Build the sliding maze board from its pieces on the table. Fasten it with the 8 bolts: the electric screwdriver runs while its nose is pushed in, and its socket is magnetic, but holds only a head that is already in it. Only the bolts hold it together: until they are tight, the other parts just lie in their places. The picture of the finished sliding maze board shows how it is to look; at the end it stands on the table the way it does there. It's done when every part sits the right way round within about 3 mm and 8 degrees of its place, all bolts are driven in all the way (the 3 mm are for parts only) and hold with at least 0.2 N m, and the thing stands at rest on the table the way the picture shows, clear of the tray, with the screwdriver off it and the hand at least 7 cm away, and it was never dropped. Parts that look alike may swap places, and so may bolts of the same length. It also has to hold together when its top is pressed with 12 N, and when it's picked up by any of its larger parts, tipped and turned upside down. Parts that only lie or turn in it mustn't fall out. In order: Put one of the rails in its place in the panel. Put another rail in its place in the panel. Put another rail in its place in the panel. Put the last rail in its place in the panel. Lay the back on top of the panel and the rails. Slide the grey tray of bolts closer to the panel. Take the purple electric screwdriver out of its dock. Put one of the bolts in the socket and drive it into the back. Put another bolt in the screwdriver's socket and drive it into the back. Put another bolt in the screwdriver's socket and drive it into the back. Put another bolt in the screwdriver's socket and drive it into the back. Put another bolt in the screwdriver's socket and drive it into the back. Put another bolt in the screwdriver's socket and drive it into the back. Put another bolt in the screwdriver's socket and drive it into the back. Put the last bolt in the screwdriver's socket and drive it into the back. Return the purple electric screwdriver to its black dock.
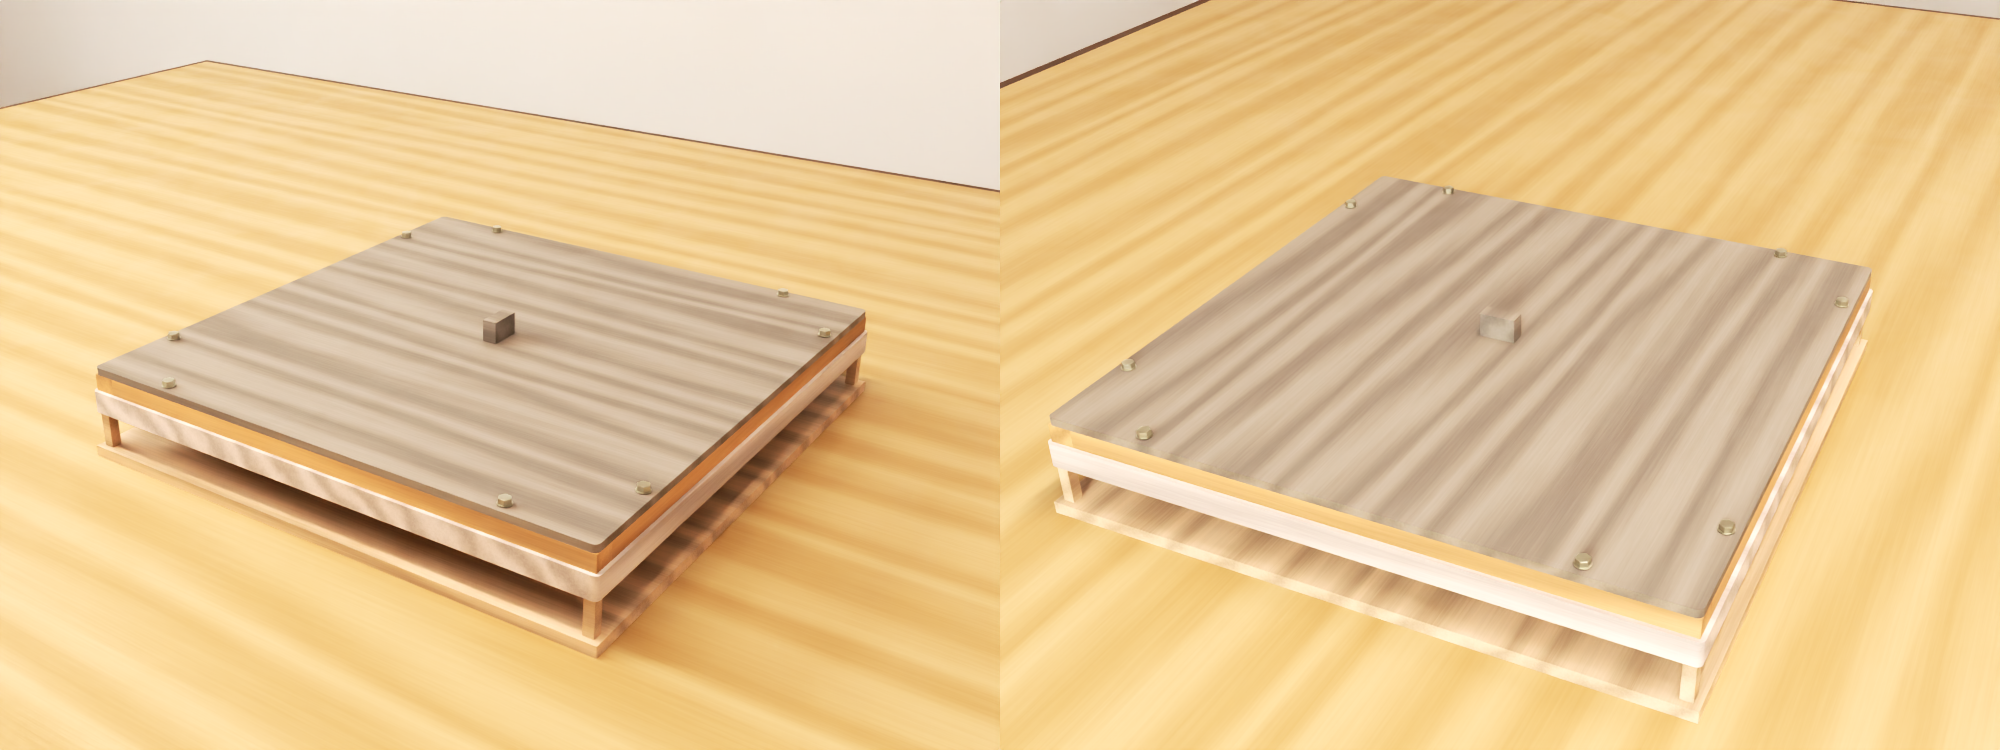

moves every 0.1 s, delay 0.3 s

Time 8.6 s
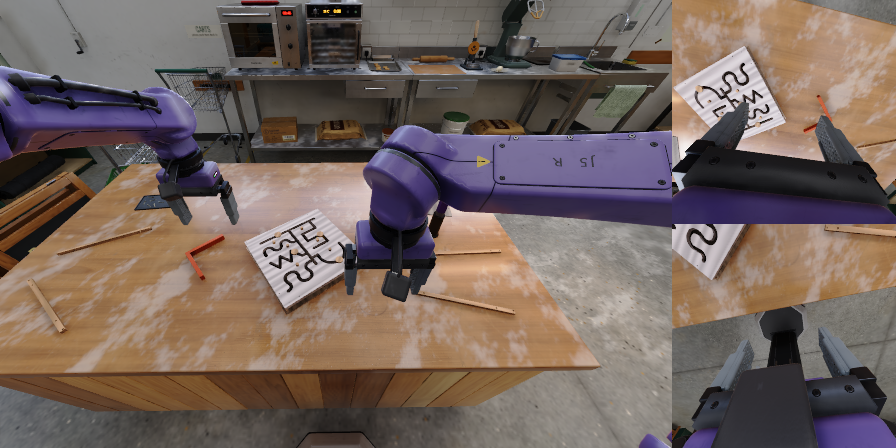C543 R520586301500600500600500501094e598523271 L432589345500600500400500500094e433509265 E499544

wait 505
E501500
E514498
E540495
E573491
E605487
E629484
E642482
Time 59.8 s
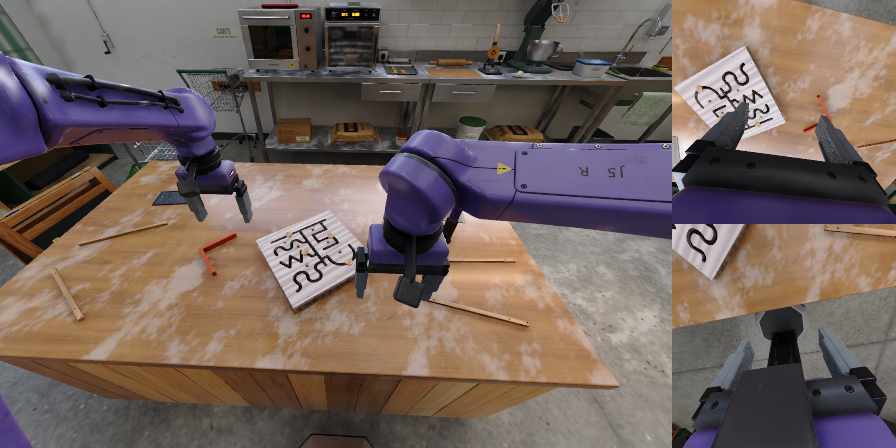C543 R526586299500600500600500492094e602523262 L443589351500600500400500509094e436509271 E505543

E643482
E630483
E606487
E572491
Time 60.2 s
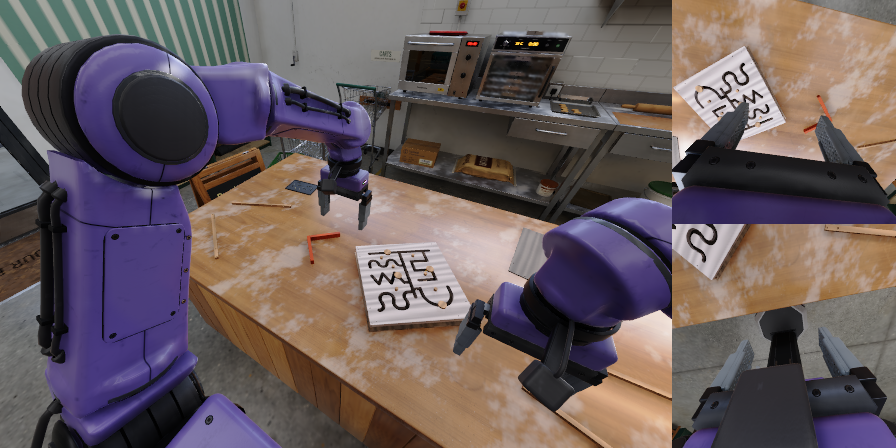C539 R561588274500600500581500441094e606525204 L516591362500600500419500559094e469511297 E536539

hold
hold
hold
hold
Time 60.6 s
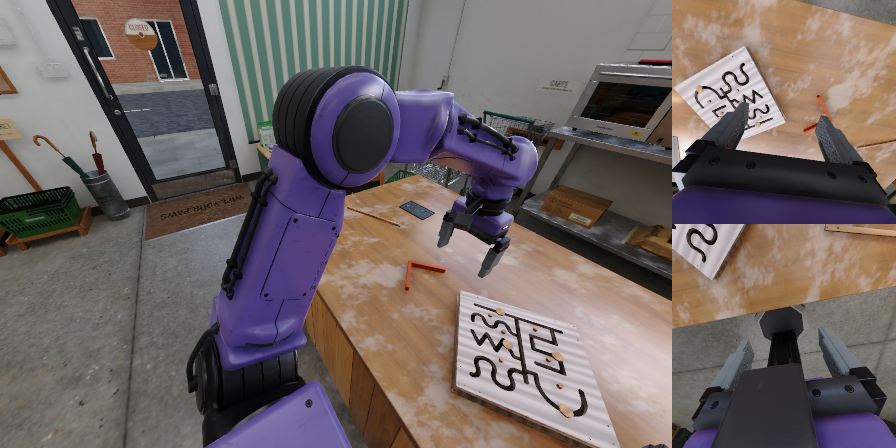C536 R576589243500600500548500412094e587527160 L573592341500600500452500588094e503512303 E561536

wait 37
R500500499
R502501498500501500500 L499501502500501500500
R506504493501503499500 L495504506501503501491
R513509486502506498500 L489509515501508502500
R521514477503509497500 L482514524502514503486
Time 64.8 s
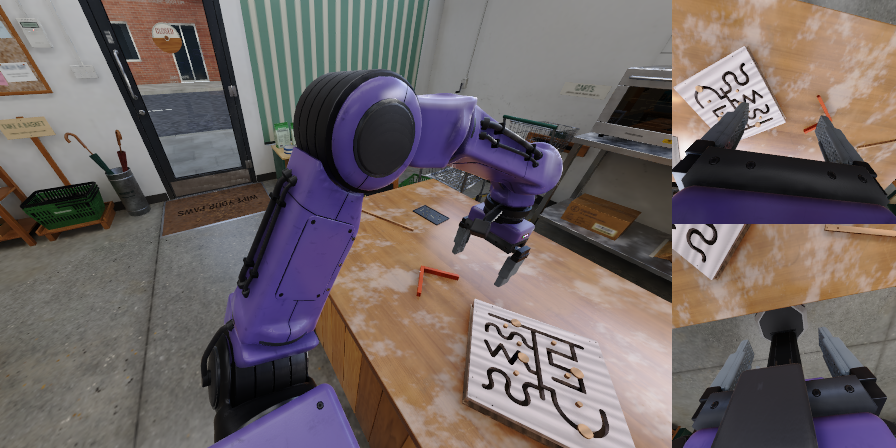C535 R576589241500600500545500411094e585527157 L577592339500600500455500589094e505512302 E563536

R529520469504512496500 L474518532503520505500
R533524464505515496500 L468521538505523506486
R535526461506516495500 L466524541505525506500
R536526460506516495500 L465525544505526506486
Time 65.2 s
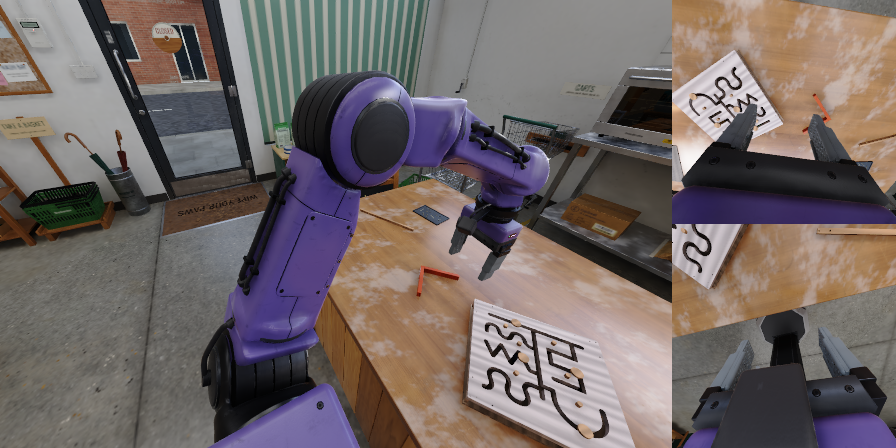C535 R581592236502600502539501408094e585529151 L573595344498600501464498593071e504513306 E563536

R536526459505516495500 L466527546505526506500
R537526459504516495500 L466527547505526507493
R537525459504516494500 L467526548505526507500
R538525460505516494500 L467525548505526506500
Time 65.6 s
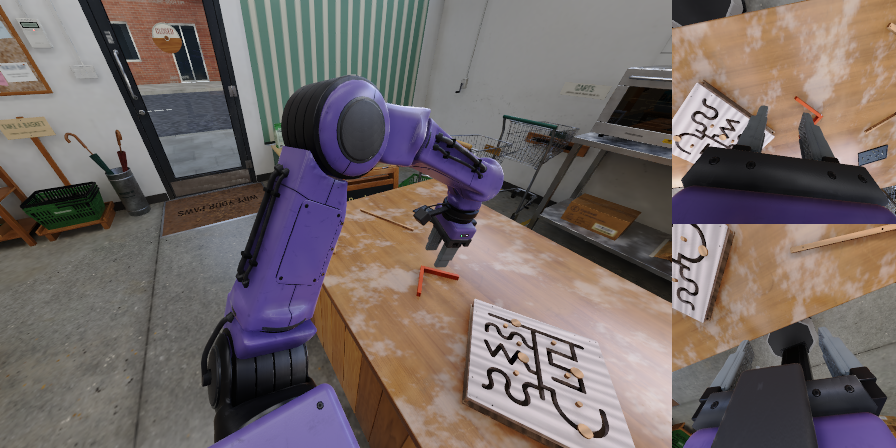C535 R594602222508599509520507402094e584541133 L561604359492599508496491600043e500515314 E563536

R538526460505517494500 L468524548505526506500e483515526
R537527459505517495500 L468523547505526506500
R536527458504517495500 L469524547506526506500
R534524460504515495500e474556485 L469525546506526506500
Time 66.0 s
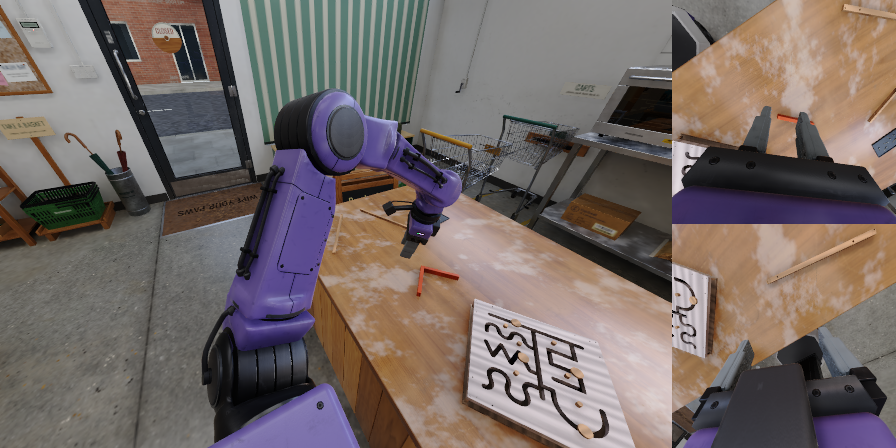C535 R608611206517598514500514401094e578558117 L549614377488598517530487594036e496520323 E563536

R528520466503513496500 L468525545506526506500
R520514474502510496500 L466525545505526506500
R512508486 L466525546505526506500e475524521
R506503494 L467525546505526506500
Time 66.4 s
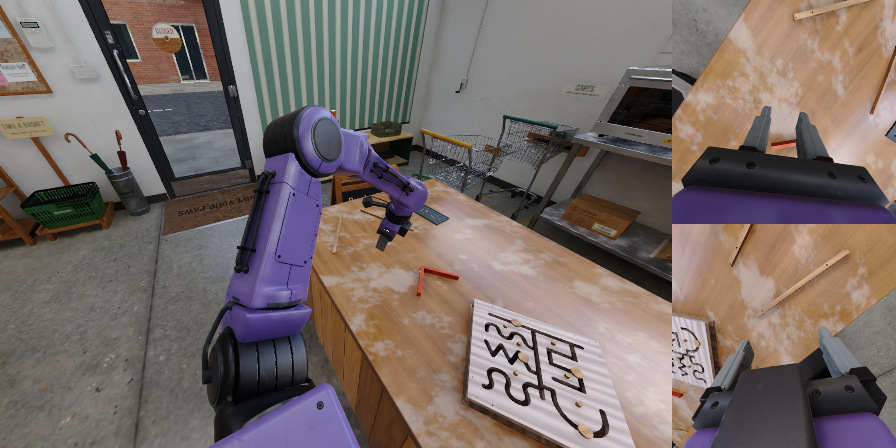C535 R622621191525595516481522404094e569582109 L537623394488595527561485578036e489526333 E563536

R502501498499501500500 L469524547506526506500
L469525546506526506500
L469525545506526506500
R500500500 L470526544505526506500e472538516
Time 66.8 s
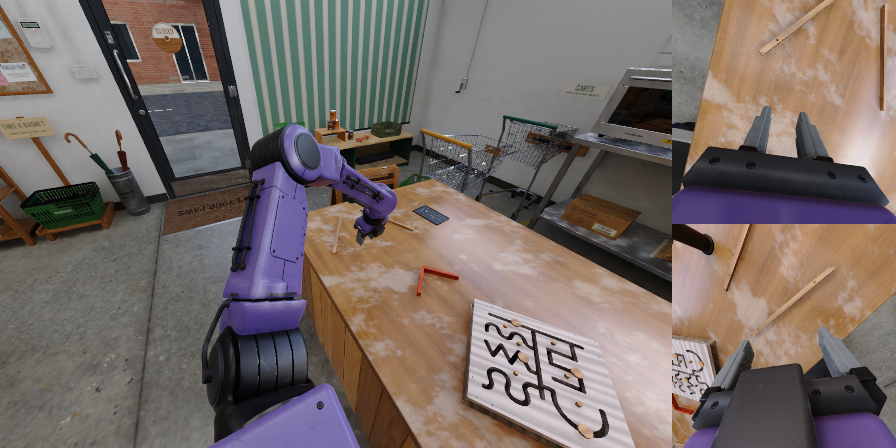C535 R627625185530594516473525407094e564589107 L525633411491593536585488552036e481535341 E563536

L471525544505526506500
L472525542505525505500
L475521536505521504500
L479516528504516504500
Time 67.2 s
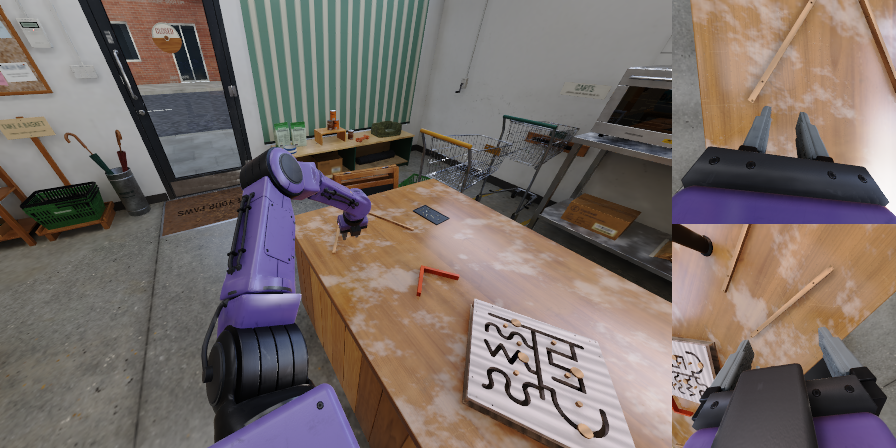C535 R627625184530594516473524407094e565588107 L514642428498590544598493519036e471547348 E563536

L487509517503510502500
L493504509502505501500
hold
hold
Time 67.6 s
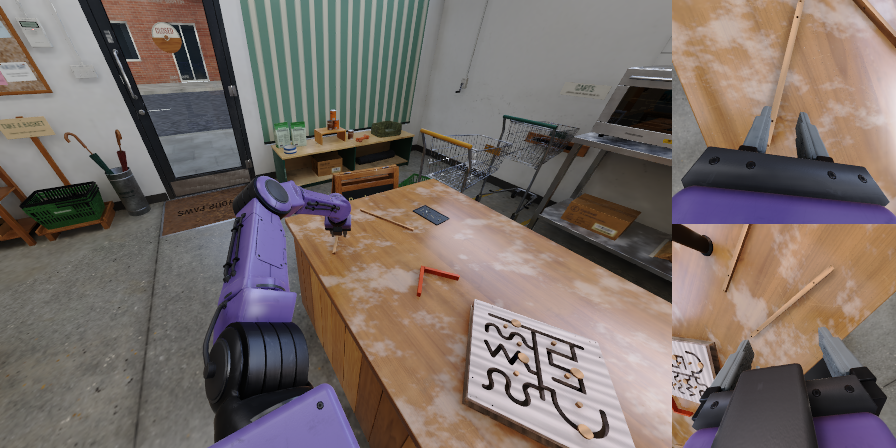C535 R627625184530594515473524407094e565588107 L504651441505588547600499491036e464562351 E563536

L500499501
hold
hold
hold
hold
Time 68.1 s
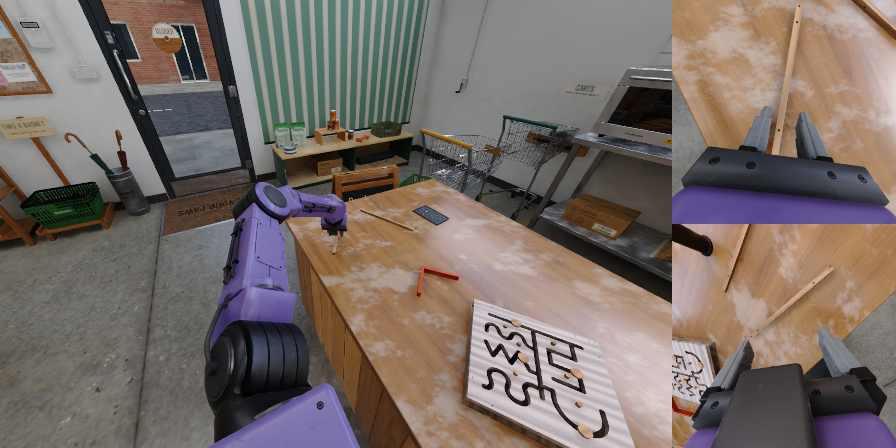C535 R627625184530594515473524407094e565588107 L502652443506587549599500486036e463565352 E563536

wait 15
L500500500500501500503
L500501501
L500503502500500500493
L500509505
L501515509500500500491
L500519512
L500520513501500500500
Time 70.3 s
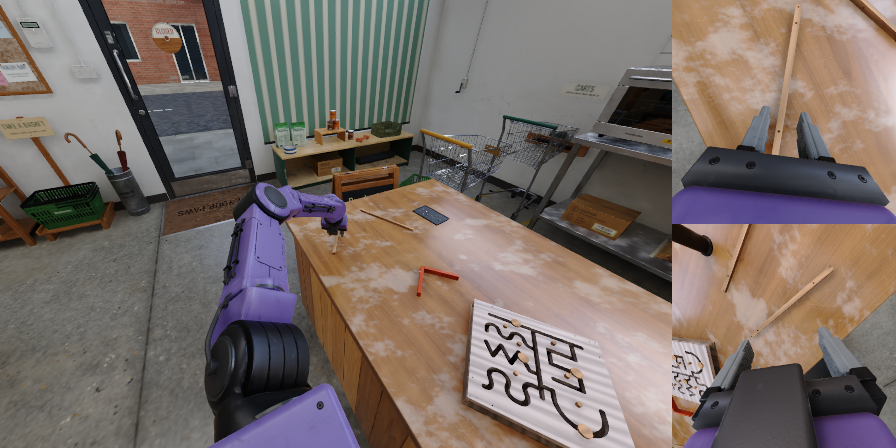C535 R627625184530594515473524407094e565588107 L502653444507587549599500486036e463565352 E563536

L500517511
L501513508
L501508505
L501505503
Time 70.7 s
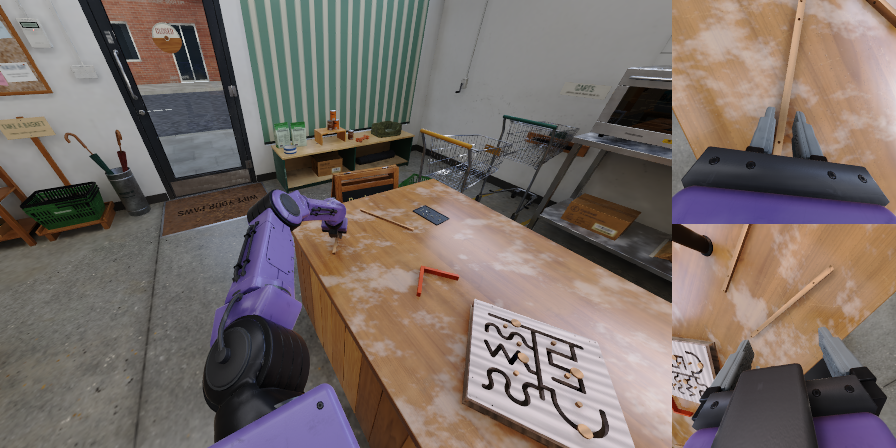C535 R627625184530594515473524407094e565588107 L502659448506587549599501486027e470571353 E563536

L501502502
hold
hold
L500500500500500500473
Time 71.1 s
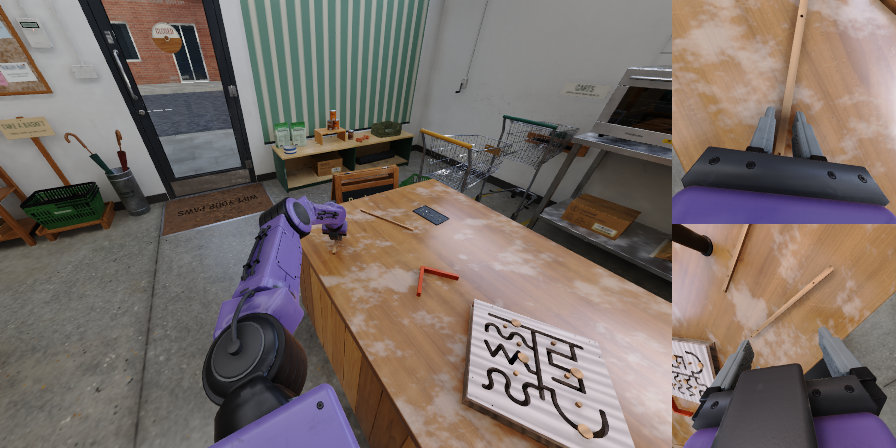C535 R627625184530594515473524407094e565588107 L503663450506587549599501486027e474575354 E563536

hold
hold
hold
hold
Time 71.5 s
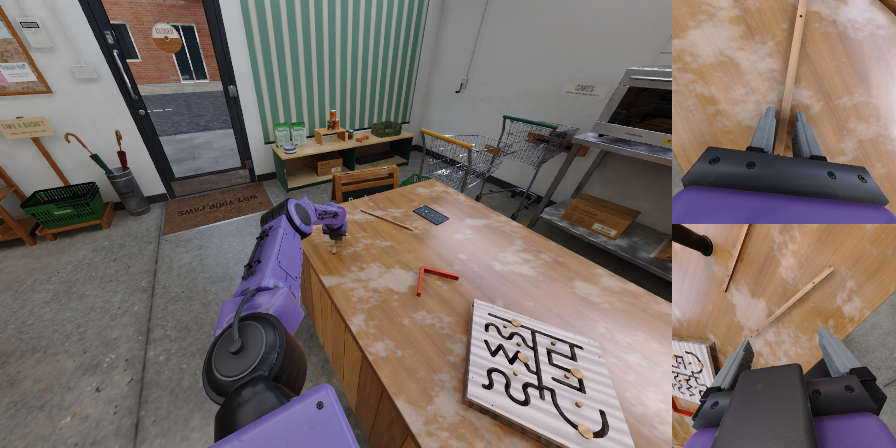C535 R627625184530594515473524407094e565588107 L503663450506587549599501486020e474575354 E563536

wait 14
R499500501 L500498500
R498499505500500500487 L499495500
R493498515501499500500 L499487500
R488497525501499500478 L500479500
R483495537502498499500 L502470497499500501500
R479494546503497499482 L504465492497499501500
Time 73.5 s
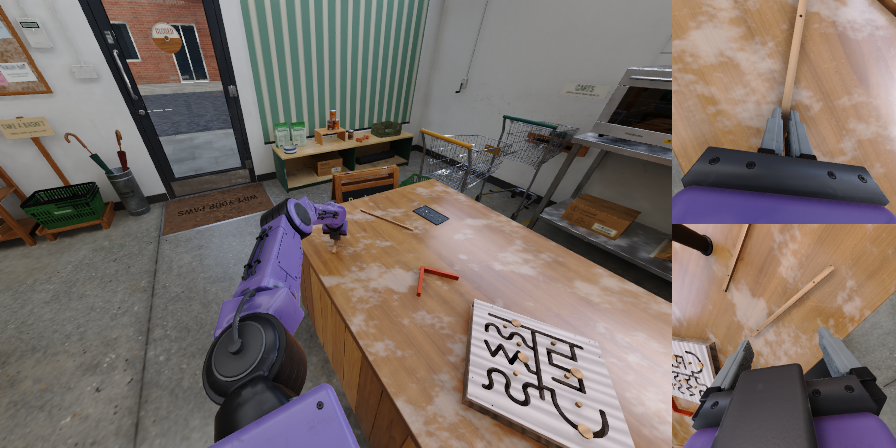C535 R627625185530594515473524407084e565588107 L503663450506587549599501486011e474575354 E563536

R476494552503497499500 L509462483494497503500e486478496
R475494556504496500493 L514462474491495505500
R473494557506493500500 L518463465488493506500
R472494557509491500500 L520464459486492507500
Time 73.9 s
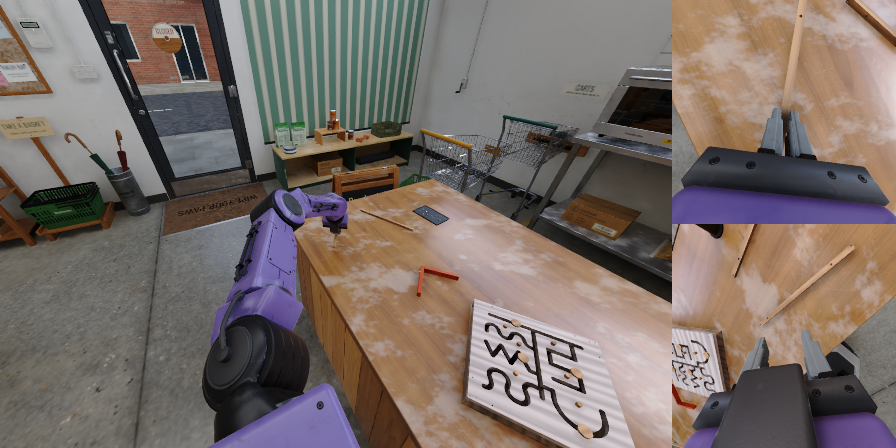C535 R621624198530594518475526407043e572575110 L503653449506587548599501486011e469569353 E563536

R471493556511488499500 L521463456485492508500
R471492556513486499500 L520463455484492508500
R471492556514485499500e516494525 L520464455484492508500
R471492554515484499500 L520465455484492508500
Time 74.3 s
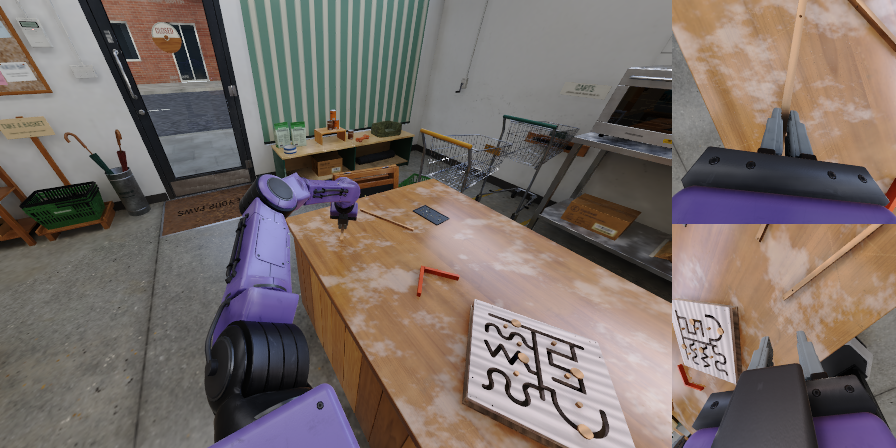C535 R612622218530592525482531407036e583554123 L509639437497593536600506494011e468559351 E563536

R474493551517481498500 L522464455484493508500
R477492547520478497500 L524463454484493508500
R479492542522476497500 L524462453485492508500
R480491539523475498500 L524463453485492508500
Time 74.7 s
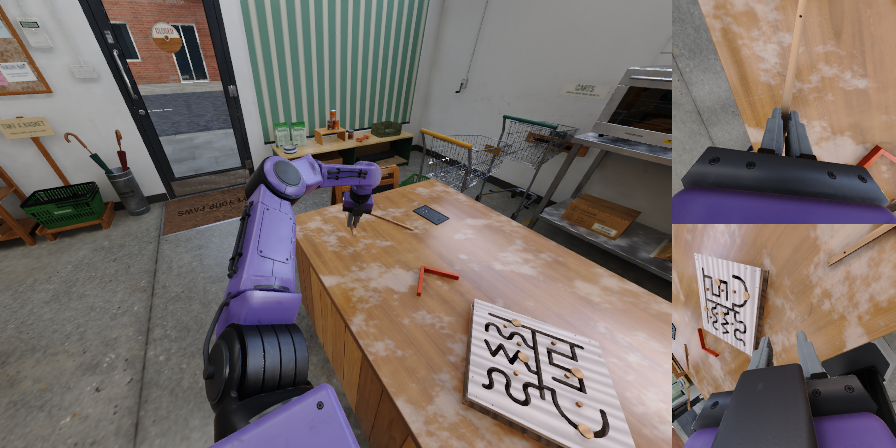C535 R601618239525586544499546411036e590549134 L517625421484597517599515502011e474549349 E563536

R480490538523474498500 L524469451484491508500
R480490538523475497500 L523476451483491508500
R482492532520478497500 L521486456484492508500
R485493525517482498500e509504515 L519493462486494507500
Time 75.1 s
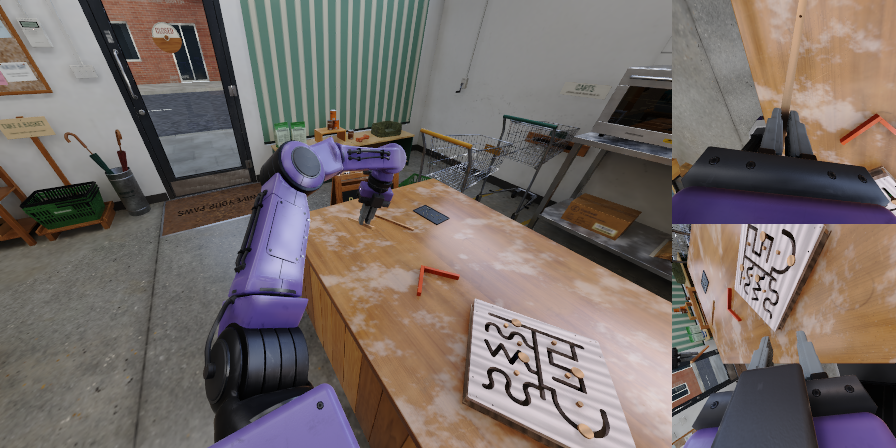C535 R593616256511571570525566429036e593553137 L525611404474597497596526508011e483541345 E563536

R488493521514485498500e509516511 L517497466488494506500e520503497
R489494521513486498500 L520498462487493506500
R489495520514486498500 L525499454484492507500
R492495515512488499500 L530498447482491509500
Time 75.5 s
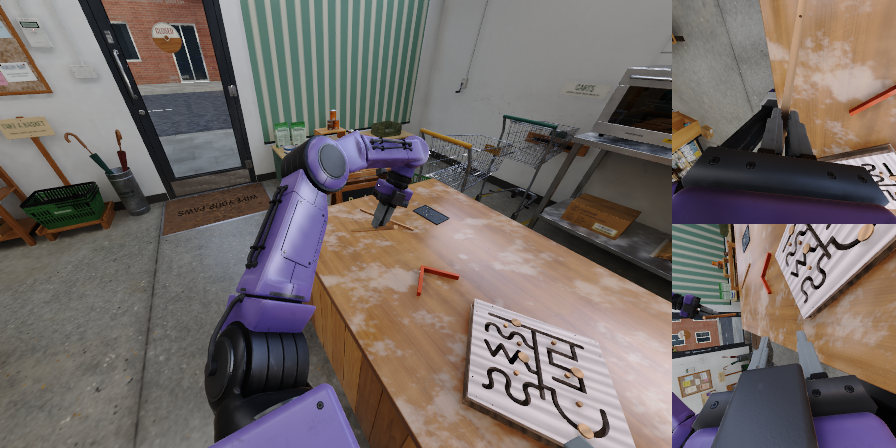C535 R586613268490551585544579458036e597557142 L533604388466591476592537512011e493539342 E563536

R497497508508492499500 L533498443481490509500
R499497503 L533497441480489509500
R499498501502499500500 L531497441480489509500
L530498443480490509500
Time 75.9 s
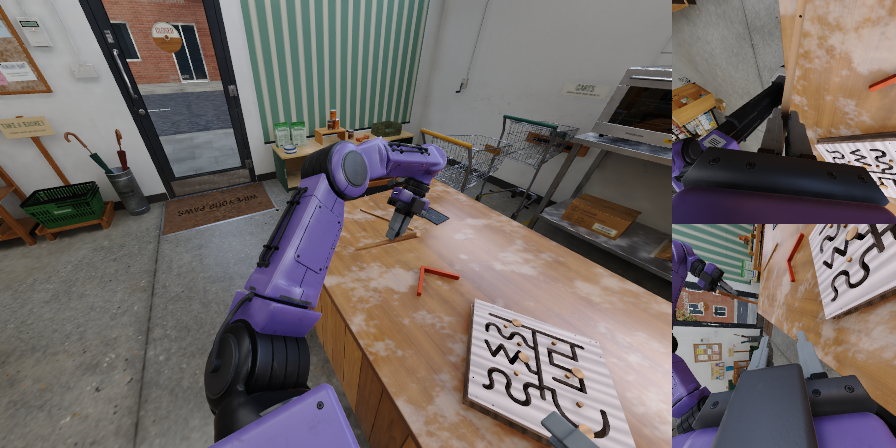C535 R581611276475538589551583479036e601574144 L541603372461581457587548513011e502540339 E563536

R500500500 L530501445480490510500
L530505446480490510500e512520504
L530508447481489509500
L529509447481489509500
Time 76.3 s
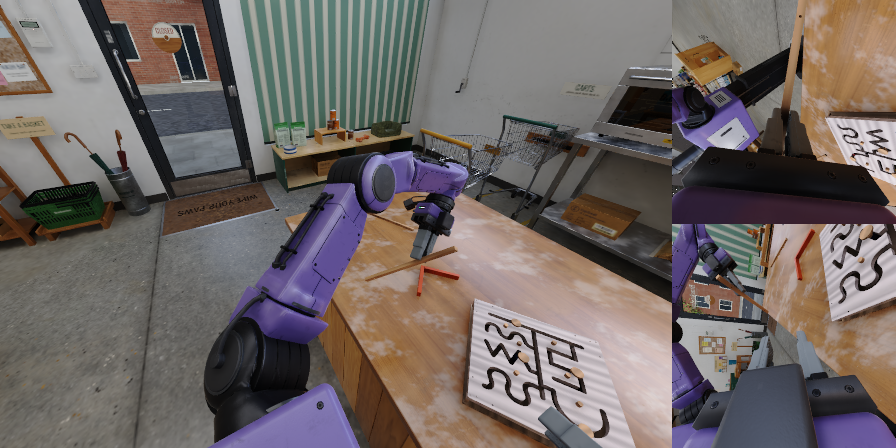C535 R581610276472535590552584483036e601578144 L553602350460563434579561511011e513543335 E563536

L530509447481489509500
L531509446481490509500
L533509447481490509500
L533510448482489509500e521521490
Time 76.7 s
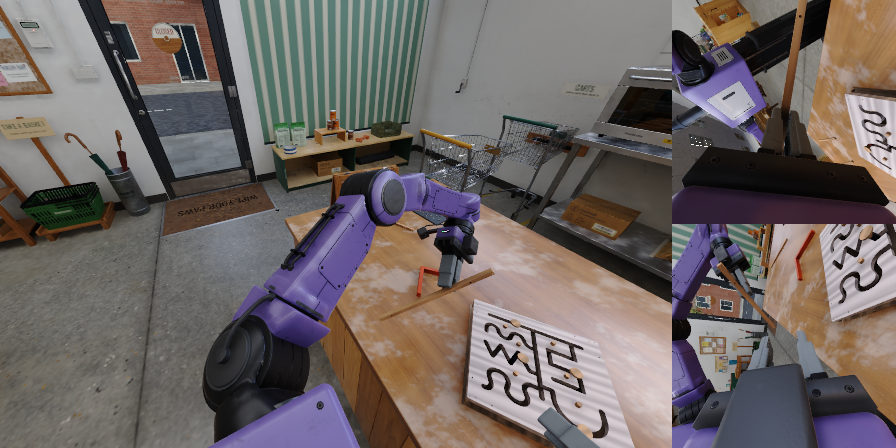C535 R581611276472535590552584484036e601579144 L564605331463540416569572504011e517550336 E563536

L532510448482489509500
L529509452483490509500
L526508458485491507500
L520506470489493505500
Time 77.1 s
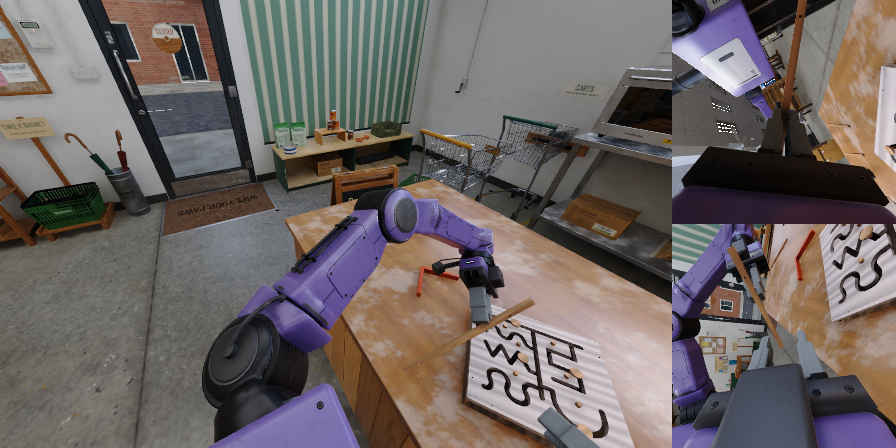C535 R581611276472535590552584484036e600579144 L575608311471515406560579494011e524558334 E563536

L512504482493495503500
L506502492
L502501497498499501500
hold
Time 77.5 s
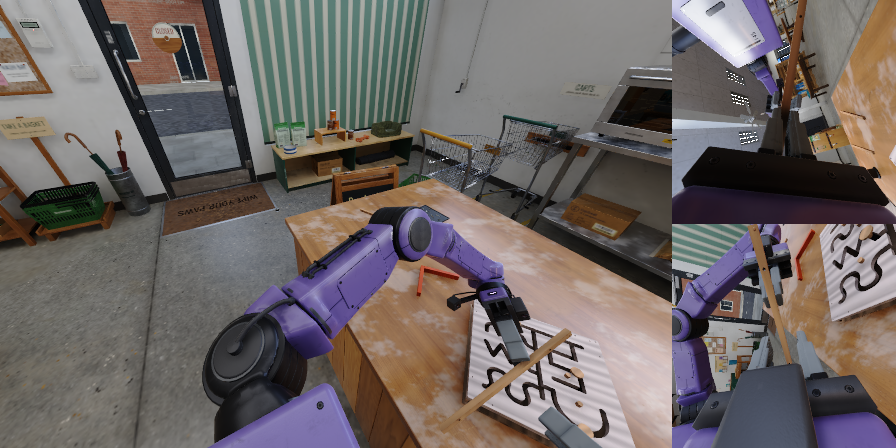C535 R581611276472535590552584484036e600578144 L585611295481495402554583485011e529564331 E563536

hold
hold
hold
hold
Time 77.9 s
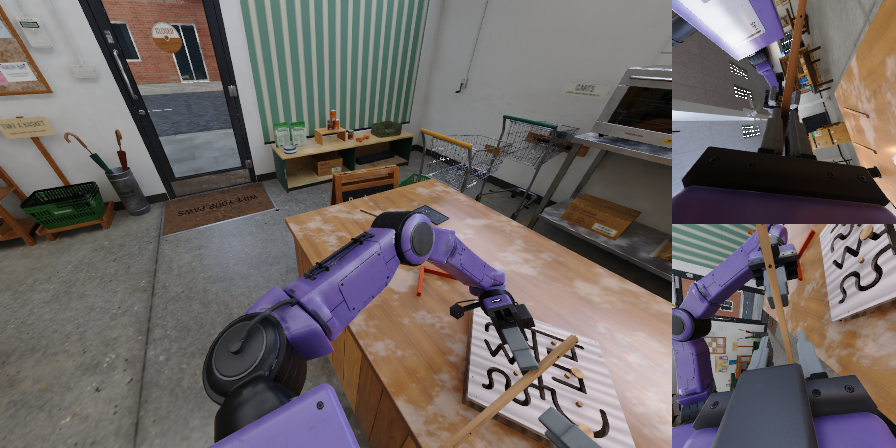C535 R581611276472535590552584484036e601578144 L586611293483491402553583483011e530565330 E563536

E491502
E467508
E435516
E401524
E376530
E363534
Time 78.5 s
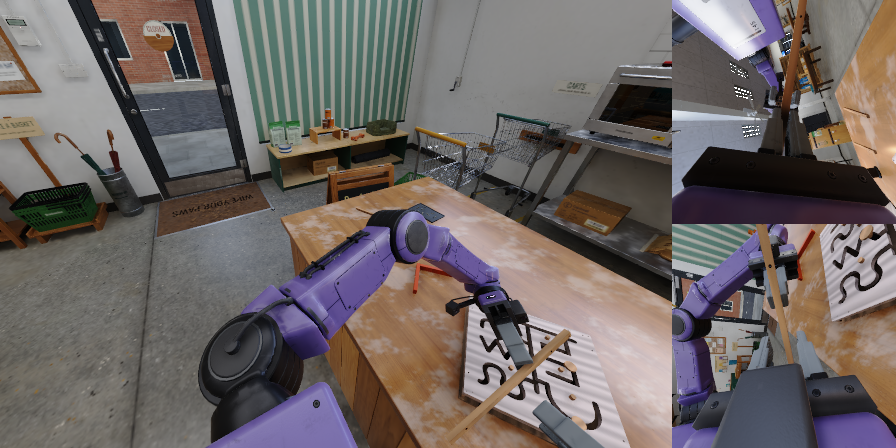C536 R579610280469535588553584486036e604578149 L583611297487491401553583485011e526565331 E561537

E364534
E380530
E408523
E444513
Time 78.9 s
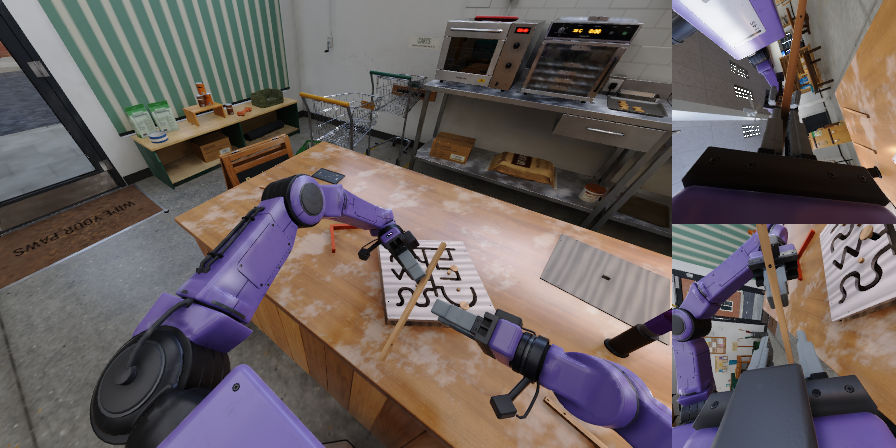C543 R545608311432535564553584511036e627575205 L541608328534491406554583511011e474562333 E533543

hold
hold
hold
hold
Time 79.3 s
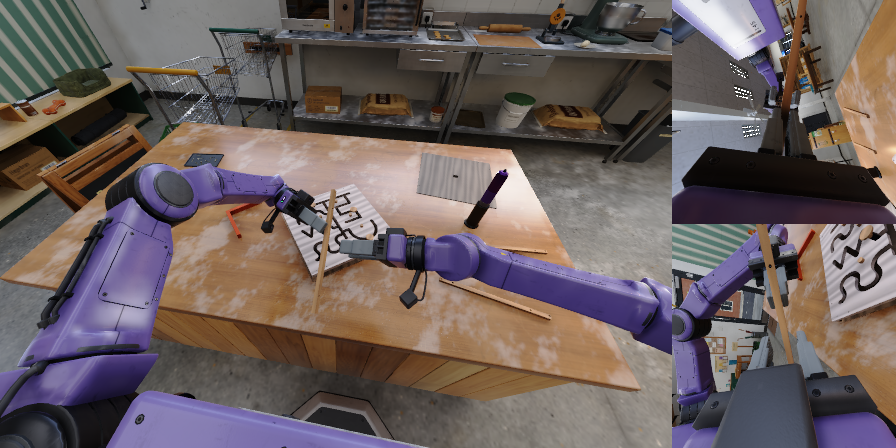C549 R504605323411535529543584533036e623573263 L493606337571491430544583533011e431560312 E508550

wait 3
B501500500
B508500500
B518500500
B520500500
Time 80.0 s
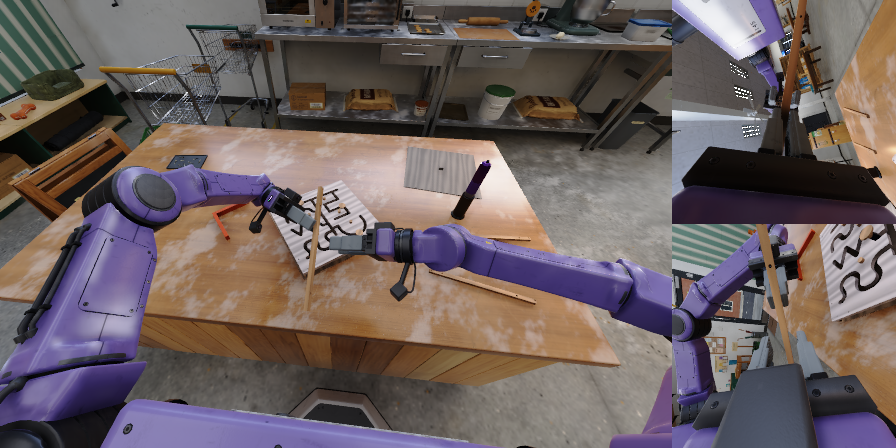C549 R501605323410535526542584535036e622573268 L489605337573491432543583535011e428560310 E506550

hold
hold
hold
hold
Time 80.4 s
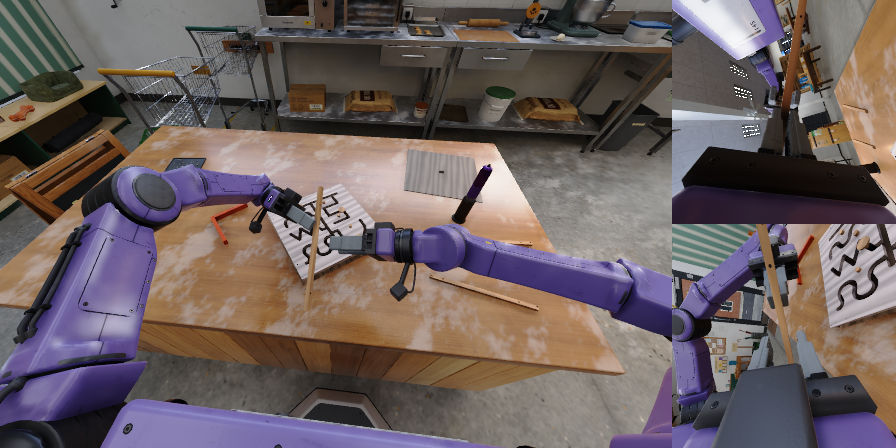C549 R501605323410535526542584535036e622572268 L489605337573491432543583535011e428560310 E506550

hold
hold
hold
hold
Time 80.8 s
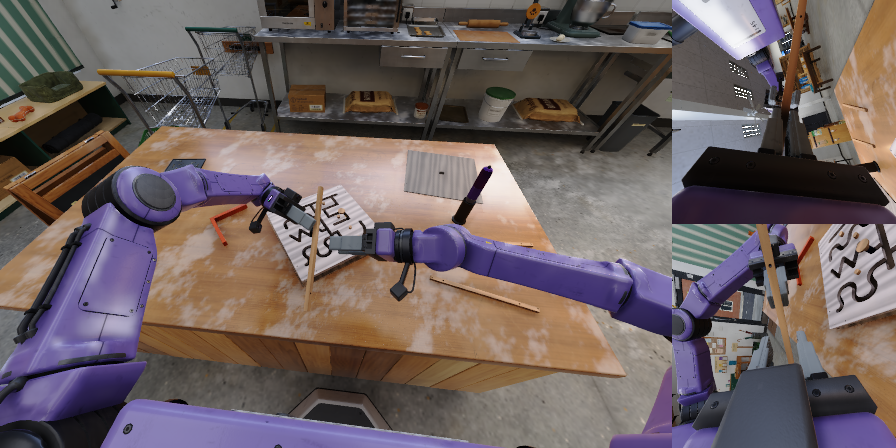C549 R501604324410535526542584535036e622573269 L489605338573491432543583535011e428560312 E506550

hold
hold
hold
hold
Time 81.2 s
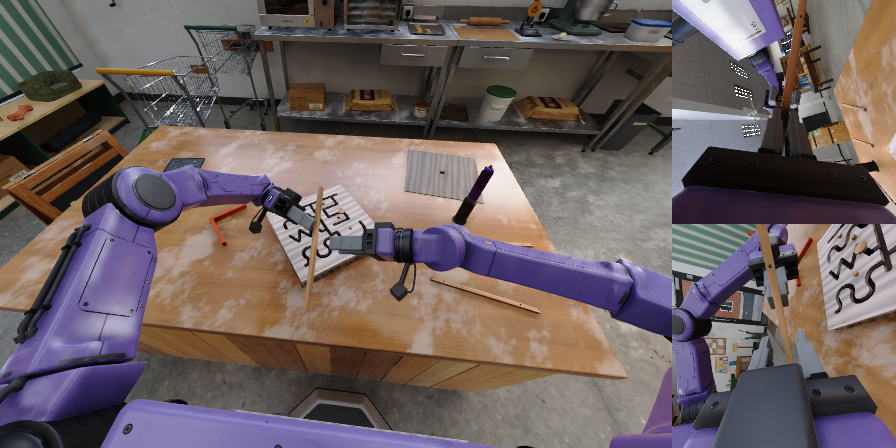C549 R501605323410535526542584535036e622573268 L489605337573491432543583535011e428560310 E506550

hold
hold
hold
hold
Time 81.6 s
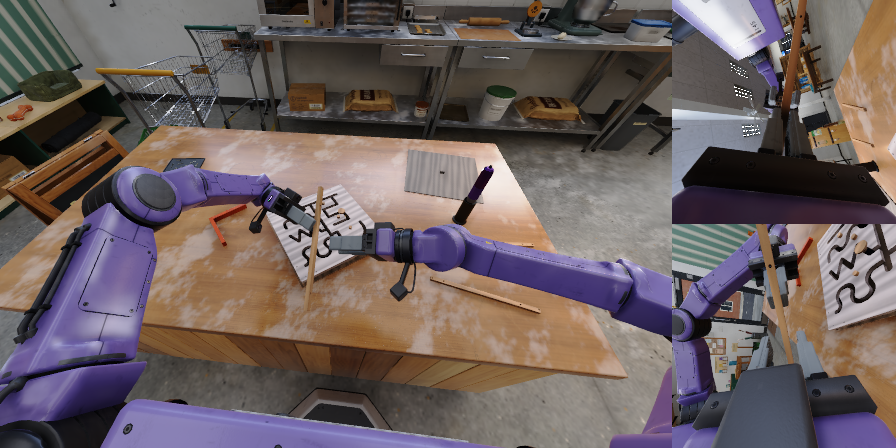C549 R501605323410535526542584535036e622573267 L489605337573491432543583535011e428560310 E506550

hold
hold
hold
hold
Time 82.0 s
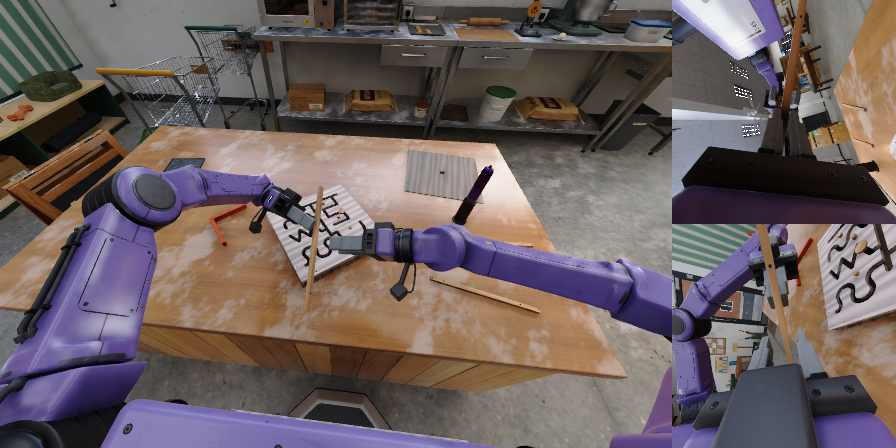C549 R501605323410535526542584535036e622573268 L489605337573491432543583535011e428560310 E506550

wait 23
R499500500500500500503
R498501500
R493502502500500500490
R486505505
R479507506500500499488
R477509506
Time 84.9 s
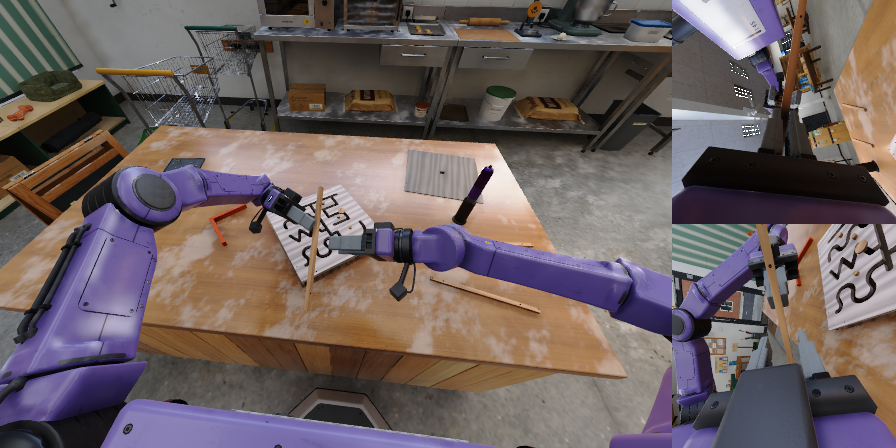C549 R500605324410535526542584535039e622573268 L489605337573491432543583535011e428560310 E506550

R478508505
R483506504501500500500
R489504502
R495503502
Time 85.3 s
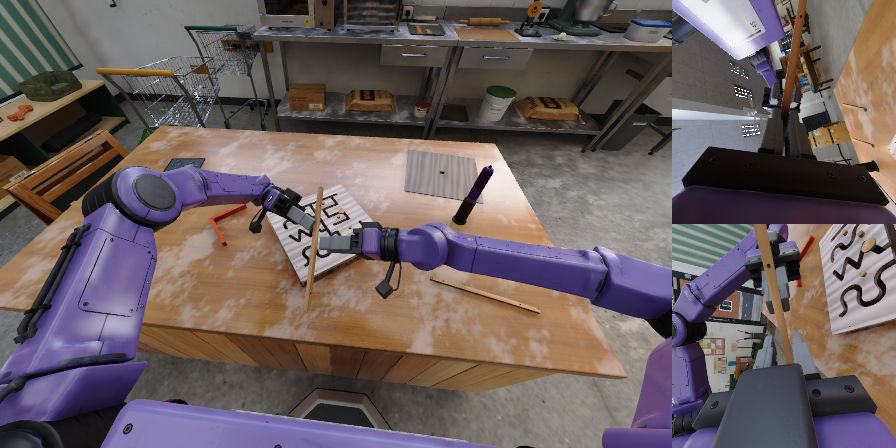C549 R494607325410535525543584535026e616570275 L489605337573491432543583535011e428560310 E506550

R497501501
hold
hold
hold
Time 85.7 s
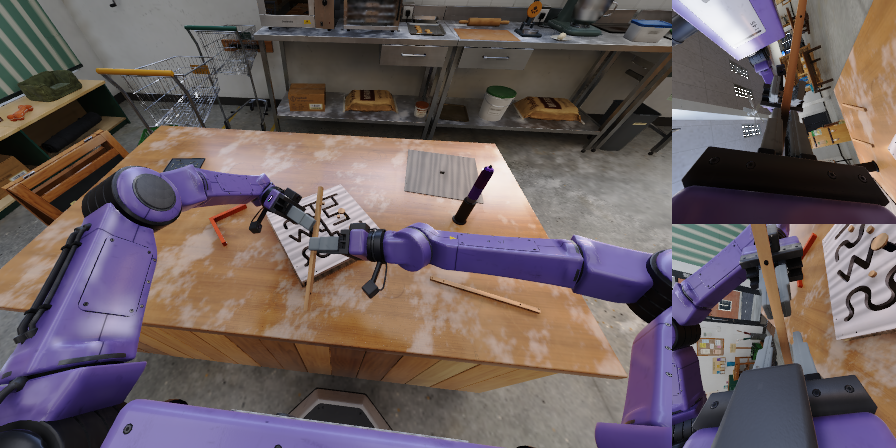C549 R489609327410535526543583535026e612568279 L489605337573491432543583535011e428560310 E506550

R500500500500500500474
hold
hold
hold
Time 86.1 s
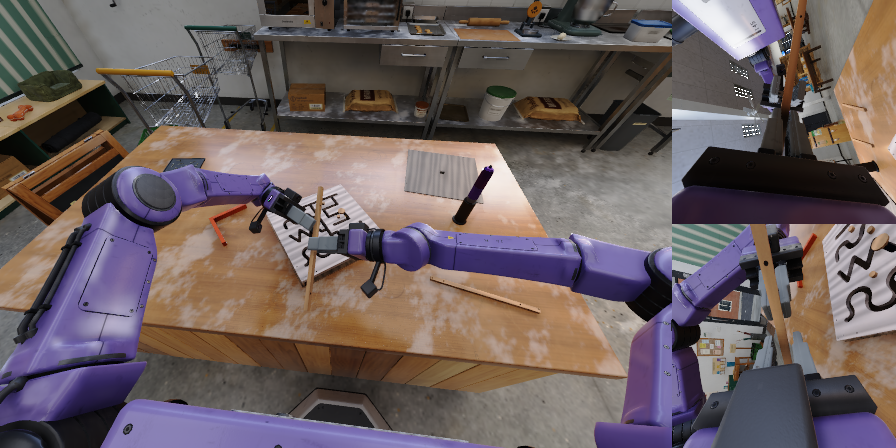C549 R488609327410535526543583535026e612568280 L489605337573491432543583535011e428560310 E506550

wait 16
L500500500500500500523
hold
hold
hold
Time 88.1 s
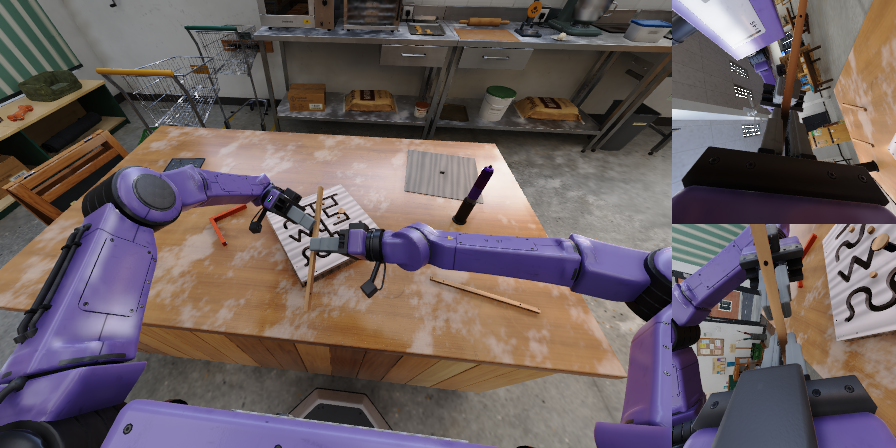C549 R488609327410535526543583535011e612568280 L489605337573491432543583535011e428560310 E506550

hold
L499500501
L497500502
L491501507
L484502512
L477502517501499502500
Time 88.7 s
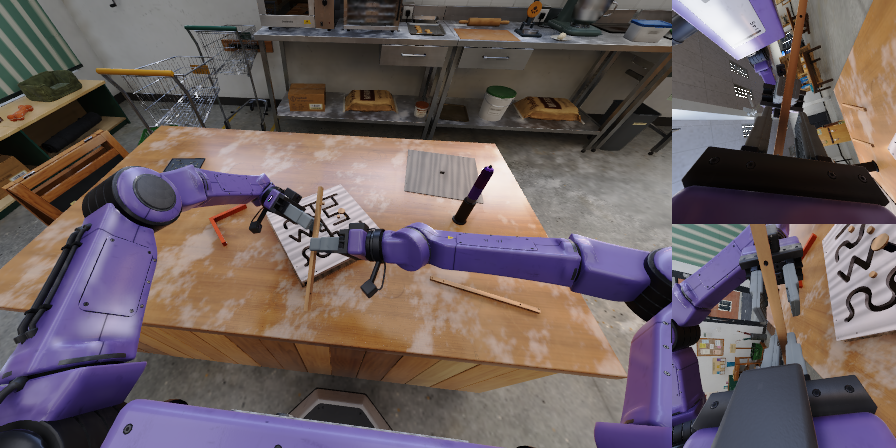C549 R488609327410535526543583535011e611568280 L489605337573491432543583535034e428560310 E506550

R501499500499500499500 L473500518503498504505
R502495502496503498500 L470494512508496510500
R504491504493507495500 L469488503513494515500
R506486507490511492500 L469483496516492519500e494430482
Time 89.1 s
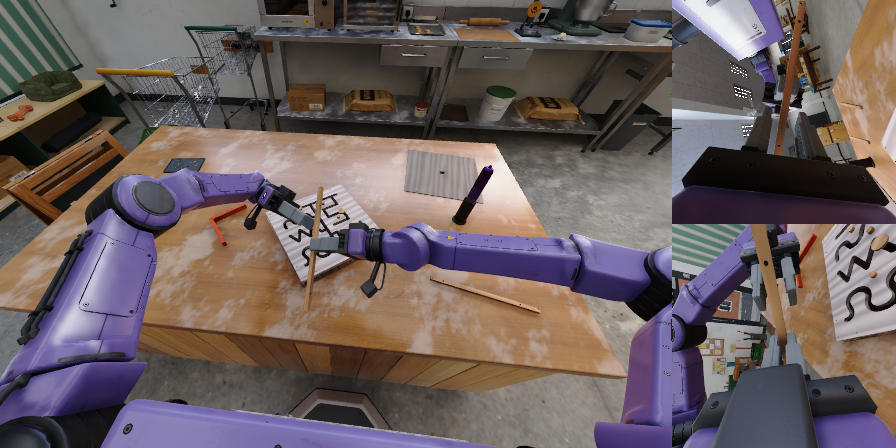C549 R488609327410535526543583535011e611568280 L484606341573492432542583535034e425564310 E506550

R510483511487515488500 L468483493517491521500
R513480514484518486500 L467484492518490522500
R516478516482520484500 L466486492519490524504
R516481515480522484500e461444476 L465491491520490525500e521438462
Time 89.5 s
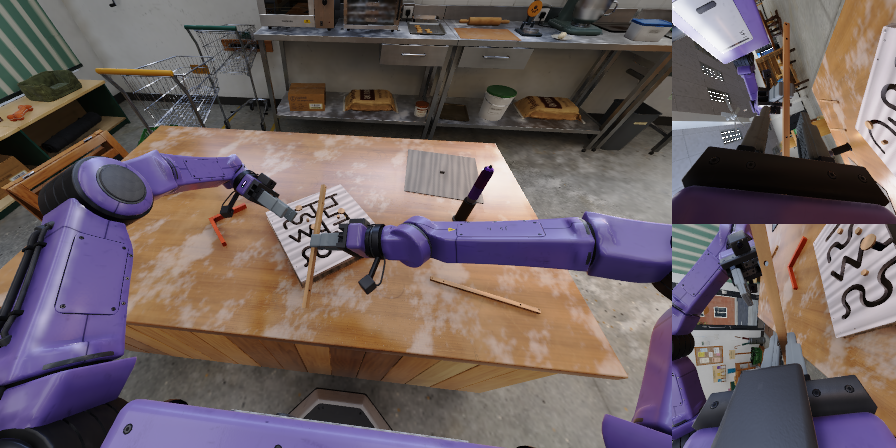C549 R489607328414542529549584525011e606550280 L472603344578514438525583550039e421550306 E506550

R516487514480523483500 L463497491520490526500
R516494514480522483500 L462503491520490526497
R515500514480522483500 L461505491520490526500e538463462
R515508514480522484500 L461509492520490526500
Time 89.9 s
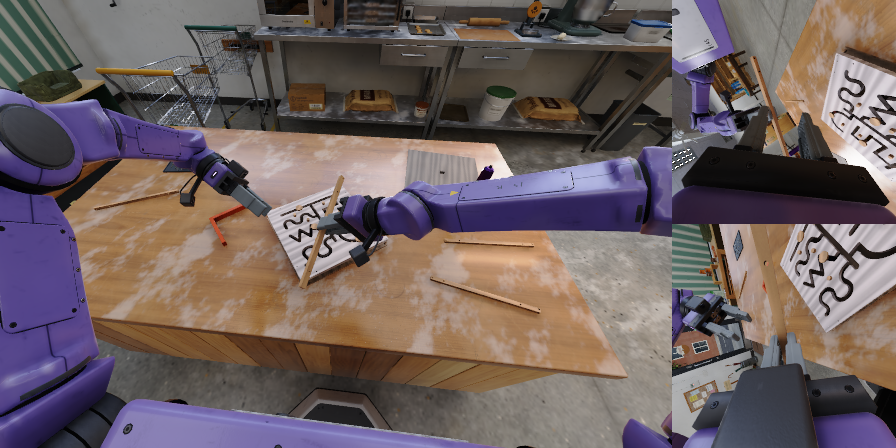C549 R495599334432564536566575492011e593523273 L460597341575550457493571570043e425524294 E506550

R515518512480521484500 L462514492521489526500
R514530510481519485500 L461523492521489526500e544486475
R512543509483518486500 L461532492520490526500
R512553509484518487500e459522525 L461536493519490525500
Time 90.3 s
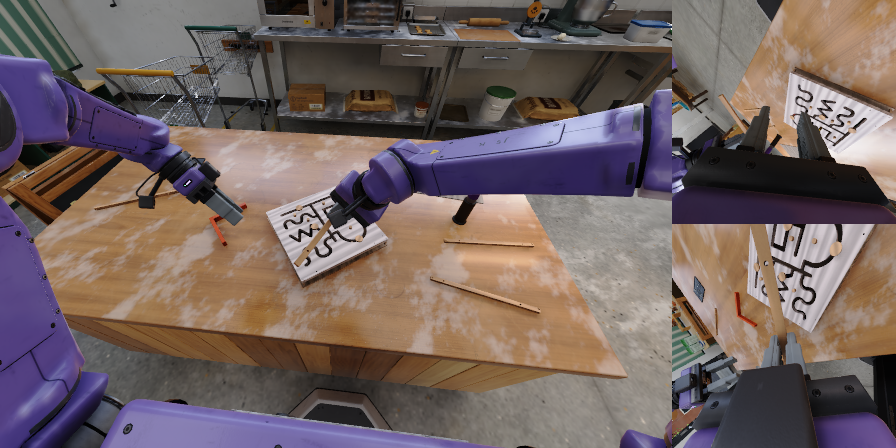C549 R501599339459585532572552454011e578514270 L445599338558580485463543582040e438509279 E506550

R512559509485517487500 L463536494519490524500
R511557508486516488500e472538530 L468530494516491521500
R510554505487514489500 L475523494512493516500e507501499
R508547503491510492500 L485515495507496511500
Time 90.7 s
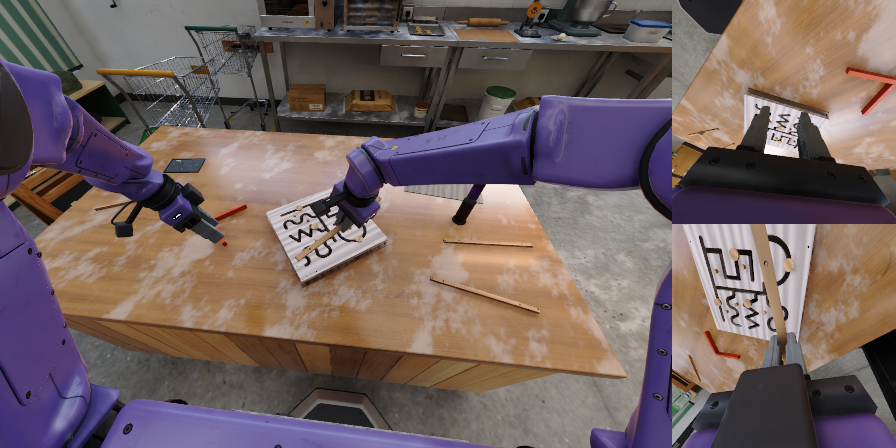C549 R506614343482597517564525428011e563519278 L430609335529595515443504582040e451506272 E506550

R505540502495506495500e495533518 L494509497
R502532501498503498500 L499504499501499502500
R501526501
R500519500
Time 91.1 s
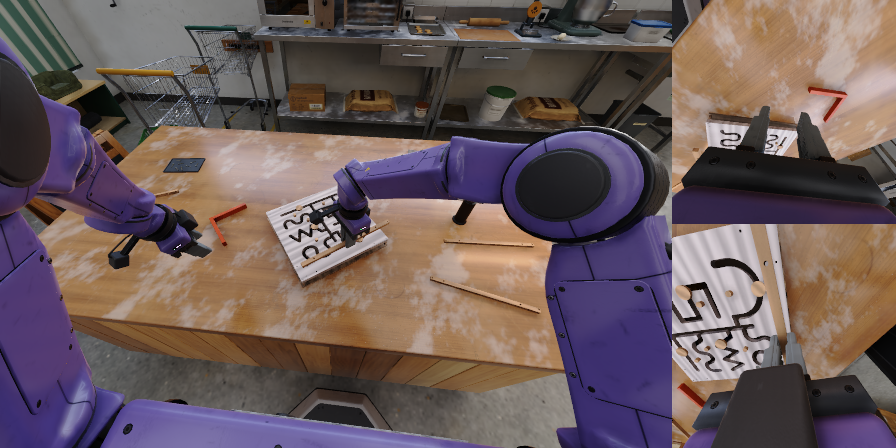C549 R510634345498600502551503414011e554534288 L419618333506594533437477575040e455506270 E506550

R499510500
R500504500
R500501500
hold
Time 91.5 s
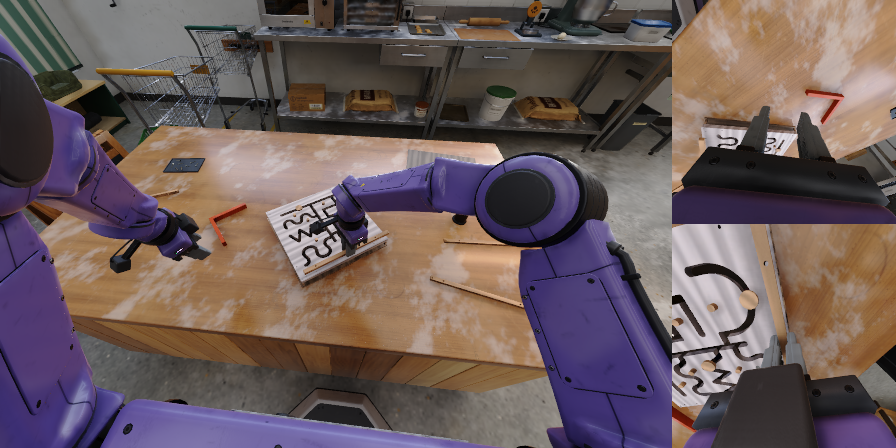C549 R510645346500600500549500413011e554542292 L419619332504594534437475574040e454506270 E506550

hold
hold
hold
hold
hold
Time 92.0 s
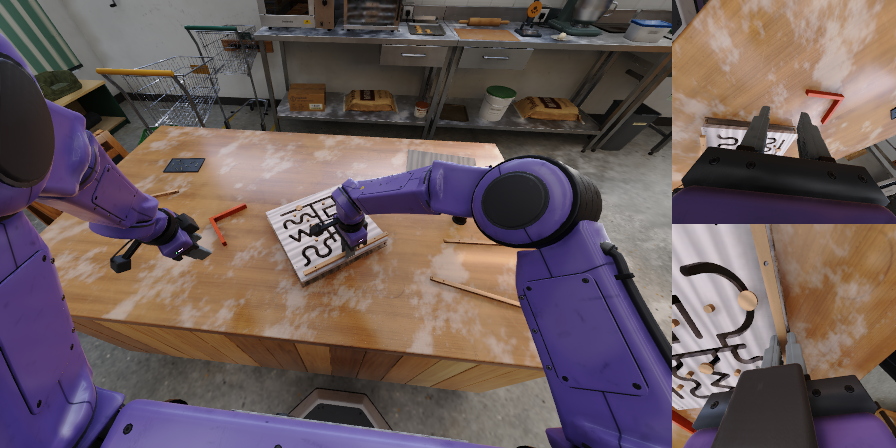C549 R510646346500600500549500413011e554543293 L419619333504594534437476574040e455506270 E506550

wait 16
R501502500
R501504500
R501506500
R500506500
R500505500
R500503501
hold
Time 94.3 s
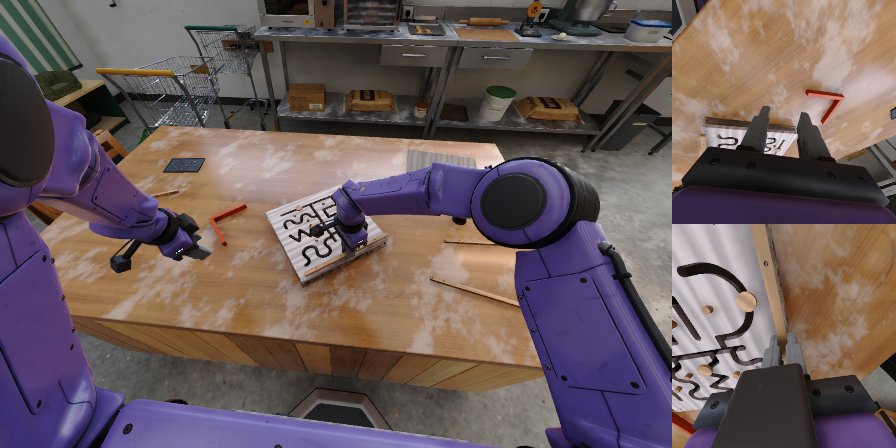C549 R510647346500600500549500413011e554543293 L419619333504594534437476574040e455506270 E506550

R500501500
hold
R500502499
hold
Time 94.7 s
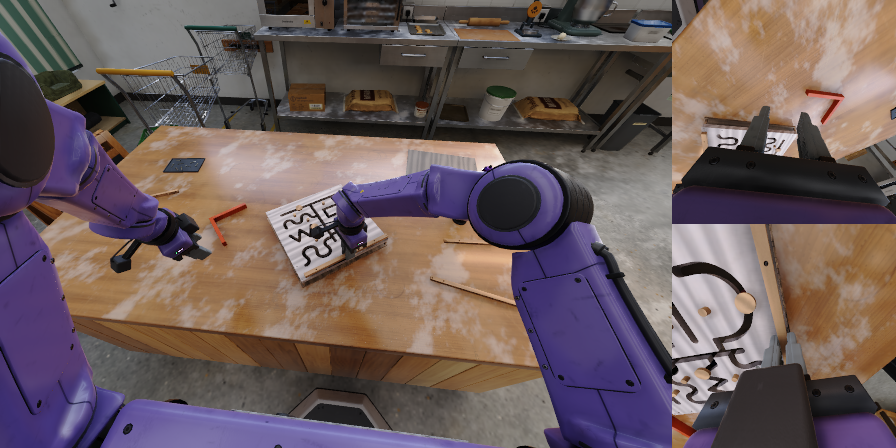C549 R510649346500600500549500413011e553545293 L419619333504594534437476574040e455506270 E506550

R500502500
R500502500
hold
R500502499
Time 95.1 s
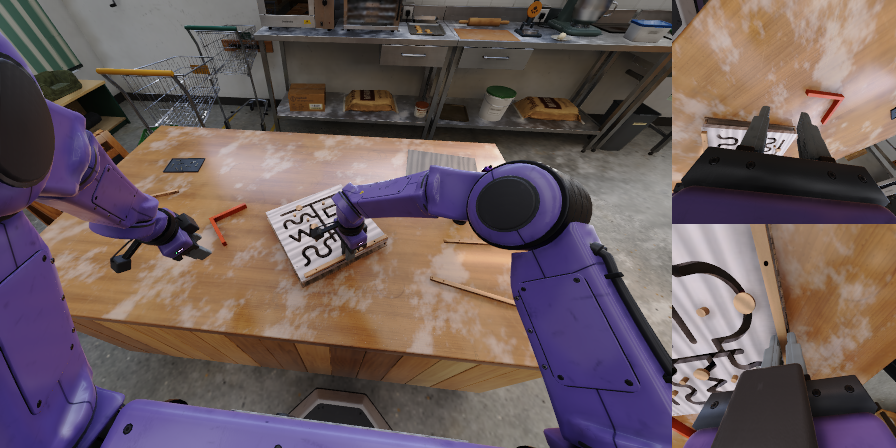C549 R510650346500600500549500413011e553545294 L419619333504594534437476574040e455506270 E506550

hold
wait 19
R500502499499500500515
R500502499499500500506
R500501500500500500500
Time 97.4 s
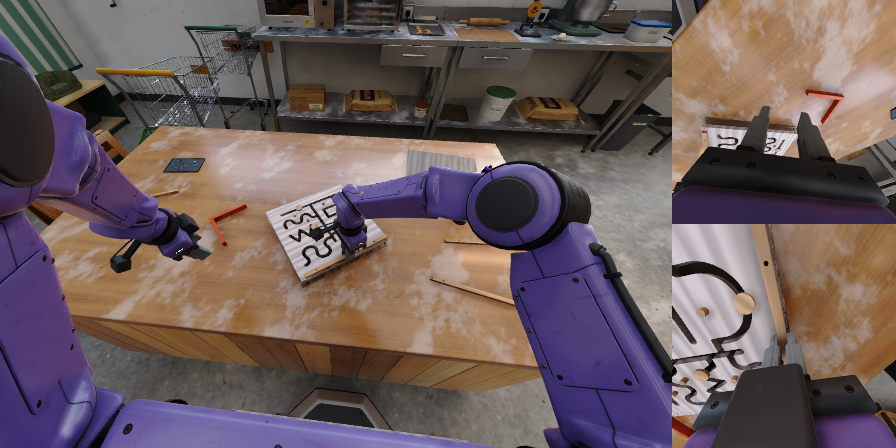C549 R510650346500600500549500413011e553545294 L419619333504594534437476574040e455506270 E506550

R500500500
R500497500
R500489500
R501480500e501486495
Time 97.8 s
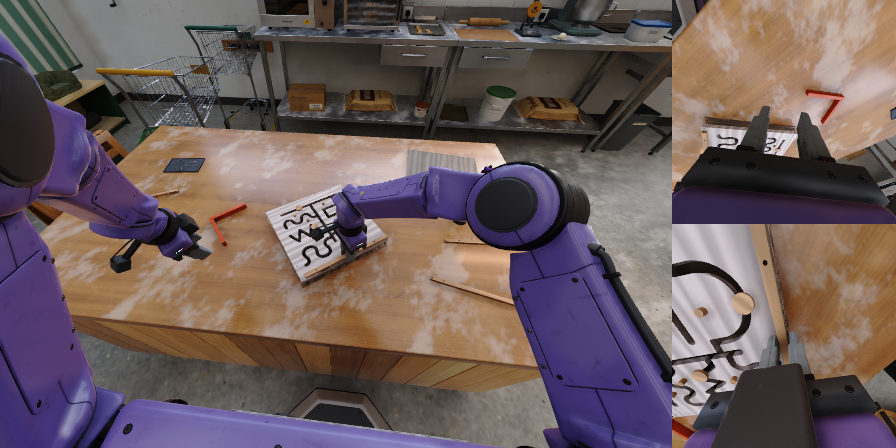C549 R510650346500600500549500413017e553545294 L419619333504594534437476574040e455506270 E506550

R501474501
R500474501
R499481500
R499489500
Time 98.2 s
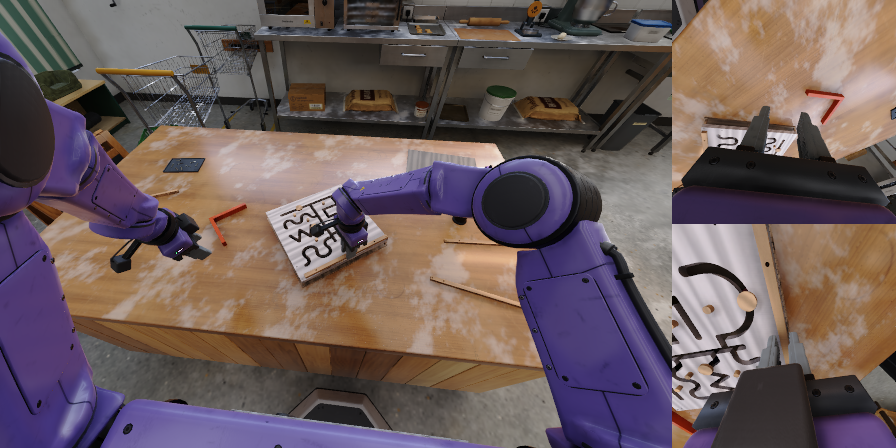C549 R510645346500600500549500413017e554543293 L419619333504594534437476574040e455506270 E506550

hold
hold
hold
hold
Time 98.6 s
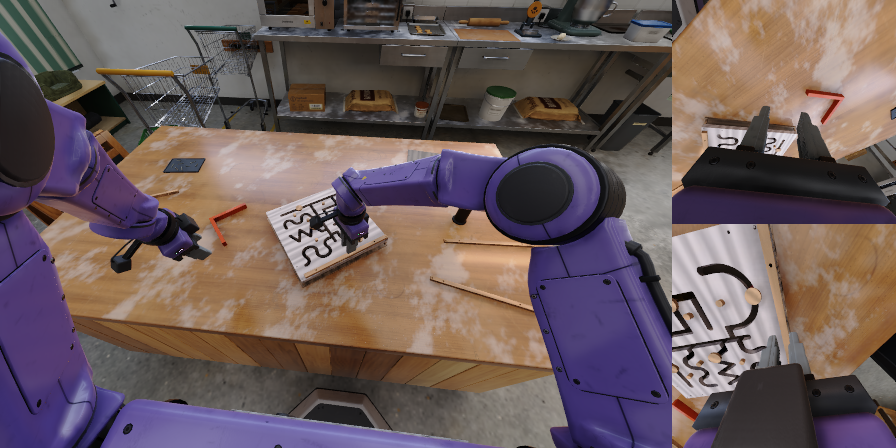C549 R510639346500600500549500413017e555538291 L419619333504594534437476574040e454506270 E506550

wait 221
E489499
E463495
E429489
E399484
R501499500 E382481
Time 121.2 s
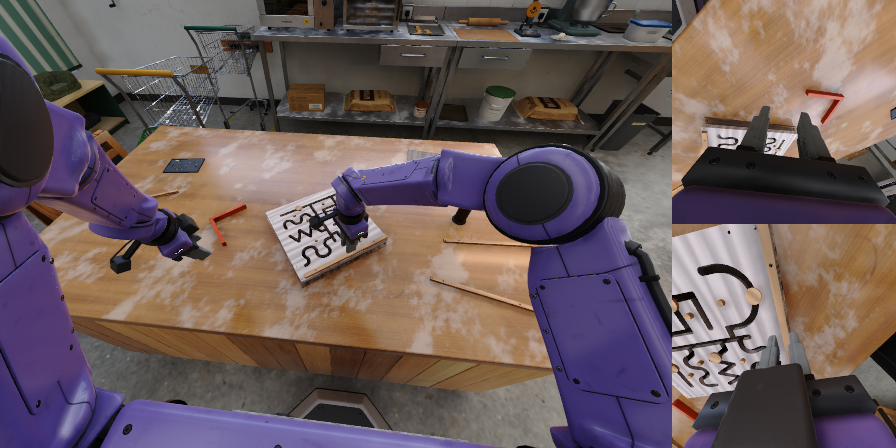C549 R509639346500600500550500413017e554538291 L418619332503594534437476573040e454506270 E505550

E382481
E400484
E432489
hold
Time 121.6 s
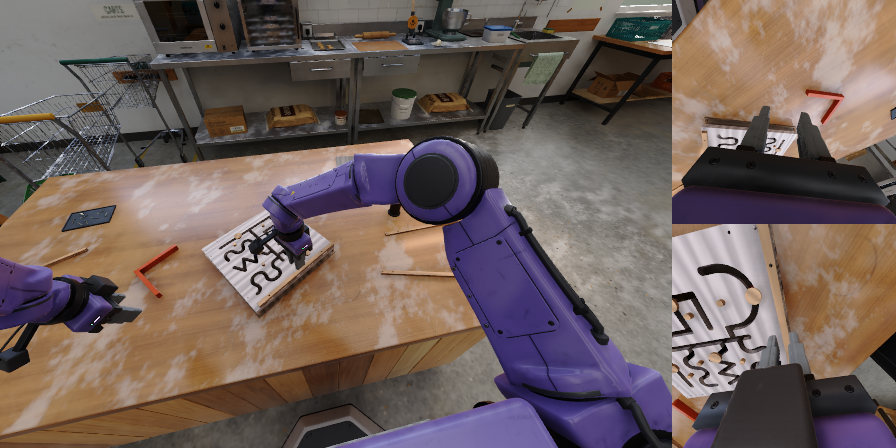C546 R466640340500600500578500437017e528540305 L386620294491594533415476546040e442507250 E485547

hold
hold
hold
hold
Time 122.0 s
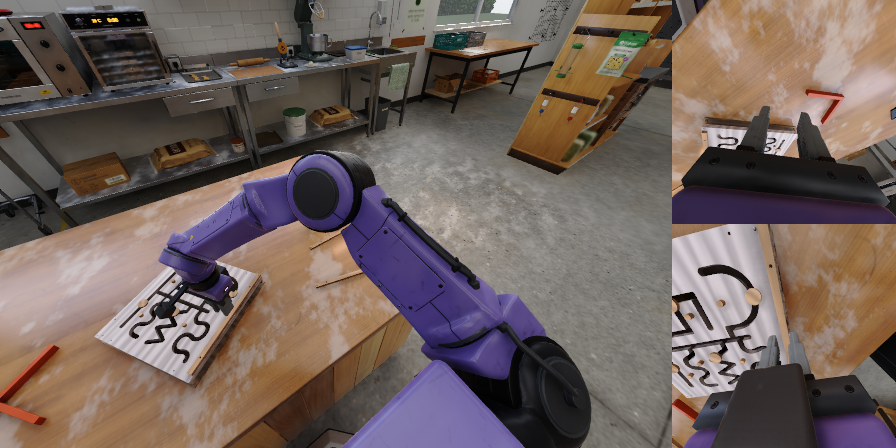C543 R429641321500600500595500468017e499541309 L370622250480594528404476513040e438509227 E464543

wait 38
R500500500500500500504
R500499500
R500497499
R500490499
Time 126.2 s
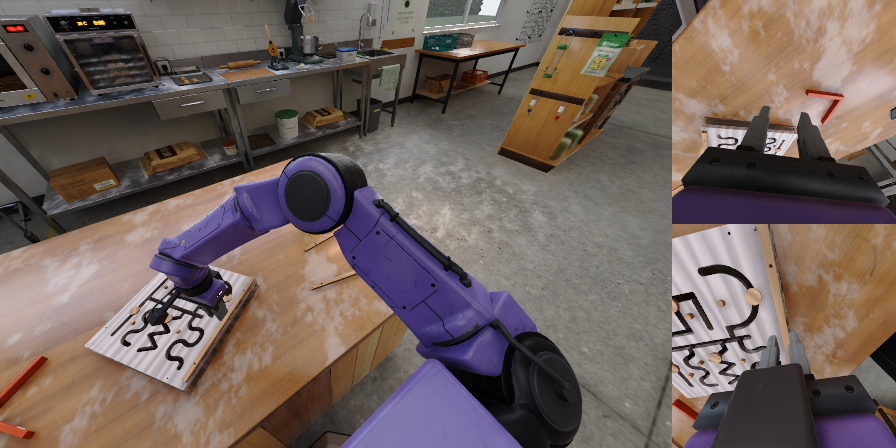C542 R428641319500600500595500469017e498541309 L369622247480594528404476512040e438509226 E463543

R500481500500500500510
R500470500
R500462499500500500504e509480493
R500460499
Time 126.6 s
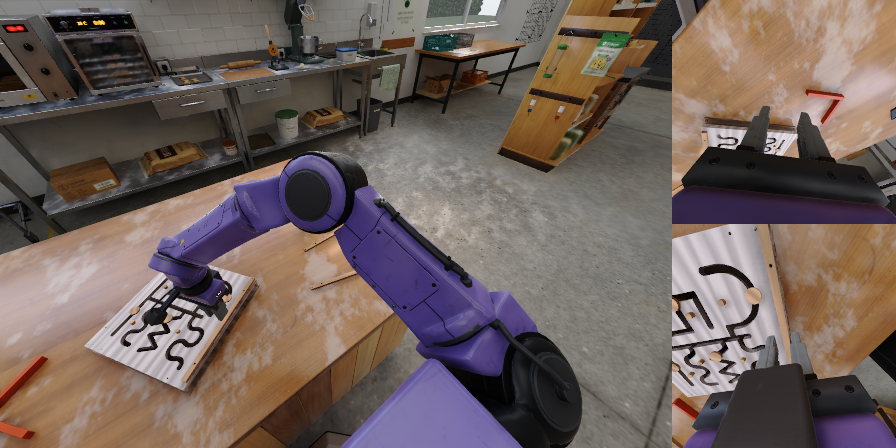C543 R428640319500600500595500469021e498540309 L369622247480594528404476512040e438509226 E463543

R500465499
R500476500
R500486501
R501494501
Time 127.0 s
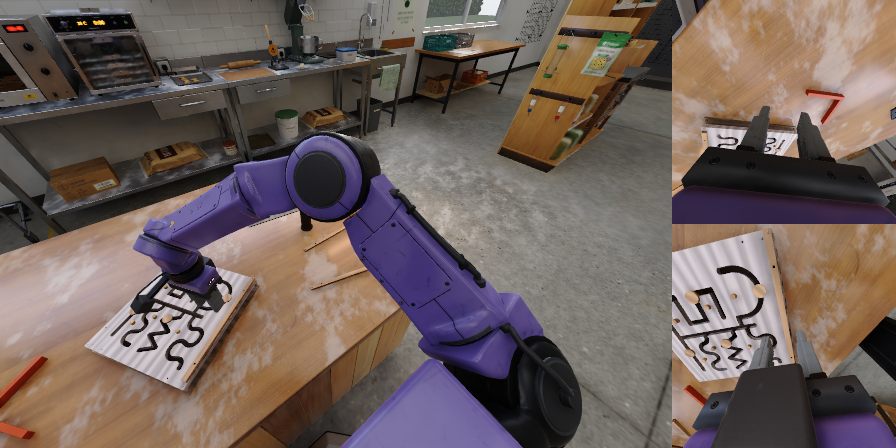C543 R427627319500600500595500469035e501534307 L369622247480594528404476512040e438509226 E463543

R500498500500500500504
hold
R500500500500500500497
hold
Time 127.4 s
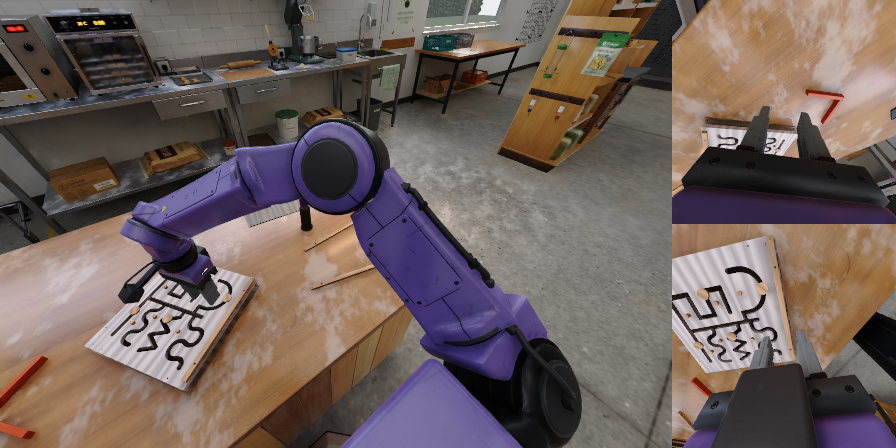C543 R428620319500600500595500469035e503531306 L369622247480594528404476512040e438509226 E463543

hold
hold
hold
hold
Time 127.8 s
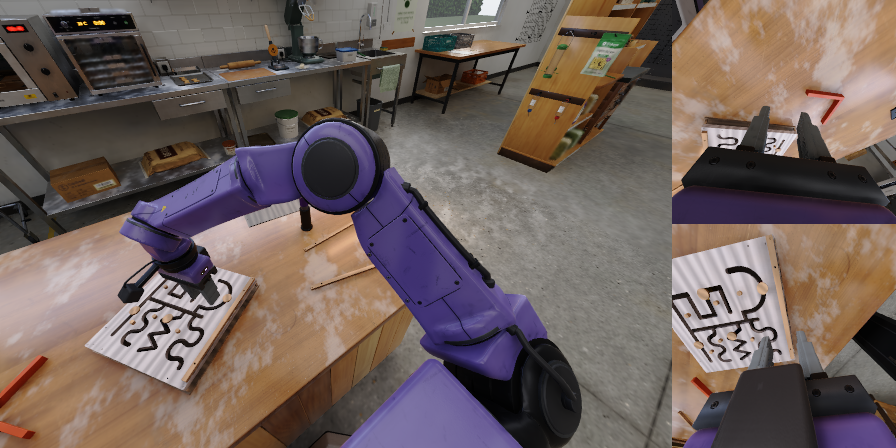C542 R428620319500600500595500469036e503531306 L369622247480594528404476512040e438509226 E463543

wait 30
R501500501500502500500
R501501504501505499500
R502503507502509499500
R502505511502513498500e498505503
R503507514503518498500e499508506
R504508519504522498500
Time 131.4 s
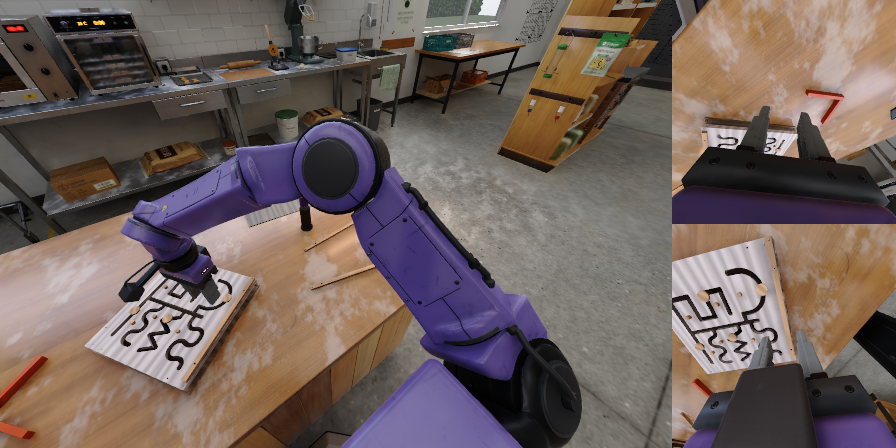C542 R428621320500600500594500467036e503531306 L369622247480594528404476512040e438509226 E463543

R506510522506527498500e498510507
R508511525507531498500e498512509 L500499500
R509512528508534498500e498515511
R511514531509537498500e497516510
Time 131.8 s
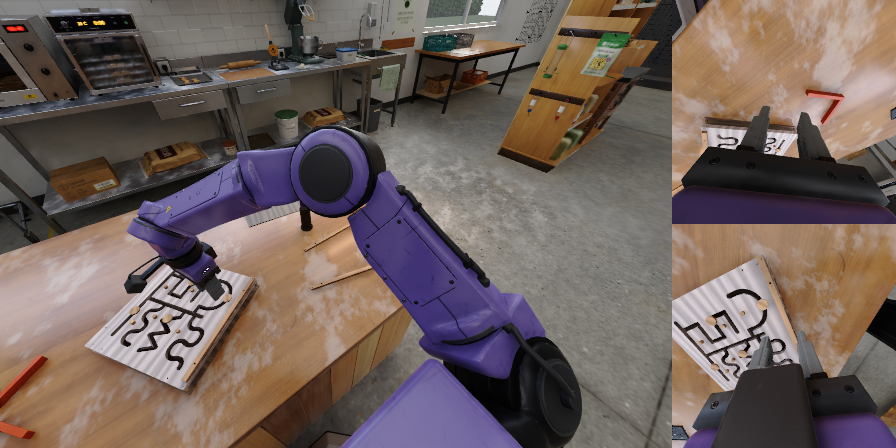C543 R429623325503600504585499447036e502533307 L369622247480594528404476512040e438509226 E463543

R512515533511541499500e497517510
R514516535513544499500e497519510
R516517536515546500500e497520510
R518517538517547501500e498521510
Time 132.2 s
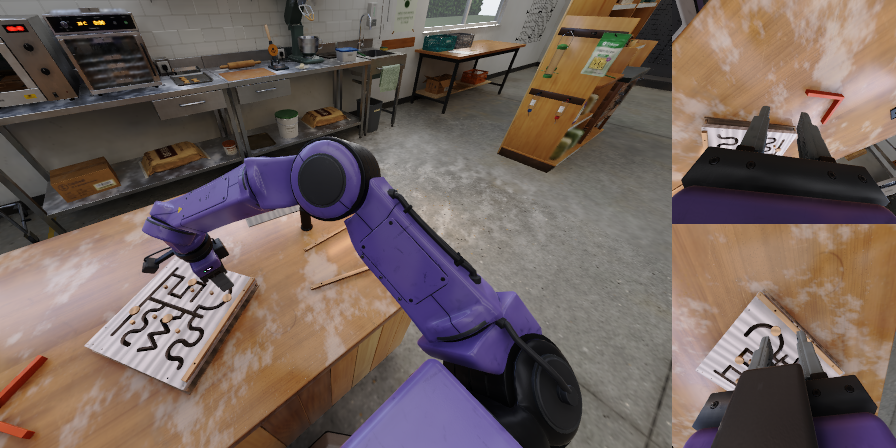C542 R432627335509599511554504416036e501538311 L369622247480594528404476512040e438509226 E463543

R521518539520548502500e498522510
R523518539522549503500e498523509
R524518538523549504500e499523509
R526517537525548505500e499523508
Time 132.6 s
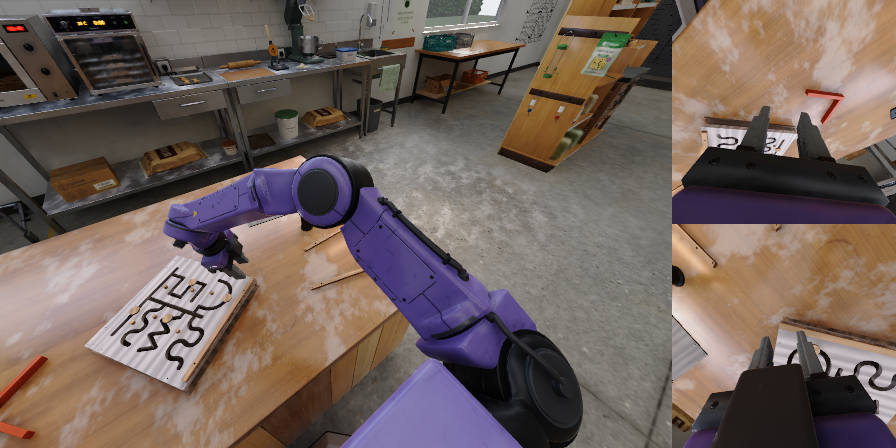C542 R438634349519596520498521402036e500546315 L369622247480594528404476512040e438509226 E463543

R527516536527547506500e500523508
R528515534528546507500
R528514533529544508500e501523506
R528513530530541508500
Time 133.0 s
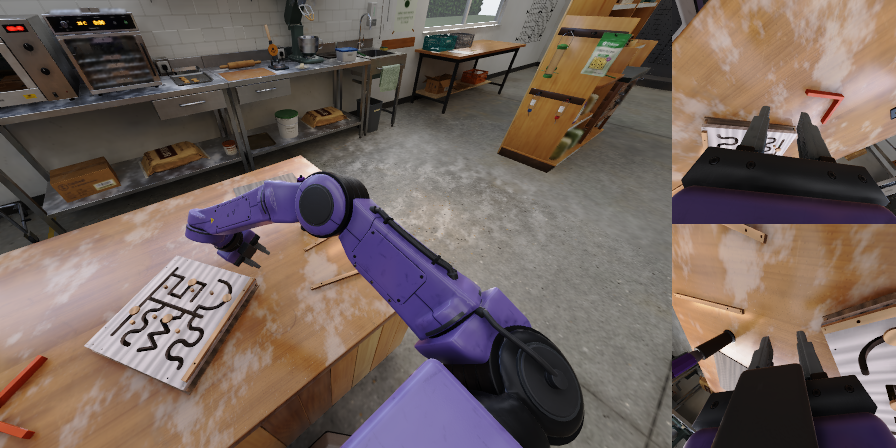C542 R448640363532590531441544433036e500555319 L369622247479594528404475512040e438509226 E463543

R527512528530538508500e502523505
R527510525529534508500 Le500501500
R526509522529531509500
R524509519528528508500
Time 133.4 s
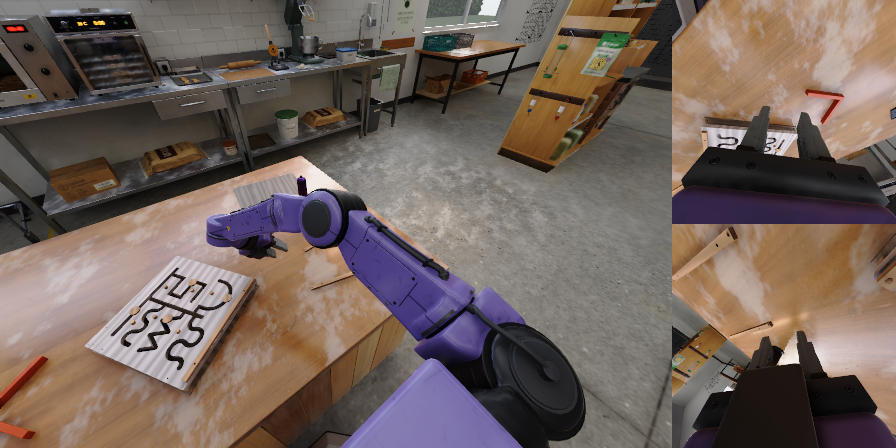C543 R458646376545580540414551495036e500564321 L369622247480594528404476512040e438509226 E463543

R521504518526524508500
R519504514523521507500e503515502
R517504512520517506500 Le500501500
R514504510517514505500
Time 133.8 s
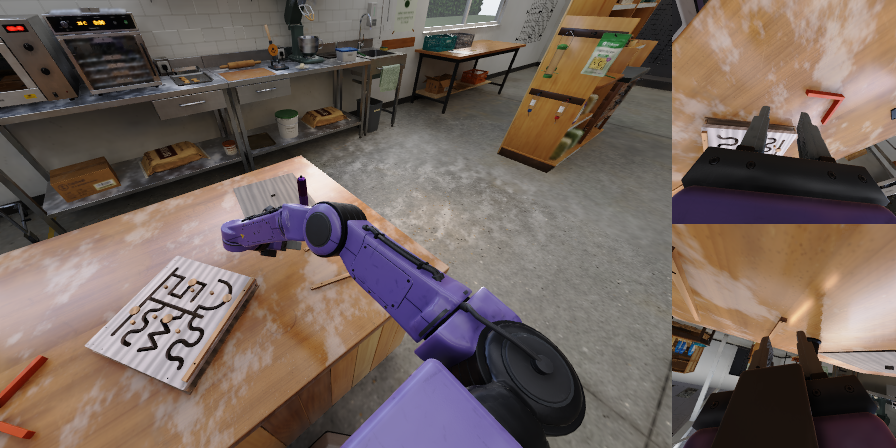C543 R468650384556569547419533548036e501571322 L369622247480594528404476512040e438509226 E463543

R511502508514511504500
R508502505510508503500
R505500503506504502500
R502500501
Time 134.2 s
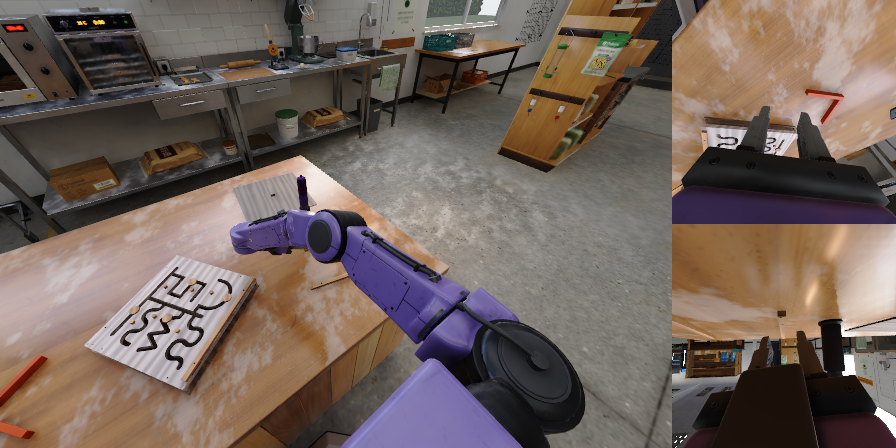C543 R475651389562560550432510573036e502576323 L369621247480594528404476512040e438509226 E463543

hold
R500500500500500500500
hold
hold
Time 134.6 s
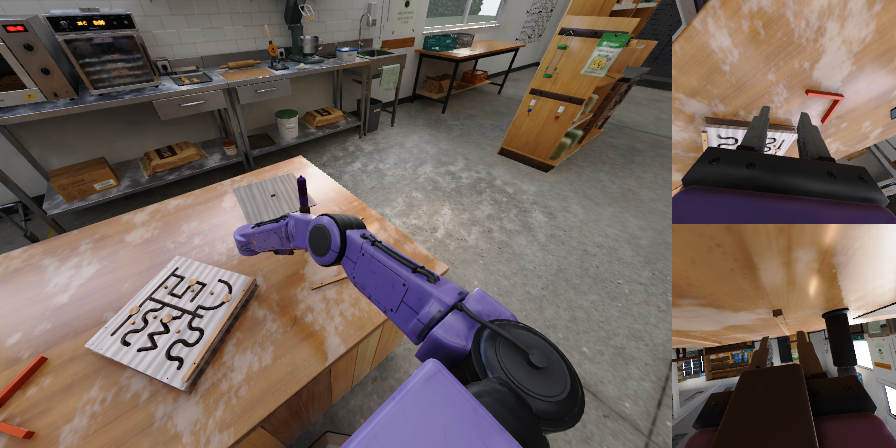C543 R477652391564557551437500578036e502577323 L369622247480594528404476512040e438509226 E463543

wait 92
R501500500500500500503
R502501501
R504503503500500500491
R510507507
R516511511500501500487
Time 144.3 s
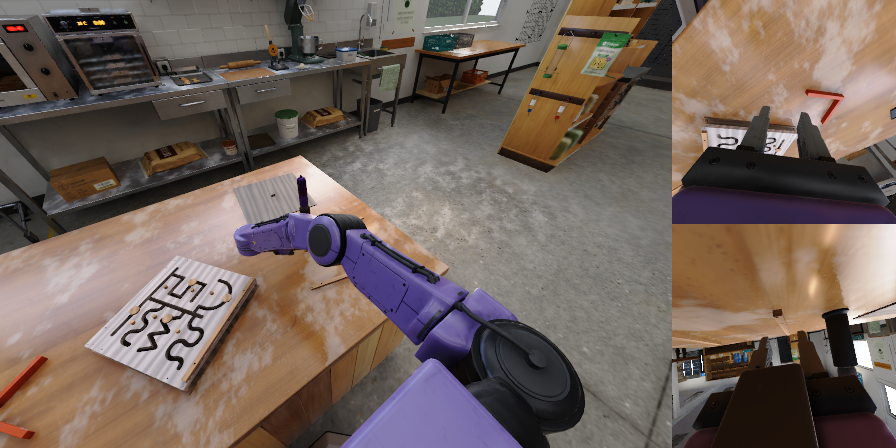C543 R477652391564557551437500578039e502578323 L369622247480594528404476512040e438509226 E463543

R518513513
R517513513
R514510510
R510508507
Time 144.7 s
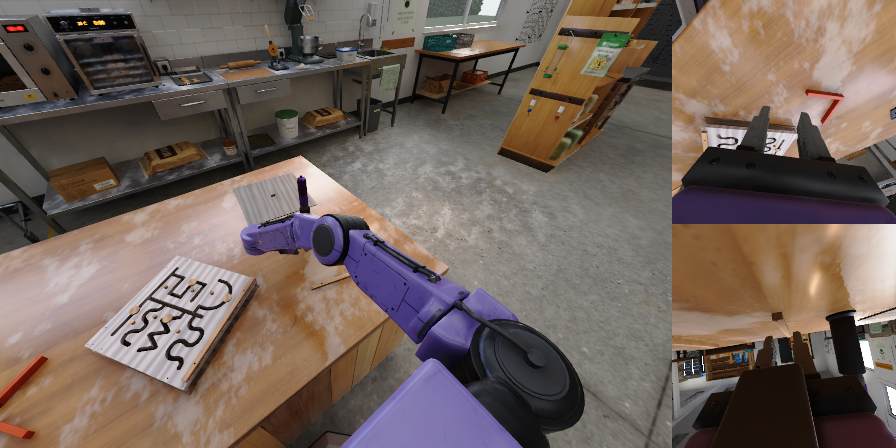C542 R481655394564557551438500578026e503579324 L369622247480594528404476512040e438509226 E463543

R505505504
hold
hold
R500500500500500500474
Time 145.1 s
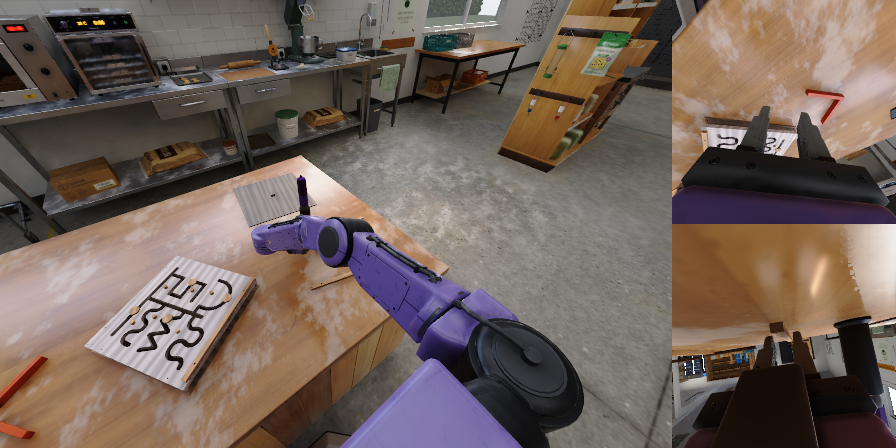C543 R486659397565557551438500578026e506582325 L369622247480594528404476512040e438509226 E463543

hold
hold
hold
hold
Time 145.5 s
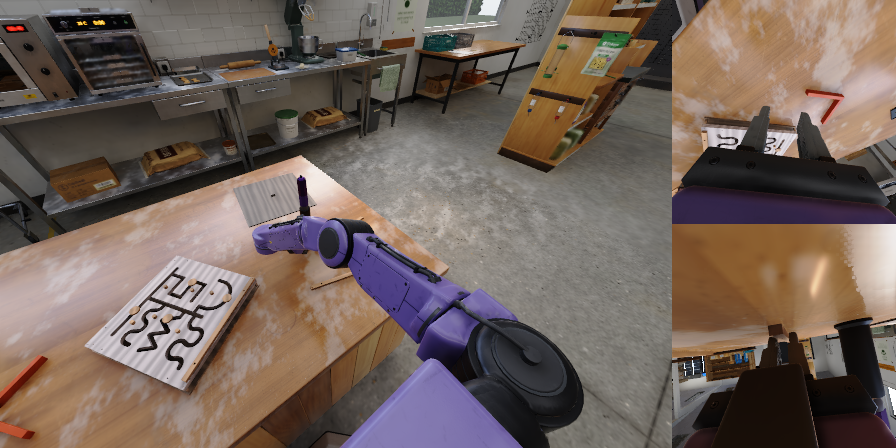C543 R486659398564557551438500578011e506583325 L369622247480594528404476512040e438509226 E463543

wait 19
R501498500
R501495500
R501487500
R500479499
R500471495
R499468489
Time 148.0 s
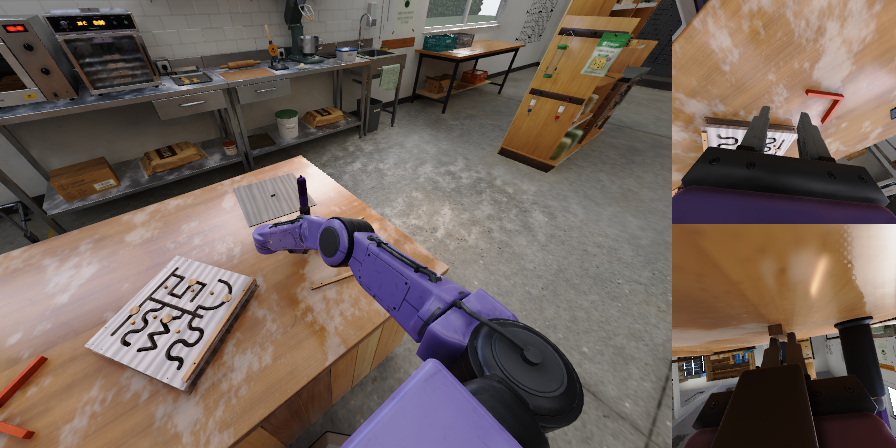C543 R486659398564557551438500578011e506582326 L369622247480594528404476512040e438509226 E463543

R500470476
R500474463
R501478452
R501480446
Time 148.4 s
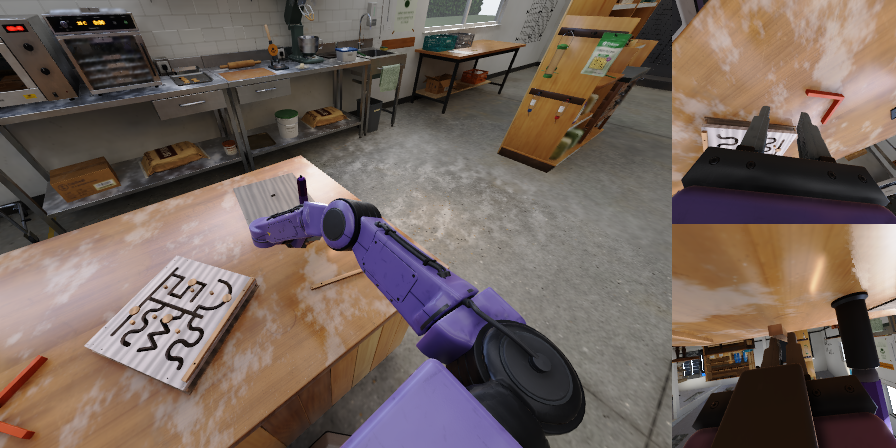C543 R486649396564557551437500578011e509571328 L369622247480594528404476512040e438509226 E463543

R501482443
R501482443
R501483442
R501483442
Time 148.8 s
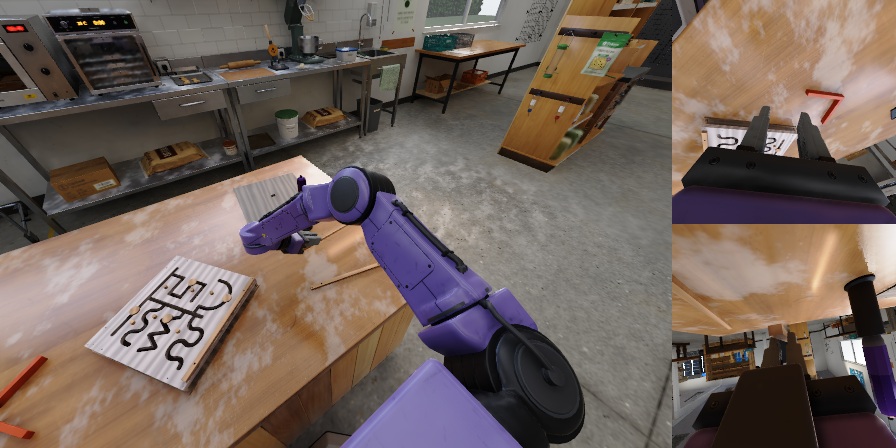C543 R486640380564557552437500578011e512556328 L369622247480594528404476512040e438509226 E463543

R501482442
R501481444
R501482451
R500486460
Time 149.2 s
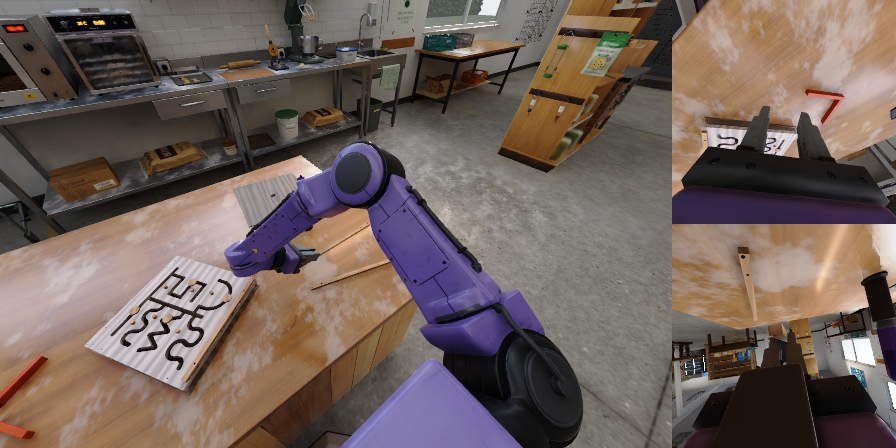C543 R486634358564557552437500578011e513545324 L369622247480594528404476512040e438509226 E463543

R500492473
R500497485
R500499494
R500500498
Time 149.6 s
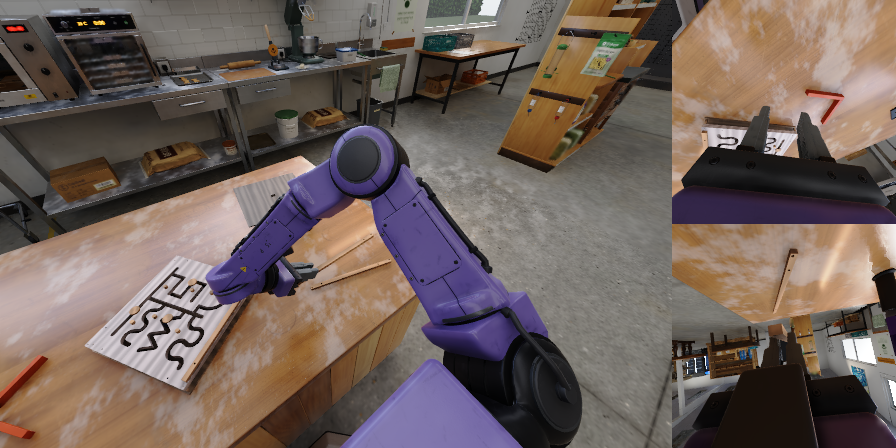C542 R486627340564557551437500578011e513538321 L369622247480594528404476512040e438509226 E463543

hold
hold
hold
hold
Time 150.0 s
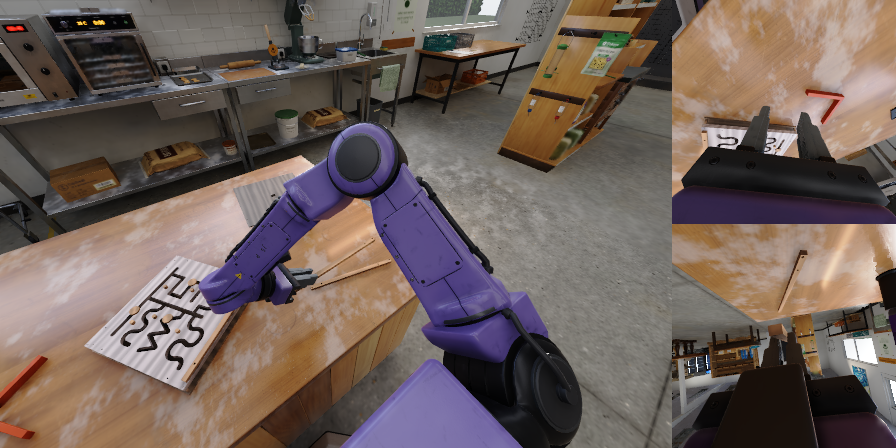C543 R486626336564557551438500578011e512538319 L369622247480594528404476512040e438509226 E463543

E503500
E519502
E547506
E581511
E611515
E633517
E644518
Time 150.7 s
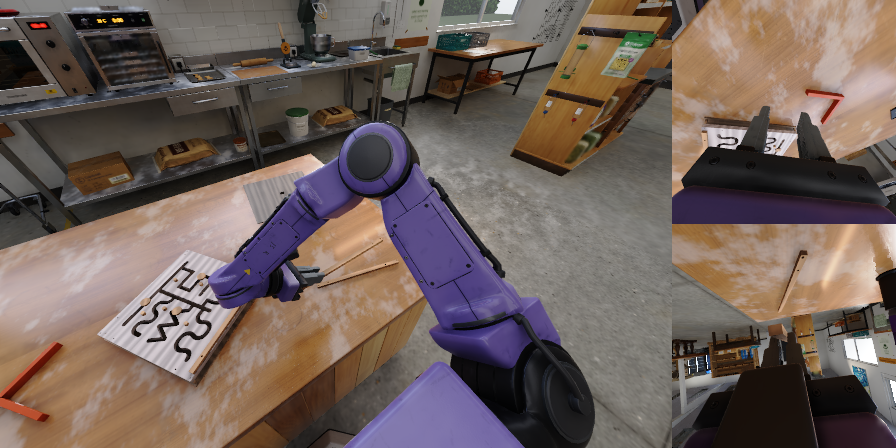C543 R494626337568557546444500583011e519538319 L371621257482594529405476519040e438508231 E467544

E641518
E625516
E597513
E561508
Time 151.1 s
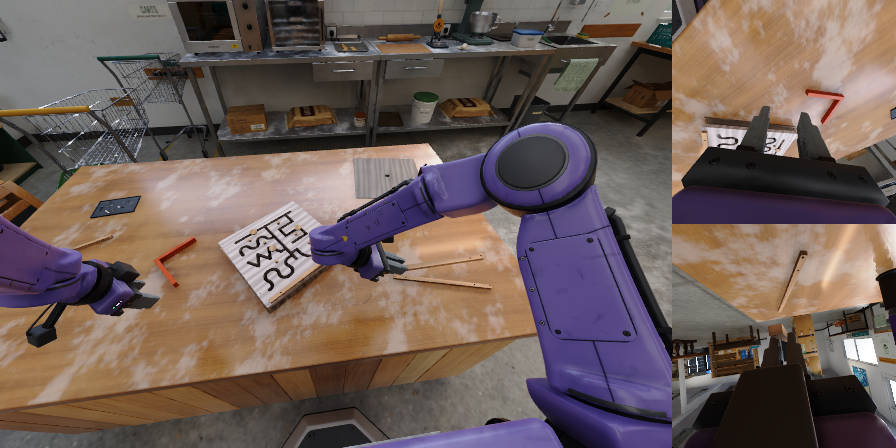C547 R551624326582557506492500600011e563536298 L404620318499594534427476564040e449507262 E497548

hold
hold
hold
hold
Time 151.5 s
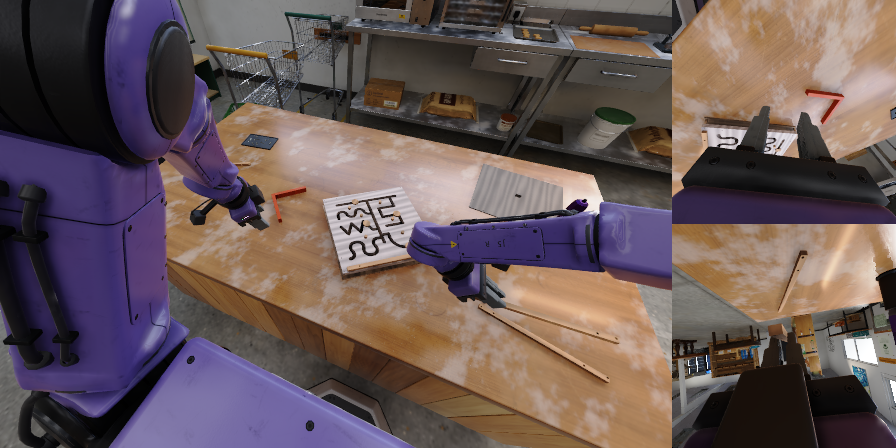C550 R590623294576557469538500592011e588535264 L456619353514594531463476590040e470505283 E524551

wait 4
R501500499 L501500500 B500500496
R503500495500501500500 L506500501500501500500 B500500485
R508500489500503500500 L516500504500503500500 B500500470
R514500481500505500500 L527499505500506500500 B500500456
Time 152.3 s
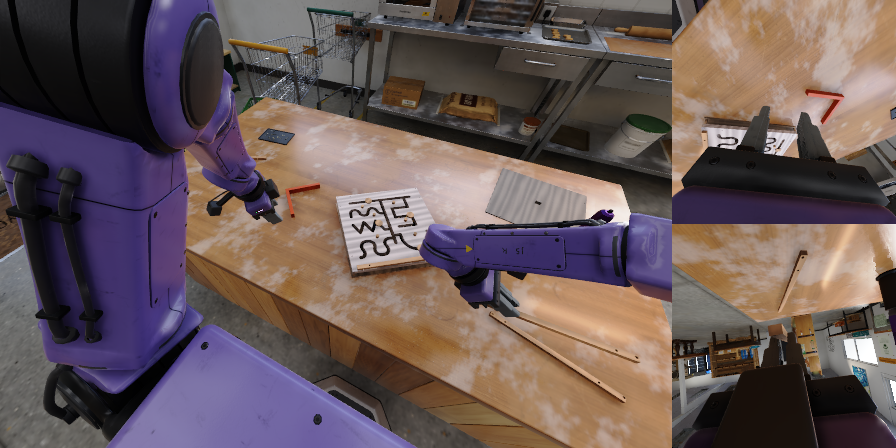C551 R593623291574557466542500591011e590535260 L461618355515594531467476591040e473505284 E526551

R518500477500507500500 L533499506500507501500 B500500444
R517500477500507500500 L533499505500507501500 B500500436
R513500479500506500500 L528500504500505500500 B500500430
R509500484500504500500 L521500502500504499500 B500500427
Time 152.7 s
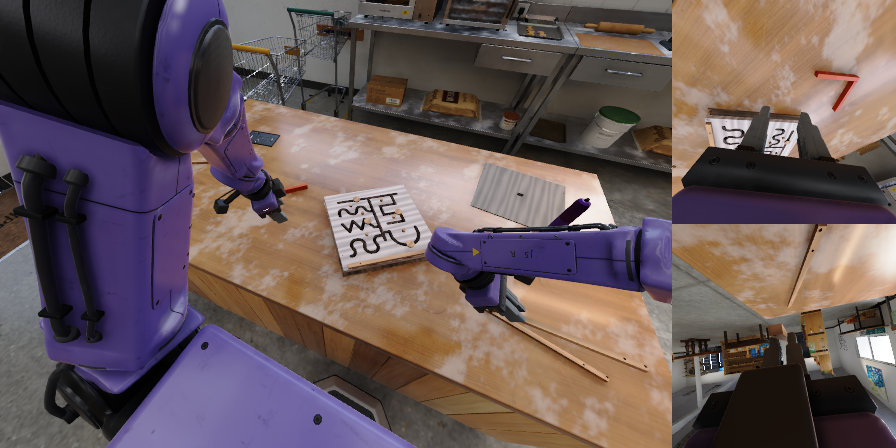C551 R595623287573557463545500589011e593534258 L466619356517594530470476592040e475506284 E526551

R505499489500503499500 L514500501500503499500 B500500427
L506499500 B500500431
R499500501500500500500 L498499500500500500500 B500500439
R495500507500498500500 L489499499500498500500e499499500 B500500448
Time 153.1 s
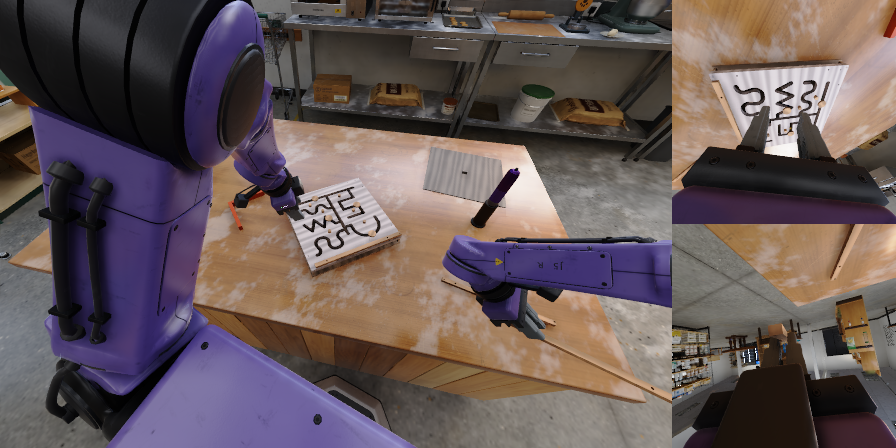C551 R600623279570557458551500586011e598533254 L476619358518594528477476594040e478508284 E526551

R491499513500496500500 L481500498500496500500 B500500460
R488499518500495500500 L474501496500495500500 B500500474
R485499523500494500500 L469500495500494500500 B500500489
R483500524500493500500 L467500494500493500500e488496501
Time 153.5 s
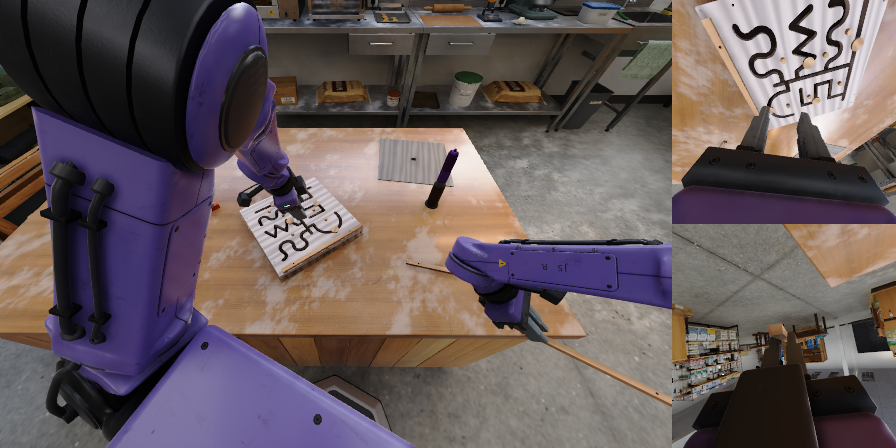C551 R600623279570557457552500585011e597533254 L477618358518594528478476594040e478508284 E526551

R484500521500494500500 L471500494500494500500
R489500514500496500500 L480500496500496500500
R495500507500498500500 L489500497
L496500499500499500500
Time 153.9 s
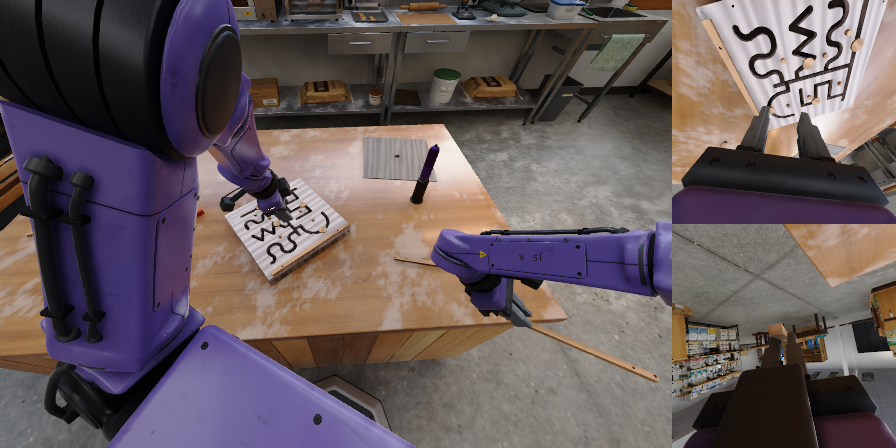C551 R595623287573557463545500589011e593534258 L466618356516594530471476593040e474506284 E526551

hold
L500500500
hold
hold
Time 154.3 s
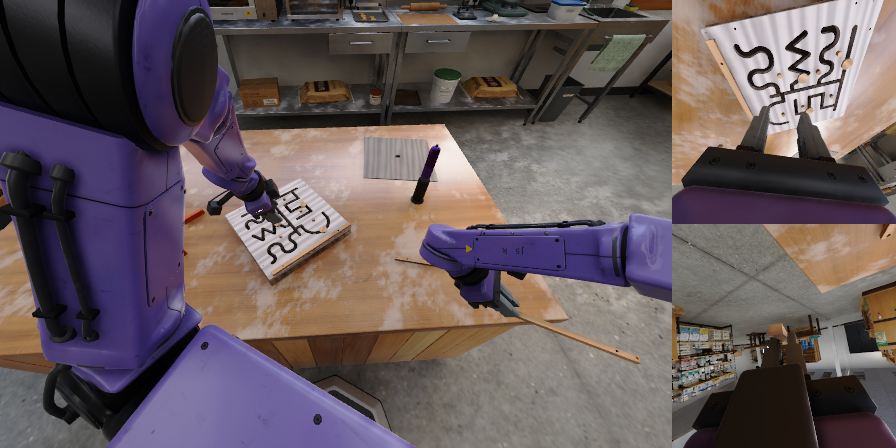C551 R593623291574557465542500591011e590535260 L461618355515594530467476591040e471505285 E526551

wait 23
R499499500500500501500 L501499499
R498497501500501502500 L503499498499500499503
R495490503500502507500 L511497495496500497500
R490482506500503514500 L521495490491501494494
R485473510501505521500 L534491484486502490500
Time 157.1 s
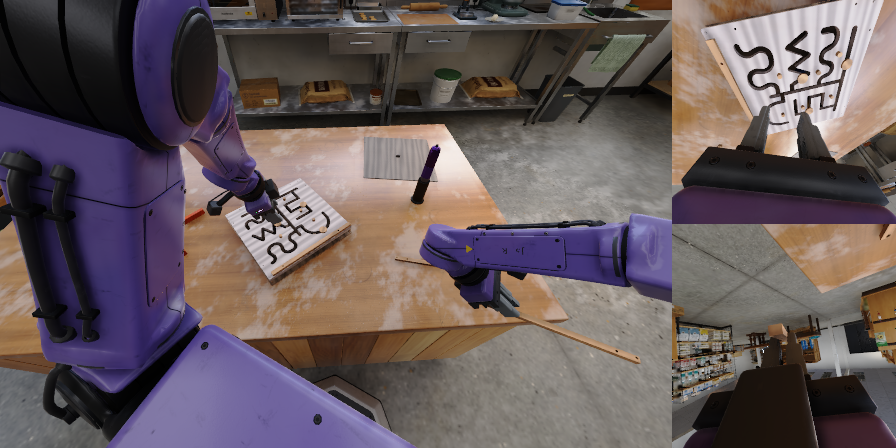C551 R593623291574557465542500591011e590535260 L461618355515594530467476591040e472505284 E526551

R481468513501507526500 L545487479482502487500e503499495
R478464516500508529500 L552485476480502486500
R476463518500508531500 L555484475478502485500
R475463518500508532500 L555484474478502484500e487498508
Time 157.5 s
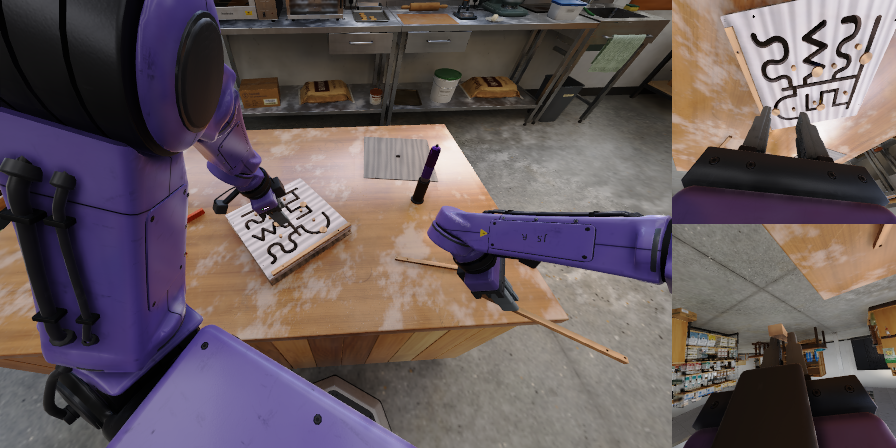C551 R589617293563568463545507589011e594532256 L468617352522595521467488593037e473505283 E526551

R473465517500508532500 L555484474477502483500
R473472516500508531500 L555483473477503483500e483501516
R474481517500508531500 L555481474478503483500
R475490518500509532500 L552481476479502485500
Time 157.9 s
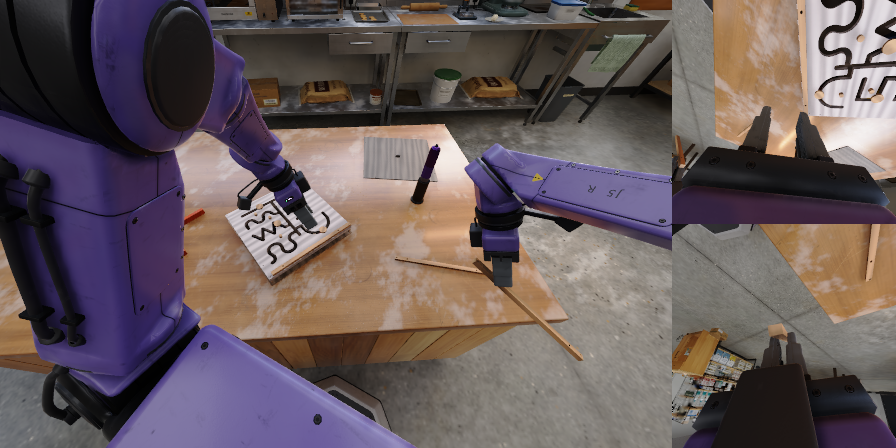C551 R580603299528587459547525584011e600531250 L488611342540592495469519593037e471504283 E526551

R475496518500509532500 L547482478481502486500e486505521
R476499518501508532500 L536486483485501489500
R476498518501508531500 L523491489490501492500
R475499518501509531500 L512495494494500495500
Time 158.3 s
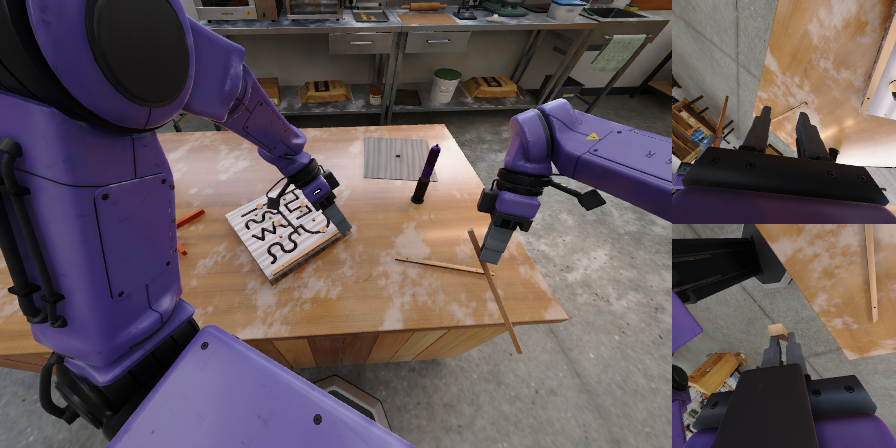C551 R570594306486590458542543580011e605536250 L508605333556577469479549584037e465505289 E526551

R474500519500509532500
R475505519500509532500
R477509519500508532500
R478512519500508532500
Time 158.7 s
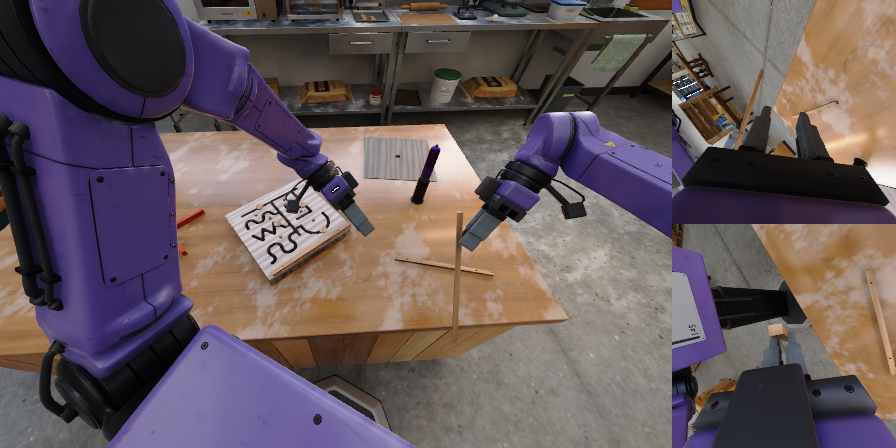C551 R561593313448577463529557577011e609548252 L518601327563565458486563576037e462507294 E526551

R478514520500509532500
R479515520500509531500
R480515519500509531500
R483514516500508527500
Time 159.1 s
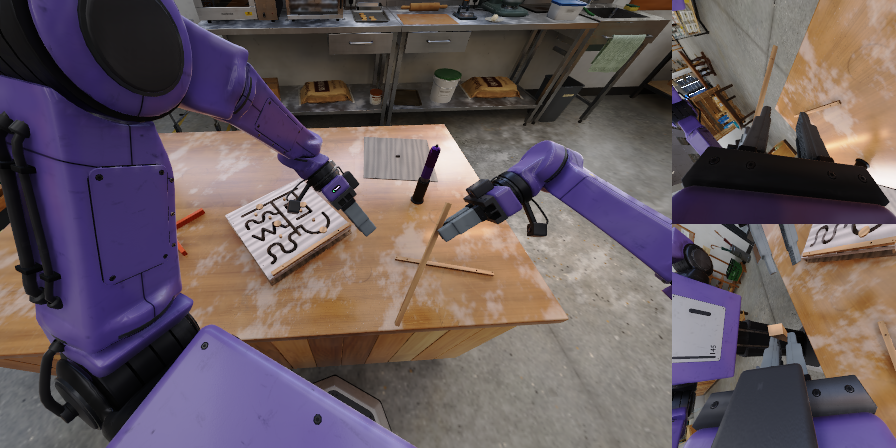C551 R553595320418548470511565575011e611563254 L519601327564564457486564575037e462507294 E526551

R485512513500506523500
R490508509500504516500
R493505505500502509500
hold
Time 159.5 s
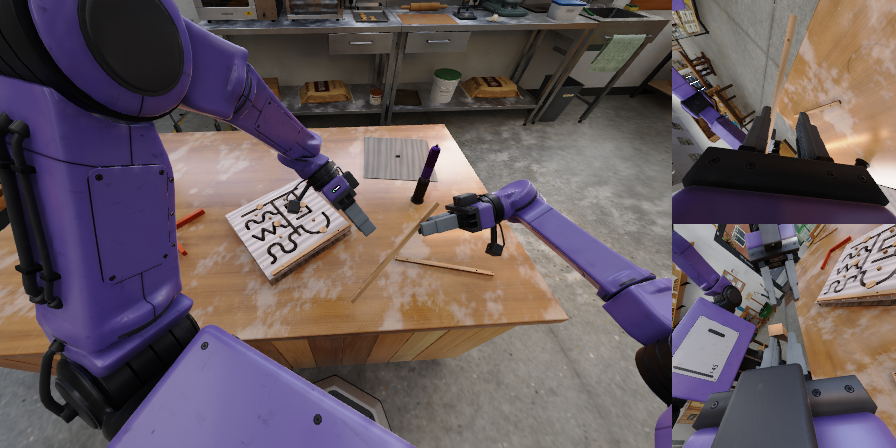C551 R546600327403513480493566575011e609579256 L519601327564564457486564575037e462507294 E526551

hold
hold
hold
hold
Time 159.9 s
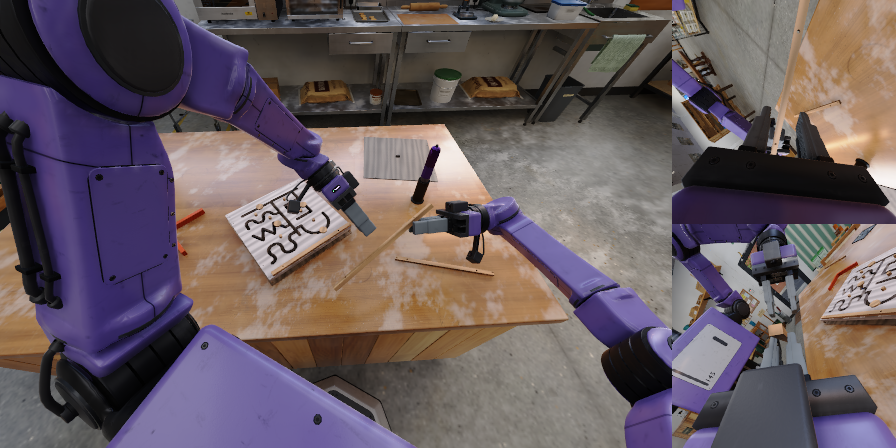C551 R543602330401498483486564576011e606586257 L519601327564564457486564575037e462507294 E526551

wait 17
L500500499500500500503
L501502499
L504504498500500500490
L509509494
L514514491500500500497
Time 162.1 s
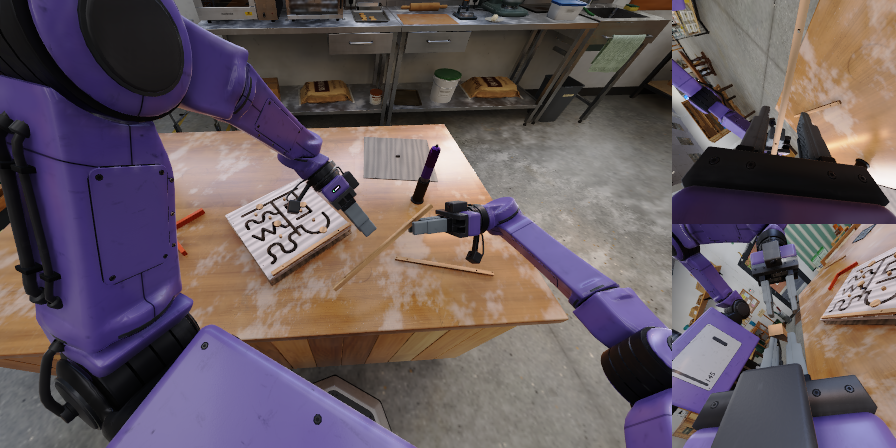C551 R543602330401498483486564576011e606586257 L519601327564564457486564575040e462507294 E526551

L516516488e513506503
L515516488
L512512490
L509509494
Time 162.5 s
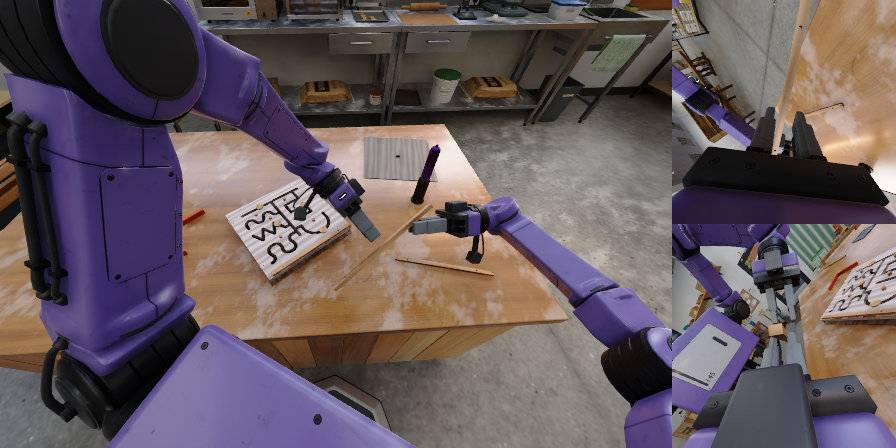C551 R543602330401498483486564576011e606586257 L522605325564564457486564575026e464508295 E526551

L505505497
L503503499
hold
hold
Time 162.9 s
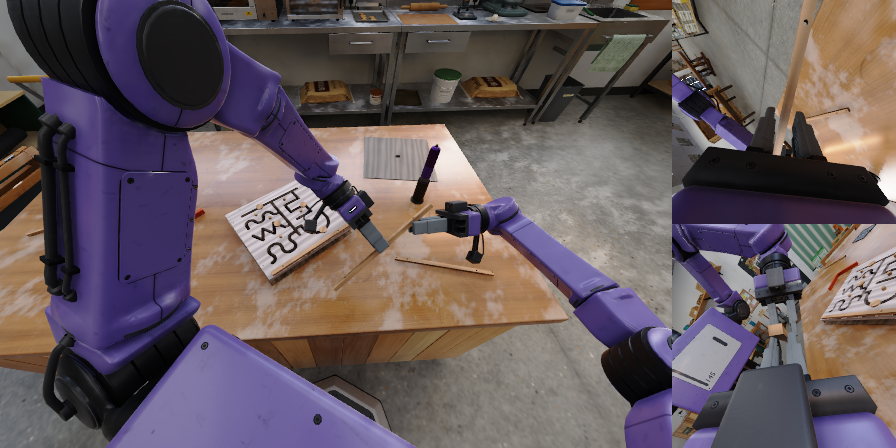C551 R543602330401498483486564576011e606586257 L527609322564564457486564575026e468509296 E526551

L500499499500500499474
hold
hold
hold
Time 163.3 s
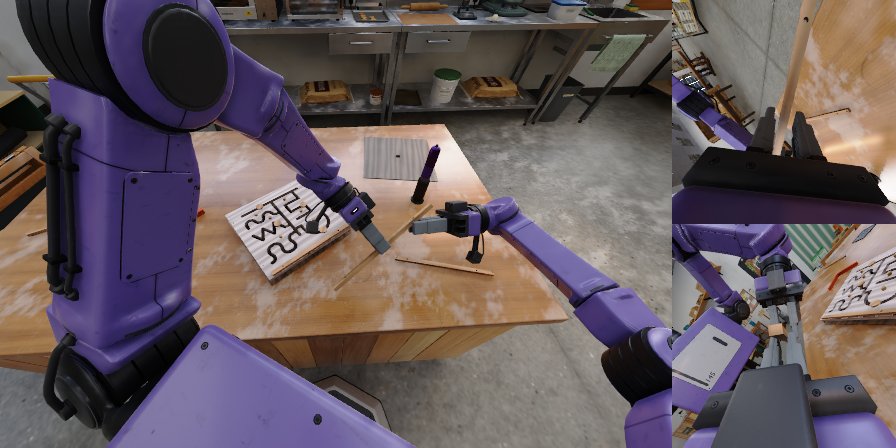C551 R543602330401498483486564576011e606586257 L527610321564564457486564575026e468510297 E526551

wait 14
R500500500500500500523
hold
hold
hold
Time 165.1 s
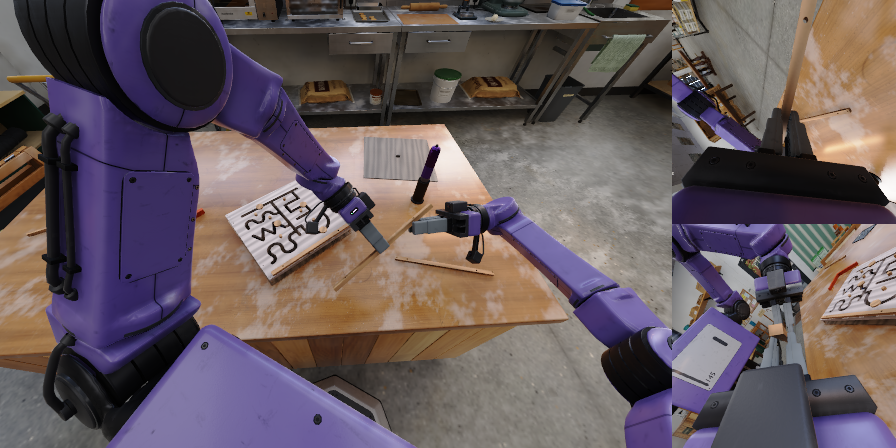C551 R543602330401498483486564576011e606586257 L527610321564563457487564575011e468510297 E526551

hold
R502500500
R506500500
R514500502
R523500503500501499500
R532501501500502498500 L499500501
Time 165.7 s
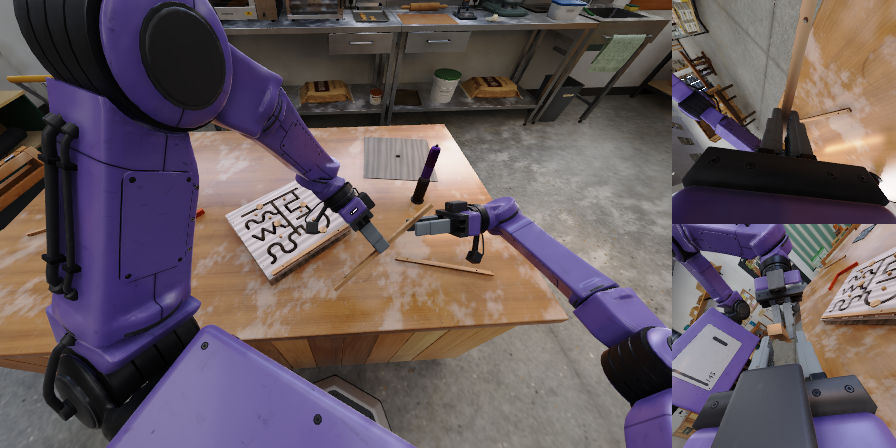C551 R543602330401498483486564575034e606586257 L527610321564563457487564575011e468510297 E526551

R537503496500504494505 L496499502501501501500
R539506486500507486500 L490495503503504501500
R539508476500510479500 L481490505506508502500e499494490
R540510467500513474500 L468484509509513503500
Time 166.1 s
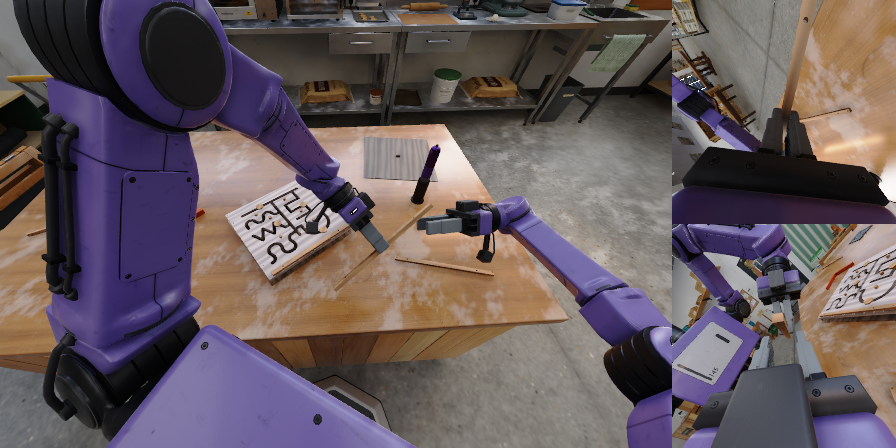C551 R551602330401499485488564576034e606585257 L527610321564563457487564575011e468510297 E526551

R541512463499514472500 L457480512512516505500
R542512462499515471500 L448478514514519505500e492489482
R543512462499515470500 L444479516515520506500
R544512462499515469500 L443481516515521506500
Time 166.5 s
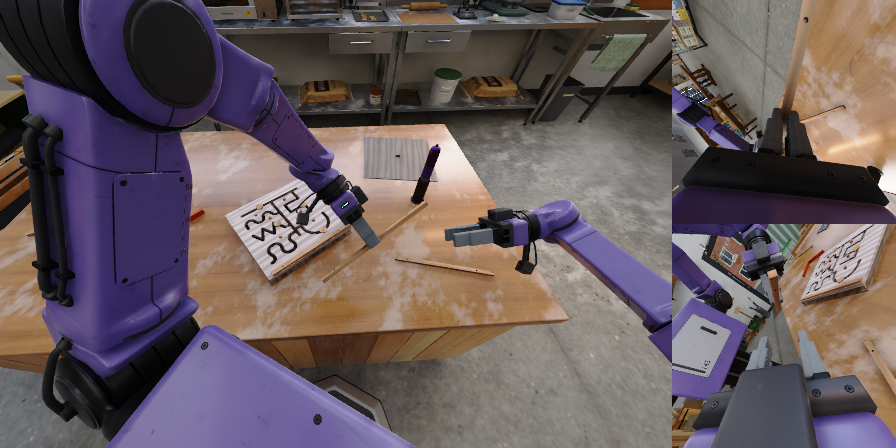C551 R565606323403523497512565575039e620578242 L521607324559568456493559581011e467508294 E526551

R546512462499515469500 L443485517515521506500e495493487
R546512462499515470500 L441491517515522506500
R546511462499514470500 L440497518516522507500
R546510462499514470500 L441501518516523507500e498497493
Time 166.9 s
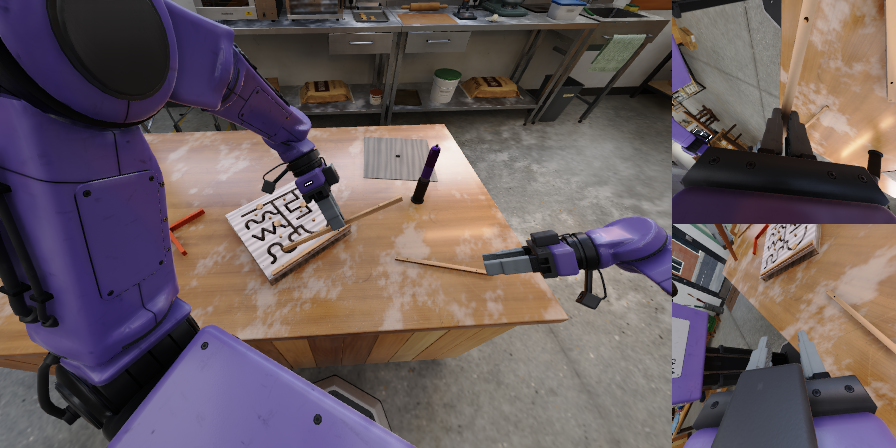C551 R582610309419557515550553568039e630568217 L501598330543579457511542590011e463504287 E526551

R546509462499515469500 L443506518516522507500
R546508462499515469500 L446515518516521506500
R546507462498515470500 L450525516514519505500e498502507
R546507463498515471500 L454535515513517505500
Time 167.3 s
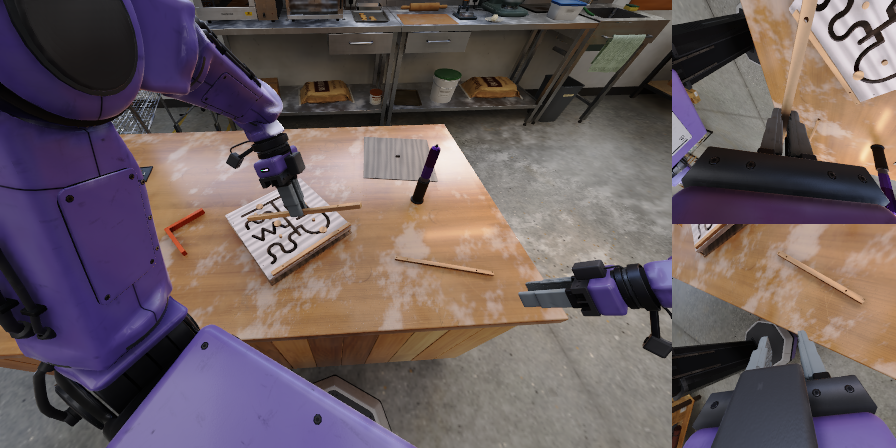C551 R599615294451583527579528555039e630565196 L479596336526590465534526590011e461502284 E526551

R542506466499514474500 L459542515512515505500
R533505473499510479500 L462546514512515505500
R522502481499507486500 L463547513511515505500
R511501490498504492500 L463546512511514504500e489512525
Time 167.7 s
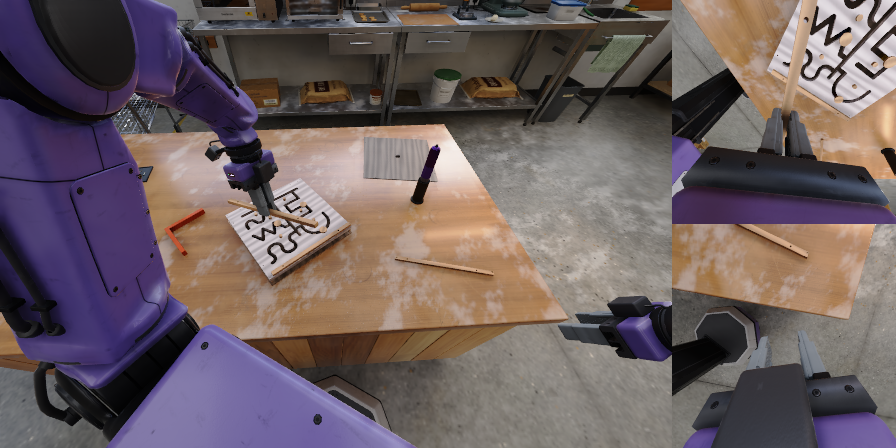C551 R616618280492594532593495538039e626569179 L460604343513596477555513583011e459503287 E526551

R505500496 L464545512511513504500
L466544510510512504500
L473541508508510503500
L483537505505506502500
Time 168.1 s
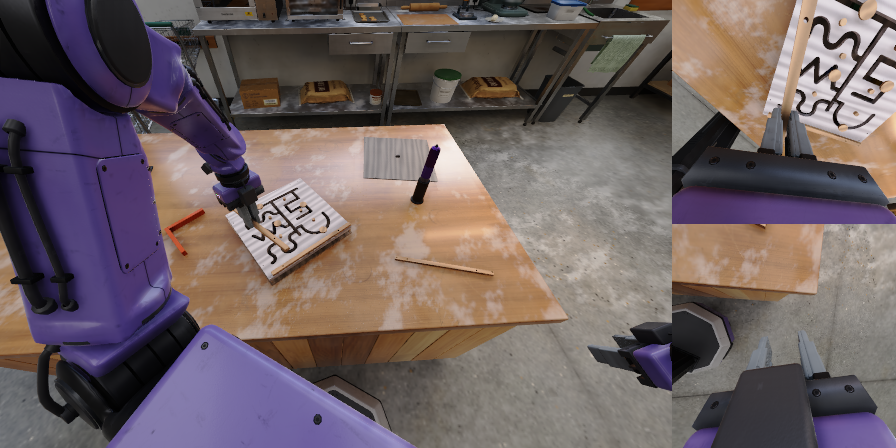C551 R626619272514594531593477528039e622573171 L446622348505599489569505572011e455507296 E526551

L492532503503503501500
L498527501
L500520500
L500512500
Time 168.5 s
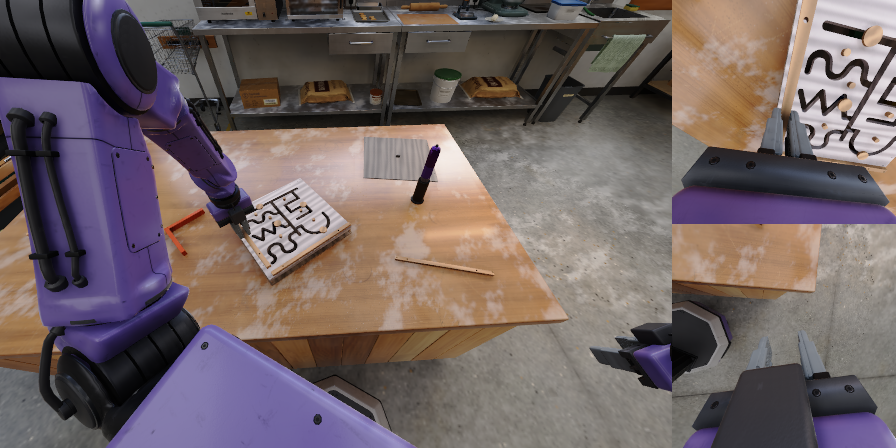C551 R626619271515594530593476527039e622573171 L436637351500600498578501563011e448513306 E526551

L500505500
hold
hold
hold
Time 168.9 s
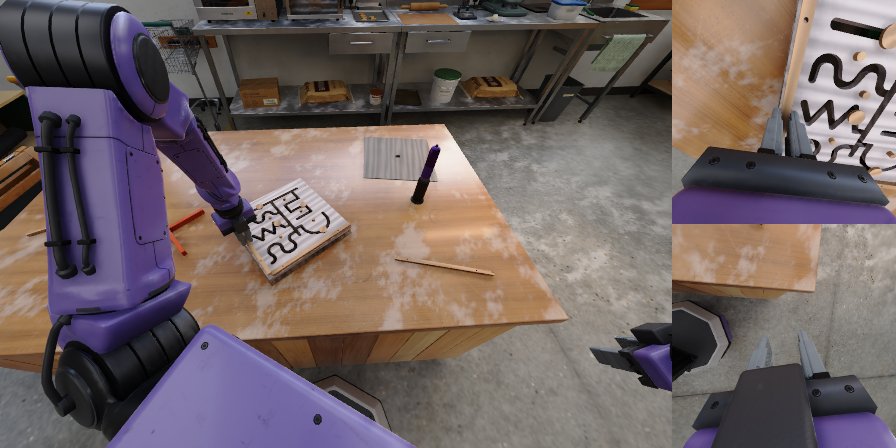C551 R626619271515594530593476527039e622573171 L435645351500600499578501562011e446517311 E526551

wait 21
L500501500
L499502499
L499504499
L499505499
L499505499501500500500
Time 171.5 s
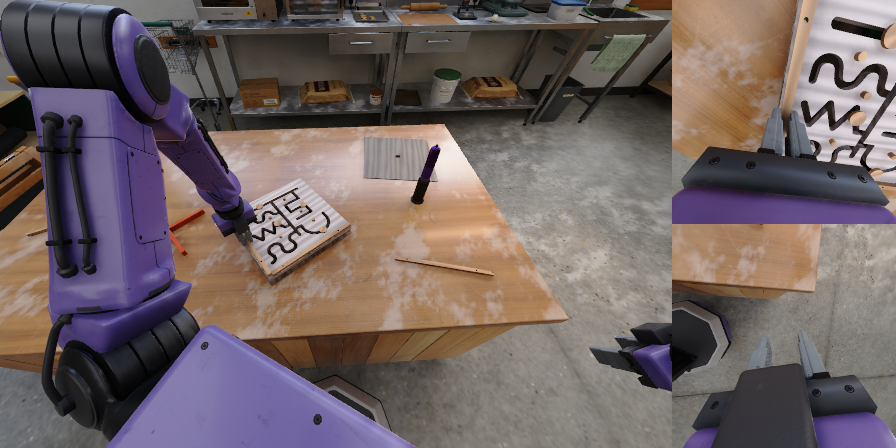C551 R626619271515594530593476527039e622573171 L435646351500600499578500562011e446518311 E526551

L500505500
L501504500
L502503501
hold
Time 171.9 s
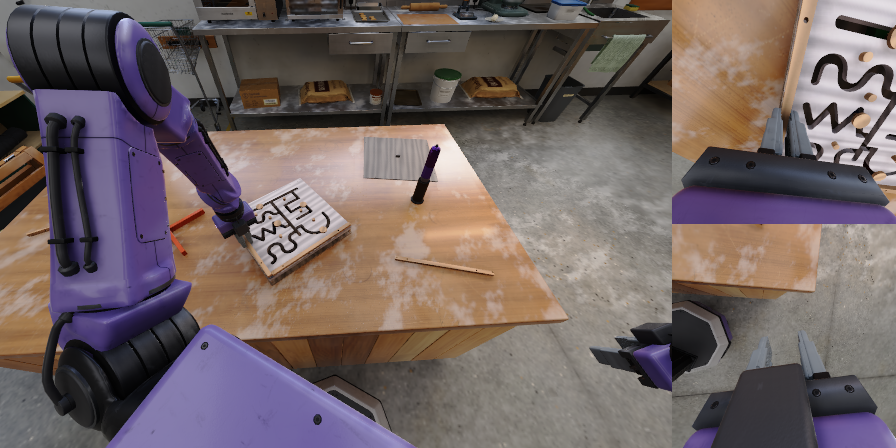C551 R626619271515594530593476528039e622573171 L435647351500600500578500562011e446519312 E526551

L500501501
L500501500
L499502500
hold
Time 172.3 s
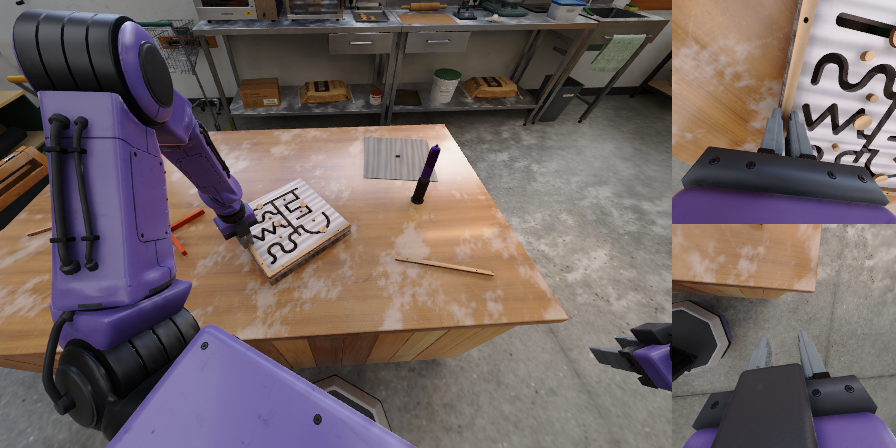C551 R626619271515594530593476527039e622573171 L435649351500600500578500562011e445519313 E526551

L499502500
hold
L500502500
hold
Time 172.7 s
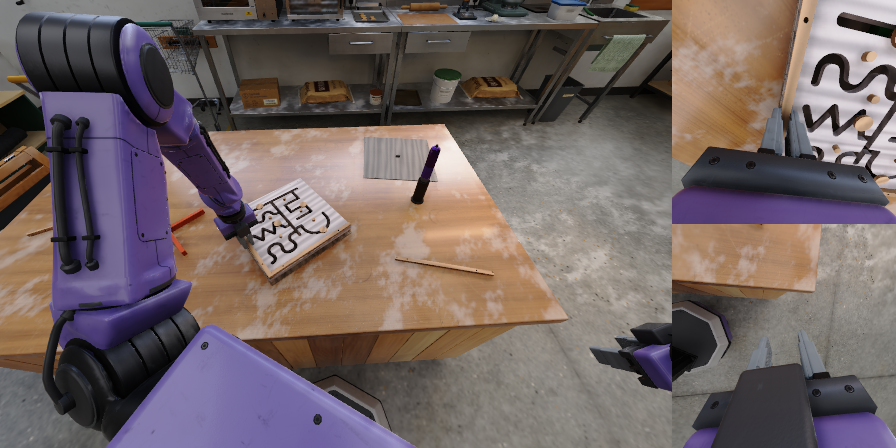C551 R626619271515594530593476527039e622573171 L435649351500600500578500562011e445520313 E526551

L500503500
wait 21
L500503500500500500514
L500503500500500500506
hold
L499500500
L499498500
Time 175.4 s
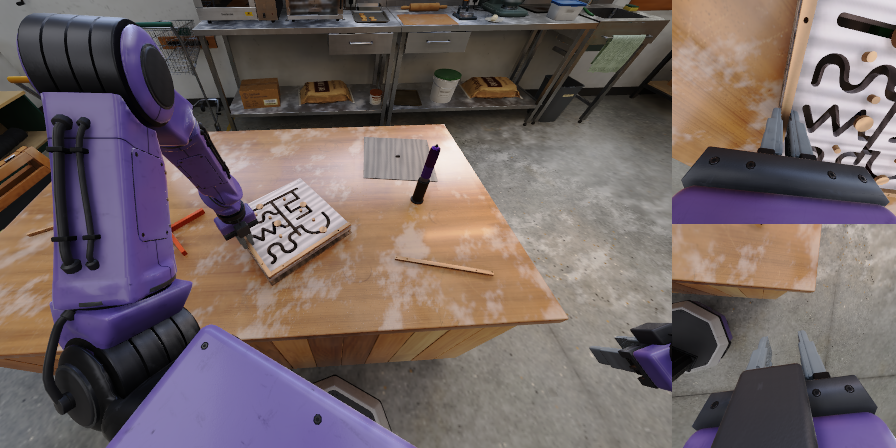C551 R626619271515594530593476527039e622573171 L435649351500600500578500562015e445520314 E526551

L499492500
L499483501
L500476500
L501473500
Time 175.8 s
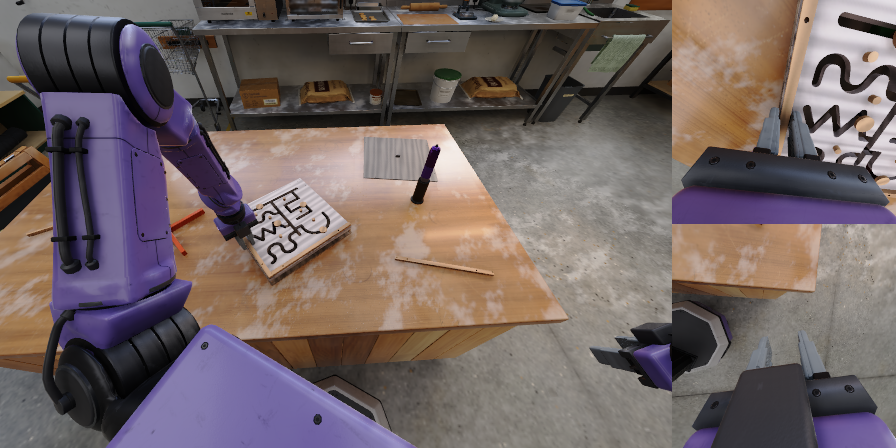C551 R626619271515594530593476527039e622573171 L435649351500600500578500562017e445520313 E526551

L501478499
L500486500
hold
hold
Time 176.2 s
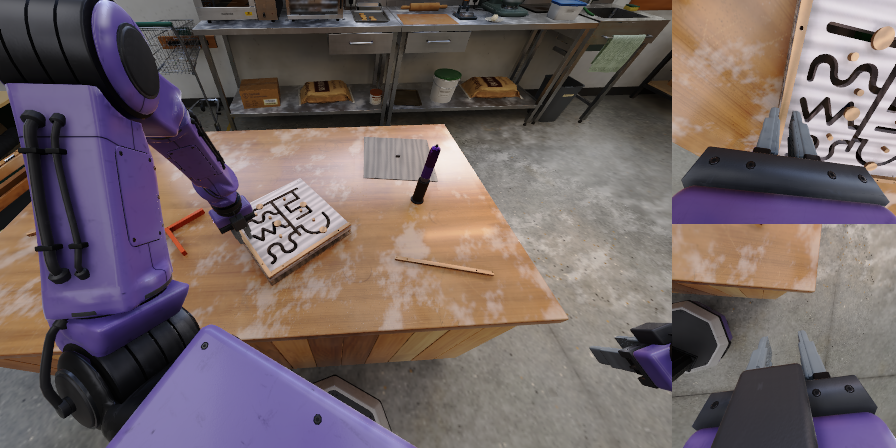C551 R626619271515594530593476527039e622573171 L435641351500600500578500562017e446515309 E526551

L500500501
hold
hold
hold
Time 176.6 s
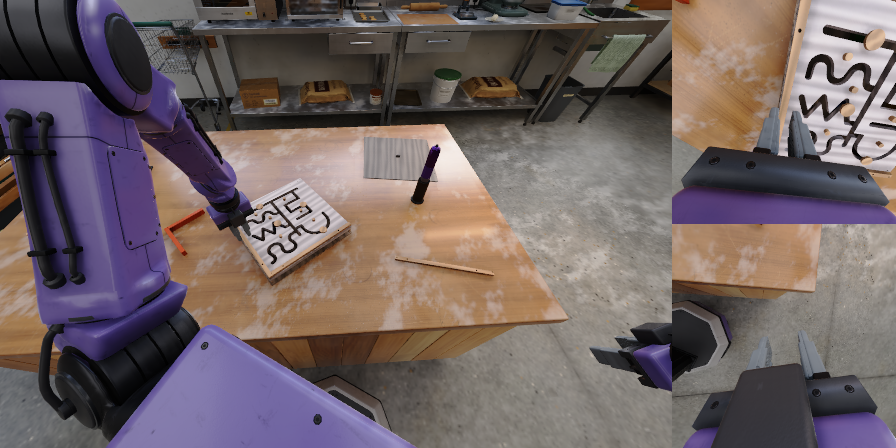C551 R626619271515594530593476528039e622572171 L435638351500600500578500562017e446513306 E526551

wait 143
E495500
E474501
E443501
E411502
E391503
E391503
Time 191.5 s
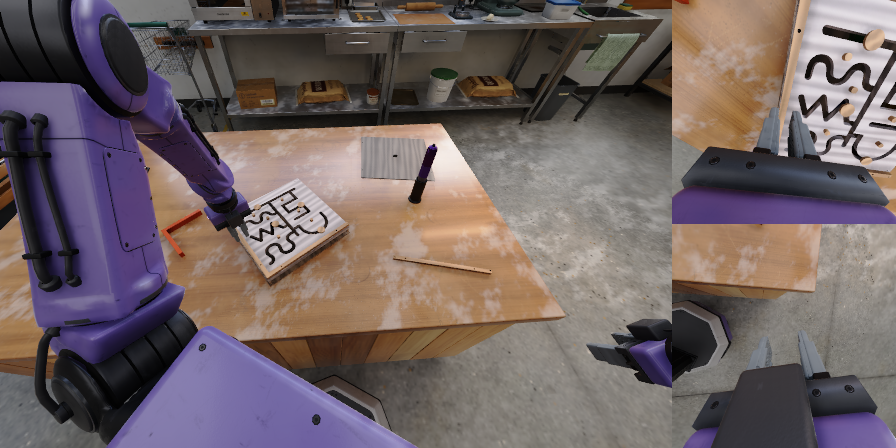C551 R625619275515594530592476530039e624572175 L432638349500600500577500564017e444513305 E525551

E410502
E443501
hold
hold
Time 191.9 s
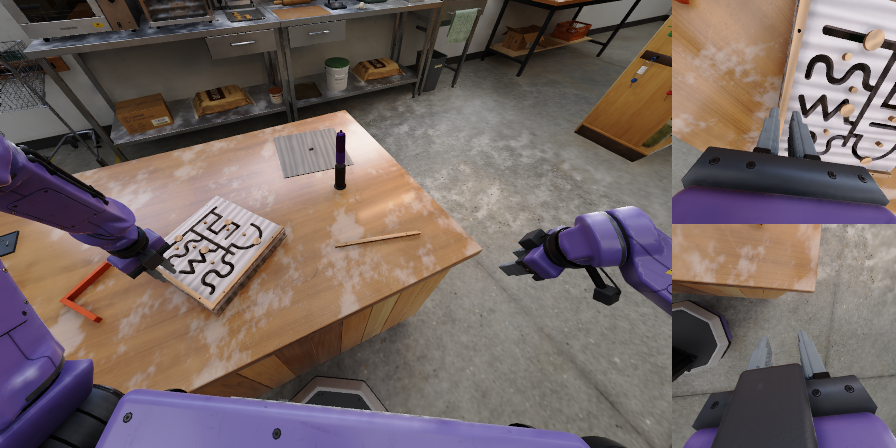C551 R596619321501594534573476565039e635572228 L389638312500600500545500590017e418513276 E501552

hold
hold
hold
hold
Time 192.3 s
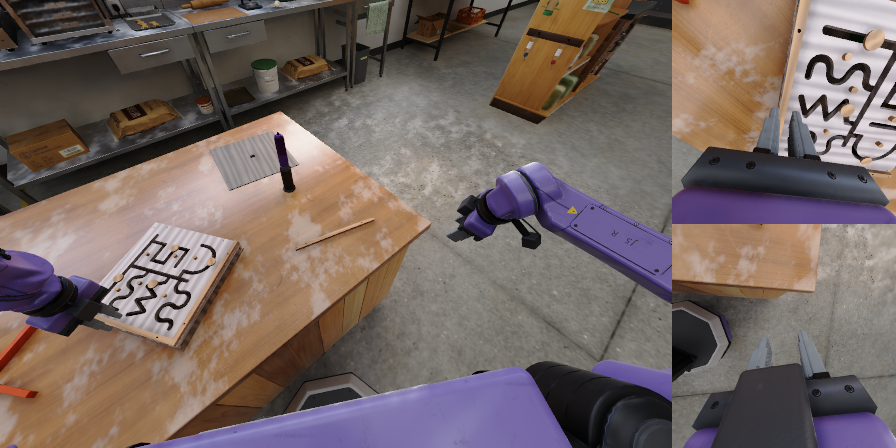C551 R576619337495594533559476577039e632572255 L375638288500600500526500596017e411513259 E490552

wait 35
R499500500 L500499500
R498500501500499500500 L500498499
R494502502500497500500 L501494499
R485506506499493499500 L501487499
R476510511497489497503 L501479500500499500500
R467514517495484496500 L501473501500498500500
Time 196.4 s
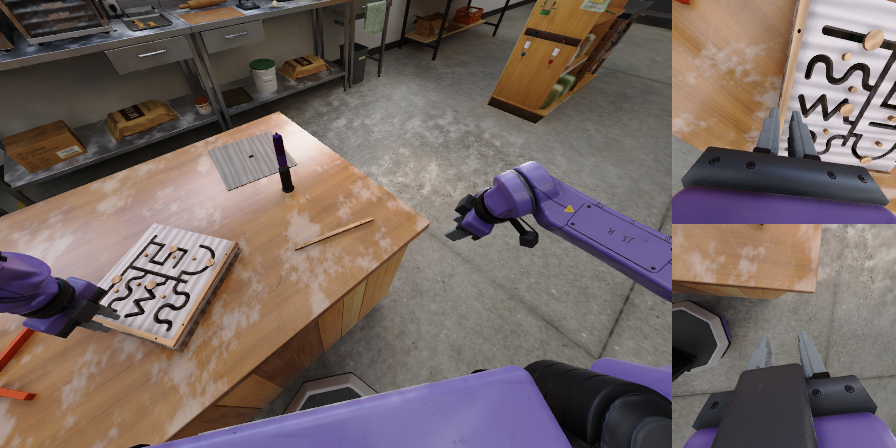C551 R575619338494594533558476578039e632572255 L375637288500600500526500597017e411513259 E490552

R460517520495481495494 L502473503501494499500
R455520521495479495500e475488556 L504477505502487498500
R452522521494478495500 L507484507502480497500
R451522522494477496500 L509490509503475496500
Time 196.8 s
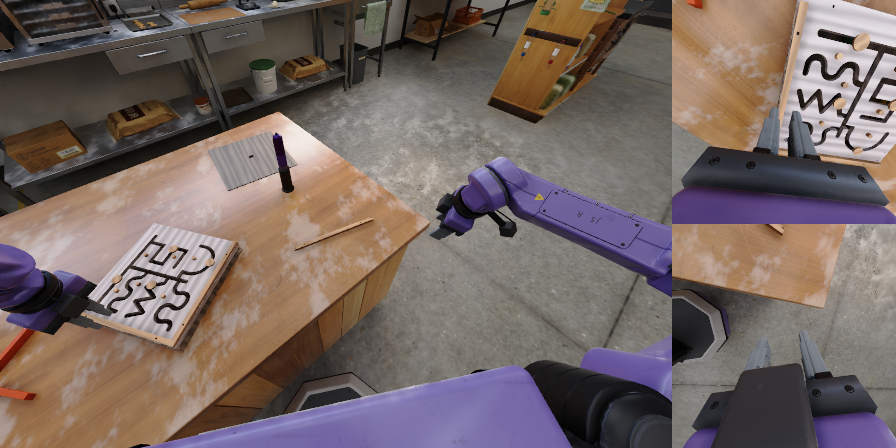C551 R565623343493596528544478587041e630568266 L375629288500600500524500597017e414509255 E490552

R452521524495477496500 L510495510504471495500
R453521523495477495500 L511496510505469494500
R453520522495478495500 L511497509505469494500e509499500
R453519522495478495500 L511496509504469495500
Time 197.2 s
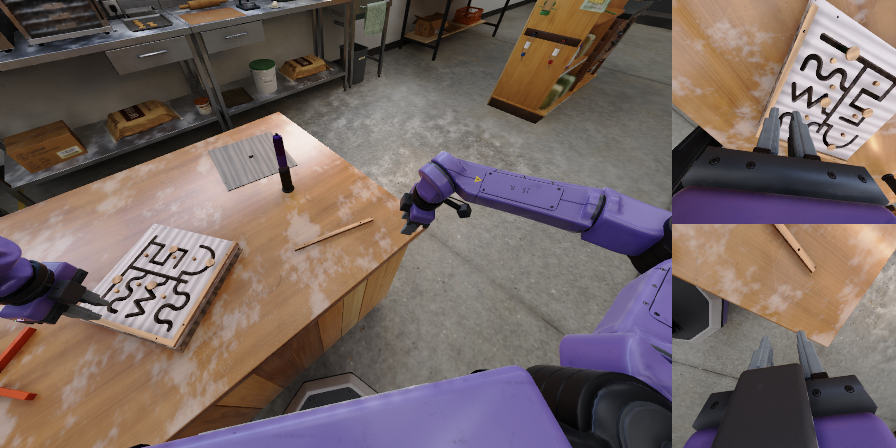C551 R548631351493598518515484597036e619564287 L378624291503600505497496600017e419506253 E490552

R454518523494478496500 L510496510504469495500
R456517523495478496500 L510496511505469495500
R459516521495480496500 L510497510505469495500
R465513516497483496500 L510497510505469495500
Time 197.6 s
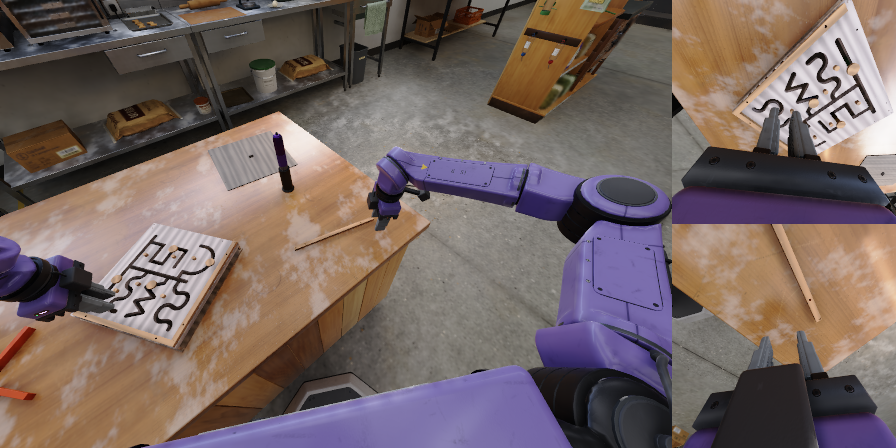C551 R530639360496600508486491599036e600564305 L382622294506599512457491590017e422505253 E490552

R475510512498488497500 L511497510504469495500
R487506508499493499500 L511497510504468495500e514498502
L511497510505468495500
R500501502 L511497510505469495500
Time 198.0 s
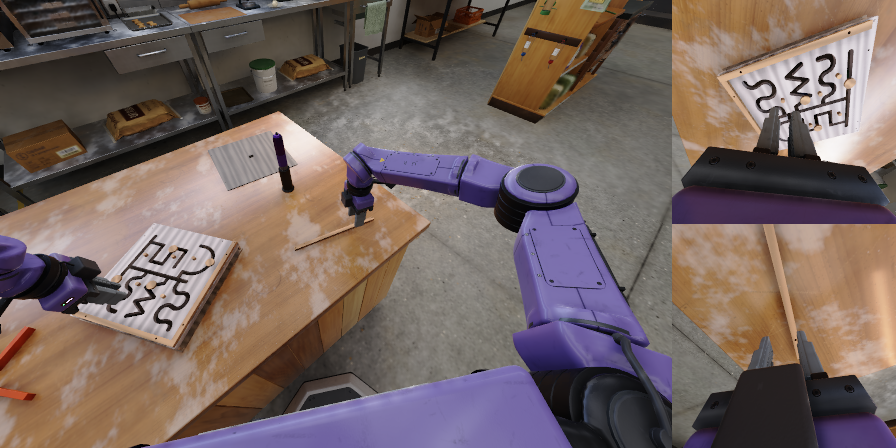C551 R516644367500600501462499592036e580567314 L385621298505598521424490564017e426504252 E490552

L510497510505469495500e516499501
L509497509504470495500
L508497509504471495500
L507497508504475496500
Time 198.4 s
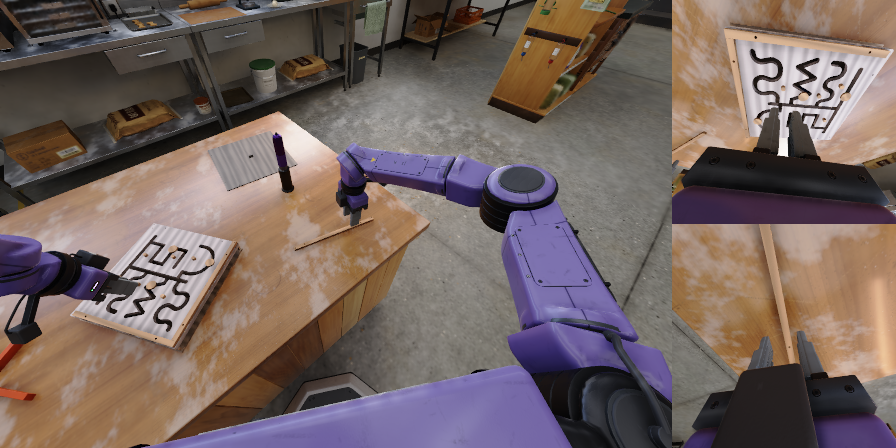C551 R513646368501600500458500591036e574568315 L389620302501596528404493527017e431503252 E490552

L505497506503481497500
L503498503502489498500
L502499501501495499500
hold
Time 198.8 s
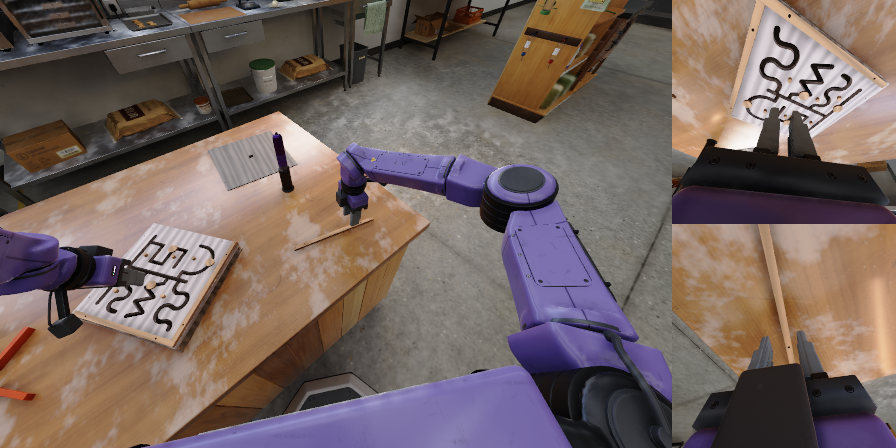C551 R513646368501600500458500591036e574568315 L392619305495594533400499490017e437503253 E490552

hold
R500500500500499500500 L500500500
hold
hold
hold
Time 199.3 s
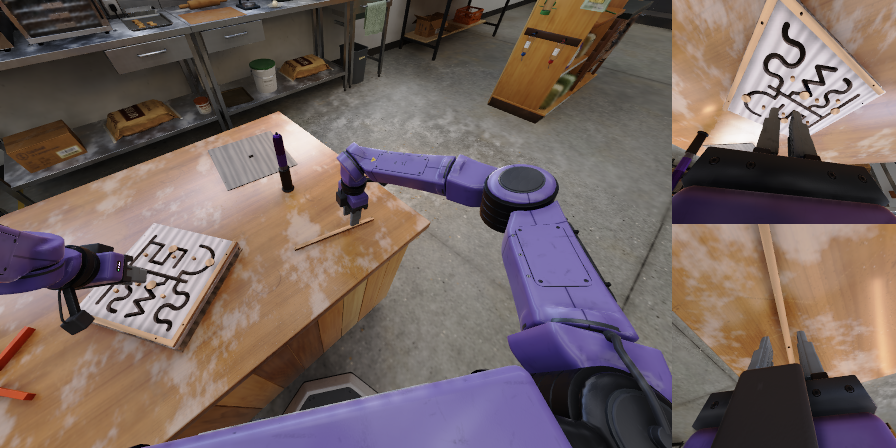C551 R513646368501600500458500591036e574568315 L393618306494594534401500483017e439503253 E490552

hold
hold
L500500500
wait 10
R500500500500500500503
R500502500
R500505500500500500491
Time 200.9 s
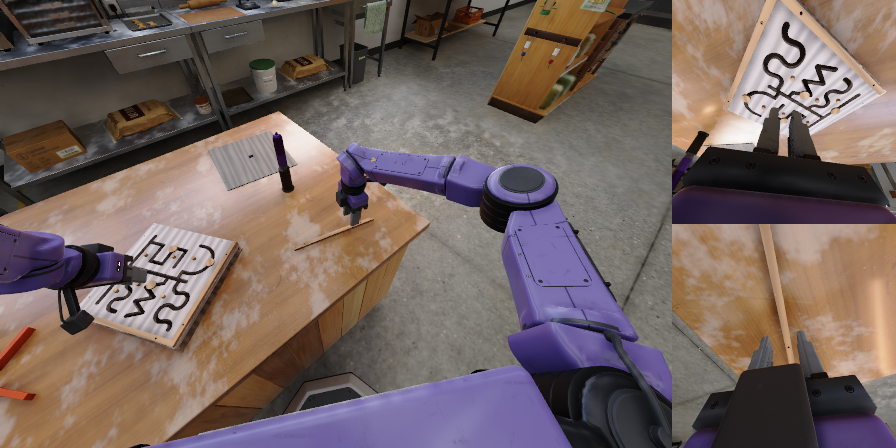C551 R513646368501600500457500590036e574568315 L393618306494594534401500484017e439503253 E490552

R500513501
R501519501500500500490
R501523500
R500522499501500500500
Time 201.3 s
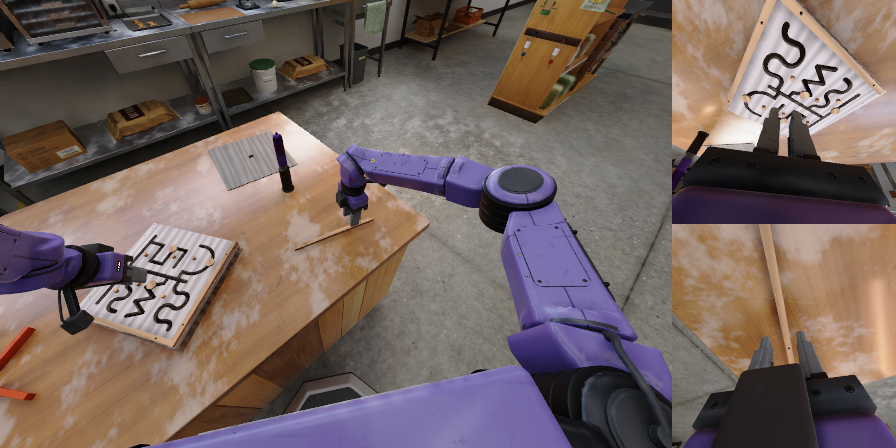C551 R513647368501600500457500590029e574568315 L393618306494594534401500484017e439503253 E490552

R499518499
R499512499
R500507500
hold
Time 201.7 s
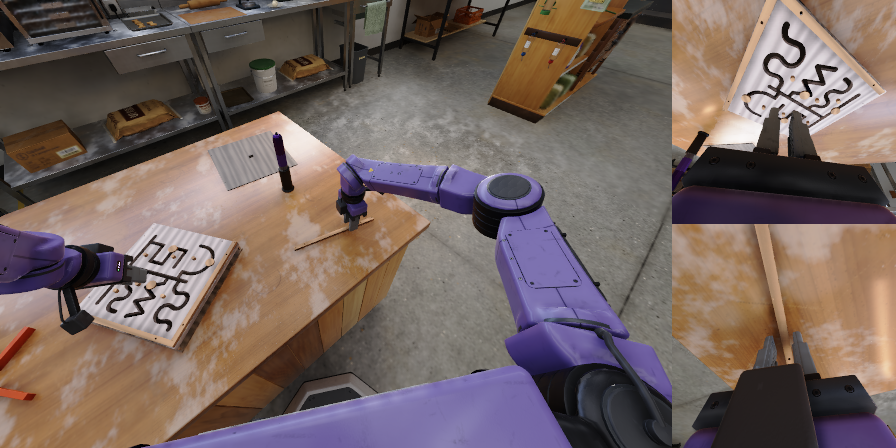C551 R513655368501600501457500590026e572572315 L393618306494594534401500484017e439503253 E490552

hold
R500500500500500500474
hold
hold
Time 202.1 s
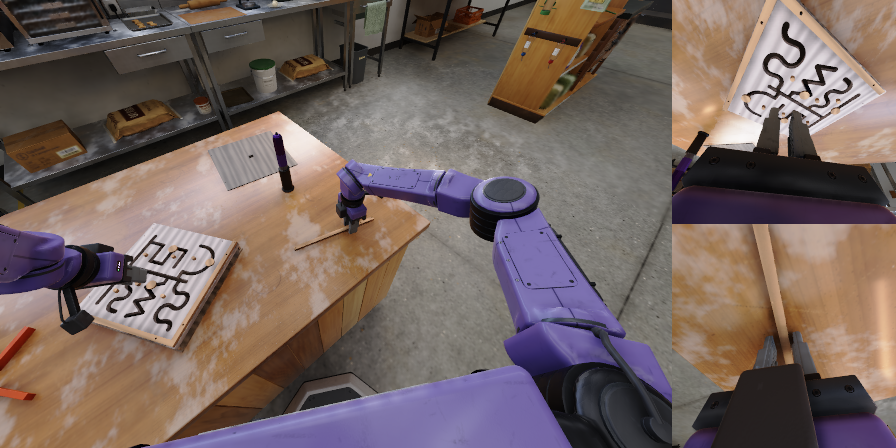C551 R513658368501600501457499590026e572574315 L393618306494594534401500484017e439503253 E490552

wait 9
E512500
E538499
E571498
E599498
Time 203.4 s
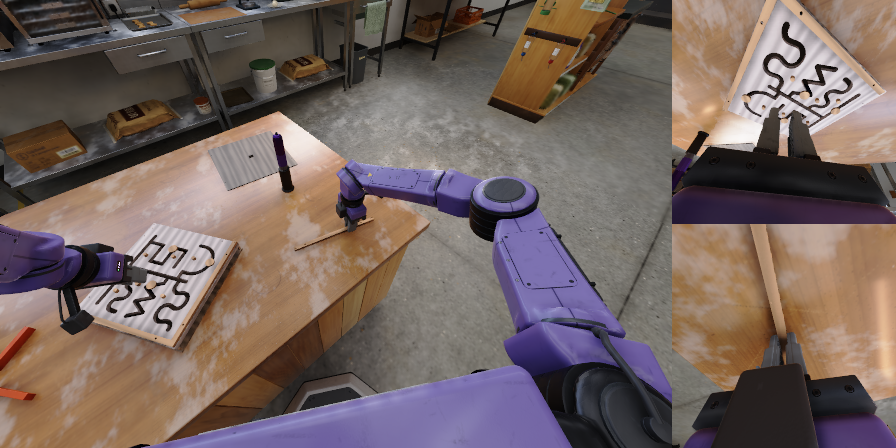C551 R513658369501600501457499590011e572574316 L393618306494594534401500484017e439503253 E490552

E611497
E604498
E578498
hold
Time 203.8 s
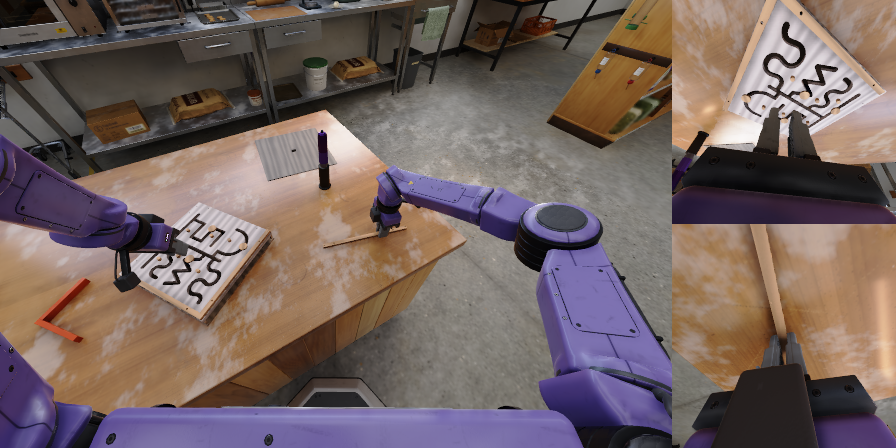C551 R546658361501600501480499598011e590574296 L414618329502594534400500508017e447503267 E504552

hold
hold
hold
hold
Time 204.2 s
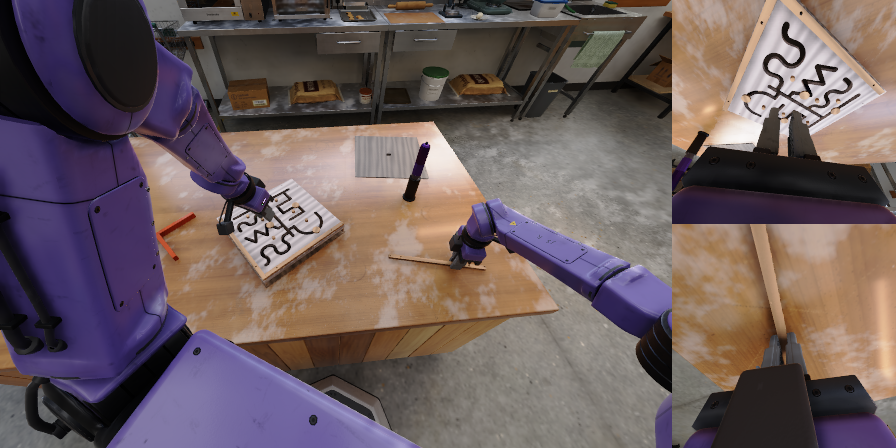C551 R592658335501600500517499598011e609575258 L457619354515594531410500544017e465503284 E525551

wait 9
R500499500 L501500499500500499500
R501496500 L503499498499499498505
R501488500 L510499494497499493500
R500480500 L519499489495499487507e484496502
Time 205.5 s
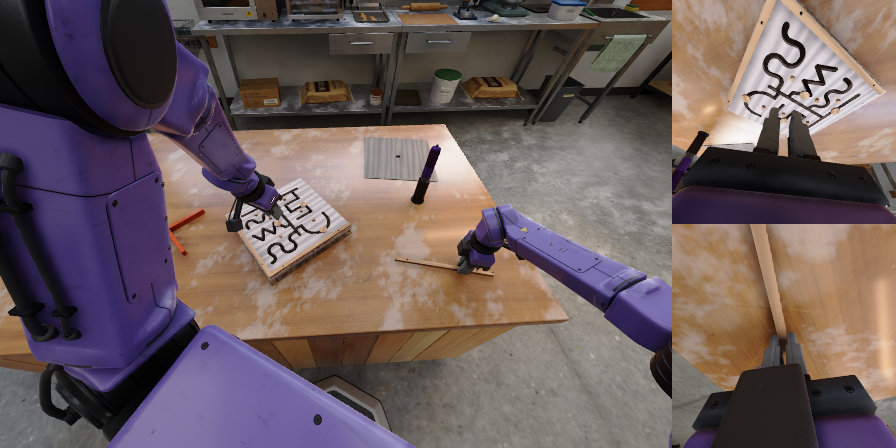C551 R595658333501600500520500598011e610575256 L460619355516594530411500546017e466503285 E526551

R497473499498501501500 L528499482492498479500
R493469498496502503500 L535497477490498474506
R485470493492505507500 L538496474488497471500
R477472489488508511500 L539494473488497470500e449504510
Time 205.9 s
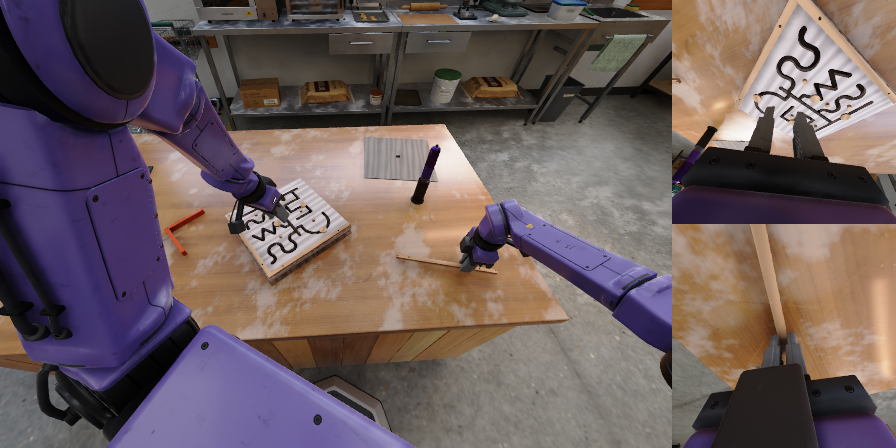C551 R595653333501600500520499598011e610573255 L465619352526593526411512544029e463503285 E526551

R469476486483512515500 L539493473488497469500
R463478484480514518500 L539493474488498469500
R459480482478514519500 L539493475488498469500e446523523
R458480481477514520500 L538493475488498469504
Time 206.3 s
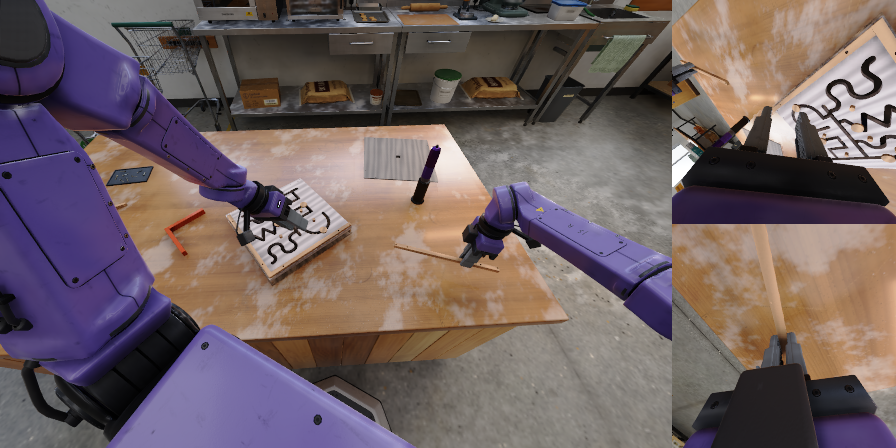C551 R589642330491599489527513596011e610568256 L479617342557581515421549536035e446502288 E526551

R459479481477514520500 L538491474488497469500
R459478482478515520500 L537490473488497469500e452545528
R459478482478515520500 L536490473488497469497
R459478483477515520500 L535491474488497470500
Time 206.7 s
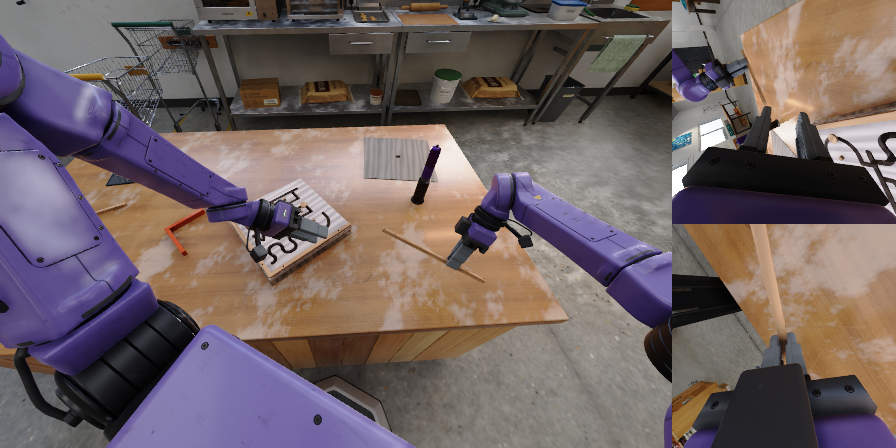C551 R573634324463587467536546581011e606568260 L494615332584554506446581523039e426510295 E526551

R460478484477515520500 L530491478490497473500
R460478485477515520500 L524492483491498477500e478557521
R461477486478515521500 L515494489494498485500
R462477486478515521500 L508497494497499491500
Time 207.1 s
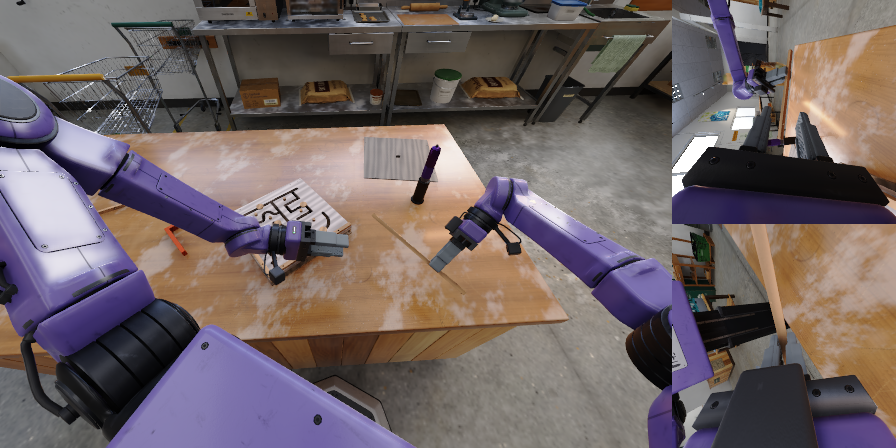C551 R558626317437563455534575557011e604573261 L508611322598519504481598508036e409529306 E526551

R462476487478515520500 L503499497
R463477487478515519500
R468479490481513517500
R475483492484511514500
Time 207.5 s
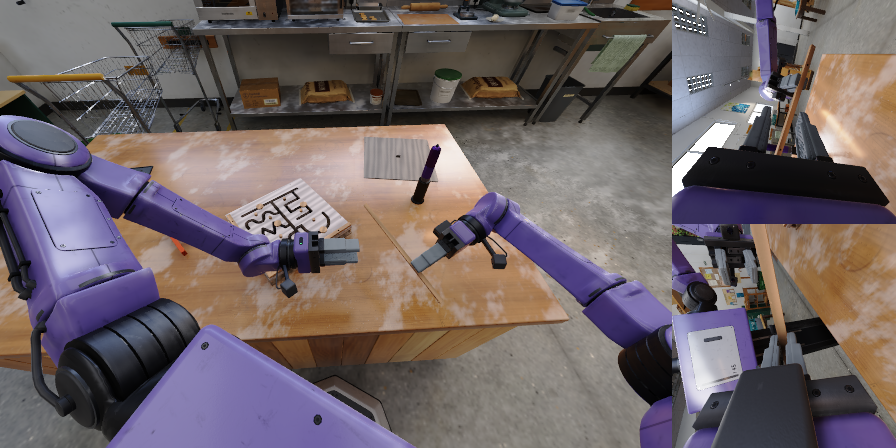C551 R543617312416531456520594528011e607581257 L513609319600500506500600501036e403545312 E526551

R485489495490507510500
R492494497494504505500
R497498499498502502500
hold
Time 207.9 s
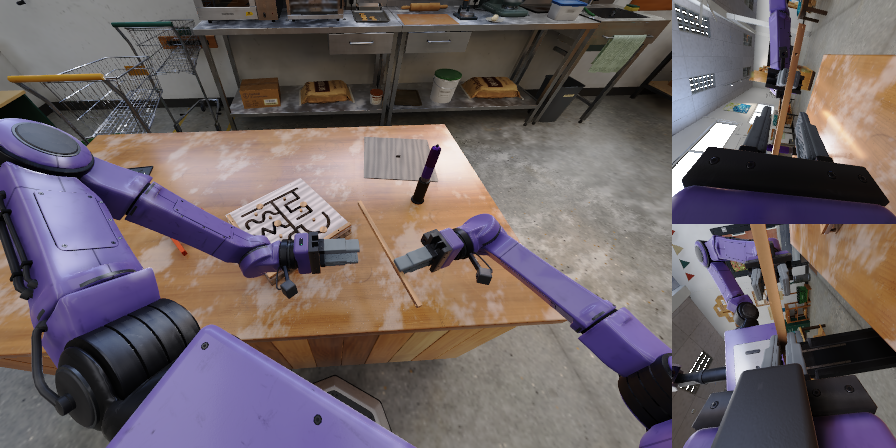C551 R532610309406504466503600503011e611590250 L513609319600500505500600501036e403546312 E526551

hold
hold
hold
hold
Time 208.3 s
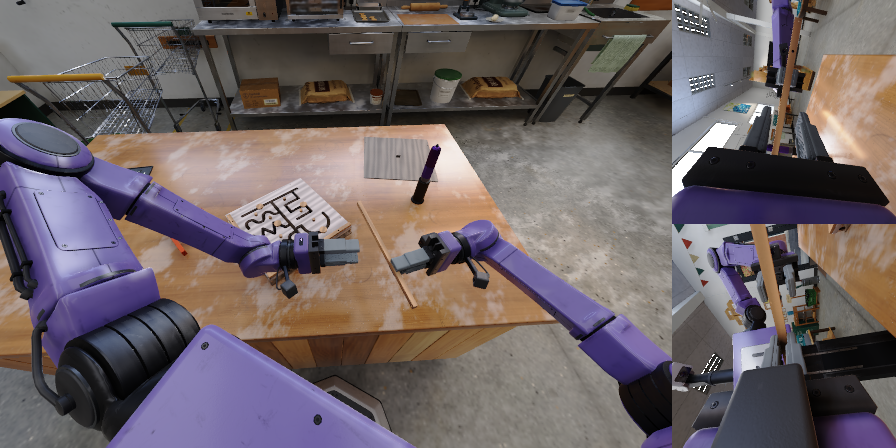C551 R531609308405500468500600500011e611592248 L513609319600500505500600501036e403546312 E526551

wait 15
L500500500500500500503
L501500500
L503500500500500500493
L510500501
L519500502499500500496
L525499502
L526499502
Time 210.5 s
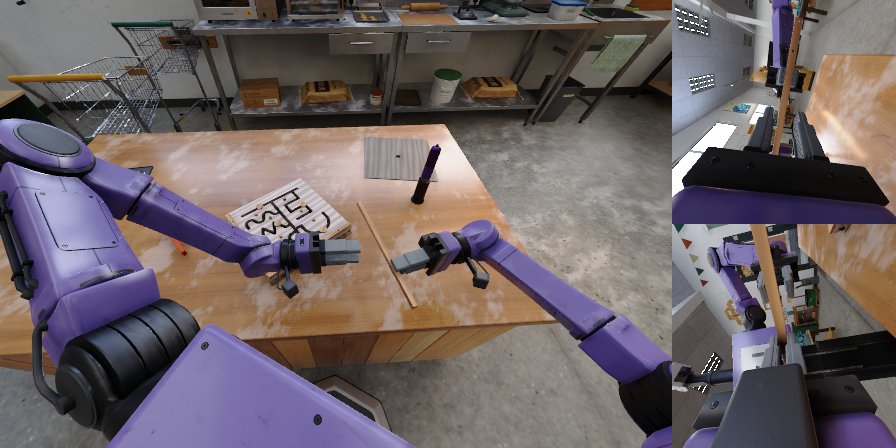C551 R531609308405500468500600500011e612592248 L514609319600500505500600501030e403546313 E526551

L523500502
L517500501
L511500501
L505500501
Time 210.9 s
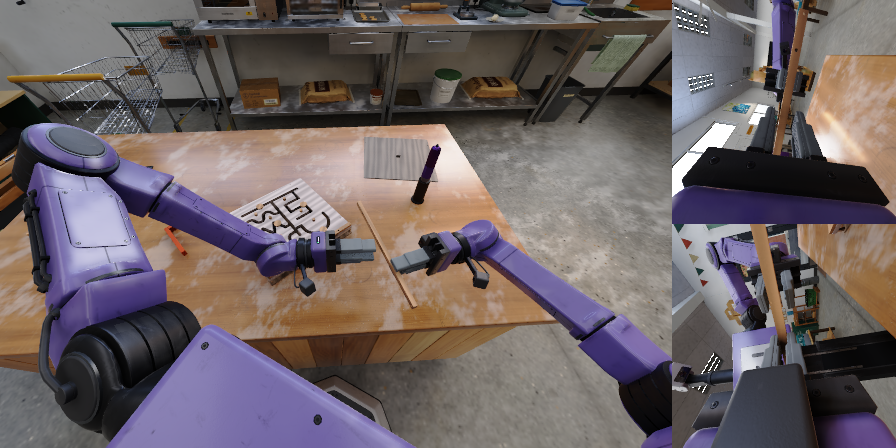C551 R531609308405500468500600500011e611592248 L523609319600500505500600500026e407550317 E526551

L502501500
hold
hold
L500499500500500500474
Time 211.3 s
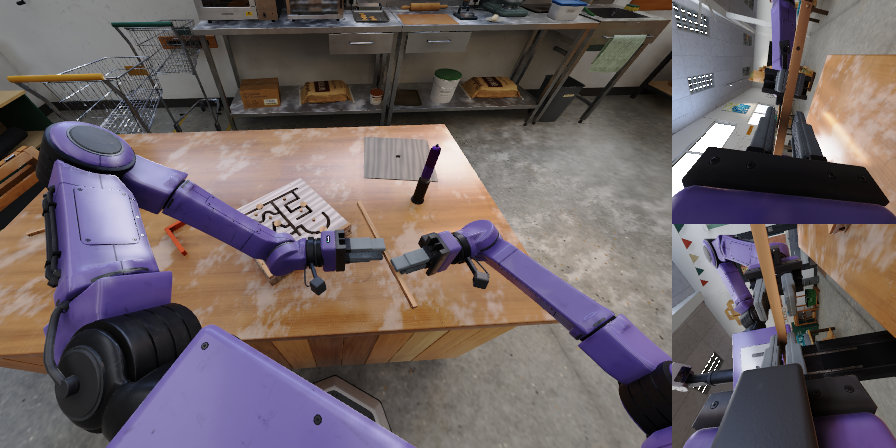C551 R531609308405500468500600500011e611592248 L527609320600500505500600500026e411551320 E526551

hold
hold
hold
hold
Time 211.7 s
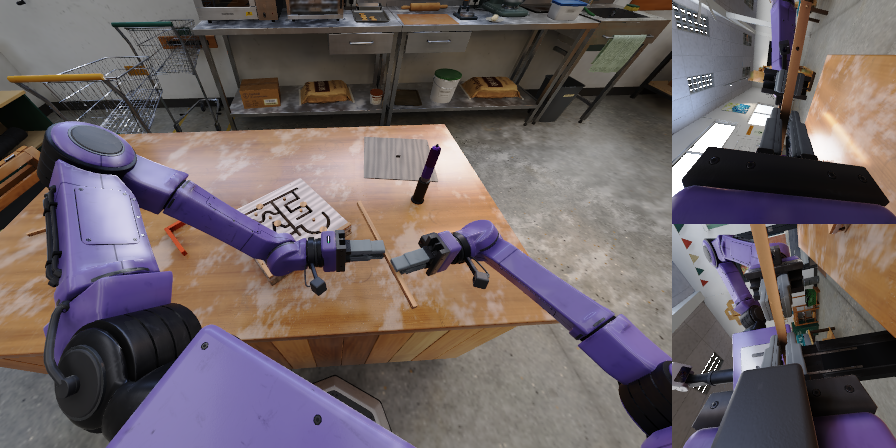C551 R531609308405500468500600500011e611592248 L527609320600500505500600500011e411551320 E526551

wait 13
R500500500500500500523
hold
hold
hold
R501500500
R502500500
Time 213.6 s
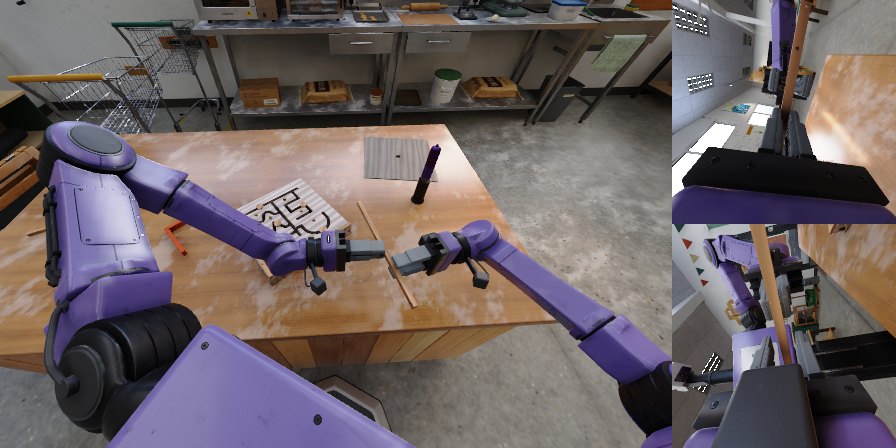C551 R531609308405500468500600500034e611592248 L527609320600500505500600500011e411551320 E526551

R508500502
R516500505
R525500506500500499500
R533501506501500496500 L500501500
R540503500504501491505 L496502503501501502500
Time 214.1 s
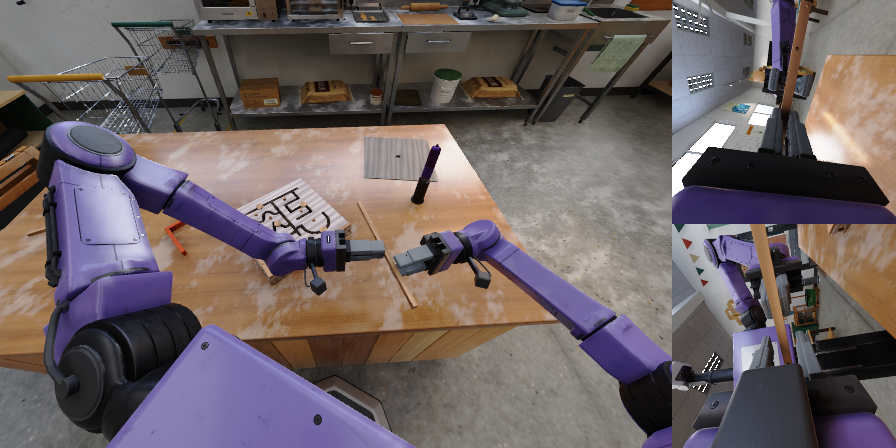C551 R532609309405500468500600500034e612592248 L527609320600500505500600500011e411551320 E526551

R545504490508502483500 L490504509502504506500
R547506480511503477500 L480506517503507511500e498471488
R549508475513503472500e529472459 L470510526505510516500
R550510473514503470500 L462513533506512520500
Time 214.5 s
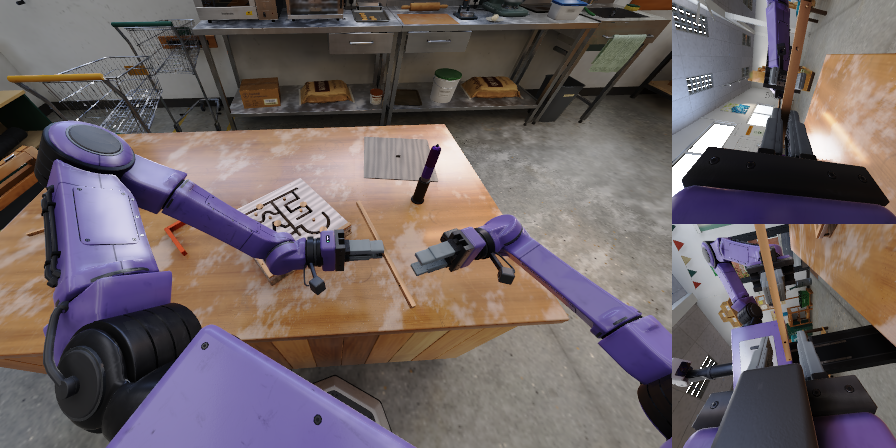C551 R545610310405508469508600503039e614589247 L526610320600501505499600500011e411551320 E526551

R552510473514503469500 L458515538507513523500e531448487
R553510473514503468500 L456516540507514525500
R556509474514503468500 L455515540507514525500
R557507474514503468500 L455515540507514525500e541477499
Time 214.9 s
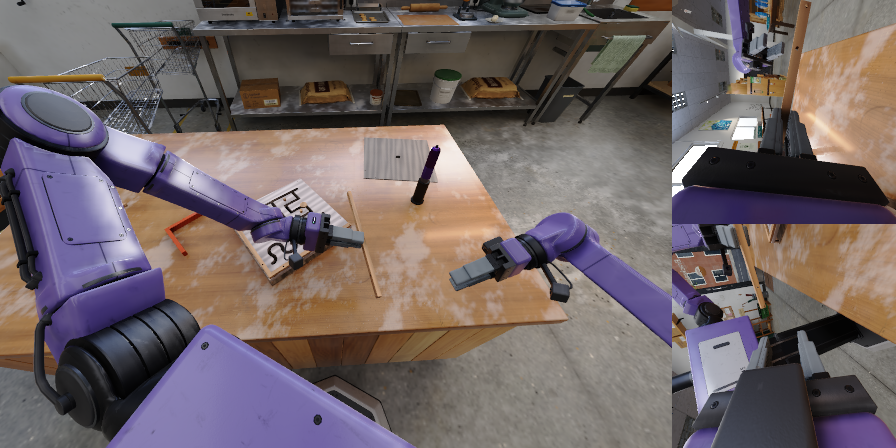C551 R564613301414546478542589518039e624579233 L514614331597522492479597508011e413538315 E526551

R557507474514503468500 L454514540507514524500
R556506474514503468500 L454514541507514524500
R555505475514503468500 L453513541507514524500e537500509
R555504475514503468500 L452514541507514525500
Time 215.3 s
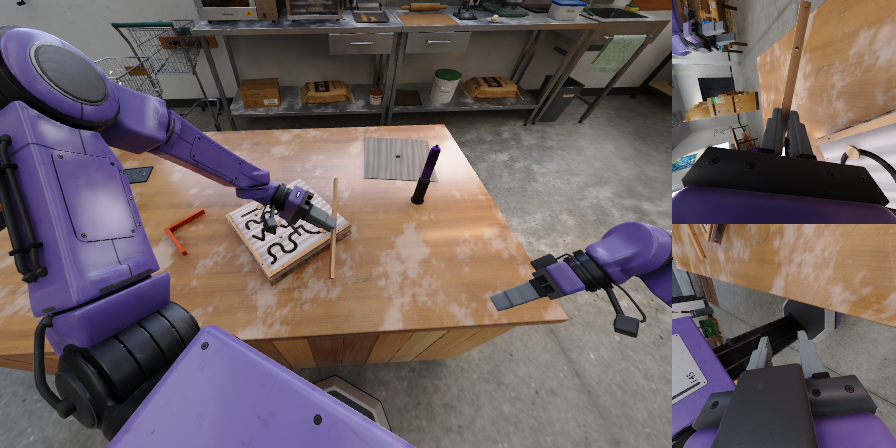C551 R585616291439579494575560529039e630570214 L497620346583552479452585523011e426524313 E526551

R555504474514503468500 L452515541507515525500
R554503474514503470500 L452515542507515524500
R550502476513503472500 L451513544508515524500
R541500481510503476500 L451511544508514524500e526524516
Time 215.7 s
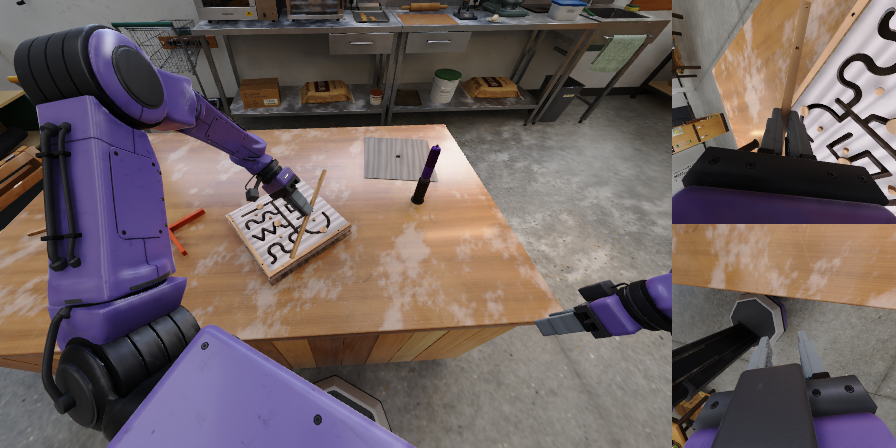C551 R605618281476596512593519532039e630567193 L479624362558576472435564541011e440523316 E526551

R528499487507502483500 L451510544508514525500
R516499493504501490500 L451510544507514525500
R507500497 L450510544507514524500
L453511541507514523500
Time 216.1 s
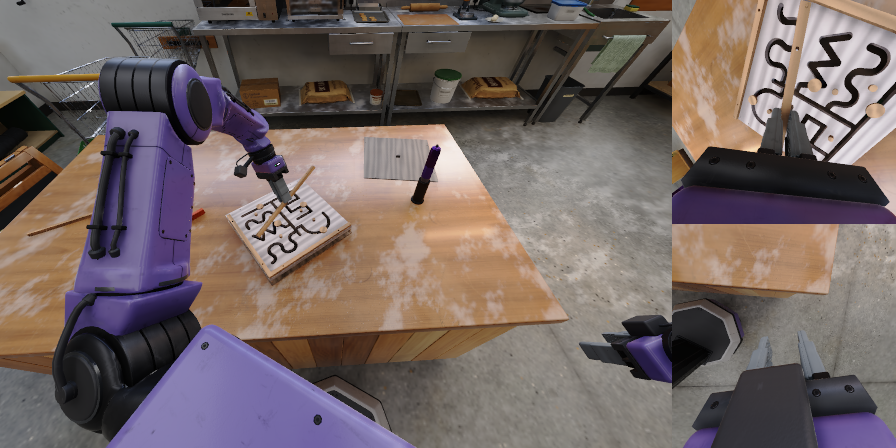C551 R623619273509596528594482529039e624570175 L461628378527592472428538558011e449531322 E526551

L458515536507513520500
L469519528505510516500
L481524517503506510500
L491526508502503505500
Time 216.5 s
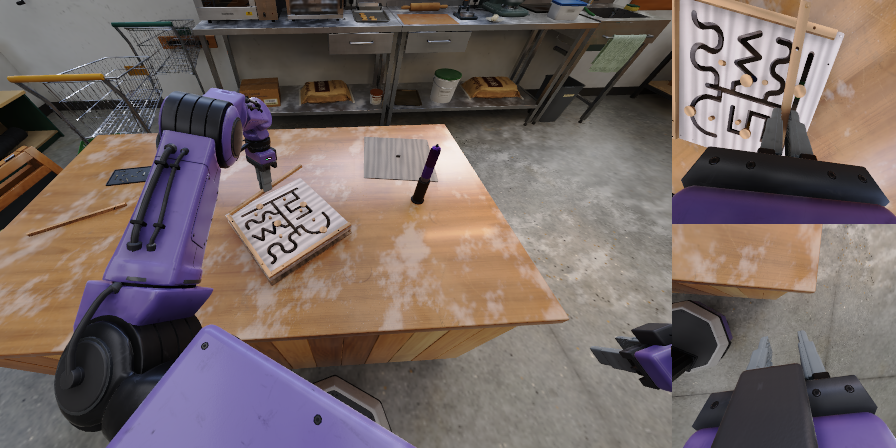C551 R626619271515594530593476528039e622571171 L443632394493597479433512573011e454543328 E526551

L497525503
R500500500 L499520500
L500512500
L501506500
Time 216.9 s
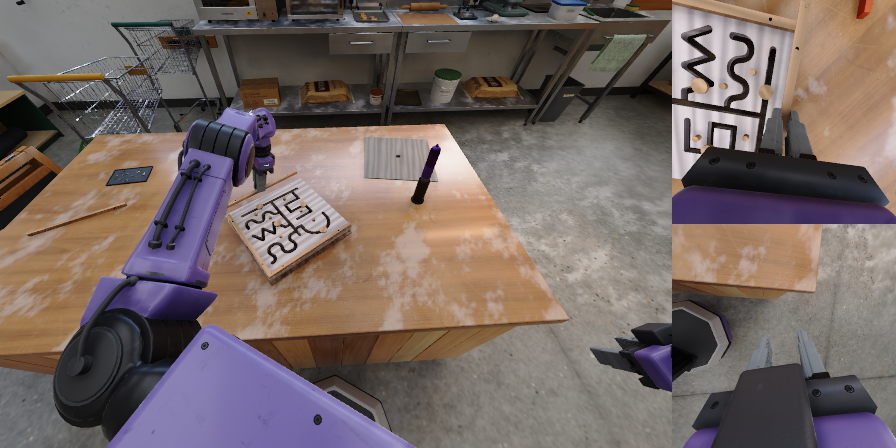C551 R626619271515594530593476528039e622571171 L436640400480597483437501578011e455555331 E526551

hold
hold
hold
hold
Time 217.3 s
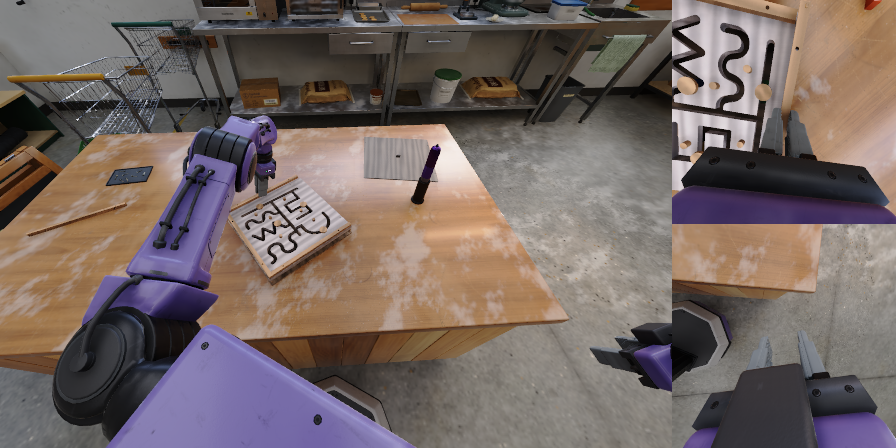C551 R626619271515594530593476528039e622571171 L436645400480597484437500578011e455559332 E526551

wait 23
L499501501
L500503501500501501500
L500505501
L501505500
L501504499
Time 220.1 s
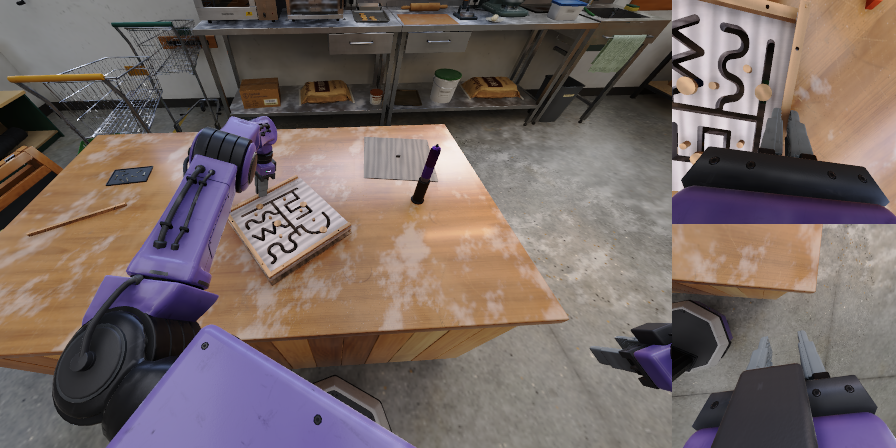C551 R626619271515594530593476528039e622571171 L436645401480597484438500578011e455559332 E526551

L501503499
L501502499
L501502499
hold
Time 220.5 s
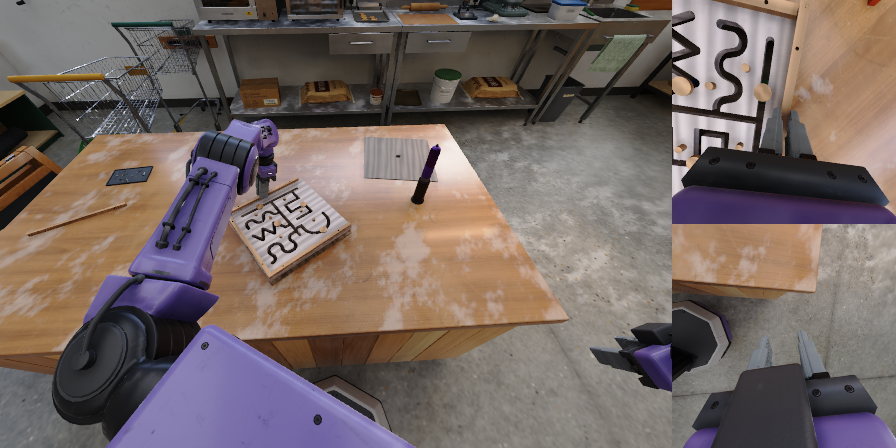C551 R626619271515594530593476528039e622571171 L437647400479596484438500579011e455561332 E526551

L500501500
L500501500
L500502500
hold
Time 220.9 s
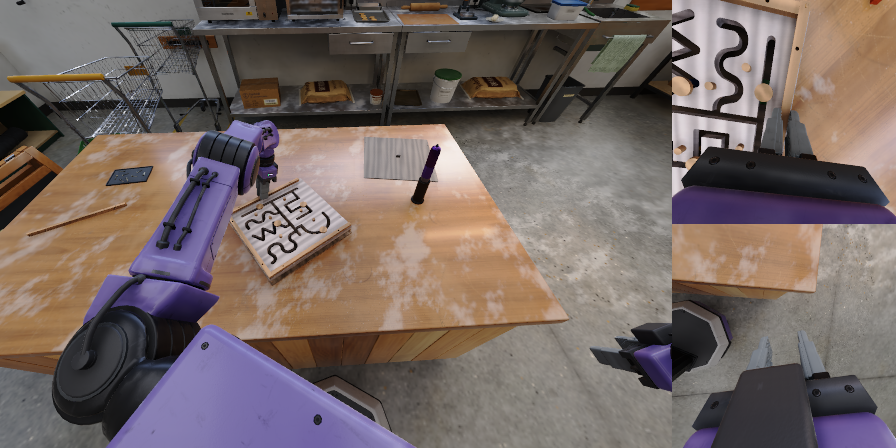C551 R626619271515594530593476528039e622571171 L437648400479596484438500579011e455561332 E526551

L500502500
hold
L500502499
hold
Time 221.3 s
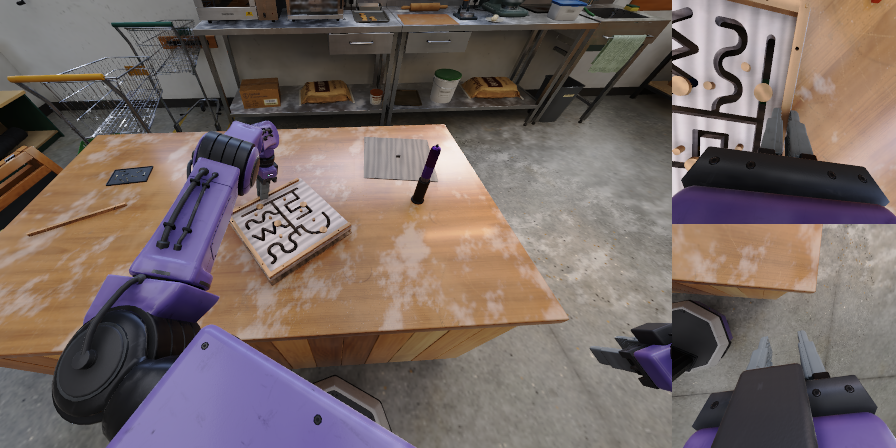C551 R626619271515594530593476528039e622571171 L437648400480597484438500579011e455561332 E526551

hold
R500500500
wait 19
L500502500499500500514
L500502500499500500506
hold
L500499500
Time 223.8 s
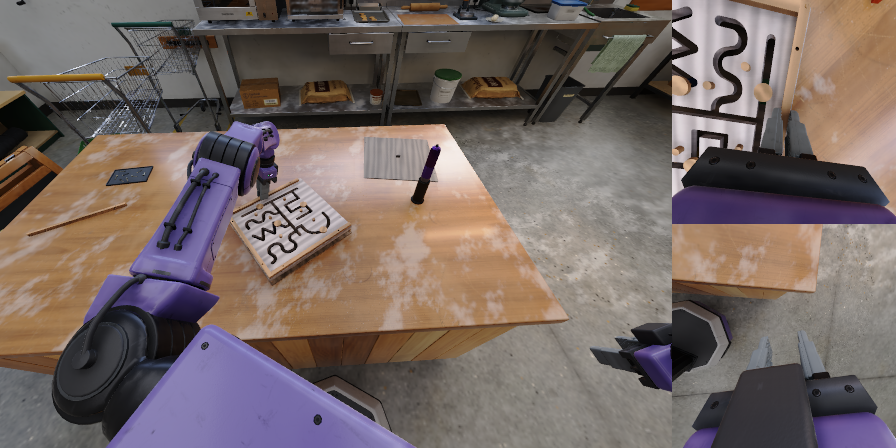C551 R626619271515594530593476528039e622571171 L437648400479597484438500578011e455561332 E526551

L499497500
L500490500
L500482499501500500500
L501475499
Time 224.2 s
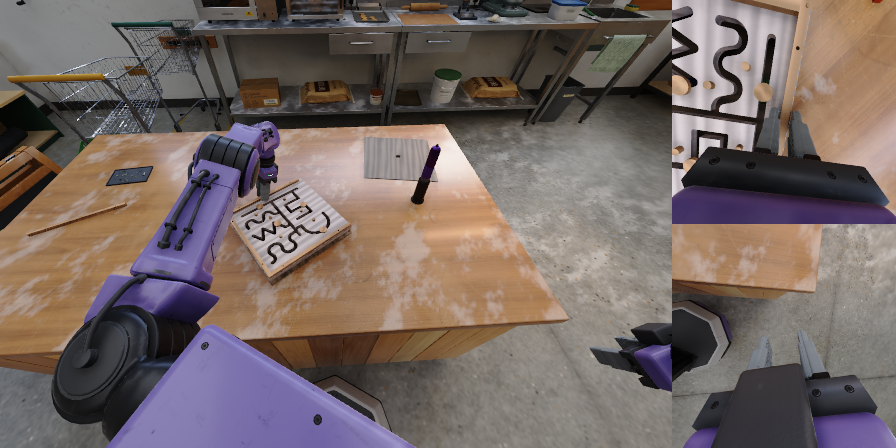C551 R626619271515594530593476528039e622571171 L437649400479596483438500578017e455562332 E526551

L500473499
L500479500
L500488500
L500495500
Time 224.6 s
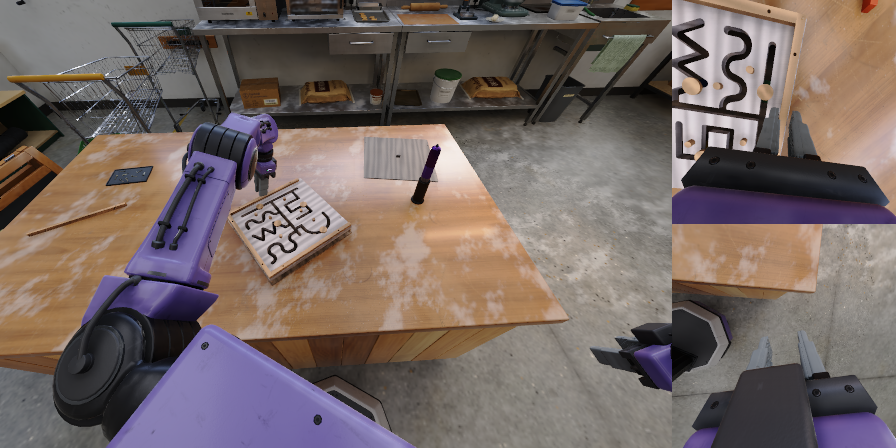C551 R626619271515594530593476528039e622571171 L437642400479597484438500578017e456557331 E526551

hold
hold
hold
hold
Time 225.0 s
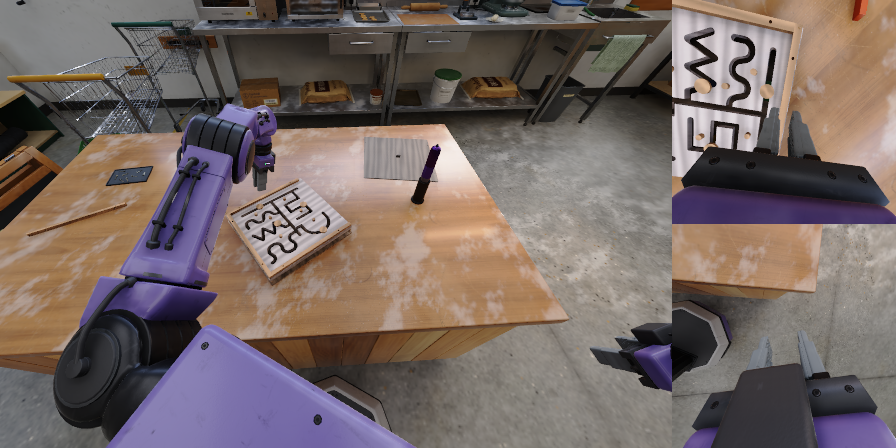C551 R626619271515594530593476528039e622571171 L437637400479597484438500578017e456553331 E526551

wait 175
L501500499500498500500
L502499496501495499500
L505497490502489498500e507486496
L508494485503482497500
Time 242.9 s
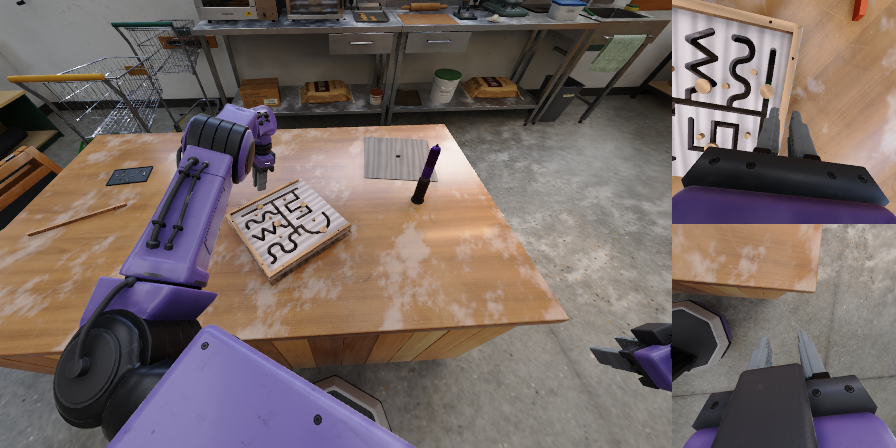C551 R626619271515594530593476528039e622571171 L437637400479597484438500578017e456553331 E526551

L511491478504475496500
L513489475505470494500
L515489473506468494500
L515489474506468494500
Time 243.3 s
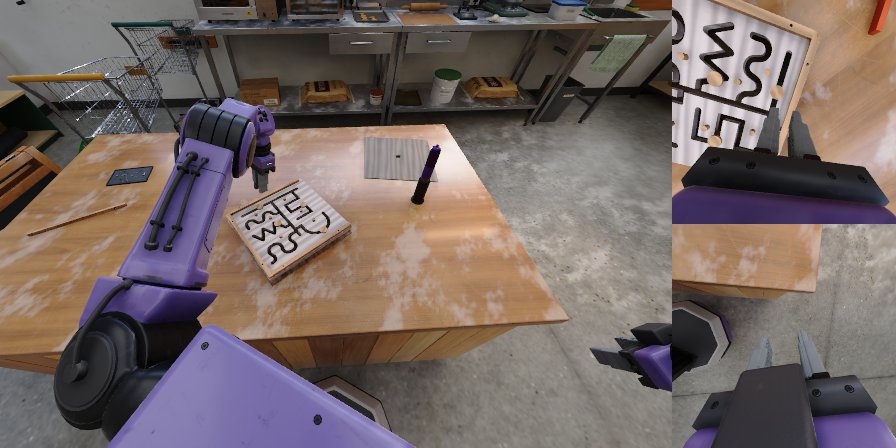C551 R626619271515594530593476528039e622571171 L439636396485597484425499567017e457549329 E526551

L515489474505468494500
L514489474505468493500
L514489474505468493500e507470478
L514489474505468493500
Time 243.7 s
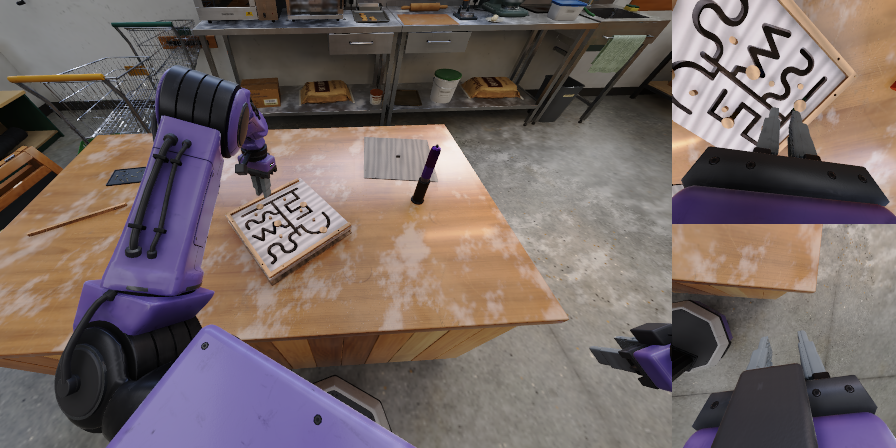C551 R626619271515594530593476528039e622571171 L444632386498599489405502531017e460535323 E526551

L515490475505468493500
L514490475505468494500
L514490475505468494500
L513490475506468494500
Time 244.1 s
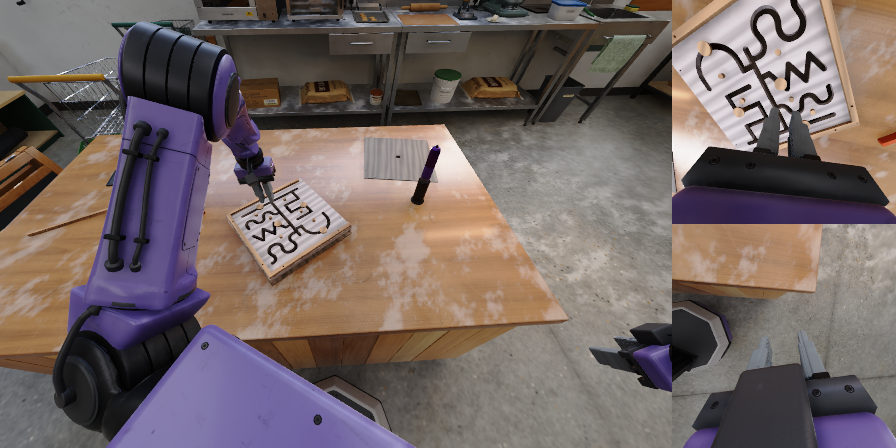C551 R626619271515594530593476528039e622571171 L450628376511599498401510489017e462523315 E526551

L513490476506468493500e508480469
L512489477505468493500
L512489477505468494500
L511490478505470494500
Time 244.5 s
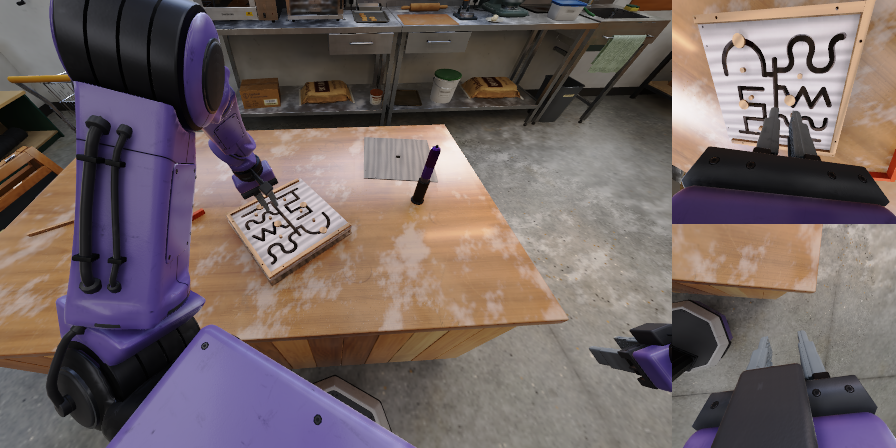C551 R626619271515594530593476528039e622571171 L455624367517598512415520451017e464514304 E526551

L509491480504474495500
L506493484503481496500
L504496491502488498500
L502499496501494499500
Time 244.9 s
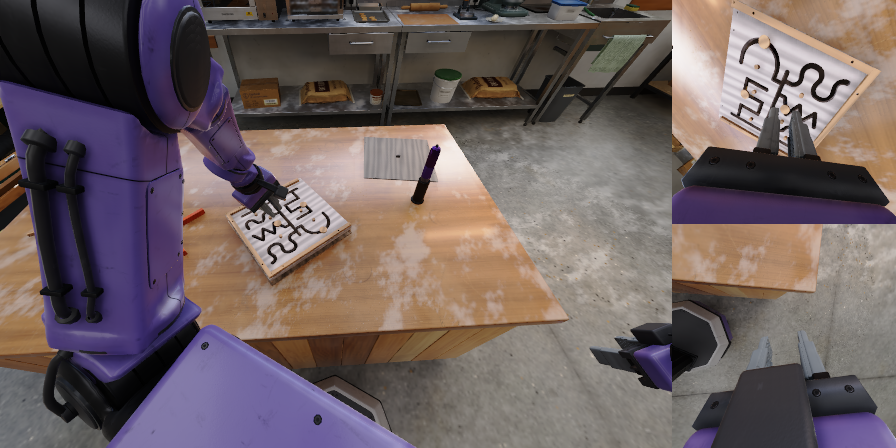C551 R626619271515594530593476528039e622571171 L459620358517595526444531423017e468507291 E526551

hold
hold
hold
hold
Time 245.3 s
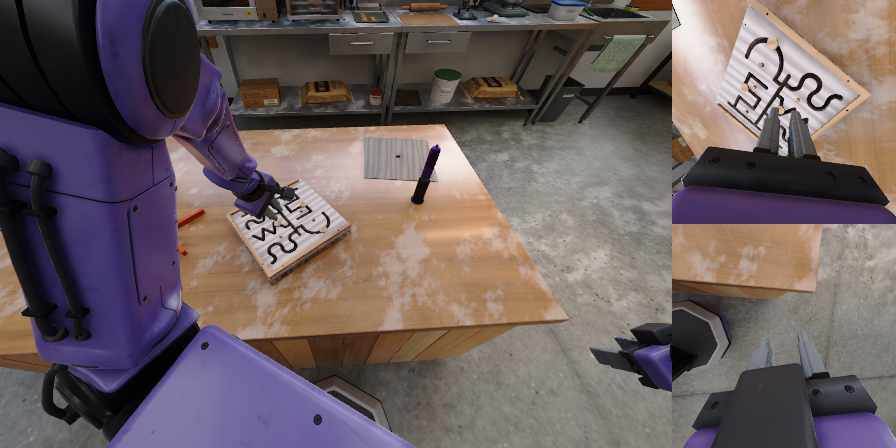C551 R626619271515594530593476528039e622571171 L461619354515594531457534416017e469504285 E526551

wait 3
E491499
E471497
E443494
E413491
E385489
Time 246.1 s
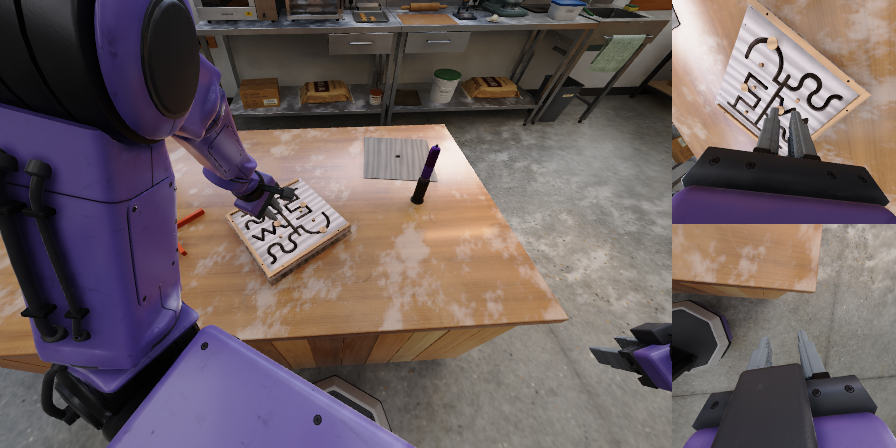C551 R625619272515594530593476529039e623571172 L460619354515594531458534416017e469504284 E526551

E362486
E346485
E338483
E337483
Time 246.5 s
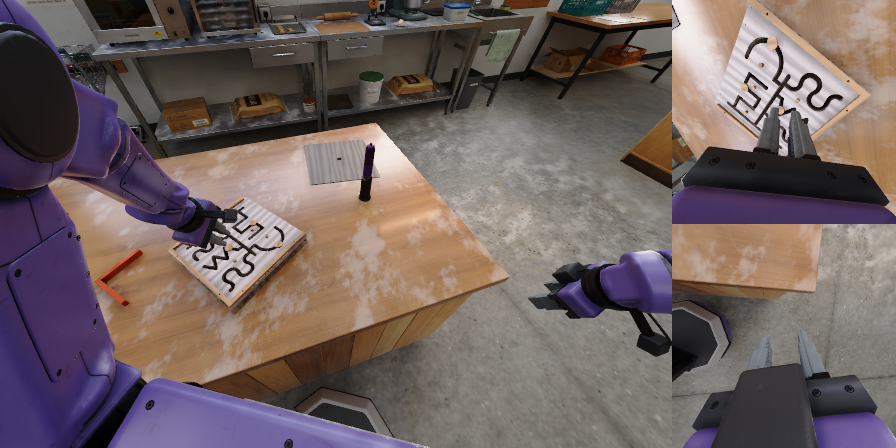C549 R605620308505594533579476556039e634572212 L422620334505594534486534407017e453505271 E508549

E345484
E360486
E383488
E412491
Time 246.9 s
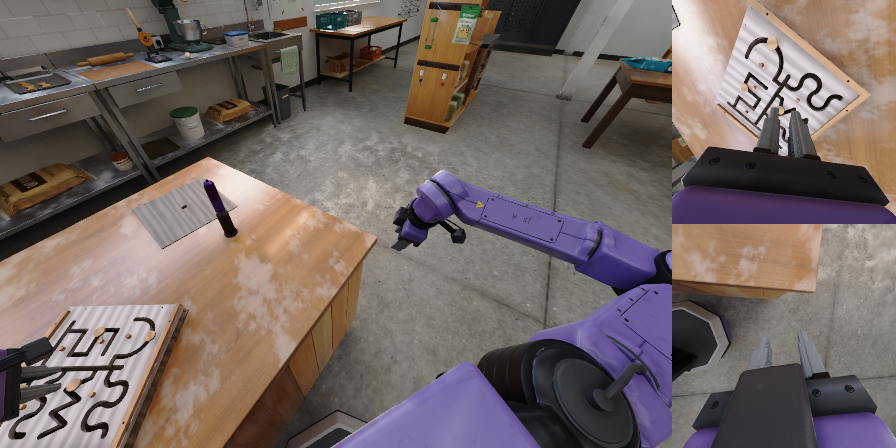C545 R531621355483594529526476594039e614573298 L373621260482594529548534419017e436507230 E469545

E445495
hold
hold
hold
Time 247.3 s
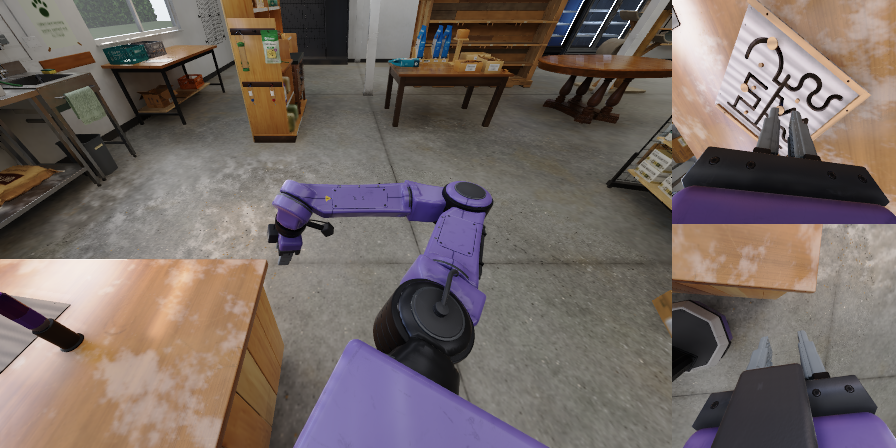C542 R460623351470594516474476593039e560574346 L374623188470594516583534456017e444508195 E437542

hold
hold
hold
hold
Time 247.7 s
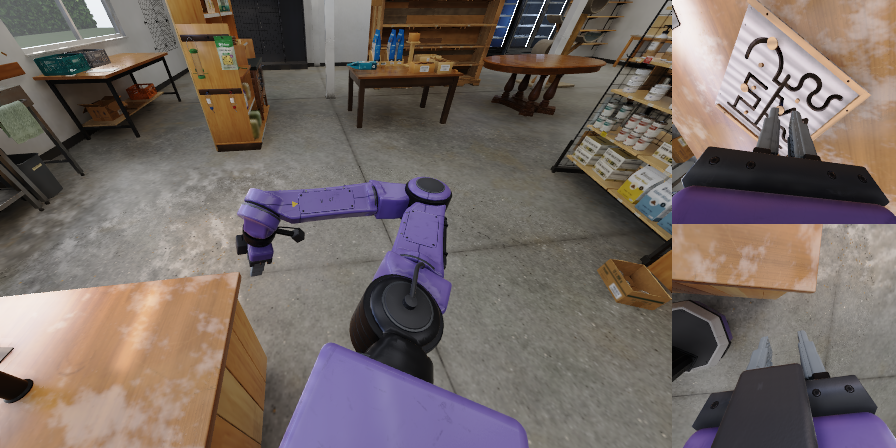C541 R448623347469594513465476591039e548575351 L378623175468594513587534464017e447508189 E432542

hold
B500500501
R498500499 L501500498 B500500505
R495500497500499500500 L502500494500499500500 B500500511
R491500495500498500500 L504500490501498500500 B500500517
R489500493501498500500 L504500487501497500500 B500500522
R488500493501497500500 L504500487500497500500 B500500527
R488500493500497500500 L504500487500497500500 B500500532
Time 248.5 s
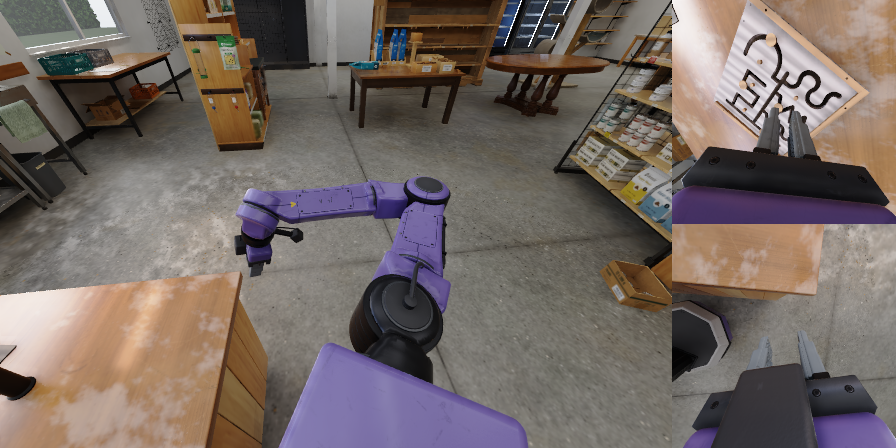C541 R447623346469594512464476590039e547575351 L378623174468594512587534464017e447508189 E432542

R489500494 L505500488500497500500 B500500537
R489500494500498500500 L505500488 B500500542
R489499493500497500500 L505500488500498500500 B500500546
R490499493500497500500 L505500488500497500500 B500500550
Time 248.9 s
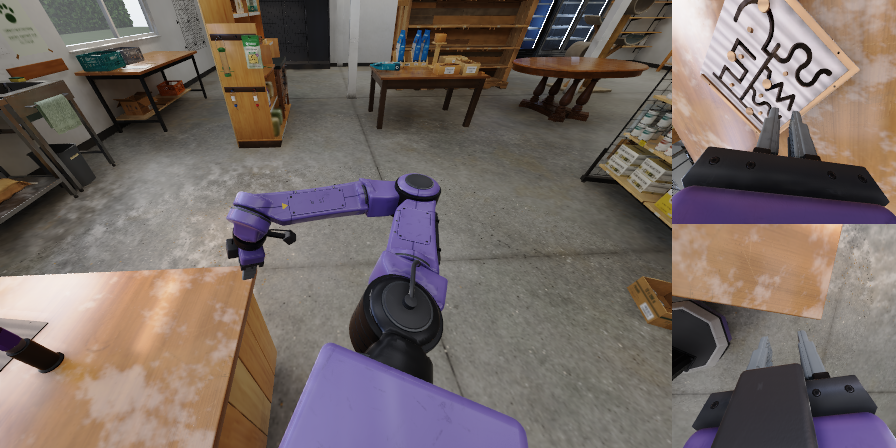C541 R443623344468594512461476589039e542574353 L380623170468594512588534468017e447507186 E432542

R490499493500498500500 L504500488e500500500 B500500555
R491500494500498500500 L505500489500498500500 B500500559
R490500494500498500500 L505500490499498500500 B500500563
R491500494500498500500 L504500491500497500500 B500500566
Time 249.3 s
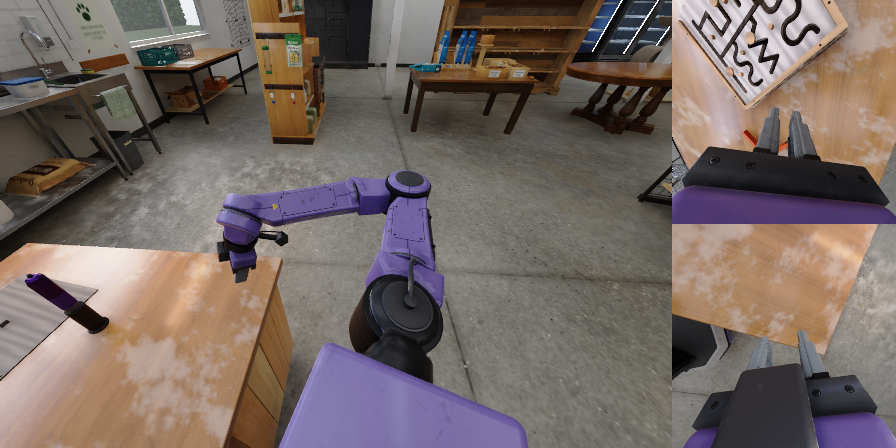C541 R439623341468594511458476588039e538573355 L382623166467594511589534471017e448506184 E432542

R492500494500498500500 L504500491 B500500570
R493500494500498501500 L504500491500498500500 B500500573
R493499494500498501500 L504500491500498500500 B500500576
R494499495500498500500 L504500492 B500500578
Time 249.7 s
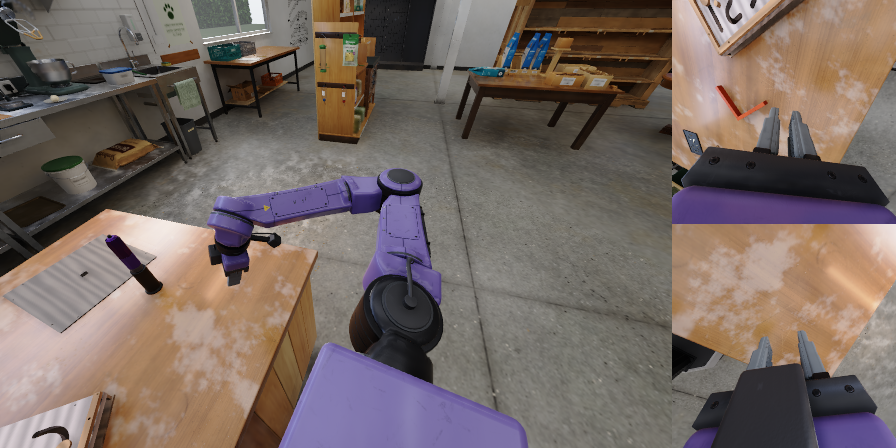C541 R435623339468594510456476587039e534572355 L384623162467594510590534473017e448506183 E432542

R494499496 L503500493500499500500 B500500580
R495500496500499500500 L503500494500499500500 B500500582
R495500497500499500500 L503500495500498500500 B500500584
R496500497 L503500495 B500500585
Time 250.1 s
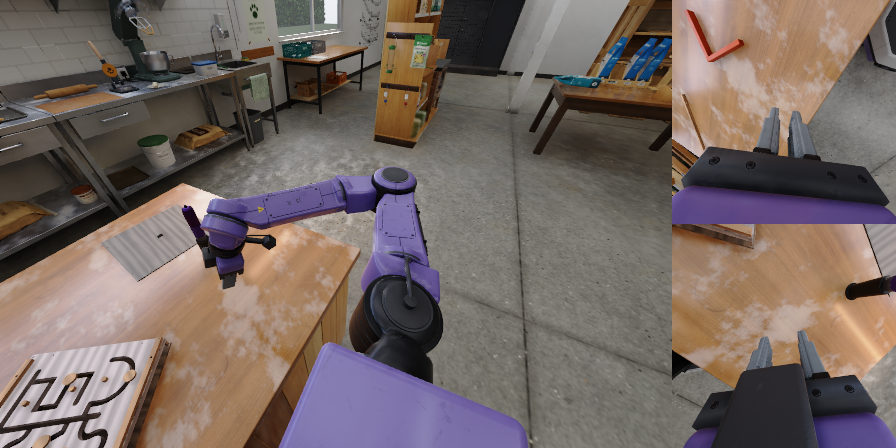C541 R432623337467594509454476585039e531571356 L385623159467594509591534475017e448506182 E432542

R497499497500499500500 L502500496 B500500586
R498500497 L502500497 B500500587
R498500498 L501500497 B500500588
L501500498 B500500587
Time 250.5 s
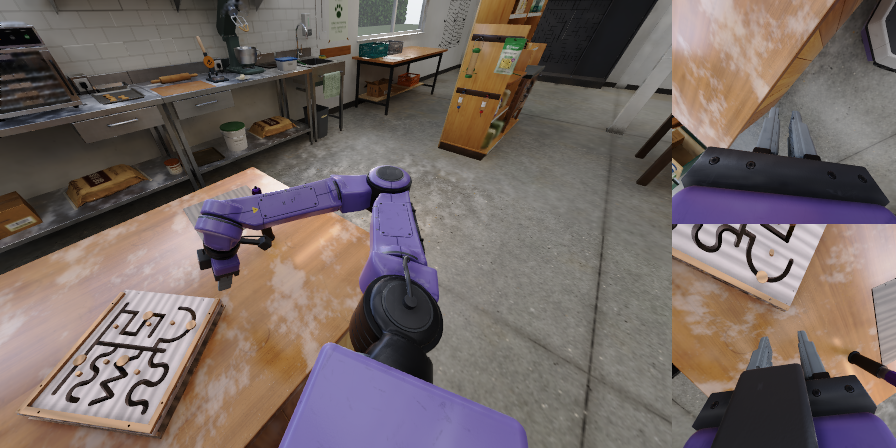C541 R430623336468594508453476585039e528571356 L386623156467594509591534477017e448506181 E432542

B500500586
R501499500 B500500586
L500499501 B500500585
R502499501 L500499502 B500500584
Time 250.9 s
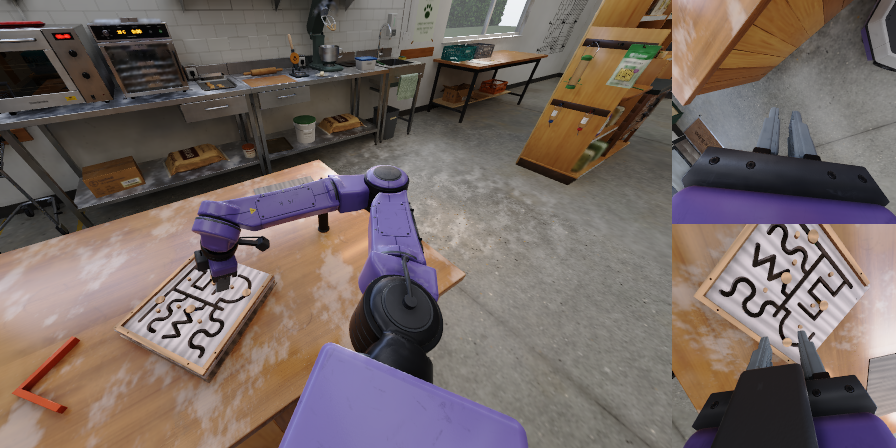C541 R429623335468594508452476585039e527571356 L386623155467594509591534477017e448506180 E432542

R502500502 L499500503 B500500582
R503500502 L498500503 B500500580
R504500503500501500500 L498500504500501500500 B500500577
R505500503 L498500505 B500500574
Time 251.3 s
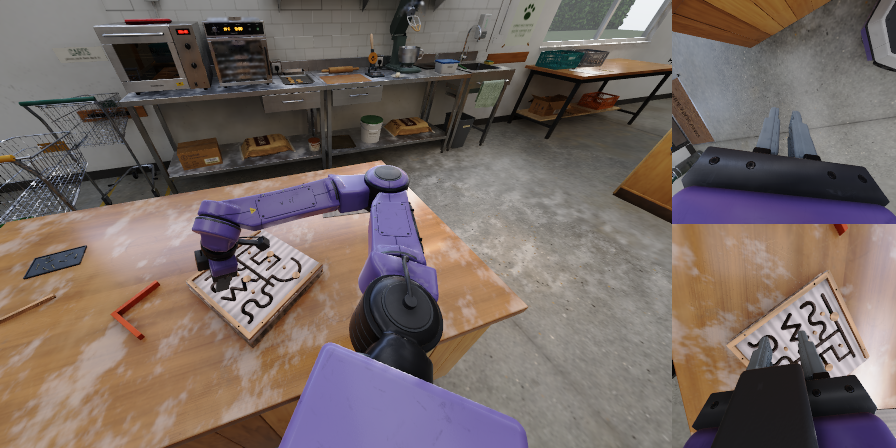C541 R430623335468594508452476585039e528571356 L386623156467594509591534477017e448506180 E432542

R506500504501502500500 L498500506500501500500 B500500571
R507500504 L497500506500501500500 B500500568
R507500504500502500500 L497499507500502500500 B500500565
R507500505 L496499507 B500500561
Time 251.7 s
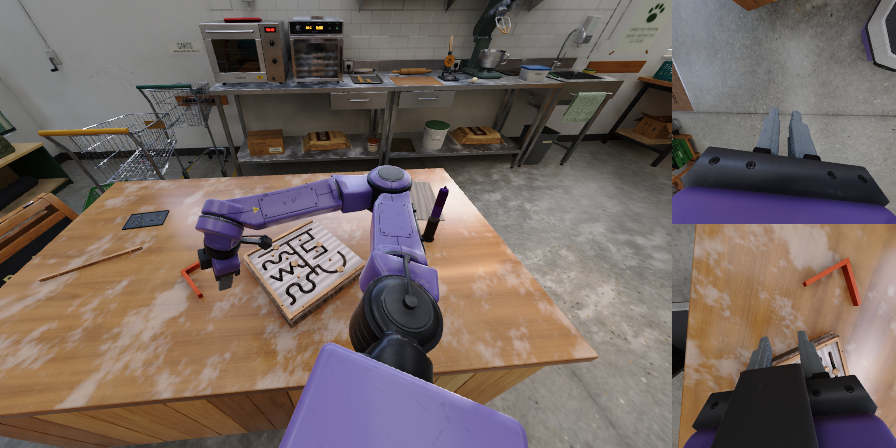C541 R431623336468594508453476585039e529571356 L386623157467594509591534476017e448506181 E432542

R507499505500502501500 L496500508500502500500 B500500557
R508499506 L496500509500502500500 B500500553
R509500506500502500500 L496500510500502500500 B500500548
R509500506500502500500 L496499510500502500500 B500500544
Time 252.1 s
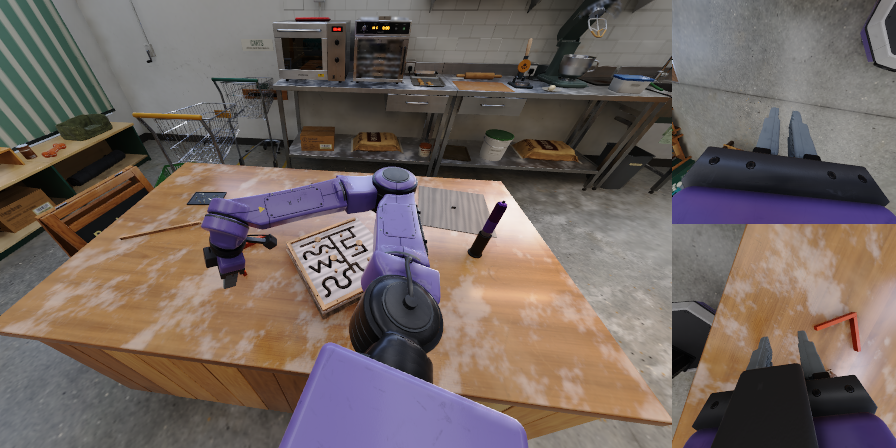C541 R433623338468594509455476586039e532571356 L384623160467594510590534475017e448506182 E432542

R510500506500503500500 L496500511500503500500 B500500539
R510500506 L495500511 B500500534
R511500507500503500500 L495500511500503500500 B500500529
R511500507 L495499512 B500500524
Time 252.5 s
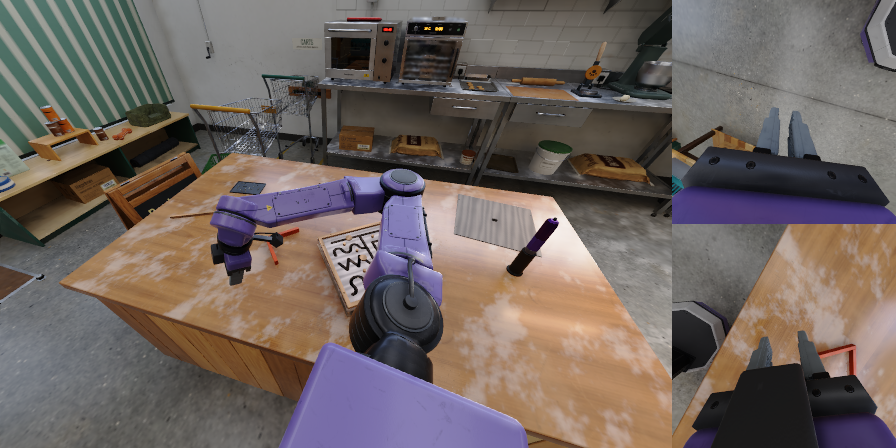C541 R437623340468594510457476587039e536572355 L383623163467594510590534472017e448506184 E432542

R511500507500503500500 L496499512500503500500 B500500519
R512500506500503500500 L496500513500503500500 B500500513
R512500506500503500500 L496500513500503500500 B500500508
R512500507500503499500 L495500513500503500500
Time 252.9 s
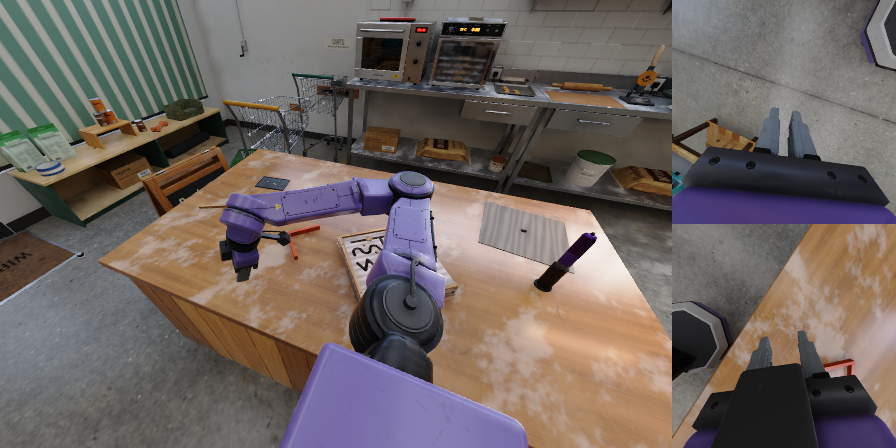C541 R441623343468594511460476588039e541573354 L381623168468594511589534469017e447507186 E432542

R511500506 L495500512 B505500501
R509500505500502500500 L496500510500502501500 B513500500
R505501504 L496501507 B523500499
L497501504500501500500 B531500499
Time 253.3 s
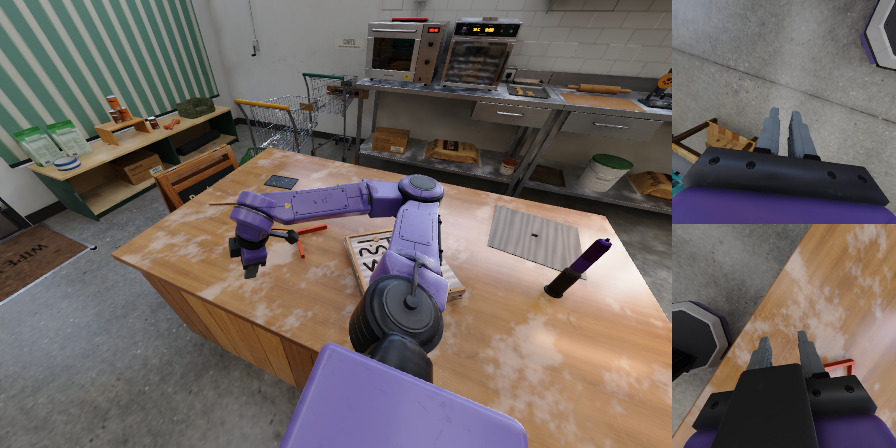C541 R445623345469594513463476590039e545574352 L379623172468594512588534466017e447508188 E432542

L497501502 B539500499
B546500499
B553500500
L499501500 B558500500
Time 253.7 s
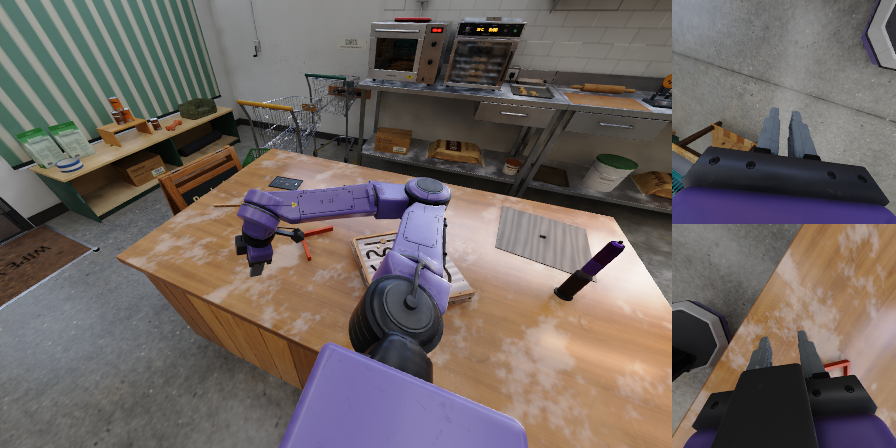C541 R447623347468594513465475590039e548575351 L378622175468594513587535464017e446508188 E432542

B563500500
B567500499
B569500500
B570500500
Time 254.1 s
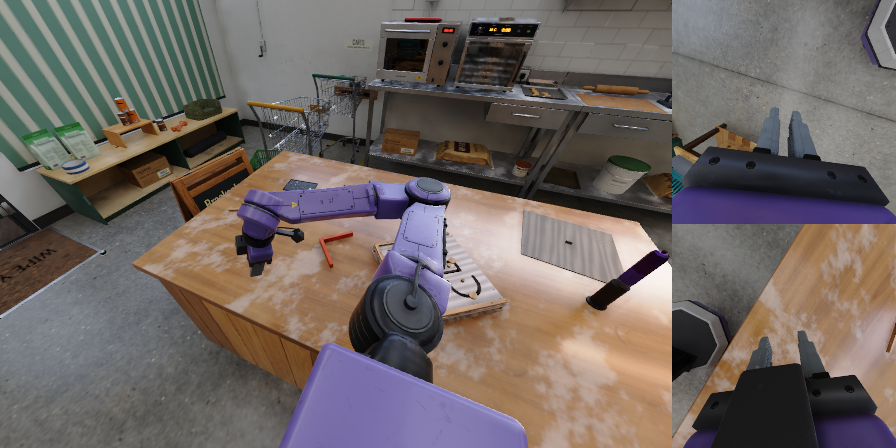C541 R447623347469594513465476590039e548575351 L378622175468594513587535464017e447508188 E432542

B570500500
B569500499
B567500499
B564500500
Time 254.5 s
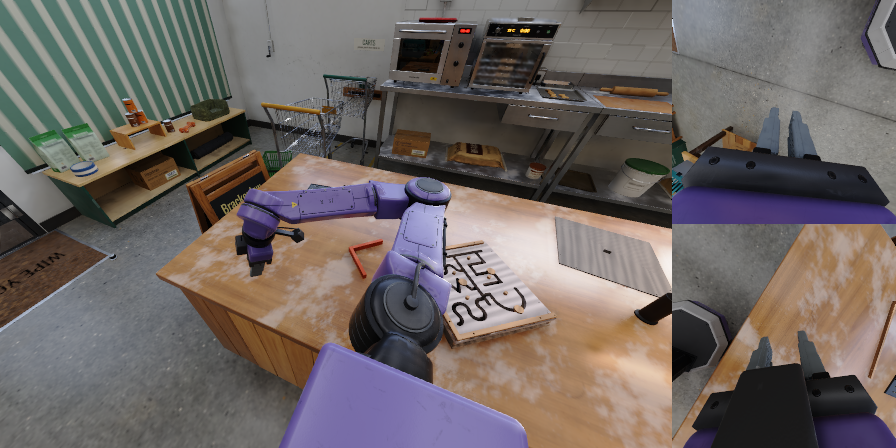C541 R448623346469594513465476590039e548575351 L378623175468594513587535464017e447508188 E432542

B560500500
B554500500
B548500500
B541500500
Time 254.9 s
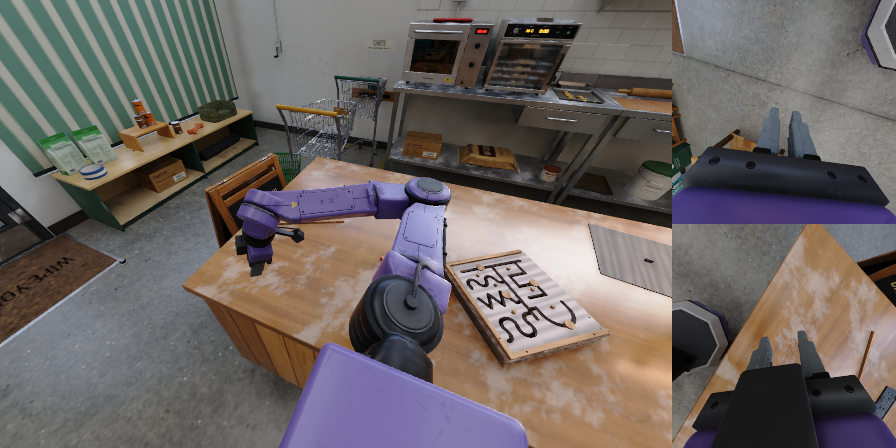C541 R448623346469594513465476590039e548575351 L378623175468594513587534464017e447508188 E432542

B533500500
B524500500
B515500500
hold
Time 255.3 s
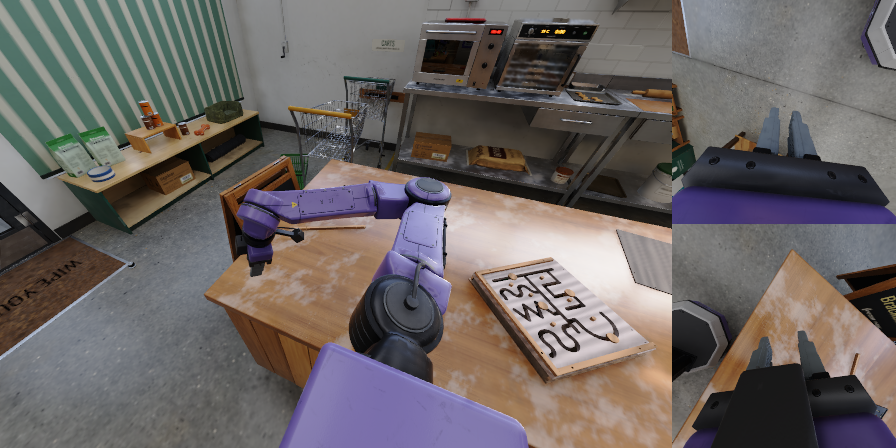C541 R448623346469594513465476590039e549575351 L378623175468594513587534464017e447508188 E432542

hold
hold
hold
hold
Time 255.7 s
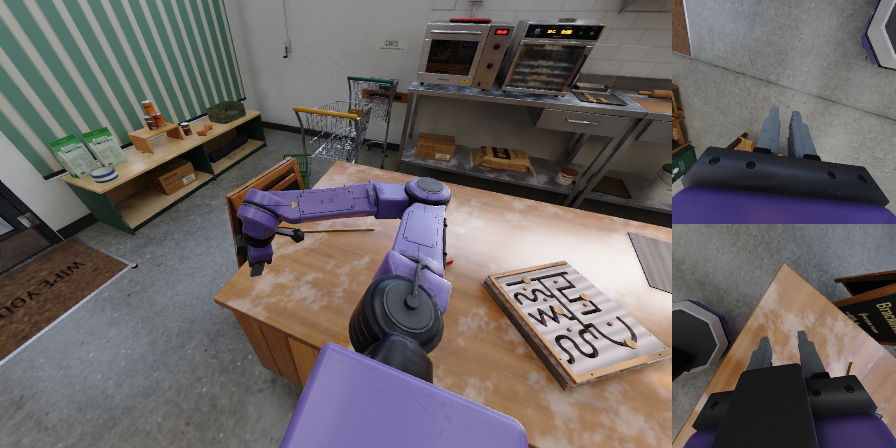C541 R448623346469594513465476590039e549575351 L378623175468594513587534464017e448508188 E432542

hold
hold
hold
hold
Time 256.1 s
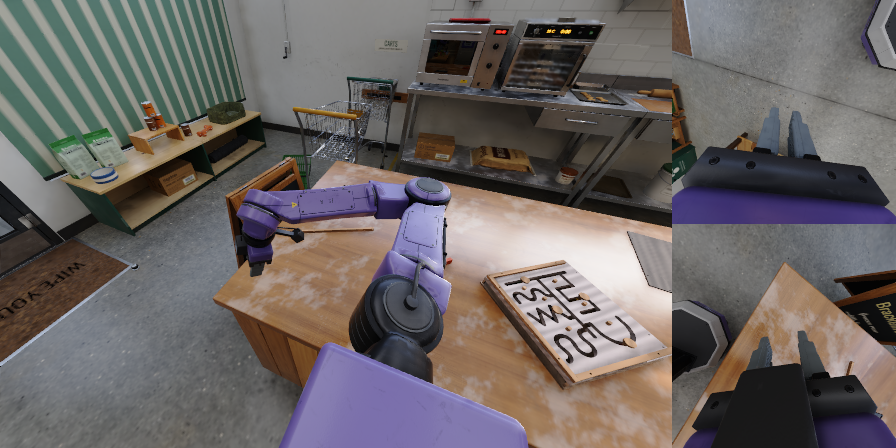C541 R448623346469594513465476590039e548575351 L378623175468594513587535464017e447508188 E432542

hold
hold
hold
hold
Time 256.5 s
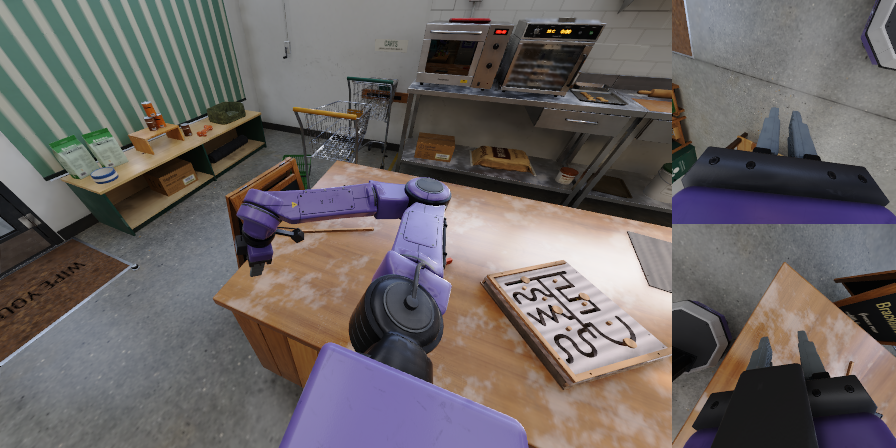C541 R448623347469594513465476590039e548575351 L378623175468594513587535464017e447508188 E432542

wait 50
R501501502
R504503508499501499500
R509506516499502498500
R515510526498504497503
R521514536497505496500
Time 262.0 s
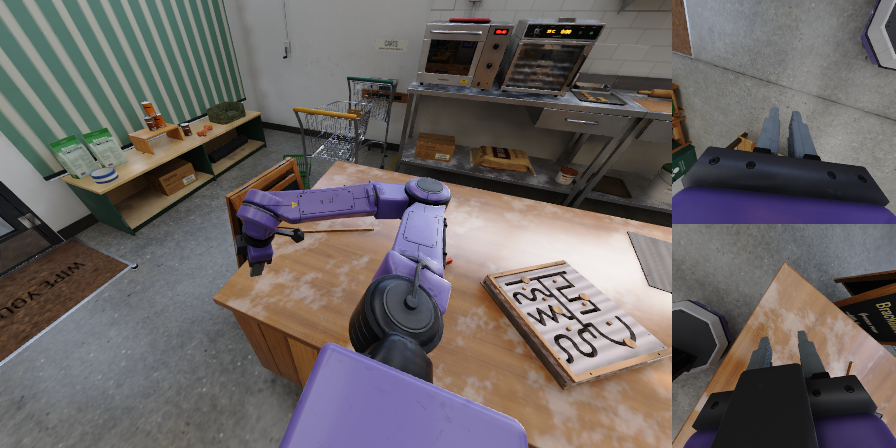C541 R448623347469594513465476590039e548575351 L378623175468594513587535464017e447508188 E432542

R524517543497506495495
R526518547497506495500
R527518547497507494500
R527518547497507494500
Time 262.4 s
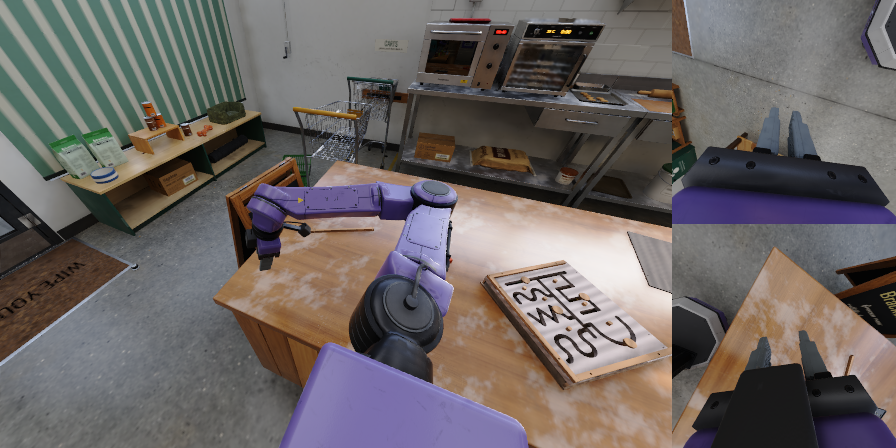C541 R453626356473595512468479592042e552576349 L378623175468594513587535464017e447508188 E432542

R527517547497507494500
R527517548497507495500
R527517548497506495503
R526516547497506494500
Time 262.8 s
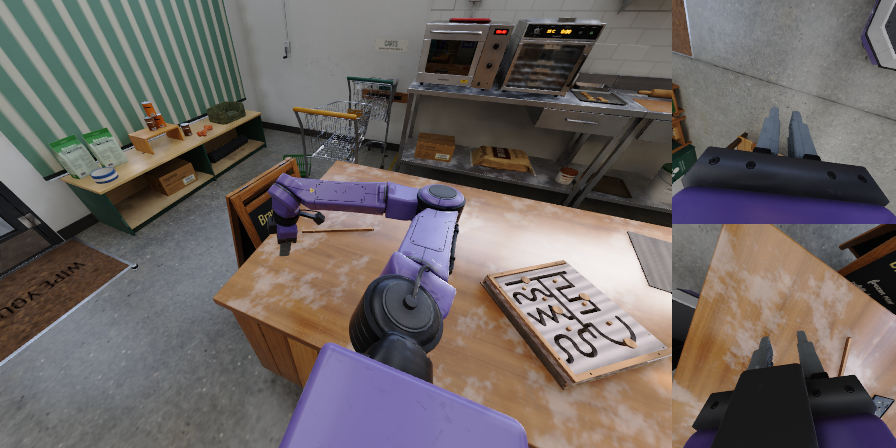C541 R463633373481598509475486596037e555577348 L378623175468594513587535464017e447508188 E432542

R526516546497507494496
R526517546498507494500
R526518547498507494500
R526517547497506494500
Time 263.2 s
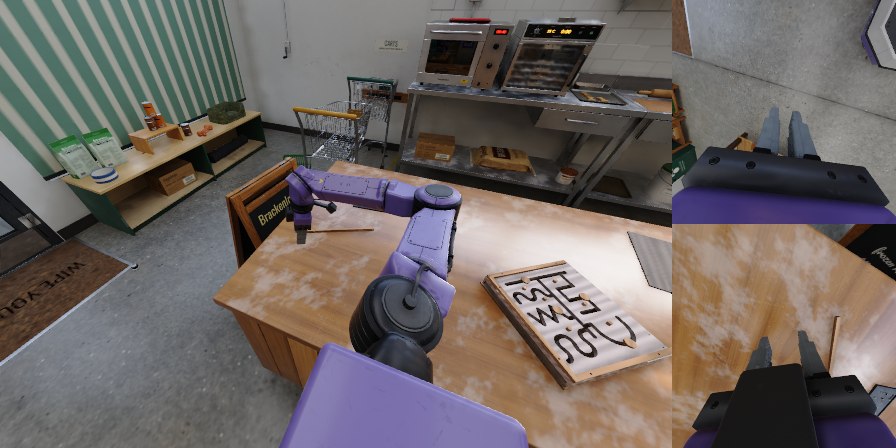C541 R473640391488599506482492598040e553577349 L378623175468594513587535464017e447508188 E432542

R523514543498506495500
R519512536498505496500
R514508526499504497500
R509505516
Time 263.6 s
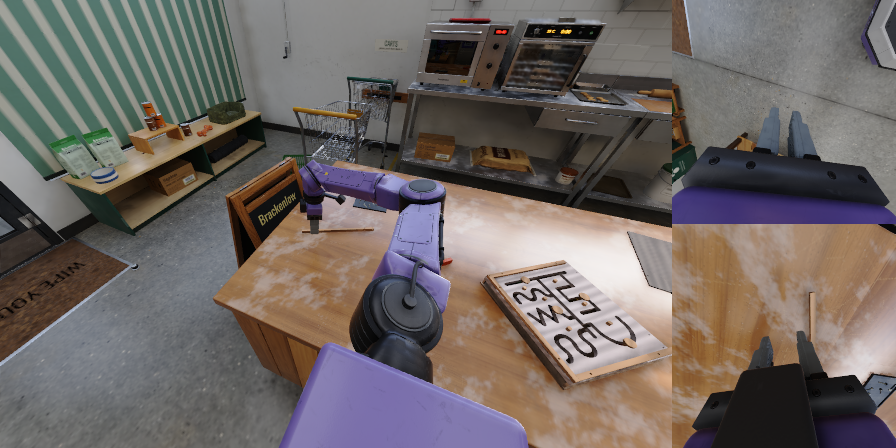C541 R483646409496600502490498599036e546576352 L378623175468594513587535464017e447508188 E432542

R504502508
hold
hold
hold
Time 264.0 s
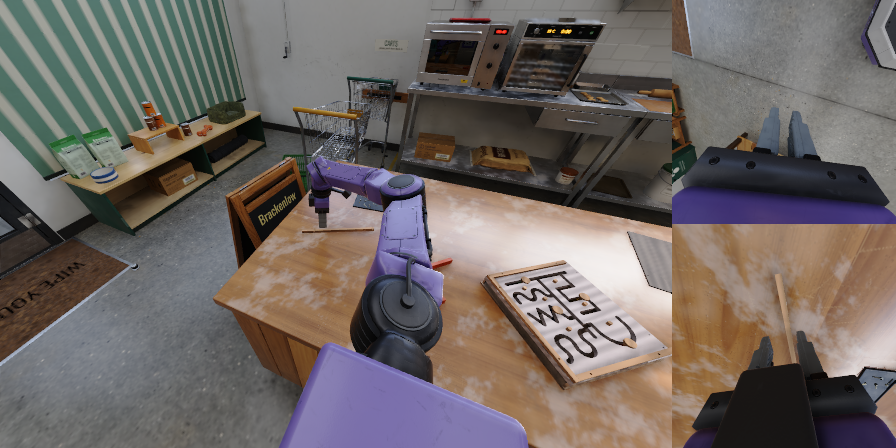C541 R489650420500600499495501600036e538575354 L378623175468594513587535464017e447508188 E432542

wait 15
R500500500500500500503
R501501500
R501503500500500500493
R501510500
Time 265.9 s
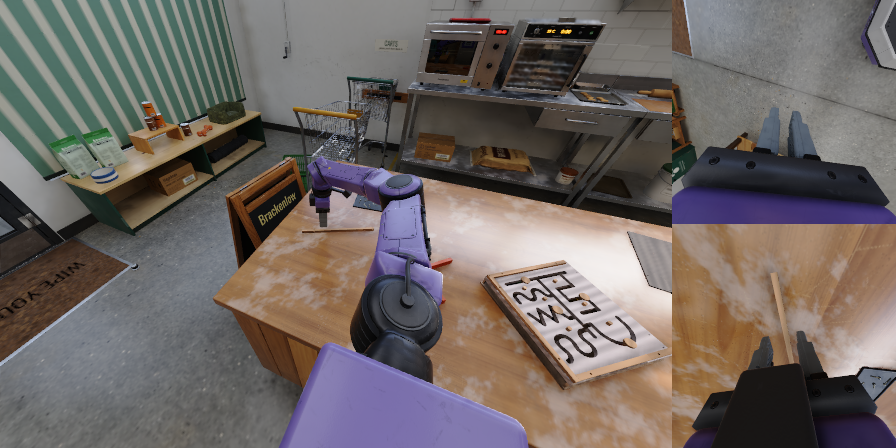C541 R489650421500600500495500600036e537575355 L378623175468594513587535464017e447508188 E432542

R500518500500500500491
R500523501
R499523502501500500500
R500520501
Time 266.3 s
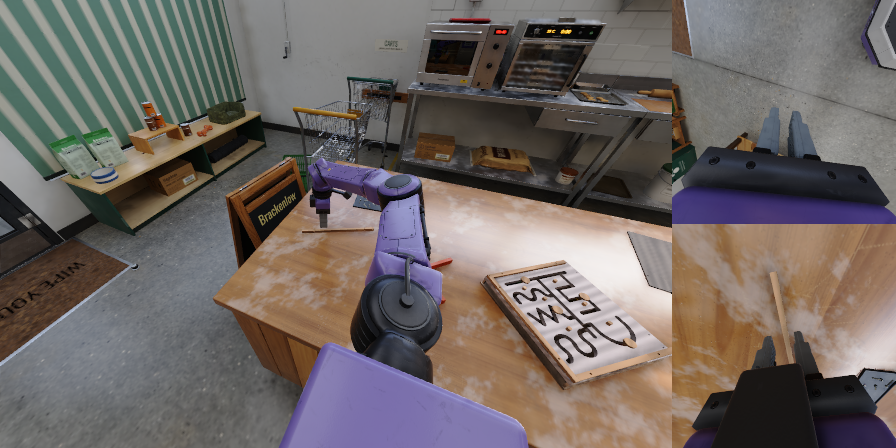C541 R490653421500600500495500600026e537575355 L378623175468594513587535464017e447508188 E432542

R500515501
R500509500
R500505500
hold
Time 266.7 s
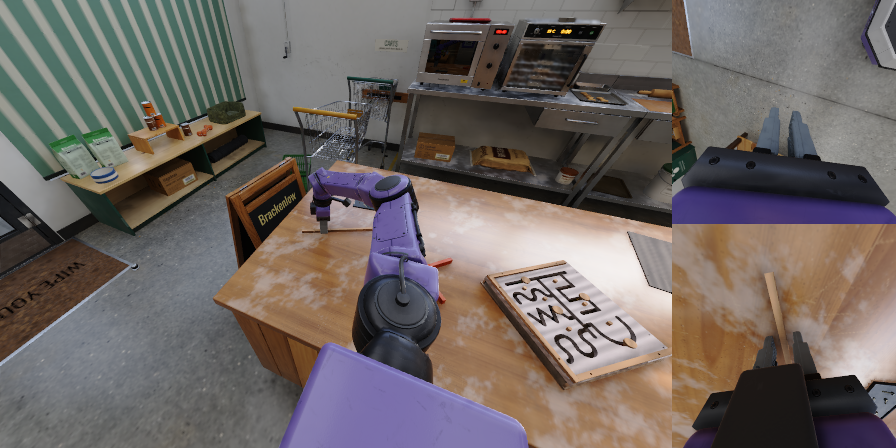C541 R490661421500600500495500600026e533576355 L378623175468594513587535464017e447508188 E432542

hold
R500500499500500500474
hold
R500500500
hold
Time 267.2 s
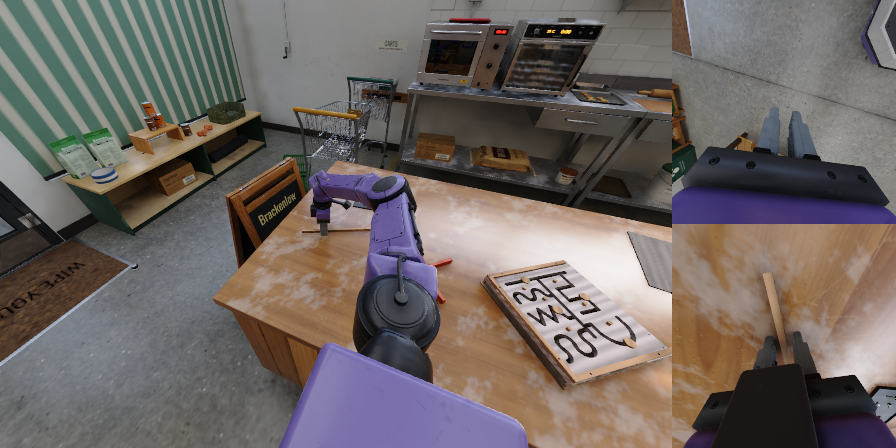C541 R490663421500600501495499600026e532577356 L378623175468594513587535464017e447508188 E432542

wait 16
R500499500 L500500501
R500497500 L501500502500499499506
R501491500 L503498509500497495500
R501483500 L506495519500494489515
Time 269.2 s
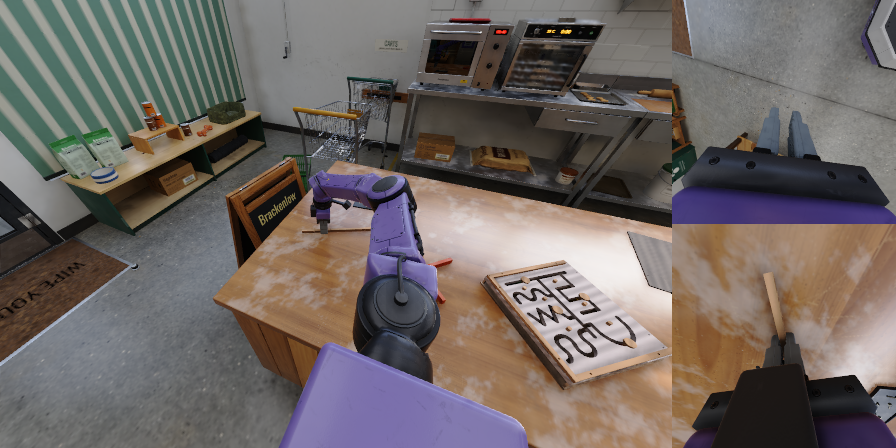C541 R490663421500600500495500600008e532577356 L378623175468594513587535464017e447508188 E432542

R500475498 L510492533501490483500e508510534
R498470494 L514489544500486477515e506508524
R494471484 L517487551500484473500e500504510
R489475471500499500500 L518486553500483471500e491502497
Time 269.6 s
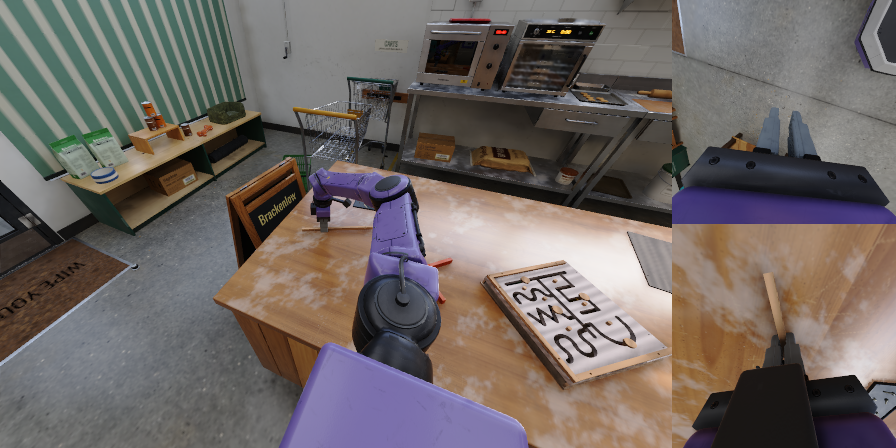C541 R490660421500600501495499600008e534576356 L379622179473596512590529467020e448509195 E432542

R483481459500498501500 L517486553500483471500e482501486
R479487451500498501500 L516485553501483471500e475504484
R478490447500498501500 L516482554501483471500
R478492445500497501500e516499493 L516481556501482470500
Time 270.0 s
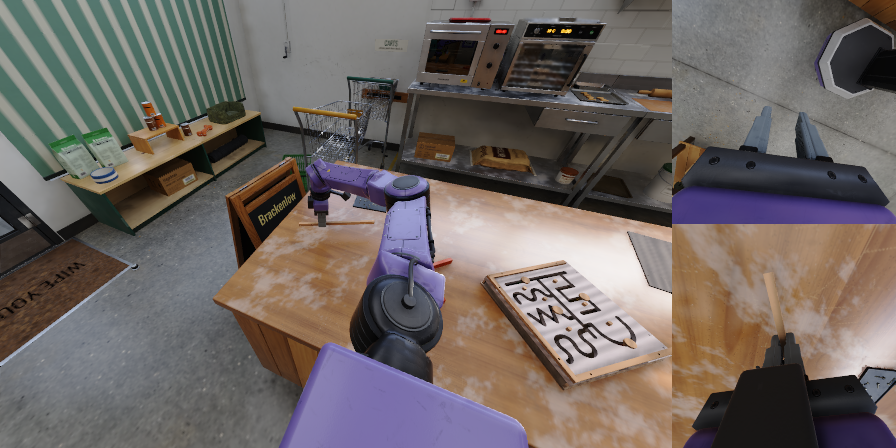C541 R488649416500600501495499600008e541575353 L385617197503599510599498486035e449512200 E432542

R478492445 L516481557501483471500e470516495
R478493444499498501500e508498497 L516481556501483471500
R478492444499498501500 L514484549501485475500e475520496
R478492444499497501500 L511486540502487479500
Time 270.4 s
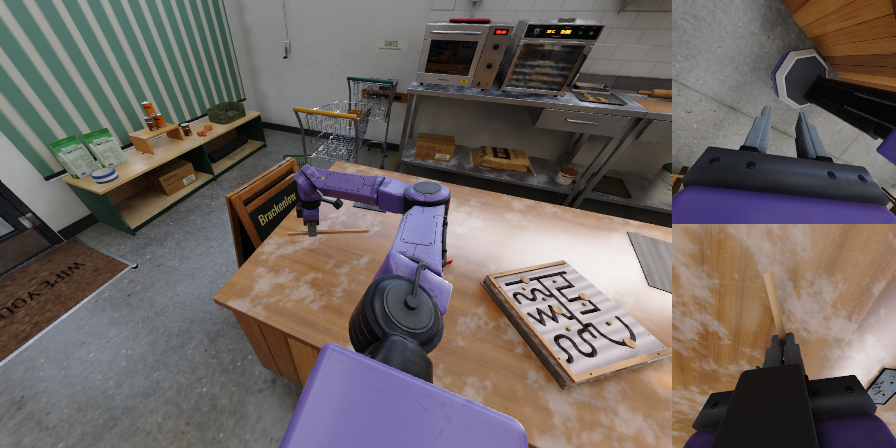C541 R480645397498600503492497600008e550577350 L392611217537592514592462508035e440514197 E432542

R477491444500497501500 L507491528502491486500e486512500
R477490444500497501500 L503494516502495492500
R478489444500495501500 L501498507
R479489445501493502500
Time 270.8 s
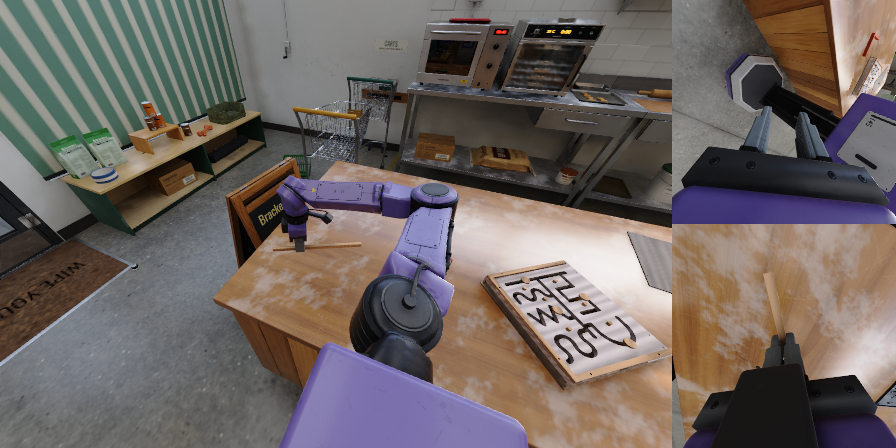C541 R472642377497600503490497599008e553577349 L397605236561576523572435525035e430520196 E432542

R479489445501491504500
R478490445502490504500
R478491445502489505500
R478490445502489505500
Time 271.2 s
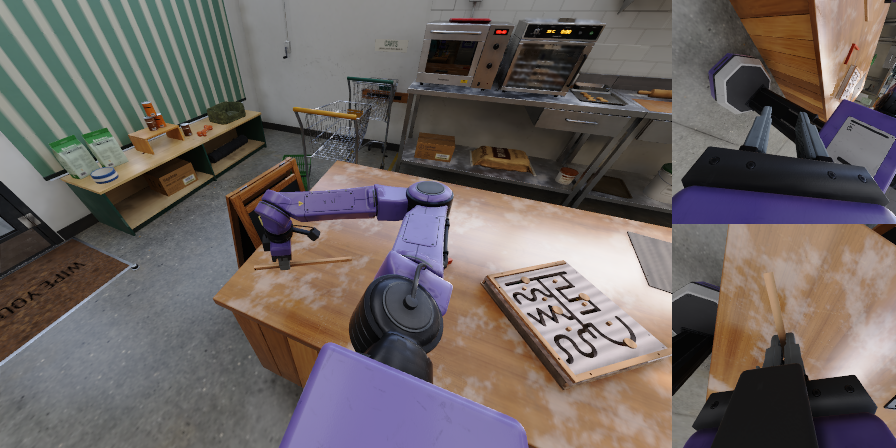C541 R463638356495600504484495599008e550576350 L398604240565571527566430527035e428522196 E432542

R478490446502488505500
R478490446502488505500
R478491446502488505500e458492508
R478490445502489505500
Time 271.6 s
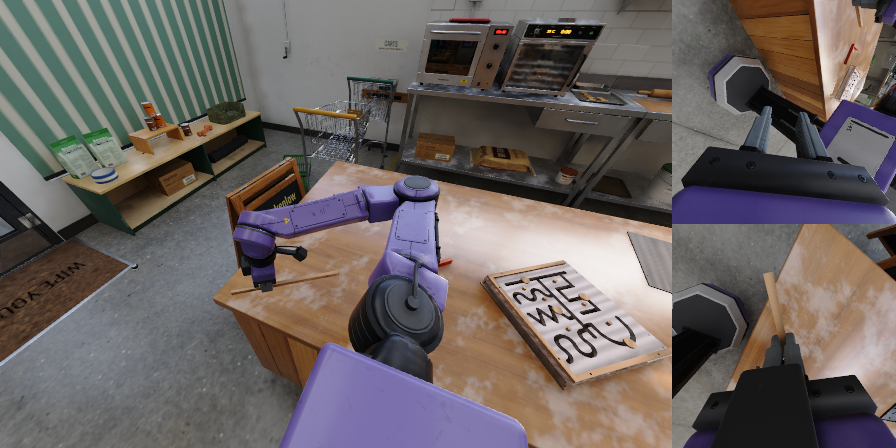C541 R455634336488599507471490595008e542575353 L398604240565571527566430527035e428522196 E432542

R478490444502488505500
R477489444503487505500e444490500
R476490445504484506500 Le499499500
R476491446504481508500e445492492
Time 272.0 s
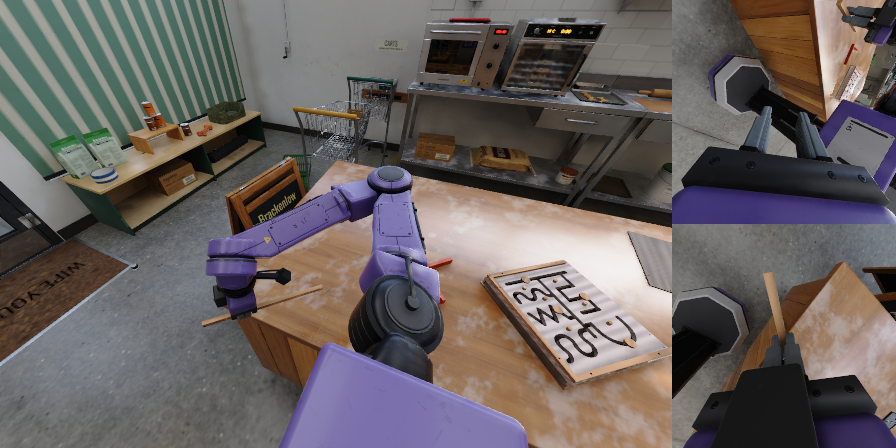C541 R446629315481598508458484589008e527570356 L398603240565571527566430527035e428522196 E432542

R476490447505477510500
R477492447506473512500
R476491446507470513500
R477491445507469513500
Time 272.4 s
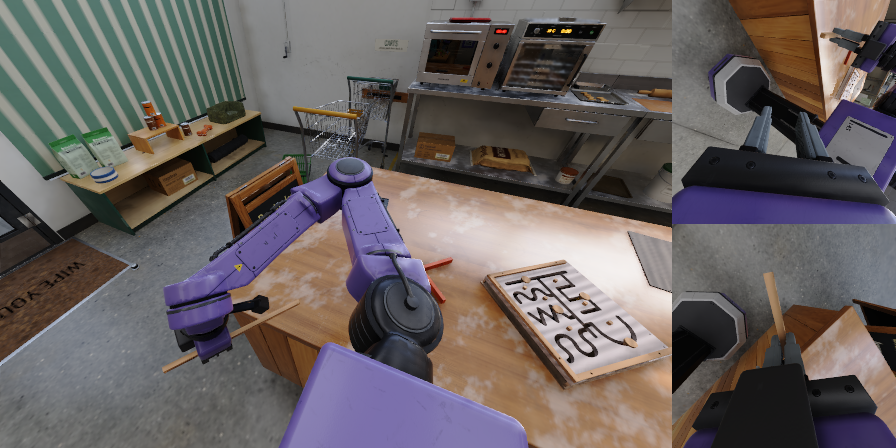C541 R438626295472596509443476579008e506566355 L398603240565571527566430527035e428522196 E432542

R476490445508469513500
R476490445508469513500
R476489445507470513500
R477488445507470513500
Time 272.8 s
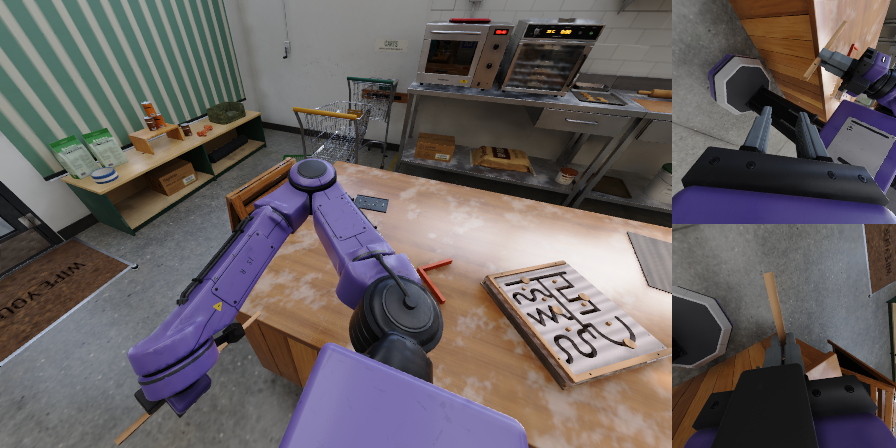C541 R429623275455589504424459551008e488564349 L398604240565571527566430527035e428522196 E432542

R477488445507469513500
R478489444508469513500
R480491449507472512500
R484491457506476510500
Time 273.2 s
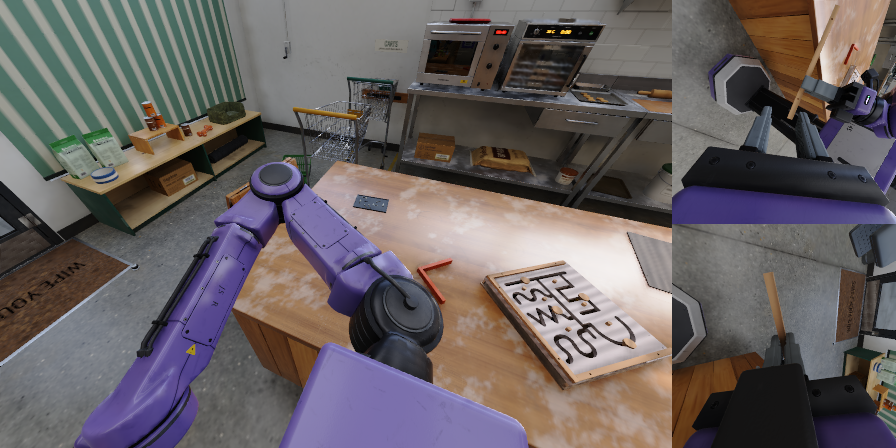C541 R420619255442581493419443515008e473561339 L398604240565571527566430527035e428522196 E432542

R489493469504483508500
R494495482502490505500
R497498492500495502500
hold
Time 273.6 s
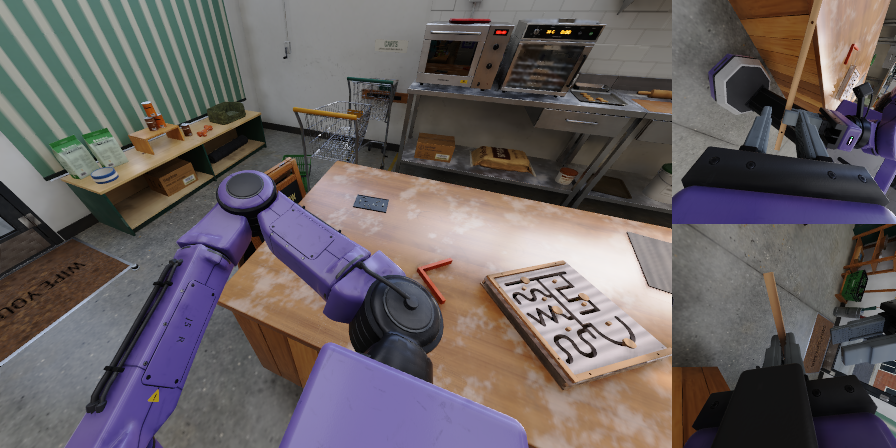C541 R413615236435573478429432480008e464559329 L398604240565571527566430527035e428522196 E432542

R499500499500499500500
hold
hold
hold
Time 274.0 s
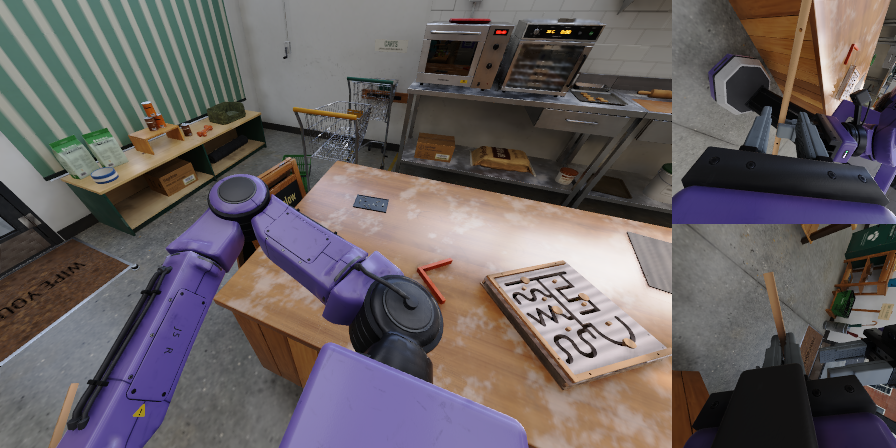C541 R411614231435571473435429473008e462560327 L398604240565571527566430527035e428522196 E432542

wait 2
E506500
E523502
E549505
E580508
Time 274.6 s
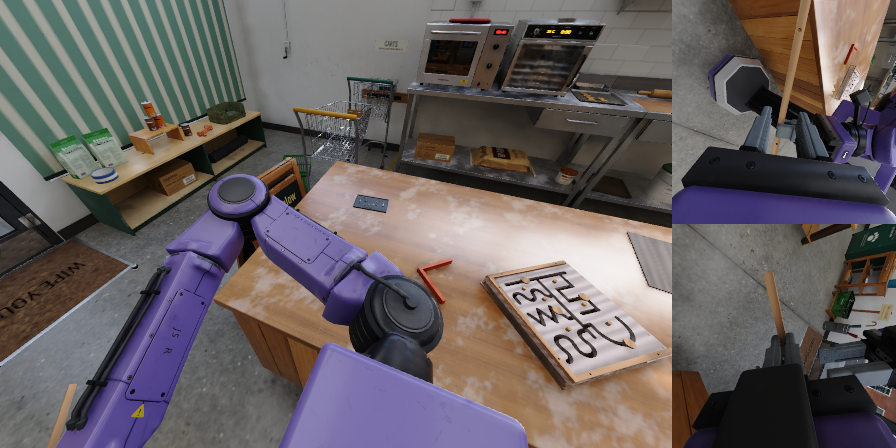C541 R411614231435571473435429473008e462560327 L398604240565571527566430527035e428522196 E432542

E609511
E633513
E651515
E662516
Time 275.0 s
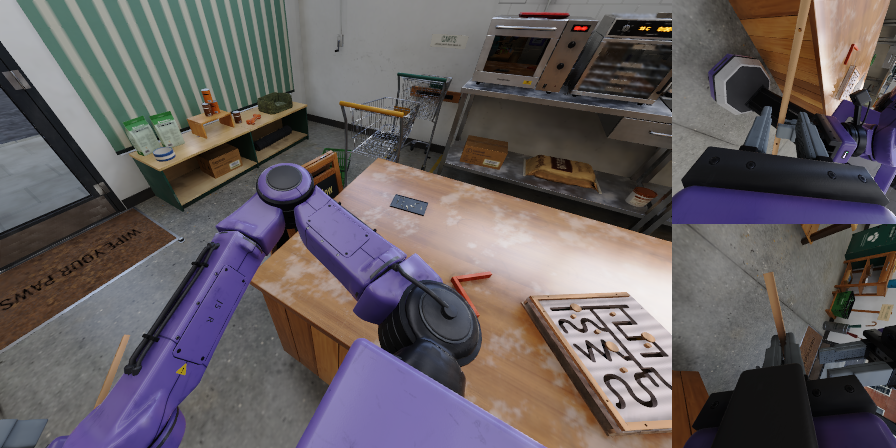C542 R414614252430571488430429488008e486559333 L404603263569571512570430511035e423522214 E445543

R501500500 E666516
E662516
E649515
R500500500 E630513
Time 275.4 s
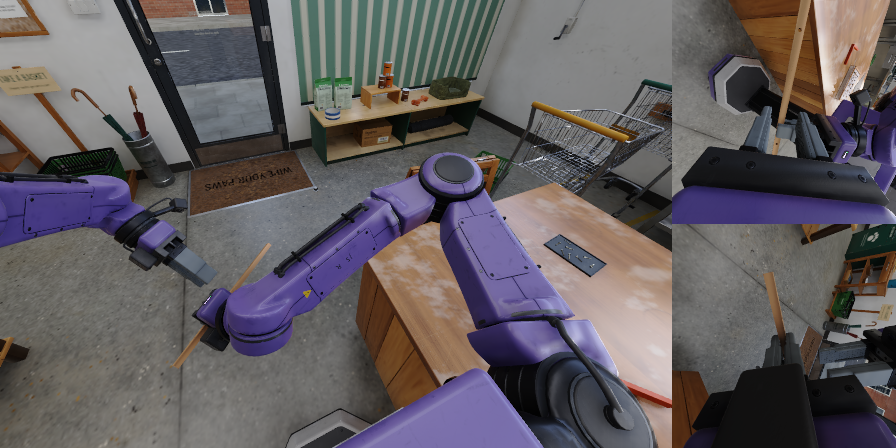C546 R448612300438571533437429533008e554558321 L446602315562571468563430467035e432520264 E482547

E605510
E575507
hold
hold
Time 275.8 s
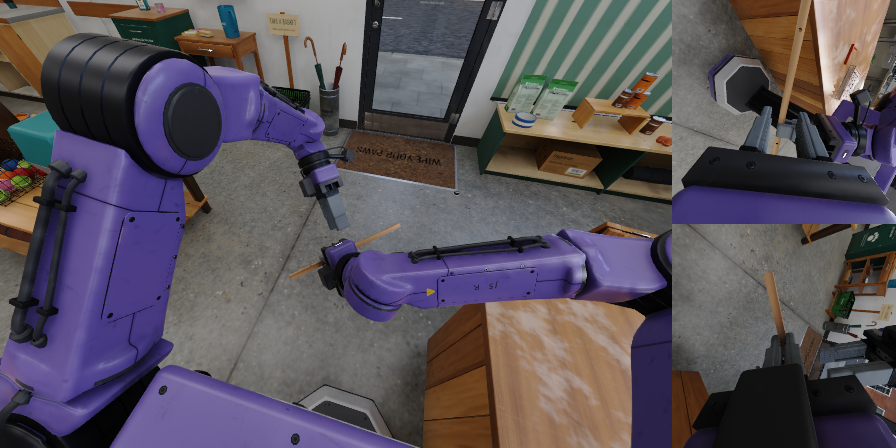C550 R501611318469571564469429563008e600556272 L510600331531571437531430436035e467519299 E519550

hold
hold
hold
hold
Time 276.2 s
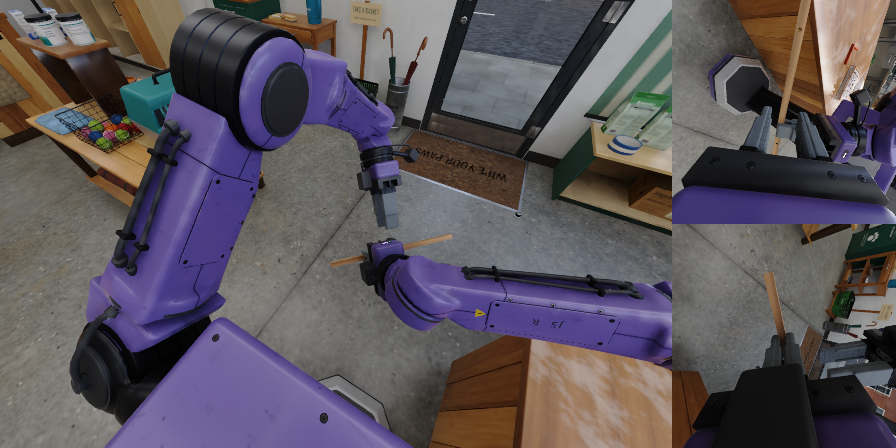C551 R519610316482571568482429568008e607556252 L530600328518571432518430431035e482518304 E530551

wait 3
B496500500
B489500500
B480500500
L498498497500500500500 B472500500
B465500500
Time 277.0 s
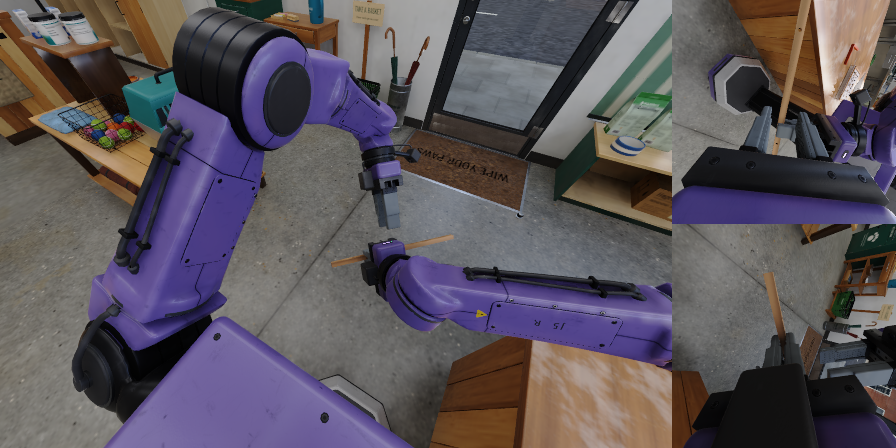C551 R519610316483571568482429569008e607556251 L530600328518571432517430431035e482518304 E530551

B458500500
B452500500
B446500500
B441500500
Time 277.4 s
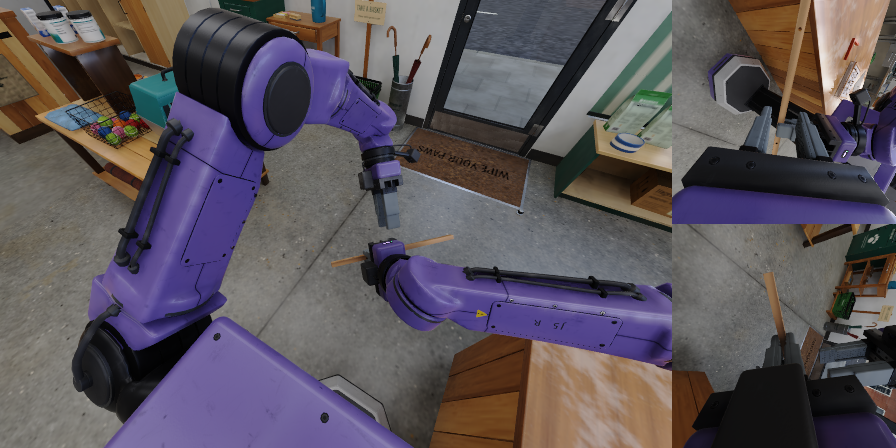C551 R519610316483571568482429569008e607556251 L530600328518571432517429431035e482518304 E530551

B436500500
B433500500
B430500500
B429500500
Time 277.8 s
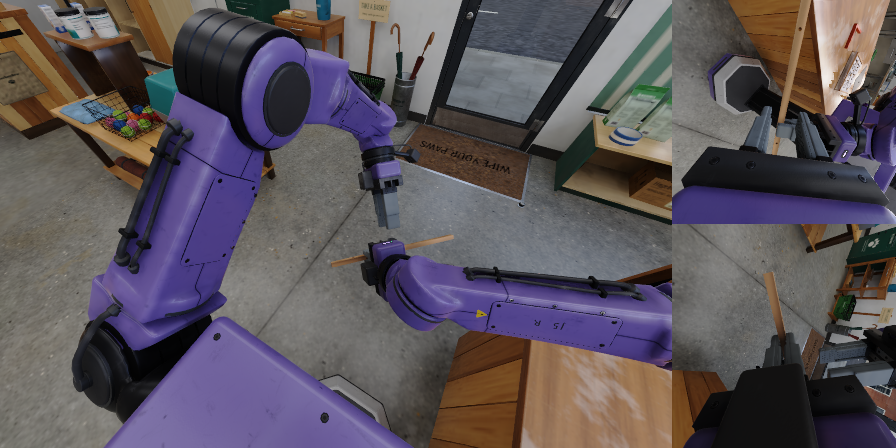C551 R519610316483571568482429569008e607556251 L530600328518571432517429431035e482518304 E530551

B429500501
B429500501
B430500500
B432500500
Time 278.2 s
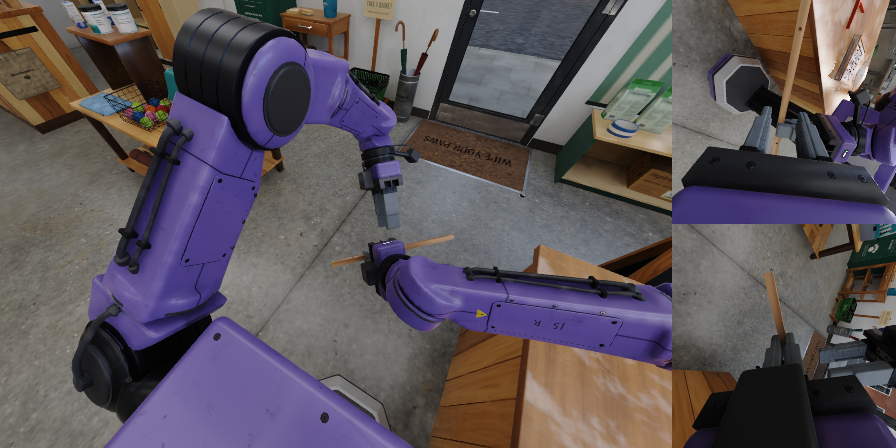C551 R519610316483571568482429568008e607556252 L530600328518571432517430431035e482518304 E530551

B436500500
B440500500
B445500500
B450500500
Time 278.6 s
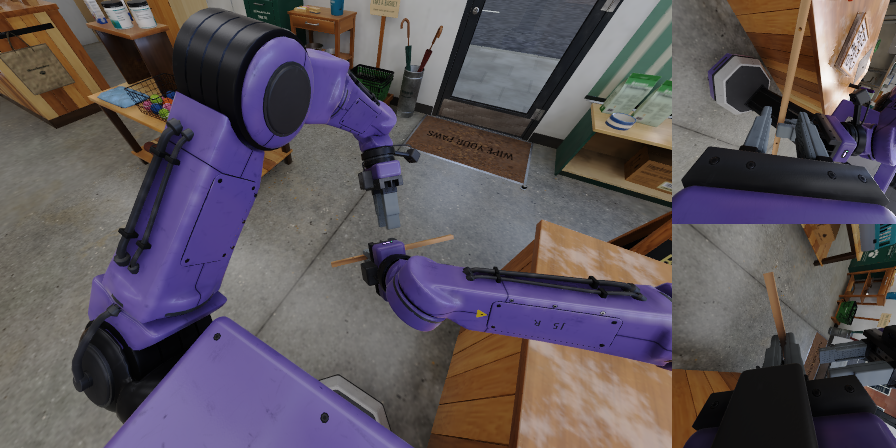C551 R519610316483571569482429568008e607556252 L530600328518571432517430431035e482519304 E530551

L501500501 B456500500
B463500500
B471500500
B479500500
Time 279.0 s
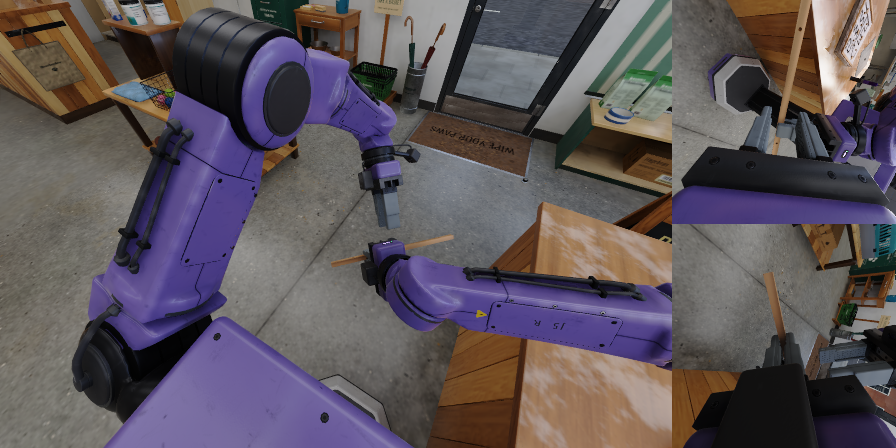C551 R520610317483571569482429568008e607556252 L530600328518571432517430431035e482519305 E530551

B487500500
hold
L501501501 B499500498
R503501501500501500500 L503501501 B500500493
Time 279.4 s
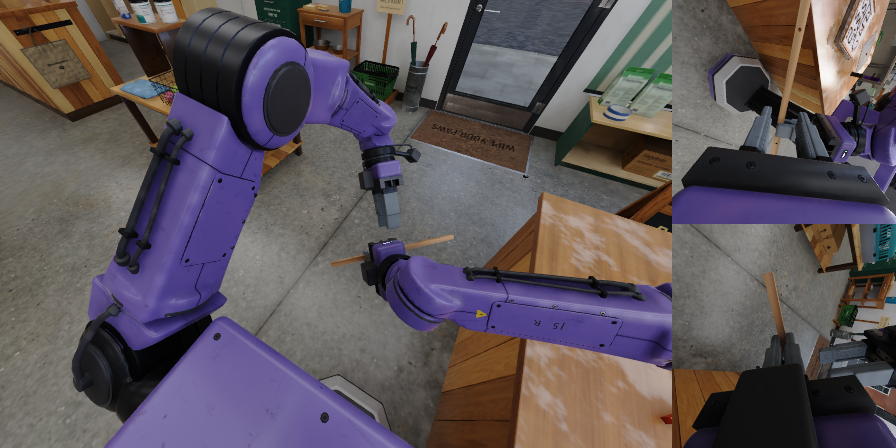C551 R520610317483571569482429568008e607556252 L530600328518571432517430431035e483519305 E530551

R505500499500502500500 L506500498500501500500 B500500487
R508499496500502500500 L509499496500502500500 B500500481
R510499496500503500500 L511499495500503500500 B500500476
R511500497500503500500 L511500496500503500500 B500500471
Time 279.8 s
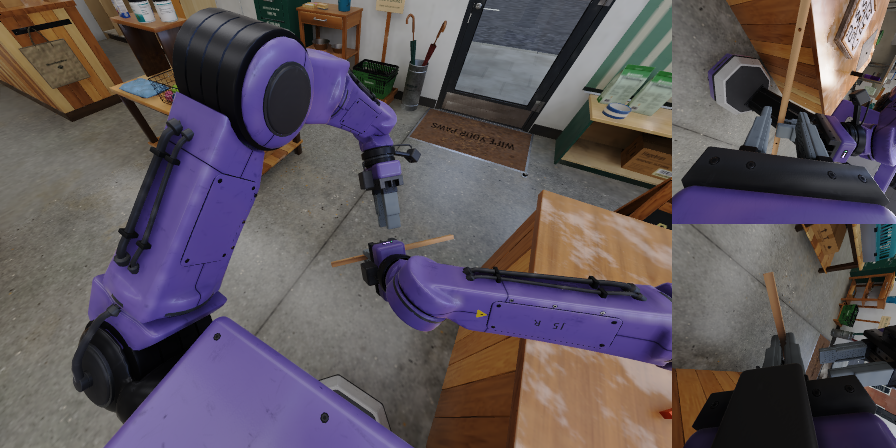C551 R520610316483571568482429569008e607556251 L530600328518571432517429431035e482519304 E530551

R509500498500503500500 L510500497500503500500 B500500467
R508500498500502500500 L510501496 B500500462
R508500497500502500500 L510500496500502500500 B500500457
R509500497500502500500 L510500496500502500500 B500500453
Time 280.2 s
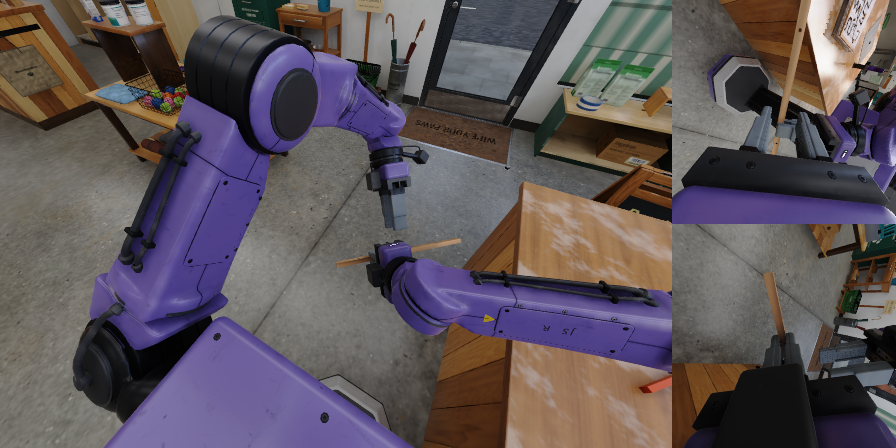C551 R523610315485571569485429569008e609555250 L534600327515571431515430431035e484520305 E530551

R509500497500503500500 L509500496500503500500 B500500449
R508500497500503500500 L509500496 B500500444
R507500497 L508500496500502500500 B500500440
R507500497500502500500 L508499496500502500500 B500500437
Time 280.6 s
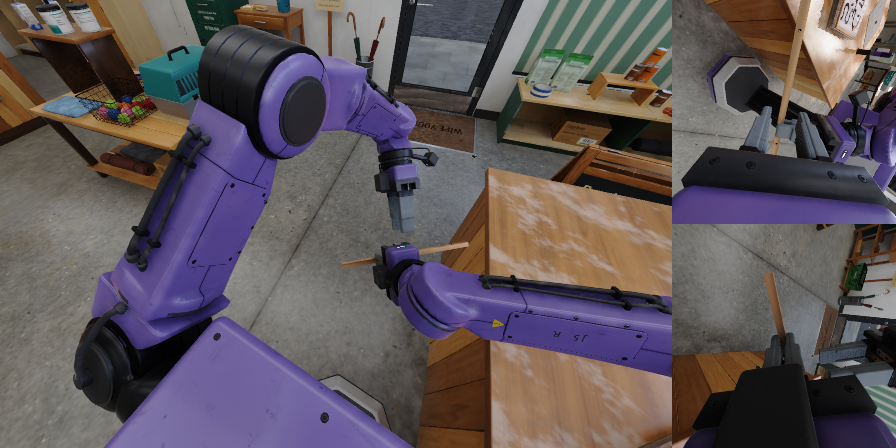C551 R526610314487571569487429570008e611555248 L538600325513571431513429430035e486521305 E530551

R507500497500502500500e502495495 L508499496500502500500 B500500433
R507500497500503500500 L508500496500502500500 B500500429
R507499497 L507500496500502500500 B500500427
R506499497500502499500 L506499497 B500500424
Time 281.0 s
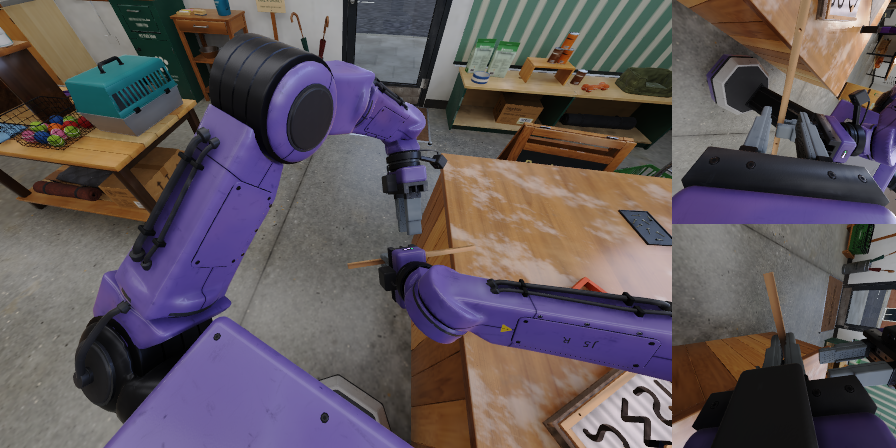C551 R529610313489571570489429570008e612555246 L541600324511571430511429430035e488523305 E530551

R505499498 L505500497500502500500 B500500422
R504500498500501500500 L505500497 B500500419
R504500498500501500500 L504500497e506501497 B500500418
R504500498500502500500 L504499497501501500500 B500500416
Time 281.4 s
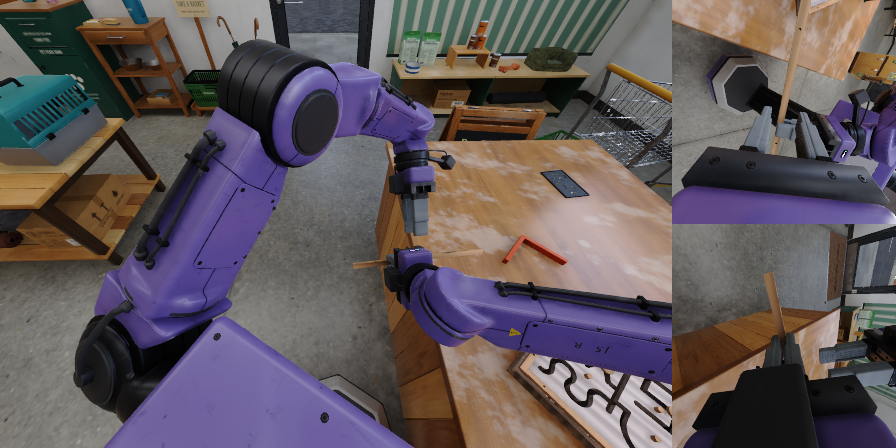C551 R531610312491571570491429570008e613553244 L544599323509571430509429430035e489524305 E530551

R503499498 L503500498 B500500415
R502500498 L503500498500501500500 B500500413
R502500499 L502500499 B500500413
L502499499 B500500413
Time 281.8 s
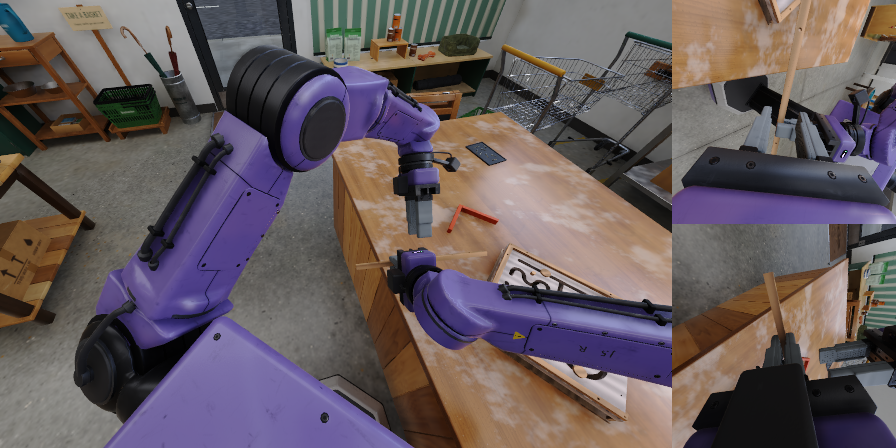C551 R533610312493571570492429570008e613553243 L545600322508571430508429430035e490525304 E530551

B500500413
B500500413
B500500414
L499500500 B500500415
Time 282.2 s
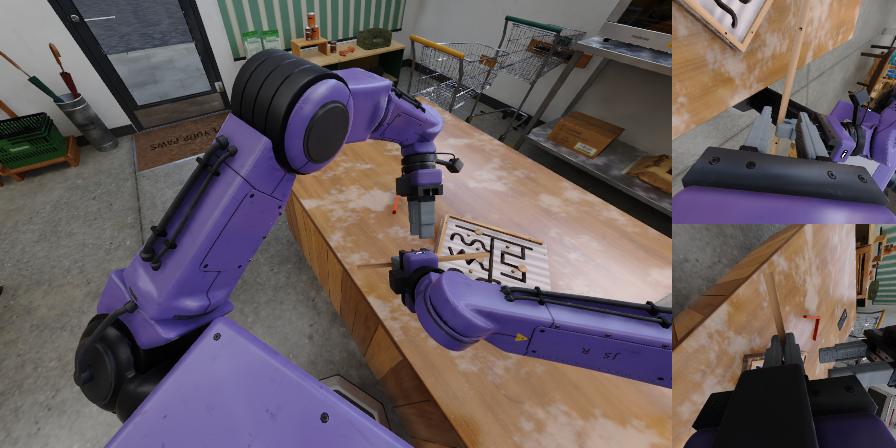C551 R534610312493571570492429570008e614553242 L546600321507571430508429430035e491525304 E530551

R498499500 L498500500 B500500416
L497500501 B500500418
R497499501 L497500501 B500500420
R497500501500499500500 L496500502500499500500 B500500422
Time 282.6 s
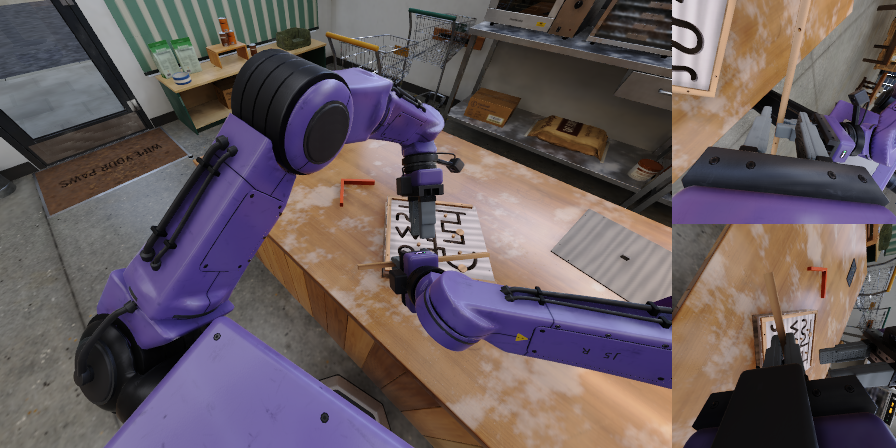C551 R534610312493571570492429570008e614553243 L546599321507571430507429430035e491525304 E530551

R496500501 L496500502 B500500425
R496500501500499500500 L495500502500498500500 B500500428
R495500502500498500500 L494500502 B500500431
R494500502 L494499502501498500500 B500500434
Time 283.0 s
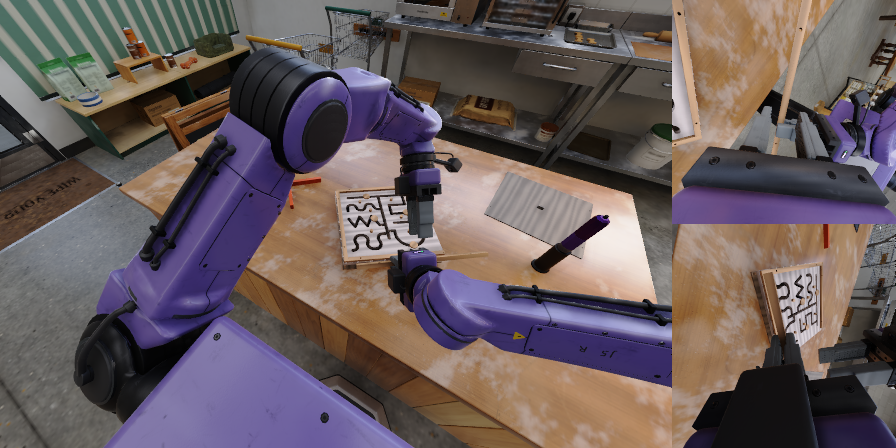C551 R533610312493571570492430570008e613553243 L545600322507571430508429430035e491525304 E530551

R494500502500498500500 L494499503 B500500438
R493499502 L493500503500498500500 B500500442
R493499502501498500500 L492500503 B500500446
R492500502501498500500 L492500503500498500500 B500500450
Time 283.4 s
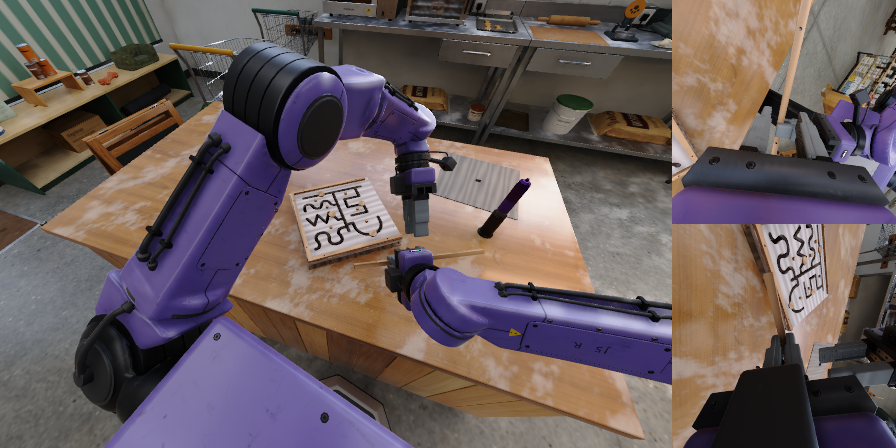C551 R531610313491571570491430570008e613554244 L543600323509571430509429430035e489524304 E530551

R493500502500498500500 L492500503500498500500 B500500455
R493500502500498500500 L491500503500497500500 B500500459
R492500503500497500500 L491500504 B500500464
R491500503500497500500 L490500504500498500500 B500500469
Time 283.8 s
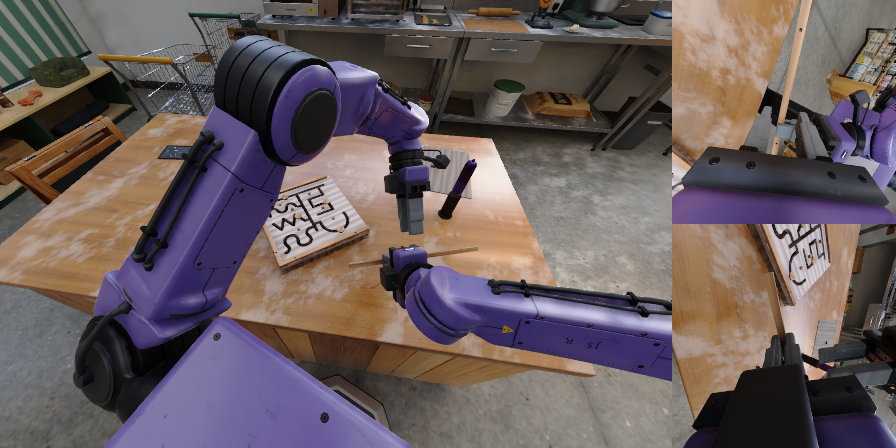C551 R529610313490570570489429570008e612554246 L541600324511571430511429430035e488523304 E530551

R491500503500497500500 L490500504500498500500 B500500474
R491500503500498500500 L490499504500497500500 B500500479
R491500503500498500500 L490499504500497500500 B500500484
R490499502500497500500 L489500503500497500500 B500500489
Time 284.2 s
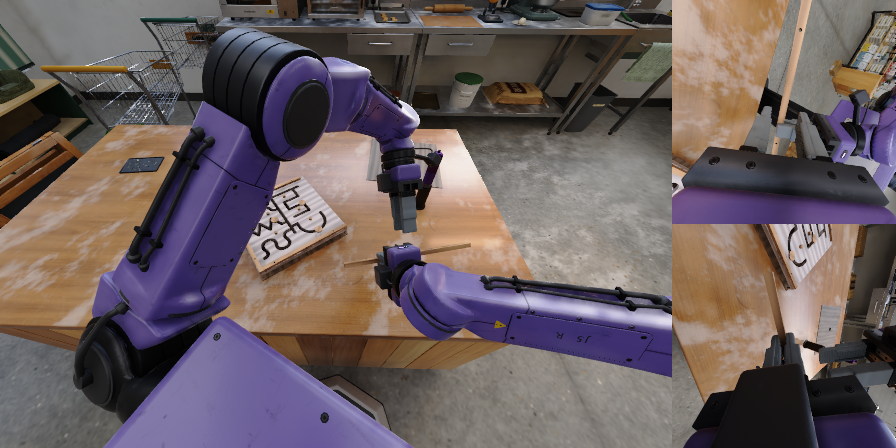C551 R526610314487571570487429569008e610554248 L538600325513571431513430430035e486521305 E530551

R490499502500497500500 L489500504500497500500
R490500502500497500500 L490500503500497500500
R492500502 L491500503
R494500502500498500500 L493500502500499500500
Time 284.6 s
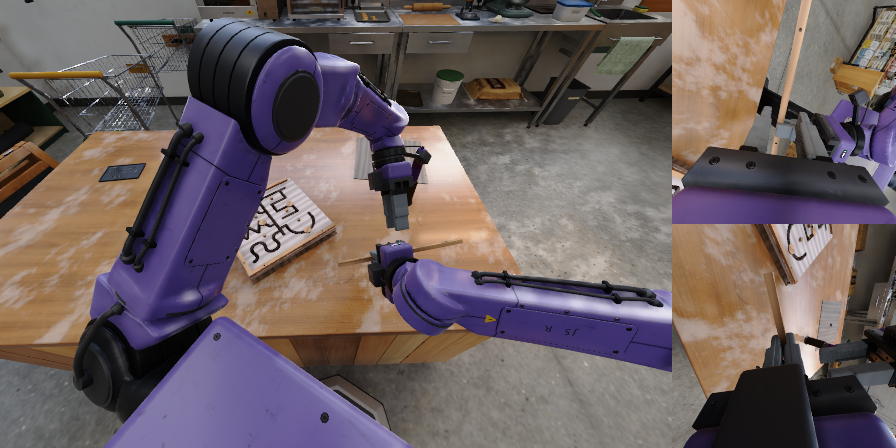C551 R523610316485571569484429569008e608555250 L534600327515571431516430431035e484520305 E530551

L496500501500499500500
hold
hold
hold
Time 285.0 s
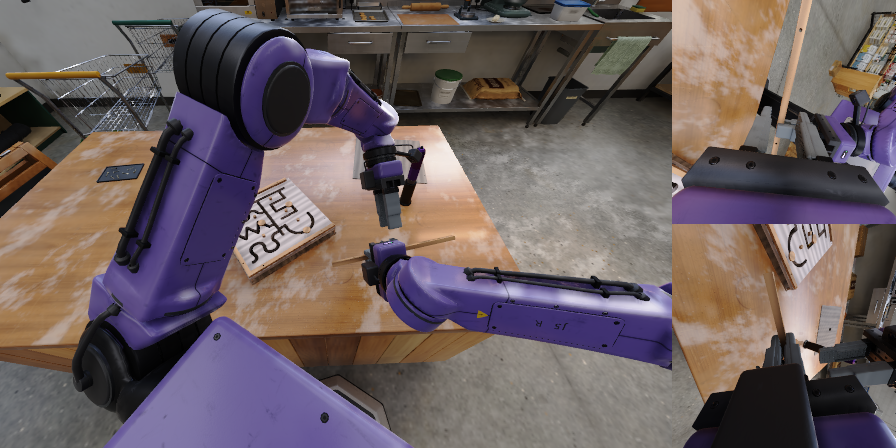C551 R520610316483571569482429569008e607555251 L531600328517571432517429431035e482519304 E530551

hold
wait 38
L500502498
L501505495500500500494
L504510489
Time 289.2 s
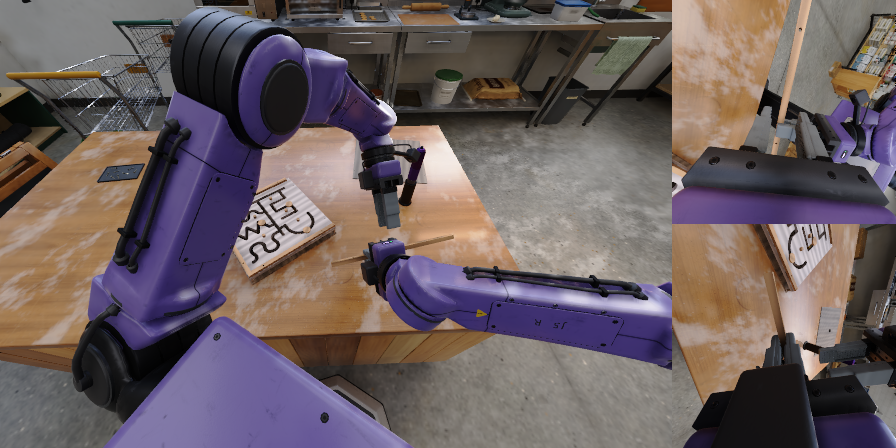C551 R519610316483571569482429568008e607555252 L530600328518571432518430431035e482518304 E530551

L505515484500500500497
L506517482
L505516483
L504513486
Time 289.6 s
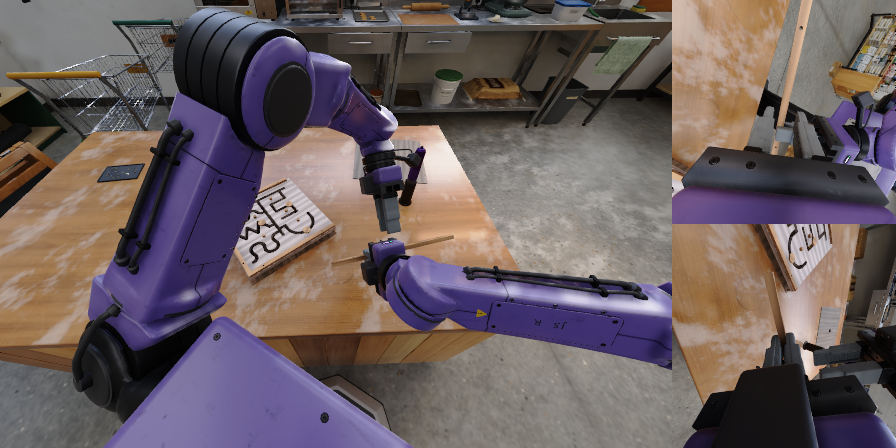C551 R519610316483571568482429568008e607555252 L531602325518571432518429431026e483518304 E530551

L503510490
L502506494
hold
hold
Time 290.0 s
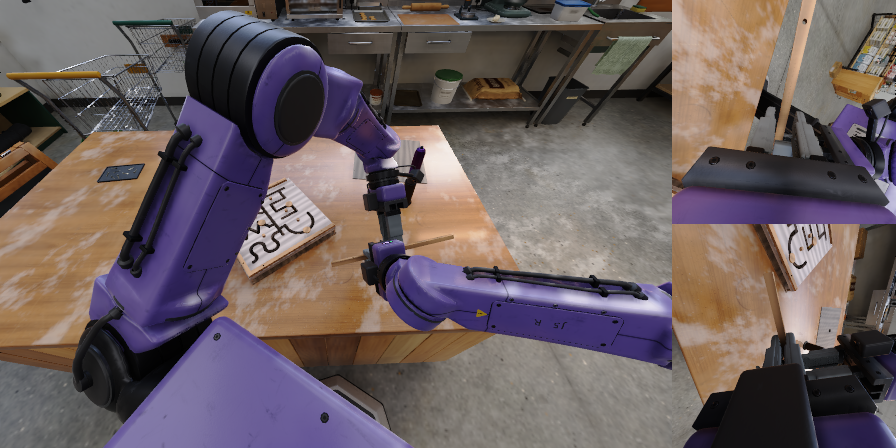C551 R519610316483571569482429568008e607555252 L533608319518571432518429431026e485519302 E530551

L500500500500501500474
hold
hold
hold
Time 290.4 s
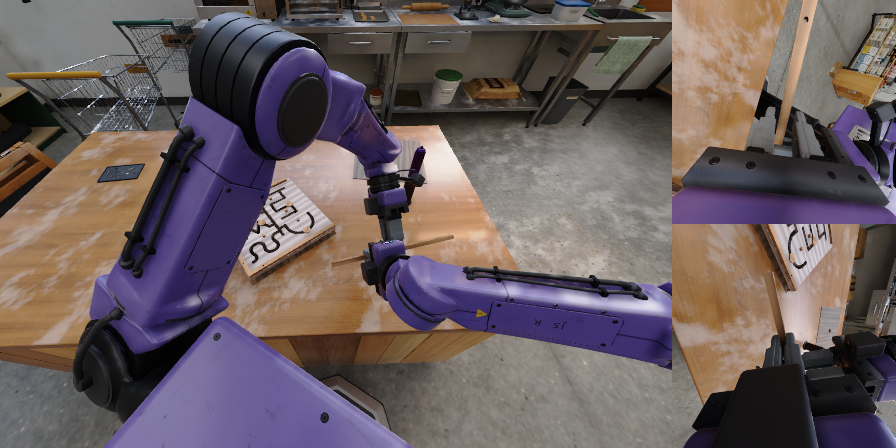C551 R519610316483571569482429568008e607555252 L533609318518571432518429431025e486519301 E530551

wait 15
R500500500500500500526
hold
hold
hold
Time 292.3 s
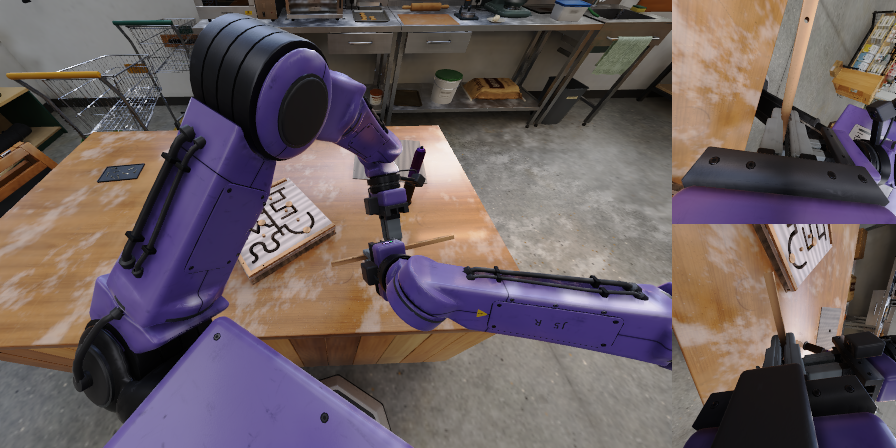C551 R519610316482571568482429568008e607555252 L533609318517571432517429431011e486519302 E530551

hold
R500499499
R500497497
R502491492
R504486487
R507482482500499499500 L499500500
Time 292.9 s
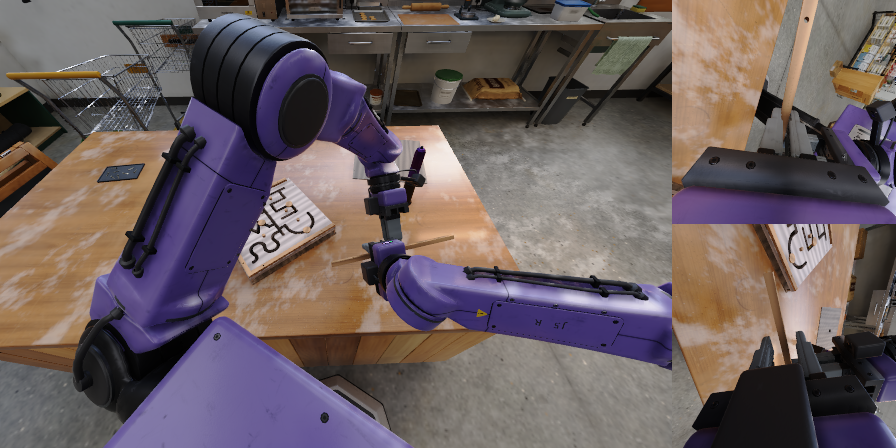C551 R519610316482571568482429568034e607555251 L533609318517571432517429431011e486519302 E530551

R511482478500496497504 L499500502501500499500
R520487477499490493500 L495501507502502499500
R530493477498484489500 L490503513504505499500
R539500478498479485500 L482508523507510498500
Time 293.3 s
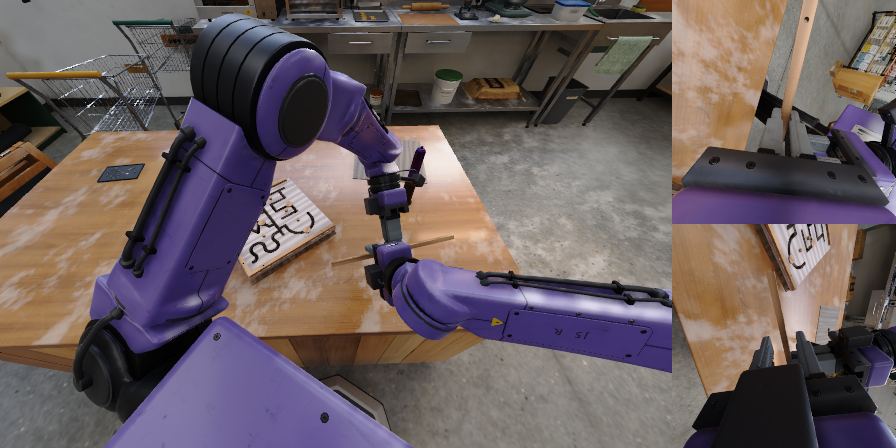C551 R521606312482571568482429568034e609552248 L533609318517571432517429431011e486519302 E530551

R544505479498476483500 L475512533510514497500e503508507
R547509479497474482500 L469515540512517496500
R548510479497473482505 L465516543513518496500
R549510479497473481500 L463516546514519496500
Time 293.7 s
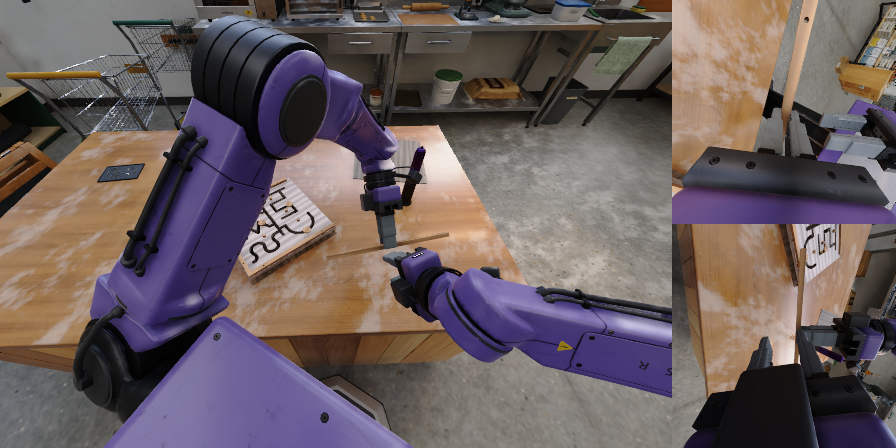C551 R531602303480574564461434564038e618550234 L530611323514574434512433427011e486520303 E530551

R549509479497473481497 L464515548515520495500
R548508479497473481500 L465516549515520496500
R548508479497473481500 L466517548514519496500e499511511
R549509479497473481500 L465517548514519496500
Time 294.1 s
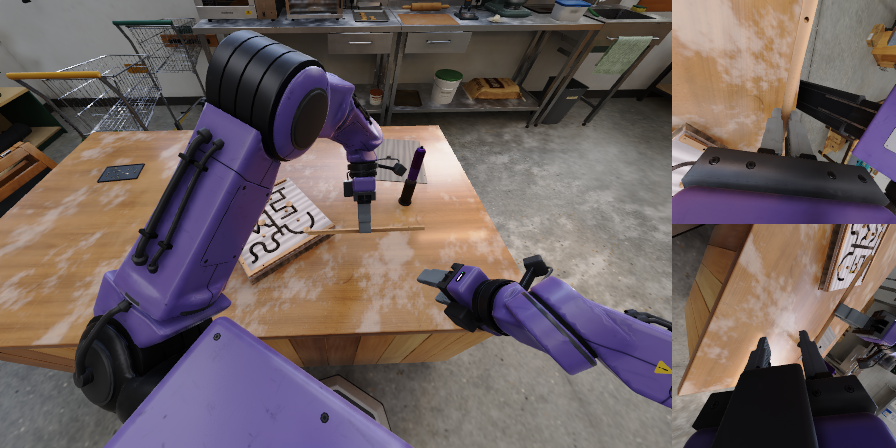C551 R549605295478581554428449546043e626551213 L517616339505583444490445417011e486523307 E530551

R549509480496473481500 L465516549515520495500
R549509480496473481500 L465515550515520495500
R548509480497473481500 L466515550515520496500
R549509481497473481500 L465514549515519496500
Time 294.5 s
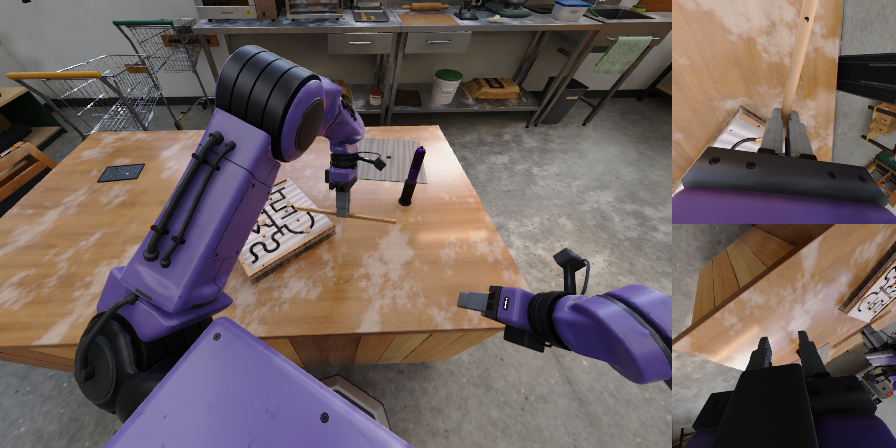C551 R567609287481588544406471518040e627555196 L504623357498591459466461415011e484528312 E530551

R550509481497473481500 L464514548515519496500
R551509480496473481500 L465513547515519495500
R551509480497473480500 L468514545514518495500
R551509480497473480500 L474516538512515496500
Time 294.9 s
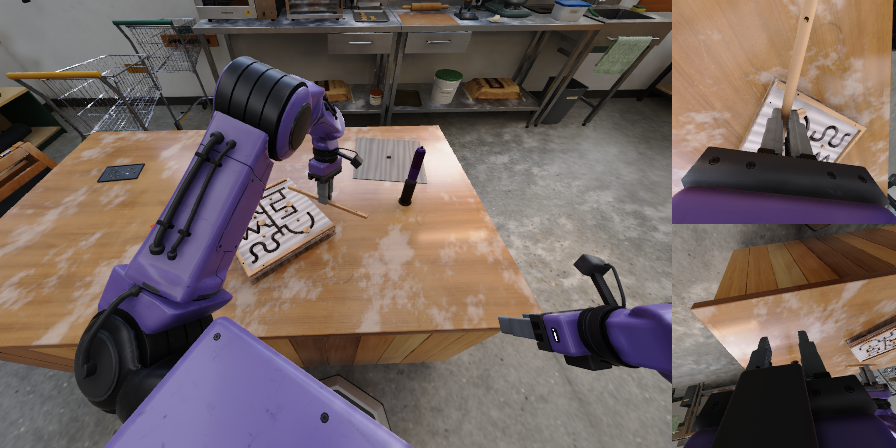C551 R585612280489593536401494484040e626559184 L491628376496597478442479421011e480532318 E530551

R552510481497473480500 L480520528509512497500
R552509480496474481500 L488523517506508499500
R551508481497474481500 L494525509
R545507483497477484500 L499522503502501500500
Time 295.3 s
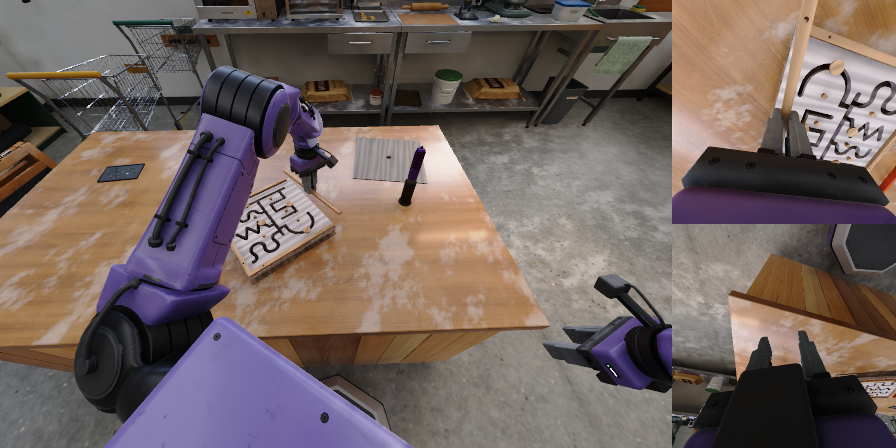C551 R604615273500595531415516451040e624566174 L479634392499600495425496434011e473536324 E530551

R537506486497482486500 L499518501
R524504491498488491500 L499511500
R512502495499494495500 L499506501
R505501498
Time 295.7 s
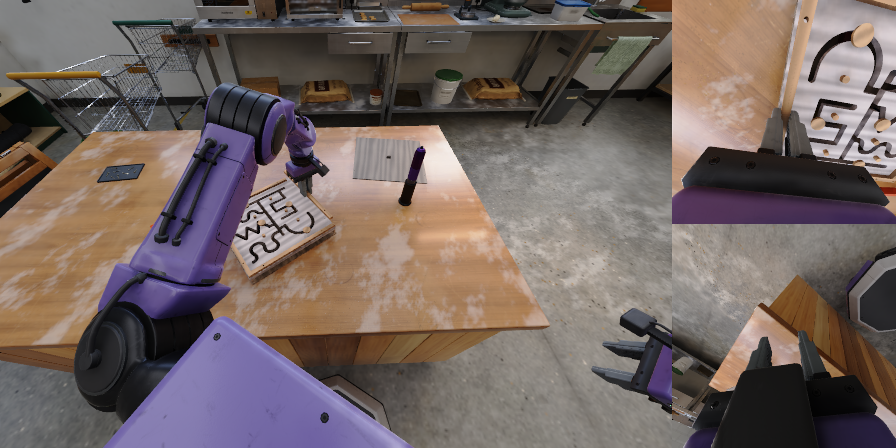C551 R622618266512595530441531425040e620574166 L476643397499600500420499440011e470542327 E530551

hold
hold
R500500500
hold
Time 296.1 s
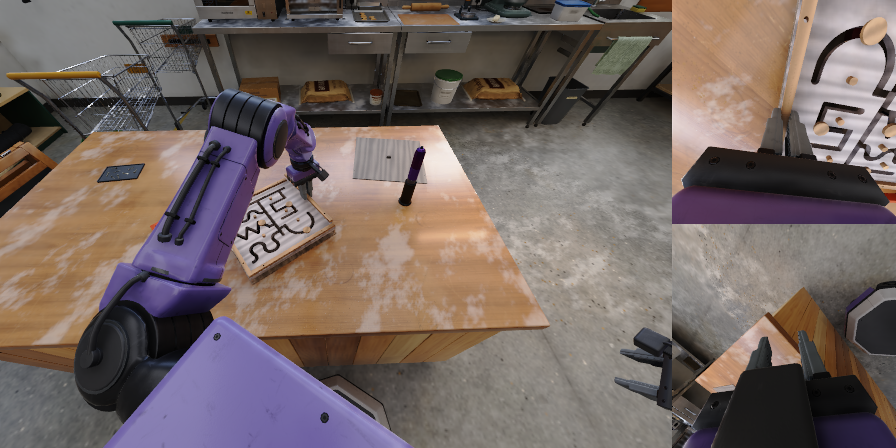C551 R629619263516594530452534419040e618576163 L476646397500600501420500440011e471543328 E530551

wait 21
L500502500
L501504501
L501506501
L501506501
L500505499
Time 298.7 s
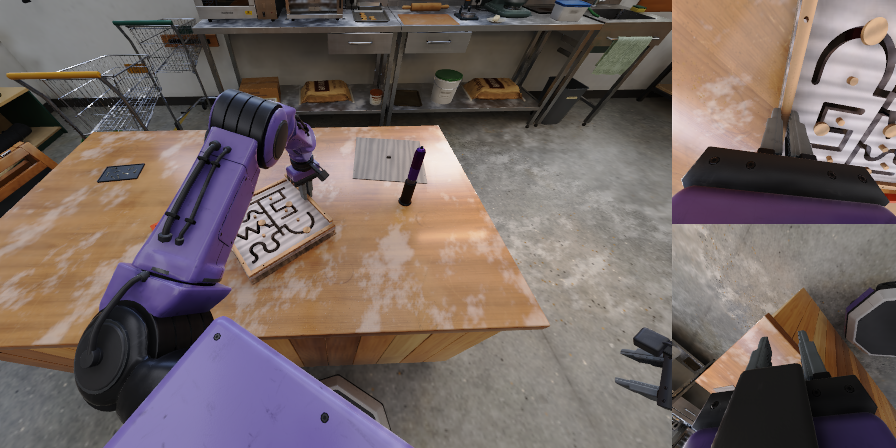C551 R629619263517594530452534419040e618576163 L476646398500600501420500440011e471544328 E530551

L500504498
L499502498
L499501498
L500501499
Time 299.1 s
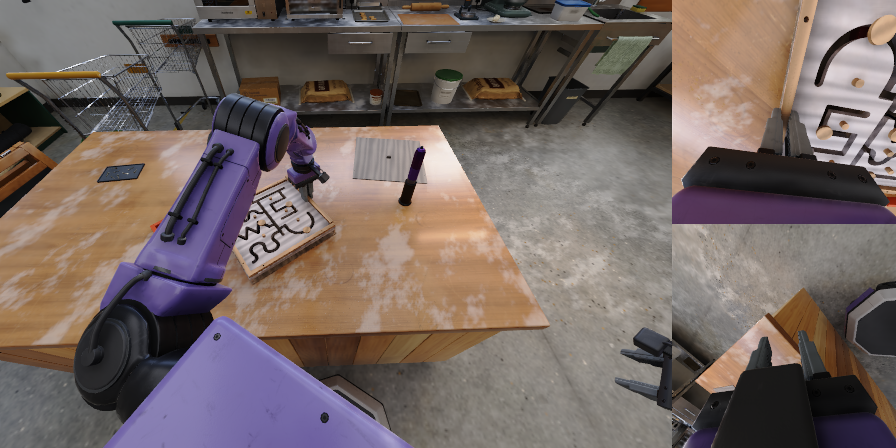C551 R629619263517594530452534419040e618576163 L476648398500600501420500440011e471545329 E530551

L500502499
L500502500
L499502500
L500502500
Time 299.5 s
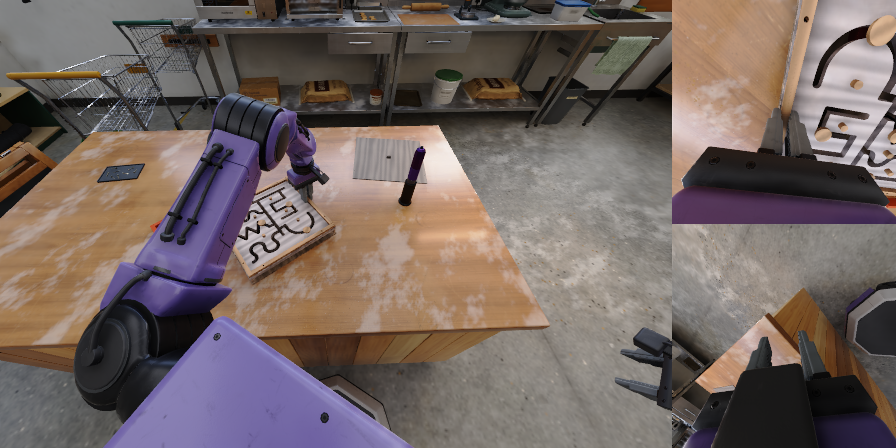C551 R629619263517594530452534419040e618576163 L476649397500600501420500440011e471545329 E530551

hold
L500502500
L500503500
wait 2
L500503500500500500500
hold
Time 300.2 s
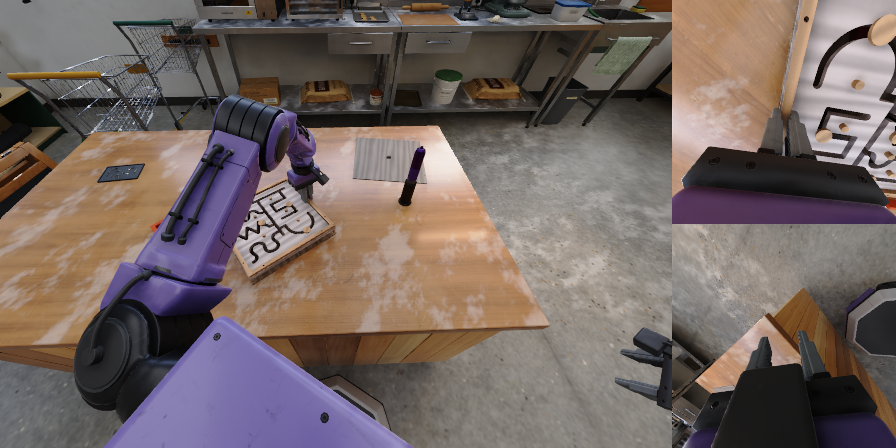C551 R629619263517594530452534419040e618576164 L476650397500600501420500440011e471546329 E530551

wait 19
L500503500500500500514
L500503500500500500506
hold
hold
L500501501
L501499501
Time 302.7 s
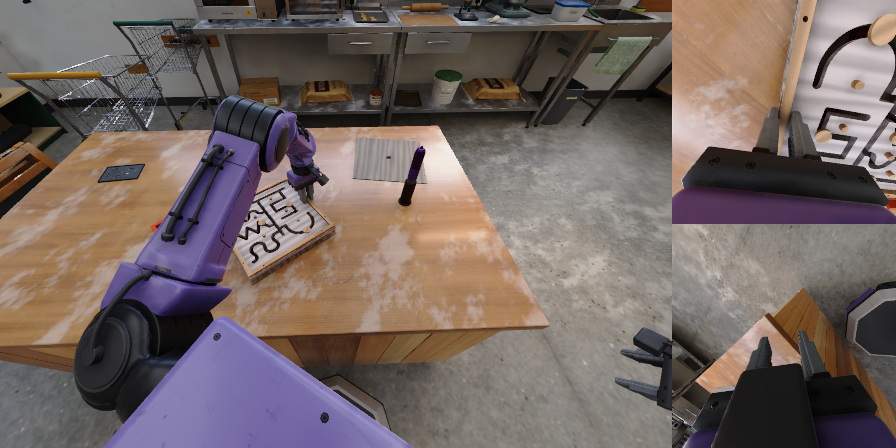C551 R629619263517594530452534419040e618576164 L476650397500600501420500440017e471546330 E530551

L500494500
L500485500
L500477499
L500473500
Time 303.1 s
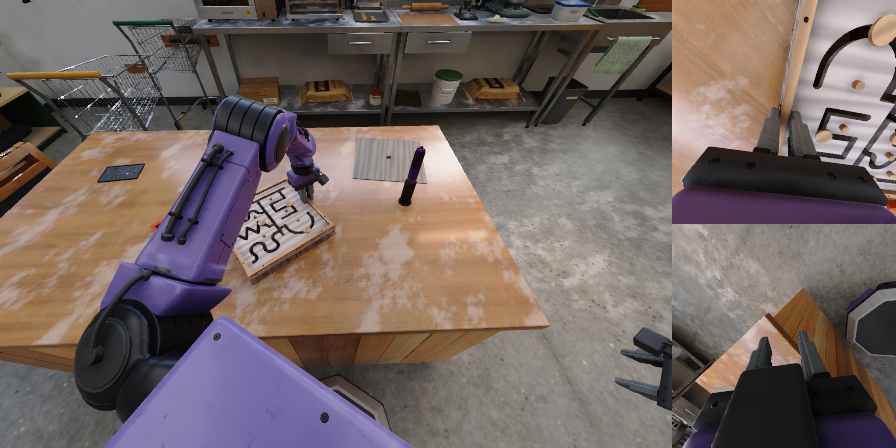C551 R629619263517594530452534419040e618576163 L476650397500600500420500440017e470546329 E530551

L499476500
L499484501
L500492500
hold
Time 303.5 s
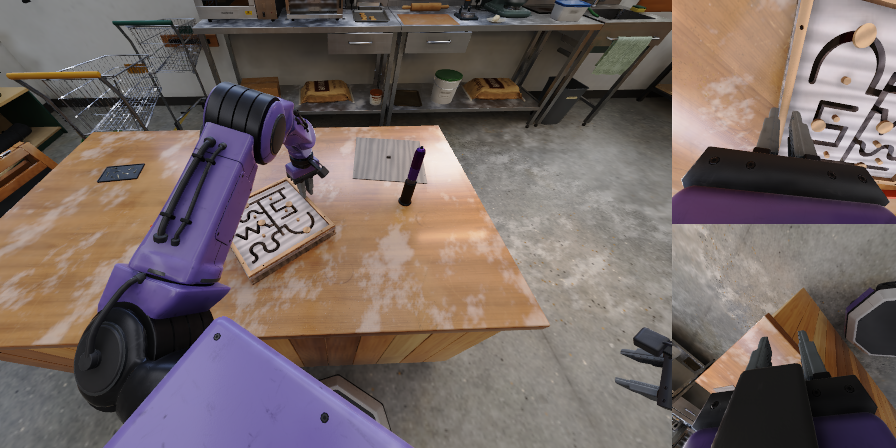C551 R629619263517594530452534419040e618576164 L476641397500600501420501440017e470541327 E530551

hold
hold
hold
hold
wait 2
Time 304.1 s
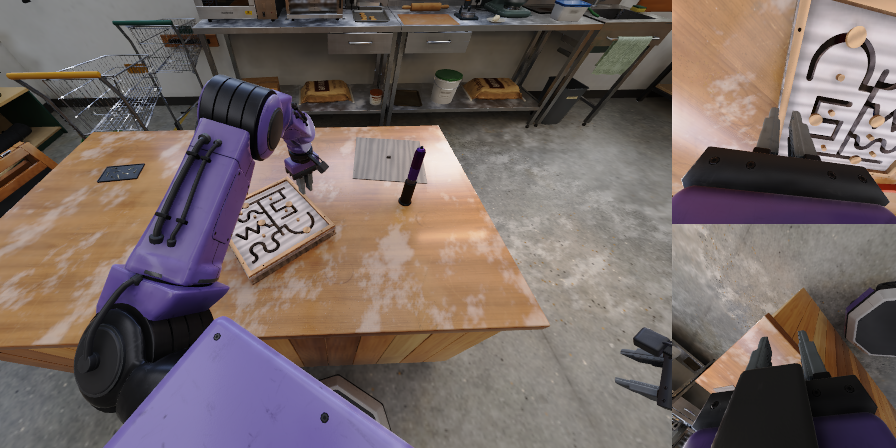C551 R629619263517594530452534419040e618576163 L476638397500600501420500440017e470538326 E530551

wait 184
R500498500500499499500 L500499500
R500496500500498499500 L500497500
R500487501500495497500 L500491500
R501474501500490494500 L501482500
R501460501501485490500 L499474498
R502449501501481488500 L496469494501501499500e500478487
R501443502501479486500 L488472485503503499500
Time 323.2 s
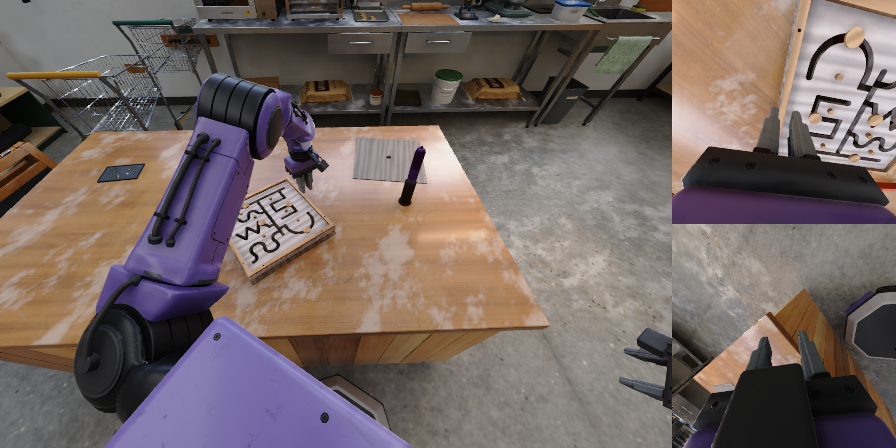C551 R629616263518594531457535417040e618576163 L476636397500600501420500440017e470538326 E530551

R500441504501478486500 L480478476505506498500
R500441503501477486500 L471486467506508498500
R502440503501477486500 L465491461507509498500
R502443501501479486500 L462494458508510497500
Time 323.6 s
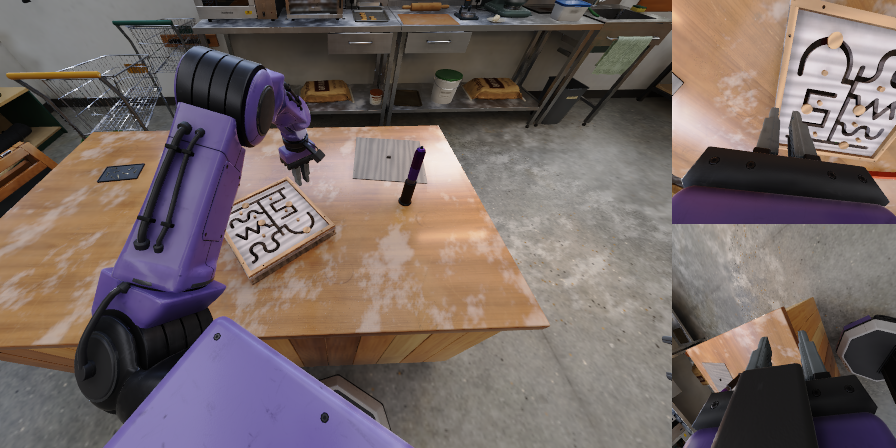C551 R629596264524590537485541410040e619574164 L473626394501600503419503442017e469530321 E530551

R501449501501481487500 L462496456508510497500
R499461500501485491500 L463497455508511497500
R499475500500491494500 L463497455508511498500
R499488500500496497500 L465496458507510498500
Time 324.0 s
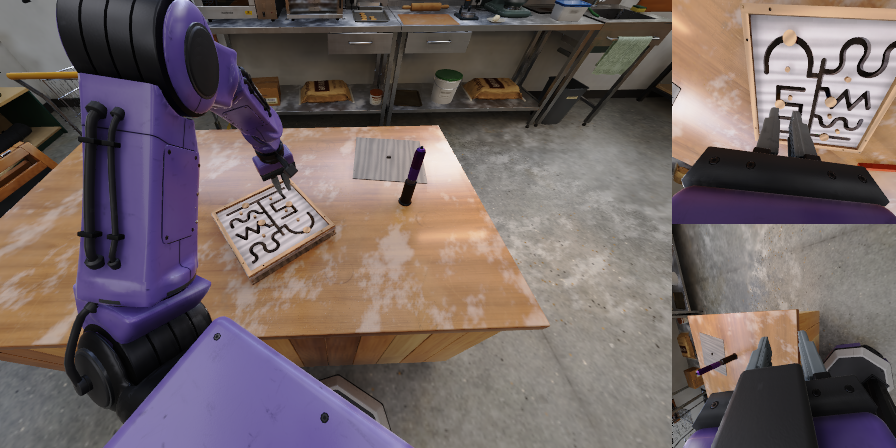C551 R630574265528584546519542411040e620570167 L460622379506599513413512453017e460515310 E530551

R500495500 L469497461506509498500e465487466
L472497464506508498500e489489472
L474497468505507498500e512490479
R501501500 L476495474505506499500e522491486
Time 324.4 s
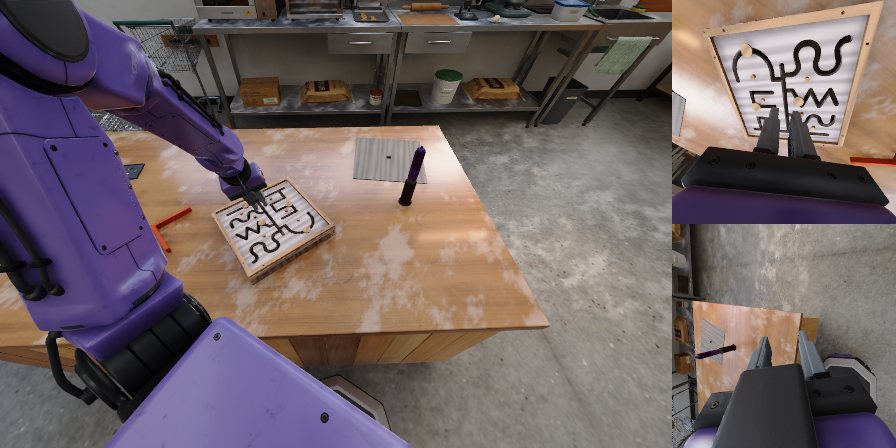C551 R629565265529582549532540414040e621567168 L446621363512597523408519467017e444505297 E530551

L484496483504505499500e517495492
L491497491
L496499496
L498500499500500500500
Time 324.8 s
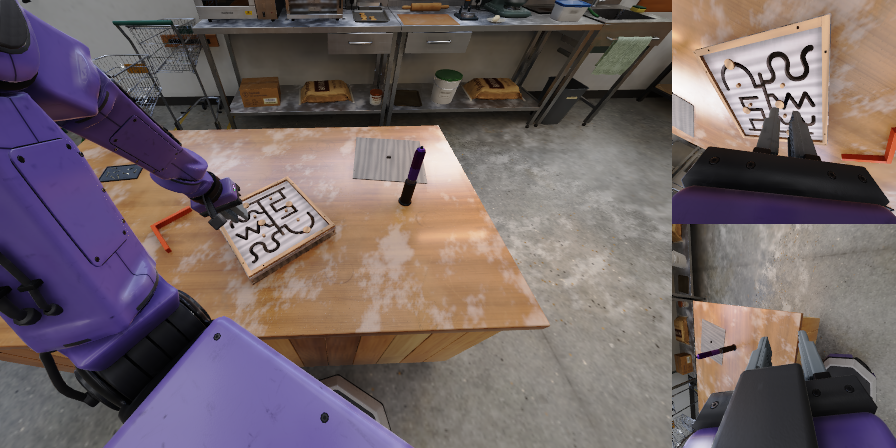C551 R629565265529582549532541414040e621567168 L437619352517594529406524477017e443501288 E530551

L500500500
hold
hold
hold
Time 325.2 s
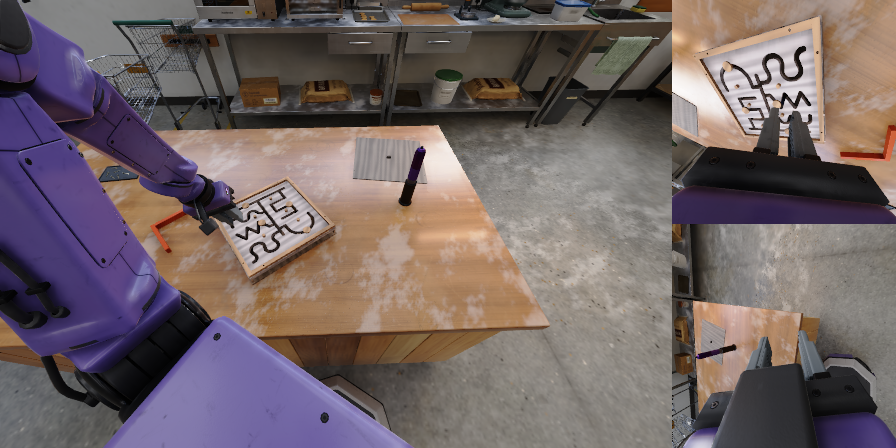C551 R629565265529582549532541414040e621567168 L435619350518594530405524479017e445500286 E530551

hold
E506498
E526488
E557473
E591457
E616446
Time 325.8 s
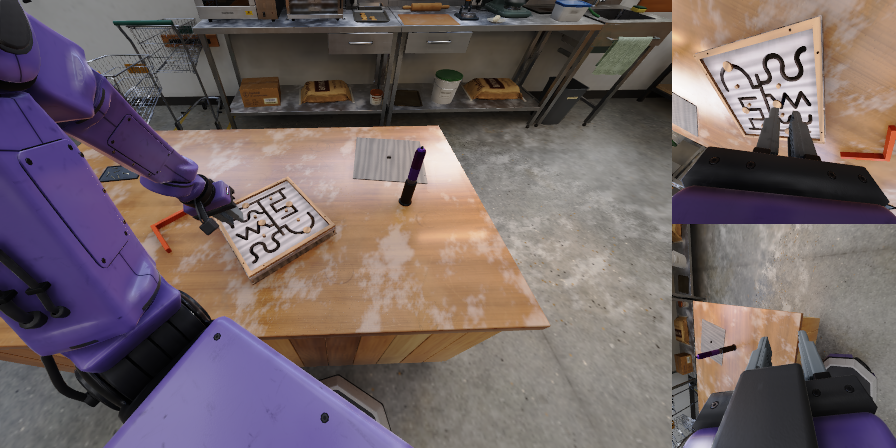C551 R630565264529582549531541414040e621567168 L436619350518594529405524479017e445501286 E530551

E625441
E617445
E592456
E557473
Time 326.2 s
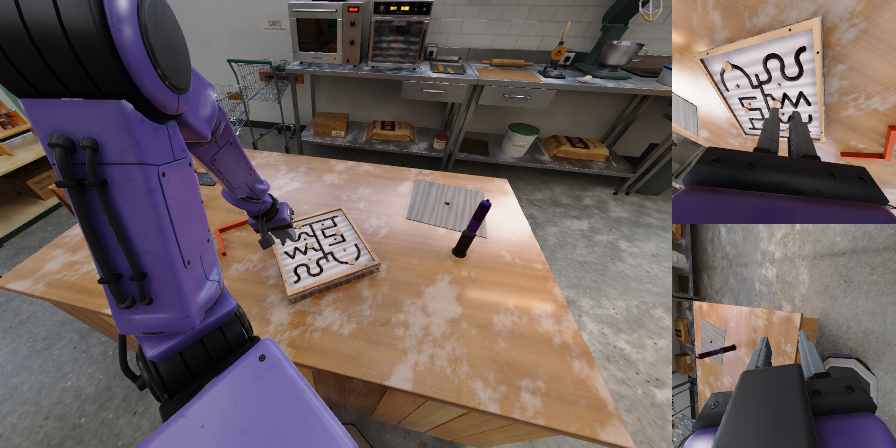C542 R634569220543582538503541409040e596570130 L478622362526594522404524510017e466504299 E549543

hold
hold
hold
hold
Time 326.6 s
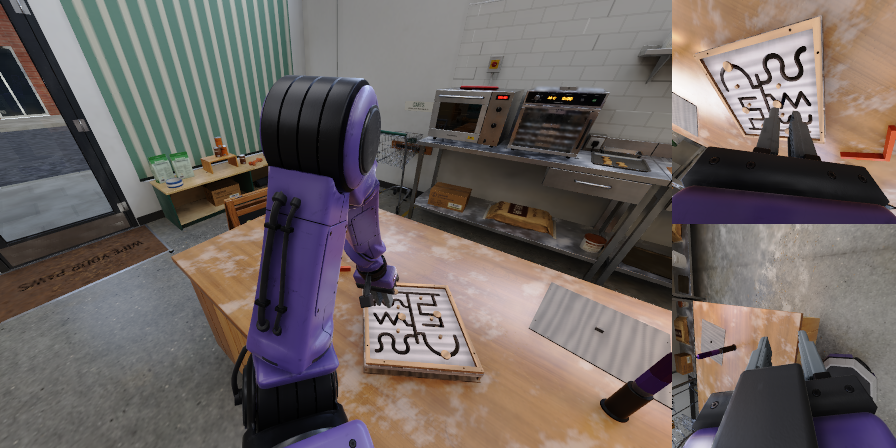C530 R620574162555582516464541416040e547576097 L537628357533594509417524550017e500509304 E574531

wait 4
R499500499 L501500500 B500500495
R497500495 L505500498500501500500e505500498 B500500487
R494500488500502500500 L512500495500503500500 B500500477
R492500482500504500500 L518500492500504500500 B500500469
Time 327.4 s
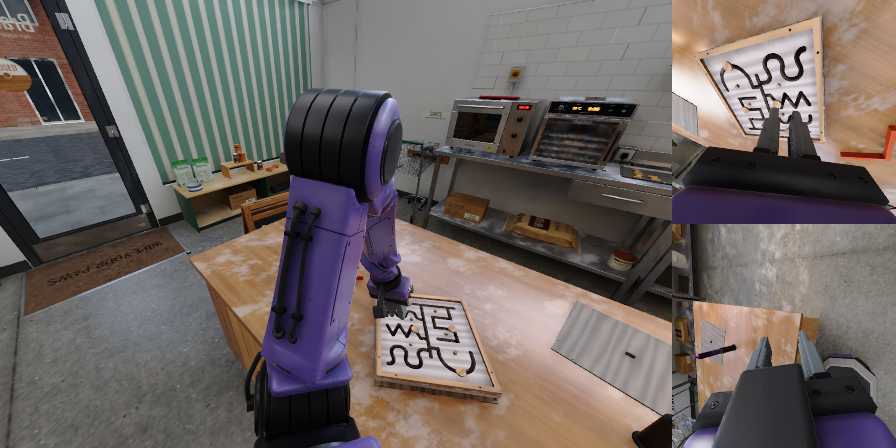C529 R617575157555582514461541417040e543576095 L542628355533594508418524552017e503510304 E576530

R491500480500505500500 L520499490500505500500 B500500460
R490500480500504500500 L520499490500505500500 B500500452
R489500481500504500500 L520500490500504500500 B500500445
R489500482500504500500 L519500491500504500500 B500500439
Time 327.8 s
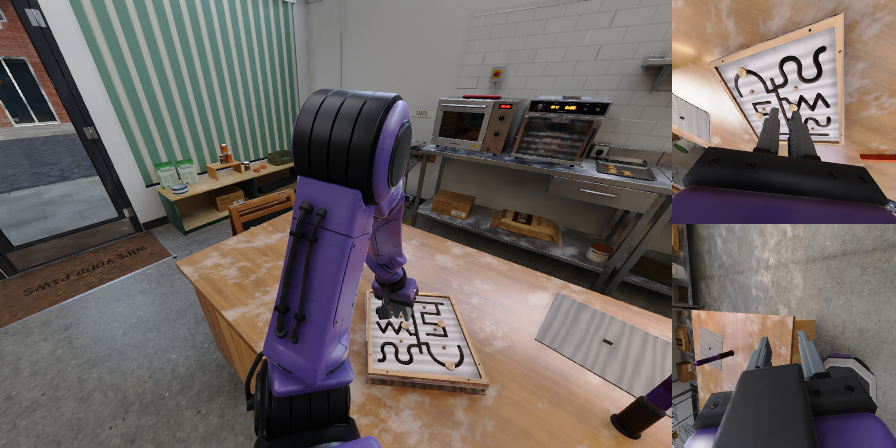C529 R616575154556582513459541418040e541579094 L546628354534594507420524555017e505510303 E576530

R490500484500504500500 L517499491500504500500 B500500433
R491500485500504500500e489505498 L515499492500504499500 B500500427
R491500487499503500500 L513500492500503499500 B500500423
R492500489499503501500 L511500494500502500500 B500500421
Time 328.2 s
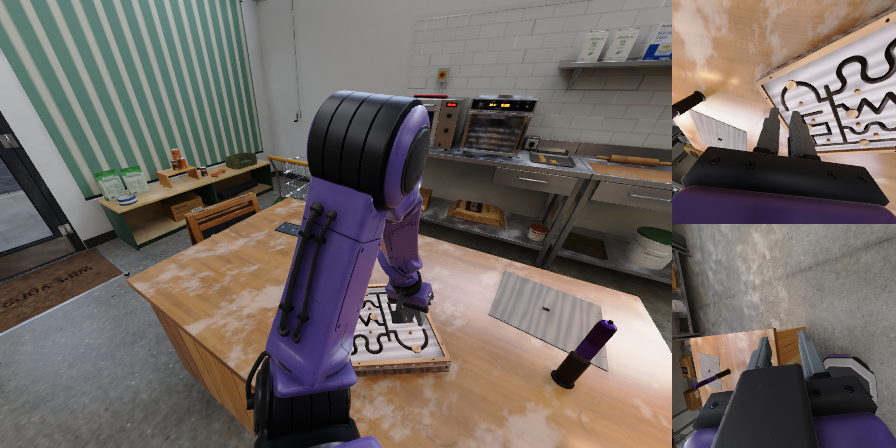C529 R612575146557582510455541421040e536584094 L553628350534594505423524559017e509511302 E576530

R494499492500502500500 L508499495500502500500 B500500419
R497500494500502500500 L506500497 B500500418
R498500496 L504500498 B500500418
B500500419
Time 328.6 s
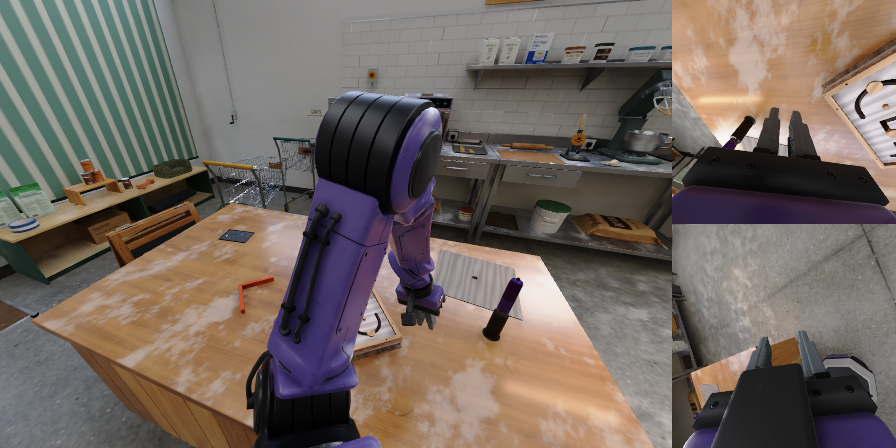C529 R608574141557582507451541423040e533585093 L559628347534594504426524562017e511511300 E576530

R499500501 B500500421
R501500503500499500500 L497500502 B500500425
R503500506 L494500503500499500500 B500500430
R505499508500498500500 L491500505500498500500 B500500435
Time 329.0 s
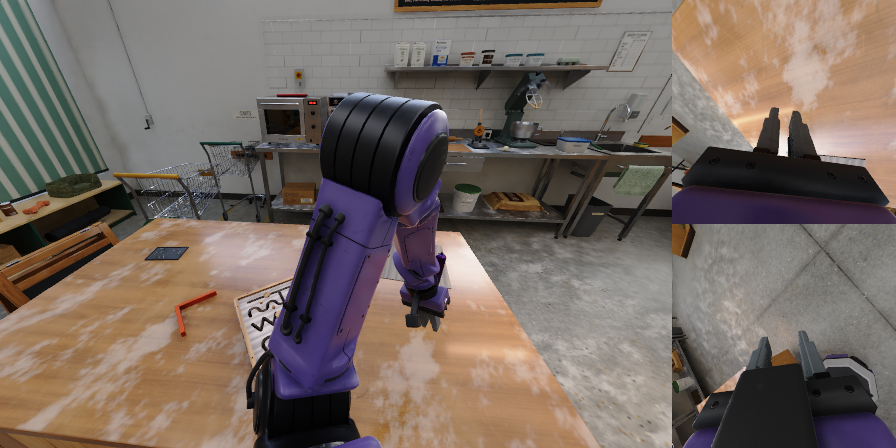C529 R607574140557582506450541423040e531586093 L560628346534594503427524563017e511511300 E576530

R506499510500498500500 L489500506500498500500 B500500441
R507500512500497500500 L488500507500497500500 B500500448
R508500514500497500500 L486500508500497500500 B500500455
R509500516500496500500 L484500509500496500500e496497503 B500500463
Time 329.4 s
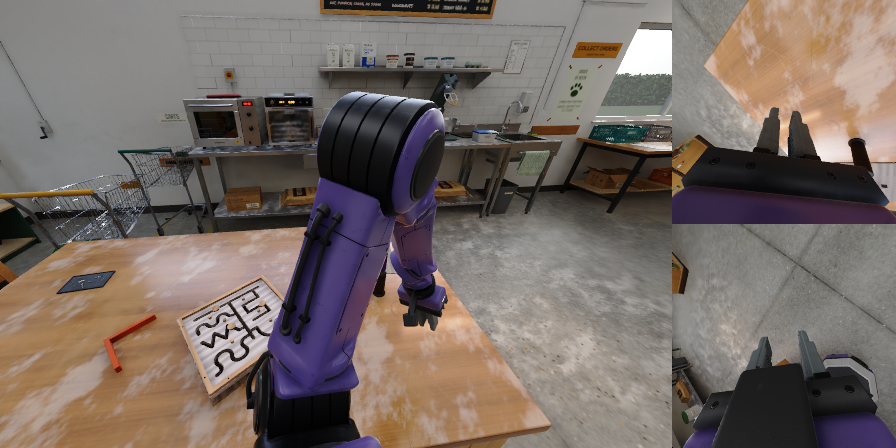C529 R608574142557582507451541423040e533585093 L559628347534594504426524562017e510511301 E576530

R510499517500496500500 L482500509500496500500 B500500473
R511500519500496500500 L480500510500496500500 B500500482
R511500521500495500500 L478501510500496500500 B500500491
R510500521500495500500 L479501509500496500500 B502500497
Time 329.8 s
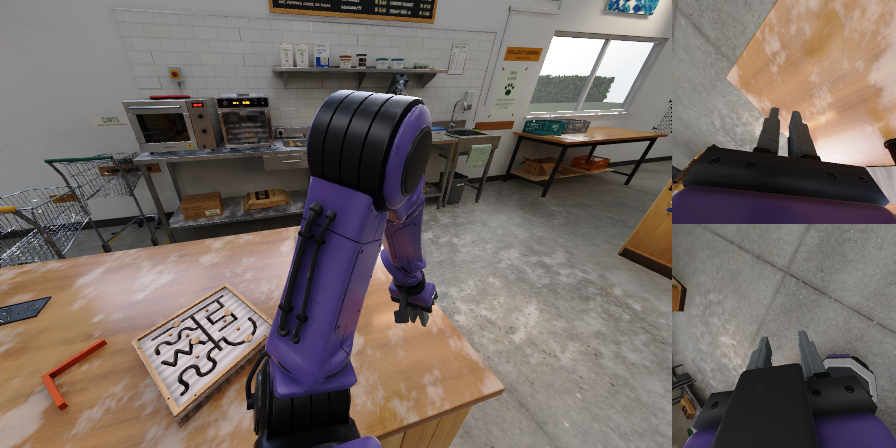C529 R611574146556582509454541421040e536582094 L553628350534594505423524559017e508510302 E576530

R509499518500496500500 L481500508500496500500 B507500500
R507500513500497500500 L487500506500497500500 B514500501
R506501508 L493501504500498501500 B521500501
B527500500
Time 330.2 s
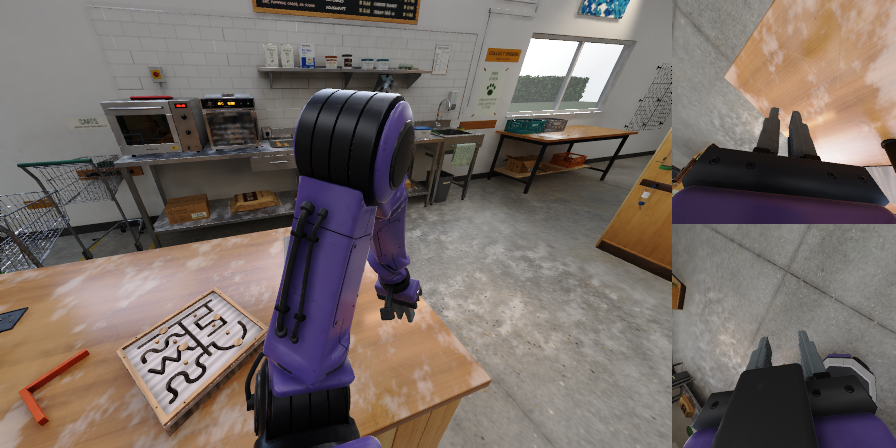C529 R616575154555582513459540418040e541578095 L546628353534594507420525555017e505510303 E576530

B534500500
L501500500 B540500500
B546500500
B552500500
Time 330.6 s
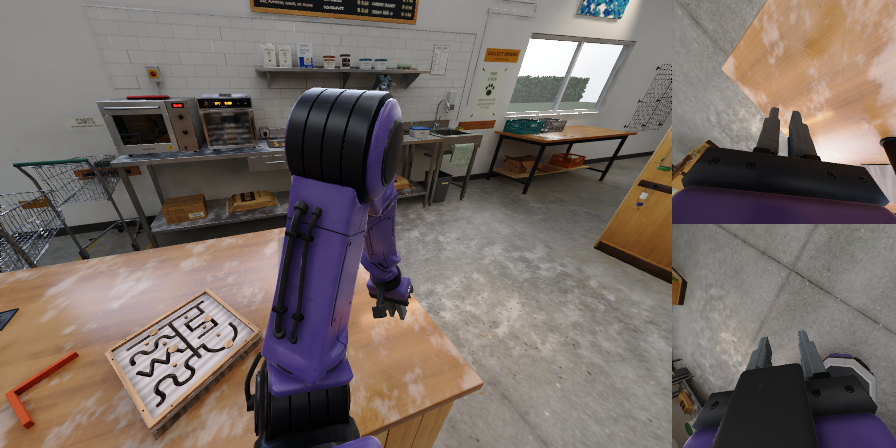C529 R617575157555582514461540417040e543576095 L542628355534594508419525553017e504510304 E576530

B557500501
B560500500
B564500500
B567500500
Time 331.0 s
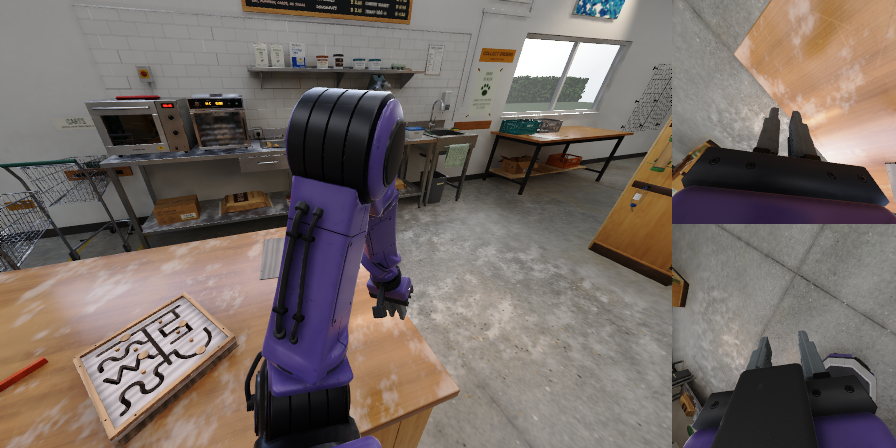C529 R617574157555582514461540417040e543576095 L542628355533594508419524553017e504510304 E576530

B569500500
B571500500
B573500500
B573500500
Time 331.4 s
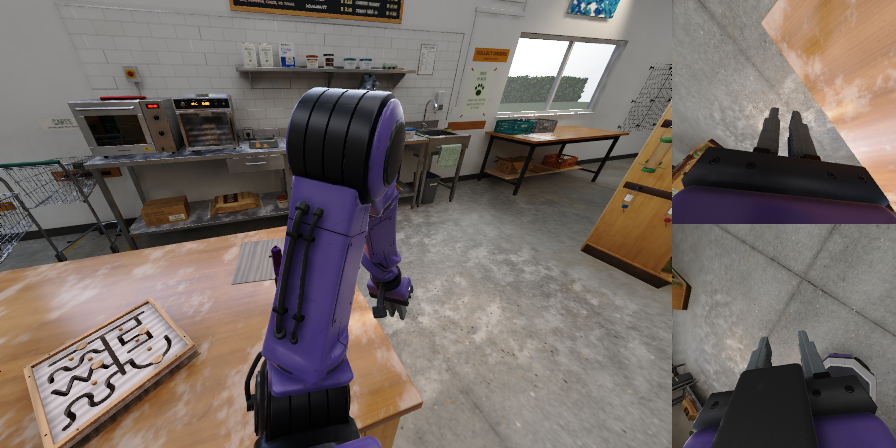C529 R617575157555582514461540417040e543576095 L542628355533594508419524553017e504510303 E576530

B573500500
B572500500
B570500500
B567500501
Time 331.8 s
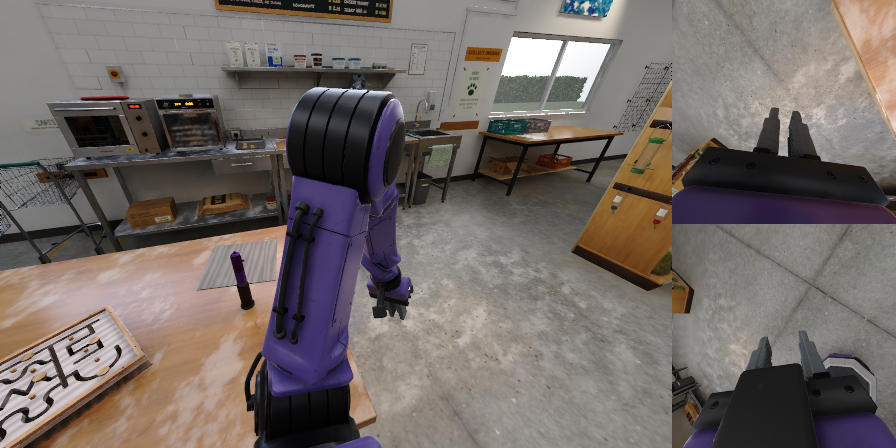C529 R617575157555582514461540417040e542576095 L542628355533594508419524553017e503510303 E576530

B565500501
B562500500
B557500500
B552500500
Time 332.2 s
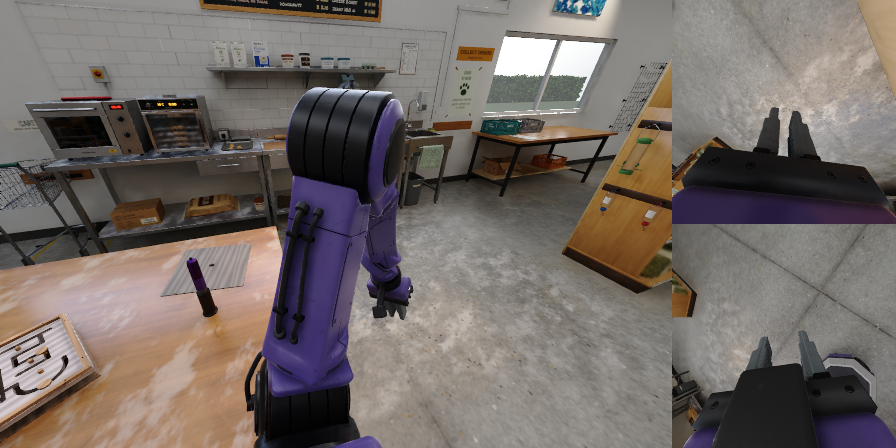C529 R617575157555582514461540417040e542576095 L542628355533594508419524553017e503510303 E576530

B547500500
B542500500
B535500500
B529500500
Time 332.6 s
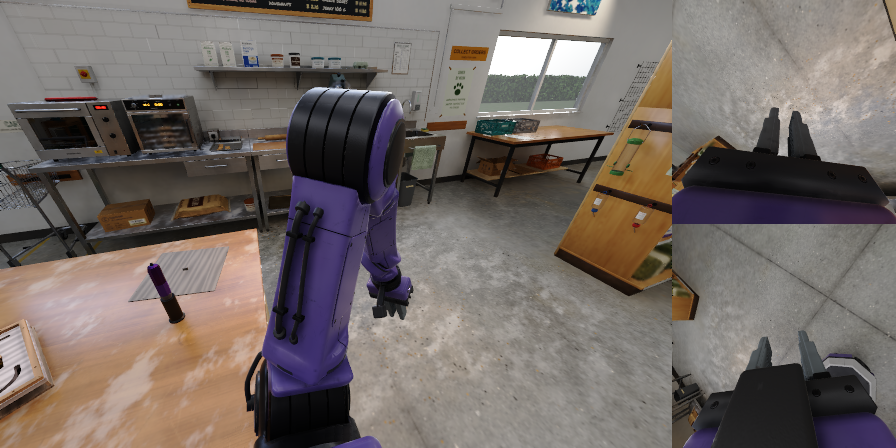C529 R617575157555582514461540417040e542576095 L541628355533594508419524553017e503510303 E576530

B522500500
B516500500
B509500500
B503500501
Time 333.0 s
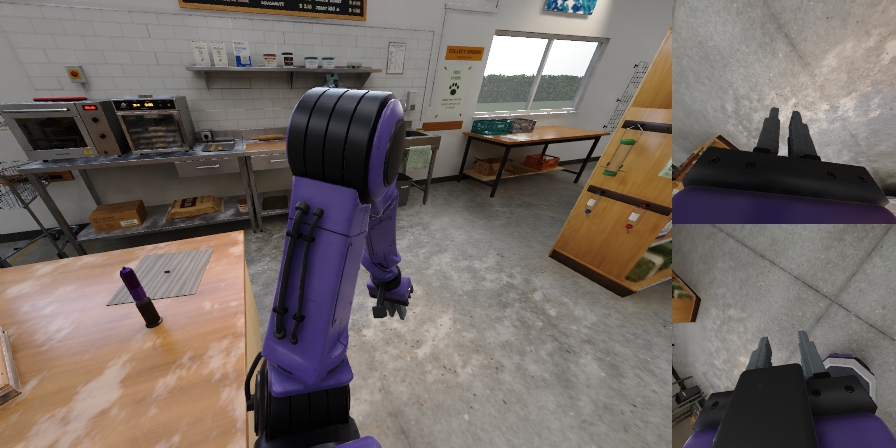C529 R617575157555582514461540417040e542576095 L541628355533594508419524553017e503510303 E576530

R500499502 L497499501 B502500505
R501499505500499499500 L493499502500498500500 B506500512
R505500511500497500500 L490500505500497500500e500499499 B510500519
R509501515500497500500 L488502506500497500500 B513500525
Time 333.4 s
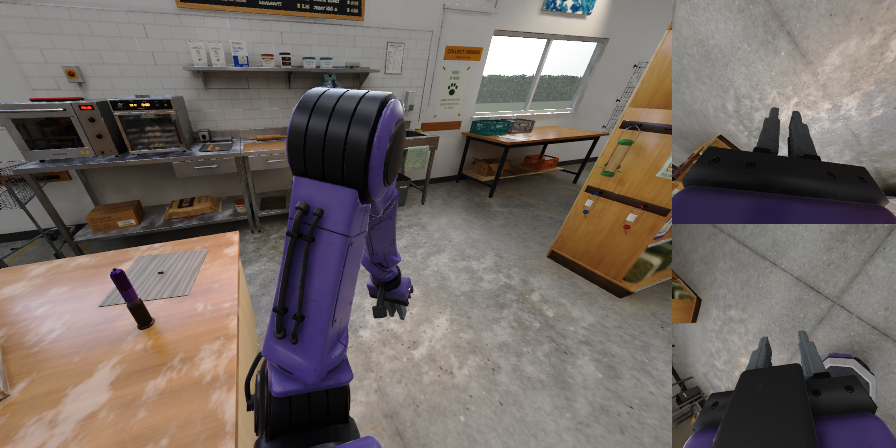C529 R617575157555582514461540417040e542576095 L542628355533594508419524553017e503510303 E576530

R509501516500497500500 L486502506500497500500e500500499 B516501532
R507500516500496500500 L484500505500497500500 B520501538
R506500515500496500500 L484500506500497500500e501500498 B523501543
R507500514500497500500 L487500505500497500500 B526501548
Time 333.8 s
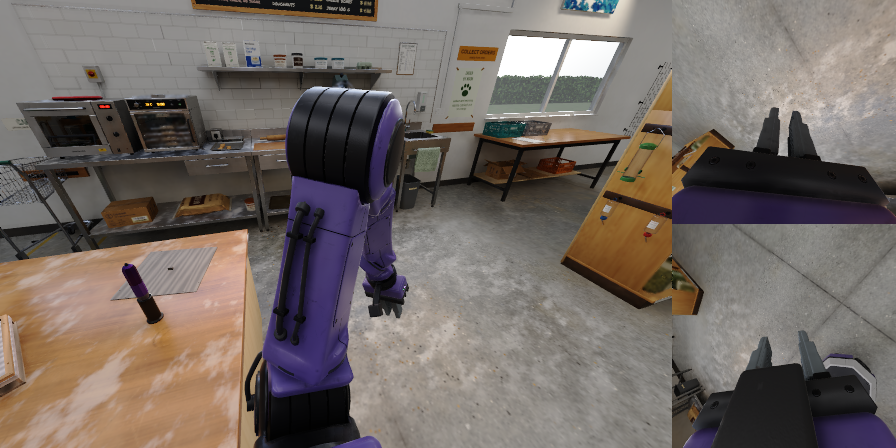C529 R619575161555582516463540416040e544574096 L538628357533594509417524551017e503510303 E576530

R507501513500497500500 L487501505500497500500 B529502554
R506500514500497500500 L487500504500497500500e501499499 B531502560
R505500514500497500500 L486501504500497500500 B534502563
R504499512 L488500504500497501500 B536502567
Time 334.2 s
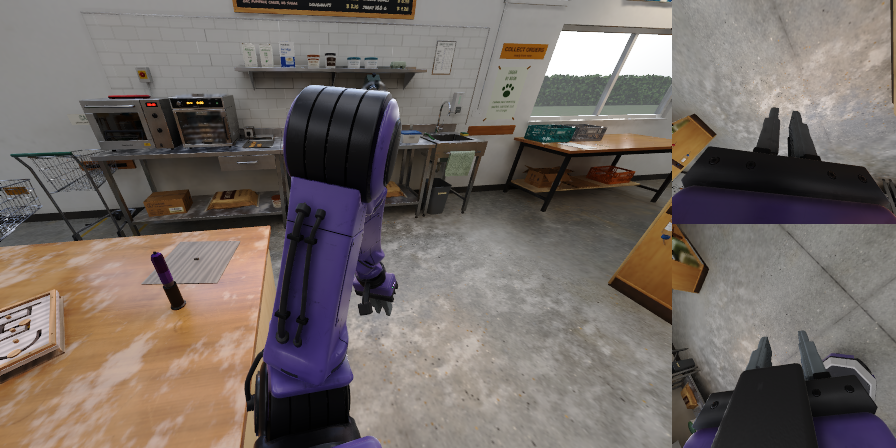C529 R621575166554582518467540415040e548571098 L533628358533594510415525547017e503510303 E576530

R504500510500498500500 L490501503 B538503571
R504500510500498500500 L490500503500498500500e501500499 B540503575
R503500510500498500500 L490501503500498500500 B541503577
R503500509500498499500 L491501502500498500500 B542503580
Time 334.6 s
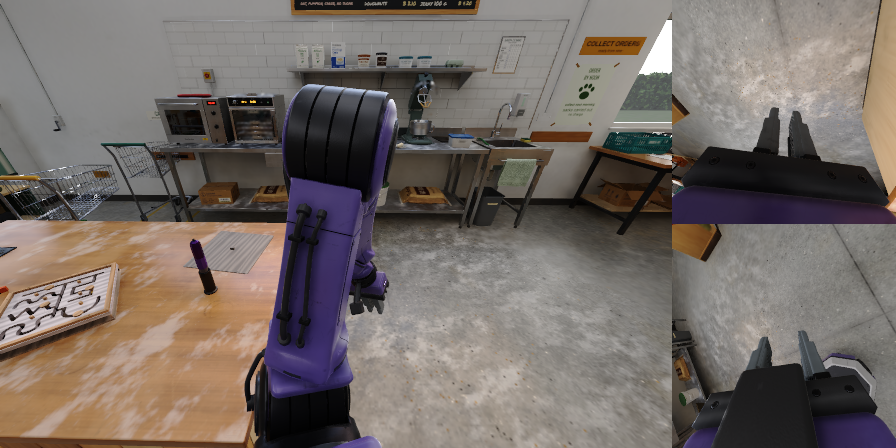C529 R623575171553582520470540414040e551568099 L528628360533594512414525544017e502509303 E576530

R502499508 L492500502500498500500 B543504582
R502499506500499500500 L493500502 B545504583
R501499505500499500500 L495500502 B545504583
R501500503 B545504583
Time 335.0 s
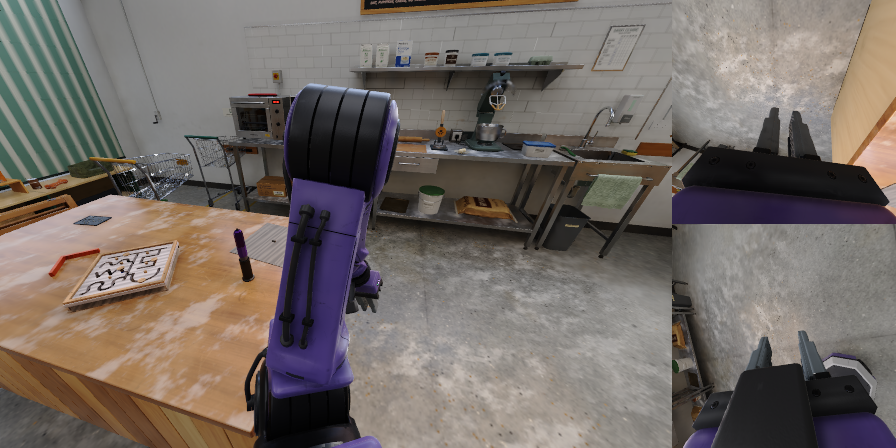C529 R625575174553582521472540413040e552566100 L524628360532594513412524542017e502509303 E576530

R500500502 B545504584
B544504583
B543504582
R498499500 L501501501 B543504580
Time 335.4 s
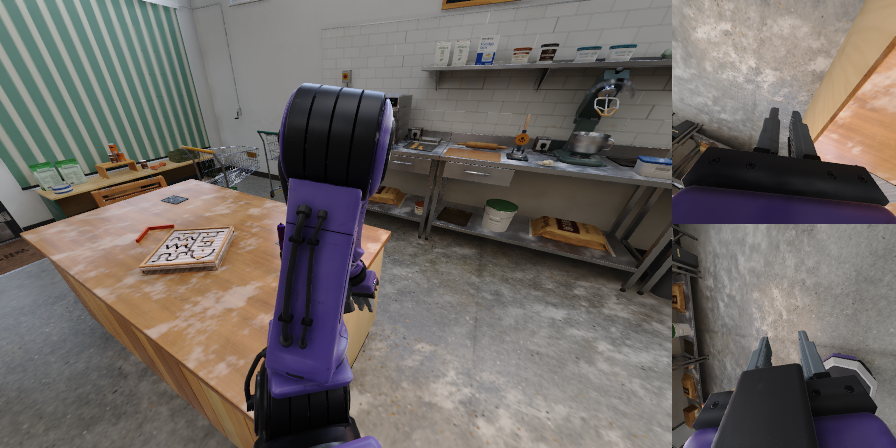C529 R625575176553582522474540412040e553566101 L522628361532594513412524541017e501509303 E576530

R498499498 L502500500 B542504577
R498499496500501500500 L505500500500501500500 B540504574
R497500494 L506500499 B538503571
R496499493500502500500 L506500499500502500500 B537503567
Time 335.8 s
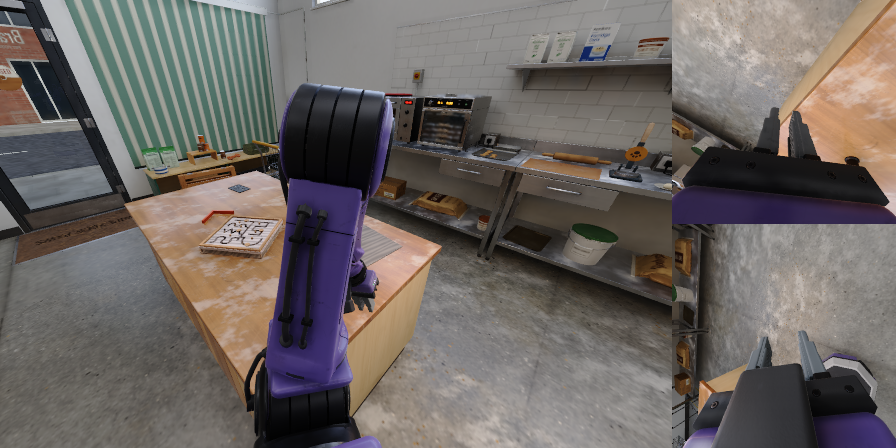C529 R625575176553582522474540412040e553566101 L522628361532594513412524541017e501509303 E576530

R496499492500502500500 L507500498 B535503564
R497500493500502500500 L508500498500502500500 B532503560
R496500492500502500500 L510500498500502500500 B529502554
R494500489500502500500 L511500498500502500500e499500501 B526502547
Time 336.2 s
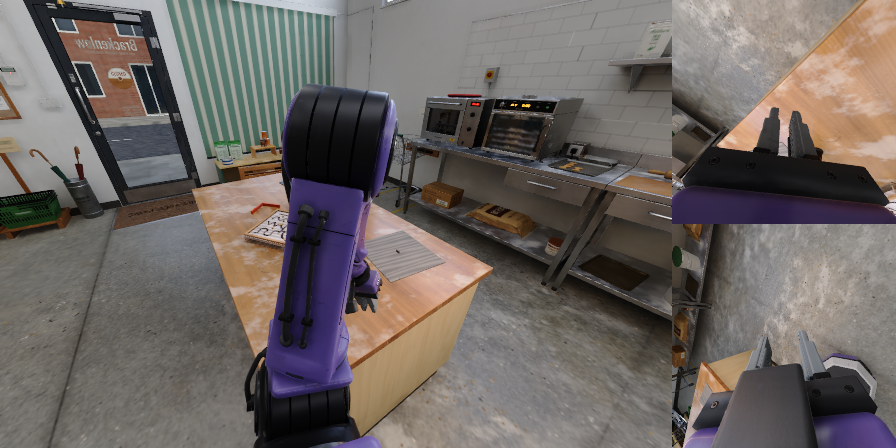C529 R624575174553582521472541413040e552567100 L524628361532594513412524542017e502509303 E576530

R493499486500503500500 L513499496500503500500 B524502542
R493499486500503500500 L513499496500503500500 B521502537
R494499487500503500500 L513499496500503500500 B517501530
R494500486500503500500 L514500496500503500500e499500502 B514501524
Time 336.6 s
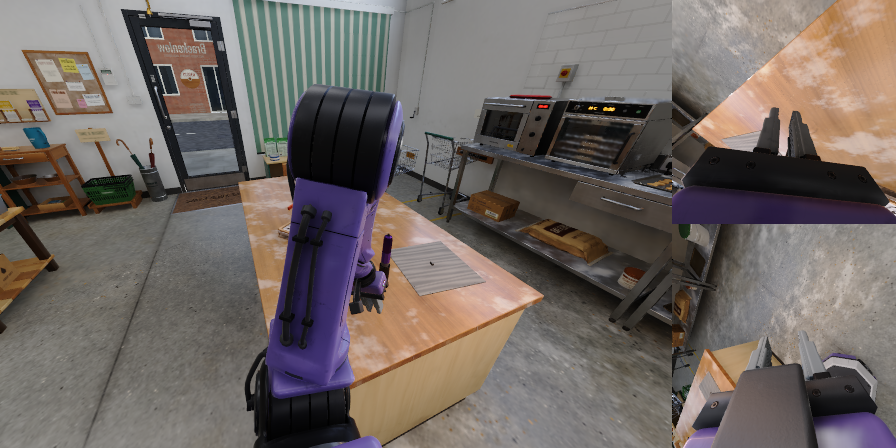C529 R623575170553582520470541414040e550568099 L528628360532594512414524544017e503510303 E576530

R493500485500503500500 L514499495500503499500 B511501519
R493499487500503500500 L513499495500503499500 B508501514
R493499487500503500500 L513500495500503500500 B504501508
R494500487500503500500 L513500495500503500500e501501501 B504501504
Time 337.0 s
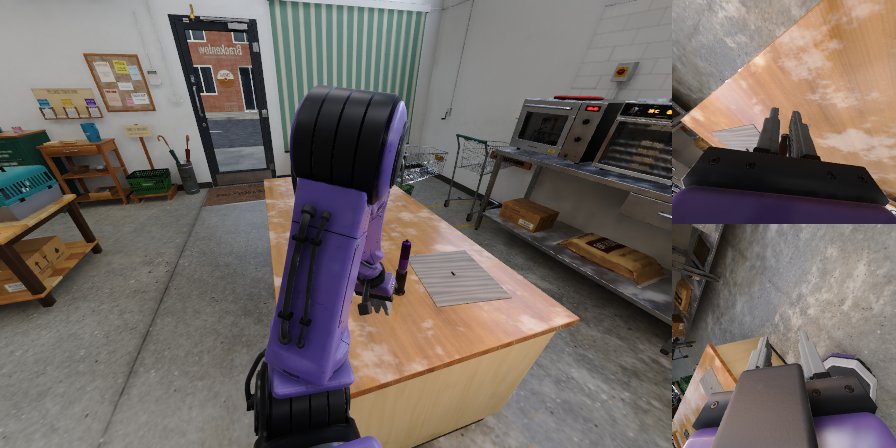C529 R621575165554582518467541415040e547571097 L533628358532594510415524547017e503510302 E576530

R494500488500503500500 L511500496500503500500 B512501502
R496500492 L508499497 B522501501
R500501496 L510501499 B524501496
R501502494499502501500 L513502498500502500500 B515501491
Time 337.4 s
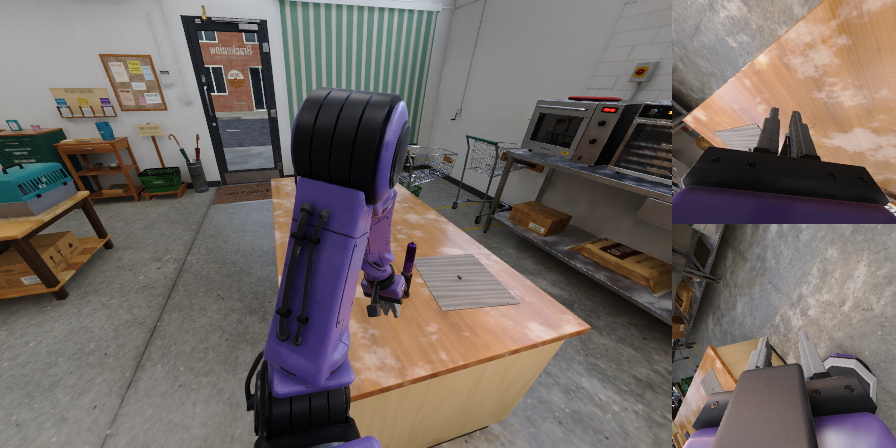C529 R619575160555582516463541416040e544574096 L539628356533594509417524551017e505510303 E576530

R496500491500502500500 L509500496
L499497495
R494497499 L492497499
R503500508500499500500 L492500504500499500500
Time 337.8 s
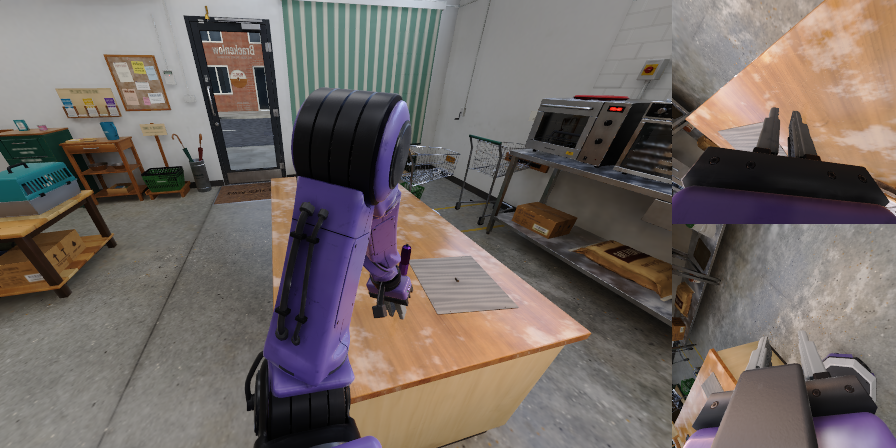C529 R617575157555583514461540417040e540576094 L541629355533594508418524553017e503510302 E576530

R508502510 L496502505
hold
L499499499
R497499497
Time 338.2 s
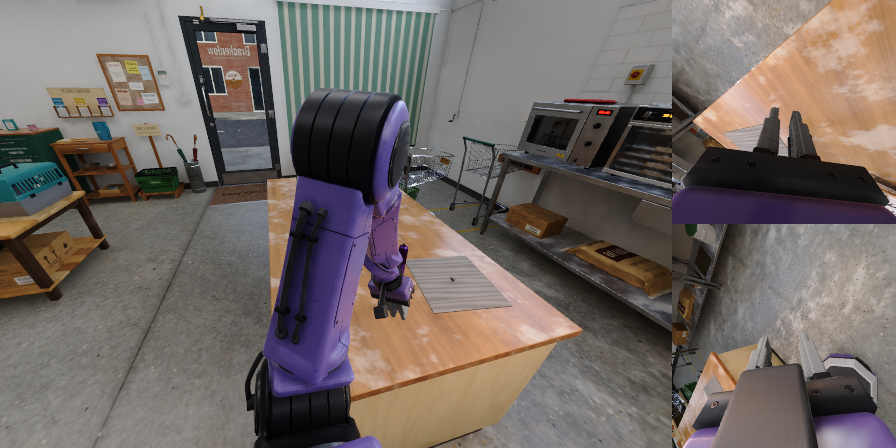C529 R617574157556582514461541418040e543576096 L543628355534594508419525553017e505510304 E576530

L501500499
hold
hold
B500500500
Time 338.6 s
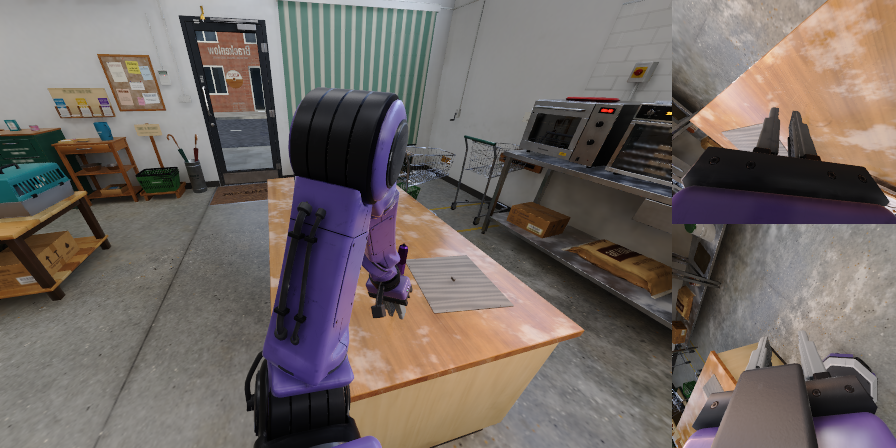C529 R618575158555582515461541417040e543576096 L541628356533594509419524553017e505510303 E576530

hold
L499499500
hold
hold
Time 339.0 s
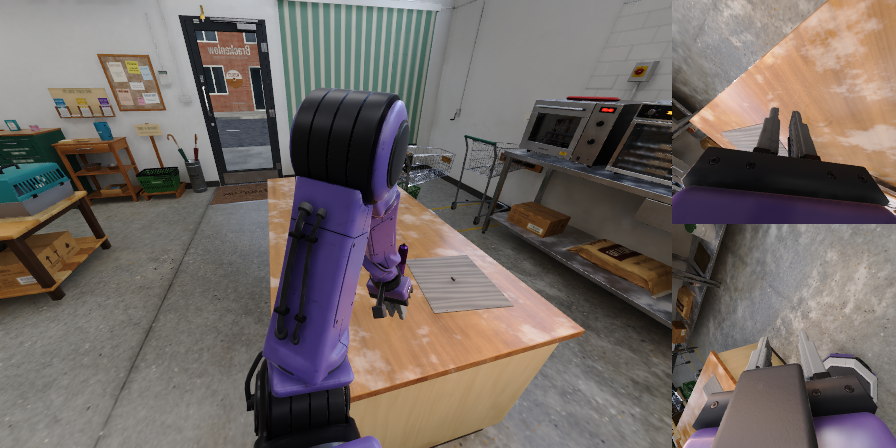C529 R617575158555582515461541417040e542576095 L542628355533594508419524553017e504510303 E576530

hold
hold
hold
hold
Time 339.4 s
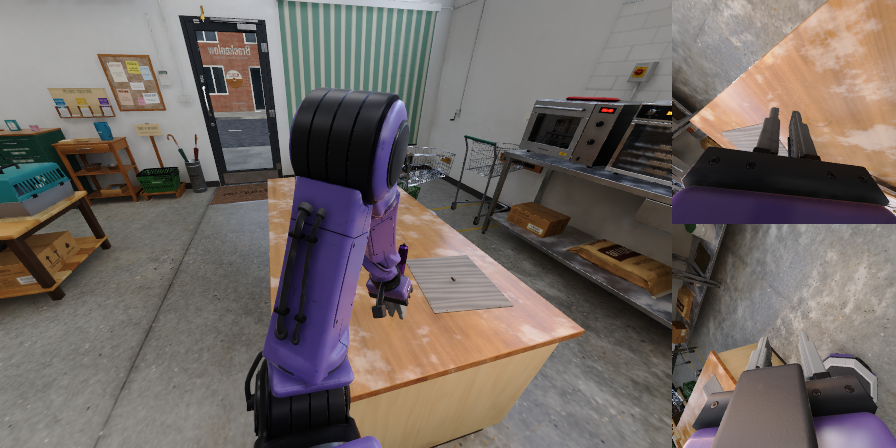C529 R617575158555582515461541417040e543576095 L542628355533594508419524553017e504510303 E576530

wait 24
E493501
E477502
E455503
E430505
E406507
E384509
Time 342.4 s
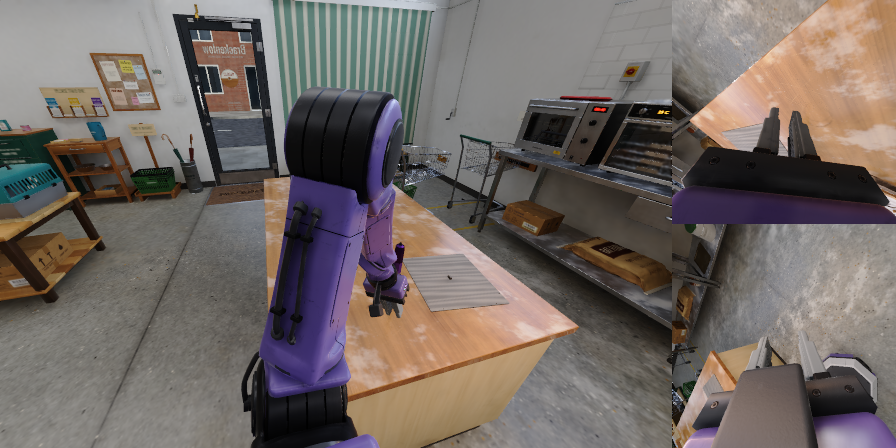C529 R619575161555582516464541416040e546576096 L538628357533594509417524550017e502510303 E574530

E365510
E348511
E335512
E325513
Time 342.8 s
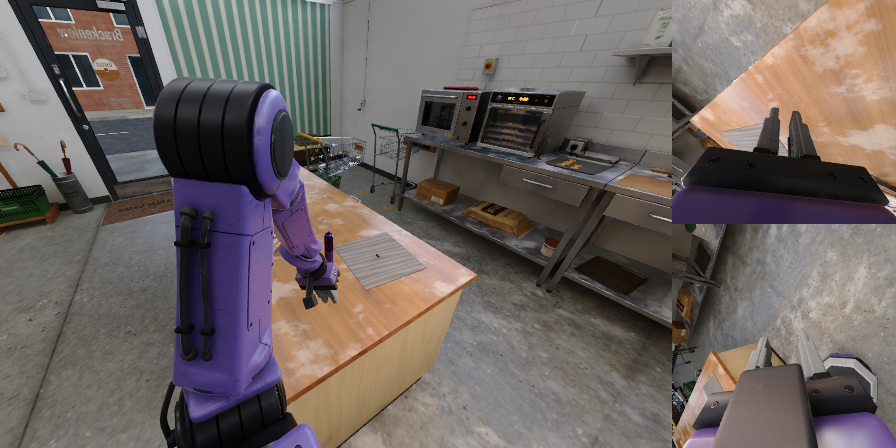C531 R633574207546582535496541409040e588575121 L488627361528594520405524518017e474509299 E553532

E320513
E319513
E322513
E329512
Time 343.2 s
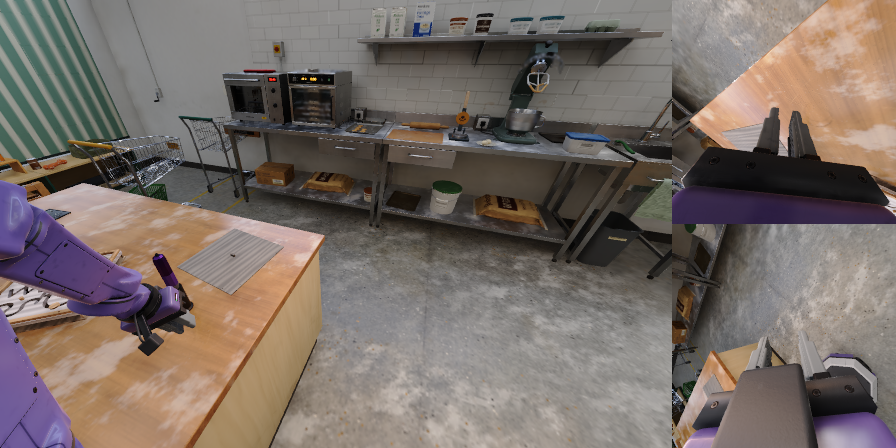C534 R613573296513582556555541427040e633574200 L403626322508594533415524453017e432508265 E514535

E341512
E356511
E374509
E395507
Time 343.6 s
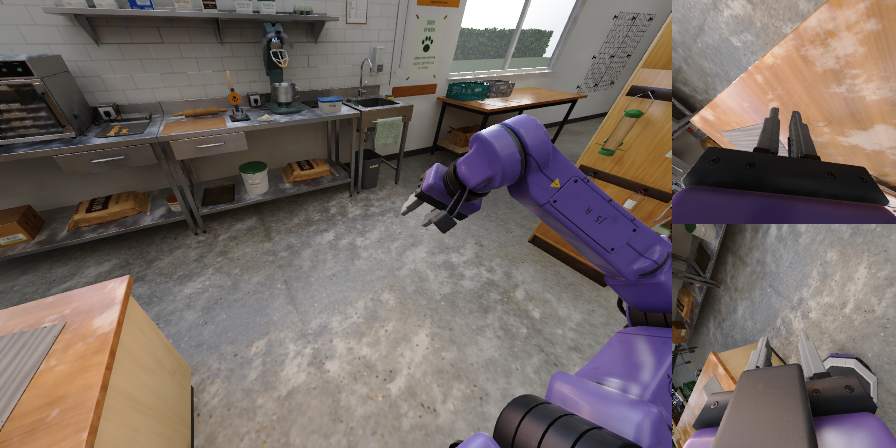C537 R531571355470582549590541486040e612572300 L362625226483594530472524407017e423506205 E469538

E419506
E444504
hold
hold
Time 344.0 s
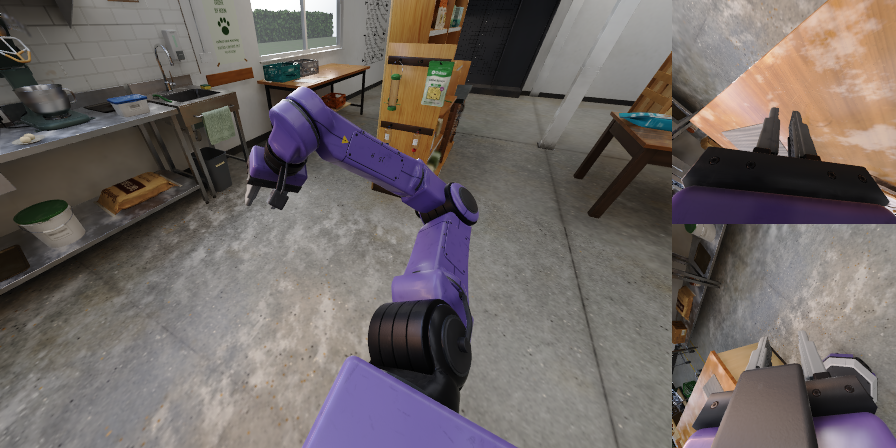C539 R454570350448582525583541538040e552571349 L384624151469594515528524407017e446505166 E436540

hold
hold
hold
hold
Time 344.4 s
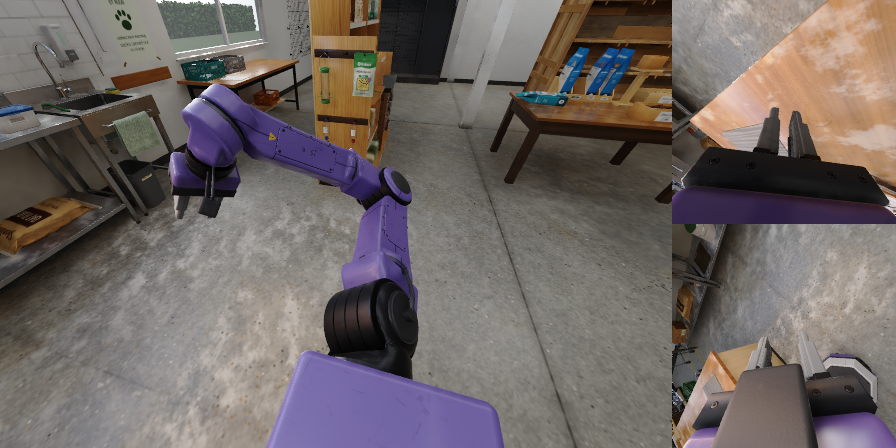C540 R431570339445582514574541553040e527571357 L400623130467594509545524414017e458505157 E425541

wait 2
B500500502
R497500498500499500500 L502500497500499500500 B500500510
R491500493500498500500 L508500491500498500500 B500500523
R482500486500496500500 L515500482500496500500e503499498 B500500538
R476499480500494500500 L520501476500494500500e502499499 B500500551
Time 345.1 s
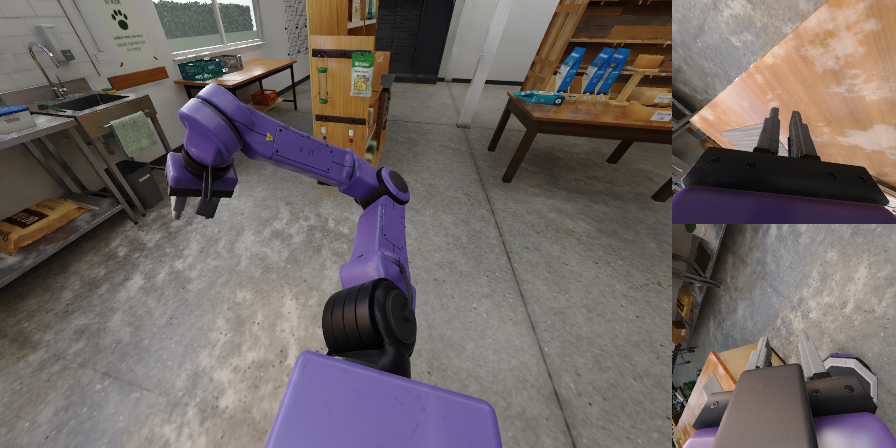C540 R431570339445582514574541553040e527571357 L401623129467594509545524414017e458505157 E425541

R474499478500493500500 L522501475500493500500e501500500 B500500562
R476500480500494500500 L521501478500494500500 B500500569
R481500484500495500500 L518500482500495500500e501500499 B500500572
R488500488500496501500 L513500488500496500500 B500500572
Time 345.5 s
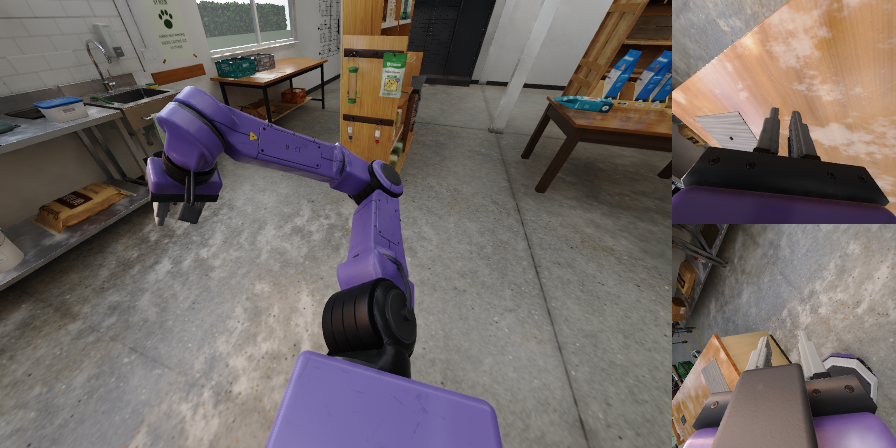C540 R424570334444582511571541558040e526567357 L406623123466594507550524417017e458505157 E425541

R494499494 L507500493 B500500570
R500500499 L501500499 B499500565
R505499504500501500500 L496500505500501500500 B499500556
R512499510500503500500 L490499511500503500500 B500500545
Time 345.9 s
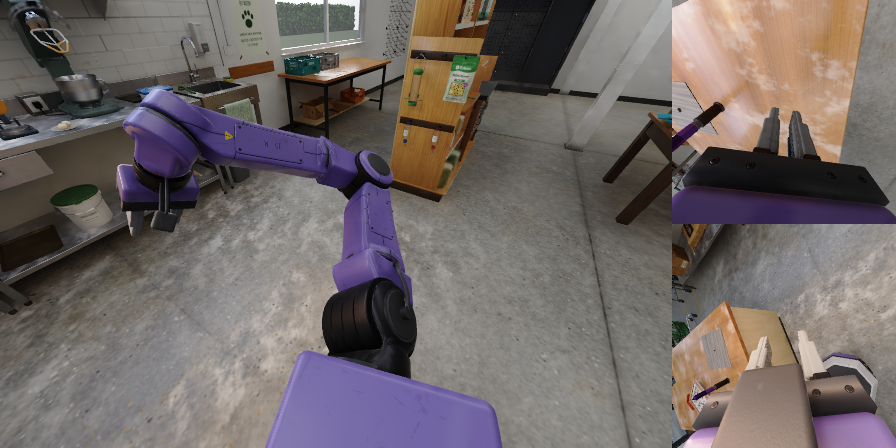C540 R417570328444582507567541562040e520562358 L413623117466594505555525420017e459505157 E425541

R517500515500505500500 L485499516500505500500e498501503 B500500532
R522501520500506500500 L479499521499506500500e498501503 B500500517
R526501522500506500500 L477499525499507500500 B504500505
R526500520500506500500 L479499524500506500500e495501503 B515500499
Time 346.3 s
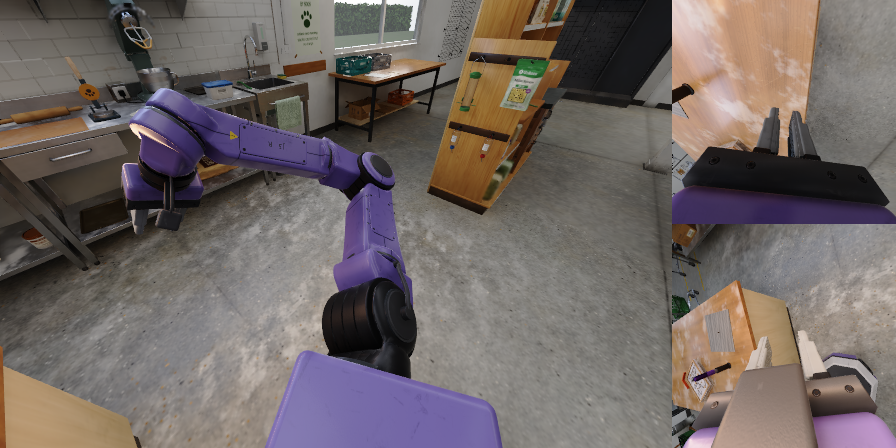C540 R420570330444582509568541560040e519563358 L410624119466594506554525419017e459505157 E425541

R518501515500505500500 L483500520500505500500 B529500498
R507502510500504499500 L486502513e501500497 B543500498
R500503505 L489503507500502499500 B552500497
R498501503 B556500498
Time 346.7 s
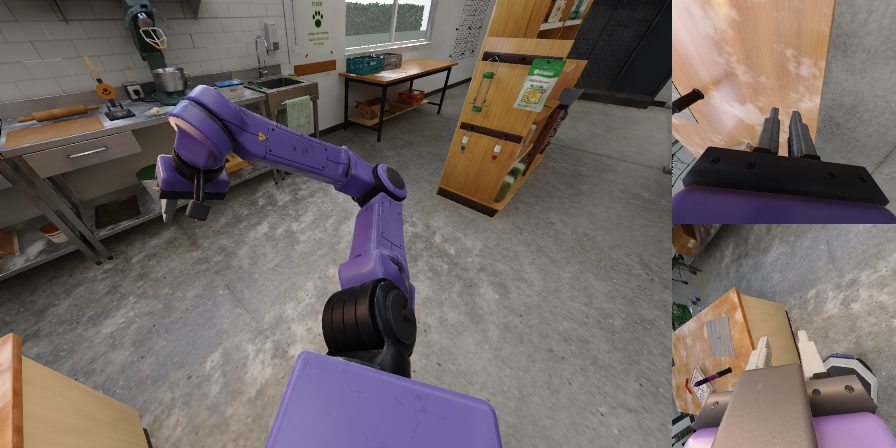C540 R428569337443581513572542555040e524569357 L402623127466594508547524415017e458505157 E425541

R500500501 L499500501 B554500498
B547500499
B535500499
L503499498 B521500499
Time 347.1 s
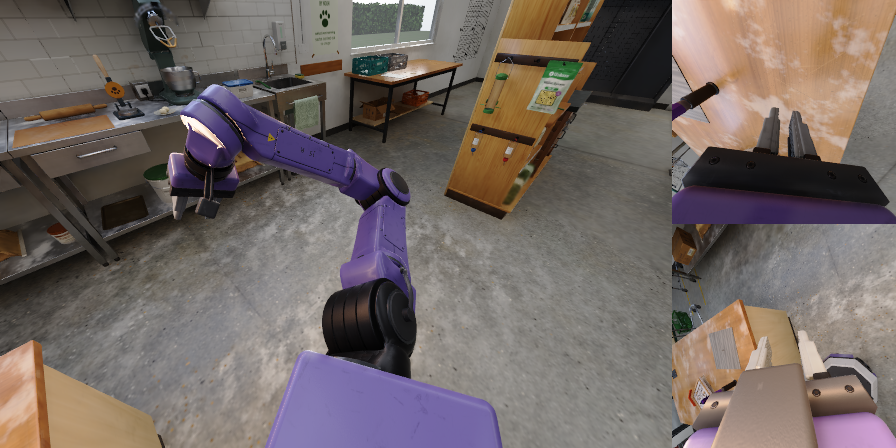C540 R431570339445582514574541553040e531571356 L400624130467594509545524414017e462505156 E425541

R503498498 L505498497 B507500501
R502498497500499500500 L506498496500499501500 B500500507
R497498494500498500500 L509498493500498501500 B499500514
R489499491500497500500 L509500490500497500500 B500500522
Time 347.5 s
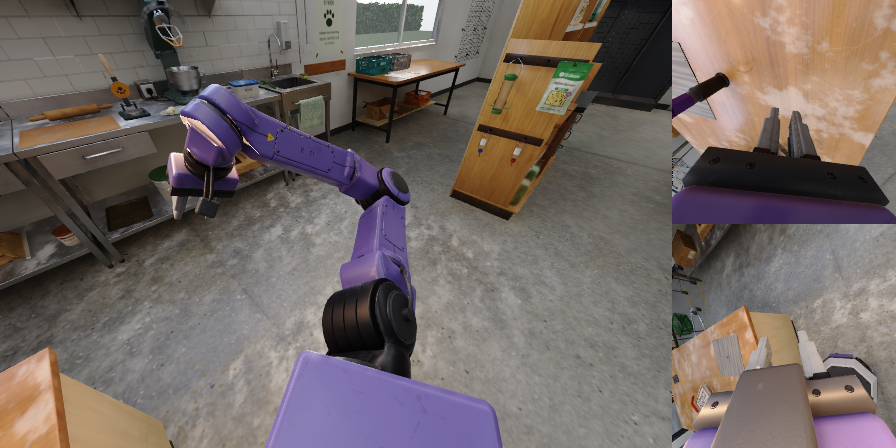C540 R431570339445582514574541553040e529571357 L401624130468594509545524414017e460505157 E425541

R483501490500497500500 L508502488500497500500e502500499 B500500528
R484501489500497500500 L510502487500497500500 B500500534
R488500489500497500500 L512500487500497500500 B500500539
R490499490500497501500 L513499487500496500500e500500500 B500500545
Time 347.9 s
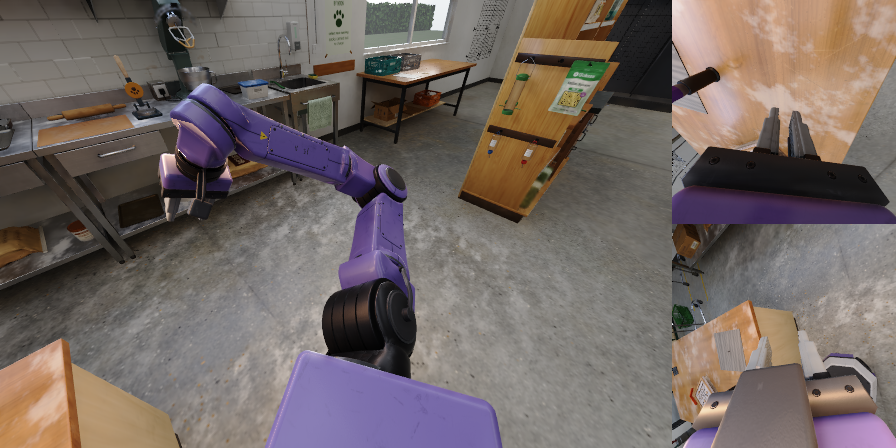C540 R428570337444582513573541555040e526569357 L403623127466594508547524415017e458505157 E425541

R489500490500496500500 L511500488500496500500 B499500551
R488500490500496500500 L510500489500497500500 B499500557
R488500490500497500500 L510500489500497500500e500500500 B500500561
R490499490500498501500 L510500489 B500500566
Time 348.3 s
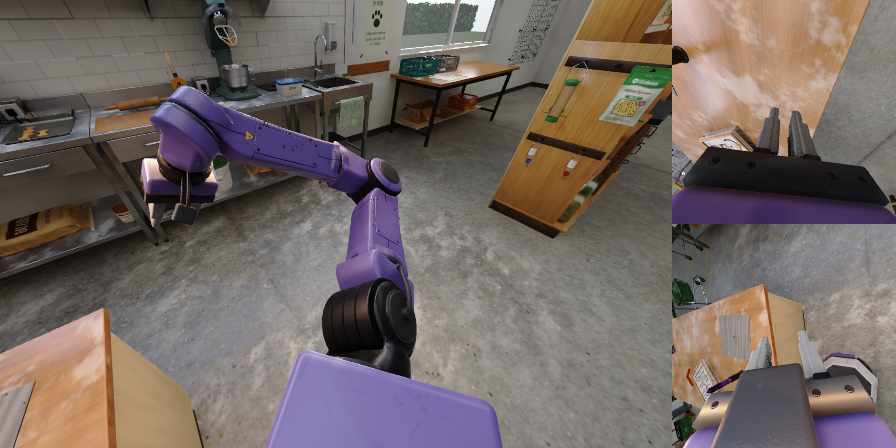C540 R423570333444582511571541558040e524566357 L407623122466594507551524417017e459505157 E425541

R491500492500498500500 L509500491500497500500 B500500570
R492500493500497500500 L509500492 B500500574
R492500493 L508500493500498500500e499501502 B500500577
R493500493500498500500 L507500493500498499500 B500500579
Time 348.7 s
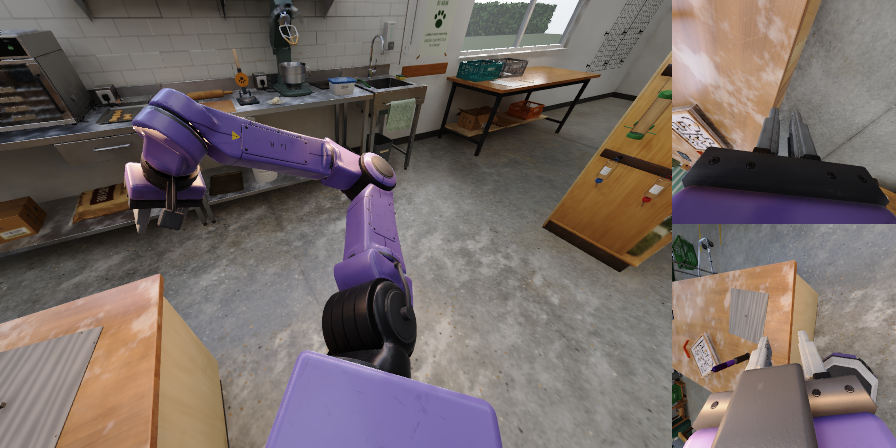C540 R419570330444582508568541560040e522563357 L411623118466594505554524419017e459504157 E425541

R494499494 L506500494500498499500 B500500581
R495499495500498501500 L505500495 B500500583
R496500496 L505500495500499500500 B500500585
R497500496 L504500496500499500500 B500500586
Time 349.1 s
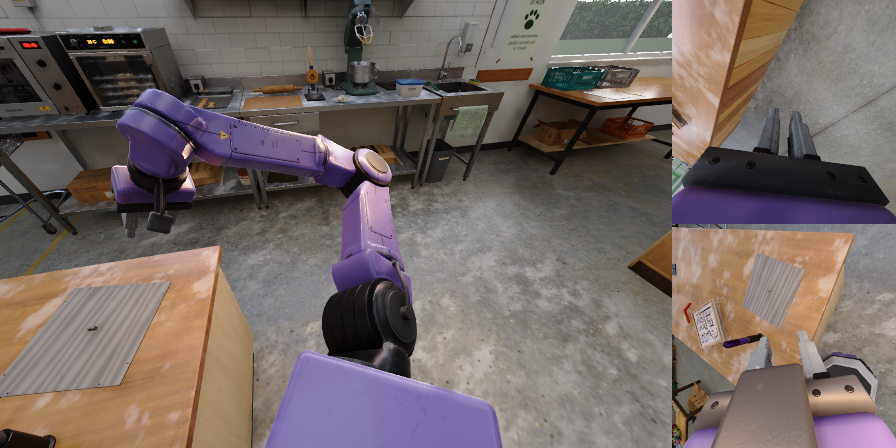C540 R416570327444582507567541562040e520561357 L414623116466594505556524421017e458504157 E425541

R498499497 L503500497 B500500586
B499500585
R501500500 L500500500 B499500583
R502500501 L499500502 B500500582
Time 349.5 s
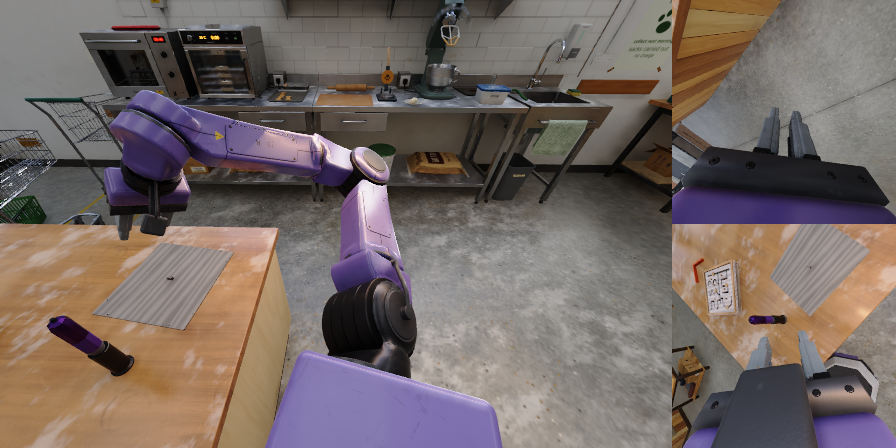C540 R414570326443582506566541563040e519560357 L415623114466594504557524422017e458505157 E425541

R503500503 L498500502 B500500580
R503500504 L497500503500501500500 B500500577
R505500504500501500500 L496500504 B500500573
R506499505500502500500 L495499506500502500500 B500500570
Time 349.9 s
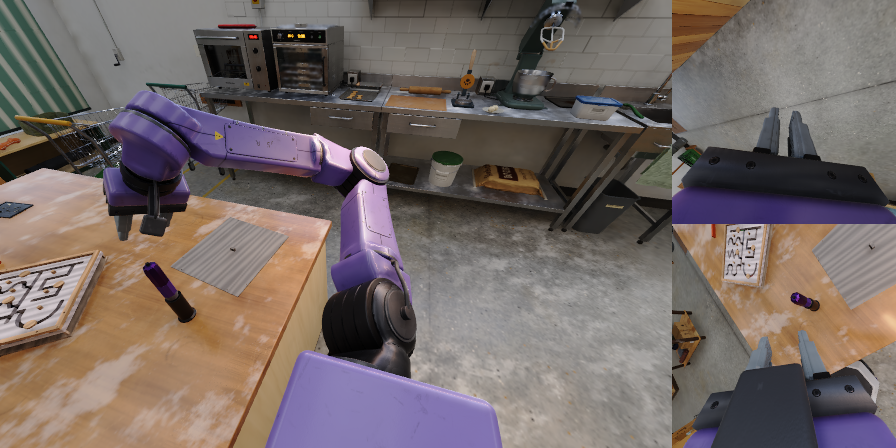C540 R415570326443582506565541563040e518560357 L415623114466594504557524422017e458505157 E425541

R507500506 L494500506 B500500566
R508500507500502500500 L493500507500502500500 B500500561
R508500508500502500500 L491500508500502501500 B500500555
R509500509500503500500 L490499509500503501500e501499499 B500500550
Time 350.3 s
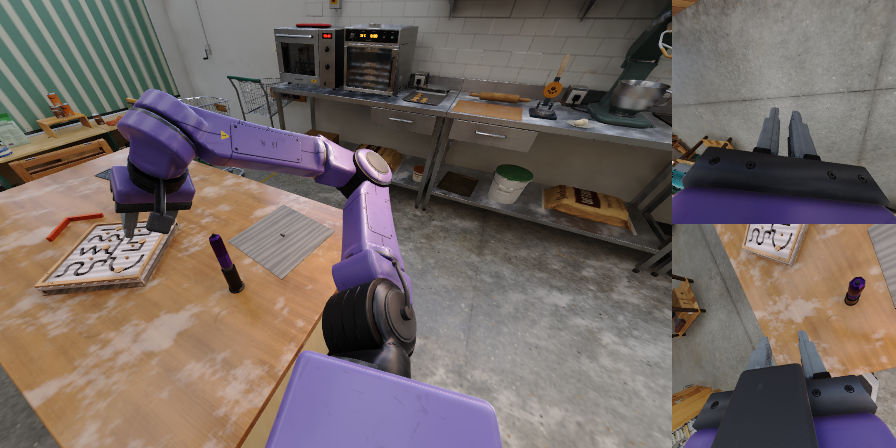C540 R416569327443582507566541562040e519561357 L413623116466594505556524421017e459505157 E425541

R511500509500503500500 L490499510500503500500 B500500544
R512500509500503500500 L490499511500503500500e500500500 B500500538
R512500510500503500500 L490500511500503500500 B500500532
R512500510500503499500 L489500512500503500500 B500500526
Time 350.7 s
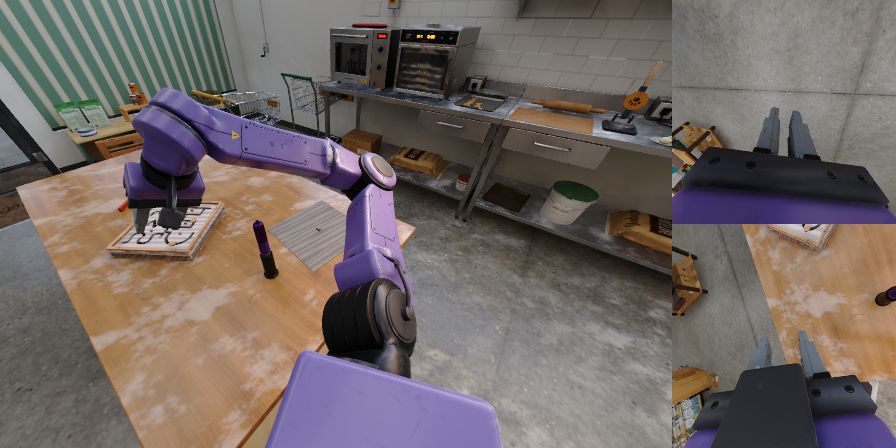C540 R420570330443582508568541560040e521563358 L410623119466594506554525419017e459505157 E425541

R513500510500503499500 L489500512500503500500e500500500 B500500518
R513500511500504500500 L488500513500503500500 B500500511
R514500511500504500500 L488499514500504500500 B500500505
R514500510500504500500 L490499513500504500500
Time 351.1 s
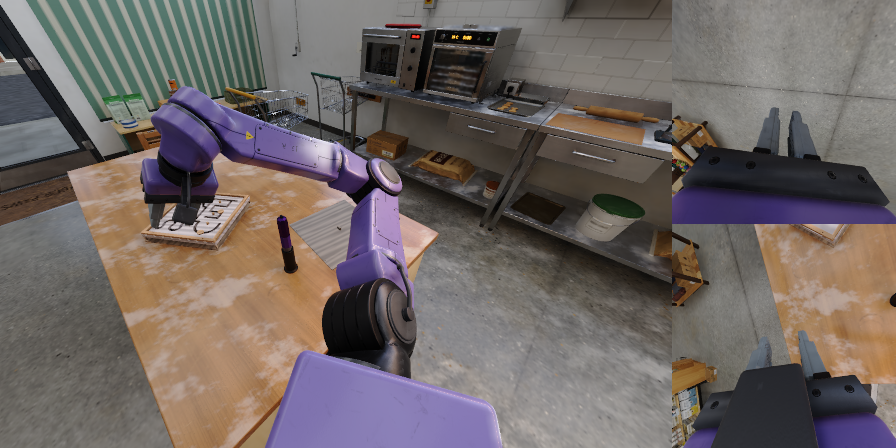C540 R424570334444582510571541558040e523566358 L406623123467594507550524417017e459505157 E425541

R511500508 L492500511e500500499
R507500505 L494500507500502500500
R504500503500501500500 L496500503
L498500501
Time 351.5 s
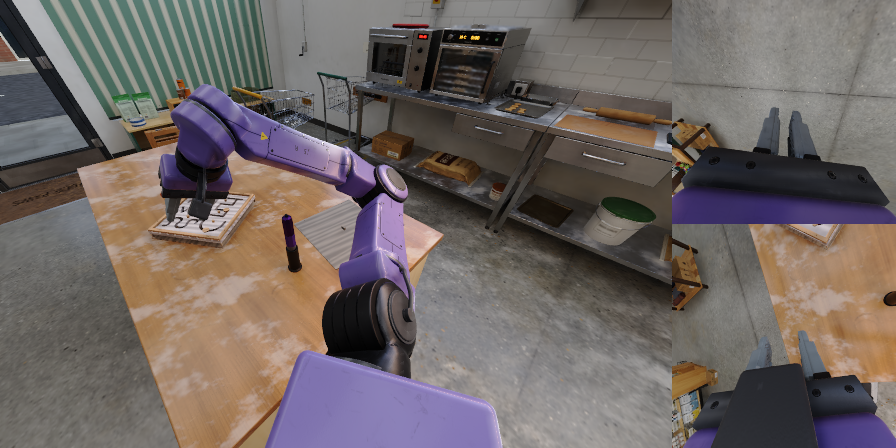C540 R429570338444582513573541554040e525569357 L402623128467594508546524415017e458505158 E425541

hold
hold
hold
hold
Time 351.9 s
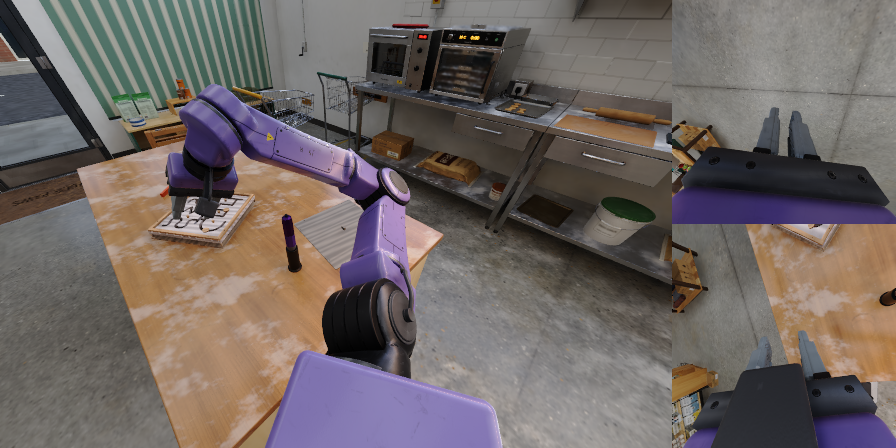C540 R431570339444582514574541553040e527571357 L400623129467594509545524414017e458505158 E425541

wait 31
R500500501
R500501502500501500500
R497504509499504500500
R494508519497508500500
R490512532496513501500
R487516543495517501504
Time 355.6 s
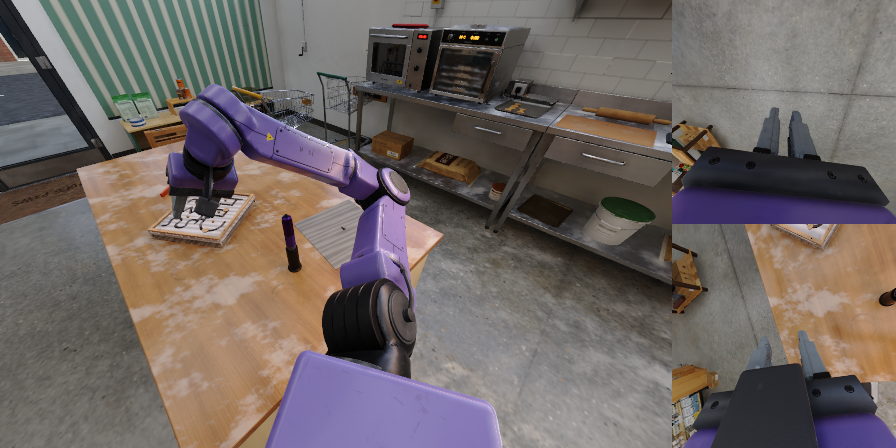C540 R431570340444582514574541553040e527571357 L400623129467594509545524414017e458505157 E425541

R485518550494519502500
R484519554494521502500
R484519555494522502500
R485519555494522501500
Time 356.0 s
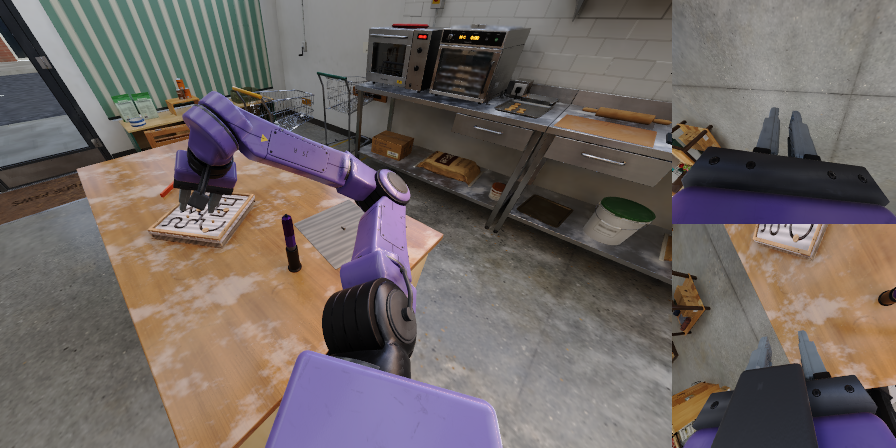C540 R427575352447583519582544536044e527572357 L400623129467594509545524414017e458505157 E425541

R484519554494521501500
R483519553494521502500
R484519553494522502503
R486520553494522502500
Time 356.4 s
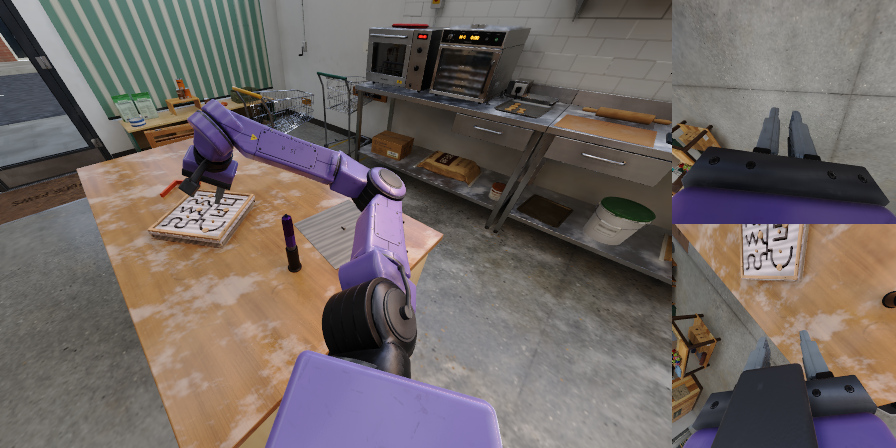C540 R421582373452584526587548508044e525571357 L400623129467594509545524414017e458505157 E425541

R487521553494522502500
R488523552494522502497
R494523550493524502500
R504525546493526502500
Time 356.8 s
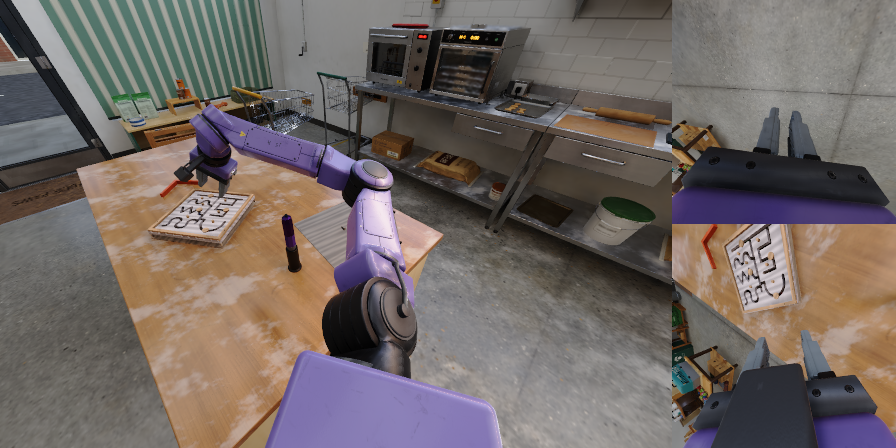C540 R415590393459586531585549480047e518567358 L400623129467594509545524414017e458505157 E425541

R515526542492529502500
R524528539492530502500
R529529536491531502500
R531529534491532502500
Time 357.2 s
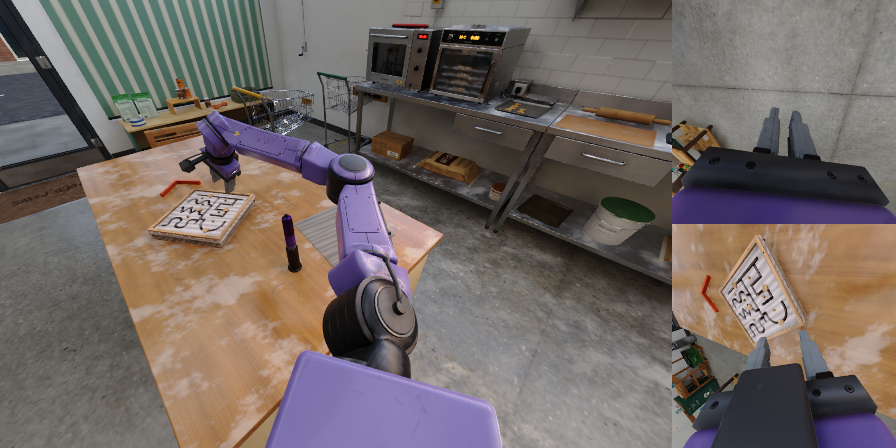C540 R414599412468588534573546449044e508563358 L401623129467594509545524414017e458505157 E425541

R530529533491532502500
R529529533491532502500
R531528531491531502500
R533527527491530502500
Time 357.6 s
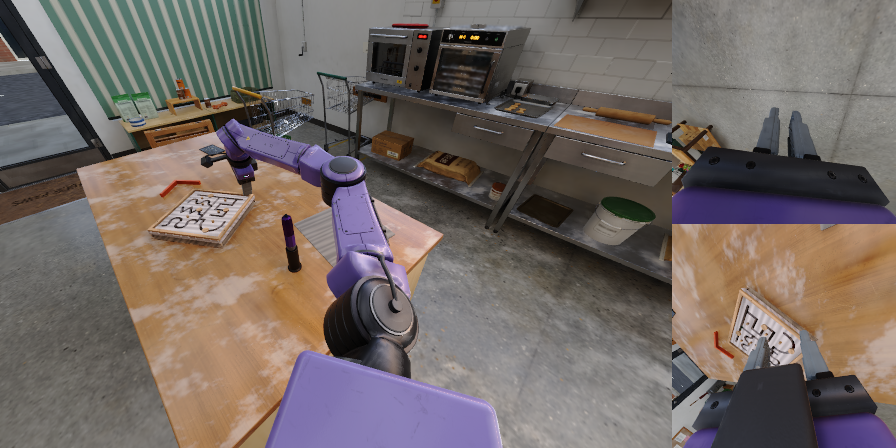C540 R425610425480592534544540419044e505564358 L400623129467594509545524414017e458505157 E425541

R539526519492528502500
R546524509492525502500
R552523500493523501500
R554522495493522501500
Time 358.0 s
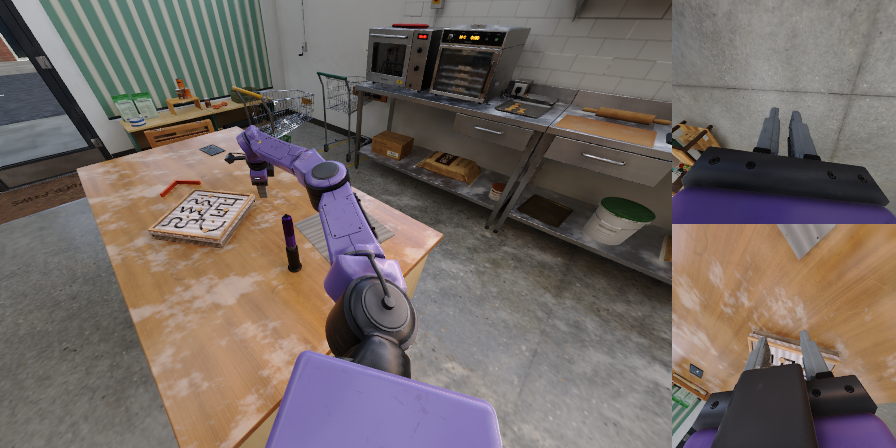C540 R437621437490595528507529405044e498567357 L401623129467594509545524414017e458505157 E425541

R555522493494521501500
R555520493493521501500
R555520494493521501500
R554520494493521501500
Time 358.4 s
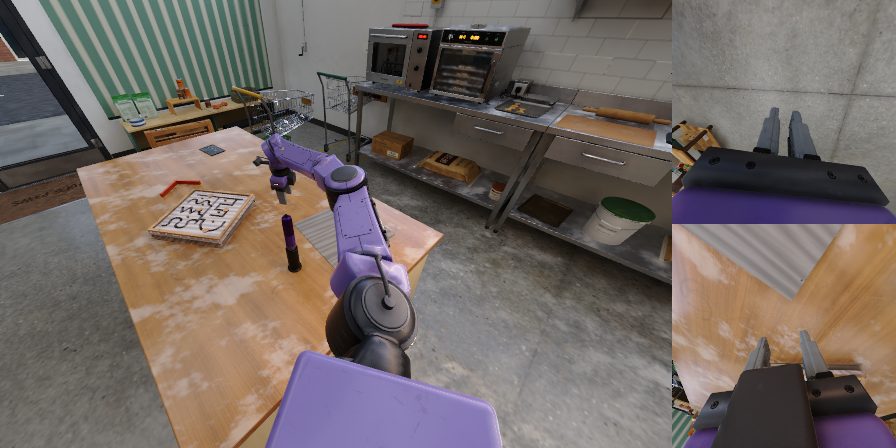C540 R456630437496598522477520405044e507570358 L400623129467594509545524414017e458505157 E425541

R555521493493521501500
R556521492493521501500
R557521492493521501500e530509492
R555521491493521501500
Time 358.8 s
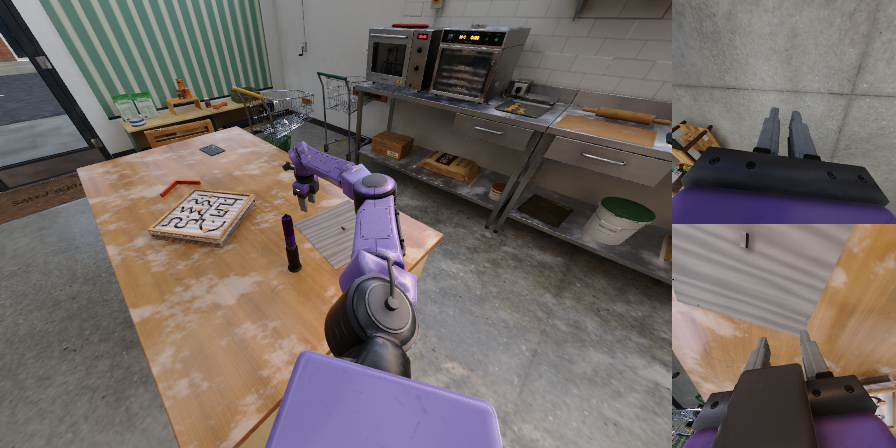C540 R477638434499599514451512414044e523574358 L400623129467594509545524414017e458505157 E425541

R549519492494519501500
R541516493495516501500
R529510496496512500500
R517505498497507500500
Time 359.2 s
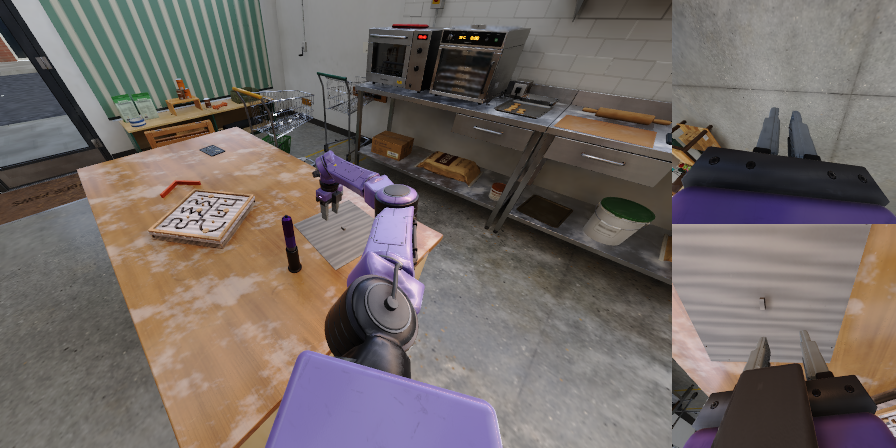C540 R499647431500600505429503430044e534579355 L400624129467594509545524414017e458505157 E425541

R507502499
R503500500500501500500
hold
hold
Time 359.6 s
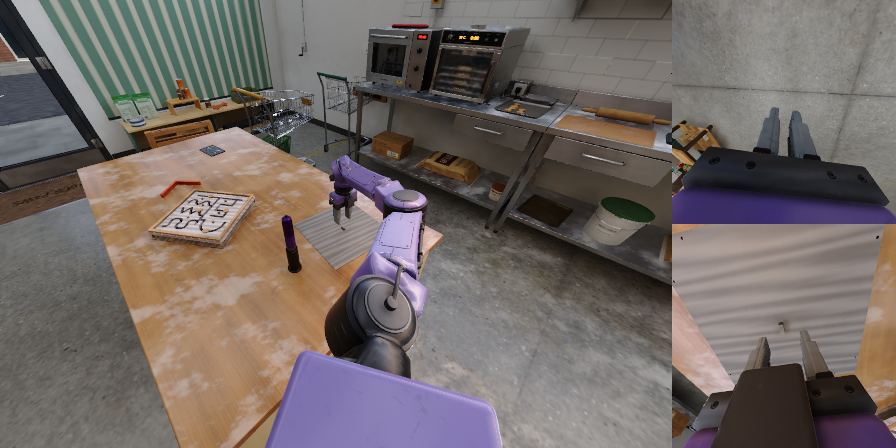C540 R509650429500600500420500440044e539581353 L400624129467594509545524414017e458505157 E425541

hold
hold
hold
hold
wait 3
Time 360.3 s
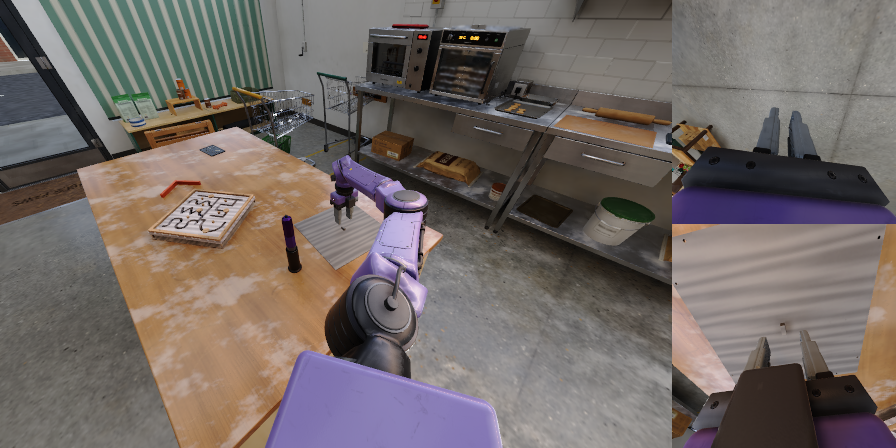C540 R509650430500600500419500441044e540581353 L400624129467594509545524414017e458505157 E425541

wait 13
R500500500500500500503
R500502500
R500505500500500500484
R500512501
R501518501500500500481
R500522500
R500522499
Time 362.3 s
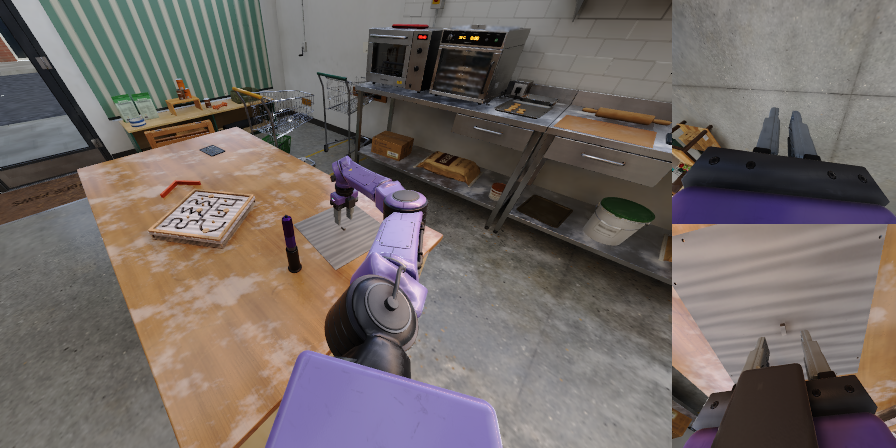C540 R509651430500600500419500441043e539581353 L400624129467594509545524414017e458505157 E425541

R499518500
R500513501
R500507501
R500504501
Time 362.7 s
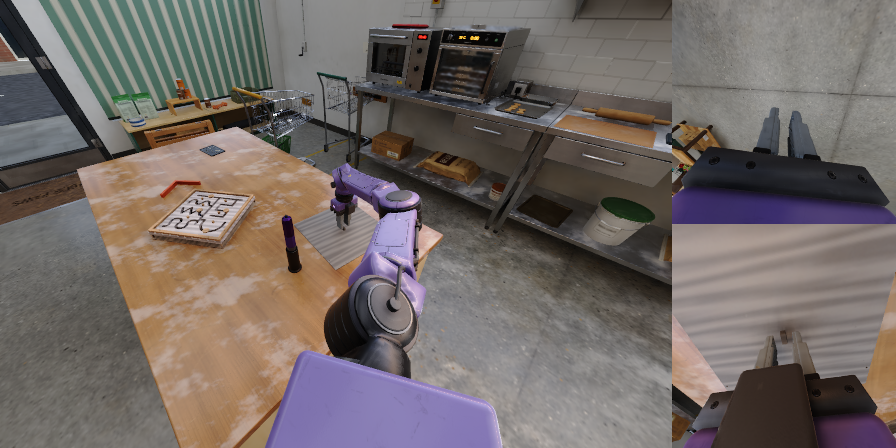C540 R509659430500600500419500441024e537582354 L400624129467594509545524414017e458505157 E425541

hold
R500500500
hold
R500500499500500500476
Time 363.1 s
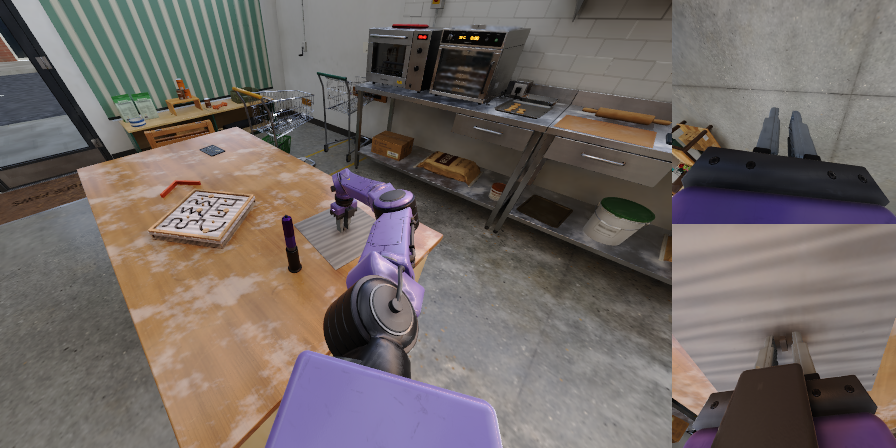C540 R509663430500600500419500441024e535582354 L400624129467594509545524414017e458505157 E425541

hold
hold
hold
hold
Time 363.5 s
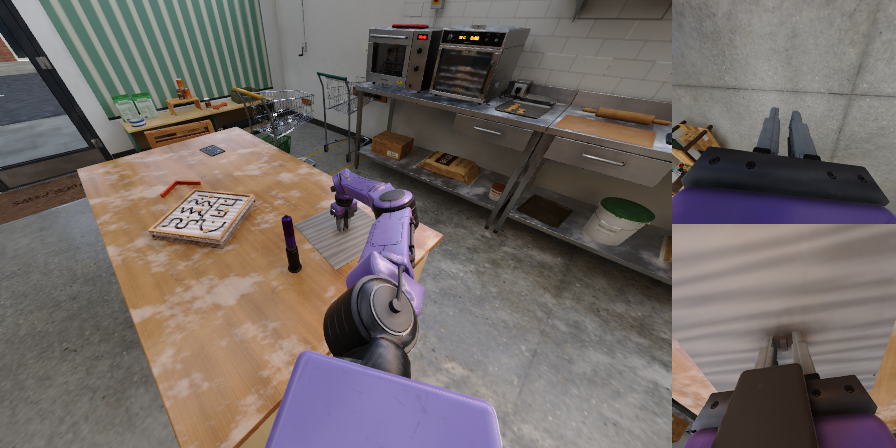C540 R509663430500600500419500441021e535582354 L400624129467594509545524414017e458505157 E425541

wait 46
R500498500
R500495500
R500488500
R500479499
R502469497
R507463494500501500500
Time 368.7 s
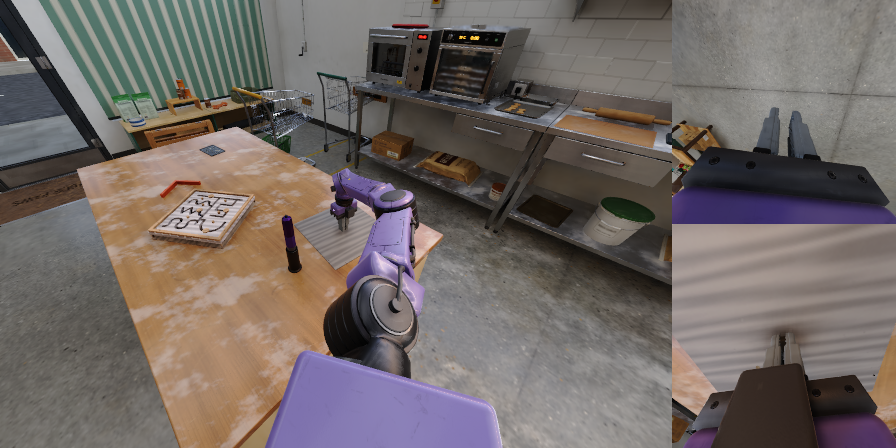C540 R509662430500600500419500441007e535582354 L401624129467594509545524414017e458505156 E425541

R515461489500502500500
R524462483500504500500e534495484
R531463477499505500500
R536464474499506500500
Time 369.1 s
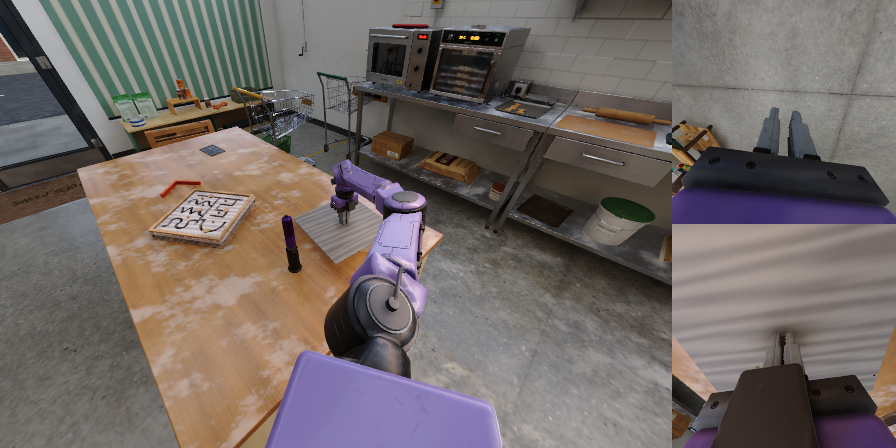C540 R510652429500600501419500441007e541582352 L401624129467594509545524414017e458505157 E425541

R538464472499506500500
R539463471499506500500
R537463471499506500500
R534462471499507500500
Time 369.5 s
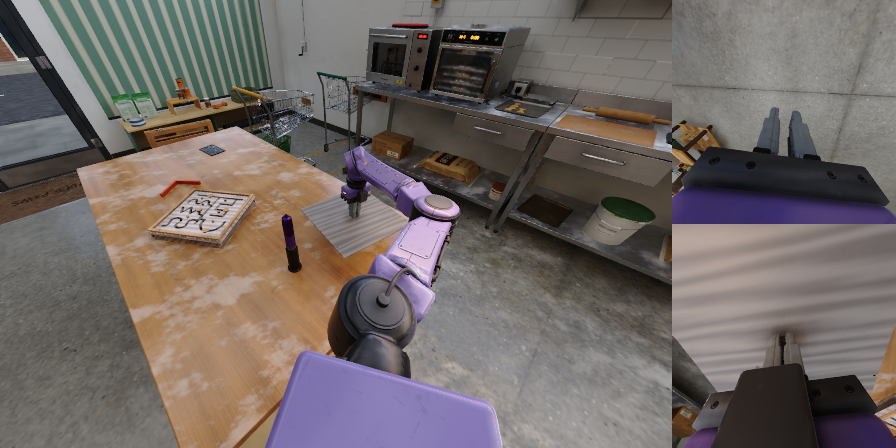C540 R520638422499600501416500446007e554580344 L400623129467594509545524414017e458505157 E425541

R526460471499507500500
R518457471499507499500
R509454469499508499500
R503452467499508500500
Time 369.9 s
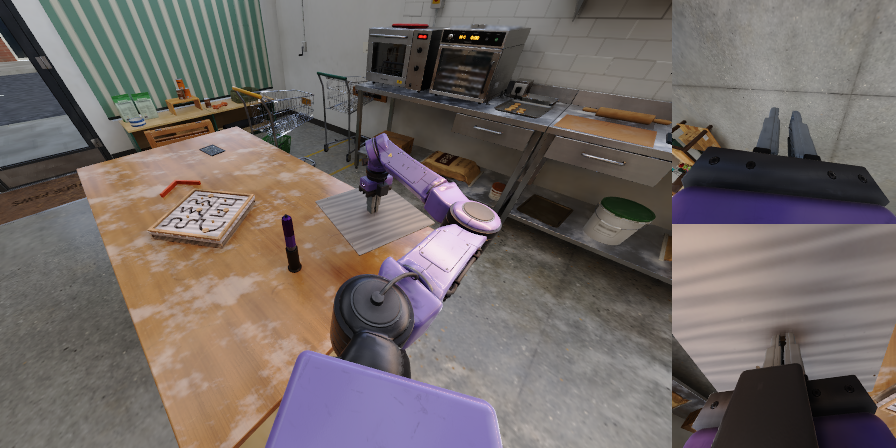C540 R534624411499600501412500453007e567576333 L400623129467594509545524414017e458505157 E425541

R499451466500508500500
R495452466500508500500
R489454469499508500500
R482457471499507501500
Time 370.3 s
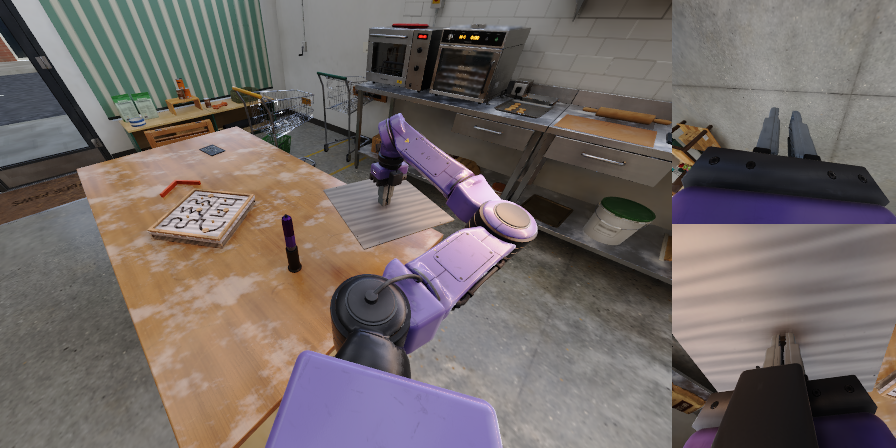C540 R539607400500600501407500462007e573569325 L400623129467594509545524414017e458505157 E425541

R471460474499507501500
R463462475499507500500
R458464477499506500500
R457466478499506500500
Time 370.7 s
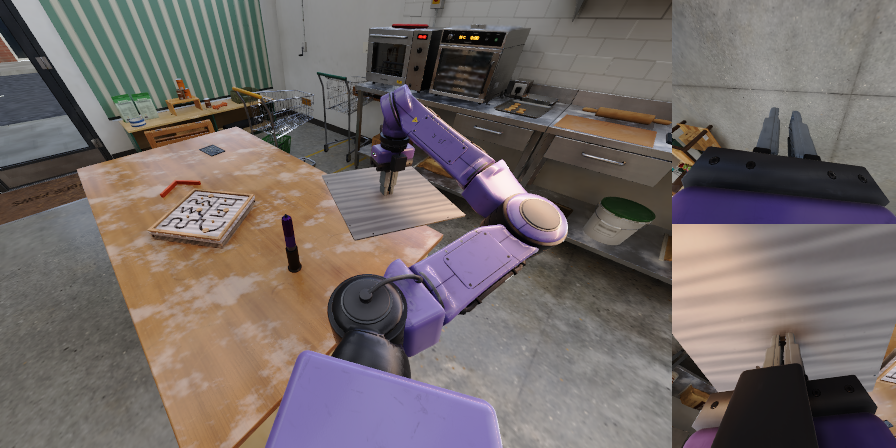C540 R536589388500600501404501472007e575561319 L400623129467594509545524414017e458505157 E425541

R458467479499506501500
R459467479499505501500
R464471481500504501500
R471476484500504500500e486482507
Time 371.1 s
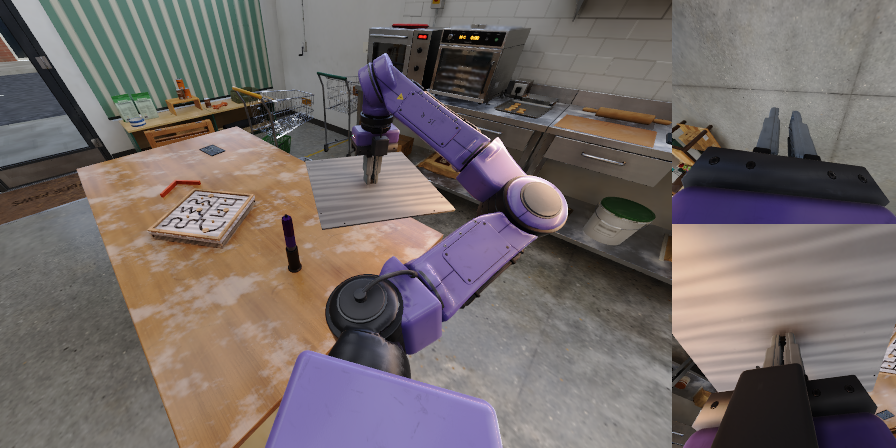C540 R521575379501600501402501481007e572555322 L400623129467594509545524414017e458505157 E425541

R481484489
R490490494e494488499
R496496498
hold
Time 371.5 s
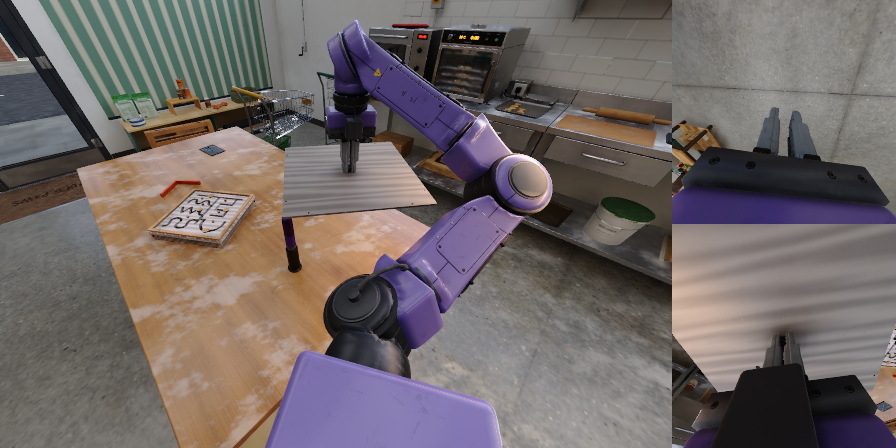C540 R508564372500600501401501487007e566548327 L401623129467594509545524414017e458505157 E425541

hold
hold
hold
hold
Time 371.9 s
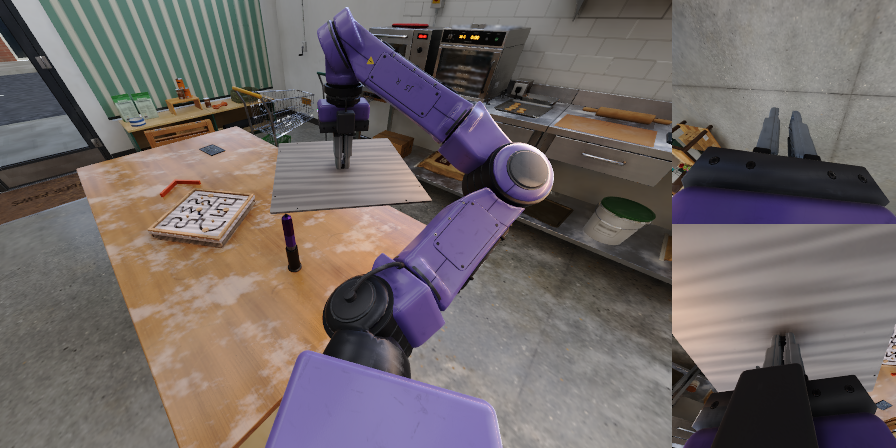C540 R505561371500600501401500488007e565545327 L400623129467594509545524414017e458505158 E425541

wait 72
R499499499 L501500499 B500500504
R495499499 L503500496500499500500 B500500511
R488499499500498500500 L507500491500498500500 B500500520
R481499498500497500500 L511500486500497500500 B500500529
R478499497500496500500e490489505 L514501484500496500500e503499497 B500500537
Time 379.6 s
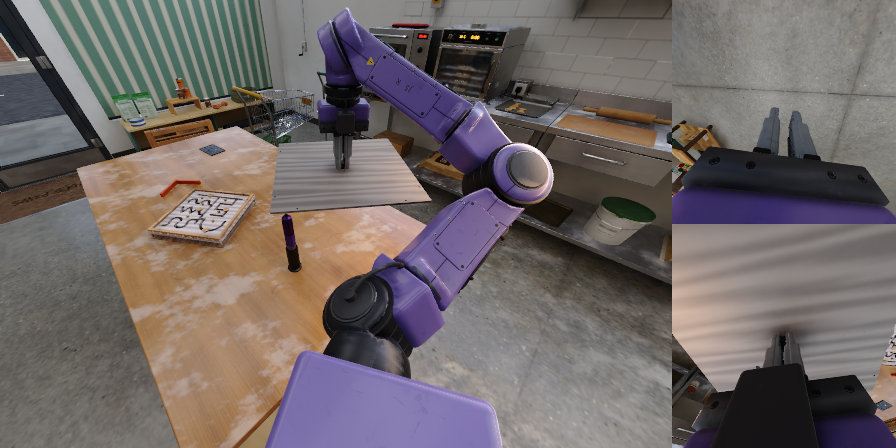C540 R505562371500600501401500488007e565545327 L401623129467594509545524414017e458505157 E425541

R477499497500496500500e489461483 L515501483500495500500 B500500545
R478498497500496500500e486448471 L514501484500495500500e500499500 B500500552
R486497507506498497500e482450470 L513501484500496500500 B500500559
R497497514511500493500e483465478 L513501485500497500500 B500500564
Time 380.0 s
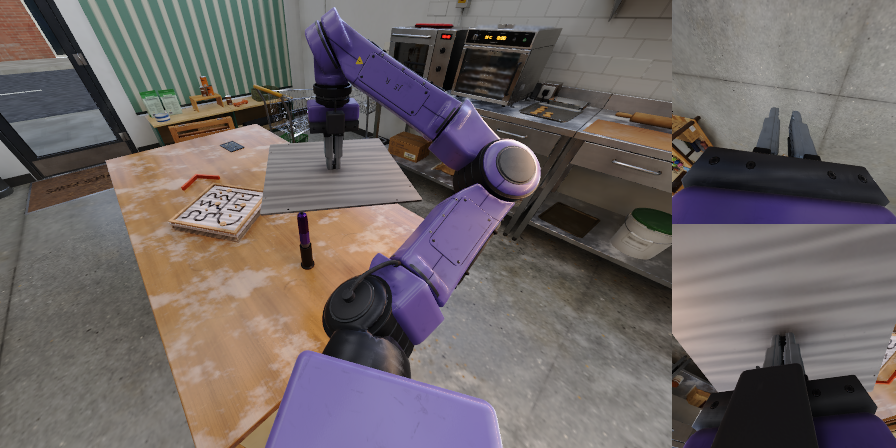C540 R499562370500600500401500485007e562544329 L404623125467594508548524416017e460505156 E425541

R502500512508501493500 L512500488500497500500e500500501 B500500569
R502503505503501495500 L512499490500497500500 B500500574
R500504501500501497500 L511499491500497499500 B500500578
R499504499499500497500 L509500492500497499500 B500500580
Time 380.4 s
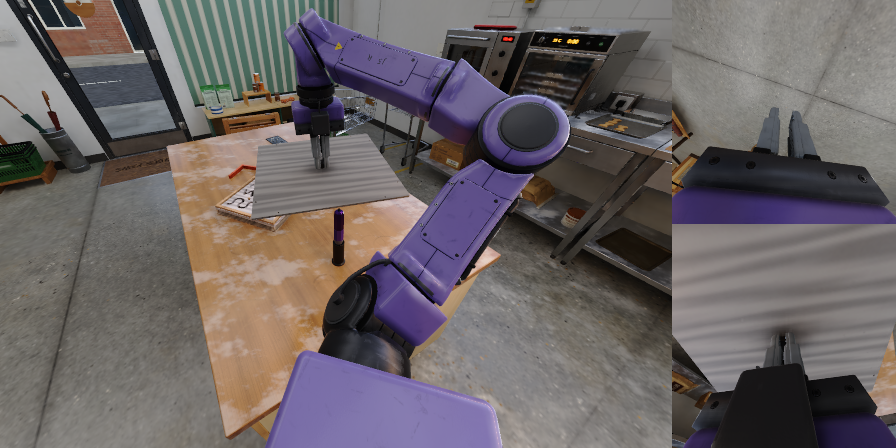C540 R494562373505600506402506482007e556527321 L410624119466594506553524419017e461505155 E425541

R499502498499500498500 L506501493 B500500582
R500501498500500498500 L505501494 B500500583
L504500496500499500500e499500501 B500500583
R501500500 B500500582
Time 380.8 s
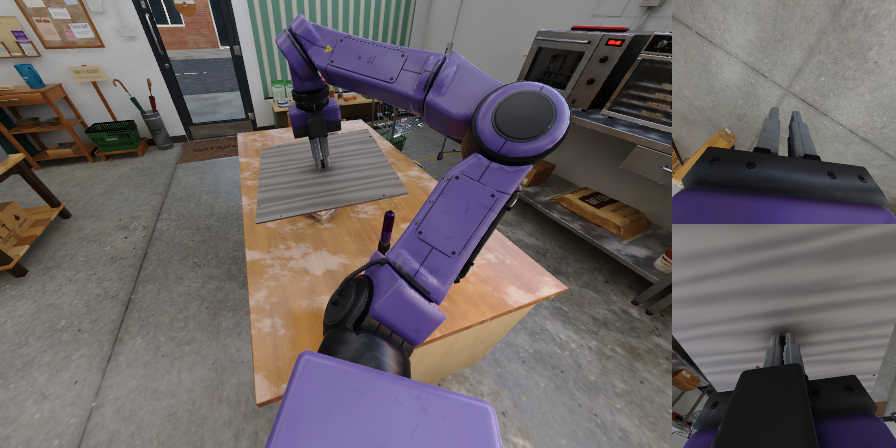C540 R494563374511599508402512483007e553524320 L413623116466594505556524421017e460504155 E425541

L500500500 B500500580
R500499500 L498500501 B500500578
R500497500500500501500 L496500503500501500500 B500500574
R501496500500500502500 L495500505500502500500 B500500569
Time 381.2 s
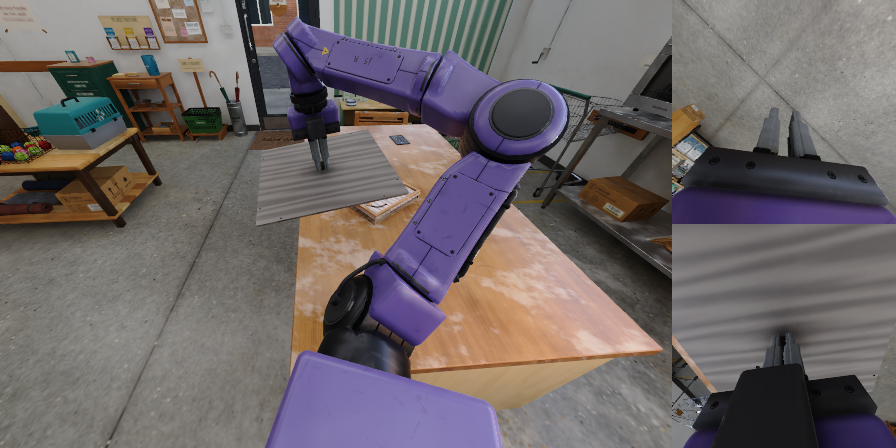C540 R494564374512599508402514483007e553524320 L415623114466594504557524422017e460505155 E425541

R501495500501500503500 L493500507500502500500 B500500563
R502495500501499503500 L491500508500502500500 B500500558
R502494500501499503500 L490499510500503501500e501500500 B500500551
R499496495498498506500 L489500511500504501500 B500500544
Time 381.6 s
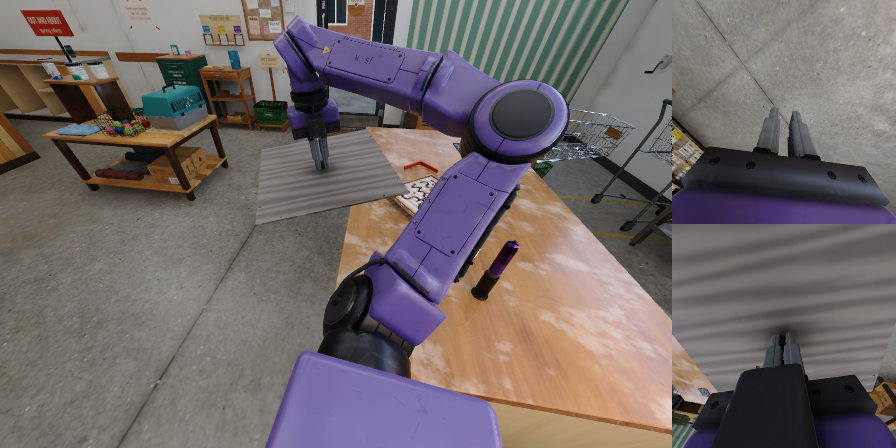C540 R494563374511599508402513483007e553524320 L414623115467594505557524421017e460505156 E425541

R497498483490499509500e514522511 L488500512500504500500e501500499 B500500536
R506500486491501507500e518535520 L487500513500504500500 B500500528
R516500495495503503500e518538520 L486499515500504500500 B500500519
R522500503499504500500e515531512 L485499517500504500500e498500502 B500500510
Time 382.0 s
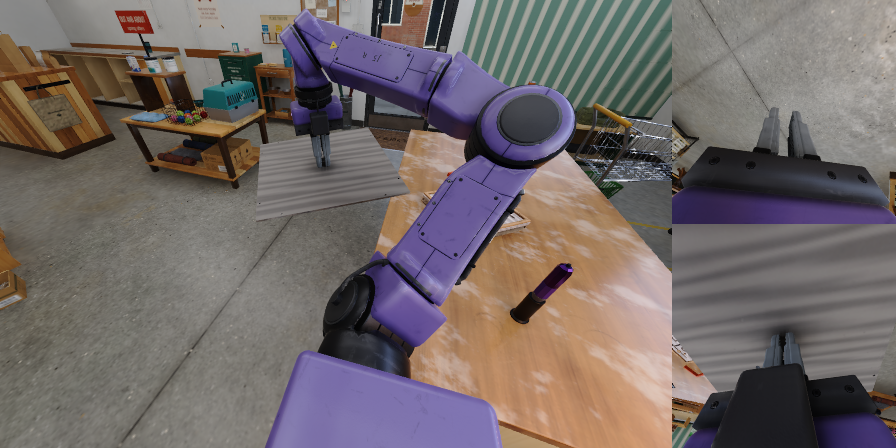C540 R494561374506599508402508482007e555526319 L410623119466594506553524419017e460505156 E425541

R523500502500505500500e512522504 L485499517500504500500 B503500503
R520499501500504500500e510515499 L487500515500504500500 B514500500
R515499500500503499500 L490501511500503500500 B529500499
R505500502500502499500e504512504 L490502508500502500500 B542500499
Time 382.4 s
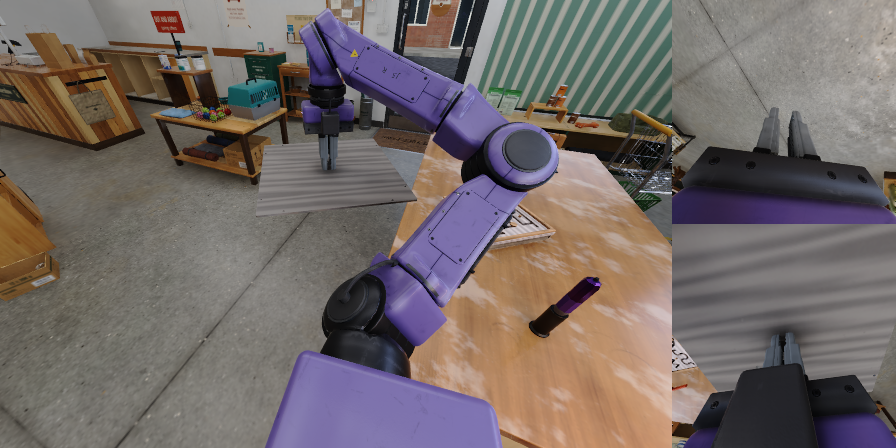C540 R498562370500600500401500484007e562539325 L405623124467594507549524416017e459505157 E425541

B551500499
Re500501501 L495501502 B556500499
R501499500 L499500500 B555500499
B548500499
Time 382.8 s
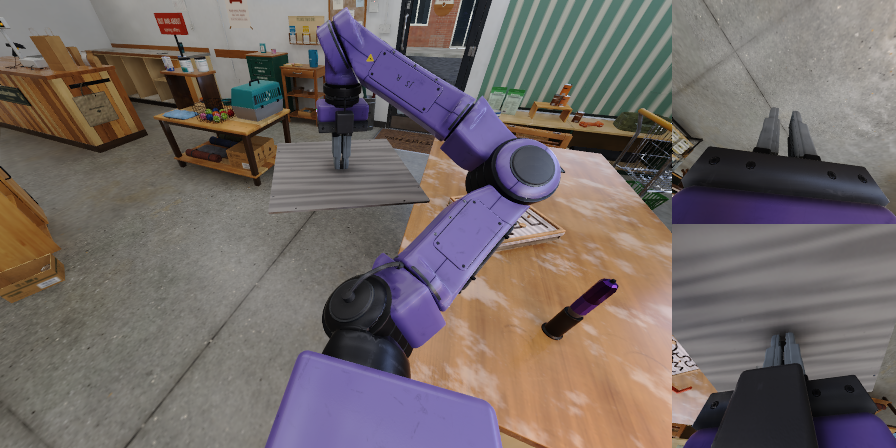C540 R504561371499600501401499488007e564544326 L400623129467594509546524414017e457505158 E425541

R503498498e500502502 B536500499
R502499499 B521500500
L504498499 B507500499
R507499499 L504498500 B502500495
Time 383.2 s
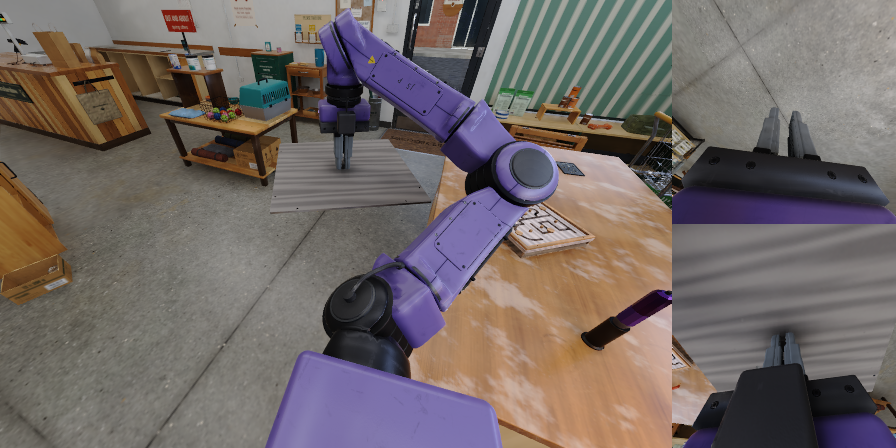C540 R505562371500600500401500489007e566544325 L401624130467594509545524414017e459505158 E425541

R510498498500501500500 L500499503500501500500 B505500489
R511499500500502500500 L493500508500502500500 B509500482
R510500501500503499500 L487502512500503500500 B512500475
R513500502500503499500 L487501513500503500500 B516499469
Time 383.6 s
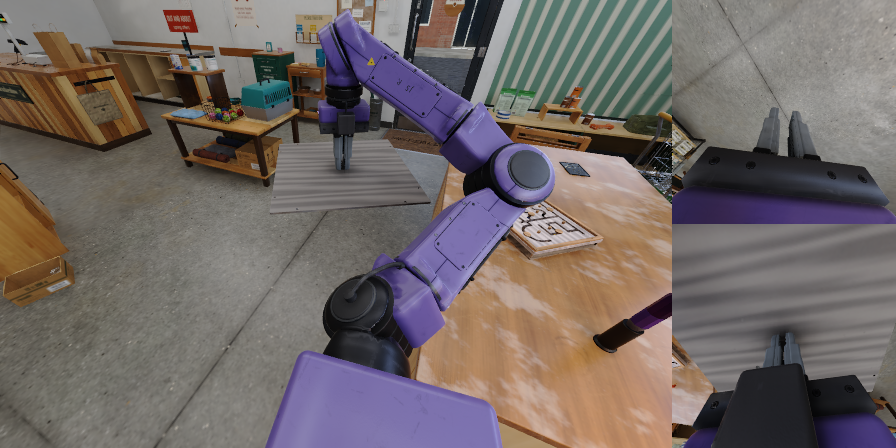C540 R505562371500600501401500489007e565545326 L400623130467594509545524414017e457505158 E425541

R518499500500503500500 L491500513500503500500 B519499463
R518499500500503500500 L492499513500503500500 B522499459
R515499499500503500500 L492500512500503500500 B524499454
R513499499500503500500 L490500511500503500500 B527499448
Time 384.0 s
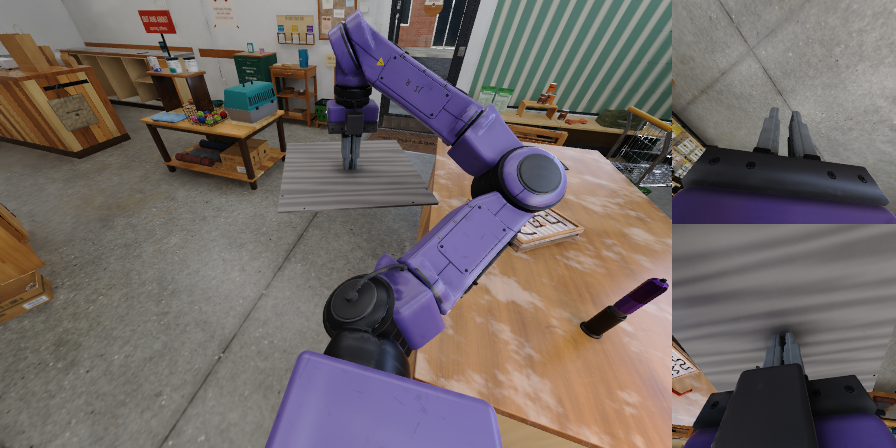C540 R510562371500600501400500492007e568545323 L397624133467594510543524413017e457505159 E425541

R513499499500503500500 L490500511500503500500 B530498442
R514499499500503500500 L491500511500503500500 B533498437
R514500500500503499500 L492500511500503500500 B534498434
R511500500500503499500 L494500510500503500500 B536498431
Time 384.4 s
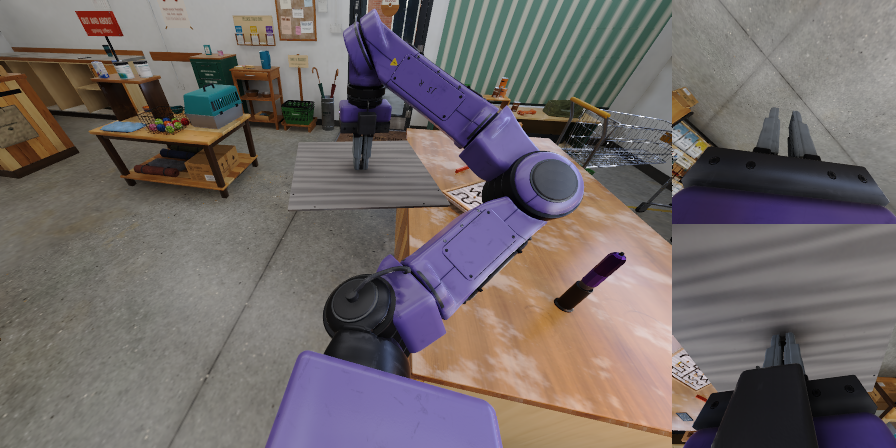C540 R516562371500600501400500496007e570545319 L394624138468594511539524411017e455506161 E425541

R510499499e503505496 L494500508 B538497427
R510499499500502500500 L494500508500502500500 B540497423
R509500499e504509499 L494500508500502500500 B541497421
R508500500500502500500 L496499507 B542497420
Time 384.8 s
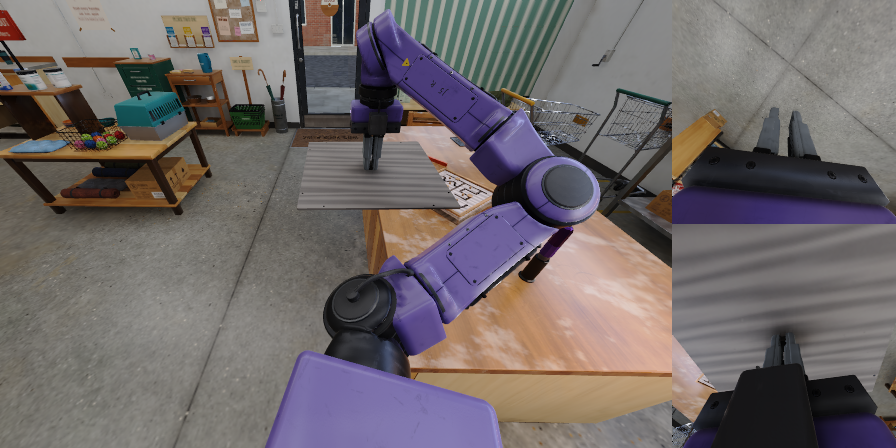C540 R521562370500600500400500500007e572545316 L391624142468594512536524410017e453506162 E425541

R507500500e503506501 L497500506 B543496417
R506499499500501500500 L497500505500501500500 B544496416
R505499500 B544496416
R502500500 B544496417
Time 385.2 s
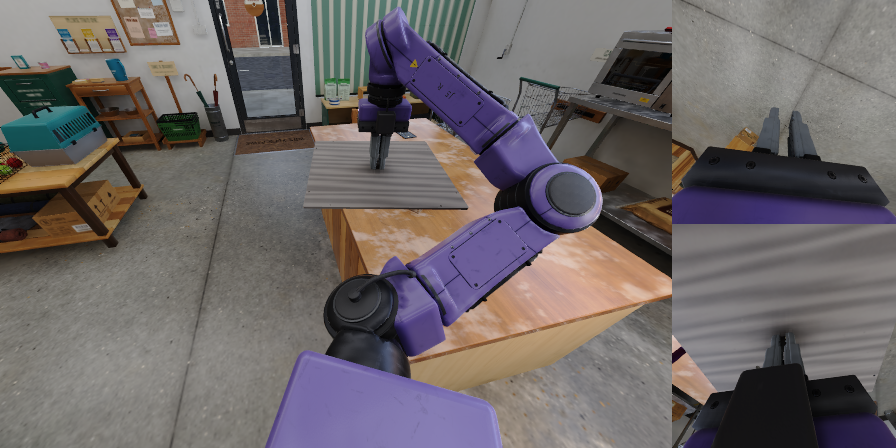C540 R525561370500600501400500502007e573547315 L389623145469594513534524409017e453506164 E425541

L500499501 B544496416
B544496417
L501499500 B543496418
R498499501 L501500499 B542496420
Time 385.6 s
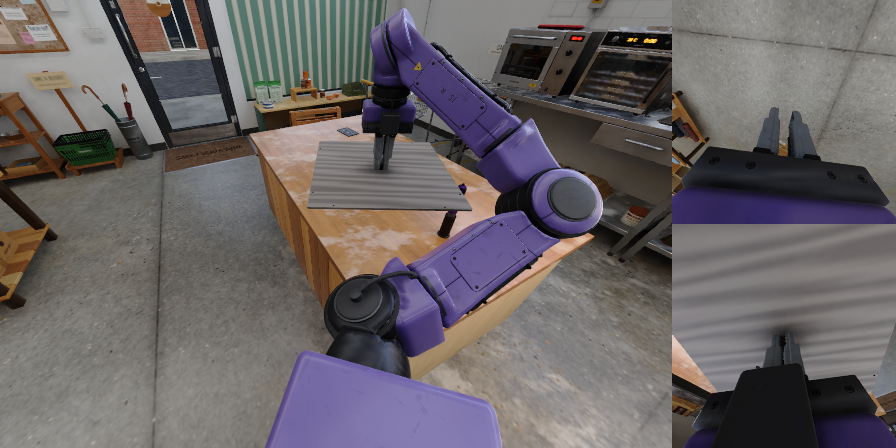C540 R527562370500600501400500503007e574548314 L388624146469594513533524409017e452507164 E425541

R497499501 L502500497 B541497422
R496499501500499500500 L503500496500499500500 B540497425
R495499501e498496501 L504500495 B538497427
R495499501500499500500 L504500496500499500500 B536497430
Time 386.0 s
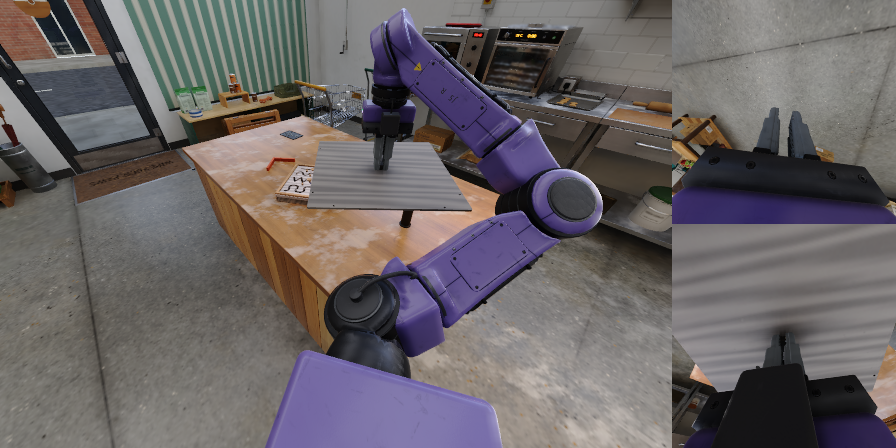C540 R526562370500600501400500503007e574548315 L388623146469594513533524409017e452506164 E425541

R494500501500499500500e497494500 L505499495500499501500 B534497434
R492500501500498500500 L506499493500498501500 B532497439
R490499501500498500500 L506500491500497500500 B530498444
R488499501500498500500e495496506 L507500490500497500500 B528498450
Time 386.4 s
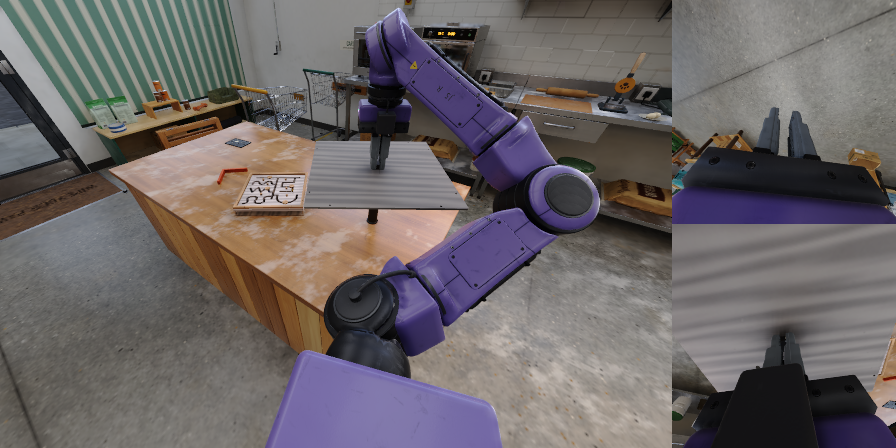C540 R524562370500600501400500502007e573547315 L389624144469594513534524409017e453506163 E425541

R487499501500497500500 L508500490500497500500 B525498454
R487499501 L508500490 B522498459
R487499500500497501500 L509499489500498500500 B518499466
R486499500500497501500 L509499488500497500500 B515499472
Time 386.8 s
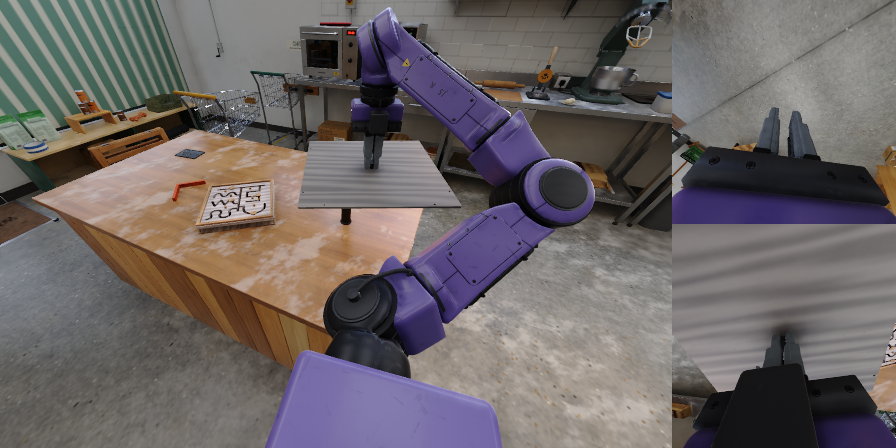C540 R520562371500600500400500499007e571546317 L391623141468594512536524410017e454506162 E425541

R485499500500497500500 L510500487500496500500 B512499476
R486499500500497500500 L509500488500497500500 B510499481
R486499499500497500500 L509500489500497500500 B506499488
R486499499500497500500 L509500488500497500500 B503499493
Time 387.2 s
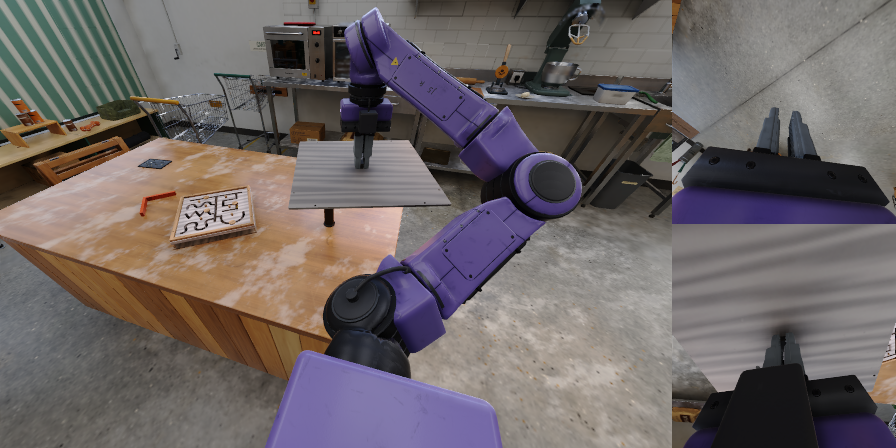C540 R515562371500600500400500495007e569545320 L395623137468594511539524411017e456505160 E425541

R487499499500497500500 L510500488500497500500 B503499496
R489499499 L508500490 B508499497
R491499499 L505500494500499500500 B515499499
R490500500500499500500 L502501496500499499500 B523499502
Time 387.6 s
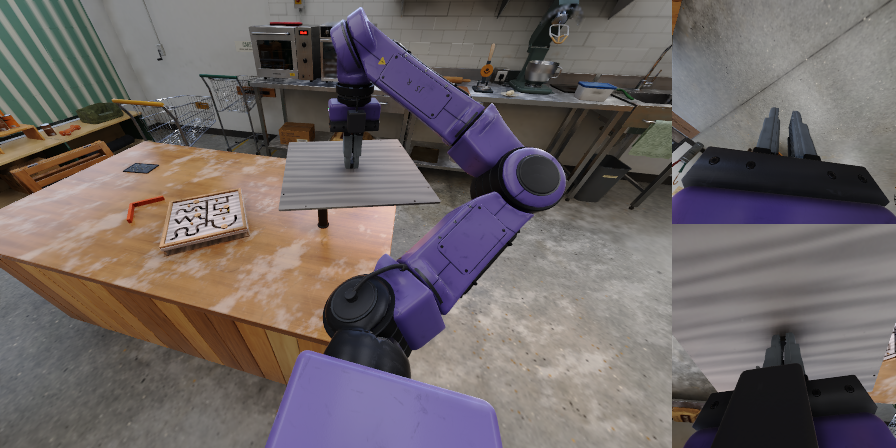C540 R509561371500600500400500492007e567545324 L398623133467594510543524413017e458505158 E425541

R489500500500498500500 L501501495500498499500 B530499506
R489500500 L502501494 B536500509
R491500499500498499500 L503501493500498500500 B543500510
R494499499 L503501495 B549500509
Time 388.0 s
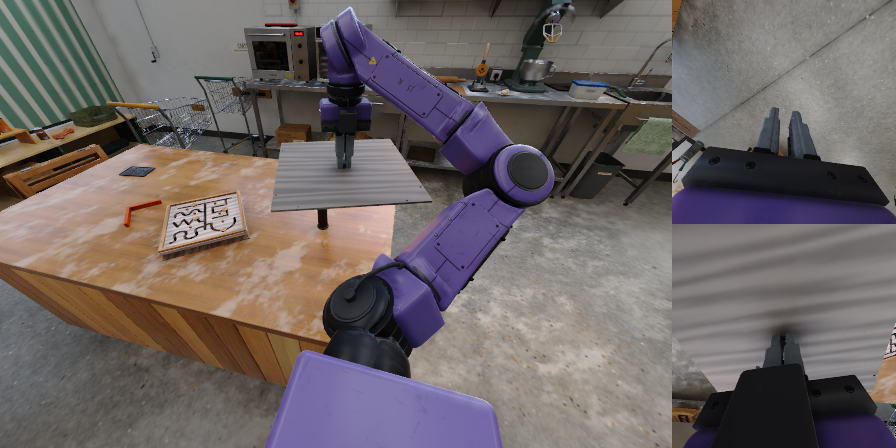C540 R505561371500600500401500490007e564545327 L400623130467594509545524414017e458505157 E425541

B554501508
R497500500 B559501509
R499500499 L499500500 B563501507
R501499499 L498500500 B566502506
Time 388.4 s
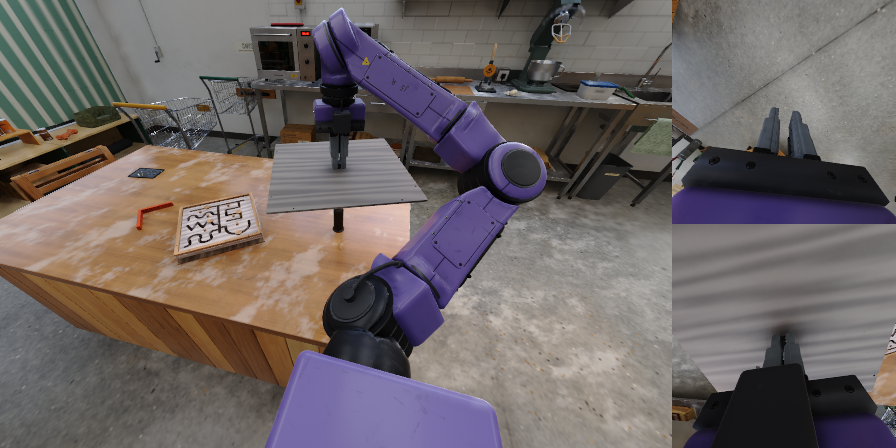C540 R503561371500600500401500487007e563545329 L402623128467594509547524415017e458505157 E425541

R502499499500501500500 L498500500500501500500 B569502506
R502499499 L498501501 B571502503
R503499499 L496501502 B572502501
R504499500500501500500 L496500503 B573502500
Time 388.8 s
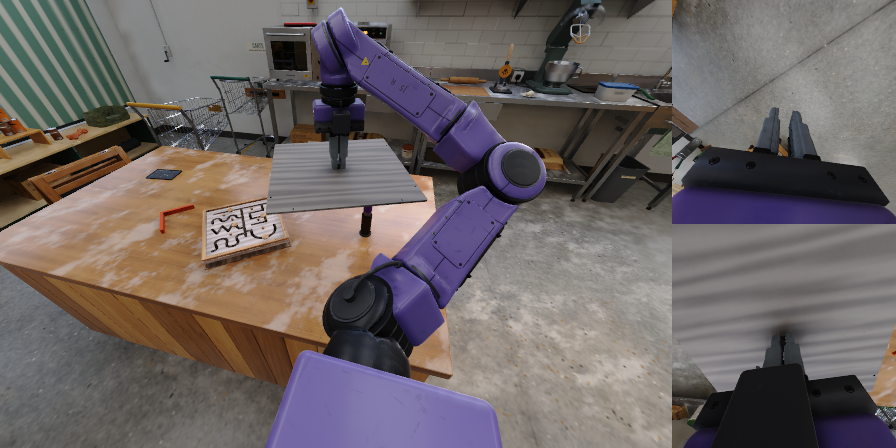C540 R503562370500600500401500487007e564545328 L402623128467594508547524415017e459505156 E425541

R504499500 L497500503500501500500 B572501499
R503499500 L498500502 B571501498
R503499500 L499500501 B569501499
B566501499
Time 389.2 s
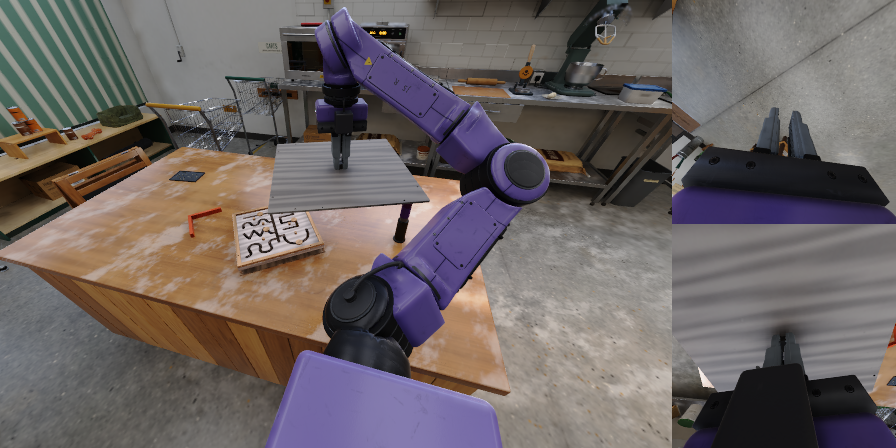C540 R504561370500600500401500488007e564545327 L401623129467594509546524415017e459505157 E425541

L500500501 B562501498
R502499499 B558501498
R503499499 L501499501 B553501497
B548501497
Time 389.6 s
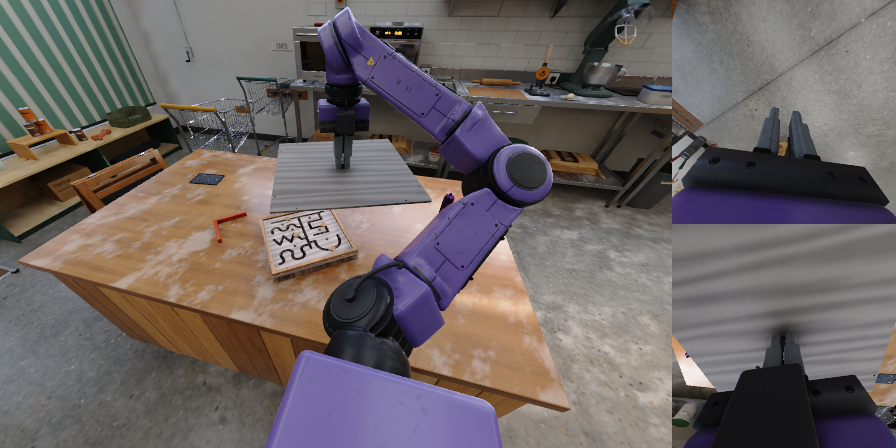C540 R505561370500600500401500489007e565545327 L400623129467594509545524414017e459505157 E425541

R502499500 B542501498
B535501498
B529501498
B522500497
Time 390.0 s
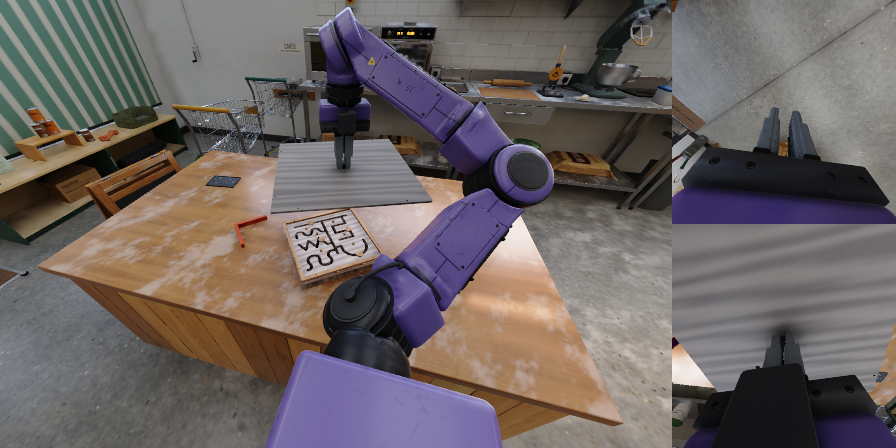C540 R506562370500600500401500489007e566545326 L400623130467594509545524414017e459505157 E425541

B514500497
B507500499
R501499499 L503499498
R499499499 L504499497
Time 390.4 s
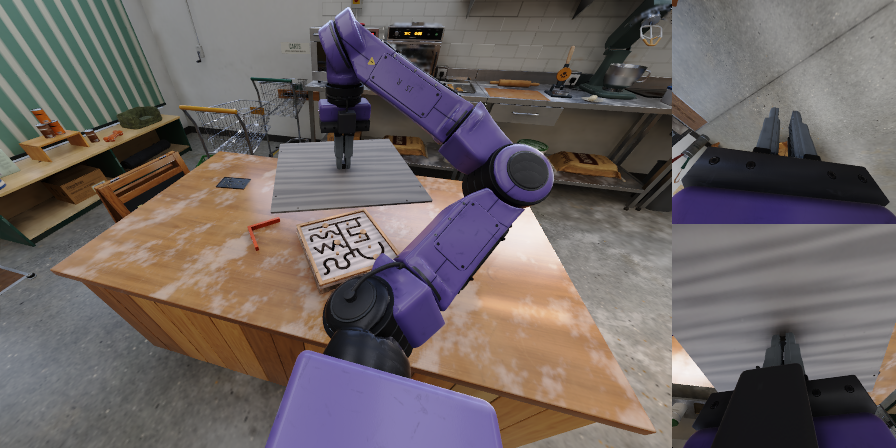C540 R506562371500600500401500489007e566545326 L400623130467594509545524414017e459505157 E425541

R497499499 L503500497
hold
hold
hold
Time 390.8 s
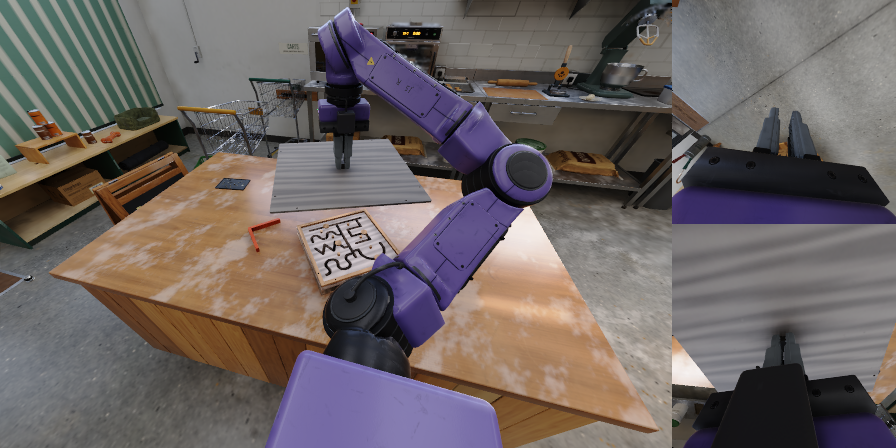C540 R505562371500600500401500489007e565545327 L400623129467594509545524414017e458505157 E425541

hold
R501499500 L500500500
R501499500 L499500500
R501499500
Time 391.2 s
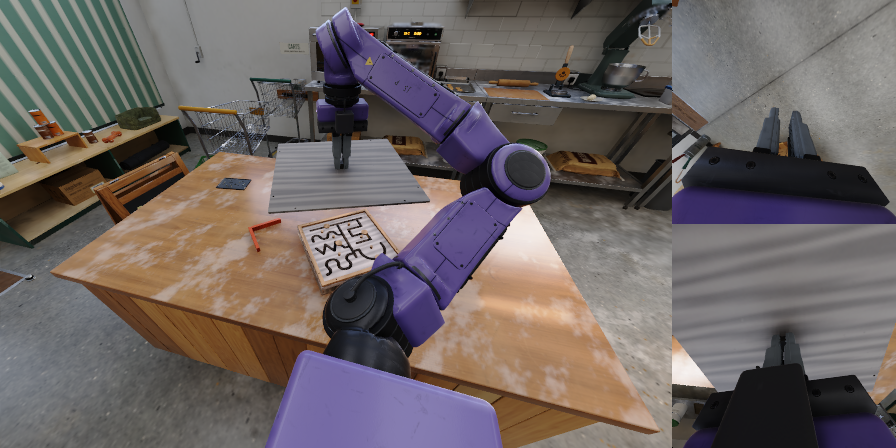C540 R504562371500600500401500489007e565545327 L401623129467594509545524414017e459505157 E425541

hold
hold
hold
hold
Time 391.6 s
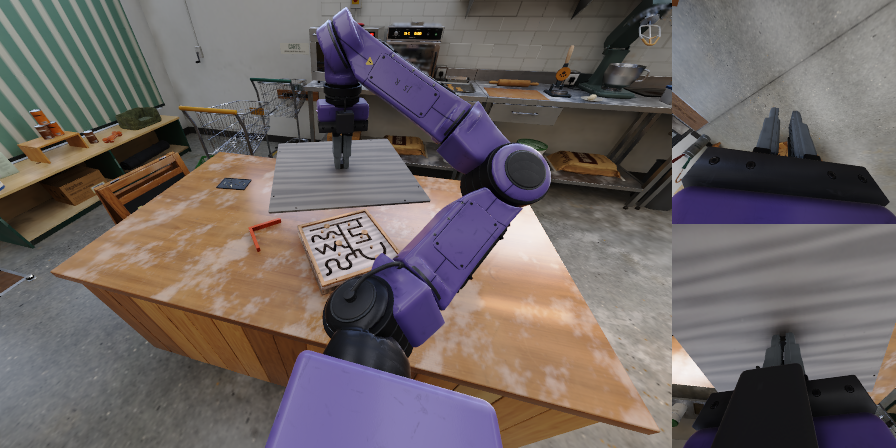C540 R505562371500600500401500489007e565545327 L401623129467594509545524414017e459505157 E425541

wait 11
E511501
E536503
E568506
E591508
E596509
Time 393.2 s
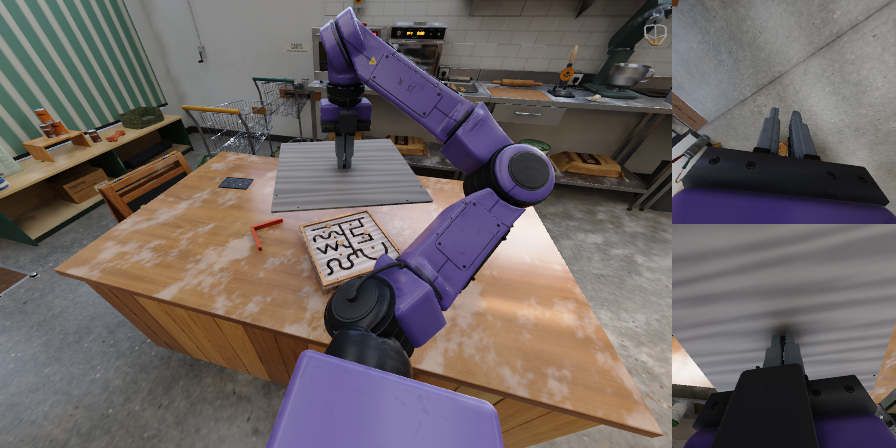C540 R508561371500600500400500491007e567545326 L398623131467594510543524413017e457505158 E426541

E578507
hold
hold
hold
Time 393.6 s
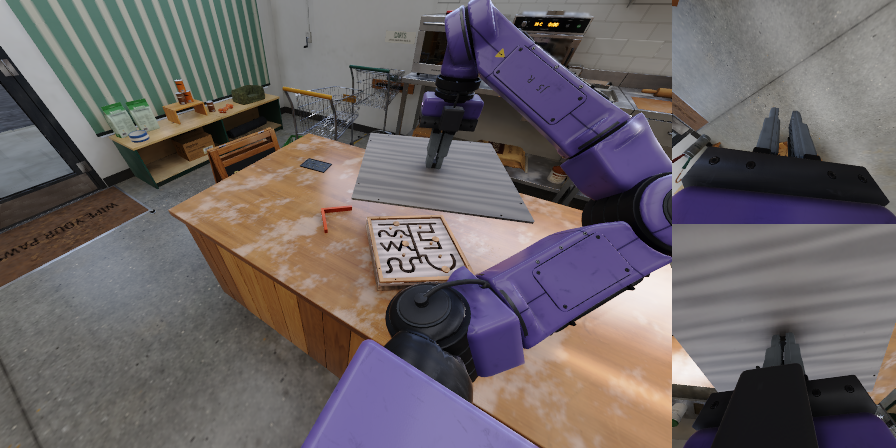C542 R559561359500600500404500527007e598544296 L372622174473594521510524403017e436504178 E447543

hold
R499499500
hold
hold
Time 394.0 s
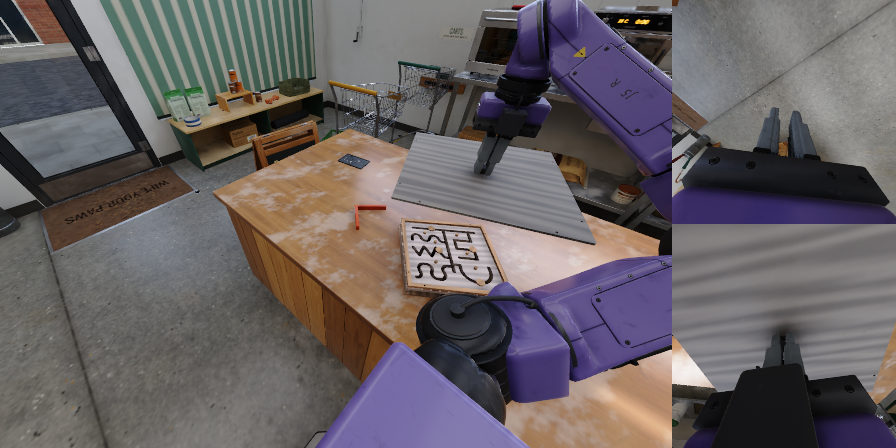C543 R574560352500600500407500538007e606544285 L367622189475594524499524403017e431504186 E453543

hold
R501499499 L500500500 B500500497
R506499497500501500500 L499500506500501500500 B500500484
R516499492500503500500 L497500517500503500500 B500500468
R526500487500506500500 L496500527500505500500 B500500459
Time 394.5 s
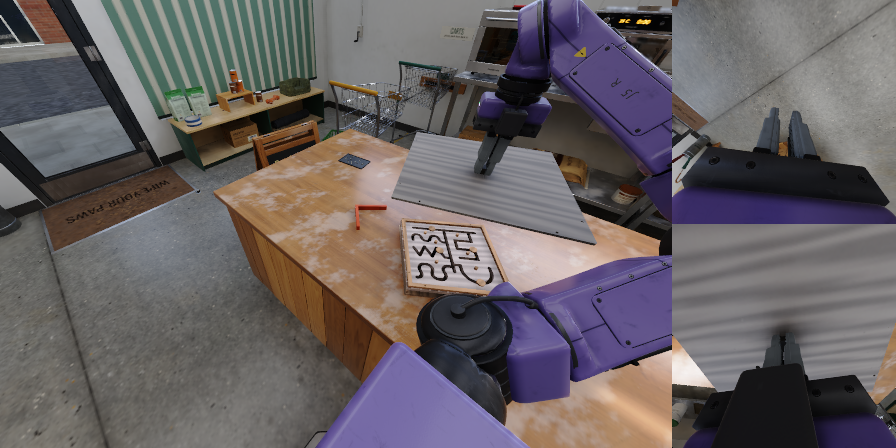C543 R574560352500600500407500538007e606544285 L367622190475594524499524403017e431504186 E453544

R524500488500505500500 L497499525500505500500 B500500464
R508499496500502500500 L500500508500502500500 B500500480
R487498506500497500500 L501500486500498500500 B503500495
R474498511500495499500 L502501474501495500500 B510500502
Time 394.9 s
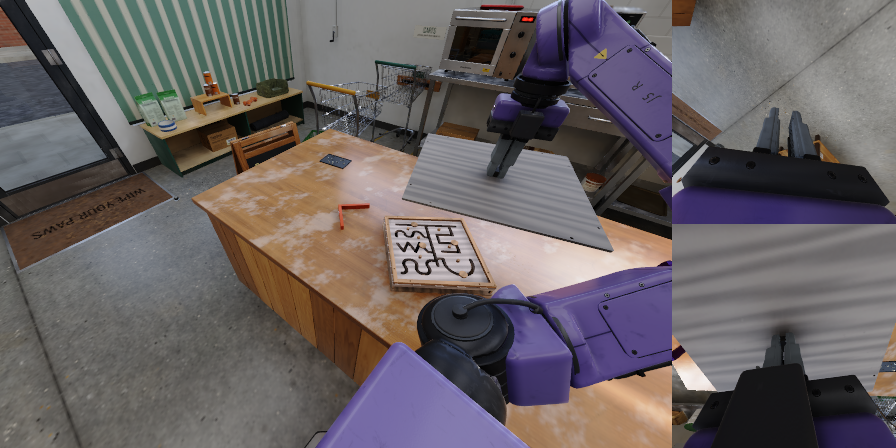C543 R580561348500600500409500542007e605544282 L366622196477594525495524403017e431504187 E453544

R475499511500495499500 L502502477 B519500501
R483500508 L501502488500497500500 B527500500
R493501505 B535500499
B542500499
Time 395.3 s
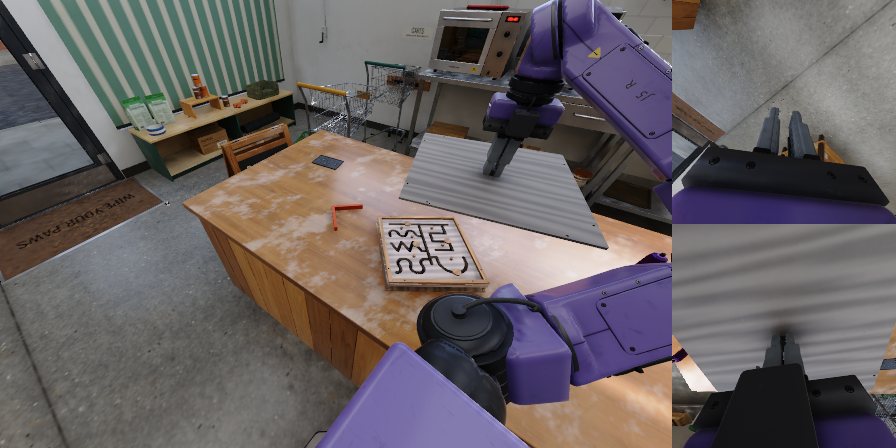C543 R576560351500600500408500539007e606544282 L366622192476594525497525403017e431504187 E453544

B549500499
B554500499
B560500499
B564500500
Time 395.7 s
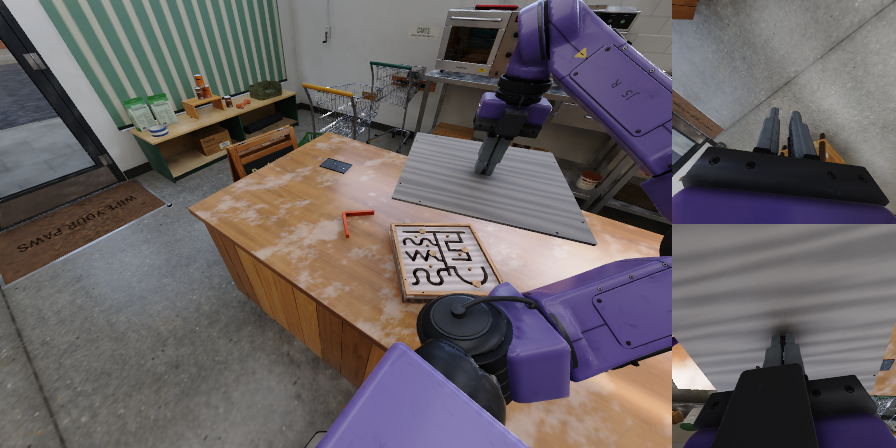C543 R574561352500600500407500538007e607544283 L367622190475594524499524403017e432504183 E453544

R498499501 L499500500 B567500500
R499499501 B569500500
B571500500
B571500500
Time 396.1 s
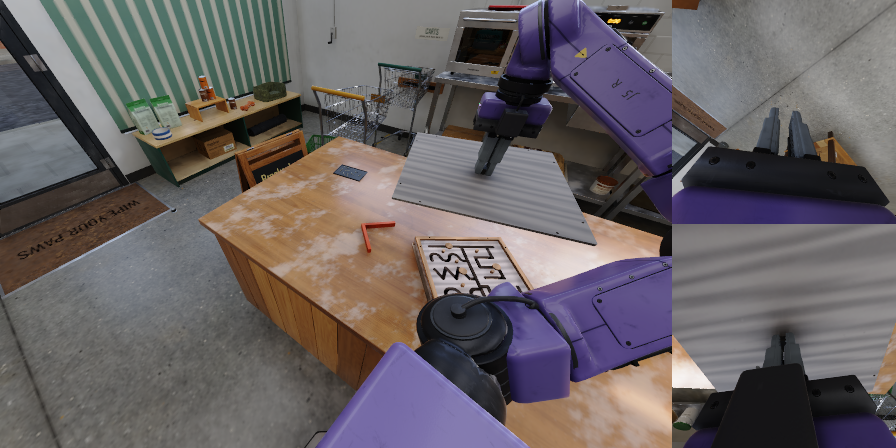C543 R574560352500600500407500538007e608544282 L367622190475594524499524403017e434504183 E453544

B571500500
B569500500
B565500500
B561500500
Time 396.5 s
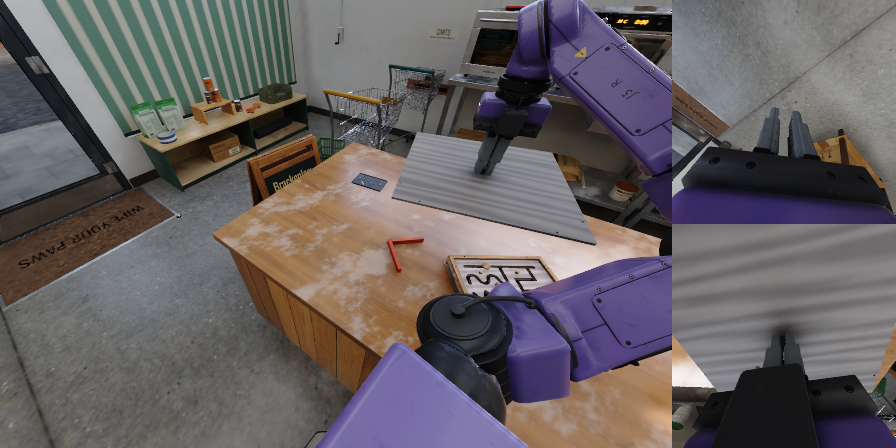C543 R574560352500600500407500538007e609544282 L367622190475594524499524403017e434504182 E453544

B557500500
B552500500
B545500500
B538500500
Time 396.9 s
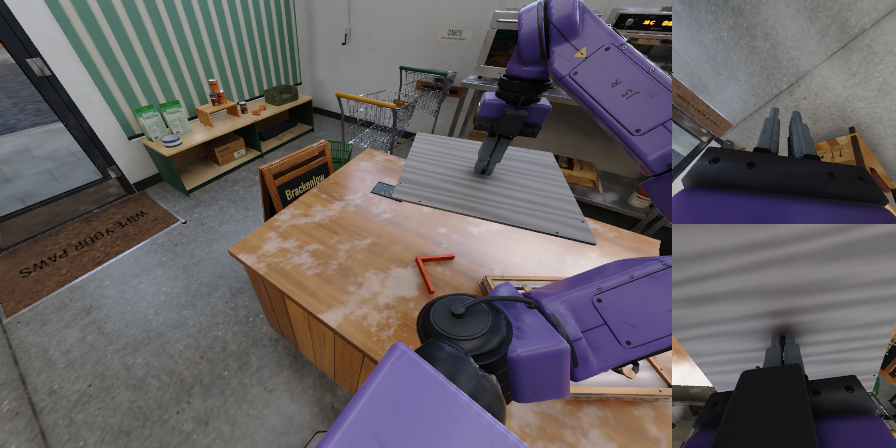C543 R574560352500600500407500538007e608544282 L367622189475594524499524403017e434504183 E453543

B530500500
B522500500
B514500500
hold
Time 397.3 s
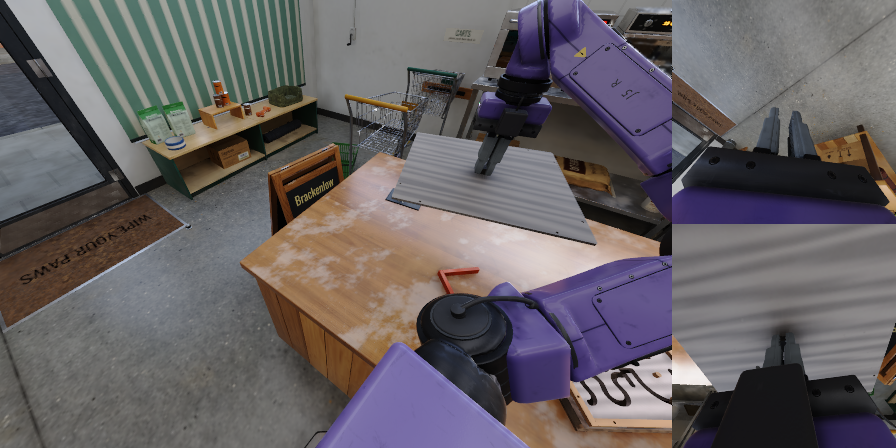C543 R574560352501600500407501538007e607544283 L367622189475594524499524403017e433504183 E453543

R502499498 L501499500 B500500496
R506499496 L501499504500501500500 B499500489
R512499494500502500500 L499500510500503500500 B500500479
R516499493500504500500 L497500517500504500500 B500500471
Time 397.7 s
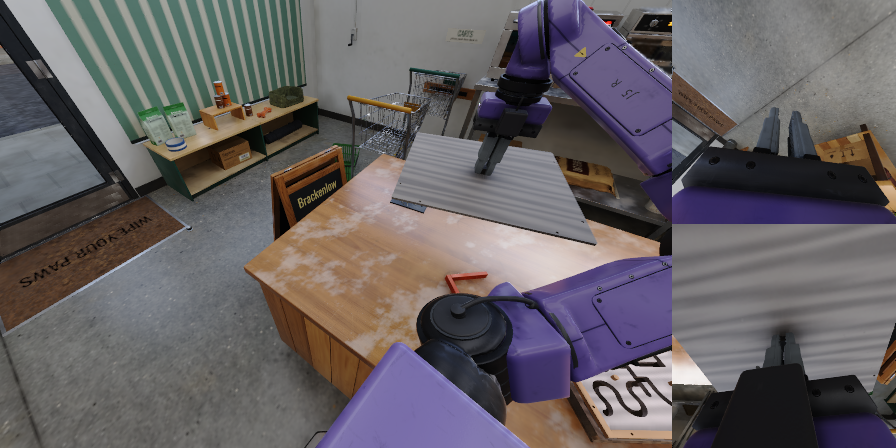C543 R574560352501600500407501538007e606544284 L367622189475594524499524403017e432504185 E453543

R518499491500505500500 L496500522500504500500 B500500463
R520499489500504500500 L497500521500504500500 B500500455
R520499488500504500500 L498500520500504500500 B500500447
R519499489500504500500 L498500520500504500500 B500500441
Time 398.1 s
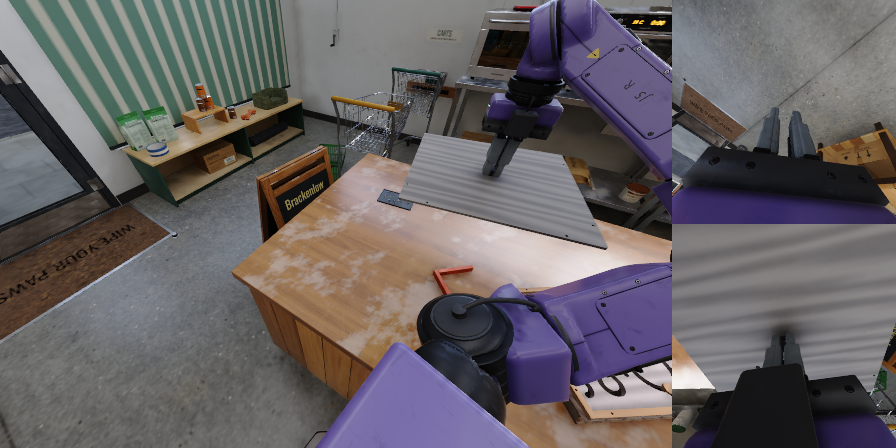C543 R578560350500600500409500541007e605544283 L366622194476594524495524403017e431504185 E453544

R517499490500504500500 L498499519500504500500 B500500435
R515499491500503500500 L498500517500504500500e499501510 B500500430
R513499492500503500500 L499500515 B500500426
R512499492500503500500 L499500513501502500500 B500500422
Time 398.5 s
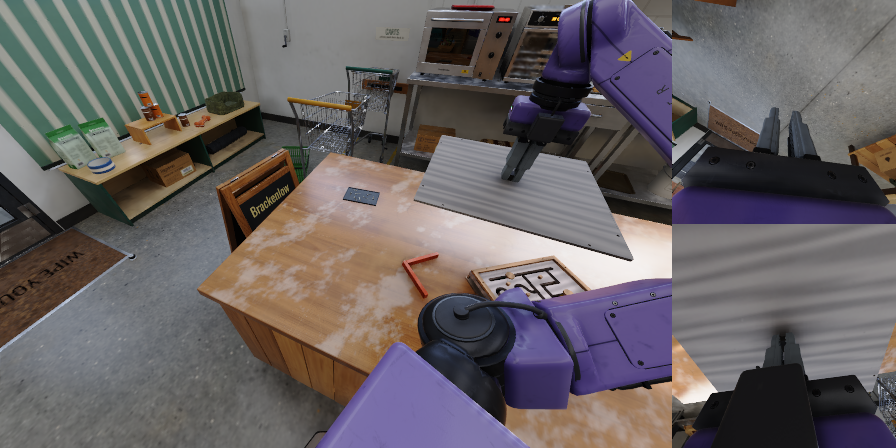C543 R585560346500600500411500546007e605544278 L365622202478594525490524403017e430504188 E453544

R510499493e502505495 L499499511501502500500 B500500420
R508499494500502499500 L499500509500502500500 B500500418
R505499496 L499500506500502500500 B500500417
R504499497500501500500e501504499 L499500504 B500500417
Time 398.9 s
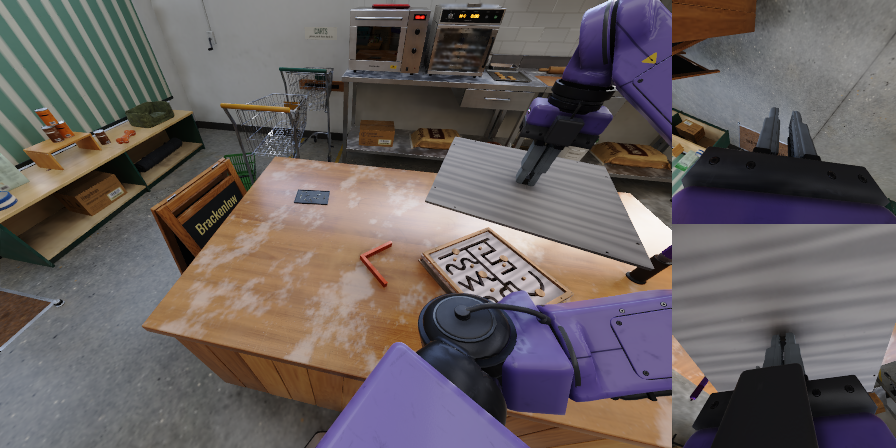C543 R590560342500600500413500549007e605544273 L365622208479594526487524404017e430505191 E453544

B500500418
R499499500 L500500499 B500500420
R497499501 L501500497 B500500423
R495499503500499499500e499495501 L500500494500499500500 B500500427
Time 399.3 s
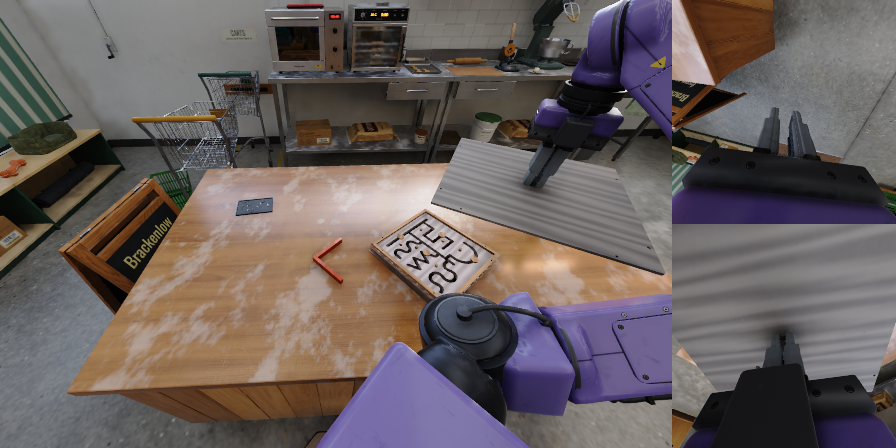C543 R593560341500600500414500551007e606546272 L364622210479594527485524404017e430505192 E453543

R493499504500498499500 L500500492500498500500 B501500431
R491499505500498500500e498494504 L500500489500498500500 B501500437
R488499506500498500500 L500501488500497500500 B500500443
R487499507500497500500 L501500485500497500500 B500500450
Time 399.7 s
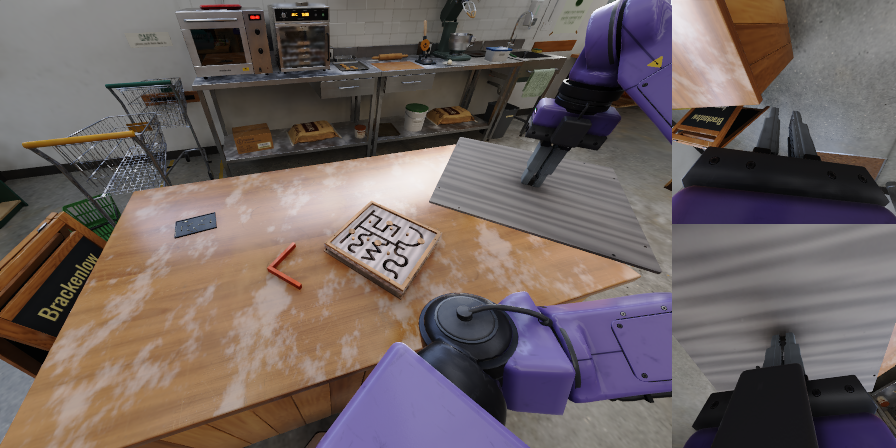C543 R591560342500600500413500550007e606546273 L364622209479594527485524404017e430505192 E453544

R486499508500496500500 L501500483500497500500 B500500457
R484499509500496500500 L502500482500497500500 B500500465
R482499510500496500500 L502501481500496500500 B500500473
R480499510500496500500 L502500479500496500500 B500500482
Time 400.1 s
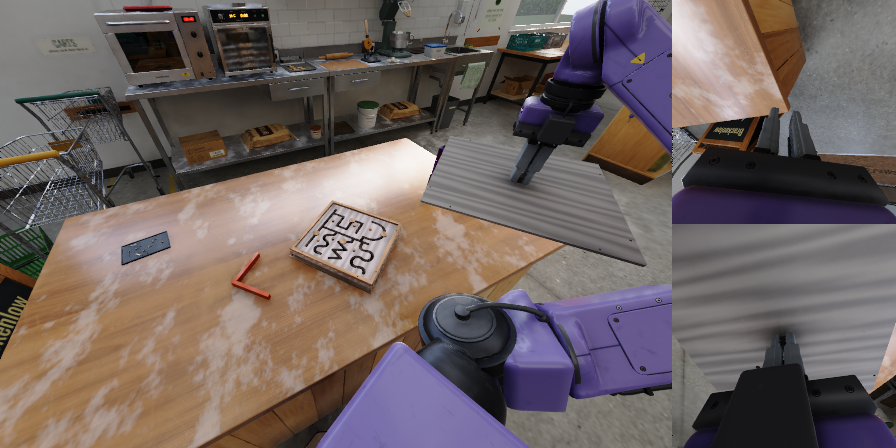C543 R587560344500600500412500547007e606545274 L365622204478594526489524404017e430505191 E453544

R479500510500496500500 L502500478500496500500 B500500490
R479500509500496500500e498498515 L503500478500496500500
R482499508500496500500 L503501481500496500500
R487499506 L502500485500497500500
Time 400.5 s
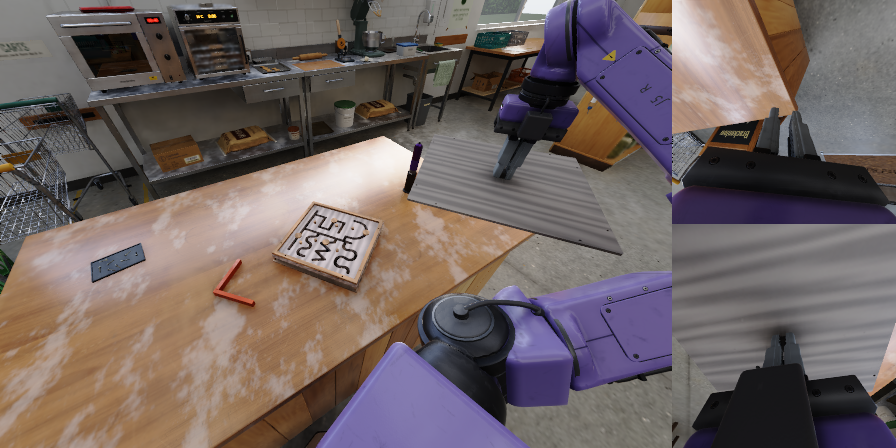C543 R581560348500600500409501542007e606545279 L366622197477594525494524403017e430504188 E453544

R491499504501498501500 L502500490500498500500
hold
hold
hold
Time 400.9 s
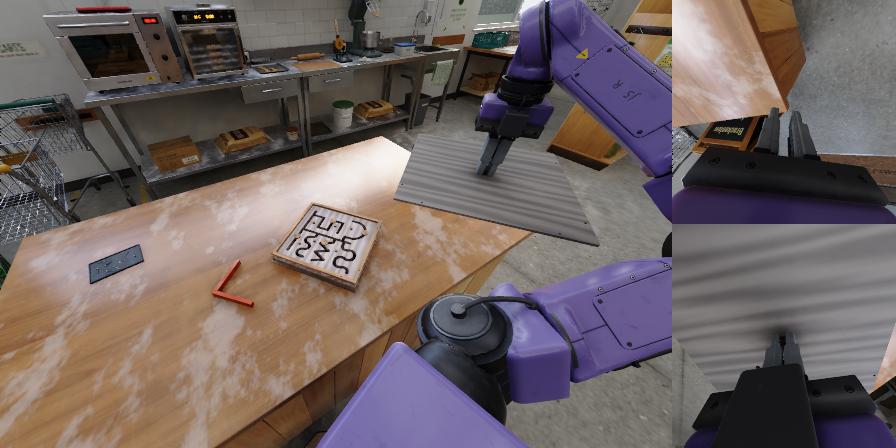C543 R574561351501600500408501538007e606544284 L367622190476594524498524403017e431504185 E453544

hold
hold
hold
hold
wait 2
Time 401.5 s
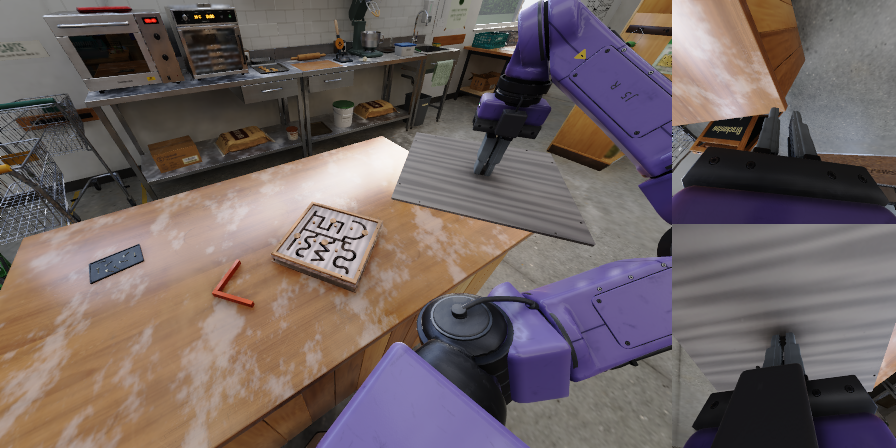C543 R574561352500600500407500537007e606545285 L367622189475594524499524403017e431504185 E453544

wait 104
R499500500
R497501501
R492506504
R485514508e500506512
R476523514
R468529518
R463534520
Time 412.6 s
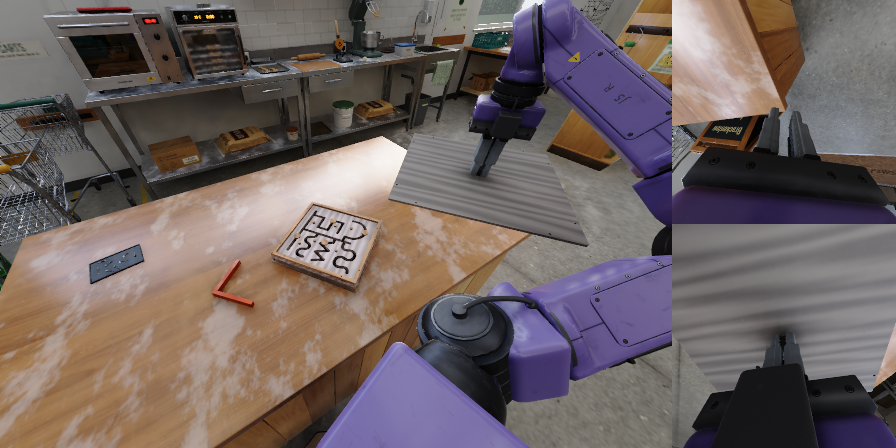C543 R572562353500600501407500538007e606546286 L367622189475594524499524403017e431504185 E453544

R461537520
R461538521
R461537522
R461536522
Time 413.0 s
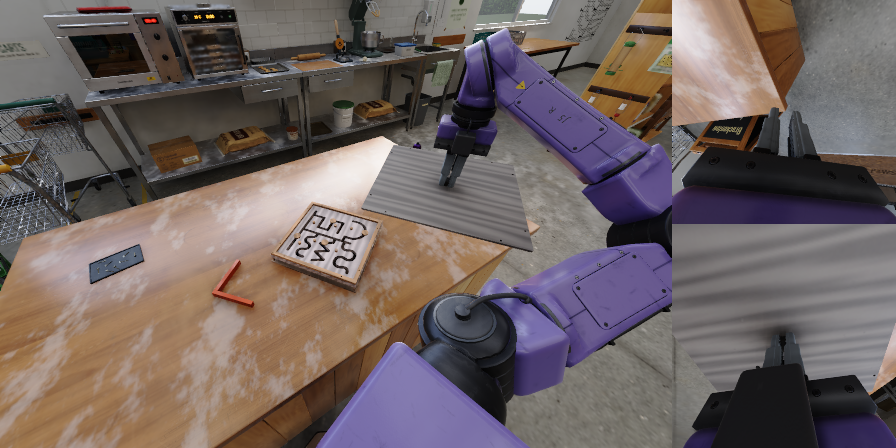C543 R560574359500600500407500538007e606552296 L367622189475594524499524403017e431504185 E453544

R461536521500501500500
R461537520
R460536521
R460536521
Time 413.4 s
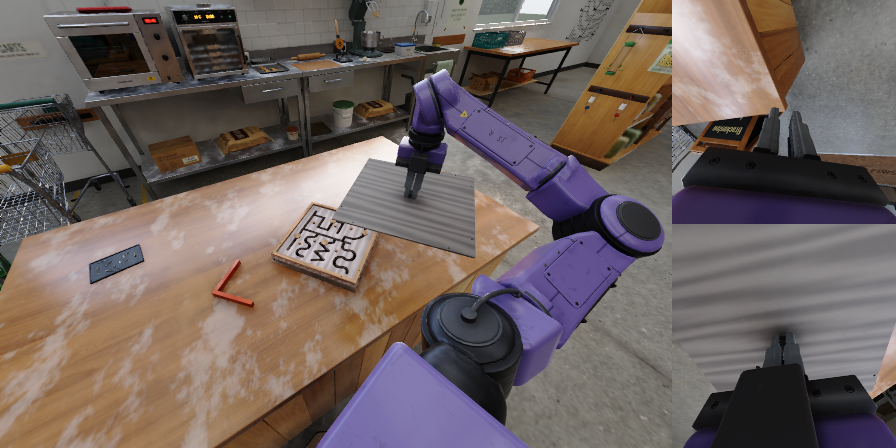C543 R545588368500600500407500538007e601562311 L367622189475594524499524403017e431504185 E453544

R460536521
R461536521
R462535521
R462535521
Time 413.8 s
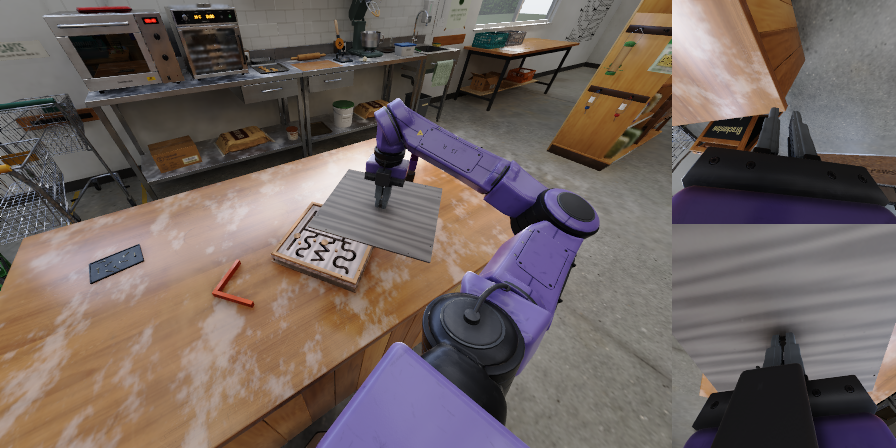C543 R530603376500600500408501539007e593567322 L367622189475594524499524403017e431504185 E453544

R462536521
R462537522
R463537521501501500500
R466536519e466519515
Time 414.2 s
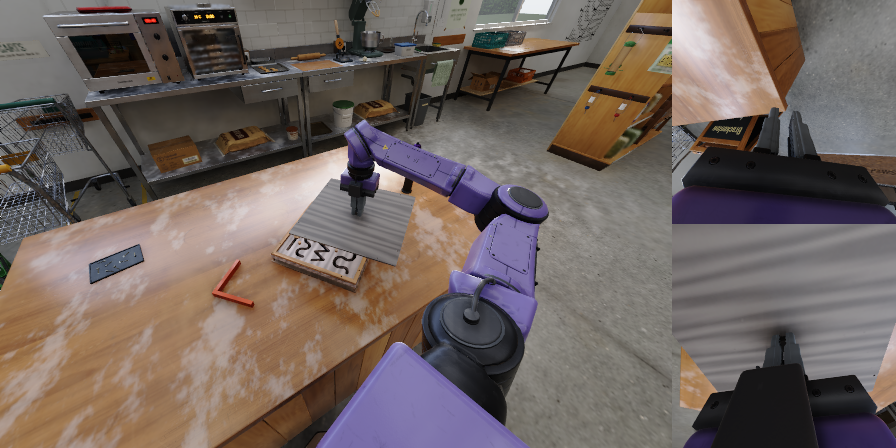C543 R516616384500600500408501539007e582572332 L367622189475594524499524403017e431504185 E453544

R470535516
R479533512
R488531508
R495527504
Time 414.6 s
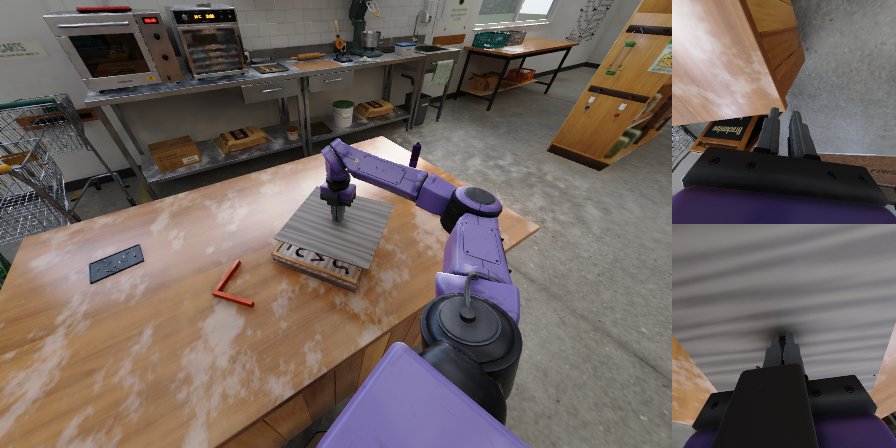C543 R502631391501600500408501539007e569578340 L367622189475594524499524403017e431504185 E453544

R499523501
R500516501
R500509500
R499503500
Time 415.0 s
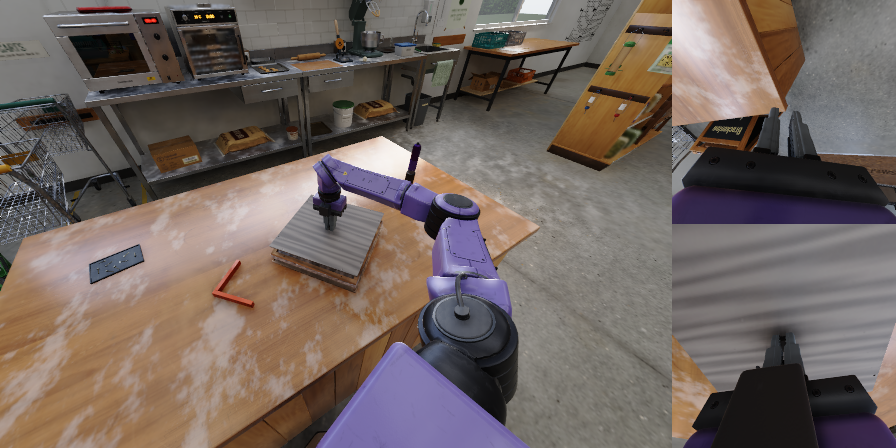C543 R497642394501600500408500539007e562583342 L367623189475594524499524403017e431504184 E453544

R500500500
hold
hold
hold
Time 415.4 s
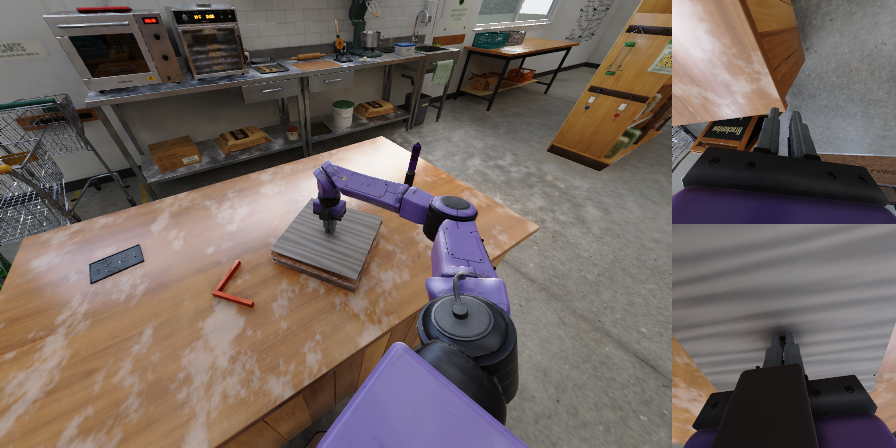C543 R497646394500600500408500539007e562585342 L367622189475594524499524403017e431504184 E453544

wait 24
R500501499
R500503499
R499504499
R499504499
R500504499
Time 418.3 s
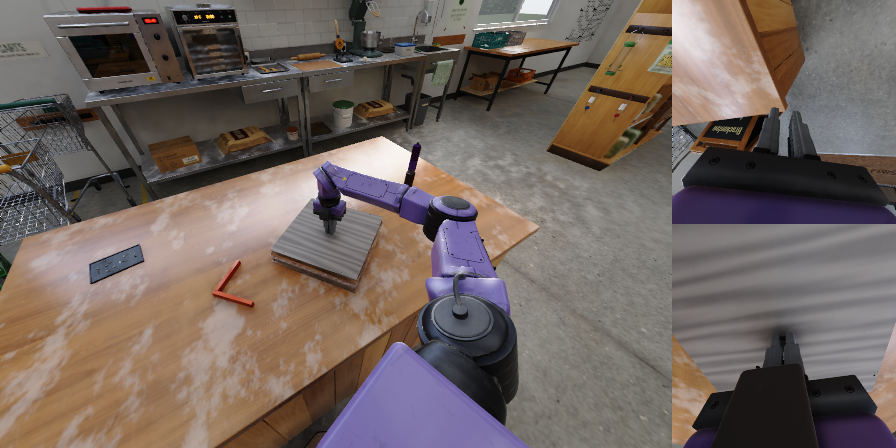C543 R497646394500600500408500539007e561585342 L367622189475594524499524403017e431504185 E453544

hold
R500502500
hold
R500501500
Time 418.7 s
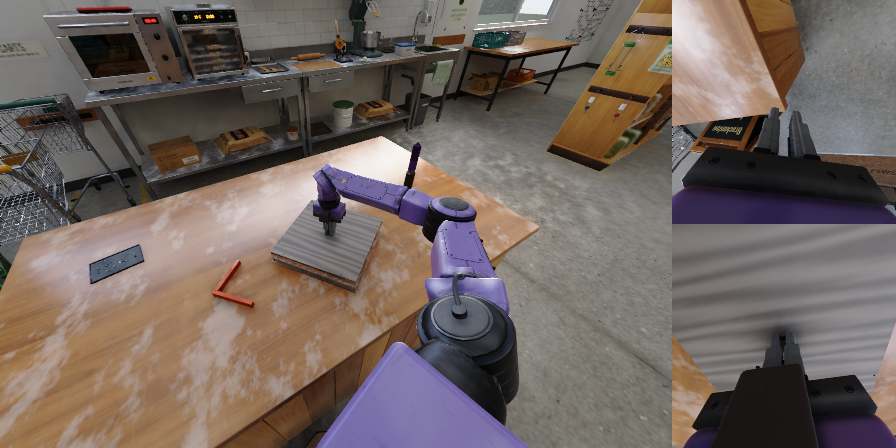C543 R497648394501600500408500539007e561585342 L367623189475594524499524403017e431504185 E453544

R500501500
R500501499
R500501499
hold
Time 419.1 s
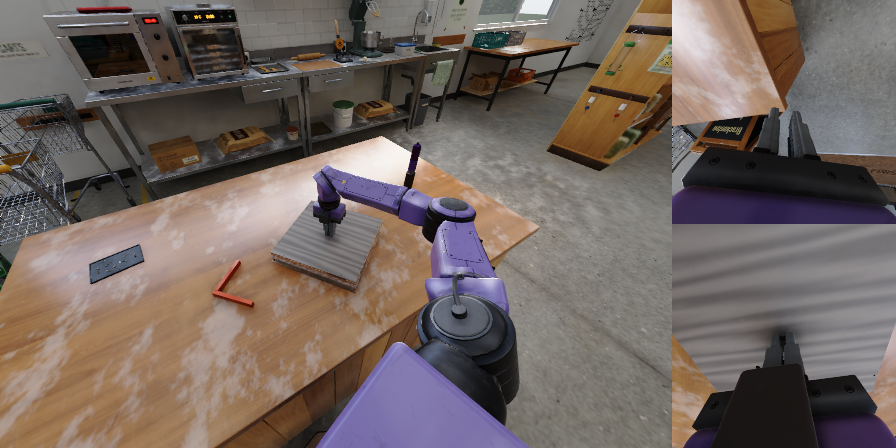C543 R496649394500600500408500539007e561586342 L367622189475594524499524403017e431504185 E453544

hold
R501501500
hold
hold
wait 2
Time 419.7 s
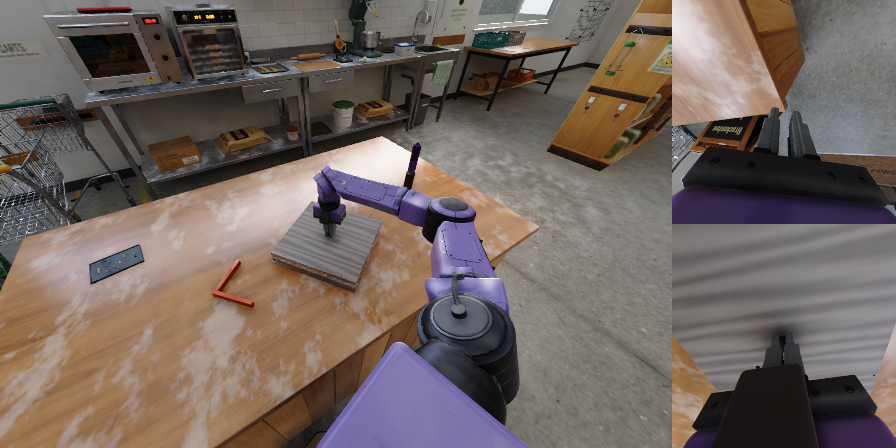C543 R497650394500600500408500539007e561586342 L367623189475594524499524403017e431504185 E453544

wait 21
R500502500500500500515
R500502500500500500513
hold
hold
hold
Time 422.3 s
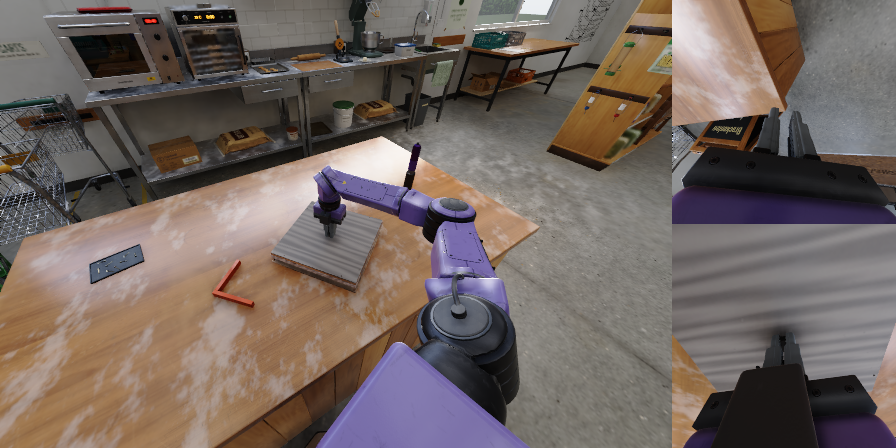C543 R497650394500600500408500539014e561586342 L367623189475594524499524403017e431504185 E453544

R500498500
R500494500
R500485500
R500478500
R500474500
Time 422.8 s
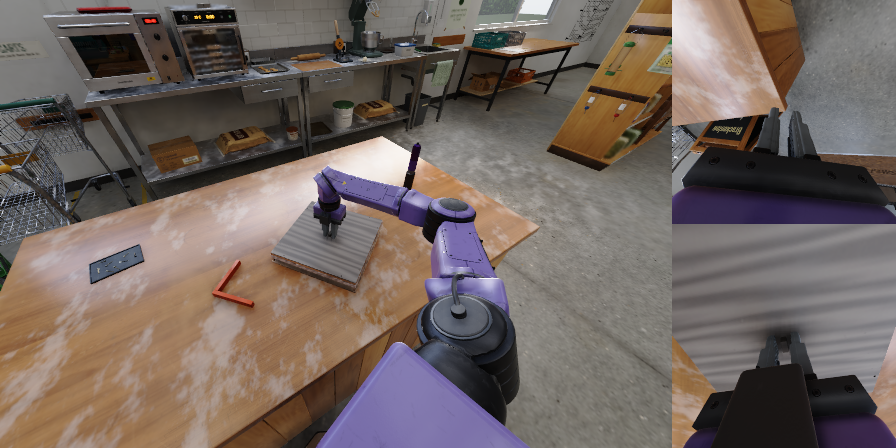C543 R497650394500600500408500539020e561586342 L367622189475594524499524403017e431504185 E453544

R500476500
R500483500
R500491500
hold
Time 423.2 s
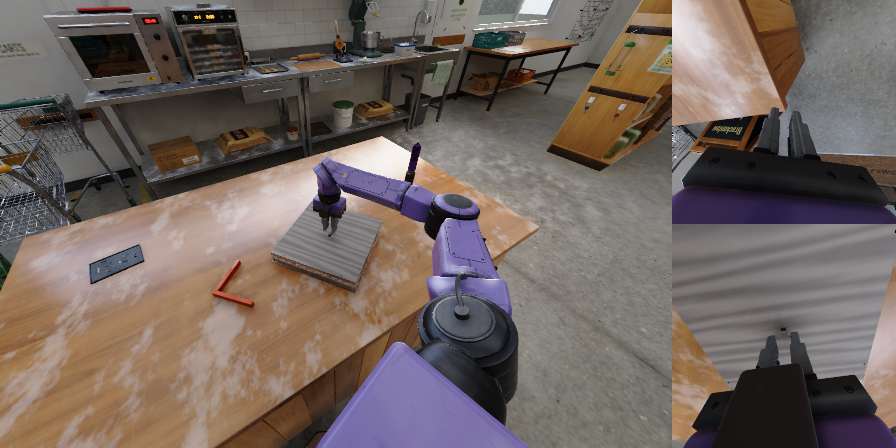C543 R497642394500600501408500539020e562584342 L367623189475594524499524403017e431504185 E453544

hold
R500500500
hold
hold
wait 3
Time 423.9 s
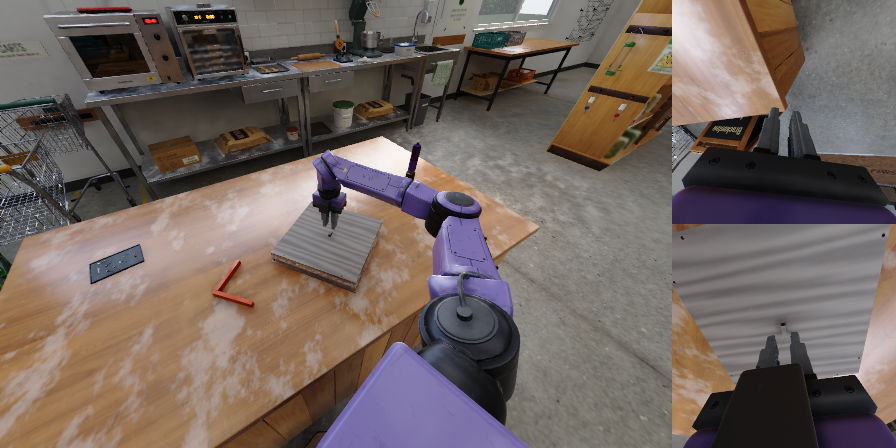C543 R497638394500600500408500539020e562582342 L367623189475594524499524403017e431504185 E453544

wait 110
R500499498
R500496492501502502500
R500492484502505504500
R500488475504507506500
R499484465505510508500
R499481458506511510500
R499480454506513511500
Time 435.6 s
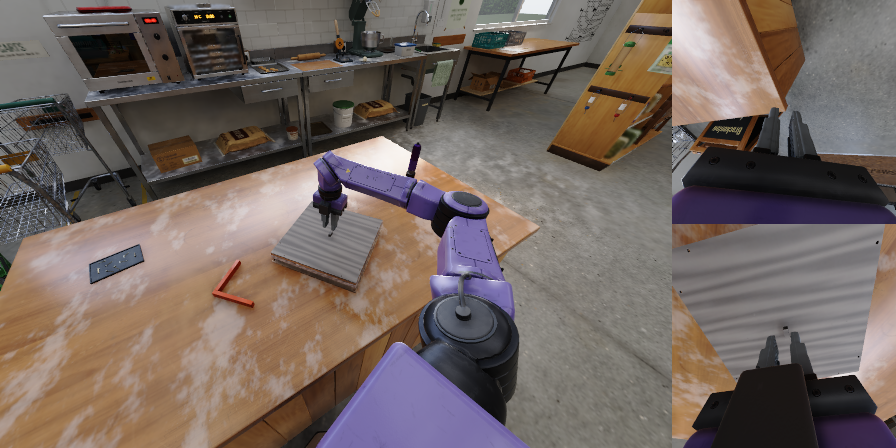C543 R497636390497600503410496543020e565581341 L367623189476594524499524403017e431504184 E453544

R499479453506513511500
R500480454506513510500
R501482459505511509500
R501485467504509508500
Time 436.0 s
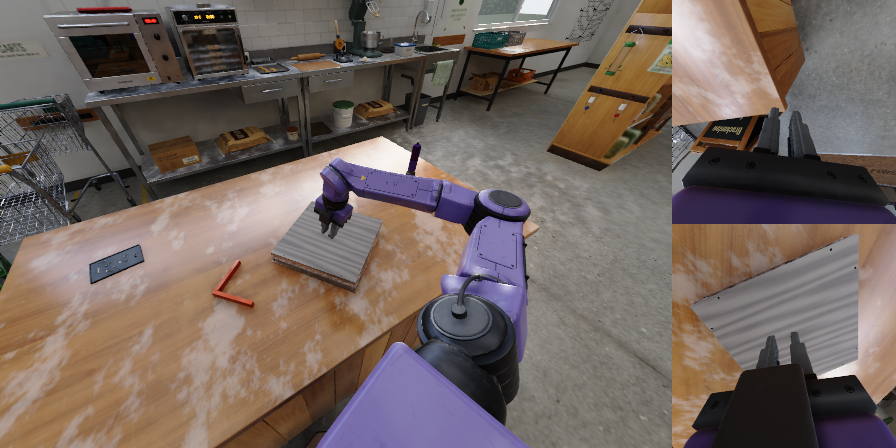C543 R496630375486598513419481555020e579576335 L367623189476594524499524403017e431504185 E453544

R500490477503506506500
R500495487502504504500
R500498494
hold
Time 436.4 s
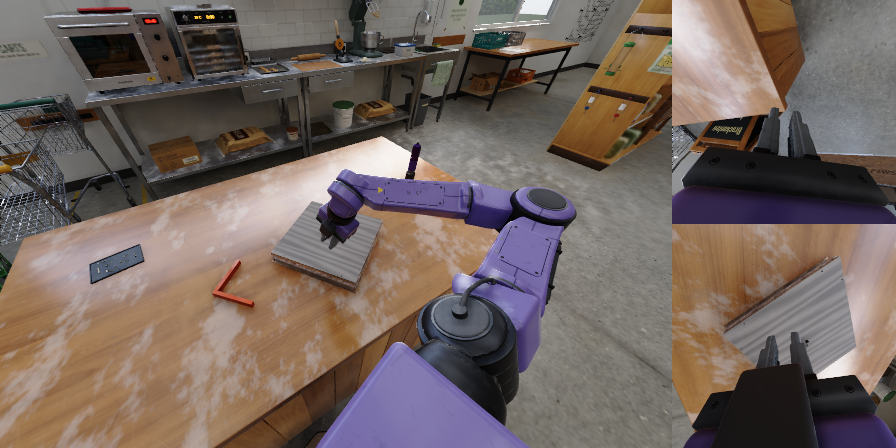C543 R496623361477595522430468564020e589569327 L367623190475594524499524403017e431504185 E453544

hold
hold
hold
hold
hold
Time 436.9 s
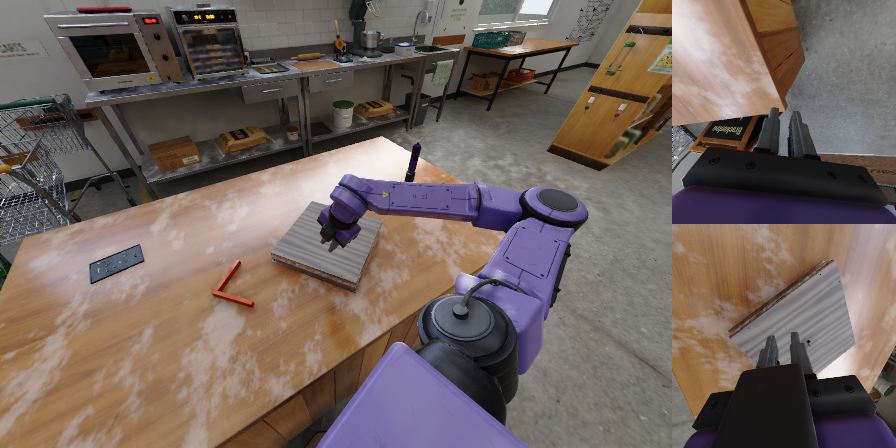C543 R496622358475594524432466565020e591568325 L367623189475594524499524403017e431504185 E453544

E501500
E510500
E528501
E552501
E579501
E604502
E627502
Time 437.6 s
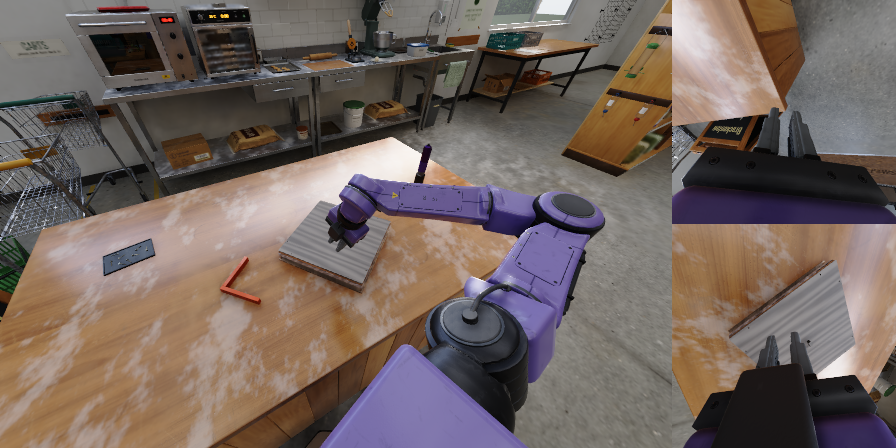C543 R505622358477594526436466569020e597568319 L365622198477594525492524403017e428504189 E457544

E646503
E661503
E671504
E676504
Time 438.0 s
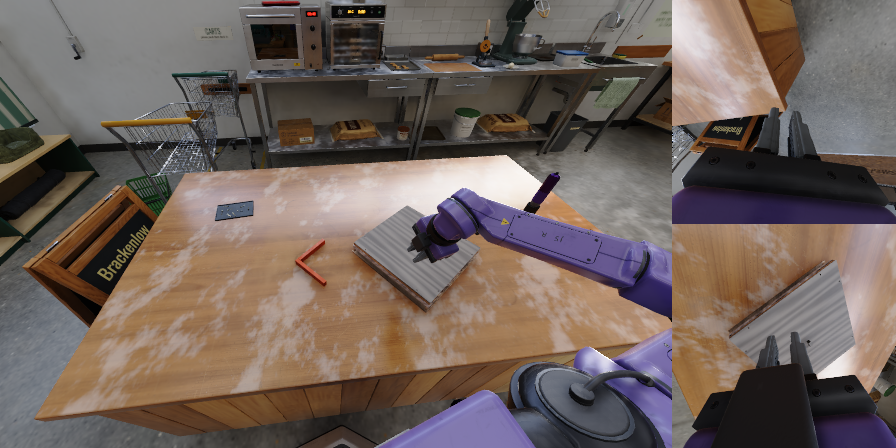C543 R562622343491594533473466590020e628568267 L366622261491594533451524416017e420504225 E483544

E676503
E670503
E660503
E644503
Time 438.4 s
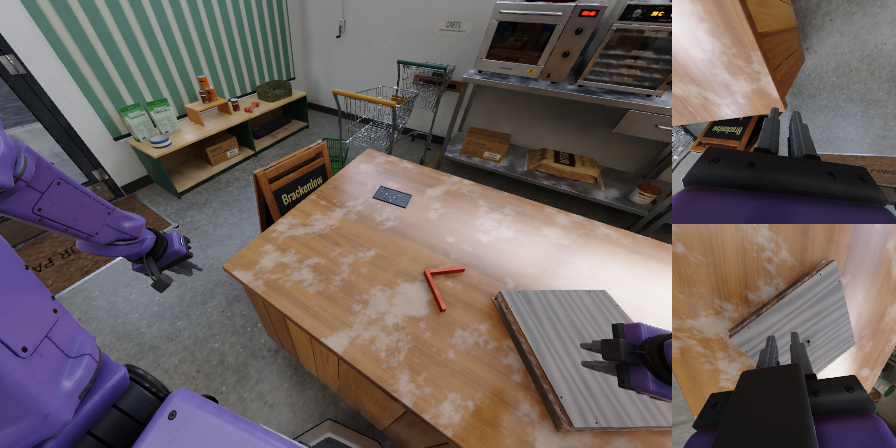C544 R625622271515594531541466585020e623567171 L425622342515594531407524471017e440503280 E525545

E625502
E601502
E575501
E547501
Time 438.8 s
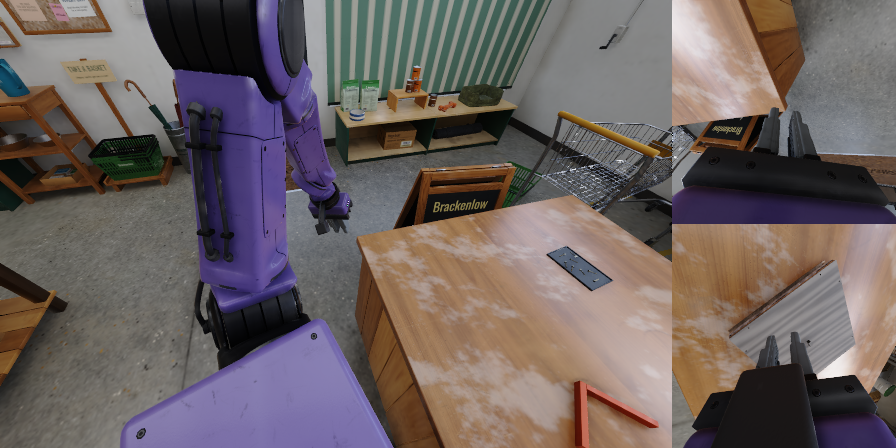C545 R626621183531594514585466540020e560567106 L515622364531594514410524537017e488503307 E565546

hold
hold
hold
hold
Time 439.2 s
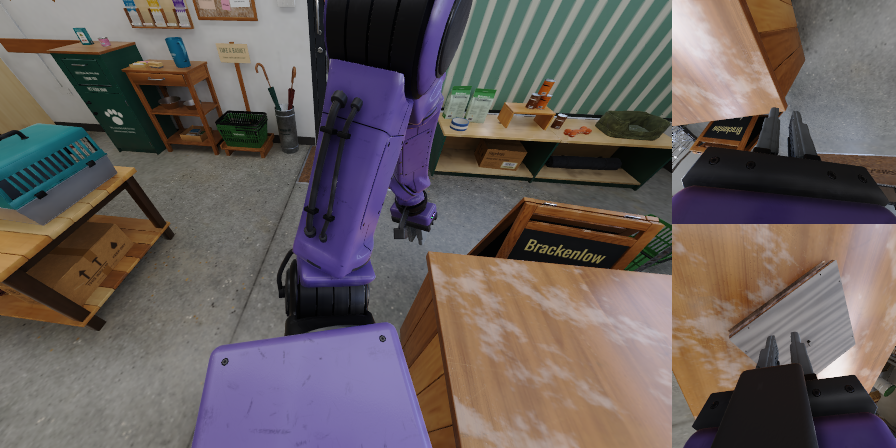C545 R606621146534594504593466511020e520567094 L558621353534594504426524563017e514503307 E583546

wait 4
B500500498
R499500498 L502500499 B500500494
R496500495500501500500 L506500497500501500500 B500500488
R494500491500502500500 L510500494500502500500 B500500482
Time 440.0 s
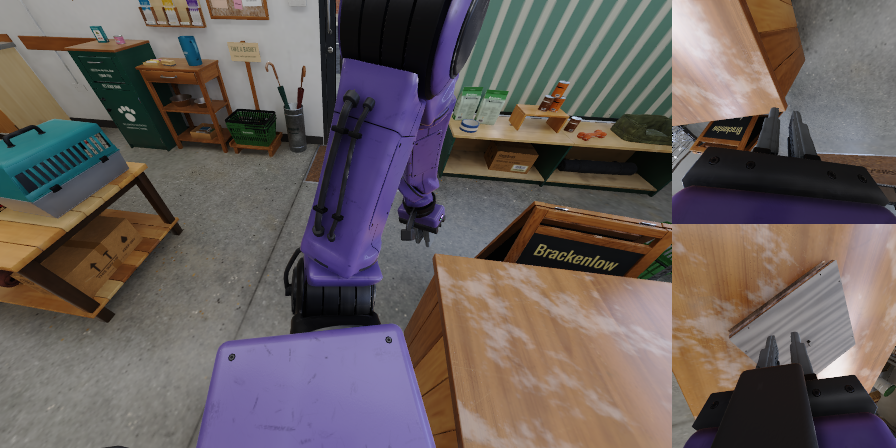C545 R604621144534594503593466509020e517567093 L560621352534594503427524564017e515503306 E584546

R492500489500503500500 L512500492500503500500 B500500475
R491500487500503500500 L513499491500503500500 B500500470
R490500488500503500500e484490501 L513499492500503500500 B500500464
R490500488500503501500 L512500492500503500500 B500500459
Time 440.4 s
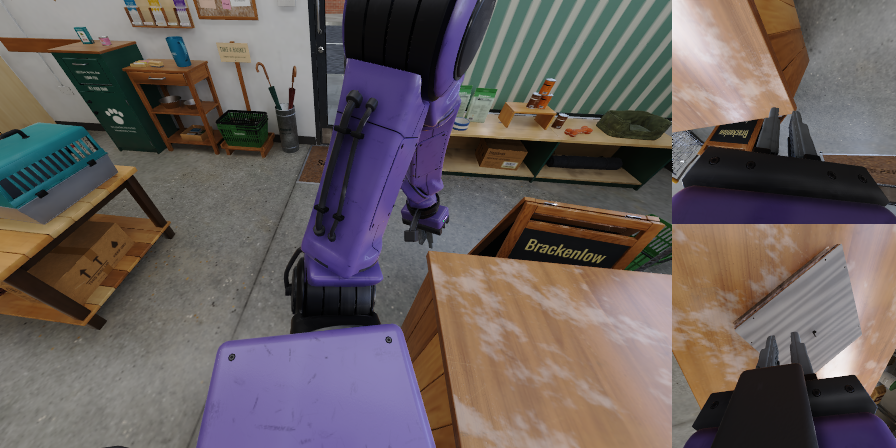C545 R603621141534594502594466508020e516566093 L563622350534594502428524565017e515503306 E584546

R491500488500503501500 L512500492500503500500 B500500453
R492500489500503500500 L512500492500503500500 B500500449
R492500489500503500500 L512499492500503500500 B500500444
R491500490500503500500 L511499492500503499500 B500500439
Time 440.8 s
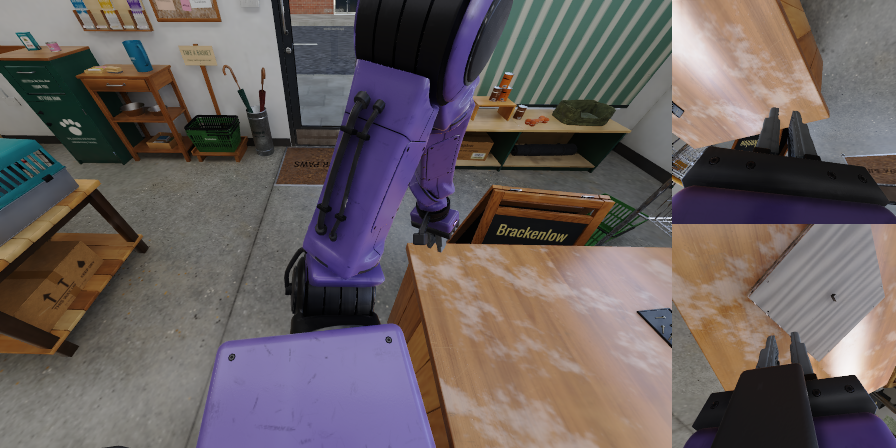C545 R599621137534594501594466504020e512563094 L568622347534594501431524568017e517503306 E584546

R491499491 L510500492500503499500 B500500435
R492499492500502500500 L509500493 B500500432
R493500492500502500500 L508500494500502500500 B500500428
R494501492500502500500 L508500494500502500500 B500500425
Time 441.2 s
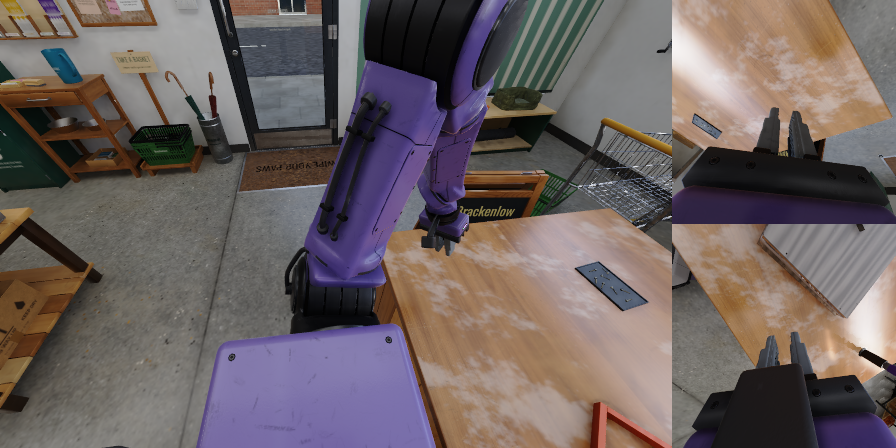C545 R596621133534594499594466500020e507561095 L572622344534594500434524571017e518504305 E584546

R494500492500502500500 L508500494500502500500 B500500422
R494500494500502500500 L507499495500502500500 B500500419
R494500495 L506499496 B500500417
R495500496500501500500 L504500496500501500500 B500500416
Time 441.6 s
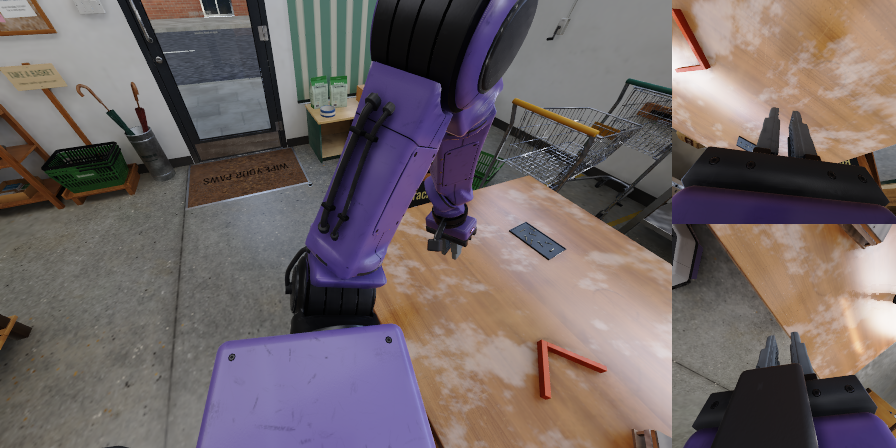C545 R593621130534594499594466498020e503560095 L575622342534594499436524573017e519504305 E584546

R497499497500501500500 L503500497500501500500 B500500415
R498499497 L503500498e502502496 B500500414
R498500497500501500500 L502500498 B500500414
R498500498 L501500498 B500500414
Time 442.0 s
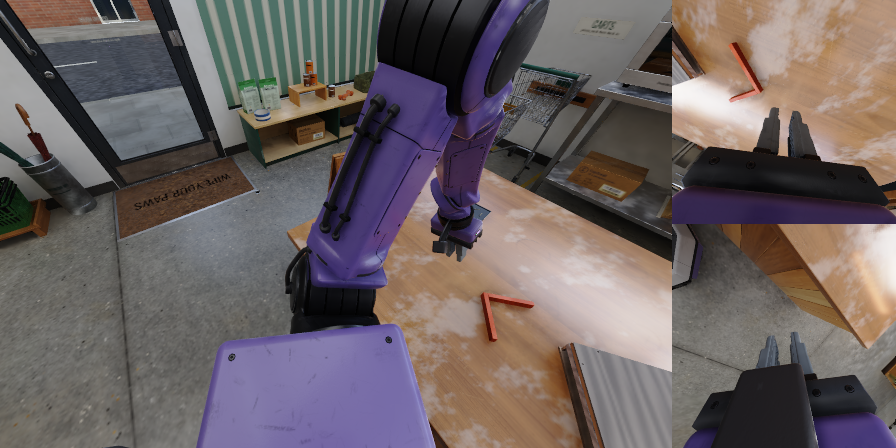C545 R591621128534594498594466496020e501559096 L578622340534594498437524574017e520504304 E584546

B500500414
B500500415
R501500502 L499500502 B500500417
R502500503 L498500502 B500500419
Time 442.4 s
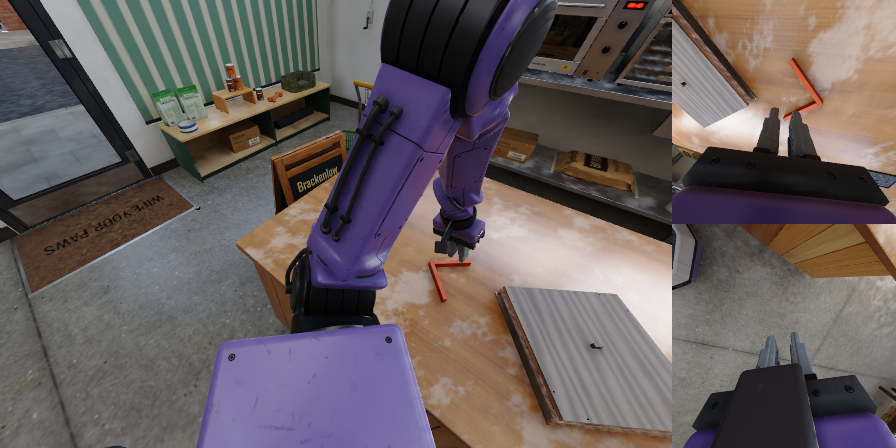C545 R591621127534594498594466495020e499558096 L578621339534594498437524574017e521504303 E584546

R503500503500499500500 L496500503 B500500421
R503500503 L495500503500499500500 B500500424
R504500504500498500500 L495500504 B500500427
R505500506 L494500505500498500500 B500500431
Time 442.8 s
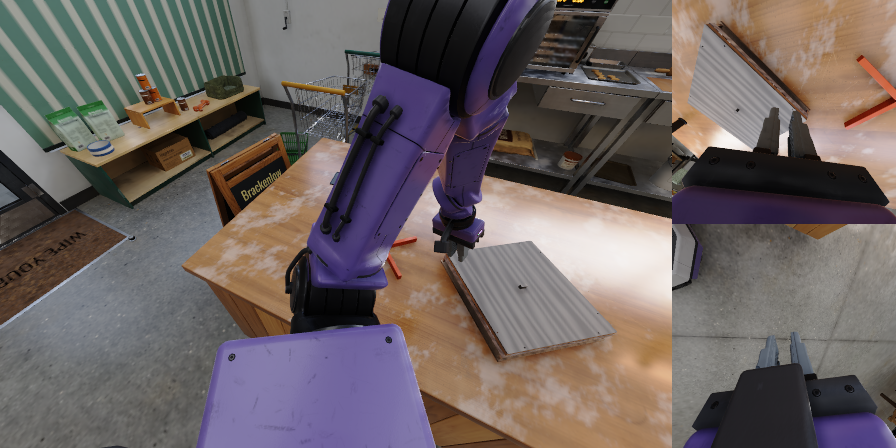C545 R591621128534594498594466495020e500559096 L578621340534594498438524574017e521504303 E584546

R506500507500498500500 L493500506500498500500 B500500435
R506499507 L492500506500498500500 B500500439
R506499507500498500500 L492500506500498500500 B500500443
R506499508500498500500e511500498 L491500506500498500500 B500500447
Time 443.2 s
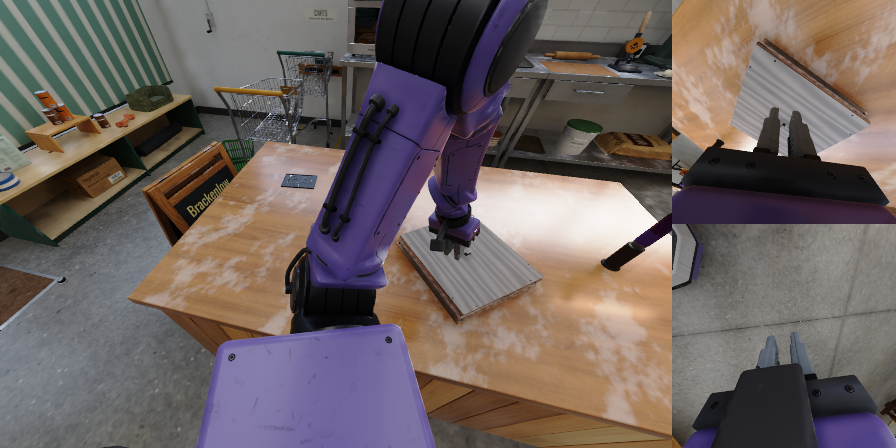C545 R593621130534594499594466497020e501559096 L576621341534594499436524573017e521504303 E584546

R507500508500498500500 L491500507500498500500e496499502 B500500452
R508500509500498500500e513501498 L490500507500498500500 B500500458
R509501510500497500500 L489500508500497500500e495501500 B500500464
R509500512500497500500 L488499508500497500500 B500500469
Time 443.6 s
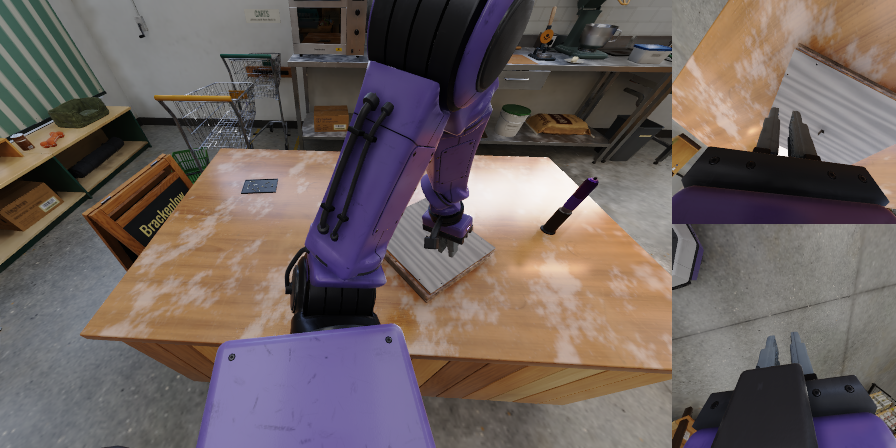C545 R595621132534594500594466500020e504561095 L573622344534594499434524571017e520504304 E584546

R508500512500497500500 L488500508500497500500 B500500475
R509499511500497500500 L488500508500497500500 B500500481
R509499512500497500500 L487501509500497500500 B500500487
R509500513500497500500 L486501509500497500500 B500500492
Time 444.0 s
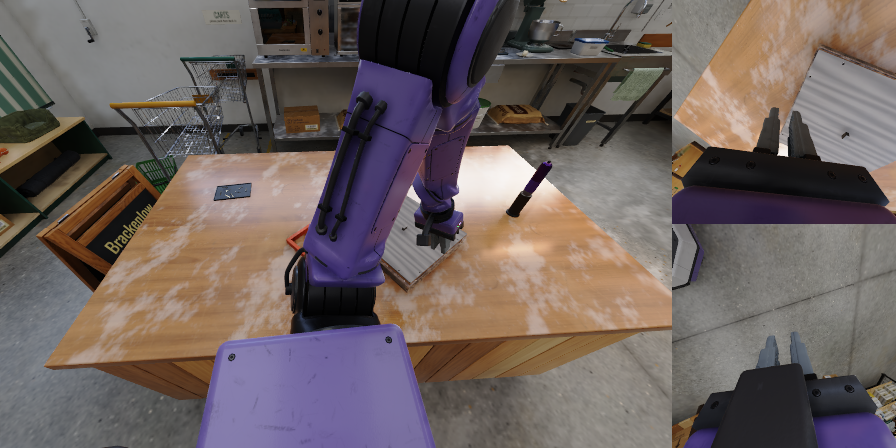C545 R598621136534594501594466503020e508562094 L569621347534594501432524569017e518503305 E584546

R509500513500497500500 L487500508500497500500 B498500497
R508500511500497499500 L488500507500497500500 B490500500
R505499508 L490499505 B478500501
R501498505500499499500 L491499503500498500500 B466500501
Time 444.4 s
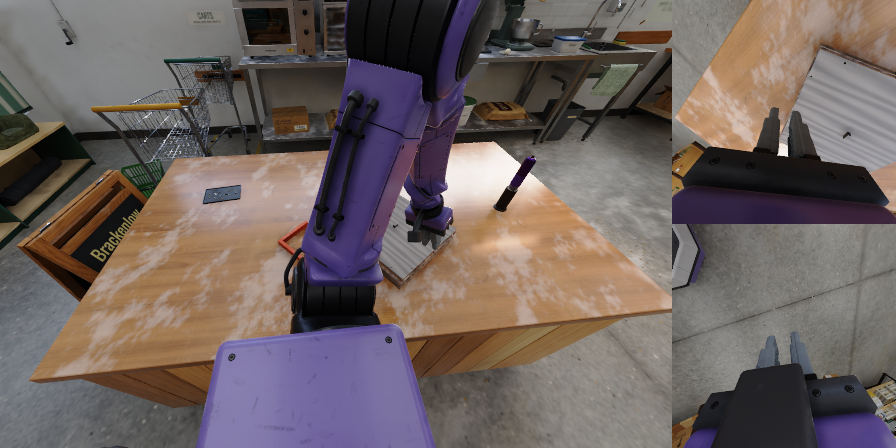C545 R602621141534594502594466507020e513565093 L564621350534594502429524566017e516503306 E584546

B456500500
B448500500
B441500500
B437500501
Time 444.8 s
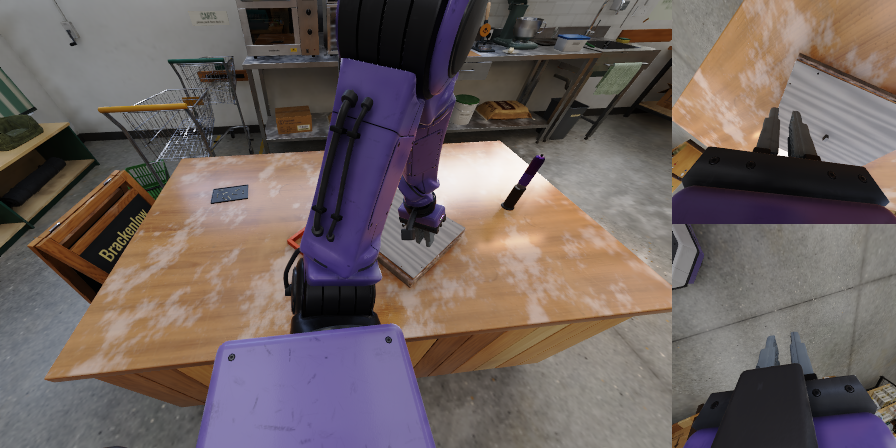C545 R604621144534594503594466509020e519567093 L560621351534594503427524564017e517503306 E584546

B435500501
B435500500
B437500500
B443500500
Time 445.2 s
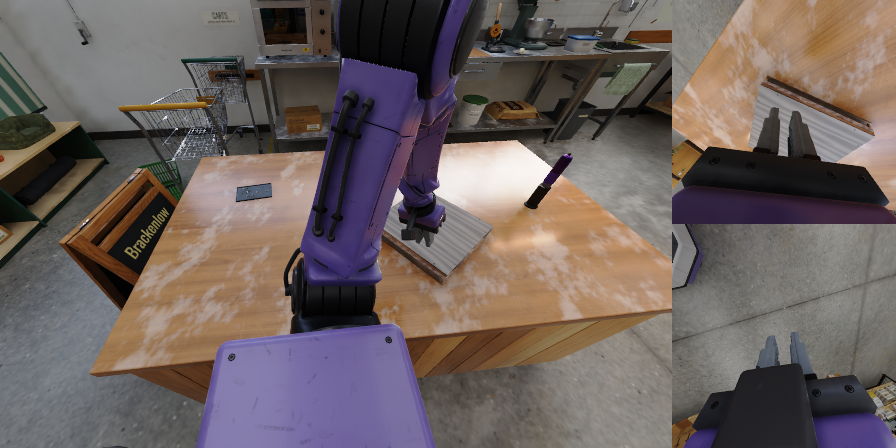C545 R604621144534594503594466509020e520567094 L560621352534594503427524564017e518503307 E584546

B451500500
B460500500
B470500500
B482500500
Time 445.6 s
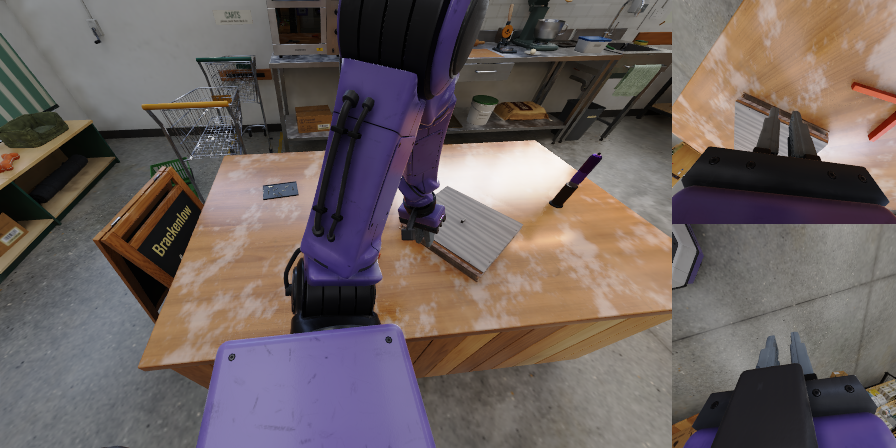C545 R604621144534594503593465509020e521567094 L561621352534594503427524564017e519503307 E584546

hold
hold
hold
hold
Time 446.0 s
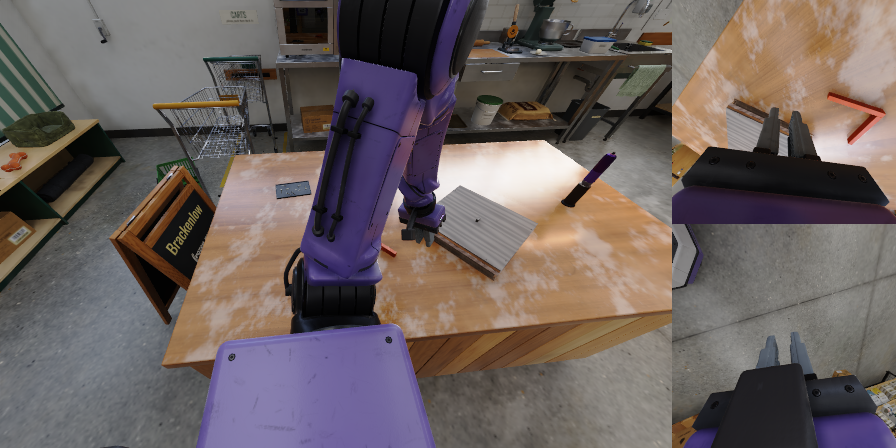C545 R605620144535594503593465509020e519567093 L561621352534594503427525564017e517503306 E584546

L498499500
hold
hold
hold
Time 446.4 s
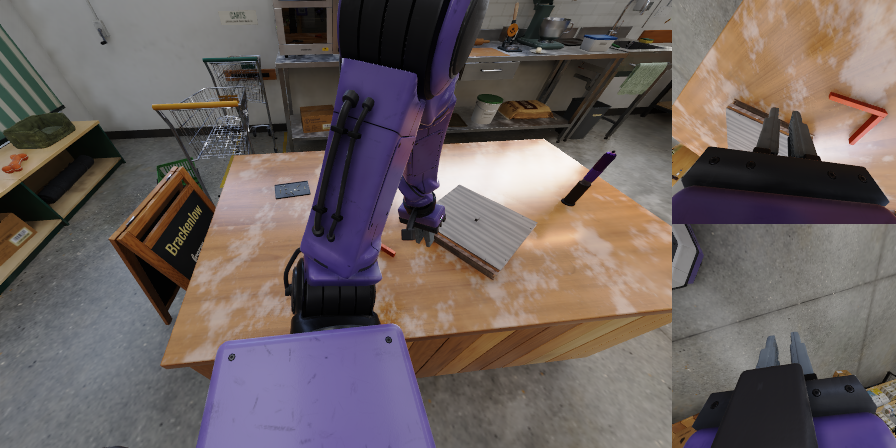C545 R604621144534594503594466509020e517567093 L560621352534594503427524564017e515503306 E584546

hold
hold
hold
hold
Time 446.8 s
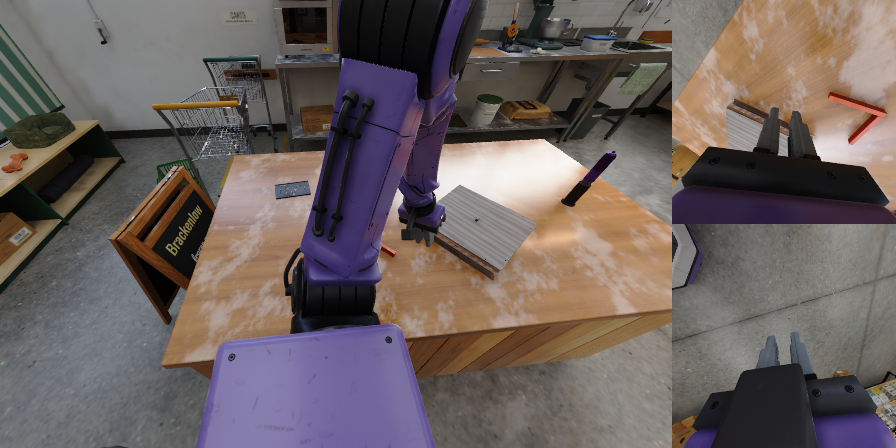C545 R604621144534594503594466509020e517567093 L560621352534594503427524564017e515503306 E584546

hold
hold
hold
hold
hold
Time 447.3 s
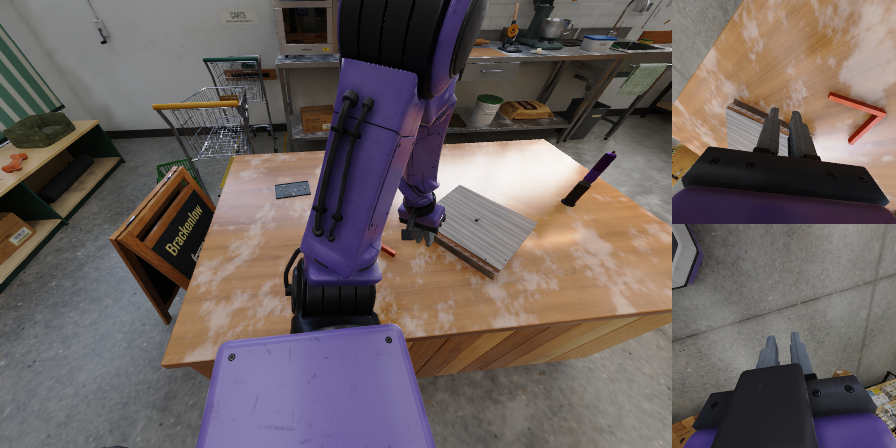C545 R604621144534594503594466509020e517567093 L560621352534594503427524564017e515503306 E584546

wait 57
L499501502501500501500
L495505507502500503500
L491510514504501505500
L486515521507502508500
L480519529509503512500e521510511
L474522537512504515500
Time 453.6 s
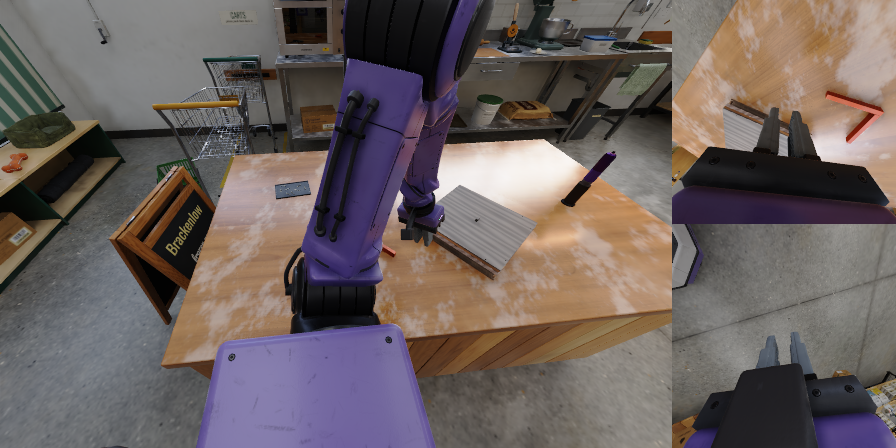C545 R604621144534594503593466509020e517567093 L559622353532595505427521564017e516503306 E584546

L468524544514505517500
L462525550516506519500
L457524556518509522500e537527518
L452521561519511525500
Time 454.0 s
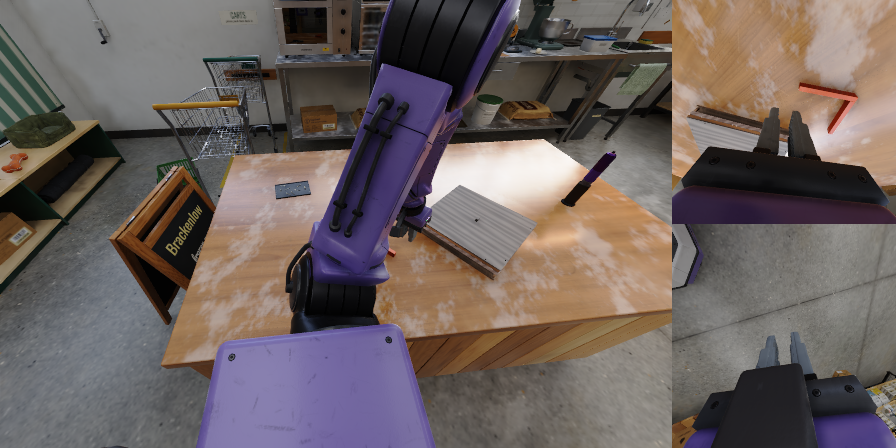C545 R604621144534594503593466509020e517567093 L552630365517597515428502569017e524506310 E584546

L449517565520514526500
L447513567520517528500
L447508569520520529500
L449503569518523530500e531555521
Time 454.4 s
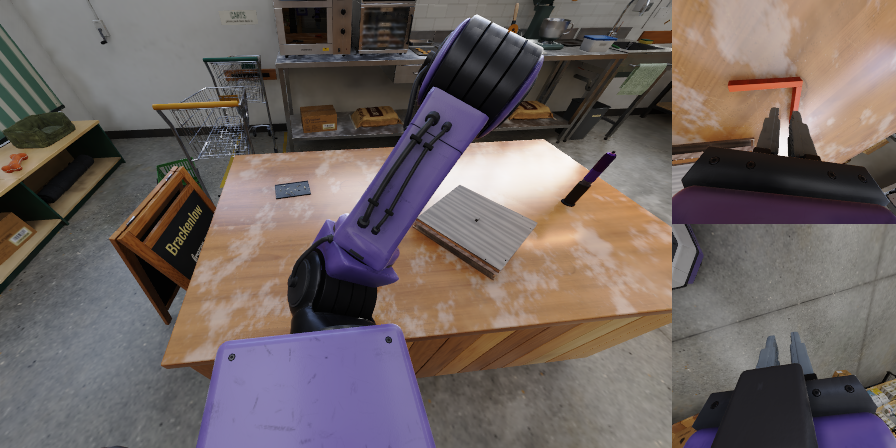C545 R604621144534594503593466509020e517567093 L535638386493593536441466574017e537516317 E584546

L451498567516526530500
L456496563513528530500e520562519
L460495557510530530500
L465495551507531530500e509566516
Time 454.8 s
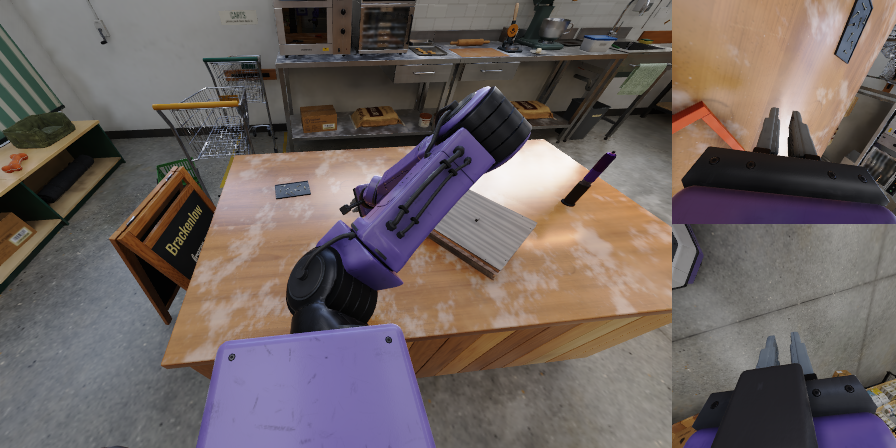C545 R604621144534594503593466509020e517567093 L516641412475575561481434573017e549534326 E584546

L469495545503531530500e502564516
Re500500500 L471497539499530529500e496562514
L473500532495529528500e489557514
Re500506500 L473503524493527527500e484553513
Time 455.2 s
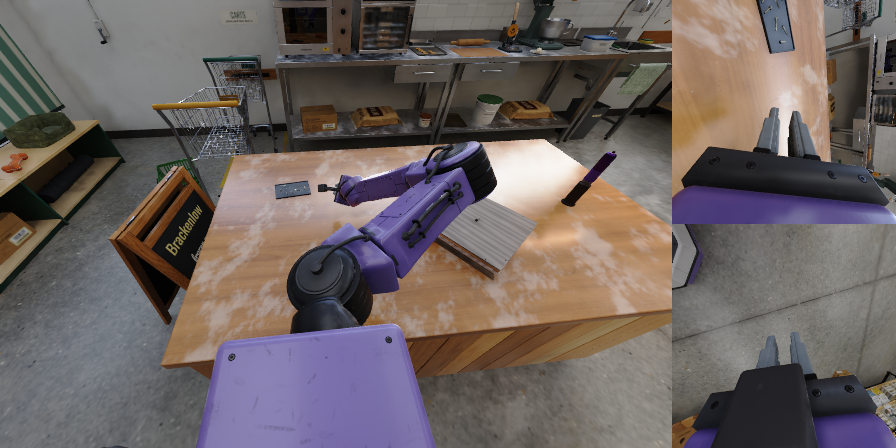C545 R604621144534594503593466509020e517567093 L502640433477557579535429561017e554557334 E584546

L474502518491524525500e481546511
L474503513489521523500e479539510
L475505509488518521500e478535509
L476504505488515519500e479529508
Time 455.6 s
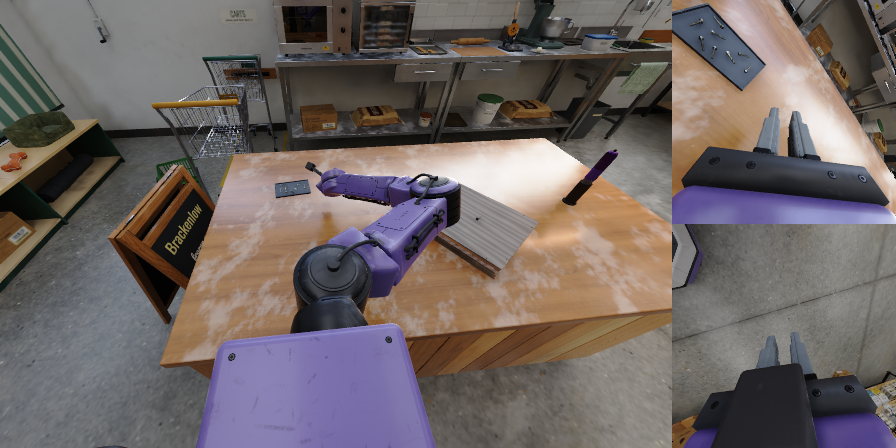C545 R604620144534594503593466509020e517567093 L492639445486555582577453544017e551578339 E584546

L477502502489512517500e481523507
L480501500490509514500e483518505
L483501499491507511500
L487501499493505508500e489510503
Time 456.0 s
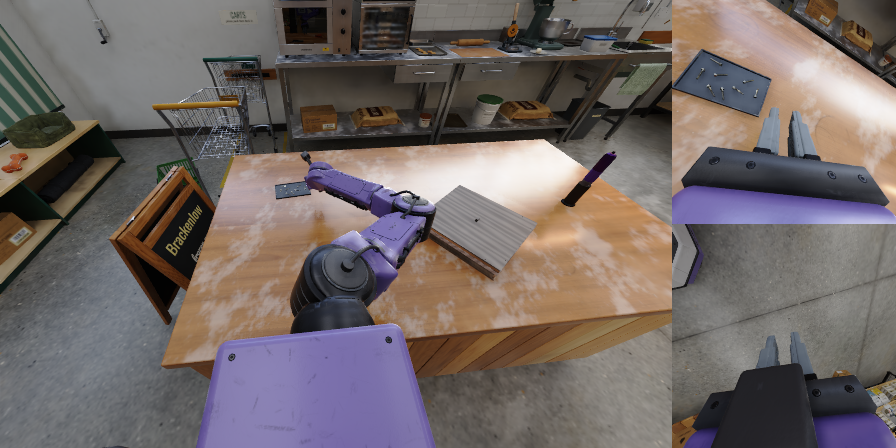C545 R604621144534594503594466509020e517567093 L482642448488564576594483529017e543592343 E584546

L491500500496503505500
hold
L499499500
hold
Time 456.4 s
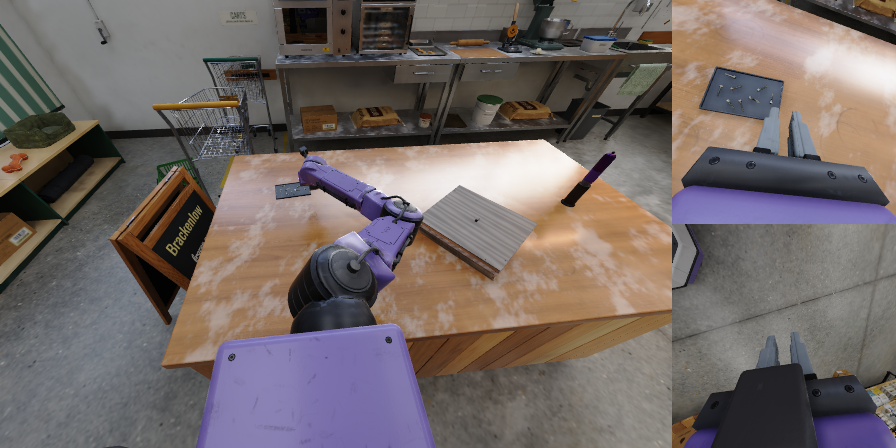C545 R604621144534594503594466509020e517567093 L476643448485570569598499522017e537597345 E584546

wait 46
L499501501
L499504505500500500497
L497510511500500500507
L497516518500500500496
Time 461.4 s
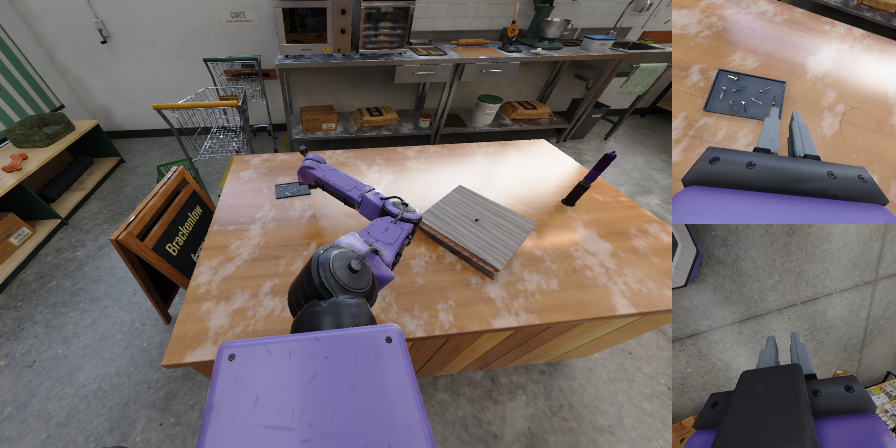C545 R604621144534594503593466509020e517567093 L476642448485571569598500522017e537598345 E584546

L494522523
L494525525500500501500
L495523523
L496519520
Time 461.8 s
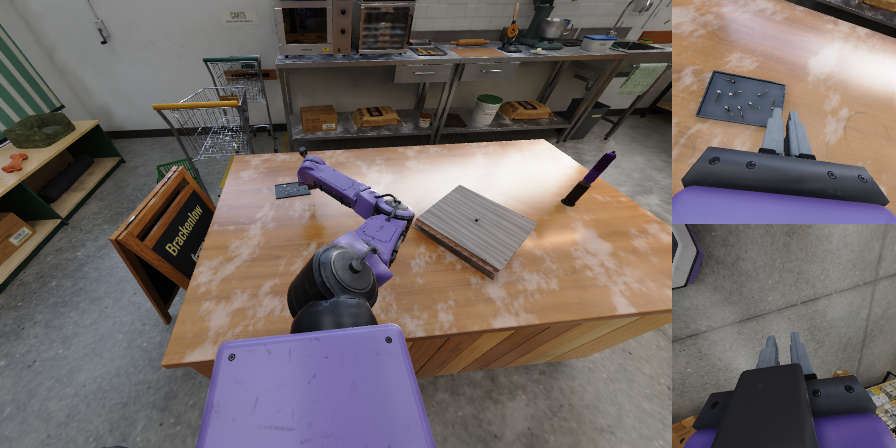C545 R604621144534594503594466509020e517567093 L475647453485571569598500522010e533598347 E584546

L497515515500500500500
L498510511
L498506506
L499503503
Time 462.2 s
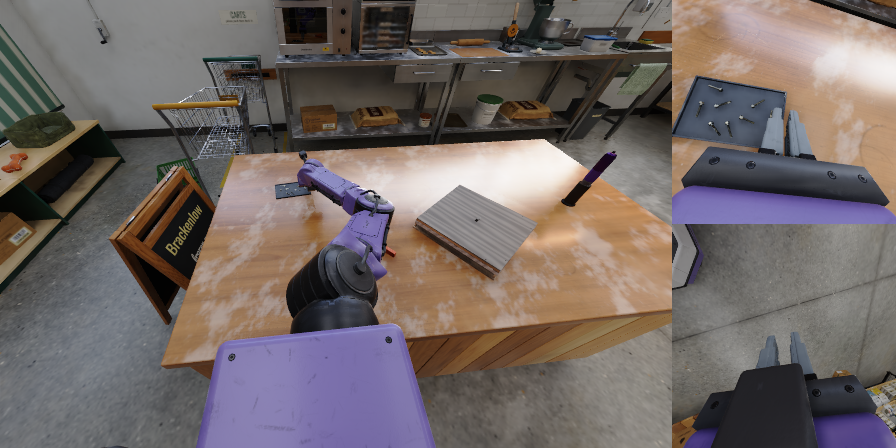C545 R604621144534594503593466509020e517567093 L473655461484571569598501522010e523598352 E584546

hold
hold
L500500500500500500490
hold
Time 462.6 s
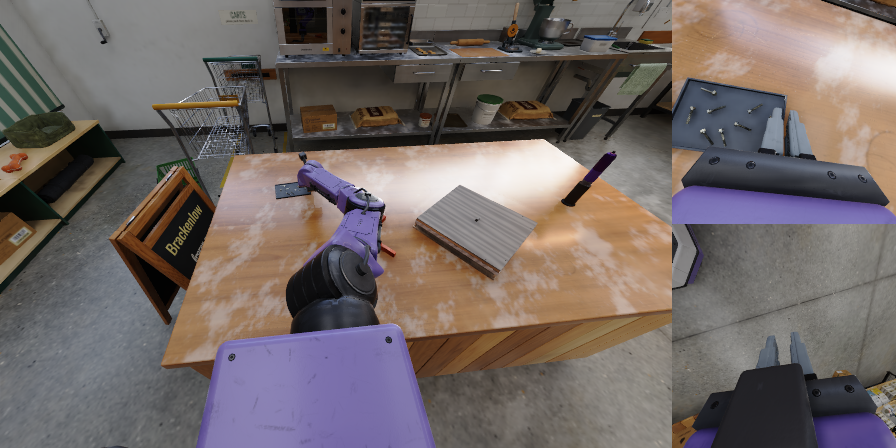C545 R604621144534594503593466509020e517567093 L472658464484571569598501521010e518598353 E584546

hold
hold
hold
hold
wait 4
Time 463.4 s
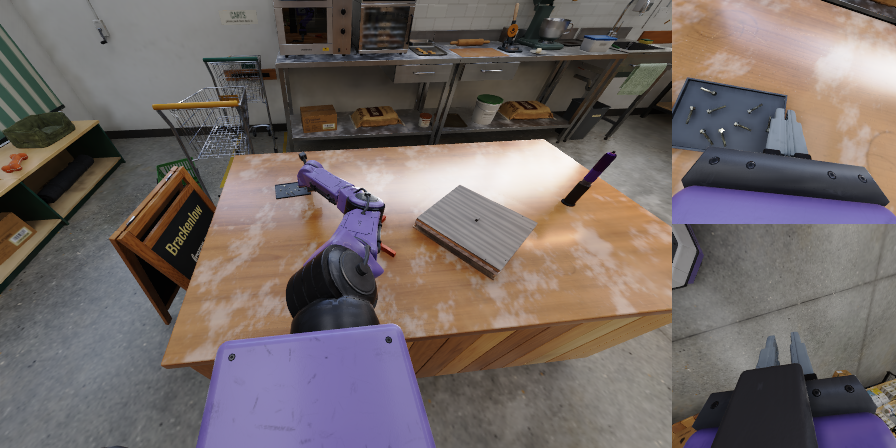C545 R604621144534594503593466509020e517567093 L472658464484571569598501522003e518598353 E584546

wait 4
L500500498
L501500497
L503500493500499500500
L506501489
L509501484499498500500
L512501479499497499500
L516501474499496499500
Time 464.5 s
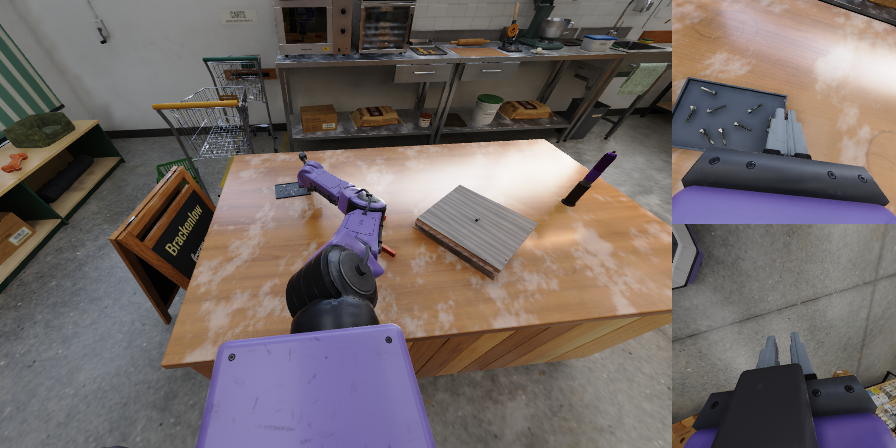C545 R604621144534594503593466509020e517567093 L472658463484570569598501522003e519599352 E584546

L520500470499495499500
L524501466499495499500
L525502465499495499500
L520501464500495500500
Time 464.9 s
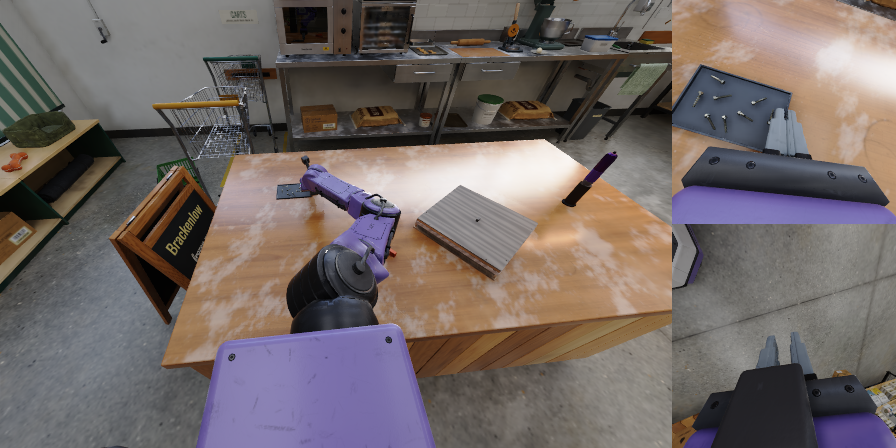C545 R604621144534594503593466509020e518567093 L475658456481570569597501525003e528600348 E584546

L497500504500501500500
hold
hold
hold
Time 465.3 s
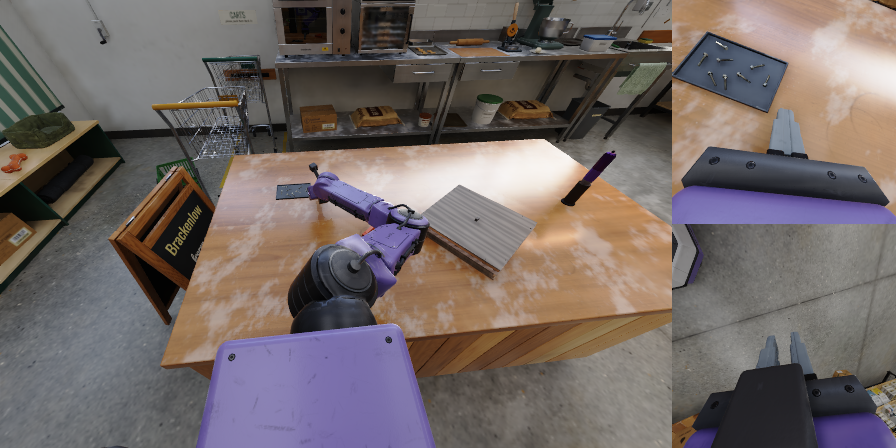C545 R604621144534594503594466509020e517567093 L483658443478571567595501531000e542600339 E584546

hold
hold
hold
hold
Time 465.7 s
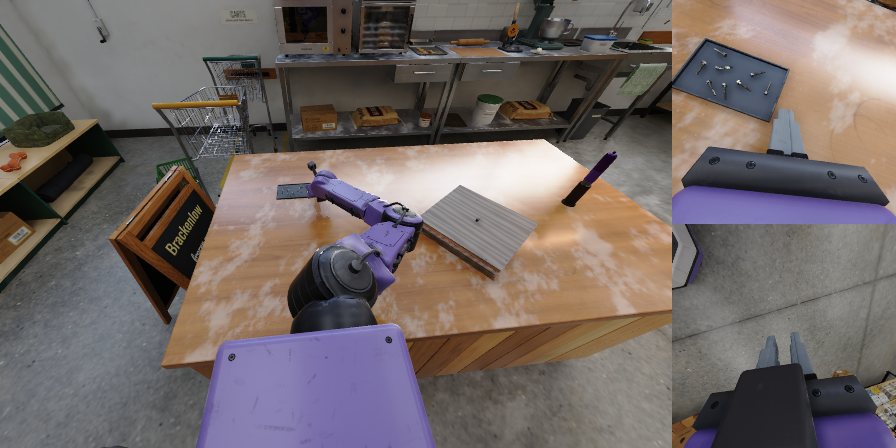C545 R604620143534594503593466509020e518567093 L481658447479571567596501529000e539600342 E584546

hold
hold
hold
hold
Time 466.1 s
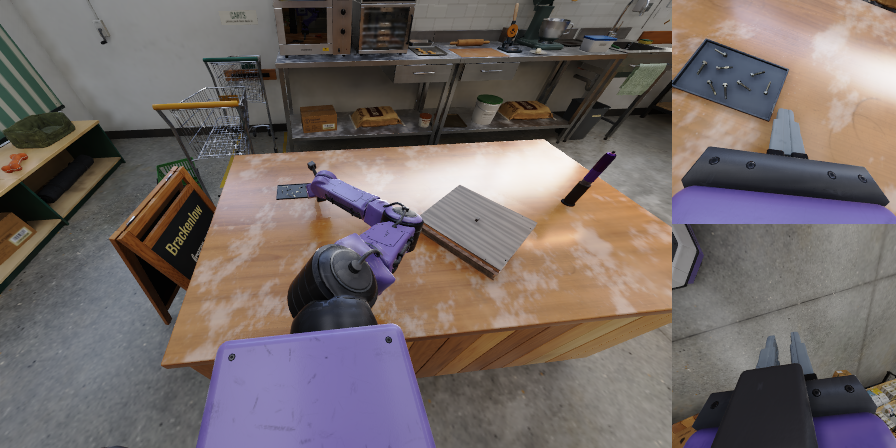C545 R604621144534594503593466509020e517567093 L481658448479571568596501529000e538600343 E584546

hold
hold
hold
L500500500
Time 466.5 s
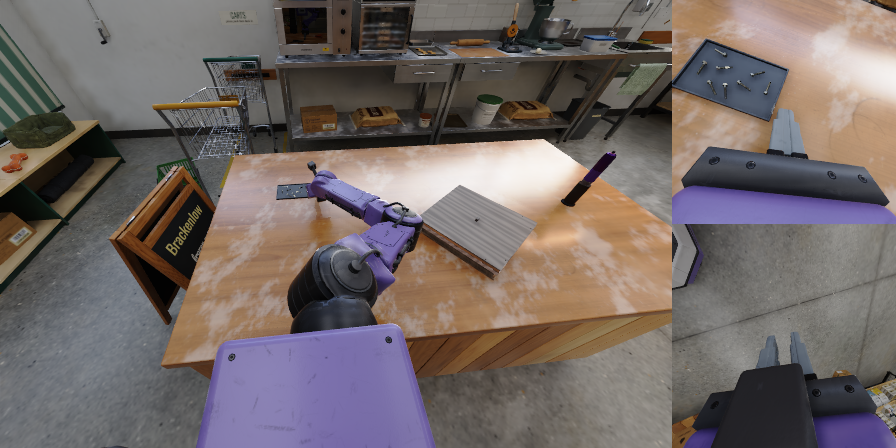C545 R604621144534594503593466509020e517567093 L481658448479571568596501529000e538600343 E584546

hold
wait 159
R500497500 L500497500
R500491500e500491500 L500491500e500491500
R500483500e500482500 L500483500e500482500
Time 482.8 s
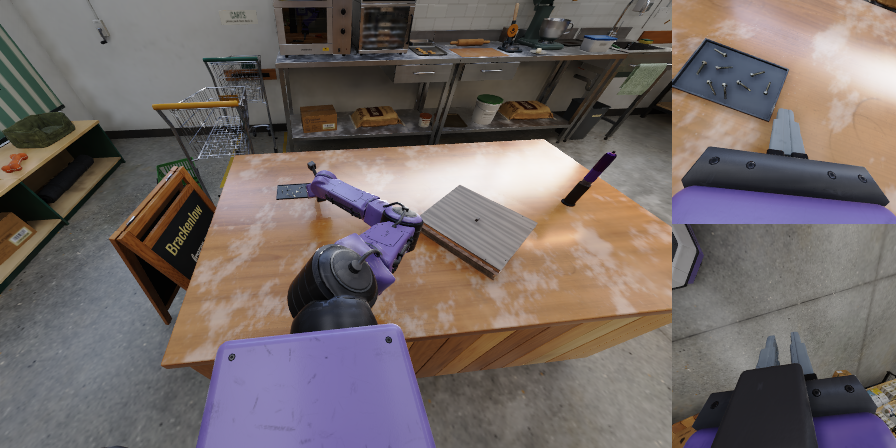C545 R604621144534594503594466509020e517567093 L481658448479571568596501529000e538600343 E584546

R500475500e500473500 L500475500e500473500
R499470500e500468500 L499470500e500469500
R500466500e500465500 L500465500e500465500
R500465500e500464500 L500464500e499463499
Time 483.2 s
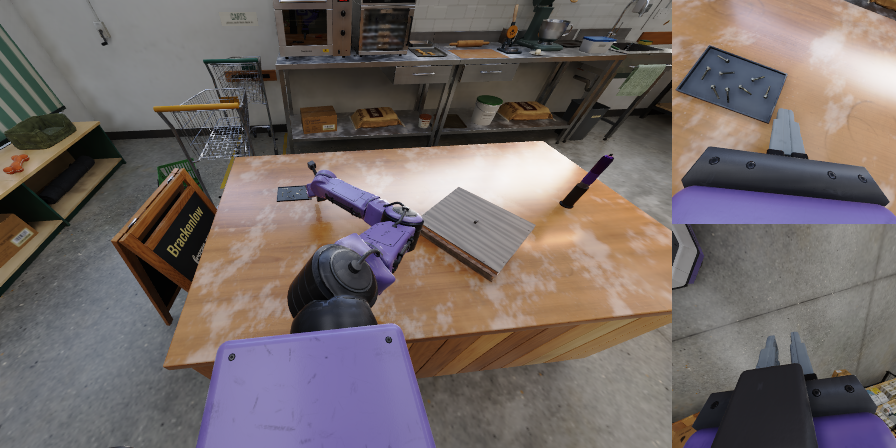C545 R604620144534594503593466509020e517568093 L481657448479571568596501529000e538601343 E584546

R500466500e501465500 L500465500e498464498
R500469500e500469499 L500469500e496468498
R500475500e501475499 L500475500e496473497
R500483499e501482499 L500483500e495481497
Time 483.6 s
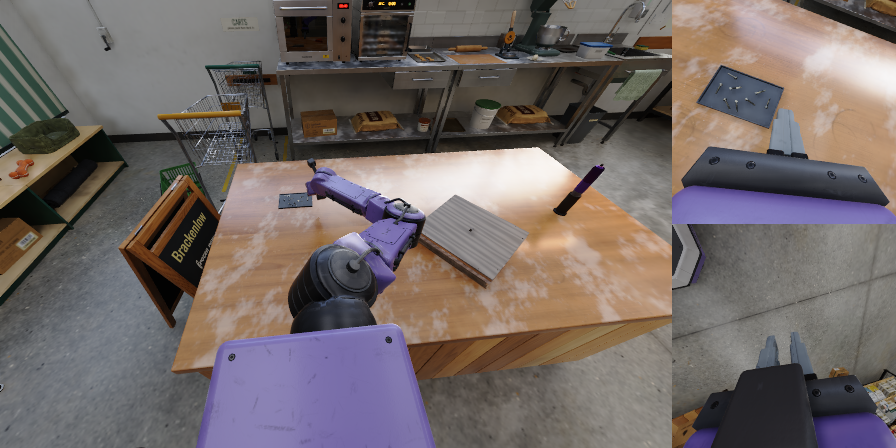C545 R604618144534594503593466509020e517566093 L481655448479571568596501529000e539599343 E584546

R500492500
hold
hold
hold
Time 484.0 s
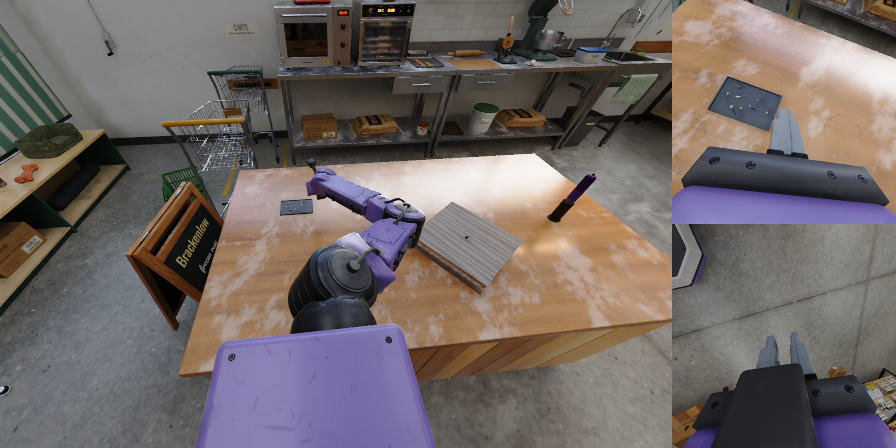C545 R604619143534594503594466509020e517565093 L481656448479571568596501529000e539599343 E584546

hold
hold
hold
hold
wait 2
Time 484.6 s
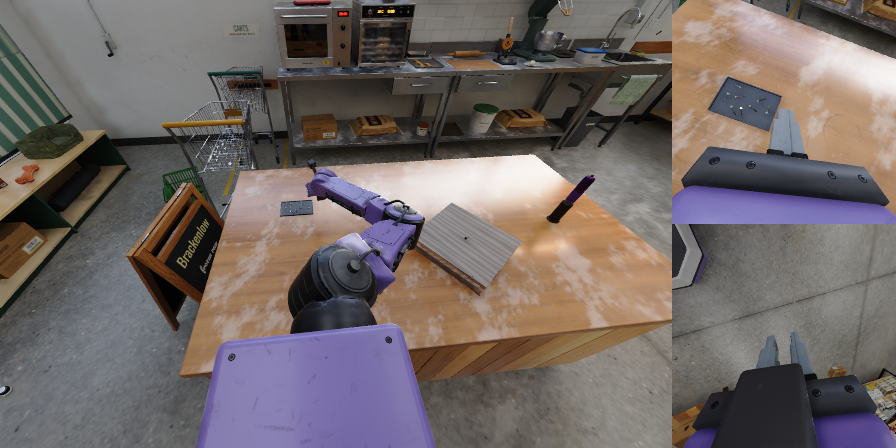C545 R604619144534594503594466509020e517565093 L481656448479571568596501529000e539599343 E584546

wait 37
L498502499499500500500
L495505499498501499500
L487514500494503499500
L478523500490506498500
L469531500486509497500
L465535499483510496500
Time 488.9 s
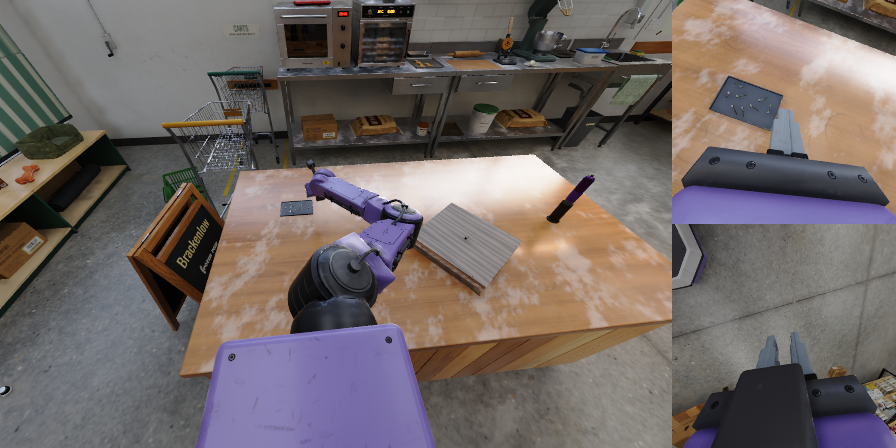C545 R604619144534594503594466509020e517565093 L479657448480572566596501528000e538599344 E584546

L467533498484510496500
L473526498487508497500
L483515499492505498500
L491506499496502499500
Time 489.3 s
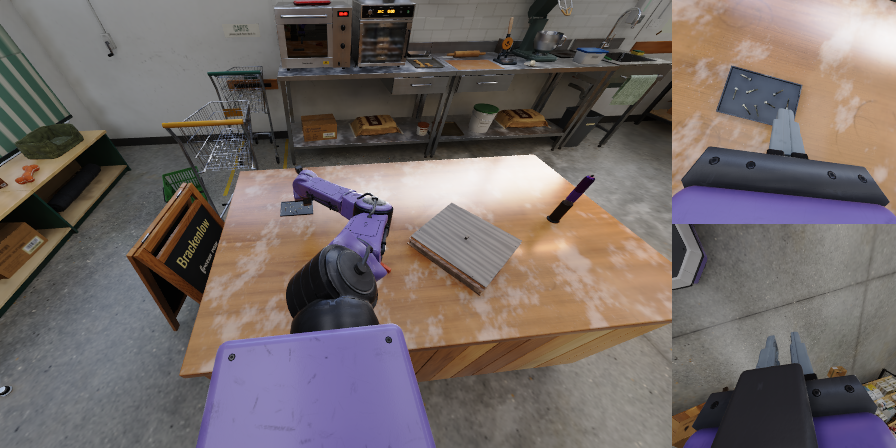C545 R604619144534594503593466509020e517565093 L468670447489584553599502517000e523600351 E584546

L497502499498501499500
hold
hold
hold
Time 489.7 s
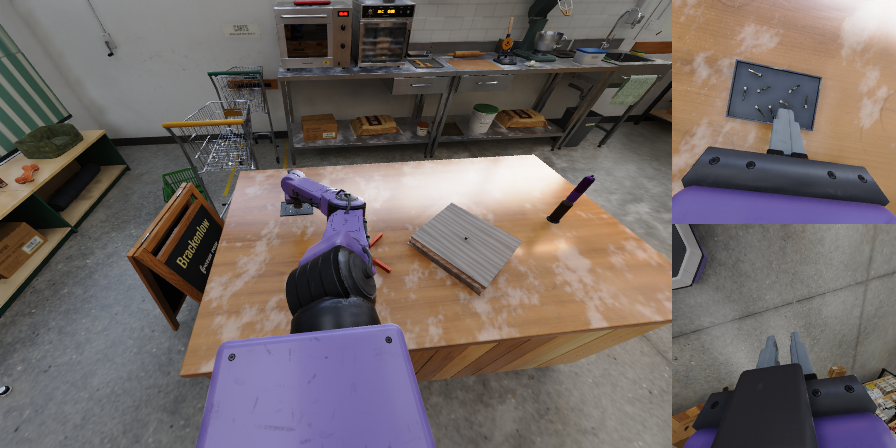C545 R604619144534594503593466509020e517565093 L462675447495589545599500511000e507600355 E584546

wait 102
L501501501
L501505502
L501510503
L501513503
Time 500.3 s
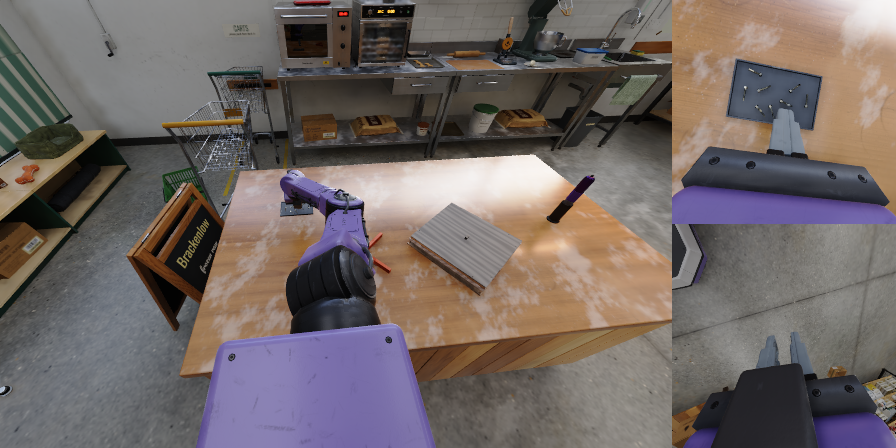C545 R604619144534594503593466509020e517565093 L462675447495589545599500510000e506600355 E584546

L501514502
L501512501
L500509500
L500506500
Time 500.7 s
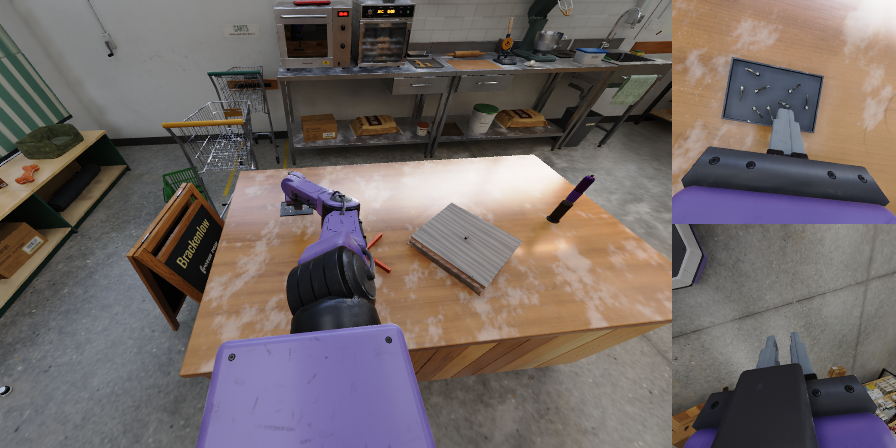C545 R604619144534594503594466509020e517565093 L462679448495589545599500510000e503601355 E584546

hold
hold
L500500500500500501500
hold
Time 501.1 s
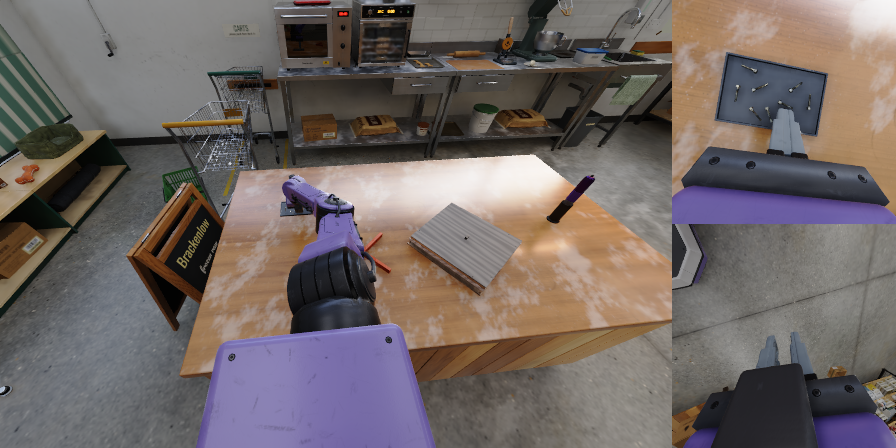C545 R604619144534594503594466509020e517565093 L463682448495589545599500510000e500603354 E584546

hold
L500500500
hold
hold
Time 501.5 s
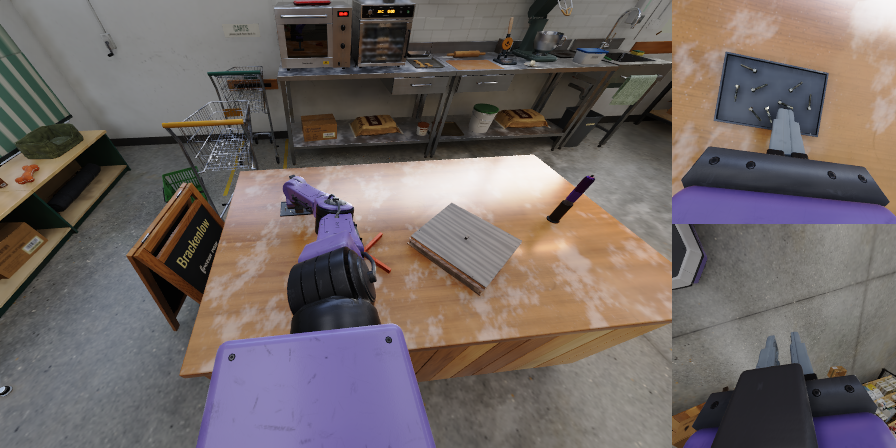C545 R604619144534594503593466509020e517565093 L463683448495589545599501510000e500603354 E584546

hold
hold
L500501500
hold
L500501500
L501501499
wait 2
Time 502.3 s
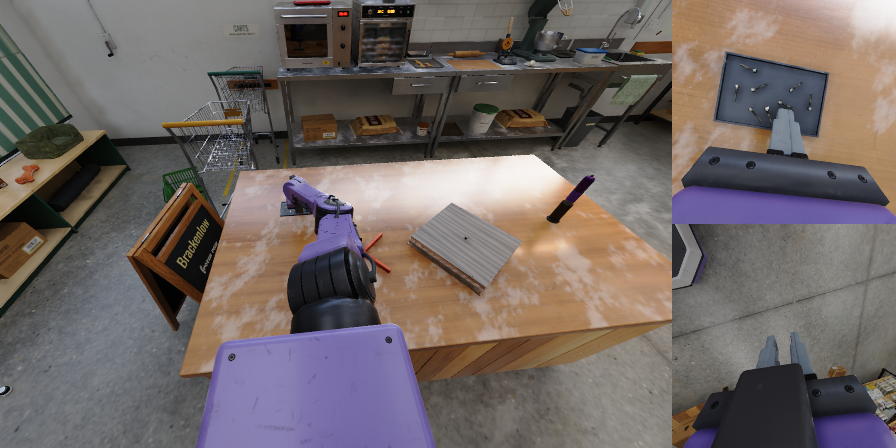C545 R604619144534594503593466509020e517565093 L463683448494589545599501510000e500603354 E584546

hold
hold
hold
hold
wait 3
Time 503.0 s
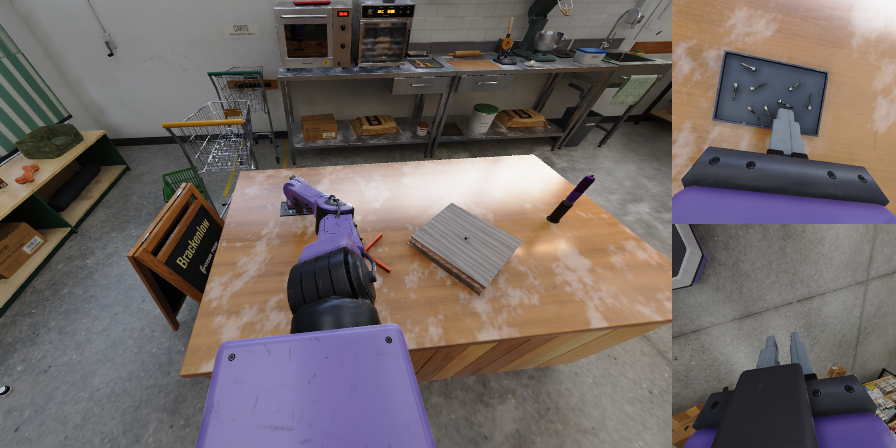C545 R604619144534594503593466509020e517565093 L463683448494589545599501510000e500603354 E584546

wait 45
L500500501
hold
hold
hold
hold
hold
hold
hold
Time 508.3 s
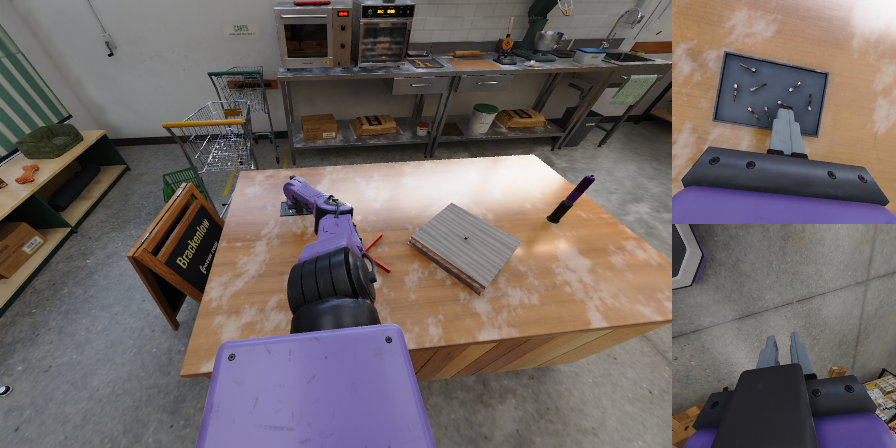C545 R604619144534594503593466509020e517565093 L463683448494589545599501510000e500603354 E584546

hold
hold
hold
L500501500
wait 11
L499501500
hold
hold
hold
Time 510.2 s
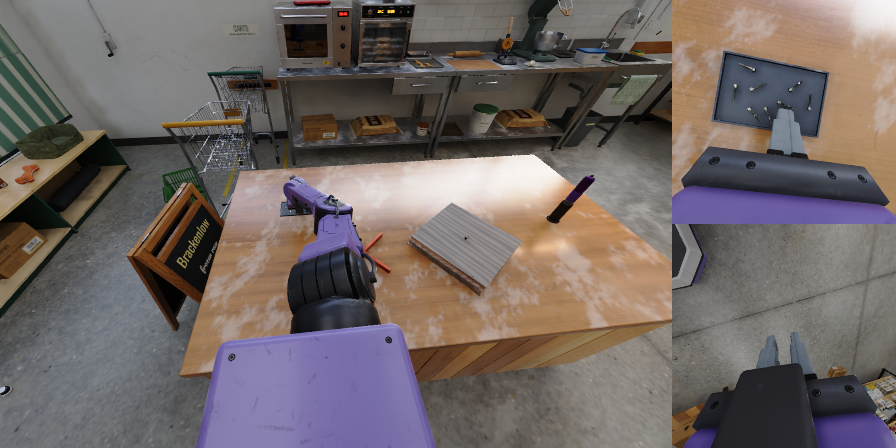C545 R604619144534594503594466509020e517565093 L463684449494589545599501510000e499603354 E584546

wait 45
L500501499
hold
L501501498
L502501496
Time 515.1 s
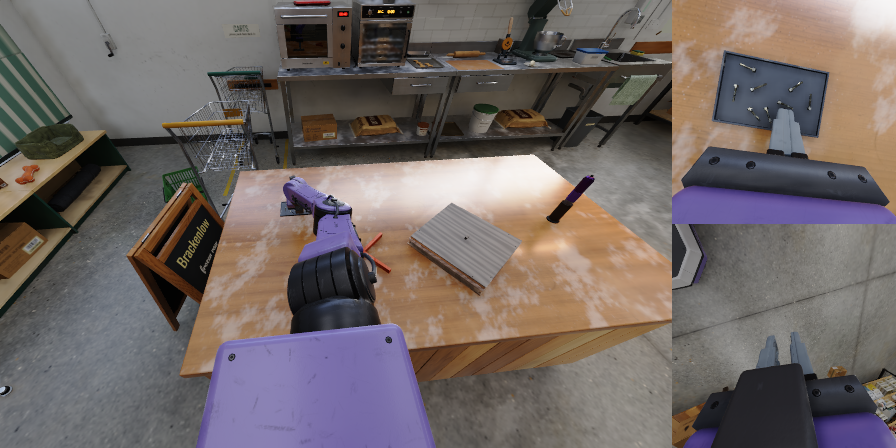C545 R604619144534594503594466509020e517565093 L463684449495589545599501510000e499603354 E584546

L504501492
L505501489499500500500
L508502483498500499500
L511502478496500499500
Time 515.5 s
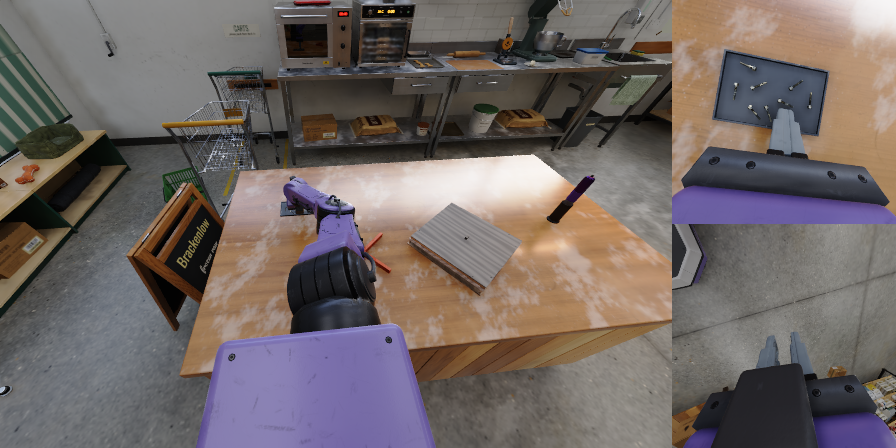C545 R604619144534594503593466509020e517565093 L463684448494589545599501511000e501603354 E584546

R500500498 L516502472496500499500
L519503468495500499500
L522503464495500499500
L522503463494499499500
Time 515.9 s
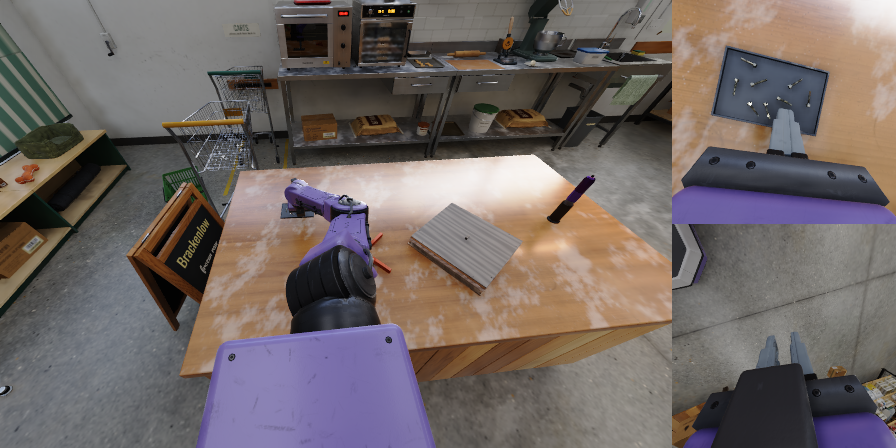C545 R604619144534594503593466509020e517565093 L465683442494590544599501511000e510603353 E584546

L521504461494499499500
R500500500 L519503461494499499500
L521503460494499498500
R501501500 L522504459494499498500
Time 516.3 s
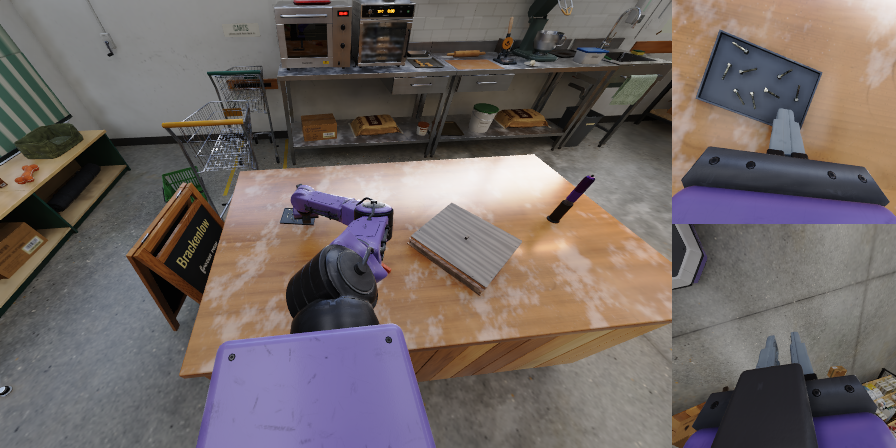C545 R604619143534594503594466509020e517565093 L472683430494591540599502511000e524602349 E584546

R501501499 L523505460494499498500
L521505461494500499500
R500500500 L521506462494500498500
L517502464494499499500
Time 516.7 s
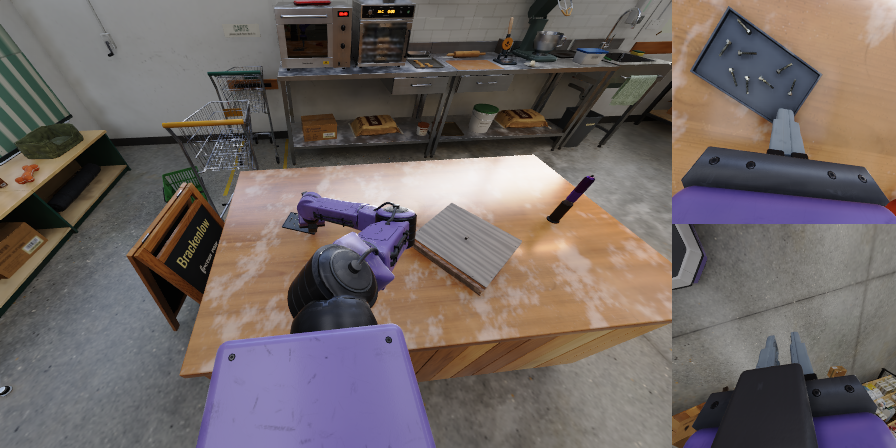C545 R604619144534594503593466509020e517565093 L478683417494593536599501512000e536601344 E584546

L517502464495499499500
L518501463495499499500
L518500463495499499500
L518499463495500499500
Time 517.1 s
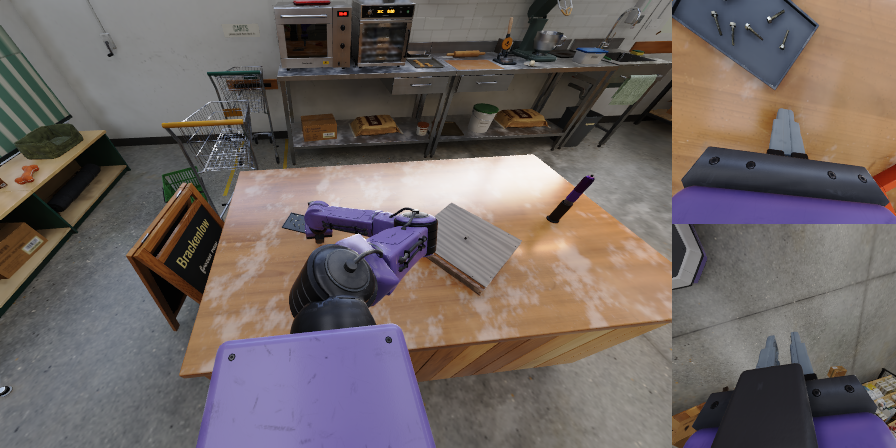C545 R604619144534594503593466509020e517565093 L486684403495595530599501513000e546599337 E584546

L518500464496500499500
L518500464496499499500
L519501464496499500500
L519502465495499500500
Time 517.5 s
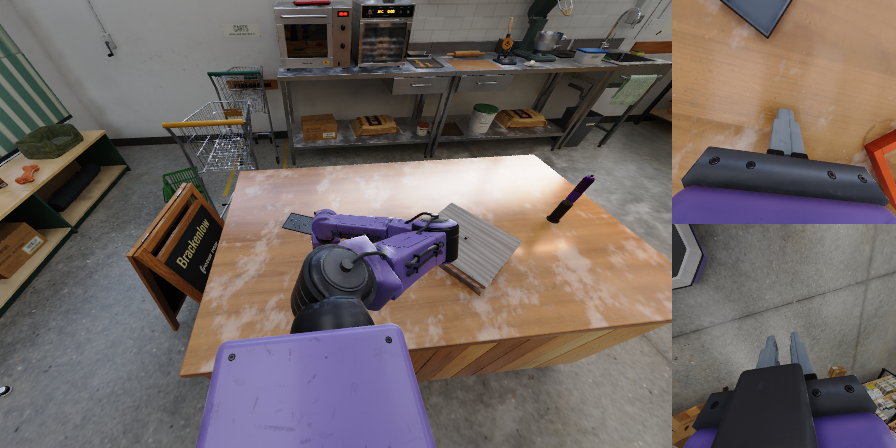C545 R604619144534594503594466509020e517565093 L493684389496597525599500513000e554596331 E584546

L519502465495500499500
L519501465496500499500
L519501465496499499500
L519500466496499500500
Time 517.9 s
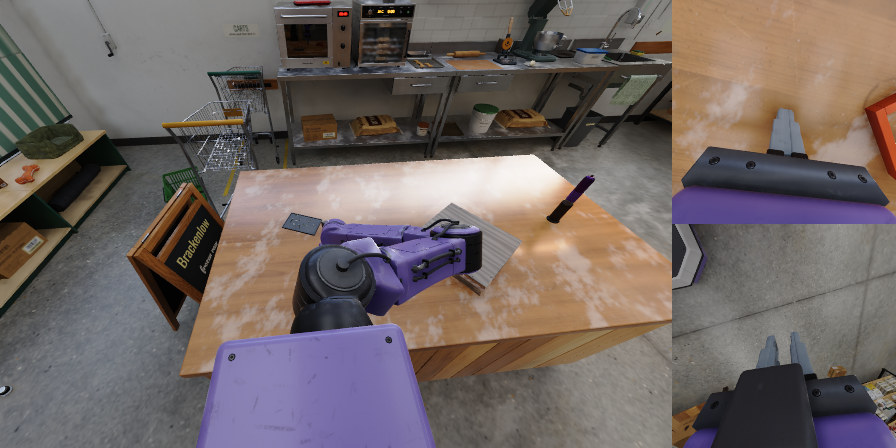C545 R604619144534594503594466509020e517565093 L500685376496598520599501514000e561592322 E584546

L519501466495499499500
L519502465495500499500
L519502465496500499500
L519502465496499500500
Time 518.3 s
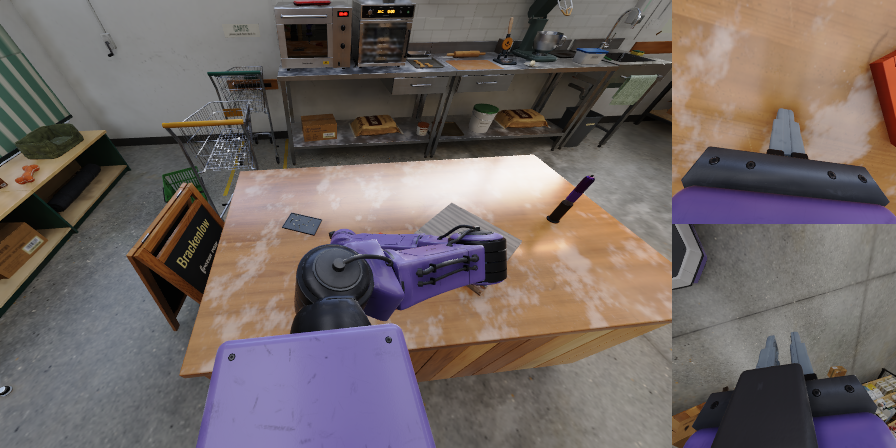C545 R604619144534594503594466509020e517565093 L507685362497599515599501515000e566587314 E584546

L519502466496499499500
L518501467496499499500
L517500468496500499500
L516500470496500500500
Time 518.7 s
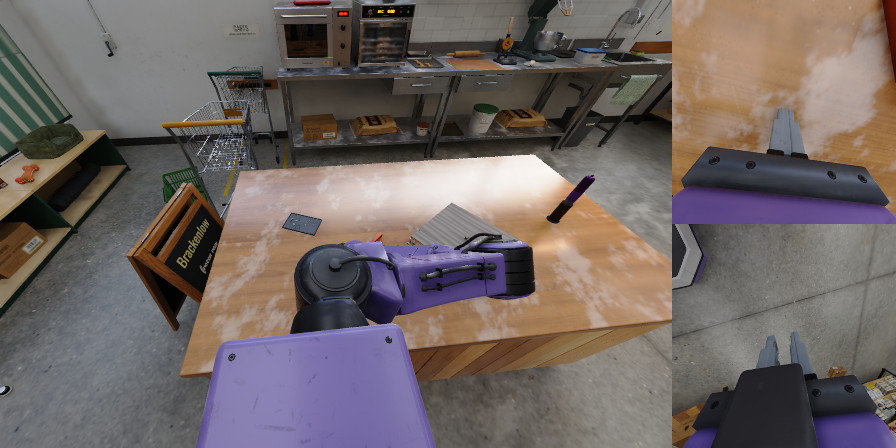C545 R604619144534594503594466509020e517565093 L514685349498599510599501516000e570583304 E584546

L514499473497500500500
L512500477497499499500
L509500481
L507500486498500500500
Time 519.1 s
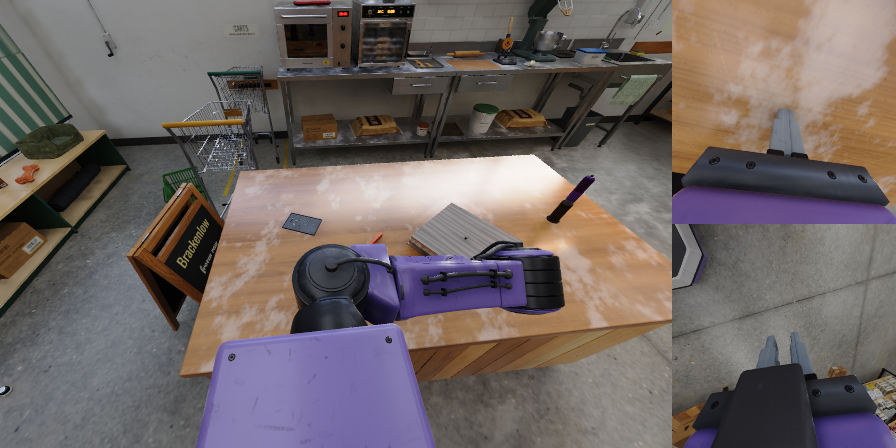C545 R604619144534594503594466509020e517565093 L521685337499600505599501516000e572578296 E584546

L505500491
L503500495499500500500
L501500497
L500500498
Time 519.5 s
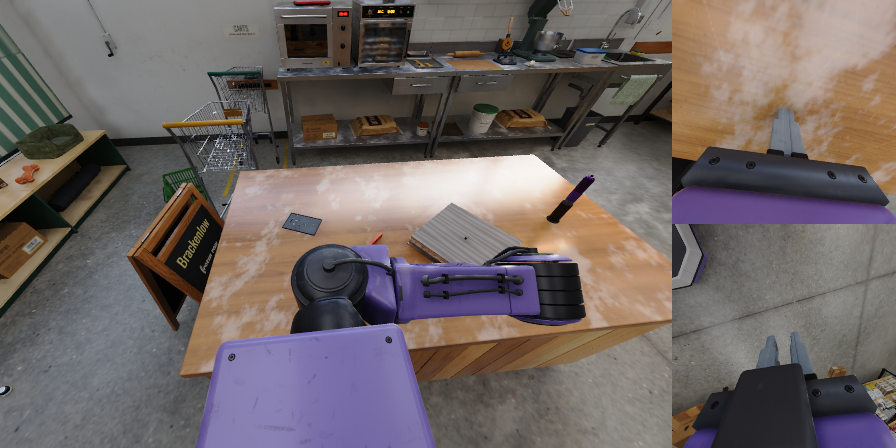C545 R604619144534594503594466509020e517565093 L524685330499600503599501517000e572574290 E584546

hold
hold
hold
hold
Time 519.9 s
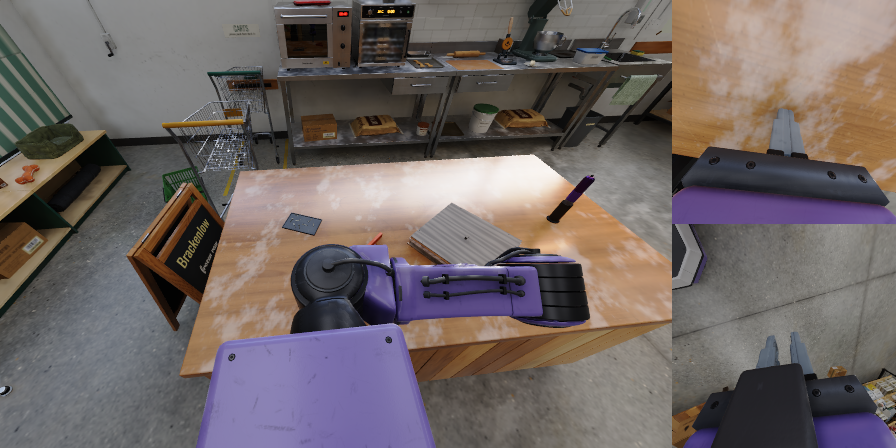C545 R604619144534594503593466509020e517565093 L524685329499600502599500517000e572573289 E584546

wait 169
L500499500
L500498501
L499495502
L497491505500501500500
L493488511500506500500
L487487519500512500500
L481488529500520500514
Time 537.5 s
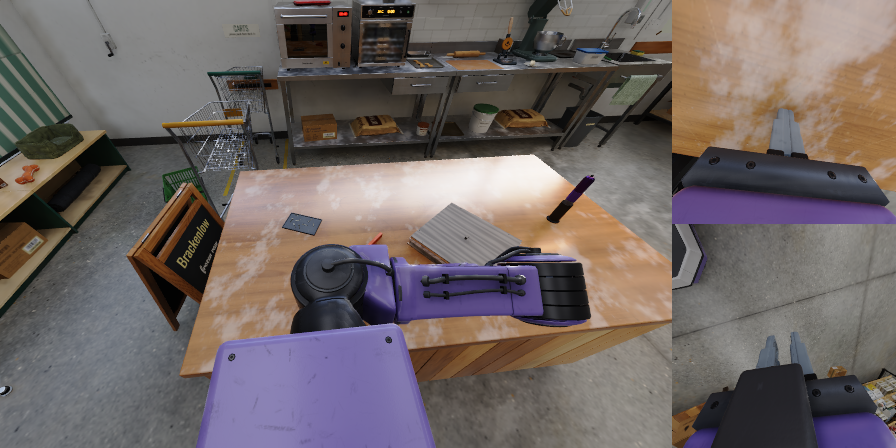C545 R604619144534594503594466509020e517565093 L524685330499600502599500517000e572573290 E584546

L475490538499526500507
L471492545499530500494
L468494548500532500500
L467494549500533500500
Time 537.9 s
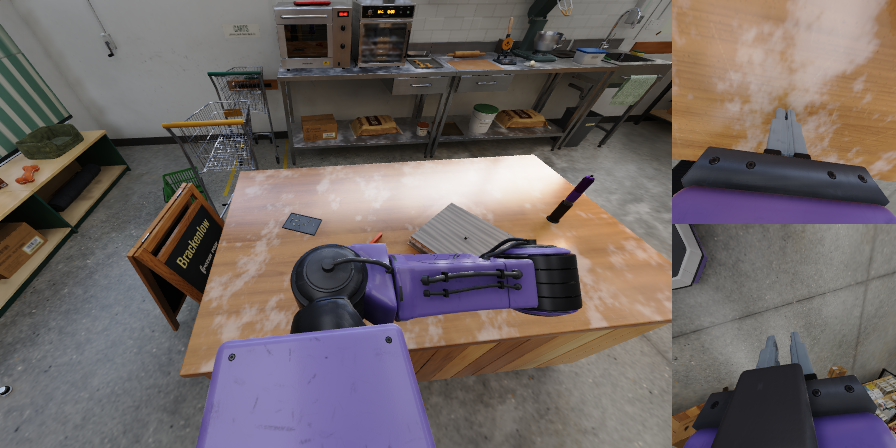C545 R604619144534594503594466509020e517565094 L520680336499600502600500503014e572573295 E584546

L467494548500534501500
L467493548500534501500
L467494548501533500500
L467495547501533500500
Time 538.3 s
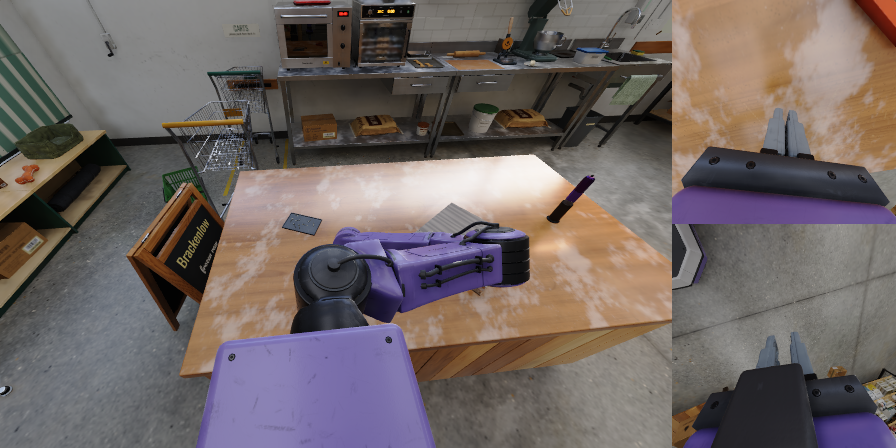C545 R604619144534594503593466509020e517565093 L509677353500600501593500463007e568581311 E584546

L468495546501533500500
L468495546500533500500
L468494547500533500500
L467495548500534500500
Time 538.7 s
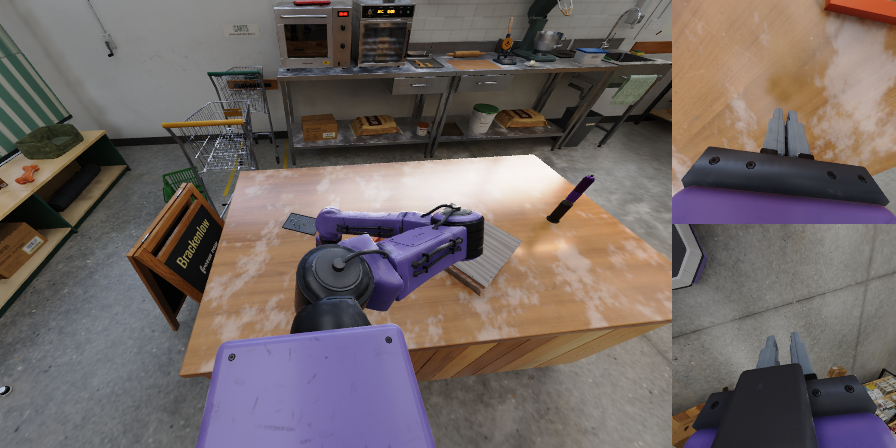C545 R604619144534594503593466509020e517565093 L496675371500600501568500427007e559586328 E584546

L467495549501534500500
L470495546501531501500
L475495539501526501500
L479495533500523500500e466489521
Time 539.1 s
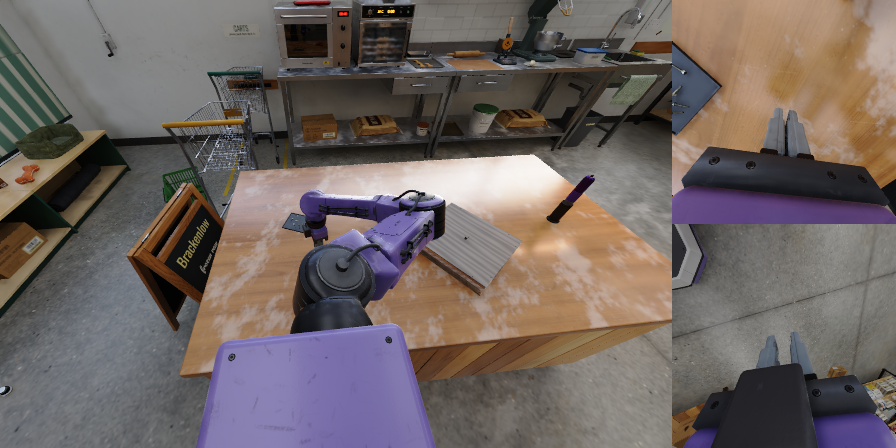C545 R604619144534594503593466509020e517565093 L484673389501600500530500405007e545588342 E584546

L481495530500522500500e458466525
Re501500500 L481495531501521500500e450455525
L483497526501517500500e454463518
L488499517501511500500
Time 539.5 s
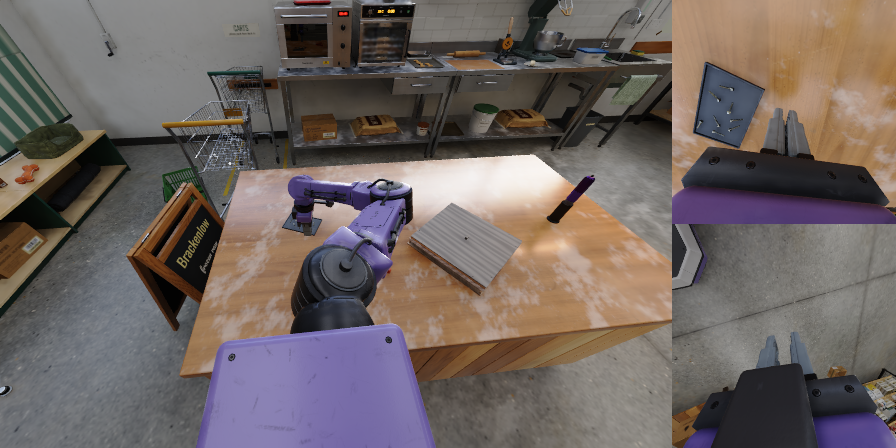C545 R604619144534594503594466509020e517565093 L473671405500600500493500400007e531587352 E584546

L495499508e486493504
Re500498500
hold
L500500500500501500500
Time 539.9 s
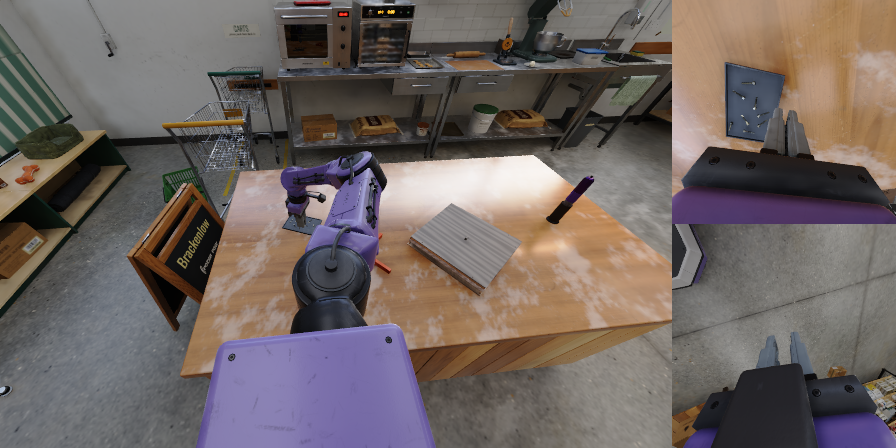C545 R604620144534594503593466509020e518566093 L467671414501600500471500404007e515575359 E584546

hold
L500500500500500500500
hold
hold
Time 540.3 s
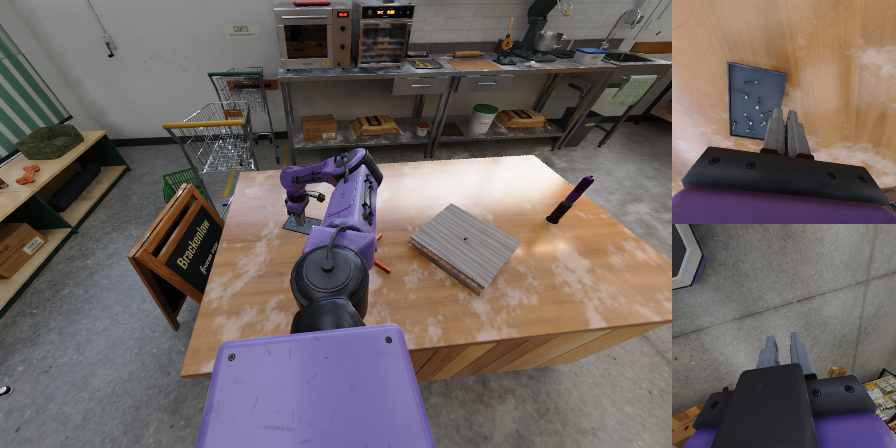C545 R604620144534594503594466509020e517566093 L467671415501600500469500405007e513574360 E584546

L500499500
hold
hold
hold
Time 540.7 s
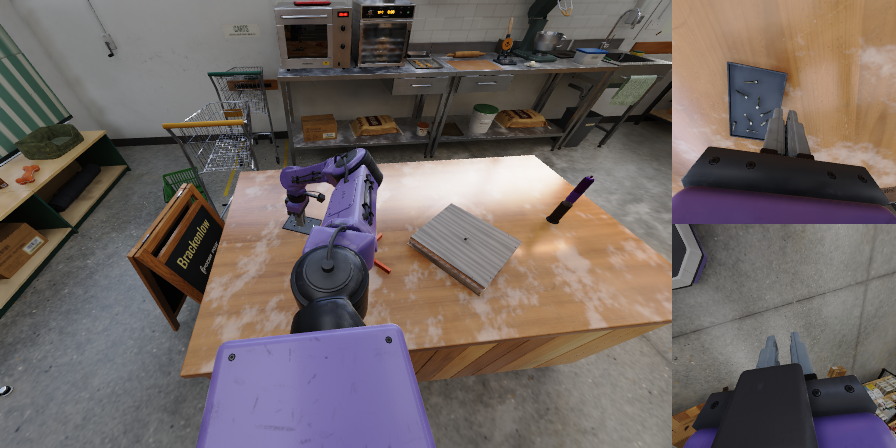C545 R604620144534594503594466509020e517566093 L467671415500600500469500405007e513574360 E584546

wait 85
L500501500
L500503500
L500510501
L500518501
L500524502
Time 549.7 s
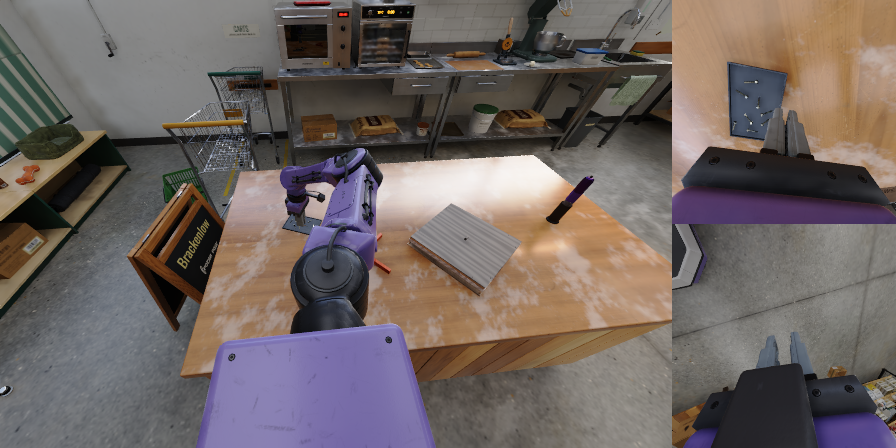C545 R604620144534594503593466509020e517566093 L467671415501600500469500405007e513574360 E584546

L500526502
L499522502
L499517502
L500512501e493507500
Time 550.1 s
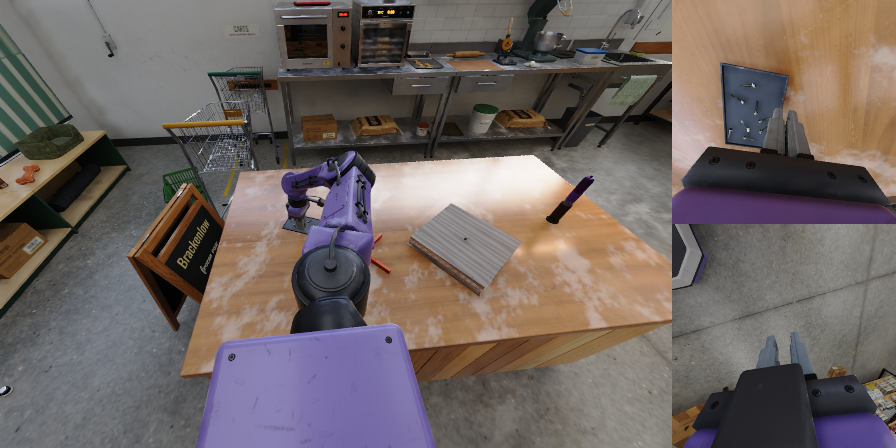C545 R604620144534594503594466509020e517566093 L467678416501600500469500405007e509576360 E584546

Re500500500 L500509501
L501506500500499501500
hold
L500501500
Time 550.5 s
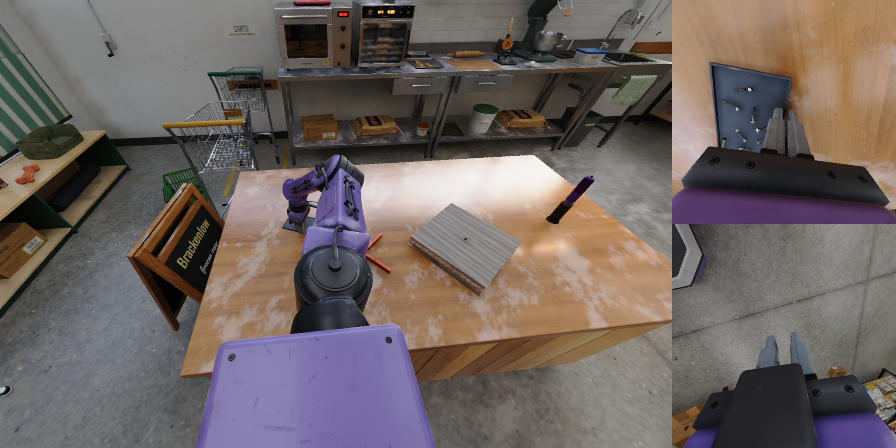C545 R604619144534594503593466509020e517566093 L467684416501600500469500405007e503578361 E584546

hold
hold
hold
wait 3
L500500500
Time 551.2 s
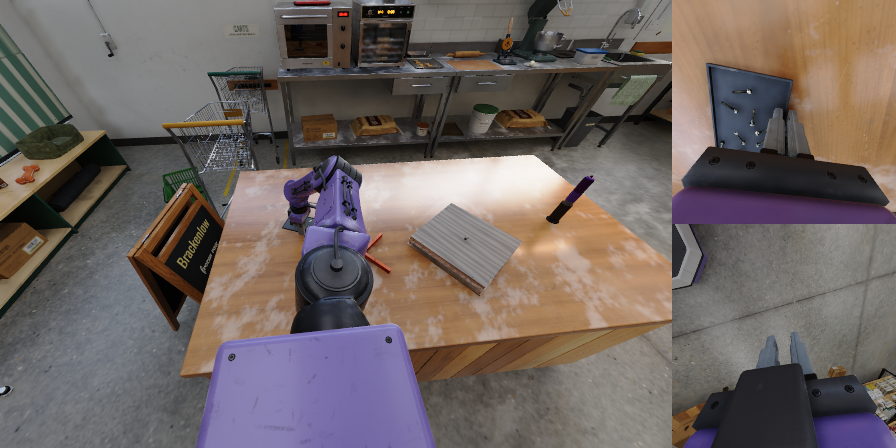C545 R604620144534594503593466509020e517566093 L467685416500600500470500405007e502579361 E584546

hold
L500501501
hold
L500500500
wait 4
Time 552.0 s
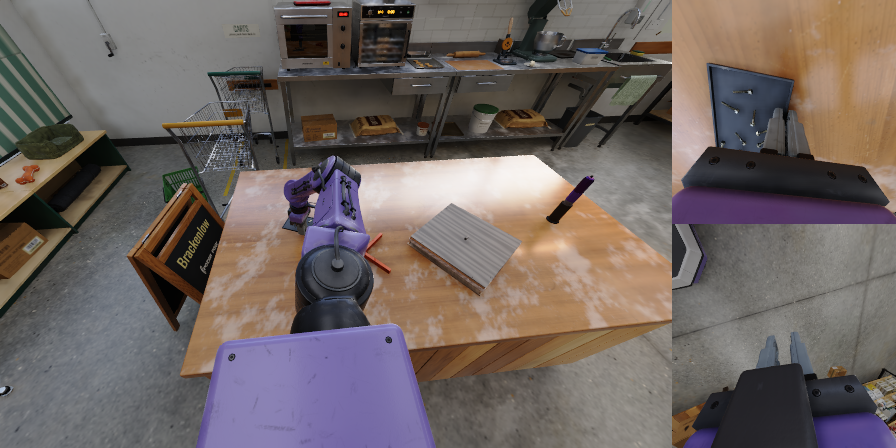C545 R604620144534594503593466509020e517566093 L467686417500600500470500405007e502579361 E584546

hold
hold
L500501500
hold
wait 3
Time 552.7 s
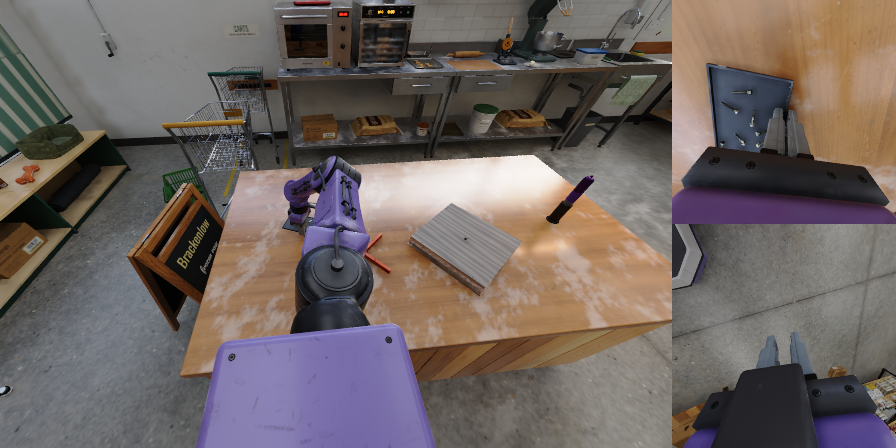C545 R604620144534594503593466509020e517566093 L467686417500600500470500405007e502579361 E584546

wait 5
L500501500500500500493
hold
hold
L500501500500500500500
hold
hold
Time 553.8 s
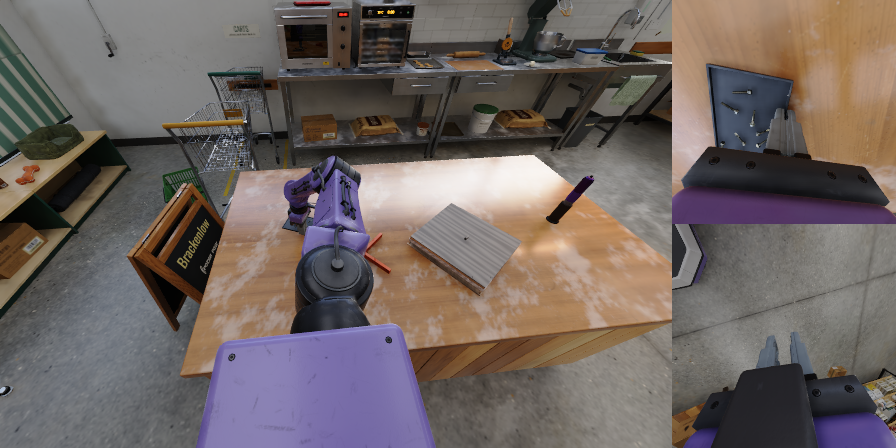C545 R604620144534594503593466509020e517566094 L467686417500600500470500405003e501579361 E584546

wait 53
L500500500500499500500
L501500499500498500500
L502500498500496500500
L504501497500494500500
L507500495500490500500
L510500493500487499500
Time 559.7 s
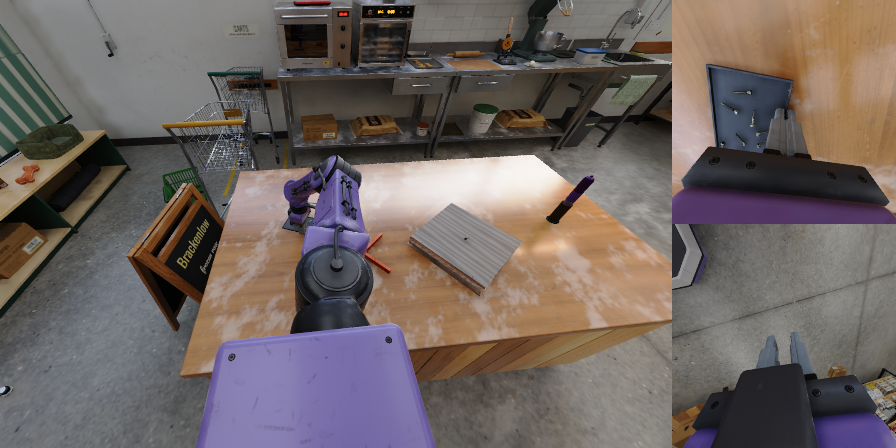C545 R604620144534594503593466509020e517566093 L467686416500600500470500405003e502579360 E584546

L512500492500485499500
L514499490499483499500
L517499490499480499500
L518500489499479500500
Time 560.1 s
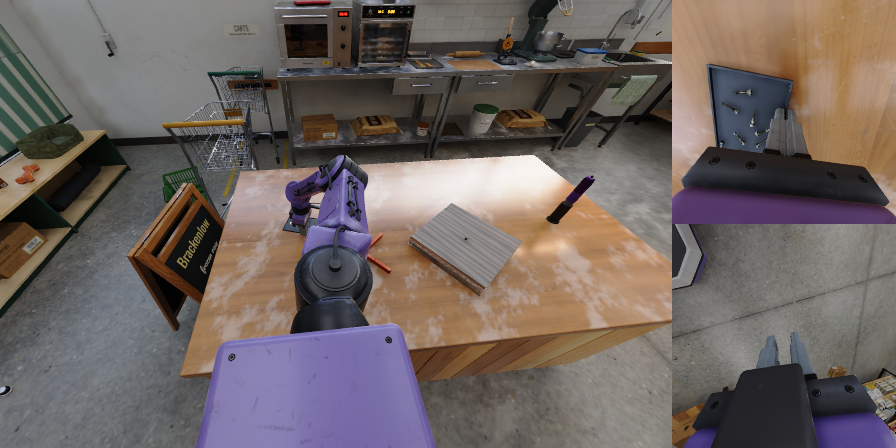C545 R604619144534594503593466509020e517566093 L469686415500600501480501402003e506579360 E584546

L517500490500479500500
L516500490500478500500
L516500490500477500500
L516500490500477499500
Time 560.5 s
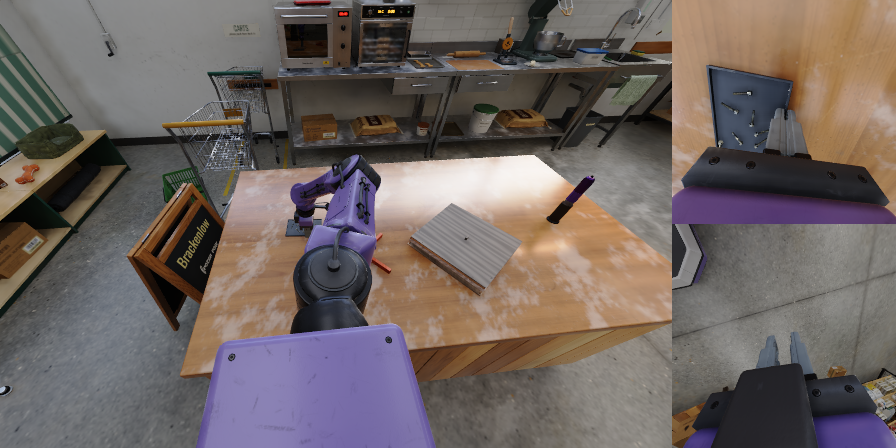C545 R604619144534594503593466509020e517566093 L474686412499600501503501400003e512578359 E584546

L516500491500477499500
L516501491500477499500
L515501492499477500500
L514500492499476500500
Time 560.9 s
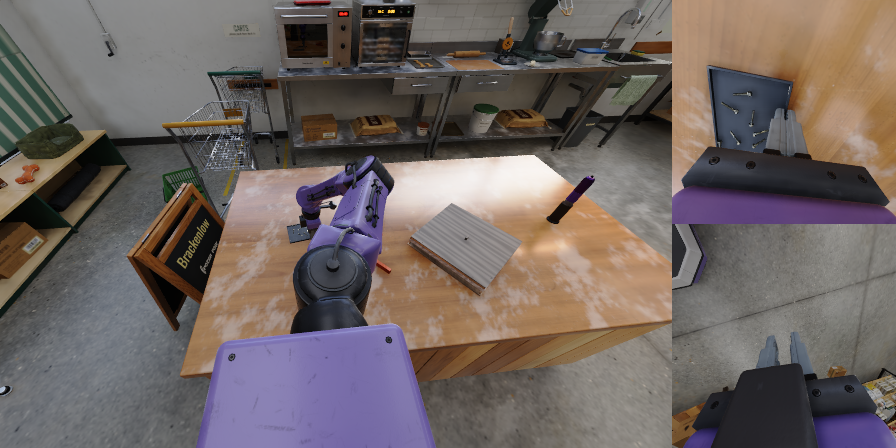C545 R604619143534594503593466509020e517566093 L479686409500600501530501405003e519578358 E584546

L515501492500476499500
L513501492500476499500
L513501492499477499500
L513501492499477500500
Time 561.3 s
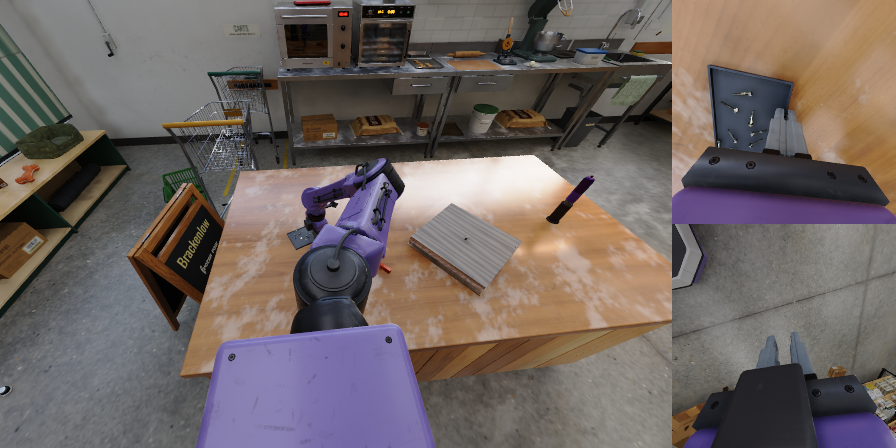C545 R604620144534594503593466509020e517566093 L484686407499600501555501417004e525578356 E584546

L512501493500476499500
L512501493500476499500
L511501493499476499500
L511501493499476499500
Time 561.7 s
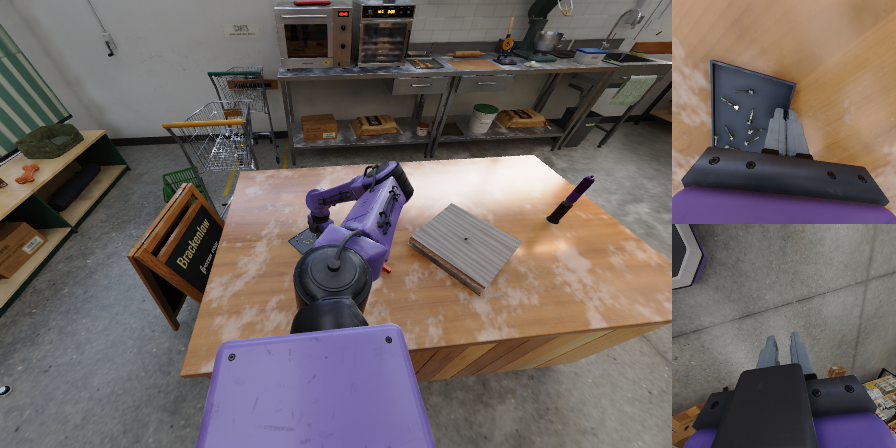C545 R604619144534594503593466509020e517566093 L488686405499600501576501435006e530578354 E584546

L510501492500476499500
L509500492500476499500
L508500492499477499500
L507500493499476499500
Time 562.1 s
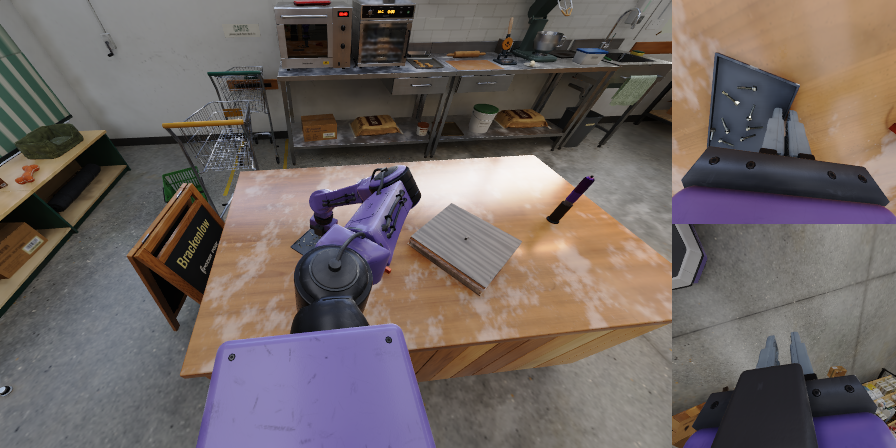C545 R604620144534594503593466509020e517566093 L491686403499600501591501458008e534579352 E584546

L506500492499476499500
L506497492500476499500
L505497491499476499500
L504497491499476499500
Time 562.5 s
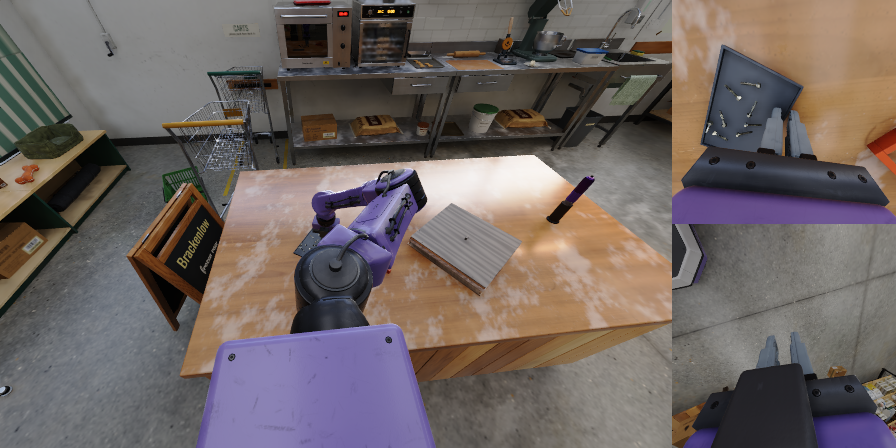C545 R604619143534594503593466509020e517566093 L493686401499600501599501485012e537580350 E584546

L502498492499476500500
L500498492499476500500
R500500499 L499498492500477500500
L501499491500477500500
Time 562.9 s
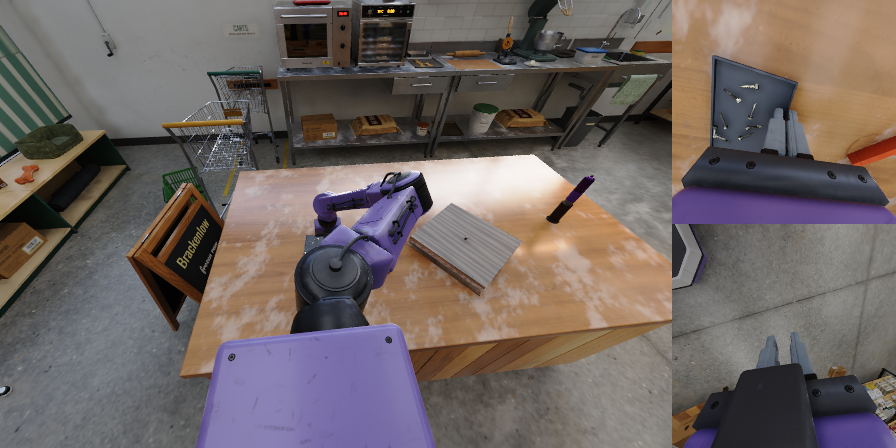C545 R604619143534594503594466509020e517566093 L495685399500600500599500513003e539580348 E584546

L501499491500477500500e504500498
L501498490499477500500
L500498488499477499500
L500499488499477499500
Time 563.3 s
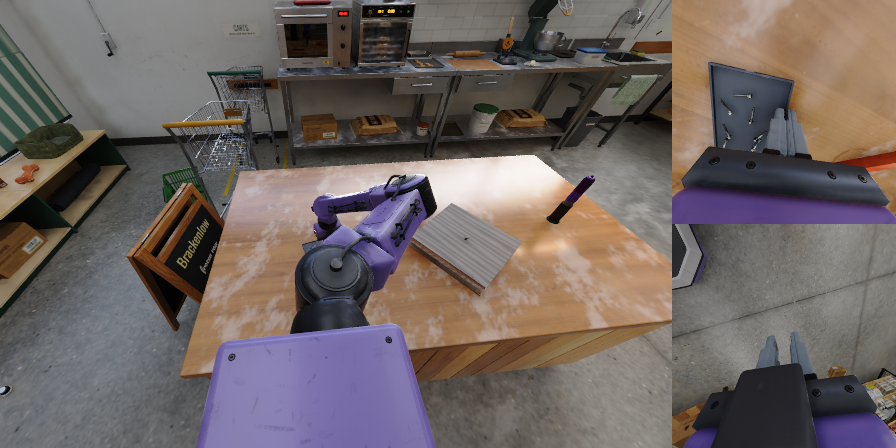C545 R604619143534594503593466509020e517566093 L495685396499600501592500540004e541581347 E584546

L500499487499476500500
L500499487499476500500
L499499485499477500500
L498499484499477500500
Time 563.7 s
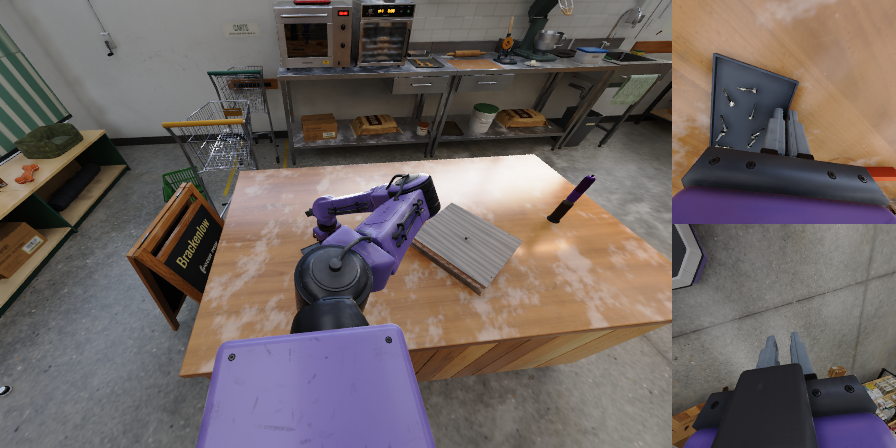C545 R604619143534594503593466509020e517566093 L494685394500600501578500563007e543580346 E584546

L498499483499478500500
L498500483499479500500
L500500482500481500500
L502499480500483500500
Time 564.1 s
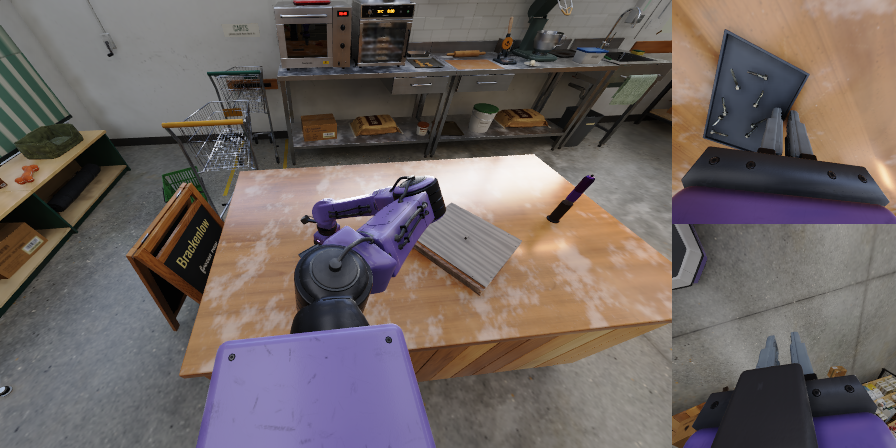C545 R604619144534594503594466509020e517566093 L494684389500600500558500582010e545580344 E584546

L504498478500486500500
L506499476499489500500
L508500473498492501500
L512504474499496500500
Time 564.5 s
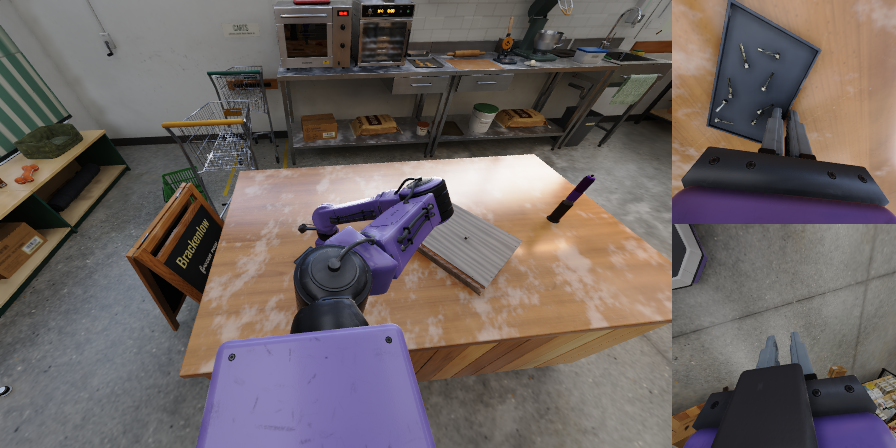C545 R604619143534594503594466509020e517566093 L495684383500600501539499592009e548579342 E584546

L513504473
L497499507500501500500
hold
hold
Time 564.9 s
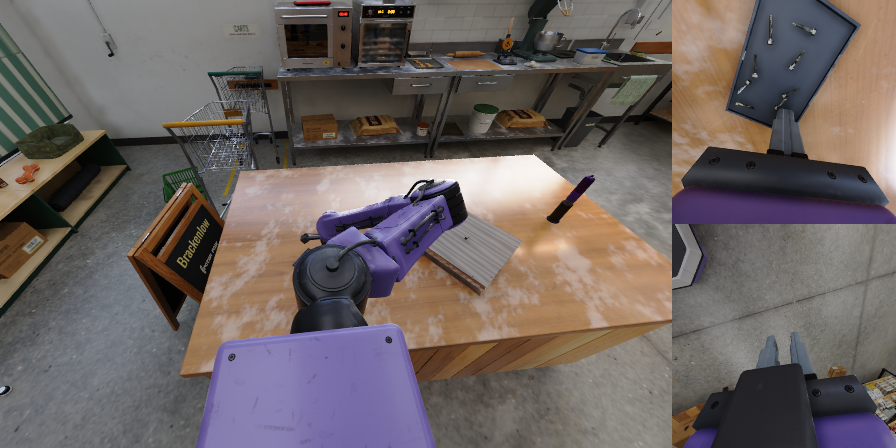C545 R604619144534594503593466509020e517566093 L498685374500600500531500595000e552578338 E584546

L499500502
hold
hold
hold
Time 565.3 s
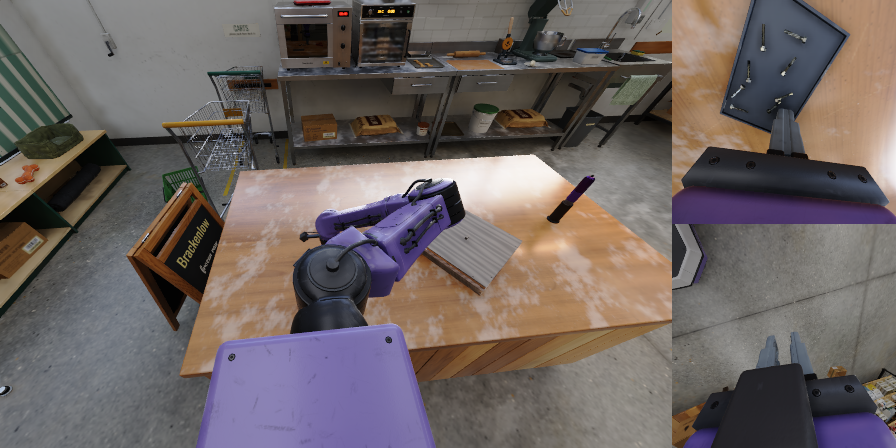C545 R604619144534594503593466509020e517566093 L497684376500600500532501595000e552578339 E584546

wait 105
L500498501
L500495501
L500490501500499500514
L500487499500495500506
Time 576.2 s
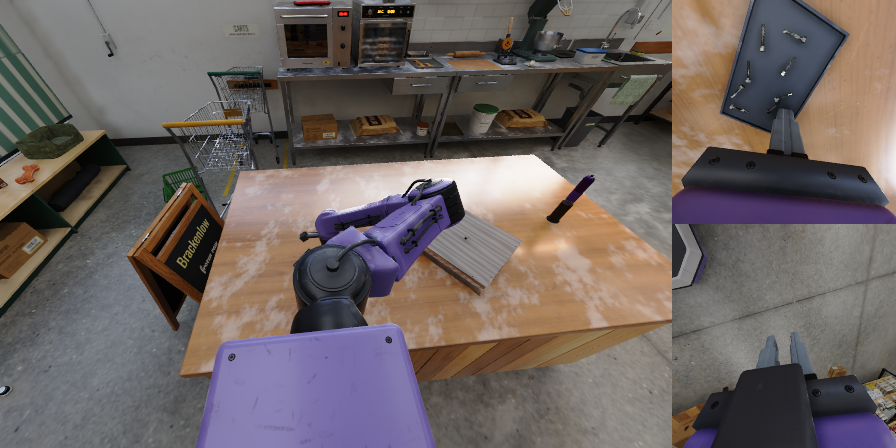C545 R604619144534594503593466509020e517566093 L497684377499600499532501595000e551578339 E584546

L500484497500491500494
L501485495500484500500
L502488493500478500503
L502491492500472500500
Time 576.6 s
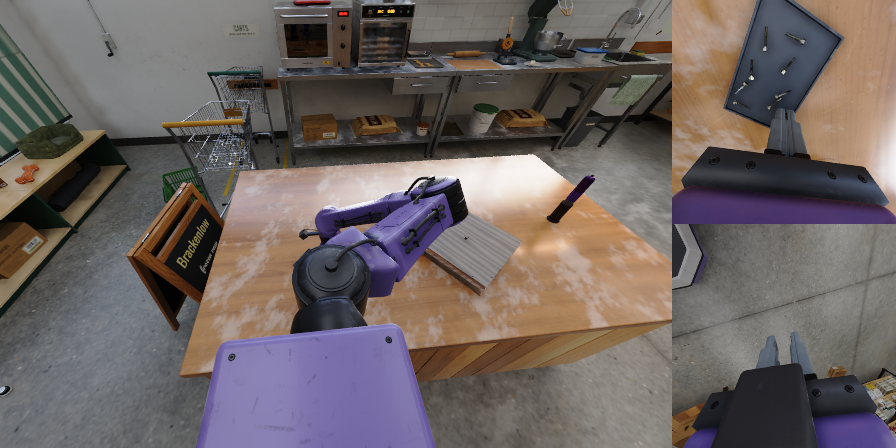C545 R604619144534594503593466509020e517566093 L497680377499600500528501596003e552576338 E584546

L502492491500470500500
L502493491500469500500
L501493491500468500500
L501493491500468499500
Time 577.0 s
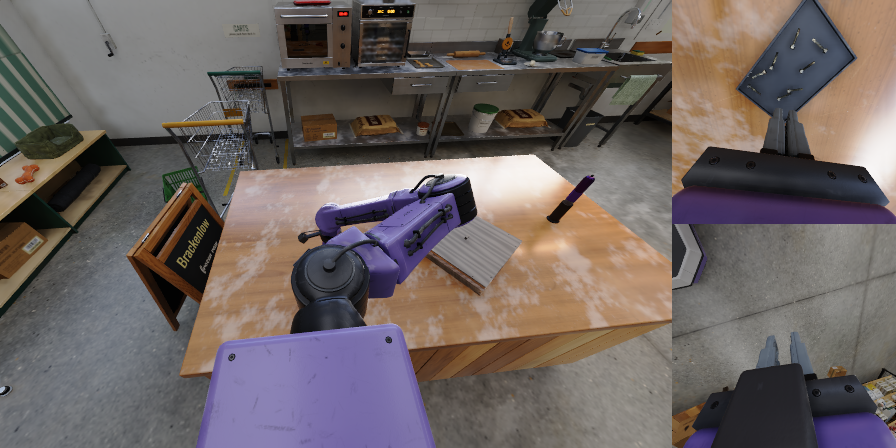C545 R604619144534594503593466509020e517566093 L497676374499600500499500600007e555573336 E584546

L501493490500469499500
L502493490500469500500
L502493490500469500500
L502494492500472500500
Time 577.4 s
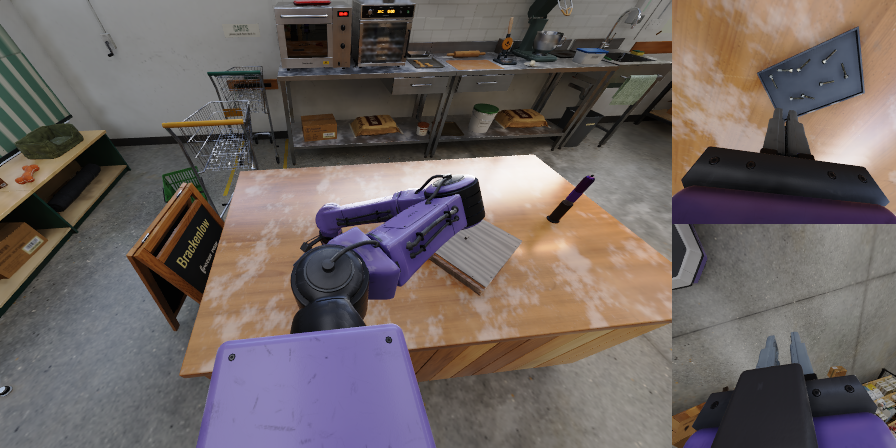C545 R604619144534594503594466509020e517566093 L497673371500600500458500591007e557572333 E584546

L501495493500477500500
L501497495500484500500
L501498498500491500500
L501499500500496500500
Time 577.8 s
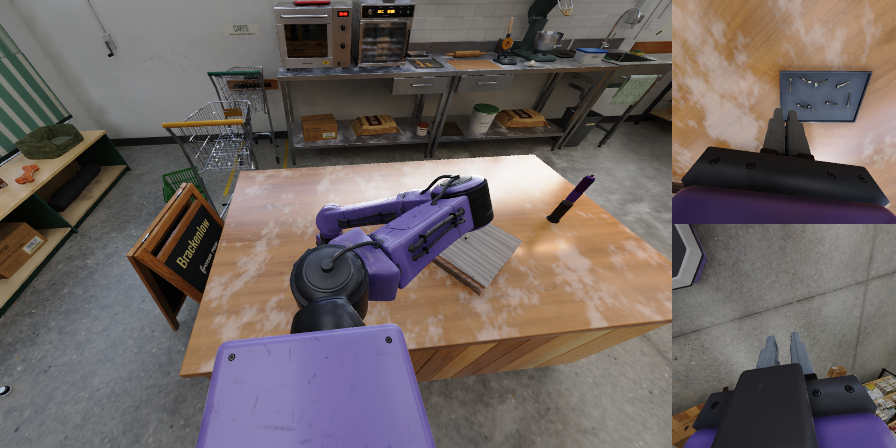C545 R604619144534594503594466509020e517566093 L498670367500600500427500568007e559570331 E584546

L500500500
hold
hold
hold
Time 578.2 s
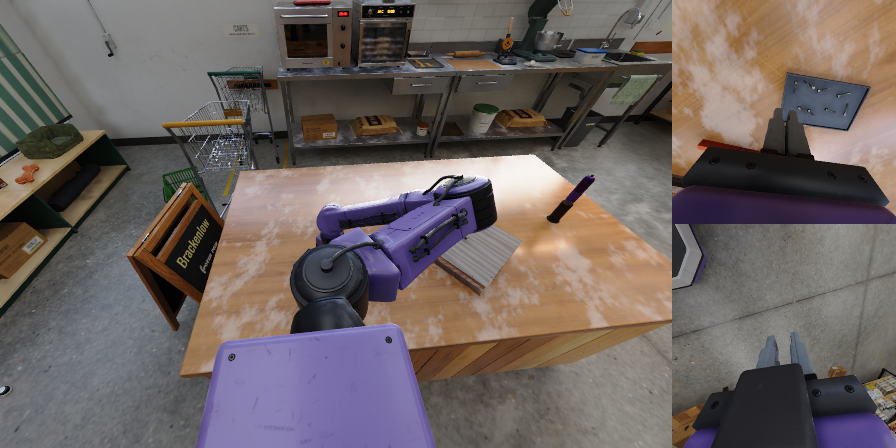C545 R604619144534594503593466509020e517566093 L498670366500600500419500559007e559570330 E584546

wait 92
L500501500
L500503500
L501511501500499500500
L501519501
L502525501500498500500
L501527501500498500500
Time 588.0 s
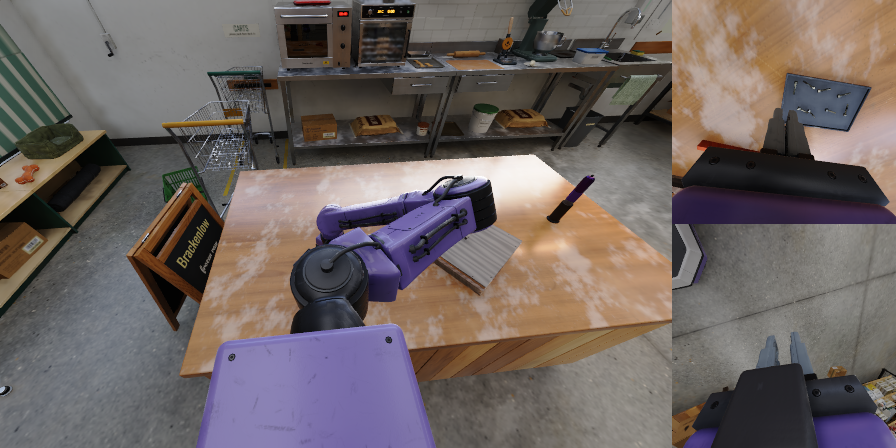C545 R604619144534594503593466509020e517566093 L498670366500600500419500559007e559570330 E584546

L501523501
L500517500
L500511500
L500508499
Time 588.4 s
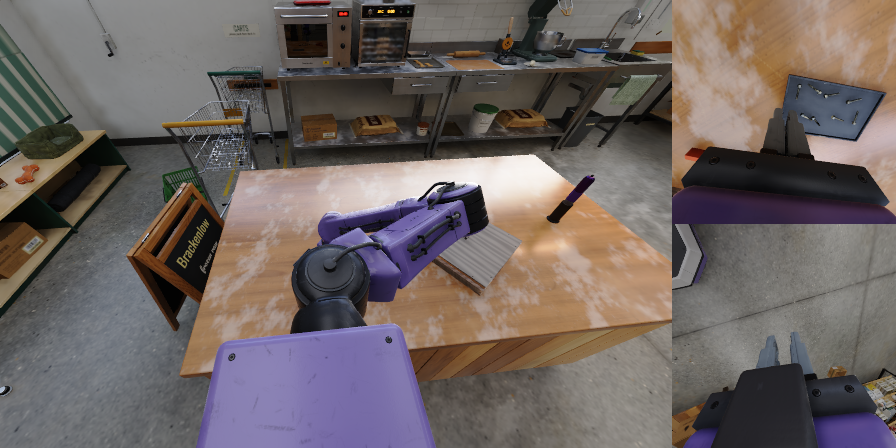C545 R604619144534594503594466509020e517566093 L499679366500600500418500557007e558575331 E584546

L500506500
hold
hold
hold
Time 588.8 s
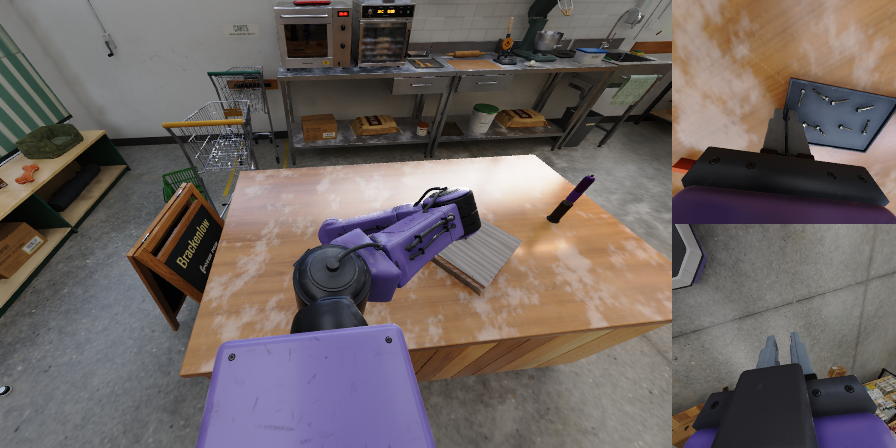C545 R604619144534594503593466509020e517566093 L499684366500600500418500557007e557579332 E584546

L500500500
hold
hold
hold
L500500500500500500493
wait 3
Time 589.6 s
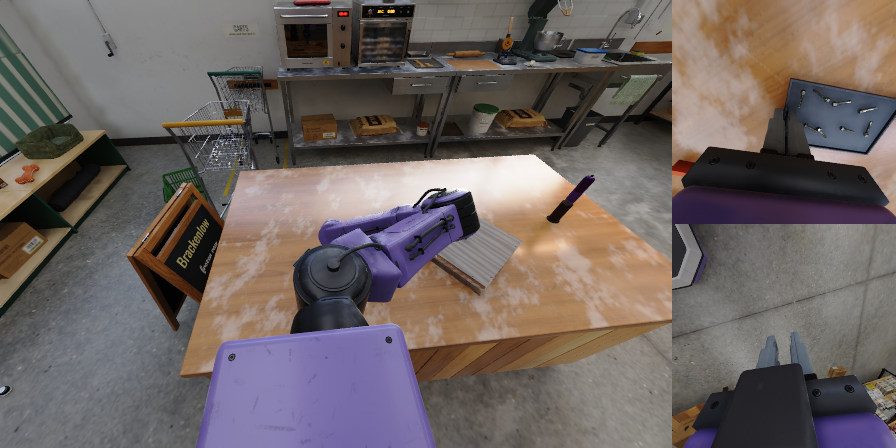C545 R604619144534594503593466509020e517566093 L499685367500600500418500557007e557579333 E584546

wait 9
L500501500
L501501499
L503501498
L507501494
L512501490
L518501485
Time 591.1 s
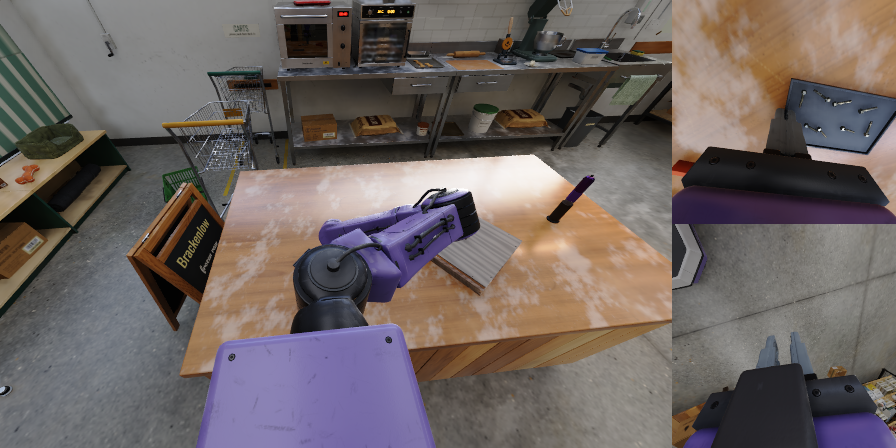C545 R604619144534594503593466509020e517566093 L499685367500600500418500557003e557579333 E584546

L523501482
L526498481499501499500
L529498480
L529498480
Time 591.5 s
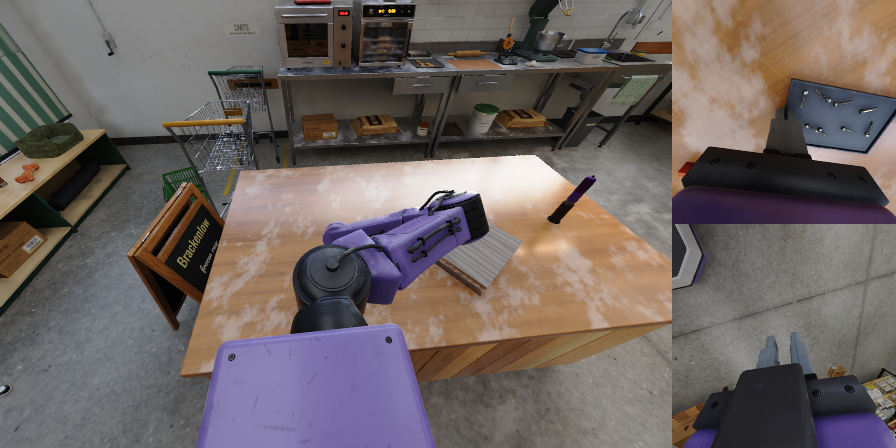C545 R604619143534594503593466509020e518566093 L503685363499600501418499557003e560578329 E584546

L527498480
L526498479
L525498479500501500500
L526498478
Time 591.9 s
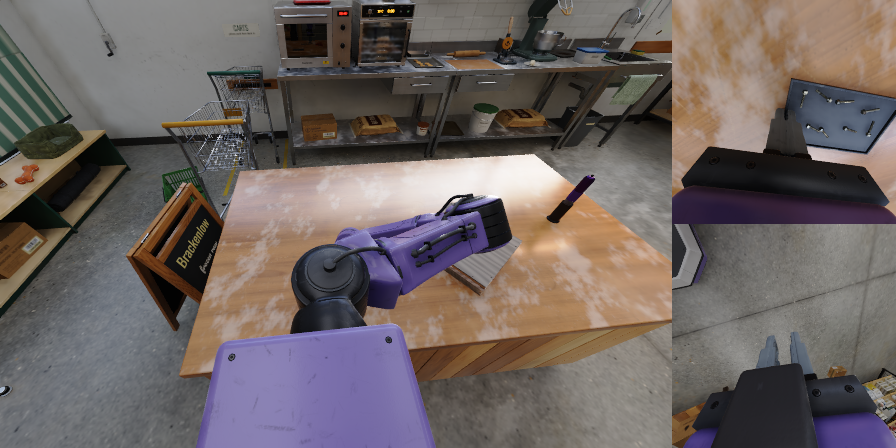C545 R604619144534594503594466509020e517566093 L512685356500600500418500558003e564575322 E584546

L526499478499501500500
L527499479
L526499480
L527499480
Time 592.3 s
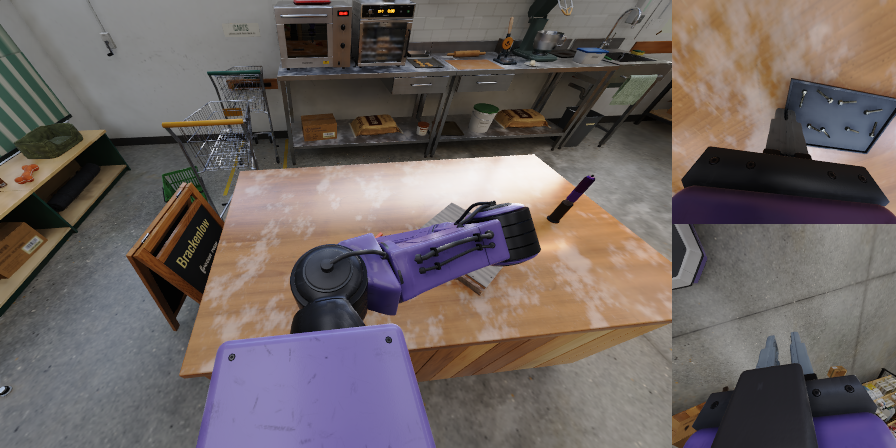C545 R604619143534594503593466509020e517566093 L521685349499600500419499558003e568571312 E584546

L526499480500501498500
L527499479
L528499480
L528499480499501499500
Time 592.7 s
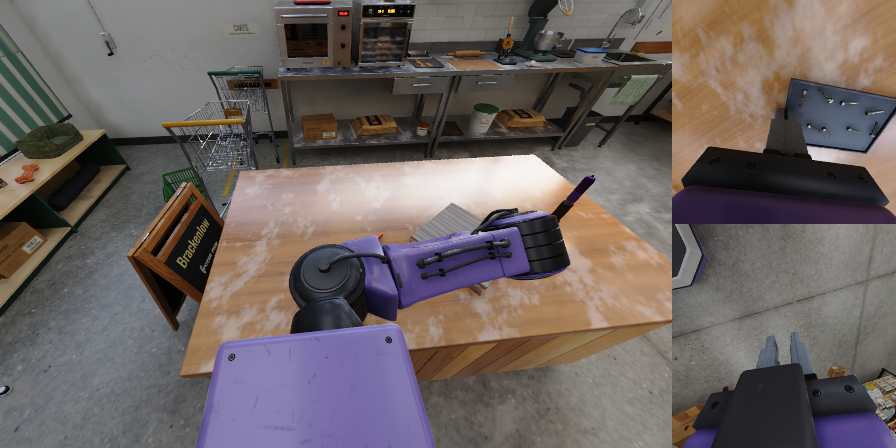C545 R604619143534594503593466509020e517566093 L530685342499600501419498559003e571567303 E584546

L527499480
L527499479
L527499479
L525499481
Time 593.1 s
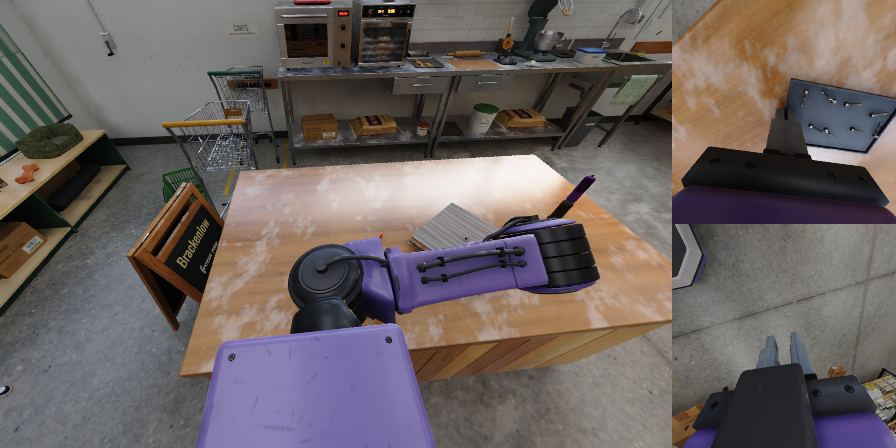C545 R604619143534594503593466509020e517566093 L539685335499600500420499560003e572563296 E584546

L522499483500501499500
L519499485
L516499488e499493498
Re500500500 L513499491e498492505
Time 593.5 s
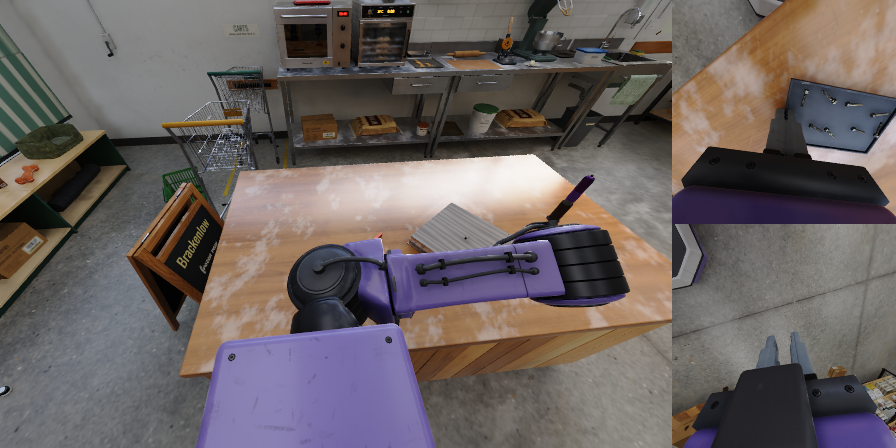C545 R604619144534594503594466509020e517566093 L548685328499600500420499560003e571559289 E584546

L509499494e498493508
L506499496
L505499497
L503499498
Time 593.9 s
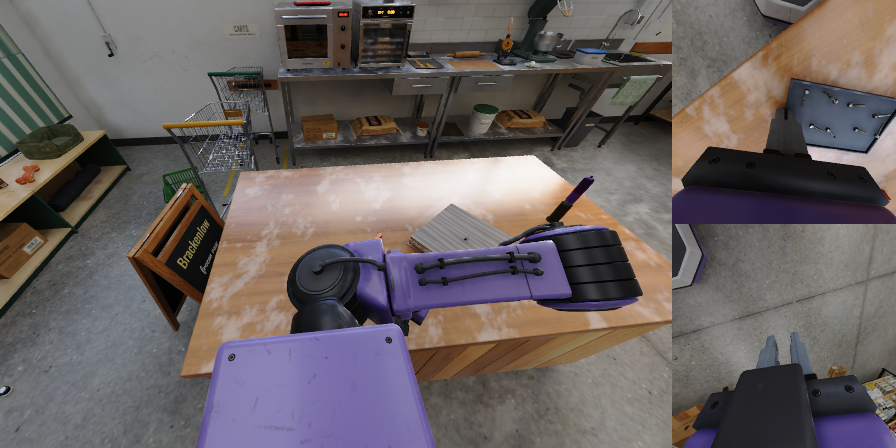C545 R604620144534594503593466509020e517566093 L553685324499600501421499561003e571557287 E584546

hold
hold
hold
hold
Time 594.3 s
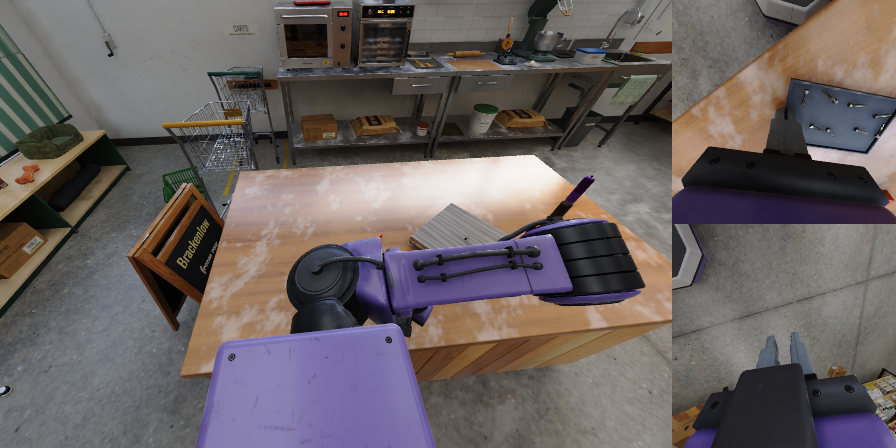C545 R604619144534594503593466509020e517566093 L554685323500600500421500561003e571556288 E584546

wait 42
L500502500500500500514
L500502500500500500507
hold
hold
hold
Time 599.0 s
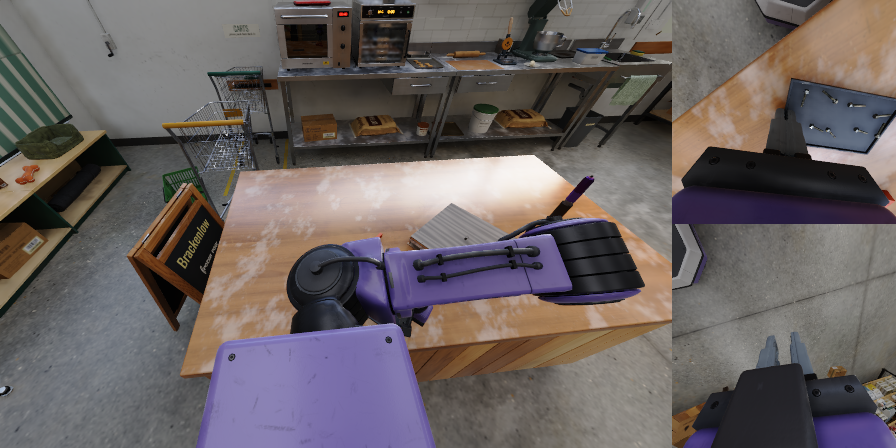C545 R604620144534594503593466509020e517566093 L554685323500600500421500561004e571556288 E584546

L500499500
L500497500
L500490501
L499482502
L499473506
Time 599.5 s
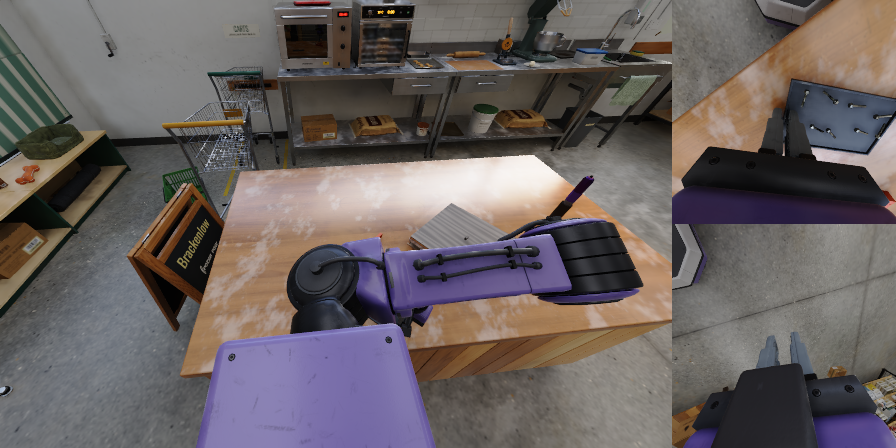C545 R604620144534594503593466509020e517566093 L554686323500600500421500561010e571556289 E584546

L499467511
L499463516
L499461519
L499462520
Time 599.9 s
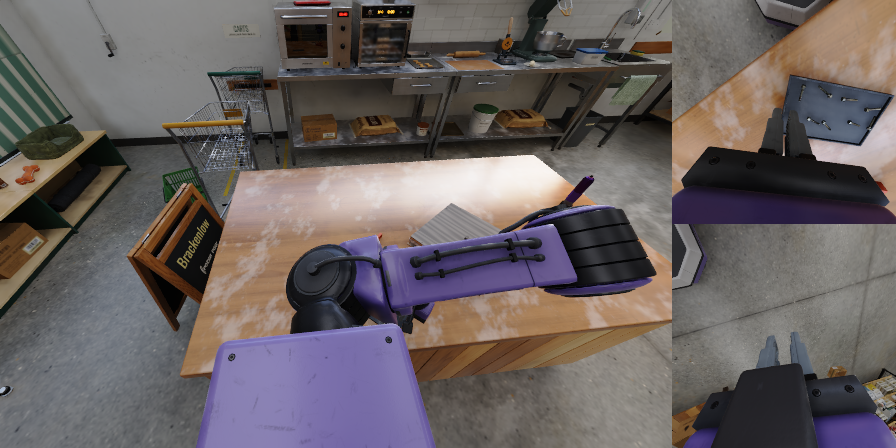C545 R604620144534594503594466509020e517566093 L554680324500600500421500561010e569550289 E584546

L498465518
L498474514
L499484509
hold
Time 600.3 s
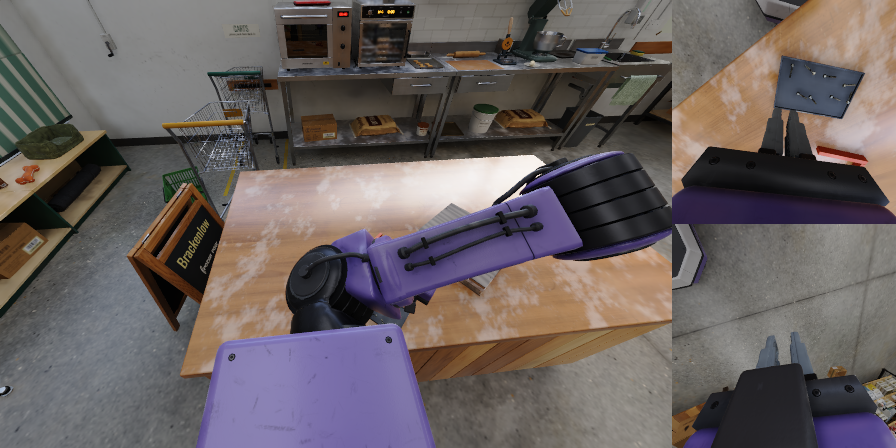C545 R604620144534594503593466509020e517566093 L553665331500600500421500561010e563536292 E584546

L500498502
hold
hold
hold
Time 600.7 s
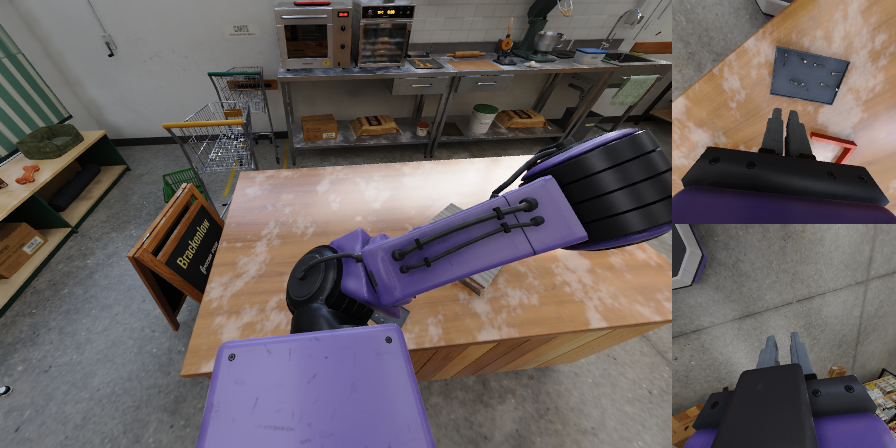C545 R604620144534594503593466509020e517566093 L553658335500600500421500561010e560531290 E584546

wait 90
E499500
E491500
E475499
E453497
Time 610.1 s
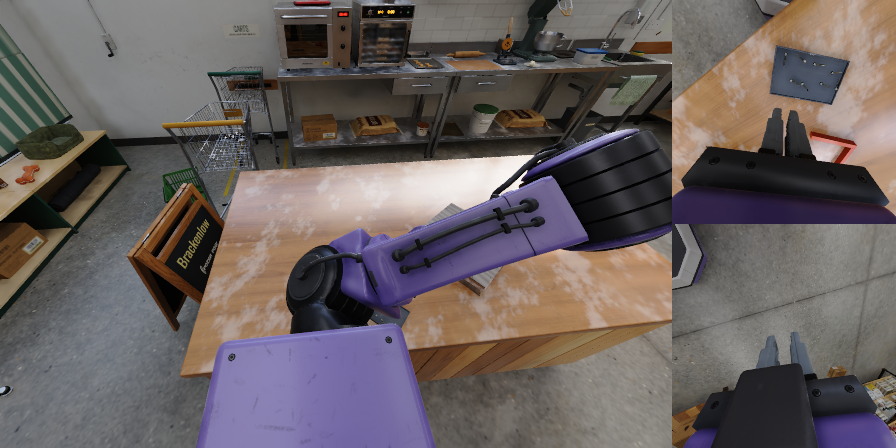C545 R604620144534594503593466509020e517566093 L553658335500600500421500561010e560532290 E584546

E429496
E405495
E382494
E363492
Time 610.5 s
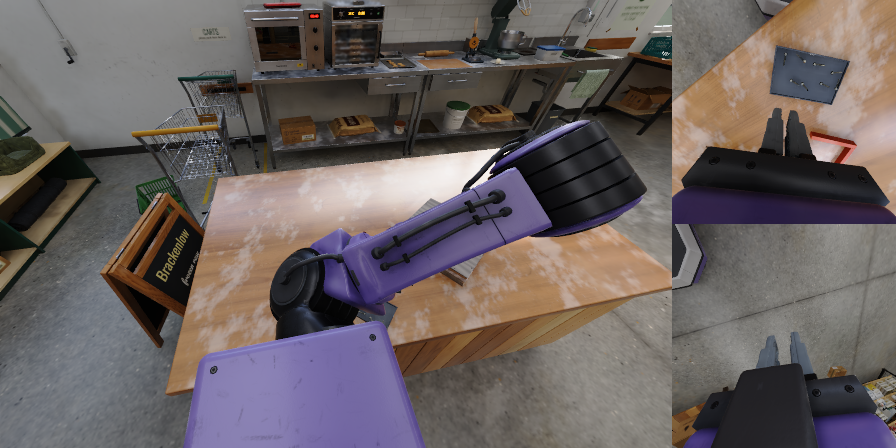C545 R614620157534594507592466520020e533566096 L539658340500600500414500551010e552532297 E577546

E346491
E334491
E324491
E319490
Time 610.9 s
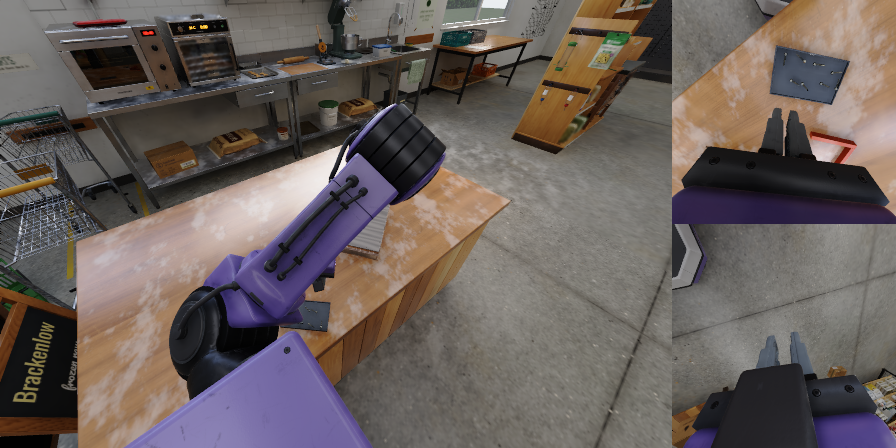C543 R633620221526594523570466563020e593567128 L478658344500600500400500502010e511532313 E548544

E318490
E321490
E328491
E338491
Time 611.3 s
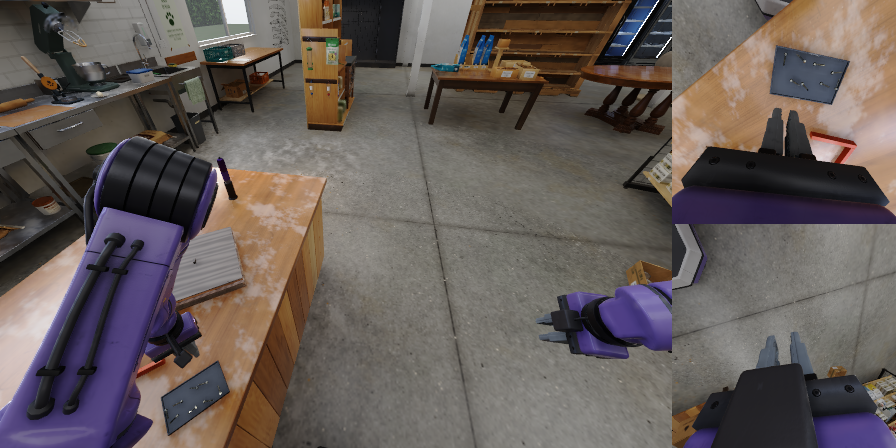C541 R600621313503594534507466594020e635568218 L403659296500600500426500432010e448533295 E504542

E353492
E371493
E391494
E414495
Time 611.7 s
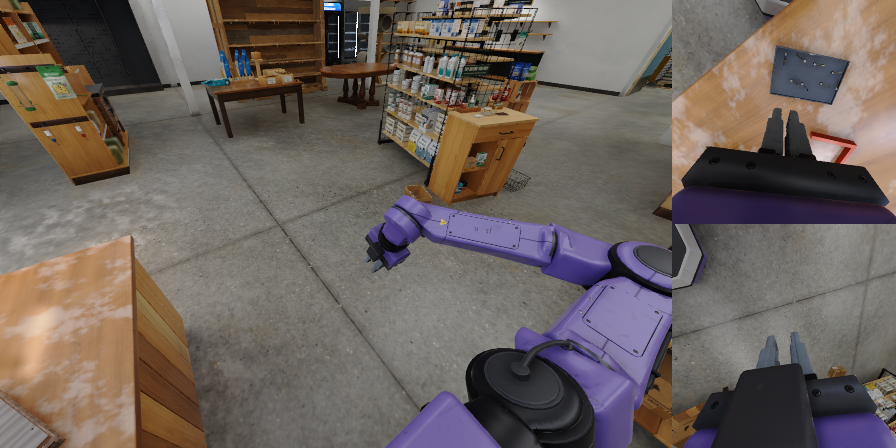C539 R515622357479594527442466574020e604569310 L381660210500600500491500400010e415534241 E462539

E439497
hold
hold
hold
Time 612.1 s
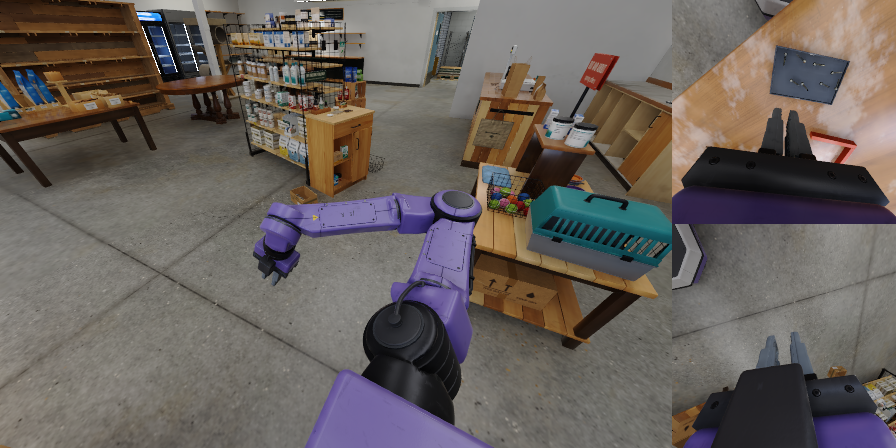C537 R454623348469594515415466540020e555570347 L400661158500600500537500407010e417535200 E435538

hold
hold
hold
hold
hold
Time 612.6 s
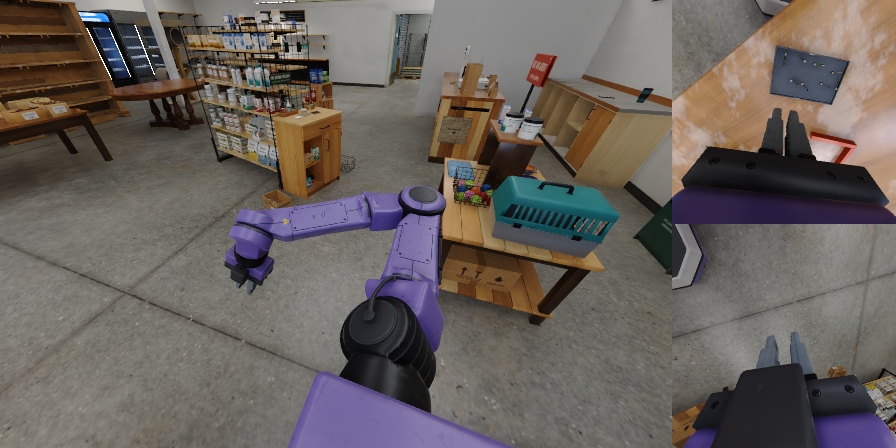C537 R444623344468594512412466533020e544570351 L406661150500600500545500410010e419535193 E430538

hold
B503500500
B509500500
B516500500
B524500500
B533500499
R498501501 L498501501 B540500499
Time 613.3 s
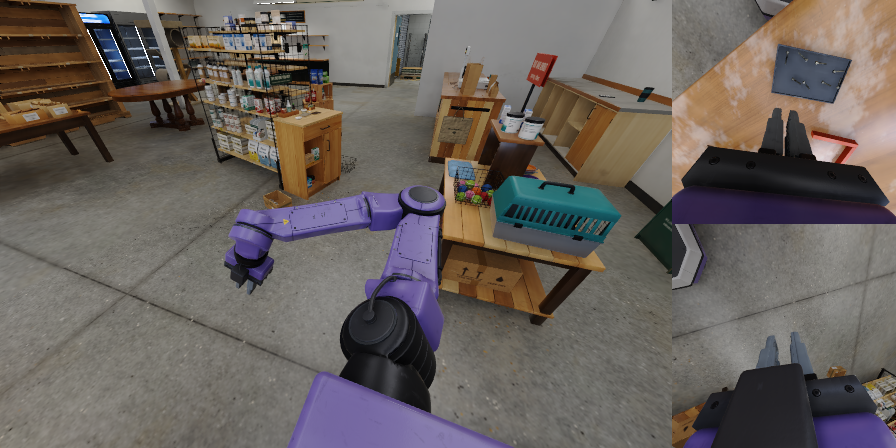C537 R444623344468594512412465533020e544570351 L406661150500600500545500410010e419535193 E430538

B546500499
B552500499
B558500499
B562500499
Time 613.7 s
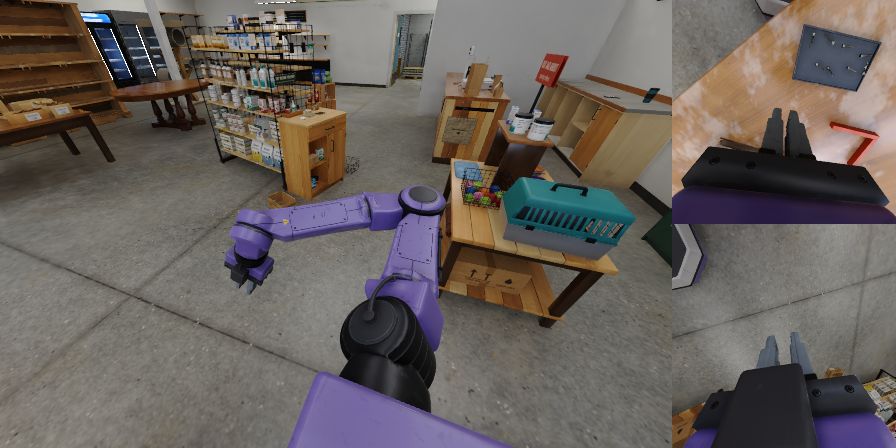C537 R444623344468594512412466533020e546570350 L406661150500600500545500411010e421535192 E430538

B566500500
B569500500
B570500499
B571500499
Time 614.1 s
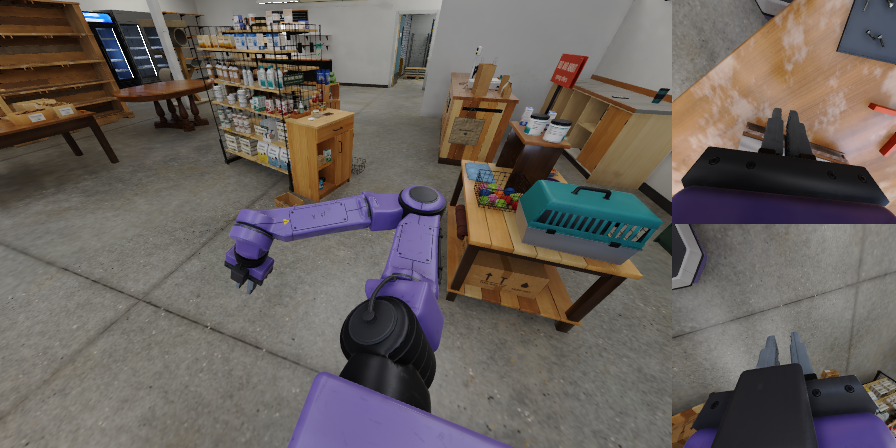C537 R444623344468594512412466533020e548570350 L406661150500600500545500410010e422535192 E430538

R501500500 L500500500 B572500499
B571500499
B569500499
R499500499 B566500500
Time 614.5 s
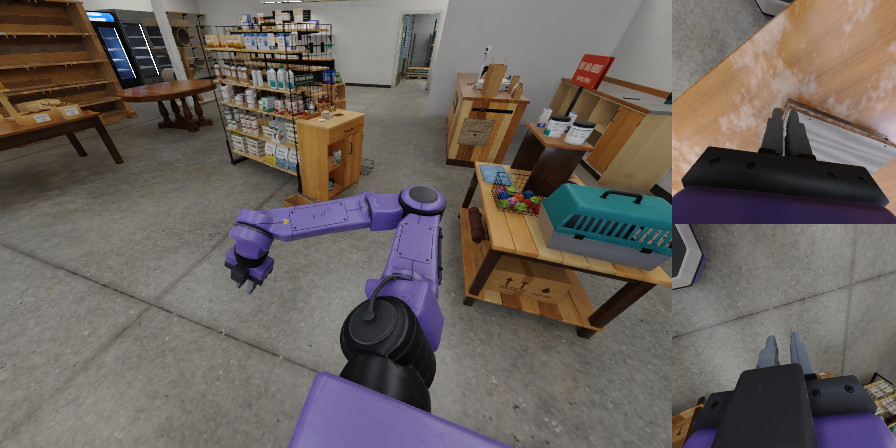C537 R444623344468594512412466533020e548570350 L406661150500600500545500410010e423535192 E430538

R500499499 B562500500
B558500500
B553500499
B547500499
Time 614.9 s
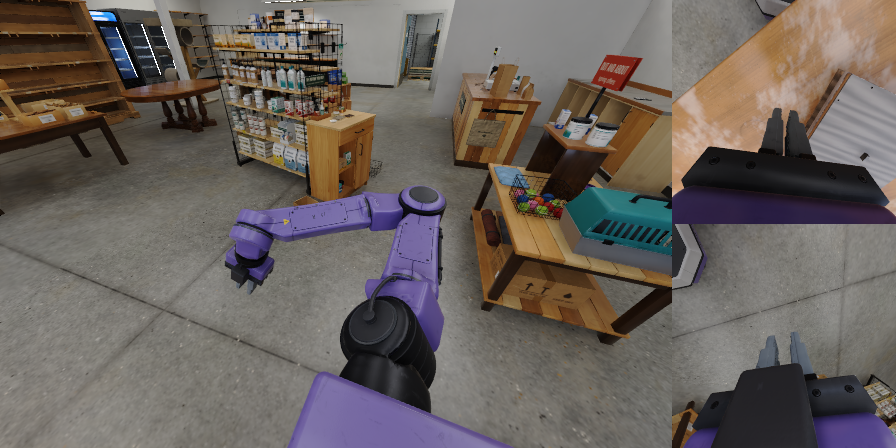C537 R444623344468594512412466533020e548570350 L406661150500600500545500410010e423535192 E430538

B540500500
B533500500
B526500500
B518500500
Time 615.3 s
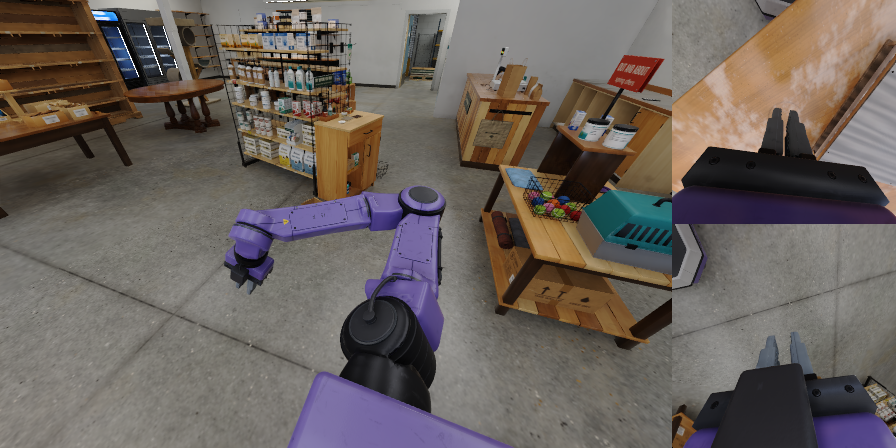C537 R444623344468594512412466533020e547570350 L406661150500600500545500410010e422535192 E430538

B510500500
B503500501
R501499498 L503499498 B500500505
R497499497500499500500 L504499495500499500500 B500500510
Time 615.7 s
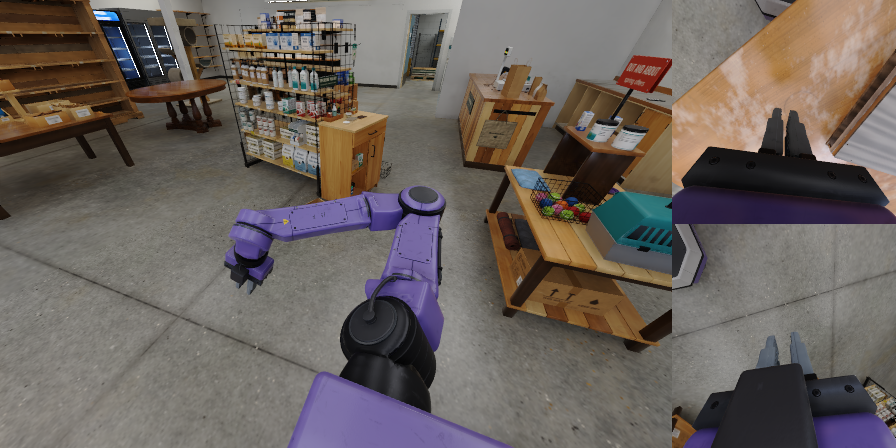C537 R444623344468594512412466533020e546570351 L407661150500600500545500410010e421535193 E430538

R492500495500498500500 L505500492500498500500 B500500516
R487501494500497500500 L505501491500497500500 B500500522
R487500493500497500500 L506501490500497500500 B500500527
R488499492500497500500 L507500489500497500500 B500500532
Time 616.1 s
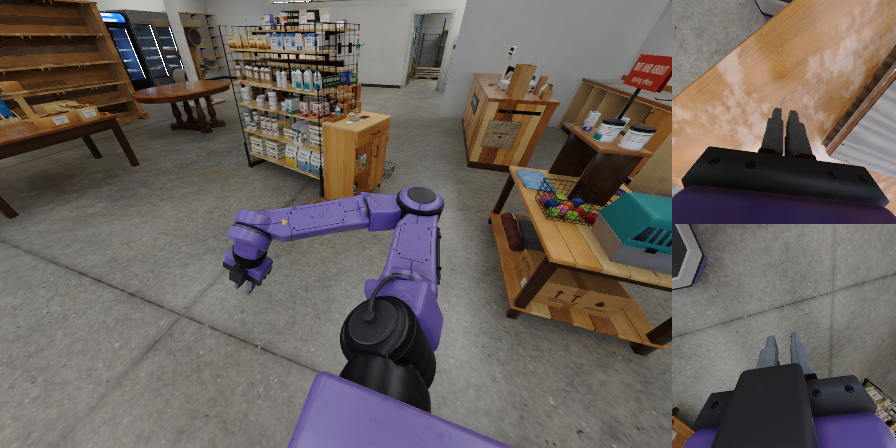C537 R443623344468594512412466532020e544570351 L406661149500600500545500411010e418535193 E430538

R490499492 L508500490500497500500 B499500536
R490500492500498500500 L508500490500497500500 B500500541
R489500493501497500500 L507500491 B500500546
R488500493500497500500 L506500491500498500500 B500500551
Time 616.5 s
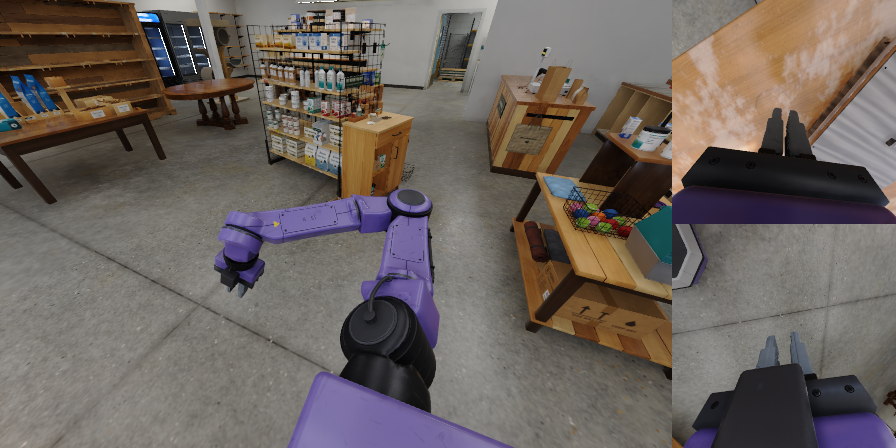C537 R439623341468594510411466529020e541573353 L409661145500600500549500413010e418535191 E430538

R489500493500497500500 L506500491500497500500 B500500555
R491499493 L507500491500497500500 B500500559
R491499493500498500500 L507500492500498500500 B500500563
R491500494500498500500 L506500492500498500500 B500500567
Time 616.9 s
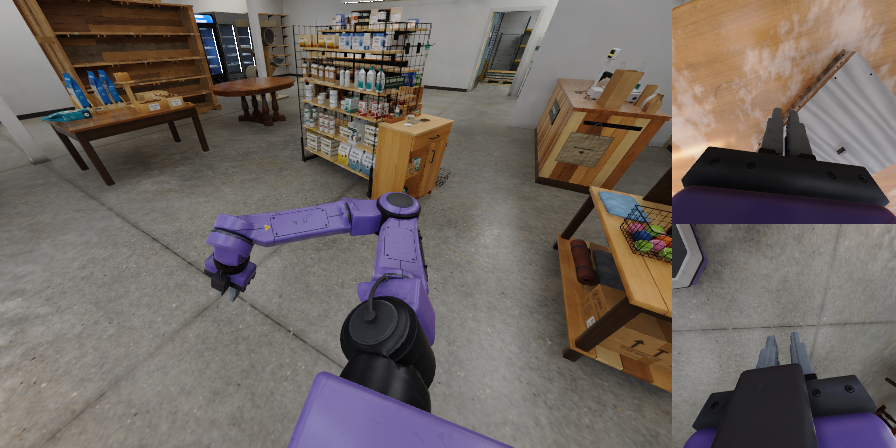C537 R435623338467594509410466526020e537576354 L412661142500600500551500414010e416535189 E430538

R492500494500498500500 L505500492500498500500 B500500570
R493500494500498500500 L505500493500498500500 B500500573
R493500494 L506500494500498500500 B500500576
R494500495501498501500 L506500494 B500500579
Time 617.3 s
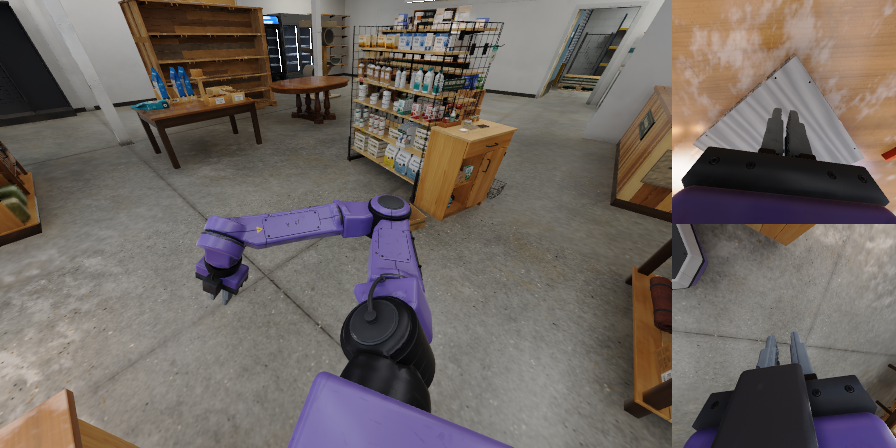C537 R431623336467594508409466523020e533578355 L414661139500600500554500416010e415535187 E430538

R494499495 L505500495500499500500 B500500581
R495499496 L504500495500499500500 B500500582
R496499496500499500500 L503500496 B500500584
R497500497 L503500497499499500500 B500500586
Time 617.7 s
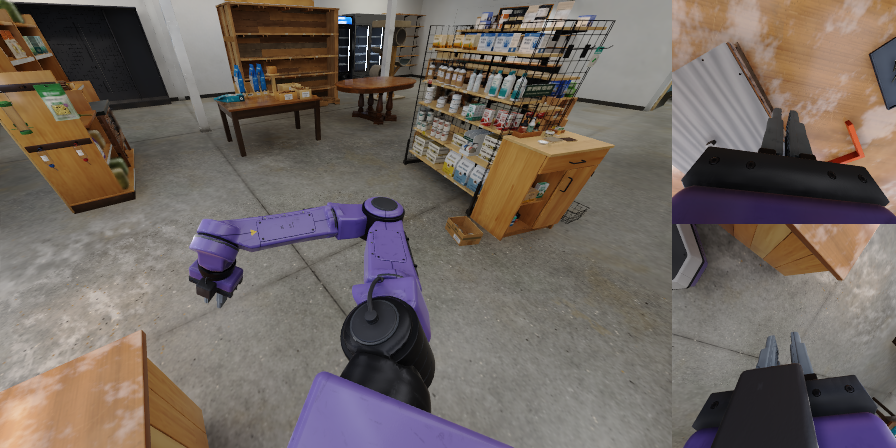C537 R429623334467594508408466521020e531579355 L416661137500600500556500417010e414535185 E430538

R497500497500499500500 L503500497499499500500 B500500587
R498500498500499500500 L502500498500499500500 B500500587
L501500498 B500500587
R499499499 B500500586
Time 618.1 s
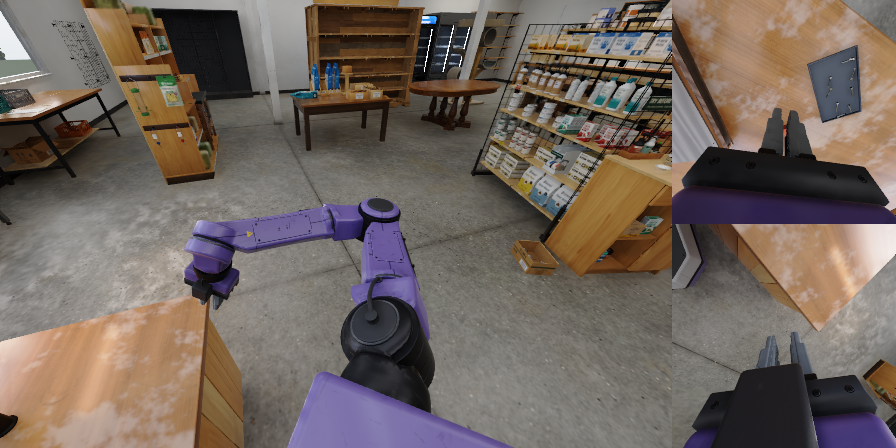C537 R427623333467594508408466520020e529580356 L418661135500600499557499418010e414535184 E430538

B500500586
R500500500 B500500585
R501500501 L500499501 B500500584
R503500501 L499499502 B500500583
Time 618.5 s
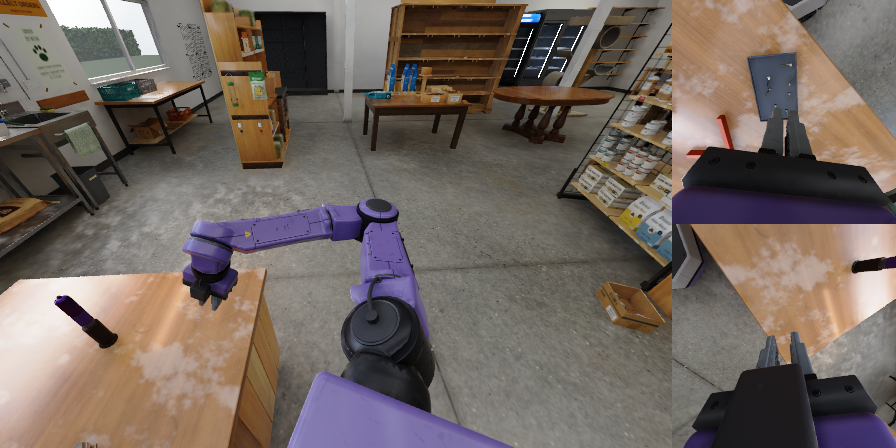C537 R426623332467594507408466519020e528580356 L418661135500600500558500418010e414535183 E430538

R503500501500501500500 L499500502 B500500581
R504500502 L498500502500501500500 B500500578
R505500503500501500500 L497500503 B500500576
R505499504500501500500 L496500504500502500500 B500500573
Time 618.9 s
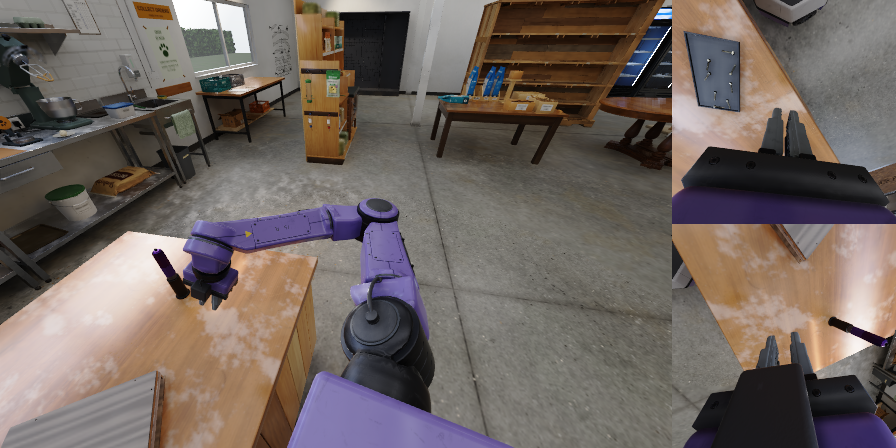C537 R427623333467594507408466519020e528580356 L418661135500600500558500418010e414535183 E430538

R506499504500502500500 L496500505 B500500570
R507500505 L496500505500502500500 B500500566
R507500505500502500500 L496499506 B500500562
R508500506500502500500 L495499507500502500500 B500500558
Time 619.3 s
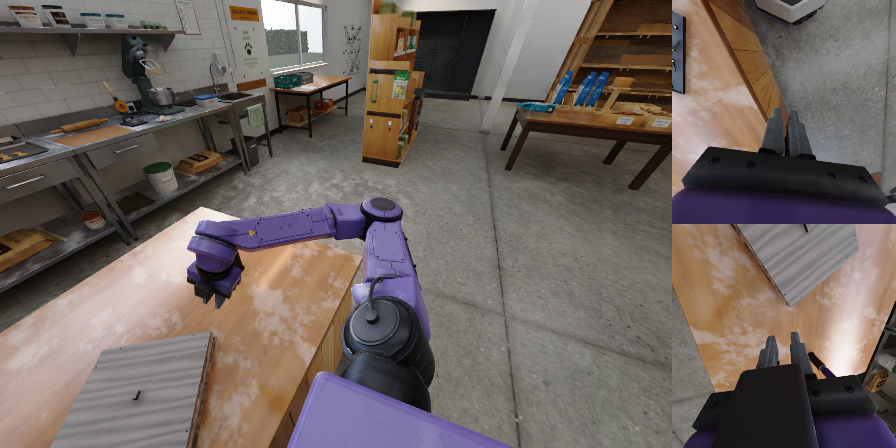C537 R428623334467594508408466521020e529579356 L416661136500600500556500417010e414535184 E430538

R508500506500502500500 L494500507500502500500 B500500554
R509500506500502500500 L494500507500502500500 B500500550
R509500506500502500500 L494500507500502500500 B500500545
R510500506500502500500 L494500508500502500500 B500500540
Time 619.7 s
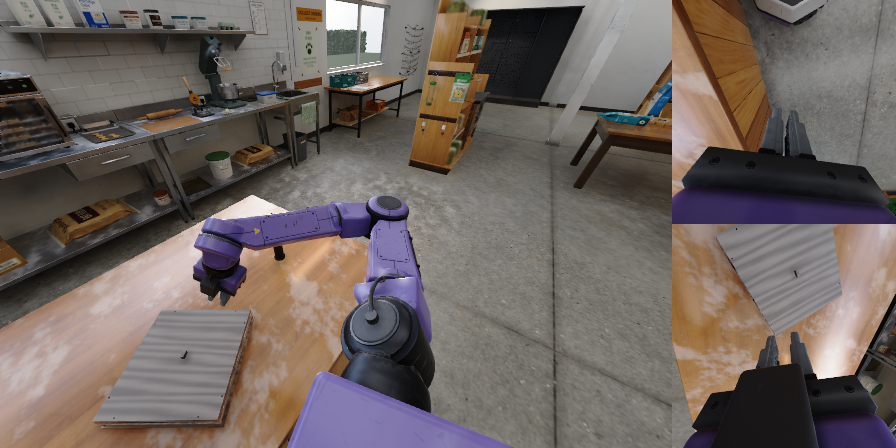C537 R431623336467594509409466523020e531578355 L415661139500600500554500416010e415535186 E430538

R510500507500502500500 L493500509500502500500 B500500535
R511500507500503500500 L493500509500503500500 B500500530
R511500507500503500500 L493499509500503500500 B500500525
R511500507500503500500 L494499509500503500500e505498505 B500500520
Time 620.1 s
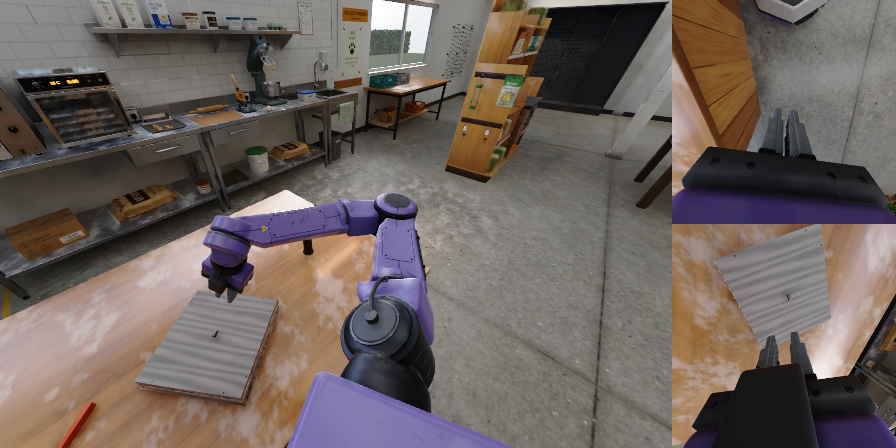C537 R434623338467594510410466525020e534576355 L412661141500600500552500415010e416536188 E430538

R511500507500502500500 L494500510500503500500 B500500515
R512500507500503500500 L493500510 B500501509
R513499508500503500500 L493500511500503500500
R512500508500503500500 L493500510
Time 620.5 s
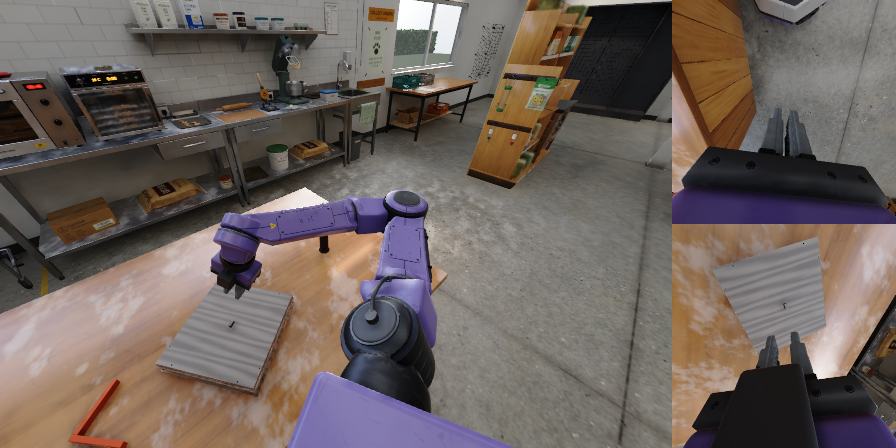C537 R438623341468594511411466529020e538574354 L410661145500600500549500413010e418535190 E430538

R510500506 L495500509500502500500
R506500503 L496500505
R503500501 L498500502500501501500
R501500500500501500500
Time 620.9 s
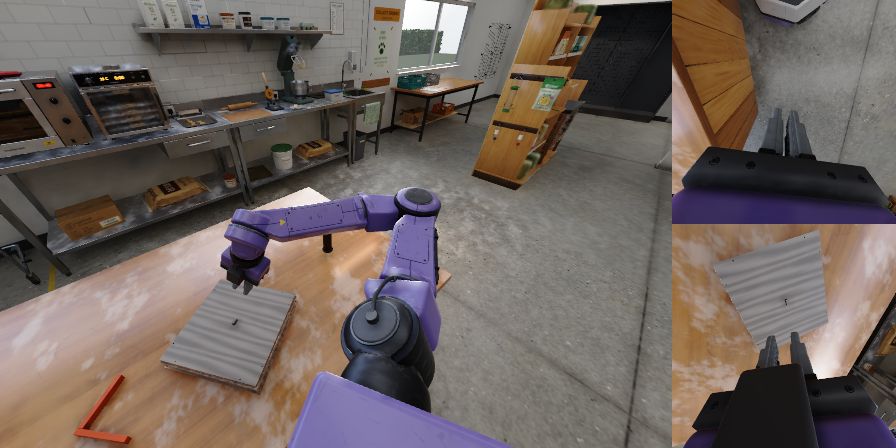C537 R443623343468594512412466532020e542571352 L407661149500600500546499411010e419535193 E430538

L500500500
hold
hold
hold
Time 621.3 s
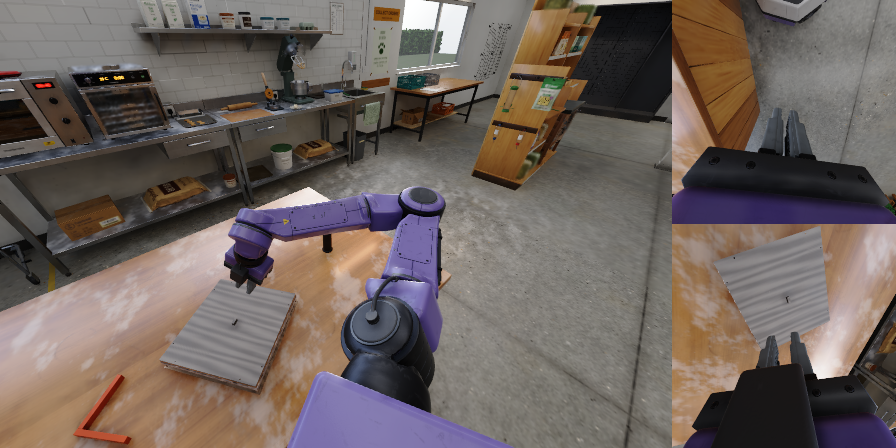C537 R444623344468594512412466533020e544570351 L406661150500600500545500411010e420535194 E430538

hold
hold
B500500500
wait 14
R500500501
R501500502500501500500
R505500508499504501509
R511500517497508502500
R518499528495513504522
R523498537494518505500
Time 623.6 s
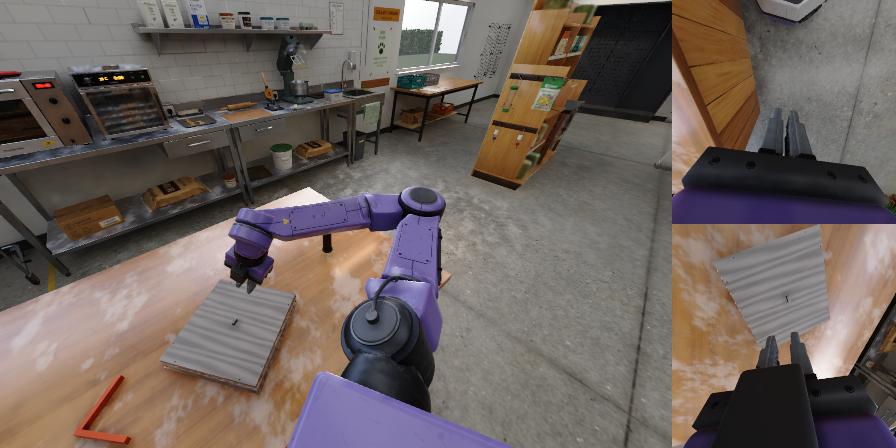C537 R444623345468594513412466534020e544570351 L406661150500600500545500411010e420535194 E430538

R527498544493522506514
R529500548492524506500e527490482
R529501549492525506510
R529500549492525506500
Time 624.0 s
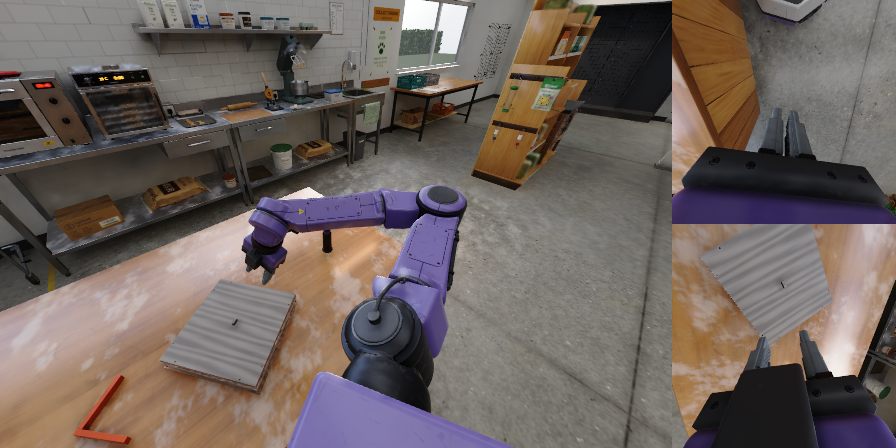C537 R451622356466593513422464552056e552567347 L406661150500600500545500411010e420535194 E430538

R530498549492524507500
R531498549492524507500e514499488
R531499549492524506500
R532500549492524506500
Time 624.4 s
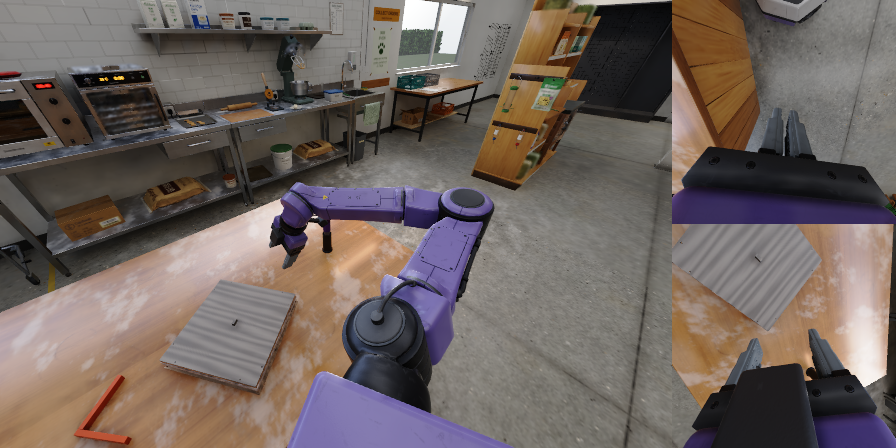C537 R462623374462591515446466577068e561565341 L406661150500600500545500411010e419535194 E430538

R531499550493524506505
R530499550493524506500e501502500
R530499550492524506500
R530499550492524506500
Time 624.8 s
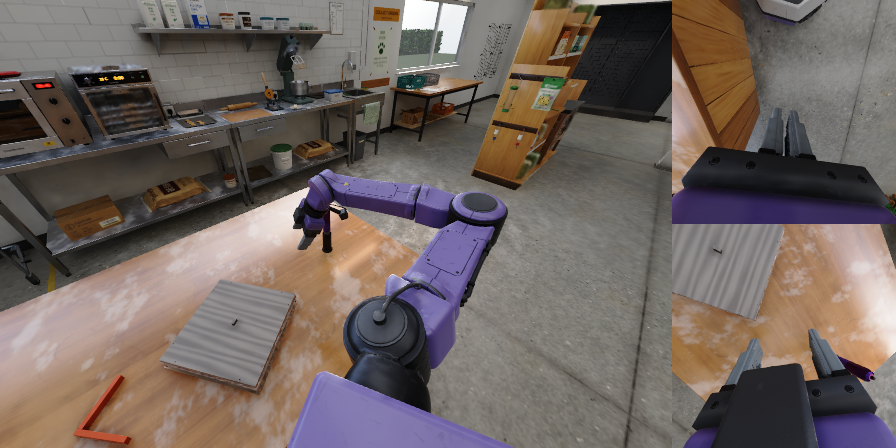C537 R474622393459590517476472593068e566566337 L406661150500600500545500411010e420535194 E430538

R531500550492525506500
R531499550493525506500
R531498550493525506500e487503510
R531498548493524506503
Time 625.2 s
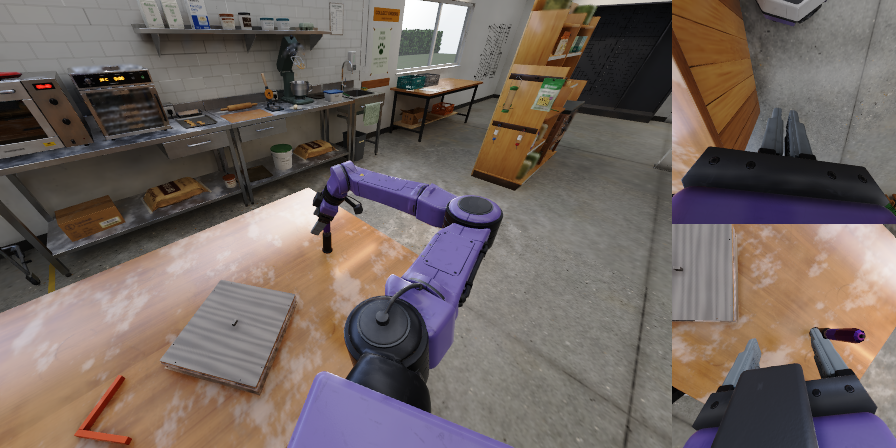C537 R485623412458588520509482598073e565568338 L406662150500600500545500411010e419536193 E430538

R528498543493522506500
R523498537495519505496
R516499527496514503500
R509499517498508501500
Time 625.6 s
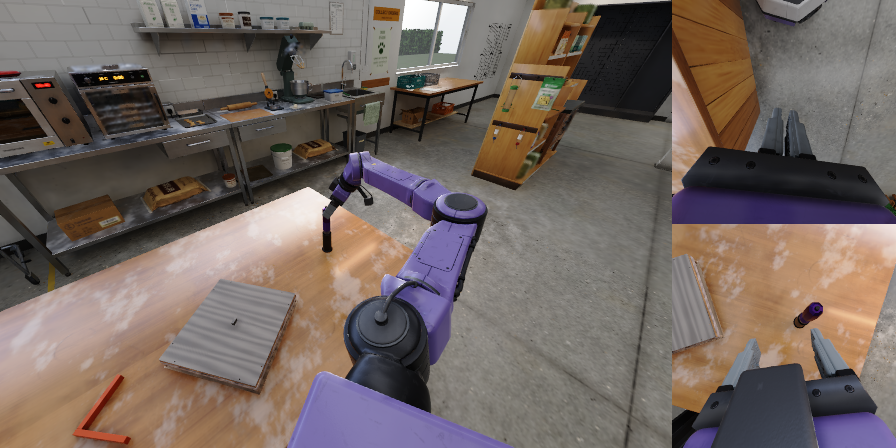C537 R497621430458587525540494591076e560569342 L406660150500600500545500411010e420535194 E430538

R503499508
R501499503500501500500
hold
hold
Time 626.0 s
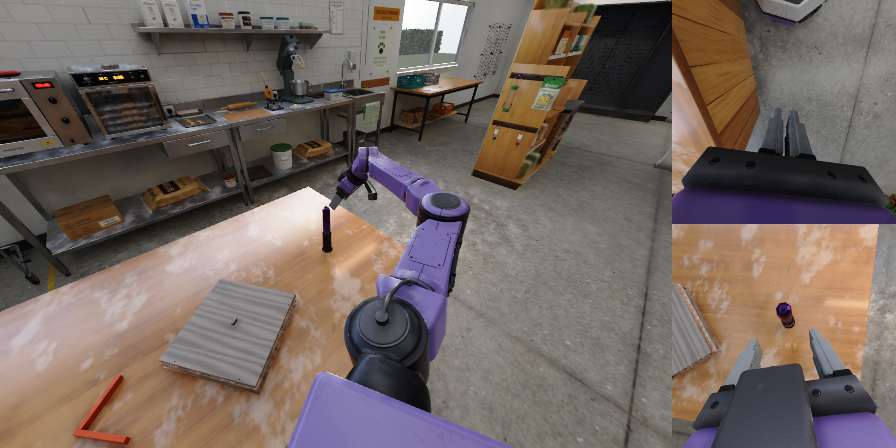C537 R503620440459587527555500584070e555571346 L406660150500600500545500411010e420535194 E430538

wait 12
R499502500
R497505501500500500496
R492514505
R488524508501500500495
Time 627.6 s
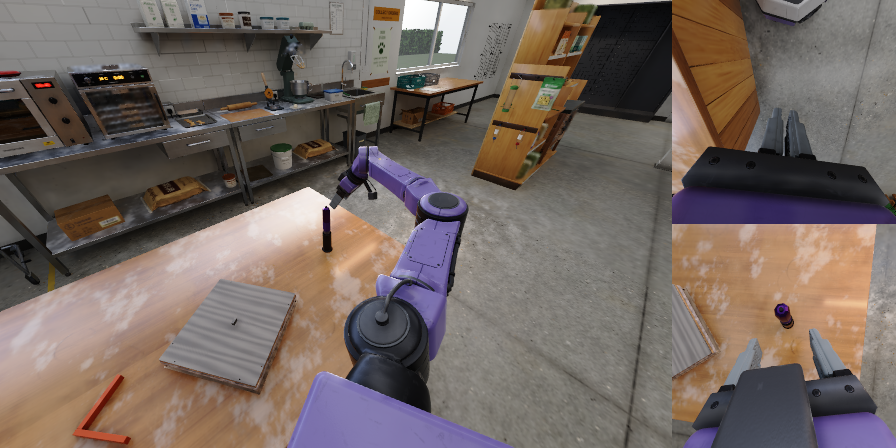C537 R503620440459587527555500583070e554571346 L406660150500600500545500411010e420535194 E430538

R484532510
R482536511500501500495
R482537512500501500500
R484535513500500500496
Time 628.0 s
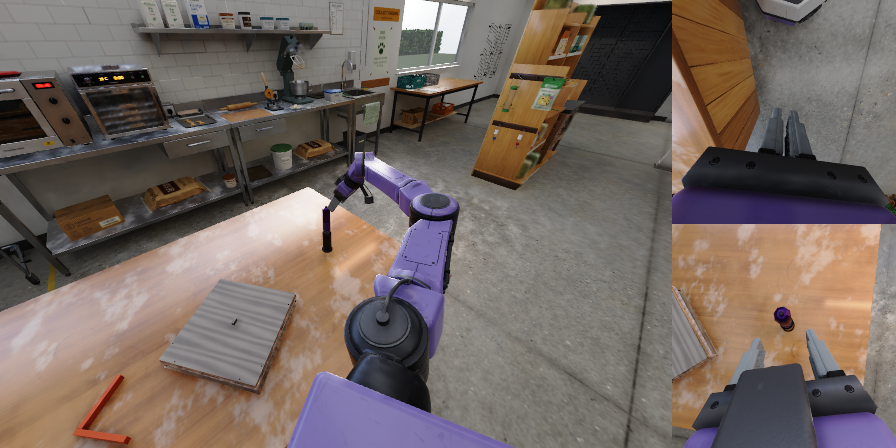C537 R500627442459587527555500583061e551572348 L406660150500600500545500411010e420535194 E430538

R486530511501500500500
R489525508501500500497
R491520506
R493515505
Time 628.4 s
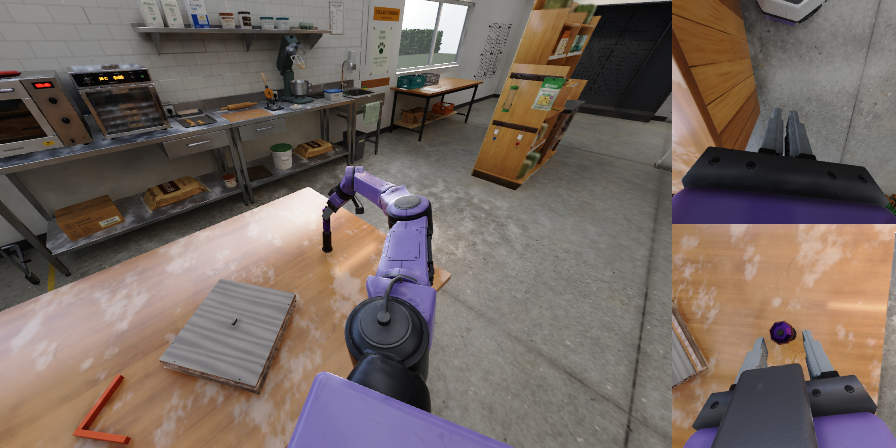C537 R493640447459587527555501583052e541576353 L406660150500600500545500411010e420535194 E430538

R495510503
R497506502
hold
hold
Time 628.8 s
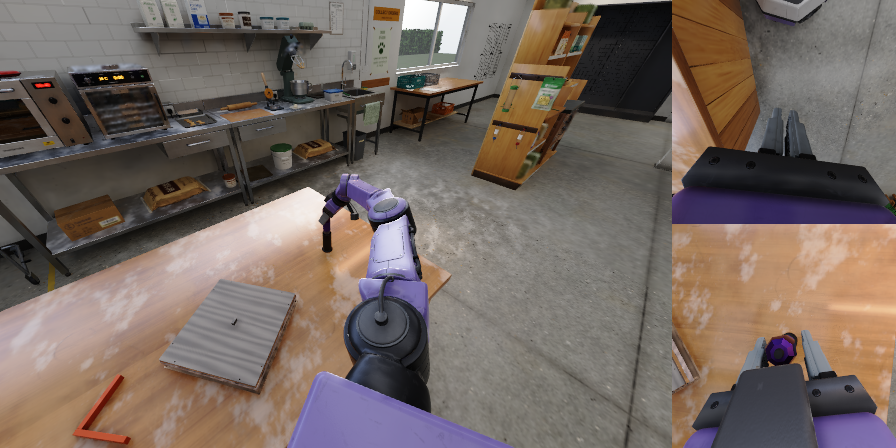C537 R490648449458587528555500583049e532579355 L406660150500600500545500411010e420535194 E430538

hold
R500500500500500500460
R500500500500500500460
R500500500500500500465
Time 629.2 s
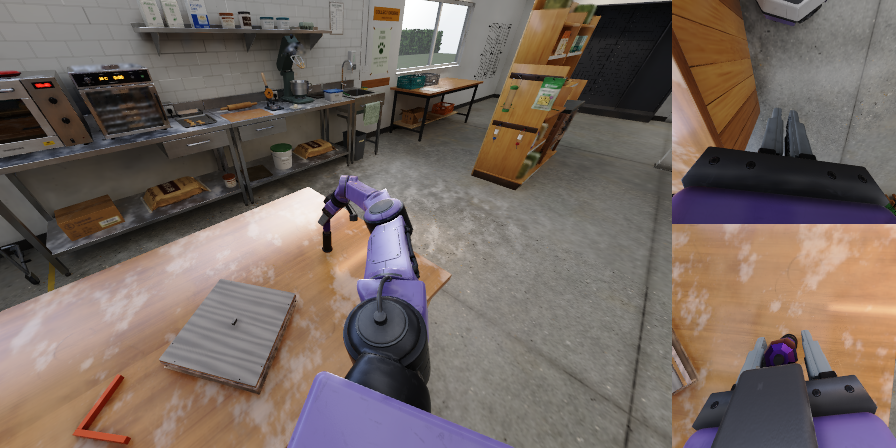C537 R489649450459587528556500583049e530580355 L406660150500600500545500411010e420535194 E430538

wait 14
E513505
E540517
E574531
E604544
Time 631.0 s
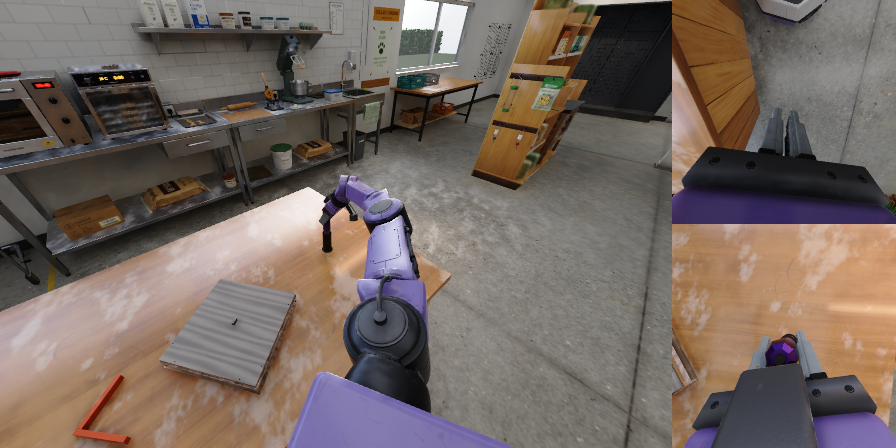C537 R489649450459587528556500583035e530580355 L406660150500600500545500411010e420535194 E430538

E620551
E620551
E603544
E571530
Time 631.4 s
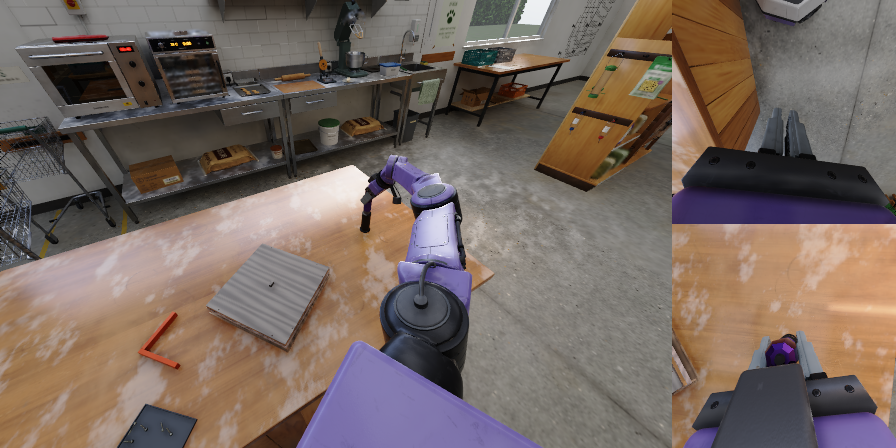C543 R546646447467587537575500567035e562578345 L390658177499600500521500402010e415532217 E445544

hold
hold
hold
hold
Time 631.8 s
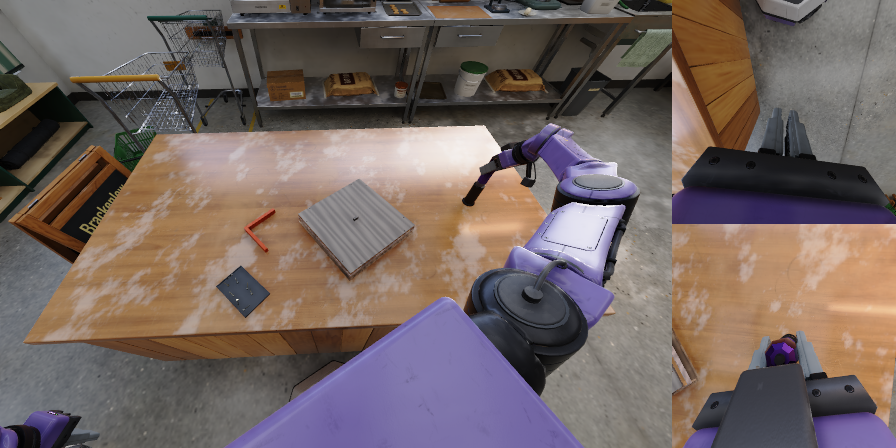C554 R640642407487587548597500526035e609573308 L380653235499600500475500403010e420528259 E471555

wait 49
L500500500500501500500
R500499499 L501500501500502500500
R500496499 L502501503500506501500
R500491499 L504501506499513502500
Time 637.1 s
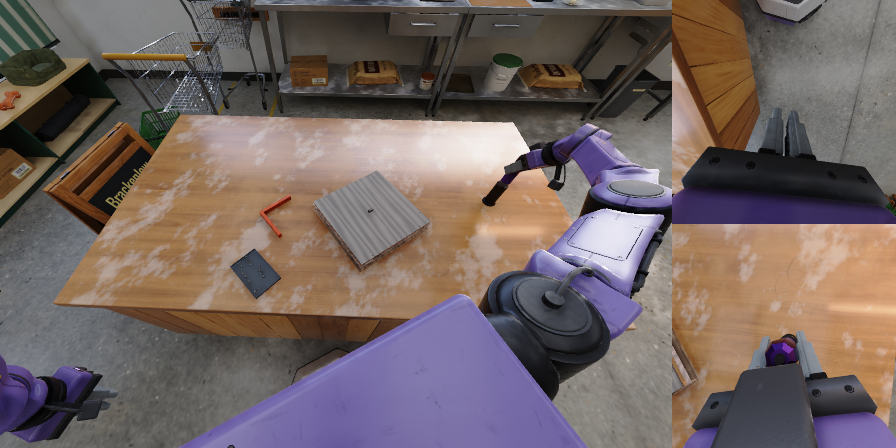C556 R650641399490587549598500521035e613573303 L381653242499600500470500405010e422527264 E474556

R500483499 L506502509499521503500
R499475500 L507502512499527504500
R498468500 L508503513499531504500
R498463500 L508503514499532505500
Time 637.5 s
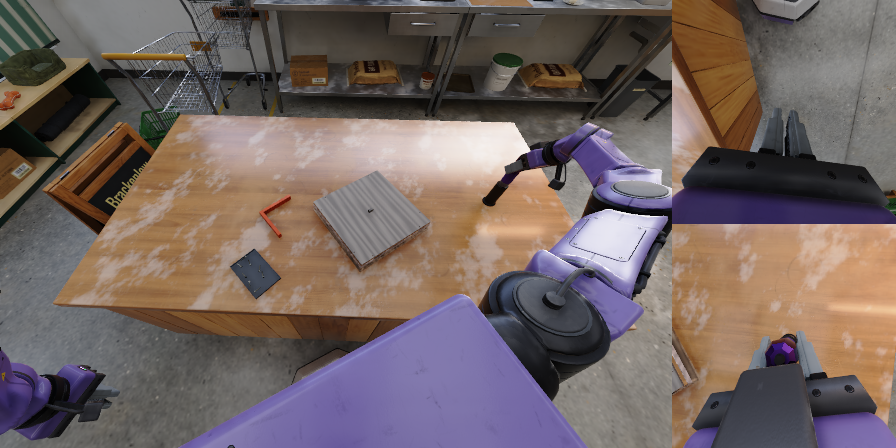C556 R650640399490587549598500521035e614572302 L382653243498600500462499407010e422527264 E474556

R498458500 L508503515499533505500e505495499
R499455499 L508503515499533505500e500493496
R496455499500500501500 L509504515499533504500e501495497
R491458499500499501500 L509504515499533504500e506499501
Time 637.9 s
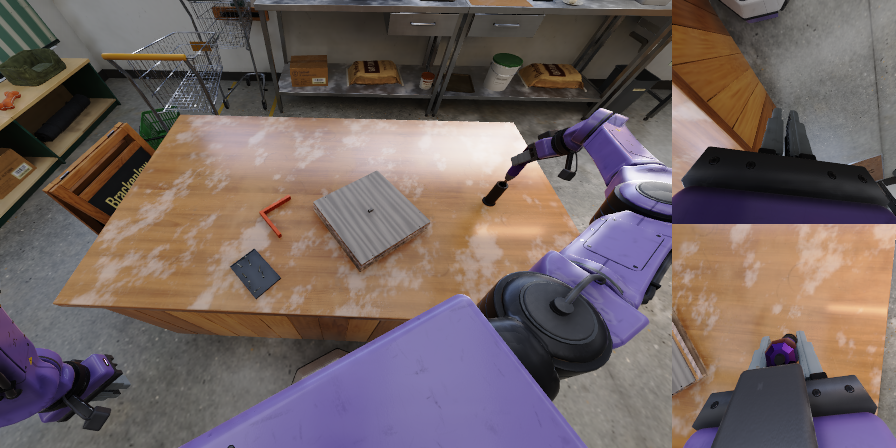C556 R649630399490587549598500521035e616569299 L385654248492600500431495428010e426525264 E474556

R490468500500498501500 L507503513499527504500e500497497
R494483500 L504501507499515503500e483491488
R497494500 Le472489480
Le472490480
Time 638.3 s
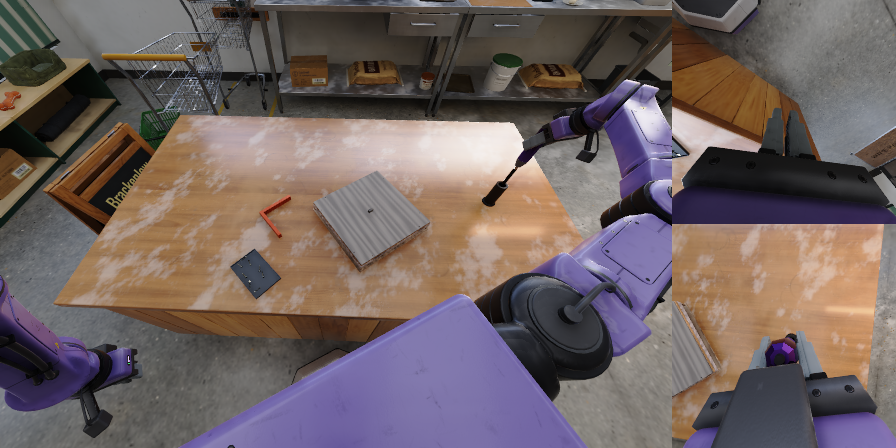C556 R648614399489587548598500521035e617567297 L388656255487599503407489464010e427524264 E474556

R499498499500500500500 L499501499e478494483
hold
Le487497489
hold
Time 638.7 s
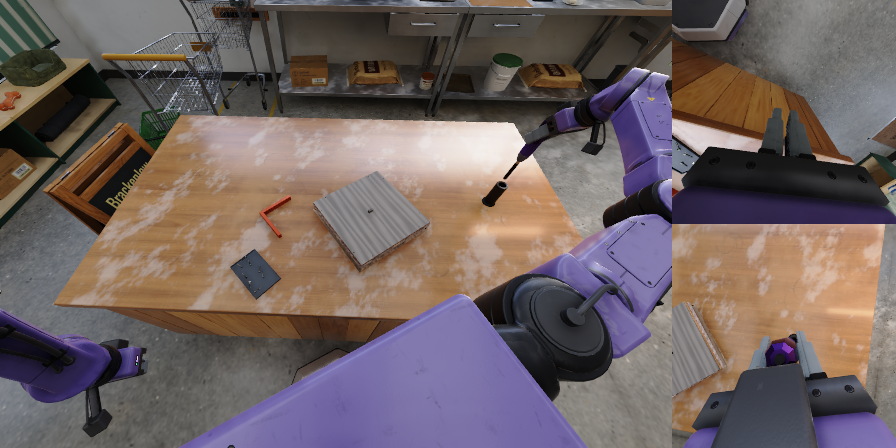C556 R647610399488587548597501522035e617567296 L389656256485599504404486477010e419521258 E474556

Le488497490
hold
Le491498493
hold
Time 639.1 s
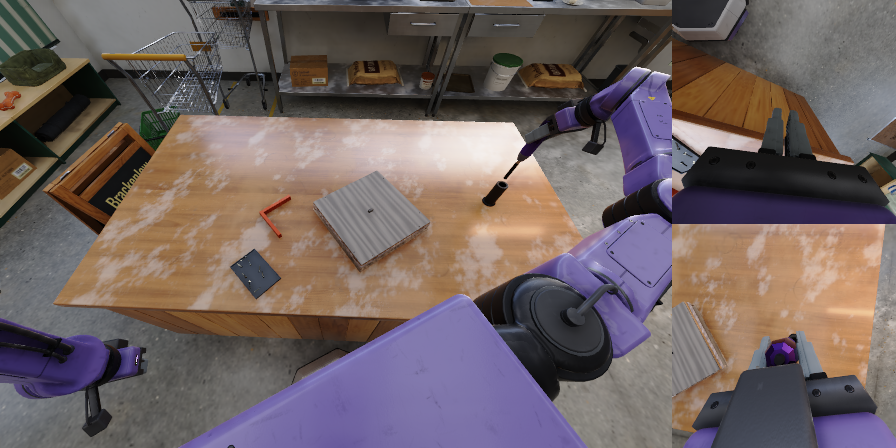C556 R647610399488587548597501522035e617567296 L389656256485599504404486477010e414519254 E474556

R495498499499499500500 L501500501500503500503e494499495
R480496498498496502500 L504501506500514501503
R462495497497493504500 L507501512499525503500
R448497495495490506500 L508502515499532505496
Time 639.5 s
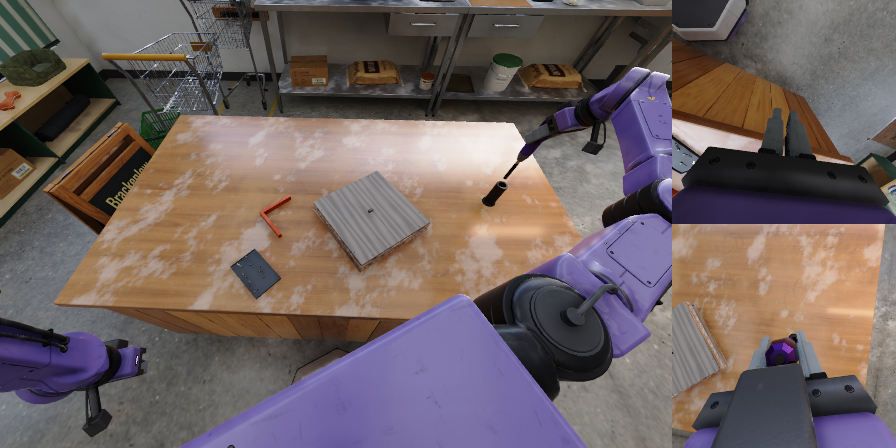C556 R647610399488587548597501522035e617567297 L389656256485599504404486477010e411519252 E474556

R441501495494489507500 L509503516499533505500
R438503495494488508500 L510504516499533505500
R437504494494488508500 L510503517499533505500
R437504493494488507500 L510503516499533505500
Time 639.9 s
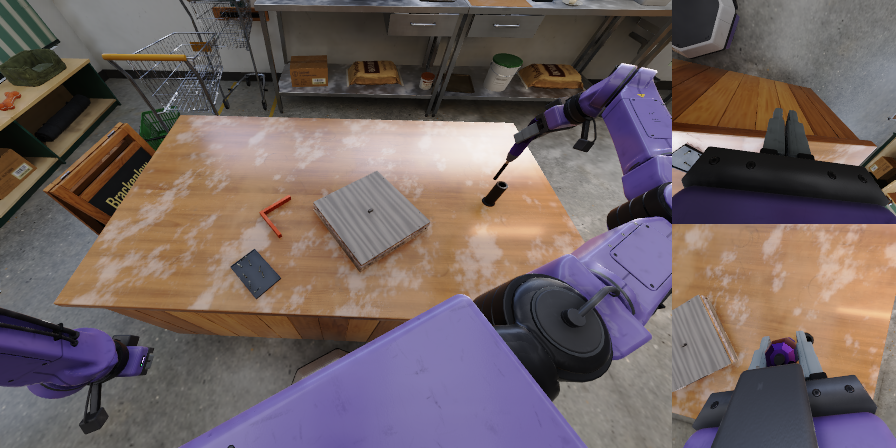C556 R635609398481588543595506529035e618567295 L391656260483598507402483503007e414520254 E474556

R438503494494488507500 L510503516498533504500
R437503494494488507500 L510503516498533504500
R437504495494489507500 L509503517499533505500
R436504495494489507500 L510503517499533505500
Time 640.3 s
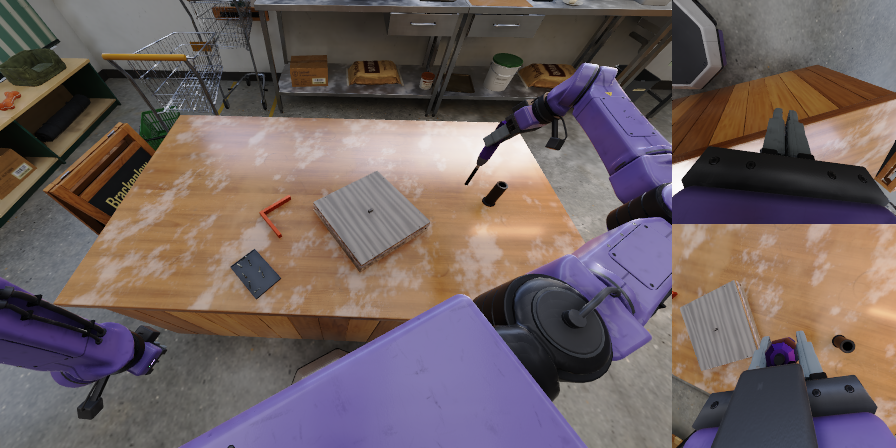C556 R612611396467589533589517543035e618567295 L395658267481597514414477544007e420522259 E474556

R438503495494488508500 L510503517499533505500e512505508
R439502495494488508500 L510502516499533504500
R439502495494488507500e484504521 L510502515499533504500
R439503495494488507500 L511503515499533504500
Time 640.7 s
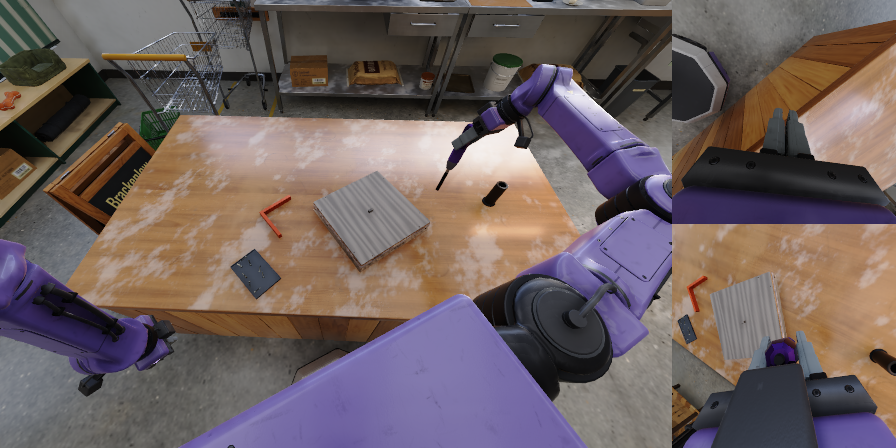C556 R588613395455587520580528553035e615567299 L399659273482596520442474577007e427524263 E474556

R440503495494489507500 L512504516499533505500e509505507
R440502494494489507500e479504522 L512503516499533505500
R440503494494489507500 L512503515499533505500e498503505
R440503493494488507500e473510523 L511504514499533504500
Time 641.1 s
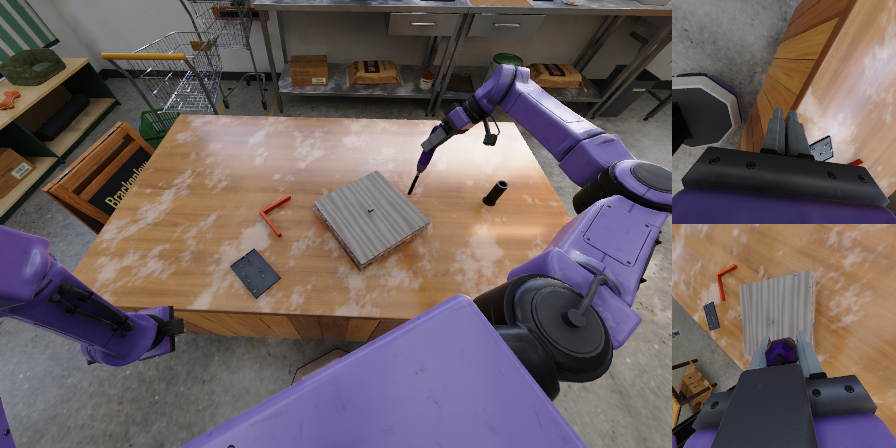C556 R565614393445584505567540562035e610567307 L404659279486596525482473595007e430524265 E474556

R439501494495488507500 L510502515499532504500e499502505
R441504493494489507500e468513523 L511504514499533504500e498504504
R442502494495489507500 L511502515499533505500e496501504
R443506493494489507500 L512504514499533505500
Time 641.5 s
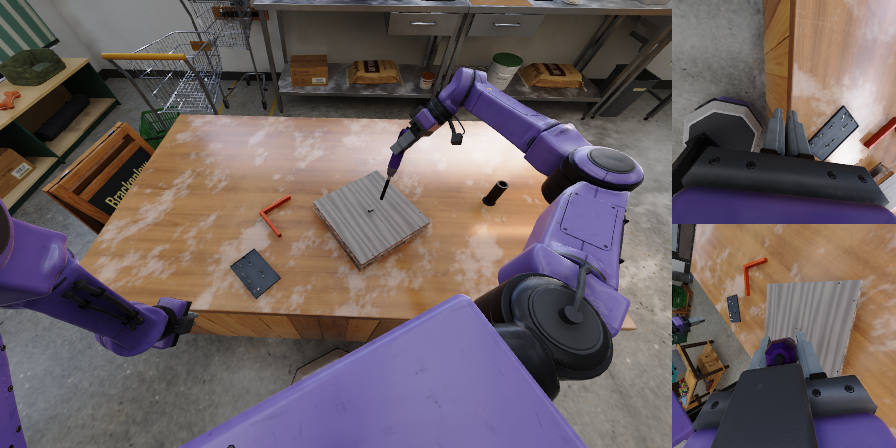C556 R542615391438578490553551568035e601568316 L408660285492596528526475593007e430526266 E474556

R441503493494489507500 L512503515499533505500
R441502494494489507500 L512503515499533504500
R444502496495489507500 L511503514499532504500
R451502497496491506500 L512503515499532504500
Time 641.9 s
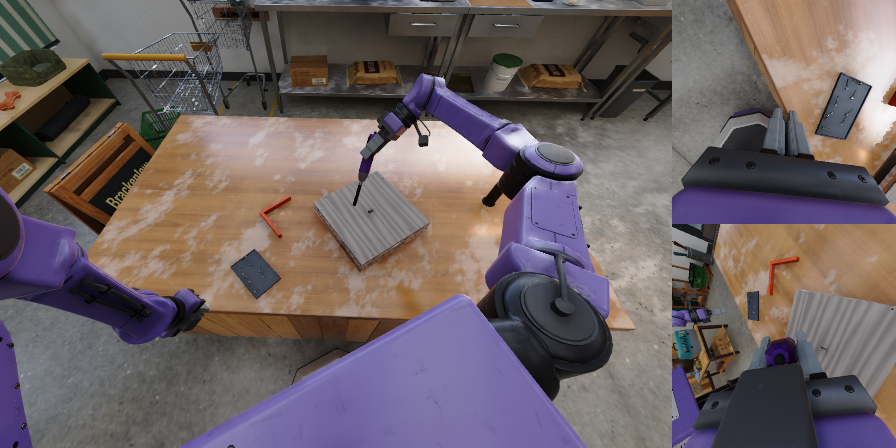C556 R520618389434571475538560570035e587573325 L413663291498596528565479573007e430528267 E474556

R461501497496493505500 L512504515499533505500
R475500497497495503500 L512504514499533505500e484505498
R487499497 L512503514499533505500e489506500
R496499498500499501500 L511502514499533505500
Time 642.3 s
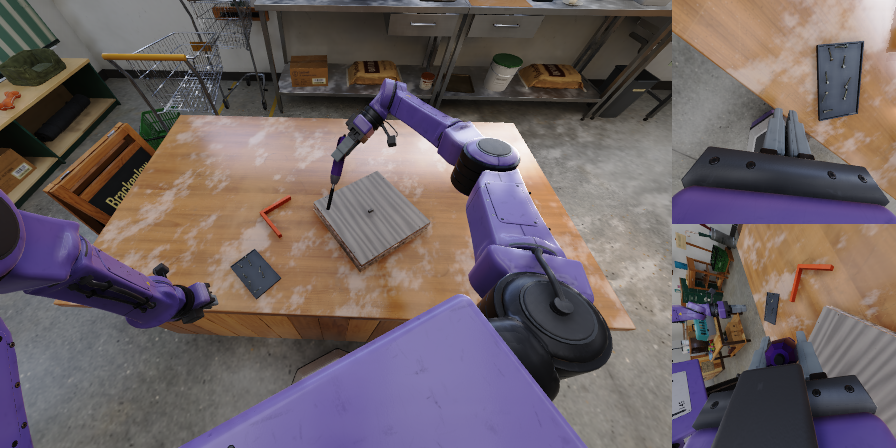C556 R499619387433563460522568570035e567576332 L418664297505596526591485539007e428529267 E474556

L511502514499533505500
R501499500 L512503513498533504500e526508511
L512503513498533504500e518508508
L510503513498533505500
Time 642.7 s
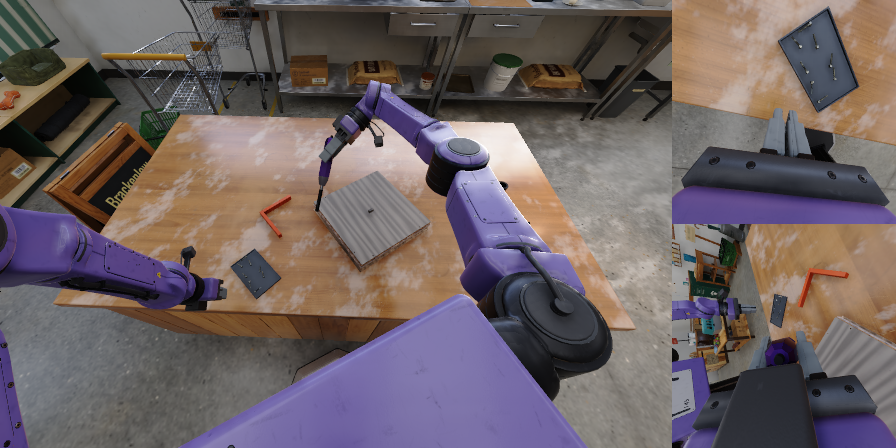C556 R492620387433560456517570569035e558576333 L422665302509597522600492497007e426531268 E474556

L508503512499532505500e511508506
L508502511499528504500
L507501509500522503500
R501499499 L505501506500514502500
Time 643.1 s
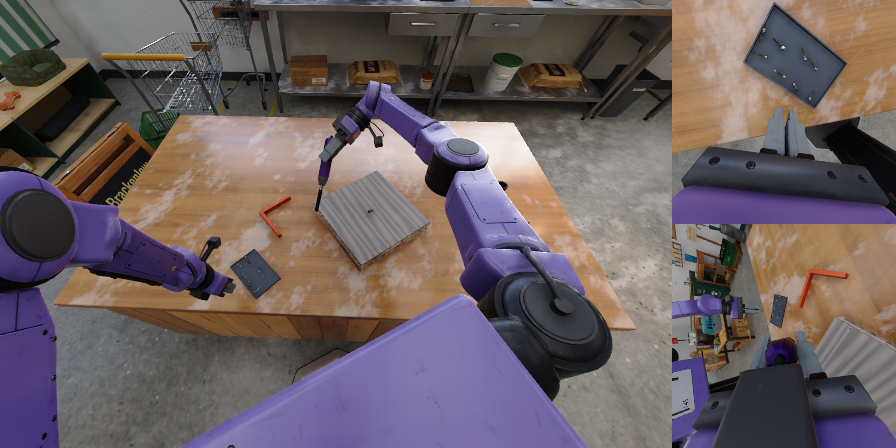C556 R492620387433560456516570569035e557576332 L426666307511598515589497455007e434534271 E474556

L502501502500507501500
L500501500500503500500
L500500500
hold
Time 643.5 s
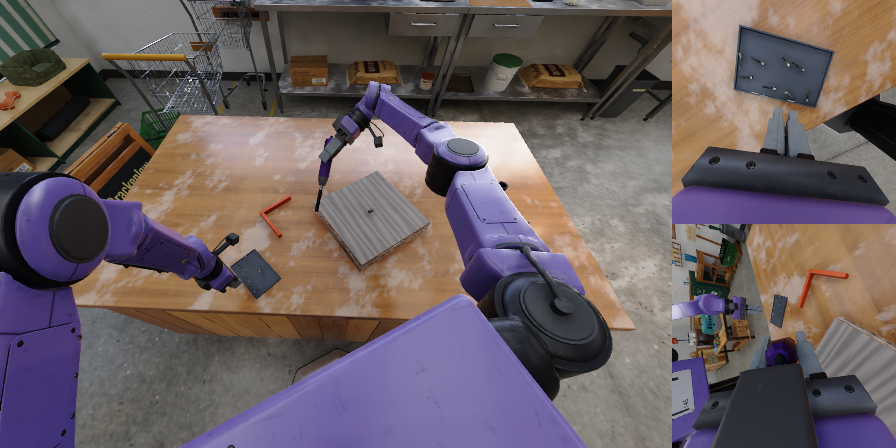C556 R492620387433560456516570569035e557576333 L429667311510599511572500430007e438537273 E474556

hold
hold
hold
hold
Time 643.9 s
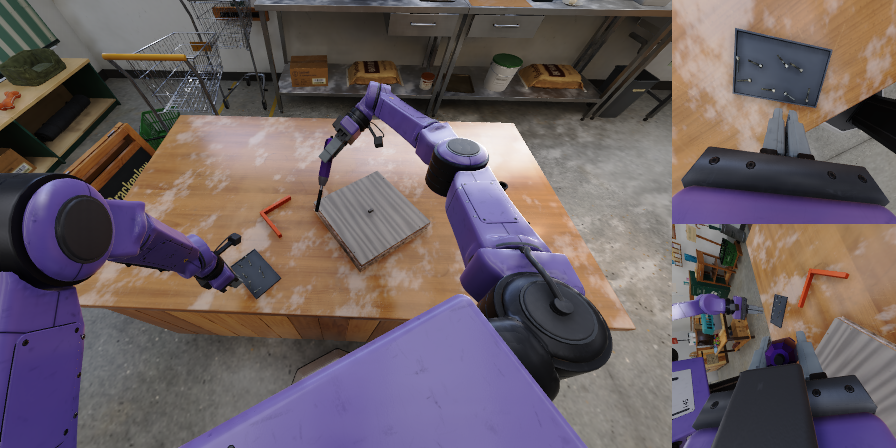C556 R492620387433560456516570569035e557576333 L429668311511599511570500428007e438537273 E474556

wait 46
L501500499500499500500
L503500498500496499500
L508500495499489498500
L513500493499483497500e501497498
L520500491498476496500e497495497
L524500490498471494500
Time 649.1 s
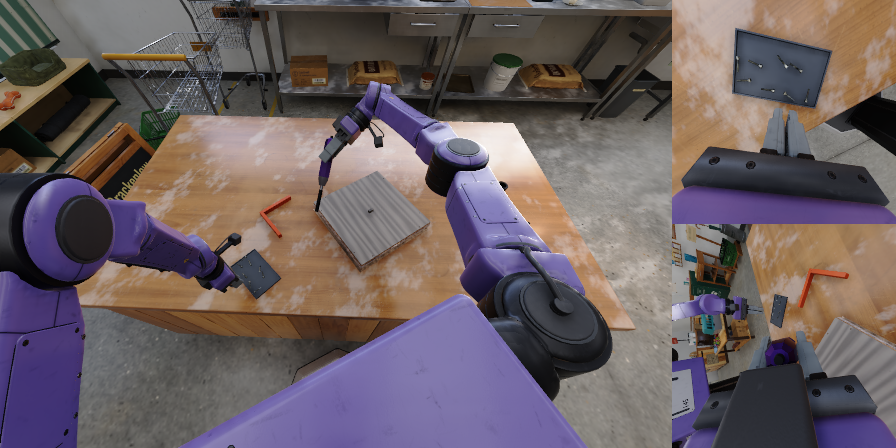C556 R492620387433560456516570569035e557576333 L429668311511599511571500430007e438537273 E474556

L526500490498468494500
L526501490498467494500e495496498
L527501490498468494500
L527501490498468493500
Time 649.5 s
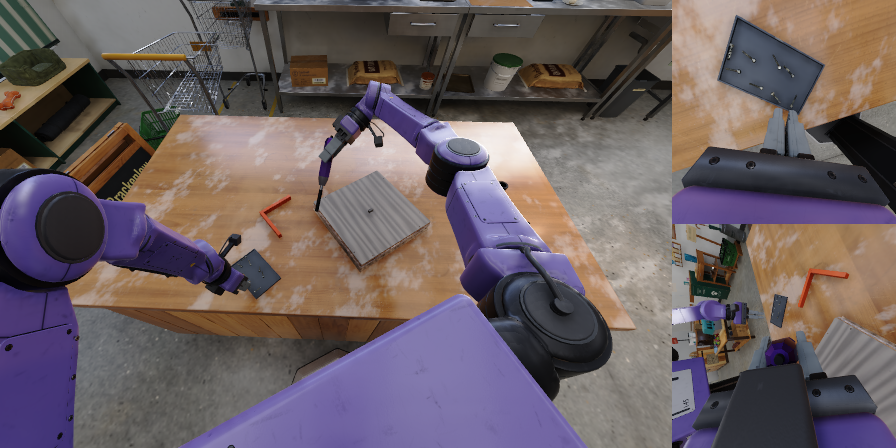C556 R492620387433560456516570569035e557576333 L436668308513598512588494453007e437535272 E474556

L527500489498467493500
L527500489498467493500
L527500488498468493500
L524501490498468494500
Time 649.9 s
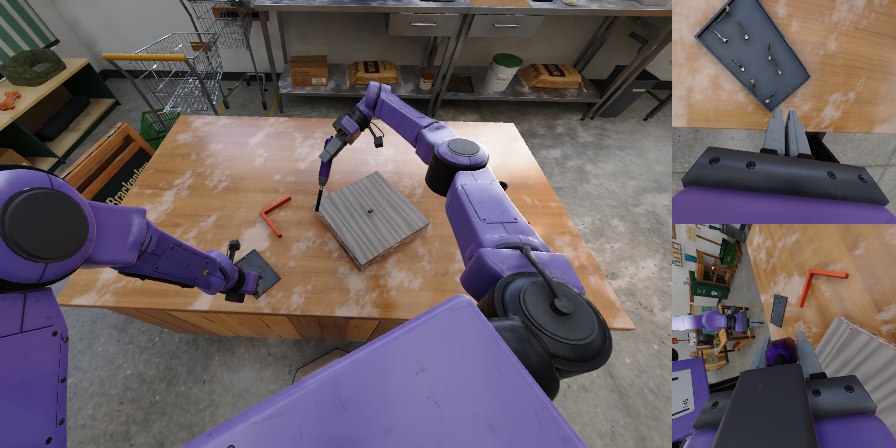C556 R492620387433560456516570569035e557577333 L446668304515598515599486494007e435534272 E474556

L519501494498467494500
L515500498498467494500
L510500501499468493500
L507500503499468493500
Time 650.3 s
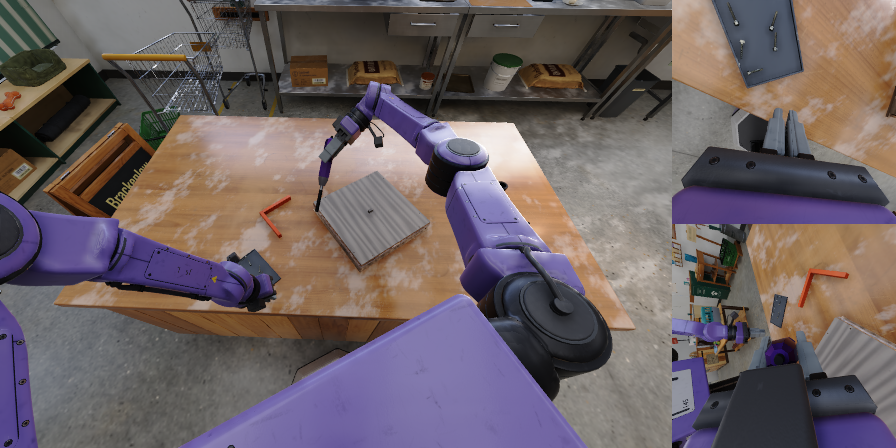C556 R492620387433560456516570569035e557577333 L456668301516597519591478536007e419539270 E474556

L504501504498467494500
L503501505498467494500
L502501505498467494500
L502501505498468493500
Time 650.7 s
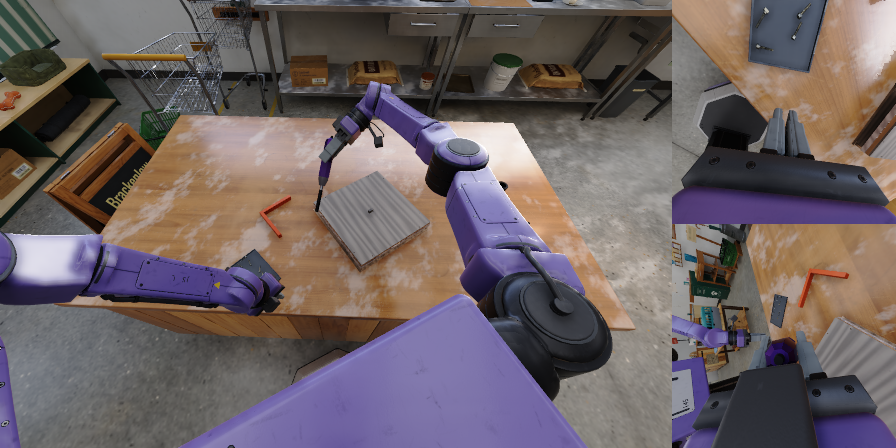C556 R492620387433560456516570569035e557576333 L461669301515596523565473571007e408547268 E474556

L502501505498467493500
L502501504498467494500
L502500505498467494500e495514499
L502501505498468494500
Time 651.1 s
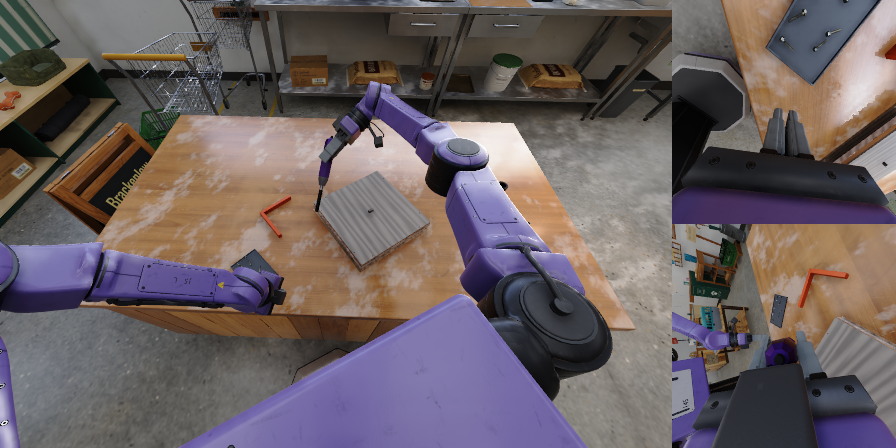C556 R492620387433560456516570569035e557576333 L462669303512596526526472592007e404553267 E474556

L499501507498468493500
L494501510499468494500
L488501515498467494500
L483501517498467494500e493508496
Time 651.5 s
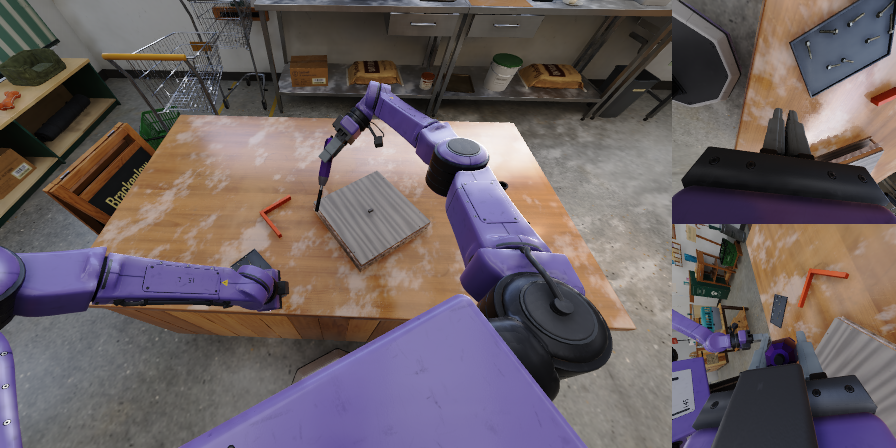C556 R492620387433560456516570569035e557576333 L462669305508596527483474595007e402557267 E474556

L481500520498467493500
L480500520498467494500
L480501520498468494500
L480501520498468494500e497506498
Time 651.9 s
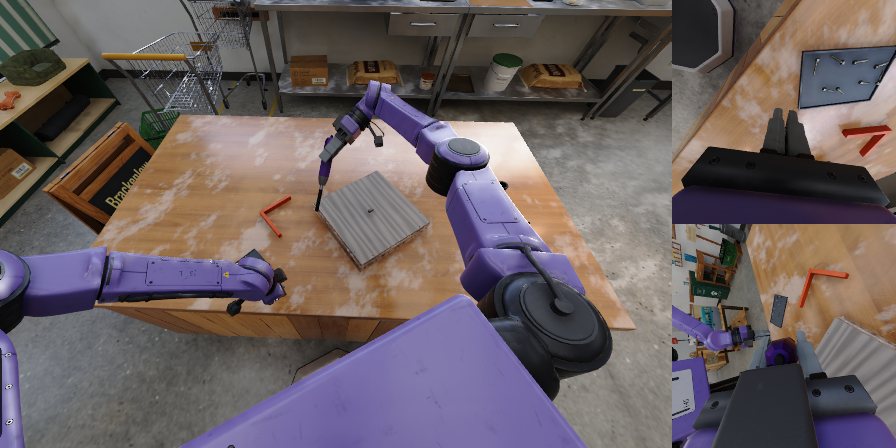C556 R492619387433560456516570569035e557576333 L458669310504596527443480579007e401560267 E474556

L480501519499468494500
L480500519499467494500
L481500519498468494500
L482500518498469494500e500506501
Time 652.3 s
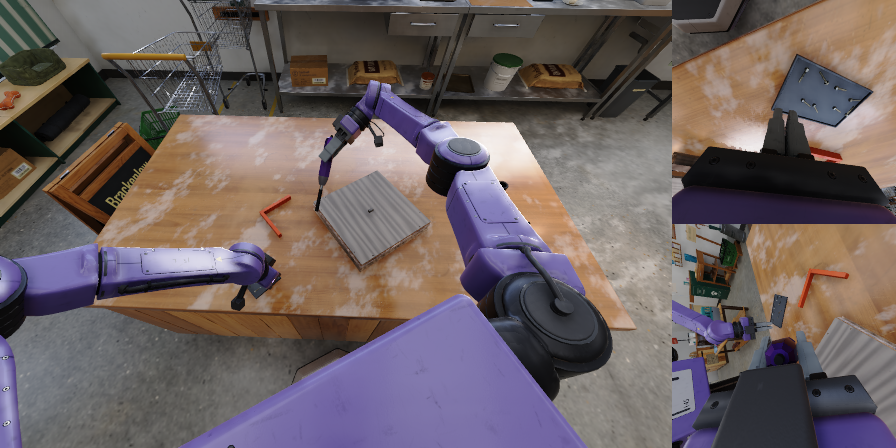C556 R492619387433560456516570569035e557576333 L450670318500597525413488548007e400562266 E474556

L484501516498473495500
L486501513499478496500
L492501508500486497500
L495499505500493498500
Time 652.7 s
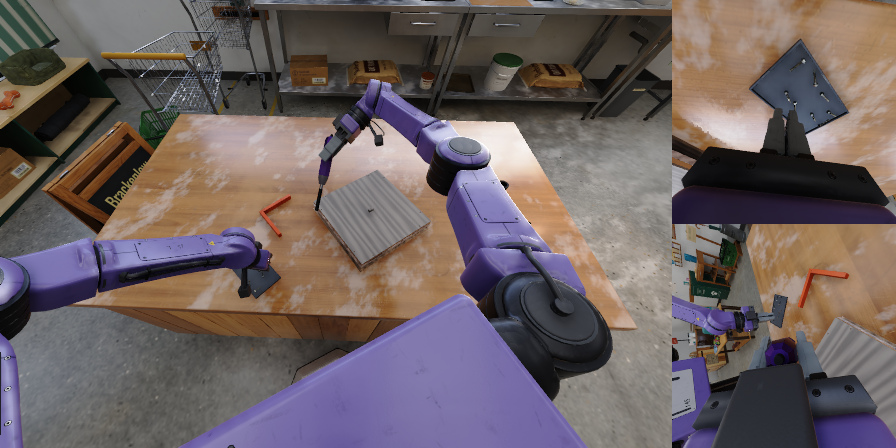C556 R492619387433560456516570569035e557576333 L443670325498597522400496508007e399564266 E474556

L498499502500497499500
hold
hold
hold
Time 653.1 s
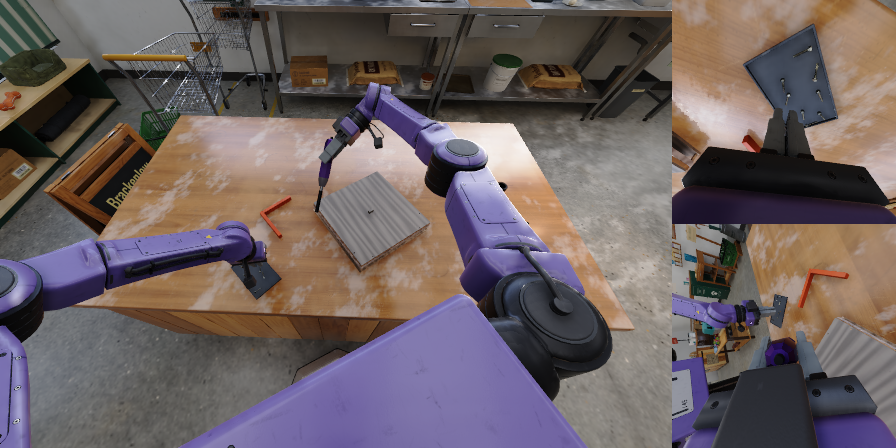C556 R492621387433560456516570569035e557577332 L439672329497598521401500486007e400566266 E474556

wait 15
L500501499499500500500
L500504499496500500500
L500511499491500499500
L499517499487500499500
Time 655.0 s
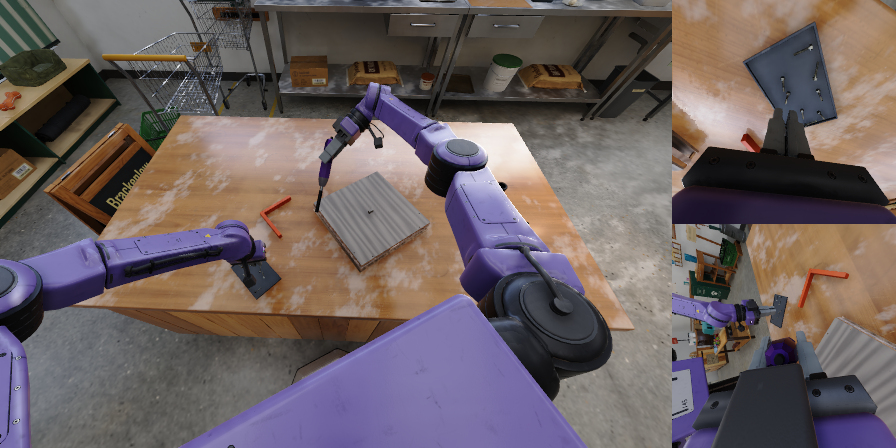C556 R492621387433560456516570569035e557577333 L439672329498598521401501485007e400566266 E474556

L500519499486501498500
L500516500489501498500
L500513499494500499500
L500510499e503512501
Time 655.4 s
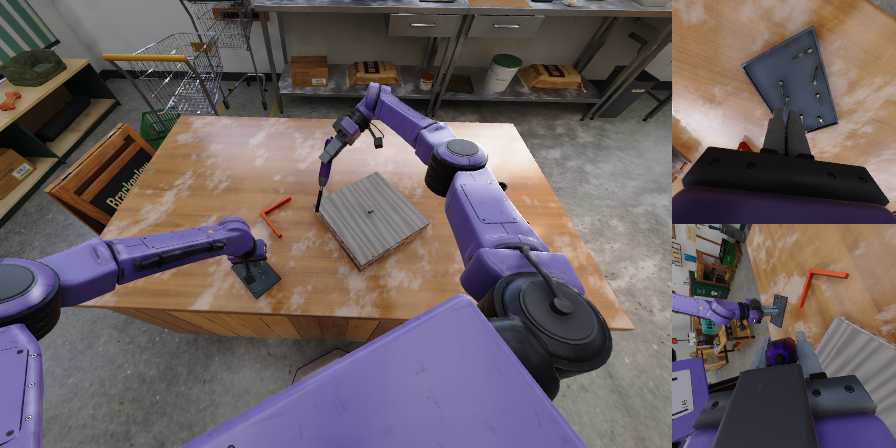C556 R492621387433560456516570570035e557577333 L439675329498599511401500485007e402570268 E474556

L500506499
L500503499500500500500
L500501500
L500501500500500500493
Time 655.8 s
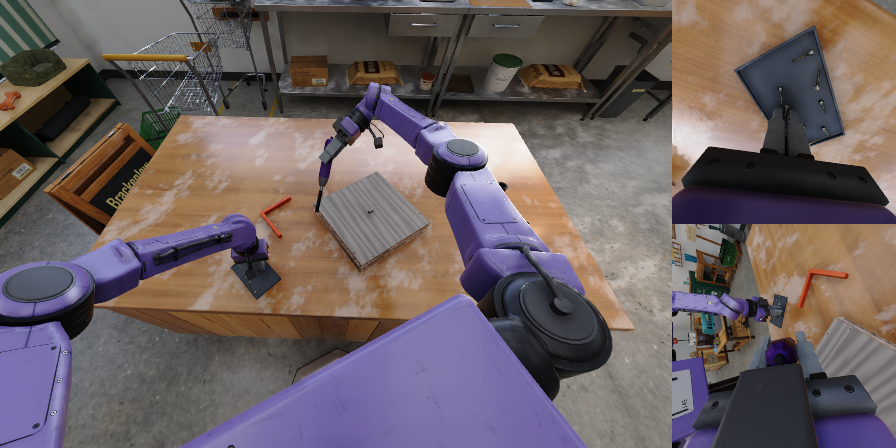C556 R492620387433560456516570569035e557577332 L439681329500600500401500486007e406576269 E474556

hold
hold
hold
hold
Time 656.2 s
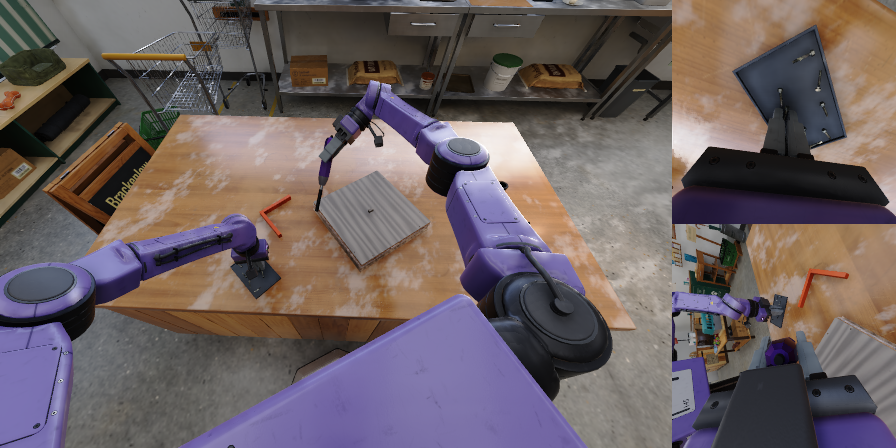C556 R492619387433560456516570569035e557576333 L439681329500600500401500486002e406577269 E474556

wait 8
L500500499
L499499499
L499496499
L499489500
L500483500500501500500
L502478500500505502500
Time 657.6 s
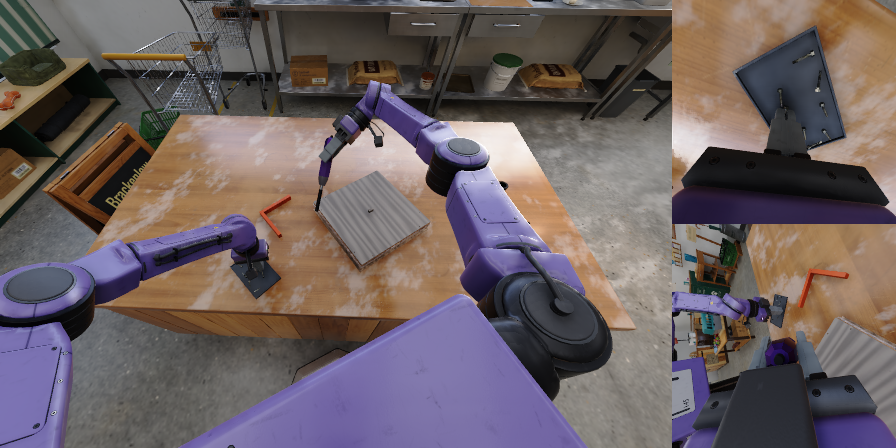C556 R492620387433560456516570569035e557576333 L439681329500600500401500486002e406577269 E474556

L504476500500510504500
L506478501500518507500
L508481502500524509500e507488504
L509483502500529510500
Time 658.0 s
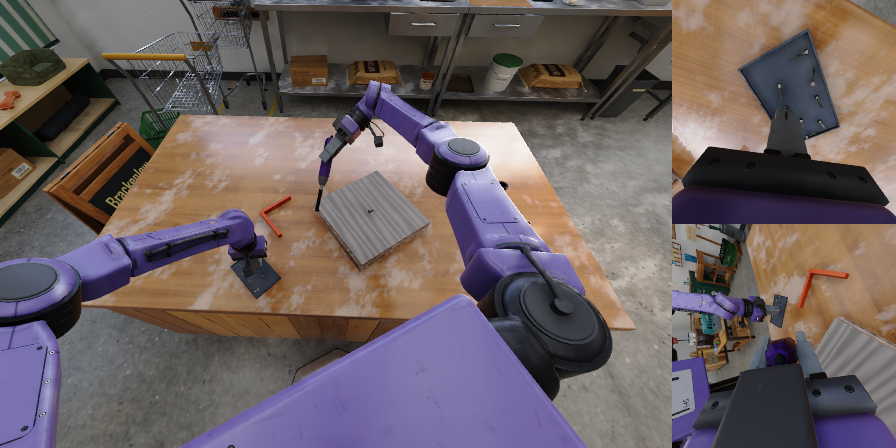C556 R492619387433560456516570569035e557576333 L439674329498600501401498489002e405572269 E474556

L509483503501531511500
L510483503501531512500e511488506
L510483503501531512500
L511483502501531512500
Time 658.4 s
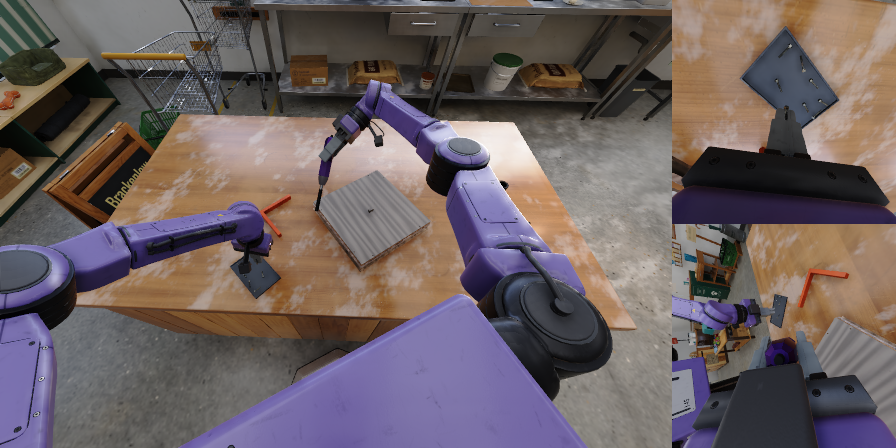C556 R492619387433560456516570569035e557576333 L442666330488599504403487521002e407567271 E474556

L511484503501532512500e509489503
L512484504501532512500
L512486504501531512500
L512488505501531512500e507492502
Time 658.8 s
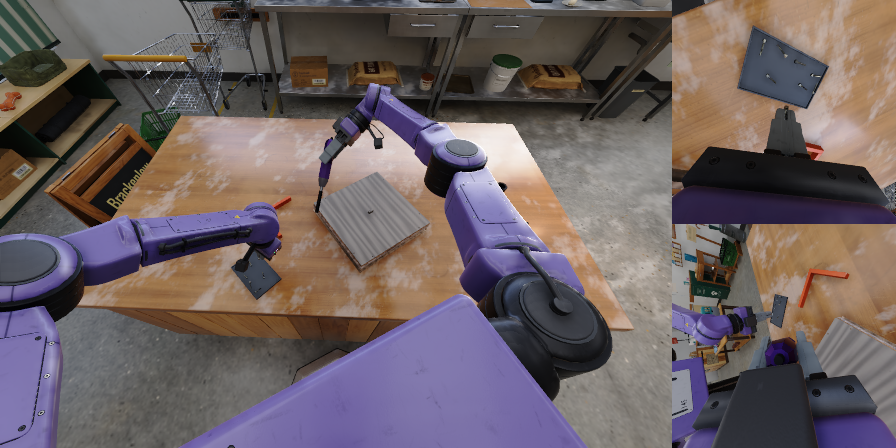C556 R492621387433560456516570569035e557577333 L446662331475596513423473558002e411564273 E474556

L512492504501532511500
L512495504500532511500
L512498504501532511500
L513499505501531512500e505500502
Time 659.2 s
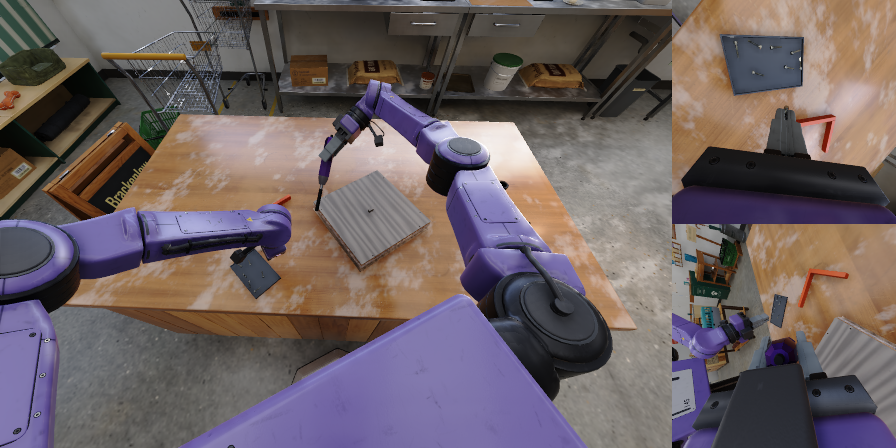C556 R492619387433560456516570569035e557576333 L451655333469591526458462583002e414558274 E474556

L514498505501531512500
L514498504501531511500
L514498504501532511500e501498501
L514499504501532511500
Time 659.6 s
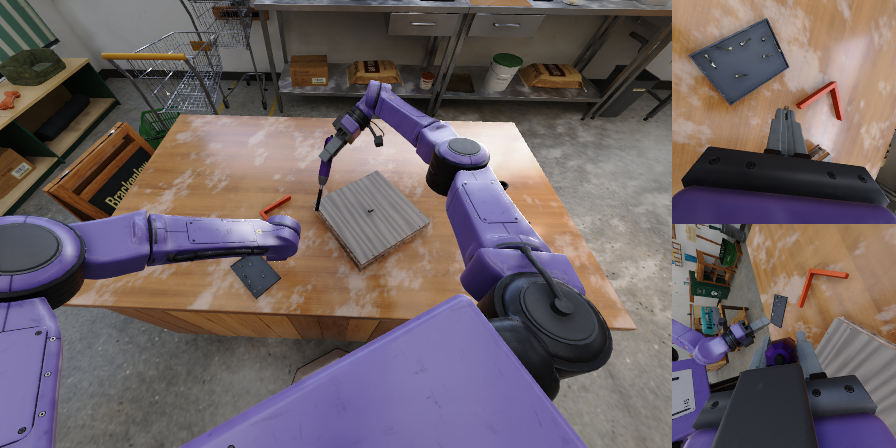C556 R492619387433560456516570569035e557576333 L456654335469586540502459591002e416557274 E474556

L515500503501532511500
L516504503501532511500e502501500
L515506503502532512500
L514510503501531511500
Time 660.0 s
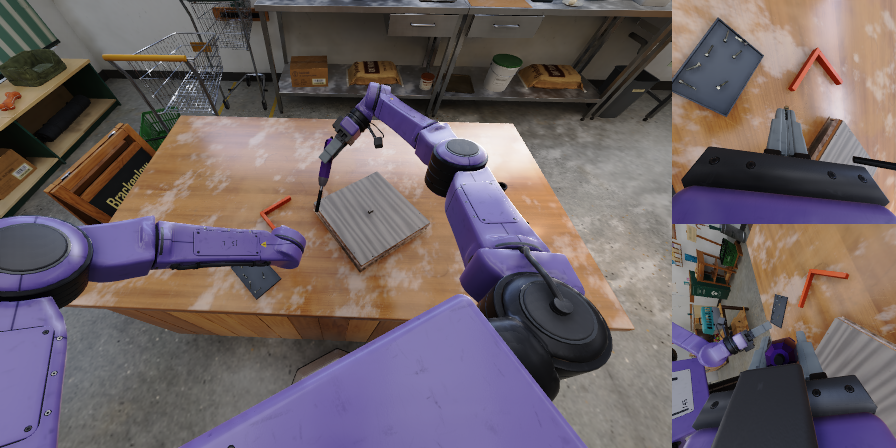C556 R492621387433560456516570570035e557577333 L461655337476582552545461581002e417558275 E474556

L514511502501531511500
L515514501501532511500e503505502
L516514500501532511500
L516515501501532511500
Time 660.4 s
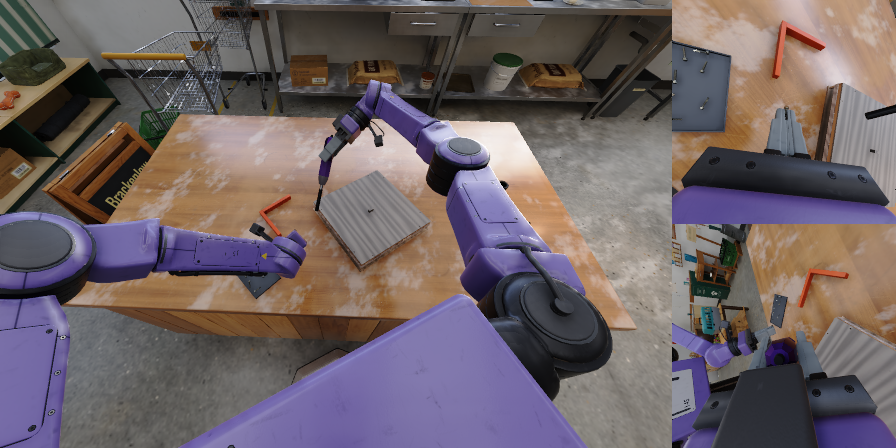C556 R492619387433560456516570569035e557576333 L467657338488578561579470554002e419556275 E474556

L515515501501532511500
L515515501501532511500
L515513501501530511500
L513512500501526510500
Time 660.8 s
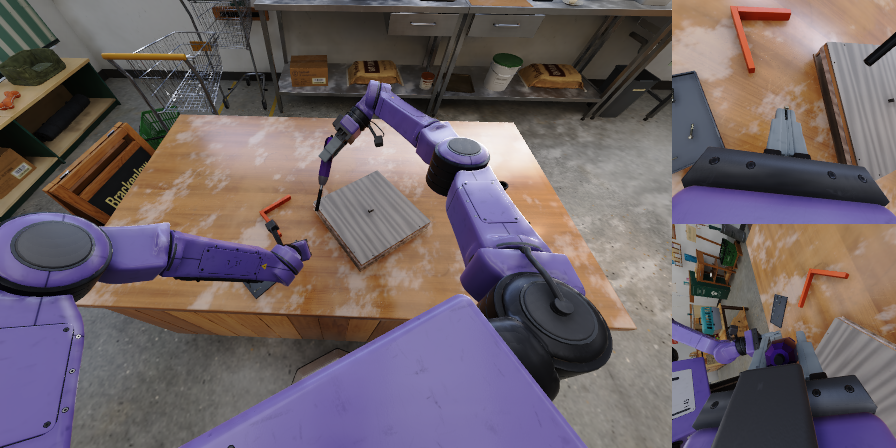C556 R492619387433560456516570569035e558576333 L473663338503576564597483516002e421558276 E474556

L511510500501521508500
L507506499500514505500e501504501
L504503500500508502500
hold
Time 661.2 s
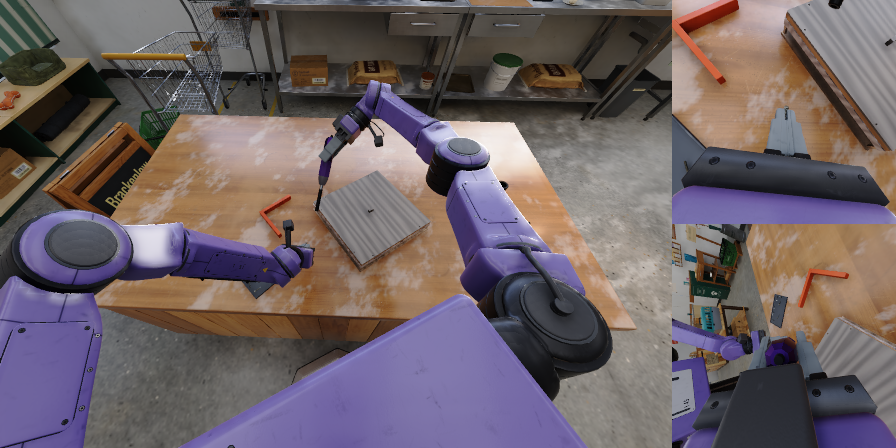C556 R492619387433560456516570569035e557576333 L478668338516577562598497478002e426558278 E474556

hold
L500499499500500500500
hold
hold
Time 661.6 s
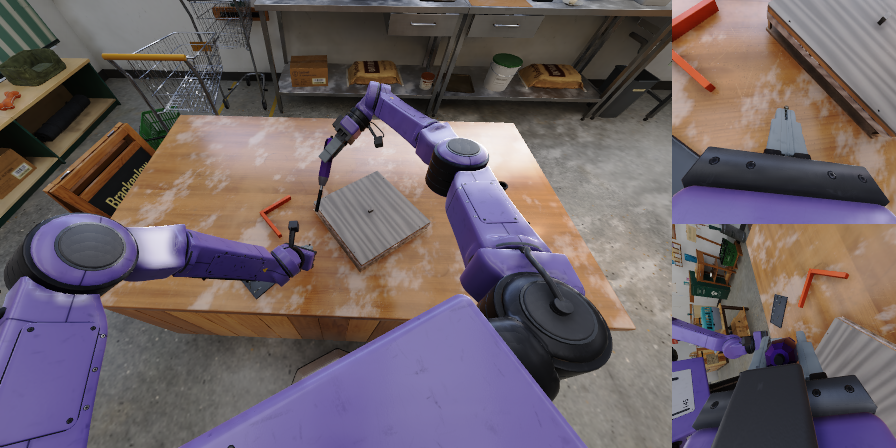C556 R492620387433560456516570569035e557576333 L480670338520577560595500469002e426560278 E474556

hold
hold
hold
hold
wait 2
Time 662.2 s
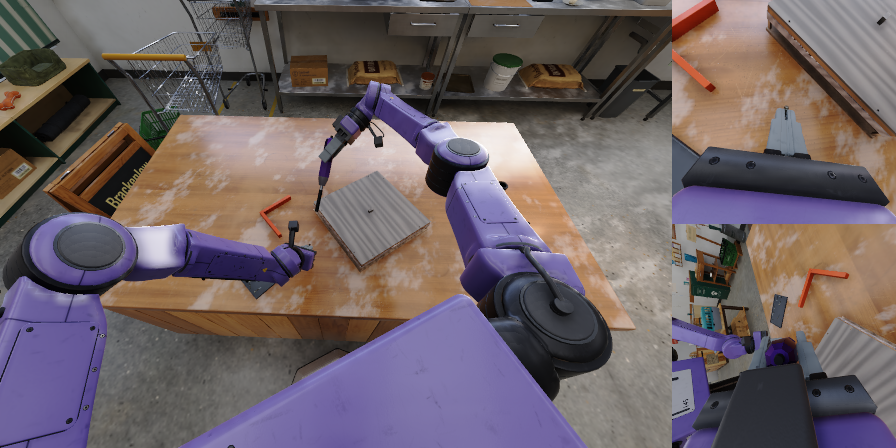C556 R492620387433560456516570569035e557576333 L480670338520578560595500469002e426560278 E474556

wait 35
R500499498
R499501497
R498507491
R496513485
R494520478499500500500
R492524474
R492526473
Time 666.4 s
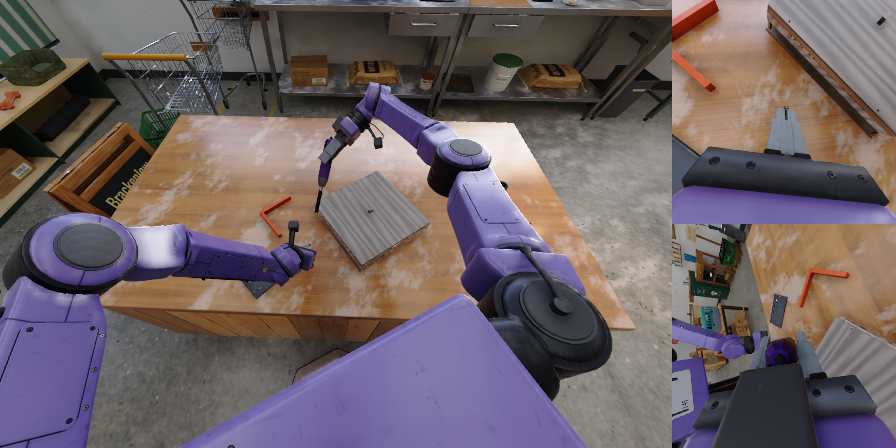C556 R492621386433560456516570570035e559577332 L480670338520578560595500469002e426560278 E474556

R493523475
R495517481
R496512486
R497507492
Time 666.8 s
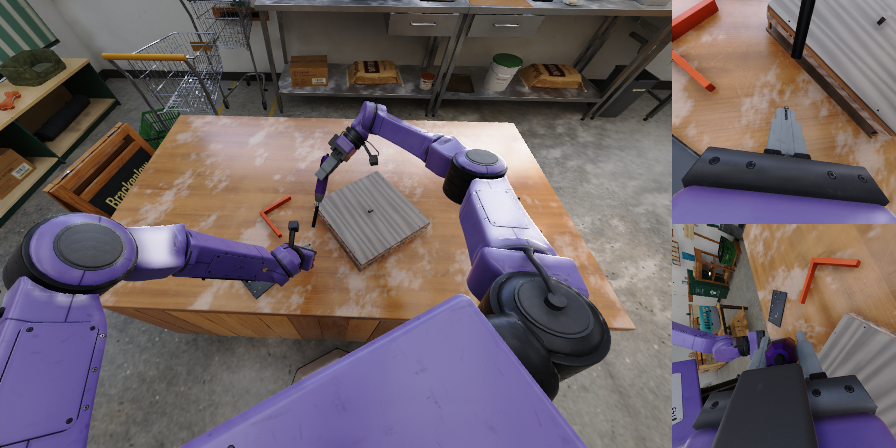C556 R489630377433560456517570569035e568582330 L480670338520578560595500469002e426560278 E474556

R498504495
hold
R500499499
hold
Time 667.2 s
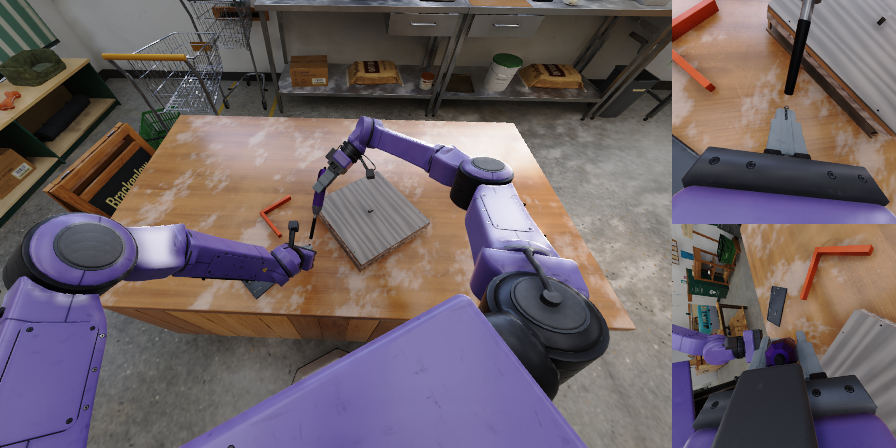C556 R487636371433560455516570569035e572584329 L480670338520578560595500469002e426560278 E474556

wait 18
R500499497
R500500494
R499501494
R499501495 L500499499
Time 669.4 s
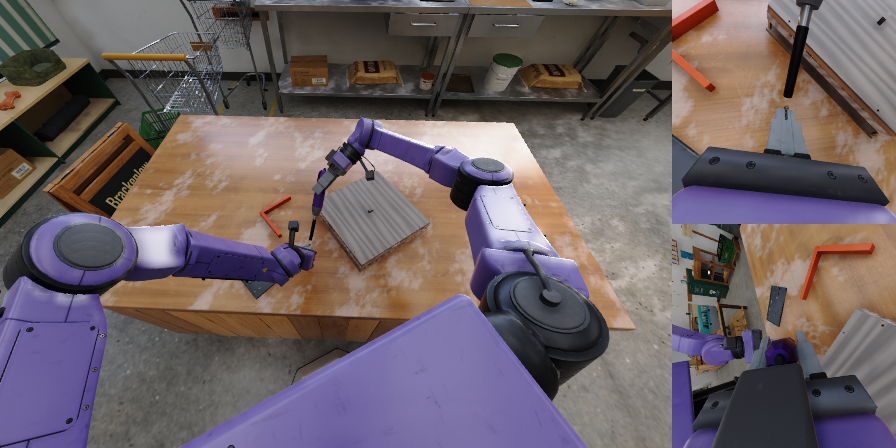C556 R487636371433559455516570569035e572585329 L480670338520578560595500469002e426560278 E474556

R499501496
R499502497
R499502497
R499502497
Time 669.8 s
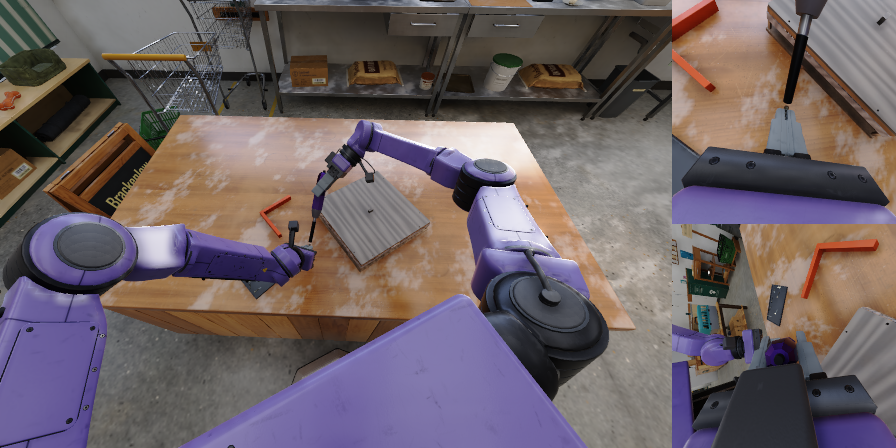C556 R486637369433559455516570569035e573585329 L480670338520578560595500469002e426560278 E474556

R499502496
R499502496
R499503495
R498504494
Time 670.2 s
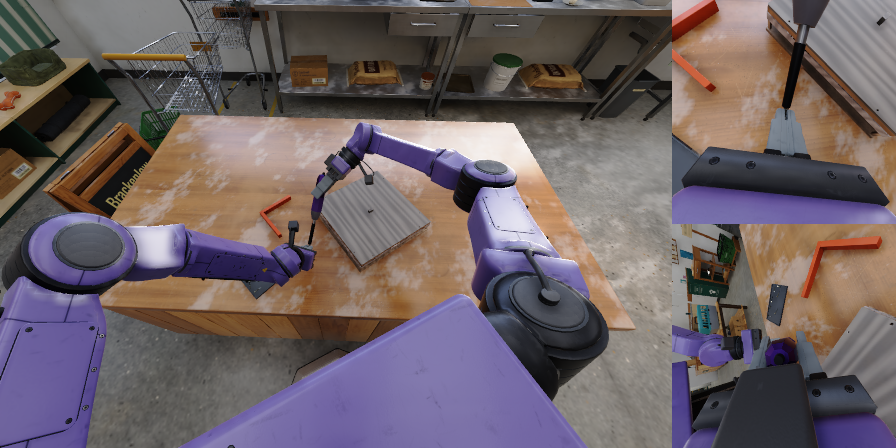C556 R486638368433559455516570569035e573585328 L480670338520578560595500469002e426560278 E474556

R498504494
R499504495
R499503496
hold
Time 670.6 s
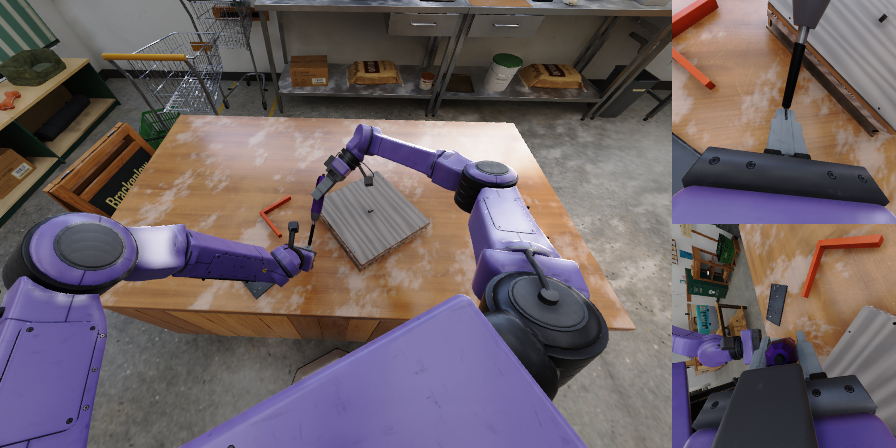C556 R486639367433560456517570569035e574586328 L480670338520578559595500469002e426560278 E474556

R500499499
R500497501
R501496502
R500497502
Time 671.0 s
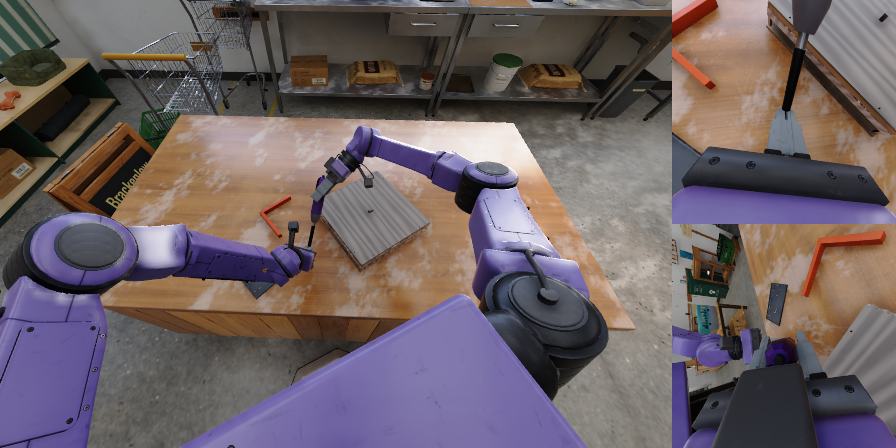C556 R486639366433559455517570569035e574586328 L480670338520578559595500469002e426560278 E474556

hold
R500498500
hold
R501498500
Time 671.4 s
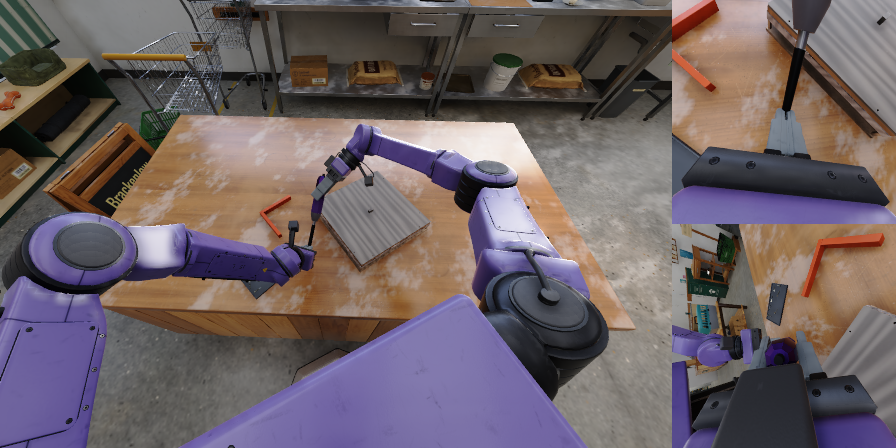C556 R486638367433559455516570569035e574586328 L480669338520578560595500469002e426560278 E474556

hold
hold
hold
hold
hold
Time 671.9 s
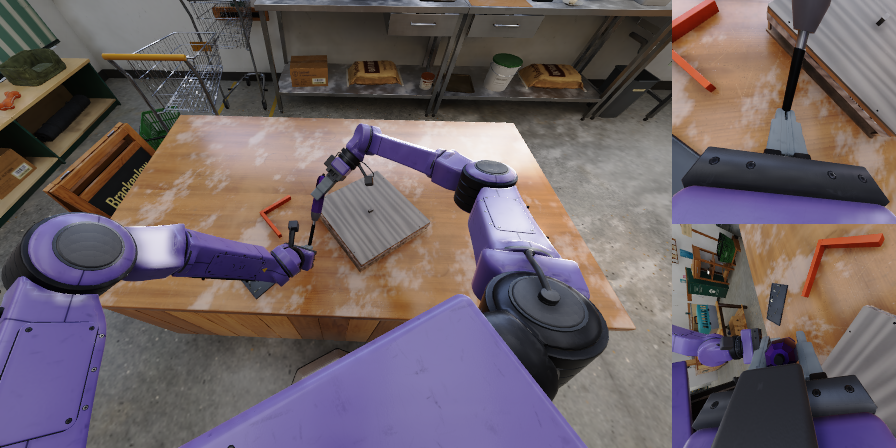C556 R486638367433559455516570569035e574585328 L480669338520577560595500469002e426560278 E474556

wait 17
L500501500500500500514
L500501500500500500507
L500500500
hold
hold
R500498500 L499498499
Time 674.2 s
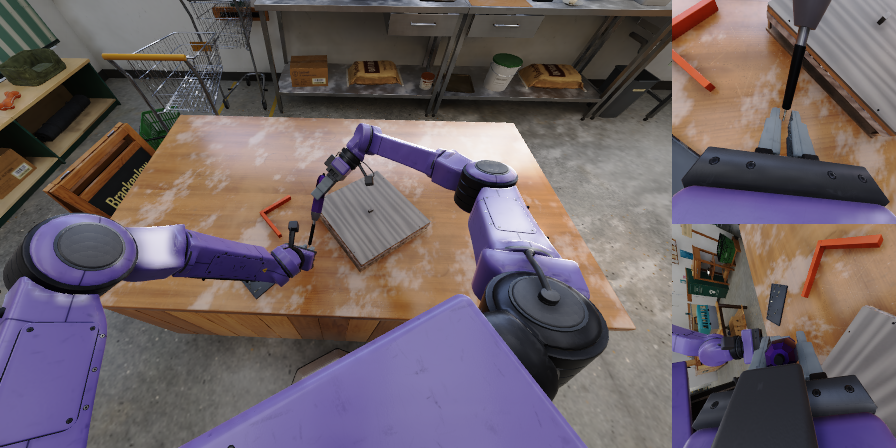C556 R486638368433559455516570569035e574585328 L480670338520577560595500469007e426560278 E474556

R501495503 L499496498
R503490508 L498493495500499500500
R506485512 L496490493500496499500
R510481514501501500500 L493490492500490496500
R518481512504502499500 L491492493500483494500
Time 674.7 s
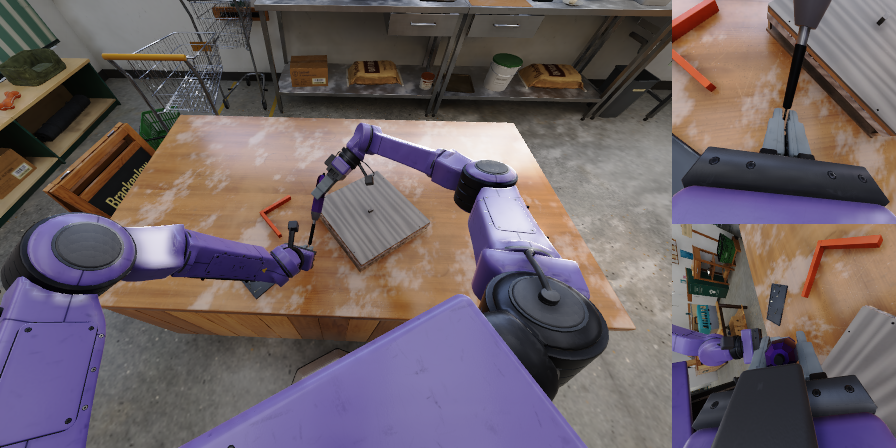C556 R486638368433559455516570569035e574585328 L480669338520577560595500468008e426560278 E474556

R530484507507503497500 L489495495501477491500
R542486500510505495500 L488498496501472490500e484517496
R551488493511506494500 L487500497501470489500
R555488489512506493500 L488502497501469488500
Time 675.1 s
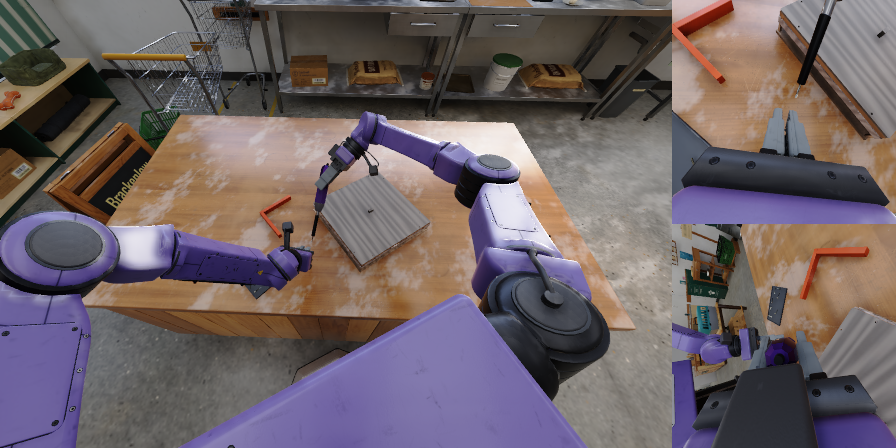C556 R490632373433561457518569570035e575582329 L478666336516577562598496480008e422558276 E474556

R557489489513506493500 L487501497501469488500
R558490490513506493500 L486501497501468488500
R558490490513506493500 L486500497501469489500e495516498
R558490489513506492500 L487501497500469489500
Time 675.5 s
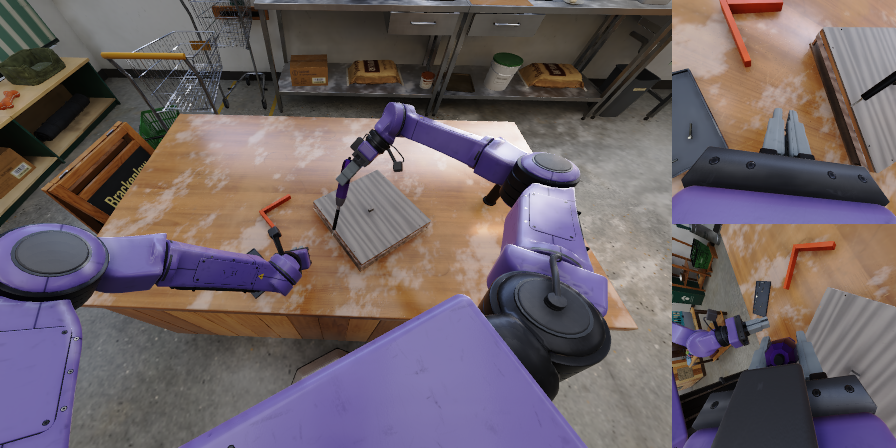C556 R508626372436571472528556578035e594576321 L473664335502575566597482517008e417563275 E474556

R558489489513506492500 L487501496500469488500
R559489489513506493500e532485451 L487502496501469488500
R558489489513506493500 L487502496501469489500e498513498
R557489490513506493500e523485449 L487502495501469489500
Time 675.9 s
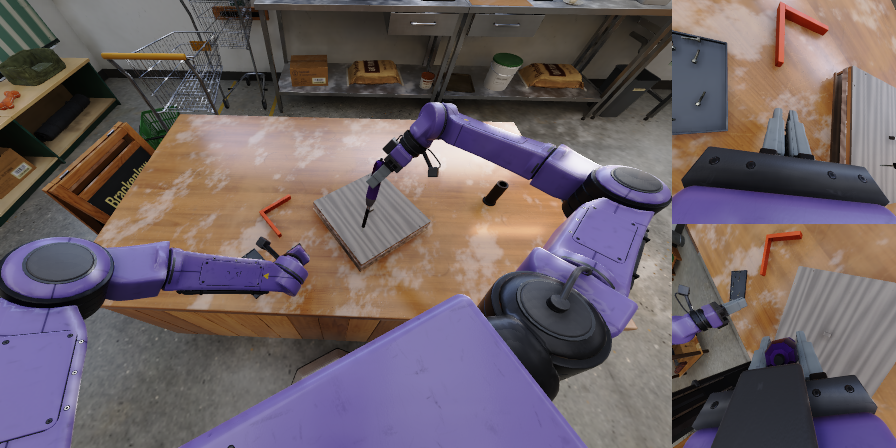C556 R530623368442581492540538584035e611570305 L468665334487575564578468554008e415570274 E474556

R556491491513506493500 L487502495501469488500
R552493492512506493500 L487502495501469488500e498509498
R542500493509505494500e508492462 L488503495500469488500
R529504495507504496500 L488503495500469489500
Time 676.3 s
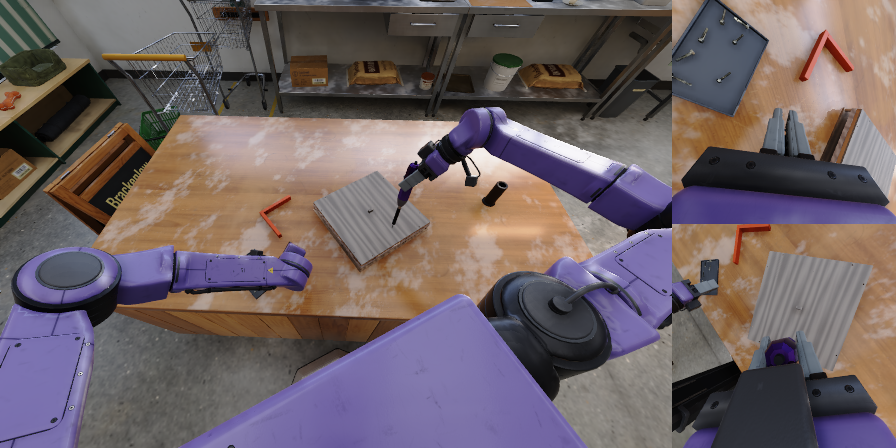C556 R551621364450586511550518585035e622566286 L463667333474578557544458579008e414575274 E474556

R516508497 L488502496500469488500
R507508499 L488503495501469488500
L488502495501469488500e496505497
R501501500 L489502494500469489500
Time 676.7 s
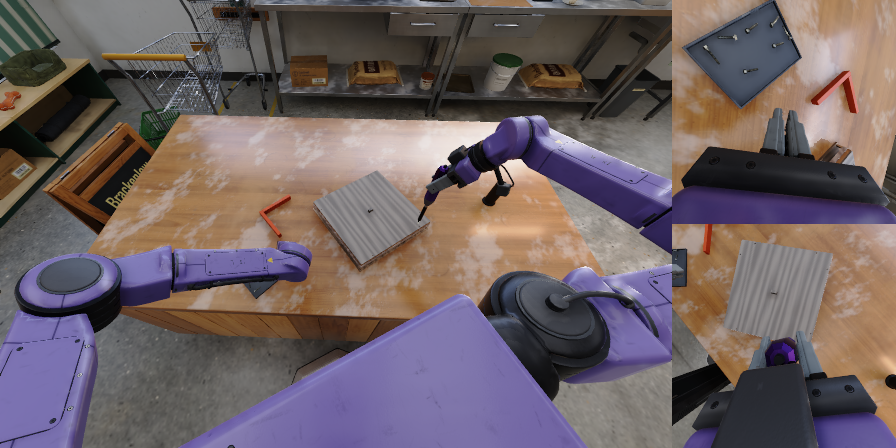C556 R568619361458587526556503583035e626562271 L458667331465583544502453588008e413578273 E474556

L489502494500469489500
L490502494500469488500e493504496
R500499499 L491502495501469488500
L491503494501469488500
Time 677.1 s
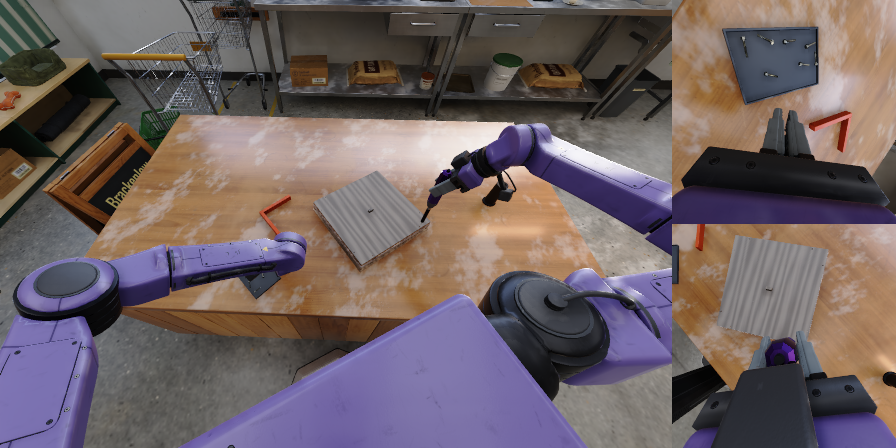C556 R570622361458587527557501582035e626561270 L453668329463588530459456580008e412579272 E474556

L491502495501469488500e490503494
R499499499501500500500 L491502495500469488500
L491502496500469488500
L491502496501470488500e488503491
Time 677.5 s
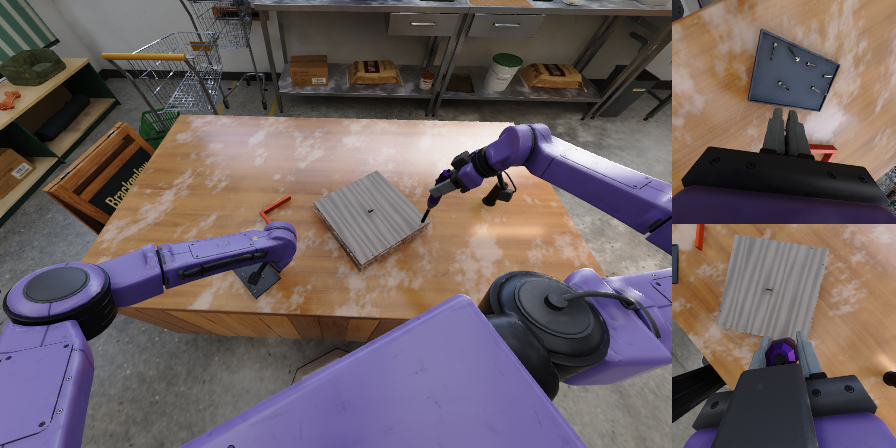C556 R570622361458587527557501582035e626561270 L449669327468593517425464555008e409580271 E474556

Re500500501 L492502496501470488500
L492502495501469488500
L492502496500469488500e485504489
L493501496500471489500
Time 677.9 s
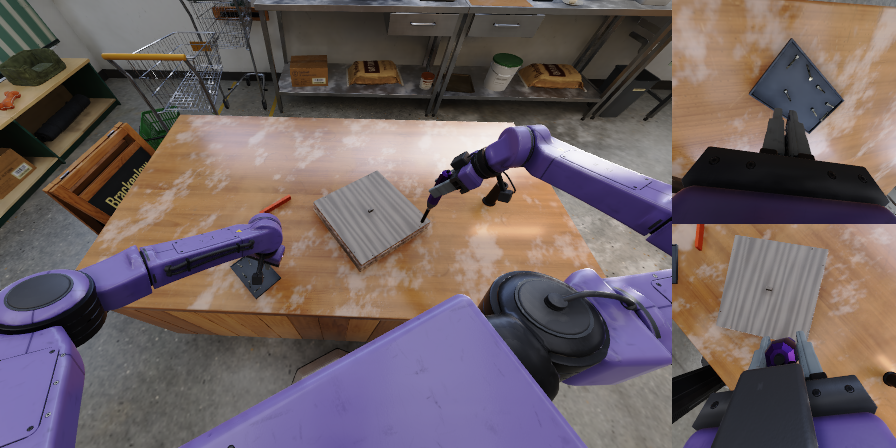C556 R570623361458587528557501582035e626562270 L446670326479597506404478520008e405581268 E474556

L493501497500475490500
L495500498501480492500
L497500499501487495500
L498501499500494498500
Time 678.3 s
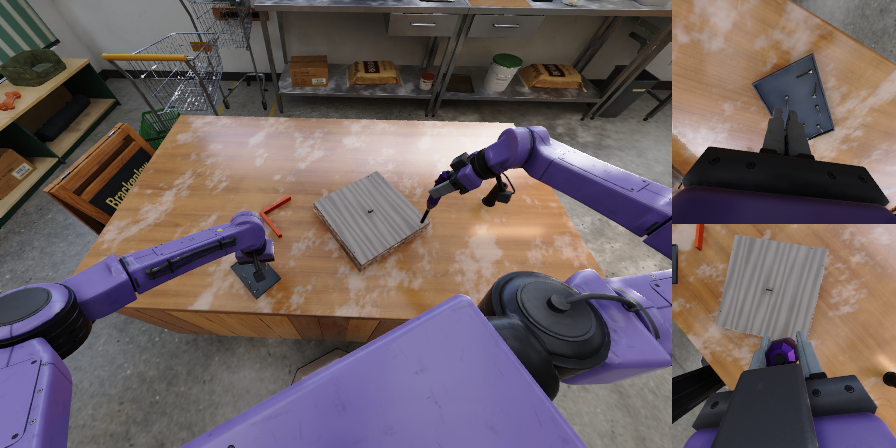C556 R570623361458587528557501582035e626563269 L443671324493600500402493480008e399582264 E474556

L499500500500498499500
hold
hold
hold
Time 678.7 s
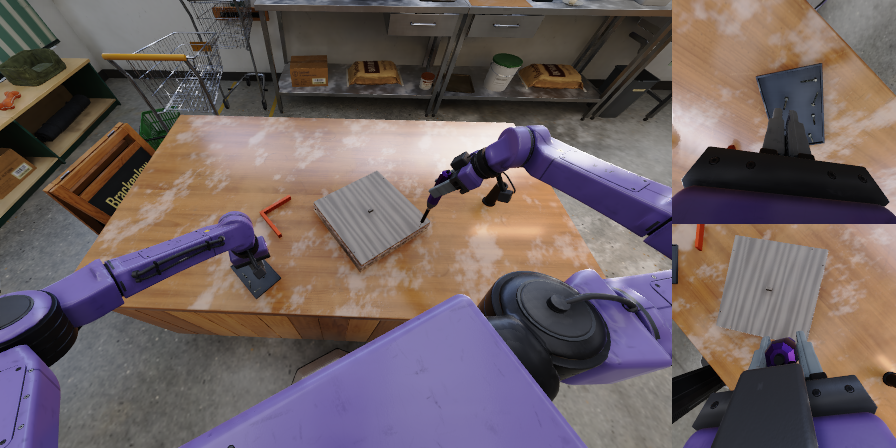C556 R570622361458587528557501582035e626563269 L442671324500600500408500461008e397582262 E474556

hold
hold
hold
hold
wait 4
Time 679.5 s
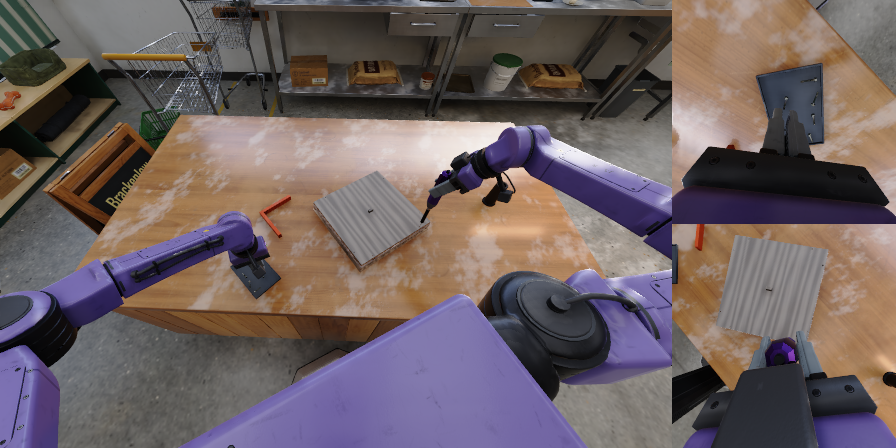C556 R570623361458587528557501582035e626563269 L442671324500600500408501461008e396582261 E474556

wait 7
R497501498
R496504497
R497504498
R499503499
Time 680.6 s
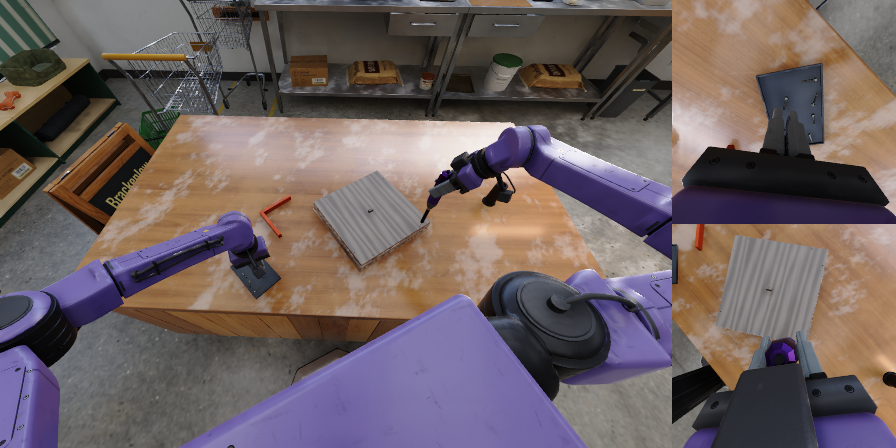C556 R570623361458587528557501582035e626563269 L442671324500600500408501461008e396582262 E474556

R500502500
hold
R500501499
hold
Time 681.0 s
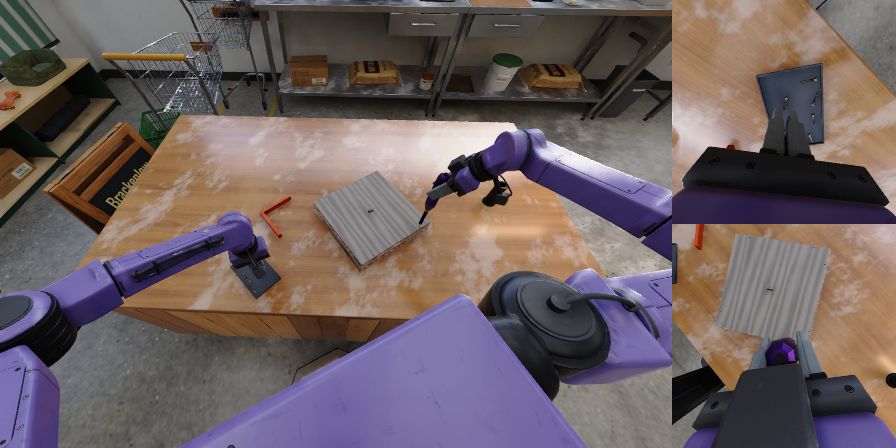C556 R569624360458587528557501582035e626563270 L442671324500600500408501461008e396582262 E474556

R500500499
hold
hold
hold
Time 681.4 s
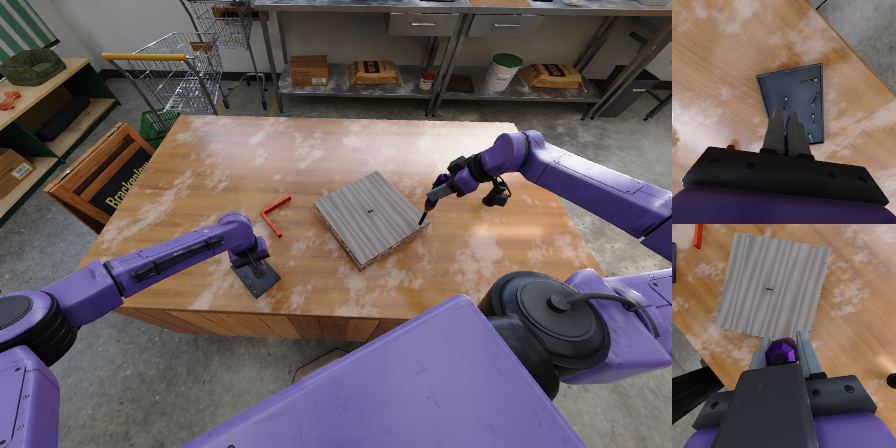C556 R569625360458587528557501582035e626563270 L442671324500600500408501461008e396582262 E474556

hold
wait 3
R500498500
R500495500
R500493500e500496501
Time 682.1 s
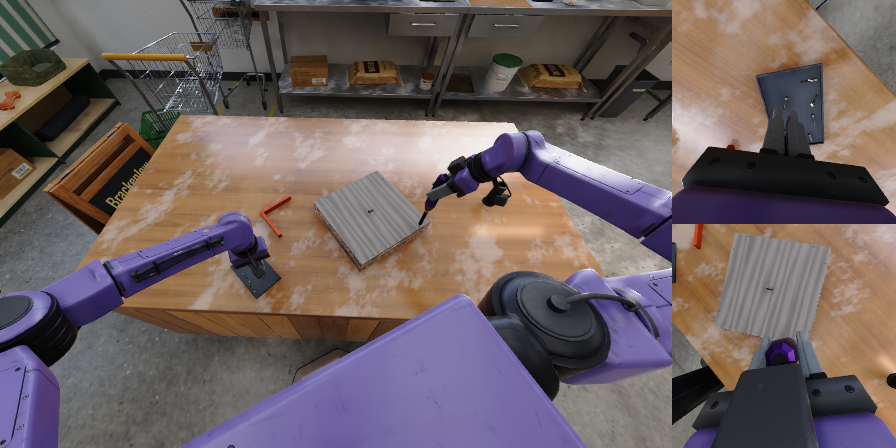C556 R569625360458587528557501582035e626563270 L442671324500600500408501461008e396582262 E474556

Le500503499
Re499497501
hold
hold
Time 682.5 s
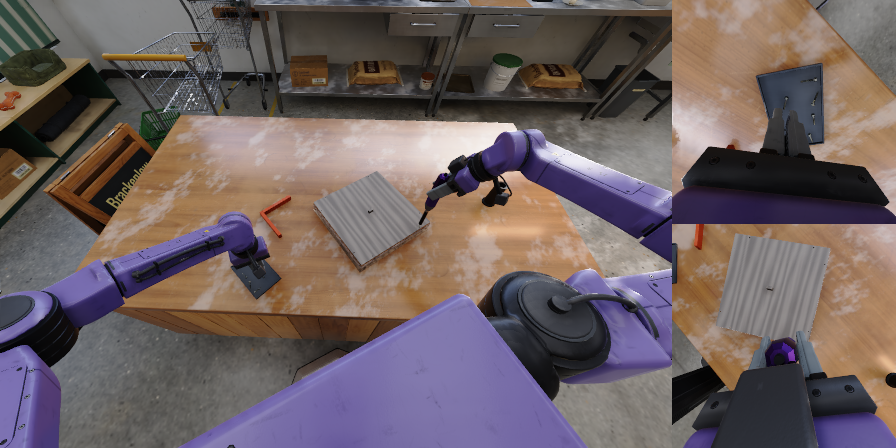C556 R569625360459587528557501582035e626564270 L442673324500600500408501461008e397583261 E474556

hold
hold
hold
hold
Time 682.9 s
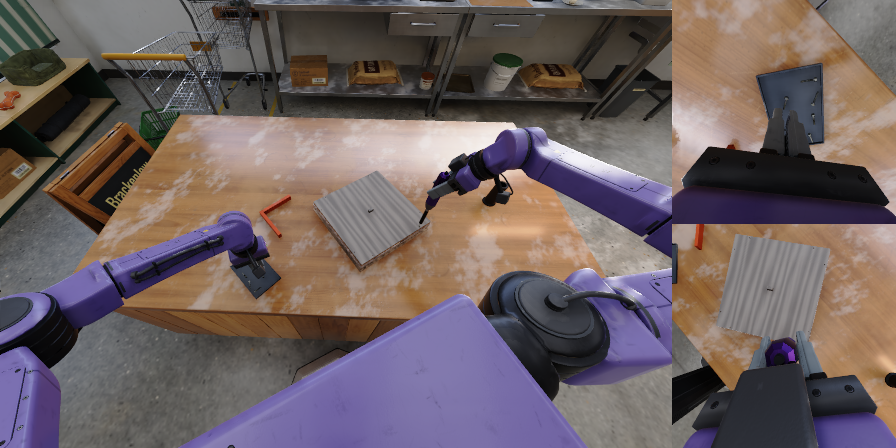C556 R569623360458587528557501582035e626562270 L442671324500600500408501461008e396583261 E474556

hold
hold
hold
hold
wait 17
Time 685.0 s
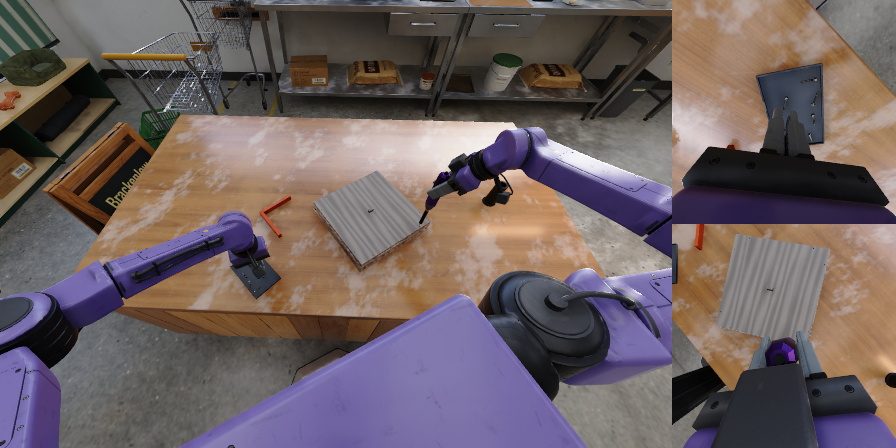C556 R569624360458587528557501582035e626562270 L442671324500600500408501461008e396583261 E474556

hold
R501498500 L500501499
R503498502 L500503500
R503499502 L500509500
R502500501 L500515500
R500501499 L499518499
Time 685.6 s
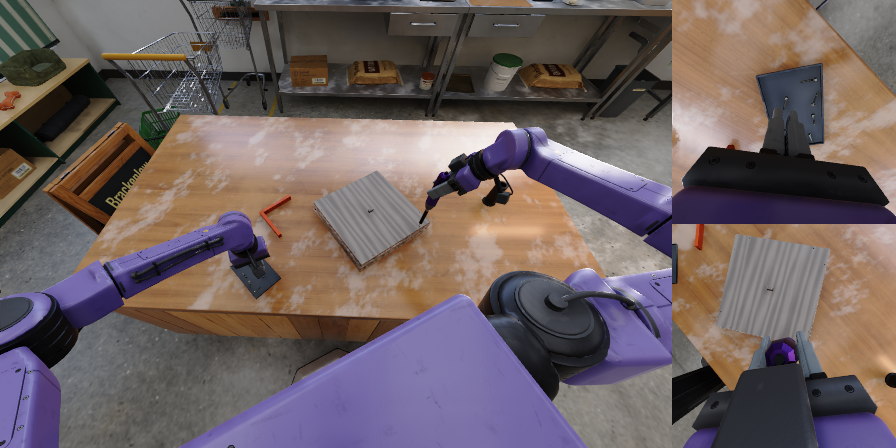C556 R569623360458587528557501582035e626562270 L442671324500600500408501461008e396583261 E474556

R500501499 L499517499
R500501499 L499514499500500501500
R500501499 L500510499
R500502499 L501506500
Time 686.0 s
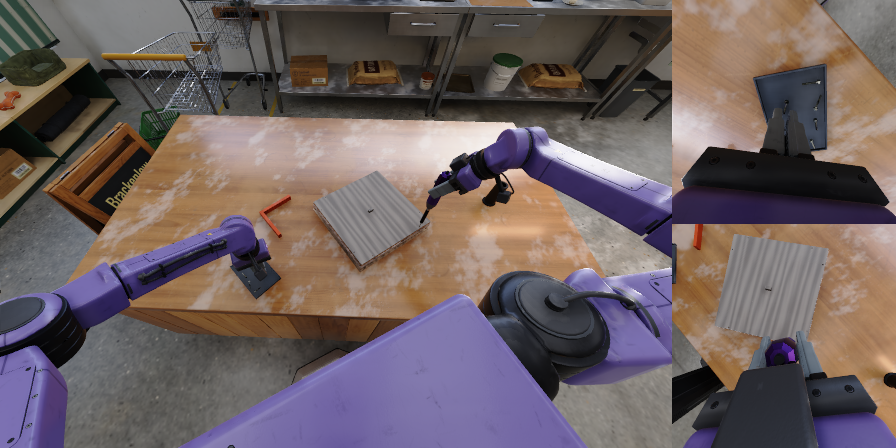C556 R570624361458587528557501582035e626562270 L442676324500600500408500461008e398585262 E474556

R500503499 L501504500
R500503500
R500502500
R500501500
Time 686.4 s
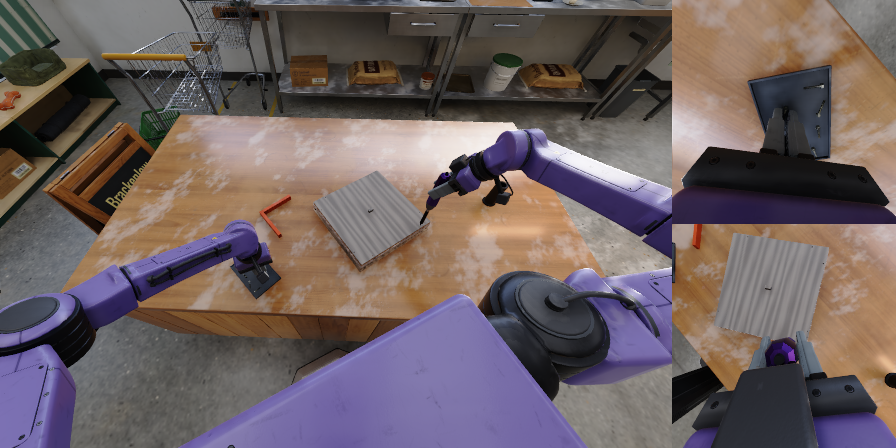C556 R570625361458587528557501582035e626562270 L441680323499600500408499461008e399587262 E474556

R501501499
R501501499
hold
R500499499500500499500
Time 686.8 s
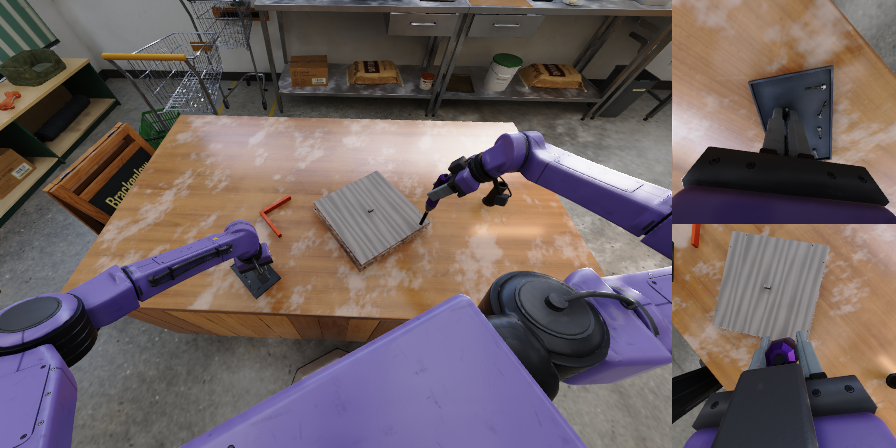C556 R570626361458587528557501582035e626562270 L442681324500600500408500461008e400587263 E474556

L500501500500500500492
hold
L499501499
hold
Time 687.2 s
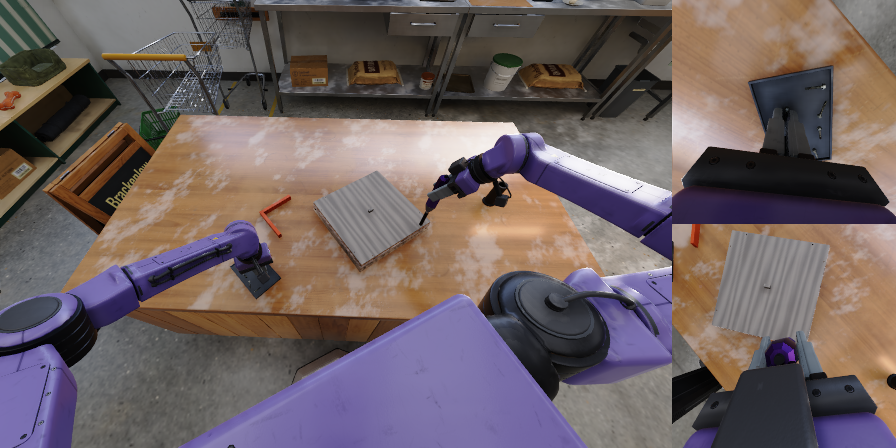C556 R570627361458586528557501582035e626562270 L442681324500600500408500461008e399587262 E474556

hold
hold
hold
hold
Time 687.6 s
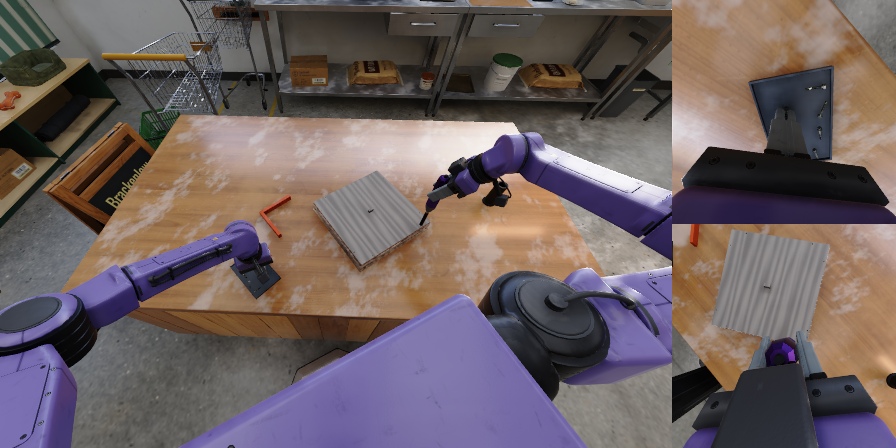C556 R570627361459587528557501582035e626562270 L442681324500600500408500461002e399587262 E474556

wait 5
R500499500 L499500500
R500500500 L499499500
R499502500 L499495500e498501498
R499503500 L500488500
R500503499 L501481500500501500500
R501502499 L501479500500506502500
R501501499 L503482500499512504500
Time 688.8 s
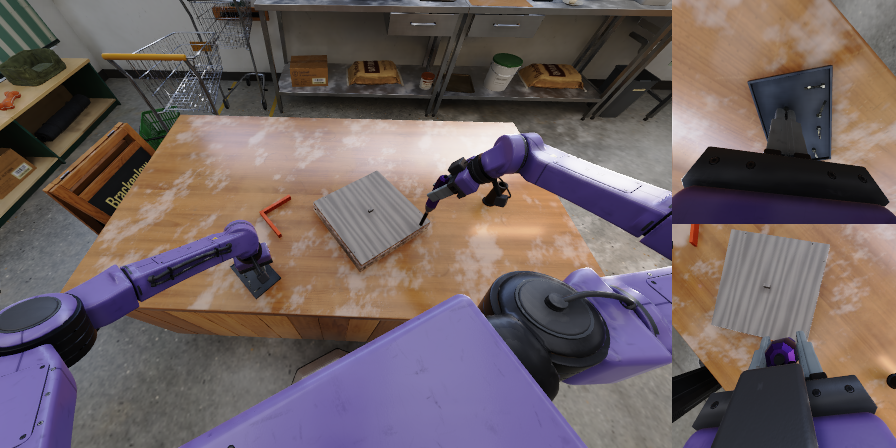C556 R570627361459587528557501582035e626562270 L441680324499600500408500461002e399587262 E474556

R500503499 L505489501499519507500
R500506500 L507494503499525510500e512497510
R501507500 L508498504499529512500
L509499505499531512500
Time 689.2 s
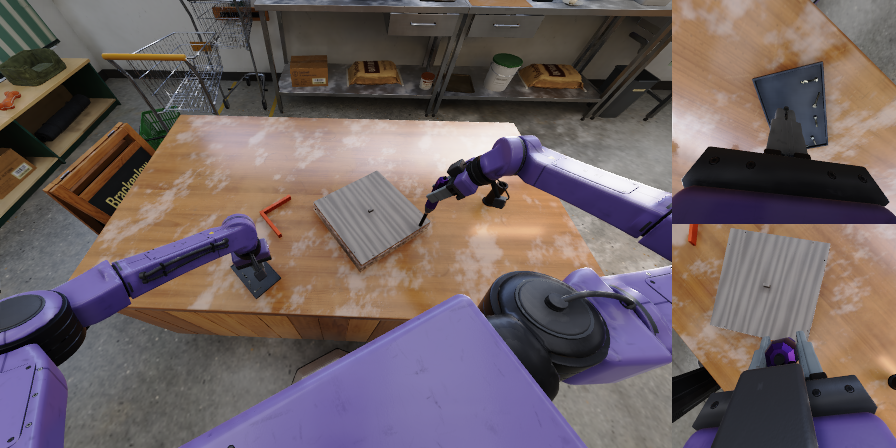C556 R570628361459587528557500582035e626563271 L442673324497600500405498467002e398584263 E474556

L509499505500531512500e515499510
L508498506500531512500
L508499506499531512500
R500504500 L508499506499531512500e512499507
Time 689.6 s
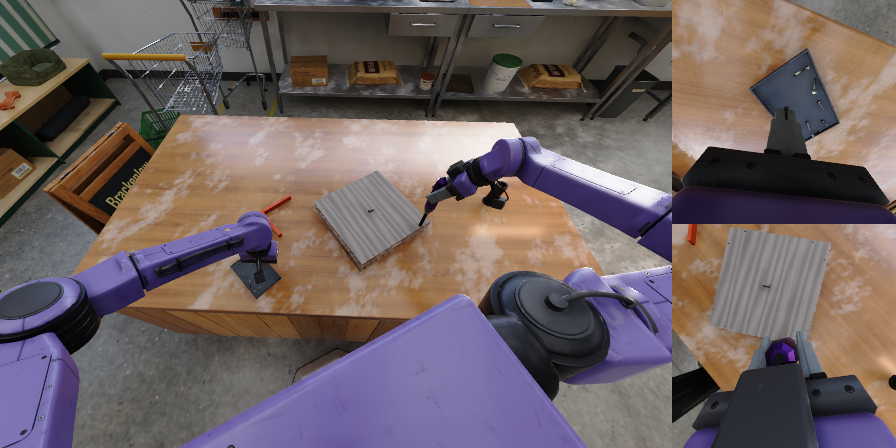C556 R570629361458586528557500582035e626563271 L445672325484599502401484503002e404582267 E474556

L509499506499531512500
R500504500 L510499505500531512500
R500504500 L510498506500531512500e509499505
L510498506499531512500
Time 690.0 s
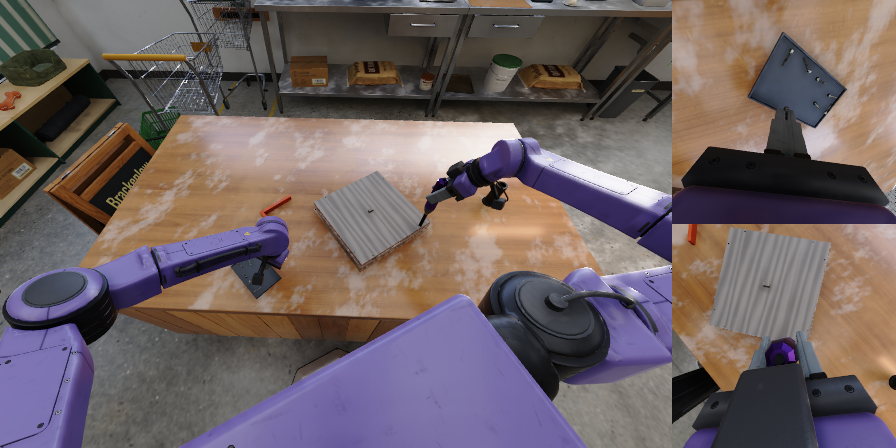C556 R570629361458586528557500582035e626563271 L448671328471595511414469541002e409582271 E474556

L511498506499530512500
L510498507500530512500e506498503
L511499507500531511500
L511499506499531511500
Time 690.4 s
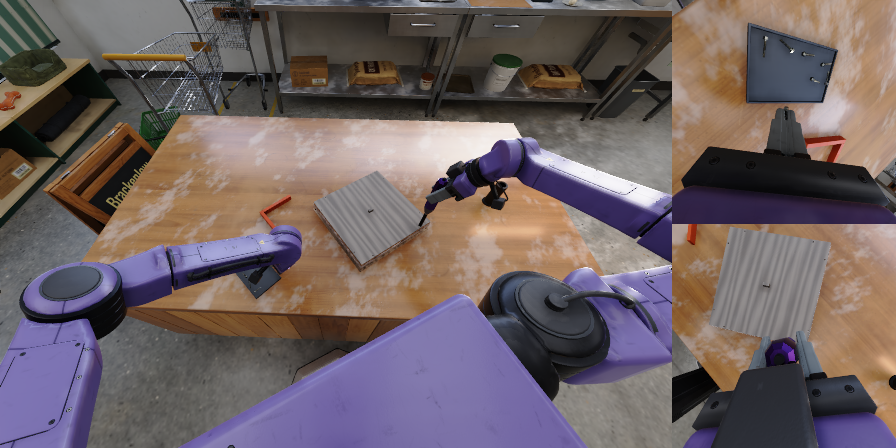C556 R570629361459586528557500582035e626563271 L452671330464590524444458571002e413581273 E474556

R500504501 L511498506499531512500e503496502
L511498506499531512500
L512499506500531512500
L513499506500531512500e502494502
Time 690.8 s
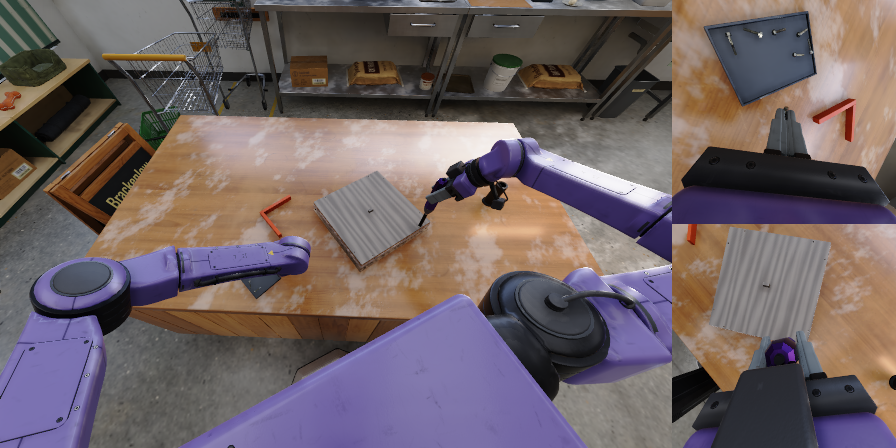C556 R570630361459587528557500582035e626563271 L456670332463585539483453587002e415580274 E474556

R501504500 L513499506499531511500
L513499506499531511500
L513499506499530511500
L514500506499530512500e502491502
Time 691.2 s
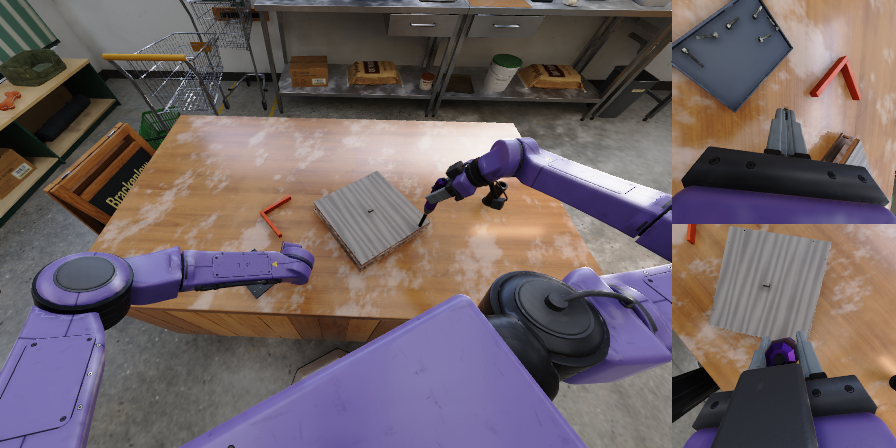C556 R570630362459587528557501582035e626563272 L461670334469579552527454585002e416578275 E474556

Re500498502 L514500506500531512500
L514500505500531512500e502490501
L514499504499531511500
L513501504499531511500
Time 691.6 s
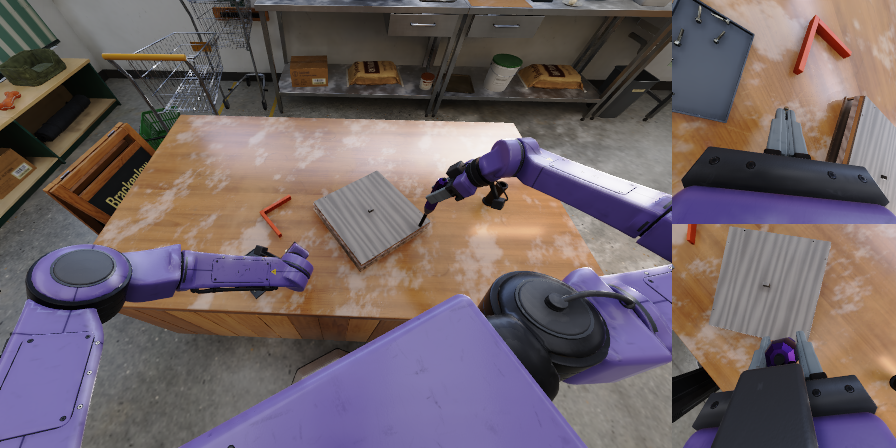C556 R570629361458587528557500582035e626563272 L466669336480576562564463567002e417574276 E474556

L514499505499531511500e504485502
L514500504499531512500
L514500503499531512500
L514500502499531512500
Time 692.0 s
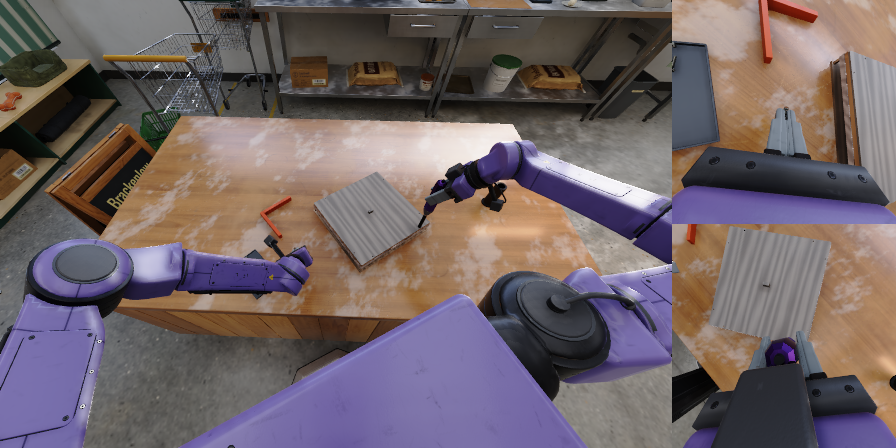C556 R570631361458587528557500582035e626564272 L471671337495574567590475535002e419571276 E474556

R500500500 L513499502499529511500
R500498500 L511499502499525509500
R500498500 L507500502499517506500
L505500501500510504500
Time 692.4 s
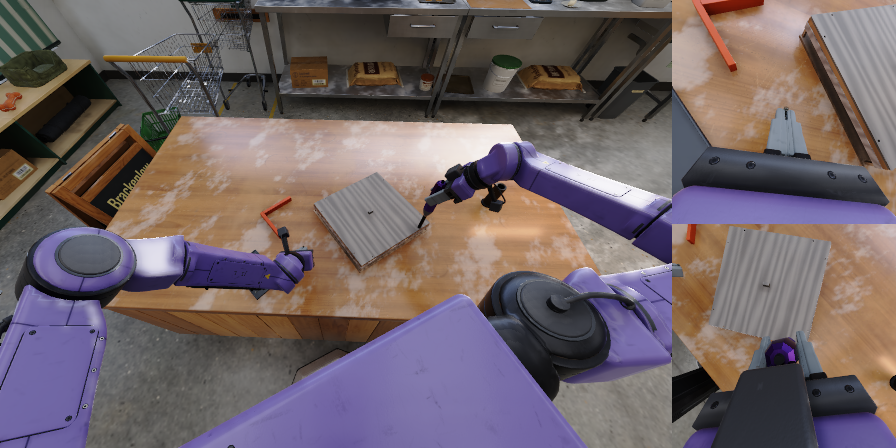C556 R570632361458587528557500582035e626564272 L477671338510575565599491495002e422566278 E474556

hold
L500500500500502500500
hold
hold
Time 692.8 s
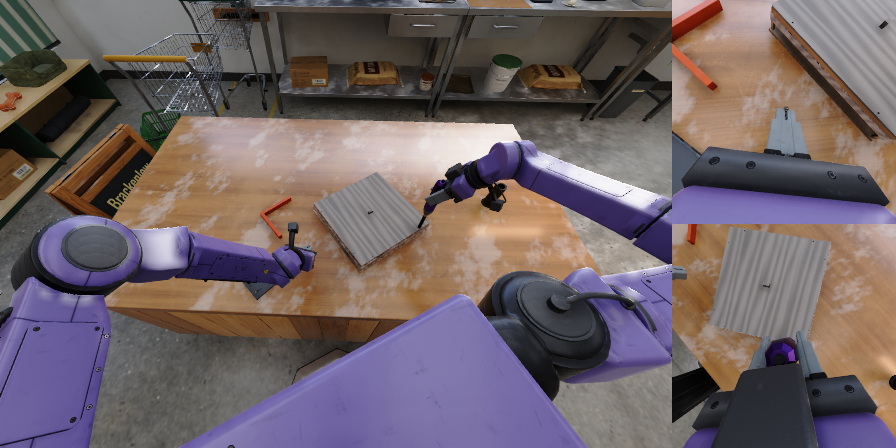C556 R570631361459587528557501582035e626564271 L480671338519577560595500470002e426562278 E474556

L500500499
hold
hold
R501502499
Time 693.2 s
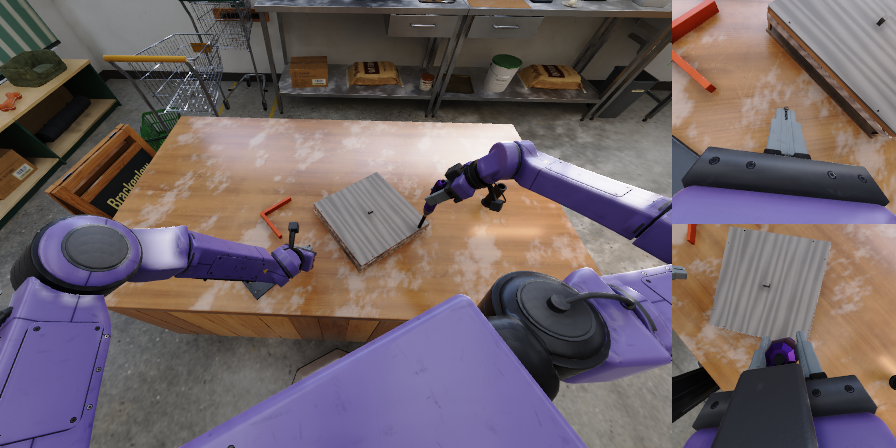C556 R570631361459587528557501582035e626564271 L480671339520577560595500468002e426562278 E474556

R501505499
R501506499
R500505500
hold
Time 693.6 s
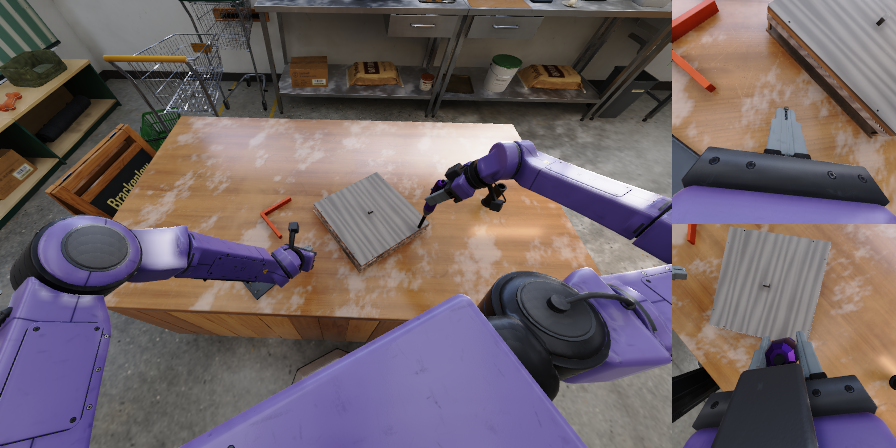C556 R570631361459587528557501582035e626564271 L480671339520577560595500468002e426562278 E474556

hold
hold
hold
hold
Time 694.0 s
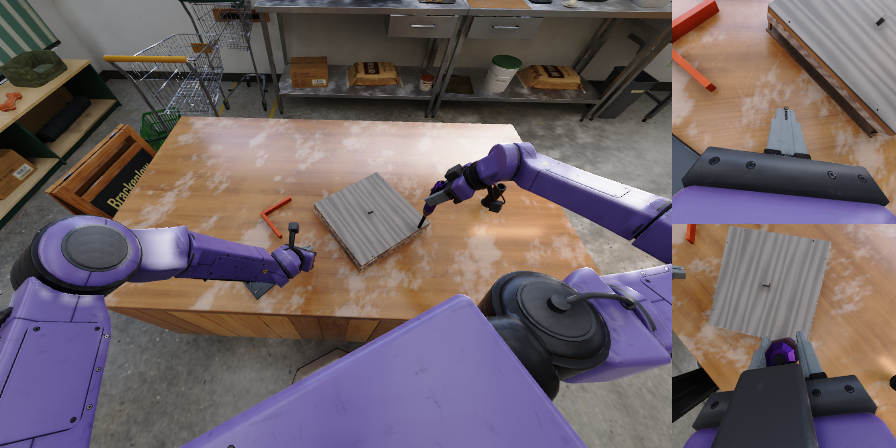C556 R570632361459587528557500582035e626564272 L480671339520577560595500468002e426562278 E474556

hold
hold
hold
hold
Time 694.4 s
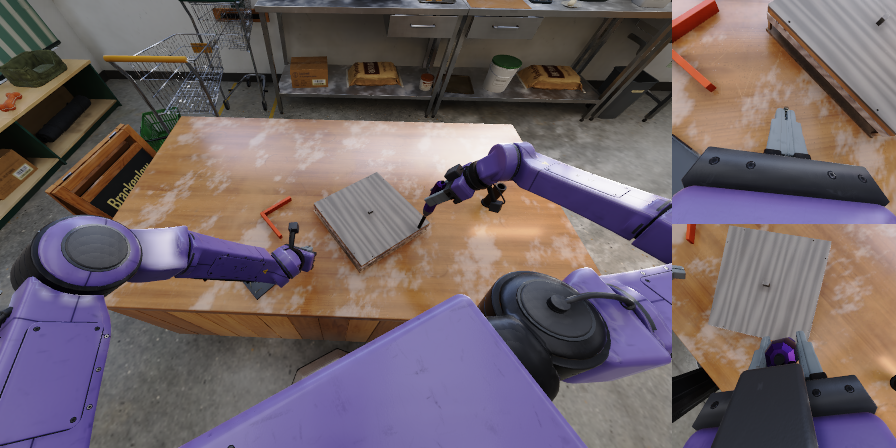C556 R570632361459587528557500582035e626564272 L480671339520577560595500468002e426562278 E474556

hold
R500500500
R500498500
R500498500
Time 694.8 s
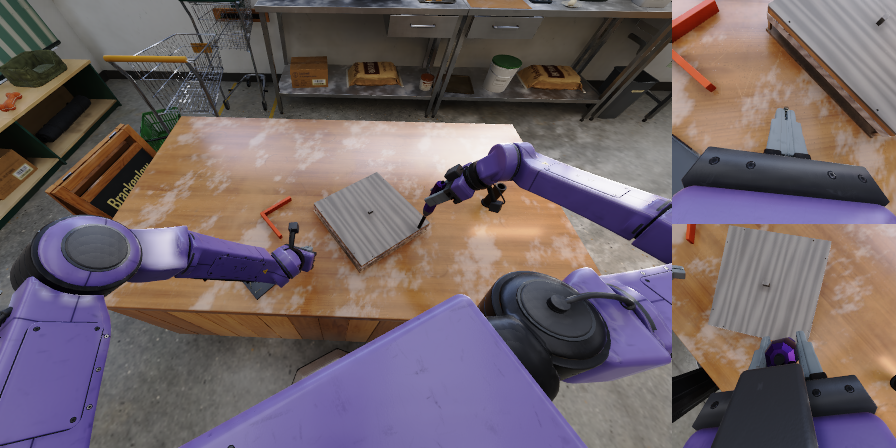C556 R570632361459587528557500582035e626564272 L480671339520577560595500468002e426562278 E474556

hold
hold
hold
hold
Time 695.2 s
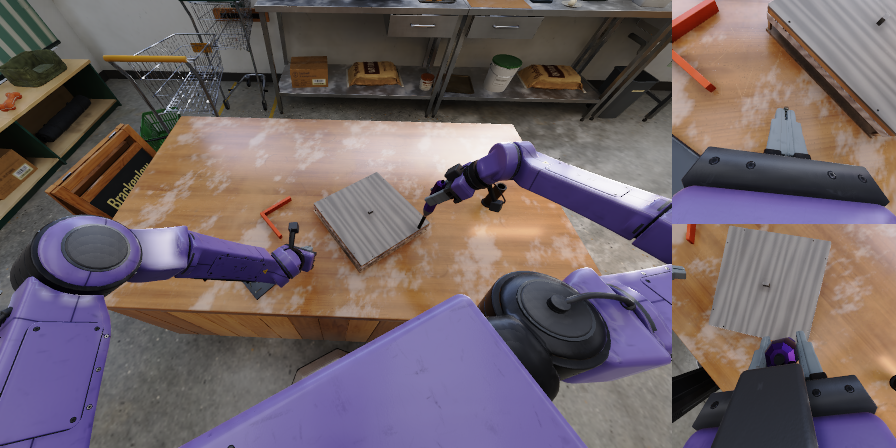C556 R570632361459587528557501582035e626564271 L480671338520577560595500468002e426562278 E474556

hold
hold
hold
R500495499
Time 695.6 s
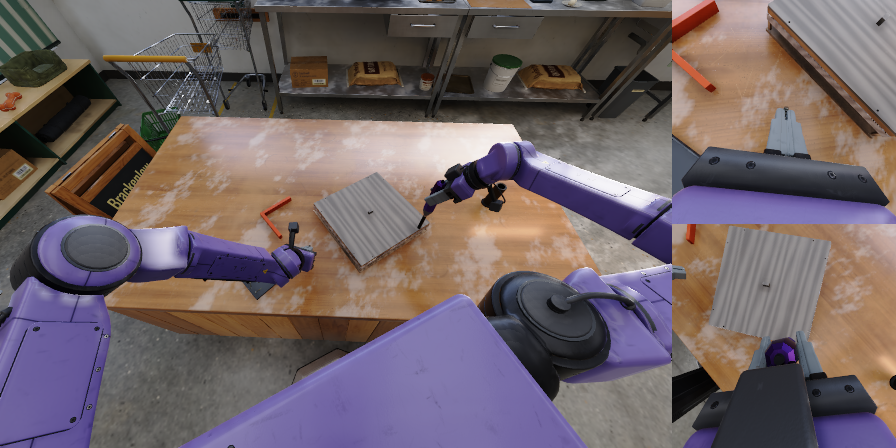C556 R570632361459587528557501582035e626564272 L480671338520577560595500468002e426562278 E474556

R500487499
R501481500
R500485499
hold
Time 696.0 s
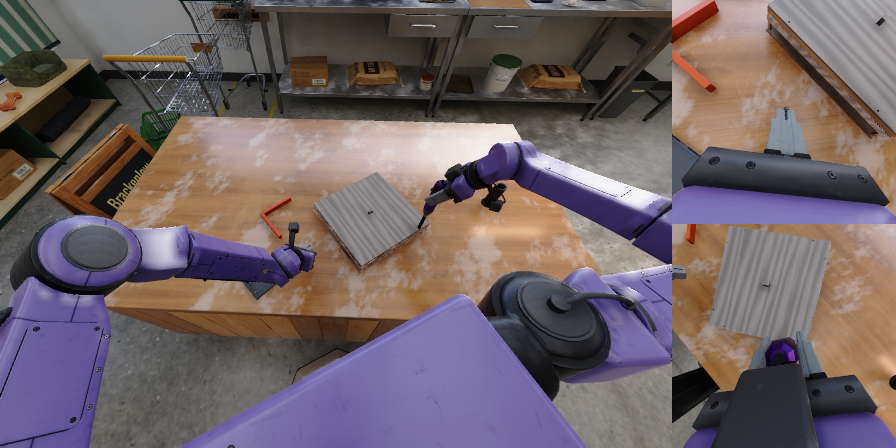C556 R570631361459587528557501582035e626564271 L480671338520577560595500468002e426562278 E474556

hold
hold
hold
hold
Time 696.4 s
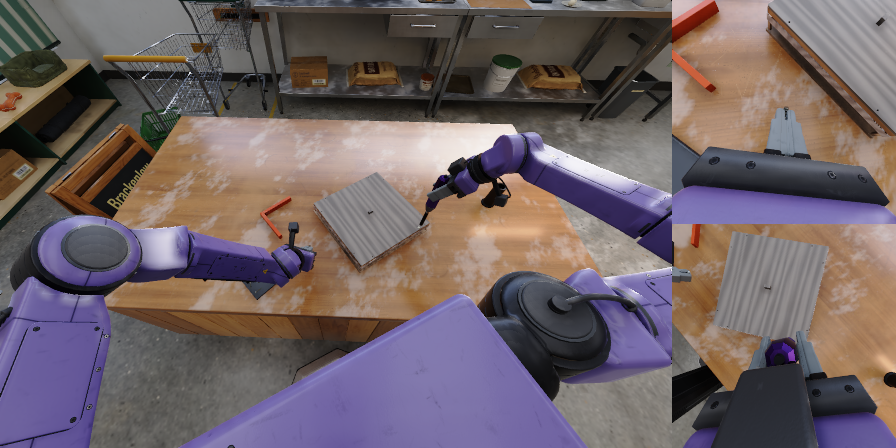C556 R570627361459587528557500582035e626564270 L480671339520577560595500468002e426562278 E474556

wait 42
R500497500
R498496500499500501500
R494494500497499502500
R489494500495497503500
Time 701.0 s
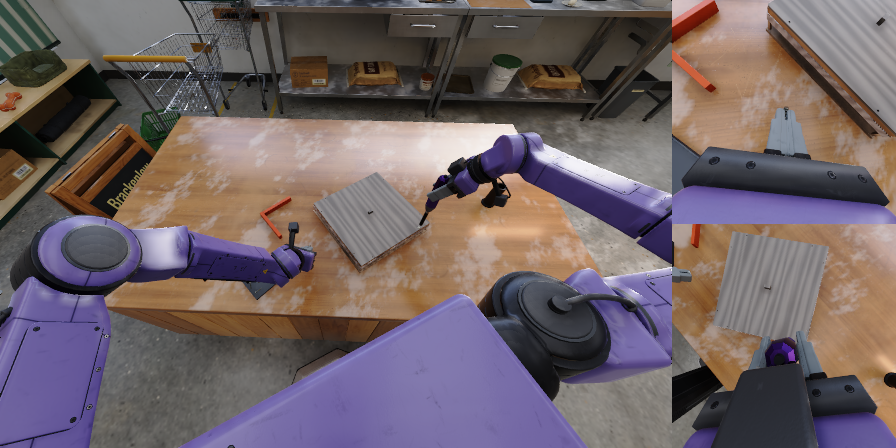C556 R570627361459587528557500582035e626564270 L480671338520577560595500468002e426562278 E474556

R481495501491495504500
R474498502488494506500
R469500504485493508500
R468502504484493509500
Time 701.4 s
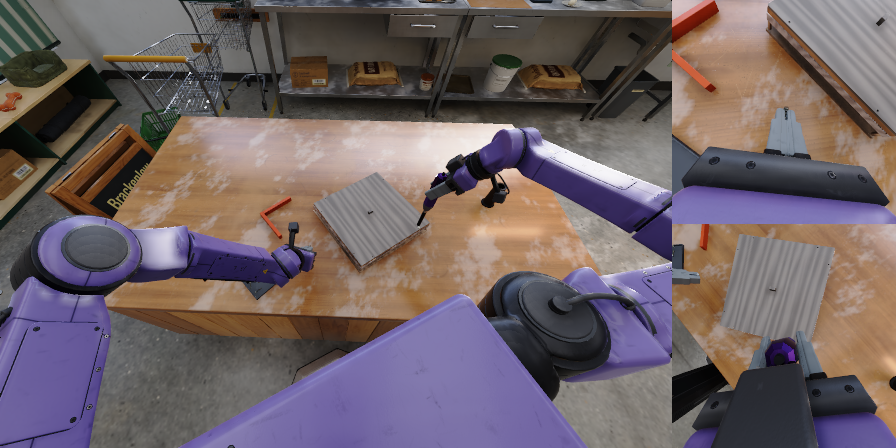C556 R567625361456587523555506584035e626564273 L480671339520577560595500468002e426562278 E474556

R467502504484493509500
R467502503484492508500
R466501504485492508500
R464500505485493508500
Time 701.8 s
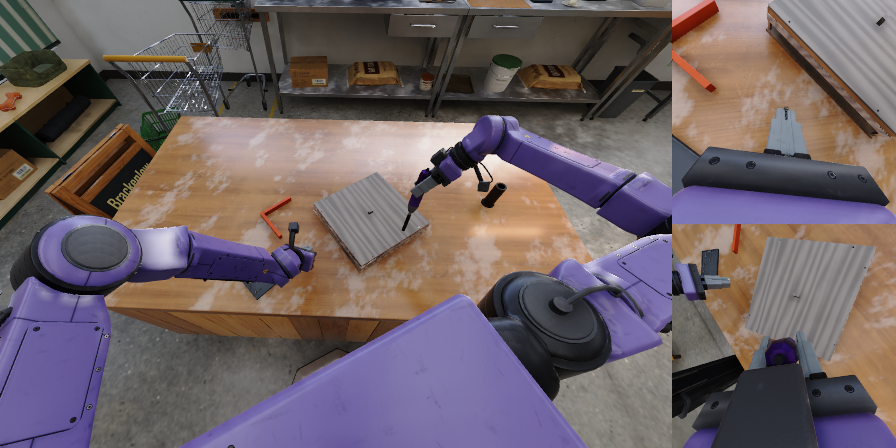C556 R556626363446584501545528585035e622566285 L480671338520577560595500468002e426562278 E474556

R459500506486494508500
R454501507487494507500
R449502509489495506500
R445503510490495505500e460514537
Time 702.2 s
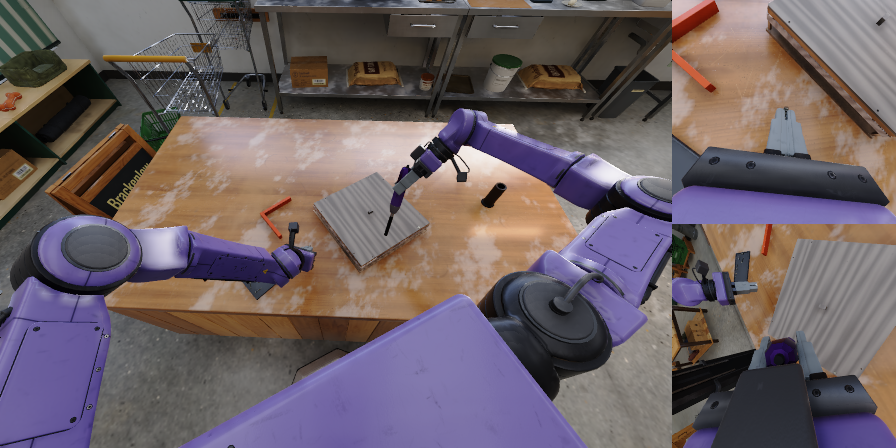C556 R543627365438575478532550580035e615569301 L480671338520577560595500468002e426562278 E474556

R443503511491496505500
R442504511493497504500
R443504512495498503500
R445505512497499502500
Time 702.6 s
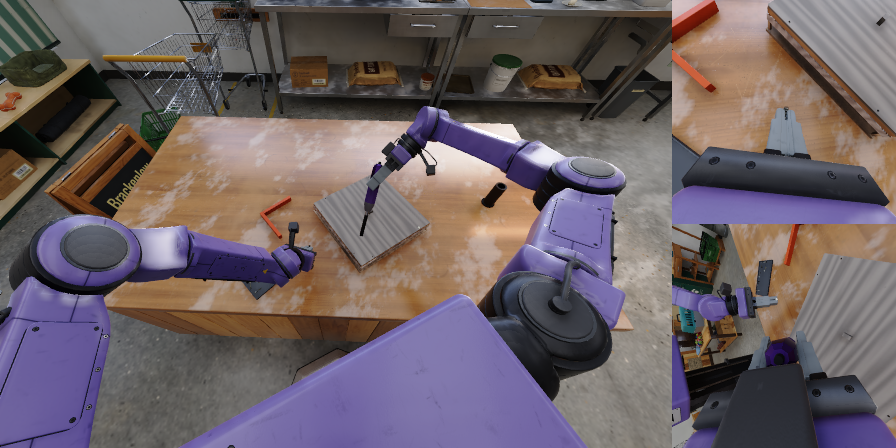C556 R523627368435566463522564574035e601572315 L480671338520577560595500468002e426561278 E474556

R447505511498499502500
R452506508498500501500
R461510501
R473514495
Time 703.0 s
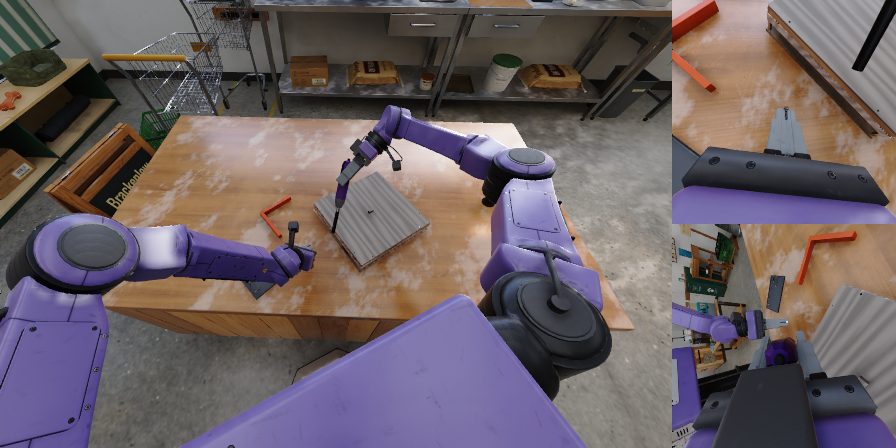C556 R502629373433560456517570570035e584577326 L480670338520577560595500468002e426561278 E474556

R485515490500500500500
R494512489
R498508492
R499503495
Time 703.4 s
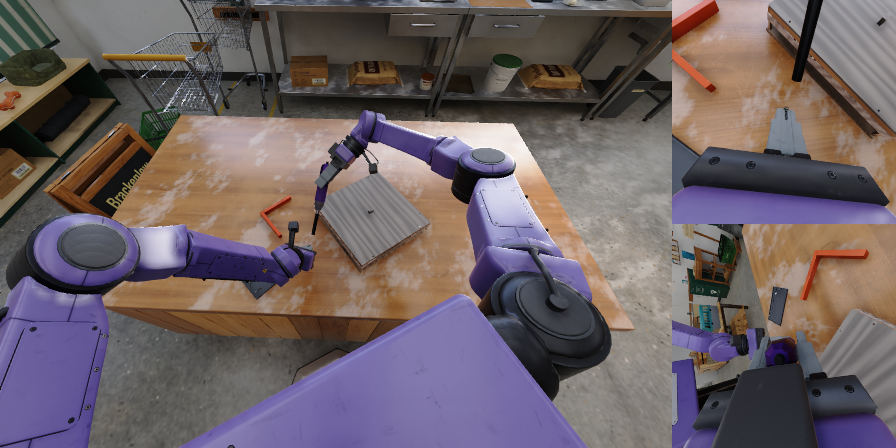C556 R488633373433559455516571569035e571580330 L480670338520577560595500468002e427561278 E474556

hold
hold
R501499500499500501500
hold
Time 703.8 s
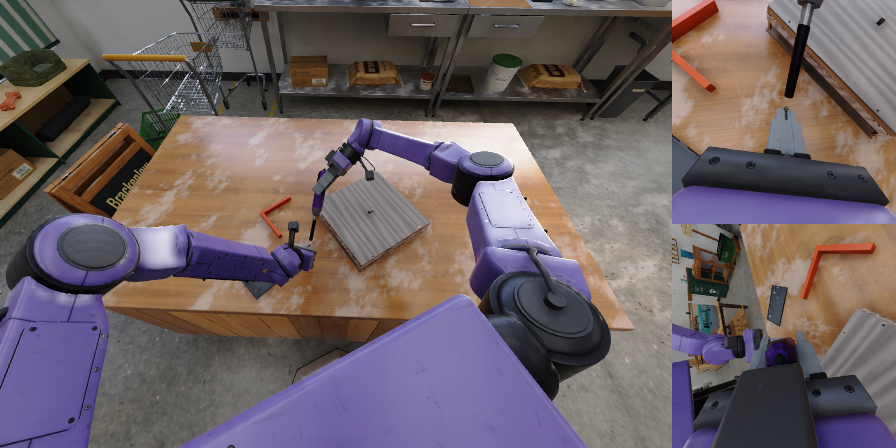C556 R487637371434560455516571569035e571582330 L480670338520577560595500468002e426561278 E474556

hold
hold
hold
hold
hold
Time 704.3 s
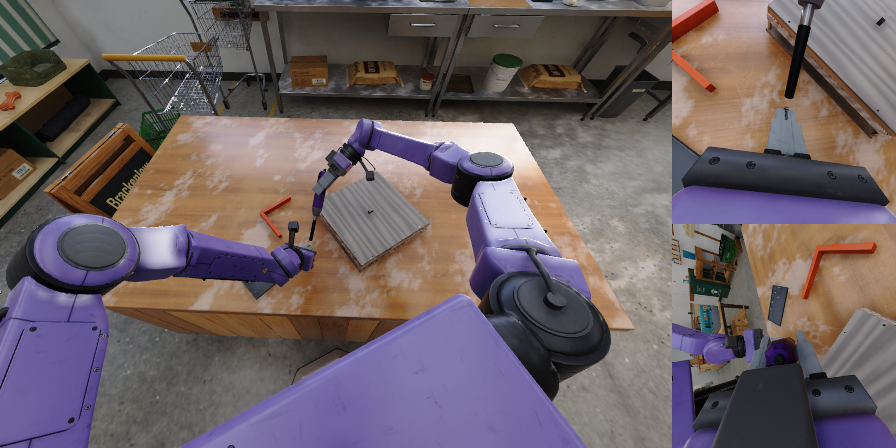C556 R487637371433559454516571568035e571582330 L480670338520577560595500468002e426561278 E474556

hold
R500499499
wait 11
R500500498
R499501496
R499502495
R499502495
R499502496 L500499499
R498502496
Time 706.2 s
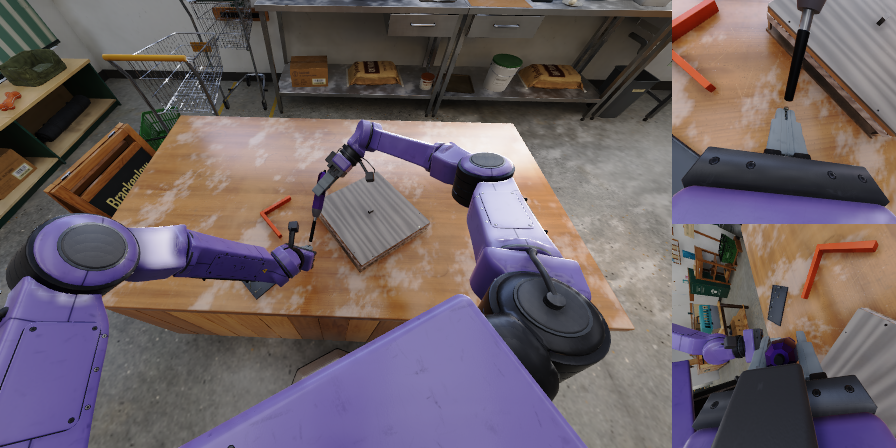C556 R487637370433559454516571568035e571582330 L480670338520577560595500468002e426561278 E474556

R498502496
R499502496 L500499500
R500502496
R500502496
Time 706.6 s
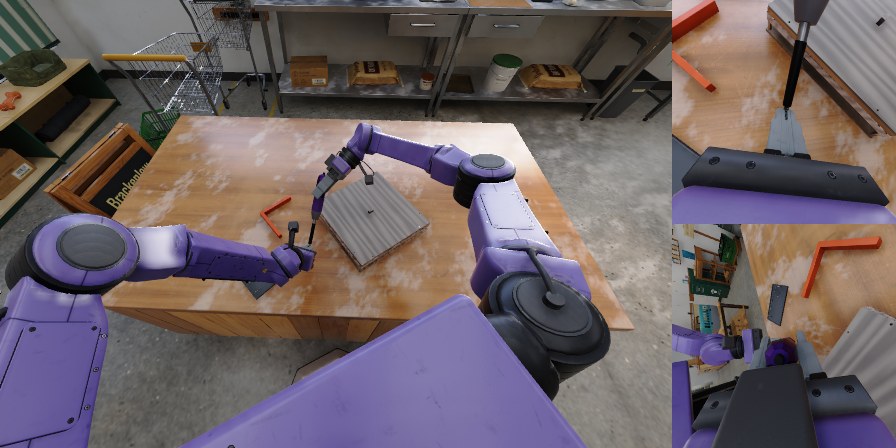C556 R486639368433559455516571568035e572583329 L480670338520577560595500468002e426560278 E474556

R499503495
R498505495
R498505495
hold
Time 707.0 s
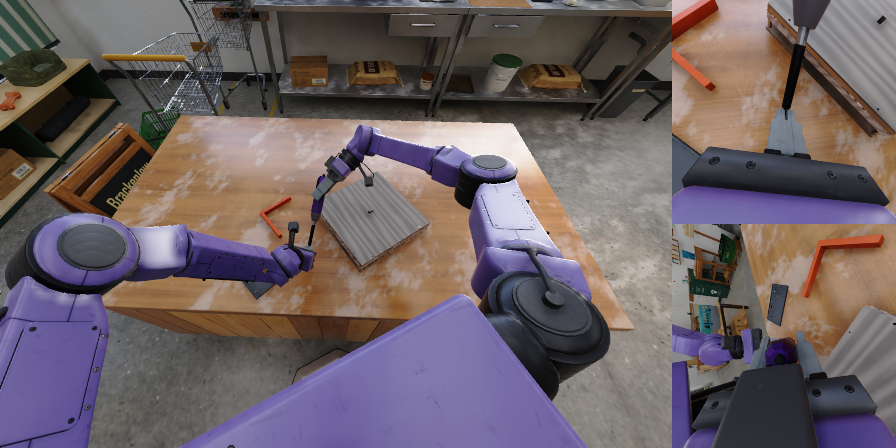C556 R486639368433559455516571569035e573583329 L480671338520578560595500468002e426560278 E474556

R499503496
hold
R499501498
R499499501
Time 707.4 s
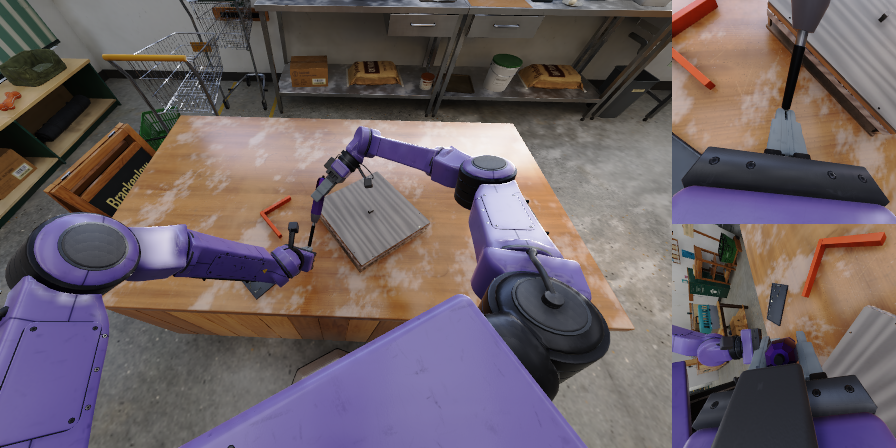C556 R486640367433559455516571569035e573583329 L480671338520578559595500468001e427560278 E474556

R500497502
R501497502
hold
hold
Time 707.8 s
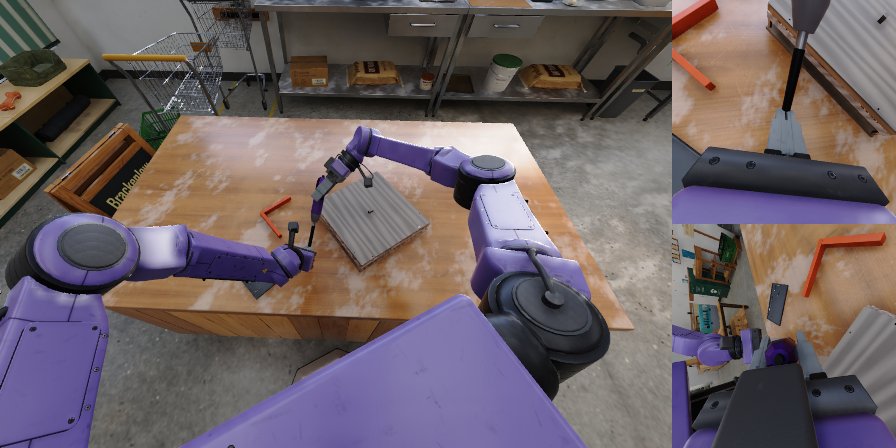C556 R486640367433559454516571568035e572583329 L480670338520578560595500468001e426560278 E474556

hold
hold
hold
hold
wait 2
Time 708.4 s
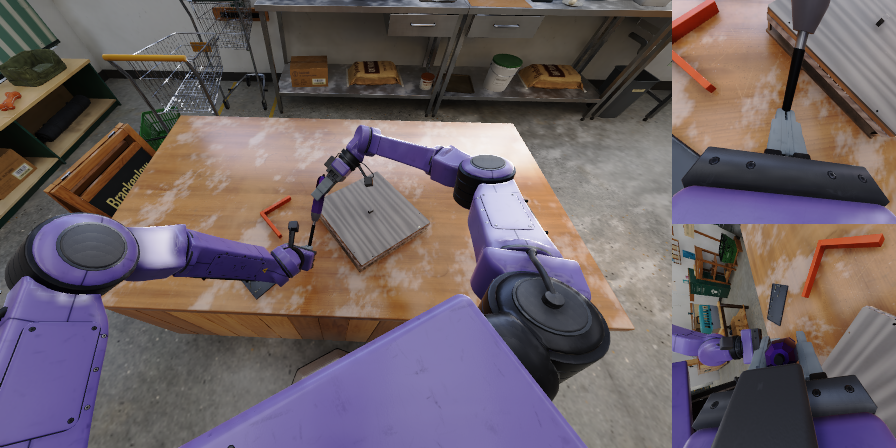C556 R486639368433559454516571568035e572583329 L480670338520577560595500468001e426560278 E474556

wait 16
L500500499500500500514
L500500499500500500507
hold
L500500500
R500498500
R501497501 L500499499
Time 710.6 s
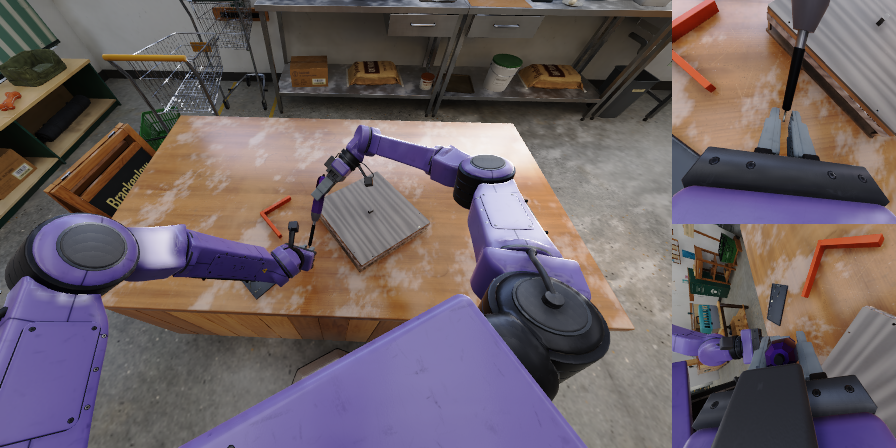C556 R486639368433559455516571568035e572583329 L480670338520577560595500468006e426560278 E474556

R501494503 L499496497500499500500
R502490507 L498493494
R503485512500500500500 L496491491499496499500
R505481518502500499500 L492492489498490497500
R505480520505501498500 L488494489497483495500
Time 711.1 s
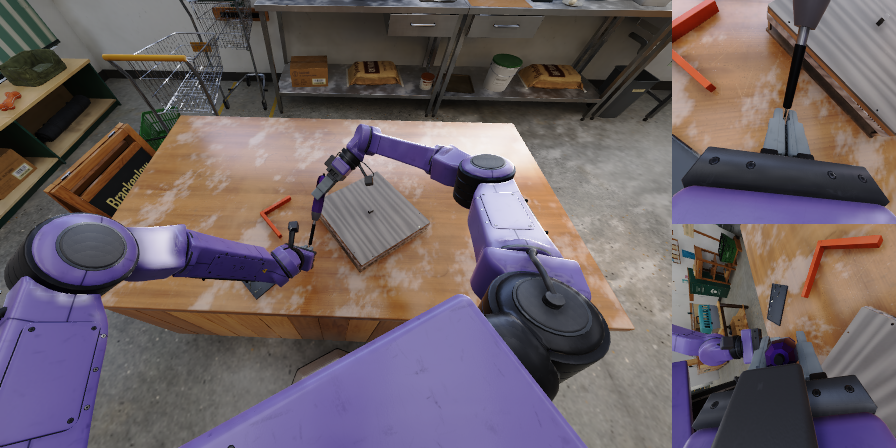C556 R486639368433559454516571568035e572583329 L480670338520577560595500469007e426560278 E474556

R504482519509502497500 L485498489496476493500
R503485517513503495500 L484500490495472491500
R502487515516503494500e512489498 L483501490494470490500
R501487514517503493500 L483502490494469491500
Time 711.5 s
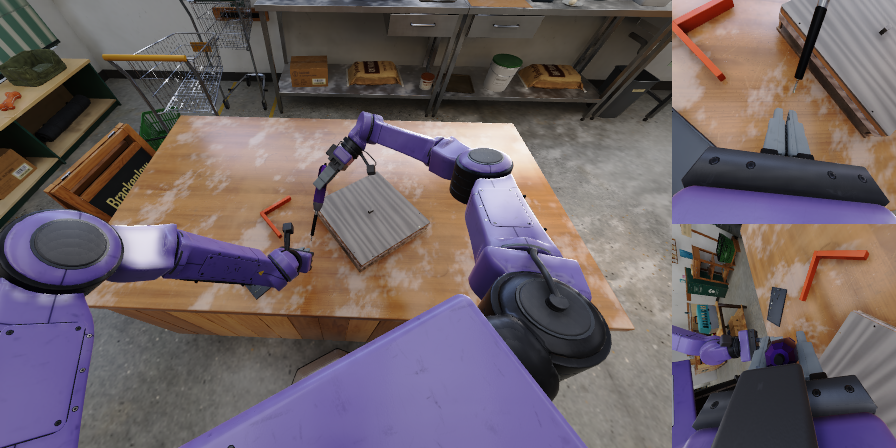C556 R488633375434561456517569570035e570580330 L477667335515578560598496480007e423557277 E474556

R500487514518503493500 L483502489494469491500
R501486515518503493500 L483503489494469491500e491505498
R501485516518504493500e509487498 L483502489494469491500
R501485516518504493500 L483502490494469490500
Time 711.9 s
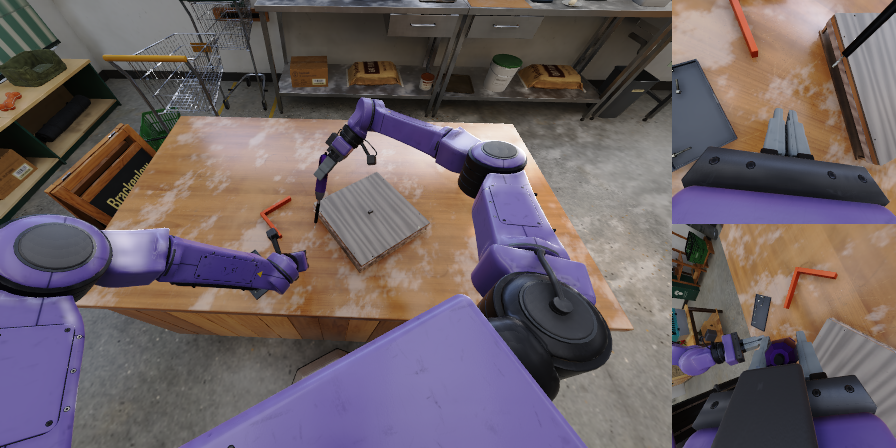C556 R489629381438573472525552582035e573576330 L471668331502581558597484519007e420559276 E474556

R500486515518503493500 L484504489494469490500
R501487515517503493500 L483504490494469491500
R501491513516503494500 L484504489494470491500e492504496
R501496510513502495500e504494499 L484503488494470491500
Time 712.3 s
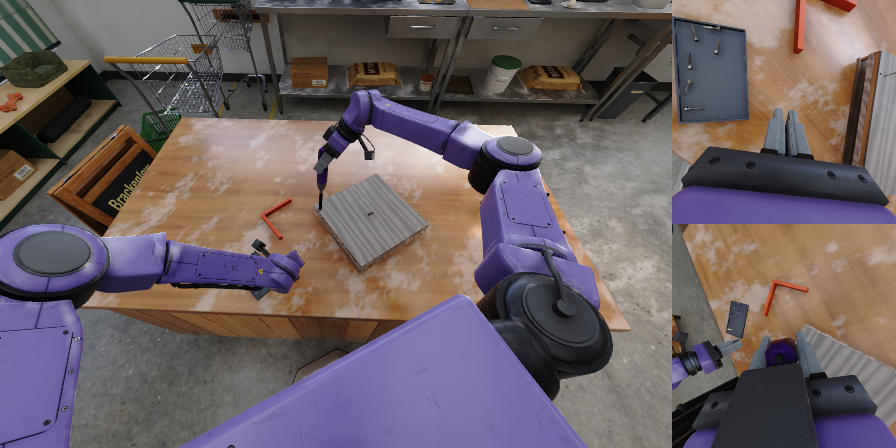C556 R489626387445583494533528590035e577573329 L464671327491586550579476557007e417563275 E474556

R501503506509501497500 L484502488494469490500
R500505504505501498500 L485501489494469490500e489501495
R501509501 L486503488494469490500
R501505500 L487502488494469491500
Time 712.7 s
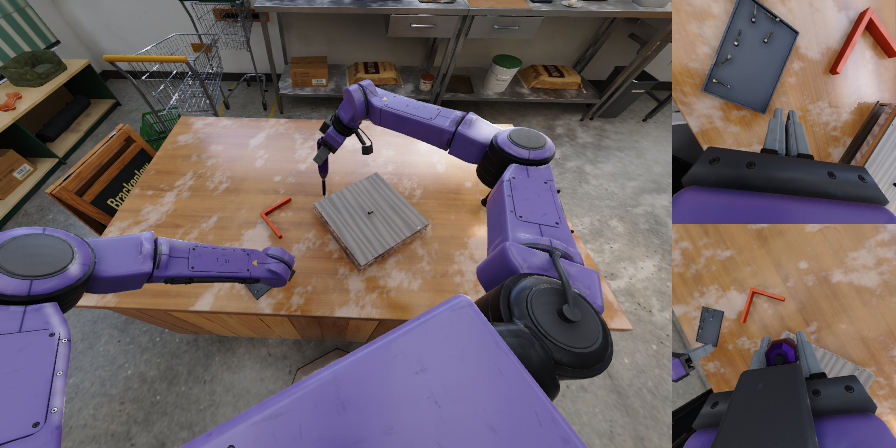C556 R489622392453587514538506592035e578568329 L458671323484591537546473585007e414562274 E474556

L486502488494469491500e487502493
L486502488494469490500
L486503488494470490500
L487502489494470490500e485504491
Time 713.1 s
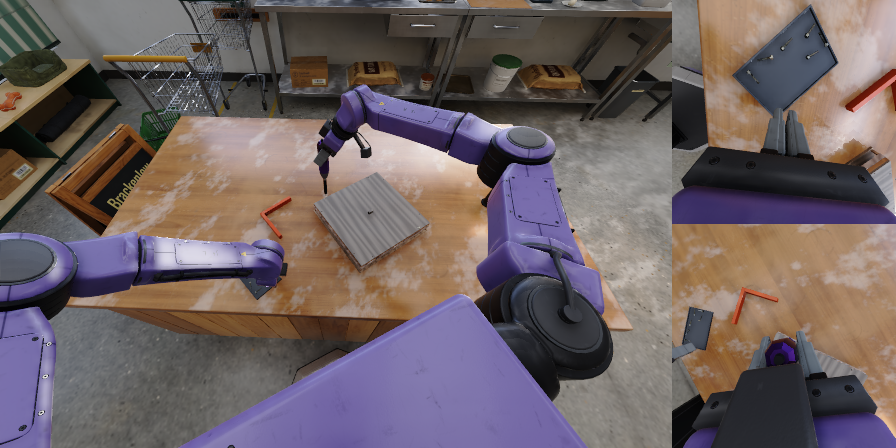C556 R489624393454587518538501592035e578569329 L452672319484596523505477597007e410562272 E474556

L487502489493470491500
L488502489494471491500
L489502491495475492500
L491501493496481494500e488504491
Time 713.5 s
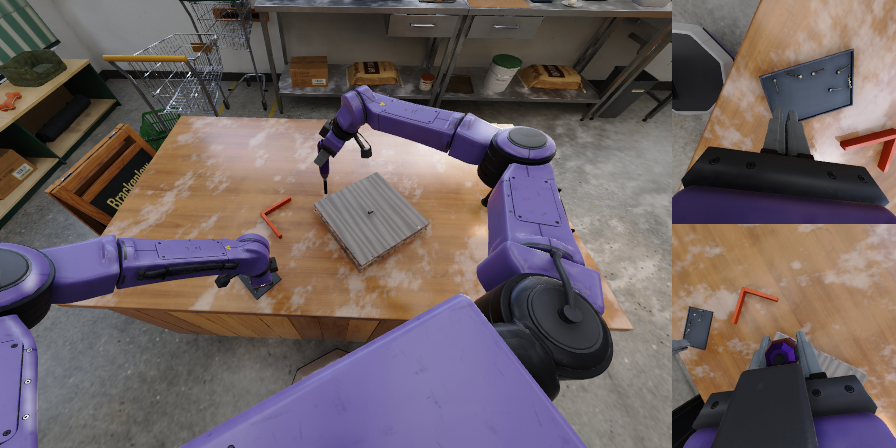C556 R490624393454587518538501592035e579569329 L447672315490599510463487592007e404563269 E474556

Re500498500 L495500496498488496500
L498499497499494498500
hold
hold
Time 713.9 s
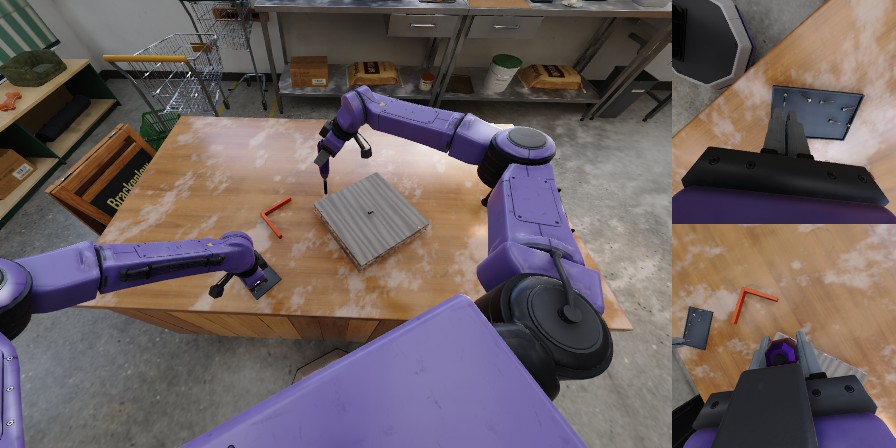C556 R490624393454587518538501592035e579569329 L443673312499600501434498575007e399564265 E474556

hold
hold
hold
hold
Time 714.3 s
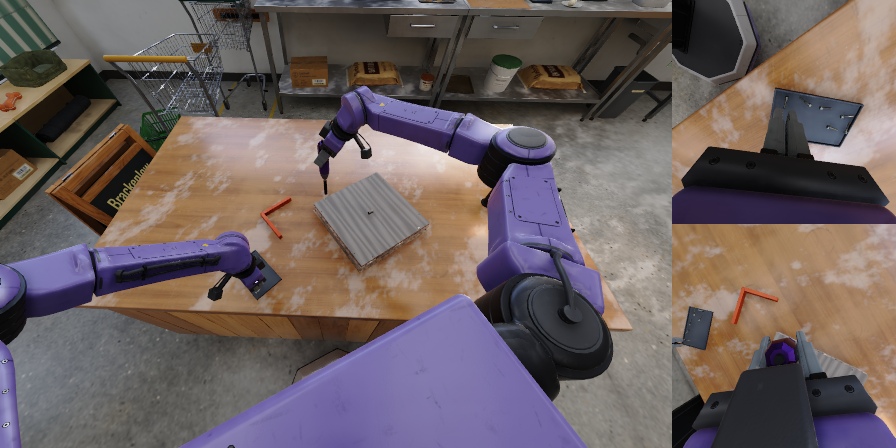C556 R490625393454587518538501592035e578568329 L442673311500600500430500572007e398564264 E474556

hold
hold
L500500500
hold
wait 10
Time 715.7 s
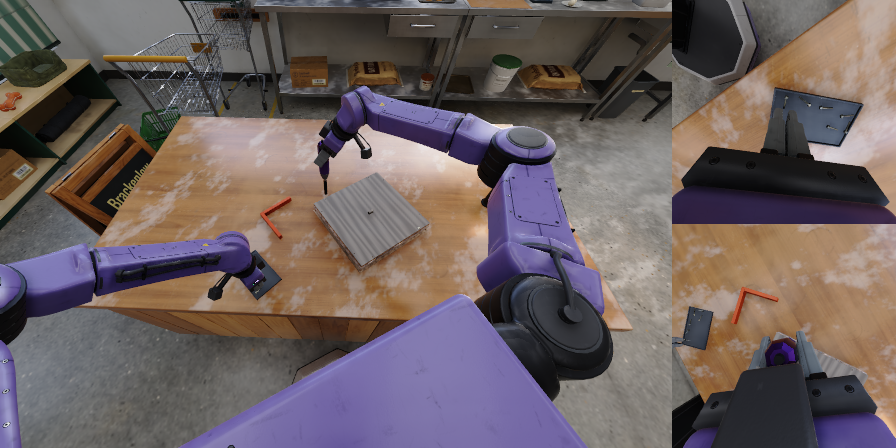C556 R490625393454587518538501592035e579568329 L442673311500600500430500572007e398564264 E474556

hold
hold
hold
hold
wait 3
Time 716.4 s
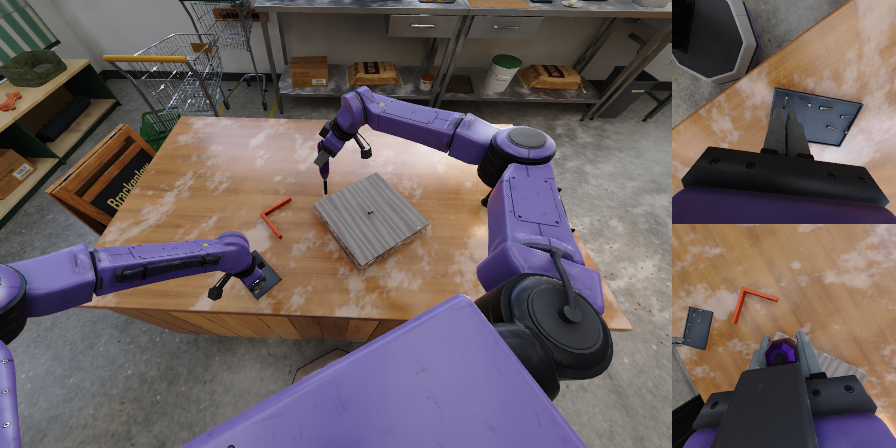C556 R490625393454587518538501592035e578568329 L442673311500600500430500572007e398564264 E474556

R499500500 L500501499
R497501501 L500503499
R497503501 L500510499
R498503500 L499516500
R500502499 L499518499
R501501499 L499516499e502513502
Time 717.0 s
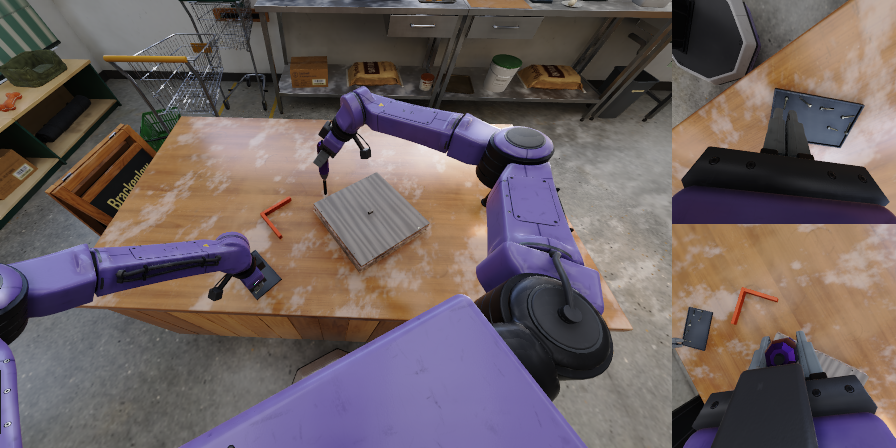C556 R489625394454587518538501592035e578569329 L442674311500600500430500572007e398565265 E474556

R501501499e501501500 L500513499
R500501499 L500510499
R499500499 L500506499
R499503499
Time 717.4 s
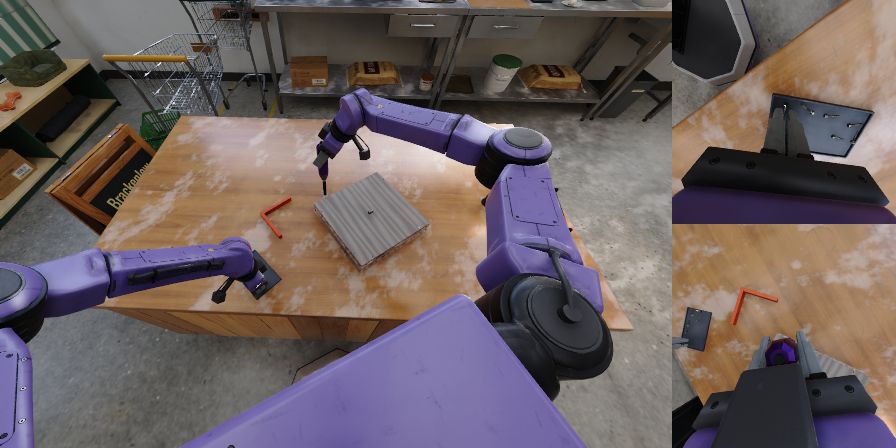C556 R489626394454587518539501592035e578568329 L442680311500600500430500572007e399567266 E474556

R500503499
R500503499 L500500500
hold
R501501499
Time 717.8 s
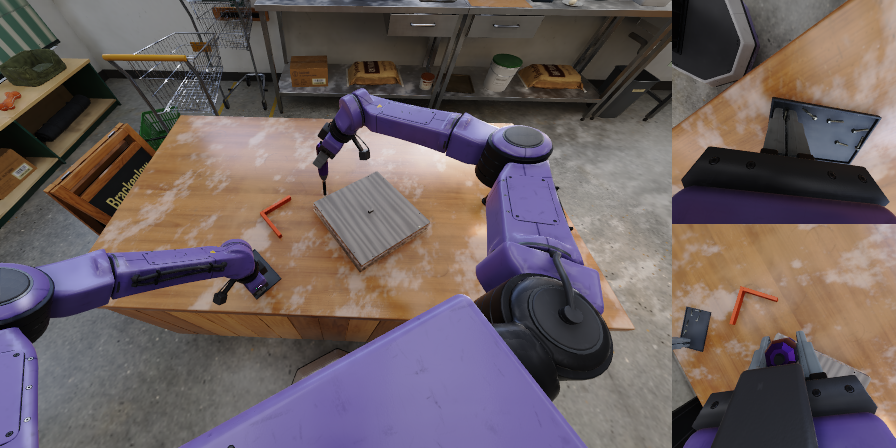C556 R489626393455587518538501592035e577568329 L442682311500600500430500572007e400569266 E474556

hold
L500500500500500500493
hold
hold
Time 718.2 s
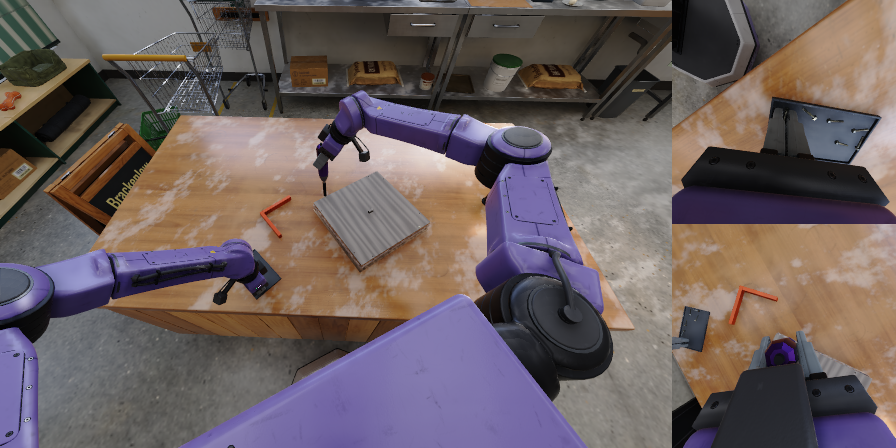C556 R489628393454587518538501592035e577569329 L442682311500600500430500572007e400569266 E474556

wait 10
R500500499 L500499499
R499502499 L500496499
R499504499 L500489499
R499505499 L500482500500501501500
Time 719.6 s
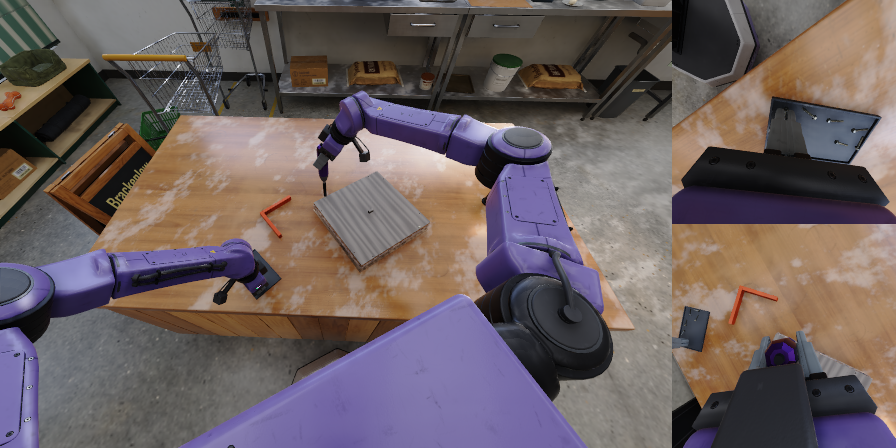C556 R489628393454587518538501592035e577569329 L442682311500600500430500572002e400569266 E474556

R500504500500500501500 L501480501501505502500
R500505499 L504481504502511503500
R500506500 L508487508503518505500e507493505
R500506500 L510493511504525508500
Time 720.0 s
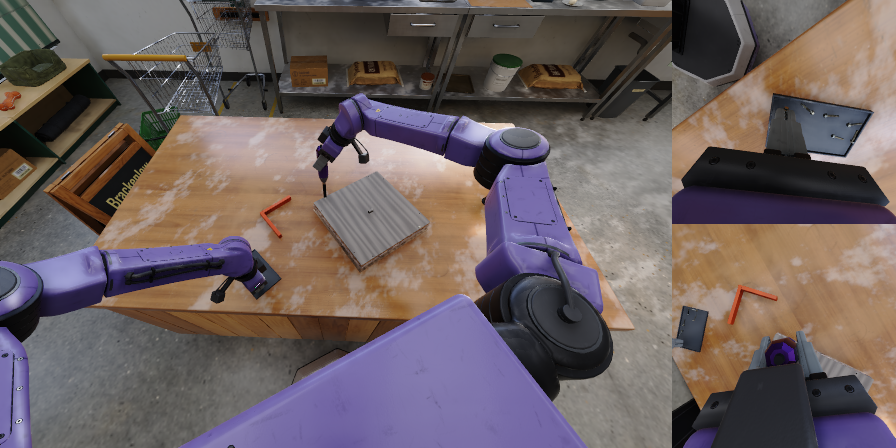C556 R488629393455587518538500592035e577569330 L442677311500600500431499572002e399567266 E474556

L512499512505529510500
R500506500 L513500513506530510500e516499511
R500505500e501504500 L513499513506531509500
L514499513506531509500
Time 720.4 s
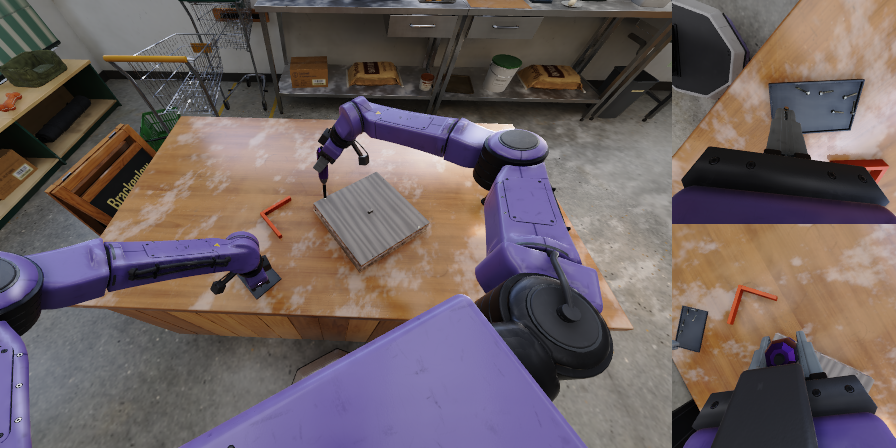C556 R489631394454587519538500592035e577570330 L445673314493600506452491587002e401564268 E474556

L515500512506531509500
L515498514506530510500
R500505500 L515499514506530510500
L515499514506531510500
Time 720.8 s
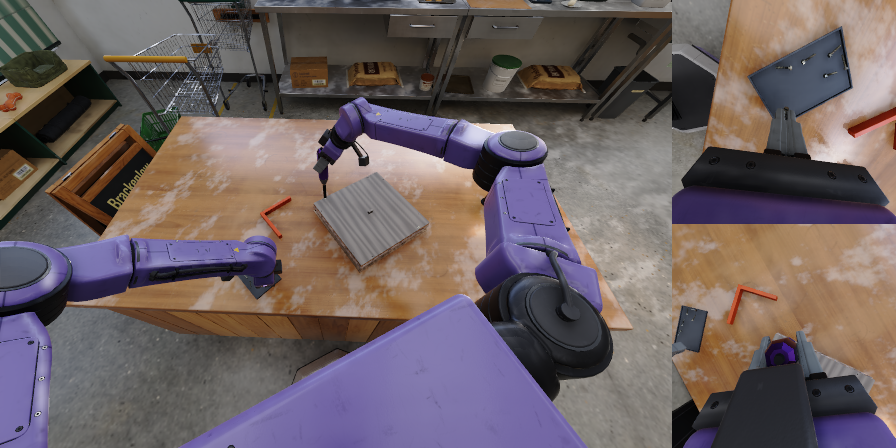C556 R489631394454587519538500592035e577570330 L450673319485597518492481598002e407564271 E474556

R500505500 L516498514506531509500e511500505
L516499513506531509500
R500506500 L516499512506531509500
L515499512506531509500
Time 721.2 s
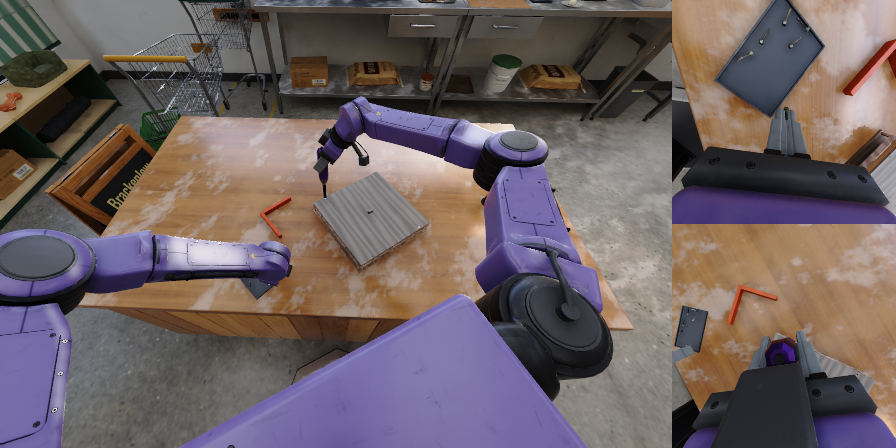C556 R489631394454587519538500592035e577571330 L456673324483593532534475591002e413563274 E474556

L516498513506531509500e507500503
L516498513506530509500
R499506500 L516499513506530509500
L517500512506531509500
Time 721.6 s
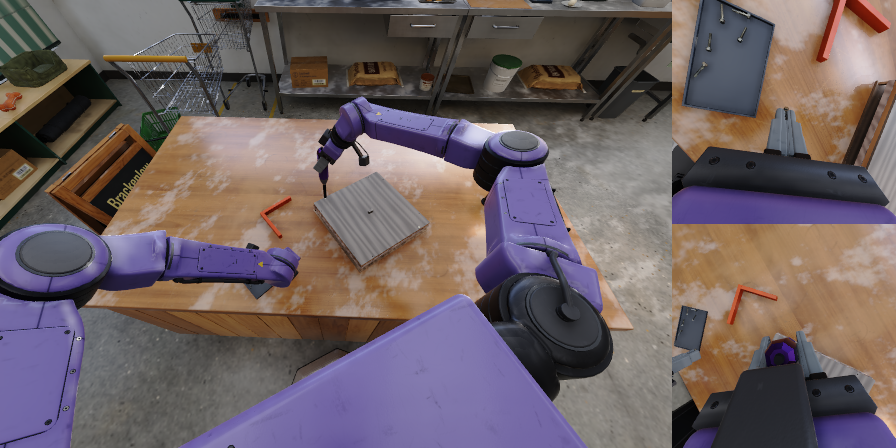C556 R489631394454587519538500592035e577571330 L463672328488588546570475567002e418563276 E474556

L517498512506531509500
R500507500 L517499512506531509500e506499501
L518499512506531509500
L519499511506530509500
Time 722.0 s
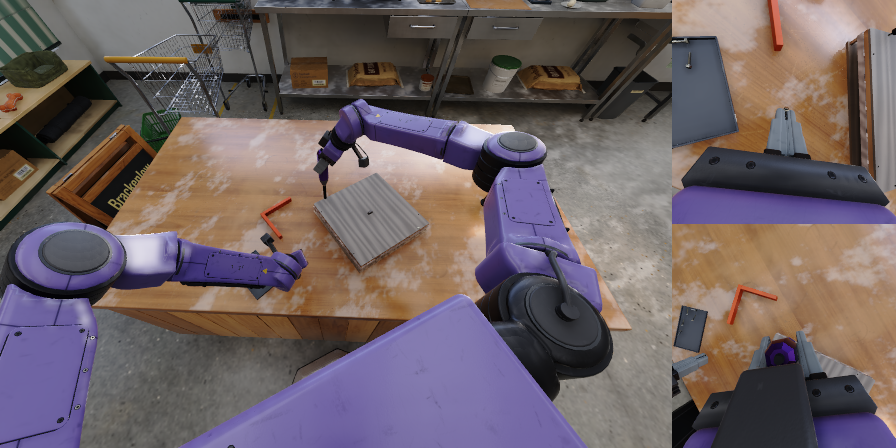C556 R489632394454587519539500592035e577571330 L469673333498583555593481532002e421563277 E474556

L518498511506528509500
L516499510505526508500
L511500507503519506500
R500508500 L505500504502511503500
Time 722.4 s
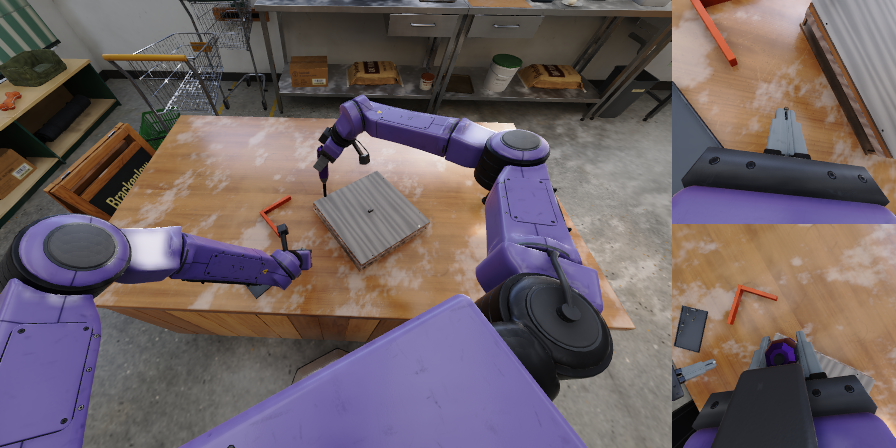C556 R489629394454587519539500592035e578570330 L476670337511579560599493491002e424560278 E474556

L502500502
R500508501
hold
hold
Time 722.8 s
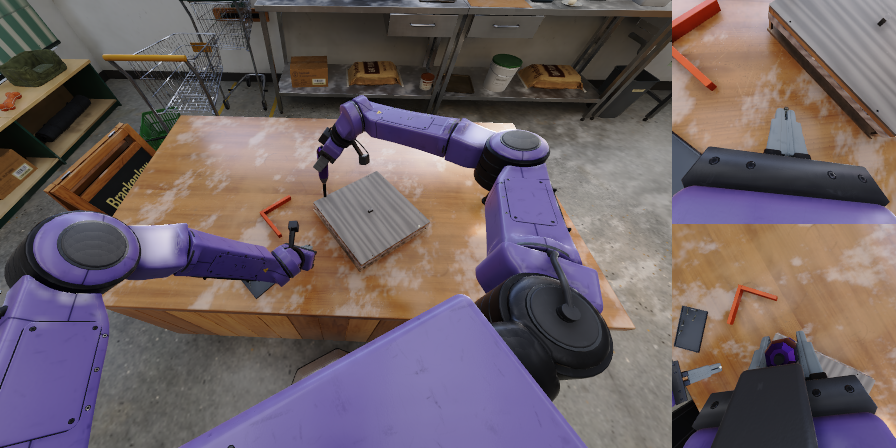C556 R489630394454587519539500592035e577570330 L480670339519577560595501469002e427559279 E474556

hold
hold
R499509500
hold
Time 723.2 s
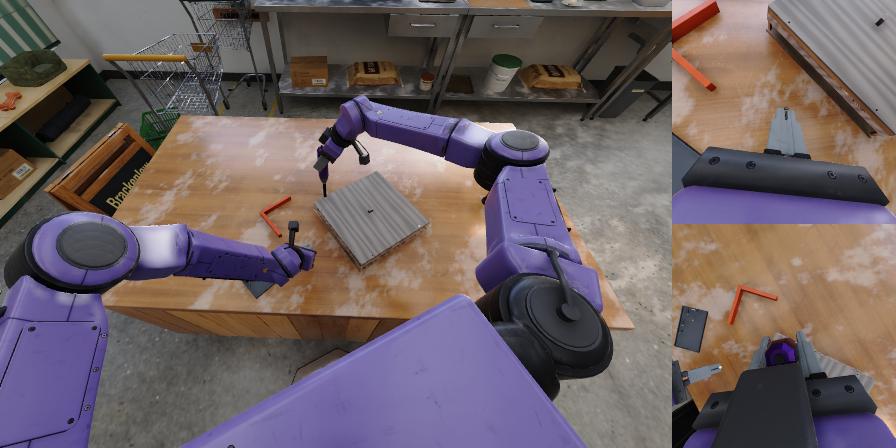C556 R489630394454587519538501592035e577570330 L480669339519577560595500469002e427560279 E474556

hold
hold
R500510501
hold
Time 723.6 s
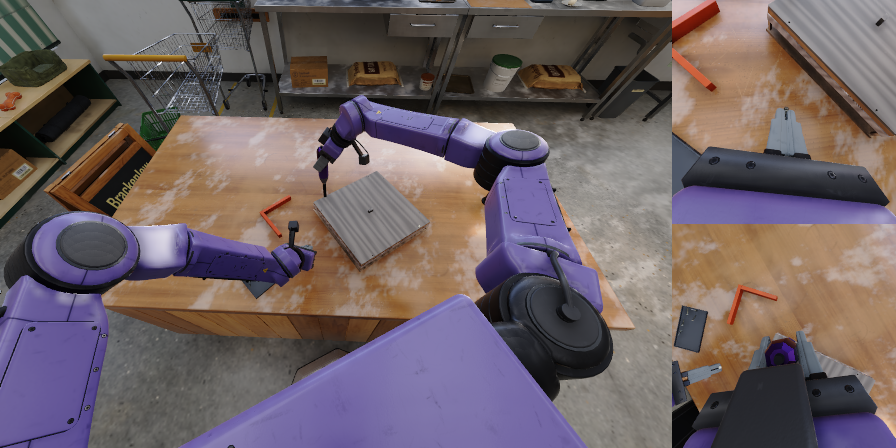C556 R489630394454587519538500592035e577570330 L480669339519577561595500469002e427560279 E474556

hold
hold
R500511501
hold
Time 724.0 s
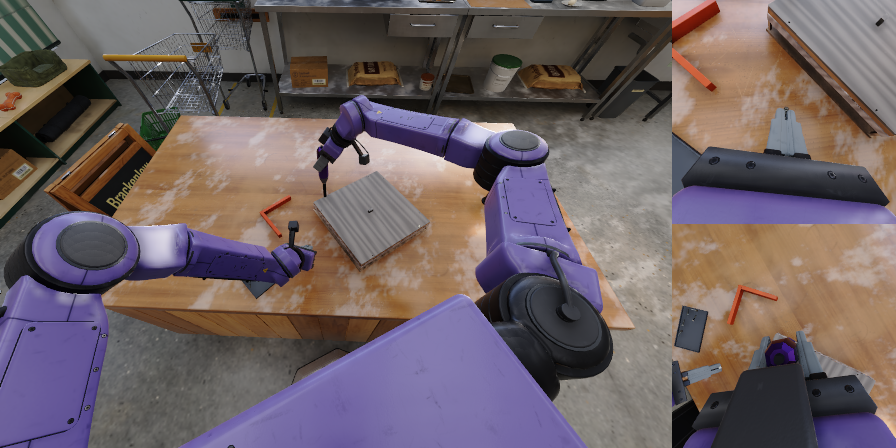C556 R489630394454587519538500592035e577570330 L480669339519577561595500469002e427560279 E474556

hold
hold
hold
hold
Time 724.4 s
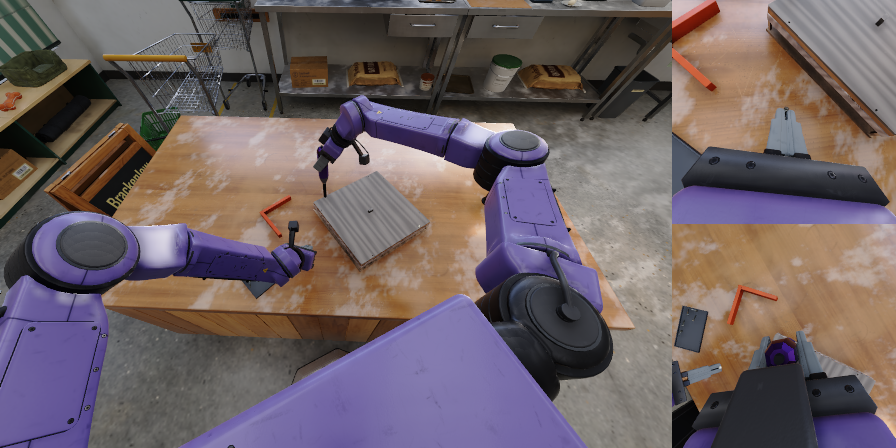C556 R489630394454587519538500592035e577570330 L480669339519577561595500469002e427560279 E474556

hold
hold
hold
hold
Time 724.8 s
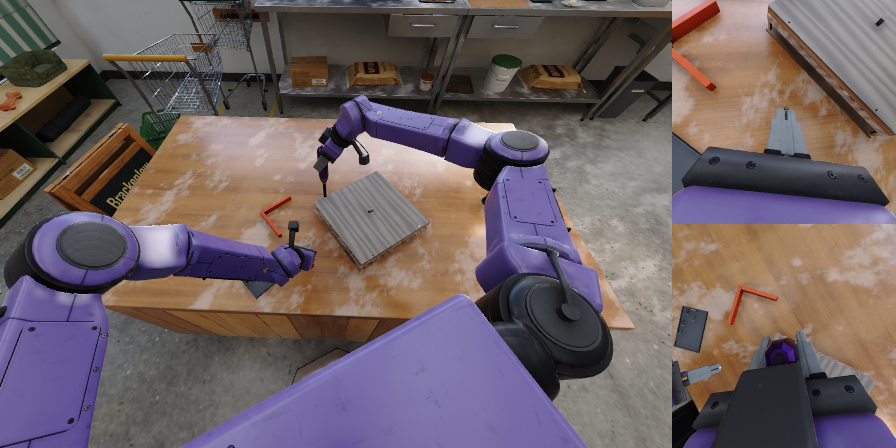C556 R489630394454587519538500592035e577570330 L480669339519577561595500469002e427560279 E474556

hold
hold
hold
hold
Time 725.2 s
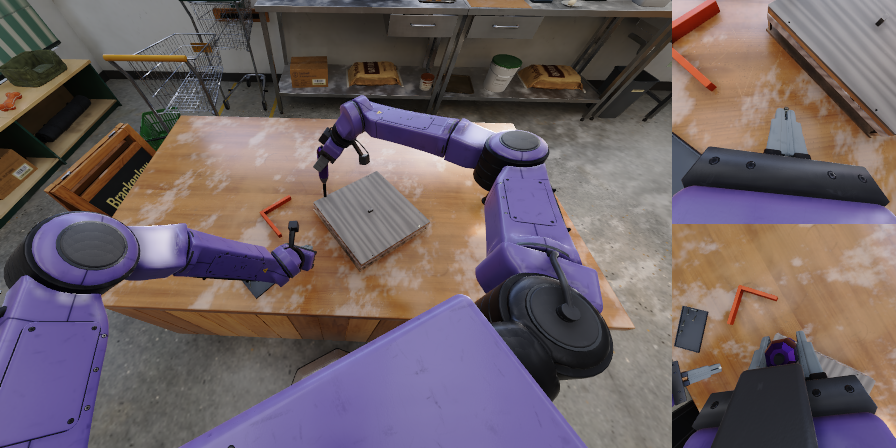C555 R489630394454587519538501592035e577570330 L480669339519577561595500469002e427560279 E474556

hold
hold
hold
hold
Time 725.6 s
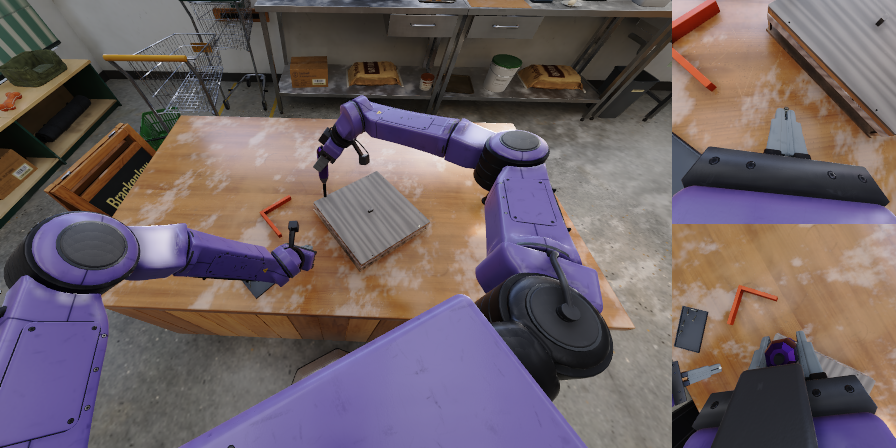C556 R489630394454587519538500592035e577570330 L480669339519577561595500469002e427560279 E474556

hold
hold
hold
hold
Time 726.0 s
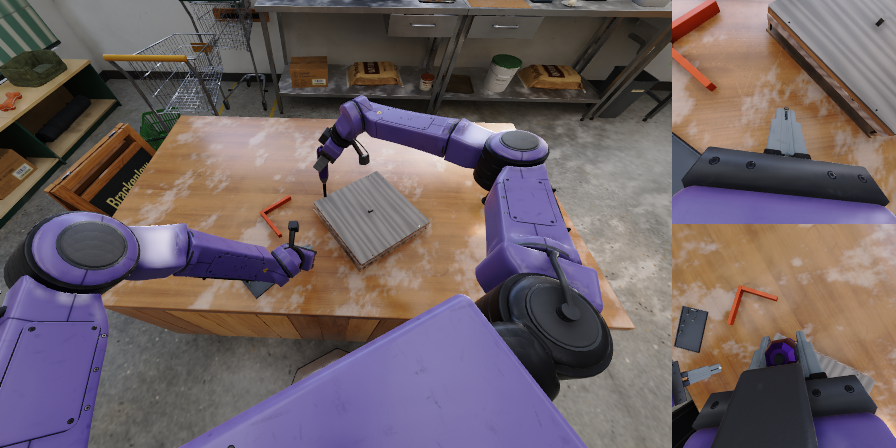C556 R489630394454587519538500592035e577570330 L480669339519577561595500469002e427560279 E474556

hold
hold
hold
hold
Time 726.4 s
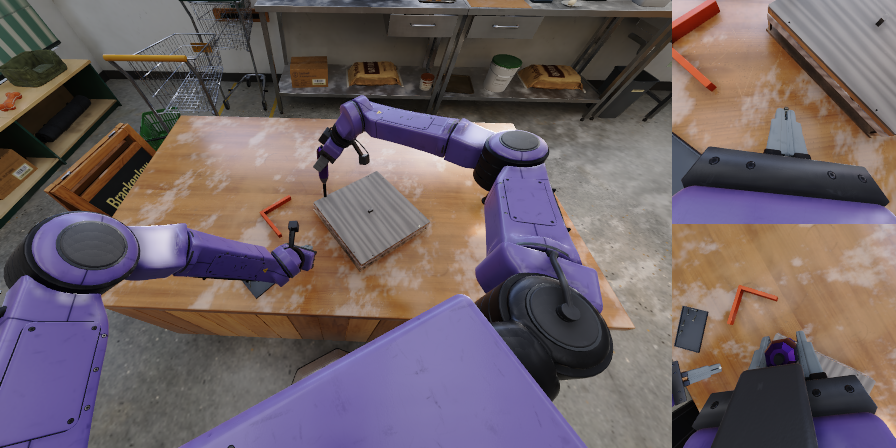C556 R489630394454587519538501592035e577570330 L480669339519577561595500469002e427560279 E474556

hold
hold
hold
hold
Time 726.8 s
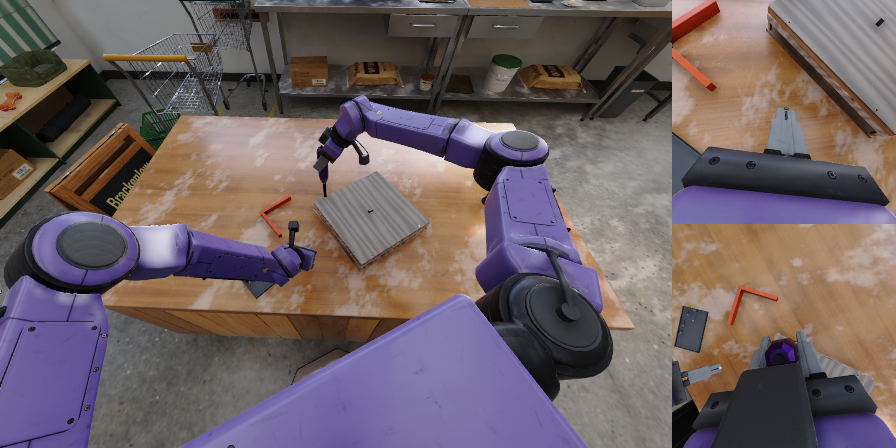C556 R489630394454587519538500592035e577570330 L480669339519577561595500469002e427560279 E474556

hold
hold
hold
hold
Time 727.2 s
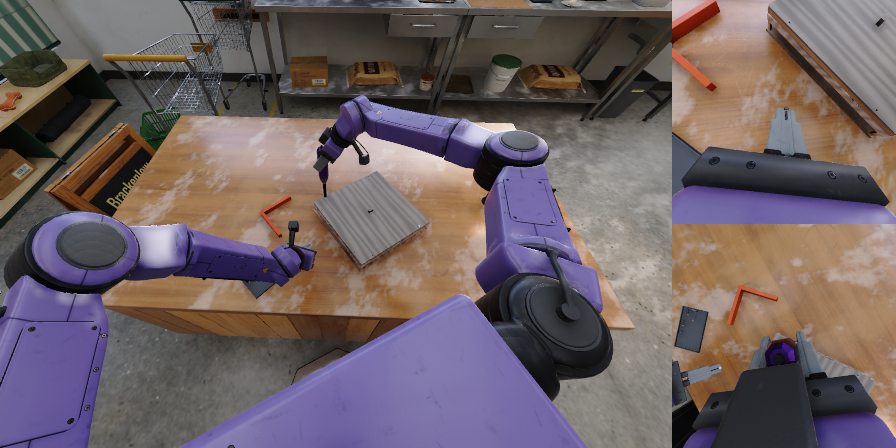C556 R489630394454587519538500592035e577570330 L480669339519577561595500469002e427560279 E474556

hold
hold
hold
hold
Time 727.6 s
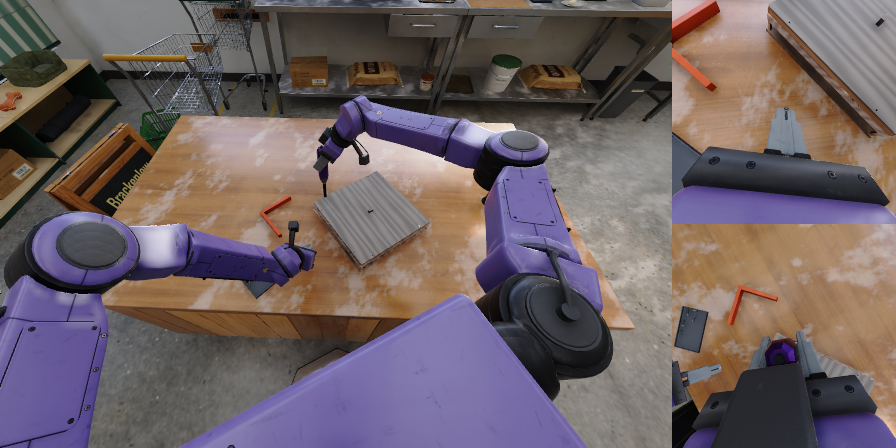C556 R489630394454586519538500592035e577570330 L480669339519577561595500469002e427560279 E474556

hold
hold
hold
hold
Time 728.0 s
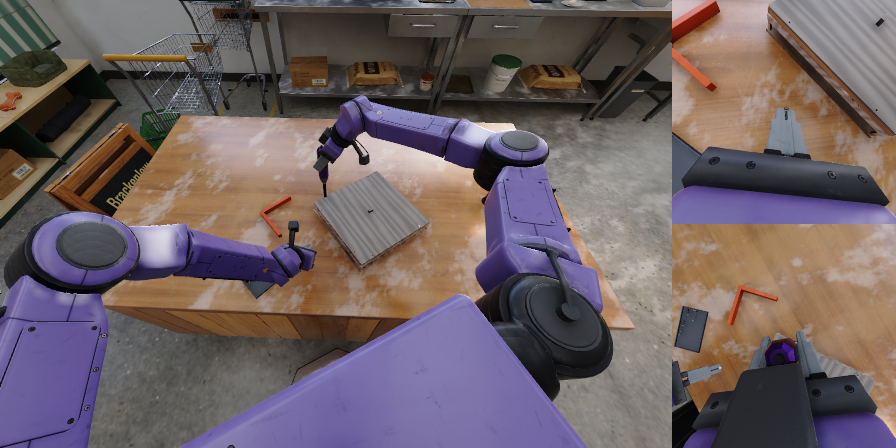C556 R489630394454587519538500592035e577570330 L480669339519577561595500469002e427560279 E474556

hold
hold
hold
hold
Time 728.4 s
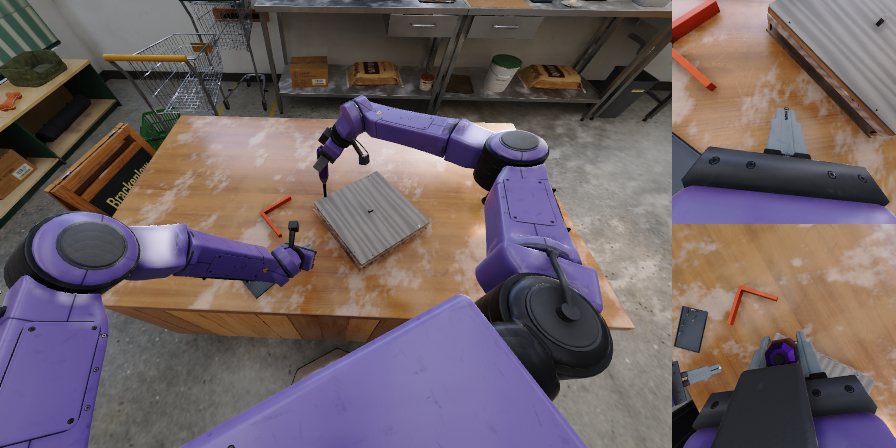C556 R489630394454587519538500592035e577570330 L480669339519577561595500469002e427560279 E474556

hold
hold
hold
hold
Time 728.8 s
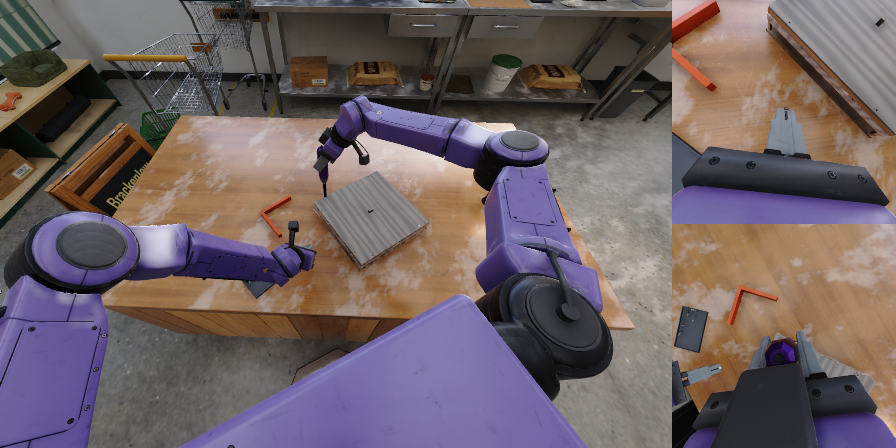C556 R489630394454587519538500592035e577570330 L480669339519577561595500469002e427560279 E474556

hold
hold
hold
hold
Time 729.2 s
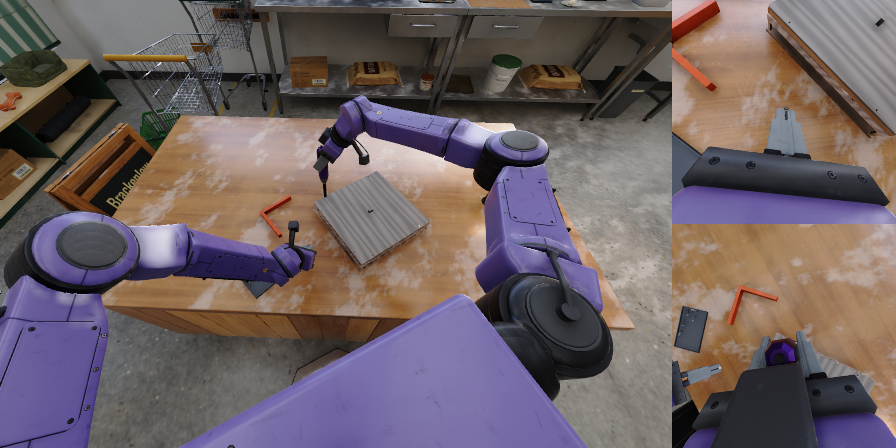C556 R489630394454587519538500592035e577570330 L480669339519577561595500469002e427560279 E474556

hold
hold
hold
hold
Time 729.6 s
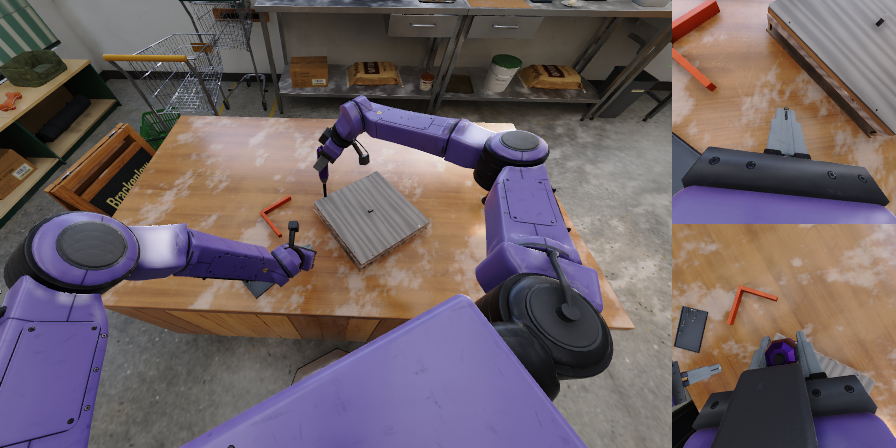C556 R489630394453586519538500592035e577570330 L480669339519577561595500469002e427560279 E474556

hold
hold
hold
hold
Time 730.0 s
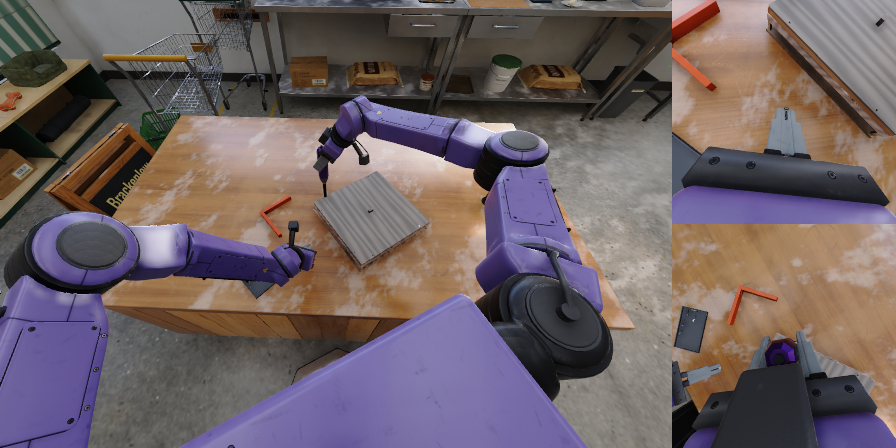C556 R489630394453586519538500592035e577570330 L480669339519577561595500469002e427560279 E474556

hold
hold
hold
hold
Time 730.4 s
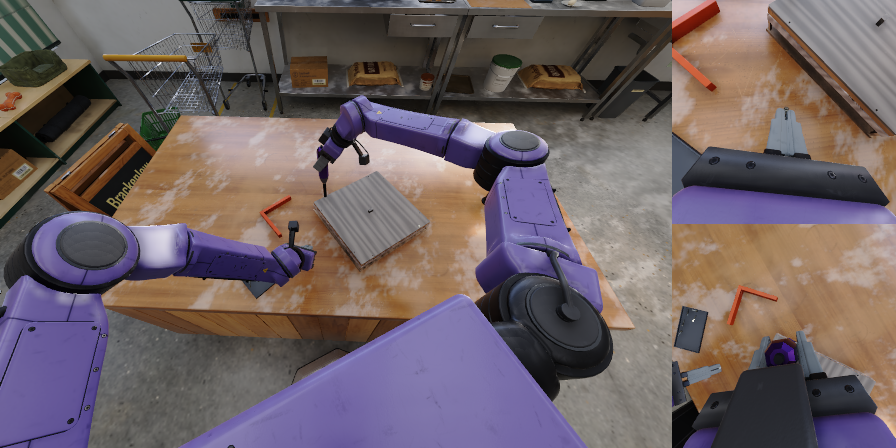C556 R489630394453586519538500592035e577570330 L480669339519577561595500469002e427560279 E474556

hold
hold
hold
hold
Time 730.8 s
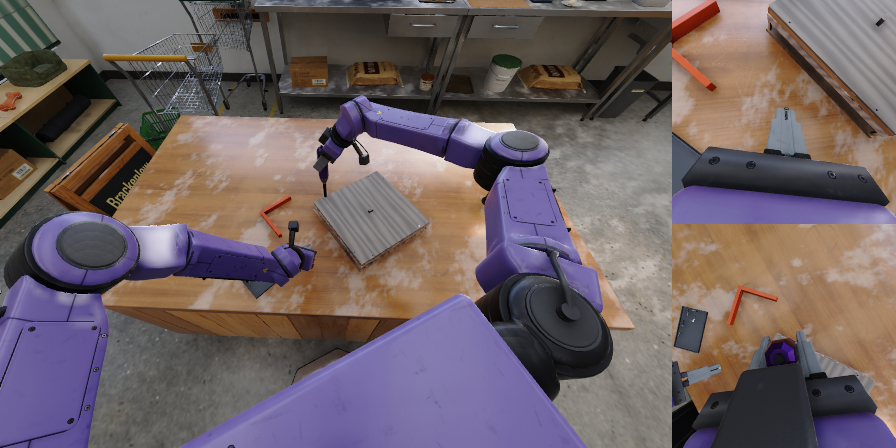C556 R489630394453586519538500592035e577570330 L480669339519577561595500469002e427560279 E474556

hold
hold
hold
hold
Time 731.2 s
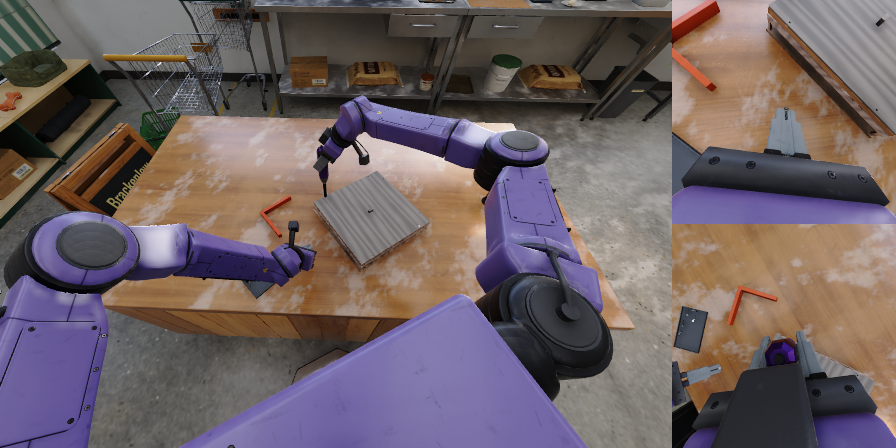C556 R489630394453586519538500592035e577570330 L480669339519577561595500469002e427560279 E474556

R501509500499500499500
hold
hold
hold
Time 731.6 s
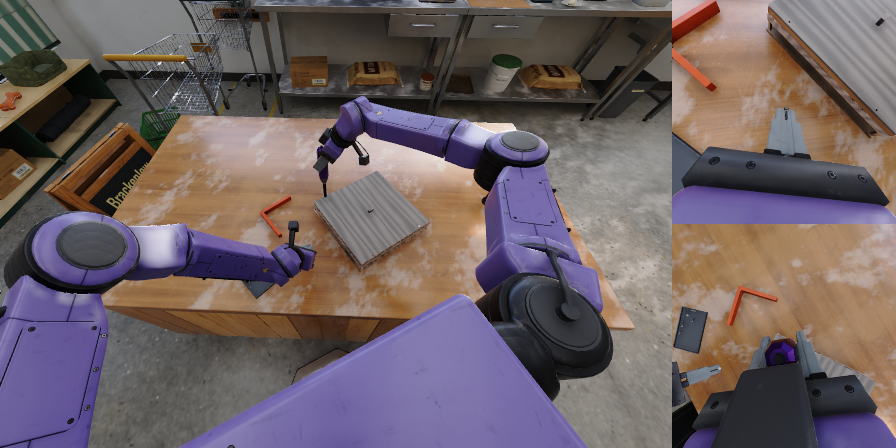C556 R489630394453586519538500592035e578571330 L480669339519577560595500469002e427560279 E474556

hold
hold
hold
hold
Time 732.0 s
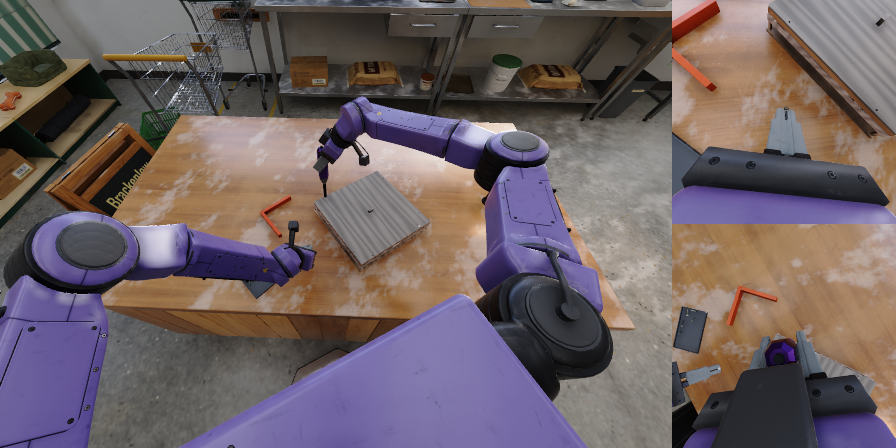C556 R489630394453586519538500592035e578571330 L480669339519577560595500469002e427560279 E474556

hold
hold
hold
hold
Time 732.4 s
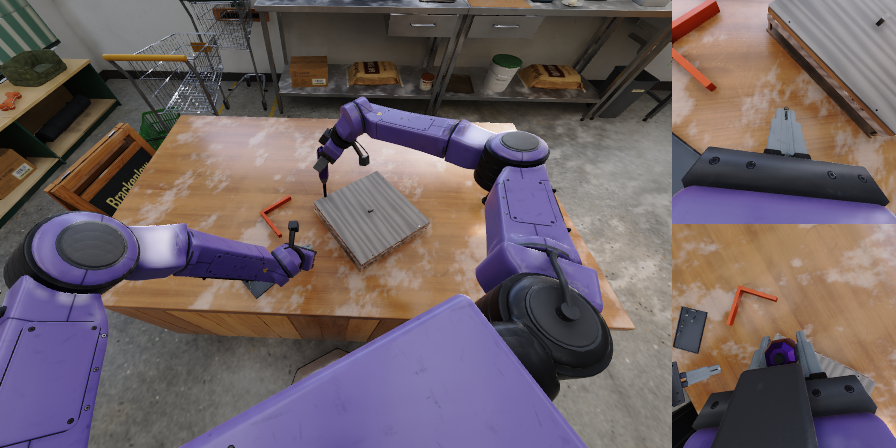C556 R489630394453586519538500592035e578571330 L480669339519577560595500469002e427560279 E474556

hold
hold
hold
hold
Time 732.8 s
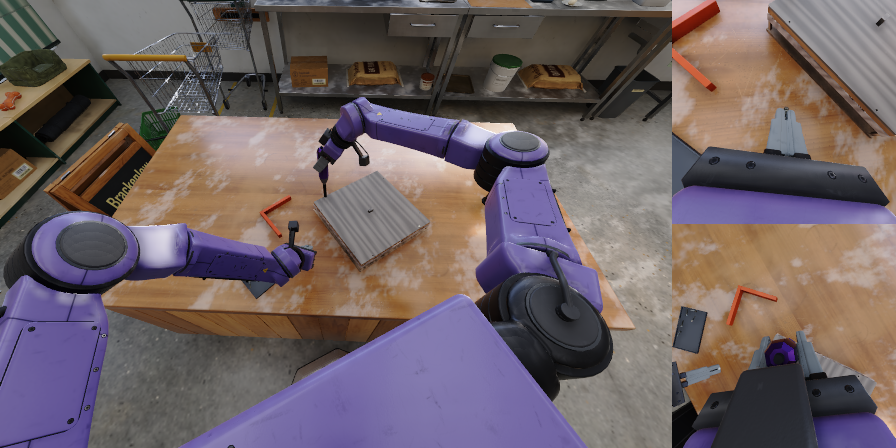C556 R489630394453586519538500592035e578571330 L480669339519577560595500469002e427560279 E474556

hold
hold
hold
hold
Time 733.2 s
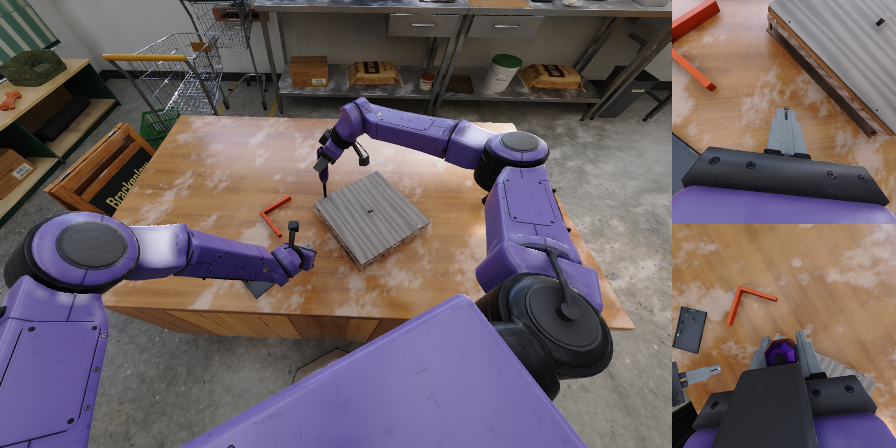C556 R489631394453586519538500592035e578571330 L480669339519577560595500469002e427560279 E474556

hold
hold
hold
hold
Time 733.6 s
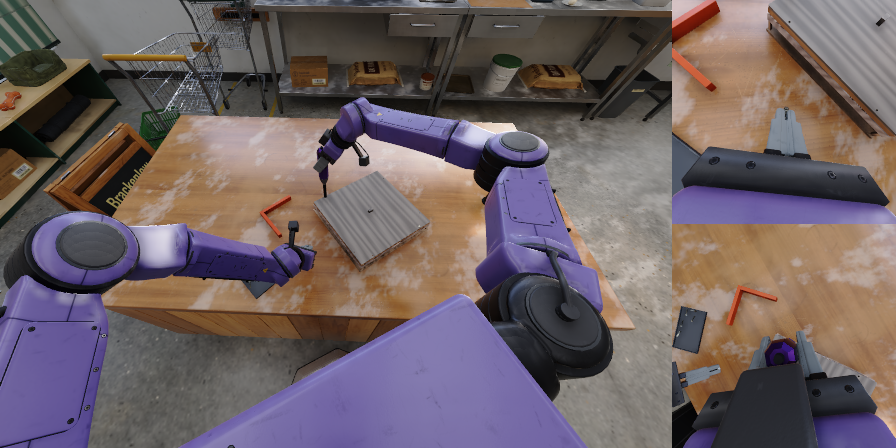C556 R489631394453586519538500592035e578571330 L480669339519577560595500469002e427560278 E474556

hold
hold
hold
hold
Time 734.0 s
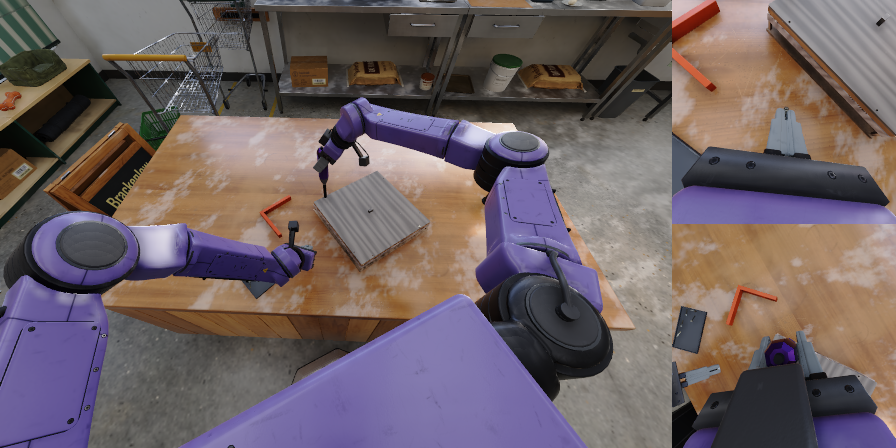C556 R489631394453586519538500592035e578571330 L480669339519577560595500469002e427560278 E474556

hold
hold
hold
R501504500
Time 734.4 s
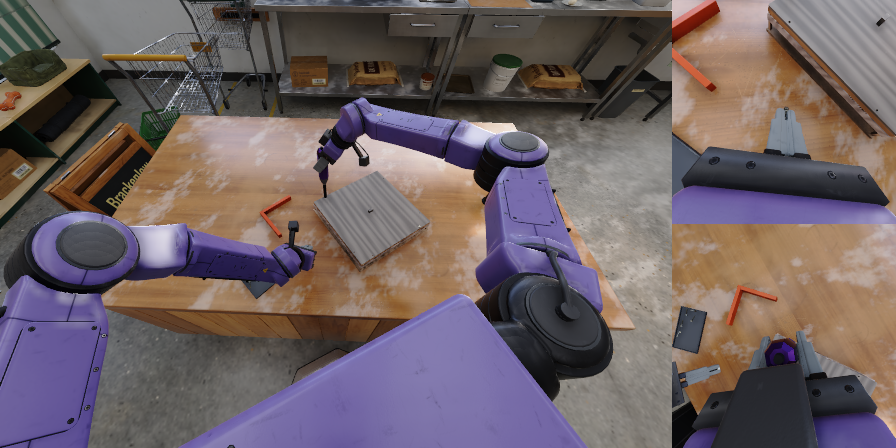C556 R489631394453586519538500592035e578571330 L480669339519577560595500469002e427560278 E474556

R501502500
R501500500
R501499500
R501499500
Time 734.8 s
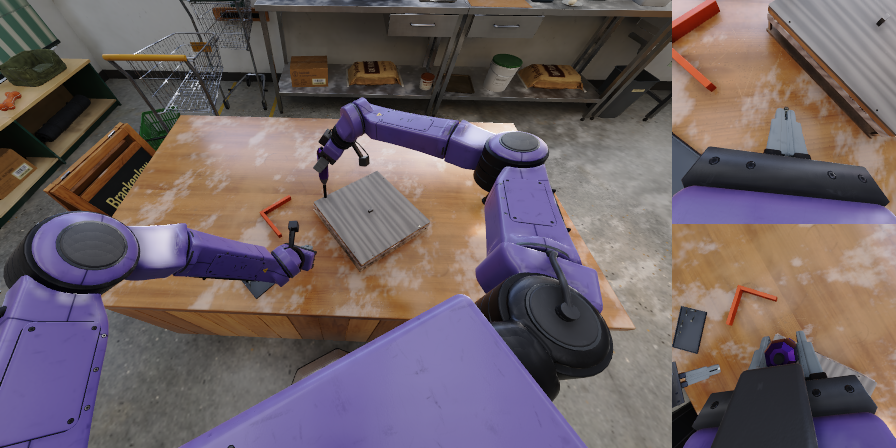C556 R489631394453586519538500592035e578571330 L480669339519577560595500469002e427560278 E474556

R500499499
hold
hold
hold
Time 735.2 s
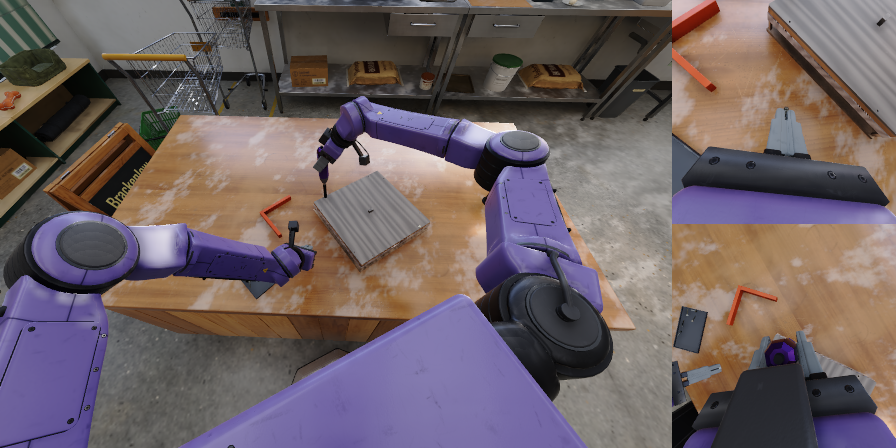C556 R489630394453586519538501592035e578570329 L480670338519577560595500469002e427560278 E474556

hold
hold
hold
hold
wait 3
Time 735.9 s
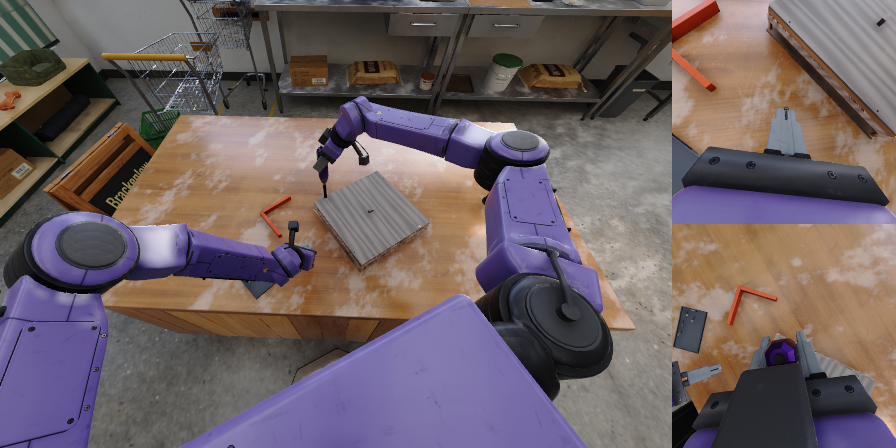C556 R488630393454587519538500592035e578570329 L480670338519577560595500469002e427560278 E474556

hold
hold
hold
hold
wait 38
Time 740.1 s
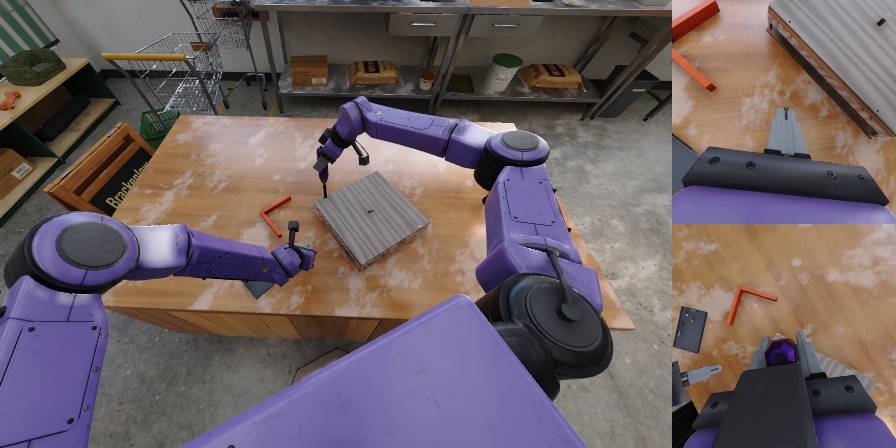C556 R489630393454587519538500592035e578570329 L480670338519577560595500469002e427560278 E474556

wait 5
R501500499
R501502499
R501503500
R501504499
R501505500
R501506499
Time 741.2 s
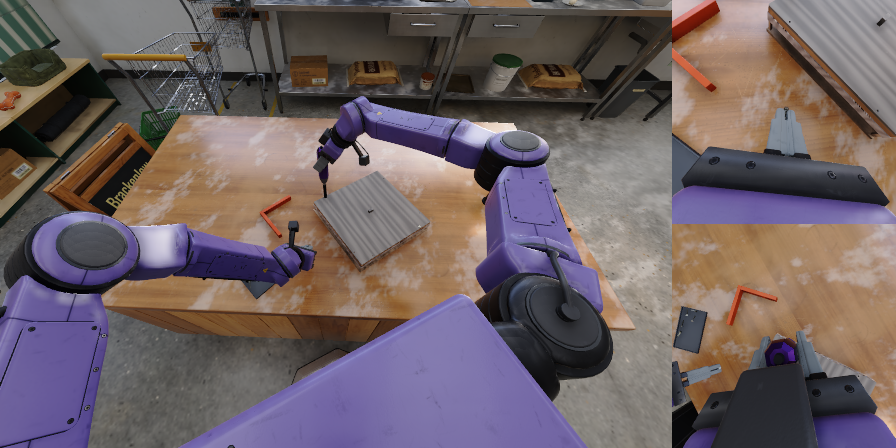C556 R489630394453586519538500592035e578570329 L480670338519577560595500469002e427560278 E474556

hold
R500505500
R500505500
R500505500
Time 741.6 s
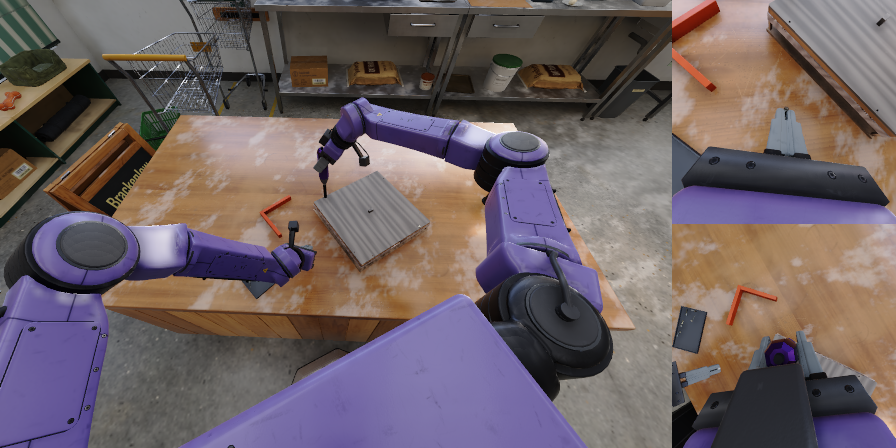C556 R489631394453586519538500592035e578571330 L480670339519577560595500469002e427560278 E474556

hold
hold
hold
hold
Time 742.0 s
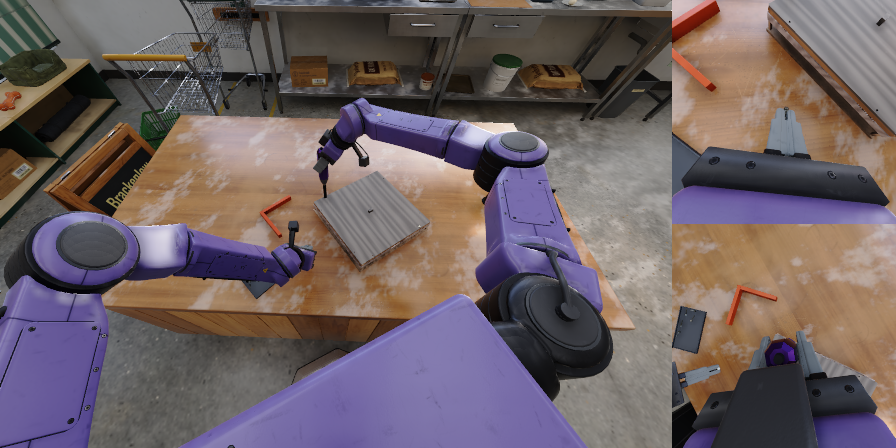C556 R489631394453586519538500592035e578571330 L480670339519577560595500469002e427560278 E474556

hold
hold
hold
hold
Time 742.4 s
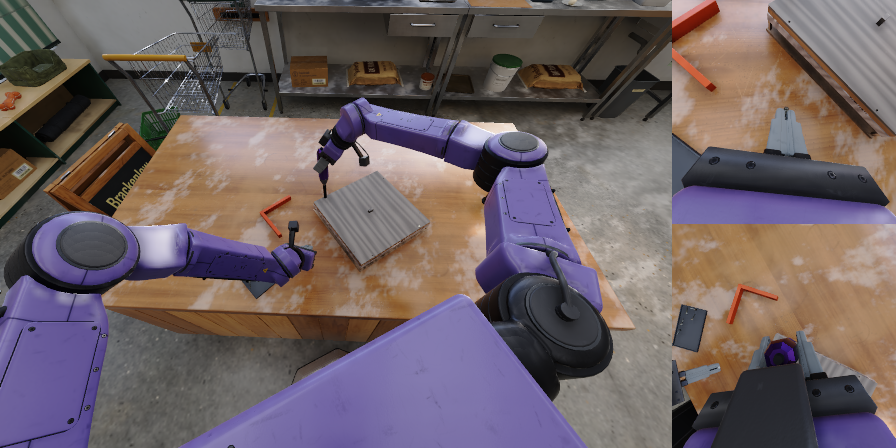C556 R489631394453586518538501593035e577571330 L480669339519577560595500469002e427560278 E474556

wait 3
R500500501
R500491501
R500486501
R500487501
hold
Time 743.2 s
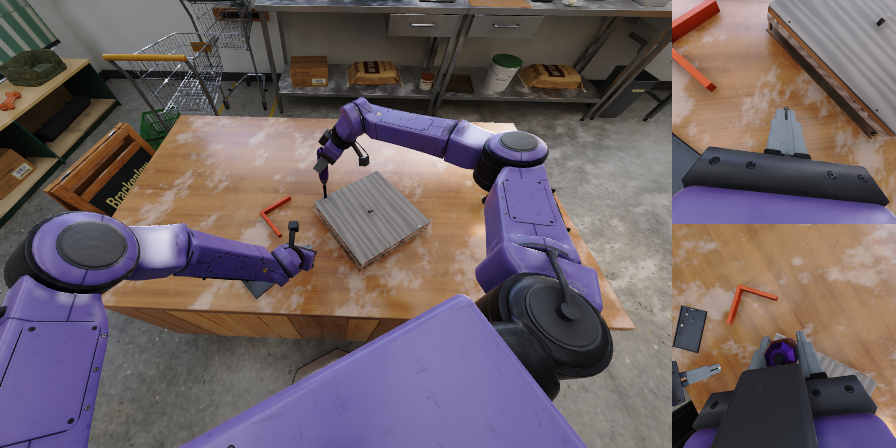C556 R489631394454587519538501592035e577571330 L480670339519577560595500469002e427560278 E474556

hold
hold
hold
hold
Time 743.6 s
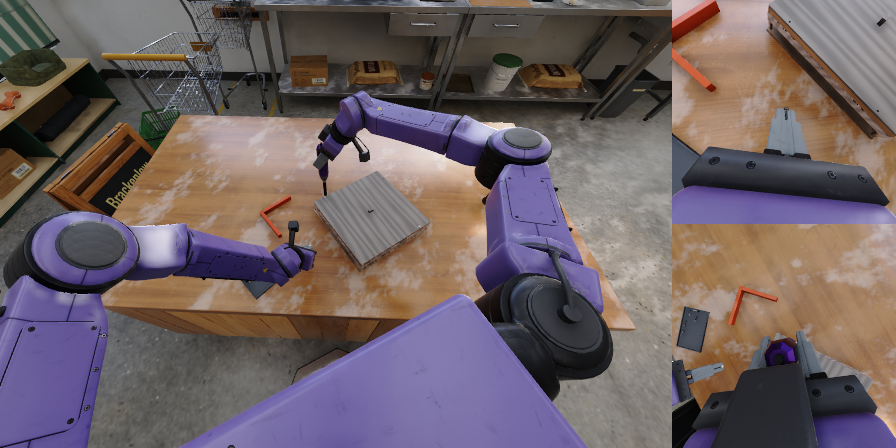C556 R489627394454587519538501592035e577569329 L480669338519577560595500469002e427560278 E474556

hold
R500499499
R500501499
R500504499
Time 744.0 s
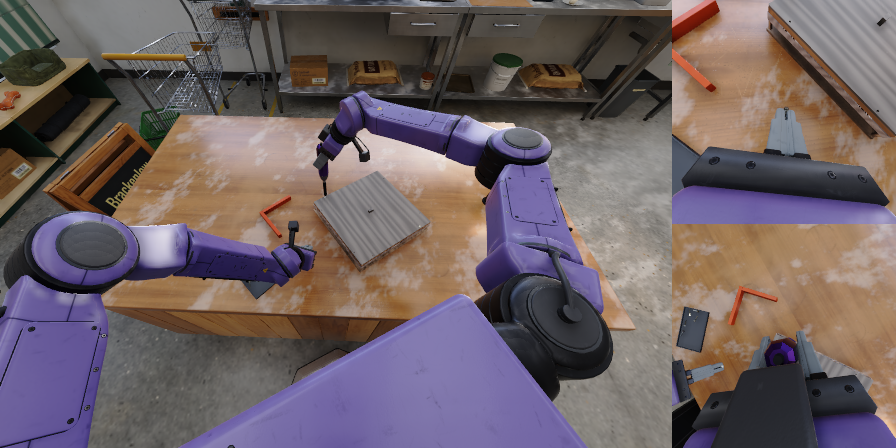C556 R489628393454587518538501592035e578569329 L480670338519577560595500469002e427560278 E474556

R500506500
R500506500
R500505499
R500503499
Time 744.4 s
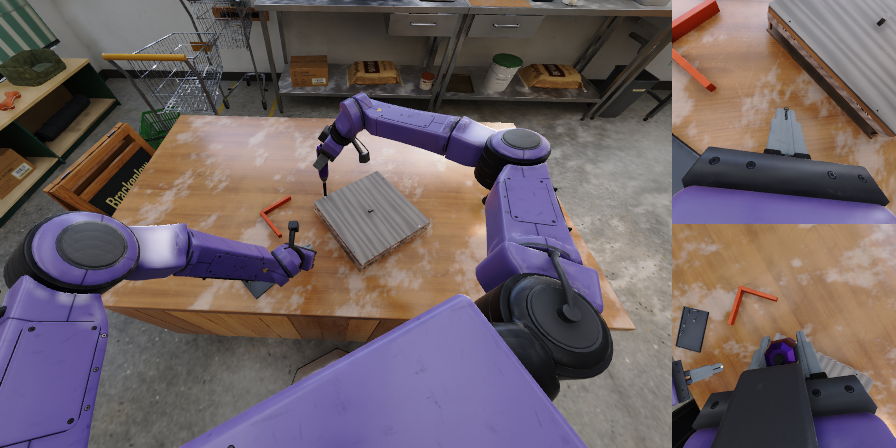C556 R489629393454587518538501592035e577569329 L480670338519577560595500469002e427560278 E474556

hold
hold
hold
hold
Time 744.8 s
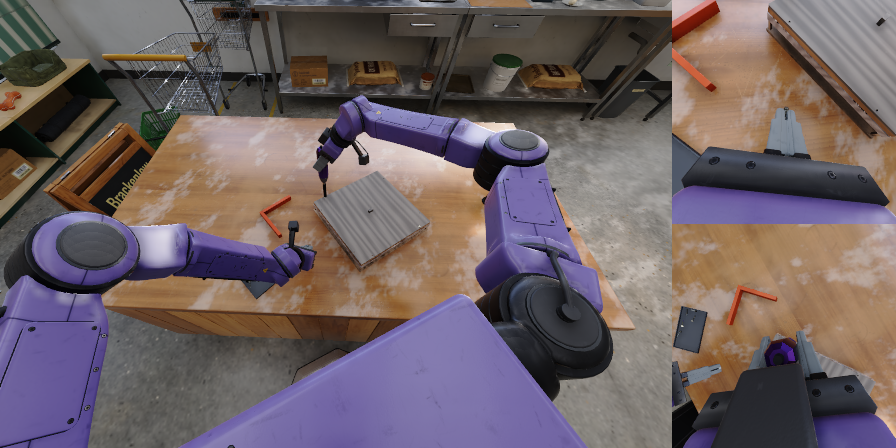C556 R488630394454587519538500592035e577570330 L480670339519577560595500469002e427560278 E474556

hold
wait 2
R501492499
R501477499
R500471499
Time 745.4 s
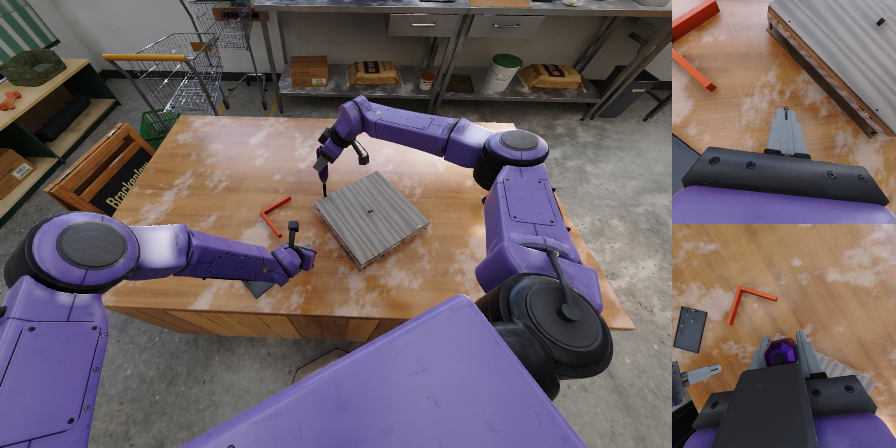C556 R488630394454587519538500592035e577570330 L480670339519577560595500469002e427560278 E474556

hold
hold
hold
R500499500
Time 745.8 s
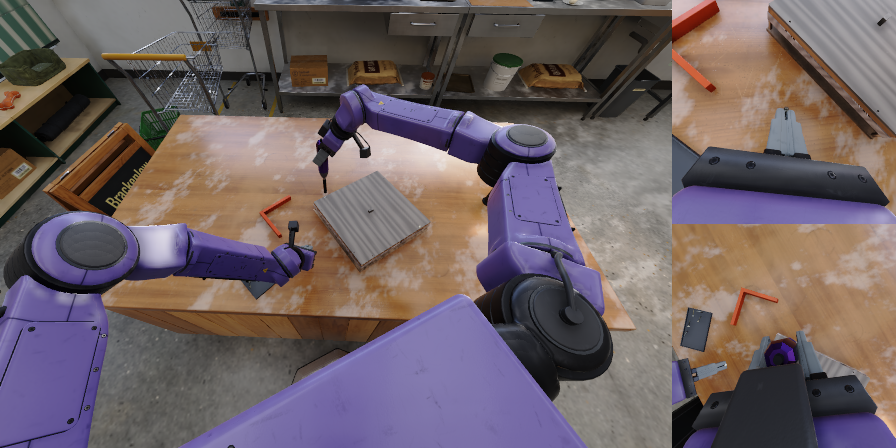C556 R489623393454587518538501592035e578568329 L480670338519577560595500469002e427560278 E474556

hold
hold
hold
R500499500
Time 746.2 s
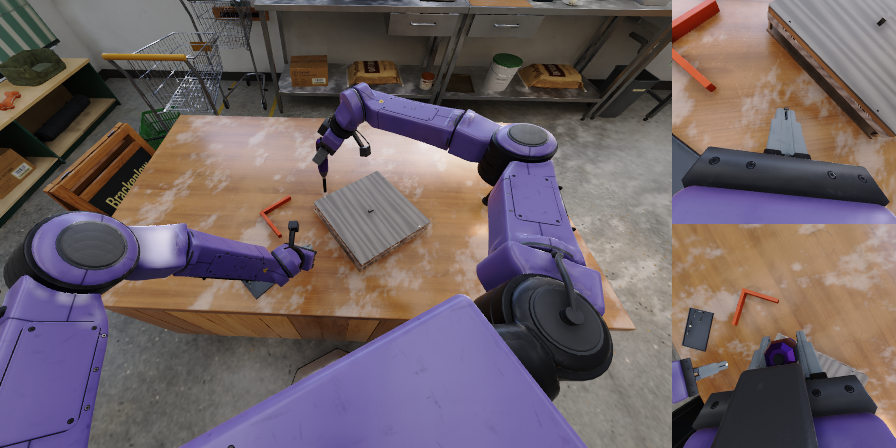C556 R489623393454587518538501592035e578567329 L480670338519577560595500469002e427560278 E474556

R500501500
R500504500
R500506500
R500507499
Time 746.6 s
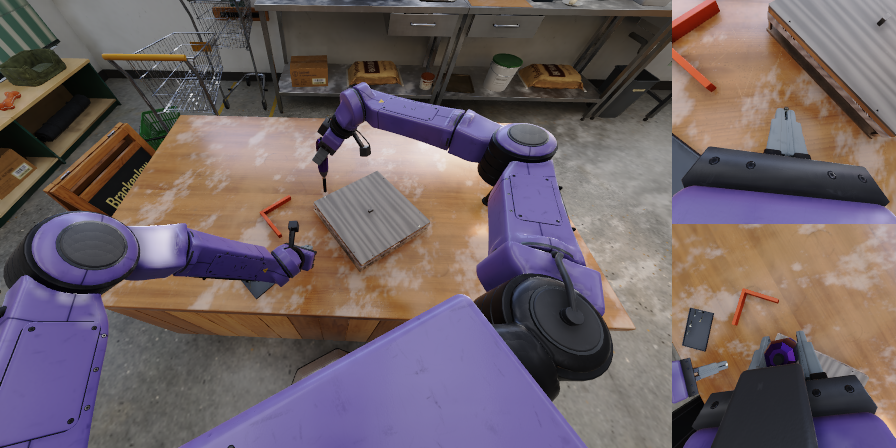C556 R489623393454587519538501592035e578567329 L480670338519577560595500469002e427560278 E474556

R500507499
R500507499
R500507500
R501507499
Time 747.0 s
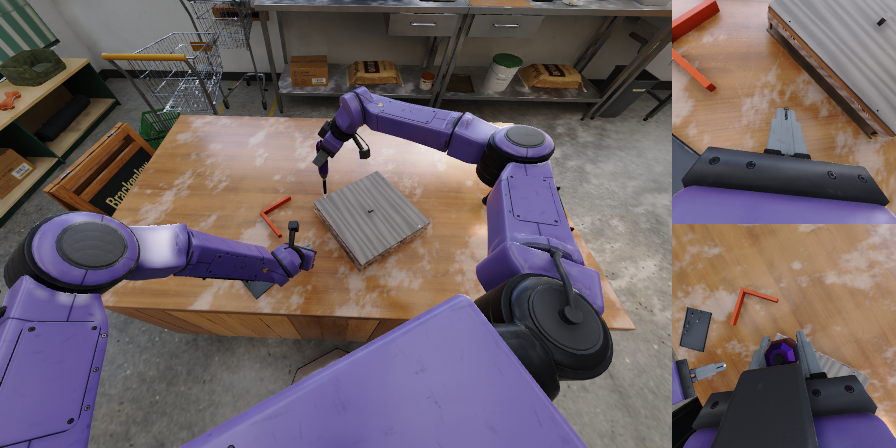C556 R489625393454587518538501592035e578568329 L480670338519577560595500469002e427560278 E474556

R501507499
R501506499
R500505500
R500503500
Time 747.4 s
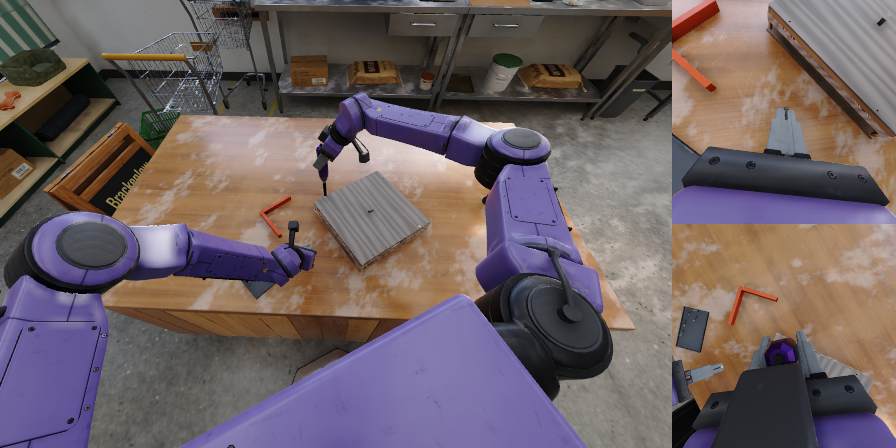C556 R489629393454587518538501592035e577569329 L480670338519577560595500469002e427560278 E474556

hold
hold
hold
hold
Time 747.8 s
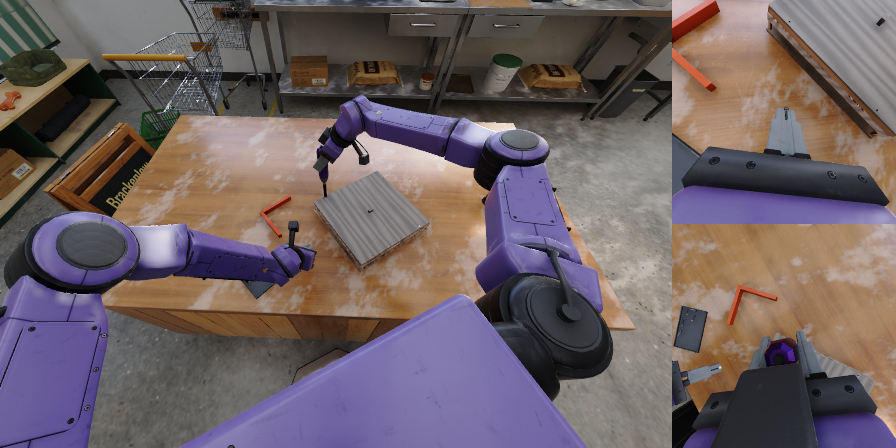C556 R489630394454587519538500592035e577570330 L480670339519577560595500469002e427560278 E474556

hold
hold
R500500500
R499481500
R499461500
R499459500
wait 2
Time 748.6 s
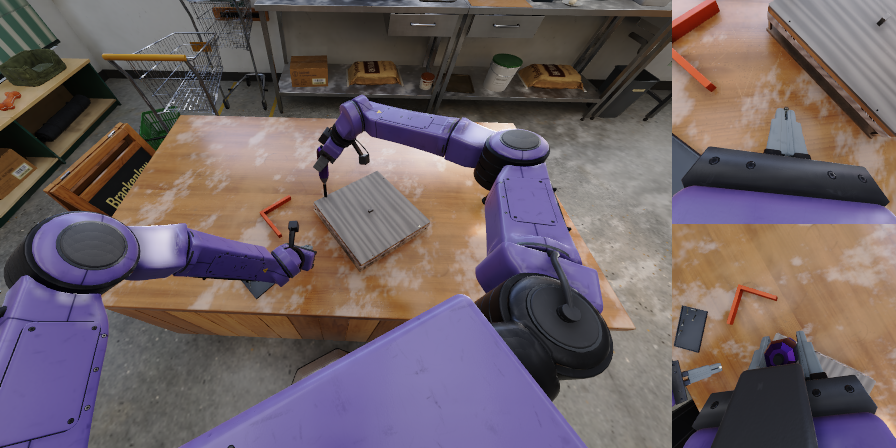C556 R489629393454587518538501592035e577569329 L480670338519577560595500469002e427560278 E474556

R499498500
hold
hold
hold
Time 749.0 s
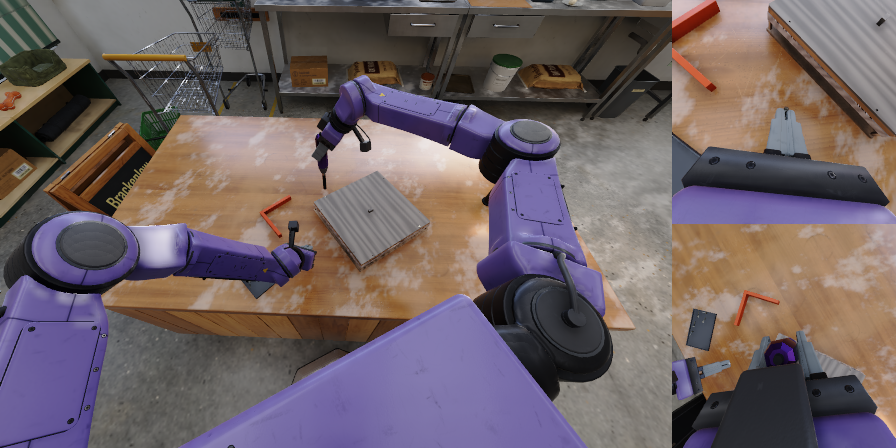C556 R488619394454587519538501592035e578566330 L480669339519577560595500469002e427560278 E474556

R500499499
R501500499
R501503500
R501505500
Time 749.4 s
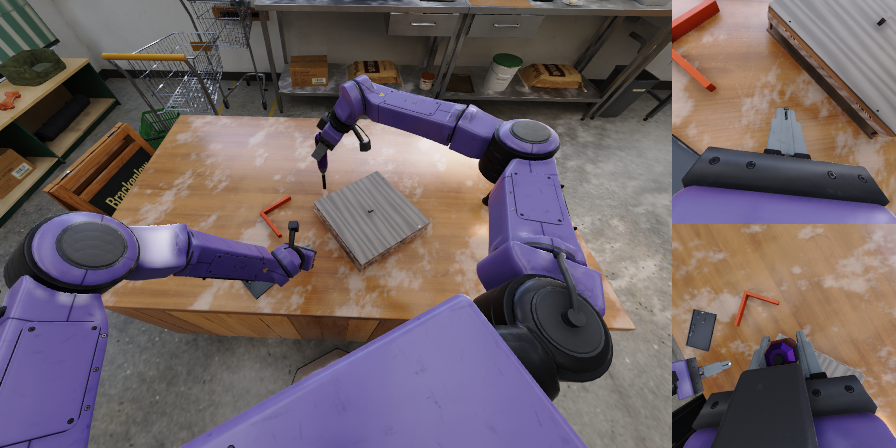C556 R488619393454587518538501592035e578565329 L480670338519577560595500469002e427560278 E474556

R501506499
R501507499
R501507499
R500508499
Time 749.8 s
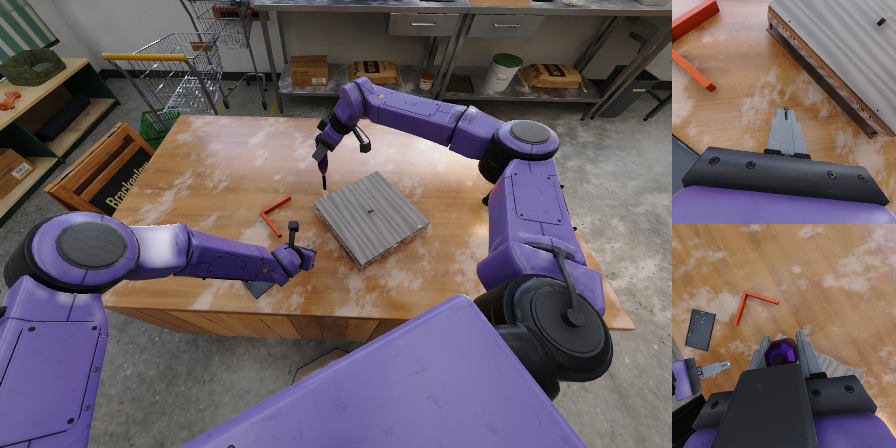C556 R488620394454587518538501592035e578566329 L480670338519577560595500469002e427560278 E474556

R500507499
R500507499
R501507500
R501507500
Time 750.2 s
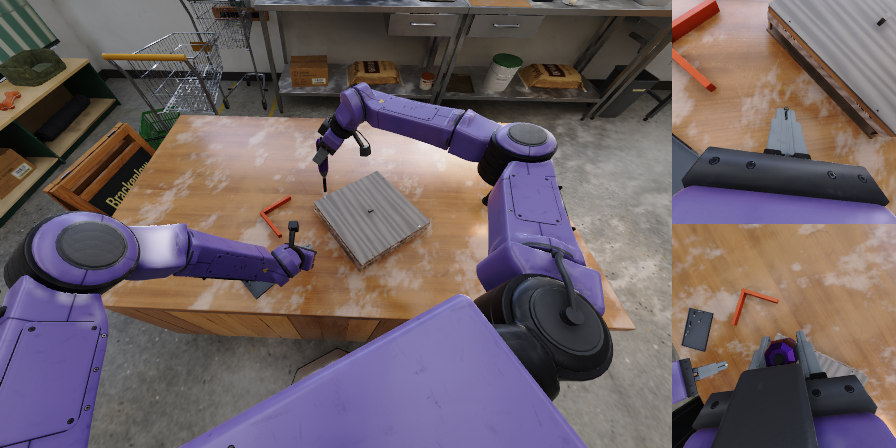C556 R489623393454587519538501592035e578567329 L480670338519577560595500469002e427560278 E474556

R501507500
R500507499
R500507499
R500506499
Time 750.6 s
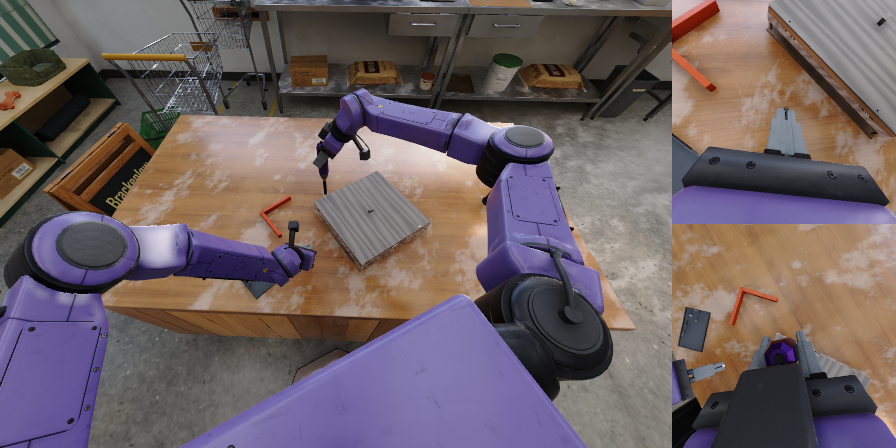C556 R489626394454587519538501592035e578568329 L480670338519577560595500469002e427560278 E474556

R501504500
R501503499
R501502499500500499500
hold
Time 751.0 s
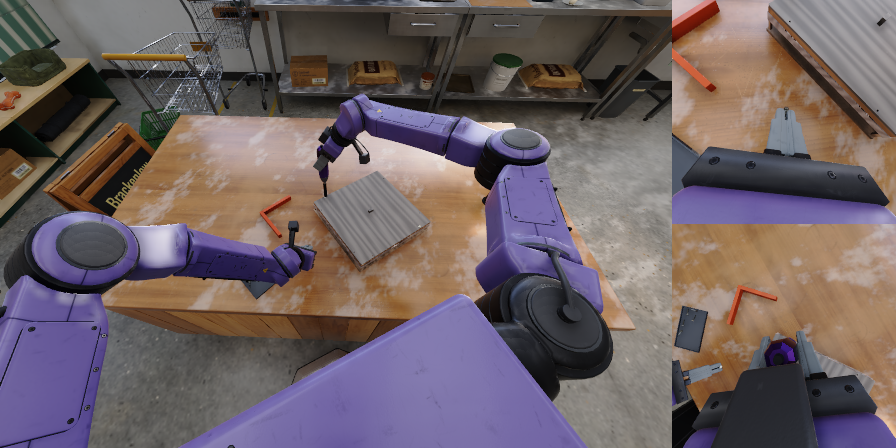C556 R489630394454587518538501592035e577570329 L480670338519577560595500469002e427560278 E474556

R500502500
hold
hold
hold
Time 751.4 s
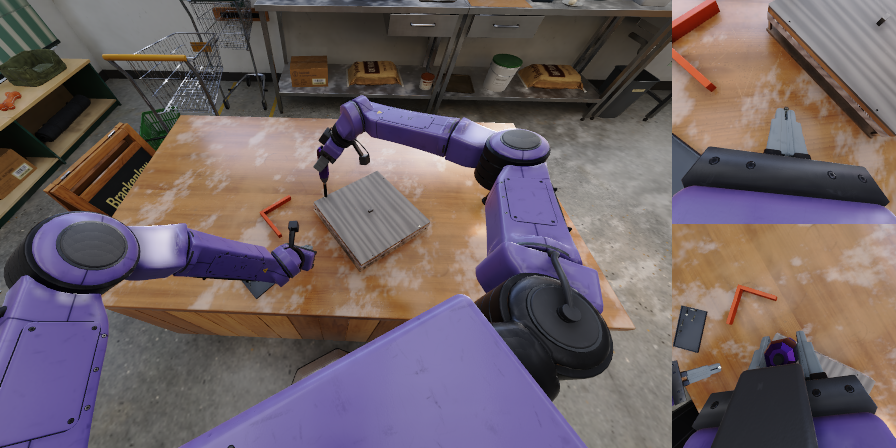C556 R489630394454587519538500592035e577570330 L480670339519577560595500469002e427560278 E474556

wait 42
R500501500
R500495500
R500489500
R500488501
R500491500
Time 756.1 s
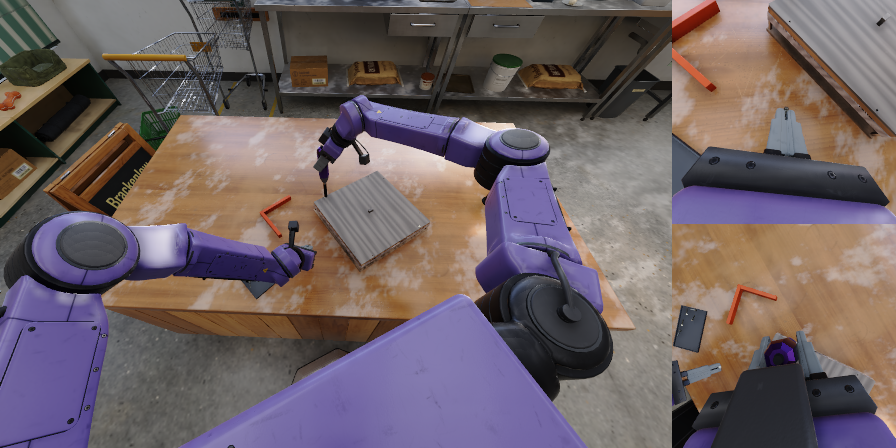C556 R489630394454587519538500592035e577570330 L480670338519577560595500469002e427560278 E474556

hold
hold
hold
hold
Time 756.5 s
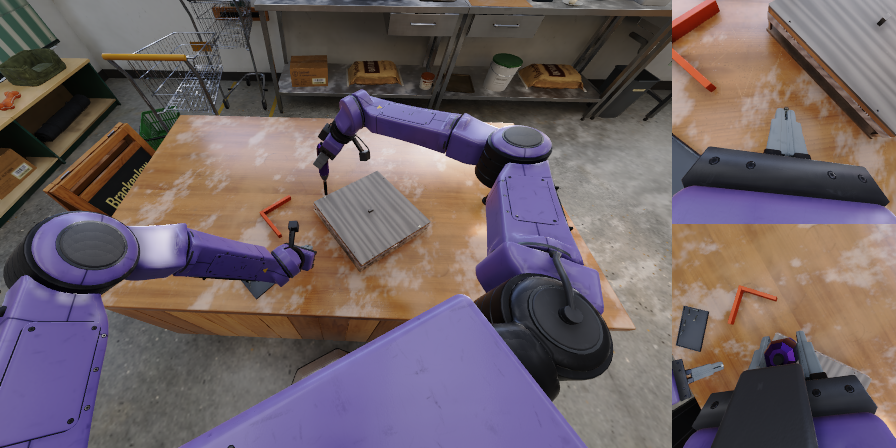C556 R489627394455587518538500592035e577568329 L480670338519577560595500469002e427560278 E474556

R500499499
hold
hold
hold
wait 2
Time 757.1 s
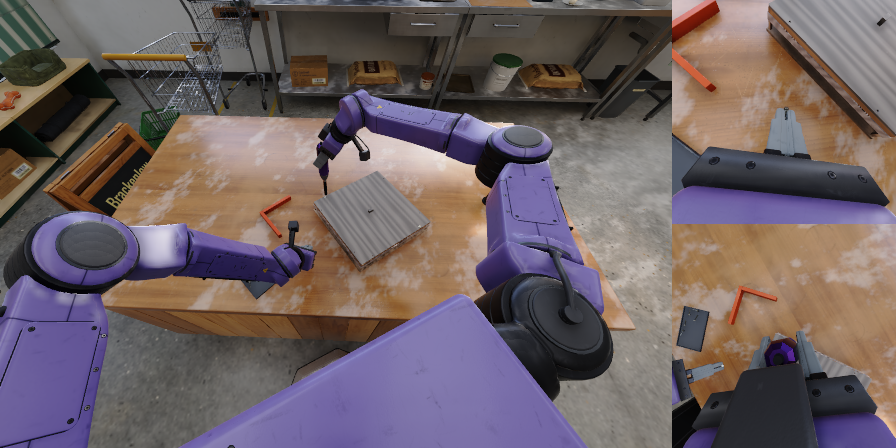C556 R489627394455587518538500592035e577568329 L480670338519577560595500469002e427560278 E474556

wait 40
R500498499
R501496499
R505492497
R511489495500501500500
R523489490500502501500
R536490487500503501500
R547493482500503501500
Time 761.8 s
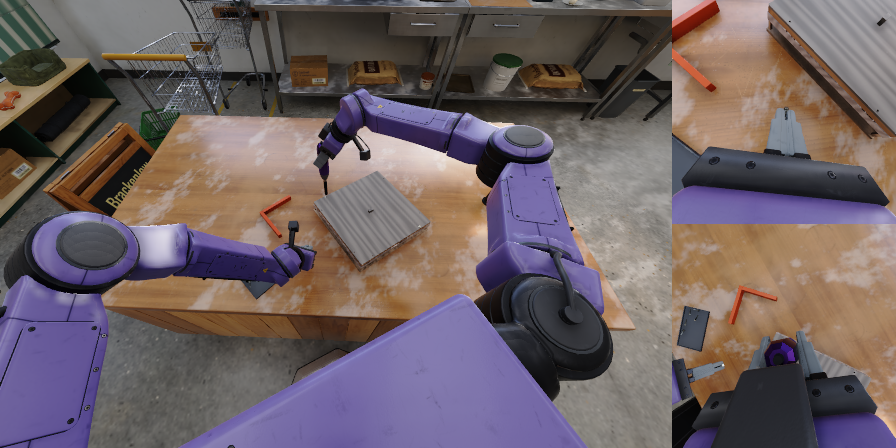C556 R489626393455587518538500592035e578568329 L480670338519577560595500469002e427560278 E474556

R554495480500503500500
R556497478500504500500
R557498478500504500500
R557499476500504501500
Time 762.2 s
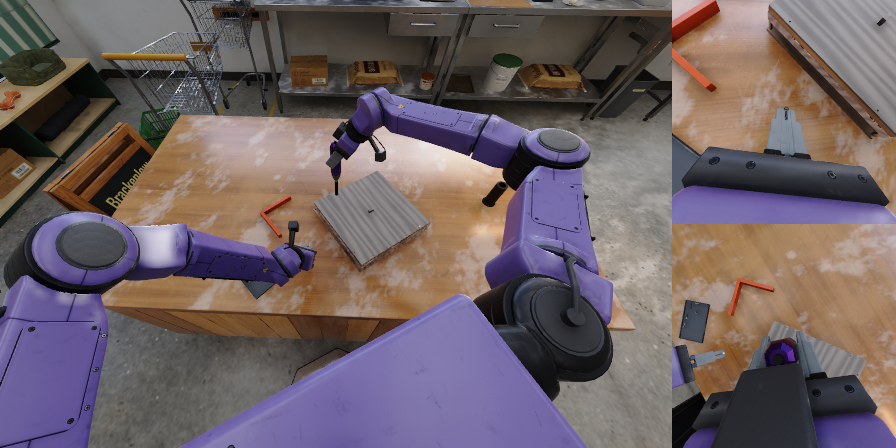C556 R501623389454587520542501591035e590567324 L480670338520577560595500469002e427560278 E474556

R557500476500504501500
R557499476500504501500
R557497476500504500500
R557496476500504500500e527502450
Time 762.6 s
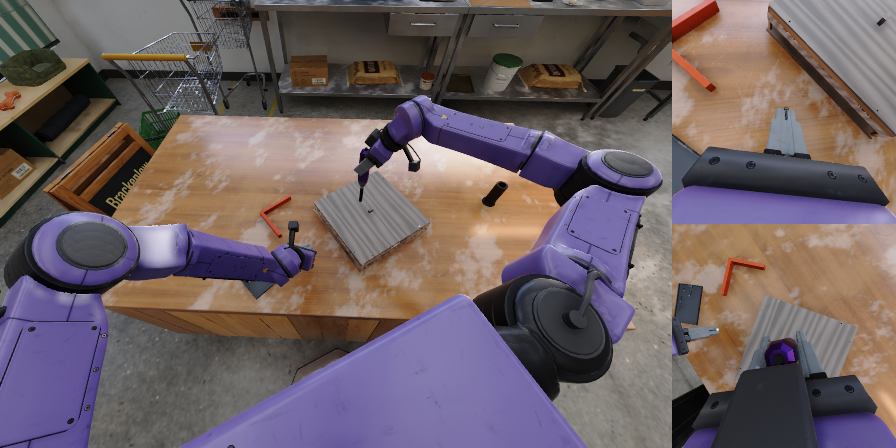C556 R522622381455586523546500589035e608567310 L480670338519577560595500469002e427560278 E474556

R557497476500504500500
R555498477500503500500
R552501478500503500500
R545504482500503501500e509501461
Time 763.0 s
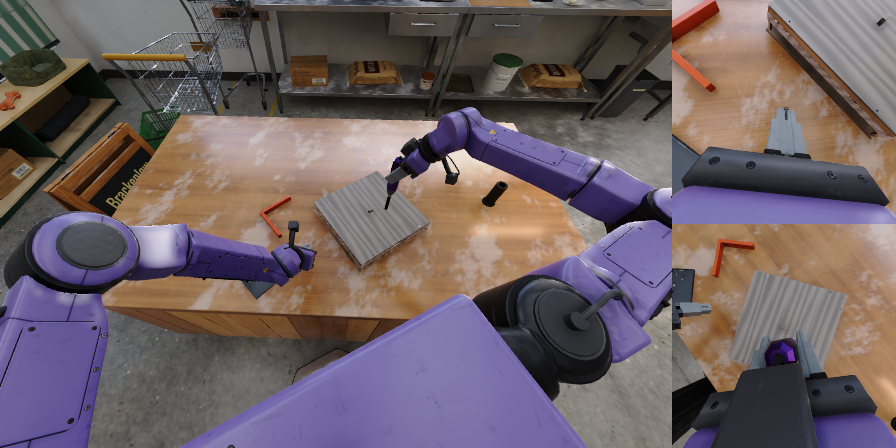C556 R544622372456586526551500586035e620569291 L480670338519577560595500469002e427560278 E474556

R536508485499503501500
R524511490
R512512495
R504510498
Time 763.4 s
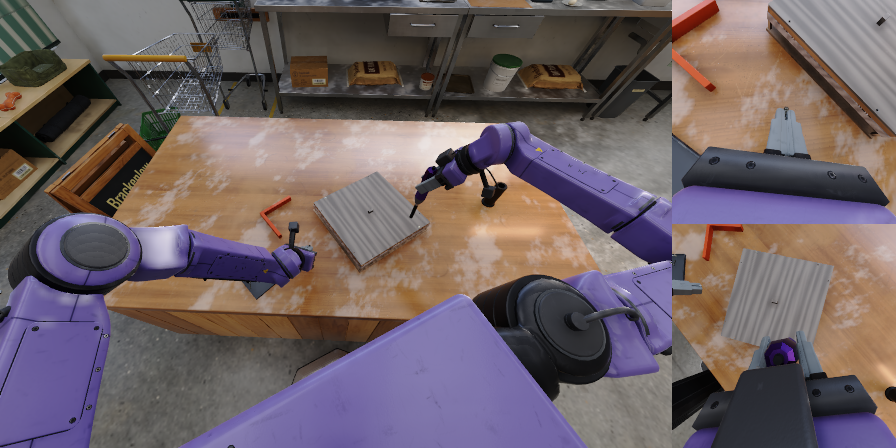C556 R563623364456585528555500584035e625571274 L480671338519577560595500469002e427561278 E474556

R501506499
hold
hold
hold
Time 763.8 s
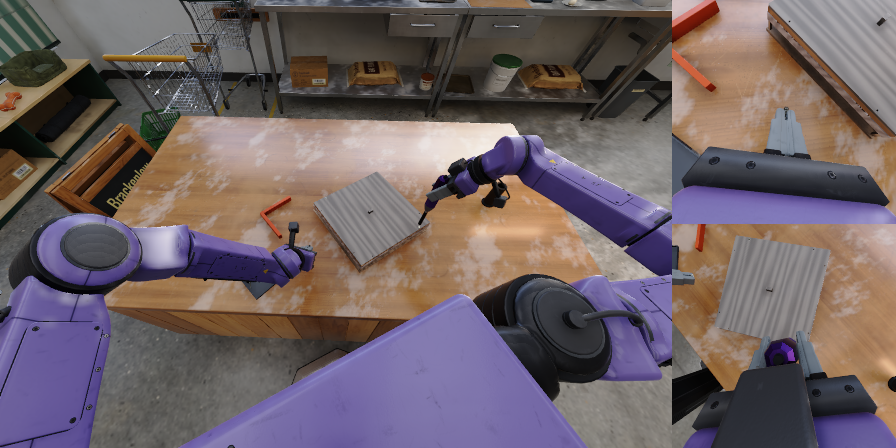C556 R570628361456585528556501583035e626571269 L480671338519577560595500469002e427561278 E474556

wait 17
R500501499
R501503498
R501504498
R500504498
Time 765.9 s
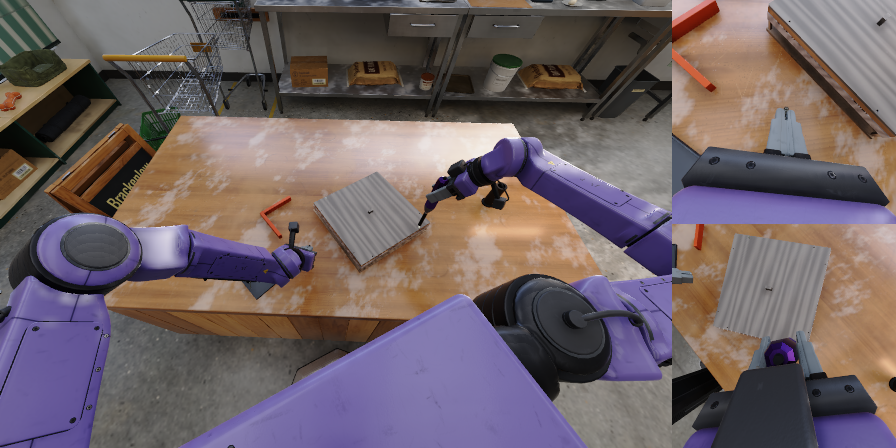C556 R570628361456585528556501583035e626571269 L480671338519577560595500469002e427561278 E474556

R500502498
R500501499
R501501499
R500502499
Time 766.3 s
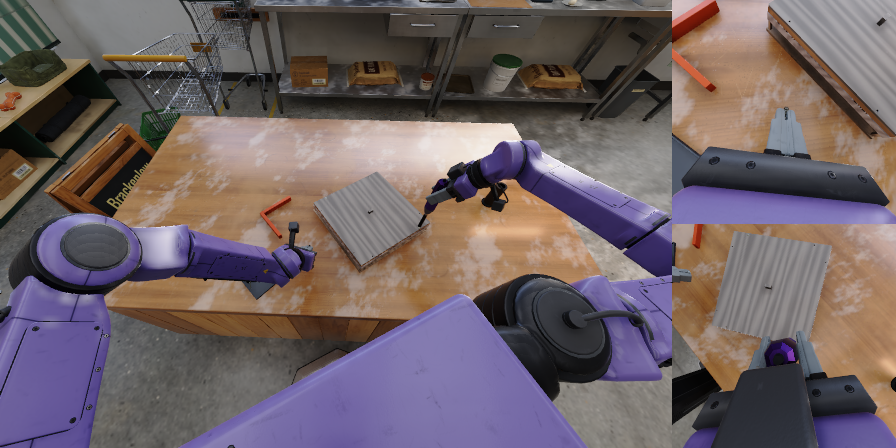C556 R570630361456585528556501583035e626571268 L480671338519577560595500469002e427561278 E474556

R500502499
R500503499
R500505500
R500506500
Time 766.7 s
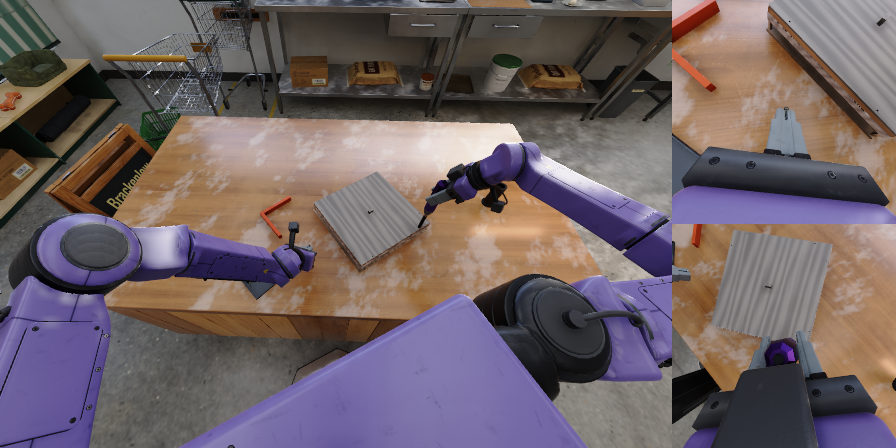C556 R570631360456585528556501583035e626571268 L480671338519577560595500469002e427561278 E474556

hold
R500505500
hold
R500505500500501500500
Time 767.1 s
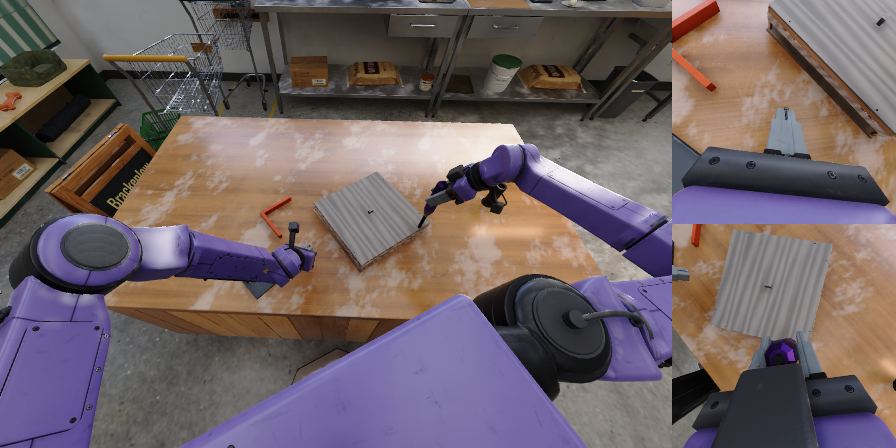C556 R570632361456585529556501583035e626571269 L480671339519577560595500469002e427561278 E474556

hold
hold
hold
hold
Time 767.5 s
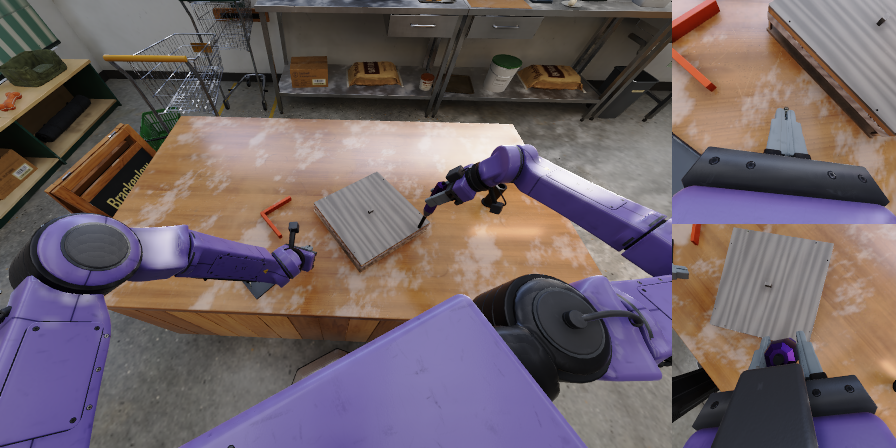C556 R570632361456585529555501583035e627571269 L480671339519577560595500469002e427561279 E474556

hold
hold
hold
hold
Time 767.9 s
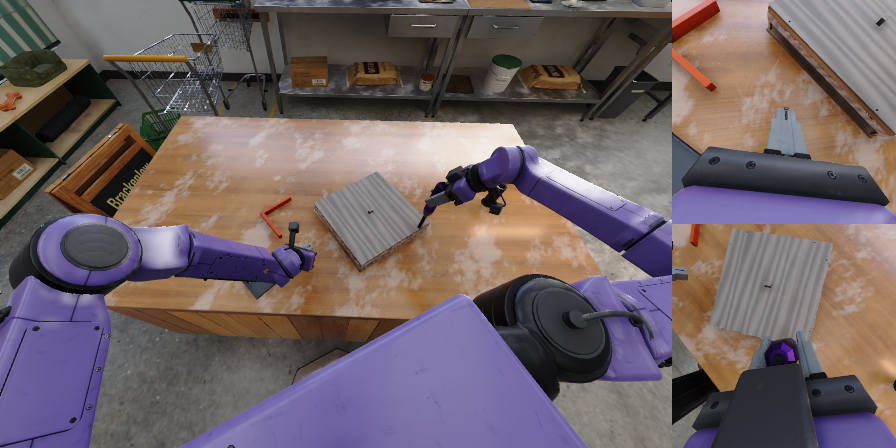C556 R570632361456585529556501583035e626571269 L480671339519577560595500469002e427561279 E474556

hold
hold
hold
hold
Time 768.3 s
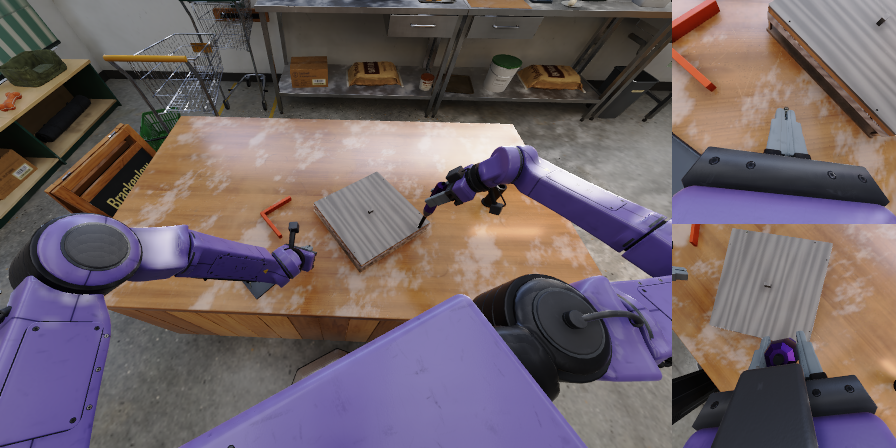C556 R570632361456585529556501583035e626571269 L480671339519577560595500469002e427561279 E474556

R500503500
R501495500
R501486501
R501487501
R500490500
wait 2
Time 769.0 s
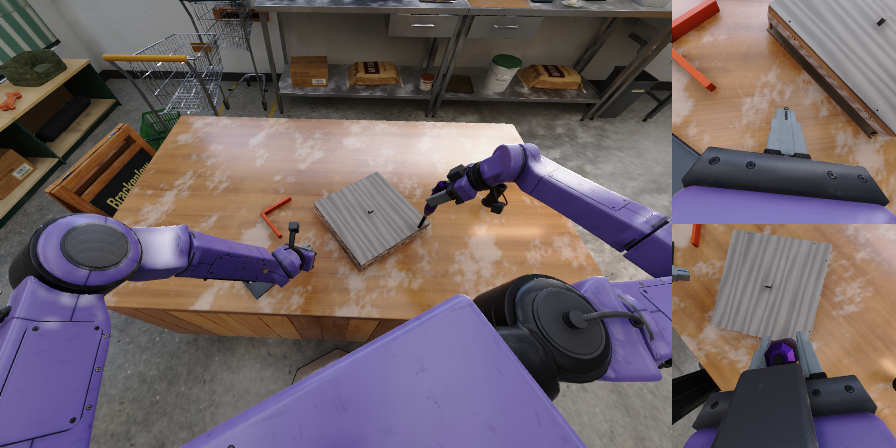C556 R570631360456585529557501582035e626571268 L480671338519577560595500469002e427561278 E474556

hold
hold
hold
hold
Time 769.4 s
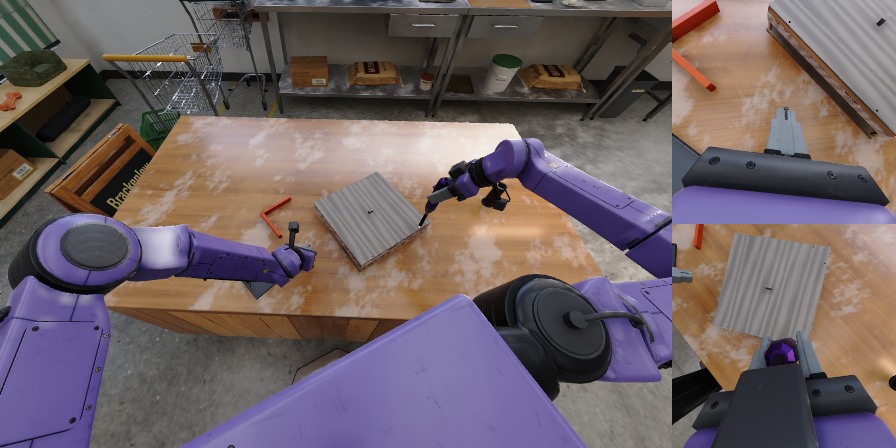C556 R570628361457585529556501583035e626571268 L480671338519577560595500469002e427561278 E474556

R500498499
R499497499
R496493500499500500500
R492490501498499501500
R479490504495497502500
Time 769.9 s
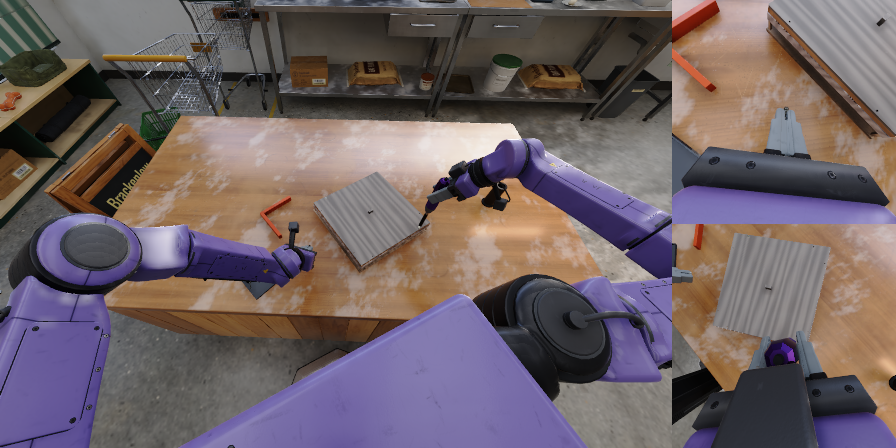C556 R570628360456585529556501583035e626571268 L480671338519577560595500469002e427561278 E474556

R465493506492496504500
R452499508488495506500
R445503510487494507500
R442504512486493508500
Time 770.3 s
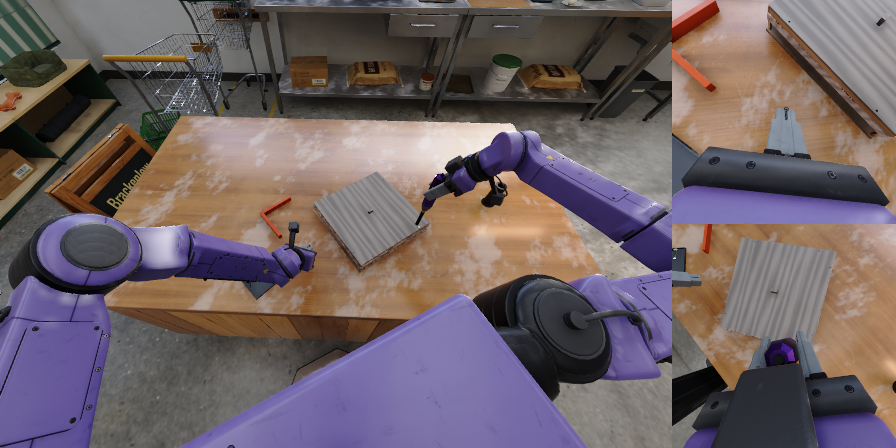C556 R565626362454586524554506584035e626571271 L480671339519577560595500469002e426561278 E474556

R441504512486493507500
R441504511485493507500
R441503510486494507500e463500552
R441503511486494508500
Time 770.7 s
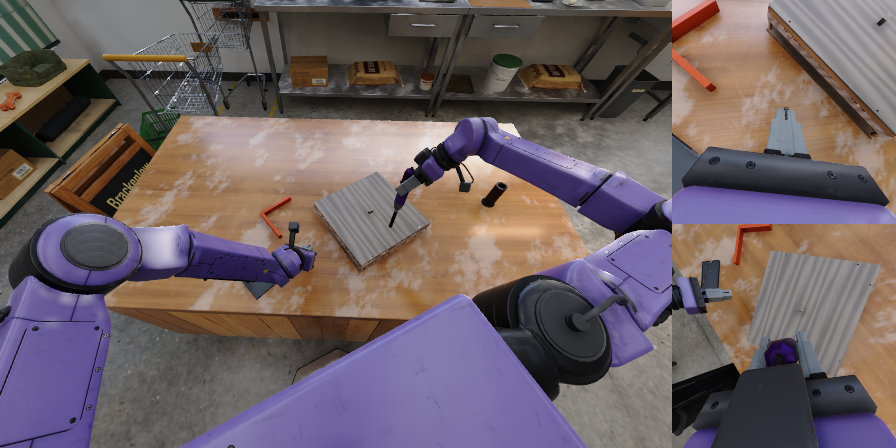C556 R545627365445583504546526585035e621570290 L480671338519577560595500469002e427561278 E474556

R440503511486494508500
R440502511486493508500e448507543
R440503509485493508500
R442503509486494508500
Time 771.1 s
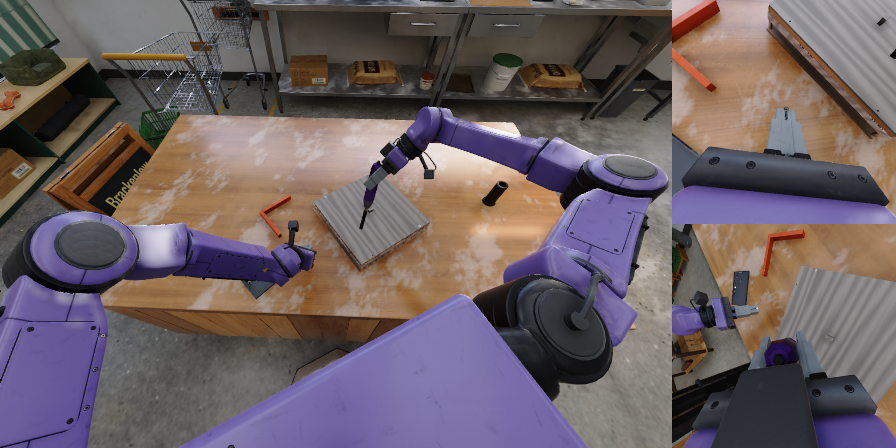C556 R522627370438577483535546582035e607567310 L480669338519577560595500469002e427559278 E474556

R444503508487495507500
R454507503489496506500
R464511496492497504500
R478514491495498503500
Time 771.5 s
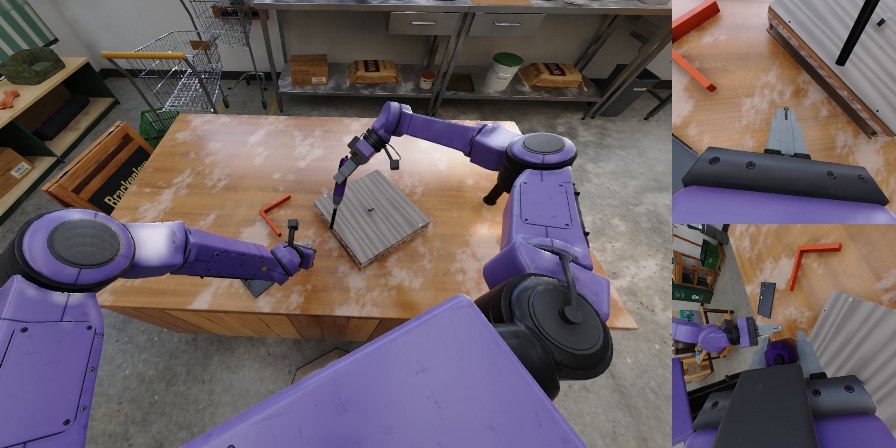C556 R500627374433565464522564574035e586569326 L480668338519577560595500469002e427558278 E474556

R488514488
R496511490
R499506493
hold
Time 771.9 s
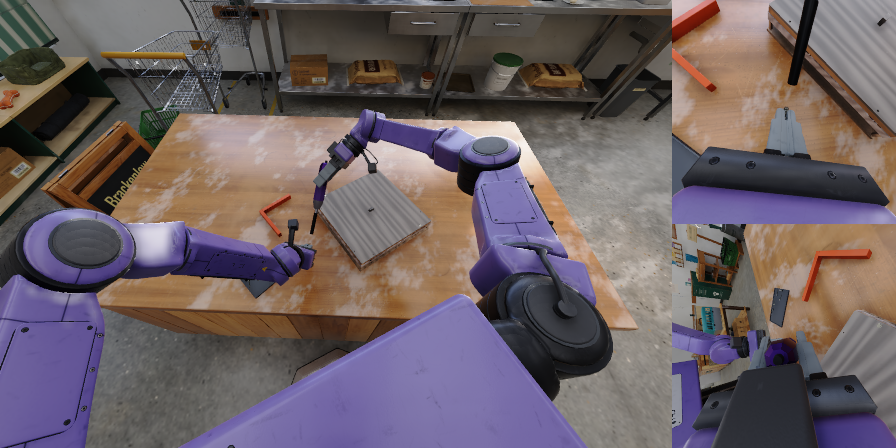C556 R488631372432558455516572568035e571574331 L480668338519577560595500469002e427558278 E474556

hold
hold
hold
hold
hold
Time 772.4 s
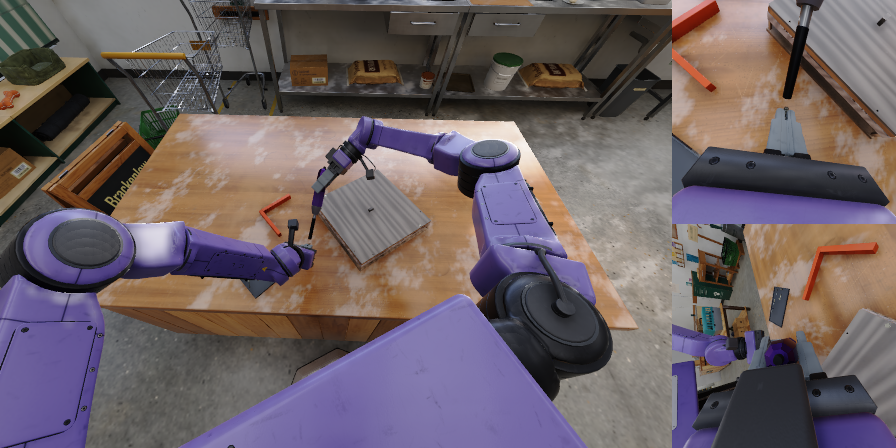C556 R487634370432558455516572568035e571576331 L480668338519577560595500469002e427558278 E474556

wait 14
R500499499
R500500498
R500501496
R500502494
R500502494
R500502496 L500499499
R500502497
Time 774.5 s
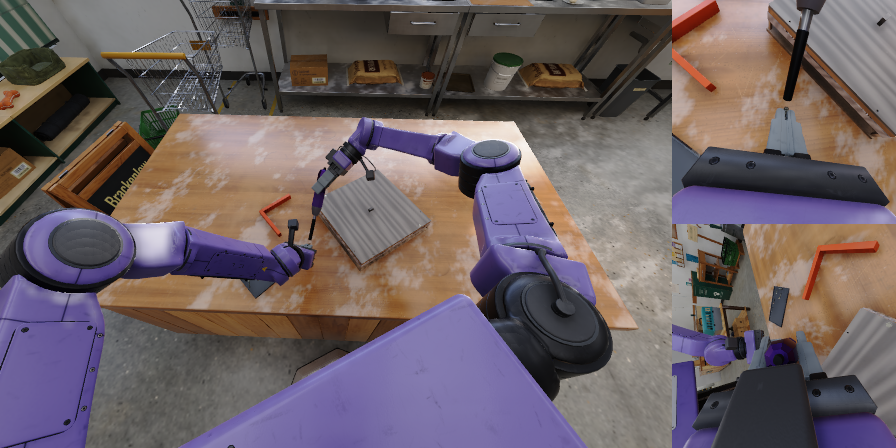C556 R487635370432558455516572568035e572576331 L480668338519577560595500469002e427558278 E474556

R499502496
R499502496
R499502496
R499503496 L500499500
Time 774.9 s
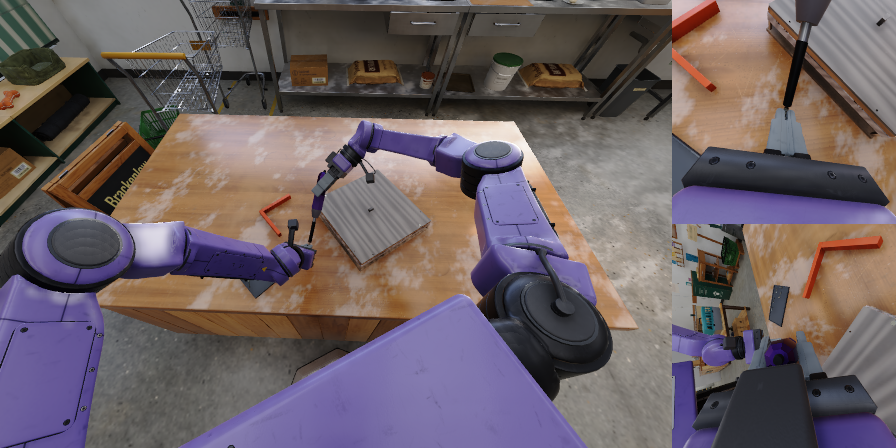C556 R487636368432558455516572568035e573576330 L480668338519577560595500469002e427558278 E474556

R498504495
R498505495
R499504495
R499504495
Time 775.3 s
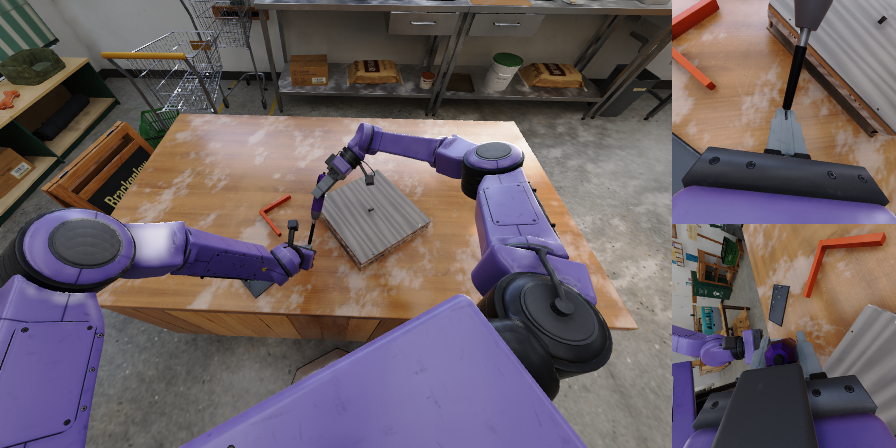C556 R486637367432557455516572568035e573577330 L480668338519578560595500469002e427558278 E474556

hold
hold
R499500499
R500498501
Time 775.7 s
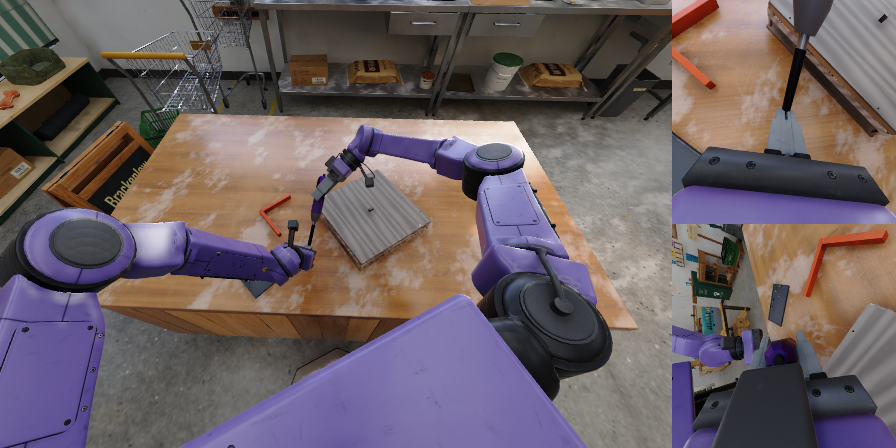C556 R486638366432557455516572568035e574577330 L480668338519578559595500469002e427558278 E474556

R500496502
R500496501 L500497502501500500500
R500497500
L500499500
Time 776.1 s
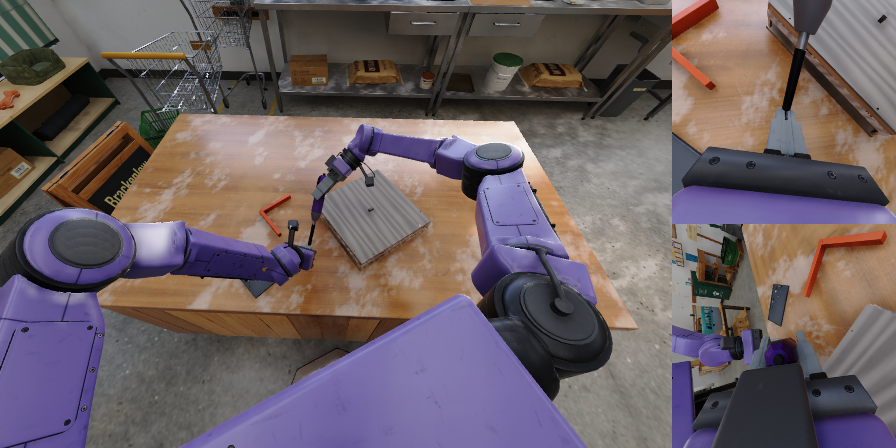C556 R486637367432557455516572568035e573577330 L480668338519578560595500469002e427558278 E474556

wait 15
R500498500
R501498501
R501496503
R502494505499500500500
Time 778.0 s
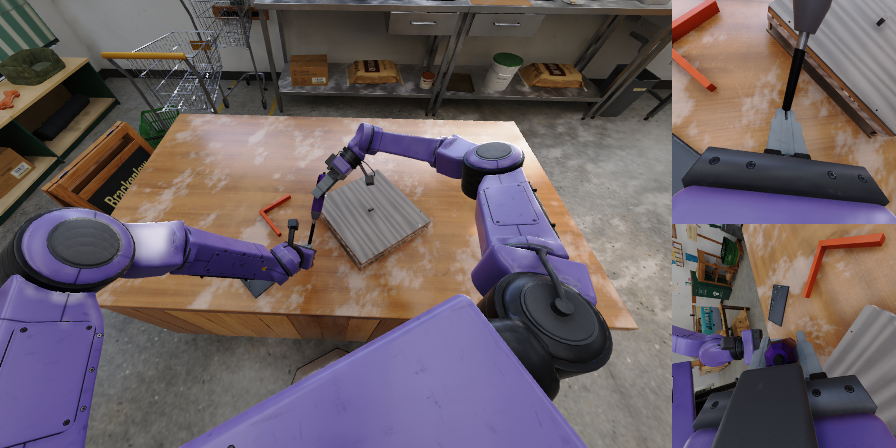C556 R486637367432558455516572568035e573577330 L480667338519578560595500469002e427557278 E474556

R502492506
R502492506
hold
R500498500
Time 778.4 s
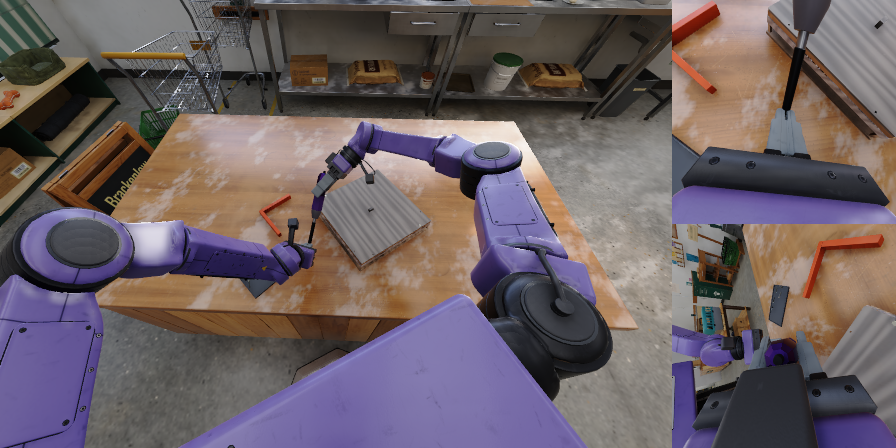C556 R487636369432557455516572567035e572577330 L480667339519577560595500469002e427557278 E474556

L500501500
hold
hold
hold
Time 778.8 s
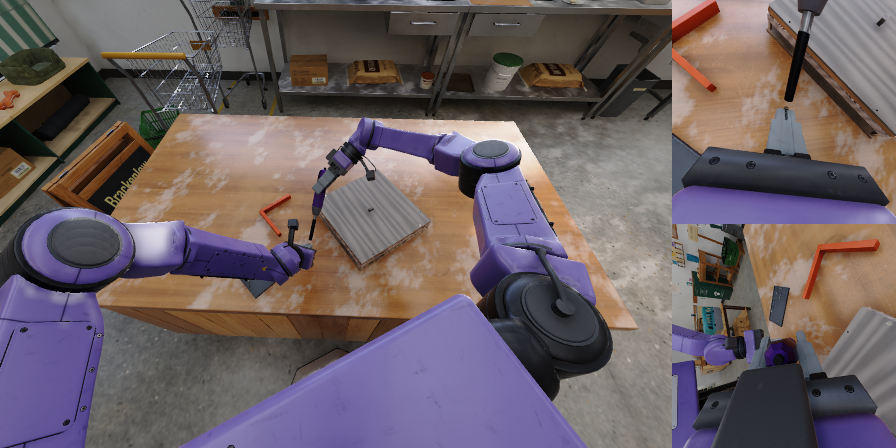C556 R487634370432557455516572567035e572576331 L480668338519578560595500469002e427557278 E474556

hold
L500499499
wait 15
R500501499
R499502498
R499503496
R499503496 L500499500
R499503496
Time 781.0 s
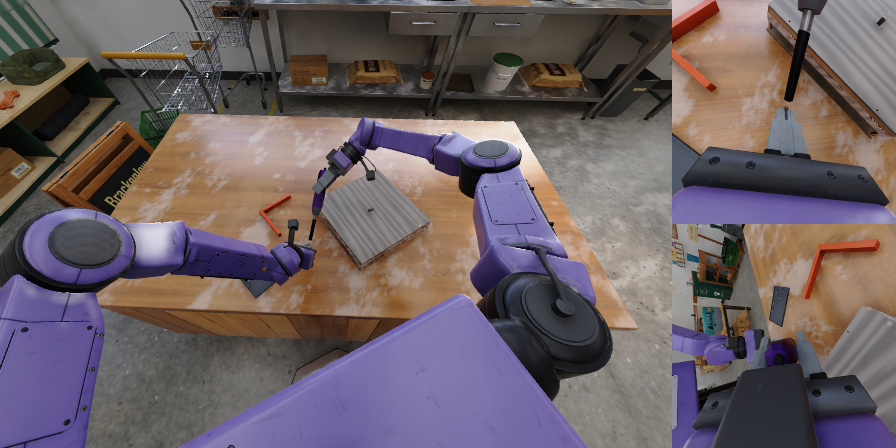C556 R487635370432557455516572567035e572576331 L480668338519577560595500469002e427558278 E474556

R499502497
R499501496
R500501496
R500502496
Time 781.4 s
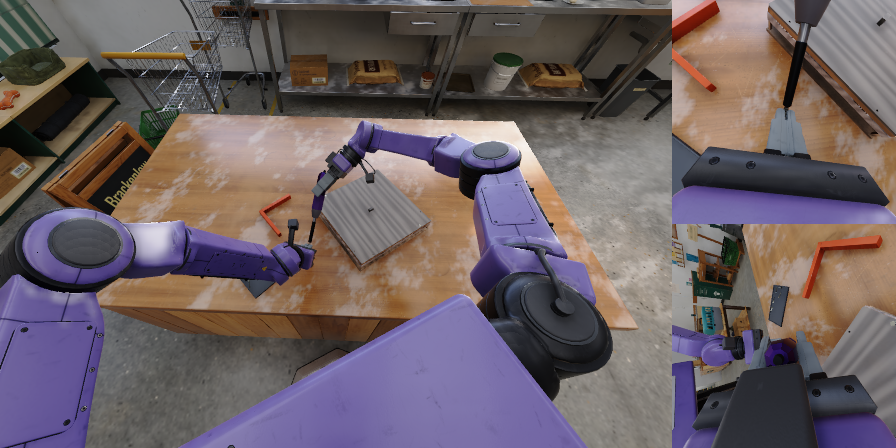C556 R486636368432557455516572567035e572577330 L480668338519577560595500469002e427557278 E474556

R499503496
R499504496 L500499500
R498504495
hold
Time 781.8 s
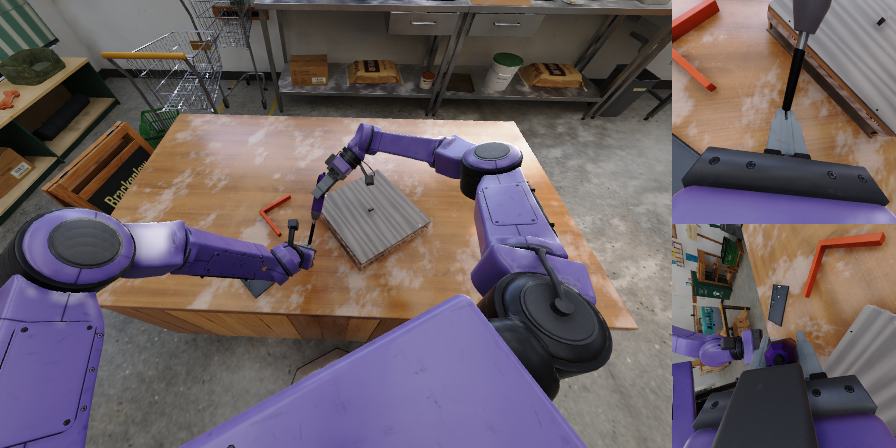C556 R486637367432557455516572567035e573577330 L480668338519578560595500469002e427558278 E474556

R499502496
R499502497
R499501498
R499499500500500500500
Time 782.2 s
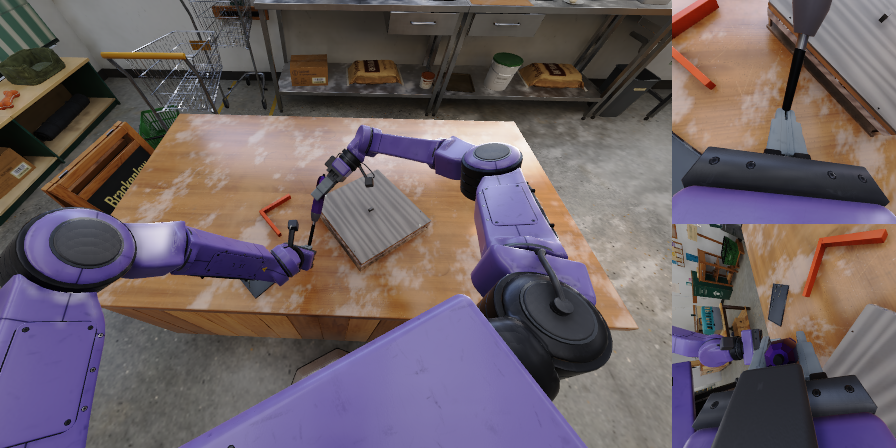C556 R486638367432557454516572567035e573577330 L480668338519578559595500469002e427558278 E474556

R500497501
R500496501
R501497501 L500499502
R500499499500500500500 L500500499500500500500
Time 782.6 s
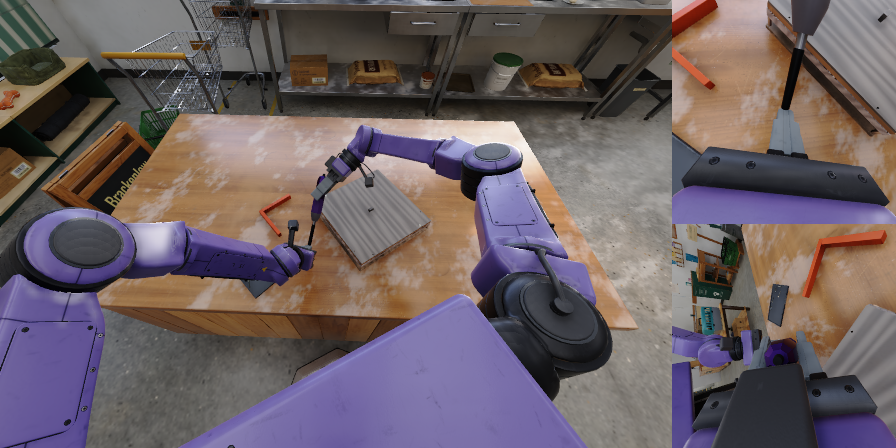C556 R486638367432558455516572568035e573577330 L480668338520578559595500469000e427557278 E474556

hold
hold
hold
hold
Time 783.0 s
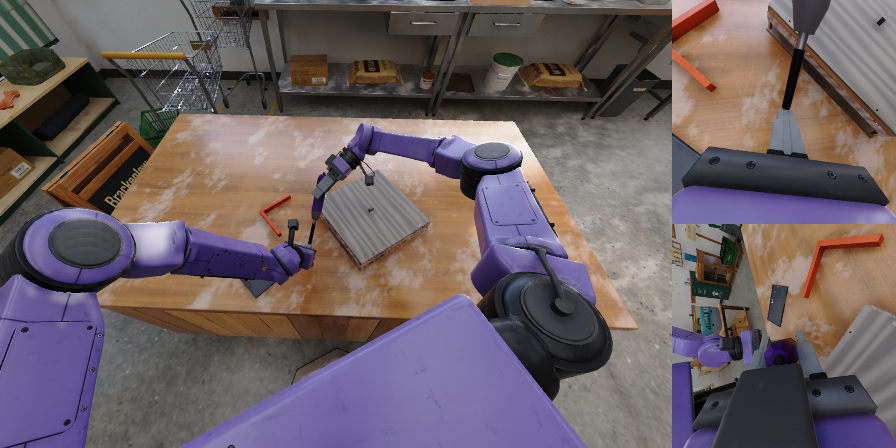C556 R486637367432558455516571568035e573577330 L480668338519578560595500469000e427557278 E474556

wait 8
L500500500500500500514
L500500500500500500509
hold
R500498500 L500499499
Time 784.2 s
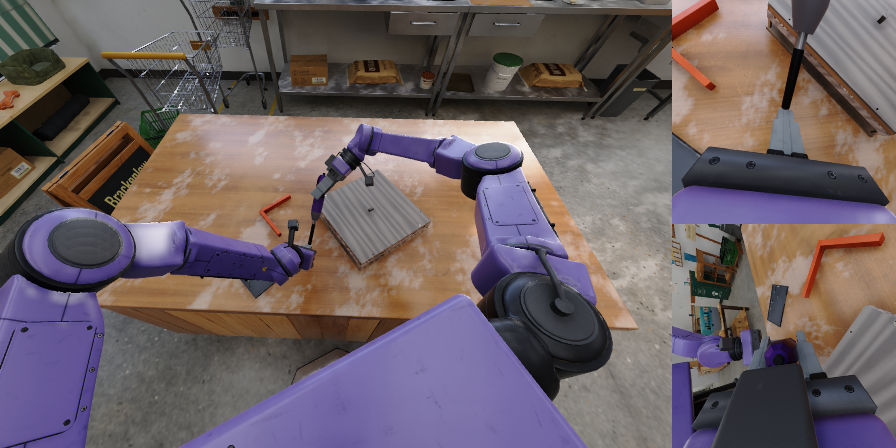C556 R486638367432558455516571568035e573577330 L480668338520578560595500469000e427557278 E474556

R501497502 L499497498
R502492506 L498494495500499499500
R504487511 L497491492500498498504
R506482512501499500500 L494490492501493495500
R508480510503498500500 L491491493501487492500
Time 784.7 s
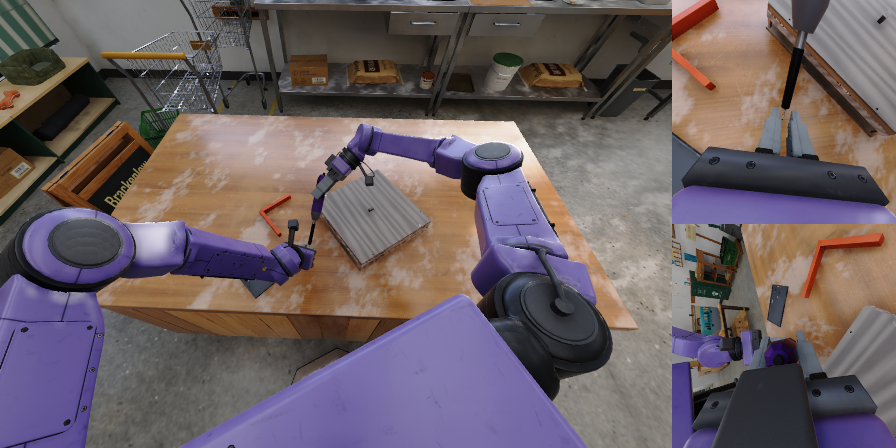C556 R486637368432558455516571568035e573577330 L480668338519578560595500469014e427557278 E474556

R511481500506495501500 L488494496502481488500
R514484489510491501500 L487497498502476485500
R517487479513488501500 L486499500503473482500
R518488474514487501500 L485500501503472482500
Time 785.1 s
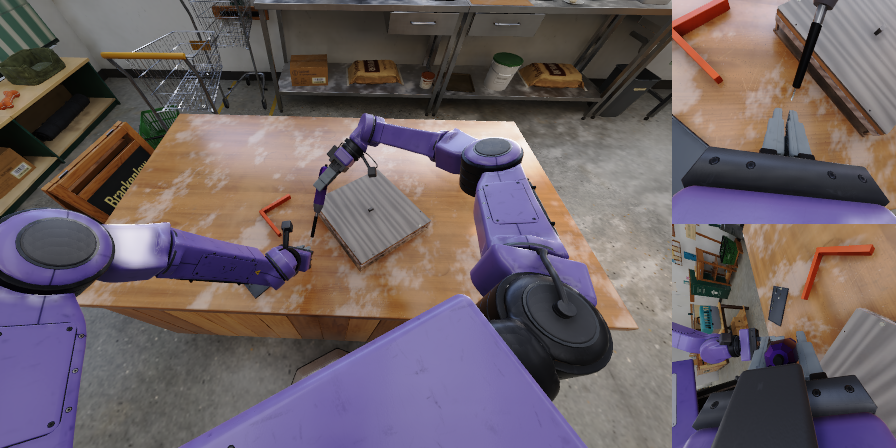C556 R488632372433559455515570569035e572574331 L478664335519576562597495477008e421556276 E474556

R519489471515487501500 L484500501503472482500
R519489470515486501500 L484500502503472482500
R518489470515486501500 L484500502503471482500
R517489471515486501500 L484500501503471482500
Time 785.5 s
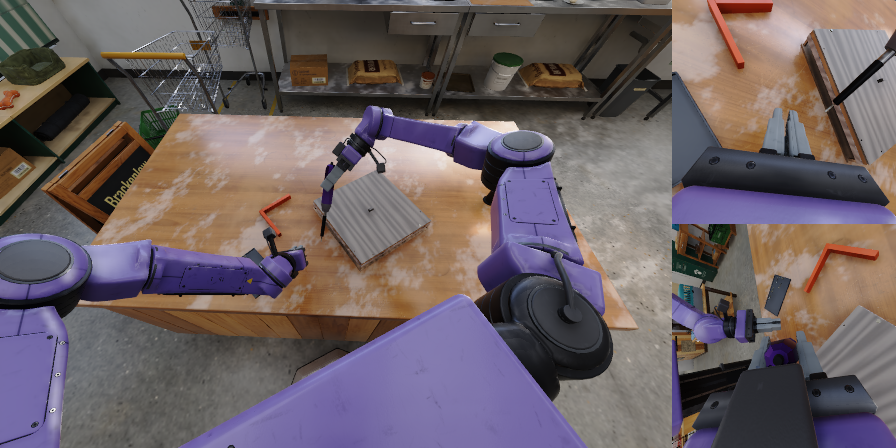C556 R494627366438565457505558581035e581569328 L473663335513571569596474509008e410566272 E474556

R517490472515486501500 L483500501503472482500e486527487
R518490471515486501500 L483500500503472481500
R518489471515486500500 L483500500503472481500
R518488472515486500500 L484501500503472482500
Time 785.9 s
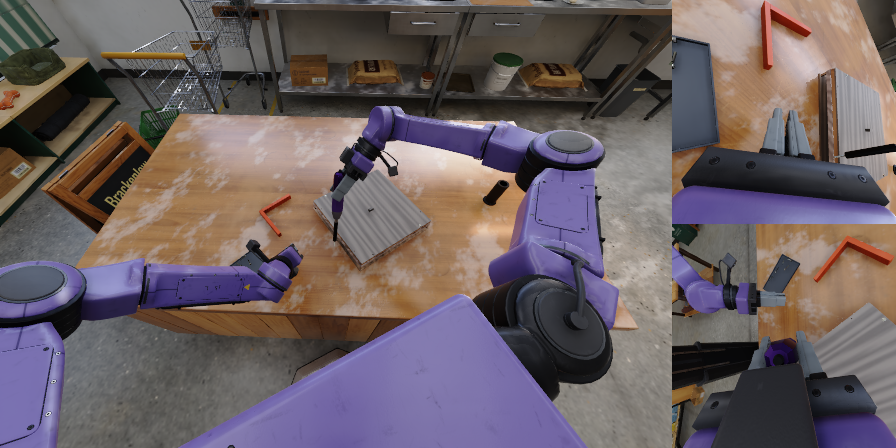C556 R501623355444574461490540591035e593565322 L466663336502567574577452542008e404576268 E474556

R517489473515486501500 L484501500502472482500
R515491473515487501500 L484501499502472482500e496522488
R513496477512489501500 L483501499503472482500
R510502482509491500500 L484502498503472482500
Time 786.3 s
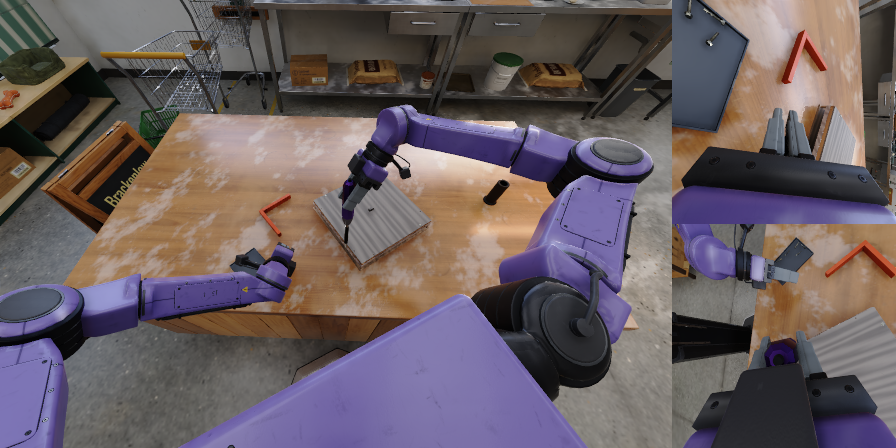C556 R508619344451581468473521594035e603564314 L460663337491566575543435562008e400584264 E474556

R507508489505494500500 L484502499503472482500
R504510495503497500500 L484503500502472482500
R502507498 L484503500502472482500e500516492
R501503500 L485502499502472482500
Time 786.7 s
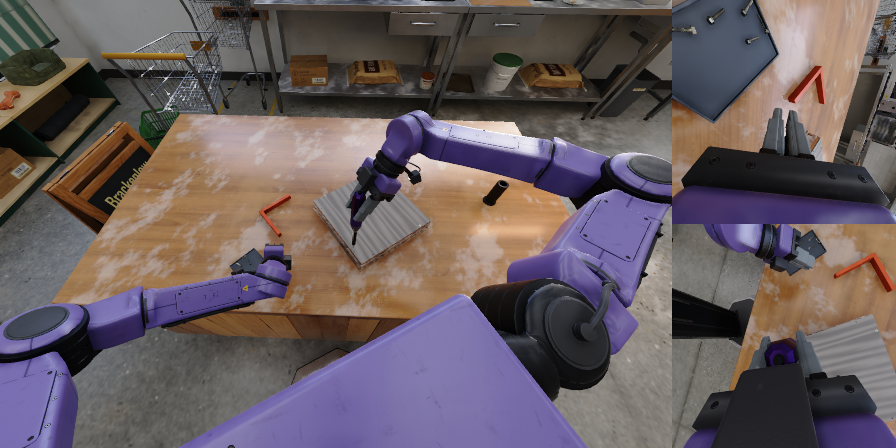C556 R513618336454585475459505591035e610565307 L454664337480567571502427569008e398592260 E474556

R500500499 L485502498503471482500
L486502497503471482500e501513492
L486502497503472482500
L485502497502472482500
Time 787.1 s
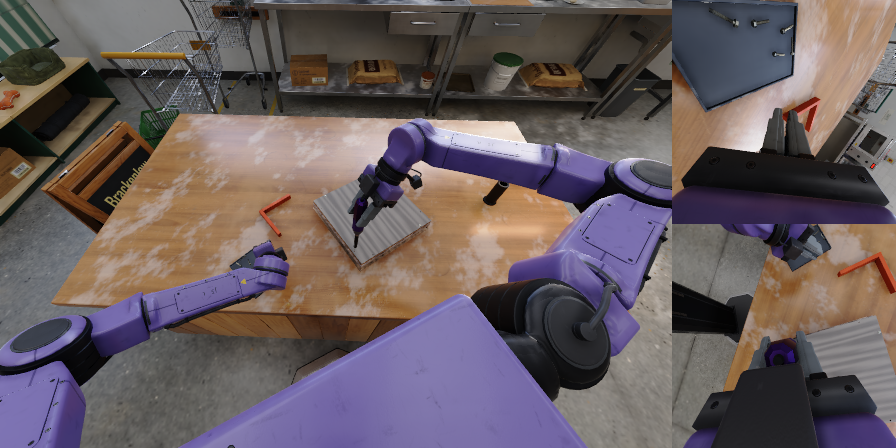C556 R514621334455586476457503590035e611566306 L447665336471571564460431560008e398597256 E474556

L486501498502472482500e499509492
R500499500 L486502498502472482500
L486502498503472482500
L486502497503472482500
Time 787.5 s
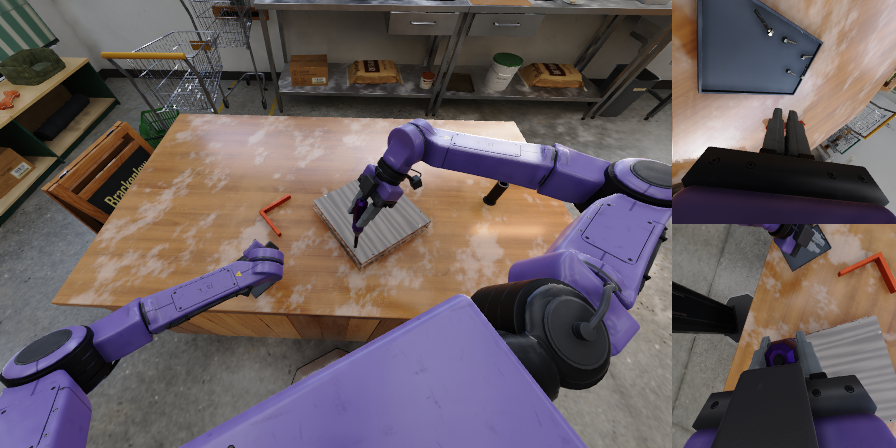C556 R514621334455586476457503590035e611566306 L442666335467577554426443535008e398602254 E474556

L487502497503472482500e498506492
L487502497502472482500
L487502498502472482500
L488502499502473482500e497505492
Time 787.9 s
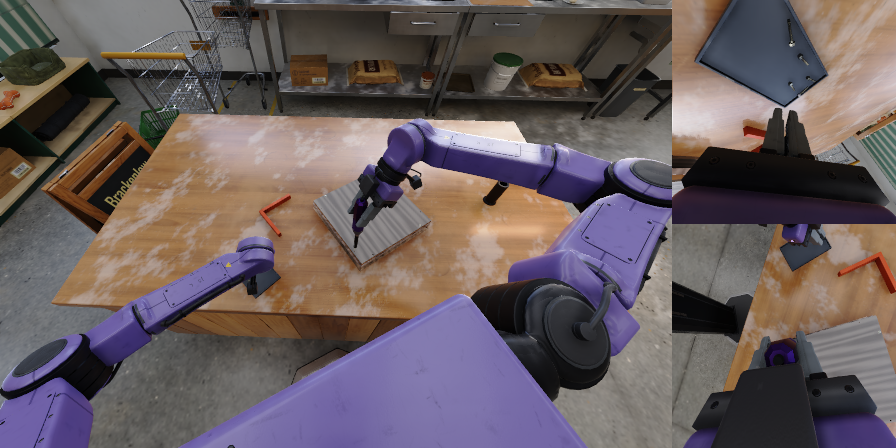C556 R514621334455586476457503590035e611566306 L436667335468584544407463502008e397604251 E474556

L490502499502475484500
L491502499502479486500
L494501499502486491500
L496500500501492495500
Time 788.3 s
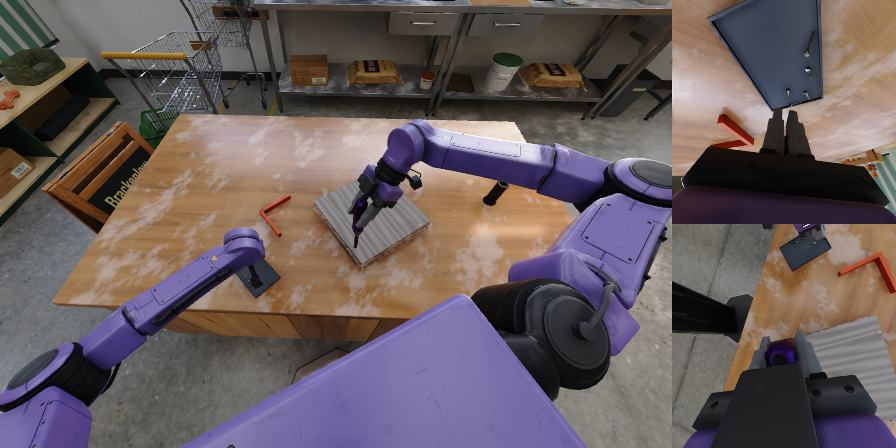C556 R514622334455586476457503590035e611566306 L432668334474590536407486467008e396606248 E474556

hold
L500499500500499499500
hold
hold
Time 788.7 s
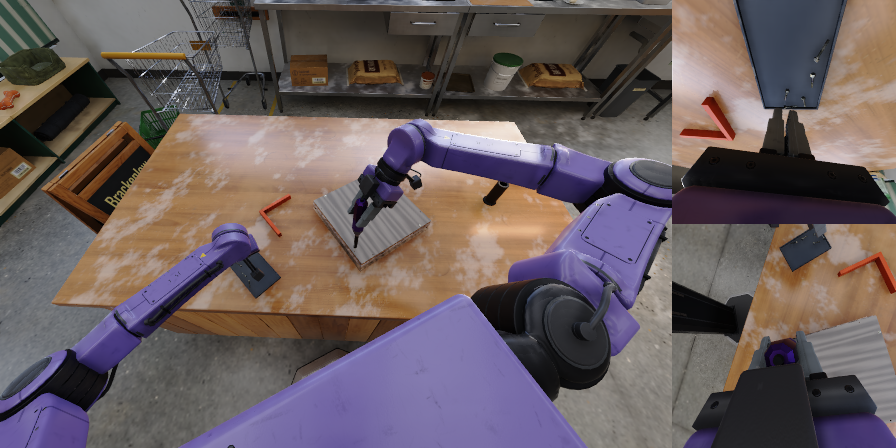C556 R514621334455586476457503590035e611566306 L429669334479592532415499447008e396607246 E474556

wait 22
L500501500
R500500499 L500502500
R499501499 L499506500
R499502499 L499512499e503506498
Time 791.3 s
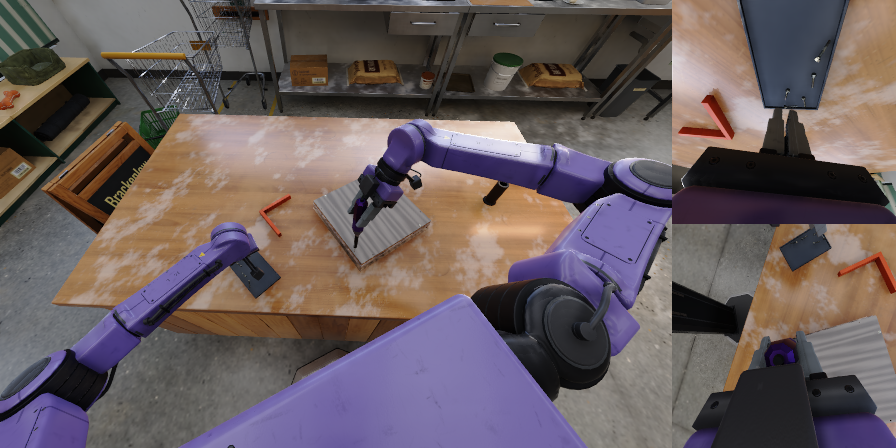C556 R514622334455586476457503590035e611566306 L429668334480592532415500447008e395607246 E474556

R499502500 L499517498
R500502500 L500517499
R500502500 L499515500
L500512500
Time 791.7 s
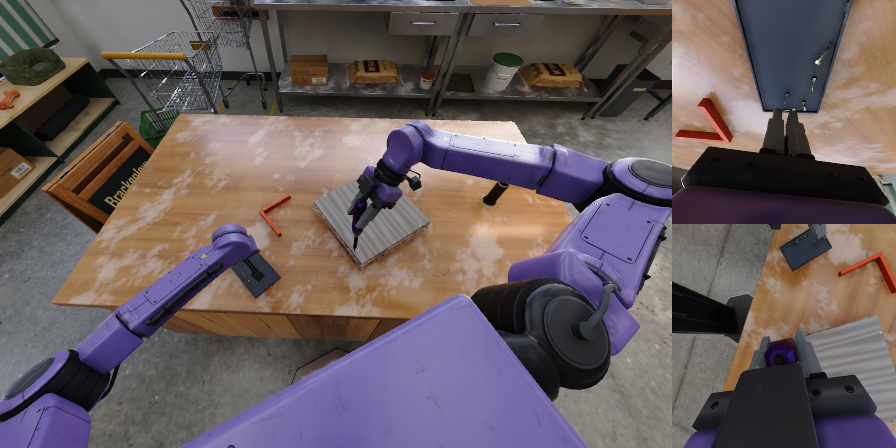C556 R514622334455586476457503590035e611566306 L429671334480592532415500447008e396607246 E474556

R500502500 L500509500
R500502499 L501505500
R500503499 L501503499
R500502499 L500501499
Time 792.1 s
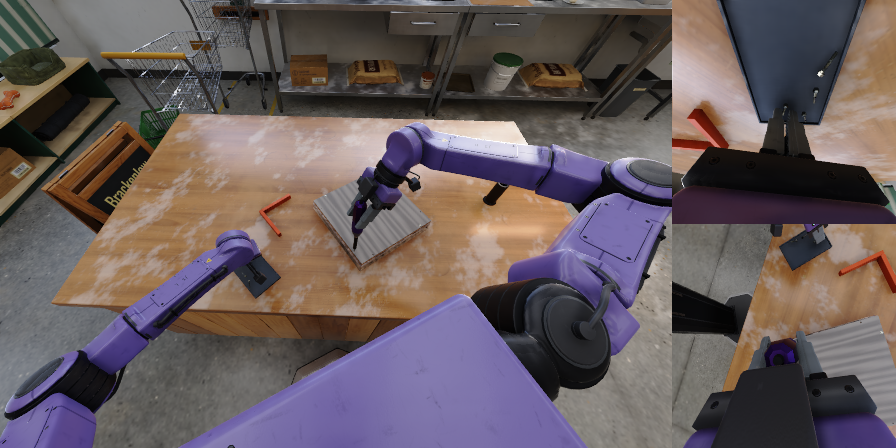C556 R513623334455586476457503590035e611566306 L429677334479592532415500447008e397609246 E474556

R500502500
R500502500
hold
hold
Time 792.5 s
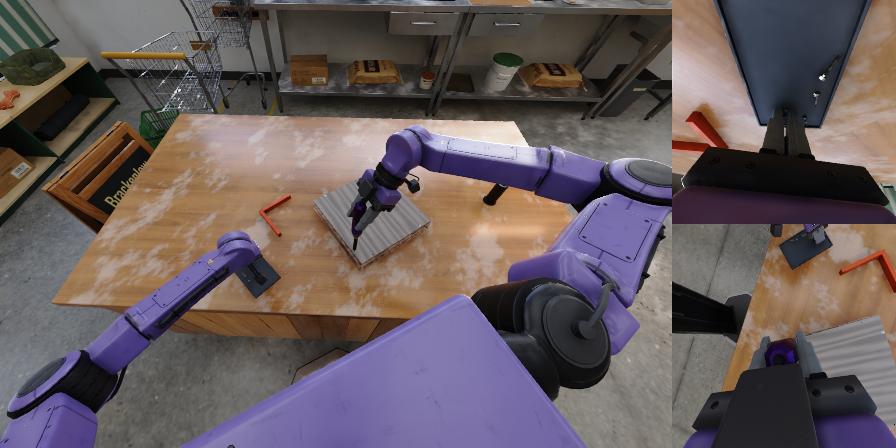C556 R513625334455586476457502590035e610566306 L429678334480592532415500447008e398609246 E474556

L500501499500500500492
hold
hold
hold
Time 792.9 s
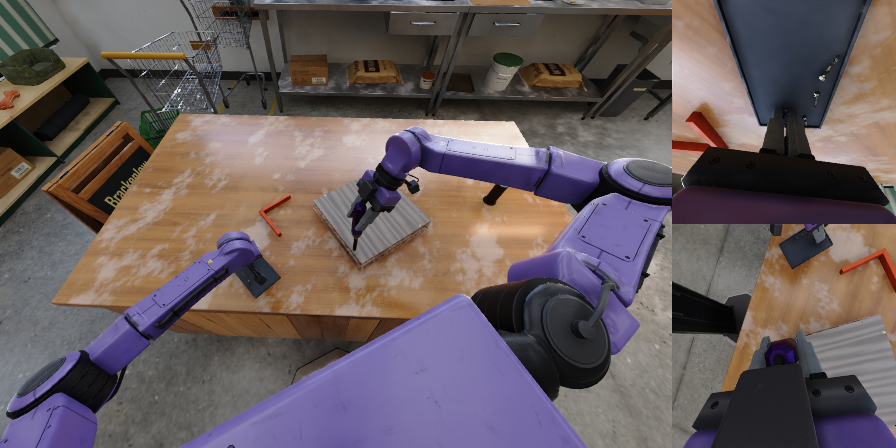C556 R513625334455586476457503590035e610566307 L429678334480592532415500447008e398609246 E474556

hold
hold
hold
hold
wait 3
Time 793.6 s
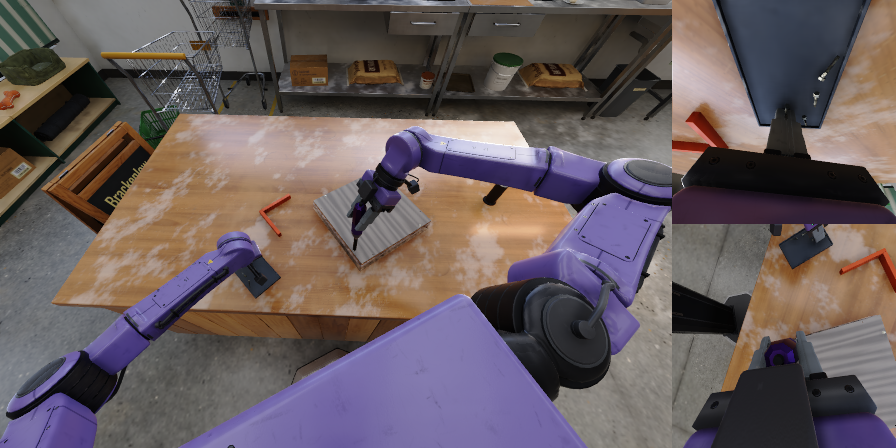C556 R513625334455586476457502590035e610566307 L429678334480592532415500447002e397609246 E474556

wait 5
R500500499 L500500500
R500502499 L499499500
R500504499 L500497500
R500504500 L501493500
R500504500 L502493499e500501499
R500504500 L501498498
R499505499 L501503498
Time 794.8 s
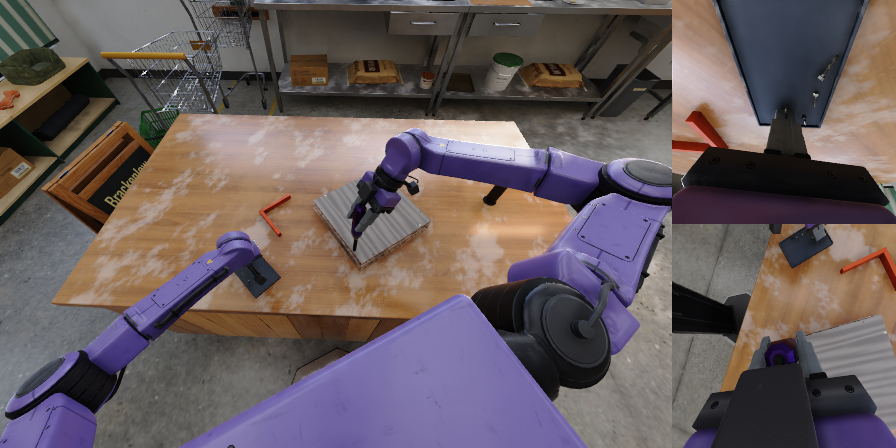C556 R513627334455586476457502590035e610566306 L429677333480592532415500447002e397609246 E474556

R499505500 L501505499
L501505500
R500504500 L500503500
L499501500499500500514
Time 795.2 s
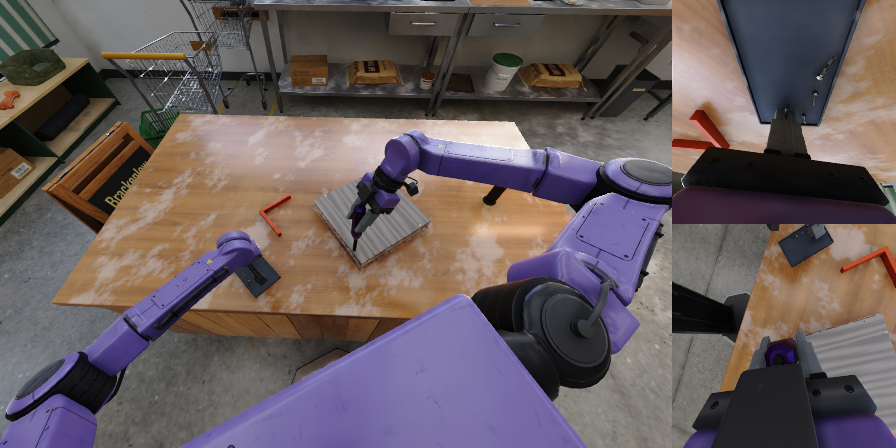C556 R513627335455586476457502590035e610566307 L429677333480592532415500447002e397610246 E474556

L499500500498500499506
L499501501493500496500
R499504500 L500502501486500491504
L500502501481500488500e512496517
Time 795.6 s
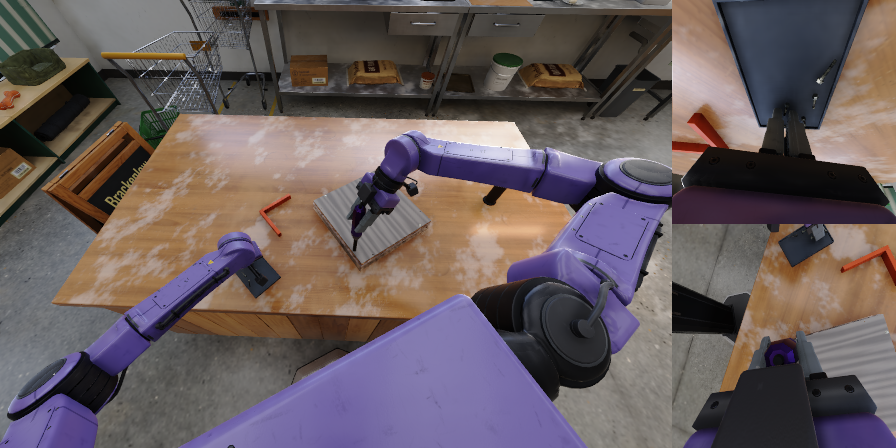C556 R513628335455586476457502590035e610566307 L429678333480593532415500447014e398610246 E474556

L500503500479500486500
R500503500 L501504499482500488500
L501502500489500492500
L500501500495500497492
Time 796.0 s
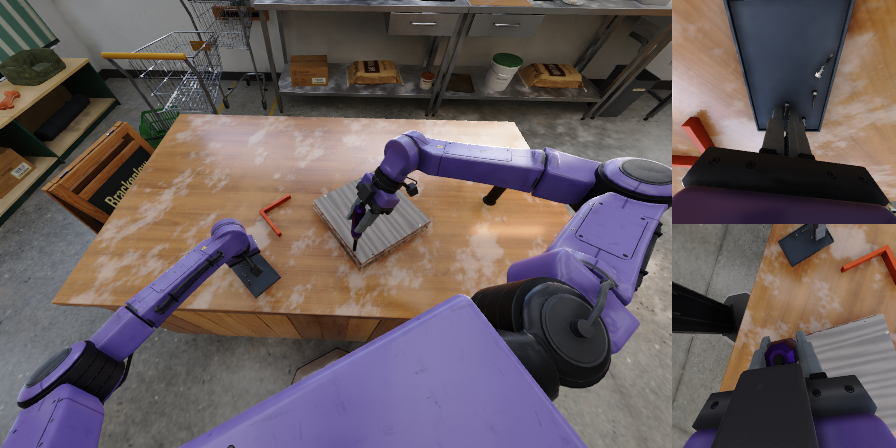C556 R513628335455586476457503590035e610566308 L429678333490599514415500447008e400608250 E474556

R500504499
hold
hold
hold
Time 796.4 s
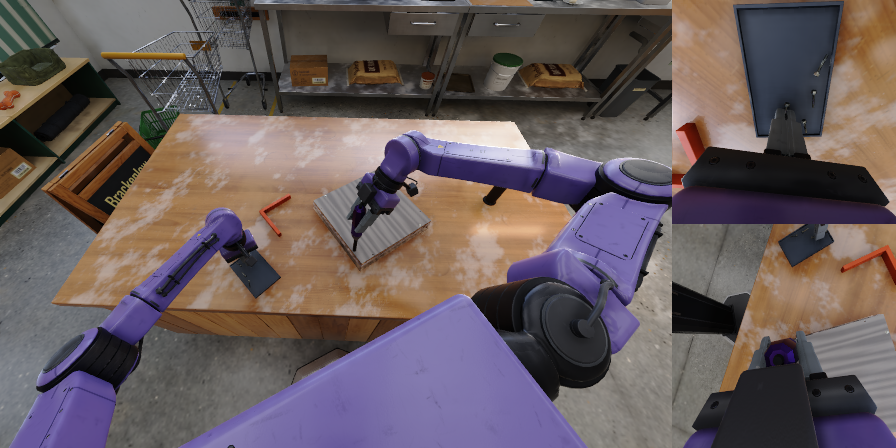C556 R513628335455586476457503590035e610566307 L429679333500600500415500447002e404607255 E474556

hold
hold
R500504500
L500499500
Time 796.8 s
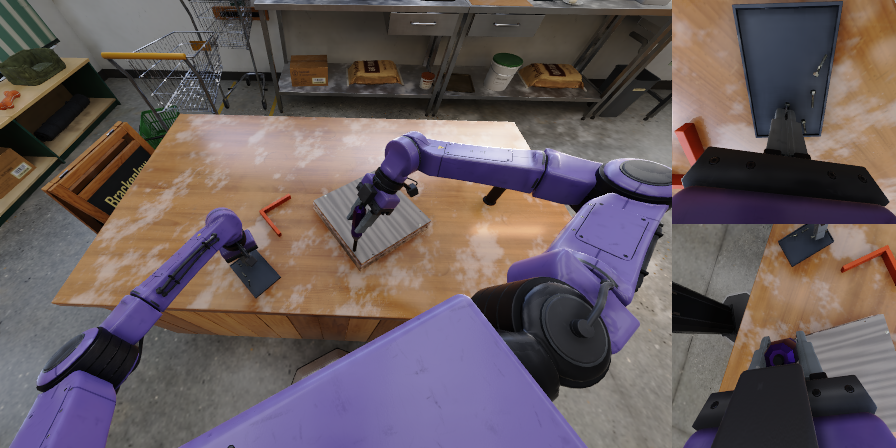C556 R514628335455586476457502590035e610567307 L429679333500600500415500447002e404607255 E474556

L500497500
L500492501
L499484501
R499504500 L501480501500504501500e496495500
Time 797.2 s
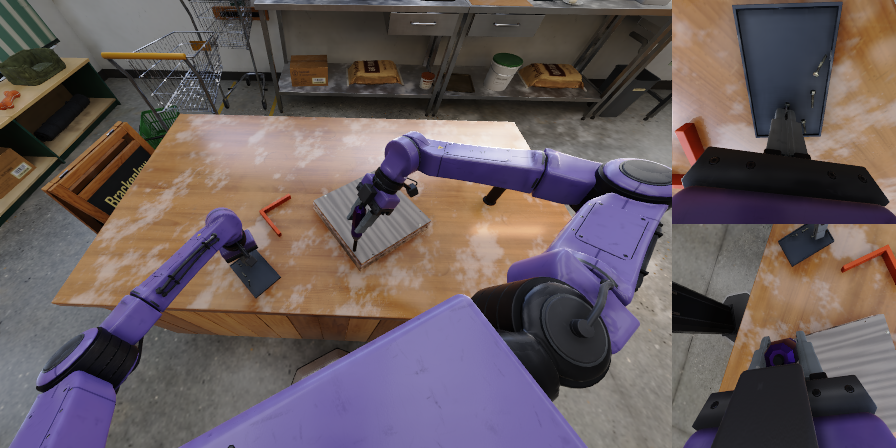C556 R514628335455586476457502590035e610567307 L429679333499600500415500447002e404607255 E474556

L503480501499510504500
R500504500 L507487500499518507500
L509493501498525510500e506497508
L511498501498529512500
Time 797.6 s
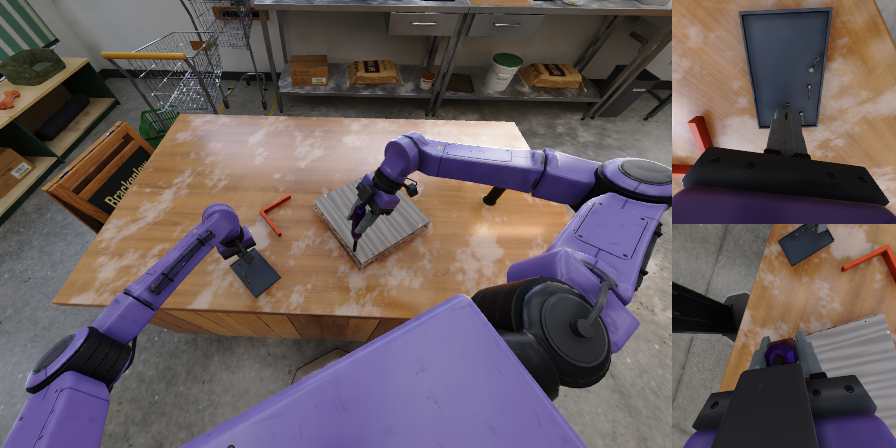C556 R514629335455586476457503590035e610567307 L429673333499600501414499449002e402606255 E474556

L512499502498531513500
L512499502498532513500e509499507
R499504499 L512498502498532512500
L512498502498531512500
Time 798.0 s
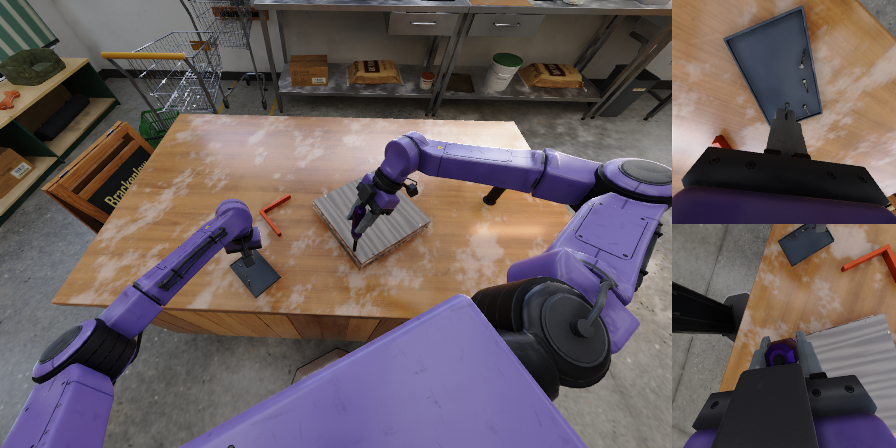C556 R514629335455586476457502590035e610567307 L433670333486599501403486480002e404604258 E474556

L512499502499531512500e506499504
R500504500 L512499502498532512500
L513499503498532513500e505501502
L513499503498532513500
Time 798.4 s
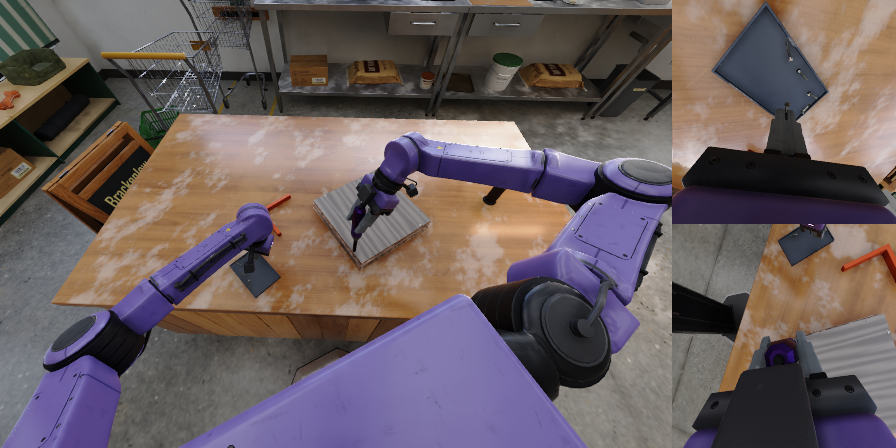C556 R513629335455586476457502590035e610567308 L437669334471595508407470521002e407603261 E474556

L513499503499531512500
R499503499 L513499504499531512500e501497502
L514499504498531512500
L515499504498532512500e501497502
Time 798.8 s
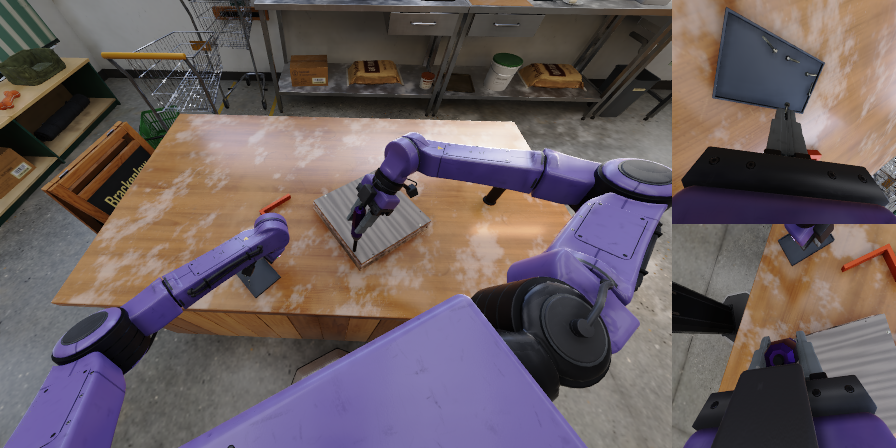C556 R514629335455586476457502590035e610567307 L442669335462590520430457557002e409603262 E474556

L515498504498532512500
L515499504499532512500
R499504499 L515499504499532512500e497493503
L515499504498531512500
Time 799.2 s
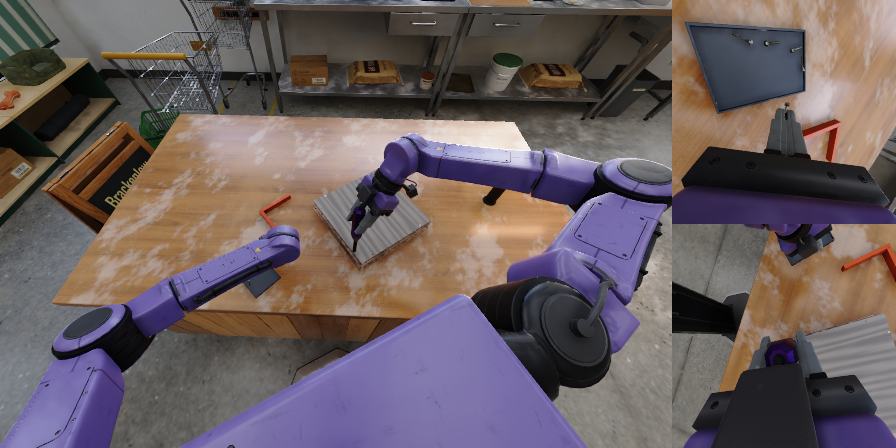C556 R513629335455586476457502590035e610567308 L448669336460584535466450580002e410602263 E474556

L515498504498531512500e496492502
R500503500 L516498504498532512500
L516499503499532512500
L516500503499532512500e497488504
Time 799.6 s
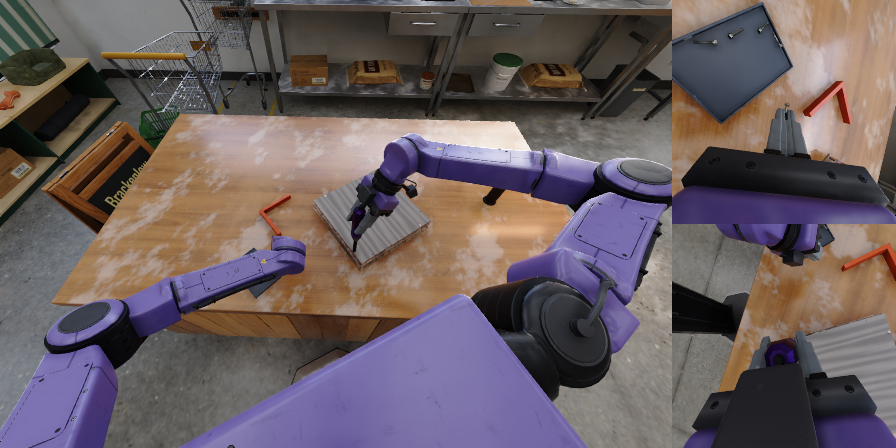C556 R513629335455586476457502590035e610567308 L454668338464579550510450586002e409599264 E474556

L517500502498532512500
L517499503498532513500e497487504
L518498502498532512500
L518499502498531512500
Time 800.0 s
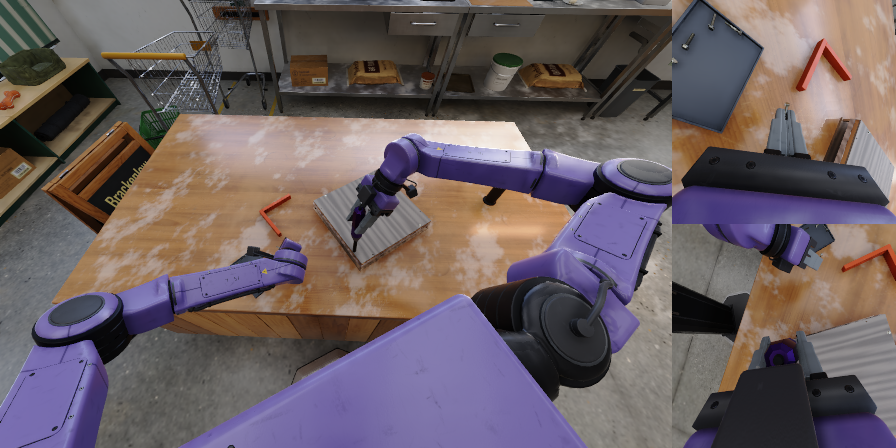C556 R513630335455586476457502590035e610567308 L460668339475575562552457573002e407594265 E474556

L517499501498531512500e499482506
L518499501498532512500
L517500501498532512500
L517500501498532512500e504480507
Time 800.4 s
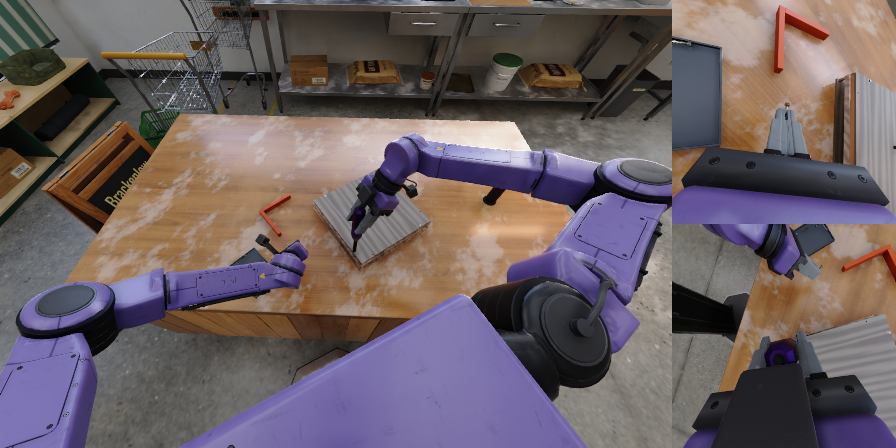C556 R513629335455586476457502590035e610567308 L467667339490573567584470546002e407588268 E474556

L517502499498532512500
L517501499498531512500
L515501500499529511500
L512501500499523509500
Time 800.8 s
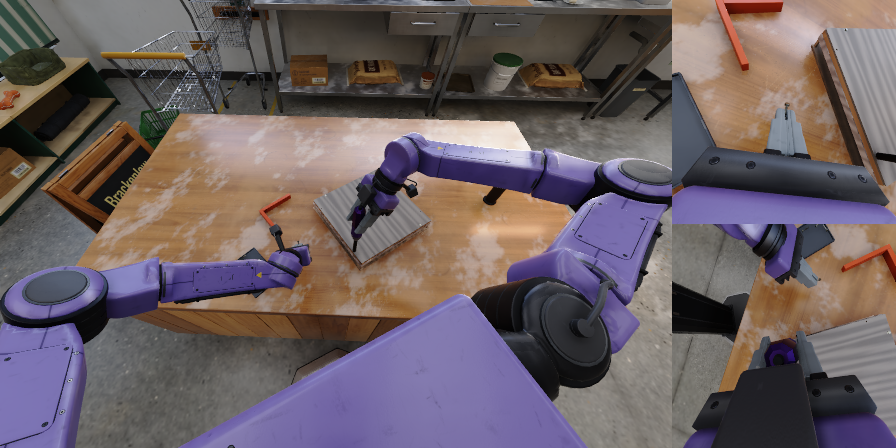C556 R513629335455586476457502590035e610567307 L474667339506574566599486507002e408581270 E474556

L508501500499515506500
L504500500499507503500
hold
hold
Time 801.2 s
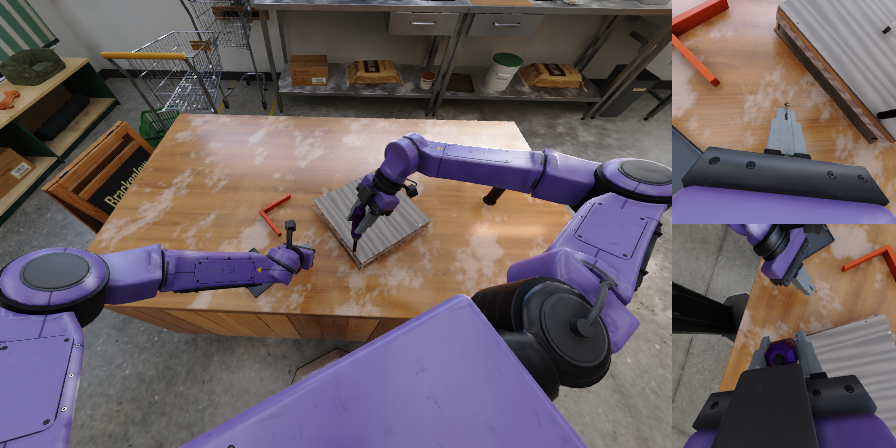C556 R513629335455586476457502590035e610567307 L479668338518577561596499473002e412573273 E474556

hold
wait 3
R500496500
R499487500
R499486500
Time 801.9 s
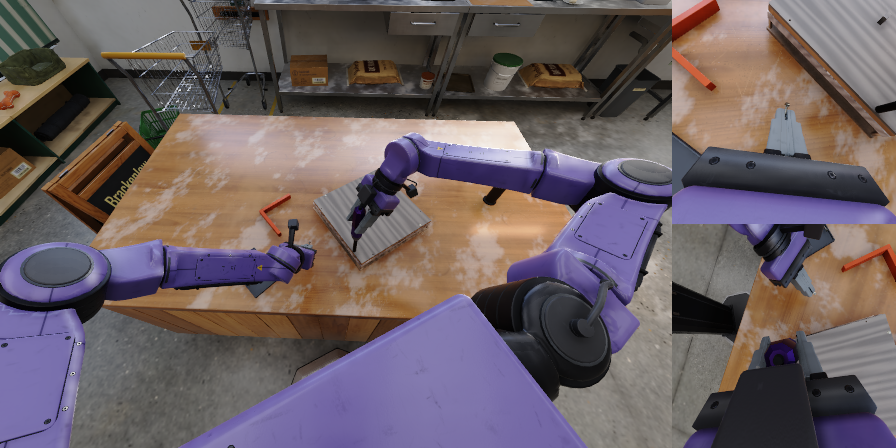C556 R513629335455586476457502590035e610567307 L480668338519578560595500469002e413571274 E474556

hold
R500495499
hold
hold
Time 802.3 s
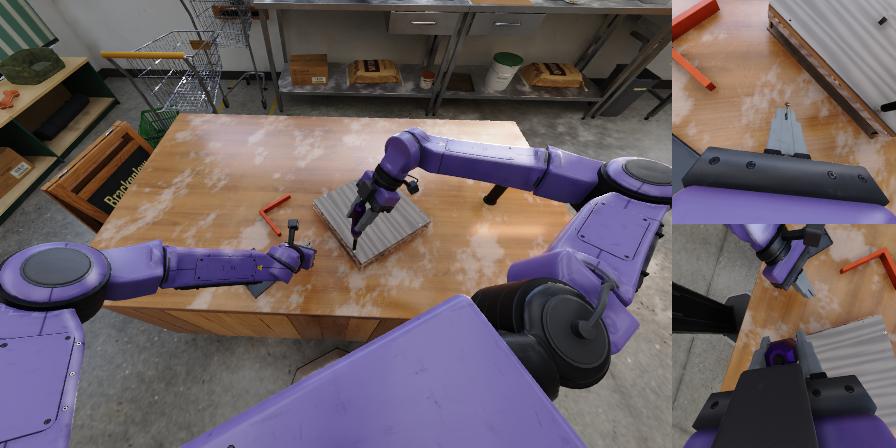C556 R513626334455586476457503590035e610566307 L480668338519578560595500469002e413571274 E474556

hold
hold
hold
hold
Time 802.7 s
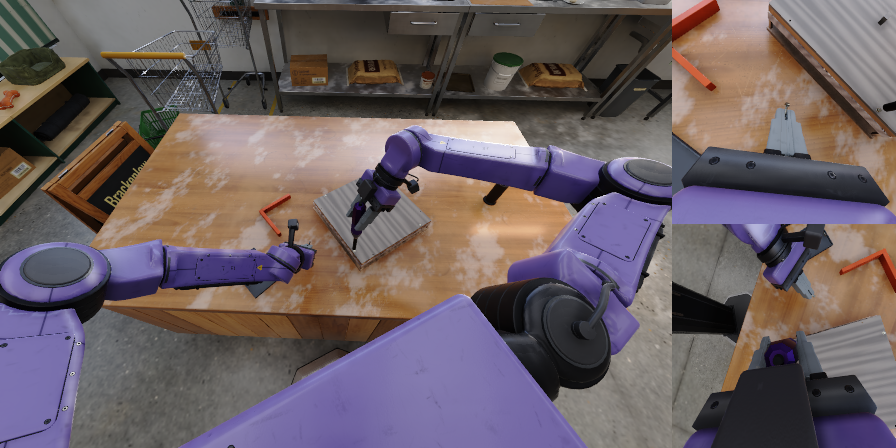C556 R513625334455586476457503590035e610566307 L480668338519578560595500469002e413571274 E474556

hold
hold
hold
hold
hold
R500499500
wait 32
R500497500
R500494501500501500500
R498491502499501500500
R496490507496503500500
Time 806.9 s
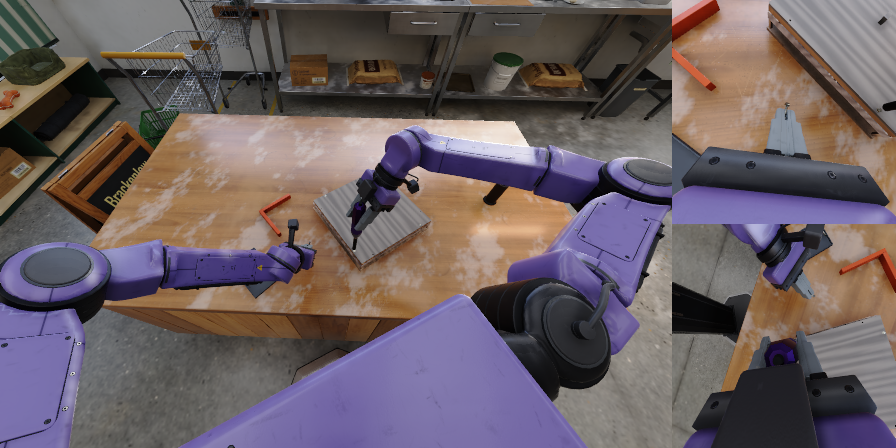C556 R513625334455586476457503590035e610566307 L480668338519578560595500469002e413571274 E474556

R492492512492506500500
R489496519489509499500
R486500524487511499500
R485503527486512499500 L500500500500501500500
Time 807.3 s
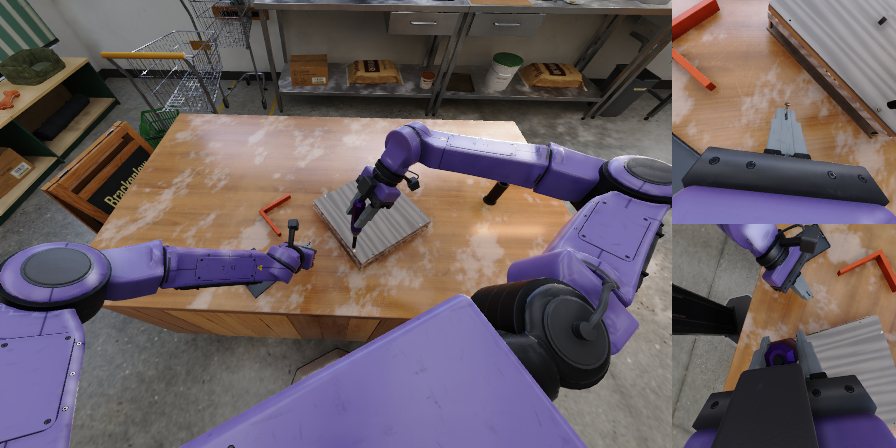C556 R513623336454585475458504591035e609565308 L480668338519578560595500469002e413571274 E474556

R484504527486513500500
R485504527485513500500
R485503527485513499500
R485503527485513499500
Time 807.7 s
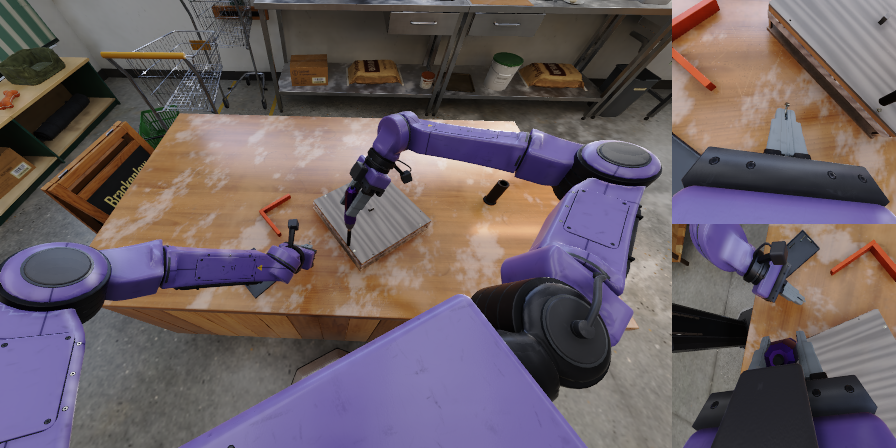C556 R508622344452581467470520593035e602564315 L480668338519578560595500469002e413571274 E474556

R483503527486513499500
R483503526485513500500
R483503526485513500500
R484503527485513499500e472513512
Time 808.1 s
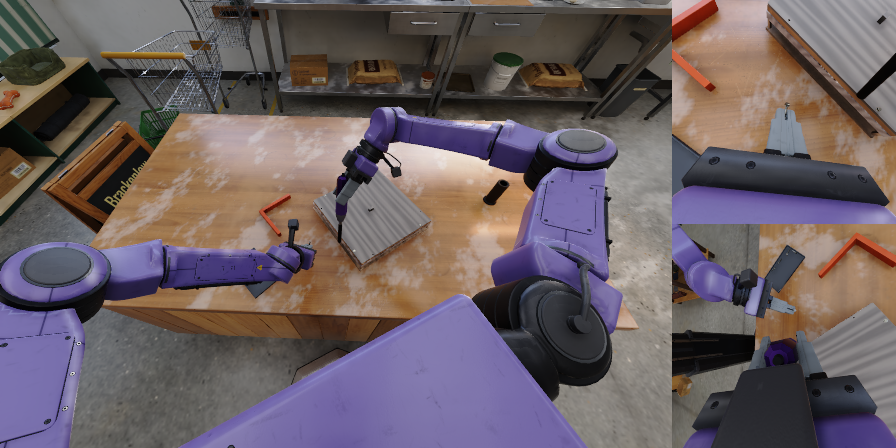C556 R502624354446574460486539591035e593564322 L480668338519578560595500469002e413571274 E474556

R484503527485513499500
R484503525486513499500
R485503523487512500500
R487507514490510500500
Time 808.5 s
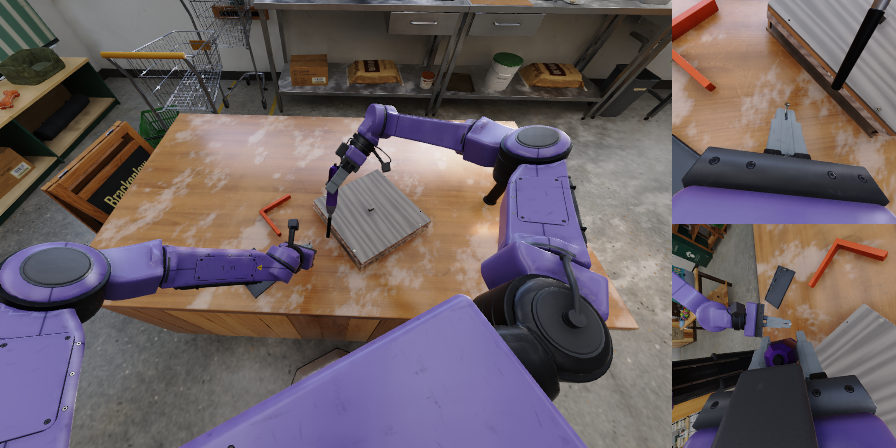C556 R496625365440566455501557582035e582567328 L480667338520578560595500469002e413570274 E474556

R489512504493507500500
R492514495496504500500
R495514490
R497510491499500500500
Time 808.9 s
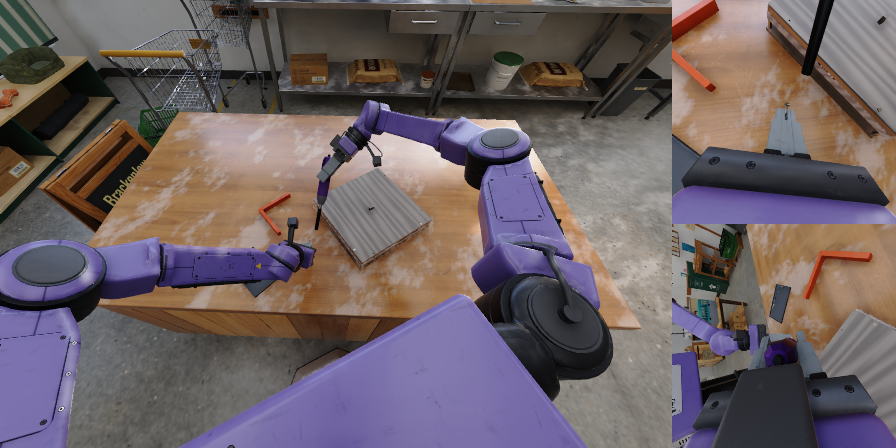C556 R490626373433558454513570570035e571571331 L480666338520578560595500469002e413569274 E474556

R498505493
R499502496
R500500498
L500499499
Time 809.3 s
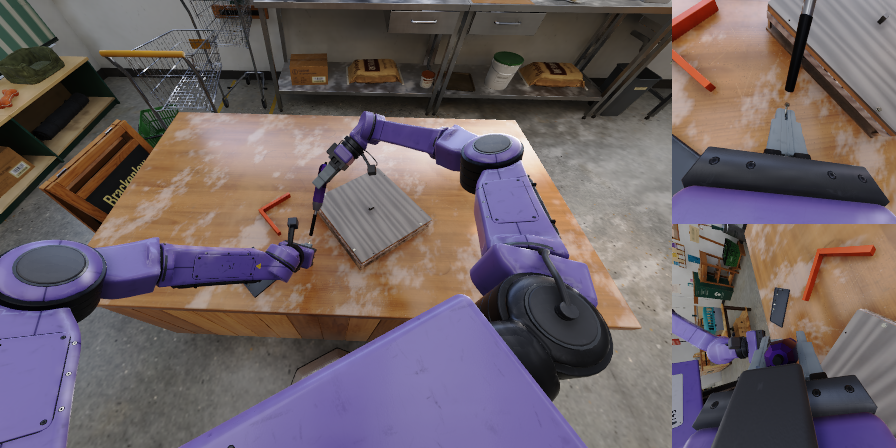C556 R487631371431557455516572567035e571573331 L480666338520578560595500469002e413569274 E474556

hold
hold
hold
hold
hold
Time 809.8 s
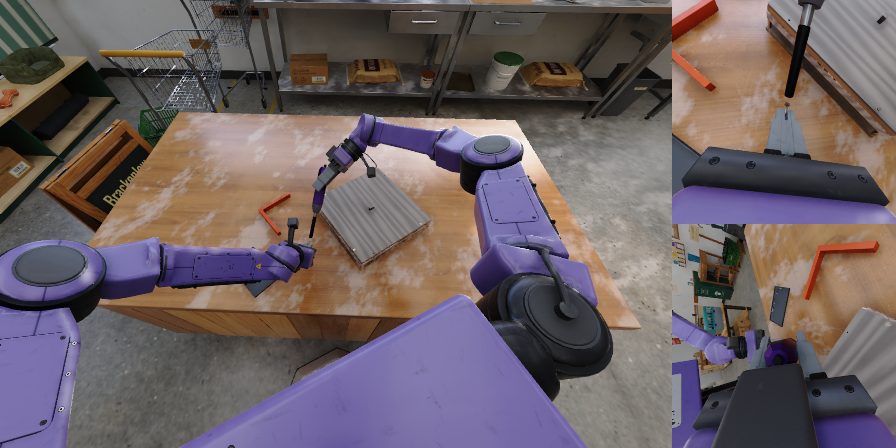C556 R487632370432557454515572567035e571574331 L480666338520578560595500469002e413569274 E474556

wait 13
R500498498
R499497497
R499499496
R500501496499500500500
R500503496
R499502496
R499502496
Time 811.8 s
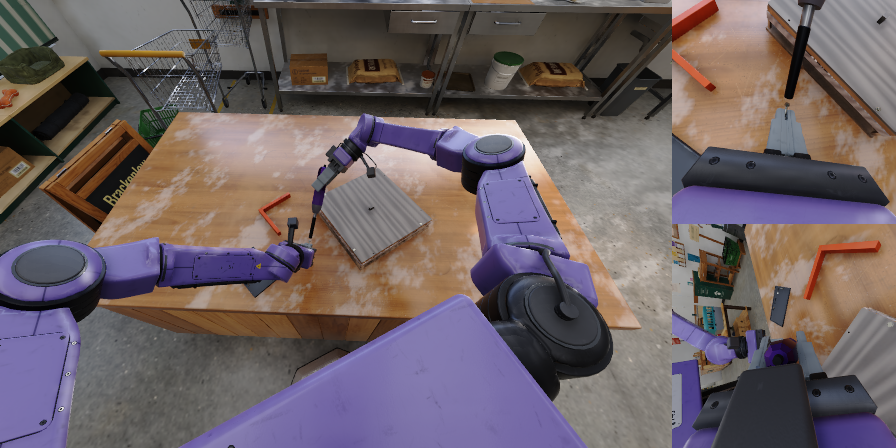C556 R487632370432557454515572567035e572573331 L480666338520578560595500469002e413569274 E474556

R499502496
R500502496
R499503495
R499504494
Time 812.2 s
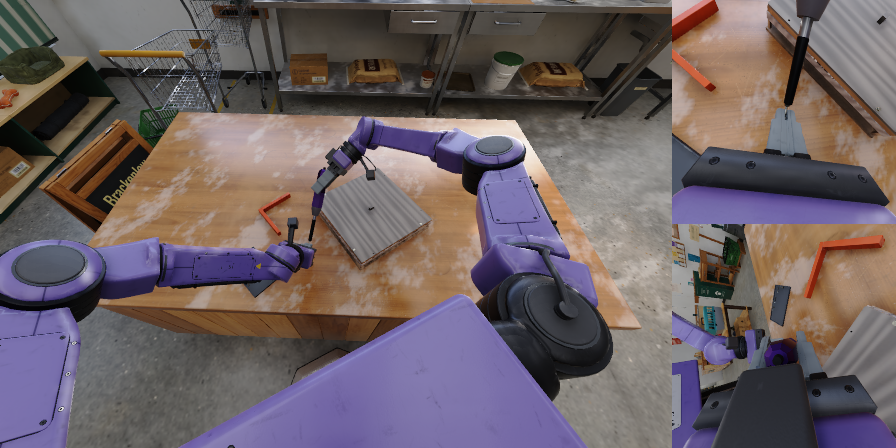C556 R487633368432557454516573567035e572574331 L480666338520578560595500469002e413569274 E474556

R498505493
R498505494
hold
hold
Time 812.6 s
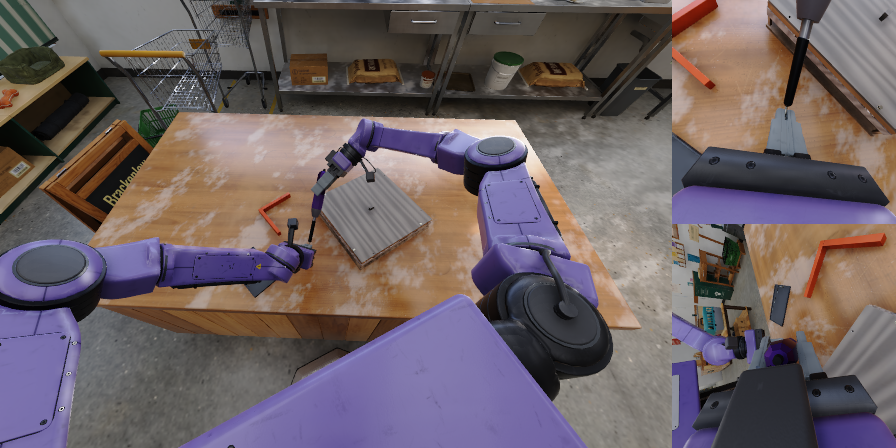C556 R486634367432557454516573567035e573574330 L480666337519578559595500469002e413569274 E474556

hold
R500500499
R500498501
R500497501
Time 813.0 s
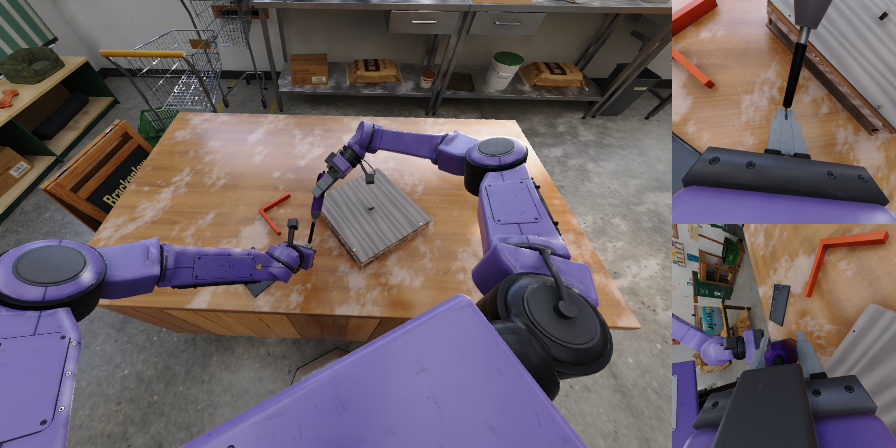C556 R486635367432557454516572567035e573574330 L480666337519578559595500469002e413569274 E474556

R500497501
hold
R500498500
hold
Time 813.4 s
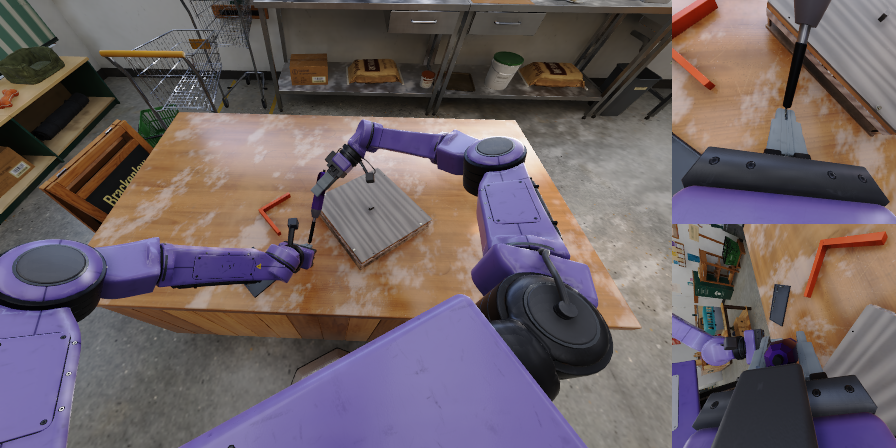C556 R486634367432557454516573567035e573574330 L480666338519578559595500468002e413569274 E474556

hold
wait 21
L500500500500500500514
L500500500500500500507
hold
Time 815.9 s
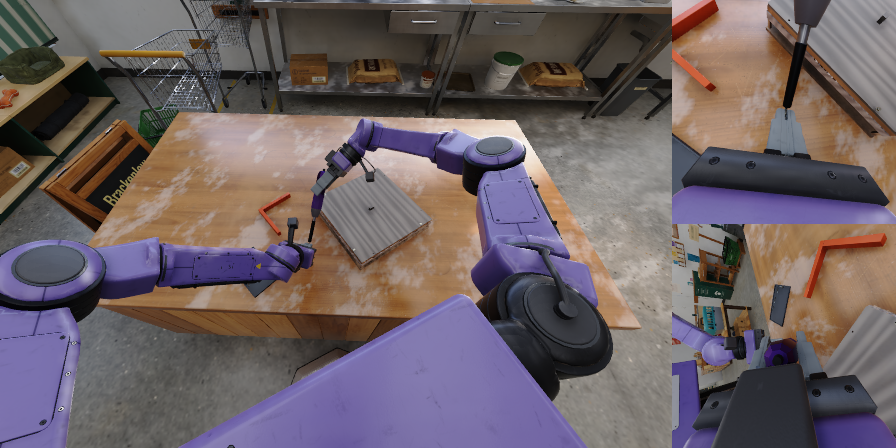C556 R486634368432557454516573567035e572574331 L480666338520578560595500468002e413569274 E474556

hold
hold
R501497501 L500499498
R502494504 L499496497500499500500
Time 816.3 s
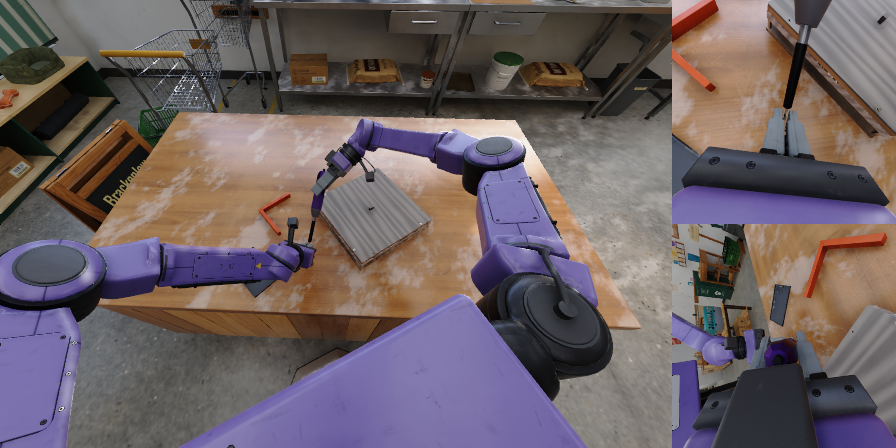C556 R486634368432557454516573567035e572574331 L480666338520578560595500468008e413569274 E474556

R504489509 L497491494500498499500
R506484514501501500500 L495487493501495497500
R511481520502501499500 L492485492502490493500
R518480525505502498500 L489485493504484489500
R529483530509504495500 L487484496505479485500
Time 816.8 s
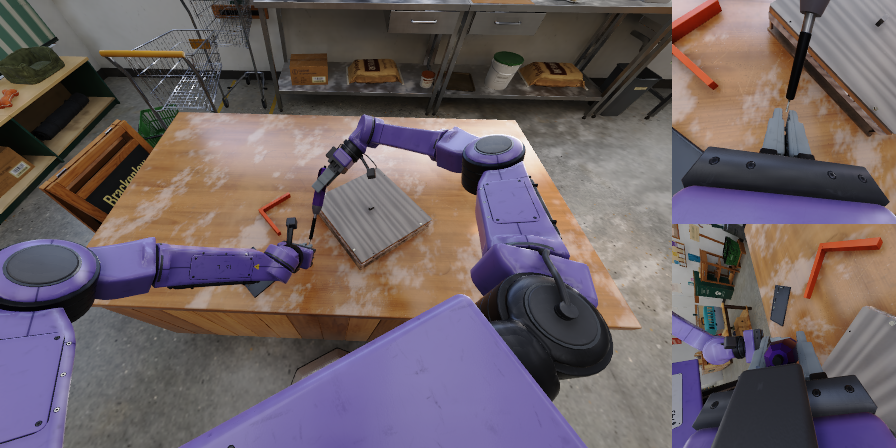C556 R487631370432557454516573567035e572574331 L479664337519578560595500470008e412568273 E474556

R538486533513507493500 L486485498505475483500e474526481
R545488535515508492500 L486485499506473481500
R548488535516508492500 L485485498506472481500
R551487535516508492500 L484484499506472481500
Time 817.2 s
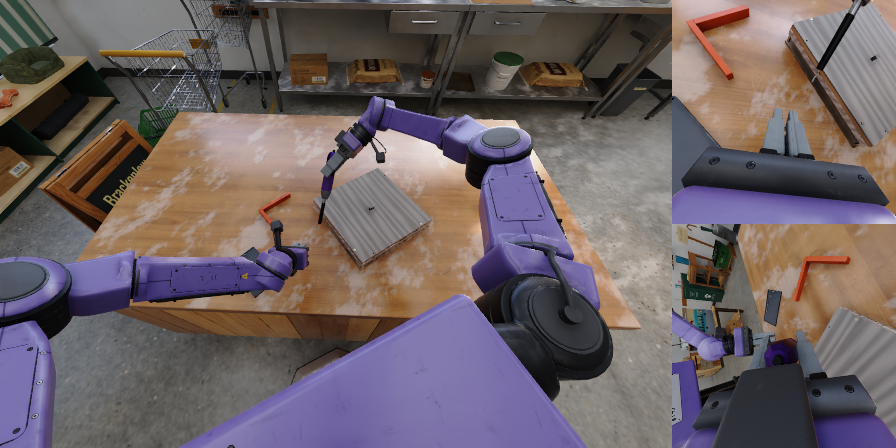C556 R496625380433564462521566572035e573570331 L475658335517572567599486491008e404571269 E474556

R551487535517508492500 L483485498506472481500
R550487535517508491500 L483486498506472481500e491527483
R549487536517509491500 L483486498507472481503
R548487536517509491500 L483486498506472481503
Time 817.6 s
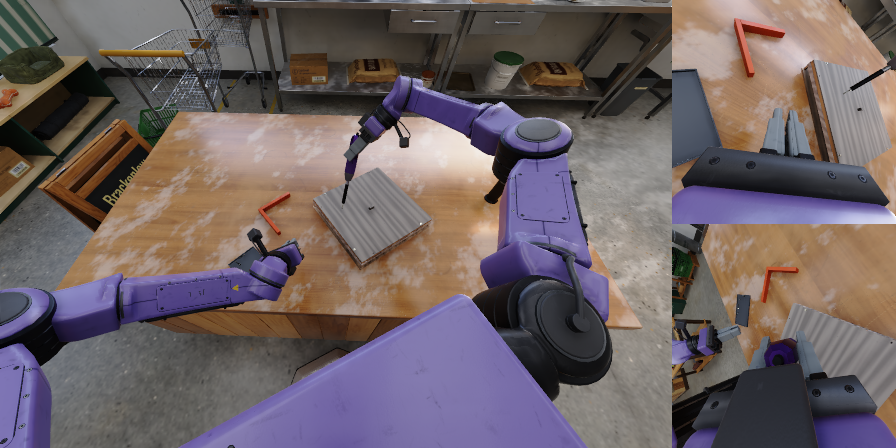C556 R514620393438577484536546581035e582564328 L469651335507564576589461524008e396580262 E474556

R547489535516508492500 L483487497506472481500
R544492534515507492500 L483490497506472481497e502525488
R537498529512506494500 L483494497506472482500
R525504520509504496500 L483497497506472482500
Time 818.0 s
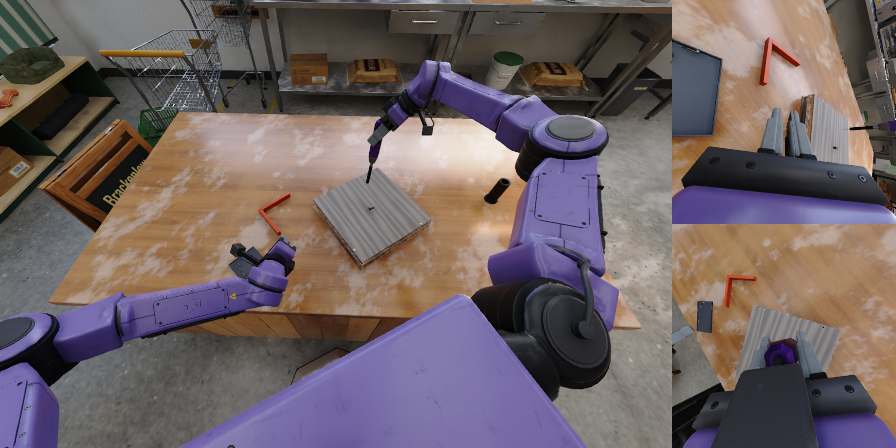C556 R532616407447584509549522584035e589560324 L463646334494558581563439548011e393589256 E474556

R514509510505503497500 L483499497506472481500
R505508504 L484500496506472481500e510527490
R502506501 L484500495506472481500
R500502499 L484500494506472482500
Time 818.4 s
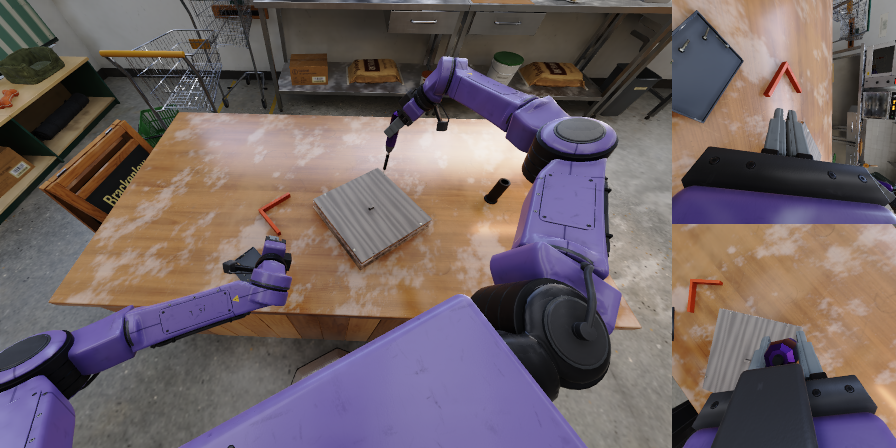C556 R545617417454586524556506583035e591560323 L456644333478556580525424560005e394598252 E474556

L484500494506472482500
L484501494506472481500e514523489
L484501494506472481500
R499498499501500500500 L484502493506472481500
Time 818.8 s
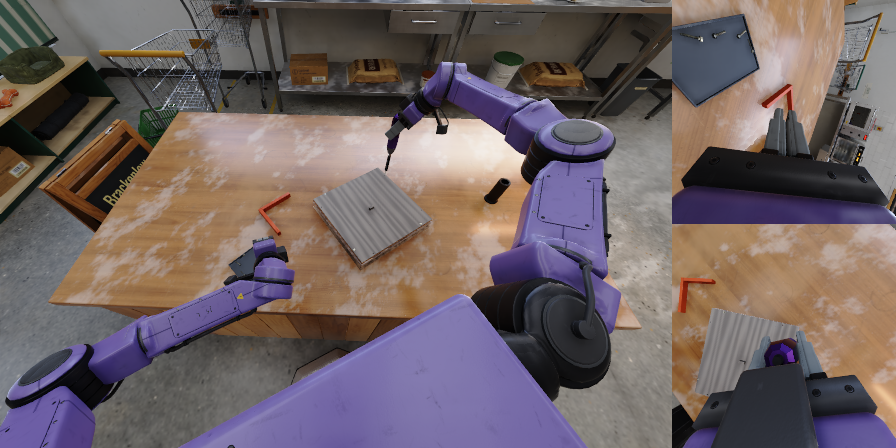C556 R546619417456586525557505582035e591561323 L450644332464558573483419556005e398608248 E474556

L485503493506472482500e517522489
R500498500 L486505494505472482500
L487508494505473482500
L486512494506473481500
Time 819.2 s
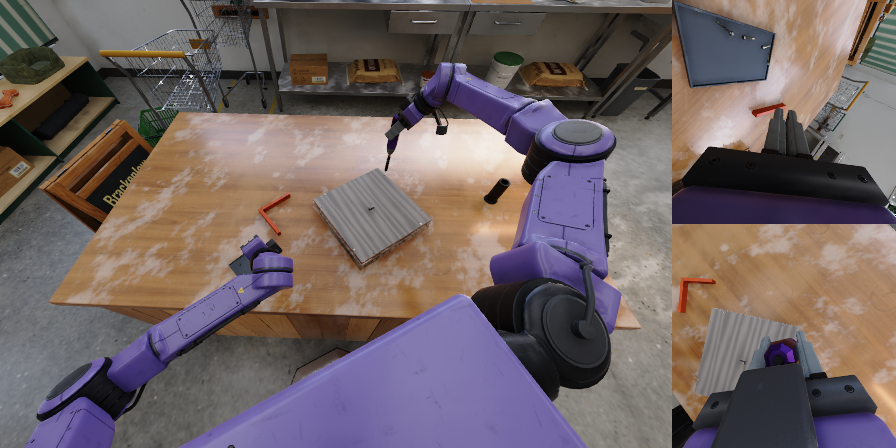C556 R546619417456586526557504582035e591561323 L444645329454563562446424536005e403616244 E474556

L486516494506472481500
L486517494506472481500e510510493
L487517494506472481500
L487516495506473482500e503504495
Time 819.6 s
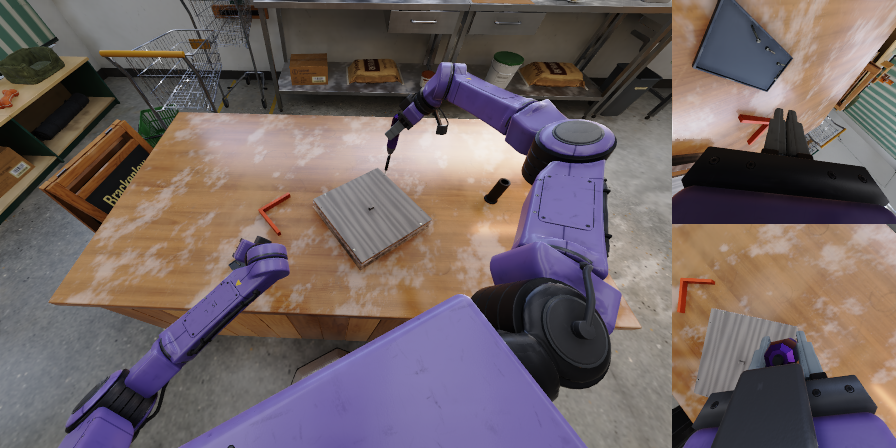C556 R546619418456586526557504582035e591561322 L438649327450571549420440507005e409623240 E474556

L487517494505473482500e499501496
L487517494506473481500e495499497
L487518494506472481500e492498496
L488517495506472481500e491497495
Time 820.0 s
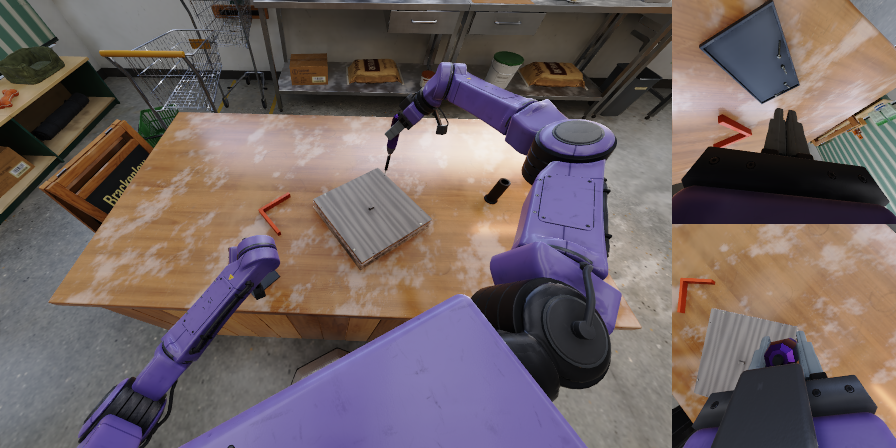C556 R546619418456586526557504582035e591561323 L433655325453580537412462472005e412626237 E474556

L489516495505474482500e489495496
R500499499 L491514496504478484500e486493496
L493511497504483488500e485492498
L495506498502489492500
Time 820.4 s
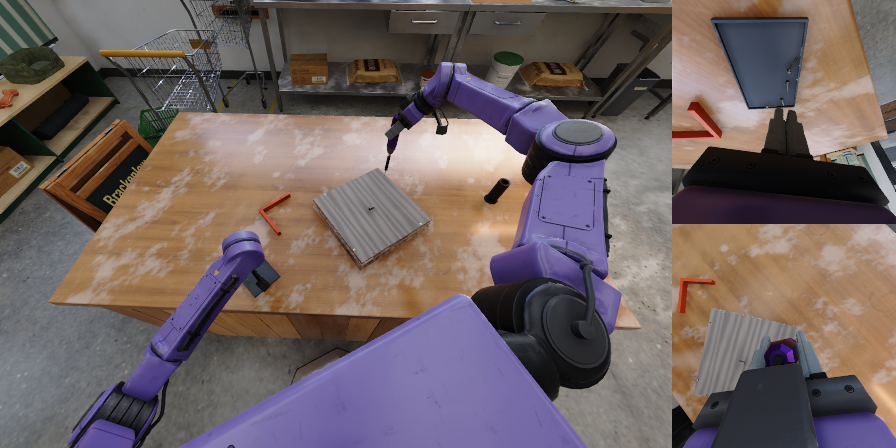C556 R546619418456586526557504582035e591561323 L429662323463589528422486439005e410626236 E474556

L498503499501495496500
hold
hold
L500499499500500500500
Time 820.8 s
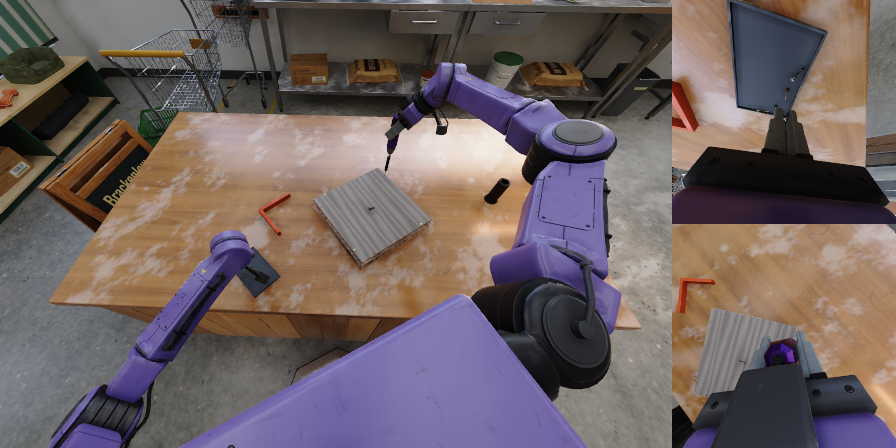C556 R546619417456586526557504582035e592561322 L426666322470592524435499424005e405623235 E474556

hold
hold
hold
hold
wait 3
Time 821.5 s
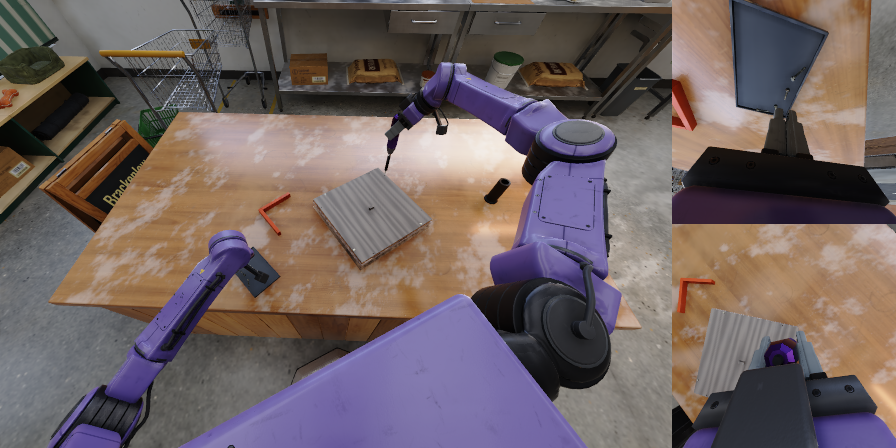C556 R546619417456586526557504582035e592561322 L426666322471593524436500423005e405623235 E474556

hold
hold
hold
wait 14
L500500500
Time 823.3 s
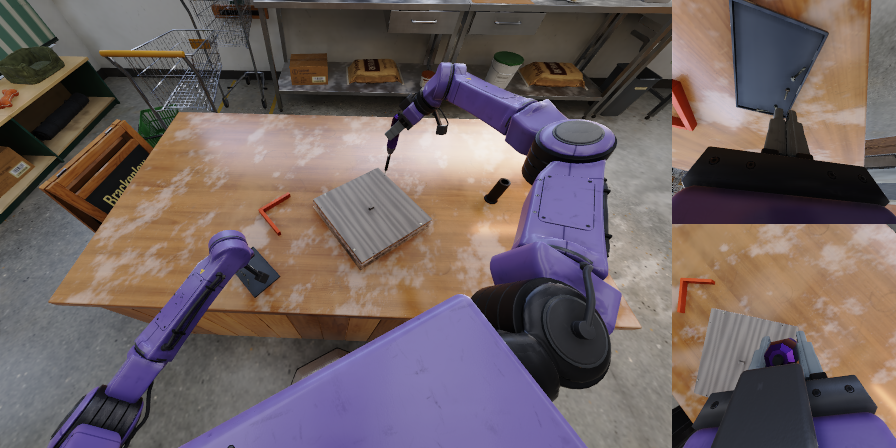C556 R546619417456586526557504582035e591561322 L426666322471593524436500423005e405623235 E474556

R500499499 L500502500
R499500500 L500505500
R499502500 L500511499
R499502500 L499516499
R500503499 L499517499
R500502499 L499516499
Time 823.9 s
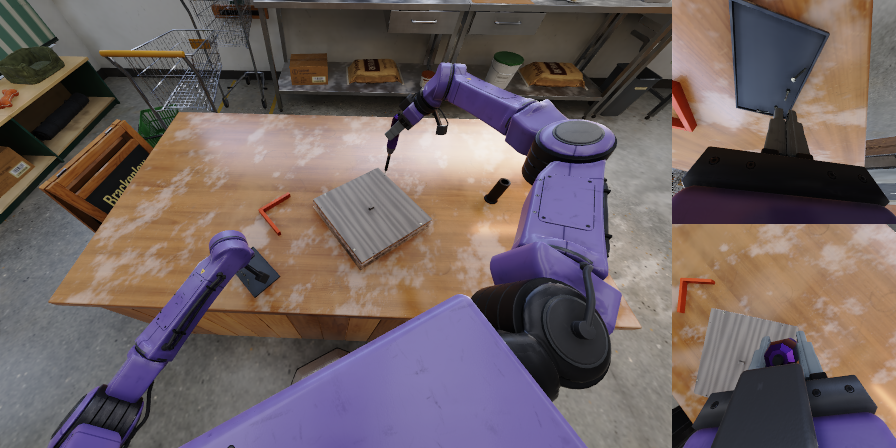C556 R546619418456586526557504582035e591561323 L426667322471593524436500423005e405623235 E474556

R500501498 L500512499
R500501499 L500509499
R500501499 L500505500
R500502499 L500503500
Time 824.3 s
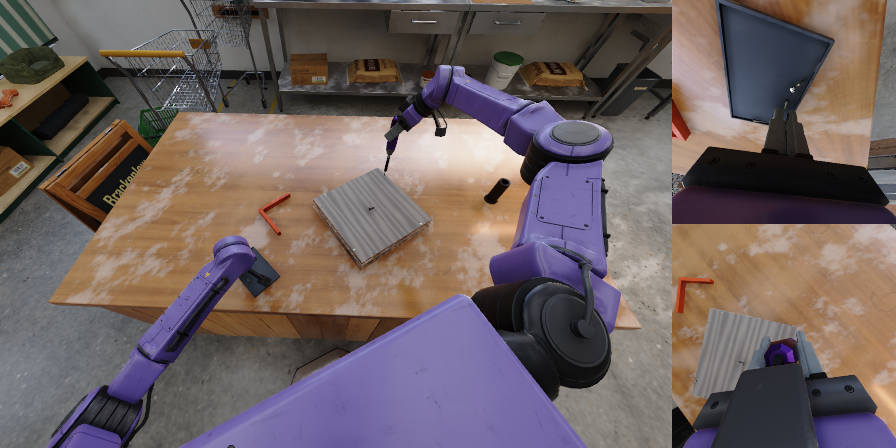C556 R546621418456586526557504582035e591562323 L426673322471593524436500423005e405623234 E474556

R500502499
R500502499
R500501499
R500501500
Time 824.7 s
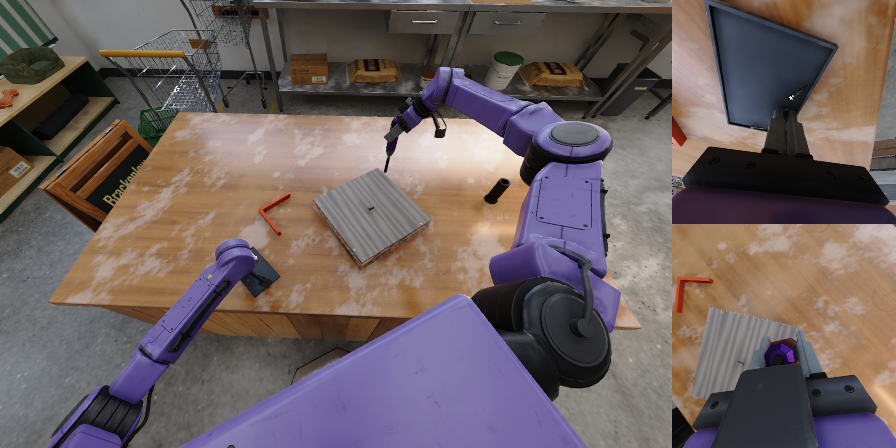C556 R546622417456586526557504582035e591562323 L426676322471593524436500423005e405623234 E474556

hold
hold
hold
L500500499500500500495
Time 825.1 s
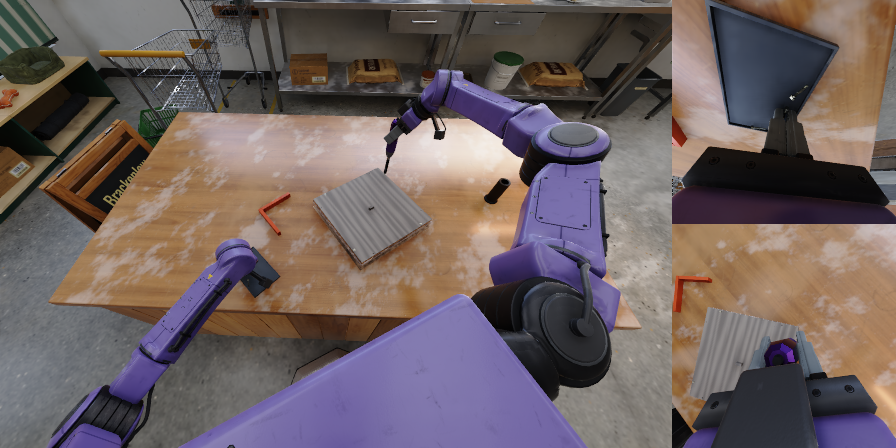C556 R546623417456586526557504582035e591563323 L426676322471593524436500423005e405623234 E474556

hold
hold
hold
hold
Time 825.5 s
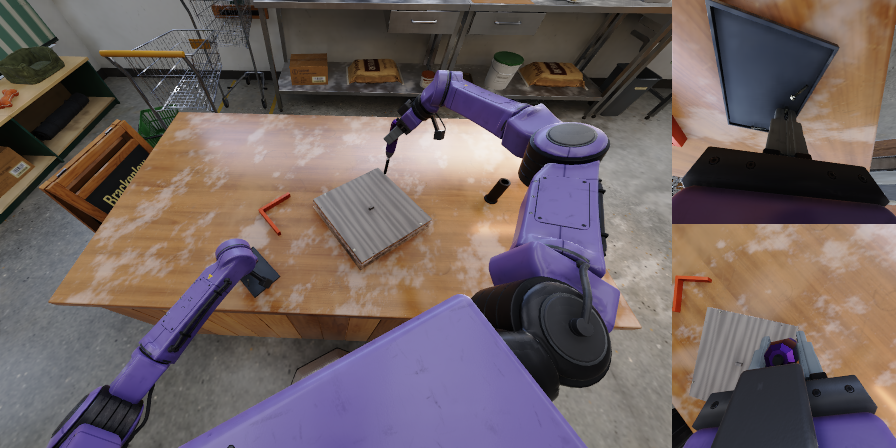C556 R546623418456586526557504582035e591563323 L426676322471593524436500423002e405623234 E474556

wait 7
R500499499 L499499500
R500501499 L499498500
R500503499 L500495500e503502499
R500504500 L502493501
R500504500 L504495502
R500505499 L504499504
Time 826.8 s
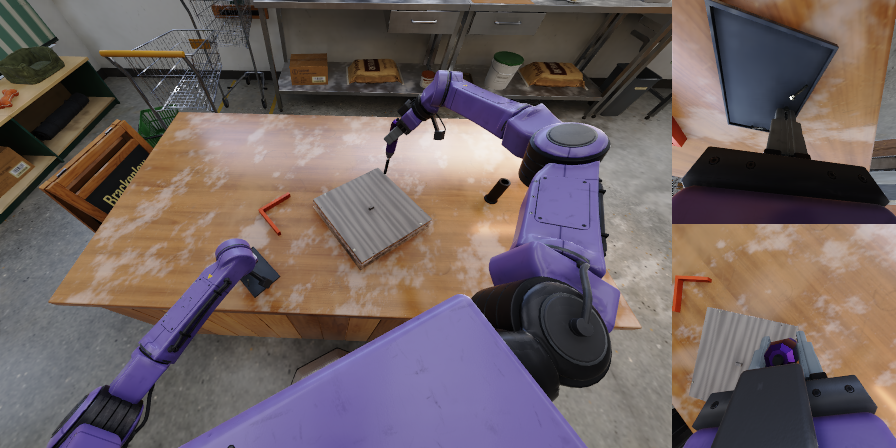C556 R546624418456586526557504582035e591563323 L426676322471593524436500423002e405623234 E474556

R500506499 L503503504
L502506502
R500505501 L501505501
L501503500500500500514
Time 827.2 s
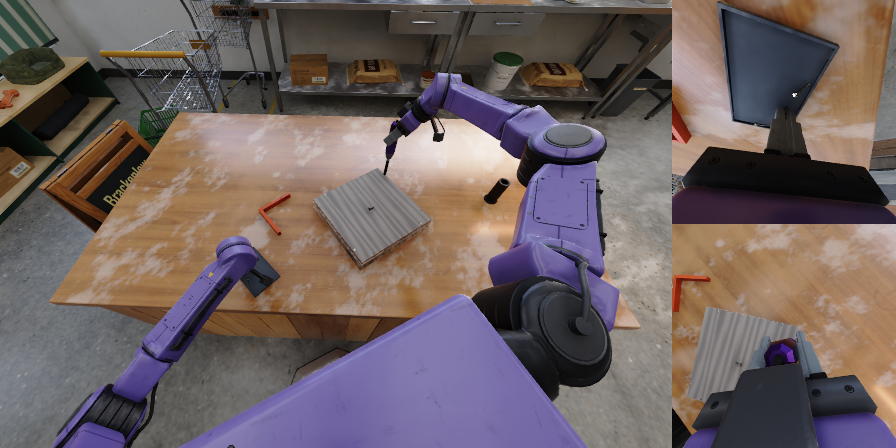C556 R546625418456586526557504582035e591563324 L427674323471593524436500423002e406624236 E474556

R500504500 L500501500500500499506
L500500500500500499503
L500501500496500496500
R500505500 L500501500492500491500
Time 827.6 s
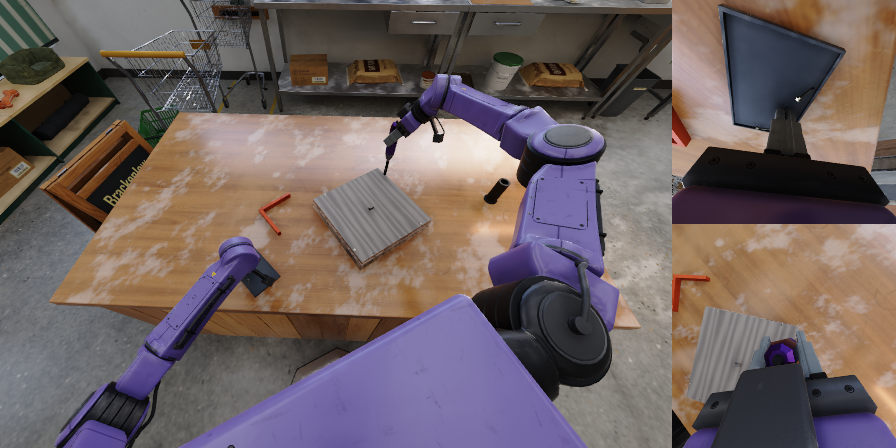C556 R546626418456586526557504582035e591564324 L428676324471592524436500423006e407624236 E474556

L499502500487500485500
L500503500484500480500e493485517
L500503500485500482500e491483518
L500502501490499487493
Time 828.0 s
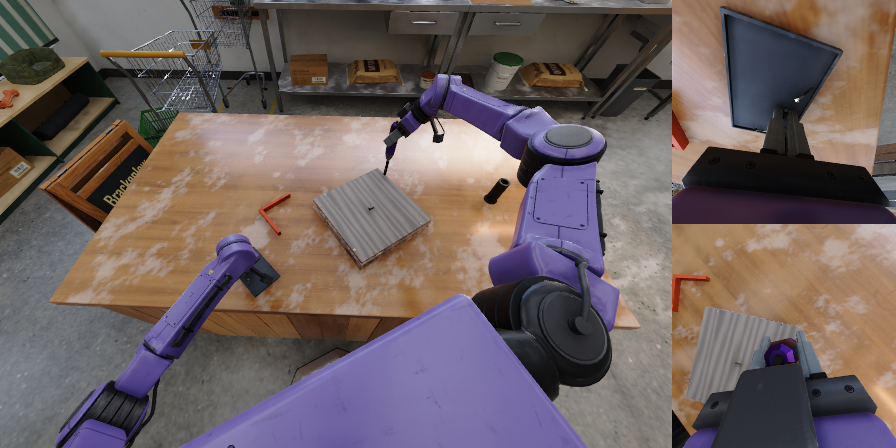C556 R546626418456586527557504582035e591564324 L428676324476595520436500423007e406623237 E474556

L500501501495499493500e496492507
R500504500 L500500501498500497500
hold
hold
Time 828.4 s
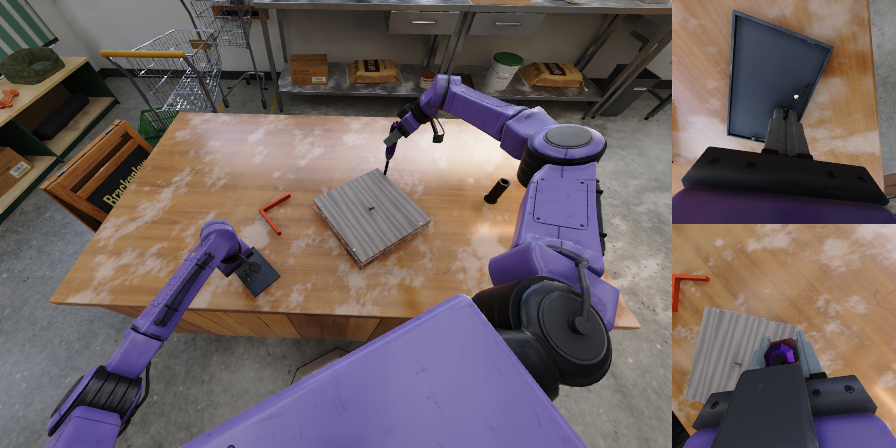C556 R546626418456586526557504582035e591564324 L428677323497600503436500423001e405618243 E474556

hold
hold
R500504500 L500500500
R500505500 L500499500
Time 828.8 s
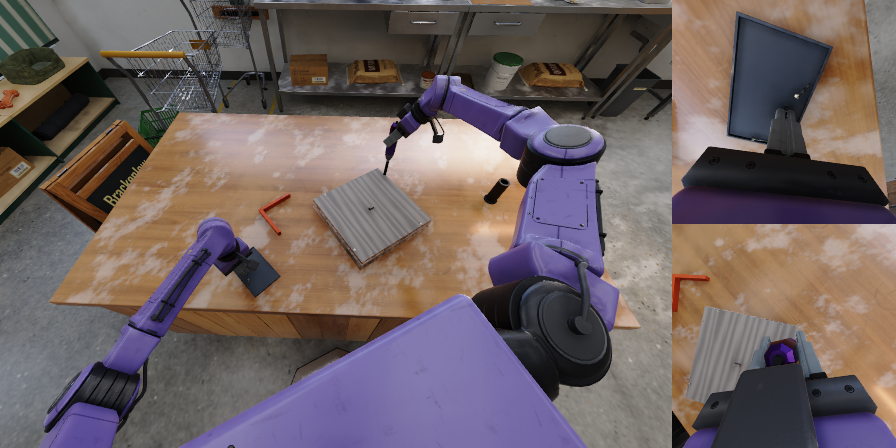C556 R546626418456586527557504582035e591564324 L428677324500600501436500423001e404617244 E474556

L500494500
L500488501
L501482501499502501500
L503479501499505502500e498495505
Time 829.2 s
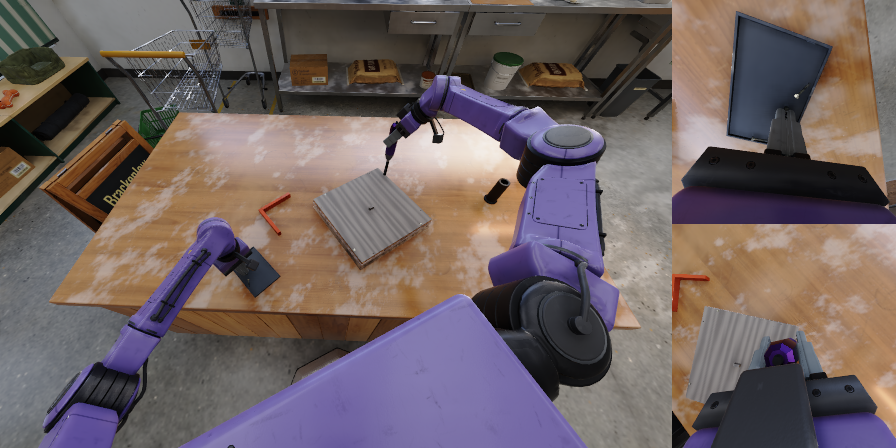C556 R546626418456586527557504582035e591564324 L428677323500600501436500423001e404617244 E474556

R500505500 L505483502498512505500
L507490502497520508500
L509496503496526511500e509497514
R500505500 L510499504496529512500
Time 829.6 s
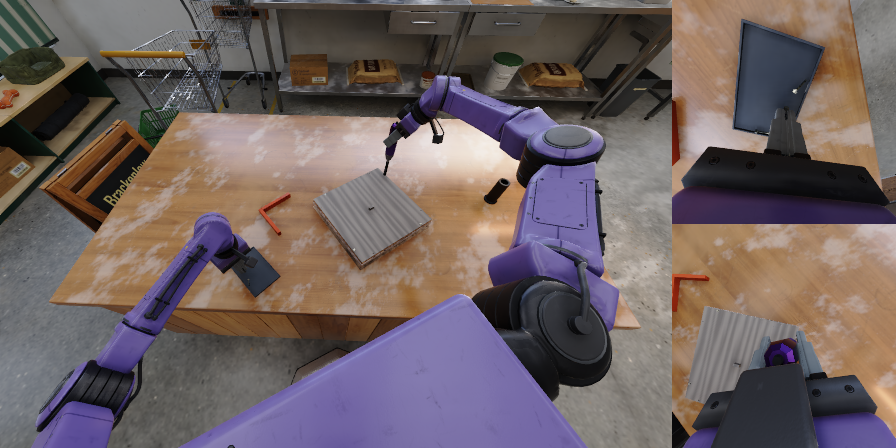C556 R546626418456586527557504582035e591564324 L428671324498600500434499425002e402616244 E474556

L510500505496530513500e512499513
L509499505496531513500
L510499505496531513500e510498510
L511499505496531513500
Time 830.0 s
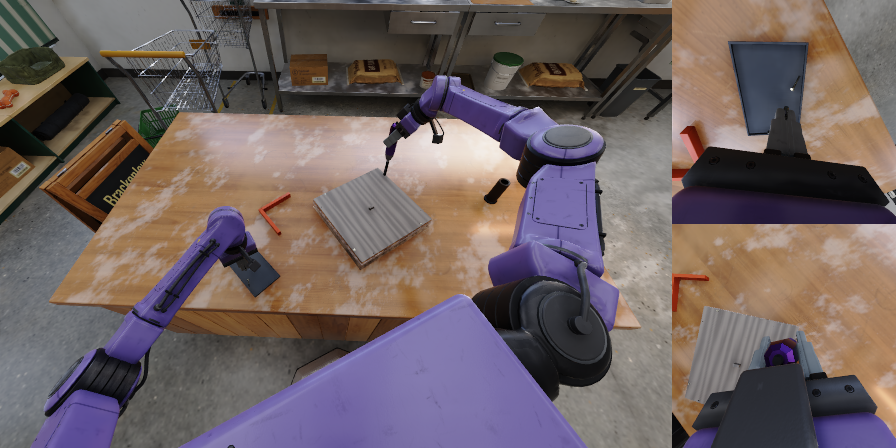C556 R546626418456586527557504582035e591564324 L431668324486599499415487448002e405614249 E474556

R500505500 L512499505496531513500e509498507
L511499505496531513500
L511499505496531513500e505498505
L511499506497530513500
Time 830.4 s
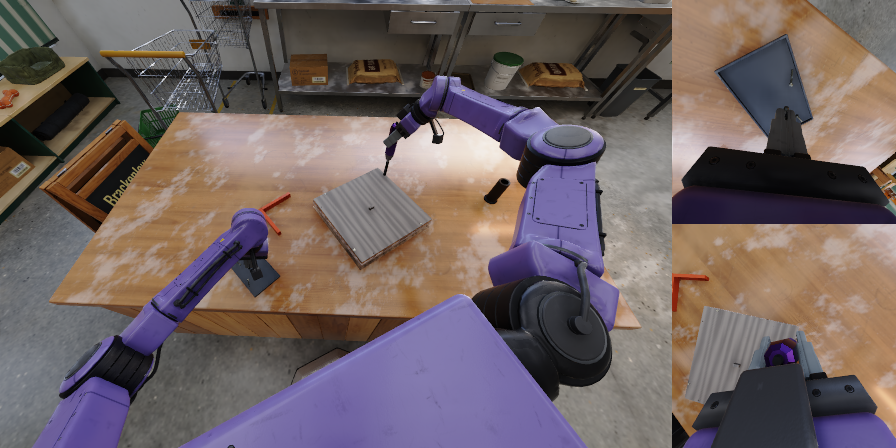C556 R546626418456586527557504582035e591564324 L435668326469595503406470487002e409613253 E474556

R500505500 L512498506496530512500e502497505
L513498506496531512500
L513498506496531512500e500495504
L512499507496531513500
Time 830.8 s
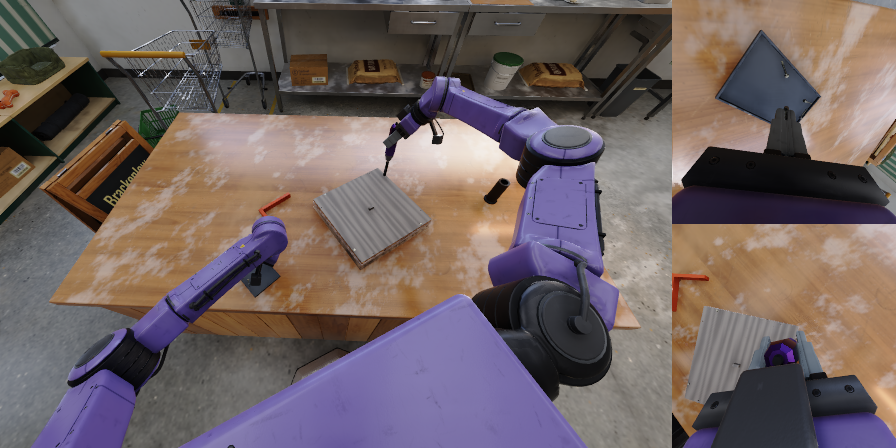C556 R546627418456586527557504582035e591564324 L439667328457589514415454526002e411612256 E474556

R500505500 L513499507496530513500
L513499507497531513500e497493505
L514499506496531512500
R500505500 L514499506496531512500
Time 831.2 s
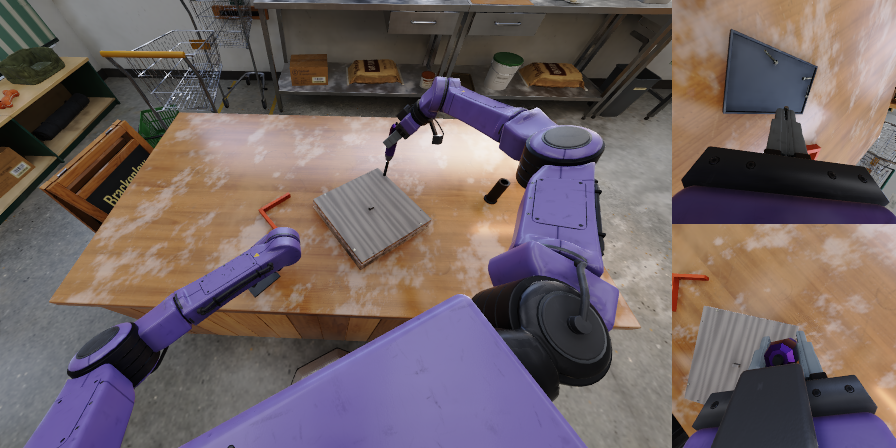C556 R546627418456586527557504582035e591564324 L444667330451582529441445559002e411610258 E474556

L515498506496530512500e495489505
L516499506496531513500
R500506500 L516499506496531513500
R500504500 L516499506496531513500e494485506
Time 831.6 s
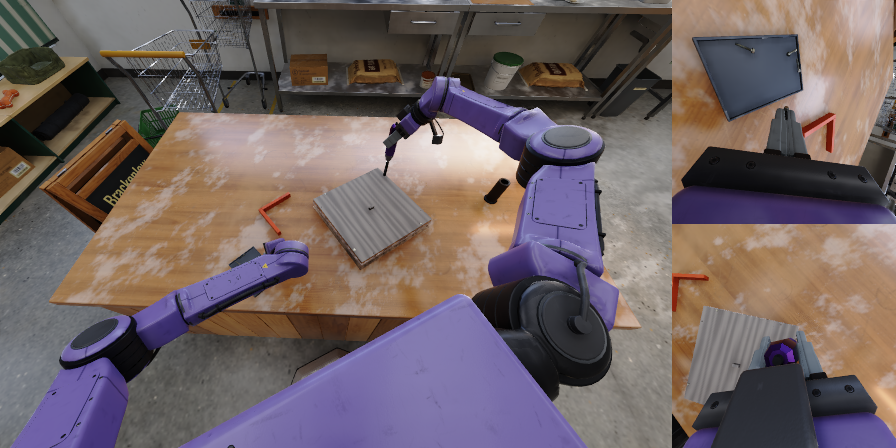C556 R546627418456586527557504582035e591564324 L450666333453576545479441578002e409606260 E474556

L516499506496531512500
L516499506496531512500
L516499505496531512500e495482506
L517500505496531512500
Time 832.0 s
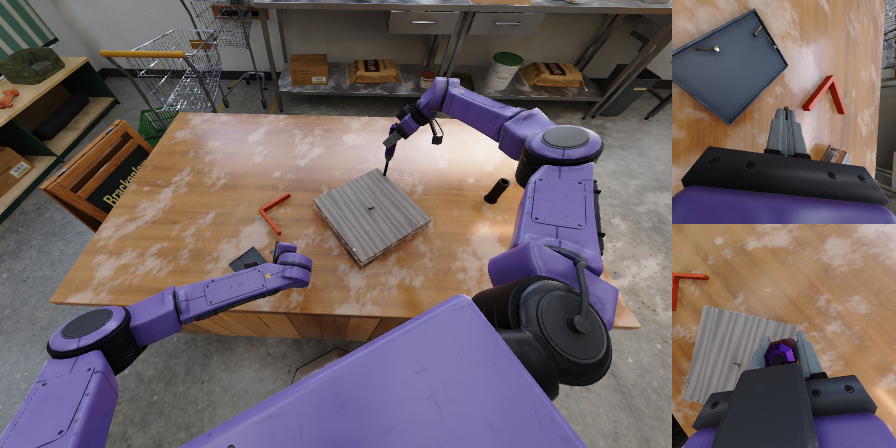C556 R546627418456586526557504582035e591564324 L456665335461571559522445581002e408601262 E474556

L517501504496531512500
L517500505496531513500e498480507
L516500504496531513500
L516500503496531513500
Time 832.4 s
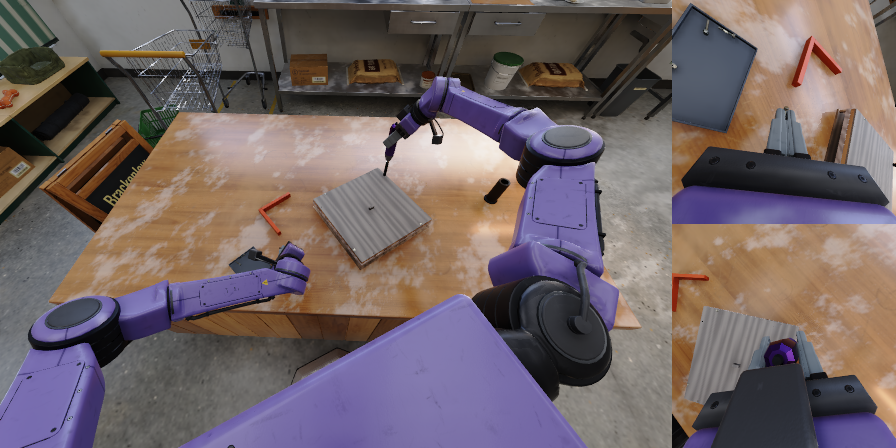C556 R546627418456586527557504582035e591564324 L462665336476569569561456566002e406594265 E474556

L517500503496531512500e501477508
L517500503496531512500
L517501503496531512500
L517501503496531513500e510474510
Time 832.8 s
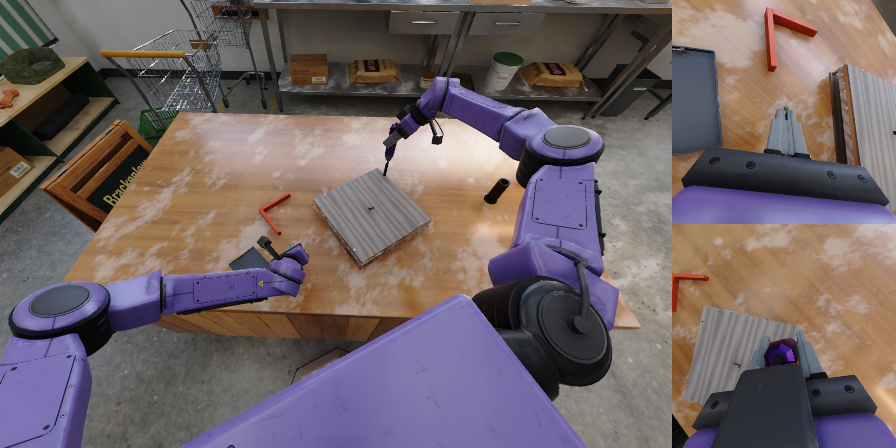C556 R546627418456586527557504582035e591564324 L469665338493569572589472536002e406586268 E474556

L516501502496529512500
L515501502496527511500
L511501502497520509500
L506500501498513506500
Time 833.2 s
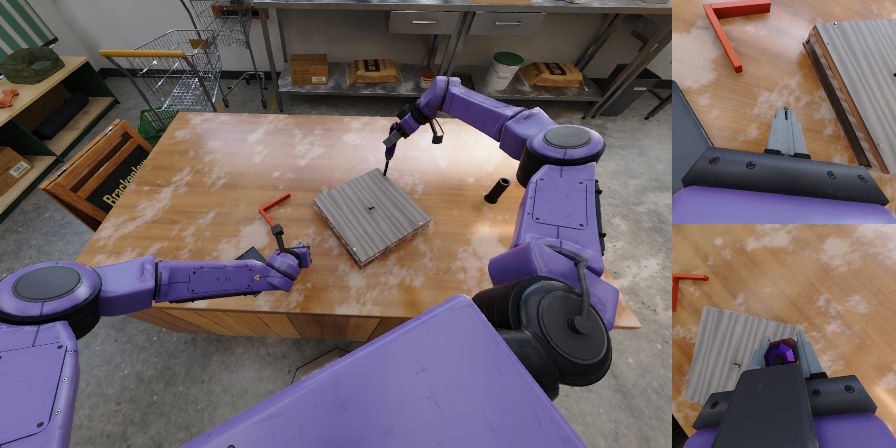C556 R546627418456586527557504582035e591564324 L475665338510573568599489498002e408576271 E474556

L502500500
L501500500
hold
hold
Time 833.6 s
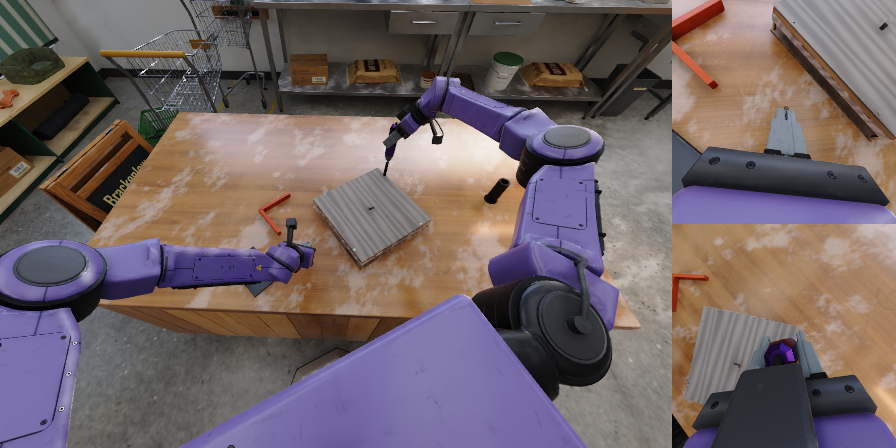C556 R546627418456586527557504582035e591564324 L480666339519577561596500471002e413569274 E474556

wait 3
R500496500
R500488500
R500488500
R500488500
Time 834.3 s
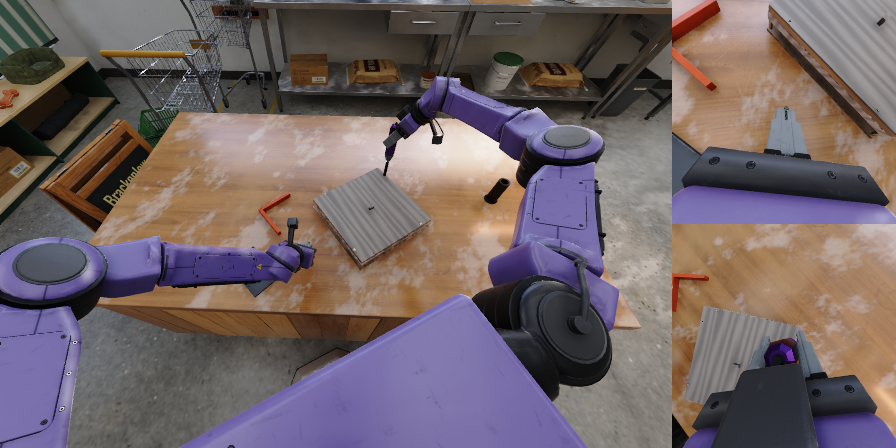C556 R546627418456586527557504582035e591564324 L480665338519577561595500469002e414568274 E474556

L499498498500501500500
hold
L500500500
hold
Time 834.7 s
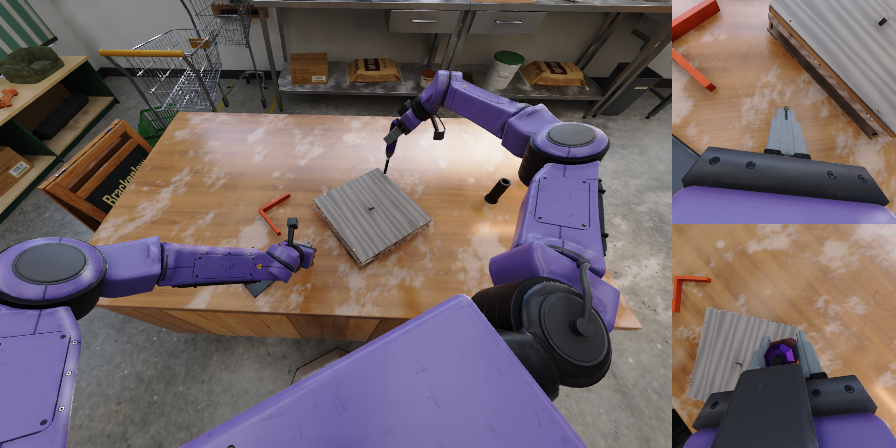C556 R546624417456586526557504582035e591563323 L480666338519577560595500470002e413568274 E474556

hold
hold
hold
R499497499
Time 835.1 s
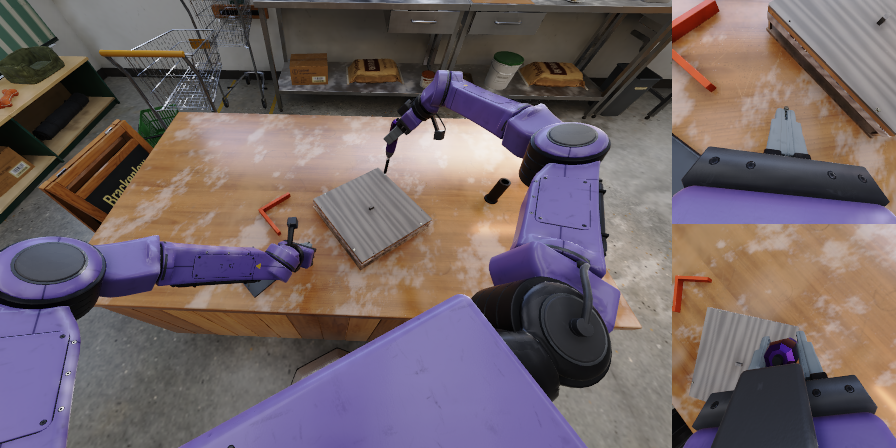C556 R546624417456586526557504582035e591563323 L480665338520578560595500469002e414568274 E474556

R498494499500499500500
R496490496499499501500
R490489491496498502500
R479491483492496504500
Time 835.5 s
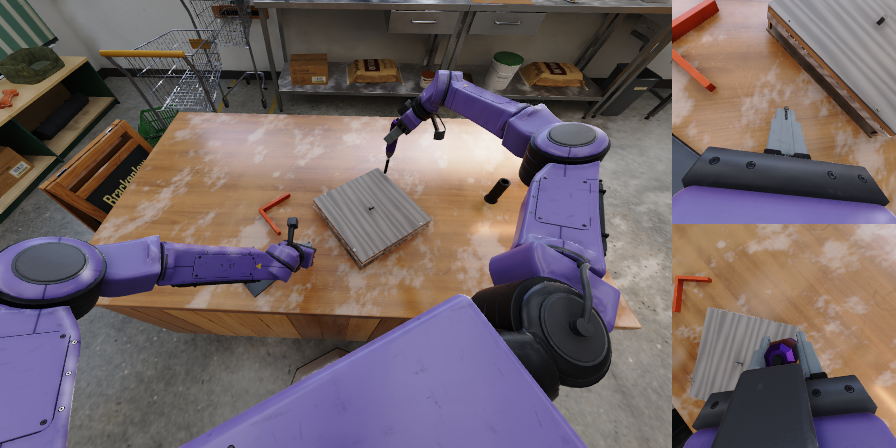C556 R546623418456586526557504582035e591563323 L480665338520577560595500469002e414568274 E474556

R467496475488494506500
R458501468486493508500
R453503465484493509500
R451504463483492509500
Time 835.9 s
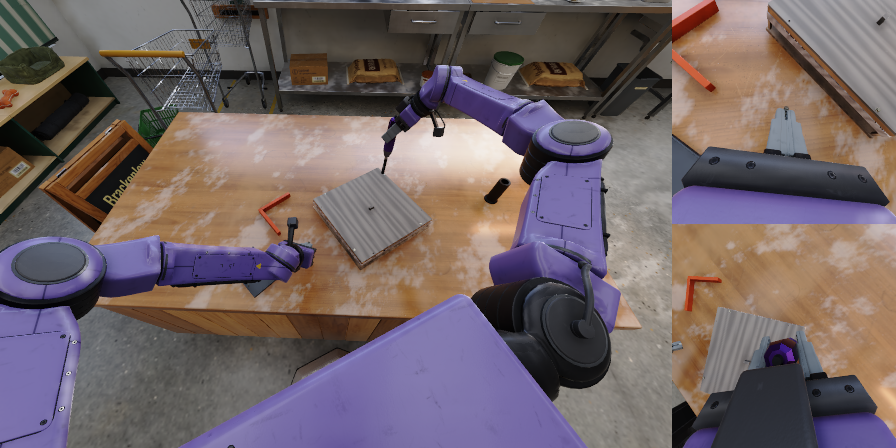C556 R542620415453586521555510583035e590561323 L480665338520577560595500469002e413568274 E474556

R450504463483492509500
R450505464483492509500
R451504465483492510500
R452504465483491510500
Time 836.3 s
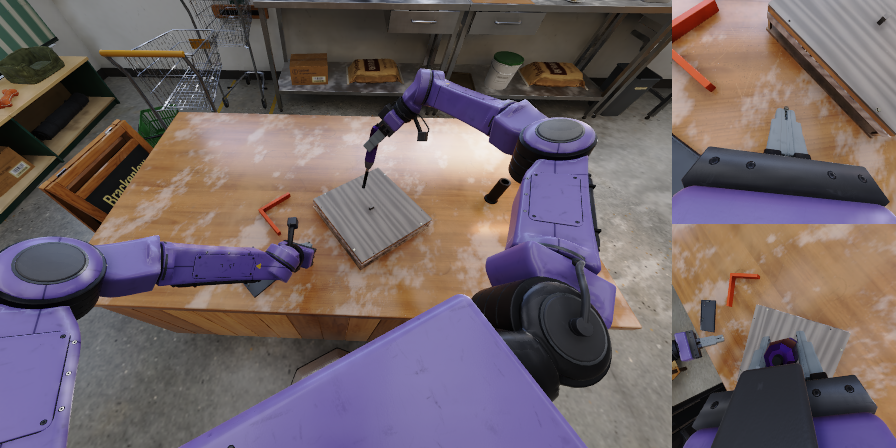C556 R525621402443582499544532584035e586562325 L480665338520577560595500469002e414568274 E474556

R453504465483492509500
R454504466483492509500
R460507467485493508500
R468510469489495506500
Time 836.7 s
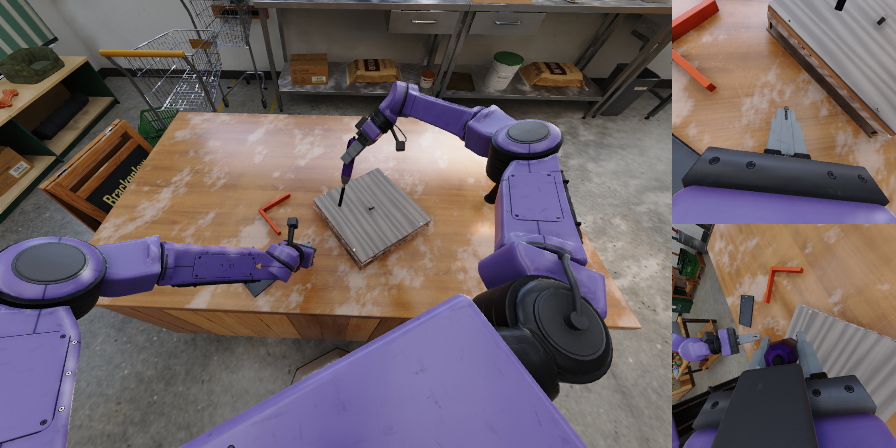C556 R507623389435571475530555578035e578566329 L480665338520577560595500469002e414568274 E474556

R478513473493497504500
R487513478
R494512484
R498507491
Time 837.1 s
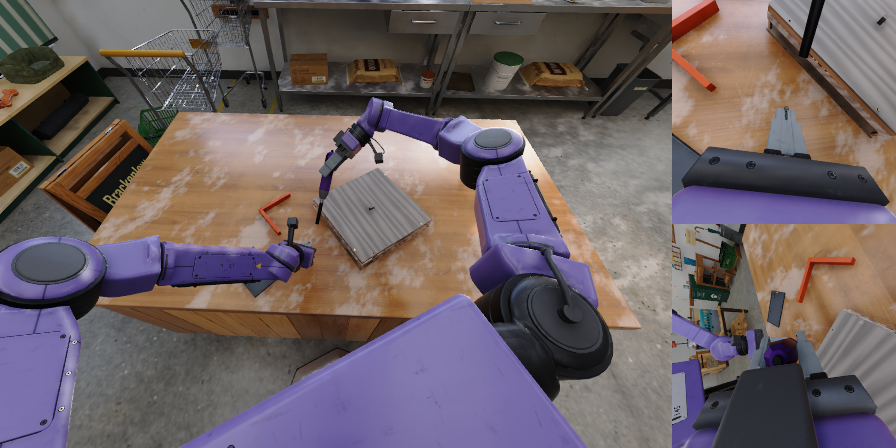C556 R491626377431558456517571568035e570571331 L480666338520577560595500469002e414568274 E474556

hold
R500500499
hold
hold
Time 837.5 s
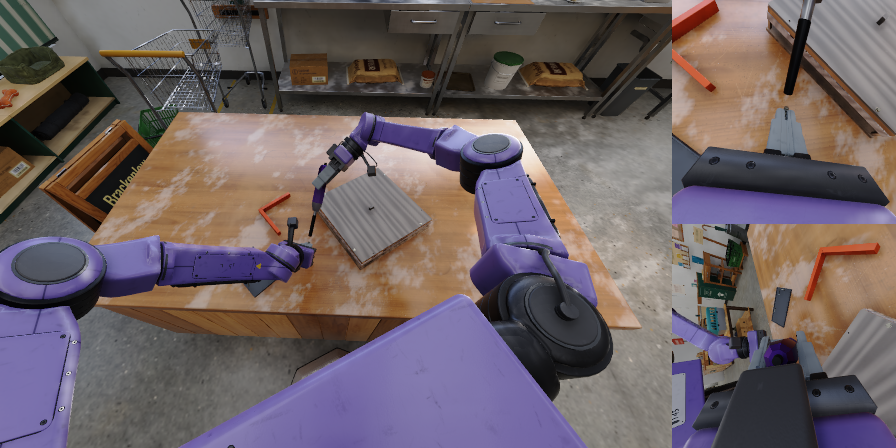C556 R487631371431555454515574566035e571573331 L480665338520577560595500469002e414568274 E474556

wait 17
R500499499
R500500496
R499501494
R499502494
R499503495
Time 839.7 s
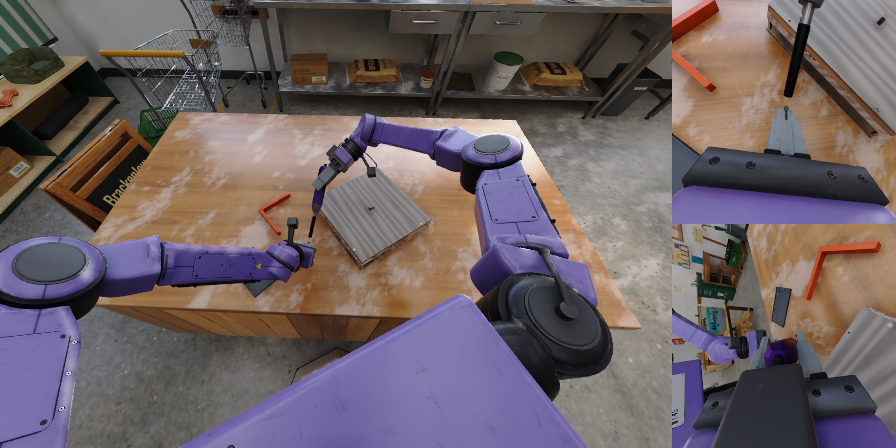C556 R487631370431556454515573566035e571573331 L480666338520577560595500469002e414568274 E474556

R499503496 L499499499
R499503496
R499502496
R500502496
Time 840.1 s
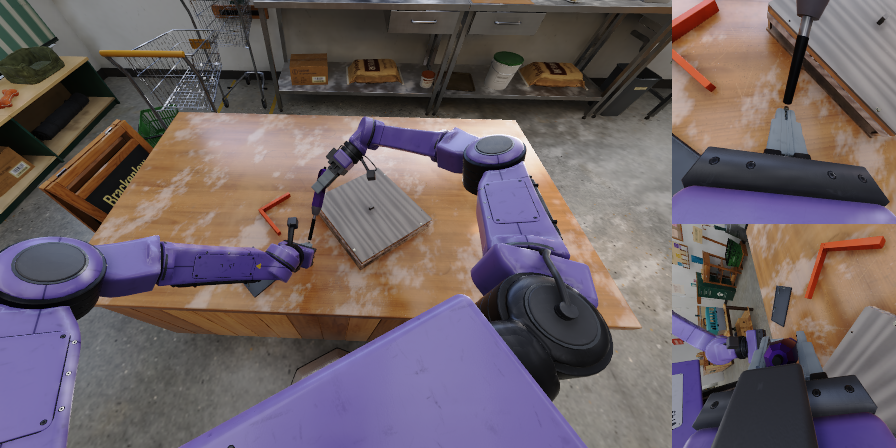C556 R487633368431556454515573566035e572574331 L480665338520577560595500469002e414568274 E474556

R500501497
R499502496
R498504495
R498505494
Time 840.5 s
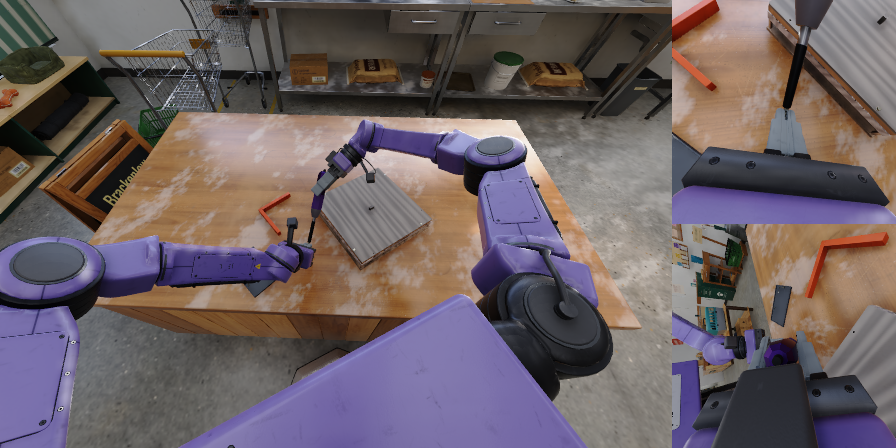C556 R486634367431555454515573566035e573574330 L480666338520578560595500469002e413568274 E474556

hold
R499503495
hold
R498502497
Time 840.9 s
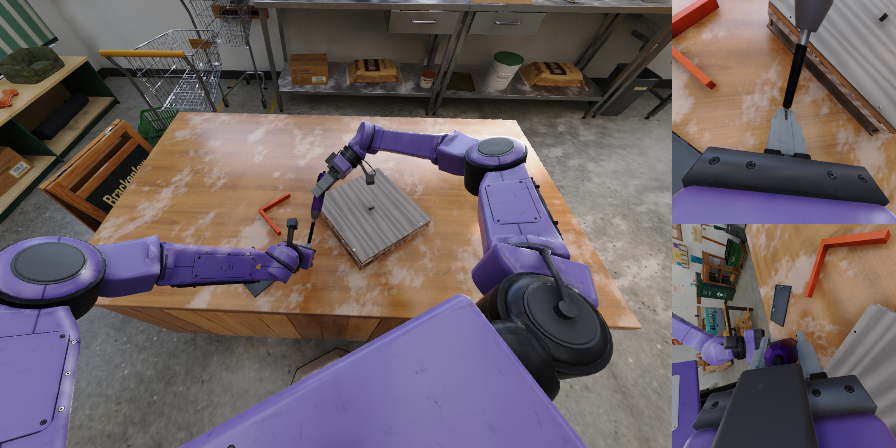C556 R486635366431556454515573566035e573574330 L479666337519578559595500469002e414567274 E474556

R499499500 L501497502
R500498501
R500497502
R501497501
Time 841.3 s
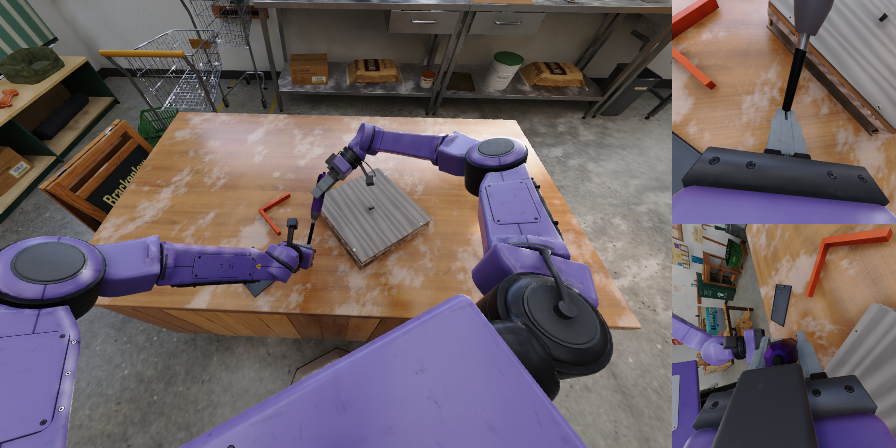C556 R486635366431555454515574566035e573575330 L479666338519578559595500469002e414567274 E474556

hold
hold
R500499500
hold
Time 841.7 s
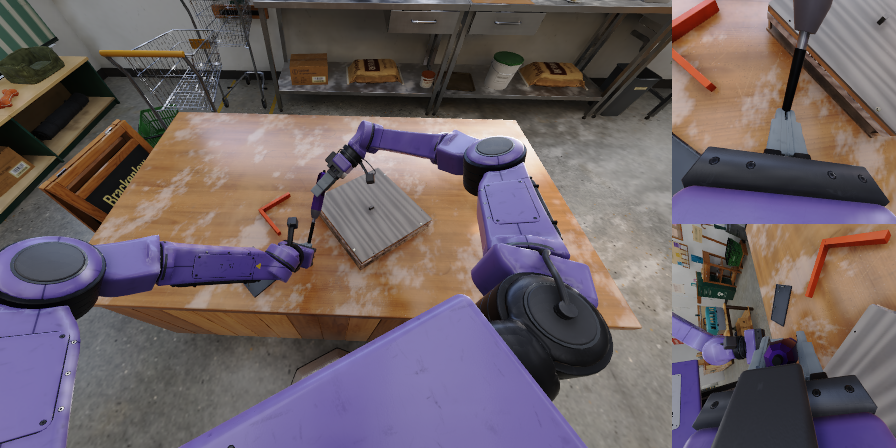C556 R486634367431555454515574566035e573574330 L480665338520578560595500469002e414567274 E474556

hold
hold
hold
hold
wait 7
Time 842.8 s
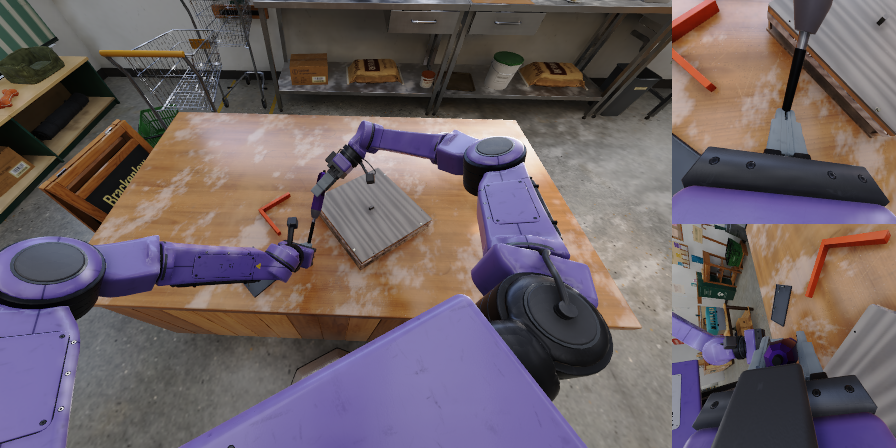C556 R486634367431555454515574566035e573574330 L480665338520577560595500469002e414568274 E474556

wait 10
L500500500500500500514
L500500500500500500507
hold
L500500499
hold
Le508491503
Le520478507
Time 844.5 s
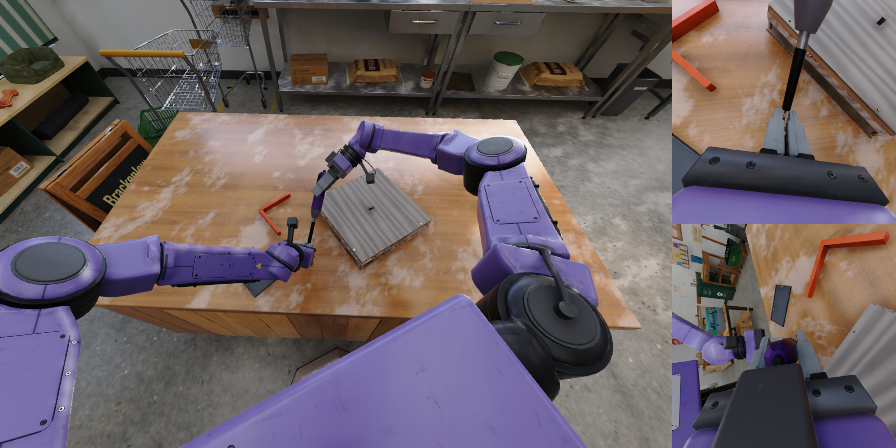C556 R486634367431556454515573566035e573574330 L480665338520578560595500469008e414568274 E474556

Le530470509
Le535469509
Le536473507
R500498500 Le532478504
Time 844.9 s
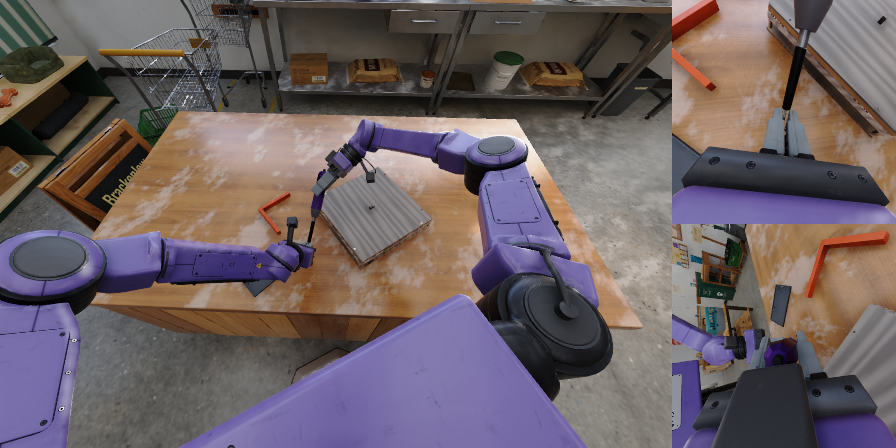C556 R486633367431556454515573566035e573574330 L480664338520577560595500469008e417563275 E474556

R500498501 L499499498
R502493504 L498496496500499500500e509490500
R503488509 L497492494500498499500
R506483512500499500500 L495489492501495496500
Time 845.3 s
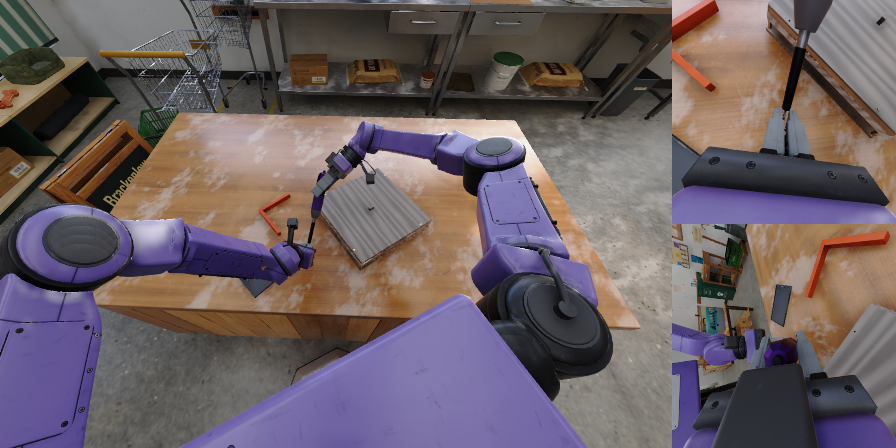C556 R486635367431555454515574566035e573574331 L480666338520577560595500469008e429555278 E474556

R509481511502498500500 L492490493503491491500
R514480503506496500500 L489492495506485486500
R520483490510494500500 L487494498507481482500
R526486476513491500500e542487486 L486496500508477479500
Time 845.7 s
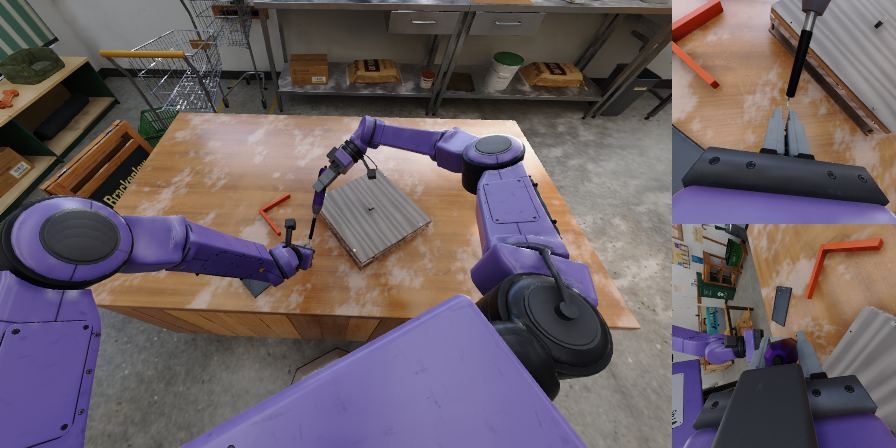C556 R487631370431556453515574566035e571573331 L479664336519577561596499471008e429551277 E474556

R531488468515490499500 L485497501509476478500
R529489469514490499500 L492500499508479480500e487523495
R521492477510492500500e529493484 L496501499506485485500e543475516
R513495485506495500500 L492499502505490491500e566455522
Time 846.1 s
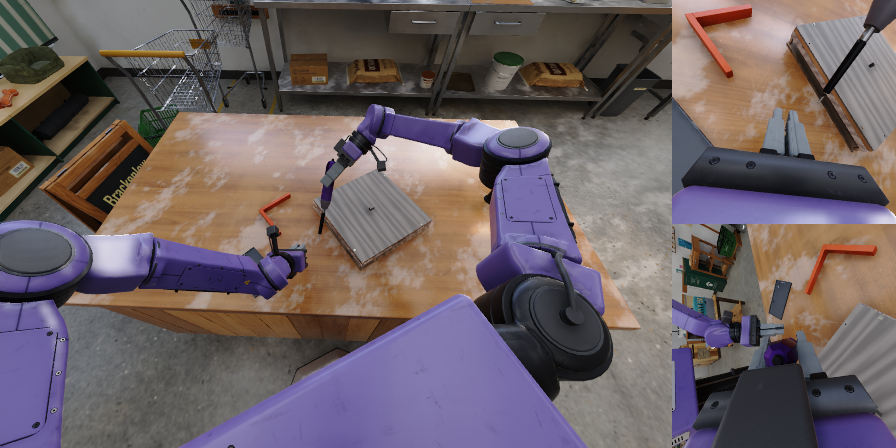C556 R495625368435562456510565575035e581568328 L475661335520568571598479493008e413561273 E474556

R511499490504496500500 L487498504503492495500
R509496492504497500500 L489497504502492495500e511493503
R506496490505497500500e511499493 L492499500502493494500
R505495489505497500500 L493500499503493494500
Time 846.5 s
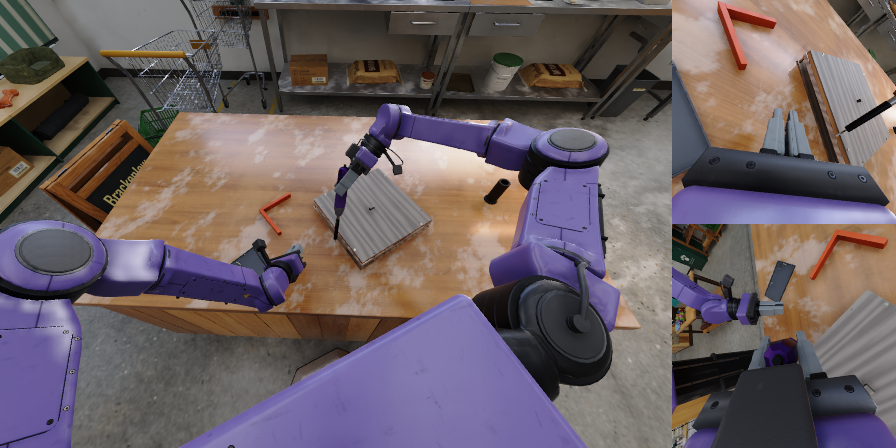C556 R503622359440569460503552585035e593564322 L472660336517557580590459511008e421558277 E474556

R509497488505496500500 L494499500503492493500
R518495483509494500500 L492499500505487488500
R526492475513491499500 L487498501507481482500
R529489468516489499500 L482499499508477479500
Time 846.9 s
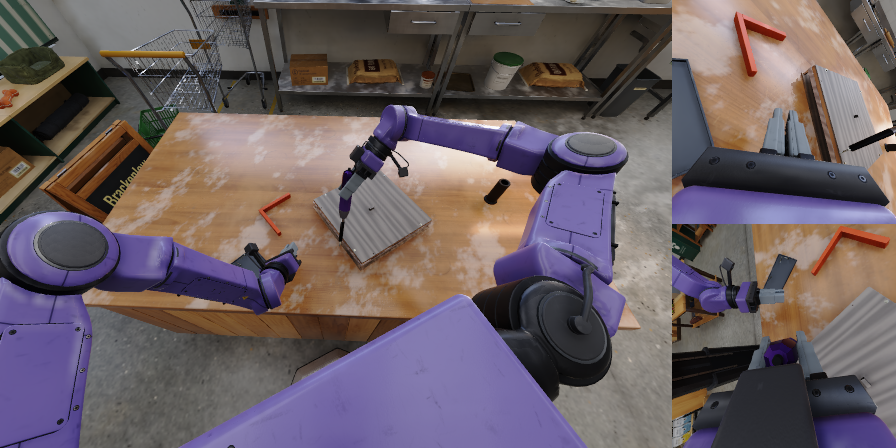C556 R506622355441571462499547588035e598565319 L468661337513554583586452518008e423558277 E474556

R529487465517488499500 L481498498509475478500e487526495
R530488465517488499500 L481499498509475478500e501517500
R531490467516489499500 L483499500509476478500e510510504
R527495473513490499500 L483499500509476478500e511508504
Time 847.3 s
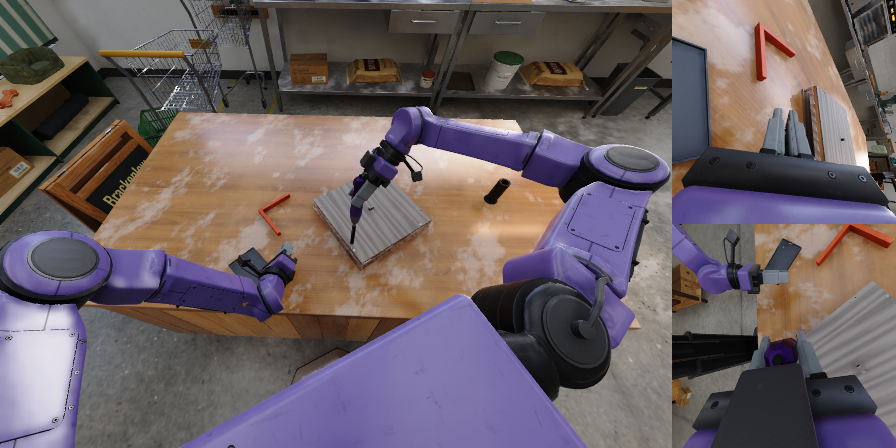C556 R514619347446578468490532594035e607565310 L463660337504546589569434531008e414567274 E474556

R520502479510492500500 L482501499509476478500
R510506488506495500500 L481500499509475477500
R504509493 L479502499509475477500
R501507498501499499500 L480501499509475478500
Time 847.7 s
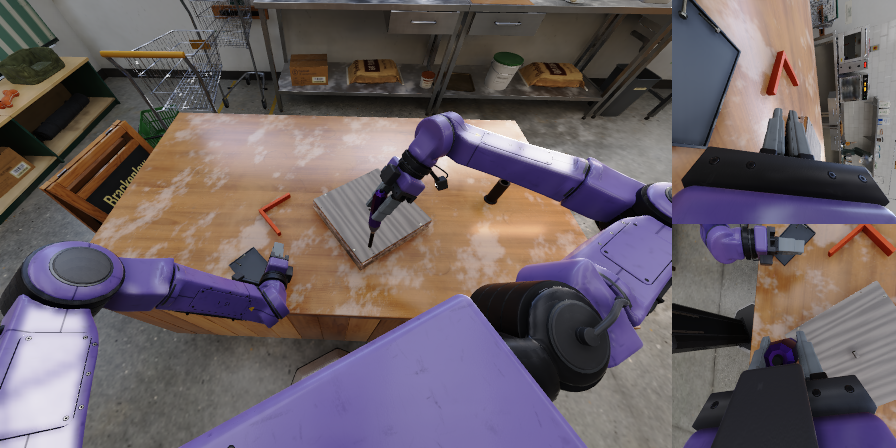C556 R525616335451584479477511597035e618569295 L456660337487537592535415539008e415572275 E474556

L481502498509476478500
R501501501 L482501497509476478500
L481501497509476478500
L481502497509476478500
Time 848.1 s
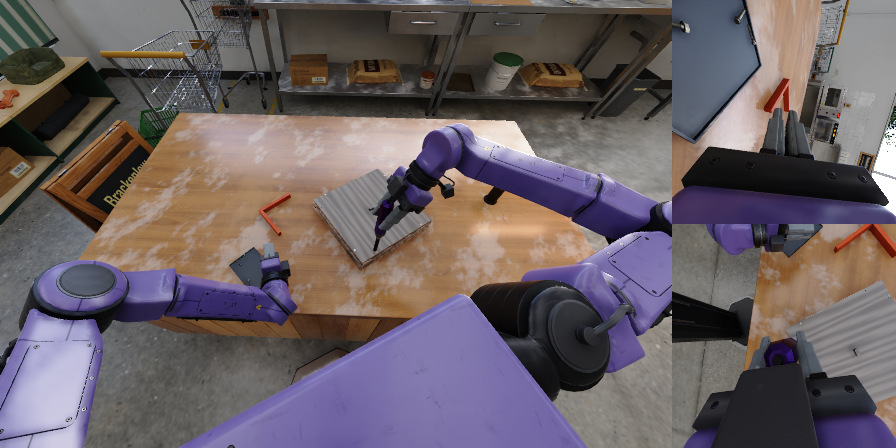C556 R528620331452586481473506596035e621571290 L449660337467533588495406534008e412582272 E474556

L481503497508476478500
L481502497508476478500
L481502496509475478500
L482502496509475478500e492516489
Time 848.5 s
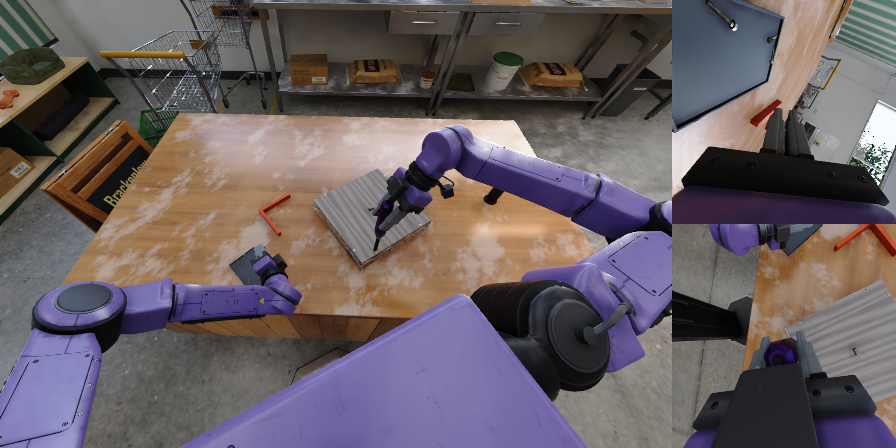C556 R528620332452586481473506596035e620571290 L442661336451536579459410515008e408590267 E474556

L483503496509476478500
L485503496509476477500
L485503496509476478500
L485504496509476478500
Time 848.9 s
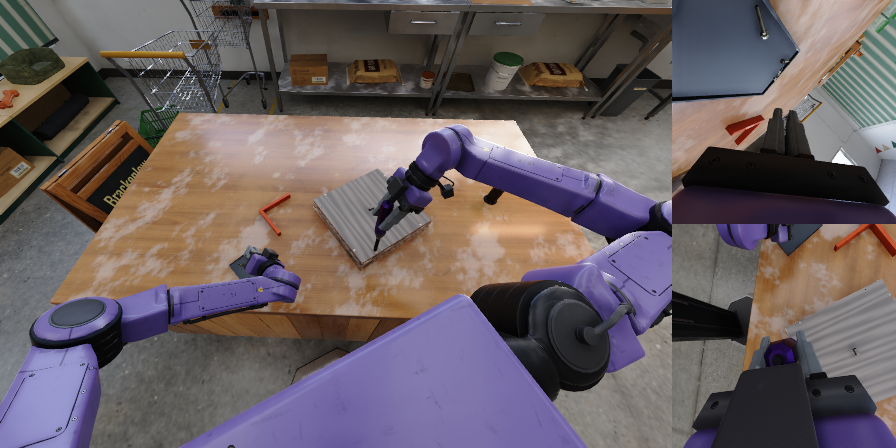C556 R528620332452586481473506596035e620571290 L434662334439544565434426488008e405596263 E474556

L485505497508476478500e493508489
L486504497508476477500
L486503497508476477500
L486502497509476478500
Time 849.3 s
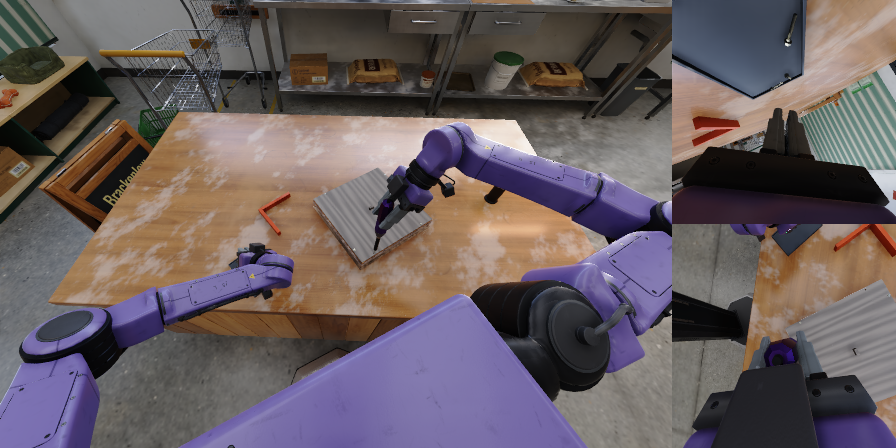C556 R528619332452586481473506596035e620571290 L429662333435557551424451458008e402598260 E474556

L487502498509476479500
L489502498508479481500e492503489
L491502498506483484500
L494502498504489489500
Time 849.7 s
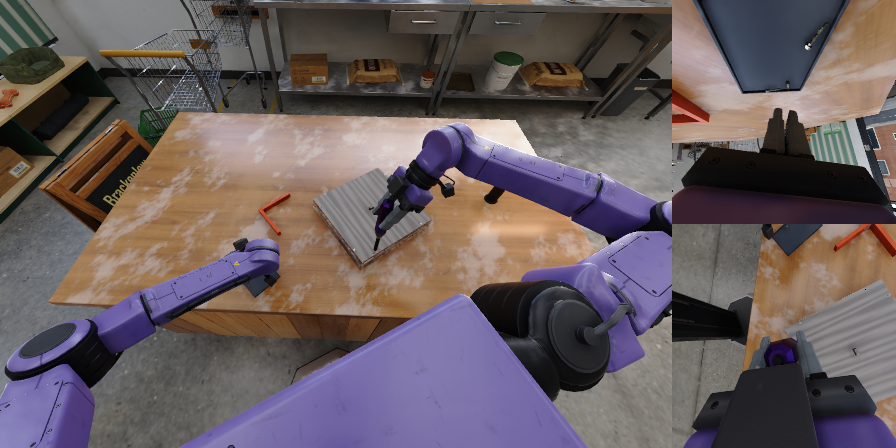C556 R528619332452586481473506596035e621571290 L423664332440571538431479431008e399600256 E474556

L497501499502494494500
hold
hold
hold
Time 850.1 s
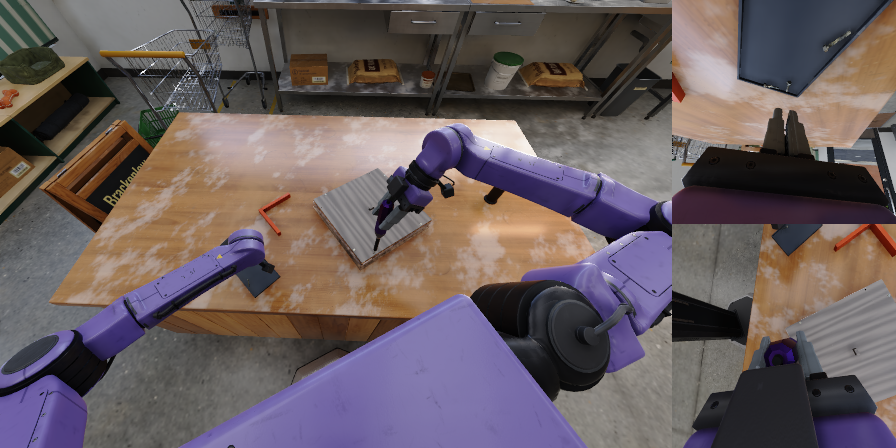C556 R528620332452586481473506596035e621571290 L420666331448580531447499415008e396601252 E474556

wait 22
R499499500 L499501499
R498500500 L499503499
R498501501 L499509499
R499502500 L500515500
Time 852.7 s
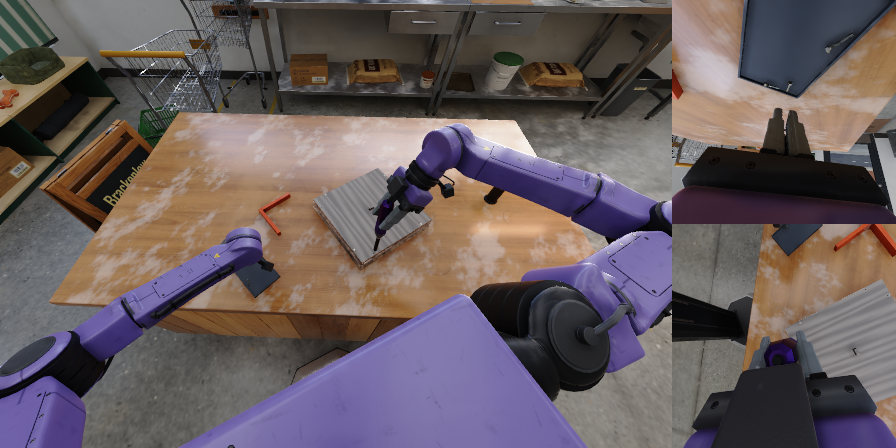C556 R528620332452586481473506596035e620571290 L420665331450581530449500414008e396601252 E474556

R500503500 L500518500
R500502499 L500517499
R500502499 L501514499e504507499
R500501499 L500511499
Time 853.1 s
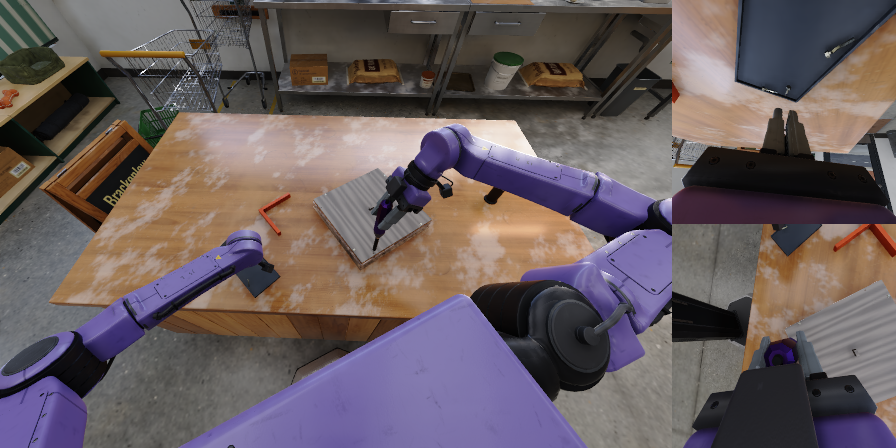C556 R528620332452586481473506596035e620571291 L419669331450581530449500414008e397602252 E474556

R500502500 L500507499
R500503500
R500503500 L500501500
R500503500
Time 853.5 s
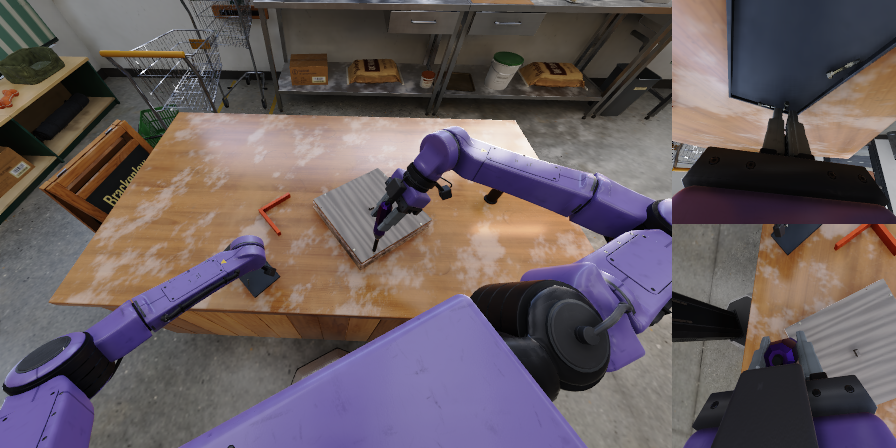C556 R528621332452586481473506596035e620571291 L419674331449581530449500414008e398604252 E474556

R500502500
hold
R500500499
L500500499500500500492
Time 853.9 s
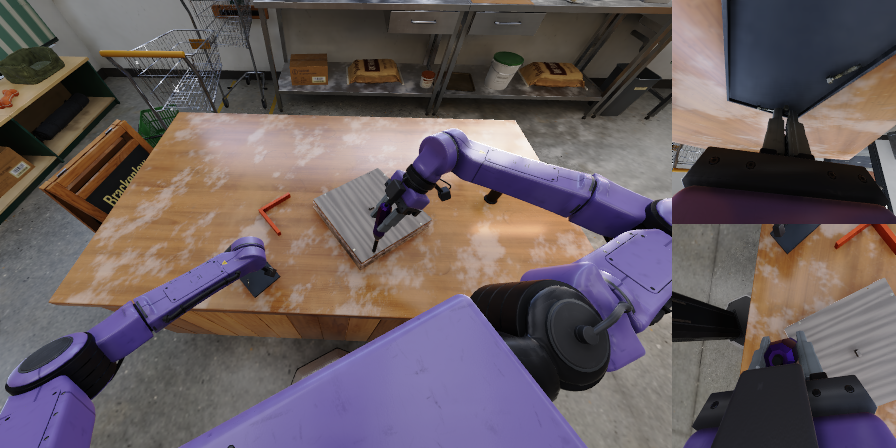C556 R528623332452586481473506596035e620571291 L419675331450581530449500414008e398604252 E474556

hold
R500499500
hold
hold
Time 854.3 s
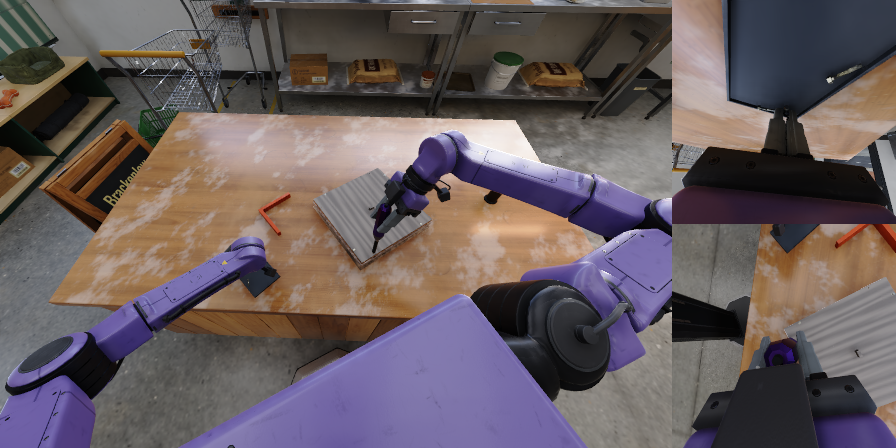C556 R528623332452586481473506596035e620571291 L419675331450581530449500414002e398604252 E474556

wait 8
R499500500
R499501500 L500499500
R499503500501500501500 L501496500
R500504500 L502492499
R500504500 L505492495
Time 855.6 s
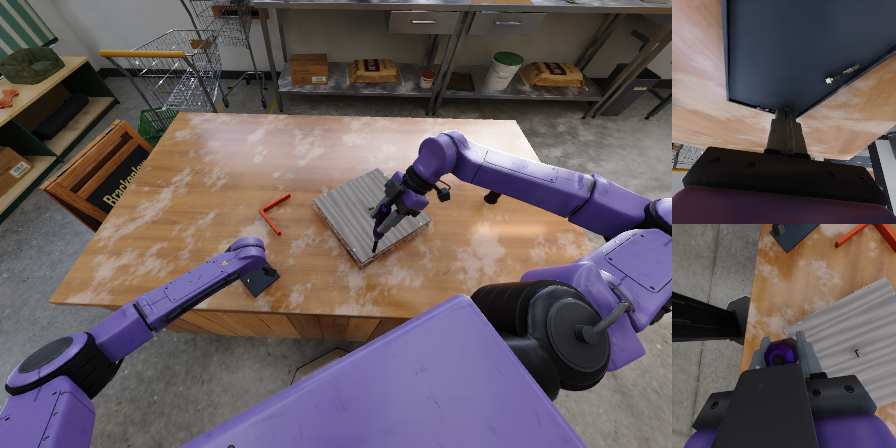C556 R527624332452586481473506596035e620571291 L419675331450581530449500414002e398604252 E474556

R500504500 L510494491
R500505500 L512500491
R500505500 L510504493
L506507496
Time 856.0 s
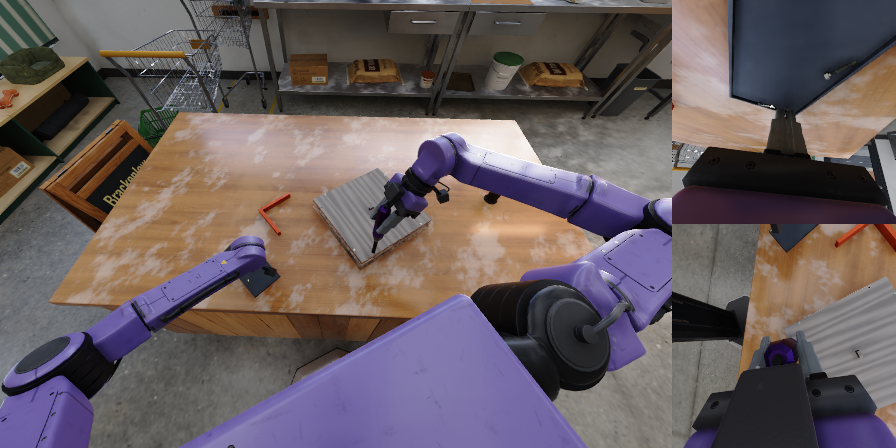C556 R527625332452586482473505596035e620571291 L420673330450581530449500414002e398604252 E474556

L502506499
L501505500
R499504500 L500503500500500500514
L500502500500500500506
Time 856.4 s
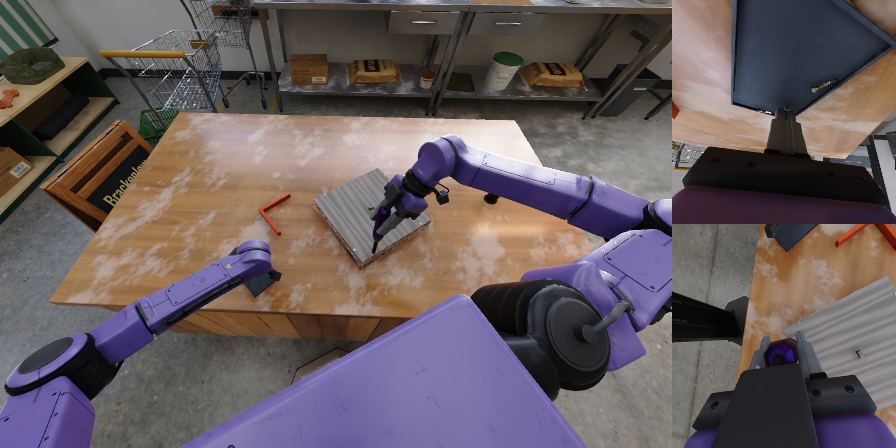C556 R528626332452586482473505596035e620571291 L424674328450581530449500414002e398604252 E474556

L500501500499500498506
L500501500496500493500e497500497
L500501501491500486500
L500503500487500479500
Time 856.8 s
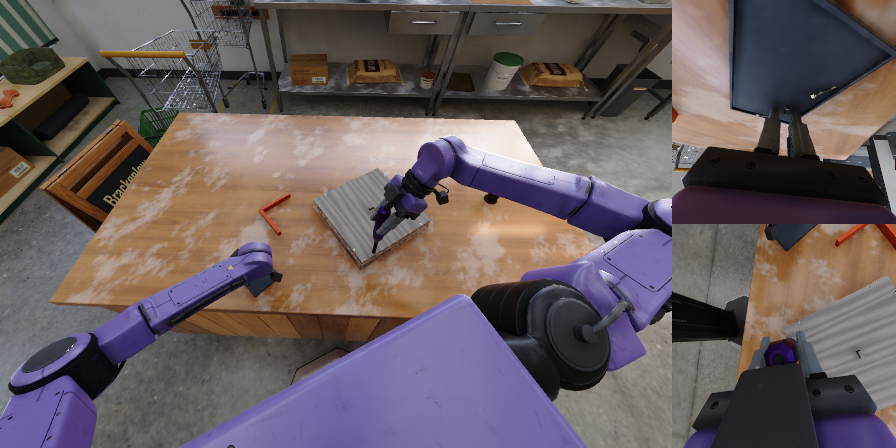C556 R528626332452586482473505596035e620571291 L424675327449581530449500414015e399605252 E474556

R500504500 L501503500485500473500e492495496
L500503500484500472500
L500503500485500473503
L501503501489500480503
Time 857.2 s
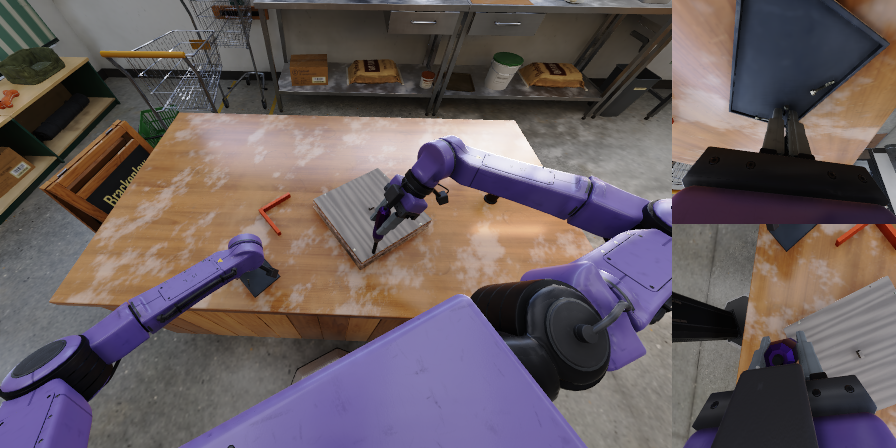C556 R528626332452586482473505596035e620571291 L424676327463590522449500414008e397604251 E474556

R499504501 L501502501493500488489
L500501501497500494500
R500504500
L499501500
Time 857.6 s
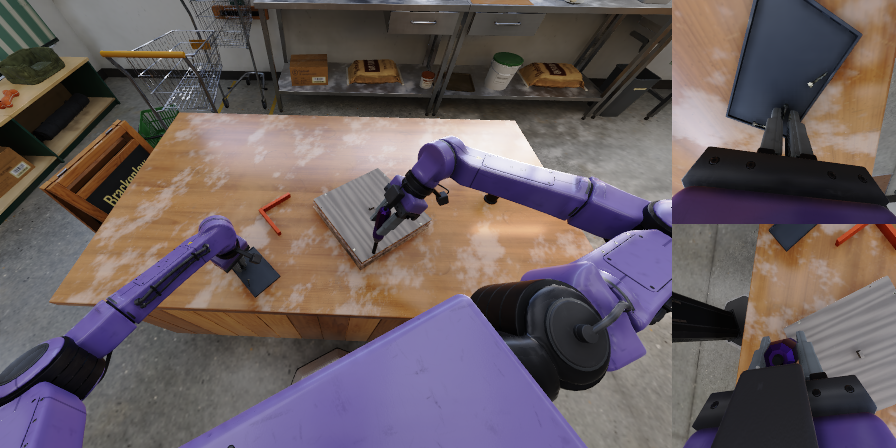C556 R528626332452586482473505596035e620571291 L424677327495600504449500414011e396603251 E474556

hold
hold
R500504501
L500500501
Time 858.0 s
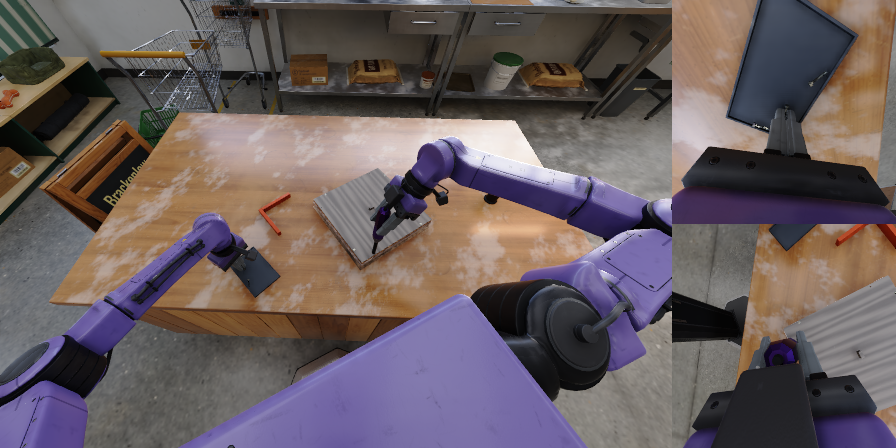C556 R528627332452586482473505596035e620571291 L424677327500600501449501414002e396602251 E474556

L500498500e501503499
R500504500 L500492500
L500484500
L502480501499504502500
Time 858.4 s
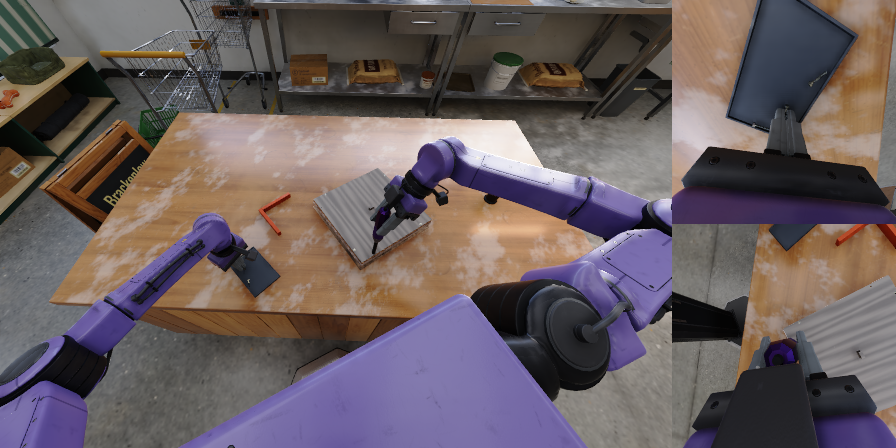C556 R528627332452586482473505596035e620571291 L424677327500600501449501414002e396603251 E474556

L504481501498509504500
L507486502496517507500e506494511
R499504500 L508492502495524510500
R499504500 L510497502495528513500
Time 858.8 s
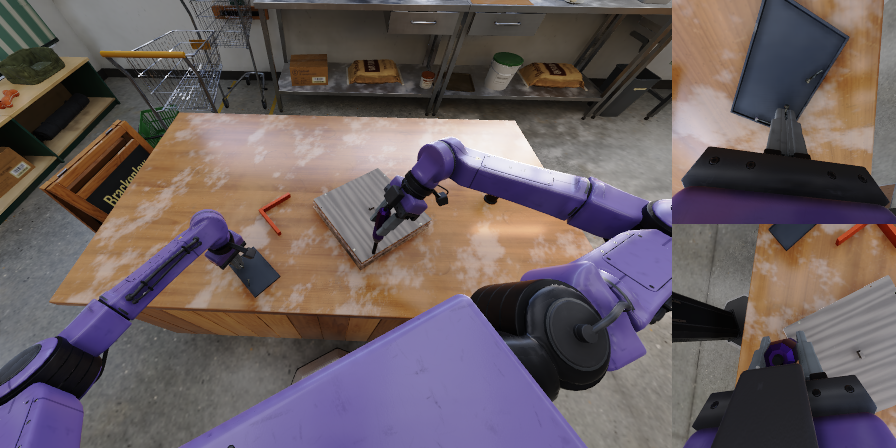C556 R528627332452586482473505596035e620571291 L424672327499600501448500415002e395601251 E474556

R500504500 L511498502495530514500e514498515
R500504500 L511498502495531514500
L511498502495531513500
L511498504495531513500e514500511
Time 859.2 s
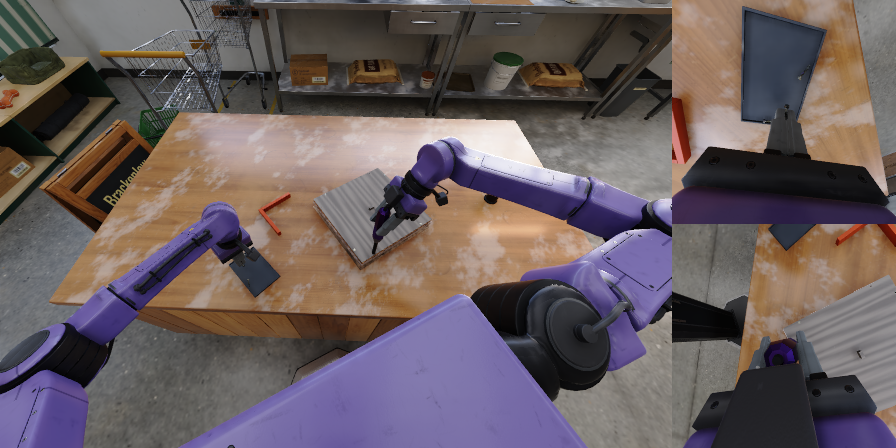C556 R528627332452586482473505596035e620571291 L427668328487599498427489433002e398599256 E474556

L512499505495531513500
L512499504494531514500
L511498505495531514500e512500508
L512499505495531513500
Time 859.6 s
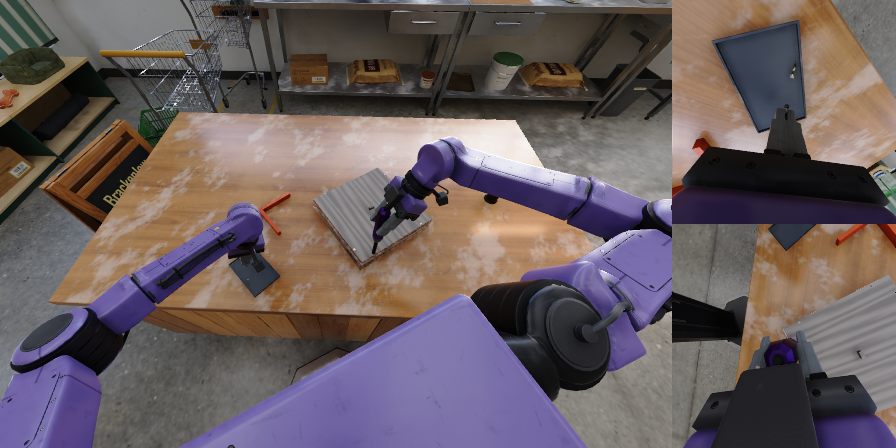C556 R528627332452586482473505596035e620571291 L431667329469595501410471468002e403598261 E474556

R500504500 L512499504495530513500
L512499504495530513500e507499505
L513498505495531513500
R499504500 L514498506495531513500e505499504
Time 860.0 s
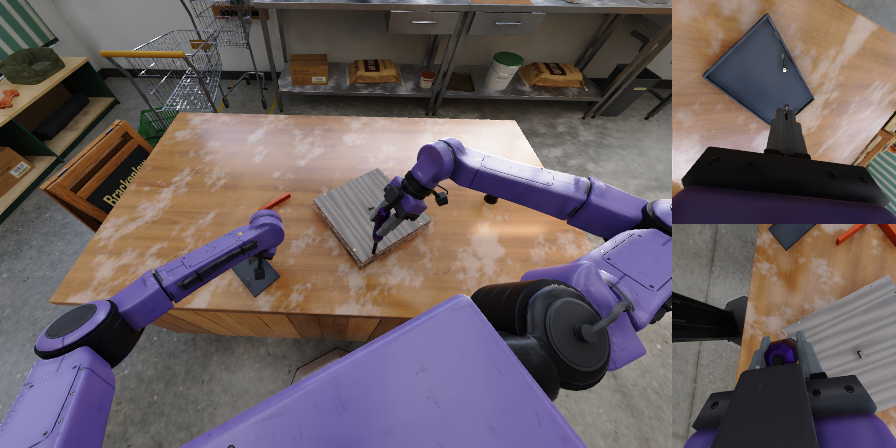C556 R528627332452586482473505596035e620571291 L436667331455589510412454508002e408598264 E474556

L513498506495531514500
L514499506495531514500
L514499506495531513500e502495503
L515499506495531513500
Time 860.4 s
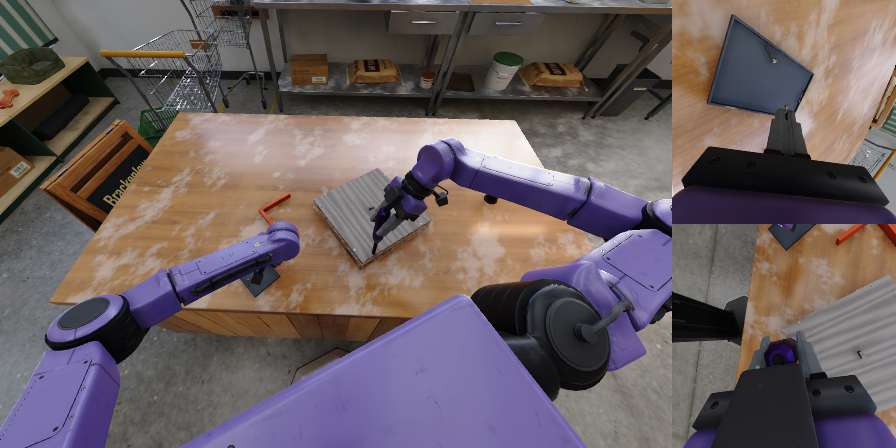C556 R528627332452586482473505596035e620571291 L441666332447581525432442544002e410597266 E474556

L516499505495531513500
L516499505495531513500e499492504
L517499505495531513500
L517500505494530513500
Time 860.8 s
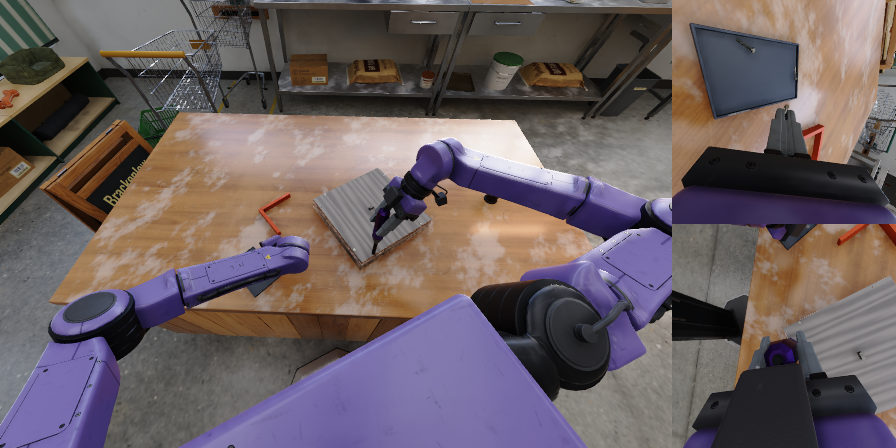C556 R527627332452586481472505596035e620571292 L447666334447573542467436569002e411595267 E474556

L517499505495531513500e499487504
L516500505495531513500
L516500505495531513500
L516500505494531513500e499483505
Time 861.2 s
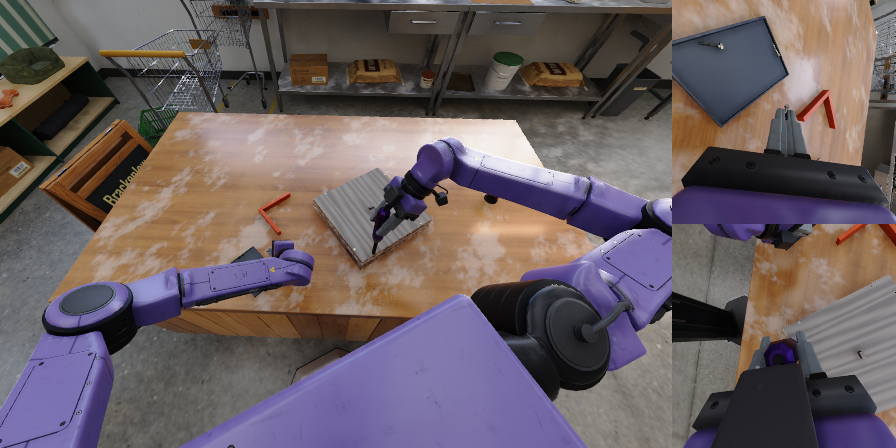C556 R527627332452586482473505596035e620571291 L453665336455568558509439579002e411591269 E474556

L517500504494531513500
L517500503494531513500
L518500503495531513500
L518500503495531513500e503479505
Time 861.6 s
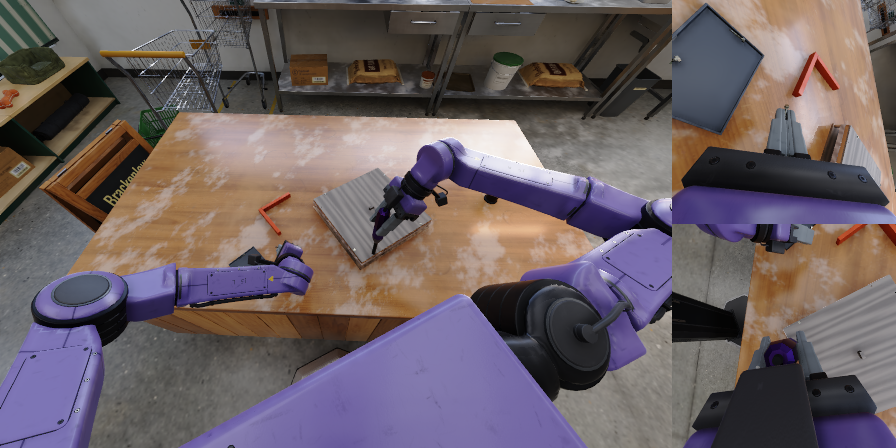C556 R527627332452586482473505596035e620571292 L460665338469565569550449570002e411585271 E474556

L518500502495531513500
L517500502494531513500
L517501502494531513500e507476505
Re500498501 L517501501494531513500
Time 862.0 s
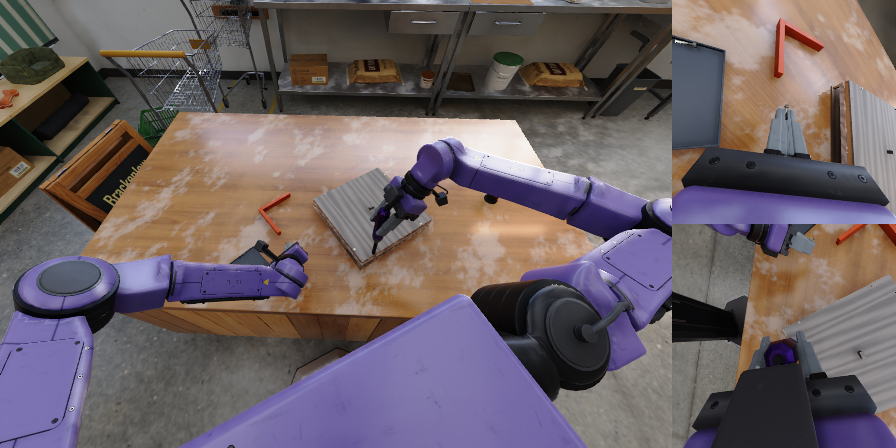C556 R527627332452586482473505596035e620571292 L467665339487566574582465546002e412577273 E474556

L517501500495531513500
L516500500495530512500
L515501500495528512500
L511500501496522509500
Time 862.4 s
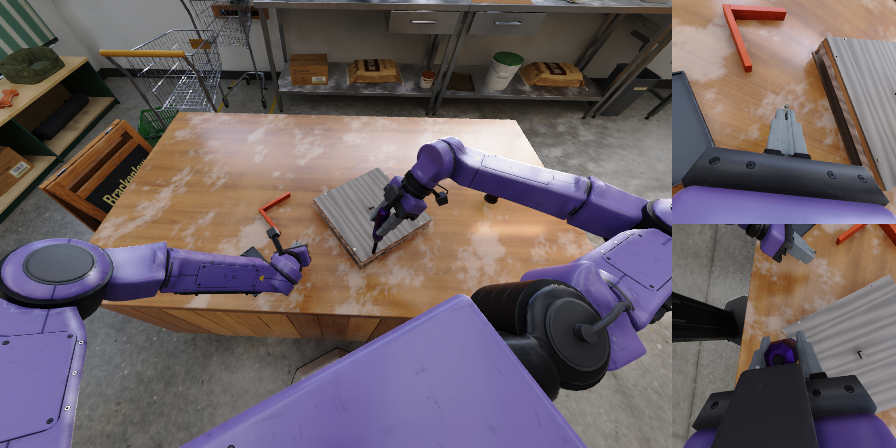C556 R527627332452586482473505596035e620571291 L473665339505571571598484510002e415568275 E474556

L508500501497514506500
hold
L501500500499502501500
hold
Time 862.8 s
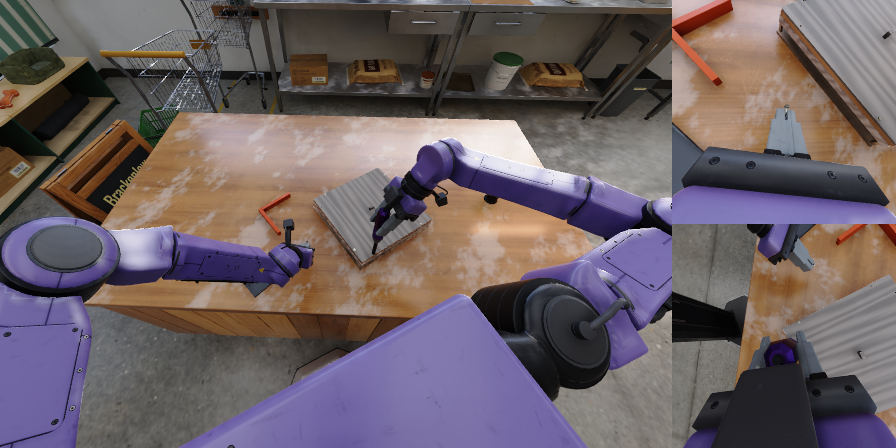C556 R527627332452586482473505596035e620571292 L479666339518576562597498474002e422560277 E474556

hold
hold
hold
hold
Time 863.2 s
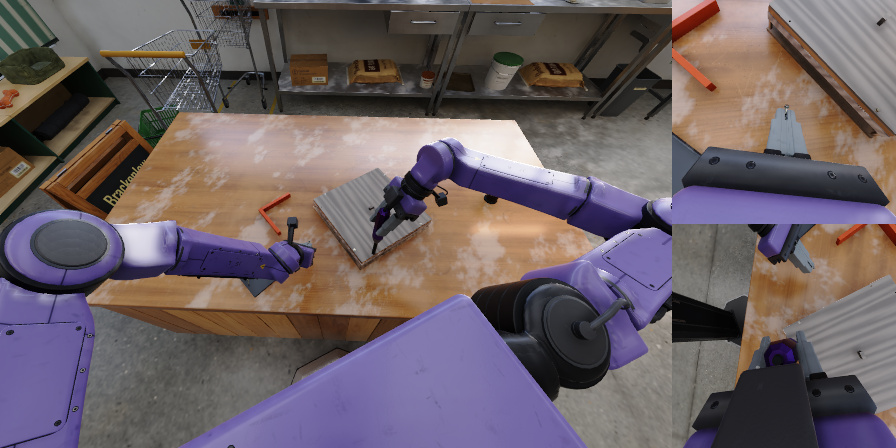C556 R527627332452586482473505596035e620571292 L480665339519578560595500469002e424558277 E474556

R499496500
R499487500
R499486499
R499490499
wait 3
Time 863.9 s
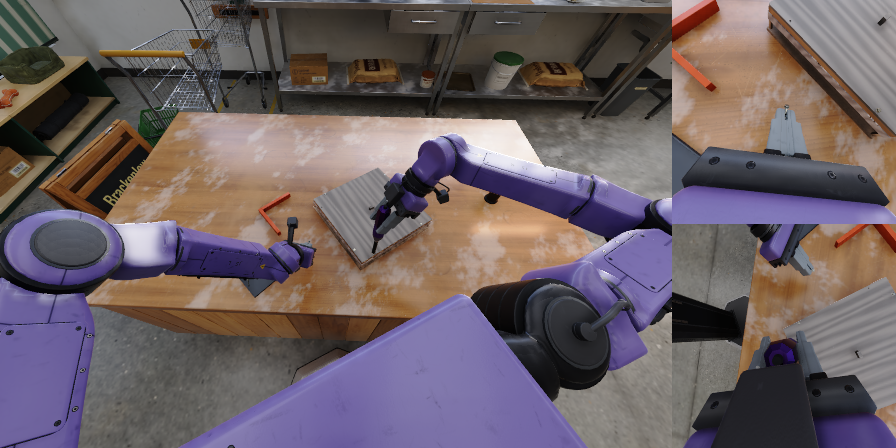C556 R527624332452586482473505596035e620571290 L480665338519578560595500469002e424557277 E474556

hold
hold
hold
hold
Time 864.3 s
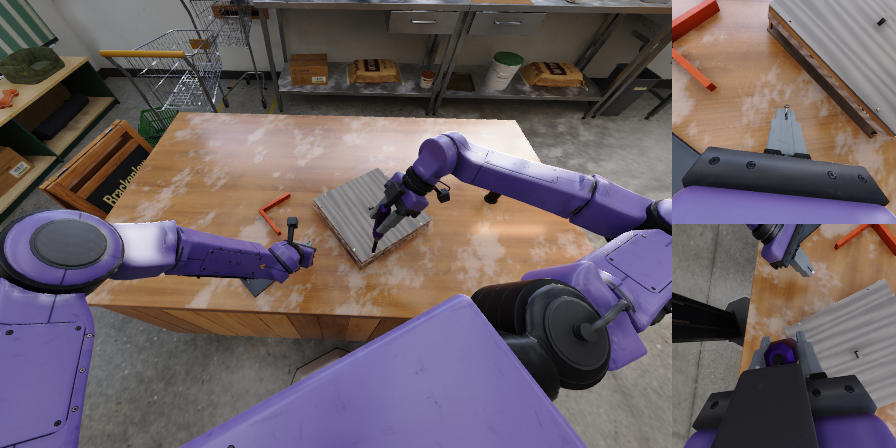C556 R527623332451586482473505596035e620571291 L480665338519578560595500469002e424557277 E474556

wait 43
R500498500
R500496500
R499493502499501500500
R496490504498501500500
R490490510494503500500
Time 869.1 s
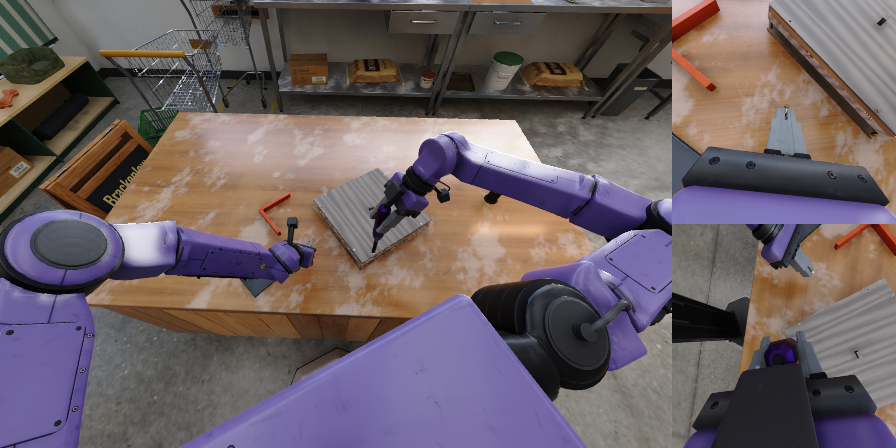C556 R527623332452586482473505596035e620571291 L480665338519578560595500469002e424558277 E474556

R484493517491506500500
R478498525487508500500
R475501529485510501500
R473504532484511501500
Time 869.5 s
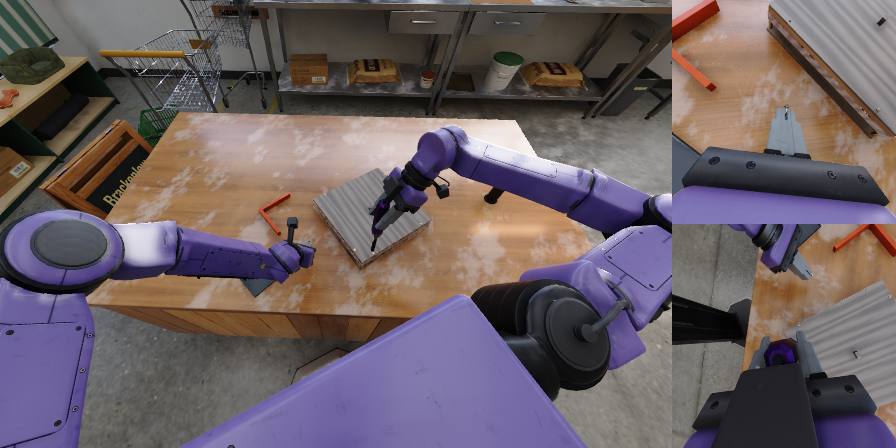C556 R526621333451585480475508596035e619570294 L480665338519578560595500469002e424558277 E474556

R472505533484512501500
R472504533484511501500
R472504533484511501500
R471503533484511501500
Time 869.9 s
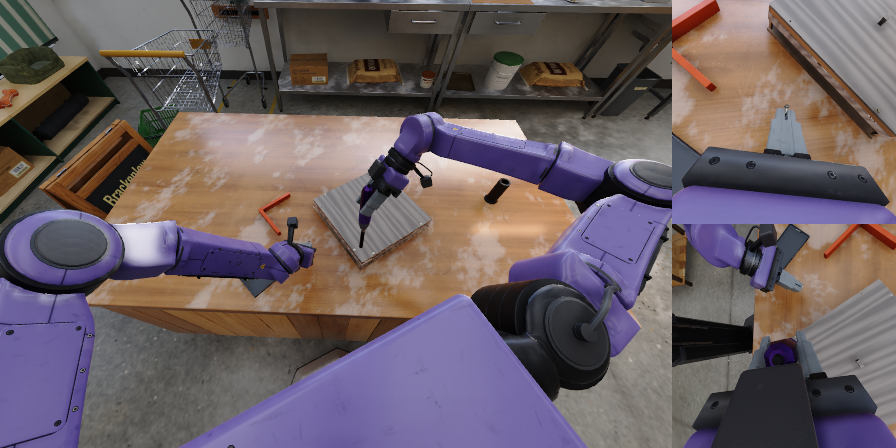C556 R517621344448580470486527595035e610565307 L480666338519578560595500469002e424557277 E474556

R471504533484512501500
R470504532484512501500
R471504532483511500500
R472504530484511500500
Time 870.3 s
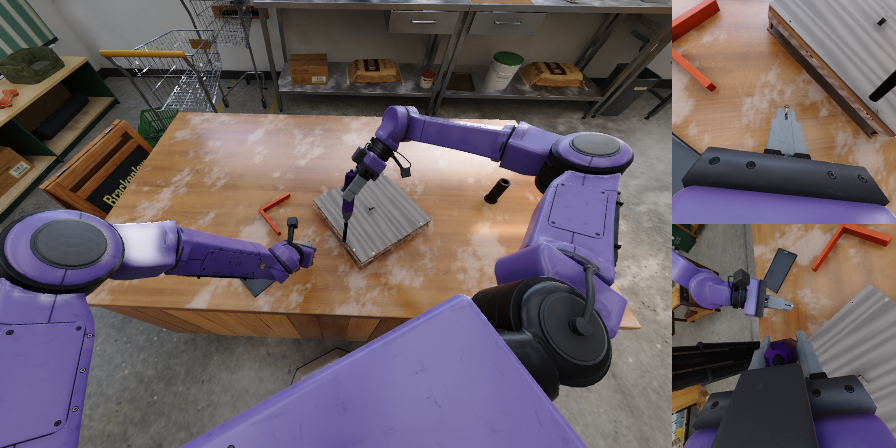C556 R506623356442571461498547588035e596564320 L480665338519578560595500469002e424557277 E474556

R474506527485510501500
R478509517489508501500
R483512506492506501500
R489514495
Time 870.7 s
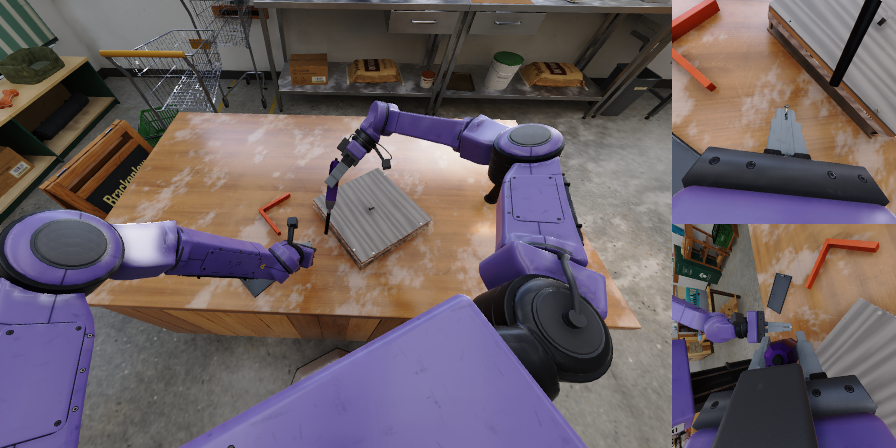C556 R495624369436562455510565575035e579567329 L480665338519578560595500469002e424557277 E474556

R494513490498502500500
R497509491
R499504495
hold
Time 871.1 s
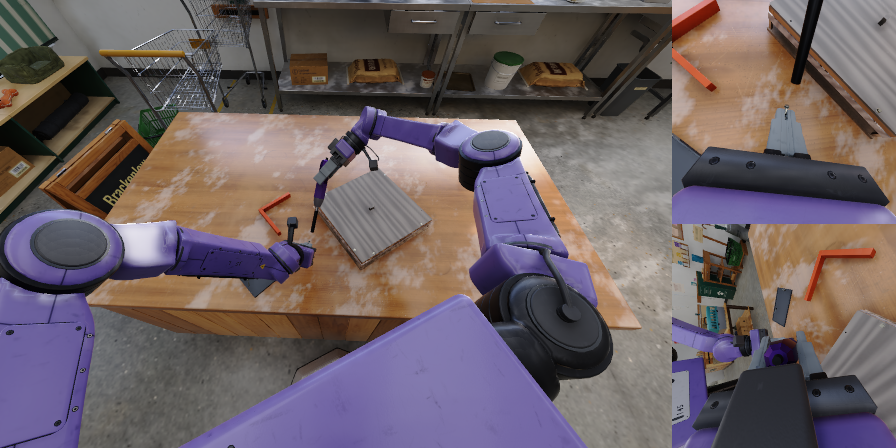C556 R488629372431556453515574566035e570572331 L480666338519578560595500469002e424557277 E474556

hold
hold
hold
hold
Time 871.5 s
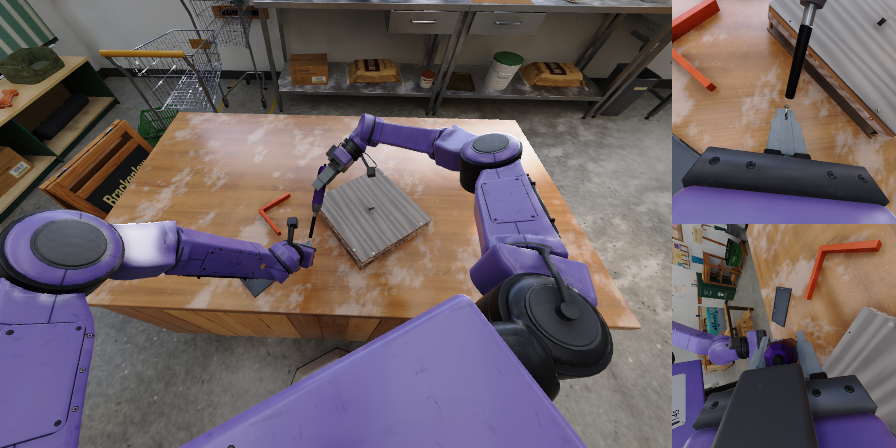C556 R487631370431556453515574566035e571573331 L480666338519578560595500469002e424558277 E474556

hold
hold
hold
hold
hold
R500499499499500500500
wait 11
R499500499
R499501498
R499502497
R499502496
R499502496
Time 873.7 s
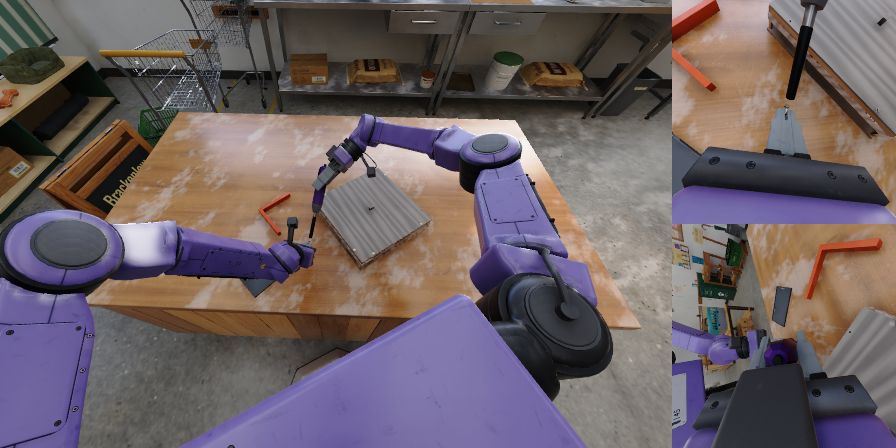C556 R487632370431555453515574565035e570573331 L480666338519578560595500469002e424558277 E474556

R499502496
R499502496
R499502496
R499502496
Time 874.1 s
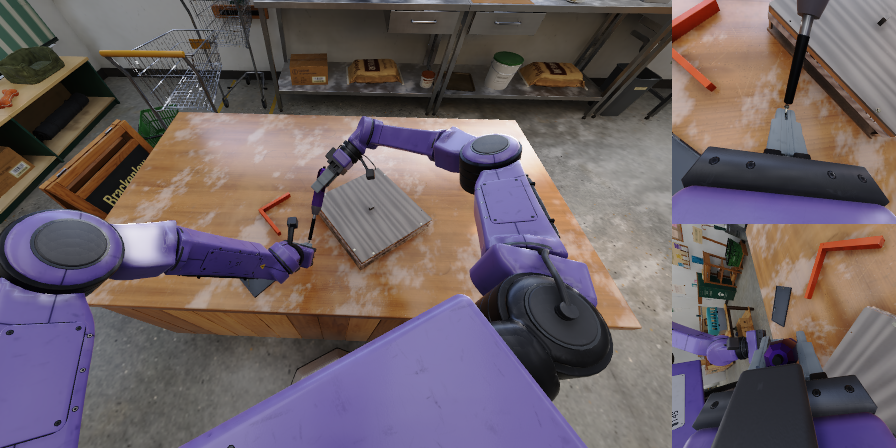C556 R486633369431555453515574565035e571574331 L480666338519578560595500469002e424558277 E474556

R499503496
R499504495
R499505495
R498504495
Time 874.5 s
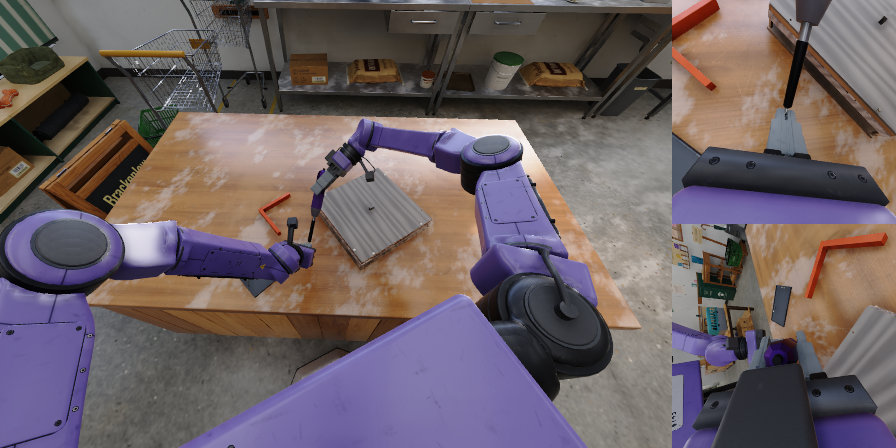C556 R486634368431555453515574565035e571574331 L480666338519578560595500469002e424557277 E474556

hold
hold
R499500497 L500496503
R499498499
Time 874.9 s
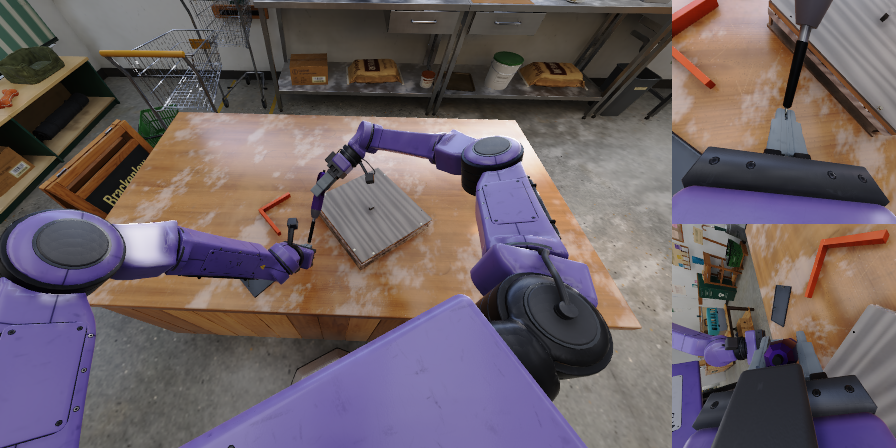C556 R486635367431555454515574565035e572574331 L480666338519578559595500469002e424557277 E474556

R500496502
R501496502
R501496502
hold
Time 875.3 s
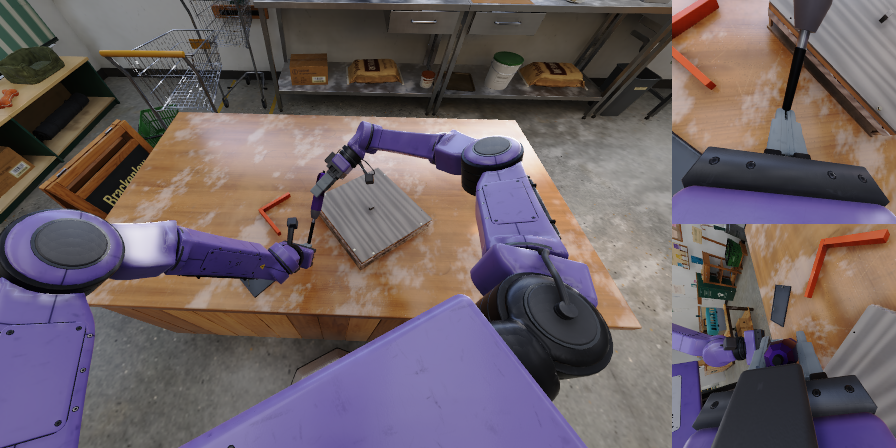C556 R486635367431556454515574565035e572574331 L480666338519578559595500469001e424557277 E474556

hold
hold
hold
hold
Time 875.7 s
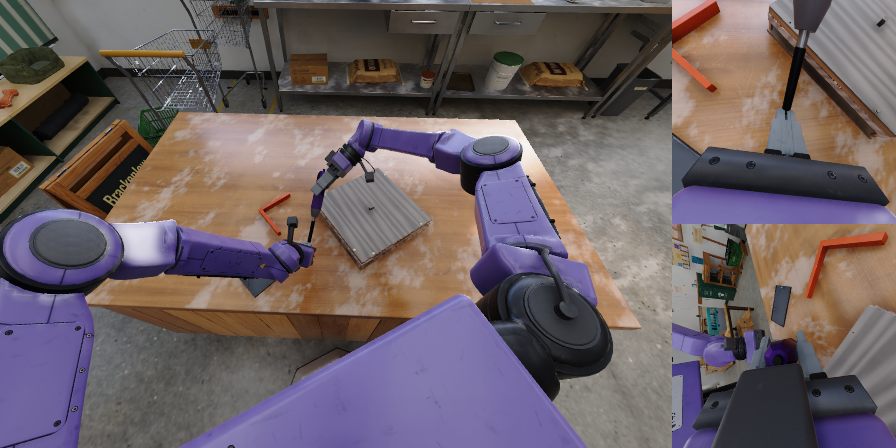C556 R486634368431555453515574565035e571574331 L480665339519578560595500469001e424557277 E474556

hold
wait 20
L500501499500500500514
L500501499500500500507
L500501499
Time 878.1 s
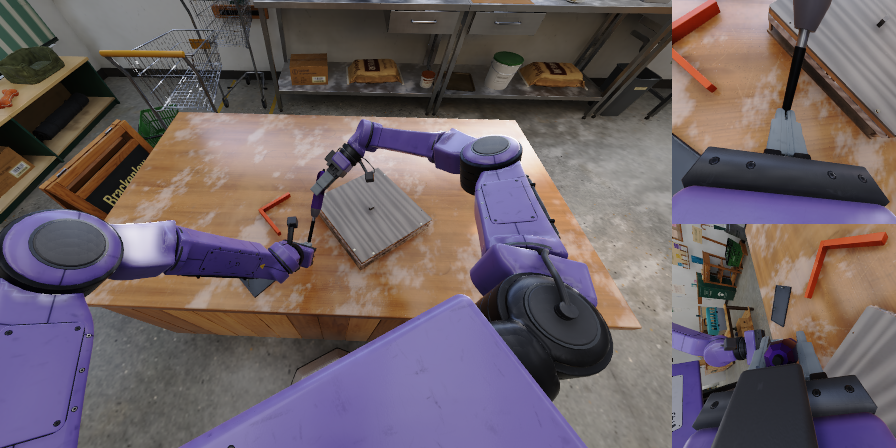C556 R486634368431555453515574565035e571574331 L480665339519577560595500469002e424557277 E474556

R500499499
hold
hold
hold
hold
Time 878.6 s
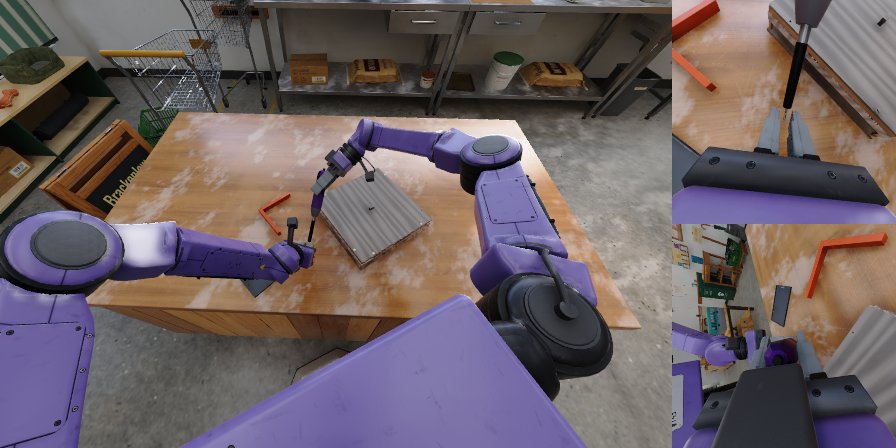C556 R486634368431555453515574565035e571574331 L480666338519577560595500469016e424558277 E474556

hold
R500498500 L500499498
R501496503 L499497497
R503491508 L498493494500499500500
R505486513 L495491492499497499503
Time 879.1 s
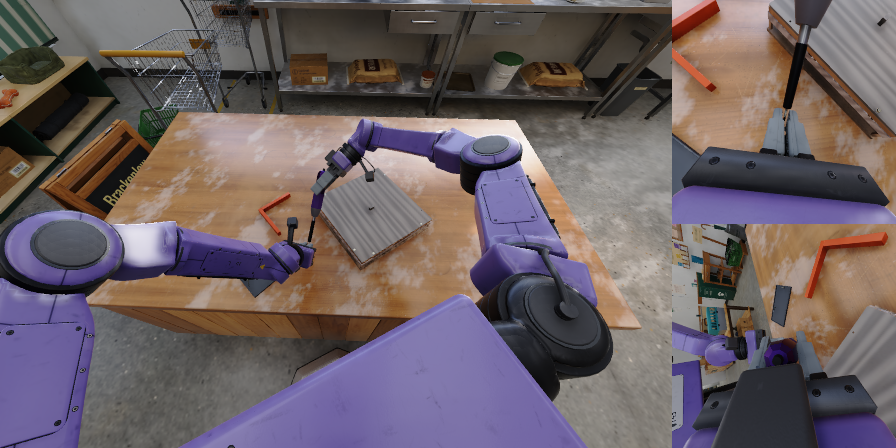C556 R486634368431555453515574565035e571574331 L480666338519577560595500469008e424558277 E474556

R508483519502501500500 L492491490498491497500
R511482523504502499500 L488493490497485495505
R517483528507503496500 L484496490495478493500e488500496
R523486531510505494500 L482499491494473492506
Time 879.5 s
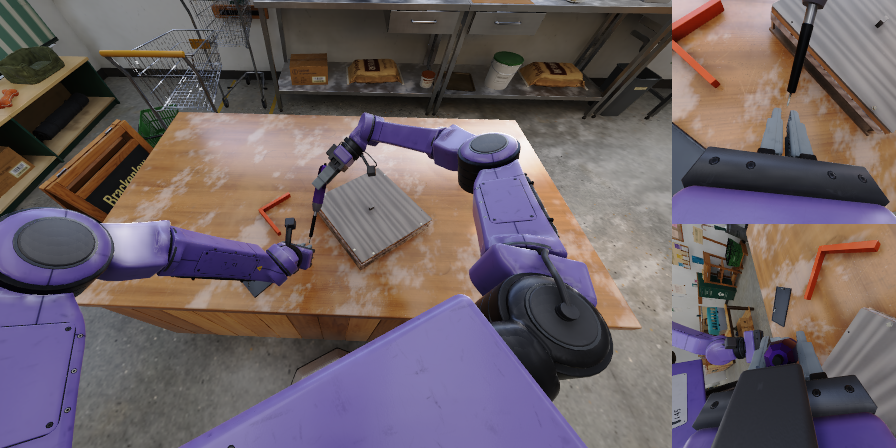C556 R487630372431556453515574565035e570573331 L479663336518578560596499472011e423556276 E474556

R529488534514507493500 L480502491494470491500
R533490535516508493500 L480503491494470491505
R535489536516508492500 L480503491494470491500
R535488536516507492500 L480502491494470491500e492504497
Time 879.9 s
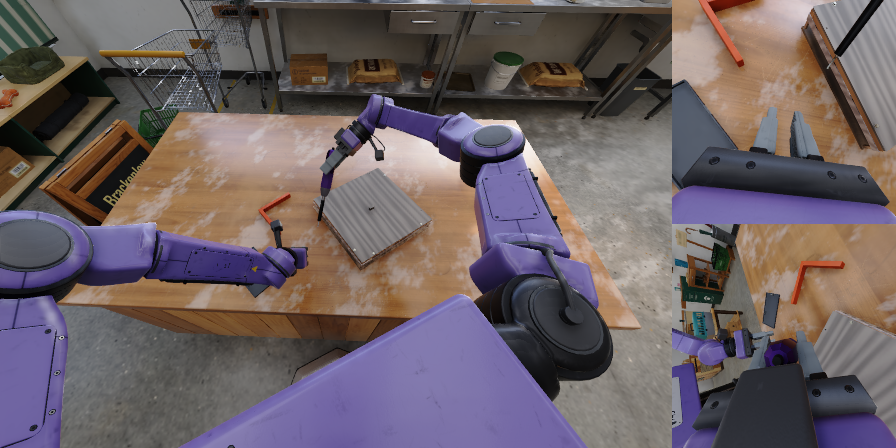C556 R495625383433564463523566572035e570569332 L473662333508580559599489501022e418555275 E474556

R535488537516507492500 L480503491494469491500
R535488536516508492500 L480503491494469491500
R535488535516508492500 L480503490494470491500
R537488534516508492500 L481503490493470491505e491502496
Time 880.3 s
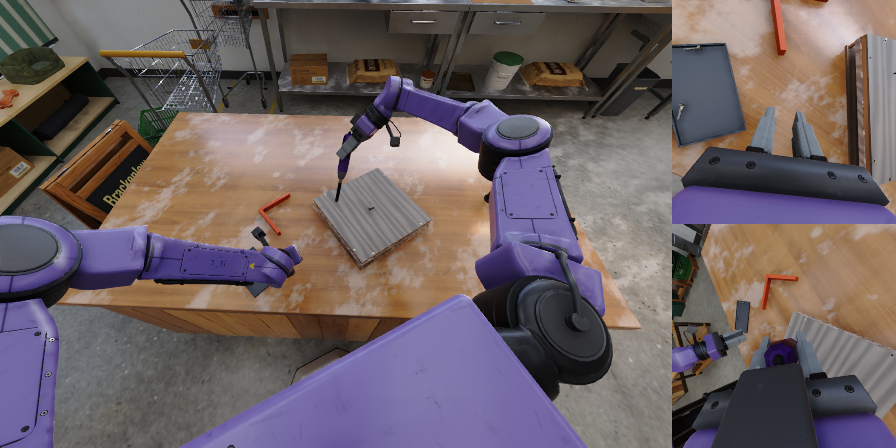C556 R507621396438577485536546581035e575564330 L465663330496585553589479541027e415556274 E474556

R536488533516508492500 L481503491493470491500
R533489532515507492500 L482503491494469491500
R526495527512506493500 L481503490494469491497e490502495
R519501520509505495500 L482503489494470491500
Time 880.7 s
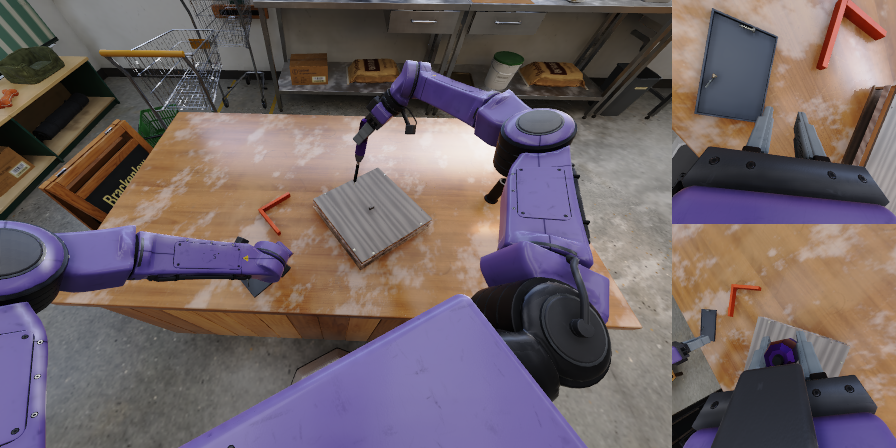C556 R521617410446584508549523584035e580560328 L457664327487590542562474574032e412556272 E474556

R511507511506503497500 L482503489494470490500
R505508505 L483502490494470491500
R502506501 L483502490493470491500e487503493
L483502490493470491500
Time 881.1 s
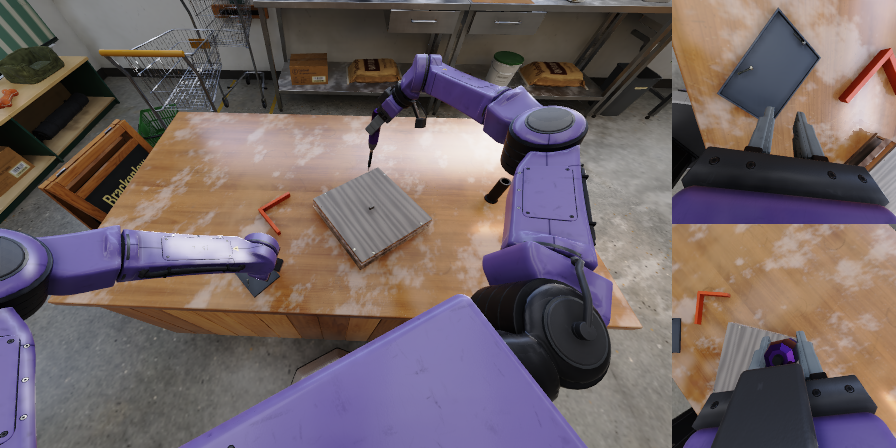C556 R531616420454586524556506582035e582559327 L450665323484595529525476594029e408557270 E474556

R500500499 L483502490494469490500
L484502489494470490500
L484501490494470491500e485504489
L485502491494472491500
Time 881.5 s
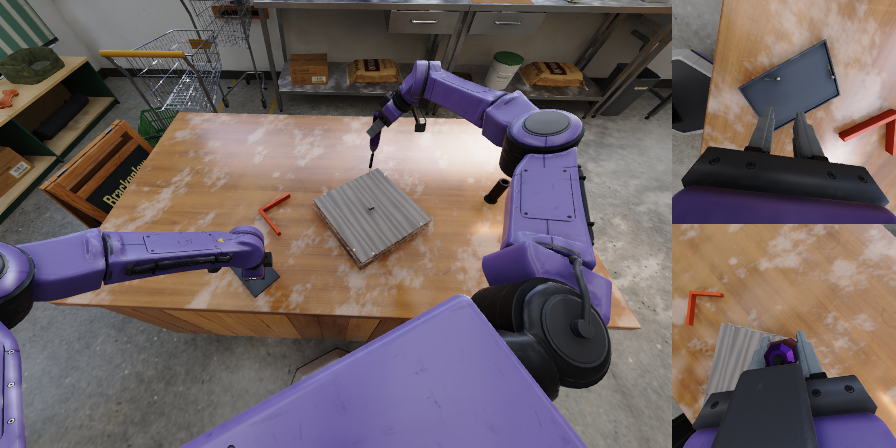C556 R532619420455585526557505582035e582560327 L444667320487598514483484597029e404558268 E474556

L488502492495475492500
R499498499 L490501494496481494500
L493500496497488497500
L496500497498494498500
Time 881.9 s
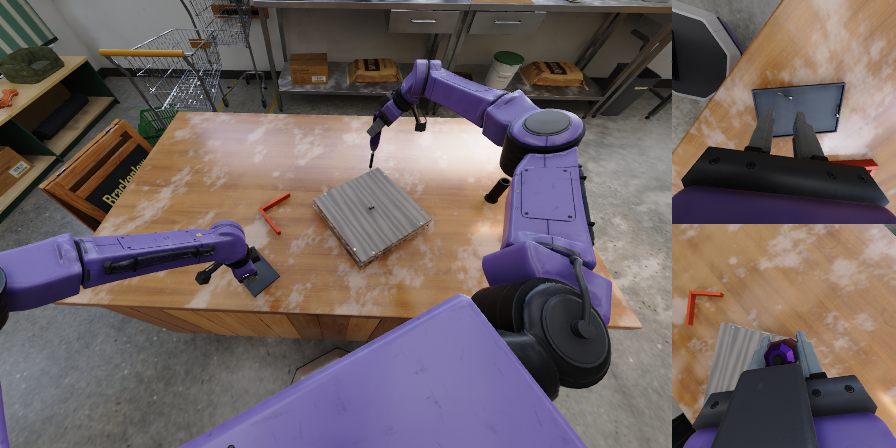C556 R532619420455585526557505582035e582560327 L438666316496600504446495584029e398559264 E474556

hold
hold
hold
hold
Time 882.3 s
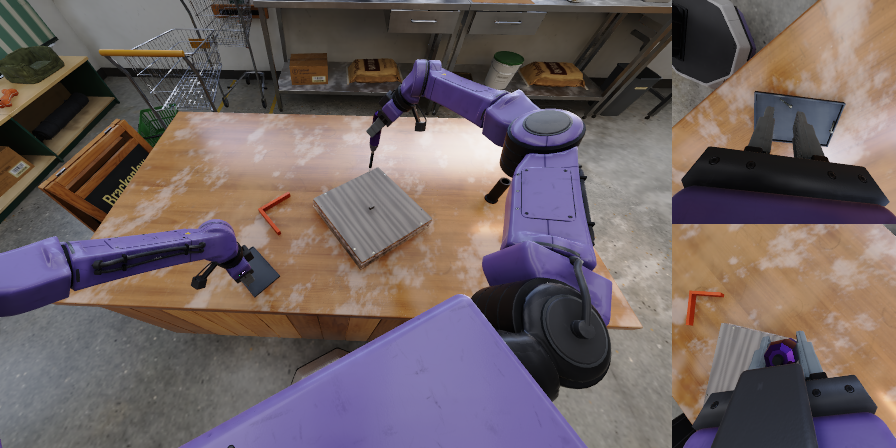C556 R531619420455585526557505582035e582560327 L435667315501600500434501575029e396559262 E474556

hold
hold
hold
hold
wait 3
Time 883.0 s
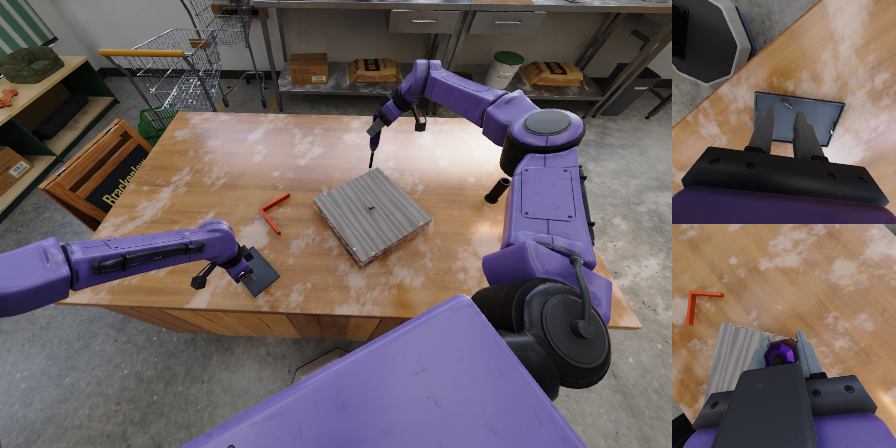C556 R531619420455585526557505582035e582560327 L435667315501600500434501575029e396559262 E474556

hold
hold
hold
hold
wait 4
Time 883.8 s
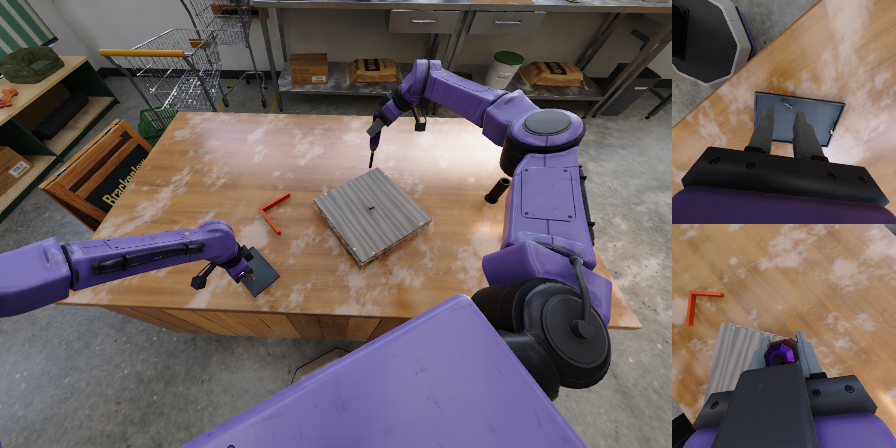C556 R531619420455585526557505582035e582560327 L435667315501600500434501575029e396559262 E474556

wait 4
R500499500 L500501500
R500500501 L500503500
R500501501 L500508500
R500502500 L499515499501500501500
R500502500 L499518499e502513503
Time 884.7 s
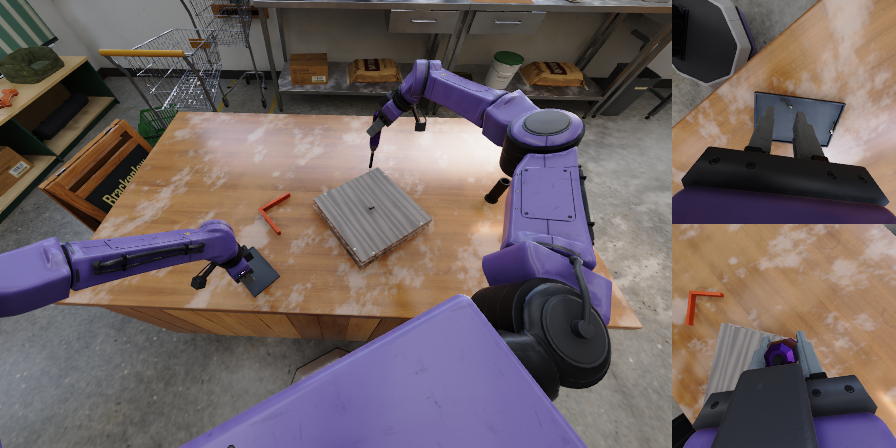C556 R531619420455585526557505582035e582560327 L435667315501600500434501575029e396559262 E474556

L500517499
R500500500 L500513499500500500500
R500500499 L500510499
R500501499 L500507500
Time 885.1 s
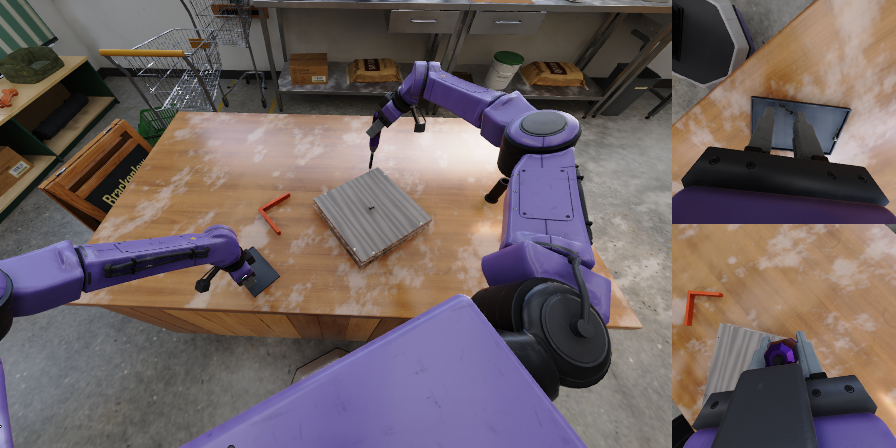C556 R531620421455585526557505582035e582560327 L435672315500600500434500575029e397562263 E474556

R500502499 L501504500
R501503499
R501503499
R500502500
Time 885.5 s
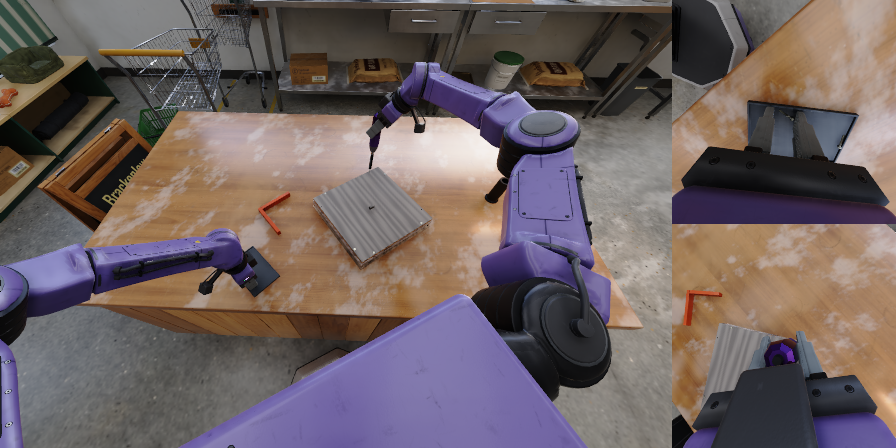C556 R532620421455586526557505582035e582561327 L435676315500600500434500575029e397565264 E474556

R500501500
hold
R500500499
R500499499501500500500 L500500499500500500471
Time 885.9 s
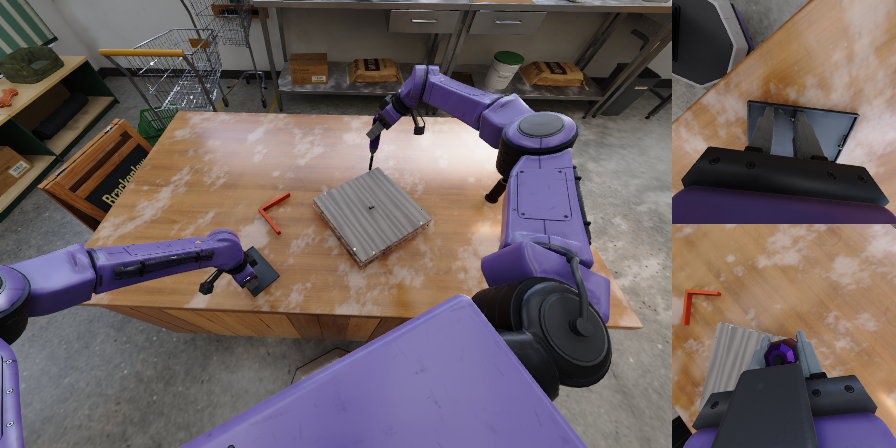C556 R532622421455585526557505582035e581561328 L435676315500600500434500575028e397565264 E474556

hold
L499500500
hold
hold
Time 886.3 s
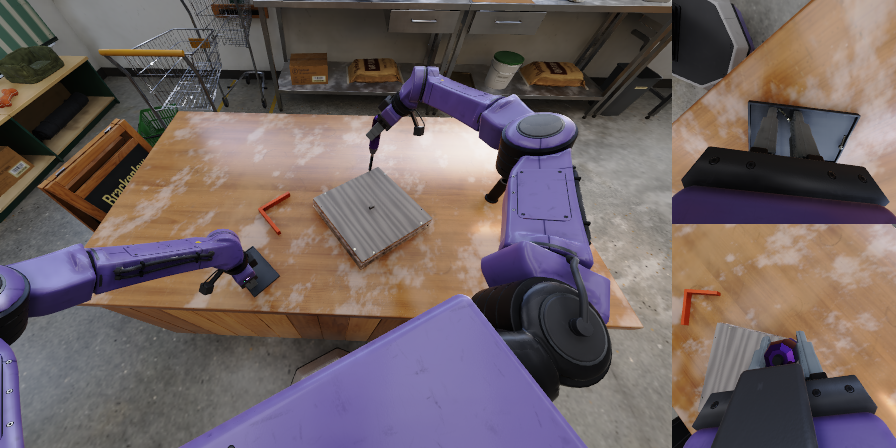C556 R532622421455585526557505582035e581562328 L435676315500600500434500575006e397565264 E474556

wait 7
R500500500
R500502500 L500499500
R500503500 L501496501
R500504500 L502493502
R500504500 L505493505
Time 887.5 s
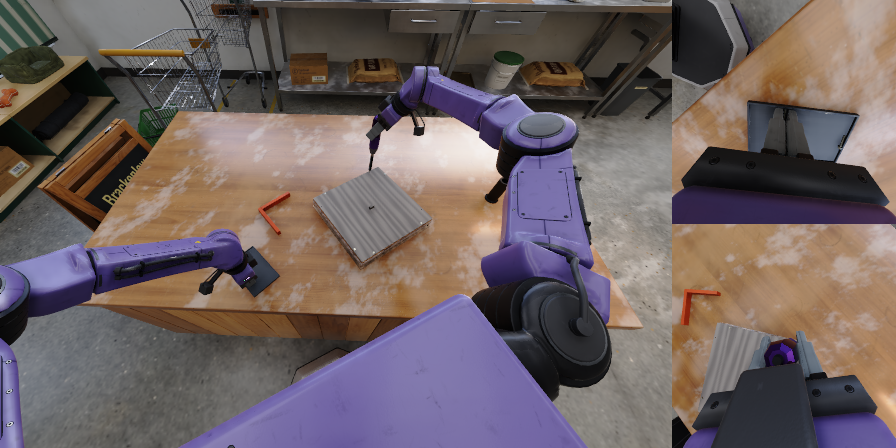C556 R532622421455585526557505582035e582561328 L435676315500600500434500575006e397565264 E474556

R500504500 L507496507
R499505500 L507501507
R499506501 L504506505
L502506503
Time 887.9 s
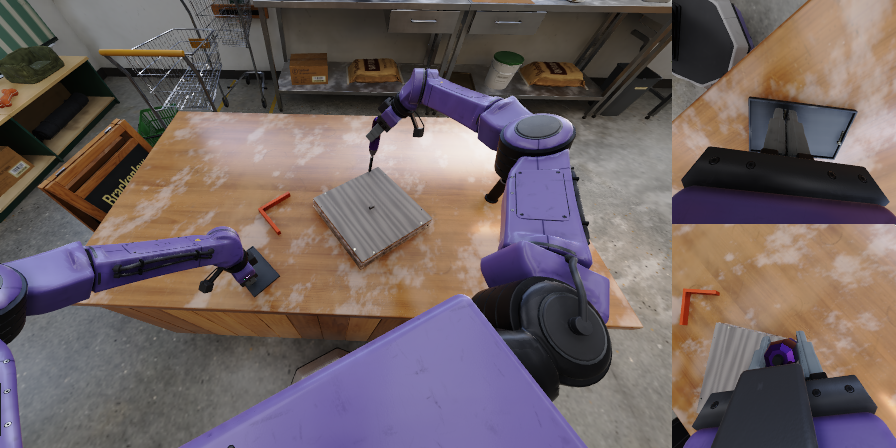C556 R532624421455585526557505582035e581562328 L436674316500600500434500575006e398564265 E474556

L500505501500500500515
L500503501500500500503
L500501501500500500508
R500504501
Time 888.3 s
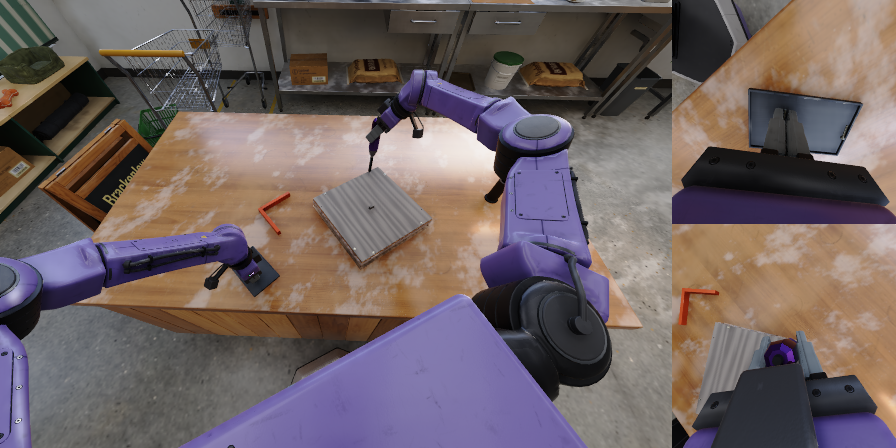C556 R532624421455585526557505582035e581563328 L438675318500600500434500575006e400566267 E474556

L500498501500500500510
R500504501 L500495500
L500491500
R500504500 L500491500
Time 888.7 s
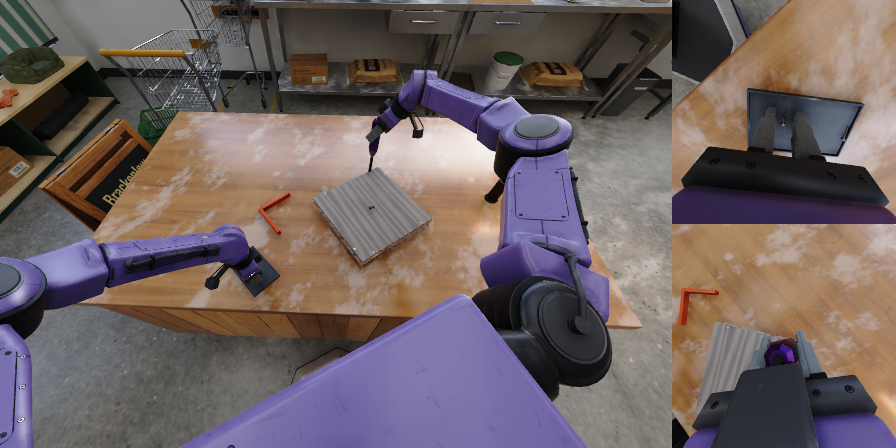C556 R532624421455585526557505582035e581563328 L438676318500600500434500575025e400566267 E474556

L500494501
L500497501
R499505501
hold
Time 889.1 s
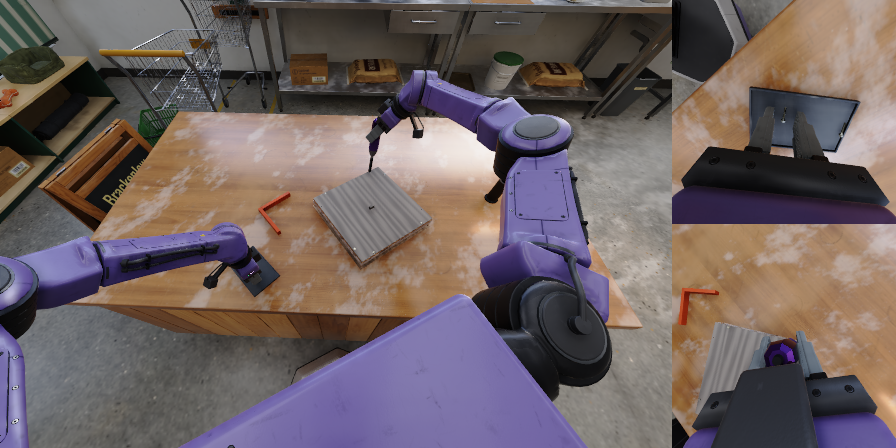C556 R532624421455585526557505582035e581563328 L438673318500600500434500575029e400564267 E474556

hold
hold
hold
hold
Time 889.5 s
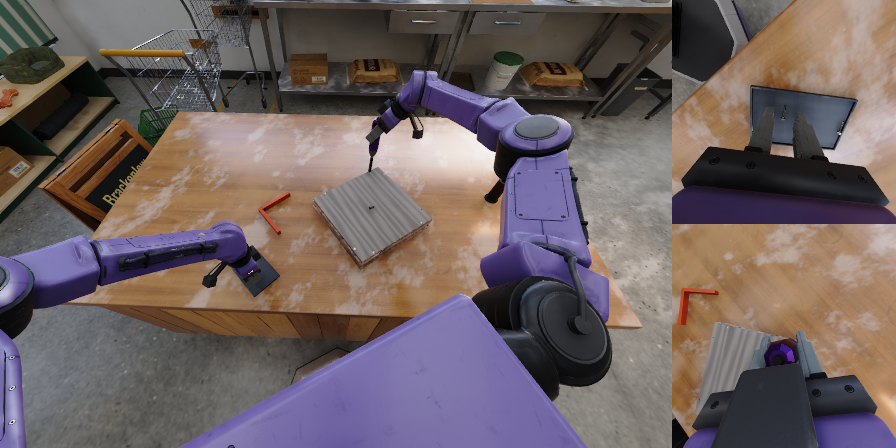C556 R532625421455585526557505582035e581563328 L438672318500600500434500575029e400563266 E474556

hold
hold
R500505500
hold
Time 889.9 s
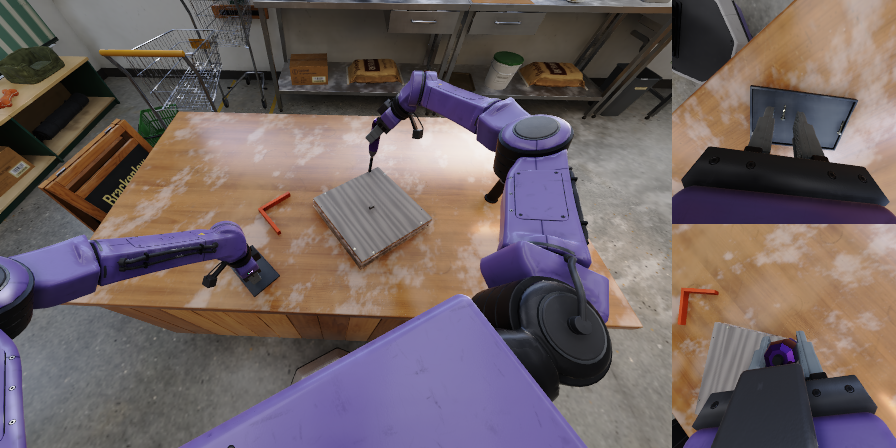C556 R532625421455585526557505582035e581563328 L438672318500600500434500575029e400563266 E474556

hold
hold
hold
hold
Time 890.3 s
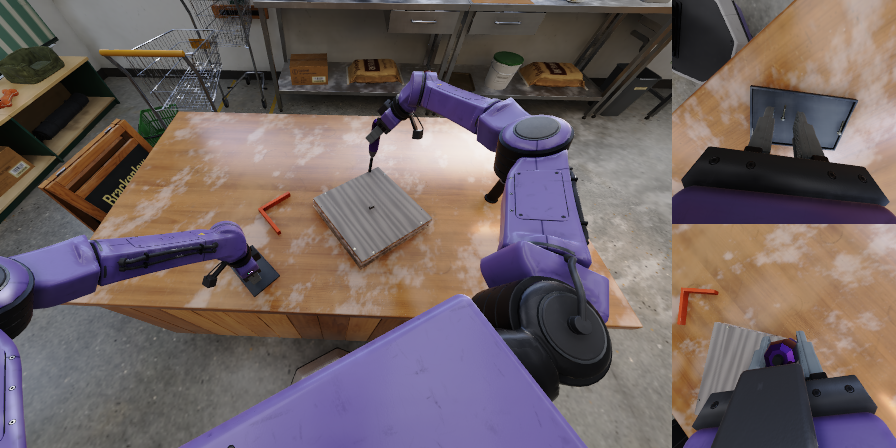C556 R532625421455585526557504582035e581563328 L438672318500600500434500575029e400563266 E474556

hold
hold
hold
R500505501
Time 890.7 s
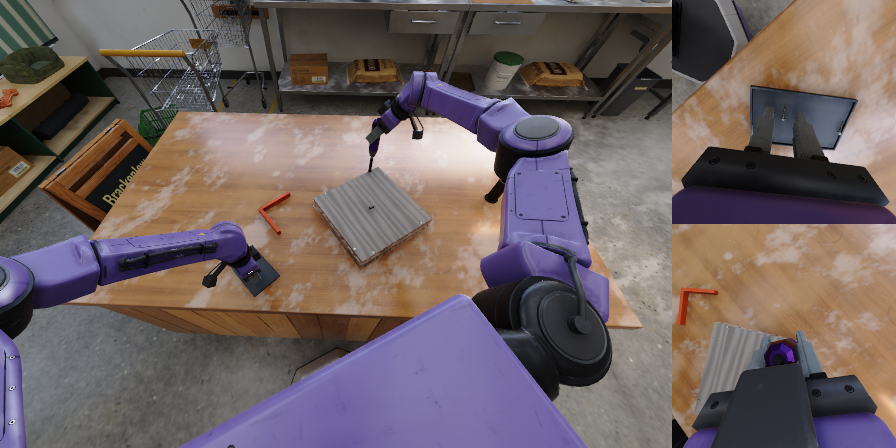C556 R532625421455585526557504582035e581563328 L438672318500600500434500575029e400563266 E474556

hold
hold
R499505501
hold
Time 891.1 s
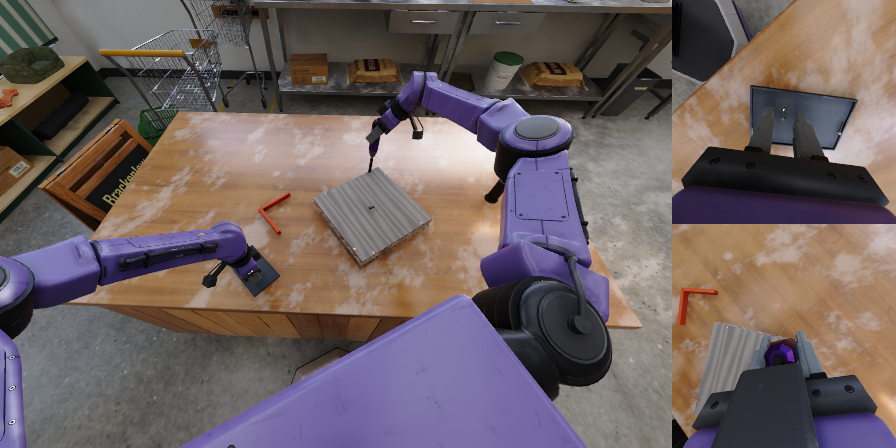C556 R532625421455585526557505582035e581563328 L438672318500600500434500575029e400563266 E474556

hold
hold
hold
hold
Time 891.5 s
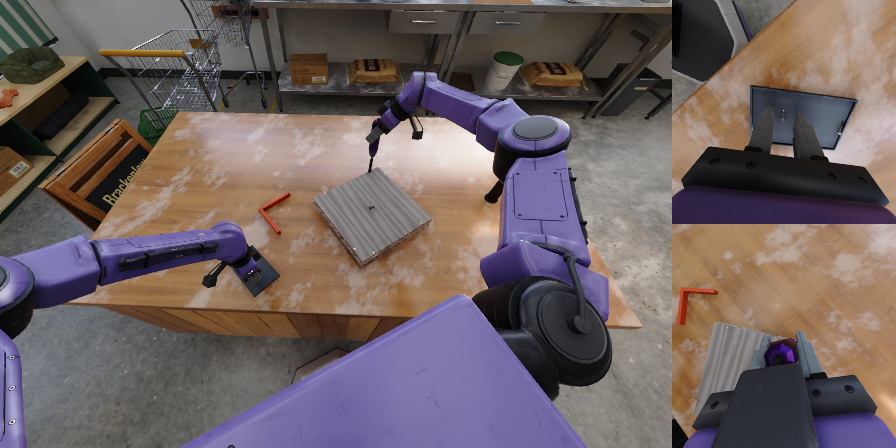C556 R532625421455585526557505582035e581563329 L438672318500600500434500575029e400563266 E474556

hold
R500505501
hold
R500505500
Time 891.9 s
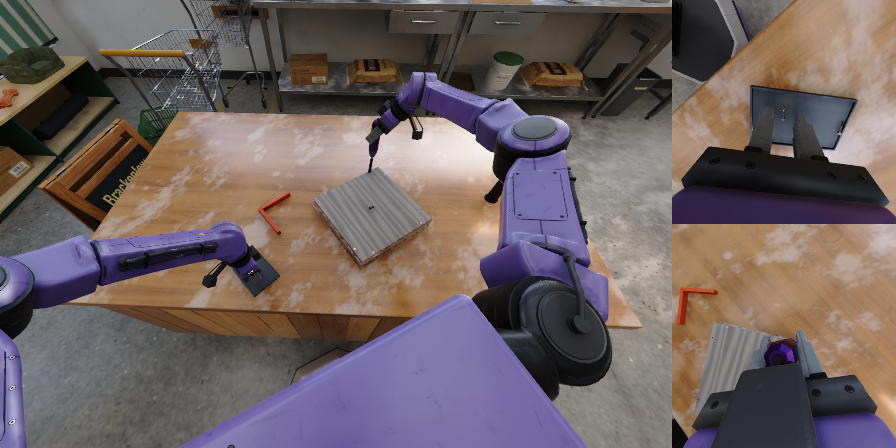C556 R532626421455585526557505582035e581563329 L438672318500600500434500575029e400563266 E474556

hold
hold
hold
hold
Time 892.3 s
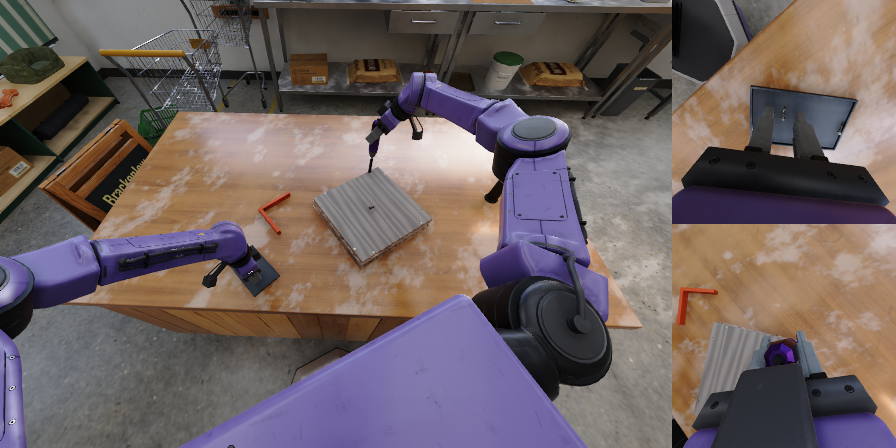C556 R532626421455585526557505582035e581563329 L438672318500600500434500575029e400563266 E474556

hold
hold
hold
hold
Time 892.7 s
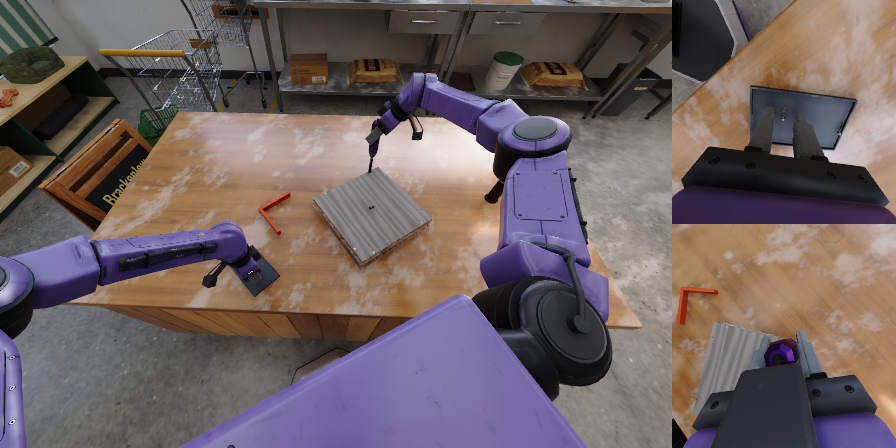C556 R532626421455585526556505583035e581563328 L438672318500600500434500575029e400563266 E474556

hold
R500504501
R500497501
R500488501
R500487500
R500488500
hold
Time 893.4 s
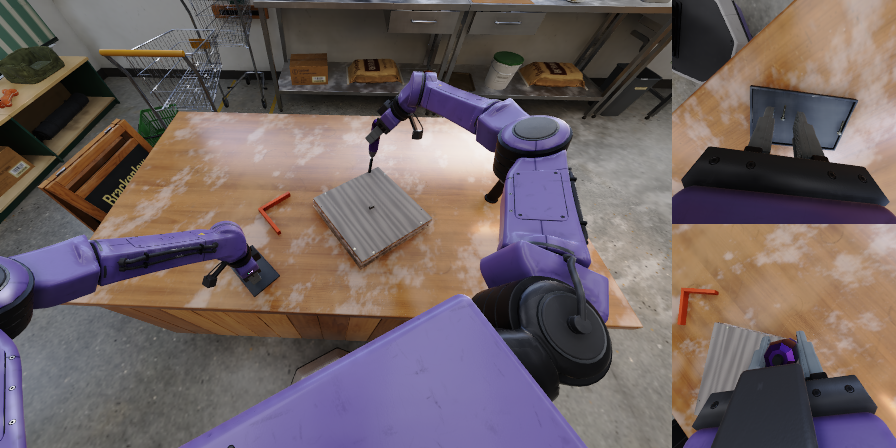C556 R532625421455585526556505582035e581563328 L438672318500600500434500575029e400563266 E474556

R500497499
hold
hold
hold
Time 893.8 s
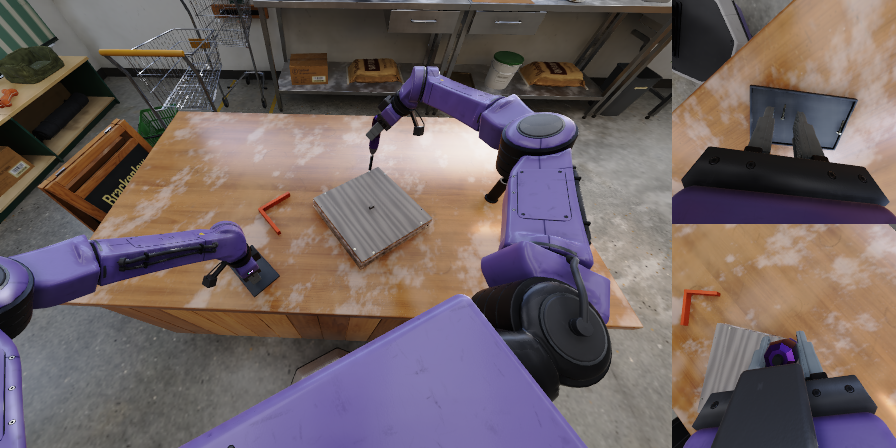C556 R531622421455585526557504582035e582561328 L438672318500600500434500575029e400563266 E474556

hold
hold
hold
hold
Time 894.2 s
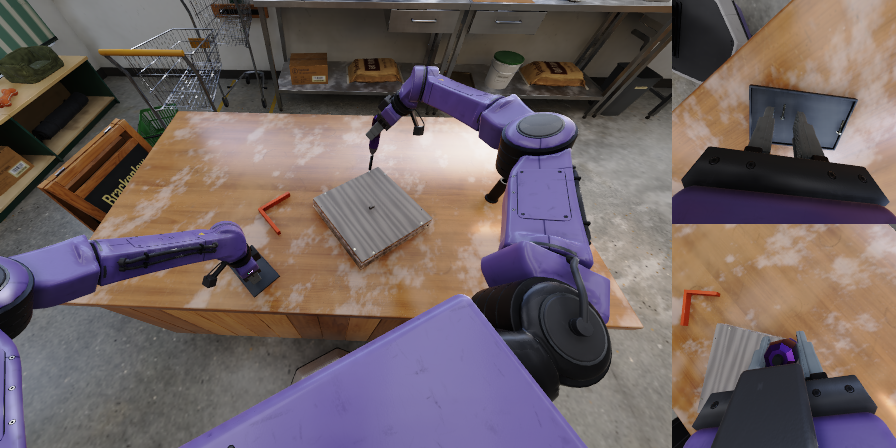C556 R531622421455585526557505582035e581561327 L438672318500600500434500575029e400563266 E474556

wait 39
R500497499 L500499500500501500500
R500495499 L500499499500505500495
R500491499 L500499499500511500500e496504497
R500489500 L500498498500518500494
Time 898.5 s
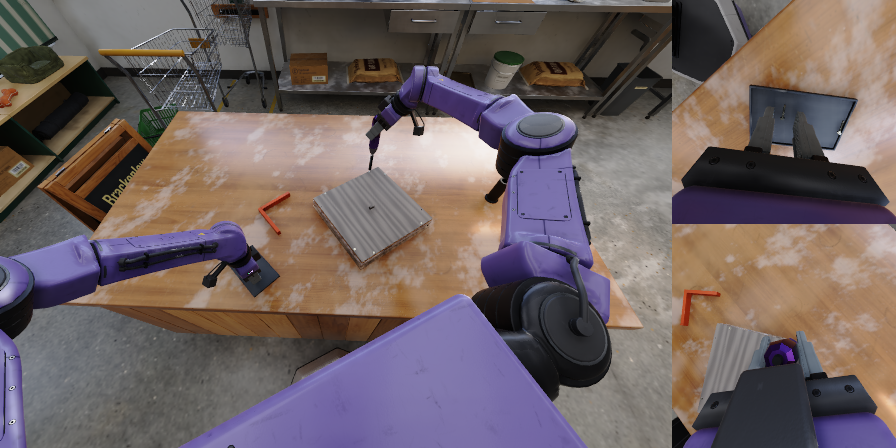C556 R531622421455585526557505582035e581561328 L438672318500600500434500575029e400563266 E474556

R500488500 L500498498500524500500
R500490499 L500496498500529500494
L500497498500532500500
L499496498500532500500e493505495
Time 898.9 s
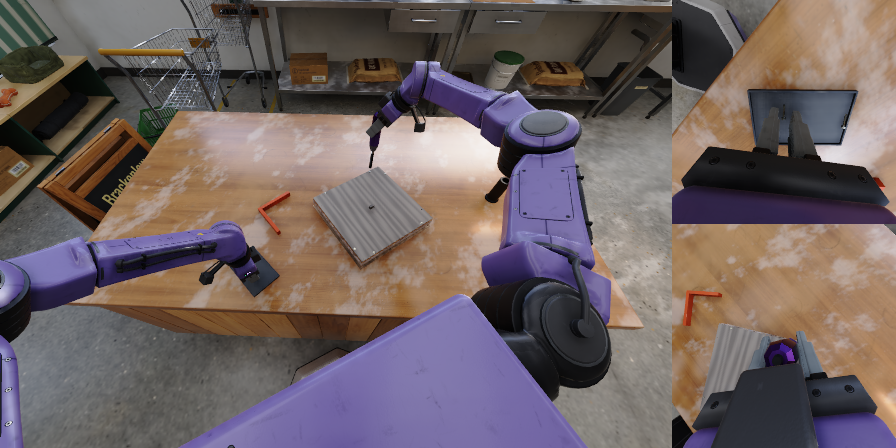C556 R531619421455585526557505582035e582560327 L438671318500600500448500585017e399564265 E474556

L499496498500532500500
L499497498500532500500
L500497498500532500500
L500497498500532500503e494505495
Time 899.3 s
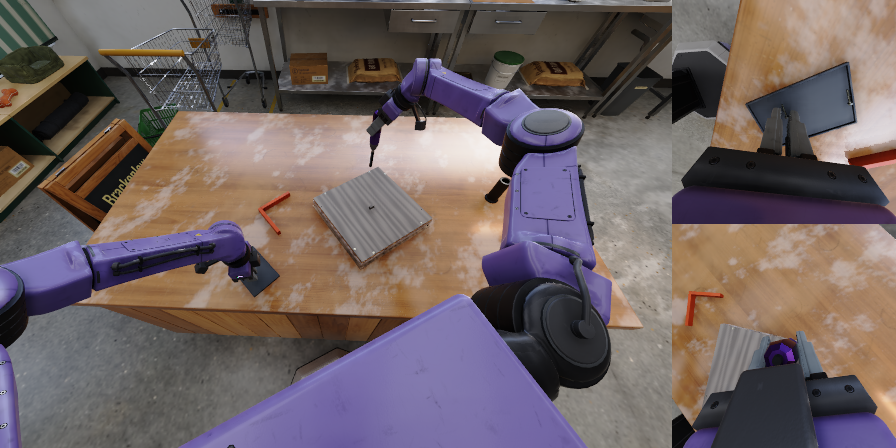C556 R531618421455585526557505582035e582560327 L438671317500600500486500599011e397566264 E474556

L500496498500532499500
L500496497500532500494
L500495498500532500500
L500496498500532500500e495504496
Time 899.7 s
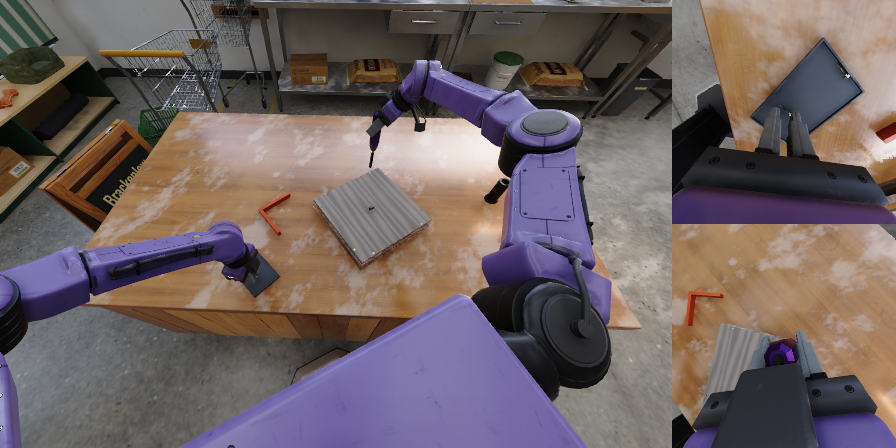C556 R531619421455585526557505582035e582560327 L438670316500600500528500596014e395567262 E474556

L500496498500532500500
L499497497500532500500
L498496498500532500500
L499497498500530500500e496504496
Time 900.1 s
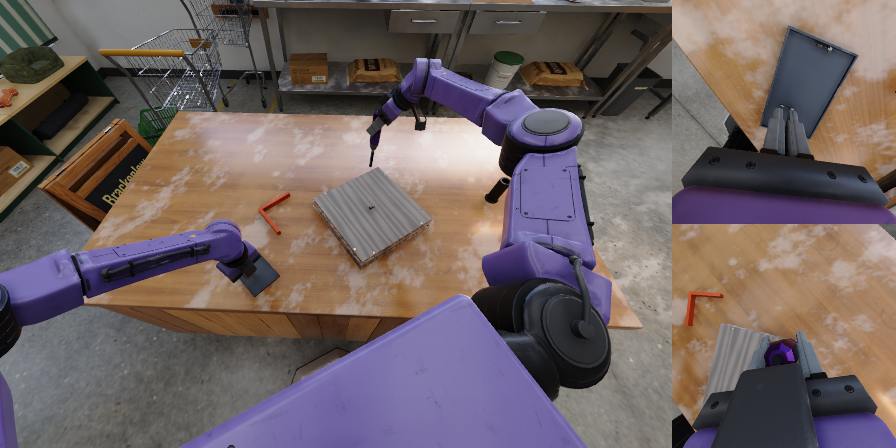C556 R531618421455585526557505582035e582559327 L438668316500600500565500576007e393567261 E474556

L500497498500526500500
L500498498500519500500
L500498499500512499500
hold
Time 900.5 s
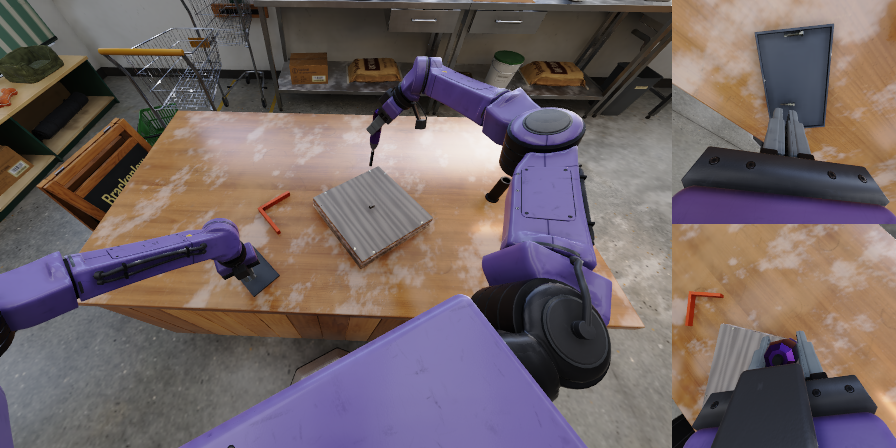C556 R531617421455585526557505582035e582559327 L438666315500600500590500544007e392567259 E474556

L500500499500502500500
hold
hold
hold
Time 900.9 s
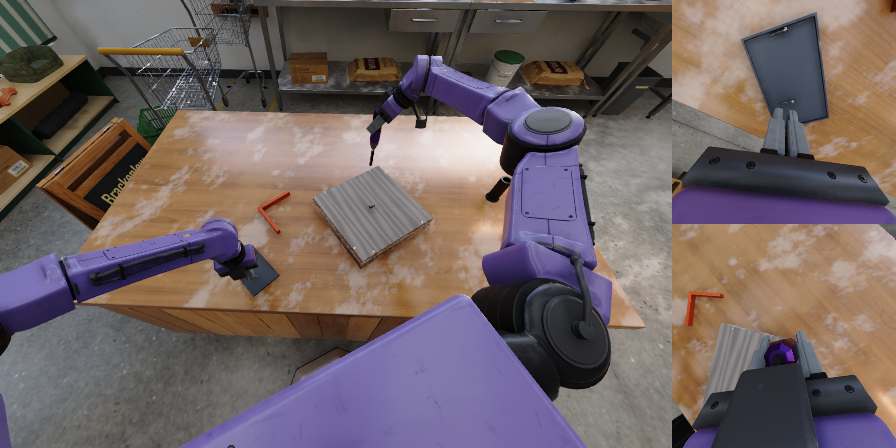C556 R531616421455585526557505582035e582559327 L438665314500600500595500530007e391568258 E474556

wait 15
L500498500
L500494500
L500489500500501500500
L499484499501504500500
L498482497502510500500
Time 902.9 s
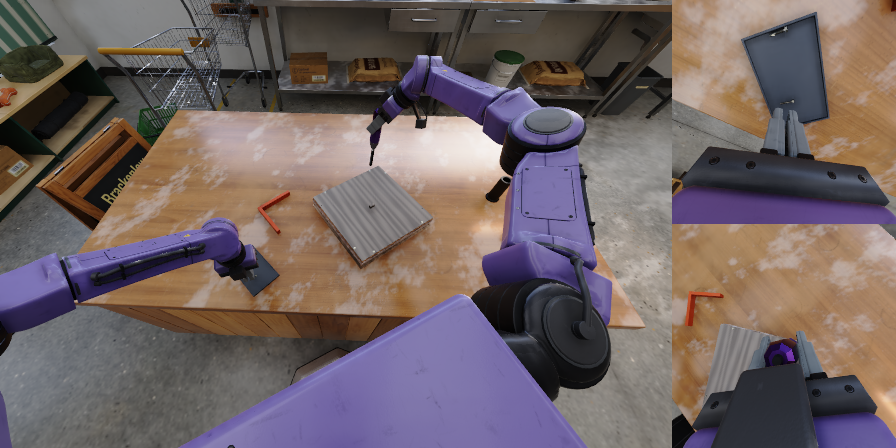C556 R531616421455585526557505582035e582559327 L438665314500600500596500530007e391568258 E474556

L496483496503516499500
L494487495504522499500
L493491494505527499500e486502483
L493493493505529500500
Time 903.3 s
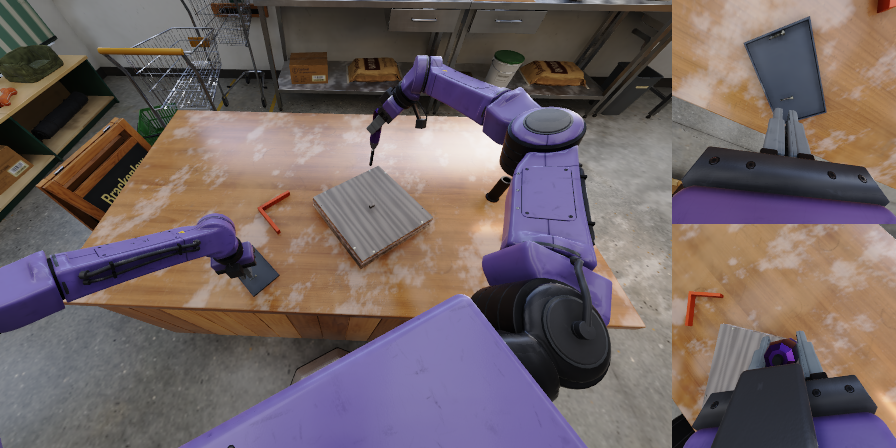C556 R531616421455585526557505582035e582559327 L438660314500600501597500524007e390565257 E474556

L494494493505530500500
L494494493505530499500e487504481
L494494494505527499500
L494496494504522499500
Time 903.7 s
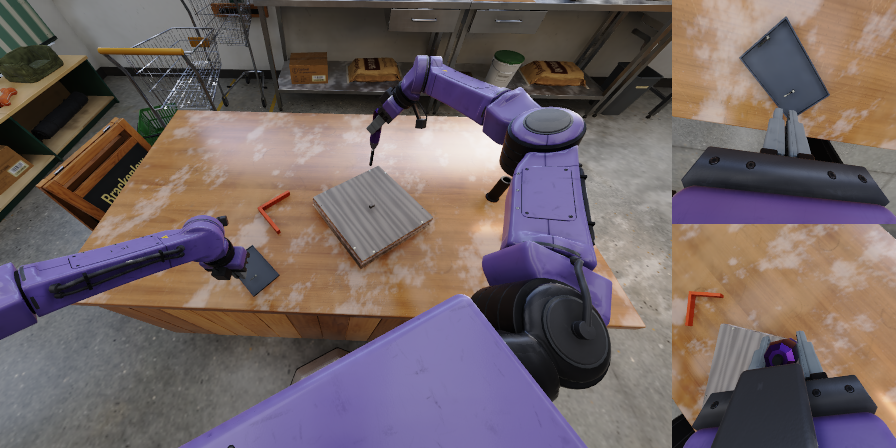C556 R531616421455585526557505582035e582559327 L436656312502600507600498492007e385564251 E474556

L496496496503516500500
L498498497502510500500
L499499499501505500500
hold
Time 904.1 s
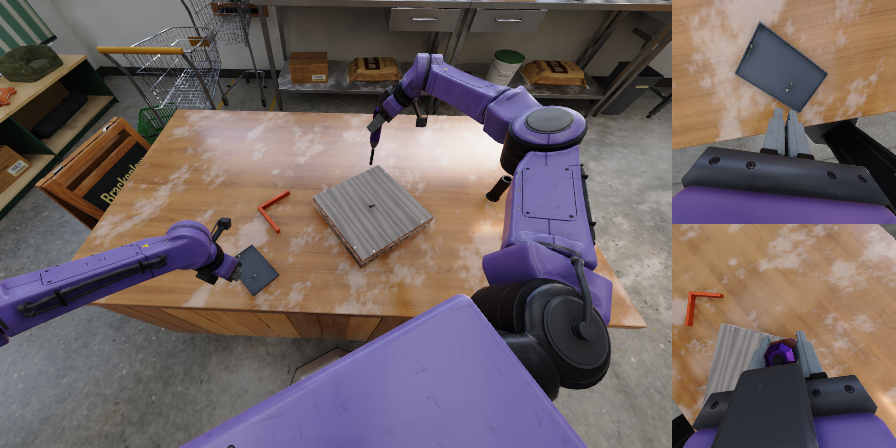C556 R531615421455585526557505582035e582559327 L433652310506599512590499457007e380564244 E474556

hold
L500500499
hold
hold
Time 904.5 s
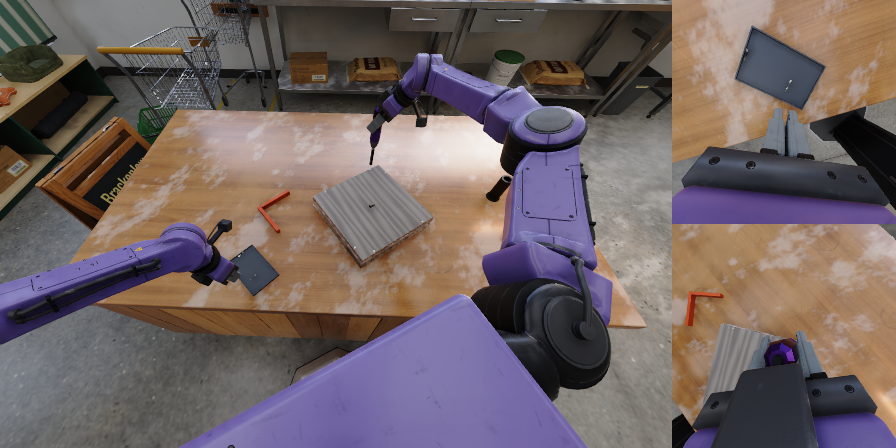C556 R531615421455585526557505582035e582559327 L433652309507599513586500449007e379564243 E474556

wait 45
L500501500500501500500
L501502501499502500500
L504509504497507502500
L507517508495513504500
L509524511494518506500e519515528
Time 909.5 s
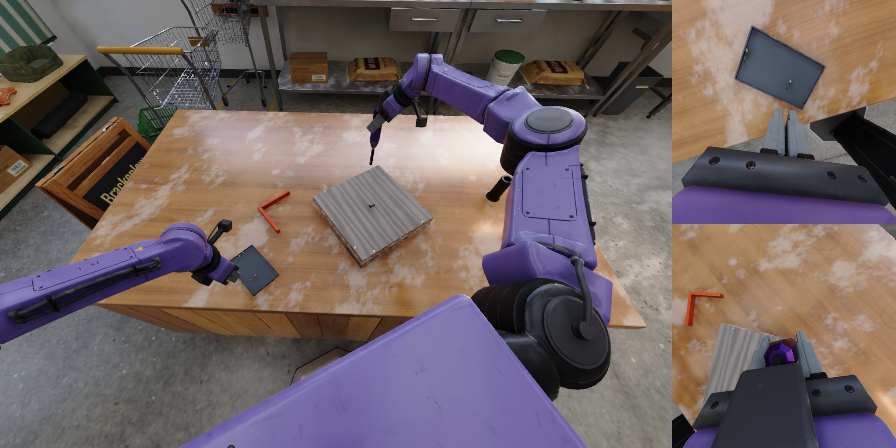C556 R531615421455585526557505582035e582559327 L433652309507599513586500448007e379564243 E474556

Re499498501 L510525512493520506500
L508521509494517505500e519515523
L505512507497511503500
hold
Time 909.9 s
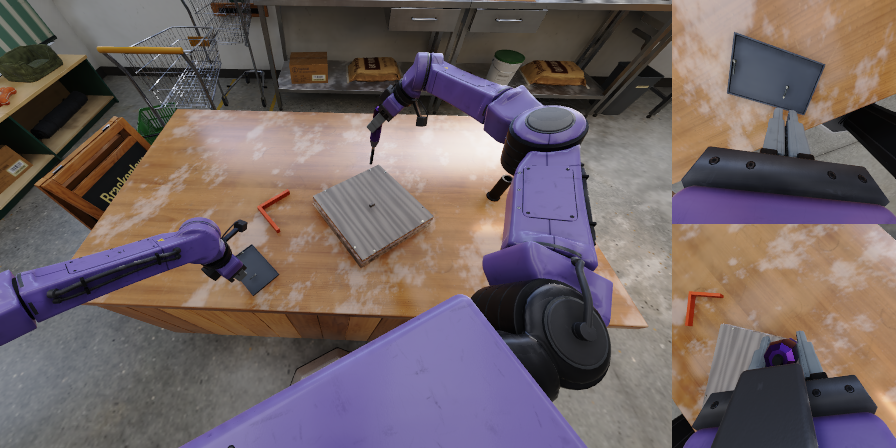C556 R532614421455585526557504582035e582558327 L435658313504600505575501434007e384565250 E474556

L500502501
hold
L500500500500500500500
hold
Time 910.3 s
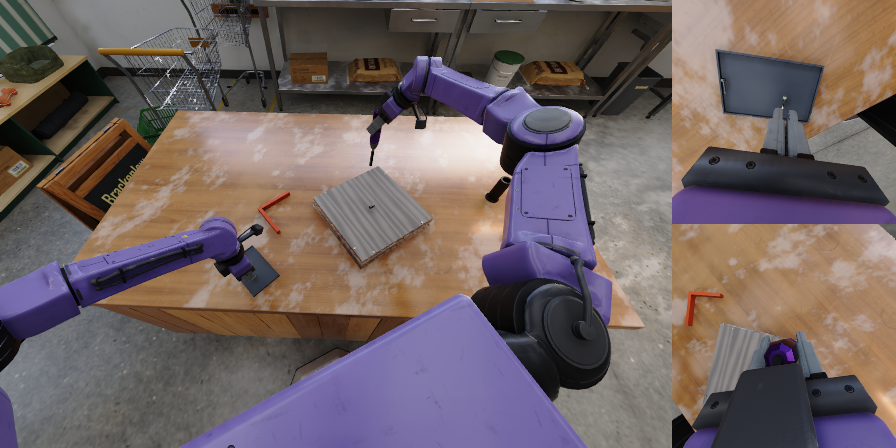C556 R531617421455585526557505582035e582559327 L437665315500600500566500425007e390573257 E474556

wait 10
L500500499
L500502499
L500506499
L500512500
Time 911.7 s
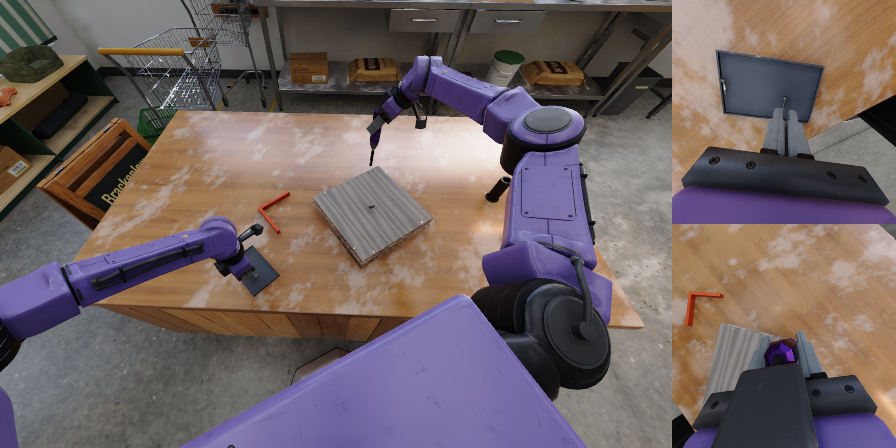C556 R531617421455585526557505582035e582559327 L437665315500600500566500425007e390573257 E474556

L499516500
L499517500
L499515499
L499512499
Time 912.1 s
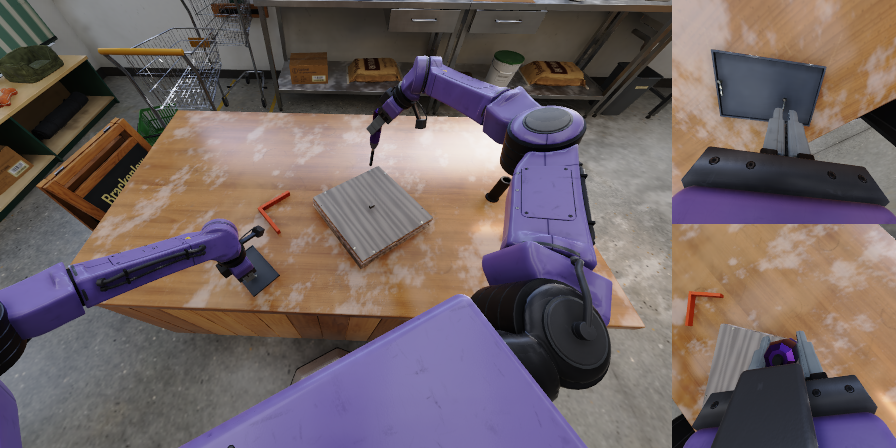C556 R531617421455585526557505582035e582559327 L437668315500600500566500425007e390574257 E474556

L500508499
hold
L500502500
hold
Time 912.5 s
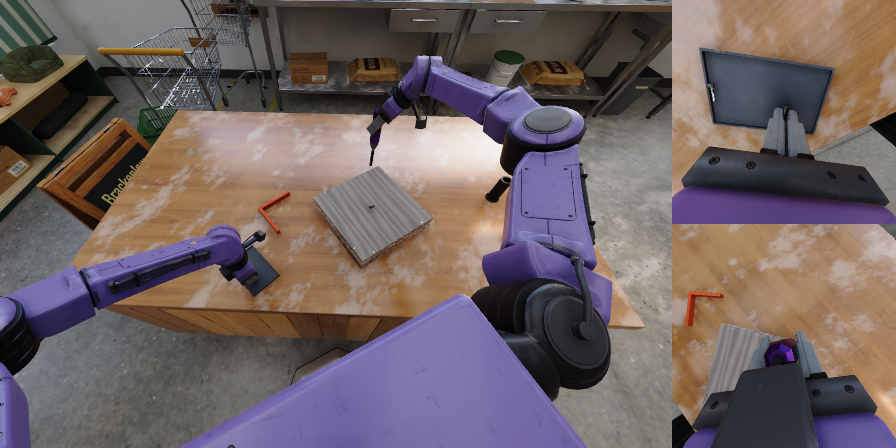C556 R531617421455585526557505582035e582559327 L437674315500600500566500425007e391577258 E474556

L500500500500500501493
hold
hold
hold
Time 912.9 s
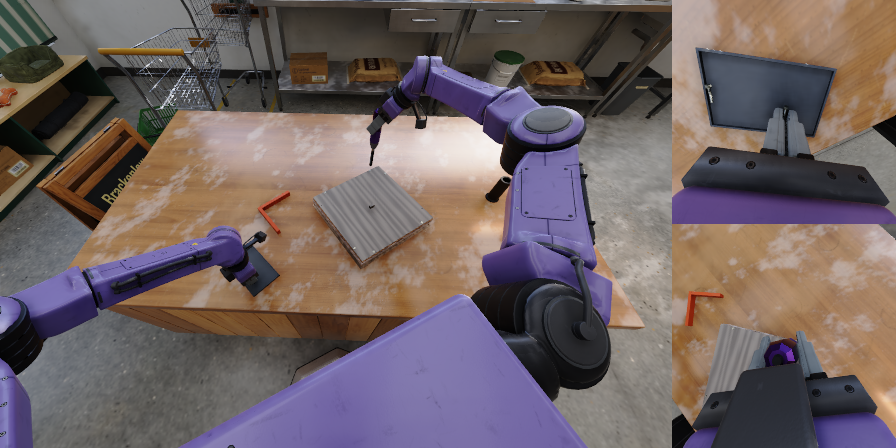C556 R531617421455585526557505582035e582559327 L437675315500600500566500425007e392577258 E474556

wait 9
L499499499
L499497499
L500490499e496498497
L502484500501500499500
L508480503503498498500
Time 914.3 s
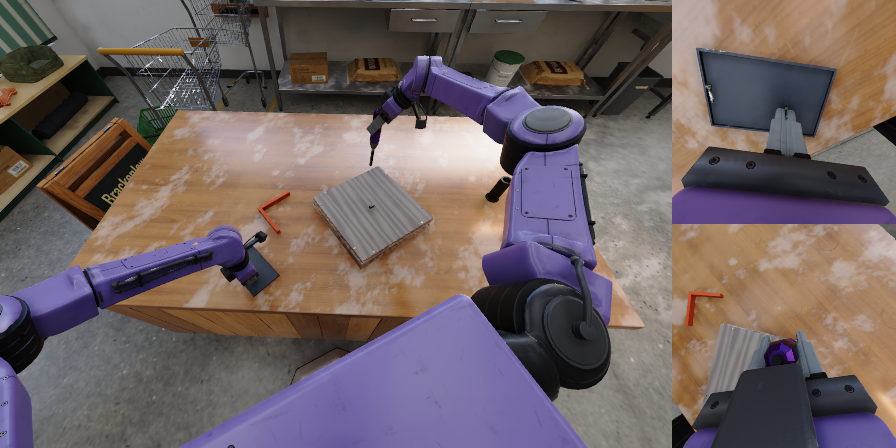C556 R531617421455585526557505582035e582559327 L437675315499600500566501425002e392577258 E474556

L517480508506495496500
L531486515511490492500
L543491522517485489500e504504503
L552494527520482487500
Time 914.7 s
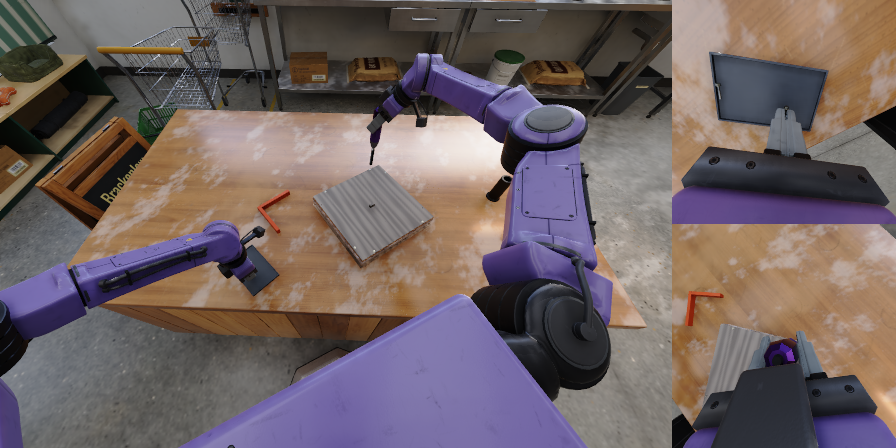C556 R531615421455585526557505582035e582558327 L438668316501600503567501426002e390574257 E474556

L556495530522481486500e511516508
L556496530523481485500
L555495529523482485500e516530507
L550495526521484486500
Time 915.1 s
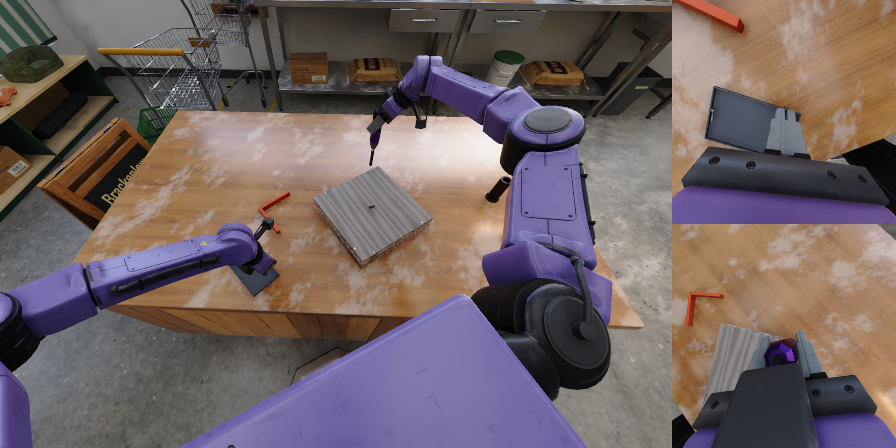C556 R531617421455585526557505582035e582559327 L455665324512596524581505441002e392575259 E474556

L541495522517486489500
L527497515512490492500
L514498508507495496500e507517500
L506499503503498498500
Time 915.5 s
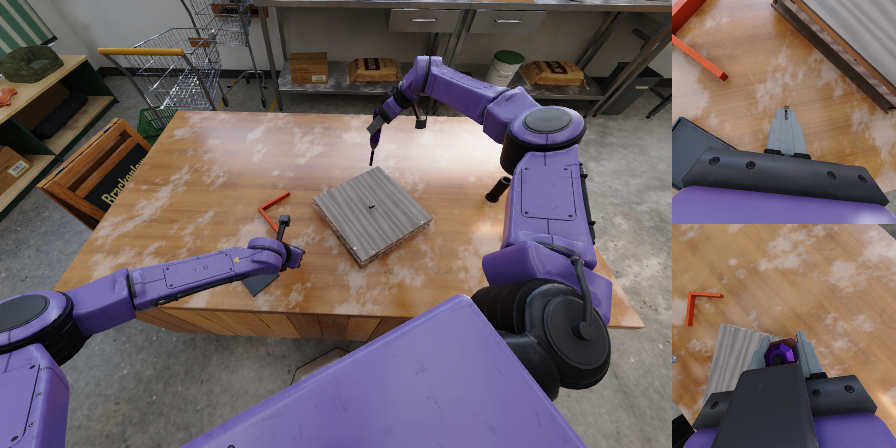C556 R531617421455585526557505582035e582559327 L474664335519583552593502462002e398585262 E474556

hold
hold
hold
hold
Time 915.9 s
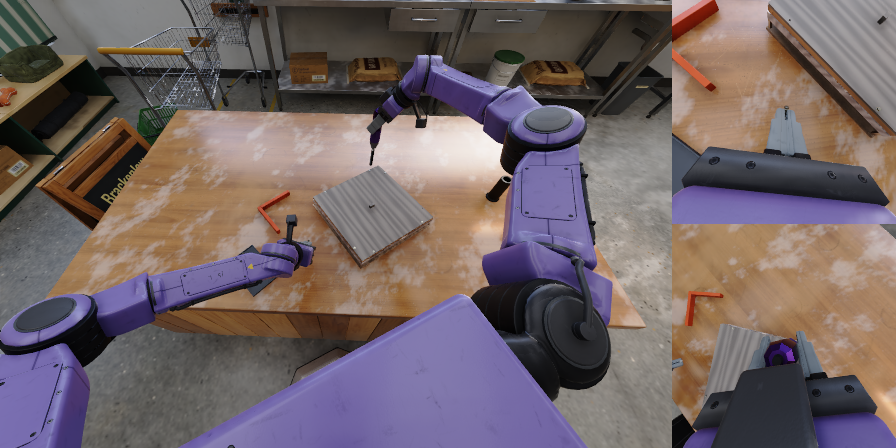C556 R531616421455585526557505582035e582558327 L480663338520578560595500469002e402590263 E474556

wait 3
R499498499
R498499497499499501500
R492500491496498502500
R485502483493497504500
R476503475489495506500
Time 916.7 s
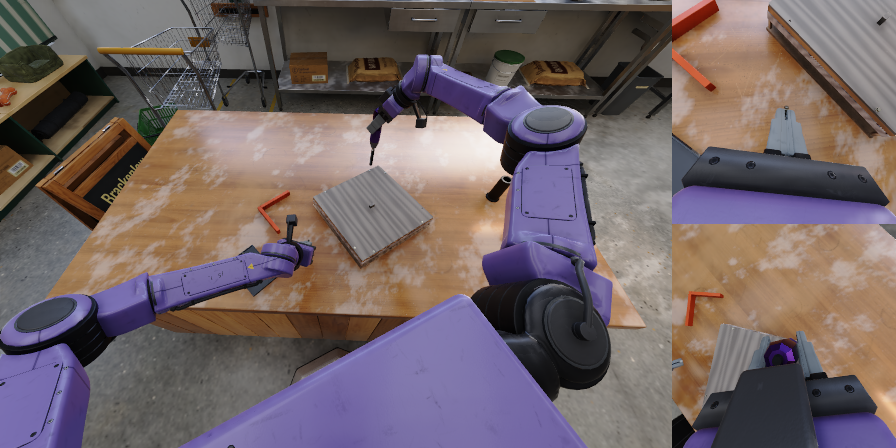C556 R531616421455585526557505582035e582558327 L480663338520578560595500469002e402591263 E474556

R469504468486493508500
R464504463484492508500
R463505461483492509500
R463505461482492509500
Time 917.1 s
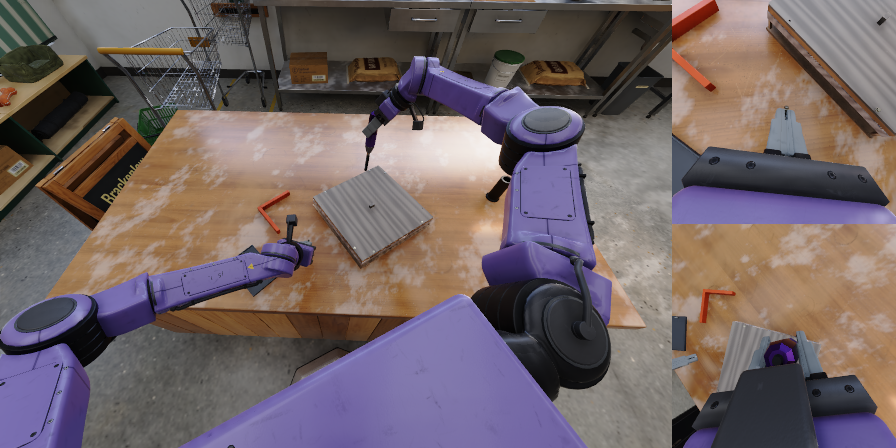C556 R526617416450585517553514584035e581559327 L480663338520578560595500469002e402591263 E474556

R464504461482491510500
R463504461482491509500
R463504461483492509500
R464504461483492509500
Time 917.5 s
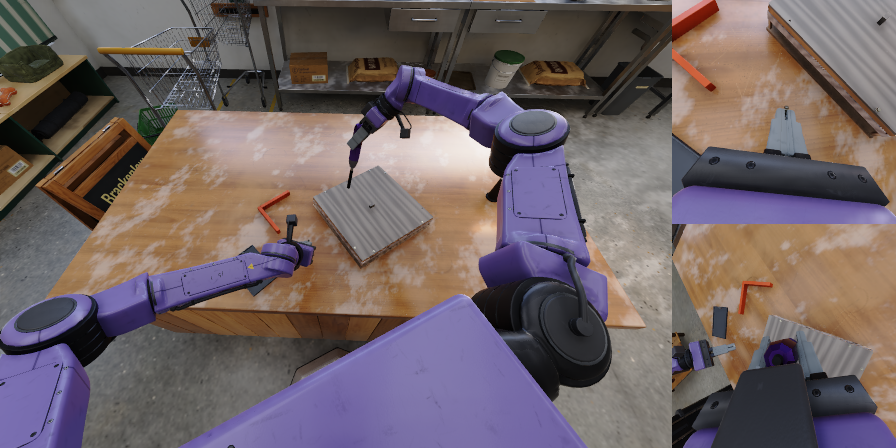C556 R513619402440580494542538583035e578561329 L480663338520578560595500469002e402591263 E474556

R465504461483492509500
R470506463485493508500
R476509466489495506500
R483512471493497504500
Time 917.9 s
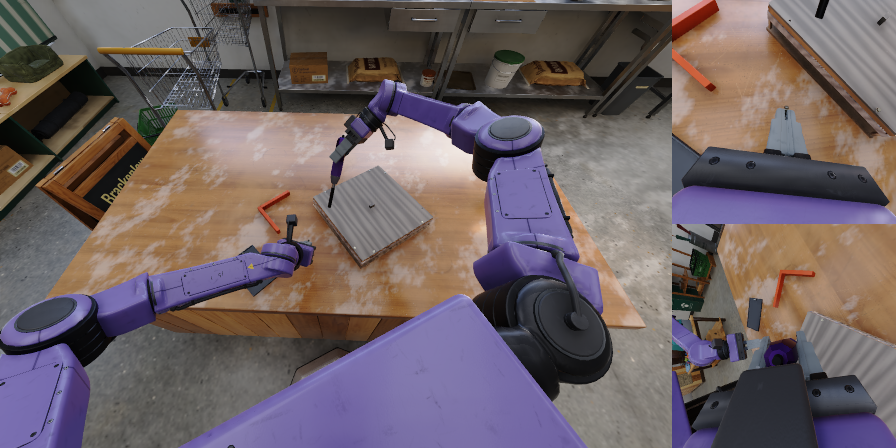C556 R499621387433568470527560575035e573565331 L480663338520578560595500469002e402591263 E474556

R490514476
R495512483498499501500
R498508490
hold
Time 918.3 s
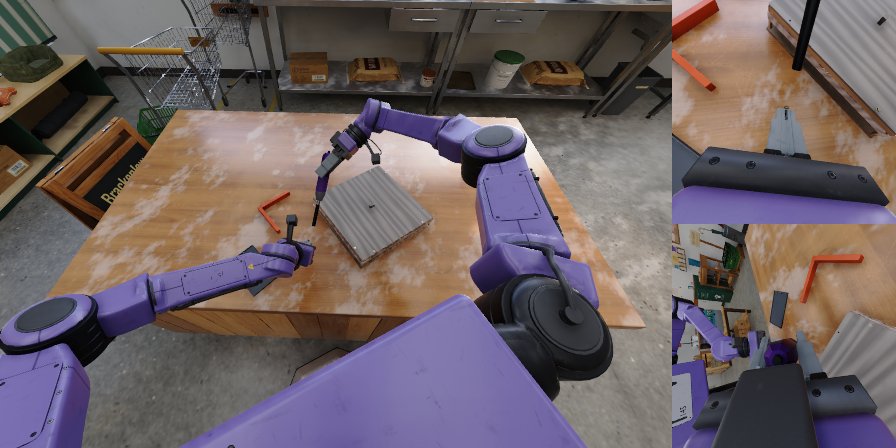C556 R489625375431557455516573567035e570570331 L480663338520578560595500469002e402591263 E474556

hold
R500499499
hold
hold
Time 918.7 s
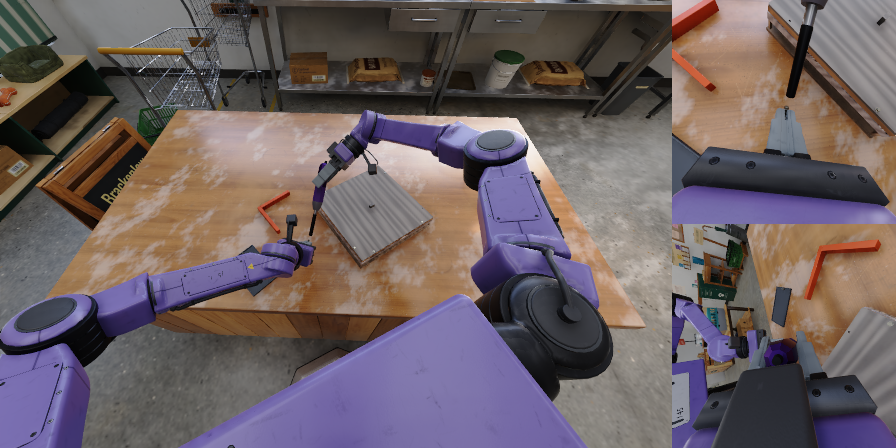C556 R487629370431555454515574566035e572571331 L480663338520578560595500469002e402591263 E474556

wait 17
R500499499
R499500497
R498501495
R498501495
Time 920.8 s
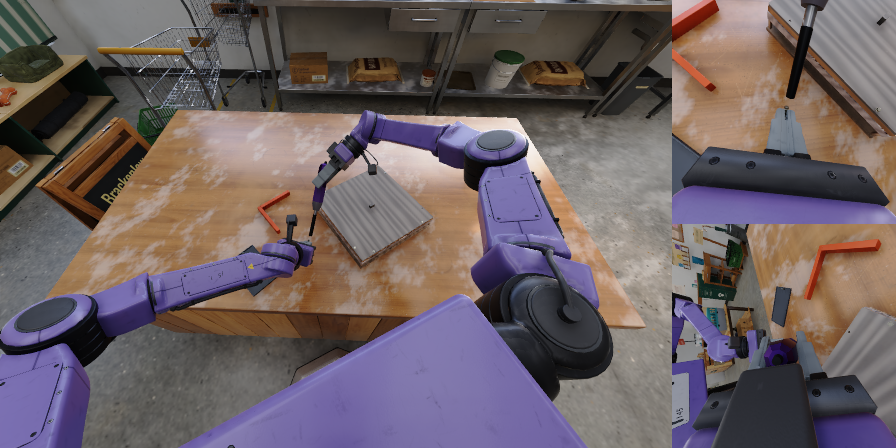C556 R487629370431555454515574566035e572571331 L480663338520578560595500469002e402591263 E474556

R499502495 L500499499
R499502496
R499502497
R499502497
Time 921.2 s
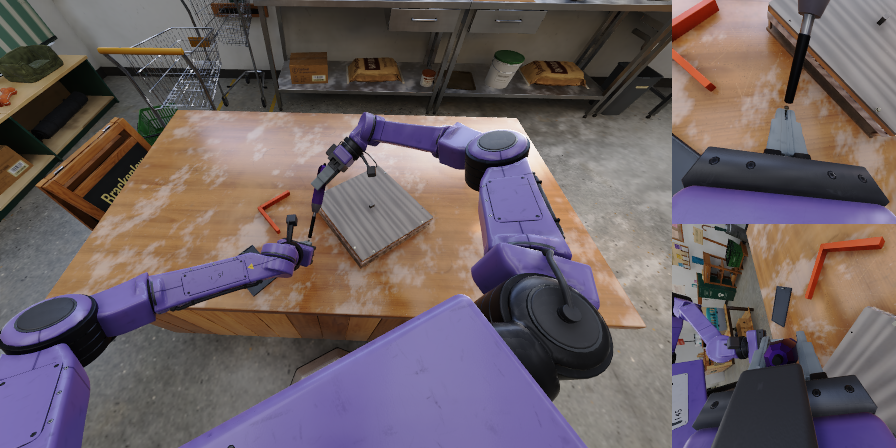C556 R487629369431555454515574566035e572571331 L480663338520578560595500469002e402591263 E474556

R499502496
R499502496
R499503496 L500499500501500500500
R498504495 L500498501
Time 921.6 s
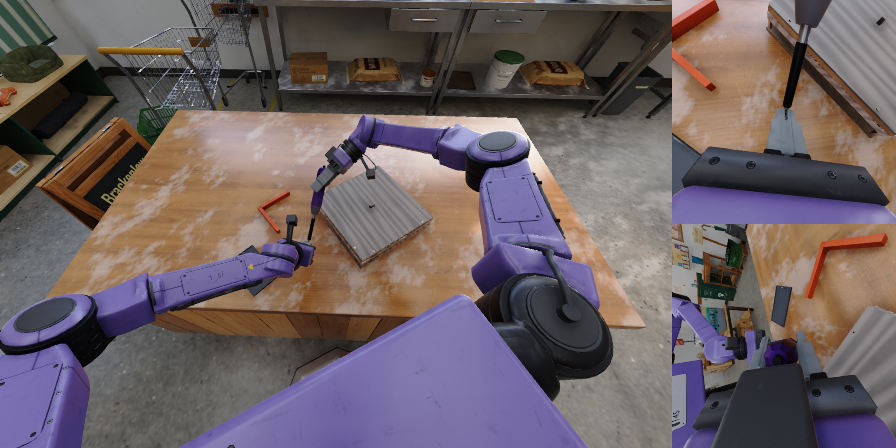C556 R486631368431555454515574566035e573572331 L480663338520578560595500469002e402591263 E474556

R497505494
R498504495
hold
R499503496
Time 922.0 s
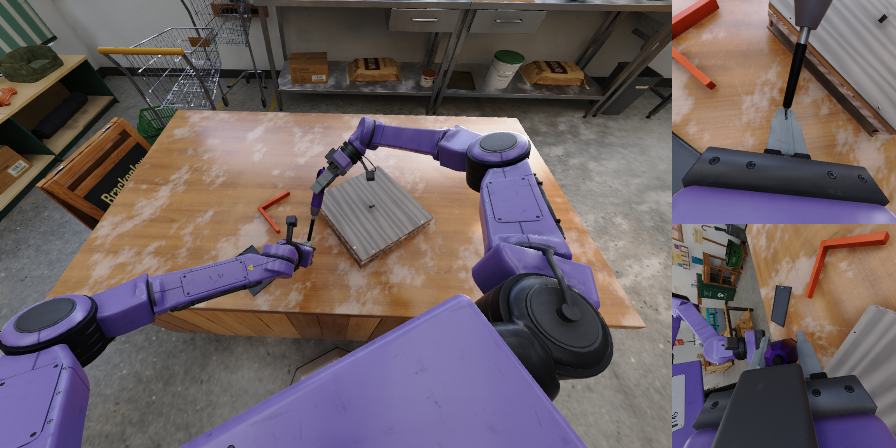C556 R486631367431555454515574566035e573572331 L480663338519578560595500469002e402591263 E474556

R499501498500500500500
R500499500
R500496502
R500496502
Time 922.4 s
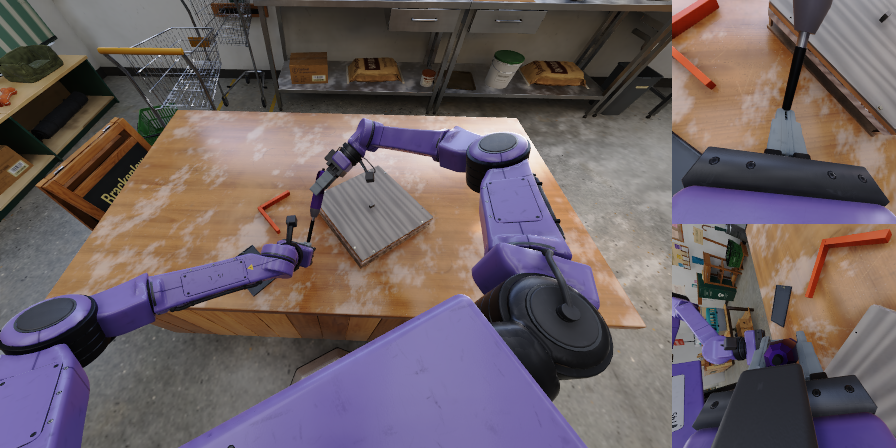C556 R486632366430555454515574566035e573572331 L480663338519578559595500469002e402591263 E474556

R501497502
hold
hold
hold
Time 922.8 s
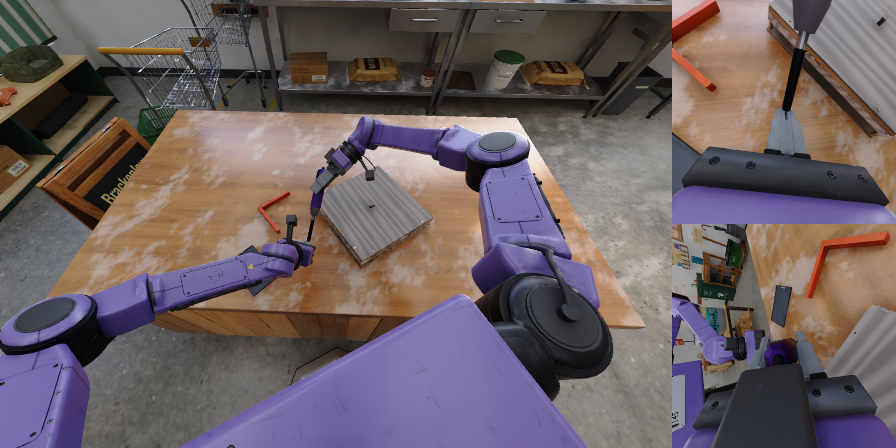C556 R486631367431555454515574566035e573572331 L480662338520577560595500469002e402591263 E474556

hold
hold
hold
hold
R500498500
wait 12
L500501499500500500515
L500501499500500500507
hold
hold
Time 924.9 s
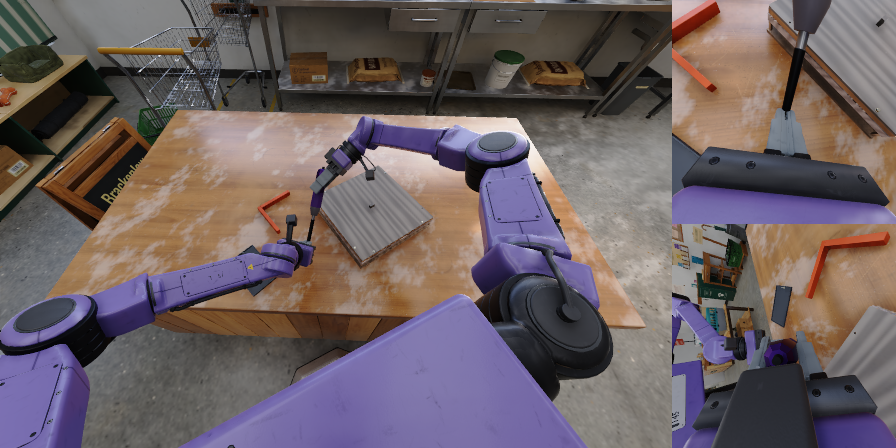C556 R486631367431555454515574566035e573572331 L480662338520577561595500469002e402591263 E474556

hold
R501498500 L500498499
R501496503 L499497498
R503490508 L496493495499499500500
R505485512 L490491493497496500507
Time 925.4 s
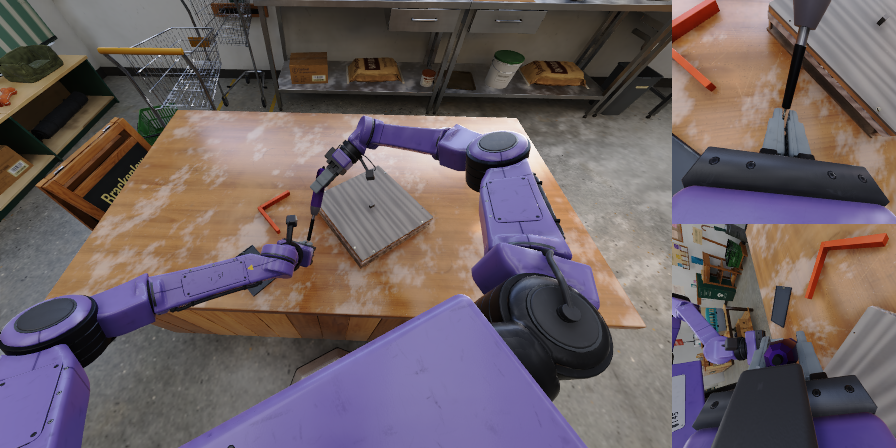C556 R486631367431555454515574566035e573572331 L480663338520577560595500469008e402591263 E474556

R511481515501501500500 L482492492494491499500
R519481515503502499500 L472496494490485498509e489492494
R532483512506503497500 L464500496486480497500
R543486508509505495500 L457503498484476496505
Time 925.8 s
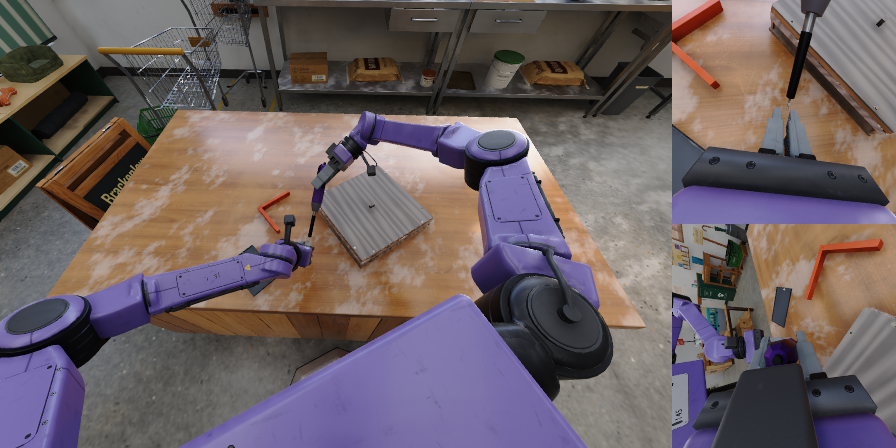C556 R487628370431555454515574566035e572571331 L478661337519578560596500470015e400589262 E474556

R552489504512506494500 L454505498483474496500e492493495
R557491501513506493500 L452506498482473496500
R558490499513506493500 L453506498481473496500
R558490499512506493500 L452505498481473496500e497495499
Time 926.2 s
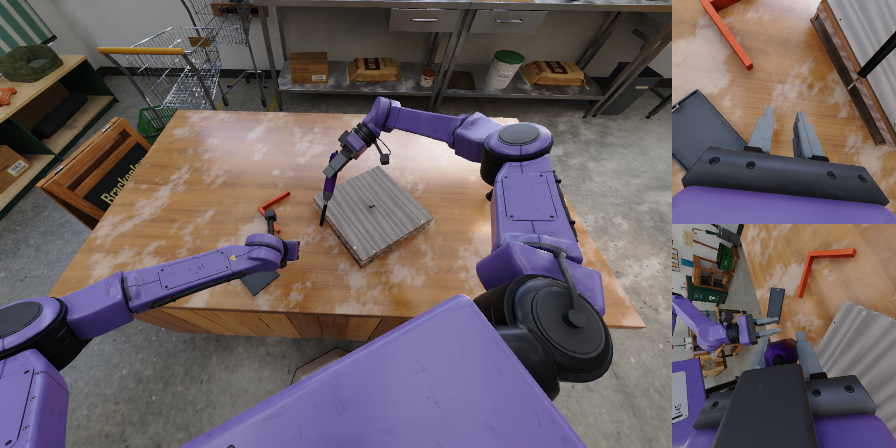C556 R498622375431561461521568571035e580566328 L466660335509586550600493494029e397586260 E474556

R558490499513506493500 L453504498482473496500
R559491499513506493500 L454503497482473496500
R558491499513506493500 L458503498483475497500
R559491499512506493500 L464502498485478497500e504500504
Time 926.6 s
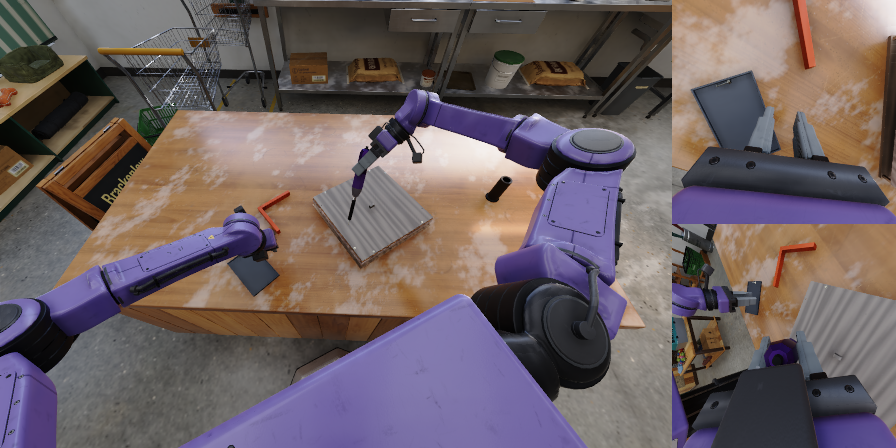C556 R519619375435573479533552579035e599562317 L448663335500596529594491532029e394584259 E474556

R559491500513506493500 L473502498489483498500
R559490500513506493500 L483501498493489498500
R557490499513506493500e520517461 L492500499
R554491499512506494500 L497500500
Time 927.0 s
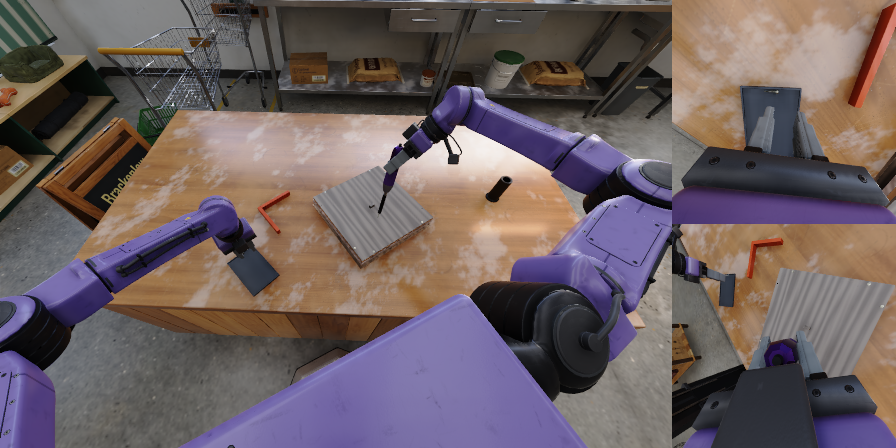C556 R541616375441581498544534583035e614566303 L431664335499600507578497562029e395582260 E474556

R548496499511505495500
R538501500508504496500
R523507501505502497500
R511510501502501498500
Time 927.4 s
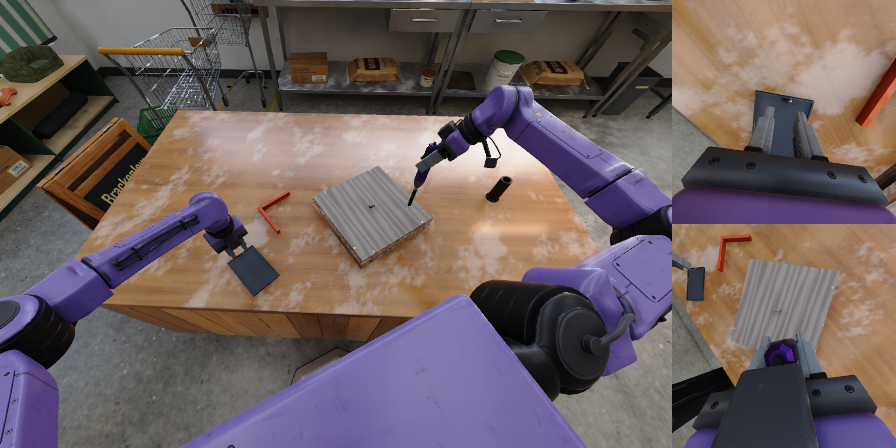C556 R563613375449585517553515584035e621573288 L427665334500600500572500570029e395583260 E474556

R503508501
R501504500
hold
hold
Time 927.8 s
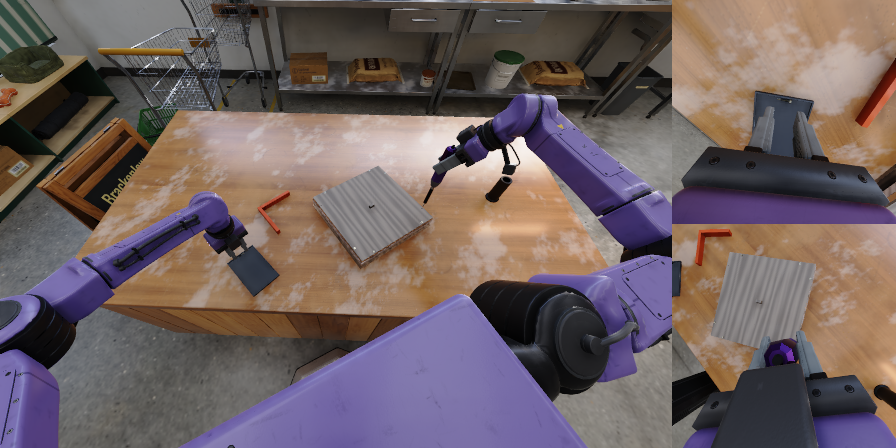C556 R573615375453585525556506583035e623576281 L427665334500600501572500569029e395583260 E474556

hold
R499498499501500500500
hold
hold
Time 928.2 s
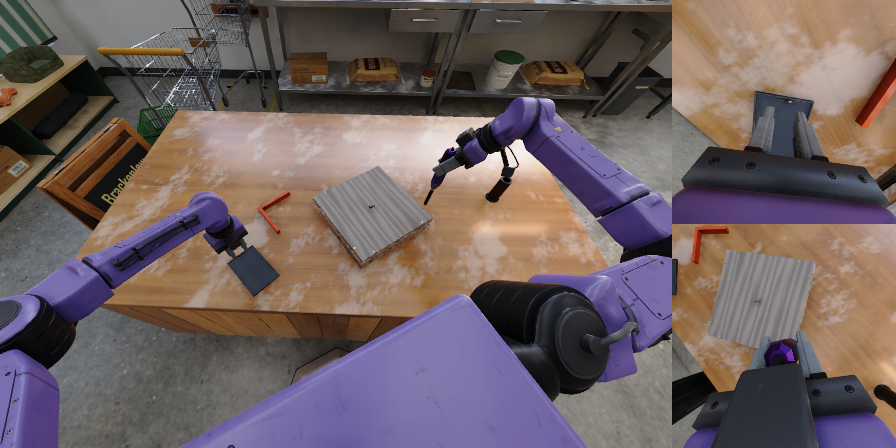C556 R574617375454585525556506582035e623576281 L427665334500600501572500569029e395583260 E474556

hold
hold
R500499500
hold
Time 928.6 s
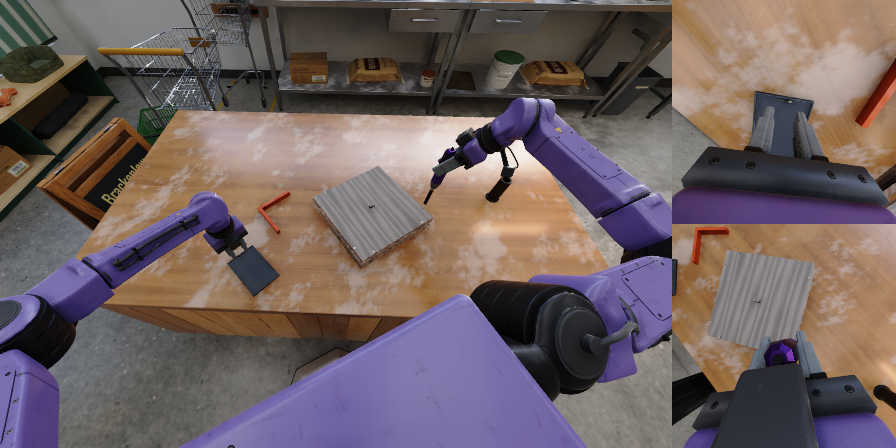C556 R573617375454585526556505583035e623577281 L427665334500600501572500569029e395583260 E474556

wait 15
R500499500 L500502499499500500500
R500500500 L500505499
R500501500 L500511498
R500502499 L500516498
R499502499 L500518498
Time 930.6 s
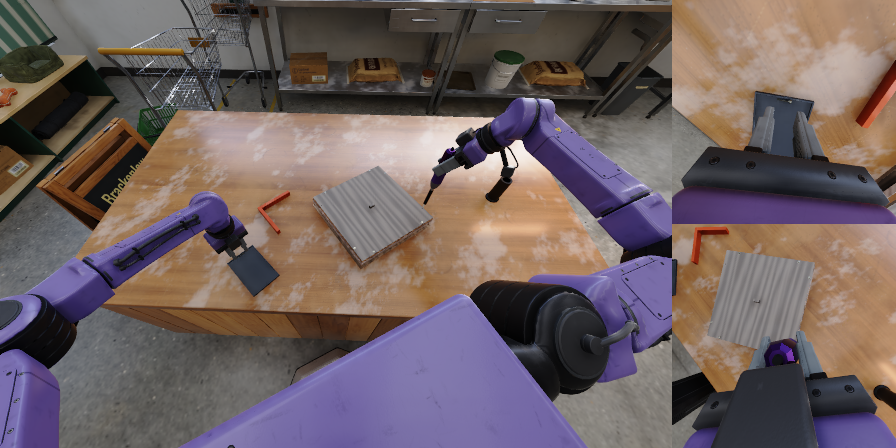C556 R573617375454585526556505583035e623576281 L427665334500600500572500569029e396583261 E474556

R499501499 L500517499e505511501
R499501500 L500513500
L500509500
R500501500 L499505500
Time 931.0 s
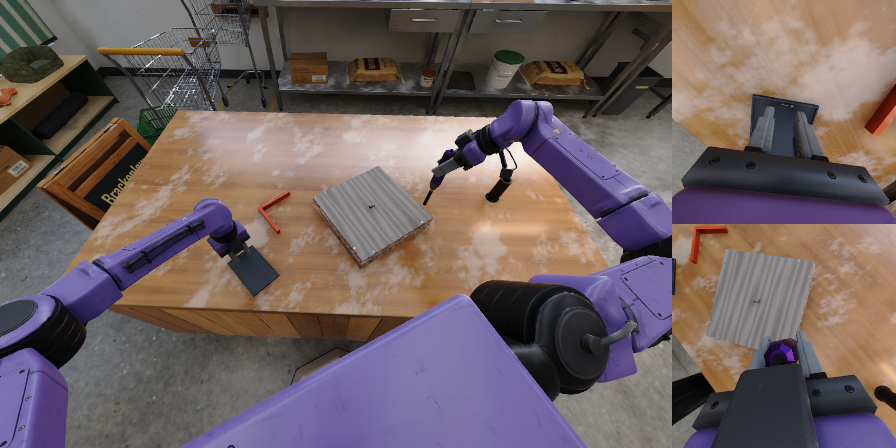C556 R573618375454585526556505583035e623577281 L427671334500600499572500569029e397585261 E474556

R500502499
R500503499
R500503500
R500502500
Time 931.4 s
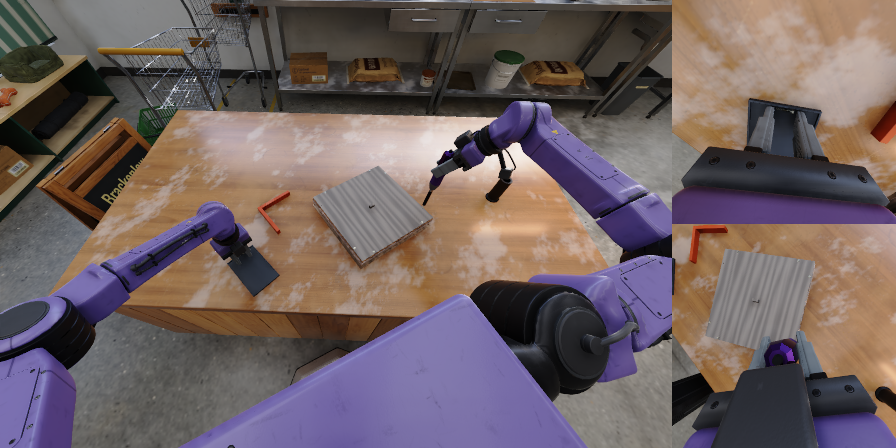C556 R573619375454585526556505583035e623577281 L427674334500600499572500569029e398588261 E474556

hold
hold
R500499499 L500500499500499501471
hold
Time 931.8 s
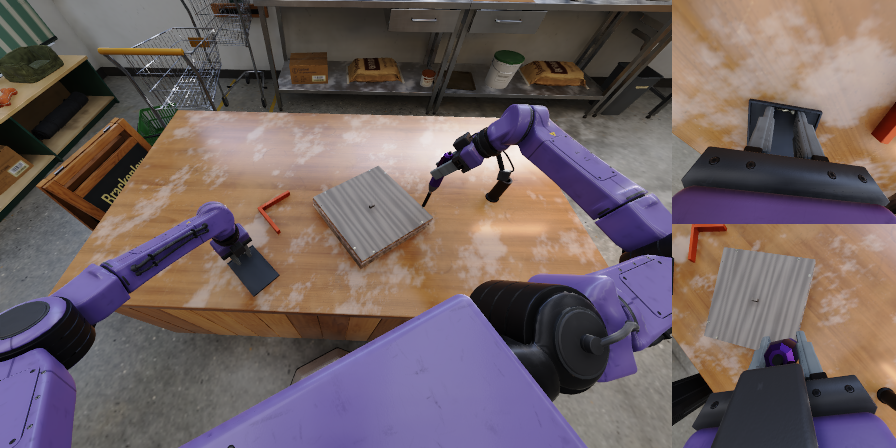C556 R573620375454585526556506583035e623577281 L427674334500600500572500569029e398588261 E474556

L500500500500500500500
hold
hold
hold
hold
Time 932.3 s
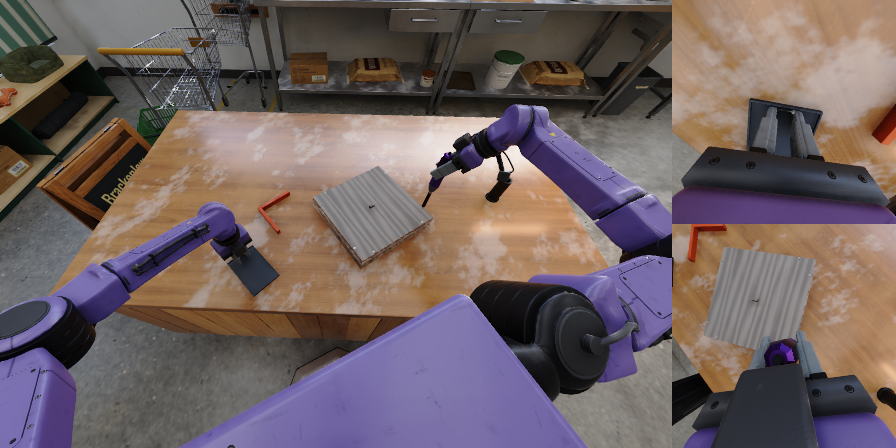C556 R573620375454585526556506583035e623577281 L427674334499600500572501570022e398588261 E474556

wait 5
R499500500 L500499499
R499502500 L500498499
R499504499 L501496499
R500505499 L502493498
R500505499 L505493495
R500504499 L507495492
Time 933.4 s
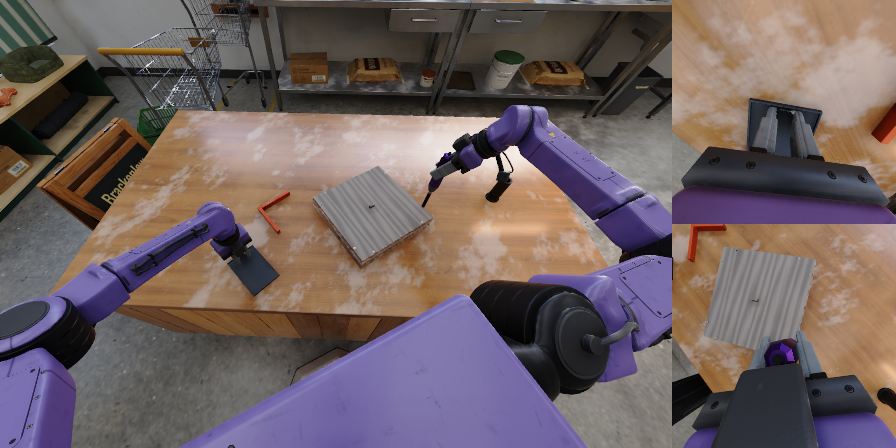C556 R573621375454585526556506583035e623577281 L427674334499600500572501570022e398588261 E474556

R500505500 L507501492
R500505501 L504505495
R500505501 L502507498
L500506500
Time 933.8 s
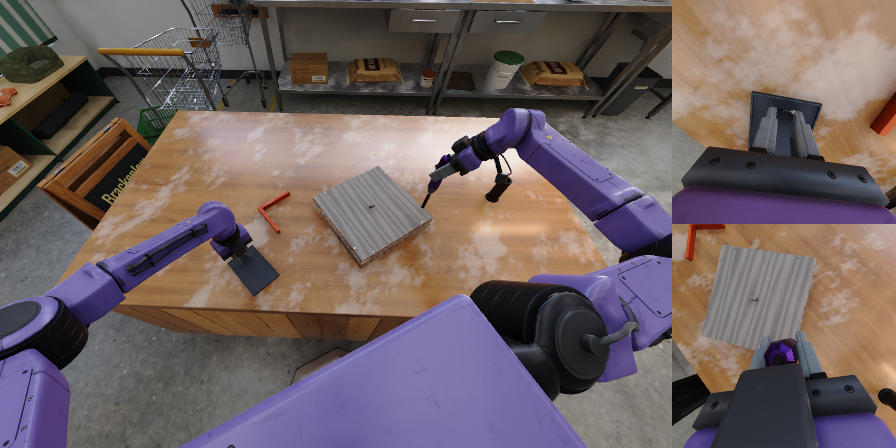C556 R573622376454585526556505583035e623577281 L429672333499600500572500570022e397586261 E474556

hold
L500501500500500500515
L501499500
L501497500500500500505
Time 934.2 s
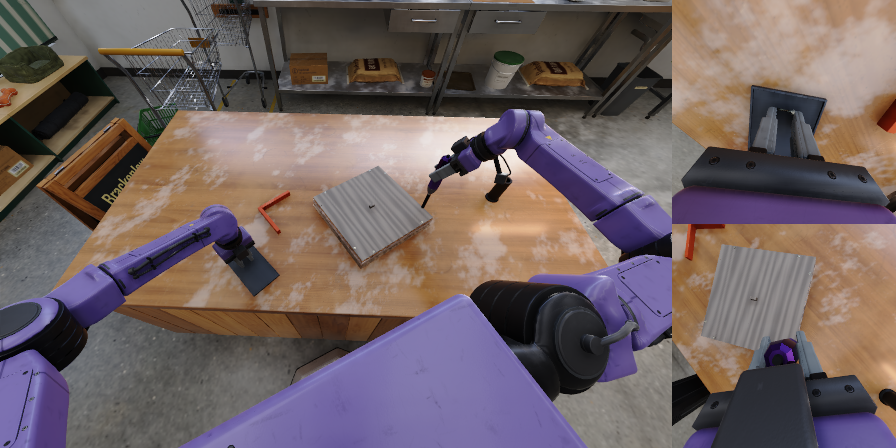C556 R573623376454585526556505583035e623577282 L430674331500600500572501570022e397587261 E474556

R500504500 L500494501e498500498
L500492501
L500492501
L500494500
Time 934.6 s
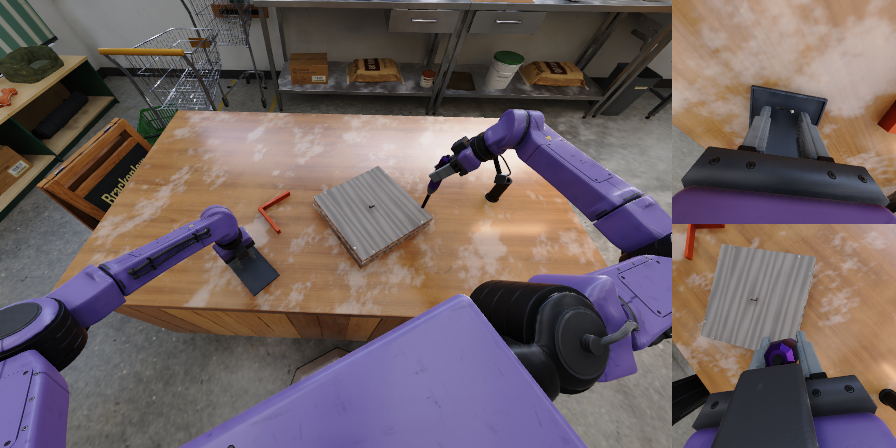C556 R573623376454585526556505583035e623577282 L430674331500600500572500570037e397586261 E474556

R500504500 L500497500
hold
hold
R500504500
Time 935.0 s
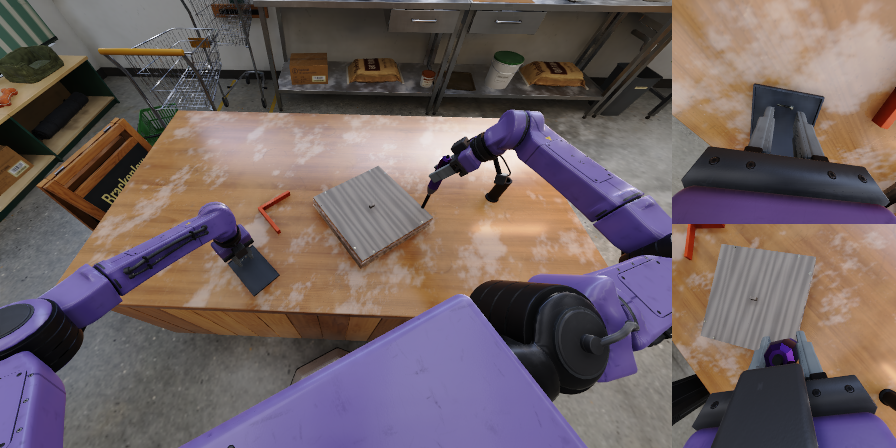C556 R573623376454585526556505583035e623577281 L430671331500600500572500570029e396586260 E474556

hold
hold
R500504500
hold
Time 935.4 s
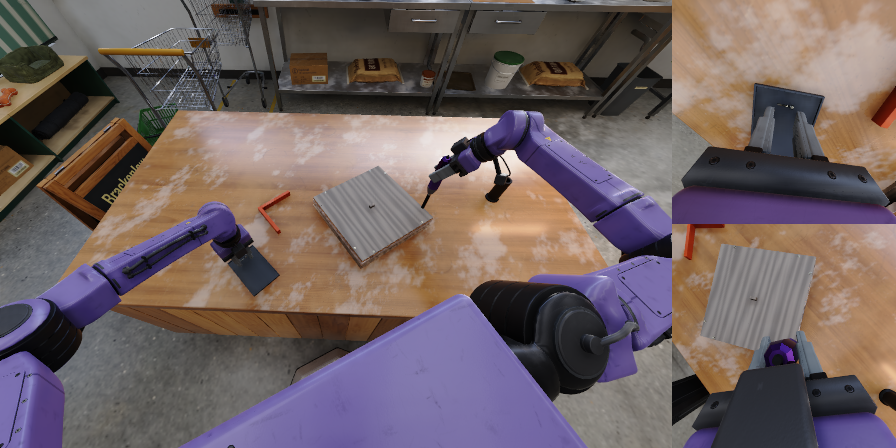C556 R573623376454585526556505583035e623577281 L430671331500600500572500570029e396586260 E474556

R500505500
hold
hold
hold
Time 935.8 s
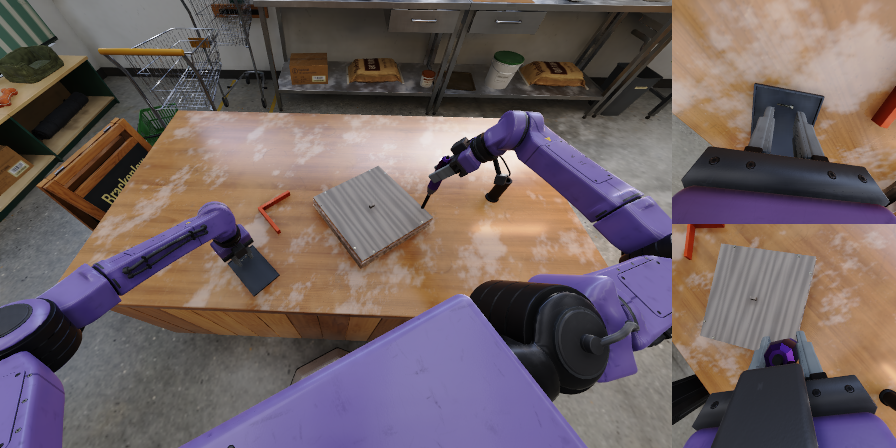C556 R573623376454585526556505583035e623577281 L430671331500600500572500570029e396586260 E474556

hold
hold
hold
R500505500
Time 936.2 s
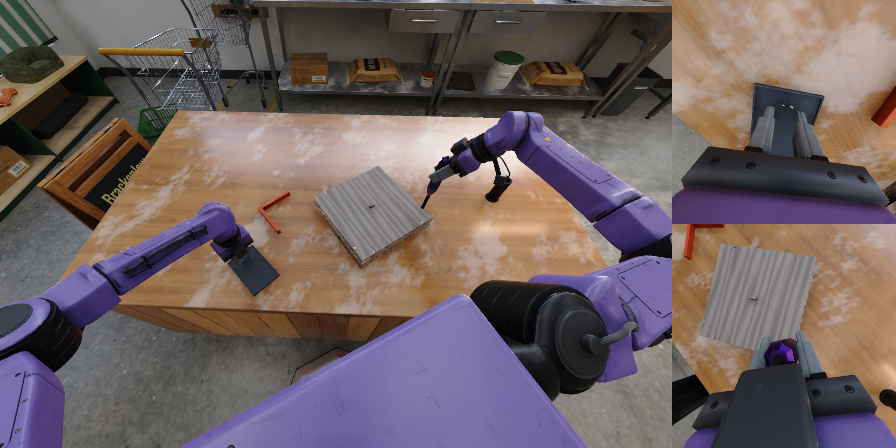C556 R573624376454585526556505583035e623577281 L430671331500600500572500570029e396586260 E474556

hold
hold
hold
hold
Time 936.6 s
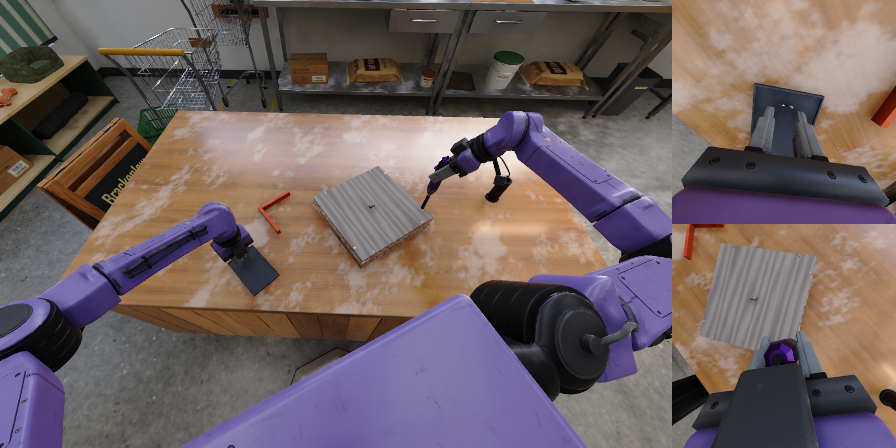C556 R573624376454585526556505583035e623577281 L430671331500600500572500570029e396586260 E474556

R500505500
hold
hold
hold
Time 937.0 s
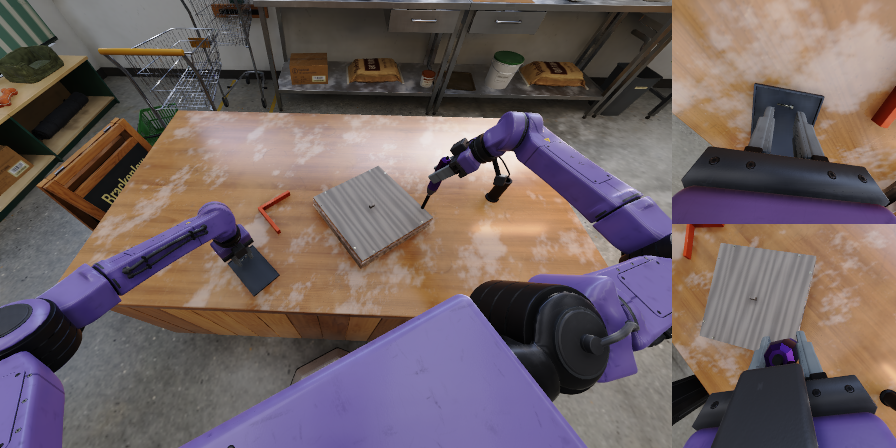C556 R573624376454585526556505583035e623577281 L430671331500600500572500570029e396586260 E474556

hold
hold
hold
hold
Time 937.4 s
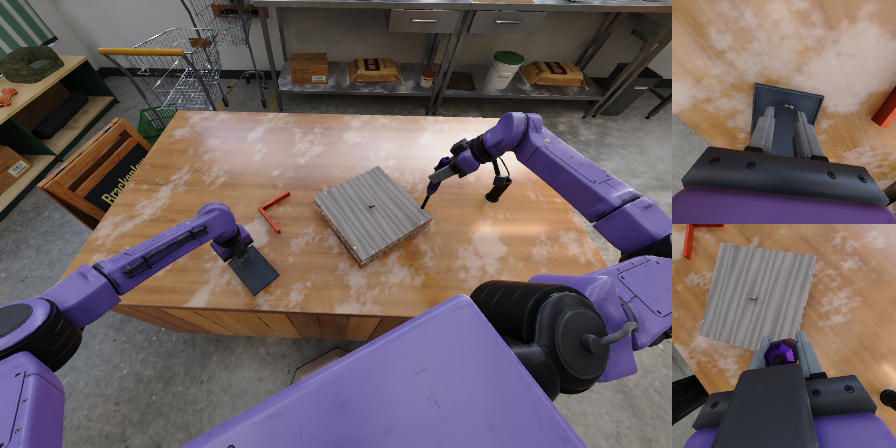C556 R573624376454585526556505583035e623577281 L430671331500600500572500570029e396586260 E474556

hold
R500505500
hold
hold
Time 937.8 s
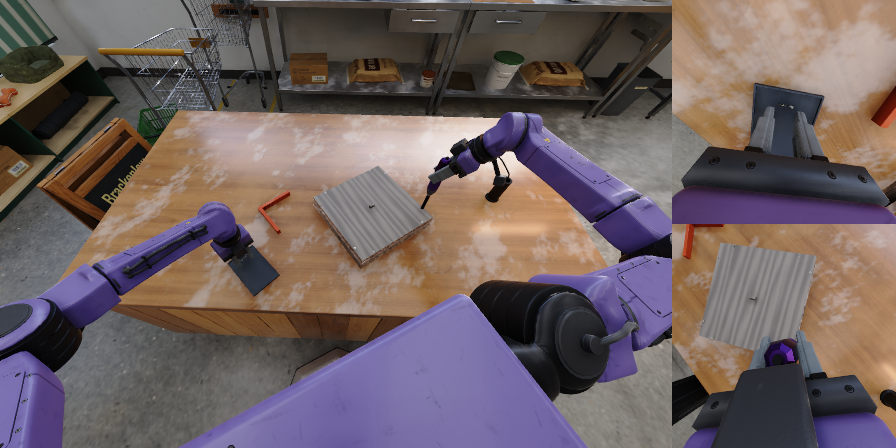C556 R573624376454585526556505583035e623577281 L430671331500600500572500570029e396586260 E474556

hold
hold
hold
hold
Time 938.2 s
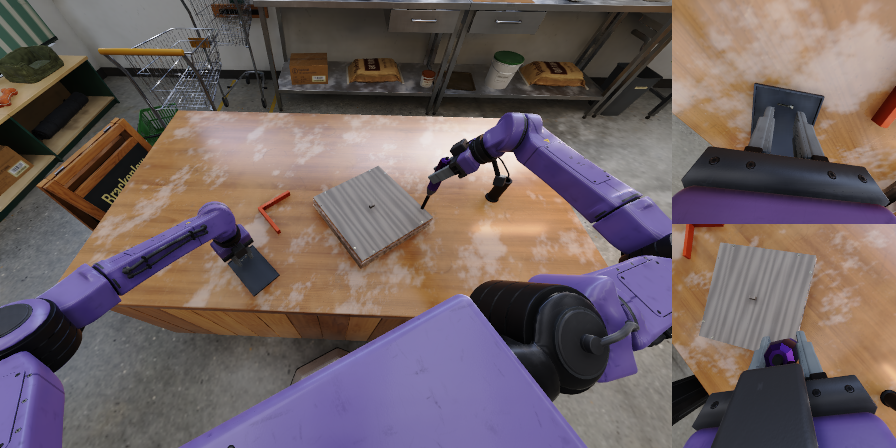C556 R573624376454585526556505583035e623577281 L430671331500600500572500570029e396586260 E474556

hold
hold
hold
hold
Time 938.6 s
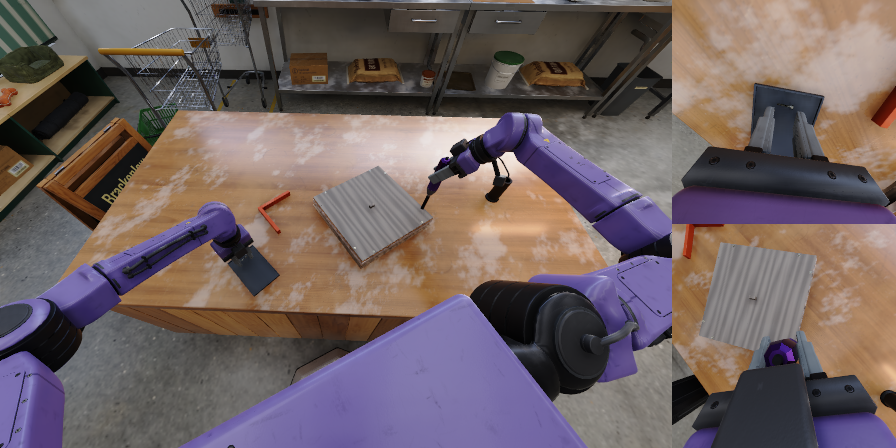C556 R573624376454585526556505583035e623577281 L430671331500600500572500570029e396586260 E474556

R500502500
R500494500
R500486500
R500487500
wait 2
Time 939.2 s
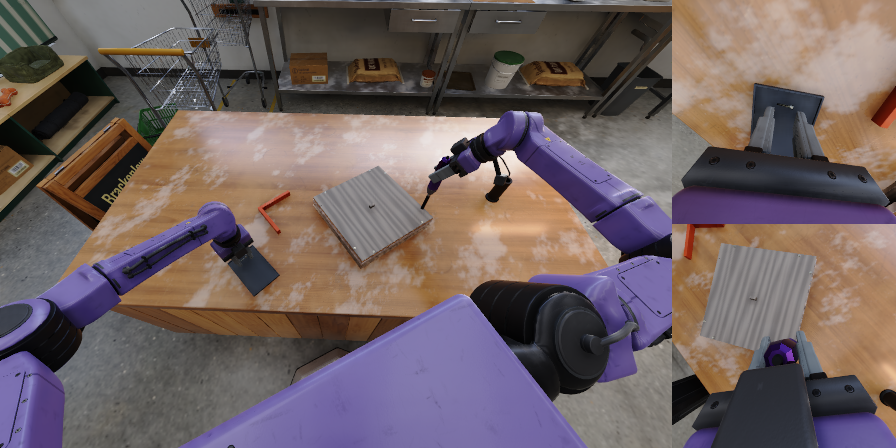C556 R573623375454585526556505583035e623577281 L430671331500600500572501570029e396586260 E474556

hold
hold
L500500500
hold
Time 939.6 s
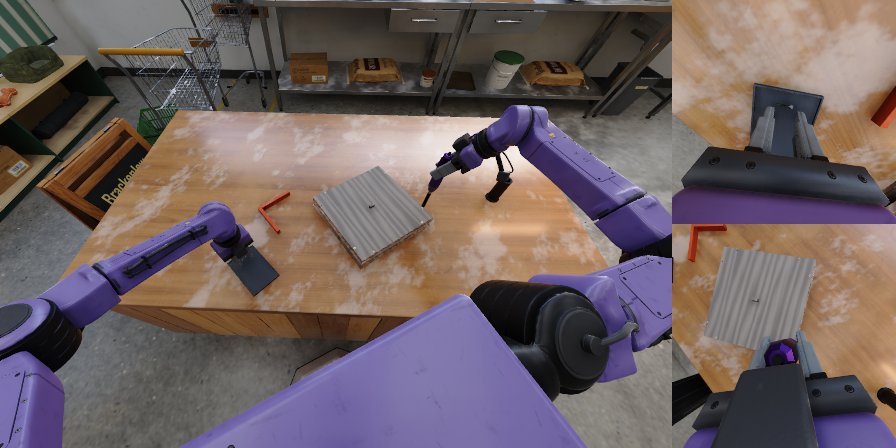C556 R573621375454585526556505583035e623577281 L430671331500600500572501570029e396586260 E474556

hold
hold
hold
hold
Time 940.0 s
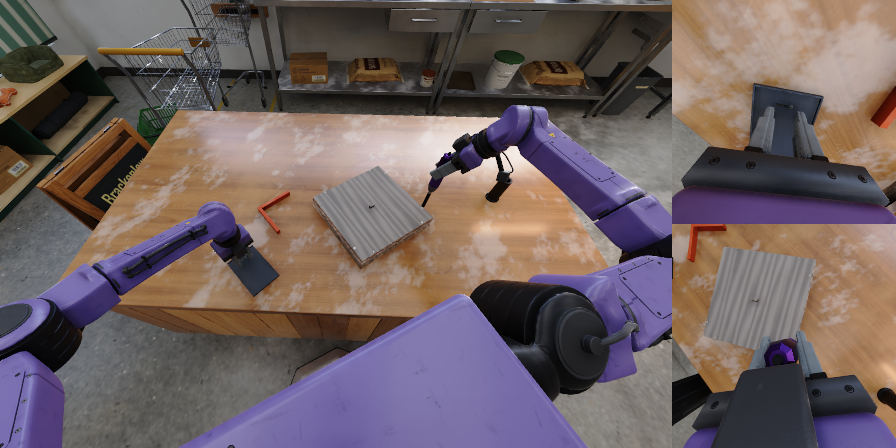C556 R573621375454585526556505583035e623577281 L430671331500600500572501570029e396586260 E474556

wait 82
R500498499
R500497500 L500499500500502500500
R500495500 L500499500499506500494
R500491500 L499498500498512500500
R500489499 L498497500497519500492
R500489499 L498496500496526500500e504502503
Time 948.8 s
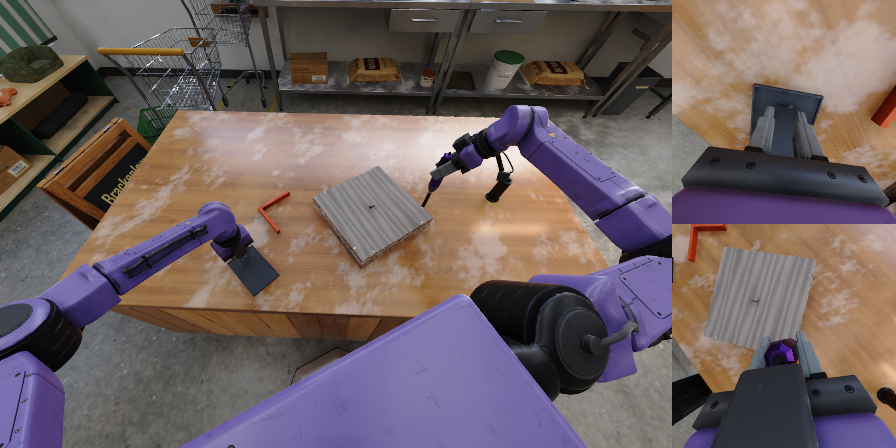C556 R573620375454585526556505583035e623577281 L430671331500600499573501569025e396586260 E474556

R500492499e500496500 L497495499496530500495
R500495499 L498496499495532500500e505503503
Re500496500 L498495500495532500500
L498496500495532500500e506504504
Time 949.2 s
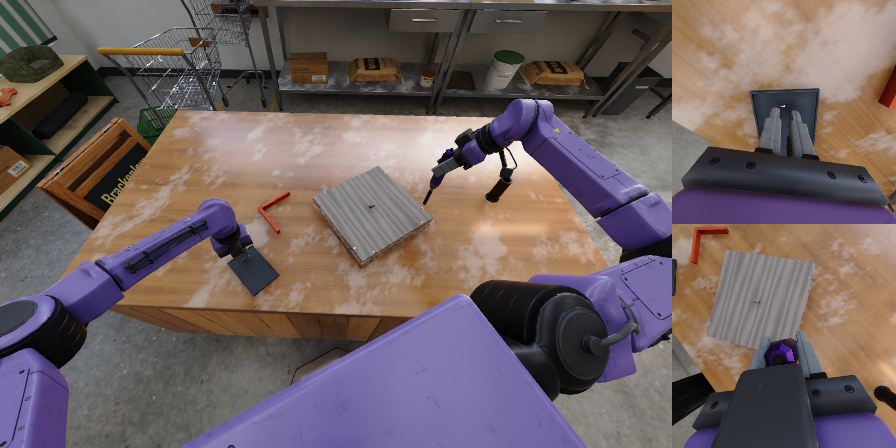C556 R573617375454585526556505583035e623577281 L429669331499600495588503547009e397585261 E474556

L497494500496532500500
L497496499496532500500
L497494500495532500500
L497495500495532500500e506501504
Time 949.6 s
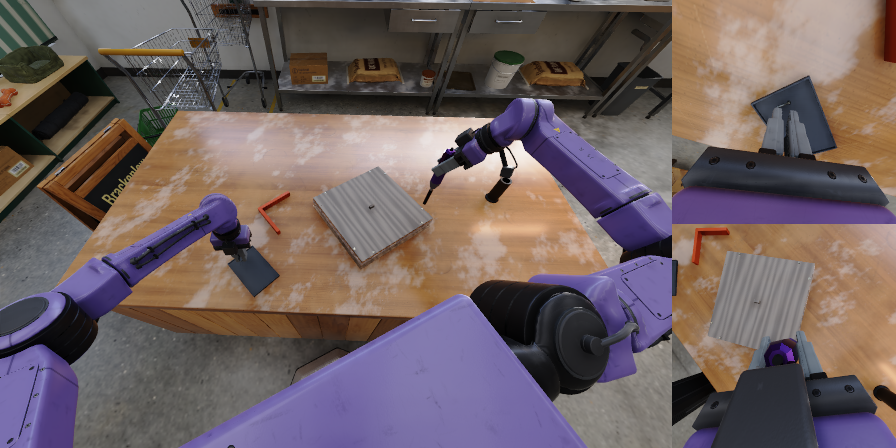C556 R573617375454585526556505583035e623576281 L428668331496599490600505506009e399586262 E474556

L497495501495532500500
L497495500495531500500
L497495500496529500500
L497496500497524500500e501502501
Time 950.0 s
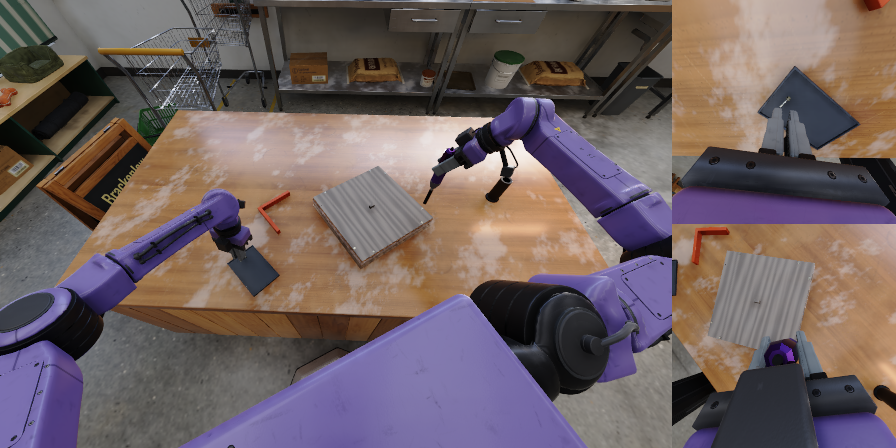C556 R573617375454585526556505583035e623577281 L427666331491599487593504464009e401586264 E474556

L498497500498518500500
L499499500498511500500
R499498500 L499499500
hold
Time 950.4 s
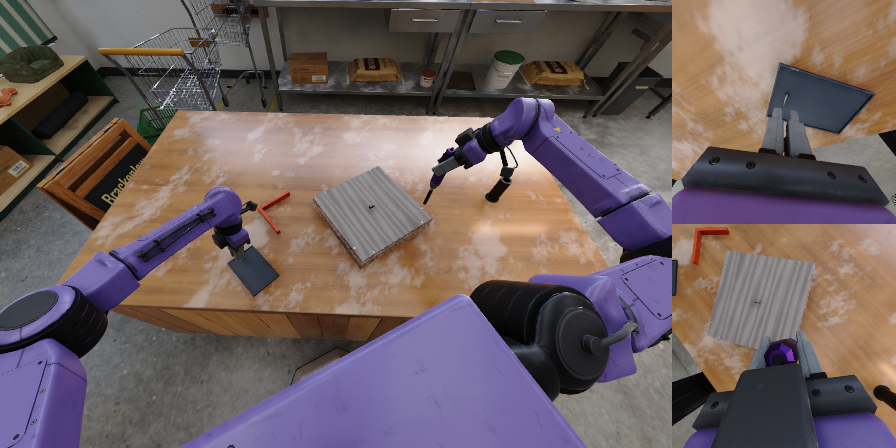C556 R573617375454585526556505583035e623576281 L426664331486598486574501433009e402586265 E474556

hold
hold
R500498499
hold
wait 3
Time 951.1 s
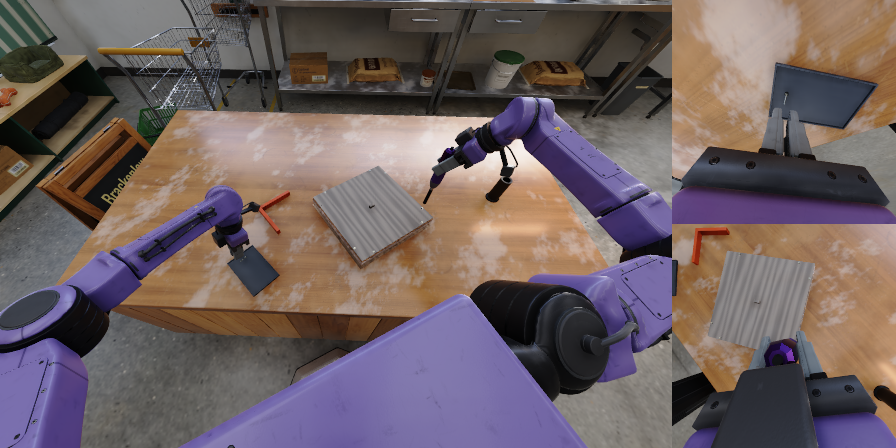C556 R573616375454585526556505583035e623576281 L426664331485598486570500428009e402586265 E474556

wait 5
L500502499501500499500
L500504499503500498500
L499511499506500494500
L499517499510500490500
L499519499510500490500
L500517500508501492500e489515483
L501513500505501495500e496518487
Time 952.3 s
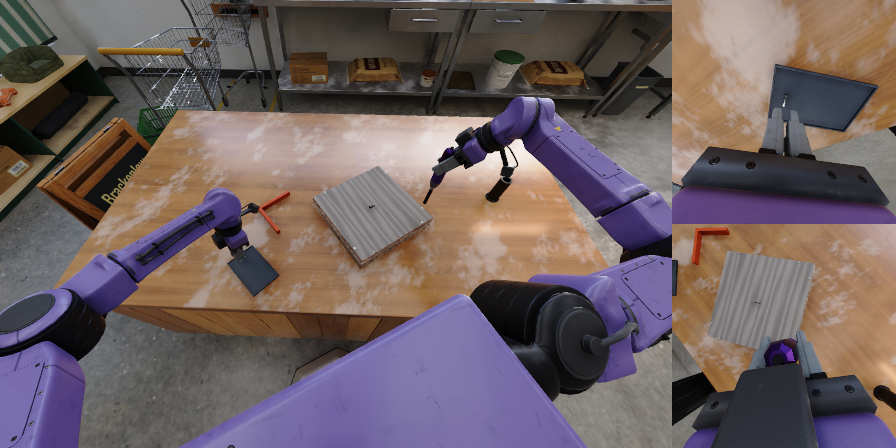C556 R573616375454585526556505583035e623576281 L426666331488599489570501428009e400587263 E474556

L501511500e500521490
Re500497500 L500507499e502517493
L499504499
hold
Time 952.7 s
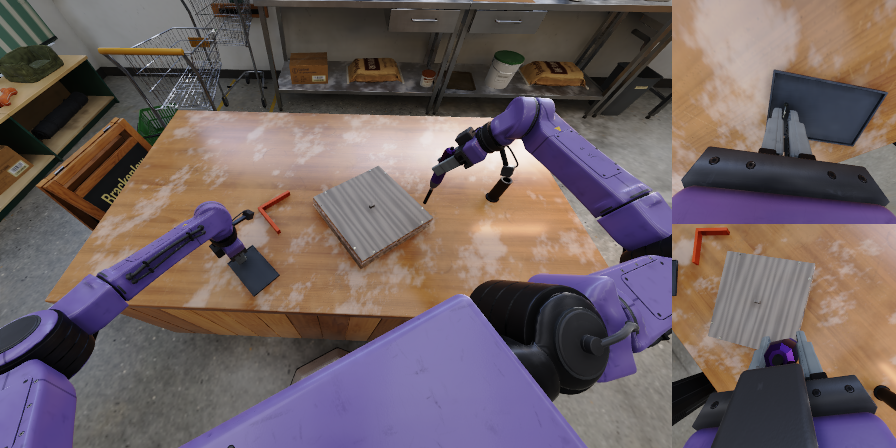C556 R573616375454585526556505583035e623577281 L426672331499600500569500428009e396593257 E474556

hold
hold
L500500500500499500491
hold
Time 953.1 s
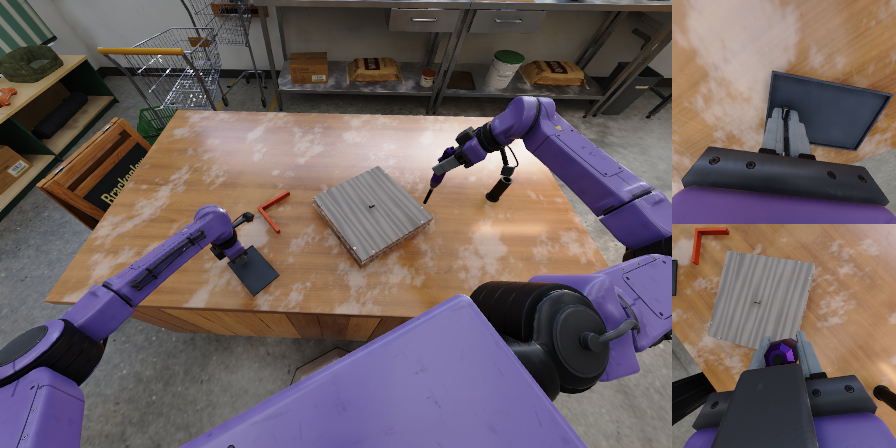C556 R573616375454585526556505583035e623575281 L426674331499600500569501428009e397597255 E474556

hold
hold
hold
hold
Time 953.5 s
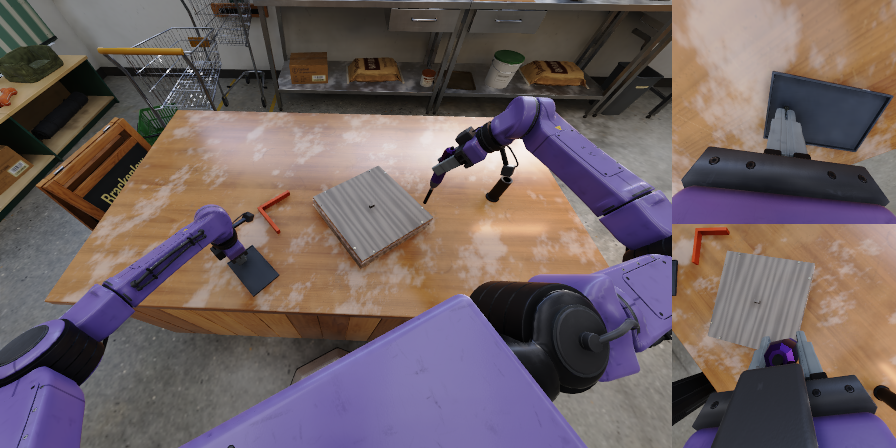C556 R573616375454585526556505583035e623575281 L426674331499600500570501429002e397597255 E474556

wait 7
L500498500
L500496500
L500490500e498499498
L502486499501500500500
L507482500503499498500
L515482502505497497500
L529486505509493494500e497501495
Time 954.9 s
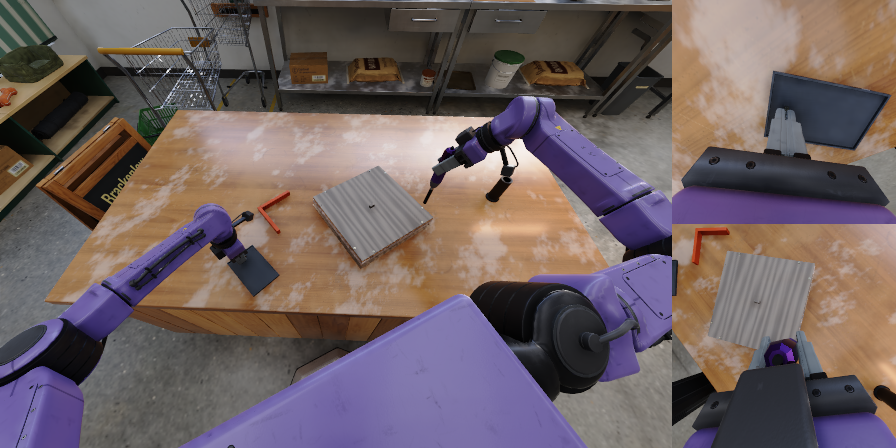C556 R573616375454585526556505583035e623575281 L426673331499600500570501429002e396596255 E474556

L542492507513489492500
L552495508516487490500e501512493
L557496508518486489500
L559495508519486488500e506517495
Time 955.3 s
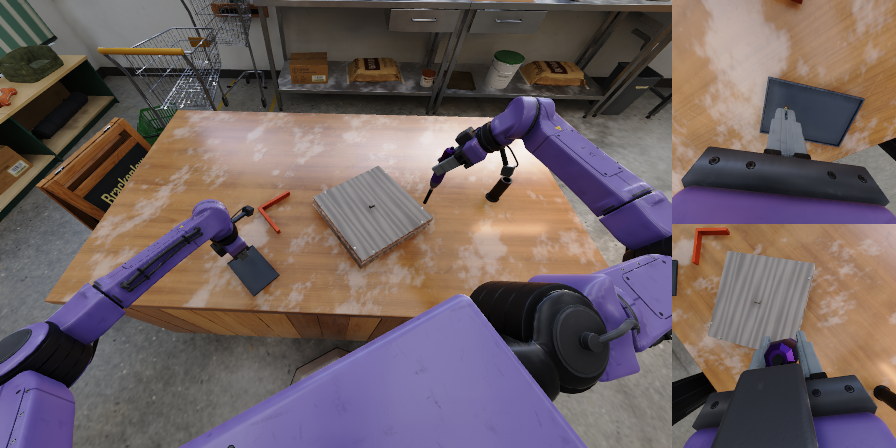C556 R573616375454585526556505583035e623575281 L431667332503600507573503432002e394595254 E474556

L560495509519486488500
L558496508519486488500e514523497
L555496507519486488500
L549496505517488490500e519525496
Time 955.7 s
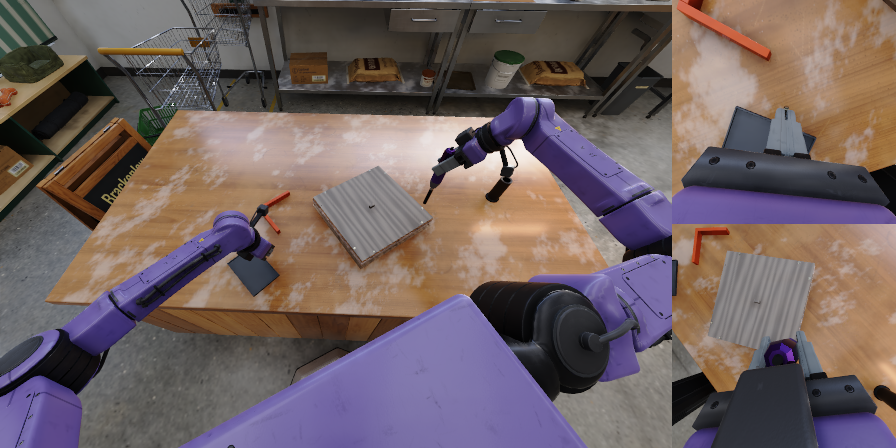C556 R573616375454585526556505583035e623576281 L452665335513595530584505447002e395600252 E474556

L540497504513491492500
L525499503509494495500
L513500501505497497500
hold
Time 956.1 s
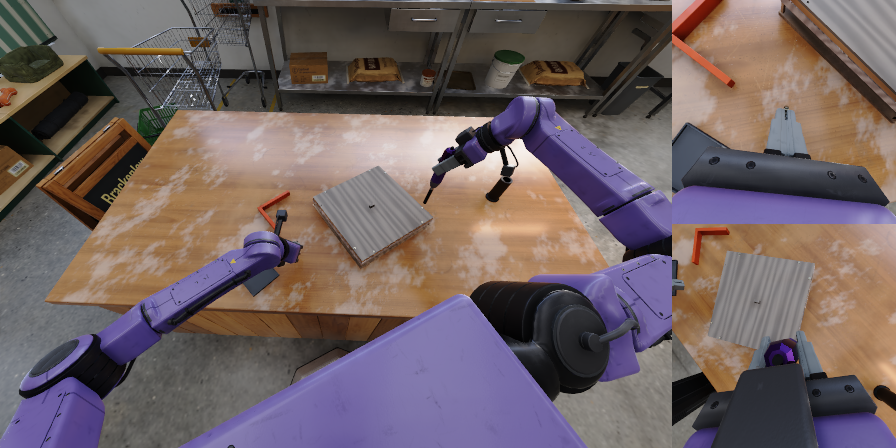C556 R573616375454585526556505583035e623575281 L473663338519583553593502463002e401608251 E474556

hold
hold
hold
hold
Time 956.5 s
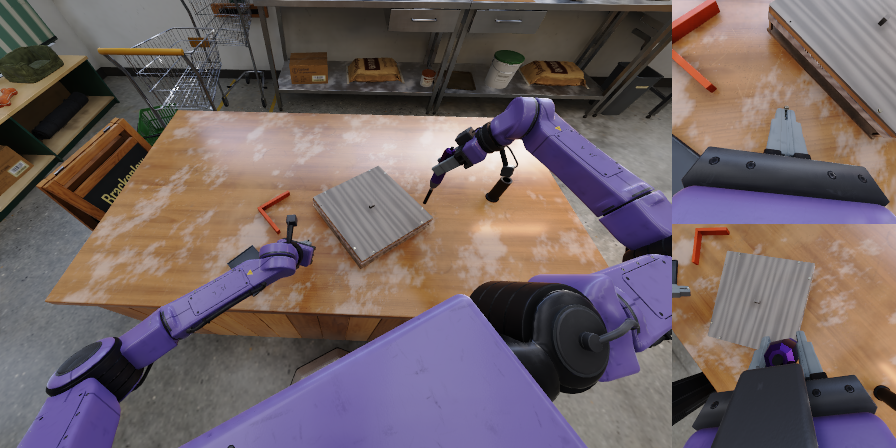C556 R573616375454585526556505583035e623576281 L480663339519577560595501469002e405612251 E474556

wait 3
R499499499
R497499499499500500500
R489500499497499501500
R478500500495498502500
R465501501492496504500
R453501501490495506500
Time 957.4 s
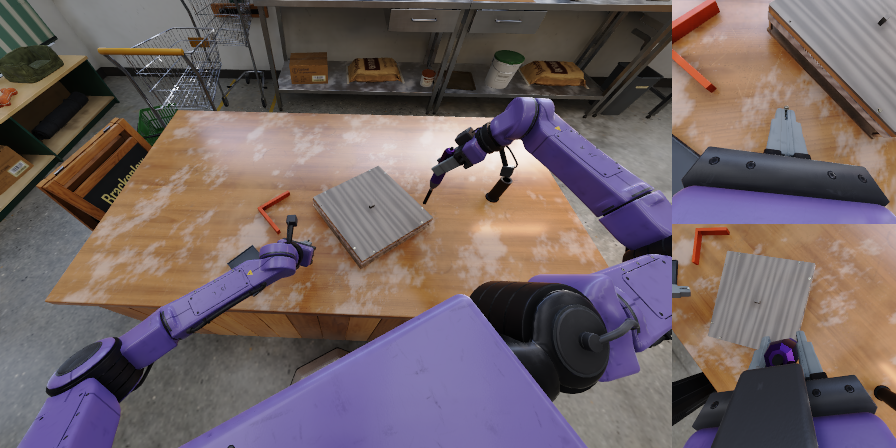C556 R573616375454585526556506582035e623575281 L480663339519577560595501469002e405612251 E474556

R446503501488494506500
R444504499487494507500
R443505499487494507500
R443504498487494507500
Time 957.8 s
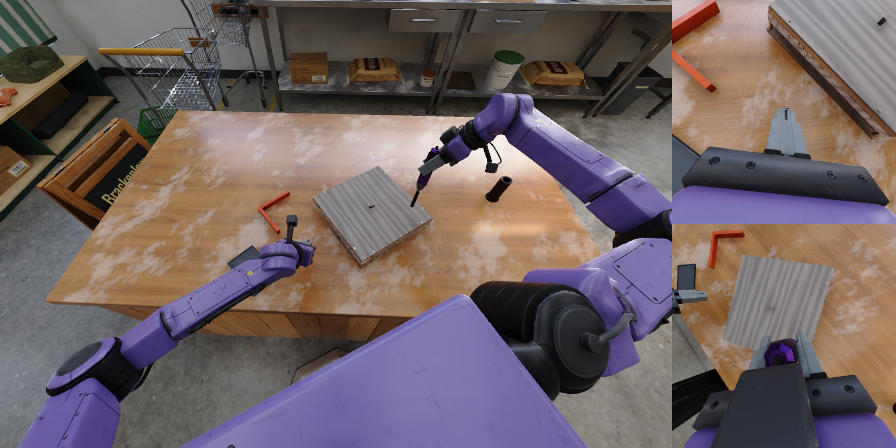C556 R561617376449584515552516584035e621572290 L480663339519577560595501469002e405612251 E474556

R442503499487494507500
R442502499487494507500
R442502500487494507500
R443503500487494507500
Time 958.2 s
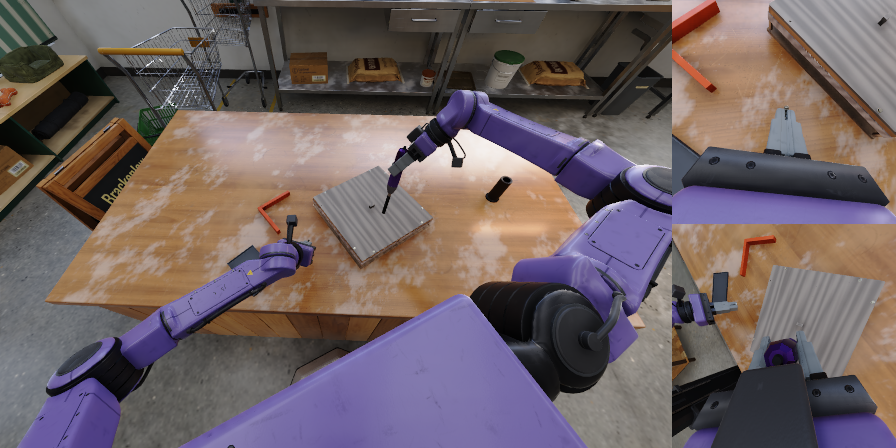C556 R539619376441581496543535583035e612565305 L480663339519577560595501469002e405612251 E474556

R444503501487494507500
R445503501487494507500
R446503500487494507500
R448504499488494507500
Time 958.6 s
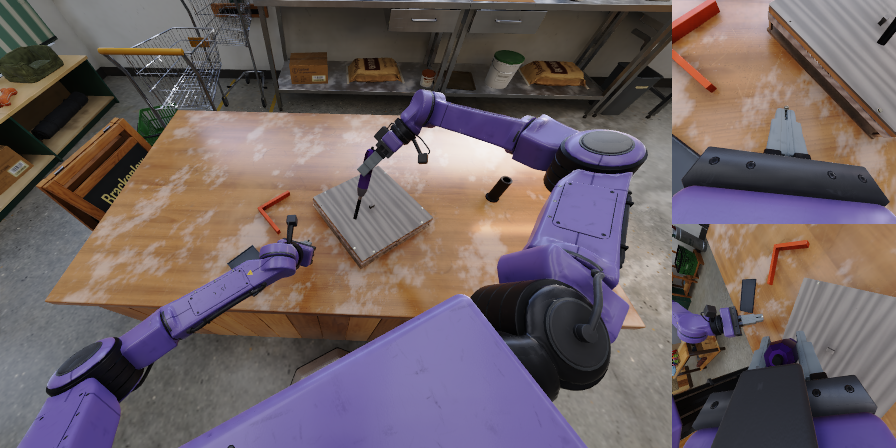C556 R518621376435573477532553578035e597562319 L480663339519577560595501469002e405612251 E474556

R455506496490496506500
R466509491493497504500
R478511487495499503500
R489513485
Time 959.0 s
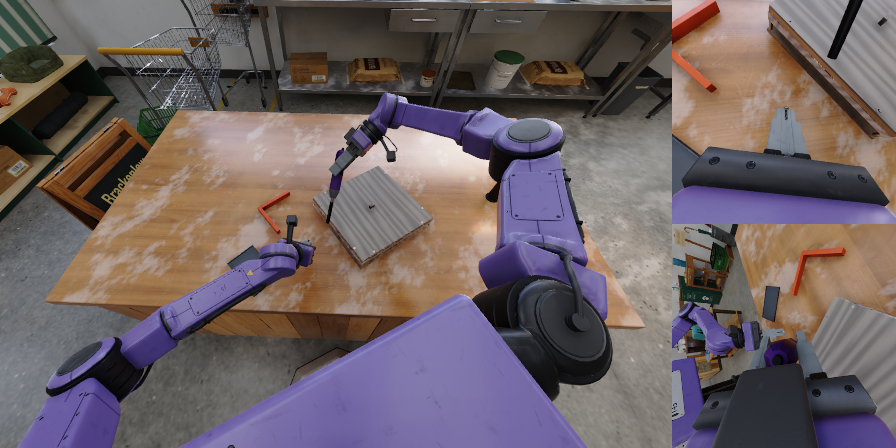C556 R497622376432561460520568570035e577565329 L480663339519577560595501469002e405612251 E474556

R496511488499500501500
R499506493
R500502497
hold
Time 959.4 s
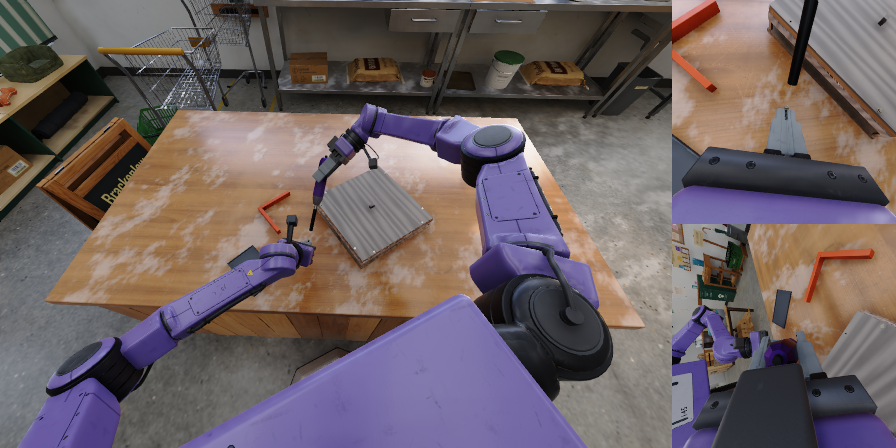C556 R487627372430555454516574566035e570570331 L480663339520577560595501469002e405612251 E474556

hold
hold
hold
hold
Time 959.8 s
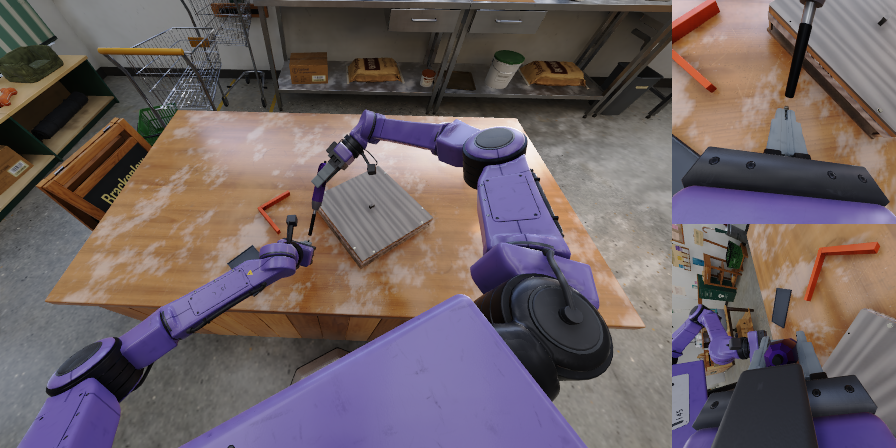C556 R487629371430555454515574566035e571570331 L480663339519577560595501469002e405612251 E474556

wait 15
R500499499
R499500498
R498502496
R498503495
R498503495
R499503496 L500498499
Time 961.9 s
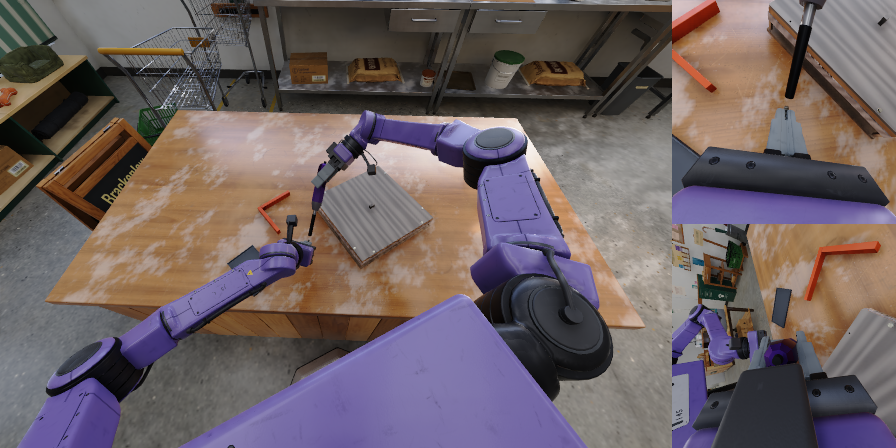C556 R487629370430555454515574566035e571570331 L480663339519577560595501469002e405612251 E474556

R499502497
R499502497 L500499500
R499502497
R499502496
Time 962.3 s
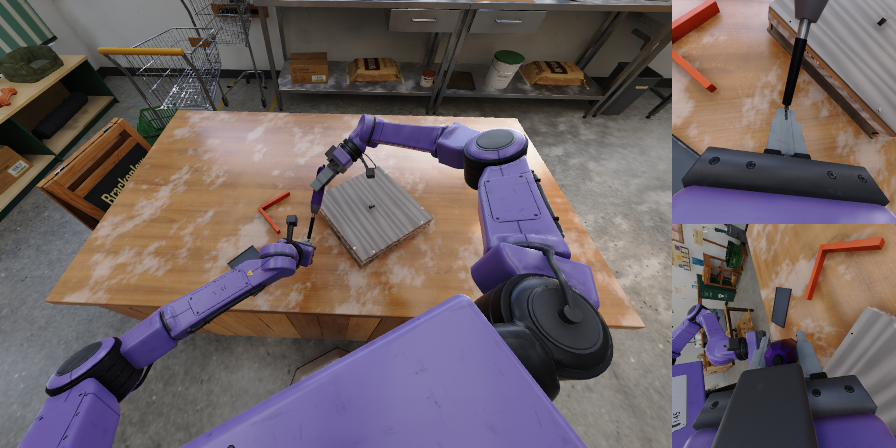C556 R486631369430555454515574566035e572571331 L480663338519577560595501469002e405612251 E474556

R500503496
R499504495
R498505494
R498504494
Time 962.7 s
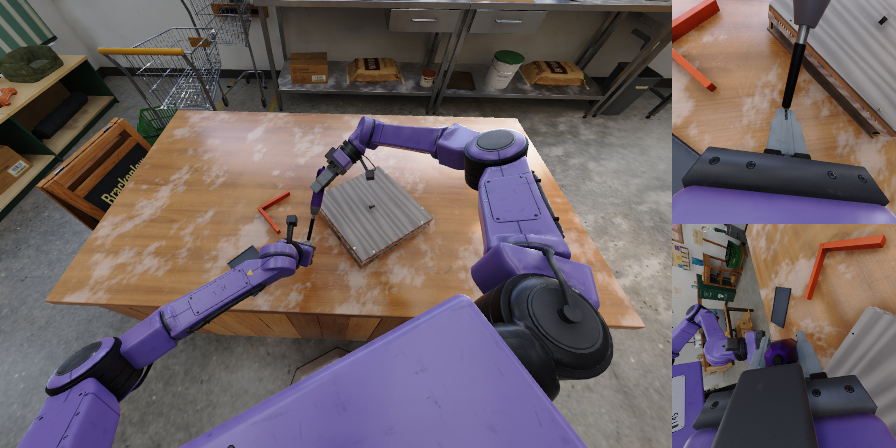C556 R486631368430555454515574566035e572571331 L480663338519578560595501469002e405612251 E474556

R498504494
hold
R499502497
R500500499
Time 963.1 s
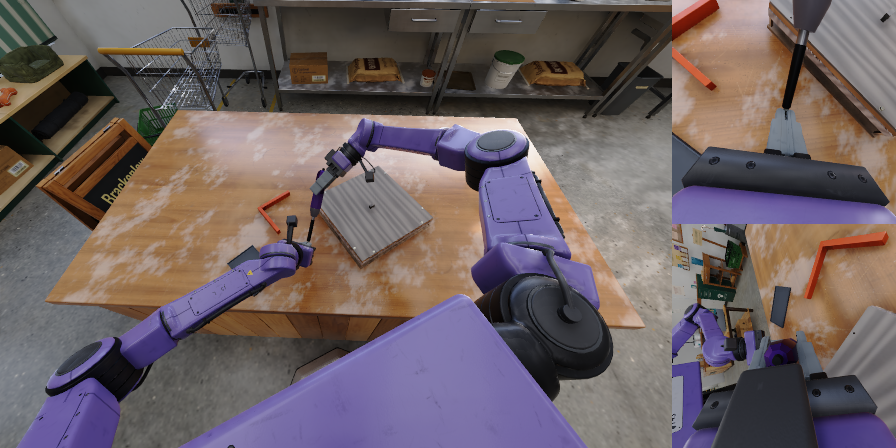C556 R486633367430555454515574566035e572571331 L479664338519578560595501469002e405612251 E474556

R500498501
R500497501
R500497500
hold
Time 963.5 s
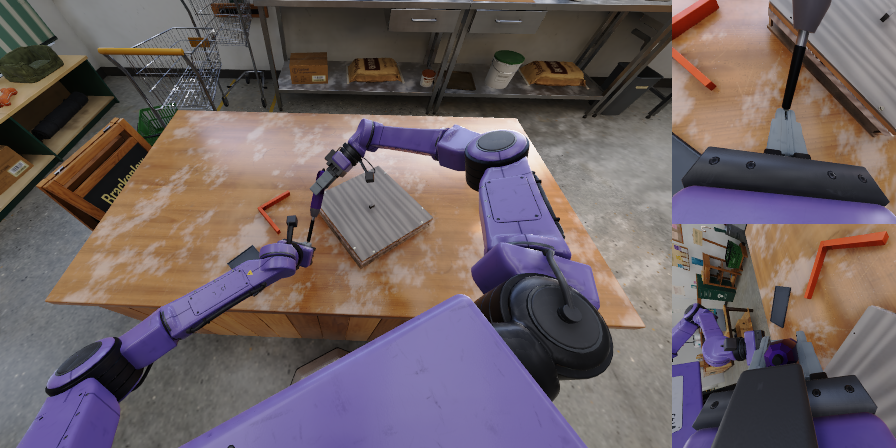C556 R486632367430555454515574566035e572571331 L479664338519578559595501469001e405612251 E474556

R500499499
hold
hold
hold
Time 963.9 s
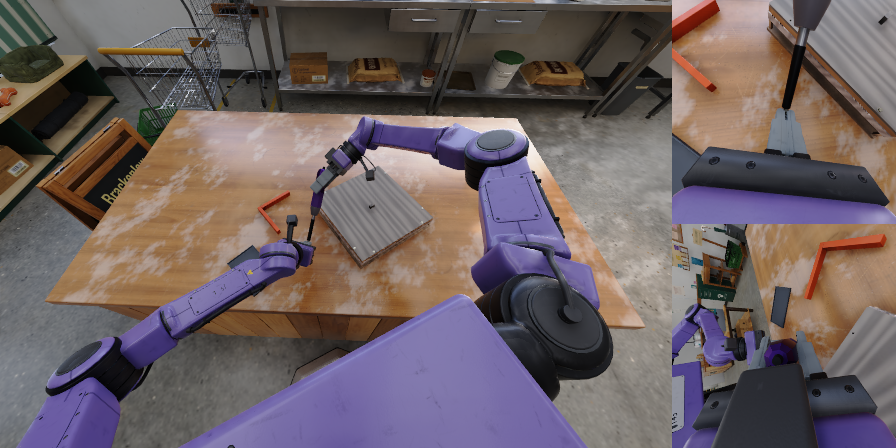C556 R486632368430555454515574566035e572571331 L480663338519578560595501469001e405612251 E474556

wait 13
R500498500
R500497501
R501495503
R501493505
R501493505 L500500499
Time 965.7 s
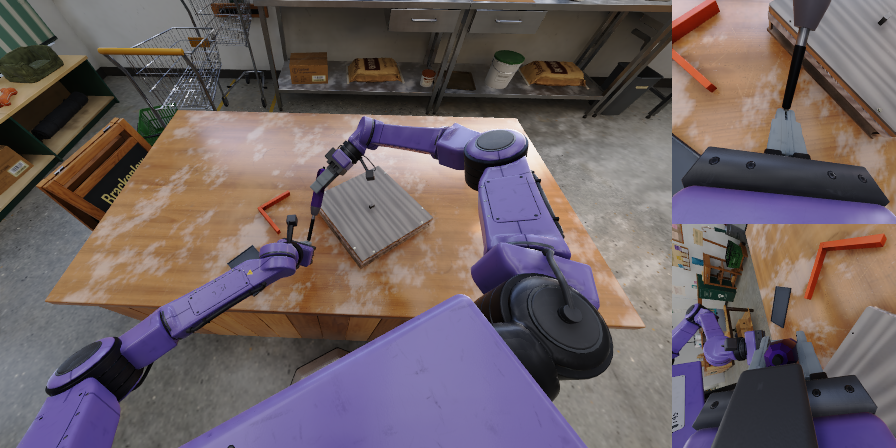C556 R486631368430555454515574566035e572571331 L480663339519577560595501469001e405612251 E474556

R501495503
hold
hold
L500501500
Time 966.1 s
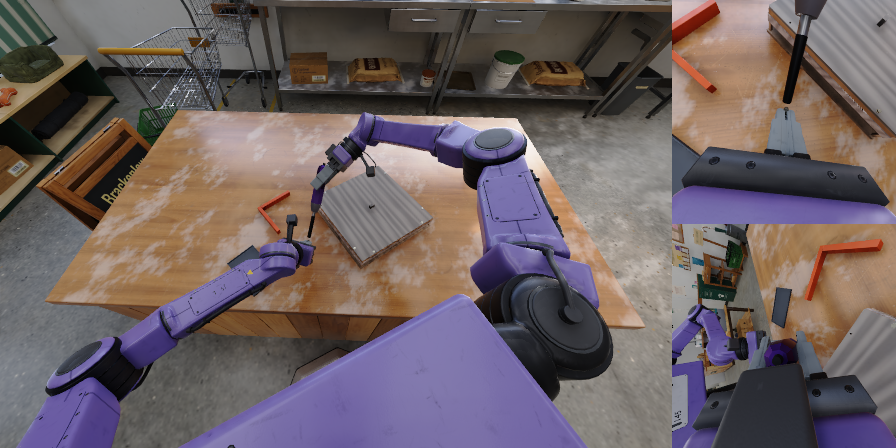C556 R486630370430555454515574566035e571570331 L480663339519577560595501469001e405612251 E474556

hold
hold
hold
L500499499
hold
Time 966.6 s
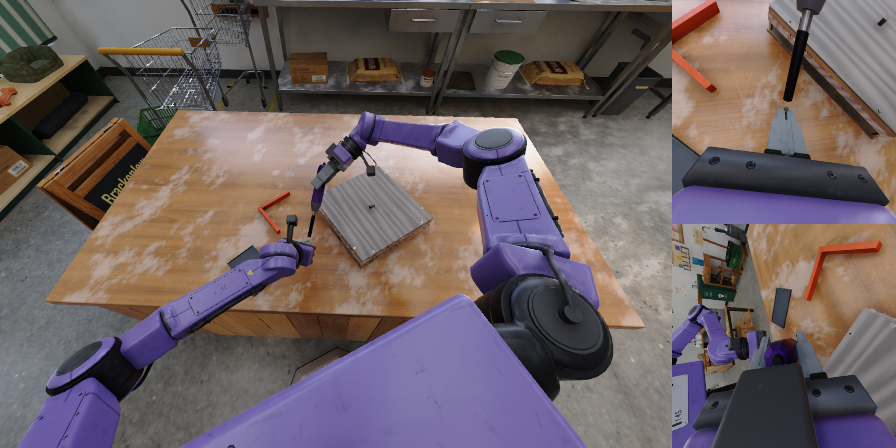C556 R486629370430555454515574566035e571570331 L480663339519577560595501469001e405612251 E474556

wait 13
R500499498
R500500497
R500501497
R500502496
R500502496
R499502495
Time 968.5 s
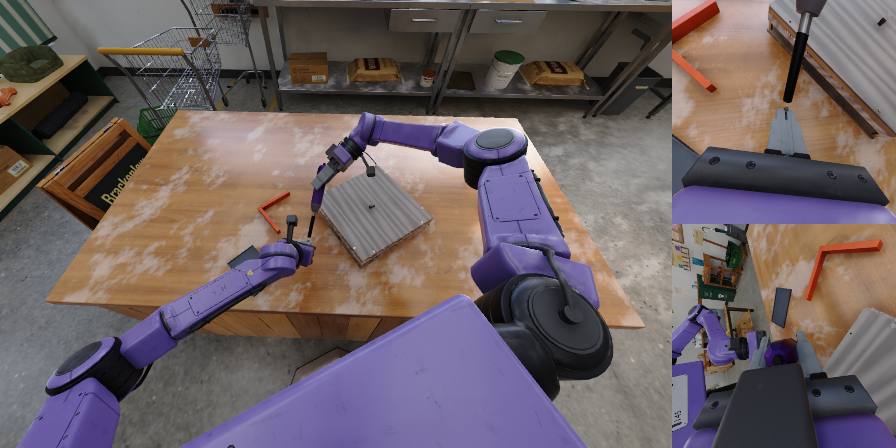C556 R486630369430555454515574566035e571570331 L480663339519577560595501469001e405612251 E474556

R499502496
R499502496
R499502497
R499502496
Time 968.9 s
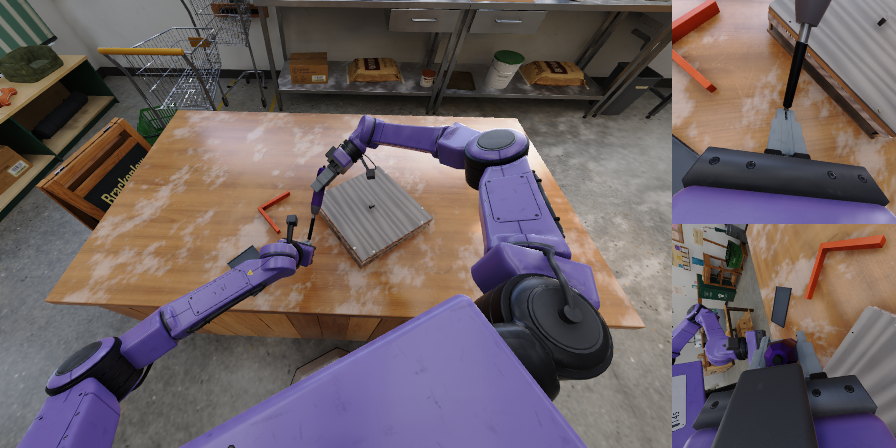C556 R486631368430555454515574566035e572571331 L480663339519577560595501469001e405612251 E474556

R499503495 L500498500
R499504494
R499504495
hold
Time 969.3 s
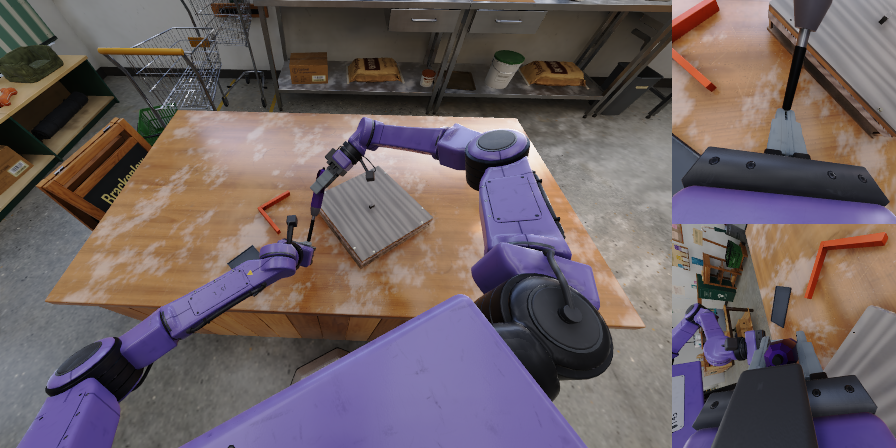C556 R486632367430555454515574566035e572571331 L480664338519578560595501469001e405612251 E474556

R498502496
hold
R499500498
R501498501
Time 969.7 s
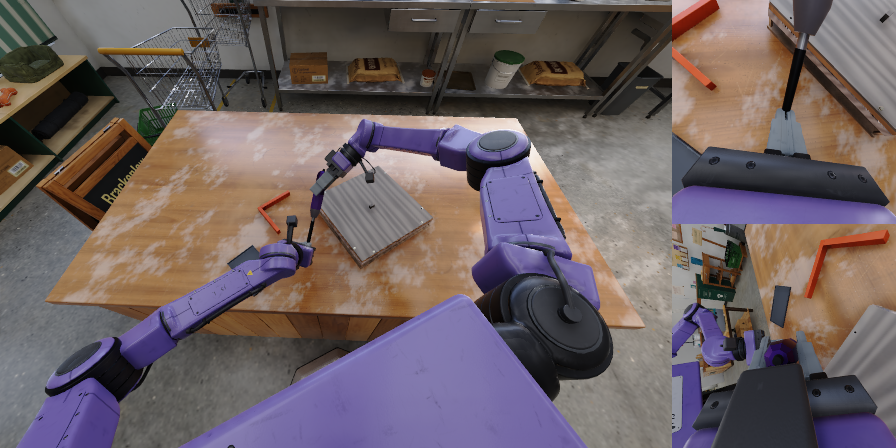C556 R486633367430555455515573566035e573571331 L479664338519578560595501469002e405612251 E474556

R501497502
R501497502
hold
hold
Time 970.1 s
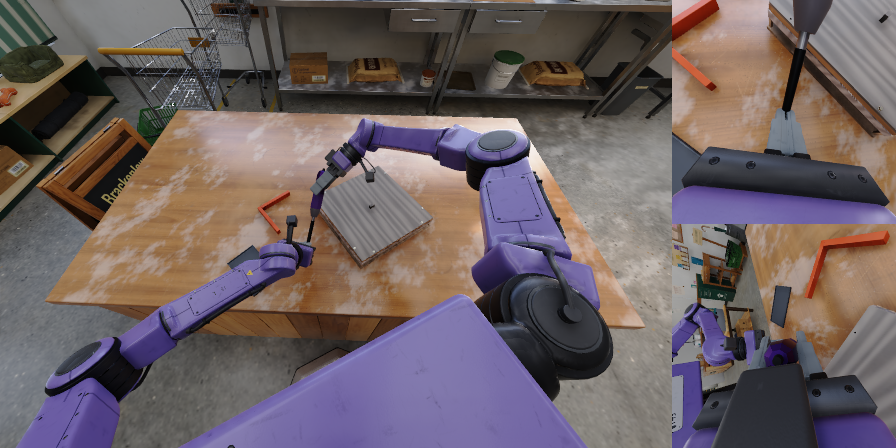C556 R486632367430555454515574566035e573571331 L480663338519578560595501469001e405612251 E474556

hold
hold
hold
hold
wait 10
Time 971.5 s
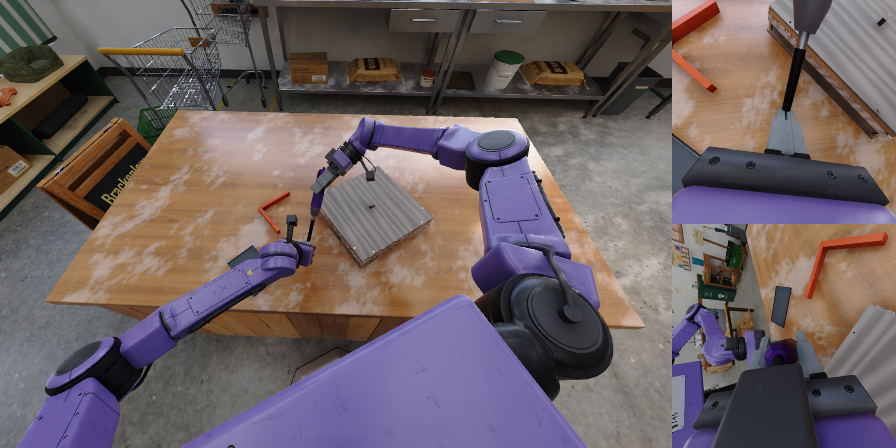C556 R486632367430555454515574566035e572571331 L480663339519577560595501469001e405612251 E474556

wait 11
L500500500500499500514
L500500500500499500507e502504498
hold
hold
hold
R500498500 L500499499
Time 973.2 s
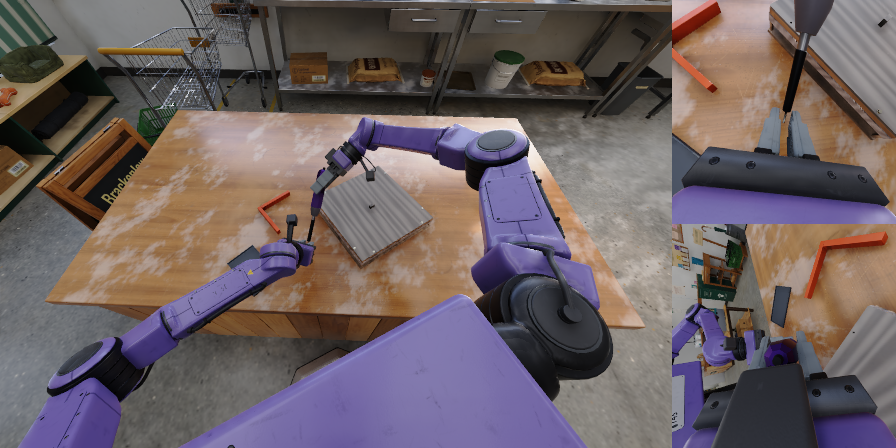C556 R486632367430555454515574566035e572571331 L480663339519577560595501469008e405612251 E474556

R501496502 L499498498
R502492507 L497494494
R504487512 L493490490500498499500
R505482515501500499500 L483486484499492496500
R505480516504501499500 L473485479498485493500e481502476
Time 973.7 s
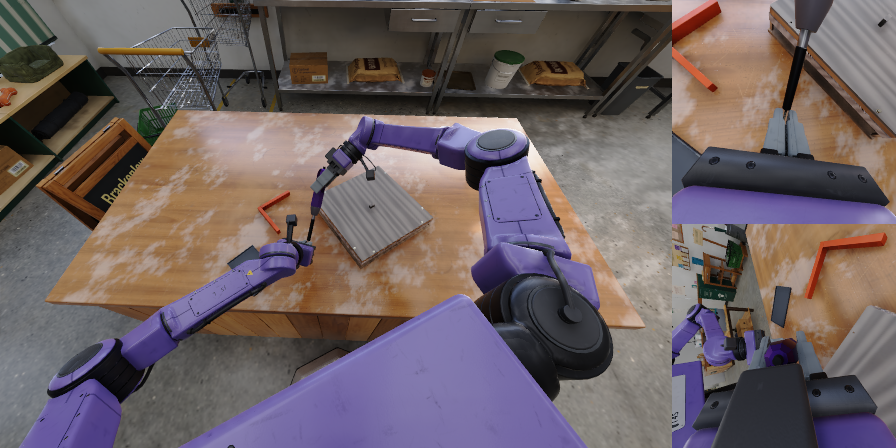C556 R486631368430555454515574566035e572571331 L479662338519577560595501469007e405612251 E474556

R503480513508502497500 L462485474498478491500
R501483509512502495500e512486497 L454487471497474489500e476503462
R499486505516503494500 L449487471497471488500
R498487503517503493500 L447488471496470487500e477498459
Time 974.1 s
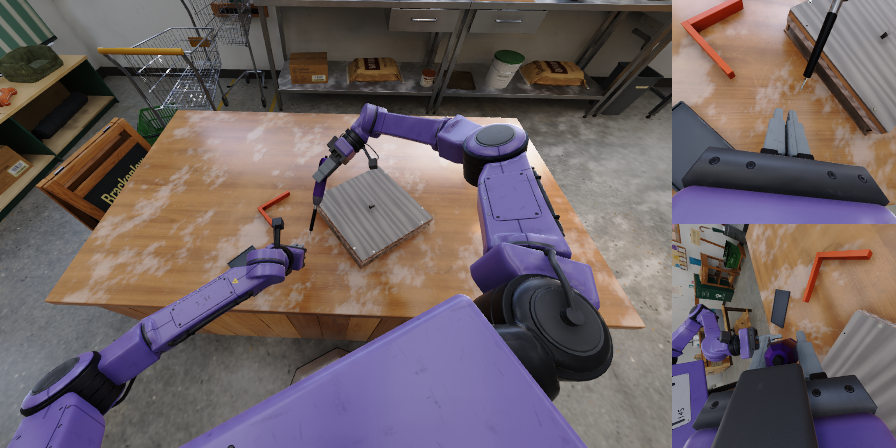C556 R488625374431558456517572568035e571569331 L472657332516577561598494482007e400612246 E474556

R498487503518503493500 L447488471496469487500
R498487503518503493500 L448489469496469487500e480492460
R498487503519503493500 L448489468496469488500
R498486503518503493500 L447489468496469488500e481483460
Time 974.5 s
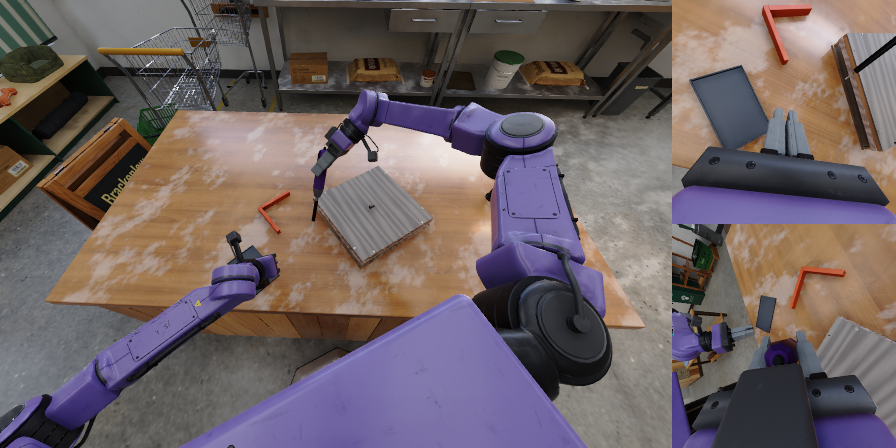C556 R488620376435571472525554580035e576563330 L453652321506578562596478519007e390612231 E474556

R498486502518503493500 L447488468496469487500
R498486502518503493500 L447489468496469487500
R499490501516503494500 L447489469496469487500e484469462
R499495501513502495500 L448488470496469487500
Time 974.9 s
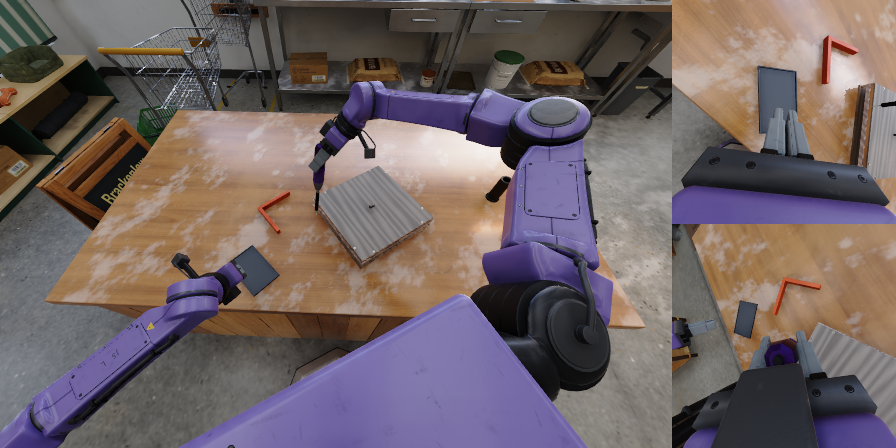C556 R487616378442581494533530590035e581555327 L434648310495581558576465555007e382607216 E474556

R500503501509502496500 L448488469496469487500e487456466
R500508501 L448487469496469487500
R500509500 L447487469496469487500
R500505499500500500500 L448487469496469487500
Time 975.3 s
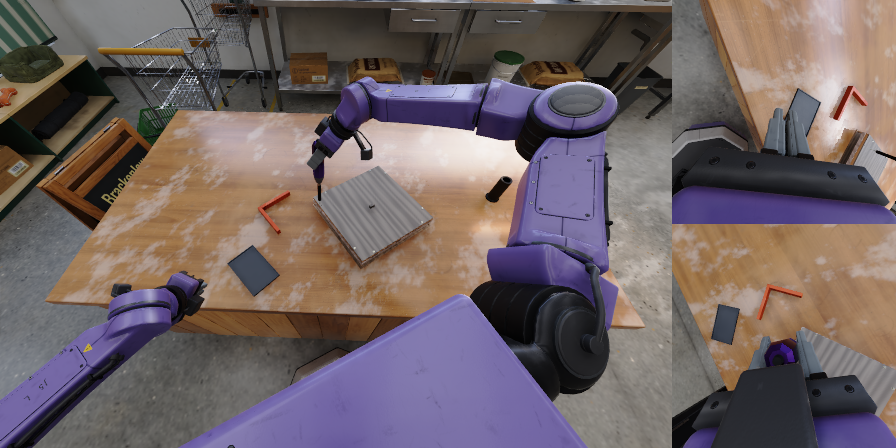C556 R486613378449585513538508592035e582549325 L414643299488585551542458581007e376595201 E474556

L449486469496470487500
R501499499 L450487470496470487500
L456488473497473489500
L463491477497478491500
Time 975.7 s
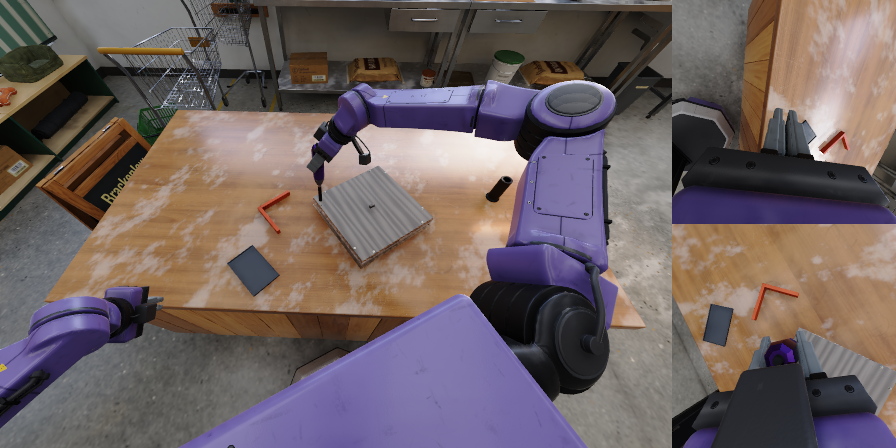C556 R486616378450585515538506592035e582549325 L394638287484590541500459591007e373577188 E474556

L476495484498486494500
L486497491499492496500
L495499496
hold
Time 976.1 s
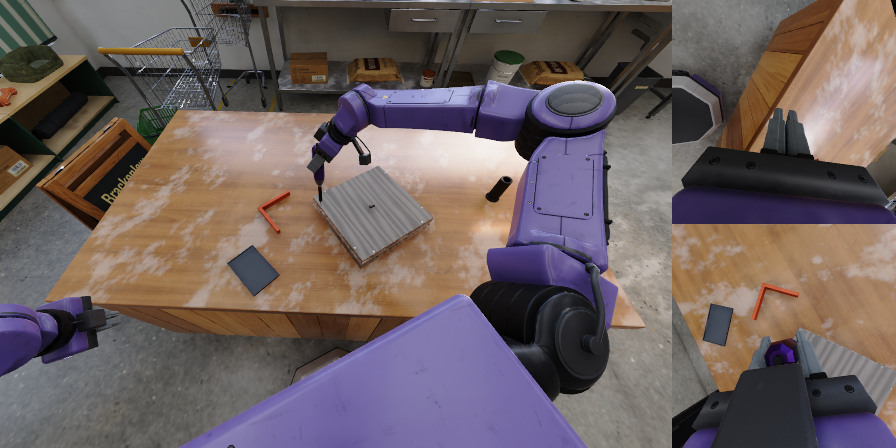C556 R486616378450585515538506592035e582549325 L378634278485594532465465587007e376565179 E474556

hold
hold
hold
hold
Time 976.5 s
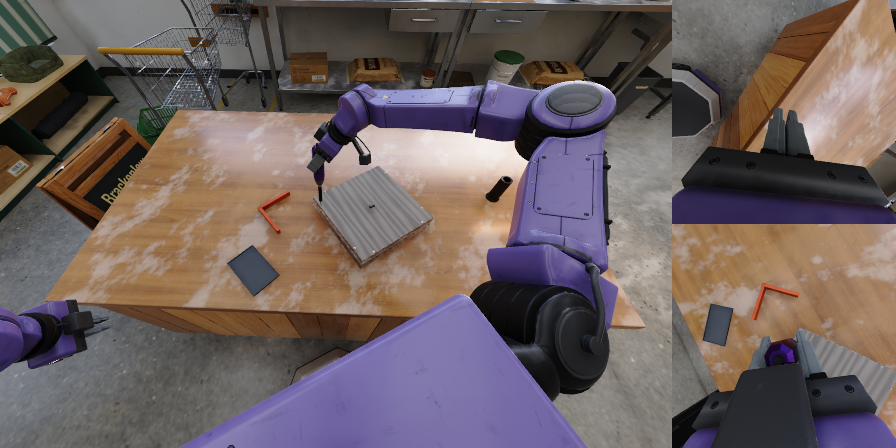C556 R486616378450585515538506592035e582549325 L376634276486594531460466585007e377563177 E474556

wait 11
R500500501
R500501502
R500502502
R500502501501500500500
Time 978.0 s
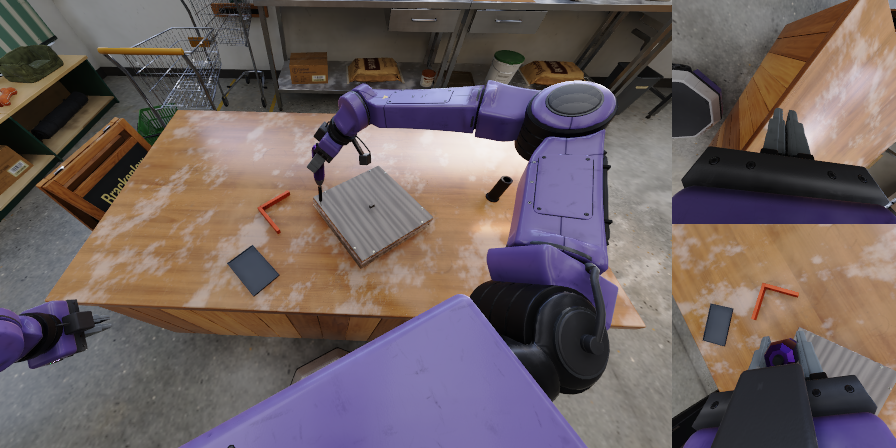C556 R486616378450585515538506592035e582549325 L376634276486594531460466585007e377563177 E474556

R500502500
R501502500
R501501500
R501501500
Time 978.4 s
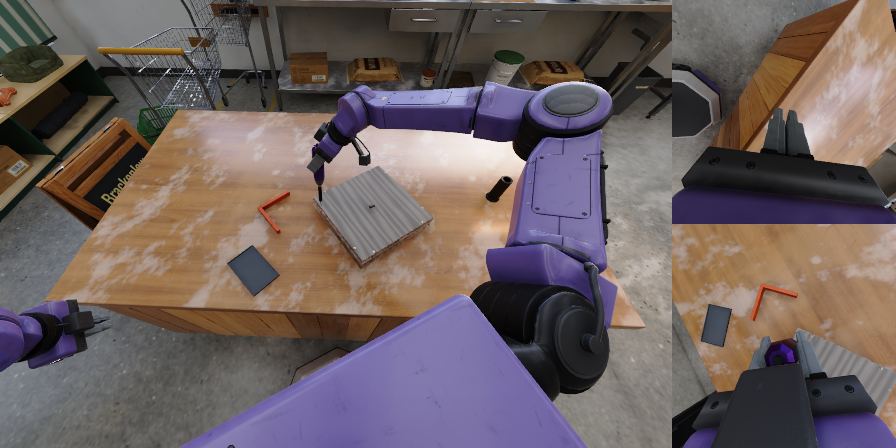C556 R486617379450585516538505592035e581549325 L376634276486594531460466585007e377563177 E474556

R501502499
R501503499
R501504499
R500505499
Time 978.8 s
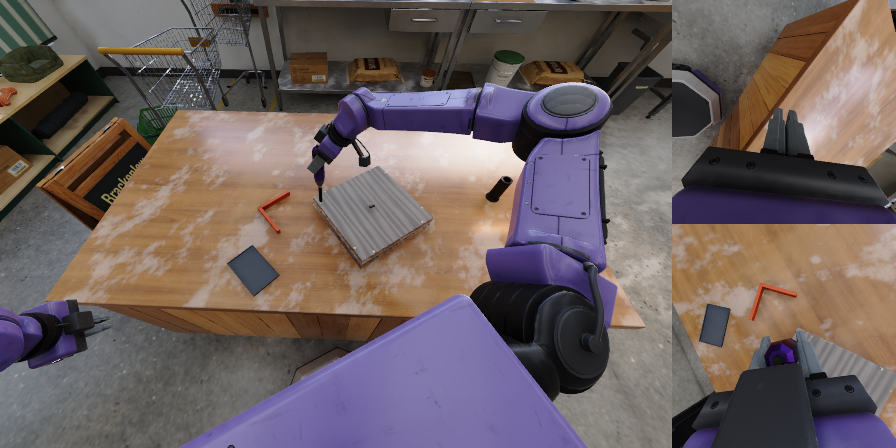C556 R486618379450585516538505592035e581550326 L376634276486594531460466585007e377563177 E474556

R500506500
hold
R500505500
hold
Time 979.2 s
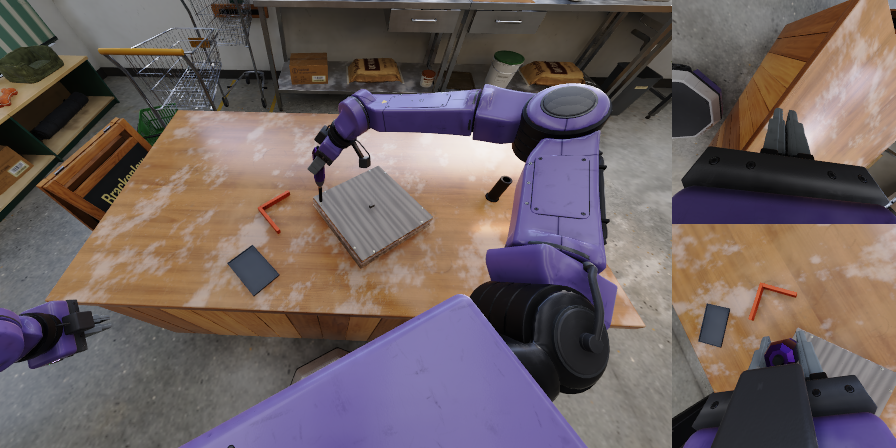C556 R486619379450585517538505592035e581550326 L376634276486594531460466585007e377563178 E474556

hold
hold
hold
hold
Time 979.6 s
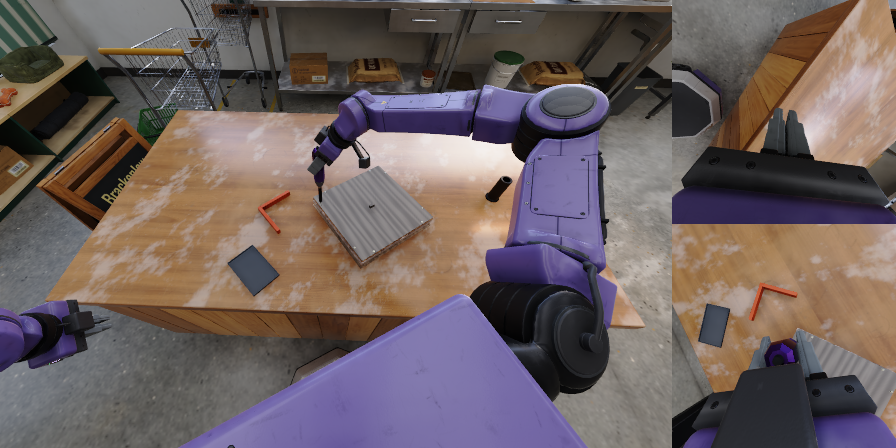C556 R486619379450585517538505592035e581550326 L376634276486594531460466585007e377563178 E474556

hold
R501503500
R501501500
R501498501
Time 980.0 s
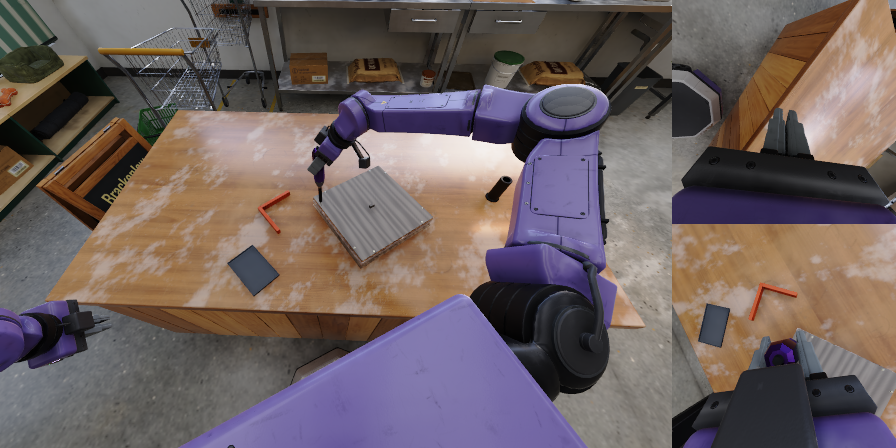C556 R486619379450585517538505592035e581550326 L376634276486594531460466585007e377563178 E474556

R500494501
R500494501
R500493500
R500495499
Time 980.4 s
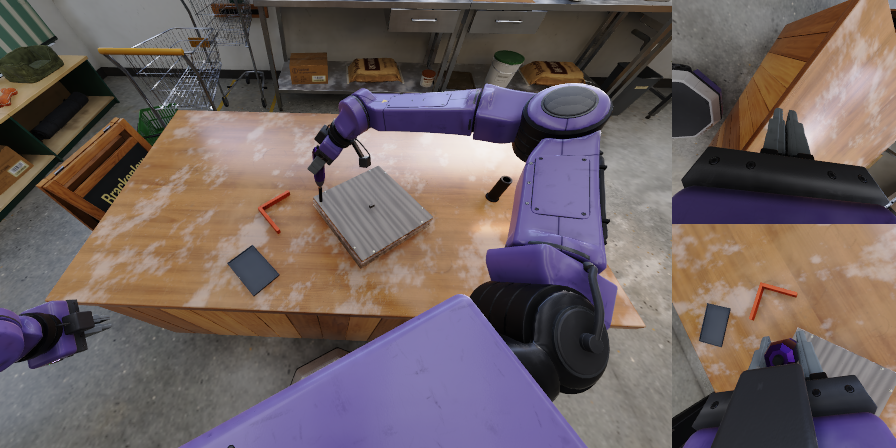C556 R486618379450585516538505592035e582550326 L376634276486594531460466585007e377563178 E474556

R500496499
hold
hold
hold
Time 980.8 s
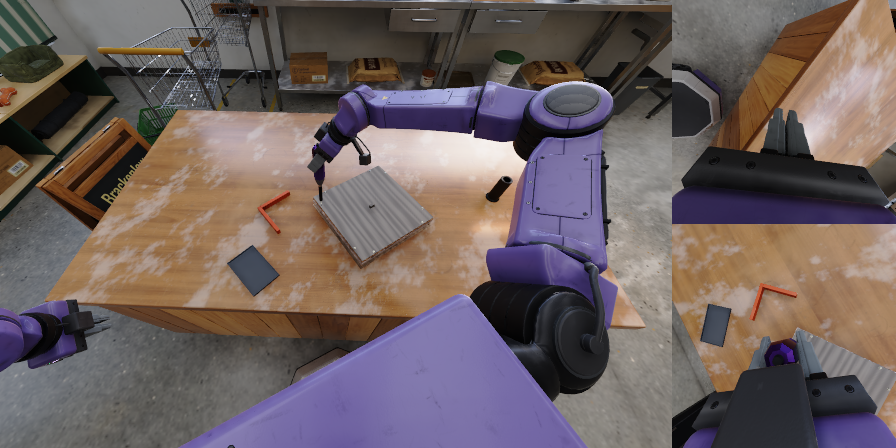C556 R486617379450585516538505592035e582549325 L376634276486594531460466585007e377563177 E474556

hold
hold
hold
hold
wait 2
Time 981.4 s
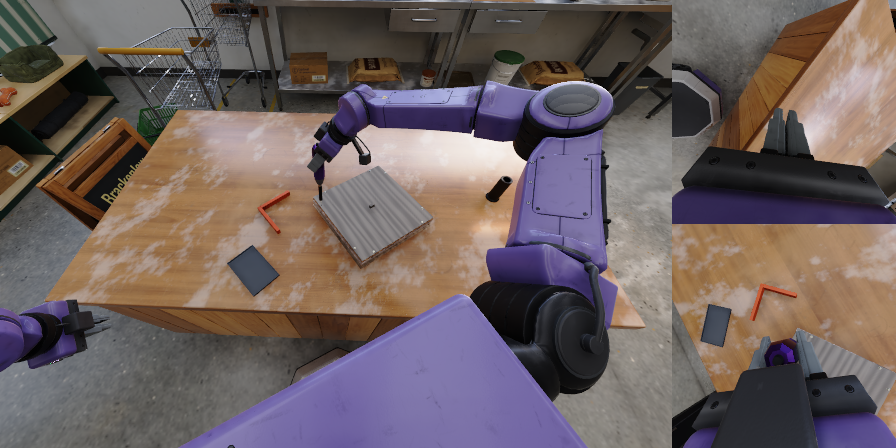C556 R486617379450585516538505592035e581549325 L376634276486594531460466585007e377563177 E474556

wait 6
R500499498
hold
R501501498
R501502499
R501503500
R500502500
R500501500
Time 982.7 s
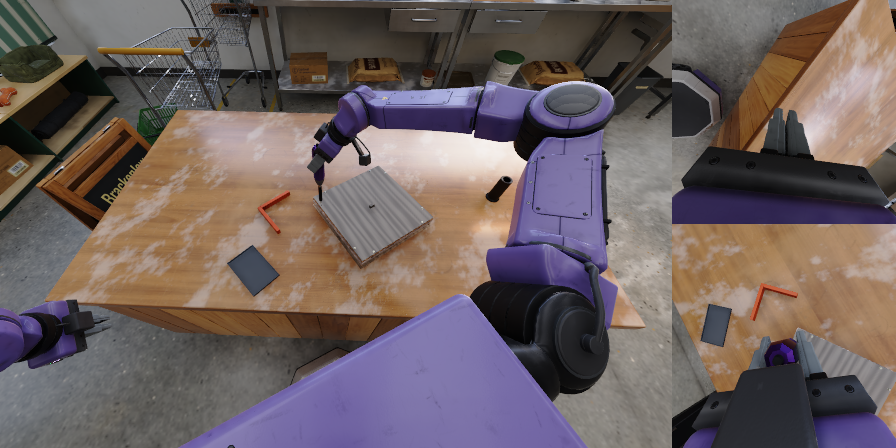C556 R486617379450585516538505592035e582549325 L376634276486594531460466585007e377563177 E474556

R500501499
R501502499
R501503499
R500504499
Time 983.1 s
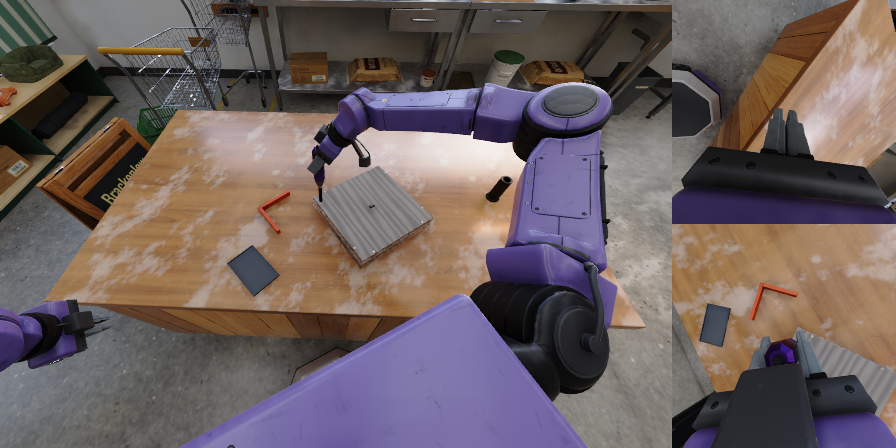C556 R486618379450585516538505592035e582550325 L376634276486594531460466585007e377563177 E474556

R500505500
R500505500
hold
R501504500
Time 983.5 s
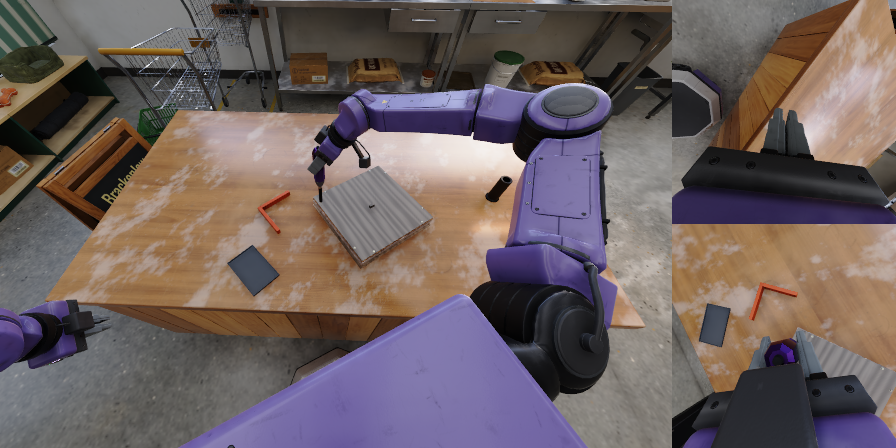C556 R486619379450585517538505592035e582550326 L376634276486594531460466585007e377563178 E474556

hold
hold
R500504500
hold
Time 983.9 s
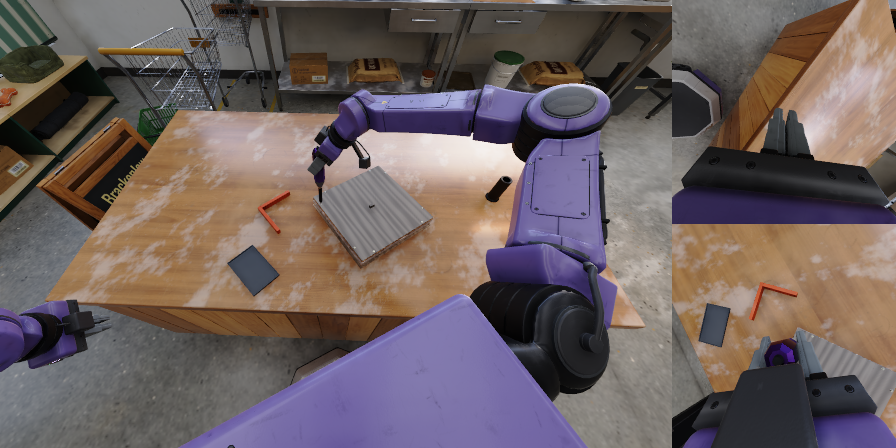C556 R486619379450585516538505592035e582550326 L376634276486594531460466585007e377563178 E474556

hold
R500499499
R500501499
R500504500
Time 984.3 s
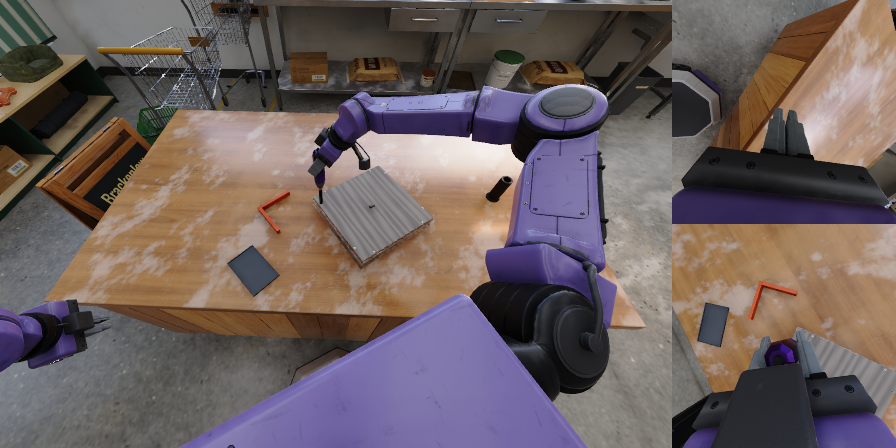C556 R486620379450585516538505592035e581550325 L376634276486594531460466585007e377563177 E474556

R500505500
R500505500
R500504499
R500506499
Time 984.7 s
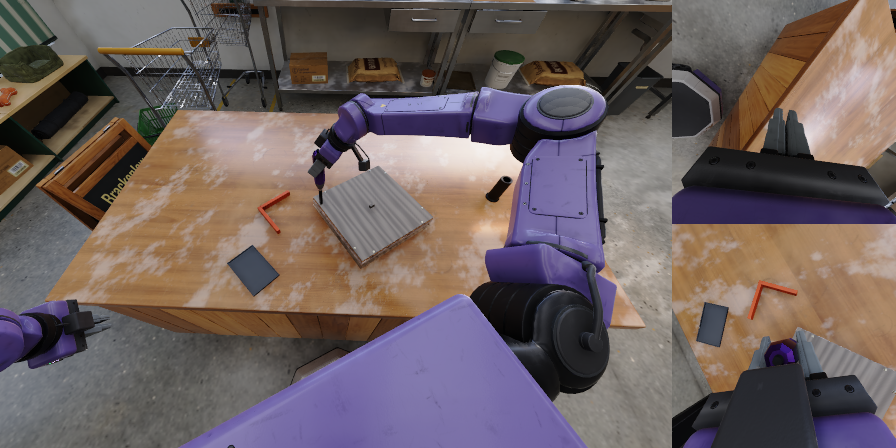C556 R486622379450585516538505592035e581551326 L376634276486594531460466585007e377563177 E474556

hold
R500506500
hold
hold
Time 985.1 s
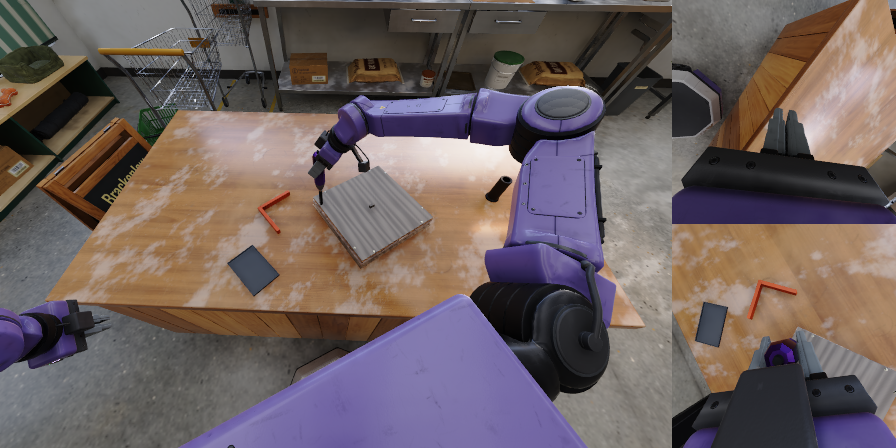C556 R486622379450585517538504592035e581551327 L376634276486594531460466585007e377563178 E474556

R500505500499500500500
hold
hold
R500505500
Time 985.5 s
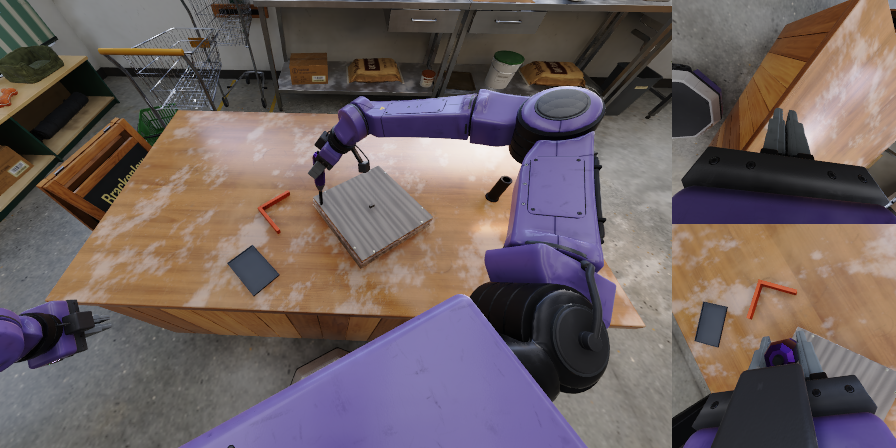C556 R486623379450585517538505592035e581551327 L376634276486594531460466585007e377563178 E474556

hold
hold
hold
hold
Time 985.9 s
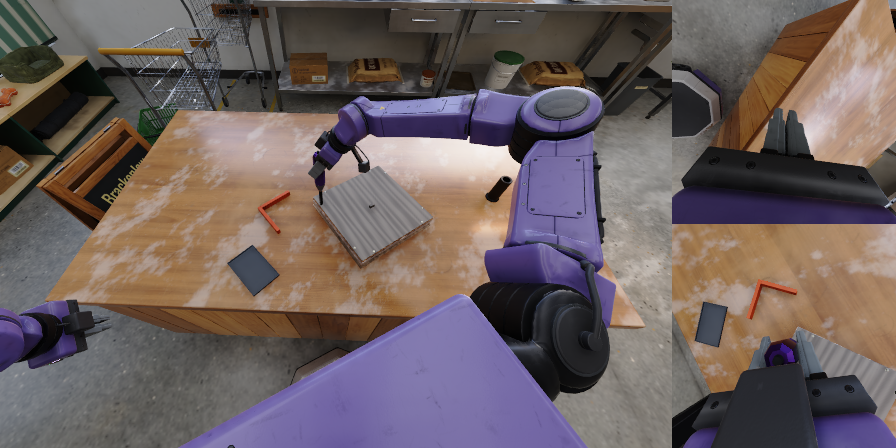C556 R486623379450585516538505592035e581551327 L376634276486594531460466585007e377563178 E474556

hold
R500505500
hold
hold
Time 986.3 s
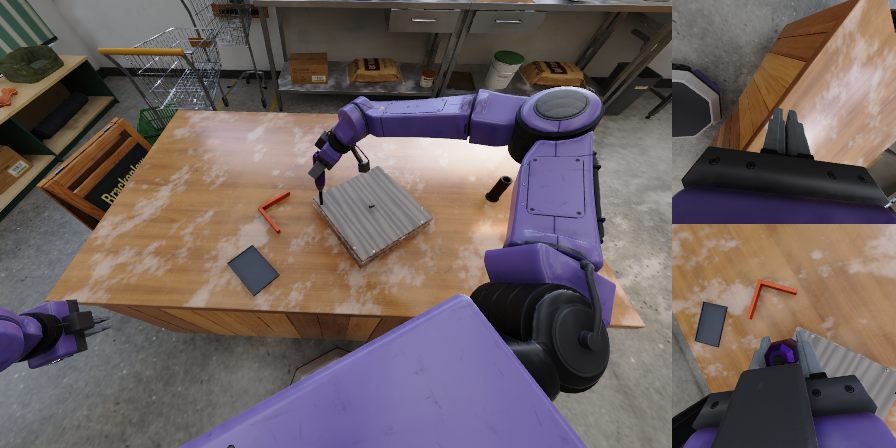C556 R486623379450585516538505592035e581551327 L376634276486594531460466585007e377563178 E474556

R500505500
hold
hold
R500505500
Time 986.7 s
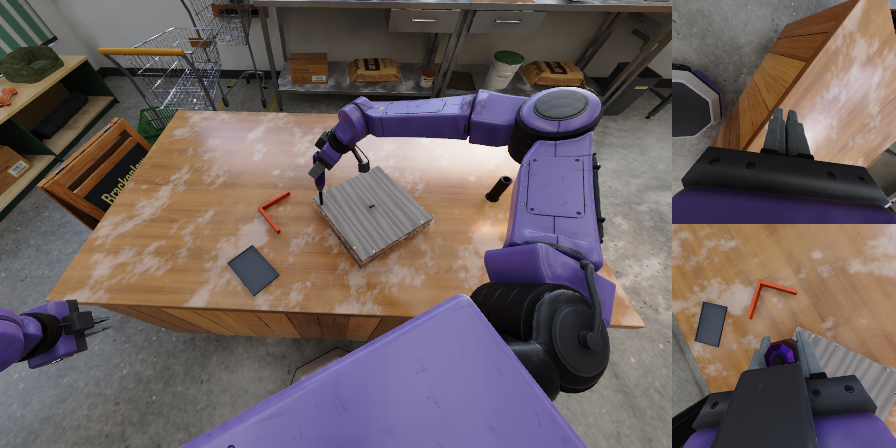C556 R486623379450585516538505592035e581552327 L376634276486594531460466585007e377563178 E474556

hold
hold
R500505500
hold
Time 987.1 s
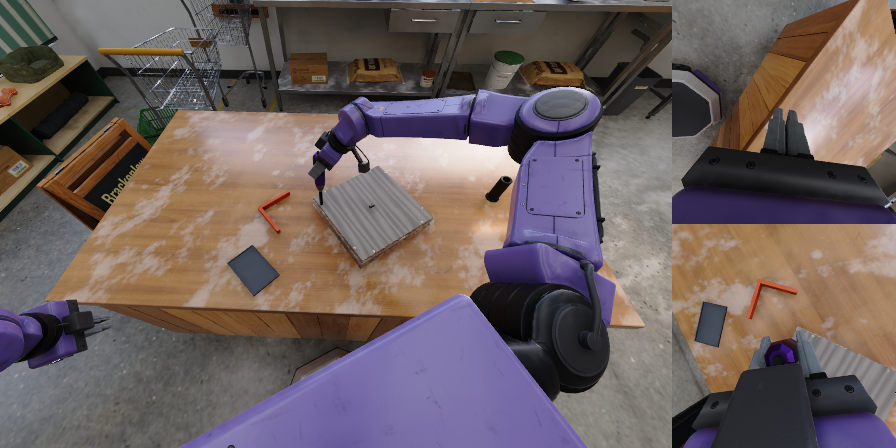C556 R486623379450585516538505592035e581552327 L376634276486594531460466585007e377563178 E474556

R500506499
hold
hold
hold
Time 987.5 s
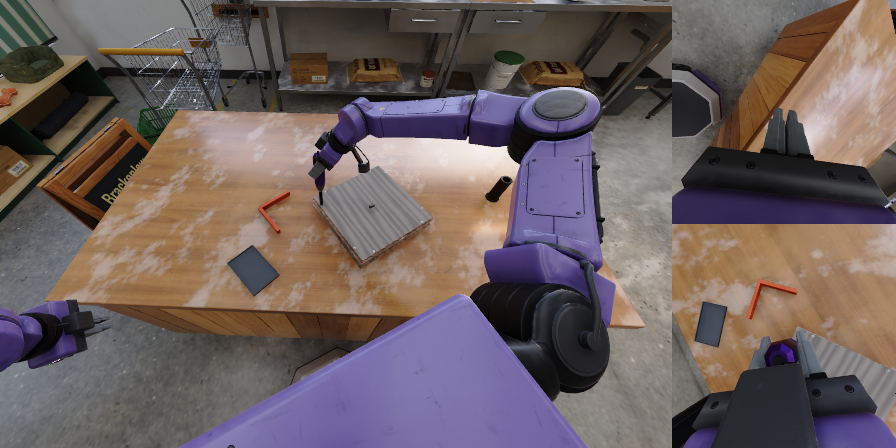C556 R486623379450585516538505592035e581552327 L376634276486594531460466585007e377563178 E474556

hold
hold
R500505500
hold
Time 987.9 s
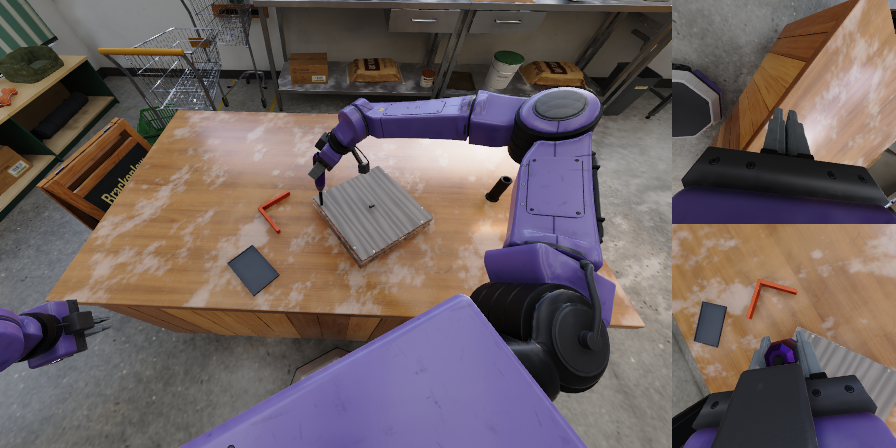C556 R486624379450585516538505592035e581552327 L376634276486594531460466585007e377563178 E474556

hold
R500505500
hold
hold
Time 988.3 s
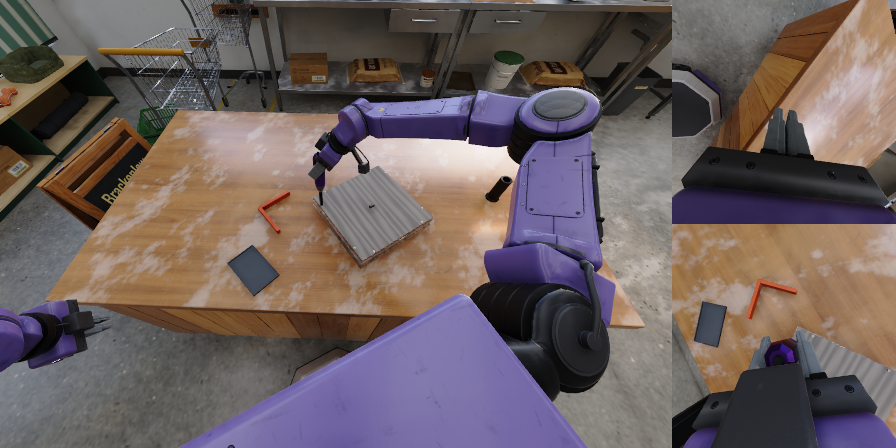C556 R486624379450585516538505592035e581552327 L376634276486594531460466585007e377563178 E474556

R500505500
hold
R500505499
hold
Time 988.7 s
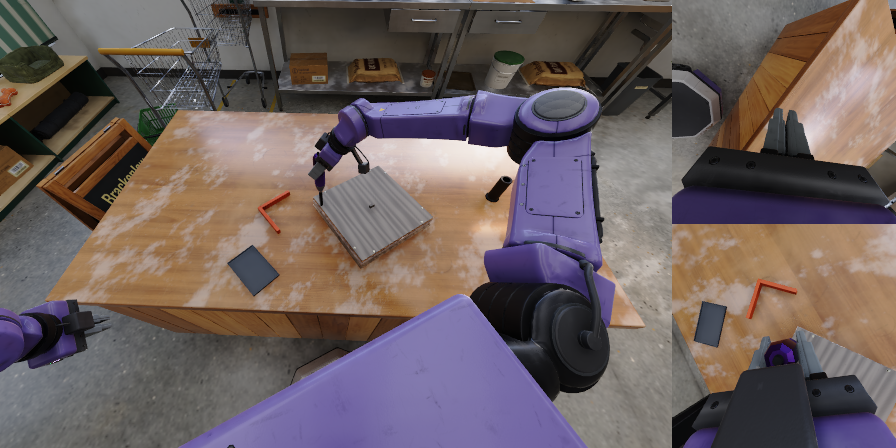C556 R486624379450585516538505592035e581552327 L376634276486594531460466585007e377563178 E474556

hold
R500505500
hold
hold
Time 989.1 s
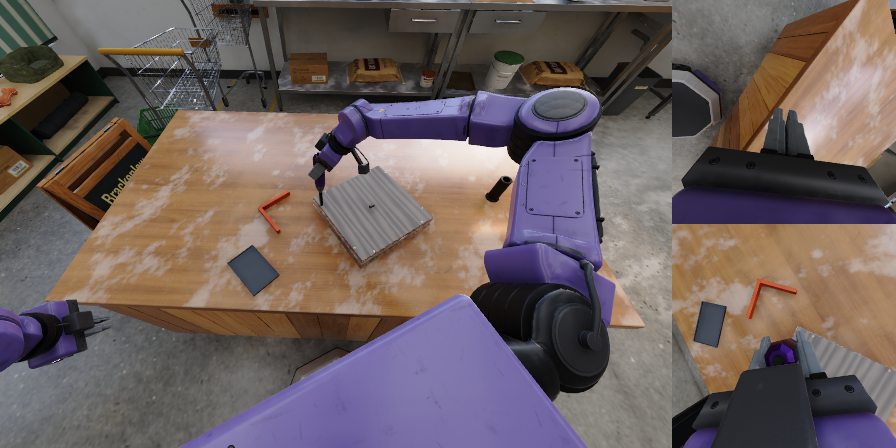C556 R486624379450585516539505592035e581552327 L376634276486594531460466585007e377563178 E474556

hold
hold
hold
hold
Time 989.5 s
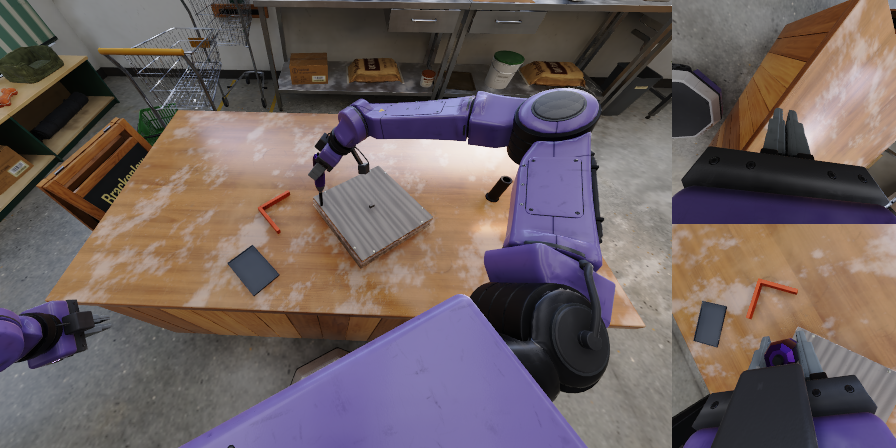C556 R486624379450585516538505593035e581552327 L376634276486594531460466585007e377563178 E474556

hold
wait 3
R500498500
R500489500
R500487500
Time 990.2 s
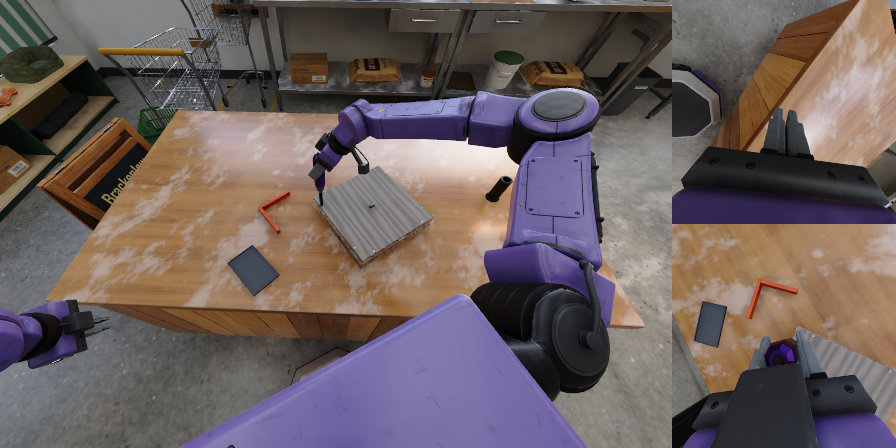C556 R486624379450585516538505592035e581552327 L376634276486594531460466585007e377563178 E474556

hold
R501494498
hold
hold
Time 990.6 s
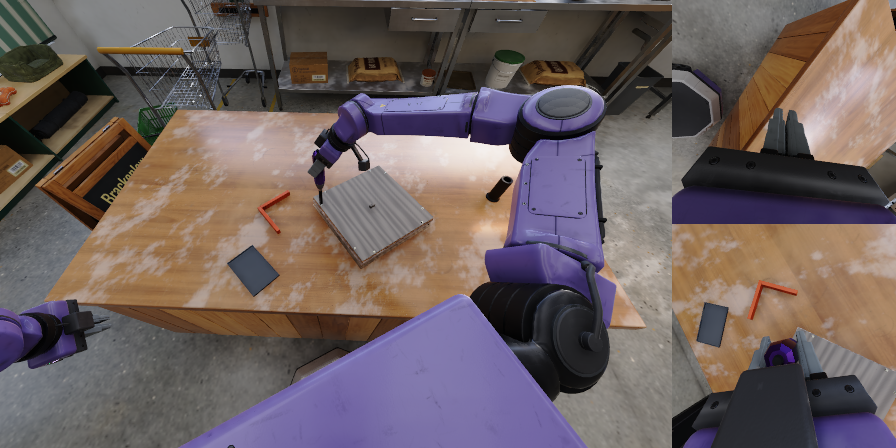C556 R486621379450585516538506592035e581551326 L376634276486594531460466585007e377563177 E474556

hold
hold
hold
hold
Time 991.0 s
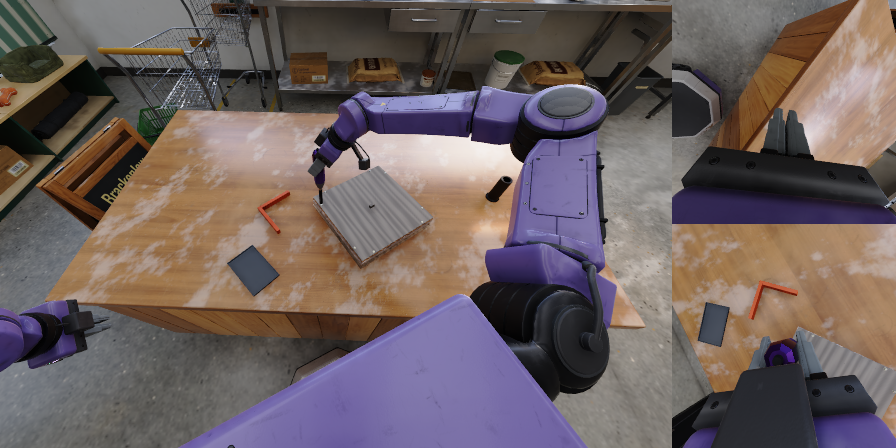C556 R486621379450585516538505592035e581551326 L376634276486594531460466585007e377563177 E474556

hold
hold
hold
hold
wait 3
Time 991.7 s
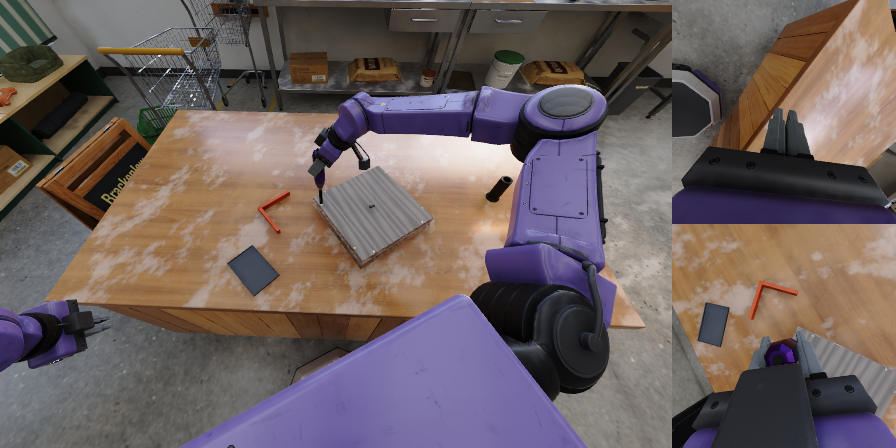C556 R486621379450585516538505592035e581551326 L376634276486594531460466585007e377563177 E474556

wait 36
E499500
E484493
E456481
E421466
E393454
E380448
E385450
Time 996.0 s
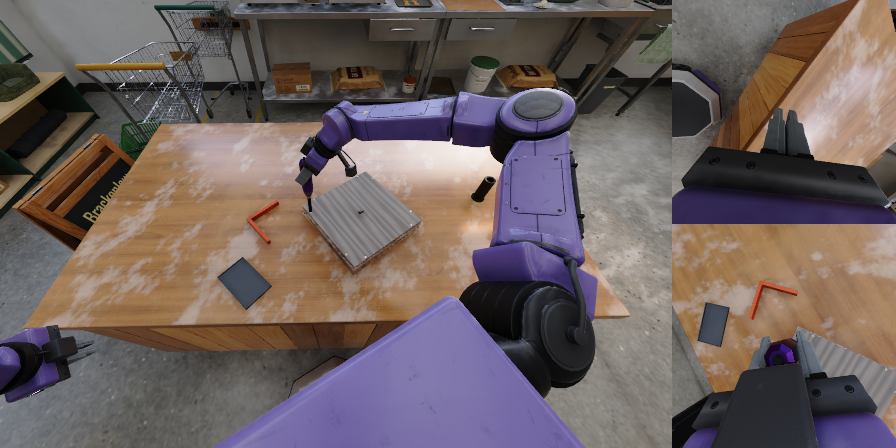C553 R471621376449585511529505596035e571551333 L372635263483594529452466581007e383564164 E468554

E407460
E442475
hold
hold
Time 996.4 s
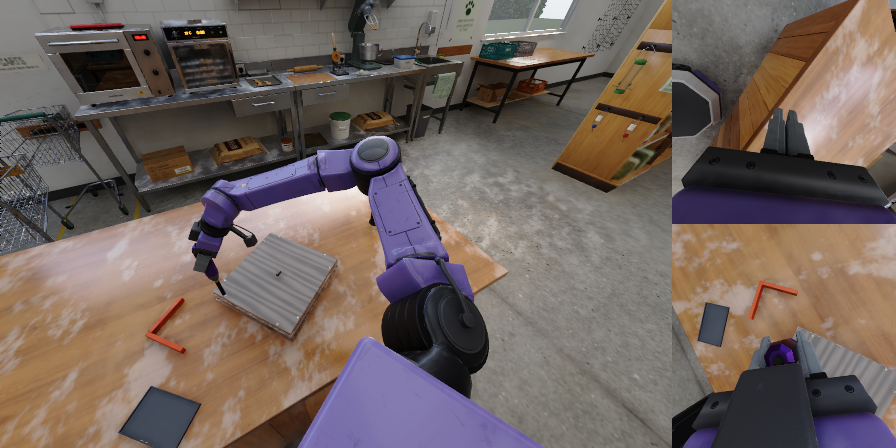C541 R405626341450585485480505598035e514556350 L371640194471594518419466548007e427569113 E440542

hold
hold
hold
hold
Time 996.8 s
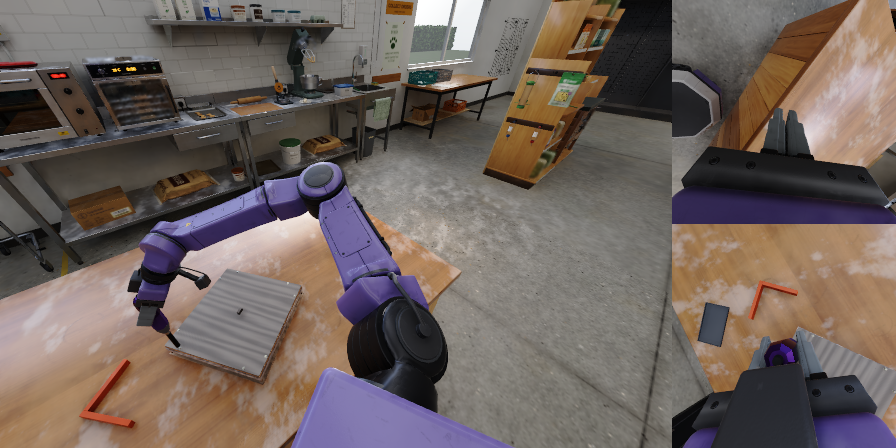C537 R390628325453585478466505594035e495558350 L377641175469594513413466536007e445570102 E432538

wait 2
R501498500
R501495500
R501489500
R500481500
R501475501
R503472503500501500500
R509474510500503500500
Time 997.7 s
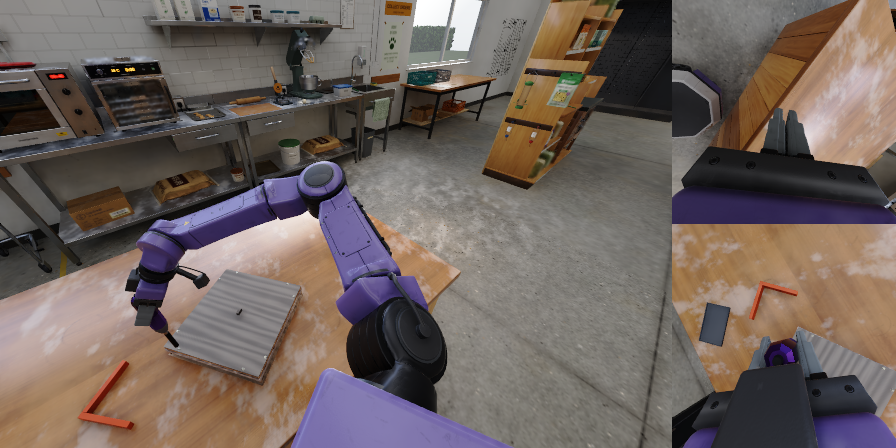C537 R390626325453585478466505594035e496557350 L377641175469594513413466536007e445570102 E432538

R516479520500505500500
R526486531500508500500
R534492540500511500500
R538494544500513500500
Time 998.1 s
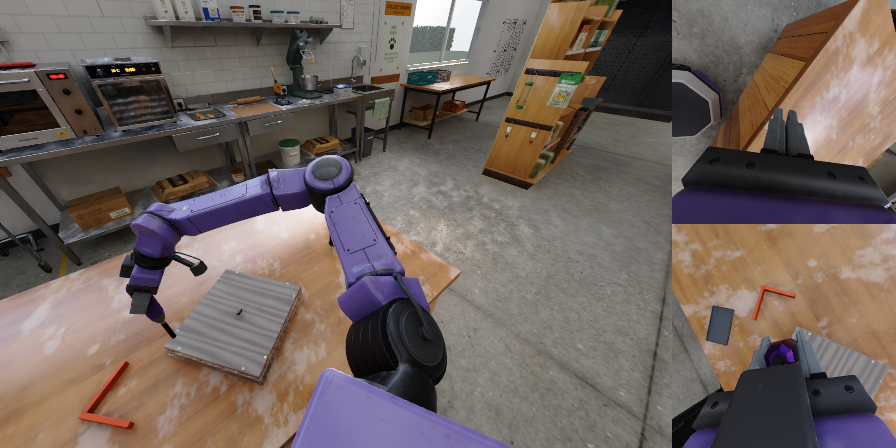C537 R392616328452586479469505595035e499554350 L377641175469594513413466536007e445570103 E432538

R540496546500513500500
R540497546500513500500
R539498545500513500500
R539498545500513500500
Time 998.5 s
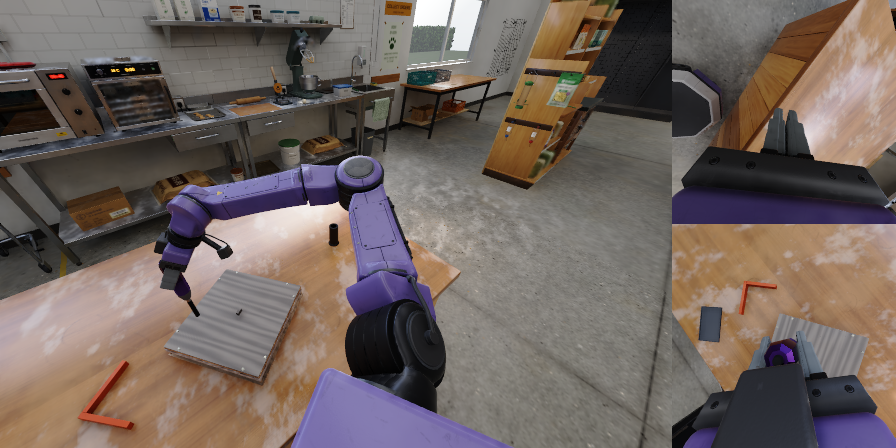C537 R404613342450585487483505598035e513556353 L377641175469594513413466536007e445570102 E432538

R539498546500513500500
R540498546500513499500
R540498545500513499500
R539498545500513500500
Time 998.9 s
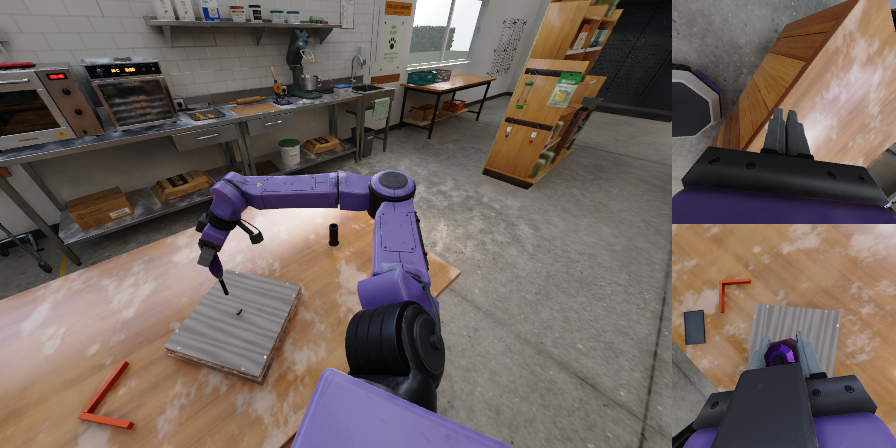C537 R419612360448585495499505600035e529564355 L377641175469594513413466536007e445570102 E432538

R538497546501513500500
R539497547501513499500
R540496547500514499500
R541497546500514500500
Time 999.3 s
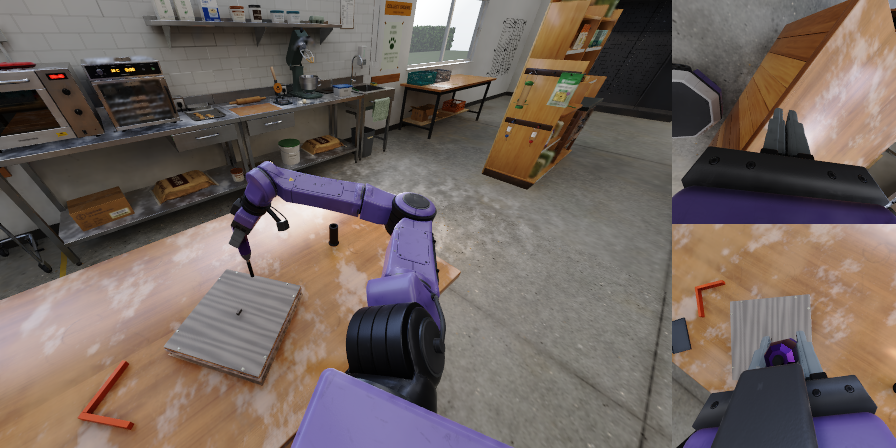C537 R433612377448585504516506599035e541576353 L377641175469594513413466536007e445570102 E432538

R541497546500513500500
R541498546501513500500
R540498547501513499500
R540498547501514499500
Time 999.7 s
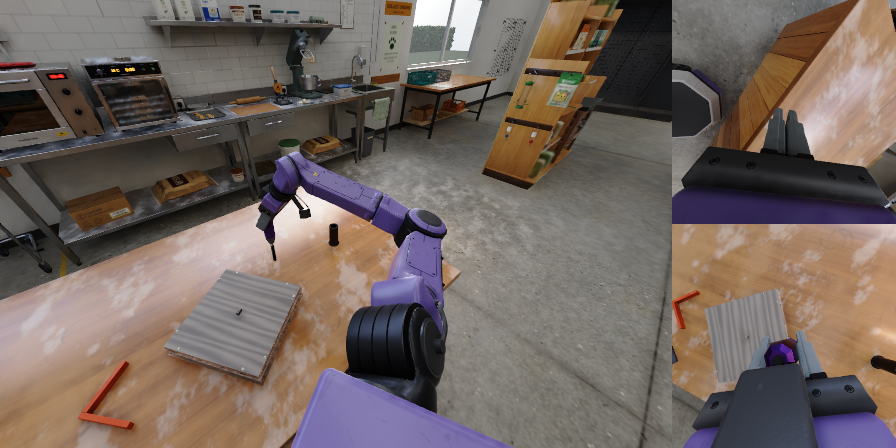C537 R448611394449585513533505594035e548585350 L377641175469594513413466536007e445570102 E432538

R540497547500514500500
R541497547500514500500
R541497547501513500500
R541496547501513499500
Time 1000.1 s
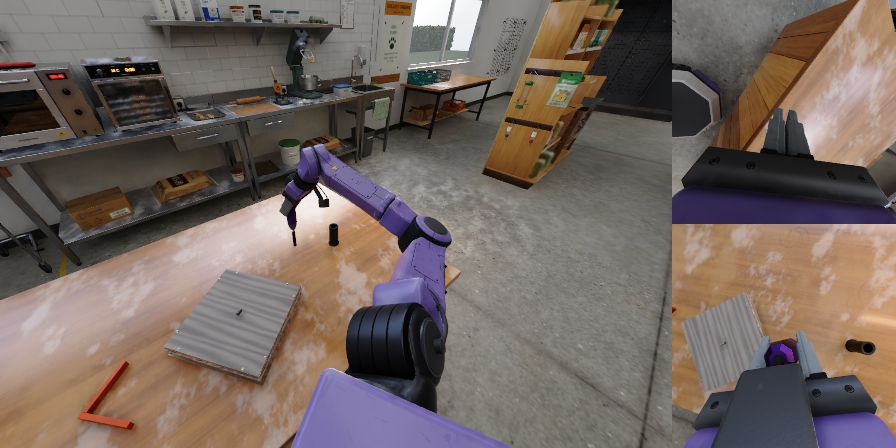C537 R463610412453585521548505587035e550588348 L377641175469594513413466536007e445570102 E432538

R541495546501513500500
R540495546501514500500
R539496545501513500500
R535499540501512499500
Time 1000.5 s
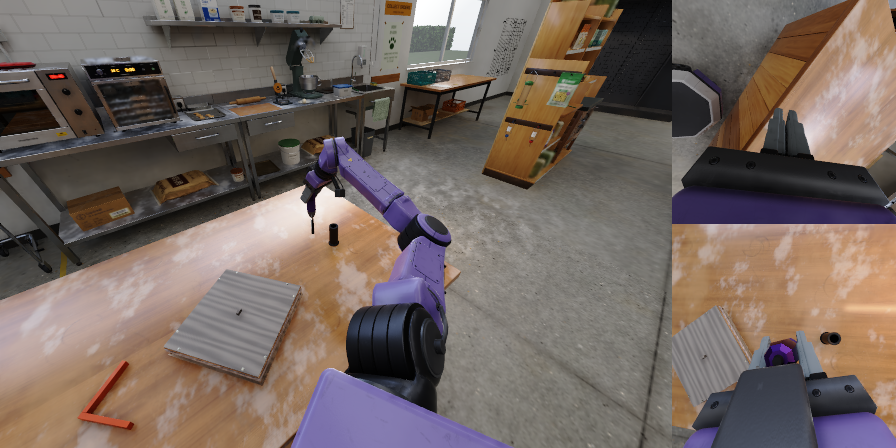C537 R479610429457586529562505578035e550587348 L377641175469594513413466536007e444570102 E432538

R529503533501510499500
R520509522501507499500
R512512512
R506510505
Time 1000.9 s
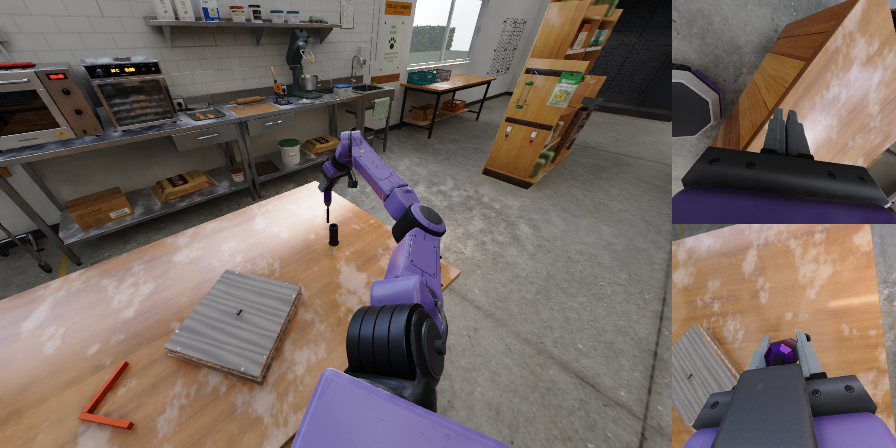C537 R493610445462585535574506567035e546582350 L377641175469594513413466536007e444570102 E432538

hold
R501501500
hold
hold
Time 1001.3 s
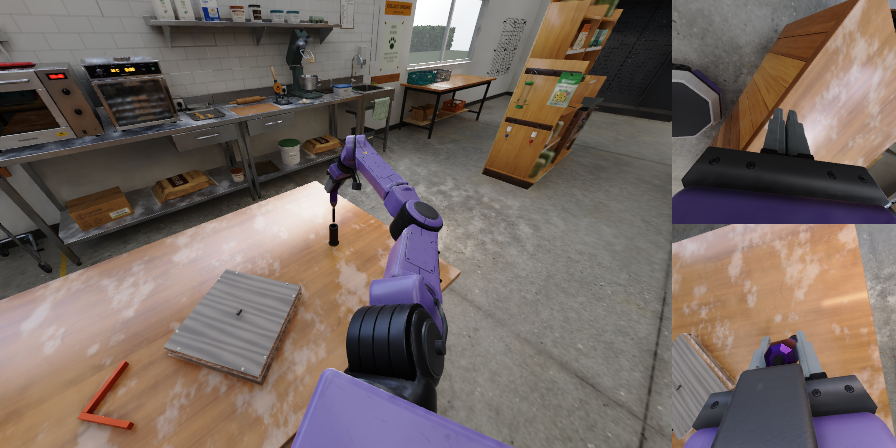C537 R497614450464585537577505564035e545580351 L377641175469594513413466536007e444570102 E432538

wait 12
R500499499
R499503499
R499507500
R500513500
R500518500
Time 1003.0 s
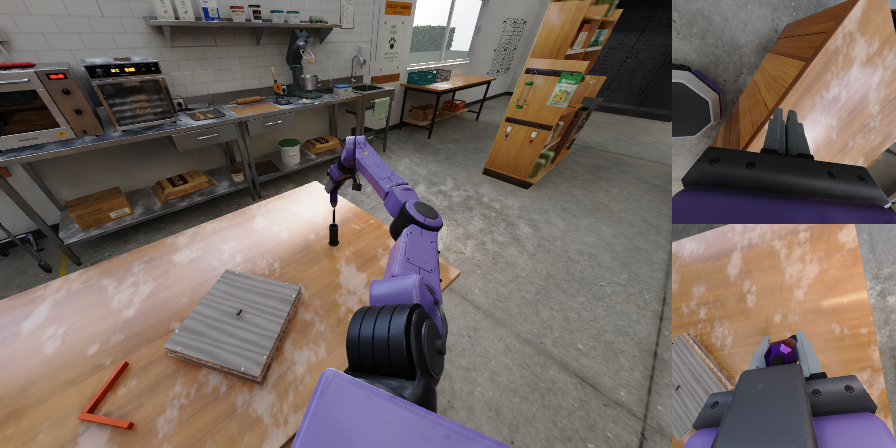C537 R497615450464585537577504564035e545580351 L377641175469594513413466536007e444570102 E432538

R500523500
R499526501
R500528501
R500528500
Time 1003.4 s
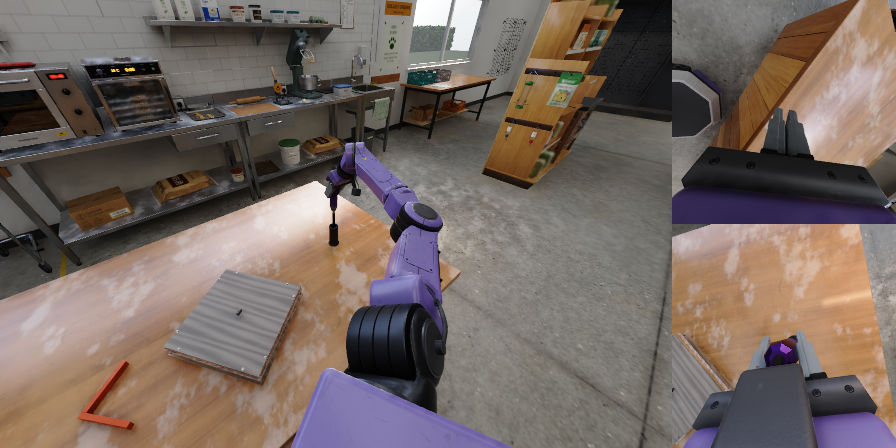C537 R497620450464585537577504564035e545581351 L377641175469594513413466536007e444570102 E432538

R501527499
R500525499
R500521499e498497501
R500516499
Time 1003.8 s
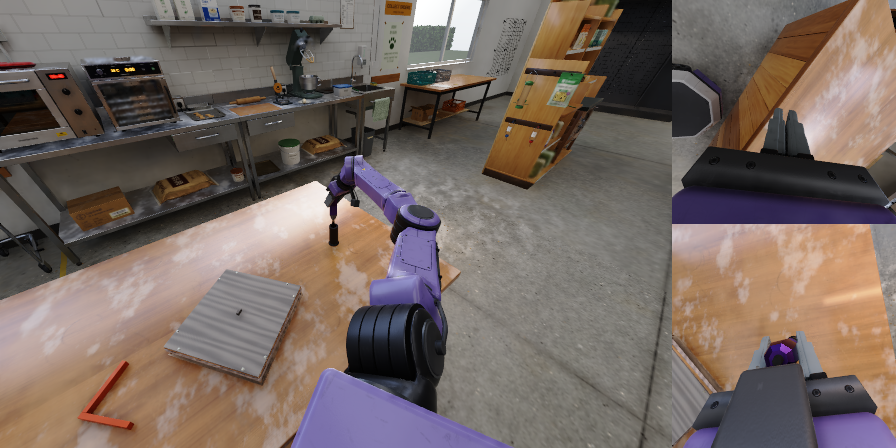C537 R496632451464585537577504564035e545582351 L377641175469594513413466536007e445570102 E432538

R500512499
R500509499
R501505499
R500503500
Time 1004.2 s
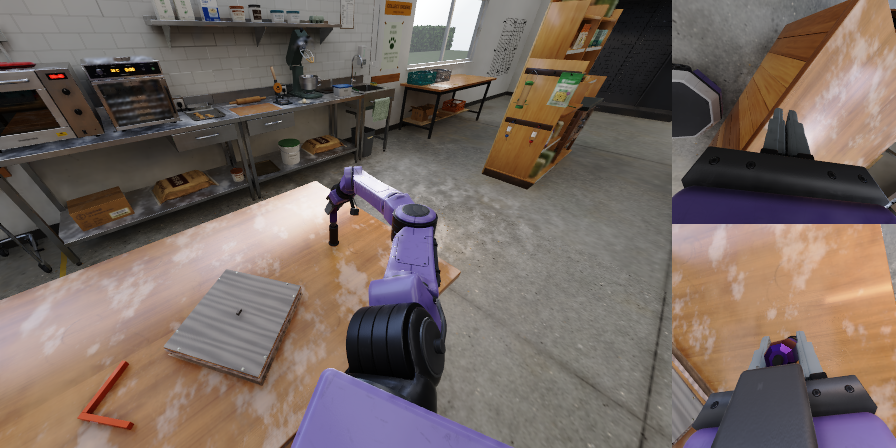C537 R496640450464585537577505564035e544582351 L377641175469594513413466536007e445570102 E432538

hold
R500501500
hold
hold
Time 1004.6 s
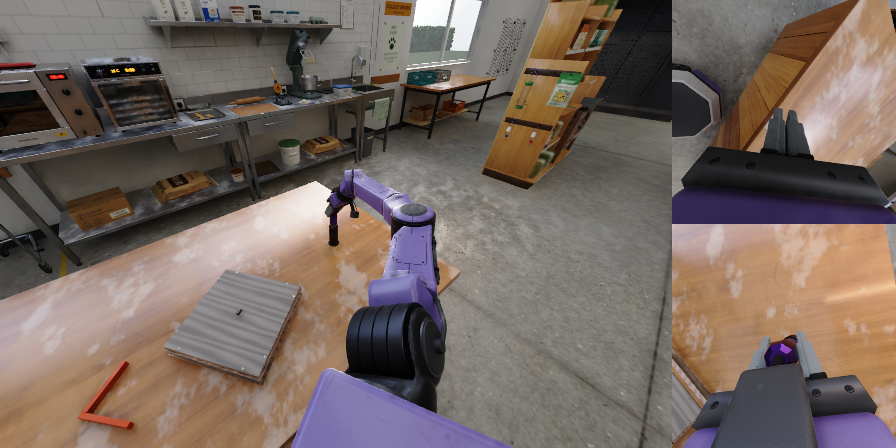C537 R496642451464585537577505564035e543582352 L377641175469594513413466536007e444570103 E432538

hold
hold
hold
R500501501500500500525
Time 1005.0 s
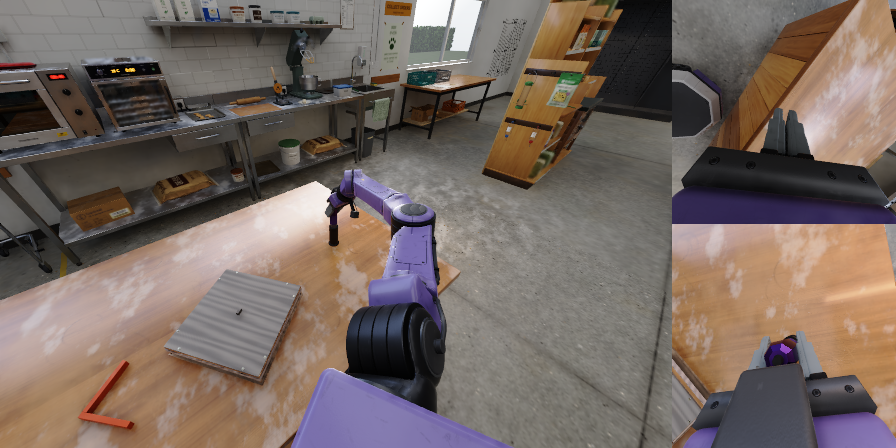C537 R496642451464585538577504564035e544582352 L377641175469594513413466536007e444570103 E432538

R499502501
hold
hold
hold
R501499499
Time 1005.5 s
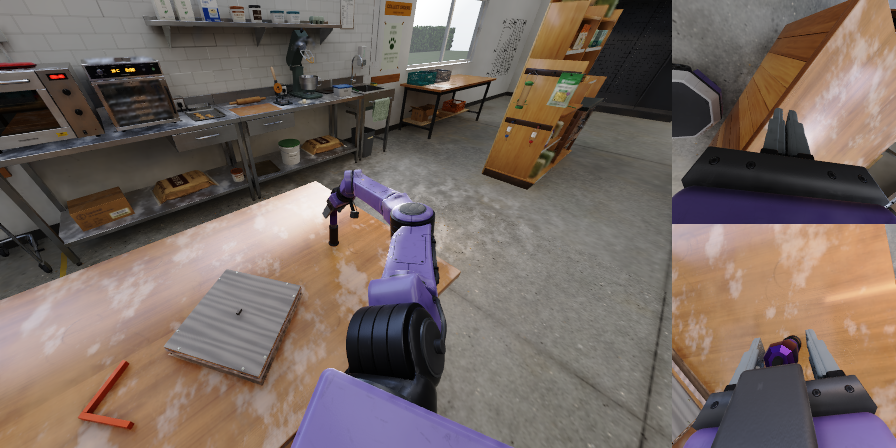C537 R496643451464585538577504564060e543581352 L377641175469594513413466536007e444570102 E432538

R501498499
R502495497
R504491495
R507485493
R509479491
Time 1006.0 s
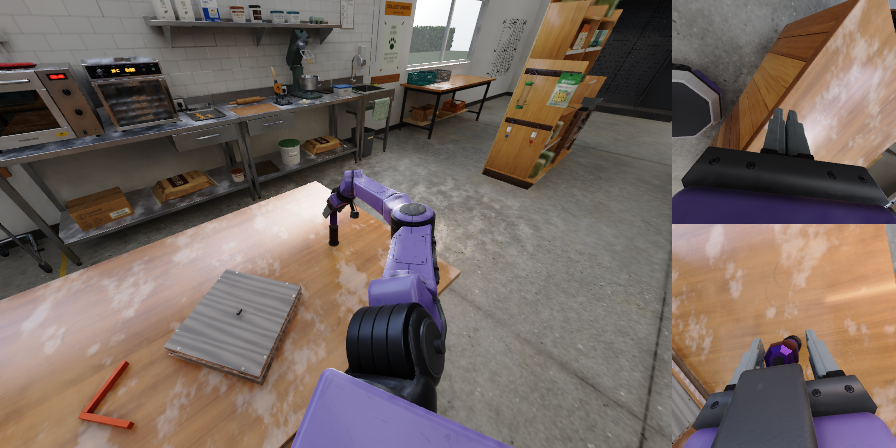C537 R496642451464585538577504564060e544582352 L377641175469594513413466536007e444570103 E432538

R510473489
R511468489
R513462488
R514457488
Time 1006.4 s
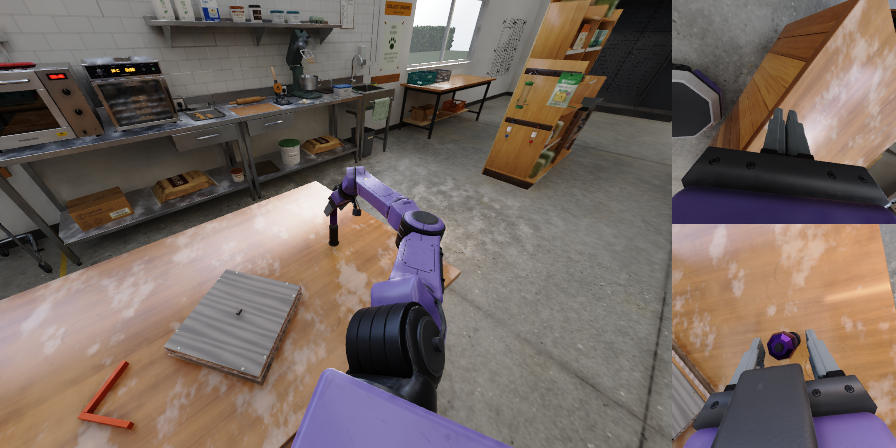C537 R499637448464585538577504564060e549586349 L377641175469594513413466536007e444570102 E432538

R512457488
R509463488
R506474491
R503485494
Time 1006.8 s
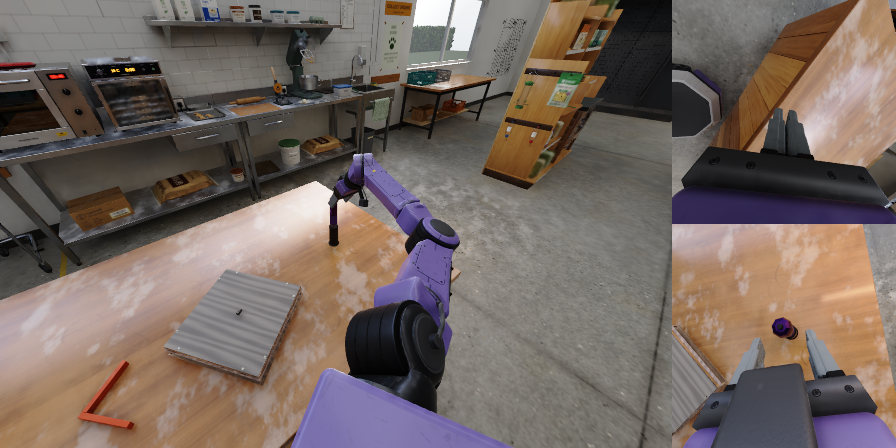C537 R503623444464585538577504564060e555588346 L377641175469594513413466536007e444570102 E432538

R501493497
hold
hold
hold
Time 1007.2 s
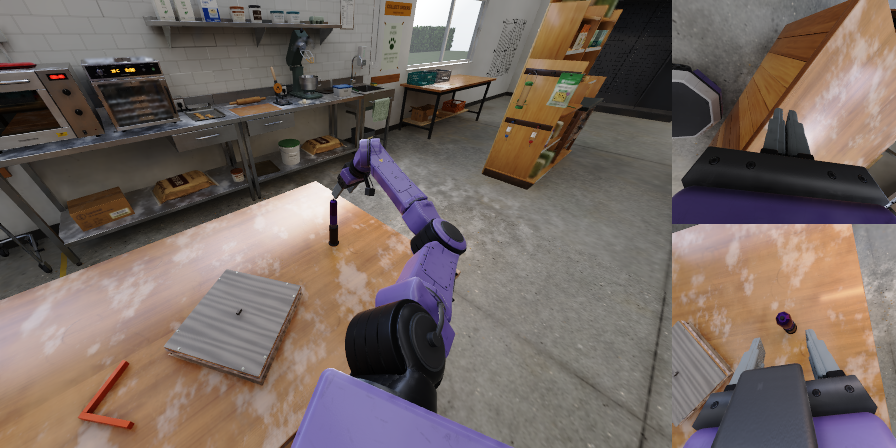C537 R506612440464585538577504564060e557588345 L377641175469594513413466536007e444570103 E432538

hold
hold
hold
hold
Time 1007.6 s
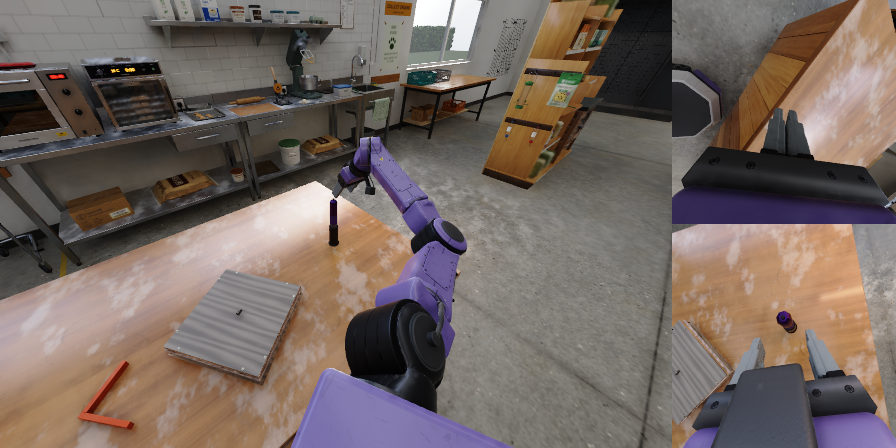C537 R506612440464585538577504564060e557588344 L377641175469594513413466536007e444570102 E432538

hold
hold
hold
hold
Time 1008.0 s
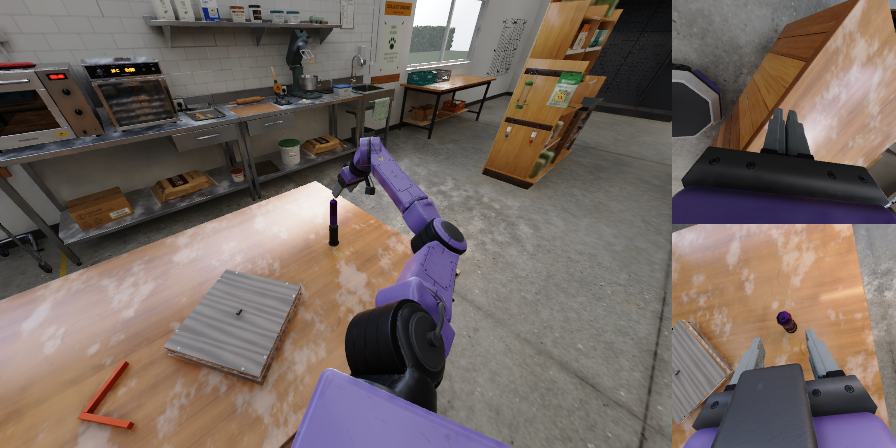C537 R506612440464585538577504564060e557588344 L377641175469594513413466536007e444570102 E432538

done
